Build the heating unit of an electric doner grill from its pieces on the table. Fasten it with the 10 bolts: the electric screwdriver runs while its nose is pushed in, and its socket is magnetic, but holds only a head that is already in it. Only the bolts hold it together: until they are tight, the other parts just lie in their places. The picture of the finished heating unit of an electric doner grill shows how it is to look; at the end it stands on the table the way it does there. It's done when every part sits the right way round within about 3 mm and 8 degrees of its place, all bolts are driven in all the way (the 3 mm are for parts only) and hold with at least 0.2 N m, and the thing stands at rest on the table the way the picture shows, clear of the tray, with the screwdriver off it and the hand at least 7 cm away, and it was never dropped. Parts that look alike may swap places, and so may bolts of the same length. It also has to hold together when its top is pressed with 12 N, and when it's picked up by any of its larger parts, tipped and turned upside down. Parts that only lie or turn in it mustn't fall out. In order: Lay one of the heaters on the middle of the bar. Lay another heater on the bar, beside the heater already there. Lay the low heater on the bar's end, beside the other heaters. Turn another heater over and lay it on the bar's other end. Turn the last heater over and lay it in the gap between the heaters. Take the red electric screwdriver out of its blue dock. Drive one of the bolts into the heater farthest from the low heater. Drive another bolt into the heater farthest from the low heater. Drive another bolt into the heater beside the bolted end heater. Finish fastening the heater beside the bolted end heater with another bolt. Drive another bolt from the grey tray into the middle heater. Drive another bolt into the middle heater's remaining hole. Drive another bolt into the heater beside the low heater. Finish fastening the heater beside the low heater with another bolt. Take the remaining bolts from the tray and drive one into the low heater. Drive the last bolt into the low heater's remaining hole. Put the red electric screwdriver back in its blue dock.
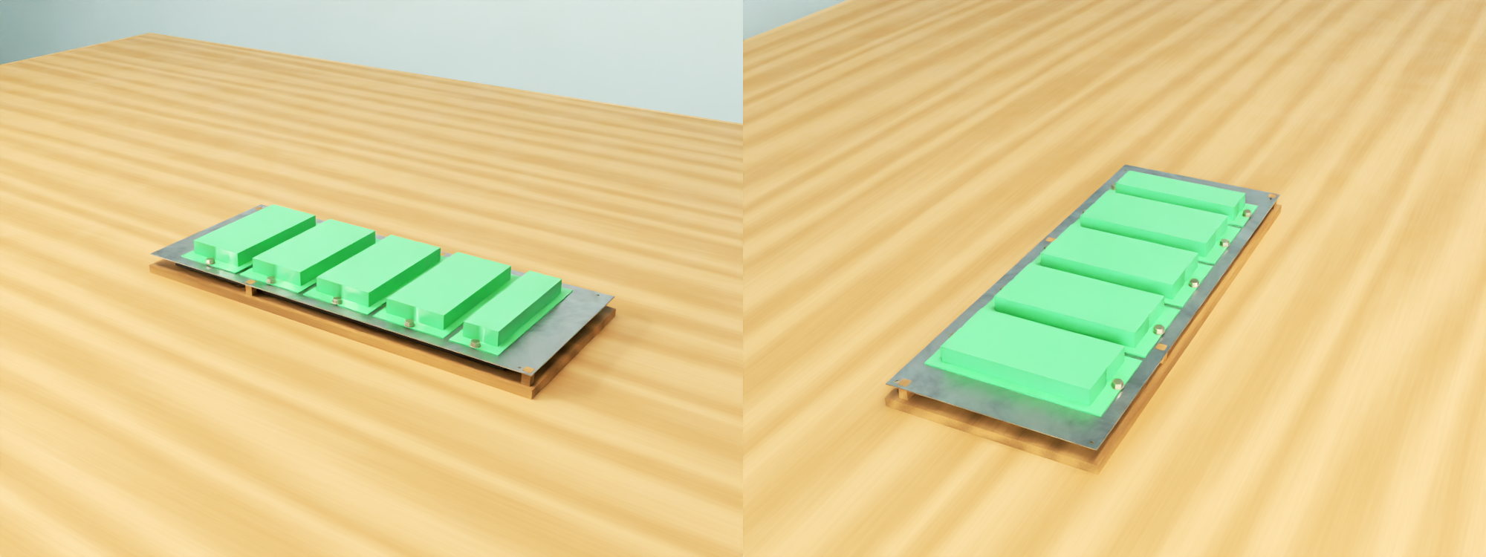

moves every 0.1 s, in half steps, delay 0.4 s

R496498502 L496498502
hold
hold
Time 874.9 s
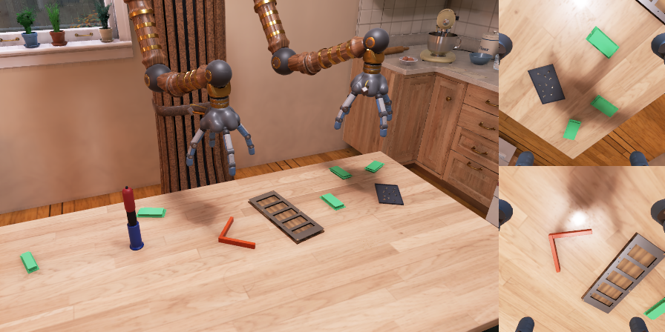C529 R476656550500600500593500537196t500390679i609500679m500609679r391500679e412612629 L604639587500600500407500463196t500610679i610500679m500390679r390500679e535602658

R498500500
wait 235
Li503500499r497500499
Li513500495r487500495
Li523500489r477500489
Li529500483r471500483
Li523500484r477500484
Li514500489r486500489
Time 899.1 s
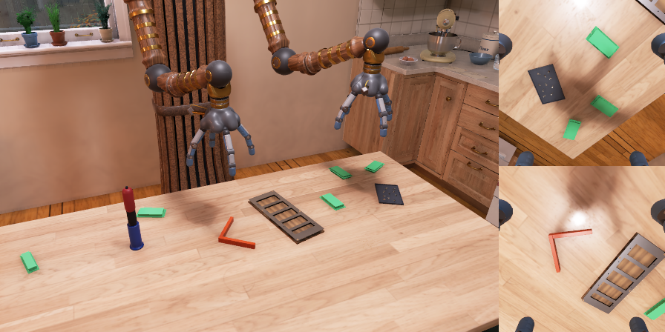C529 R477656550500600500593500537196t500390679i609500679m500609679r391500679e412612629 L604639587500600500407500463196t500610679i610500679m500390679r390500679e535602658

Li507500494r493500494
hold
hold
hold
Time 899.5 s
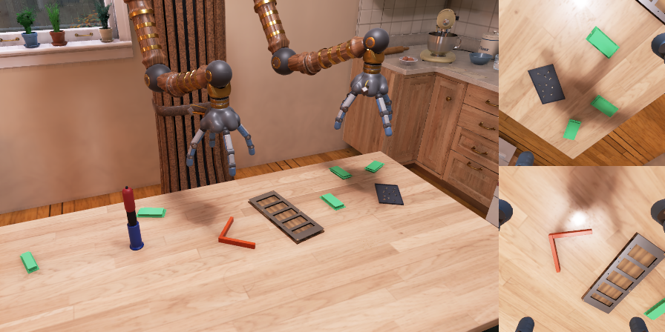C529 R477656550500600500593500537196t500390679i609500679m500609679r391500679e412612629 L604639587500600500407500463196t500610679i639500664m500390679r361500664e535602658

Ri501500500r499500500
Ri508500497r492500497
Ri517500492r483500492
Ri523500488r477500488
Ri528500483r472500483
hold
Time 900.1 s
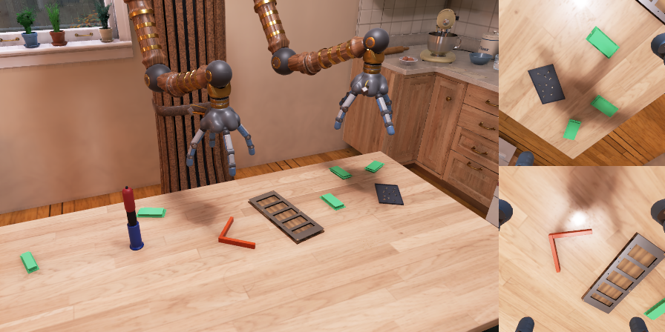C529 R477656550500600500593500537196t500390679i610500679m500609679r390500679e412612629 L604639587500600500407500463196t500610679i645500658m500390679r355500658e535602658

Ri513500490r487500490
hold
hold
hold
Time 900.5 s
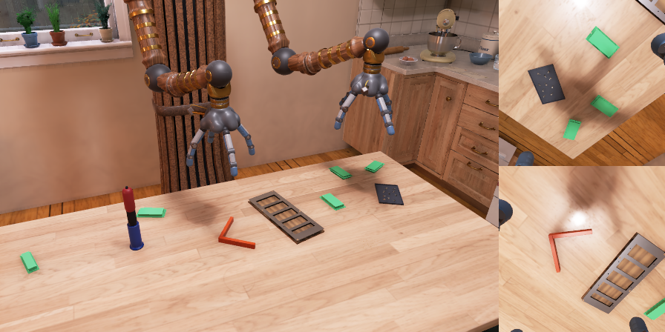C529 R477656550500600500593500537196t500390679i633500668m500609679r367500668e412612629 L604639587500600500407500463196t500610679i645500658m500390679r355500658e535602658

hold
hold
hold
hold
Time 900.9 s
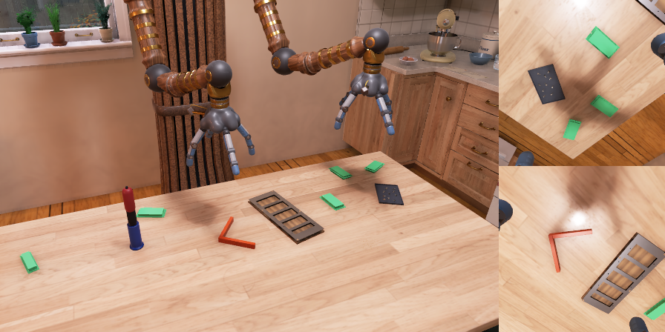C529 R477656550500600500593500537196t500390679i646500658m500609679r354500658e412612629 L604639587500600500407500463196t500610679i645500658m500390679r355500658e535602658

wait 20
R498496502
R498494500500502498500
R500492498500502496500
R504488496500504496500
R506484494500504496500e501494484
R506482494500506494500
R505480492499508492500e497494480
R507476491499508492500
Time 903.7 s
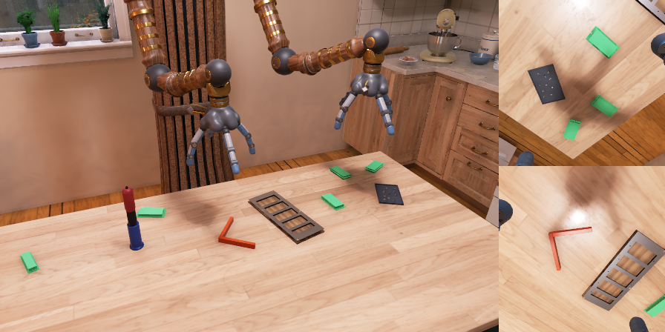C529 R477655550501600500593499536196t500390679i646500658m500609679r354500658e412612628 L604639587500600500407500463196t500610679i645500658m500390679r355500658e535602658

R507472489501508492500e496492476
R509468489501508490500
R507466485501510490500e492492473
R507466487501512488500e488492471
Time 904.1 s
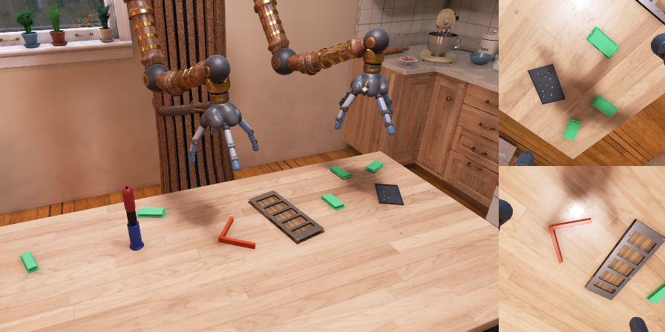C529 R479651548506600499595495531196t500390679i646500658m500609679r354500658e412611626 L604639587500600500407500463196t500610679i645500658m500390679r355500658e535602658

R505464488501512488500e488492471 L498496500
R505460490503512488500e488490469
R503460490503512488500e486488467
R501460490505512488500e484488467
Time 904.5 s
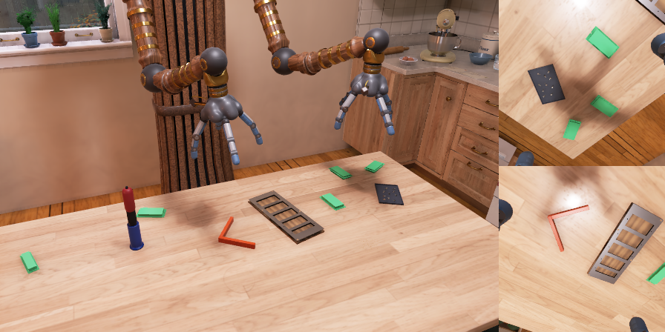C529 R482644545513599499596488524196t500390679i646500658m500609679r354500658e410610622 L604639587500600500407500463196t500610679i645500658m500390679r355500658e535602658

R499460490505512488500e482488467 L496498502
R495458492505512490500e478488468
R492460495505512490500e473486466
R490462497507512489500e471486466
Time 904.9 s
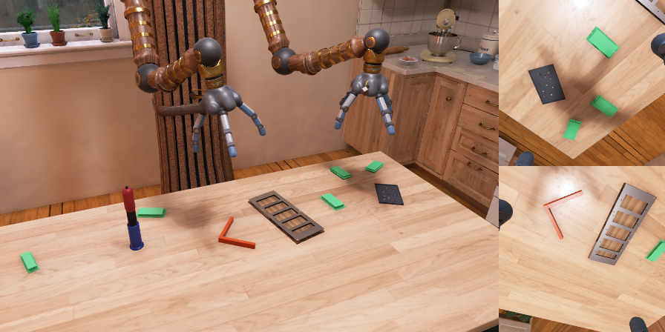C529 R484636542521598499597479514196t500390679i646500658m500609679r354500658e407608617 L604639587500600500407500463196t500610679i645500658m500390679r355500658e535602658

R488464499507512491500e469486466
R486466499507510491500e468484466
R484468499506508494500e466484466
R482472501506506496500e462484469
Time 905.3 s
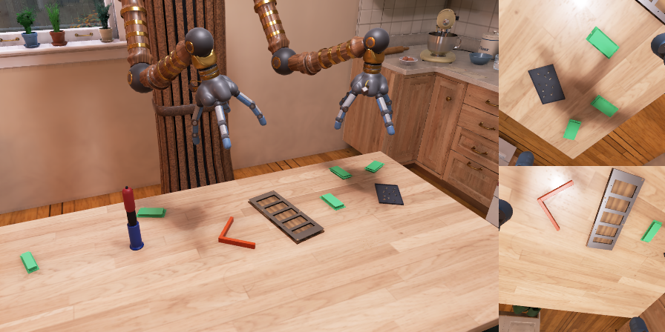C529 R484627540529596500596471504196t500390679i646500658m500609679r354500658e402606611 L604639587500600500407500463196t500610679i645500658m500390679r355500658e535602658

R480478503e460482469
R480486503500498500500e456480469
R478494502498494502500e454480471
R476502502496492502500e454480471
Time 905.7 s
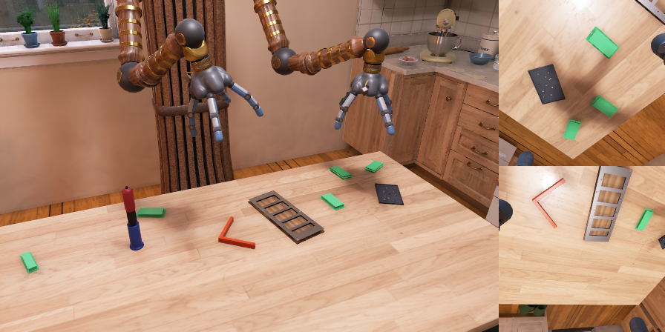C529 R481620540533594502594467495196t500390679i646500658m500609679r354500658e394604605 L604639587500600500407500463196t500610679i645500658m500390679r355500658e535602658

R474510500492490505500e450478474
R470518502493486509500e450478476
R466522504493484509500e450476477
R464528507493484509500e449478482
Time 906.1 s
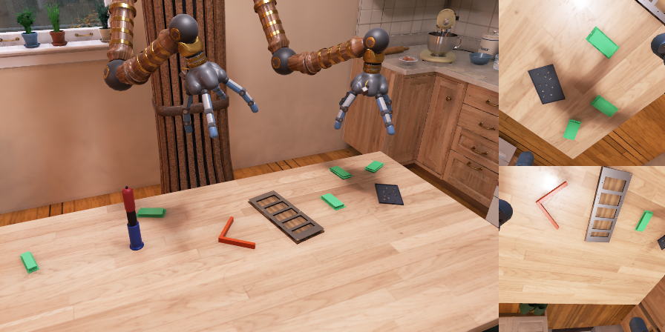C529 R477618540533594502594467497196t500390679i646500658m500609679r354500658e385600599 L604639587500600500407500463196t500610679i645500658m500390679r355500658e535602658

R461532509495486508500e449478484
R457536513497488510500e449478488
R455538515499488510500e451478489
R453540517499488510500e453478493
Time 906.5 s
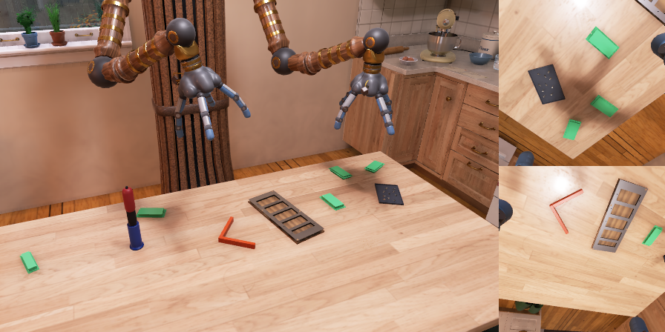C529 R471623540527596499596473509196t500390679i646500658m500609679r354500658e373597595 L604639587500600500407500463196t500610679i645500658m500390679r355500658e535602658

R451540518501488510500e456480495
R451540522501490510500e458482497
R451540522503492510500e460482499
R452538524503492508500e464482501
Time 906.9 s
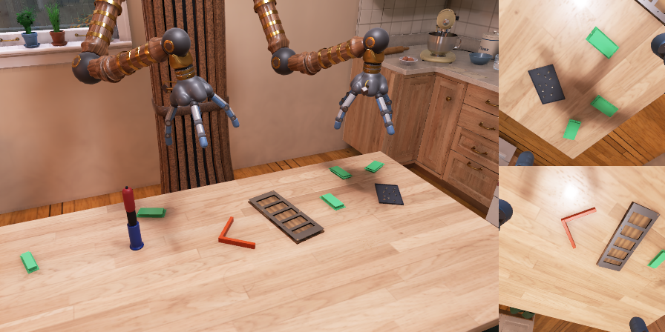C529 R461632543520598498596480519196t500390679i646500658m500609679r354500658e361593594 L604639587500600500407500463196t500610679i645500658m500390679r355500658e535602658

R454534523503492508500e466484500
R458532523505492508500e472486500
R462530523505494508500e476488502
R466526523504496506500e478490502
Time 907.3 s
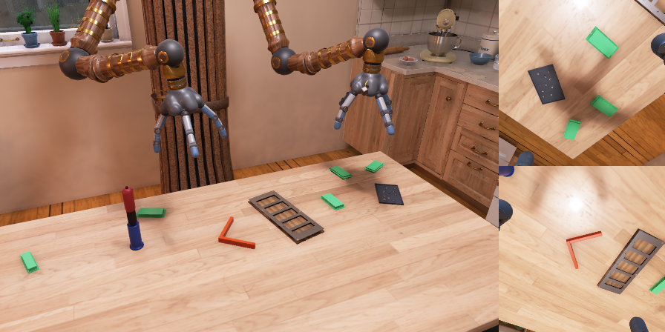C529 R450641547513599500596487526196t500390679i646500658m500609679r354500658e351589595 L604639587500600500407500463196t500610679i645500658m500390679r355500658e535602658

R469522520504496506500
R473518516e486492501
R477514514502498504500
R483510513
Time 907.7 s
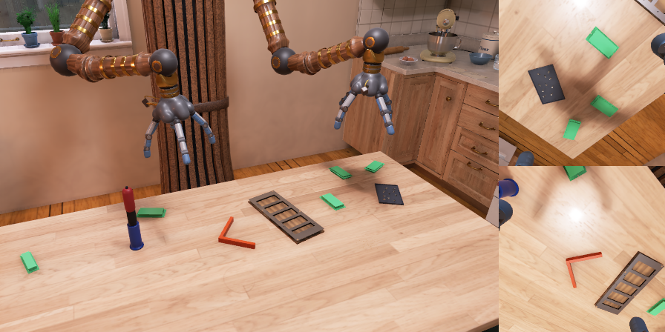C529 R441648552508600502595491531196t500390679i646500658m500609679r354500658e343586596 L604639587500600500407500463196t500610679i645500658m500390679r355500658e535602658

R491506509
hold
hold
hold
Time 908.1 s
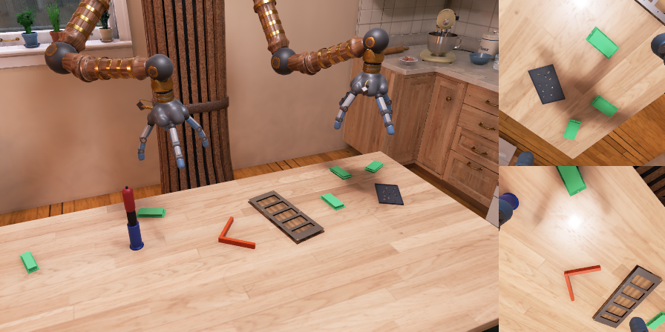C529 R435652555505600504594493533196t500390679i646500658m500609679r354500658e338585598 L604639587500600500407500463196t500610679i645500658m500390679r355500658e535602658

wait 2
R498498504500498500500
hold
R498498502500502500500e499492490
R494498502498504500500e495486486
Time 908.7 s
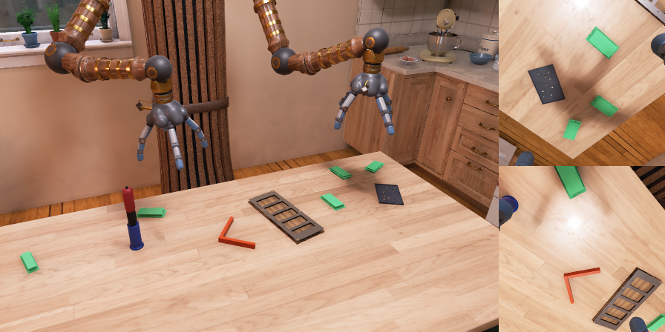C529 R435653556505600505594494533196t500390679i646500658m500609679r354500658e337585599 L604639587500600500407500463196t500610679i645500658m500390679r355500658e535602658

R486498503496504502500e487480487
R480496503496506502500e479472487
R474496506496510500500e471464486
R469498510496512500500e465458484
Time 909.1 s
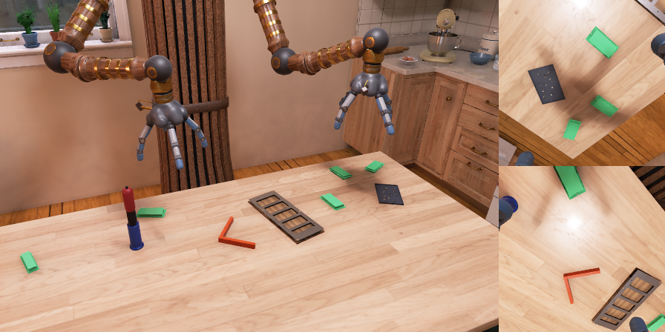C529 R435653556505600505594494532196t500390679i646500658m500609679r354500658e337584598 L604639587500600500407500463196t500610679i645500658m500390679r355500658e535602658

R463500515496512500500e463452483
R459500519498514502500e461446485
R456500523498516502500e461444487
R452500526500516502500e459442489
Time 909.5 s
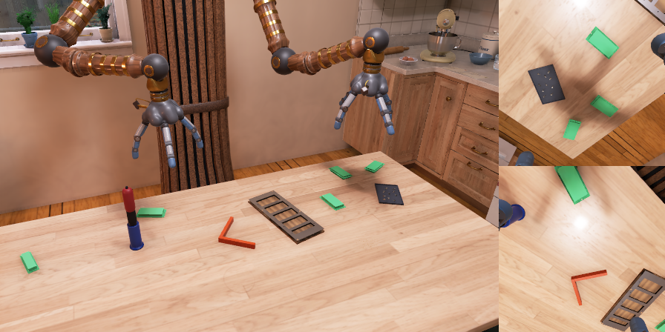C529 R430653556504600501596496527196t500390679i646500658m500609679r354500658e332578596 L604639587500600500407500463196t500610679i645500658m500390679r355500658e535602658

R450502528502514502500e461444491
R452500530502514502500e465446492
R454500529502514502500e471452494
R462500527502512502500e478460496
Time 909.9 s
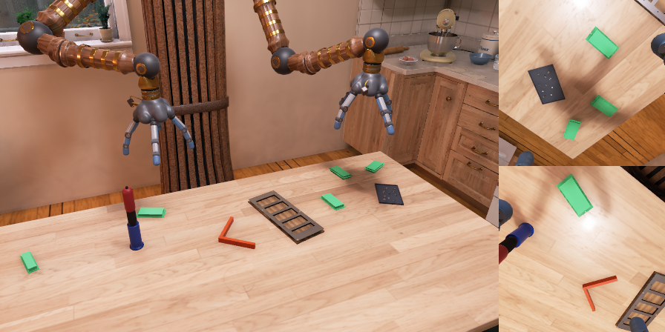C529 R420653560503600498599498516196t500390679i646500658m500609679r354500658e322567594 L604639587500600500407500463196t500610679i645500658m500390679r355500658e535602658

R472500522502508502500e486468495
R479500518502506502500
Re498490494
hold
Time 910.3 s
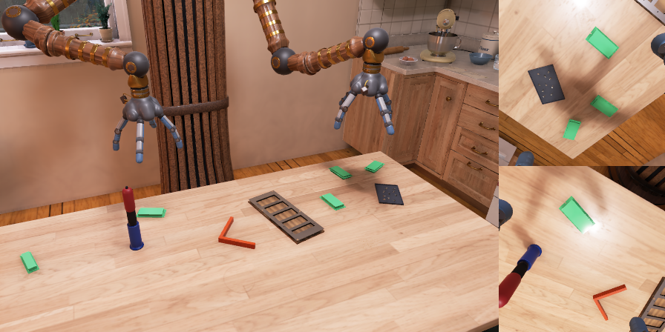C529 R410654566501600499600499505196t500390679i646500658m500609679r354500658e313555593 L604639587500600500407500463196t500610679i645500658m500390679r355500658e535602658

R500498504
hold
hold
hold
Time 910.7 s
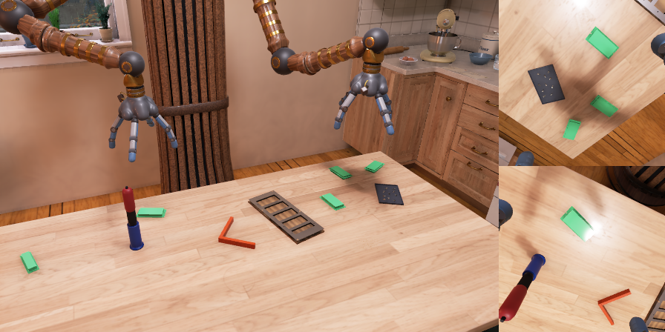C529 R406654569500600499600500501196t500390679i646500658m500609679r354500658e310551594 L604639587500600500407500463196t500610679i645500658m500390679r355500658e535602658

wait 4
L500498502
L502496498498504498500
L502492494498508498500
L501488490498512498500
L503486486498516498500e516490497
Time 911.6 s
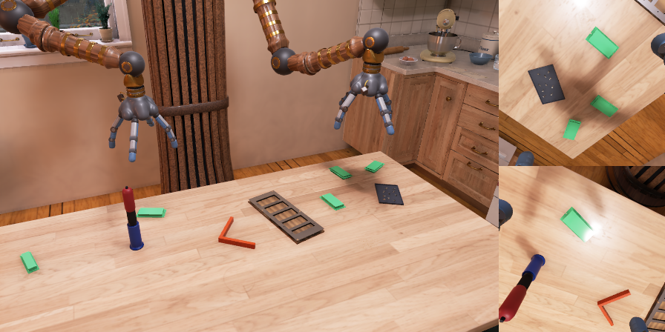C529 R406654569500600500600500501196t500390679i646500658m500609679r354500658e310550593 L604639587500600500407500463196t500610679i645500658m500390679r355500658e535603658

L503484482498518496500
L503482480498522496500e518490497
L502478476496526496500
R500498502 L504476476496528494500e522488496
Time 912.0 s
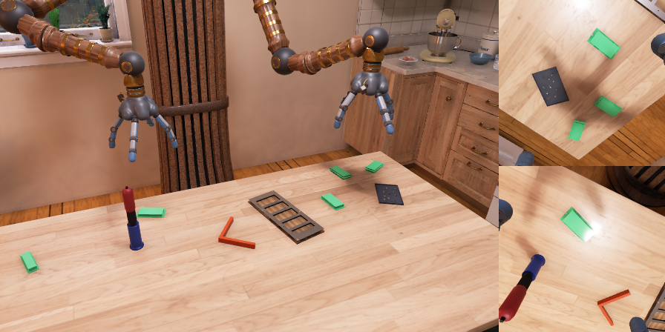C529 R406654569500600500600500501196t500390679i646500658m500609679r354500658e310550593 L604637585501600499405501468196t500610679i645500658m500390679r355500658e536602657

L502476474496532494500
L502476474497534492500e526486498
L500474472497536492500e530486500
L502474474497538492500e532486500
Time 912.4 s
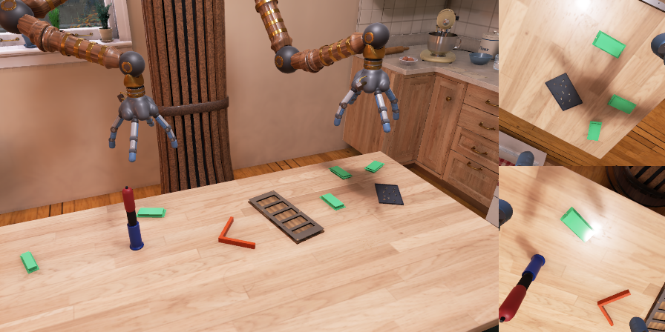C529 R406654569500600500600500501196t500390679i646500658m500609679r354500658e310550593 L605634580504600497401503485196t500610679i645500658m500390679r355500658e539600657

L500478474499542492500e532484500
L500480476501544492500e534482502
L498482478501546490500e534482504
L499486482503548490500e535484508
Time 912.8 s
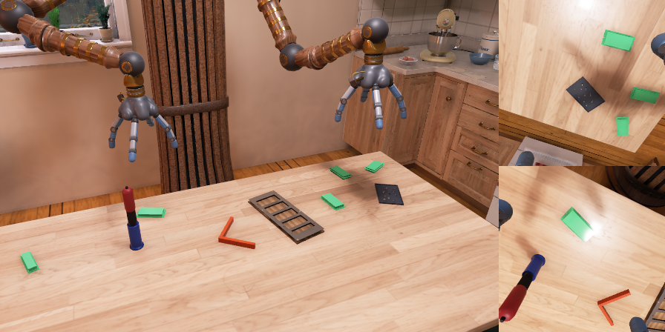C529 R406654569500600500600500501196t500390679i646500658m500609679r354500658e310550593 L605628573508599494401509511196t500610679i646500658m500390679r355500658e544598657

L497490486505548492500e537482507
L497494490505548492500e539482509
L499498492505548492500e539480513
L502502496508548493500e543478515
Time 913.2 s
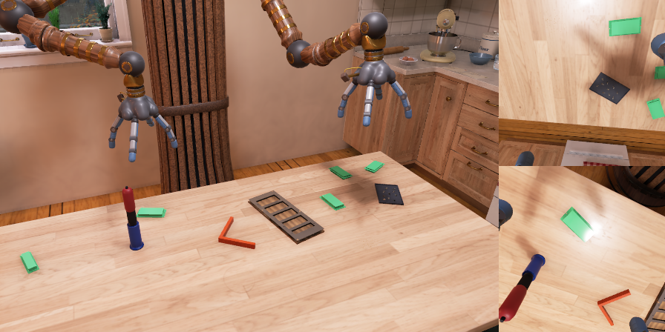C529 R406654569500600500600500501196t500390679i646500658m500609679r354500658e310550593 L605624567513599492411515544196t500610679i646500658m500390679r355500658e551595658

L502506502508546495500e545476519
L506508506506544498500e546476525
L509510511506542500500e546474529
L511516519504538502500e548474533
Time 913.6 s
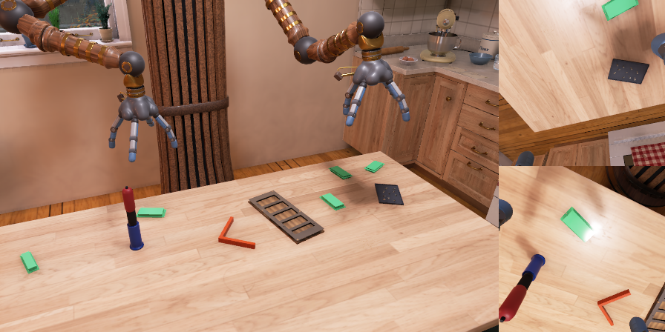C529 R406654569500600500600500501196t500390679i646500658m500609679r354500658e310550593 L605623563517598491435518574196t500610679i646500658m500390679r355500658e559592661

L514520527504534504500e549472539
L516524533504530506500e549470541
L517526539502526506500e547470543
L515530547505524508500e543472547
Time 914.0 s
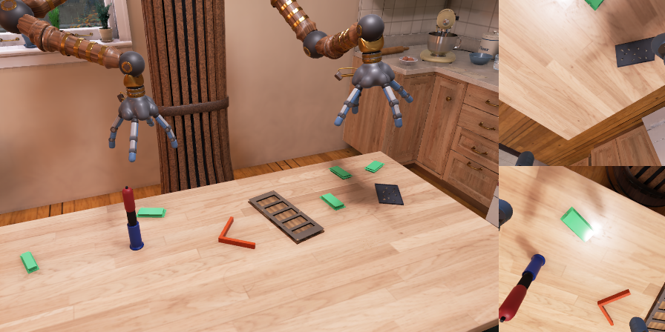C529 R406654569500600500600500501196t500390679i646500658m500609679r354500658e310550593 L606625564517598491465515593196t500610679i646500658m500390679r355500658e569587667

L514534553505522510500e539472545
L512538559505518512500e535472546
L511538563507516512500e531472546
L509538568507514512500e529474544
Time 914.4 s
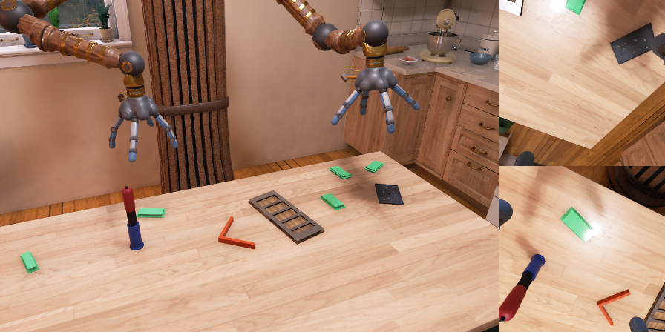C529 R406654569500600500600500501196t500390679i646500658m500609679r354500658e310550593 L609631570513599491488510599196t500610679i646500658m500390679r355500658e580581678

L509538570507512512500e525476544
L507538570507510512500e523476542
L505536568507508512500e519478539
L505532568507508512500e517480537
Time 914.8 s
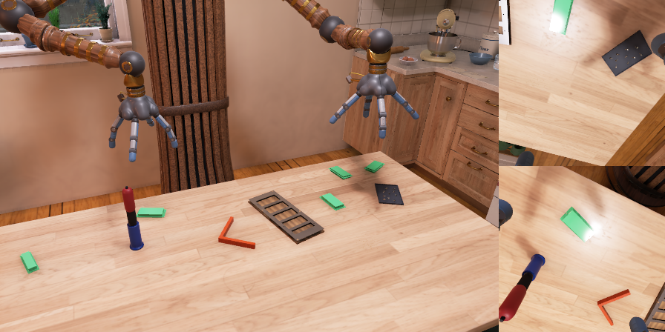C529 R406654569500600500600500501196t500390679i646500658m500609679r354500658e310550593 L611640582505600494503505600196t500610679i646500658m500390679r355500658e587576690

L503530564505506512500e512482533
L502526560505504510500e510484529
L500524554505504508500e510486525
L499520548505502508500e508488522
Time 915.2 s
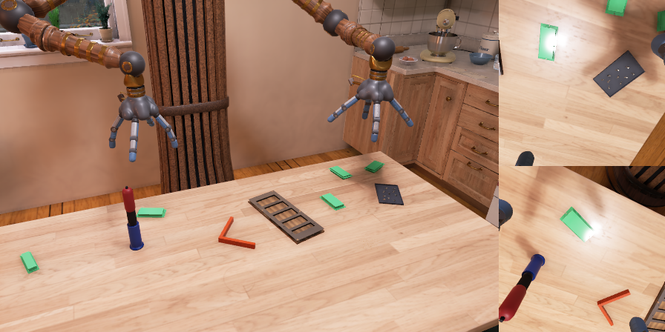C529 R406654569500600500600500501196t500390679i646500658m500609679r354500658e310550593 L613649598497600499511501599196t500610679i646500658m500390679r355500658e592571701

L499514540502502506500e505490516
L498512532502502506500
L498508524e504494504
L497504514502500502500
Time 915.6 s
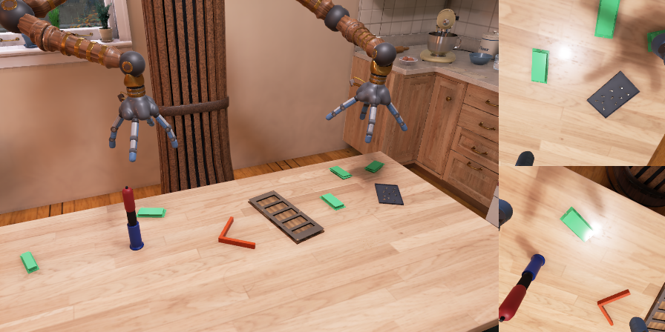C529 R406654569500600500600500501196t500390679i646500658m500609679r354500658e310550593 L613655611490599503515499599196t500610679i646500658m500390679r355500658e594568709

L498500506
L498498502
hold
hold
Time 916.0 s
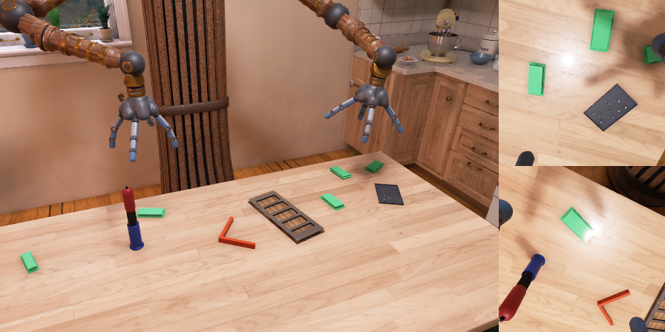C529 R406654569500600500600500501196t500390679i646500658m500609679r354500658e310550593 L613659618486599505516498599196t500610679i646500658m500390679r355500658e595566714

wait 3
R498502502t500503500m500498500
R498512502t500509500m500492500
R500524502t500512500m500488500
R500534502502500500500t500511500m500489500
R500540502t500508500m500489500
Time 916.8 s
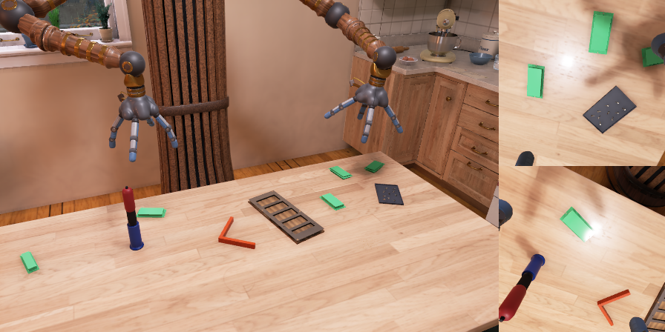C529 R406654569500600500600500501196t500390679i646500658m500609679r354500658e310550593 L613659619486599505516497599196t500610679i646500658m500390679r355500658e595566714

R500536502t500505500m500489500
R500526504t500504500m500489500
R498514502t500506500m500489500
R498506502t500507500m500489500
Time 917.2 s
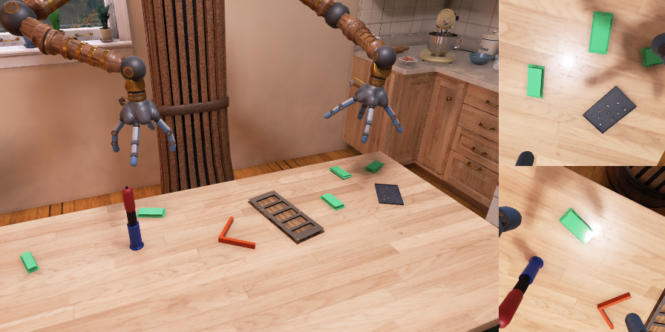C529 R407659569500600500600500501176t500402679i646500658m500598679r354500658e312553593 L613659619486599505516497599196t500610679i646500658m500390679r355500658e595566714

R498504502t500508500m500489500
R498504500t500508500m500489500
Rt500508500m500489500
Rt500508500m500489500
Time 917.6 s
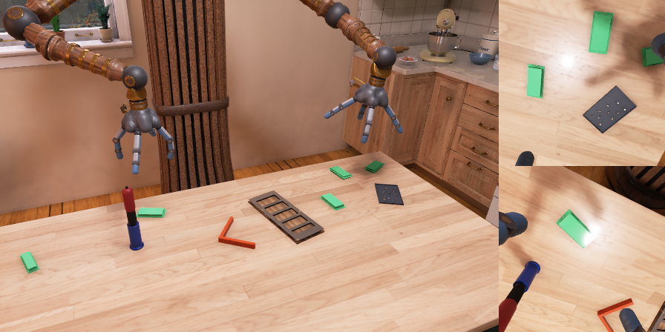C529 R407665569500600501600500501156t500409679i646500658m500585679r354500658e313556594 L613659619486599505516497599196t500610679i646500658m500390679r355500658e595566714

Rt500508500m500489500
Rt500508500m500495500
Rt500508500m500496500
Rt500511500
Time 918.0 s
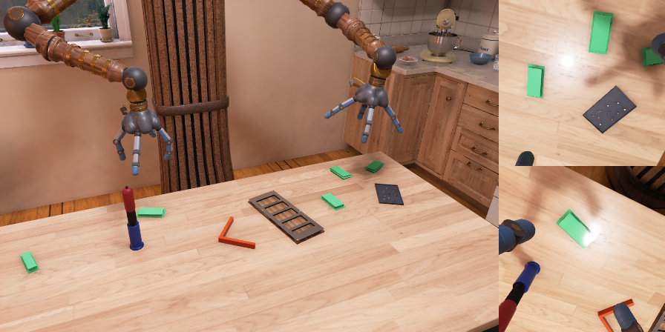C529 R407666569500600501600500501133t500419679i646500658m500572679r354500658e313556594 L613659619486599505516497599196t500610679i646500658m500390679r355500658e595566714

R498504502t500501499m500496499 L498502502
R498512502t500508499i498500502m500484497r502500502 L498512502e502512494
R498524502t500517497i494500505m500472493r506500505 L498524502e502526494
R498534502t500521496i490500508m500472492r510500508e502538496 L498534500e502538496
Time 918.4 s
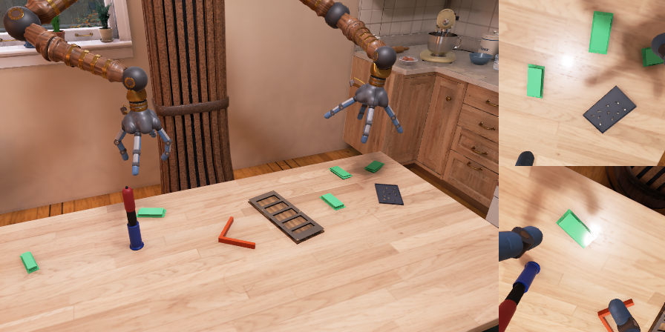C529 R407666569500600501600500501115t500429679i646500658m500563679r354500658e313556594 L613659619486599505516497599196t500610679i646500658m500390679r355500658e595566714

R498544502t500499501i502500498m500512502r498500498e504546496 L498542500e502546496
R498552502e504556496 L498550502e502554496
R498558500e504562496 L498556502e502562496
R498564502e502570496 L498562502e504568496
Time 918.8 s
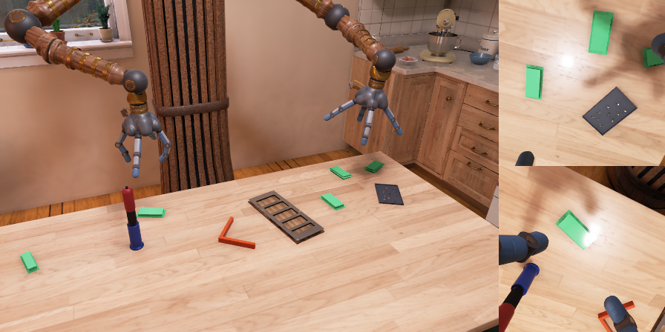C529 R407669569500600501600500501090t500440678i644500659m500549677r356500659e313559594 L613662619486599505516497599196t500610679i646500658m500390679r355500658e595569714

R498568502e500574494 L498568502e508574497
R498568502e497578490 L498568502e512578499
R498566502e495580486 L498566500e516580501
R498564502e493578482 L498562500e522580502
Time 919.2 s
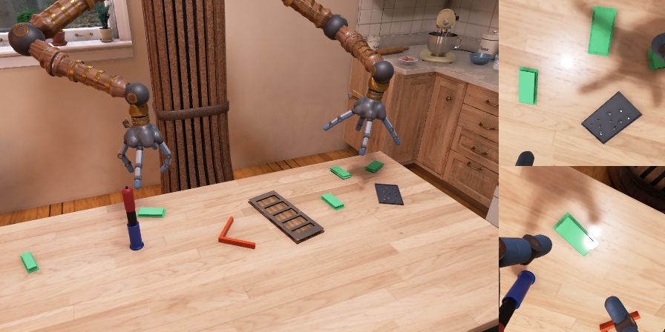C529 R407681569500600501600500501099t500440679i645500658m500558678r355500658e314570594 L613673619486599505516497599196t500610679i646500658m500390679r355500658e594580714

R498558500e488576479 L498558502e526578504
R498550500e486572477 L498550502e530572506
R498540502e486564477 L498540500e533566508
R498530502e484556475 L498530500e533556508
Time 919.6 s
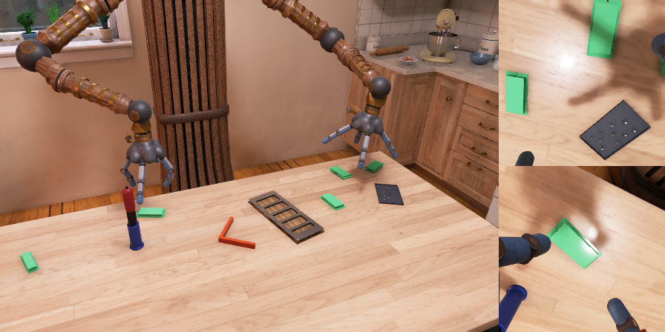C529 R407696569500600501600500501102t500439679i646500658m500561679r354500658e315584596 L613689619486599505516497599196t500610679i646500658m500390679r355500658e592594713

R498520500e486544475 L500520502e532544506
R498510500e488530477 L500508502e530530506
Re491518481 Le524518502
hold
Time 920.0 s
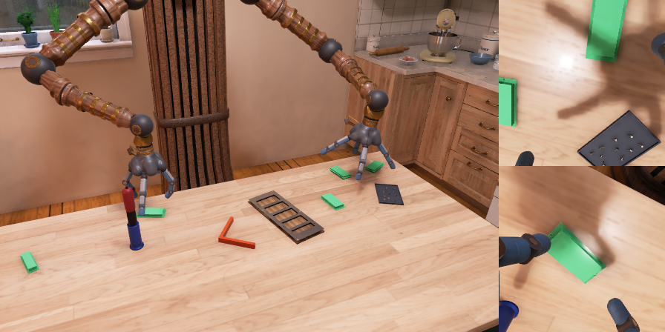C529 R407708569500600501600500501102t500439679i646500658m500561679r354500658e315596597 L613700619486599505516497599196t500610679i646500658m500390679r355500658e591605712

hold
hold
hold
hold
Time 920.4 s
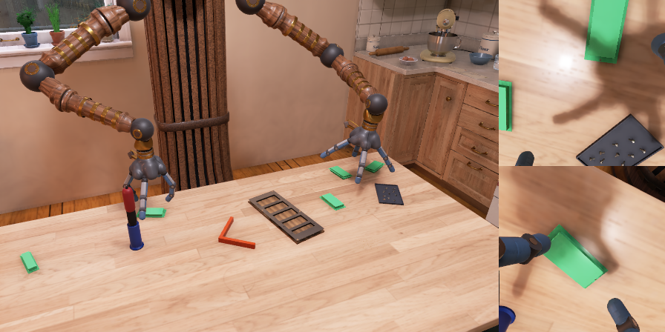C529 R407711569500600500600500501102t500439679i646500658m500561679r354500658e314601595 L613703619486599505516497599196t500610679i646500658m500390679r355500658e594610714

hold
hold
hold
hold
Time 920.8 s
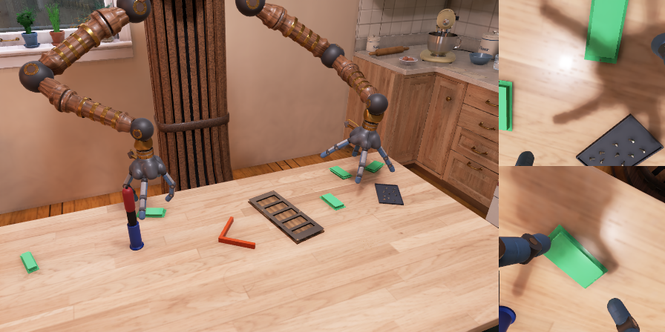C529 R407711569500600501600500501102t500439679i646500658m500561679r354500658e314601594 L613703619486599505516497599196t500610679i646500658m500390679r355500658e595610714

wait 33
R498492502
R496476502
R496454500
R498426500
R498406500
R500396500
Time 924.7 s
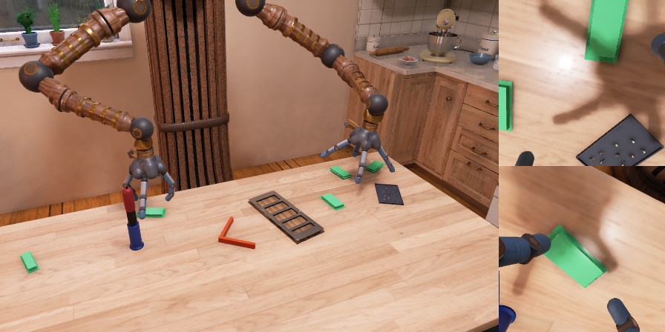C529 R407709569500600501600500501102t500439679i646500658m500561679r354500658e313600594 L613703619486599505516497599196t500610679i646500658m500390679r355500658e595610714

R502394500
R502394500
R500398500
R498400500
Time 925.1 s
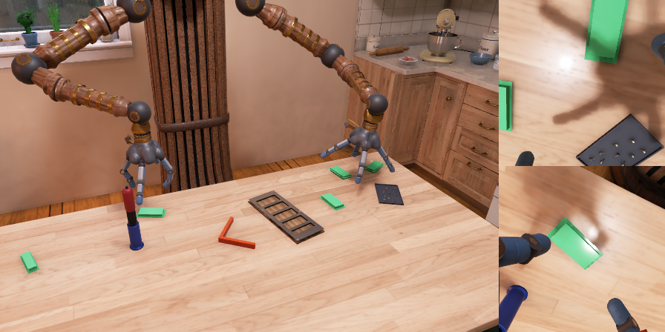C529 R406692569500600500600500501102t500439679i646500658m500561679r354500658e310593593 L613703619486599505516497599196t500610679i646500658m500390679r355500658e595610713

R498410502
R500432502e499458486
R500456502
R500480502
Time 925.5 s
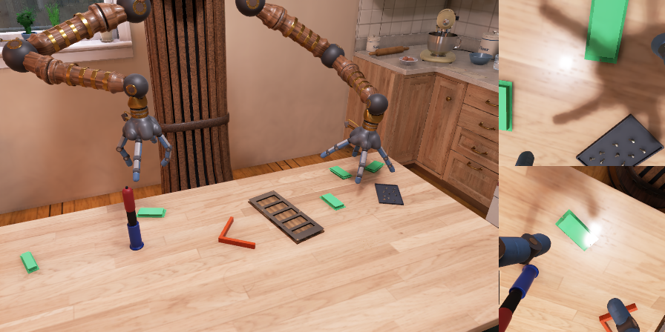C529 R407669569500600500600500501102t500439679i646500658m500561679r354500658e307582591 L613703619486599505516497599196t500610679i646500658m500390679r355500658e595610713

R498494500
hold
hold
hold
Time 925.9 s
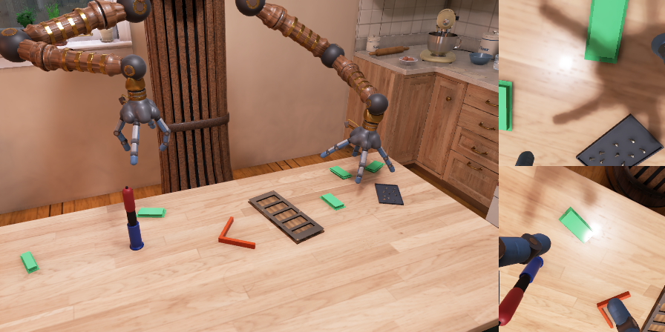C529 R407656569500600500600500501102t500439679i646500658m500561679r354500658e305573589 L613703619486599505516497599196t500610679i646500658m500390679r355500658e595610713

hold
B504497500
B512491500
B517488500
B513490500
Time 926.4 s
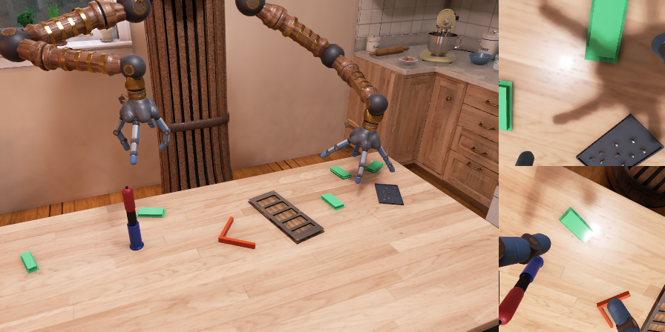C529 R407656569500600501600500501102t500439679i646500658m500561679r354500658e305572589 L613703619486599505516497599196t500610679i646500658m500390679r355500658e595610713

hold
hold
hold
hold
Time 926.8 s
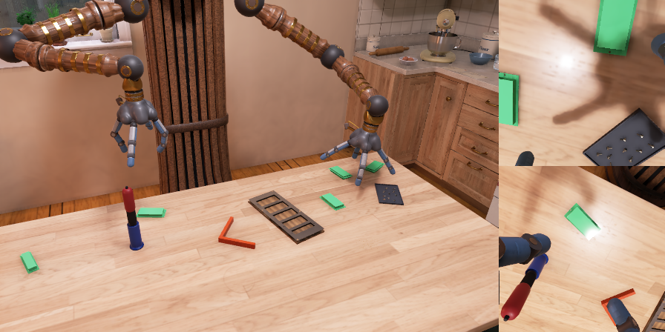C529 R406656562500600500600500501102t500439679i646500658m500561679r354500658e304572584 L611703613486599505516497599196t500610679i646500658m500390679r355500658e593610708

L500502498
hold
hold
hold
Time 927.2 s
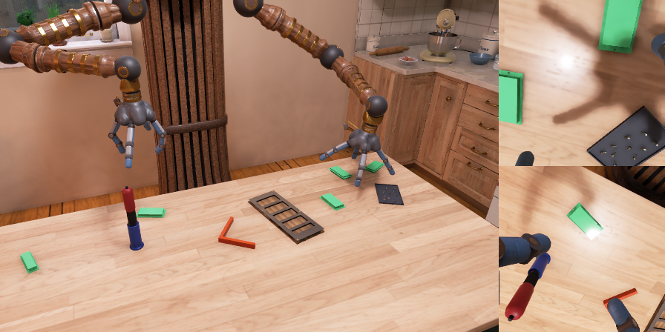C529 R405655563500600500600500501102t500439679i646500658m500561679r354500658e303572582 L611703613486599505516497599196t500610679i646500658m500390679r355500658e593610707

hold
hold
hold
hold
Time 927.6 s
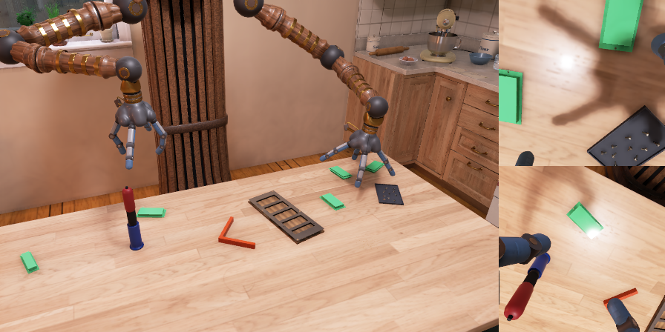C529 R405656561500600501600500501102t500439679i646500658m500561679r354500658e304572582 L611704611486599506516497599196t500610679i646500658m500390679r355500658e593610707

hold
R498504504
R493514517
R488528531 L498498502
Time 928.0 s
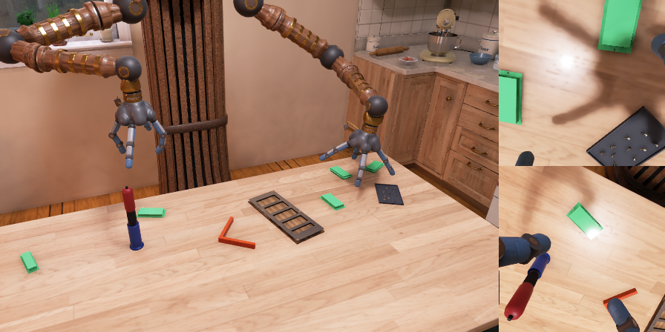C529 R405656562500600500600500501102t500439679i646500658m500561679r354500658e303572582 L611703612486599505516497599196t500610679i646500658m500390679r355500658e593610707

R483546545
R482564555
R482576553
R487582547
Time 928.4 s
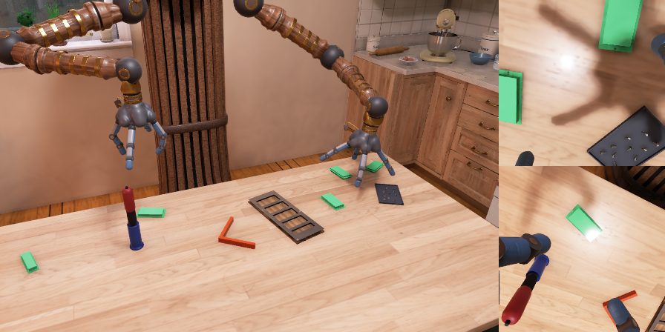C529 R404658564500600501600500501102t500439679i646500658m500561679r354500658e303573583 L611703612486599505516497599196t500610679i646500658m500390679r355500658e593610707

R492588535
R499594520
R506596500498502500500
R511592483
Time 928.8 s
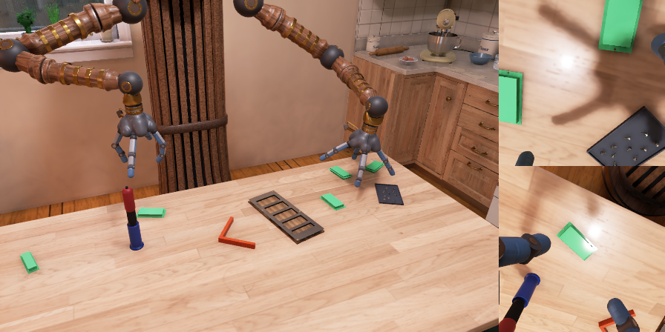C529 R401673575500600500600500501102t500439679i646500658m500561679r354500658e300581590 L611703612486599505516497599196t500610679i646500658m500390679r355500658e593610707

R516584473
R520572469
R516550473
R509528481
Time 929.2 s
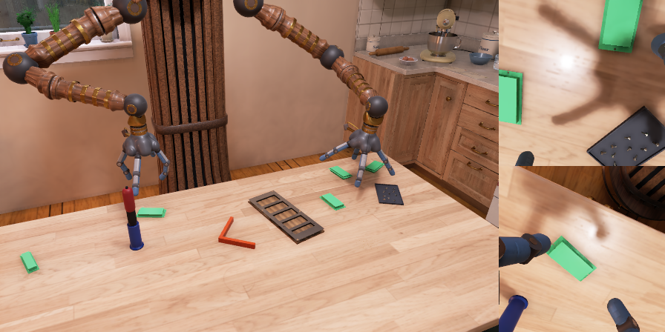C529 R402694577500600500600500500102t500439679i646500658m500561679r354500658e302593594 L611703612486599505516497599196t500610679i646500658m500390679r355500658e593610707

R503514492
R498506498
R496502500
R498502500
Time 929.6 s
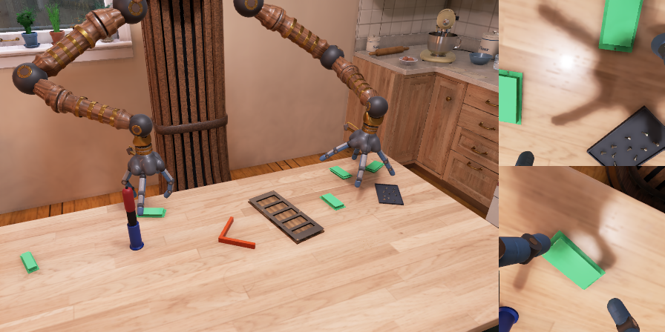C529 R405709571500600500600500500102t500439679i646500658m500561679r354500658e309601591 L611703612486599505516497599196t500610679i646500658m500390679r355500658e593610707

hold
hold
hold
hold
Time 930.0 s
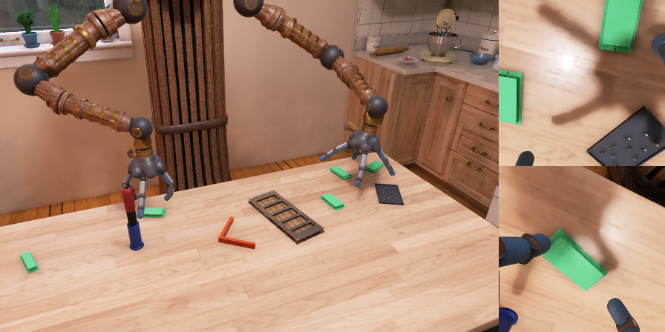C529 R406710570500600500600500500102t500439679i646500658m500561679r354500658e310602591 L611703612486599505516497599196t500610679i646500658m500390679r355500658e593610707

R498500502
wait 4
R497512492
R497528482
R499536482
R499536488498500498500
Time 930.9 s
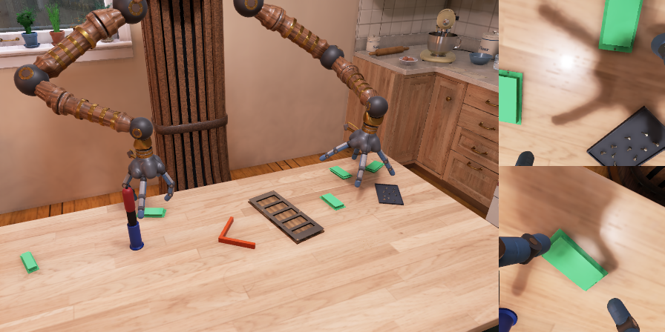C529 R406711570500600500600500500102t500439679i646500658m500561679r354500658e310603591 L611703612486599505516497599196t500610679i646500658m500390679r355500658e593610707

R498534494
R498530498
R498522500
R498514500
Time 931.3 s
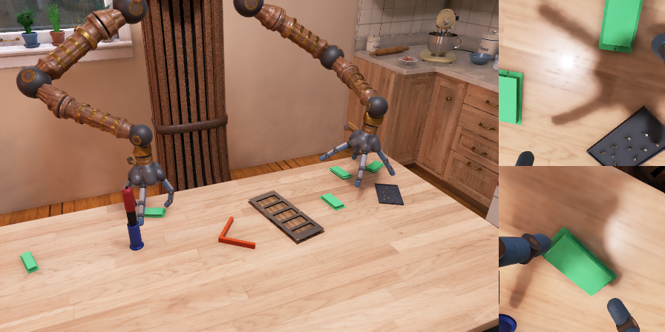C529 R406717567500600500600500500102t500439679i646500658m500561679r354500658e312605590 L611703612486599505516497599196t500610679i646500658m500390679r355500658e593610707

R500506502
hold
hold
R498500500m500499501
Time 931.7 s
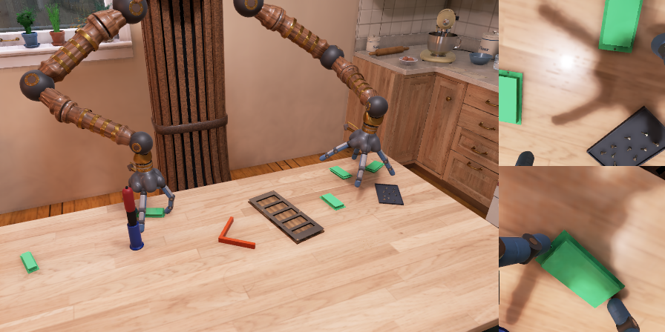C529 R405723566500600499600500500102t500439679i646500658m500561679r354500658e314608591 L611703612486599505516497599196t500610679i646500658m500390679r355500658e593610707

Rm500493501
Rm500488500
Rt500504499m500496499
Rt500507499i496500503m500495498r504500503
Rt500509499i494500505m500494498r506500505
Ri493500505r507500505
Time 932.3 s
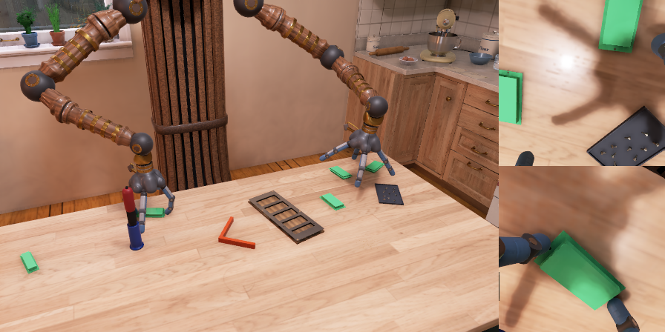C529 R406723566501600499600499500102t500439679i646500658m500560679r354500658e314608591 L611703612486599505516497599196t500610679i646500658m500390679r355500658e593610707

Rt500507499i494500505m500493499r506500505
Rt500506499i495500504m500491499r505500504
Rt500507499i495500504m500490498r505500504
R498500502t500508499i495500504m500488498r505500504
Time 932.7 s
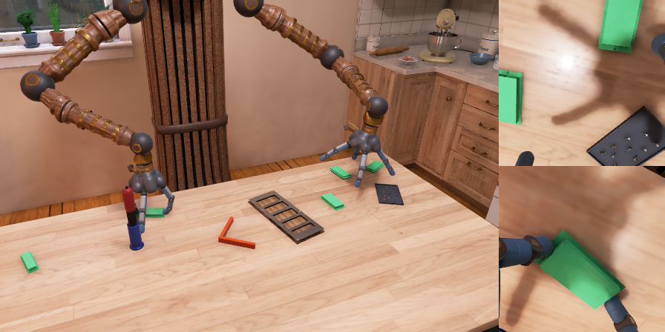C529 R406723566501600499600499500091t500444678i643500660m500554678r357500660e314608591 L611703612486599505516497599196t500610679i646500658m500390679r355500658e593610707

R498490500t500509498i495500503m500487497r505500503
R498480500t500510497i496500503m500485496r504500503
R498474502t500512497i496500502m500483496r504500502
R498472502i497500502m500482495r503500502
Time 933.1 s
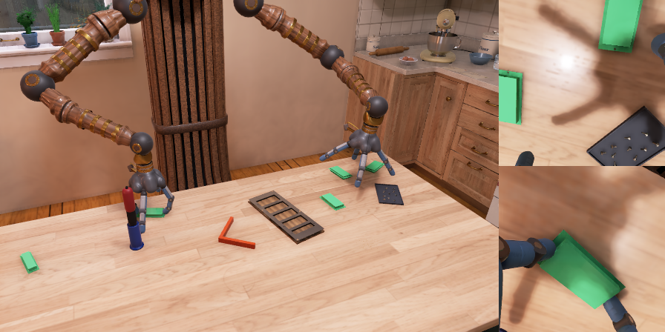C529 R406723566500600499600500500087t500447678i636500665m500553678r364500665e314608591 L611703612486599505516497599196t500610679i646500658m500390679r355500658e593610707

R500480500t500513497i496500502m500480495r504500502
Rt500513496i497500502m500479493r503500502
Rt500514496i496500502m500478493r504500502
Rt500515495i496500502m500476492
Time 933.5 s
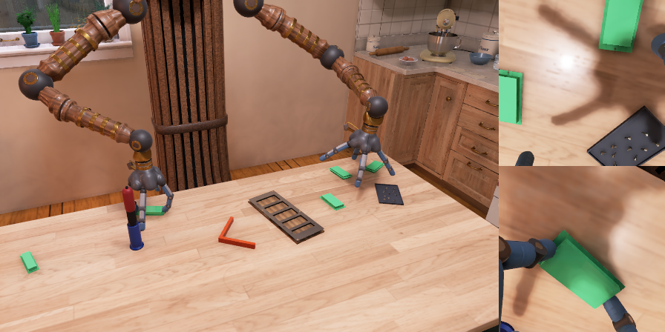C529 R405720566501600499600499500086t500447678i631500669m500553678r369500669e313606591 L611703612486599505516497599196t500610679i646500658m500390679r355500658e593610707

R498498502t500516495i496500502m500475492r504500502
Ri497500502m500474491r503500502
Rt500517495i497500502m500473491r504500502
Rt500518494i497500502m500472490r504500502
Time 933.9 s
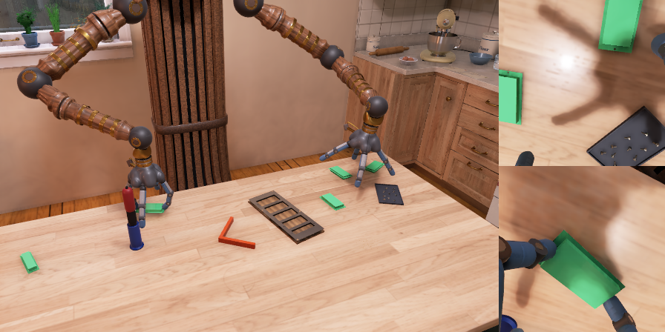C529 R406717566501600499600499500085t500448678i627500671m500553679r373500671e313605590 L611703612486599505516497599196t500610679i646500658m500390679r355500658e593610707

Rt500519494i496500502m500471489r504500502
Ri496500502m500470489r503500502
R498482500t500520494i496500502m500469489r503500502
R500462500500498500500r503500501
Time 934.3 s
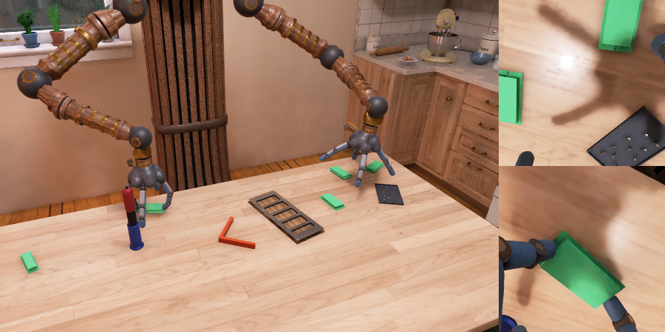C529 R406717566501600499600499500085t500448678i622500674m500553679r378500674e313605591 L611703612486599505516497599196t500610679i646500658m500390679r355500658e593610707

R516452501500496500500i497500501r503500501
R538452501500494500500
R568466499500492500500
R594484499500488500500
R608494500498486500500
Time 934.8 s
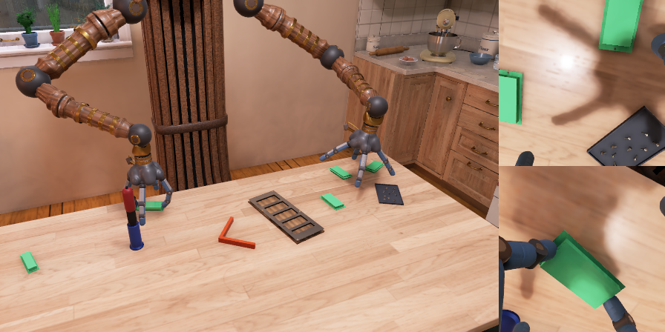C529 R406713565501600499600499501085t500448678i618500676m500553679r382500676e312603590 L611703612486599505516497599196t500610679i646500658m500390679r355500658e593610707

R610494502498488500500
R606492502498488498500
R602494501498486498500
R600496499498486498500
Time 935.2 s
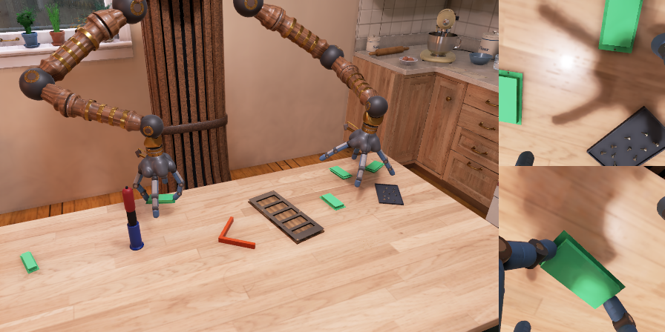C529 R420706565501600499600499507085t500448678i615500677m500553679r384500677e321605581 L611703612486599505516497599196t500610679i646500658m500390679r355500658e593610707

R600496499498486498500
R602498499496486498500e600508467
R604498499496486498500
R604498497498486498500
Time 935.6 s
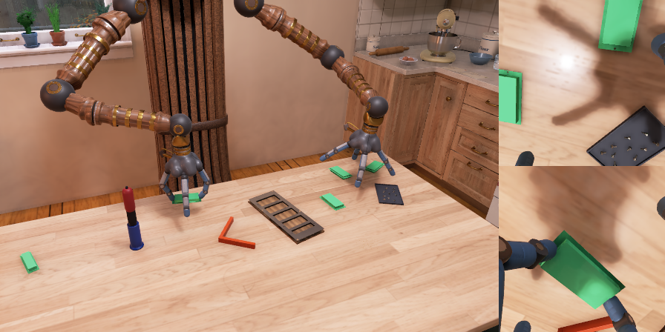C529 R444706565501600498599500517085t500448678i615500677m500553679r384500677e342611571 L611704612486599505516497599196t500610679i646500658m500390679r355500658e593610707

R604496495498486496500
R602496497498486496500e601494487
R602498499498488496500
R602498497496488496500t500519494m500469488
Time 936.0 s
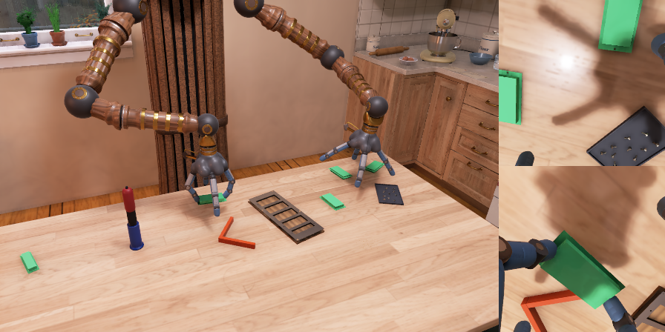C529 R467706564501600497596500528085t500448678i615500677m500553679r384500677e365613564 L611704612486599505516497599196t500610679i646500658m500390679r355500658e593610707

R600498497496486498500
R598494497498486498500e602482503
R600494499498486496500
R602492495496486496500
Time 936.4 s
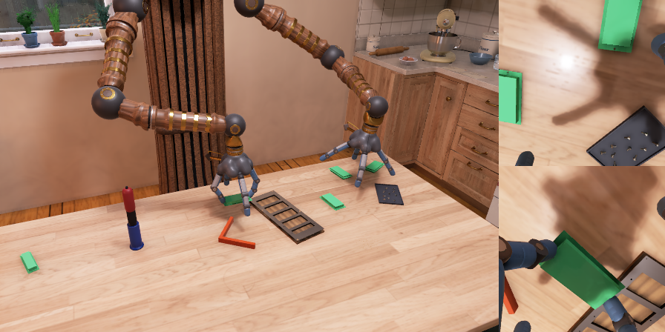C529 R491706563502600496593500537085t500448678i615500677m500553679r384500677e388612561 L611703612486599505516497599196t500610679i646500658m500390679r355500658e593610707

R602494495496486496500
R588506496498488496500e594482527
R566522497498492498500
R538530495498496496500
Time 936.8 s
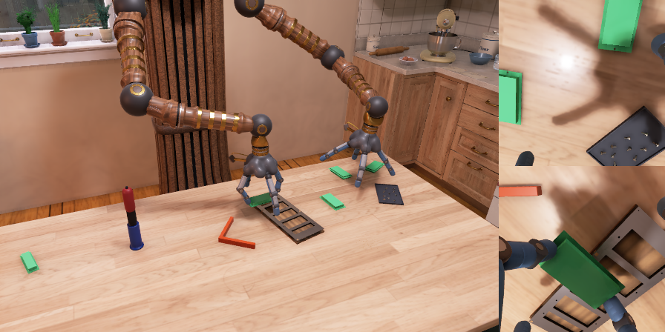C529 R514705563502600496588500547085t500448678i615500677m500553679r384500677e411609562 L611704612486599505516497599196t500610679i646500658m500390679r355500658e593610707

R514532497498498496500
R498524496
R494512498m501469488
R496504498
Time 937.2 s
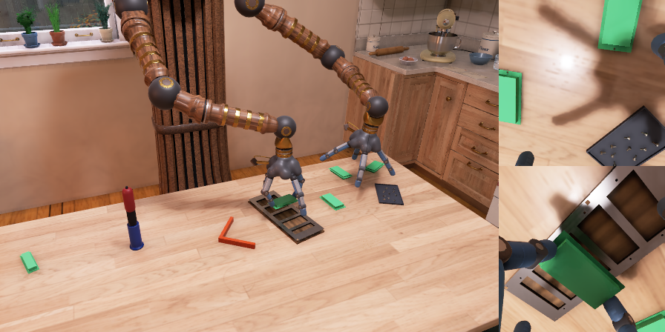C529 R533708562503600495584501555085t500448678i615500677m500553679r384500677e431606569 L611704612486599505516497599196t500610679i646500658m500390679r355500658e593610707

R498500500
R498500502m500469488
hold
hold
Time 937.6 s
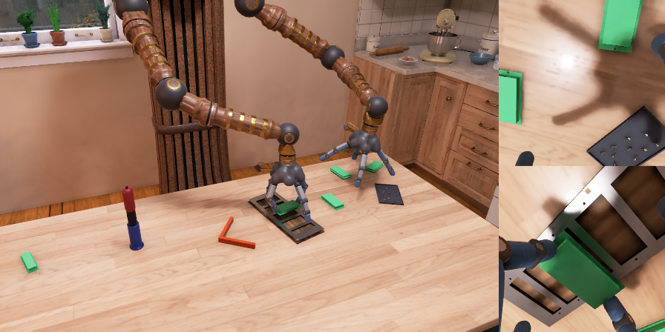C529 R536714562504600494583500556085t500448678i615500677m500553679r384500677e434609571 L611703612486599505516497599196t500610679i646500658m500390679r355500658e593610707

Rm499469488
hold
hold
hold
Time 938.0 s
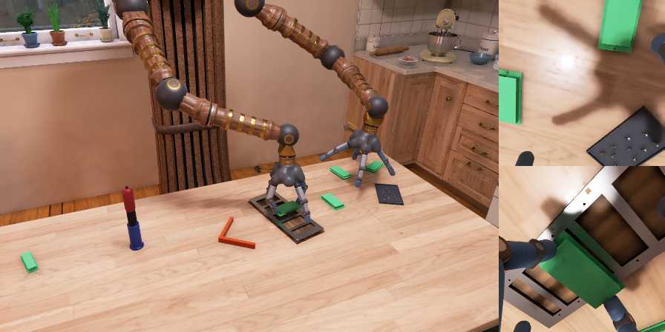C529 R536714562504600494583500555085t500448678i615500677m501553679r384500677e434609572 L611704612486599505516497599196t500610679i646500658m500390679r355500658e593610707

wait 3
R496500500500500496500
R494506498502500494500
R494508498504500494500
R494508498504502494500
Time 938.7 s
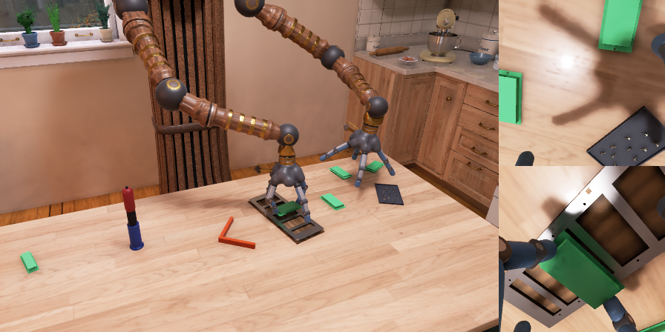C529 R536714562504600494583500555085t500448678i615500677m500553679r384500677e434609572 L611704612486599505516497599196t500610679i646500658m500390679r355500658e593610707

R496508500
R496510502
R496506502
R496504502
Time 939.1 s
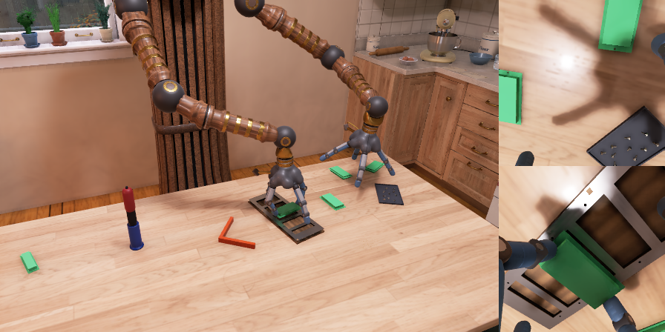C529 R535716561508600496583496555085t500448678i615500677m500553679r384500677e431610571 L611703612486599505516497599196t500610679i646500658m500390679r355500658e593610707

R496500502m501468488
R494498504
R492496505
R492496505m500468488
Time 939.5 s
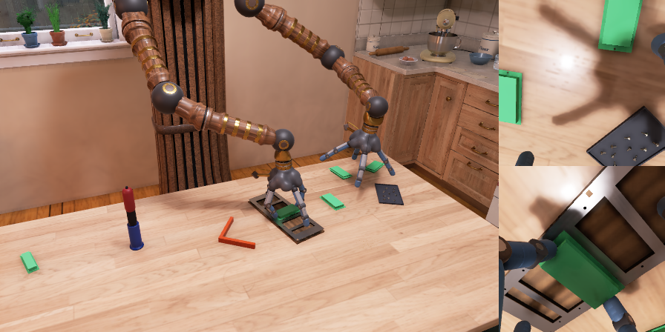C529 R535718561509600496584495555085t500448678i615500677m500553679r384500677e431612572 L611704612486599505516497599196t500610679i646500658m500390679r355500658e593610707

R492498503
R492498503
R492498503498500502500
R494500502498500504500
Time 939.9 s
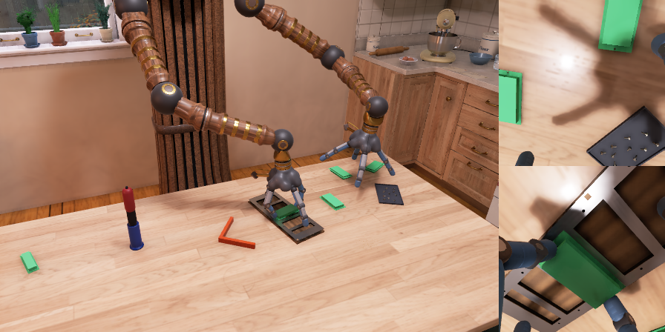C529 R534719562509600496584495555085t500448678i615500677m501553679r384500677e430612572 L611704612486599505516497599196t500610679i646500658m500390679r355500658e593610707

R494500502498500506500
R496500502498502506500t500518494
R496502500500502506500
R496500500502500504500
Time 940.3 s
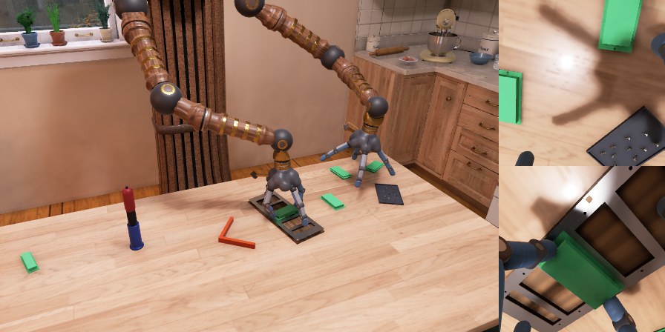C529 R534719562508600495583496555085t500449678i615500677m500553679r384500677e429612572 L611704612486599505516497599196t500610679i646500658m500390679r355500658e593610707

R498500500502500502500
R498500500502502502500t500513496m501477492
Rt500504499m500493498
Rt500499500m500501500
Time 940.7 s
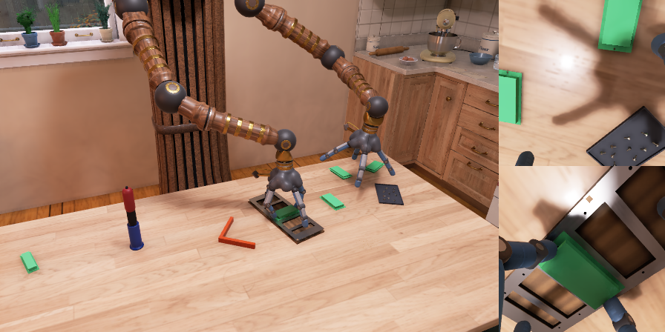C529 R534719562504600495583499555085t500449678i615500677m500553679r384500677e433612573 L611704612486599505516497599196t500610679i646500658m500390679r355500658e593610707

R496498500500500500500t500499500m499501500
Rt500498500m500502500
Rt500498500m500502500
R498498502t500493500i507500497m500506500r493500497
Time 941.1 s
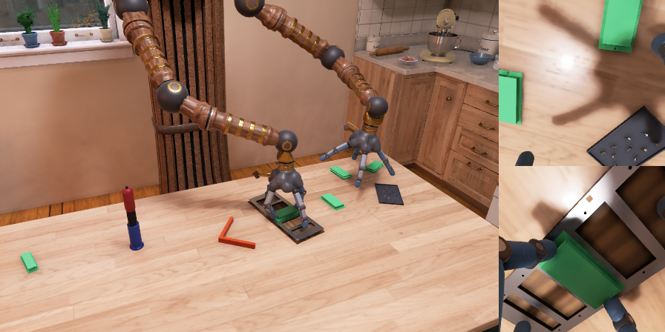C529 R534720561503600496584499555086t500448678i615500677m500553679r384500677e434611574 L611704612486599505516497599196t500610679i646500658m500390679r355500658e593610707

Rt500488500i516500491m500513500r482500490
Rt500484500i517500491m500517500r480500488
Rt500484500i516500490m500519500r482500488
Ri514500490m500512500r487500490
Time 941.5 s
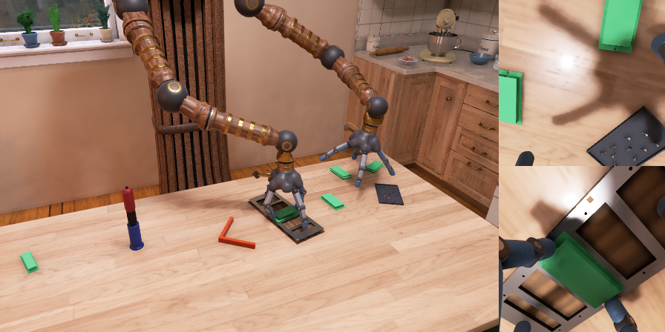C529 R534720561503600496584499555091t500446678i616500677m500556679r384500677e434611574 L611703612486599505516497599196t500610679i646500658m500390679r355500658e593610707

Ri512500490m500505500r491500493
Ri509500493r493500495
Rm500499500
Ri503500498
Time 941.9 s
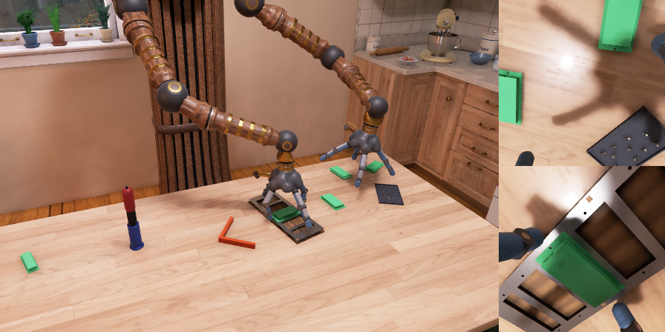C529 R534720561503600496584499555127t500427679i634500667m500574679r363500664e434611574 L611704612486599505516497599196t500610679i646500658m500390679r355500658e593610707

hold
hold
hold
hold
hold
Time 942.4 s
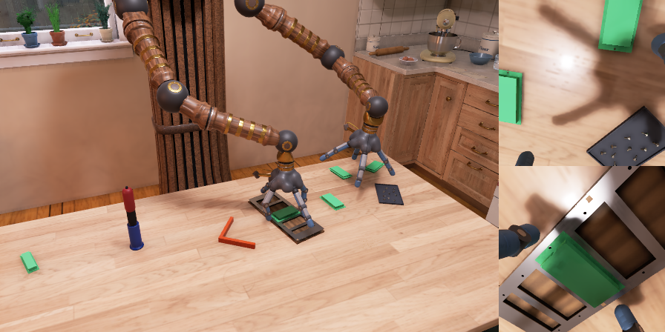C529 R534720561503600496584499555132t500424679i646500657m500576679r354500658e434611574 L611704612486599505516497599196t500610679i646500658m500390679r355500658e593610707

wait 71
R496486500 L492498495500496498500t500494500m500506500
R496468500e501484488 L481500485500490498500t500489500m500511500
R490448501 L466504474500482496500t500488500m500512500
R476436506500504500500 L455506465499472492500t500491500m500511500
R450442508502508500500t500506500m500495500 L449506458499468492500t500494500m500511500
R420464510502512502500t500511500m500489500e425500467 L445508454499466492500t500495500m500511500
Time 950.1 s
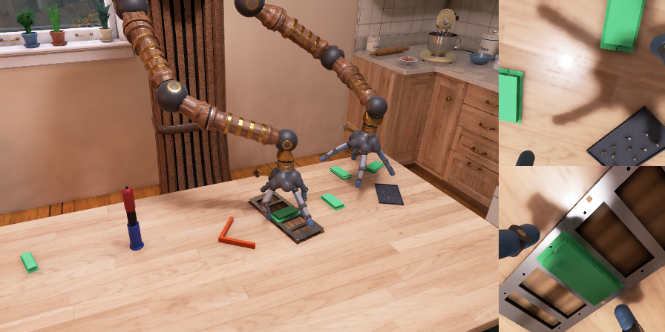C529 R534718561503600496584500555132t500424679i646500657m500576679r354500658e434611573 L610704611487599505514497599193t500606679i646500658m500394679r355500658e593610707

R403484511502516502500t500512500m500488500 L442510452499466490500t500495500m500511500
R397496513502516502500t500501500m500499500 L445510454499466490500t500493500m500511500e481524461
R395502516502516502500t500506500i498500501m500491499r501500501 L447508454499466492500t500492500m500511500
R393502514502518502500t500514498i495500504m500480497r505500504e403518495 L447508456499468492500t500492500m500511500
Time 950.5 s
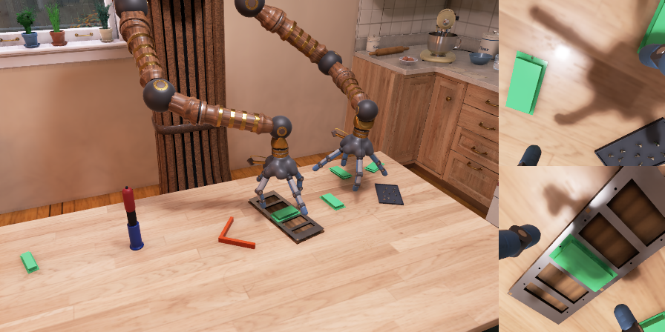C529 R527706562504600496586499551127t500427679i646500657m500574679r354500658e425608567 L601705602490600503492497600166t500594679i646500658m500408679r355500658e590615703

R391502514502518502500t500523496i492500506m500468493r508500507 L455508463499472492500t500492500m500512500
R393502516502516502500t500521495i492500506m500471492r508500506 L466506474498480494500t500492500m500512500
R393502518502516502500t500491502i504500496m500512503r496500496e405512511 L479504485498488496500t500492500m500512500
R393502518502518502500i507500494 L490504495t500492500m500505500
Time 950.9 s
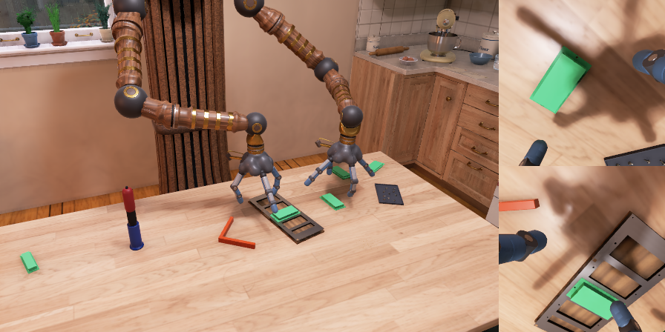C529 R504705565503600496592499540109t500436679i644500659m500564679r354500658e403611562 L590708592497600501466498594145t500586679i646500658m500422679r355500658e585621696

R391502518502518502500i507500494 L498504500t500492500m500505500
R391504516502518502500i503500498m500509501e403502521 Lt500490500
R391506516502518502500 L498500502t500489500
R393506514502516502500i501500500 L498500502t500494499i498500502m500512498r502500502
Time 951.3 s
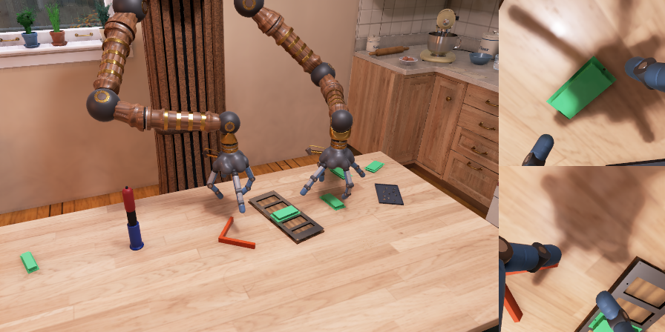C529 R481705568503600496596498528077t500449677i640500662m500545676r359500662e380615563 L584710586500600500453500588121t500576679i646500658m500435679r355500658e581625691

R393504512502516502500 Lt500485497i493500506m500525494r507500506
R392502510502518502500 Lt500498500i501500499m500499500r499500499
R393502512502518502500 Li502500498r498500498
R395504514502516502500
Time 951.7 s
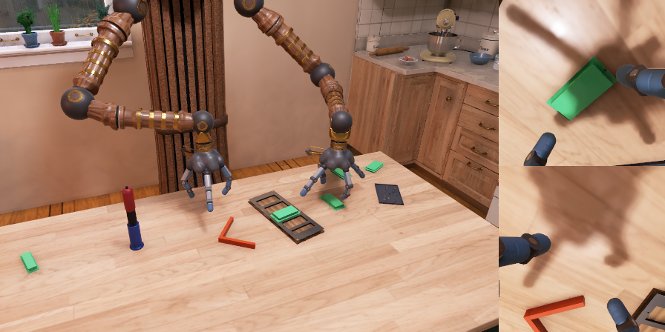C529 R458706571503600496599498514102t500439679i646500657m500561679r354500657e356616569 L584711586500600500453500589106t500564679i646500658m500438679r355500658e581626690

R395504514502516504500
R395502516502518502500 Lt500501500
R397500511500518502500
R398500507500518502500
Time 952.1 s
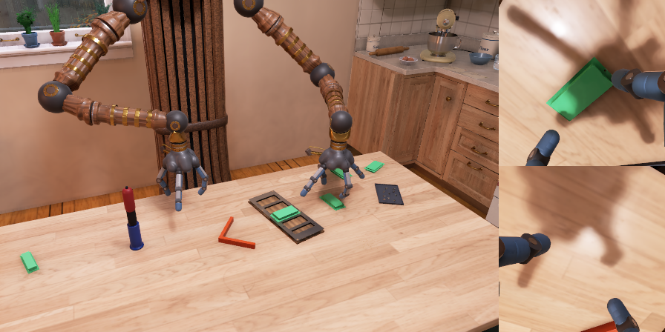C529 R435706574502600497600498501103t500439679i646500657m500561679r354500657e334613578 L584711586500600500454500589097t500560679i645500658m500443678r355500658e581626691

R400500499502518502500
R399500491502518500500
R400500481502518500500
R404502471502520502500
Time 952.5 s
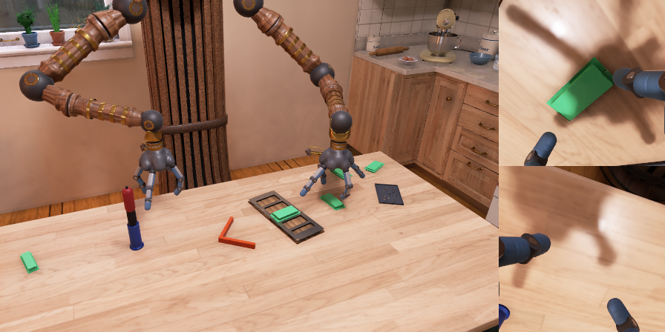C529 R412707576501600497599498488103t500439679i646500657m500561679r354500657e314607590 L584711586500600500454500589102t500561679i646500658m500439679r354500658e581626690

R409502458500520502500
R414500444500518500500
R419500436500518500500
R423502429500518500500
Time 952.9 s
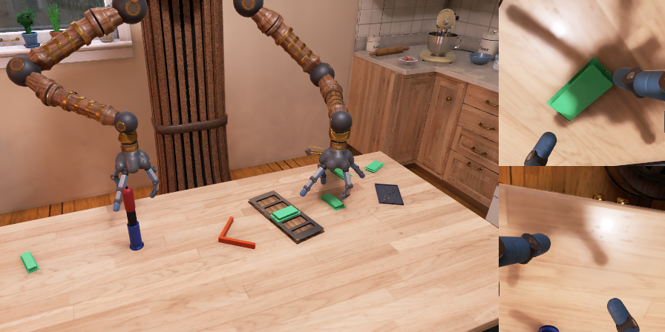C529 R390707573501600498597499474103t500439679i646500657m500561679r354500657e299598603 L583711586500600500454500589102t500561679i646500658m500439679r354500658e581626690

R430504425500518500500
R432502421500518502500
R434500419500516502500
R436498418500516500500e506488477
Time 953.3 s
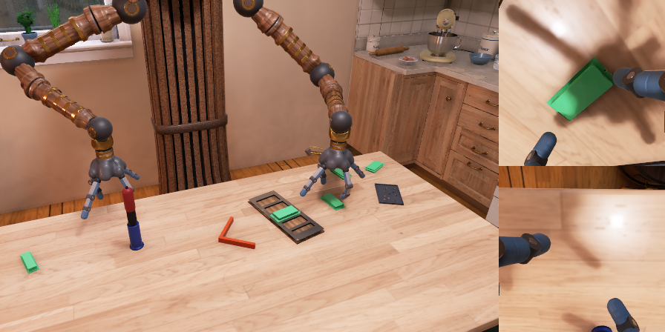C529 R371708560501600498592499460103t500439679i646500657m500561679r354500657e292591610 L583711586500600500454500589102t500561679i646500658m500439679r354500658e581626690

R436498422498518500500
R436500422498518500500
R438502420498516500500
R438502418498516502500
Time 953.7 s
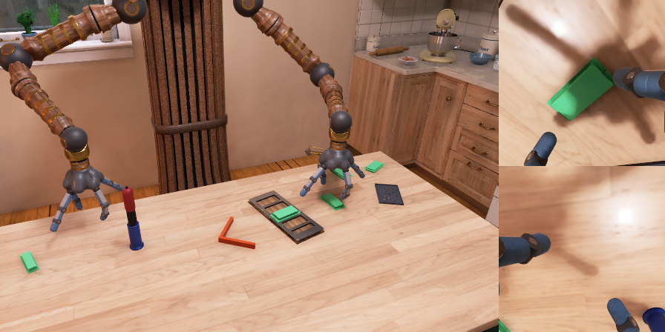C529 R356709542500600500586500448103t500439679i646500657m500561679r354500657e292588608 L583711586500600500454500589102t500561679i646500658m500439679r354500658e581626690

R438502422500518502500e525504460
R438500424500516502500
R438496424498516502500
R439496426498516500500e531506460
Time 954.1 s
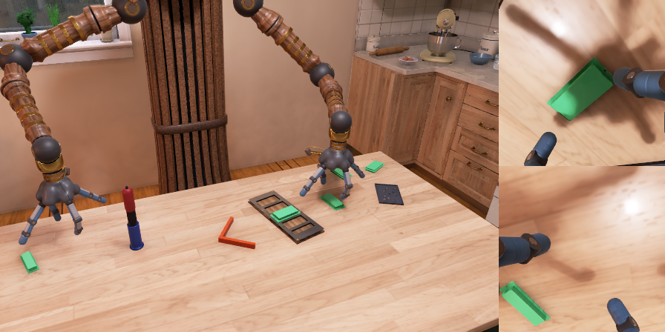C529 R342709524501600500578499438103t500439679i646500657m500561679r354500657e294588603 L583710586500600500454500589102t500561679i646500658m500439679r354500658e581626690

R447498438498514500500
R463498455498510502500
R480498473498506502500
R493500490
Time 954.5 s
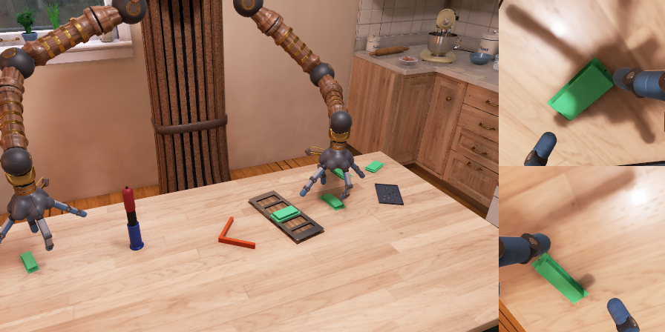C529 R328710506500600501569500428103t500439679i646500657m500561679r354500657e300589595 L583711586500600500454500589102t500561679i646500658m500439679r354500658e581626690

R500502502
R500502504
hold
hold
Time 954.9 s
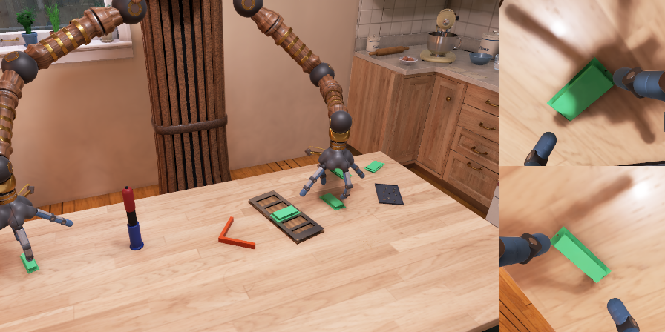C529 R321710497501600501564500423103t500439679i646500657m500561679r354500657e305591589 L583711586500600500454500589102t500561679i646500658m500439679r354500658e581626690

hold
hold
hold
hold
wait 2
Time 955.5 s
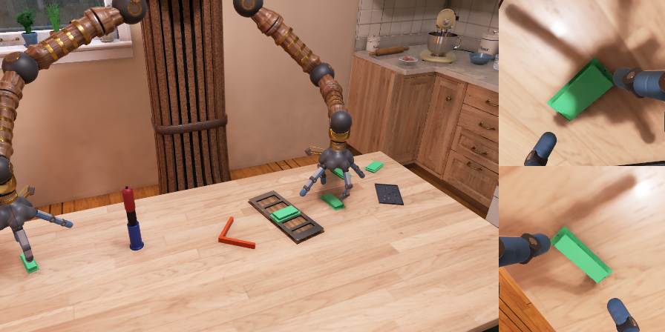C529 R321711497500600500564500424103t500439679i646500657m500561679r354500657e305591589 L583711586500600500454500589102t500561679i646500658m500439679r354500658e581626690

hold
L502504502
L504520500
L504532500500500502500
L504536500e495504484
L502534502
L502532504
L502526502
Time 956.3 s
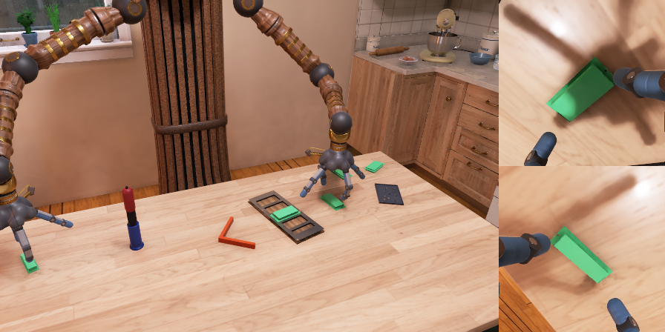C529 R321711497500600500564500423103t500439679i646500657m500561679r354500657e305591589 L584712586500600500454500589102t500561679i646500658m500439679r354500658e580626690

L500518502
L500510502
hold
hold
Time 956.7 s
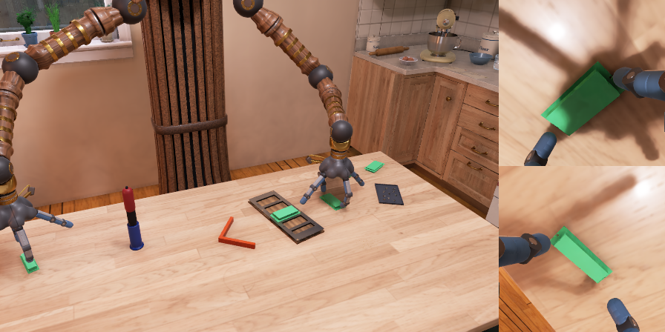C529 R321711497500600500564500424103t500439679i646500657m500561679r354500657e305591589 L584720586499600501454499589102t500561679i646500658m500439679r354500658e579628688

Lt500496500m500504500
Lt500490500m500509500
Lt500498500m500502500
Lt500494498i497500503m500509498r503500503
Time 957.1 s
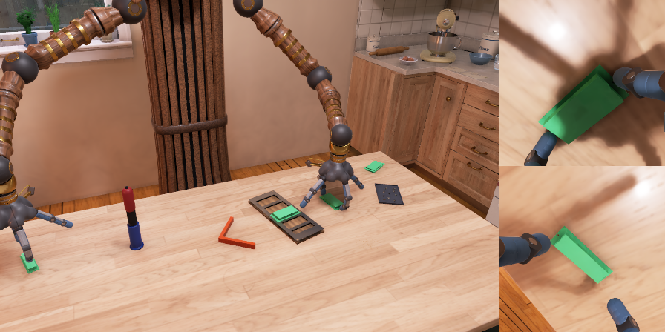C529 R321711497500600500564500423103t500439679i646500657m500561679r354500657e305591589 L584723586500600500454499589102t500561679i646500658m500439679r354500658e578629688

Lt500493498i494500505m500511498r506500505
Li492500506m500512498r508500506
Lt500493499i494500505m500511498r507500505
Lt500492498i493500505m500513497r507500505
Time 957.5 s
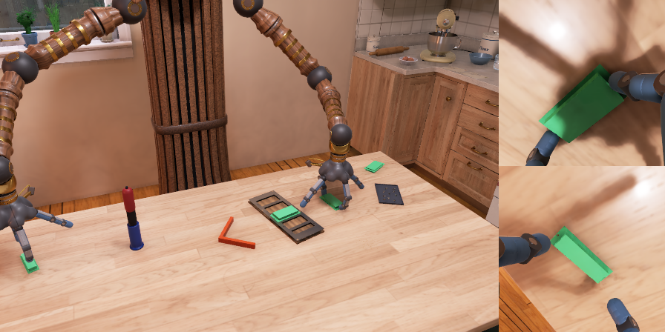C529 R321711497500600500564500423103t500439679i646500657m500561679r354500657e305591589 L584723586500600500454500589093t500556679i646500658m500444679r354500658e578629688

Lt500491498i494500505m500514497r505500504
Lt500490498i494500504m500516496r505500504
L500496502t500489498i494500504m500517496r505500504
L500486502t500488497i496500502m500518495r505500503
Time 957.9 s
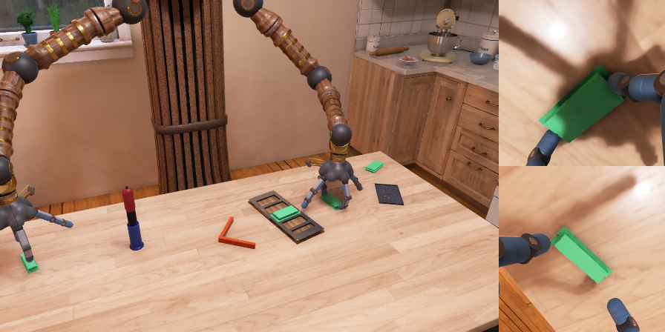C529 R321711497500600500564500423103t500439679i646500657m500561679r354500657e305591589 L584723586500600500454500589087t500553678i638500664m500447678r363500664e578629688

L502476500i496500502m500520494r505500503
L502470502t500487496i496500502m500521494
L502474504t500486496i496500502m500522493r504500502
L502486504t500485496i496500502m500523493r504500502
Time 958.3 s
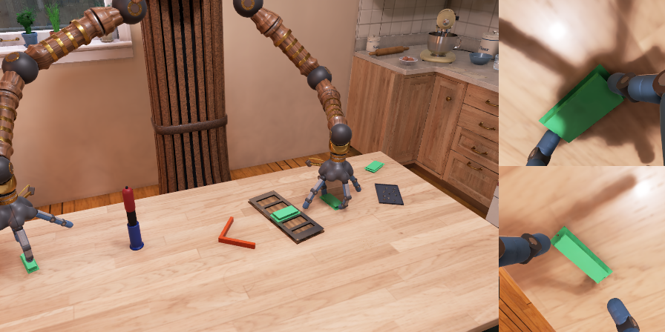C529 R321711497500600500564500423103t500439679i646500657m500561679r354500657e305591589 L584723586500600500454500589086t500553679i631500669m500447679r368500669e578629688

L500496502t500484495i496500502m500525492r504500502
Li497500502m500526492r504500502
Lt500483495i497500502m500527491r504500502
Lt500482494i497500502m500528490r504500502
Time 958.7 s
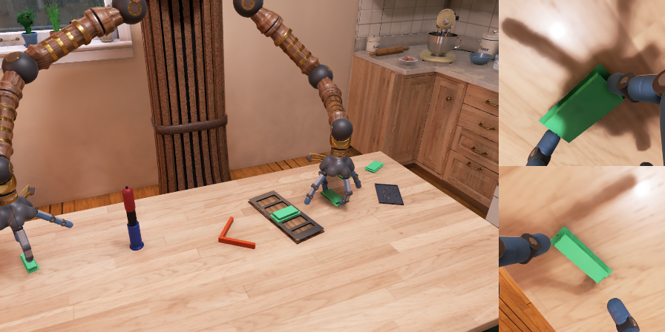C529 R321711497500600500564500423103t500439679i646500657m500561679r354500657e305591589 L585717586500600500453500588086t500552678i626500671m500447679r374500672e579628689

Li496500502m500529490r504500502
Lt500481493i496500502m500530489
Li496500502m500531489r503500502
L500498502t500481494i497500502r503500502
L500486502i497500501e508490493
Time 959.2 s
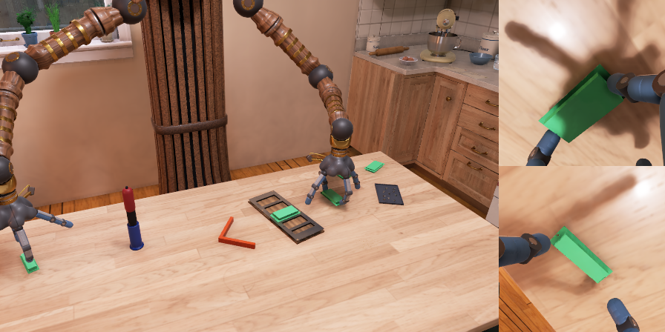C529 R321711497500600500564500423103t500439679i646500657m500561679r354500657e305591589 L584717586500600500454500589086t500552678i621500674m500447679r379500674e579628689

L500468500r502500501
L491454493500510500500
L479450483500524502500r501500500
L464460469500538502500
L451478459500552502500
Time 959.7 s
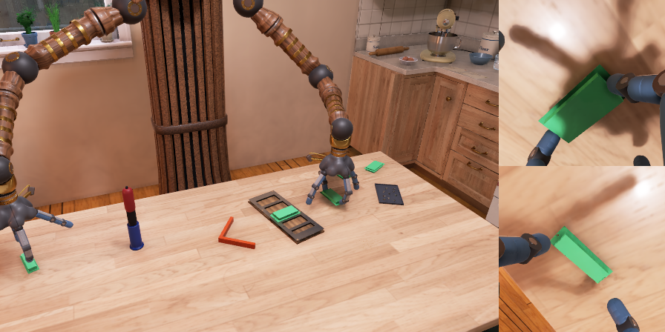C529 R321711497500600500564500423103t500439679i646500657m500561679r354500657e305591589 L584716586500600500454500589086t500552678i617500677m500447679r383500677e580627689

L442490452502560504500e511470431
L440494450502560504500
L442494450500560504500
L442494452498560504500
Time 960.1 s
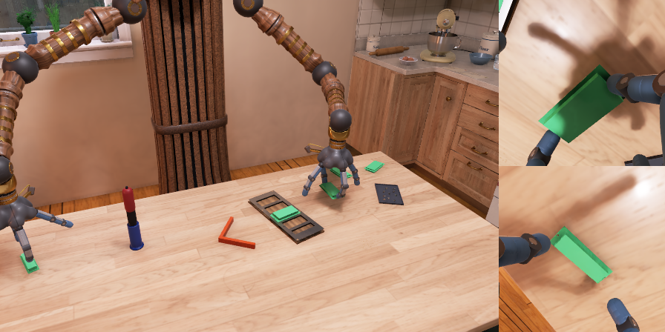C529 R321711497500600500564500423103t500439679i646500657m500561679r354500657e305591589 L580707581499600500469499595086t500552678i616500677m500447679r384500677e583623685

L443494454498560504500e491474428
L441494454500560504500
L440494452500560504500
L440496452498560504500
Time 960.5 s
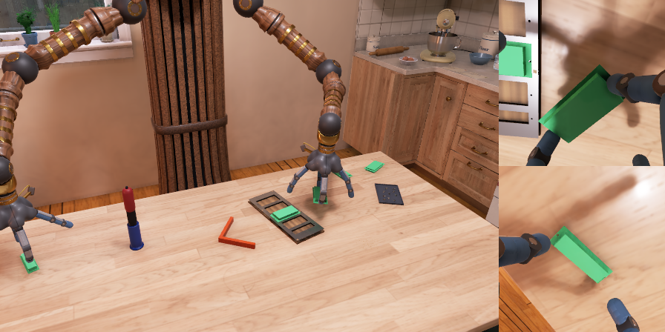C529 R321711497500600500564500424103t500439679i646500657m500561679r354500657e305591589 L566706570497600503515497599085t500552678i616500677m500447679r384500677e584617671

L449504456498554504500e473480430
L457518465500544504500
L472528478498530502500
L487534493498514500500
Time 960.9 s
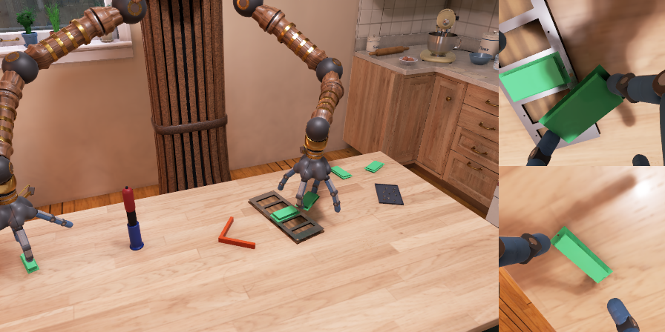C529 R321711497500600500564500423103t500439679i646500657m500561679r354500657e305591589 L553705559496600505559498581085t500552678i616500677m500447679r384500677e581612655

L498526500
L500514502
L502506504
L502504504
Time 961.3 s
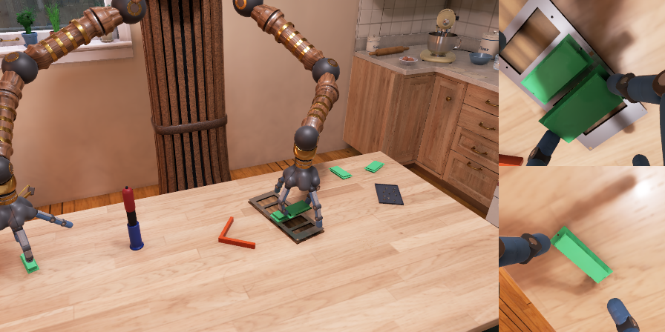C529 R321711497500600500564500423103t500439679i646500657m500561679r354500657e305591589 L543709551496600507583500556085t500552678i616500677m500447679r384500677e575610643

hold
hold
hold
hold
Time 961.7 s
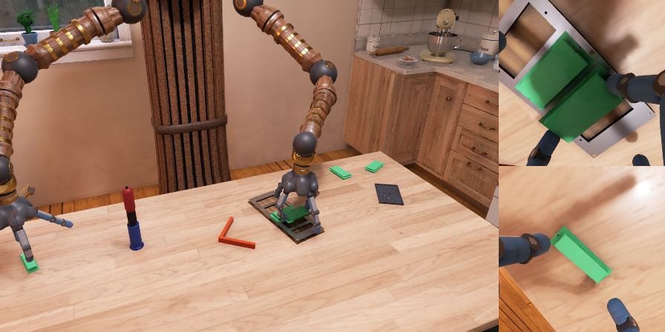C529 R321711497500600500564500423103t500439679i646500657m500561679r354500657e305591589 L543713550496600507583500555085t500552678i616500677m500447679r384500677e573611642

L500498502
hold
Lm500531488
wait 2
L500502502502502498500
L498512498504502496500
L498516496504502496500
L498516498
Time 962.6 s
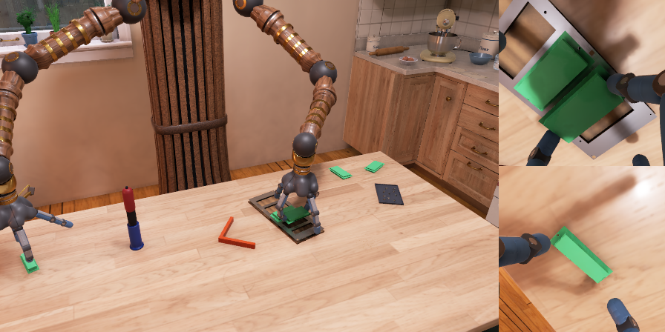C529 R321711497500600500564500423103t500439679i646500657m500561679r354500657e305591589 L543714550496600507583500555085t500552678i616500677m500447679r384500677e573612643

L502510502500500498500
L502506504
L502502502
L502500500
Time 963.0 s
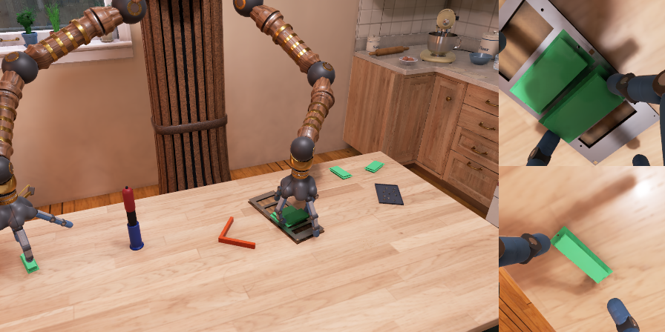C529 R321711497500600500564500423103t500439679i646500657m500561679r354500657e305591589 L542717550498600509584496554085t500552678i616500677m500447679r384500677e571612639

L502498498
L504498498
L502498498
L500498498
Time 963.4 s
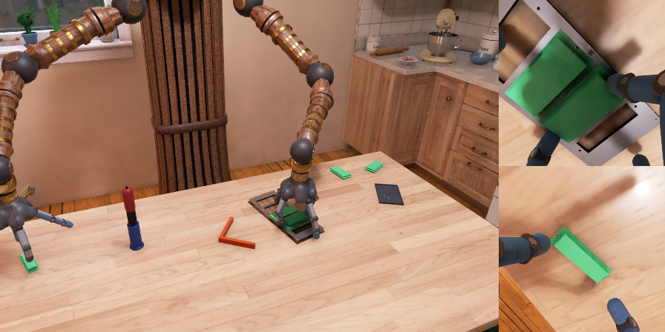C529 R321711497500600500564500424103t500439679i646500657m500561679r354500657e305591589 L543719550499600509584496554085t500552678i616500677m500447679r384500677e570612639

L498498498
L498498498498500502500
L500500498496500504500
L500500500494500504500
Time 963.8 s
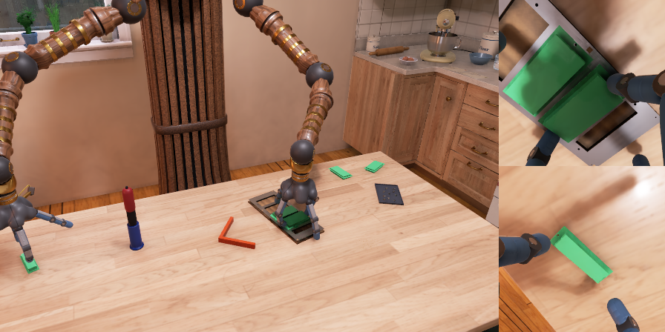C529 R321711497500600500564500423103t500439679i646500657m500561679r354500657e305591589 L543719549499600509584496554085t500552678i616500677m501447679r384500677e569612638

L500500502492500503500
L500500502492500501500
L500500502
L500500504496502498500e504498500
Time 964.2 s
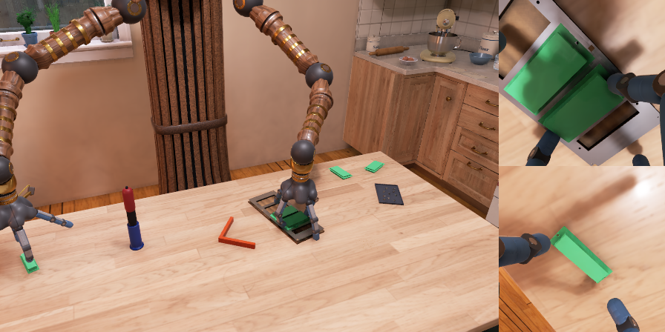C529 R321711497500600500564500424103t500439679i646500657m500561679r354500657e305591589 L542719548497600508584498555085t500552678i616500677m501447678r384500677e569613638

L500502504t500490497m499516495
L500500504498500500500t500501500m501500500
Lm501499500
Lt500502500m501498500
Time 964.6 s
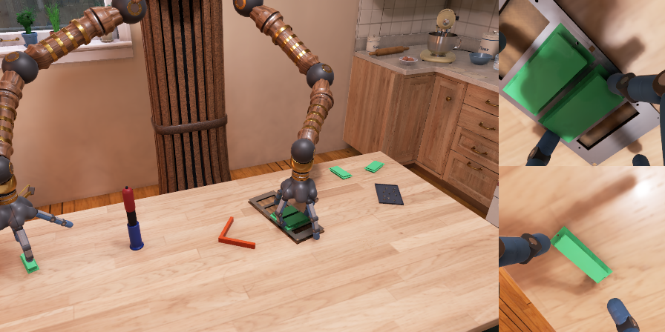C529 R321711497500600500564500423103t500439679i646500657m500561679r354500657e305591589 L542720549497600505584500555085t500552678i616500677m501447678r384500677e570614641

Lt500502500m500498500
Lt500502500i502500499m500497500r498500499
Lt500508500i513500493m500491500r486500493
Lt500513500i517500491m499486500r483500491
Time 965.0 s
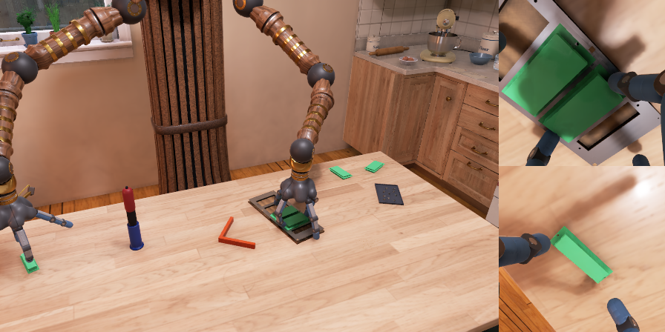C529 R321711497500600500564500423103t500439679i646500657m500561679r354500657e305591589 L542720549498600503584500555089t500554678i616500677m501446679r384500677e571614642

Lt500518500i522500487m499483500r483500490
Lt500514500i517500489m499486500r484500489
Li512500491r486500490
Li507500494r490500492
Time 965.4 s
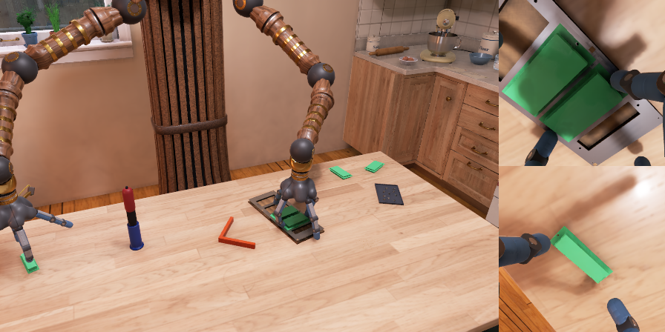C529 R321711497500600500564500423103t500439679i646500657m500561679r354500657e305591589 L542720549498600503584500555099t500559678i622500674m501440679r377500674e571614642

Li505500496m500499500
Lr498500498
Lr496500496
hold
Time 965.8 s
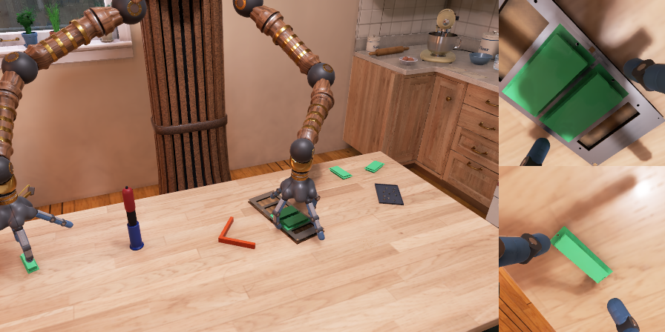C529 R321711497500600500564500423103t500439679i646500657m500561679r354500657e305591589 L542720549498600503584500555131t500575678i642500661m500425679r357500660e571614642

hold
Lr495500496
hold
Lr496500497
Lr499500499
hold
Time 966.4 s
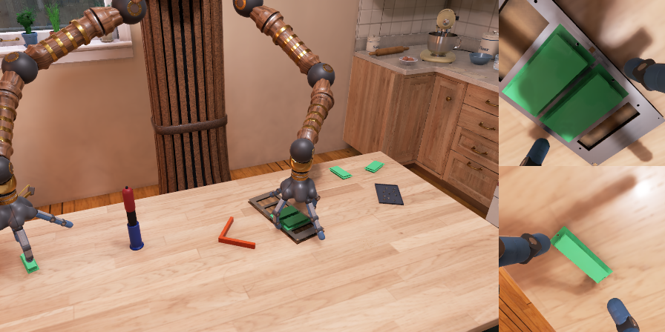C529 R321711497500600500564500423103t500439679i646500657m500561679r354500657e305591589 L542720549498600503584500555132t500576678i646500657m500424679r357500661e571614642

Lr501500501
Lr499500499
hold
Lr499500499
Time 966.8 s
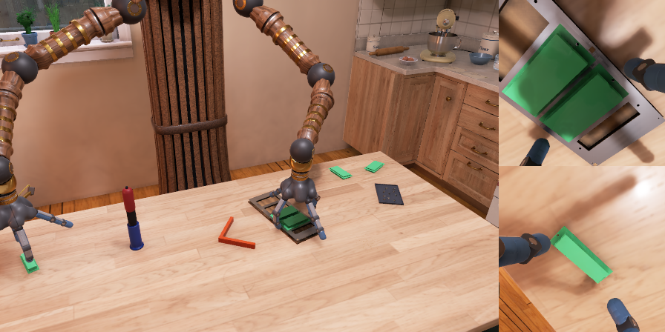C529 R321711497500600500564500423103t500439679i646500657m500561679r354500657e305591589 L542720549498600503584500555132t500576678i646500658m500424679r353500657e571614642

hold
hold
hold
Lr498500498
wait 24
R502500502
R502512502498500502500
R502526502496500502500
R500534504
R500534504
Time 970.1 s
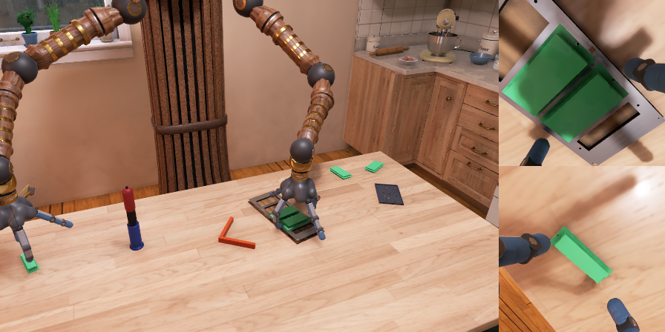C529 R321711497500600500564500423103t500439679i646500657m500561679r354500657e305591589 L542720549498600503584500555132t500576678i646500658m500424679r356500659e571614642

R502528502e521516486
R504524502
R500516502498500502500
R500510502
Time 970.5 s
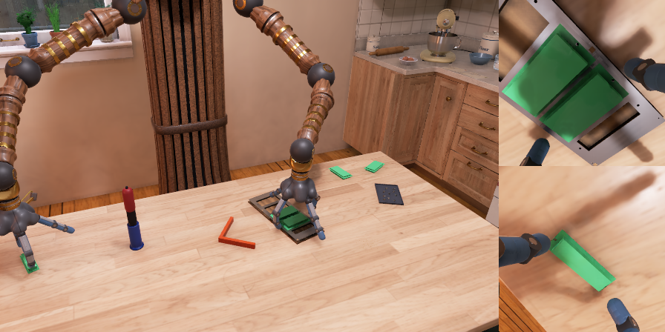C529 R321717497499600499564500423103t500439679i646500657m500561679r354500657e307594589 L542720549498600503584500555132t500576678i646500658m500424679r356500659e571614642

R500504502
hold
hold
R500496504
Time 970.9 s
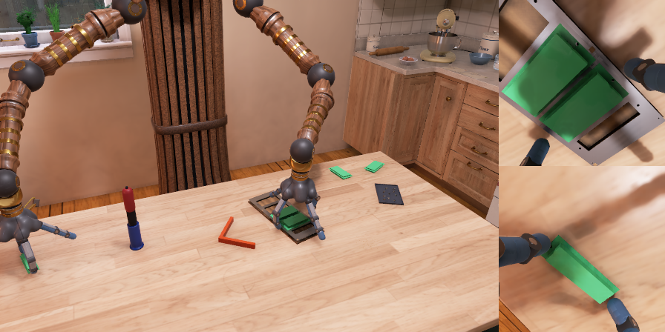C529 R321723497499600498564500424103t500439679i646500657m500561679r354500657e310597587 L542720549498600503584500555132t500576678i646500658m500424679r356500659e571614642

Rt500505500m500495500
Rt500511500m500489500
Rt500502500m500498500
Rt500506499i498500502m500490498r503500503
Rt500507498i496500503m500489497r504500504
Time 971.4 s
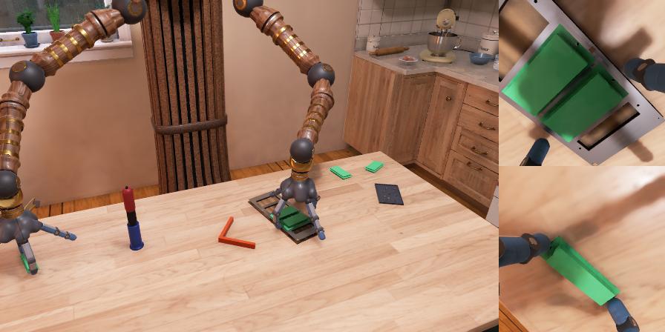C529 R321723497499600498564500424103t500439679i646500657m500561679r354500657e310598587 L542720549498600503584500555132t500576678i646500658m500424679r356500659e571614642

Rt500509498i495500504m500488497r506500505
Ri495500504m500488497r508500506
Rt500508498i492500506m500487497r507500506
Rt500509498i492500506m500485497r507500505
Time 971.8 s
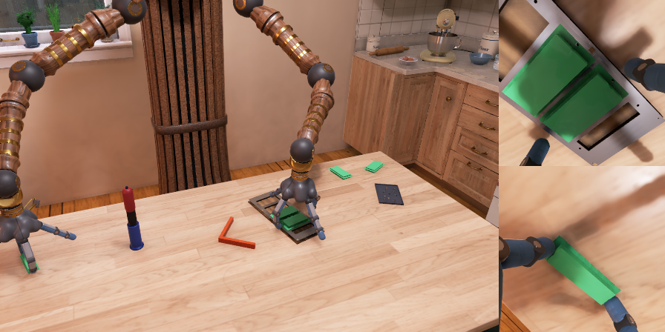C529 R321723497499600498564500423091t500445679i646500658m500555679r355500658e310598588 L542720549498600503584500555132t500576678i646500658m500424679r356500659e571614642

Ri492500505m500484496r507500505
R502492504t500510498i493500504m500483496r502500502
R500482502t500511497i495500504m500481495r504500502
R500472502t500513497i496500503m500480495
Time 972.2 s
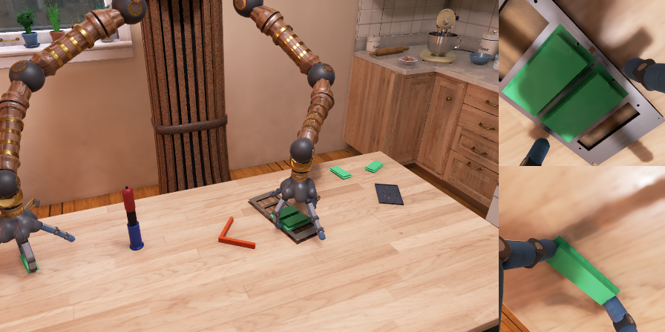C529 R321723497499600498564500424087t500447678i639500663m500554678r362500664e310598587 L542720549498600503584500555132t500576678i646500658m500424679r356500659e571614642

R500468502t500514496i496500503m500479494r502500501
R500476502t500515496m500478494r504500503
R502488502i497500502m500476492r505500503
R502496504t500516495i497500502m501475492
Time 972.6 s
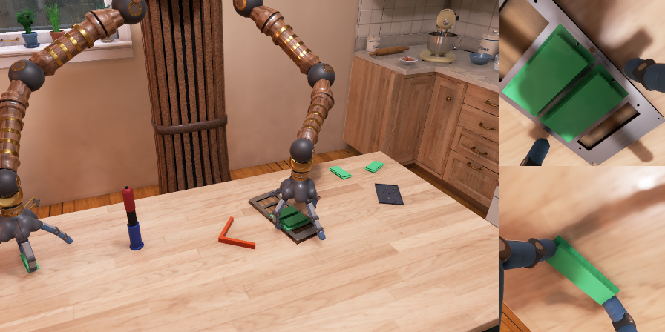C529 R321722497498600498564500423086t500447679i630500669m500553679r367500668e309597588 L542720549498600503584500555132t500576678i646500658m500424679r356500659e571614642

Rt500517495i497500502m501474491
Rm500473491r504500502
Rt500518494i498500501m500472490r504500502
Rt500519494m500470490r505500502
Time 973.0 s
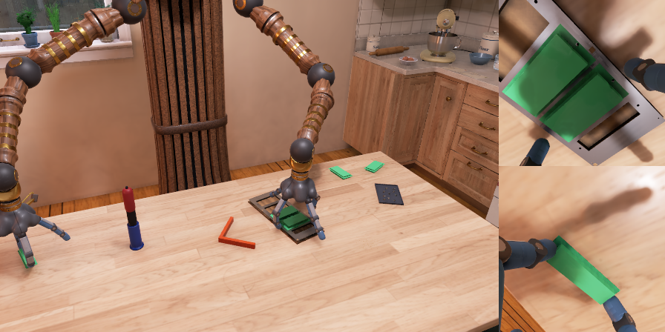C529 R321717497499600498564500423086t500448679i627500672m500553679r372500671e307595589 L542720549498600503584500555132t500576678i646500658m500424679r356500659e571614642

Rt500520493i498500501m500469489r504500502
Ri497500501r504500502
hold
Ri497500501r503500501
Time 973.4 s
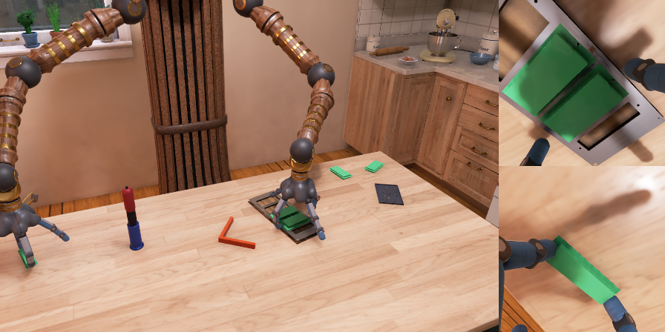C529 R321717497499600498564500423086t500448678i623500674m500553679r378500674e307595589 L542720549498600503584500555132t500576678i646500658m500424679r356500659e571614642

Ri496500502
Ri496500502
hold
hold
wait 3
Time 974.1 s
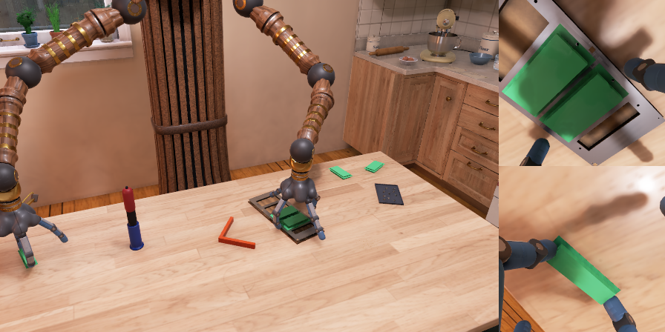C529 R321717497499600498564500423085t500448678i617500676m500553679r385500677e307595589 L542720549498600503584500555132t500576678i646500658m500424679r356500659e571614642

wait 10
Rm499468488
hold
hold
Rm501468488
hold
hold
hold
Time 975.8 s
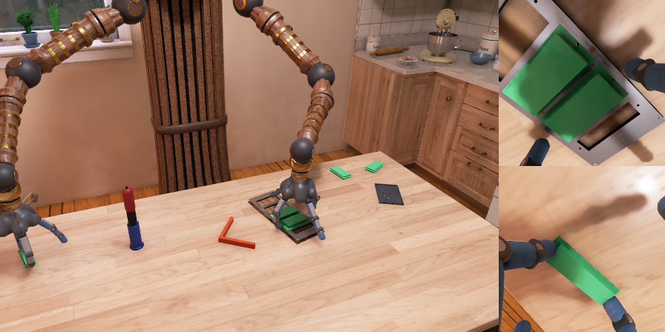C529 R321717497499600498564500423085t500448678i616500677m499553679r385500677e307595589 L542720549498600503584500555132t500576678i646500658m500424679r356500659e571614642

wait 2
R500494502 L500498502
R500480502 L500484502
R502462502e494478494 L500466504
R516450497500496500500t500519494 L501446514
R535446489500492500500m500468488 L502436526t500498500m500502500r498500498
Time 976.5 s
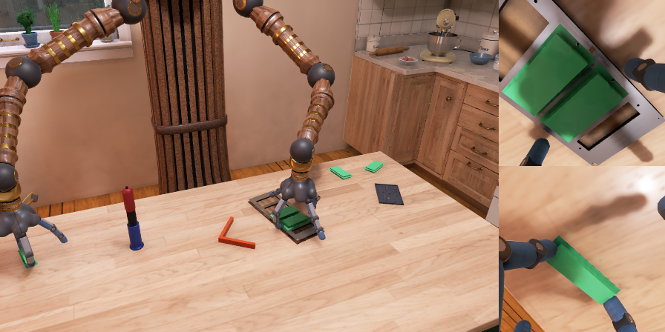C529 R321717497499600498564500423085t500448678i616500677m500553679r385500677e307595589 L542720549498600503584500555132t500576678i646500658m500424679r356500659e571614642

R563460477502486500500 L506452550500502500500t500492500m500508500e537486537
R584478468504482500500 L507478574t500488500m500512500
R595492461504480500500e560502438 L507500592500502500500t500488500m500512500
R595496459502478500500 L505510602500504500500t500488500m500512500
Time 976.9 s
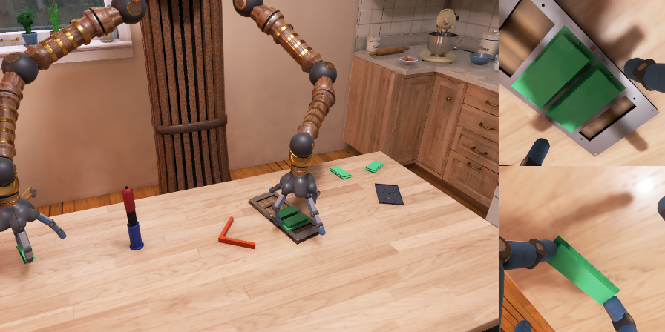C529 R322711497498600498565500424085t500448678i616500677m500553679r385500677e305590589 L542713550498600503584500555132t500576678i646500658m500424679r356500659e574612644

R593496459502478500500 L504512606500504500500t500489500m500512500e528510584
R593496461502480500500 L502512606t500489500m500512500
R593496461500480500500 L503514604500502500500t500489500m500512500
R593496461500478500500e584504446 L505516600500504500500t500489497m500512497
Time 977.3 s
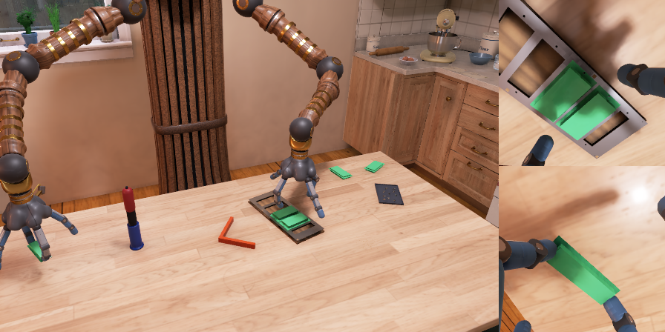C529 R338706490499600500574501433085t500448678i616500677m500553679r385500677e312588580 L543707564499600502584500554111t500565679i646500658m500434679r357500660e583611657

R593496461502478500500 L505514600t500489492m500512492
R595496459502478500500 L503514602502502500500t500500501m500501500
R595496461500478500500 L503514600502504500500t500492497i498500502m500511496r500500499
R593492461500480500500 L505512594t500486493i494500505m500519491r503500502
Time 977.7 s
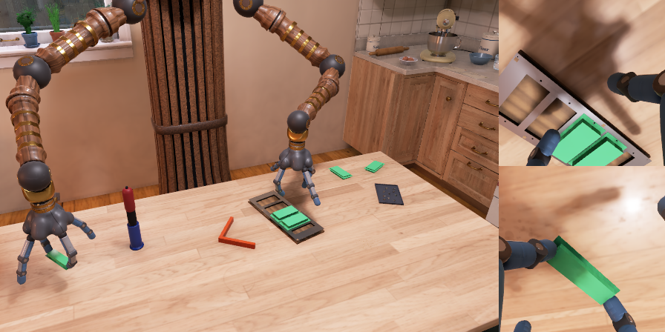C529 R359706480499600502584502446085t500448678i616500677m500553679r385500677e327590568 L544710586499600500586500552083t500551679i646500658m500448679r357500660e589614678

R594492465500480500500 L504508578500502500500t500478487i491500508m500529484r506500505
R598494471500478500500e626502467 L502504556t500486491i491500507m500520488r506500505
R601496485502476500500 L502504530t500508502i502500498m500494497r495500496
R602494497502476500500 L503506510t500512502i508500493m500482505r494500495
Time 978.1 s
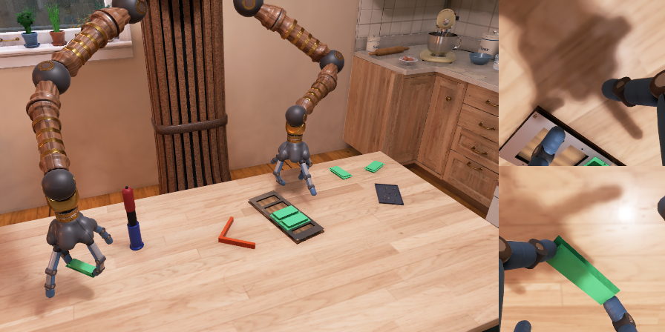C529 R380706471499600504592503461085t500448678i616500677m500553679r385500677e347591558 L544713608500600500587500549068t500544676i646500658m500457676r357500661e591613697

R601498513500476500500 L500506504t500513504m500480508
R598498523500476502500 L498502502t500507502r493500494
R595498535500476500500e552500496 L498500502t500506504r494500495
R593498545502476500500 Lt500502501
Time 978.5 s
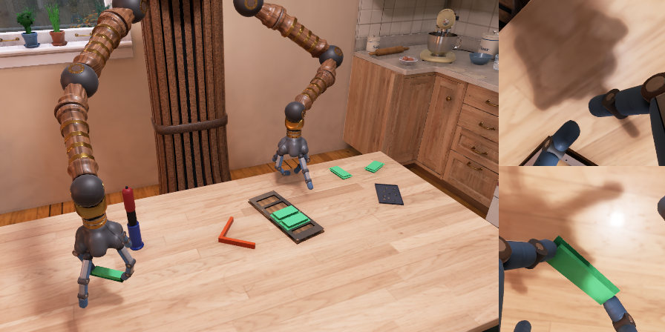C529 R401705465499600506597503478085t500448678i616500677m500553679r385500677e372592551 L545714620500600499587500549024t500525666i637500665m500481661r365500667e592611708

R588498554502478500500 Lt500499499r498500498
R585498560504478498500e518500499
R579496561504478498500 Lt500498498
R579494561502478498500 Lt500500499r498500498
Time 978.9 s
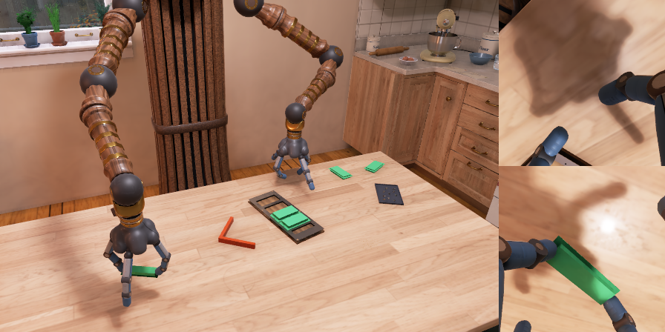C529 R424705469497600507600503496085t500448678i616500677m500553679r385500677e384592551 L545715621500600500587500549058t500540670i646500658m500462669r356500659e592611708

R581494560504480500500 Lt500500501r497500497
R581496560504480500500e548500501 Lt500501501
R581496562504478498500
R581496564504478498500
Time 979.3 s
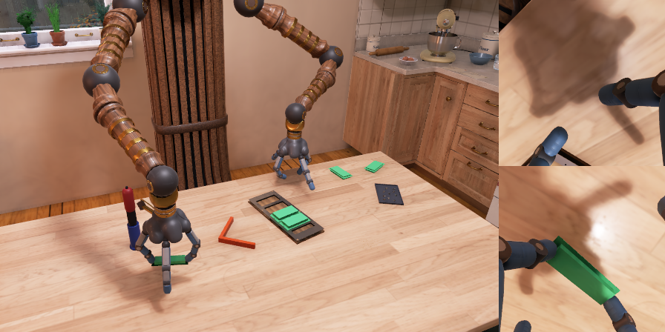C529 R443705481496600508599503514085t500448678i616500677m500553679r385500677e386591550 L545716621500600500587500549057t500538669i646500658m500462669r356500660e592611708

R583498564504480500500e559504508
R583498562502480500500
R583496560502478500500
R581498562504478498500e569504513
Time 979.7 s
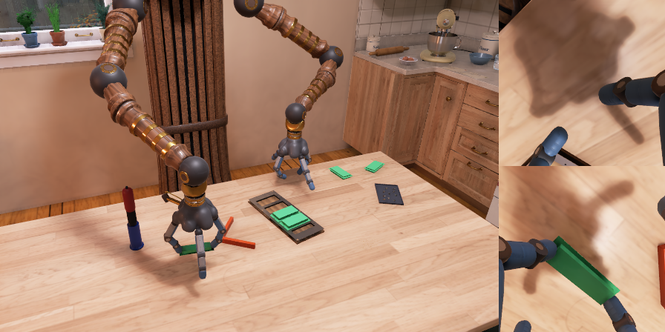C529 R461705494495599509595502530085t500448678i616500677m500553679r385500677e393591550 L545716621500600500587500549057t500539670i646500658m500462669r356500660e592611708

R568508555504482498500
R549520543502488500500
R526532526500492500500
R509532509
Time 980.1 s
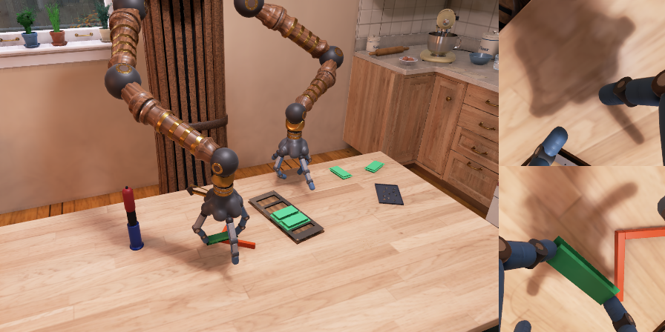C529 R480705507493599510589502545085t500448678i616500677m500553679r385500677e404592552 L545716621500600500587500549057t500539670i646500658m500462669r357500660e592611708

R498524502
R498510500500500498500
R496502500
R496500502
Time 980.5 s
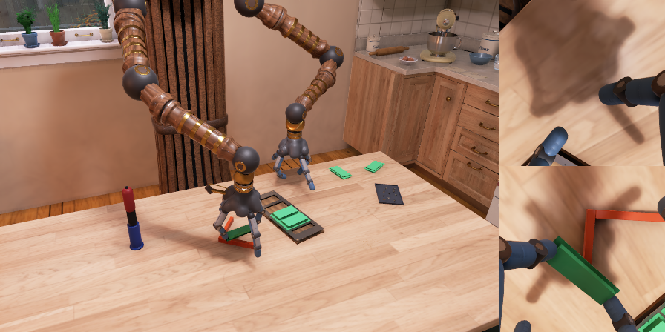C529 R492709517491599511584501554085t500448678i616500677m500553679r385500677e415594555 L545716621500600500587500549057t500539670i646500658m500462669r357500660e592611708

hold
hold
hold
hold
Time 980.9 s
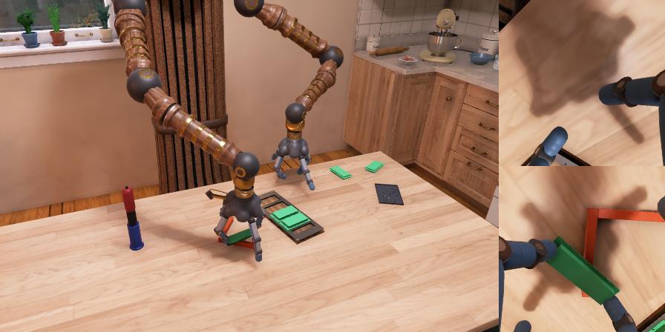C529 R492713517492599511584501554085t500448678i616500677m500553679r385500677e416597557 L545715621500600500587500549057t500539670i646500658m500462669r357500660e592611708

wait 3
B500504500
Rm500468487 B500512500
B500523499
B500533499
B500541500
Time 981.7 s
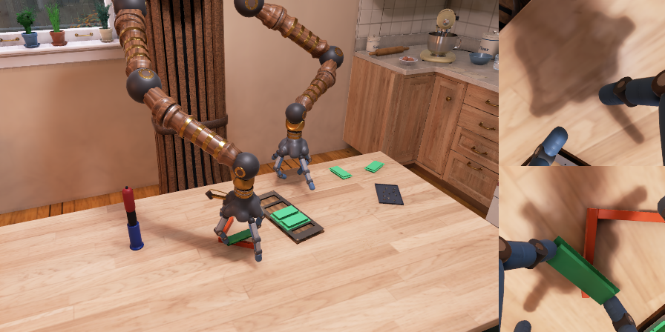C529 R492713517492599511584501554085t500448678i616500677m500553679r385500677e416597557 L545716621500600500587500549057t500539670i646500658m500462669r357500660e592611708

B500548500
B500552499
R498498502 B500554499
B500555500
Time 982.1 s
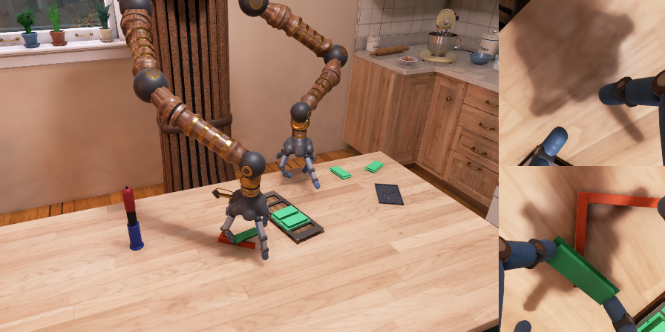C529 R499713520493599511584500554085t500448678i616500677m500553679r385500677e424597560 L553715624500600500587500549057t500539670i646500658m500462669r357500660e601611711

B500554500
B500550499
B500544499
B500537500
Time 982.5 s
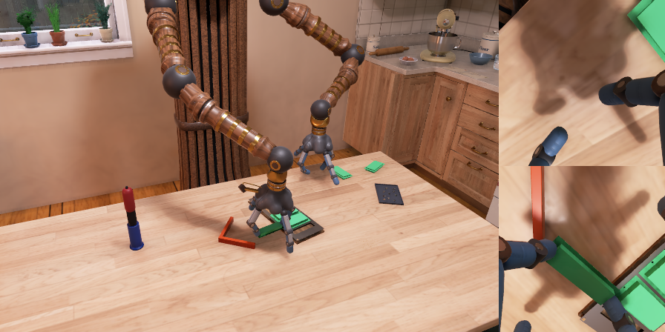C529 R521713528492599511584501554085t500448678i616500677m500553679r385500677e445597569 L575716632500600500587500548057t500539670i646500658m500462669r357500660e621611719

B500529500
B500519500
B500508500
hold
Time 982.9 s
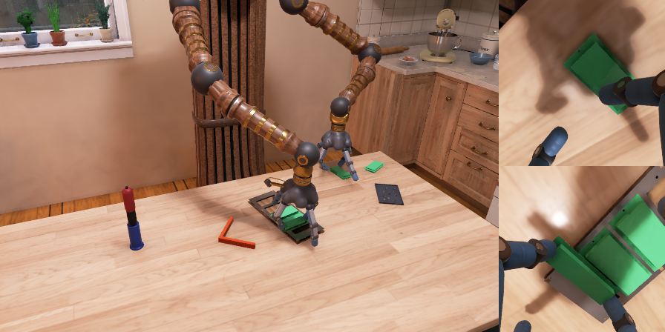C529 R541713536492599511584501554085t500448678i616500677m500553679r385500677e465597577 L595716640499600500588500548057t500539670i646500658m500462669r357500660e642611727

hold
hold
hold
hold
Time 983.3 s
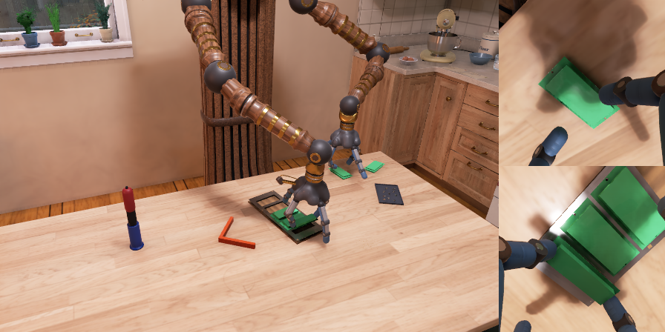C529 R550713540492599511584501554085t500448678i616500677m500553679r385500677e473597580 L604716643499600500588501548057t500539670i646500658m500462669r357500660e650611730

hold
hold
hold
hold
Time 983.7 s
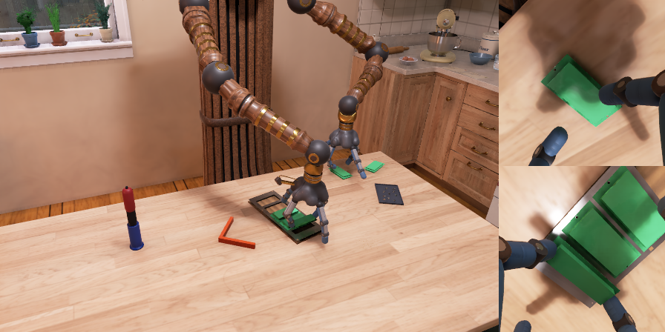C529 R549713539492599511584500554085t500448678i616500677m500553679r385500677e474597580 L603715643500600500588500548057t500539670i646500658m500462669r357500660e650611730

hold
hold
hold
hold
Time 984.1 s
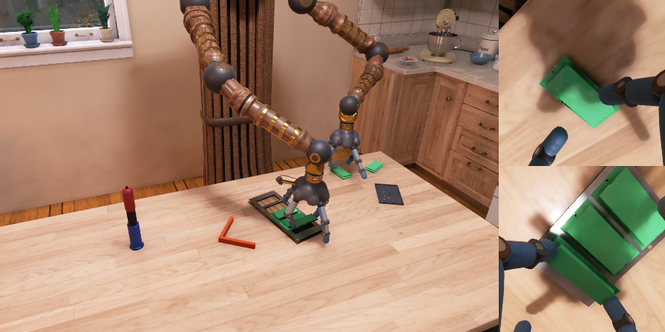C529 R549713539492599511584501554085t500448678i616500677m500553679r385500677e474597580 L603716643500600500588500548057t500539670i646500658m500462669r357500660e650611730

hold
R496500502500500498500
R498506502502498496500
R498512500504498494500
R498514502503498492500
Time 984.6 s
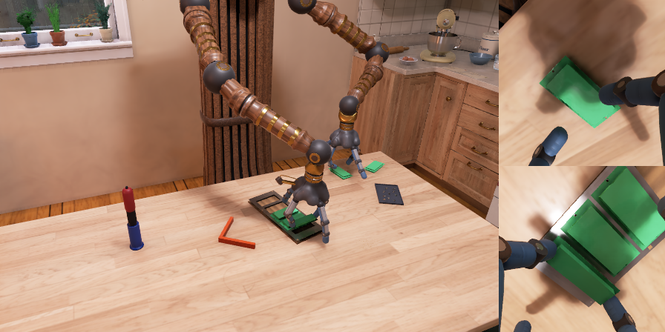C529 R549713539492599511584501554085t500448678i616500677m500553679r385500677e474597580 L603716643500600500588500548057t500539670i646500658m500462669r357500660e650611730

R496512502501498492500
R496512502
R498510502
R500506502
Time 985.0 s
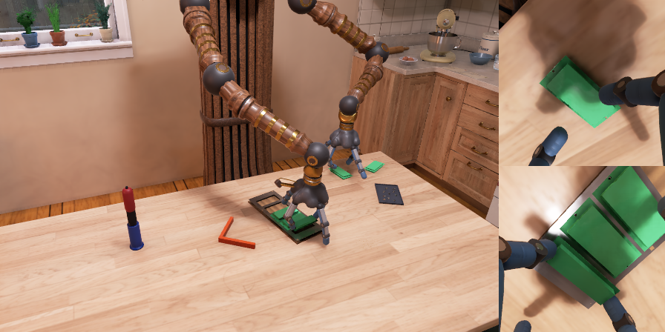C529 R549715539495599513584497555085t500448678i616500677m500553679r385500677e473598581 L603716643500600500588500548057t500539670i646500658m500462669r357500660e650611730

R500502500
R498500498
R498498498
R498498496
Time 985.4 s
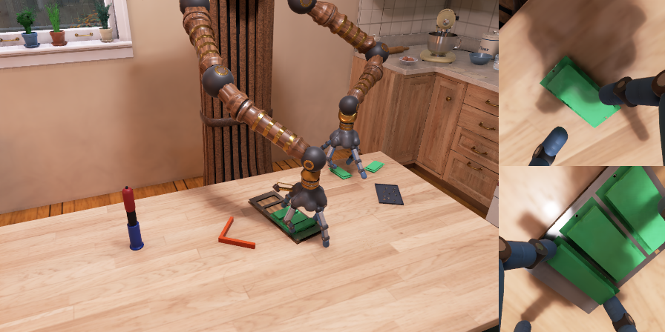C529 R549718539498599513583494556085t500448678i616500677m500553679r385500677e473601582 L603715643500600500588500548057t500539670i646500658m500462669r357500660e650611730

R498498496
R496498496
R496498494498500500500t500518495
R496498494498500502500
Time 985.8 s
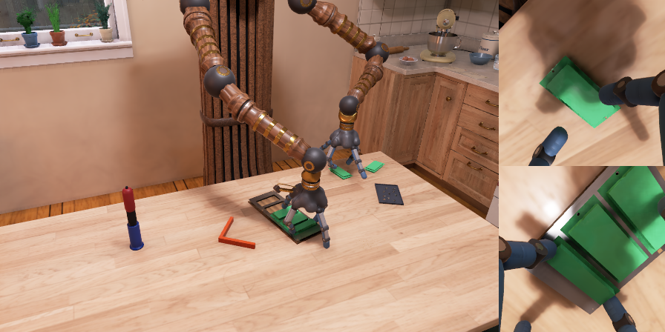C529 R550719539498599513583494555085t500448678i616500677m500553679r385500677e474601582 L603716643500600500588500548057t500539670i646500658m500462669r357500660e650611730

R494498494496498502500m500467487
R496498496494498502500
R496500498492498501500m499467487
R496500502492498499500
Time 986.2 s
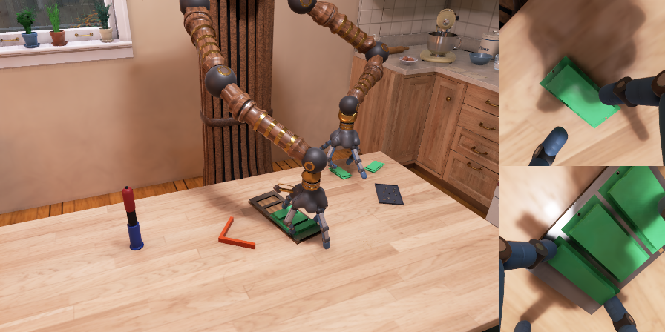C529 R550719539497599513583495555085t500449678i616500677m500553679r385500677e475601583 L603715643500600500588500548057t500539670i646500658m500462669r357500660e650611730

R496498504492498497500
R496498504494498494500
R496500504t500511497m500480494
R496500504498500498500t500502499m500497499
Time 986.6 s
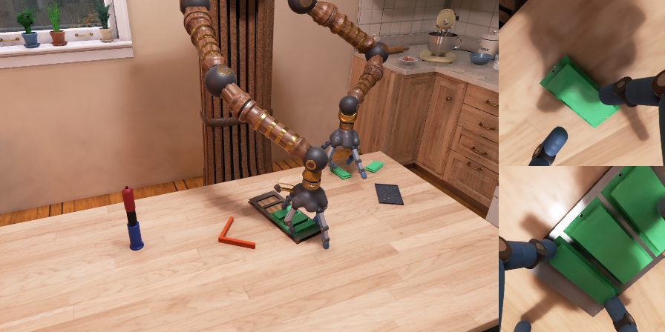C529 R549719538496599509583499555085t500448679i616500677m500553679r385500677e475601582 L603716643500600500588500548057t500539670i646500658m500462669r357500660e650611730

Rt500499500m500501500
Rt500499500m500502500
Rt500498500m500502500
Rt500497500m500502500
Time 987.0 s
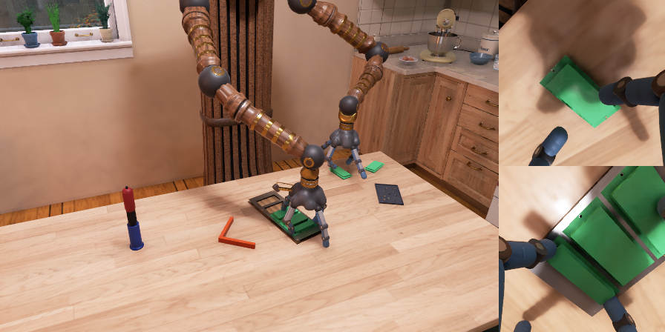C529 R549720539498600505583499556086t500448679i616500677m500553678r385500677e470601581 L603715643500600500588500548057t500539670i646500658m500462669r357500660e650611730

Rt500491500i509500496m501507500r489500494
Rt500486500i517500490m500512500r483500491
Rt500479500i521500487m500516500r478500487
Rt500481500i520500486m500515500r482500488
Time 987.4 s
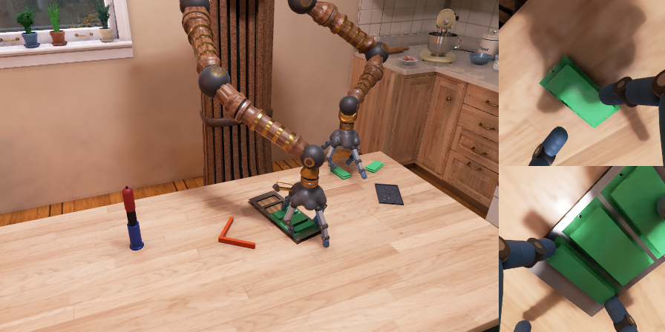C529 R549720539498600505583499556090t500446679i616500677m500556679r385500677e469600581 L603716643500600500588500548057t500539670i646500658m500462669r357500660e650611730

Rt500491500i514500490m500511500r486500490
Rt500499500i509500493m500505500
Rr495500496
hold
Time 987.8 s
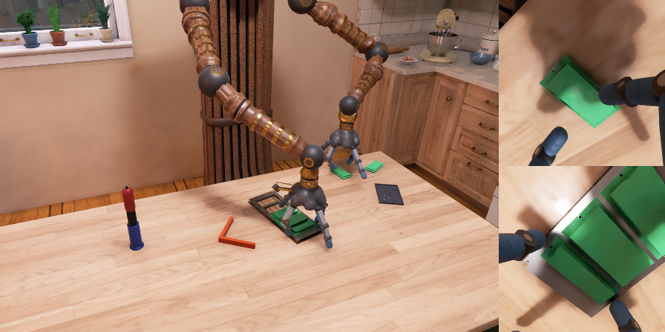C529 R549720539498600505583499556120t500428679i633500667m500568679r366500667e469601581 L603716643500600500588500548057t500539670i646500658m500462669r357500660e650611730

Ri501500499r499500499
Ri502500498
hold
hold
hold
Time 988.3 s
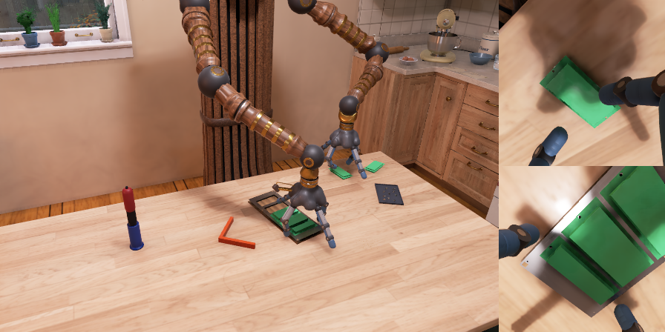C529 R549720539498600505583499556132t500424679i644500659m500575679r355500658e469601581 L603716643500600500588500548057t500539670i646500658m500462669r357500660e650611730

Ri503500497
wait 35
L498510504
L498528506
L498536506
L498534502
L498530502
L496526502t500499499m500501498r497500498
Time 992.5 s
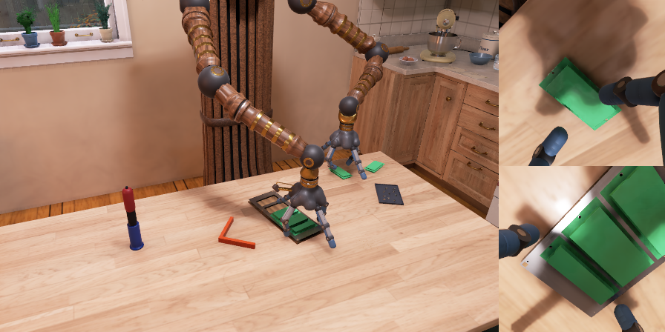C529 R549720539498600505583499556132t500424679i644500660m500575679r355500658e469601581 L603717644500600500588500548057t500539670i646500658m500462669r357500660e650611730

L498518502500498498500t500498498m500501500
L498510502t500495497i497500502m500505498r499500499
R498498500 L496510500t500493496i493500506m500510496r506500505
L496510502t500489494i492500506m500516492r508500506
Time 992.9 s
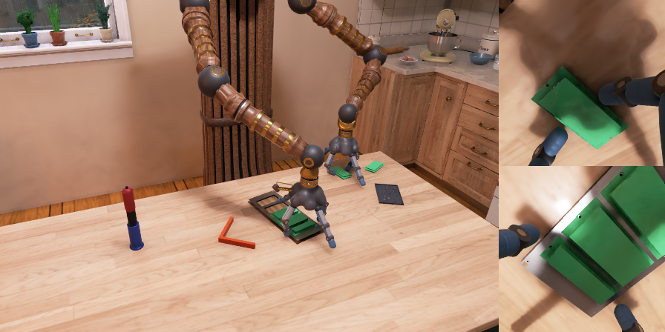C529 R549720539498600505583499556132t500424679i644500660m500575679r355500658e469601581 L603725644500600500588500548057t500539670i646500658m500462669r357500660e648614730

L496508502t500489494i492500506m500516492r508500506
Li492500506r508500506
Lt500490495i492500505m500514493r508500505
Lt500489493i492500505m500514489r508500505
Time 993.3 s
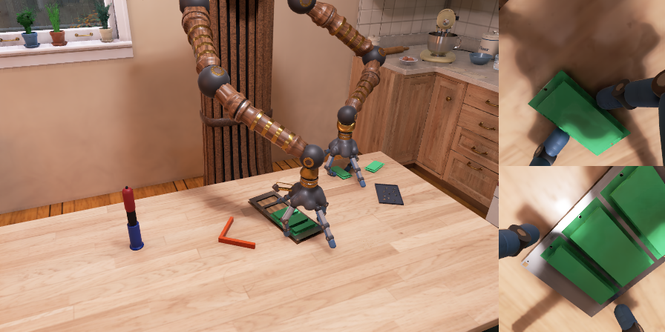C529 R549720539498600505583499556132t500424679i644500660m500575679r355500658e469601581 L603727644501600500587499549049t500534666i642500661m500466666r357500661e647615729

Li492500505r508500505
Li492500505m500514490r508500505
L498492500t500489495m500513494
L498480500i492500505
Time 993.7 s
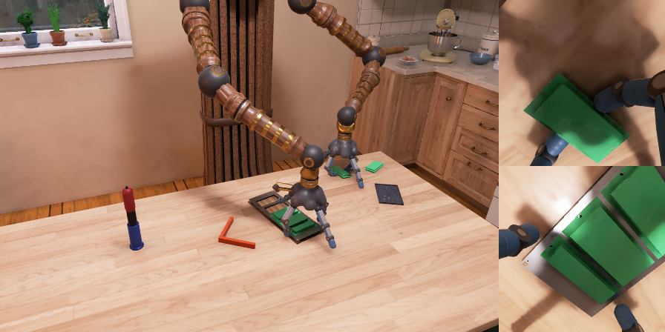C529 R549720539498600505583499556132t500424679i644500660m500575679r355500658e469601581 L603728644501600500587499549043t500532664i633500667m500469664r365500666e647616730

L498472502i492500505r508500505
L498470502i491500504m500514492r508500505
L498478502t500491494i491500504r508500504
Li493500504r508500504
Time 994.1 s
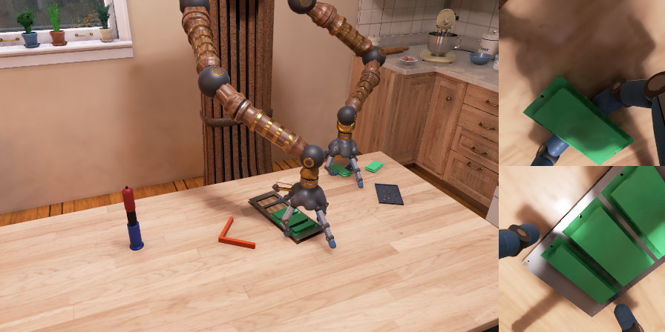C529 R549720539498600505583499556132t500424679i644500660m500575679r355500658e469601581 L603727644500600500587500549037t500528662i628500670m500472662r369500669e647616730

Lr507500504
L498498500i498500501
hold
hold
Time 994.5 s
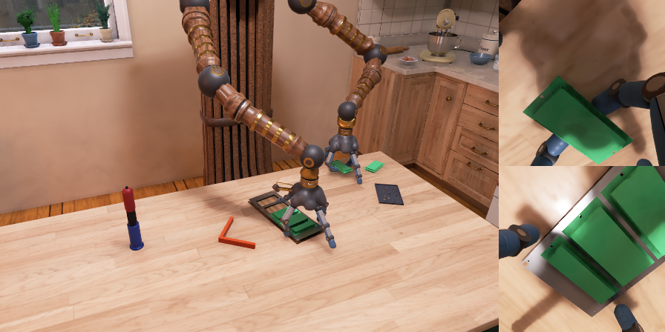C529 R549720539498600505583499556132t500424679i644500660m500575679r355500658e469601581 L603722644500600500587500549037t500528663i618500675m500471663r379500674e649613730

hold
hold
hold
hold
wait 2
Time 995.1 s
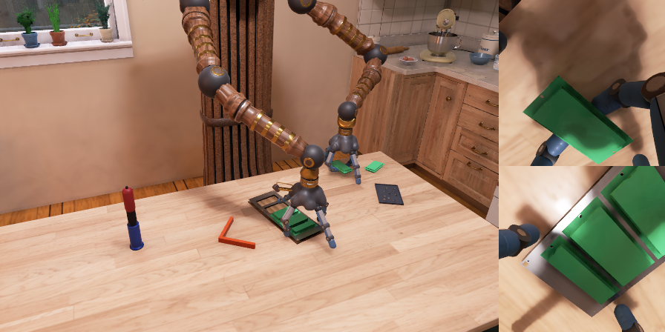C529 R549720539498600505583499556132t500424679i644500660m500575679r355500658e469601581 L603722644500600500587500549037t500528663i615500677m500471663r384500677e649613730

hold
Lt500490493
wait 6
Lm501514492
hold
hold
Lm500514492
hold
hold
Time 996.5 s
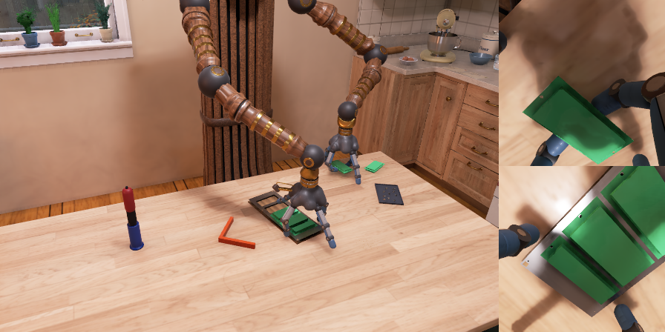C529 R549720539498600505583499556132t500424679i644500660m500575679r355500658e469601581 L603722644500600500587500549037t500527663i615500677m500471663r384500677e649613730

hold
hold
hold
Lm499514492
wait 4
Lm501514492
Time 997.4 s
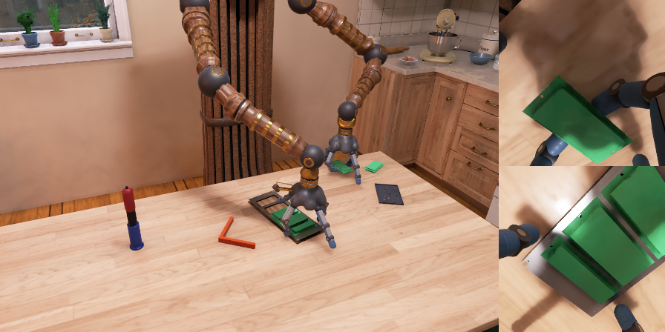C529 R549720539498600505583499556132t500424679i644500660m500575679r355500658e469601581 L603722644500600500587500549037t500527662i615500677m500471663r384500677e649613730

hold
hold
hold
hold
hold
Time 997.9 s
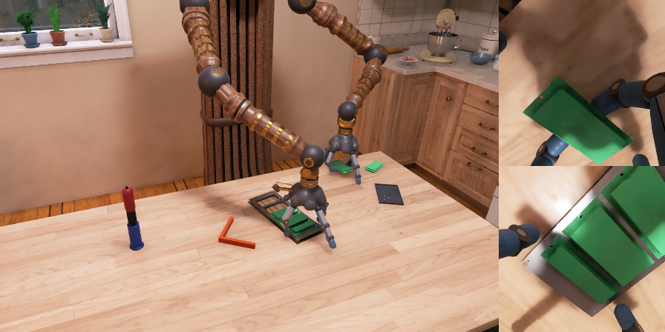C529 R549720539498600505583499556132t500424679i644500660m500575679r355500658e469601581 L603722644500600500587500549037t500527662i615500677m500471663r384500677e649613730

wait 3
Lm499514493
hold
hold
Lm500514492
hold
hold
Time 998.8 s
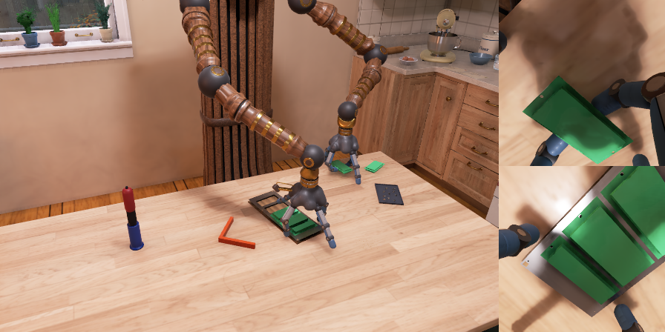C529 R549720539498600505583499556132t500424679i644500660m500575679r355500658e469601581 L603722644500600500587500549037t500527662i615500677m500471663r384500677e649613730

hold
hold
hold
hold
hold
Lm501515492
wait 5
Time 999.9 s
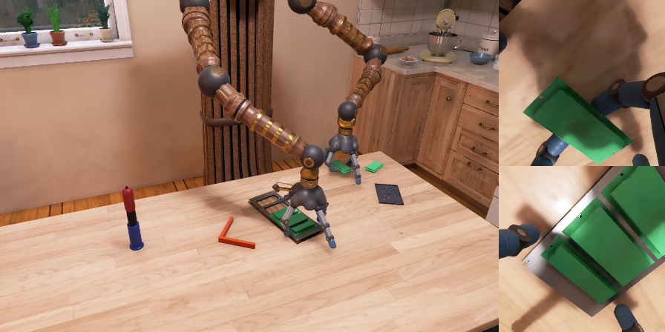C529 R549720539498600505583499556132t500424679i644500660m500575679r355500658e469601581 L603722644500600500587500549037t500527662i615500677m500471663r384500677e649613730

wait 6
Lt500491494
Lm500515491
R498486502 L498488500
R498468502e495480488 L498472502
R496446506499498492500 L496450496498500504500
R497426518501494480500 L491432487499498510500
R498424530504492466500t500505500i502500498m500495500e394478478 L484428473499494520500
R499440540505488452500t500511500m500489500 L475440456499488536500
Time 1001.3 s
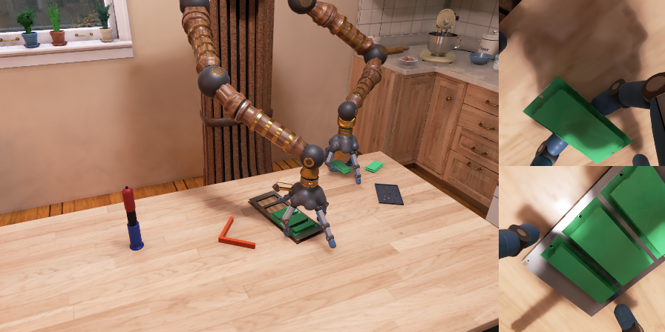C529 R549719539498600505583499556132t500424679i644500660m500575679r355500658e469600580 L603721644500600500587500549037t500527662i615500677m500471663r384500677e649613730

R501458548506486443500t500512500m500488500e367534518 L468456440497484548500
R504470554508484439500t500501500m500498500 L463468430498482554500e475542490
R504474554508484437500t500507499i501500499m500489499r503500502 L463474428498482556500
R502476554506486437500t500515498i498500501m500478496r508500506 L461474429496482556500
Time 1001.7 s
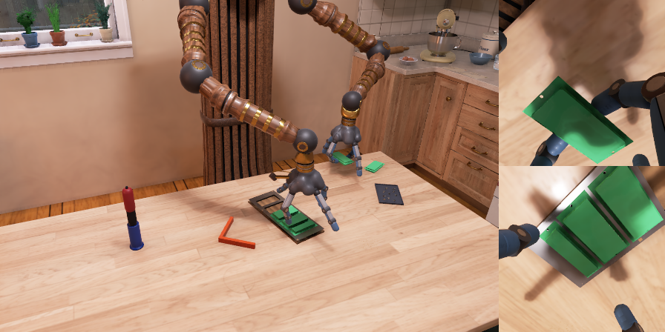C529 R550705543512599505580488559131t500425679i643500660m500575679r355500658e452594575 L601709641492600499586507551037t500527662i615500677m500471663r384500677e652609732

R502476552506486437500t500524495i494500504m500467492r508500506 L461474433496482554500
R504478552506486439500t500499501i503500497m500503501r496500497e451610604 L463476436496482552500
R504482550506486441500i511500490r494500496 L466478438496482550500
R503482548506486441500r494500495 L466480438496482550500
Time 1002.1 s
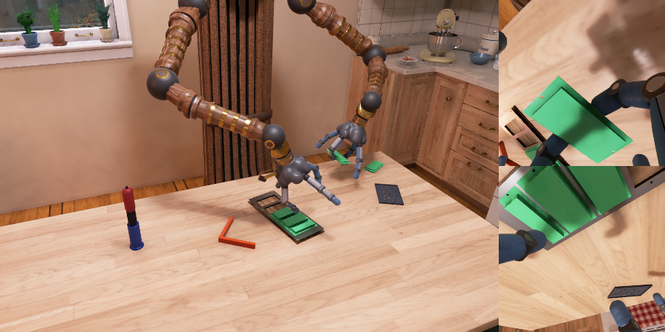C529 R552697554551585512560455566113t500433679i642500661m500566679r355500658e424605582 L592700627455589495570538561037t500527662i615500677m500471663r384500677e647616730

R506482550506488441500e528598608 L464480438496484550500
R508482552506488441500i505500496r499500499 L463480436496482552500
R510482549504486442500i505500496r495500496 L461480435496482552500
R507486542505488452500r495500496e560544548 L461480437496482552500e438544448
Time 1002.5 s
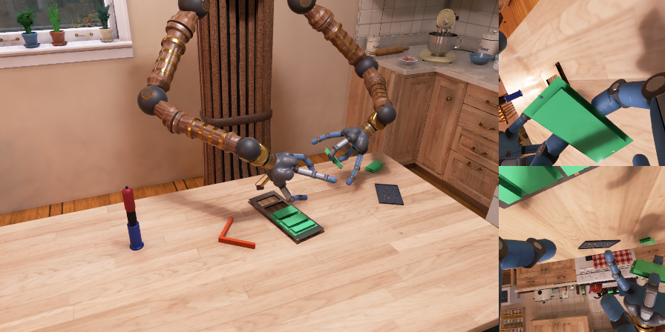C529 R554691566580555522527433569090t500443678i637500665m500553678r356500659e411627603 L584694611425565486541562567037t500527662i615500677m500471663r384500677e638628725

R504490532504492466500i501500499r498500498 L462478441497482548500
R501494516503496480500i501500499 L467482454499486538500
R501498508 L474488470498490526500
Rr497500497 L487494485499494514500
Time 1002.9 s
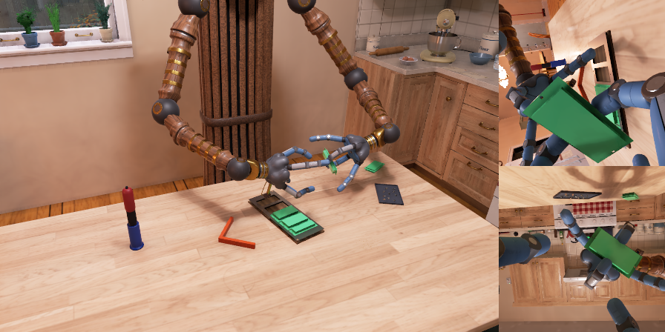C529 R556685576593517532490427568102t500439679i645500659m500561679r356500660e419645624 L575688597408531474505573568037t500527662i615500677m500471663r384500677e624639715

hold
L498498502500498500500
L498498502
hold
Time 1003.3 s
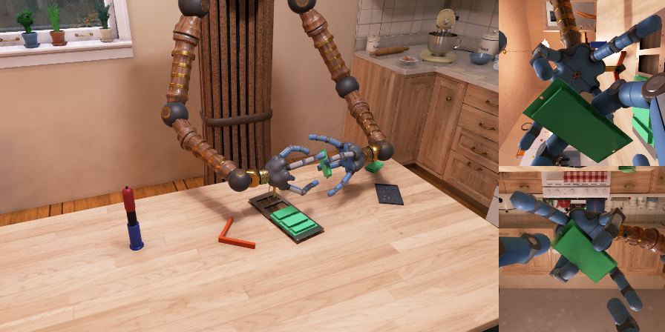C529 R557684580593501536475429566103t500439679i645500659m500561679r357500660e425649628 L569684585406502465477571567037t500527662i615500677m500471663r384500677e614645707

hold
hold
hold
hold
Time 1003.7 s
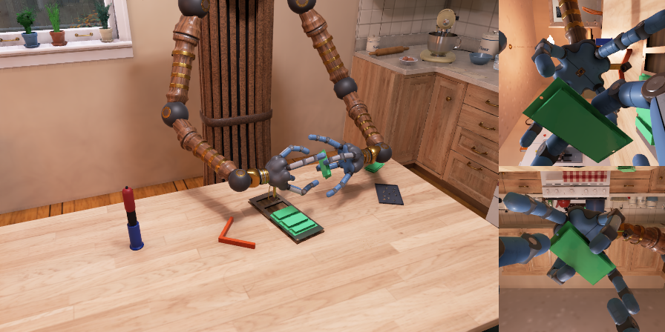C529 R557684580593500536475429566103t500439679i645500659m500561679r356500660e425649628 L568684585407500463474570566037t500527662i615500677m500471663r384500677e612646706

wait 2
R506498506
R521496515500504500500
R531496520e510504505
R535498518498504500500
R533498514
R527498514500502500500
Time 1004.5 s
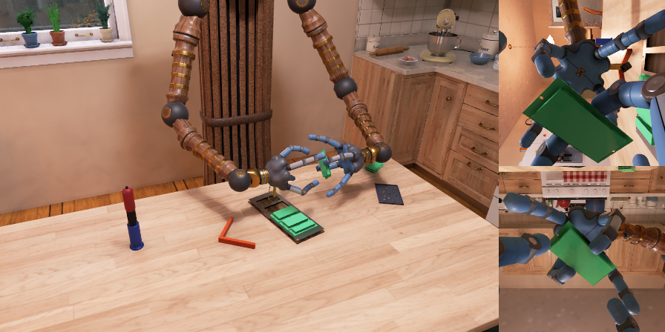C529 R558684581593500536475429566103t500439679i645500659m500561679r356500660e425649628 L568684585407500463474570566037t500527662i615500677m500471663r384500677e612646706

R519498511
R513500507
R506498506
hold
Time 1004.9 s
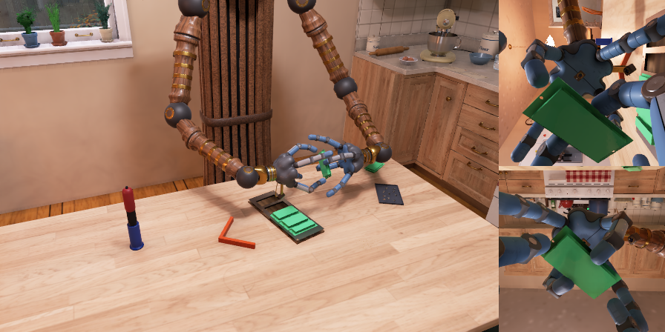C529 R566683584594501534477429567103t500439679i645500659m500561679r356500660e428650630 L568684585407500463474570566037t500527662i615500677m500471663r384500677e612646706

R498498502
hold
Rt500506500m500494500r498500498
Rt500511500m500489500
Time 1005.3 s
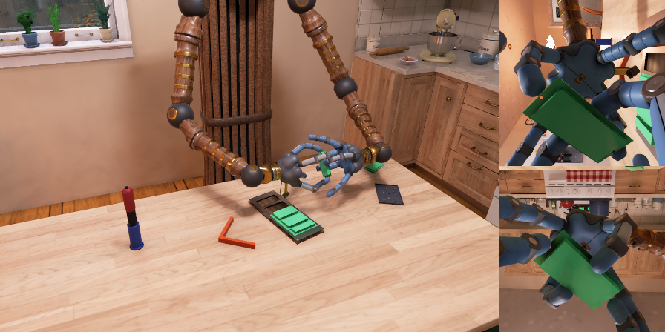C529 R569683585594501533477429567103t500439679i645500659m500561679r356500660e430651630 L568684585407500463474570566037t500527662i615500677m500471663r384500677e612646706

Rt500505500i501500499m500497500
Rt500502499i500501500m500494499r499500499
Rt500501498i498500502m500496498r501500500
Rt500509498i497500503m500488498r501500501
Ri496500503m500488498r501500501
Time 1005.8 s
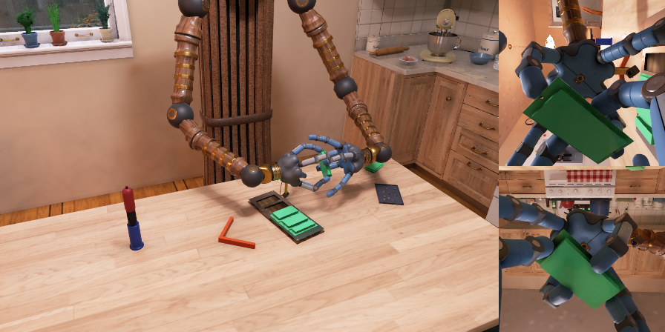C529 R569683585594501533477429567091t500445679i645500659m500556679r357500660e430651630 L568684585407500463474570566037t500527662i615500677m500471663r384500677e612646706

Rt500510499i496500503m500488498r501500500
Ri498500502m500487497r501500501 Lm500514492
Rt500511497m500485496r502500501
Rt500512497i501500499m500483496r505500504
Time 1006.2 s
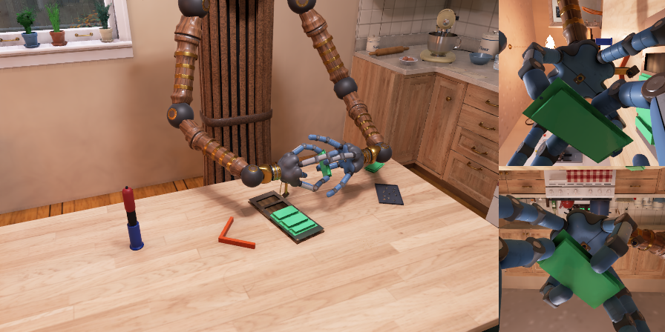C529 R569683585594501533477429567087t500446678i642500661m500553678r361500664e430651630 L568684585407500463474570566037t500527662i615500677m500471663r384500677e612646706

Rt500513497m500482495r503500502
Ri498500501m500481495
Rt500514496i496500503m500480494r497500498
Rt500515496i494500504m500478494r498500498
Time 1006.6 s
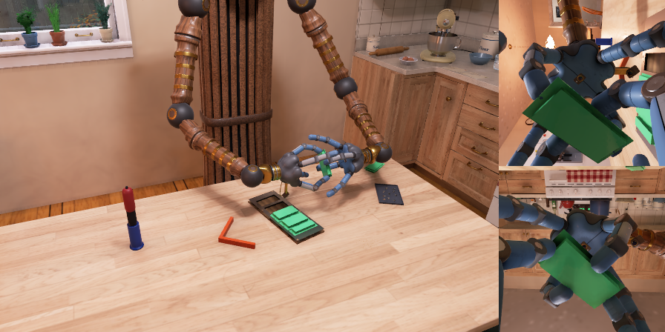C529 R569684585594501533477429567086t500447679i637500665m500553679r362500665e430651630 L568684585407500463474570566037t500527662i615500677m500471663r384500677e612646706

Ri493500504m500477493
Rt500516495i495500503m500476492r500500499 Lt500492495m500512493
Rt500517495i495500503m500475492r505500503 Lt500497498m500505497
Rt500518494i493500504m500474491r508500505 Lt500501500m500500501
Rt500519494m500472490r508500505 Lt500501500m500499500
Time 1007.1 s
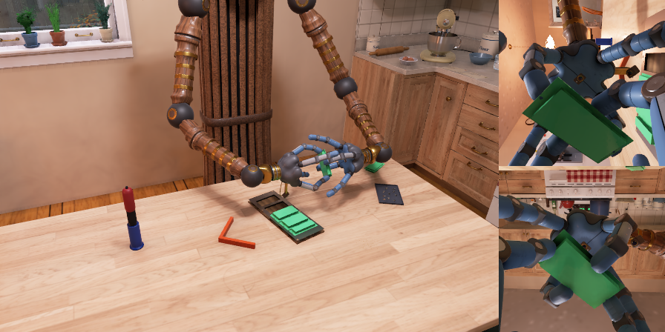C529 R569684585594501533477429567086t500447679i634500668m500552679r367500668e430651630 L568684585407500463474570566037t500527662i615500677m500471663r384500677e612646707

Rt500520494i495500503r508500504 Lt500502500m500498500
Ri495500502m500470489r506500503 Lt500502500m500498500
Rt500521493m500469489r507500503 Lt500504501i502500499m500496501r498500499
Ri496500502r506500503 Lt500508507i515500492m500490509r484500491
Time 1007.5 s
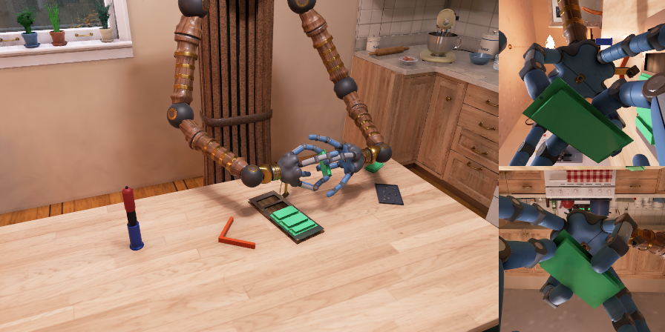C529 R569684585594501533477429567086t500447679i626500672m500552679r370500670e430651630 L568684585407500463474570566038t500528662i615500677m500471663r384500677e612646707

Ri497500501 Lt500515516i521500489m500490513r479500487
Rr503500502 Lt500512514i518500490r479500487
Ri498500501 Li515500489m500493508r484500489
Lt500502503i511500491r489500492
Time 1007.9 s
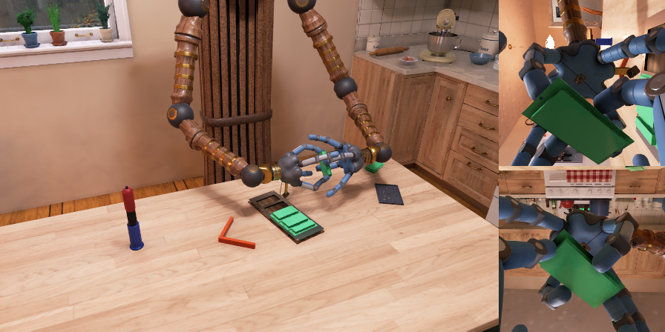C529 R569684585594501533477429567085t500447678i619500675m500552679r379500674e430651630 L568684585407500463474570566044t500531663i615500677m500468663r384500677e612646706

Rr501500500 Lr494500495
hold
Rm499469489 Li502500498r498500498
L513498507t500499499
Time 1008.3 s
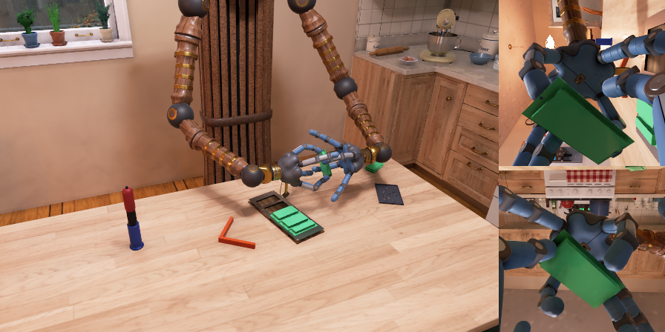C529 R569684585594501533477429567085t500448678i616500677m500552679r383500677e430651630 L568684585407500463474570566069t500545678i636500665m500457676r361500663e612646706

L529498514i501500499
L539498517r498500498e520488499
L539498517r497500497
L525500512
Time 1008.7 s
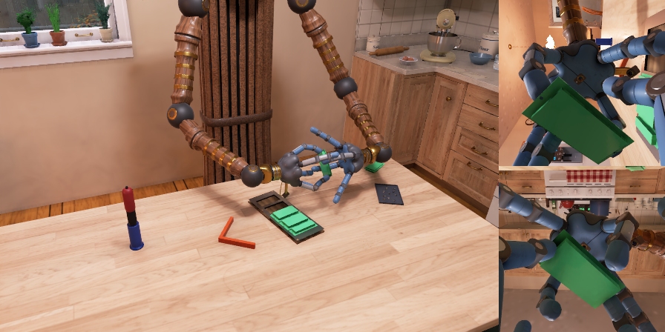C529 R569684585594501533477429567085t500448678i616500677m500552679r385500677e430651630 L568684585407500463474570566073t500546679i645500658m500454679r355500659e612646706

hold
hold
hold
hold
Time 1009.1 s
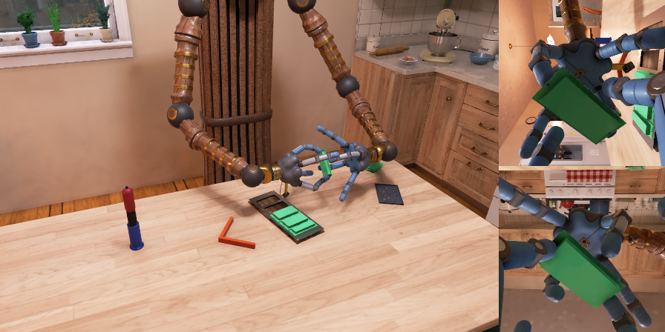C529 R569684585594501533477429567085t500448678i616500677m500552679r385500677e430651630 L576684588407500463474570566072t500545679i646500657m500454679r356500660e615645708

hold
hold
hold
hold
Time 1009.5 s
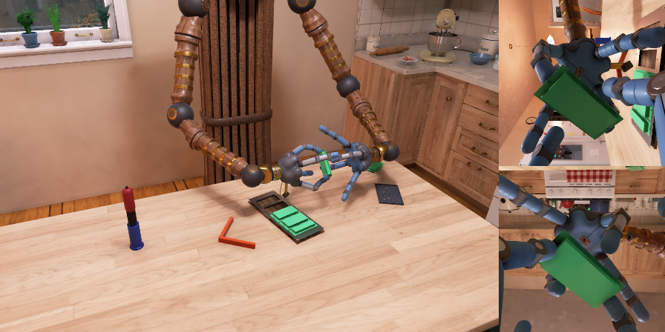C529 R569684585594501533477429567085t500448678i616500677m500552679r385500677e430651630 L577684588407500463474570566072t500545679i646500657m500454679r357500660e616644708

hold
hold
Rm498469489
hold
hold
Rm500469489
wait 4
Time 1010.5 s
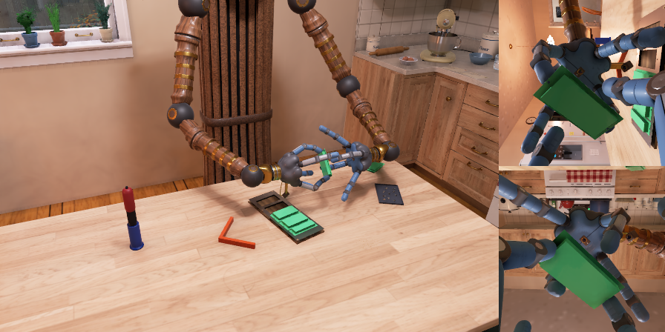C529 R569684585594501533477429567085t500448678i616500677m499552679r385500677e430651630 L577684588407500463474570566072t500545679i646500657m500454679r357500660e616644708

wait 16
R494498500 L502498506500498498500t500497496m500503497r497500498
R478500496500500502500e486494495 L513502519508494493500t500495493m500505494
R461500493501502508500 L524508532517488489500m500505493
R451500493497506516500e448490502 L533512544521486486500t500496495m500504494e517494571
R452504497496508526500e429478491 L538514549523484484500t500494498i498500502m500508497r502500502e539474575
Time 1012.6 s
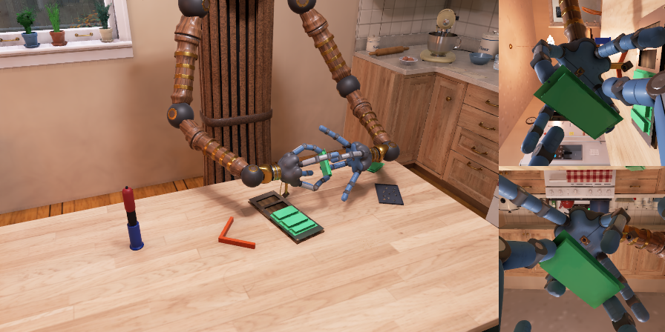C529 R569684585594501533477429567085t500448678i616500677m500552679r385500677e430651630 L577684588407501463474570566072t500545678i646500657m500454679r357500660e616644708

R452508499496508532500m500469488 L544514549527482482500t500489494i493500506m500515493r507500506e560456578
R452514501497510538500e417456466 L548518553531482482500t500500499i501500500m500500499r499500500e566444578
R454518503495512542500 L550520559533480480500t500504500e560442578
R456516505495514544500 L550518559531480480500
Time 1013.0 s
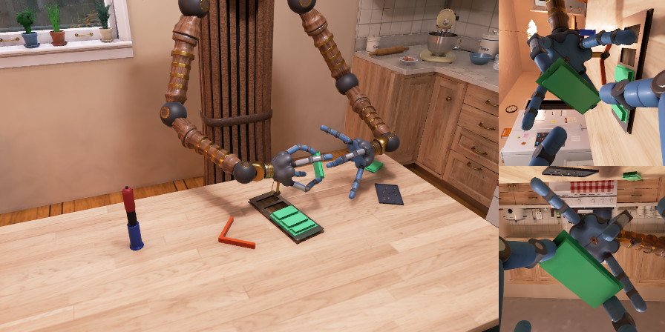C529 R561685584595510530486428568085t500448678i616500677m500552679r385500677e422650631 L584687595412513455473564572059t500539671i646500657m500460671r354500658e617645720

R456512507495512542500 L546516555529480482500
R458510507495512540500t500520494e461426433 L544516551529480482500e546438549
R460512505497512540500 L544518549529482480500
R462514503497512540500 L544518549529482480500
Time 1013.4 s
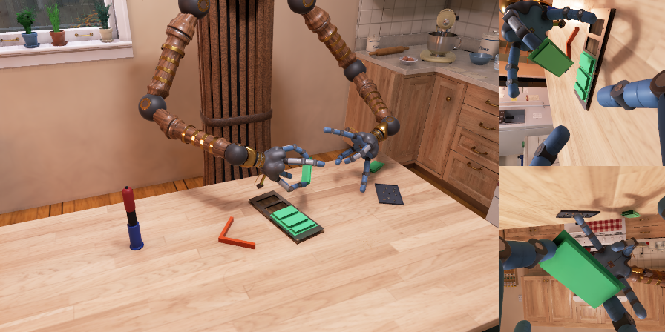C529 R551690584590539520514430570085t500448678i616500677m500552679r385500677e404640625 L595692606423537448469550581054t500537669i645500658m500464669r355500659e629634739

R460516503495512542500 L544518549531480480500
R456518505495514548500m499469489 L550520557534478477500
R452520505496518554500 L559522566538474475500
R450522504494518559500 L563522570542472475500
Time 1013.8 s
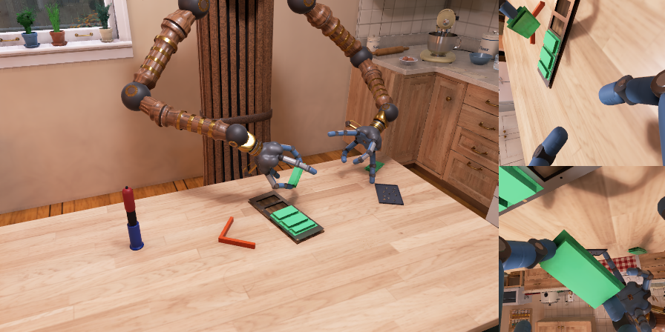C529 R542694584575566510542441570085t500448678i616500677m500552679r385500677e393624611 L606697618438559448463536585058t500539670i646500657m500462670r354500658e638621751

R448526504492518559500e565492455 L565524572542472473500
R452536503494518555500 L567526571542472473500
R456546503496516550500 L565528570542472473500e517478481
R470548504496510534500 L565526566542472473500e508496477
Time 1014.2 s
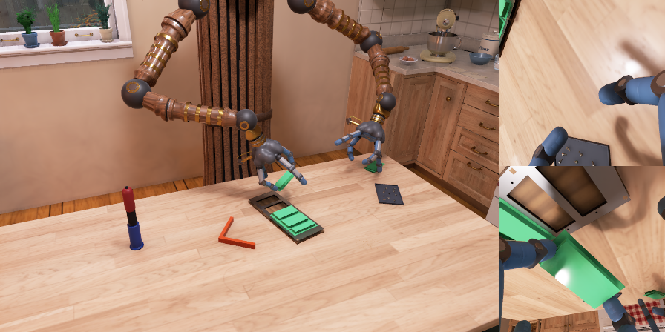C529 R531699585546589501567464565085t500448678i616500677m499552679r384500677e396619604 L619703631459581457451520585058t500539670i646500657m500462670r354500657e649603756

R484544503499504516500 L561526564540472473500
R492528503 L548520551534478477500
R496512502 L532514534525484484500
R498504502 L517510519515492491500
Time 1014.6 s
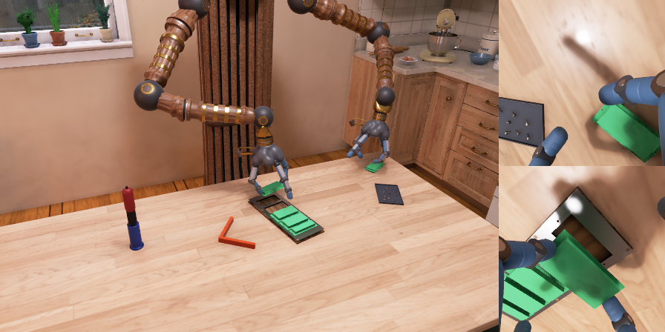C529 R521708585510599493582496556085t500448678i616500677m499552679r384500677e409618596 L635710647484596479436506577058t500539670i646500657m500462670r354500657e655592754

R498502502 L505508508
R498500502 L500504504
L498502502
Rm501470489
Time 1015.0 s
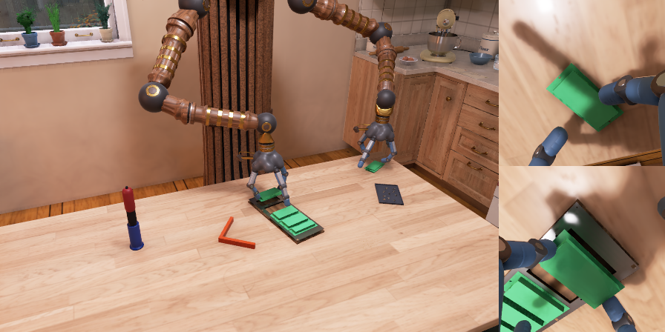C529 R519714585506600493583499556085t500448678i616500677m499552679r384500677e413620596 L646714658499600499425500567058t500539670i646500657m500462670r354500657e657592749

hold
hold
hold
hold
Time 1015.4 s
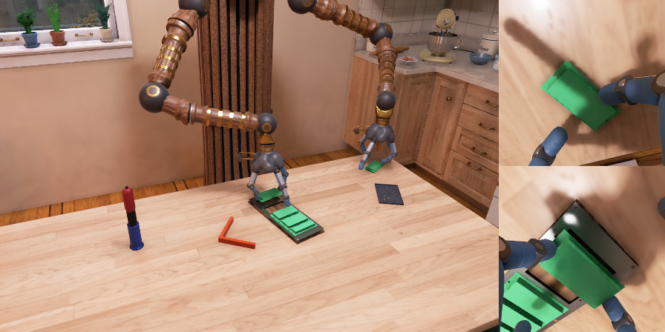C529 R520714585506600493583499556085t500448678i616500677m499552679r384500677e414620596 L646716658500600501425500567058t500539670i646500657m500462670r354500657e657593748

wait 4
R498500500
R498508500502500498500
R498516500504500494500
R496516500
R496512502
R498508504
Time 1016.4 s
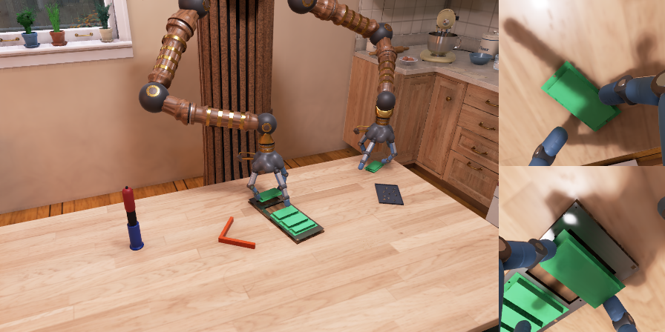C529 R519714585506600493583499556084t500448678i616500677m500552679r384500677e414620596 L646716658500600501425499567058t500539670i646500657m500462670r354500657e657593747

R498506504
R498502504
R496498504m499469489
R494498504
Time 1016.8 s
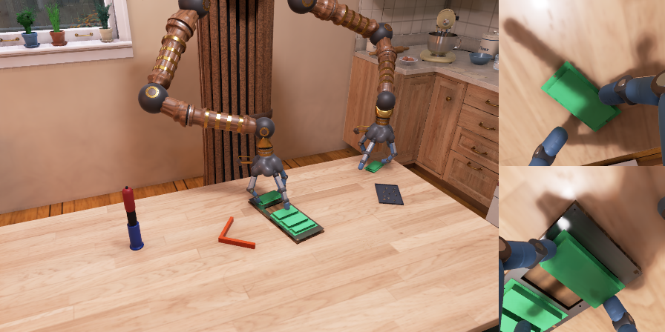C529 R519718585509599494583496556084t500448678i616500677m500552679r384500677e413621597 L646716658500600501425499567058t500539670i646500657m500462670r354500657e657593748

R492498505
R492498503
R492498501m501469488
R492500501500500502500
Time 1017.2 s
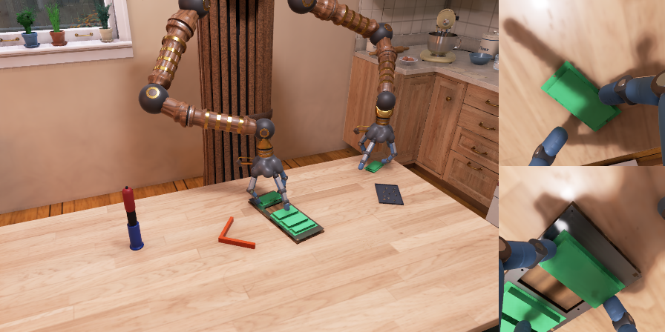C529 R519719585509599494583496556084t500448678i616500677m500552679r384500677e413622598 L646716658500600501425499567058t500539670i646500657m500462670r354500657e657593747

R494500500498500504500
R496502502498502504500
R498502502498502506500
R498502502500500506500
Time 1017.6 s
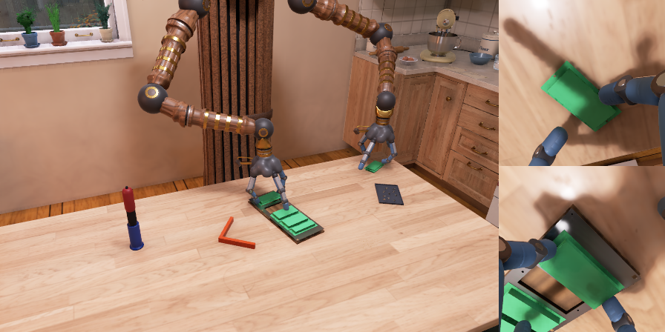C529 R519719585509599494583496556084t500448678i616500677m499552679r384500677e412622598 L646716658500600501425499567058t500539670i646500657m500462670r354500657e657593748

R498502500504500504500
R500500500504502504500
R500500500t500515496m501476492
R500500502502500502500t500505499m500492498
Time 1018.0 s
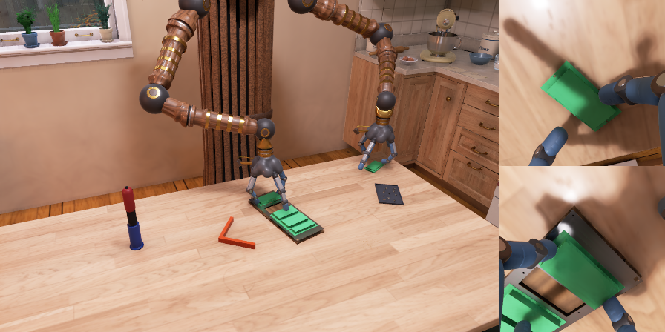C529 R519719585506600493583499556084t500448678i616500677m499552679r384500677e414622597 L646716658500600501425499567058t500539670i646500657m500462670r354500657e657593748

R498498502502500500500t500499500m499500500
Rt500499500m499502500
Rt500499500m500502500
R498500500t500498500m500502500
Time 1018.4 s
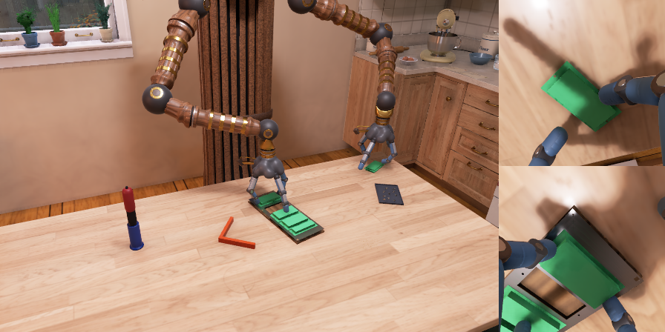C529 R519720585503600495583500556084t500448678i616500677m500552679r384500677e416622596 L646716658500600501426499567058t500539670i646500657m500462670r354500657e657593747

Rt500495500i505500497m500506500r495500498
Rt500489500i517500491m501511500r483500491
Rt500485500i520500488m501518500r485500492
Rt500484500i519500488m501523499r480500487
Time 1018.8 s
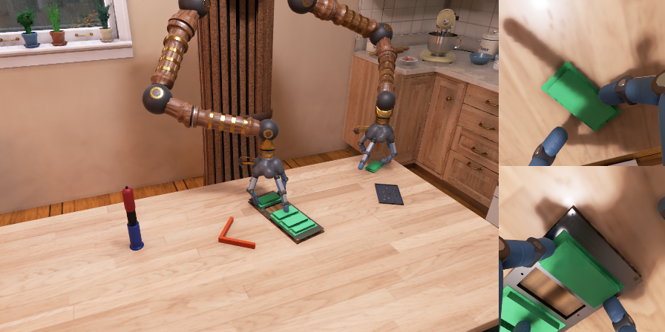C529 R519720585503600496583500556089t500446679i616500677m499554679r384500677e416622596 L646716658500600501426499567058t500539670i646500657m500462670r354500657e657593747

Ri515500489r484500489
Ri510500492m500506500r487500490
Ri506500495m500499501
Ri503500497m500496501r497500497
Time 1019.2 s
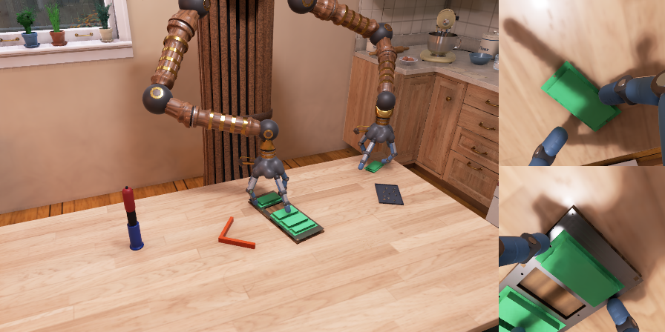C529 R519720585503600496583500556109t500435679i629500670m500564679r372500671e417622596 L646716658500600501425499567058t500539670i646500657m500462670r354500657e657593747

hold
Rr499500499
hold
hold
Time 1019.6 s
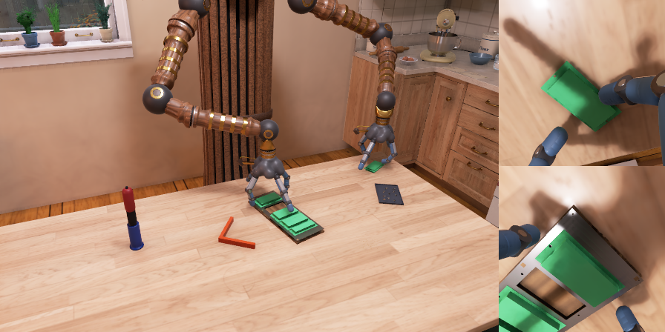C529 R519720585503600496583500556134t500425679i644500659m500578679r356500659e417622596 L646716658500600501425499567058t500539670i646500657m500462670r354500657e657593747

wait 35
L498504502
L498518504500498500500
L500530504
L500536502
L500534500e495518486
L498528500
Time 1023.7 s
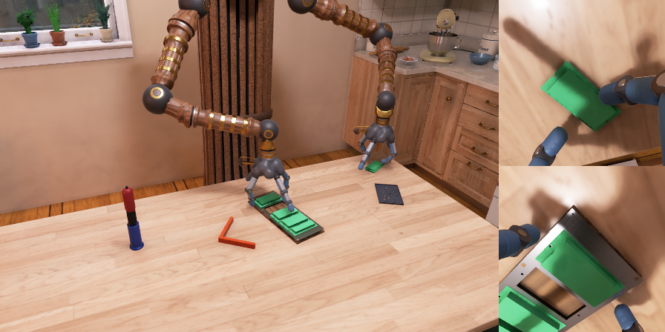C529 R519720585503600496583500556132t500425679i645500658m500576679r354500657e417622596 L646716658500600501425499567058t500539670i646500657m500462670r354500657e657593747

L498520500t500497497m500502497
L498512502t500495496i498500501m500503498r501500501
L498510502t500492495i494500505m500509497r506500505
L498508502t500489494i492500506m500515494r508500506
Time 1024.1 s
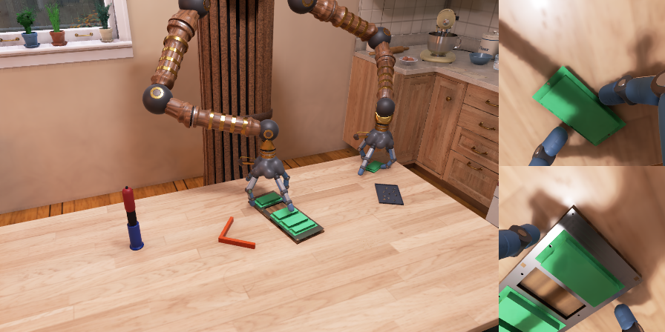C529 R519720585503600496583500556132t500425679i645500658m500576679r354500657e417622596 L647724659500600501425499566058t500539670i646500657m500462670r354500657e655597746

L496508502t500489493i492500506m500517493r508500506
L496506504500500500500i492500506r508500506
Li492500505m500515493r508500506
Lt500490494i492500505m500515489r508500505
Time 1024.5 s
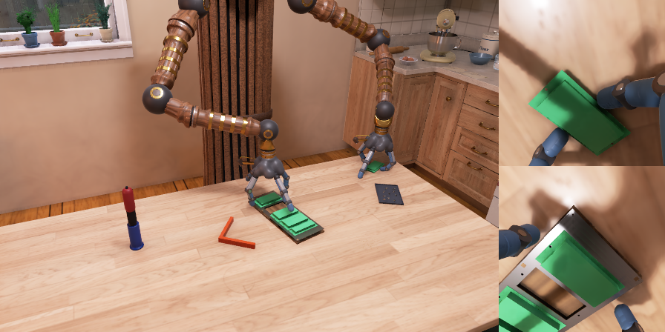C529 R519720585503600496583500556132t500425679i645500658m500576679r354500657e417622596 L647727658500600501425499566052t500535666i644500659m500464667r355500659e655599745

Lt500489493i492500505r508500505
Lt500490494i492500505r508500505
L496498500t500489495m500513493
L496486500
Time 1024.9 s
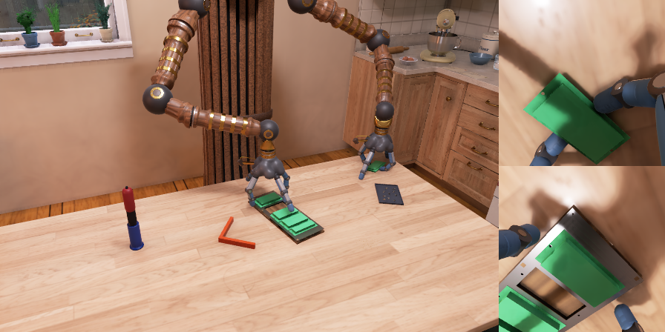C529 R519720585503600496583500556132t500425679i645500658m500576679r354500657e417622596 L647728658500600500425500566043t500531663i636500665m500469664r364500666e654600746

L496476500r508501505
L496470502i494500504r508500505
L498472502i494500503r509500505
L498482500i494500503r508500504
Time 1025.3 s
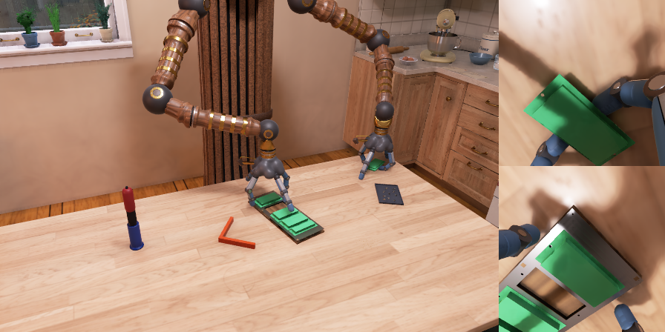C529 R519720585503600496583500556132t500425679i645500658m500576679r354500657e417622596 L647728658500600500425500566037t500529662i635499666m500472661r366499666e654600745

Li495500503r508500504
Li497500502
Li497500502r504500502
Li495500503
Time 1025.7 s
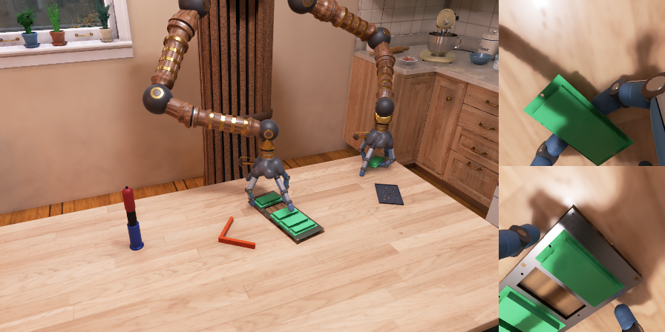C529 R519720585503600496583500556132t500425679i645500658m500576679r354500657e417622596 L646723659500600500425500566037t500528663i626500671m500471662r376500673e655597747

hold
Li496500502
hold
hold
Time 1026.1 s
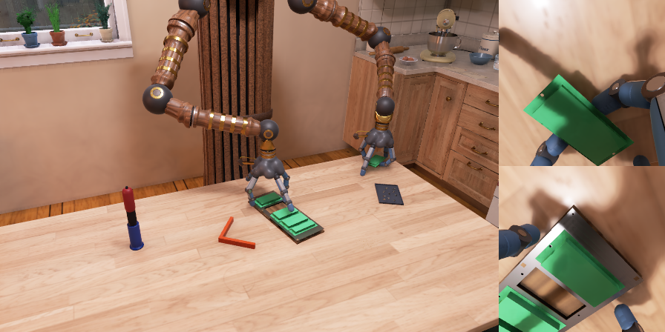C529 R519720585503600496583500556132t500425679i645500658m500576679r354500657e417622596 L647722658500600500425500566037t500528663i621500674m500471662r384500676e655597747

hold
hold
hold
hold
Lt500490493
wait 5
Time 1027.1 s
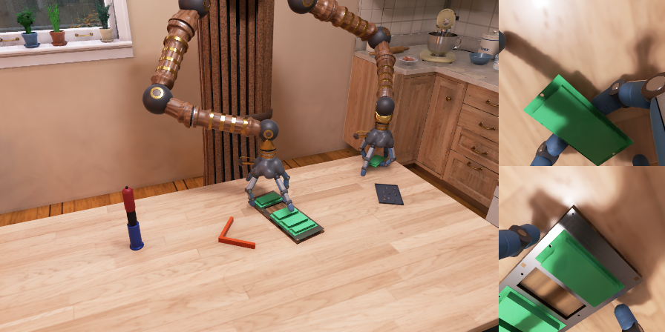C529 R519720585503600496583500556132t500425679i645500658m500576679r354500657e417622596 L647722658500600500425500566037t500528662i616500677m500471662r384500677e655597747

Lm500513493
hold
hold
hold
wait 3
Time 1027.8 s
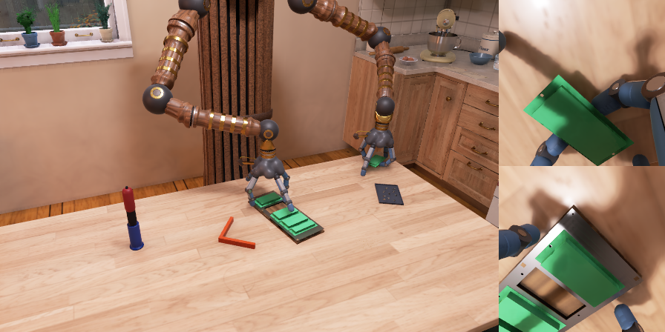C529 R519720585503600496583500556132t500425679i645500658m500576679r354500657e417622596 L647722658500600500425500566037t500527662i616500677m500471663r384500677e655597747

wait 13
Lm499514492
hold
hold
hold
R498484502 L498482500e508488495
R498464502t500501500 L498460500m501514493
R508442499506504494500t500506500m500494500 L489436493498500506500
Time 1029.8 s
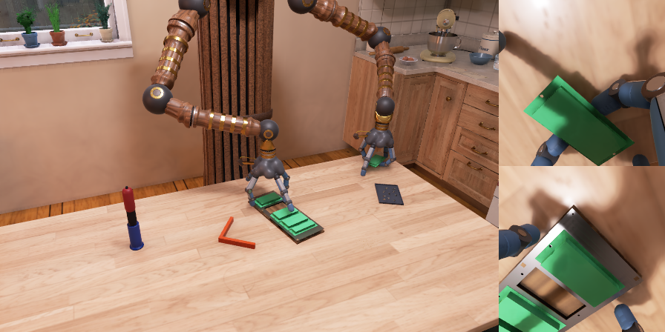C529 R519720585503600496583500556132t500425679i645500658m500576679r354500657e417622596 L647722658500600500425500566037t500527662i616500677m499471663r384500677e655597747

R520424499515508487500t500512500m500489500 L478420479497498514500m501514492
R536430497528514478500t500511500m500488500 L461428457494494529500e509482491
R550450496538520469500t500501500m500498500 L445450438491494543500
R558468496542524465500t500507499i497500502m500489498r503500503 L437468426490492551500
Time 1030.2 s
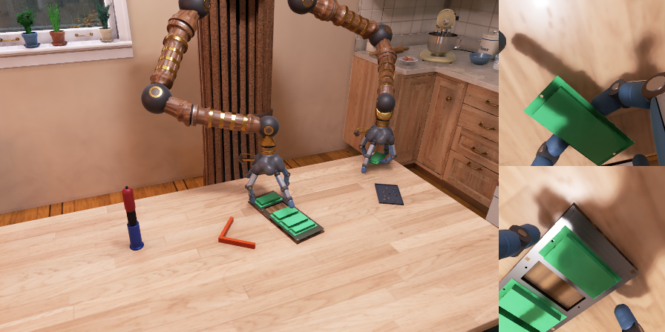C529 R519714585503600496583499555131t500425679i645500658m500576679r354500657e416621595 L646717658500600500425499566037t500527662i616500677m499471663r385500677e657594747

R560476498543526463500t500515497i494500505m500478496r507500506 L434472424488492553500
R558478500545526463500t500524495i492500506m500467492r508500506 L432474425488492553500
R558480502543524463500t500498501i497500503m500503501r501500501 L432476425488492553500
R560482504543524463500i505500496r494500495e525548546 L432476425486492553500e467574454
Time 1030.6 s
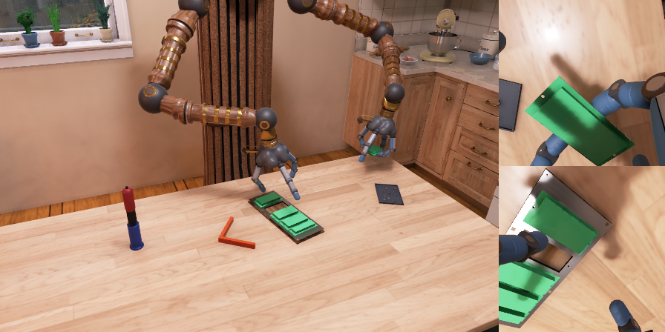C529 R529701585522596517587473541112t500434679i645500658m500566679r354500657e413621597 L636703647476597494424484563037t500527662i616500677m500471663r385500677e658591747

R561482506543526461500i506500495 L432476423486490553500
R559482506543526463500i505500496 L430476423488490553500t500491495
R559484506543526463500 L426478425488492553500e450576439
R559486506543526463500 L429478427488492551500
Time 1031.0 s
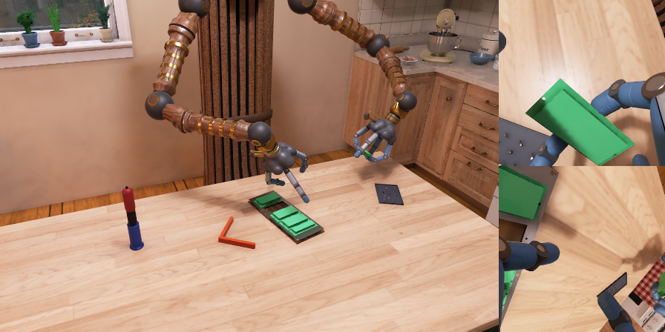C529 R544696586551577539580442511080t500448677i639500663m500547676r359500662e415631606 L621697630440579484432460561037t500527662i616500677m500470663r385500677e653604740

R559486508543526463500 L431476427488490551500m500515491
R559484510541526463500e554538554 L433478429488490551500e437564428
R559484510540526465500 L433482431487492549500
R547488507534522471500 L444486444491492541500
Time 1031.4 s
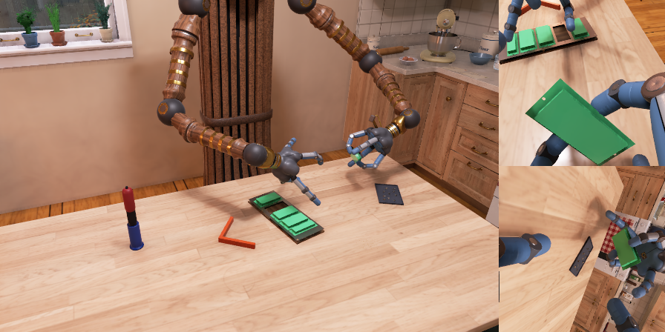C529 R558691587576545548560425474102t500439679i646500658m500561679r354500658e423642617 L605691612416547474448441562037t500527662i616500677m500470663r385500677e644620729

R532492506525516478500 L459488461494494529500
R516494503513510487500 L476490480495496516500
R506496504
hold
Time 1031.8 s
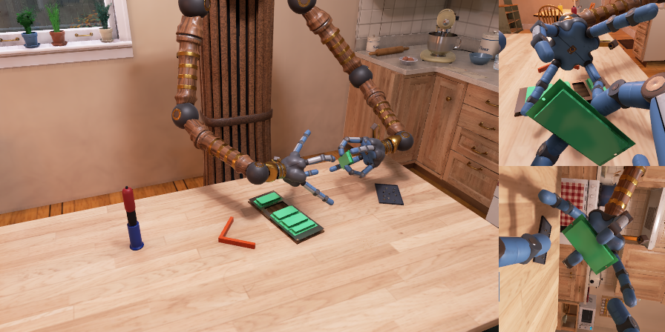C529 R572686588591509541533426442102t500439679i646500658m500561679r354500658e435650628 L590686596406511466469430565037t500527662i616500677m499470663r385500677e630634714

hold
hold
hold
Lm501515491
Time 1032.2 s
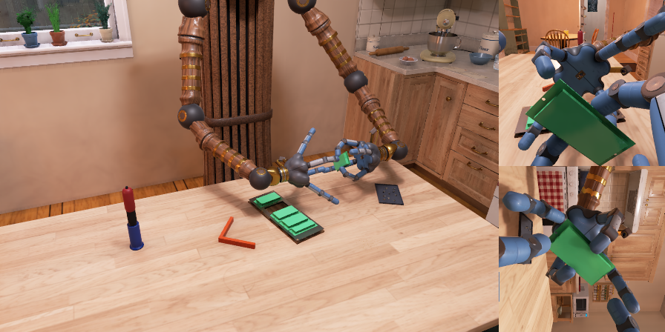C529 R576685588593498536524429434102t500439679i646500658m500561679r354500658e440653633 L586684592407499464475429566037t500527662i616500677m499470663r385500677e624639708

hold
hold
hold
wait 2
R507498508502502500500
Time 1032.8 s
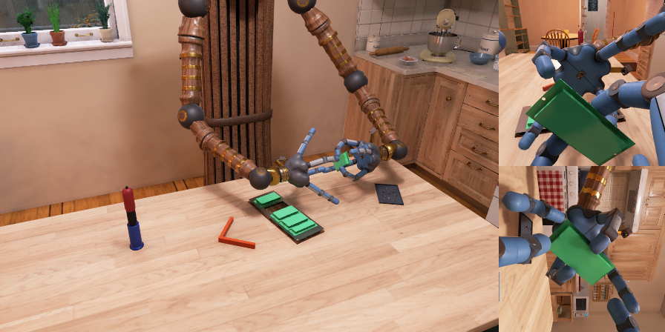C529 R576685588593499536524429434102t500439679i646500658m500561679r354500658e440653633 L586684592407500464475429566037t500527662i616500677m500470663r385500677e624639708

R519498515502504504500
R528498520
R529496518498502504500e507496491 Lm501515490
R529496514
R525496510
R519498509 Lm500515491
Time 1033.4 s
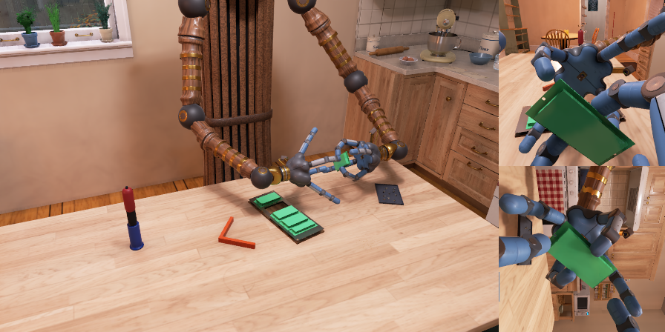C529 R578685589594499534524430433102t500439679i646500658m500561679r354500658e440653634 L586684592407500464475429566037t500527662i616500677m500470663r385500677e624639708

R511498507
R504498506
R500498502
hold
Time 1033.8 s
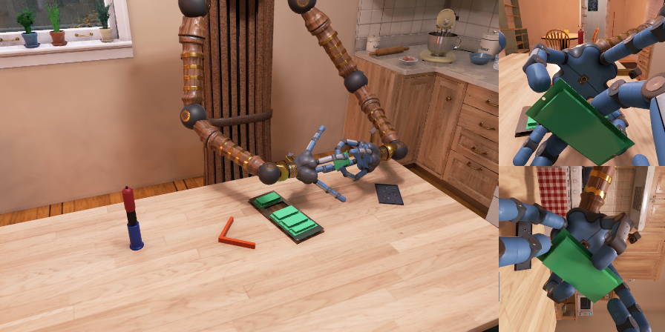C529 R585685592594501534525430433102t500439679i646500658m500561679r354500658e443653633 L586684592407500464475429566037t500527662i616500677m500471663r385500677e624639708

Rt500501500
Rt500506500m500494500
Rt500512500m500489500
Rt500501500m500499500
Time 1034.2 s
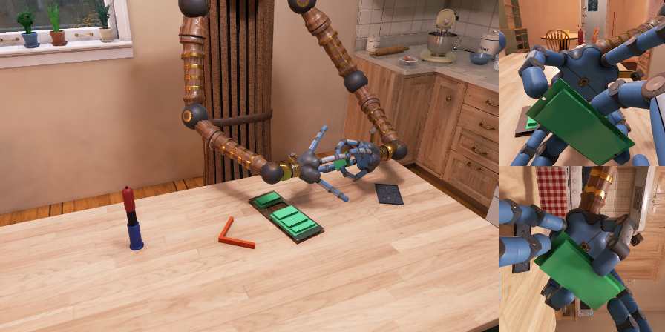C529 R587685593594501534525430433102t500439679i646500658m500561679r354500658e444653633 L586684592407500464475429566037t500527662i616500677m500471663r385500677e624639708

Rt500506498i497500502m500491498r503500502 L496498500
Rt500505498i494500505m500492498r506500505
Rt500509498i493500506m500488498r508500506
Rt500509499i494500505m500489498r506500505
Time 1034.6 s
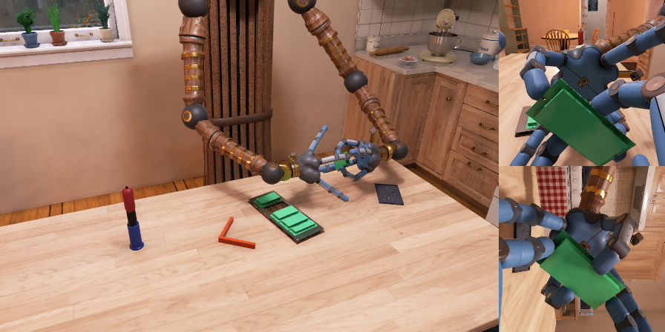C529 R587685593594501534525430433090t500446679i646500658m500555679r354500658e444653633 L587684592407500464475429566037t500527662i616500677m500471663r385500677e624639708

Rt500509498i493500505m500488497r507500505
Rt500510498i494500504m500486497r506500504
Rt500511497i494500504m500485496r507500505
Ri495500504m501483496r505500504
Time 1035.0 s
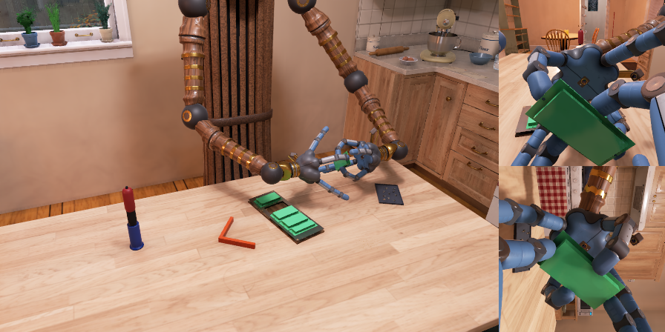C529 R587685593594501534525430433087t500447678i640500663m500553678r360500663e444653633 L586684592407500464475429566037t500527662i616500677m500471663r385500677e624639708

Rt500512497i495500503m501482495r505500503
Rt500513497i495500503m501481495r504500503
Rt500514496m500480494r504500502
Rt500515496i497500502m500478494r503500502
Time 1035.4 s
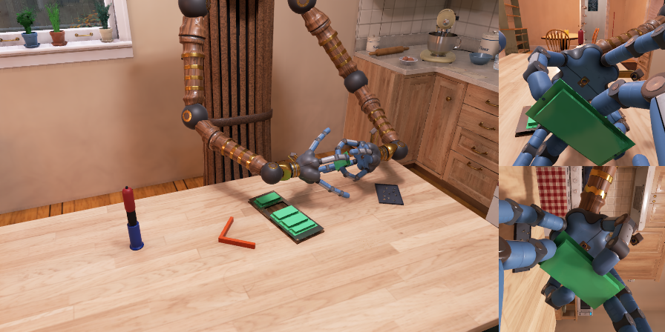C529 R587685593594501534525430433087t500447679i633500667m500553678r368500668e444653633 L587684592407500464475429566037t500527662i616500677m500471663r385500677e624639708

Ri496500502m500477493r504500502
Rt500516495i496500502m500476492r503500502 Lt500494497m501512494
Rt500517495i496500502m500475492r504500502 Lt500498499m500504498
Rt500518495i497500502m500474492r504500502 Lt500501500m500499500
Rt500518494i497500502m500473491r504500502 Lt500501500
Rt500519494i496500502m501472491r503500502 Lt500502500m500499500
Rt500520494i496500502m501470490r504500502 Lt500503500m500498500
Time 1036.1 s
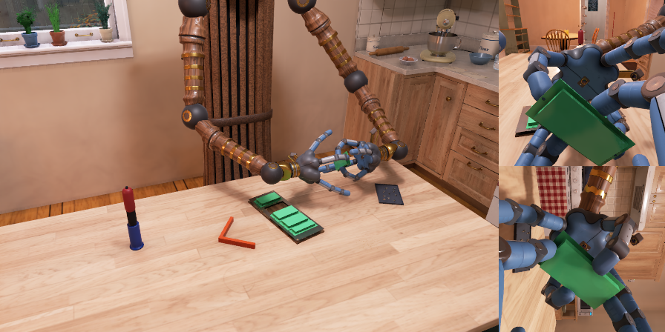C529 R587685593594501534525430433086t500448678i624500673m500553678r375500673e444653633 L587684592407500464475429566037t500527662i616500677m500470663r385500677e624639708

Rt500520493i496500502m501470489r504500502 Lt500505502i506500498m500495503r494500497
Lt500509508i515500492m500489510r484500491
Ri497500501r502500501 L498498502t500514516i517500491m500490513r483500491
Rr502500501 Li516500490m500492511r483500490
Li515500489m501495507r487500491
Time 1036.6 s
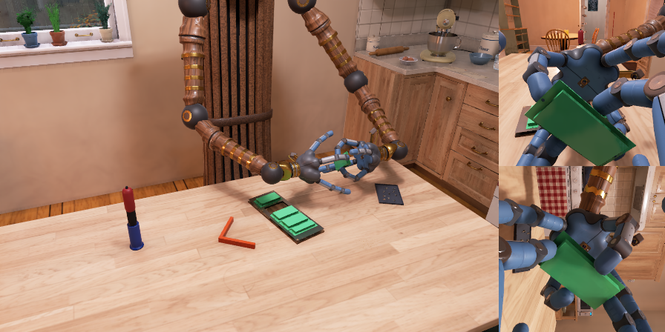C529 R587685593594501534525430433086t500448678i619500675m499553679r381500676e444653633 L586684592407500464475429566043t500530662i616500677m499468663r385500677e624639708

Li512500490r487500490
Li509500493
Lt500501500i505500496r494500495
L500498502
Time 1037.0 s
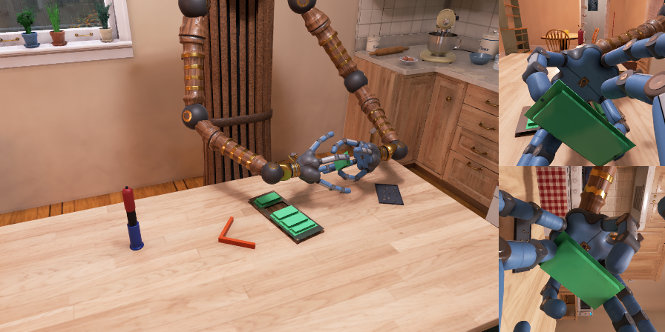C529 R587685593594501534525430433085t500448678i616500677m499553678r383500677e444653633 L586684592407500464475429566069t500544677i634500667m499456677r366500667e624639708

L517498509e512490495
L533498516
L539498517
L535498518
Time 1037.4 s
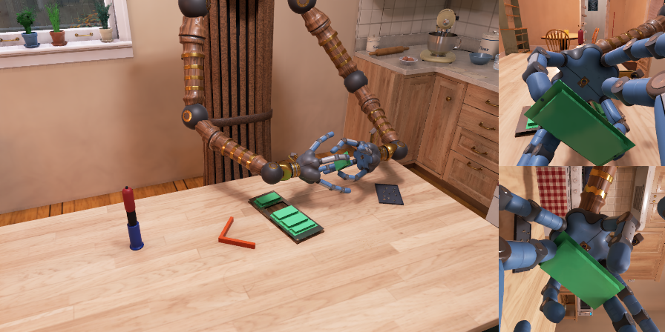C529 R587685593594501534525430433085t500448678i615500677m499553678r384500677e444653633 L586684592407500464475429566072t500545678i645500658m500454679r355500658e624639708

L521498511
Rt500520494
Rm501469489
hold
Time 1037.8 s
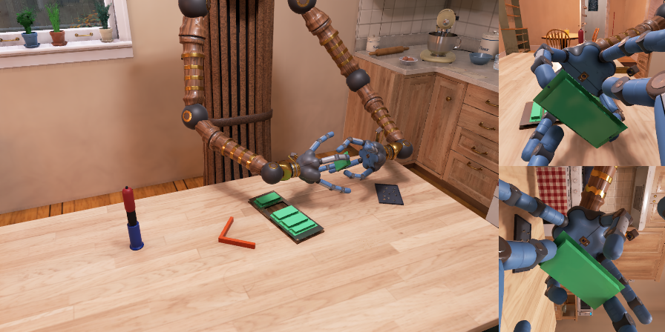C529 R587685593594502534525430433085t500448678i616500677m499553678r384500677e444653633 L594684595407500464475429566072t500545679i645500658m500454679r354500658e626637708

hold
L498498502
hold
hold
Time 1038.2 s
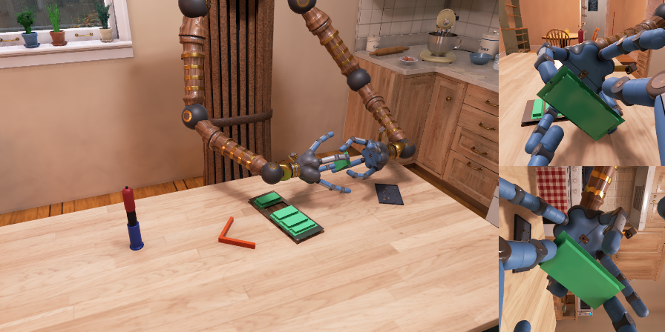C529 R587685593594501534525430433085t500448678i616500677m500553678r384500677e444653633 L596684596407500464475429566072t500545679i645500658m500454679r354500658e627636708

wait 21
Rm502469489
hold
hold
Rm500469489
hold
hold
R490498499 L502498502498502496500t500496494m500505494
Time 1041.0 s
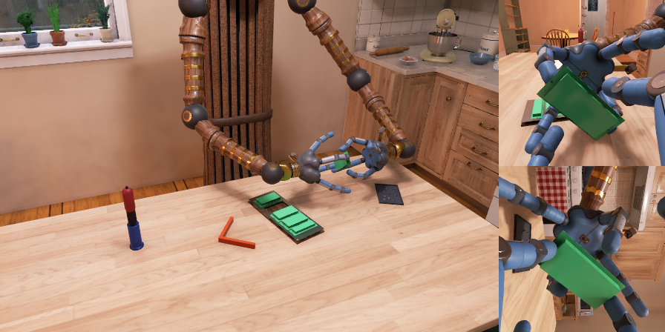C529 R587685593594501534525430433085t500448678i616500677m500553679r384500677e444653633 L596685596407500464475429566072t500545679i645500658m500454679r354500658e627636708

R473498494498500502500 L512498501495508488500t500491489m500511486
R453500487492496507500 L522498502492516476500t500488486m500512485
R434504481479488516500e458482467 L534500504487526465500t500489490m500511490e548442448
R426508473466480527500 L544500503485530457500t500491495m500510496
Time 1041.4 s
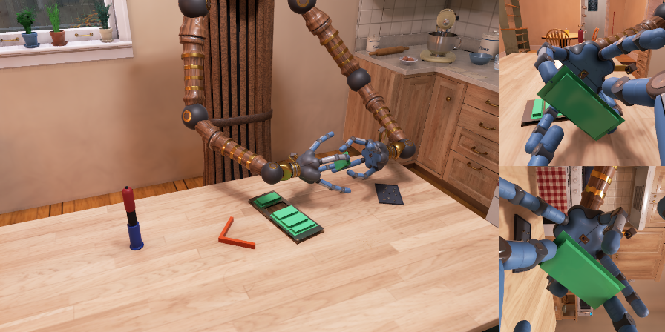C529 R587685593594501534525430433085t500448678i615500677m500553679r384500677e444653633 L596685596407500464475429566072t500545678i645500658m500454679r354500658e627636708

R428514475458476533500 L546500503483534453500m500510498
R436516478456474535500 L544502505482534451500m500512499
R439514482455472537500e458442415 L546500505482534451500t500498499m500513499
R441514482455472537500 L546500505482534451500t500496499m500507500
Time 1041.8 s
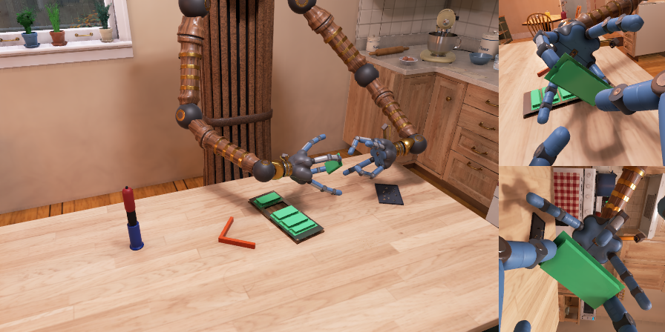C529 R577686590592514538534426443085t500448678i616500677m500553678r384500677e438652632 L603686597404517477472440575044t500532664i645500658m500468664r354500658e633629702

R441516482455474537500 L544502505482534451500t500492500m500505500e536436473
R441516482457474537500 L544502505482534451500t500488500m500503500
R439516482457474537500 L544502505482534451500t500498498i499500501m500507496r501500501
R439516484457476537500e487436437 L542504505485532453500t500493493i493500506m500516489r507500506
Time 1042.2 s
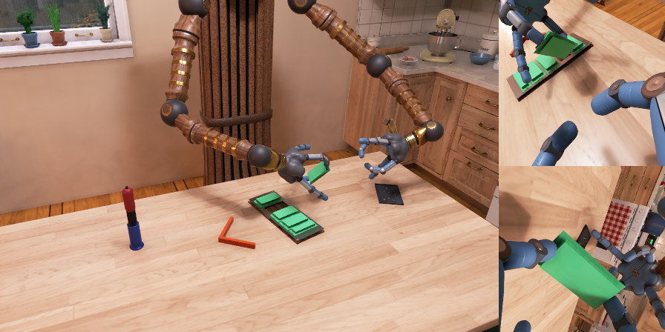C529 R562692585575550543563425478085t500448678i616500677m500553678r384500677e426643617 L614688598413548497475462589026t500527663i645500658m500482663r354500658e643616694

R441516484454476535500 L543504507485532453500t500490490i492500506m500521484
R441518484454474535500 L543502509482534451500t500489493i492500506m500516488r508500506
R441520486457474537500 L543502511482534451500t500494497i492500506m500507495r508500506e525450508
R445524488459476537500 L543502509483532453500t500497499i492500505m500504497r508500506
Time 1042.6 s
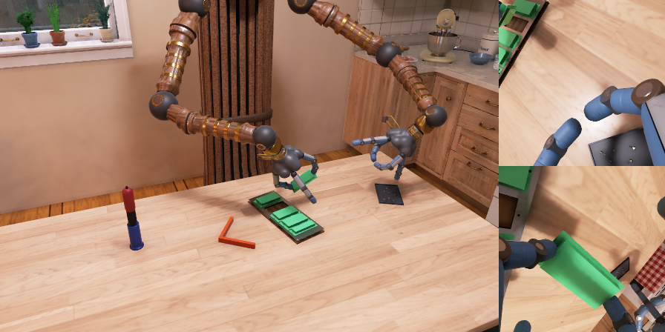C529 R548697580549581532582444514085t500448678i616500677m500552678r384500677e420630603 L625690599436577508490482598012t500518662i645500658m500487661r355500658e651603692

R451536489462478533500 L543504507483532455500t500498500i492500505m500502499r508500505
R461544491470484524500 L537504507485530459500t500502505i512500491m500489508r488500491
R476544496483492513500 L527502506488522469500i512500491
R488534501m499470489 L514500505493512480500t500501504i512500491r487500490
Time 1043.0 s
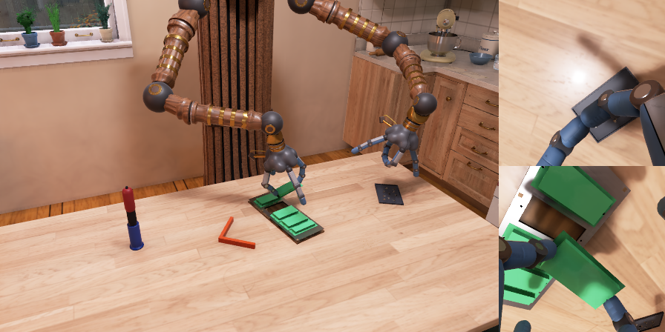C529 R535702576521597508587478544085t500448678i616500677m500552678r384500677e418618593 L636692601470595509511494599000t500512657i635500666m500497655r364500666e657592694

R496518502 L506498504497506490500i505500495
R498508504 Li504500497m500498501
R498504502 Lr499500499
R498502502
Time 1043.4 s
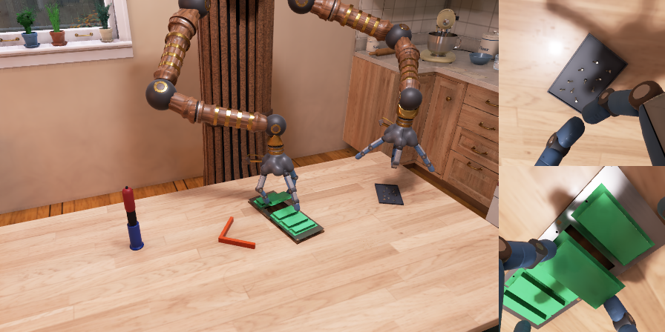C529 R527712573507599491584499555085t500448678i616500677m501552678r384500677e422615589 L645693601498600501530499595006t500514662i641500661m500489662r356500660e660585698

hold
hold
hold
hold
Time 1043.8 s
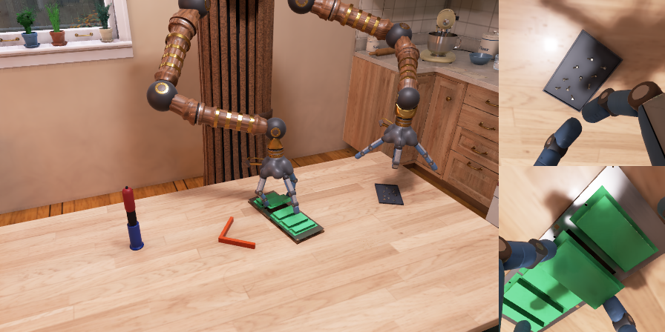C529 R527714573506599491584499555085t500448678i616500677m500552678r384500677e423616590 L646693601500600501532499595008t500514663i647500657m500486663r354500658e661585698

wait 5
R498502500502498500500
R498506498506498500500
R498508498506500500500
R498506498506500500500
R498508500
R496508500502500498500
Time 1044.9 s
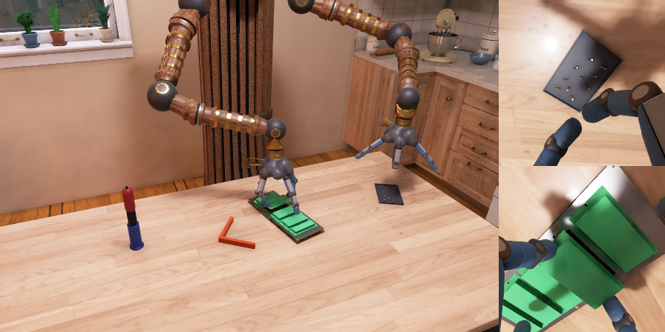C529 R527715573506600493583499555085t500448678i616500677m500552678r384500677e423616590 L646693601500600501531499595009t500514663i646500657m500486663r354500657e660585698

R496508502
R496506502e506498496
Le499496492
R494498502
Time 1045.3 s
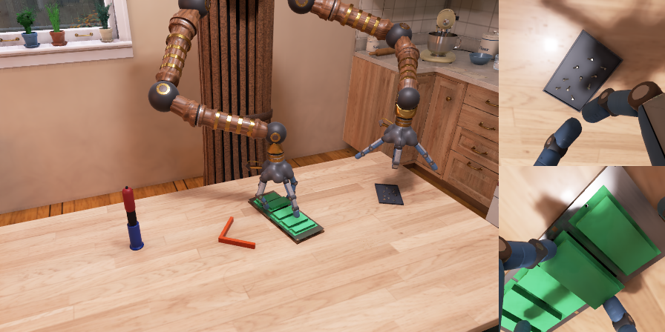C529 R528717573507600497583496555085t500448678i616500677m500552678r384500677e424617590 L646693601500600501531499595009t500514663i646500657m500486663r354500657e660585698

R492498505
R492498507
R494498504
R494498500m501470488
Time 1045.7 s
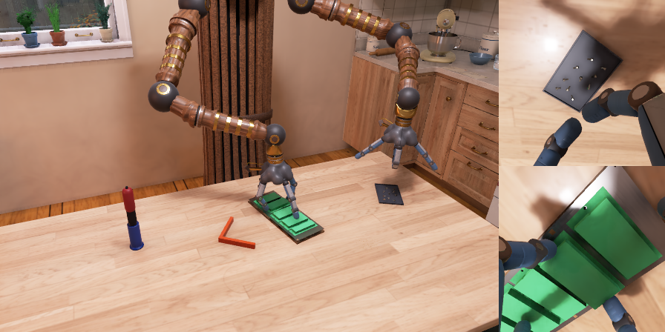C529 R527718573507600497583496555085t500448678i616500677m500552678r384500677e424617590 L646693602500600501531499595009t500514663i646500658m500486663r354500657e661584698

R494500500500500502500t500519494
R494500500498500504500
R496500502498500504500
R496502502498500506500
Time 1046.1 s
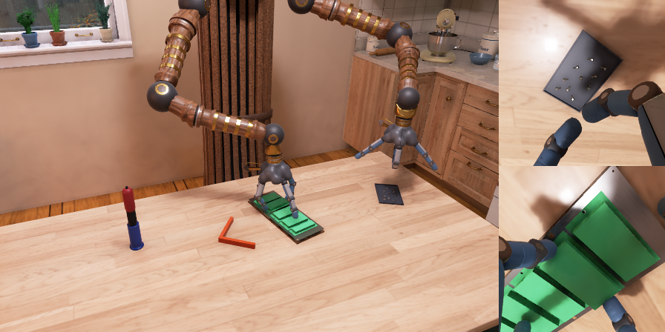C529 R526719574507600497583496555085t500448678i616500677m499552678r384500677e422617590 L646693601500600501531499595009t500514663i646500658m500486663r354500657e661584698

R498502500500500506500
R498500500502502506500
R498500500502502504500
R498500500504500502500t500518494m502472490
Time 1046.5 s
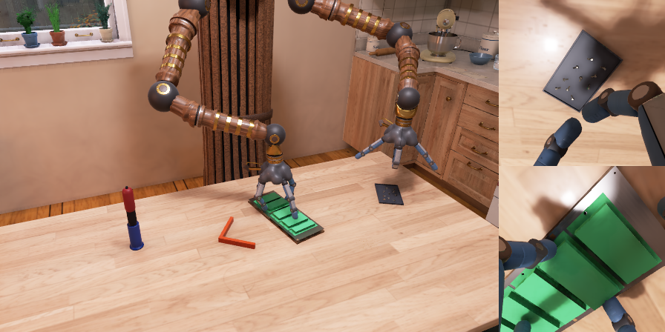C529 R526719574505600496583498556085t500448678i616500677m499552678r384500677e423617590 L646693602500600501531499595009t500514663i646500658m500486663r354500657e661584698

R498500500t500508498m501487497
R498502500502500502500t500499500m499500500
Rm500501500
Rt500499500m500502500
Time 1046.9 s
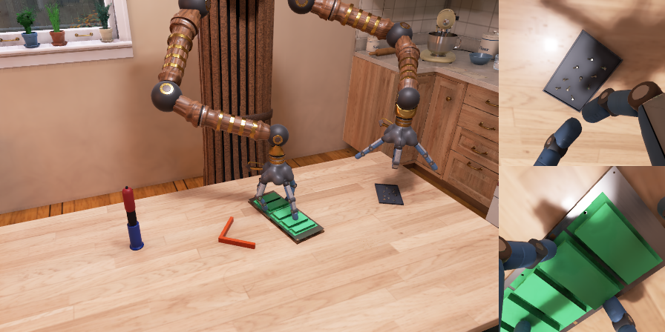C529 R526719573502600497583500555085t500448678i616500677m499552678r384500677e426616589 L646693601500600501531499595009t500514663i646500658m500486663r354500657e661584698

Rt500498500m500503500
Rt500496500m500504500
Rt500490500i514500493m500512500r488500493
Rt500486500i517500491m501519500r480500488
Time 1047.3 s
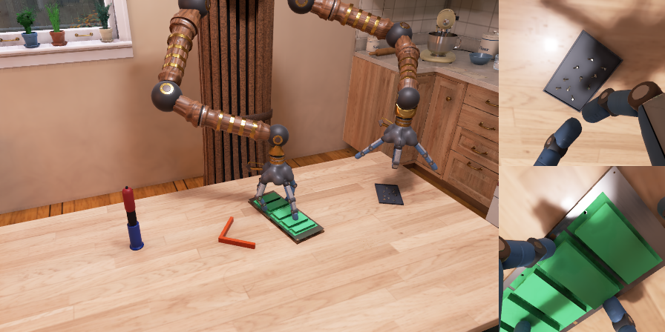C529 R526719573502600497583500555088t500446679i616500677m499553678r384500677e427616589 L646693602500600501531499595009t500514663i646500658m500486663r354500657e661584697

Rt500483500i521500488m501522500r481500488
Ri518500488m501513500r484500490
Rt500493500i513500490r489500492
Ri508500493r491500493
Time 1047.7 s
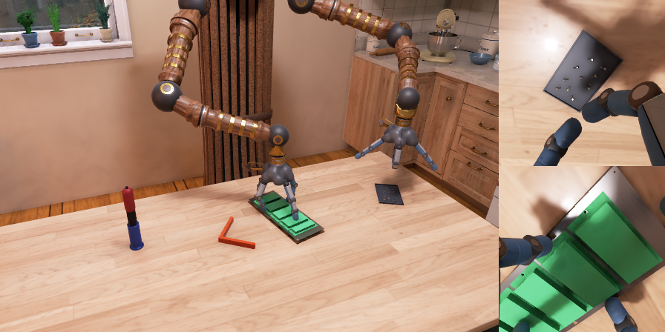C529 R526719573502600497583500555101t500439679i622500674m499560678r379500674e427616589 L646693601500600501531499595009t500514663i646500658m500486663r354500657e661584697

hold
Rr495500496
hold
Ri501500499r497500497
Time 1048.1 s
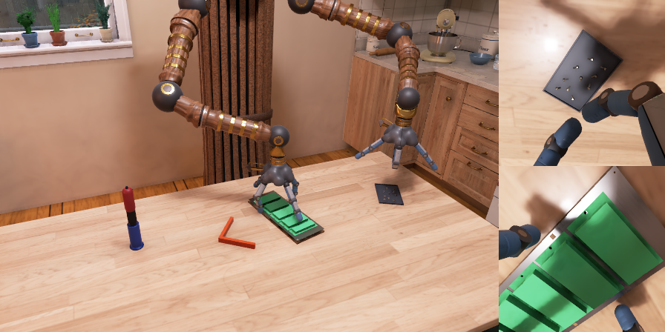C529 R526720573501600498583500555132t500425679i642500661m500576678r358500661e427616589 L646693601500600501531499595009t500514663i646500658m500486663r354500657e661584698

Rr499500499
hold
hold
hold
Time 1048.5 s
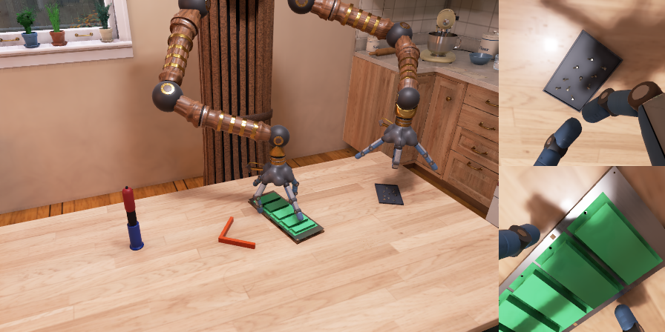C529 R526720573501600498583500555132t500425679i645500658m500576678r354500658e427616589 L646693601500600501531499595009t500514663i646500658m500486663r354500657e661584698

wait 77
R498496500
R498484500
R496466500
R488442497500502500500
R475422490500506500500
R450424479500512500500
R430440473502518500500e436470499
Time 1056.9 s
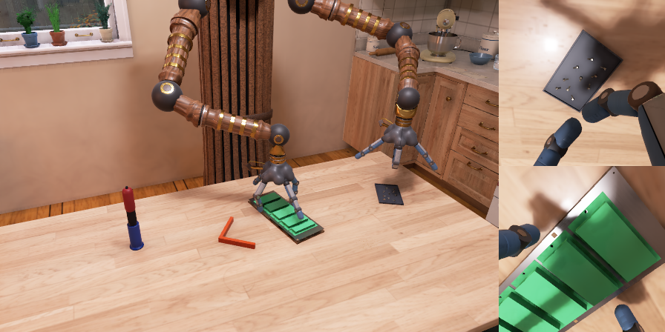C529 R526717573501600498583500555132t500425679i646500657m500576678r354500657e427616588 L646693601500600501531499595009t500514663i646500658m500486663r354500657e661584698

R415454466502522500500
R411462462502522500500
R411464462502522500500
R411466462502522502500
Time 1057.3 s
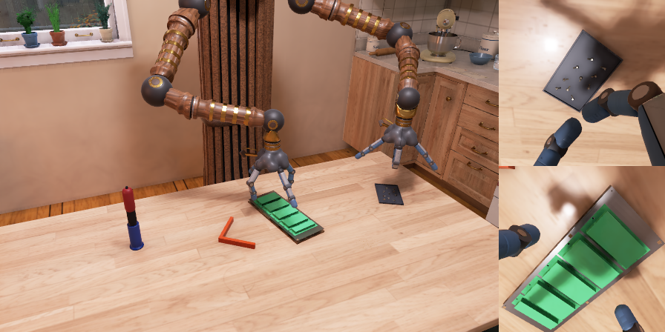C529 R519702570501600497587500549132t500425679i646500657m500576678r354500657e419611587 L646693601500600501531499595009t500514663i646500658m500486663r354500657e661584698

R409466462500522502500e439476516
R409464462500522502500
R407464463500522500500
R407464463502522500500
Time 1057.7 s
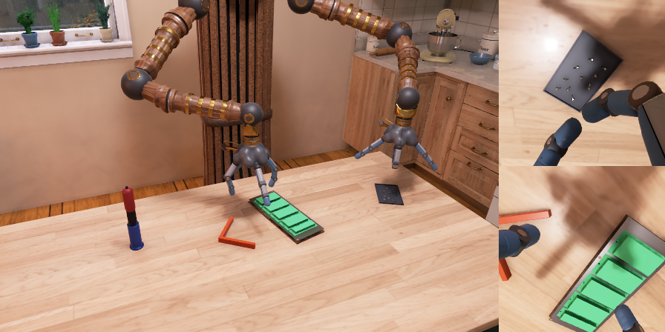C529 R500694562501600498594499534132t500425679i646500657m500576678r354500657e402606590 L646693601500600501531499595009t500514663i646500658m500486663r354500657e661584698

R407464463502522502500
R409466464500522502500e453472521
R411466464500522500500
R411464464500522500500
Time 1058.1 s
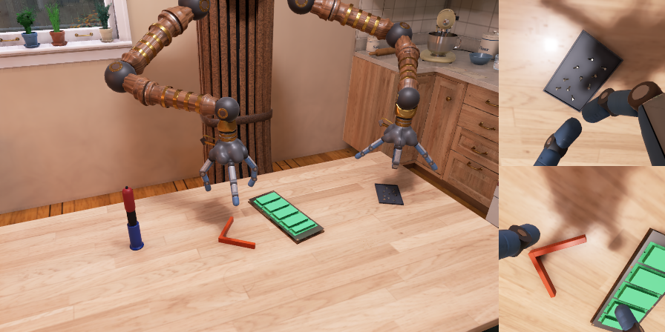C529 R480686553501600498598499517132t500425679i646500657m500576678r354500657e386601596 L646693601500600501531499595009t500514663i646500658m500486663r354500657e661584698

R411462462500522500500
R413462460500522502500e471472514
R415464462502520502500
R415462462500520500500
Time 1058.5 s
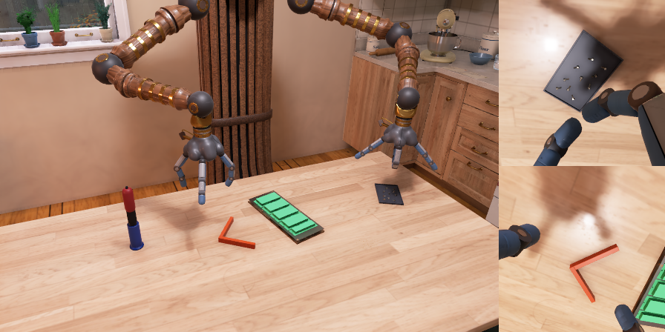C529 R460678545501600499600499500132t500425679i646500657m500576678r354500657e374596603 L646693601500600501531499595009t500514663i646500658m500486663r354500657e661584698

R411464462500522500500
R411468462500524500500e481476509
R413468460500522502500
R413462462500522502500
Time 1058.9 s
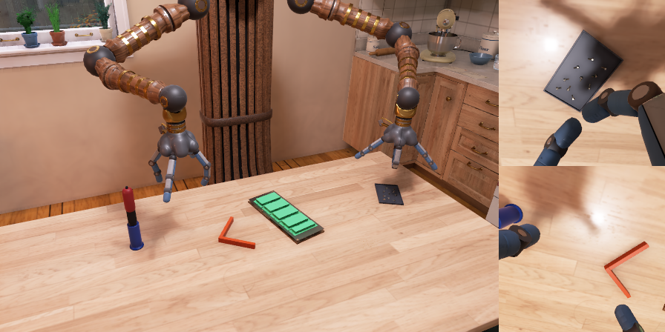C529 R441670536500600499599500484132t500425679i646500657m500576678r354500657e366590608 L646693601500600501531499595009t500514663i646500658m500486663r354500657e661584698

R417462466500522500500
R421466468500520500500e490474501
R436472475498516502500
R455478483498512502500
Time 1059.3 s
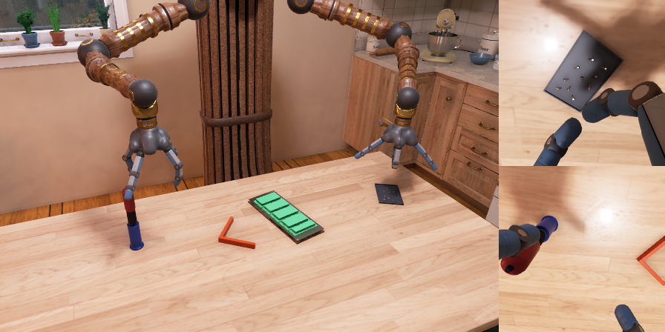C529 R421663527500600500595500467132t500425679i646500657m500576678r354500657e361585612 L645693601500600501531499595009t500514663i646500658m500486663r354500657e661584698

R477488494
R492494499
R500496502500500500500
hold
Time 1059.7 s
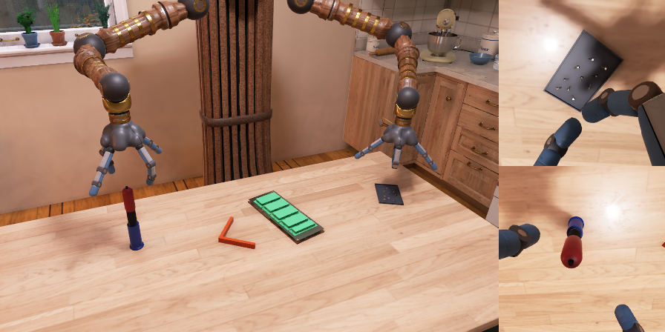C529 R406657520500600500589500454132t500425679i646500657m500576678r354500657e358580613 L645693601500600501531499595009t500514663i646500658m500486663r354500657e661584697

hold
hold
Rt500499500i499500501m500501501r501500501
Rt500492502i492500507m500508502r508500507
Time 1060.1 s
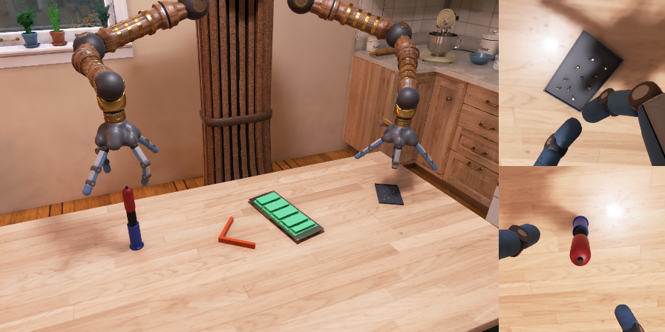C529 R404656519501600500588500453132t500425679i646500657m500576678r354500657e357580613 L645693601500600501531499595009t500514663i646500658m500486663r354500657e661584697

R500498502t500483502i480500514m500519502r520500514
Rt500472501i470500519m500526501r530500519
Rt500477499i471500515m500526498r529500515
Ri481500509
Rt500491498
hold
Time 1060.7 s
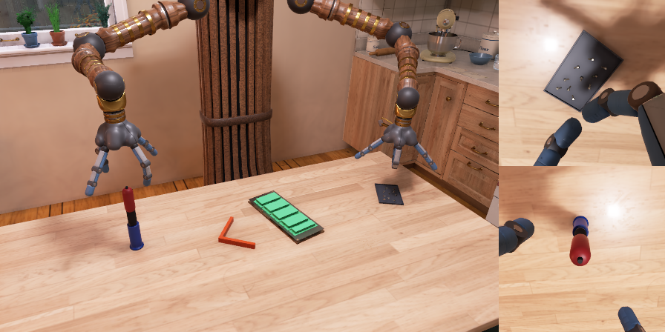C529 R403656519500600500588500453157t500412681i634500667m500589681r366500667e357580613 L645693601500600501531499595009t500514663i646500658m500486663r354500657e661584697

Rt500497499
Rt500501500
hold
hold
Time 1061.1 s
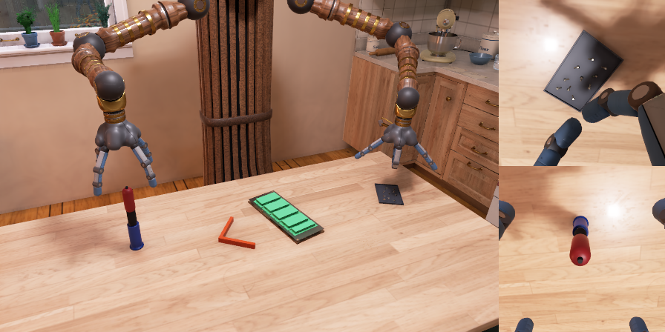C529 R404656519500600500588500453196t500391679i610500679m500609679r389500678e357580613 L645693601500600501531499595009t500514663i646500658m500486663r354500657e661584697

Rt500502500i499500500m500498500r502500500
R500498502500492500500t500507500i493500500m500493500r508500500
R500500502500482500500t500512500i488500500m500487500r513500500
R500502502500468500500t500511500i489500500m500488500r512500500
R500502502498456500500t500508500i489500500m500488500r512500500
R502504502498450500500t500505500i489500500m500488500r512500500e501488492
R500504504500446500500t500505500i489500500m500488500r512500500
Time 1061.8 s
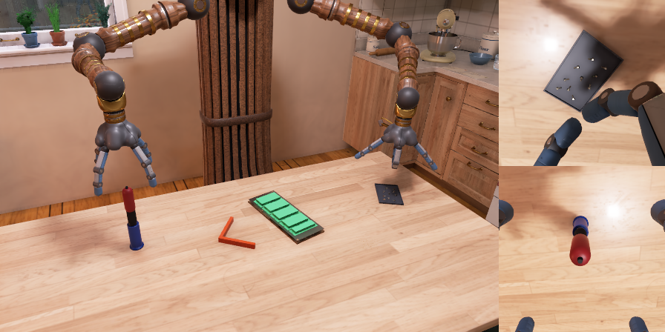C529 R403656519500600500589500455195t500393679i608500679m500607679r393500679e357580613 L645693601500600501531499595009t500514663i646500658m500486663r354500657e661584697

R500504504500444500500t500506500i489500500m500488500r512500500
R502502504500446500500t500507500i489500500m500488500r512500500
R500502504500446500500t500508500i489500500m500488500r512500500e503490490
R500504504500446500500t500509500i489500500m500488500r512500500
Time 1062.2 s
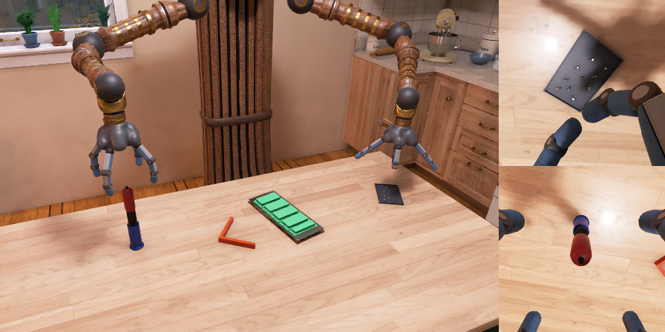C529 R403657519500600500599500485166t500405679i593500679m500591679r409500679e357578613 L645693601500600501531499595009t500514663i646500658m500486663r354500657e661584697

R500504504500448500500t500509500i489500500m500488500r512500500
R502504502498450500500t500509500i488500500m500488500r512500500
R500502502498458500500t500509500i488500500m500488500r512500500e505492492
R500502504500470500500t500509500i488500500m500488500r512500500
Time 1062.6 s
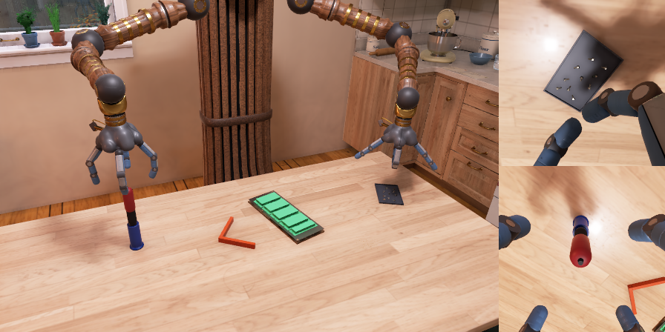C529 R404658519501600500596499527144t500414679i580500679m500577679r423500679e357576612 L645693601500600501531499595009t500514663i646500658m500486663r354500657e661584698

R500502502500484500500t500511500i488500500m500488500r512500500
R500504502t500512500i488500500m500488500r512500500
Rt500512500i487500500m500488500r512500500
R500502504t500512500i487500500m500488500r512500500
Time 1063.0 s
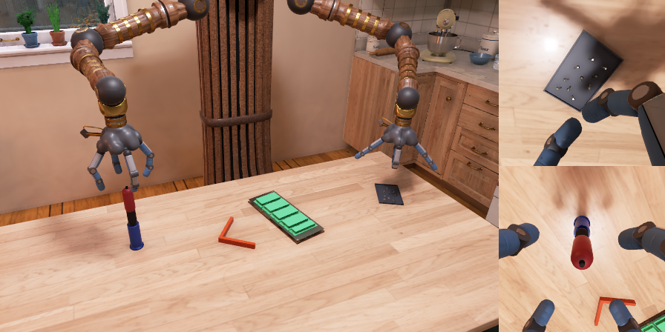C529 R404659519500600500579500561118t500425679i566500679m500563679r437500679e357575612 L645693601500600501531499595009t500514663i646500658m500486663r354500657e661584698

Rt500512500i488500500m500495500r505500500
Rt500513500i494500500m500495500r505500500
Rt500513500i495500500m500497500r503500500
Rt500502499i496500499m500496499r504500499
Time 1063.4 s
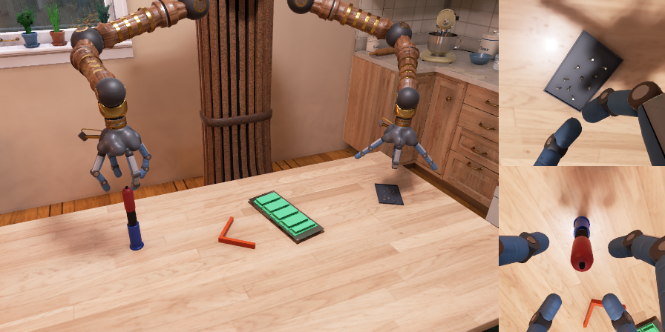C529 R403660519500600500575500567091t500439679i552500679m500549679r451500679e357575612 L645693601500600501531499595009t500514663i646500658m500486663r354500657e661584697

Rt500506497i487500496m500488496r513500496
Rt500512494i479500491m500479491r521500491
Rt500519493i474500488m500474488r526500488
Rt500513495i482500491m500482491r518500491
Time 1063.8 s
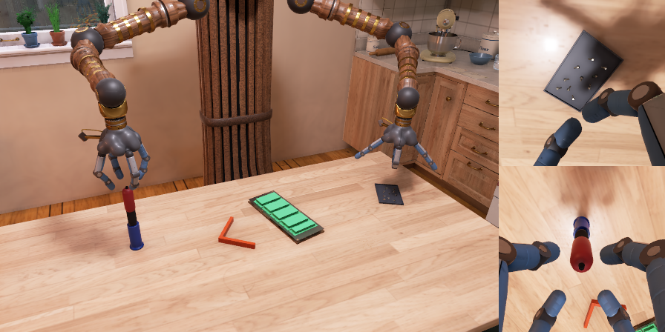C529 R403661519500600500575500566067t500454679i542500679m500541679r458500679e357575612 L645693601500600501531499595009t500514663i646500658m500486663r354500657e661584697

Rt500492505i518500507m500517507r483500507
Rt500488507m500524511r476500511
hold
Ri509500503
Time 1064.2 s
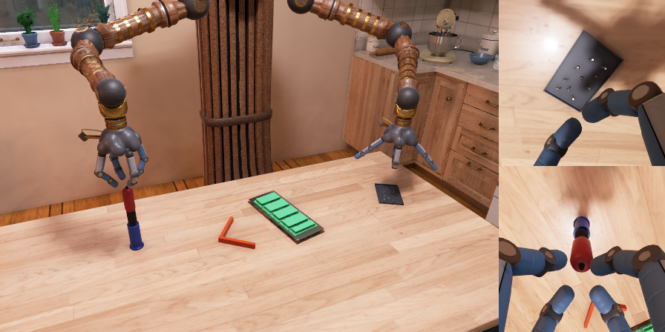C529 R404661519500600500575500566036t500467674i522500672m500522671r478500671e357575612 L645693601500600501531499595009t500514663i646500658m500486663r354500657e661584697

hold
hold
hold
hold
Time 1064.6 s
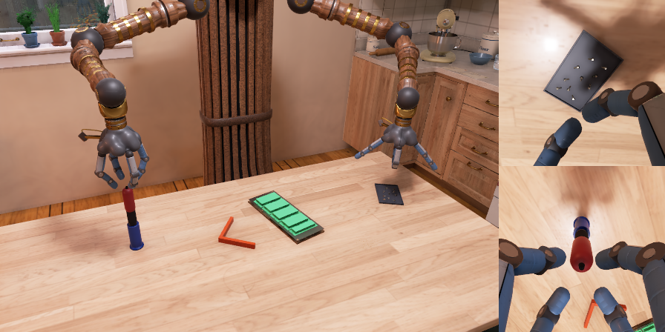C529 R404661519500600500575500566057t500461679i537500678m500537678r463500678e357575612 L645693601500600501531499595009t500514663i646500658m500486663r354500657e661584697

R502508502500500502500
R502526502500500506500
R502546502498500506500
R500560502498498504500
R498566504e517530491
R498568504500500502500
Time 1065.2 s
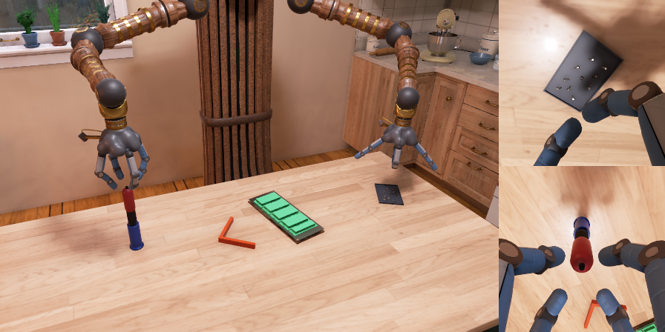C529 R404662519500600500575500566060t500460679i539500679m500540679r460500679e357576612 L645693601500600501531499595009t500514663i646500658m500486663r354500657e661584697

R498554504
R500536502
R500520502498500500500
R500514504
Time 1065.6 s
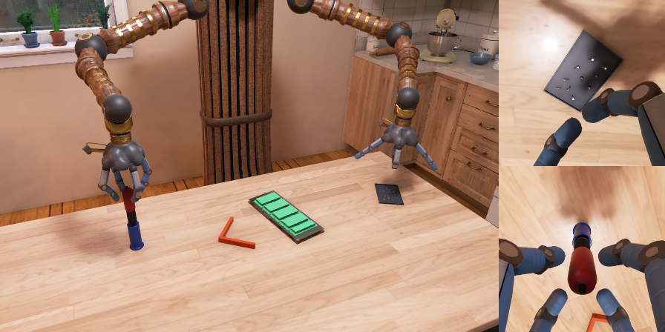C529 R404674519497600500574502567060t500460679i539500679m500540679r460500679e360581611 L645693601500600501531499595009t500514663i646500658m500486663r354500657e661584697

R500508504
R500502502
hold
Rt500501500m500499500r501500500
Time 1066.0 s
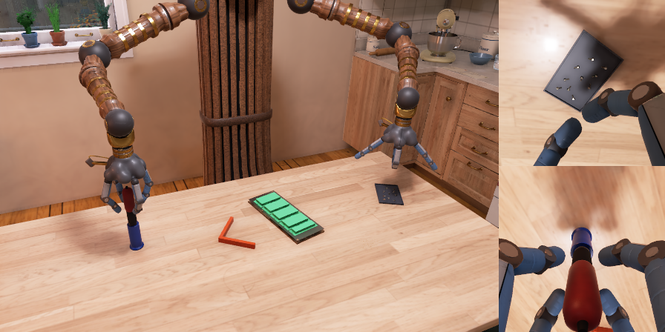C529 R403684519496600500574502567060t500460679i539500679m500540679r460500679e362586610 L645693601500600501531499595009t500514663i646500658m500486663r354500657e661584697

Rt500505500i495500500m500495500r505500500
hold
Rt500505500i495500500m500495500r505500500
Rt500505500i495500500m500495500r505500500
Rt500505500i495500500m500495500r505500500
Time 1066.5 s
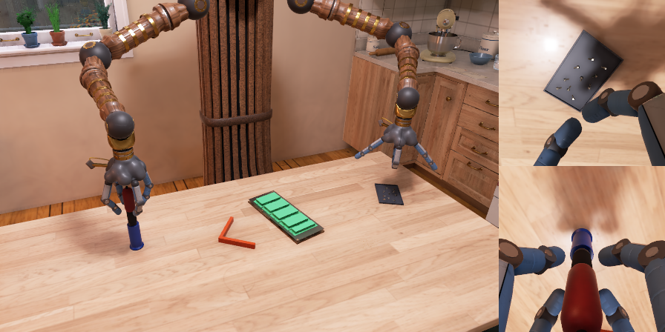C529 R403685519496600500574503567059t500460679i539500679m500539679r461500679e362587611 L645693601500600501531499595009t500514663i646500658m500486663r354500657e661584697

Rt500505500i495500500m500495500r505500500
Rt500505500i495500500m500495500r505500500
Rt500505500i495500500m500495500r505500500
Rt500505500i495500500m500494500r505500500
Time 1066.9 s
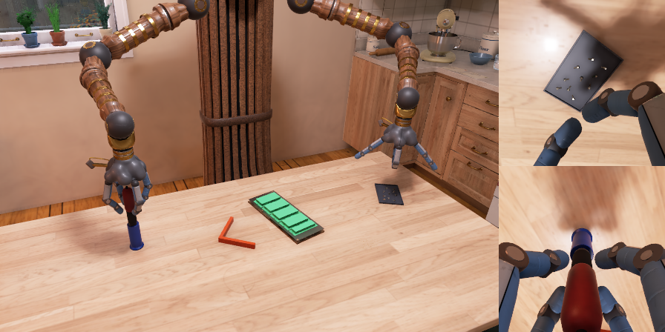C529 R403685519496600500574503567047t500467679i533500679m500533679r467500679e362587611 L645693601500600501531499595009t500514663i646500658m500486663r354500657e661584697

Rt500505500i495500500m500494500r506500500
Rt500505500i495500500m500494500r506500500
Rt500502499i498500499m500497499r502500499
Rt500512493i482500490m500482490r517500490
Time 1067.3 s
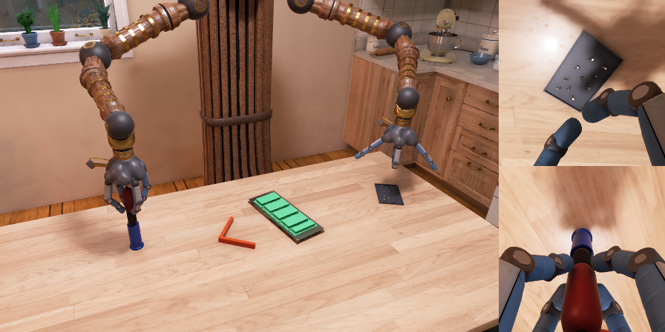C529 R403685519496600500574503567035t500473679i528500679m500528679r472500679e362587611 L645693601500600501531499595009t500514663i646500658m500486663r354500657e661584697

Rt500522486i469500480m500468479r531500480
Rt500528482i462500473m500460472r538500473
Ri463500474m500462473r537500474
Ri463500475
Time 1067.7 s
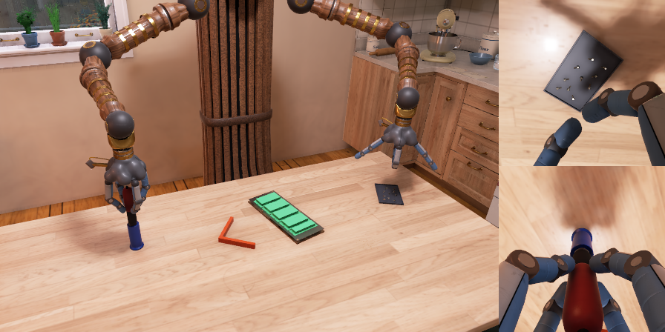C529 R403685519496600500574503567031t500475680i526500680m500525680r475500680e362587611 L645693601500600501531499595009t500514663i646500658m500486663r354500657e661584697

Rt500526484m499462473r536499475
hold
Ri463501475
hold
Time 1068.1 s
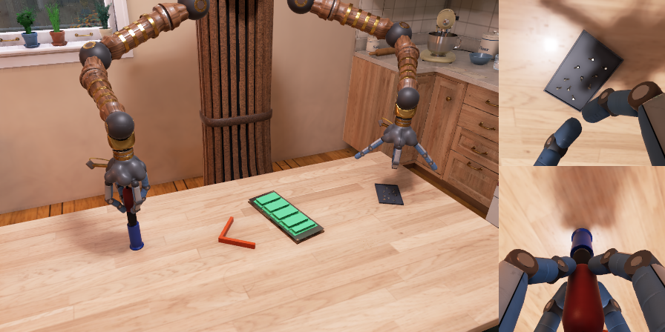C529 R403686519496600500574503567027t500477678i524500678m501524679r477501678e362587611 L645693601500600501531499595009t500514663i646500658m500486663r354500657e661584697

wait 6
Rm498462473
Ri463502475r536498476
hold
hold
hold
hold
hold
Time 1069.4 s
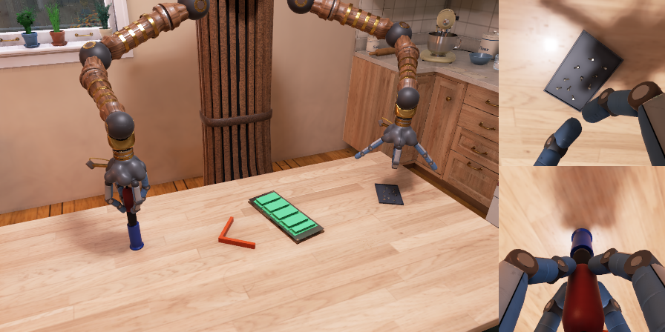C529 R403686519496600500574503567027t500477678i524500678m501524679r477500678e362587611 L645693601500600501531499595009t500514663i646500658m500486663r354500657e661584697

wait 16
Rm498461473
hold
hold
hold
hold
hold
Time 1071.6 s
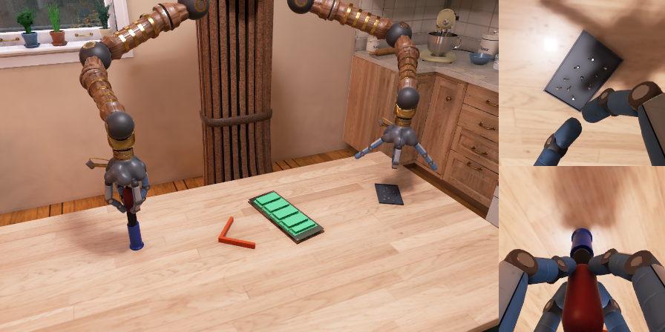C529 R403686519496600500574503567027t500477678i524500678m500524679r477500678e362587611 L645693601500600501531499595009t500514663i646500658m500486663r354500657e661584697

hold
hold
Rm499461472
hold
hold
hold
hold
hold
Ri464501476
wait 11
Ri464500476
Rm500461472
hold
hold
hold
Ri464501476
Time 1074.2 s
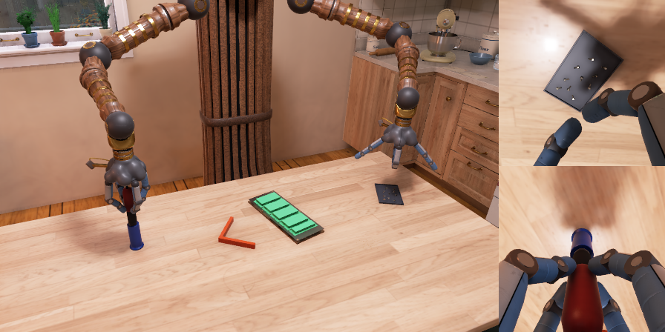C529 R403686519496600500574503567027t500477678i524500678m500524679r477500678e362587611 L645693601500600501531499595009t500514663i646500658m500486663r354500657e661584697

hold
Rm499461472
hold
hold
hold
hold
Rr536499476
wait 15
L500502504498504500500
L498506504498516500500
L496512504500532500500
Rr536498476 L496516504500546500500
L496520504500554500500e497496482
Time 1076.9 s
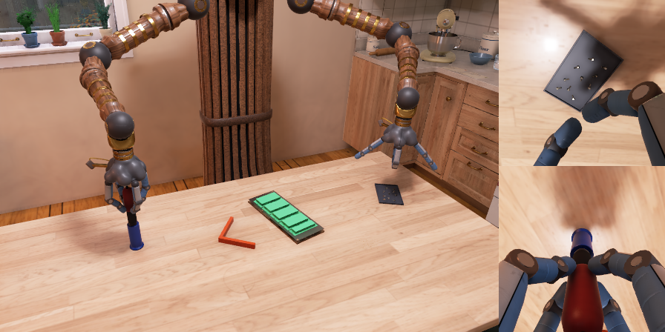C529 R403686519496600500574503567027t500477678i524500678m500524679r477500678e362587611 L645693601500600501531499595009t500514663i646500658m500486663r354500657e661584697

L494522504500558500500
L494522506500560500500
L494522506498560500500e497498484
L496520504498560500500
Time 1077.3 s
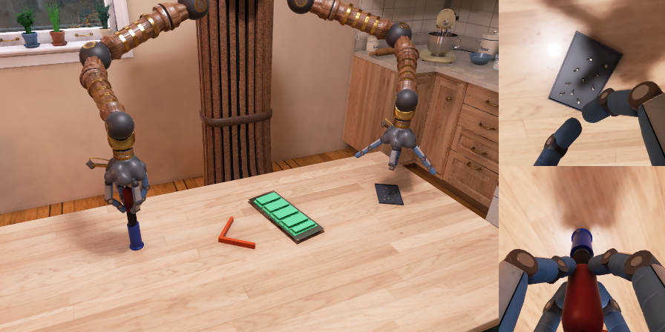C529 R403686519496600500574503567027t500477678i524500678m500524679r477500678e362587611 L645696602500600501552499585009t500514663i646500658m500486663r354500657e660584697

L496520504500560500500
L496522504500558500500
L494522504500558500500e495500480
L494522504500560500500
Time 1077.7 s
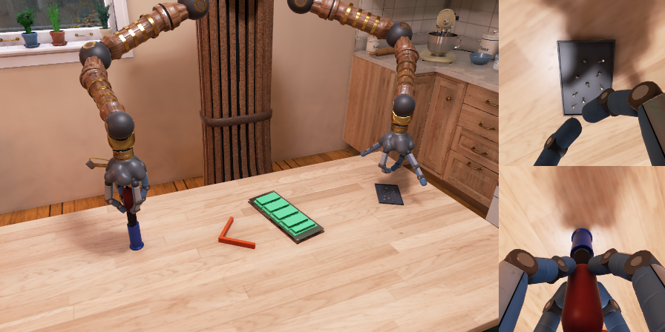C529 R403686519496600500574503567027t500477678i524500678m500524679r477500678e362587611 L643701602500600500585500553009t500514663i646500658m500486663r354500657e660583695

L496520504498560500500
L494520504498558500500
L494522504500560500500e492500478
L494524502500560500500
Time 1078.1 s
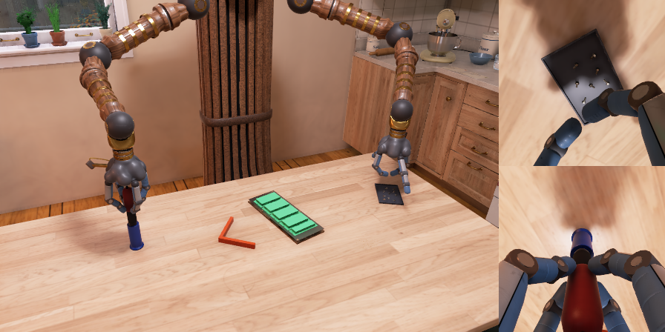C529 R403686519496600500574503567027t500477678i524500678m500524679r477500678e362587611 L642706603500600501600500510009t500514663i646500658m500486663r354500657e659583692

L496520500498556500500
L494518502498548500500
L496512502500538500500e495500482
L498508504500524500500
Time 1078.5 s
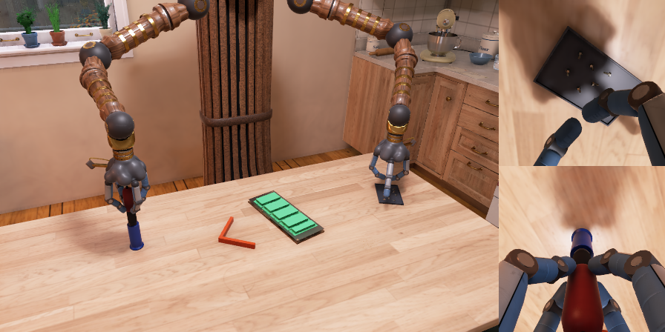C529 R403685519496600500574503567027t500477678i524500678m500524679r477500678e362587611 L641711603500600500593500464009t500514663i646500658m500486663r354500657e659583689

L500506504
L500504504
L500504502
hold
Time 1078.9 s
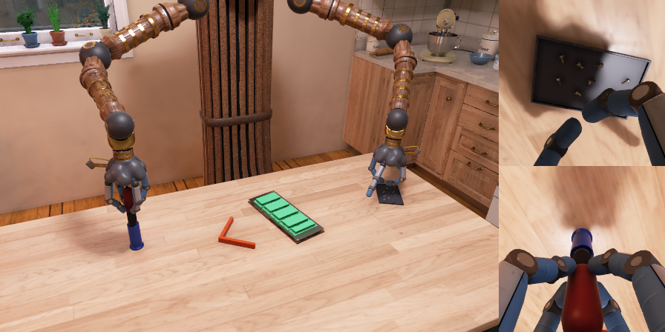C529 R403686519496600500574503567027t500477678i524500678m500524679r477500678e362587611 L640716603500600500573500432009t500514663i646500658m500486663r354500657e658583686

L500500502
hold
hold
hold
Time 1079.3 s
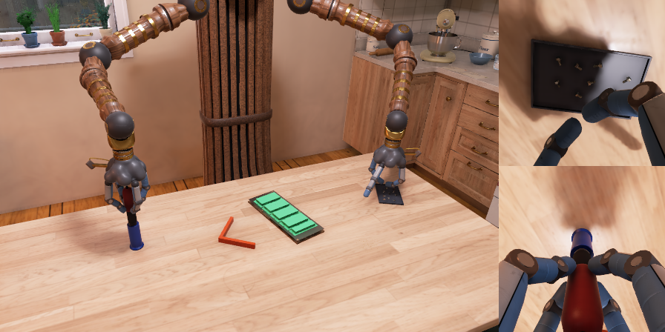C529 R403686519496600500574503567027t500477678i524500678m500524679r477500678e362587611 L640717604500600500571500429009t500514663i646500658m500486663r354500657e657584686

hold
hold
Rm499461471
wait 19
Rt501526483
hold
hold
hold
Rr535499476
Rm499461472
hold
hold
hold
hold
hold
hold
hold
hold
Ri465501477
hold
L500500504
L504510506
L509520509500500498500
L509526511
L509528509
L505526508498500500500
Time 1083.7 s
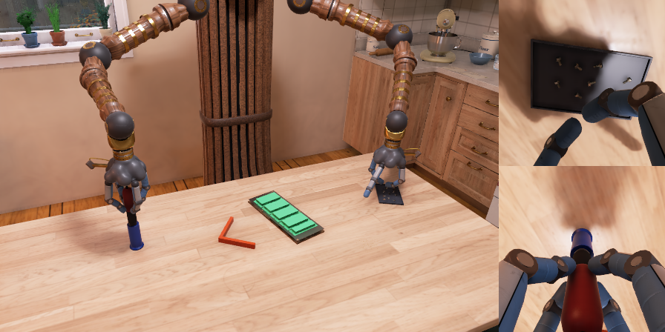C529 R403686519496600500574503567027t500477678i524500678m500523678r477500678e362587611 L640717604500600500571500429009t500514663i646500658m500486663r354500657e657584686

L502520506
L502512504
L500508502
hold
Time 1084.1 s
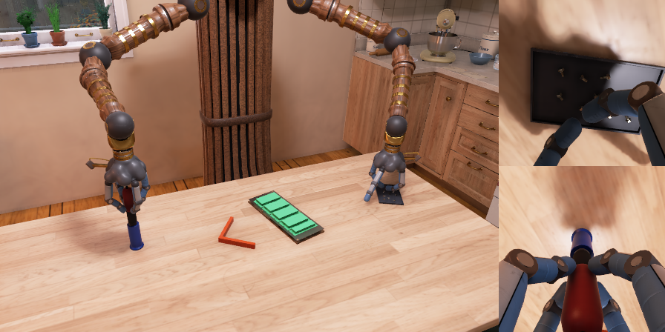C529 R403686519496600500574503567027t500477678i524500678m500523678r477500678e362587611 L641723605501600500571500429009t500514663i646500658m500486663r354500657e656588686

L500502502
L500502502t500497500m500502500
Lt500495500m500505500
Lt500495500
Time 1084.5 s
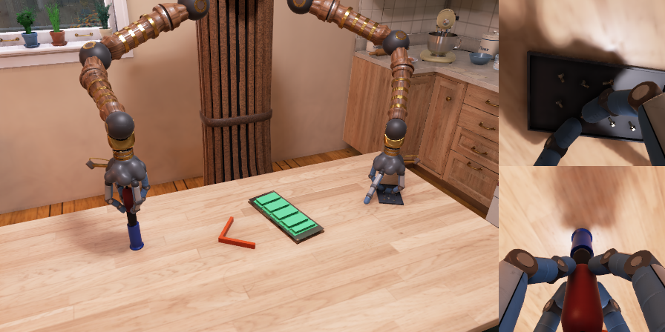C529 R403686519496600500574503567027t500477678i524500678m500523678r477500678e362587611 L642726605501600500571499429009t500514663i646500658m500486663r354500657e655590687

Lt500495500m500506500
Lt500499499m500502499
Lt500499498i497500502m500503497r505500504
Li495500504r507500506
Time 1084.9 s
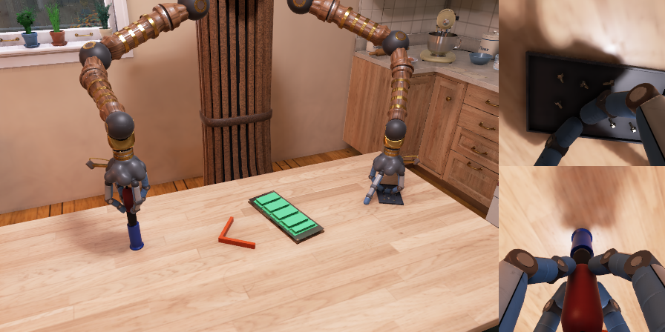C529 R403686519496600500574503567027t500477678i524500678m500523678r477500678e362587611 L642727605501600500571499429003t500511663i646500658m500488663r354500657e655591686

Lt500497498i495500505m500504497r508500506
Li492500506r507500506
Li492500506r507500505
Li493500505r506500504
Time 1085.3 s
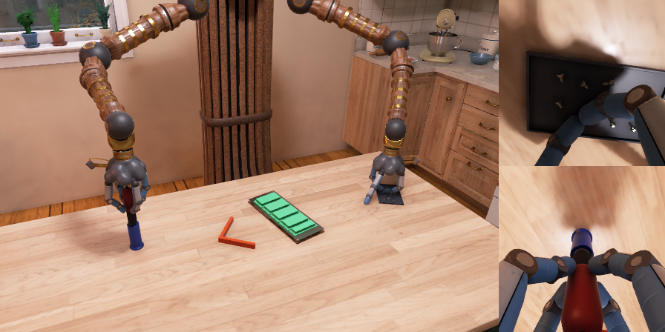C529 R403686519496600500574503567027t500477678i524500678m500523678r477500678e362587611 L642727605501600500571499429000t500510663i644500659m500490663r356500659e655590687

L501498508t500497498i495500503
L499498514i497500502
L499500516r501500501
L499500516e500496500
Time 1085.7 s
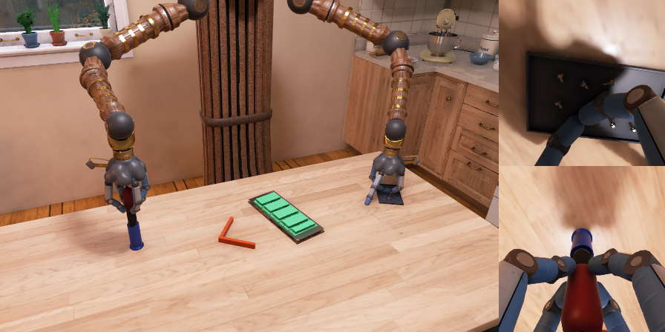C529 R403686519496600500574503567027t500477678i524500678m500523678r477500678e362587611 L642727605501600500571499429000t500509663i636500666m500490663r365500666e655590686

hold
Lm500504498
Lt500499499m500501499
Lt500501500m500499500
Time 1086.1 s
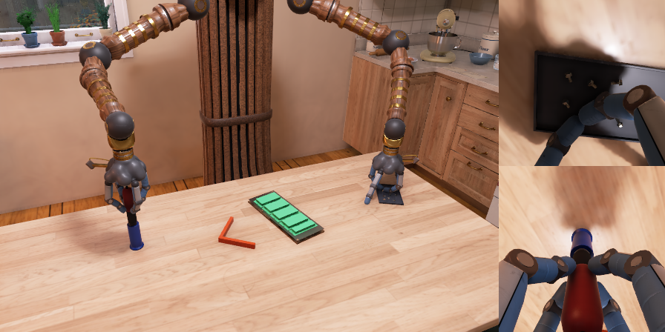C529 R403686519496600500574503567027t500477678i524500678m500523678r477500678e362587611 L641727608501600500571499429000t500509663i632500668m500490663r368500668e656590688

Lt500502500
Lt500503500m500498500
Lt500503500m500497500
Lt500503500m500496500
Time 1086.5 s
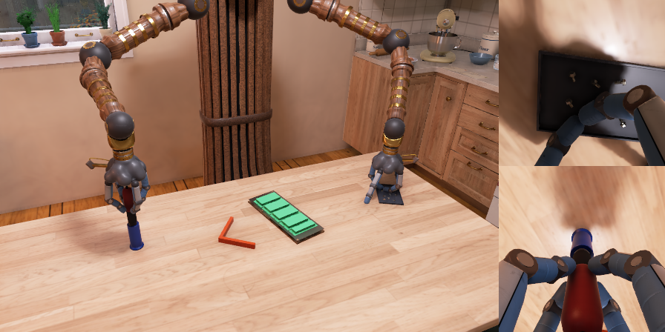C529 R403686519496600500574503567027t500477678i524500678m500523678r477500678e362587611 L641727608501600499571499429000t500509663i632500668m500490664r368500669e656589688

hold
hold
hold
L500498504
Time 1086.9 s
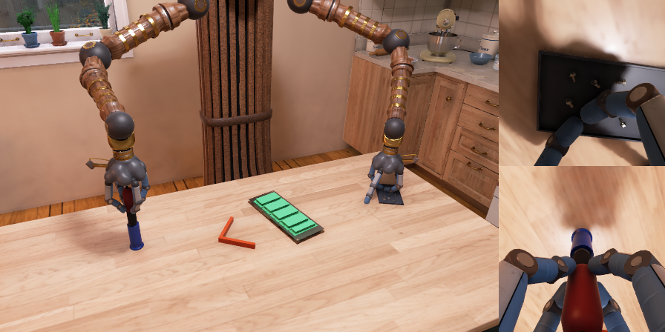C529 R403686519496600500574503567027t500477678i524500678m500523678r477500678e362587611 L641727608501600499571499429005t500512663i632500668m500488663r368500669e656589688

L500488504
L500478504
L498466500i507500495r493500495
L496460496i510500493r489500492
L496464496i511500492r489500491
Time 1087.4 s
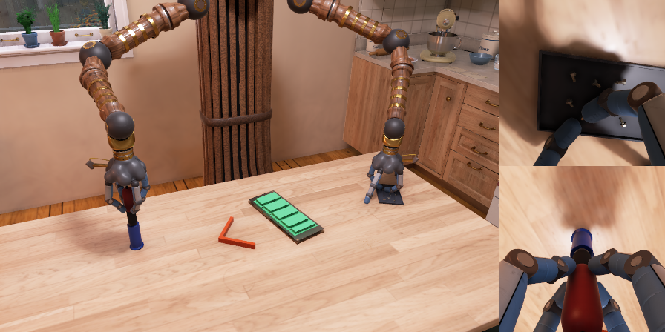C529 R403686519496600500574503567027t500477678i524500678m500523678r477500678e362587611 L641726609501600500571499429009t500514663i632500668m500485663r368500669e656589688

L494472496i508500494r492500493
L496484498r495500496
Li502500498
Li501500499
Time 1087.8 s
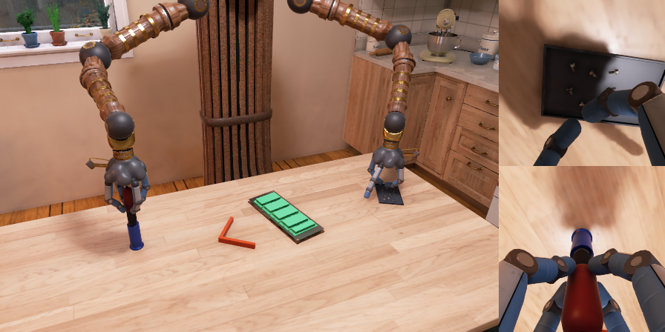C529 R403686519496600500574503567027t500477678i524500678m500523678r477500678e362587611 L640719608501600499571499429009t500514663i639500663m500485663r361500663e658585690

hold
Li503500497
hold
hold
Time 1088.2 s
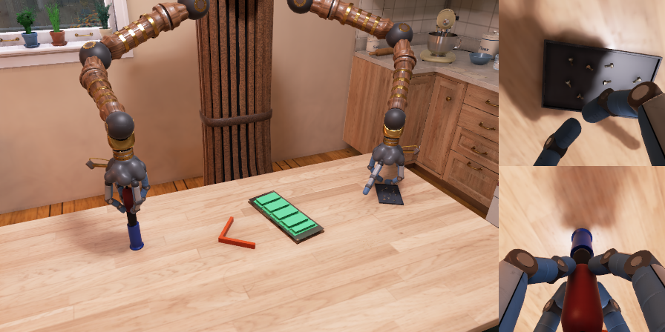C529 R403686519496600500574503567027t500477678i524500678m500523678r477500678e362587611 L640716607501600500571499429009t500514663i644500659m500485663r354500657e659583690

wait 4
Rt501527483
Rt501527483
Rt501527483m499461471
Rt501526483
hold
Rt501527483
Rt501527483
Rt501527483
Rt501527483
Rt501527483
Rt501527483
Rt501527483
Rt501527483
Rt501527483
Rt501527483
Rt501527483
Rt501527483
Rt501527483r535499477
Rt501527483
Rt501527483
Rt501527483
Rt501527483
Rt501527483
Rt501527483
Rt501527483
Rt501527483
Rt501527483
Rt501527483
Rt501527483
Rt501527483
Rt501527483
Rt501527483
Rt501527483
Rt501527483
Rt501527483
Rt501527483
Rt501527483
Rt501527483
Rt501527483
Rt501527483
Rt501527483
Rt501527483
Rt501527483
Rt501527483
Rt501527483
Rt501527483
Rt501527483
Rt501527483
Rt501527483
Rt501527483
Rt501527483
Rt501527483
Rt501527483
Rt501527483
Rt501527483
Rt501527483m500461471
Rt501527483
Rt501527483 L502510504500498500500
Rt501527483 L504522506500494500500
Rt501527483r535498477 L504530506500492500500
Rt501527483 L506532506500492500500e489522489
Rt501527483 L504530506
Rt501527483 L502524504500498500500
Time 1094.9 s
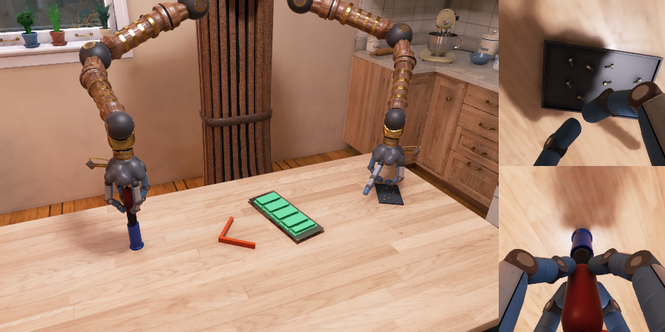C529 R403686519496600500574503567027t500477678i524500678m500523678r477500678e362587611 L640717607501600500571499430009t500514663i643500660m500485663r354500658e658584689

Rt501527483 L500514502
Rt501527483m499461471 L502508502
Rt501527483 L502504502
Rt501527483 L500504502
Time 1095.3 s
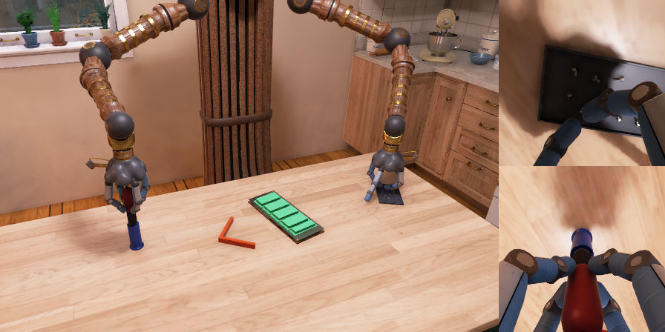C529 R403686519496600500574503567027t500477678i524500678m500523678r477500678e362587611 L641724608500600500575500433009t500514663i643500660m500485663r354500658e657588689

Rt501527483 L498502502
Rt501527483
Rt501527483
Rt501527483 Lm499500500
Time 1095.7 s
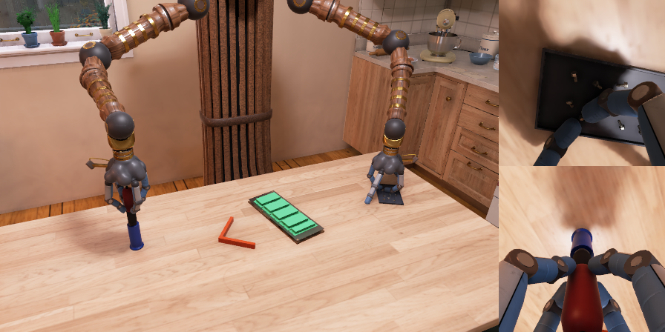C529 R403686519496600500574503567027t500477678i524500678m500523678r477500678e362587611 L641727608500600500575500434009t500514663i643500660m500485663r354500658e656590688

Rt501527483
Rt501527483 Lt500501500
Rt501527483
Rt501527483
Rt501527483
Rt501527483
Rt501527483
Rt501527483 Lt500499500i503500497m500501500
Rt501527483 Lt500495500m500505500
Rt501527483
Rt501527483 Lt500495500i503500497m500505500
Rt501527483 Lt500500499m500501499
Rt501527483 Lt500499498i501500499m500503497r502500502
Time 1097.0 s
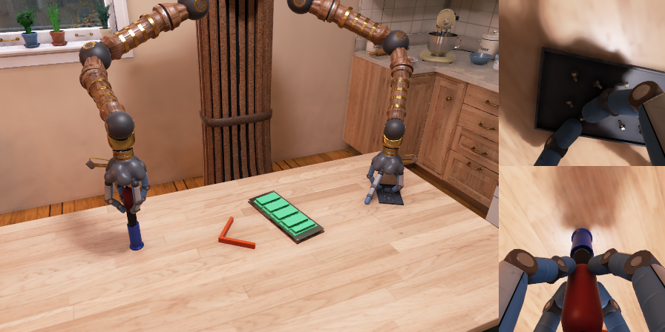C529 R403686519496600500574503567027t500477678i524500678m500523678r477500678e362587611 L641727608500600500575500434008t500514663i643500660m500486663r354500658e656590688

Rt501527483 Li499500501r504500504
Rt501527483 Lt500498499i498500502r505500505
Rt501527483 Li498500502m500502499r505500504
Rt501527483 Lr504500503
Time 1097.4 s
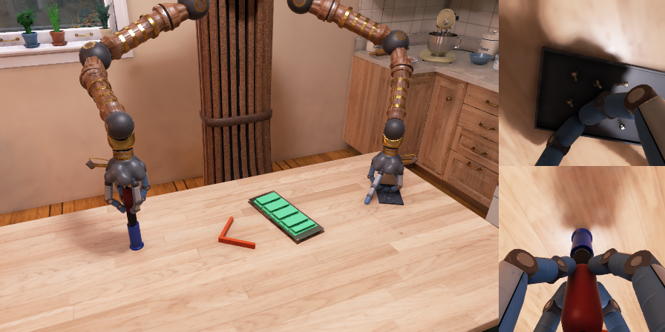C529 R403686519496600500574503567027t500477678i524500678m500523678r477500678e362587611 L641727608500600500575500434001t500510663i642500661m500490663r354500658e656590688

Rt501527483 Li498500501
Rt501527483 L500492502
Rt501527483 L500480502r498500498
Rt501527483 L502472502i503500498
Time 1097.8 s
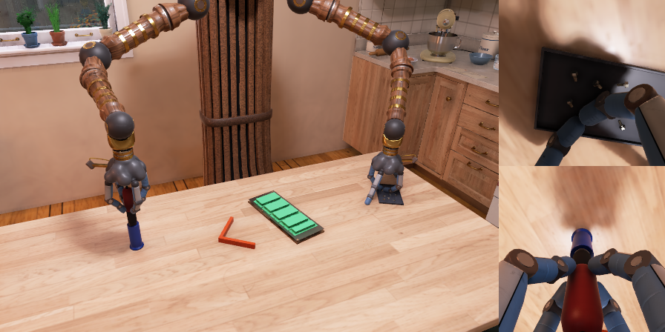C529 R403686519496600500574503567027t500477678i524500678m500523678r477500678e362587611 L641727608500600500575500434000t500510662i640500663m500490662r361500664e656590688

Rt501527483 L502470504
Rt501527483 L500478504
Rt501527483 L500490504
Rt501527483 L500498502
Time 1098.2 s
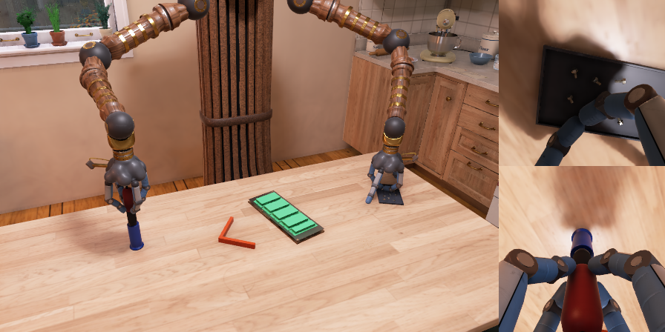C529 R403686519496600500574503567027t500477678i524500678m500523678r477500678e362587611 L641724608501600500575500434000t500510662i633500668m500490662r367500668e656589689

Rt501527483
Rt501527483
Rt501527483
Rt501527483 L500500502500494500500
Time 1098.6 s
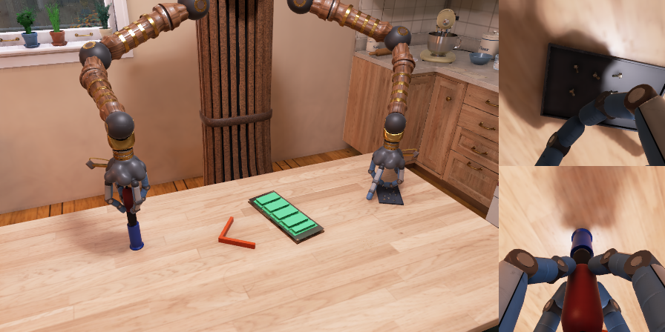C529 R403686519496600500574503567027t500477678i524500678m500523678r477500678e362587611 L641721608501600500575500434000t500510662i637500665m500490662r368500669e658586690

Rt501527483 L498500498500482500500
Rt501527483 L494500496500468500500e493508490
Rt501527483 L491500493500454500500
Rt501527483 L491498489500444500500
Rt501527483 L489498489500438500500
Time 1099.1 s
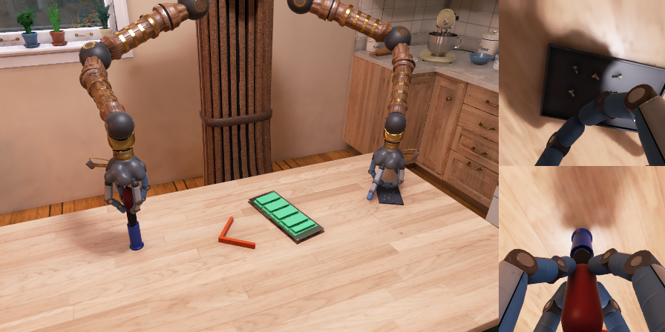C529 R403686519496600500574503567027t500477678i524500678m500523678r477500678e362587611 L641721608501600500576500435000t500510662i638500665m500490662r368500669e658587690

Rt501527483 L489500489498436500500e489520493
Rt501527483 L489500489498438498500
Rt501527483 L489500489500438498500
Rt501527483 L487500491500438500500
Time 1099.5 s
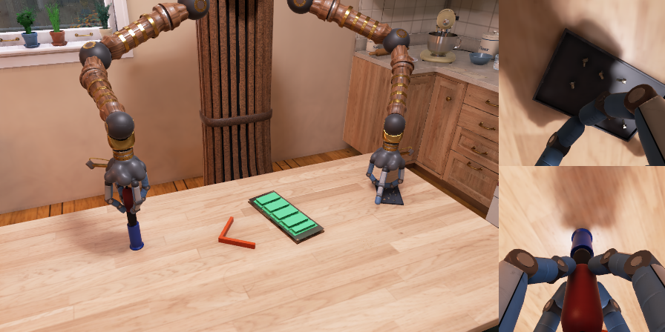C529 R403686519496600500574503567027t500477678i524500678m500523678r477500678e362587611 L639721606500600501593500463000t500510662i638500665m500490662r368500669e656589689

Rt501527483 L489500491500438500500e487522493
Rt501527483 L489500489500438500500
Rt501527483 L487500489500438500500
Rt501527483 L487500489498438500500e485524493
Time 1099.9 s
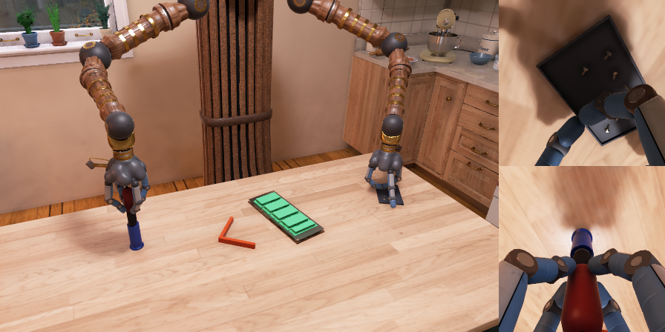C529 R403686519496600500574503567027t500477678i524500678m500523678r477500678e362587611 L637721603501600500599499512000t500510662i638500665m500490662r368500669e654594689

Rt501527483 L487500489498438500500
Rt501527483 L489500487498438500500
Rt501527483 L489502489500438500500
Rt501527483 L489504489500438500500e483524487
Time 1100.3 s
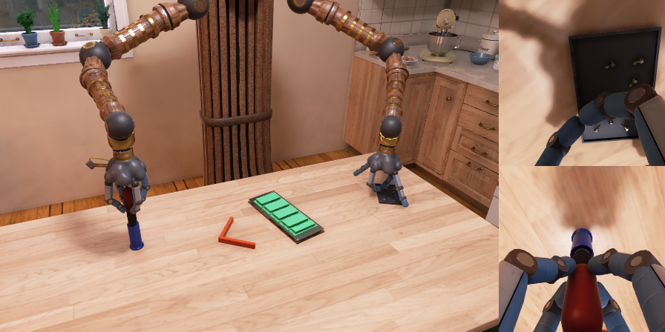C529 R403686519496600500574503567027t500477678i524500678m500523678r477500678e362587611 L634721600501600501582499557000t500510662i638500665m500490662r368500669e652599689

Rt501527483 L489510491500442500500
Rt501527483 L491514493500454498500t500498499
Rt501527483 L494518494498468498500
Rt501527483 L498522498498484500500
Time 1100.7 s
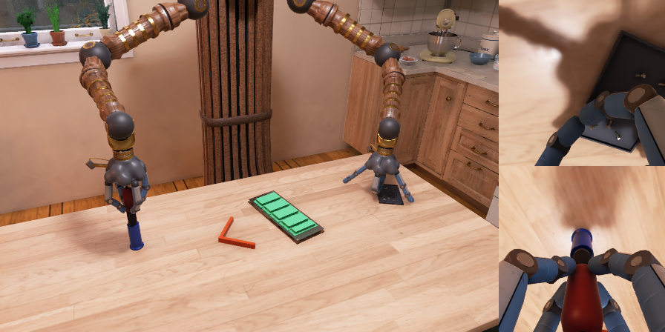C529 R403686519496600500574503567027t500477678i524500678m500523678r477500678e362587611 L632722597500600501546499589000t500510662i638500665m500490662r368500669e649604689

Rt501527483 L500520502500494500500
Rt501527483 L502510504
Rt501527483 Lt500499499m500502499r501500501
Rt501527483 L502500504500500502500t500499500m500501500r499500500
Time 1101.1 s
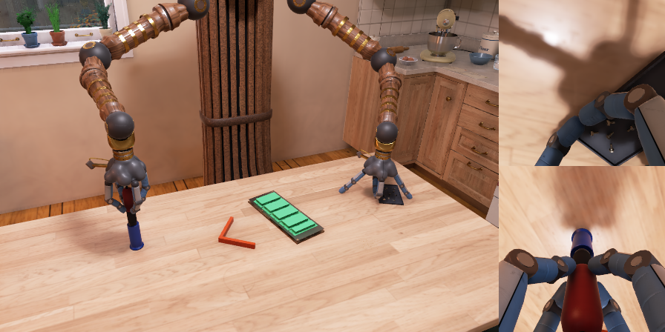C529 R403686519496600500574503567027t500477678i524500678m500523678r477500678e362587611 L630725594501600501512499599000t500510662i638500665m500490662r368500669e645609688

Rt501527483 Lt500501500m500499500r500501500
Rt501527483 Lt500502500m500498500r500501500
Rt501527483 Lt500503500m500497500
Rt501527483 Lt500503500m500497500
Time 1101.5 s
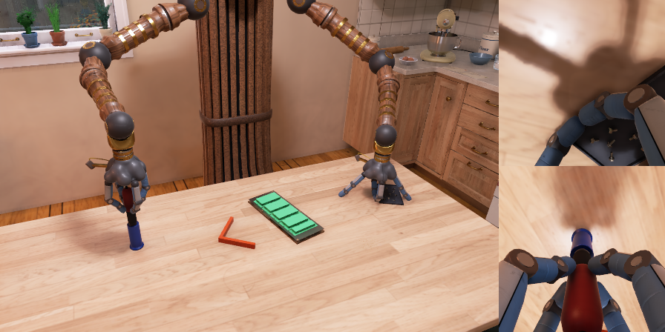C529 R403686519496600500574503567027t500477678i524500678m500523678r477500678e362587611 L630727594501600501509499600000t500509662i638500665m500490662r368500669e644611687

Rt501527483
Rt501527483
Rt501527483 L500496502i499500501
Rt501527483 L502486504r501501500
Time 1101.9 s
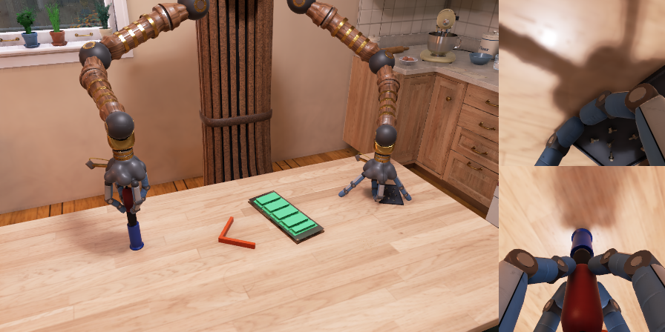C529 R403686519496600500574503567027t500477678i524500678m500523678r477500678e362587611 L630727594501600501509499600003t500511663i638500665m500489662r367500669e644611687

Rt501527483 L504474504e510484499
Rt501527483 L508462503t500501500i503500497r494500496
Rt501527483 L508460503i506500495m500499500r493500495
Rt501527483 L508466501i507500494r485500489
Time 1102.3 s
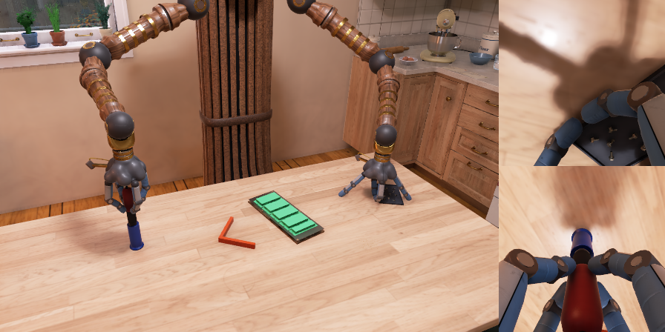C529 R403686519496600500574503567027t500477678i524500678m500523678r477500678e362587611 L630727594501600501509499600007t500513663i638500665m500487662r368500669e644611687

Rt501527483 L504474502i506500495r491500493
Rt501527483 Li504500496
Rt501527483 Lr495500496
Rt501527483 L502500502
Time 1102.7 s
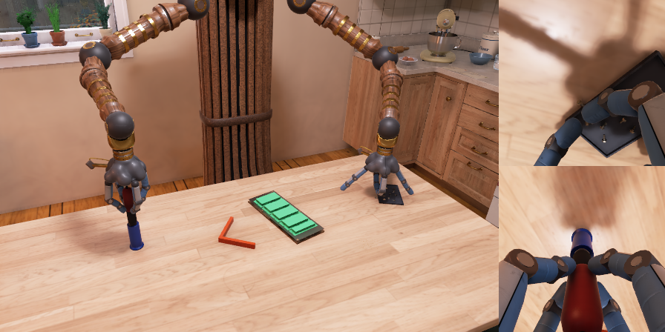C529 R403686519496600500574503567027t500477678i524500678m500523678r477500678e362587611 L631719594501600501509499600008t500514663i641500662m500486662r368500669e647607689

Rt501527483 Lr495500496
Rt501527483 Lr495500495
Rt501527483 Lr496500496
Rt501527483 Lr496500496
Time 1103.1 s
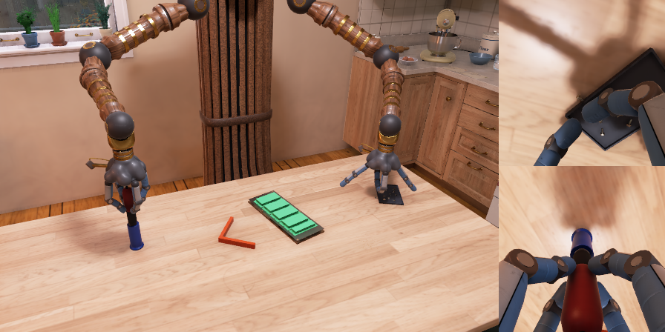C529 R403686519496600500574503567027t500477678i524500678m500523678r477500678e362587611 L631717594500600501509499600009t500514663i645500658m500486662r361500664e648606689

Rt501527483
Rt501527483
Rt501527483
Rt501527483
Rt501527483 Lr495500496
Rt501527483
Rt501527483
Rt501527483 Lr499500499
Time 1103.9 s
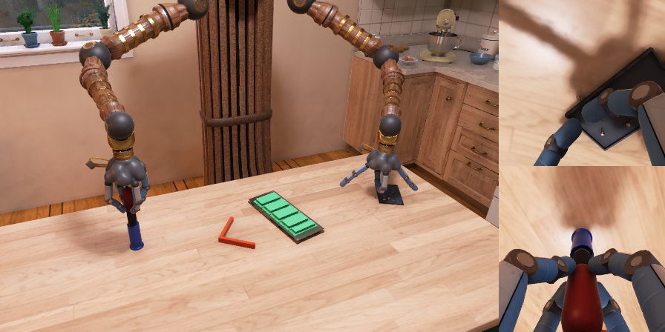C529 R403686519496600500574503567027t500477678i524500678m500523678r477500678e362587611 L631717594500600501509499600009t500514663i646500657m500486662r358500661e648606689

Rt501527483
Rt501527483
Rt501527483
Rt501527483
Rt501527483
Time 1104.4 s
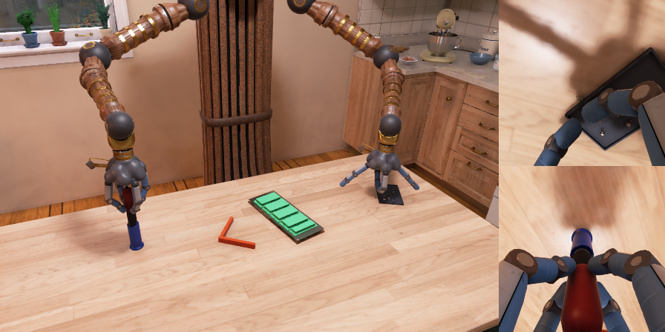C529 R403686519496600500574503567027t500477678i524500678m500523678r477500678e362587611 L631717594500600501509499600009t500514663i646500657m500486662r354500657e648606689

Rt501527483
Rt501527483
Rt501527483
Rt501527483
Rt501527483
Rt501527483
Rt501527483
Rt501527483
Rt501527483
Rt501527483
Rt501527483
Rt501527483
Rt501527483
Rt501527483
Rt501527483
Rt501527483
Rt501527483
Rt501527483
Rt501527483
Rt501527483
Rt501527483
Rt501527483
Rt501527483
Rt501527483
Rt501527483
Rt501527483
Rt501527483
Rt501527483
Rt501527483
Rt501527483
Rt501527483
Rt501527483
Rt501527483
Rt501527483
Rt501527483
Rt501527483
Rt501527483
Rt501527483
Rt501527483
Rt501527483
Rt501527483
Rt501527483
Rt501527483
Rt501527483
Rt501527483
Rt501527483
Rt501527483m499461472
Rt501527483
Rt501527483
Rt501527483
Rt501527483
Rt501527483
Rt501527483
Rt501527483i465501478
Rt501527483
Rt501527483
Rt501527482
Rt501527482
Rt501527482
Rt501527483
Rt501527483
Rt501527483
Rt501527483
Rt501527482
Rt501527482
Rt501527483
Rt501527483
Rt501527482
Rt501527482
Rt501527482
Rt501527482
Rt501527482
Rt501527482
Rt501527482
Rt501527482
Rt501527482
Rt501527482
Rt501527482
Rt501527483
Rt501527483
Rt501527483
Rt501527482
Rt501527482
Rt501527483
Rt501527483
Rt501527483
Rt501527483i465501477
Rt501527483
Rt501527483
Rt501527483
Rt501527483
Rt501527483
Rt501527483
Rt501527483
Rt501527483
Rt501527483
Rt501527483
Rt501527483
Rt501527483
Rt501527483
Rt501527483
Rt501527483
Rt501527483
Rt501527483
Rt501527483
Rt501527483
Rt501527483
Rt501527483
Rt501527483r535499477
Rt501527483
Rt501527483
Rt501527483
Rt501527483
Rt501527483
Rt501527483
Rt501527483
R500486502t501527483 L504500502498506500500
R500466502t501527483 L512500499498518500500
R500438502t501527483e491466493 L524502496500532500500
R500412504t501527483 L536502495500548500500e504478478
R500396504t501527483 L540500495500556500500
R502390506t501527483 L542502495500560500500
R511404509500498498500t501527483e490454497 L542502493500560500500
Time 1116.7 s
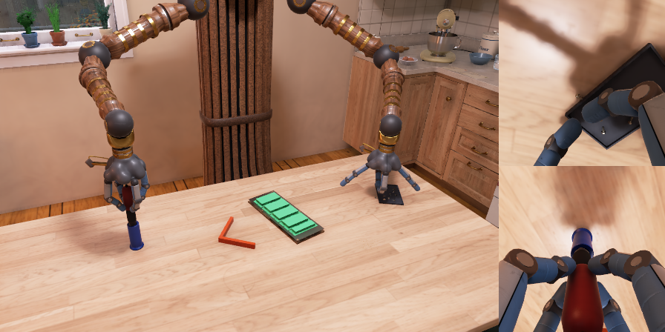C529 R403683519496600500574503567027t500477678i524500678m500523678r477500678e362586611 L632717594500600500515500599009t500514663i646500657m500486662r354500657e649605689

R521426513498494498500t501527483 L540502493500560500500
R540460523494488498500t501527483 L540502493498560500500
R565494535488480495500t501527483 L540504493498560500500e498488478
R583514542483474493500t501527483 L540502495500560500500
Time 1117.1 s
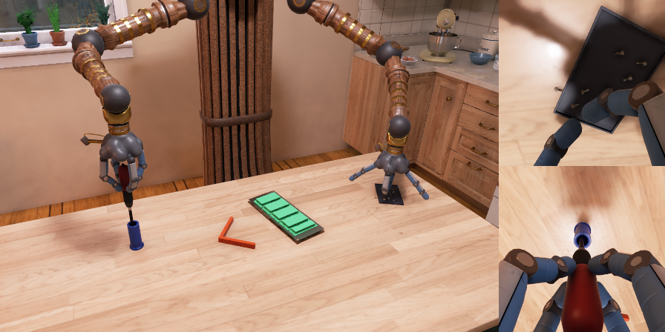C529 R403662519496600499574503567027t500477678i524500678m500523678r477500678e357575612 L641718592501600501554499584009t500514663i646500657m500486662r354500657e650601686

R591518546483470493500t501527483e499526512 L540502495500558500500
R591518546484470495500t501527483 L534502496498550500500
R591520544483472493500t501527483 L524502498498538498500
R591522544483472491500t501527483 L514500499500522498500
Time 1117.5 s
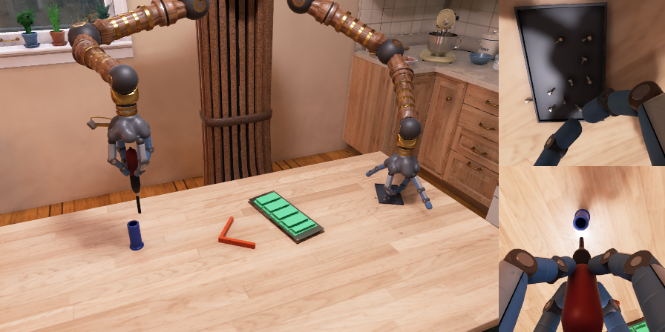C529 R412654523499600493568506573027t500477678i524500678m500523678r477500678e354572615 L649719590500600501586500551009t500514663i646500657m500486662r354500657e650598682

R591520546483470493500t501527483
R591522546483470493500t501527483e512532499
R593522543481472491500t501527483
R593522543481472491500t501527483
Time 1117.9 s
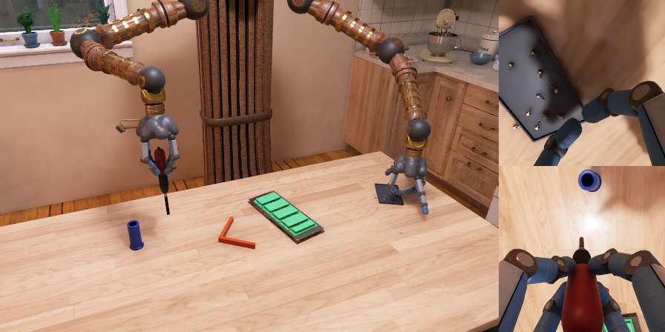C529 R432659532505598481551514585027t500477678i524500678m500523678r477500678e353579618 L656720589500600500599500515009t500514663i646500657m500486662r354500657e649597680

R593522545483470493500t501527483
R594526547483470493500t501527483r535498477
R593526545481472493500t501527483
R591526546481472493500t501527483
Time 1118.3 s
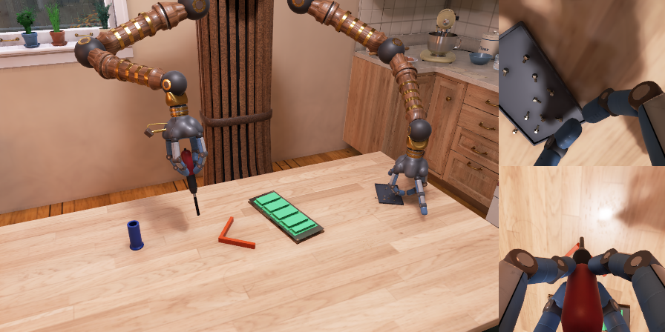C529 R453664541516594470531524592027t500477678i524500678m500523678r477500678e355586620 L657720589501600501599499512009t500514663i646500657m500486662r354500657e649597679

R592524548483470493500t501527483
R590524548483470493500t501527483e534546494
R590526548483470493500t501527483
R589526546481470491500t501527483
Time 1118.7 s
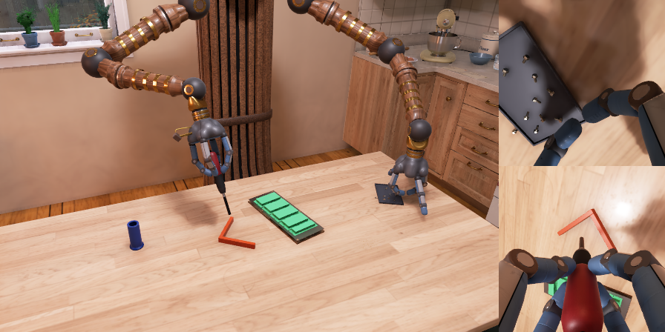C529 R474670550527589463512535593027t500477678i524500678m500523678r477500678e360595619 L657720589501600500599499512009t500514663i646500657m500486662r354500657e649597679

R587524544481472491500t501527483
R587522544483472493500t501527483e541542491
R588522546483470493500t501527483
R590522548481470493500t501527483
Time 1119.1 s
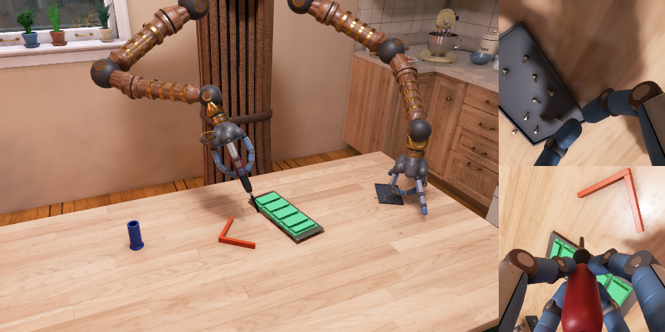C529 R495676560540582460493547588027t500477678i524500678m500523678r477500678e367605617 L657720589501600500599499512009t500514663i646500657m500486662r354500657e649597679

R590524548481472493500t501527483e551540488
R589526546483472493500t501527483
R589526542483470491500t501527483e557536486
R591526540481470493500t501527483
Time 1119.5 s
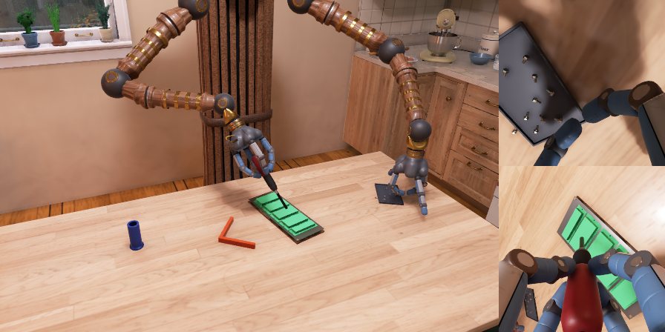C529 R516681569553575460477558578027t500477678i524500678m500523678r477500678e376614615 L657720589501600500599499512009t500514663i646500657m500486662r354500657e649597679

R589526542481472493500t501527483
R589524542483472491500t501527483e565526485
R589522540483470491500t501527483m500461471
R589520540481470493500t501527483e571518481
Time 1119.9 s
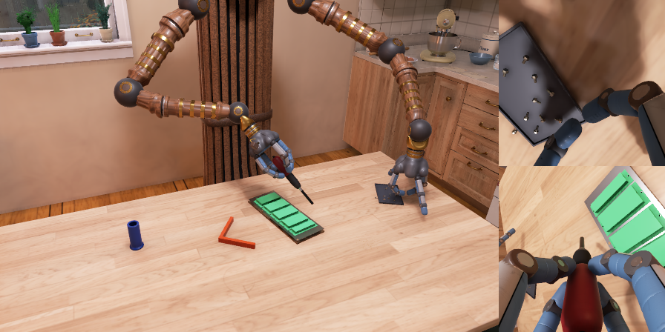C529 R537687579565566464464569563027t500477678i524500678m500523678r477500678e388622612 L657720589501600500599499512009t500514663i646500657m500486662r354500657e649597679

R587522540481472493500t501527483 L498498502
R585522540483472493500t501527483m500461472
R579522538483474493500t501527483
R566522529488478495500t501527483e564516493
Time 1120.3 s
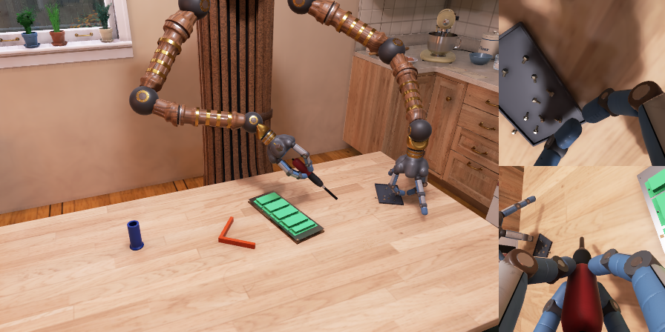C529 R558692588576558471456579544027t500477678i524500678m500523678r477500678e403628608 L657720589501600500599499512009t500514663i646500657m500486662r354500657e649597679

R547524519492486497500t501527483
R535522508496492496500t501527483
R524524502t501527483
R516518495t501527483
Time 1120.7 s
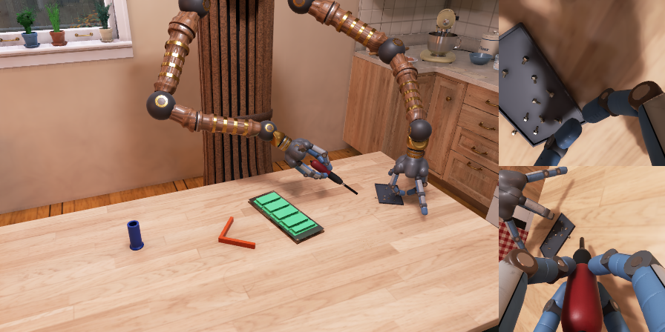C529 R578697597583552481452585523027t500477678i524500678m500523678r477500678e419631605 L657720589501600500599499512009t500514663i646500657m500486662r354500657e649597679

R508506495t501527483
R502498498t501527483
R500496500t501527483
R500498500498500500500t501527483
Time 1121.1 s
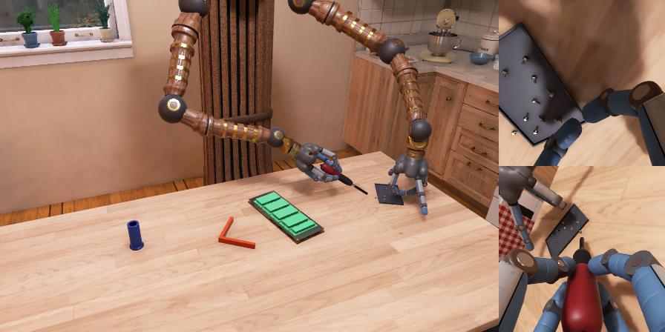C529 R587703601586550486452587516027t500477678i524500678m500523678r477500678e428635606 L657720589501600500599499512009t500514663i646500657m500486662r354500657e649597680

Rt501527483
Rt501527483
Rt501527483
R496496502t501527483
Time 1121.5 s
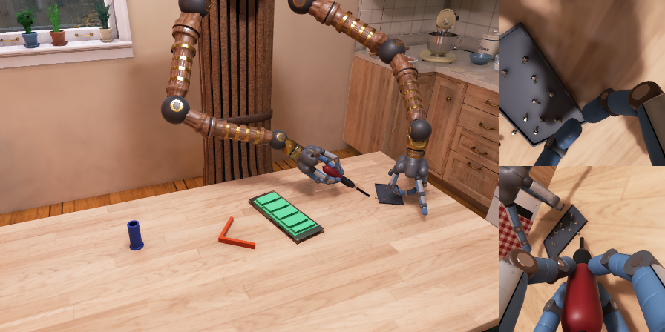C529 R589704600586550485452586516027t500477678i524500678m500523678r477500678e430635606 L657720589501600500599499512009t500514663i646500657m500486662r354500657e649597680

R496496502500500498500t501527483i465500477
Rt501527483
Rt501527483
Rt501527483
Rt501527483
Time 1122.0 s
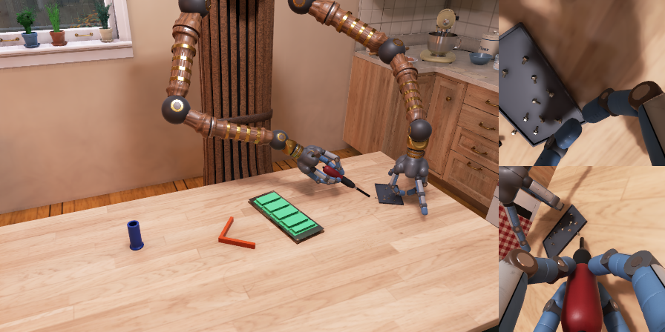C529 R589704600585550485452586515027t500477678i524500678m500523678r477500678e430635606 L657720589501600500599499512009t500514663i646500657m500486662r354500657e649597680

Rt501527483
Rt501527483
Rt501527483
Rt501527483
Rt501527483
Rt501527483
Rt501527483
Rt501527483
Rt501527483i464500476
Rt501527483
Rt501527483
Rt501527483
Rt501527483
Rt501527483
Rt501527483
Rt501527483
Rt501527483
Rt501527483
Rt501527483
Rt501527483
Rt501527483
Rt501527483
R500496502498500500500t501527483
R502496502492496501500t501527483
R506498502486490501500t501527483
R510500499480486501500t501527483
R512500499474486504500t501527483
R512500499472486504500t501527483
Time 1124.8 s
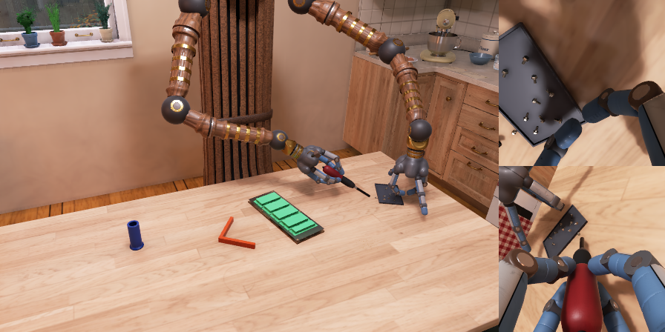C529 R589704600585550485452587515027t500477678i524500678m500523678r477500678e430635606 L657720589501600500599499512009t500514663i646500657m500486662r354500657e649597680

R512500501476486504500t501527483
R510500501482488501500t501527483
R506498502488492501500t501527483
R500496500494496500500t501527483
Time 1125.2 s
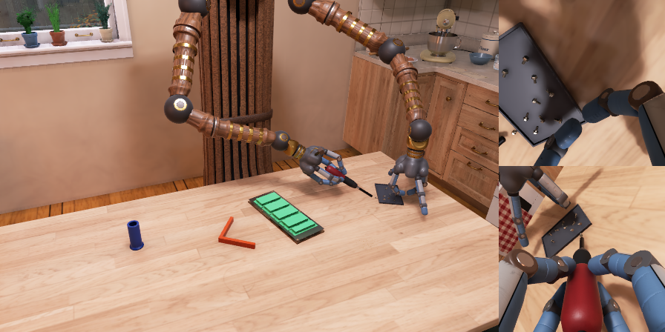C529 R592705600586549486450586497027t500477678i524500678m500523678r477500678e434633603 L657720589501600500599499512009t500514663i646500657m500486662r354500657e649597680

R500496502t501527483
R500496502t501527483
R502496500t501527483
R502498500t501527483
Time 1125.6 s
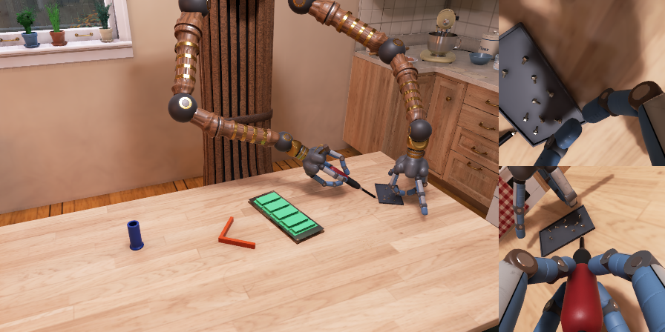C529 R595705600586549486449584481027t500477678i524500678m500523678r477500678e438631600 L657720589501600500599499512009t500514663i646500657m500486662r354500657e649597680

R502498500t501527483
R502498502t501527483
R500498502496498500500t501527483
R498498500484492501500t501527483
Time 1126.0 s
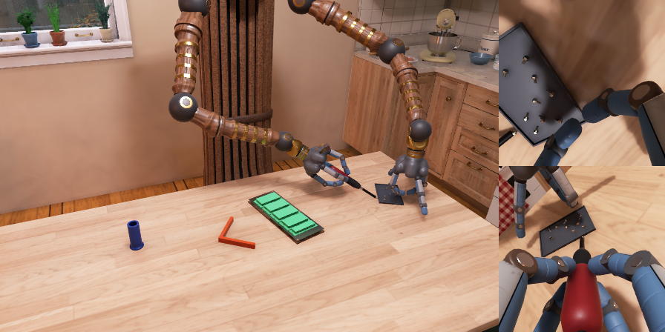C529 R595705600586549486449584480027t500477678i524500678m500523678r477500678e439630600 L657720589501600500599499512009t500514663i646500657m500486662r354500657e649597680

R498498500484492501500t501527483
R498498500504502500500t501527483
R498498500520512497500t501527483
R500496500526516494500t501527483
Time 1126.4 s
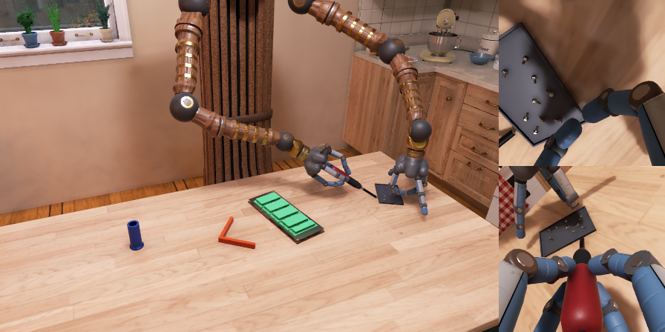C529 R596705600586549486449583479027t500477678i523500678m500523678r477500678e439630599 L657720589501600500599499512009t500514663i646500657m500486662r354500657e649597680

R500496502518512497500t501526483
R500496502498498500500t501527483
R500496500484490501500t501527483
R500496500t501527483
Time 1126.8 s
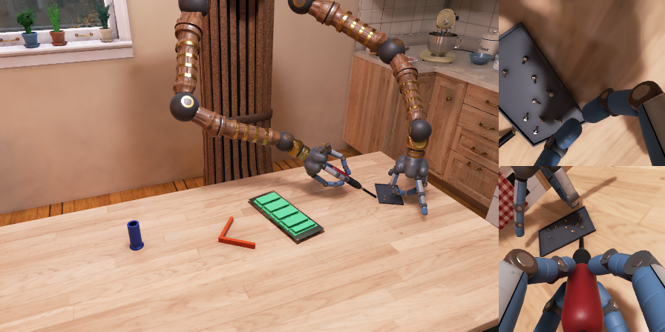C529 R596705600586549486449583480027t500477678i524500678m500523678r477500678e439630599 L657720589501600500599499512009t500514663i646500657m500486662r354500657e649597680

Rt501527483
Rt501527483
Rt501527483m501462473
R494494502t501527483
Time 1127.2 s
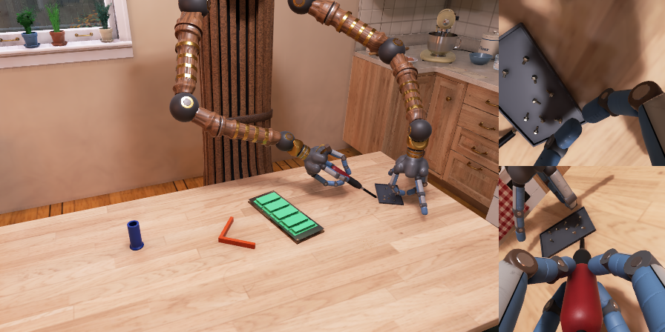C529 R596705600586549486449584481027t500477678i524500678m500523678r477500678e439630599 L657720589501600500599499512009t500514663i646500657m500486662r354500657e649597680

R486492503t501527483
R476492504t501527483i464500475
R466494504t501527483
R464496507t501527483e470500506
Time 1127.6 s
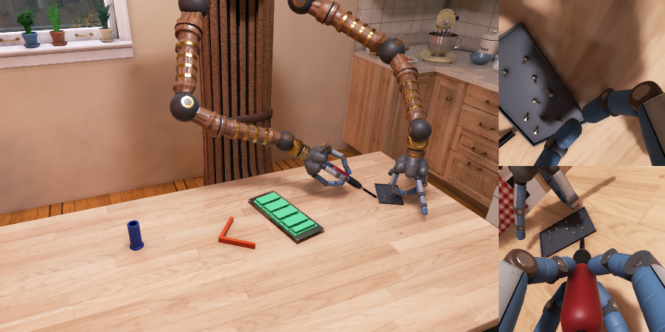C529 R596705600586549486449584480027t500477678i524500678m500523678r477500678e440630599 L657720589501600500599499512009t500514663i646500657m500486662r354500657e649597680

R470496506t501527483
Rt501527483
Rt501527483
R498498500t501527483
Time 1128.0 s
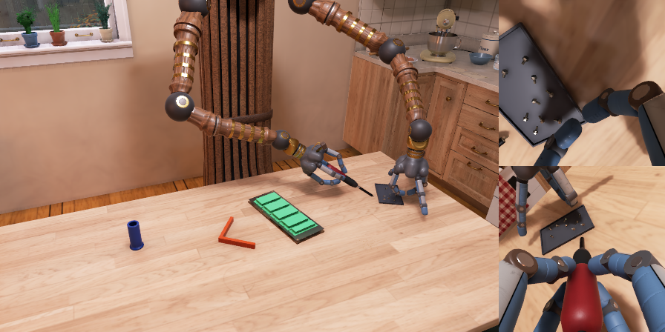C529 R591704601586549486449584480027t500477678i524500678m500523678r477500678e435630599 L657720589501600500599499512009t500514663i646500657m500486662r354500657e650597680

Rt501527483
Rt501527483m500462473
Rt501527483
Rt501527483
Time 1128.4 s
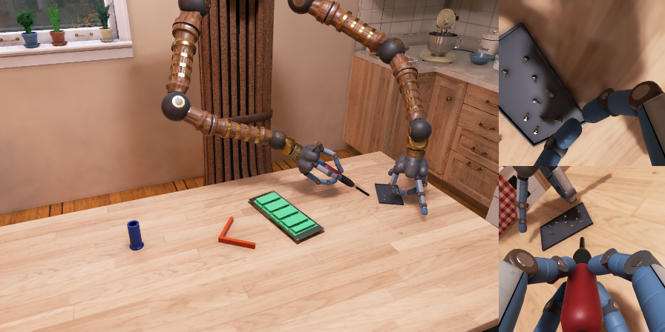C529 R589704601586549486449584480027t500477678i524500678m500523678r477500678e432630600 L657720589501600500599499512009t500514663i646500657m500486662r354500657e649597679

Rt501527483
Rt501527483
Rt501527483
Rt501527483
Rt501527483
Rt501527483
Rt501527483
Rt501527483
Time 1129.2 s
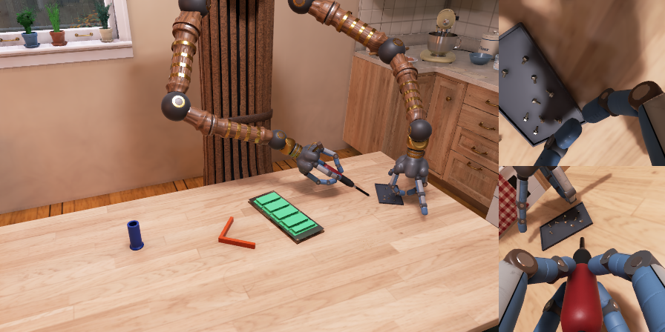C529 R588704601586549486449584480027t500477678i523500678m500523678r477500678e432630600 L657720589501600500599499512009t500514663i646500657m500486662r354500657e649597679

Rt501527483
Rt501527483
Rt501527483
Rt502527483
Rt502527483
Rt502527483r534497477
Rt502527483
Rt502527483
Rt501527483
Rt501527483
Rt501527483
Rt501527483
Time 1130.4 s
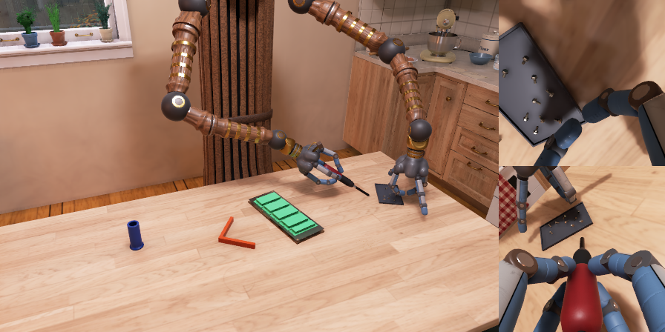C529 R588704601586549486449584480027t500477678i523500678m500523678r477500678e432630600 L657720589501600500599499512009t500514663i646500657m500486662r354500657e649597679

Rt501527483
Rt501527483
Rt501527483
Rt501527483
Rt501527483
Rt501527483
Rt501527483i464499475
Rt501527483
Rt501527483r535498477
Rt501526483
Rt501527483
Rt501527483
Rt501527483
Rt501527483
Rt501527483
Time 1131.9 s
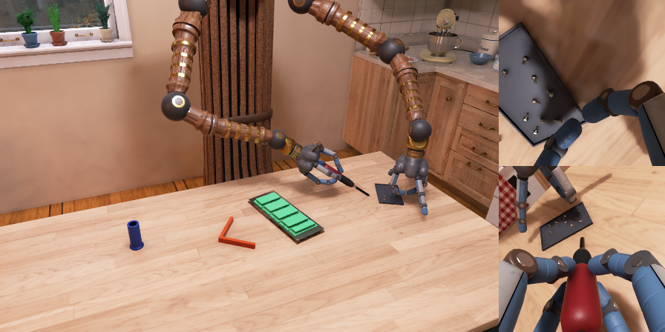C529 R588704601586549486449584480027t500477678i523500678m500523678r477500678e432630600 L657720589501600500599499512009t500514663i646500657m500486662r354500657e649597679

Rt501527483
Rt501527483
Rt501527483
Rt501527483
Rt501527483
Rt501527483
Rt501527483
Rt501527483
Rt501527483
Rt501527483
Rt501527483
Rt501527483
Rt501527483
Rt501527483
Rt501527483
Rt501527483
Rt501527483
Rt501527483
Rt501527483
Rt501527483
Rt501527483
R488488503t501527483 L494496506500508500500
R476472504500502500500t501527483 L491496513500520500500
R456456497506512506500t501527483e468472478 L488494523500536500500e509492511
R435446493517526511500t501527483 L484490531500548500500
R419448484525538516500t501527483e454464477 L482490535500556500500
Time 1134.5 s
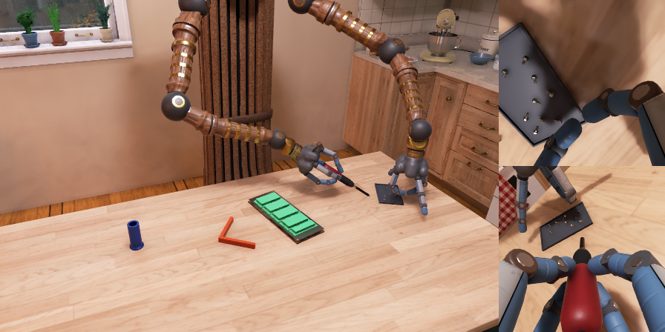C529 R588704601586549486449584480027t500477678i523500678m500523678r477500678e432630600 L657720589501600500599499512009t500514663i646500657m500486662r354500657e649597679

R410456478530544522500t501527483e459468483 L481492537500560500500
R408460477532548524500t501527483 L483492537500560500500
R408462475532550524500t501527483m501463474 L486490535500556502500e513482515
R412464472532550524500t501527483 L486492529500548502500
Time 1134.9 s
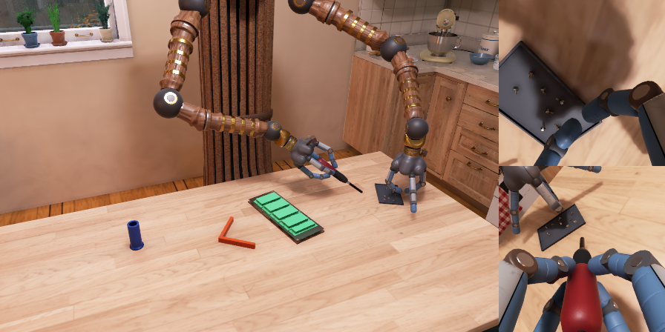C529 R579696600582554481444582491027t500477678i523500678m500523678r477500678e424625596 L655719593501600500599499487009t500514663i646500657m500486662r354500657e652594683

R414464470534550526500t501527483e488486495 L489492521500536500500
R414462470534550526500t501527483 L493496513502520500500
R410460470532550524500t501527483r534497477
R410460470532550526500t501527483e494494496 L496498502500500500500
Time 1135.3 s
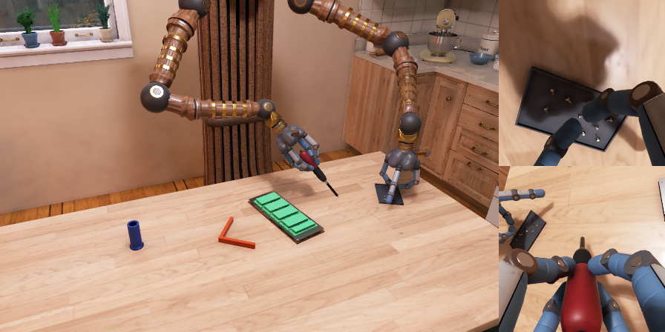C529 R559688594562572470435569531027t500477678i523500678m500523678r477500678e414619594 L652718601500600500583500444009t500514663i646500657m500486662r354500657e656591690

R410462474532552526500t501527483
R412464474532552526500t501527483
R415464468532550526500t501527483
R424472469530544522500t501527483
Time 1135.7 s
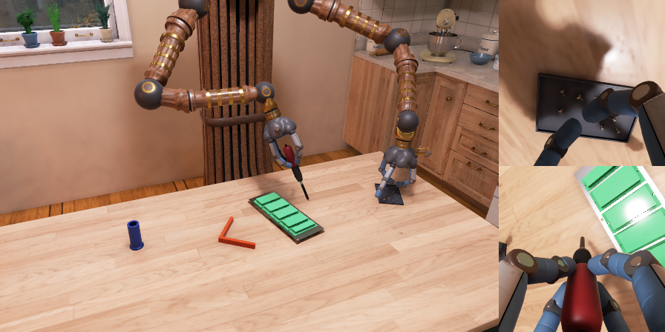C529 R539681587537589471444546569026t500477678i523500678m500523678r477500678e410616594 L651717604500600500572500430009t500514663i646500657m500486662r354500657e657589691

R436484478523536518500t501527483e501488490
R455502489515526515500t501527483e501472480
R478520496509514507500t501527483e501474482
R492522499t502527483
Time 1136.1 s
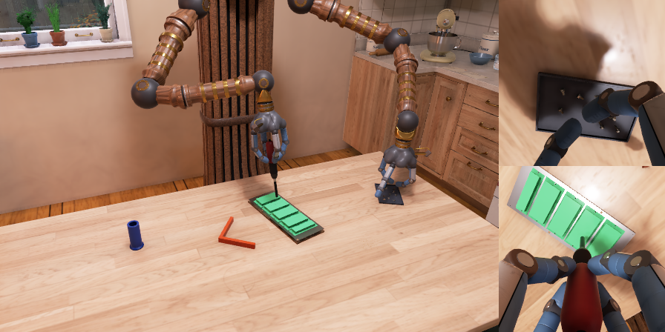C529 R519673581511598486469517594026t500477678i523500678m500523678r477500678e408615594 L650717604500600500572500430009t500514663i646500657m500486662r354500657e657589691

R496512502t502526483i464500475m500463474
R496502502t502527483
R496502500500500502500t502527483
Rt502527483
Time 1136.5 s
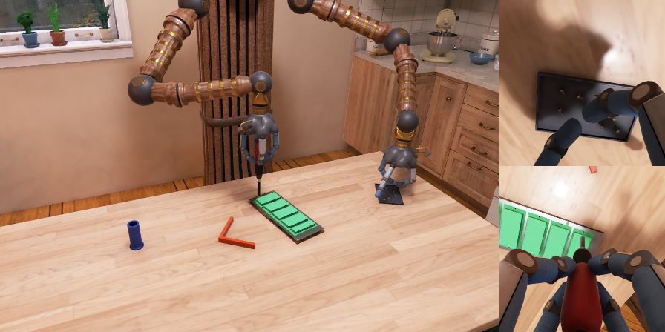C529 R509674578500600497488503599026t500477678i523499678m500523678r477500678e406611592 L650717604500600500572500431009t500514663i646500657m500486662r354500657e657589691

Rt502527483
Rt502527483
Rt502527483
Rt501527483r534497477
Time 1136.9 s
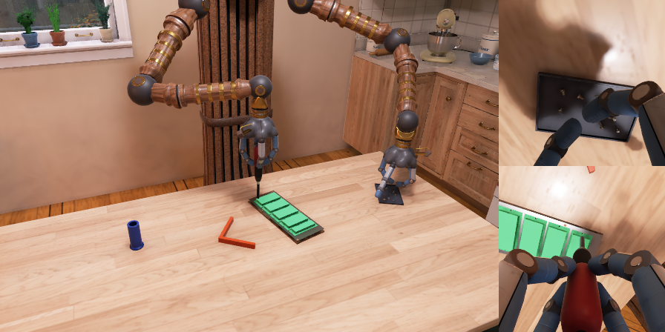C529 R509677579499600498488502599026t500477678i523500678m500523678r477500678e406612592 L650717604500600500572500431009t500514663i646500657m500486662r354500657e657589691

Rt501527483
Rt501527483
Rt501526483
Rt501526483
Rt501527483
Rt501527483
Rt501526483
Rt501526483
Rt501527483
Rt501527483
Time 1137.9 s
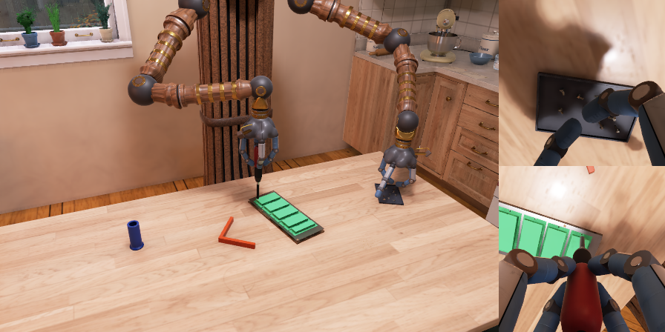C529 R509677578499600498488502599026t500477678i523500678m500523678r477500678e406612592 L650717604500600500572500431009t500514663i646500657m500486662r354500657e657589691

Rt501526483m501463474
Rt501526483
Rt501526483
Rt501527483
Rt501527483
Rt501526483
Rt501526483
Rt501526483
Rt501527483
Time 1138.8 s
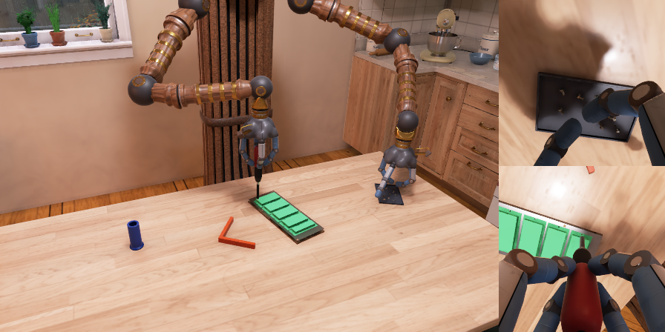C529 R509677578499600498488502599026t500477678i523500678m500523678r477500678e406612592 L650717604500600500572500431009t500514663i646500657m500486662r354500657e657589691

Rt501527483
Rt501526484
Rt501526484
Rt501526484
Rt501527483
Rt501527483
Rt501526484i463500475
Rt501526484
Rt501526484
Rt501527483m501464475
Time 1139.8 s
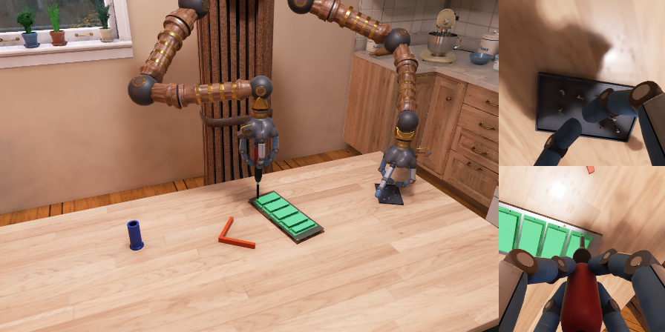C529 R509677578499600498488502599026t500477678i523500678m500523678r477500678e406612592 L650717604500600500572500431009t500514663i646500657m500486662r354500657e657589691

Rt501527483
Rt501527484
Rt501526484
Rt501526484
Rt501527483
Rt501527483
Rt501527483
Rt501527483
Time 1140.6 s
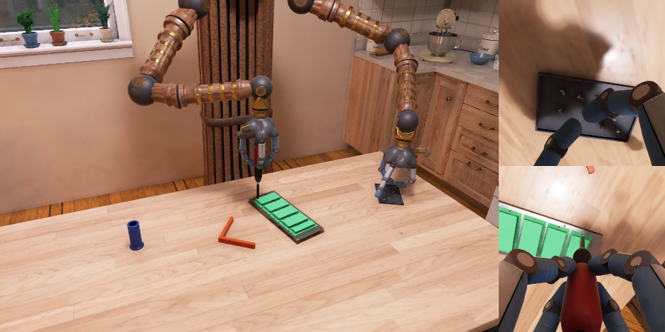C529 R509677578499600498488502599026t500477678i523500678m500523678r477500678e406612592 L650717604500600500572500431009t500514663i646500657m500486662r354500657e657589691

Rt501527483i463499475
Rt501527483
Rt501527483
Rt501527483
Rt501527483
Rt501527483
Rt501527483
R498500502t501527483 L500500502
R498508500t501527483r534496477 L502512504
R498514498t501527483 L504524506
R498512498t501527483 L504530506500498500500
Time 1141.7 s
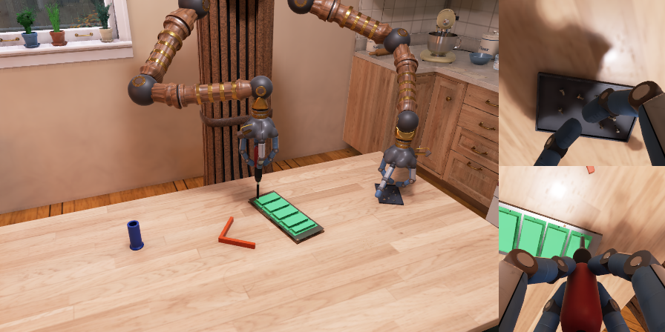C529 R509677578499600498488502599026t500477678i523500678m500523678r477500678e406612592 L650717604500600500572500431009t500514663i646500657m500486662r354500657e657589691

R496506500t501527483 L504528506
R496504502t501527483 L500524506
R498502502t501527483 L498520504
R498502502t501527483 L496510502
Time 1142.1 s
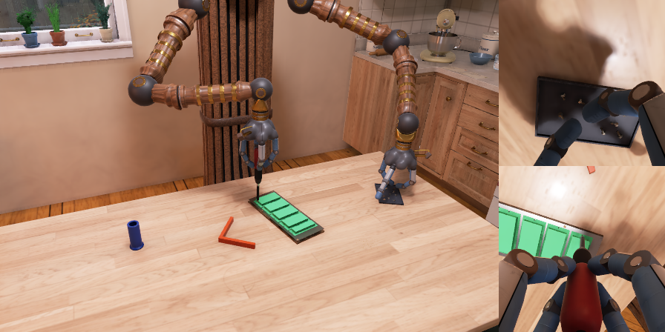C529 R509679578499600498488502599026t500477678i523500678m500523678r477499678e406612592 L651720605500600500572500431009t500514663i646500657m500486662r354500657e656591691

R498502502t501527483 L496504502
Rt501527483 L498502502
Rt501527483
Rt501527483 L498500502
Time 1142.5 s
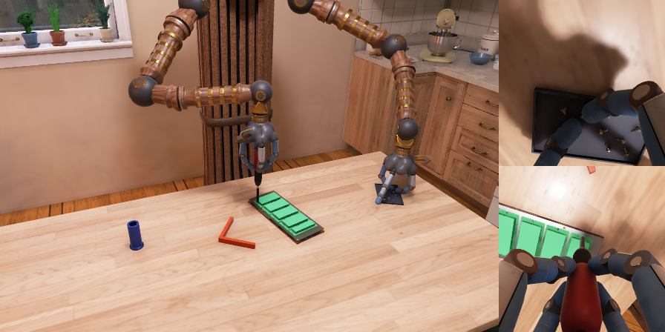C529 R509681578499600498488502599026t500477678i523500678m500523678r477499678e406613593 L652726605500600500573500431009t500514663i646500657m500486662r354500657e655595691

Rt501527483 Lt500501501
Rt501527483
Rt501527483m502464475
Rt501527483 Lt500501502
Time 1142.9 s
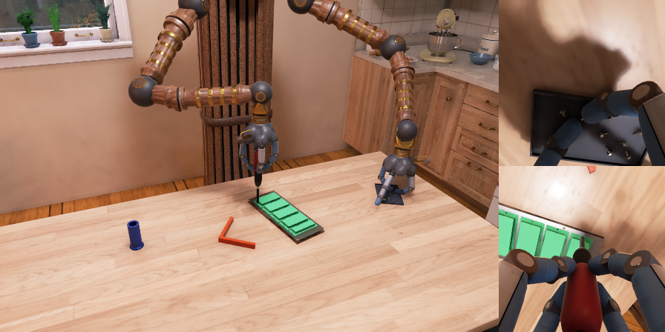C529 R509681578499600498488502599026t500477678i523500678m500523678r477499678e406613593 L652727605500600500572500431008t500514662i646500657m500486662r354500657e654595691

Rt501527483
R498498502t501527483
Rt501527483 Lt500502502
Rt501527483
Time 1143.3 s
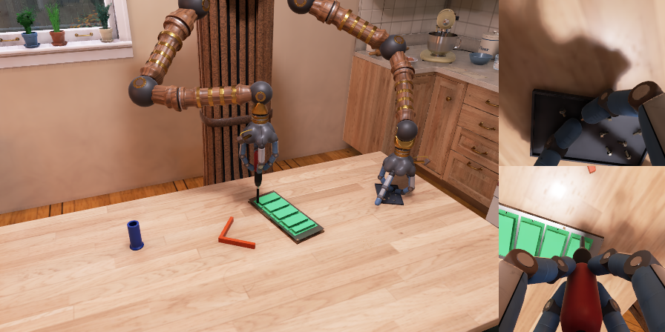C529 R509681578499600498488502599026t500477678i523500678m500523678r477499678e406613593 L652727605500600500572500431008t500514662i646500657m500486662r354500657e654596691

Rt501527483
Rt501527483
Rt501527483
Rt501527483
Rt501527483
Rt501527483 Lt500503502
Rt501527483
Rt501527483
Rt501527483
R498498502t501527483
R498502502t501527483
R498504502t501527483
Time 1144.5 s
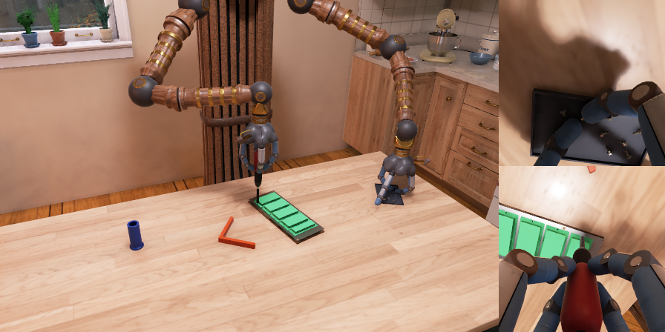C529 R509682578499600498488502599026t500477678i523500678m500523678r477499678e406613593 L652727605501600500572500431009t500514663i646500657m500486662r354500657e654595691

R498504500t501527483m501464476
Rt501527483
R498506502t501527483
R498506502t501527483
R496506500t501527483
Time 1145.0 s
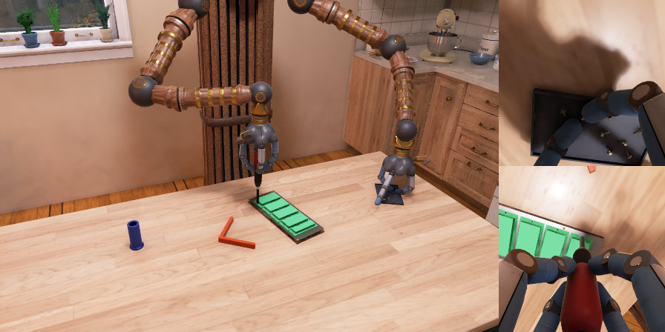C529 R509682578499600498488502599026t500477678i523500678m500523678r477499678e406613593 L652727606500600500572500431009t500514663i646500657m500486662r354500657e654595691

R496506500t501527483
R498508502t501527483
Rt501527483i463500475
Rt501527483
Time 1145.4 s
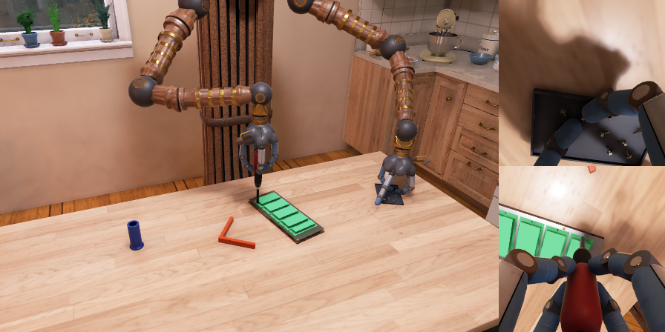C529 R509682578499600498488502599026t500477678i523499678m500523678r477499678e406613593 L652727606500600500572500431009t500514663i646500657m500486662r354500657e654595691

R498506502t501527483
Rt501527483
Rt501527483m501465476
Rt501527483
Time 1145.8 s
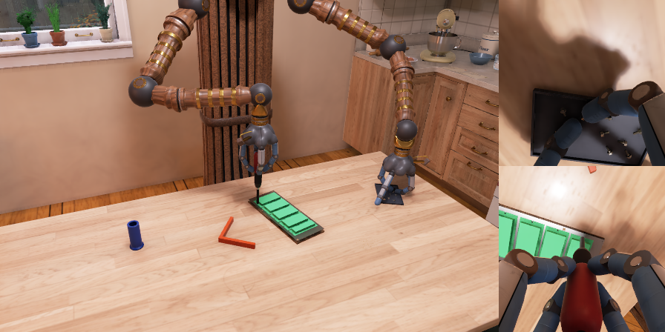C529 R509683578499600498488502599026t500477678i523500678m500523678r477499678e406614594 L652727606500600500572500431009t500514663i646500657m500486662r354500657e654595691

R498508502t501527483 Lt500503502
Rt501527483
R496506504t501527483
Rt501527483
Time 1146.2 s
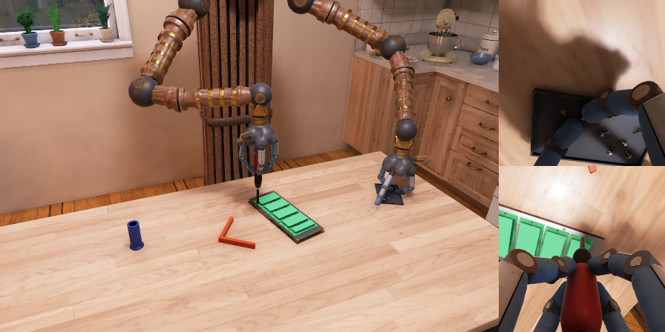C529 R509683578499600498488502599026t500477678i523500678m500523678r477499678e406614593 L652727606500600500572500431009t500514663i646500657m500486662r354500657e654596691

Rt501527483
Rt501527483
Rt501527483
Rt501527483
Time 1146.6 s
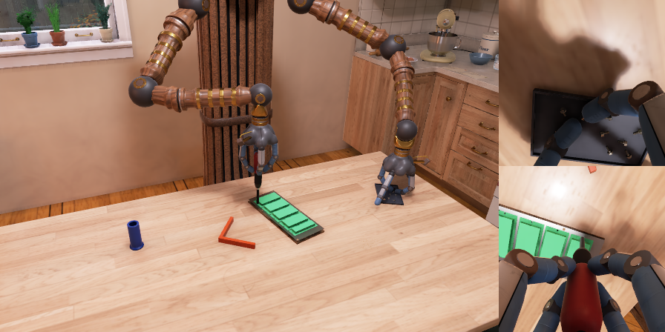C529 R509683578499600498488502599026t500477678i523500678m500523678r477499678e406614594 L652727606500600500572500431009t500514663i646500657m500486662r354500657e654596691

Rt501527483
Rt501527483 L498496500
Rt501527483 L498494498
Rt501527483
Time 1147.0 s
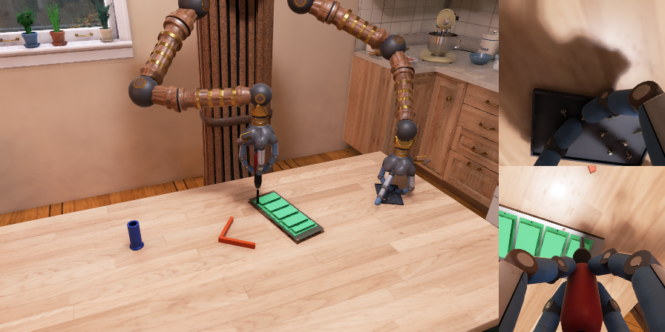C529 R509683578499600498488502599026t500477678i523500678m500523678r477499678e406614594 L652727606500600500572500431009t500514663i646500657m500486662r354500657e654596691

Rt501527483 Lt500500501
Rt501527483 L498500502
Rt501527483 L500502502
Rt501527483 Lt500499500
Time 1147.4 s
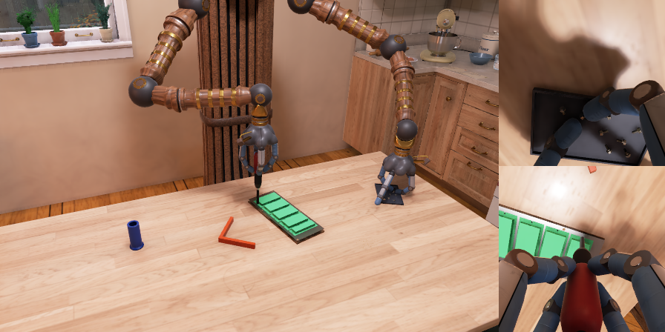C529 R509683578499600498488502599026t500477678i523500678m500523678r477499678e406614594 L652727605500600500572500431011t500516664i646500657m500486662r354500657e654595691

Rt501527483 L498504502
R498504502t501527483
Rt501527483 Lt500501500
Rt501527483
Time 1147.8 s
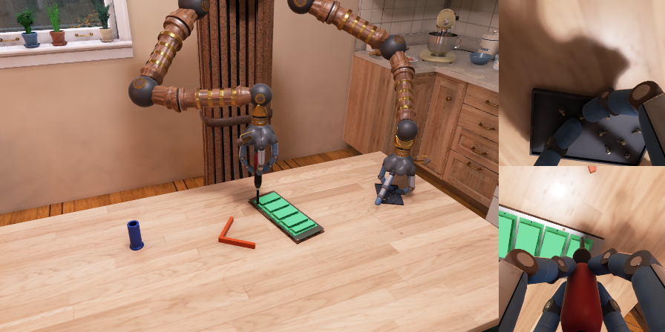C529 R509683578499600498488502599026t500477678i523500678m500523678r477499678e406614594 L652727605500600500572500431009t500515664i646500657m500486662r354500657e654595691

Rt501527483
Rt501527483 Lt500502501
Rt501527483
Rt501527483
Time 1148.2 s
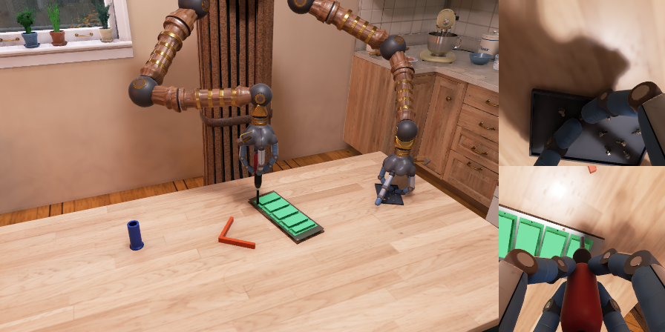C529 R509683578499600498488502599026t500477678i523500678m500523678r477499678e406614594 L652727605500600500572500431008t500514663i646500657m500486662r354500657e654596690

Rt501527483 Lt500502502
Rt502527483i464502476r533494478
Rt502527483i462506475m493465477r531490479
Rt502527483
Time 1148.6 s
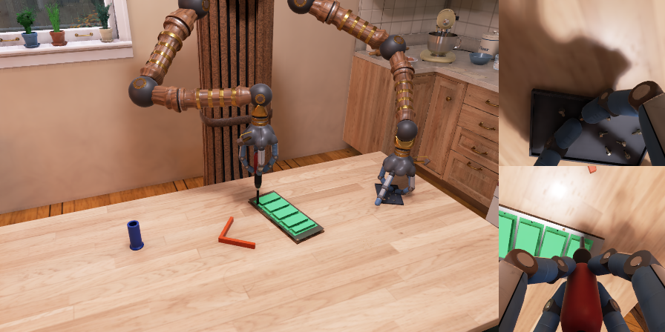C529 R509683578499600498488502599026t500477678i523500678m500523678r477499678e406614594 L652727605500600500572500431009t500514662i646500657m500486662r354500657e654596690

Rt502527483i461503474r532492478
Rt502527483
Rt502527483 Lt500502502
Rt502527483r534495477
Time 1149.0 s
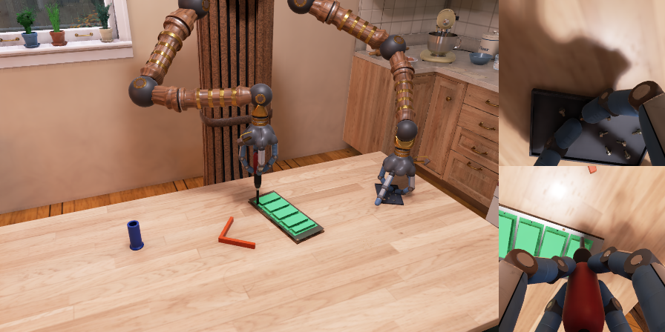C529 R509683578499600498487502599026t500477678i524499678m502523678r478501678e406614593 L652727605500600500572500431009t500514662i646500657m500486662r354500657e654596691

Rt502527483
Rt502527483m501465477
Rt502527483 Lt500502503
Rt502527483i463500475
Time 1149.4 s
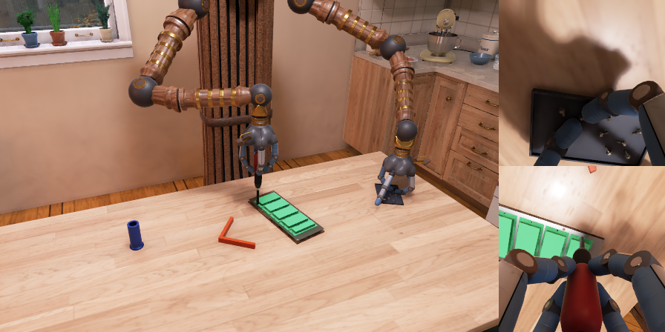C529 R509683578499600498488502599026t500477678i523500678m499523678r477499678e406614594 L652727605500600500572500431009t500514662i646500657m500486662r354500657e654596691

Rt502527483
Rt502527483
Rt502527483r534496477
Rt502527483
Rt502527483
Rt502527483
Rt502527483
R498500502t502527483i463499475m502465477 Lt500503502
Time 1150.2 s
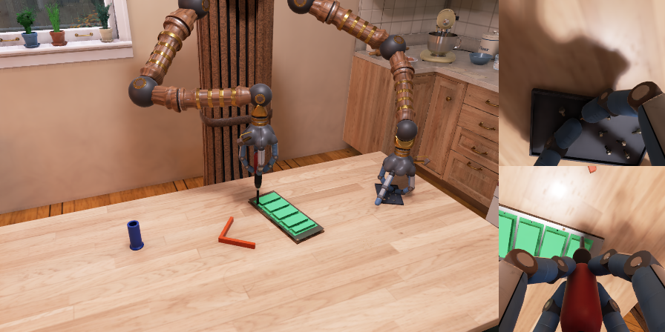C529 R509683578499600498488502599026t500477678i523500678m499523678r477499678e406614594 L652727605501600500572500431008t500514663i646500657m500486662r354500657e654596691

R498494502t502527483
R498492502t502527483
R498488502t502527483 Lt500503502
R498480504t502527483 Lt500503502
R500474504t502527483r534496477
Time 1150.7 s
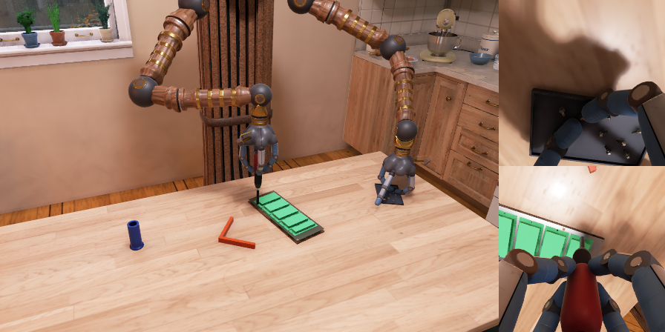C529 R509683578499600498488502599026t500477678i523500678m499523678r477499678e406614594 L652727605501600500572500431008t500514663i646500657m500486662r354500657e654596691

R502474504t502527483
R500474504t502527483
R498484504t502527483
Rt502527483i463499474
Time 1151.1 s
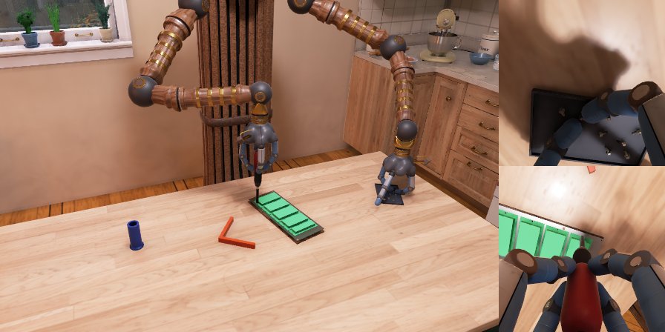C529 R509681578499600498488502599026t500477678i523500678m500523678r477499678e406613593 L652727605501600500573500431009t500514663i646500657m500486662r354500657e654596691

R500498502t502527483
Rt502527483
Rt502527483
Rt502527483
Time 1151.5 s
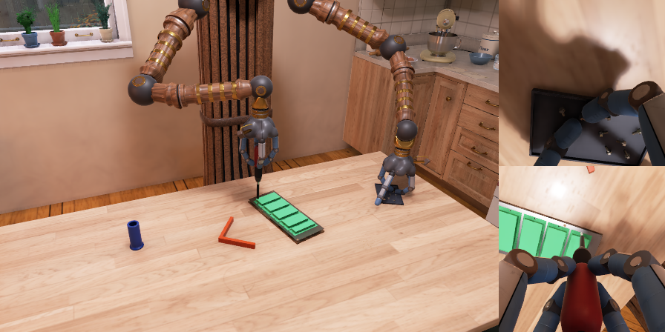C529 R509676579499600498488502599026t500477678i523500678m500523678r477499678e406612592 L652727605500600500572500431009t500514663i646500657m500486662r354500657e654596691

Rt502527483
Rt502527483
R498496502t502527483
Rt502527483r534497477
Rt502527483
Rt502527483
Rt502527483
Rt502527483
Rt502527483
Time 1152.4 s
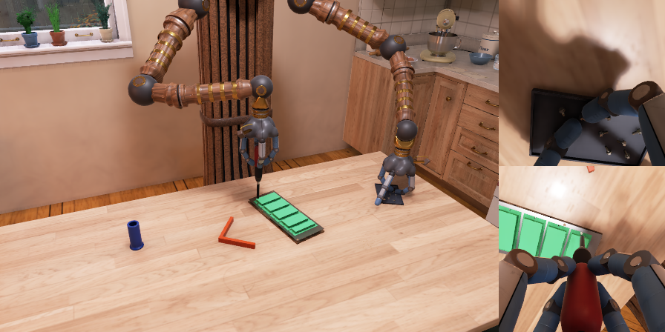C529 R509676579499600498488502599026t500477678i523500678m500523678r477499678e406612592 L652727605500600500572500431009t500514663i646500657m500486662r354500657e654596691

Rt502527483
Rt502527483
Rt502527483
Rt502527483
Rt502527483
Rt502527483
Rt502527483
Rt502527483
Rt502527483
Rt502527483
Rt502527483r534496477 Lt500496501m500504501
Rt502527483 Lt500495500
Rt502527483 Lt500495500m500505500
Rt502527483 Lt500495500m500505500
Rt502527482 Lt500499499i499500502m500502498r502500502
Rt502527482 Lt500499498i495500504m500503497r505500504
Rt502527483 Li494500505r506500505
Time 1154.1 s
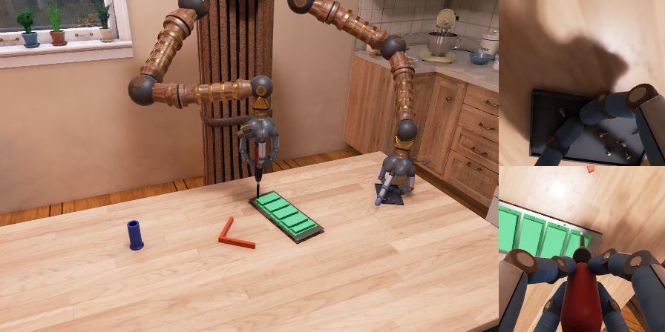C529 R509676579499600498488502599026t500477678i523500678m500523678r477499678e406612592 L652727605500600500572500431002t500510663i646500657m500489663r354500657e654596691

Rt502527483 Li492500506m500502499r506500505
Rt502527483 Li494500505r507500505
Rt502527482 Li494500504r507500505
Rt502527482 Li495500504
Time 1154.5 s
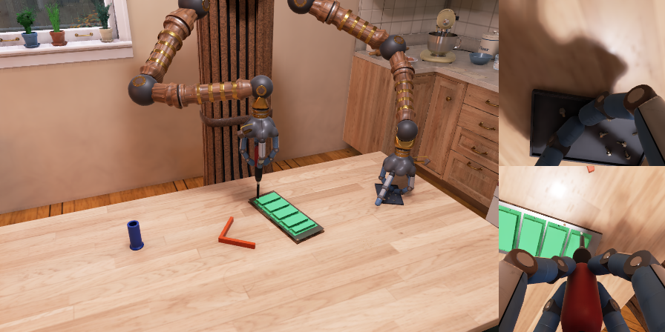C529 R509676579499600498488502599026t500477678i523500678m500523678r477499678e406612592 L652727605500600500573500431000t500510662i643500660m500490662r357500660e654596691

Rt502527482 Li495500503r504500503
Rt502527482 L498492502
Rt502527483 L498480500e506486496
Rt502527483 L500470500i499500501
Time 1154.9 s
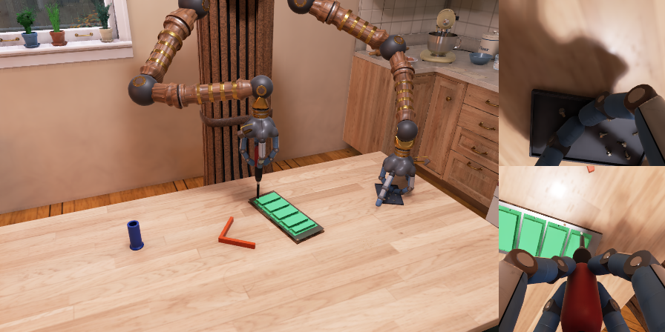C529 R509676579499600498488502599026t500477678i523500678m500523678r477499678e406612592 L652727605500600500573500431000t500510662i635500666m500490662r364500666e654596691

Rt502527482 L498466500
Rt502527482 L498474502r501500500
Rt502527482 L498488502m500502498
Rt502527482
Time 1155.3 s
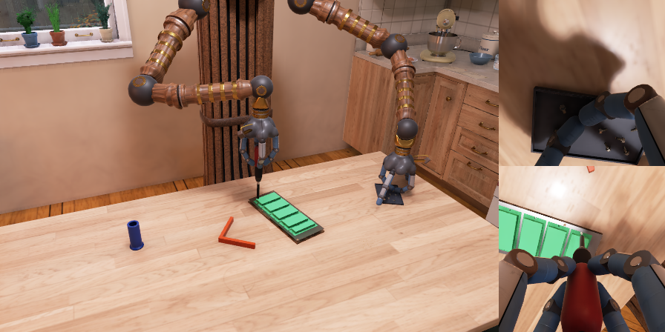C529 R509677579499600498488502599026t500477678i523500678m500523678r477499678e406612592 L652725605500600500573500431000t500510662i631500668m500490663r368500668e655594691

Rt502527482
Rt502527482
Rt502527483
Rt502527483 L496496500498498500500
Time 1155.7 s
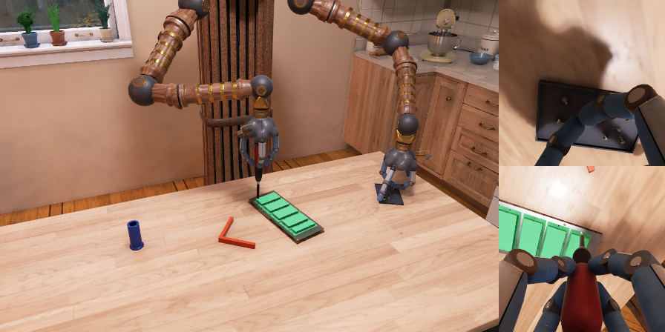C529 R509676579499600498488502599026t500477678i523500678m500523678r477499678e406612592 L652721605500600500573500431000t500510662i632500668m500490662r369500668e657591692

Rt502527482 L494496498498488500500
Rt502527482 L490498499500474500500
Rt502527482 L482500495500460500500
Rt502527482 L477500494500448500500e489512487
Rt502527483 L477500492500444500500
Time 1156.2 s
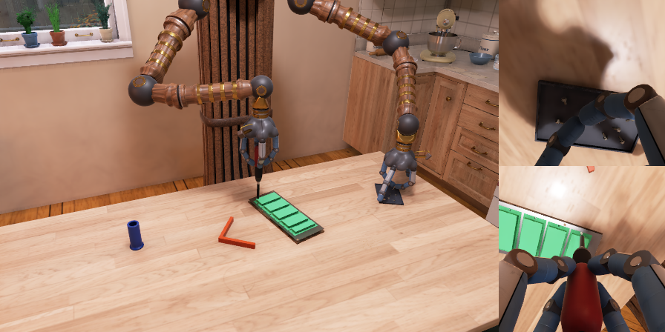C529 R509676579499600498488502599026t500477678i523500678m500523678r477499678e406612592 L652721605500600500573500432000t500510662i632500668m500490662r369500668e657591692

Rt502527483 L477498492500444500500
Rt502527482 L475498492500442500500
Rt502527482 L477498492500442498500
Rt502527482 L477498492500442500500e487518489
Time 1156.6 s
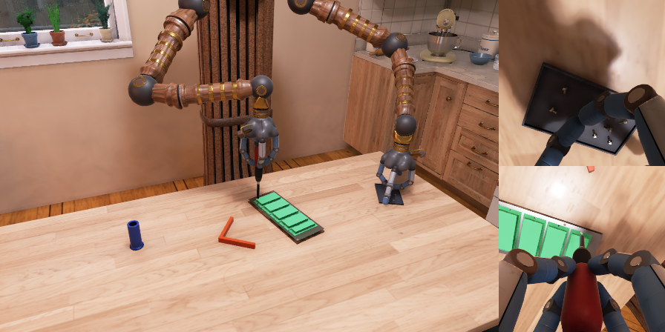C529 R509676579499600498488502599026t500477678i523500678m500523678r477499678e406612592 L649721604500600500590500456000t500510662i632500668m500490662r369500668e656593692

Rt502527483r535496476 L477498492500442500500
Rt502527483 L475500492500442500500
Rt502527483 L475500492500442500500
Rt502527482m500466477 L477498492500442500500e487520489
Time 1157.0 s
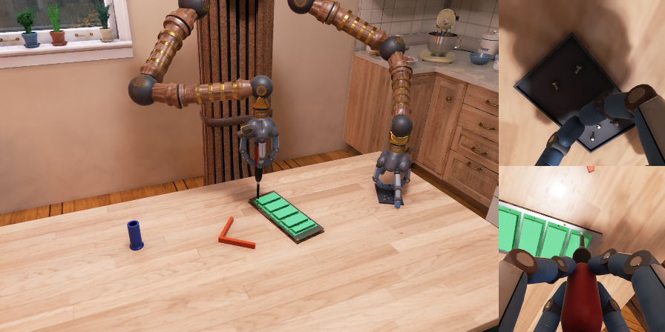C529 R509676579499600498488502599026t500477678i523500678m500523678r477499678e406612592 L644721601501600500600499499000t500510662i632500668m500490662r369500668e654597692

Rt502527482 L477496492500444500500
Rt502527483 L477496492500442500500
Rt502527483 L475498494500442500500
Rt502527483 L475502494500442498500e483524491
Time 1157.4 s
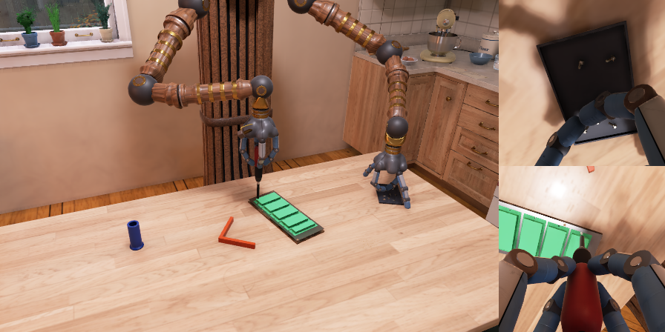C529 R509677579499600498488502599026t500477678i523500678m500523678r477499678e406611592 L639721599500600500590500543000t500510662i632500668m500490662r369500668e651602692

Rt502527483 L477502492500442498500
Rt502527483 L479504491500446500500
Rt502527483 L481508493500450500500
Rt502527483 L484514495500462500500e481520489
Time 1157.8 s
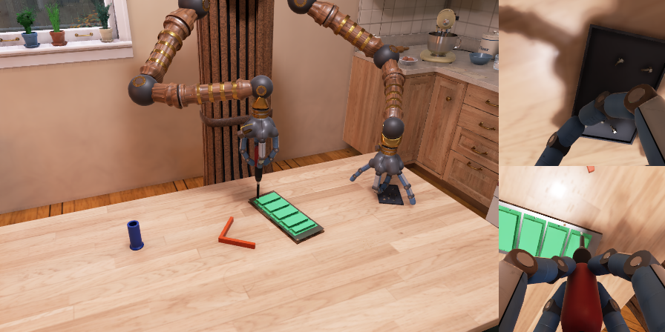C529 R509676579499600498488502599026t500477678i523500678m500523678r477499678e406612592 L635721597500600500563500578000t500510662i632500668m500490662r369500668e648607691

Rt502527483 L490518497500476500500
Rt502527483m501466477 L494520500500488500500
Rt502527483 L496518502498494498500
Rt502527483
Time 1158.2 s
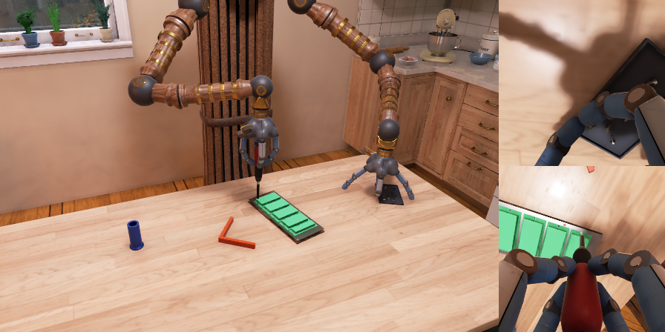C529 R509676579499600498488502599026t500477678i523500678m500523678r477499678e406612592 L631723595500600501525499597000t500510662i632500668m500490662r369500668e645612691

Rt502527483 L498502502500500500500m500501499
Rt502527483 Lt500499500m500501500
Rt502527483 Lt500501500m500499500
Rt502527483 Lt500502500m500498500
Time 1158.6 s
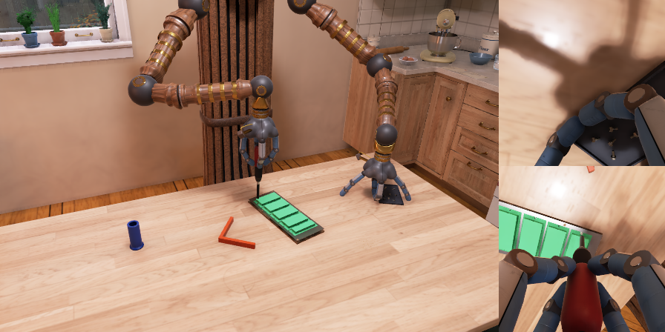C529 R509677579499600498488502599026t500477678i523500678m500523678r477499678e406612592 L629727594500600501513499599000t500510662i632500668m500490662r369500668e642615690

Rt502527483 Lt500503500m500497500
Rt502527483 Lt500503500m500497500
Rt502527483
Rt502527483
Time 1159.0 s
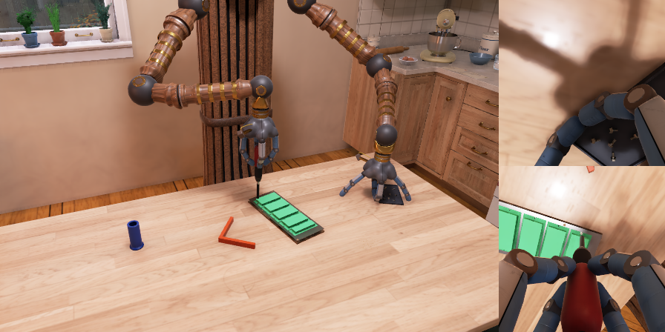C529 R509677579499600498488502599026t500477678i523500678m500523678r477499678e406612592 L629727594500600501512499599000t500509662i633500668m500490663r368500668e642615690

Rt502527483 L498498502
Rt502527483 L498488502
Rt502527483 L498478502i498499501r501500501
Rt502527483 L502464502i503500498r497500498
Rt502527483 L506458502t500501500i509500494m500499500r491500494
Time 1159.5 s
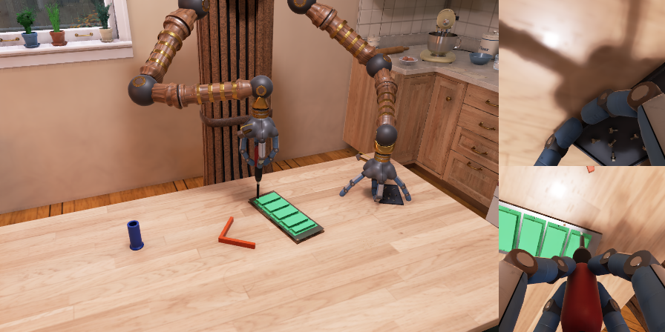C529 R509676579499600498488502599026t500477678i523500678m500523678r477499678e407612592 L629727594500600501512499599007t500513662i633500668m500487662r368500668e642615690

Rt502527483 L508462501i511501492r489500492e512480497
Rt502527483 L506472500t500501501i510500492r490500493
Rt502527483 L502486500r494500495
Rt502527483 Li504500496r496500497
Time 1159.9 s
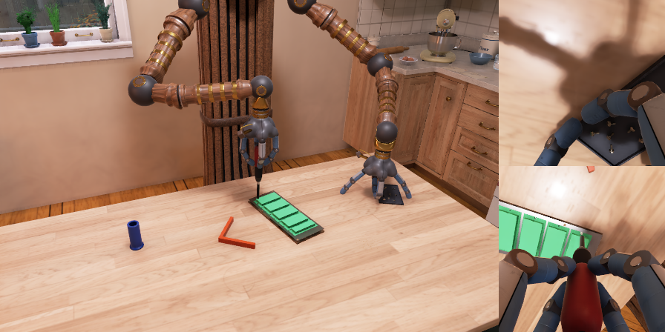C529 R509677579499600498488502599026t500477678i523500678m500523678r477499678e406612592 L629723594500600501513499599007t500513662i631499668m500487662r368500668e644614691

Rt502527483
Rt502527483 Li502500499
Rt502527483
Rt502527483
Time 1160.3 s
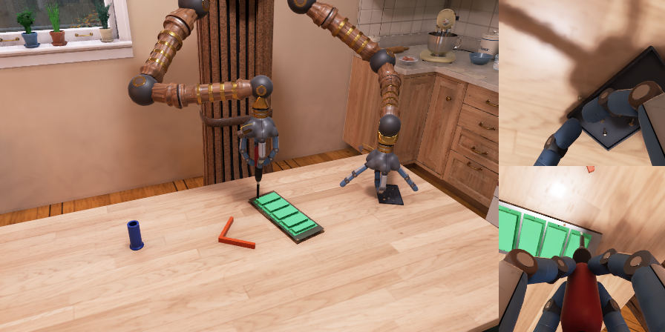C529 R509676579499600498488502599026t500477678i523500678m500523678r477499678e406612592 L631717594500600501512499599009t500514663i643500660m500486662r356500659e646611692

Rt502527483
Rt502527483
Rt502527483
Rt502527483
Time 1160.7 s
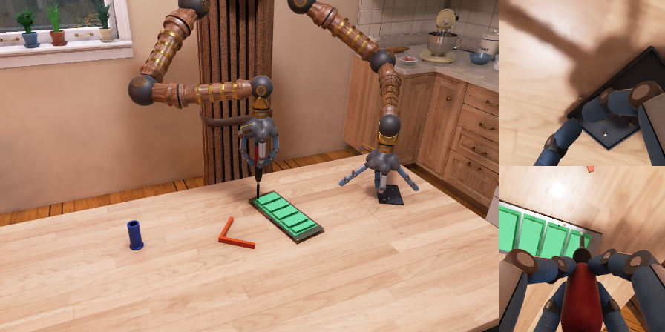C529 R509676579499600498488502599026t500477678i523500678m500523678r477499678e406612592 L631717594500600501513499599009t500514663i646500657m500486662r354500658e646611692

Rt502527483
Rt502527483
Rt502527483
Rt502527483
Rt502527483
Rt502527483
Rt502527483m501466478
Rt502527483
Rt502527483
Rt502527483
Rt502527483
Rt502527483
Rt502527483
Rt502527483
Rt502527483
Rt502527483
Rt502527483
Rt502527483
Rt502527483
Rt502527483
Rt502527483
Rt502527483
Rt502527483
Rt502527483
Rt502527483
Rt502527483
Rt502527483
Rt502527483
Rt502527483
Rt502527483
Rt502527483
Rt502527483
Rt502527483
Rt502527483
Rt502527483
Rt502527483
Rt502527483
Rt502527483
Rt502527483
Rt502527483
Rt502527483
Rt502527483
Rt502527483
R498486502t502527483 L500498502500492500500
R500468502t502527483 L504498502500482500500
R512462505496494494500t502527483 L508498499500468500500
R529468512491486489500t502527483 L510500499500456500500
R549488519487478483500t502527483 L512500501500448500500e490514499
R572514523480470477500t502527483 L514498501500446498500
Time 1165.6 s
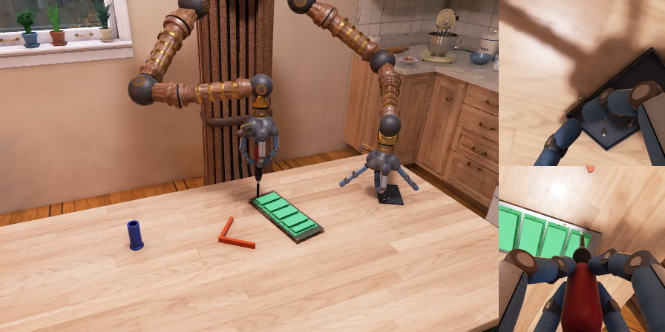C529 R509675579499600498488502599026t500477678i523500678m500523678r477499678e406611592 L631717594500600501508499600009t500514663i646500657m500486662r354500658e646611692

R582530526478466474500t502527483 L516496499500444498500
R584536528478464470500t502527483 L516498501500444500500
R584538528476462468500t502527483 L514498501500444500500e488514501
R582538528476462468500t502527483 L512498501500444498500
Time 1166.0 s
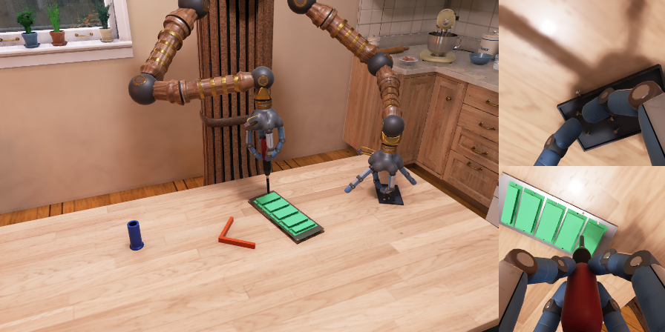C529 R518671581509599491476511596026t500477678i523500678m500523678r477499678e407610590 L634717594500600501474499596009t500514663i646500657m500486662r354500658e644614693

R582536528476462468500t502527483 L514498499500444498500
R584536526476462468500t502527483 L514498499498444500500
R584538524476464468500t502527483e514530523 L514498499500446500500e488512497
R584538526478464468500t502527483 L514498501500450498500
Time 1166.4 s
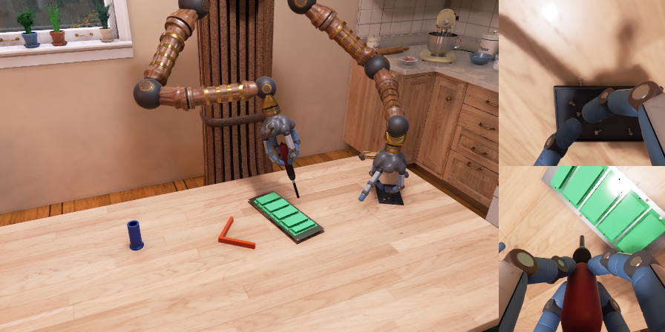C529 R538679586534592480456535583026t500477678i523500678m500523678r477499678e410615593 L638717594500600501435499576009t500514663i646500657m500486662r354500658e641618694

R582540526478462468500t502527483e521530519 L510498501500458498500
R582540524476462468500t502527483 L506498502500468498500
R578538522478464470500t502527483r535497476 L504496502500482500500
R572534521480468473500t502527483 L500498502500494500500
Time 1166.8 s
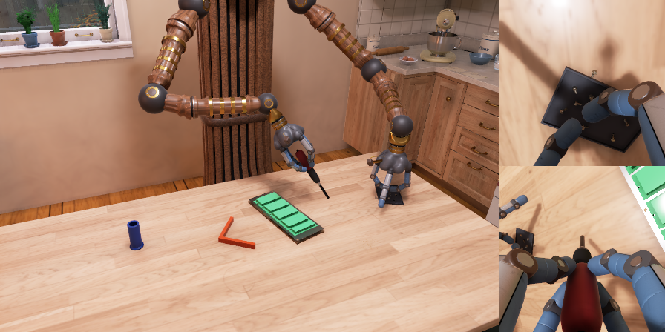C529 R559687591559578478446558560026t500477678i523500678m500523678r477499678e413621597 L641717593499600501409499542009t500514663i646500657m500486662r354500658e639622695

R557532518484476479500t502527483
R543528515489484485500t502527483m500466478
R530526506493490490500t502527483
R522524500t502527483
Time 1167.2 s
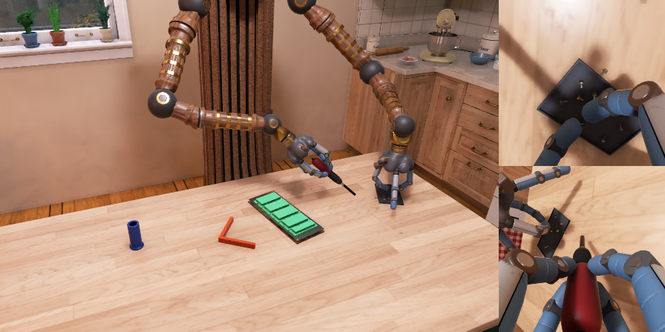C529 R578696596579560486447578534026t500477678i523500678m500523678r477500678e420627599 L643717593499600501403499523009t500514663i646500657m500486662r354500658e637624695

R514516499t502527483e521514513
R506506500t502527483
R502500500t502527483
R502498502t502527483
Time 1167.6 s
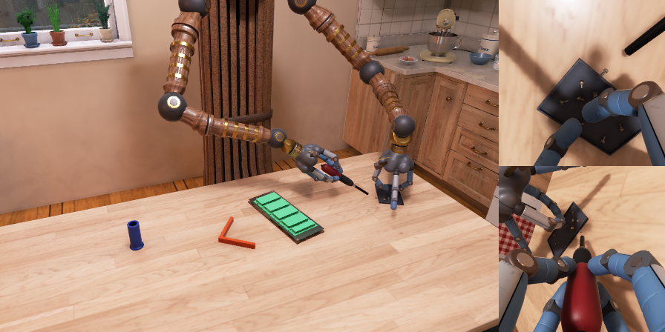C529 R588702599585551491451585522026t500477678i523500678m500523678r477500678e428631601 L643717593500600501403499523009t500514663i646500657m500486662r354500658e637624695

Rt502527483
Rt502527483
Rt502527483
Rt502527483
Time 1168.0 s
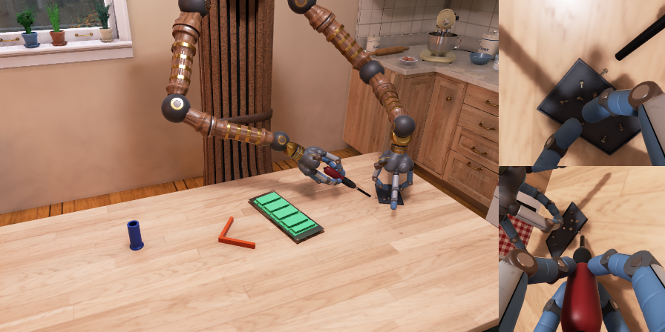C529 R590704598585551491452585523026t500477678i523500678m500523678r477500678e431633603 L643717593500600501403499523009t500514663i646500657m500486662r354500658e637624695

Rt502527483
Rt502527483
Rt502527483m501466478
Rt502527483
Rt502527483
Rt502527483
Rt502527483
Rt502527483
Rt502527483
Rt502527483
Rt502527483
Rt502527483
Rt502527483
Rt502527483
Rt502527483
Rt502527483
Rt502527483
Rt502527483
Rt502527483
Rt502527483
Rt502527483
R498496502500500498500t502527483
R506498500502500498500t502527483
R512502499504502498500t502527483
R516502501506504498500t502527483
R512502501506502498500t502527483
R508498499t502527483
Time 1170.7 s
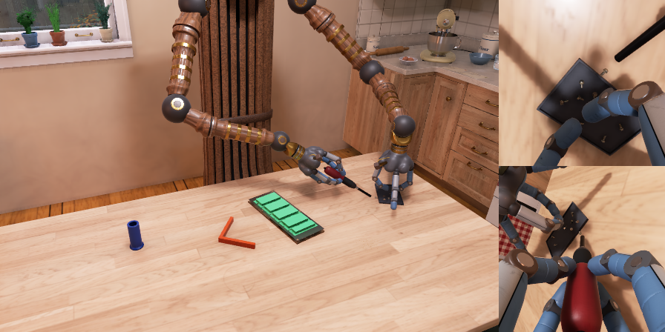C529 R590704599586551491452585523026t500477678i523500678m500523678r477500678e431633603 L643717593500600501403499523009t500514663i646500657m500486662r354500658e637624695

Rt502527483
R500496502500502500500t502527483
Rt502527483
R500498502t502527483
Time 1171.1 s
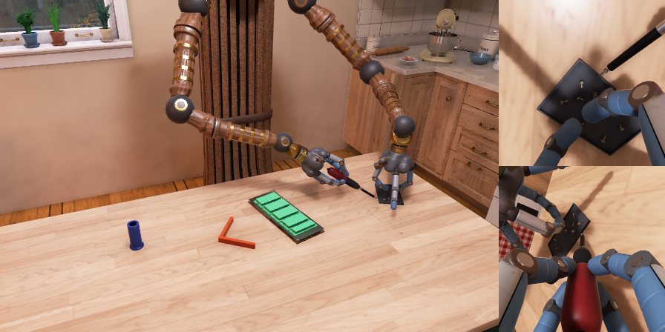C529 R594705598586550492453584527026t500477678i523500678m500523678r477500678e435634604 L643717593500600501403499523009t500514663i646500657m500486662r354500658e637624695

R500498500t502527483
R500498500t502527483
R500496500498498500500t502527483
R500496502486492501500t502527483
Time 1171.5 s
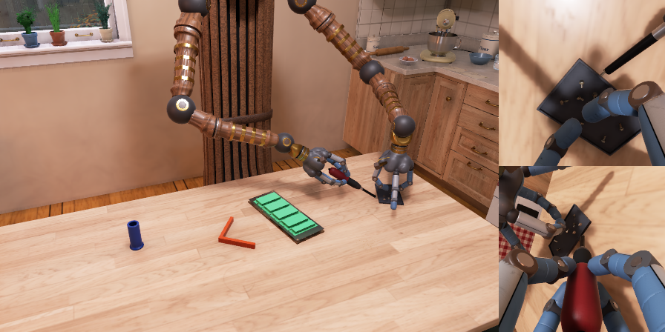C529 R595705598586550492453584527026t500477678i523500678m500523678r477500678e436634604 L643717593500600501403499523009t500514663i646500657m500486662r354500658e637624695

R498496502482490501500t502527483
R498496502498498498500t502527483
R498496502518510497500t502527483
R498498502526516496500t502527483
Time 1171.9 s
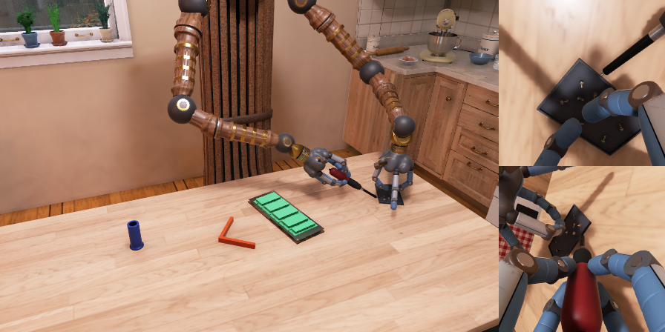C529 R595705598586551492453584527026t500477678i523500678m500523678r477500678e437634603 L643717593500600501403499523009t500514663i646500657m500486662r354500658e637624695

R498496500522514496500t502527483
R498496500502502500500t502527483
R500496500484490501500t502527483
Rt502527483
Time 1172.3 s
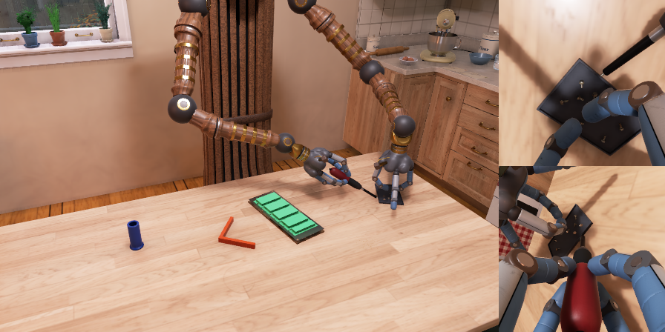C529 R596705598586550492453584526026t500477678i523500678m500523678r477500678e437634603 L643717593500600501403499523009t500514663i646500657m500486662r354500658e637624695

Rt502527483
R498496502t502527483
Rt502527483
R494494502t502527483
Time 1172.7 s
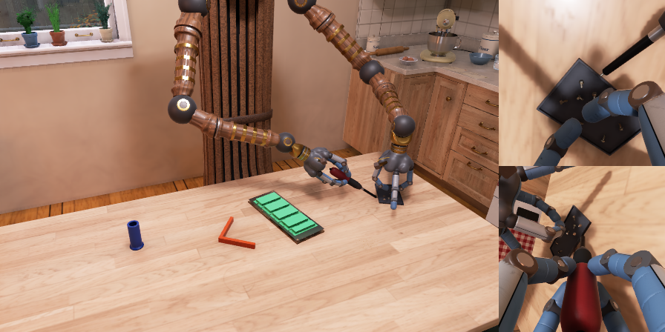C529 R596705598586551492454584529026t500477678i523500678m500523678r477500678e437634603 L643717593500600501403499523009t500514663i646500657m500486662r354500658e637624695

R486492503498500498500t502527483
R476494504t502527483i462498474
R468494506t502527483
R466494506t502527483
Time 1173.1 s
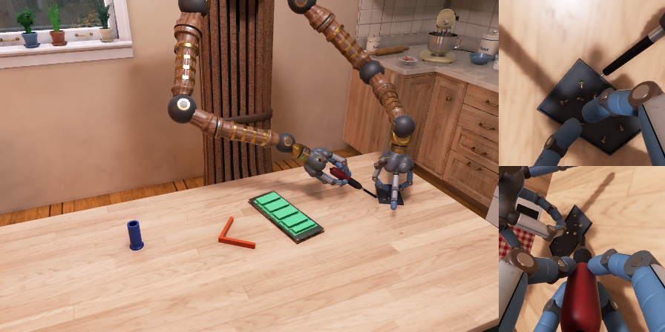C529 R596705598586551492453584528026t500477678i523500678m500523678r477500678e437633603 L643717593500600501403499523009t500514663i646500657m500486662r354500658e637624695

R468496504t502527483
R482496503t502527483
Rt502527483
Rt502527483
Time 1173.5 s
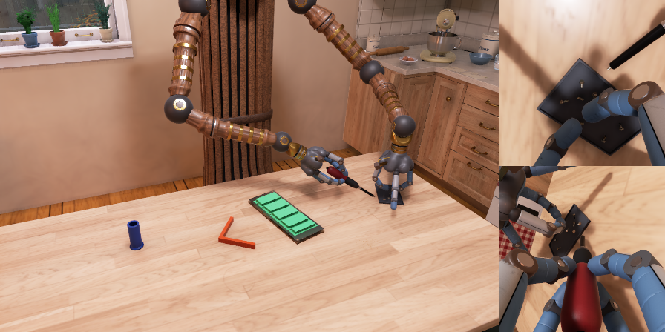C529 R592704599586550491454584527026t500477678i523500678m500523678r477500678e432634604 L643717593499600501403499523009t500514663i646500657m500486662r354500658e637624695

Rt502527483
Rt502527483
Rt502527483
Rt502527483
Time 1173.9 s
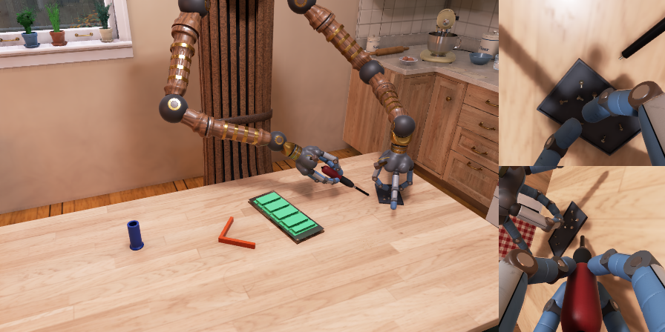C529 R588704599586550491454584527026t500477678i523500678m500523678r477500678e429633604 L643717593500600501403499523009t500514663i646500657m500486662r354500658e637624695

Rt502527483
Rt502527483
Rt502527483
Rt502527483
Rt502527483
Rt502527483
Rt502527483
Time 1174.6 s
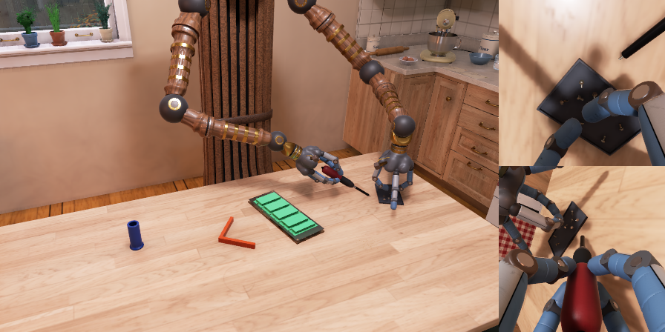C529 R588704599586550491454584527026t500477678i523500678m500523678r477500678e429633604 L643717593500600501403499523009t500514663i646500657m500486662r354500658e637624695

Rt502527483
Rt502527483
Rt502527483
Rt502527483
Rt502527483
Rt502527483
Rt502527483
Rt502527483
Rt502527483
Rt502527483
Rt502527483
Rt502527483
Rt502527483r535497475
Rt502527483
Rt502527483
Rt502527483
Rt502527483i463499474
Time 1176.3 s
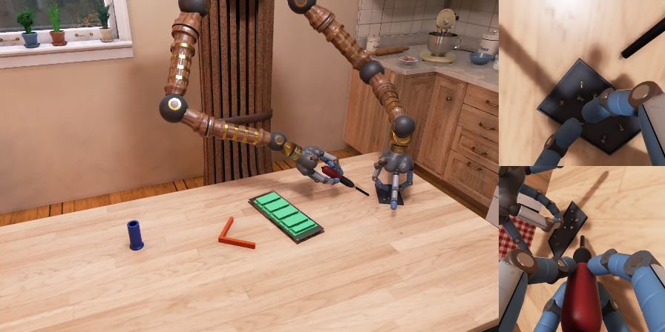C529 R588704599586550491454584527026t500477678i523500678m500523678r477500678e429633604 L643717593500600501403499523009t500514663i646500657m500486662r354500658e637624695

Rt502527483
Rt502527483
Rt502527483
Rt502527483m500466478
Rt502527483
Rt502527483
Rt502527483
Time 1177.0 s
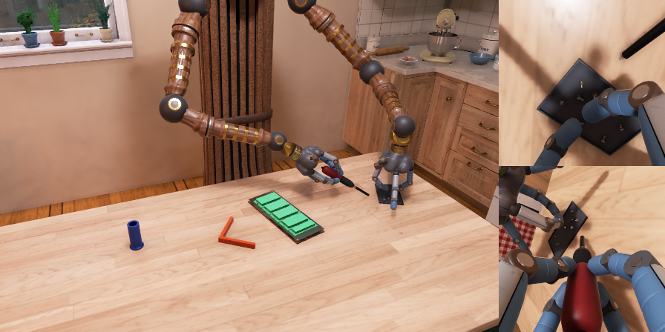C529 R588704599586550491454584527026t500477678i523500678m500523678r477500678e429633604 L643717593500600501403499523009t500514663i646500657m500486662r354500658e637624695

Rt502527483
Rt502527483
Rt502527483
Rt502527483
Rt502527483
Rt502527483
Rt502527483
Rt502527483
Rt502527483
Rt502527483i462498473
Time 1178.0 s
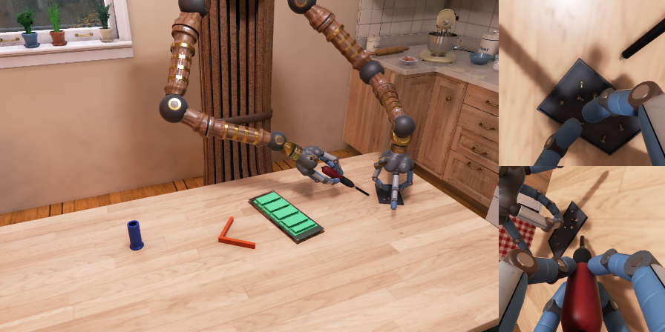C529 R588704599586550491454584527026t500477678i523500678m500523678r477500678e429633604 L643717593500600501403499523009t500514663i646500657m500486662r354500658e637624695

Rt502527483
Rt502527483
Rt502527483i463499474
Rt502527483
Rt502527483
Rt502527483i462498473
Rt502527483
Rt502527483
Rt502527483
Rt502527483i463499474r535496476
Rt502527483
Rt502527483
Rt502527483i462498473
Rt502527483
Rt502527483
Rt502527483
Rt502527483
Rt502527483
Rt502527483
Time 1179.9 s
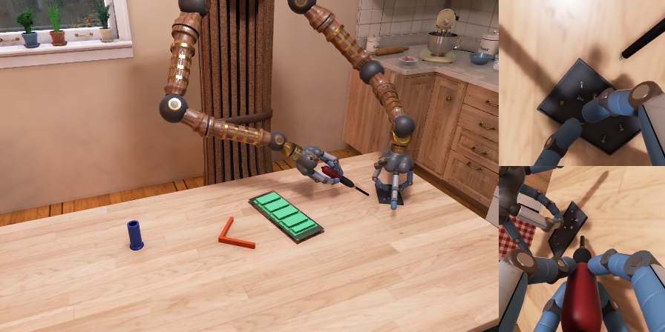C529 R588704599586550491454584527026t500477678i523500678m500523678r477500678e429633604 L643717593500600501403499523009t500514663i646500657m500486662r354500658e637624695

Rt502527483
Rt502527483
Rt502527483
Rt502527483
Rt502527483
Rt502527483
Rt502527483
Rt502527483
Rt502527483
Rt502527483
Rt502527483
Rt502527483
Rt502527483
Rt502527483
Rt502527483
Rt502527483
R492492501500500500500t502527483 L498500500
R482480501t502527483e487488491 L498512498500504500500
R466464502502502506500t502527483e475476482 L498522496500508498500
R446448500507508518500t502527483 L496528494498508498500
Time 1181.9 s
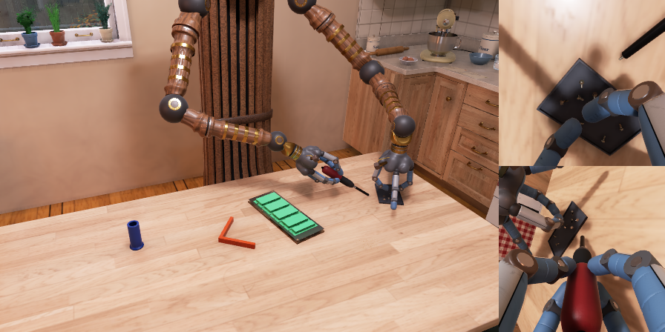C529 R588704599586550491454584527026t500477678i523500678m500523678r477500678e429633604 L643717593500600501403499523009t500514663i646500657m500486662r354500658e637624695

R428440497512514527500t502527483 L496528496498506500500
R417440492515518539500t502527483 L498524498
R413444488517520547500t502527483e500404422 L500518500500502498500e497498486
R413444488520522551500t502527483 L498512502
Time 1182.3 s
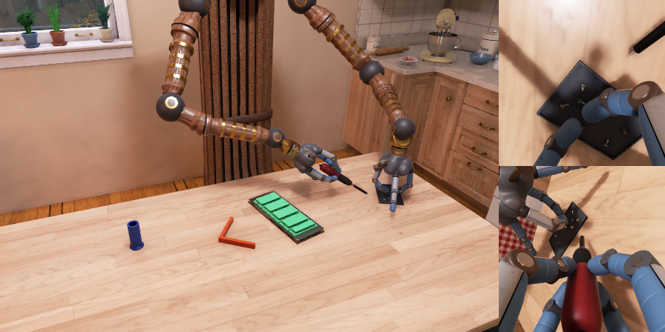C529 R584700599585552491452583528026t500477678i523500678m500523678r477500678e425631603 L643720593500600501403500526009t500514663i646500657m500486662r354500658e636624694

R413446490520522551500t502527483 L498504502
R411444490518522551500t502527483 L498502502
R411442490518522551500t502527483e531416452
R413442488518522551500t502527483 L498500502
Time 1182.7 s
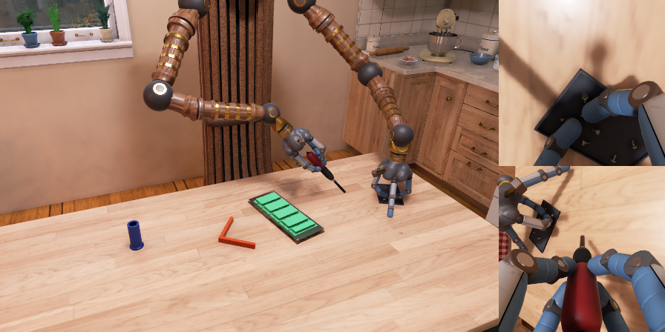C529 R566688597566574487437564544026t500477678i523500678m500523678r477500678e419614589 L643726592500600501404500529009t500514663i646500657m500486662r354500658e634625691

R419450490517522547500t502527483
R435468493515518539500t502527483r535497476 Lm500500501
R456488495510512529500t502527483
R476510496505506518500t502526484
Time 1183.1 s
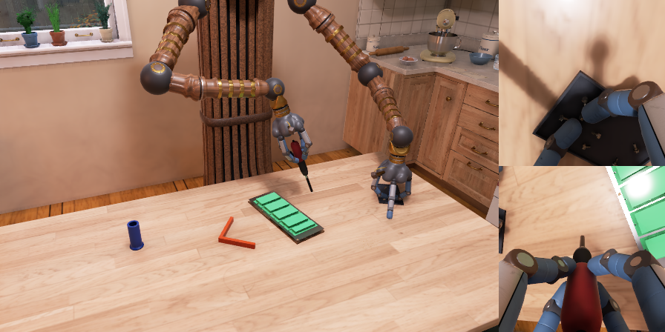C529 R546678595533594491428531562026t500477678i523500678m500523678r477499678e423595577 L643727592500600501404500529008t500514662i646500657m500486662r354500658e634625691

R490522499503502508500t502526484 Lt500501501
R494518500t502526483 Lm500499501
R496506500t502527483
R498502502t502527483
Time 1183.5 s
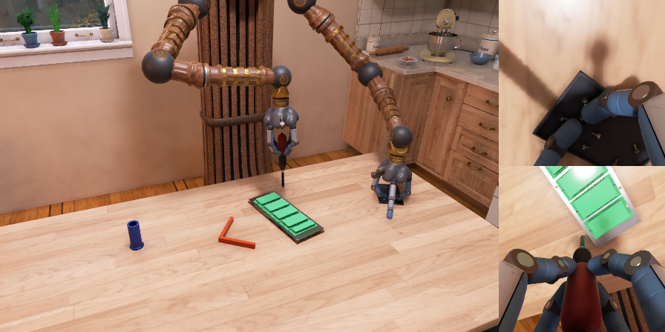C529 R531672593505600499432504574026t500477678i523500678m500523678r477500678e427585573 L643727592500600501404500529008t500514662i646500657m500486662r354500658e634625691

R498502502t502527483
Rt502526484 Lm500498501
Rt502526484
Rt502526483
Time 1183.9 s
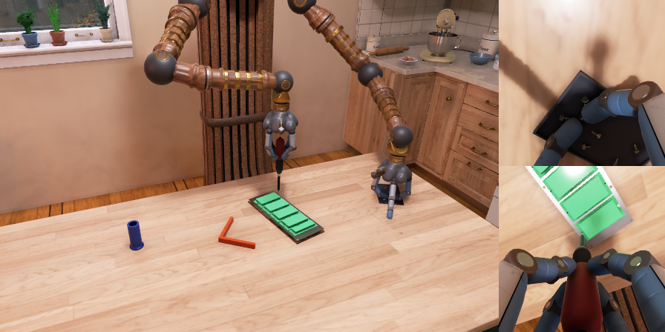C529 R529676593501600500433501574026t500477678i523500678m500523678r477499678e428586573 L643727592500600500404500529008t500514662i646500657m500487662r354500658e634625692

Rt502527483 Lt500502501
Rt502527483
Rt502527483 Lt500502502
Rt502526484
Rt502526484
Rt502526483m501467478 Lm499498502
Rt502527483
Rt502527483
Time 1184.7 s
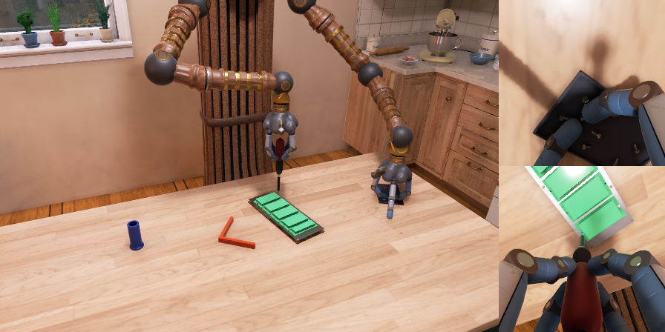C529 R529676593501600500433501574026t500477678i523500678m500523678r477499678e428587573 L643727592500600500404500529009t500514662i646500657m500486662r354500658e634625692

Rt502527483
Rt502526484
Rt502526484
Rt502527483
Rt502527483
Rt502527483
Rt502526484
Rt502526484
Rt502526483 Lm500499502
Rt502527483 Lm500499501
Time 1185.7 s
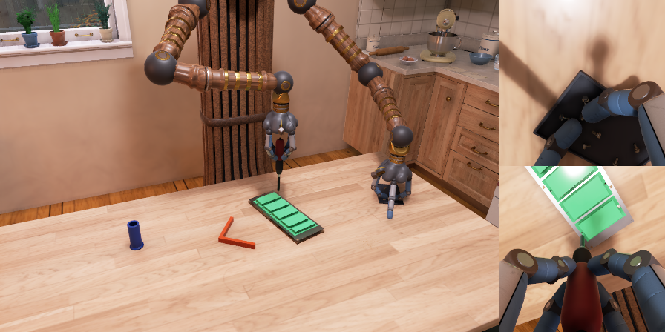C529 R529676593501600500433501574026t500477678i523500678m500523678r477500678e428587573 L643727592500600500404500529009t500514663i646500657m500486663r354500658e634625691

Rt502527483
Rt502527483
Rt502526484
R498506500t502526484
R498516498t502526483
R498516498t502527483
R500508498t502527483
R500504500t502527483 Lt500501501
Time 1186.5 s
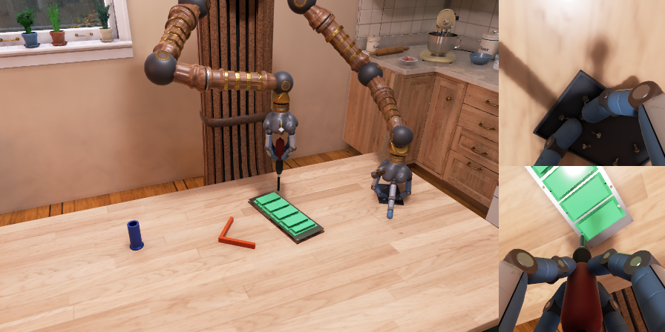C529 R529676593501600500433501574026t500477678i523500678m500523678r477500678e428587573 L643727592500600500404500529009t500514663i646500657m500486663r354500658e634625692

R498504502t502526484
R498504502t502526484
R498502500t502526483
R498502502t502526483r534496476
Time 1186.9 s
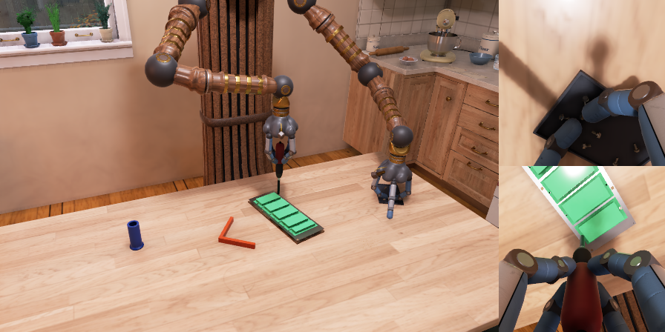C529 R530680592501600500433501574026t500477678i523500678m500523678r477500678e428588573 L643727592500600500404500529009t500514663i646500657m500486663r354500658e634625692

R498502502t502526484i462499473 Lm501499501
Rt502526484
Rt502526484i463499474
Rt502526484
Rt502526484i462499473
Rt502526484
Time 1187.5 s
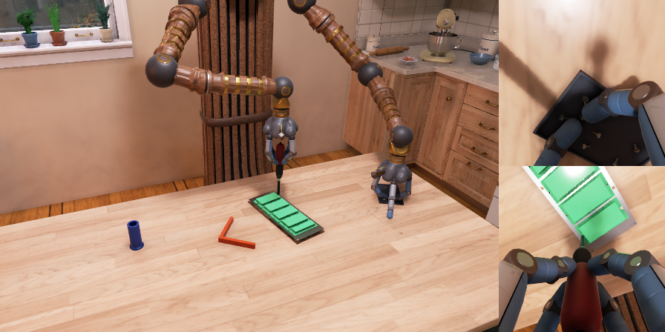C529 R530681592501600500433501574026t500477678i523500678m500523678r477499678e428589574 L643727592500600500404500529009t500514663i646500657m500486663r354500658e634625691

Rt502526484
Rt502526484
Rt502526484
Rt502526484
Rt502526484
Rt502526484
Rt502526484 Lt500496500m500504500
R498504502t502526484 Lt500495500m500505500
R498506502t502526484 Lt500495500m500505500
R498508502t502526484i463499474 Lt500495500m500505500
Rt502526484m501467479 Lt500499499i498500501m500502498r501500501
R498506500t502526484 Li496500504m500502497r504500503
Rt502526484 Lt500500498i493500506r505500504
Rt502526484 Li492500506r505500504
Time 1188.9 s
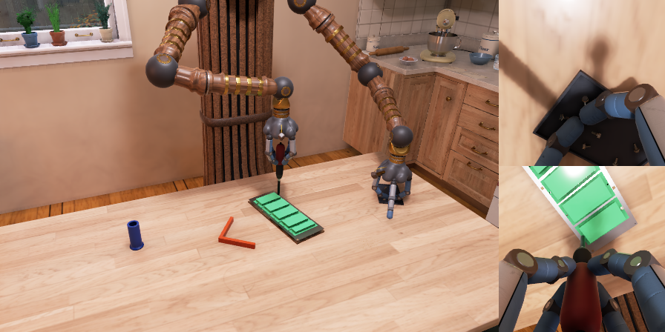C529 R530681592501600500433501574026t500477678i523500678m500522678r477499678e429589574 L643727592500600500404500529001t500510663i646500657m500489663r354500658e634625691

R498500500t502526484 Lm500501499r507500506
Rt502526484 Li495500504m500501500r508500506
R498502502t502526484 L498494502i495500504r505500504
Rt502526484 L498482502r501500500
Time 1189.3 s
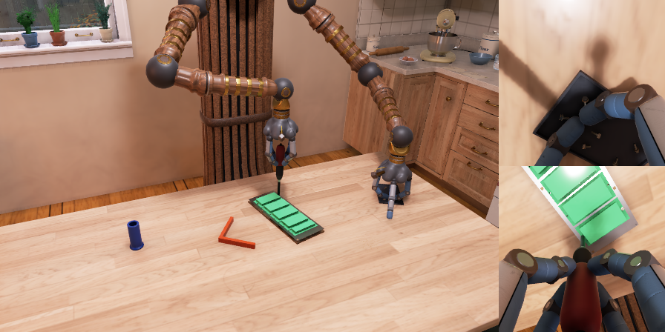C529 R530682592501600500433501574026t500477678i523500678m500522678r477499678e429590574 L643727592500600500404500529000t500510662i643500660m500490662r358500661e634625691

R496500504t502526484i463498474 L498472502i497500502m500502499r501500500
Rt502526484 L500468502i499500501
R494500500t502526484 L500474500i499500500r503500502
Rt502526484 L500486500
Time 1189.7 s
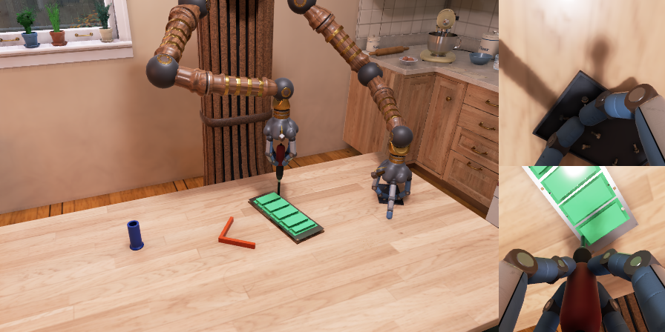C529 R530682592501600500433501574026t500477678i523500678m500522678r477499678e429590574 L643727592500600500404500529001t500510662i636500666m500490662r365500667e634625692

Rt502526484 Li500500499
R496502500t502526484 Li500501500
R498502500t502526484 L498498502
Rt502526484 Li499500501
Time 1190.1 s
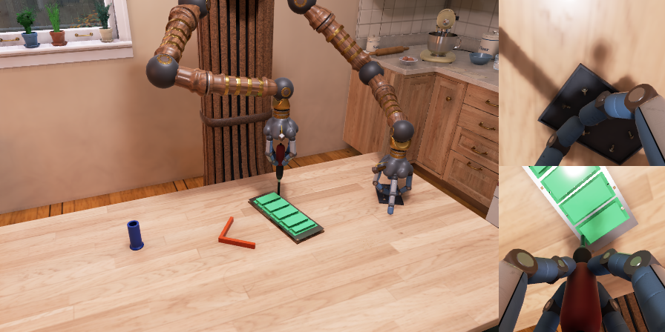C529 R530682592501600499433501574026t500477678i523500678m500522678r477499678e429590574 L644721592500600500404500529000t500510662i633500668m500490662r367500667e636624693

Rt502526484
R498502502t502526484
R498504502t502526484
R496506502t502526484
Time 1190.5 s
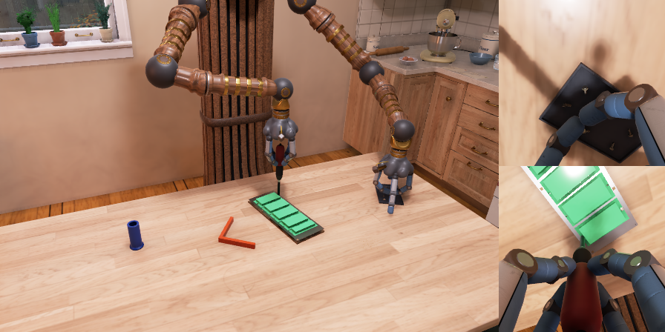C529 R530682592501600500433501574026t500477678i523500678m500522678r477499678e428590574 L644721592500600501404500529000t500510662i632501668m500490662r368500668e636624693

R496506502t502526484
R498506500t502526484
Rt502526484
Rt502526484
Rt502526484
Rt502526484
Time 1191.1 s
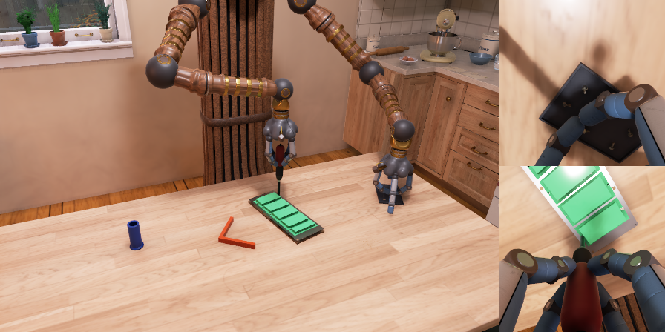C529 R530682592501600500433501574026t500477678i523500678m500522678r477499678e428590574 L644721592500600501404500529000t500510662i631500669m500490662r368500668e636624693

Rt502526484
Rt502526484
Rt502526484
R498504502t502526484 L494498502500510500500
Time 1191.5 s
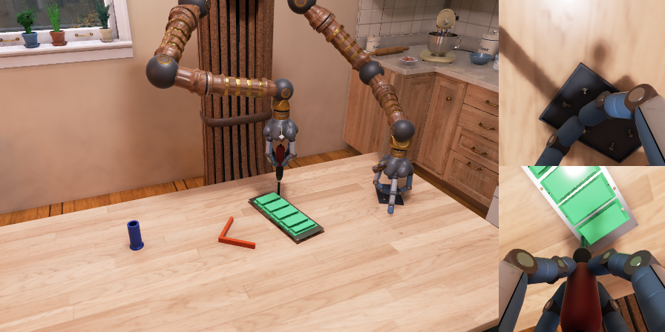C529 R530683592501600500433501574026t500477678i523499678m500522678r477499678e429590574 L644721592500600501404500529000t500510662i631500669m500490662r368500668e636624693

Rt502526484 L488498503500526500500e505488492
Rt502526484 L484498503500542500500
R498506502t502526484i463499475 L482498503500554500500
Rt502526484 L480498505500560500500e513484491
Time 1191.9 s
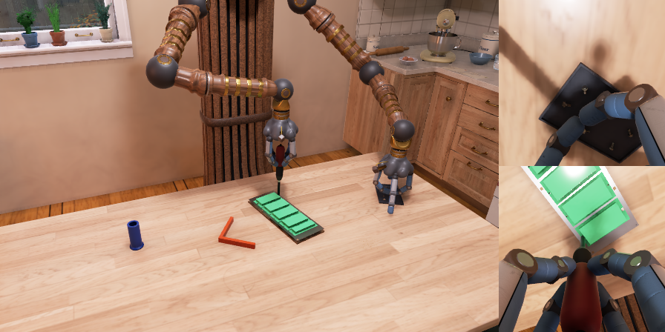C529 R530683592501600500433501574026t500477678i523499678m500522678r477499678e429590574 L644721592500600501404500529000t500510662i631500669m500490662r368500668e636624693

Rt502526484 L480498505500562500500
R496504502t502526484 L478498504500562502500
R496506502t502526484m502467479 L480498503500562502500e511480485
Rt502526484 L480498503500562500500
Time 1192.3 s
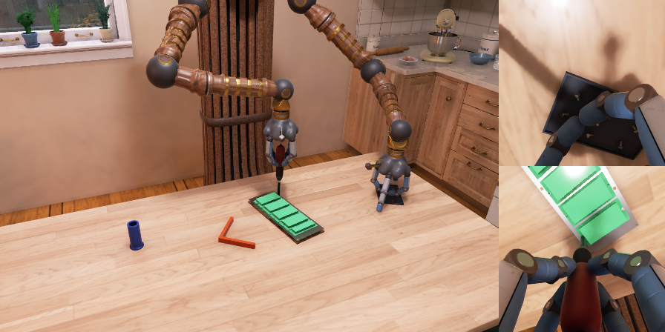C529 R530683592501600500433501574026t500477678i523499678m500522678r477499678e429590574 L641721592500600500417500556000t500510662i631500669m500490662r368500668e638622693

Rt502526484 L480498503500562500500
Rt502526484i464499475 L478500504500562500500
Rt502526484m501467479 L480500503500562500500e511480483
Rt502526484 L480502505502562500500
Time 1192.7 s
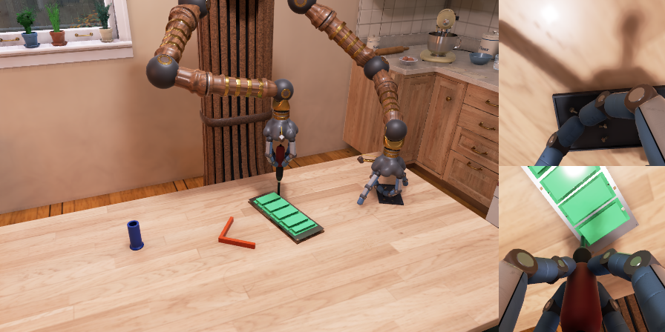C529 R530683592501600499433501574026t500477678i523500678m500522678r478499678e429590574 L636722593500600500453500588000t500510662i631500669m500490662r368500668e641618693

Rt502526484 L478506506500560502500
Rt502526484i463499475 L482510503500550502500
Rt502526484 L488516503500538500500
Rt502526484 L492520503500524500500e495498482
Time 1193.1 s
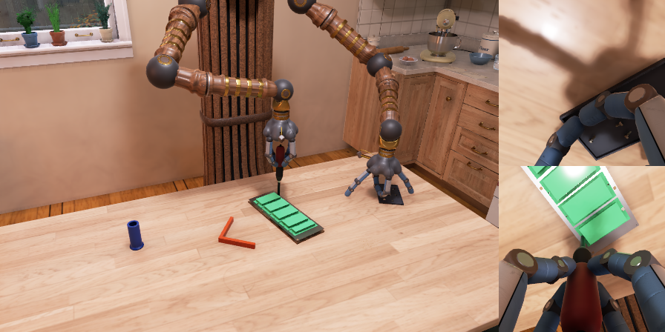C529 R530683592501600499433501574026t500477678i523499678m500522678r478499678e429590574 L632722594501600500499500600000t500510662i631500669m500490662r368500668e643614691

Rt502526484 L494520502500510500500m500502498
Rt502526484 L498512500
Rt502526484 L500504502500500500500m500502499
Rt502526484 Lm500501500
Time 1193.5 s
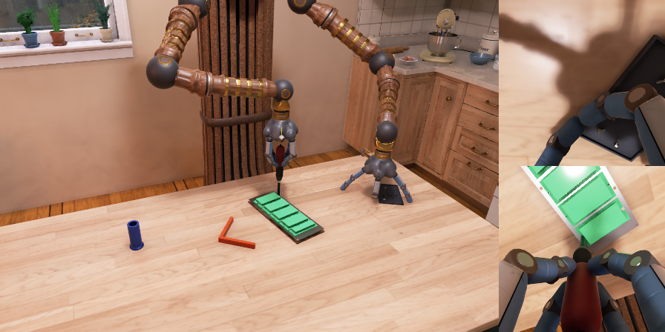C529 R530683592501600499433501574026t500477678i523499678m500522678r478499678e429590574 L629725594500600500538500593000t500510662i631500669m500490662r368500668e644612689

R498504500t502526484 Lt500501500m500499500
Rt502526484 Lm500498500
Rt502526484 Lt500503500m500497500
Rt502526484i464499475r534496477
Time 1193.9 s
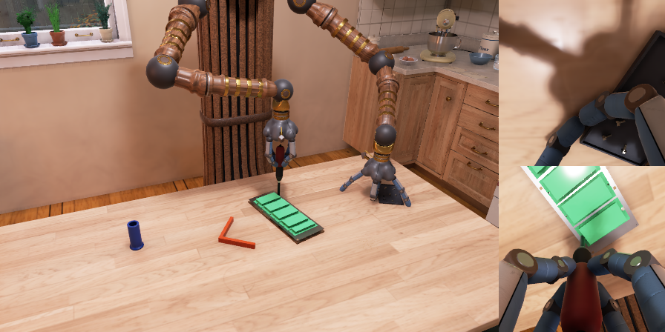C529 R530683592501600499433501574026t500477678i523499678m500522678r478499678e429590574 L628727594500600500542500591000t500510662i632500668m500490662r368501668e644612688

Rt502526484i462504474m494467479r531491478
Rt503526483i461505474m492467479r531490478
Rt503526484i461503473m496467479r532492478 L498502502
Rt503526483i461501472r533494477 L498492502
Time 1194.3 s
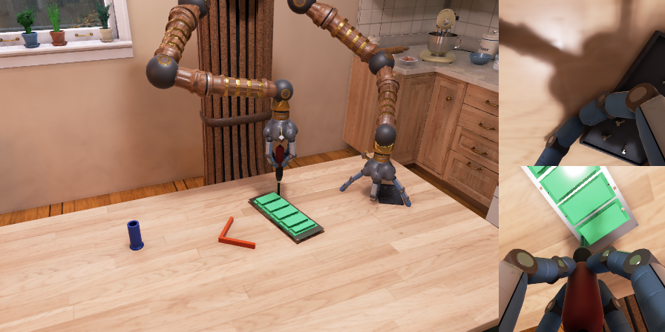C529 R530683592501600499432501574026t500477678i525496678m506522678r480503677e429590574 L628727594500600500542500591003t500511662i632500668m500489662r368501668e644612688

Rt503526484 L500482502i498500501
Rt502526483i462499473m501467479r534496477 L502468500i500501500r500499500
Rt502526483 L504458498t500501500i507500495m500499500r493500495
Rt502526483 L506462498t500501501i511500492r490500492
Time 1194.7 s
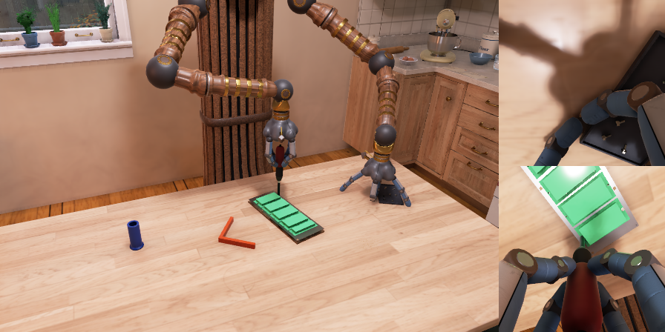C529 R530683592501600499433501574026t500477678i523500677m500522678r477499677e429590574 L628727594500600500542500591006t500513662i632500668m500487662r368501668e644612688

Rt502526483 L504470500i512500491r489500492
Rt502526484m502467479 L502482500i509500493r492500494
Rt502526484 Lr495500496
Rt502526483
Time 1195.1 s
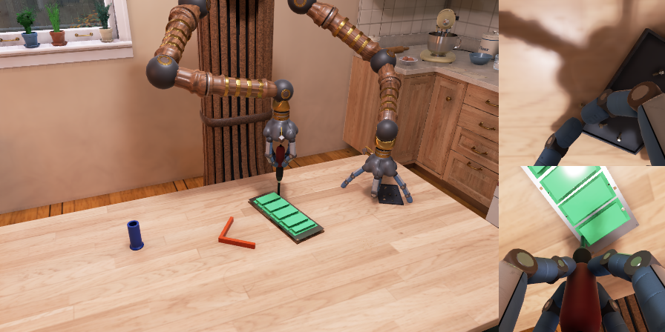C529 R530683592501600500433501574026t500477678i523500677m499522678r477499678e429590574 L629721594500600500542500591006t500513662i632500668m500487662r367500668e646610689

Rt502526483r534497477 L498498502i501500499
Rt502526483 Lr497500498
Rt502526483i462498473
Rt502526484 Lr498500498
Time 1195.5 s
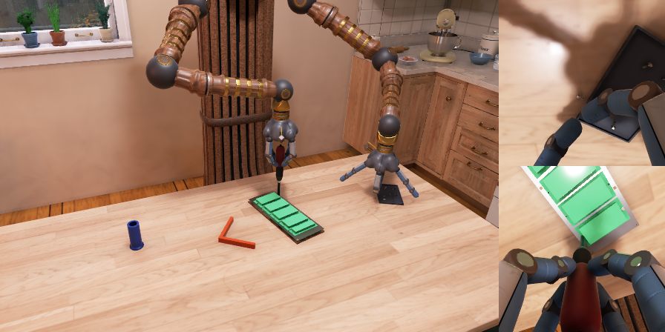C529 R530683592501600500433501574026t500477678i523500677m499522678r477499678e429590574 L630717594500600500542500591008t500514663i645500659m500486663r355500658e647608690

Rt502526484i463498474
Rt502526483
Rt502526483
Rt502526483
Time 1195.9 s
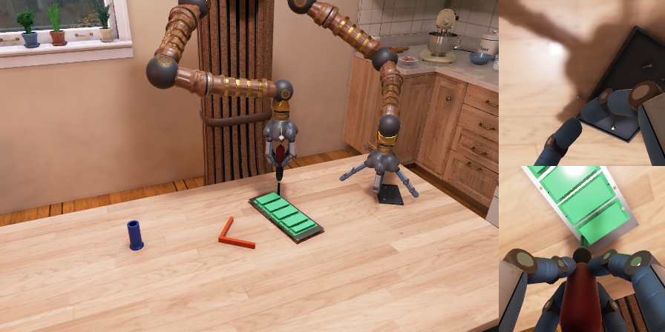C529 R530683592501600500433501574026t500477678i523500677m499523678r477499678e429590574 L630717594500600501542499591008t500514663i645500658m500486663r355500658e647608690

Rt502526483
Rt502527483
Rt502527483
R498500500t502526483
R498494500t502526483
R498490502t502527483
R498490500t502527483
R498482500t502527483i462498473m502467479
R498476504t502527483r534497477
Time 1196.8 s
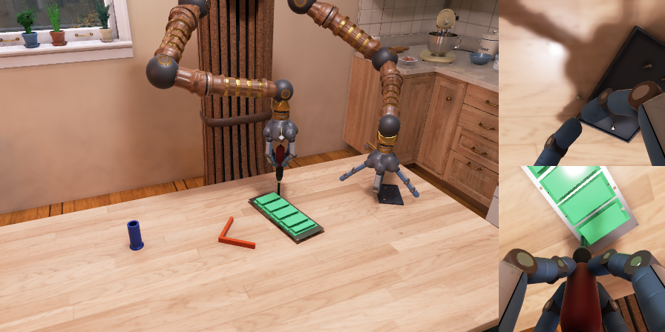C529 R530683592501600500433501574026t500477678i523500677m500522678r477499678e429590574 L630717594500600501542499591008t500514663i646500658m500486663r354500658e647608690

R498474506t502527484i463498474
R498472506t502526484i463498475
R498478504t502527483
R498488504t502527483i462499474
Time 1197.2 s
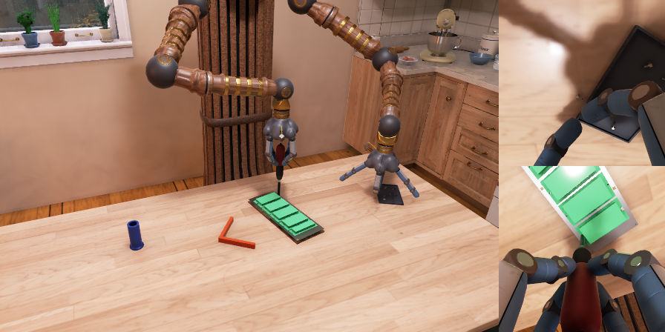C529 R530681592501600500433501574026t500477678i523500677m500523678r477499678e428589574 L630717594500600501542499591008t500514663i646500658m500486663r354500658e647608690

Rt502527483i462499473
R498498502t502527483
Rt502527483
Rt502527483
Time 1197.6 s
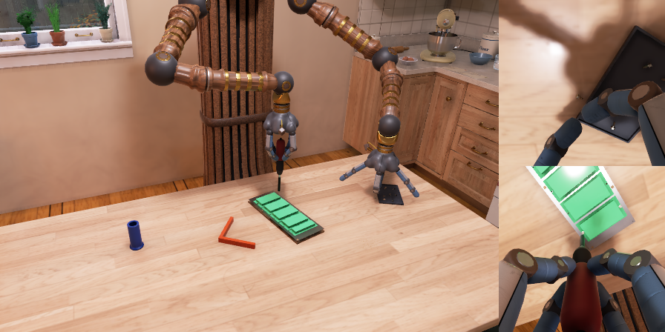C529 R530676593501600499433501574026t500477678i523499678m500522678r477499678e428587573 L630717594500600501542499591008t500514663i646500658m500486663r354500658e647608690

Rt502527483
Rt502527483
Rt502527483
Rt502527483
Rt502527483
Rt502527483
Rt502527483
Rt502527483
Rt502527483
Rt502527483
Rt502527483
Rt502527483
Rt502527483
Rt502527483
Rt502527482
Rt502527482
Rt502527483
Rt502527483
Rt502527483
Rt502527483
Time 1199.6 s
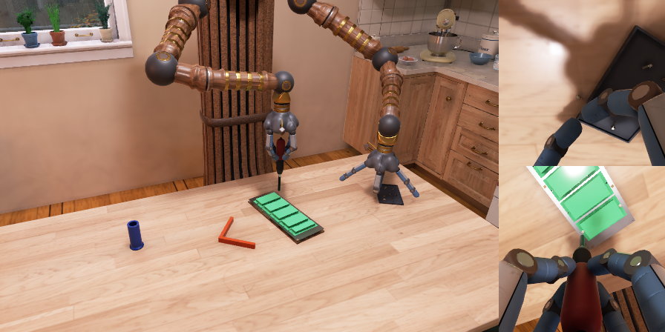C529 R530676593501600500433501574026t500477678i523499678m500522678r477499678e429587573 L630717594500600501542499591008t500514663i646500658m500486663r354500658e647608690

Rt502527483m501467478
Rt502527483
Rt502527483
Rt502527483
Rt502527483
Rt502527483
Rt502527483
Rt502527483
Rt502527483i462499473
Rt502527483
Rt502527483
Rt502527483
Rt502527483
Rt502527483
Rt502527483
Rt502527483
Rt502527483
Rt502527483
Rt502527483
Rt502527483
Rt502527483
Rt502527483
Rt502527483
Rt502527483
Rt502527483
Rt502527483
Rt502527483
Rt502527483r533496478
Rt502527483
Rt502527483
Rt502527483
Rt502527483
Rt502527483
Rt502527483
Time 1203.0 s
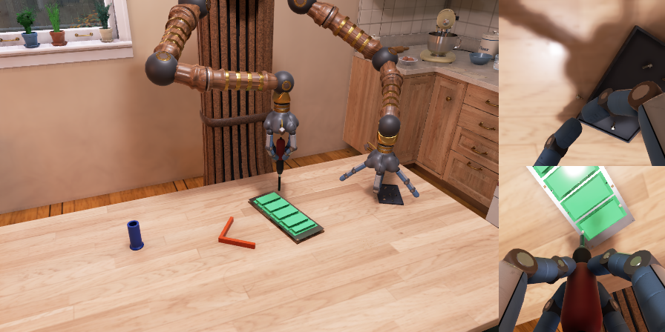C529 R530676593501600500433501574026t500477678i523499678m500523678r477499678e429587573 L630717594500600501542499591008t500514663i646500658m500486663r354500658e647608690

Rt502527483
Rt502527483
Rt502527483
Rt502527483
Rt502527483
Rt502527483
Rt502527483
R498494502t502527483
R498476502t502527483m500466478 L502498502500490498500
R502462504500500498500t502527483 L506496504500476498500e498502496
R517466507495502490500t502527483 L510496505500462500500
R535484514492502478500t502527483 L515496507500450500500
R556512522490500469500t502527483m501466478 L515498507500444500500
R570536525487500461500t502527483 L515498507500444500500e490516507
R580550528485500455500t502527483 L517498507500444500500
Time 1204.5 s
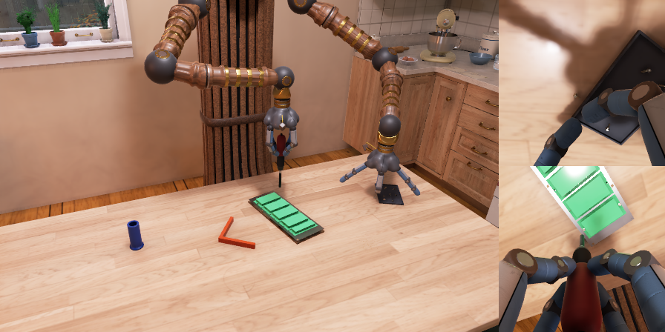C529 R531671593503600499433502574026t500477678i523500678m500523678r477499678e428585572 L631717594501600501530499595008t500514663i646500658m500486663r354500658e647608690

R582554530485500453500t502527483 L517498507500444500500
R583554534485500453500t502527483 L515498509500446500500
R581554534485500453500t502527483 L515498507500450498500e490514505
R579556534482500451500t502527483 L510498505500460498500
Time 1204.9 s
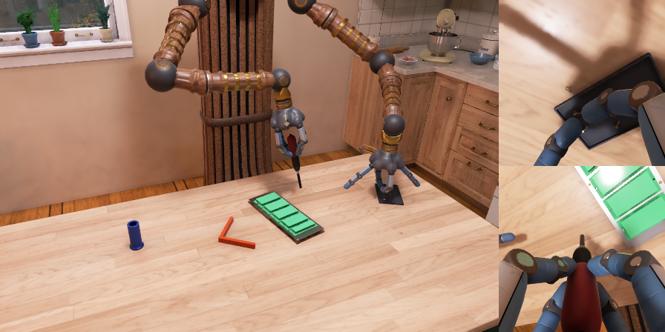C529 R546676597527596491437525574026t500477678i523500678m500523678r477499678e427594576 L635717595500600501488499599008t500514663i646500658m500486663r354500658e646612693

R577556533482502451500t502527483 L506496504500472500500
R573552533485502455500t502527483r533497478 L502498504500486500500
R566546529487500459500t502527483e502600616
R554538520490500469500t502527483m502466478
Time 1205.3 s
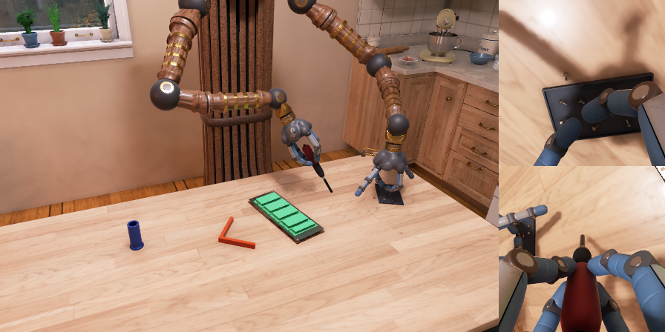C529 R566688603557580481450552569026t500477678i523500677m500523678r477499678e426614588 L639717597500600501450499587008t500514663i646500658m500486663r354500658e644616697

R539532513493500480500t502527483
R528528504495500490500t502527483
R522524498498500494500t502527482
R512514497t502528482
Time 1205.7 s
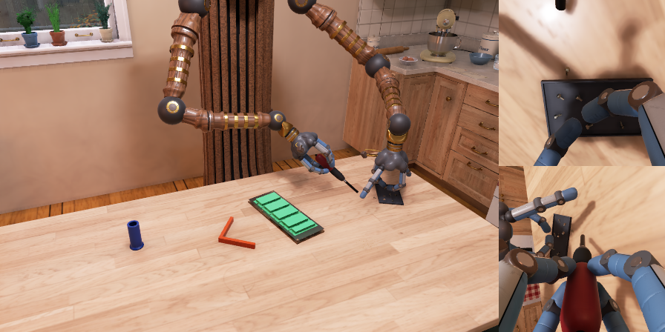C529 R582698609578557473470571564026t500477678i523500677m500523678r477499678e426638610 L640717597499600501442499581008t500514663i646500658m500486663r354500658e643617698

R504502498t502528482
R502496500t502527483
R502498502t502527483
R500498502t502527482
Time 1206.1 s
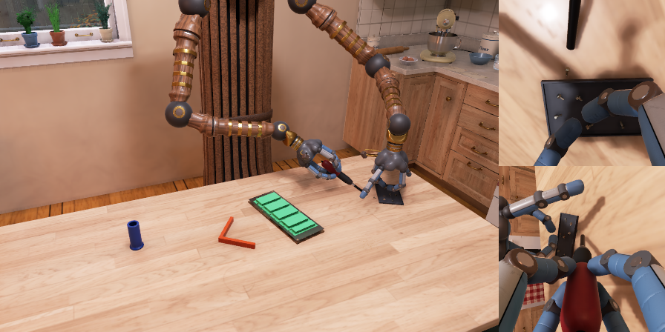C529 R589704609581551472474574562026t500477678i523500677m500523678r477499678e430645620 L640717597500600501442499582008t500514663i646500658m500486663r354500658e643617697

Rt502527482
Rt502527482r533497478
Rt502527483
Rt502527483
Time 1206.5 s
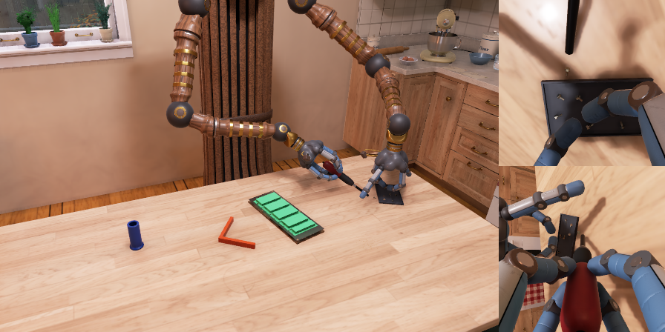C529 R590705608581551472474575562026t500477678i523500677m500523678r477499678e431646621 L640717597500600501442499582008t500514663i646500658m500486663r354500658e643617697

Rt502527483
Rt502527483
Rt502527483
Rt502527483
Rt502527483
Rt502527483i462498473m502466477
Rt502527483
Rt502527483i463498474
Rt502527483
Rt502527483
Rt502527483
Rt502527483
Rt502527483
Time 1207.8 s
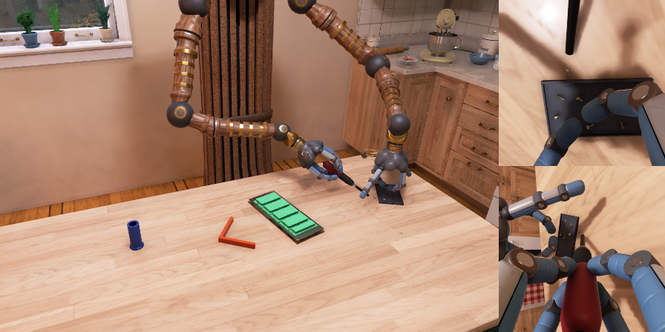C529 R590704608581551472474575562026t500477678i523500678m500523678r477499678e431646621 L640717597500600501442499582008t500514663i646500658m500486663r354500658e643617697

Rt502527483
R502498500t502527483
R510500497502500498500t502527483
R514500497t502527483
R514500495502502498500t502527483
R512500497t502527483
R506498498t502527483
Rt502527483
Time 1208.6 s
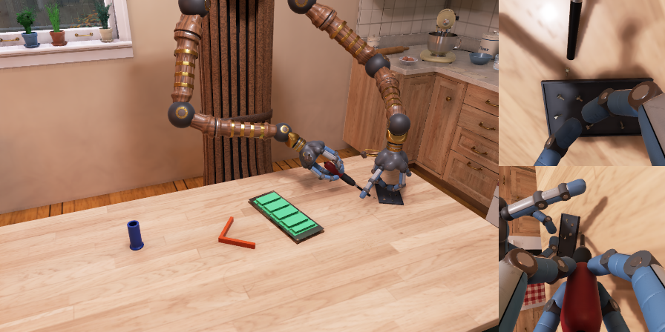C529 R592705608582551472475574562026t500477678i523500678m500523678r477499678e432646621 L640717597500600501442499582008t500514663i646500658m500486663r354500658e643617697

R500496500t502527483
Rt502527483
R500496502t502527483
R502496500t502527483
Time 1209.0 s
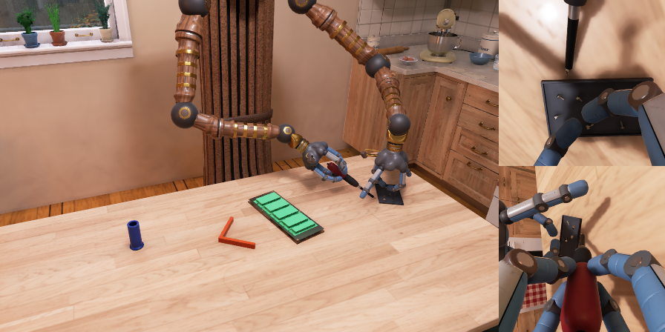C529 R595705607582551472476574563026t500477678i523500678m500523678r477499678e435646621 L640717597500600501442499582008t500514663i646500658m500486663r354500658e643617697

Rt502527483
R502498498t502527483r533498478
Rt502527483
R500496500t502527483
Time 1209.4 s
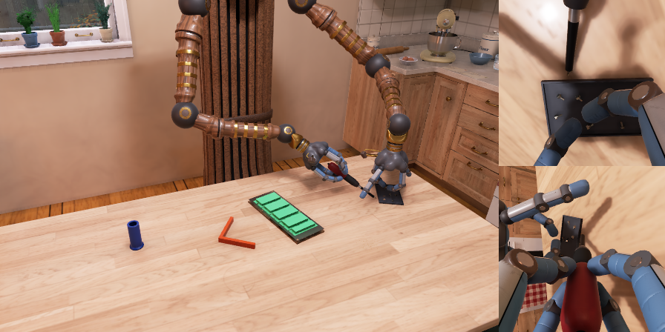C529 R595705607582551472476574563026t500477678i523500678m500523678r477499678e436646621 L640717597500600501442499582008t500514663i646500658m500486663r354500658e643617697

R502494502t502527483i463498474r533497478
R502496500t502527483
R500496500t502527483
R500496500494496500500t502527483
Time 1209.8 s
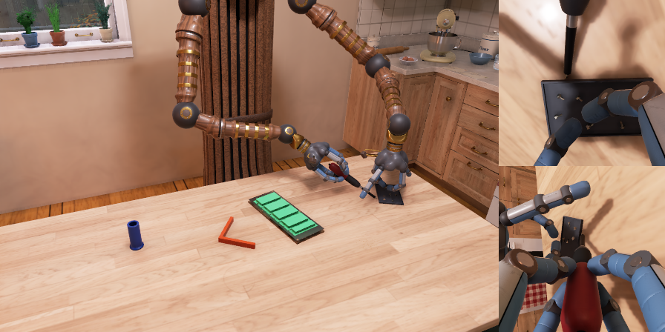C529 R596705606582551472476574563026t500477677i523500678m500523678r477500677e437646621 L640717597500600501442499582008t500514663i646500658m500486663r354500658e643617697

R500496500484490505500t502527483e509490483
Rt502527483
R496496500506504496500t502527483
R496498502521514490500t502527483
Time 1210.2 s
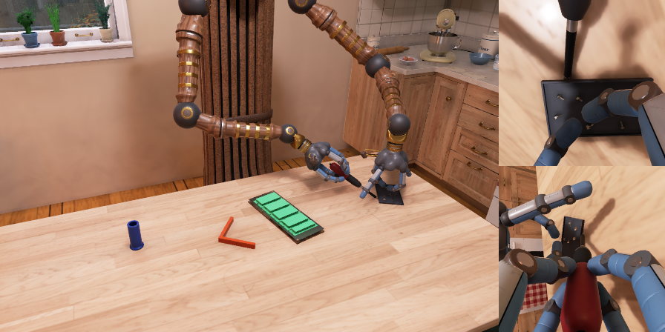C529 R597705606582551472475574562026t500477678i523500678m500523678r477500677e438646620 L640717597500600501442499582008t500514663i646500658m500486663r354500658e643617697

R496496502525516490500t502527483
R498496502t502527483
R498496498492496503500t502527483
R498496498484490505500t502527483
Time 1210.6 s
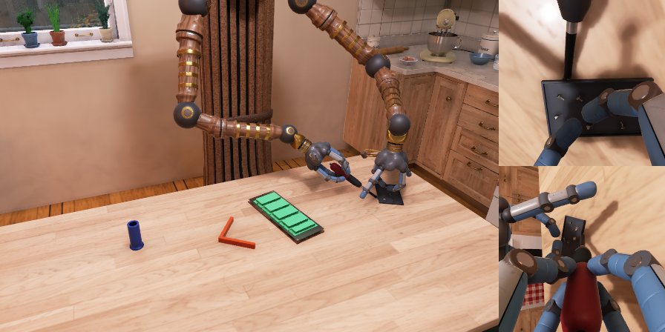C529 R597705606582550472475575561026t500477678i523500678m500523678r477500677e438646620 L640717597500600501442499582008t500514663i646500658m500486663r354500658e643617697

R498496500490494503500t502527483
R498496502t502527483
R498494502t502527483
R496492502t502527483
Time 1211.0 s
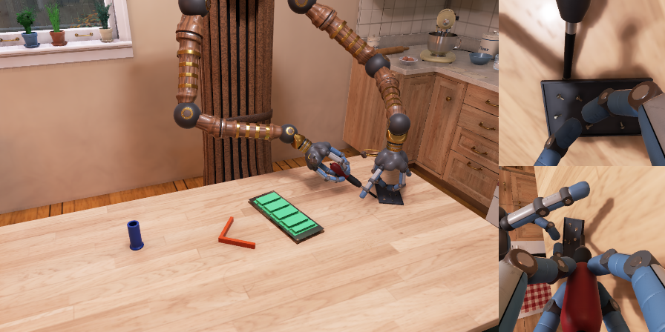C529 R597705606582551472477573565026t500477678i523500678m500523678r477500677e438647622 L640717597500600501442499582008t500514663i646500658m500486663r354500658e643617697

R492492505t502527483
R484492507t502527483
R475492510t502527483
R469494514t502527483
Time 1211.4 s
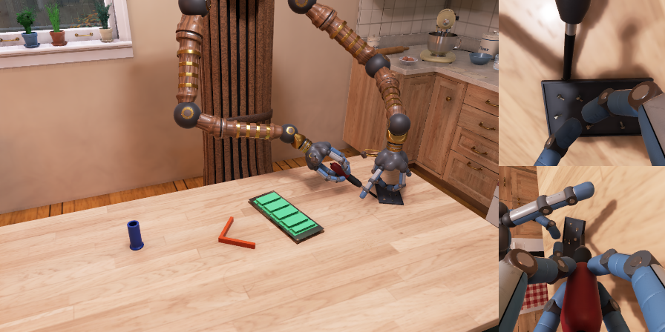C529 R598705606582551472476574563026t500477678i523500678m500523678r477500677e438646621 L640717597500600501442499582008t500514663i646500658m500486663r354500658e643617697

R467496514t502527483
R475498512t502527483
Rt502527483
R496498502t502527483
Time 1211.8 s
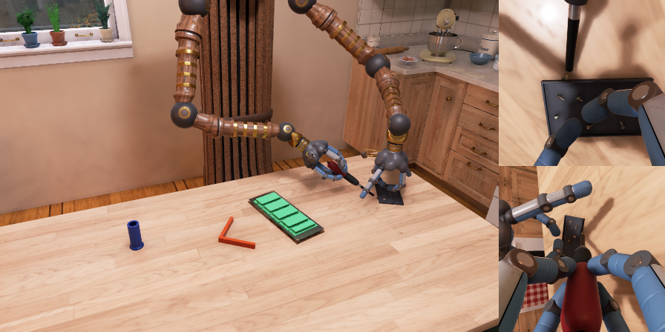C529 R594703607582551472476574563026t500477678i523500678m500523678r477500677e435646621 L640717597500600501442499582008t500514663i646500658m500486663r354500658e643617697

Rt502527483m501465477
Rt502527483
Rt502527483
Rt502527484r533496479
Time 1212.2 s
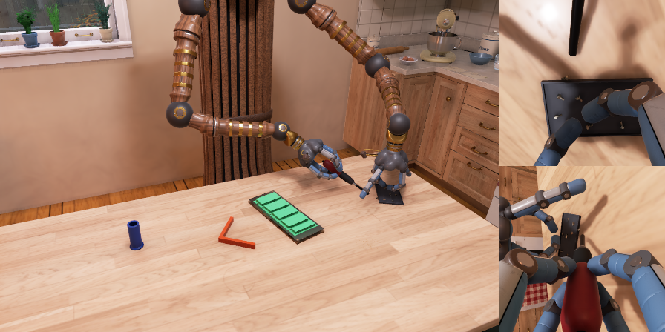C529 R590703609582551472476574563026t500477678i523500678m500523678r477500677e431646622 L640717597500600501442499582008t500514663i646500658m500486663r354500658e643617697

Rt502527484
Rt502527483
Rt502527482i462499473r533497478
Rt502527482
Rt502527482
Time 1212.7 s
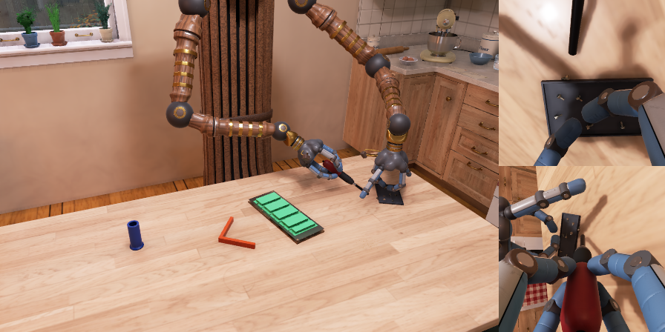C529 R590703609582551472476574563026t500477678i523500678m500523678r477499678e431646621 L640717597500600501442499582008t500514663i646500658m500486663r354500658e643617697

Rt502526483i463498474
Rt502526483
Rt502526483
Rt502526483i462498473
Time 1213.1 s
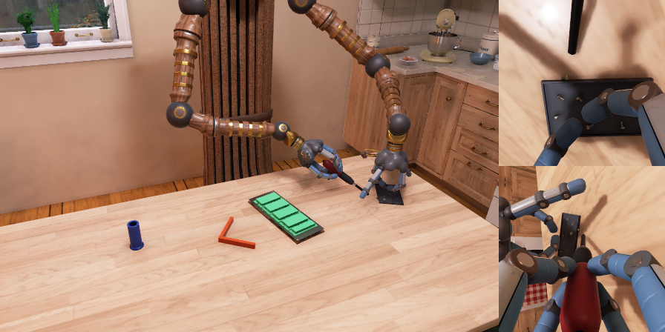C529 R590703609582551472476574563026t500477678i523500677m500523678r477499678e431646621 L640717597500600501442499582008t500514663i646500658m500486663r354500658e643617697

Rt502526483
Rt502526483
Rt502526483i463498474
Rt502526483
Rt502526483
Rt502526483
Rt502526483
Rt502526483
Rt502526483
Rt502526483
Rt502526483
Rt502526483
Rt502526483
Rt502526483
Rt502527483
Rt502527483
Rt502526483
Rt502526483
Rt502526483
Rt502526483
Rt502526483
Rt502527483
Rt502527483
Rt502526483
Rt502526483
Rt502526483
Rt502527483
Rt502527483
Rt502526483
Rt502526483 L498486500500510500500
Rt502526483 L502472498500522500500
Rt502527483 L508456493500536498500
Rt502527483 L509444491500550500500e529454484
Rt502526483 L511440489500558500500
Rt502526483 L511444489500562500500
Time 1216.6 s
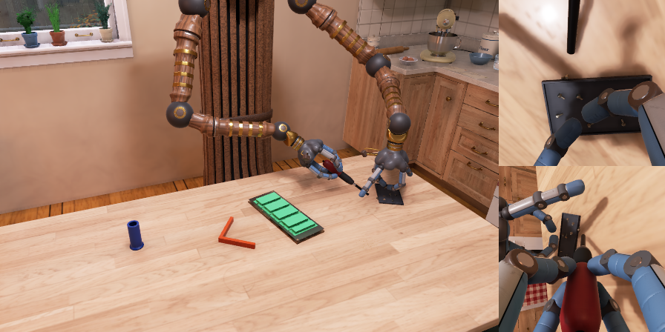C529 R590703609582551472476574563026t500477678i523500678m500523678r477499678e431646621 L640715597500600501447499585008t500514663i646500658m500486663r354500658e643617697

Rt502526483 L511452491500562500500
Rt502527483 L513458491500562500500e519456481
Rt502527483 L513468491500562500500
Rt502526483m502465476 L513478491500562500500
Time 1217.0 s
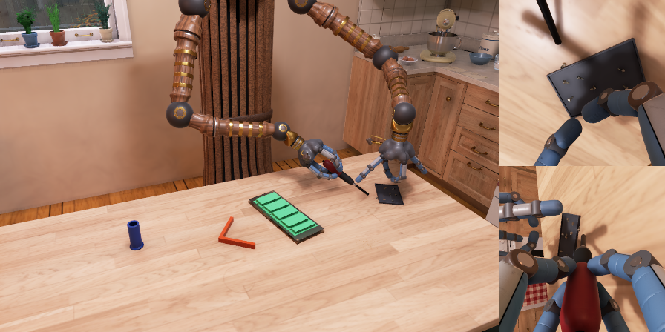C529 R590703609582551472476574563026t500477678i523500678m500523678r477499678e431646621 L643704594501600500483500599008t500514663i646500658m500486663r354500658e649608696

Rt502526483 L511490491500560502500
Rt502526483 L513498491500560500500e502476476
Rt502526483 L514506493500562500500
Rt502526483 L513514491500562500500
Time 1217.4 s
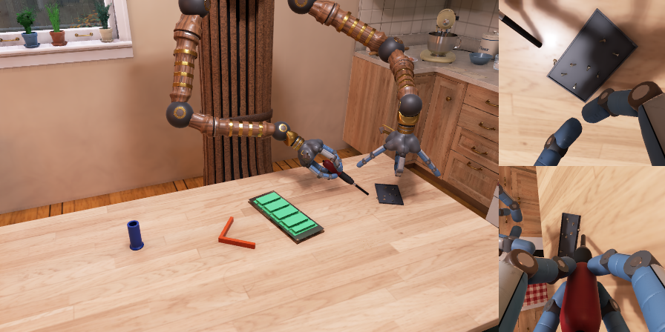C529 R590703609582551472476574563026t500477678i523500678m500523678r477499678e431646621 L646696592501600500531500595008t500514663i646500658m500486663r354500658e654599694

Rt502526483 L511524491500562498500
Rt502526483 L509534491500562498500
Rt502526483 L510544493500560500500e488508471
Rt502526483 L510552493498560500500
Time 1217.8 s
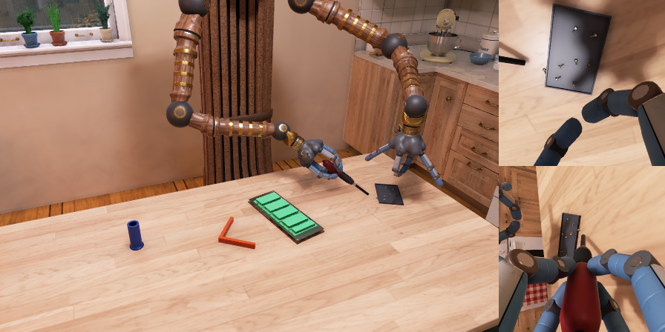C529 R590704609582551472476574563026t500477678i523500678m500523678r477500678e431646622 L650697590500600501572500570008t500514663i646500658m500486663r354500658e655594690

Rt502526483 L511554491498560498500
Rt502527483m501465476 L508556493498558498500
Rt502526483 L506546496498546498500
Rt502526483 L504532498498530498500e482512475
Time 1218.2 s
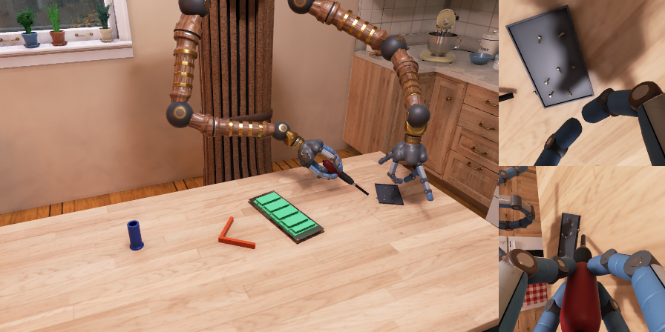C529 R590704609582551472476574563026t500477678i523500678m500523678r477500678e430646621 L652706588500600501596500529008t500514663i646500658m500486663r354500658e653595685

Rt502526483 L502516500500516498500
Rt502527483
Rt502526483
Rt502526483
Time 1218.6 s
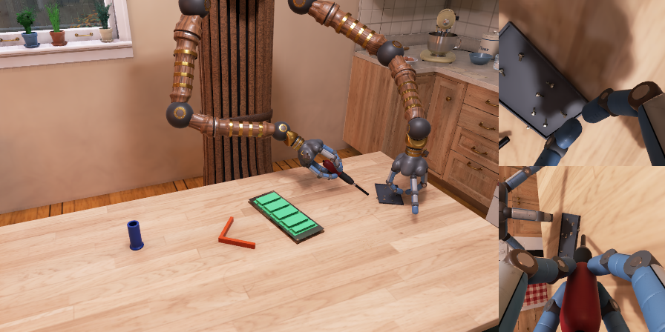C529 R590703609582551472476574563026t500477678i523500678m500523678r477499678e430646621 L654718586500600500600500490008t500514663i646500658m500486663r354500658e649599680

Rt502526483
Rt502527483
Rt502527483
Rt502526483
Rt502526483
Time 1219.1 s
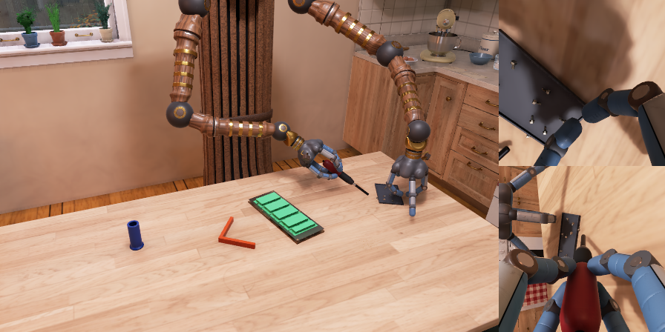C529 R590703609582551472476574563026t500477678i523500678m500523678r477499678e431646622 L655720586501600500599499486008t500514663i646500658m500486663r354500658e647599679

Rt502526483
Rt502527483
Rt502527483
Rt502526483
Rt502526483
Rt502526483 L486496503500496500500
Rt502527483 L470494506500488500500
Rt502527483 L449492512500480500500
Rt502526483 L431488517500474500500
Rt502526483 L423488520500472500500
Rt502526483 L425490521500472500500e503508512
Rt502527483 L439492518500476502500
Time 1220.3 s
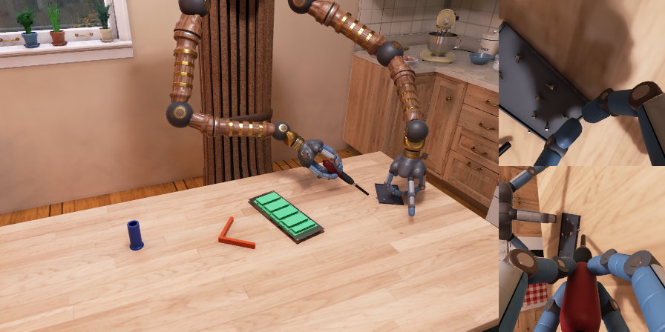C529 R590704609582551472476574563026t500477678i523500678m500523678r477499678e431646622 L652719587501600500600499490008t500514663i646500658m500486663r354500658e648599680

Rt502527483 L459494511500482502500
Rt502526483 L476496506
Rt502526483
Rt502526483
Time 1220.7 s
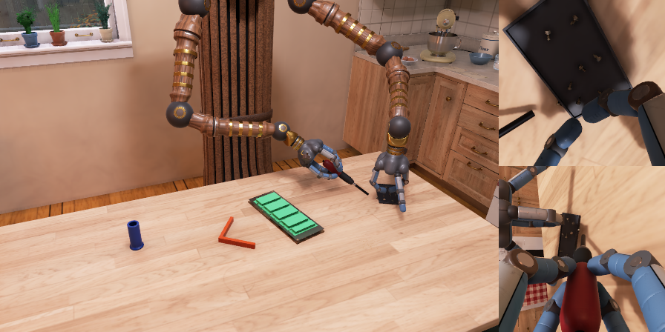C529 R590703609582551472476574563026t500477678i523500678m500523678r477499678e430646621 L637717591501600500599499511008t500514663i646500658m500486663r354500658e649601684

Rt502527483
Rt502527483
Rt502526483
Rt502526483
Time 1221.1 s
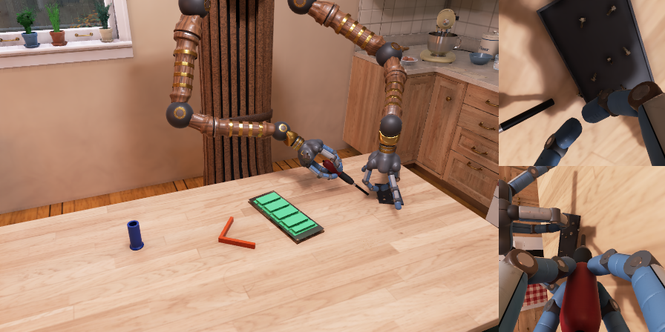C529 R590703609582551472476574563026t500477678i523500678m500523678r477499678e431646621 L631717592500600500598500519008t500514663i646500658m500486663r354500658e649602686

Rt502526483
Rt502527483
Rt502527483
Rt502526483
Rt502526483
Rt502526483
Rt502527483
Rt502527483i463498475
Rt502526483
Rt502526483
Rt502526483
Rt502527483
Rt502527483
Rt502526483
Rt502526483
Rt502526483
Rt502527483
Rt502527483
Rt502526483
Rt502526483
Rt502526483
Rt502527483
R496496500t502527483
R487494489t502526483
R476490476t502526483
R463486459t502526483e470476476
R452482447t502527483
R448482442t502527483
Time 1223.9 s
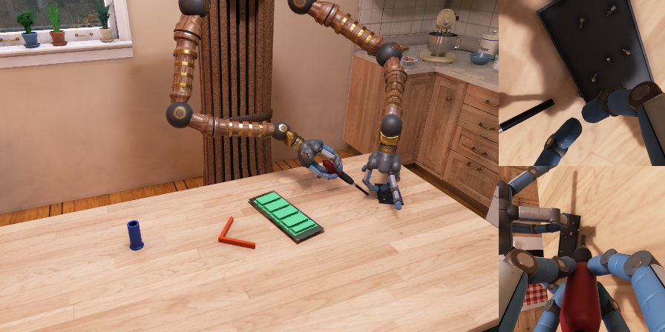C529 R590703609582551472476574563026t500477678i523500678m500523678r477500678e430646621 L631717592500600500598500519008t500514663i646500658m500486663r354500658e649602686

R452484443t502526483
R463486455t502526483
R474490470t502527483
R485494485t502527483
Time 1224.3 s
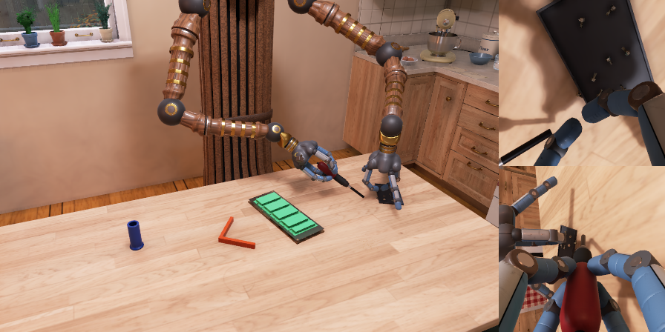C529 R581701599582551472476574563026t500477678i523500678m500523678r477499678e424641616 L631717592500600500598500519008t500514663i646500658m500486663r354500658e649602686

R494496496t502526483
Rt502526483
Rt502526483
Rt502527483
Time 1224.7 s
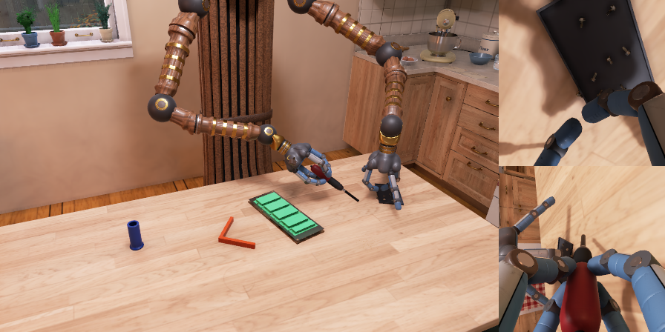C529 R574699590582551472476574563026t500477678i523500678m500523678r477499678e417635610 L631717592500600500598500519008t500514663i646500658m500486663r354500658e649602686

Rt502527483
Rt502527483 L496498502500492500500t500495500m500505500
Rt502526483 L496500506500480500500
Rt502526483 L495504510500464500500t500495500
Rt502527483 L495508514500450498500t500495500m500505500
Rt502527483 L493510517500442498500t500499499i499500501m500503498r502500501e491524513
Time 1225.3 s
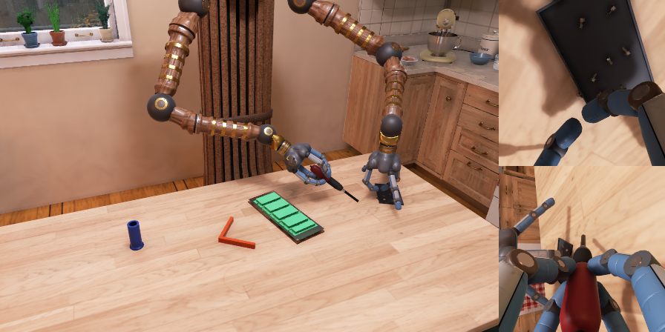C529 R574699590582551472476574563026t500477678i523500678m500523678r477500678e416634609 L631717592500600500598500520008t500514663i646500658m500486663r354500658e649602686

Rt502527483 L493508517500440500500t500498498i494500505m500504497r506500505
Rt502526483 L493508517500438500500t500498498i492500506m500504497r508500506
Rt502526483 L493506517500438500500i492500506
Rt502527483 L493508519502440500500i492500506r506500505e485526513
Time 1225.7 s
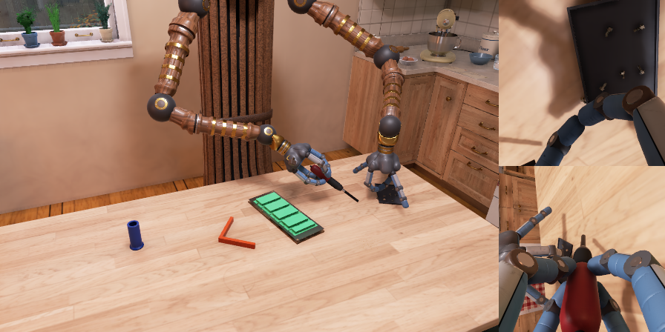C529 R574699590582551472476574563026t500477678i523500678m500523678r477499678e416634609 L631718594500600500587500549000t500508663i646500658m500491664r354500658e648605689

Rt502527483 L497512518500440498500r505500504
Rt502527483 L495518516500444498500i495500504r505500504
Rt502527483 L493520515500454500500r504500503
Rt502527483 L497522510500468500500r503500502
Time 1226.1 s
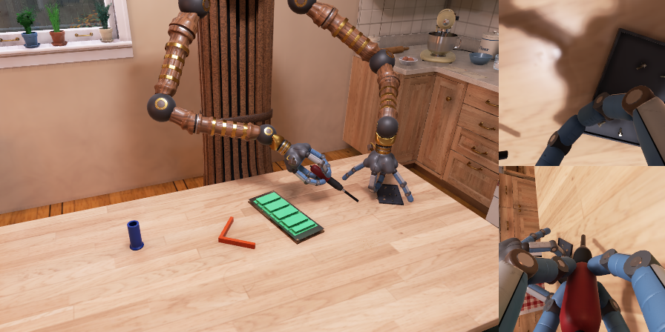C529 R574699590582551472476574563026t500477678i523500678m500523678r477499678e416634609 L630720597500600500555500584000t500508663i638500664m500492663r362500664e646612694

Rt502527483 L496524504500484500500e489512491
Rt502527483 L502518500500494500500
Rt502527483 L510506499
Rt502527483 L516504501
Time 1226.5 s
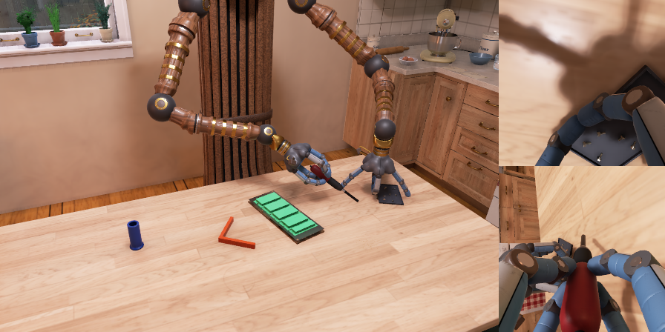C529 R574699590582551472476574563026t500477678i523500678m500523678r477499678e416634609 L629725601500600501519499598000t500508663i632500668m500492663r367500668e642618698

Rt502527483 L524502500
Rt502527483 L528504498
Rt502527483 L526504498
Rt502527483 L532504500
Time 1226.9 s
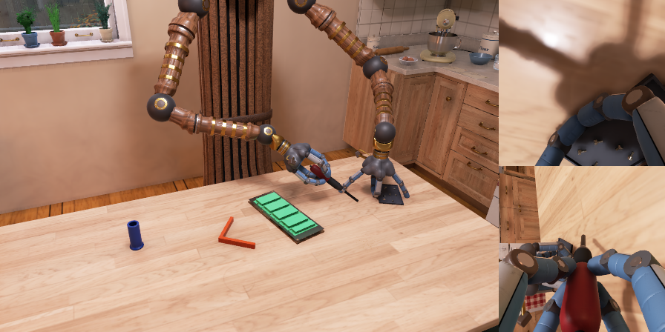C529 R574699590582551472476574563026t500477678i523500678m500523678r477499678e416634609 L630727601501600501514499599000t500508663i635501667m500492663r370500669e641620698

Rt502527483 L536504499
Rt502527483 L526492500t500499500i499500500m499502499r497500498
Rt502527483 L510472503t500503500i504500497m499499499r494500496
Rt502527483i464498475 L490446507t500505500i511500491m500495500r487500490
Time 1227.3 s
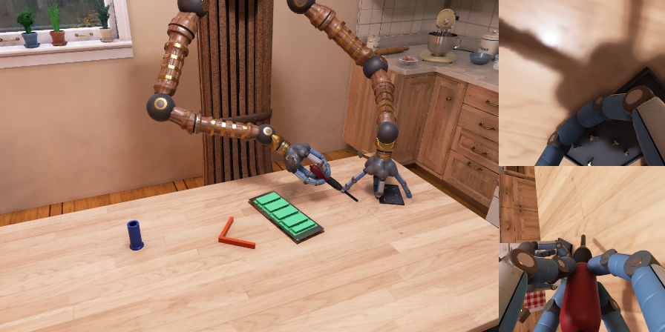C529 R574699590582550472476574563026t500477678i523500678m500523678r477500678e416634609 L633727600501600501514499599000t500507662i634500667m501492662r370501669e641619697

Rt502527483 L469426508t500506500i512500491m500494500r487500490e521476511
Rt502527483 L463430509i509500493
Rt502527483 L472448506
Rt502527483 L482472501
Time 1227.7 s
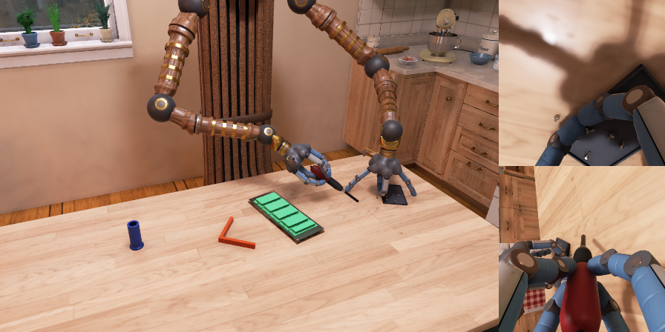C529 R575699589582551472476574563026t500477678i523500678m500523678r477499678e416634609 L636723600500600501513499599000t500509663i635500666m500491662r366500667e642618698

Rt502527483 L492488501
Rt502527483
Rt502527483
Rt502527483 L498498502
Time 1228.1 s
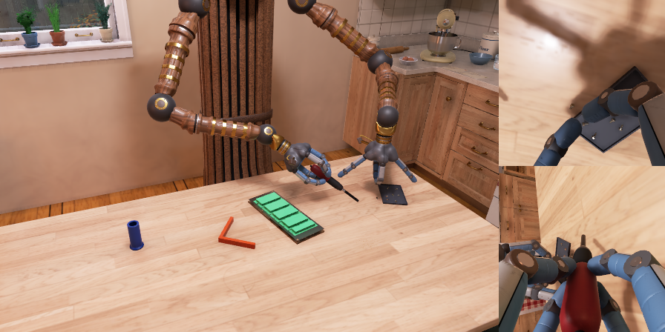C529 R574699590582551472476574563026t500477678i523500678m500523678r477500678e416634609 L630711601500600500514500599009t500514663i646500657m500486663r355500658e646614701

Rt502527483
Rt502527483
Rt502527483
Rt502527483
Rt502527483
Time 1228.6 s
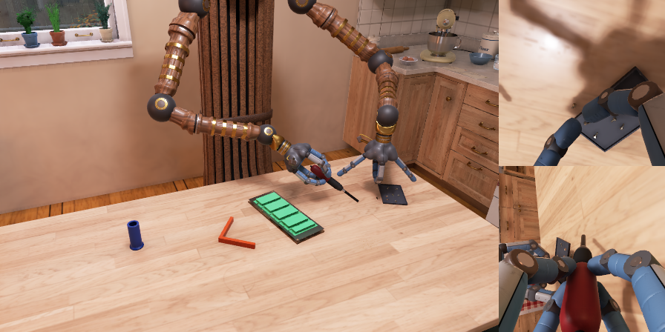C529 R574699590582551472476574563026t500477678i523500678m500523678r477500678e416634609 L630710601500600501514499599009t500514663i646500658m500486663r354500658e646614701

Rt502527483
Rt502527483
Rt502527483
Rt502527483
Rt502527483
Rt502527483
Rt502527483
Rt502527483
Rt502527483
Rt502527483
Rt502527483
Rt502527483
Rt502527483 L498500500500506498500
Rt502527483 L500500496500516498500
Rt502527483 L499502492500530500500
Rt502527483 L499506490500544500500
Rt502527483 L501508488500552500500e508476471
Rt502527483 L501508488500554500500
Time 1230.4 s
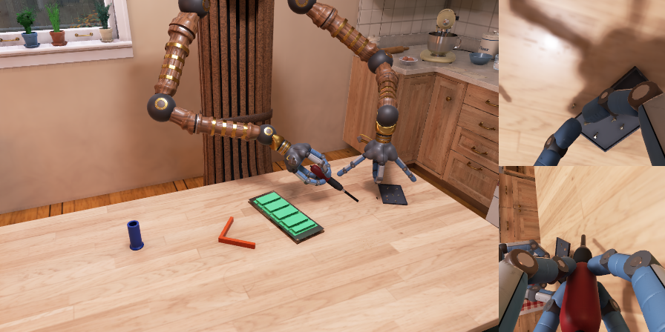C529 R574699590582551472476574563026t500477678i523500678m500523678r477500678e416634609 L630710601500600501516499599009t500514663i646500658m500486663r354500658e646614701

Rt502527483 L501506486500556500500
Rt502527483 L501508486498556500500
Rt502527483 L499508486498556500500
Rt502527483 L501508488500556500500e502480470
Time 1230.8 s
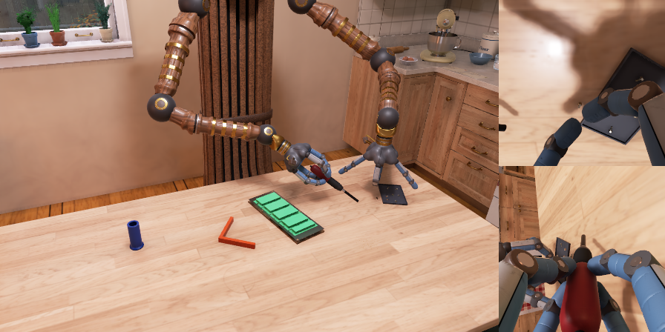C529 R574699590582551472476574563026t500477678i523500678m500523678r477500678e416634609 L630712599501600501545499589009t500514663i646500658m500486663r354500658e648610697

Rt502527483 L499506488500554500500
Rt502527483 L501506488500552500500
Rt502527483 L501504490498544500500
Rt502527483i464498476 L500502494498532500500
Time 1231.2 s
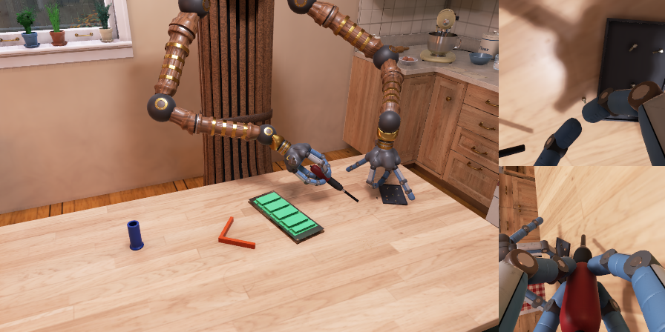C529 R574699590582551472476574563026t500477678i523500678m500523678r477500678e416634609 L631714595501600500579499562009t500514663i646500658m500486663r354500658e649606692

Rt502527483 L500500496500520500500
Rt502527483
Rt502527483
Rt502527483
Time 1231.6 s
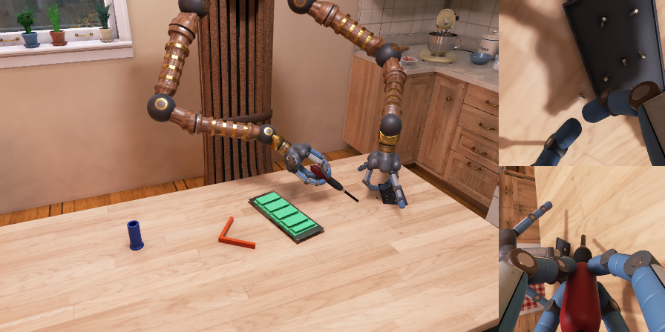C529 R574699590582551472476574563026t500477678i523500678m500523678r477499678e416634609 L631716592500600500596500527009t500514663i646500658m500486663r354500658e649603687

Rt502527483
Rt502527483
Rt502527483 L498498502
Rt502527483
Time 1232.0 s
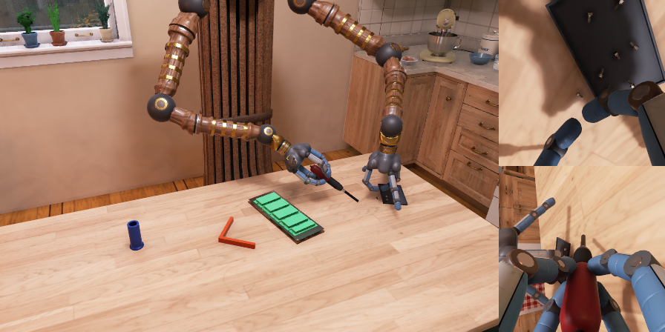C529 R574699590582551472476574563026t500477678i523500678m500523678r477500678e416634609 L631717592500600500598500518009t500514663i646500658m500486663r354500658e649602685

Rt502527483
Rt502527483
Rt502527483
Rt502527483
Rt502527483
Rt502527483
Rt502527483
Rt502527483
Rt502527483
Rt502527483
Rt502527483
Rt502527483
Rt502527483
Rt502527483
Rt502527483
Rt502527483
Rt502527483
Rt502527483
Rt502527483
Rt502527483
Rt502527483 Lt500498500m500502500
Rt502527483 L498500504500490500500t500495500m500505500
Rt502527483 L498502506500478500500t500495500e496504500
Rt502527483 L499504510500462498500t500495500m500505500
Rt502527483 L501506516500448498500
Rt502527483 L501508518500440500500t500498498i498500501m500503497r502500502
Rt502527483 L499506516500438500500t500498498i496500504m500504497r506500505e491526517
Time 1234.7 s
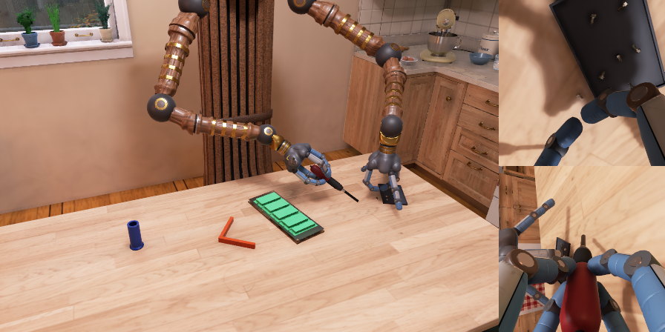C529 R574699590582551472476574563026t500477678i523500678m500523678r477500678e416634609 L631717592500600501597500524004t500511663i646500658m500488663r354500658e649603686

Rt502527483 L499508516500438500500t500498498i495500504
Rt502527483 L501510516500438498500i492500506r505500504
Rt502527483 L501510516500438498500r506500504
Rt502527483 L501512516500438500500i493500505r506500504e485526517
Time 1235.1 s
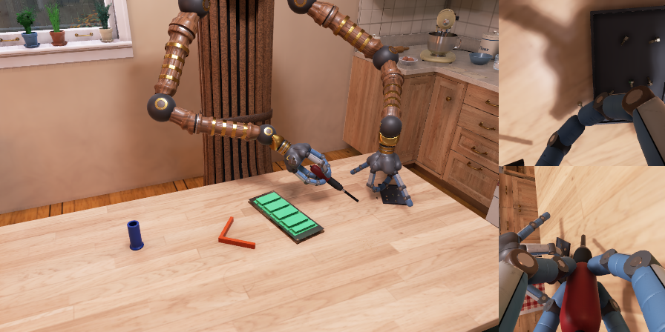C529 R574699590582551472476574563026t500477678i523500678m500523678r477499678e416634609 L632719595500600501580499560000t500508663i644500659m500491663r355500658e648607690

Rt502527483 L499516516500446500500i495500504r506500504
Rt502527483 L501520512500456498500i496500503r504500503
Rt502527483 L499524508500470500500i497500502
Rt502527483 L498524506500486500500
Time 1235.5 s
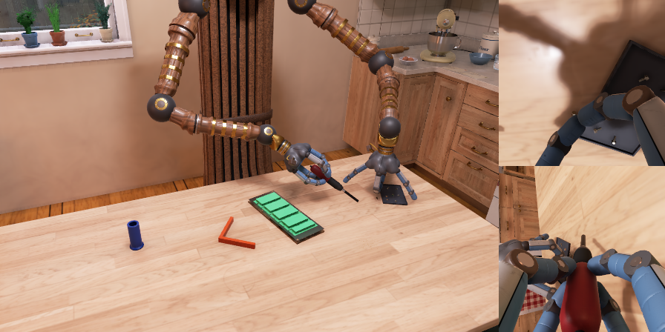C529 R574699590582551472476574563026t500477678i523500678m500523678r477500678e416634609 L633721598500600501542499591000t500508662i637500665m500492662r363500665e645613695

Rt502527483 L504516502500496498500
Rt502527483 L512504501
Rt502527483 L518504501500500500500
Rt502527483 L524504498
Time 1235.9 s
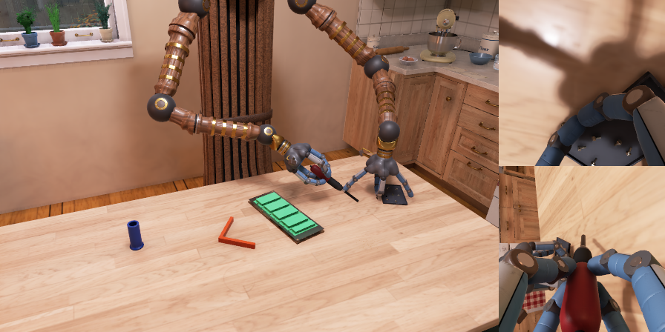C529 R574699590582551472476574563026t500477678i523500678m500523678r477499678e416634609 L633727600500600501514499599000t500508662i632500668m500492662r368500668e642619698

Rt502527483 L524504498
Rt502527483 L530504498
Rt502527483 L536504499
Rt502527483 L536504499
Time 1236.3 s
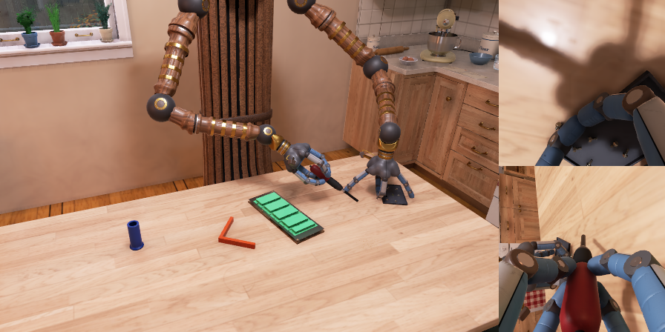C529 R574699590582551472476574563026t500477678i523500678m500523678r477500678e416634609 L635727600501600501513499599000t500508662i635501666m500492662r369500669e641619698

Rt502527483 L524488500t500500501i499500501m499501499r497499498e508486495
Rt502527483 L508468503t500503501i505500497m499497500r494499496
Rt502527483 L486442505t500506500i512500491m500495500r486500490
Rt502527482 L462426507t500506500i511500491m500495500r487500490
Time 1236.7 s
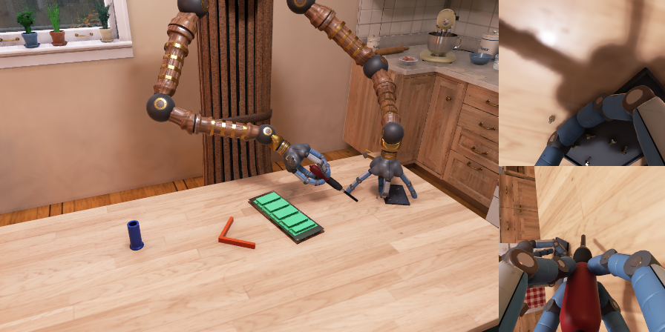C529 R574699589582550472476574563026t500477678i523500678m500523678r477499678e416634609 L638727599501600501513499599000t500507661i635500666m501492662r369501669e641619697

Rt502527482 L464432505m500496501e516480505
Rt502527482 L474450504
Rt502527482 L484472503i503500497
Rt502527482
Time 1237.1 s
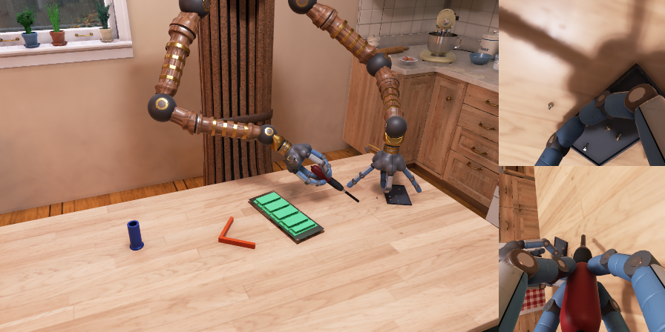C529 R575699590582551472476574563026t500477678i523500678m500523678r477499678e417634609 L638719600500600500513500599003t500512662i641500662m500489662r360500663e644616699

Rt502527482 L498498500
Rt502527482 L498498500500500500500
Rt502527482 Li504500496
Rt502527482
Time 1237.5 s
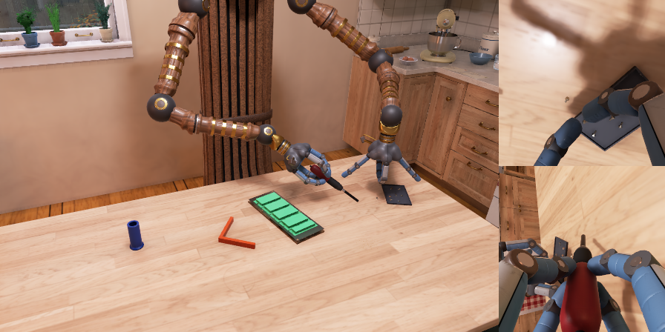C529 R574699590582551472476574563026t500477678i523500678m500523678r477500678e416634609 L633710601501600500513499599009t500514663i643500660m500486663r354500657e647613701

Rt502527482
Rt502527482
Rt502527482
Rt502527482
Rt502527482
Rt502527482
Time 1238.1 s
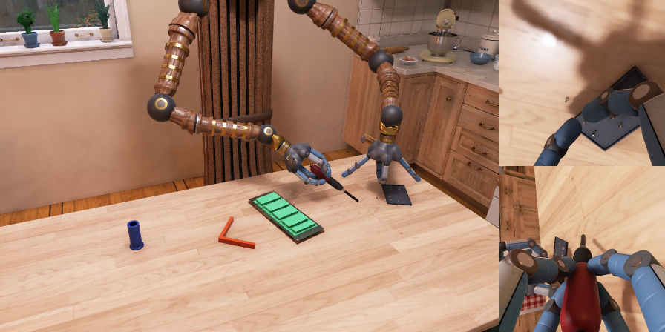C529 R574699590582551472476574563026t500477678i523500678m500523678r477500678e416634609 L633710600500600501513499599009t500514663i643500660m500486663r354500657e647613701

Rt502527482
Rt502527482
Rt502527482
Rt502527482r534497477
Rt502527482m501464475
Rt502527482
Rt502527482
Rt502527482
Rt502527482
Rt502527482
Rt502527482
Rt502527482 L498500500500510500500
Rt502527482 L496502496500522500500
Rt502527482 L495506492500536500500
Rt502527482 L495508488500548500500e504480472
Rt502527482 L495510488500554500500
Rt502527482 L493510488500554500500
Rt502527482 L493510488498556500500
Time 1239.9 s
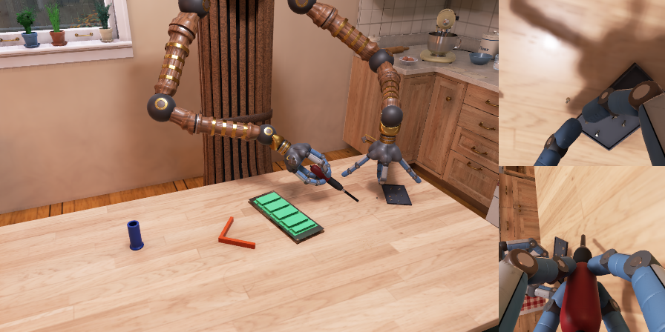C529 R574699590582551472476574563026t500477678i523500678m500523678r477500678e416634609 L633711600500600501521499598009t500514663i643500660m500486663r354500657e647612700

Rt502527482 L495508488498556500500e504482470
Rt502527482 L495508486500556500500
Rt502527482 L497508486500556500500
Rt502527482 L495510488500554500500
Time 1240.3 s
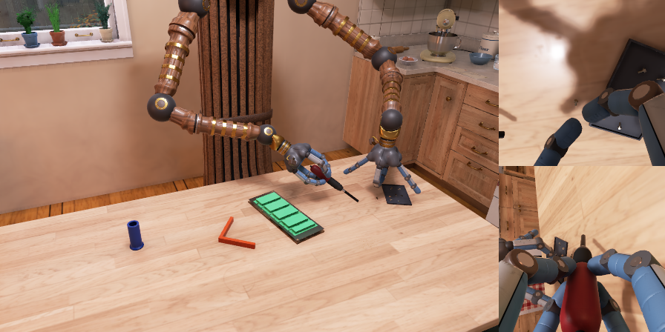C529 R574699590582551472476574563026t500477678i523500678m500523678r477500678e416634609 L632713597500600501557499582009t500514663i643500660m500486663r354500657e648609695

Rt502527482 L495508488498550500500
Rt502527482 L495506490498540500500
Rt502527482 L496504494500528498500e496490478
Rt502527482 L496500498500514498500
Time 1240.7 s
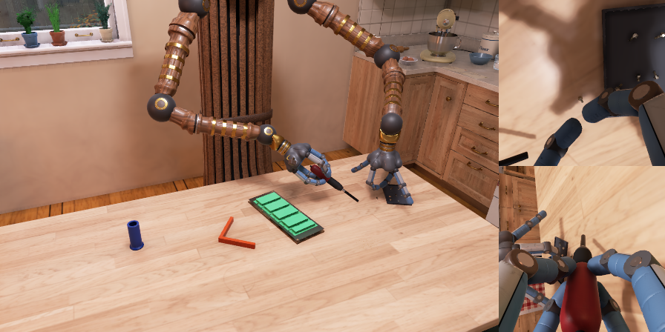C529 R574699590582551472476574563026t500477678i523500678m500523678r477499678e416634609 L632716594500600501587499550009t500514663i643500660m500486663r354500657e649605689

Rt502527482
Rt502527482
Rt502527482i465499476
Rt502527482
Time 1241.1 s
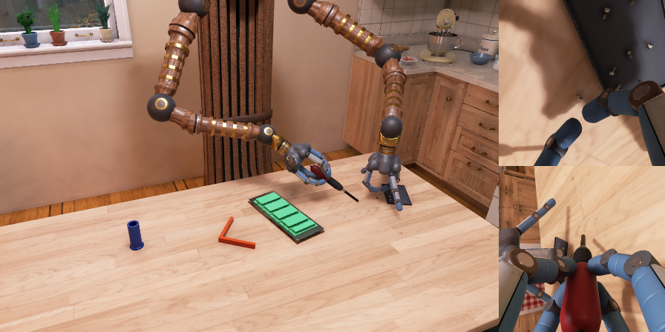C529 R574699590582551472476574563026t500477678i523500678m500523678r477499678e416634609 L631718592500600500598499520009t500514663i643500660m500486663r354500657e648603685

Rt502527482
Rt502527482
Rt502527482
Rt502527482
Rt502527482
Rt502527482
Rt502527482
Rt502527482
Rt502527482
Rt502527482
Rt502527482
Rt502527482
Rt502527482
Rt502527482
Rt502527482
Rt502527482
Rt502527482
Rt502527482
Rt502527482
Rt502527482
Rt502527482
Rt502527482
Rt502527482
Rt502527482
Rt502527482 L498504504
Rt502527482 L498514506
Rt502527482 L497524510
Rt502527483 L495528510500502500500
Rt502527483 L495528508
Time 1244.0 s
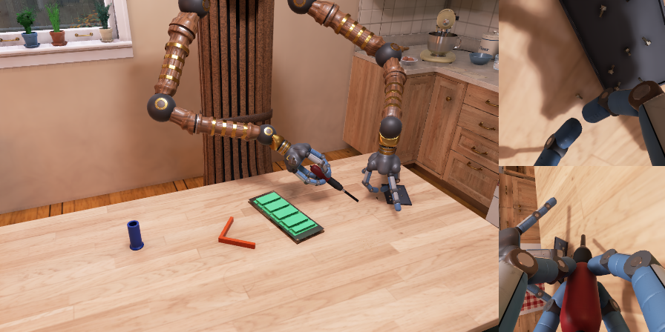C529 R574699590582551472476574563026t500477678i523500678m500523678r477500678e416634609 L631718592501600500598499519009t500514663i643500660m500486663r354500657e649602685

Rt502527482 L498524504
Rt502527482 L498518502
Rt502527482 L498510502
Rt502527483 L498504502
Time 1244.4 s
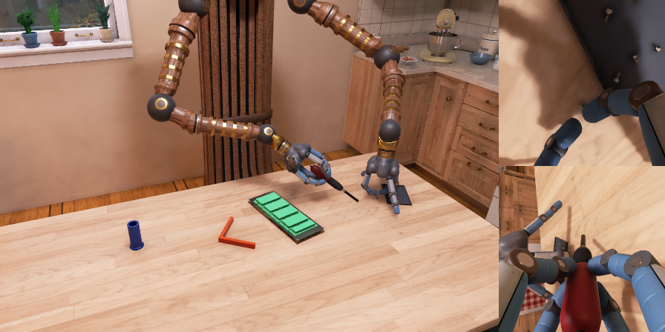C529 R574699590582551472476574563026t500477678i523500678m500523678r477500678e416634609 L631723593500600500598500518009t500514663i643500660m500486663r354500657e647605685

Rt502527483 L500502502
Rt502527483 L498502502
Rt502527482 L498502502
Rt502527482 Lt500501501
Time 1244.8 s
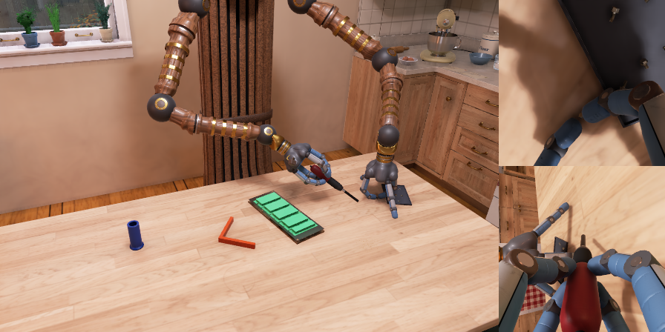C529 R574699590582551472476574563026t500477678i523500678m500523678r477500678e416634609 L631728594500600501598499518009t500514663i643500660m500486663r354500657e645608685

Rt502527483i465498477
Rt502527483 Lt500501502
Rt502527483
Rt502527482
Rt502527482
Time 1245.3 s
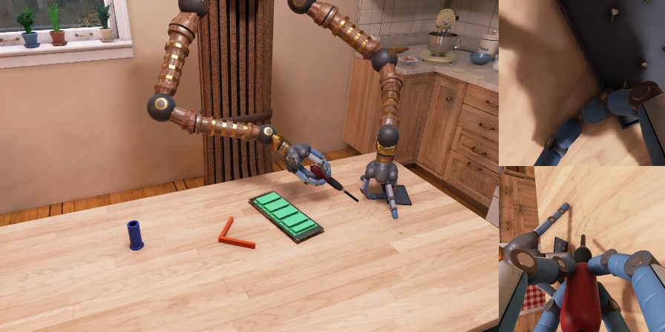C529 R574699590582551472476574563026t500477678i523500678m500523678r477500678e416634609 L631728594501600500598499518008t500514662i643500660m500486663r354500657e645608685

Rt502527483
Rt502527483
Rt502527483 Lt500502502
Rt502527483
Rt502527483 L498498502
Rt502527483 L496494504
Rt502527483 Lt500502501
Rt502527483 Lt500501500
Rt502527483 L498498500t500499499
Rt502527483 L498502500
Rt502527483 Lt500499499
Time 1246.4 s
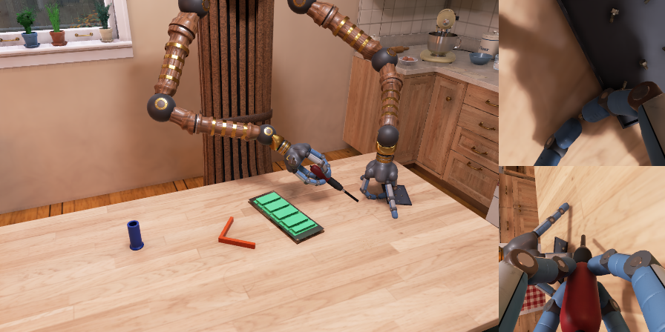C529 R574699590582551472476574563026t500477678i523500678m500523678r477499678e416634609 L631728594501600501598499518009t500515664i643500660m500486663r354500657e645608685

Rt502527483 L498502502
Rt502527483
Rt502527483
Rt502527483
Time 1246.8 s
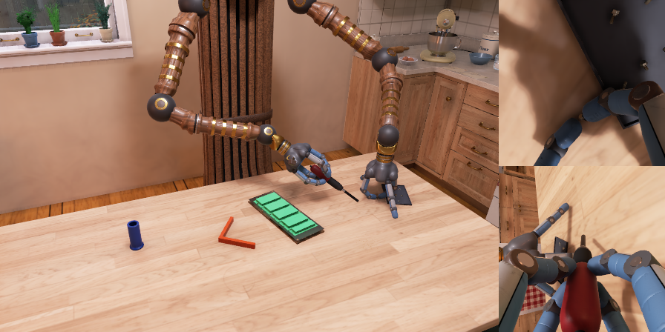C529 R574699590582551472476574563026t500477678i523500678m500523678r477499678e416634609 L631728594501600500598499518009t500514663i643500660m500486663r354500657e645608685

Rt502527483
Rt502527483
Rt502527483
Rt502527483 Lt500501501
Rt502527483
Rt502527483
Rt502527483
Rt502527483
Rt502527483 Lt500499501i503500498m500502500
Rt502527483 Lt500496500m500505500
Rt502527483 Lt500495500
Rt502527483 Lt500495500m500505500
Rt502527483 Lt500500499m500501499
Rt502527483 Lt500499498i496500503m500503497r503500502
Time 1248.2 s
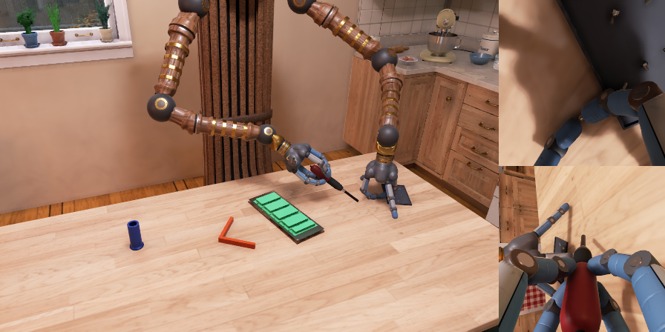C529 R574699590582551472476574563026t500477678i523500678m500523678r477499678e416634609 L631728594501600500598499518008t500514663i644500660m500486663r354500657e645608685

Rt502527483 Li493500506r505500504
Rt502527483 Lt500499500i493500506m500503498r506500505
Rt502527483 Li494500505r508500506
Rt502527483 Li493500505r508500506
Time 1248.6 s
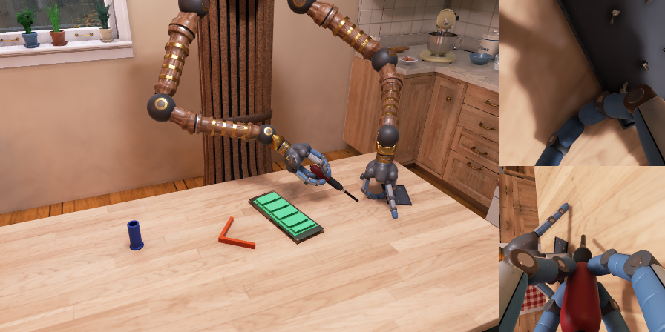C529 R574699590582551472476574563026t500477678i523500678m500523678r477499678e416634609 L631728594501600500598499518000t500510663i646500658m500490663r354500657e645608685

Rt502527483 Li494500504r507500505
Rt502527483 Li494500504r506500504
Rt502527483 L498500502r506500504
Rt502527483 L498490502r506500504
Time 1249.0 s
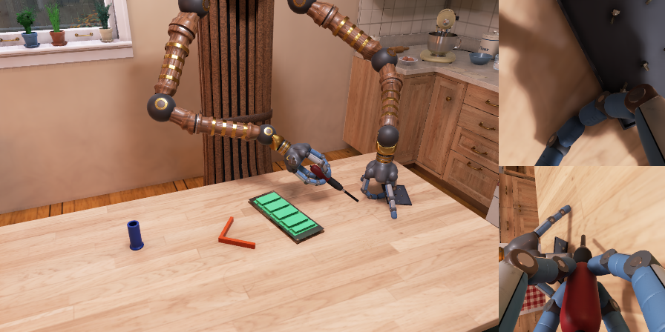C529 R574699590582551472476574563026t500477678i523500678m500523678r477499678e416634609 L631728594501600500598499518000t500510662i639500663m500490662r360500663e645608685

Rt502527483 L498476502e508486497
Rt502527483 L498468500
Rt502527483 L498468500
Rt502527483 L500478502t500498499
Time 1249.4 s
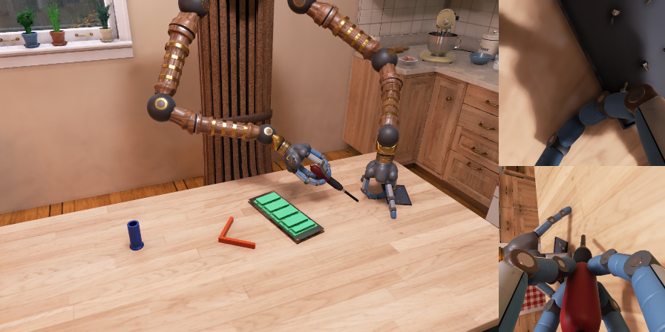C529 R574699590582551472476574563026t500477678i523500678m500523678r477499678e416634609 L631728594501600500598499518000t500510662i637500665m500490662r363500665e645608685

Rt502527483 L498492502m500502499
Rt502527483
Rt502527483
Rt502527483
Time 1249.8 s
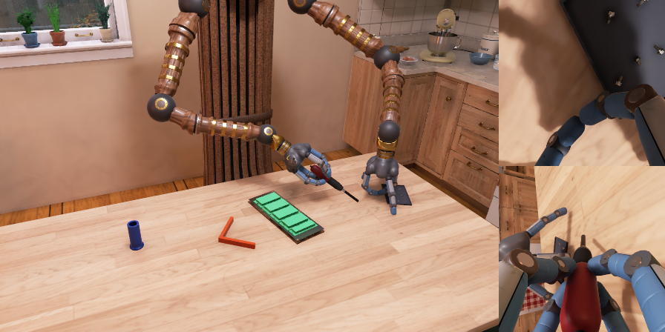C529 R574699590582551472476574563026t500477678i523500678m500523678r477499678e416634609 L631722594501600500598499518000t500510663i632500668m500491662r368500668e648605686

Rt502527483
Rt502527483 L498496502500494500500
Rt502527483 L500496502500484500500
Rt502527483 L502498500500472500500
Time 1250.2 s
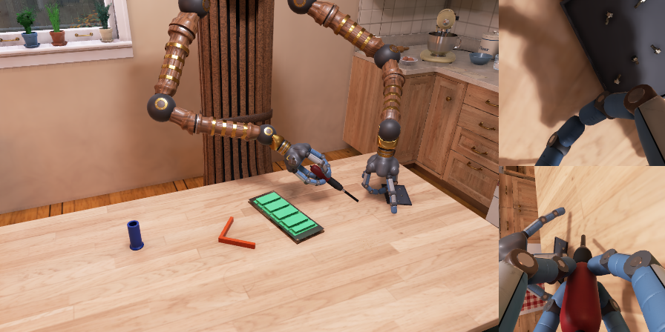C529 R574699590582551472476574563026t500477678i523500678m500523678r477499678e416634609 L631722594501600500598499518000t500510663i632500668m500491662r368500668e648604686

Rt502527483 L504498500500458500500
Rt502527483 L504498502500448500500e492514503
Rt502527483 L504500502500444500500
Rt502527483 L504500500498444498500
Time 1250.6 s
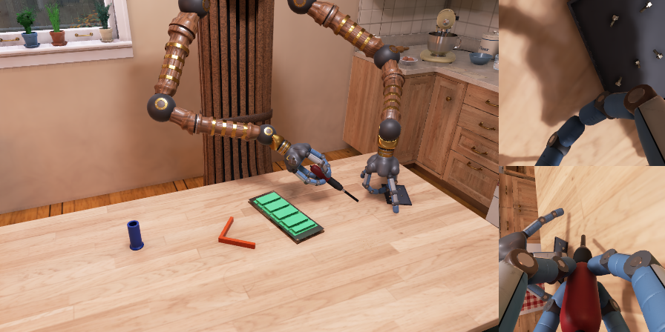C529 R574699590582551472476574563026t500477678i523500678m500523678r477499678e416634609 L631722594500600501596500526000t500510663i632500668m500491662r368500668e648605687

Rt502527483 L506500500500444498500
Rt502527483 L504500502500444500500e488518499
Rt502527483 L506502500500444500500
Rt502527483 L506504500500444498500
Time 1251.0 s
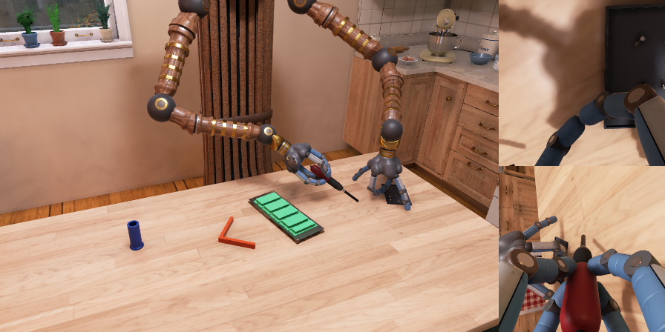C529 R574699590582551472476574563026t500477678i523500678m500523678r477499678e416634609 L633722594500600500578500562000t500510663i632500668m500491662r368500668e646608688

Rt502527483 L506506500500444498500
Rt502527483 L506508500500450500500e486516497
Rt502527483 L504512502500460500500
Rt502527483 L504512502500472498500t500498498
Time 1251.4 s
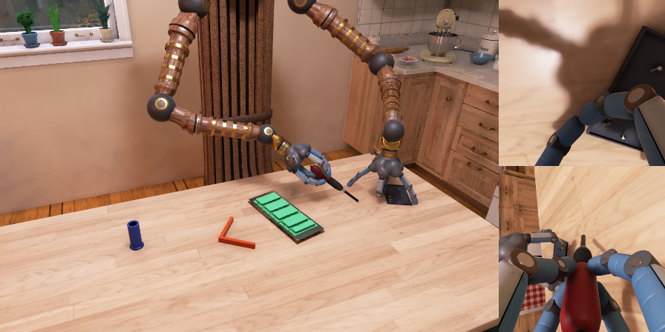C529 R574699590582551472476574563026t500477678i523500678m500523678r477499678e416634609 L635723593500600501545499590000t500510663i632500668m500491662r368500668e644613690

Rt502527483 L500514502500484498500
Rt502527483 L498512502
Rt502527483
Rt502527483 L496502500498500500500t500499500m500501500
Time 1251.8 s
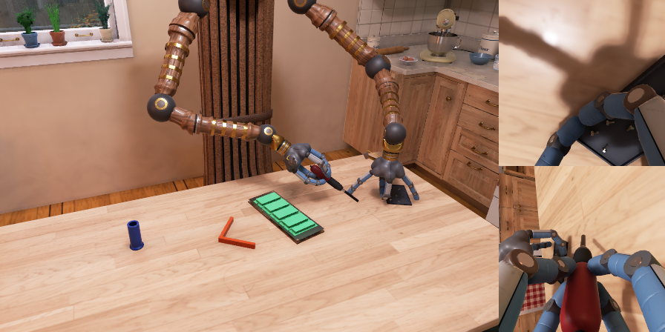C529 R574699590582551472476574563026t500477678i523500678m500523678r477499678e416634609 L637725593500600501511499599000t500509663i632500668m500491662r368500668e641617691

Rt502527483 Lt500501501m500499501
Rt502527483 Lt500502501
Rt502527483 Lt500503500m500497500
Rt502527483 Lt500503500m500497500
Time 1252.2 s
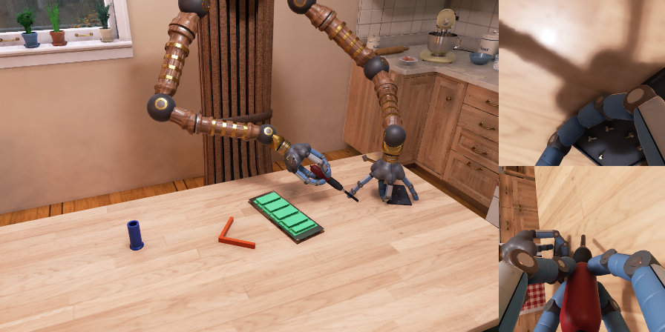C529 R574699590582551472476574563026t500477678i523500678m500523678r477499678e416634609 L637727593500600501506499600000t500508661i633501667m500492662r368500668e640618691

Rt502527483 Lt500503500m500496500
Rt502527483
Rt502527483
Rt502527483 L498494502
Rt502527483 L496482500i499499501
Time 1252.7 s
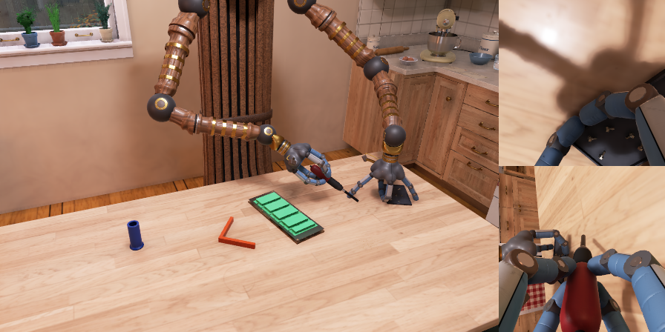C529 R574699590582551472476574563026t500477678i523500678m500523678r477499678e416634609 L637727593500600500506500600002t500511662i633501667m500490662r367500668e640619691

Rt502527483 L500470500
Rt502527483 L506458502t500501500i506500496r494500496
Rt502527483 L506458504i510500493m500499500r490500493
Rt502527482 L504466502i511500492r489500492e512482495
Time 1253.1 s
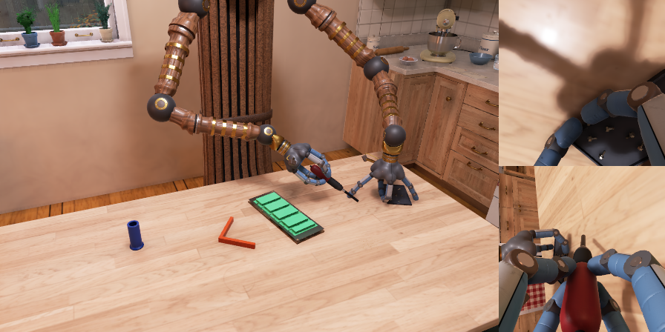C529 R574699590582551472476574563026t500477678i523500678m500523678r477499678e416634609 L637727593500600500506500600007t500513662i633501668m500487663r368500668e640619691

Rt502527482 L502478502i508500494r492500494
Rt502527483 L500488502i504500496r495500496
Rt502527483
Rt502527483 Li503500497r499500499
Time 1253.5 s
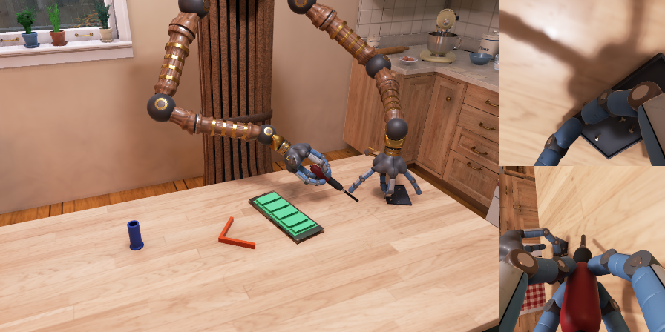C529 R574699590582551472476574563026t500477678i523500678m500523678r477499678e416634609 L638719593500600500506500600007t500514662i637500665m500487663r363500665e643616693

Rt502527482
Rt502527482 L498498500
Rt502527483 Lr498500498
Rt502527483 Li505500496
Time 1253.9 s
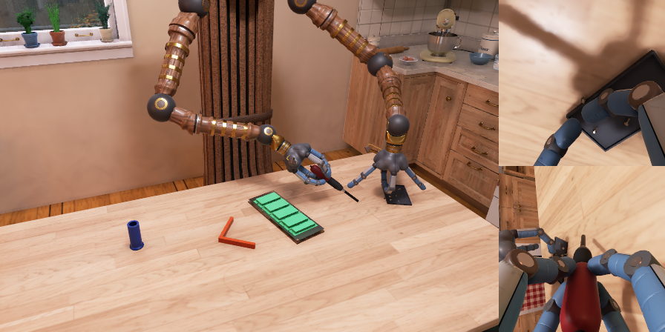C529 R574699590582551472476574563026t500477678i523500678m500523678r477499678e416634609 L638717593500600500506500600008t500514662i642500661m500486663r355500658e644614693

Rt502527483
Rt502527482 Li503500497
Rt502527482
Rt502527482
Rt502527483
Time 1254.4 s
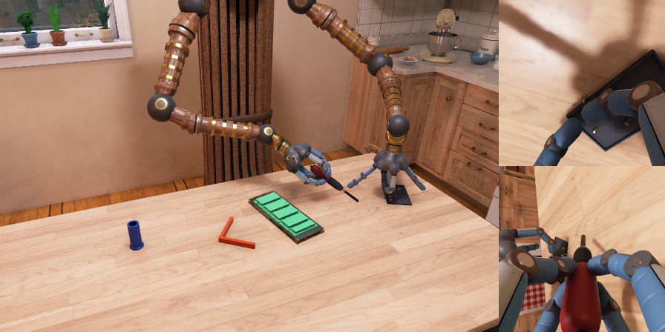C529 R574699590582551472476574563026t500477678i523500678m500523678r477499678e416634609 L638717593500600500506500600008t500514662i645500659m500486663r356500659e644614693

Rt502527483
Rt502527482
Rt502527482
Rt502527482
Rt502527483i465499477
Rt502527483
Rt502527482
Rt502527482
Rt502527482
Rt502527483r534498478
Rt502527483
Rt502527483
Rt502527482
Rt502527482
Rt502527482
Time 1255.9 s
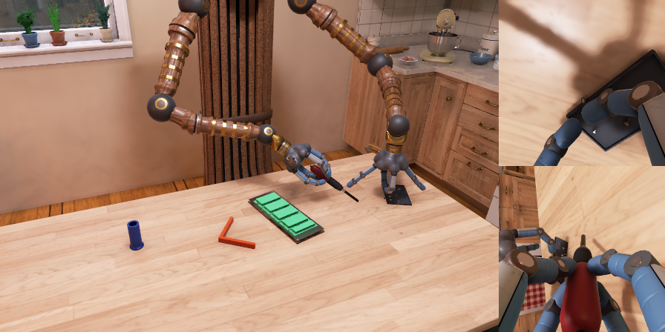C529 R574699590582551472476574563026t500477678i523500678m500523678r477500678e416634609 L638717593500600500506500600008t500514662i646500657m500486663r356500659e644614693

Rt502527482
Rt502527482
Rt502527483
Rt502527483
Rt502527483
Rt502527482
Rt502527482
Rt502527482
Rt502527483
Rt502527483
Rt502527483r533497478 L500496502500502500500
Rt502527483 L506494500500506500500
Rt502527483 L510492499500508500500
Rt502527483m500464475 L508492499500508500500
Rt502527483 L506496502
Rt502527483
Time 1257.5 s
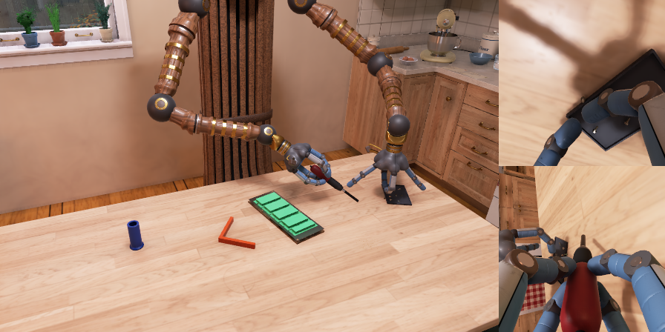C529 R574699590582551472476574563026t500477678i523500678m500523678r478500678e416634609 L639717593500600500507500600008t500514662i646500657m500486663r356500659e644614693

Rt502527482
Rt502527482
Rt502527483
Rt502527483
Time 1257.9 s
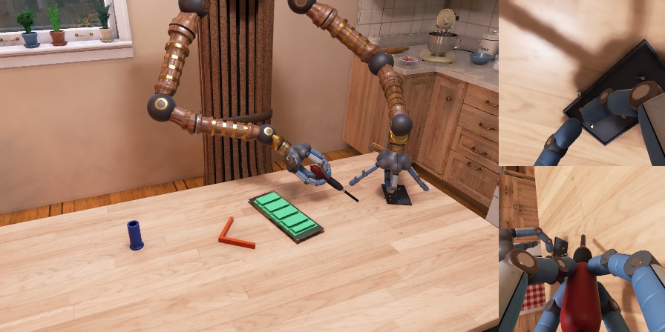C529 R574699590582551472476574563026t500477678i523500678m500523678r477500678e416634609 L641716593500600500512500599008t500514662i646500657m500486663r356500659e645613693

Rt502527483
Rt502527482
Rt502527482
Rt502527483
Rt502527483
Rt502527483
Rt502527482
Rt502527482
Rt502527483
Rt502527483
Rt502527483
Rt502527482
Rt502527482
Rt502527483
Rt502527483
Rt502527483
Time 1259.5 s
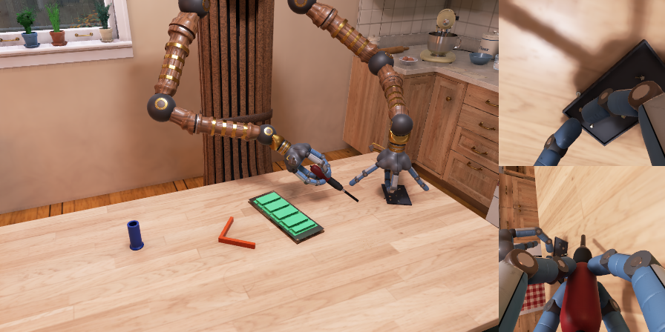C529 R574699590582551472476574563026t500477678i523500678m500523678r477500678e416634609 L641716593500600500511500599008t500514662i646500657m500486663r356500659e645613693

Rt502527482
Rt502527482
Rt502527483
Rt502527483
Rt502527483
Rt502527482 L496504502
Rt502527482 L492516503502502500500
Rt502527483 L488526505
Rt502527483 L488528503
Rt502527483 L492528503
Rt502527482 L494524502
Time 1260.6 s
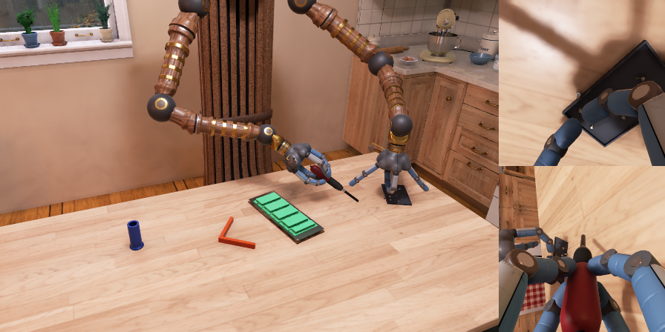C529 R574699590582551472476574563026t500477678i523500678m500523678r477500678e416634609 L641717593500600501512499599008t500514662i646500657m500486663r356500659e644613693

Rt502527482 L496518502498500498500
Rt502527483 L498510502
Rt502527483 L498504502
Rt502527482 L498500500
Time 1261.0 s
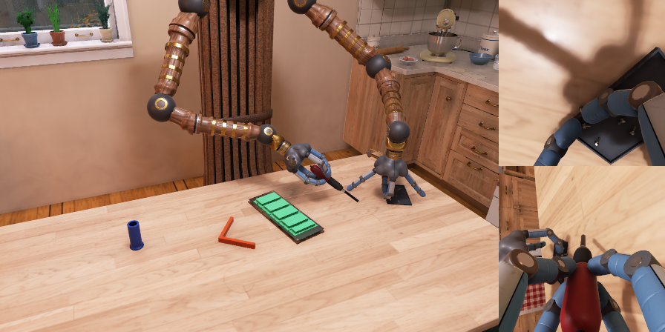C529 R574699590582551472476574563026t500477678i523500678m500523678r477500678e416634609 L639724594500600502512499599008t500514662i646500657m500486663r356500659e642616691

Rt502527482 L496500500
Rt502527482 Lt500500501
Rt502527482 Lt500498501m500502501r498500498
Rt502527482 Lt500496501m500504501
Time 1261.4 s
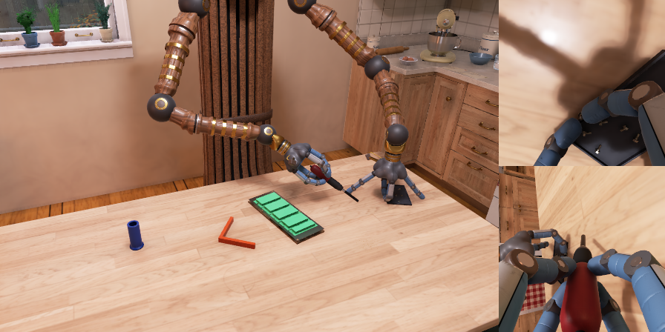C529 R574699590582551472476574563026t500477678i523500678m500523678r477500678e416634609 L639726594500600501512499599008t500514662i646500657m500486662r356500659e641618691

Rt502527482 Lt500496501
Rt502527482 Lt500495500m500505500
Rt502527482 Lt500496500m500505500
Rt502527482 Lt500499499i497500502m500503498r499500499
Rt502527482 Li493500506r501500501
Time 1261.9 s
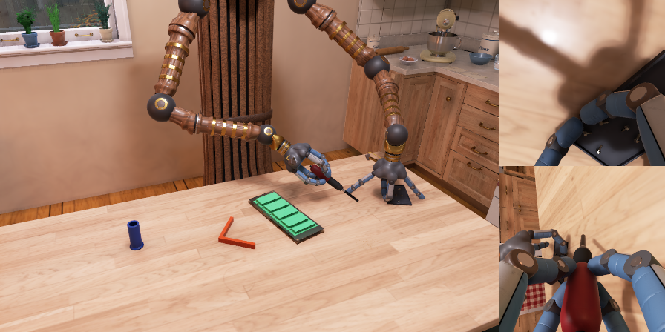C529 R574699590582551472476574563026t500477678i523500678m500523678r477500678e416634609 L639726593500600501512499599002t500511663i646500657m500489662r357500660e641618691

Rt502527482 Li493500506r503500502
Rt502527482m501463474 Li494500505m500501499r503500502
Rt502527482 L494498502i493500506r503500502
Rt502527482 L488498503i493500505r506500504
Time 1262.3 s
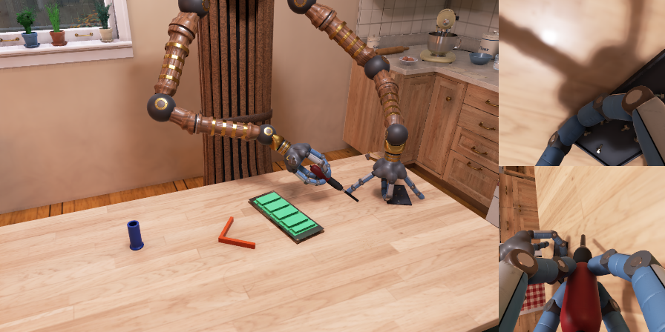C529 R574699590582551472476574563026t500477678i523500678m500523678r477500678e416634609 L639726593500600501512499599000t500508663i644500658m500492663r357500661e641618691

Rt502527482 L484498503r507500505e499496490
Rt502527482 L486498503i499500501
Rt502527482 L488498503i499500501
Rt502527482 L488498503r502500501
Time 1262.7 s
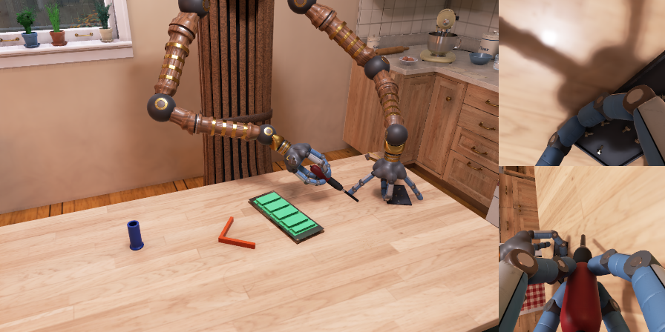C529 R574699590582551472476574563026t500477678i523500678m500523678r477500678e416634609 L638726594500600501512499599000t500508662i637500665m500492662r361500663e640618691

Rt502527482 L492498503i501500499m500501499
Rt502527482 Li502500499
Rt502527482 Lt500501500i503500498m500499500r496500498
Rt502527482 Lt500504501i509500493m500496501r490500493
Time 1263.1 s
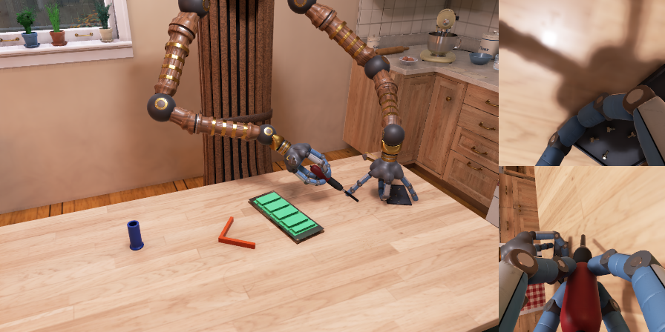C529 R574699590582551472476574563026t500477678i523500678m500523678r477500678e416634609 L636727594500600501512499599000t500508662i634500668m500492661r367500668e641618691

Rt502527482 Lt500506501i508500493m500494502r488500491
Rt502527482 Li508500493m500494502r490500492
Rt502527482 Li506500495m500496501
Rt502527483 L498494500
Rt502527483 L498486500
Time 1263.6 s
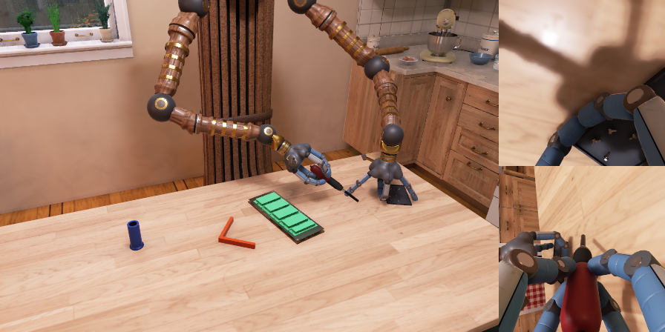C529 R574699590582551472476574563026t500477678i523500678m500523678r477500678e416634609 L635727594500600501512499599000t500509662i637500666m500492661r364500666e640618691

Rt502527482 L498474500
Rt502527482 L502464502
Rt502527482 L506460502
Rt502527483 L504464500
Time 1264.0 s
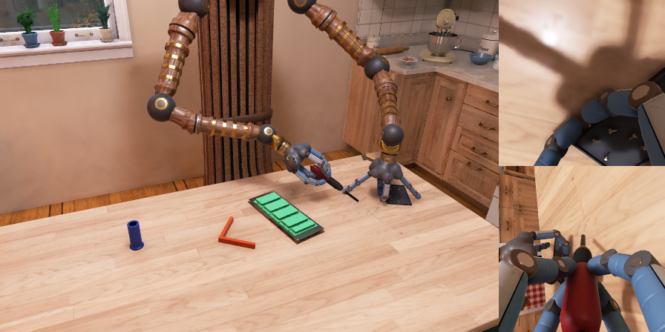C529 R574699590582551472476574563026t500477678i523500678m500523678r477500678e416634609 L635727594500600501512499599009t500514663i646500658m500486663r354500658e641618691

Rt502527483 L504472502
Rt502527482 L502484502
Rt502527482
Rt502527482
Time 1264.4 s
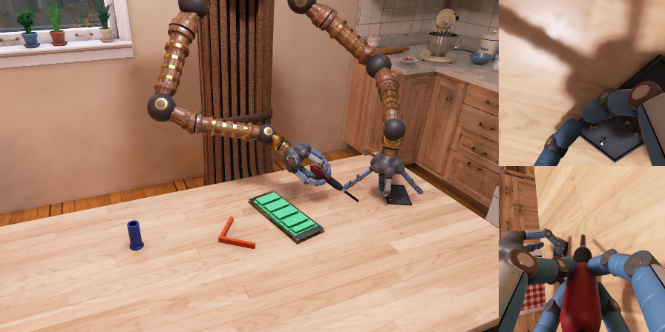C529 R574699590582551472476574563026t500477678i523500678m500523678r477500678e416634609 L636720594500600500512500599009t500514663i646500657m500486663r354500658e643616693

Rt502527483
Rt502527483
Rt502527483
Rt502527482
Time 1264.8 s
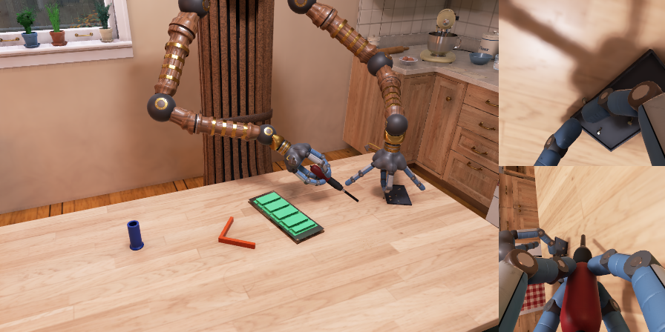C529 R574699590582551472476574563026t500477678i523500678m500523678r477500678e416634609 L637716594500600501512499599009t500514663i646500657m500486663r354500658e644614694

Rt502527482
Rt502527482
Rt502527483
Rt502527483
Rt502527483
Rt502527482
Rt502527482
Rt502527483
Rt502527483
Rt502527483
Rt502527482
Rt502527482
Rt502527483
Rt502527483
Rt502527483
Rt502527483
Rt502527482
Rt502527482
Rt502527483
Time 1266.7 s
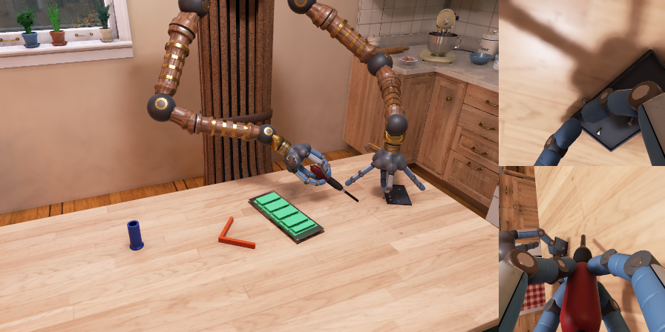C529 R574699590582551472476574563026t500477678i523500678m500523678r477500678e416634609 L637716594500600501512499599009t500514663i646500657m500486663r354500658e644614693

Rt502527483
Rt502527483
Rt502527483
Rt502527483
Rt502527483 L500496502
Rt502527482 L510498499
Rt502527482 L518498497
Rt502527483 L512498497
Rt502527483m500463474
Rt502527483
Rt502527483
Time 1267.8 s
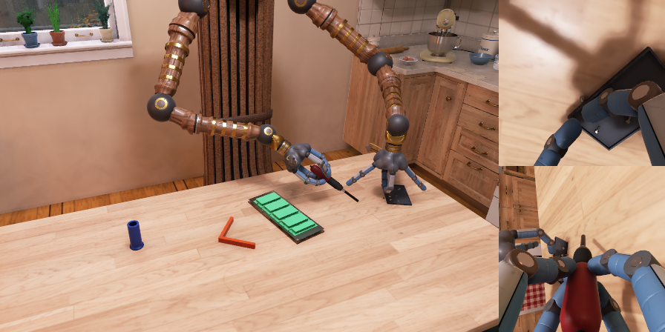C529 R574699590582551472476574563026t500477678i523500678m500523678r477500678e416634609 L639717594500600501512499599009t500514663i646500657m500486663r354500658e644614693

Rt502527482
Rt502527482
Rt502527483
Rt502527483
Rt502527483
Rt502527482
Rt502527482
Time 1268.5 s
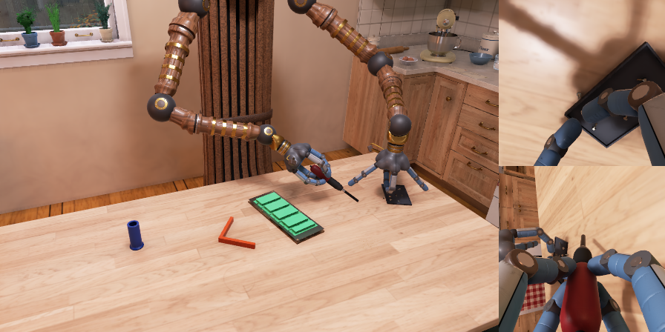C529 R574699590582551472476574563026t500477678i523500678m500523678r477500678e416634609 L640717593500600501512499599009t500514663i646500657m500486663r354500658e644614693

Rt502527483
Rt502527483
Rt502527483
Rt502527483
Rt502527483
Rt502527482
Rt502527482
Rt502527483
Rt502527483
Rt502527483
Rt502527482
Rt502527482
Rt502527483
Rt502527483m501463474
Rt502527483
Rt502527482
Rt502527482
Rt502527483 L498500502
Rt502527483 L494510502500498500500
Rt502527483 L490522503
Rt502527482 L490528503e489508487
Rt502527482 L492528503
Rt502527483 L496524502
Rt502527483 L496520502
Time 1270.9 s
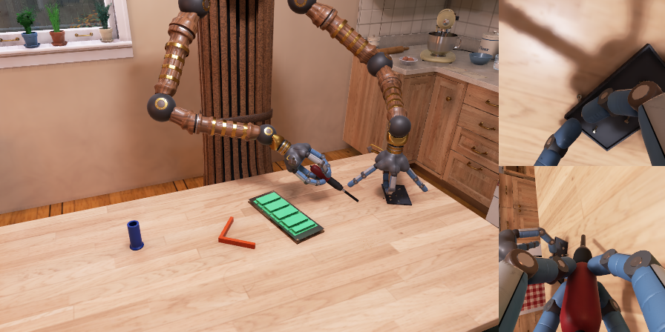C529 R574699590582551472476574563026t500477678i523500678m500523678r477500678e416634609 L639719593500600501511499599009t500514663i646500657m500486663r354500658e644614693

Rt502527483 L496512502
Rt502527482 L496506502
Rt502527482 L498502502
Rt502527482 L498500502
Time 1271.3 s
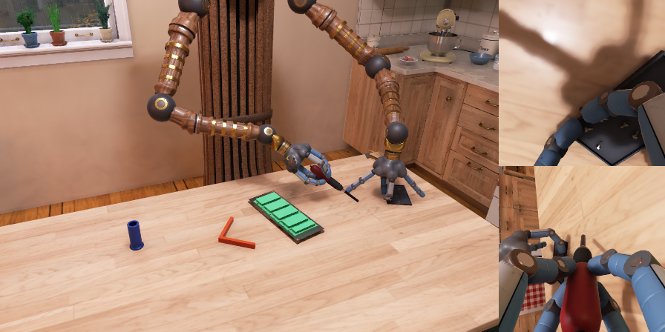C529 R574699590582551472476574563026t500477678i523500678m500523678r477500678e416634609 L638725593500600501511499599009t500514663i646500657m500486663r354500658e641617691

Rt502527483
Rt502527483 Lt500497500m500504500
Rt502527483 L498498500t500495500m500505500
Rt502527482 Lt500495500m500505500
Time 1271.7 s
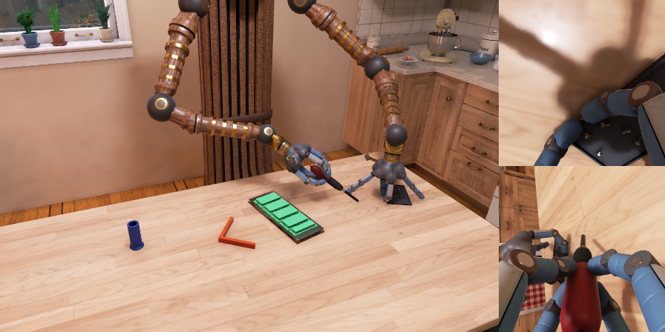C529 R574699590582551472476574563026t500477678i523500678m500523678r477500678e416634609 L638727594500600501512499599009t500514663i646500657m500486663r354500658e640618691

Rt502527482 Lt500495500m500505500
Rt502527482 Lt500500499m500501499
Rt502527483 Lt500499498i497500502m500503497r502500502
Rt502527483 Li495500504r505500504
Rt502527483 Lt500497499i493500506m500504498r506500505
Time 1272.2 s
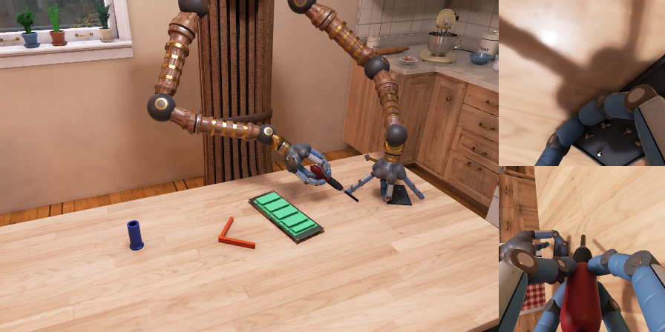C529 R574699590582551472476574563026t500477678i523500678m500523678r477500678e416634609 L638727594500600501512499599000t500509663i646500657m500490663r354500658e640618691

Rt502527482 Li492500506m500503499r505500504
Rt502527482 Li492500506r506500504
Rt502527482 L496498502r506500504
Rt502527483 L490498503i496500503r506500504
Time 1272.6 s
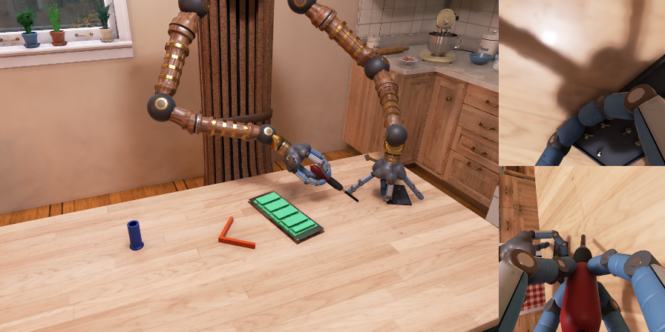C529 R574699590582551472476574563026t500477678i523500678m500523678r477500678e416634609 L638727594500600501511499599000t500509662i643500660m500491662r358500661e640618691

Rt502527483 L486498503i497500502m500503498r504500503
Rt502527483 L484498503
Rt502527482 L486498503
Rt502527482 L488498503
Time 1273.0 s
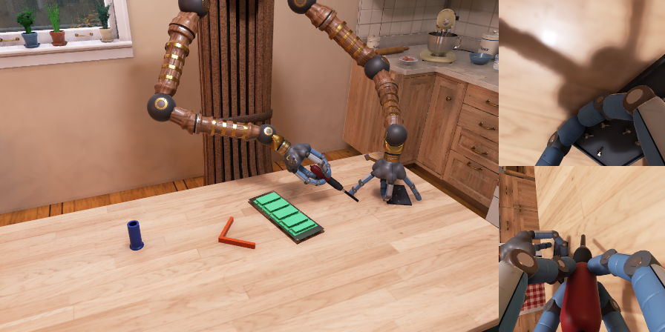C529 R574699590582551472476574563026t500477678i523500678m500523678r477500678e416634609 L638727594500600501511499599000t500508663i635500666m500491663r365500666e640618691

Rt502527482 L488496503
Rt502527483
Rt502527483 L496498500t500499499m500501499
Rt502527483 Lt500499500m500501500
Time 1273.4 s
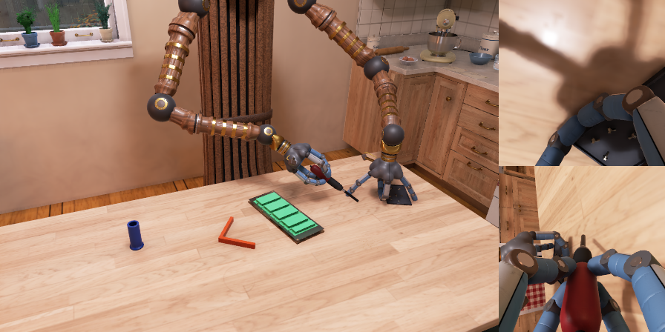C529 R574699590582551472476574563026t500477678i523500678m500523678r477500678e416634609 L635727594500600501511499599000t500508662i632500668m500492662r368500668e640618692

Rt502527482 Lt500501500m500499500
Rt502527482 Lt500502500m500498500
Rt502527482 Lt500503500m500497500
Rt502527483 Lt500503500m500497500
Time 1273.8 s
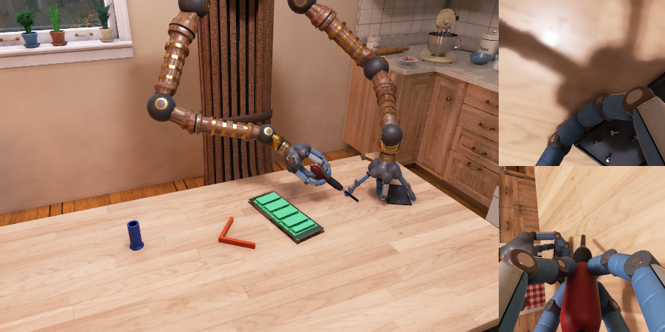C529 R574699590582551472476574563026t500477678i523500678m500523678r477500678e416634609 L634727594500600501511499599000t500508662i632500668m500492662r368500668e640619692

Rt502527483 Lt500504500m500496500
Rt502527482
Rt502527482
Rt502527482
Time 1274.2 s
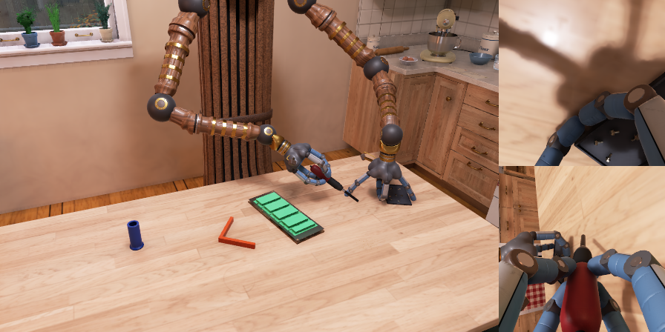C529 R574699590582551472476574563026t500477678i523500678m500523678r477500678e416634609 L634727594500600501512499599000t500510663i632500668m500490662r368500668e640619692

Rt502527483 L498494502
Rt502527483 L498484502
Rt502527482 L500474504i504500497r495500497
Rt502527482 L504464502i509500494m500499500r491500493e514482499
Rt502527482 L506458500i511500492r490500492
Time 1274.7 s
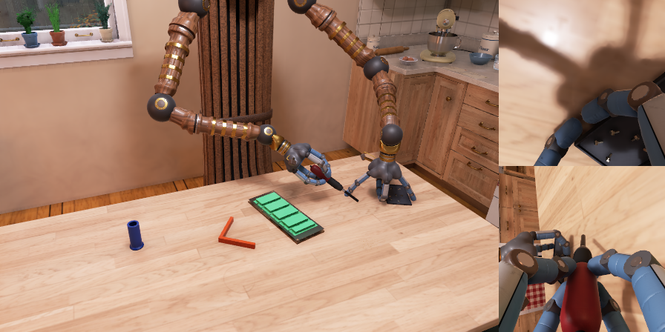C529 R574699590582551472476574563026t500477678i523500678m500523678r477500678e416634609 L634727594500600501512499599007t500513663i632500668m500487662r368500668e640619692

Rt502527483i465498477 L506464502t500501500i509500493r492500493
Rt502527483 L504474502i505500495r494500495
Rt502527482 L502484502i503500497
Rt502527482 Li502500498r498500498
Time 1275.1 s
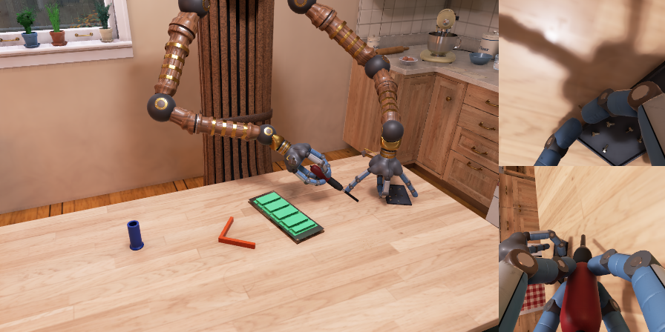C529 R574699590582551472476574563026t500477678i523500678m500523678r477500678e416634609 L635722594500600500512499599007t500513662i636500666m500487662r364500666e642617693

Rt502527482
Rt502527482
Rt502527482m500463474
Rt502527482
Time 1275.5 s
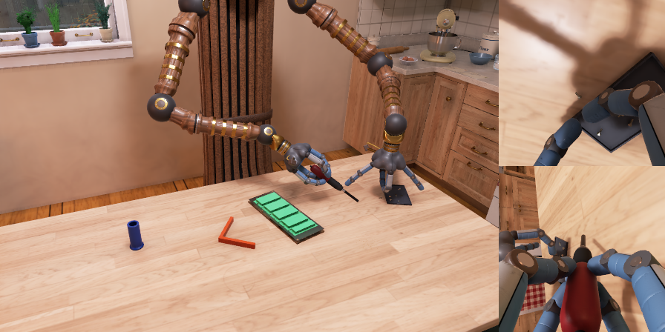C529 R574699590582551472476574563026t500477678i523500678m500523678r478500678e416634609 L636716594500600501511499599009t500514662i644500659m500486662r355500658e644614694

Rt502527483
Rt502527483
Rt502527482
Rt502527482i465499477
Rt502527482
Rt502527483
Rt502527483
Rt502527483
Rt502527482
Rt502527482
Rt502527483
Rt502527483
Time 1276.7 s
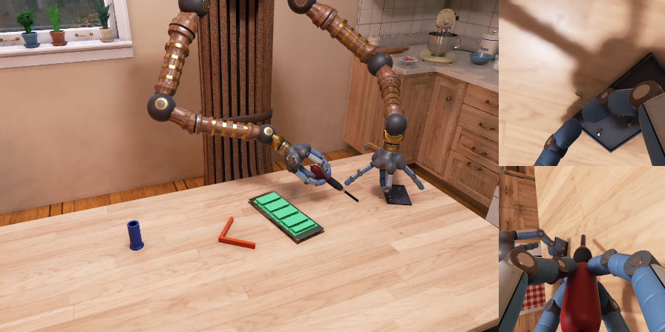C529 R574699590582551472476574563026t500477678i523500678m500523678r477500678e416634609 L636716594500600501511499599009t500514662i645500658m500486662r355500658e644614694

Rt502527483
Rt502527482
Rt502527482
Rt502527483
Rt502527483
Rt502527483
Rt502527483
Rt502527483
Rt502527482
Rt502527482
Rt502527483
Rt502527483
Rt502527483
Rt502527483
Rt502527483
Rt502527483
Rt502527483
Rt502527483
Rt502527482
Rt502527482
Rt502527483
Rt502527483
Rt502527483
Rt502527483
Rt502527483
Rt502527483
Rt502527483
Rt502527483
Rt502527483
Rt502527483
Rt502527483
Rt502527483
Rt502527483
Rt502527483
Rt502527483
Rt502527483m501463474
Rt502527483
Rt502527482
Rt502527482
Rt502527483
Rt502527483 L496502500
Rt502527483 L496516500
Rt502527483 L494528502500498500500
Rt502527483 L494534502
Rt502527483 L494532500498498500500
Rt502527483 L496528500
Rt502527483 L496522500e491504485
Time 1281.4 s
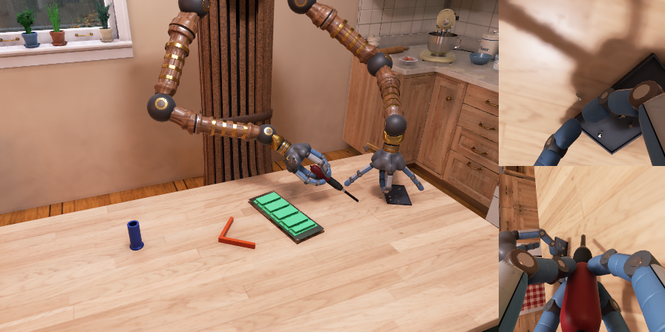C529 R574699590582551472476574563026t500477678i523500678m500523678r477500678e416634609 L636718594500600501512499599009t500514662i645500658m500486662r355500658e643615693

Rt502527483 L498514500
Rt502527483 L500506500
Rt502527483 L500502500
Rt502527483 L498502500
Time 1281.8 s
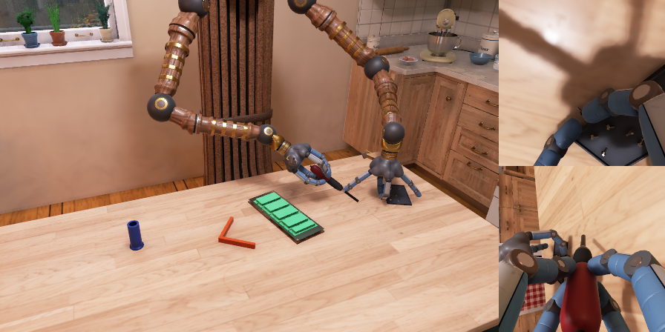C529 R574699590582551472476574563026t500477678i523500678m500523678r477500678e416634609 L635725594499600500510500600009t500514662i645500658m500486662r355500658e640619693

Rt502527483
Rt502527483 Lt500500501m500500501
Rt502527483
Rt502527483
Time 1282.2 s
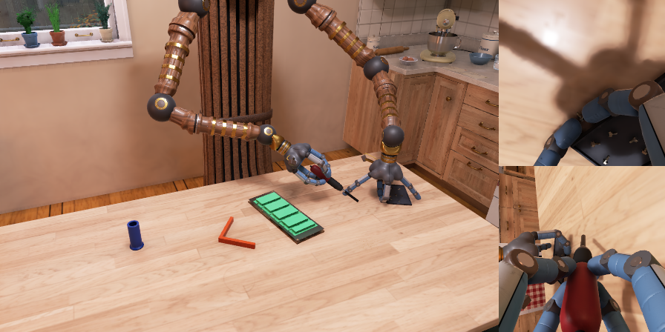C529 R574699590582551472476574563026t500477678i523500678m500523678r477500678e416634609 L635728594500600500510500599009t500514662i645500658m500486662r355500658e640619691

Rt502527483
Rt502527483 Lm500499501
Rt502527483
Rt502527483 Lt500500501
Rt502527483
Rt502527483
Rt502527483
Rt502527483 Lm500499501
R492496503t502527483
R478492504t502527483
R458488507t502527483
R436484509t502527483e443488512
R425482511t502527483
R423482512t502527483
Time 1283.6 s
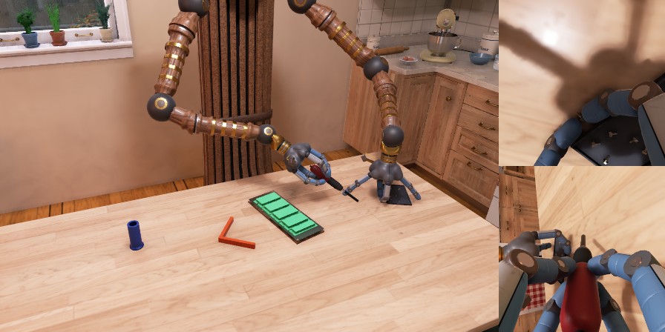C529 R574699590582551472476574563026t500477678i523500678m500523678r477500678e416634609 L635728594500600500510500599009t500514663i645500658m500486663r355500658e640619691

R431486511t502527483 Lm500498502
R446490508t502527483
R466494504t502527483m500463474
R486496501t502527483 Lt500501501
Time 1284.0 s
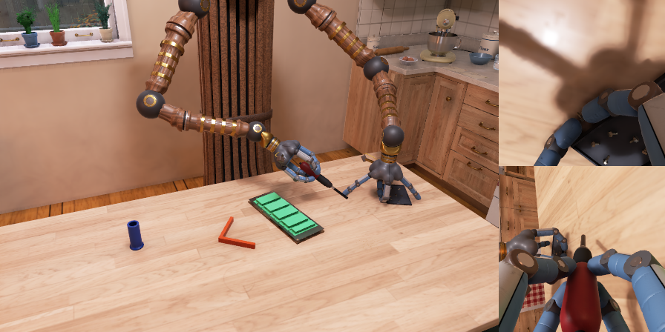C529 R562696591582551472476574563026t500477678i523500678m500523678r478500678e404631612 L635728594500600500510500599008t500514663i645500658m500486663r355500658e640619691

R496498502t502527483
Rt502527483
Rt502527483
Rt502527483
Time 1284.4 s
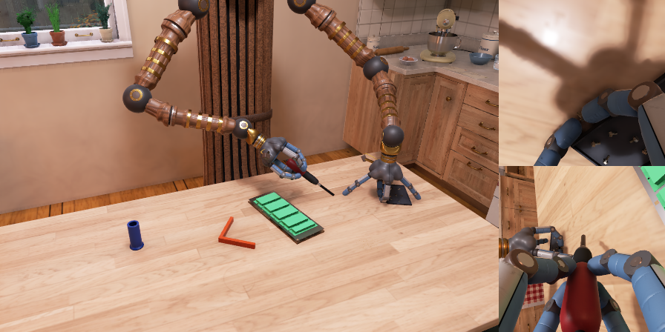C529 R550694593582550472476574563026t500477678i523500678m500523678r477500678e393627614 L635728594500600500510500599008t500514663i645500658m500486663r355500658e640619691

Rt502527483 Lt500497501m500502501
Rt502527483 Lt500495500m500505500
Rt502527482 Lt500495500
Rt502527482 Lt500495500m500506500
Rt502527483 Lt500499499m500502499
Rt502527483 Lt500499498i495500504m500503497r504500503
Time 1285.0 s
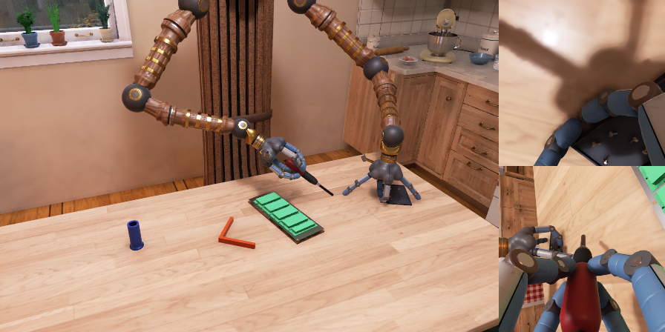C529 R550694593582551472476574563026t500477678i523500678m500523678r477500678e393627614 L635728594500600500510500599008t500514663i645500658m500486663r355500658e640619691

Rt502527483 Li494500505r505500505
Rt502527482 Li493500506r505500505
Rt502527482 Li494500505m500502499r506500505
R498496502t502527482 Li493500505
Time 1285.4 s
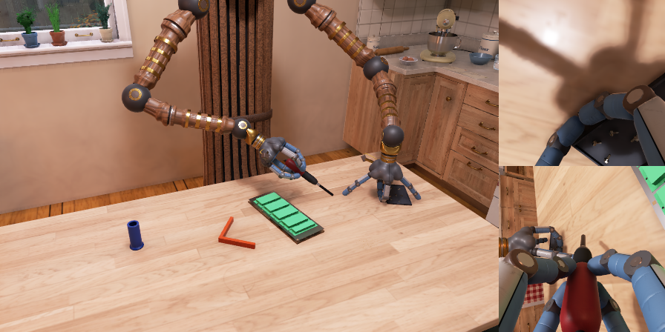C529 R550694593582551472476574563026t500477678i523500678m500523678r477500678e393627614 L635728594500600500510500599000t500509664i645500658m500490664r355500658e640619691

Rt502527483 L498498502i493500505
Rt502527483 L498488502r506500504
Rt502527482r533498478 L500476502r507500505
Rt502527482 L500470502i497500502
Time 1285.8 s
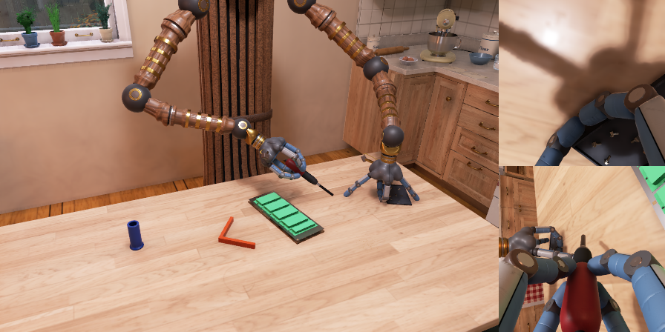C529 R550694593582551472476574563026t500477678i523500678m500523678r477500678e393627614 L635728594500600500510500599000t500510662i639500663m500490662r360500662e640619691

Rt502527482 L498470502
Rt502527482 L496482502
Rt502527482 L496492500
Rt502527482
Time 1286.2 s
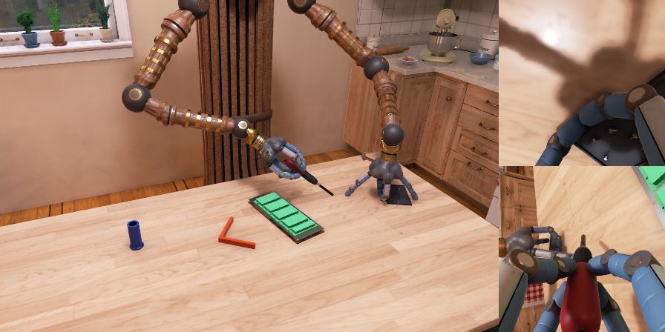C529 R550694593582551472476574563026t500477678i523500678m500523678r477500678e393627614 L635726594500600500510500600000t500510662i633500667m500490662r365500666e640618692

Rt502527482
Rt502527482
Rt502527482
Rt502527482 L498498502500490500500
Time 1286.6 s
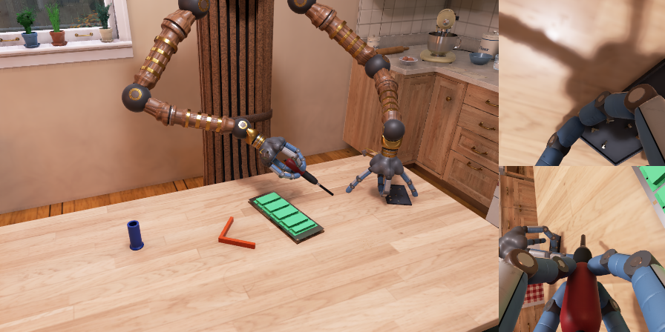C529 R550694593582551472476574563026t500477678i523500678m500523678r477500678e392627614 L635722594500600500510500599000t500510662i632500668m500490662r368500668e642617693

Rt502527482 L500498502500478500500
Rt502527482 L500498502500464500500e492508495
Rt502527482 L502498500500450500500
Rt502527482 L500498500500442500500
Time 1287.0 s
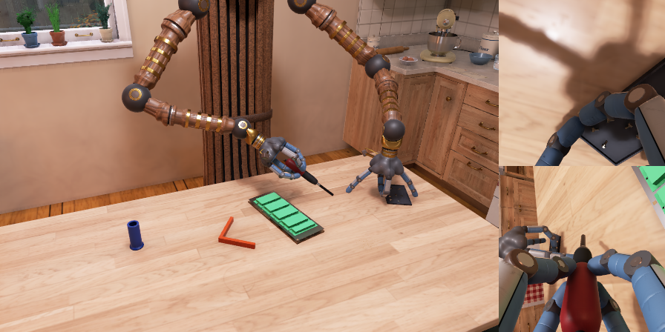C529 R550694593582551472476574563026t500477678i523500678m500523678r477500678e392627614 L635722594500600500509500600000t500510662i632500668m500490662r368500668e642617693

Rt502527482 L498498502500440500500
Rt502527482 L500498502500440498500e486518499
Rt502527482 L500498500500438498500
Rt502527482 L500496500500440500500
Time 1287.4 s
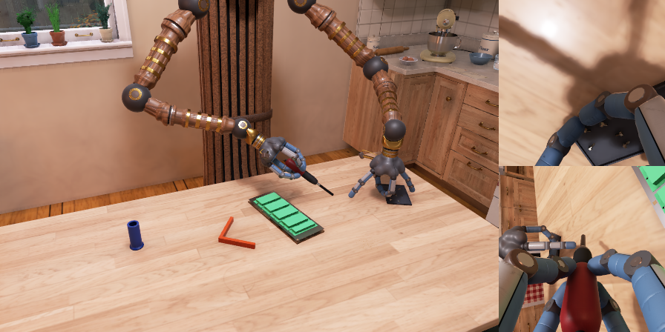C529 R550694593582551472476574563026t500477678i523500678m500523678r477500678e393626614 L636722594499600500477499597000t500510662i632500668m500490662r368500668e640619693

Rt502527482 L498498502500440500500
Rt502527482 L500498502500440500500e482518497
Rt502527482 L500498502500440498500
Rt502527482 L500498502500440498500
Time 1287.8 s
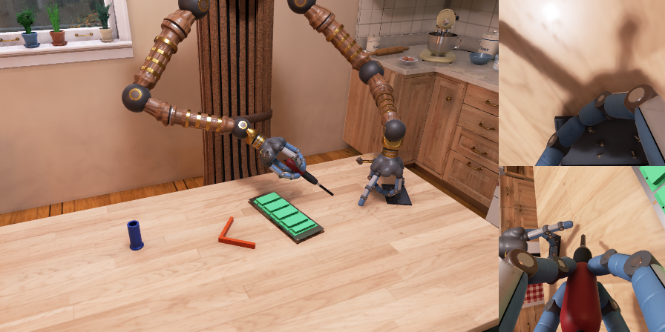C529 R550694593582551472476574563026t500477678i523500678m500523678r477500678e392627614 L636722593500600500435499576000t500510662i632500668m500490662r368500668e636624695

Rt502527482 L498498502500438500500e480518495
Rt502527482 L500498500500438500500
Rt502527482 L500500500500440498500
Rt502527482 L500500502500440498500e480516495
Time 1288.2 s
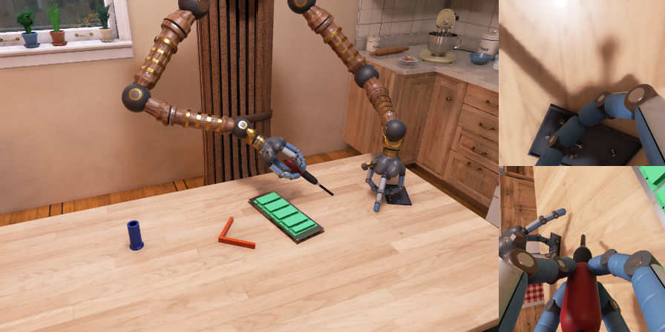C529 R550694593582551472476574563026t500477678i523500678m500523678r477500678e392627614 L636722594500600500408500539000t500510662i632500668m500490662r368500668e632629696

Rt502527482 L498498502500440500500m501502499
Rt502527482 L500498502500440500500
Rt502527482 L498500502500440498500
Rt502527482 L500498500500440498500e481512491
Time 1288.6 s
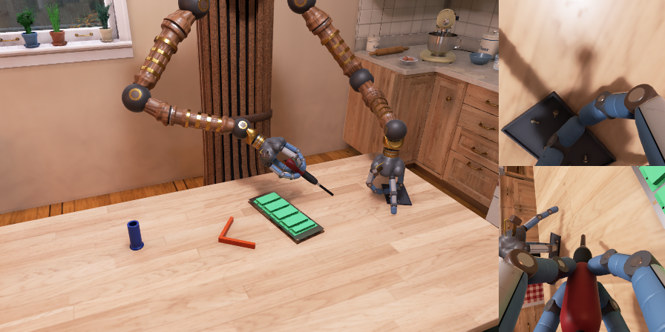C529 R550694593582551472476574563026t500477678i523500678m500523678r477500678e392627614 L636722594499600500400499492000t500510662i632500668m500490662r368500668e627634696

Rt502527482m501463473 L500498500500440498500
Rt502527482 L500500500500440498500m499502498
Rt502527482 L498502502500440500500e481512491
Rt502527482 L500502502500440500500
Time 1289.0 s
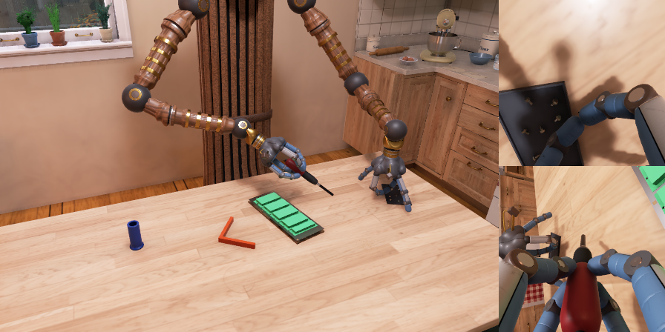C529 R550694593582551472476574563026t500477678i523500678m500523678r477500678e393627614 L636722594499600500415500447000t500510662i632500668m501490662r368500668e622638696

Rt502527483m501463474 L500506502500440498500m500502499
Rt502527483 L500512502500448498500e483506489
Rt502527483 L498514500500458500500
Rt502527482 L500516500500472500500
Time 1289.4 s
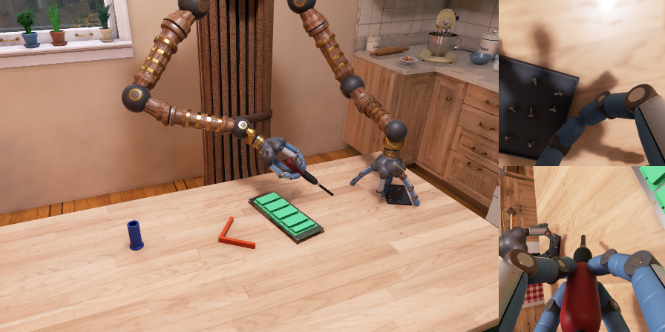C529 R550694593582551472476574563026t500477678i523500678m500523678r478500678e393627614 L637722594500600500448500415000t500510662i632500668m500490662r368500668e617641696

Rt502527482 L498520502500488498500
Rt502527482 L500514502
Rt502527482 L498506502498498500500
Rt502527482 Lt500499500m500501500
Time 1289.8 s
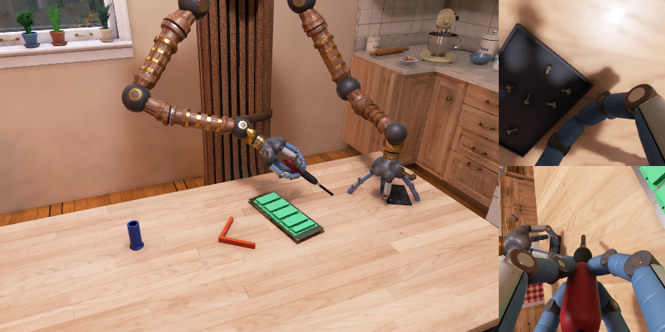C529 R550694593582551472476574563026t500477678i523500678m500523678r478500678e393626614 L637725593499600500483500401000t500510662i632500668m500490662r368500668e613643694

Rt502527482 L498504502500500500500t500501500m500499500
Rt502527482
Rt502527482 Lt500502500m500498500
Rt502527483 Lt500503500m500497500
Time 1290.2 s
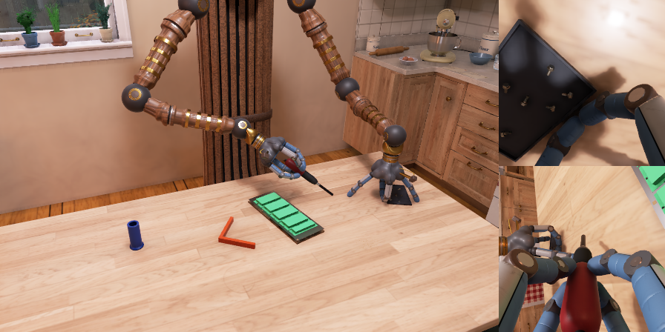C529 R549694593582551472476574563026t500477678i523500678m500523678r478500678e393626614 L637727594500600500487500401000t500510662i633501668m500490662r367499668e612643694

Rt502527483 L498504504m500497500
Rt502527483
Rt502527482
Rt502527482 L498496502
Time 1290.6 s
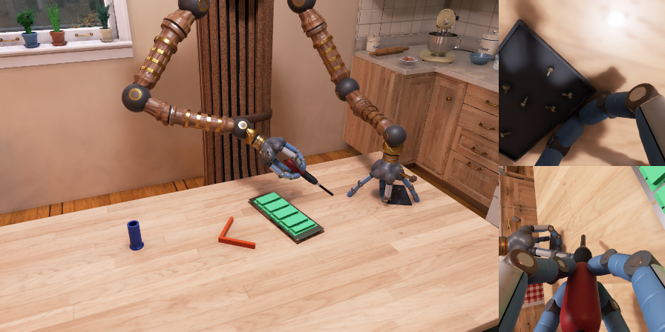C529 R549694593582551472476574563026t500477678i523500678m500523678r478500678e393627614 L637727593500600500487500401003t500511662i633501668m500489662r367499668e612644694

Rt502527483 L498484502r502501501
Rt502527483 L494472502
Rt502527483 L490460501i505500496r495500496e510494499
Rt502527482 L488460503i509500493r489500493
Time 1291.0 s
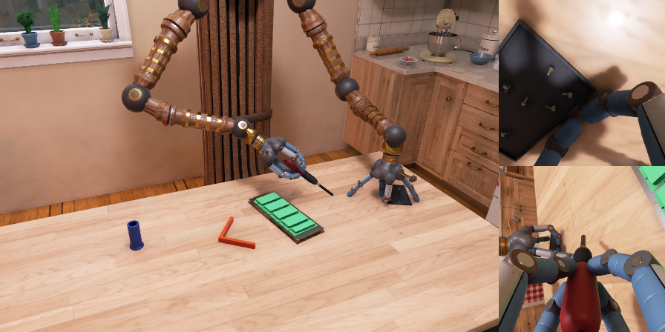C529 R549694593582551472476574563026t500477678i523500678m500523678r478500678e393627614 L637727594500600500487500401007t500513662i633501668m500487662r367499668e612644694

Rt502527482 L492466505t500501500i511500492m500499500r489500492
Rt502527483m500463474 L494480504r491500493
Rt502527483 L498492502i506500496r495500495
Rt502527483 Lr496500497
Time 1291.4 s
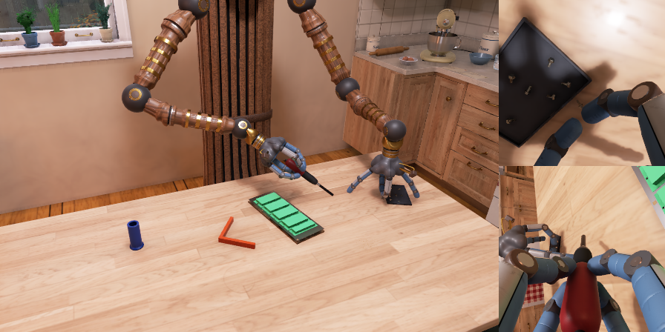C529 R550694593582551472476574563026t500477678i523500678m500523678r478500678e393627614 L636721593500600500487500401007t500513662i634500667m500487662r367500667e612644695

Rt502527482
Rt502527482 Li501500499
Rt502527483
Rt502527483
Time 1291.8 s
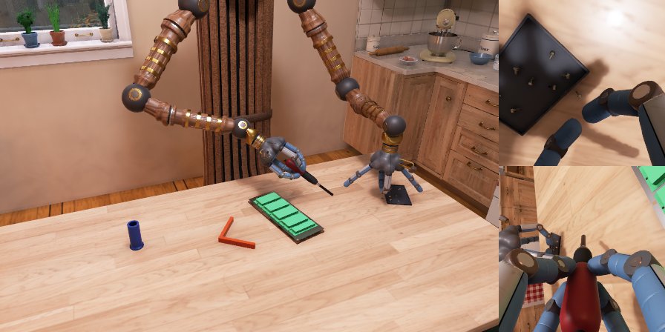C529 R550694593582551472476574563026t500477678i523500678m500523678r477500678e393627614 L635717594500600500487500401009t500514662i645500658m500486662r356500659e612644696

Rt502527483
Rt502527482
Rt502527482
Rt502527482
Rt502527483
Rt502527483
Rt502527482
Rt502527482
Rt502527482
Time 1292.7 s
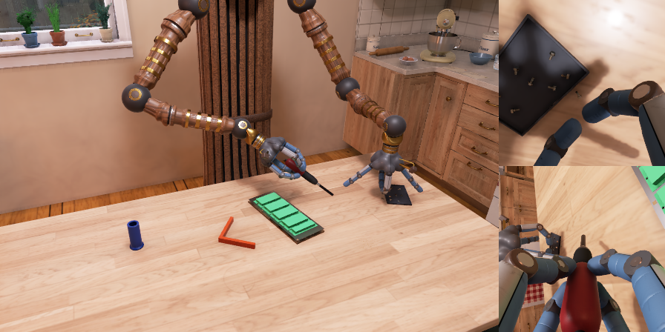C529 R550694593582551472476574563026t500477678i523500678m500523678r477500678e393627614 L635717594500600500487500401009t500514662i644500659m500486662r355500658e612644696

Rt502527483
Rt502527483
Rt502527482
Rt502527482
Rt502527482
Rt502527482
Rt502527482
Rt502527482
Rt502527482
Rt502527482
Rt502527482
Rt502527482
Rt502527482
Rt502527482
Rt502527482
Rt502527482
Rt502527482
Rt502527482
Rt502527482
Rt502527482
Rt502527482
Rt502527482
Rt502527482
Rt502527482
Rt502527482
Rt502527482
Rt502527482
Rt502527482r533497478
Rt502527482
Rt502527482
Rt502527482m501463474
Rt502527482
Rt502527482
Rt502527482
Rt502527482
Rt502527482
Rt502527482
Rt502527482
Rt502527482
R494488504t502527482 L500498502500508500500
R487474509t502527482 L502498502500522500500
R493470513496496500500t502527482 L506496504500536500500
R513476517490492503500t502527482e513496485 L508494503500550500500e528482498
R544492521482490505500t502527482 L510496503500558500500
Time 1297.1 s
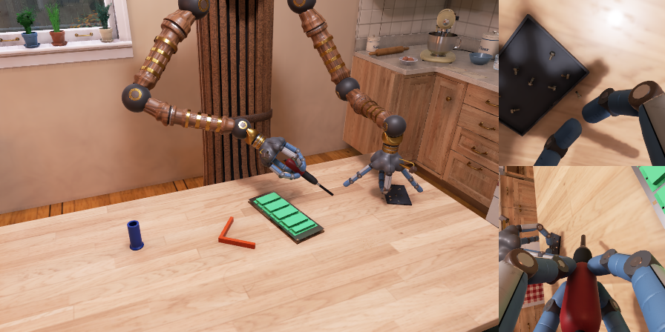C529 R550694593582551472476574563026t500477678i523500678m500523678r477499678e393627614 L635717594500600500487500401009t500514662i644500659m500486662r355500658e612644696

R572508523478486506500t502527482 L514498505500560500500
R588518524476482506500t502527482 L514498505500562500500e532478500
R592520523474482508500t502527482 L512498505500562502500
R590522526473482508500t502527482r533498478 L512498505500562502500
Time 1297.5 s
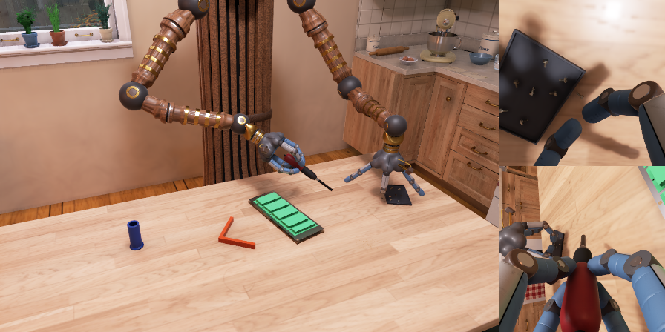C529 R549689595582551473473576560026t500477678i523500678m500523678r478499678e392624612 L636717594500600500461500408009t500514662i644500659m500486662r355500658e616642696

R588524528473482508500t502527482 L510498503498562500500e528478498
R584522526474484508500t502527482 L510498503498560500500
R578518524476486506500t502527482e592510491 L510496505500560500500
R564518520482488503500t502527482 L508496505500562502500
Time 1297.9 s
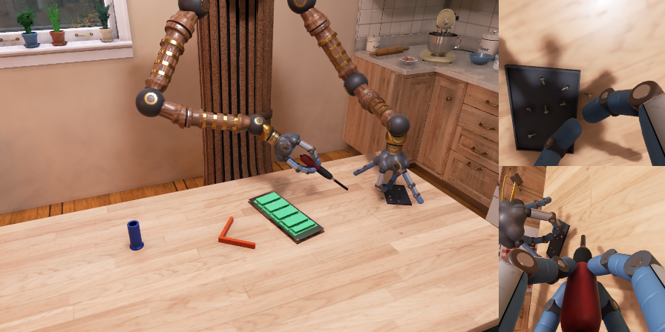C529 R568693600582551474462583542026t500477678i523500678m500523678r478499678e410629605 L639717595500600501423500436009t500514662i644500659m500486662r355500658e622638697

R547518511488492503500t502527482 L508496505500562502500e528474494
R530518502492496501500t502527482 L508498503500562500500
R520520497t502527482 L510496501500562500500
R512514495t502527482 L508496503500560500500e524474492
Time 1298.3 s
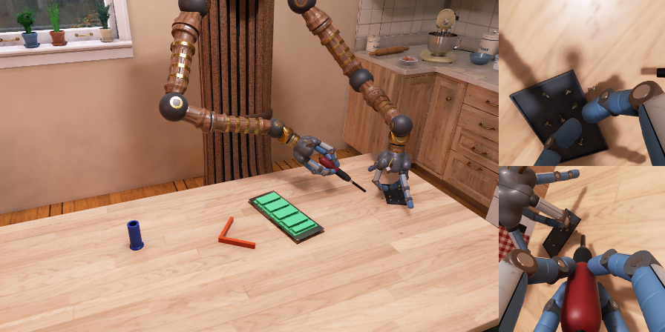C529 R587698605582551475453586520026t500477678i523500678m500523678r478500678e432631601 L642717595500600500402500479009t500514662i644500659m500486662r355500658e628633698

Rt502527482 L508496503500560500500
Rt502527482 L508498503500560500500
Rt502527482 L508498503500560500500e519476491
Rt502527482 L508498503500550500500
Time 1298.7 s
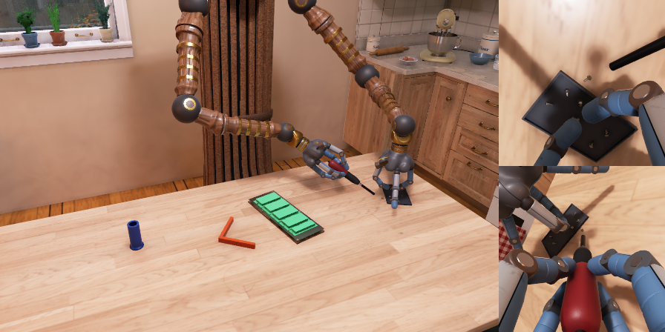C529 R596703606583550475451586513026t500477678i523500678m500523678r478500678e441633602 L645717595500600501404500527009t500514662i644500659m500486662r355500658e633628698

Rt502527482 L506498504500536502500
Rt502527482 L502498502500522502500
Rt502527482 L498496502
Rt502527482
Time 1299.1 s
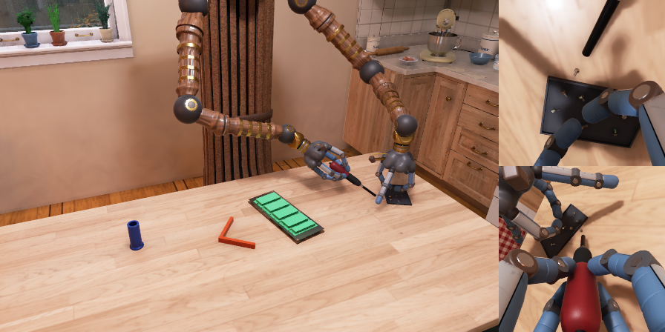C529 R597704606583550475451586513026t500477678i523500678m500523678r478500678e442634603 L647717596500600501427500568009t500514662i644500659m500486662r355500658e638623697

Rt502527482i465498477
Rt502527482
Rt502527482
Rt502527482
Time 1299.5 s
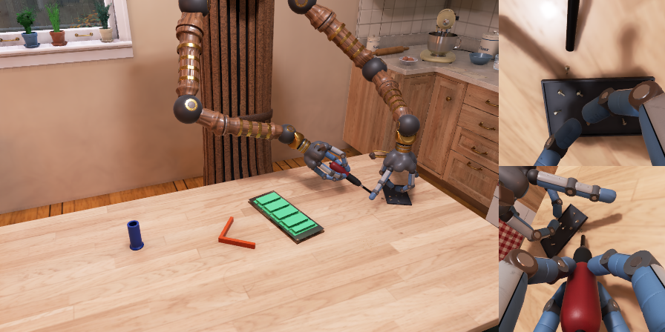C529 R597704606583550475451586513026t500477678i523500678m500523678r478500678e442634603 L648717596499600501441499580009t500514662i644500659m500486662r355500658e640621697

Rt502527482
Rt502527482
Rt502527482
Rt502527482
Rt502527482
Rt502527482
Rt502527482
Rt502527482
Rt502527482
Rt502527482
Rt502527482
Rt502527482
R500498500t502527482
R510500497t502527482
R516502495502500498500t502527482
R518502493t502527482
R514502493502502498500t502527482e517504507
R508498497t502527482
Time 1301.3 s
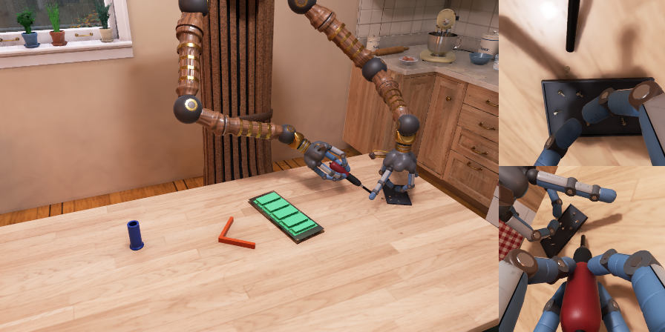C529 R597704606583550475451586513026t500477678i523500678m500523678r478500678e442634603 L648717596499600501440499580009t500514662i644500659m500486662r355500658e640621697

R504496500t502527482
Rt502527482
R500496500t502527482
R502496500t502527482
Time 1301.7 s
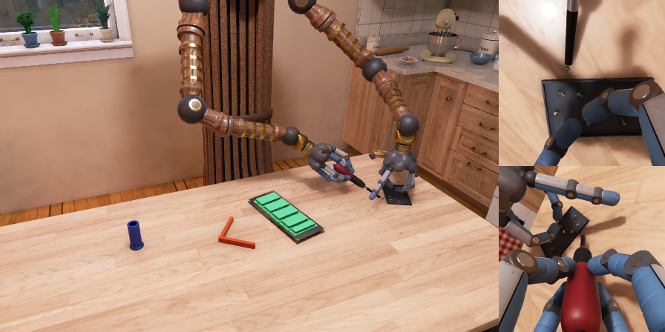C529 R601705604583550475452587514026t500477678i523500678m500523678r478500678e446634604 L648717596499600501440499580009t500514662i644500659m500486662r355500658e640621697

Rt502527482
R502496500t502527482
R502496500t502527482i465499477
R502498500t502527482
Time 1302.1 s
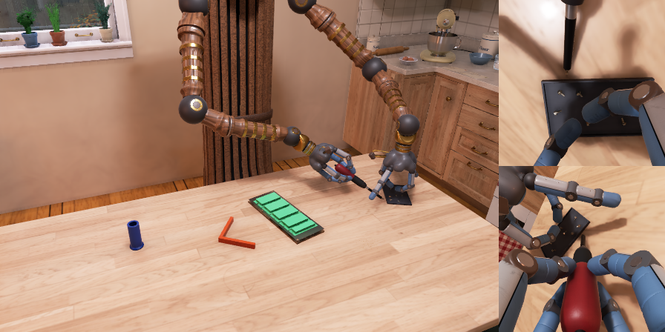C529 R602705604583550475452587515026t500477678i523500678m500523678r478500678e447634604 L648717596499600501440499580009t500514662i644500659m500486662r355500658e639621697

Rt502527482
R502496500t502527482
R502496500t502527482
R502496500t502527482
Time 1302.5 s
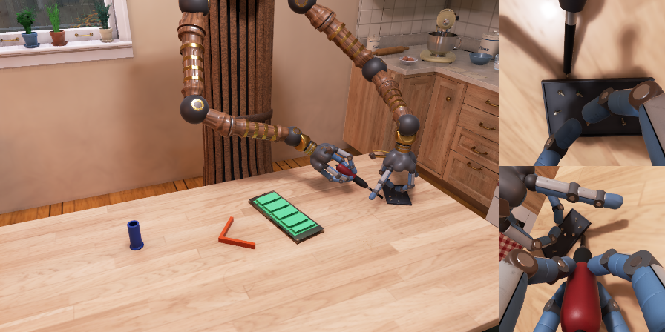C529 R603705604583550475452587515026t500477678i523500678m500523678r478500678e448634604 L648717596499600501440499580009t500514662i644500659m500486662r355500658e639621697

R500496500496496500500t502527482
R498496500486490505500t502527482e511488485
R498498500484490505500t502527482
R498498502502502498500t502527482
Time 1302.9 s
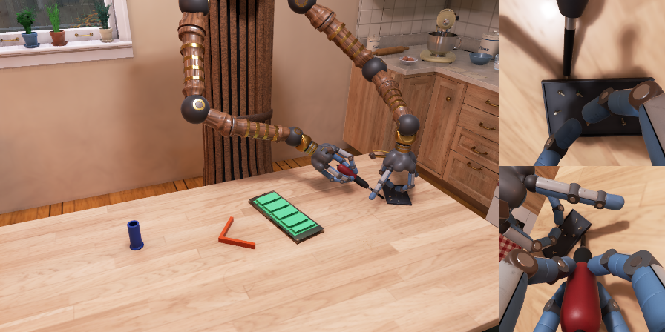C529 R604705603583550475452587515026t500477678i523500678m500523678r478500678e449634604 L648717596499600501440499580009t500514662i644500659m500486662r355500658e639621697

R498496502520512493500t502527482
R498496502525516490500t502527482
R498496500518512493500t502527482
R498496500498498500500t502527482
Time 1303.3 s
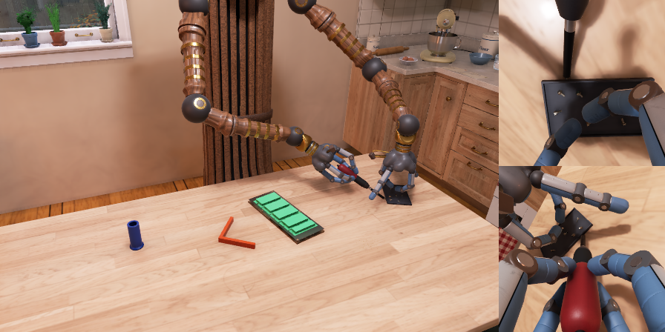C529 R604705603583550476449586506026t500477678i523500678m500523678r478500678e450632601 L648717596499600501440499580009t500514662i644500659m500486662r355500658e640621697

R498496500484490505500t502527482
R498496500t502527482
R498496502496498500500t502527482
R498496500t502527482
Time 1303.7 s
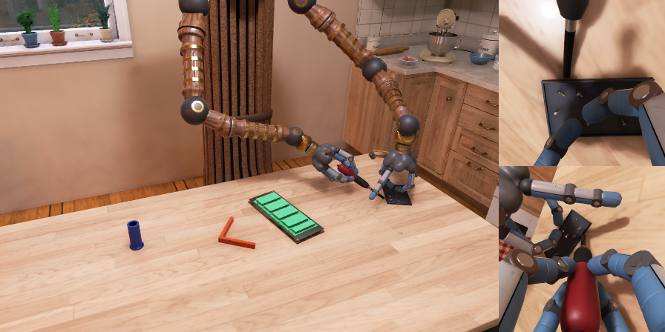C529 R604705603583550475455586523026t500477678i523500678m500523678r478500678e448637606 L648717596499600501440499580009t500514662i644500659m500486662r355500658e640621697

Rt502527482
R492494503t502527482
R484492505t502527482
R474492508t502527482
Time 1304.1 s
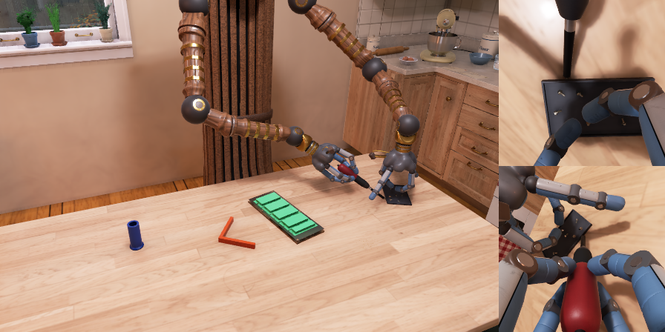C529 R604705603583550476452586515026t500477678i523500678m500523678r478500678e449634603 L648717596499600501440499580009t500514662i644500659m500486662r355500658e640621697

R469494512t502527482
R469496514t502527482
R475496512t502527482
Rt502527482
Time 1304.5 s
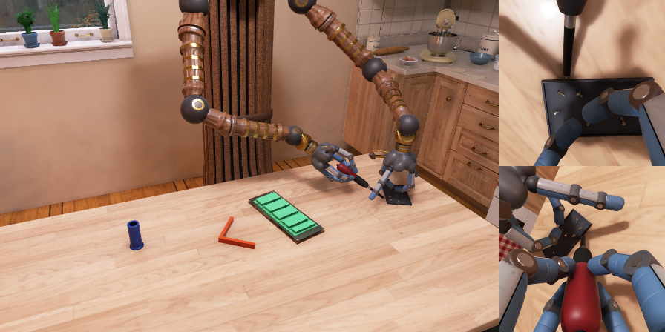C529 R603704604583550476452586515026t500477678i523500678m500523678r478500678e448634603 L648717596499600501440499580009t500514662i644500659m500486662r355500658e640621697

Rt502527482
R498496502t502527482
Rt502527482
Rt502527482
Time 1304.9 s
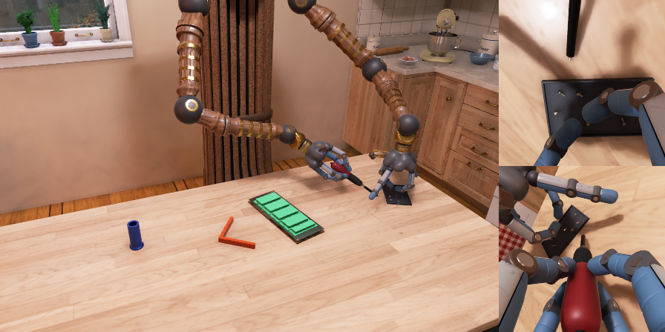C529 R597704606583550476452587515026t500477678i523500678m500523678r478500678e442634604 L648717596499600501440499580009t500514662i644500659m500486662r355500658e640621697

Rt502527482
Rt502527482
Rt502527482
Rt502527482
Rt502527482
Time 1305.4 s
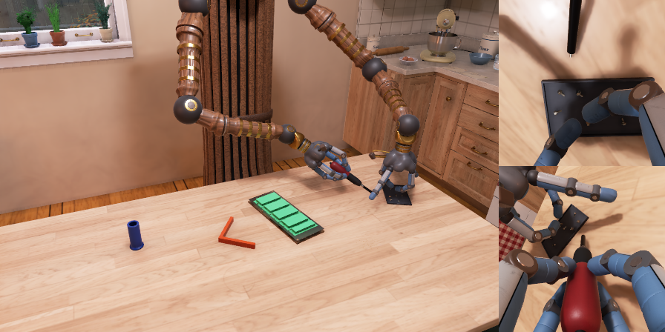C529 R597704606583550476452587515026t500477678i523500678m500523678r478500678e442634604 L648717596499600501440499580009t500514662i644500659m500486662r355500658e640621697

Rt502527482
Rt502527482
Rt502527482
Rt502527482
Rt502527482
Rt502527482
Rt502527482
Rt502527482
Rt502527482
Rt502527482
Rt502527482
Rt502527482
Rt502527482
Rt502527482
Rt502527482
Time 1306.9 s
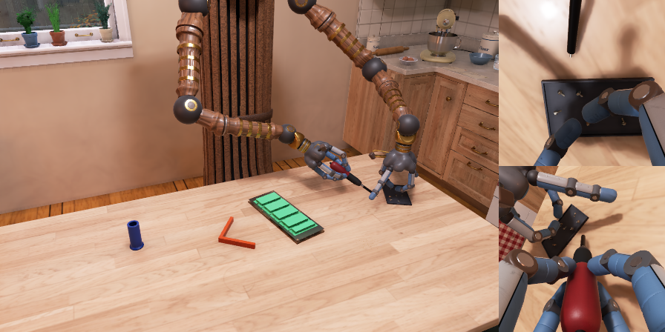C529 R597704606583550476452587515026t500477678i523500678m500523678r478500678e442634604 L648717596499600501440499580009t500514662i644500659m500486662r355500658e640621697

Rt502527482
Rt502527482
Rt502527482
Rt502527482
Rt502527482
Rt502527482
Rt502527482
Rt502527482
Rt502527482
Rt502527483
Rt502527483
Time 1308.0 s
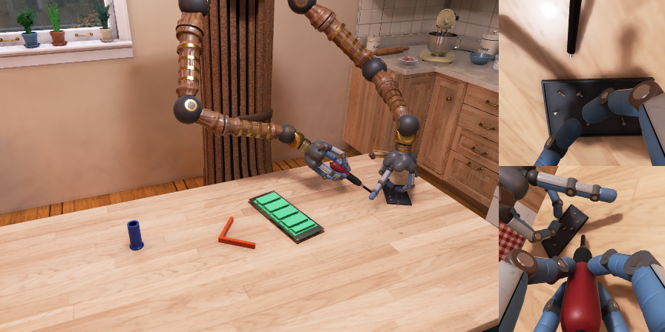C529 R597704606583550476452587515026t500477678i523500678m500523678r478500678e442634604 L648717596499600501440499580009t500514662i644500659m500486662r355500658e640621697

Rt502527482
Rt502527482
Rt502527482
Rt502527482
Rt502527482
Rt502527482
Rt502527483
Rt502527483
Rt502527482
Rt502527482
Rt502527482
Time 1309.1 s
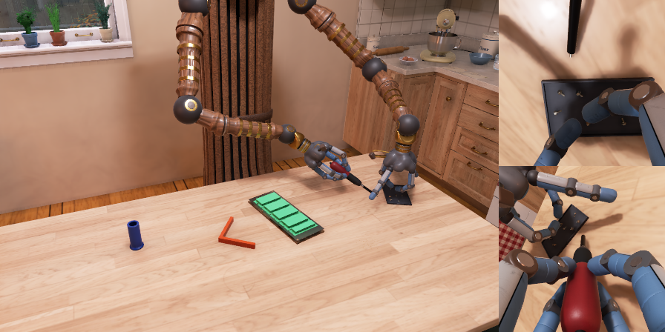C529 R597704606583550476452587515026t500477678i523500678m500523678r478500678e442634604 L648717596499600501440499580009t500514662i644500659m500486662r355500658e640621697

Rt502527482
Rt502527483
Rt502527483
Rt502527482
Rt502527482
Rt502527482
Rt502527483
Rt502527483
Rt502527482
Rt502527482
Rt502527482
Rt502527483
Rt502527483i465498477
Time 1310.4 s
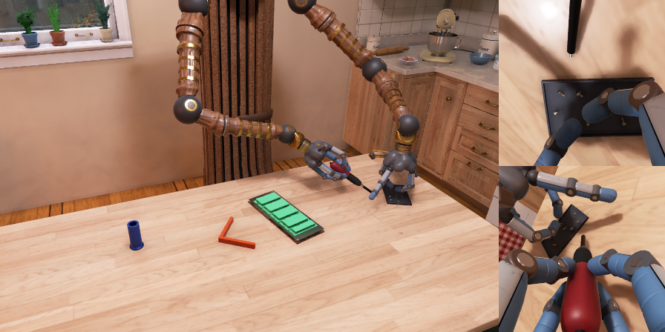C529 R597704606583550476452587515026t500477678i523500678m500523678r478500678e442634604 L648717596499600501440499580009t500514662i644500659m500486662r355500658e640621697

Rt502527482
Rt502527482
Rt502527482
Rt502527482
Rt502527483
Rt502527483
Rt502527482
Rt502527482
Rt502527482
Rt502527482
Rt502527483
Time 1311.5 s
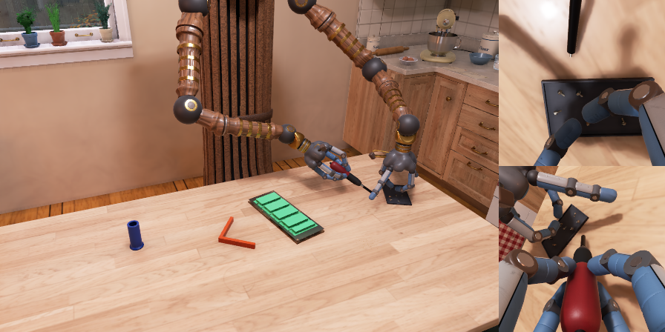C529 R597704606583550476452587515026t500477678i523500678m500523678r478500678e442634604 L648717596499600501440499580009t500514662i644500659m500486662r355500658e640621697

Rt502527483
Rt502527482
Rt502527482
Rt502527482
Rt502527483
Rt502527483
Rt502527482
Rt502527482i465499477
Rt502527482
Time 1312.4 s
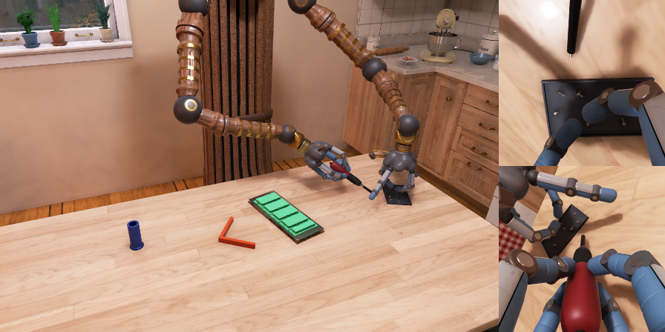C529 R597704606583550476452587515026t500477678i523500678m500523678r478500678e442634604 L648717596499600501440499580009t500514662i644500659m500486662r355500658e640621697

Rt502527483
Rt502527483
Rt502527482
Rt502527482
R490488503t502527482 L496502500500504498500
R478474504500500500500t502527483 L494506500500510498500
R464460499504504506500t502527483 L490510501498516500500
R447448492511508515500t502527482 L486516499498522500500
R434444479516514525500t502527482e491416424 L486520497500522498500e499496482
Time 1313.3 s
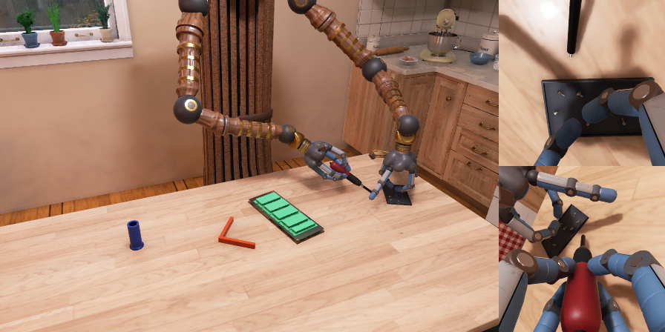C529 R597704606583550476452586515026t500477678i523500678m500523678r478500678e442634604 L648717596499600501441499580009t500514662i644500659m500486662r355500658e640621697

R426448469520518533500t502527482 L488522497500520498500
R423450463523518538500t502527482 L492520499498514500500
R423450463525518540500t502527482e509392431 L496520500
R423450463525520538500t502527482 L498514502500502500500
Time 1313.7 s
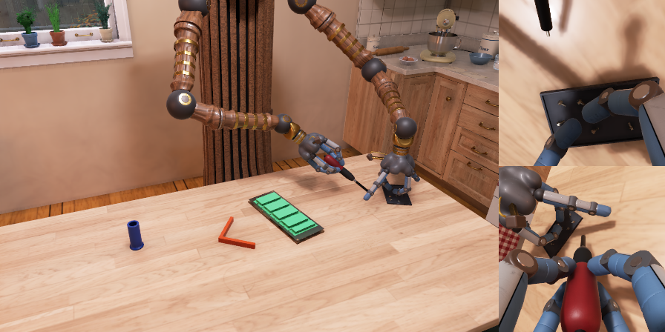C529 R588695605578558475446582521026t500477678i523500678m500523678r478500678e437627596 L646721596500600500452500588009t500514662i644500659m500486662r355500658e639622697

R421452464525520538500t502527482 L496508504
R421452462525520540500t502527482 L496502502
R421454460525520540500t502527482 L498502502
R423454457523520540500t502527483 L498502502t500500501
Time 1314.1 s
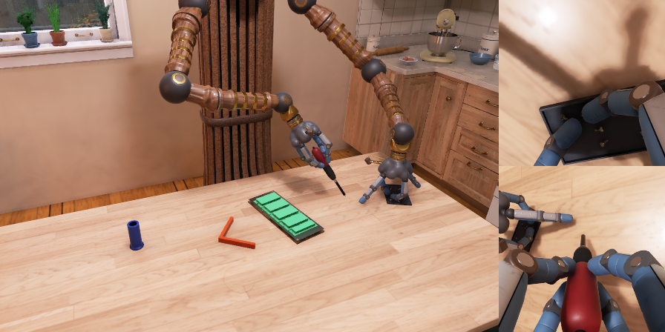C529 R570685597555580477431559543026t500477678i523500678m500523678r478500678e436605580 L645726595500600500460500592009t500514662i644500659m500486662r355500658e638622695

R425454459523520538500t502527483
R436464469520516533500t502527483 Lm500500501
R450482476516514525500t502527482 Lt500501502
R467504484511510517500t502527482 Lt500502502
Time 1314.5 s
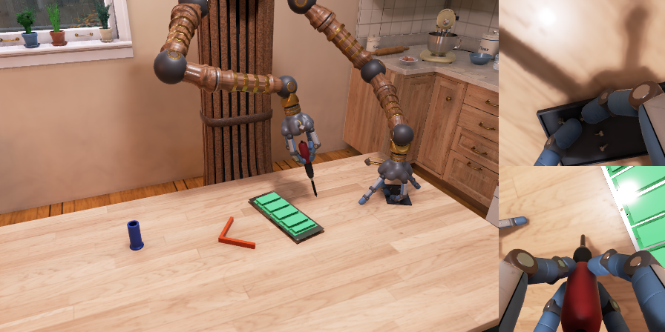C529 R552677588527595487427529562026t500477678i523500678m500522678r478500678e436585572 L645727595500600500460500592008t500514662i644500659m500486662r355500658e638622694

R483522493505504510500t502527482
R492524499t502527483 Lt500502502
R496512500t502527483
R498502500t502527482 Lt500502502
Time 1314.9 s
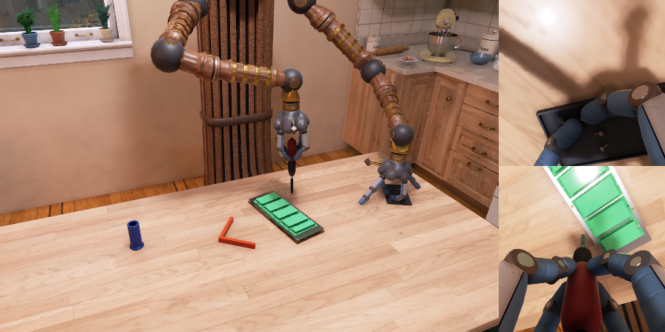C529 R539672582505600498431505572026t500477678i523500678m500522678r478500678e435575569 L645727595500600500460500592008t500513662i644500659m500486663r355500658e638622694

R498500500500500500500t502527482 Lt500503502
Rt502527483
R498498502t502527483 Lm500499501
Rt502527483
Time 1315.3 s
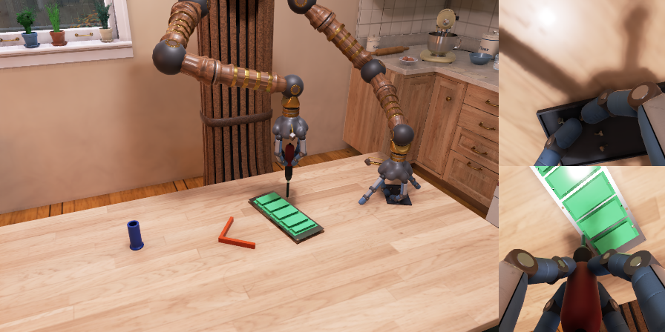C529 R538676581502600500431502573026t500477678i523500678m500522678r478500678e436577569 L645727595500600500460500592008t500513662i644500659m500486663r355500658e638622694

Rt502527483 Lt500503503
Rt502527483
Rt502527483
Rt502527483
Rt502527483 Lm500498501
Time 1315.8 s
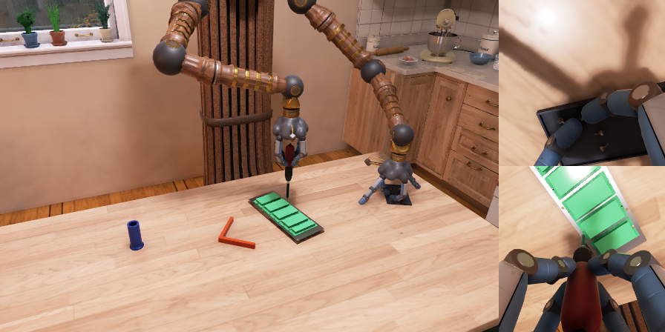C529 R538677581502600500431501573026t500477678i523500678m500522678r478500678e437577569 L645727595500600500460500592008t500514662i644500659m500486663r355500658e638622694

Rt502527483
Rt502527483 Lt500504503
Rt502527483
Rt502527483
Rt502527483
Rt502527483
Rt502527483
Rt502527483 Lm501499500
Rt502527483
Rt502527483
Rt502527483
Rt502527483 Lt500504503m499501500
Rt502527483
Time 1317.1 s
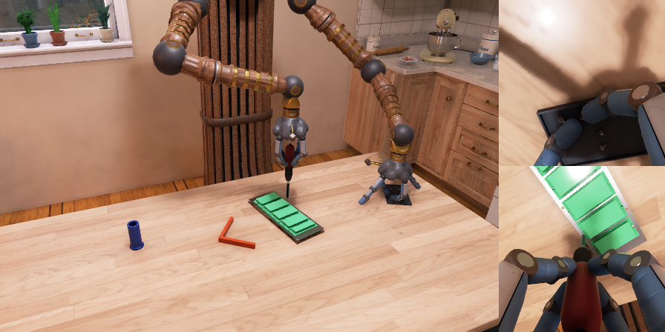C529 R538677581502600500431501573026t500477678i523500678m500522678r478500678e437577569 L645727595500600500460500592009t500514663i644500659m500485663r355500658e638622694

Rt502527483
Rt502527483
Rt502527483
Rt502527483
R498502498t502527483
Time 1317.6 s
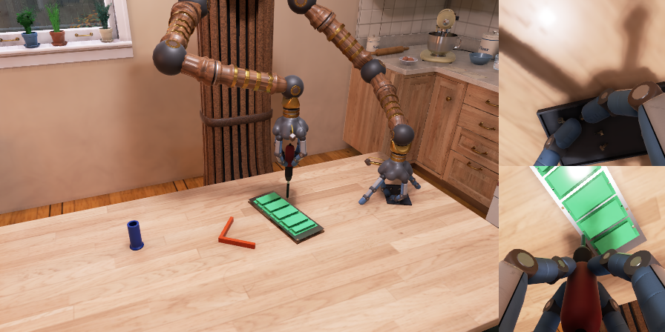C529 R538677581502600500431501573026t500477678i523500678m500522678r478500678e437577569 L645727595500600500460500592009t500514663i644500659m500486663r355500658e638622694

R496510494t502527483
R496512494t502527483i465498477
R498508496t502527483
R498506500t502527483
R498504502t502527483
R498504502t502527483 Lt500505503
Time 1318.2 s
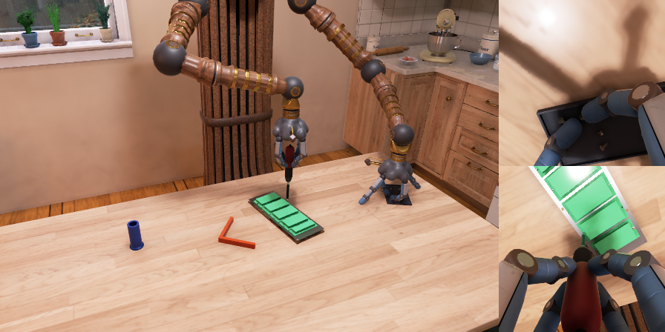C529 R538678581502600500431501573026t500477678i523500678m500522678r478500678e437578569 L645727595500600500460500592009t500514663i644500659m500486663r355500658e638622694

R498502502t502527483
R498502502t502527483m501464475
Rt502527483
Rt502527483r532497479 Lt500504503
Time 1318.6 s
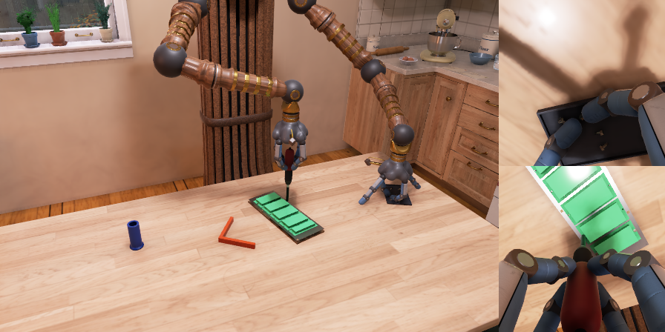C529 R538680580502600500431501573026t500477678i523500678m500522678r478500678e437579570 L645727595500600500460500592009t500514663i644500659m500486663r355500658e638622694

Rt502527483
R498496500t502527483
Rt502527483
Rt502527483
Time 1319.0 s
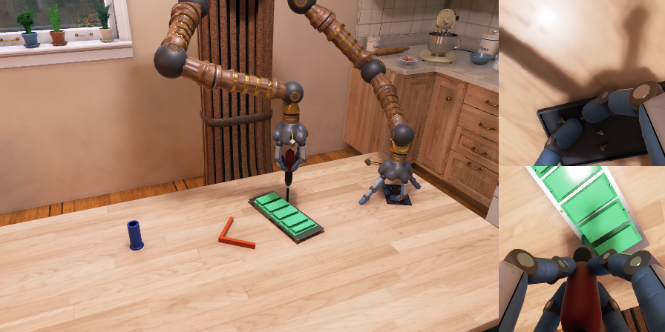C529 R538681580502600500431501573026t500477678i523500678m500522678r478499678e437580570 L645727595500600500460500592009t500515663i644500659m500486663r355500658e638622694

Rt502527483
Rt502527483
Rt502527483 Lt500503504
Rt502527483
Rt502527483
Rt502527483
Rt502527483 Lt500501502m500501500
R498498502t502527483 Lt500495500m500505500
R498500502t502527483 Lt500494500
R498502500t502527483 Lt500495500m500505500
R496504500t502527483i465499477 Lt500500499m500501499
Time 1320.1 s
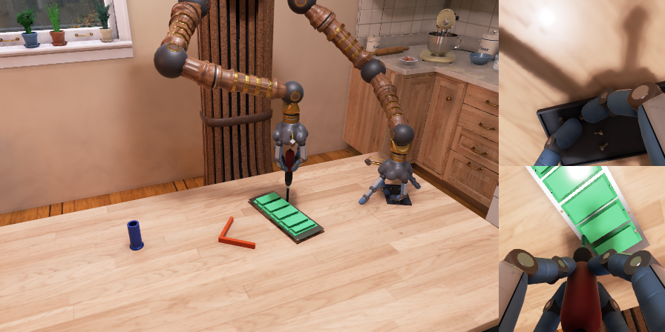C529 R538681580502600500431501573026t500477678i523500678m500522678r478499678e437580570 L645727595500600500460500592009t500514663i644500659m500486663r355500658e638622694

R496506502t502527482 Lt500499498i499500501m500503497r502500502
R496508502t502527482 Li497500503r504500504
Rt502527483 Lt500499499i496500504r505500504
R496508500t502527483 Li496500504m500502499r505500504
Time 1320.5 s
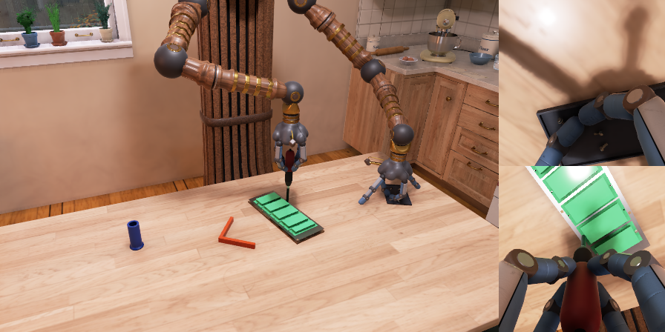C529 R538681580502600500431502573026t500477678i523500678m500522678r478499678e437580570 L645727595500600500460500592000t500509663i644500659m500489663r355500658e638622694

R498508500t502527483 Lr504500503
R498508502t502527483 Li498500502r505500504
Rt502527482 L498490502i497500502r505500504
Rt502527482 L498476502r504500503
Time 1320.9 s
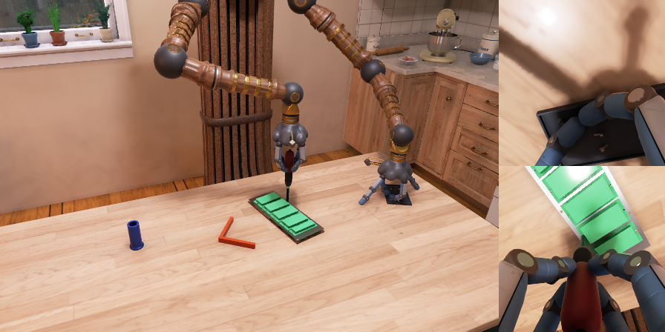C529 R538682580502600500431502573025t500477678i523500678m500522678r478499678e437581570 L645727595500600500460500592000t500510662i641500662m500490662r359500662e638622694

R496508500t502527482 L498468502r502500501
Rt502527483 L498468502i497500502
Rt502527482 L498478500i496500502r501500500
R496510502t502527482 L498490500r502500501
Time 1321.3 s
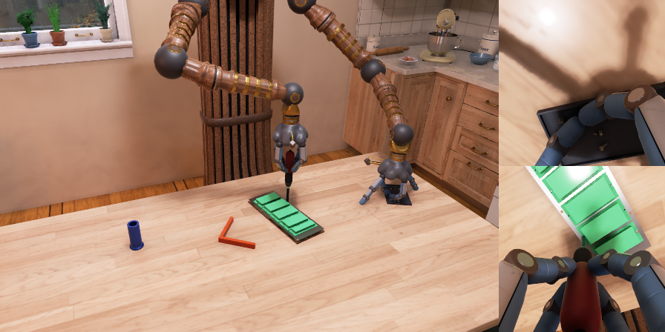C529 R538682580502600500431502573025t500477678i523500677m500522678r478499678e437581570 L645726595500600500460500592000t500510662i637500665m500490662r364500666e638622695

Rt502527482 Li498500501
Rt502527482
Rt502527482r532498479
Rt502527482
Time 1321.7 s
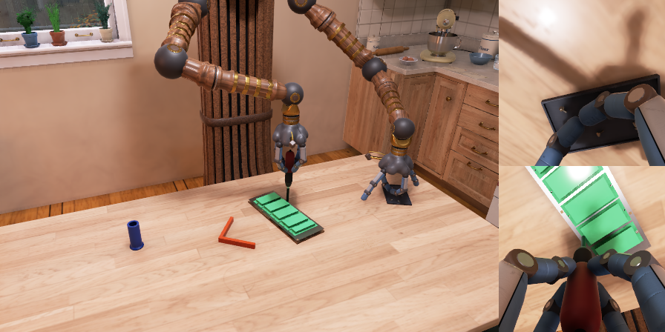C529 R538682580502600500431502573025t500477678i523500677m500522678r478499677e437581570 L645721596500600500460500592000t500510662i633500668m500490662r367500667e639621696

Rt502527482
Rt502527482
Rt502527482
Rt502527482
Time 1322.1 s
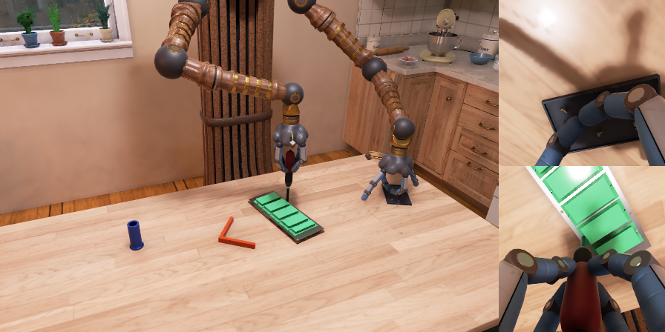C529 R538683580502600500431502573025t500477677i523500677m500522678r478499677e437581570 L645721595500600500460500592000t500510662i632500668m500490662r368500668e639621696

Rt502527482 L496498500500504500500
Rt502527482 L494500498500514500500
Rt502527482 L490500497500526500500e505488486
Rt502527482 L484500497500538500500
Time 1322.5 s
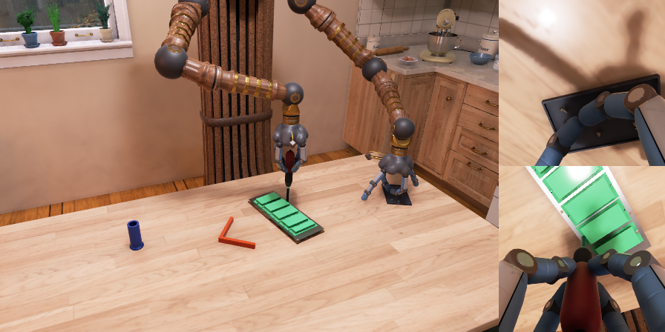C529 R538683580502600500431502573025t500477677i523500677m500522678r478499677e437581570 L645721595500600500460500592000t500510662i632500668m500490662r368500668e639621696

Rt502527482 L480500495500546498500
Rt502527482 L477500494500552500500
Rt502527482 L478502496500552500500e507482479
Rt502527482 L482508497500548500500
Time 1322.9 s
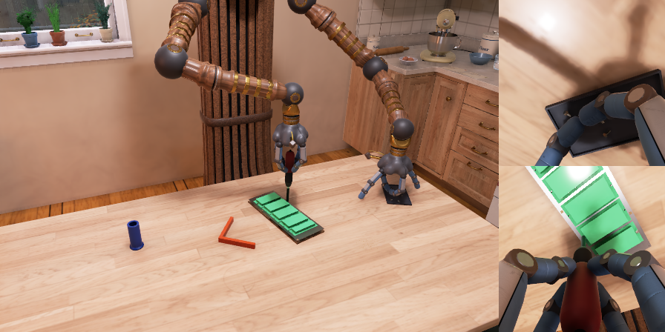C529 R538683580502600500431502573025t500477677i523500677m500522678r478499677e437581570 L644721595500600500474500597000t500510662i632500668m500490662r368500668e640620695

Rt502527482 L484512499500540500500m501502499
Rt502527482 L486514499500528500500
Rt502527482 L490516499500518500500
Rt502527482i464498476 L494518500
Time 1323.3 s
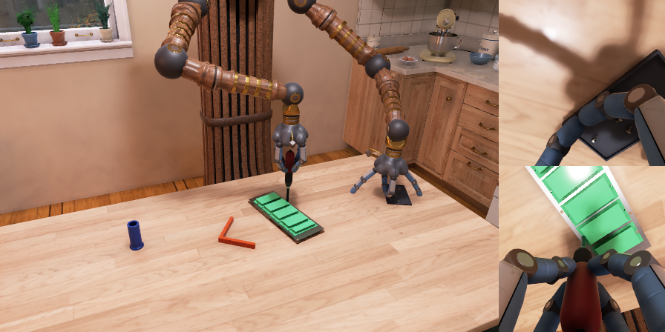C529 R538683580502600500431502573025t500477677i523500677m500522678r478499677e437581570 L639722594501600500513500599000t500510662i632500668m500490662r368500668e642617693

Rt502527482 L496514500500502500500m500502498
Rt502527482 L496506500
Rt502527482i465499477 Lm500501499
Rt502527482 Lt500499500m500500501
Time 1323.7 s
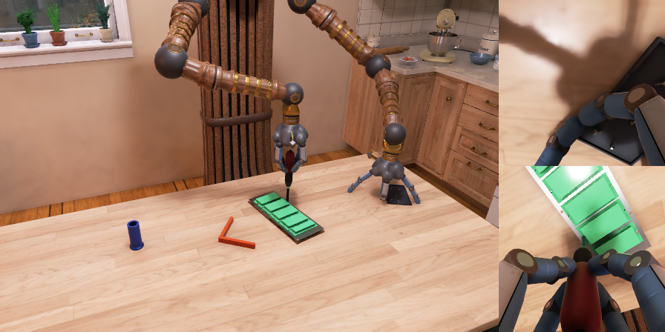C529 R538683580502600500431502573025t500477677i523500677m500522678r478499677e437581570 L637726593500600500532500595000t500510662i632500668m500490662r368500668e641616691

Rt502527483 Lt500501500m500499500
Rt502527483 Lt500502500m500498500
Rt502527483 Lt500503500m500497500
Rt502527482 Lt500503500
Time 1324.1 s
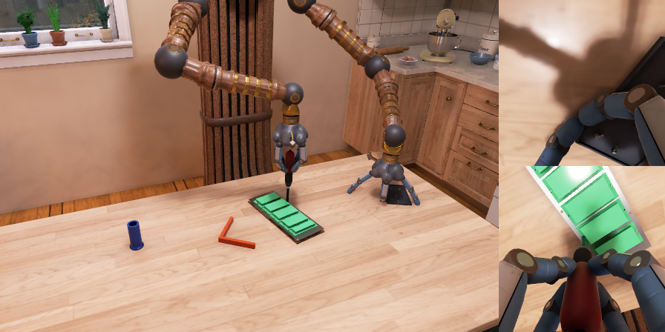C529 R538683580502600500431502573025t500477677i523500677m500522678r478499677e437581570 L637727593500600500532500595000t500510662i633500668m500490662r367501668e641617690

Rt502527482 Lm500498500
Rt502527482
Rt502527483 L498498502
Rt502527483 L498486502
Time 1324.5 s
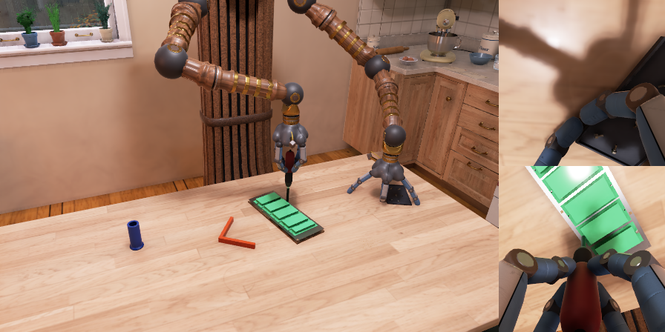C529 R538683580502600500431502573025t500477677i523500677m500522678r478499677e437581570 L637727593500600500532500595005t500512662i633501668m500488662r367501668e641617690

Rt503527483 L500474500r501499501
Rt503527483 L504462500i504500497r496500497
Rt503527483 L506458500t500501500i509500494r491500494e516480495
Rt503527483 L506464500i510500492r489500492
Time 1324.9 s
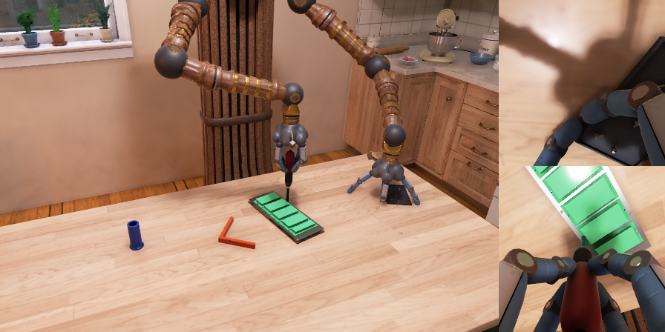C529 R538683580502600500431502573025t500477677i523500677m500522678r478499677e437581570 L637727593500600500532500595007t500513662i632500668m500486662r368500668e641617690

Rt503527483 L504476498i509500493r491500493
Rt503527483 L502488498r495500496
Rt503527483 Li504500497r497500497
Rt503527483 L498498502r498500498
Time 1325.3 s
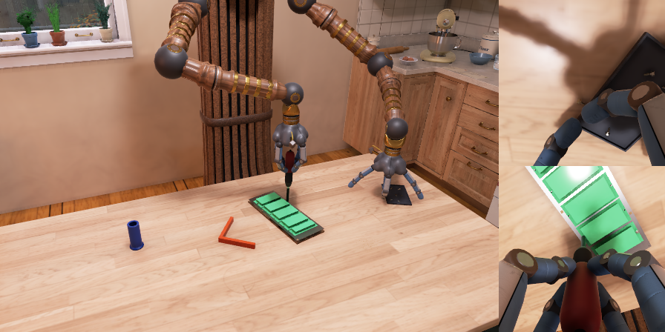C529 R538683580502600500431502573025t500477677i523500677m500522678r478499677e437581570 L638719593501600500532500595008t500514662i638500664m500486662r362500664e643614692

Rt503527483
Rt503527482i464499476 Lr496500496
Rt503527483m501465476
Rt503527483
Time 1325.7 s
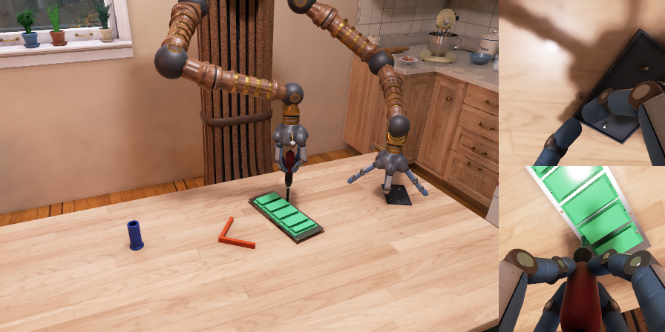C529 R538683580502600500431502573025t500477677i523500677m500522678r478499677e437581570 L639717592500600500532500595008t500514662i645500658m500486662r356500659e645613692

Rt503527483i465499477
Rt503527483
Rt503527483
Rt503527483
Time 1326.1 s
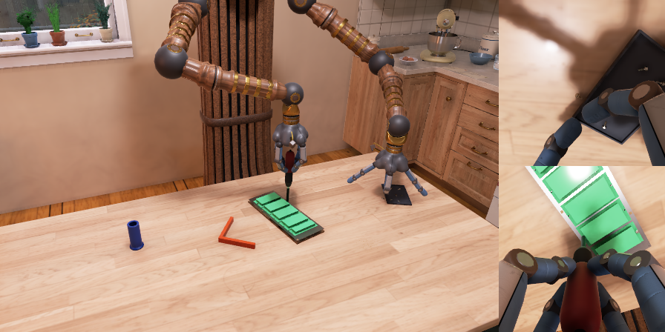C529 R538683580502600500431502573025t500477677i523500677m500522678r478499677e437581570 L639717593500600500532500595008t500514662i646500658m500486662r357500660e645613692

Rt503527483
Rt503527483
R496510502t503527483
Rt503527483i464499476
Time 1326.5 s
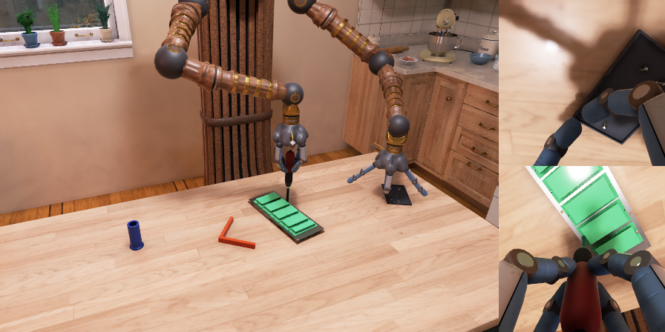C529 R538683580502600500431502573025t500477677i523500677m500522678r478499677e437581570 L639717593500600500532500595008t500514662i646500658m500486662r357500660e645613692

Rt503527483
Rt503527483
Rt503527483i465499477
Rt503527483
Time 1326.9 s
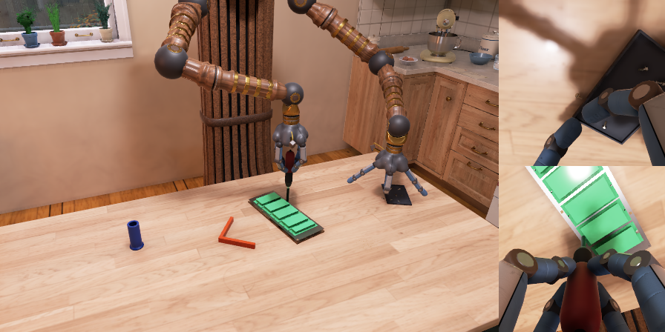C529 R538683580502600500431502573025t500477677i523500677m500522678r478499677e437581570 L639717593500600500532500595008t500514662i646500658m500486662r357500660e645613692

Rt503527483r531497480 Lt500500501
Rt503527483
Rt503527483i464499476
Rt503527483
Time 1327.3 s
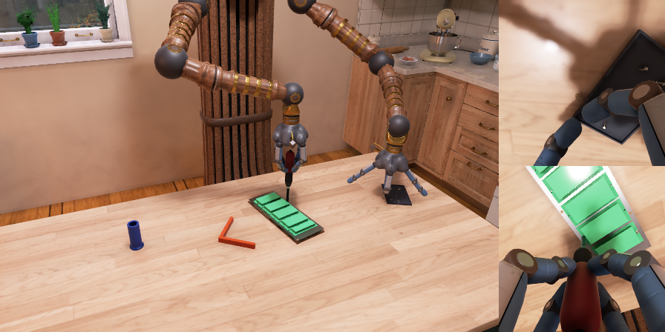C529 R538683580502600500431502573025t500477677i523500677m500522678r478499677e437581570 L639717593500600500532500595008t500514662i646500658m500486662r357500660e645613692

Rt503527482
Rt503527483
Rt503527483
Rt503527483
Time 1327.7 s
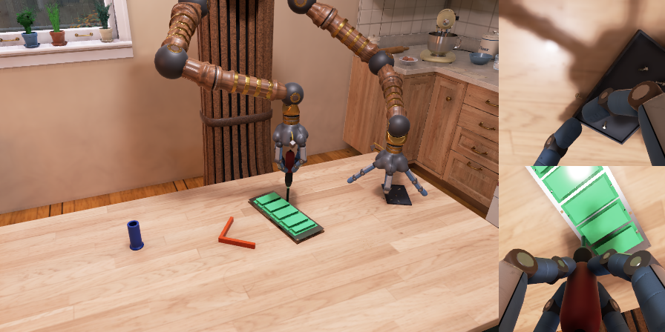C529 R538683580502600500431502573025t500477677i523500677m500522678r478499677e437581570 L639717593500600500532500595008t500514663i646500658m500486662r357500660e645613692

Rt503527483
R496510500t503527483
Rt503527483
R498510500t503527482
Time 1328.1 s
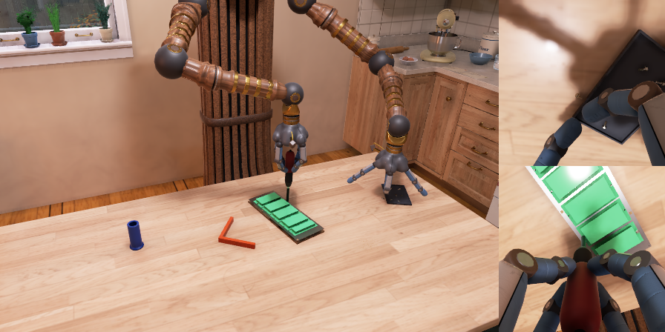C529 R538683580502600500431502573025t500477677i523500677m500522678r478499677e437581570 L639717593500600500532500595008t500514663i646500658m500486662r357500660e645613692

R498510500t503527482
Rt503527482
R496510502t503527483i465499477
R496510504t503527483
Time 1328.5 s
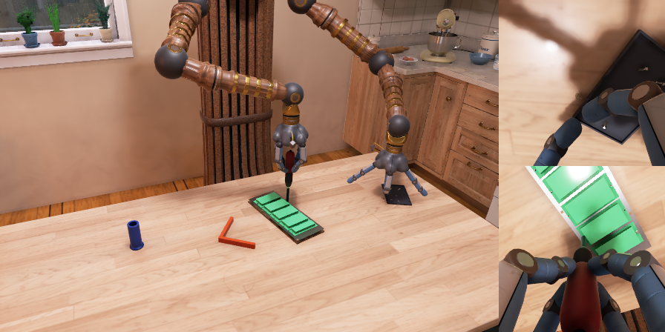C529 R538683580502600500431502573025t500477677i523500677m500522678r478499677e437581570 L639717593500600500532500595008t500514663i646500658m500486662r357500660e645613692

Rt503527482
R494510504t503527482i464499476
Rt503527482
R494510502t503527482
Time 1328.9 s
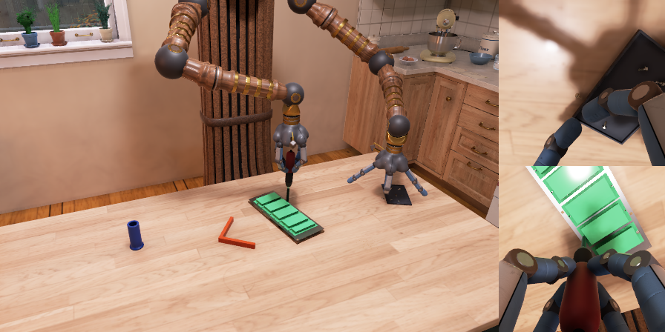C529 R538683580502600500431502573025t500477678i523500677m500522677r478499677e438581570 L639717593500600500532500595008t500514663i646500658m500486662r357500660e645613692

R494510500t503527483i465498477
R494510500t503527483
R494510500t503527483
R494510500t503527482i464499476
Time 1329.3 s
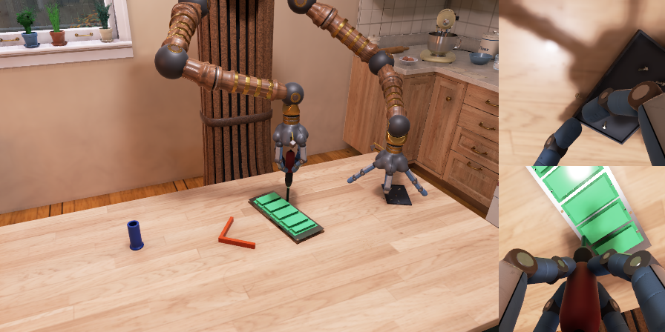C529 R538683580502600500431502573025t500477677i523500677m500522677r478499677e438581570 L639717593500600500532500595008t500514663i646500658m500486662r357500660e645613692

R496510500t503527483
Rt503527482
Rt503527483
Rt503527482
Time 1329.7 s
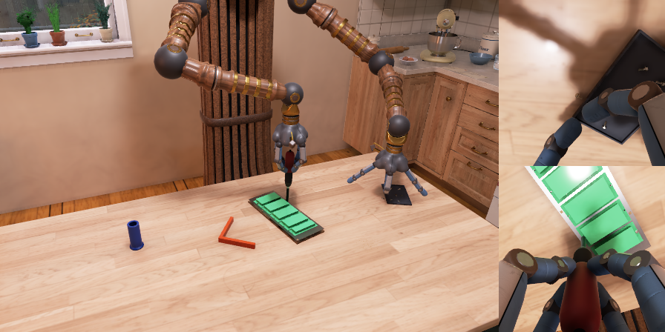C529 R538683580502600500431502573025t500477678i523499677m500522677r478499677e437581570 L639717593500600500532500595008t500514663i646500658m500486662r357500660e645613692

R498508502t503527482
Rt503527482
R498508502t503527482
Rt503527483
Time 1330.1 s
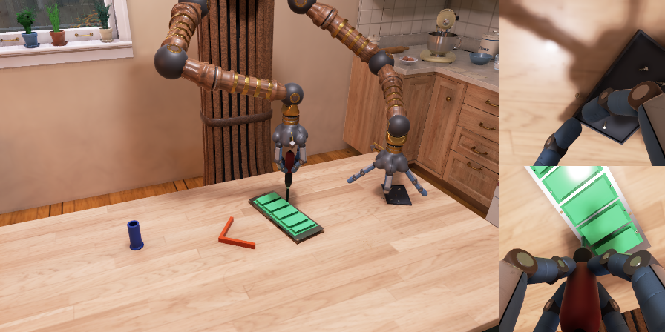C529 R538683580502600500431502573025t500477677i523499677m500522677r478499677e437581570 L639717593500600500532500595008t500514663i646500658m500486662r357500660e645613692

Rt503527483i465499477
Rt503528483
Rt503528482i464499476
Rt503528482
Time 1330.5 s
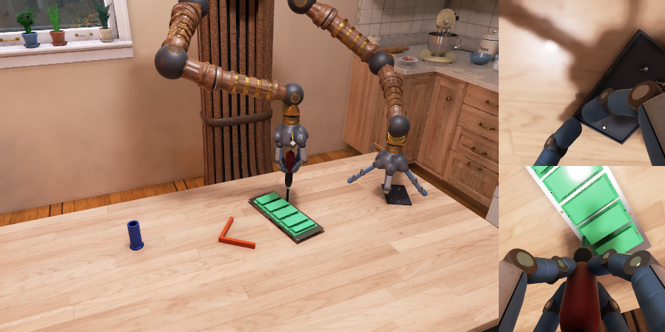C529 R538683580502600500431502573025t500477677i523499677m500522677r478499677e437581570 L639717593500600500532500595008t500514663i646500658m500486662r357500660e645613692

Rt503528482m501466477
Rt503528482
Rt503528482
Rt503528482
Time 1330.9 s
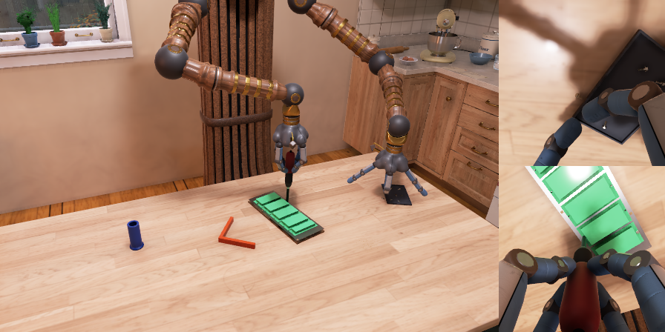C529 R538683580502600500431502573025t500477678i523499677m500522677r478499677e438581570 L639717593500600500532500595008t500514663i646500658m500486662r357500660e645613692

Rt503528482r531498480
R496506502t503528482
Rt503528482
Rt503528482
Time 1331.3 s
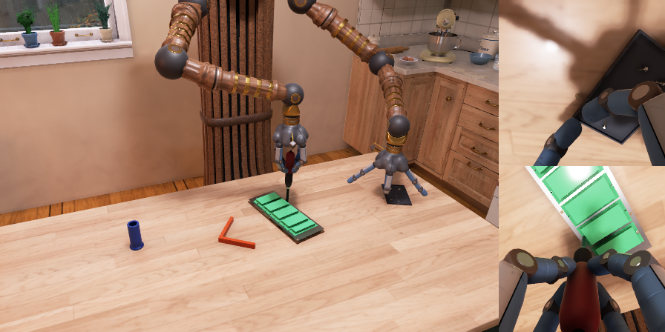C529 R538683580502600500431502573026t500477678i523499677m500522677r478499677e438581570 L639717593500600500532500595008t500514663i646500658m500486662r357500660e645613692

Rt503528482
Rt503528482
Rt503528482
Rt502528482
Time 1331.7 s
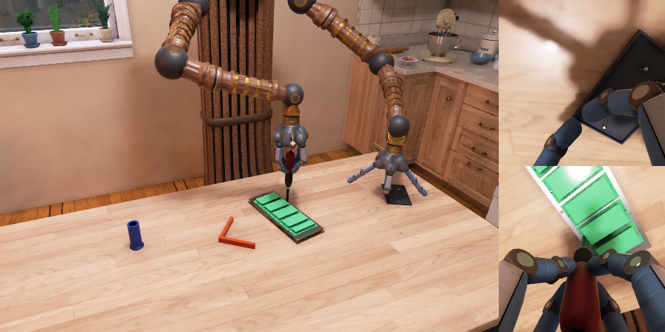C529 R538683580502600500431502573026t500477678i523499677m500522677r478499677e438581570 L639717593500600500532500595008t500514663i646500658m500486662r357500660e645613692

Rt502528482
Rt502528482
Rt502528482
Rt502528482
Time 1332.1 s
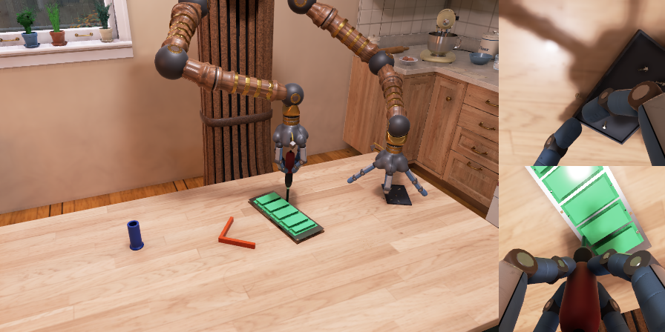C529 R538683580502600500431502573026t500477678i523499677m500522677r478499677e438581570 L639717593500600500532500595008t500514663i646500658m500486662r357500660e645613692

Rt502528482
Rt502528482i464498476
Rt502528482
Rt503528482i464504477m495466477r529493481
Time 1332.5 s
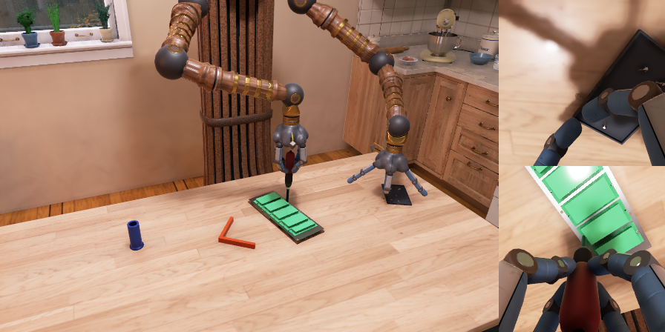C529 R538683580502600500431502573026t500477678i523499677m500522677r478499677e438581570 L639717593500600500532500595008t500514663i646500658m500486662r357500660e645613692

Rt503527482m491466477r527490481
Rt503528482i462504475
Rt503528482i462502474m497466477r530494480
Rt503528482r531496480
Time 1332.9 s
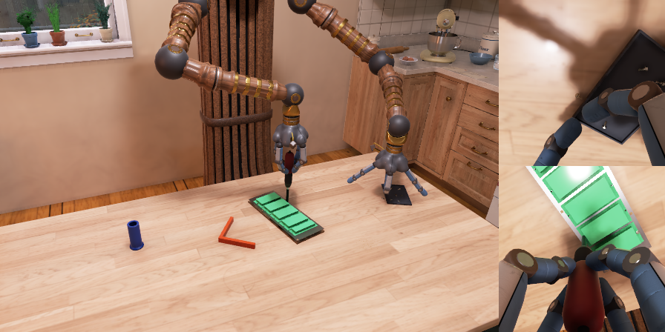C529 R538683580502600499431502572025t500477678i525495678m507522677r481503676e438581570 L639717593500600500532500595008t500514663i646500658m500486662r357500660e645613692

Rt503528482i464499475m502466477
Rt503528481r532498479
Rt503528481
Rt503528481i464498475
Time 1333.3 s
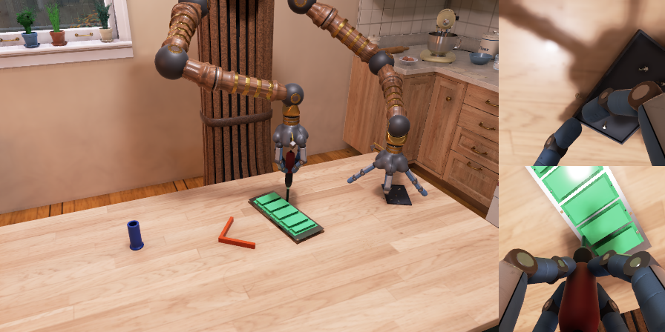C529 R538683580502600500431502573026t500477678i522501677m498522677r477498678e438581570 L639717593500600500532500595008t500514663i646500658m500486662r357500660e645613692

Rt503528482m503466477
Rt503528482
Rt503528482
Rt503528482i465498476
Rt503528482r532498480
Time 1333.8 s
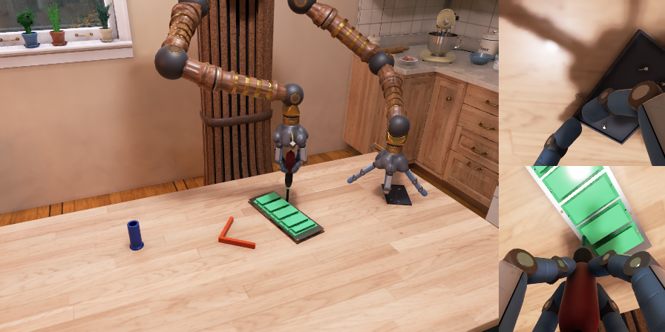C529 R538683580502600500431502573026t500477678i522500677m498522677r477498678e437581570 L639717593500600500532500595008t500514663i646500658m500486662r357500660e645613692

Rt502528482
R496500500t502528482
R496494500t502528482
R496492500t502528482
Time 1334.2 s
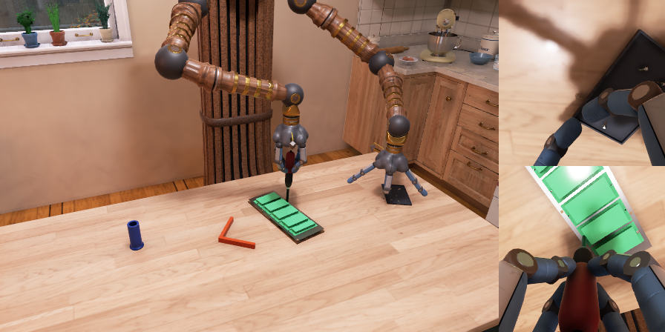C529 R538683580502600500431502573026t500477678i522500677m499522677r477498678e437581570 L639717593500600500532500595008t500514663i646500658m500486662r357500660e645613692

R496490502t502528482i464498475r532499479
R498480502t502528482m503466477
R498472504t502528482
R496472506t502528482i465498476
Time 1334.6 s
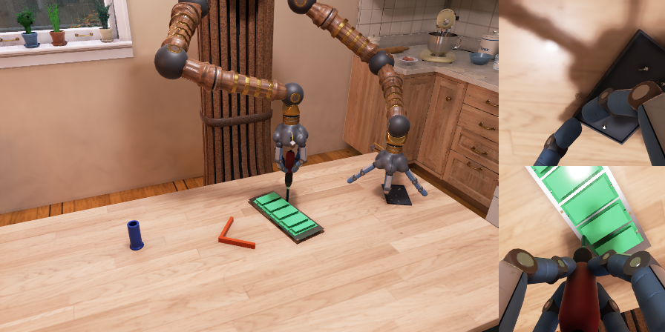C529 R538682580502600500431501573026t500477678i522500677m499522678r477499678e437581570 L639717593500600500532500595008t500514663i646500658m500486662r357500660e645613692

R496474506t502528481
R496482504t502528482
Rt502528482
R498496502t502528482
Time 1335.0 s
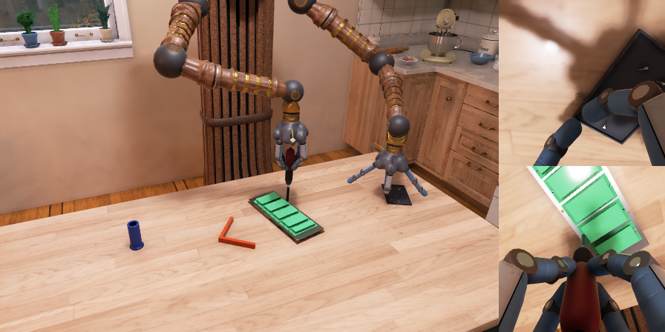C529 R538679580502600500431502573026t500477678i522500678m500522678r477499678e437579570 L639717593500600500532500595008t500514663i646500658m500486662r357500660e645613692

Rt502528482
Rt502528482
Rt502528482
Rt502528482
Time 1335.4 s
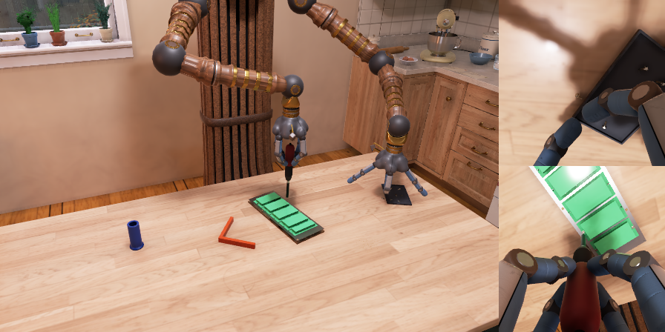C529 R538676581502600500431502573026t500477678i522500678m500522678r477499678e436578569 L639717593500600500532500595008t500514663i646500658m500486662r357500660e645613692

Rt502528482
Rt502528482
Rt502528482
Rt502528482
Rt502528482
Rt502528482
Rt502528482
Rt502528482
Rt502528482
Rt502528482
Rt502528482
Rt502528482
Rt502528482
Rt502528482
Rt502528482
Rt502528482
Rt502528482
Rt502528482
Rt502528482m503466478r533498479
Rt502528482
Rt502528482
Rt502528482m502466477
Rt502528482
Rt502528482
Rt502528482
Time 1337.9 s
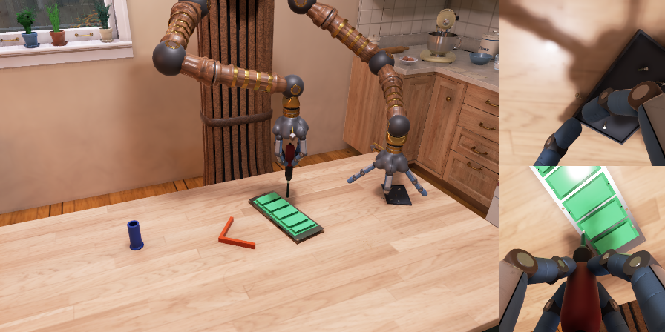C529 R538676581502600500431501573026t500477678i522500678m500523678r477499678e436578569 L639717593500600500532500595008t500514663i646500658m500486662r357500660e645613692

Rt502528482
Rt502528482
Rt502528482
Rt502528482
Rt502528482
Rt502528482
Rt502528482
Rt502528482
Rt502528482
Rt502528482
Rt502528482
Rt502528482
Rt502528482
Rt502528482
Rt502528482
Rt502528482
Rt502528482
Rt502528482
Rt502528482
Rt502528482
Rt502528482
Rt502528482
Rt502528482
Rt502528482
Rt502527482
Rt502527482
Rt502528482
Rt502528482
Rt502527482
Rt502527483
Rt502527483i464499476
Rt502528482
Rt502528482i464499475
Rt502528482
Rt502527483
Rt502527483
Rt502528482
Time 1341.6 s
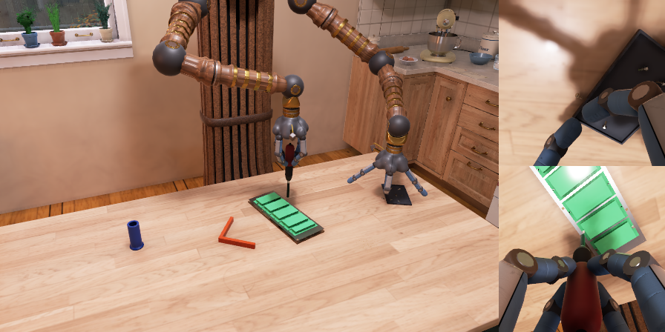C529 R538676581502600500431501573026t500477678i523499678m500523678r478500678e436578569 L639717593500600500532500595008t500514663i646500658m500486662r357500660e645613692

Rt502528482r532497479
Rt502528482
Rt502527483
Rt502527483
Rt502527483
Rt502528482
Rt502528482m501465477
Rt502527482
Rt502527483
Rt502527483
Rt502527483
Rt502527482
Rt502528482
Rt502527482
Rt502527483
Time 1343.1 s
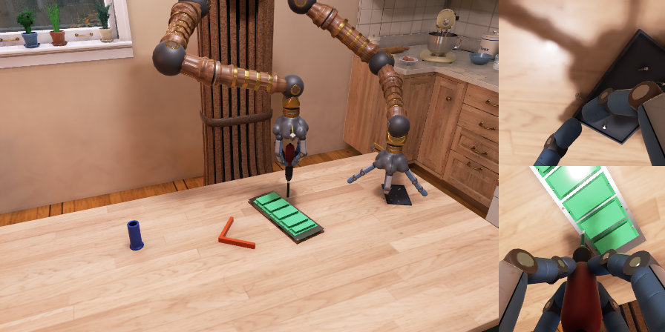C529 R538676581502600500431501573026t500477678i522500678m500523678r477499678e436578569 L639717593500600500532500595008t500514663i646500658m500486662r357500660e645613692

Rt502527483
Rt502527482i464499474
Rt502527482
Rt502527482
Rt502527483
Rt502527483
Rt502527483
Rt502527483
Rt502527483m502465477
Rt502527483
Rt502527483
Rt502527483
Rt502527483
Rt502527483
Rt502527483
Rt502527483
Rt502527483
Rt502527483
Rt502527483
Rt502527483
Rt502527483
Rt502527483
Rt502527483
Rt502527483
Rt502527483
Rt502527483r533498479
Rt502527483
Rt502527482m502465476
Rt502527482
Rt502527482
Rt502527482
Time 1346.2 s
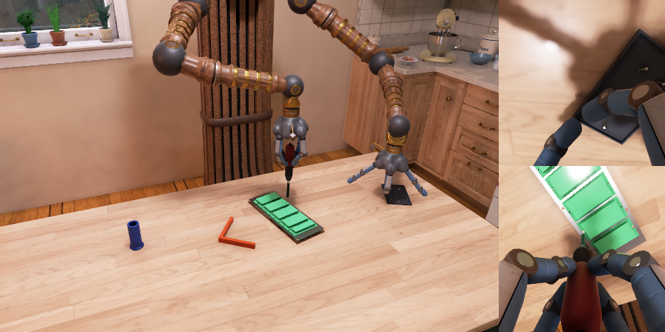C529 R538676581502600500431501573026t500477677i522500678m500523678r477499678e436578569 L639717593500600500532500595008t500514663i646500658m500486662r357500660e645613692

Rt502527483
R498490502t502527483 L500498502500504500500
R498472502t502527483 L504498502500514500500
R504462504498498496500t502527482 L512496503500526500500
R519468511495496490500t502527482 L521496507500538500500
R531484520491494483500t502527482e502502500 L525498508500546500500
R544510527486492475500t502527483 L527498510500550500500e511478491
R552528530484490471500t502527483 L529498512500552500500
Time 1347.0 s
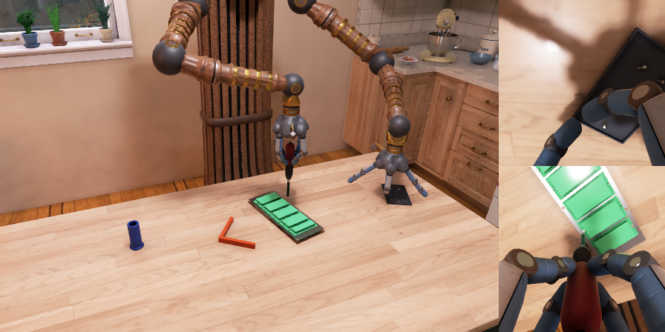C529 R538674581502600500431502573026t500477678i522500678m500523678r477499678e436577569 L639717593500600501537499593008t500514663i646500658m500486662r357500660e645612692

R557536534484488469500t502527483 L529496510500552500500
R557536536484488469500t502527482 L527498508500550498500
R557536534484488467500t502527483 L525496506498548498500e507480491
R559536534484488467500t502527483 L521496507500544500500
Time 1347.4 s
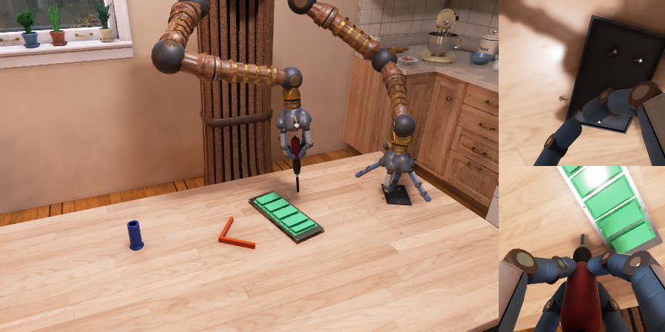C529 R546671584514599493429515569026t500477677i522500678m500523678r477499678e436577569 L645717594500600501565499576008t500514663i646500658m500486662r357500660e648608692

R559538534484488467500t502527483 L517496507500532500500
R559540534484488467500t502527482 L508498503500520500500
R559540534484488467500t502527482 L504496502
R559540534484488467500t502527482 L500496502500502500500
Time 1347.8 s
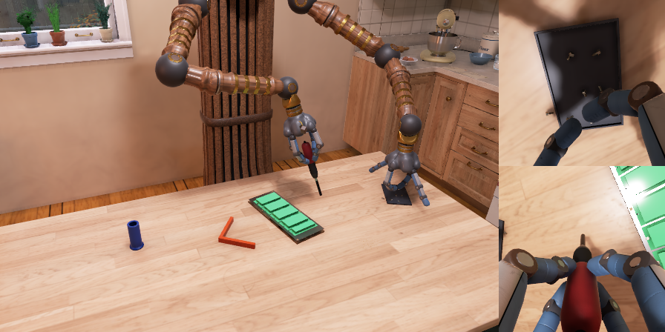C529 R560679591537592484430539559026t500477678i522500678m500523678r477499678e436590573 L651717596501600500589499545008t500514663i646500658m500486662r357500660e650604692

R556538532484488467500t502527482
R554538532484490467500t502527483e493598573
R550536530484490469500t502527483
R544534527486492473500t502527483
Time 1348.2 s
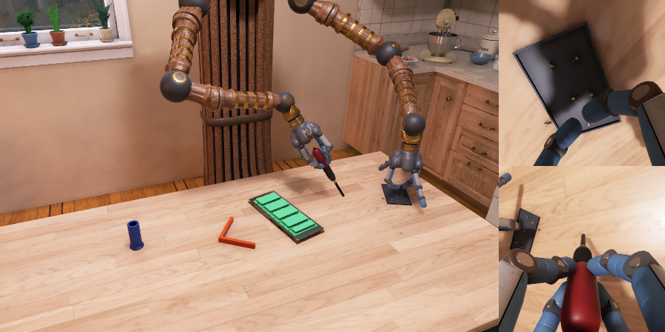C529 R574688597558578478436561548026t500477677i522500678m500523678r477499678e437607581 L654717596500600500596500528008t500514663i646500658m500486662r357500660e651602692

R537532519489494481500t502527482
R531532510493496486500t502527482 L496498500
R524528500t502527482r533498478
R516520497498498496500t502527482
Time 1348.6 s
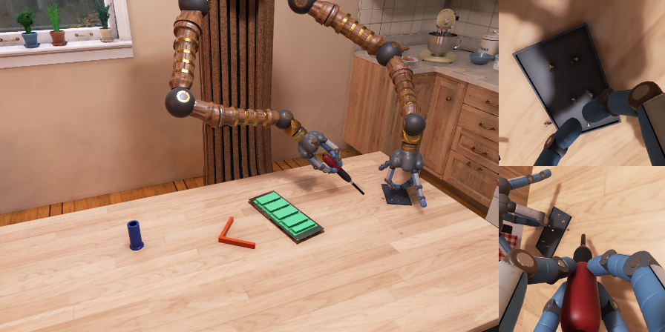C529 R588696604576560476449579535026t500478677i522500678m500523678r477500678e437626595 L654717597500600500596500528008t500514663i646500658m500486662r357500660e651603692

R506508500t502527482
Rt502527483
Rt502527483i464498475
Rt502527483
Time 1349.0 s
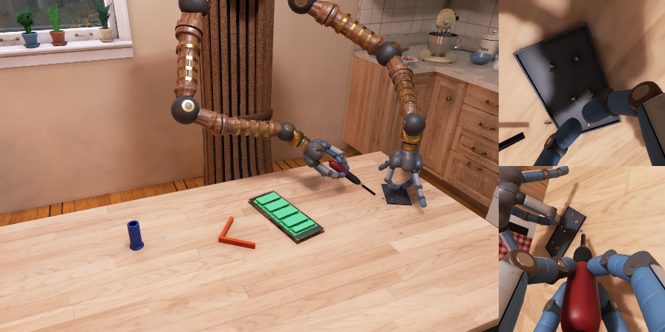C529 R596703606582551476456585529026t500478677i522500677m500523678r477500678e440635605 L654717596500600500596500528008t500514663i646500658m500486662r357500660e651603692

Rt502527483
Rt502527483
Rt502527483
Rt502527483
Rt502527483
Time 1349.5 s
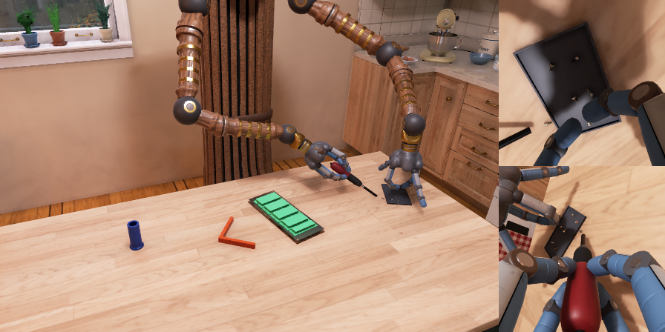C529 R597704606583550476456585528026t500478677i522500678m500523678r477500678e441636606 L654717596500600500596500528008t500514663i646500658m500486662r357500660e651602692

Rt502527483
Rt502527483
Rt502527483
Rt502527483
Rt502527483
Rt501527483
Rt501527483
Rt501527483
Rt501527483
Rt501527483
Rt501527483
Rt501527483
R502498500t501527483
R510500497502500498500t501527483
R516500495t501527483
R518502495t501527483
R514502497t501527483
R506498498t501527483
R500496500t501527483
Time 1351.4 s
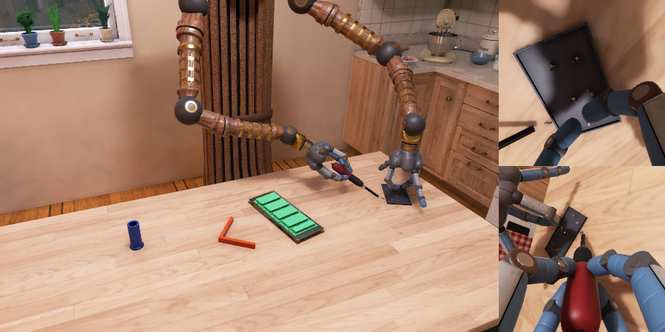C529 R599704605583550476457585529026t500478677i522500678m500523678r477500678e442636606 L654717596500600500596500528008t500514663i646500658m500486662r357500660e651602692

R500496502t501527483
R500496502t501527483
R500496500t501527483
R502496500t501527483
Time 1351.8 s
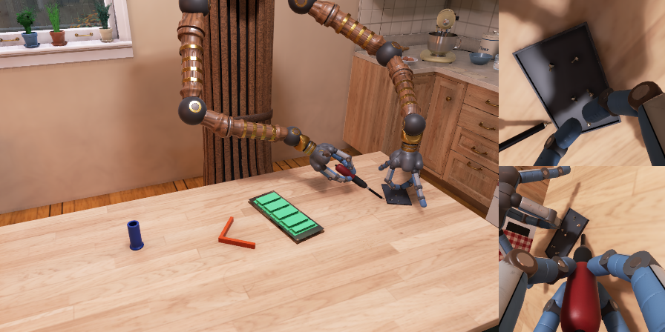C529 R602705604583550476456585529026t500478677i522500678m500523678r477500678e445636606 L654717596500600500596500528008t500514663i646500658m500486662r357500660e651602692

R502496500t501527483
R500496500t501527483
R500498498t501527483
R500498500t501527483
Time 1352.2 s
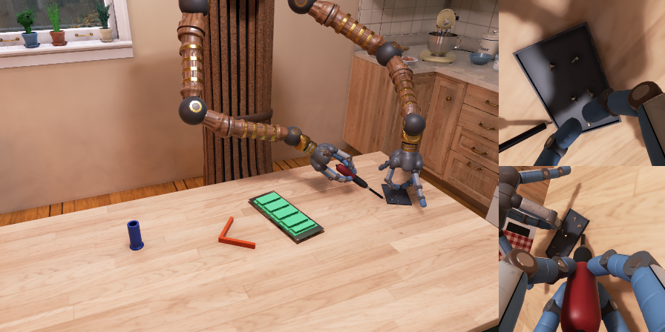C529 R603705604583550476457585529026t500478677i522500678m500523678r477500678e446636606 L654717596500600500596500528008t500514663i646500658m500486662r357500660e651602692

R500496500t501527483
R500496500496496500500t501526483r534497478
R498496500484490503500t501527483e511486483
R498496500486492503500t501527483e509488487
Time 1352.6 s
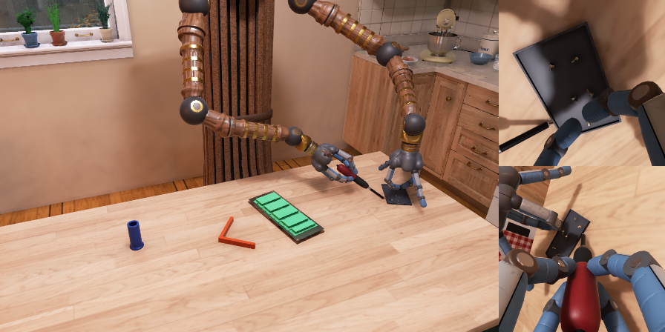C529 R604705603583550476456585529026t500478677i522500678m500523678r477500678e447636606 L654717596500600500596500528008t500514663i646500658m500486662r357500660e651602692

R498496502506502500500t501527483
R498496502522512494500t501527483
R498498504525516490500t501527483
R498498502516510493500t501526483
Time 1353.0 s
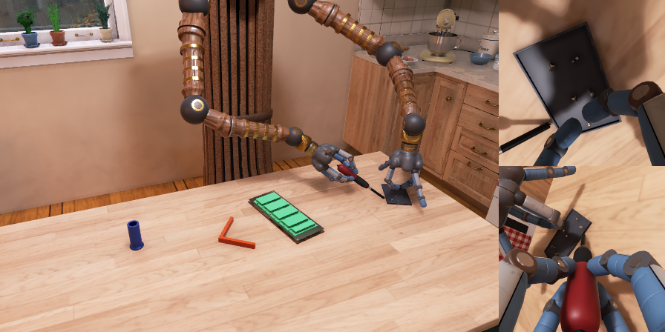C529 R604705603583550477454586521026t500478677i522500678m500523678r478500678e448635604 L654717596500600500596500528008t500514663i646500658m500486662r357500660e651603692

R498496502494496500500t501526483e506500498
R498494500484490505500t501527483
R498496500490494503500t501527483
R500496500t501527483
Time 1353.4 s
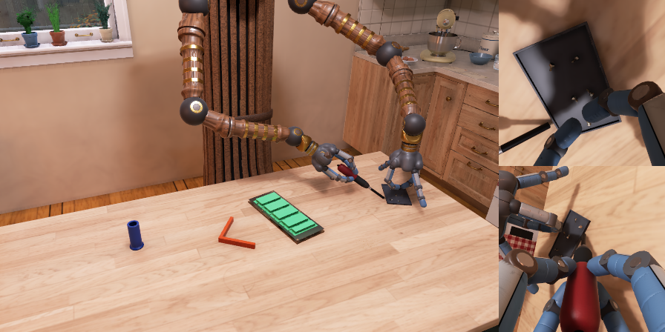C529 R604705604583550477460584536026t500478677i522500677m500523678r477500678e447637607 L654717596500600500596500528008t500514663i646500658m500486662r357500660e651602692

Rt501526483
R498494500t501526483
R492492503t501527483
R484492505t501527483
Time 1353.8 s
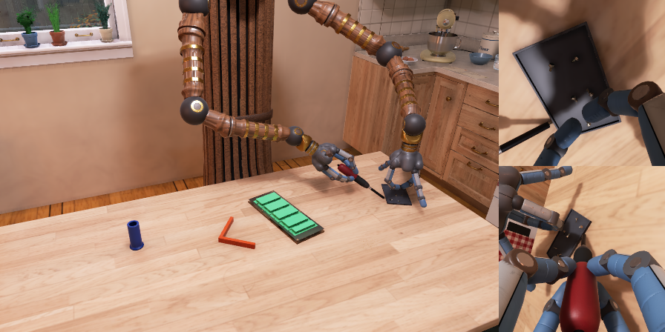C529 R604705604583550477456585529026t500478677i522500678m500523678r477500678e447636606 L654717596500600500596500528008t500514663i646500658m500486662r357500660e651603692

R474494508t501527483r534497477
R469494512t501526483
R467494512t501526483
R473494510t501527483
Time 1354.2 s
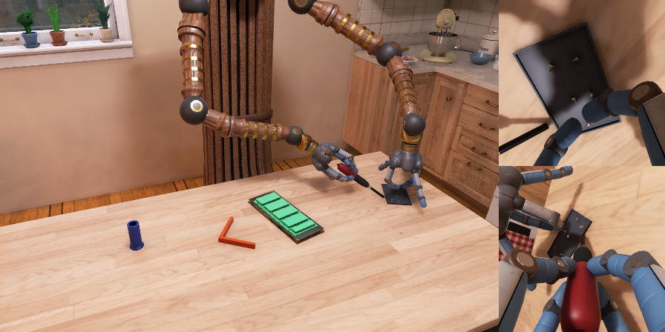C529 R604704604583551477456585529026t500477677i522500678m500523678r478500678e447636605 L654717596500600500596500528008t500514663i646500658m500486662r357500660e651603692

Rt501527483
Rt501527483
Rt501526483
Rt501526483
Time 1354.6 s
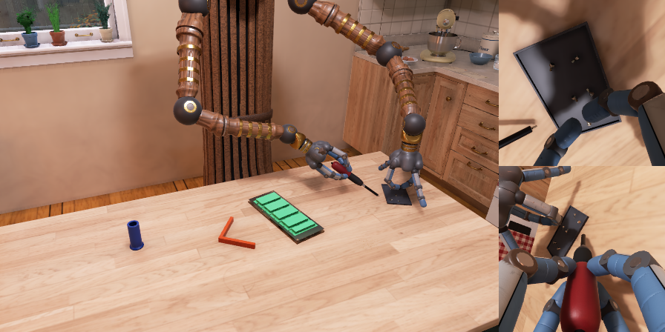C529 R597703606583550477457585529026t500477677i522500678m500523678r478499678e441636606 L654717596500600500596500528008t500514663i646500658m500486662r357500660e651603692

Rt501527483
Rt501527483
R496496500t501527483
Rt501526483
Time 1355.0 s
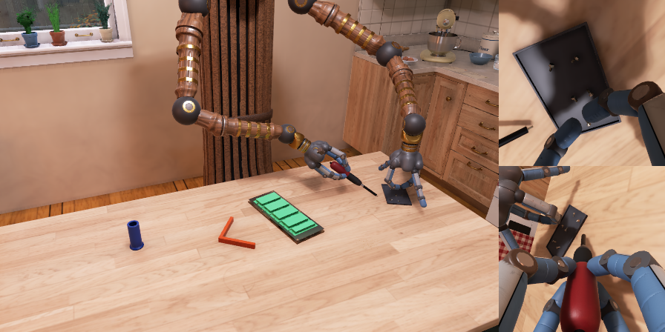C529 R597703606583550477456585529026t500477677i522500678m500523678r478499678e440636606 L654717596500600500596500528008t500514663i646500658m500486662r357500660e651603692

Rt501526483
Rt501526483i465498475
Rt501527483
Rt501527483
Rt501526483
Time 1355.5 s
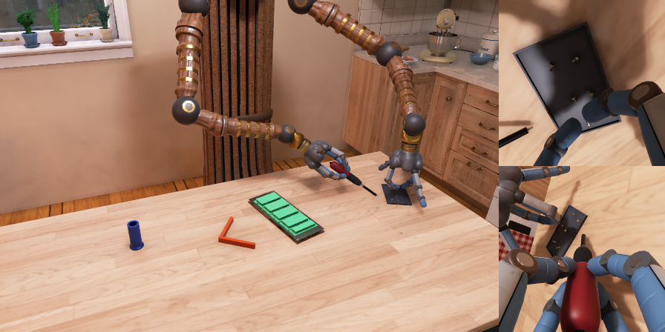C529 R597703606583550477456585529026t500477677i522500678m500523678r478500678e440636606 L654717596500600500596500528008t500514663i646500658m500486662r357500660e651603692

Rt501526484
Rt501526484
Rt501527483
Rt501527483
Rt501527483
Rt501527483
Rt501527484
Rt501527484
Rt501527483
Rt501527483
Rt501527483
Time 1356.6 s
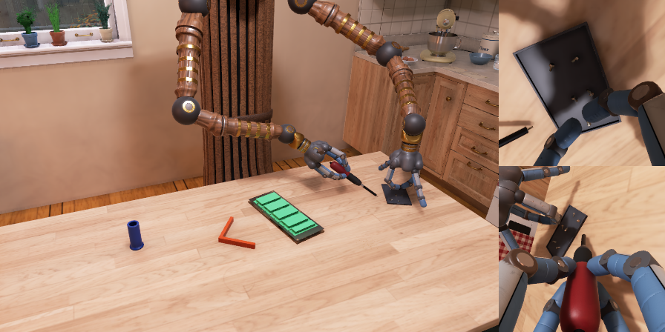C529 R597703606583550477456585529026t500477678i522500678m500522678r478499678e440636606 L654717596500600500596500528008t500514663i646500658m500486662r357500660e651603692

Rt501527483
Rt501527483
Rt501527483
Rt501527483
Rt501527483
Rt501527483
Rt501527483
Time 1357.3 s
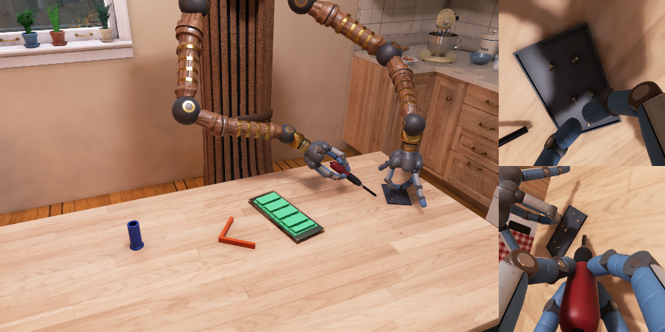C529 R597703606583550477456585529026t500477678i522500678m500522678r478499678e440636606 L654717596500600500596500528008t500514663i646500658m500486662r357500660e651603692

Rt501527483
Rt501527483i465498476
Rt501527483
Rt501527483
Rt501527483
Rt501527483
Rt501527483
Rt501527483
Rt501527483
Rt501527483
Rt501527483
Rt501527483
Rt501527483
Rt501527483
Rt501527483
Rt501527483
Rt501527483
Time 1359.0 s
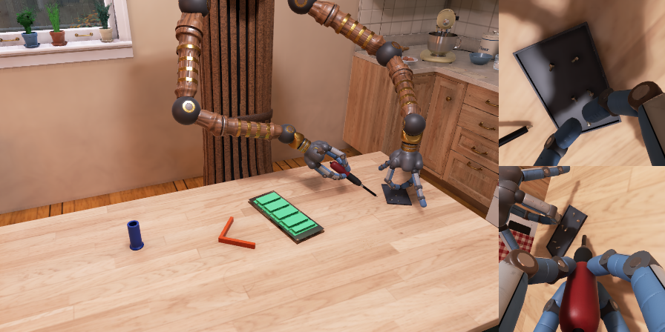C529 R597703606583550477456585529026t500477678i522500678m500522678r478500678e440636606 L654717596500600500596500528008t500514663i646500658m500486662r357500660e651603692

Rt501527483
Rt501527483
Rt501527483
Rt501527483
Rt501527483
Rt501527483
Rt501527483
Rt501527483
Rt501527482
Rt501527482
Rt501527482
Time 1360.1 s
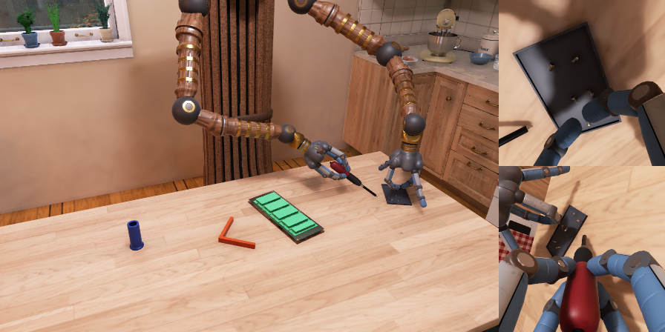C529 R597703606583550477456585529026t500477678i522500678m500522678r478500678e440636606 L654717596500600500596500528008t500514663i646500658m500486662r357500660e651603692

Rt501526483
Rt501526483
Rt501526483
Rt501526483
Rt501526483
Rt501526483
Rt501526483
Rt501526483r535497476
Rt501526483
Rt501526483
Rt501526483
Rt501526483
Rt501526483
Rt501526483
Rt501526483
Rt501526483
Rt501526483
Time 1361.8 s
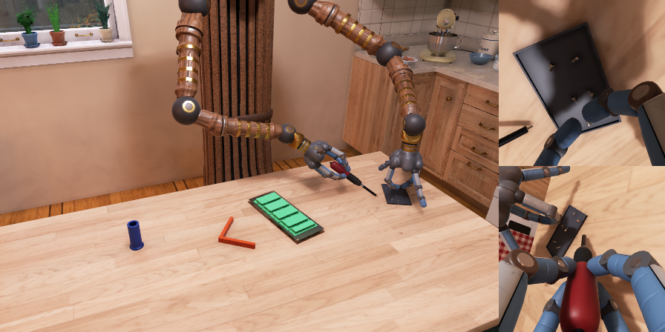C529 R597703606583550477456585529026t500477678i522500678m500523678r478500678e440636606 L654717596500600500596500528008t500514663i646500658m500486662r357500660e651603692

Rt501526483
Rt501526483
Rt501526483
Rt501526483
Rt501526483m501465476
Rt501526483
Rt501526483
Rt501526483
Rt501526483
Rt501526483
Rt501526483
Rt501526483
Rt501526483
Rt501526483
Rt501526483
Rt501527483
Rt501527483
Rt501526483
Rt501526483
Rt501526483
Rt501527483
Rt501527483
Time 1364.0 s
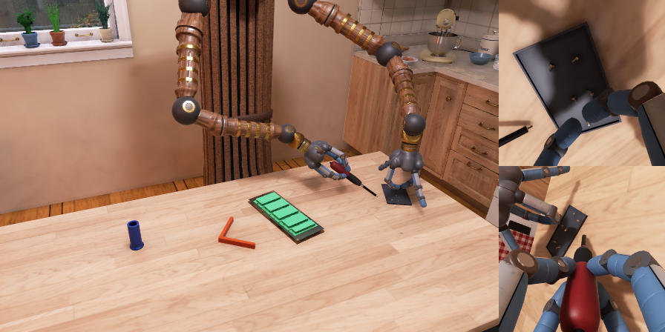C529 R597703606583550477456585529026t500478678i522500678m500523678r478500678e440636606 L654717596500600500596500528008t500514663i646500658m500486662r357500660e651603692

Rt501526483
Rt501526483
Rt501526483
R492490503t501527483 L496502504
R482476505t501527483 L492514507500502500500
R466464500502504504500t501526483 L489524509
R447454488509512509500t501526483e469464464 L489528509500502498500
R430452473515518515500t501526483 L491528509
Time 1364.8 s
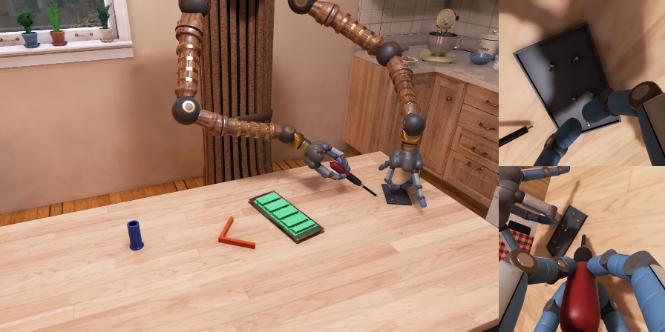C529 R597703606583550477456585529026t500477678i522500678m500523678r478500678e440636606 L654717596500600500596500528008t500514663i646500658m500486662r357500660e651603692

R421456462521524519500t501527483 L494524504
R419460456524528522500e469444454 L496518502
R419462456524528524500t501527483 L496510502
R419464456526528524500t501526483e475446462 L498504502
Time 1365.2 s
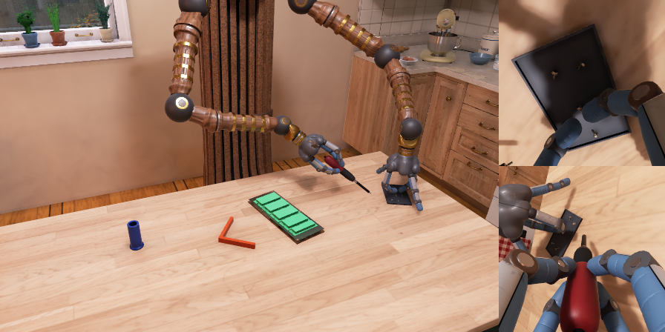C529 R588696604579555475454582536026t500477678i522500678m500522678r478500678e434632601 L652723598501600501596499527008t500514663i646500658m500486662r357500660e650605692

R417464456526528526500t501527483 L498500502
R417464456524528526500 L498500502
R418464454524528524500e480452473
R418464454524530524500t501526483 Lt500501500
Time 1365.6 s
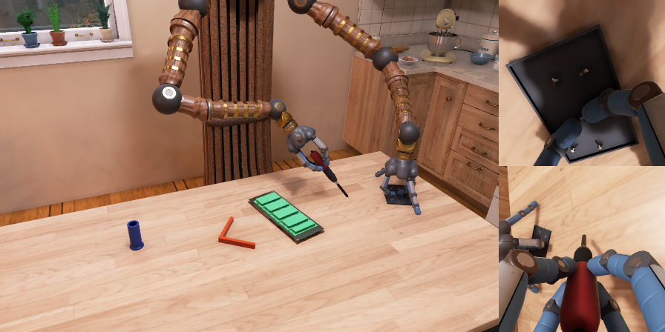C529 R570688595563572471452565558025t500478678i522500678m500522678r478500678e426620592 L652727598501600501596499527008t500514663i646500658m500486662r357500660e648608691

R419462456524530526500t501526483 Lm499499501
R418462454526528526500
R416464452526528524500t501527482 Lt500501501
R416464454524528524500t501527482
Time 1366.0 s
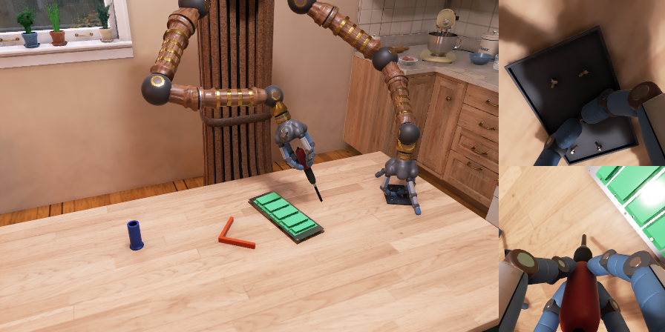C529 R551682585543587475456544578025t500478678i522500678m500522678r478500678e420609585 L652727599501600500596499527007t500513662i646500658m500486662r357500660e648608691

R419466458524528526500 Lm499498502
R427472461522526523500t501526483 Lt500501501
R444486468517522519500t501526483
R462504479513514513500t501526483
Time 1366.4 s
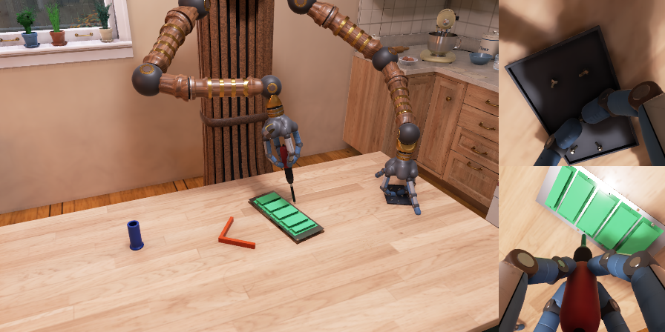C529 R533675575522597485469521593025t500478678i522500678m500522678r478500678e414599581 L652727599501600500596499527008t500514662i646500658m500487662r357500660e648608692

R481520489507506508500t501526483 Lt500501501
R492524497t501526483 Lm500498502
R498514500t501526483
R500504502t501526483
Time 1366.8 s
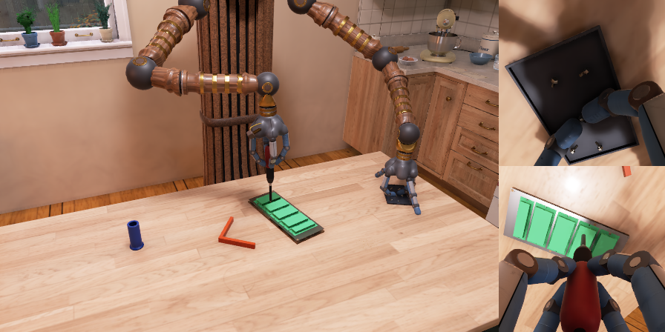C529 R518671568505600498484503599025t500478678i522500678m500522678r478500678e411593579 L652727599501600500596499527008t500514663i646500658m500486662r357500660e648608692

R500502502t501526483
Rt501526483 Lt500501501
R498498500t501526483
Rt501526483 Lm500497502
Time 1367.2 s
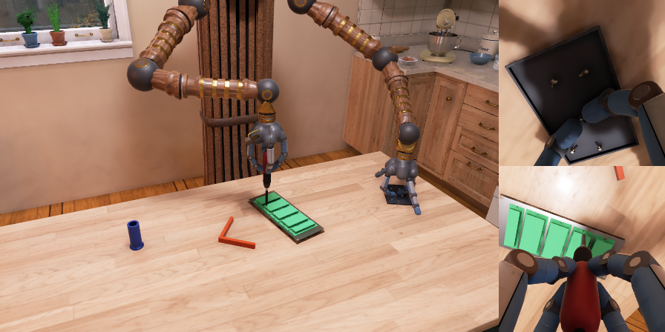C529 R517676567503600500485501599025t500478678i522500678m500522678r478500678e411594580 L652727599501600500596499527009t500514663i646500658m500486663r357500660e648608692

Rt501526483
Rt501526483
Rt501526483
Rt501526483
Rt501526483
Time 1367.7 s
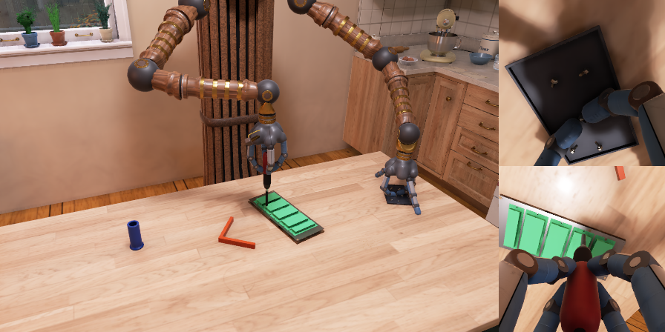C529 R517676566503600499485501599025t500478678i522500678m500522678r478500678e411595580 L652727598501600500596499527009t500514663i646500658m500486663r357500660e648608692

Rt501526483
Rt501526483
Rt501526483
Rt501526483
Rt501526483
Rt501526483
Rt501526483
Rt501526483
Rt501526483
Rt501526483
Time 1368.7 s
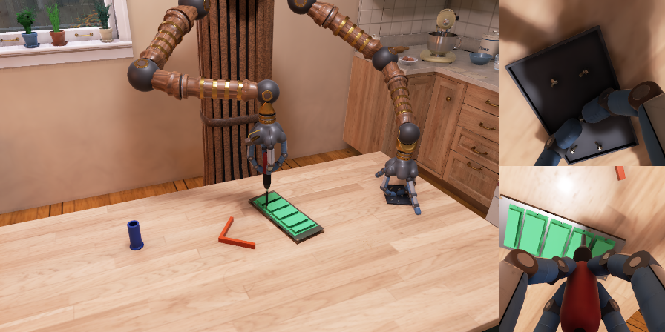C529 R517676566503600499485501599025t500478678i522500678m500522678r478500678e411595580 L652727598501600500596499527009t500514663i646500658m500486663r357500660e648608692

Rt501526483
Rt501526483
Rt501526483
Rt501526483 Lm501497502
Lm501497503
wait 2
R498498502
R496506500
R494512498 Lm500496502
R494512498
R496508500 L496500502500502500500
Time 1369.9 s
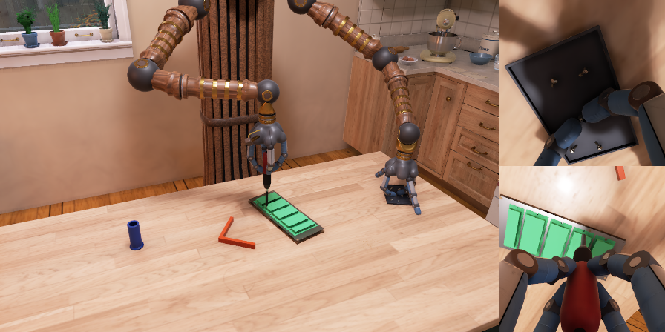C529 R517676566503600499485501599025t500478678i522500678m500522678r478500678e411595580 L652727598501600500596499527009t500515663i646500658m500486663r357500660e648608692

R498504502
R498504502
R498504502 Lm500498502
R498502502
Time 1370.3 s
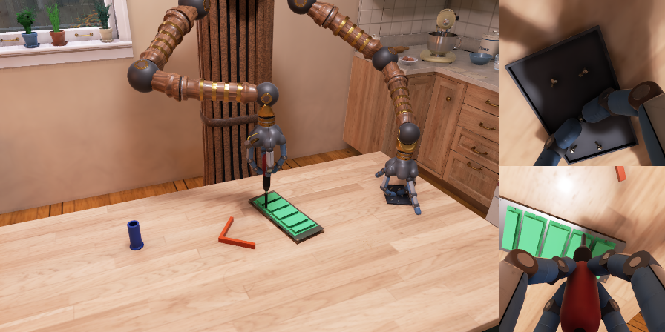C529 R516679566503600499485501599025t500478678i522500678m500522678r478500678e411596581 L652727598501600500596499527010t500515663i646500658m500485663r357500660e648608692

R498500502
Lt500500501
hold
Lt500499500m500499502
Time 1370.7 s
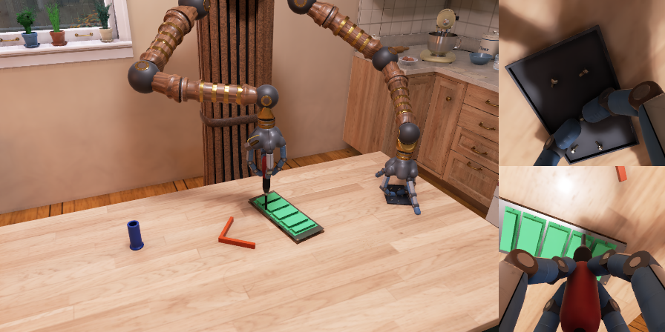C529 R516680566503600499485501599025t500478678i522500678m500522678r478500678e411597581 L652727598501600500596499526010t500515663i646500658m500485663r357500660e648608692

hold
hold
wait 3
Ri466498477
Lt500501499m500498501
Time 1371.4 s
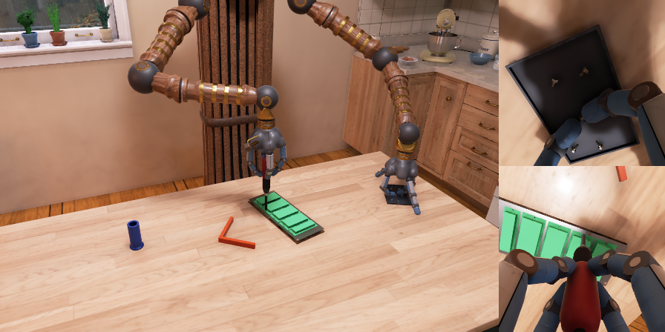C529 R516681566503600499485501599025t500478678i522500678m500522678r478500678e411597581 L652727598501600500597499526009t500514663i646500658m500486663r357500660e648608692

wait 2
Lt500496500m500504500r497500497
R498500502 Lm500505500
R498502502 Lt500496500
R500502502 Lt500495500m500505500
R500504502 Lt500500499m500501499
R498506502 Lt500499499i496500503m500502498r499500499
R498508502 Li494500505r501500501
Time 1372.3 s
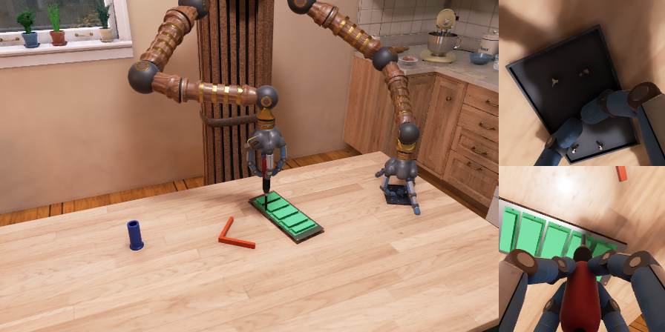C529 R516681566503600499485501599025t500478678i522500678m500522678r478500678e411597581 L652727598501600500597499526004t500512663i646500658m500488663r357500661e648608692

Rm500465477 Lt500498499i492500506m500503498r502500502
R498506502 Li492500506r502500501
R498506502 Li492500506r502500501
R498508502 L498494500m500502499r501500501
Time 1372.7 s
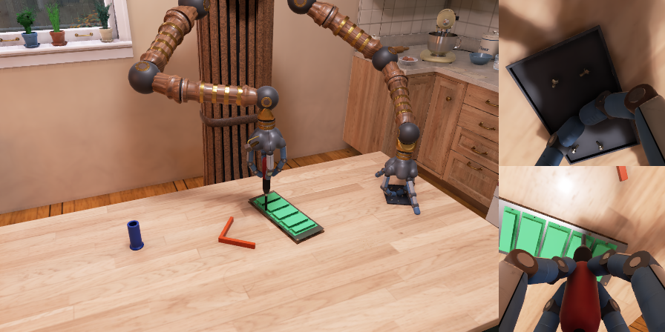C529 R516682566503600499485501599025t500478678i522500678m500522678r478500678e412597581 L652727599501600500596499526001t500511662i645500659m500490662r358500661e648608692

R498508500 L498484500t500498499r505500504e504488494
L498474502i498500502
R496506500m501465477 L498468502r502500501
L498472500
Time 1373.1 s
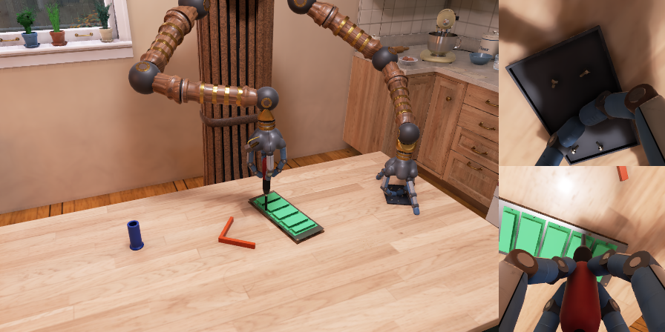C529 R516682566503600499485501599025t500478678i522500677m500522678r478499678e412597581 L652727599501600500596499526000t500510662i636500666m500491662r362500664e648608692

L500484500i501500499r500500499
Li502500498r503500502
R498508500
Li499500500r503500502
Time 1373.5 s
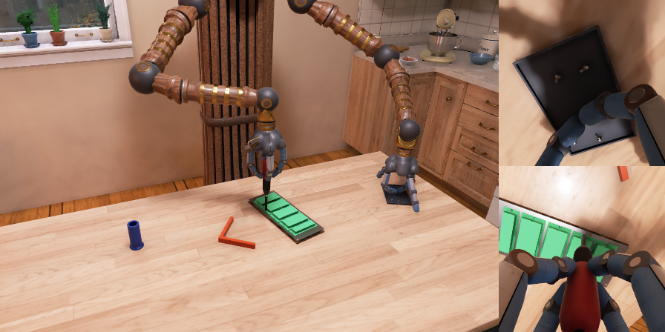C529 R516683566503600499485501599025t500478678i522500677m500522678r478499678e412597581 L651723599501600500596499526000t500510662i633500668m500491662r366500667e650605693

R496506502500502500500 Li498500501
L498496502
Lm500502499
R498506500
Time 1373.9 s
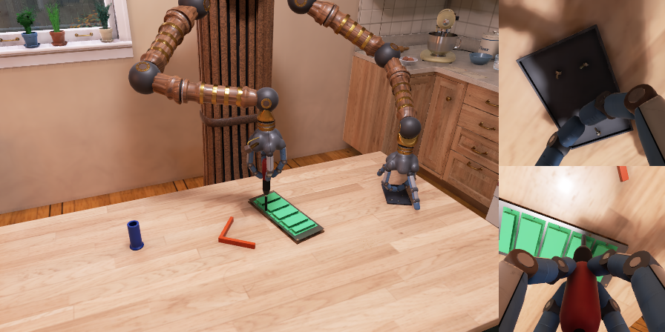C529 R516683566503600499485501599025t500478678i522500677m500522678r478500678e412597581 L652721598501600500596499526000t500510662i634500667m500491662r367500667e650604693

hold
L498498500500498500500
L494498498500490500500
L490498499500480500500
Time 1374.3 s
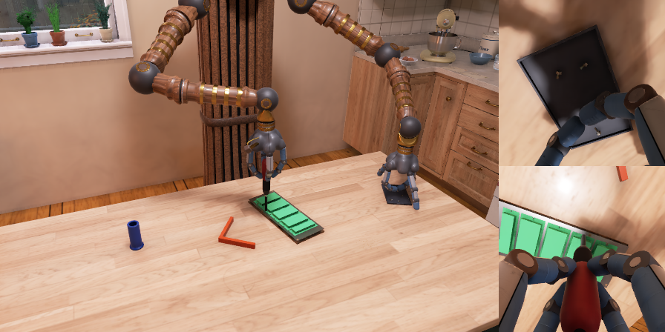C529 R516683566503600499486501599025t500478678i522500678m500522678r478500677e412598582 L652721599501600500596499526000t500510662i632500668m500491662r369500669e650604693

L486498497500466500500
L482498495500452500500
L478500496500446500500e489516493
L478500496500446498500
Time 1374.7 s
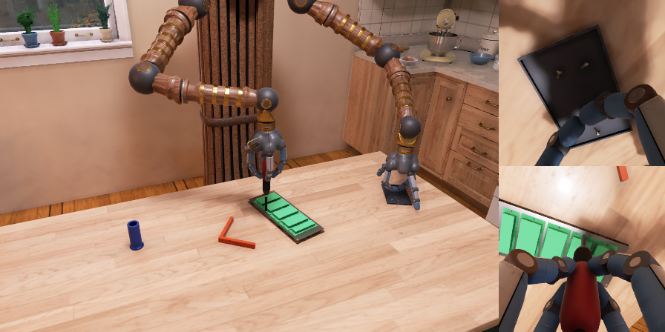C529 R516683566503600499486501599025t500478678i522500678m500522678r478500677e412598581 L651721598501600500596499530000t500510662i632500668m500491662r369500669e650605693

L478500496500446498500
L477500494500444500500
L477500494500444500500
L478498496500444500500e483518493
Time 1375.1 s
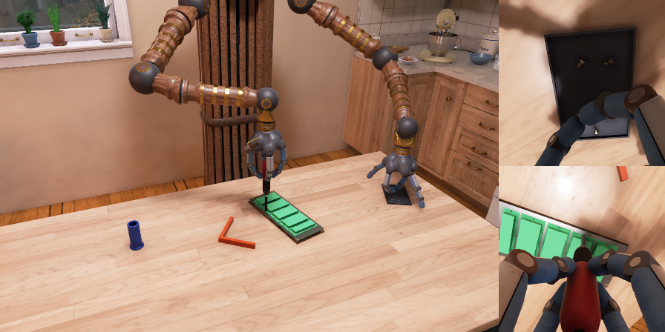C529 R516683566503600499486501599025t500478678i522500678m500522678r478500677e412598581 L648721597500600501581499559000t500510662i632500668m500491662r369500669e648608693

Rr535496476 L475498494498444500500
L479500493500446500500
L480506495500448500500
Ri463505475m491466477r531491478 L482508495500450500500e481520491
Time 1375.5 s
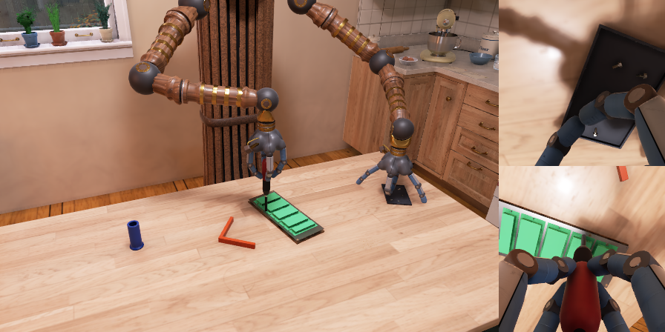C529 R516683566503600499486501599025t500478678i522500678m500522678r478500677e412598581 L644721596501600501548499588000t500510662i632500668m500491662r369500669e645613693

Rt501526483i462508475m487466477r528489480 L484514497500462500500
Rt501527483i462505474m491466477r530491479 L490516497500474498500
Rt501527483i464502476m497466477r533494477 L492518499500486498500
Rt501527483i467499477m502466477r536497476 L496518500
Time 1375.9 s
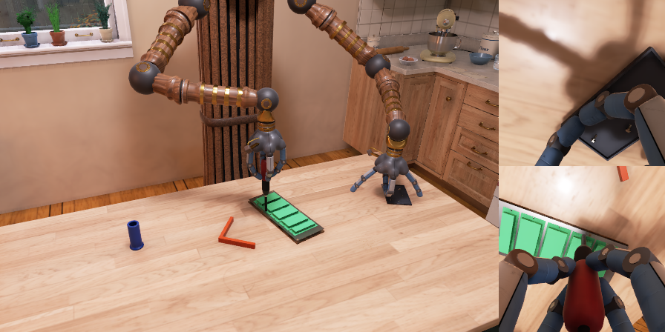C529 R516683566503600499485501599025t500478677i525494678m509522677r482504676e412598581 L640722594500600501508499600000t500510662i632500668m500491662r369500669e641618693

Rt501527483i468497478 L498510502498500500500
Rr536498476 L498502502498498500500
Rm503466477 Lt500499500m500501500
Lt500501500m500499500
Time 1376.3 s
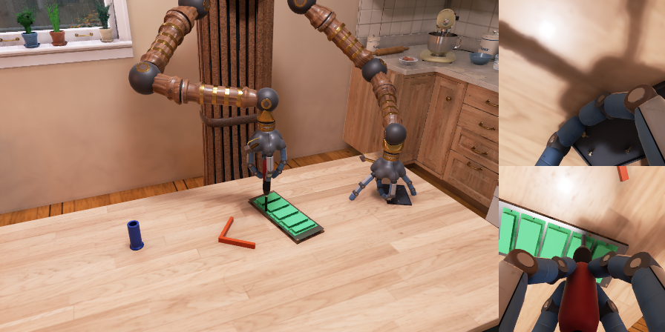C529 R516683566503600499486501599025t500478678i521502677m497522678r476497678e412598581 L637726593500600501486499599000t500510662i632500668m500491662r369500669e638621692

Rr536498476
Rm503466477 Lt500503500m500497500
Ri467497478 Lt500503500m500497500
Lm500497500
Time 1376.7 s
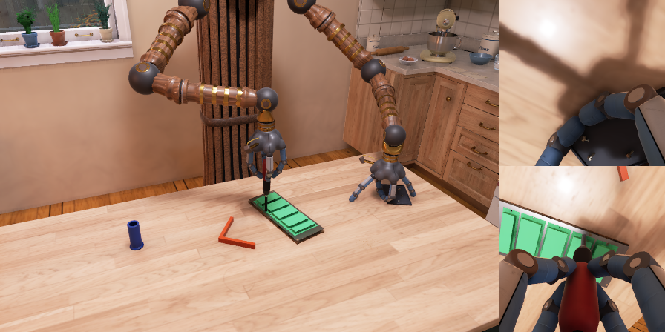C529 R516683566503600499486501599025t500477678i521501677m498522678r477498678e412598582 L637727593500600500485500599000t500510663i633501667m500491662r368499668e638622692

Rr536498476
Rm503466477
L498492500i499499501
Rr536498476 L498480500r501501501
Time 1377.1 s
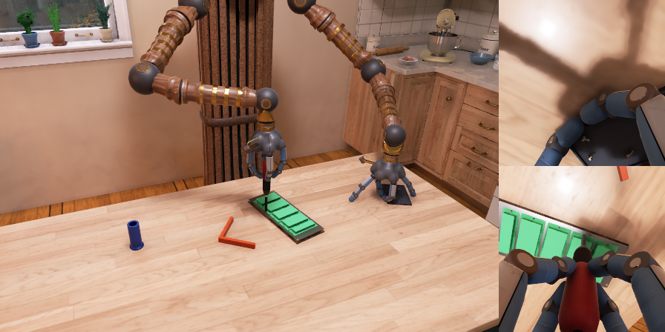C529 R516683566503600499486501599025t500477678i521501677m498522678r477498678e412598582 L637727593500600500485500599004t500512663i633501667m500488662r368499668e638622692

Ri467497477 L500468502i501499499r499501499
L504460504t500501500i507500495r492500495e514480499
Rr536499476 L506462502i510500492m500499500r489500492
L506470502i510500492r489500492
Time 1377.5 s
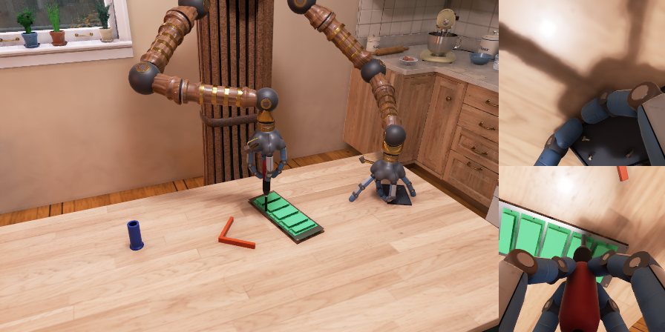C529 R516683566503600499486501599025t500477678i522500677m499522678r477499678e412598582 L637727593500600500485500599007t500513663i632501668m500487662r368500668e638622692

L502484504i508500494r494500495
L502492502
Rr535498476 Lr496500497
L498498500
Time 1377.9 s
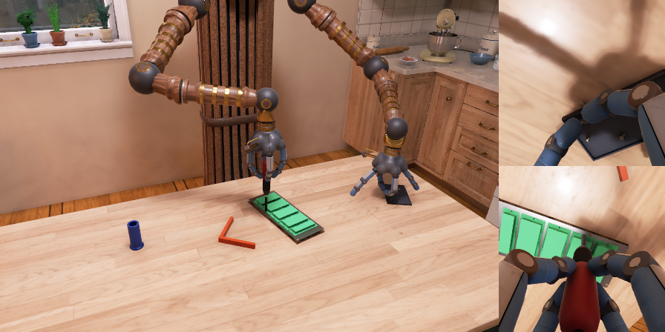C529 R516683566503600499486501599025t500477678i522500677m499522678r477499678e412598582 L638719593501600500485500599008t500514663i637500664m500487662r361500664e641619694

hold
Li500500499
R498500500
R498496500 Li501500499
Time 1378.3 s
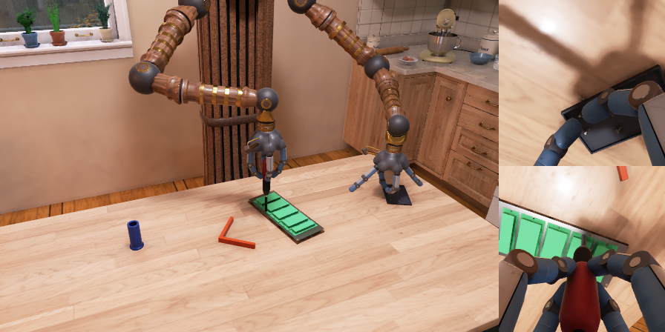C529 R516683566503600499486501599025t500477678i522500677m500522678r478499677e412598582 L639717593500600500485500599009t500514663i646500658m500486662r355500659e641618695

R498494500 Li505500496
R498490502 Li505500496
R498482502 Li503500497
R500474504
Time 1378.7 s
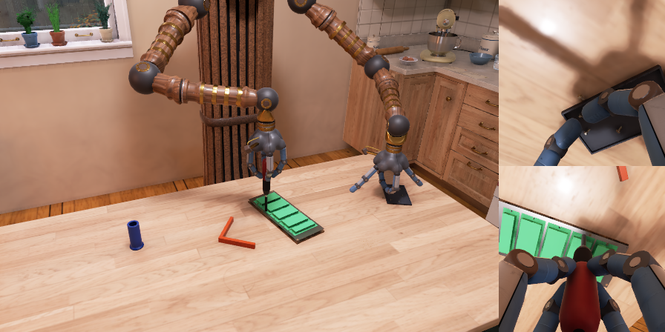C529 R516682566503600499486501599025t500477678i522500677m500522678r478499677e412598582 L639717593500600500485500599009t500514663i642500661m500486662r355500659e641618694

R500470506
R500472506 Li503500497
R498480502
R498490502
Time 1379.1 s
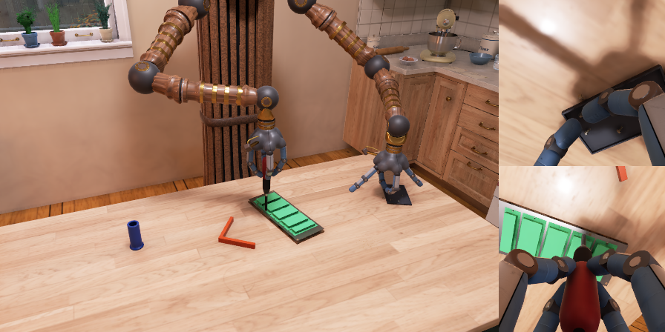C529 R516680566503600499486501599025t500477678i522499678m500522678r478499677e412597581 L639717593500600500485500599009t500514663i645500658m500486662r355500659e641618695

hold
hold
hold
hold
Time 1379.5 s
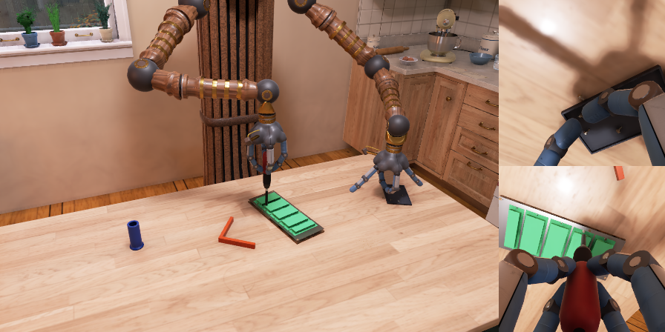C529 R516676566503600499486501599025t500477678i522499678m500522678r478499677e411595580 L639717593500600500485500599009t500514663i643500660m500486662r355500659e641618695

hold
hold
Rt500527482
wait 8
Ri466499477m500466477
hold
hold
Rm501466477
hold
hold
hold
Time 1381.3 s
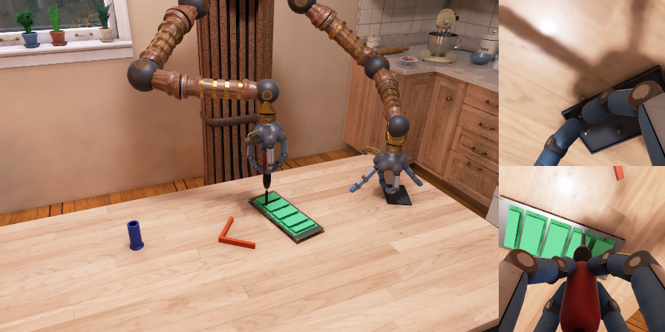C529 R516676567503600499486501599025t500477678i522499677m500522678r478499677e411595580 L639717593500600500485500599009t500514663i644500660m500486662r355500659e641618695

hold
hold
hold
hold
hold
hold
Rr535497476
hold
hold
hold
hold
Rr535497477
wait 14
Rm500466477
hold
hold
hold
hold
Rm501466477
hold
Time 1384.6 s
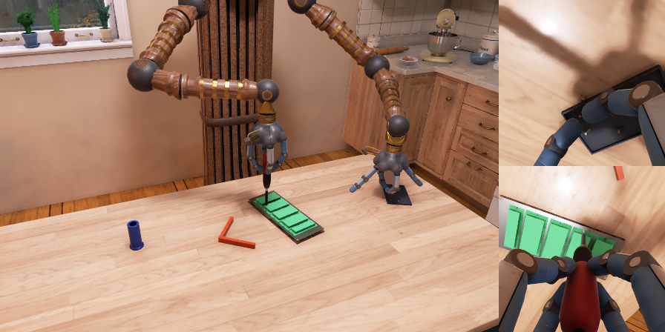C529 R516676567503600499486501599025t500477678i522499677m500522678r478499678e411595580 L639717593500600500485500599009t500514663i644500660m500486662r355500659e641618695

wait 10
R498488502t499528482 L500498504500506500500
R500470502500498500500 L504498506500518500500
R508460505498494496500r535498477 L509496509500532500500
R525468512493486490500 L513494511500548500500
R546490521487476483500 L515494513500558500500e520474495
R566516527480466477500 L517496515500560500500
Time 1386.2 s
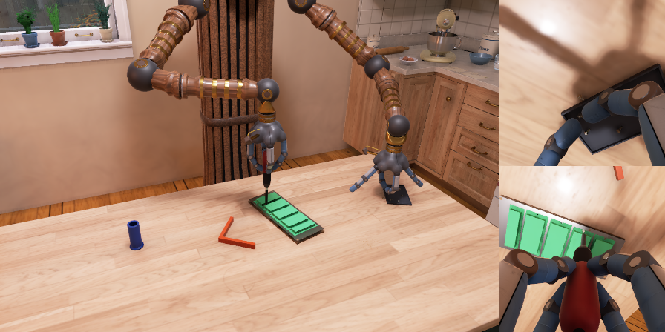C529 R516674567503600499486501599025t500477678i522499677m500522678r478499678e411594580 L639717594500600500489500599009t500514663i644500660m500486662r355500659e641618695

R576532531478458472500 L519494515500560500500
R581536532478454468500t499528482 L517496515500560500500
R581536532476454468500t499528482 L515496515500562500500e516474495
R583538532476454468500t499528482 L515494515500562500500
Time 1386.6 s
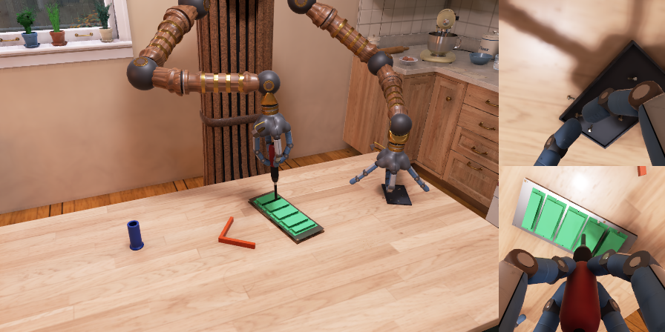C529 R525670569513599493473510596025t500477678i522499677m500522678r478499678e411593580 L642717596501600500526500596009t500514663i644500660m500486662r355500659e645614696

R584538530475454466500t499528482 L517494513500560500500
R584538530475454466500t499528482 L517496515500560500500
R582538528476454468500t499528482 L517496515500562500500
R582538526475454466500t499528482 L515494515500562500500e514474493
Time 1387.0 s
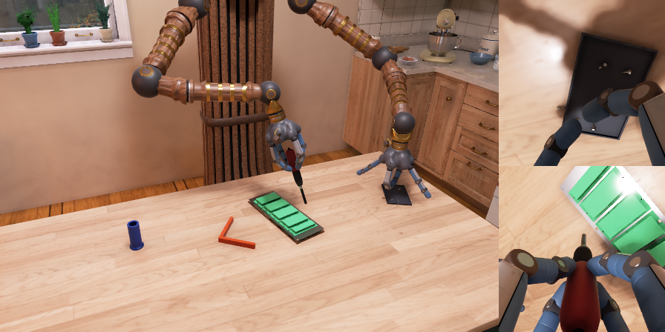C529 R544679575538591485447534578025t500477678i522499677m500522678r478499678e413601583 L646716599501600500568499573009t500514663i644500660m500486662r355500659e649609697

R582540526475454466500t499528482 L515494515500560500500
R582540526475454466500t499528482 L515494513500560500500
R580540526478456468500t499528482 L517496513500560500500
R574538523478460472500t499528482m501466478 L517496513500560500500
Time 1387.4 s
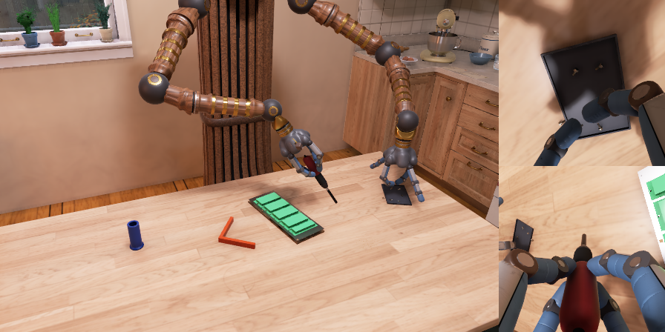C529 R564687581563577488436560548025t500477678i522500677m500522678r478499678e418608585 L650716602501600500594500534009t500514663i644500660m500486662r355500659e652604698

R564532520482466475500t499528482 L517496515502562500500e507478491
R547528517489478483500t499528482 L515494515500562500500
R535526510493488490500 L515494513500560500500
R525524506496494494500 L513494515500558500500
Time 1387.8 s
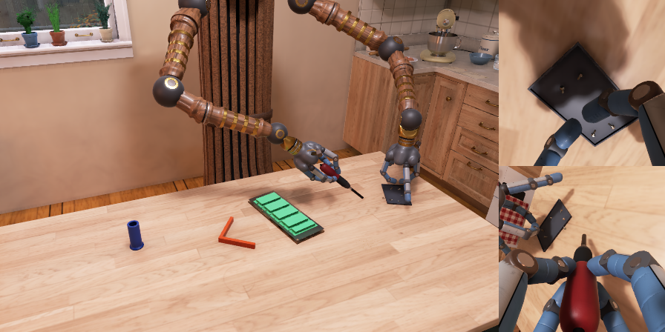C529 R584696587581559501442580515025t500478678i522500677m500522678r478499678e430610584 L654715605500600500599500488009t500514663i644500660m500486662r355500659e655599699

R516518503i466498477 L511494511500552500500
R506508502 L509496509500540500500e503488492
L504496506500524500500
Rm501466477 L500496504
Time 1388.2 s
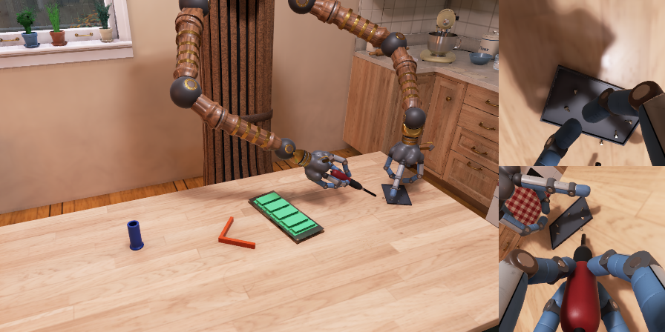C529 R595703590586551509449586499025t500478678i522500677m500522678r478499678e444611583 L658715608500600500583500444009t500514663i644500660m500486662r355500659e657594700

Rt499528481 L496498502500502500500
Rt499528481
hold
Rt499527482
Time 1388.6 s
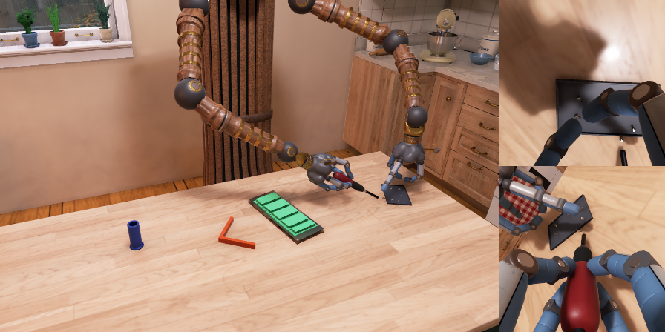C529 R596705591586550509450586499025t500478678i522500677m500522678r478499678e447613585 L660715609500600500565500424009t500514663i644500660m500486662r355500659e659591700

Rt499527482
Rt499527482
Rt499528482
Rt499528482
Rt499527482
Rt499527482
Rt499527482
Rt499528482
Rt499528482
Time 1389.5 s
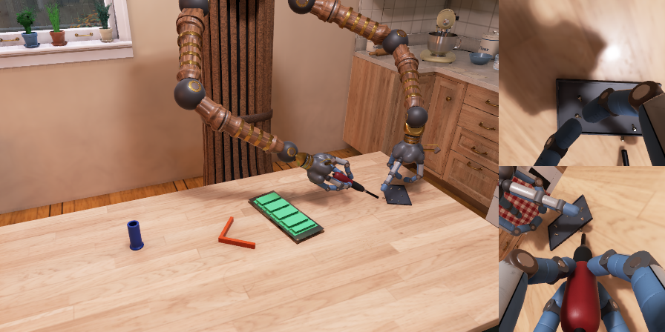C529 R596705590586550509450586499025t500478678i522500677m500522678r478500678e447613585 L660715609500600500565500424009t500514663i644500660m500486662r355500659e659591700

Rt499527482
Rt499527482
Rt499527482
Rt499528482
Rt499528482
Rt499527482
Rt499527482
Rt499527482
Rt499528482
Rt499528482
Rt499527482
R506498502504502500500t499527482
R514498501506502500500t499527482
R518498503508504499500t499528482
R516498503508504499500t499528482
R508500503t499527482
R502498500t499527482
R502496504500500500500t499527482
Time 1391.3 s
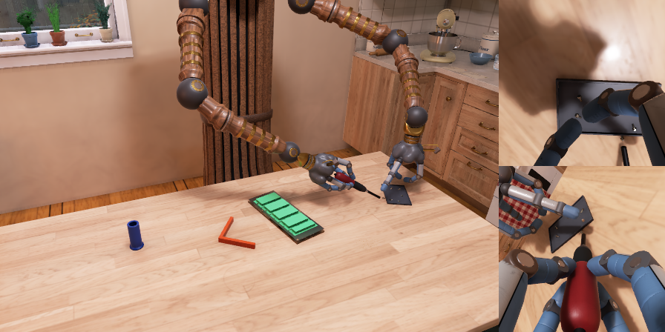C529 R599705590586550510450586503025t500478677i522500677m500522678r478499678e450612585 L660715609500600500565500424009t500514663i644500660m500486662r355500659e659591700

Rt499528482
R500496502t499528482
R500498502t499527482
R502496502t499527482
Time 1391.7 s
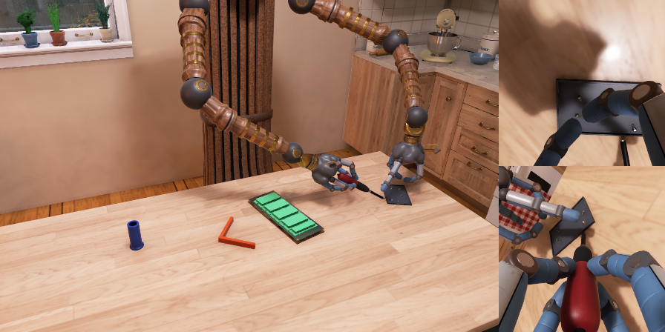C529 R601705591586550510449586506025t500478677i522500677m500522678r478499678e453612585 L660715609500600500565500424009t500514663i644500660m500486662r355500659e659591700

R502496502t499527482
R498496500490494499500t499527482
R496498500480488497500t499527482
R498498502494496498500t499527482
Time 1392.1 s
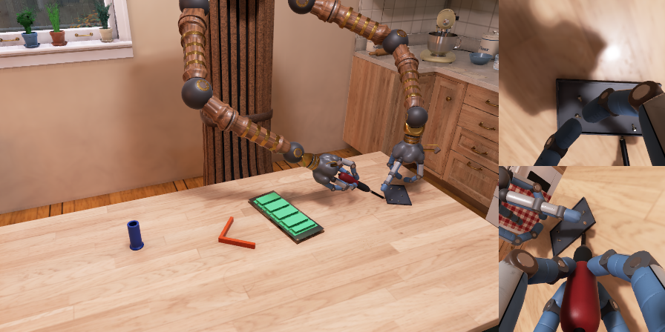C529 R602705591586550510449586506025t500478677i522500677m500522678r478500678e454612585 L660715609500600500565500424009t500514663i644500660m500486662r355500659e659591700

R498498502516510501500t499527482
R498496502526516502500t499527482
R498496502524514500500t499527482
R498496500506504500500t499527482
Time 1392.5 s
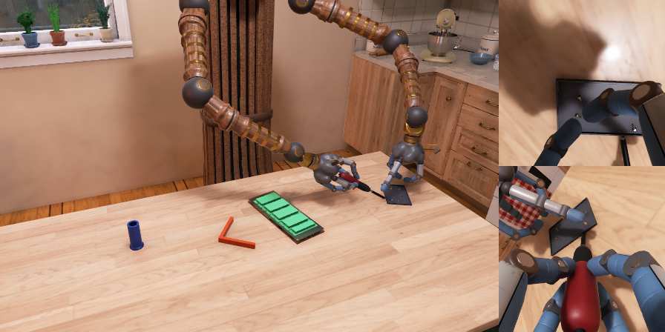C529 R603705591586550510450586496025t500478677i522500677m500522678r478500678e454612585 L660715609500600500565500424009t500514663i644500660m500486662r355500659e659591700

R498496500486492499500t499527482
R498494500486492497500t499527482
R498496502494496498500t499527482
Rt499528482
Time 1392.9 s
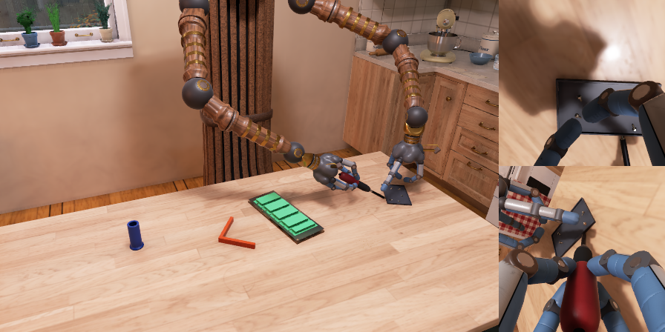C529 R603705591586550510449585515025t500478677i522500677m500522678r478500678e454612585 L660715609500600500565500424009t500514663i644500660m500486662r355500659e658591700

R498496502t499527482
R496494502t499527482
R490492501t499527482
R478492502t499527482
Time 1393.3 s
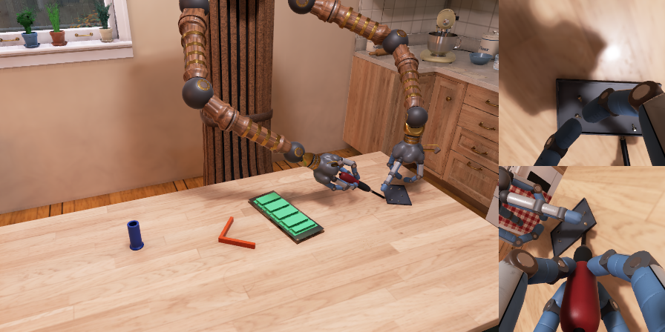C529 R603705591586550510449586506025t500478677i522500677m500522678r478499678e454612585 L660715609500600500565500424009t500514663i644500660m500486662r355500659e659591700

R468494502t499527482
R464496503t499527482
R466496502t499527482
R478496502t499527482
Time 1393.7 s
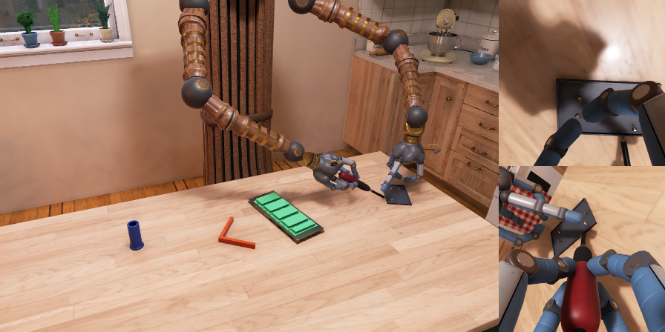C529 R602704591586550510449586506025t500478677i522500677m500522678r478500678e454611584 L660715609500600500565500424009t500514663i644500660m500486662r355500659e659591700

Rt499527482
Rt499527482
Rt499527482
Rt499527482
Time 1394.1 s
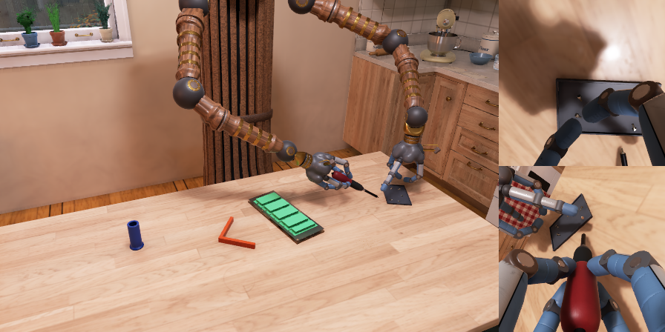C529 R595704591586550510449586506025t500478677i522500677m500522678r478500678e447612584 L660715609500600500565500424009t500514663i644500660m500486662r355500659e659591700

Rt499527482
Rt499527482
Rt499527482
Rt499527482
Rt499527482
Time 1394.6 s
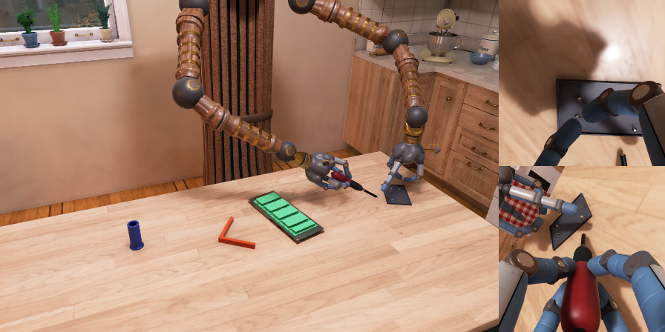C529 R595704591586550510449586506025t500478677i522500677m500522678r478500678e446611584 L660715609500600500565500424009t500514663i644500660m500486662r355500659e659591700

Rt499527482
Rt499527482
Rt499527482
Rt499527482
Rt499527482
Rt499527482
Rt499527482
Rt499527482
Rt499527482
Rt499527482
Rt499527482
Rt499527482
Rt499527482
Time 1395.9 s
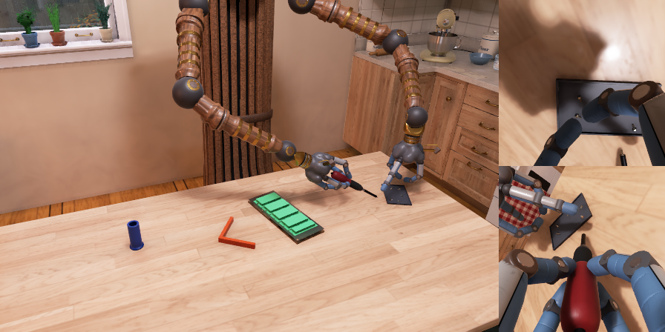C529 R595704591586550510449586506025t500478677i522500677m500522678r478500678e446611584 L660715609500600500565500424009t500514663i644500660m500486662r355500659e659591700

Rt499527482
Rt499527482
Rt499527482
Rt499527482
Rt499527482
Rt499527482
Rt499527482
Rt499527482
Rt499527482
Rt499527482
Rt499527482
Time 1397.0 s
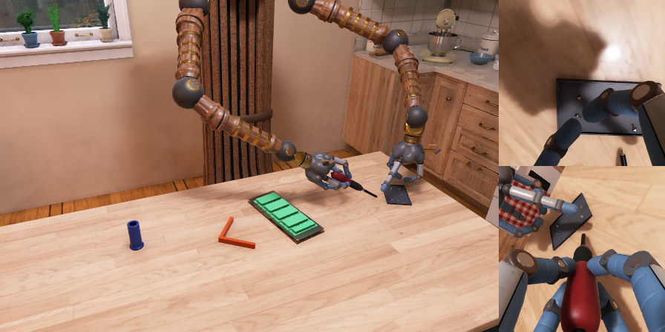C529 R595704591586550510449586506025t500478677i522500677m500522678r478500678e446611584 L660715609500600500565500424009t500514663i644500660m500486662r355500659e659591700

Rt499527482
Rt499527482
Rt499527482
Rt499527482
Rt499527482
Rt499527482
Rt499527482
Rt499527482
Rt499527482
Rt499527482
Rt499527482
Rt499527482
Rt499527482
R496496502t499527482
R488484501t499527482 L482502503
R476468498500502500500t499527482 L462506507
R453454485507512508500t499527482 L452508507
R434446475513524517500t499527482 L454508507
R425448467518534523500t499527482m501465477e431474491 L470506504
R423454465520542529500t499527482
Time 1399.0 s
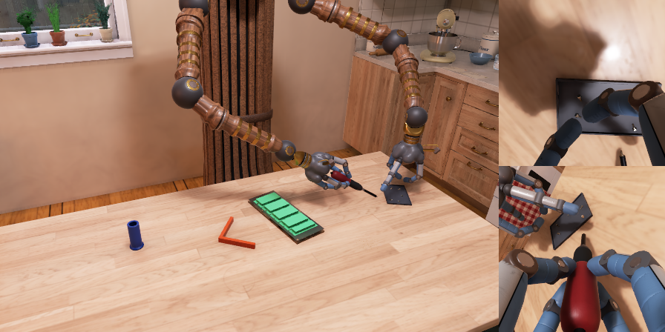C529 R594703591586550510449586506025t500478677i522500677m500522678r478500678e445611583 L659715610500600500565500424009t500514663i644500660m500486662r355500659e658592700

R423460463522544532500t499527482 L498498502
R423462461524544532500t499527482e469468488
R423460461524546532500t499527482
R421458460524546532500t499527482
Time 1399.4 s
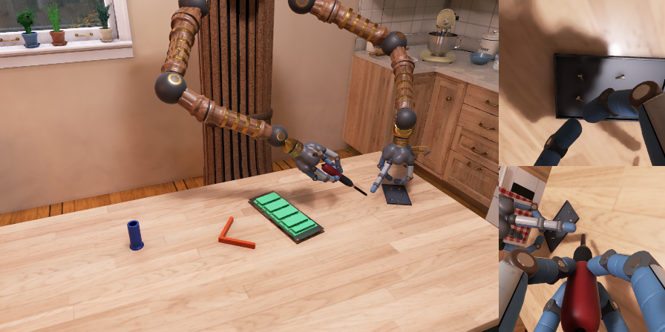C529 R581693585581559500442578522025t500478677i522500677m500522678r478500678e430606581 L650717611500600500565500424009t500514663i644500660m500486662r355500659e658594701

R421458456525546534500t499527482
R422462453525546534500t499527482
R425460457523544534500t499527482
R425460457523544534500t499527482
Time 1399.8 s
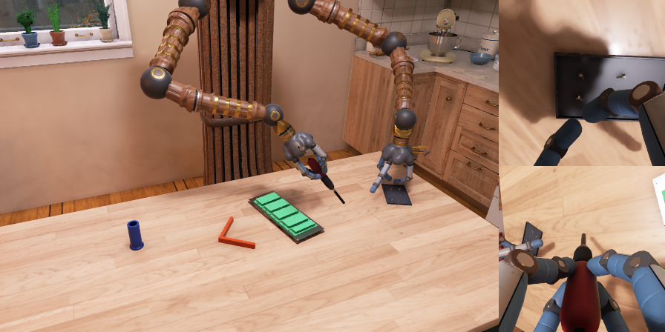C529 R564685576562578488439557555025t500478677i522500677m500522678r478500678e420601580 L650718611500600500565500424009t500514663i644500660m500486662r355500659e658594701

R423458457523546534500t499527483
R423460459522544532500t499527483
R433472465520538529500t499527483
R448490472516530523500t499527483
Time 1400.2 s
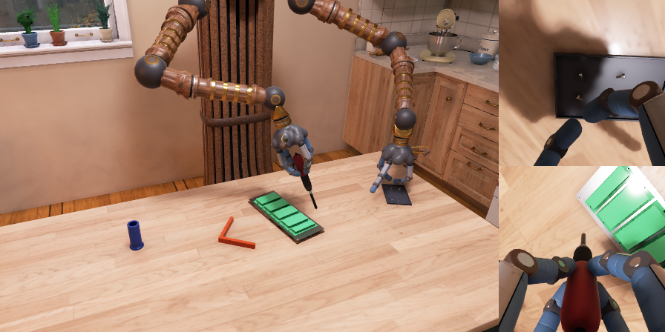C529 R546678566536593487452530583025t500478677i522500677m500522678r478500677e419589575 L650718611500600500565500424009t500514663i644500660m500486662r355500659e658594701

R469510484511518515500t499527483
R485524491505508508500t499527483
R496522498t499527483
R498510500t499527483
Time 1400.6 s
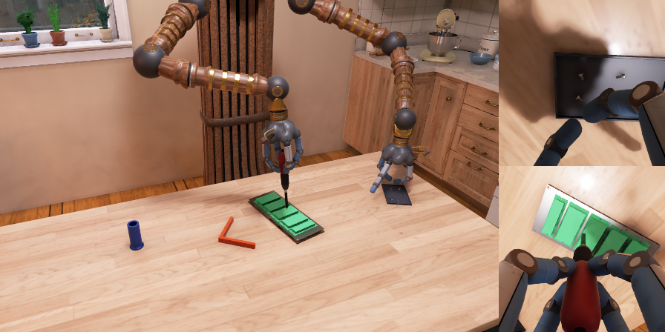C529 R529671558510599495477507597025t500478677i522500677m500522678r478500677e420580572 L650717611500600500565500424009t500514663i644500660m500486662r355500659e658594701

R496502502t499527483
R496502502t499527483
Rt499527483
Rt499527483
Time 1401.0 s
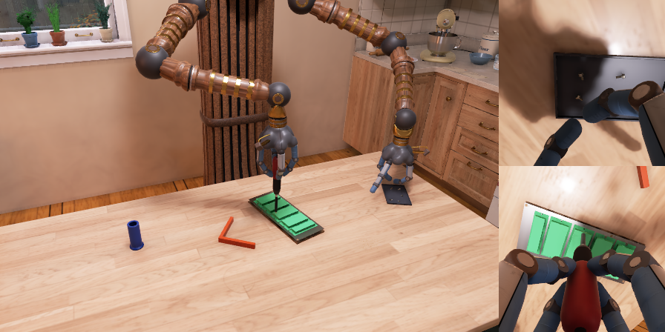C529 R525675555503600500486501599025t500478678i522500677m500522678r478499677e422582572 L650718611500600500565500424009t500514663i644500660m500486662r355500659e658594701

Rt499527483
Rt499527483
Rt499527483
Rt499527483
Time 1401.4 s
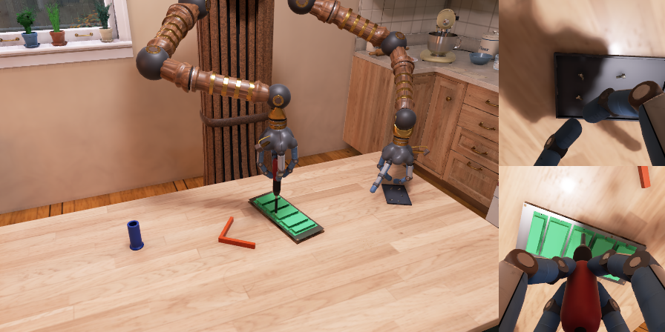C529 R525676555503600499485501599025t500478678i522500677m500522678r478500677e422582572 L650717611500600500565500424009t500514663i644500660m500486662r355500659e658594701

Rt499527483
Rt499527483
Rt499527483
Rt499527483
Rt499527483
Rt499527483
Rt499527483
Rt499527483
Rt499527483
Rt499527483
Rt499527483
Rt499527483
Rt499527483
Rt499527483
Rt499527483
Rt499527483
Rt499527483
Rt499527483
Rt499527483
Rt499527483
Rt499527483
Rt499527483
Rt499527483
Rt499527483
Rt499527483
Rt499527483
Rt499527483m500465476
Rt499527483
Rt499527483
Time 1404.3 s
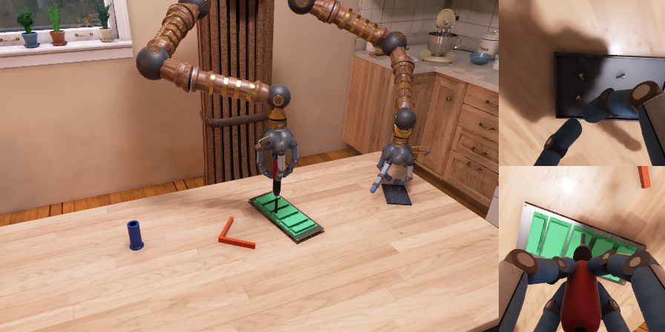C529 R525676555503600499485501599025t500478678i522500677m500522678r478499677e422582572 L650717611500600500565500424009t500514663i644500660m500486662r355500659e658594701

Rt499527483r534498477
Rt499527483
Rt499527483
Rt499527483
Rt499527483
Rt499527483m501465476
Rt499527483
Rt499527483
Rt499527483
R496498500t499527483
R494506498t499527483 L500508504
R492514497t499527483 L500520506500498500500
R492512497t499527483 L501528508
R494506498t499527483 L503530508e489514487
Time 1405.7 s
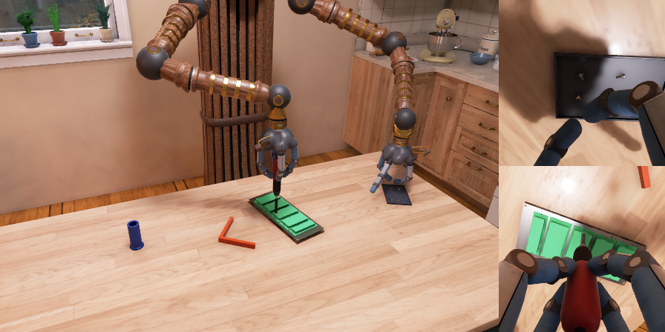C529 R525676555503600499485501599025t500478678i522500677m500522678r478500677e422582572 L650717611500600500565500424009t500514663i644500660m500486662r355500659e658594701

R496502502t499527483 L500526506500500498500
R496502502t499527483 L498520502
R496502502t499527483 L498512502
R496502502t499527483 L500504502
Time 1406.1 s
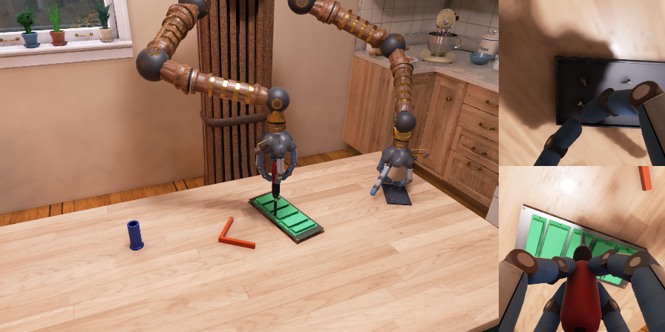C529 R524679554503600499486501599025t500478678i522500677m500522678r478500677e422584573 L651722612499600500566501425009t500514663i644500660m500486662r355500659e657596701

Rt499527483 L498502502
Rt499527483 L496502502
Rt499527483
Rt499527483 Lt500500501m500500501
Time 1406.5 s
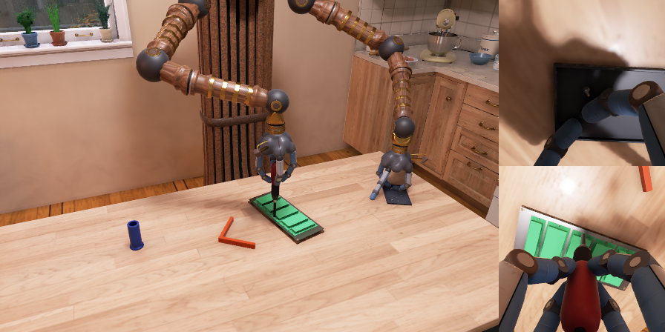C529 R524680554503600499485501599025t500478678i522500677m500522678r478500677e422584573 L651727612500600501566500425009t500514663i644500660m500486662r355500659e655598699

Rt499527483
Rt499527483
Rt499527483
Rt499527483 Lt500501501
Rt499527483 Lm500499501
Rt499527483
Rt499527483
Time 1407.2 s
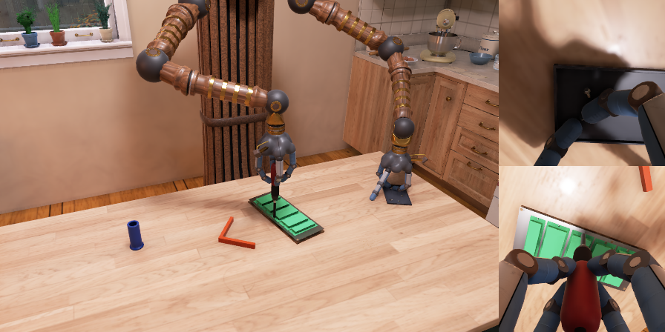C529 R524681554503600499485501599025t500478677i522500677m500522678r478500677e422584573 L651727612500600500566500425009t500514663i644500660m500486663r355500659e655599700

Rt499527483
Rt499527483
Rt499527483
Rt499527483
Rt499527483 Lm500498501
Rt499527483 Lt500502501
Rt499527483
Rt499527483
Rt499527483
Rt499527483 Li502500498
R498498500t499527483 Lt500496501m500504501
R498500500t499527483
R498502502t499527483 Lt500495500m500505500
R498504502t499527483 Lt500495500m500505500
R498506500t499527483 Lt500499499m500502498
R498506500t499527483 Lt500499498i500500499m500503497r502500502
R496506500t499527483 Li498500501r504500503
R496508502t499527483 Li498500502r505500504
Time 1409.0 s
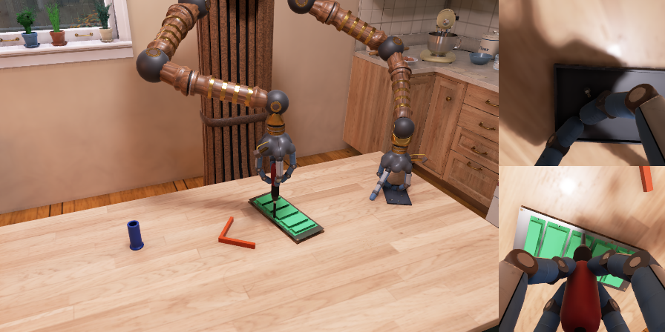C529 R524681554503600499485501599025t500478677i522500677m500522678r478500677e422585573 L651727612500600500566500425002t500510663i643500661m500489663r355500659e655599700

R496508502t499527483 Li499500500m500501499r504500503
Rt499527483 Lm500501500r506500504
R496506500t499527483r534497477 L498492500r506500504
Rt499527483 L496480500i503500498r506500504
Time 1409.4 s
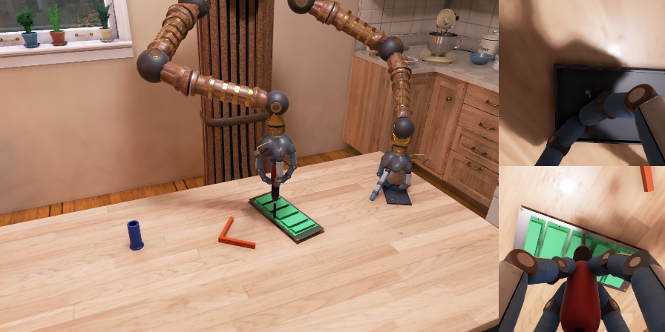C529 R524682554503600499485501599025t500478677i522500677m500522678r478500677e422585574 L651727612500600500566500425000t500510662i639500664m500490662r357500660e655599699

Rt499527483 L496470502r504500503
R498506502t499527483 L498468502
Rt499527483m499465477 L498476500
Rt499527483 L498488500
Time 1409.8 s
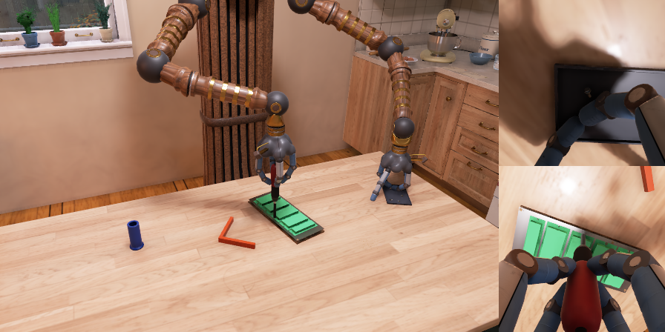C529 R524682554503600499485501599025t500478677i522499678m501522678r479500677e422585574 L651727612500600500566500425000t500510662i634500668m500490662r364500665e655599699

R496506500t499527483i466499477
Rt499527483
Rt499527483
Rt499527483
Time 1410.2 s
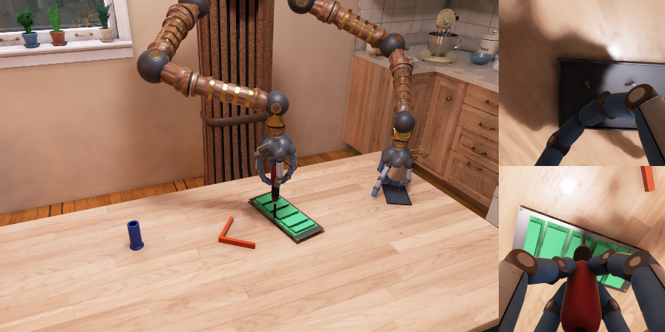C529 R524682554503600499485501599025t500478677i522499677m501522678r478500677e422586574 L651721612500600500566500425000t500510662i638500665m500490662r368500668e657596701

Rt499527483
Rt499527483
Rt499527483 L498498500
Rt499527483
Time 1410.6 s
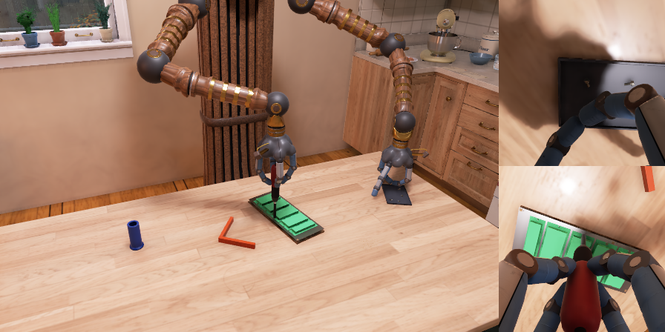C529 R524682554503600499485501599025t500478677i522499677m500522678r478500677e422586574 L651721612500600500566500425000t500510662i638500665m500490662r368500668e657595701

Rt499527483 L498498500500496500500
Rt499527483 L496498496500486500500m499502499
Rt499527483r533496478 L491498493500472500500
Rt499527483 L487498489500458500500
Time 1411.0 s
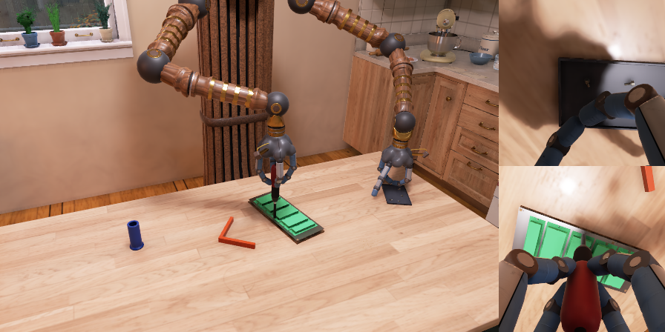C529 R524682554503600499485501599025t500478677i522499677m500522678r478500677e422586574 L651721612500600500566500425000t500510662i638500665m500490662r368500668e657595701

Rt499527483 L485498485500448500500m500502499e489516487
Rt499527483 L485498485500442498500
Rt499527483 L485498483500442498500
Rt499527483 L485498483500442500500
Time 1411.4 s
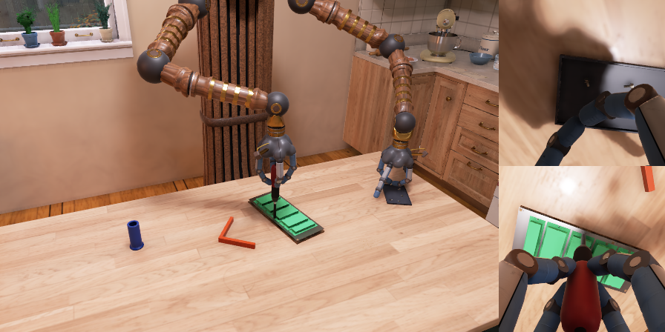C529 R524682554503600499485501599025t500478677i522500677m500522678r478500677e422586574 L650721611500600501574500433000t500510662i638500665m500490662r368500668e656597701

Rt499527483 L485498483500442500500
Rt499527483r533497478 L487498483500442498500e485520485
Rt499527483 L487498483500442498500
Rt499527483 L485500483500442500500
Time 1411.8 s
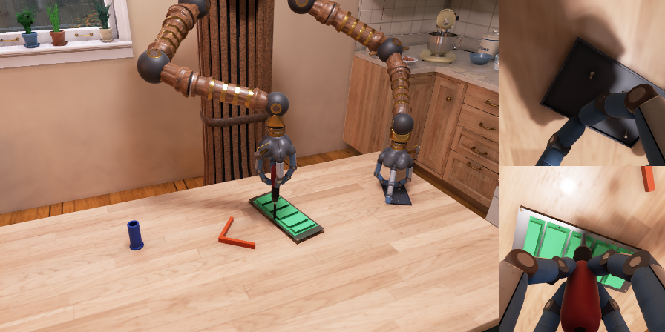C529 R524682554503600499485501599025t500478677i522500677m500522678r478499677e422586574 L648721608500600500595500470000t500510662i638500665m500491662r368500668e654601700

Rt499527483 L483498483500442500500e483522485
Rt499527483 L483498485500442498500
Rt499527483i463505476m492466477r530492479 L485498485498442498500
Rt499527483i462508475m489466477r529489480 L483500485498440500500e481522485
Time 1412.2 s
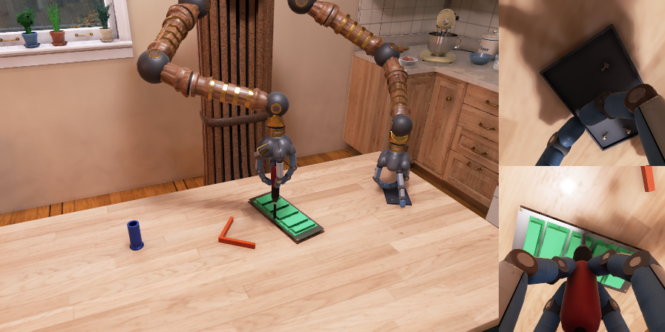C529 R524683554503600499485501599025t500478677i522500677m500522678r478499677e422586574 L645721604500600501599500514000t500510662i638500665m500491662r368500668e651606698

Ri463504475r530492479 L485500483500440500500
Ri465501476m498465476r533495478 L485500483500442498500m501502499
Ri467498477m502465476 L485502485500442498500
Rt499527482 L485504485500444500500
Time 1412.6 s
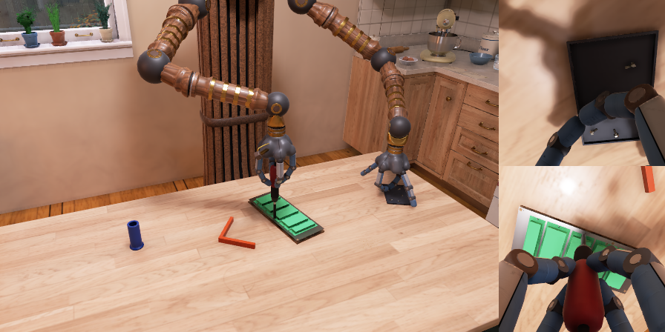C529 R524683554503600499485501599025t500478678i524497678m504522678r480502677e422586574 L642721600500600500582500557000t500510662i638500665m500491662r368500668e647611697

Rt499527482r535498477 L485510485500450500500e478520479
Rt499527482 L487514489500462498500
Rt499527482 L493516492500474498500m500502498
Rt499527482i467497477m503465476 L494520498498486500500
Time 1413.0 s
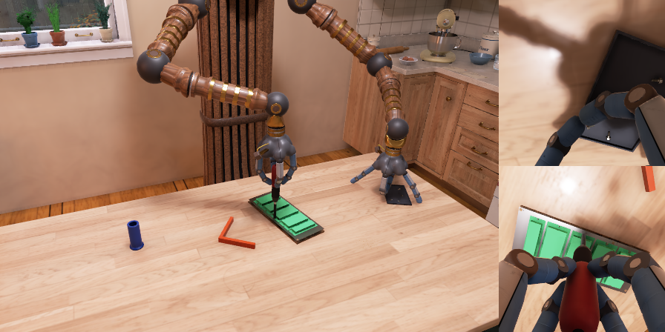C529 R524683554503600499485501599025t500478678i521501677m497522678r477498678e422586574 L639722596501600501549499587000t500510662i638500665m500491662r368500668e643616695

Rt499527482r535498477 L496518502
Rt499527482 L500508502
Rt499527482 L500502502500498500500t500499500m500501499
Rt499527482 Lt500499500m500501500
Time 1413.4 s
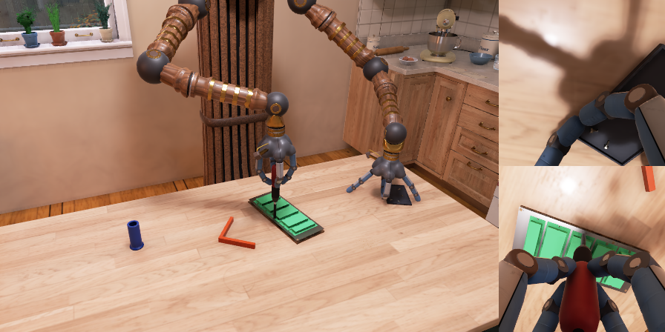C529 R524683554503600499485501599025t500478677i521501677m498522678r477498678e422586574 L637725593501600501520499598000t500510662i638500665m500491662r368500668e639620692

Rt499527482 Lt500501500m500499500
Rt499527482r535498477 Lt500502500m500498500r500501500
Rt499527482 Lt500503500m500497500
Rt499527482r535499477 Lm500497500
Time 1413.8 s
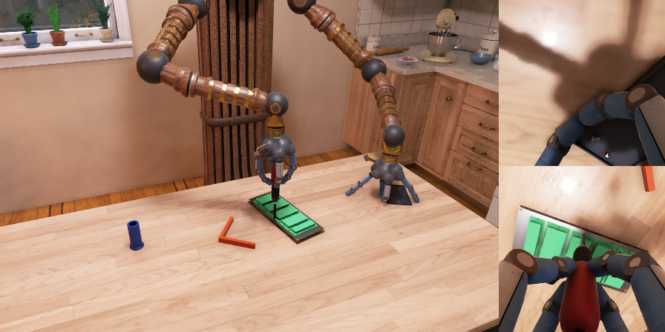C529 R524682554503600499485501599025t500478677i521500677m499522678r477498678e422586574 L637727593501600500517500599000t500510662i638500664m500491662r367500668e638621692

Rt499527482m503465476 Lt500502500
Rt499527482 Li499499501
Rt499527482i467497477 L500498500
Rt498527482 L500488500
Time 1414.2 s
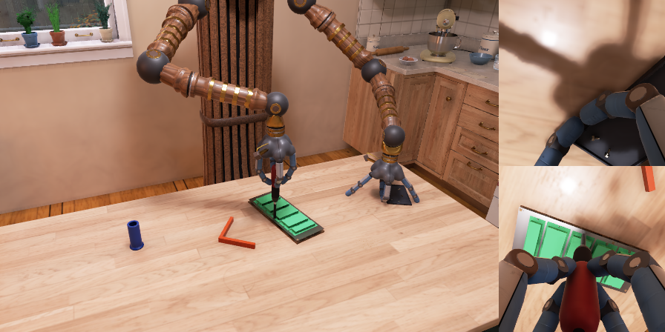C529 R524683554503600499485501599025t500478677i521500677m499522678r477498678e422586574 L637728593501600500517499599003t500512662i638500664m500489662r367499668e638621692

Rt498527482 L500474500
Rt498527482 L504460500i502500499r497500498
Rt498527482 L508456501i505500496m500499500r492500494e516478497
Rt498527482 L506462502i506500495r490500492
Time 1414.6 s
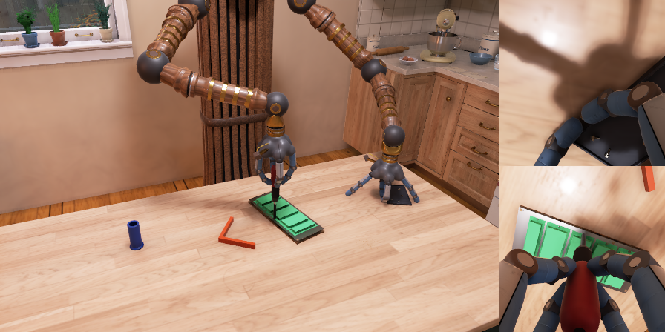C529 R524683554503600499485501599025t500478677i522500677m499522678r478499678e422586574 L637727593501600500517499599007t500513662i638500664m500487662r367500668e638621692

Rt498527482 L504472502m500499501r491500493
Rt498527482 L502486502i504500496r494500495
Rt498527482 Li503500497r496500497
Rt498527482 Lr498500498
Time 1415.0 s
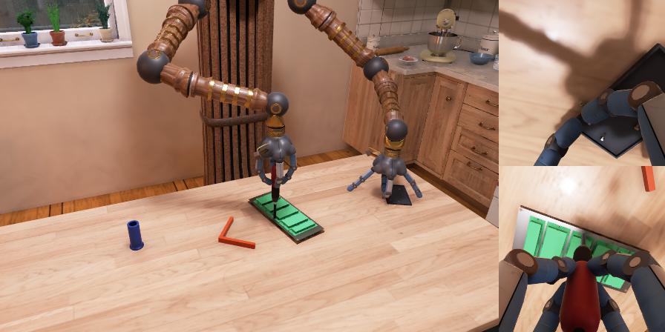C529 R524682554503600499485501599025t500478677i522500677m500522678r478499678e422586574 L638720593501600500517500599007t500514662i639500664m500487662r365500666e641619693

Rt498527482 Li505500496
Rt498527482
Rt498527482 Li504500497r499500499
R496500500t498527482 Lt500501501i501500499
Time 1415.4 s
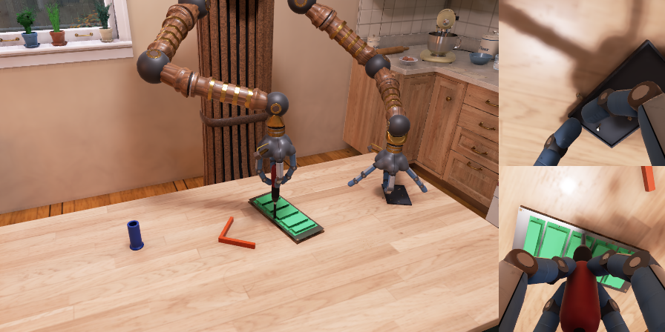C529 R524683554503600499485501599025t500478677i522500677m500522678r478499678e422586574 L639717593500600500517500599008t500514662i642500661m500486663r356500659e642617694

R496496500t498527482
R498492502t498527482
R498490502t498527482
R500482502t498527482m503465476r534499477
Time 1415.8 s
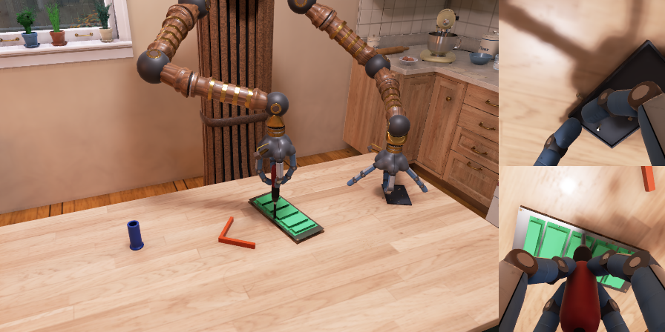C529 R524683554503600499485501599025t500478677i522500677m500522678r478499678e422586574 L639717593500600500517499599008t500514662i646500657m500486663r355500658e642617694

R500472502t498527482i467497477
R498468506t498527482e507480491
R499472508t498527483i466498477m501465477
R500480504t498527483r533497478
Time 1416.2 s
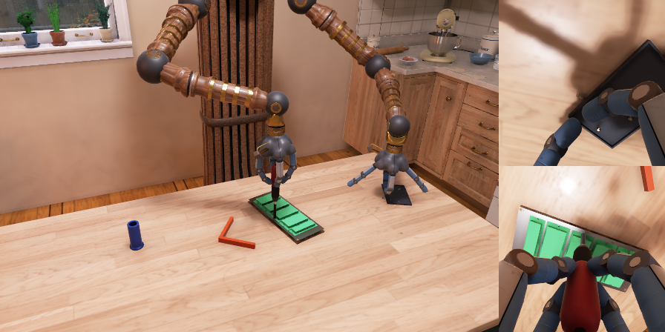C529 R524682554503600500486501599025t500478678i522500677m500522678r478499678e422585574 L639717593500600501517499599009t500514663i644500659m500486663r354500657e642617694

Rt498527483i465499477m499466477
Rt498527483m499465476
Rt498527483i465500477
Rt498527482i465500476r533496478
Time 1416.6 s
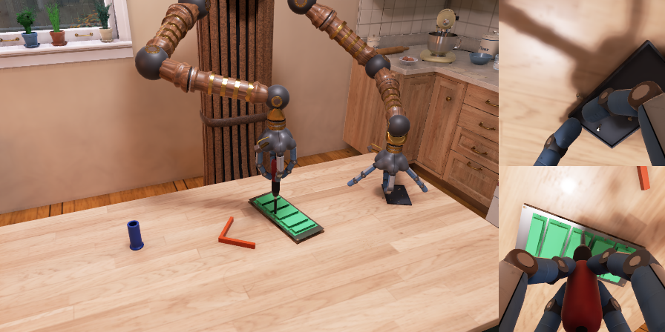C529 R524676555503600499485501599025t500478678i523498678m502522678r479500677e421582572 L639717593500600500517499599009t500514663i644500659m500486663r354500657e642617694

Rt499527482
Rt499527483
Rt499527483
Rt499527483
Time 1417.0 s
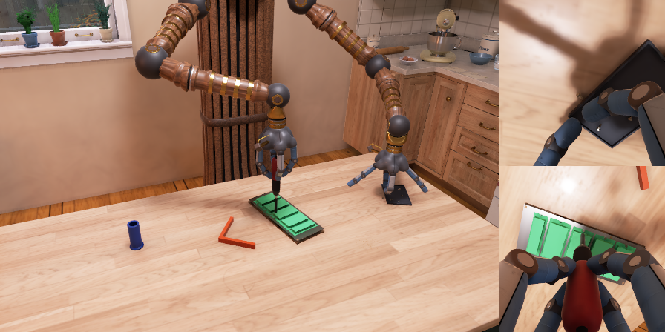C529 R524676555503600499485501599025t500478678i523499678m502522678r479500677e422581572 L639717593500600500517499599009t500514663i644500659m500486663r354500657e642617694

Rt499527483m499465476
Rt499527482
Rt499527482
Rt499527483
Rt499527483r533496478
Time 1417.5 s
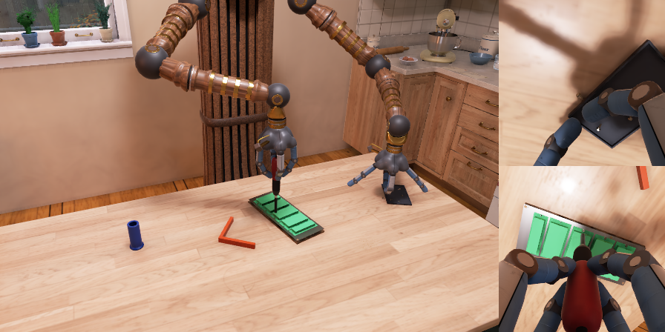C529 R524676555503600499485501599025t500478678i523499678m501522678r479500677e422581572 L639717593500600500517499599009t500514663i644500659m500486663r354500657e642617694

Rt499527483
Rt499527483
Rt499527482
Rt499527482
Rt499527482
Rt499527482
Rt499527482i465500476
Rt499527483
Rt499527483
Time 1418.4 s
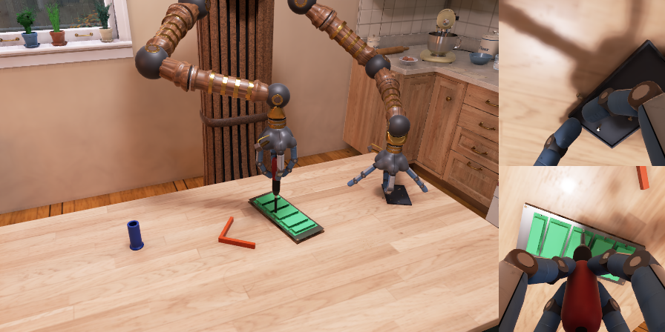C529 R524676555503600499485501599025t500478678i523499678m501522678r479500677e421582572 L639717593500600500517499599009t500514663i644500659m500486663r354500657e642617694

Rt499527483
Rt499527483
Rt499527483
Rt499527482
Rt499527482
Rt499527483
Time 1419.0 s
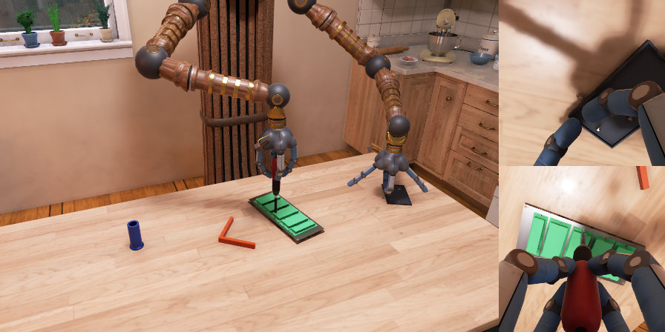C529 R524676555503600499485501599025t500478678i522499678m500522678r478499677e421582572 L639717593500600500517499599009t500514663i644500659m500486663r354500657e642617694

Rt499527483
Rt499527483
Rt499527483
Rt499527483
Rt499527483
Rt499527483
Rt499527483
Rt499527483
Rt499527483
Rt499527483
Rt499527483
Rt499527483
Rt499527483
Rt499527483
Rt499527483
Rt499527483
Rt499527483
Rt499527483
Rt499527483
Rt499527482
Rt499527482
Rt499527483
Rt499527483
Rt499527483
Rt499527483
Rt499527483
Rt499527483
Rt499527483
Rt499527483m499465476
Rt499527483
Rt499527483
Rt499527482r533496478
Rt499527482
Rt499527482
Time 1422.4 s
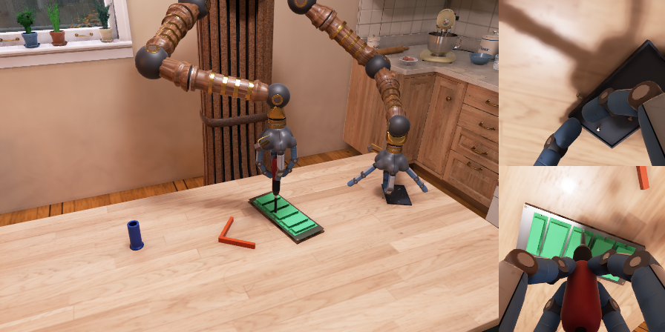C529 R524676555503600499485501599025t500478678i522500678m500522678r478499678e421582572 L639717593500600500517499599009t500514663i644500659m500486663r354500657e642617694

Rt499527482
Rt499527482
Rt499527482
R498486502t499527482m500465475 L506496506500498500500
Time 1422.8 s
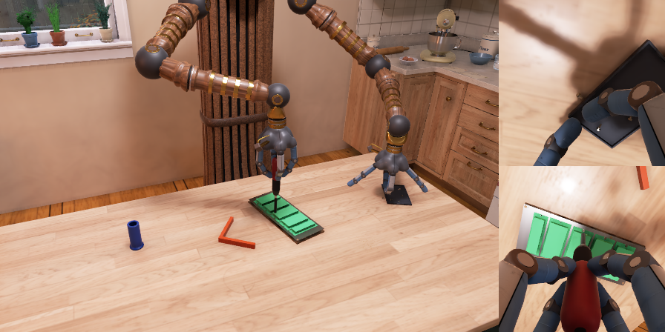C529 R524676555503600499485501599025t500478678i522500678m500522678r478499678e421582572 L639717593500600500517499599009t500514663i644500659m500486663r354500657e642617694

R498466504t499527482 L519496513500492500500
R509458511496494496500t499527482 L538496523500484500500
R528468526489486493500t499527483r533497478 L556494532500476500500
R547490543481476487500t499527483m501465476 L571492539500472500500e510494523
R562516556475468484500t499527483 L577492541500470500500
R571534563472464480500t499527482 L579494540500470500500
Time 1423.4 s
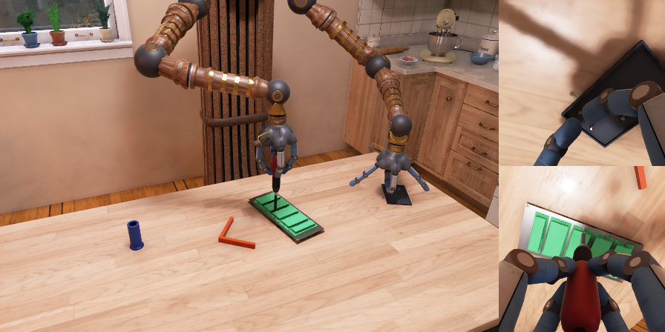C529 R525671555504600499485502599025t500478678i522500678m500522678r478499678e421580572 L642717594500600501512499599009t500514663i644500659m500486663r354500657e642617695

R575540565472462478500t499527482 L573496539500472500500e507494516
R575540563470462476500t499527482 L562494532500476498500
R577540563470462476500t499527483i465499476 L546494523500482498500
R575540565470460476500t499527483 L523496514500490498500
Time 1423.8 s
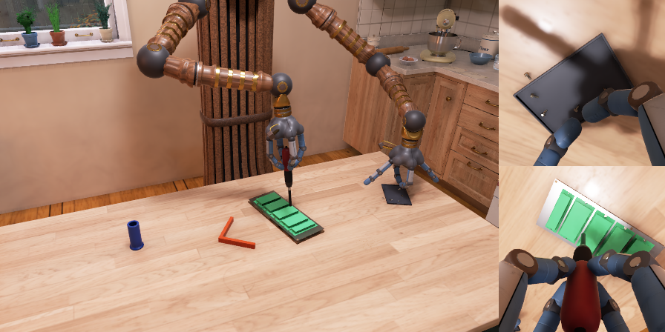C529 R537672564515598486467519592025t500478678i522500678m500522678r478499678e423581572 L658716603500600501491499600009t500514663i644500659m500486663r354500657e644617702

R573540565470460476500t499527483
R573540567470462476500t499527483
R573540563470462476500t499527483 L498496500500500500500
R573540563470460476500t499527483
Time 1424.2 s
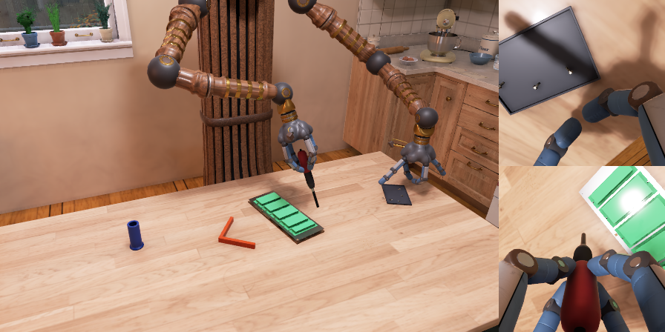C529 R555681577537589473448544573025t500478678i522500678m500522678r478499678e429590574 L671715609500600500475499597009t500514663i644500659m500486663r354500657e646616707

R573538563468460476500t499527483i466498476
R569536563470462476500t499527483
R566534557472464478500t499527483 L496498502
R557532546477470482500t499527482
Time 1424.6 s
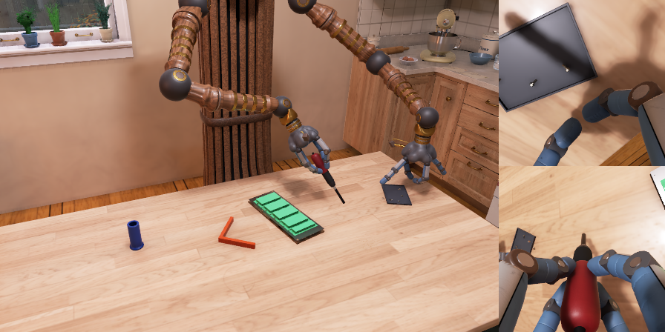C529 R573690591559574469439567544025t500478678i522500678m500522678r478499678e437603579 L671715609500600500474500597009t500514663i644500659m500486663r354500657e646616707

R546530529485480487500t499527482
R533528514491488491500t499527482
R524526504496494494500t499527482r532498478
R514520499498498498500t499527482
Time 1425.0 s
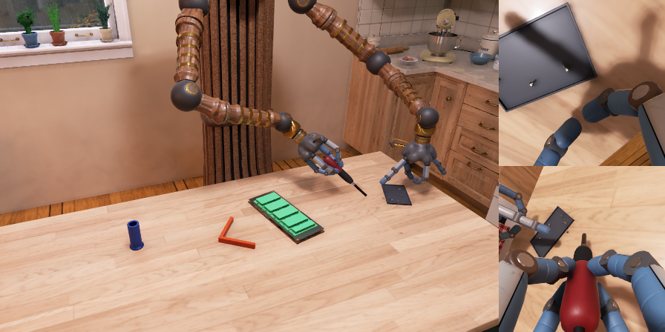C529 R589697604578557474443582511025t500478678i522500677m500522678r478499678e444615586 L671715609500600500474500597009t500514663i644500659m500486663r354500657e646616707

R504508498t499527482
Rt499527482
R498496502t499527482
Rt499527482
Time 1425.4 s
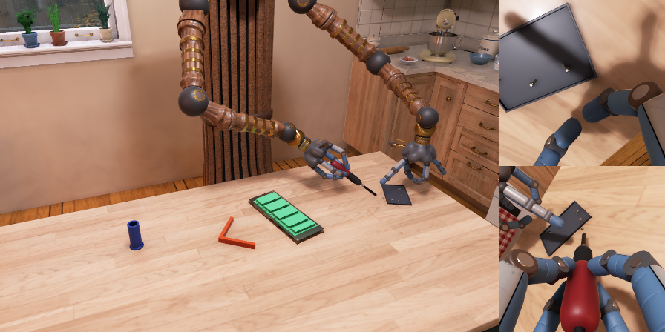C529 R597703606582552477447585502025t500478677i522500677m500522678r478499678e449622592 L671715609500600500474500597009t500514663i644500659m500486663r354500657e646616707

Rt499527482i466497476
Rt499527482
Rt499527482
Rt499527483m502465476
Rt499527483
Rt499527483
Rt499527483
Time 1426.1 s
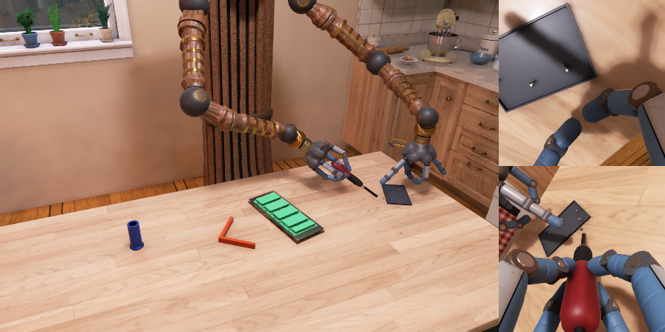C529 R598704606582552477447585502025t500478677i522500677m500522678r478499677e450623593 L671715609500600500474500597009t500514663i644500659m500486663r354500657e646616707

Rt499527483
Rt499527483
Rt499527482
Rt499527482
Rt499527483
Rt499527483r532497479
Rt499527483
Rt499527483
Rt499527482
R502498500500500498500t499527482
R512500497t499527482
R516502495500500496500t499527483
R516502495t499527483e509512511
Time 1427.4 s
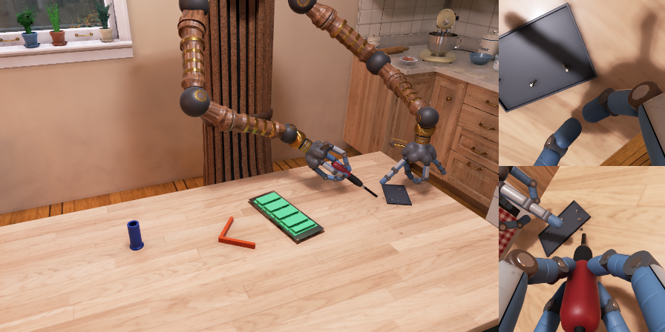C529 R598704606582552477447585502025t500478678i522500677m500522678r479499677e450623593 L671715609500600500474500597009t500514663i644500659m500486663r354500657e646616707

R510500497t499527483
R504496498t499527482
Rt499527482
R500496500t499527482
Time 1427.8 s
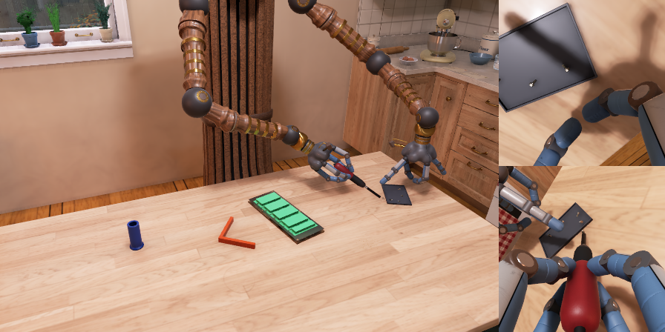C529 R601705605583551477448586502025t500478677i522500677m500522678r479499677e452624594 L671715609500600500474500597009t500514663i644500659m500486663r354500657e646616707

Rt499527483
R502496500t499527483
R502496500t499527483
R502496500t499527482
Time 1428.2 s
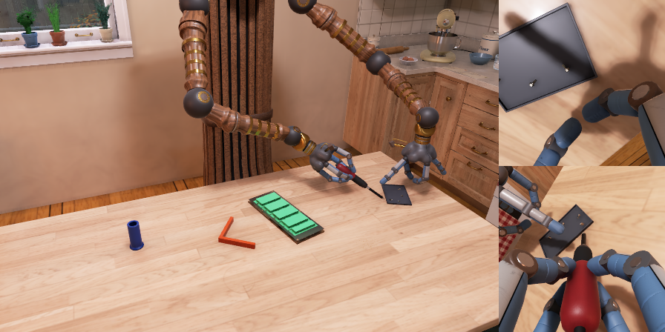C529 R602705605583551477448586502025t500478677i522500677m500522678r479499677e453625594 L671715609500600500474500597009t500514663i644500659m500486663r354500657e646616707

R502496500t499527482
Rt499527482
R498498500492494501500t499527483
R498498500482488505500t499527483
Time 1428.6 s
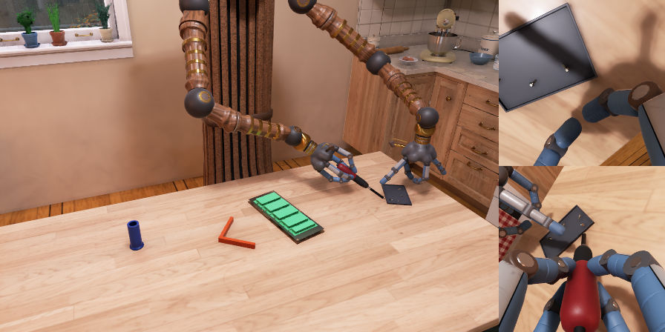C529 R603705604583551477448586502025t500478678i522500677m500522678r479499677e454625594 L671715609500600500474500597009t500514663i644500659m500486663r354500657e646616707

R498498500492494503500t499527483
R498496502512506495500t499527483
R498498500522514492500t499527483
R498496502526516492500t499527483
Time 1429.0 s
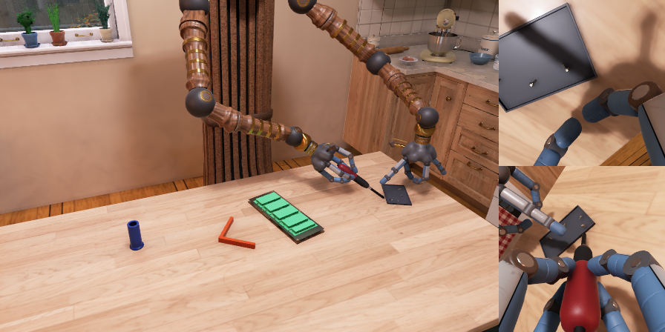C529 R604705604583550477448585496025t500478677i522500677m500522678r479499677e455624594 L671715609500600500474500597009t500514663i644500659m500486663r354500657e646616707

R498496500510508495500t499527483
R498496500488494501500t499527483
R498496500484490503500t499527483
R500496500t499527482
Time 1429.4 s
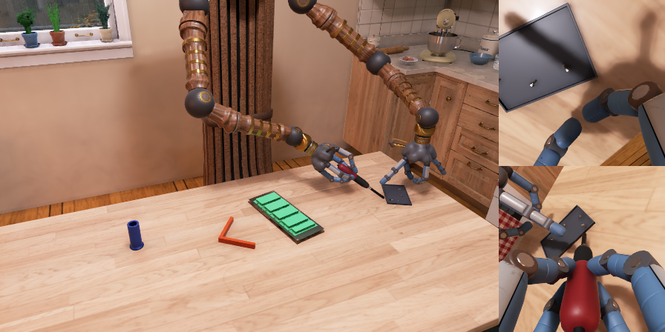C529 R604705604583551477450586506025t500478678i522500677m500522678r479499677e454625595 L671715609500600500474500597009t500514663i644500659m500486663r354500657e646616707

Rt499527482m501465476
Rt499527482
R496494502t499527482
R492492503t499527482
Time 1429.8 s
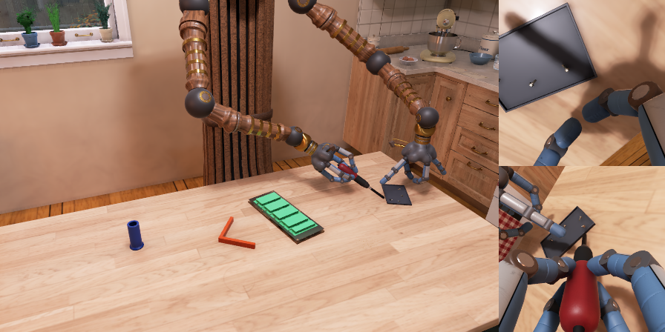C529 R604705604583550477449586502025t500478678i522499677m500522678r479499677e454625595 L671715609500600500474500597009t500514663i644500659m500486663r354500657e646616707

R482494507t499527482
R471496510t499527483
R467494512t499527483
R467494512t499527483
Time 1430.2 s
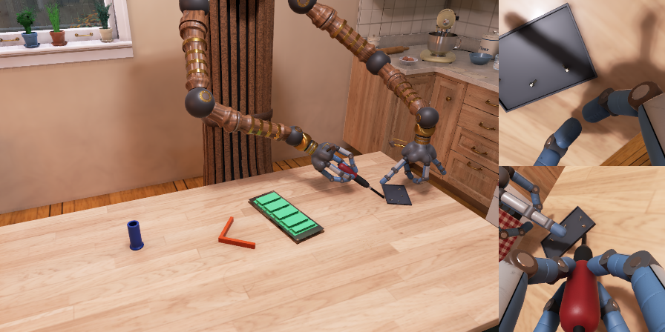C529 R604704604583550477449586502025t500478677i522499677m500522678r479499677e454624594 L671715609500600500474500597009t500514663i644500659m500486663r354500657e646616707

R476494508t499527482
Rt499527482
R498498502t499527482
Rt499527482
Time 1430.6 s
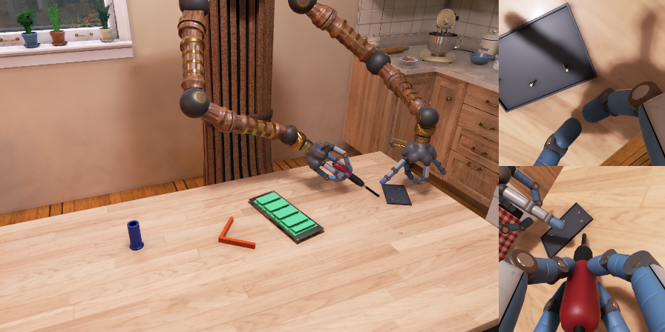C529 R598704606584550477449586502025t500478678i522499677m500522678r479499677e450624594 L671715609500600500474500597009t500514663i644500659m500486663r354500657e646616707

Rt499527483
Rt499527483
Rt499527482
Rt499527482
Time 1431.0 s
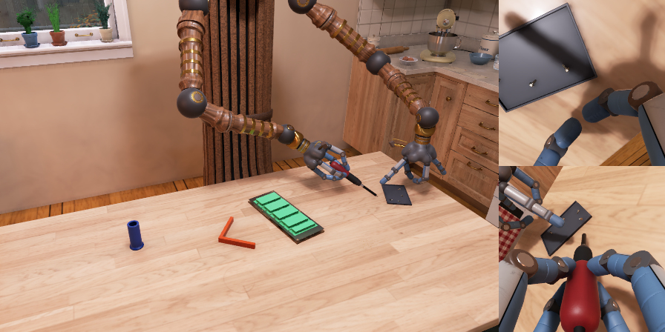C529 R596704607583550477449586502025t500478677i522499677m500522678r479499677e447624594 L671715609500600500474500597009t500514663i644500659m500486663r354500657e646616707

Rt499527482
Rt499527482
Rt499527482
Rt499527483
Rt499527483
Rt499527482
Rt499527482
Rt499527482
Rt499527482
Rt499527482
Rt499527482
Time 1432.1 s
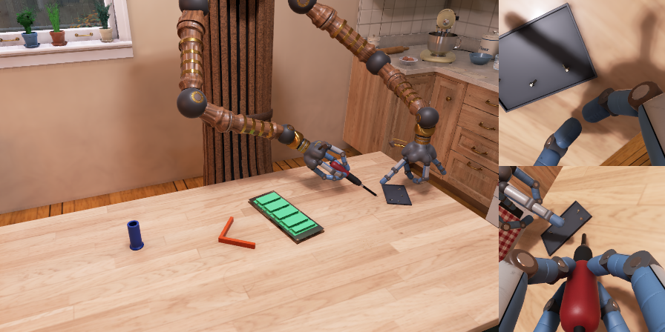C529 R596704607583550477449586502025t500478677i522499677m500522678r479499677e447624594 L671715609500600500474500597009t500514663i644500659m500486663r354500657e646616707

Rt499527482
Rt499527482
Rt499527482
Rt499527482
Rt499527482
Rt499527482
Rt499527482
Rt499527482
Rt499527482
Rt499527482
Rt499527482
Rt499527482
Rt499527482
Rt499527482
Rt499527482
Rt499527482
Rt499527482
Rt499527482
Rt499527482
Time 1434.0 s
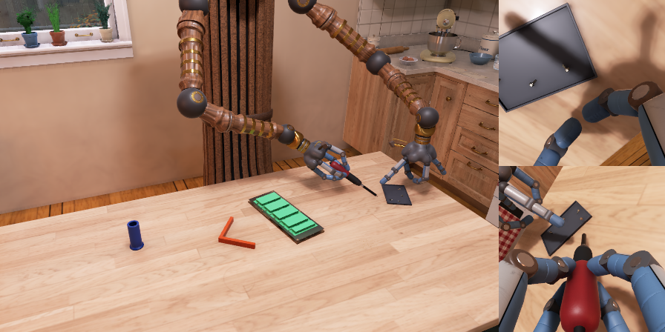C529 R596704607583550477449586502025t500478677i522499677m500522678r479499677e447624594 L671715609500600500474500597009t500514663i644500659m500486663r354500657e646616707

Rt499527482
Rt499527482
Rt499527482
Rt499527482
Rt499527482
R492490503e498500498 L490498501
R482476503500502500500 L472502502
R468458496504508504500 L458506505
R448442480517522511500t499527482 L452508507e492510503
R437440464525534518500t499527482e485440455 L460506507
R439446454532540524500t499527482 L478502504
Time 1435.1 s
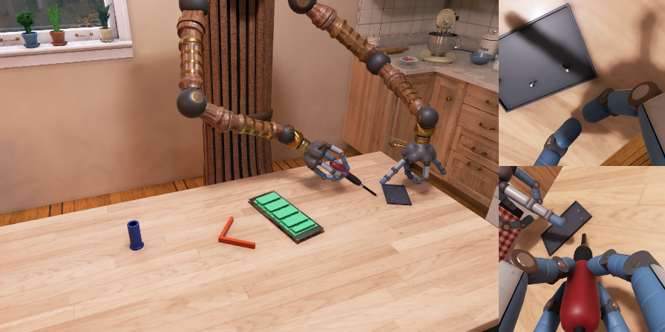C529 R596703607583550477449586502025t500478677i522499677m500522678r479499677e447624594 L671715609500600500474500597009t500514663i644500659m500486663r354500657e646616707

R442452448536544527500t499527482e501442462
R444452446536546527500t499527482
R442452448534546528500t499527482
R440454446534546528500t499527482
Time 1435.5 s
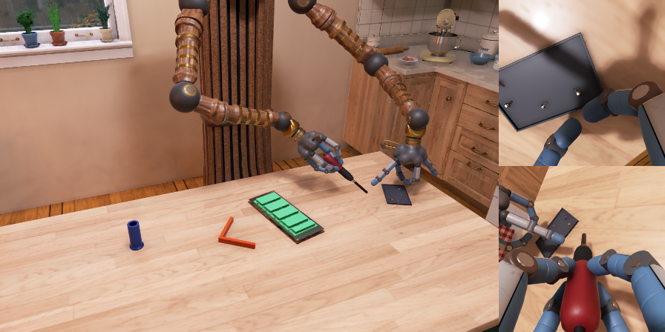C529 R586693603575559471444580519025t500478677i522500677m500522678r479499677e442615586 L662717610500600500474500597009t500514663i644500659m500486663r354500657e644619710

R438456446536546527500t499527482
R438454448536548527500t499527482
R438454448536548527500t499527482
R440456446536546527500
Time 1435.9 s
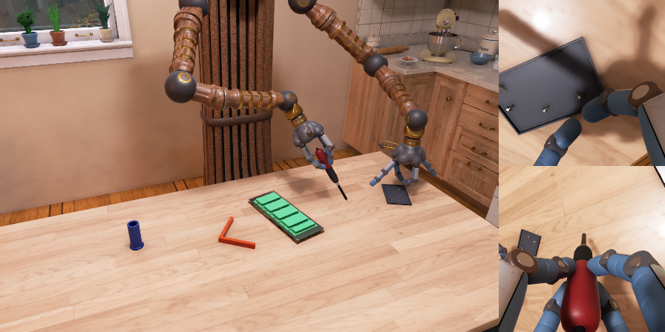C529 R572684591551580469443558558024t500478677i522500677m500522678r479499677e441603579 L662718610500600500474500597009t500514663i644500659m500486663r354500657e644619710

R444462446532542526500
R453474455528536520500
R464492469521526515500t499527483i465498476
R479512483511516509500
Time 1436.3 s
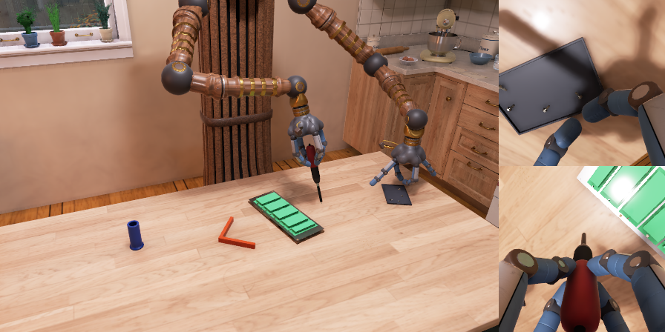C529 R558676579523595480460528587024t500478677i522500677m500522678r479499677e440595575 L661717610500600500474500597009t500514663i644500659m500486663r354500657e644619710

R490522495
R496516500500502502500
R498506500
R498502502
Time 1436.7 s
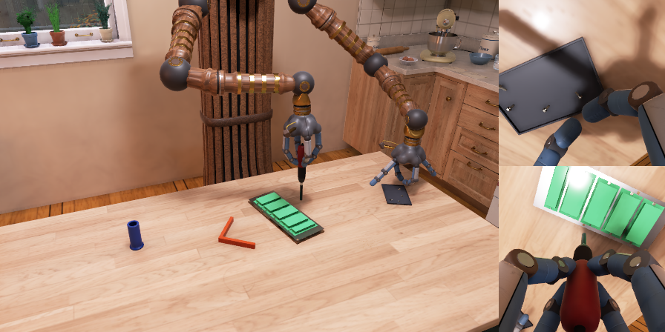C529 R548671570505600497483504598024t500478677i522500677m500522678r479499677e439592574 L661717610500600500474500597009t500514663i644500659m500486663r354500657e644619710

R498502502
hold
hold
Ri465497476
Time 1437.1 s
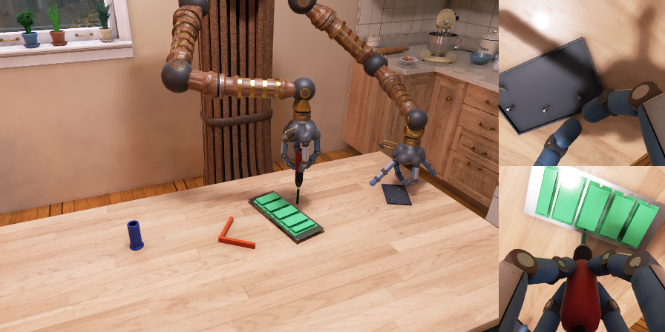C529 R547675569503600499486501599024t500478677i522500677m500522678r479499677e440594574 L661717610500600500474500597009t500514663i644500659m500486663r354500657e644619710

Rm502466476
hold
hold
R496496500
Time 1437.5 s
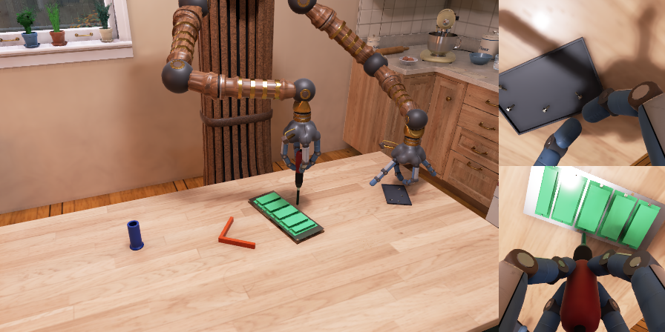C529 R547676569503600499486502599024t500478677i522500677m500522678r479499677e441594575 L661717610500600500474500597009t500514663i644500659m500486663r354500657e644619710

hold
hold
hold
hold
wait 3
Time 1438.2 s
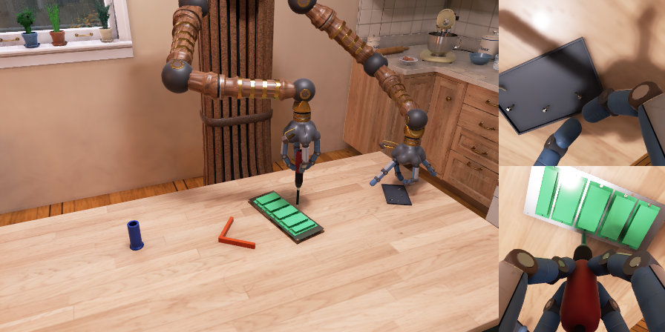C529 R547676569503600499486502599024t500478677i522500677m500521678r479499677e440594575 L661717610500600500474500597009t500514663i644500659m500486663r354500657e644619710

hold
hold
Rm502466477
hold
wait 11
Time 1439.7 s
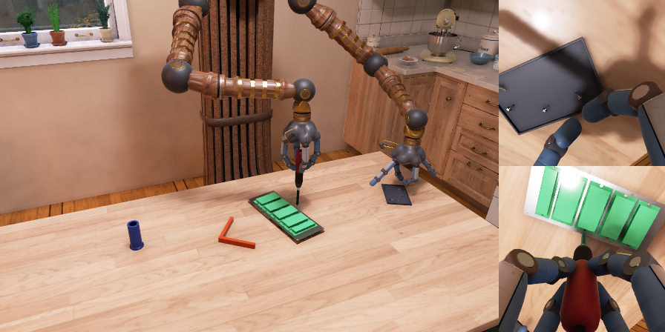C529 R547676569503600499486502599024t500478677i522499677m500521678r479499677e440594575 L661717610500600500474500597009t500514663i644500659m500486663r354500657e644619710

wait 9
Rr531496479
hold
hold
hold
hold
hold
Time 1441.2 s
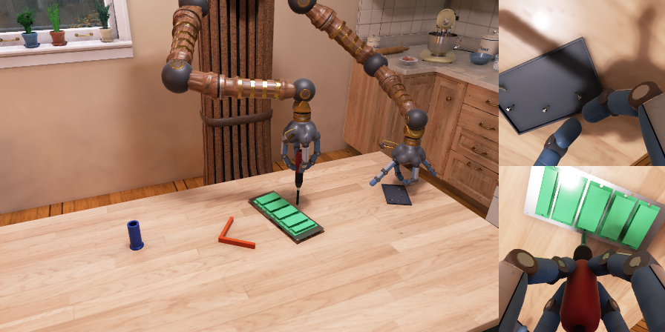C529 R547676569503600499486502599024t500478678i522499677m500521678r479499677e440594575 L661717610500600500474500597009t500514663i644500659m500486663r354500657e644619710

Ri465497475
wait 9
Rt500527482
hold
Rm502467477
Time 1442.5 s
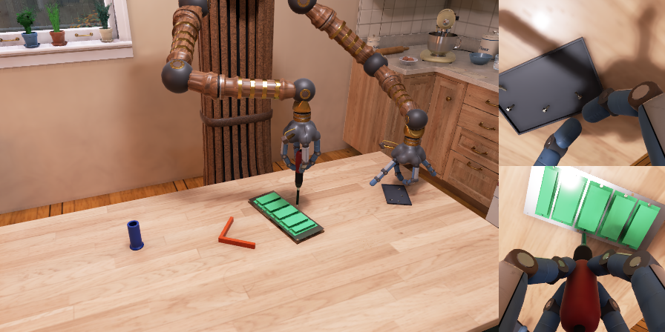C529 R547676569503600499486502599024t500478678i522499677m500521678r479499677e440594575 L661717610500600500474500597009t500514663i644500659m500486663r354500657e644619710

hold
R496502500 L494506500
R492512499 L492518501500498498500
R492514499 L490526501
R494508498 L490526499500498500500
R496504500 L492524501
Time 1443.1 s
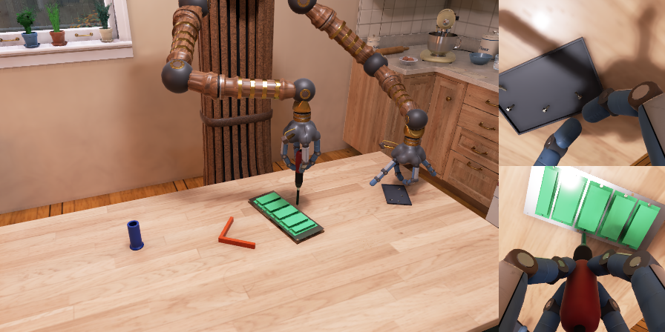C529 R547676569503600499486502599024t500478677i522499677m500521677r479499677e440594575 L661718610500600500474500597009t500514663i644500659m500486663r354500657e644619710

R496504502 L496522502
R496504502 L498516502500500498500
R498502500 L498506500
R498500500 L498502500
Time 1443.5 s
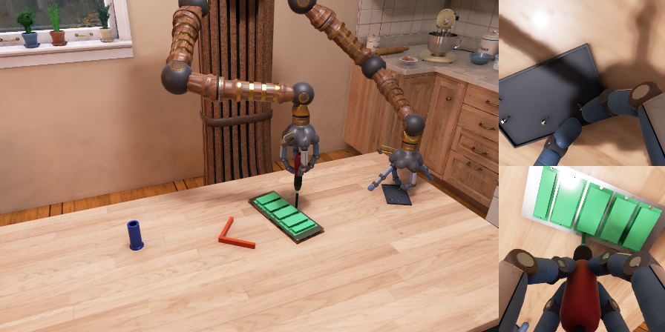C529 R546679569503600499486502599024t500478677i522499677m500521677r479499677e440595575 L660724610500600501472499596009t500514663i644500659m500486663r354500657e642621708

L498502502
hold
hold
Lm499499500
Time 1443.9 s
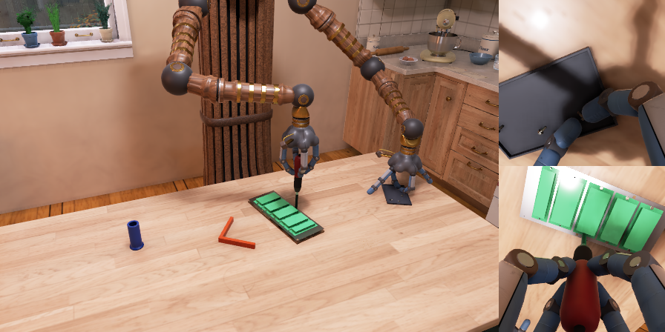C529 R546681569503600499486502599024t500478677i522499677m500521677r479499677e440596576 L660727610501600501472499596009t500514663i644500659m500486663r354500657e641623707

hold
Rr531497479
hold
Lm500499501
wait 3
Rm503467478r531497480 Lt500501501
hold
Lm500499502
hold
Rm502467478 Lt500502501
hold
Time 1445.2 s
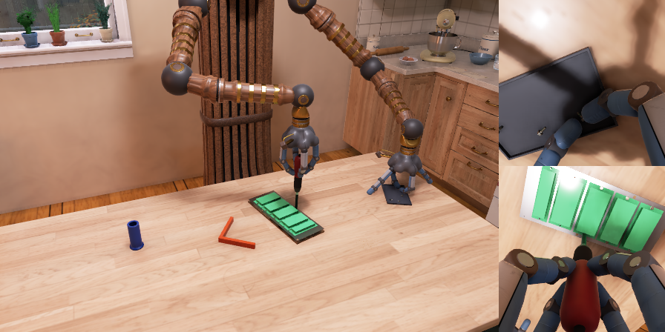C529 R546681569503600499486502599024t500478677i522499677m500521677r479499677e440596576 L660727610501600501472499596008t500514662i644500659m500486662r354500657e640623707

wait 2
Lm500498502
R498498502 Lt500496501m500504501
R498500502 Lt500495500m500505500
R496502502 Lt500495500
R496502500
R498504500 Lt500499499i500500499m500502498r502500502
R498506500 Li498500502m500503498r506500505
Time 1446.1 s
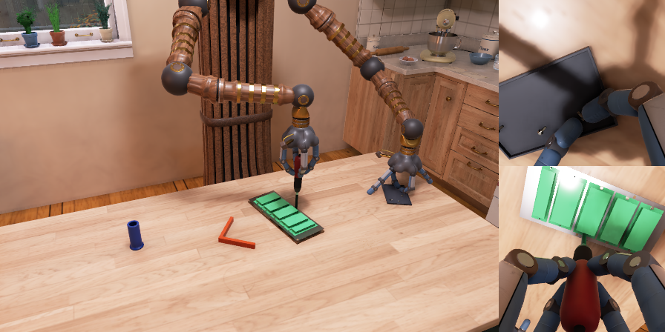C529 R546681569503600499486502599024t500478677i522499677m500521678r479499677e440596576 L660727610501600501472500596005t500513663i644500659m500488663r354500657e640623707

R498508502 Li497500503r507500506
Li498500502r508500506
R496506502 Li498500502r507500505
R496506500 Lr507500505
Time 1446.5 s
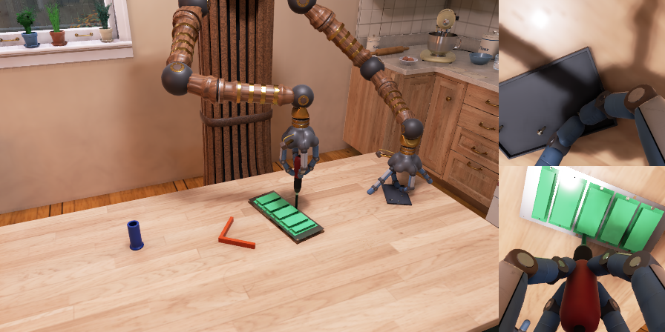C529 R546681569503600499486502599024t500478677i522499677m500521677r479499677e440597576 L660727610501600501472500596001t500510663i643500661m500490663r355500658e640623707

L496494502
R496506502 L498482502
R496508502 L498472502t500498499i499500500r502500501
L498466502r501500501e512484499
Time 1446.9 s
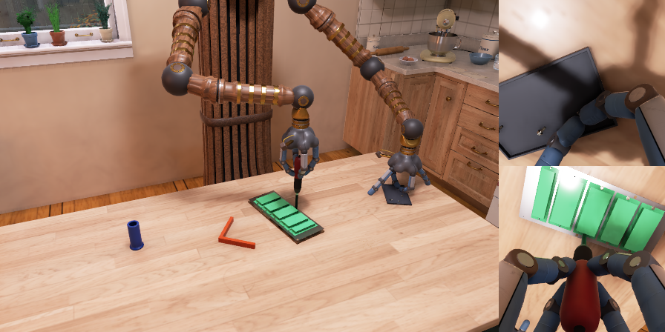C529 R546682569503600499486502599024t500478677i522499677m500521677r479499677e440597576 L660727610501600501472500596001t500511662i639500664m500490662r364500665e640623707

L498472502i498500501
L498486500i495500504
hold
hold
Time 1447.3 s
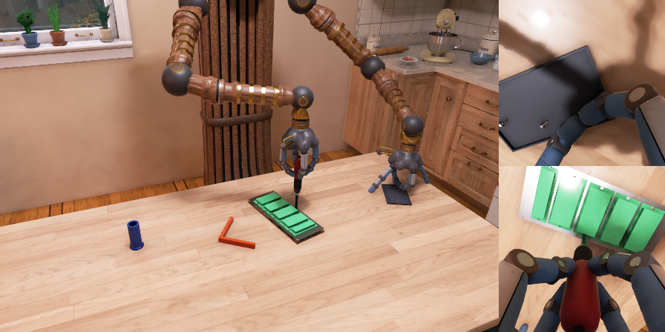C529 R546682569503600499486502599024t500478677i522499677m500521677r479499677e440597576 L660723610501600501472500596000t500510663i637500665m500491663r368500668e641622708

Li499500500
Li501500499
Li501500499
Li499500500
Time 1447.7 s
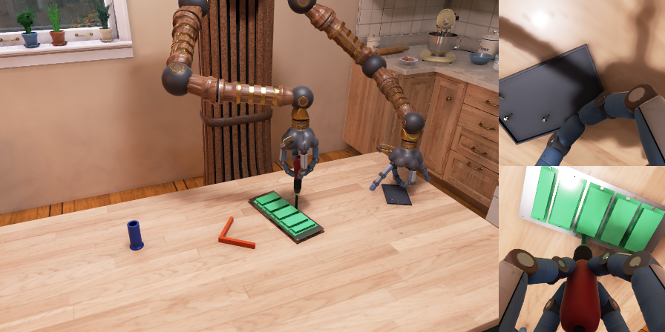C529 R546682569503600499486502599024t500478677i522499677m500521677r479499677e440597576 L660721610501600501472499596000t500510663i633500668m500491663r368500668e642621709

hold
R498506500
L498496500500498500500
R496506502 L494496498500488500500
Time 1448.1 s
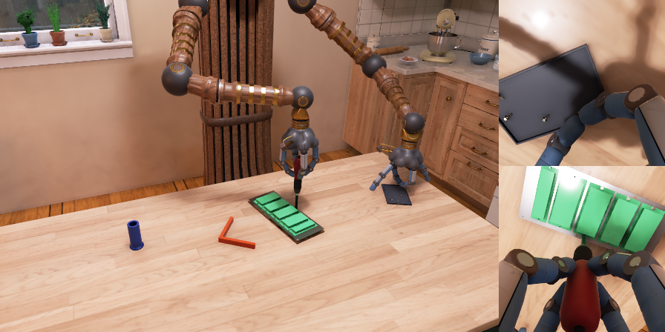C529 R546682569503600499486502599024t500478677i522499677m500521677r479499677e440597576 L660721610501600501472499596000t500510663i633500668m500491663r368500668e643621709

L490498497500474500500
L485500493500460500500
L481500489500448500500
L481498487500442498500e481520483
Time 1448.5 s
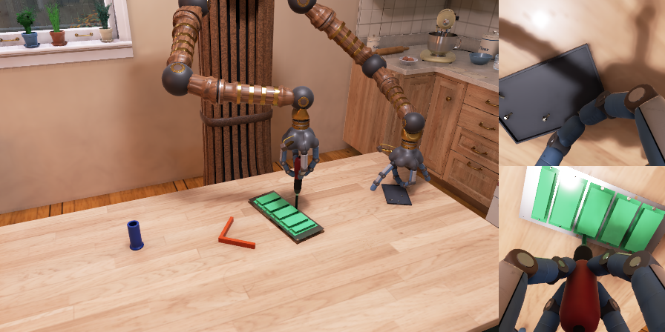C529 R546682568503600499486502599024t500478677i522499677m500521677r479499677e440597576 L660721610501600501471499596000t500510663i631500668m500491663r368500668e642621709

L481498487500440498500
L483498487500440500500
L481500487500442500500e479518481
L481498487500442498500
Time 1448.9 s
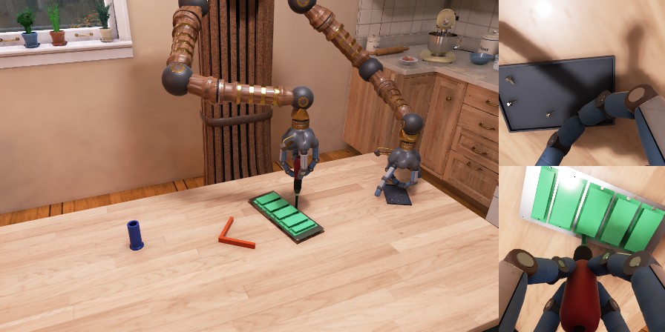C529 R546682569503600499486502599024t500478677i522499677m500521677r479499677e440597576 L657721608500600501441499580000t500510663i631500668m500491663r368500668e639624708

L481498487500440498500
L481498489500440500500e475518484
L479500489498440500500
L481500489498440498500
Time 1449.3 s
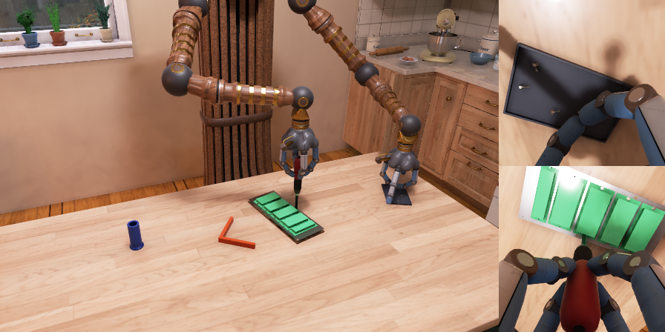C529 R546682569503600499486502599024t500478677i522499677m500521677r479499677e440597576 L653721605500600501411499546000t500510663i631500668m500491663r368500668e634629705

L481500489500442498500e479514481
L481498489500442498500
Ri461505474m492468478r526489482 L481496489500440498500
Rt501526483i460509474m486468479r522486484 L479498489500440500500m500503498e477514482
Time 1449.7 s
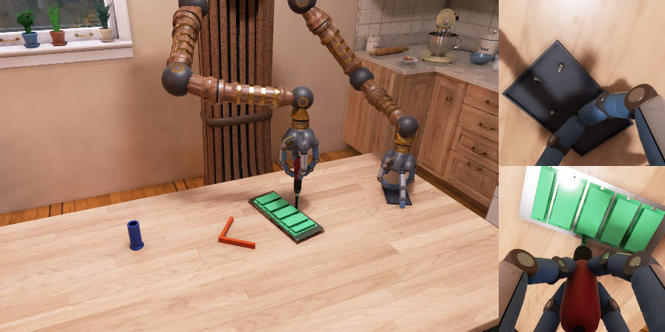C529 R546682569503600499486502599024t500478677i522499677m500521677r479499677e440597576 L650721602499600501400499500000t500510663i631500668m500491663r368500668e628634703

Rt501526483i459511473m483469480r521483485 L479496487500440500500
Rt501527483i459508472m489468479r524487483 L479498487500440498500
Rt501527482i464502474m499468478r530493480 L479500487500442498500e477510482
Rt501527482i467497476m506468479r533497479 L481500487498442500500
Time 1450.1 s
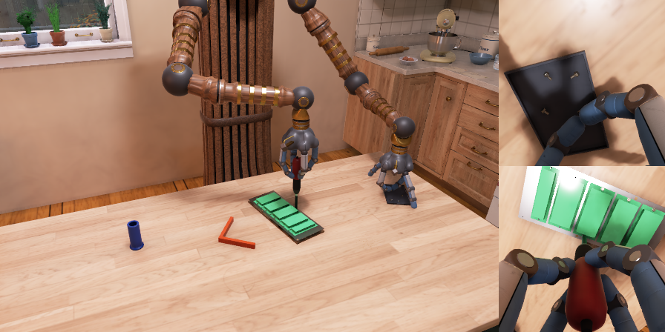C529 R546683568503600498485502599022t500479677i527492678m512520676r485506675e440597576 L646721600500600501411500455000t500510663i631500668m500491663r368500668e623638701

Ri468494476m509468479r534500479 L483500487498442498500
Rm510468479r534501479 L481504489500442498500e480508479
Ri467494476 L481508489500444500500
Ri467494476r534500479 L487512491500456500500
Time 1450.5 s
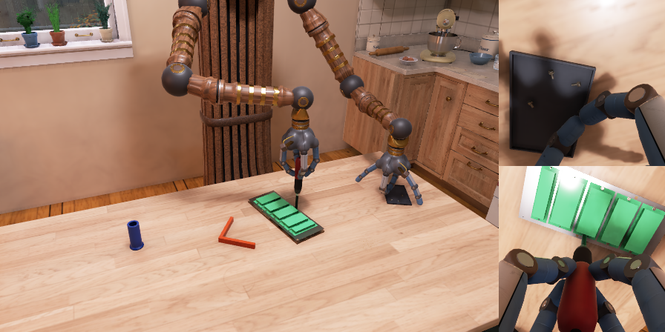C529 R546682568503600499485502599024t500478677i519504676m493521677r476494678e440597576 L642721597500600500440500420000t500510663i631500668m500491663r368500668e617641698

Rr533499479 L490518495500470500500
L492520497500484498500
L496520500500494498500
Rm506468479 L498510502
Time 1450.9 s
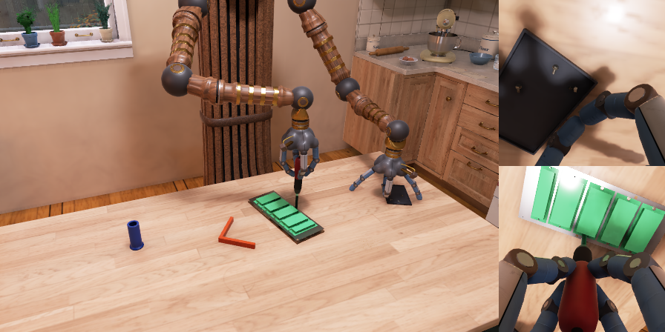C529 R546682569503600499486502599024t500478677i520501677m497521677r477497678e440597576 L638723594499600500479500402000t500510663i631500668m500491663r368500668e612644695

Rr532499479 L498502502498498500500t500499499m500502498
Lt500499500m500501500
Ri466496476 L498502502500500500500t500501500m500499500
Rr532499480 Lt500502500m500498500
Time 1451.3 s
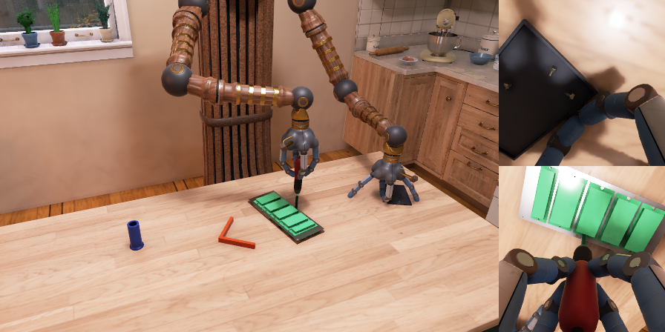C529 R546682569503600499486502599024t500478677i521500677m498521677r478498677e440597576 L637727593500600500490500400000t500510663i632500668m500491663r367500668e609645693

Ri466496476 Lt500503500m500497500
Lt500503500m500497500
Rr532499480 Lm500497500
Ri465496476
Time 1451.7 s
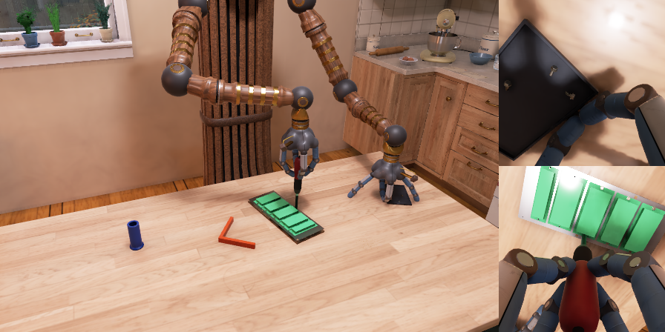C529 R546682569503600499486502599024t500478677i521500677m499521677r478498677e440598576 L637727593500600500491500400001t500511663i632500668m500490663r367500668e609645693

L498500502m500499500
L498490502
Ri465496476 L496478502r502501501e510494499
L494464502i503500498r498501498
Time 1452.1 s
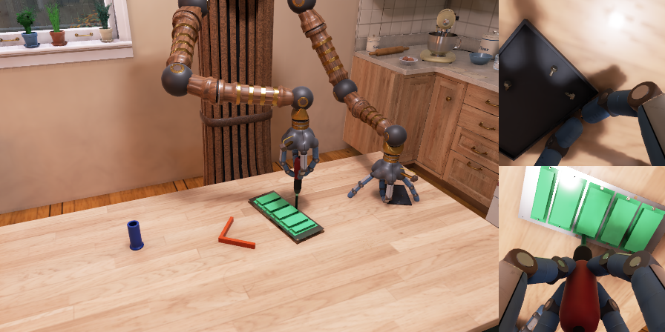C529 R546682569503600499486502599024t500478677i522499677m500521677r478499677e440597576 L637727593500600500491500400007t500514663i632500668m500487663r367500668e609645693

L492458503i508500494m500499500r492500494
L492462503i510500493r489500492
L492472501i510500493r490499493
L494484500i507500495r493500494
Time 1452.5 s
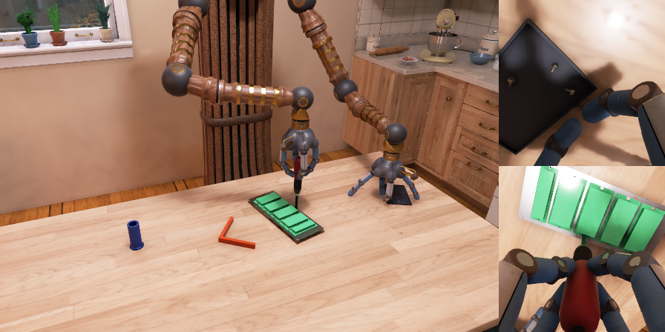C529 R546683569503600499486502599024t500477677i522499677m500521677r478499677e440597576 L637724593500600500491500400008t500514663i632500668m500486663r369500669e610645694

Li504500497
Li502500498r499500499
Lr495500496
Lr495500496
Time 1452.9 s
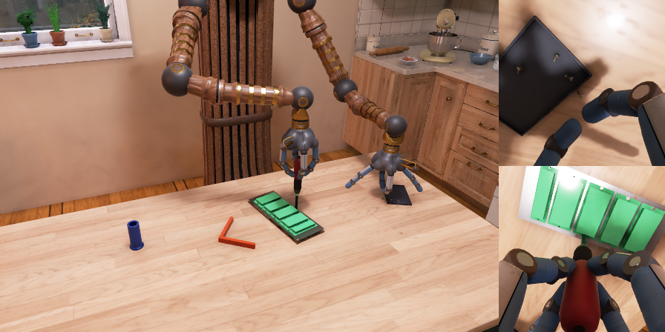C529 R546682569503600499486502599024t500477677i522499677m500521677r478499677e440597576 L636717593500600499491499400009t500514663i643500660m500486663r357500660e610645695

hold
R498500502
R498494502
R498492502
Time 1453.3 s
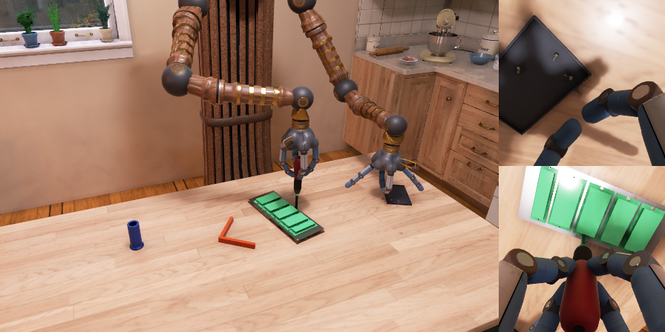C529 R546682569503600499486502599024t500477677i522499677m500521677r478499677e440597576 L636717593500600500491500400009t500514663i645500658m500486663r356500659e610645695

R498490502i465497475m504468478
R498482502 Lr498500498
R498472504r531498480
R498468504i464497475
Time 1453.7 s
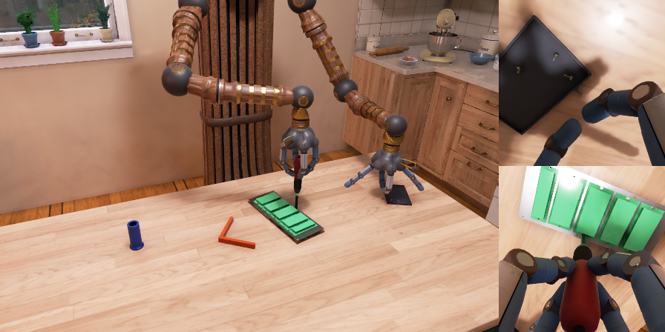C529 R546682569503600499486502599024t500477677i522499677m500521678r479499677e440597576 L636717593500600500491500400009t500514663i646500658m500486663r355500659e610645695

R500472506
R500480504i464498475
Rm502467478
hold
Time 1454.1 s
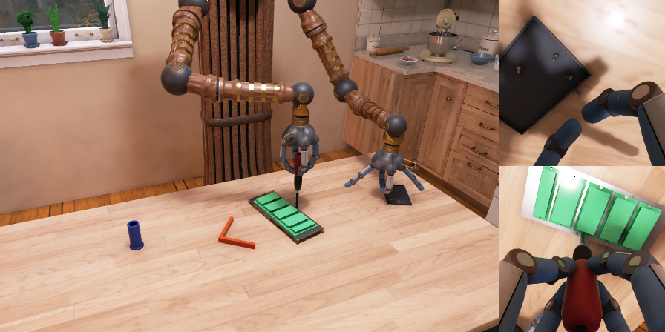C529 R546678569503600499486502599024t500478677i523498678m502521678r479500677e440596575 L636717593500600500491500400009t500514663i646500658m500486663r356500659e610645695

Rr530497481
Rm501467478
R498496502i464499474
Rr530496480
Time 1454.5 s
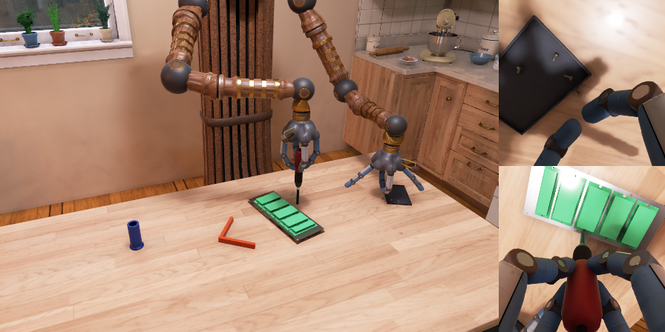C529 R546675569503600499486502599024t500478677i523498678m502521678r479500677e440595575 L636717593500600500491500400009t500514663i646500658m500486663r356500659e610645695

hold
hold
hold
hold
hold
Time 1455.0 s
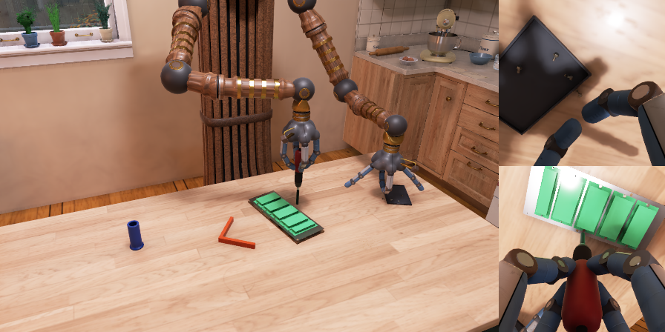C529 R546675569503600499486502599024t500478677i523499677m501521678r479499677e440595575 L636717593500600500491500400009t500514663i646500658m500486663r356500659e610645695

hold
hold
hold
hold
hold
Ri464499474
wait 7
Rm501467477
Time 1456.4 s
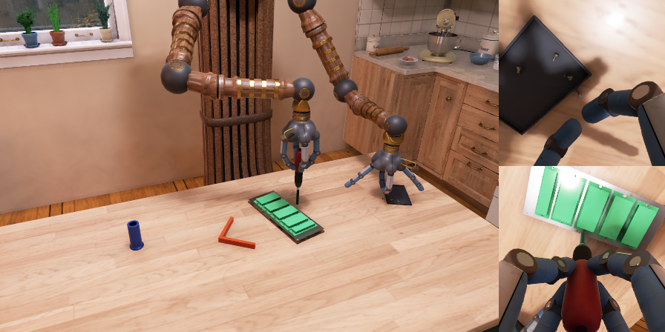C529 R546675569503600499486502599024t500478677i522499677m501521678r479499677e440595575 L636717593500600500491500400009t500514663i646500658m500486663r356500659e610645695

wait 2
Rt501527482
Rt501527482
Rt501527482i464499474
Rt501527482
Rt501527482
Rt501527482
Rt501527482
Rt501527482
Rt501527482
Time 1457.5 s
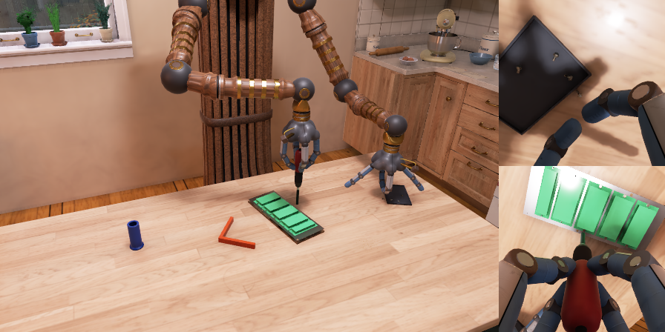C529 R546675569503600499486502599024t500478677i522499677m500521678r479499677e440595575 L636717593500600500491500400009t500514663i646500658m500486663r356500659e610645695

Rt501527482
Rt501527482
Rt501527482
Rt501527482
Rt501527482
Rt501527482
Rt501527482
Rt501527482
Rt501527483r530496481
Rt501527483
Rt501527483
Rt501527482
Rt501527482r531497480
Rt501527482
Rt501527482
Rt501527482
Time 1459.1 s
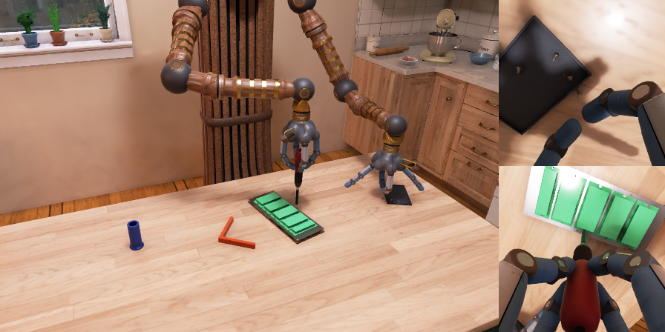C529 R546675569503600499486502599024t500477677i522499677m500521678r479499678e440595575 L636717593500600500491500400009t500514663i646500658m500486663r356500659e610645695

Rt501527482
Rt501527482
Rt501527482
Rt501527482m503467477
Rt501527482
Rt501527482
Rt501527482
Rt501527482r530498480
Rt501527482
Rt501527482
Rt501527482
Rt501527482
Rt501527482
Rt501527482
Rt501527482
Rt501527482
Rt501527482
Rt501527482
Rt501527482
Rt501527482
Rt501527482
Rt501527482
Rt501527482
Rt501527482
Rt501527482
Rt501527482
Rt501527482
Rt501527482
Rt501527482
Rt501527482
R498488502t501527482 L500498502500506500500
R498468504t501527482e503482492 L506498500500518500500
R505446510498498496500t501527482 L512498497500532500500
R519432519491492489500t501527482 L518498495500546500500e533474488
R532438532487488481500t501527483i464498475 L522496494500554500500
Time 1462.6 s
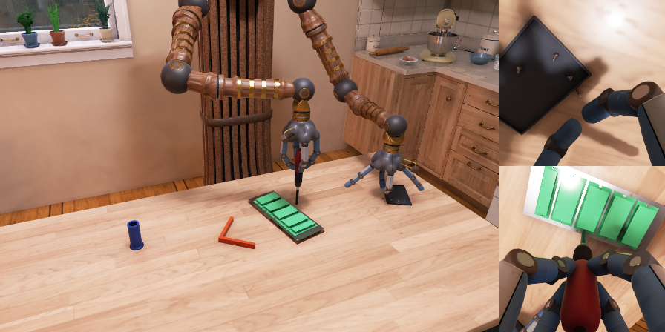C529 R546675569503600499486502599024t500478677i522499677m500521678r479499677e440595575 L636717593500600500491500400009t500514663i646500658m500486663r356500659e610645695

R543464541484486475500t501527483 L524496494498558500500
R552498550480482471500t501527483 L522496494498560500500e535472485
R558530558478480468500t501527482 L524496492500560500500
R563550562477480464500t501527482 L524496492500560500500
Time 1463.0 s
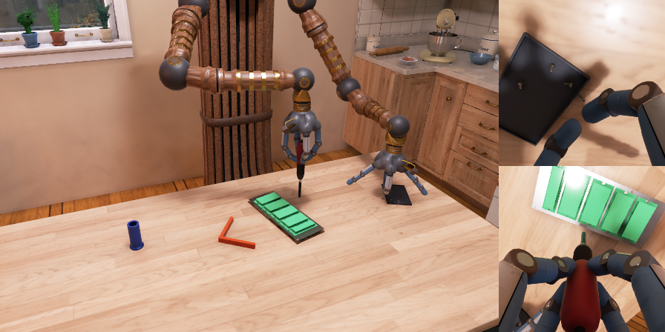C529 R548666571507600496483505598024t500478677i522499677m500521678r479499677e439590573 L638717592500600500468500405009t500514663i646500658m500486663r356500659e614642694

R562560558477480464500t501527482 L522498494498560500500
R560566554475480466500t501527483 L522498494498558500500e531472484
R556570554475480466500t501527483 L522496492500556500500
R554572556477480466500t501527482 L520496495500550500500
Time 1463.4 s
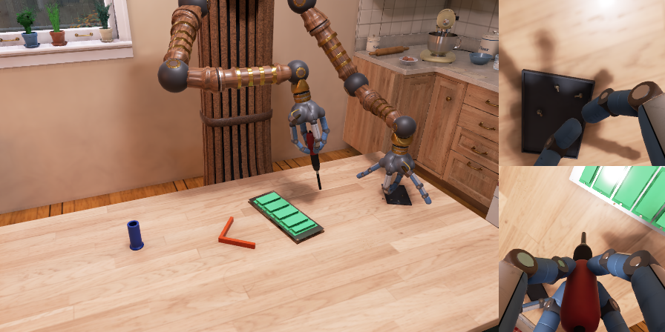C529 R561664581529594484474524593024t500478677i522499677m500521678r479499677e438595575 L644717591500600501429500430009t500514663i646500658m500486663r356500659e621637692

R554574556477480466500t501527482 L512496497500538502500
R554574556477480466500t501527482 L508496499500524500500
R552568552480482467500t501527482 L502498500
R547560543484484473500t501527482
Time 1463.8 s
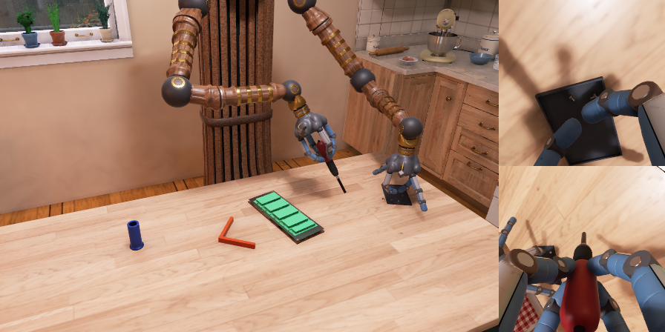C529 R576678592554580475469547583024t500478677i522499677m501521678r479499677e437612584 L649717589500600501405500468009t500514663i646500658m500486663r356500659e627631690

R536550529489488481500t501527482
R527540514491494489500t501528482
R520534503496498494500t501528482
R512526499t501527482m502467477
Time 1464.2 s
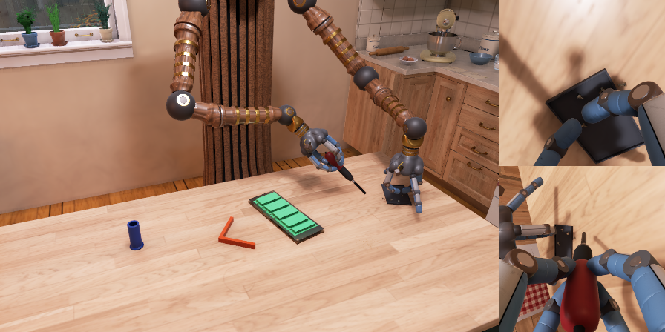C529 R590693603575560473472566569024t500478677i522499677m501521678r479499677e437630599 L652717588500600501401500488009t500514663i646500658m500486663r356500659e629629689

Rt501527482
Rt501527482
Rt501528482
Rt501528482
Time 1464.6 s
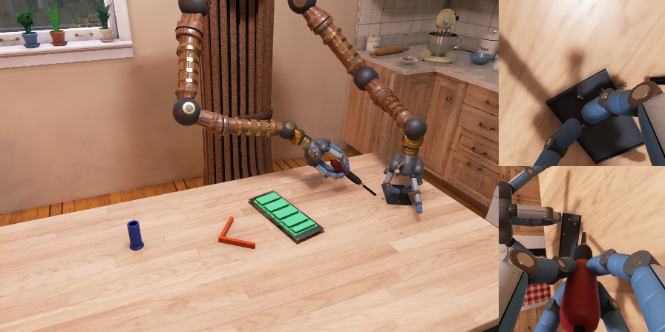C529 R597702607582552474474573564024t500478677i522499677m501521678r479499677e440639609 L652717588500600501401500488009t500514663i646500658m500486663r356500659e629629688

Rt501527482
Rt501527482
R498498500500500498500t501527482
Rt501527482
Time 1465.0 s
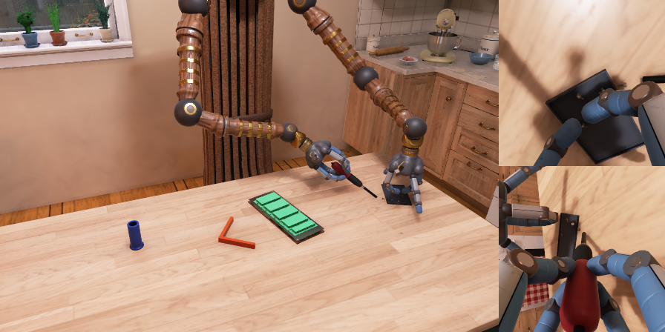C529 R598704607582551474474573564024t500478677i522499677m501521678r479499677e441639610 L652717588500600501401500487009t500514663i646500658m500486663r356500659e629629688

Rt501527482
Rt501527482
Rt501528482
Rt501527482
Rt501527482
Rt501527482
Rt501527482
Rt501527482
Rt501527482
Rt501527482
Rt501527482r531498480
Rt501527482m501467477
R502498500t501527482
R512498495498498498500t501528482
R515500491498496496500t501527482
R513500489t501527482
R508498495500498498500t501527482
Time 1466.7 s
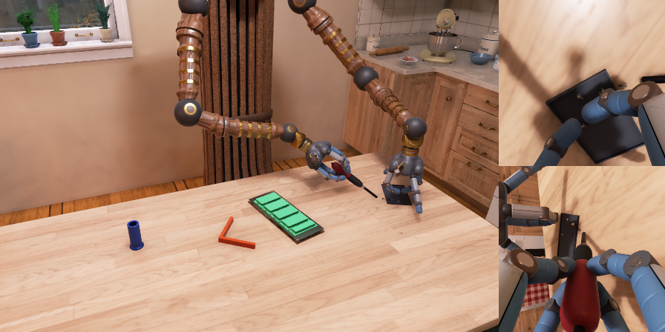C529 R598704607582551474475573564024t500478677i522499677m501521678r479499677e441640610 L652717588500600501401500487009t500514663i646500658m500486663r356500659e629629688

R504498498t501527482
R502496498t501527482
R500496500t501527482
R500496500t501527482
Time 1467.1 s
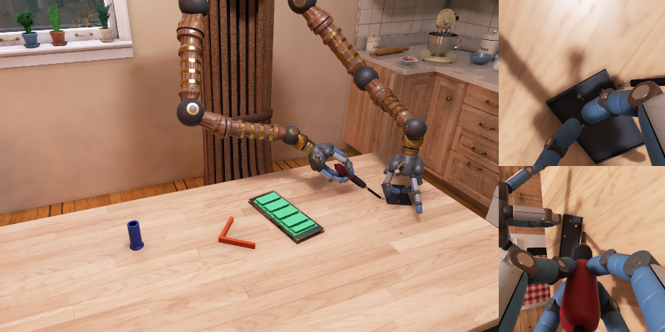C529 R602705605583550475475574563024t500478677i522499677m500521678r479499677e444639610 L652717588500600501401500487009t500514663i646500658m500486663r356500659e629629688

R502496500t501527482
Rt501527482e504504506
R500496502t501527482
R500496502t501527482
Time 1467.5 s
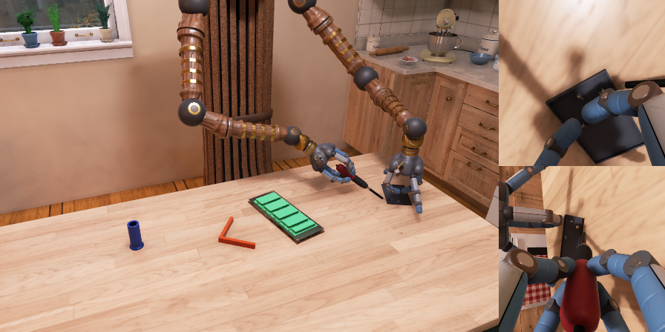C529 R603705604583550475475574563024t500478677i522499677m500521678r479499677e445639609 L652717588500600501401500487009t500514663i646500658m500486663r356500659e629629688

R500496500t501527482
R500496498492496501500t501527482
R498496500482490505500t501527482
R498498500488494503500t501527482
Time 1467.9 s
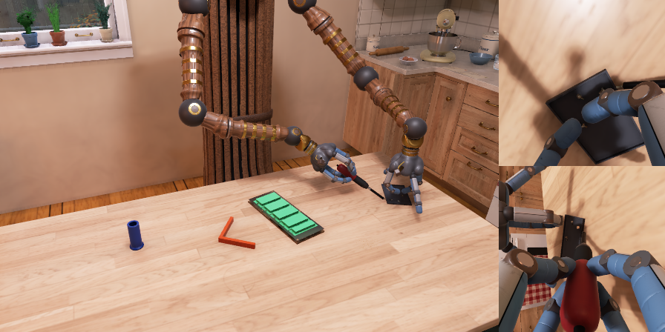C529 R603705604583550475474574563024t500478677i522499677m500521678r479499677e445640610 L652717588500600501401500487009t500514663i646500658m500486663r356500659e629629688

R498498502508504495500t501527482
R498496502522514492500t501527483
R498496502525516490500t501527483
R498496500512508495500t501527483
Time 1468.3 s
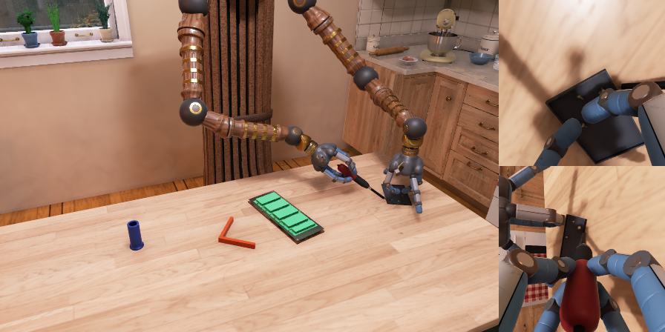C529 R604705604583550475471577557024t500478677i522499677m500521678r479499677e446638608 L652717588500600501401500487009t500514663i646500658m500486663r356500659e629629688

R498498500492494503500t501527483
R500496500484490503500t501527483
Rt501527483
Rt501527483
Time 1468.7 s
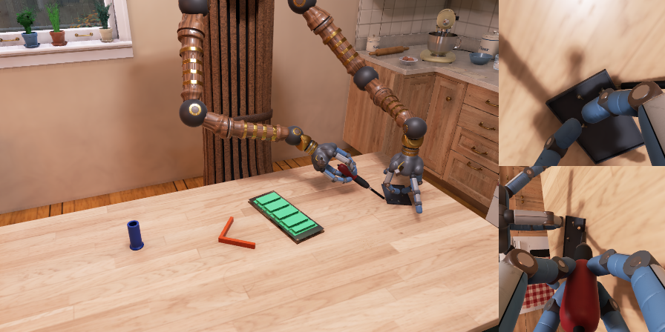C529 R604705604583549475479571567024t500478677i522499677m500521678r479499677e445641612 L652717588500600501401500488009t500514663i646500658m500486663r356500659e629629688

R500496500t501527482
R498494500t501527482
R492494503t501527482
R482492505t501527482
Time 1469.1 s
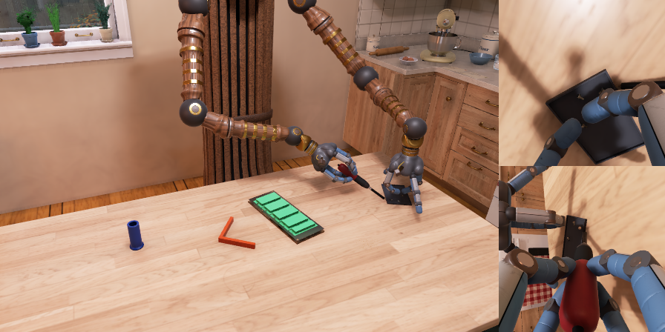C529 R604704604584549475475574562024t500478677i522499677m500521678r479499677e446640610 L652717588500600501401500488009t500514663i646500658m500486663r356500659e629629688

R473492510t501527482
R469494512t501527482
R467494512500500500500t501527482
R475496510t501527482
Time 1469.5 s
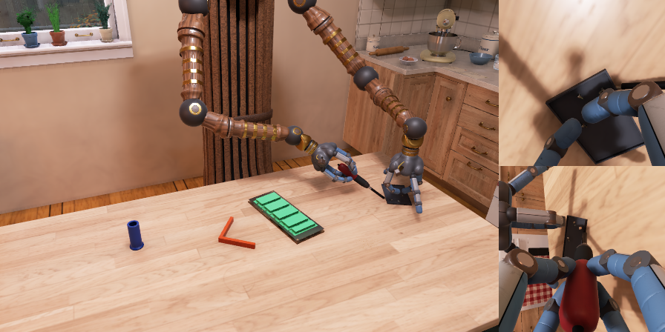C529 R604704604583549475475574562024t500478677i522499677m500521678r479499677e445640610 L652717588500600501401500487009t500514663i646500658m500486663r356500659e629629688

Rt501527482
Rt501527482
Rt501527482
Rt501527482
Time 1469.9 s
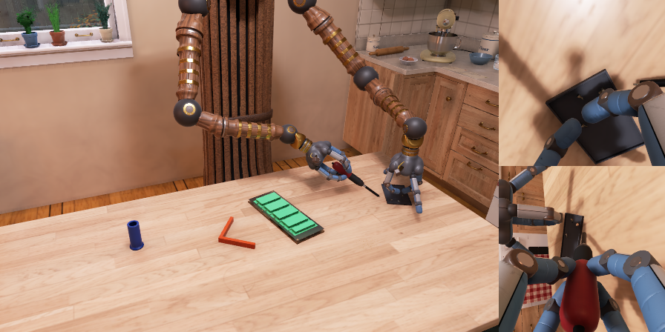C529 R598703606584549475475574562024t500478677i522499677m500521678r479499677e439640610 L652717588500600501401500487009t500514663i646500658m500486663r356500659e629629688

Rt501527482
Rt501527482
Rt501527482
Rt501527482
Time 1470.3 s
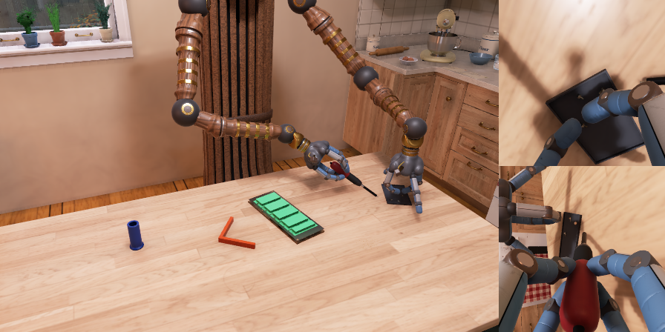C529 R597703607583549475475574562024t500478677i522499677m500521678r479499677e438640610 L652717588500600501401500487009t500514663i646500658m500486663r356500659e629629688

Rt501527482
Rt501527482
Rt501527482
Rt501527482
Rt501527482
Rt501527482
Rt501527482
Rt501527482
Rt501527482
Rt501527482
Rt501527482
Rt502527482
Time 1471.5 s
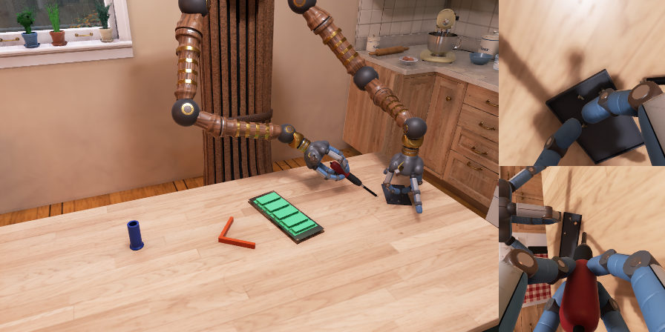C529 R597703607583549475475574562024t500478677i522499677m500521678r479499677e438640610 L652717588500600501401500487009t500514663i646500658m500486663r356500659e629629688

Rt502527482
Rt502527482
Rt502527482
Rt502527482
Rt502527482
Rt502527482
Rt502527482
Rt502527482
Rt502527482
Rt502527482
Rt502527482
Rt502527482
Rt502527482
Rt502527482
Rt502527482r531498479
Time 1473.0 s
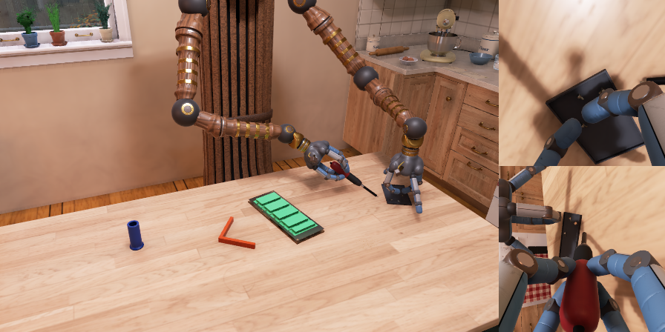C529 R597703607583549475475574562024t500478677i522499677m500521678r479499677e438640610 L652717588500600501401500487009t500514663i646500658m500486663r356500659e629629688

Rt502527482
Rt502527482
Rt502527482
Rt502527482
Rt502527482
Rt502527482
Rt502527482
Rt502527482
Rt502527482
Rt502527482
Rt502527482
Rt502527482
Rt502527482
Rt502527482
Rt502527482
Rt502527482
Rt502527482
Rt502527482
Rt502527482
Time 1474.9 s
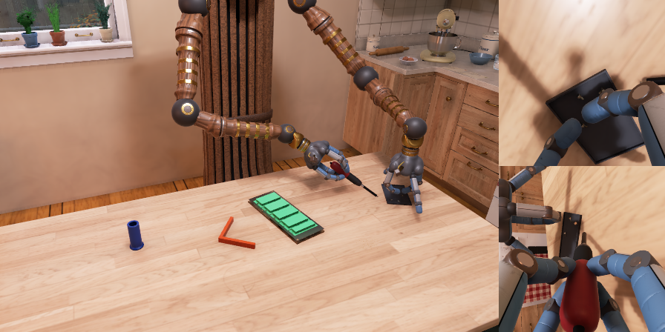C529 R597703607583549475475574562024t500478677i522499677m500521678r479499677e438640610 L652717588500600501401500487009t500514663i646500658m500486663r356500659e629629688

Rt502527482
Rt502527482
Rt502527482
Rt502527482
Rt502527482
Rt502527482
Rt502527482
Rt502527482
Rt502527482
Rt502527482
Rt502527482
Rt502527482
Rt502527482
Rt502527482
Rt502527482
Rt502527482
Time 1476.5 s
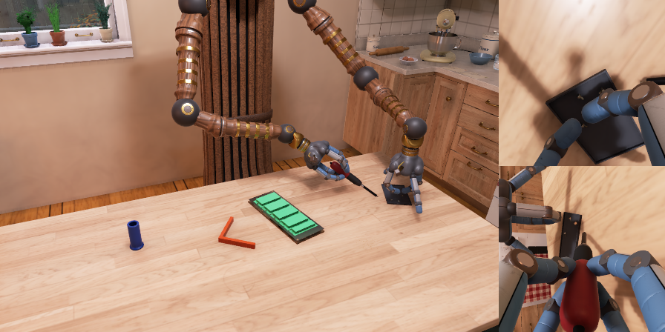C529 R597703607583549475475574562024t500478677i522499677m500521678r479499677e438640610 L652717588500600501401500487009t500514663i646500658m500486663r356500659e629629688

Rt502527482
Rt502527482
Rt502527482
Rt502527482
R490486503t502527482i464498474 L496504500
R480472505500500500500t502527482 L496518496
R465456490505504508500t502527482 L496526494498498500500
R452444469511510517500t502527483i464498475 L498530494
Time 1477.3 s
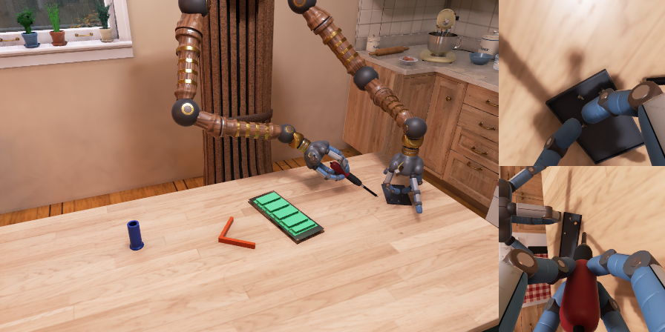C529 R597703607583549475475574562024t500478677i522499677m500521678r479499677e438640610 L652717588500600501401500487009t500514663i646500658m500486663r356500659e629629688

R446440446518516525500t502527483e496416414 L500528498e495496482
R447446434522520532500t502527483 L498522500
R449450427525520536500t502527482 L500512502
R449450427525520536500t502527483 L498508502
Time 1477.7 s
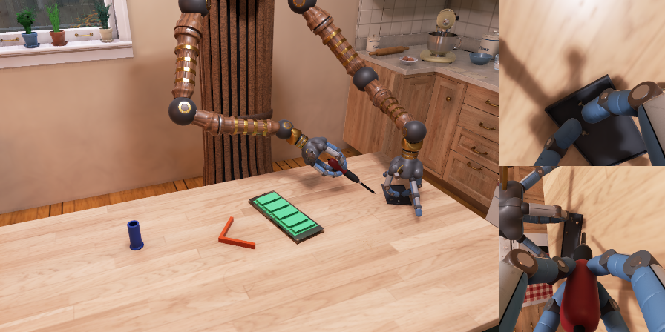C529 R593698607582552475474572564024t500478677i522499677m500521677r479499677e435636606 L651721587499600500401500487009t500514663i646500658m500486663r356500659e628629687

R447452426525522536500t502527482e522402436 L496502502
R447452428525522536500t502527483 L496500502
R447452428525522536500t502527483
R449452427525522538500t502527483
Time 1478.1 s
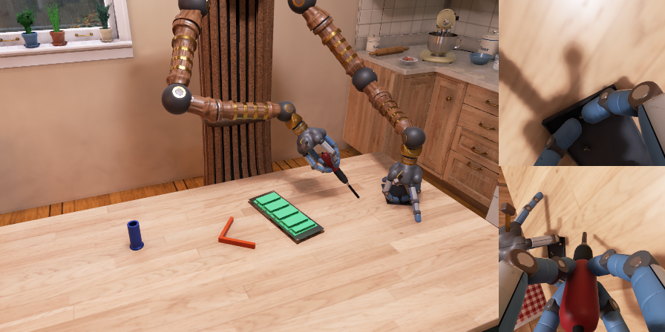C529 R581688593564572475469555578024t500478677i522499677m500521678r479499677e436616587 L652726586499600500401499487009t500514663i646500658m500486663r356500659e627629685

R451452427527522538500t502527483
R449452429525522536500t502527483
R453462437520518531500t502527482
R466480450518514523500t502527483
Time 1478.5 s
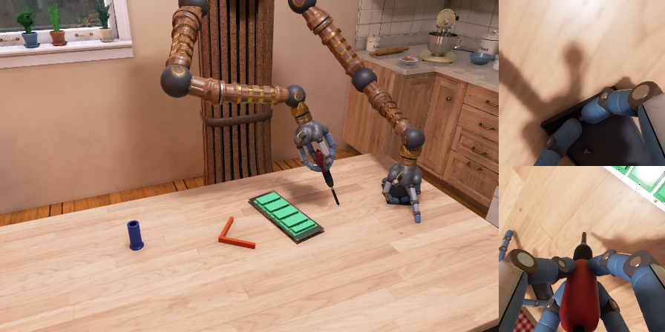C529 R568679577539590481472531591024t500478677i522499677m500521678r479499677e439597576 L652727586500600500401500487009t500514663i646500658m500486662r356500659e626629685

R480502467511510515500t502527483
R489520487505504508500t502526483
R496522498500502504500t502526483
R496512500t502527483m502467478 Lt500501501
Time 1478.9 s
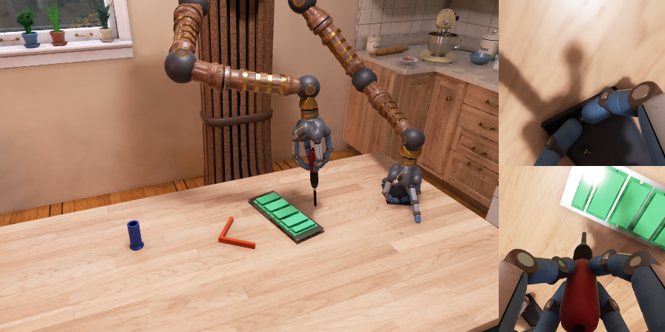C529 R557671562512599495481508598024t500478677i522500677m500521677r479499677e445584571 L652727586500600500401500487009t500514663i646500658m500486662r356500659e626629685

R496504500t502527483
R498502500t502527483
R498500500t502526483i463498474
Rt502526483
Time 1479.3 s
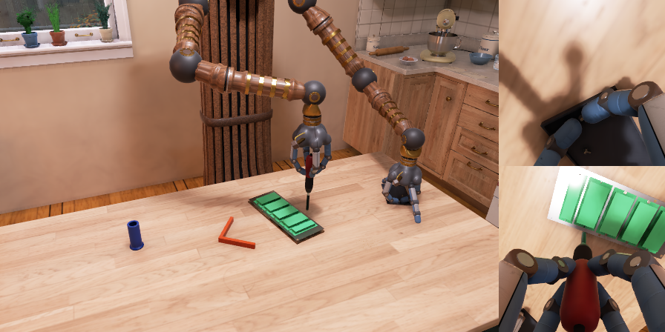C529 R554675558504600500486500599024t500478677i522500677m500521677r479499677e449584571 L652727586500600500401500487009t500514662i646500658m500486662r356500659e626630685

Rt502527483
Rt502527483i464498475
Rt502527483
Rt502526483i464497474
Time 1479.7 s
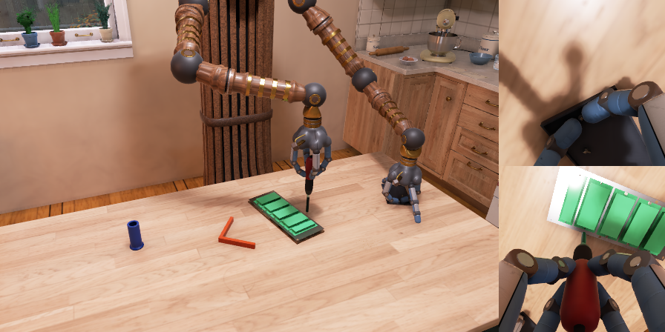C529 R554676558504600500486501599024t500478677i522500677m500521678r479499677e449585571 L652727586500600500401500487009t500514663i646500658m500486662r356500659e626629685

Rt502526483
Rt502527483
Rt502527483
Rt502526483
Rt502526483
Rt502526483
Rt502527483
Rt502527483
Rt502526483m503467478 Lt500501501
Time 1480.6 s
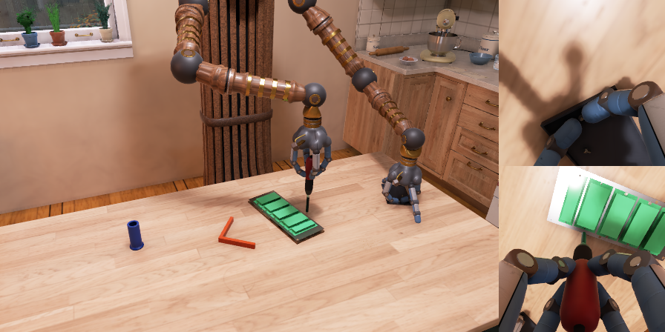C529 R554676558504600500486501599024t500478677i522499677m500521678r479499677e449585571 L652727586500600500401500487009t500514663i646500658m500486662r356500659e626629685

Rt502526483
Rt502526483
Rt502527483i464497475
Rt502527483
Rt502526483
Rt502526484
Rt502526483
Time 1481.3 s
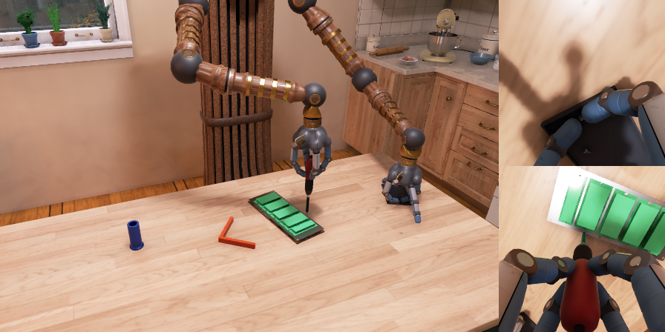C529 R554676558504600500486501599024t500478677i522499677m500521678r479499677e449585571 L652727586500600500401500487009t500514663i646500658m500486662r356500659e626629685

Rt502526483 Lt500502501
Rt502527483
Rt502527483
Rt502526483
Rt502526484
Rt502526483
Rt502526483
Rt502527483 Lt500500501
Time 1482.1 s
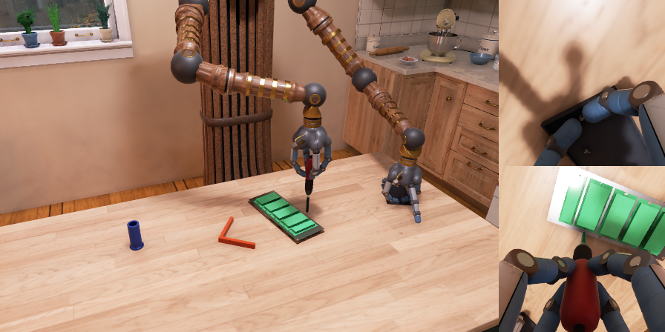C529 R554676558504600500486501599024t500478677i522499677m500521678r479499677e449585571 L652727586500600500401500487010t500515663i646500658m500486662r356500659e626629685

Rt502527483i464498475
Rt502526483
Rt502526483
Rt502526483 L498500500
Rt502527483m502468478 Lt500501500
Rt502527483 Lt500501500
Rt502526483
Rt502526483
Rt502526483 Lm500500501
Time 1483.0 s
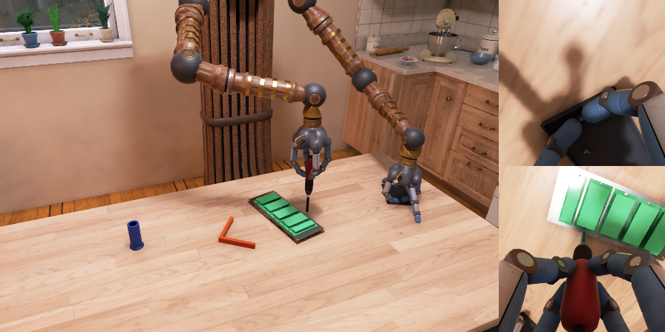C529 R554676558504600500486501599024t500478677i522499677m500521678r479499677e449585571 L652727586499600500401499487009t500514663i646500658m500486662r356500659e626629685

Rt502527483
Rt502527483 Lt500500501
Rt502526483
R496498500t502526483
R494504498t502526483
R492512495t502527483
R492510497t502527483 Lm500499501
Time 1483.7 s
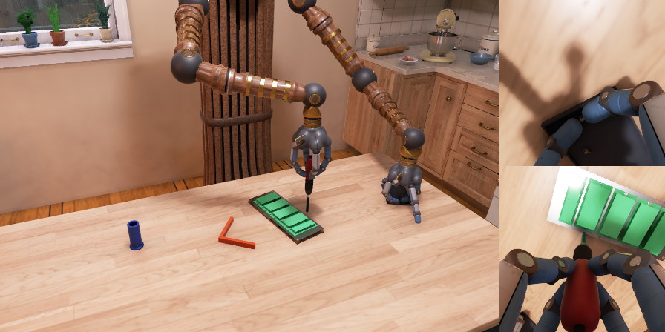C529 R554676558504600500486501599024t500478677i522499677m500521677r479499677e449585571 L652727586500600500401500487009t500515662i646500658m500486662r356500659e626629685

R494506498t502526483 Lt500501501
R496502500t502526483 Lm501499501
R498502500t502526483
R498502502t502527483
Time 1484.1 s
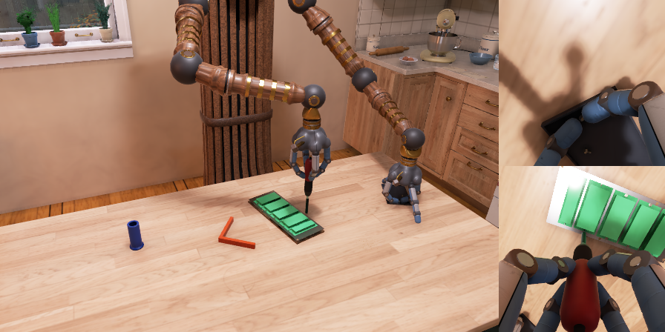C529 R554678557504600500486501599024t500478677i522499677m500521677r479499677e449586571 L652727586500600500401500487008t500514663i646500658m500486663r356500659e626629685

R498502502t502527483
Rt502526483
Rt502526483
Rt502526483
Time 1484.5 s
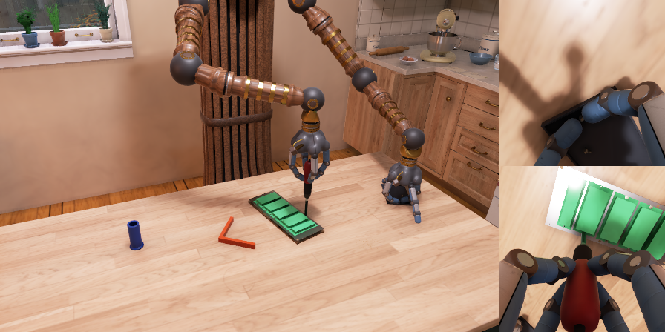C529 R553679557504600500486501599024t500478677i522499677m500521677r479499677e449587572 L652727586500600500401500487008t500514663i646500658m500486663r356500659e626629685

Rt502527483
Rt502527483 Lm500498501
Rt502526483
Rt502526483
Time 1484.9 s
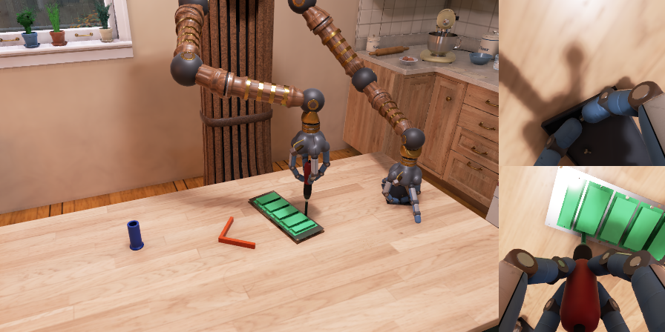C529 R553680557504600500486501599024t500478677i522499677m500521677r479499677e449587572 L652727586500600500401500487008t500514663i646500658m500486663r356500659e626629685

Rt502526483
Rt502527483
Rt502527483
Rt502526483
Rt502526483
Rt502526483
R498498502t502527483 Lt500495501m500504501r498500498
R498500502t502527483 Lt500495500m500505500
R496502502t502526483i464497475 Lt500495500
R496502500t502526483
R496504500t502526483 Lt500498499i498500502m500503498r499500499
R496506502t502526483 Lt500499498i494500505r501500501
R498506502t502526484i465497476 Li493500506r503500502
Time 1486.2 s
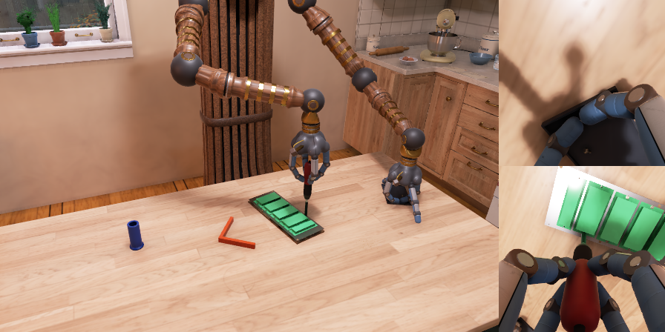C529 R553681557504600500486501599024t500478677i522499677m500521677r479499677e449587572 L652727586500600500401500487001t500510663i646500658m500489663r357500660e626629685

R498506500t502526484 Li492500506r504500503
R496506500t502526484 Li493500505
R496508502t502526484 Li493500505r507500505
Rt502526484 L496492502m500501499r508500506
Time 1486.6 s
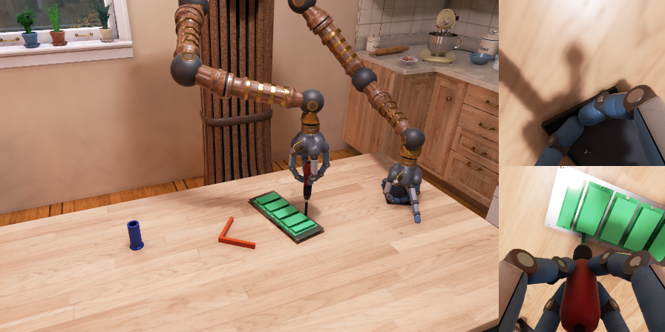C529 R553681557504600499486501599024t500478677i522499677m500521677r479499677e449588572 L652727586500600500401500487000t500509662i642500660m500490663r357500661e626629685

Rt502526484 L496480502
R496506502t502526484i465498476e508500499 L498472502r508500506
Rt502526484 L500470502500498500500i499500501
R496508502t502526484 L498474502
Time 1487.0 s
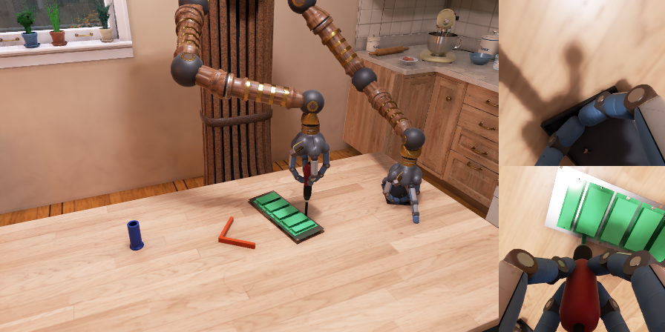C529 R553682557504600499486501599024t500478677i522499677m500521677r479499677e449588572 L652727586500600500401500487000t500509662i635500666m500490662r359500662e626629684

Rt502526484
Rt502526484
Rt502526483m502469479 L498498500
Rt502526483
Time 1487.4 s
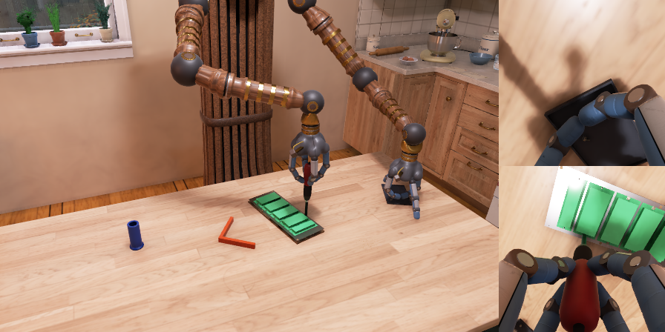C529 R553682556504600499486501599024t500478677i522499677m500521677r479499677e449587572 L652722587500600500401500486000t500509662i632500668m500490662r367500668e627629686

Rt502526483r530498480
Rt502526483
Rt502526483
Rt502526483
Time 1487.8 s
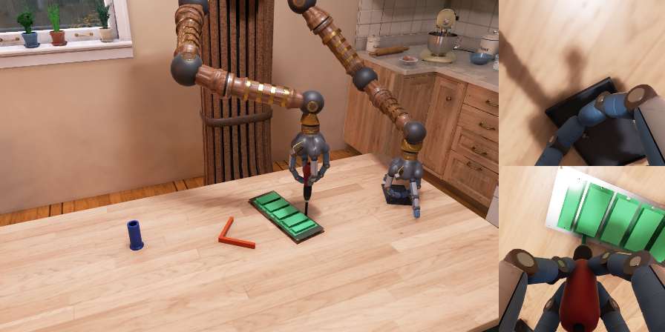C529 R553682556504600499486501599024t500478677i522499677m500521677r479499677e449587572 L652721587500600500401500486000t500509662i632500669m500490662r368500668e628629687

Rt502526483
Rt502526483 L498498502500504500500
Rt502526483 L494498502500514500500
Rt502526483 L490498505500526500500e508492497
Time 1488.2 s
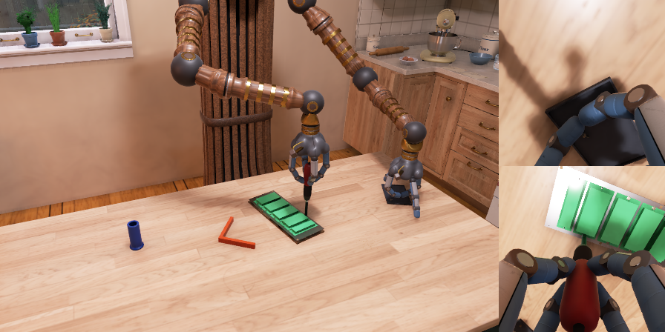C529 R553682556504600499486501599024t500478677i522499677m500521677r479499677e449587572 L652721587500600500401500486000t500509662i632500669m500490662r368500668e628629687

Rt502526483 L486498507500540500500
Rt502526483 L487498509500552500500
Rt502526483 L482498507500558500500e512488501
Rt502526483 L483498509500560500500
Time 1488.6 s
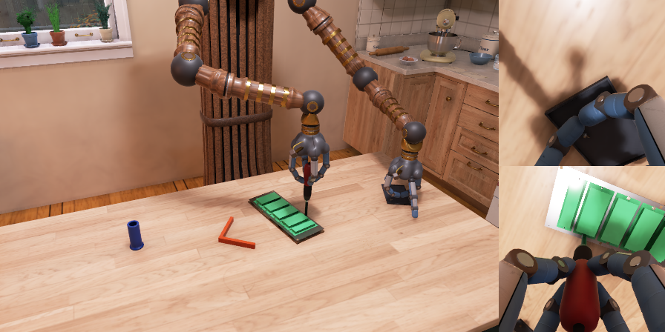C529 R553682556504600499486501599024t500478677i522499677m500521677r479499677e449587572 L651721587499600500400499493000t500509662i632500669m500490662r368500668e628629687

Rt502526483 L483498509500560500500
Rt502526483 L481500509500558500500
Rt502526483 L481498509500558500500e514486497
Rt502526483 L482498507500560500500
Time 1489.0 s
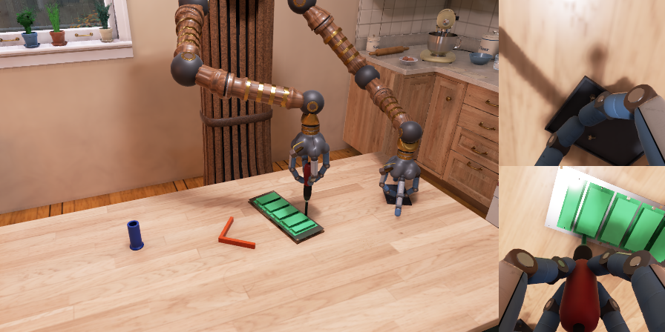C529 R553682556504600499486501599024t500478677i522499677m500521677r479499677e449587572 L648721588500600500406500533000t500509662i632500669m500490662r368500668e630628689

Rt502526483 L483498509502560500500
Rt502526483 L479500510502558500500
Rt502526483 L481498509500558502500m499501500e514484497
Rt502526483 L483500509500558502500
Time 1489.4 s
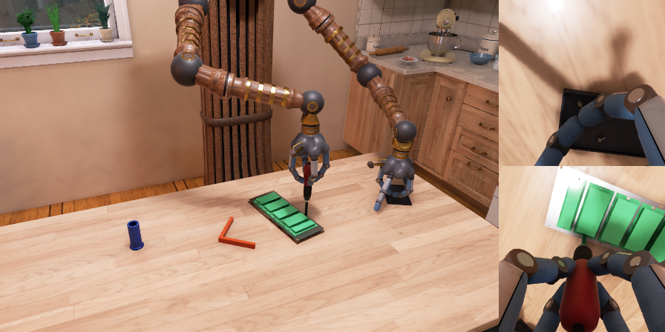C529 R553682556504600499486501599024t500478677i522499677m500521677r479499677e449587572 L644721590500600500431500572000t500509662i632500669m500490662r368500668e633626691

Rt502526483m502469480 L483504509500558500500
Rt502526483 L480508507500554500500m500501499
Rt502526483 L484512505500542500500e505490490
Rt502526483 L488516505500528500500
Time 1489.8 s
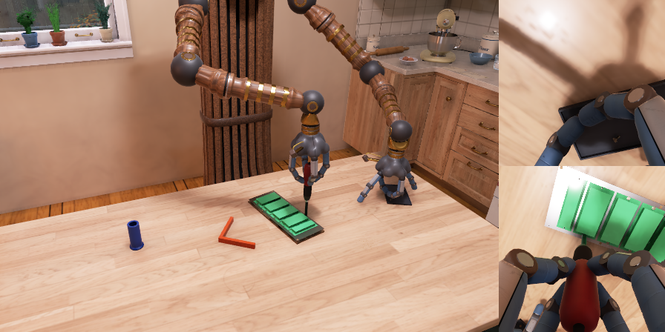C529 R553682556504600499486501599024t500478677i522499677m500521677r479499677e449587572 L641722592500600500470500595000t500509662i632500669m500490662r368500668e636623693

Rt502526483 L494520502500514500500
Rt502526483 L496518502500504500500
Rt502526483 L498510502
Rt502526483 L498502502500502500500t500499500
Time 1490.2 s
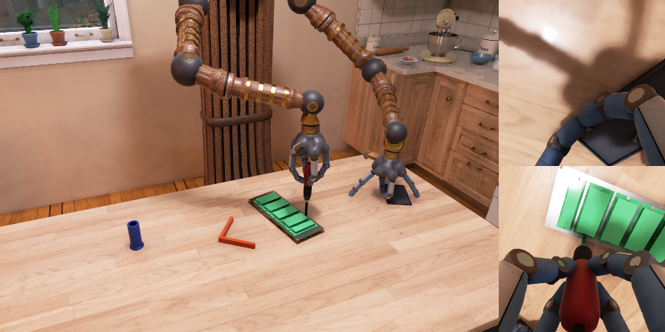C529 R553682556504600499486501599024t500478677i522499677m500521677r479499677e449587572 L637724593500600500506500600000t500509662i632500669m500490662r368500668e638621693

R498508504t502526483
Rt502526483r530497480 Lt500501500m500499500
Rt502526483 Lt500502500m500498500
R496508502t503526483 Lt500503500m500497500
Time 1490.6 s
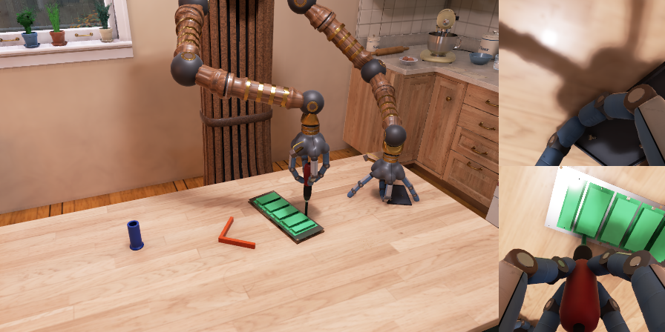C529 R553682556504600499486501599024t500478677i522499677m500521677r479499677e449587572 L637727593500600500511500599000t500509662i633499668m500491662r368500668e637622692

Rt503526483 Lt500503500m500497500
Rt503526483
Rt503526483
Rt503526483 L498500502
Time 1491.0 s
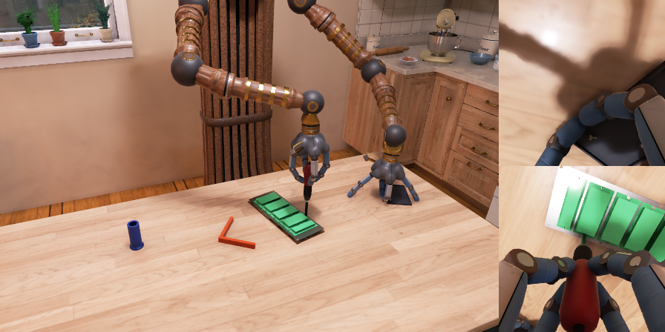C529 R553682557504600499486501599024t500478677i522499677m500521677r479499677e449587572 L637727593500600500511500599001t500510662i633499668m500490662r368501668e638622692

Rt503526483 L498490502
Rt503526483 L498476502i499502501
Rt503526483 L504464500t500501500i502501498r497499498
Rt503526483 L508458499i508500494m500499501r492500494
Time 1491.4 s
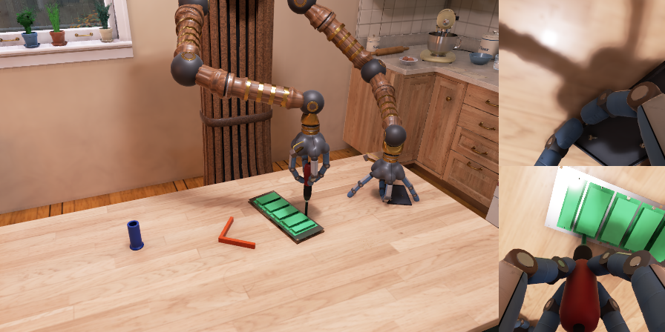C529 R553682556504600499486501599024t500478677i522499677m500521677r479499677e449587572 L637727593500600500511500599006t500513662i633499668m500487662r368501668e638622692

Rt503526483 L506462500t500501501i511500492r489500492
Rt503526483 L504472500i510500492r490500492e510484493
Rt503526483 L500486500i506500495
Rt503526483 Li504500497r497500497
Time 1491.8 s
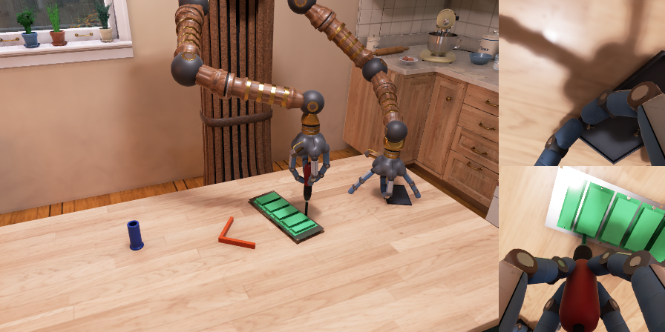C529 R553682556504600499486501599024t500478677i522499677m500521677r479499677e449587572 L638722593500600500511500599007t500513662i633500668m500487662r367500668e639621693

Rt503526483 L498498500r496500496
Rt503526483
Rt503526483
Rt503526483 Li502500498r497500497
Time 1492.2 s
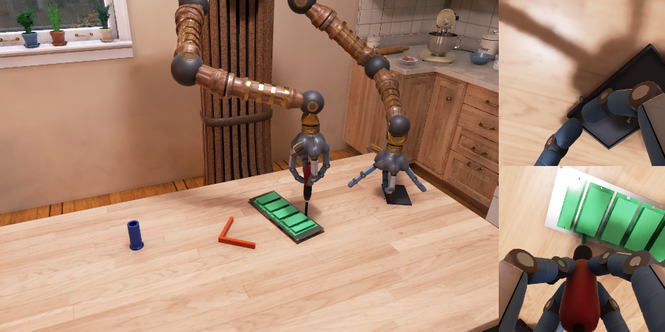C529 R553682556504600499486501599024t500478677i522499677m500521677r479499677e449587572 L639717593500600500511500599008t500514663i644500659m500486662r358500661e641618694

Rt503526483
Rt503526483
Rt503526483 Lr497500497
Rt503526483
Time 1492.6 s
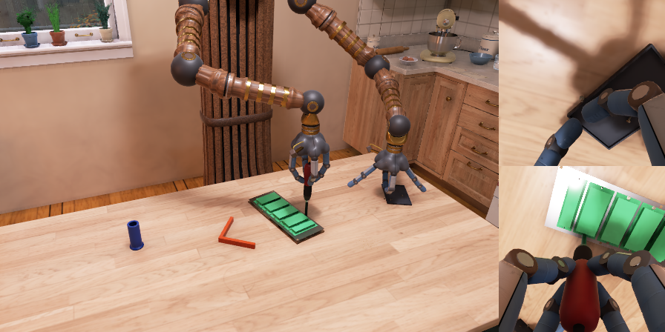C529 R553682556504600499486501599024t500478677i522499677m500521677r479499677e449587572 L639717593500600500511499599008t500514663i644500659m500486662r358500661e641618694

Rt503526483 Lr497500497
Rt503526483 Lr497500497
Rt503526483 Lr497500497
Rt503526483 Lr497500497
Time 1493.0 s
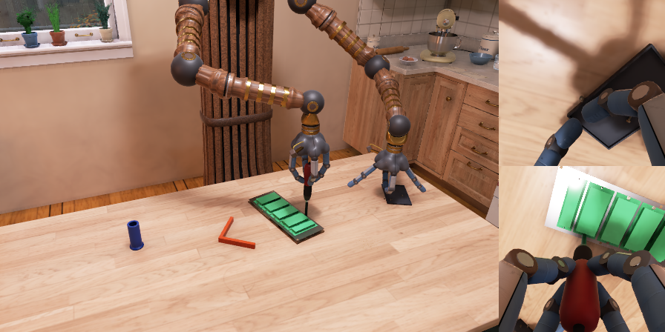C529 R553682556504600499486501599024t500478677i522499677m500521677r479499677e449587572 L639717593500600501511499599008t500514663i644500659m500486662r359500662e641618694

Rt503526483 Lr497500497
Rt503526483m502470480
Rt503526483
Rt503526483 Lr494500495
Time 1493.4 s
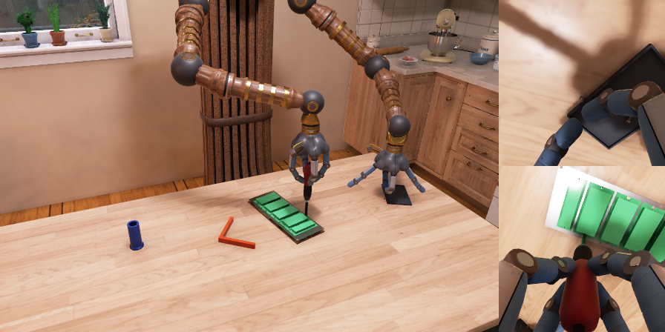C529 R553682556504600499486501599024t500478677i522499677m500521677r479499677e449587572 L639717593500600501511499599008t500514663i644500659m500486662r361500664e641618694

Rt503526483
Rt503526483
Rt503526483 Lr495500496
Rt503526483 Lr495500496
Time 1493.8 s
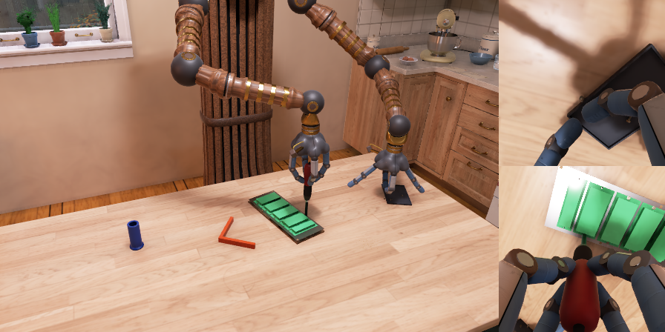C529 R553682556504600499486501599024t500478677i522499677m500521677r479499677e449587572 L639717593500600500511499599008t500514663i644500659m500486662r363500665e641618694

Rt503526483 Lr495500496
R498508500t503526483r529497481 Lr496500496
Rt503526483
Rt503526483
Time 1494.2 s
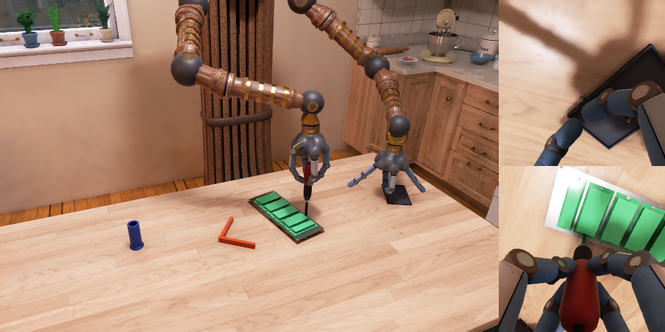C529 R553682556504600499486501599024t500478677i522499677m500521677r479499677e449587572 L639717593500600500511499599008t500514663i644500659m500486662r359500662e641618694

R496508504t503527483
Rt503527483
R496508504t503527483
R496508506t503526483
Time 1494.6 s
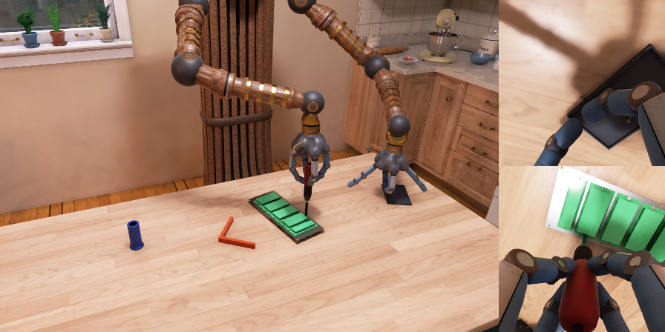C529 R553682556504600499486501599024t500478677i522499677m500521677r479499677e450587572 L639717593500600500511499599008t500514663i644500659m500486662r355500658e641618694

Rt503526483
R494508504t503526483
Rt503526483
R494508502t503526483m501470481
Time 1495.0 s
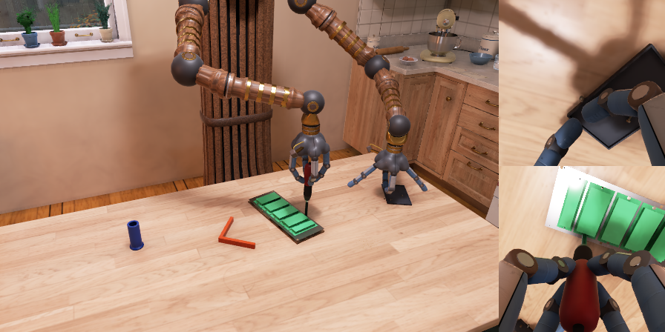C529 R553682556504600499486501599024t500478677i522499677m500521677r479499677e449587572 L639717593500600501511499599008t500514663i644500659m500486662r354500658e641618694

Rt503526483i464498475
R494508502t503526483
R494508500t503526483
Rt503526483i464498474m502470481
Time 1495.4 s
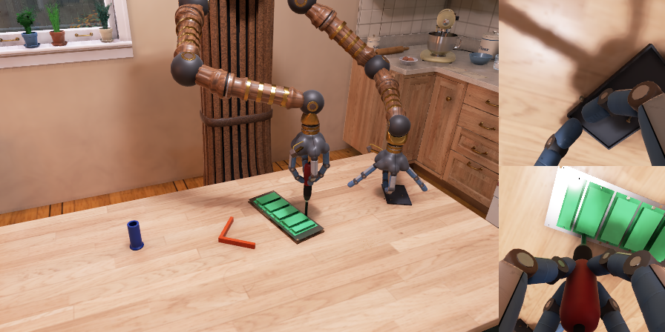C529 R553682557504600499486501599024t500478677i522499677m500521677r479499677e449587572 L639717593500600501511499599008t500514663i644500659m500486662r354500658e641618694

R496508500t503526483
R498508500t503526483
Rt503526483i464498475
R498508504t503527483
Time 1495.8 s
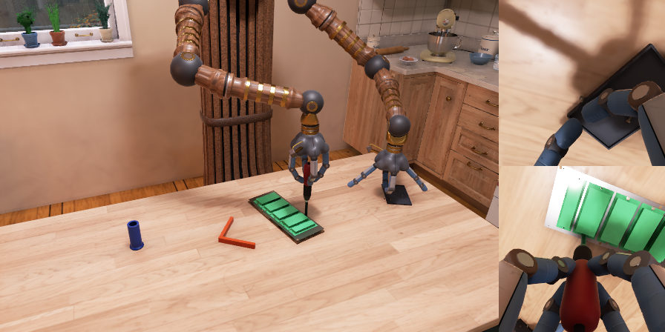C529 R553682556504600499486501599024t500478677i522499677m500521677r479499677e449587572 L639717593500600500511500599008t500514663i644500659m500486662r354500658e641618694

Rt503527483
Rt503527483
R496508504t503526483
Rt503526483
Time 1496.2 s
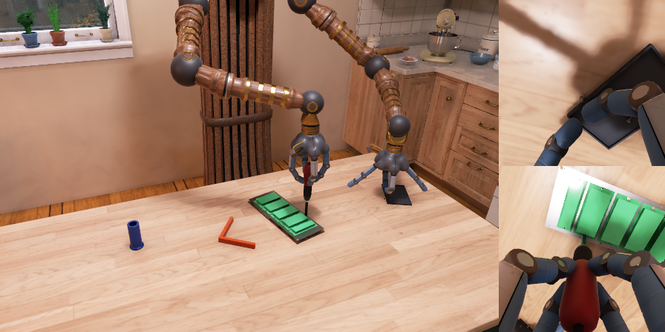C529 R553682556504600499486501599024t500478677i522499677m500521677r479499677e449587572 L639717593500600500511499599008t500514663i644500659m500486662r354500658e641618694

Rt503526483r530498481
Rt503527483
Rt503527483
Rt503526483i465497475
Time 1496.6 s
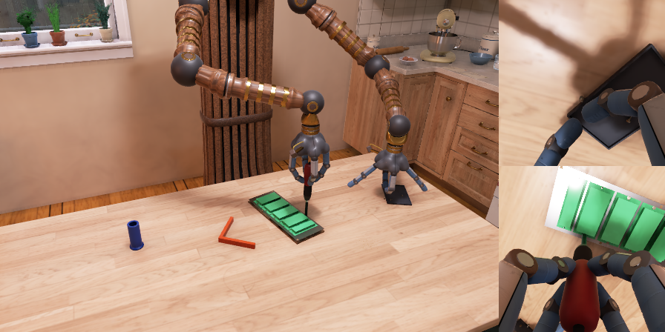C529 R553682556504600499486501599024t500478677i522499677m500521677r479499677e449588572 L639717593500600500511499599008t500514663i644500659m500486662r354500658e641618694

Rt503526483
Rt503526483
Rt503527483i464497475
Rt503527483
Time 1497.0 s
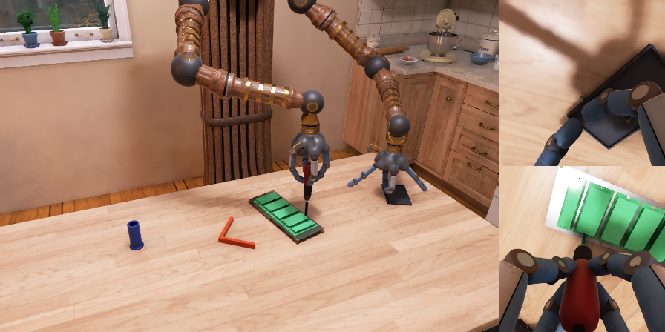C529 R553682557504600499486501599024t500478677i522499677m500521677r479499677e449588572 L639717593500600500511499599008t500514663i644500659m500486662r354500658e641618694

Rt503527483
Rt503526483i465497476
Rt503526483
Rt503527483m503470481
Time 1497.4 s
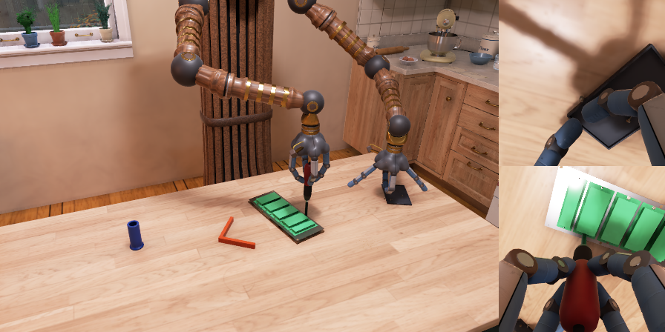C529 R553682557504600499486501599024t500478677i522499677m500521677r479499677e449588572 L639717593500600500511499599008t500514663i644500659m500486662r354500658e641618694

Rt503527483i464497475
Rt503527483
Rt503527483i465497476
Rt503527483
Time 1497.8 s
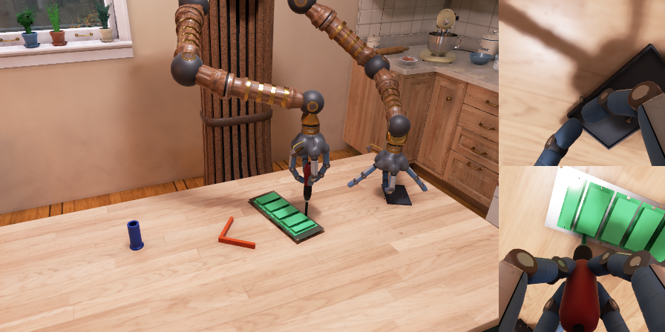C529 R553682557504600499486501599024t500478677i522499677m500521677r479499677e449588572 L639717593500600500511499599008t500514663i644500659m500486662r354500658e641618694

Rt503527483
Rt503527483m502470481
Rt503527483
Rt503527483
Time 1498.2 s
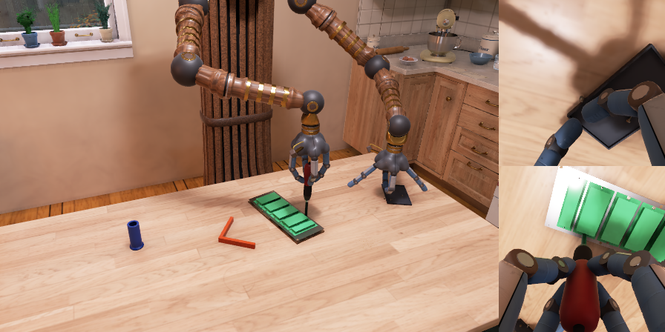C529 R553682557504600499486501599024t500478677i522499677m500521677r479499677e449588572 L639717593500600500511499599008t500514663i644500659m500486662r354500658e641618694

Rt503527483
Rt503527483
Rt503527483
Rt503527483
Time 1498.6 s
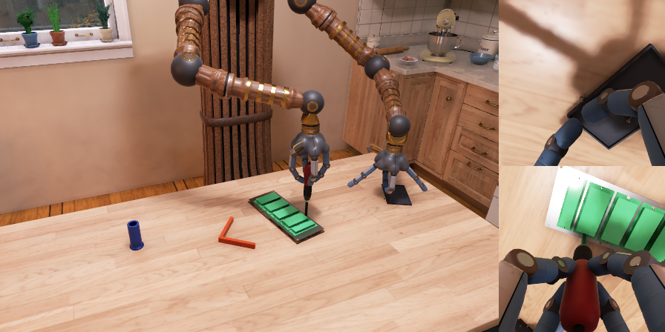C529 R553682557504600499486501599024t500478677i522499677m500521677r479499677e449588572 L639717593500600500511499599008t500514663i644500659m500486662r354500658e641618694

Rt503527483r529498481
Rt503527483
Rt503527483
Rt503527483
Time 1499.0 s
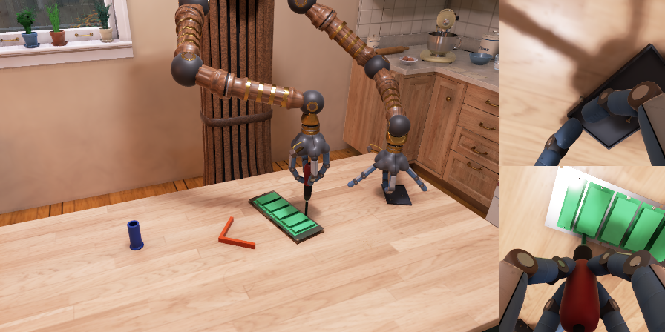C529 R553682556504600499486501599024t500478677i522499677m500521677r479499677e449588572 L639717593500600500511499599008t500514663i644500659m500486662r354500658e641618694

Rt503527483
Rt503527483
Rt503527483
Rt503527483
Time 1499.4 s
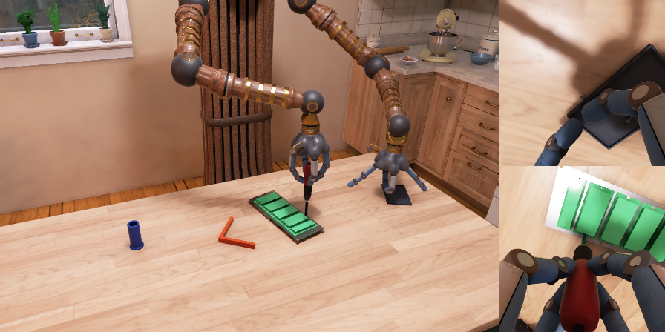C529 R553682557504600499486501599024t500478677i522499677m500521677r479499677e449588572 L639717593500600500511499599008t500514663i644500659m500486662r354500658e641618694

Rt503527483
Rt503527483
Rt503527483
Rt503527483
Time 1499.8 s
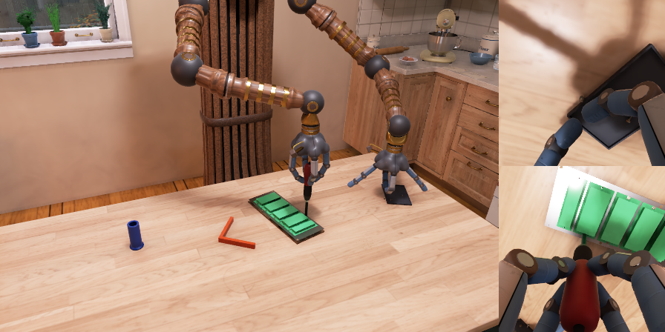C529 R553682556504600499486501599024t500478677i522499677m500521677r479499677e449588572 L639717593500600500511499599008t500514663i644500659m500486662r354500658e641618694

Rt503527483
Rt503527483
R498508500t503527483
R498510498t503527483
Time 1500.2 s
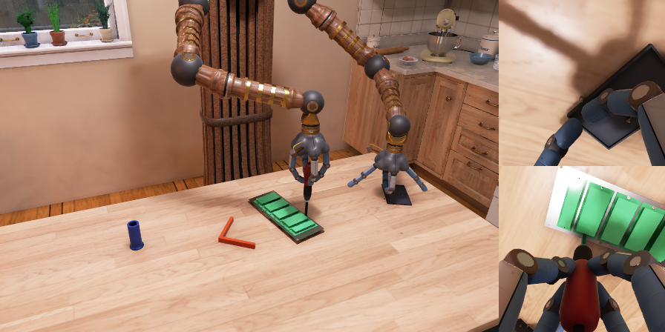C529 R553682556504600499486501599024t500478677i522499677m500521677r479499677e449588572 L639717593500600500511499599008t500514663i644500659m500486662r354500658e641618694

R498510500t503527483
R498508504t503527483
R498508506t503527483
Rt503527483
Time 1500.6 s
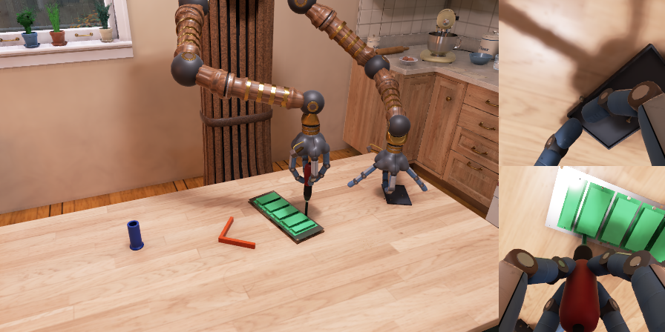C529 R553682556504600499486501599024t500478677i522499677m500521677r479499677e449588572 L639717593500600500511500599008t500514663i644500659m500486662r354500658e641618694

R496508506t503527483
Rt503527483
R494508504t503527483
R494508504t503527483
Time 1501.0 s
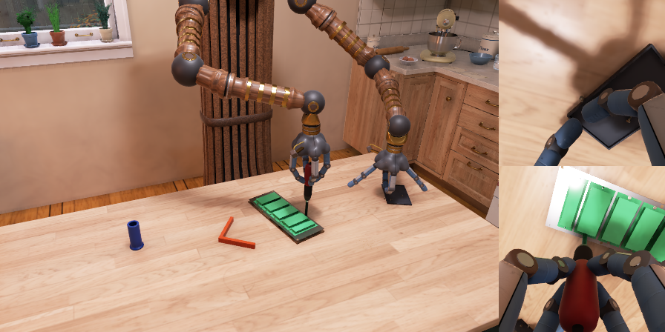C529 R554682556504600499486501599024t500478677i522499677m500521677r479499677e450588572 L639717593500600501511499599008t500514663i644500659m500486662r354500658e641618694

R494508504t503527483
R492508503t503527483
Rt503527483
R494508502t503527483
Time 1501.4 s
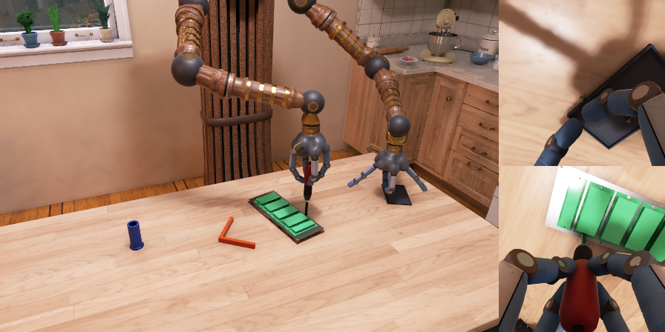C529 R553682557504600499486501599024t500478677i522499677m500521677r479499677e450588572 L639717593500600500511499599008t500514663i644500659m500486662r354500658e641618694

R494508502t503527483
R494508500t503527483
R494508498t503527483
Rt503527483
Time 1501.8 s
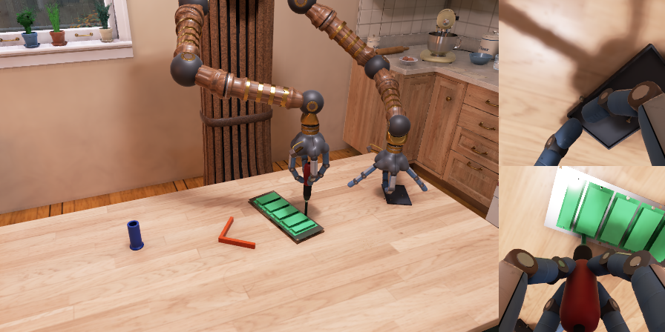C529 R553682557504600499486501599024t500478677i522499677m500521677r479499677e449588572 L639717593500600501511499599008t500514663i644500659m500486662r354500658e641618694

R496508500t503527482
R498508500t503527482
R500508500t503527482
Rt503527483i465498476
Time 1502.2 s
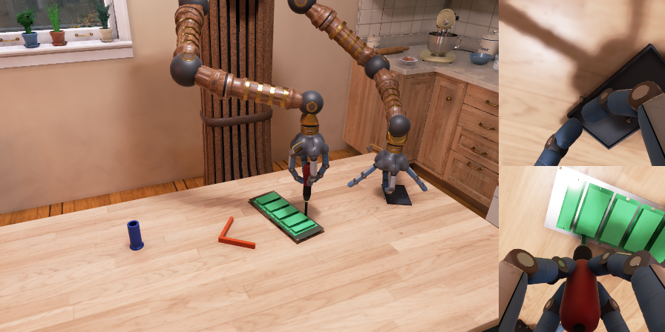C529 R553682556504600499486501599024t500478677i522499677m500521677r479499677e449588572 L639717593500600500511500599008t500514663i644500659m500486662r354500658e641618694

R496508504t503527483
R496506506t503527483
Rt503527482
Rt503527483
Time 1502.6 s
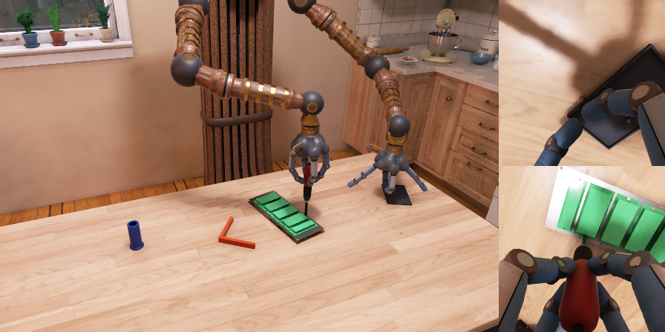C529 R553682556504600500486501599024t500478677i522499677m500521677r479499677e449588572 L639717593500600500511500599008t500514663i644500659m500486662r354500658e641618694

Rt503527483
Rt503527483
R496506502t503527483
Rt503527483
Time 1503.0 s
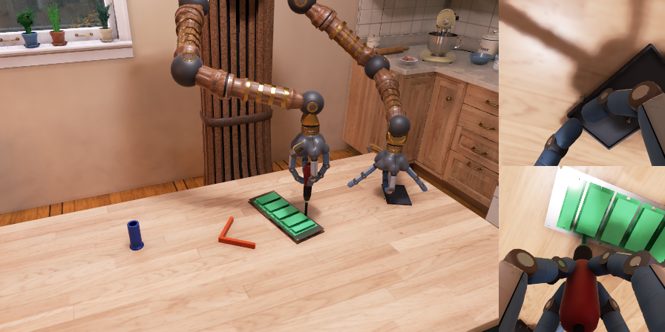C529 R553682556504600500486501599024t500478677i522499677m500521677r479499677e449588572 L639717593500600501511499599008t500514663i644500659m500486662r354500658e641618694

Rt503527483
Rt503527483
Rt503527483
Rt503527483
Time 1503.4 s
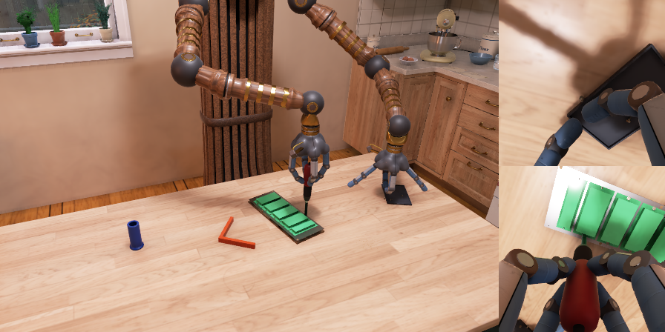C529 R553682556504600499486501599024t500478677i522499677m500521677r479499677e449588572 L639717593500600501511499599008t500514663i644500659m500486662r354500658e641618694

Rt503527483
Rt503527483
Rt503527483
Rt503527483
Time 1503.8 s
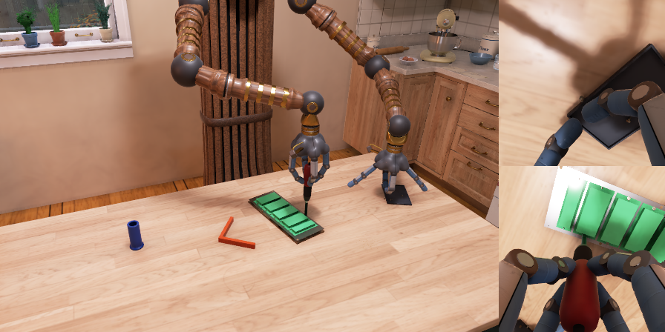C529 R553682556504600499486501599024t500478677i522499677m500521677r479499677e449588572 L639717593500600501511499599008t500514663i644500659m500486662r354500658e641618694

Rt503527482
Rt503527482
Rt503527483r529497481
Rt503527483
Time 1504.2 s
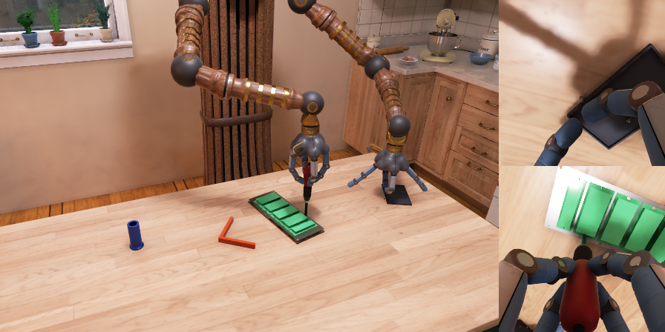C529 R553682556504600499486501599024t500478677i522499677m500521677r479499677e449588572 L639717593500600501511499599008t500514663i644500659m500486662r354500658e641618694

Rt503527483
Rt503527482m499470481
Rt504526483i462505475m492470482r525490483
Rt504526483i461508475m487471482r523487484
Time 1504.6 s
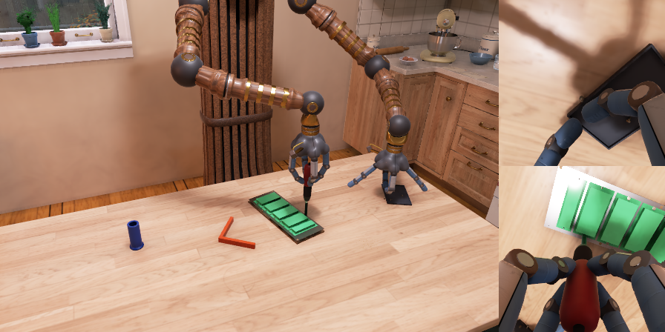C529 R553682556504600500486501599024t500478677i522499677m500521677r479499677e449588572 L639717593500600501511499599008t500514663i644500659m500486662r354500658e641618694

Rt504526483i460509474m486471482r522485484
Rt504527483i458504470m494470481r526491482
Rt504527483i461500471m501470481r529495481
Rt504526483i463497472m505470481r531498481
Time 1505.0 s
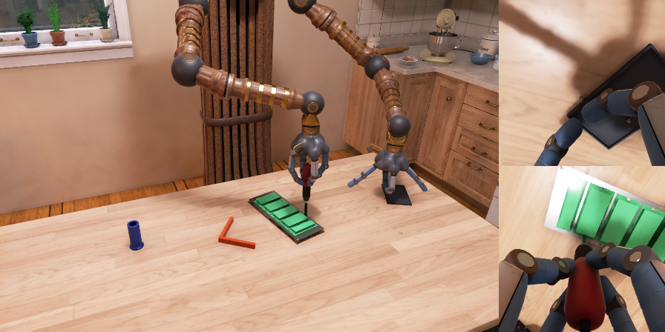C529 R553682556504600499485501599023t500478677i526495678m507521677r483503676e449588572 L639717593500600501511499599008t500514663i644500659m500486662r354500658e641618694

Rt503526483i463496472m506470481
Rt503526483m507470481r531499481
Rt503526483i464496473
Rt503527483i465496475
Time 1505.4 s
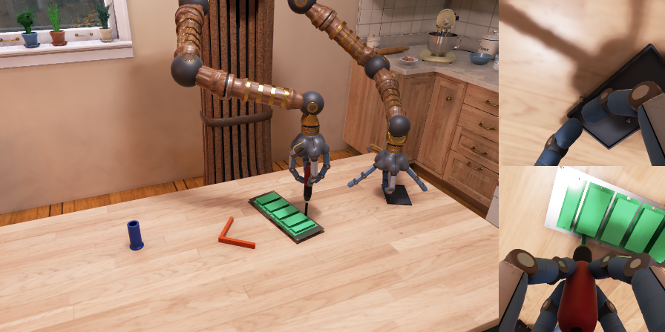C529 R553682556504600500486501599024t500478677i520502676m495521677r476497678e449588572 L639717593500600501511499599008t500514663i644500659m500486662r354500658e641618694

Rt503527483m506470481r531499481
Rt503527483
Rt503527483i464496474m506470481
Rt503527483r531499481
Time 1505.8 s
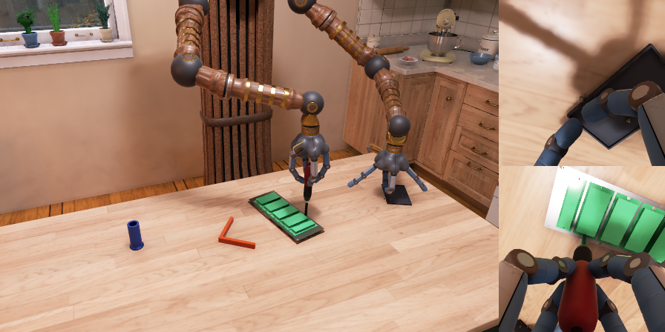C529 R553682556504600500486501599024t500478677i520501677m497521678r477497677e449588572 L639717593500600501511499599008t500514663i644500659m500486662r354500658e641618694

Rt503527483i465495475
Rt503527482
Rt503527482m506470480r531500480
Rt503527483i466495476m506470481r531500481
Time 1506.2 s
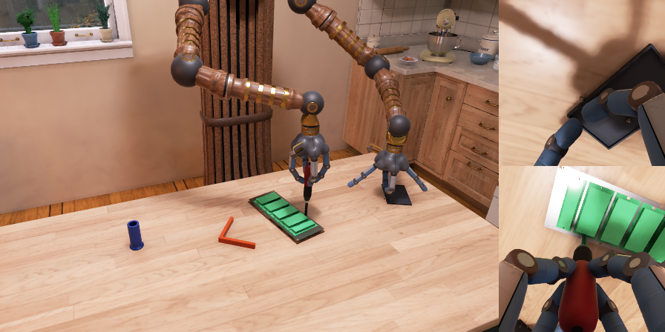C529 R553682556504600500486501599024t500478677i521501677m497521678r477498677e449588572 L639717593500600501511499599008t500514663i644500659m500486662r354500658e641618694

Rt503527483
Rt503527483i467495477
R496500502t503527482
R496494502t503527482i466496476
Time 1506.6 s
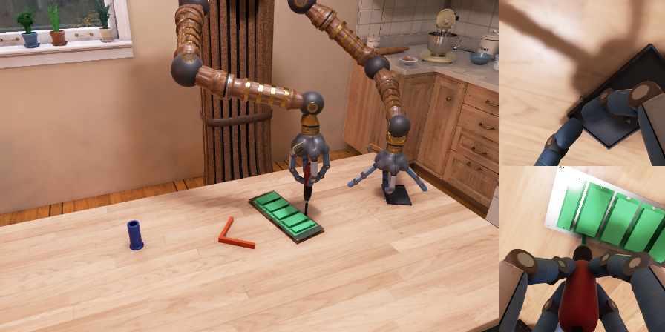C529 R553682556504600500486501599024t500478677i521500677m498521678r477498677e449588572 L639717593500600501511499599008t500514663i644500659m500486662r354500658e641618694

R498490502t503527482
R498486502t503527482i464497474
R498478504t503527482m504469480
R498472504t503528481e506484494
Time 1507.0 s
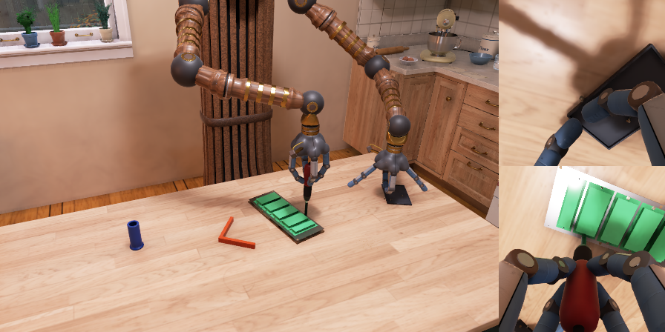C529 R553682556504600500486501599024t500478677i522499677m500521678r478499677e449588572 L639717593500600501511499599008t500514663i644500659m500486662r354500658e641618694

R498472506t503527482i465497476
R501472508t503526483i466497476
R500480504t503526483i465497476
Rt503527483i464497475
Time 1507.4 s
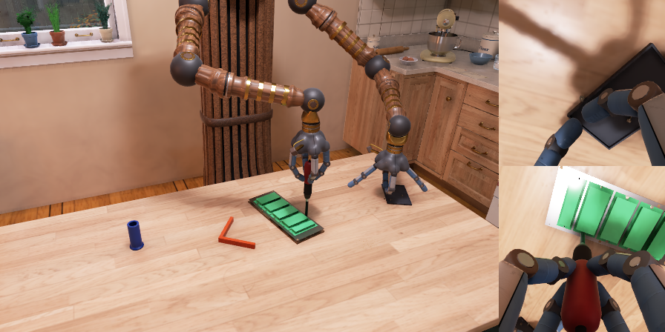C529 R553679557504600500486501599024t500478677i522499677m500522678r478500677e449587572 L639717593500600501511499599008t500514663i644500659m500486662r354500658e641618694

Rt503527482r529497481
Rt503527482i464498474
Rt503526483i464498475m502469480
Rt503526483
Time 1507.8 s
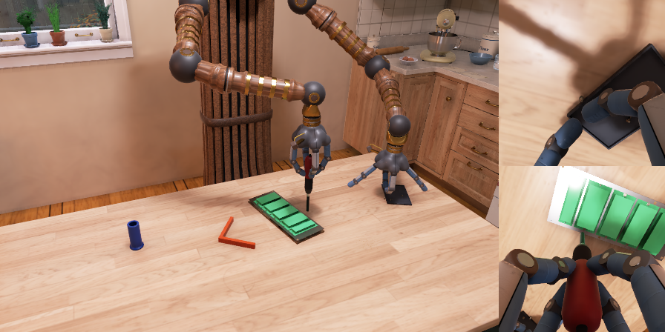C529 R554675558504600499486501599024t500478677i522499678m501522678r479500677e449584571 L639717593500600501511499599008t500514663i644500659m500486662r354500658e641618694

Rt503527483
R498496502t503527482i464499474
Rt503527482
Rt503527482
Rt503527483
Rt503527483i463499474r529496482
Rt503527483
Rt503527483
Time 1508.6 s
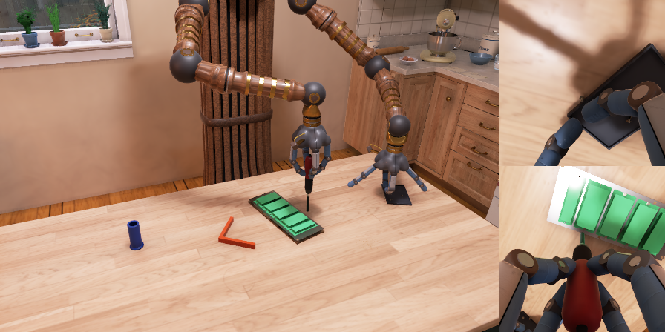C529 R554675558504600500486501599024t500478677i522499677m501522678r479500677e449584571 L639717593500600501511499599008t500514663i644500659m500486662r354500658e641618694

Rt503527482i463499473m502468479
Rt503527482
Rt503527482
Rt503527482i462498472
Rt503527482
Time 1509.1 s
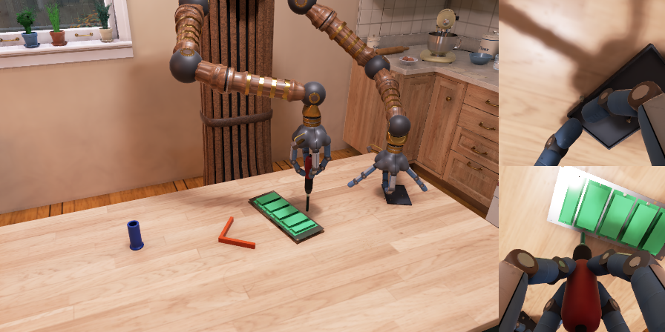C529 R554675558504600500486501599024t500478677i522499677m501522678r478499677e449584571 L639717593500600501511499599008t500514663i644500659m500486662r354500658e641618694

Rt503527482i463498473
Rt503527482
Rt503527482
Rt503527482
Rt503527482
Rt503527483
Rt503527483
Rt503527483
Rt503527483
Rt503527482r529497481
Rt503527482
Rt503527482
Rt503527483
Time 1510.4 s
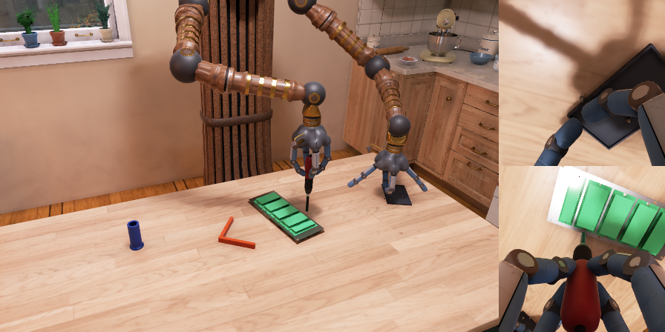C529 R554675558504600500486501599024t500478677i522499677m500522678r478499677e449584571 L639717593500600501511499599008t500514663i644500659m500486662r354500658e641618694

Rt503527483
Rt503527483
Rt503527482
Rt503527482
Rt503527482
Rt503527483
Rt503527483
Rt503527483
Rt503527482
Rt503527482
Rt503527482
Rt503527482
Rt503527483
Rt503527483
Rt503527482m503468478
Rt503527482
Rt503527482
Rt503527483
Rt503527483
Rt503527483
Rt503527483
Rt503527482
Rt503527482 L500496502
Rt503527482 L506492500
Rt503527482i463499473r529498482 L508490497
Rt503527482
Rt503527482
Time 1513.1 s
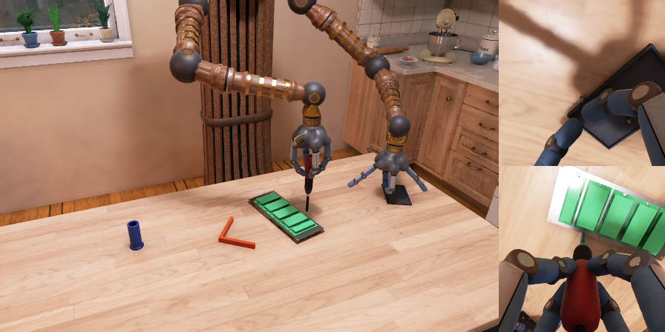C529 R554675558504600500486501599024t500478677i522499677m500522678r478499677e449584571 L639717593500600501511499599008t500514663i644500659m500486662r354500658e641618694

Rt503527482 L498498502
Rt503527482
Rt503527482
Rt503527482
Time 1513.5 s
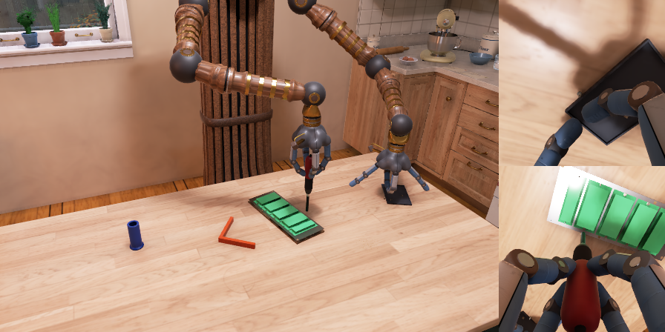C529 R554675558504600500486501599024t500478677i522499677m500522678r478499677e449584571 L640716592500600501511499599008t500514663i644500659m500486662r354500658e642617694

Rt503527482
Rt503527482
Rt503527483m502467478
Rt503527483
Rt503527483
Rt503527483i462499473
Rt503527483
Rt503527483m503467478
Rt503527482
Rt503527482i463498473
Rt503527482
Rt503527483
Rt503526483
Rt503526483
Rt503527483
Rt503527482
Rt503527483i463499473
Rt503526483
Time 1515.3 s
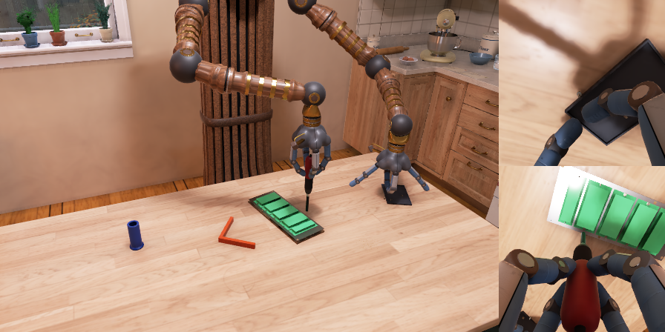C529 R554675558504600500486501599024t500478677i522500677m500522678r478499677e449584571 L640716592500600501511499599008t500514663i644500659m500486662r354500658e642617694

Rt503527483
Rt503527482
Rt503527482m503467477
Rt503527483
Rt503527483
Rt503527483 L496502502
Rt503527483 L492514503500502500500
Rt503527483 L490526503
Rt503527482 L490530503
Rt503527482 L490528503
Rt503527482 L492524503
Rt503527482 L496518500
Rt503527483 L498510500500500498500
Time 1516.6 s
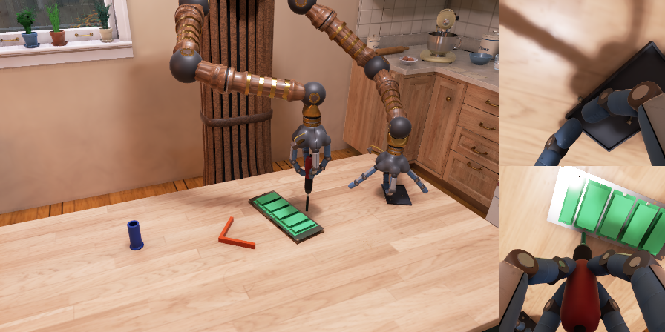C529 R554675558504600500486501599024t500478677i522500677m500522678r478499677e449584571 L640720593500600501512499599008t500514663i644500659m500486662r354500658e641619693

Rt503527483 L498502502
Rt503527483 L498500502
Rt503527482 L498500502
Rt503527482
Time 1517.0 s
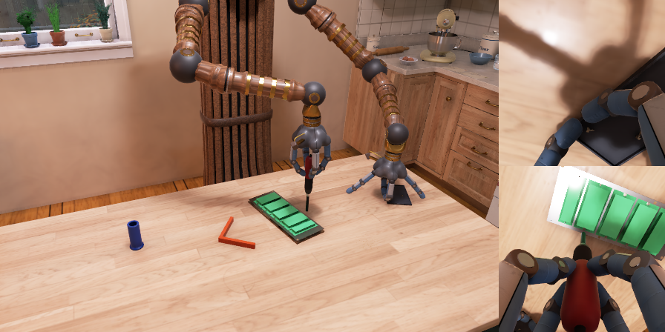C529 R554675558504600500486501599024t500478677i522500677m500522678r478499677e449584571 L638726593500600501512499599008t500514663i644500659m500486662r354500658e638621692

Rt503527482 Lt500496500i502500498m500504500
Rt503527483 L498500500t500495500
Rt503527483 Lm500504500
Rt503527483 Lt500496501m500504501
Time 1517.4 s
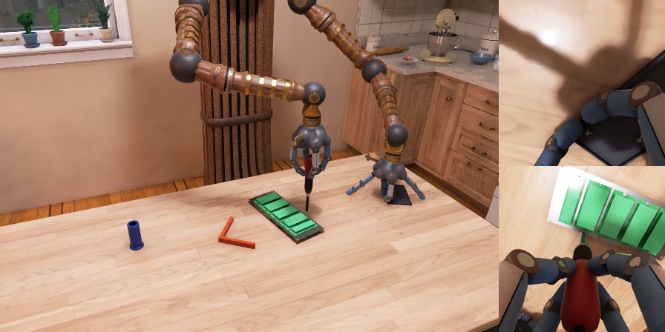C529 R554675558504600500486501599024t500478677i522500677m500522678r478499677e449584571 L639726593500600501512499599008t500514663i644500659m500486662r354500658e638622692

Rt503527483 Lt500499501m500501501
Rt503527483 Lt500500499i501500499m500502498r503500503
Rt503527483 Lt500500498i498500501r506500505
Rt503527483 Lt500498499i497500502m500504498r508500506
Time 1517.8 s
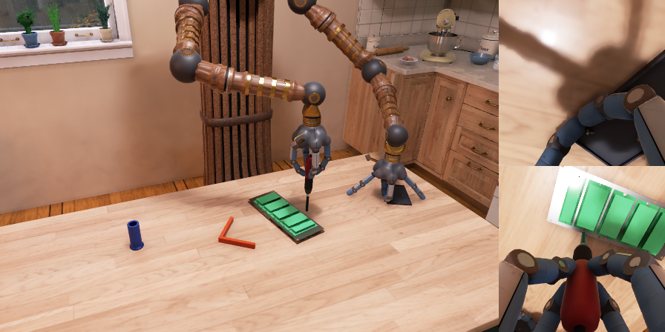C529 R554675558504600500486501599024t500478677i522500677m500522678r478499677e449584571 L639727592500600501512499599000t500509662i643500660m500490662r354500658e638622692

Rt503527482 L496498502i498500502m500503499r508500506
Rt503527482 L490498503i501500500r507500505e499494492
Rt503527483 L486498503i502500498
Rt503527483 L486500503i501500499r504500503
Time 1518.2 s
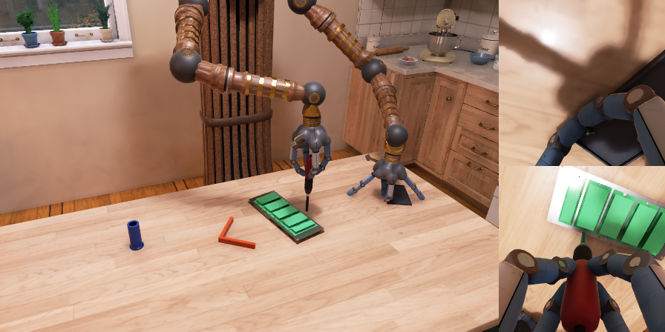C529 R554675558504600500486501599024t500478677i522500677m500522678r478499677e449584571 L639727592500600501512499599000t500508662i640500663m500491661r358500661e638622692

Rt503527483 L486502503i498500501r503500502
Rt503527483 L486500503i495500503
Rt503527482 L488498503t500498498
Rt503527482 Lt500499499i496500503r501500501
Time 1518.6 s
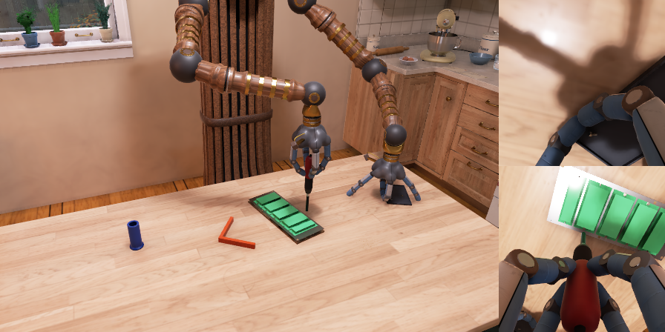C529 R554675558504600500486501599024t500478677i522500677m500522678r478499677e449584571 L637726593500600501512499599000t500508663i638500665m500492662r366500666e638621692

Rt503527483 Li499500501r499500500
Rt503527483 Lt500502500i503500498m500498500r495500497
Rt503527483m503466477 Lt500506501i509500493m500495501r489500492
Rt503527483 Lt500507501i513500490m500493501r488500490
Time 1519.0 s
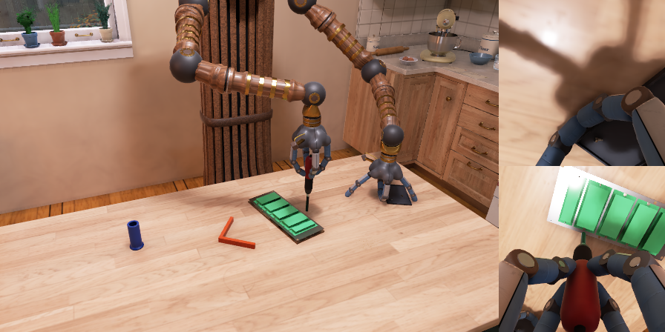C529 R554675558504600500486501599024t500478677i522500677m500522678r478499677e449584571 L635727593500600501512499599000t500507662i633500667m500493662r368500668e638622692

Rt503527483
Rt503526483
Rt503527483 L498492502
Rt503527482 L496482502
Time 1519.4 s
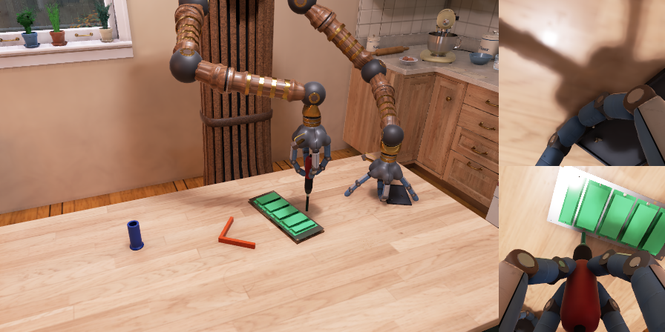C529 R554675558504600500486501599024t500478677i522500677m500522678r478499677e449584571 L635727593500600501512499599001t500510662i638500664m500490662r361500664e638622692

Rt503527482 L498472502
Rt503527483 L502462502
Rt503526483 L506458502
Rt503526483 L506464502
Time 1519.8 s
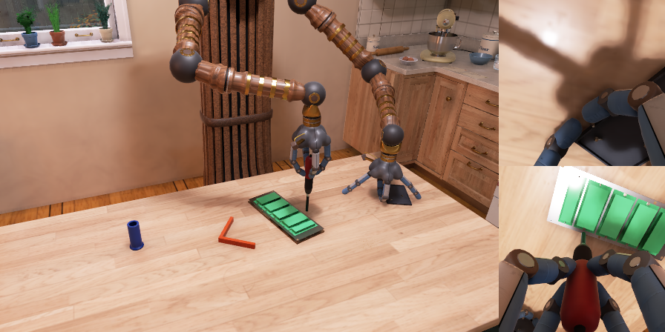C529 R554675558504600500486501599024t500478677i522500677m500522678r478499677e449584571 L635726593500600501512499599009t500514663i646500657m500486663r355500658e638622692

Rt503527482 L504474500
Rt503527482
Rt503527482
Rt503526483
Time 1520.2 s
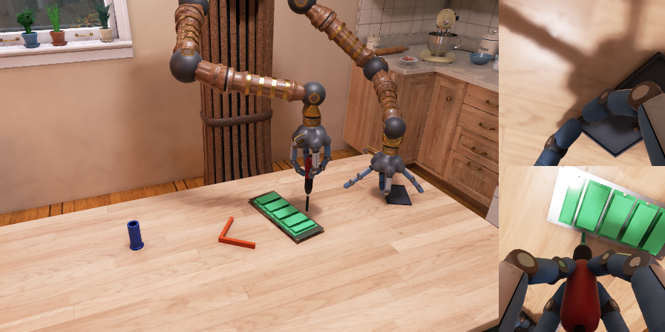C529 R554675558504600500486501599024t500478677i522499677m500522678r478499677e449584571 L636718593501600500512499599009t500514663i646500657m500486663r354500657e640620694

Rt503526483
Rt503527482
Rt503527482
Rt503527482m503466476
Rt503526483
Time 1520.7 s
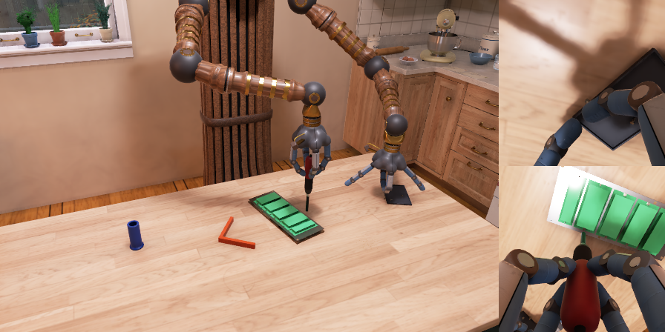C529 R554675558504600500486501599024t500478677i522500677m500522678r478499677e449584571 L636716593500600501512499599009t500514663i646500657m500486663r354500657e641619694

Rt503526483
Rt503527483
Rt503527482
Rt503527482
Rt503526483
Rt503526483
Rt503527483
Rt503527482
Rt503527482
Rt503526483
Rt503526483
Rt503527483
Rt503527482
Rt503527483
Rt503526483
Rt503526483
Rt503527483
Rt503527482
Rt503527483
Rt503526483
Rt503526483r529499482 L504498500
Rt503527483 L510498499
Rt503527482 L508498499
Rt503527482
Rt503527483
Rt503526483
Rt503526483
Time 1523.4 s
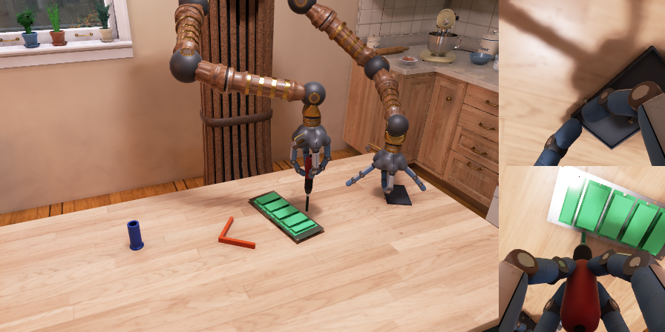C529 R554675558504600500486501599024t500478677i522499677m500522678r478499677e449584571 L638716593500600501512499599009t500514663i646500657m500486663r354500657e641618694

Rt503527483
Rt503527482
Rt503527483r529498482
Rt503527483
Rt503526483
Rt503526483
Rt503527483
Rt503527483
Rt503527483
Rt503526483
Rt503526483
Rt503527483
Rt503527483
Rt503527483
Rt503526483
Rt503526483
Rt503527483
Rt503527483
Rt503527483
Rt503526483
Rt503526483
Rt503527483
Rt503527482
Rt503527483
Rt503526483
Rt503526483
Rt503527483
Rt503527482m503465475
Rt503527482
Rt503526483
Rt503526483
Rt503526483
Rt503527483
Rt503527482
Rt503526483
Rt503526483
Rt503526483i463499474
Rt503527482 L500502502
Rt503527482 L500514502500498500500
Rt503526483 L500524502e493502484
Rt503526483 L500530502
Rt503526483 L500528500498500500500
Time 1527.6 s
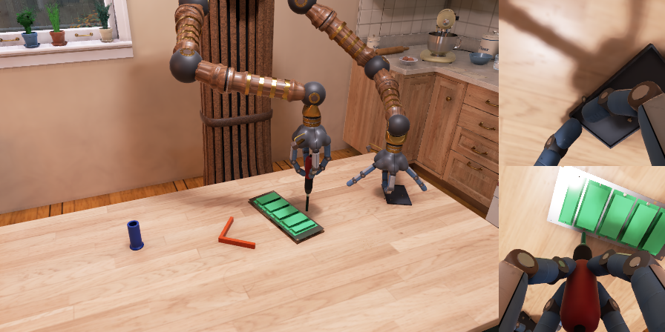C529 R554675558504600500486501599024t500478677i522499677m500521678r478499677e449584571 L638716593500600501512499599009t500514663i646500657m500486663r354500657e641618694

Rt503527482 L498524502
Rt503527482 L498516502
Rt503526483 L498510502
Rt503526483 L498504502
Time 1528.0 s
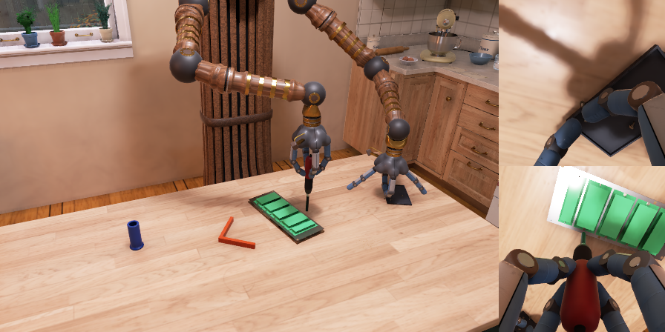C529 R554675558504600500486501599024t500478677i522499677m500521678r478499677e449584571 L639721593500600501511499599009t500514663i646500657m500486663r354500657e640619693

Rt503526483 L498500502
Rt503527483i463499473 L498500502t500498500m500501500
Rt503527482 Lt500495500m500505500
Rt503526483
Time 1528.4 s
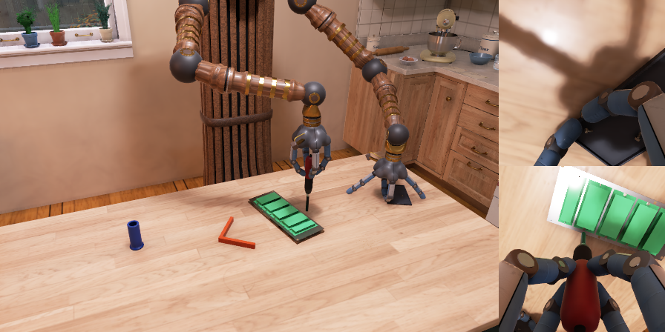C529 R554675558504600500486501599024t500478677i522499677m500522678r478499677e449584571 L639726593500600500511500599009t500514663i646500657m500486663r354500657e638621692

Rt503526483 Lt500496500
Rt503526483 Lt500496501m500504501
Rt503527483 Lt500500499i499500501m500501499r501500501
Rt503527483 Lt500500499i496500503m500502498r504500504
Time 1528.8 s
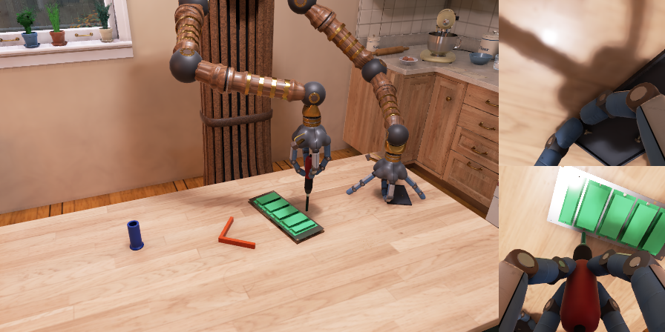C529 R554675558504600500486501599024t500478677i522499677m500522678r478499677e449584571 L639726593500600500511500599002t500510662i646500657m500488662r354500657e638621692

Rt503526483 Li495500505r505500505
Rt503526483 Lt500498500i495500504m500503499r507500506
Rt503526483 L494498502t500498500i493500506r507500506
Rt503527483 L488498503r504500503
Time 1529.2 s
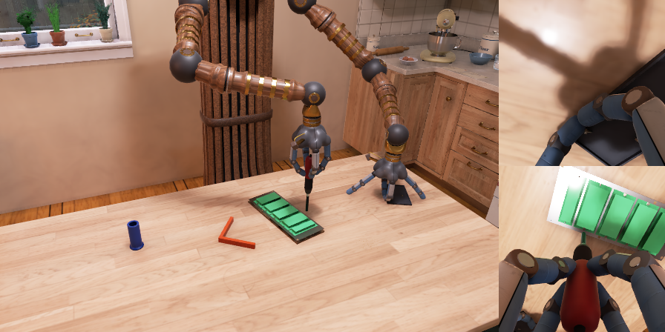C529 R554675558504600500486501599024t500478677i522499677m500522678r478499677e449584571 L639726593500600500511500599000t500508663i646500658m500491663r355500658e638621692

Rt503527483 L484500503t500498499r503500502
Rt503526483 L484500503i500500499r501500500
Rt503526483 L484500503
Rt503526483 L486500501i502500498
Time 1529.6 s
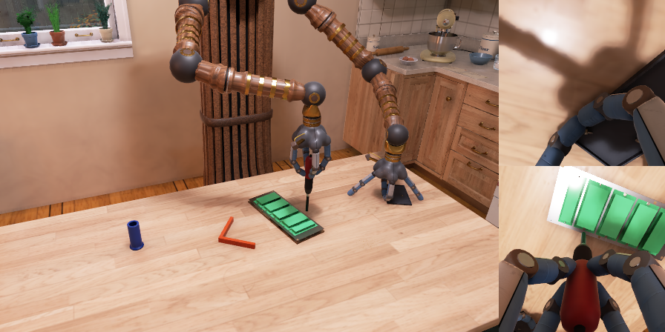C529 R554675558504600500486501599024t500478677i522499677m500521678r478499677e449584571 L639726593500600500511500599000t500508662i639500664m499492662r362500664e638621692

Rt503527483 L490498501
Rt503527483 Li503500498
Rt503526483 Lt500499499i502500499m500501499r498500499
Rt503526483 L496498502t500501500i501500500m500499500r499500500
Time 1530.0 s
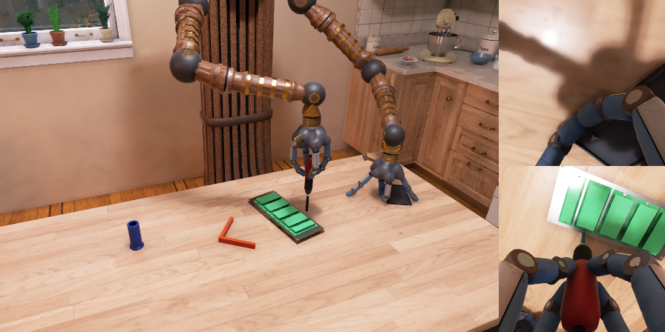C529 R554675558504600500486501599024t500478677i522499677m500521678r478499677e449584571 L636727593500600500511500599000t500508662i634500668m500492663r368500669e638622693

Rt503526483
Rt503526483 Lt500503500m500498500
Rt503526483 Lt500503500m500497500r501500501
Rt503527483 Lt500505500m500495500
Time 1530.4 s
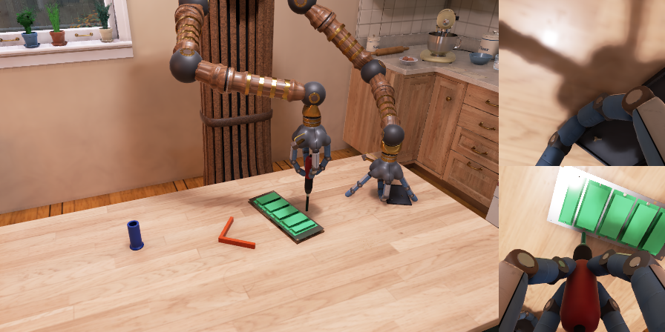C529 R554675558504600500486501599024t500478677i522499677m500521678r478499677e449584571 L635727593500600500511500599000t500508662i634500667m500492663r367500669e637622693

Rt503527483i463499474
Rt503526483 Lt500502500r502500502
Rt503526483
Rt503526483 L498496502
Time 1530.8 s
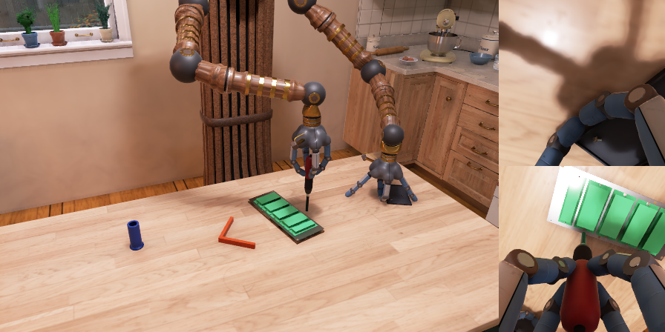C529 R554675558504600500486501599024t500478677i522499677m500521678r478499677e449584571 L635727593500600500511500599001t500511662i633500668m500490662r368500669e637622693

Rt503527483 L498488502r501500500
Rt503527483 L496478502
Rt503526483 L500466500i504500497r494500495
Rt503526483 L504460500t500501500i508500494r488500492e514480493
Rt503526483 L506462502i510500492r489500492
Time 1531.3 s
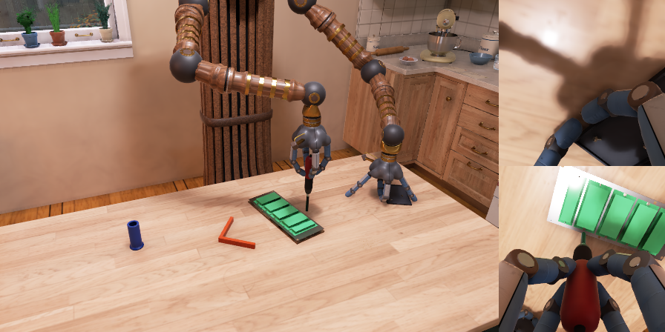C529 R554675558504600500486501599024t500478677i522499677m500521678r478499677e449584571 L635726593500600500511500599008t500513662i633500668m500486663r369500670e637622693

Rt503527483 L506468504i509500492r485500488
Rt503526483 L502480502i505500495r490500491
Rt503526483 Li505500496r490500492
Rt503526483 Li503500497r495500496
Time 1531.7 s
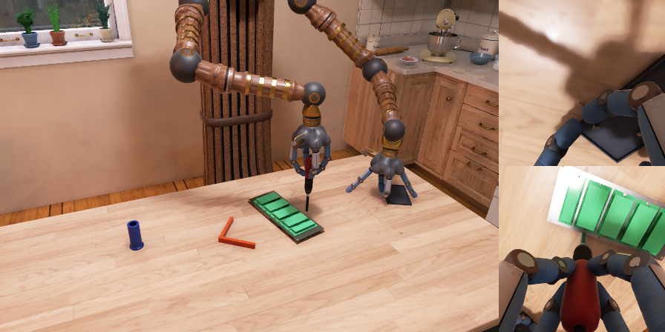C529 R554675558504600500486501599024t500478677i522499677m500521678r478499677e449584571 L636720593500600500511500599008t500513662i635500667m500486663r371500671e640620694

Rt503527483 Li506500494
Rt503526483 Li505500496r495500495
Rt503526483 Li503500497
Rt503526483 Li503500497
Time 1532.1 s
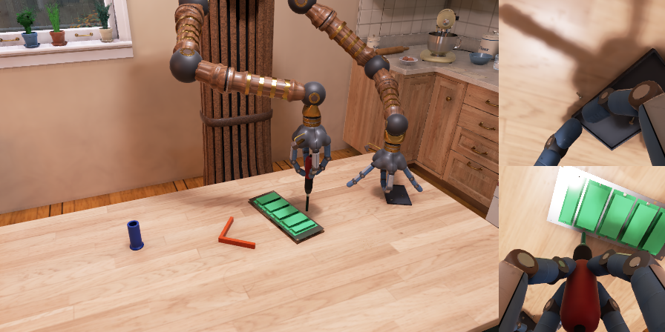C529 R554675558504600500486501599024t500478677i522499677m500521678r478499677e449584571 L637716593500600500511500599009t500514662i640500663m500486663r362500664e641618695

Rt503526483 Li505500496
Rt503526483 Li503500497
Rt503526483 Li503500497
Rt503526483 Li505500496
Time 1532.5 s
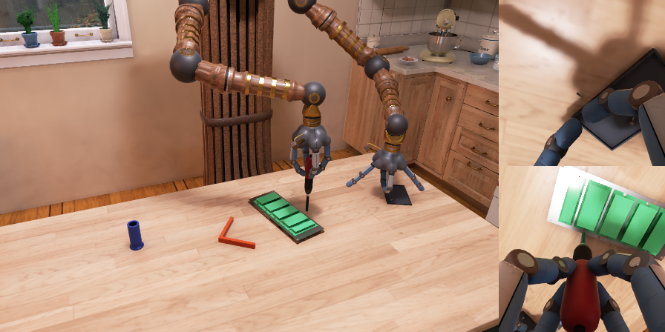C529 R554675558504600500486501599024t500478677i522499677m500521678r478499677e449584571 L637716593500600500511500599009t500514662i641500662m500486663r356500659e641618695

Rt503526483 Li505500496
Rt503526483 Li505500496
Rt503526483 Li505500496
Rt503526483
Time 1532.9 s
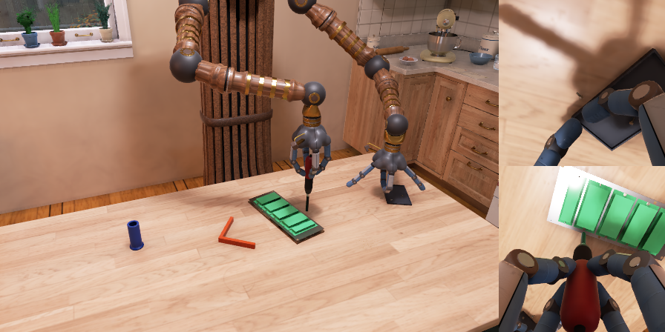C529 R554675558504600500486501599024t500478677i522499677m500521678r478499677e449584571 L637716593500600500511500599009t500514662i640500663m500486663r354500657e641618695

Rt503526483
Rt503526483
Rt503526483
Rt503526483
Rt503526483
Rt503526483
Rt503526483
Rt503526483
Rt503526483
Rt503526483
Rt503526483
Rt503526483
Rt503526483
Rt503526483m503465474
Rt503526483
Rt503526483
Rt503526483
Rt503526483
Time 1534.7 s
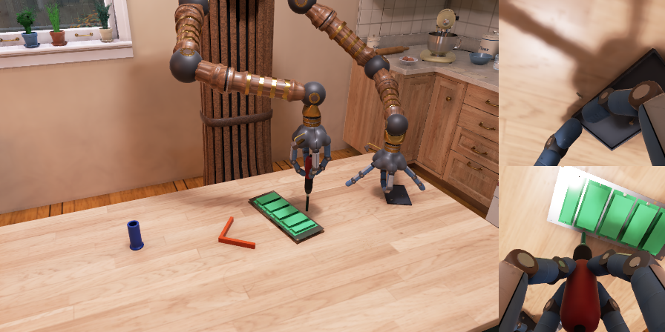C529 R554675558504600500486501599024t500478677i522499677m500521678r478499677e449584571 L637716593500600500511500599009t500514662i644500659m500486663r354500657e641618695

Rt503526483
Rt503526483
Rt503526483
Rt503526483
Rt503526483
Rt503526483
Rt503526483
Rt503526483m502465475
Rt503526483
Rt503526484
Rt503526483
Rt503526483i463499473
Rt503526483
Rt503526483
Rt503526483
Rt503526483
Rt503526483
Rt503526483
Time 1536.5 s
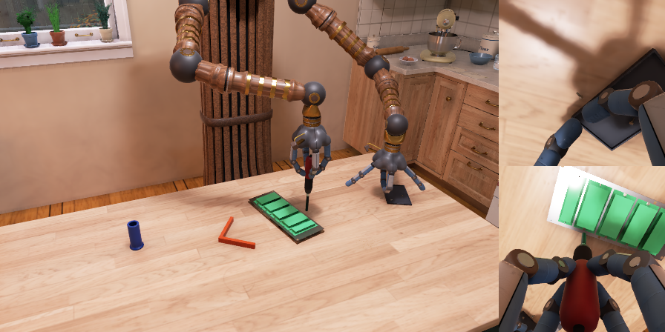C529 R554675558504600500486501599024t500478677i522499677m500521678r478499677e449584571 L637716593500600500511500599009t500514662i644500659m500486663r354500657e641618695

Rt503526483
Rt503526483
Rt503526483
Rt503526483
Rt503526483
Rt503526483
Rt503526483 L496500502
Rt503526483 L496512502500498500500
Rt503526483 L494526500
Rt503526483 L494534500500496500500
Rt503526483 L496534500
Rt503526483 L498530500
Rt503526483r529499482 L498522500
Rt503526483 L498514500
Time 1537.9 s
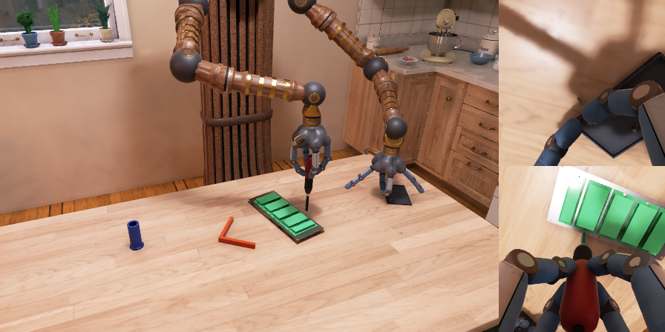C529 R554675558504600500486501599024t500478677i522499677m500521678r478499677e449584571 L636720593500600501510499599009t500514662i644500659m500486663r354500657e640620694

Rt503526483 L498506502
Rt503526483 L498502502
Rt503526483 L498502500
Rt503526483 L498500500
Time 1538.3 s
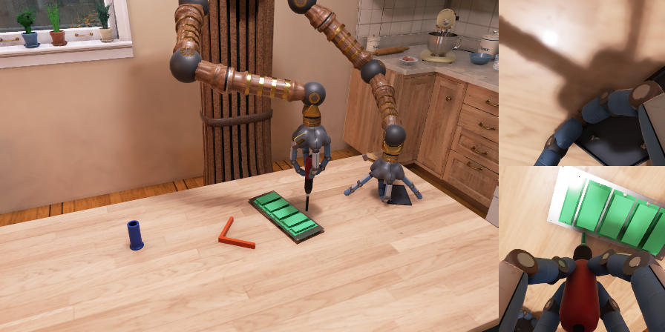C529 R554675558504600500486501599024t500478677i522499677m500521678r478499677e449584571 L636727593500600501509499600009t500514662i644500659m500486663r354500657e637622692

Rt503526483 Lt500500501
Rt502526483 Lm500499501
Rt502526483
Rt502526483
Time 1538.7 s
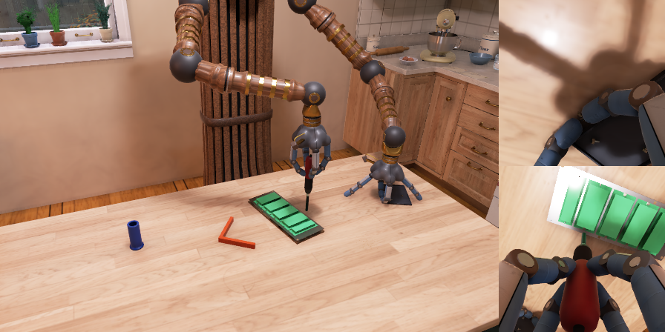C529 R554675558504600500486501599024t500478677i522499677m500521678r478499677e449584571 L636728593500600501509500600008t500514663i644500659m500486662r354500657e636623692

Rt502526483
Rt502526483 Lm500498501
Rt502526483
Rt502526483 Lm501498502
Rt502526483
Rt502526483 Lt500501501
Rt502526483 Lt500498501m500502501
Rt502526483 Lt500495500m500504500
Rt502526483 Lm500505500
Rt502526483 Lt500495500m500505500
Rt502526483 Lt500500499m500501499
Rt502526483 Lt500499498i499500501m500502497r504500504
Rt502526483 Li497500502r505500505
Rt502526483 Lt500498499i496500503m500503498r507500506
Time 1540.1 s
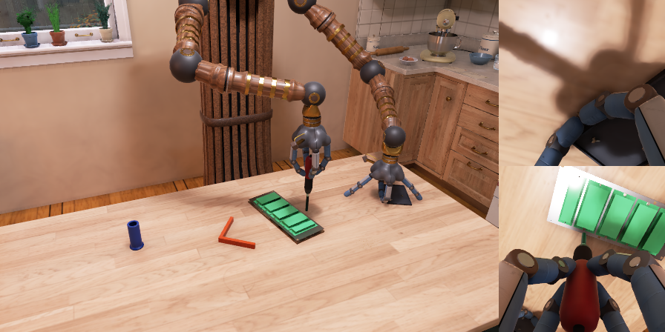C529 R554675558504600500486501599024t500478677i522499677m500521678r478499677e449584571 L636728593500600500509500600001t500510663i644500659m500489663r354500657e636623692

Rt502526483 Li496500503r507500505
Rt502526483m503465475 Li493500505m500503500r504500503
Rt502526483 L498496502i493500505r506500504
Rt502526483i463500474 L498486502i493500505r507500505
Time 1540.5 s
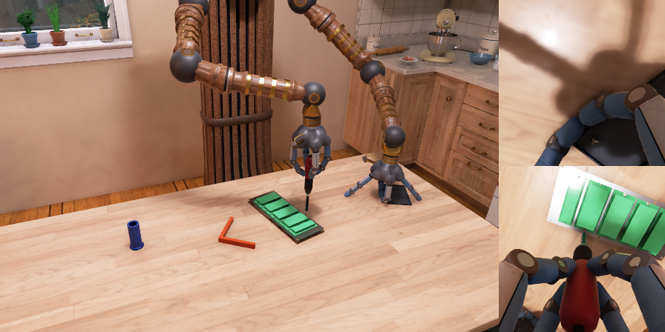C529 R554675558504600500486501599024t500478677i522499677m500521678r478499677e449584571 L636728593500600500509500600001t500510662i642500661m500490662r357500660e636623692

Rt502526483 L498476502m500503498e510488493
Rt502526483 L498468502i497500502m500502498r504500503
Rt502527483 L496470502
Rt502527483 L496480500
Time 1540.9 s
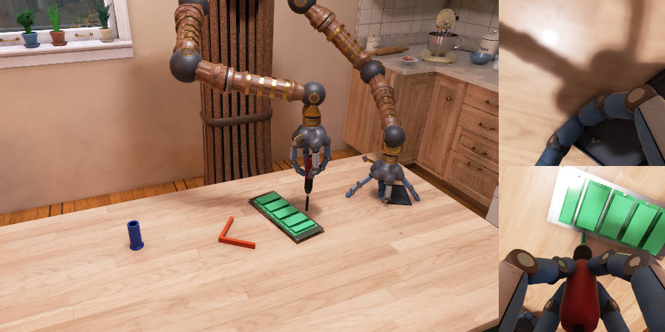C529 R554675558504600500486501599024t500478677i522499677m500521678r478499677e449584571 L636728593500600500509500600000t500510663i636500665m500490663r363500665e637623692

Rt502526483
Rt502526483 Lt500498499
Rt502526483
Rt502527483
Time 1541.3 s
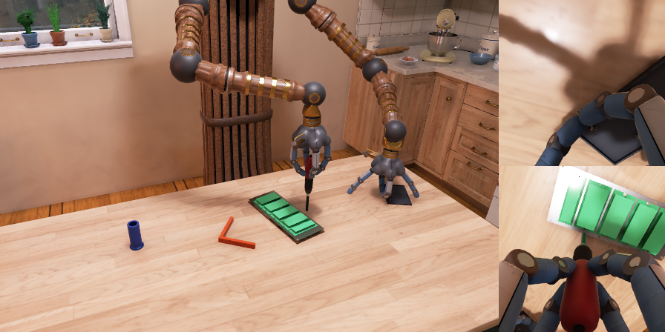C529 R554675558504600500486501599024t500478677i522499677m500521678r478499677e449584571 L636722593500600500509500600000t500510663i632500668m500490663r368500668e639621694

Rt502527483
Rt502526483 L496498502500492500500
Rt502526483 L498498502500480500500
Rt502526483 L498498502500466500500
Rt502527483 L498498502500452500500
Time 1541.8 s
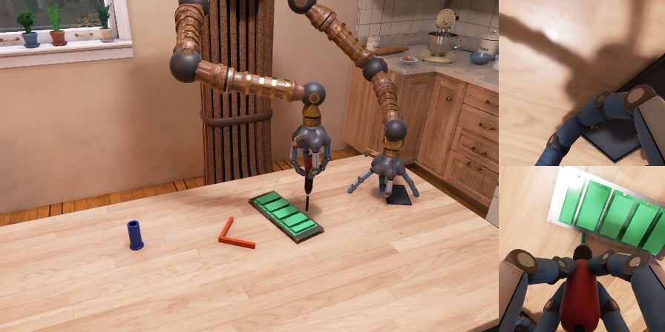C529 R554675558504600500486501599024t500478677i522499677m500521678r478499677e449584571 L636722593500600500509500600000t500509663i632500668m500490663r368500669e639620693

Rt502527483 L498498502500442498500e484516495
Rt502526483 L500496502500438498500
Rt502526483 L498498502500440500500
Rt502526483 L498498500500440500500
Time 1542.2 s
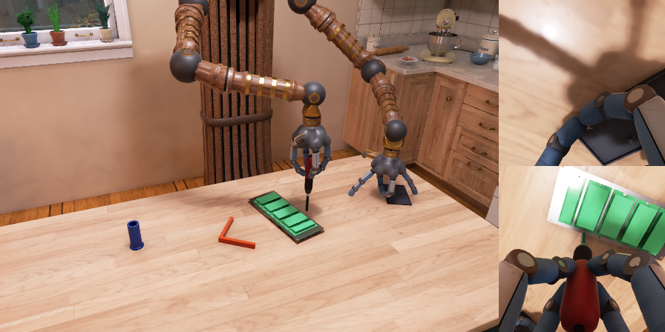C529 R554675558504600500486501599024t500478677i522499677m500521678r478499677e449584571 L636722593499600500489499599000t500509663i632500668m500490663r368500669e638622694

Rt502527483 L500498500500438500500e481516491
Rt502527483 L500498500500438498500
Rt502526483 L500498502500440498500
Rt502526483 L498498502500440500500e481516491
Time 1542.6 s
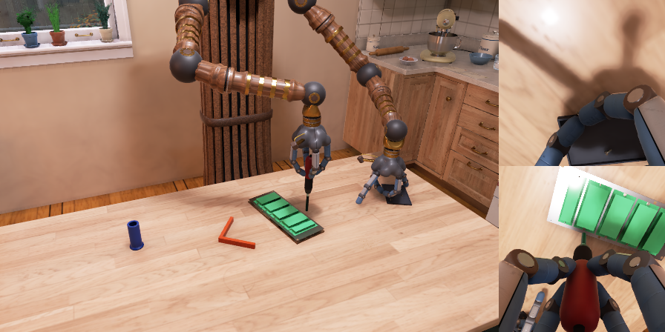C529 R554675558504600500486501599024t500478677i522499677m500521678r478499677e449584571 L637722593499600501445499584000t500509663i632500668m500490663r368500669e634627695

Rt502526483 L496498502500440500500
Rt502527483 L498498502500440498500
Rt502527483 L498498502500438498500
Rt502526483 L498498502500438498500e481512489
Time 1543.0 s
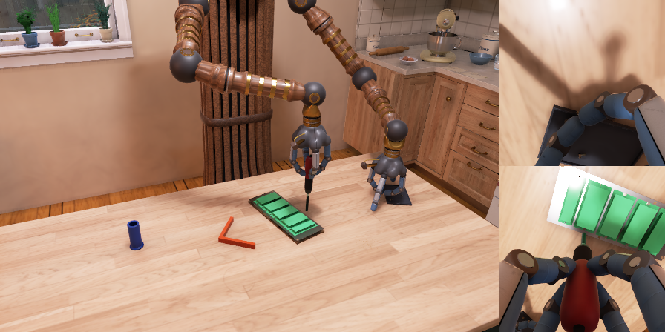C529 R554675558504600500486501599024t500478677i522499677m500521678r478499677e449584571 L637722593499600500413499549000t500509663i632500668m500490663r368500669e629631696

Rt502526483 L496498500500440500500
Rt502526483 L498498500500440500500
Rt502527483i463499474 L498498502500438498500
Rt502527483 L500498502500438498500e483510491
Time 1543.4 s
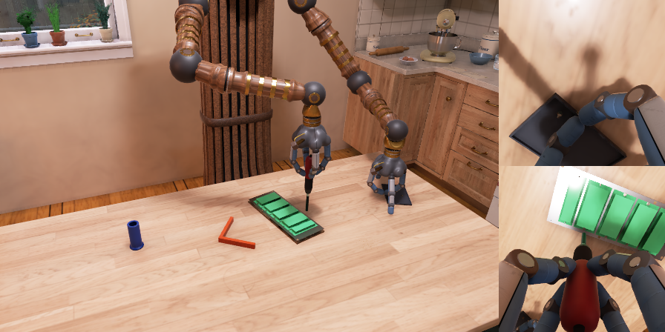C529 R554675558504600500486501599024t500478677i522499677m500521678r478499677e449584571 L637722593499600500400499503000t500509663i632500668m500490663r368500669e624636696

Rt502526483 L498498502500440498500
Rt502526483 L500498504500440498500
Rt502526483 L496498502500440500500
Rt502527483 L498498500500440500500e485504487
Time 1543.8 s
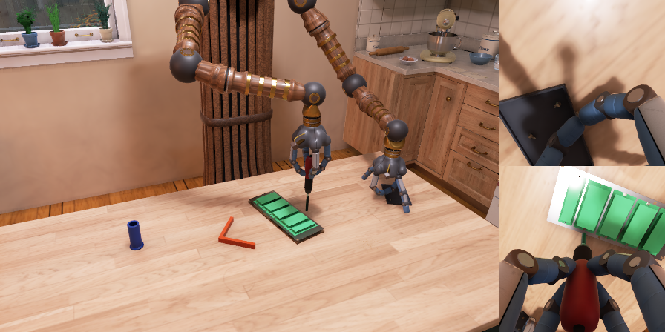C529 R554675558504600500486501599024t500478677i522499677m500521678r478499677e449584571 L637722593499600500410499457000t500509663i632500668m500490663r368500669e619639696

Rt502527483 L498502500500440498500
Rt502526483 L500504502500438498500
Rt502526483m502465475 L498508502500444500500
Rt502526483 L498512500500456500500e493502486
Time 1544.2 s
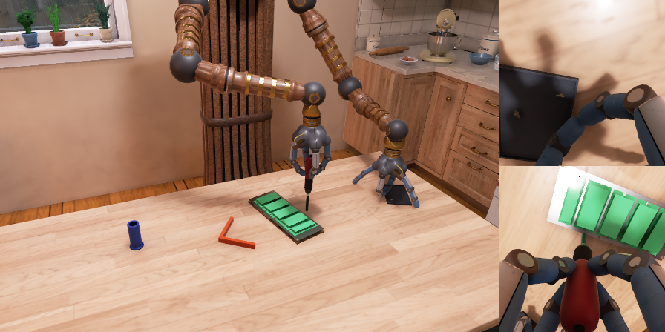C529 R554675558504600500486501599024t500478677i522499677m500521678r478499677e449584571 L637722593499600500439499421000t500509663i632500668m500490663r368500669e614643695

Rt502527483 L498516502500470498500
Rt502527483 L498520502500484498500
Rt502526483 L498516502
Rt502526483 L498506502
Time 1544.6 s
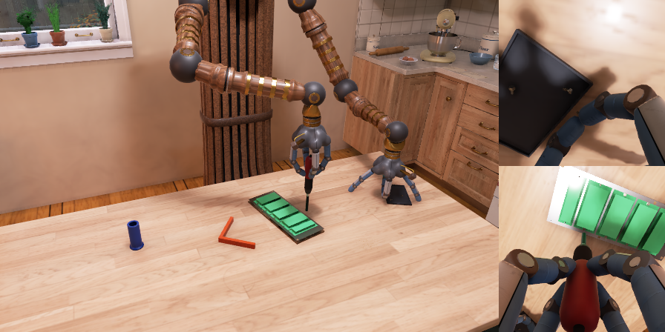C529 R554675558504600500486501599024t500478677i522499677m500521678r478499677e449584571 L637724593499600500479500402000t500509663i632500668m500490663r368500669e610645694

Rt502526483 L496502502500500500500t500499499m500501499
Rt502527483 L498502502t500500499m500500501
Rt502527483 L498502502500500500500t500501500m500499500
Rt502526483 Lt500502500m500498500
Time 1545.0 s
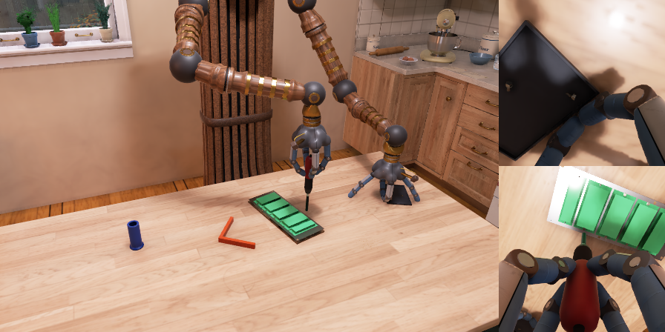C529 R554675558504600500486501599024t500478677i522499677m500521678r478499677e449584571 L638727593500600500490500400000t500509663i632500668m500490663r368500668e608645693

Rt502526483 Lt500503500m500497499
Rt502526483 Lt500503500m500497500
Rt502527483
Rt502527483
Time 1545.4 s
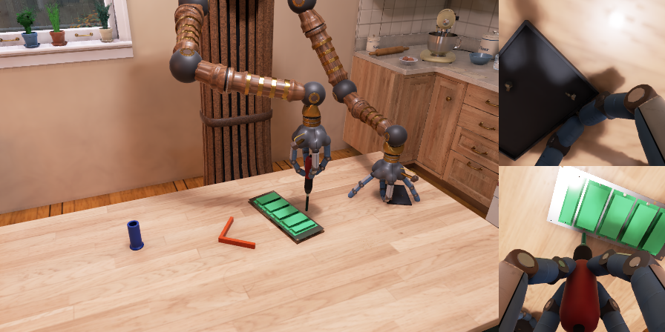C529 R554675558504600500486501599024t500478678i522499677m500521678r478499677e449584571 L637727593500600500491500400001t500510662i632500668m500489663r368499668e608645693

Rt502526483 L498496502
Rt502526483 L498484504i499500501r501501501
Rt502526483 L496470502
Rt502527483 L492460503t500501500i505500497r495500497
Rt502527483 L490460503i509500493r491500493e510492497
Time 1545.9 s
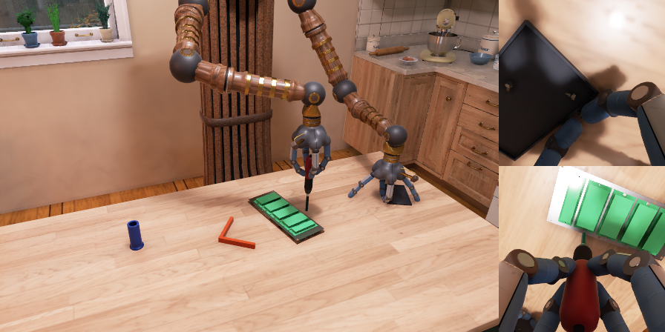C529 R554675558504600500486501599024t500478678i522499677m500521678r478499677e449584571 L637727593500600500490500400007t500513663i632500668m500486663r368499668e608645693

Rt502526483 L490468503i511500492r490500492
Rt502526483 L494478502i509500493r495500496
Rt502526483 Li506500495r492500493
Rt502527483 L498496502r491500492
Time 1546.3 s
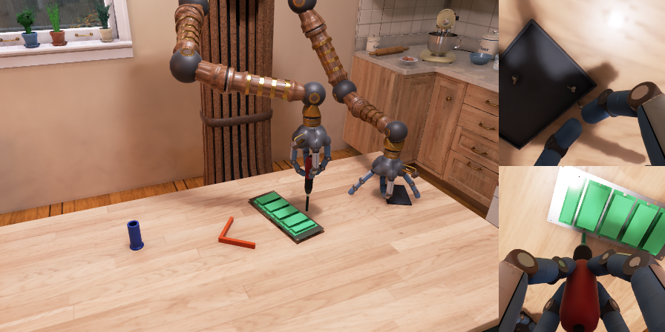C529 R554675558504600500486501599024t500478677i522499677m500521678r478499677e449584571 L637722593500600500490500400007t500513663i633500668m500486663r367500668e608646694

Rt502527483 Lr495500496
Rt502526483 Li503500497r495500496
Rt502526483
Rt502526483 Lr499500499
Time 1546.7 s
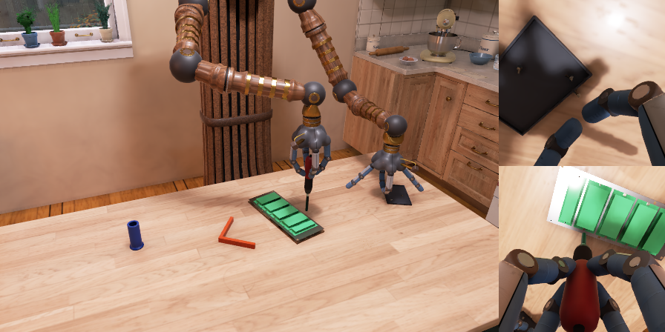C529 R554675558504600500486501599024t500478677i522499677m500521678r478499677e449584571 L636717594500600500490500400008t500514663i645500659m500486663r360500663e609646695

Rt502527483 Lr499500499
Rt502527483 Lr498500498
Rt502526483
Rt502526483
Rt502526483
Rt502527483
Rt502527483
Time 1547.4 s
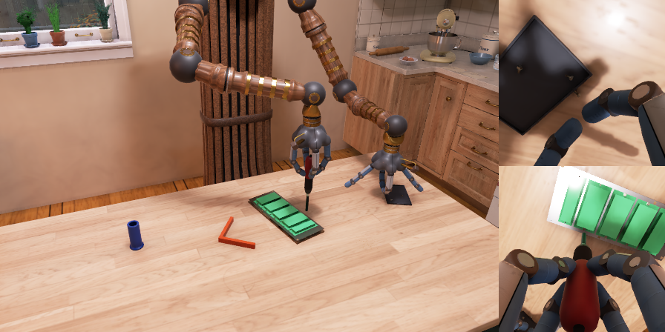C529 R554675558504600500486501599024t500478678i522499677m500521678r478499677e449584571 L636717594500600500490500400008t500514663i643500660m500486663r356500659e609645695

Rt502527483
Rt502526483
Rt502526483
Rt502527483
Rt502527482i463500473
Rt502527483
Rt502526483
Rt502527483
Rt502527482
Rt502527482
Rt502527483
Rt502527483
Rt502527483
Rt502527483
Rt502527483
Rt502527483
Rt502527483
Rt502527483
Rt502527483
Rt502527483
Rt502527483
Rt502527483
Rt502527483i463499474
Rt502527483
Rt502527483
Rt502527483m503466476
Rt502527483
Rt502527482
Rt502527482
Rt502527483
Rt502527483
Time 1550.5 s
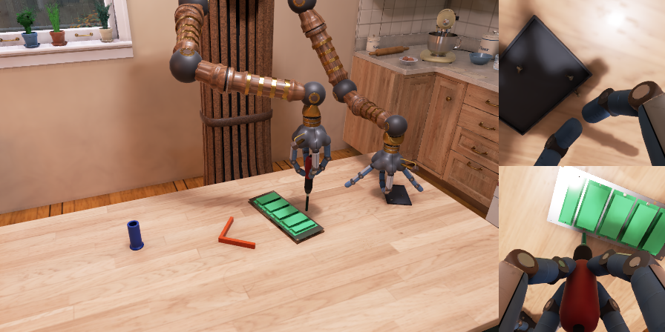C529 R554675558504600500486501599024t500478678i522499677m500521678r478499677e449584571 L636717594500600500490500400008t500514663i643500660m500486663r356500659e609645695

Rt502527483
Rt502527482
Rt502527482
Rt502527483
Rt502527483
Rt502527483
Rt502527482
Rt502527482r530499481
Rt502527482
Rt502527482
Rt502527482
Rt502527482
Rt502527482
Rt502527482i464500474
Rt502527482
Rt502527483
Rt502527483i463499474
Rt502527483
Rt502527483
Rt502527482
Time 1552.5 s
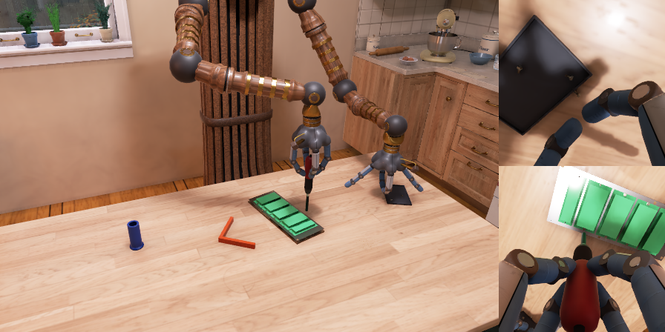C529 R554675558504600500486501599024t500478677i522499677m500521678r478499677e449584571 L636717594500600500490500400008t500514663i643500660m500486663r356500659e609645695

Rt502527482
R498482502t502527482 L506498504500510500500
R500464504498498498500t502527482 L516498505500522500500
R507462512493490492500t502527482i464500474 L531498510500536500500
R516476523489480487500t502527482 L541498511500550500500e538478501
R529502534484468479500t502527483i463500474m502465476 L547496513498558500500
R539528543478460472500t502527483e475530510 L549496513498558500500
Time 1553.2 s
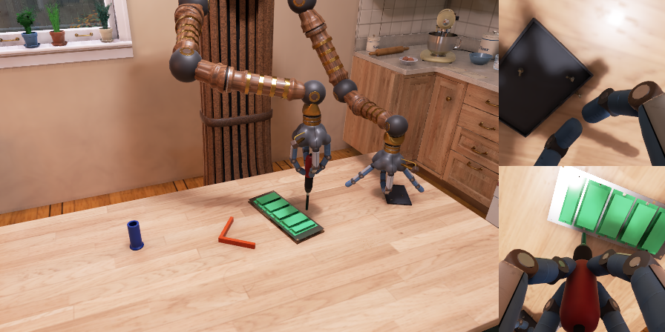C529 R554673558504600499486501599024t500478677i522499677m500521678r478499677e449583571 L637717594500600500485500401008t500514663i643500660m500486663r356500659e609645695

R542540551476456468500t502527483 L549496513500556500500
R544540555475454466500t502527482 L547496513500556500500
R544540553475454466500t502527482 L537498511500546500500e534474498
R544542549473454466500t502527482 L525498508500532500500
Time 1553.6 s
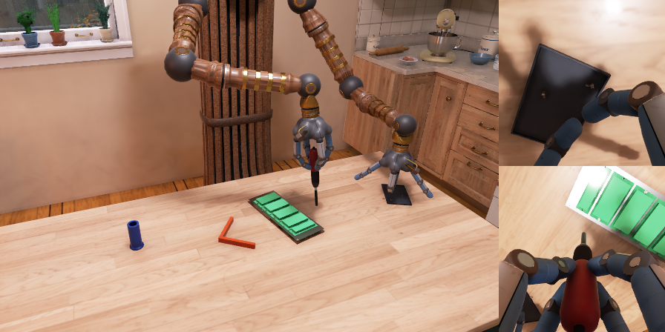C529 R560671562517598491469514594024t500478677i522500677m500521678r478499677e445583570 L647717596500600500448500414008t500514663i643500660m500486663r356500659e616642696

R543546547473454464500t502527482 L512496503500516500500
R542548549475454464500t502527482
R542546549475454464500t502527482
R543544547473456466500t502527482 L498498502498500500500
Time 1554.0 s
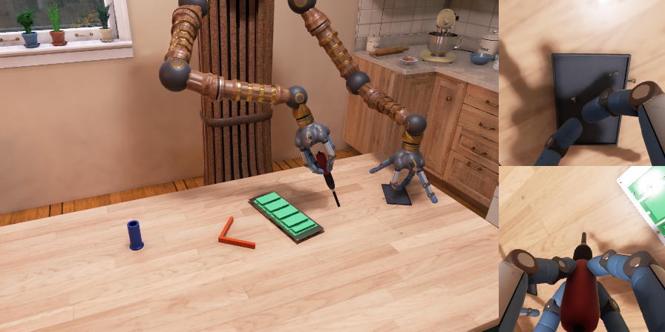C529 R571680573545588484446541573024t500478677i522500677m500521678r478499677e439593574 L656717598500600500420500440008t500514663i643500660m500486663r356500659e623637697

R543542545476458468500t502527482i464499474 L498498502
R541540541478460470500t502527482 L498498502500500500500
R534536530482468475500t502527482
R528536522489480483500t502527482
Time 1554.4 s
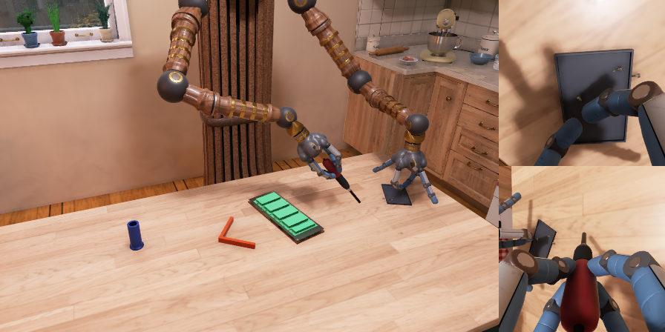C529 R582690583570571489439567542024t500478677i522500677m500521678r478499677e435604580 L657717598500600500418500443008t500514663i643500660m500486663r356500659e625635697

R525532512493488490500t502527482
R521526509498494494500t502527482
R512514503t502527482
R502504502t502527482i464498474
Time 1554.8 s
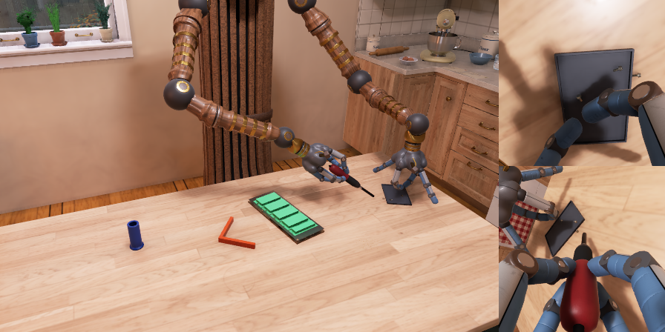C529 R592698591584555500446583515024t500478677i522500677m500521678r478499677e438613585 L658717598499600500418499443008t500514663i643500660m500486663r356500659e625635697

Rt502527482
Rt502527482
Rt502527482
Rt502527482
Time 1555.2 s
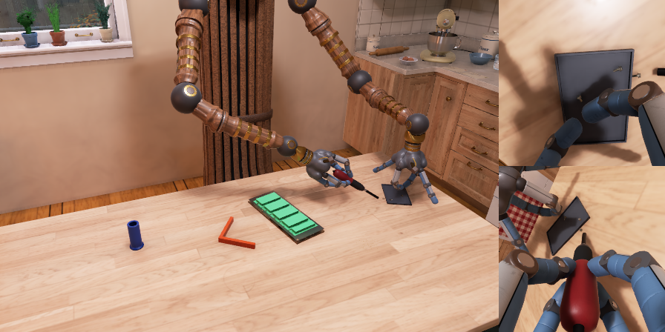C529 R596704593585552503448585512024t500478677i522500677m500521678r478499677e444617588 L658717598499600500418499443008t500514663i643500660m500486663r356500659e625635697

Rt502527482
Rt502527482
Rt502527482
Rt502527482
Rt502527482
Rt502527482
Rt502527482
Rt502527482
Rt502527482
Rt502527482
Rt502527482
Rt502527482
Rt502527482
Rt502527482
R500498500502500498500t502527482m503466476
R508500499504500496500t502527482
R514502499508500495500t502527482i464497474
R516502501508502495500t502527482
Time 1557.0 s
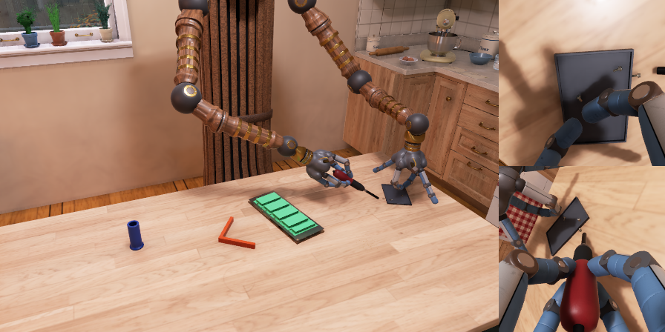C529 R596704593585552503448585512024t500478677i522500677m500521678r478499677e444618588 L658717598499600500418499443008t500514663i643500660m500486663r356500659e625635697

R510500499506502496500t502527482
R504500502502500498500t502527482
R500498502t502527482
R500498502t502527482i464498475
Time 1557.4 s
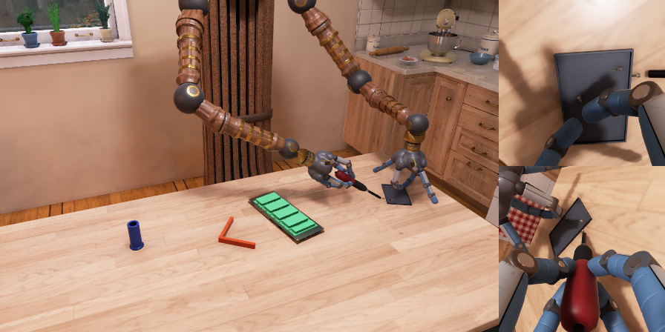C529 R599704592586550505450585515024t500478677i522500677m500521678r478500677e446618588 L658717598499600500418499443008t500514663i643500660m500486663r356500659e625635697

Rt502527482
R500496502t502527482
R502496502t502527482i464498474
Rt502527482
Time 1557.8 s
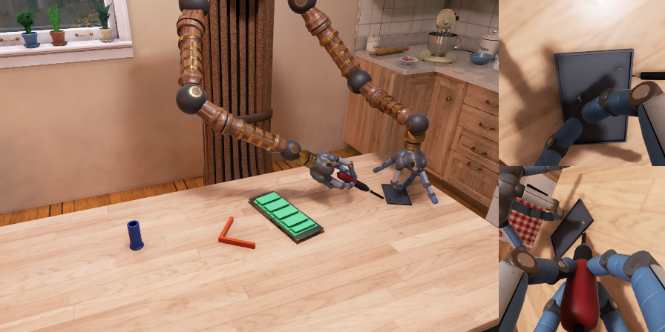C529 R601705593587549505451585517024t500478677i522500677m500521678r478500677e448619589 L658717598499600500418499443008t500514663i643500660m500486663r356500659e625635697

R500496500494496498500t502527482
R500496500482490499500t502527482
Rt502527482
R498496502508504499500t502527482
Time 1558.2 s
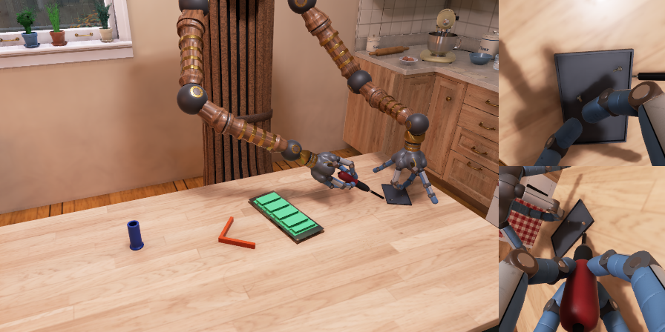C529 R601705593587549505451585517024t500478677i522500677m500521677r478500677e449619589 L658717598499600500418499443008t500514663i643500660m500486663r356500659e625635697

R498496502524514498500t502527482
R498496502528518498500t502527482
R498496502514510499500t502527482i464498475
R498496502492496499500t502527482
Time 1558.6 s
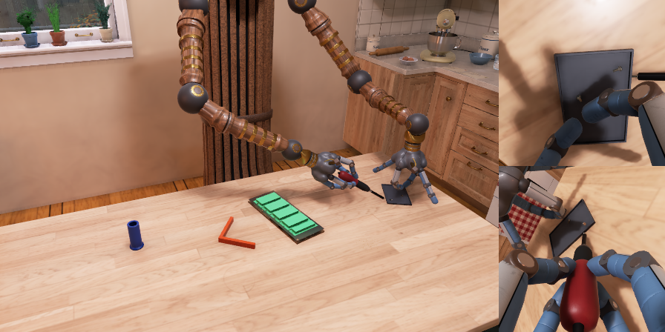C529 R602705593587550505450586509024t500478677i522500677m500521677r478500677e449618588 L658717598499600500418499443008t500514663i643500660m500486663r356500659e625635697

R498496502484490499500t502527482
R498498500490494499500t502527482
R498496500t502527482
Rt502527482i464498474
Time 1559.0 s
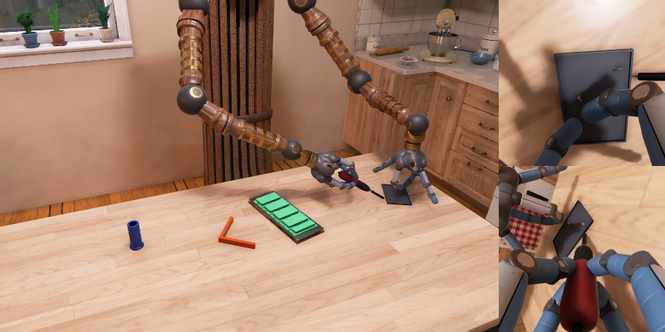C529 R602704593587549505451584525024t500478677i522500677m500521677r478499677e449619590 L658717598499600500418499443008t500514663i643500660m500486663r356500659e625635697

R496494500t502527482
R492492501t502527482
R482492501t502527482
R472494502t502527482
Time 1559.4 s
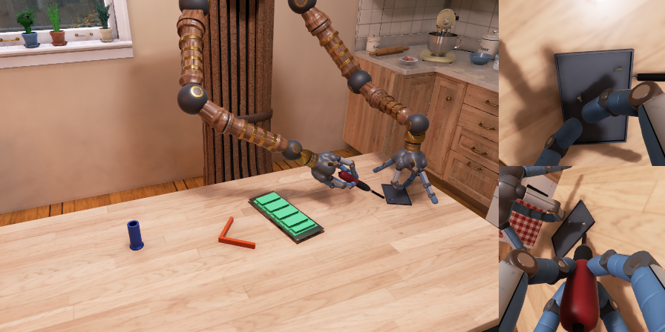C529 R602704593587549505451585517024t500478677i522500677m500521677r478500677e449619589 L658717598499600500418499443008t500514663i643500660m500486663r356500659e625635697

R466494502t502527482
R464496503t502527482
R472496502t502527482
Rt502527482
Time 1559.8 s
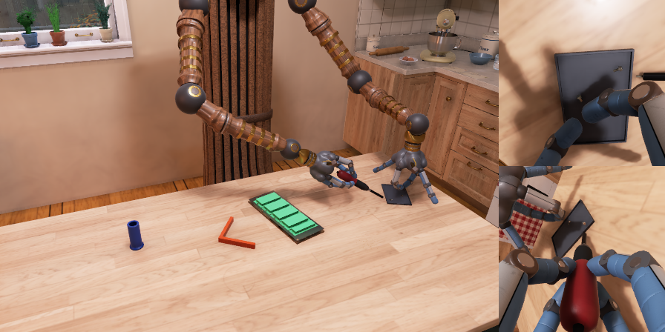C529 R600704593587549505451585517024t500478677i522500677m500521677r478500677e447618589 L658717598499600500418499443008t500514663i643500660m500486663r356500659e625635697

Rt502527482
Rt502527482
Rt502527482
R496496502t502527482
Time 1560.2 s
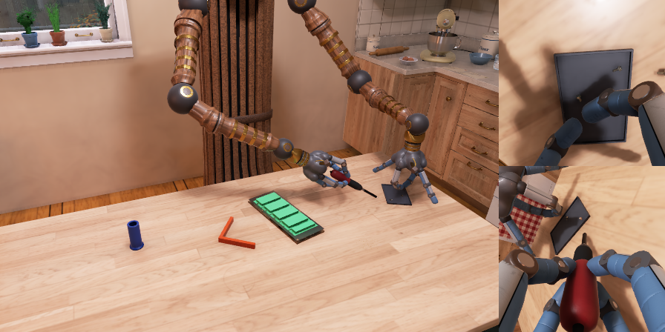C529 R593703593587549505451585517024t500478677i522500677m500521677r478500677e441618589 L657717598499600500418499443008t500514663i643500660m500486663r356500659e625635697

Rt502527482
Rt502527482r530498481
Rt502527482
Rt502527482
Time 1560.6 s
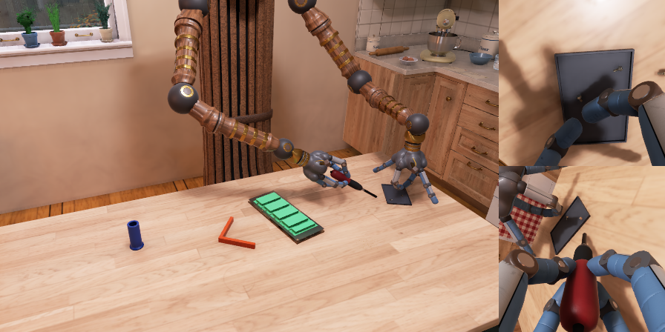C529 R594703593587549505451585517024t500478677i522500677m500521677r478500677e441618589 L658717598499600500418499443008t500514663i643500660m500486663r356500659e625635697

Rt502527482
Rt502527482
Rt502527482
Rt502527482
Rt502527482
Rt502527482
Rt502527482
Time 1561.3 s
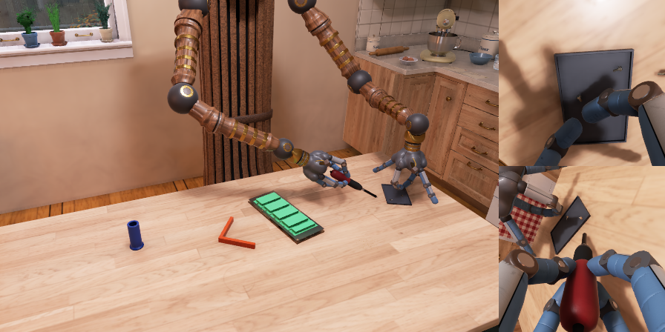C529 R594703593587549505451585517024t500478677i522500677m500521677r478499677e441618589 L658717598499600500418499443008t500514663i643500660m500486663r356500659e625635697

Rt502527482
Rt502527482
Rt502527482
Rt502527482
Rt502527482
Rt502527482
Rt502527482
Rt502527482
Rt502527482
Rt502527482
Rt502527482
Rt502527482
Rt502527482
Rt502527482
Rt502527482
Rt502527482
Rt502527482
Rt502527482
Rt502527482m502466477
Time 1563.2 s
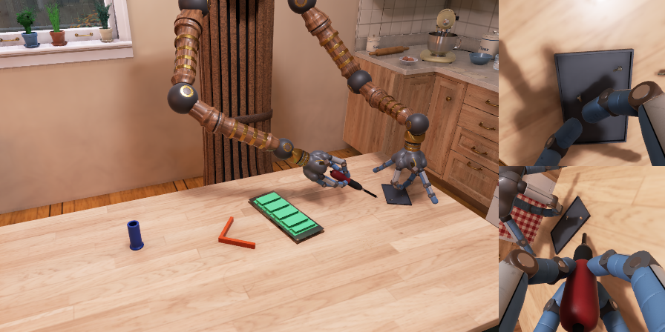C529 R594703593587549505451585517024t500478677i522500677m500521677r478499677e441618589 L658717598499600500418499443008t500514663i643500660m500486663r356500659e625635697

Rt502527482
Rt502527482
Rt502527482
Rt502527482
Rt502527482
Rt502527482
Rt502527482
Rt502527482
Rt502527482
Rt502527482i464497474
Rt502527482
Rt502527482
Rt502527483
Rt502527483
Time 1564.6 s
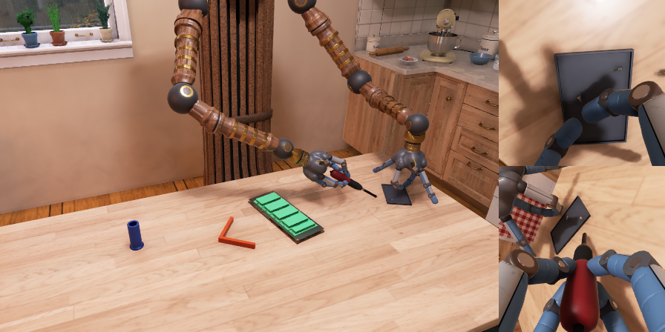C529 R594703593587549505451585517024t500478677i522500677m500521678r478499677e441618589 L658717598499600500418499443008t500514663i643500660m500486663r356500659e625635697

Rt502527483
Rt502527482
Rt502527482
Rt502527482
Rt502527482
Rt502527482
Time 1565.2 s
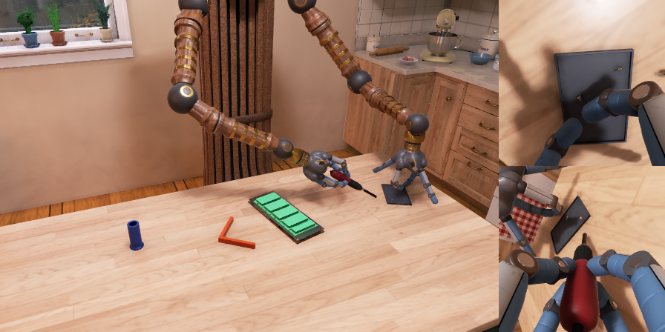C529 R594703593587549505451585517024t500478677i522499677m500521677r478499677e441618589 L658717598499600500418499443008t500514663i643500660m500486663r356500659e625635697

Rt502527482
Rt502527482
Rt502527482
Rt502527482
Rt502527482
Rt502527482
Rt502527482
Rt502527482
Rt502527482
Rt502527482m502467477
Rt502527482
Rt502527482
Rt502527482
R492488501500500500500t502527482 L498504500
R480474499t502527482 L500514498
R463462489504506506500t502527482 L502522494500502498500
R448452476511518513500t502527482e456460475 L502526494
R437446458516528521500t502527482 L500526498
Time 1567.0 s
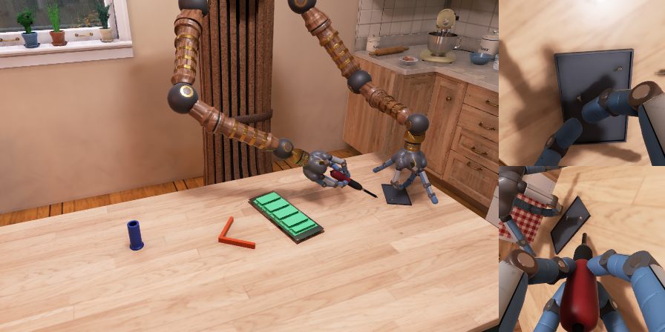C529 R594703593587549505451585517024t500478677i522499677m500521677r478499677e441618589 L658717598499600500418499443008t500514663i643500660m500486663r356500659e625635697

R430450449520536527500t502527482i464498475 L498522502
R430454443522540530500t502527482e473432466 L498516502
R434456443522540532500t502527482 L498508502
R436458440522540532500t502527482e499424464 L498504502
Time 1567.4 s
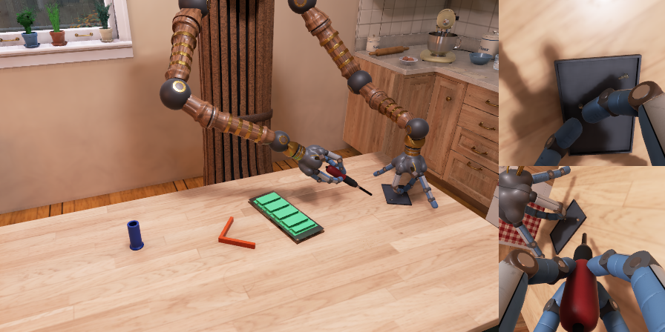C529 R587696590584554501448582524024t500478677i522499677m500521677r478499677e433612585 L658723597500600500417500444008t500514663i643500660m500486663r356500659e624635695

R434458441522542532500t502527482 L500502502
R430458441525542534500t502527482 L498500502
R430458441525542534500t502527482
R431460439523542534500t502527482 Lm500499500
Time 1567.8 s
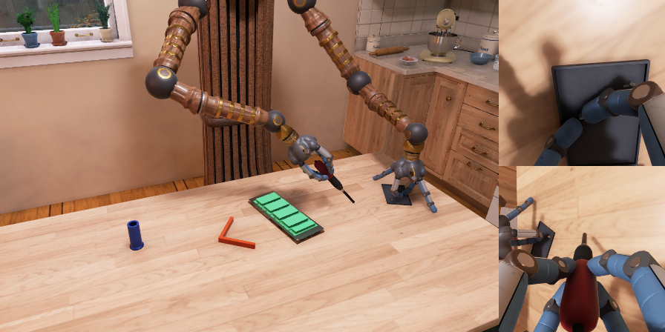C529 R571687577569572489442563551024t500478677i522500677m500521677r478499677e425599578 L658727597500600500417500444008t500514663i643500660m500486663r356500659e623636694

R431460439523542534500t502527482
R433458437522540532500t502527482
R433458439522540532500t502527482i464497474
R442466446520536531500t502527482
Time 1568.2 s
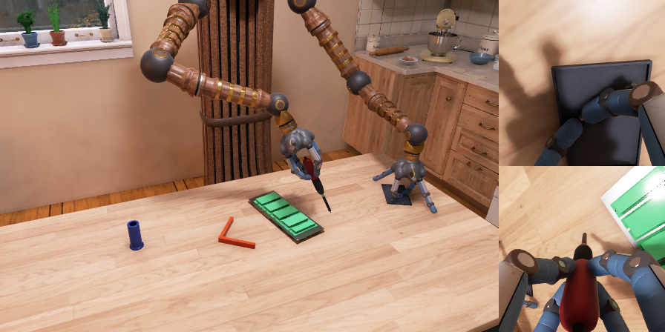C529 R555680563544588485451538578024t500478677i522500677m500521677r478499677e425582572 L658727597500600500417500444008t500514662i643500660m500487662r356500659e623636694

R455482457516530523500t502527483
R470502472511520515500t502527483
R485518487505510510500t502527482
R494520496t502527482
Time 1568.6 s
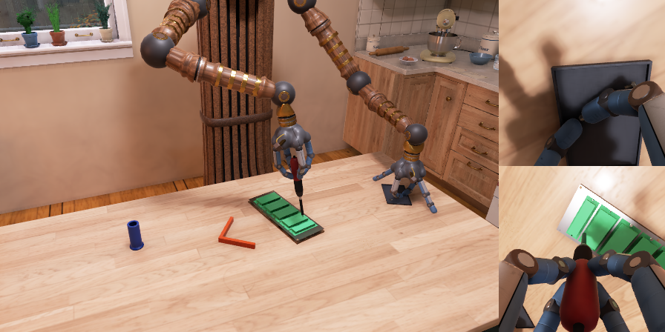C529 R540672550518598491471513595024t500478677i522500677m500521677r478499677e428570568 L658727597500600500417500444008t500514662i643500660m500486662r356500659e623636694

R498510500t502527482
R498502502t502527482
R498502502t502527482 Lm501500501
Rt502527483r530497481 Lm500500501
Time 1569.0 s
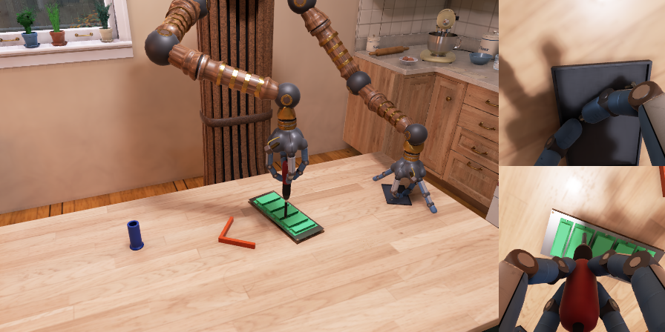C529 R532673543504600499486502599024t500478677i522500677m500521677r478499677e432569568 L658727597500600500417500444009t500514662i643500660m500486662r356500659e623636694

Rt502527483
Rt502527482
Rt502527482
Rt502527482m503467478
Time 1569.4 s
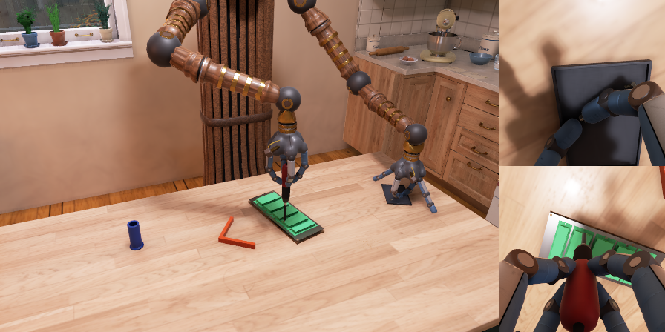C529 R532675543504600498486502599024t500478677i522500677m500521677r478499677e433571568 L658727597500600500417500444009t500514662i643500660m500486662r356500659e623636694

Rt502527482 Lm501499500
Rt502527482
Rt502527482
Rt502527482
Rt502527482
Rt502527482 Lm500499501
Rt502527482
Rt502527482
Rt502527482
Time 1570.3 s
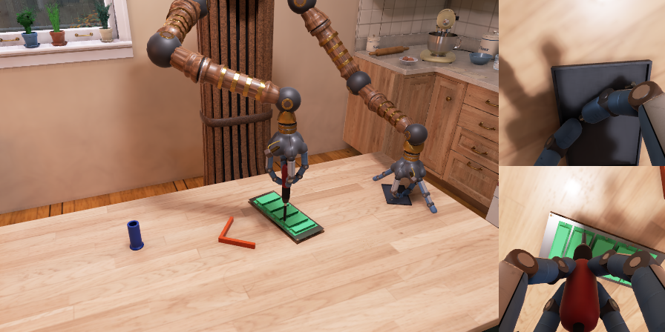C529 R532675543504600498486502599024t500478677i522500677m500521677r478499677e433571568 L658727597500600500417500444009t500514662i643500660m500486662r356500659e623636694

Rt502527482r530498481
Rt502527482i464496474
Rt502527482m503468478
Rt502527482
Rt502527482 Lm500499501
Rt502527482
Rt502527482
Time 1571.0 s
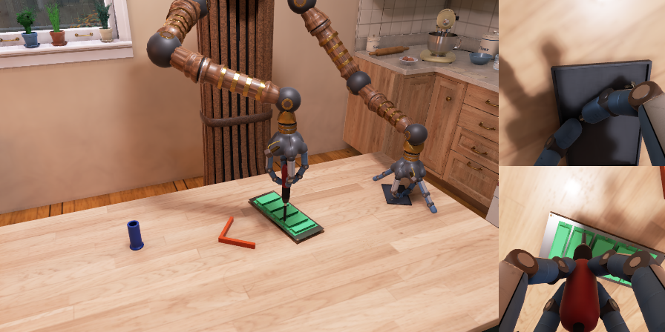C529 R532675543504600498486502599024t500478677i522500677m500521677r478499677e433571568 L658727597500600500417500444009t500514662i643500660m500486663r356500659e623636694

Rt502527482
Rt502527482
Rt502527482
Rt502527482
R496502500t502527482r530497481
R494512498t502527482 Lm500499502
R496514498t502527482
R496510500t502527482e510504499
R498504500t502527482 L498500502
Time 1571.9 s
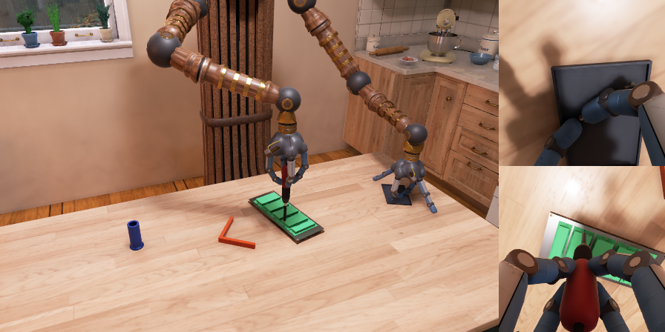C529 R532675543504600498486502599024t500478677i522500677m500521677r478499677e433571568 L658727597500600500417500444009t500514662i643500660m500486663r356500659e623636694

R498502500t502527482
R500502502t502527482
R498502502t502527482
R498502502t502527482i464496475 Lm501498501
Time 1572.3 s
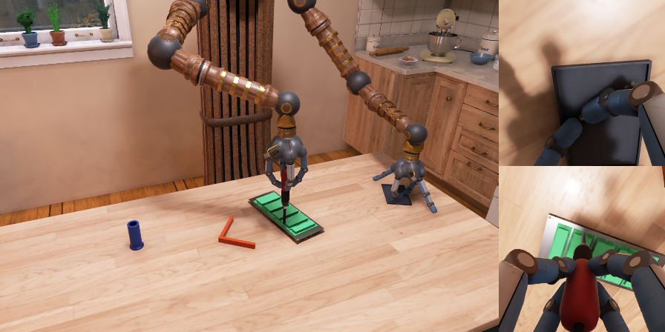C529 R532678543504600499486502599024t500478677i522500677m500521677r478499677e433572568 L658727597500600500417500444008t500514662i643500660m500486663r356500659e623636694

Rt502527482
Rt502527482
Rt502527482
Rt502527482 Lm500498501
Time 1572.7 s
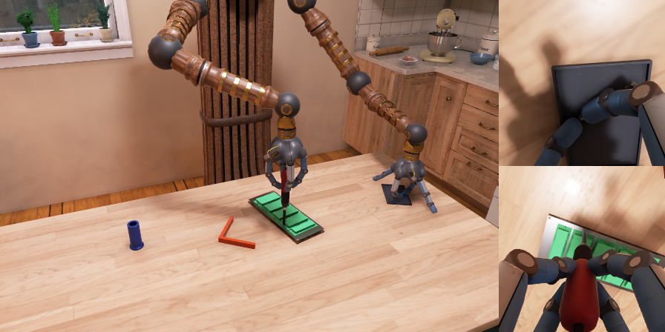C529 R532679543504600498486502599024t500478677i522500677m500521677r478499677e434572568 L658727597500600500417500444008t500514662i643500660m500486663r356500659e623636694

Rt502527482
Rt502527482
Rt502527482 Lm500497501
Rt502527482
Rt502527482
Rt502527482
Rt502527482 Lm500498502
Rt502527482
Rt502527482 Lt500498500i503500497m500501501r498500498
R498504502t502527482 Lt500496501m500504501
R498506502t502527482 Lt500495500m500505500
R496506502t502527482m503468479 Lt500495500m500505500
R496506502t502527482i465496475 Lt500499500m500501500
Rt502527482 Lt500499499i502500499m500503498r499500499
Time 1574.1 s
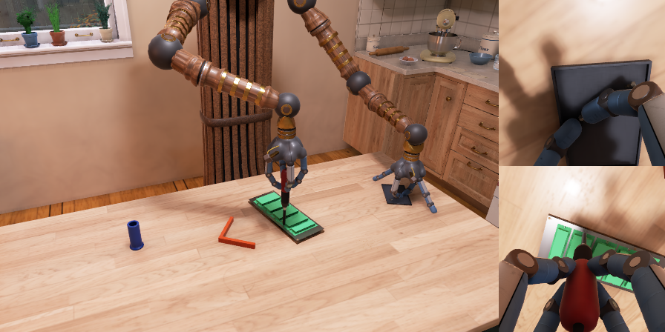C529 R532679543504600498486502599024t500478677i522499677m500521677r478499677e434573568 L658727597500600500417500444008t500513662i643500660m500486663r356500660e623636694

Rt502527482i464496475 Lt500499498i499500501r502500501
Rt502527482 Li497500502r503500502
R498502500t502527482 Li495500504m500502498r503500502
Rt502527482
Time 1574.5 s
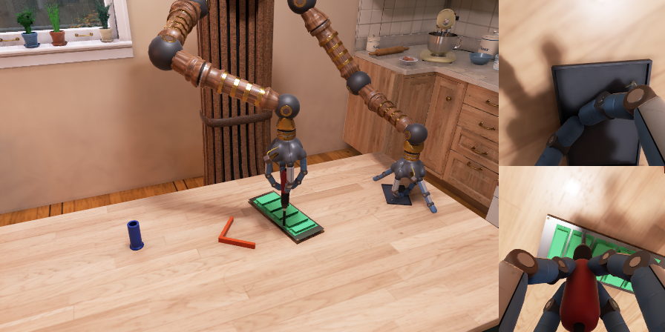C529 R532681543504600498486502599024t500478677i522499677m500521677r478499677e434573568 L658727597500600500417500444001t500509663i643500660m500489663r357500660e623636694

R500500502t502527482 L498496500i494500504r498500498
R500500504t502527482 L498486500
R498500504t502527482 L500474500i495500503e510490497
R496500504t502527482i465496475 L500470502i497500502
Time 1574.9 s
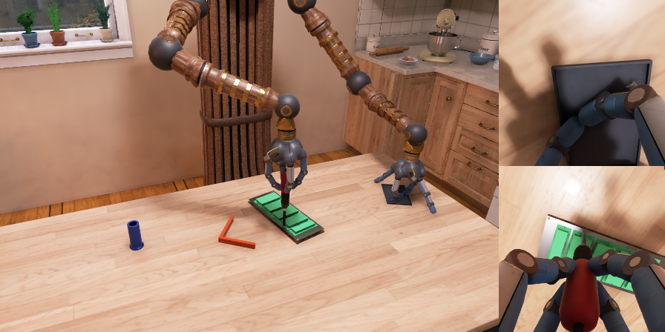C529 R532681543504600498486502599024t500478677i522499677m500521677r478499677e434573568 L658727597500600500417500444000t500509662i640500663m500490662r365500666e623636694

R494500502t502527482 L498470502
Rt502527482 L496482502
R496502500t502527482i464496475
R496502498t502527482
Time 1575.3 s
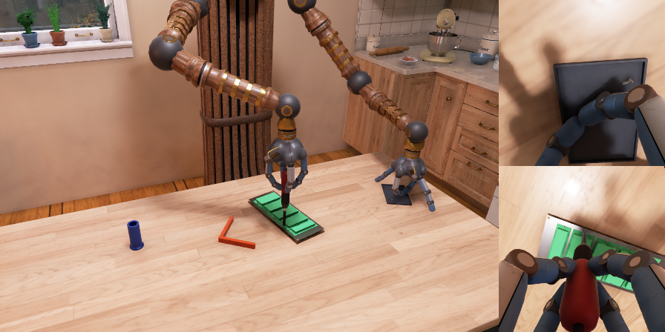C529 R532680543504600498486502599024t500478677i522499677m500521677r478499677e434573568 L659724597500600500417500444000t500509662i633500667m500490662r368500669e624636694

Rt502527482 Lm500501500
R498500500t502527482
R500500502t502527482
R500502504t502527482 Lm500502499
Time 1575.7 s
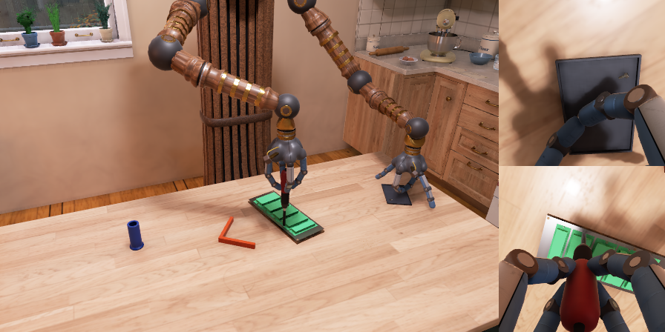C529 R532681543504600498486502599024t500478677i522499677m500521677r479499677e434573568 L658721597500600500417500444000t500509662i632500668m500490661r368500669e625635695

R498504502t502527482m502469479
R496506502t502527482
R496506500t502527482
R498506500t502527482
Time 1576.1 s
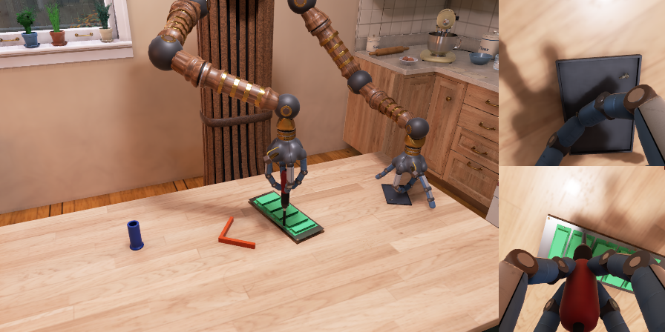C529 R532680543504600498486502599024t500478677i522499677m500521677r478499677e434573568 L658721597500600500417500444000t500509662i632500668m500490662r368500669e625635695

R498506502t502527482r530496481
Rt502527482
Rt502527482
Rt502527482
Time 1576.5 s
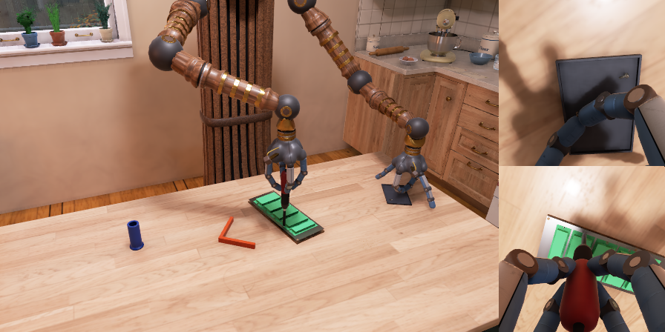C529 R532681543504600498486502599024t500478677i522499677m500521677r478499677e434574568 L658721597500600500417500444000t500509662i632500668m500491662r368500669e625635695

Rt502527482
Rt502527482
Rt502527482i465497475
Rt502527481 L496498500500508500500
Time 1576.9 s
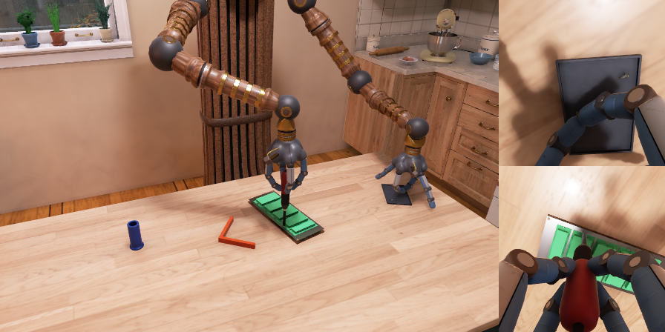C529 R532681543504600498486502599024t500478677i522499677m500521677r478499677e434574568 L658721597500600500417500444000t500509662i632500668m500491662r368500669e625635695

Rt502527481 L490498499500520500500
R496506502t502527482 L484498499500536500500
Rt502527482 L480498497500550500500e512488497
Rt502527482 L478498498500558500500
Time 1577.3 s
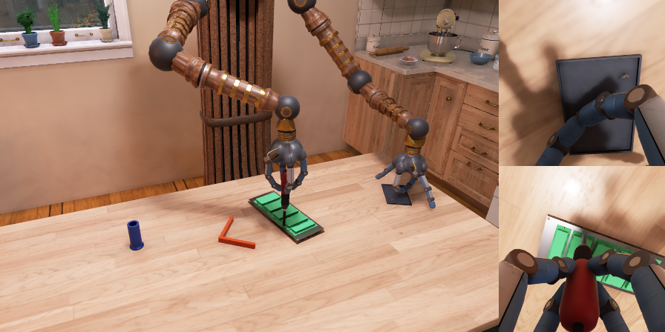C529 R532681543504600498486502599024t500478677i522499677m500521677r479499677e434574568 L658721597500600500417500445000t500509662i632500668m500491662r368500669e625635695

Rt502527482 L478498498500560500500
Rt502527482 L476498498500560500500e514486495
R496506502t502527482 L476498498500562500500
Rt502527482 L478498498500562500500m500501500
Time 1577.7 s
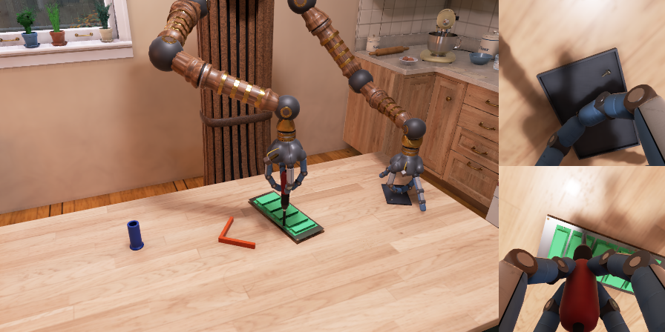C529 R532681543504600498486502599024t500478677i522499677m500521677r478499677e434574569 L655721596500600500404500473000t500509662i632500668m500491662r368500669e626634696

Rt502527482m502469480 L476498498500560502500
Rt502527482 L478498498500560502500t500498499e517482489
Rt502527482 L478498498500560500500
Rt502527482 L478498498500562500500m500501499
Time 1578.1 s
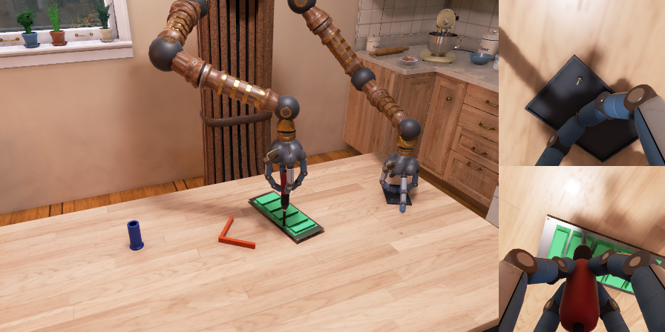C529 R532682543504600498486502599024t500478677i522499677m500521677r478499677e434574569 L650721595501600500402501521000t500509662i632500668m500491662r368500669e629632696

R498504502t502527482 L476498498500562502500
Rt502527482 L476498498500560500500m500502499e515480485
Rt502527482 L474500498500560500500
Rt502527482 L478500498500560500500
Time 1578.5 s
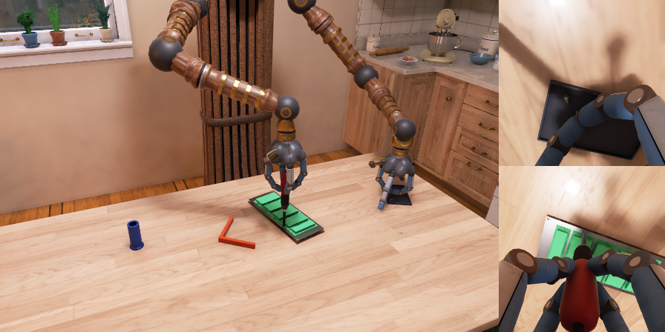C529 R532682543504600498486502599024t500478677i522499677m500521677r478499677e434574569 L646722594500600500422500563000t500509662i632500668m500491662r368500669e632630697

Rt502527482 L476504498502558502500
Rt502527482 L480510497500550502500
Rt502527482 L486516497500538500500e505488482
Rt502527482 L490518499500524500500
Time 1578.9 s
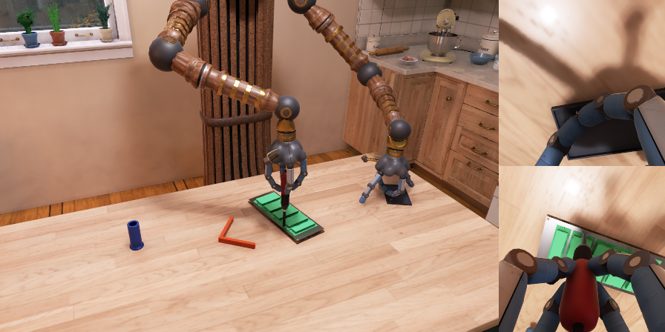C529 R532682543504600498486502599024t500478677i522499677m500521677r478499677e434574569 L641722594500600500460500592000t500509662i632500668m500491662r368500669e635626696

Rt502527482 L494520500500510500500
Rt502527482 L498516504500502500500
Rt502527482i465497476 L498506502r496500497
Rt502527482i462504475m493469480r525490483 L498504502500500500500t500499499m500501500r498500499
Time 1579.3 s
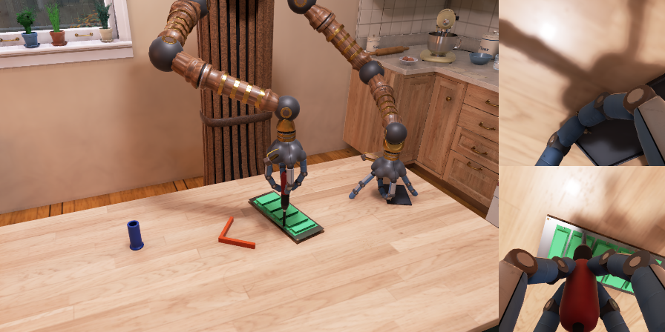C529 R532682543504600498486502599024t500478677i522499677m500521677r478499677e434574569 L637725593500600501494499600000t500509662i632500668m500491662r368500669e636624693

Rt503527483i461507475m488470481r522486485 Lt500499500m500500501r500501500
Rt503527483m487470481r522485485 Lt500501500m500499501r501500500
Rt503527482i460509474m486470480r522484484 Lt500502499m500497500r502500501
Rt503528482i460504472m495470480r527490482 L496504502t500502499m500496500r501500501
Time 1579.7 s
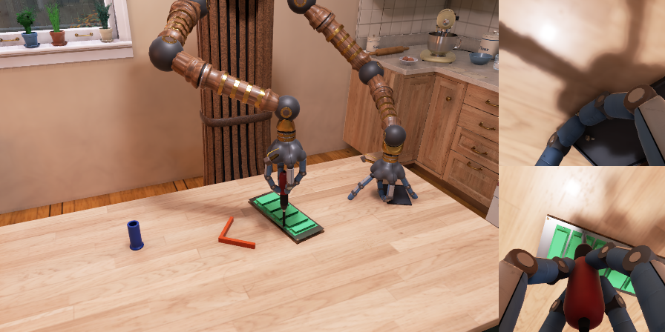C529 R532682543503600498485502599023t500478677i526493678m511520677r484505675e434574569 L637727593500600501496499600000t500510663i633500668m500491662r367500669e636624692

Rt503528482i463499474m502470481r530495481 Lt500503500m500496500r500500501
Rt502528482i465497474m506470481 Lr502500501
Rt502528482i465496474r532498480 Lt500501500r502500502
Rt502528482m506470480 L498496502i499501501
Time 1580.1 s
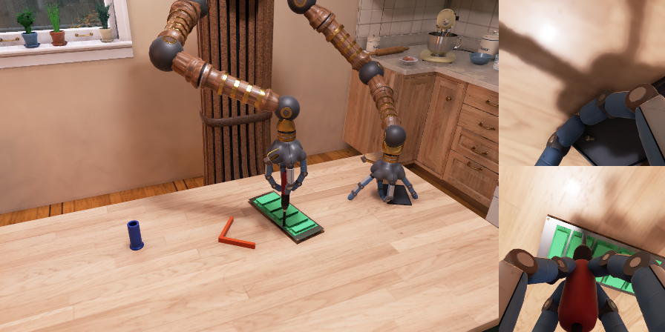C529 R532682543504600498485502599024t500478677i521501677m496521677r477496678e434574569 L637727593500600501497499600002t500511662i633500667m500490662r367500668e636624692

Rt502528482 L496484502
Rt502528482i464496474 L500470502r503500502
Rt502528481i465496474m505470480r531498480 L504460502i504500497r495500496
Rt502528482 L506460502i509499493r490500493
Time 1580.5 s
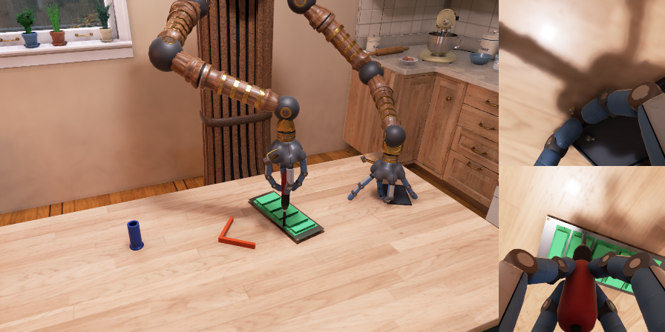C529 R532682543504600498486502599024t500478677i520501677m496521677r477497678e434574569 L637727593500600501497499600007t500514662i633500667m500487662r367500668e636624692

Rt502528481i465496474m506470480 L506466502t500501501i511499492r488500491
Rt502528482i465496475 L504478502i509500493m500499501r490500492
Rt502528482r531498481 Li506500495r494500495
Rt502528482 Lr497500497
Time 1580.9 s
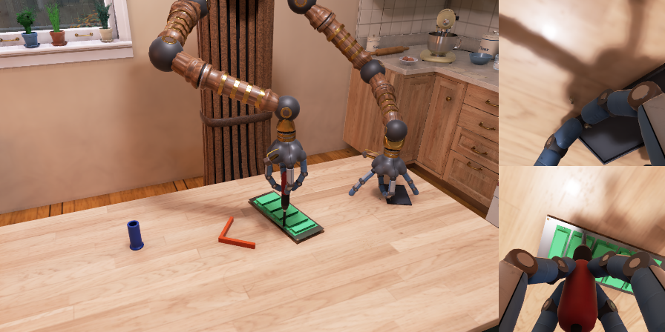C529 R532682543504600498486502599024t500478677i521501677m497521677r477497678e434574569 L637721593500600500497500600007t500513662i634501667m500487662r367500668e637623694

Rt502528482i465495475r531498481 Li504500497
Rt502528481
Rt502528482 Li503500497r496500497
Rt502528482i466495476r531498481 Li501500499
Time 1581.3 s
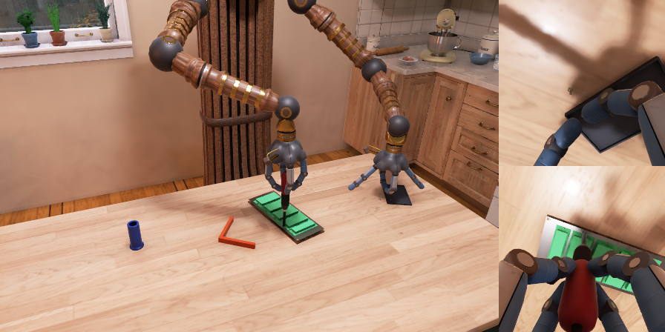C529 R532682543504600498486502599024t500478677i521500677m498521677r477498678e434574569 L638717593500600501496499600009t500514663i643500660m500486663r356500660e639621695

Rt502528482m506470481r531499481 Lr497500497
Rt502528482
Rt501528481i465495475m505470480
R496502502t501528482i466496476
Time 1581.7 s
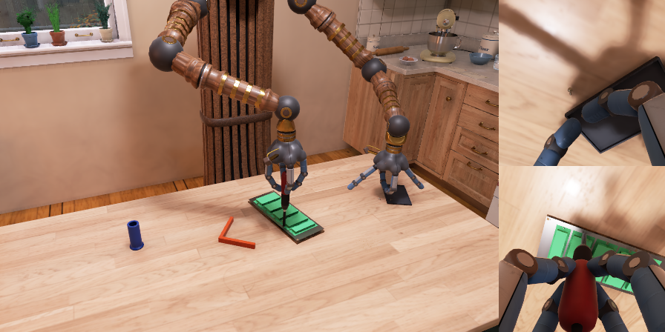C529 R532682543504600498486502599024t500478677i521500677m498521677r477498678e434574569 L638717593500600501496499600009t500514663i646500657m500486663r356500659e639621695

R498498502t501528482
R498492502t501528482
R498490502t501528482i465496475
R498484500t501528482i464496474
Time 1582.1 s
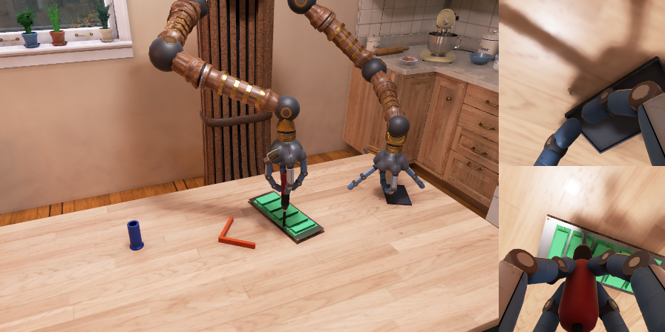C529 R532682543504600498486502599024t500478677i521499677m500521677r478499677e434574569 L638717593500600501496499600009t500514663i646500657m500486663r354500657e639621695

R498476502t501528482
R498470504t501528481
R500472506t501528482i466496476
R500474506t501528482e508486497
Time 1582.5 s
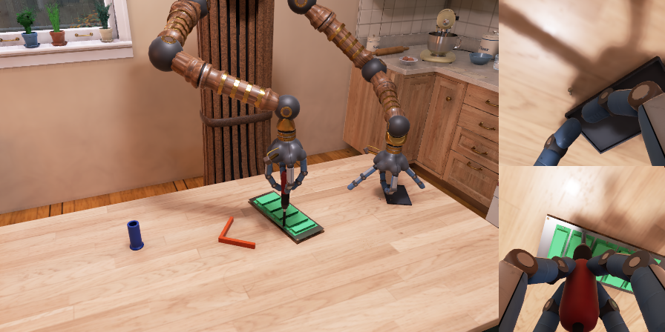C529 R532681543504600499486502599024t500478677i522499677m500521678r478499677e434574569 L638717593500600501496499600009t500514663i646500657m500486663r354500657e639622695

Rt501528482i465496475
Rt501528481i464497474r530497481
R498498502t501528481
Rt501528481i464497475
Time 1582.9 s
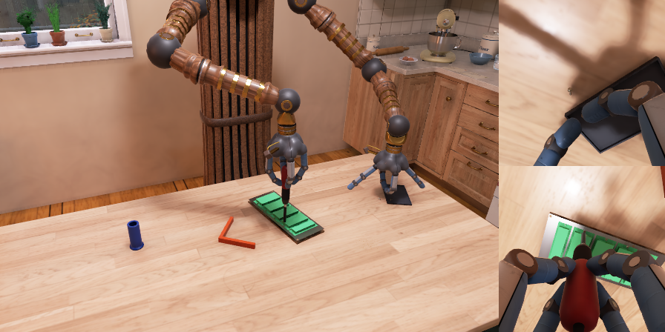C529 R532676543504600498486502599024t500478677i522499677m500521678r478499677e433572568 L638717593500600501496499600009t500514663i646500657m500486663r354500657e639621695

Rt501528482
Rt502528482
Rt502528482
Rt502528481
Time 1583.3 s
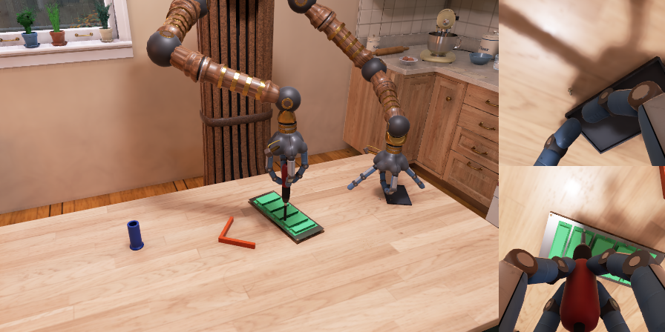C529 R532675543504600498486502599024t500478677i522498677m501521678r479499677e433570568 L638717593500600501496499600009t500514663i646500657m500486663r354500657e639621695

Rt502528481r530496481
Rt502528481i464498474
Rt502528481m502470480
Rt502528482
Rt502528482
Rt502528482
Rt502528482
Rt502528482
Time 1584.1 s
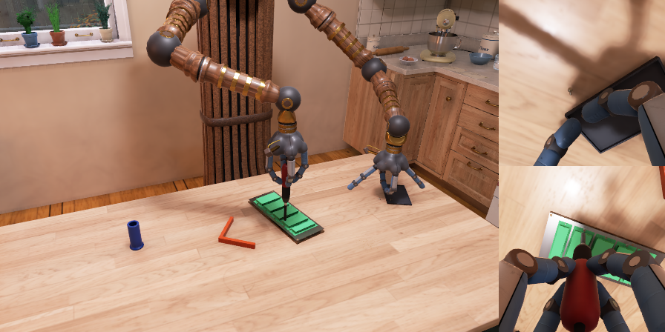C529 R532675543504600498486502599024t500478677i522498677m501521678r479499677e433570568 L638717593500600501496499600009t500514663i646500657m500486663r354500657e639621695

Rt502528482
Rt502528482
Rt502528482
Rt502528482
Rt502528482
Rt502528482
Rt502528482
Rt502528482i463498474
Rt502528482
Rt502528482r530496481
Rt502528482
Rt502528482
Rt502528482
Rt502528482
Rt502528482
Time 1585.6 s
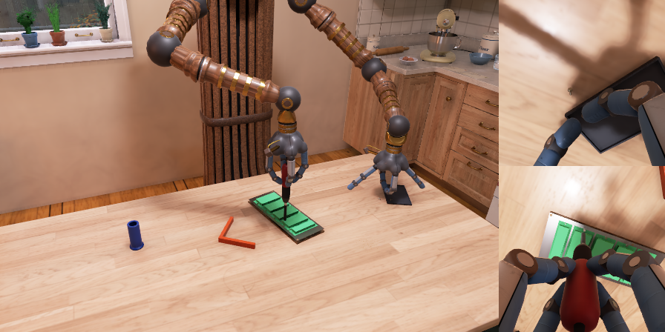C529 R532675543504600498486502599024t500478677i522499677m500521678r478499677e433570568 L638717593500600501496499600009t500514663i646500657m500486663r354500657e639621695

Rt502528482
Rt502528482
Rt502528482
Rt502528482
Rt502528482
Rt502528482i463499474
Rt502528482r530495481
Rt502528482
Rt502528482i463498473m502470480r530496481
Rt502528482
Rt502528481
Rt502528481
Rt502528481
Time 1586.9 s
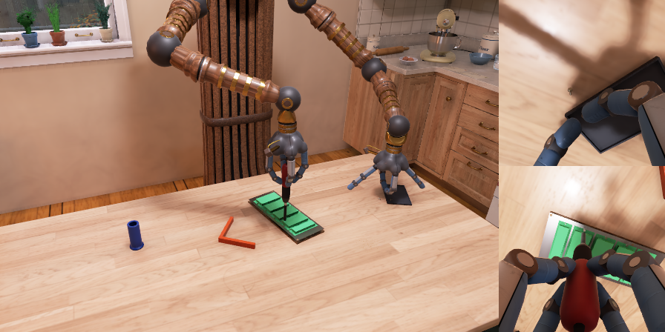C529 R532675543504600498486502599024t500478677i522499677m500521678r478499677e433570568 L638717593500600501496499600009t500514663i646500657m500486663r354500657e639621695

Rt502528482m503470480
Rt502528482
Rt502528482
Rt502528481
Rt502528481
Rt502528481
Rt502528482
Rt502528482
Rt502528482
Rt502528481
Rt502528481
Rt502528481
Rt502528482
Rt502528482
Rt502528482
Rt502528481
Rt502528481
Rt502528482
Rt502528482r530497480
Rt502528482i463497473
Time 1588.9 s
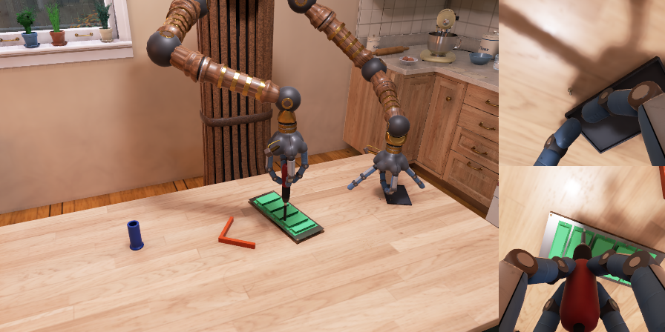C529 R532675543504600498486502599024t500478677i522499677m500521678r478499677e433570568 L638717593500600501496499600009t500514663i646500657m500486663r354500657e639621695

Rt502528481
Rt502528482
Rt502528482
Rt502528482
Rt502528482
Rt502528482
Rt502528482
Rt501528481
Rt501528481
Rt501528482
Rt501528482 L504496498500496500500
Rt501528482 L512496493500488500500
Rt501528482 L517494491500478500500
Rt501528482 L521492488500470500500e498498478
Rt501528482 L521494488500470498500
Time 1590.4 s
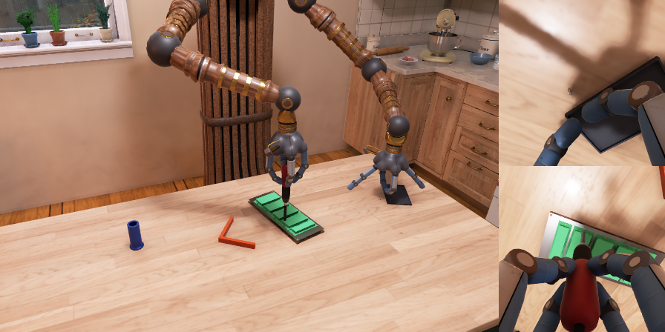C529 R532675543504600498486502599024t500478677i522499677m500521678r478499677e433570568 L638717593500600501496499600009t500514663i646500657m500486663r354500657e639621695

Rt501528482m504470480 L517494491500478498500
R498496502t501528482 L510494497500486500500
Rt501528482 L502496500
Rt501528481
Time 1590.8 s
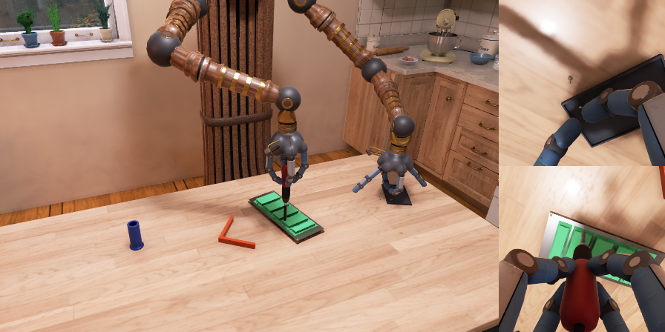C529 R532675543504600498486502599024t500478677i522499677m500521678r478499677e433570568 L642717591500600501481499598009t500514663i646500657m500486663r354500657e638621692

Rt501528482i463498474
Rt501528482m503470480
Rt501528482
Rt501528482i463498473
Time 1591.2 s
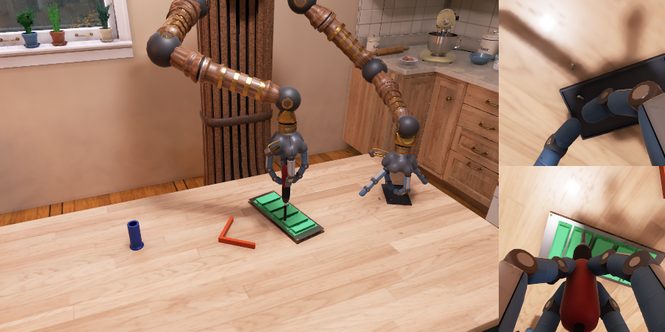C529 R532675543504600498486502599024t500478677i522499677m500521678r478499677e433570568 L645716589500600501469499595009t500514663i646500657m500486663r354500657e638621691

Rt501528482
Rt501528482
Rt501528482 L498498502
Rt501528482
Rt501528482
Rt501528482
Rt501528482
Rt501528482
Rt501528482
Rt501528482
Rt501528482
Rt501528482
Rt501528482
Rt501528482
Rt501528482
Rt501528482
Rt501528482
Rt501528482
Rt501528482
Rt501528482
Rt501528482 L496504502
Rt501528482 L492516503
Rt501528482 L490524501
Rt501528482 L492528501498502498500
Rt501528482 L494526500
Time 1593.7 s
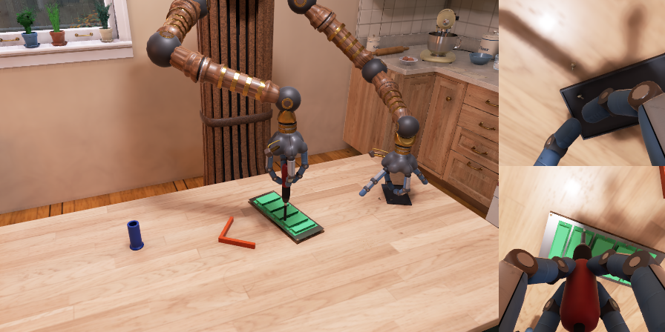C529 R532675543504600498486502599024t500478677i522499677m500521678r478499677e433570568 L645716589500600501470499595009t500514663i646500657m500486663r354500657e638621691

Rt501528482 L496524502
Rt501528482 L498516502
Rt501528482 L498508500
Rt501528482 L500504500
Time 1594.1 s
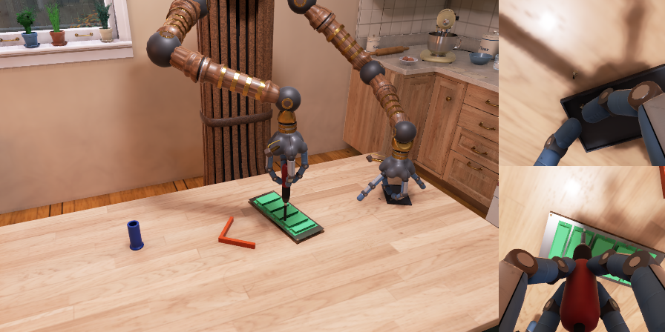C529 R532675543504600498486502599024t500478677i522499677m500521678r478499677e433570568 L644722589500600500471500596009t500514663i646500657m500486663r354500657e636623690

Rt501528482 L498502502
Rt501528482r531497480 L498500502
Rt501528482 Lt500497500m500503500e501492488
Rt501528482 Lt500495500m500505500
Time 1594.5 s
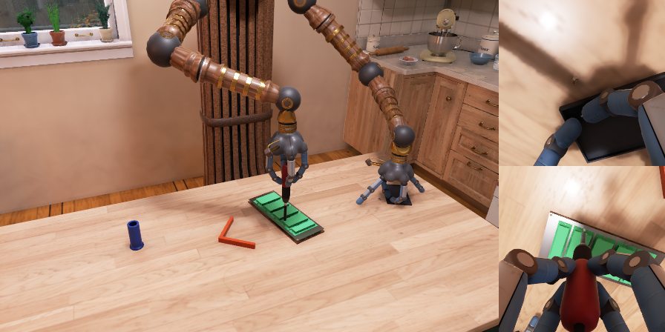C529 R532675543504600498486502599024t500478677i522499677m500521678r478499677e433570568 L644726589500600500470500596009t500514663i646500657m500486663r354500657e634624689

Rt501528482 Lt500495500m500505500
Rt501528482 Lt500495500m500505500
Rt501528482 Lt500499499m500502498
Rt501528482 Lt500498498i495500504m500504497r505500504
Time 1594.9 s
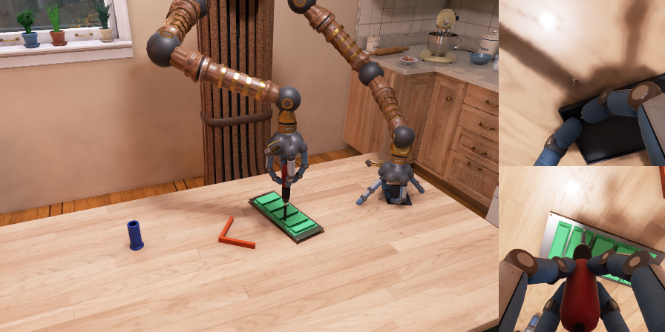C529 R532675543504600498486502599024t500478677i522499677m500521678r478499677e433570568 L644726589501600500470500596007t500513663i646500657m500487663r354500657e634624689

Rt501528482 Li493500506m500504496r507500506
Rt501527482 Lt500497498i492500506m500505497r508500506
Rt501527482 L498498502i492500506r507500506
Rt501528482 Li493500505r507500505
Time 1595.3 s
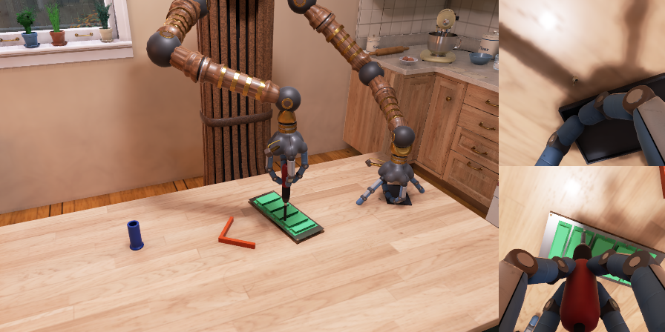C529 R532675543504600498486502599024t500478677i522499677m500521678r478499677e433570568 L644726589500600500471500596000t500509663i646500657m500490664r354500657e634624689

Rt501528482 L498498504i495500504r506500504
Rt501528482 L501498508i496500503
Rt501527482 L503498514
Rt502527482 L505498518r501500501
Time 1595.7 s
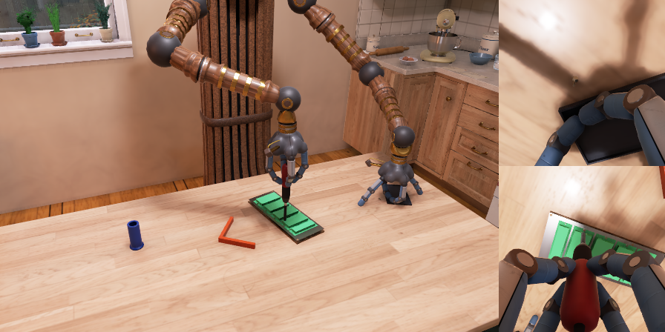C529 R532675543504600498486502599024t500478677i522499677m500521678r478499677e433570568 L644726589500600500471500596000t500509663i637500665m500490664r363500664e634624689

Rt502527482 L505498518
Rt502528482 L505498514
Rt502528482 L505498512
Rt502527482 L503498508
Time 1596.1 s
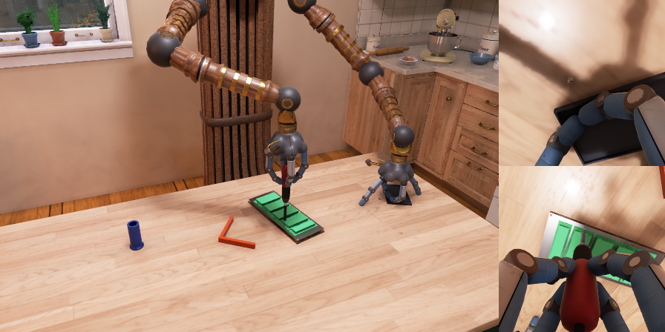C529 R532675543504600498486502599024t500478677i522499677m500521678r478499677e433570568 L644726591500600500471500596000t500509663i632500668m500490664r368500668e635624690

Rt502527482 Lm500503498
Rt502527482 Lt500499499m500501499
Rt502527482m502470480 Lt500501500m500499500
Rt502527482 Lt500502500
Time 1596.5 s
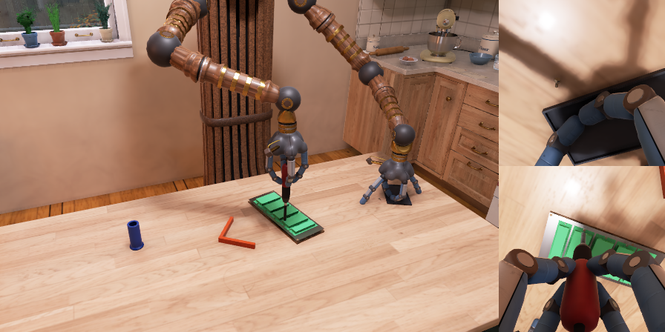C529 R532675543504600498486502599024t500478677i522499677m500521678r478499677e433570568 L646726593500600500471500596000t500509663i632500668m500490664r369500669e635624693

Rt502527482 Lt500503500m500497500
Rt502527482 Lt500503500m500497500
Rt502527482 Lt500503500m500496500
Rt502527482
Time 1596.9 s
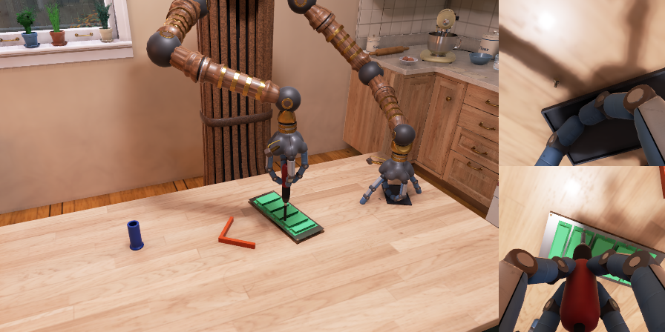C529 R532675543504600498486502599024t500478677i522499677m500521678r478499677e433570568 L646727593500600500471500596000t500510663i632500668m500490663r369500669e635625694

Rt501527482
Rt501527482 Lt500501500
Rt501527482 L498494502
Rt501527482 L498486504
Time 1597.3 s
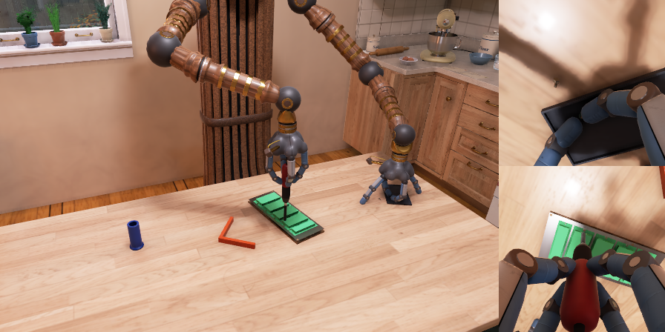C529 R532675543504600498486502599024t500478677i522499677m500521678r478499677e433570568 L646727593500600500471500596007t500513663i632500668m500486663r369500669e635625694

Rt501527482 L500476504i504500497r495500497
Rt501527482 L502466504i509500493r491500493
Rt501527482 L504460504i511500492r489500492
Rt501527482 L506462504i509500493r491500493
Rt501527482 L504470502i506500495r494500495e512484493
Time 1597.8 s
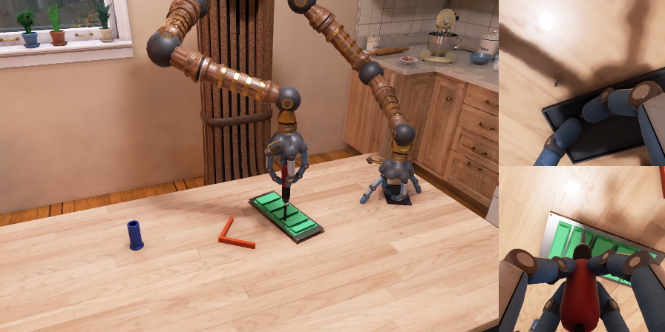C529 R532675543504600498486502599024t500478677i522499677m500521678r478499677e433570568 L646725594500600500470500596010t500515663i632500668m500485663r369500669e636624694

Rt501527482 L502482502r497500497
Rt501527482 Li502500498
Rt501527482 Lr496500496
Rt501527482
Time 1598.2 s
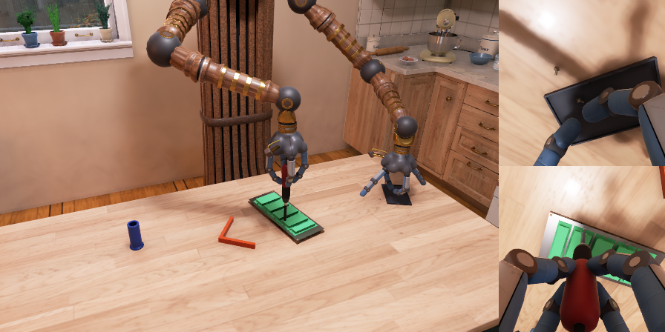C529 R532675543504600498486502599024t500478677i522499677m500521678r478499677e433570568 L647718594501600500470500596010t500515663i643500660m500485663r357500660e638623696

Rt501527482
Rt501527482
Rt501527482
Rt501527482
Rt501527482
Rt501527482
Rt501527482
Rt501527482
Rt501527482
Rt501527482
Rt501527482
Rt501527482
Rt501527482
Rt501527482
Rt501527482
Rt501527482
Rt501527482
Rt501527482
Rt501527482
Rt501527482
Rt501527482 L498498502500494500500
Rt501527482 L498500502500488500500
Rt501527482 L496502500500482500500
Rt501527482 L494502500500478500500
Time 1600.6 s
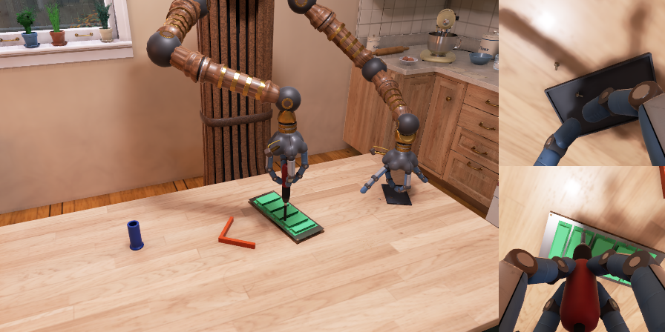C529 R532675543504600498486502599024t500478677i522499677m500521678r478499677e433570568 L648716594500600500470500596010t500515663i646500658m500485663r357500660e639621696

Rt501527482 L496502502500480500500
Rt501527482 L498502502500484500500
Rt501527482 L498500500500490500500
Rt501527482
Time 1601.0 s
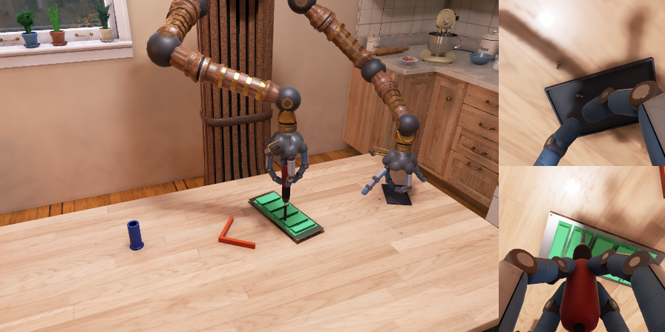C529 R532675543504600498486502599024t500478677i522499677m500521678r478499677e433570568 L648717594500600500462500593010t500515663i646500658m500485663r357500660e638622696

Rt501527482i463499473
Rt501527482
Rt501527482
Rt501528482i463498473
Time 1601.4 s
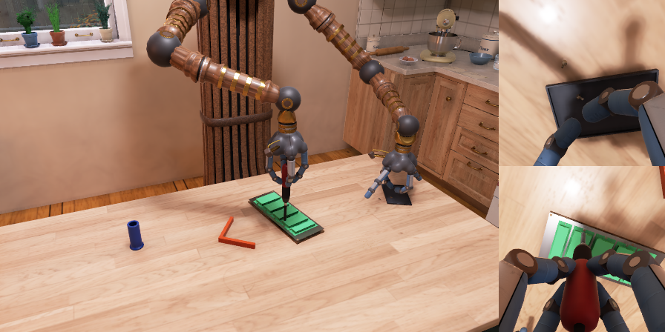C529 R532675543504600498486502599024t500478677i522499677m500521678r478499677e433570568 L647717594500600501451499587010t500515663i646500658m500485663r357500660e637624696

Rt501528482m503469480
Rt501527482
Rt501527482
Rt501527482
Rt501527482
Rt501527482
Rt501527482
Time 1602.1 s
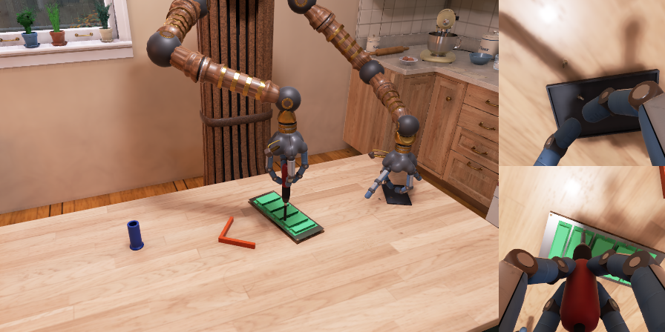C529 R532675543504600498486502599024t500478677i522499677m500521678r478499677e433570568 L647717594500600501451499587010t500515663i646500658m500485663r357500660e637624696

Rt501527482
Rt501527482
Rt501527482
Rt501527482
Rt501527482
Rt501527482
Rt501527482
Rt501527482
Rt501527482
Rt501527482
Rt501527482
Rt501527482
Rt501527482
Rt501527482 L496504502500498500500
Rt501527482 L492516501500496500500
Rt501527482 L492524499500494498500
Rt501527482 L494528498500494498500
Rt501527482 L494526498
Rt501527482 L494522500e495500482
Rt501527483 L496514500
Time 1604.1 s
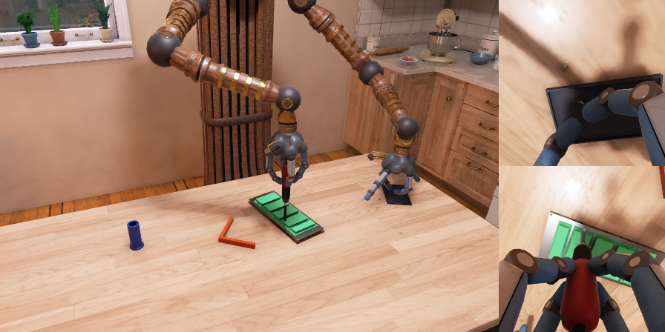C529 R532675543504600498486502599024t500478677i522499677m500521678r478499677e433570568 L646720594500600501449499586010t500515663i646500658m500485663r357500660e636625695

Rt501527483 L500508502
Rt501527482 L498504502
Rt501527482 L498502502
Rt501527482
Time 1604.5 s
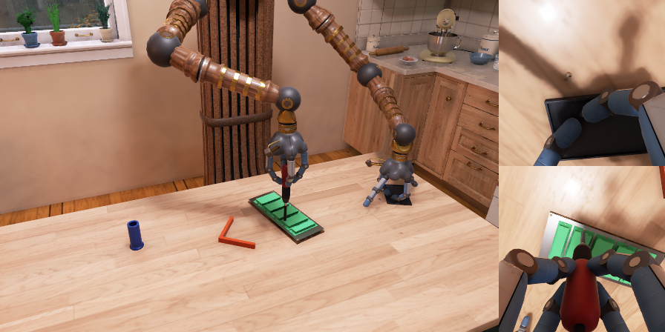C529 R532675543504600498486502599024t500478677i522499677m500521678r478499677e433570568 L646726593500600501448499585010t500515663i646500658m500485663r357500660e634626693

Rt501527483 L498500502
Rt501527483 Lm500500499
Rt501527483
Rt501527483
Rt501527482
Rt501527482
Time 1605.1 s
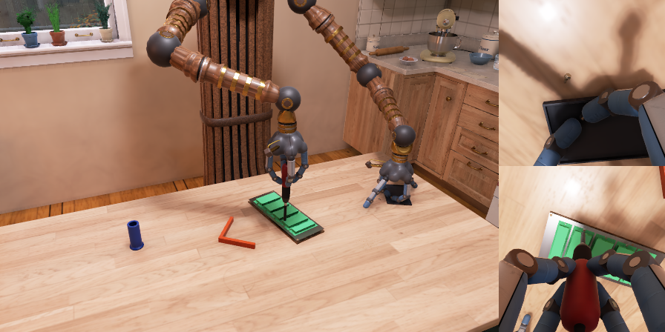C529 R532675543504600498486502599024t500478677i522499677m500521678r478499677e433570568 L646727593500600501448499585009t500514663i646500658m500486663r357500660e633626693

Rt501527483
Rt501527483
Rt501527483
Rt501527483
Rt501527483 Lt500499500r497500497
Rt501527483 Lt500495500m500504500
Rt501527482
Rt501527482 Lt500496501m500504501
Rt501527483 Lt500496500m500504500
Rt501527483 Lt500499499i499500501m500502499r497500497
Rt501527483 Li494500505m500502497r500499500
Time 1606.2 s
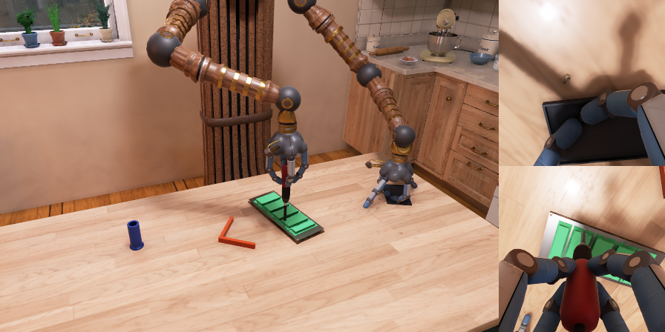C529 R532675543504600498486502599024t500478677i522499677m500521678r478499677e433570568 L646727593500600501448499585005t500511662i646500658m500487662r358500661e633626693

Rt501527483 Li493500506r501500501
Rt501527482 Lt500498499i492500506m500503498r502500501
Rt501527482r531498480 Li493500505m500502499r501500501
Rt501527483 Li493500505r502500501
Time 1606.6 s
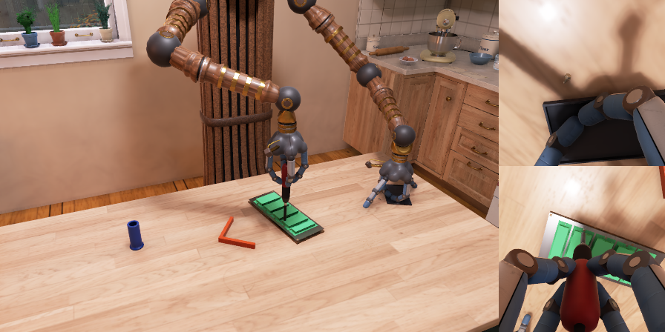C529 R532675543504600498486502599024t500478677i522499677m500521678r478499677e433570568 L646727593500600501448500585000t500509663i645500658m500489663r358500662e633626693

Rt501527482 Lr504500503
Rt501527482m503469479 Li496500503r503500502
Rt501528482 L500490502r504500503
Rt501527482 L500476502r504500502
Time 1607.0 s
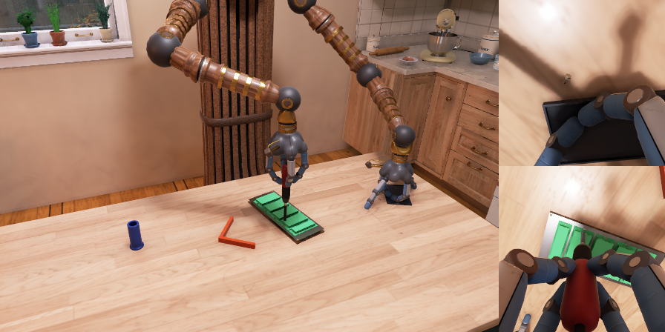C529 R532675543504600498486502599024t500478677i522499677m500521678r478499677e433570568 L646727593500600501448499585000t500509662i636500665m500489662r361500663e633626693

Rt501527483 L498468502
Rt501527483 L496470502r503500502
Rt501527482 L496478502r501500501
Rt501527482
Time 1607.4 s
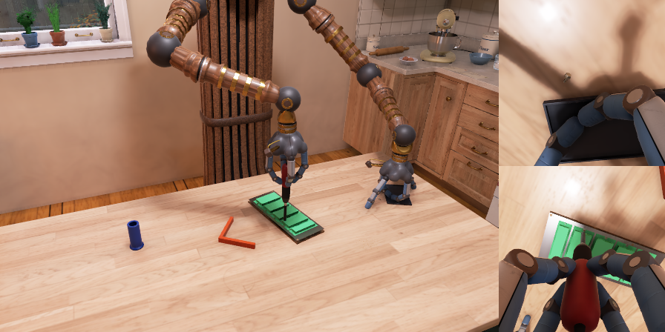C529 R532675543504600498486502599024t500478677i522499677m500521678r478499677e433570568 L646726593500600501448500585000t500508662i633500667m500489662r365500666e634626693

Rt501527482
Rt501527482
Rt501527482
Rt501527482
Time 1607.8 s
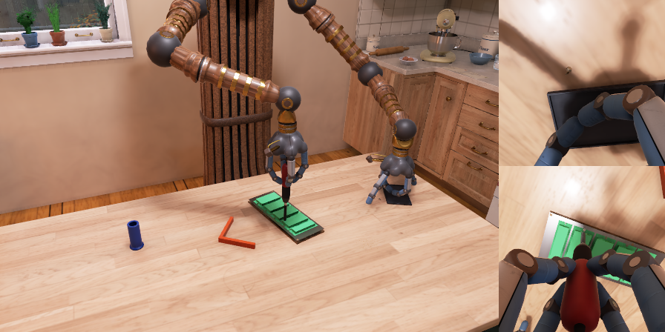C529 R532675543504600498486502599024t500478677i522499677m500521678r478499677e433570568 L646721593500600501448500585000t500508662i632500668m500489662r368500668e635625695

Rt501527483r531497480 L496498500500502500500
Rt501527483 L494498500500510500500
Rt501527483 L490498501500518500500
Rt501527483 L486498501500526500500
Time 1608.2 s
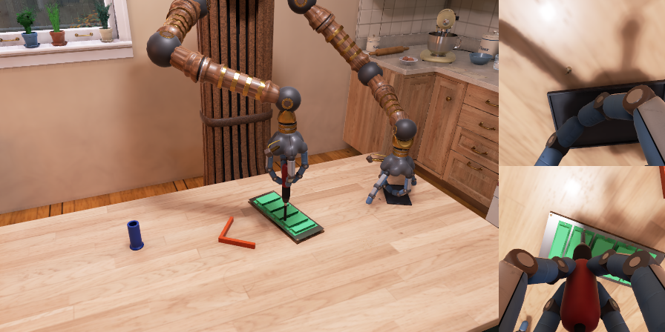C529 R532675543504600498486502599024t500478677i522499677m500521678r478499677e433570568 L646721593500600501448499585000t500508662i632500668m500489662r368500669e635625695

Rt501527483 L484498501500534500500e507488489
Rt501527483 L482498501500536500500
Rt501527482 L482500501500536500500
Rt501527482 L482502501500536500500m499502499
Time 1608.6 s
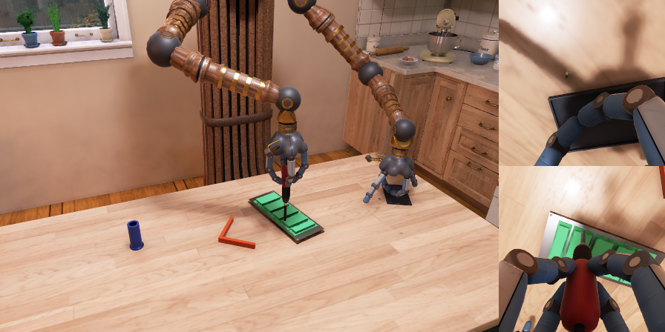C529 R532675543504600498486502599024t500478677i522499677m500521678r478499677e433570568 L644721593500600501456499590000t500508662i632500668m500490662r368500669e635625695

Rt501527482 L482502501500534500500
Rt501527483 L482504501500534502500e505490488
Rt501527483 L484510501500532502500
Rt501527483 L488512501498526500500m500501500
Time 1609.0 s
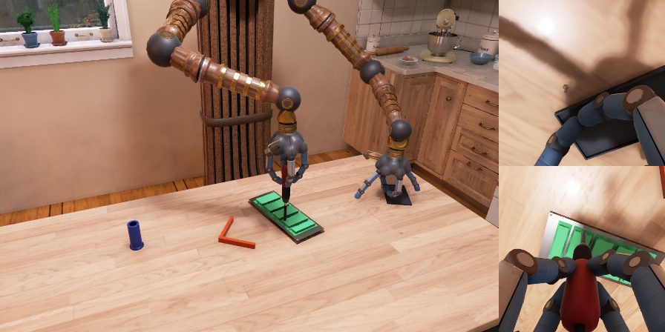C529 R532675543504600498486502599024t500478677i522499677m500521678r478499677e433570568 L641722593501600501483499598000t500508662i632500668m500490662r368500669e637623694

Rt501527482 L488516503498518500500
Rt501527482 L494518502500508500500
Rt501527482 L498516502
Rt501527483 L498508502500500500500
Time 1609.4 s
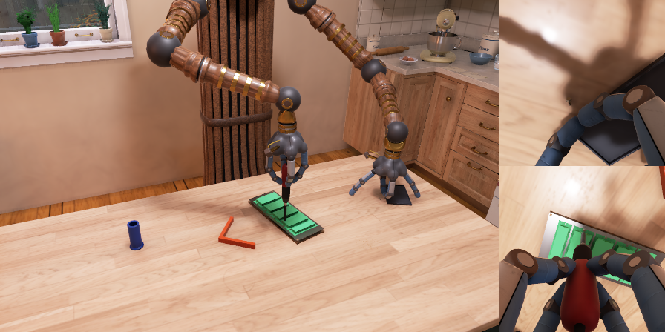C529 R532675543504600498486502599024t500478677i522499677m500521678r478499677e433570568 L638724593500600501508499600000t500508662i632500668m500490662r369500669e638622693

Rt501527483
Rt501527482 L500502502t500499500m500501500
Rt501527482 Lt500501500m500499500
Rt501527482 Lt500502500m500498500
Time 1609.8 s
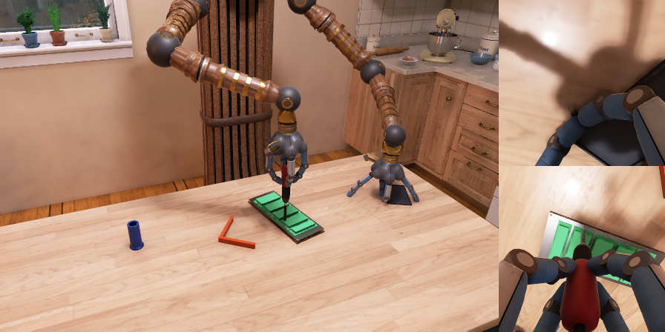C529 R532675543504600498486502599024t500478677i522499677m500521678r478499677e433570568 L637727593500600501514499599000t500508662i633500668m500490662r368500668e637623692

Rt501527482 Lt500503500m500497500
Rt501527483 Lt500504500m500496500
Rt501527483 Lm500498500
Rt501527482
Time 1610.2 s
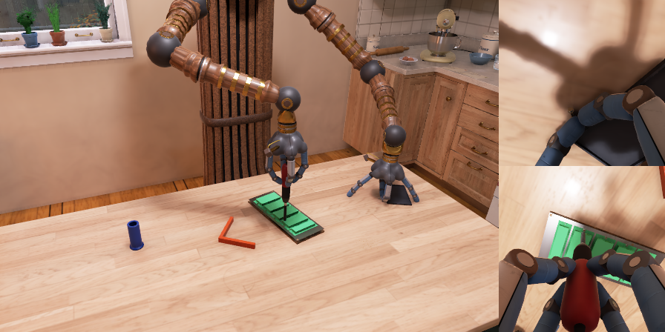C529 R532675543504600498486502599024t500478677i522499677m500521678r478499677e433570568 L637727593500600501514499599000t500509663i633500668m500490662r368500668e637623692

Rt501527482 L498496502
Rt501527482 L500486502
Rt501527483 L502472502r501499501
Rt501527483 L506460502t500501500i504500497r496500497e514480497
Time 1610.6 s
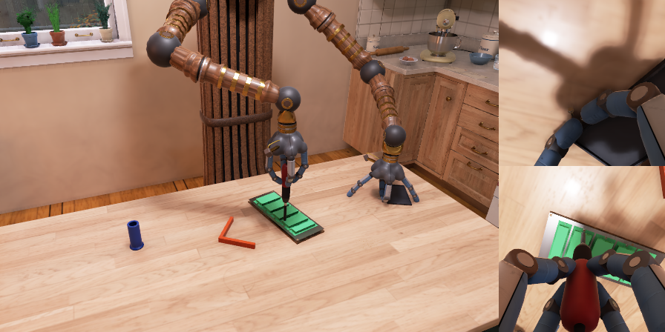C529 R532675543504600498486502599024t500478677i522499677m500521678r478499677e433570568 L637727593500600501514499599007t500513663i633500668m500487662r368500668e637623692

Rt501527483 L506458502i509500494m500499501r491500493
Rt501527483 L506464502i511500492r489500492
Rt501527483 L502476502i509500493r490500493
Rt501527483 L500488502r494500495
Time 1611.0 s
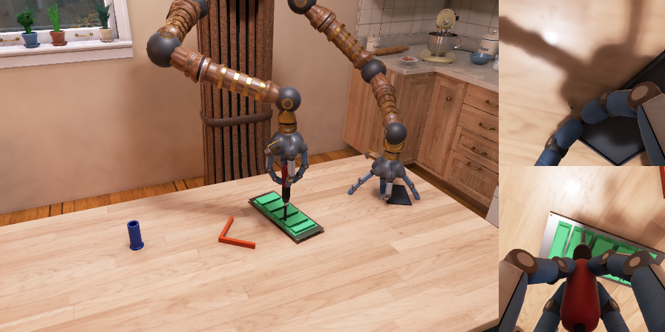C529 R532675543504600498486502599024t500478677i522499677m500521678r478499677e433570568 L637723593500600500514500599007t500513663i632500668m500487662r368500669e638622693

Rt501527483 Li504500496
Rt501527483 Lr498500498
Rt501527483 Li504500496r496500496
Rt501527483 Li503500497
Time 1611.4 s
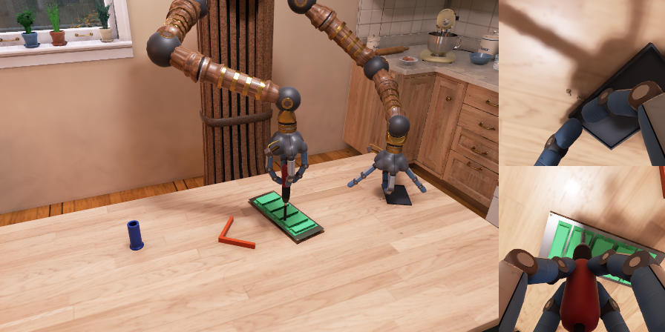C529 R532675543504600498486502599024t500478677i522499677m500521678r478499677e433570568 L639717593500600500514500599008t500514663i642500661m500486663r356500659e641619694

Rt501527483
Rt501527483 Lr497500497
Rt501527483 Li503500497
Rt501527483
Rt501527483 Lr497500497
Rt501527483 Li503500497
Rt501527483
Rt501527483 Li503500497r497500497
Rt501527483 Li503500497
Rt501527483 Li503500497r497500497
Rt501527483 Lr497500497
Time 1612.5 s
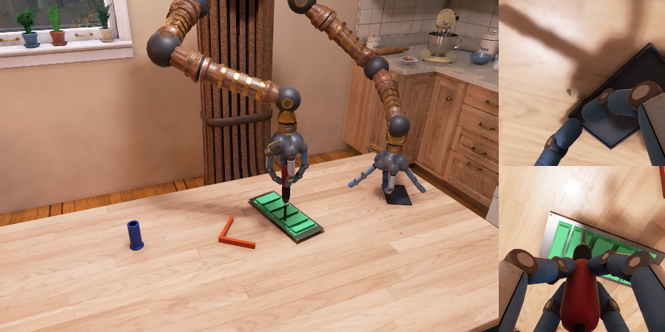C529 R532675543504600498486502599024t500478677i522499677m500521678r478499677e433570568 L639717593500600501514499599008t500514663i640500663m500486663r359500662e641619694

Rt501527483 Li505500496r497500497
Rt501527483 Lr497500497
Rt501527483
Rt501527483 Li505500496r495500496
Rt501527483 Li505500496r494500495
Rt501527483
Rt501527483 Lr495500496
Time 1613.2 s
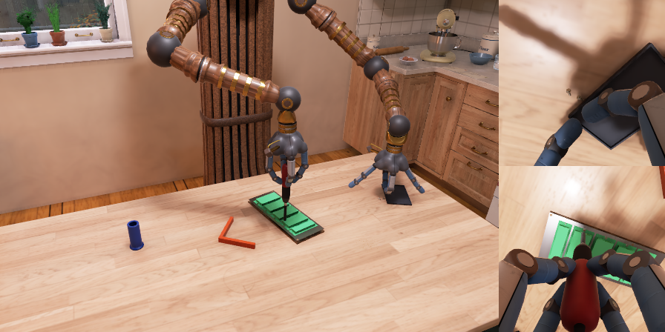C529 R532675543504600498486502599024t500478677i522499677m500521678r478499677e433570568 L639717593500600501514499599008t500514663i640500663m500486663r363500665e641619694

Rt501527483 Lr495500496
Rt501527483 Lr495500496
Rt501527483m503468479 Lr497500497
Rt501527483
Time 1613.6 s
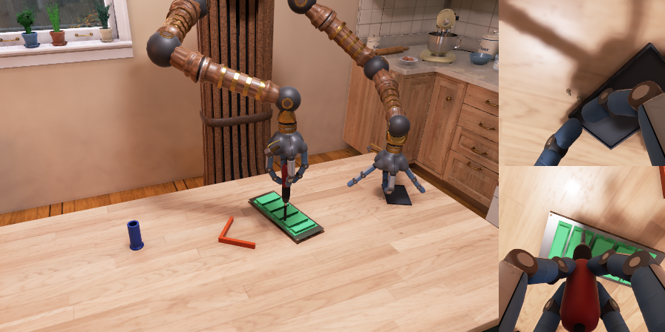C529 R532675543504600498486502599024t500478677i522499677m500521678r478499677e433570568 L639717593500600501514499599008t500514663i645500659m500486663r360500663e641619694

Rt501527483
Rt501527483
Rt501527483
Rt501527483
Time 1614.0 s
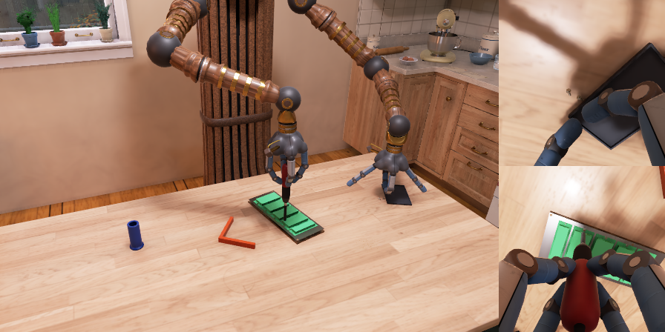C529 R532675543504600498486502599024t500478677i522499677m500521678r478499677e433570568 L639717593500600501514499599008t500514663i646500658m500486663r356500659e641619694

Rt501527483
Rt501527483
Rt501527483
Rt501527483
Rt501527483
Rt501527483
Rt501527483
Rt501527483
Rt501527483
Rt501527483
Rt501527483
Rt501527483
Rt501527483
Rt501527483
Rt501527483
Rt501527483
Rt501527483
Rt501527483
Rt501527483
Rt501527483
Rt501527483
Rt501527483
Rt501527483
Rt501527483
Rt501527483
Rt501527483
Rt501527483
Rt501527483
Rt501527483
Rt501527483
Rt501527483
Rt501527483
Rt501527483
Rt501527483
Rt501527483
Rt501527483
Rt501527483
Rt501527483r532497479
Rt501527483
Rt501527483
Rt501527483m502468479
Rt501527483
Rt501527483
Rt501527483
Rt501527483
Rt501527483
Rt501527483
Rt501527483
Rt501527483
Rt501527483
Rt501527483
Rt501527483
Rt501527483
Rt501527483
Rt501527483
Rt501527483
Rt501527483
Rt501527483
Rt501527483
Rt501527483
Rt501527483
Rt501527483
Rt501527483
Rt501527483
Rt501527483
Rt501527483
Rt501526483
Rt501526483
Rt501527483
Rt501527483
Rt501527483
Rt501526483
Rt501526483
Rt501527483
Rt501527483
Rt501527483
Rt501526483
Rt501526483
Rt501527483
Rt501527483
Rt501527483
Rt501526483
Rt501526483
Rt501527483 L498500500500504498500
Rt501527483 L494504500500510498500
Rt501527483 L490508503500516500500
Rt501526483 L486510501500524500500
Rt501526483 L484512499500530500500
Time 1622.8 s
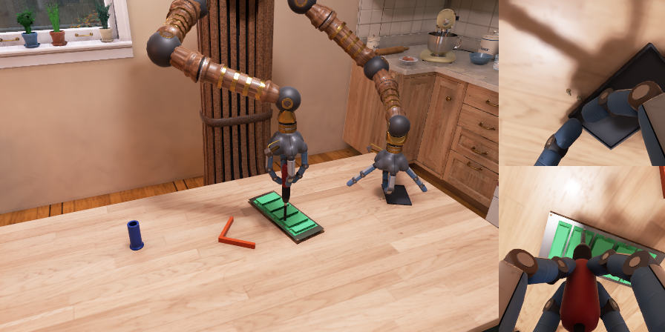C529 R532675543504600498486502599024t500478677i522499677m500521678r478499677e433570568 L639717593500600501514499599008t500514663i646500657m500486663r354500658e641619694

Rt501527483 L482516501500532500500
Rt501527483 L482518501500530500500
Rt501527483 L484518501498528500500e499496482
Rt501526483m503468478 L488518501498522500500
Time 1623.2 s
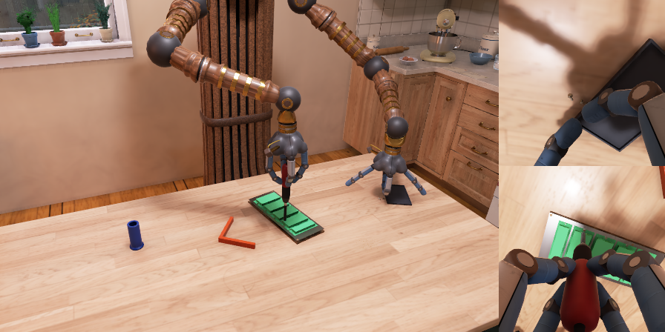C529 R532675543504600498486502599024t500478677i522499677m500521678r478499677e433570568 L637719593501600501526499597008t500514663i646500657m500486663r354500658e640619693

Rt501526483 L494520502500512500500
Rt501527483 L496520502
Rt501527483 L498512502500502500500
Rt501527483 L498504500
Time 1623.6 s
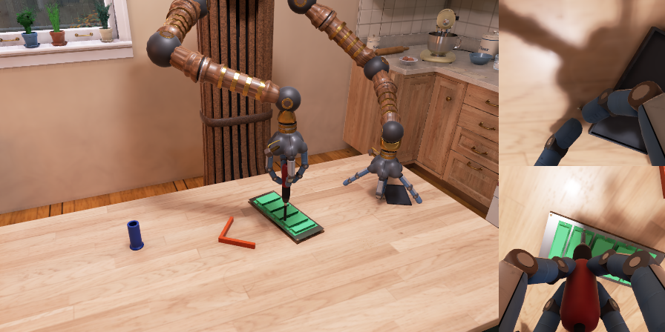C529 R532675543504600498486502599024t500478677i522499677m500521678r478499677e433570568 L633724592500600501548499588009t500514663i646500657m500486663r354500658e640618692

Rt501526483 L498502500
Rt501526483
Rt501527483
Rt501527483
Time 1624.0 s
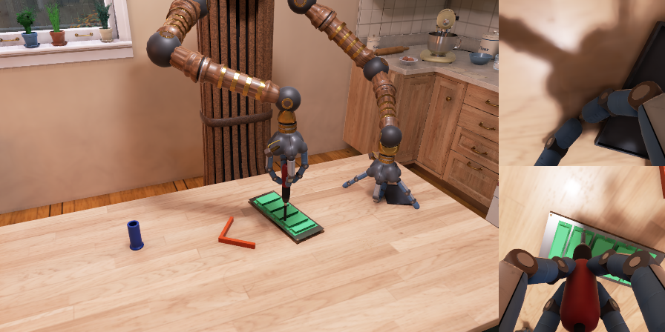C529 R532675543504600498486502599024t500478677i522499677m500521678r478499677e433570568 L633728593500600501553499585009t500514663i646500657m500486663r354500658e639619690

Rt501527483
Rt501526483 Lm501499501
Rt501526483m502468478
Rt501526483
Rt501527483i463499473 Lt500501501
Rt501527483 L498500502m500498501
Rt501527483
Rt501526483
Rt501526483
Rt501527483 Lt500497501m500502501
Rt501527483 Lt500495501m500504501
Rt501527483 Lt500495500
Rt501526483 Lt500495500m500505500
Rt501526483 Lt500499499m500501499
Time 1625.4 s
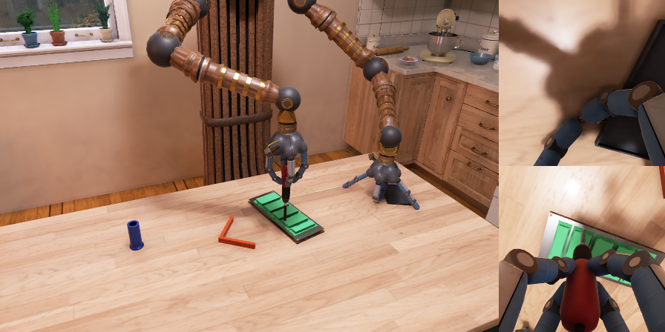C529 R532675543504600498486502599024t500478677i522499677m500521678r478499677e433570568 L633728592500600501553499585008t500514663i646500657m500486662r354500658e639619690

Rt501527483 Lt500499498i496500504m500503497r504500504
Rt501527483 Li494500505r508500506
Rt501527483 Li493500506m500503498
Rt501526483 Li495500504m500502499r505500504
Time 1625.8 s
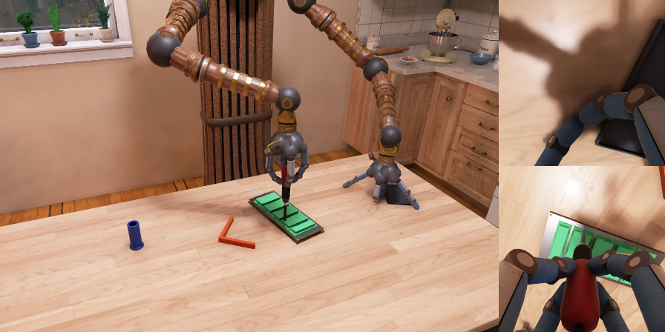C529 R532675543504600498486502599024t500478677i522499677m500521678r478499677e433570568 L633728592500600500553499585001t500509663i646500657m500489663r354500658e639619690

Rt501526483 Li494500504r506500505
Rt501527483 L498498502r506500504
Rt501527483 L500486502i494500504r506500504
Rt501527483 L500474502i494500504
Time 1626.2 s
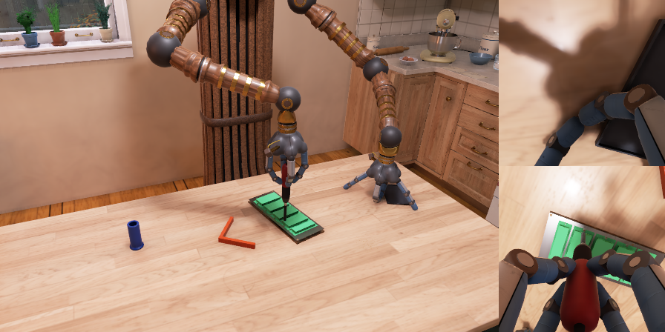C529 R532675543504600498486502599024t500478677i522499677m500521678r478499677e433570568 L633728592500600501553499585000t500510662i641500662m500490662r361500663e639619690

Rt501526483 L498470502r503500502
Rt501526483 L498472502i497500502
Rt501527483 L498482502
Rt501527483i463498473
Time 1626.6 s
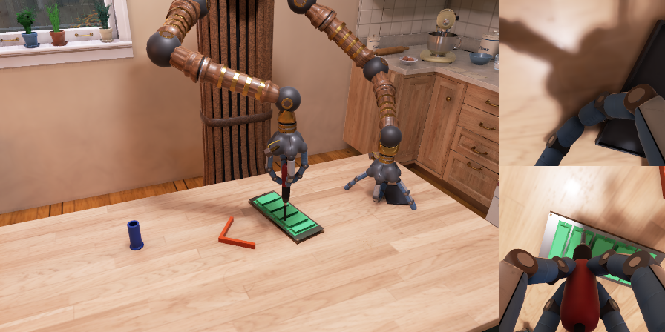C529 R532675543504600498486502599024t500478677i522499677m500521678r478499677e433570568 L633727592500600501553499585000t500509662i636500665m500490662r365500666e639619690

Rt501527483
Rt501526483
Rt501526483
Rt501526483
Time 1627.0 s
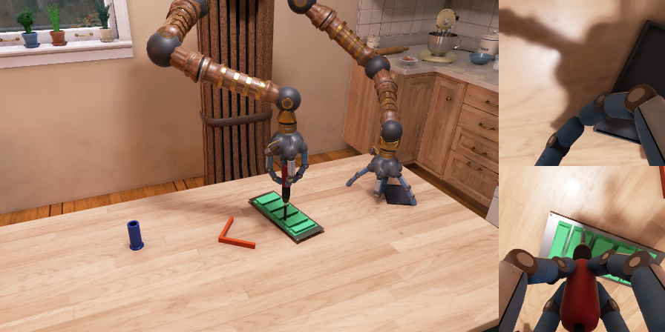C529 R532675543504600498486502599024t500478677i522499677m500521678r478499677e433570568 L633722592500600500553499585000t500509662i632500668m500490662r368500668e641617692

Rt501527483r532498479 L501496508500494500500
Rt501527483 L503496516500486500500
Rt501526483 L508496526500476500500
Rt501526483 L510496531500468500500e500510526
Rt501527483 L513496535500466500500
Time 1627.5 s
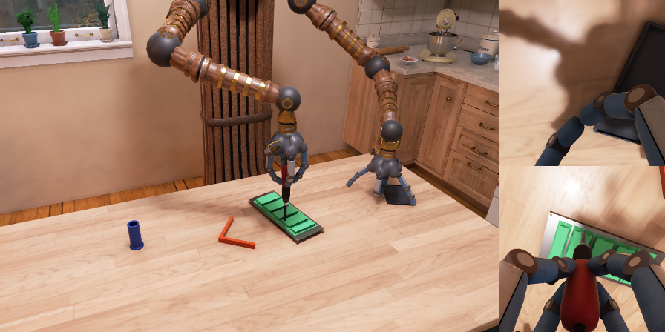C529 R532675543504600498486502599024t500478677i522499677m500521678r478499677e433570568 L633722593500600501553499585000t500509662i632500668m500490662r368500668e641618692

Rt501527483 L513498537500466500500
Rt501527483 L511502535500468500500
Rt501526483 L508504529500470500500
Rt501526483 L506510522500478500500
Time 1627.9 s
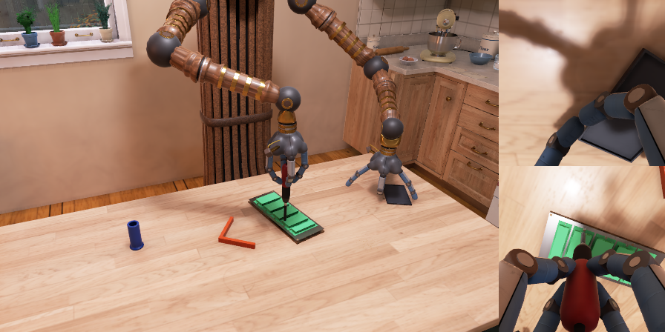C529 R532675543504600498486502599024t500478677i522499677m500521678r478499677e433570568 L635722598500600501535499594000t500509662i632500668m500490662r368500668e641619697

Rt501526483 L503518516502486500500
Rt501527483 L501520510502492498500e493504492
Rt501527483 L498520504
Rt501526483 L498512502
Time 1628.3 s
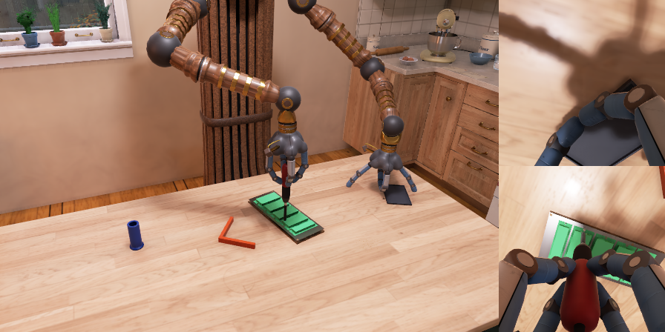C529 R532675543504600498486502599024t500478677i522499677m500521678r478499677e433570568 L638722605500600500512500599000t500509662i632500668m500490662r368500668e640623706

Rt501526483 L496504502
Rt501526483 Lm500501500
Rt501527483 Lt500501500m500499500
Rt501527483
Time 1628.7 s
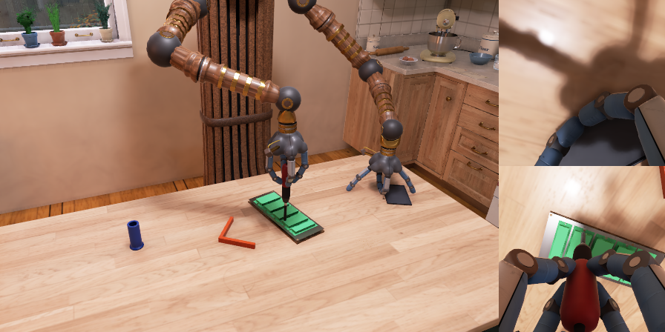C529 R532675543504600498486502599024t500478677i522499677m500521678r478499677e433570568 L638727606500600501507499600000t500509662i632500668m500490662r368500668e639625707

Rt501526483 Lt500503500m500498500
Rt501526483 Lm500498500
Rt501526483 Lm500498500
Rt501527483
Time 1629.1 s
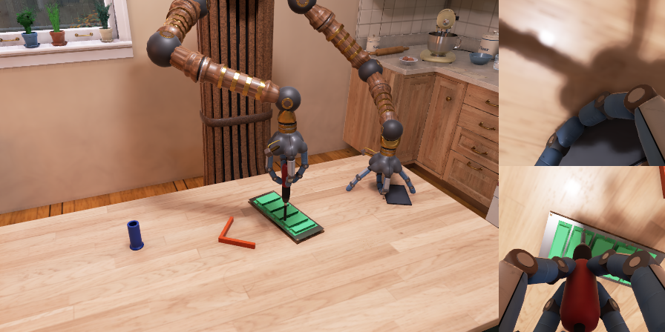C529 R532675543504600498486502599024t500478677i522499677m500521678r478499677e433570568 L638727606500600501507499600001t500510662i632500668m500489662r368500668e638625707

Rt501527483
Rt501526483 L498492502
Rt501526483 L498480504
Rt501526483 L500468504t500501500i501500500r499500500
Rt501527483 L504460502i507500495m500499500r493500495
Rt501527483 L506460502i510500493r490500493
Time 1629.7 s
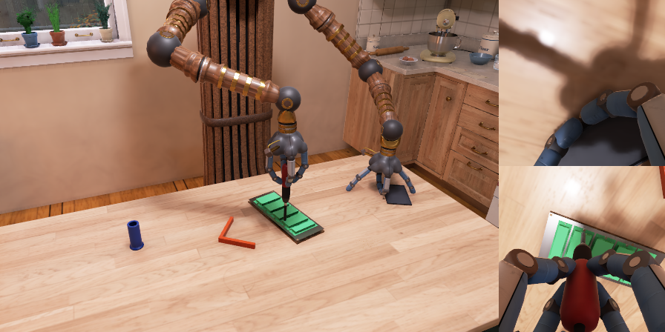C529 R532675543504600498486502599024t500478677i522499677m500521678r478499677e433570568 L638727606500600501507499600006t500512662i632500668m500487662r367500668e638625707

Rt501526483 L506466500t500501501i510500492m500499501r490500492
Rt501526483 L504480500i508500494r493500494
Rt501526483 Li505500496r496500496
Rt501527483
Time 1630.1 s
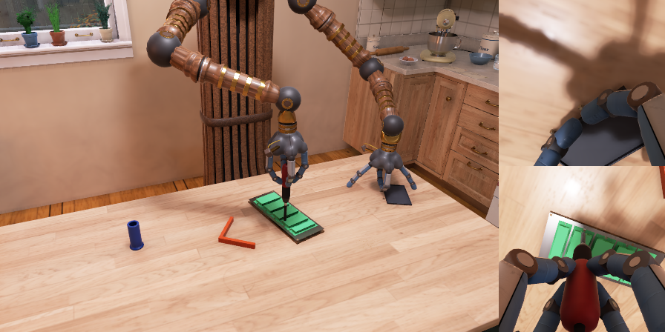C529 R532675543504600498486502599024t500478677i522499677m500521678r478499677e433570568 L639721607501600501507499600007t500513662i634500667m500487662r366500667e640624708

Rt501527483 Li501500499
Rt501526483 Lr499500499
Rt501526483
Rt501526483 Li502500498
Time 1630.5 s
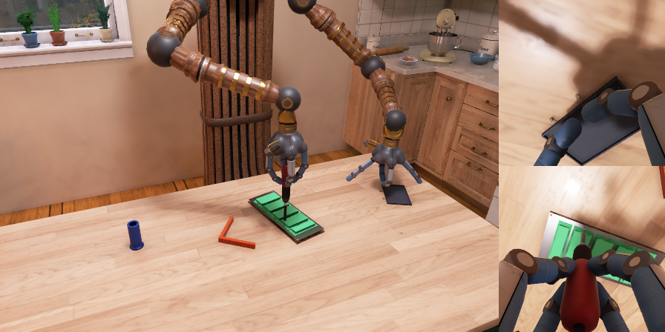C529 R532675543504600498486502599024t500478677i522499677m500521678r478499677e433570568 L640717607501600501507499600009t500514663i645500659m500486663r356500659e641622709

Rt501527483
Rt501527483
Rt501526483
Rt501526483
Rt501526483
Rt501527483
Rt501527483
Rt501526483
Rt501526483
Rt501526483
Rt501527483
Rt501527483
Rt501526483
Rt501526483
Rt501526483
Rt501527483
Rt501527483
Rt501526483
Rt501526484
Rt501526483
Rt501527483
Rt501527483
Rt501526483
Rt501526484
Rt501526483
Rt501527483
Rt501527483
Rt501526483
Rt501526484
Rt501526483
Rt501527483
Rt501527483
Rt501526483
Rt501526484
Rt501526483
Rt501526483
Rt501527483
Rt501527483
Rt501526483
Rt501526484
Rt501526484
Rt501526483
Rt501527483
Rt501527483
Rt501527483
Rt501526483
Rt501526483
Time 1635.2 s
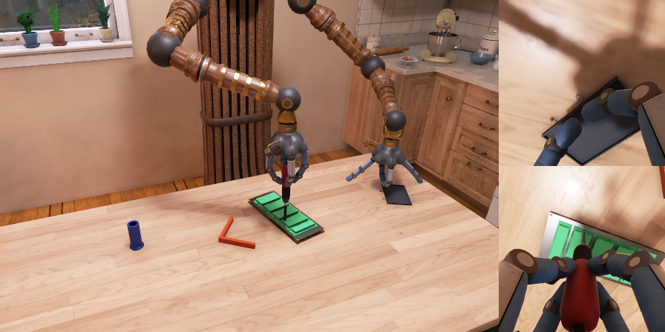C529 R532675543504600498486502599024t500478677i522499677m500521678r478499677e433570568 L640717607500600501507499600009t500514663i644500659m500486663r354500657e641622709

Rt501527483
Rt501527483
Rt501527483
Rt501526483
Rt501526483
Rt501527483
Rt501527483
Rt501526483
Rt501526483
Rt501526483
Rt501527483
Rt501527483
Rt501526483
Rt501526483
Rt501526483
Rt501526483
Rt501526483
Rt501526483
Rt501526483
Rt501526483
Rt501526483
Rt501526483
Rt501526483
Rt501526483
Rt501526483
Rt501526483
Rt501526483
Rt501526483
Rt501526483
Rt501526483
Rt501526483
Rt501526483
Rt501526483
R498492502t501526483 L500496502
R498476504t501526483 L512490497e507488489
R498462506498498498500t501526483 L527482492
R509462517496492494500t501526483 L547472487
R524472532491484491500t501526483e496488498 L563466483
R540498551485476483500t501526483 L569464477
R551522565480470479500t501526483 L565466477
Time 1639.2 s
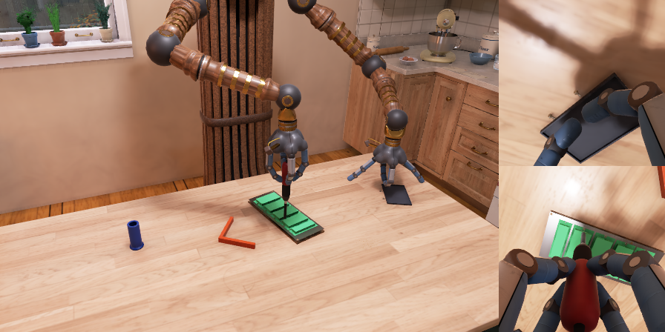C529 R532672544504600498486502599024t500478677i522499677m500521678r478499677e433569568 L642716606501600501507499600009t500514663i644500659m500486663r354500657e642621708

R553534574478466477500t501526483e502534506 L549472482
R554536578478464475500t501526483 L533480490
R554534576478464474500t501526483r532497479 L516488497
R556532576478464474500t501526483
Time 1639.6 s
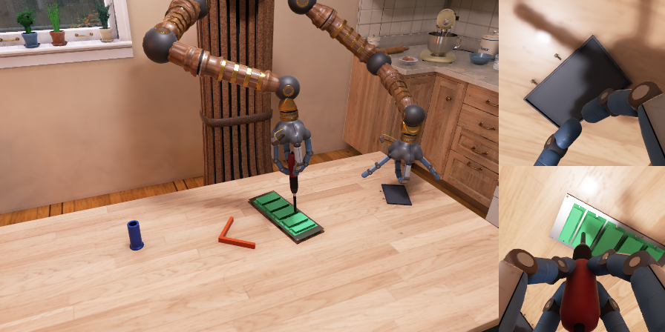C529 R540669552514599490472513595024t500478677i522499677m500521678r478499677e430567568 L656709601500600501507499600009t500514663i644500659m500486663r354500657e646616704

R555532574478466474500t501526483
R555534574476466474500
R557536572476464474500
R559538574478464475500
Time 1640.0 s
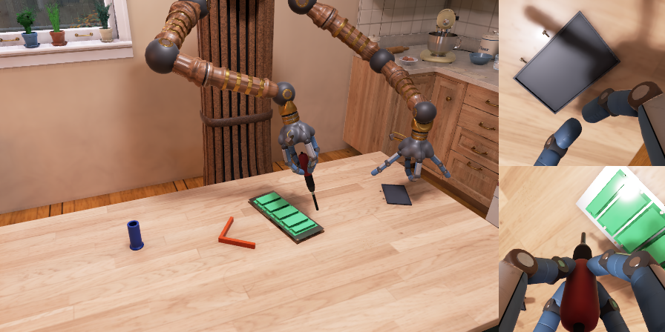C529 R553677568535592481452535581024t500478677i522499677m500521678r478499677e431576569 L663706599500600501507499600009t500514663i644500659m500486663r354500657e648612700

R558538576478464475500
R558538580476464474500
R558538576476464474500
R555538572478466474500
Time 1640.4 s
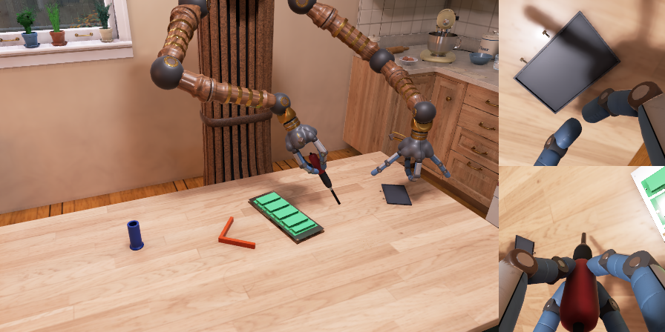C529 R567685583556580479442557558024t500478677i522499677m500521677r478499677e432591574 L663706599500600501507499600009t500514663i644500659m500486663r354500657e648612701

R551534565480468475500e508580554
R546534557480470479500
R537530539485478483500r532498479
R530528526491486489500
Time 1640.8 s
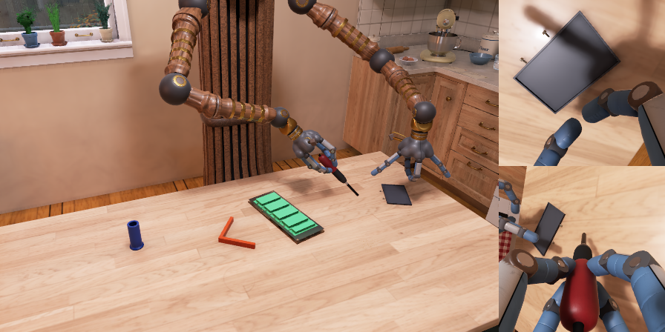C529 R582693600575565484442575531024t500478677i522499677m500521677r478499677e436607581 L663706599500600501507499600009t500514663i644500659m500486663r354500657e648612701

R525526512
R518522503498498496500m503468479
R510512499
hold
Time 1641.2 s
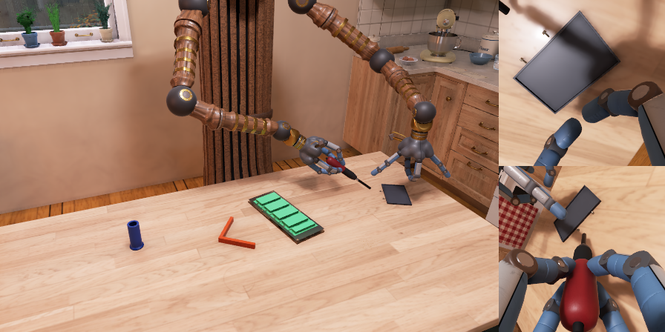C529 R592700611585553493448585510024t500478677i522499677m500521677r478499677e439622591 L663706599500600501507499600009t500514663i644500659m500486663r354500657e647612700

Rt501526483i463498472
Rt501526483
R496498500t501526483
hold
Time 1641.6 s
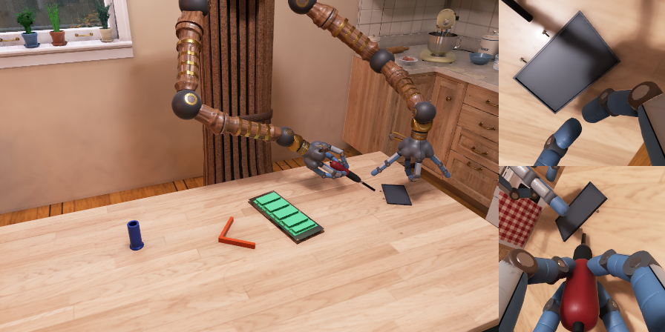C529 R597704612586551494450586508024t500478677i522499677m500521677r478499677e442626596 L663706599500600501507499600009t500514663i644500659m500486663r354500657e647612700

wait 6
Rt501527483
Rt501527483
hold
hold
hold
hold
hold
R502496500i463497472
R510498499502500498500
R516500501
R518500501500500496500t501526483
R514498499t501526483
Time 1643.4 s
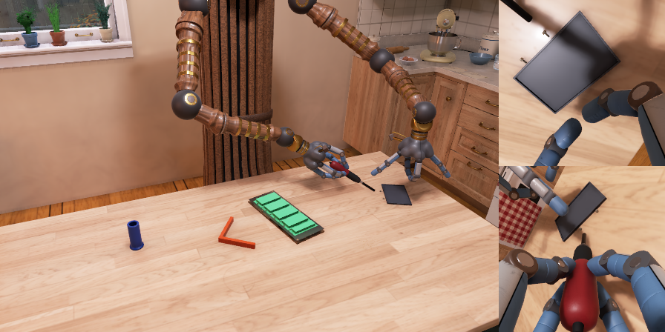C529 R596704611586551493450586508024t500478677i522499677m500521677r478499677e442627596 L663706599500600501507499600009t500514663i644500659m500486663r354500657e647612700

R506498500t501527483
R502496500t501527483
R500496500t501527483
R500496500t501526483
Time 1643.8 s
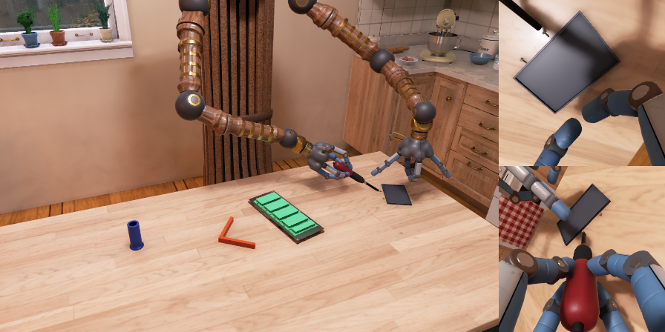C529 R601705611587550494451587509024t500478677i522499677m500521677r478499677e445628597 L663706599500600501507499600009t500514663i644500659m500486663r354500657e647612700

R500496500
R502496500t501527483
Rt501527483
R500496502t501527483
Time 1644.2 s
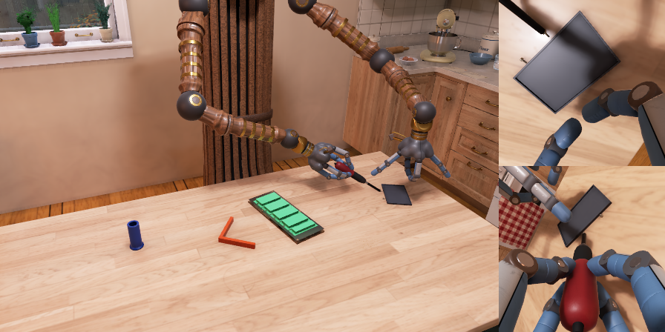C529 R602705611587549494451587509024t500478677i522499677m500521677r478499677e446628597 L663706599500600501507499600009t500514663i644500659m500486663r354500657e647612700

R500496502
R500496502
R500498500
R500498500494496500500
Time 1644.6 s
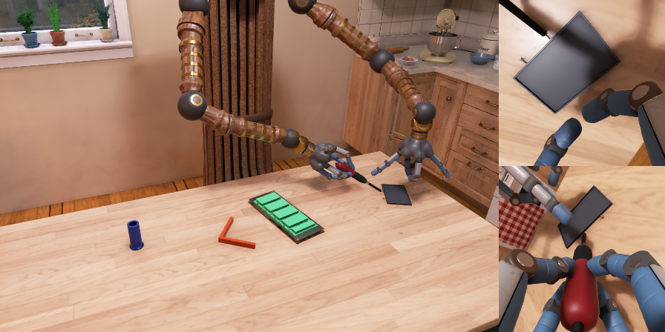C529 R602705611587549494451587509024t500478677i522499677m500521677r478499677e447628597 L663706599500600501507499600009t500514663i644500659m500486663r354500657e647612700

R500496502484488501500t501527483m503469479
hold
R498496500506504498500
R496496500522514496500
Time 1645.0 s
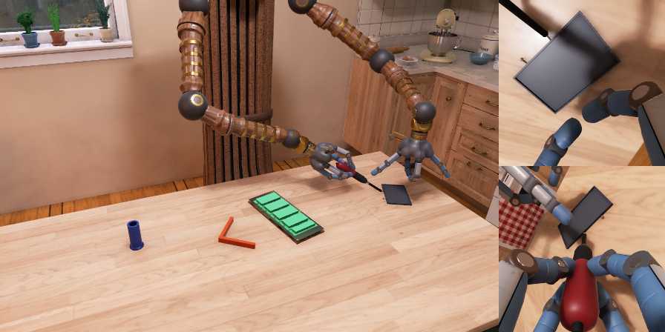C529 R603705611587550494451587508024t500478677i522499677m500521677r478499677e448628597 L663706599500600501507499600009t500514663i644500659m500486663r354500657e647612700

R496496500528518496500
hold
R498498502492494501500
R498496500482490501500
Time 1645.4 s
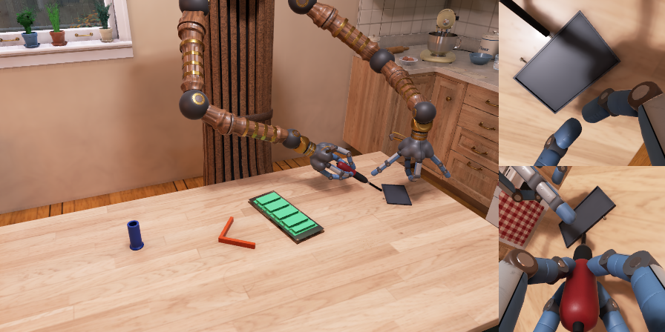C529 R603705611587549495451587506024t500478677i522499677m500521677r478499677e449626596 L663706599500600501507499600009t500514663i644500659m500486663r354500657e647612700

R498496502490494501500
R498496504i463497473
R498494500
R496494500
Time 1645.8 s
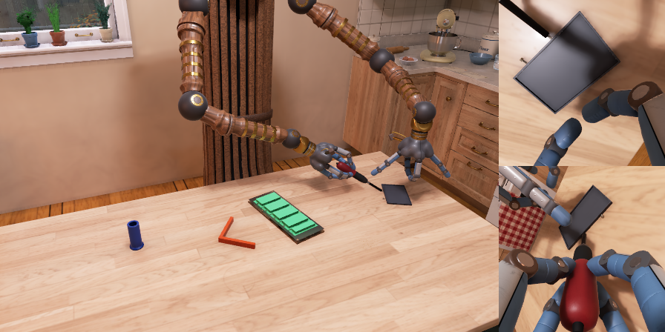C529 R603704610587549494451587511024t500478677i522499677m500521677r478499677e448628597 L663706599500600501507499600009t500514663i644500659m500486663r354500657e647612700

R492494501i463497472
R482494501
R470492502
R466492504
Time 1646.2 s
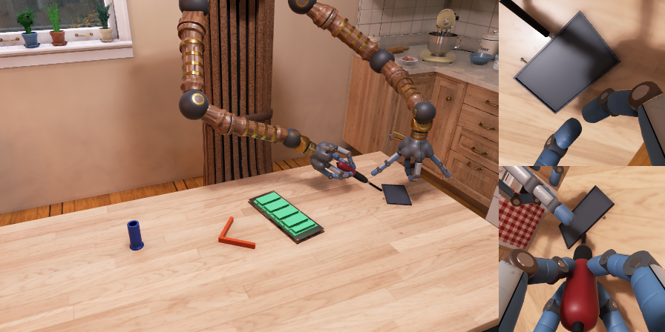C529 R603704611587550494451587509024t500478677i522499677m500521677r478499677e449627596 L663706599500600501507499600009t500514663i644500659m500486663r354500657e647612700

R466496506
R474496508500500498500
hold
R496496502
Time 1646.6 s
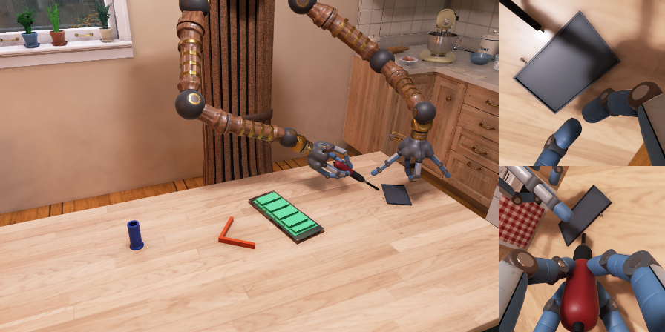C529 R599703611587550494451587509024t500478677i522499677m500521677r478499677e445626595 L663706599500600501507499600009t500514663i644500659m500486663r354500657e647612700

hold
hold
hold
hold
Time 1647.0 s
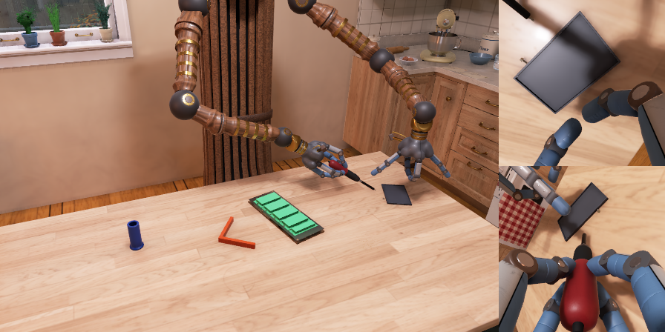C529 R595703612587549494451587509024t500478677i522499677m500521677r478499677e440627596 L663706599500600501507499600009t500514663i644500659m500486663r354500657e647612700

hold
hold
hold
hold
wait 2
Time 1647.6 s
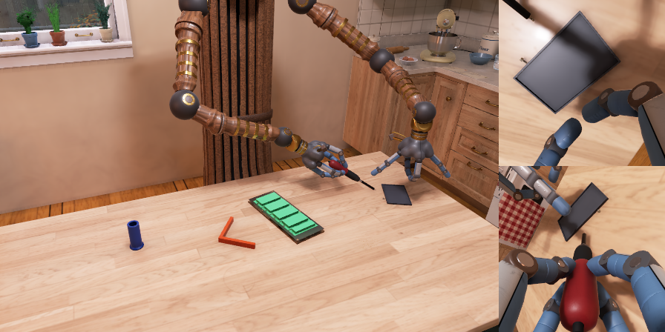C529 R595703612587549494451587509024t500478677i522499677m500521677r478499677e440627596 L663706599500600501507499600009t500514663i644500659m500486663r354500657e647612700

hold
hold
hold
hold
hold
Rm503469480
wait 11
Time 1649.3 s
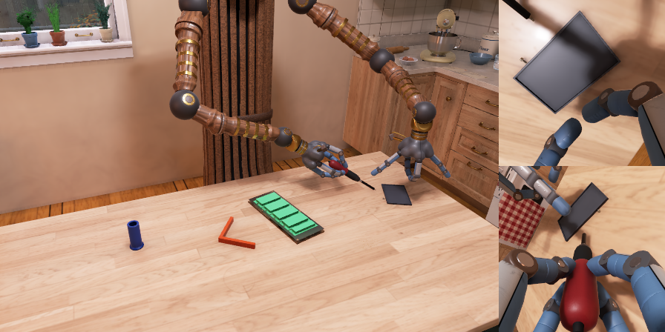C529 R595703612587549494451587509024t500478677i522499677m500521677r478499677e440627596 L663706599500600501507499600009t500514663i644500659m500486663r354500657e647612700

hold
hold
hold
hold
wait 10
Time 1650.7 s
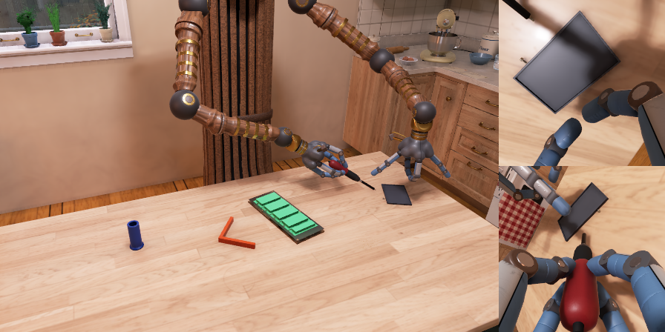C529 R595703612587549494451587509024t500478677i522499677m500521677r478499677e440627596 L663706599500600501507499600009t500514663i644500659m500486663r354500657e647612700

Ri463496473
hold
hold
hold
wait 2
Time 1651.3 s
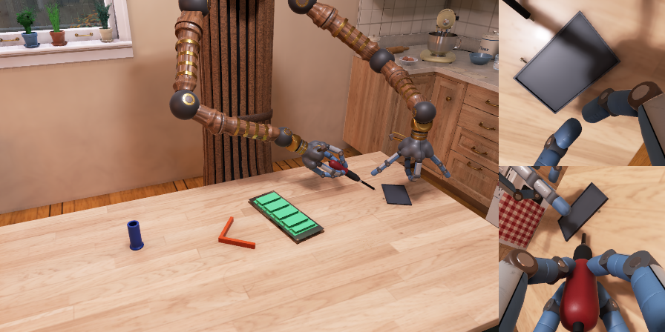C529 R595703612587549494451587509024t500478677i522499677m500521677r478499677e440627596 L663706599500600501507499600009t500514663i644500659m500486663r354500657e647612700

hold
hold
hold
hold
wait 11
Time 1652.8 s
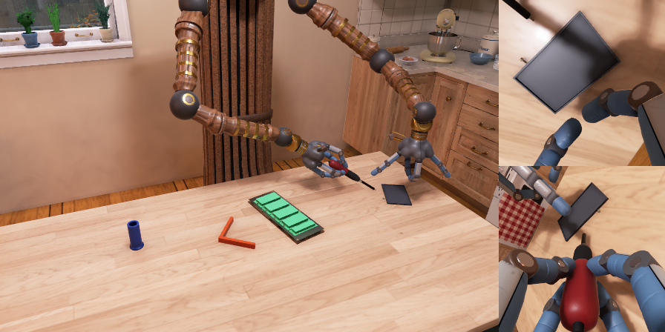C529 R595703612587549494451587509024t500478677i522499677m500521677r478499677e440627596 L663706599500600501507499600009t500514663i644500659m500486663r354500657e647612700

R492488501e496498498
R480474499
R465460484504508504500
R451452461511518511500
R444452440517526519500e484422441
R445456426522532523500
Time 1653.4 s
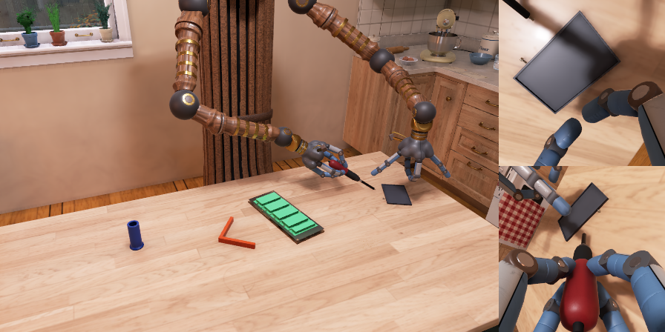C529 R595702612587549494451587509024t500478677i522499677m500521677r478499677e440627596 L663706599500600501507499600009t500514663i644500659m500486663r354500657e647612700

R446458420524536524500
R446462420524536526500
R446462420522536526500e511408453
R446462418522536526500m502470480
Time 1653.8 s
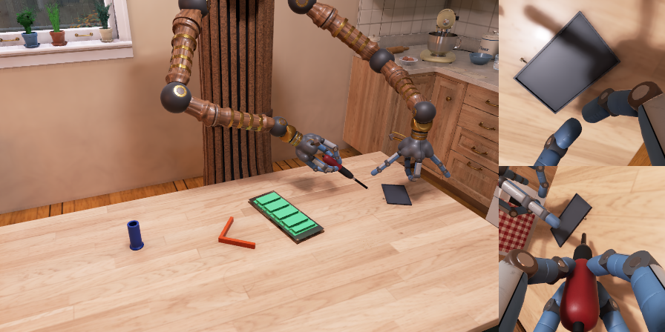C529 R585694604581557488446582521024t500478677i522499677m500521677r478499677e434615587 L663706599500600501507499600009t500514663i644500659m500486663r354500657e647612700

R446462418524536526500
R446462414524536526500e516410469
R446462412522536526500i463497473
R448460412522538526500
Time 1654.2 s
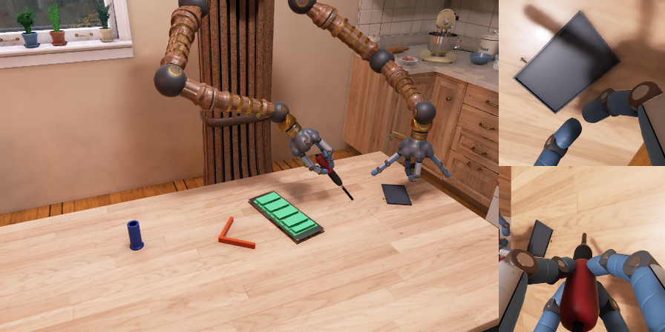C529 R573686585564574479442564550024t500478677i522499677m500521677r478499677e433596576 L663706599500600501507499600009t500514663i644500659m500486663r354500657e647612700

R448460414524538526500r532497478
R448460414524536526500
R448460414522536526500
R446462414522536526500
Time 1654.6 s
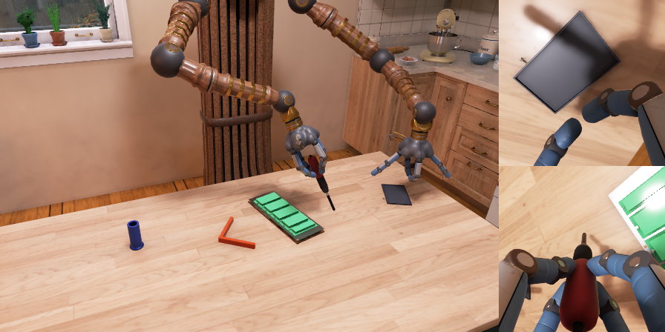C529 R561680567543588479449542575024t500478677i522499677m500521677r478499677e435577569 L663706599500600501507499600009t500514663i644500659m500486663r354500657e647612700

R450470423520534523500t501526483
R460484439517528519500
R473504458511518513500
R486522477504510506500e530516502
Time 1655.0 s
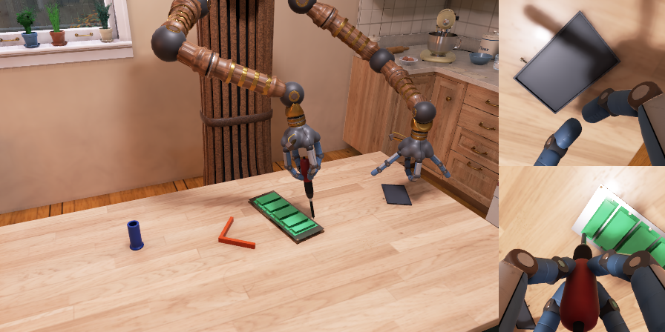C529 R549673548520597487466519592024t500478677i522499677m500521677r478499677e438565567 L663706599500600501507499600009t500514663i644500659m500486663r354500657e647612701

R494526494r532497479
R496512500i463496472
R496502502
R498500502
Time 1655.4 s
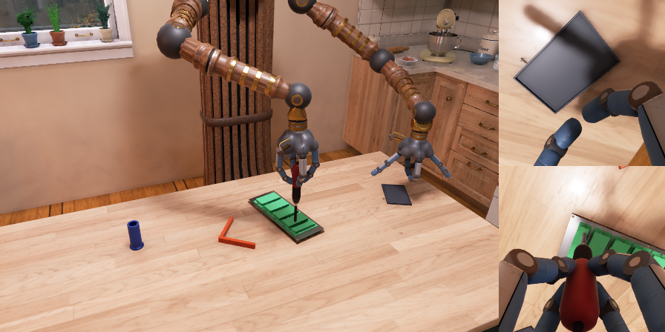C529 R540670534504600498484503599024t500478677i522499677m500521677r478499677e442564566 L663706599500600501507499600009t500514663i644500659m500486663r354500657e647612701

R498500502500500502500i463496473
hold
hold
R496496500
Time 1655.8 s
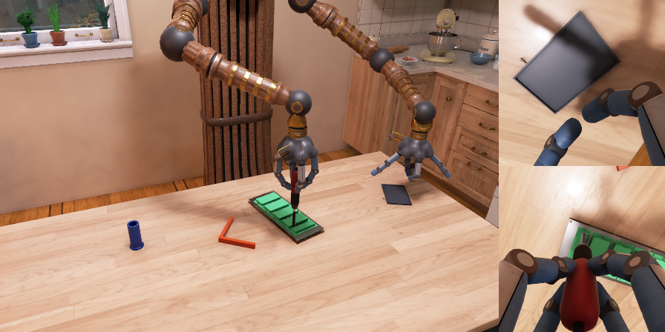C529 R539674533504600498486502599024t500478677i522499677m500521677r478499677e444566567 L663706599500600501507499600009t500514663i644500659m500486663r354500657e647611701

Rm503470481
hold
hold
hold
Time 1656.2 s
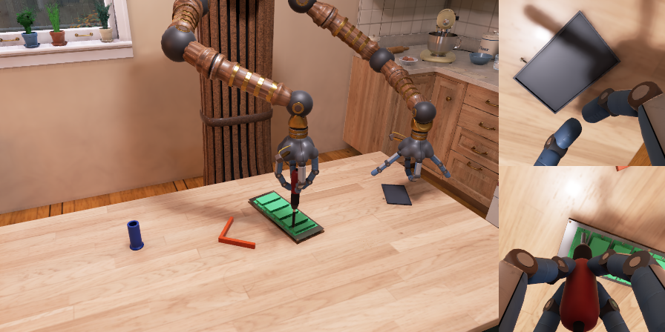C529 R539675533503600498486502599024t500478677i522499677m500521677r478499677e445566567 L663706599500600501507499600009t500514663i644500659m500486663r354500657e647611700

hold
hold
hold
hold
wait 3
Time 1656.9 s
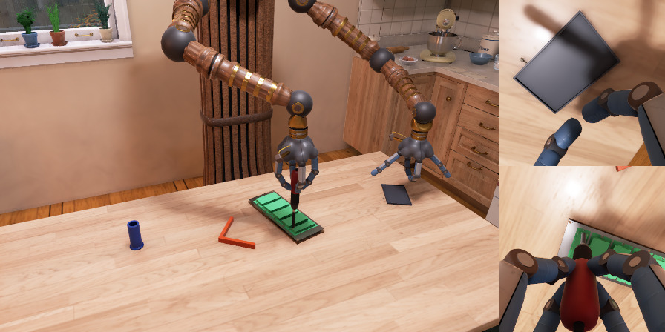C529 R539675533503600498486502599024t500478677i522499677m500521678r479499677e445566567 L663706599500600501507499600009t500514663i644500659m500486663r354500657e647611700

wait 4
R496502500
R494512500
R494516500
R496510500
R498504500
R498502502
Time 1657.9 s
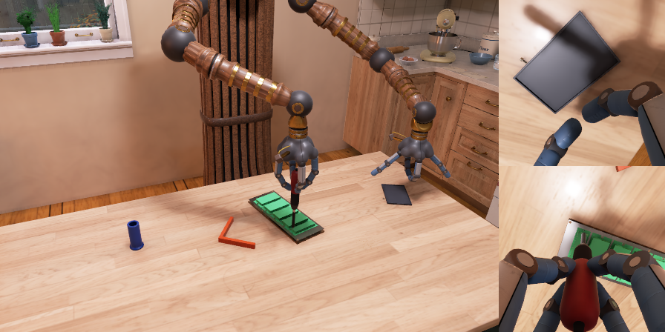C529 R539675533503600498486502599024t500478677i522499677m500521678r479499677e445566567 L663706599500600501507499600009t500514663i644500659m500486663r354500657e647611700

R498502502
R498502502
hold
R496498502
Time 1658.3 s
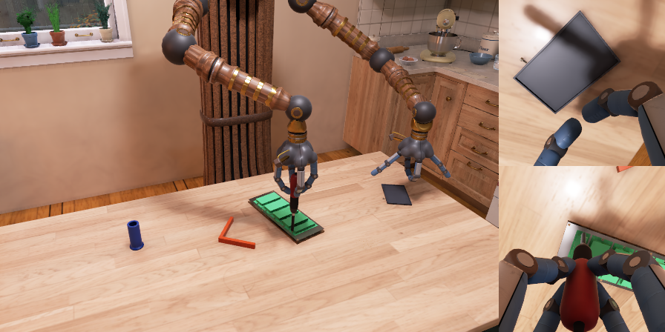C529 R539678533503600499486502599024t500478677i522499677m500521678r478499677e445568567 L663706599500600501507499600009t500514663i644500659m500486663r354500657e647611700

hold
Ri463496472
hold
hold
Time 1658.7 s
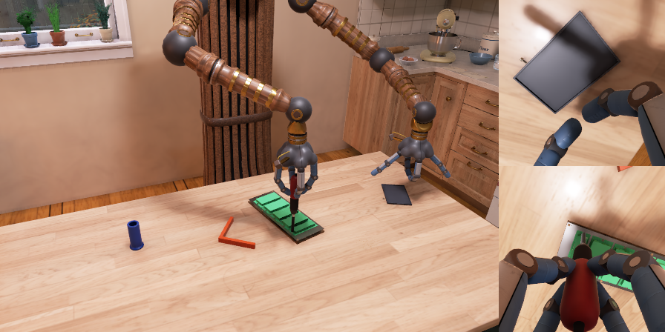C529 R539680533503600498486502599024t500478677i522499677m500521678r478499677e445569567 L663706599500600501507499600009t500514663i644500659m500486663r354500657e647611700

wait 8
R498498500
R498502500
R498504502
Ri463496473m503471481
R496506502
hold
R496506502 L498498500
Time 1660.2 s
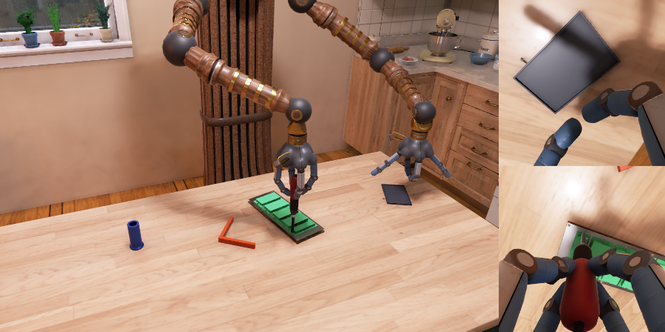C529 R539680533503600498486502599024t500478677i522499677m500521677r478499677e445570567 L663706599500600501507499600009t500514663i644500659m500486663r354500657e647611700

R496506502
R496508502
hold
R498506502
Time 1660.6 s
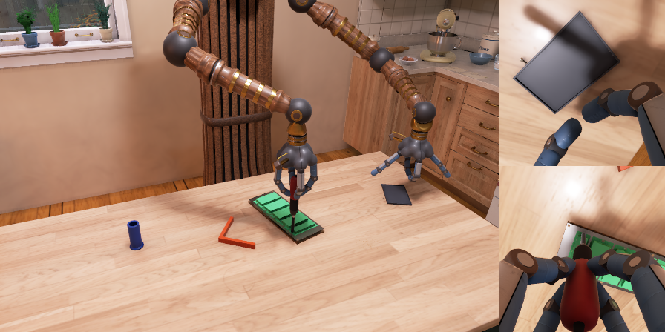C529 R539680533503600498486502599024t500478677i522499677m500521677r478499677e445570568 L663706599500600501507499600009t500514663i644500659m500486663r354500657e647611700

R498506502
hold
R496508502
hold
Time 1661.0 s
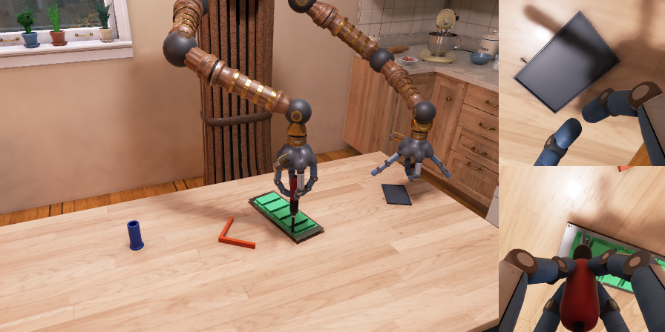C529 R539681533503600498486502599024t500478677i522499677m500521677r479499677e445570568 L663706599500600501507499600009t500514663i644500659m500486663r354500657e647611700

hold
hold
hold
hold
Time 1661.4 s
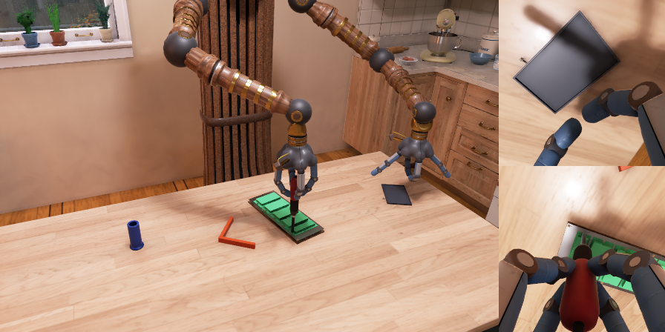C529 R539681533503600498486502599024t500478677i522499677m500521677r479499677e446571568 L663706599500600501507499600009t500514663i644500659m500486663r354500657e647611700

hold
hold
Rm503471482r532496479
hold
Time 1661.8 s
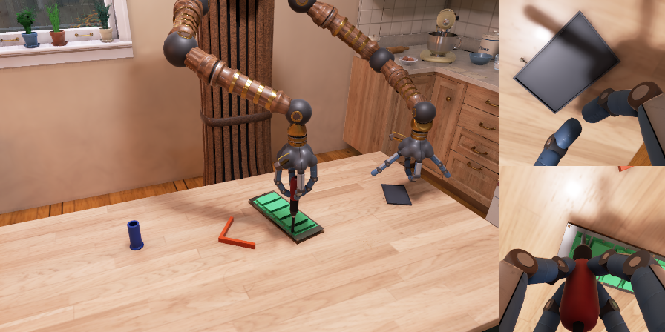C529 R539681533503600498486502599024t500478677i522499677m500521677r479499677e446571568 L663706599500600501507499600009t500514663i644500659m500486663r354500657e647611700

hold
hold
hold
hold
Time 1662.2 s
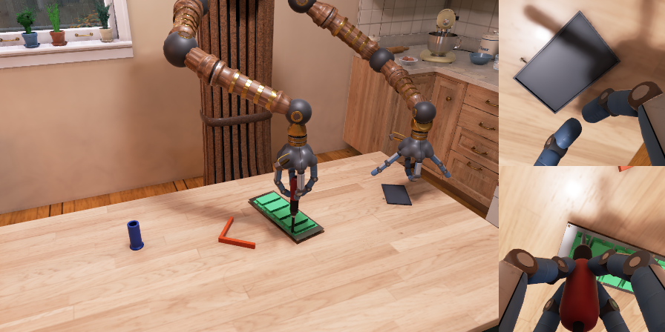C529 R539681533503600498486502599024t500478677i522499677m500521677r479499677e446571568 L663706599500600501507499600009t500514663i644500659m500486663r354500657e647611700

hold
hold
hold
hold
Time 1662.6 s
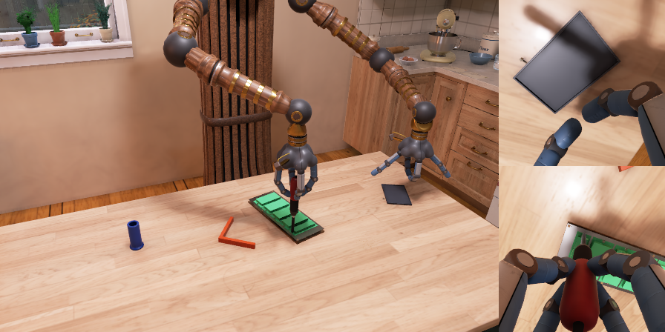C529 R539681533503600498486502599024t500478677i522499677m500521677r478499677e446571568 L663706599500600501507499600009t500514663i644500659m500486663r354500657e647611700

hold
hold
hold
hold
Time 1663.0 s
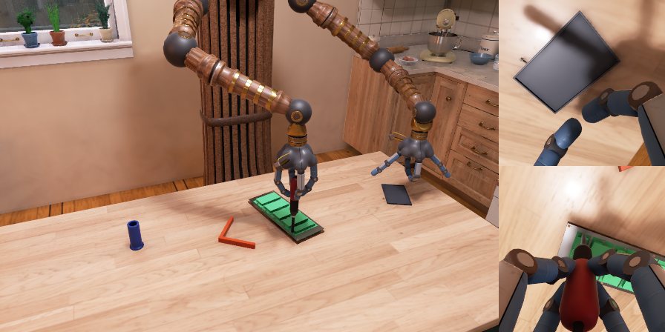C529 R539681533503600498486502599024t500478677i522499677m500521677r478499677e446571568 L663706599500600501507499600009t500514663i644500659m500486663r354500657e647611700

hold
hold
hold
hold
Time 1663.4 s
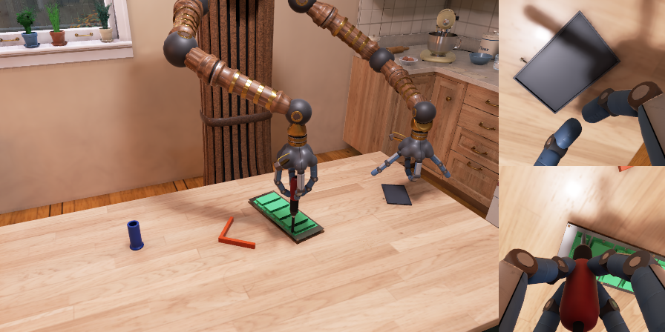C529 R539681533503600498486502599024t500478677i522499677m500521677r478499677e446571568 L663706599500600501507499600009t500514663i644500659m500486663r354500657e647611700

hold
hold
hold
hold
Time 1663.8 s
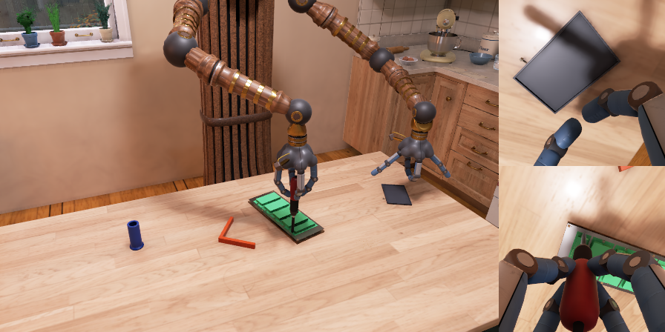C529 R539681533503600498486502599024t500478677i522499677m500521677r478499677e446571568 L663706599500600501507499600009t500514663i644500659m500486663r354500657e647611700

hold
hold
hold
Rr532497479
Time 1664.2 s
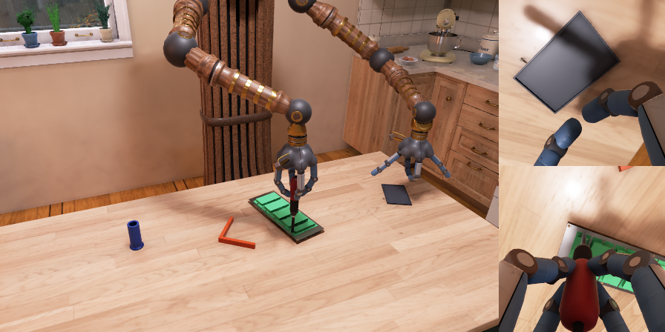C529 R539681533503600498486502599024t500478677i522499677m500521677r478499677e446571568 L663706599500600501507499600009t500514663i644500659m500486663r354500657e647611700

hold
hold
hold
hold
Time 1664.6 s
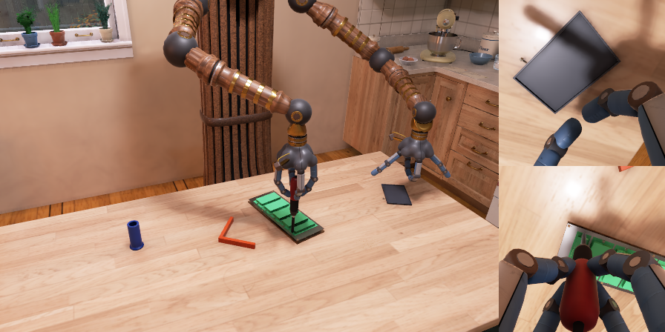C529 R539681533503600498486502599024t500478677i522499677m500521677r478499677e446571568 L663706599500600501507499600009t500514663i644500659m500486663r354500657e647611700

hold
hold
hold
hold
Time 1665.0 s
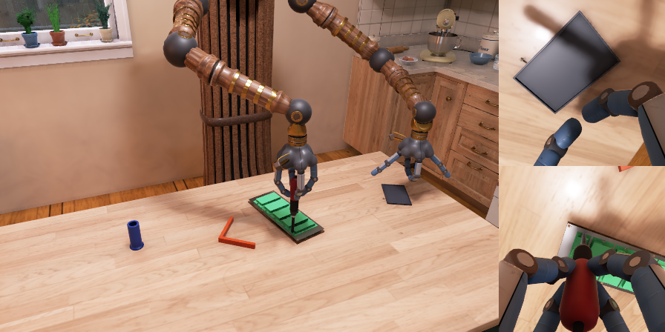C529 R539681533503600498486502599024t500478677i522499677m500521677r478499677e446571568 L663706599500600501507499600009t500514663i644500659m500486663r354500657e647611700

hold
hold
Rt500527483m504472482
hold
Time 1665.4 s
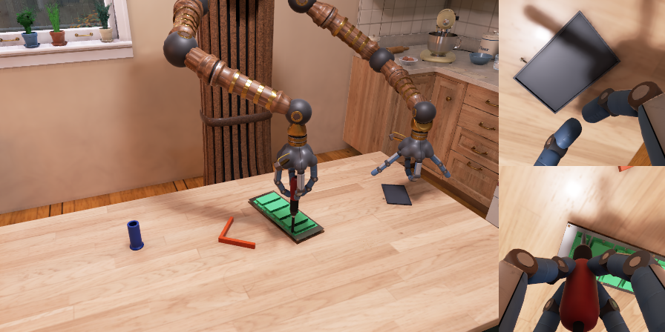C529 R539681533503600498486502599024t500478677i522499677m500521677r478499677e446571568 L663706599500600501507499600009t500514663i644500659m500486663r354500657e647611700

hold
R496508502
hold
hold
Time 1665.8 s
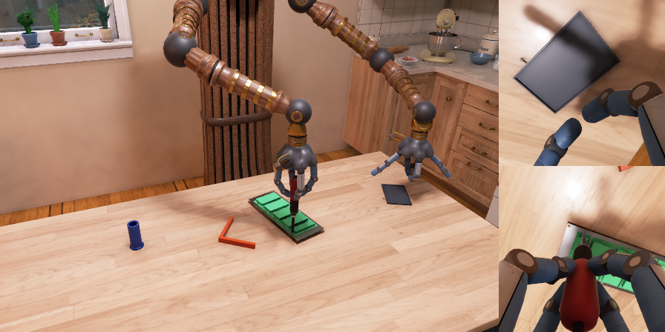C529 R539681533503600498486502599024t500478677i522499677m500521677r478499677e446571568 L663706599500600501507499600009t500514663i644500659m500486663r354500657e647611700

hold
hold
hold
hold
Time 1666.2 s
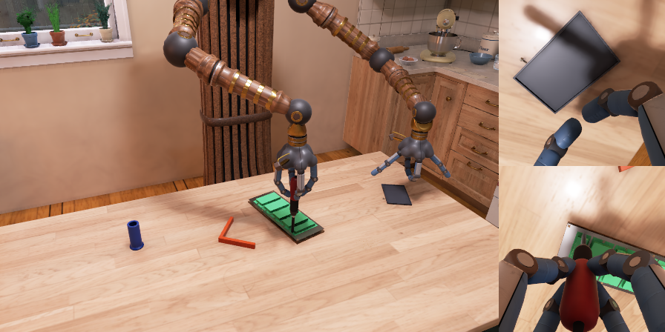C529 R539681533503600498486502599024t500478677i522499677m500521677r479499677e446571568 L663706599500600501507499600009t500514663i644500659m500486663r354500657e647611700

hold
hold
hold
hold
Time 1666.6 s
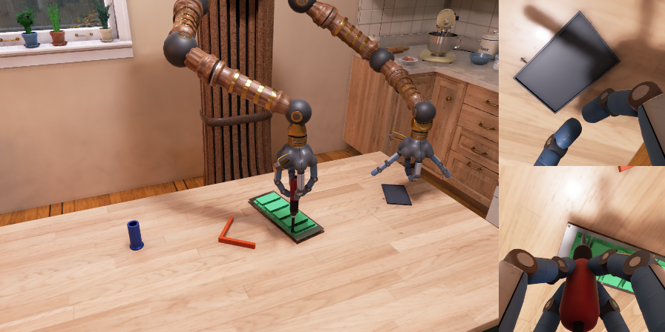C529 R539681533503600498486502599024t500478677i522499677m500521677r479499677e446571568 L663706599500600501507499600009t500514663i644500659m500486663r354500657e647611700

hold
hold
Rm503472483
hold
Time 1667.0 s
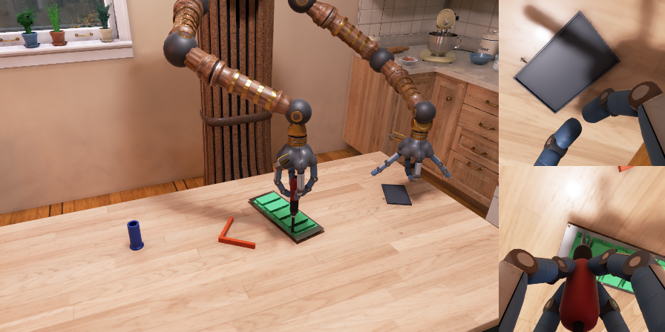C529 R539681533503600498486502599024t500478677i522499677m500521677r479499677e446571568 L663706599500600501507499600009t500514663i644500659m500486663r354500657e647611700

hold
R498508500
R498508502
hold
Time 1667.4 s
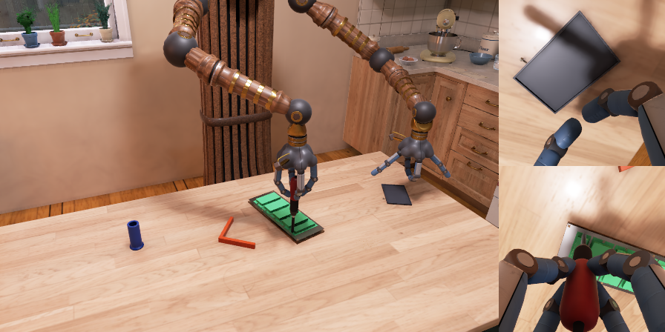C529 R539681533503600498486502599024t500478677i522499677m500521677r479499677e446571568 L663706599500600501507499600009t500514663i644500659m500486663r354500657e647611700

R498508506
hold
R496508506
Rr532496479
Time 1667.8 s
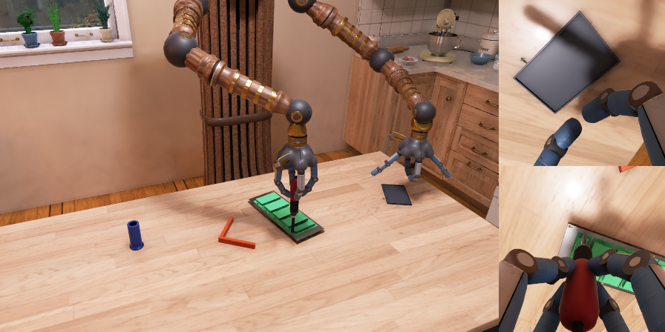C529 R539681533502600498486502599024t500478677i522499677m500521677r478499677e446571568 L663706599500600501507499600009t500514663i644500659m500486663r354500657e647611700

hold
R494508504
hold
R494508502
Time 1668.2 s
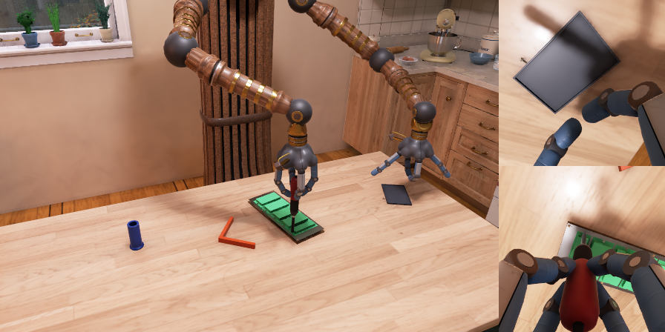C529 R539681533502600498486502599024t500478677i522499677m500521677r478499677e446571568 L663706599500600501507499600009t500514663i644500659m500486663r354500657e647611700

R494508500
hold
R496508500
R496508498
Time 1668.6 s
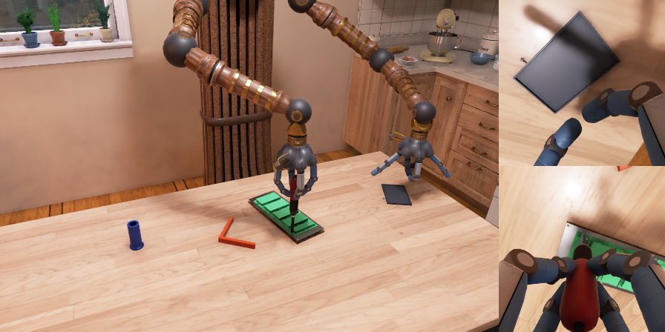C529 R539681533502600498486502599024t500478677i522499677m500521677r478499677e446571568 L663706599500600501507499600009t500514663i644500659m500486663r354500657e647611700

R498508500
hold
R498508504
R496508506e510504501
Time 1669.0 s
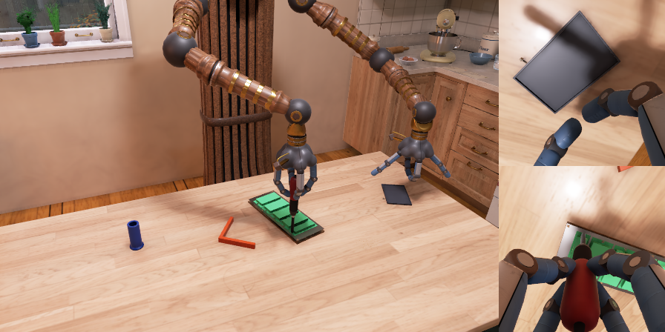C529 R538681533503600498486502599024t500478677i522499677m500521677r478499677e445571568 L663706599500600501507499600009t500514663i644500659m500486663r354500657e647611700

hold
hold
hold
hold
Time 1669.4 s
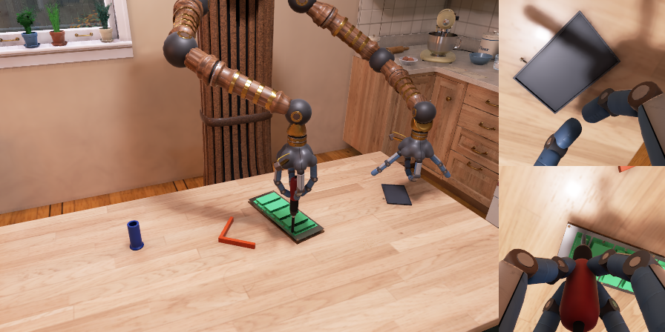C529 R539681533503600498486502599024t500478677i522499677m500521677r479499677e446571568 L663706599500600501507499600009t500514663i644500659m500486663r354500657e647611700

hold
R498506502
Rm499472482r530494480
Rt501526483i461502472m495471483r528490481
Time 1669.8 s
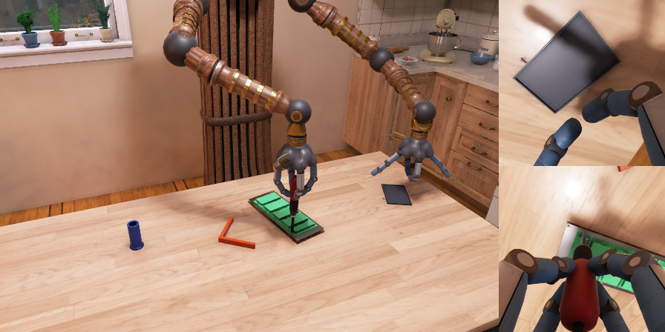C529 R539681533503600498486502599024t500478677i522499677m500521677r478499677e446570568 L663706599500600501507499600009t500514663i644500659m500486663r354500657e647611700

Rt501526483i459505472m490472483r525487482
Rt501526483i459507471m487473483r524485483
Rt501527483i458505470m491472483r526488482
Rt501527482i461501471m498472482r530492480
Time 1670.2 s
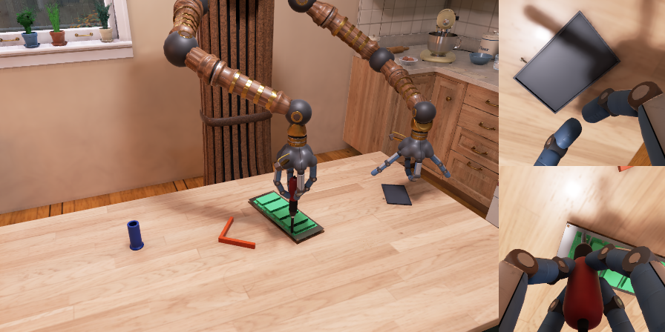C529 R539682533502600498485502599023t500478677i525493678m509521677r483504676e446570568 L663706599500600501507499600009t500514663i644500659m500486663r354500657e647611700

Rt501527483i463498472m504472483r532495479
Rt501527483r533496479
Rt501527483
Rt501527482i463497472m505472482r533496479
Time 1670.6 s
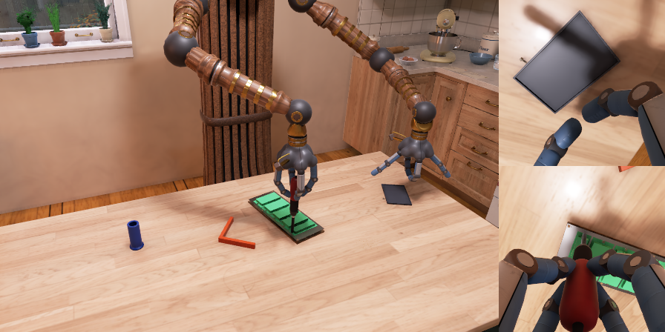C529 R539681533502600498485502599024t500478677i521500677m497521678r478497678e446570568 L663706599500600501507499600009t500514663i644500659m500486663r354500657e647611700

Rt501527482
Rt501527482
Rt501527482
Rt501527483i463497473r533496479
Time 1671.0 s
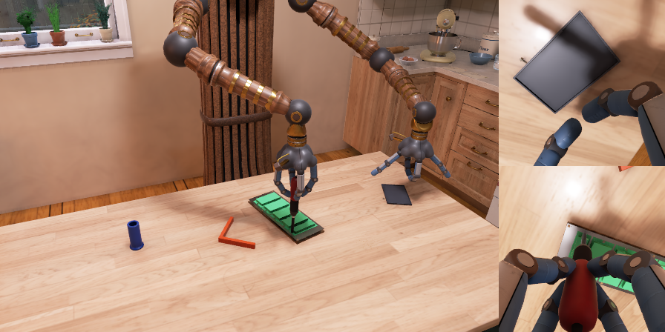C529 R539682533503600498486502599024t500478677i521500677m498521678r477497678e446570568 L663706599500600501507499600009t500514663i644500659m500486663r354500657e647611700

Rt501527483
hold
Rt501527482i463497472
Rm504471482r532496479
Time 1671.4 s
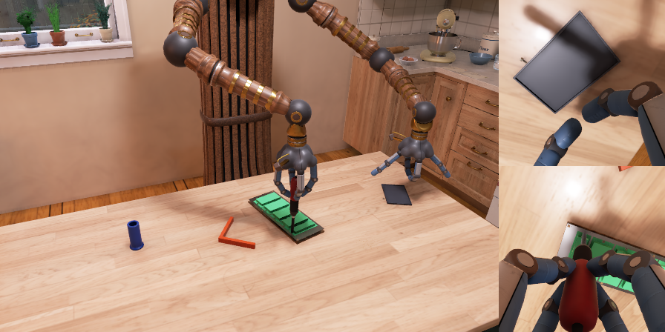C529 R539682533503600498486502599024t500478677i521500677m498521678r478498678e446570568 L663706599500600501507499600009t500514663i644500659m500486663r354500657e647611700

hold
Ri463497473
Ri464497473m504471482
Rr532497479
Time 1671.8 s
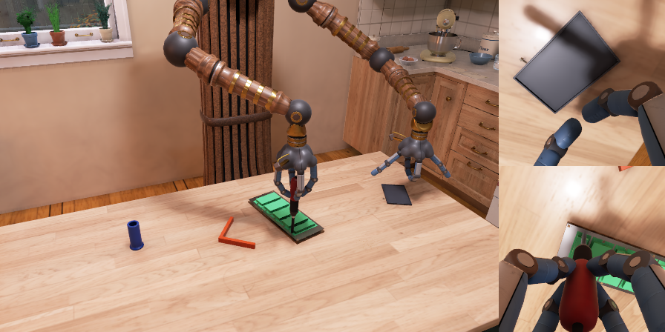C529 R539682533503600498486502599024t500478677i521499677m499521678r478498677e446570568 L663706599500600501507499600009t500514663i644500659m500486663r354500657e647611700

hold
Rm504471482
hold
hold
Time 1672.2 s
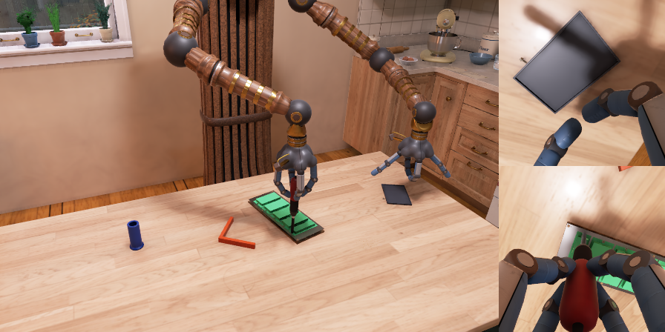C529 R539682533503600498486502599024t500478677i521499677m499521678r478498677e446570568 L663706599500600501507499600009t500514663i644500659m500486663r354500657e647611700

Ri464497474
Rt501527483i461503473m495471482r528491481
Rt501526483i459508472m488471482r524485483
Rt501526483i459512472m482472483r522481484
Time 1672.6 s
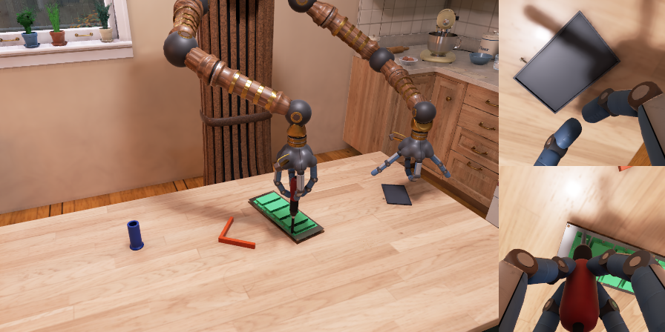C529 R539682533503600498486502599024t500478677i522499677m500521678r478499677e446570568 L663706599500600501507499600009t500514663i644500659m500486663r354500657e647611700

Rt502525483i458514471m479472482r521479485
Rt502527483i459511472r525482483
Rt502527482i462505472m497470481r530490480
Rt501527483i466498474m508470482r535497479
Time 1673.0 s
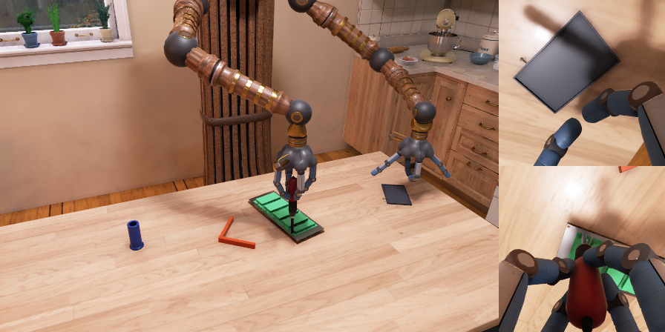C529 R539682533502600498485502599021t500479677i526489678m516520676r486507674e446570568 L663706599500600501507499600009t500514663i644500659m500486663r354500657e647611700

R496502502t501526482i467496474m512470481r536500478
R496496502t501526482i467495474r536500478
R496490502t501527483m511470481
R496488502t501527483i466496474r535499478
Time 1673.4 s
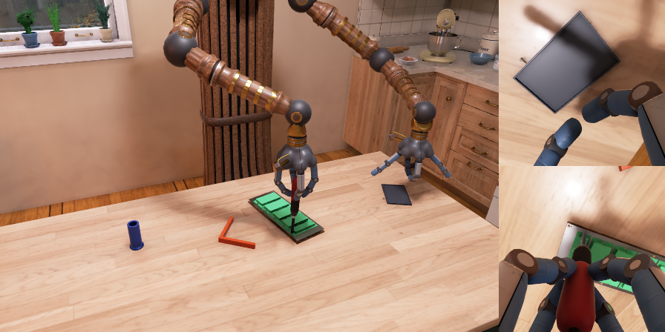C529 R539682533503600498486502599024t500478677i518504676m491521677r475493678e446570568 L663706599500600501507499600009t500514663i644500659m500486663r354500657e647611700

R498482502t501527483
R498474502t501528481
R498470504m507469480
R500472506t500528482r534498479
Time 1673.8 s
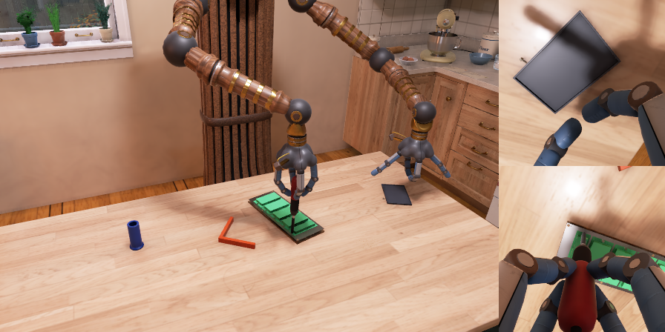C529 R539681533503600499486502599024t500478677i519501676m495522678r476496678e445570568 L663706599500600501507499600009t500514663i644500659m500486663r354500657e647611700

R500476504t500527482
Ri465497474e508494497
hold
Rm506468479r534498478
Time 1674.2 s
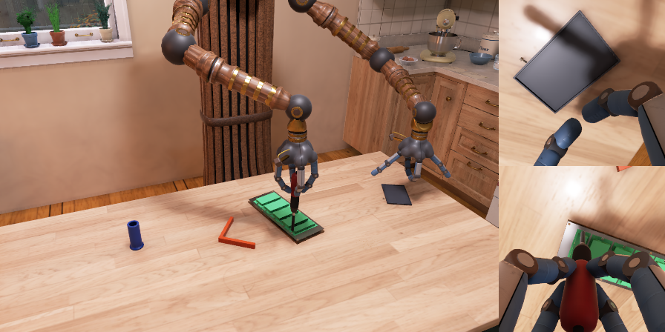C529 R539677533503600498486502599024t500478677i520500677m497522678r476497678e444568567 L663706599500600501507499600009t500514663i644500659m500486663r354500657e647611700

Rm506468479
Rr534499478
hold
Ri465497475m506468479
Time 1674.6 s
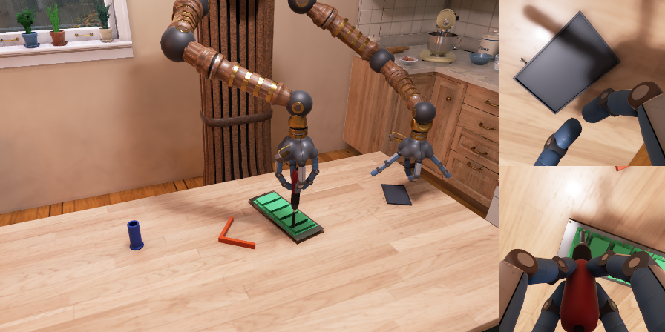C529 R539675534503600498486502599025t500478677i520500677m498522678r477498678e444566567 L662706599500600501507499600009t500514663i644500659m500486663r354500657e647612701

Rt500528482
hold
Rt500527482
hold
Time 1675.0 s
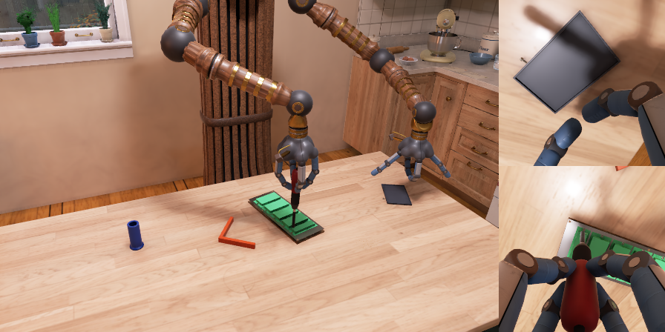C529 R539675534503600498486502599025t500478677i521499677m499522678r477498677e444566567 L663706599500600501507499600009t500514663i644500659m500486663r354500657e647612701

Ri465498475m505467478
hold
hold
Ri465499475
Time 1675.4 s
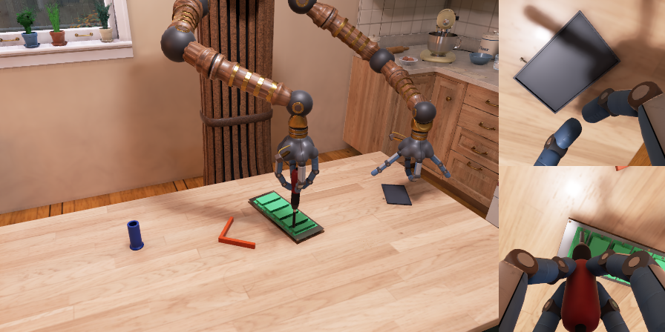C529 R539675534503600498486502599025t500478677i521499677m500522678r477499677e444566567 L663706599500600501507499600009t500514663i644500659m500486663r354500657e647612701

Rm504467478
hold
hold
hold
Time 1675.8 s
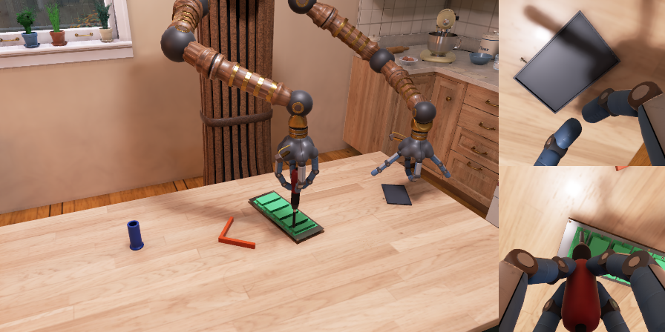C529 R539675534503600498486502599025t500478677i521498677m500522678r478499677e444566567 L663706599500600501507499600009t500514663i644500659m500486663r354500657e647612701

hold
hold
Rm504467477
hold
hold
Ri465500475
Rm504466477
hold
hold
hold
Ri466500476
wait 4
Rm503466476
hold
Rt500527483
hold
Rm504465476
hold
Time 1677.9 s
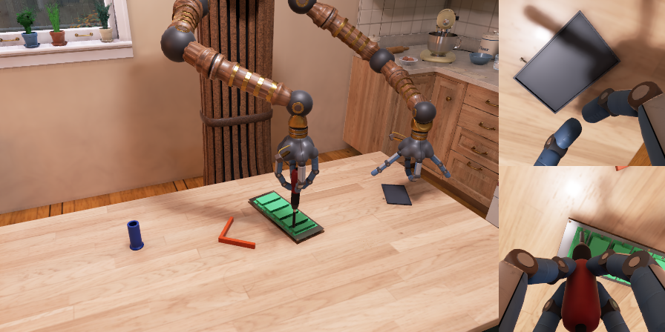C529 R539675534503600498486502599025t500478677i521499677m500522678r478499677e444566567 L663706599500600501507499600009t500514663i644500659m500486663r354500657e647612701

hold
hold
Rm503465476
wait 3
Ri466501477
hold
hold
Rm504465475r534499479
hold
hold
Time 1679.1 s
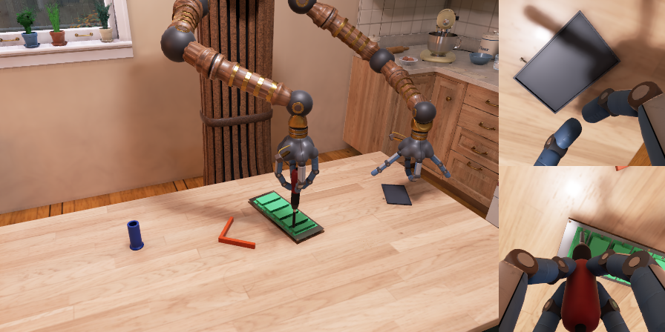C529 R539675534503600498486502599025t500478677i521499677m500522678r477499677e444566567 L663706599500600501507499600009t500514663i644500659m500486663r354500657e647612701

Rt499526483
Rt499526483r534499478
Rt499526483
Rt499526483
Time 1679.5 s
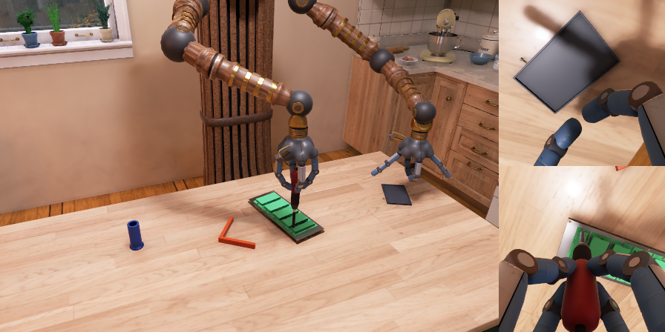C529 R539675534503600498486502599025t500478677i521499677m500522678r478499678e444566567 L663706599500600501507499600009t500514663i644500659m500486663r354500657e647612701

Rt499526483
Rt499526483i467501477
Rt499526483
Rt499526483m503464475
Rt499526483
Rt499526483
Rt499526483
Rt499526483
Rt499526483
Rt499526483r534500478
Rt499526483m503464474
Rt499526483
Rt499526483
Rt499526483
Rt499526483
Rt499526483
Rt499526483
Rt499526483
Rt499526483
Rt499526483
R496492502t499526483
R496476502t499526483
R500462506498498498500t499526483i467502477
R511462519493490492500t499526483
R525476536489482487500t499526483e488488499
R538502557485474481500t499526483i467502478
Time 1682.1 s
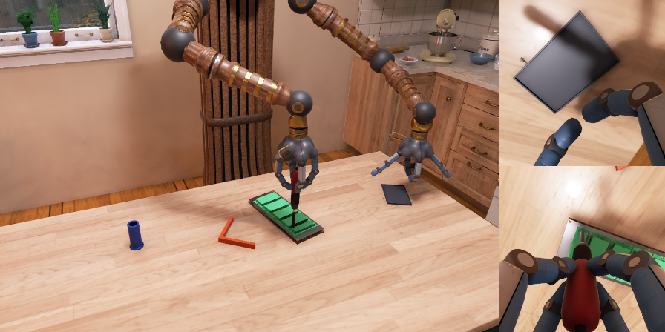C529 R539674534503600498486502599025t500478677i521499677m500522678r478499678e444566567 L663706599500600501507499600009t500514663i644500659m500486663r354500657e647612701

R549524571480466477500t499526483
R556536578478462474500t499526483e490536507
R556538578478462472500t499526483
R554542576478462472500t499526483r534501478
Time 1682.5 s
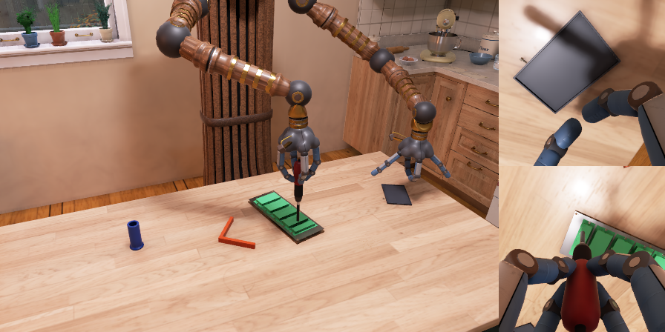C529 R542668538508599494479508597025t500478677i521499677m500522678r478499678e441562566 L663706599500600501507499600009t500514663i644500659m500486663r354500657e647612701

R554546576476462472500t499526483
R556544576476462470500t499526483m503463473
R556540578478460470500t499526483
R554538580478460472500t499526484
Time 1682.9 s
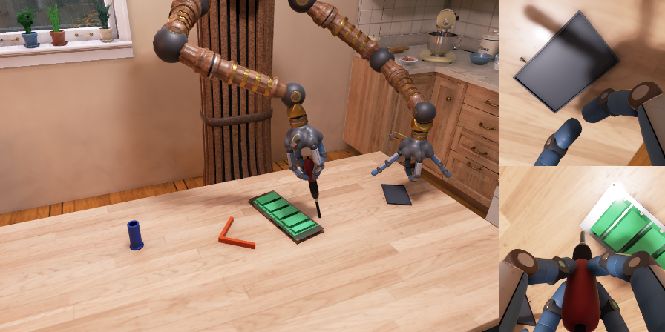C529 R555675553529594483457528586024t500478677i521500677m500522678r478499678e438568567 L663706599500600501507499600009t500514663i644500659m500486663r354500657e647611700

R554538578476462472500t499525484
R554538578476462470500t499525484
R552540577476462470500t499525484i467501478
R549538571478464472500t499525484
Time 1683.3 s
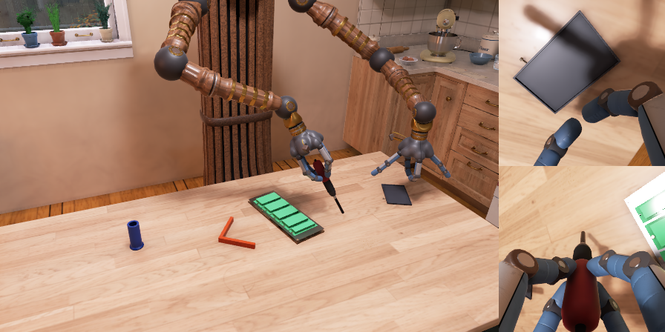C529 R569684569553582480443552563024t500478677i521500677m500522678r478499678e436584572 L663706599500600501507499600009t500514663i644500659m500486663r354500657e647611700

R545534563480468475500t498525484
R537532545487476481500t498525484
R530532528491484487500t498525484
R525530514t498525484
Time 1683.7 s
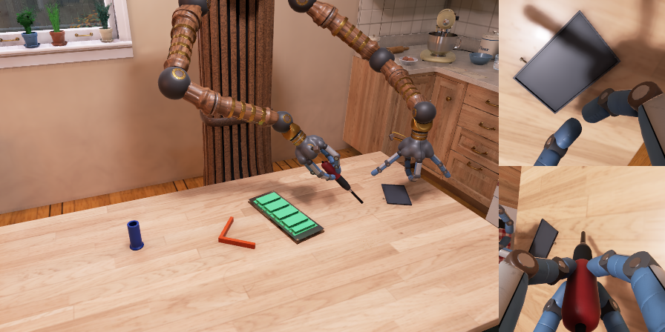C529 R583693586574566486441573535024t500479677i521500677m500522678r478499678e436604580 L663706599500600501507499600009t500514663i644500659m500486663r354500657e647611700

R519526507498498496500t498525484
R508514501t498525484
Rt498525484
Rt498525484r533501478
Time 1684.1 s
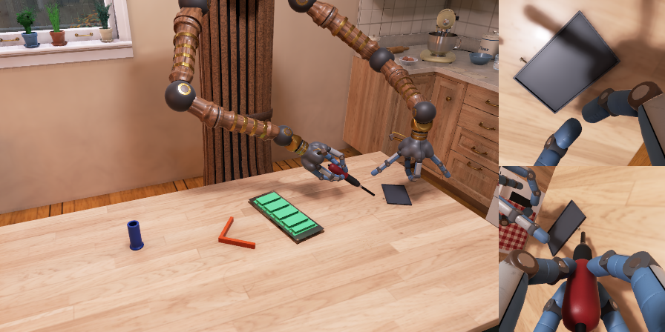C529 R592700597584554494447584516024t500479677i521500677m500522678r478499677e439617589 L663706599500600501507499600009t500514663i644500659m500486663r354500657e647611700

Rt498525484
Rt498525484m503462472
Rt498525484
Rt498525484
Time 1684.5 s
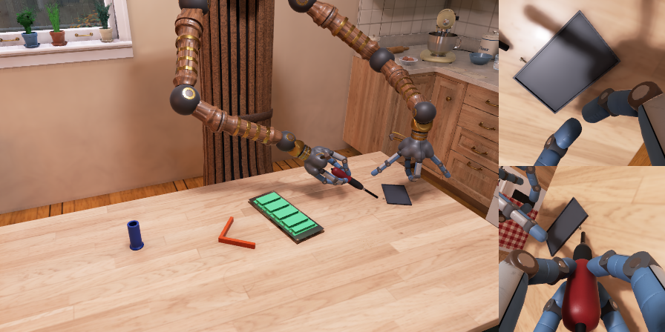C529 R595703597585553495448584514024t500479677i521500677m500522678r478499677e442621592 L663706599500600501507499600009t500514663i644500659m500486663r354500657e647611700

Rt498525484
Rt498525484i467500478
Rt498525484
Rt498525484r533502478
Rt498525484
Rt498525484m502462472
Rt498525484
Rt498525484
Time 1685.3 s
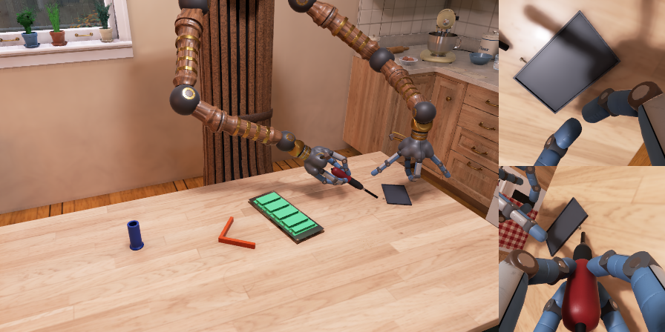C529 R595703597585553495448584514024t500479677i521500677m500522678r478499677e442621592 L663706599500600501507499600009t500514663i644500659m500486663r354500657e647611700

Rt498525484
Rt498525484
Rt498525484
Rt498525484
Rt498525484
R500498500t498525484
R508500499502500498500t498525484
R516500501504502498500t498525484i467501478
R518500501504504498500t498525484
R514500499504504496500t498525484
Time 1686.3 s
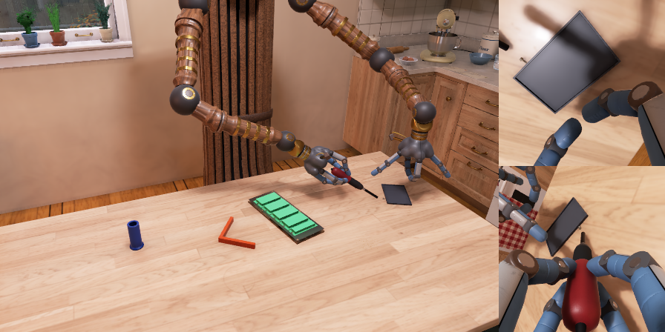C529 R595703597585553495448584514024t500479677i521500677m500522678r478500677e442621592 L663706599500600501507499600009t500514663i644500659m500486663r354500657e647611700

R508500499t498524484
R502498500t498524484
R500496502t498524484
R500496502t498524484m502462471
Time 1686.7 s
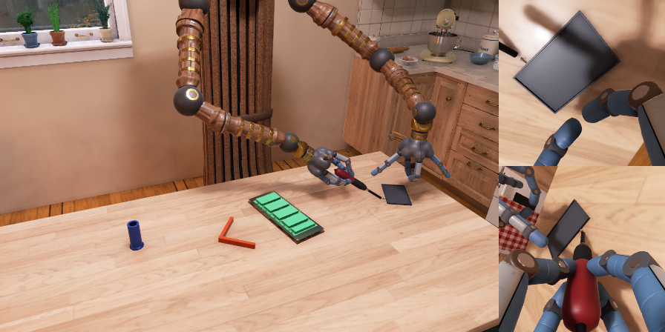C529 R599704597585552495450585518024t500479677i521500677m500522678r478500677e445622593 L663706599500600501507499600009t500514663i644500659m500486663r354500657e647611700

R502496500t498524484
R502496500t498524484
R502496502t498524484
R502496502496498500500t498524485
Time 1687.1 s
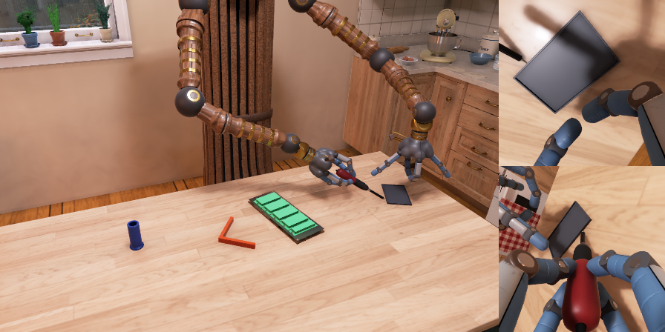C529 R600705597586551495450585518024t500479677i521500677m500522678r478500677e446623594 L663706599500600501507499600009t500514663i644500659m500486663r354500657e647611700

R500498500486492501500t498524485
R500498500484490501500t498524485
R500498500500500500500t498524485e506504500
R500498502518510497500t498524485
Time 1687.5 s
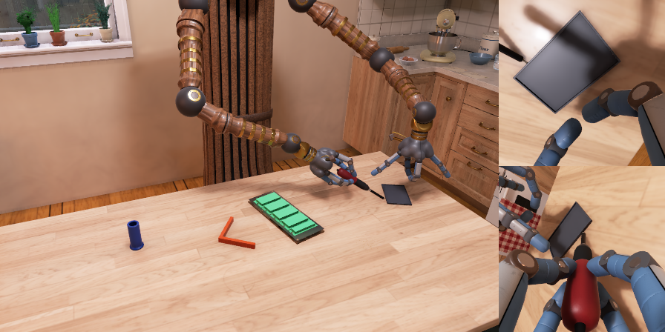C529 R601704597586551494450585518024t500479677i521500677m500522678r478500677e446623594 L663706599500600501507499600009t500514663i644500659m500486663r354500657e647611700

R500498502526516496500t498524485
R500498500520512497500t498524485m501462472
R500498502500500500500t498524485
R500498500486490501500t498524485
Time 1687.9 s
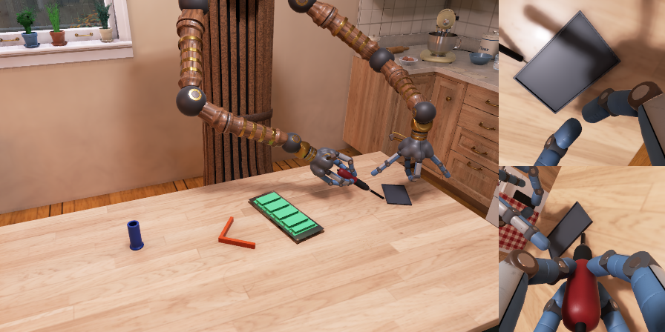C529 R601704597585552494449585514024t500479677i521500677m500522678r478500677e447622593 L663706599500600501507499600009t500514663i644500659m500486663r354500657e647611700

R502496500488492501500t498524485
Rt498524485
Rt498524485
R500496502t498524485
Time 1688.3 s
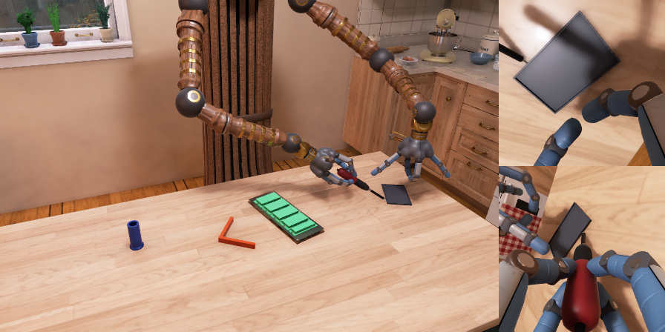C529 R601704597586551495451584522024t500479677i521500677m500522678r478500677e446624594 L663706599500600501507499600009t500514663i644500659m500486663r354500657e647611700

R496494502t498524485i468501479
R488494503t498524484
R476494504t498524484
R466494504t498524484
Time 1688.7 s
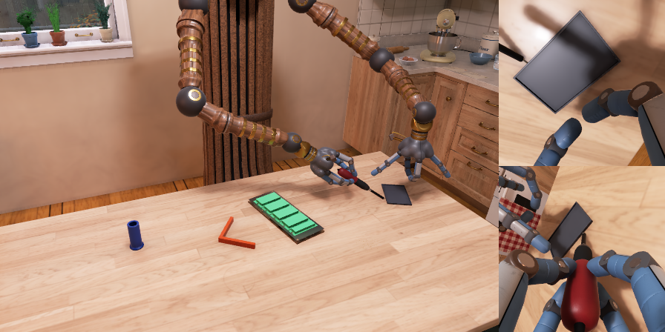C529 R602704597585552495450585518024t500479677i521500677m500522678r478499677e447622593 L663706599500600501507499600009t500514663i644500659m500486663r354500657e647611700

R464492507t498524484
R468496504500500498500t498524485
R482496503t498524485i468500478
Rt498524485r533503478
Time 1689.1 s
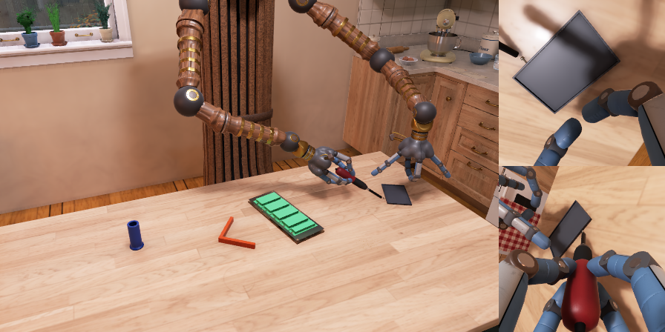C529 R599703597585552495450585518024t500479677i521500677m500522678r478500677e445622593 L663706599500600501507499600009t500514663i644500659m500486663r354500657e647611700

Rt498524485
Rt498524485m502461471
Rt498524485
Rt498524485
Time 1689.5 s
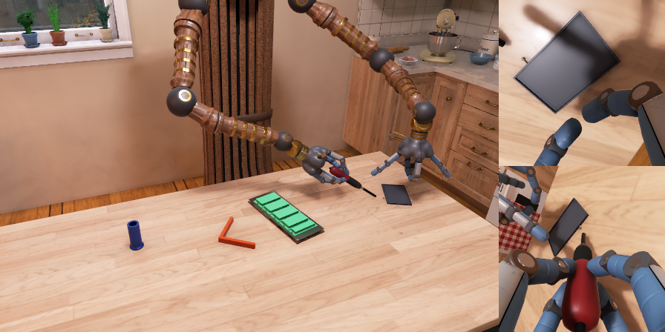C529 R594703598586551495450585518024t500479677i521500677m500522678r478500677e438623593 L663706599500600501507499600009t500514663i644500659m500486663r354500657e647611700

Rt498524485r533502478
Rt498524485i468501478
Rt498524485
Rt498524485
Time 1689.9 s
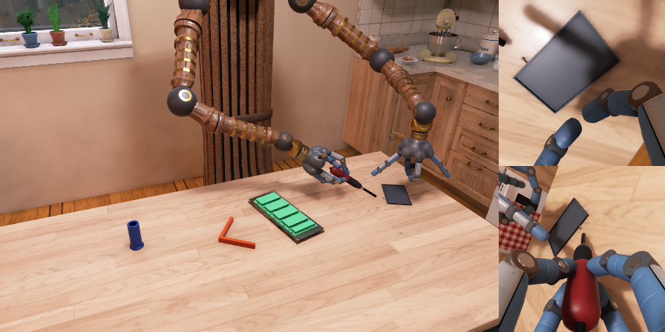C529 R594703598586551495450585518024t500479677i522500677m501522678r478500677e439623593 L663706599500600501507499600009t500514663i644500659m500486663r354500657e647611700

Rt498524485
Rt498524485
Rt498524485
Rt498524485
Rt498524485
Rt498524485m501461471
Rt498524485
Rt498524485i468502478
Rt498524485
Rt498524485
Rt498524485
Rt498524485
Rt498524485
Rt498524485
Rt498524485
Rt498524485
Rt498524485
Rt498524485
Rt498524485
Rt498524485
Rt498524485
Rt498524485
Rt498524485
Rt498524485
Rt498524485i468502479m500461471
Rt498524485
Rt498524485
Rt498524485r534502478
Rt498524485
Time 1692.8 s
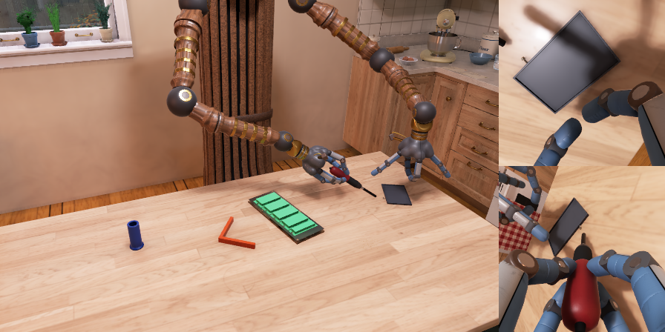C529 R594703598586551495450585518024t500479677i522500677m500522678r478500677e439623593 L663706599500600501507499600009t500514663i644500659m500486663r354500657e647611700

Rt498524485
Rt498524485
Rt498524486
Rt498524486i468501479
Rt498524485m501461471
Rt498524485 L498500500498510500500
Rt498524485 L498506498498522500500
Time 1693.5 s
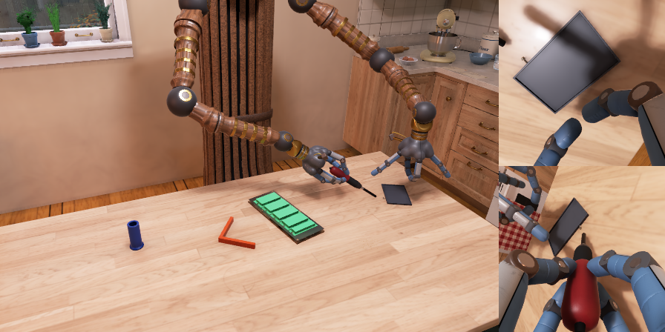C529 R594703598586551495450585518024t500479677i521500677m500522678r478500677e439623593 L663706599500600501507499600009t500514663i644500659m500486663r354500657e647611700

Rt498524485 L500512494500538500500
Rt498524485 L499516490500552500500
Rt498524485 L499516490500558500500
Rt498524485 L499516492500560500500e502484472
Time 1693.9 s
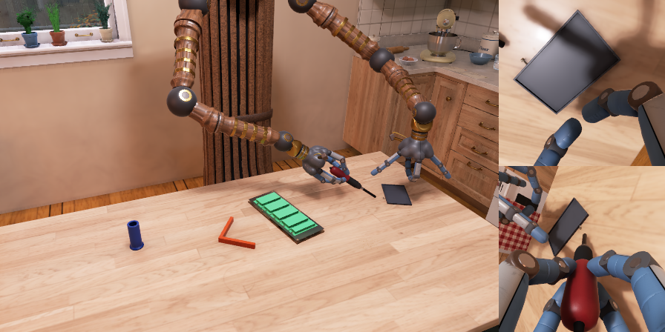C529 R594703598586551495450585518024t500479678i521500677m500522678r478500677e439623593 L663707599500600500512500599009t500514663i644500659m500486663r354500657e647611700

Rt498524485 L499516490500562500500
Rt498524485r534503478 L501518490500562498500
Rt498524485 L499518490498562498500
Rt498524485 L501518490498560500500
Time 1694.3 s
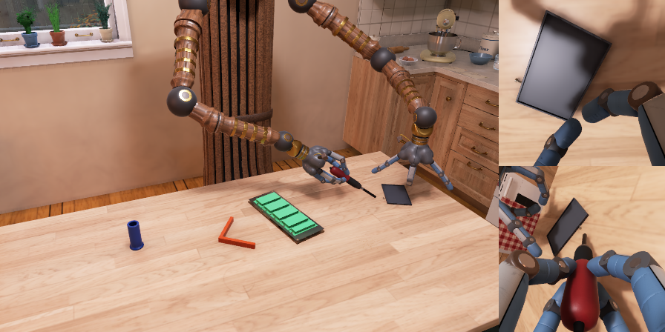C529 R594703598586551495450585518024t500479678i521500677m500522678r478500677e439623593 L663711597500600501550499587009t500514663i644500659m500486663r354500657e647610697

Rt498524485 L499518492500560500500e496490468
Rt498524485 L497516492500558500500
Rt498524485 L500512494498546498500
Rt498524485 L500508494498532498500
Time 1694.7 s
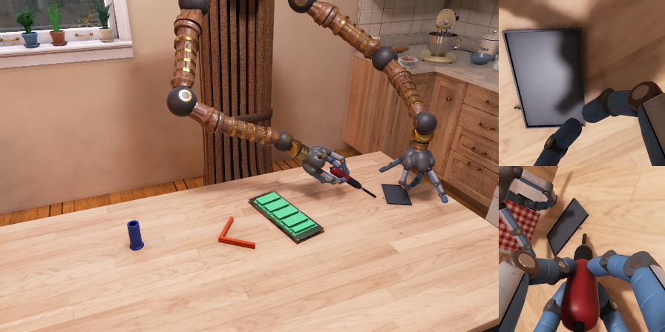C529 R594703598586551495450585518024t500479678i521500677m500522678r478500677e439623593 L663716594500600500584500554009t500514663i644500659m500486663r354500657e647608692

Rt498524484 L498502498500518500500
Rt498524484 L496498500500506500500
Rt498524484
Rt498524485 L498498502
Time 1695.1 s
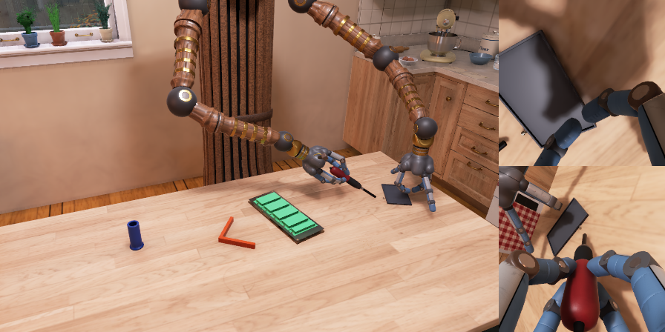C529 R594703598586551495450585518024t500479678i521500677m500522678r478500677e439623593 L664719592500600500599500517009t500514663i644500659m500486663r354500657e647606688

Rt498524485
Rt498524485
Rt498524484m502461470
Rt498524484
Rt498524485
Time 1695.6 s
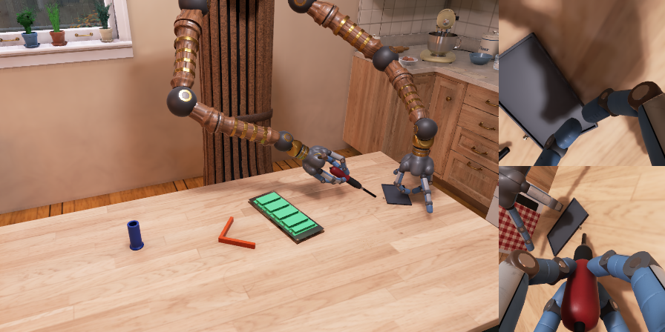C529 R594703598586551495450585518024t500479678i522500677m500522678r478500677e439623593 L664720592500600500599500512009t500514663i644500659m500486663r354500657e646606687

Rt498524485
Rt498524485i468501479
Rt498524485
Rt498524485
Rt498524485
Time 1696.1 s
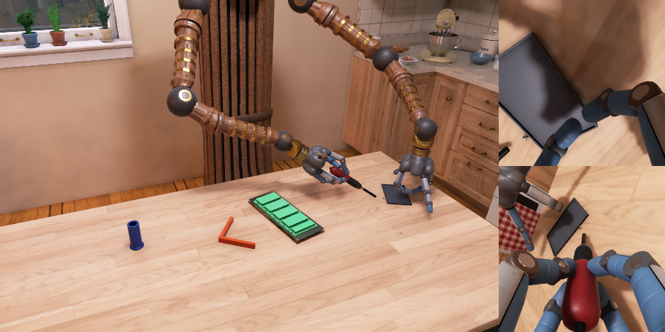C529 R594703598586551495450585518024t500479677i522500677m500522678r478500677e439623593 L664720592500600500599500512009t500514663i644500659m500486663r354500657e646606687

Rt498524485
Rt498524485
Rt498524485m500461471
R498498506504504498500t498524485m500461470
R503498512508512497500t498524485
R505498520512518495500t498524485
R506498524516524495500t498524485
R504500526518528495500t498524485e491566577
R506500524518528495500t498524485
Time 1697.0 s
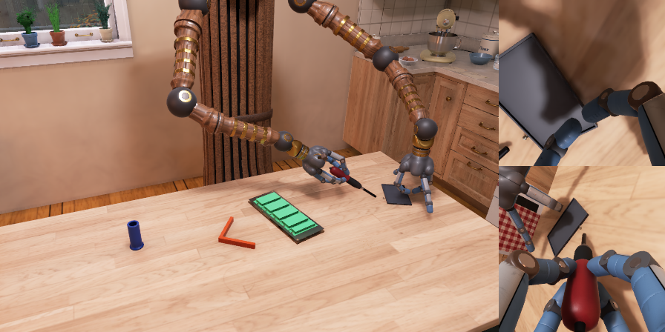C529 R594703598586551494451585521024t500479677i522500677m500522678r478500677e438623594 L664720592500600500599500512009t500514663i644500659m500486663r354500657e646606687

R508498524518526493500t498524485
R508498522516526493500t498524485r534502477e504558586
R505498520514522495500t498524485
R503496516510516495500t498524484
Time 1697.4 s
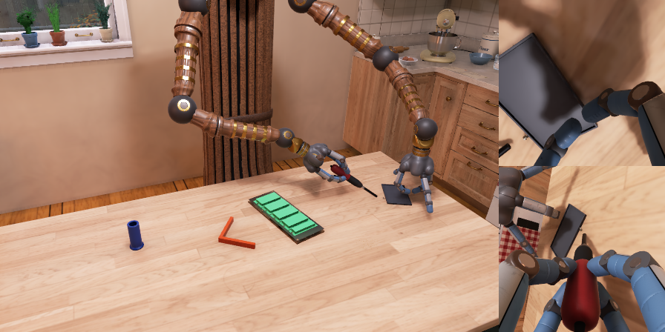C529 R596703603585550484459582540024t500479677i522500677m500522678r478500677e436635606 L664720592500600500599500512009t500514663i644500659m500486663r354500657e646606687

R499498508504508498500t498524485
R498498504t498525484i469501479m500462472r534499478
Rt498526483r533495478
Rt498526483
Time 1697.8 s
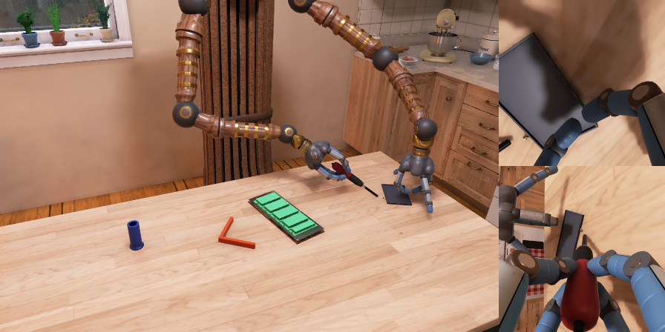C529 R598703606583550475470578556024t500478678i522500677m500522677r478501677e436646623 L664720592500600500599500512009t500514663i644500659m500486663r354500657e646606686

Rt498526483i469502479m499463473r532494478
Rt498526483
Rt498526483r532493478
Rt498526483
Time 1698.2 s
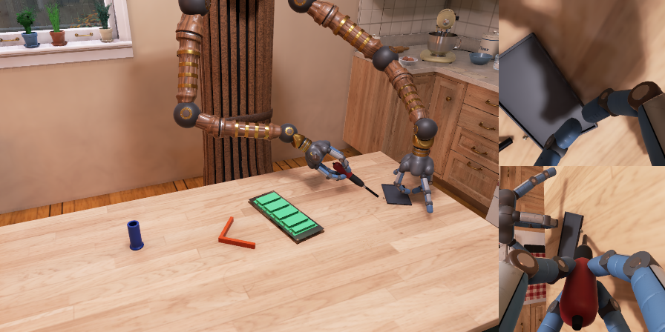C529 R598703607583549474472577557024t500477678i522500677m502521676r479504677e437648626 L664720592500600500599500512009t500514663i644500659m500486663r354500657e646606686

Rt498526483m499464474r533493478
Rt498526483r533492478
Rt498526483
Rt498527483
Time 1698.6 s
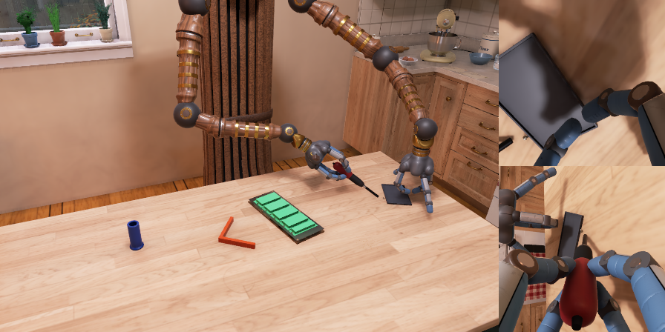C529 R598703607583549474472577557024t500477678i522500677m501521676r479504677e437648626 L664720592500600500599500512009t500514663i644500659m500486663r354500657e646606686

Rt498527483r533491478
Rt498527483m499465475
Rt498527483i469502479
Rt498527482r533490477
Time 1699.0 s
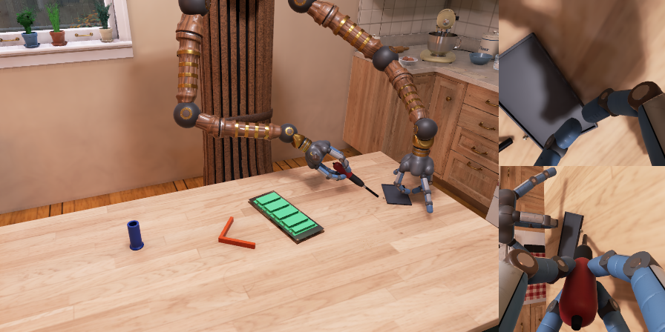C529 R598703607583549474472577557024t500477678i522500677m501521676r479503677e437648626 L664720592500600500599500512009t500514663i644500659m500486663r354500657e646606686

Rt498527482
Rt498527483r533490478
Rt498527482r532490478
Rt498527482m499466476r532489478
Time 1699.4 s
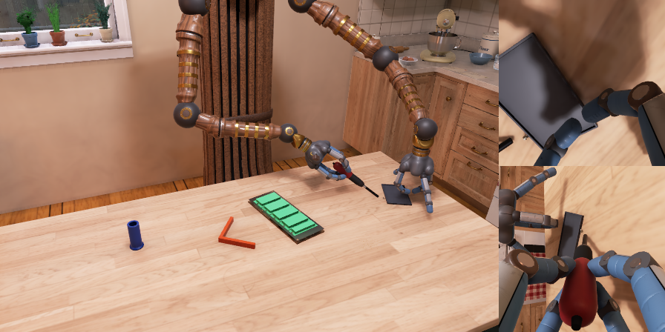C529 R598703607583549474472577557024t500477678i521501677m500521676r479503677e437648626 L664720592500600500599500512009t500514663i644500659m500486663r354500657e646606686

Rt498527482
Rt498527482
Rt498527482m500466477r533489478
Rt498527482
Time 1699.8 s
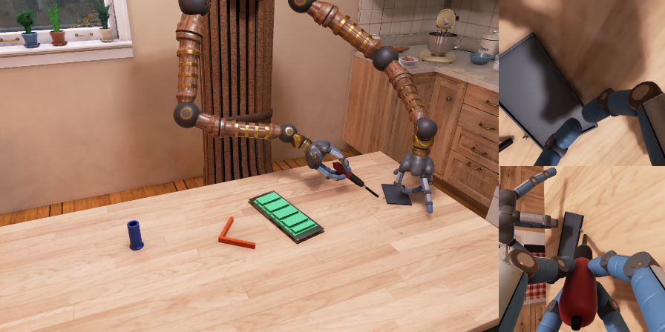C529 R598703607583549474472577557024t500477678i521501677m500521676r479503677e437648626 L664720592500600500599500512009t500514663i644500659m500486663r354500657e646606686

Rt498528482i470501480m501467477
Rt498528482r533488478
Rt498528482m501467478
Rt498528482
Rt498528482m501468478
Rt498528482
Rt498528482r533487478
Rt498528482m501468479
Rt498528482
Rt498528481m501469479
Rt498528481i470500480
Rt498528481r533486477
Rt498528481m502469480
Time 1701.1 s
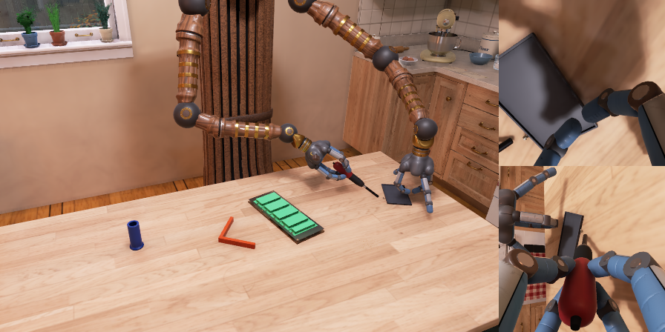C529 R598703607583549474472577557024t500477678i521501677m499520676r478502678e437648626 L664720592500600500599500512009t500514663i644500659m500486663r354500657e646606686

R500498502494500500500t498528481m502470480
R506500502488496501500t498529481
R508500503486494501500t498529481m502470481
R508500501486496501500t498529481m502471481r533486477e515506511
R508500501486496501500t498529481
R506498502486496501500t498529481r533485477
R504498500t498529481m502471482
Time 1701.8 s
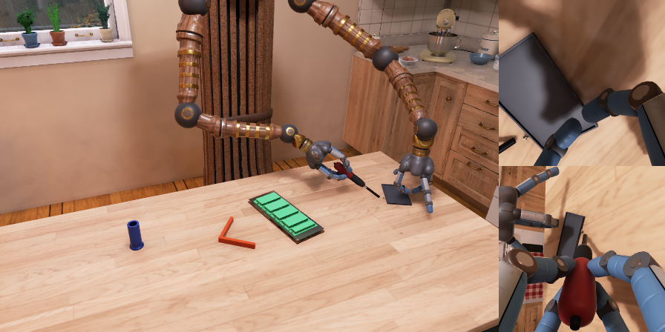C529 R599704607583549473470580552024t500476678i521501677m500520676r478501677e438649627 L664720592500600500599500512009t500514663i644500659m500486663r354500657e646606686

R502498500t498529481
R500496500500500498500t498529481m502472482
R500496500t498529481
R500496500t498529481
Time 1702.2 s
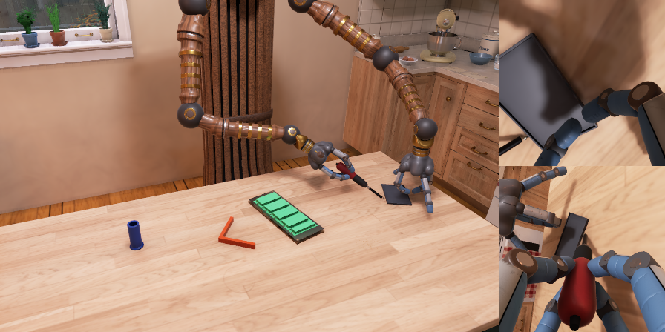C529 R601704607583547471467584543024t500476678i521501677m500520676r478501678e440649628 L664720592500600500599500512009t500514663i644500659m500486663r354500657e646606686

R500496500t498529481m502472483r533484477
R500496500t498529481m502473483
R500496500498498500500t498529481i470500480
R500496502488492503500t498529480
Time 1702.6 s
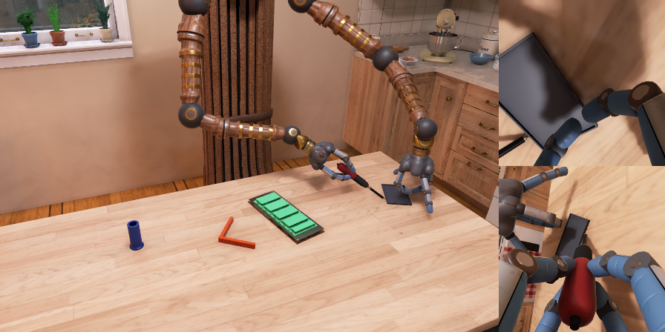C529 R602704607583547471468584543024t500476678i521501677m500520677r478501678e441649628 L664720592500600500599500512009t500514663i644500659m500486663r354500657e646606686

R498496502482490505500t498529480i470499480
R498498502496498500500t498529481
R498498502516510493500t498530481m503474484
R498496500523516490500t497530481
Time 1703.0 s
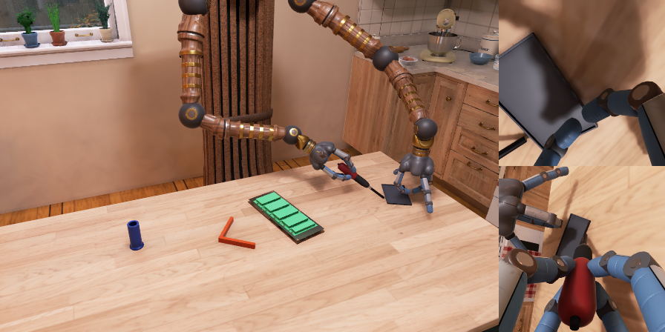C529 R603704606584547471467585541024t500476678i521501677m499520677r478501678e442649628 L664720592500600500599500512009t500514663i644500659m500486663r354500657e646606686

R498496502521514490500t497530480
R498496502504502498500t497530480
R498496500486492503500t497530480
R498496498486492503500t497530480r534485476
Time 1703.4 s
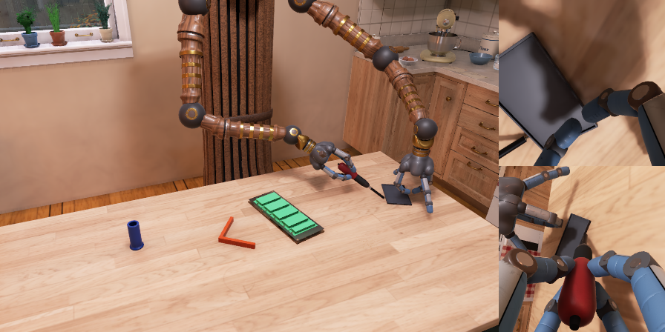C529 R603704607583547471468584544024t500476678i521501677m500520677r478501678e442649627 L664720592500600500599500512009t500514663i644500659m500486663r354500657e646606686

R498496500t497530480i470498481m503475485
Rt497530480
Rt497530480
R494494502t497530480
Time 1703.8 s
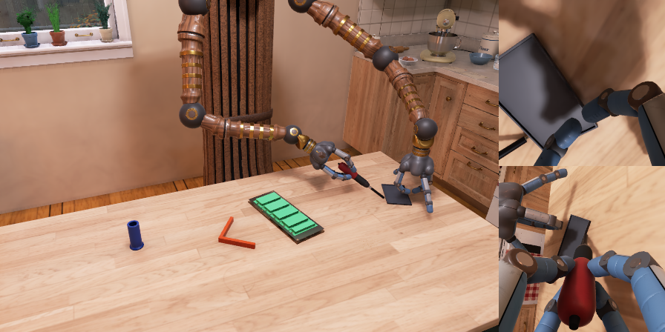C529 R603704606583547470469584544024t500476678i521501677m500520677r478501678e442650629 L664720592500600500599500512009t500514663i644500659m500486663r354500657e646606686

R488492505t497530480
R478492508t497530480
R471494512t497530480
R467496512t497530480m502476486e474502506
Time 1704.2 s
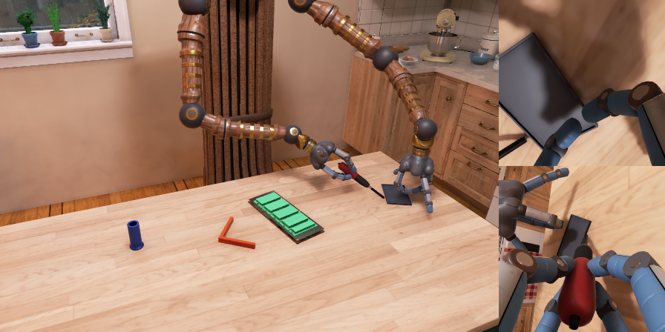C529 R603704606583547471468584543024t500476678i521500677m500520677r478501677e442649628 L664720592500600500599500512009t500514663i644500659m500486663r354500657e646606686

R471496512t497530480
R481496509t497530480
Rt497530480i470498481
Rt497530480
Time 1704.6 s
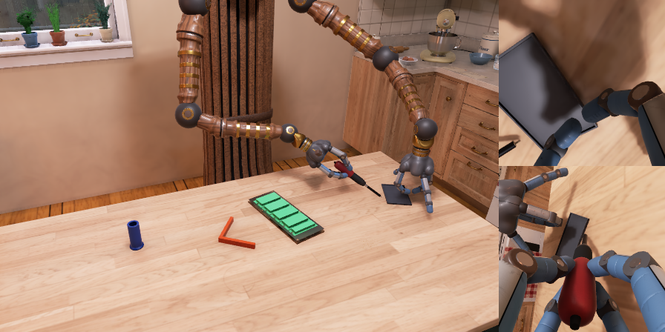C529 R598703608583547471468584543024t500476678i521500677m500520677r478501677e438649628 L664720592500600500599500512009t500514663i644500659m500486663r354500657e646606686

Rt497530480i470497481
Rt497530480
Rt497530480
Rt497530480m502477487
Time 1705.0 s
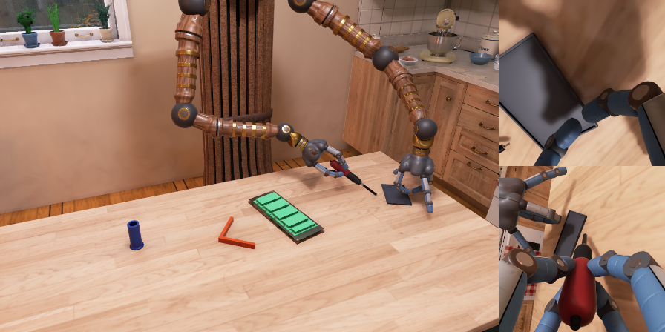C529 R595703610584546471468585543025t500476678i521500677m500520677r478501678e434649629 L664720592500600500599500512009t500514663i644500659m500486663r354500657e646606686

Rt497530480
Rt497530480
Rt497530480
Rt497531480
Rt497531480
Rt497531479
Rt497531479i471496481
Rt497531479
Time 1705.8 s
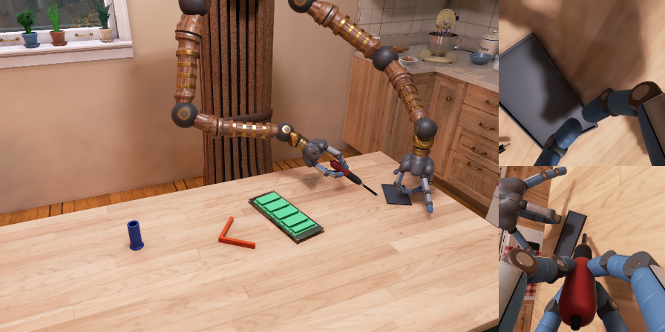C529 R596703610583547471468584543025t500476678i521500677m500520677r478501678e434649629 L664720592500600500599500512009t500514663i644500659m500486663r354500657e646606686

Rt497531479
Rt497531479m502478487r534485475
Rt497531479
Rt497531479
Rt497531479m502478488
Rt497531479
Rt497531479
Rt497531479
Rt497531479
Rt497531479
Rt497531479
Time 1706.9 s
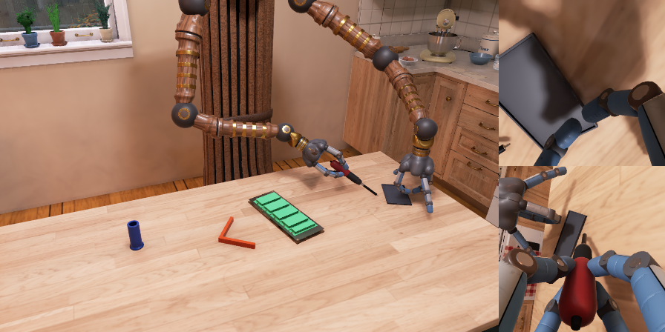C529 R596703610583547471468584543025t500476678i521500677m500520677r478501677e434649629 L664720592500600500599500512009t500514663i644500659m500486663r354500657e646606686

Rt497531479m502479488
Rt497531479i471495481
Rt497531478
Rt497531478
Rt497531478
Rt497531479
Rt497531479
Rt497531479
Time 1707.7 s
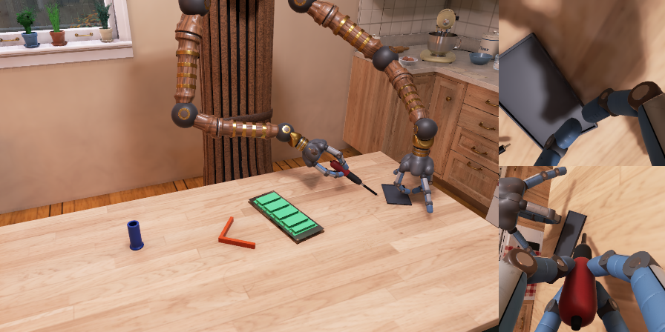C529 R596703610583547471468584543025t500476678i521500677m500520677r478501677e434649629 L664720592500600500599500512009t500514663i644500659m500486663r354500657e646606686

Rt497531479
Rt497531479m502479489
Rt497531479
Rt497531479
Rt497531479
Rt497531478r535486475
Rt497531479
Rt497531479
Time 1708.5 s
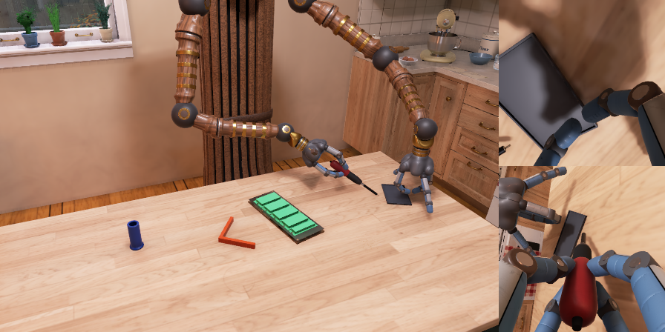C529 R596703610583547471468584543025t500476678i521500677m500520677r478501677e434649629 L664720592500600500599500512009t500514663i644500659m500486663r354500657e646606686

Rt497531479
Rt497531479
Rt497531479
Rt497531479
Rt497531479m502480489
Rt497531479
Rt497531479
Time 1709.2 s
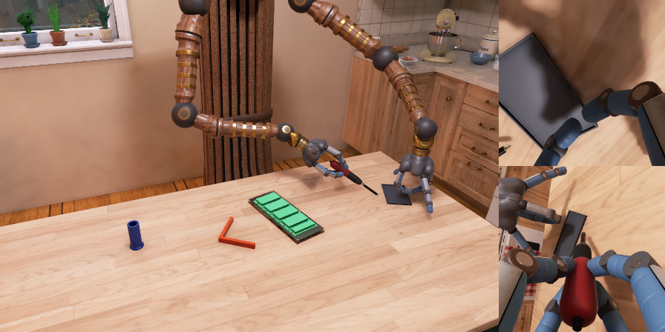C529 R596703610583547471468584543025t500477678i521500677m500520677r478501677e434649629 L664720592500600500599500512009t500514663i644500659m500486663r354500657e646606686

Rt497531479
Rt497531479i471494481
Rt497531479
Rt497531479
Rt497531479
Rt497531479
Rt497531479m501480489
Rt497531479
R490488501t497531479
R480472503500500500500t497531479e485492485
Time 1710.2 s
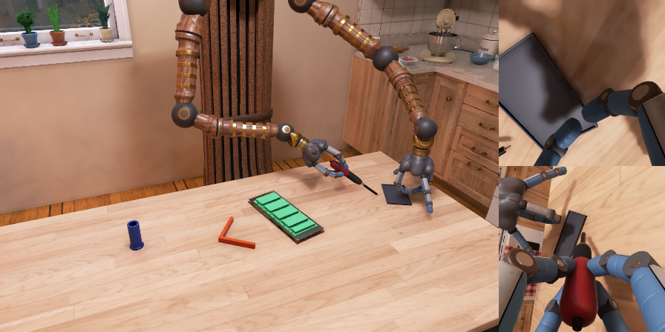C529 R596703610583547471468584543025t500476678i521500677m500520677r478501677e434649629 L664720592500600500599500512009t500514663i644500659m500486663r354500657e646606686

R467456488506506506500t497531478
R457446465515514515500t497531478e488466443
R456440439522522525500t497531478
R456444423526526530500t497531479
R458448415528526532500t497531479r535486474e529454428
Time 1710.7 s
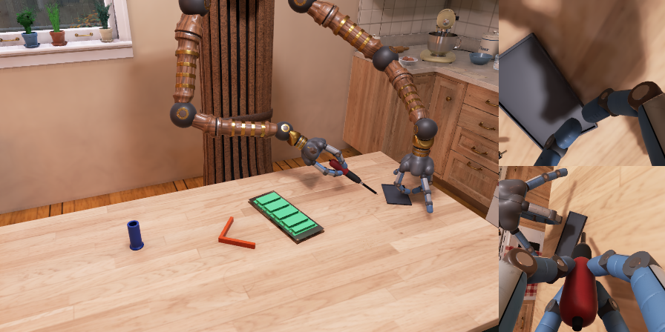C529 R594700610583547471468584543025t500476678i521500677m500520677r478501677e432649628 L664720592500600500599500512009t500514663i644500659m500486663r354500657e646606686

R458448413528528532500t497531479
R458448413528528532500t497531479r536486474
R460450411528528532500t497531479
R461452409528530532500t497531479
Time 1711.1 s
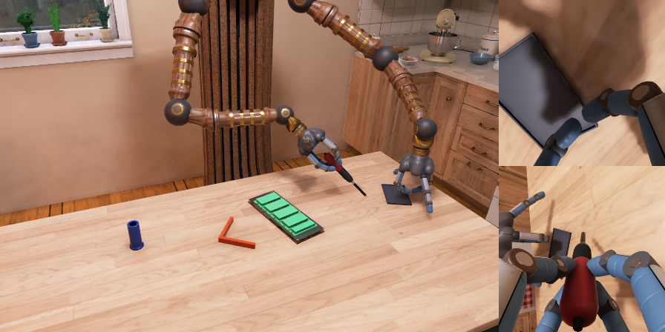C529 R584690597569564467463570561024t500477678i521500677m500521677r479501677e431640614 L664720592500600500599500512009t500514663i644500659m500486663r354500657e646606686

R461450409528530532500t497531478r535486474
R459448409528528532500t497531478
R457448409528528532500t497531478
R462456419526526528500t497531479
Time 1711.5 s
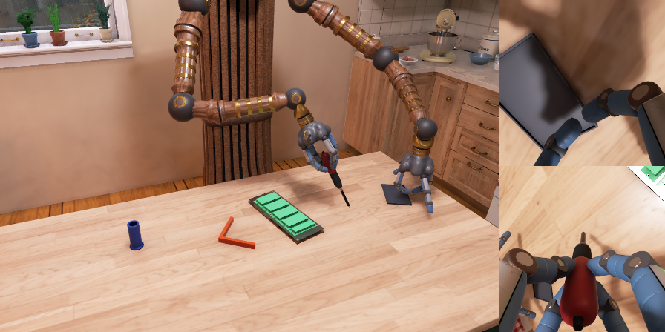C529 R574681578545585472464546581024t500477678i522500677m500520677r479501677e439629600 L664720592500600500599500512009t500514663i644500659m500486663r354500657e646606687

R469470436522522525500t497531479r536486474
R479494457515514517500t497531479r537487473
R488518479507508508500t497531478i470492480m503481489r536488473
R495524492t497531479r535488474
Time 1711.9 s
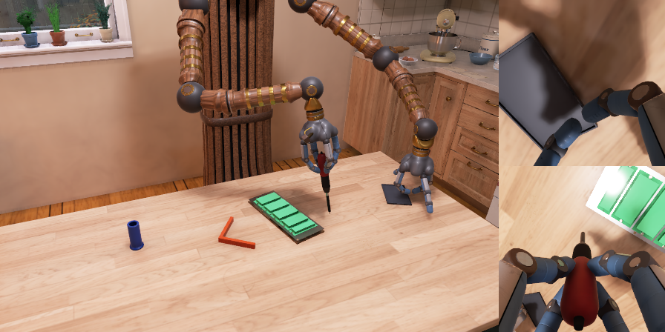C529 R565671558518597486475518595024t500477677i522500677m500520677r479501677e450615587 L664720592500600500599500512009t500514663i644500659m500486663r354500657e646606687

R496512498t497531479
R496502502498500500500t497531479
R498500502t497531479r536488474
Rt497531479i470491480m504481490
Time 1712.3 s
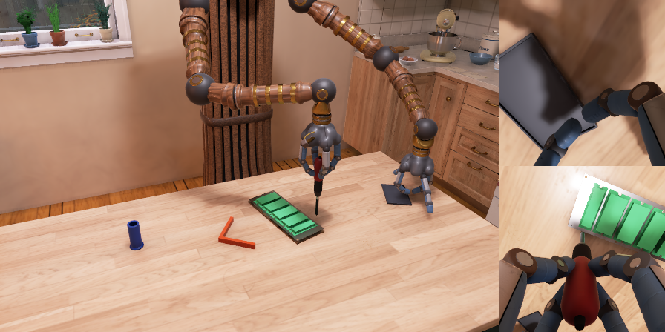C529 R560671548504600497485503599024t500477677i522501678m499521677r479500677e458608583 L664720592500600500599500512009t500514663i644500659m500486663r354500657e646606687

R498498502t497531479
Rt497531479
Rt497531479
Rt497531479
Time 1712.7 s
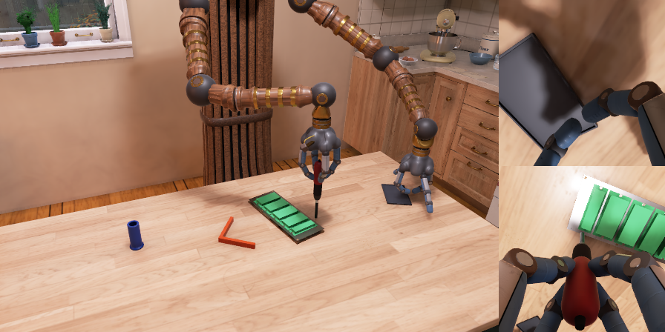C529 R560673548503600497486504599024t500477677i522501678m499521677r479500677e458609584 L664720592500600500599500512009t500514663i644500659m500486663r354500657e646606687

Rt497531479
Rt497531479
Rt497531479i469491479
Rt497531479
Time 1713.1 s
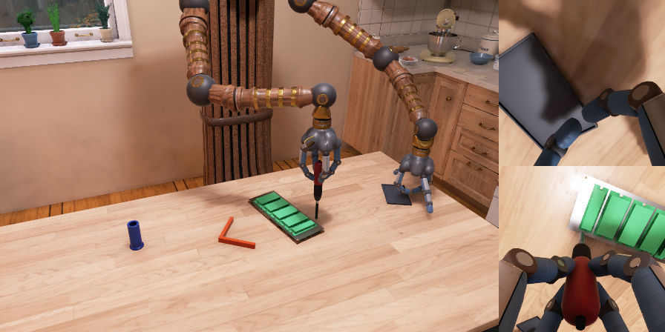C529 R560674548503600496486504599024t500477677i522501678m500521678r479501677e458609584 L664720592500600500599500512009t500514663i644500659m500486663r354500657e646606687

Rt497531479i469490479
Rt497531479r535488474
Rt497531479
Rt497531479m504482490r536488474
Rt497531479
Rt497531479
Rt497531479r535488474
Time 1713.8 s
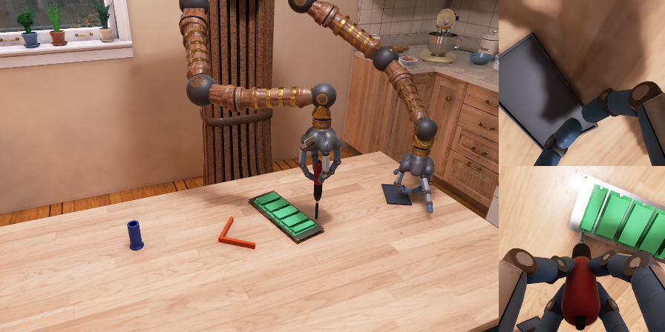C529 R560674548503600496486504599024t500477677i522500678m500520678r479501677e458609584 L664720592500600500599500512009t500514663i644500659m500486663r354500657e646606687

Rt497531479
Rt497531478m504482490
Rt497531478
Rt497531478i469490478
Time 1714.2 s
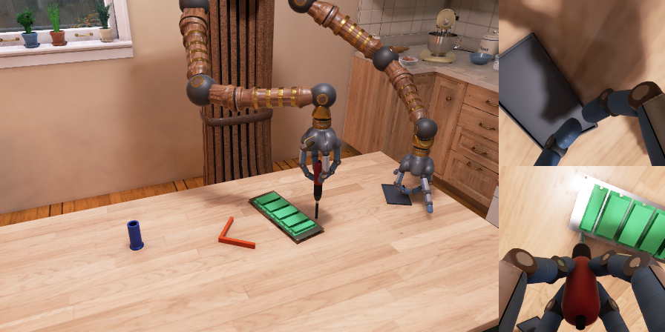C529 R560674548503600496486504599024t500477678i522500678m500521678r479501677e458609584 L664720592500600500599500512009t500514663i644500659m500486663r354500657e646606687

R498502498502500502500t497531479
R498510496504500506500t497531479
R498514496504500506500t497531479i469489478
R498510498504500504500t497531479
R496504498t497531479
R496502500t497531479
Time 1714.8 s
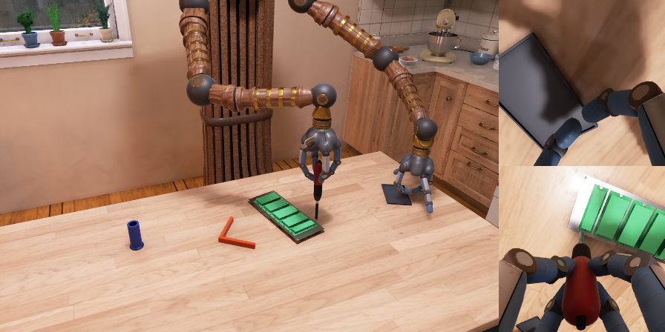C529 R560674548503600497486503599024t500477677i522500678m500521678r479501677e459609584 L664720592500600500599500512009t500514663i644500659m500486663r354500657e646606687

R498502502t497531479i468490478
R498502502t497531479
R498502502t497531479
Rt497531479i468489478
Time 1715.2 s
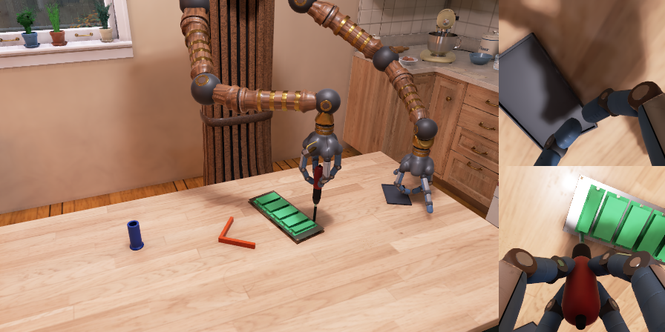C529 R560677547500600501486499599024t500477677i522500678m500520678r479501677e462608584 L664720592500600500599500512009t500514663i644500659m500486663r354500657e646606687

Rt497531479
Rt497531479r535488475
Rt497531479m504483491
Rt497531479
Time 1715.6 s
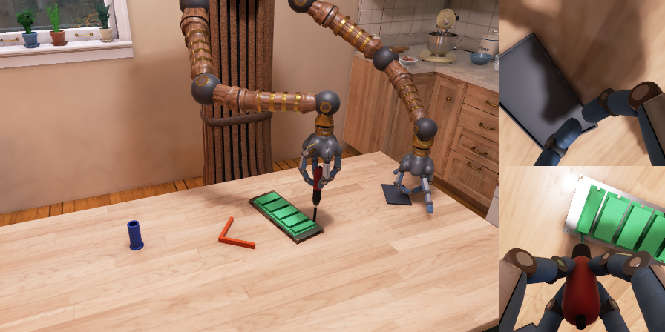C529 R560679547500600500486500599024t500477677i522500678m500520678r479501677e462608584 L664720592500600500599500512009t500514663i644500659m500486663r354500657e646606687

Rt497531479
Rt497531479
Rt497531479
Rt497531479r534488475
Rt497531479
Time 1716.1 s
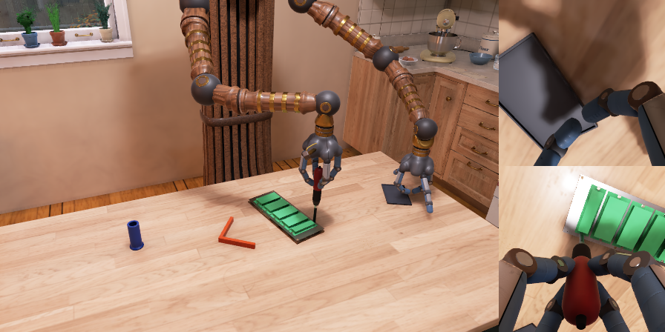C529 R560679547500600500486500599024t500477677i522500678m501521678r479501677e462608584 L664720592500600500599500512009t500514663i644500659m500486663r354500657e646606687

Rt497531479i467489477
Rt498531479
Rt498531479
R496498502t498531479
R496500502t498531479
R496502502t498531479
R496504502t498531479
Rt498531479
R498506502t498531479r534488476
R498506502t498531479
R496506502t498531479
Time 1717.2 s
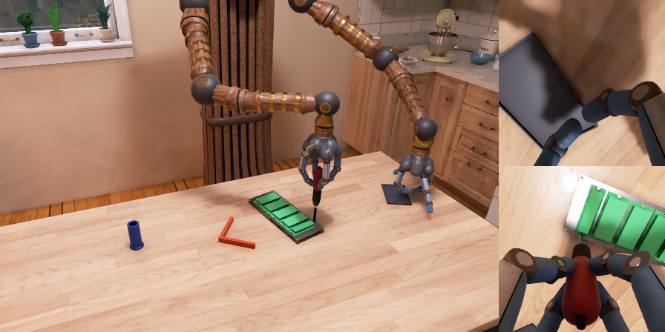C529 R560679547500600500486500599024t500477677i522500678m501521678r479501677e462608584 L664720592500600500599500512009t500514663i644500659m500486663r354500657e646606687

R496506502t498531479
R496506502t498531479
Rt498531479
R496508502t498531479m503483491
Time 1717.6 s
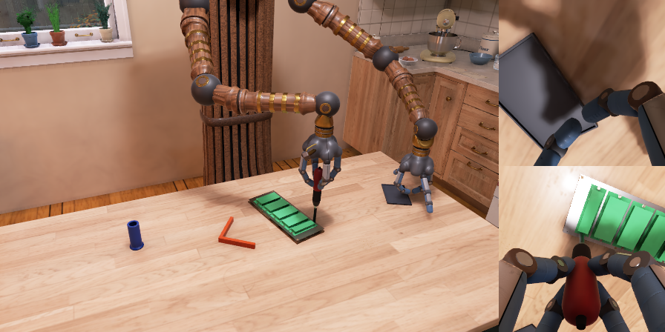C529 R560679547500600500486500599024t500477677i522500678m501521678r479501677e462609584 L664720592500600500599500512009t500514663i644500659m500486663r354500657e646606687

Rt498531479
Rt498531479
Rt498531479
Rt498531479
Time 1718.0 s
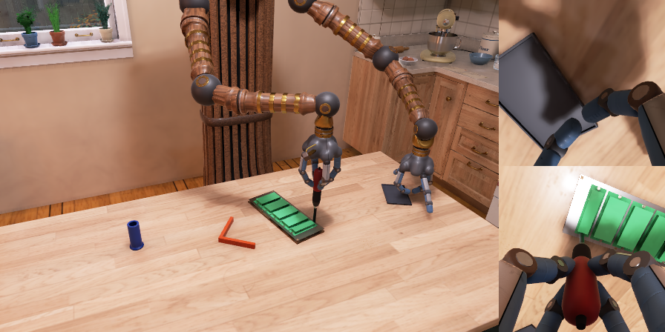C529 R560680547500600500486500599024t500477677i522500678m501521678r480501677e462609585 L664720592500600500599500512009t500514663i644500659m500486663r354500657e646606687

Rt498531479i467490476
Rt498531479
Rt498531479
R496506502t498531479r533488476
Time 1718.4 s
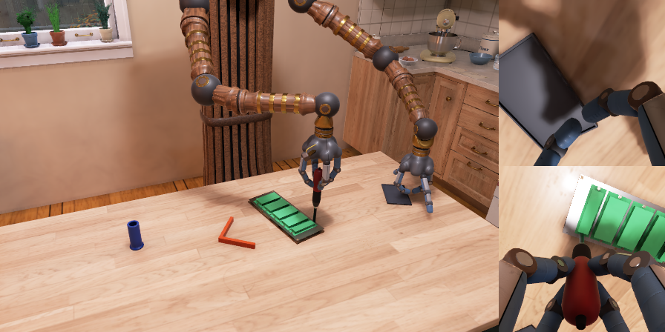C529 R560680547500600500486500599024t500477677i522500678m501520678r480501677e462609585 L664720592500600500599500512009t500514663i644500659m500486663r354500657e646606687

Rt498531479
Rt498531479
Rt498531479
Rt498531479
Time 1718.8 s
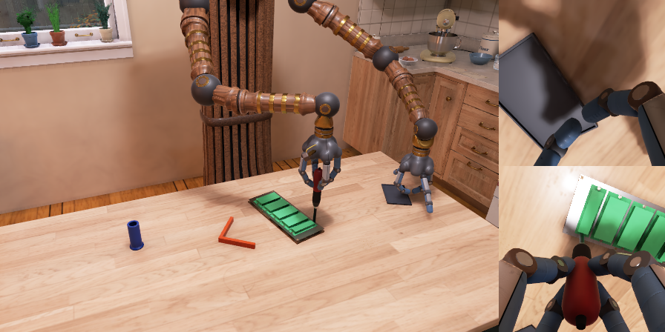C529 R560680547500600500486500599024t500477677i522500678m501521678r480501677e462609585 L664720592500600500599500512009t500514663i644500659m500486663r354500657e646606687

Rt498531479
Rt498531479i466490476r533488477
Rt498531479
Rt498531479
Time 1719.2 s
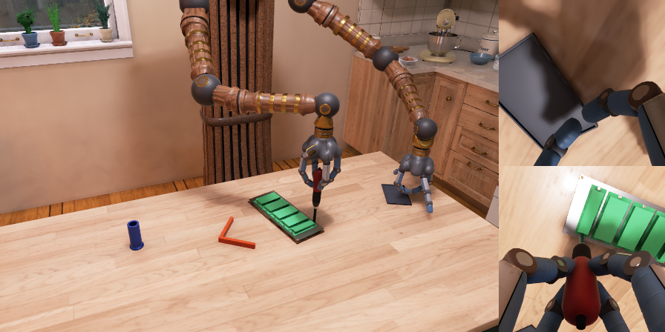C529 R560680547500600500486500599024t500477677i522500678m501521678r480501677e462609585 L664720592500600500599500512009t500514663i644500659m500486663r354500657e646606687

Rt498531479
Rt498531479
Rt498531479
Rt498531479
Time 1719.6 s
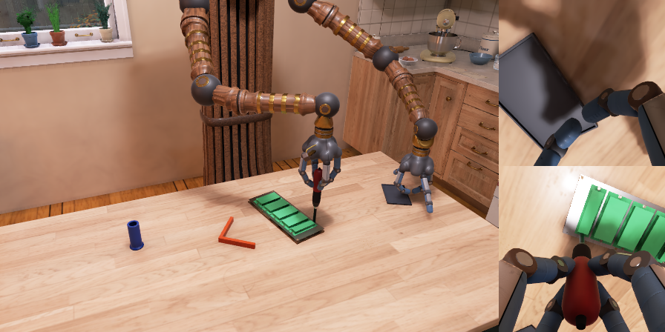C529 R560680547500600500486500599024t500477677i522500678m501521678r480501677e462609585 L664720592500600500599500512009t500514663i644500659m500486663r354500657e646606687

Rt498531479
Rt498531479
Rt498531479
Rt498531479
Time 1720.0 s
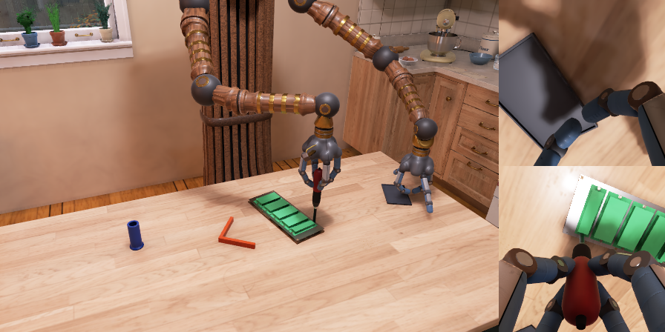C529 R560680547500600500486500599024t500477677i522500678m501521678r480501677e462609585 L664720592500600500599500512009t500514663i644500659m500486663r354500657e646606687

Rt498531479
Rt498531479
Rt498531479
Rt498531479
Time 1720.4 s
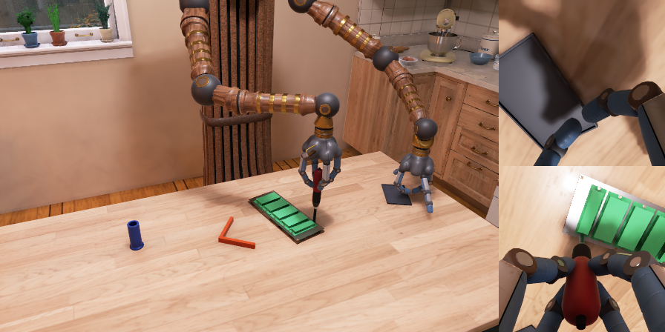C529 R560680547500600500486500599024t500477677i522500678m501521678r480501677e462609585 L664720592500600500599500512009t500514663i644500659m500486663r354500657e646606687

Rt498531479
Rt498531479i464494475m497482491r531484478
Rt499530479i462498474m490482490r527483479
R498504502t499530479
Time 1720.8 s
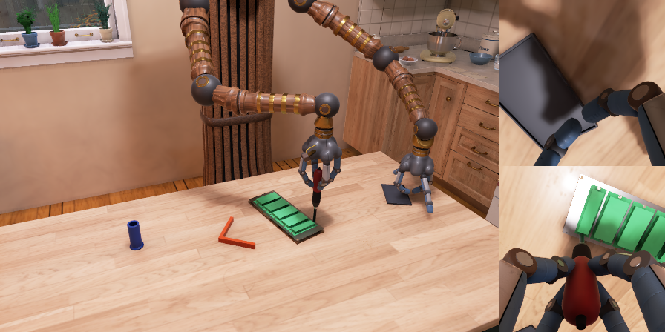C529 R560680547500600500486500599024t500477677i522500678m501521678r480501677e462609585 L664720592500600500599500512009t500514663i644500659m500486663r354500657e646606687

Rt499530479i461500474m488481490r527482480
Rt499530479
Ri461501474m487481489
Rm492480489r529485479
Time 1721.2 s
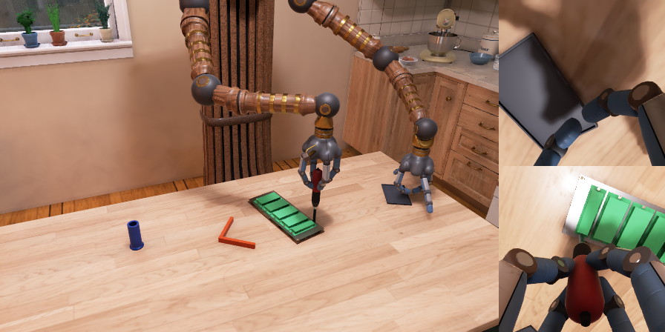C529 R560680547499600500485500599023t500477677i526493678m509520677r484504675e462609585 L664720592500600500599500512009t500514663i644500659m500486663r354500657e646606687

hold
Ri464495475
Rr532487478
hold
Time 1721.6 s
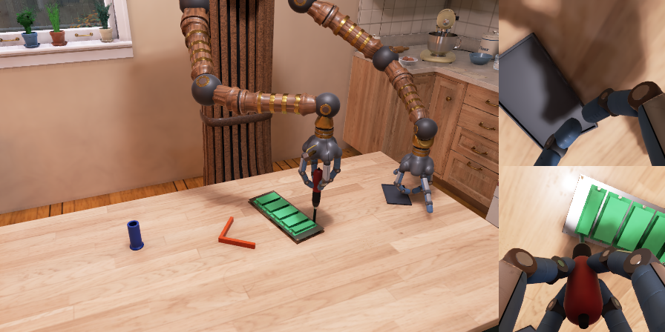C529 R560680547499600500485500599024t500477677i524498678m503521678r481501677e463609585 L664720592500600500599500512009t500514663i644500659m500486663r354500657e646606687

hold
Rm496479488
Rt500530480
hold
Ri464496475
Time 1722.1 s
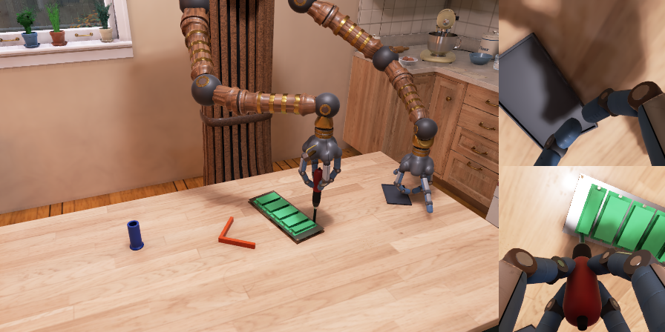C529 R560680547500600500486499599024t500477677i523499678m502521678r480501677e463609585 L664720592500600500599500512009t500514663i644500659m500486663r354500657e646606687

hold
R496500500m495479488
R496496502
R496492502
R498488500i464496474
R498480500m496478488r532487478
R498472504
R498472506
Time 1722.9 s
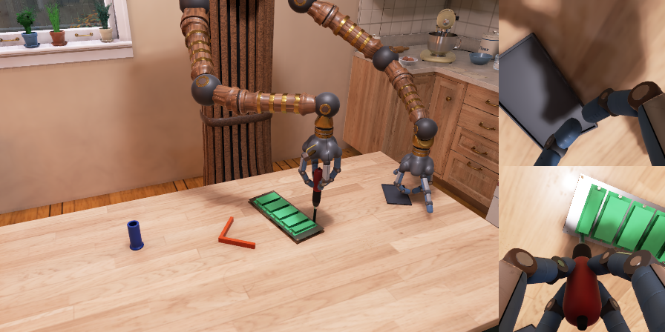C529 R560680547500600501486499599024t500477677i523499678m501521678r480500677e462609585 L664720592500600500599500512009t500514663i644500659m500486663r354500657e646606687

R498472506
R498478504
hold
Ri464494474m498478487r533489477
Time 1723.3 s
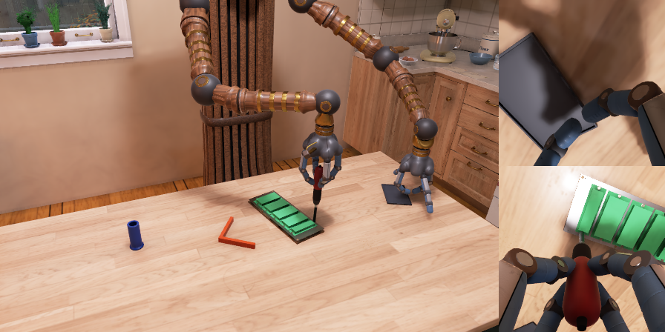C529 R561677547500600500486500599025t500477677i522500677m500521678r479500677e462608584 L664720592500600500599500512009t500514663i644500659m500486663r354500657e647606687

Rm500478487
Ri465492474
hold
Rm501478487
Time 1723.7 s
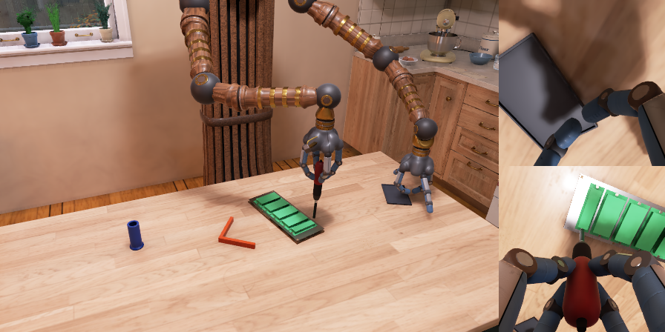C529 R561673548500600500486500599024t500477677i522501677m498521678r478498677e462607583 L664720592500600500599500512009t500514663i644500659m500486663r354500657e646606687

Rr533491478
Ri464491474
Rm501478487
hold
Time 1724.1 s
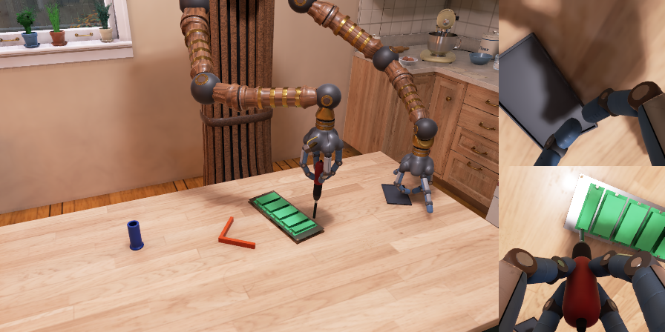C529 R561673548500600500486500599024t500477677i522501677m498521678r478498678e462607583 L664720592500600500599500512009t500514663i644500659m500486663r354500657e646606687

Rm501478487
Ri464491474
Rm502478487
Rr532492478
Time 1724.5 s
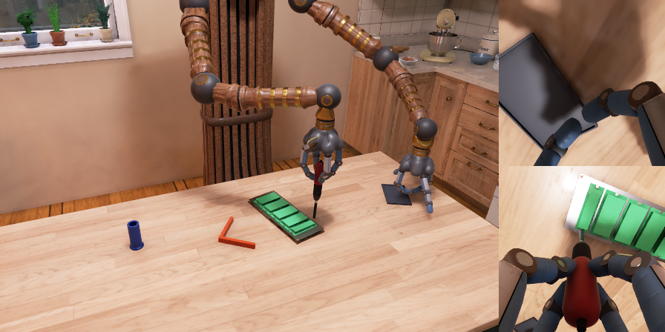C529 R561673548500600500486500599025t500477677i522501677m499521678r478498678e462607583 L664720592500600500599500512009t500514663i644500659m500486663r354500657e646606687

Ri464490474
hold
hold
Ri464492474r532490478
Rm499478487
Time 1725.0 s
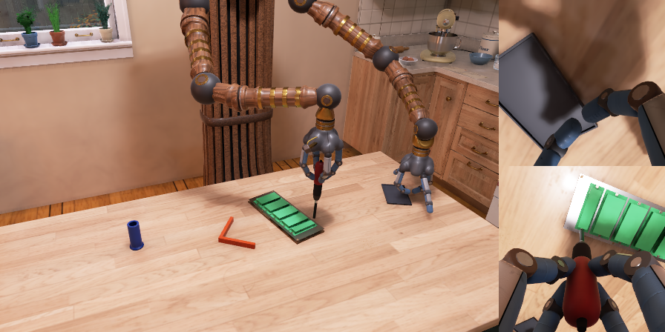C529 R561673548500600500486500599025t500477677i522501677m499521678r478499677e462607583 L664720592500600500599500512009t500514663i644500659m500486663r354500657e646606687

Ri464493474
hold
hold
hold
Rr532489478
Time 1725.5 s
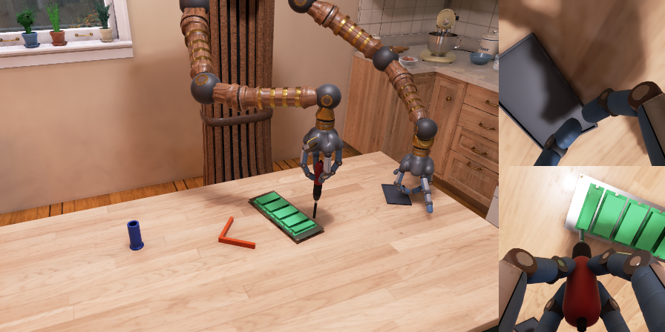C529 R561673548500600500486500599025t500477677i522499677m501521678r479500677e462607583 L664720592500600500599500512009t500514663i644500659m500486663r354500657e646606687

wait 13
Rm499477486
Rt500529480
hold
hold
hold
hold
hold
hold
hold
hold
hold
hold
hold
hold
Rr531489479
hold
Ri464494474
hold
Rt500529481
hold
hold
hold
hold
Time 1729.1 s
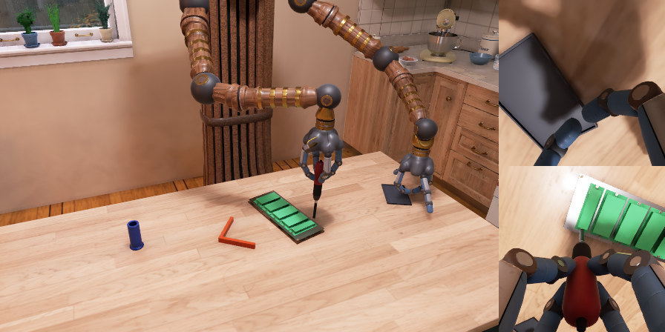C529 R561673548500600500486500599025t500477677i522499677m500521678r479500677e462607583 L664720592500600500599500512009t500514663i644500659m500486663r354500657e646606687

hold
hold
hold
hold
hold
Rm499476486
hold
hold
hold
hold
hold
hold
hold
Rm499476485
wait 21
Rm500476485
hold
hold
hold
hold
hold
hold
hold
hold
hold
hold
hold
hold
hold
R496480502
R494460502
R478448498500504500500
R451448491500510500500e465486486
R423460485500516498500
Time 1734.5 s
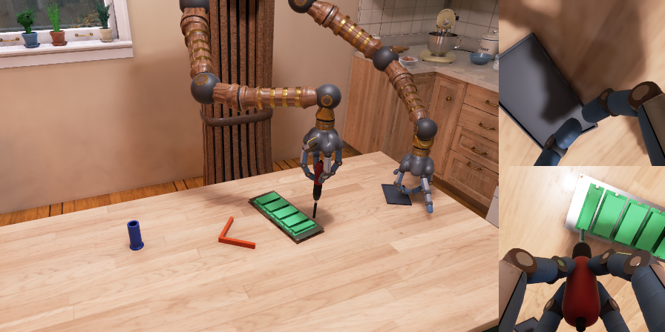C529 R561673548500600500486500599025t500477677i522499677m500521678r479499677e462607583 L664720592500600500599500512009t500514663i644500659m500486663r354500657e646606687

R403474483500522498500
R395484483502524500500
R392488482502524500500e420508506
R392490482502524500500m499475484e412486498
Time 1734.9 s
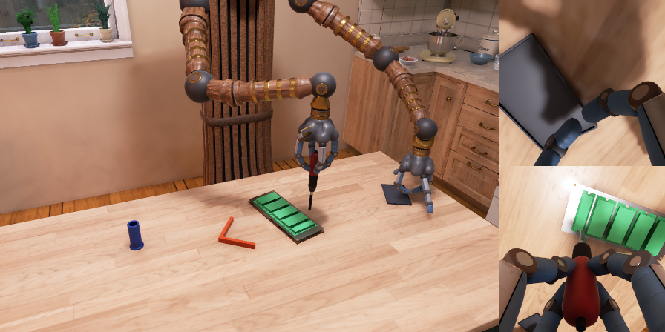C529 R554663546500600500491500600024t500477677i522499677m500521678r479499677e457605581 L664720592500600500599500512009t500514663i644500659m500486663r354500657e646606687

R390488482502522502500e405468493
R390488482502522502500i464493475m501473483r531498480e410472500
R390490482502524500500m504473483r530501481e415482510
R393488484500524500500i465490475m505472483r531503481e415472510
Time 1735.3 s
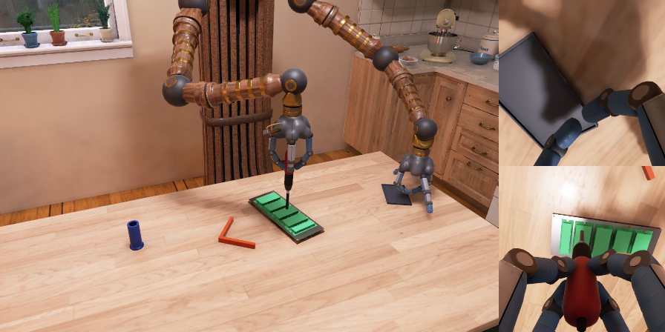C529 R531660542502600500509500600025t500478677i522498677m500522678r479493677e438609583 L664720592500600500599500512009t500514663i644500659m500486663r354500657e646606687

R395488483500524500500m506472482
R394486481502524500500i465489474r531503480e431492523
R392486480502524500500r531503480
R392484480500522500500i465491475r531502480e436486525
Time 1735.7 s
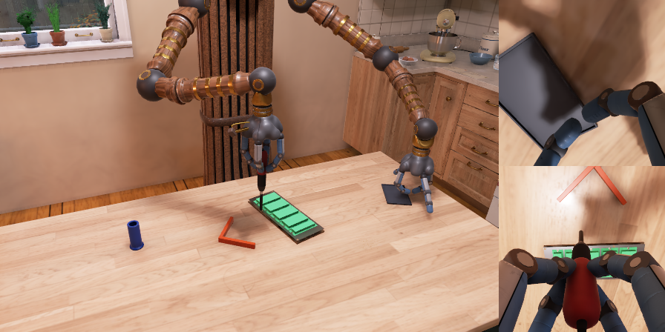C529 R508658538502600500526500597024t500478677i521500677m497522678r478491677e417605584 L664720592500600500599500512009t500514663i644500659m500486663r354500657e646606687

R395486483502522500500t500528482m501471481e429464519
R395486483502524500500m499471481
R392488482500524500500e444486530
R392488482500524500500i464494474r530501480
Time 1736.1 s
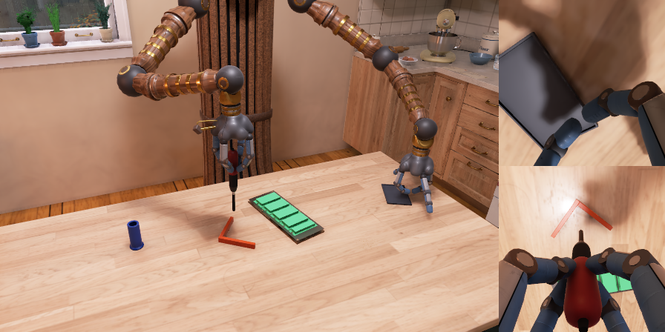C529 R485656534503600499543499590024t500478677i523497677m502522678r479495677e399603590 L664720592500600500599500512009t500514663i644500659m500486663r354500657e646606687

R390486482500524502500m497470480
R390484482500522502500
R391486484500522500500e460488531
R393486486500524500500t501527482i463494474
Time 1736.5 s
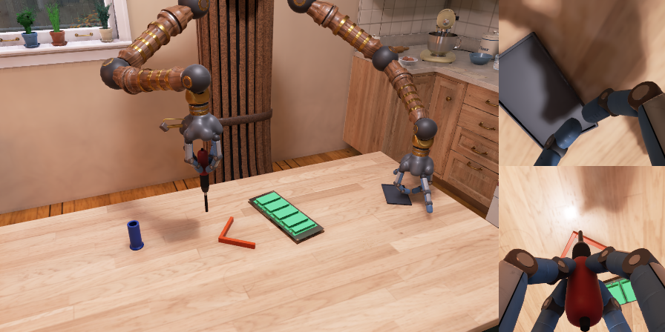C529 R461654529503600499559499581024t500478677i523496677m503522678r479495677e383598598 L663720592500600500599500512009t500514663i644500659m500486663r354500657e646606687

R397486487500524500500t501527482i463495474m497469479r530502480
R399484487500524500500t501527482
R399482485500524502500t501527482e473482520
R403484485500520502500t501527482m496468479
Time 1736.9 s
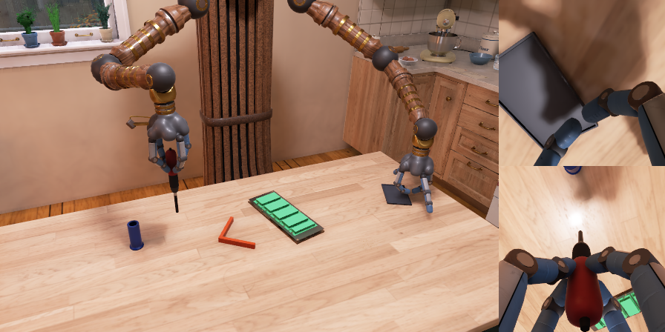C529 R437652525503600499572498569024t500478677i523496677m503522678r479495677e372597606 L663720592500600500599500512009t500514663i644500659m500486663r354500657e646606687

R413486486500518500500t501527482
R439496490500514500500t501527482m496468478r530503480
R470510496498508502500t501527482
R490514503t501527482
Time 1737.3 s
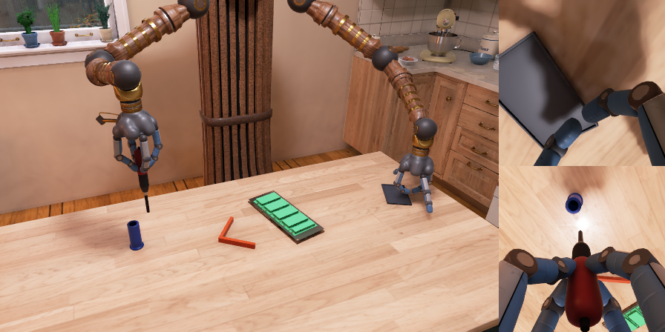C529 R414649521503600499584498555024t500478677i523496677m502522678r479495677e365595613 L663720592500600500599500512009t500514663i644500659m500486663r354500657e646606687

R498508504t501527482
R502502504t501527482i463495474m496467477
R502500504500500500500t501527482r530504480
Rt501527482
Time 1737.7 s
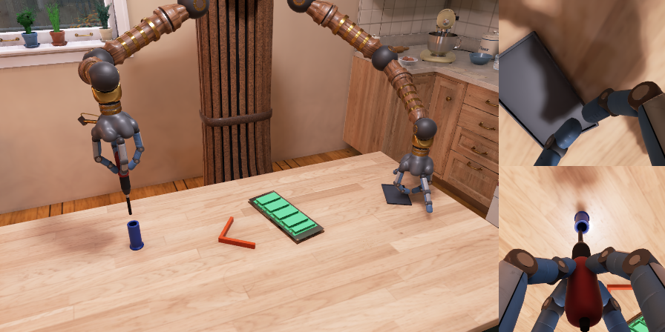C529 R403650519504600499588497548024t500478677i523496677m502522678r479495677e362594616 L663720592501600500599499512009t500514663i644500659m500486663r354500657e646606686

Rt501527482m496466477
Rt501527482
Rt501527482m496466476
Rt501527482i463496474r530505480
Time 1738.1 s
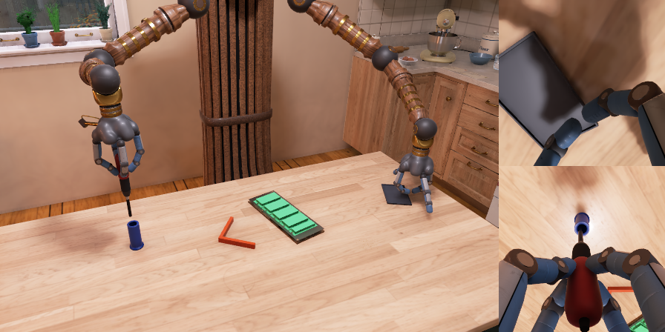C529 R403652519503600499588498547024t500478677i523497677m502522678r479496677e362595617 L663720592500600500599499512009t500514663i644500659m500486663r354500657e646606686

Rt501527482
Rt501527482
Rt501528482m496465475
Rt501527482r531506480
Rt502527482
Rt502527483
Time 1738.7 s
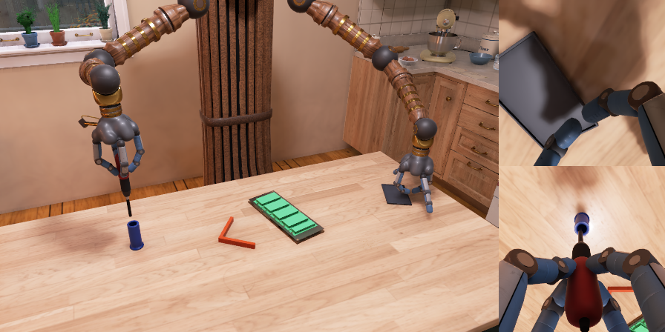C529 R403652519503600499588498548024t500478677i523497677m501522678r479496677e362595617 L663720592500600500599499512009t500514663i644500659m500486663r354500657e646606686

Rt502527483
Rt502527482m495464474
Rt502527482r531506480
R500500502t502527483r531507480
R502514500502500500500t502527483
R504530500506500500500t502527482r531507479e513502485
R502542500t502527482m495463473
R500550500t502526482i463496473r531508479
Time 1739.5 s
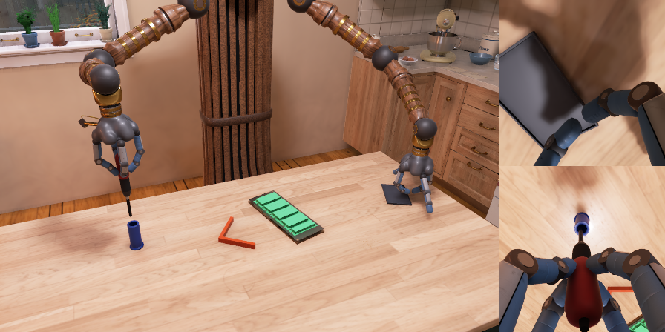C529 R403652519503600499588498547024t500478677i523497677m501522678r479496677e362595617 L663720592500600500599499512009t500514663i644500659m500486663r354500657e646606686

R502558500t502526483i463497474
R502560502t502526483
R502556504t502526483
R502548506t502526483r531509479
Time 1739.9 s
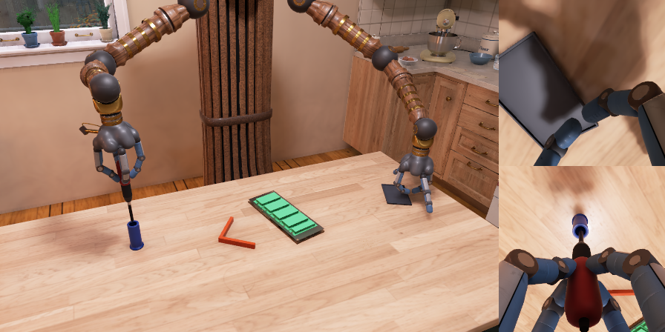C529 R403659519504600502588496547024t500479677i523497677m501522678r479496677e364596616 L663720592500600500599499512009t500514663i644500659m500486663r354500657e646606686

R502536504t502526483e510512497
R502526504t502526483i463497474
R502522502t502526483
R500518502t501517490i474498485m496474484r522504488
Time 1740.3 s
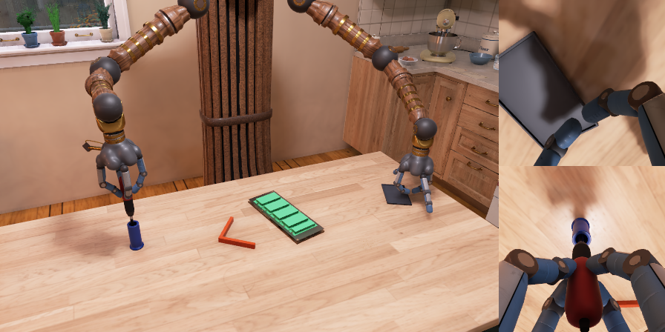C529 R403672518504600502588496547024t500479677i523497677m501522678r479496677e367603617 L663720592501600500599499512009t500514663i644500659m500486663r354500657e646606686

R500508502t500504498i493499497m499493497r505502498
Rt500499500i501500500m500501500r499500500
Rt500499500
Rt500499499i501499499m500501499r499500499
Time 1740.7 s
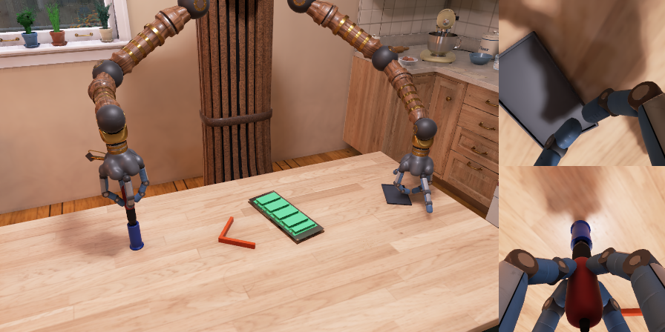C529 R403680518504600502588496547024t500479677i523497677m501522678r479497677e369605617 L663720592501600500599499512009t500514663i644500659m500486663r354500657e646606687

Rt500498499i502499499m500501499r499500499
Rt500493500i507500500m500508500r492501500
Rt500484501i515502501m499516500r484503501
R500498504t500481501i518502501m499518500r481503501
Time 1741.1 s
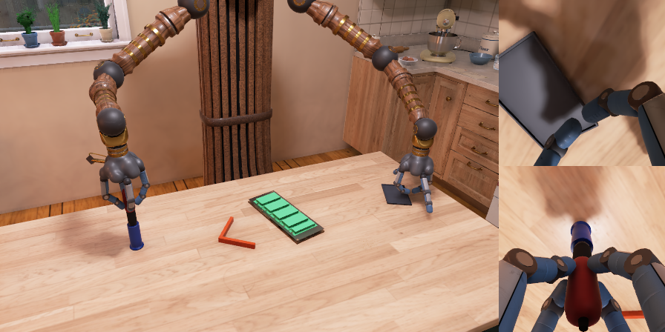C529 R403682518504600502588496547029t500476678i525498678m501525679r476496678e369606617 L663720592500600500599499512009t500514663i644500659m500486663r354500657e646606687

Rt500484501i516502501m499517500r482502501
Rr489501500
Rr494501500
Rt500498500
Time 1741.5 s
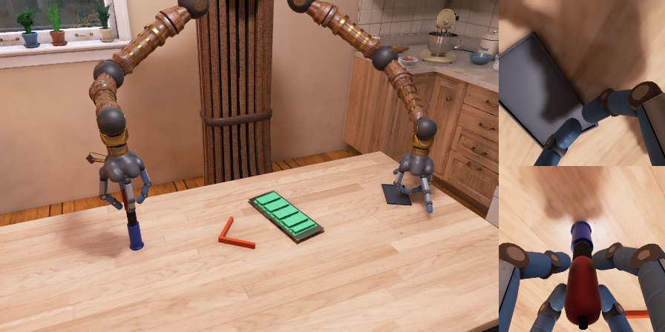C529 R403682518503600501588496547050t500465678i534498678m501534678r467498678e369606617 L663720592500600500599500512009t500514663i644500659m500486663r354500657e646606686

Ri501500500
hold
hold
hold
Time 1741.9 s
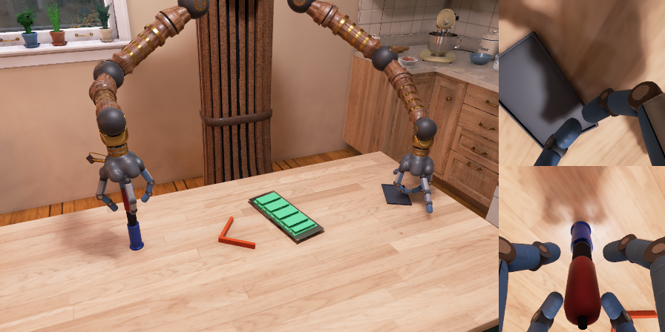C529 R403682518503600501588496547076t500453679i547500679m500548679r453500679e369606617 L663720592500600500599500512009t500514663i644500659m500486663r354500657e646606686

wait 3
R500496502
R500480502
R500460502
R498432502
R500408504e483460485
R500398504
R498400504
R498420504
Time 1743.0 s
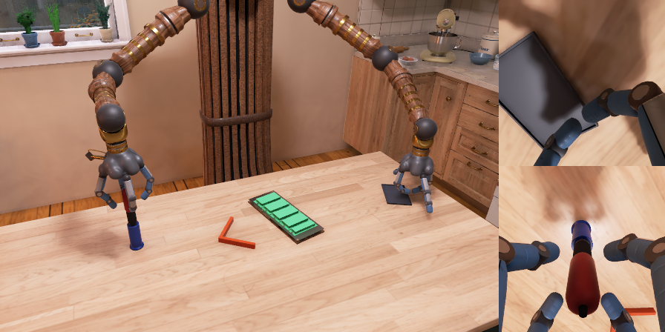C529 R403678518503600501588496547077t500452678i547500679m500548679r452500679e368605617 L663720592500600500599500512009t500514663i644500659m500486663r354500657e646606686

R500442502
R502470502
R502488502
hold
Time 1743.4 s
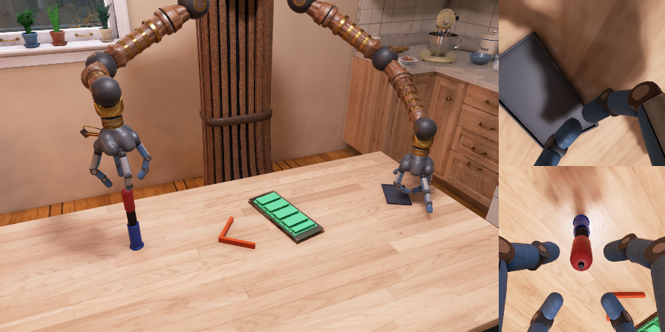C529 R403657519503600501588497547077t500452678i548500679m500548679r452500679e363596616 L663720592500600500599500512009t500514663i644500659m500486663r354500657e646606687

hold
hold
hold
hold
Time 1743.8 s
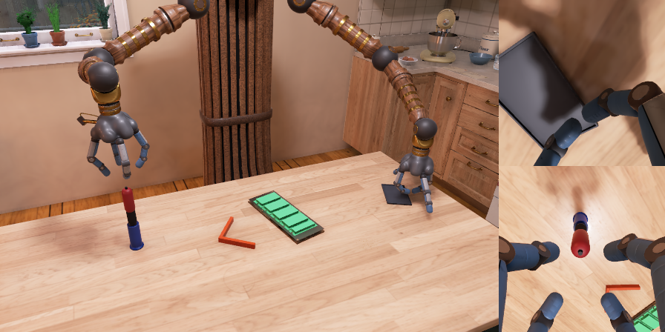C529 R403649519503600501588496547077t500452678i548500679m500548679r452500679e363593615 L663720592500600500599500512009t500514663i644500659m500486663r354500657e646606687

R500498502
hold
hold
hold
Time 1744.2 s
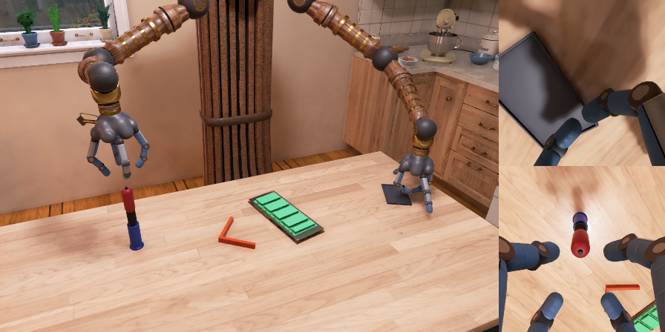C529 R403649519503600501588496547077t500452678i548500679m500548679r452500679e363593614 L663720592500600500599499512009t500514663i644500659m500486663r354500657e646606687

hold
hold
hold
hold
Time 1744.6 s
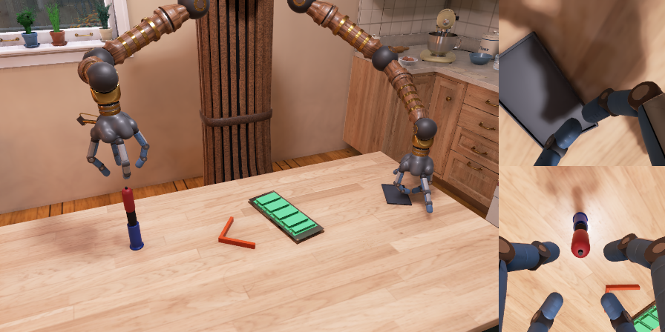C529 R403649518503600501588496547077t500452678i548500679m500548679r452500679e363593614 L663720592500600500599500512009t500514663i644500659m500486663r354500657e646606687

done
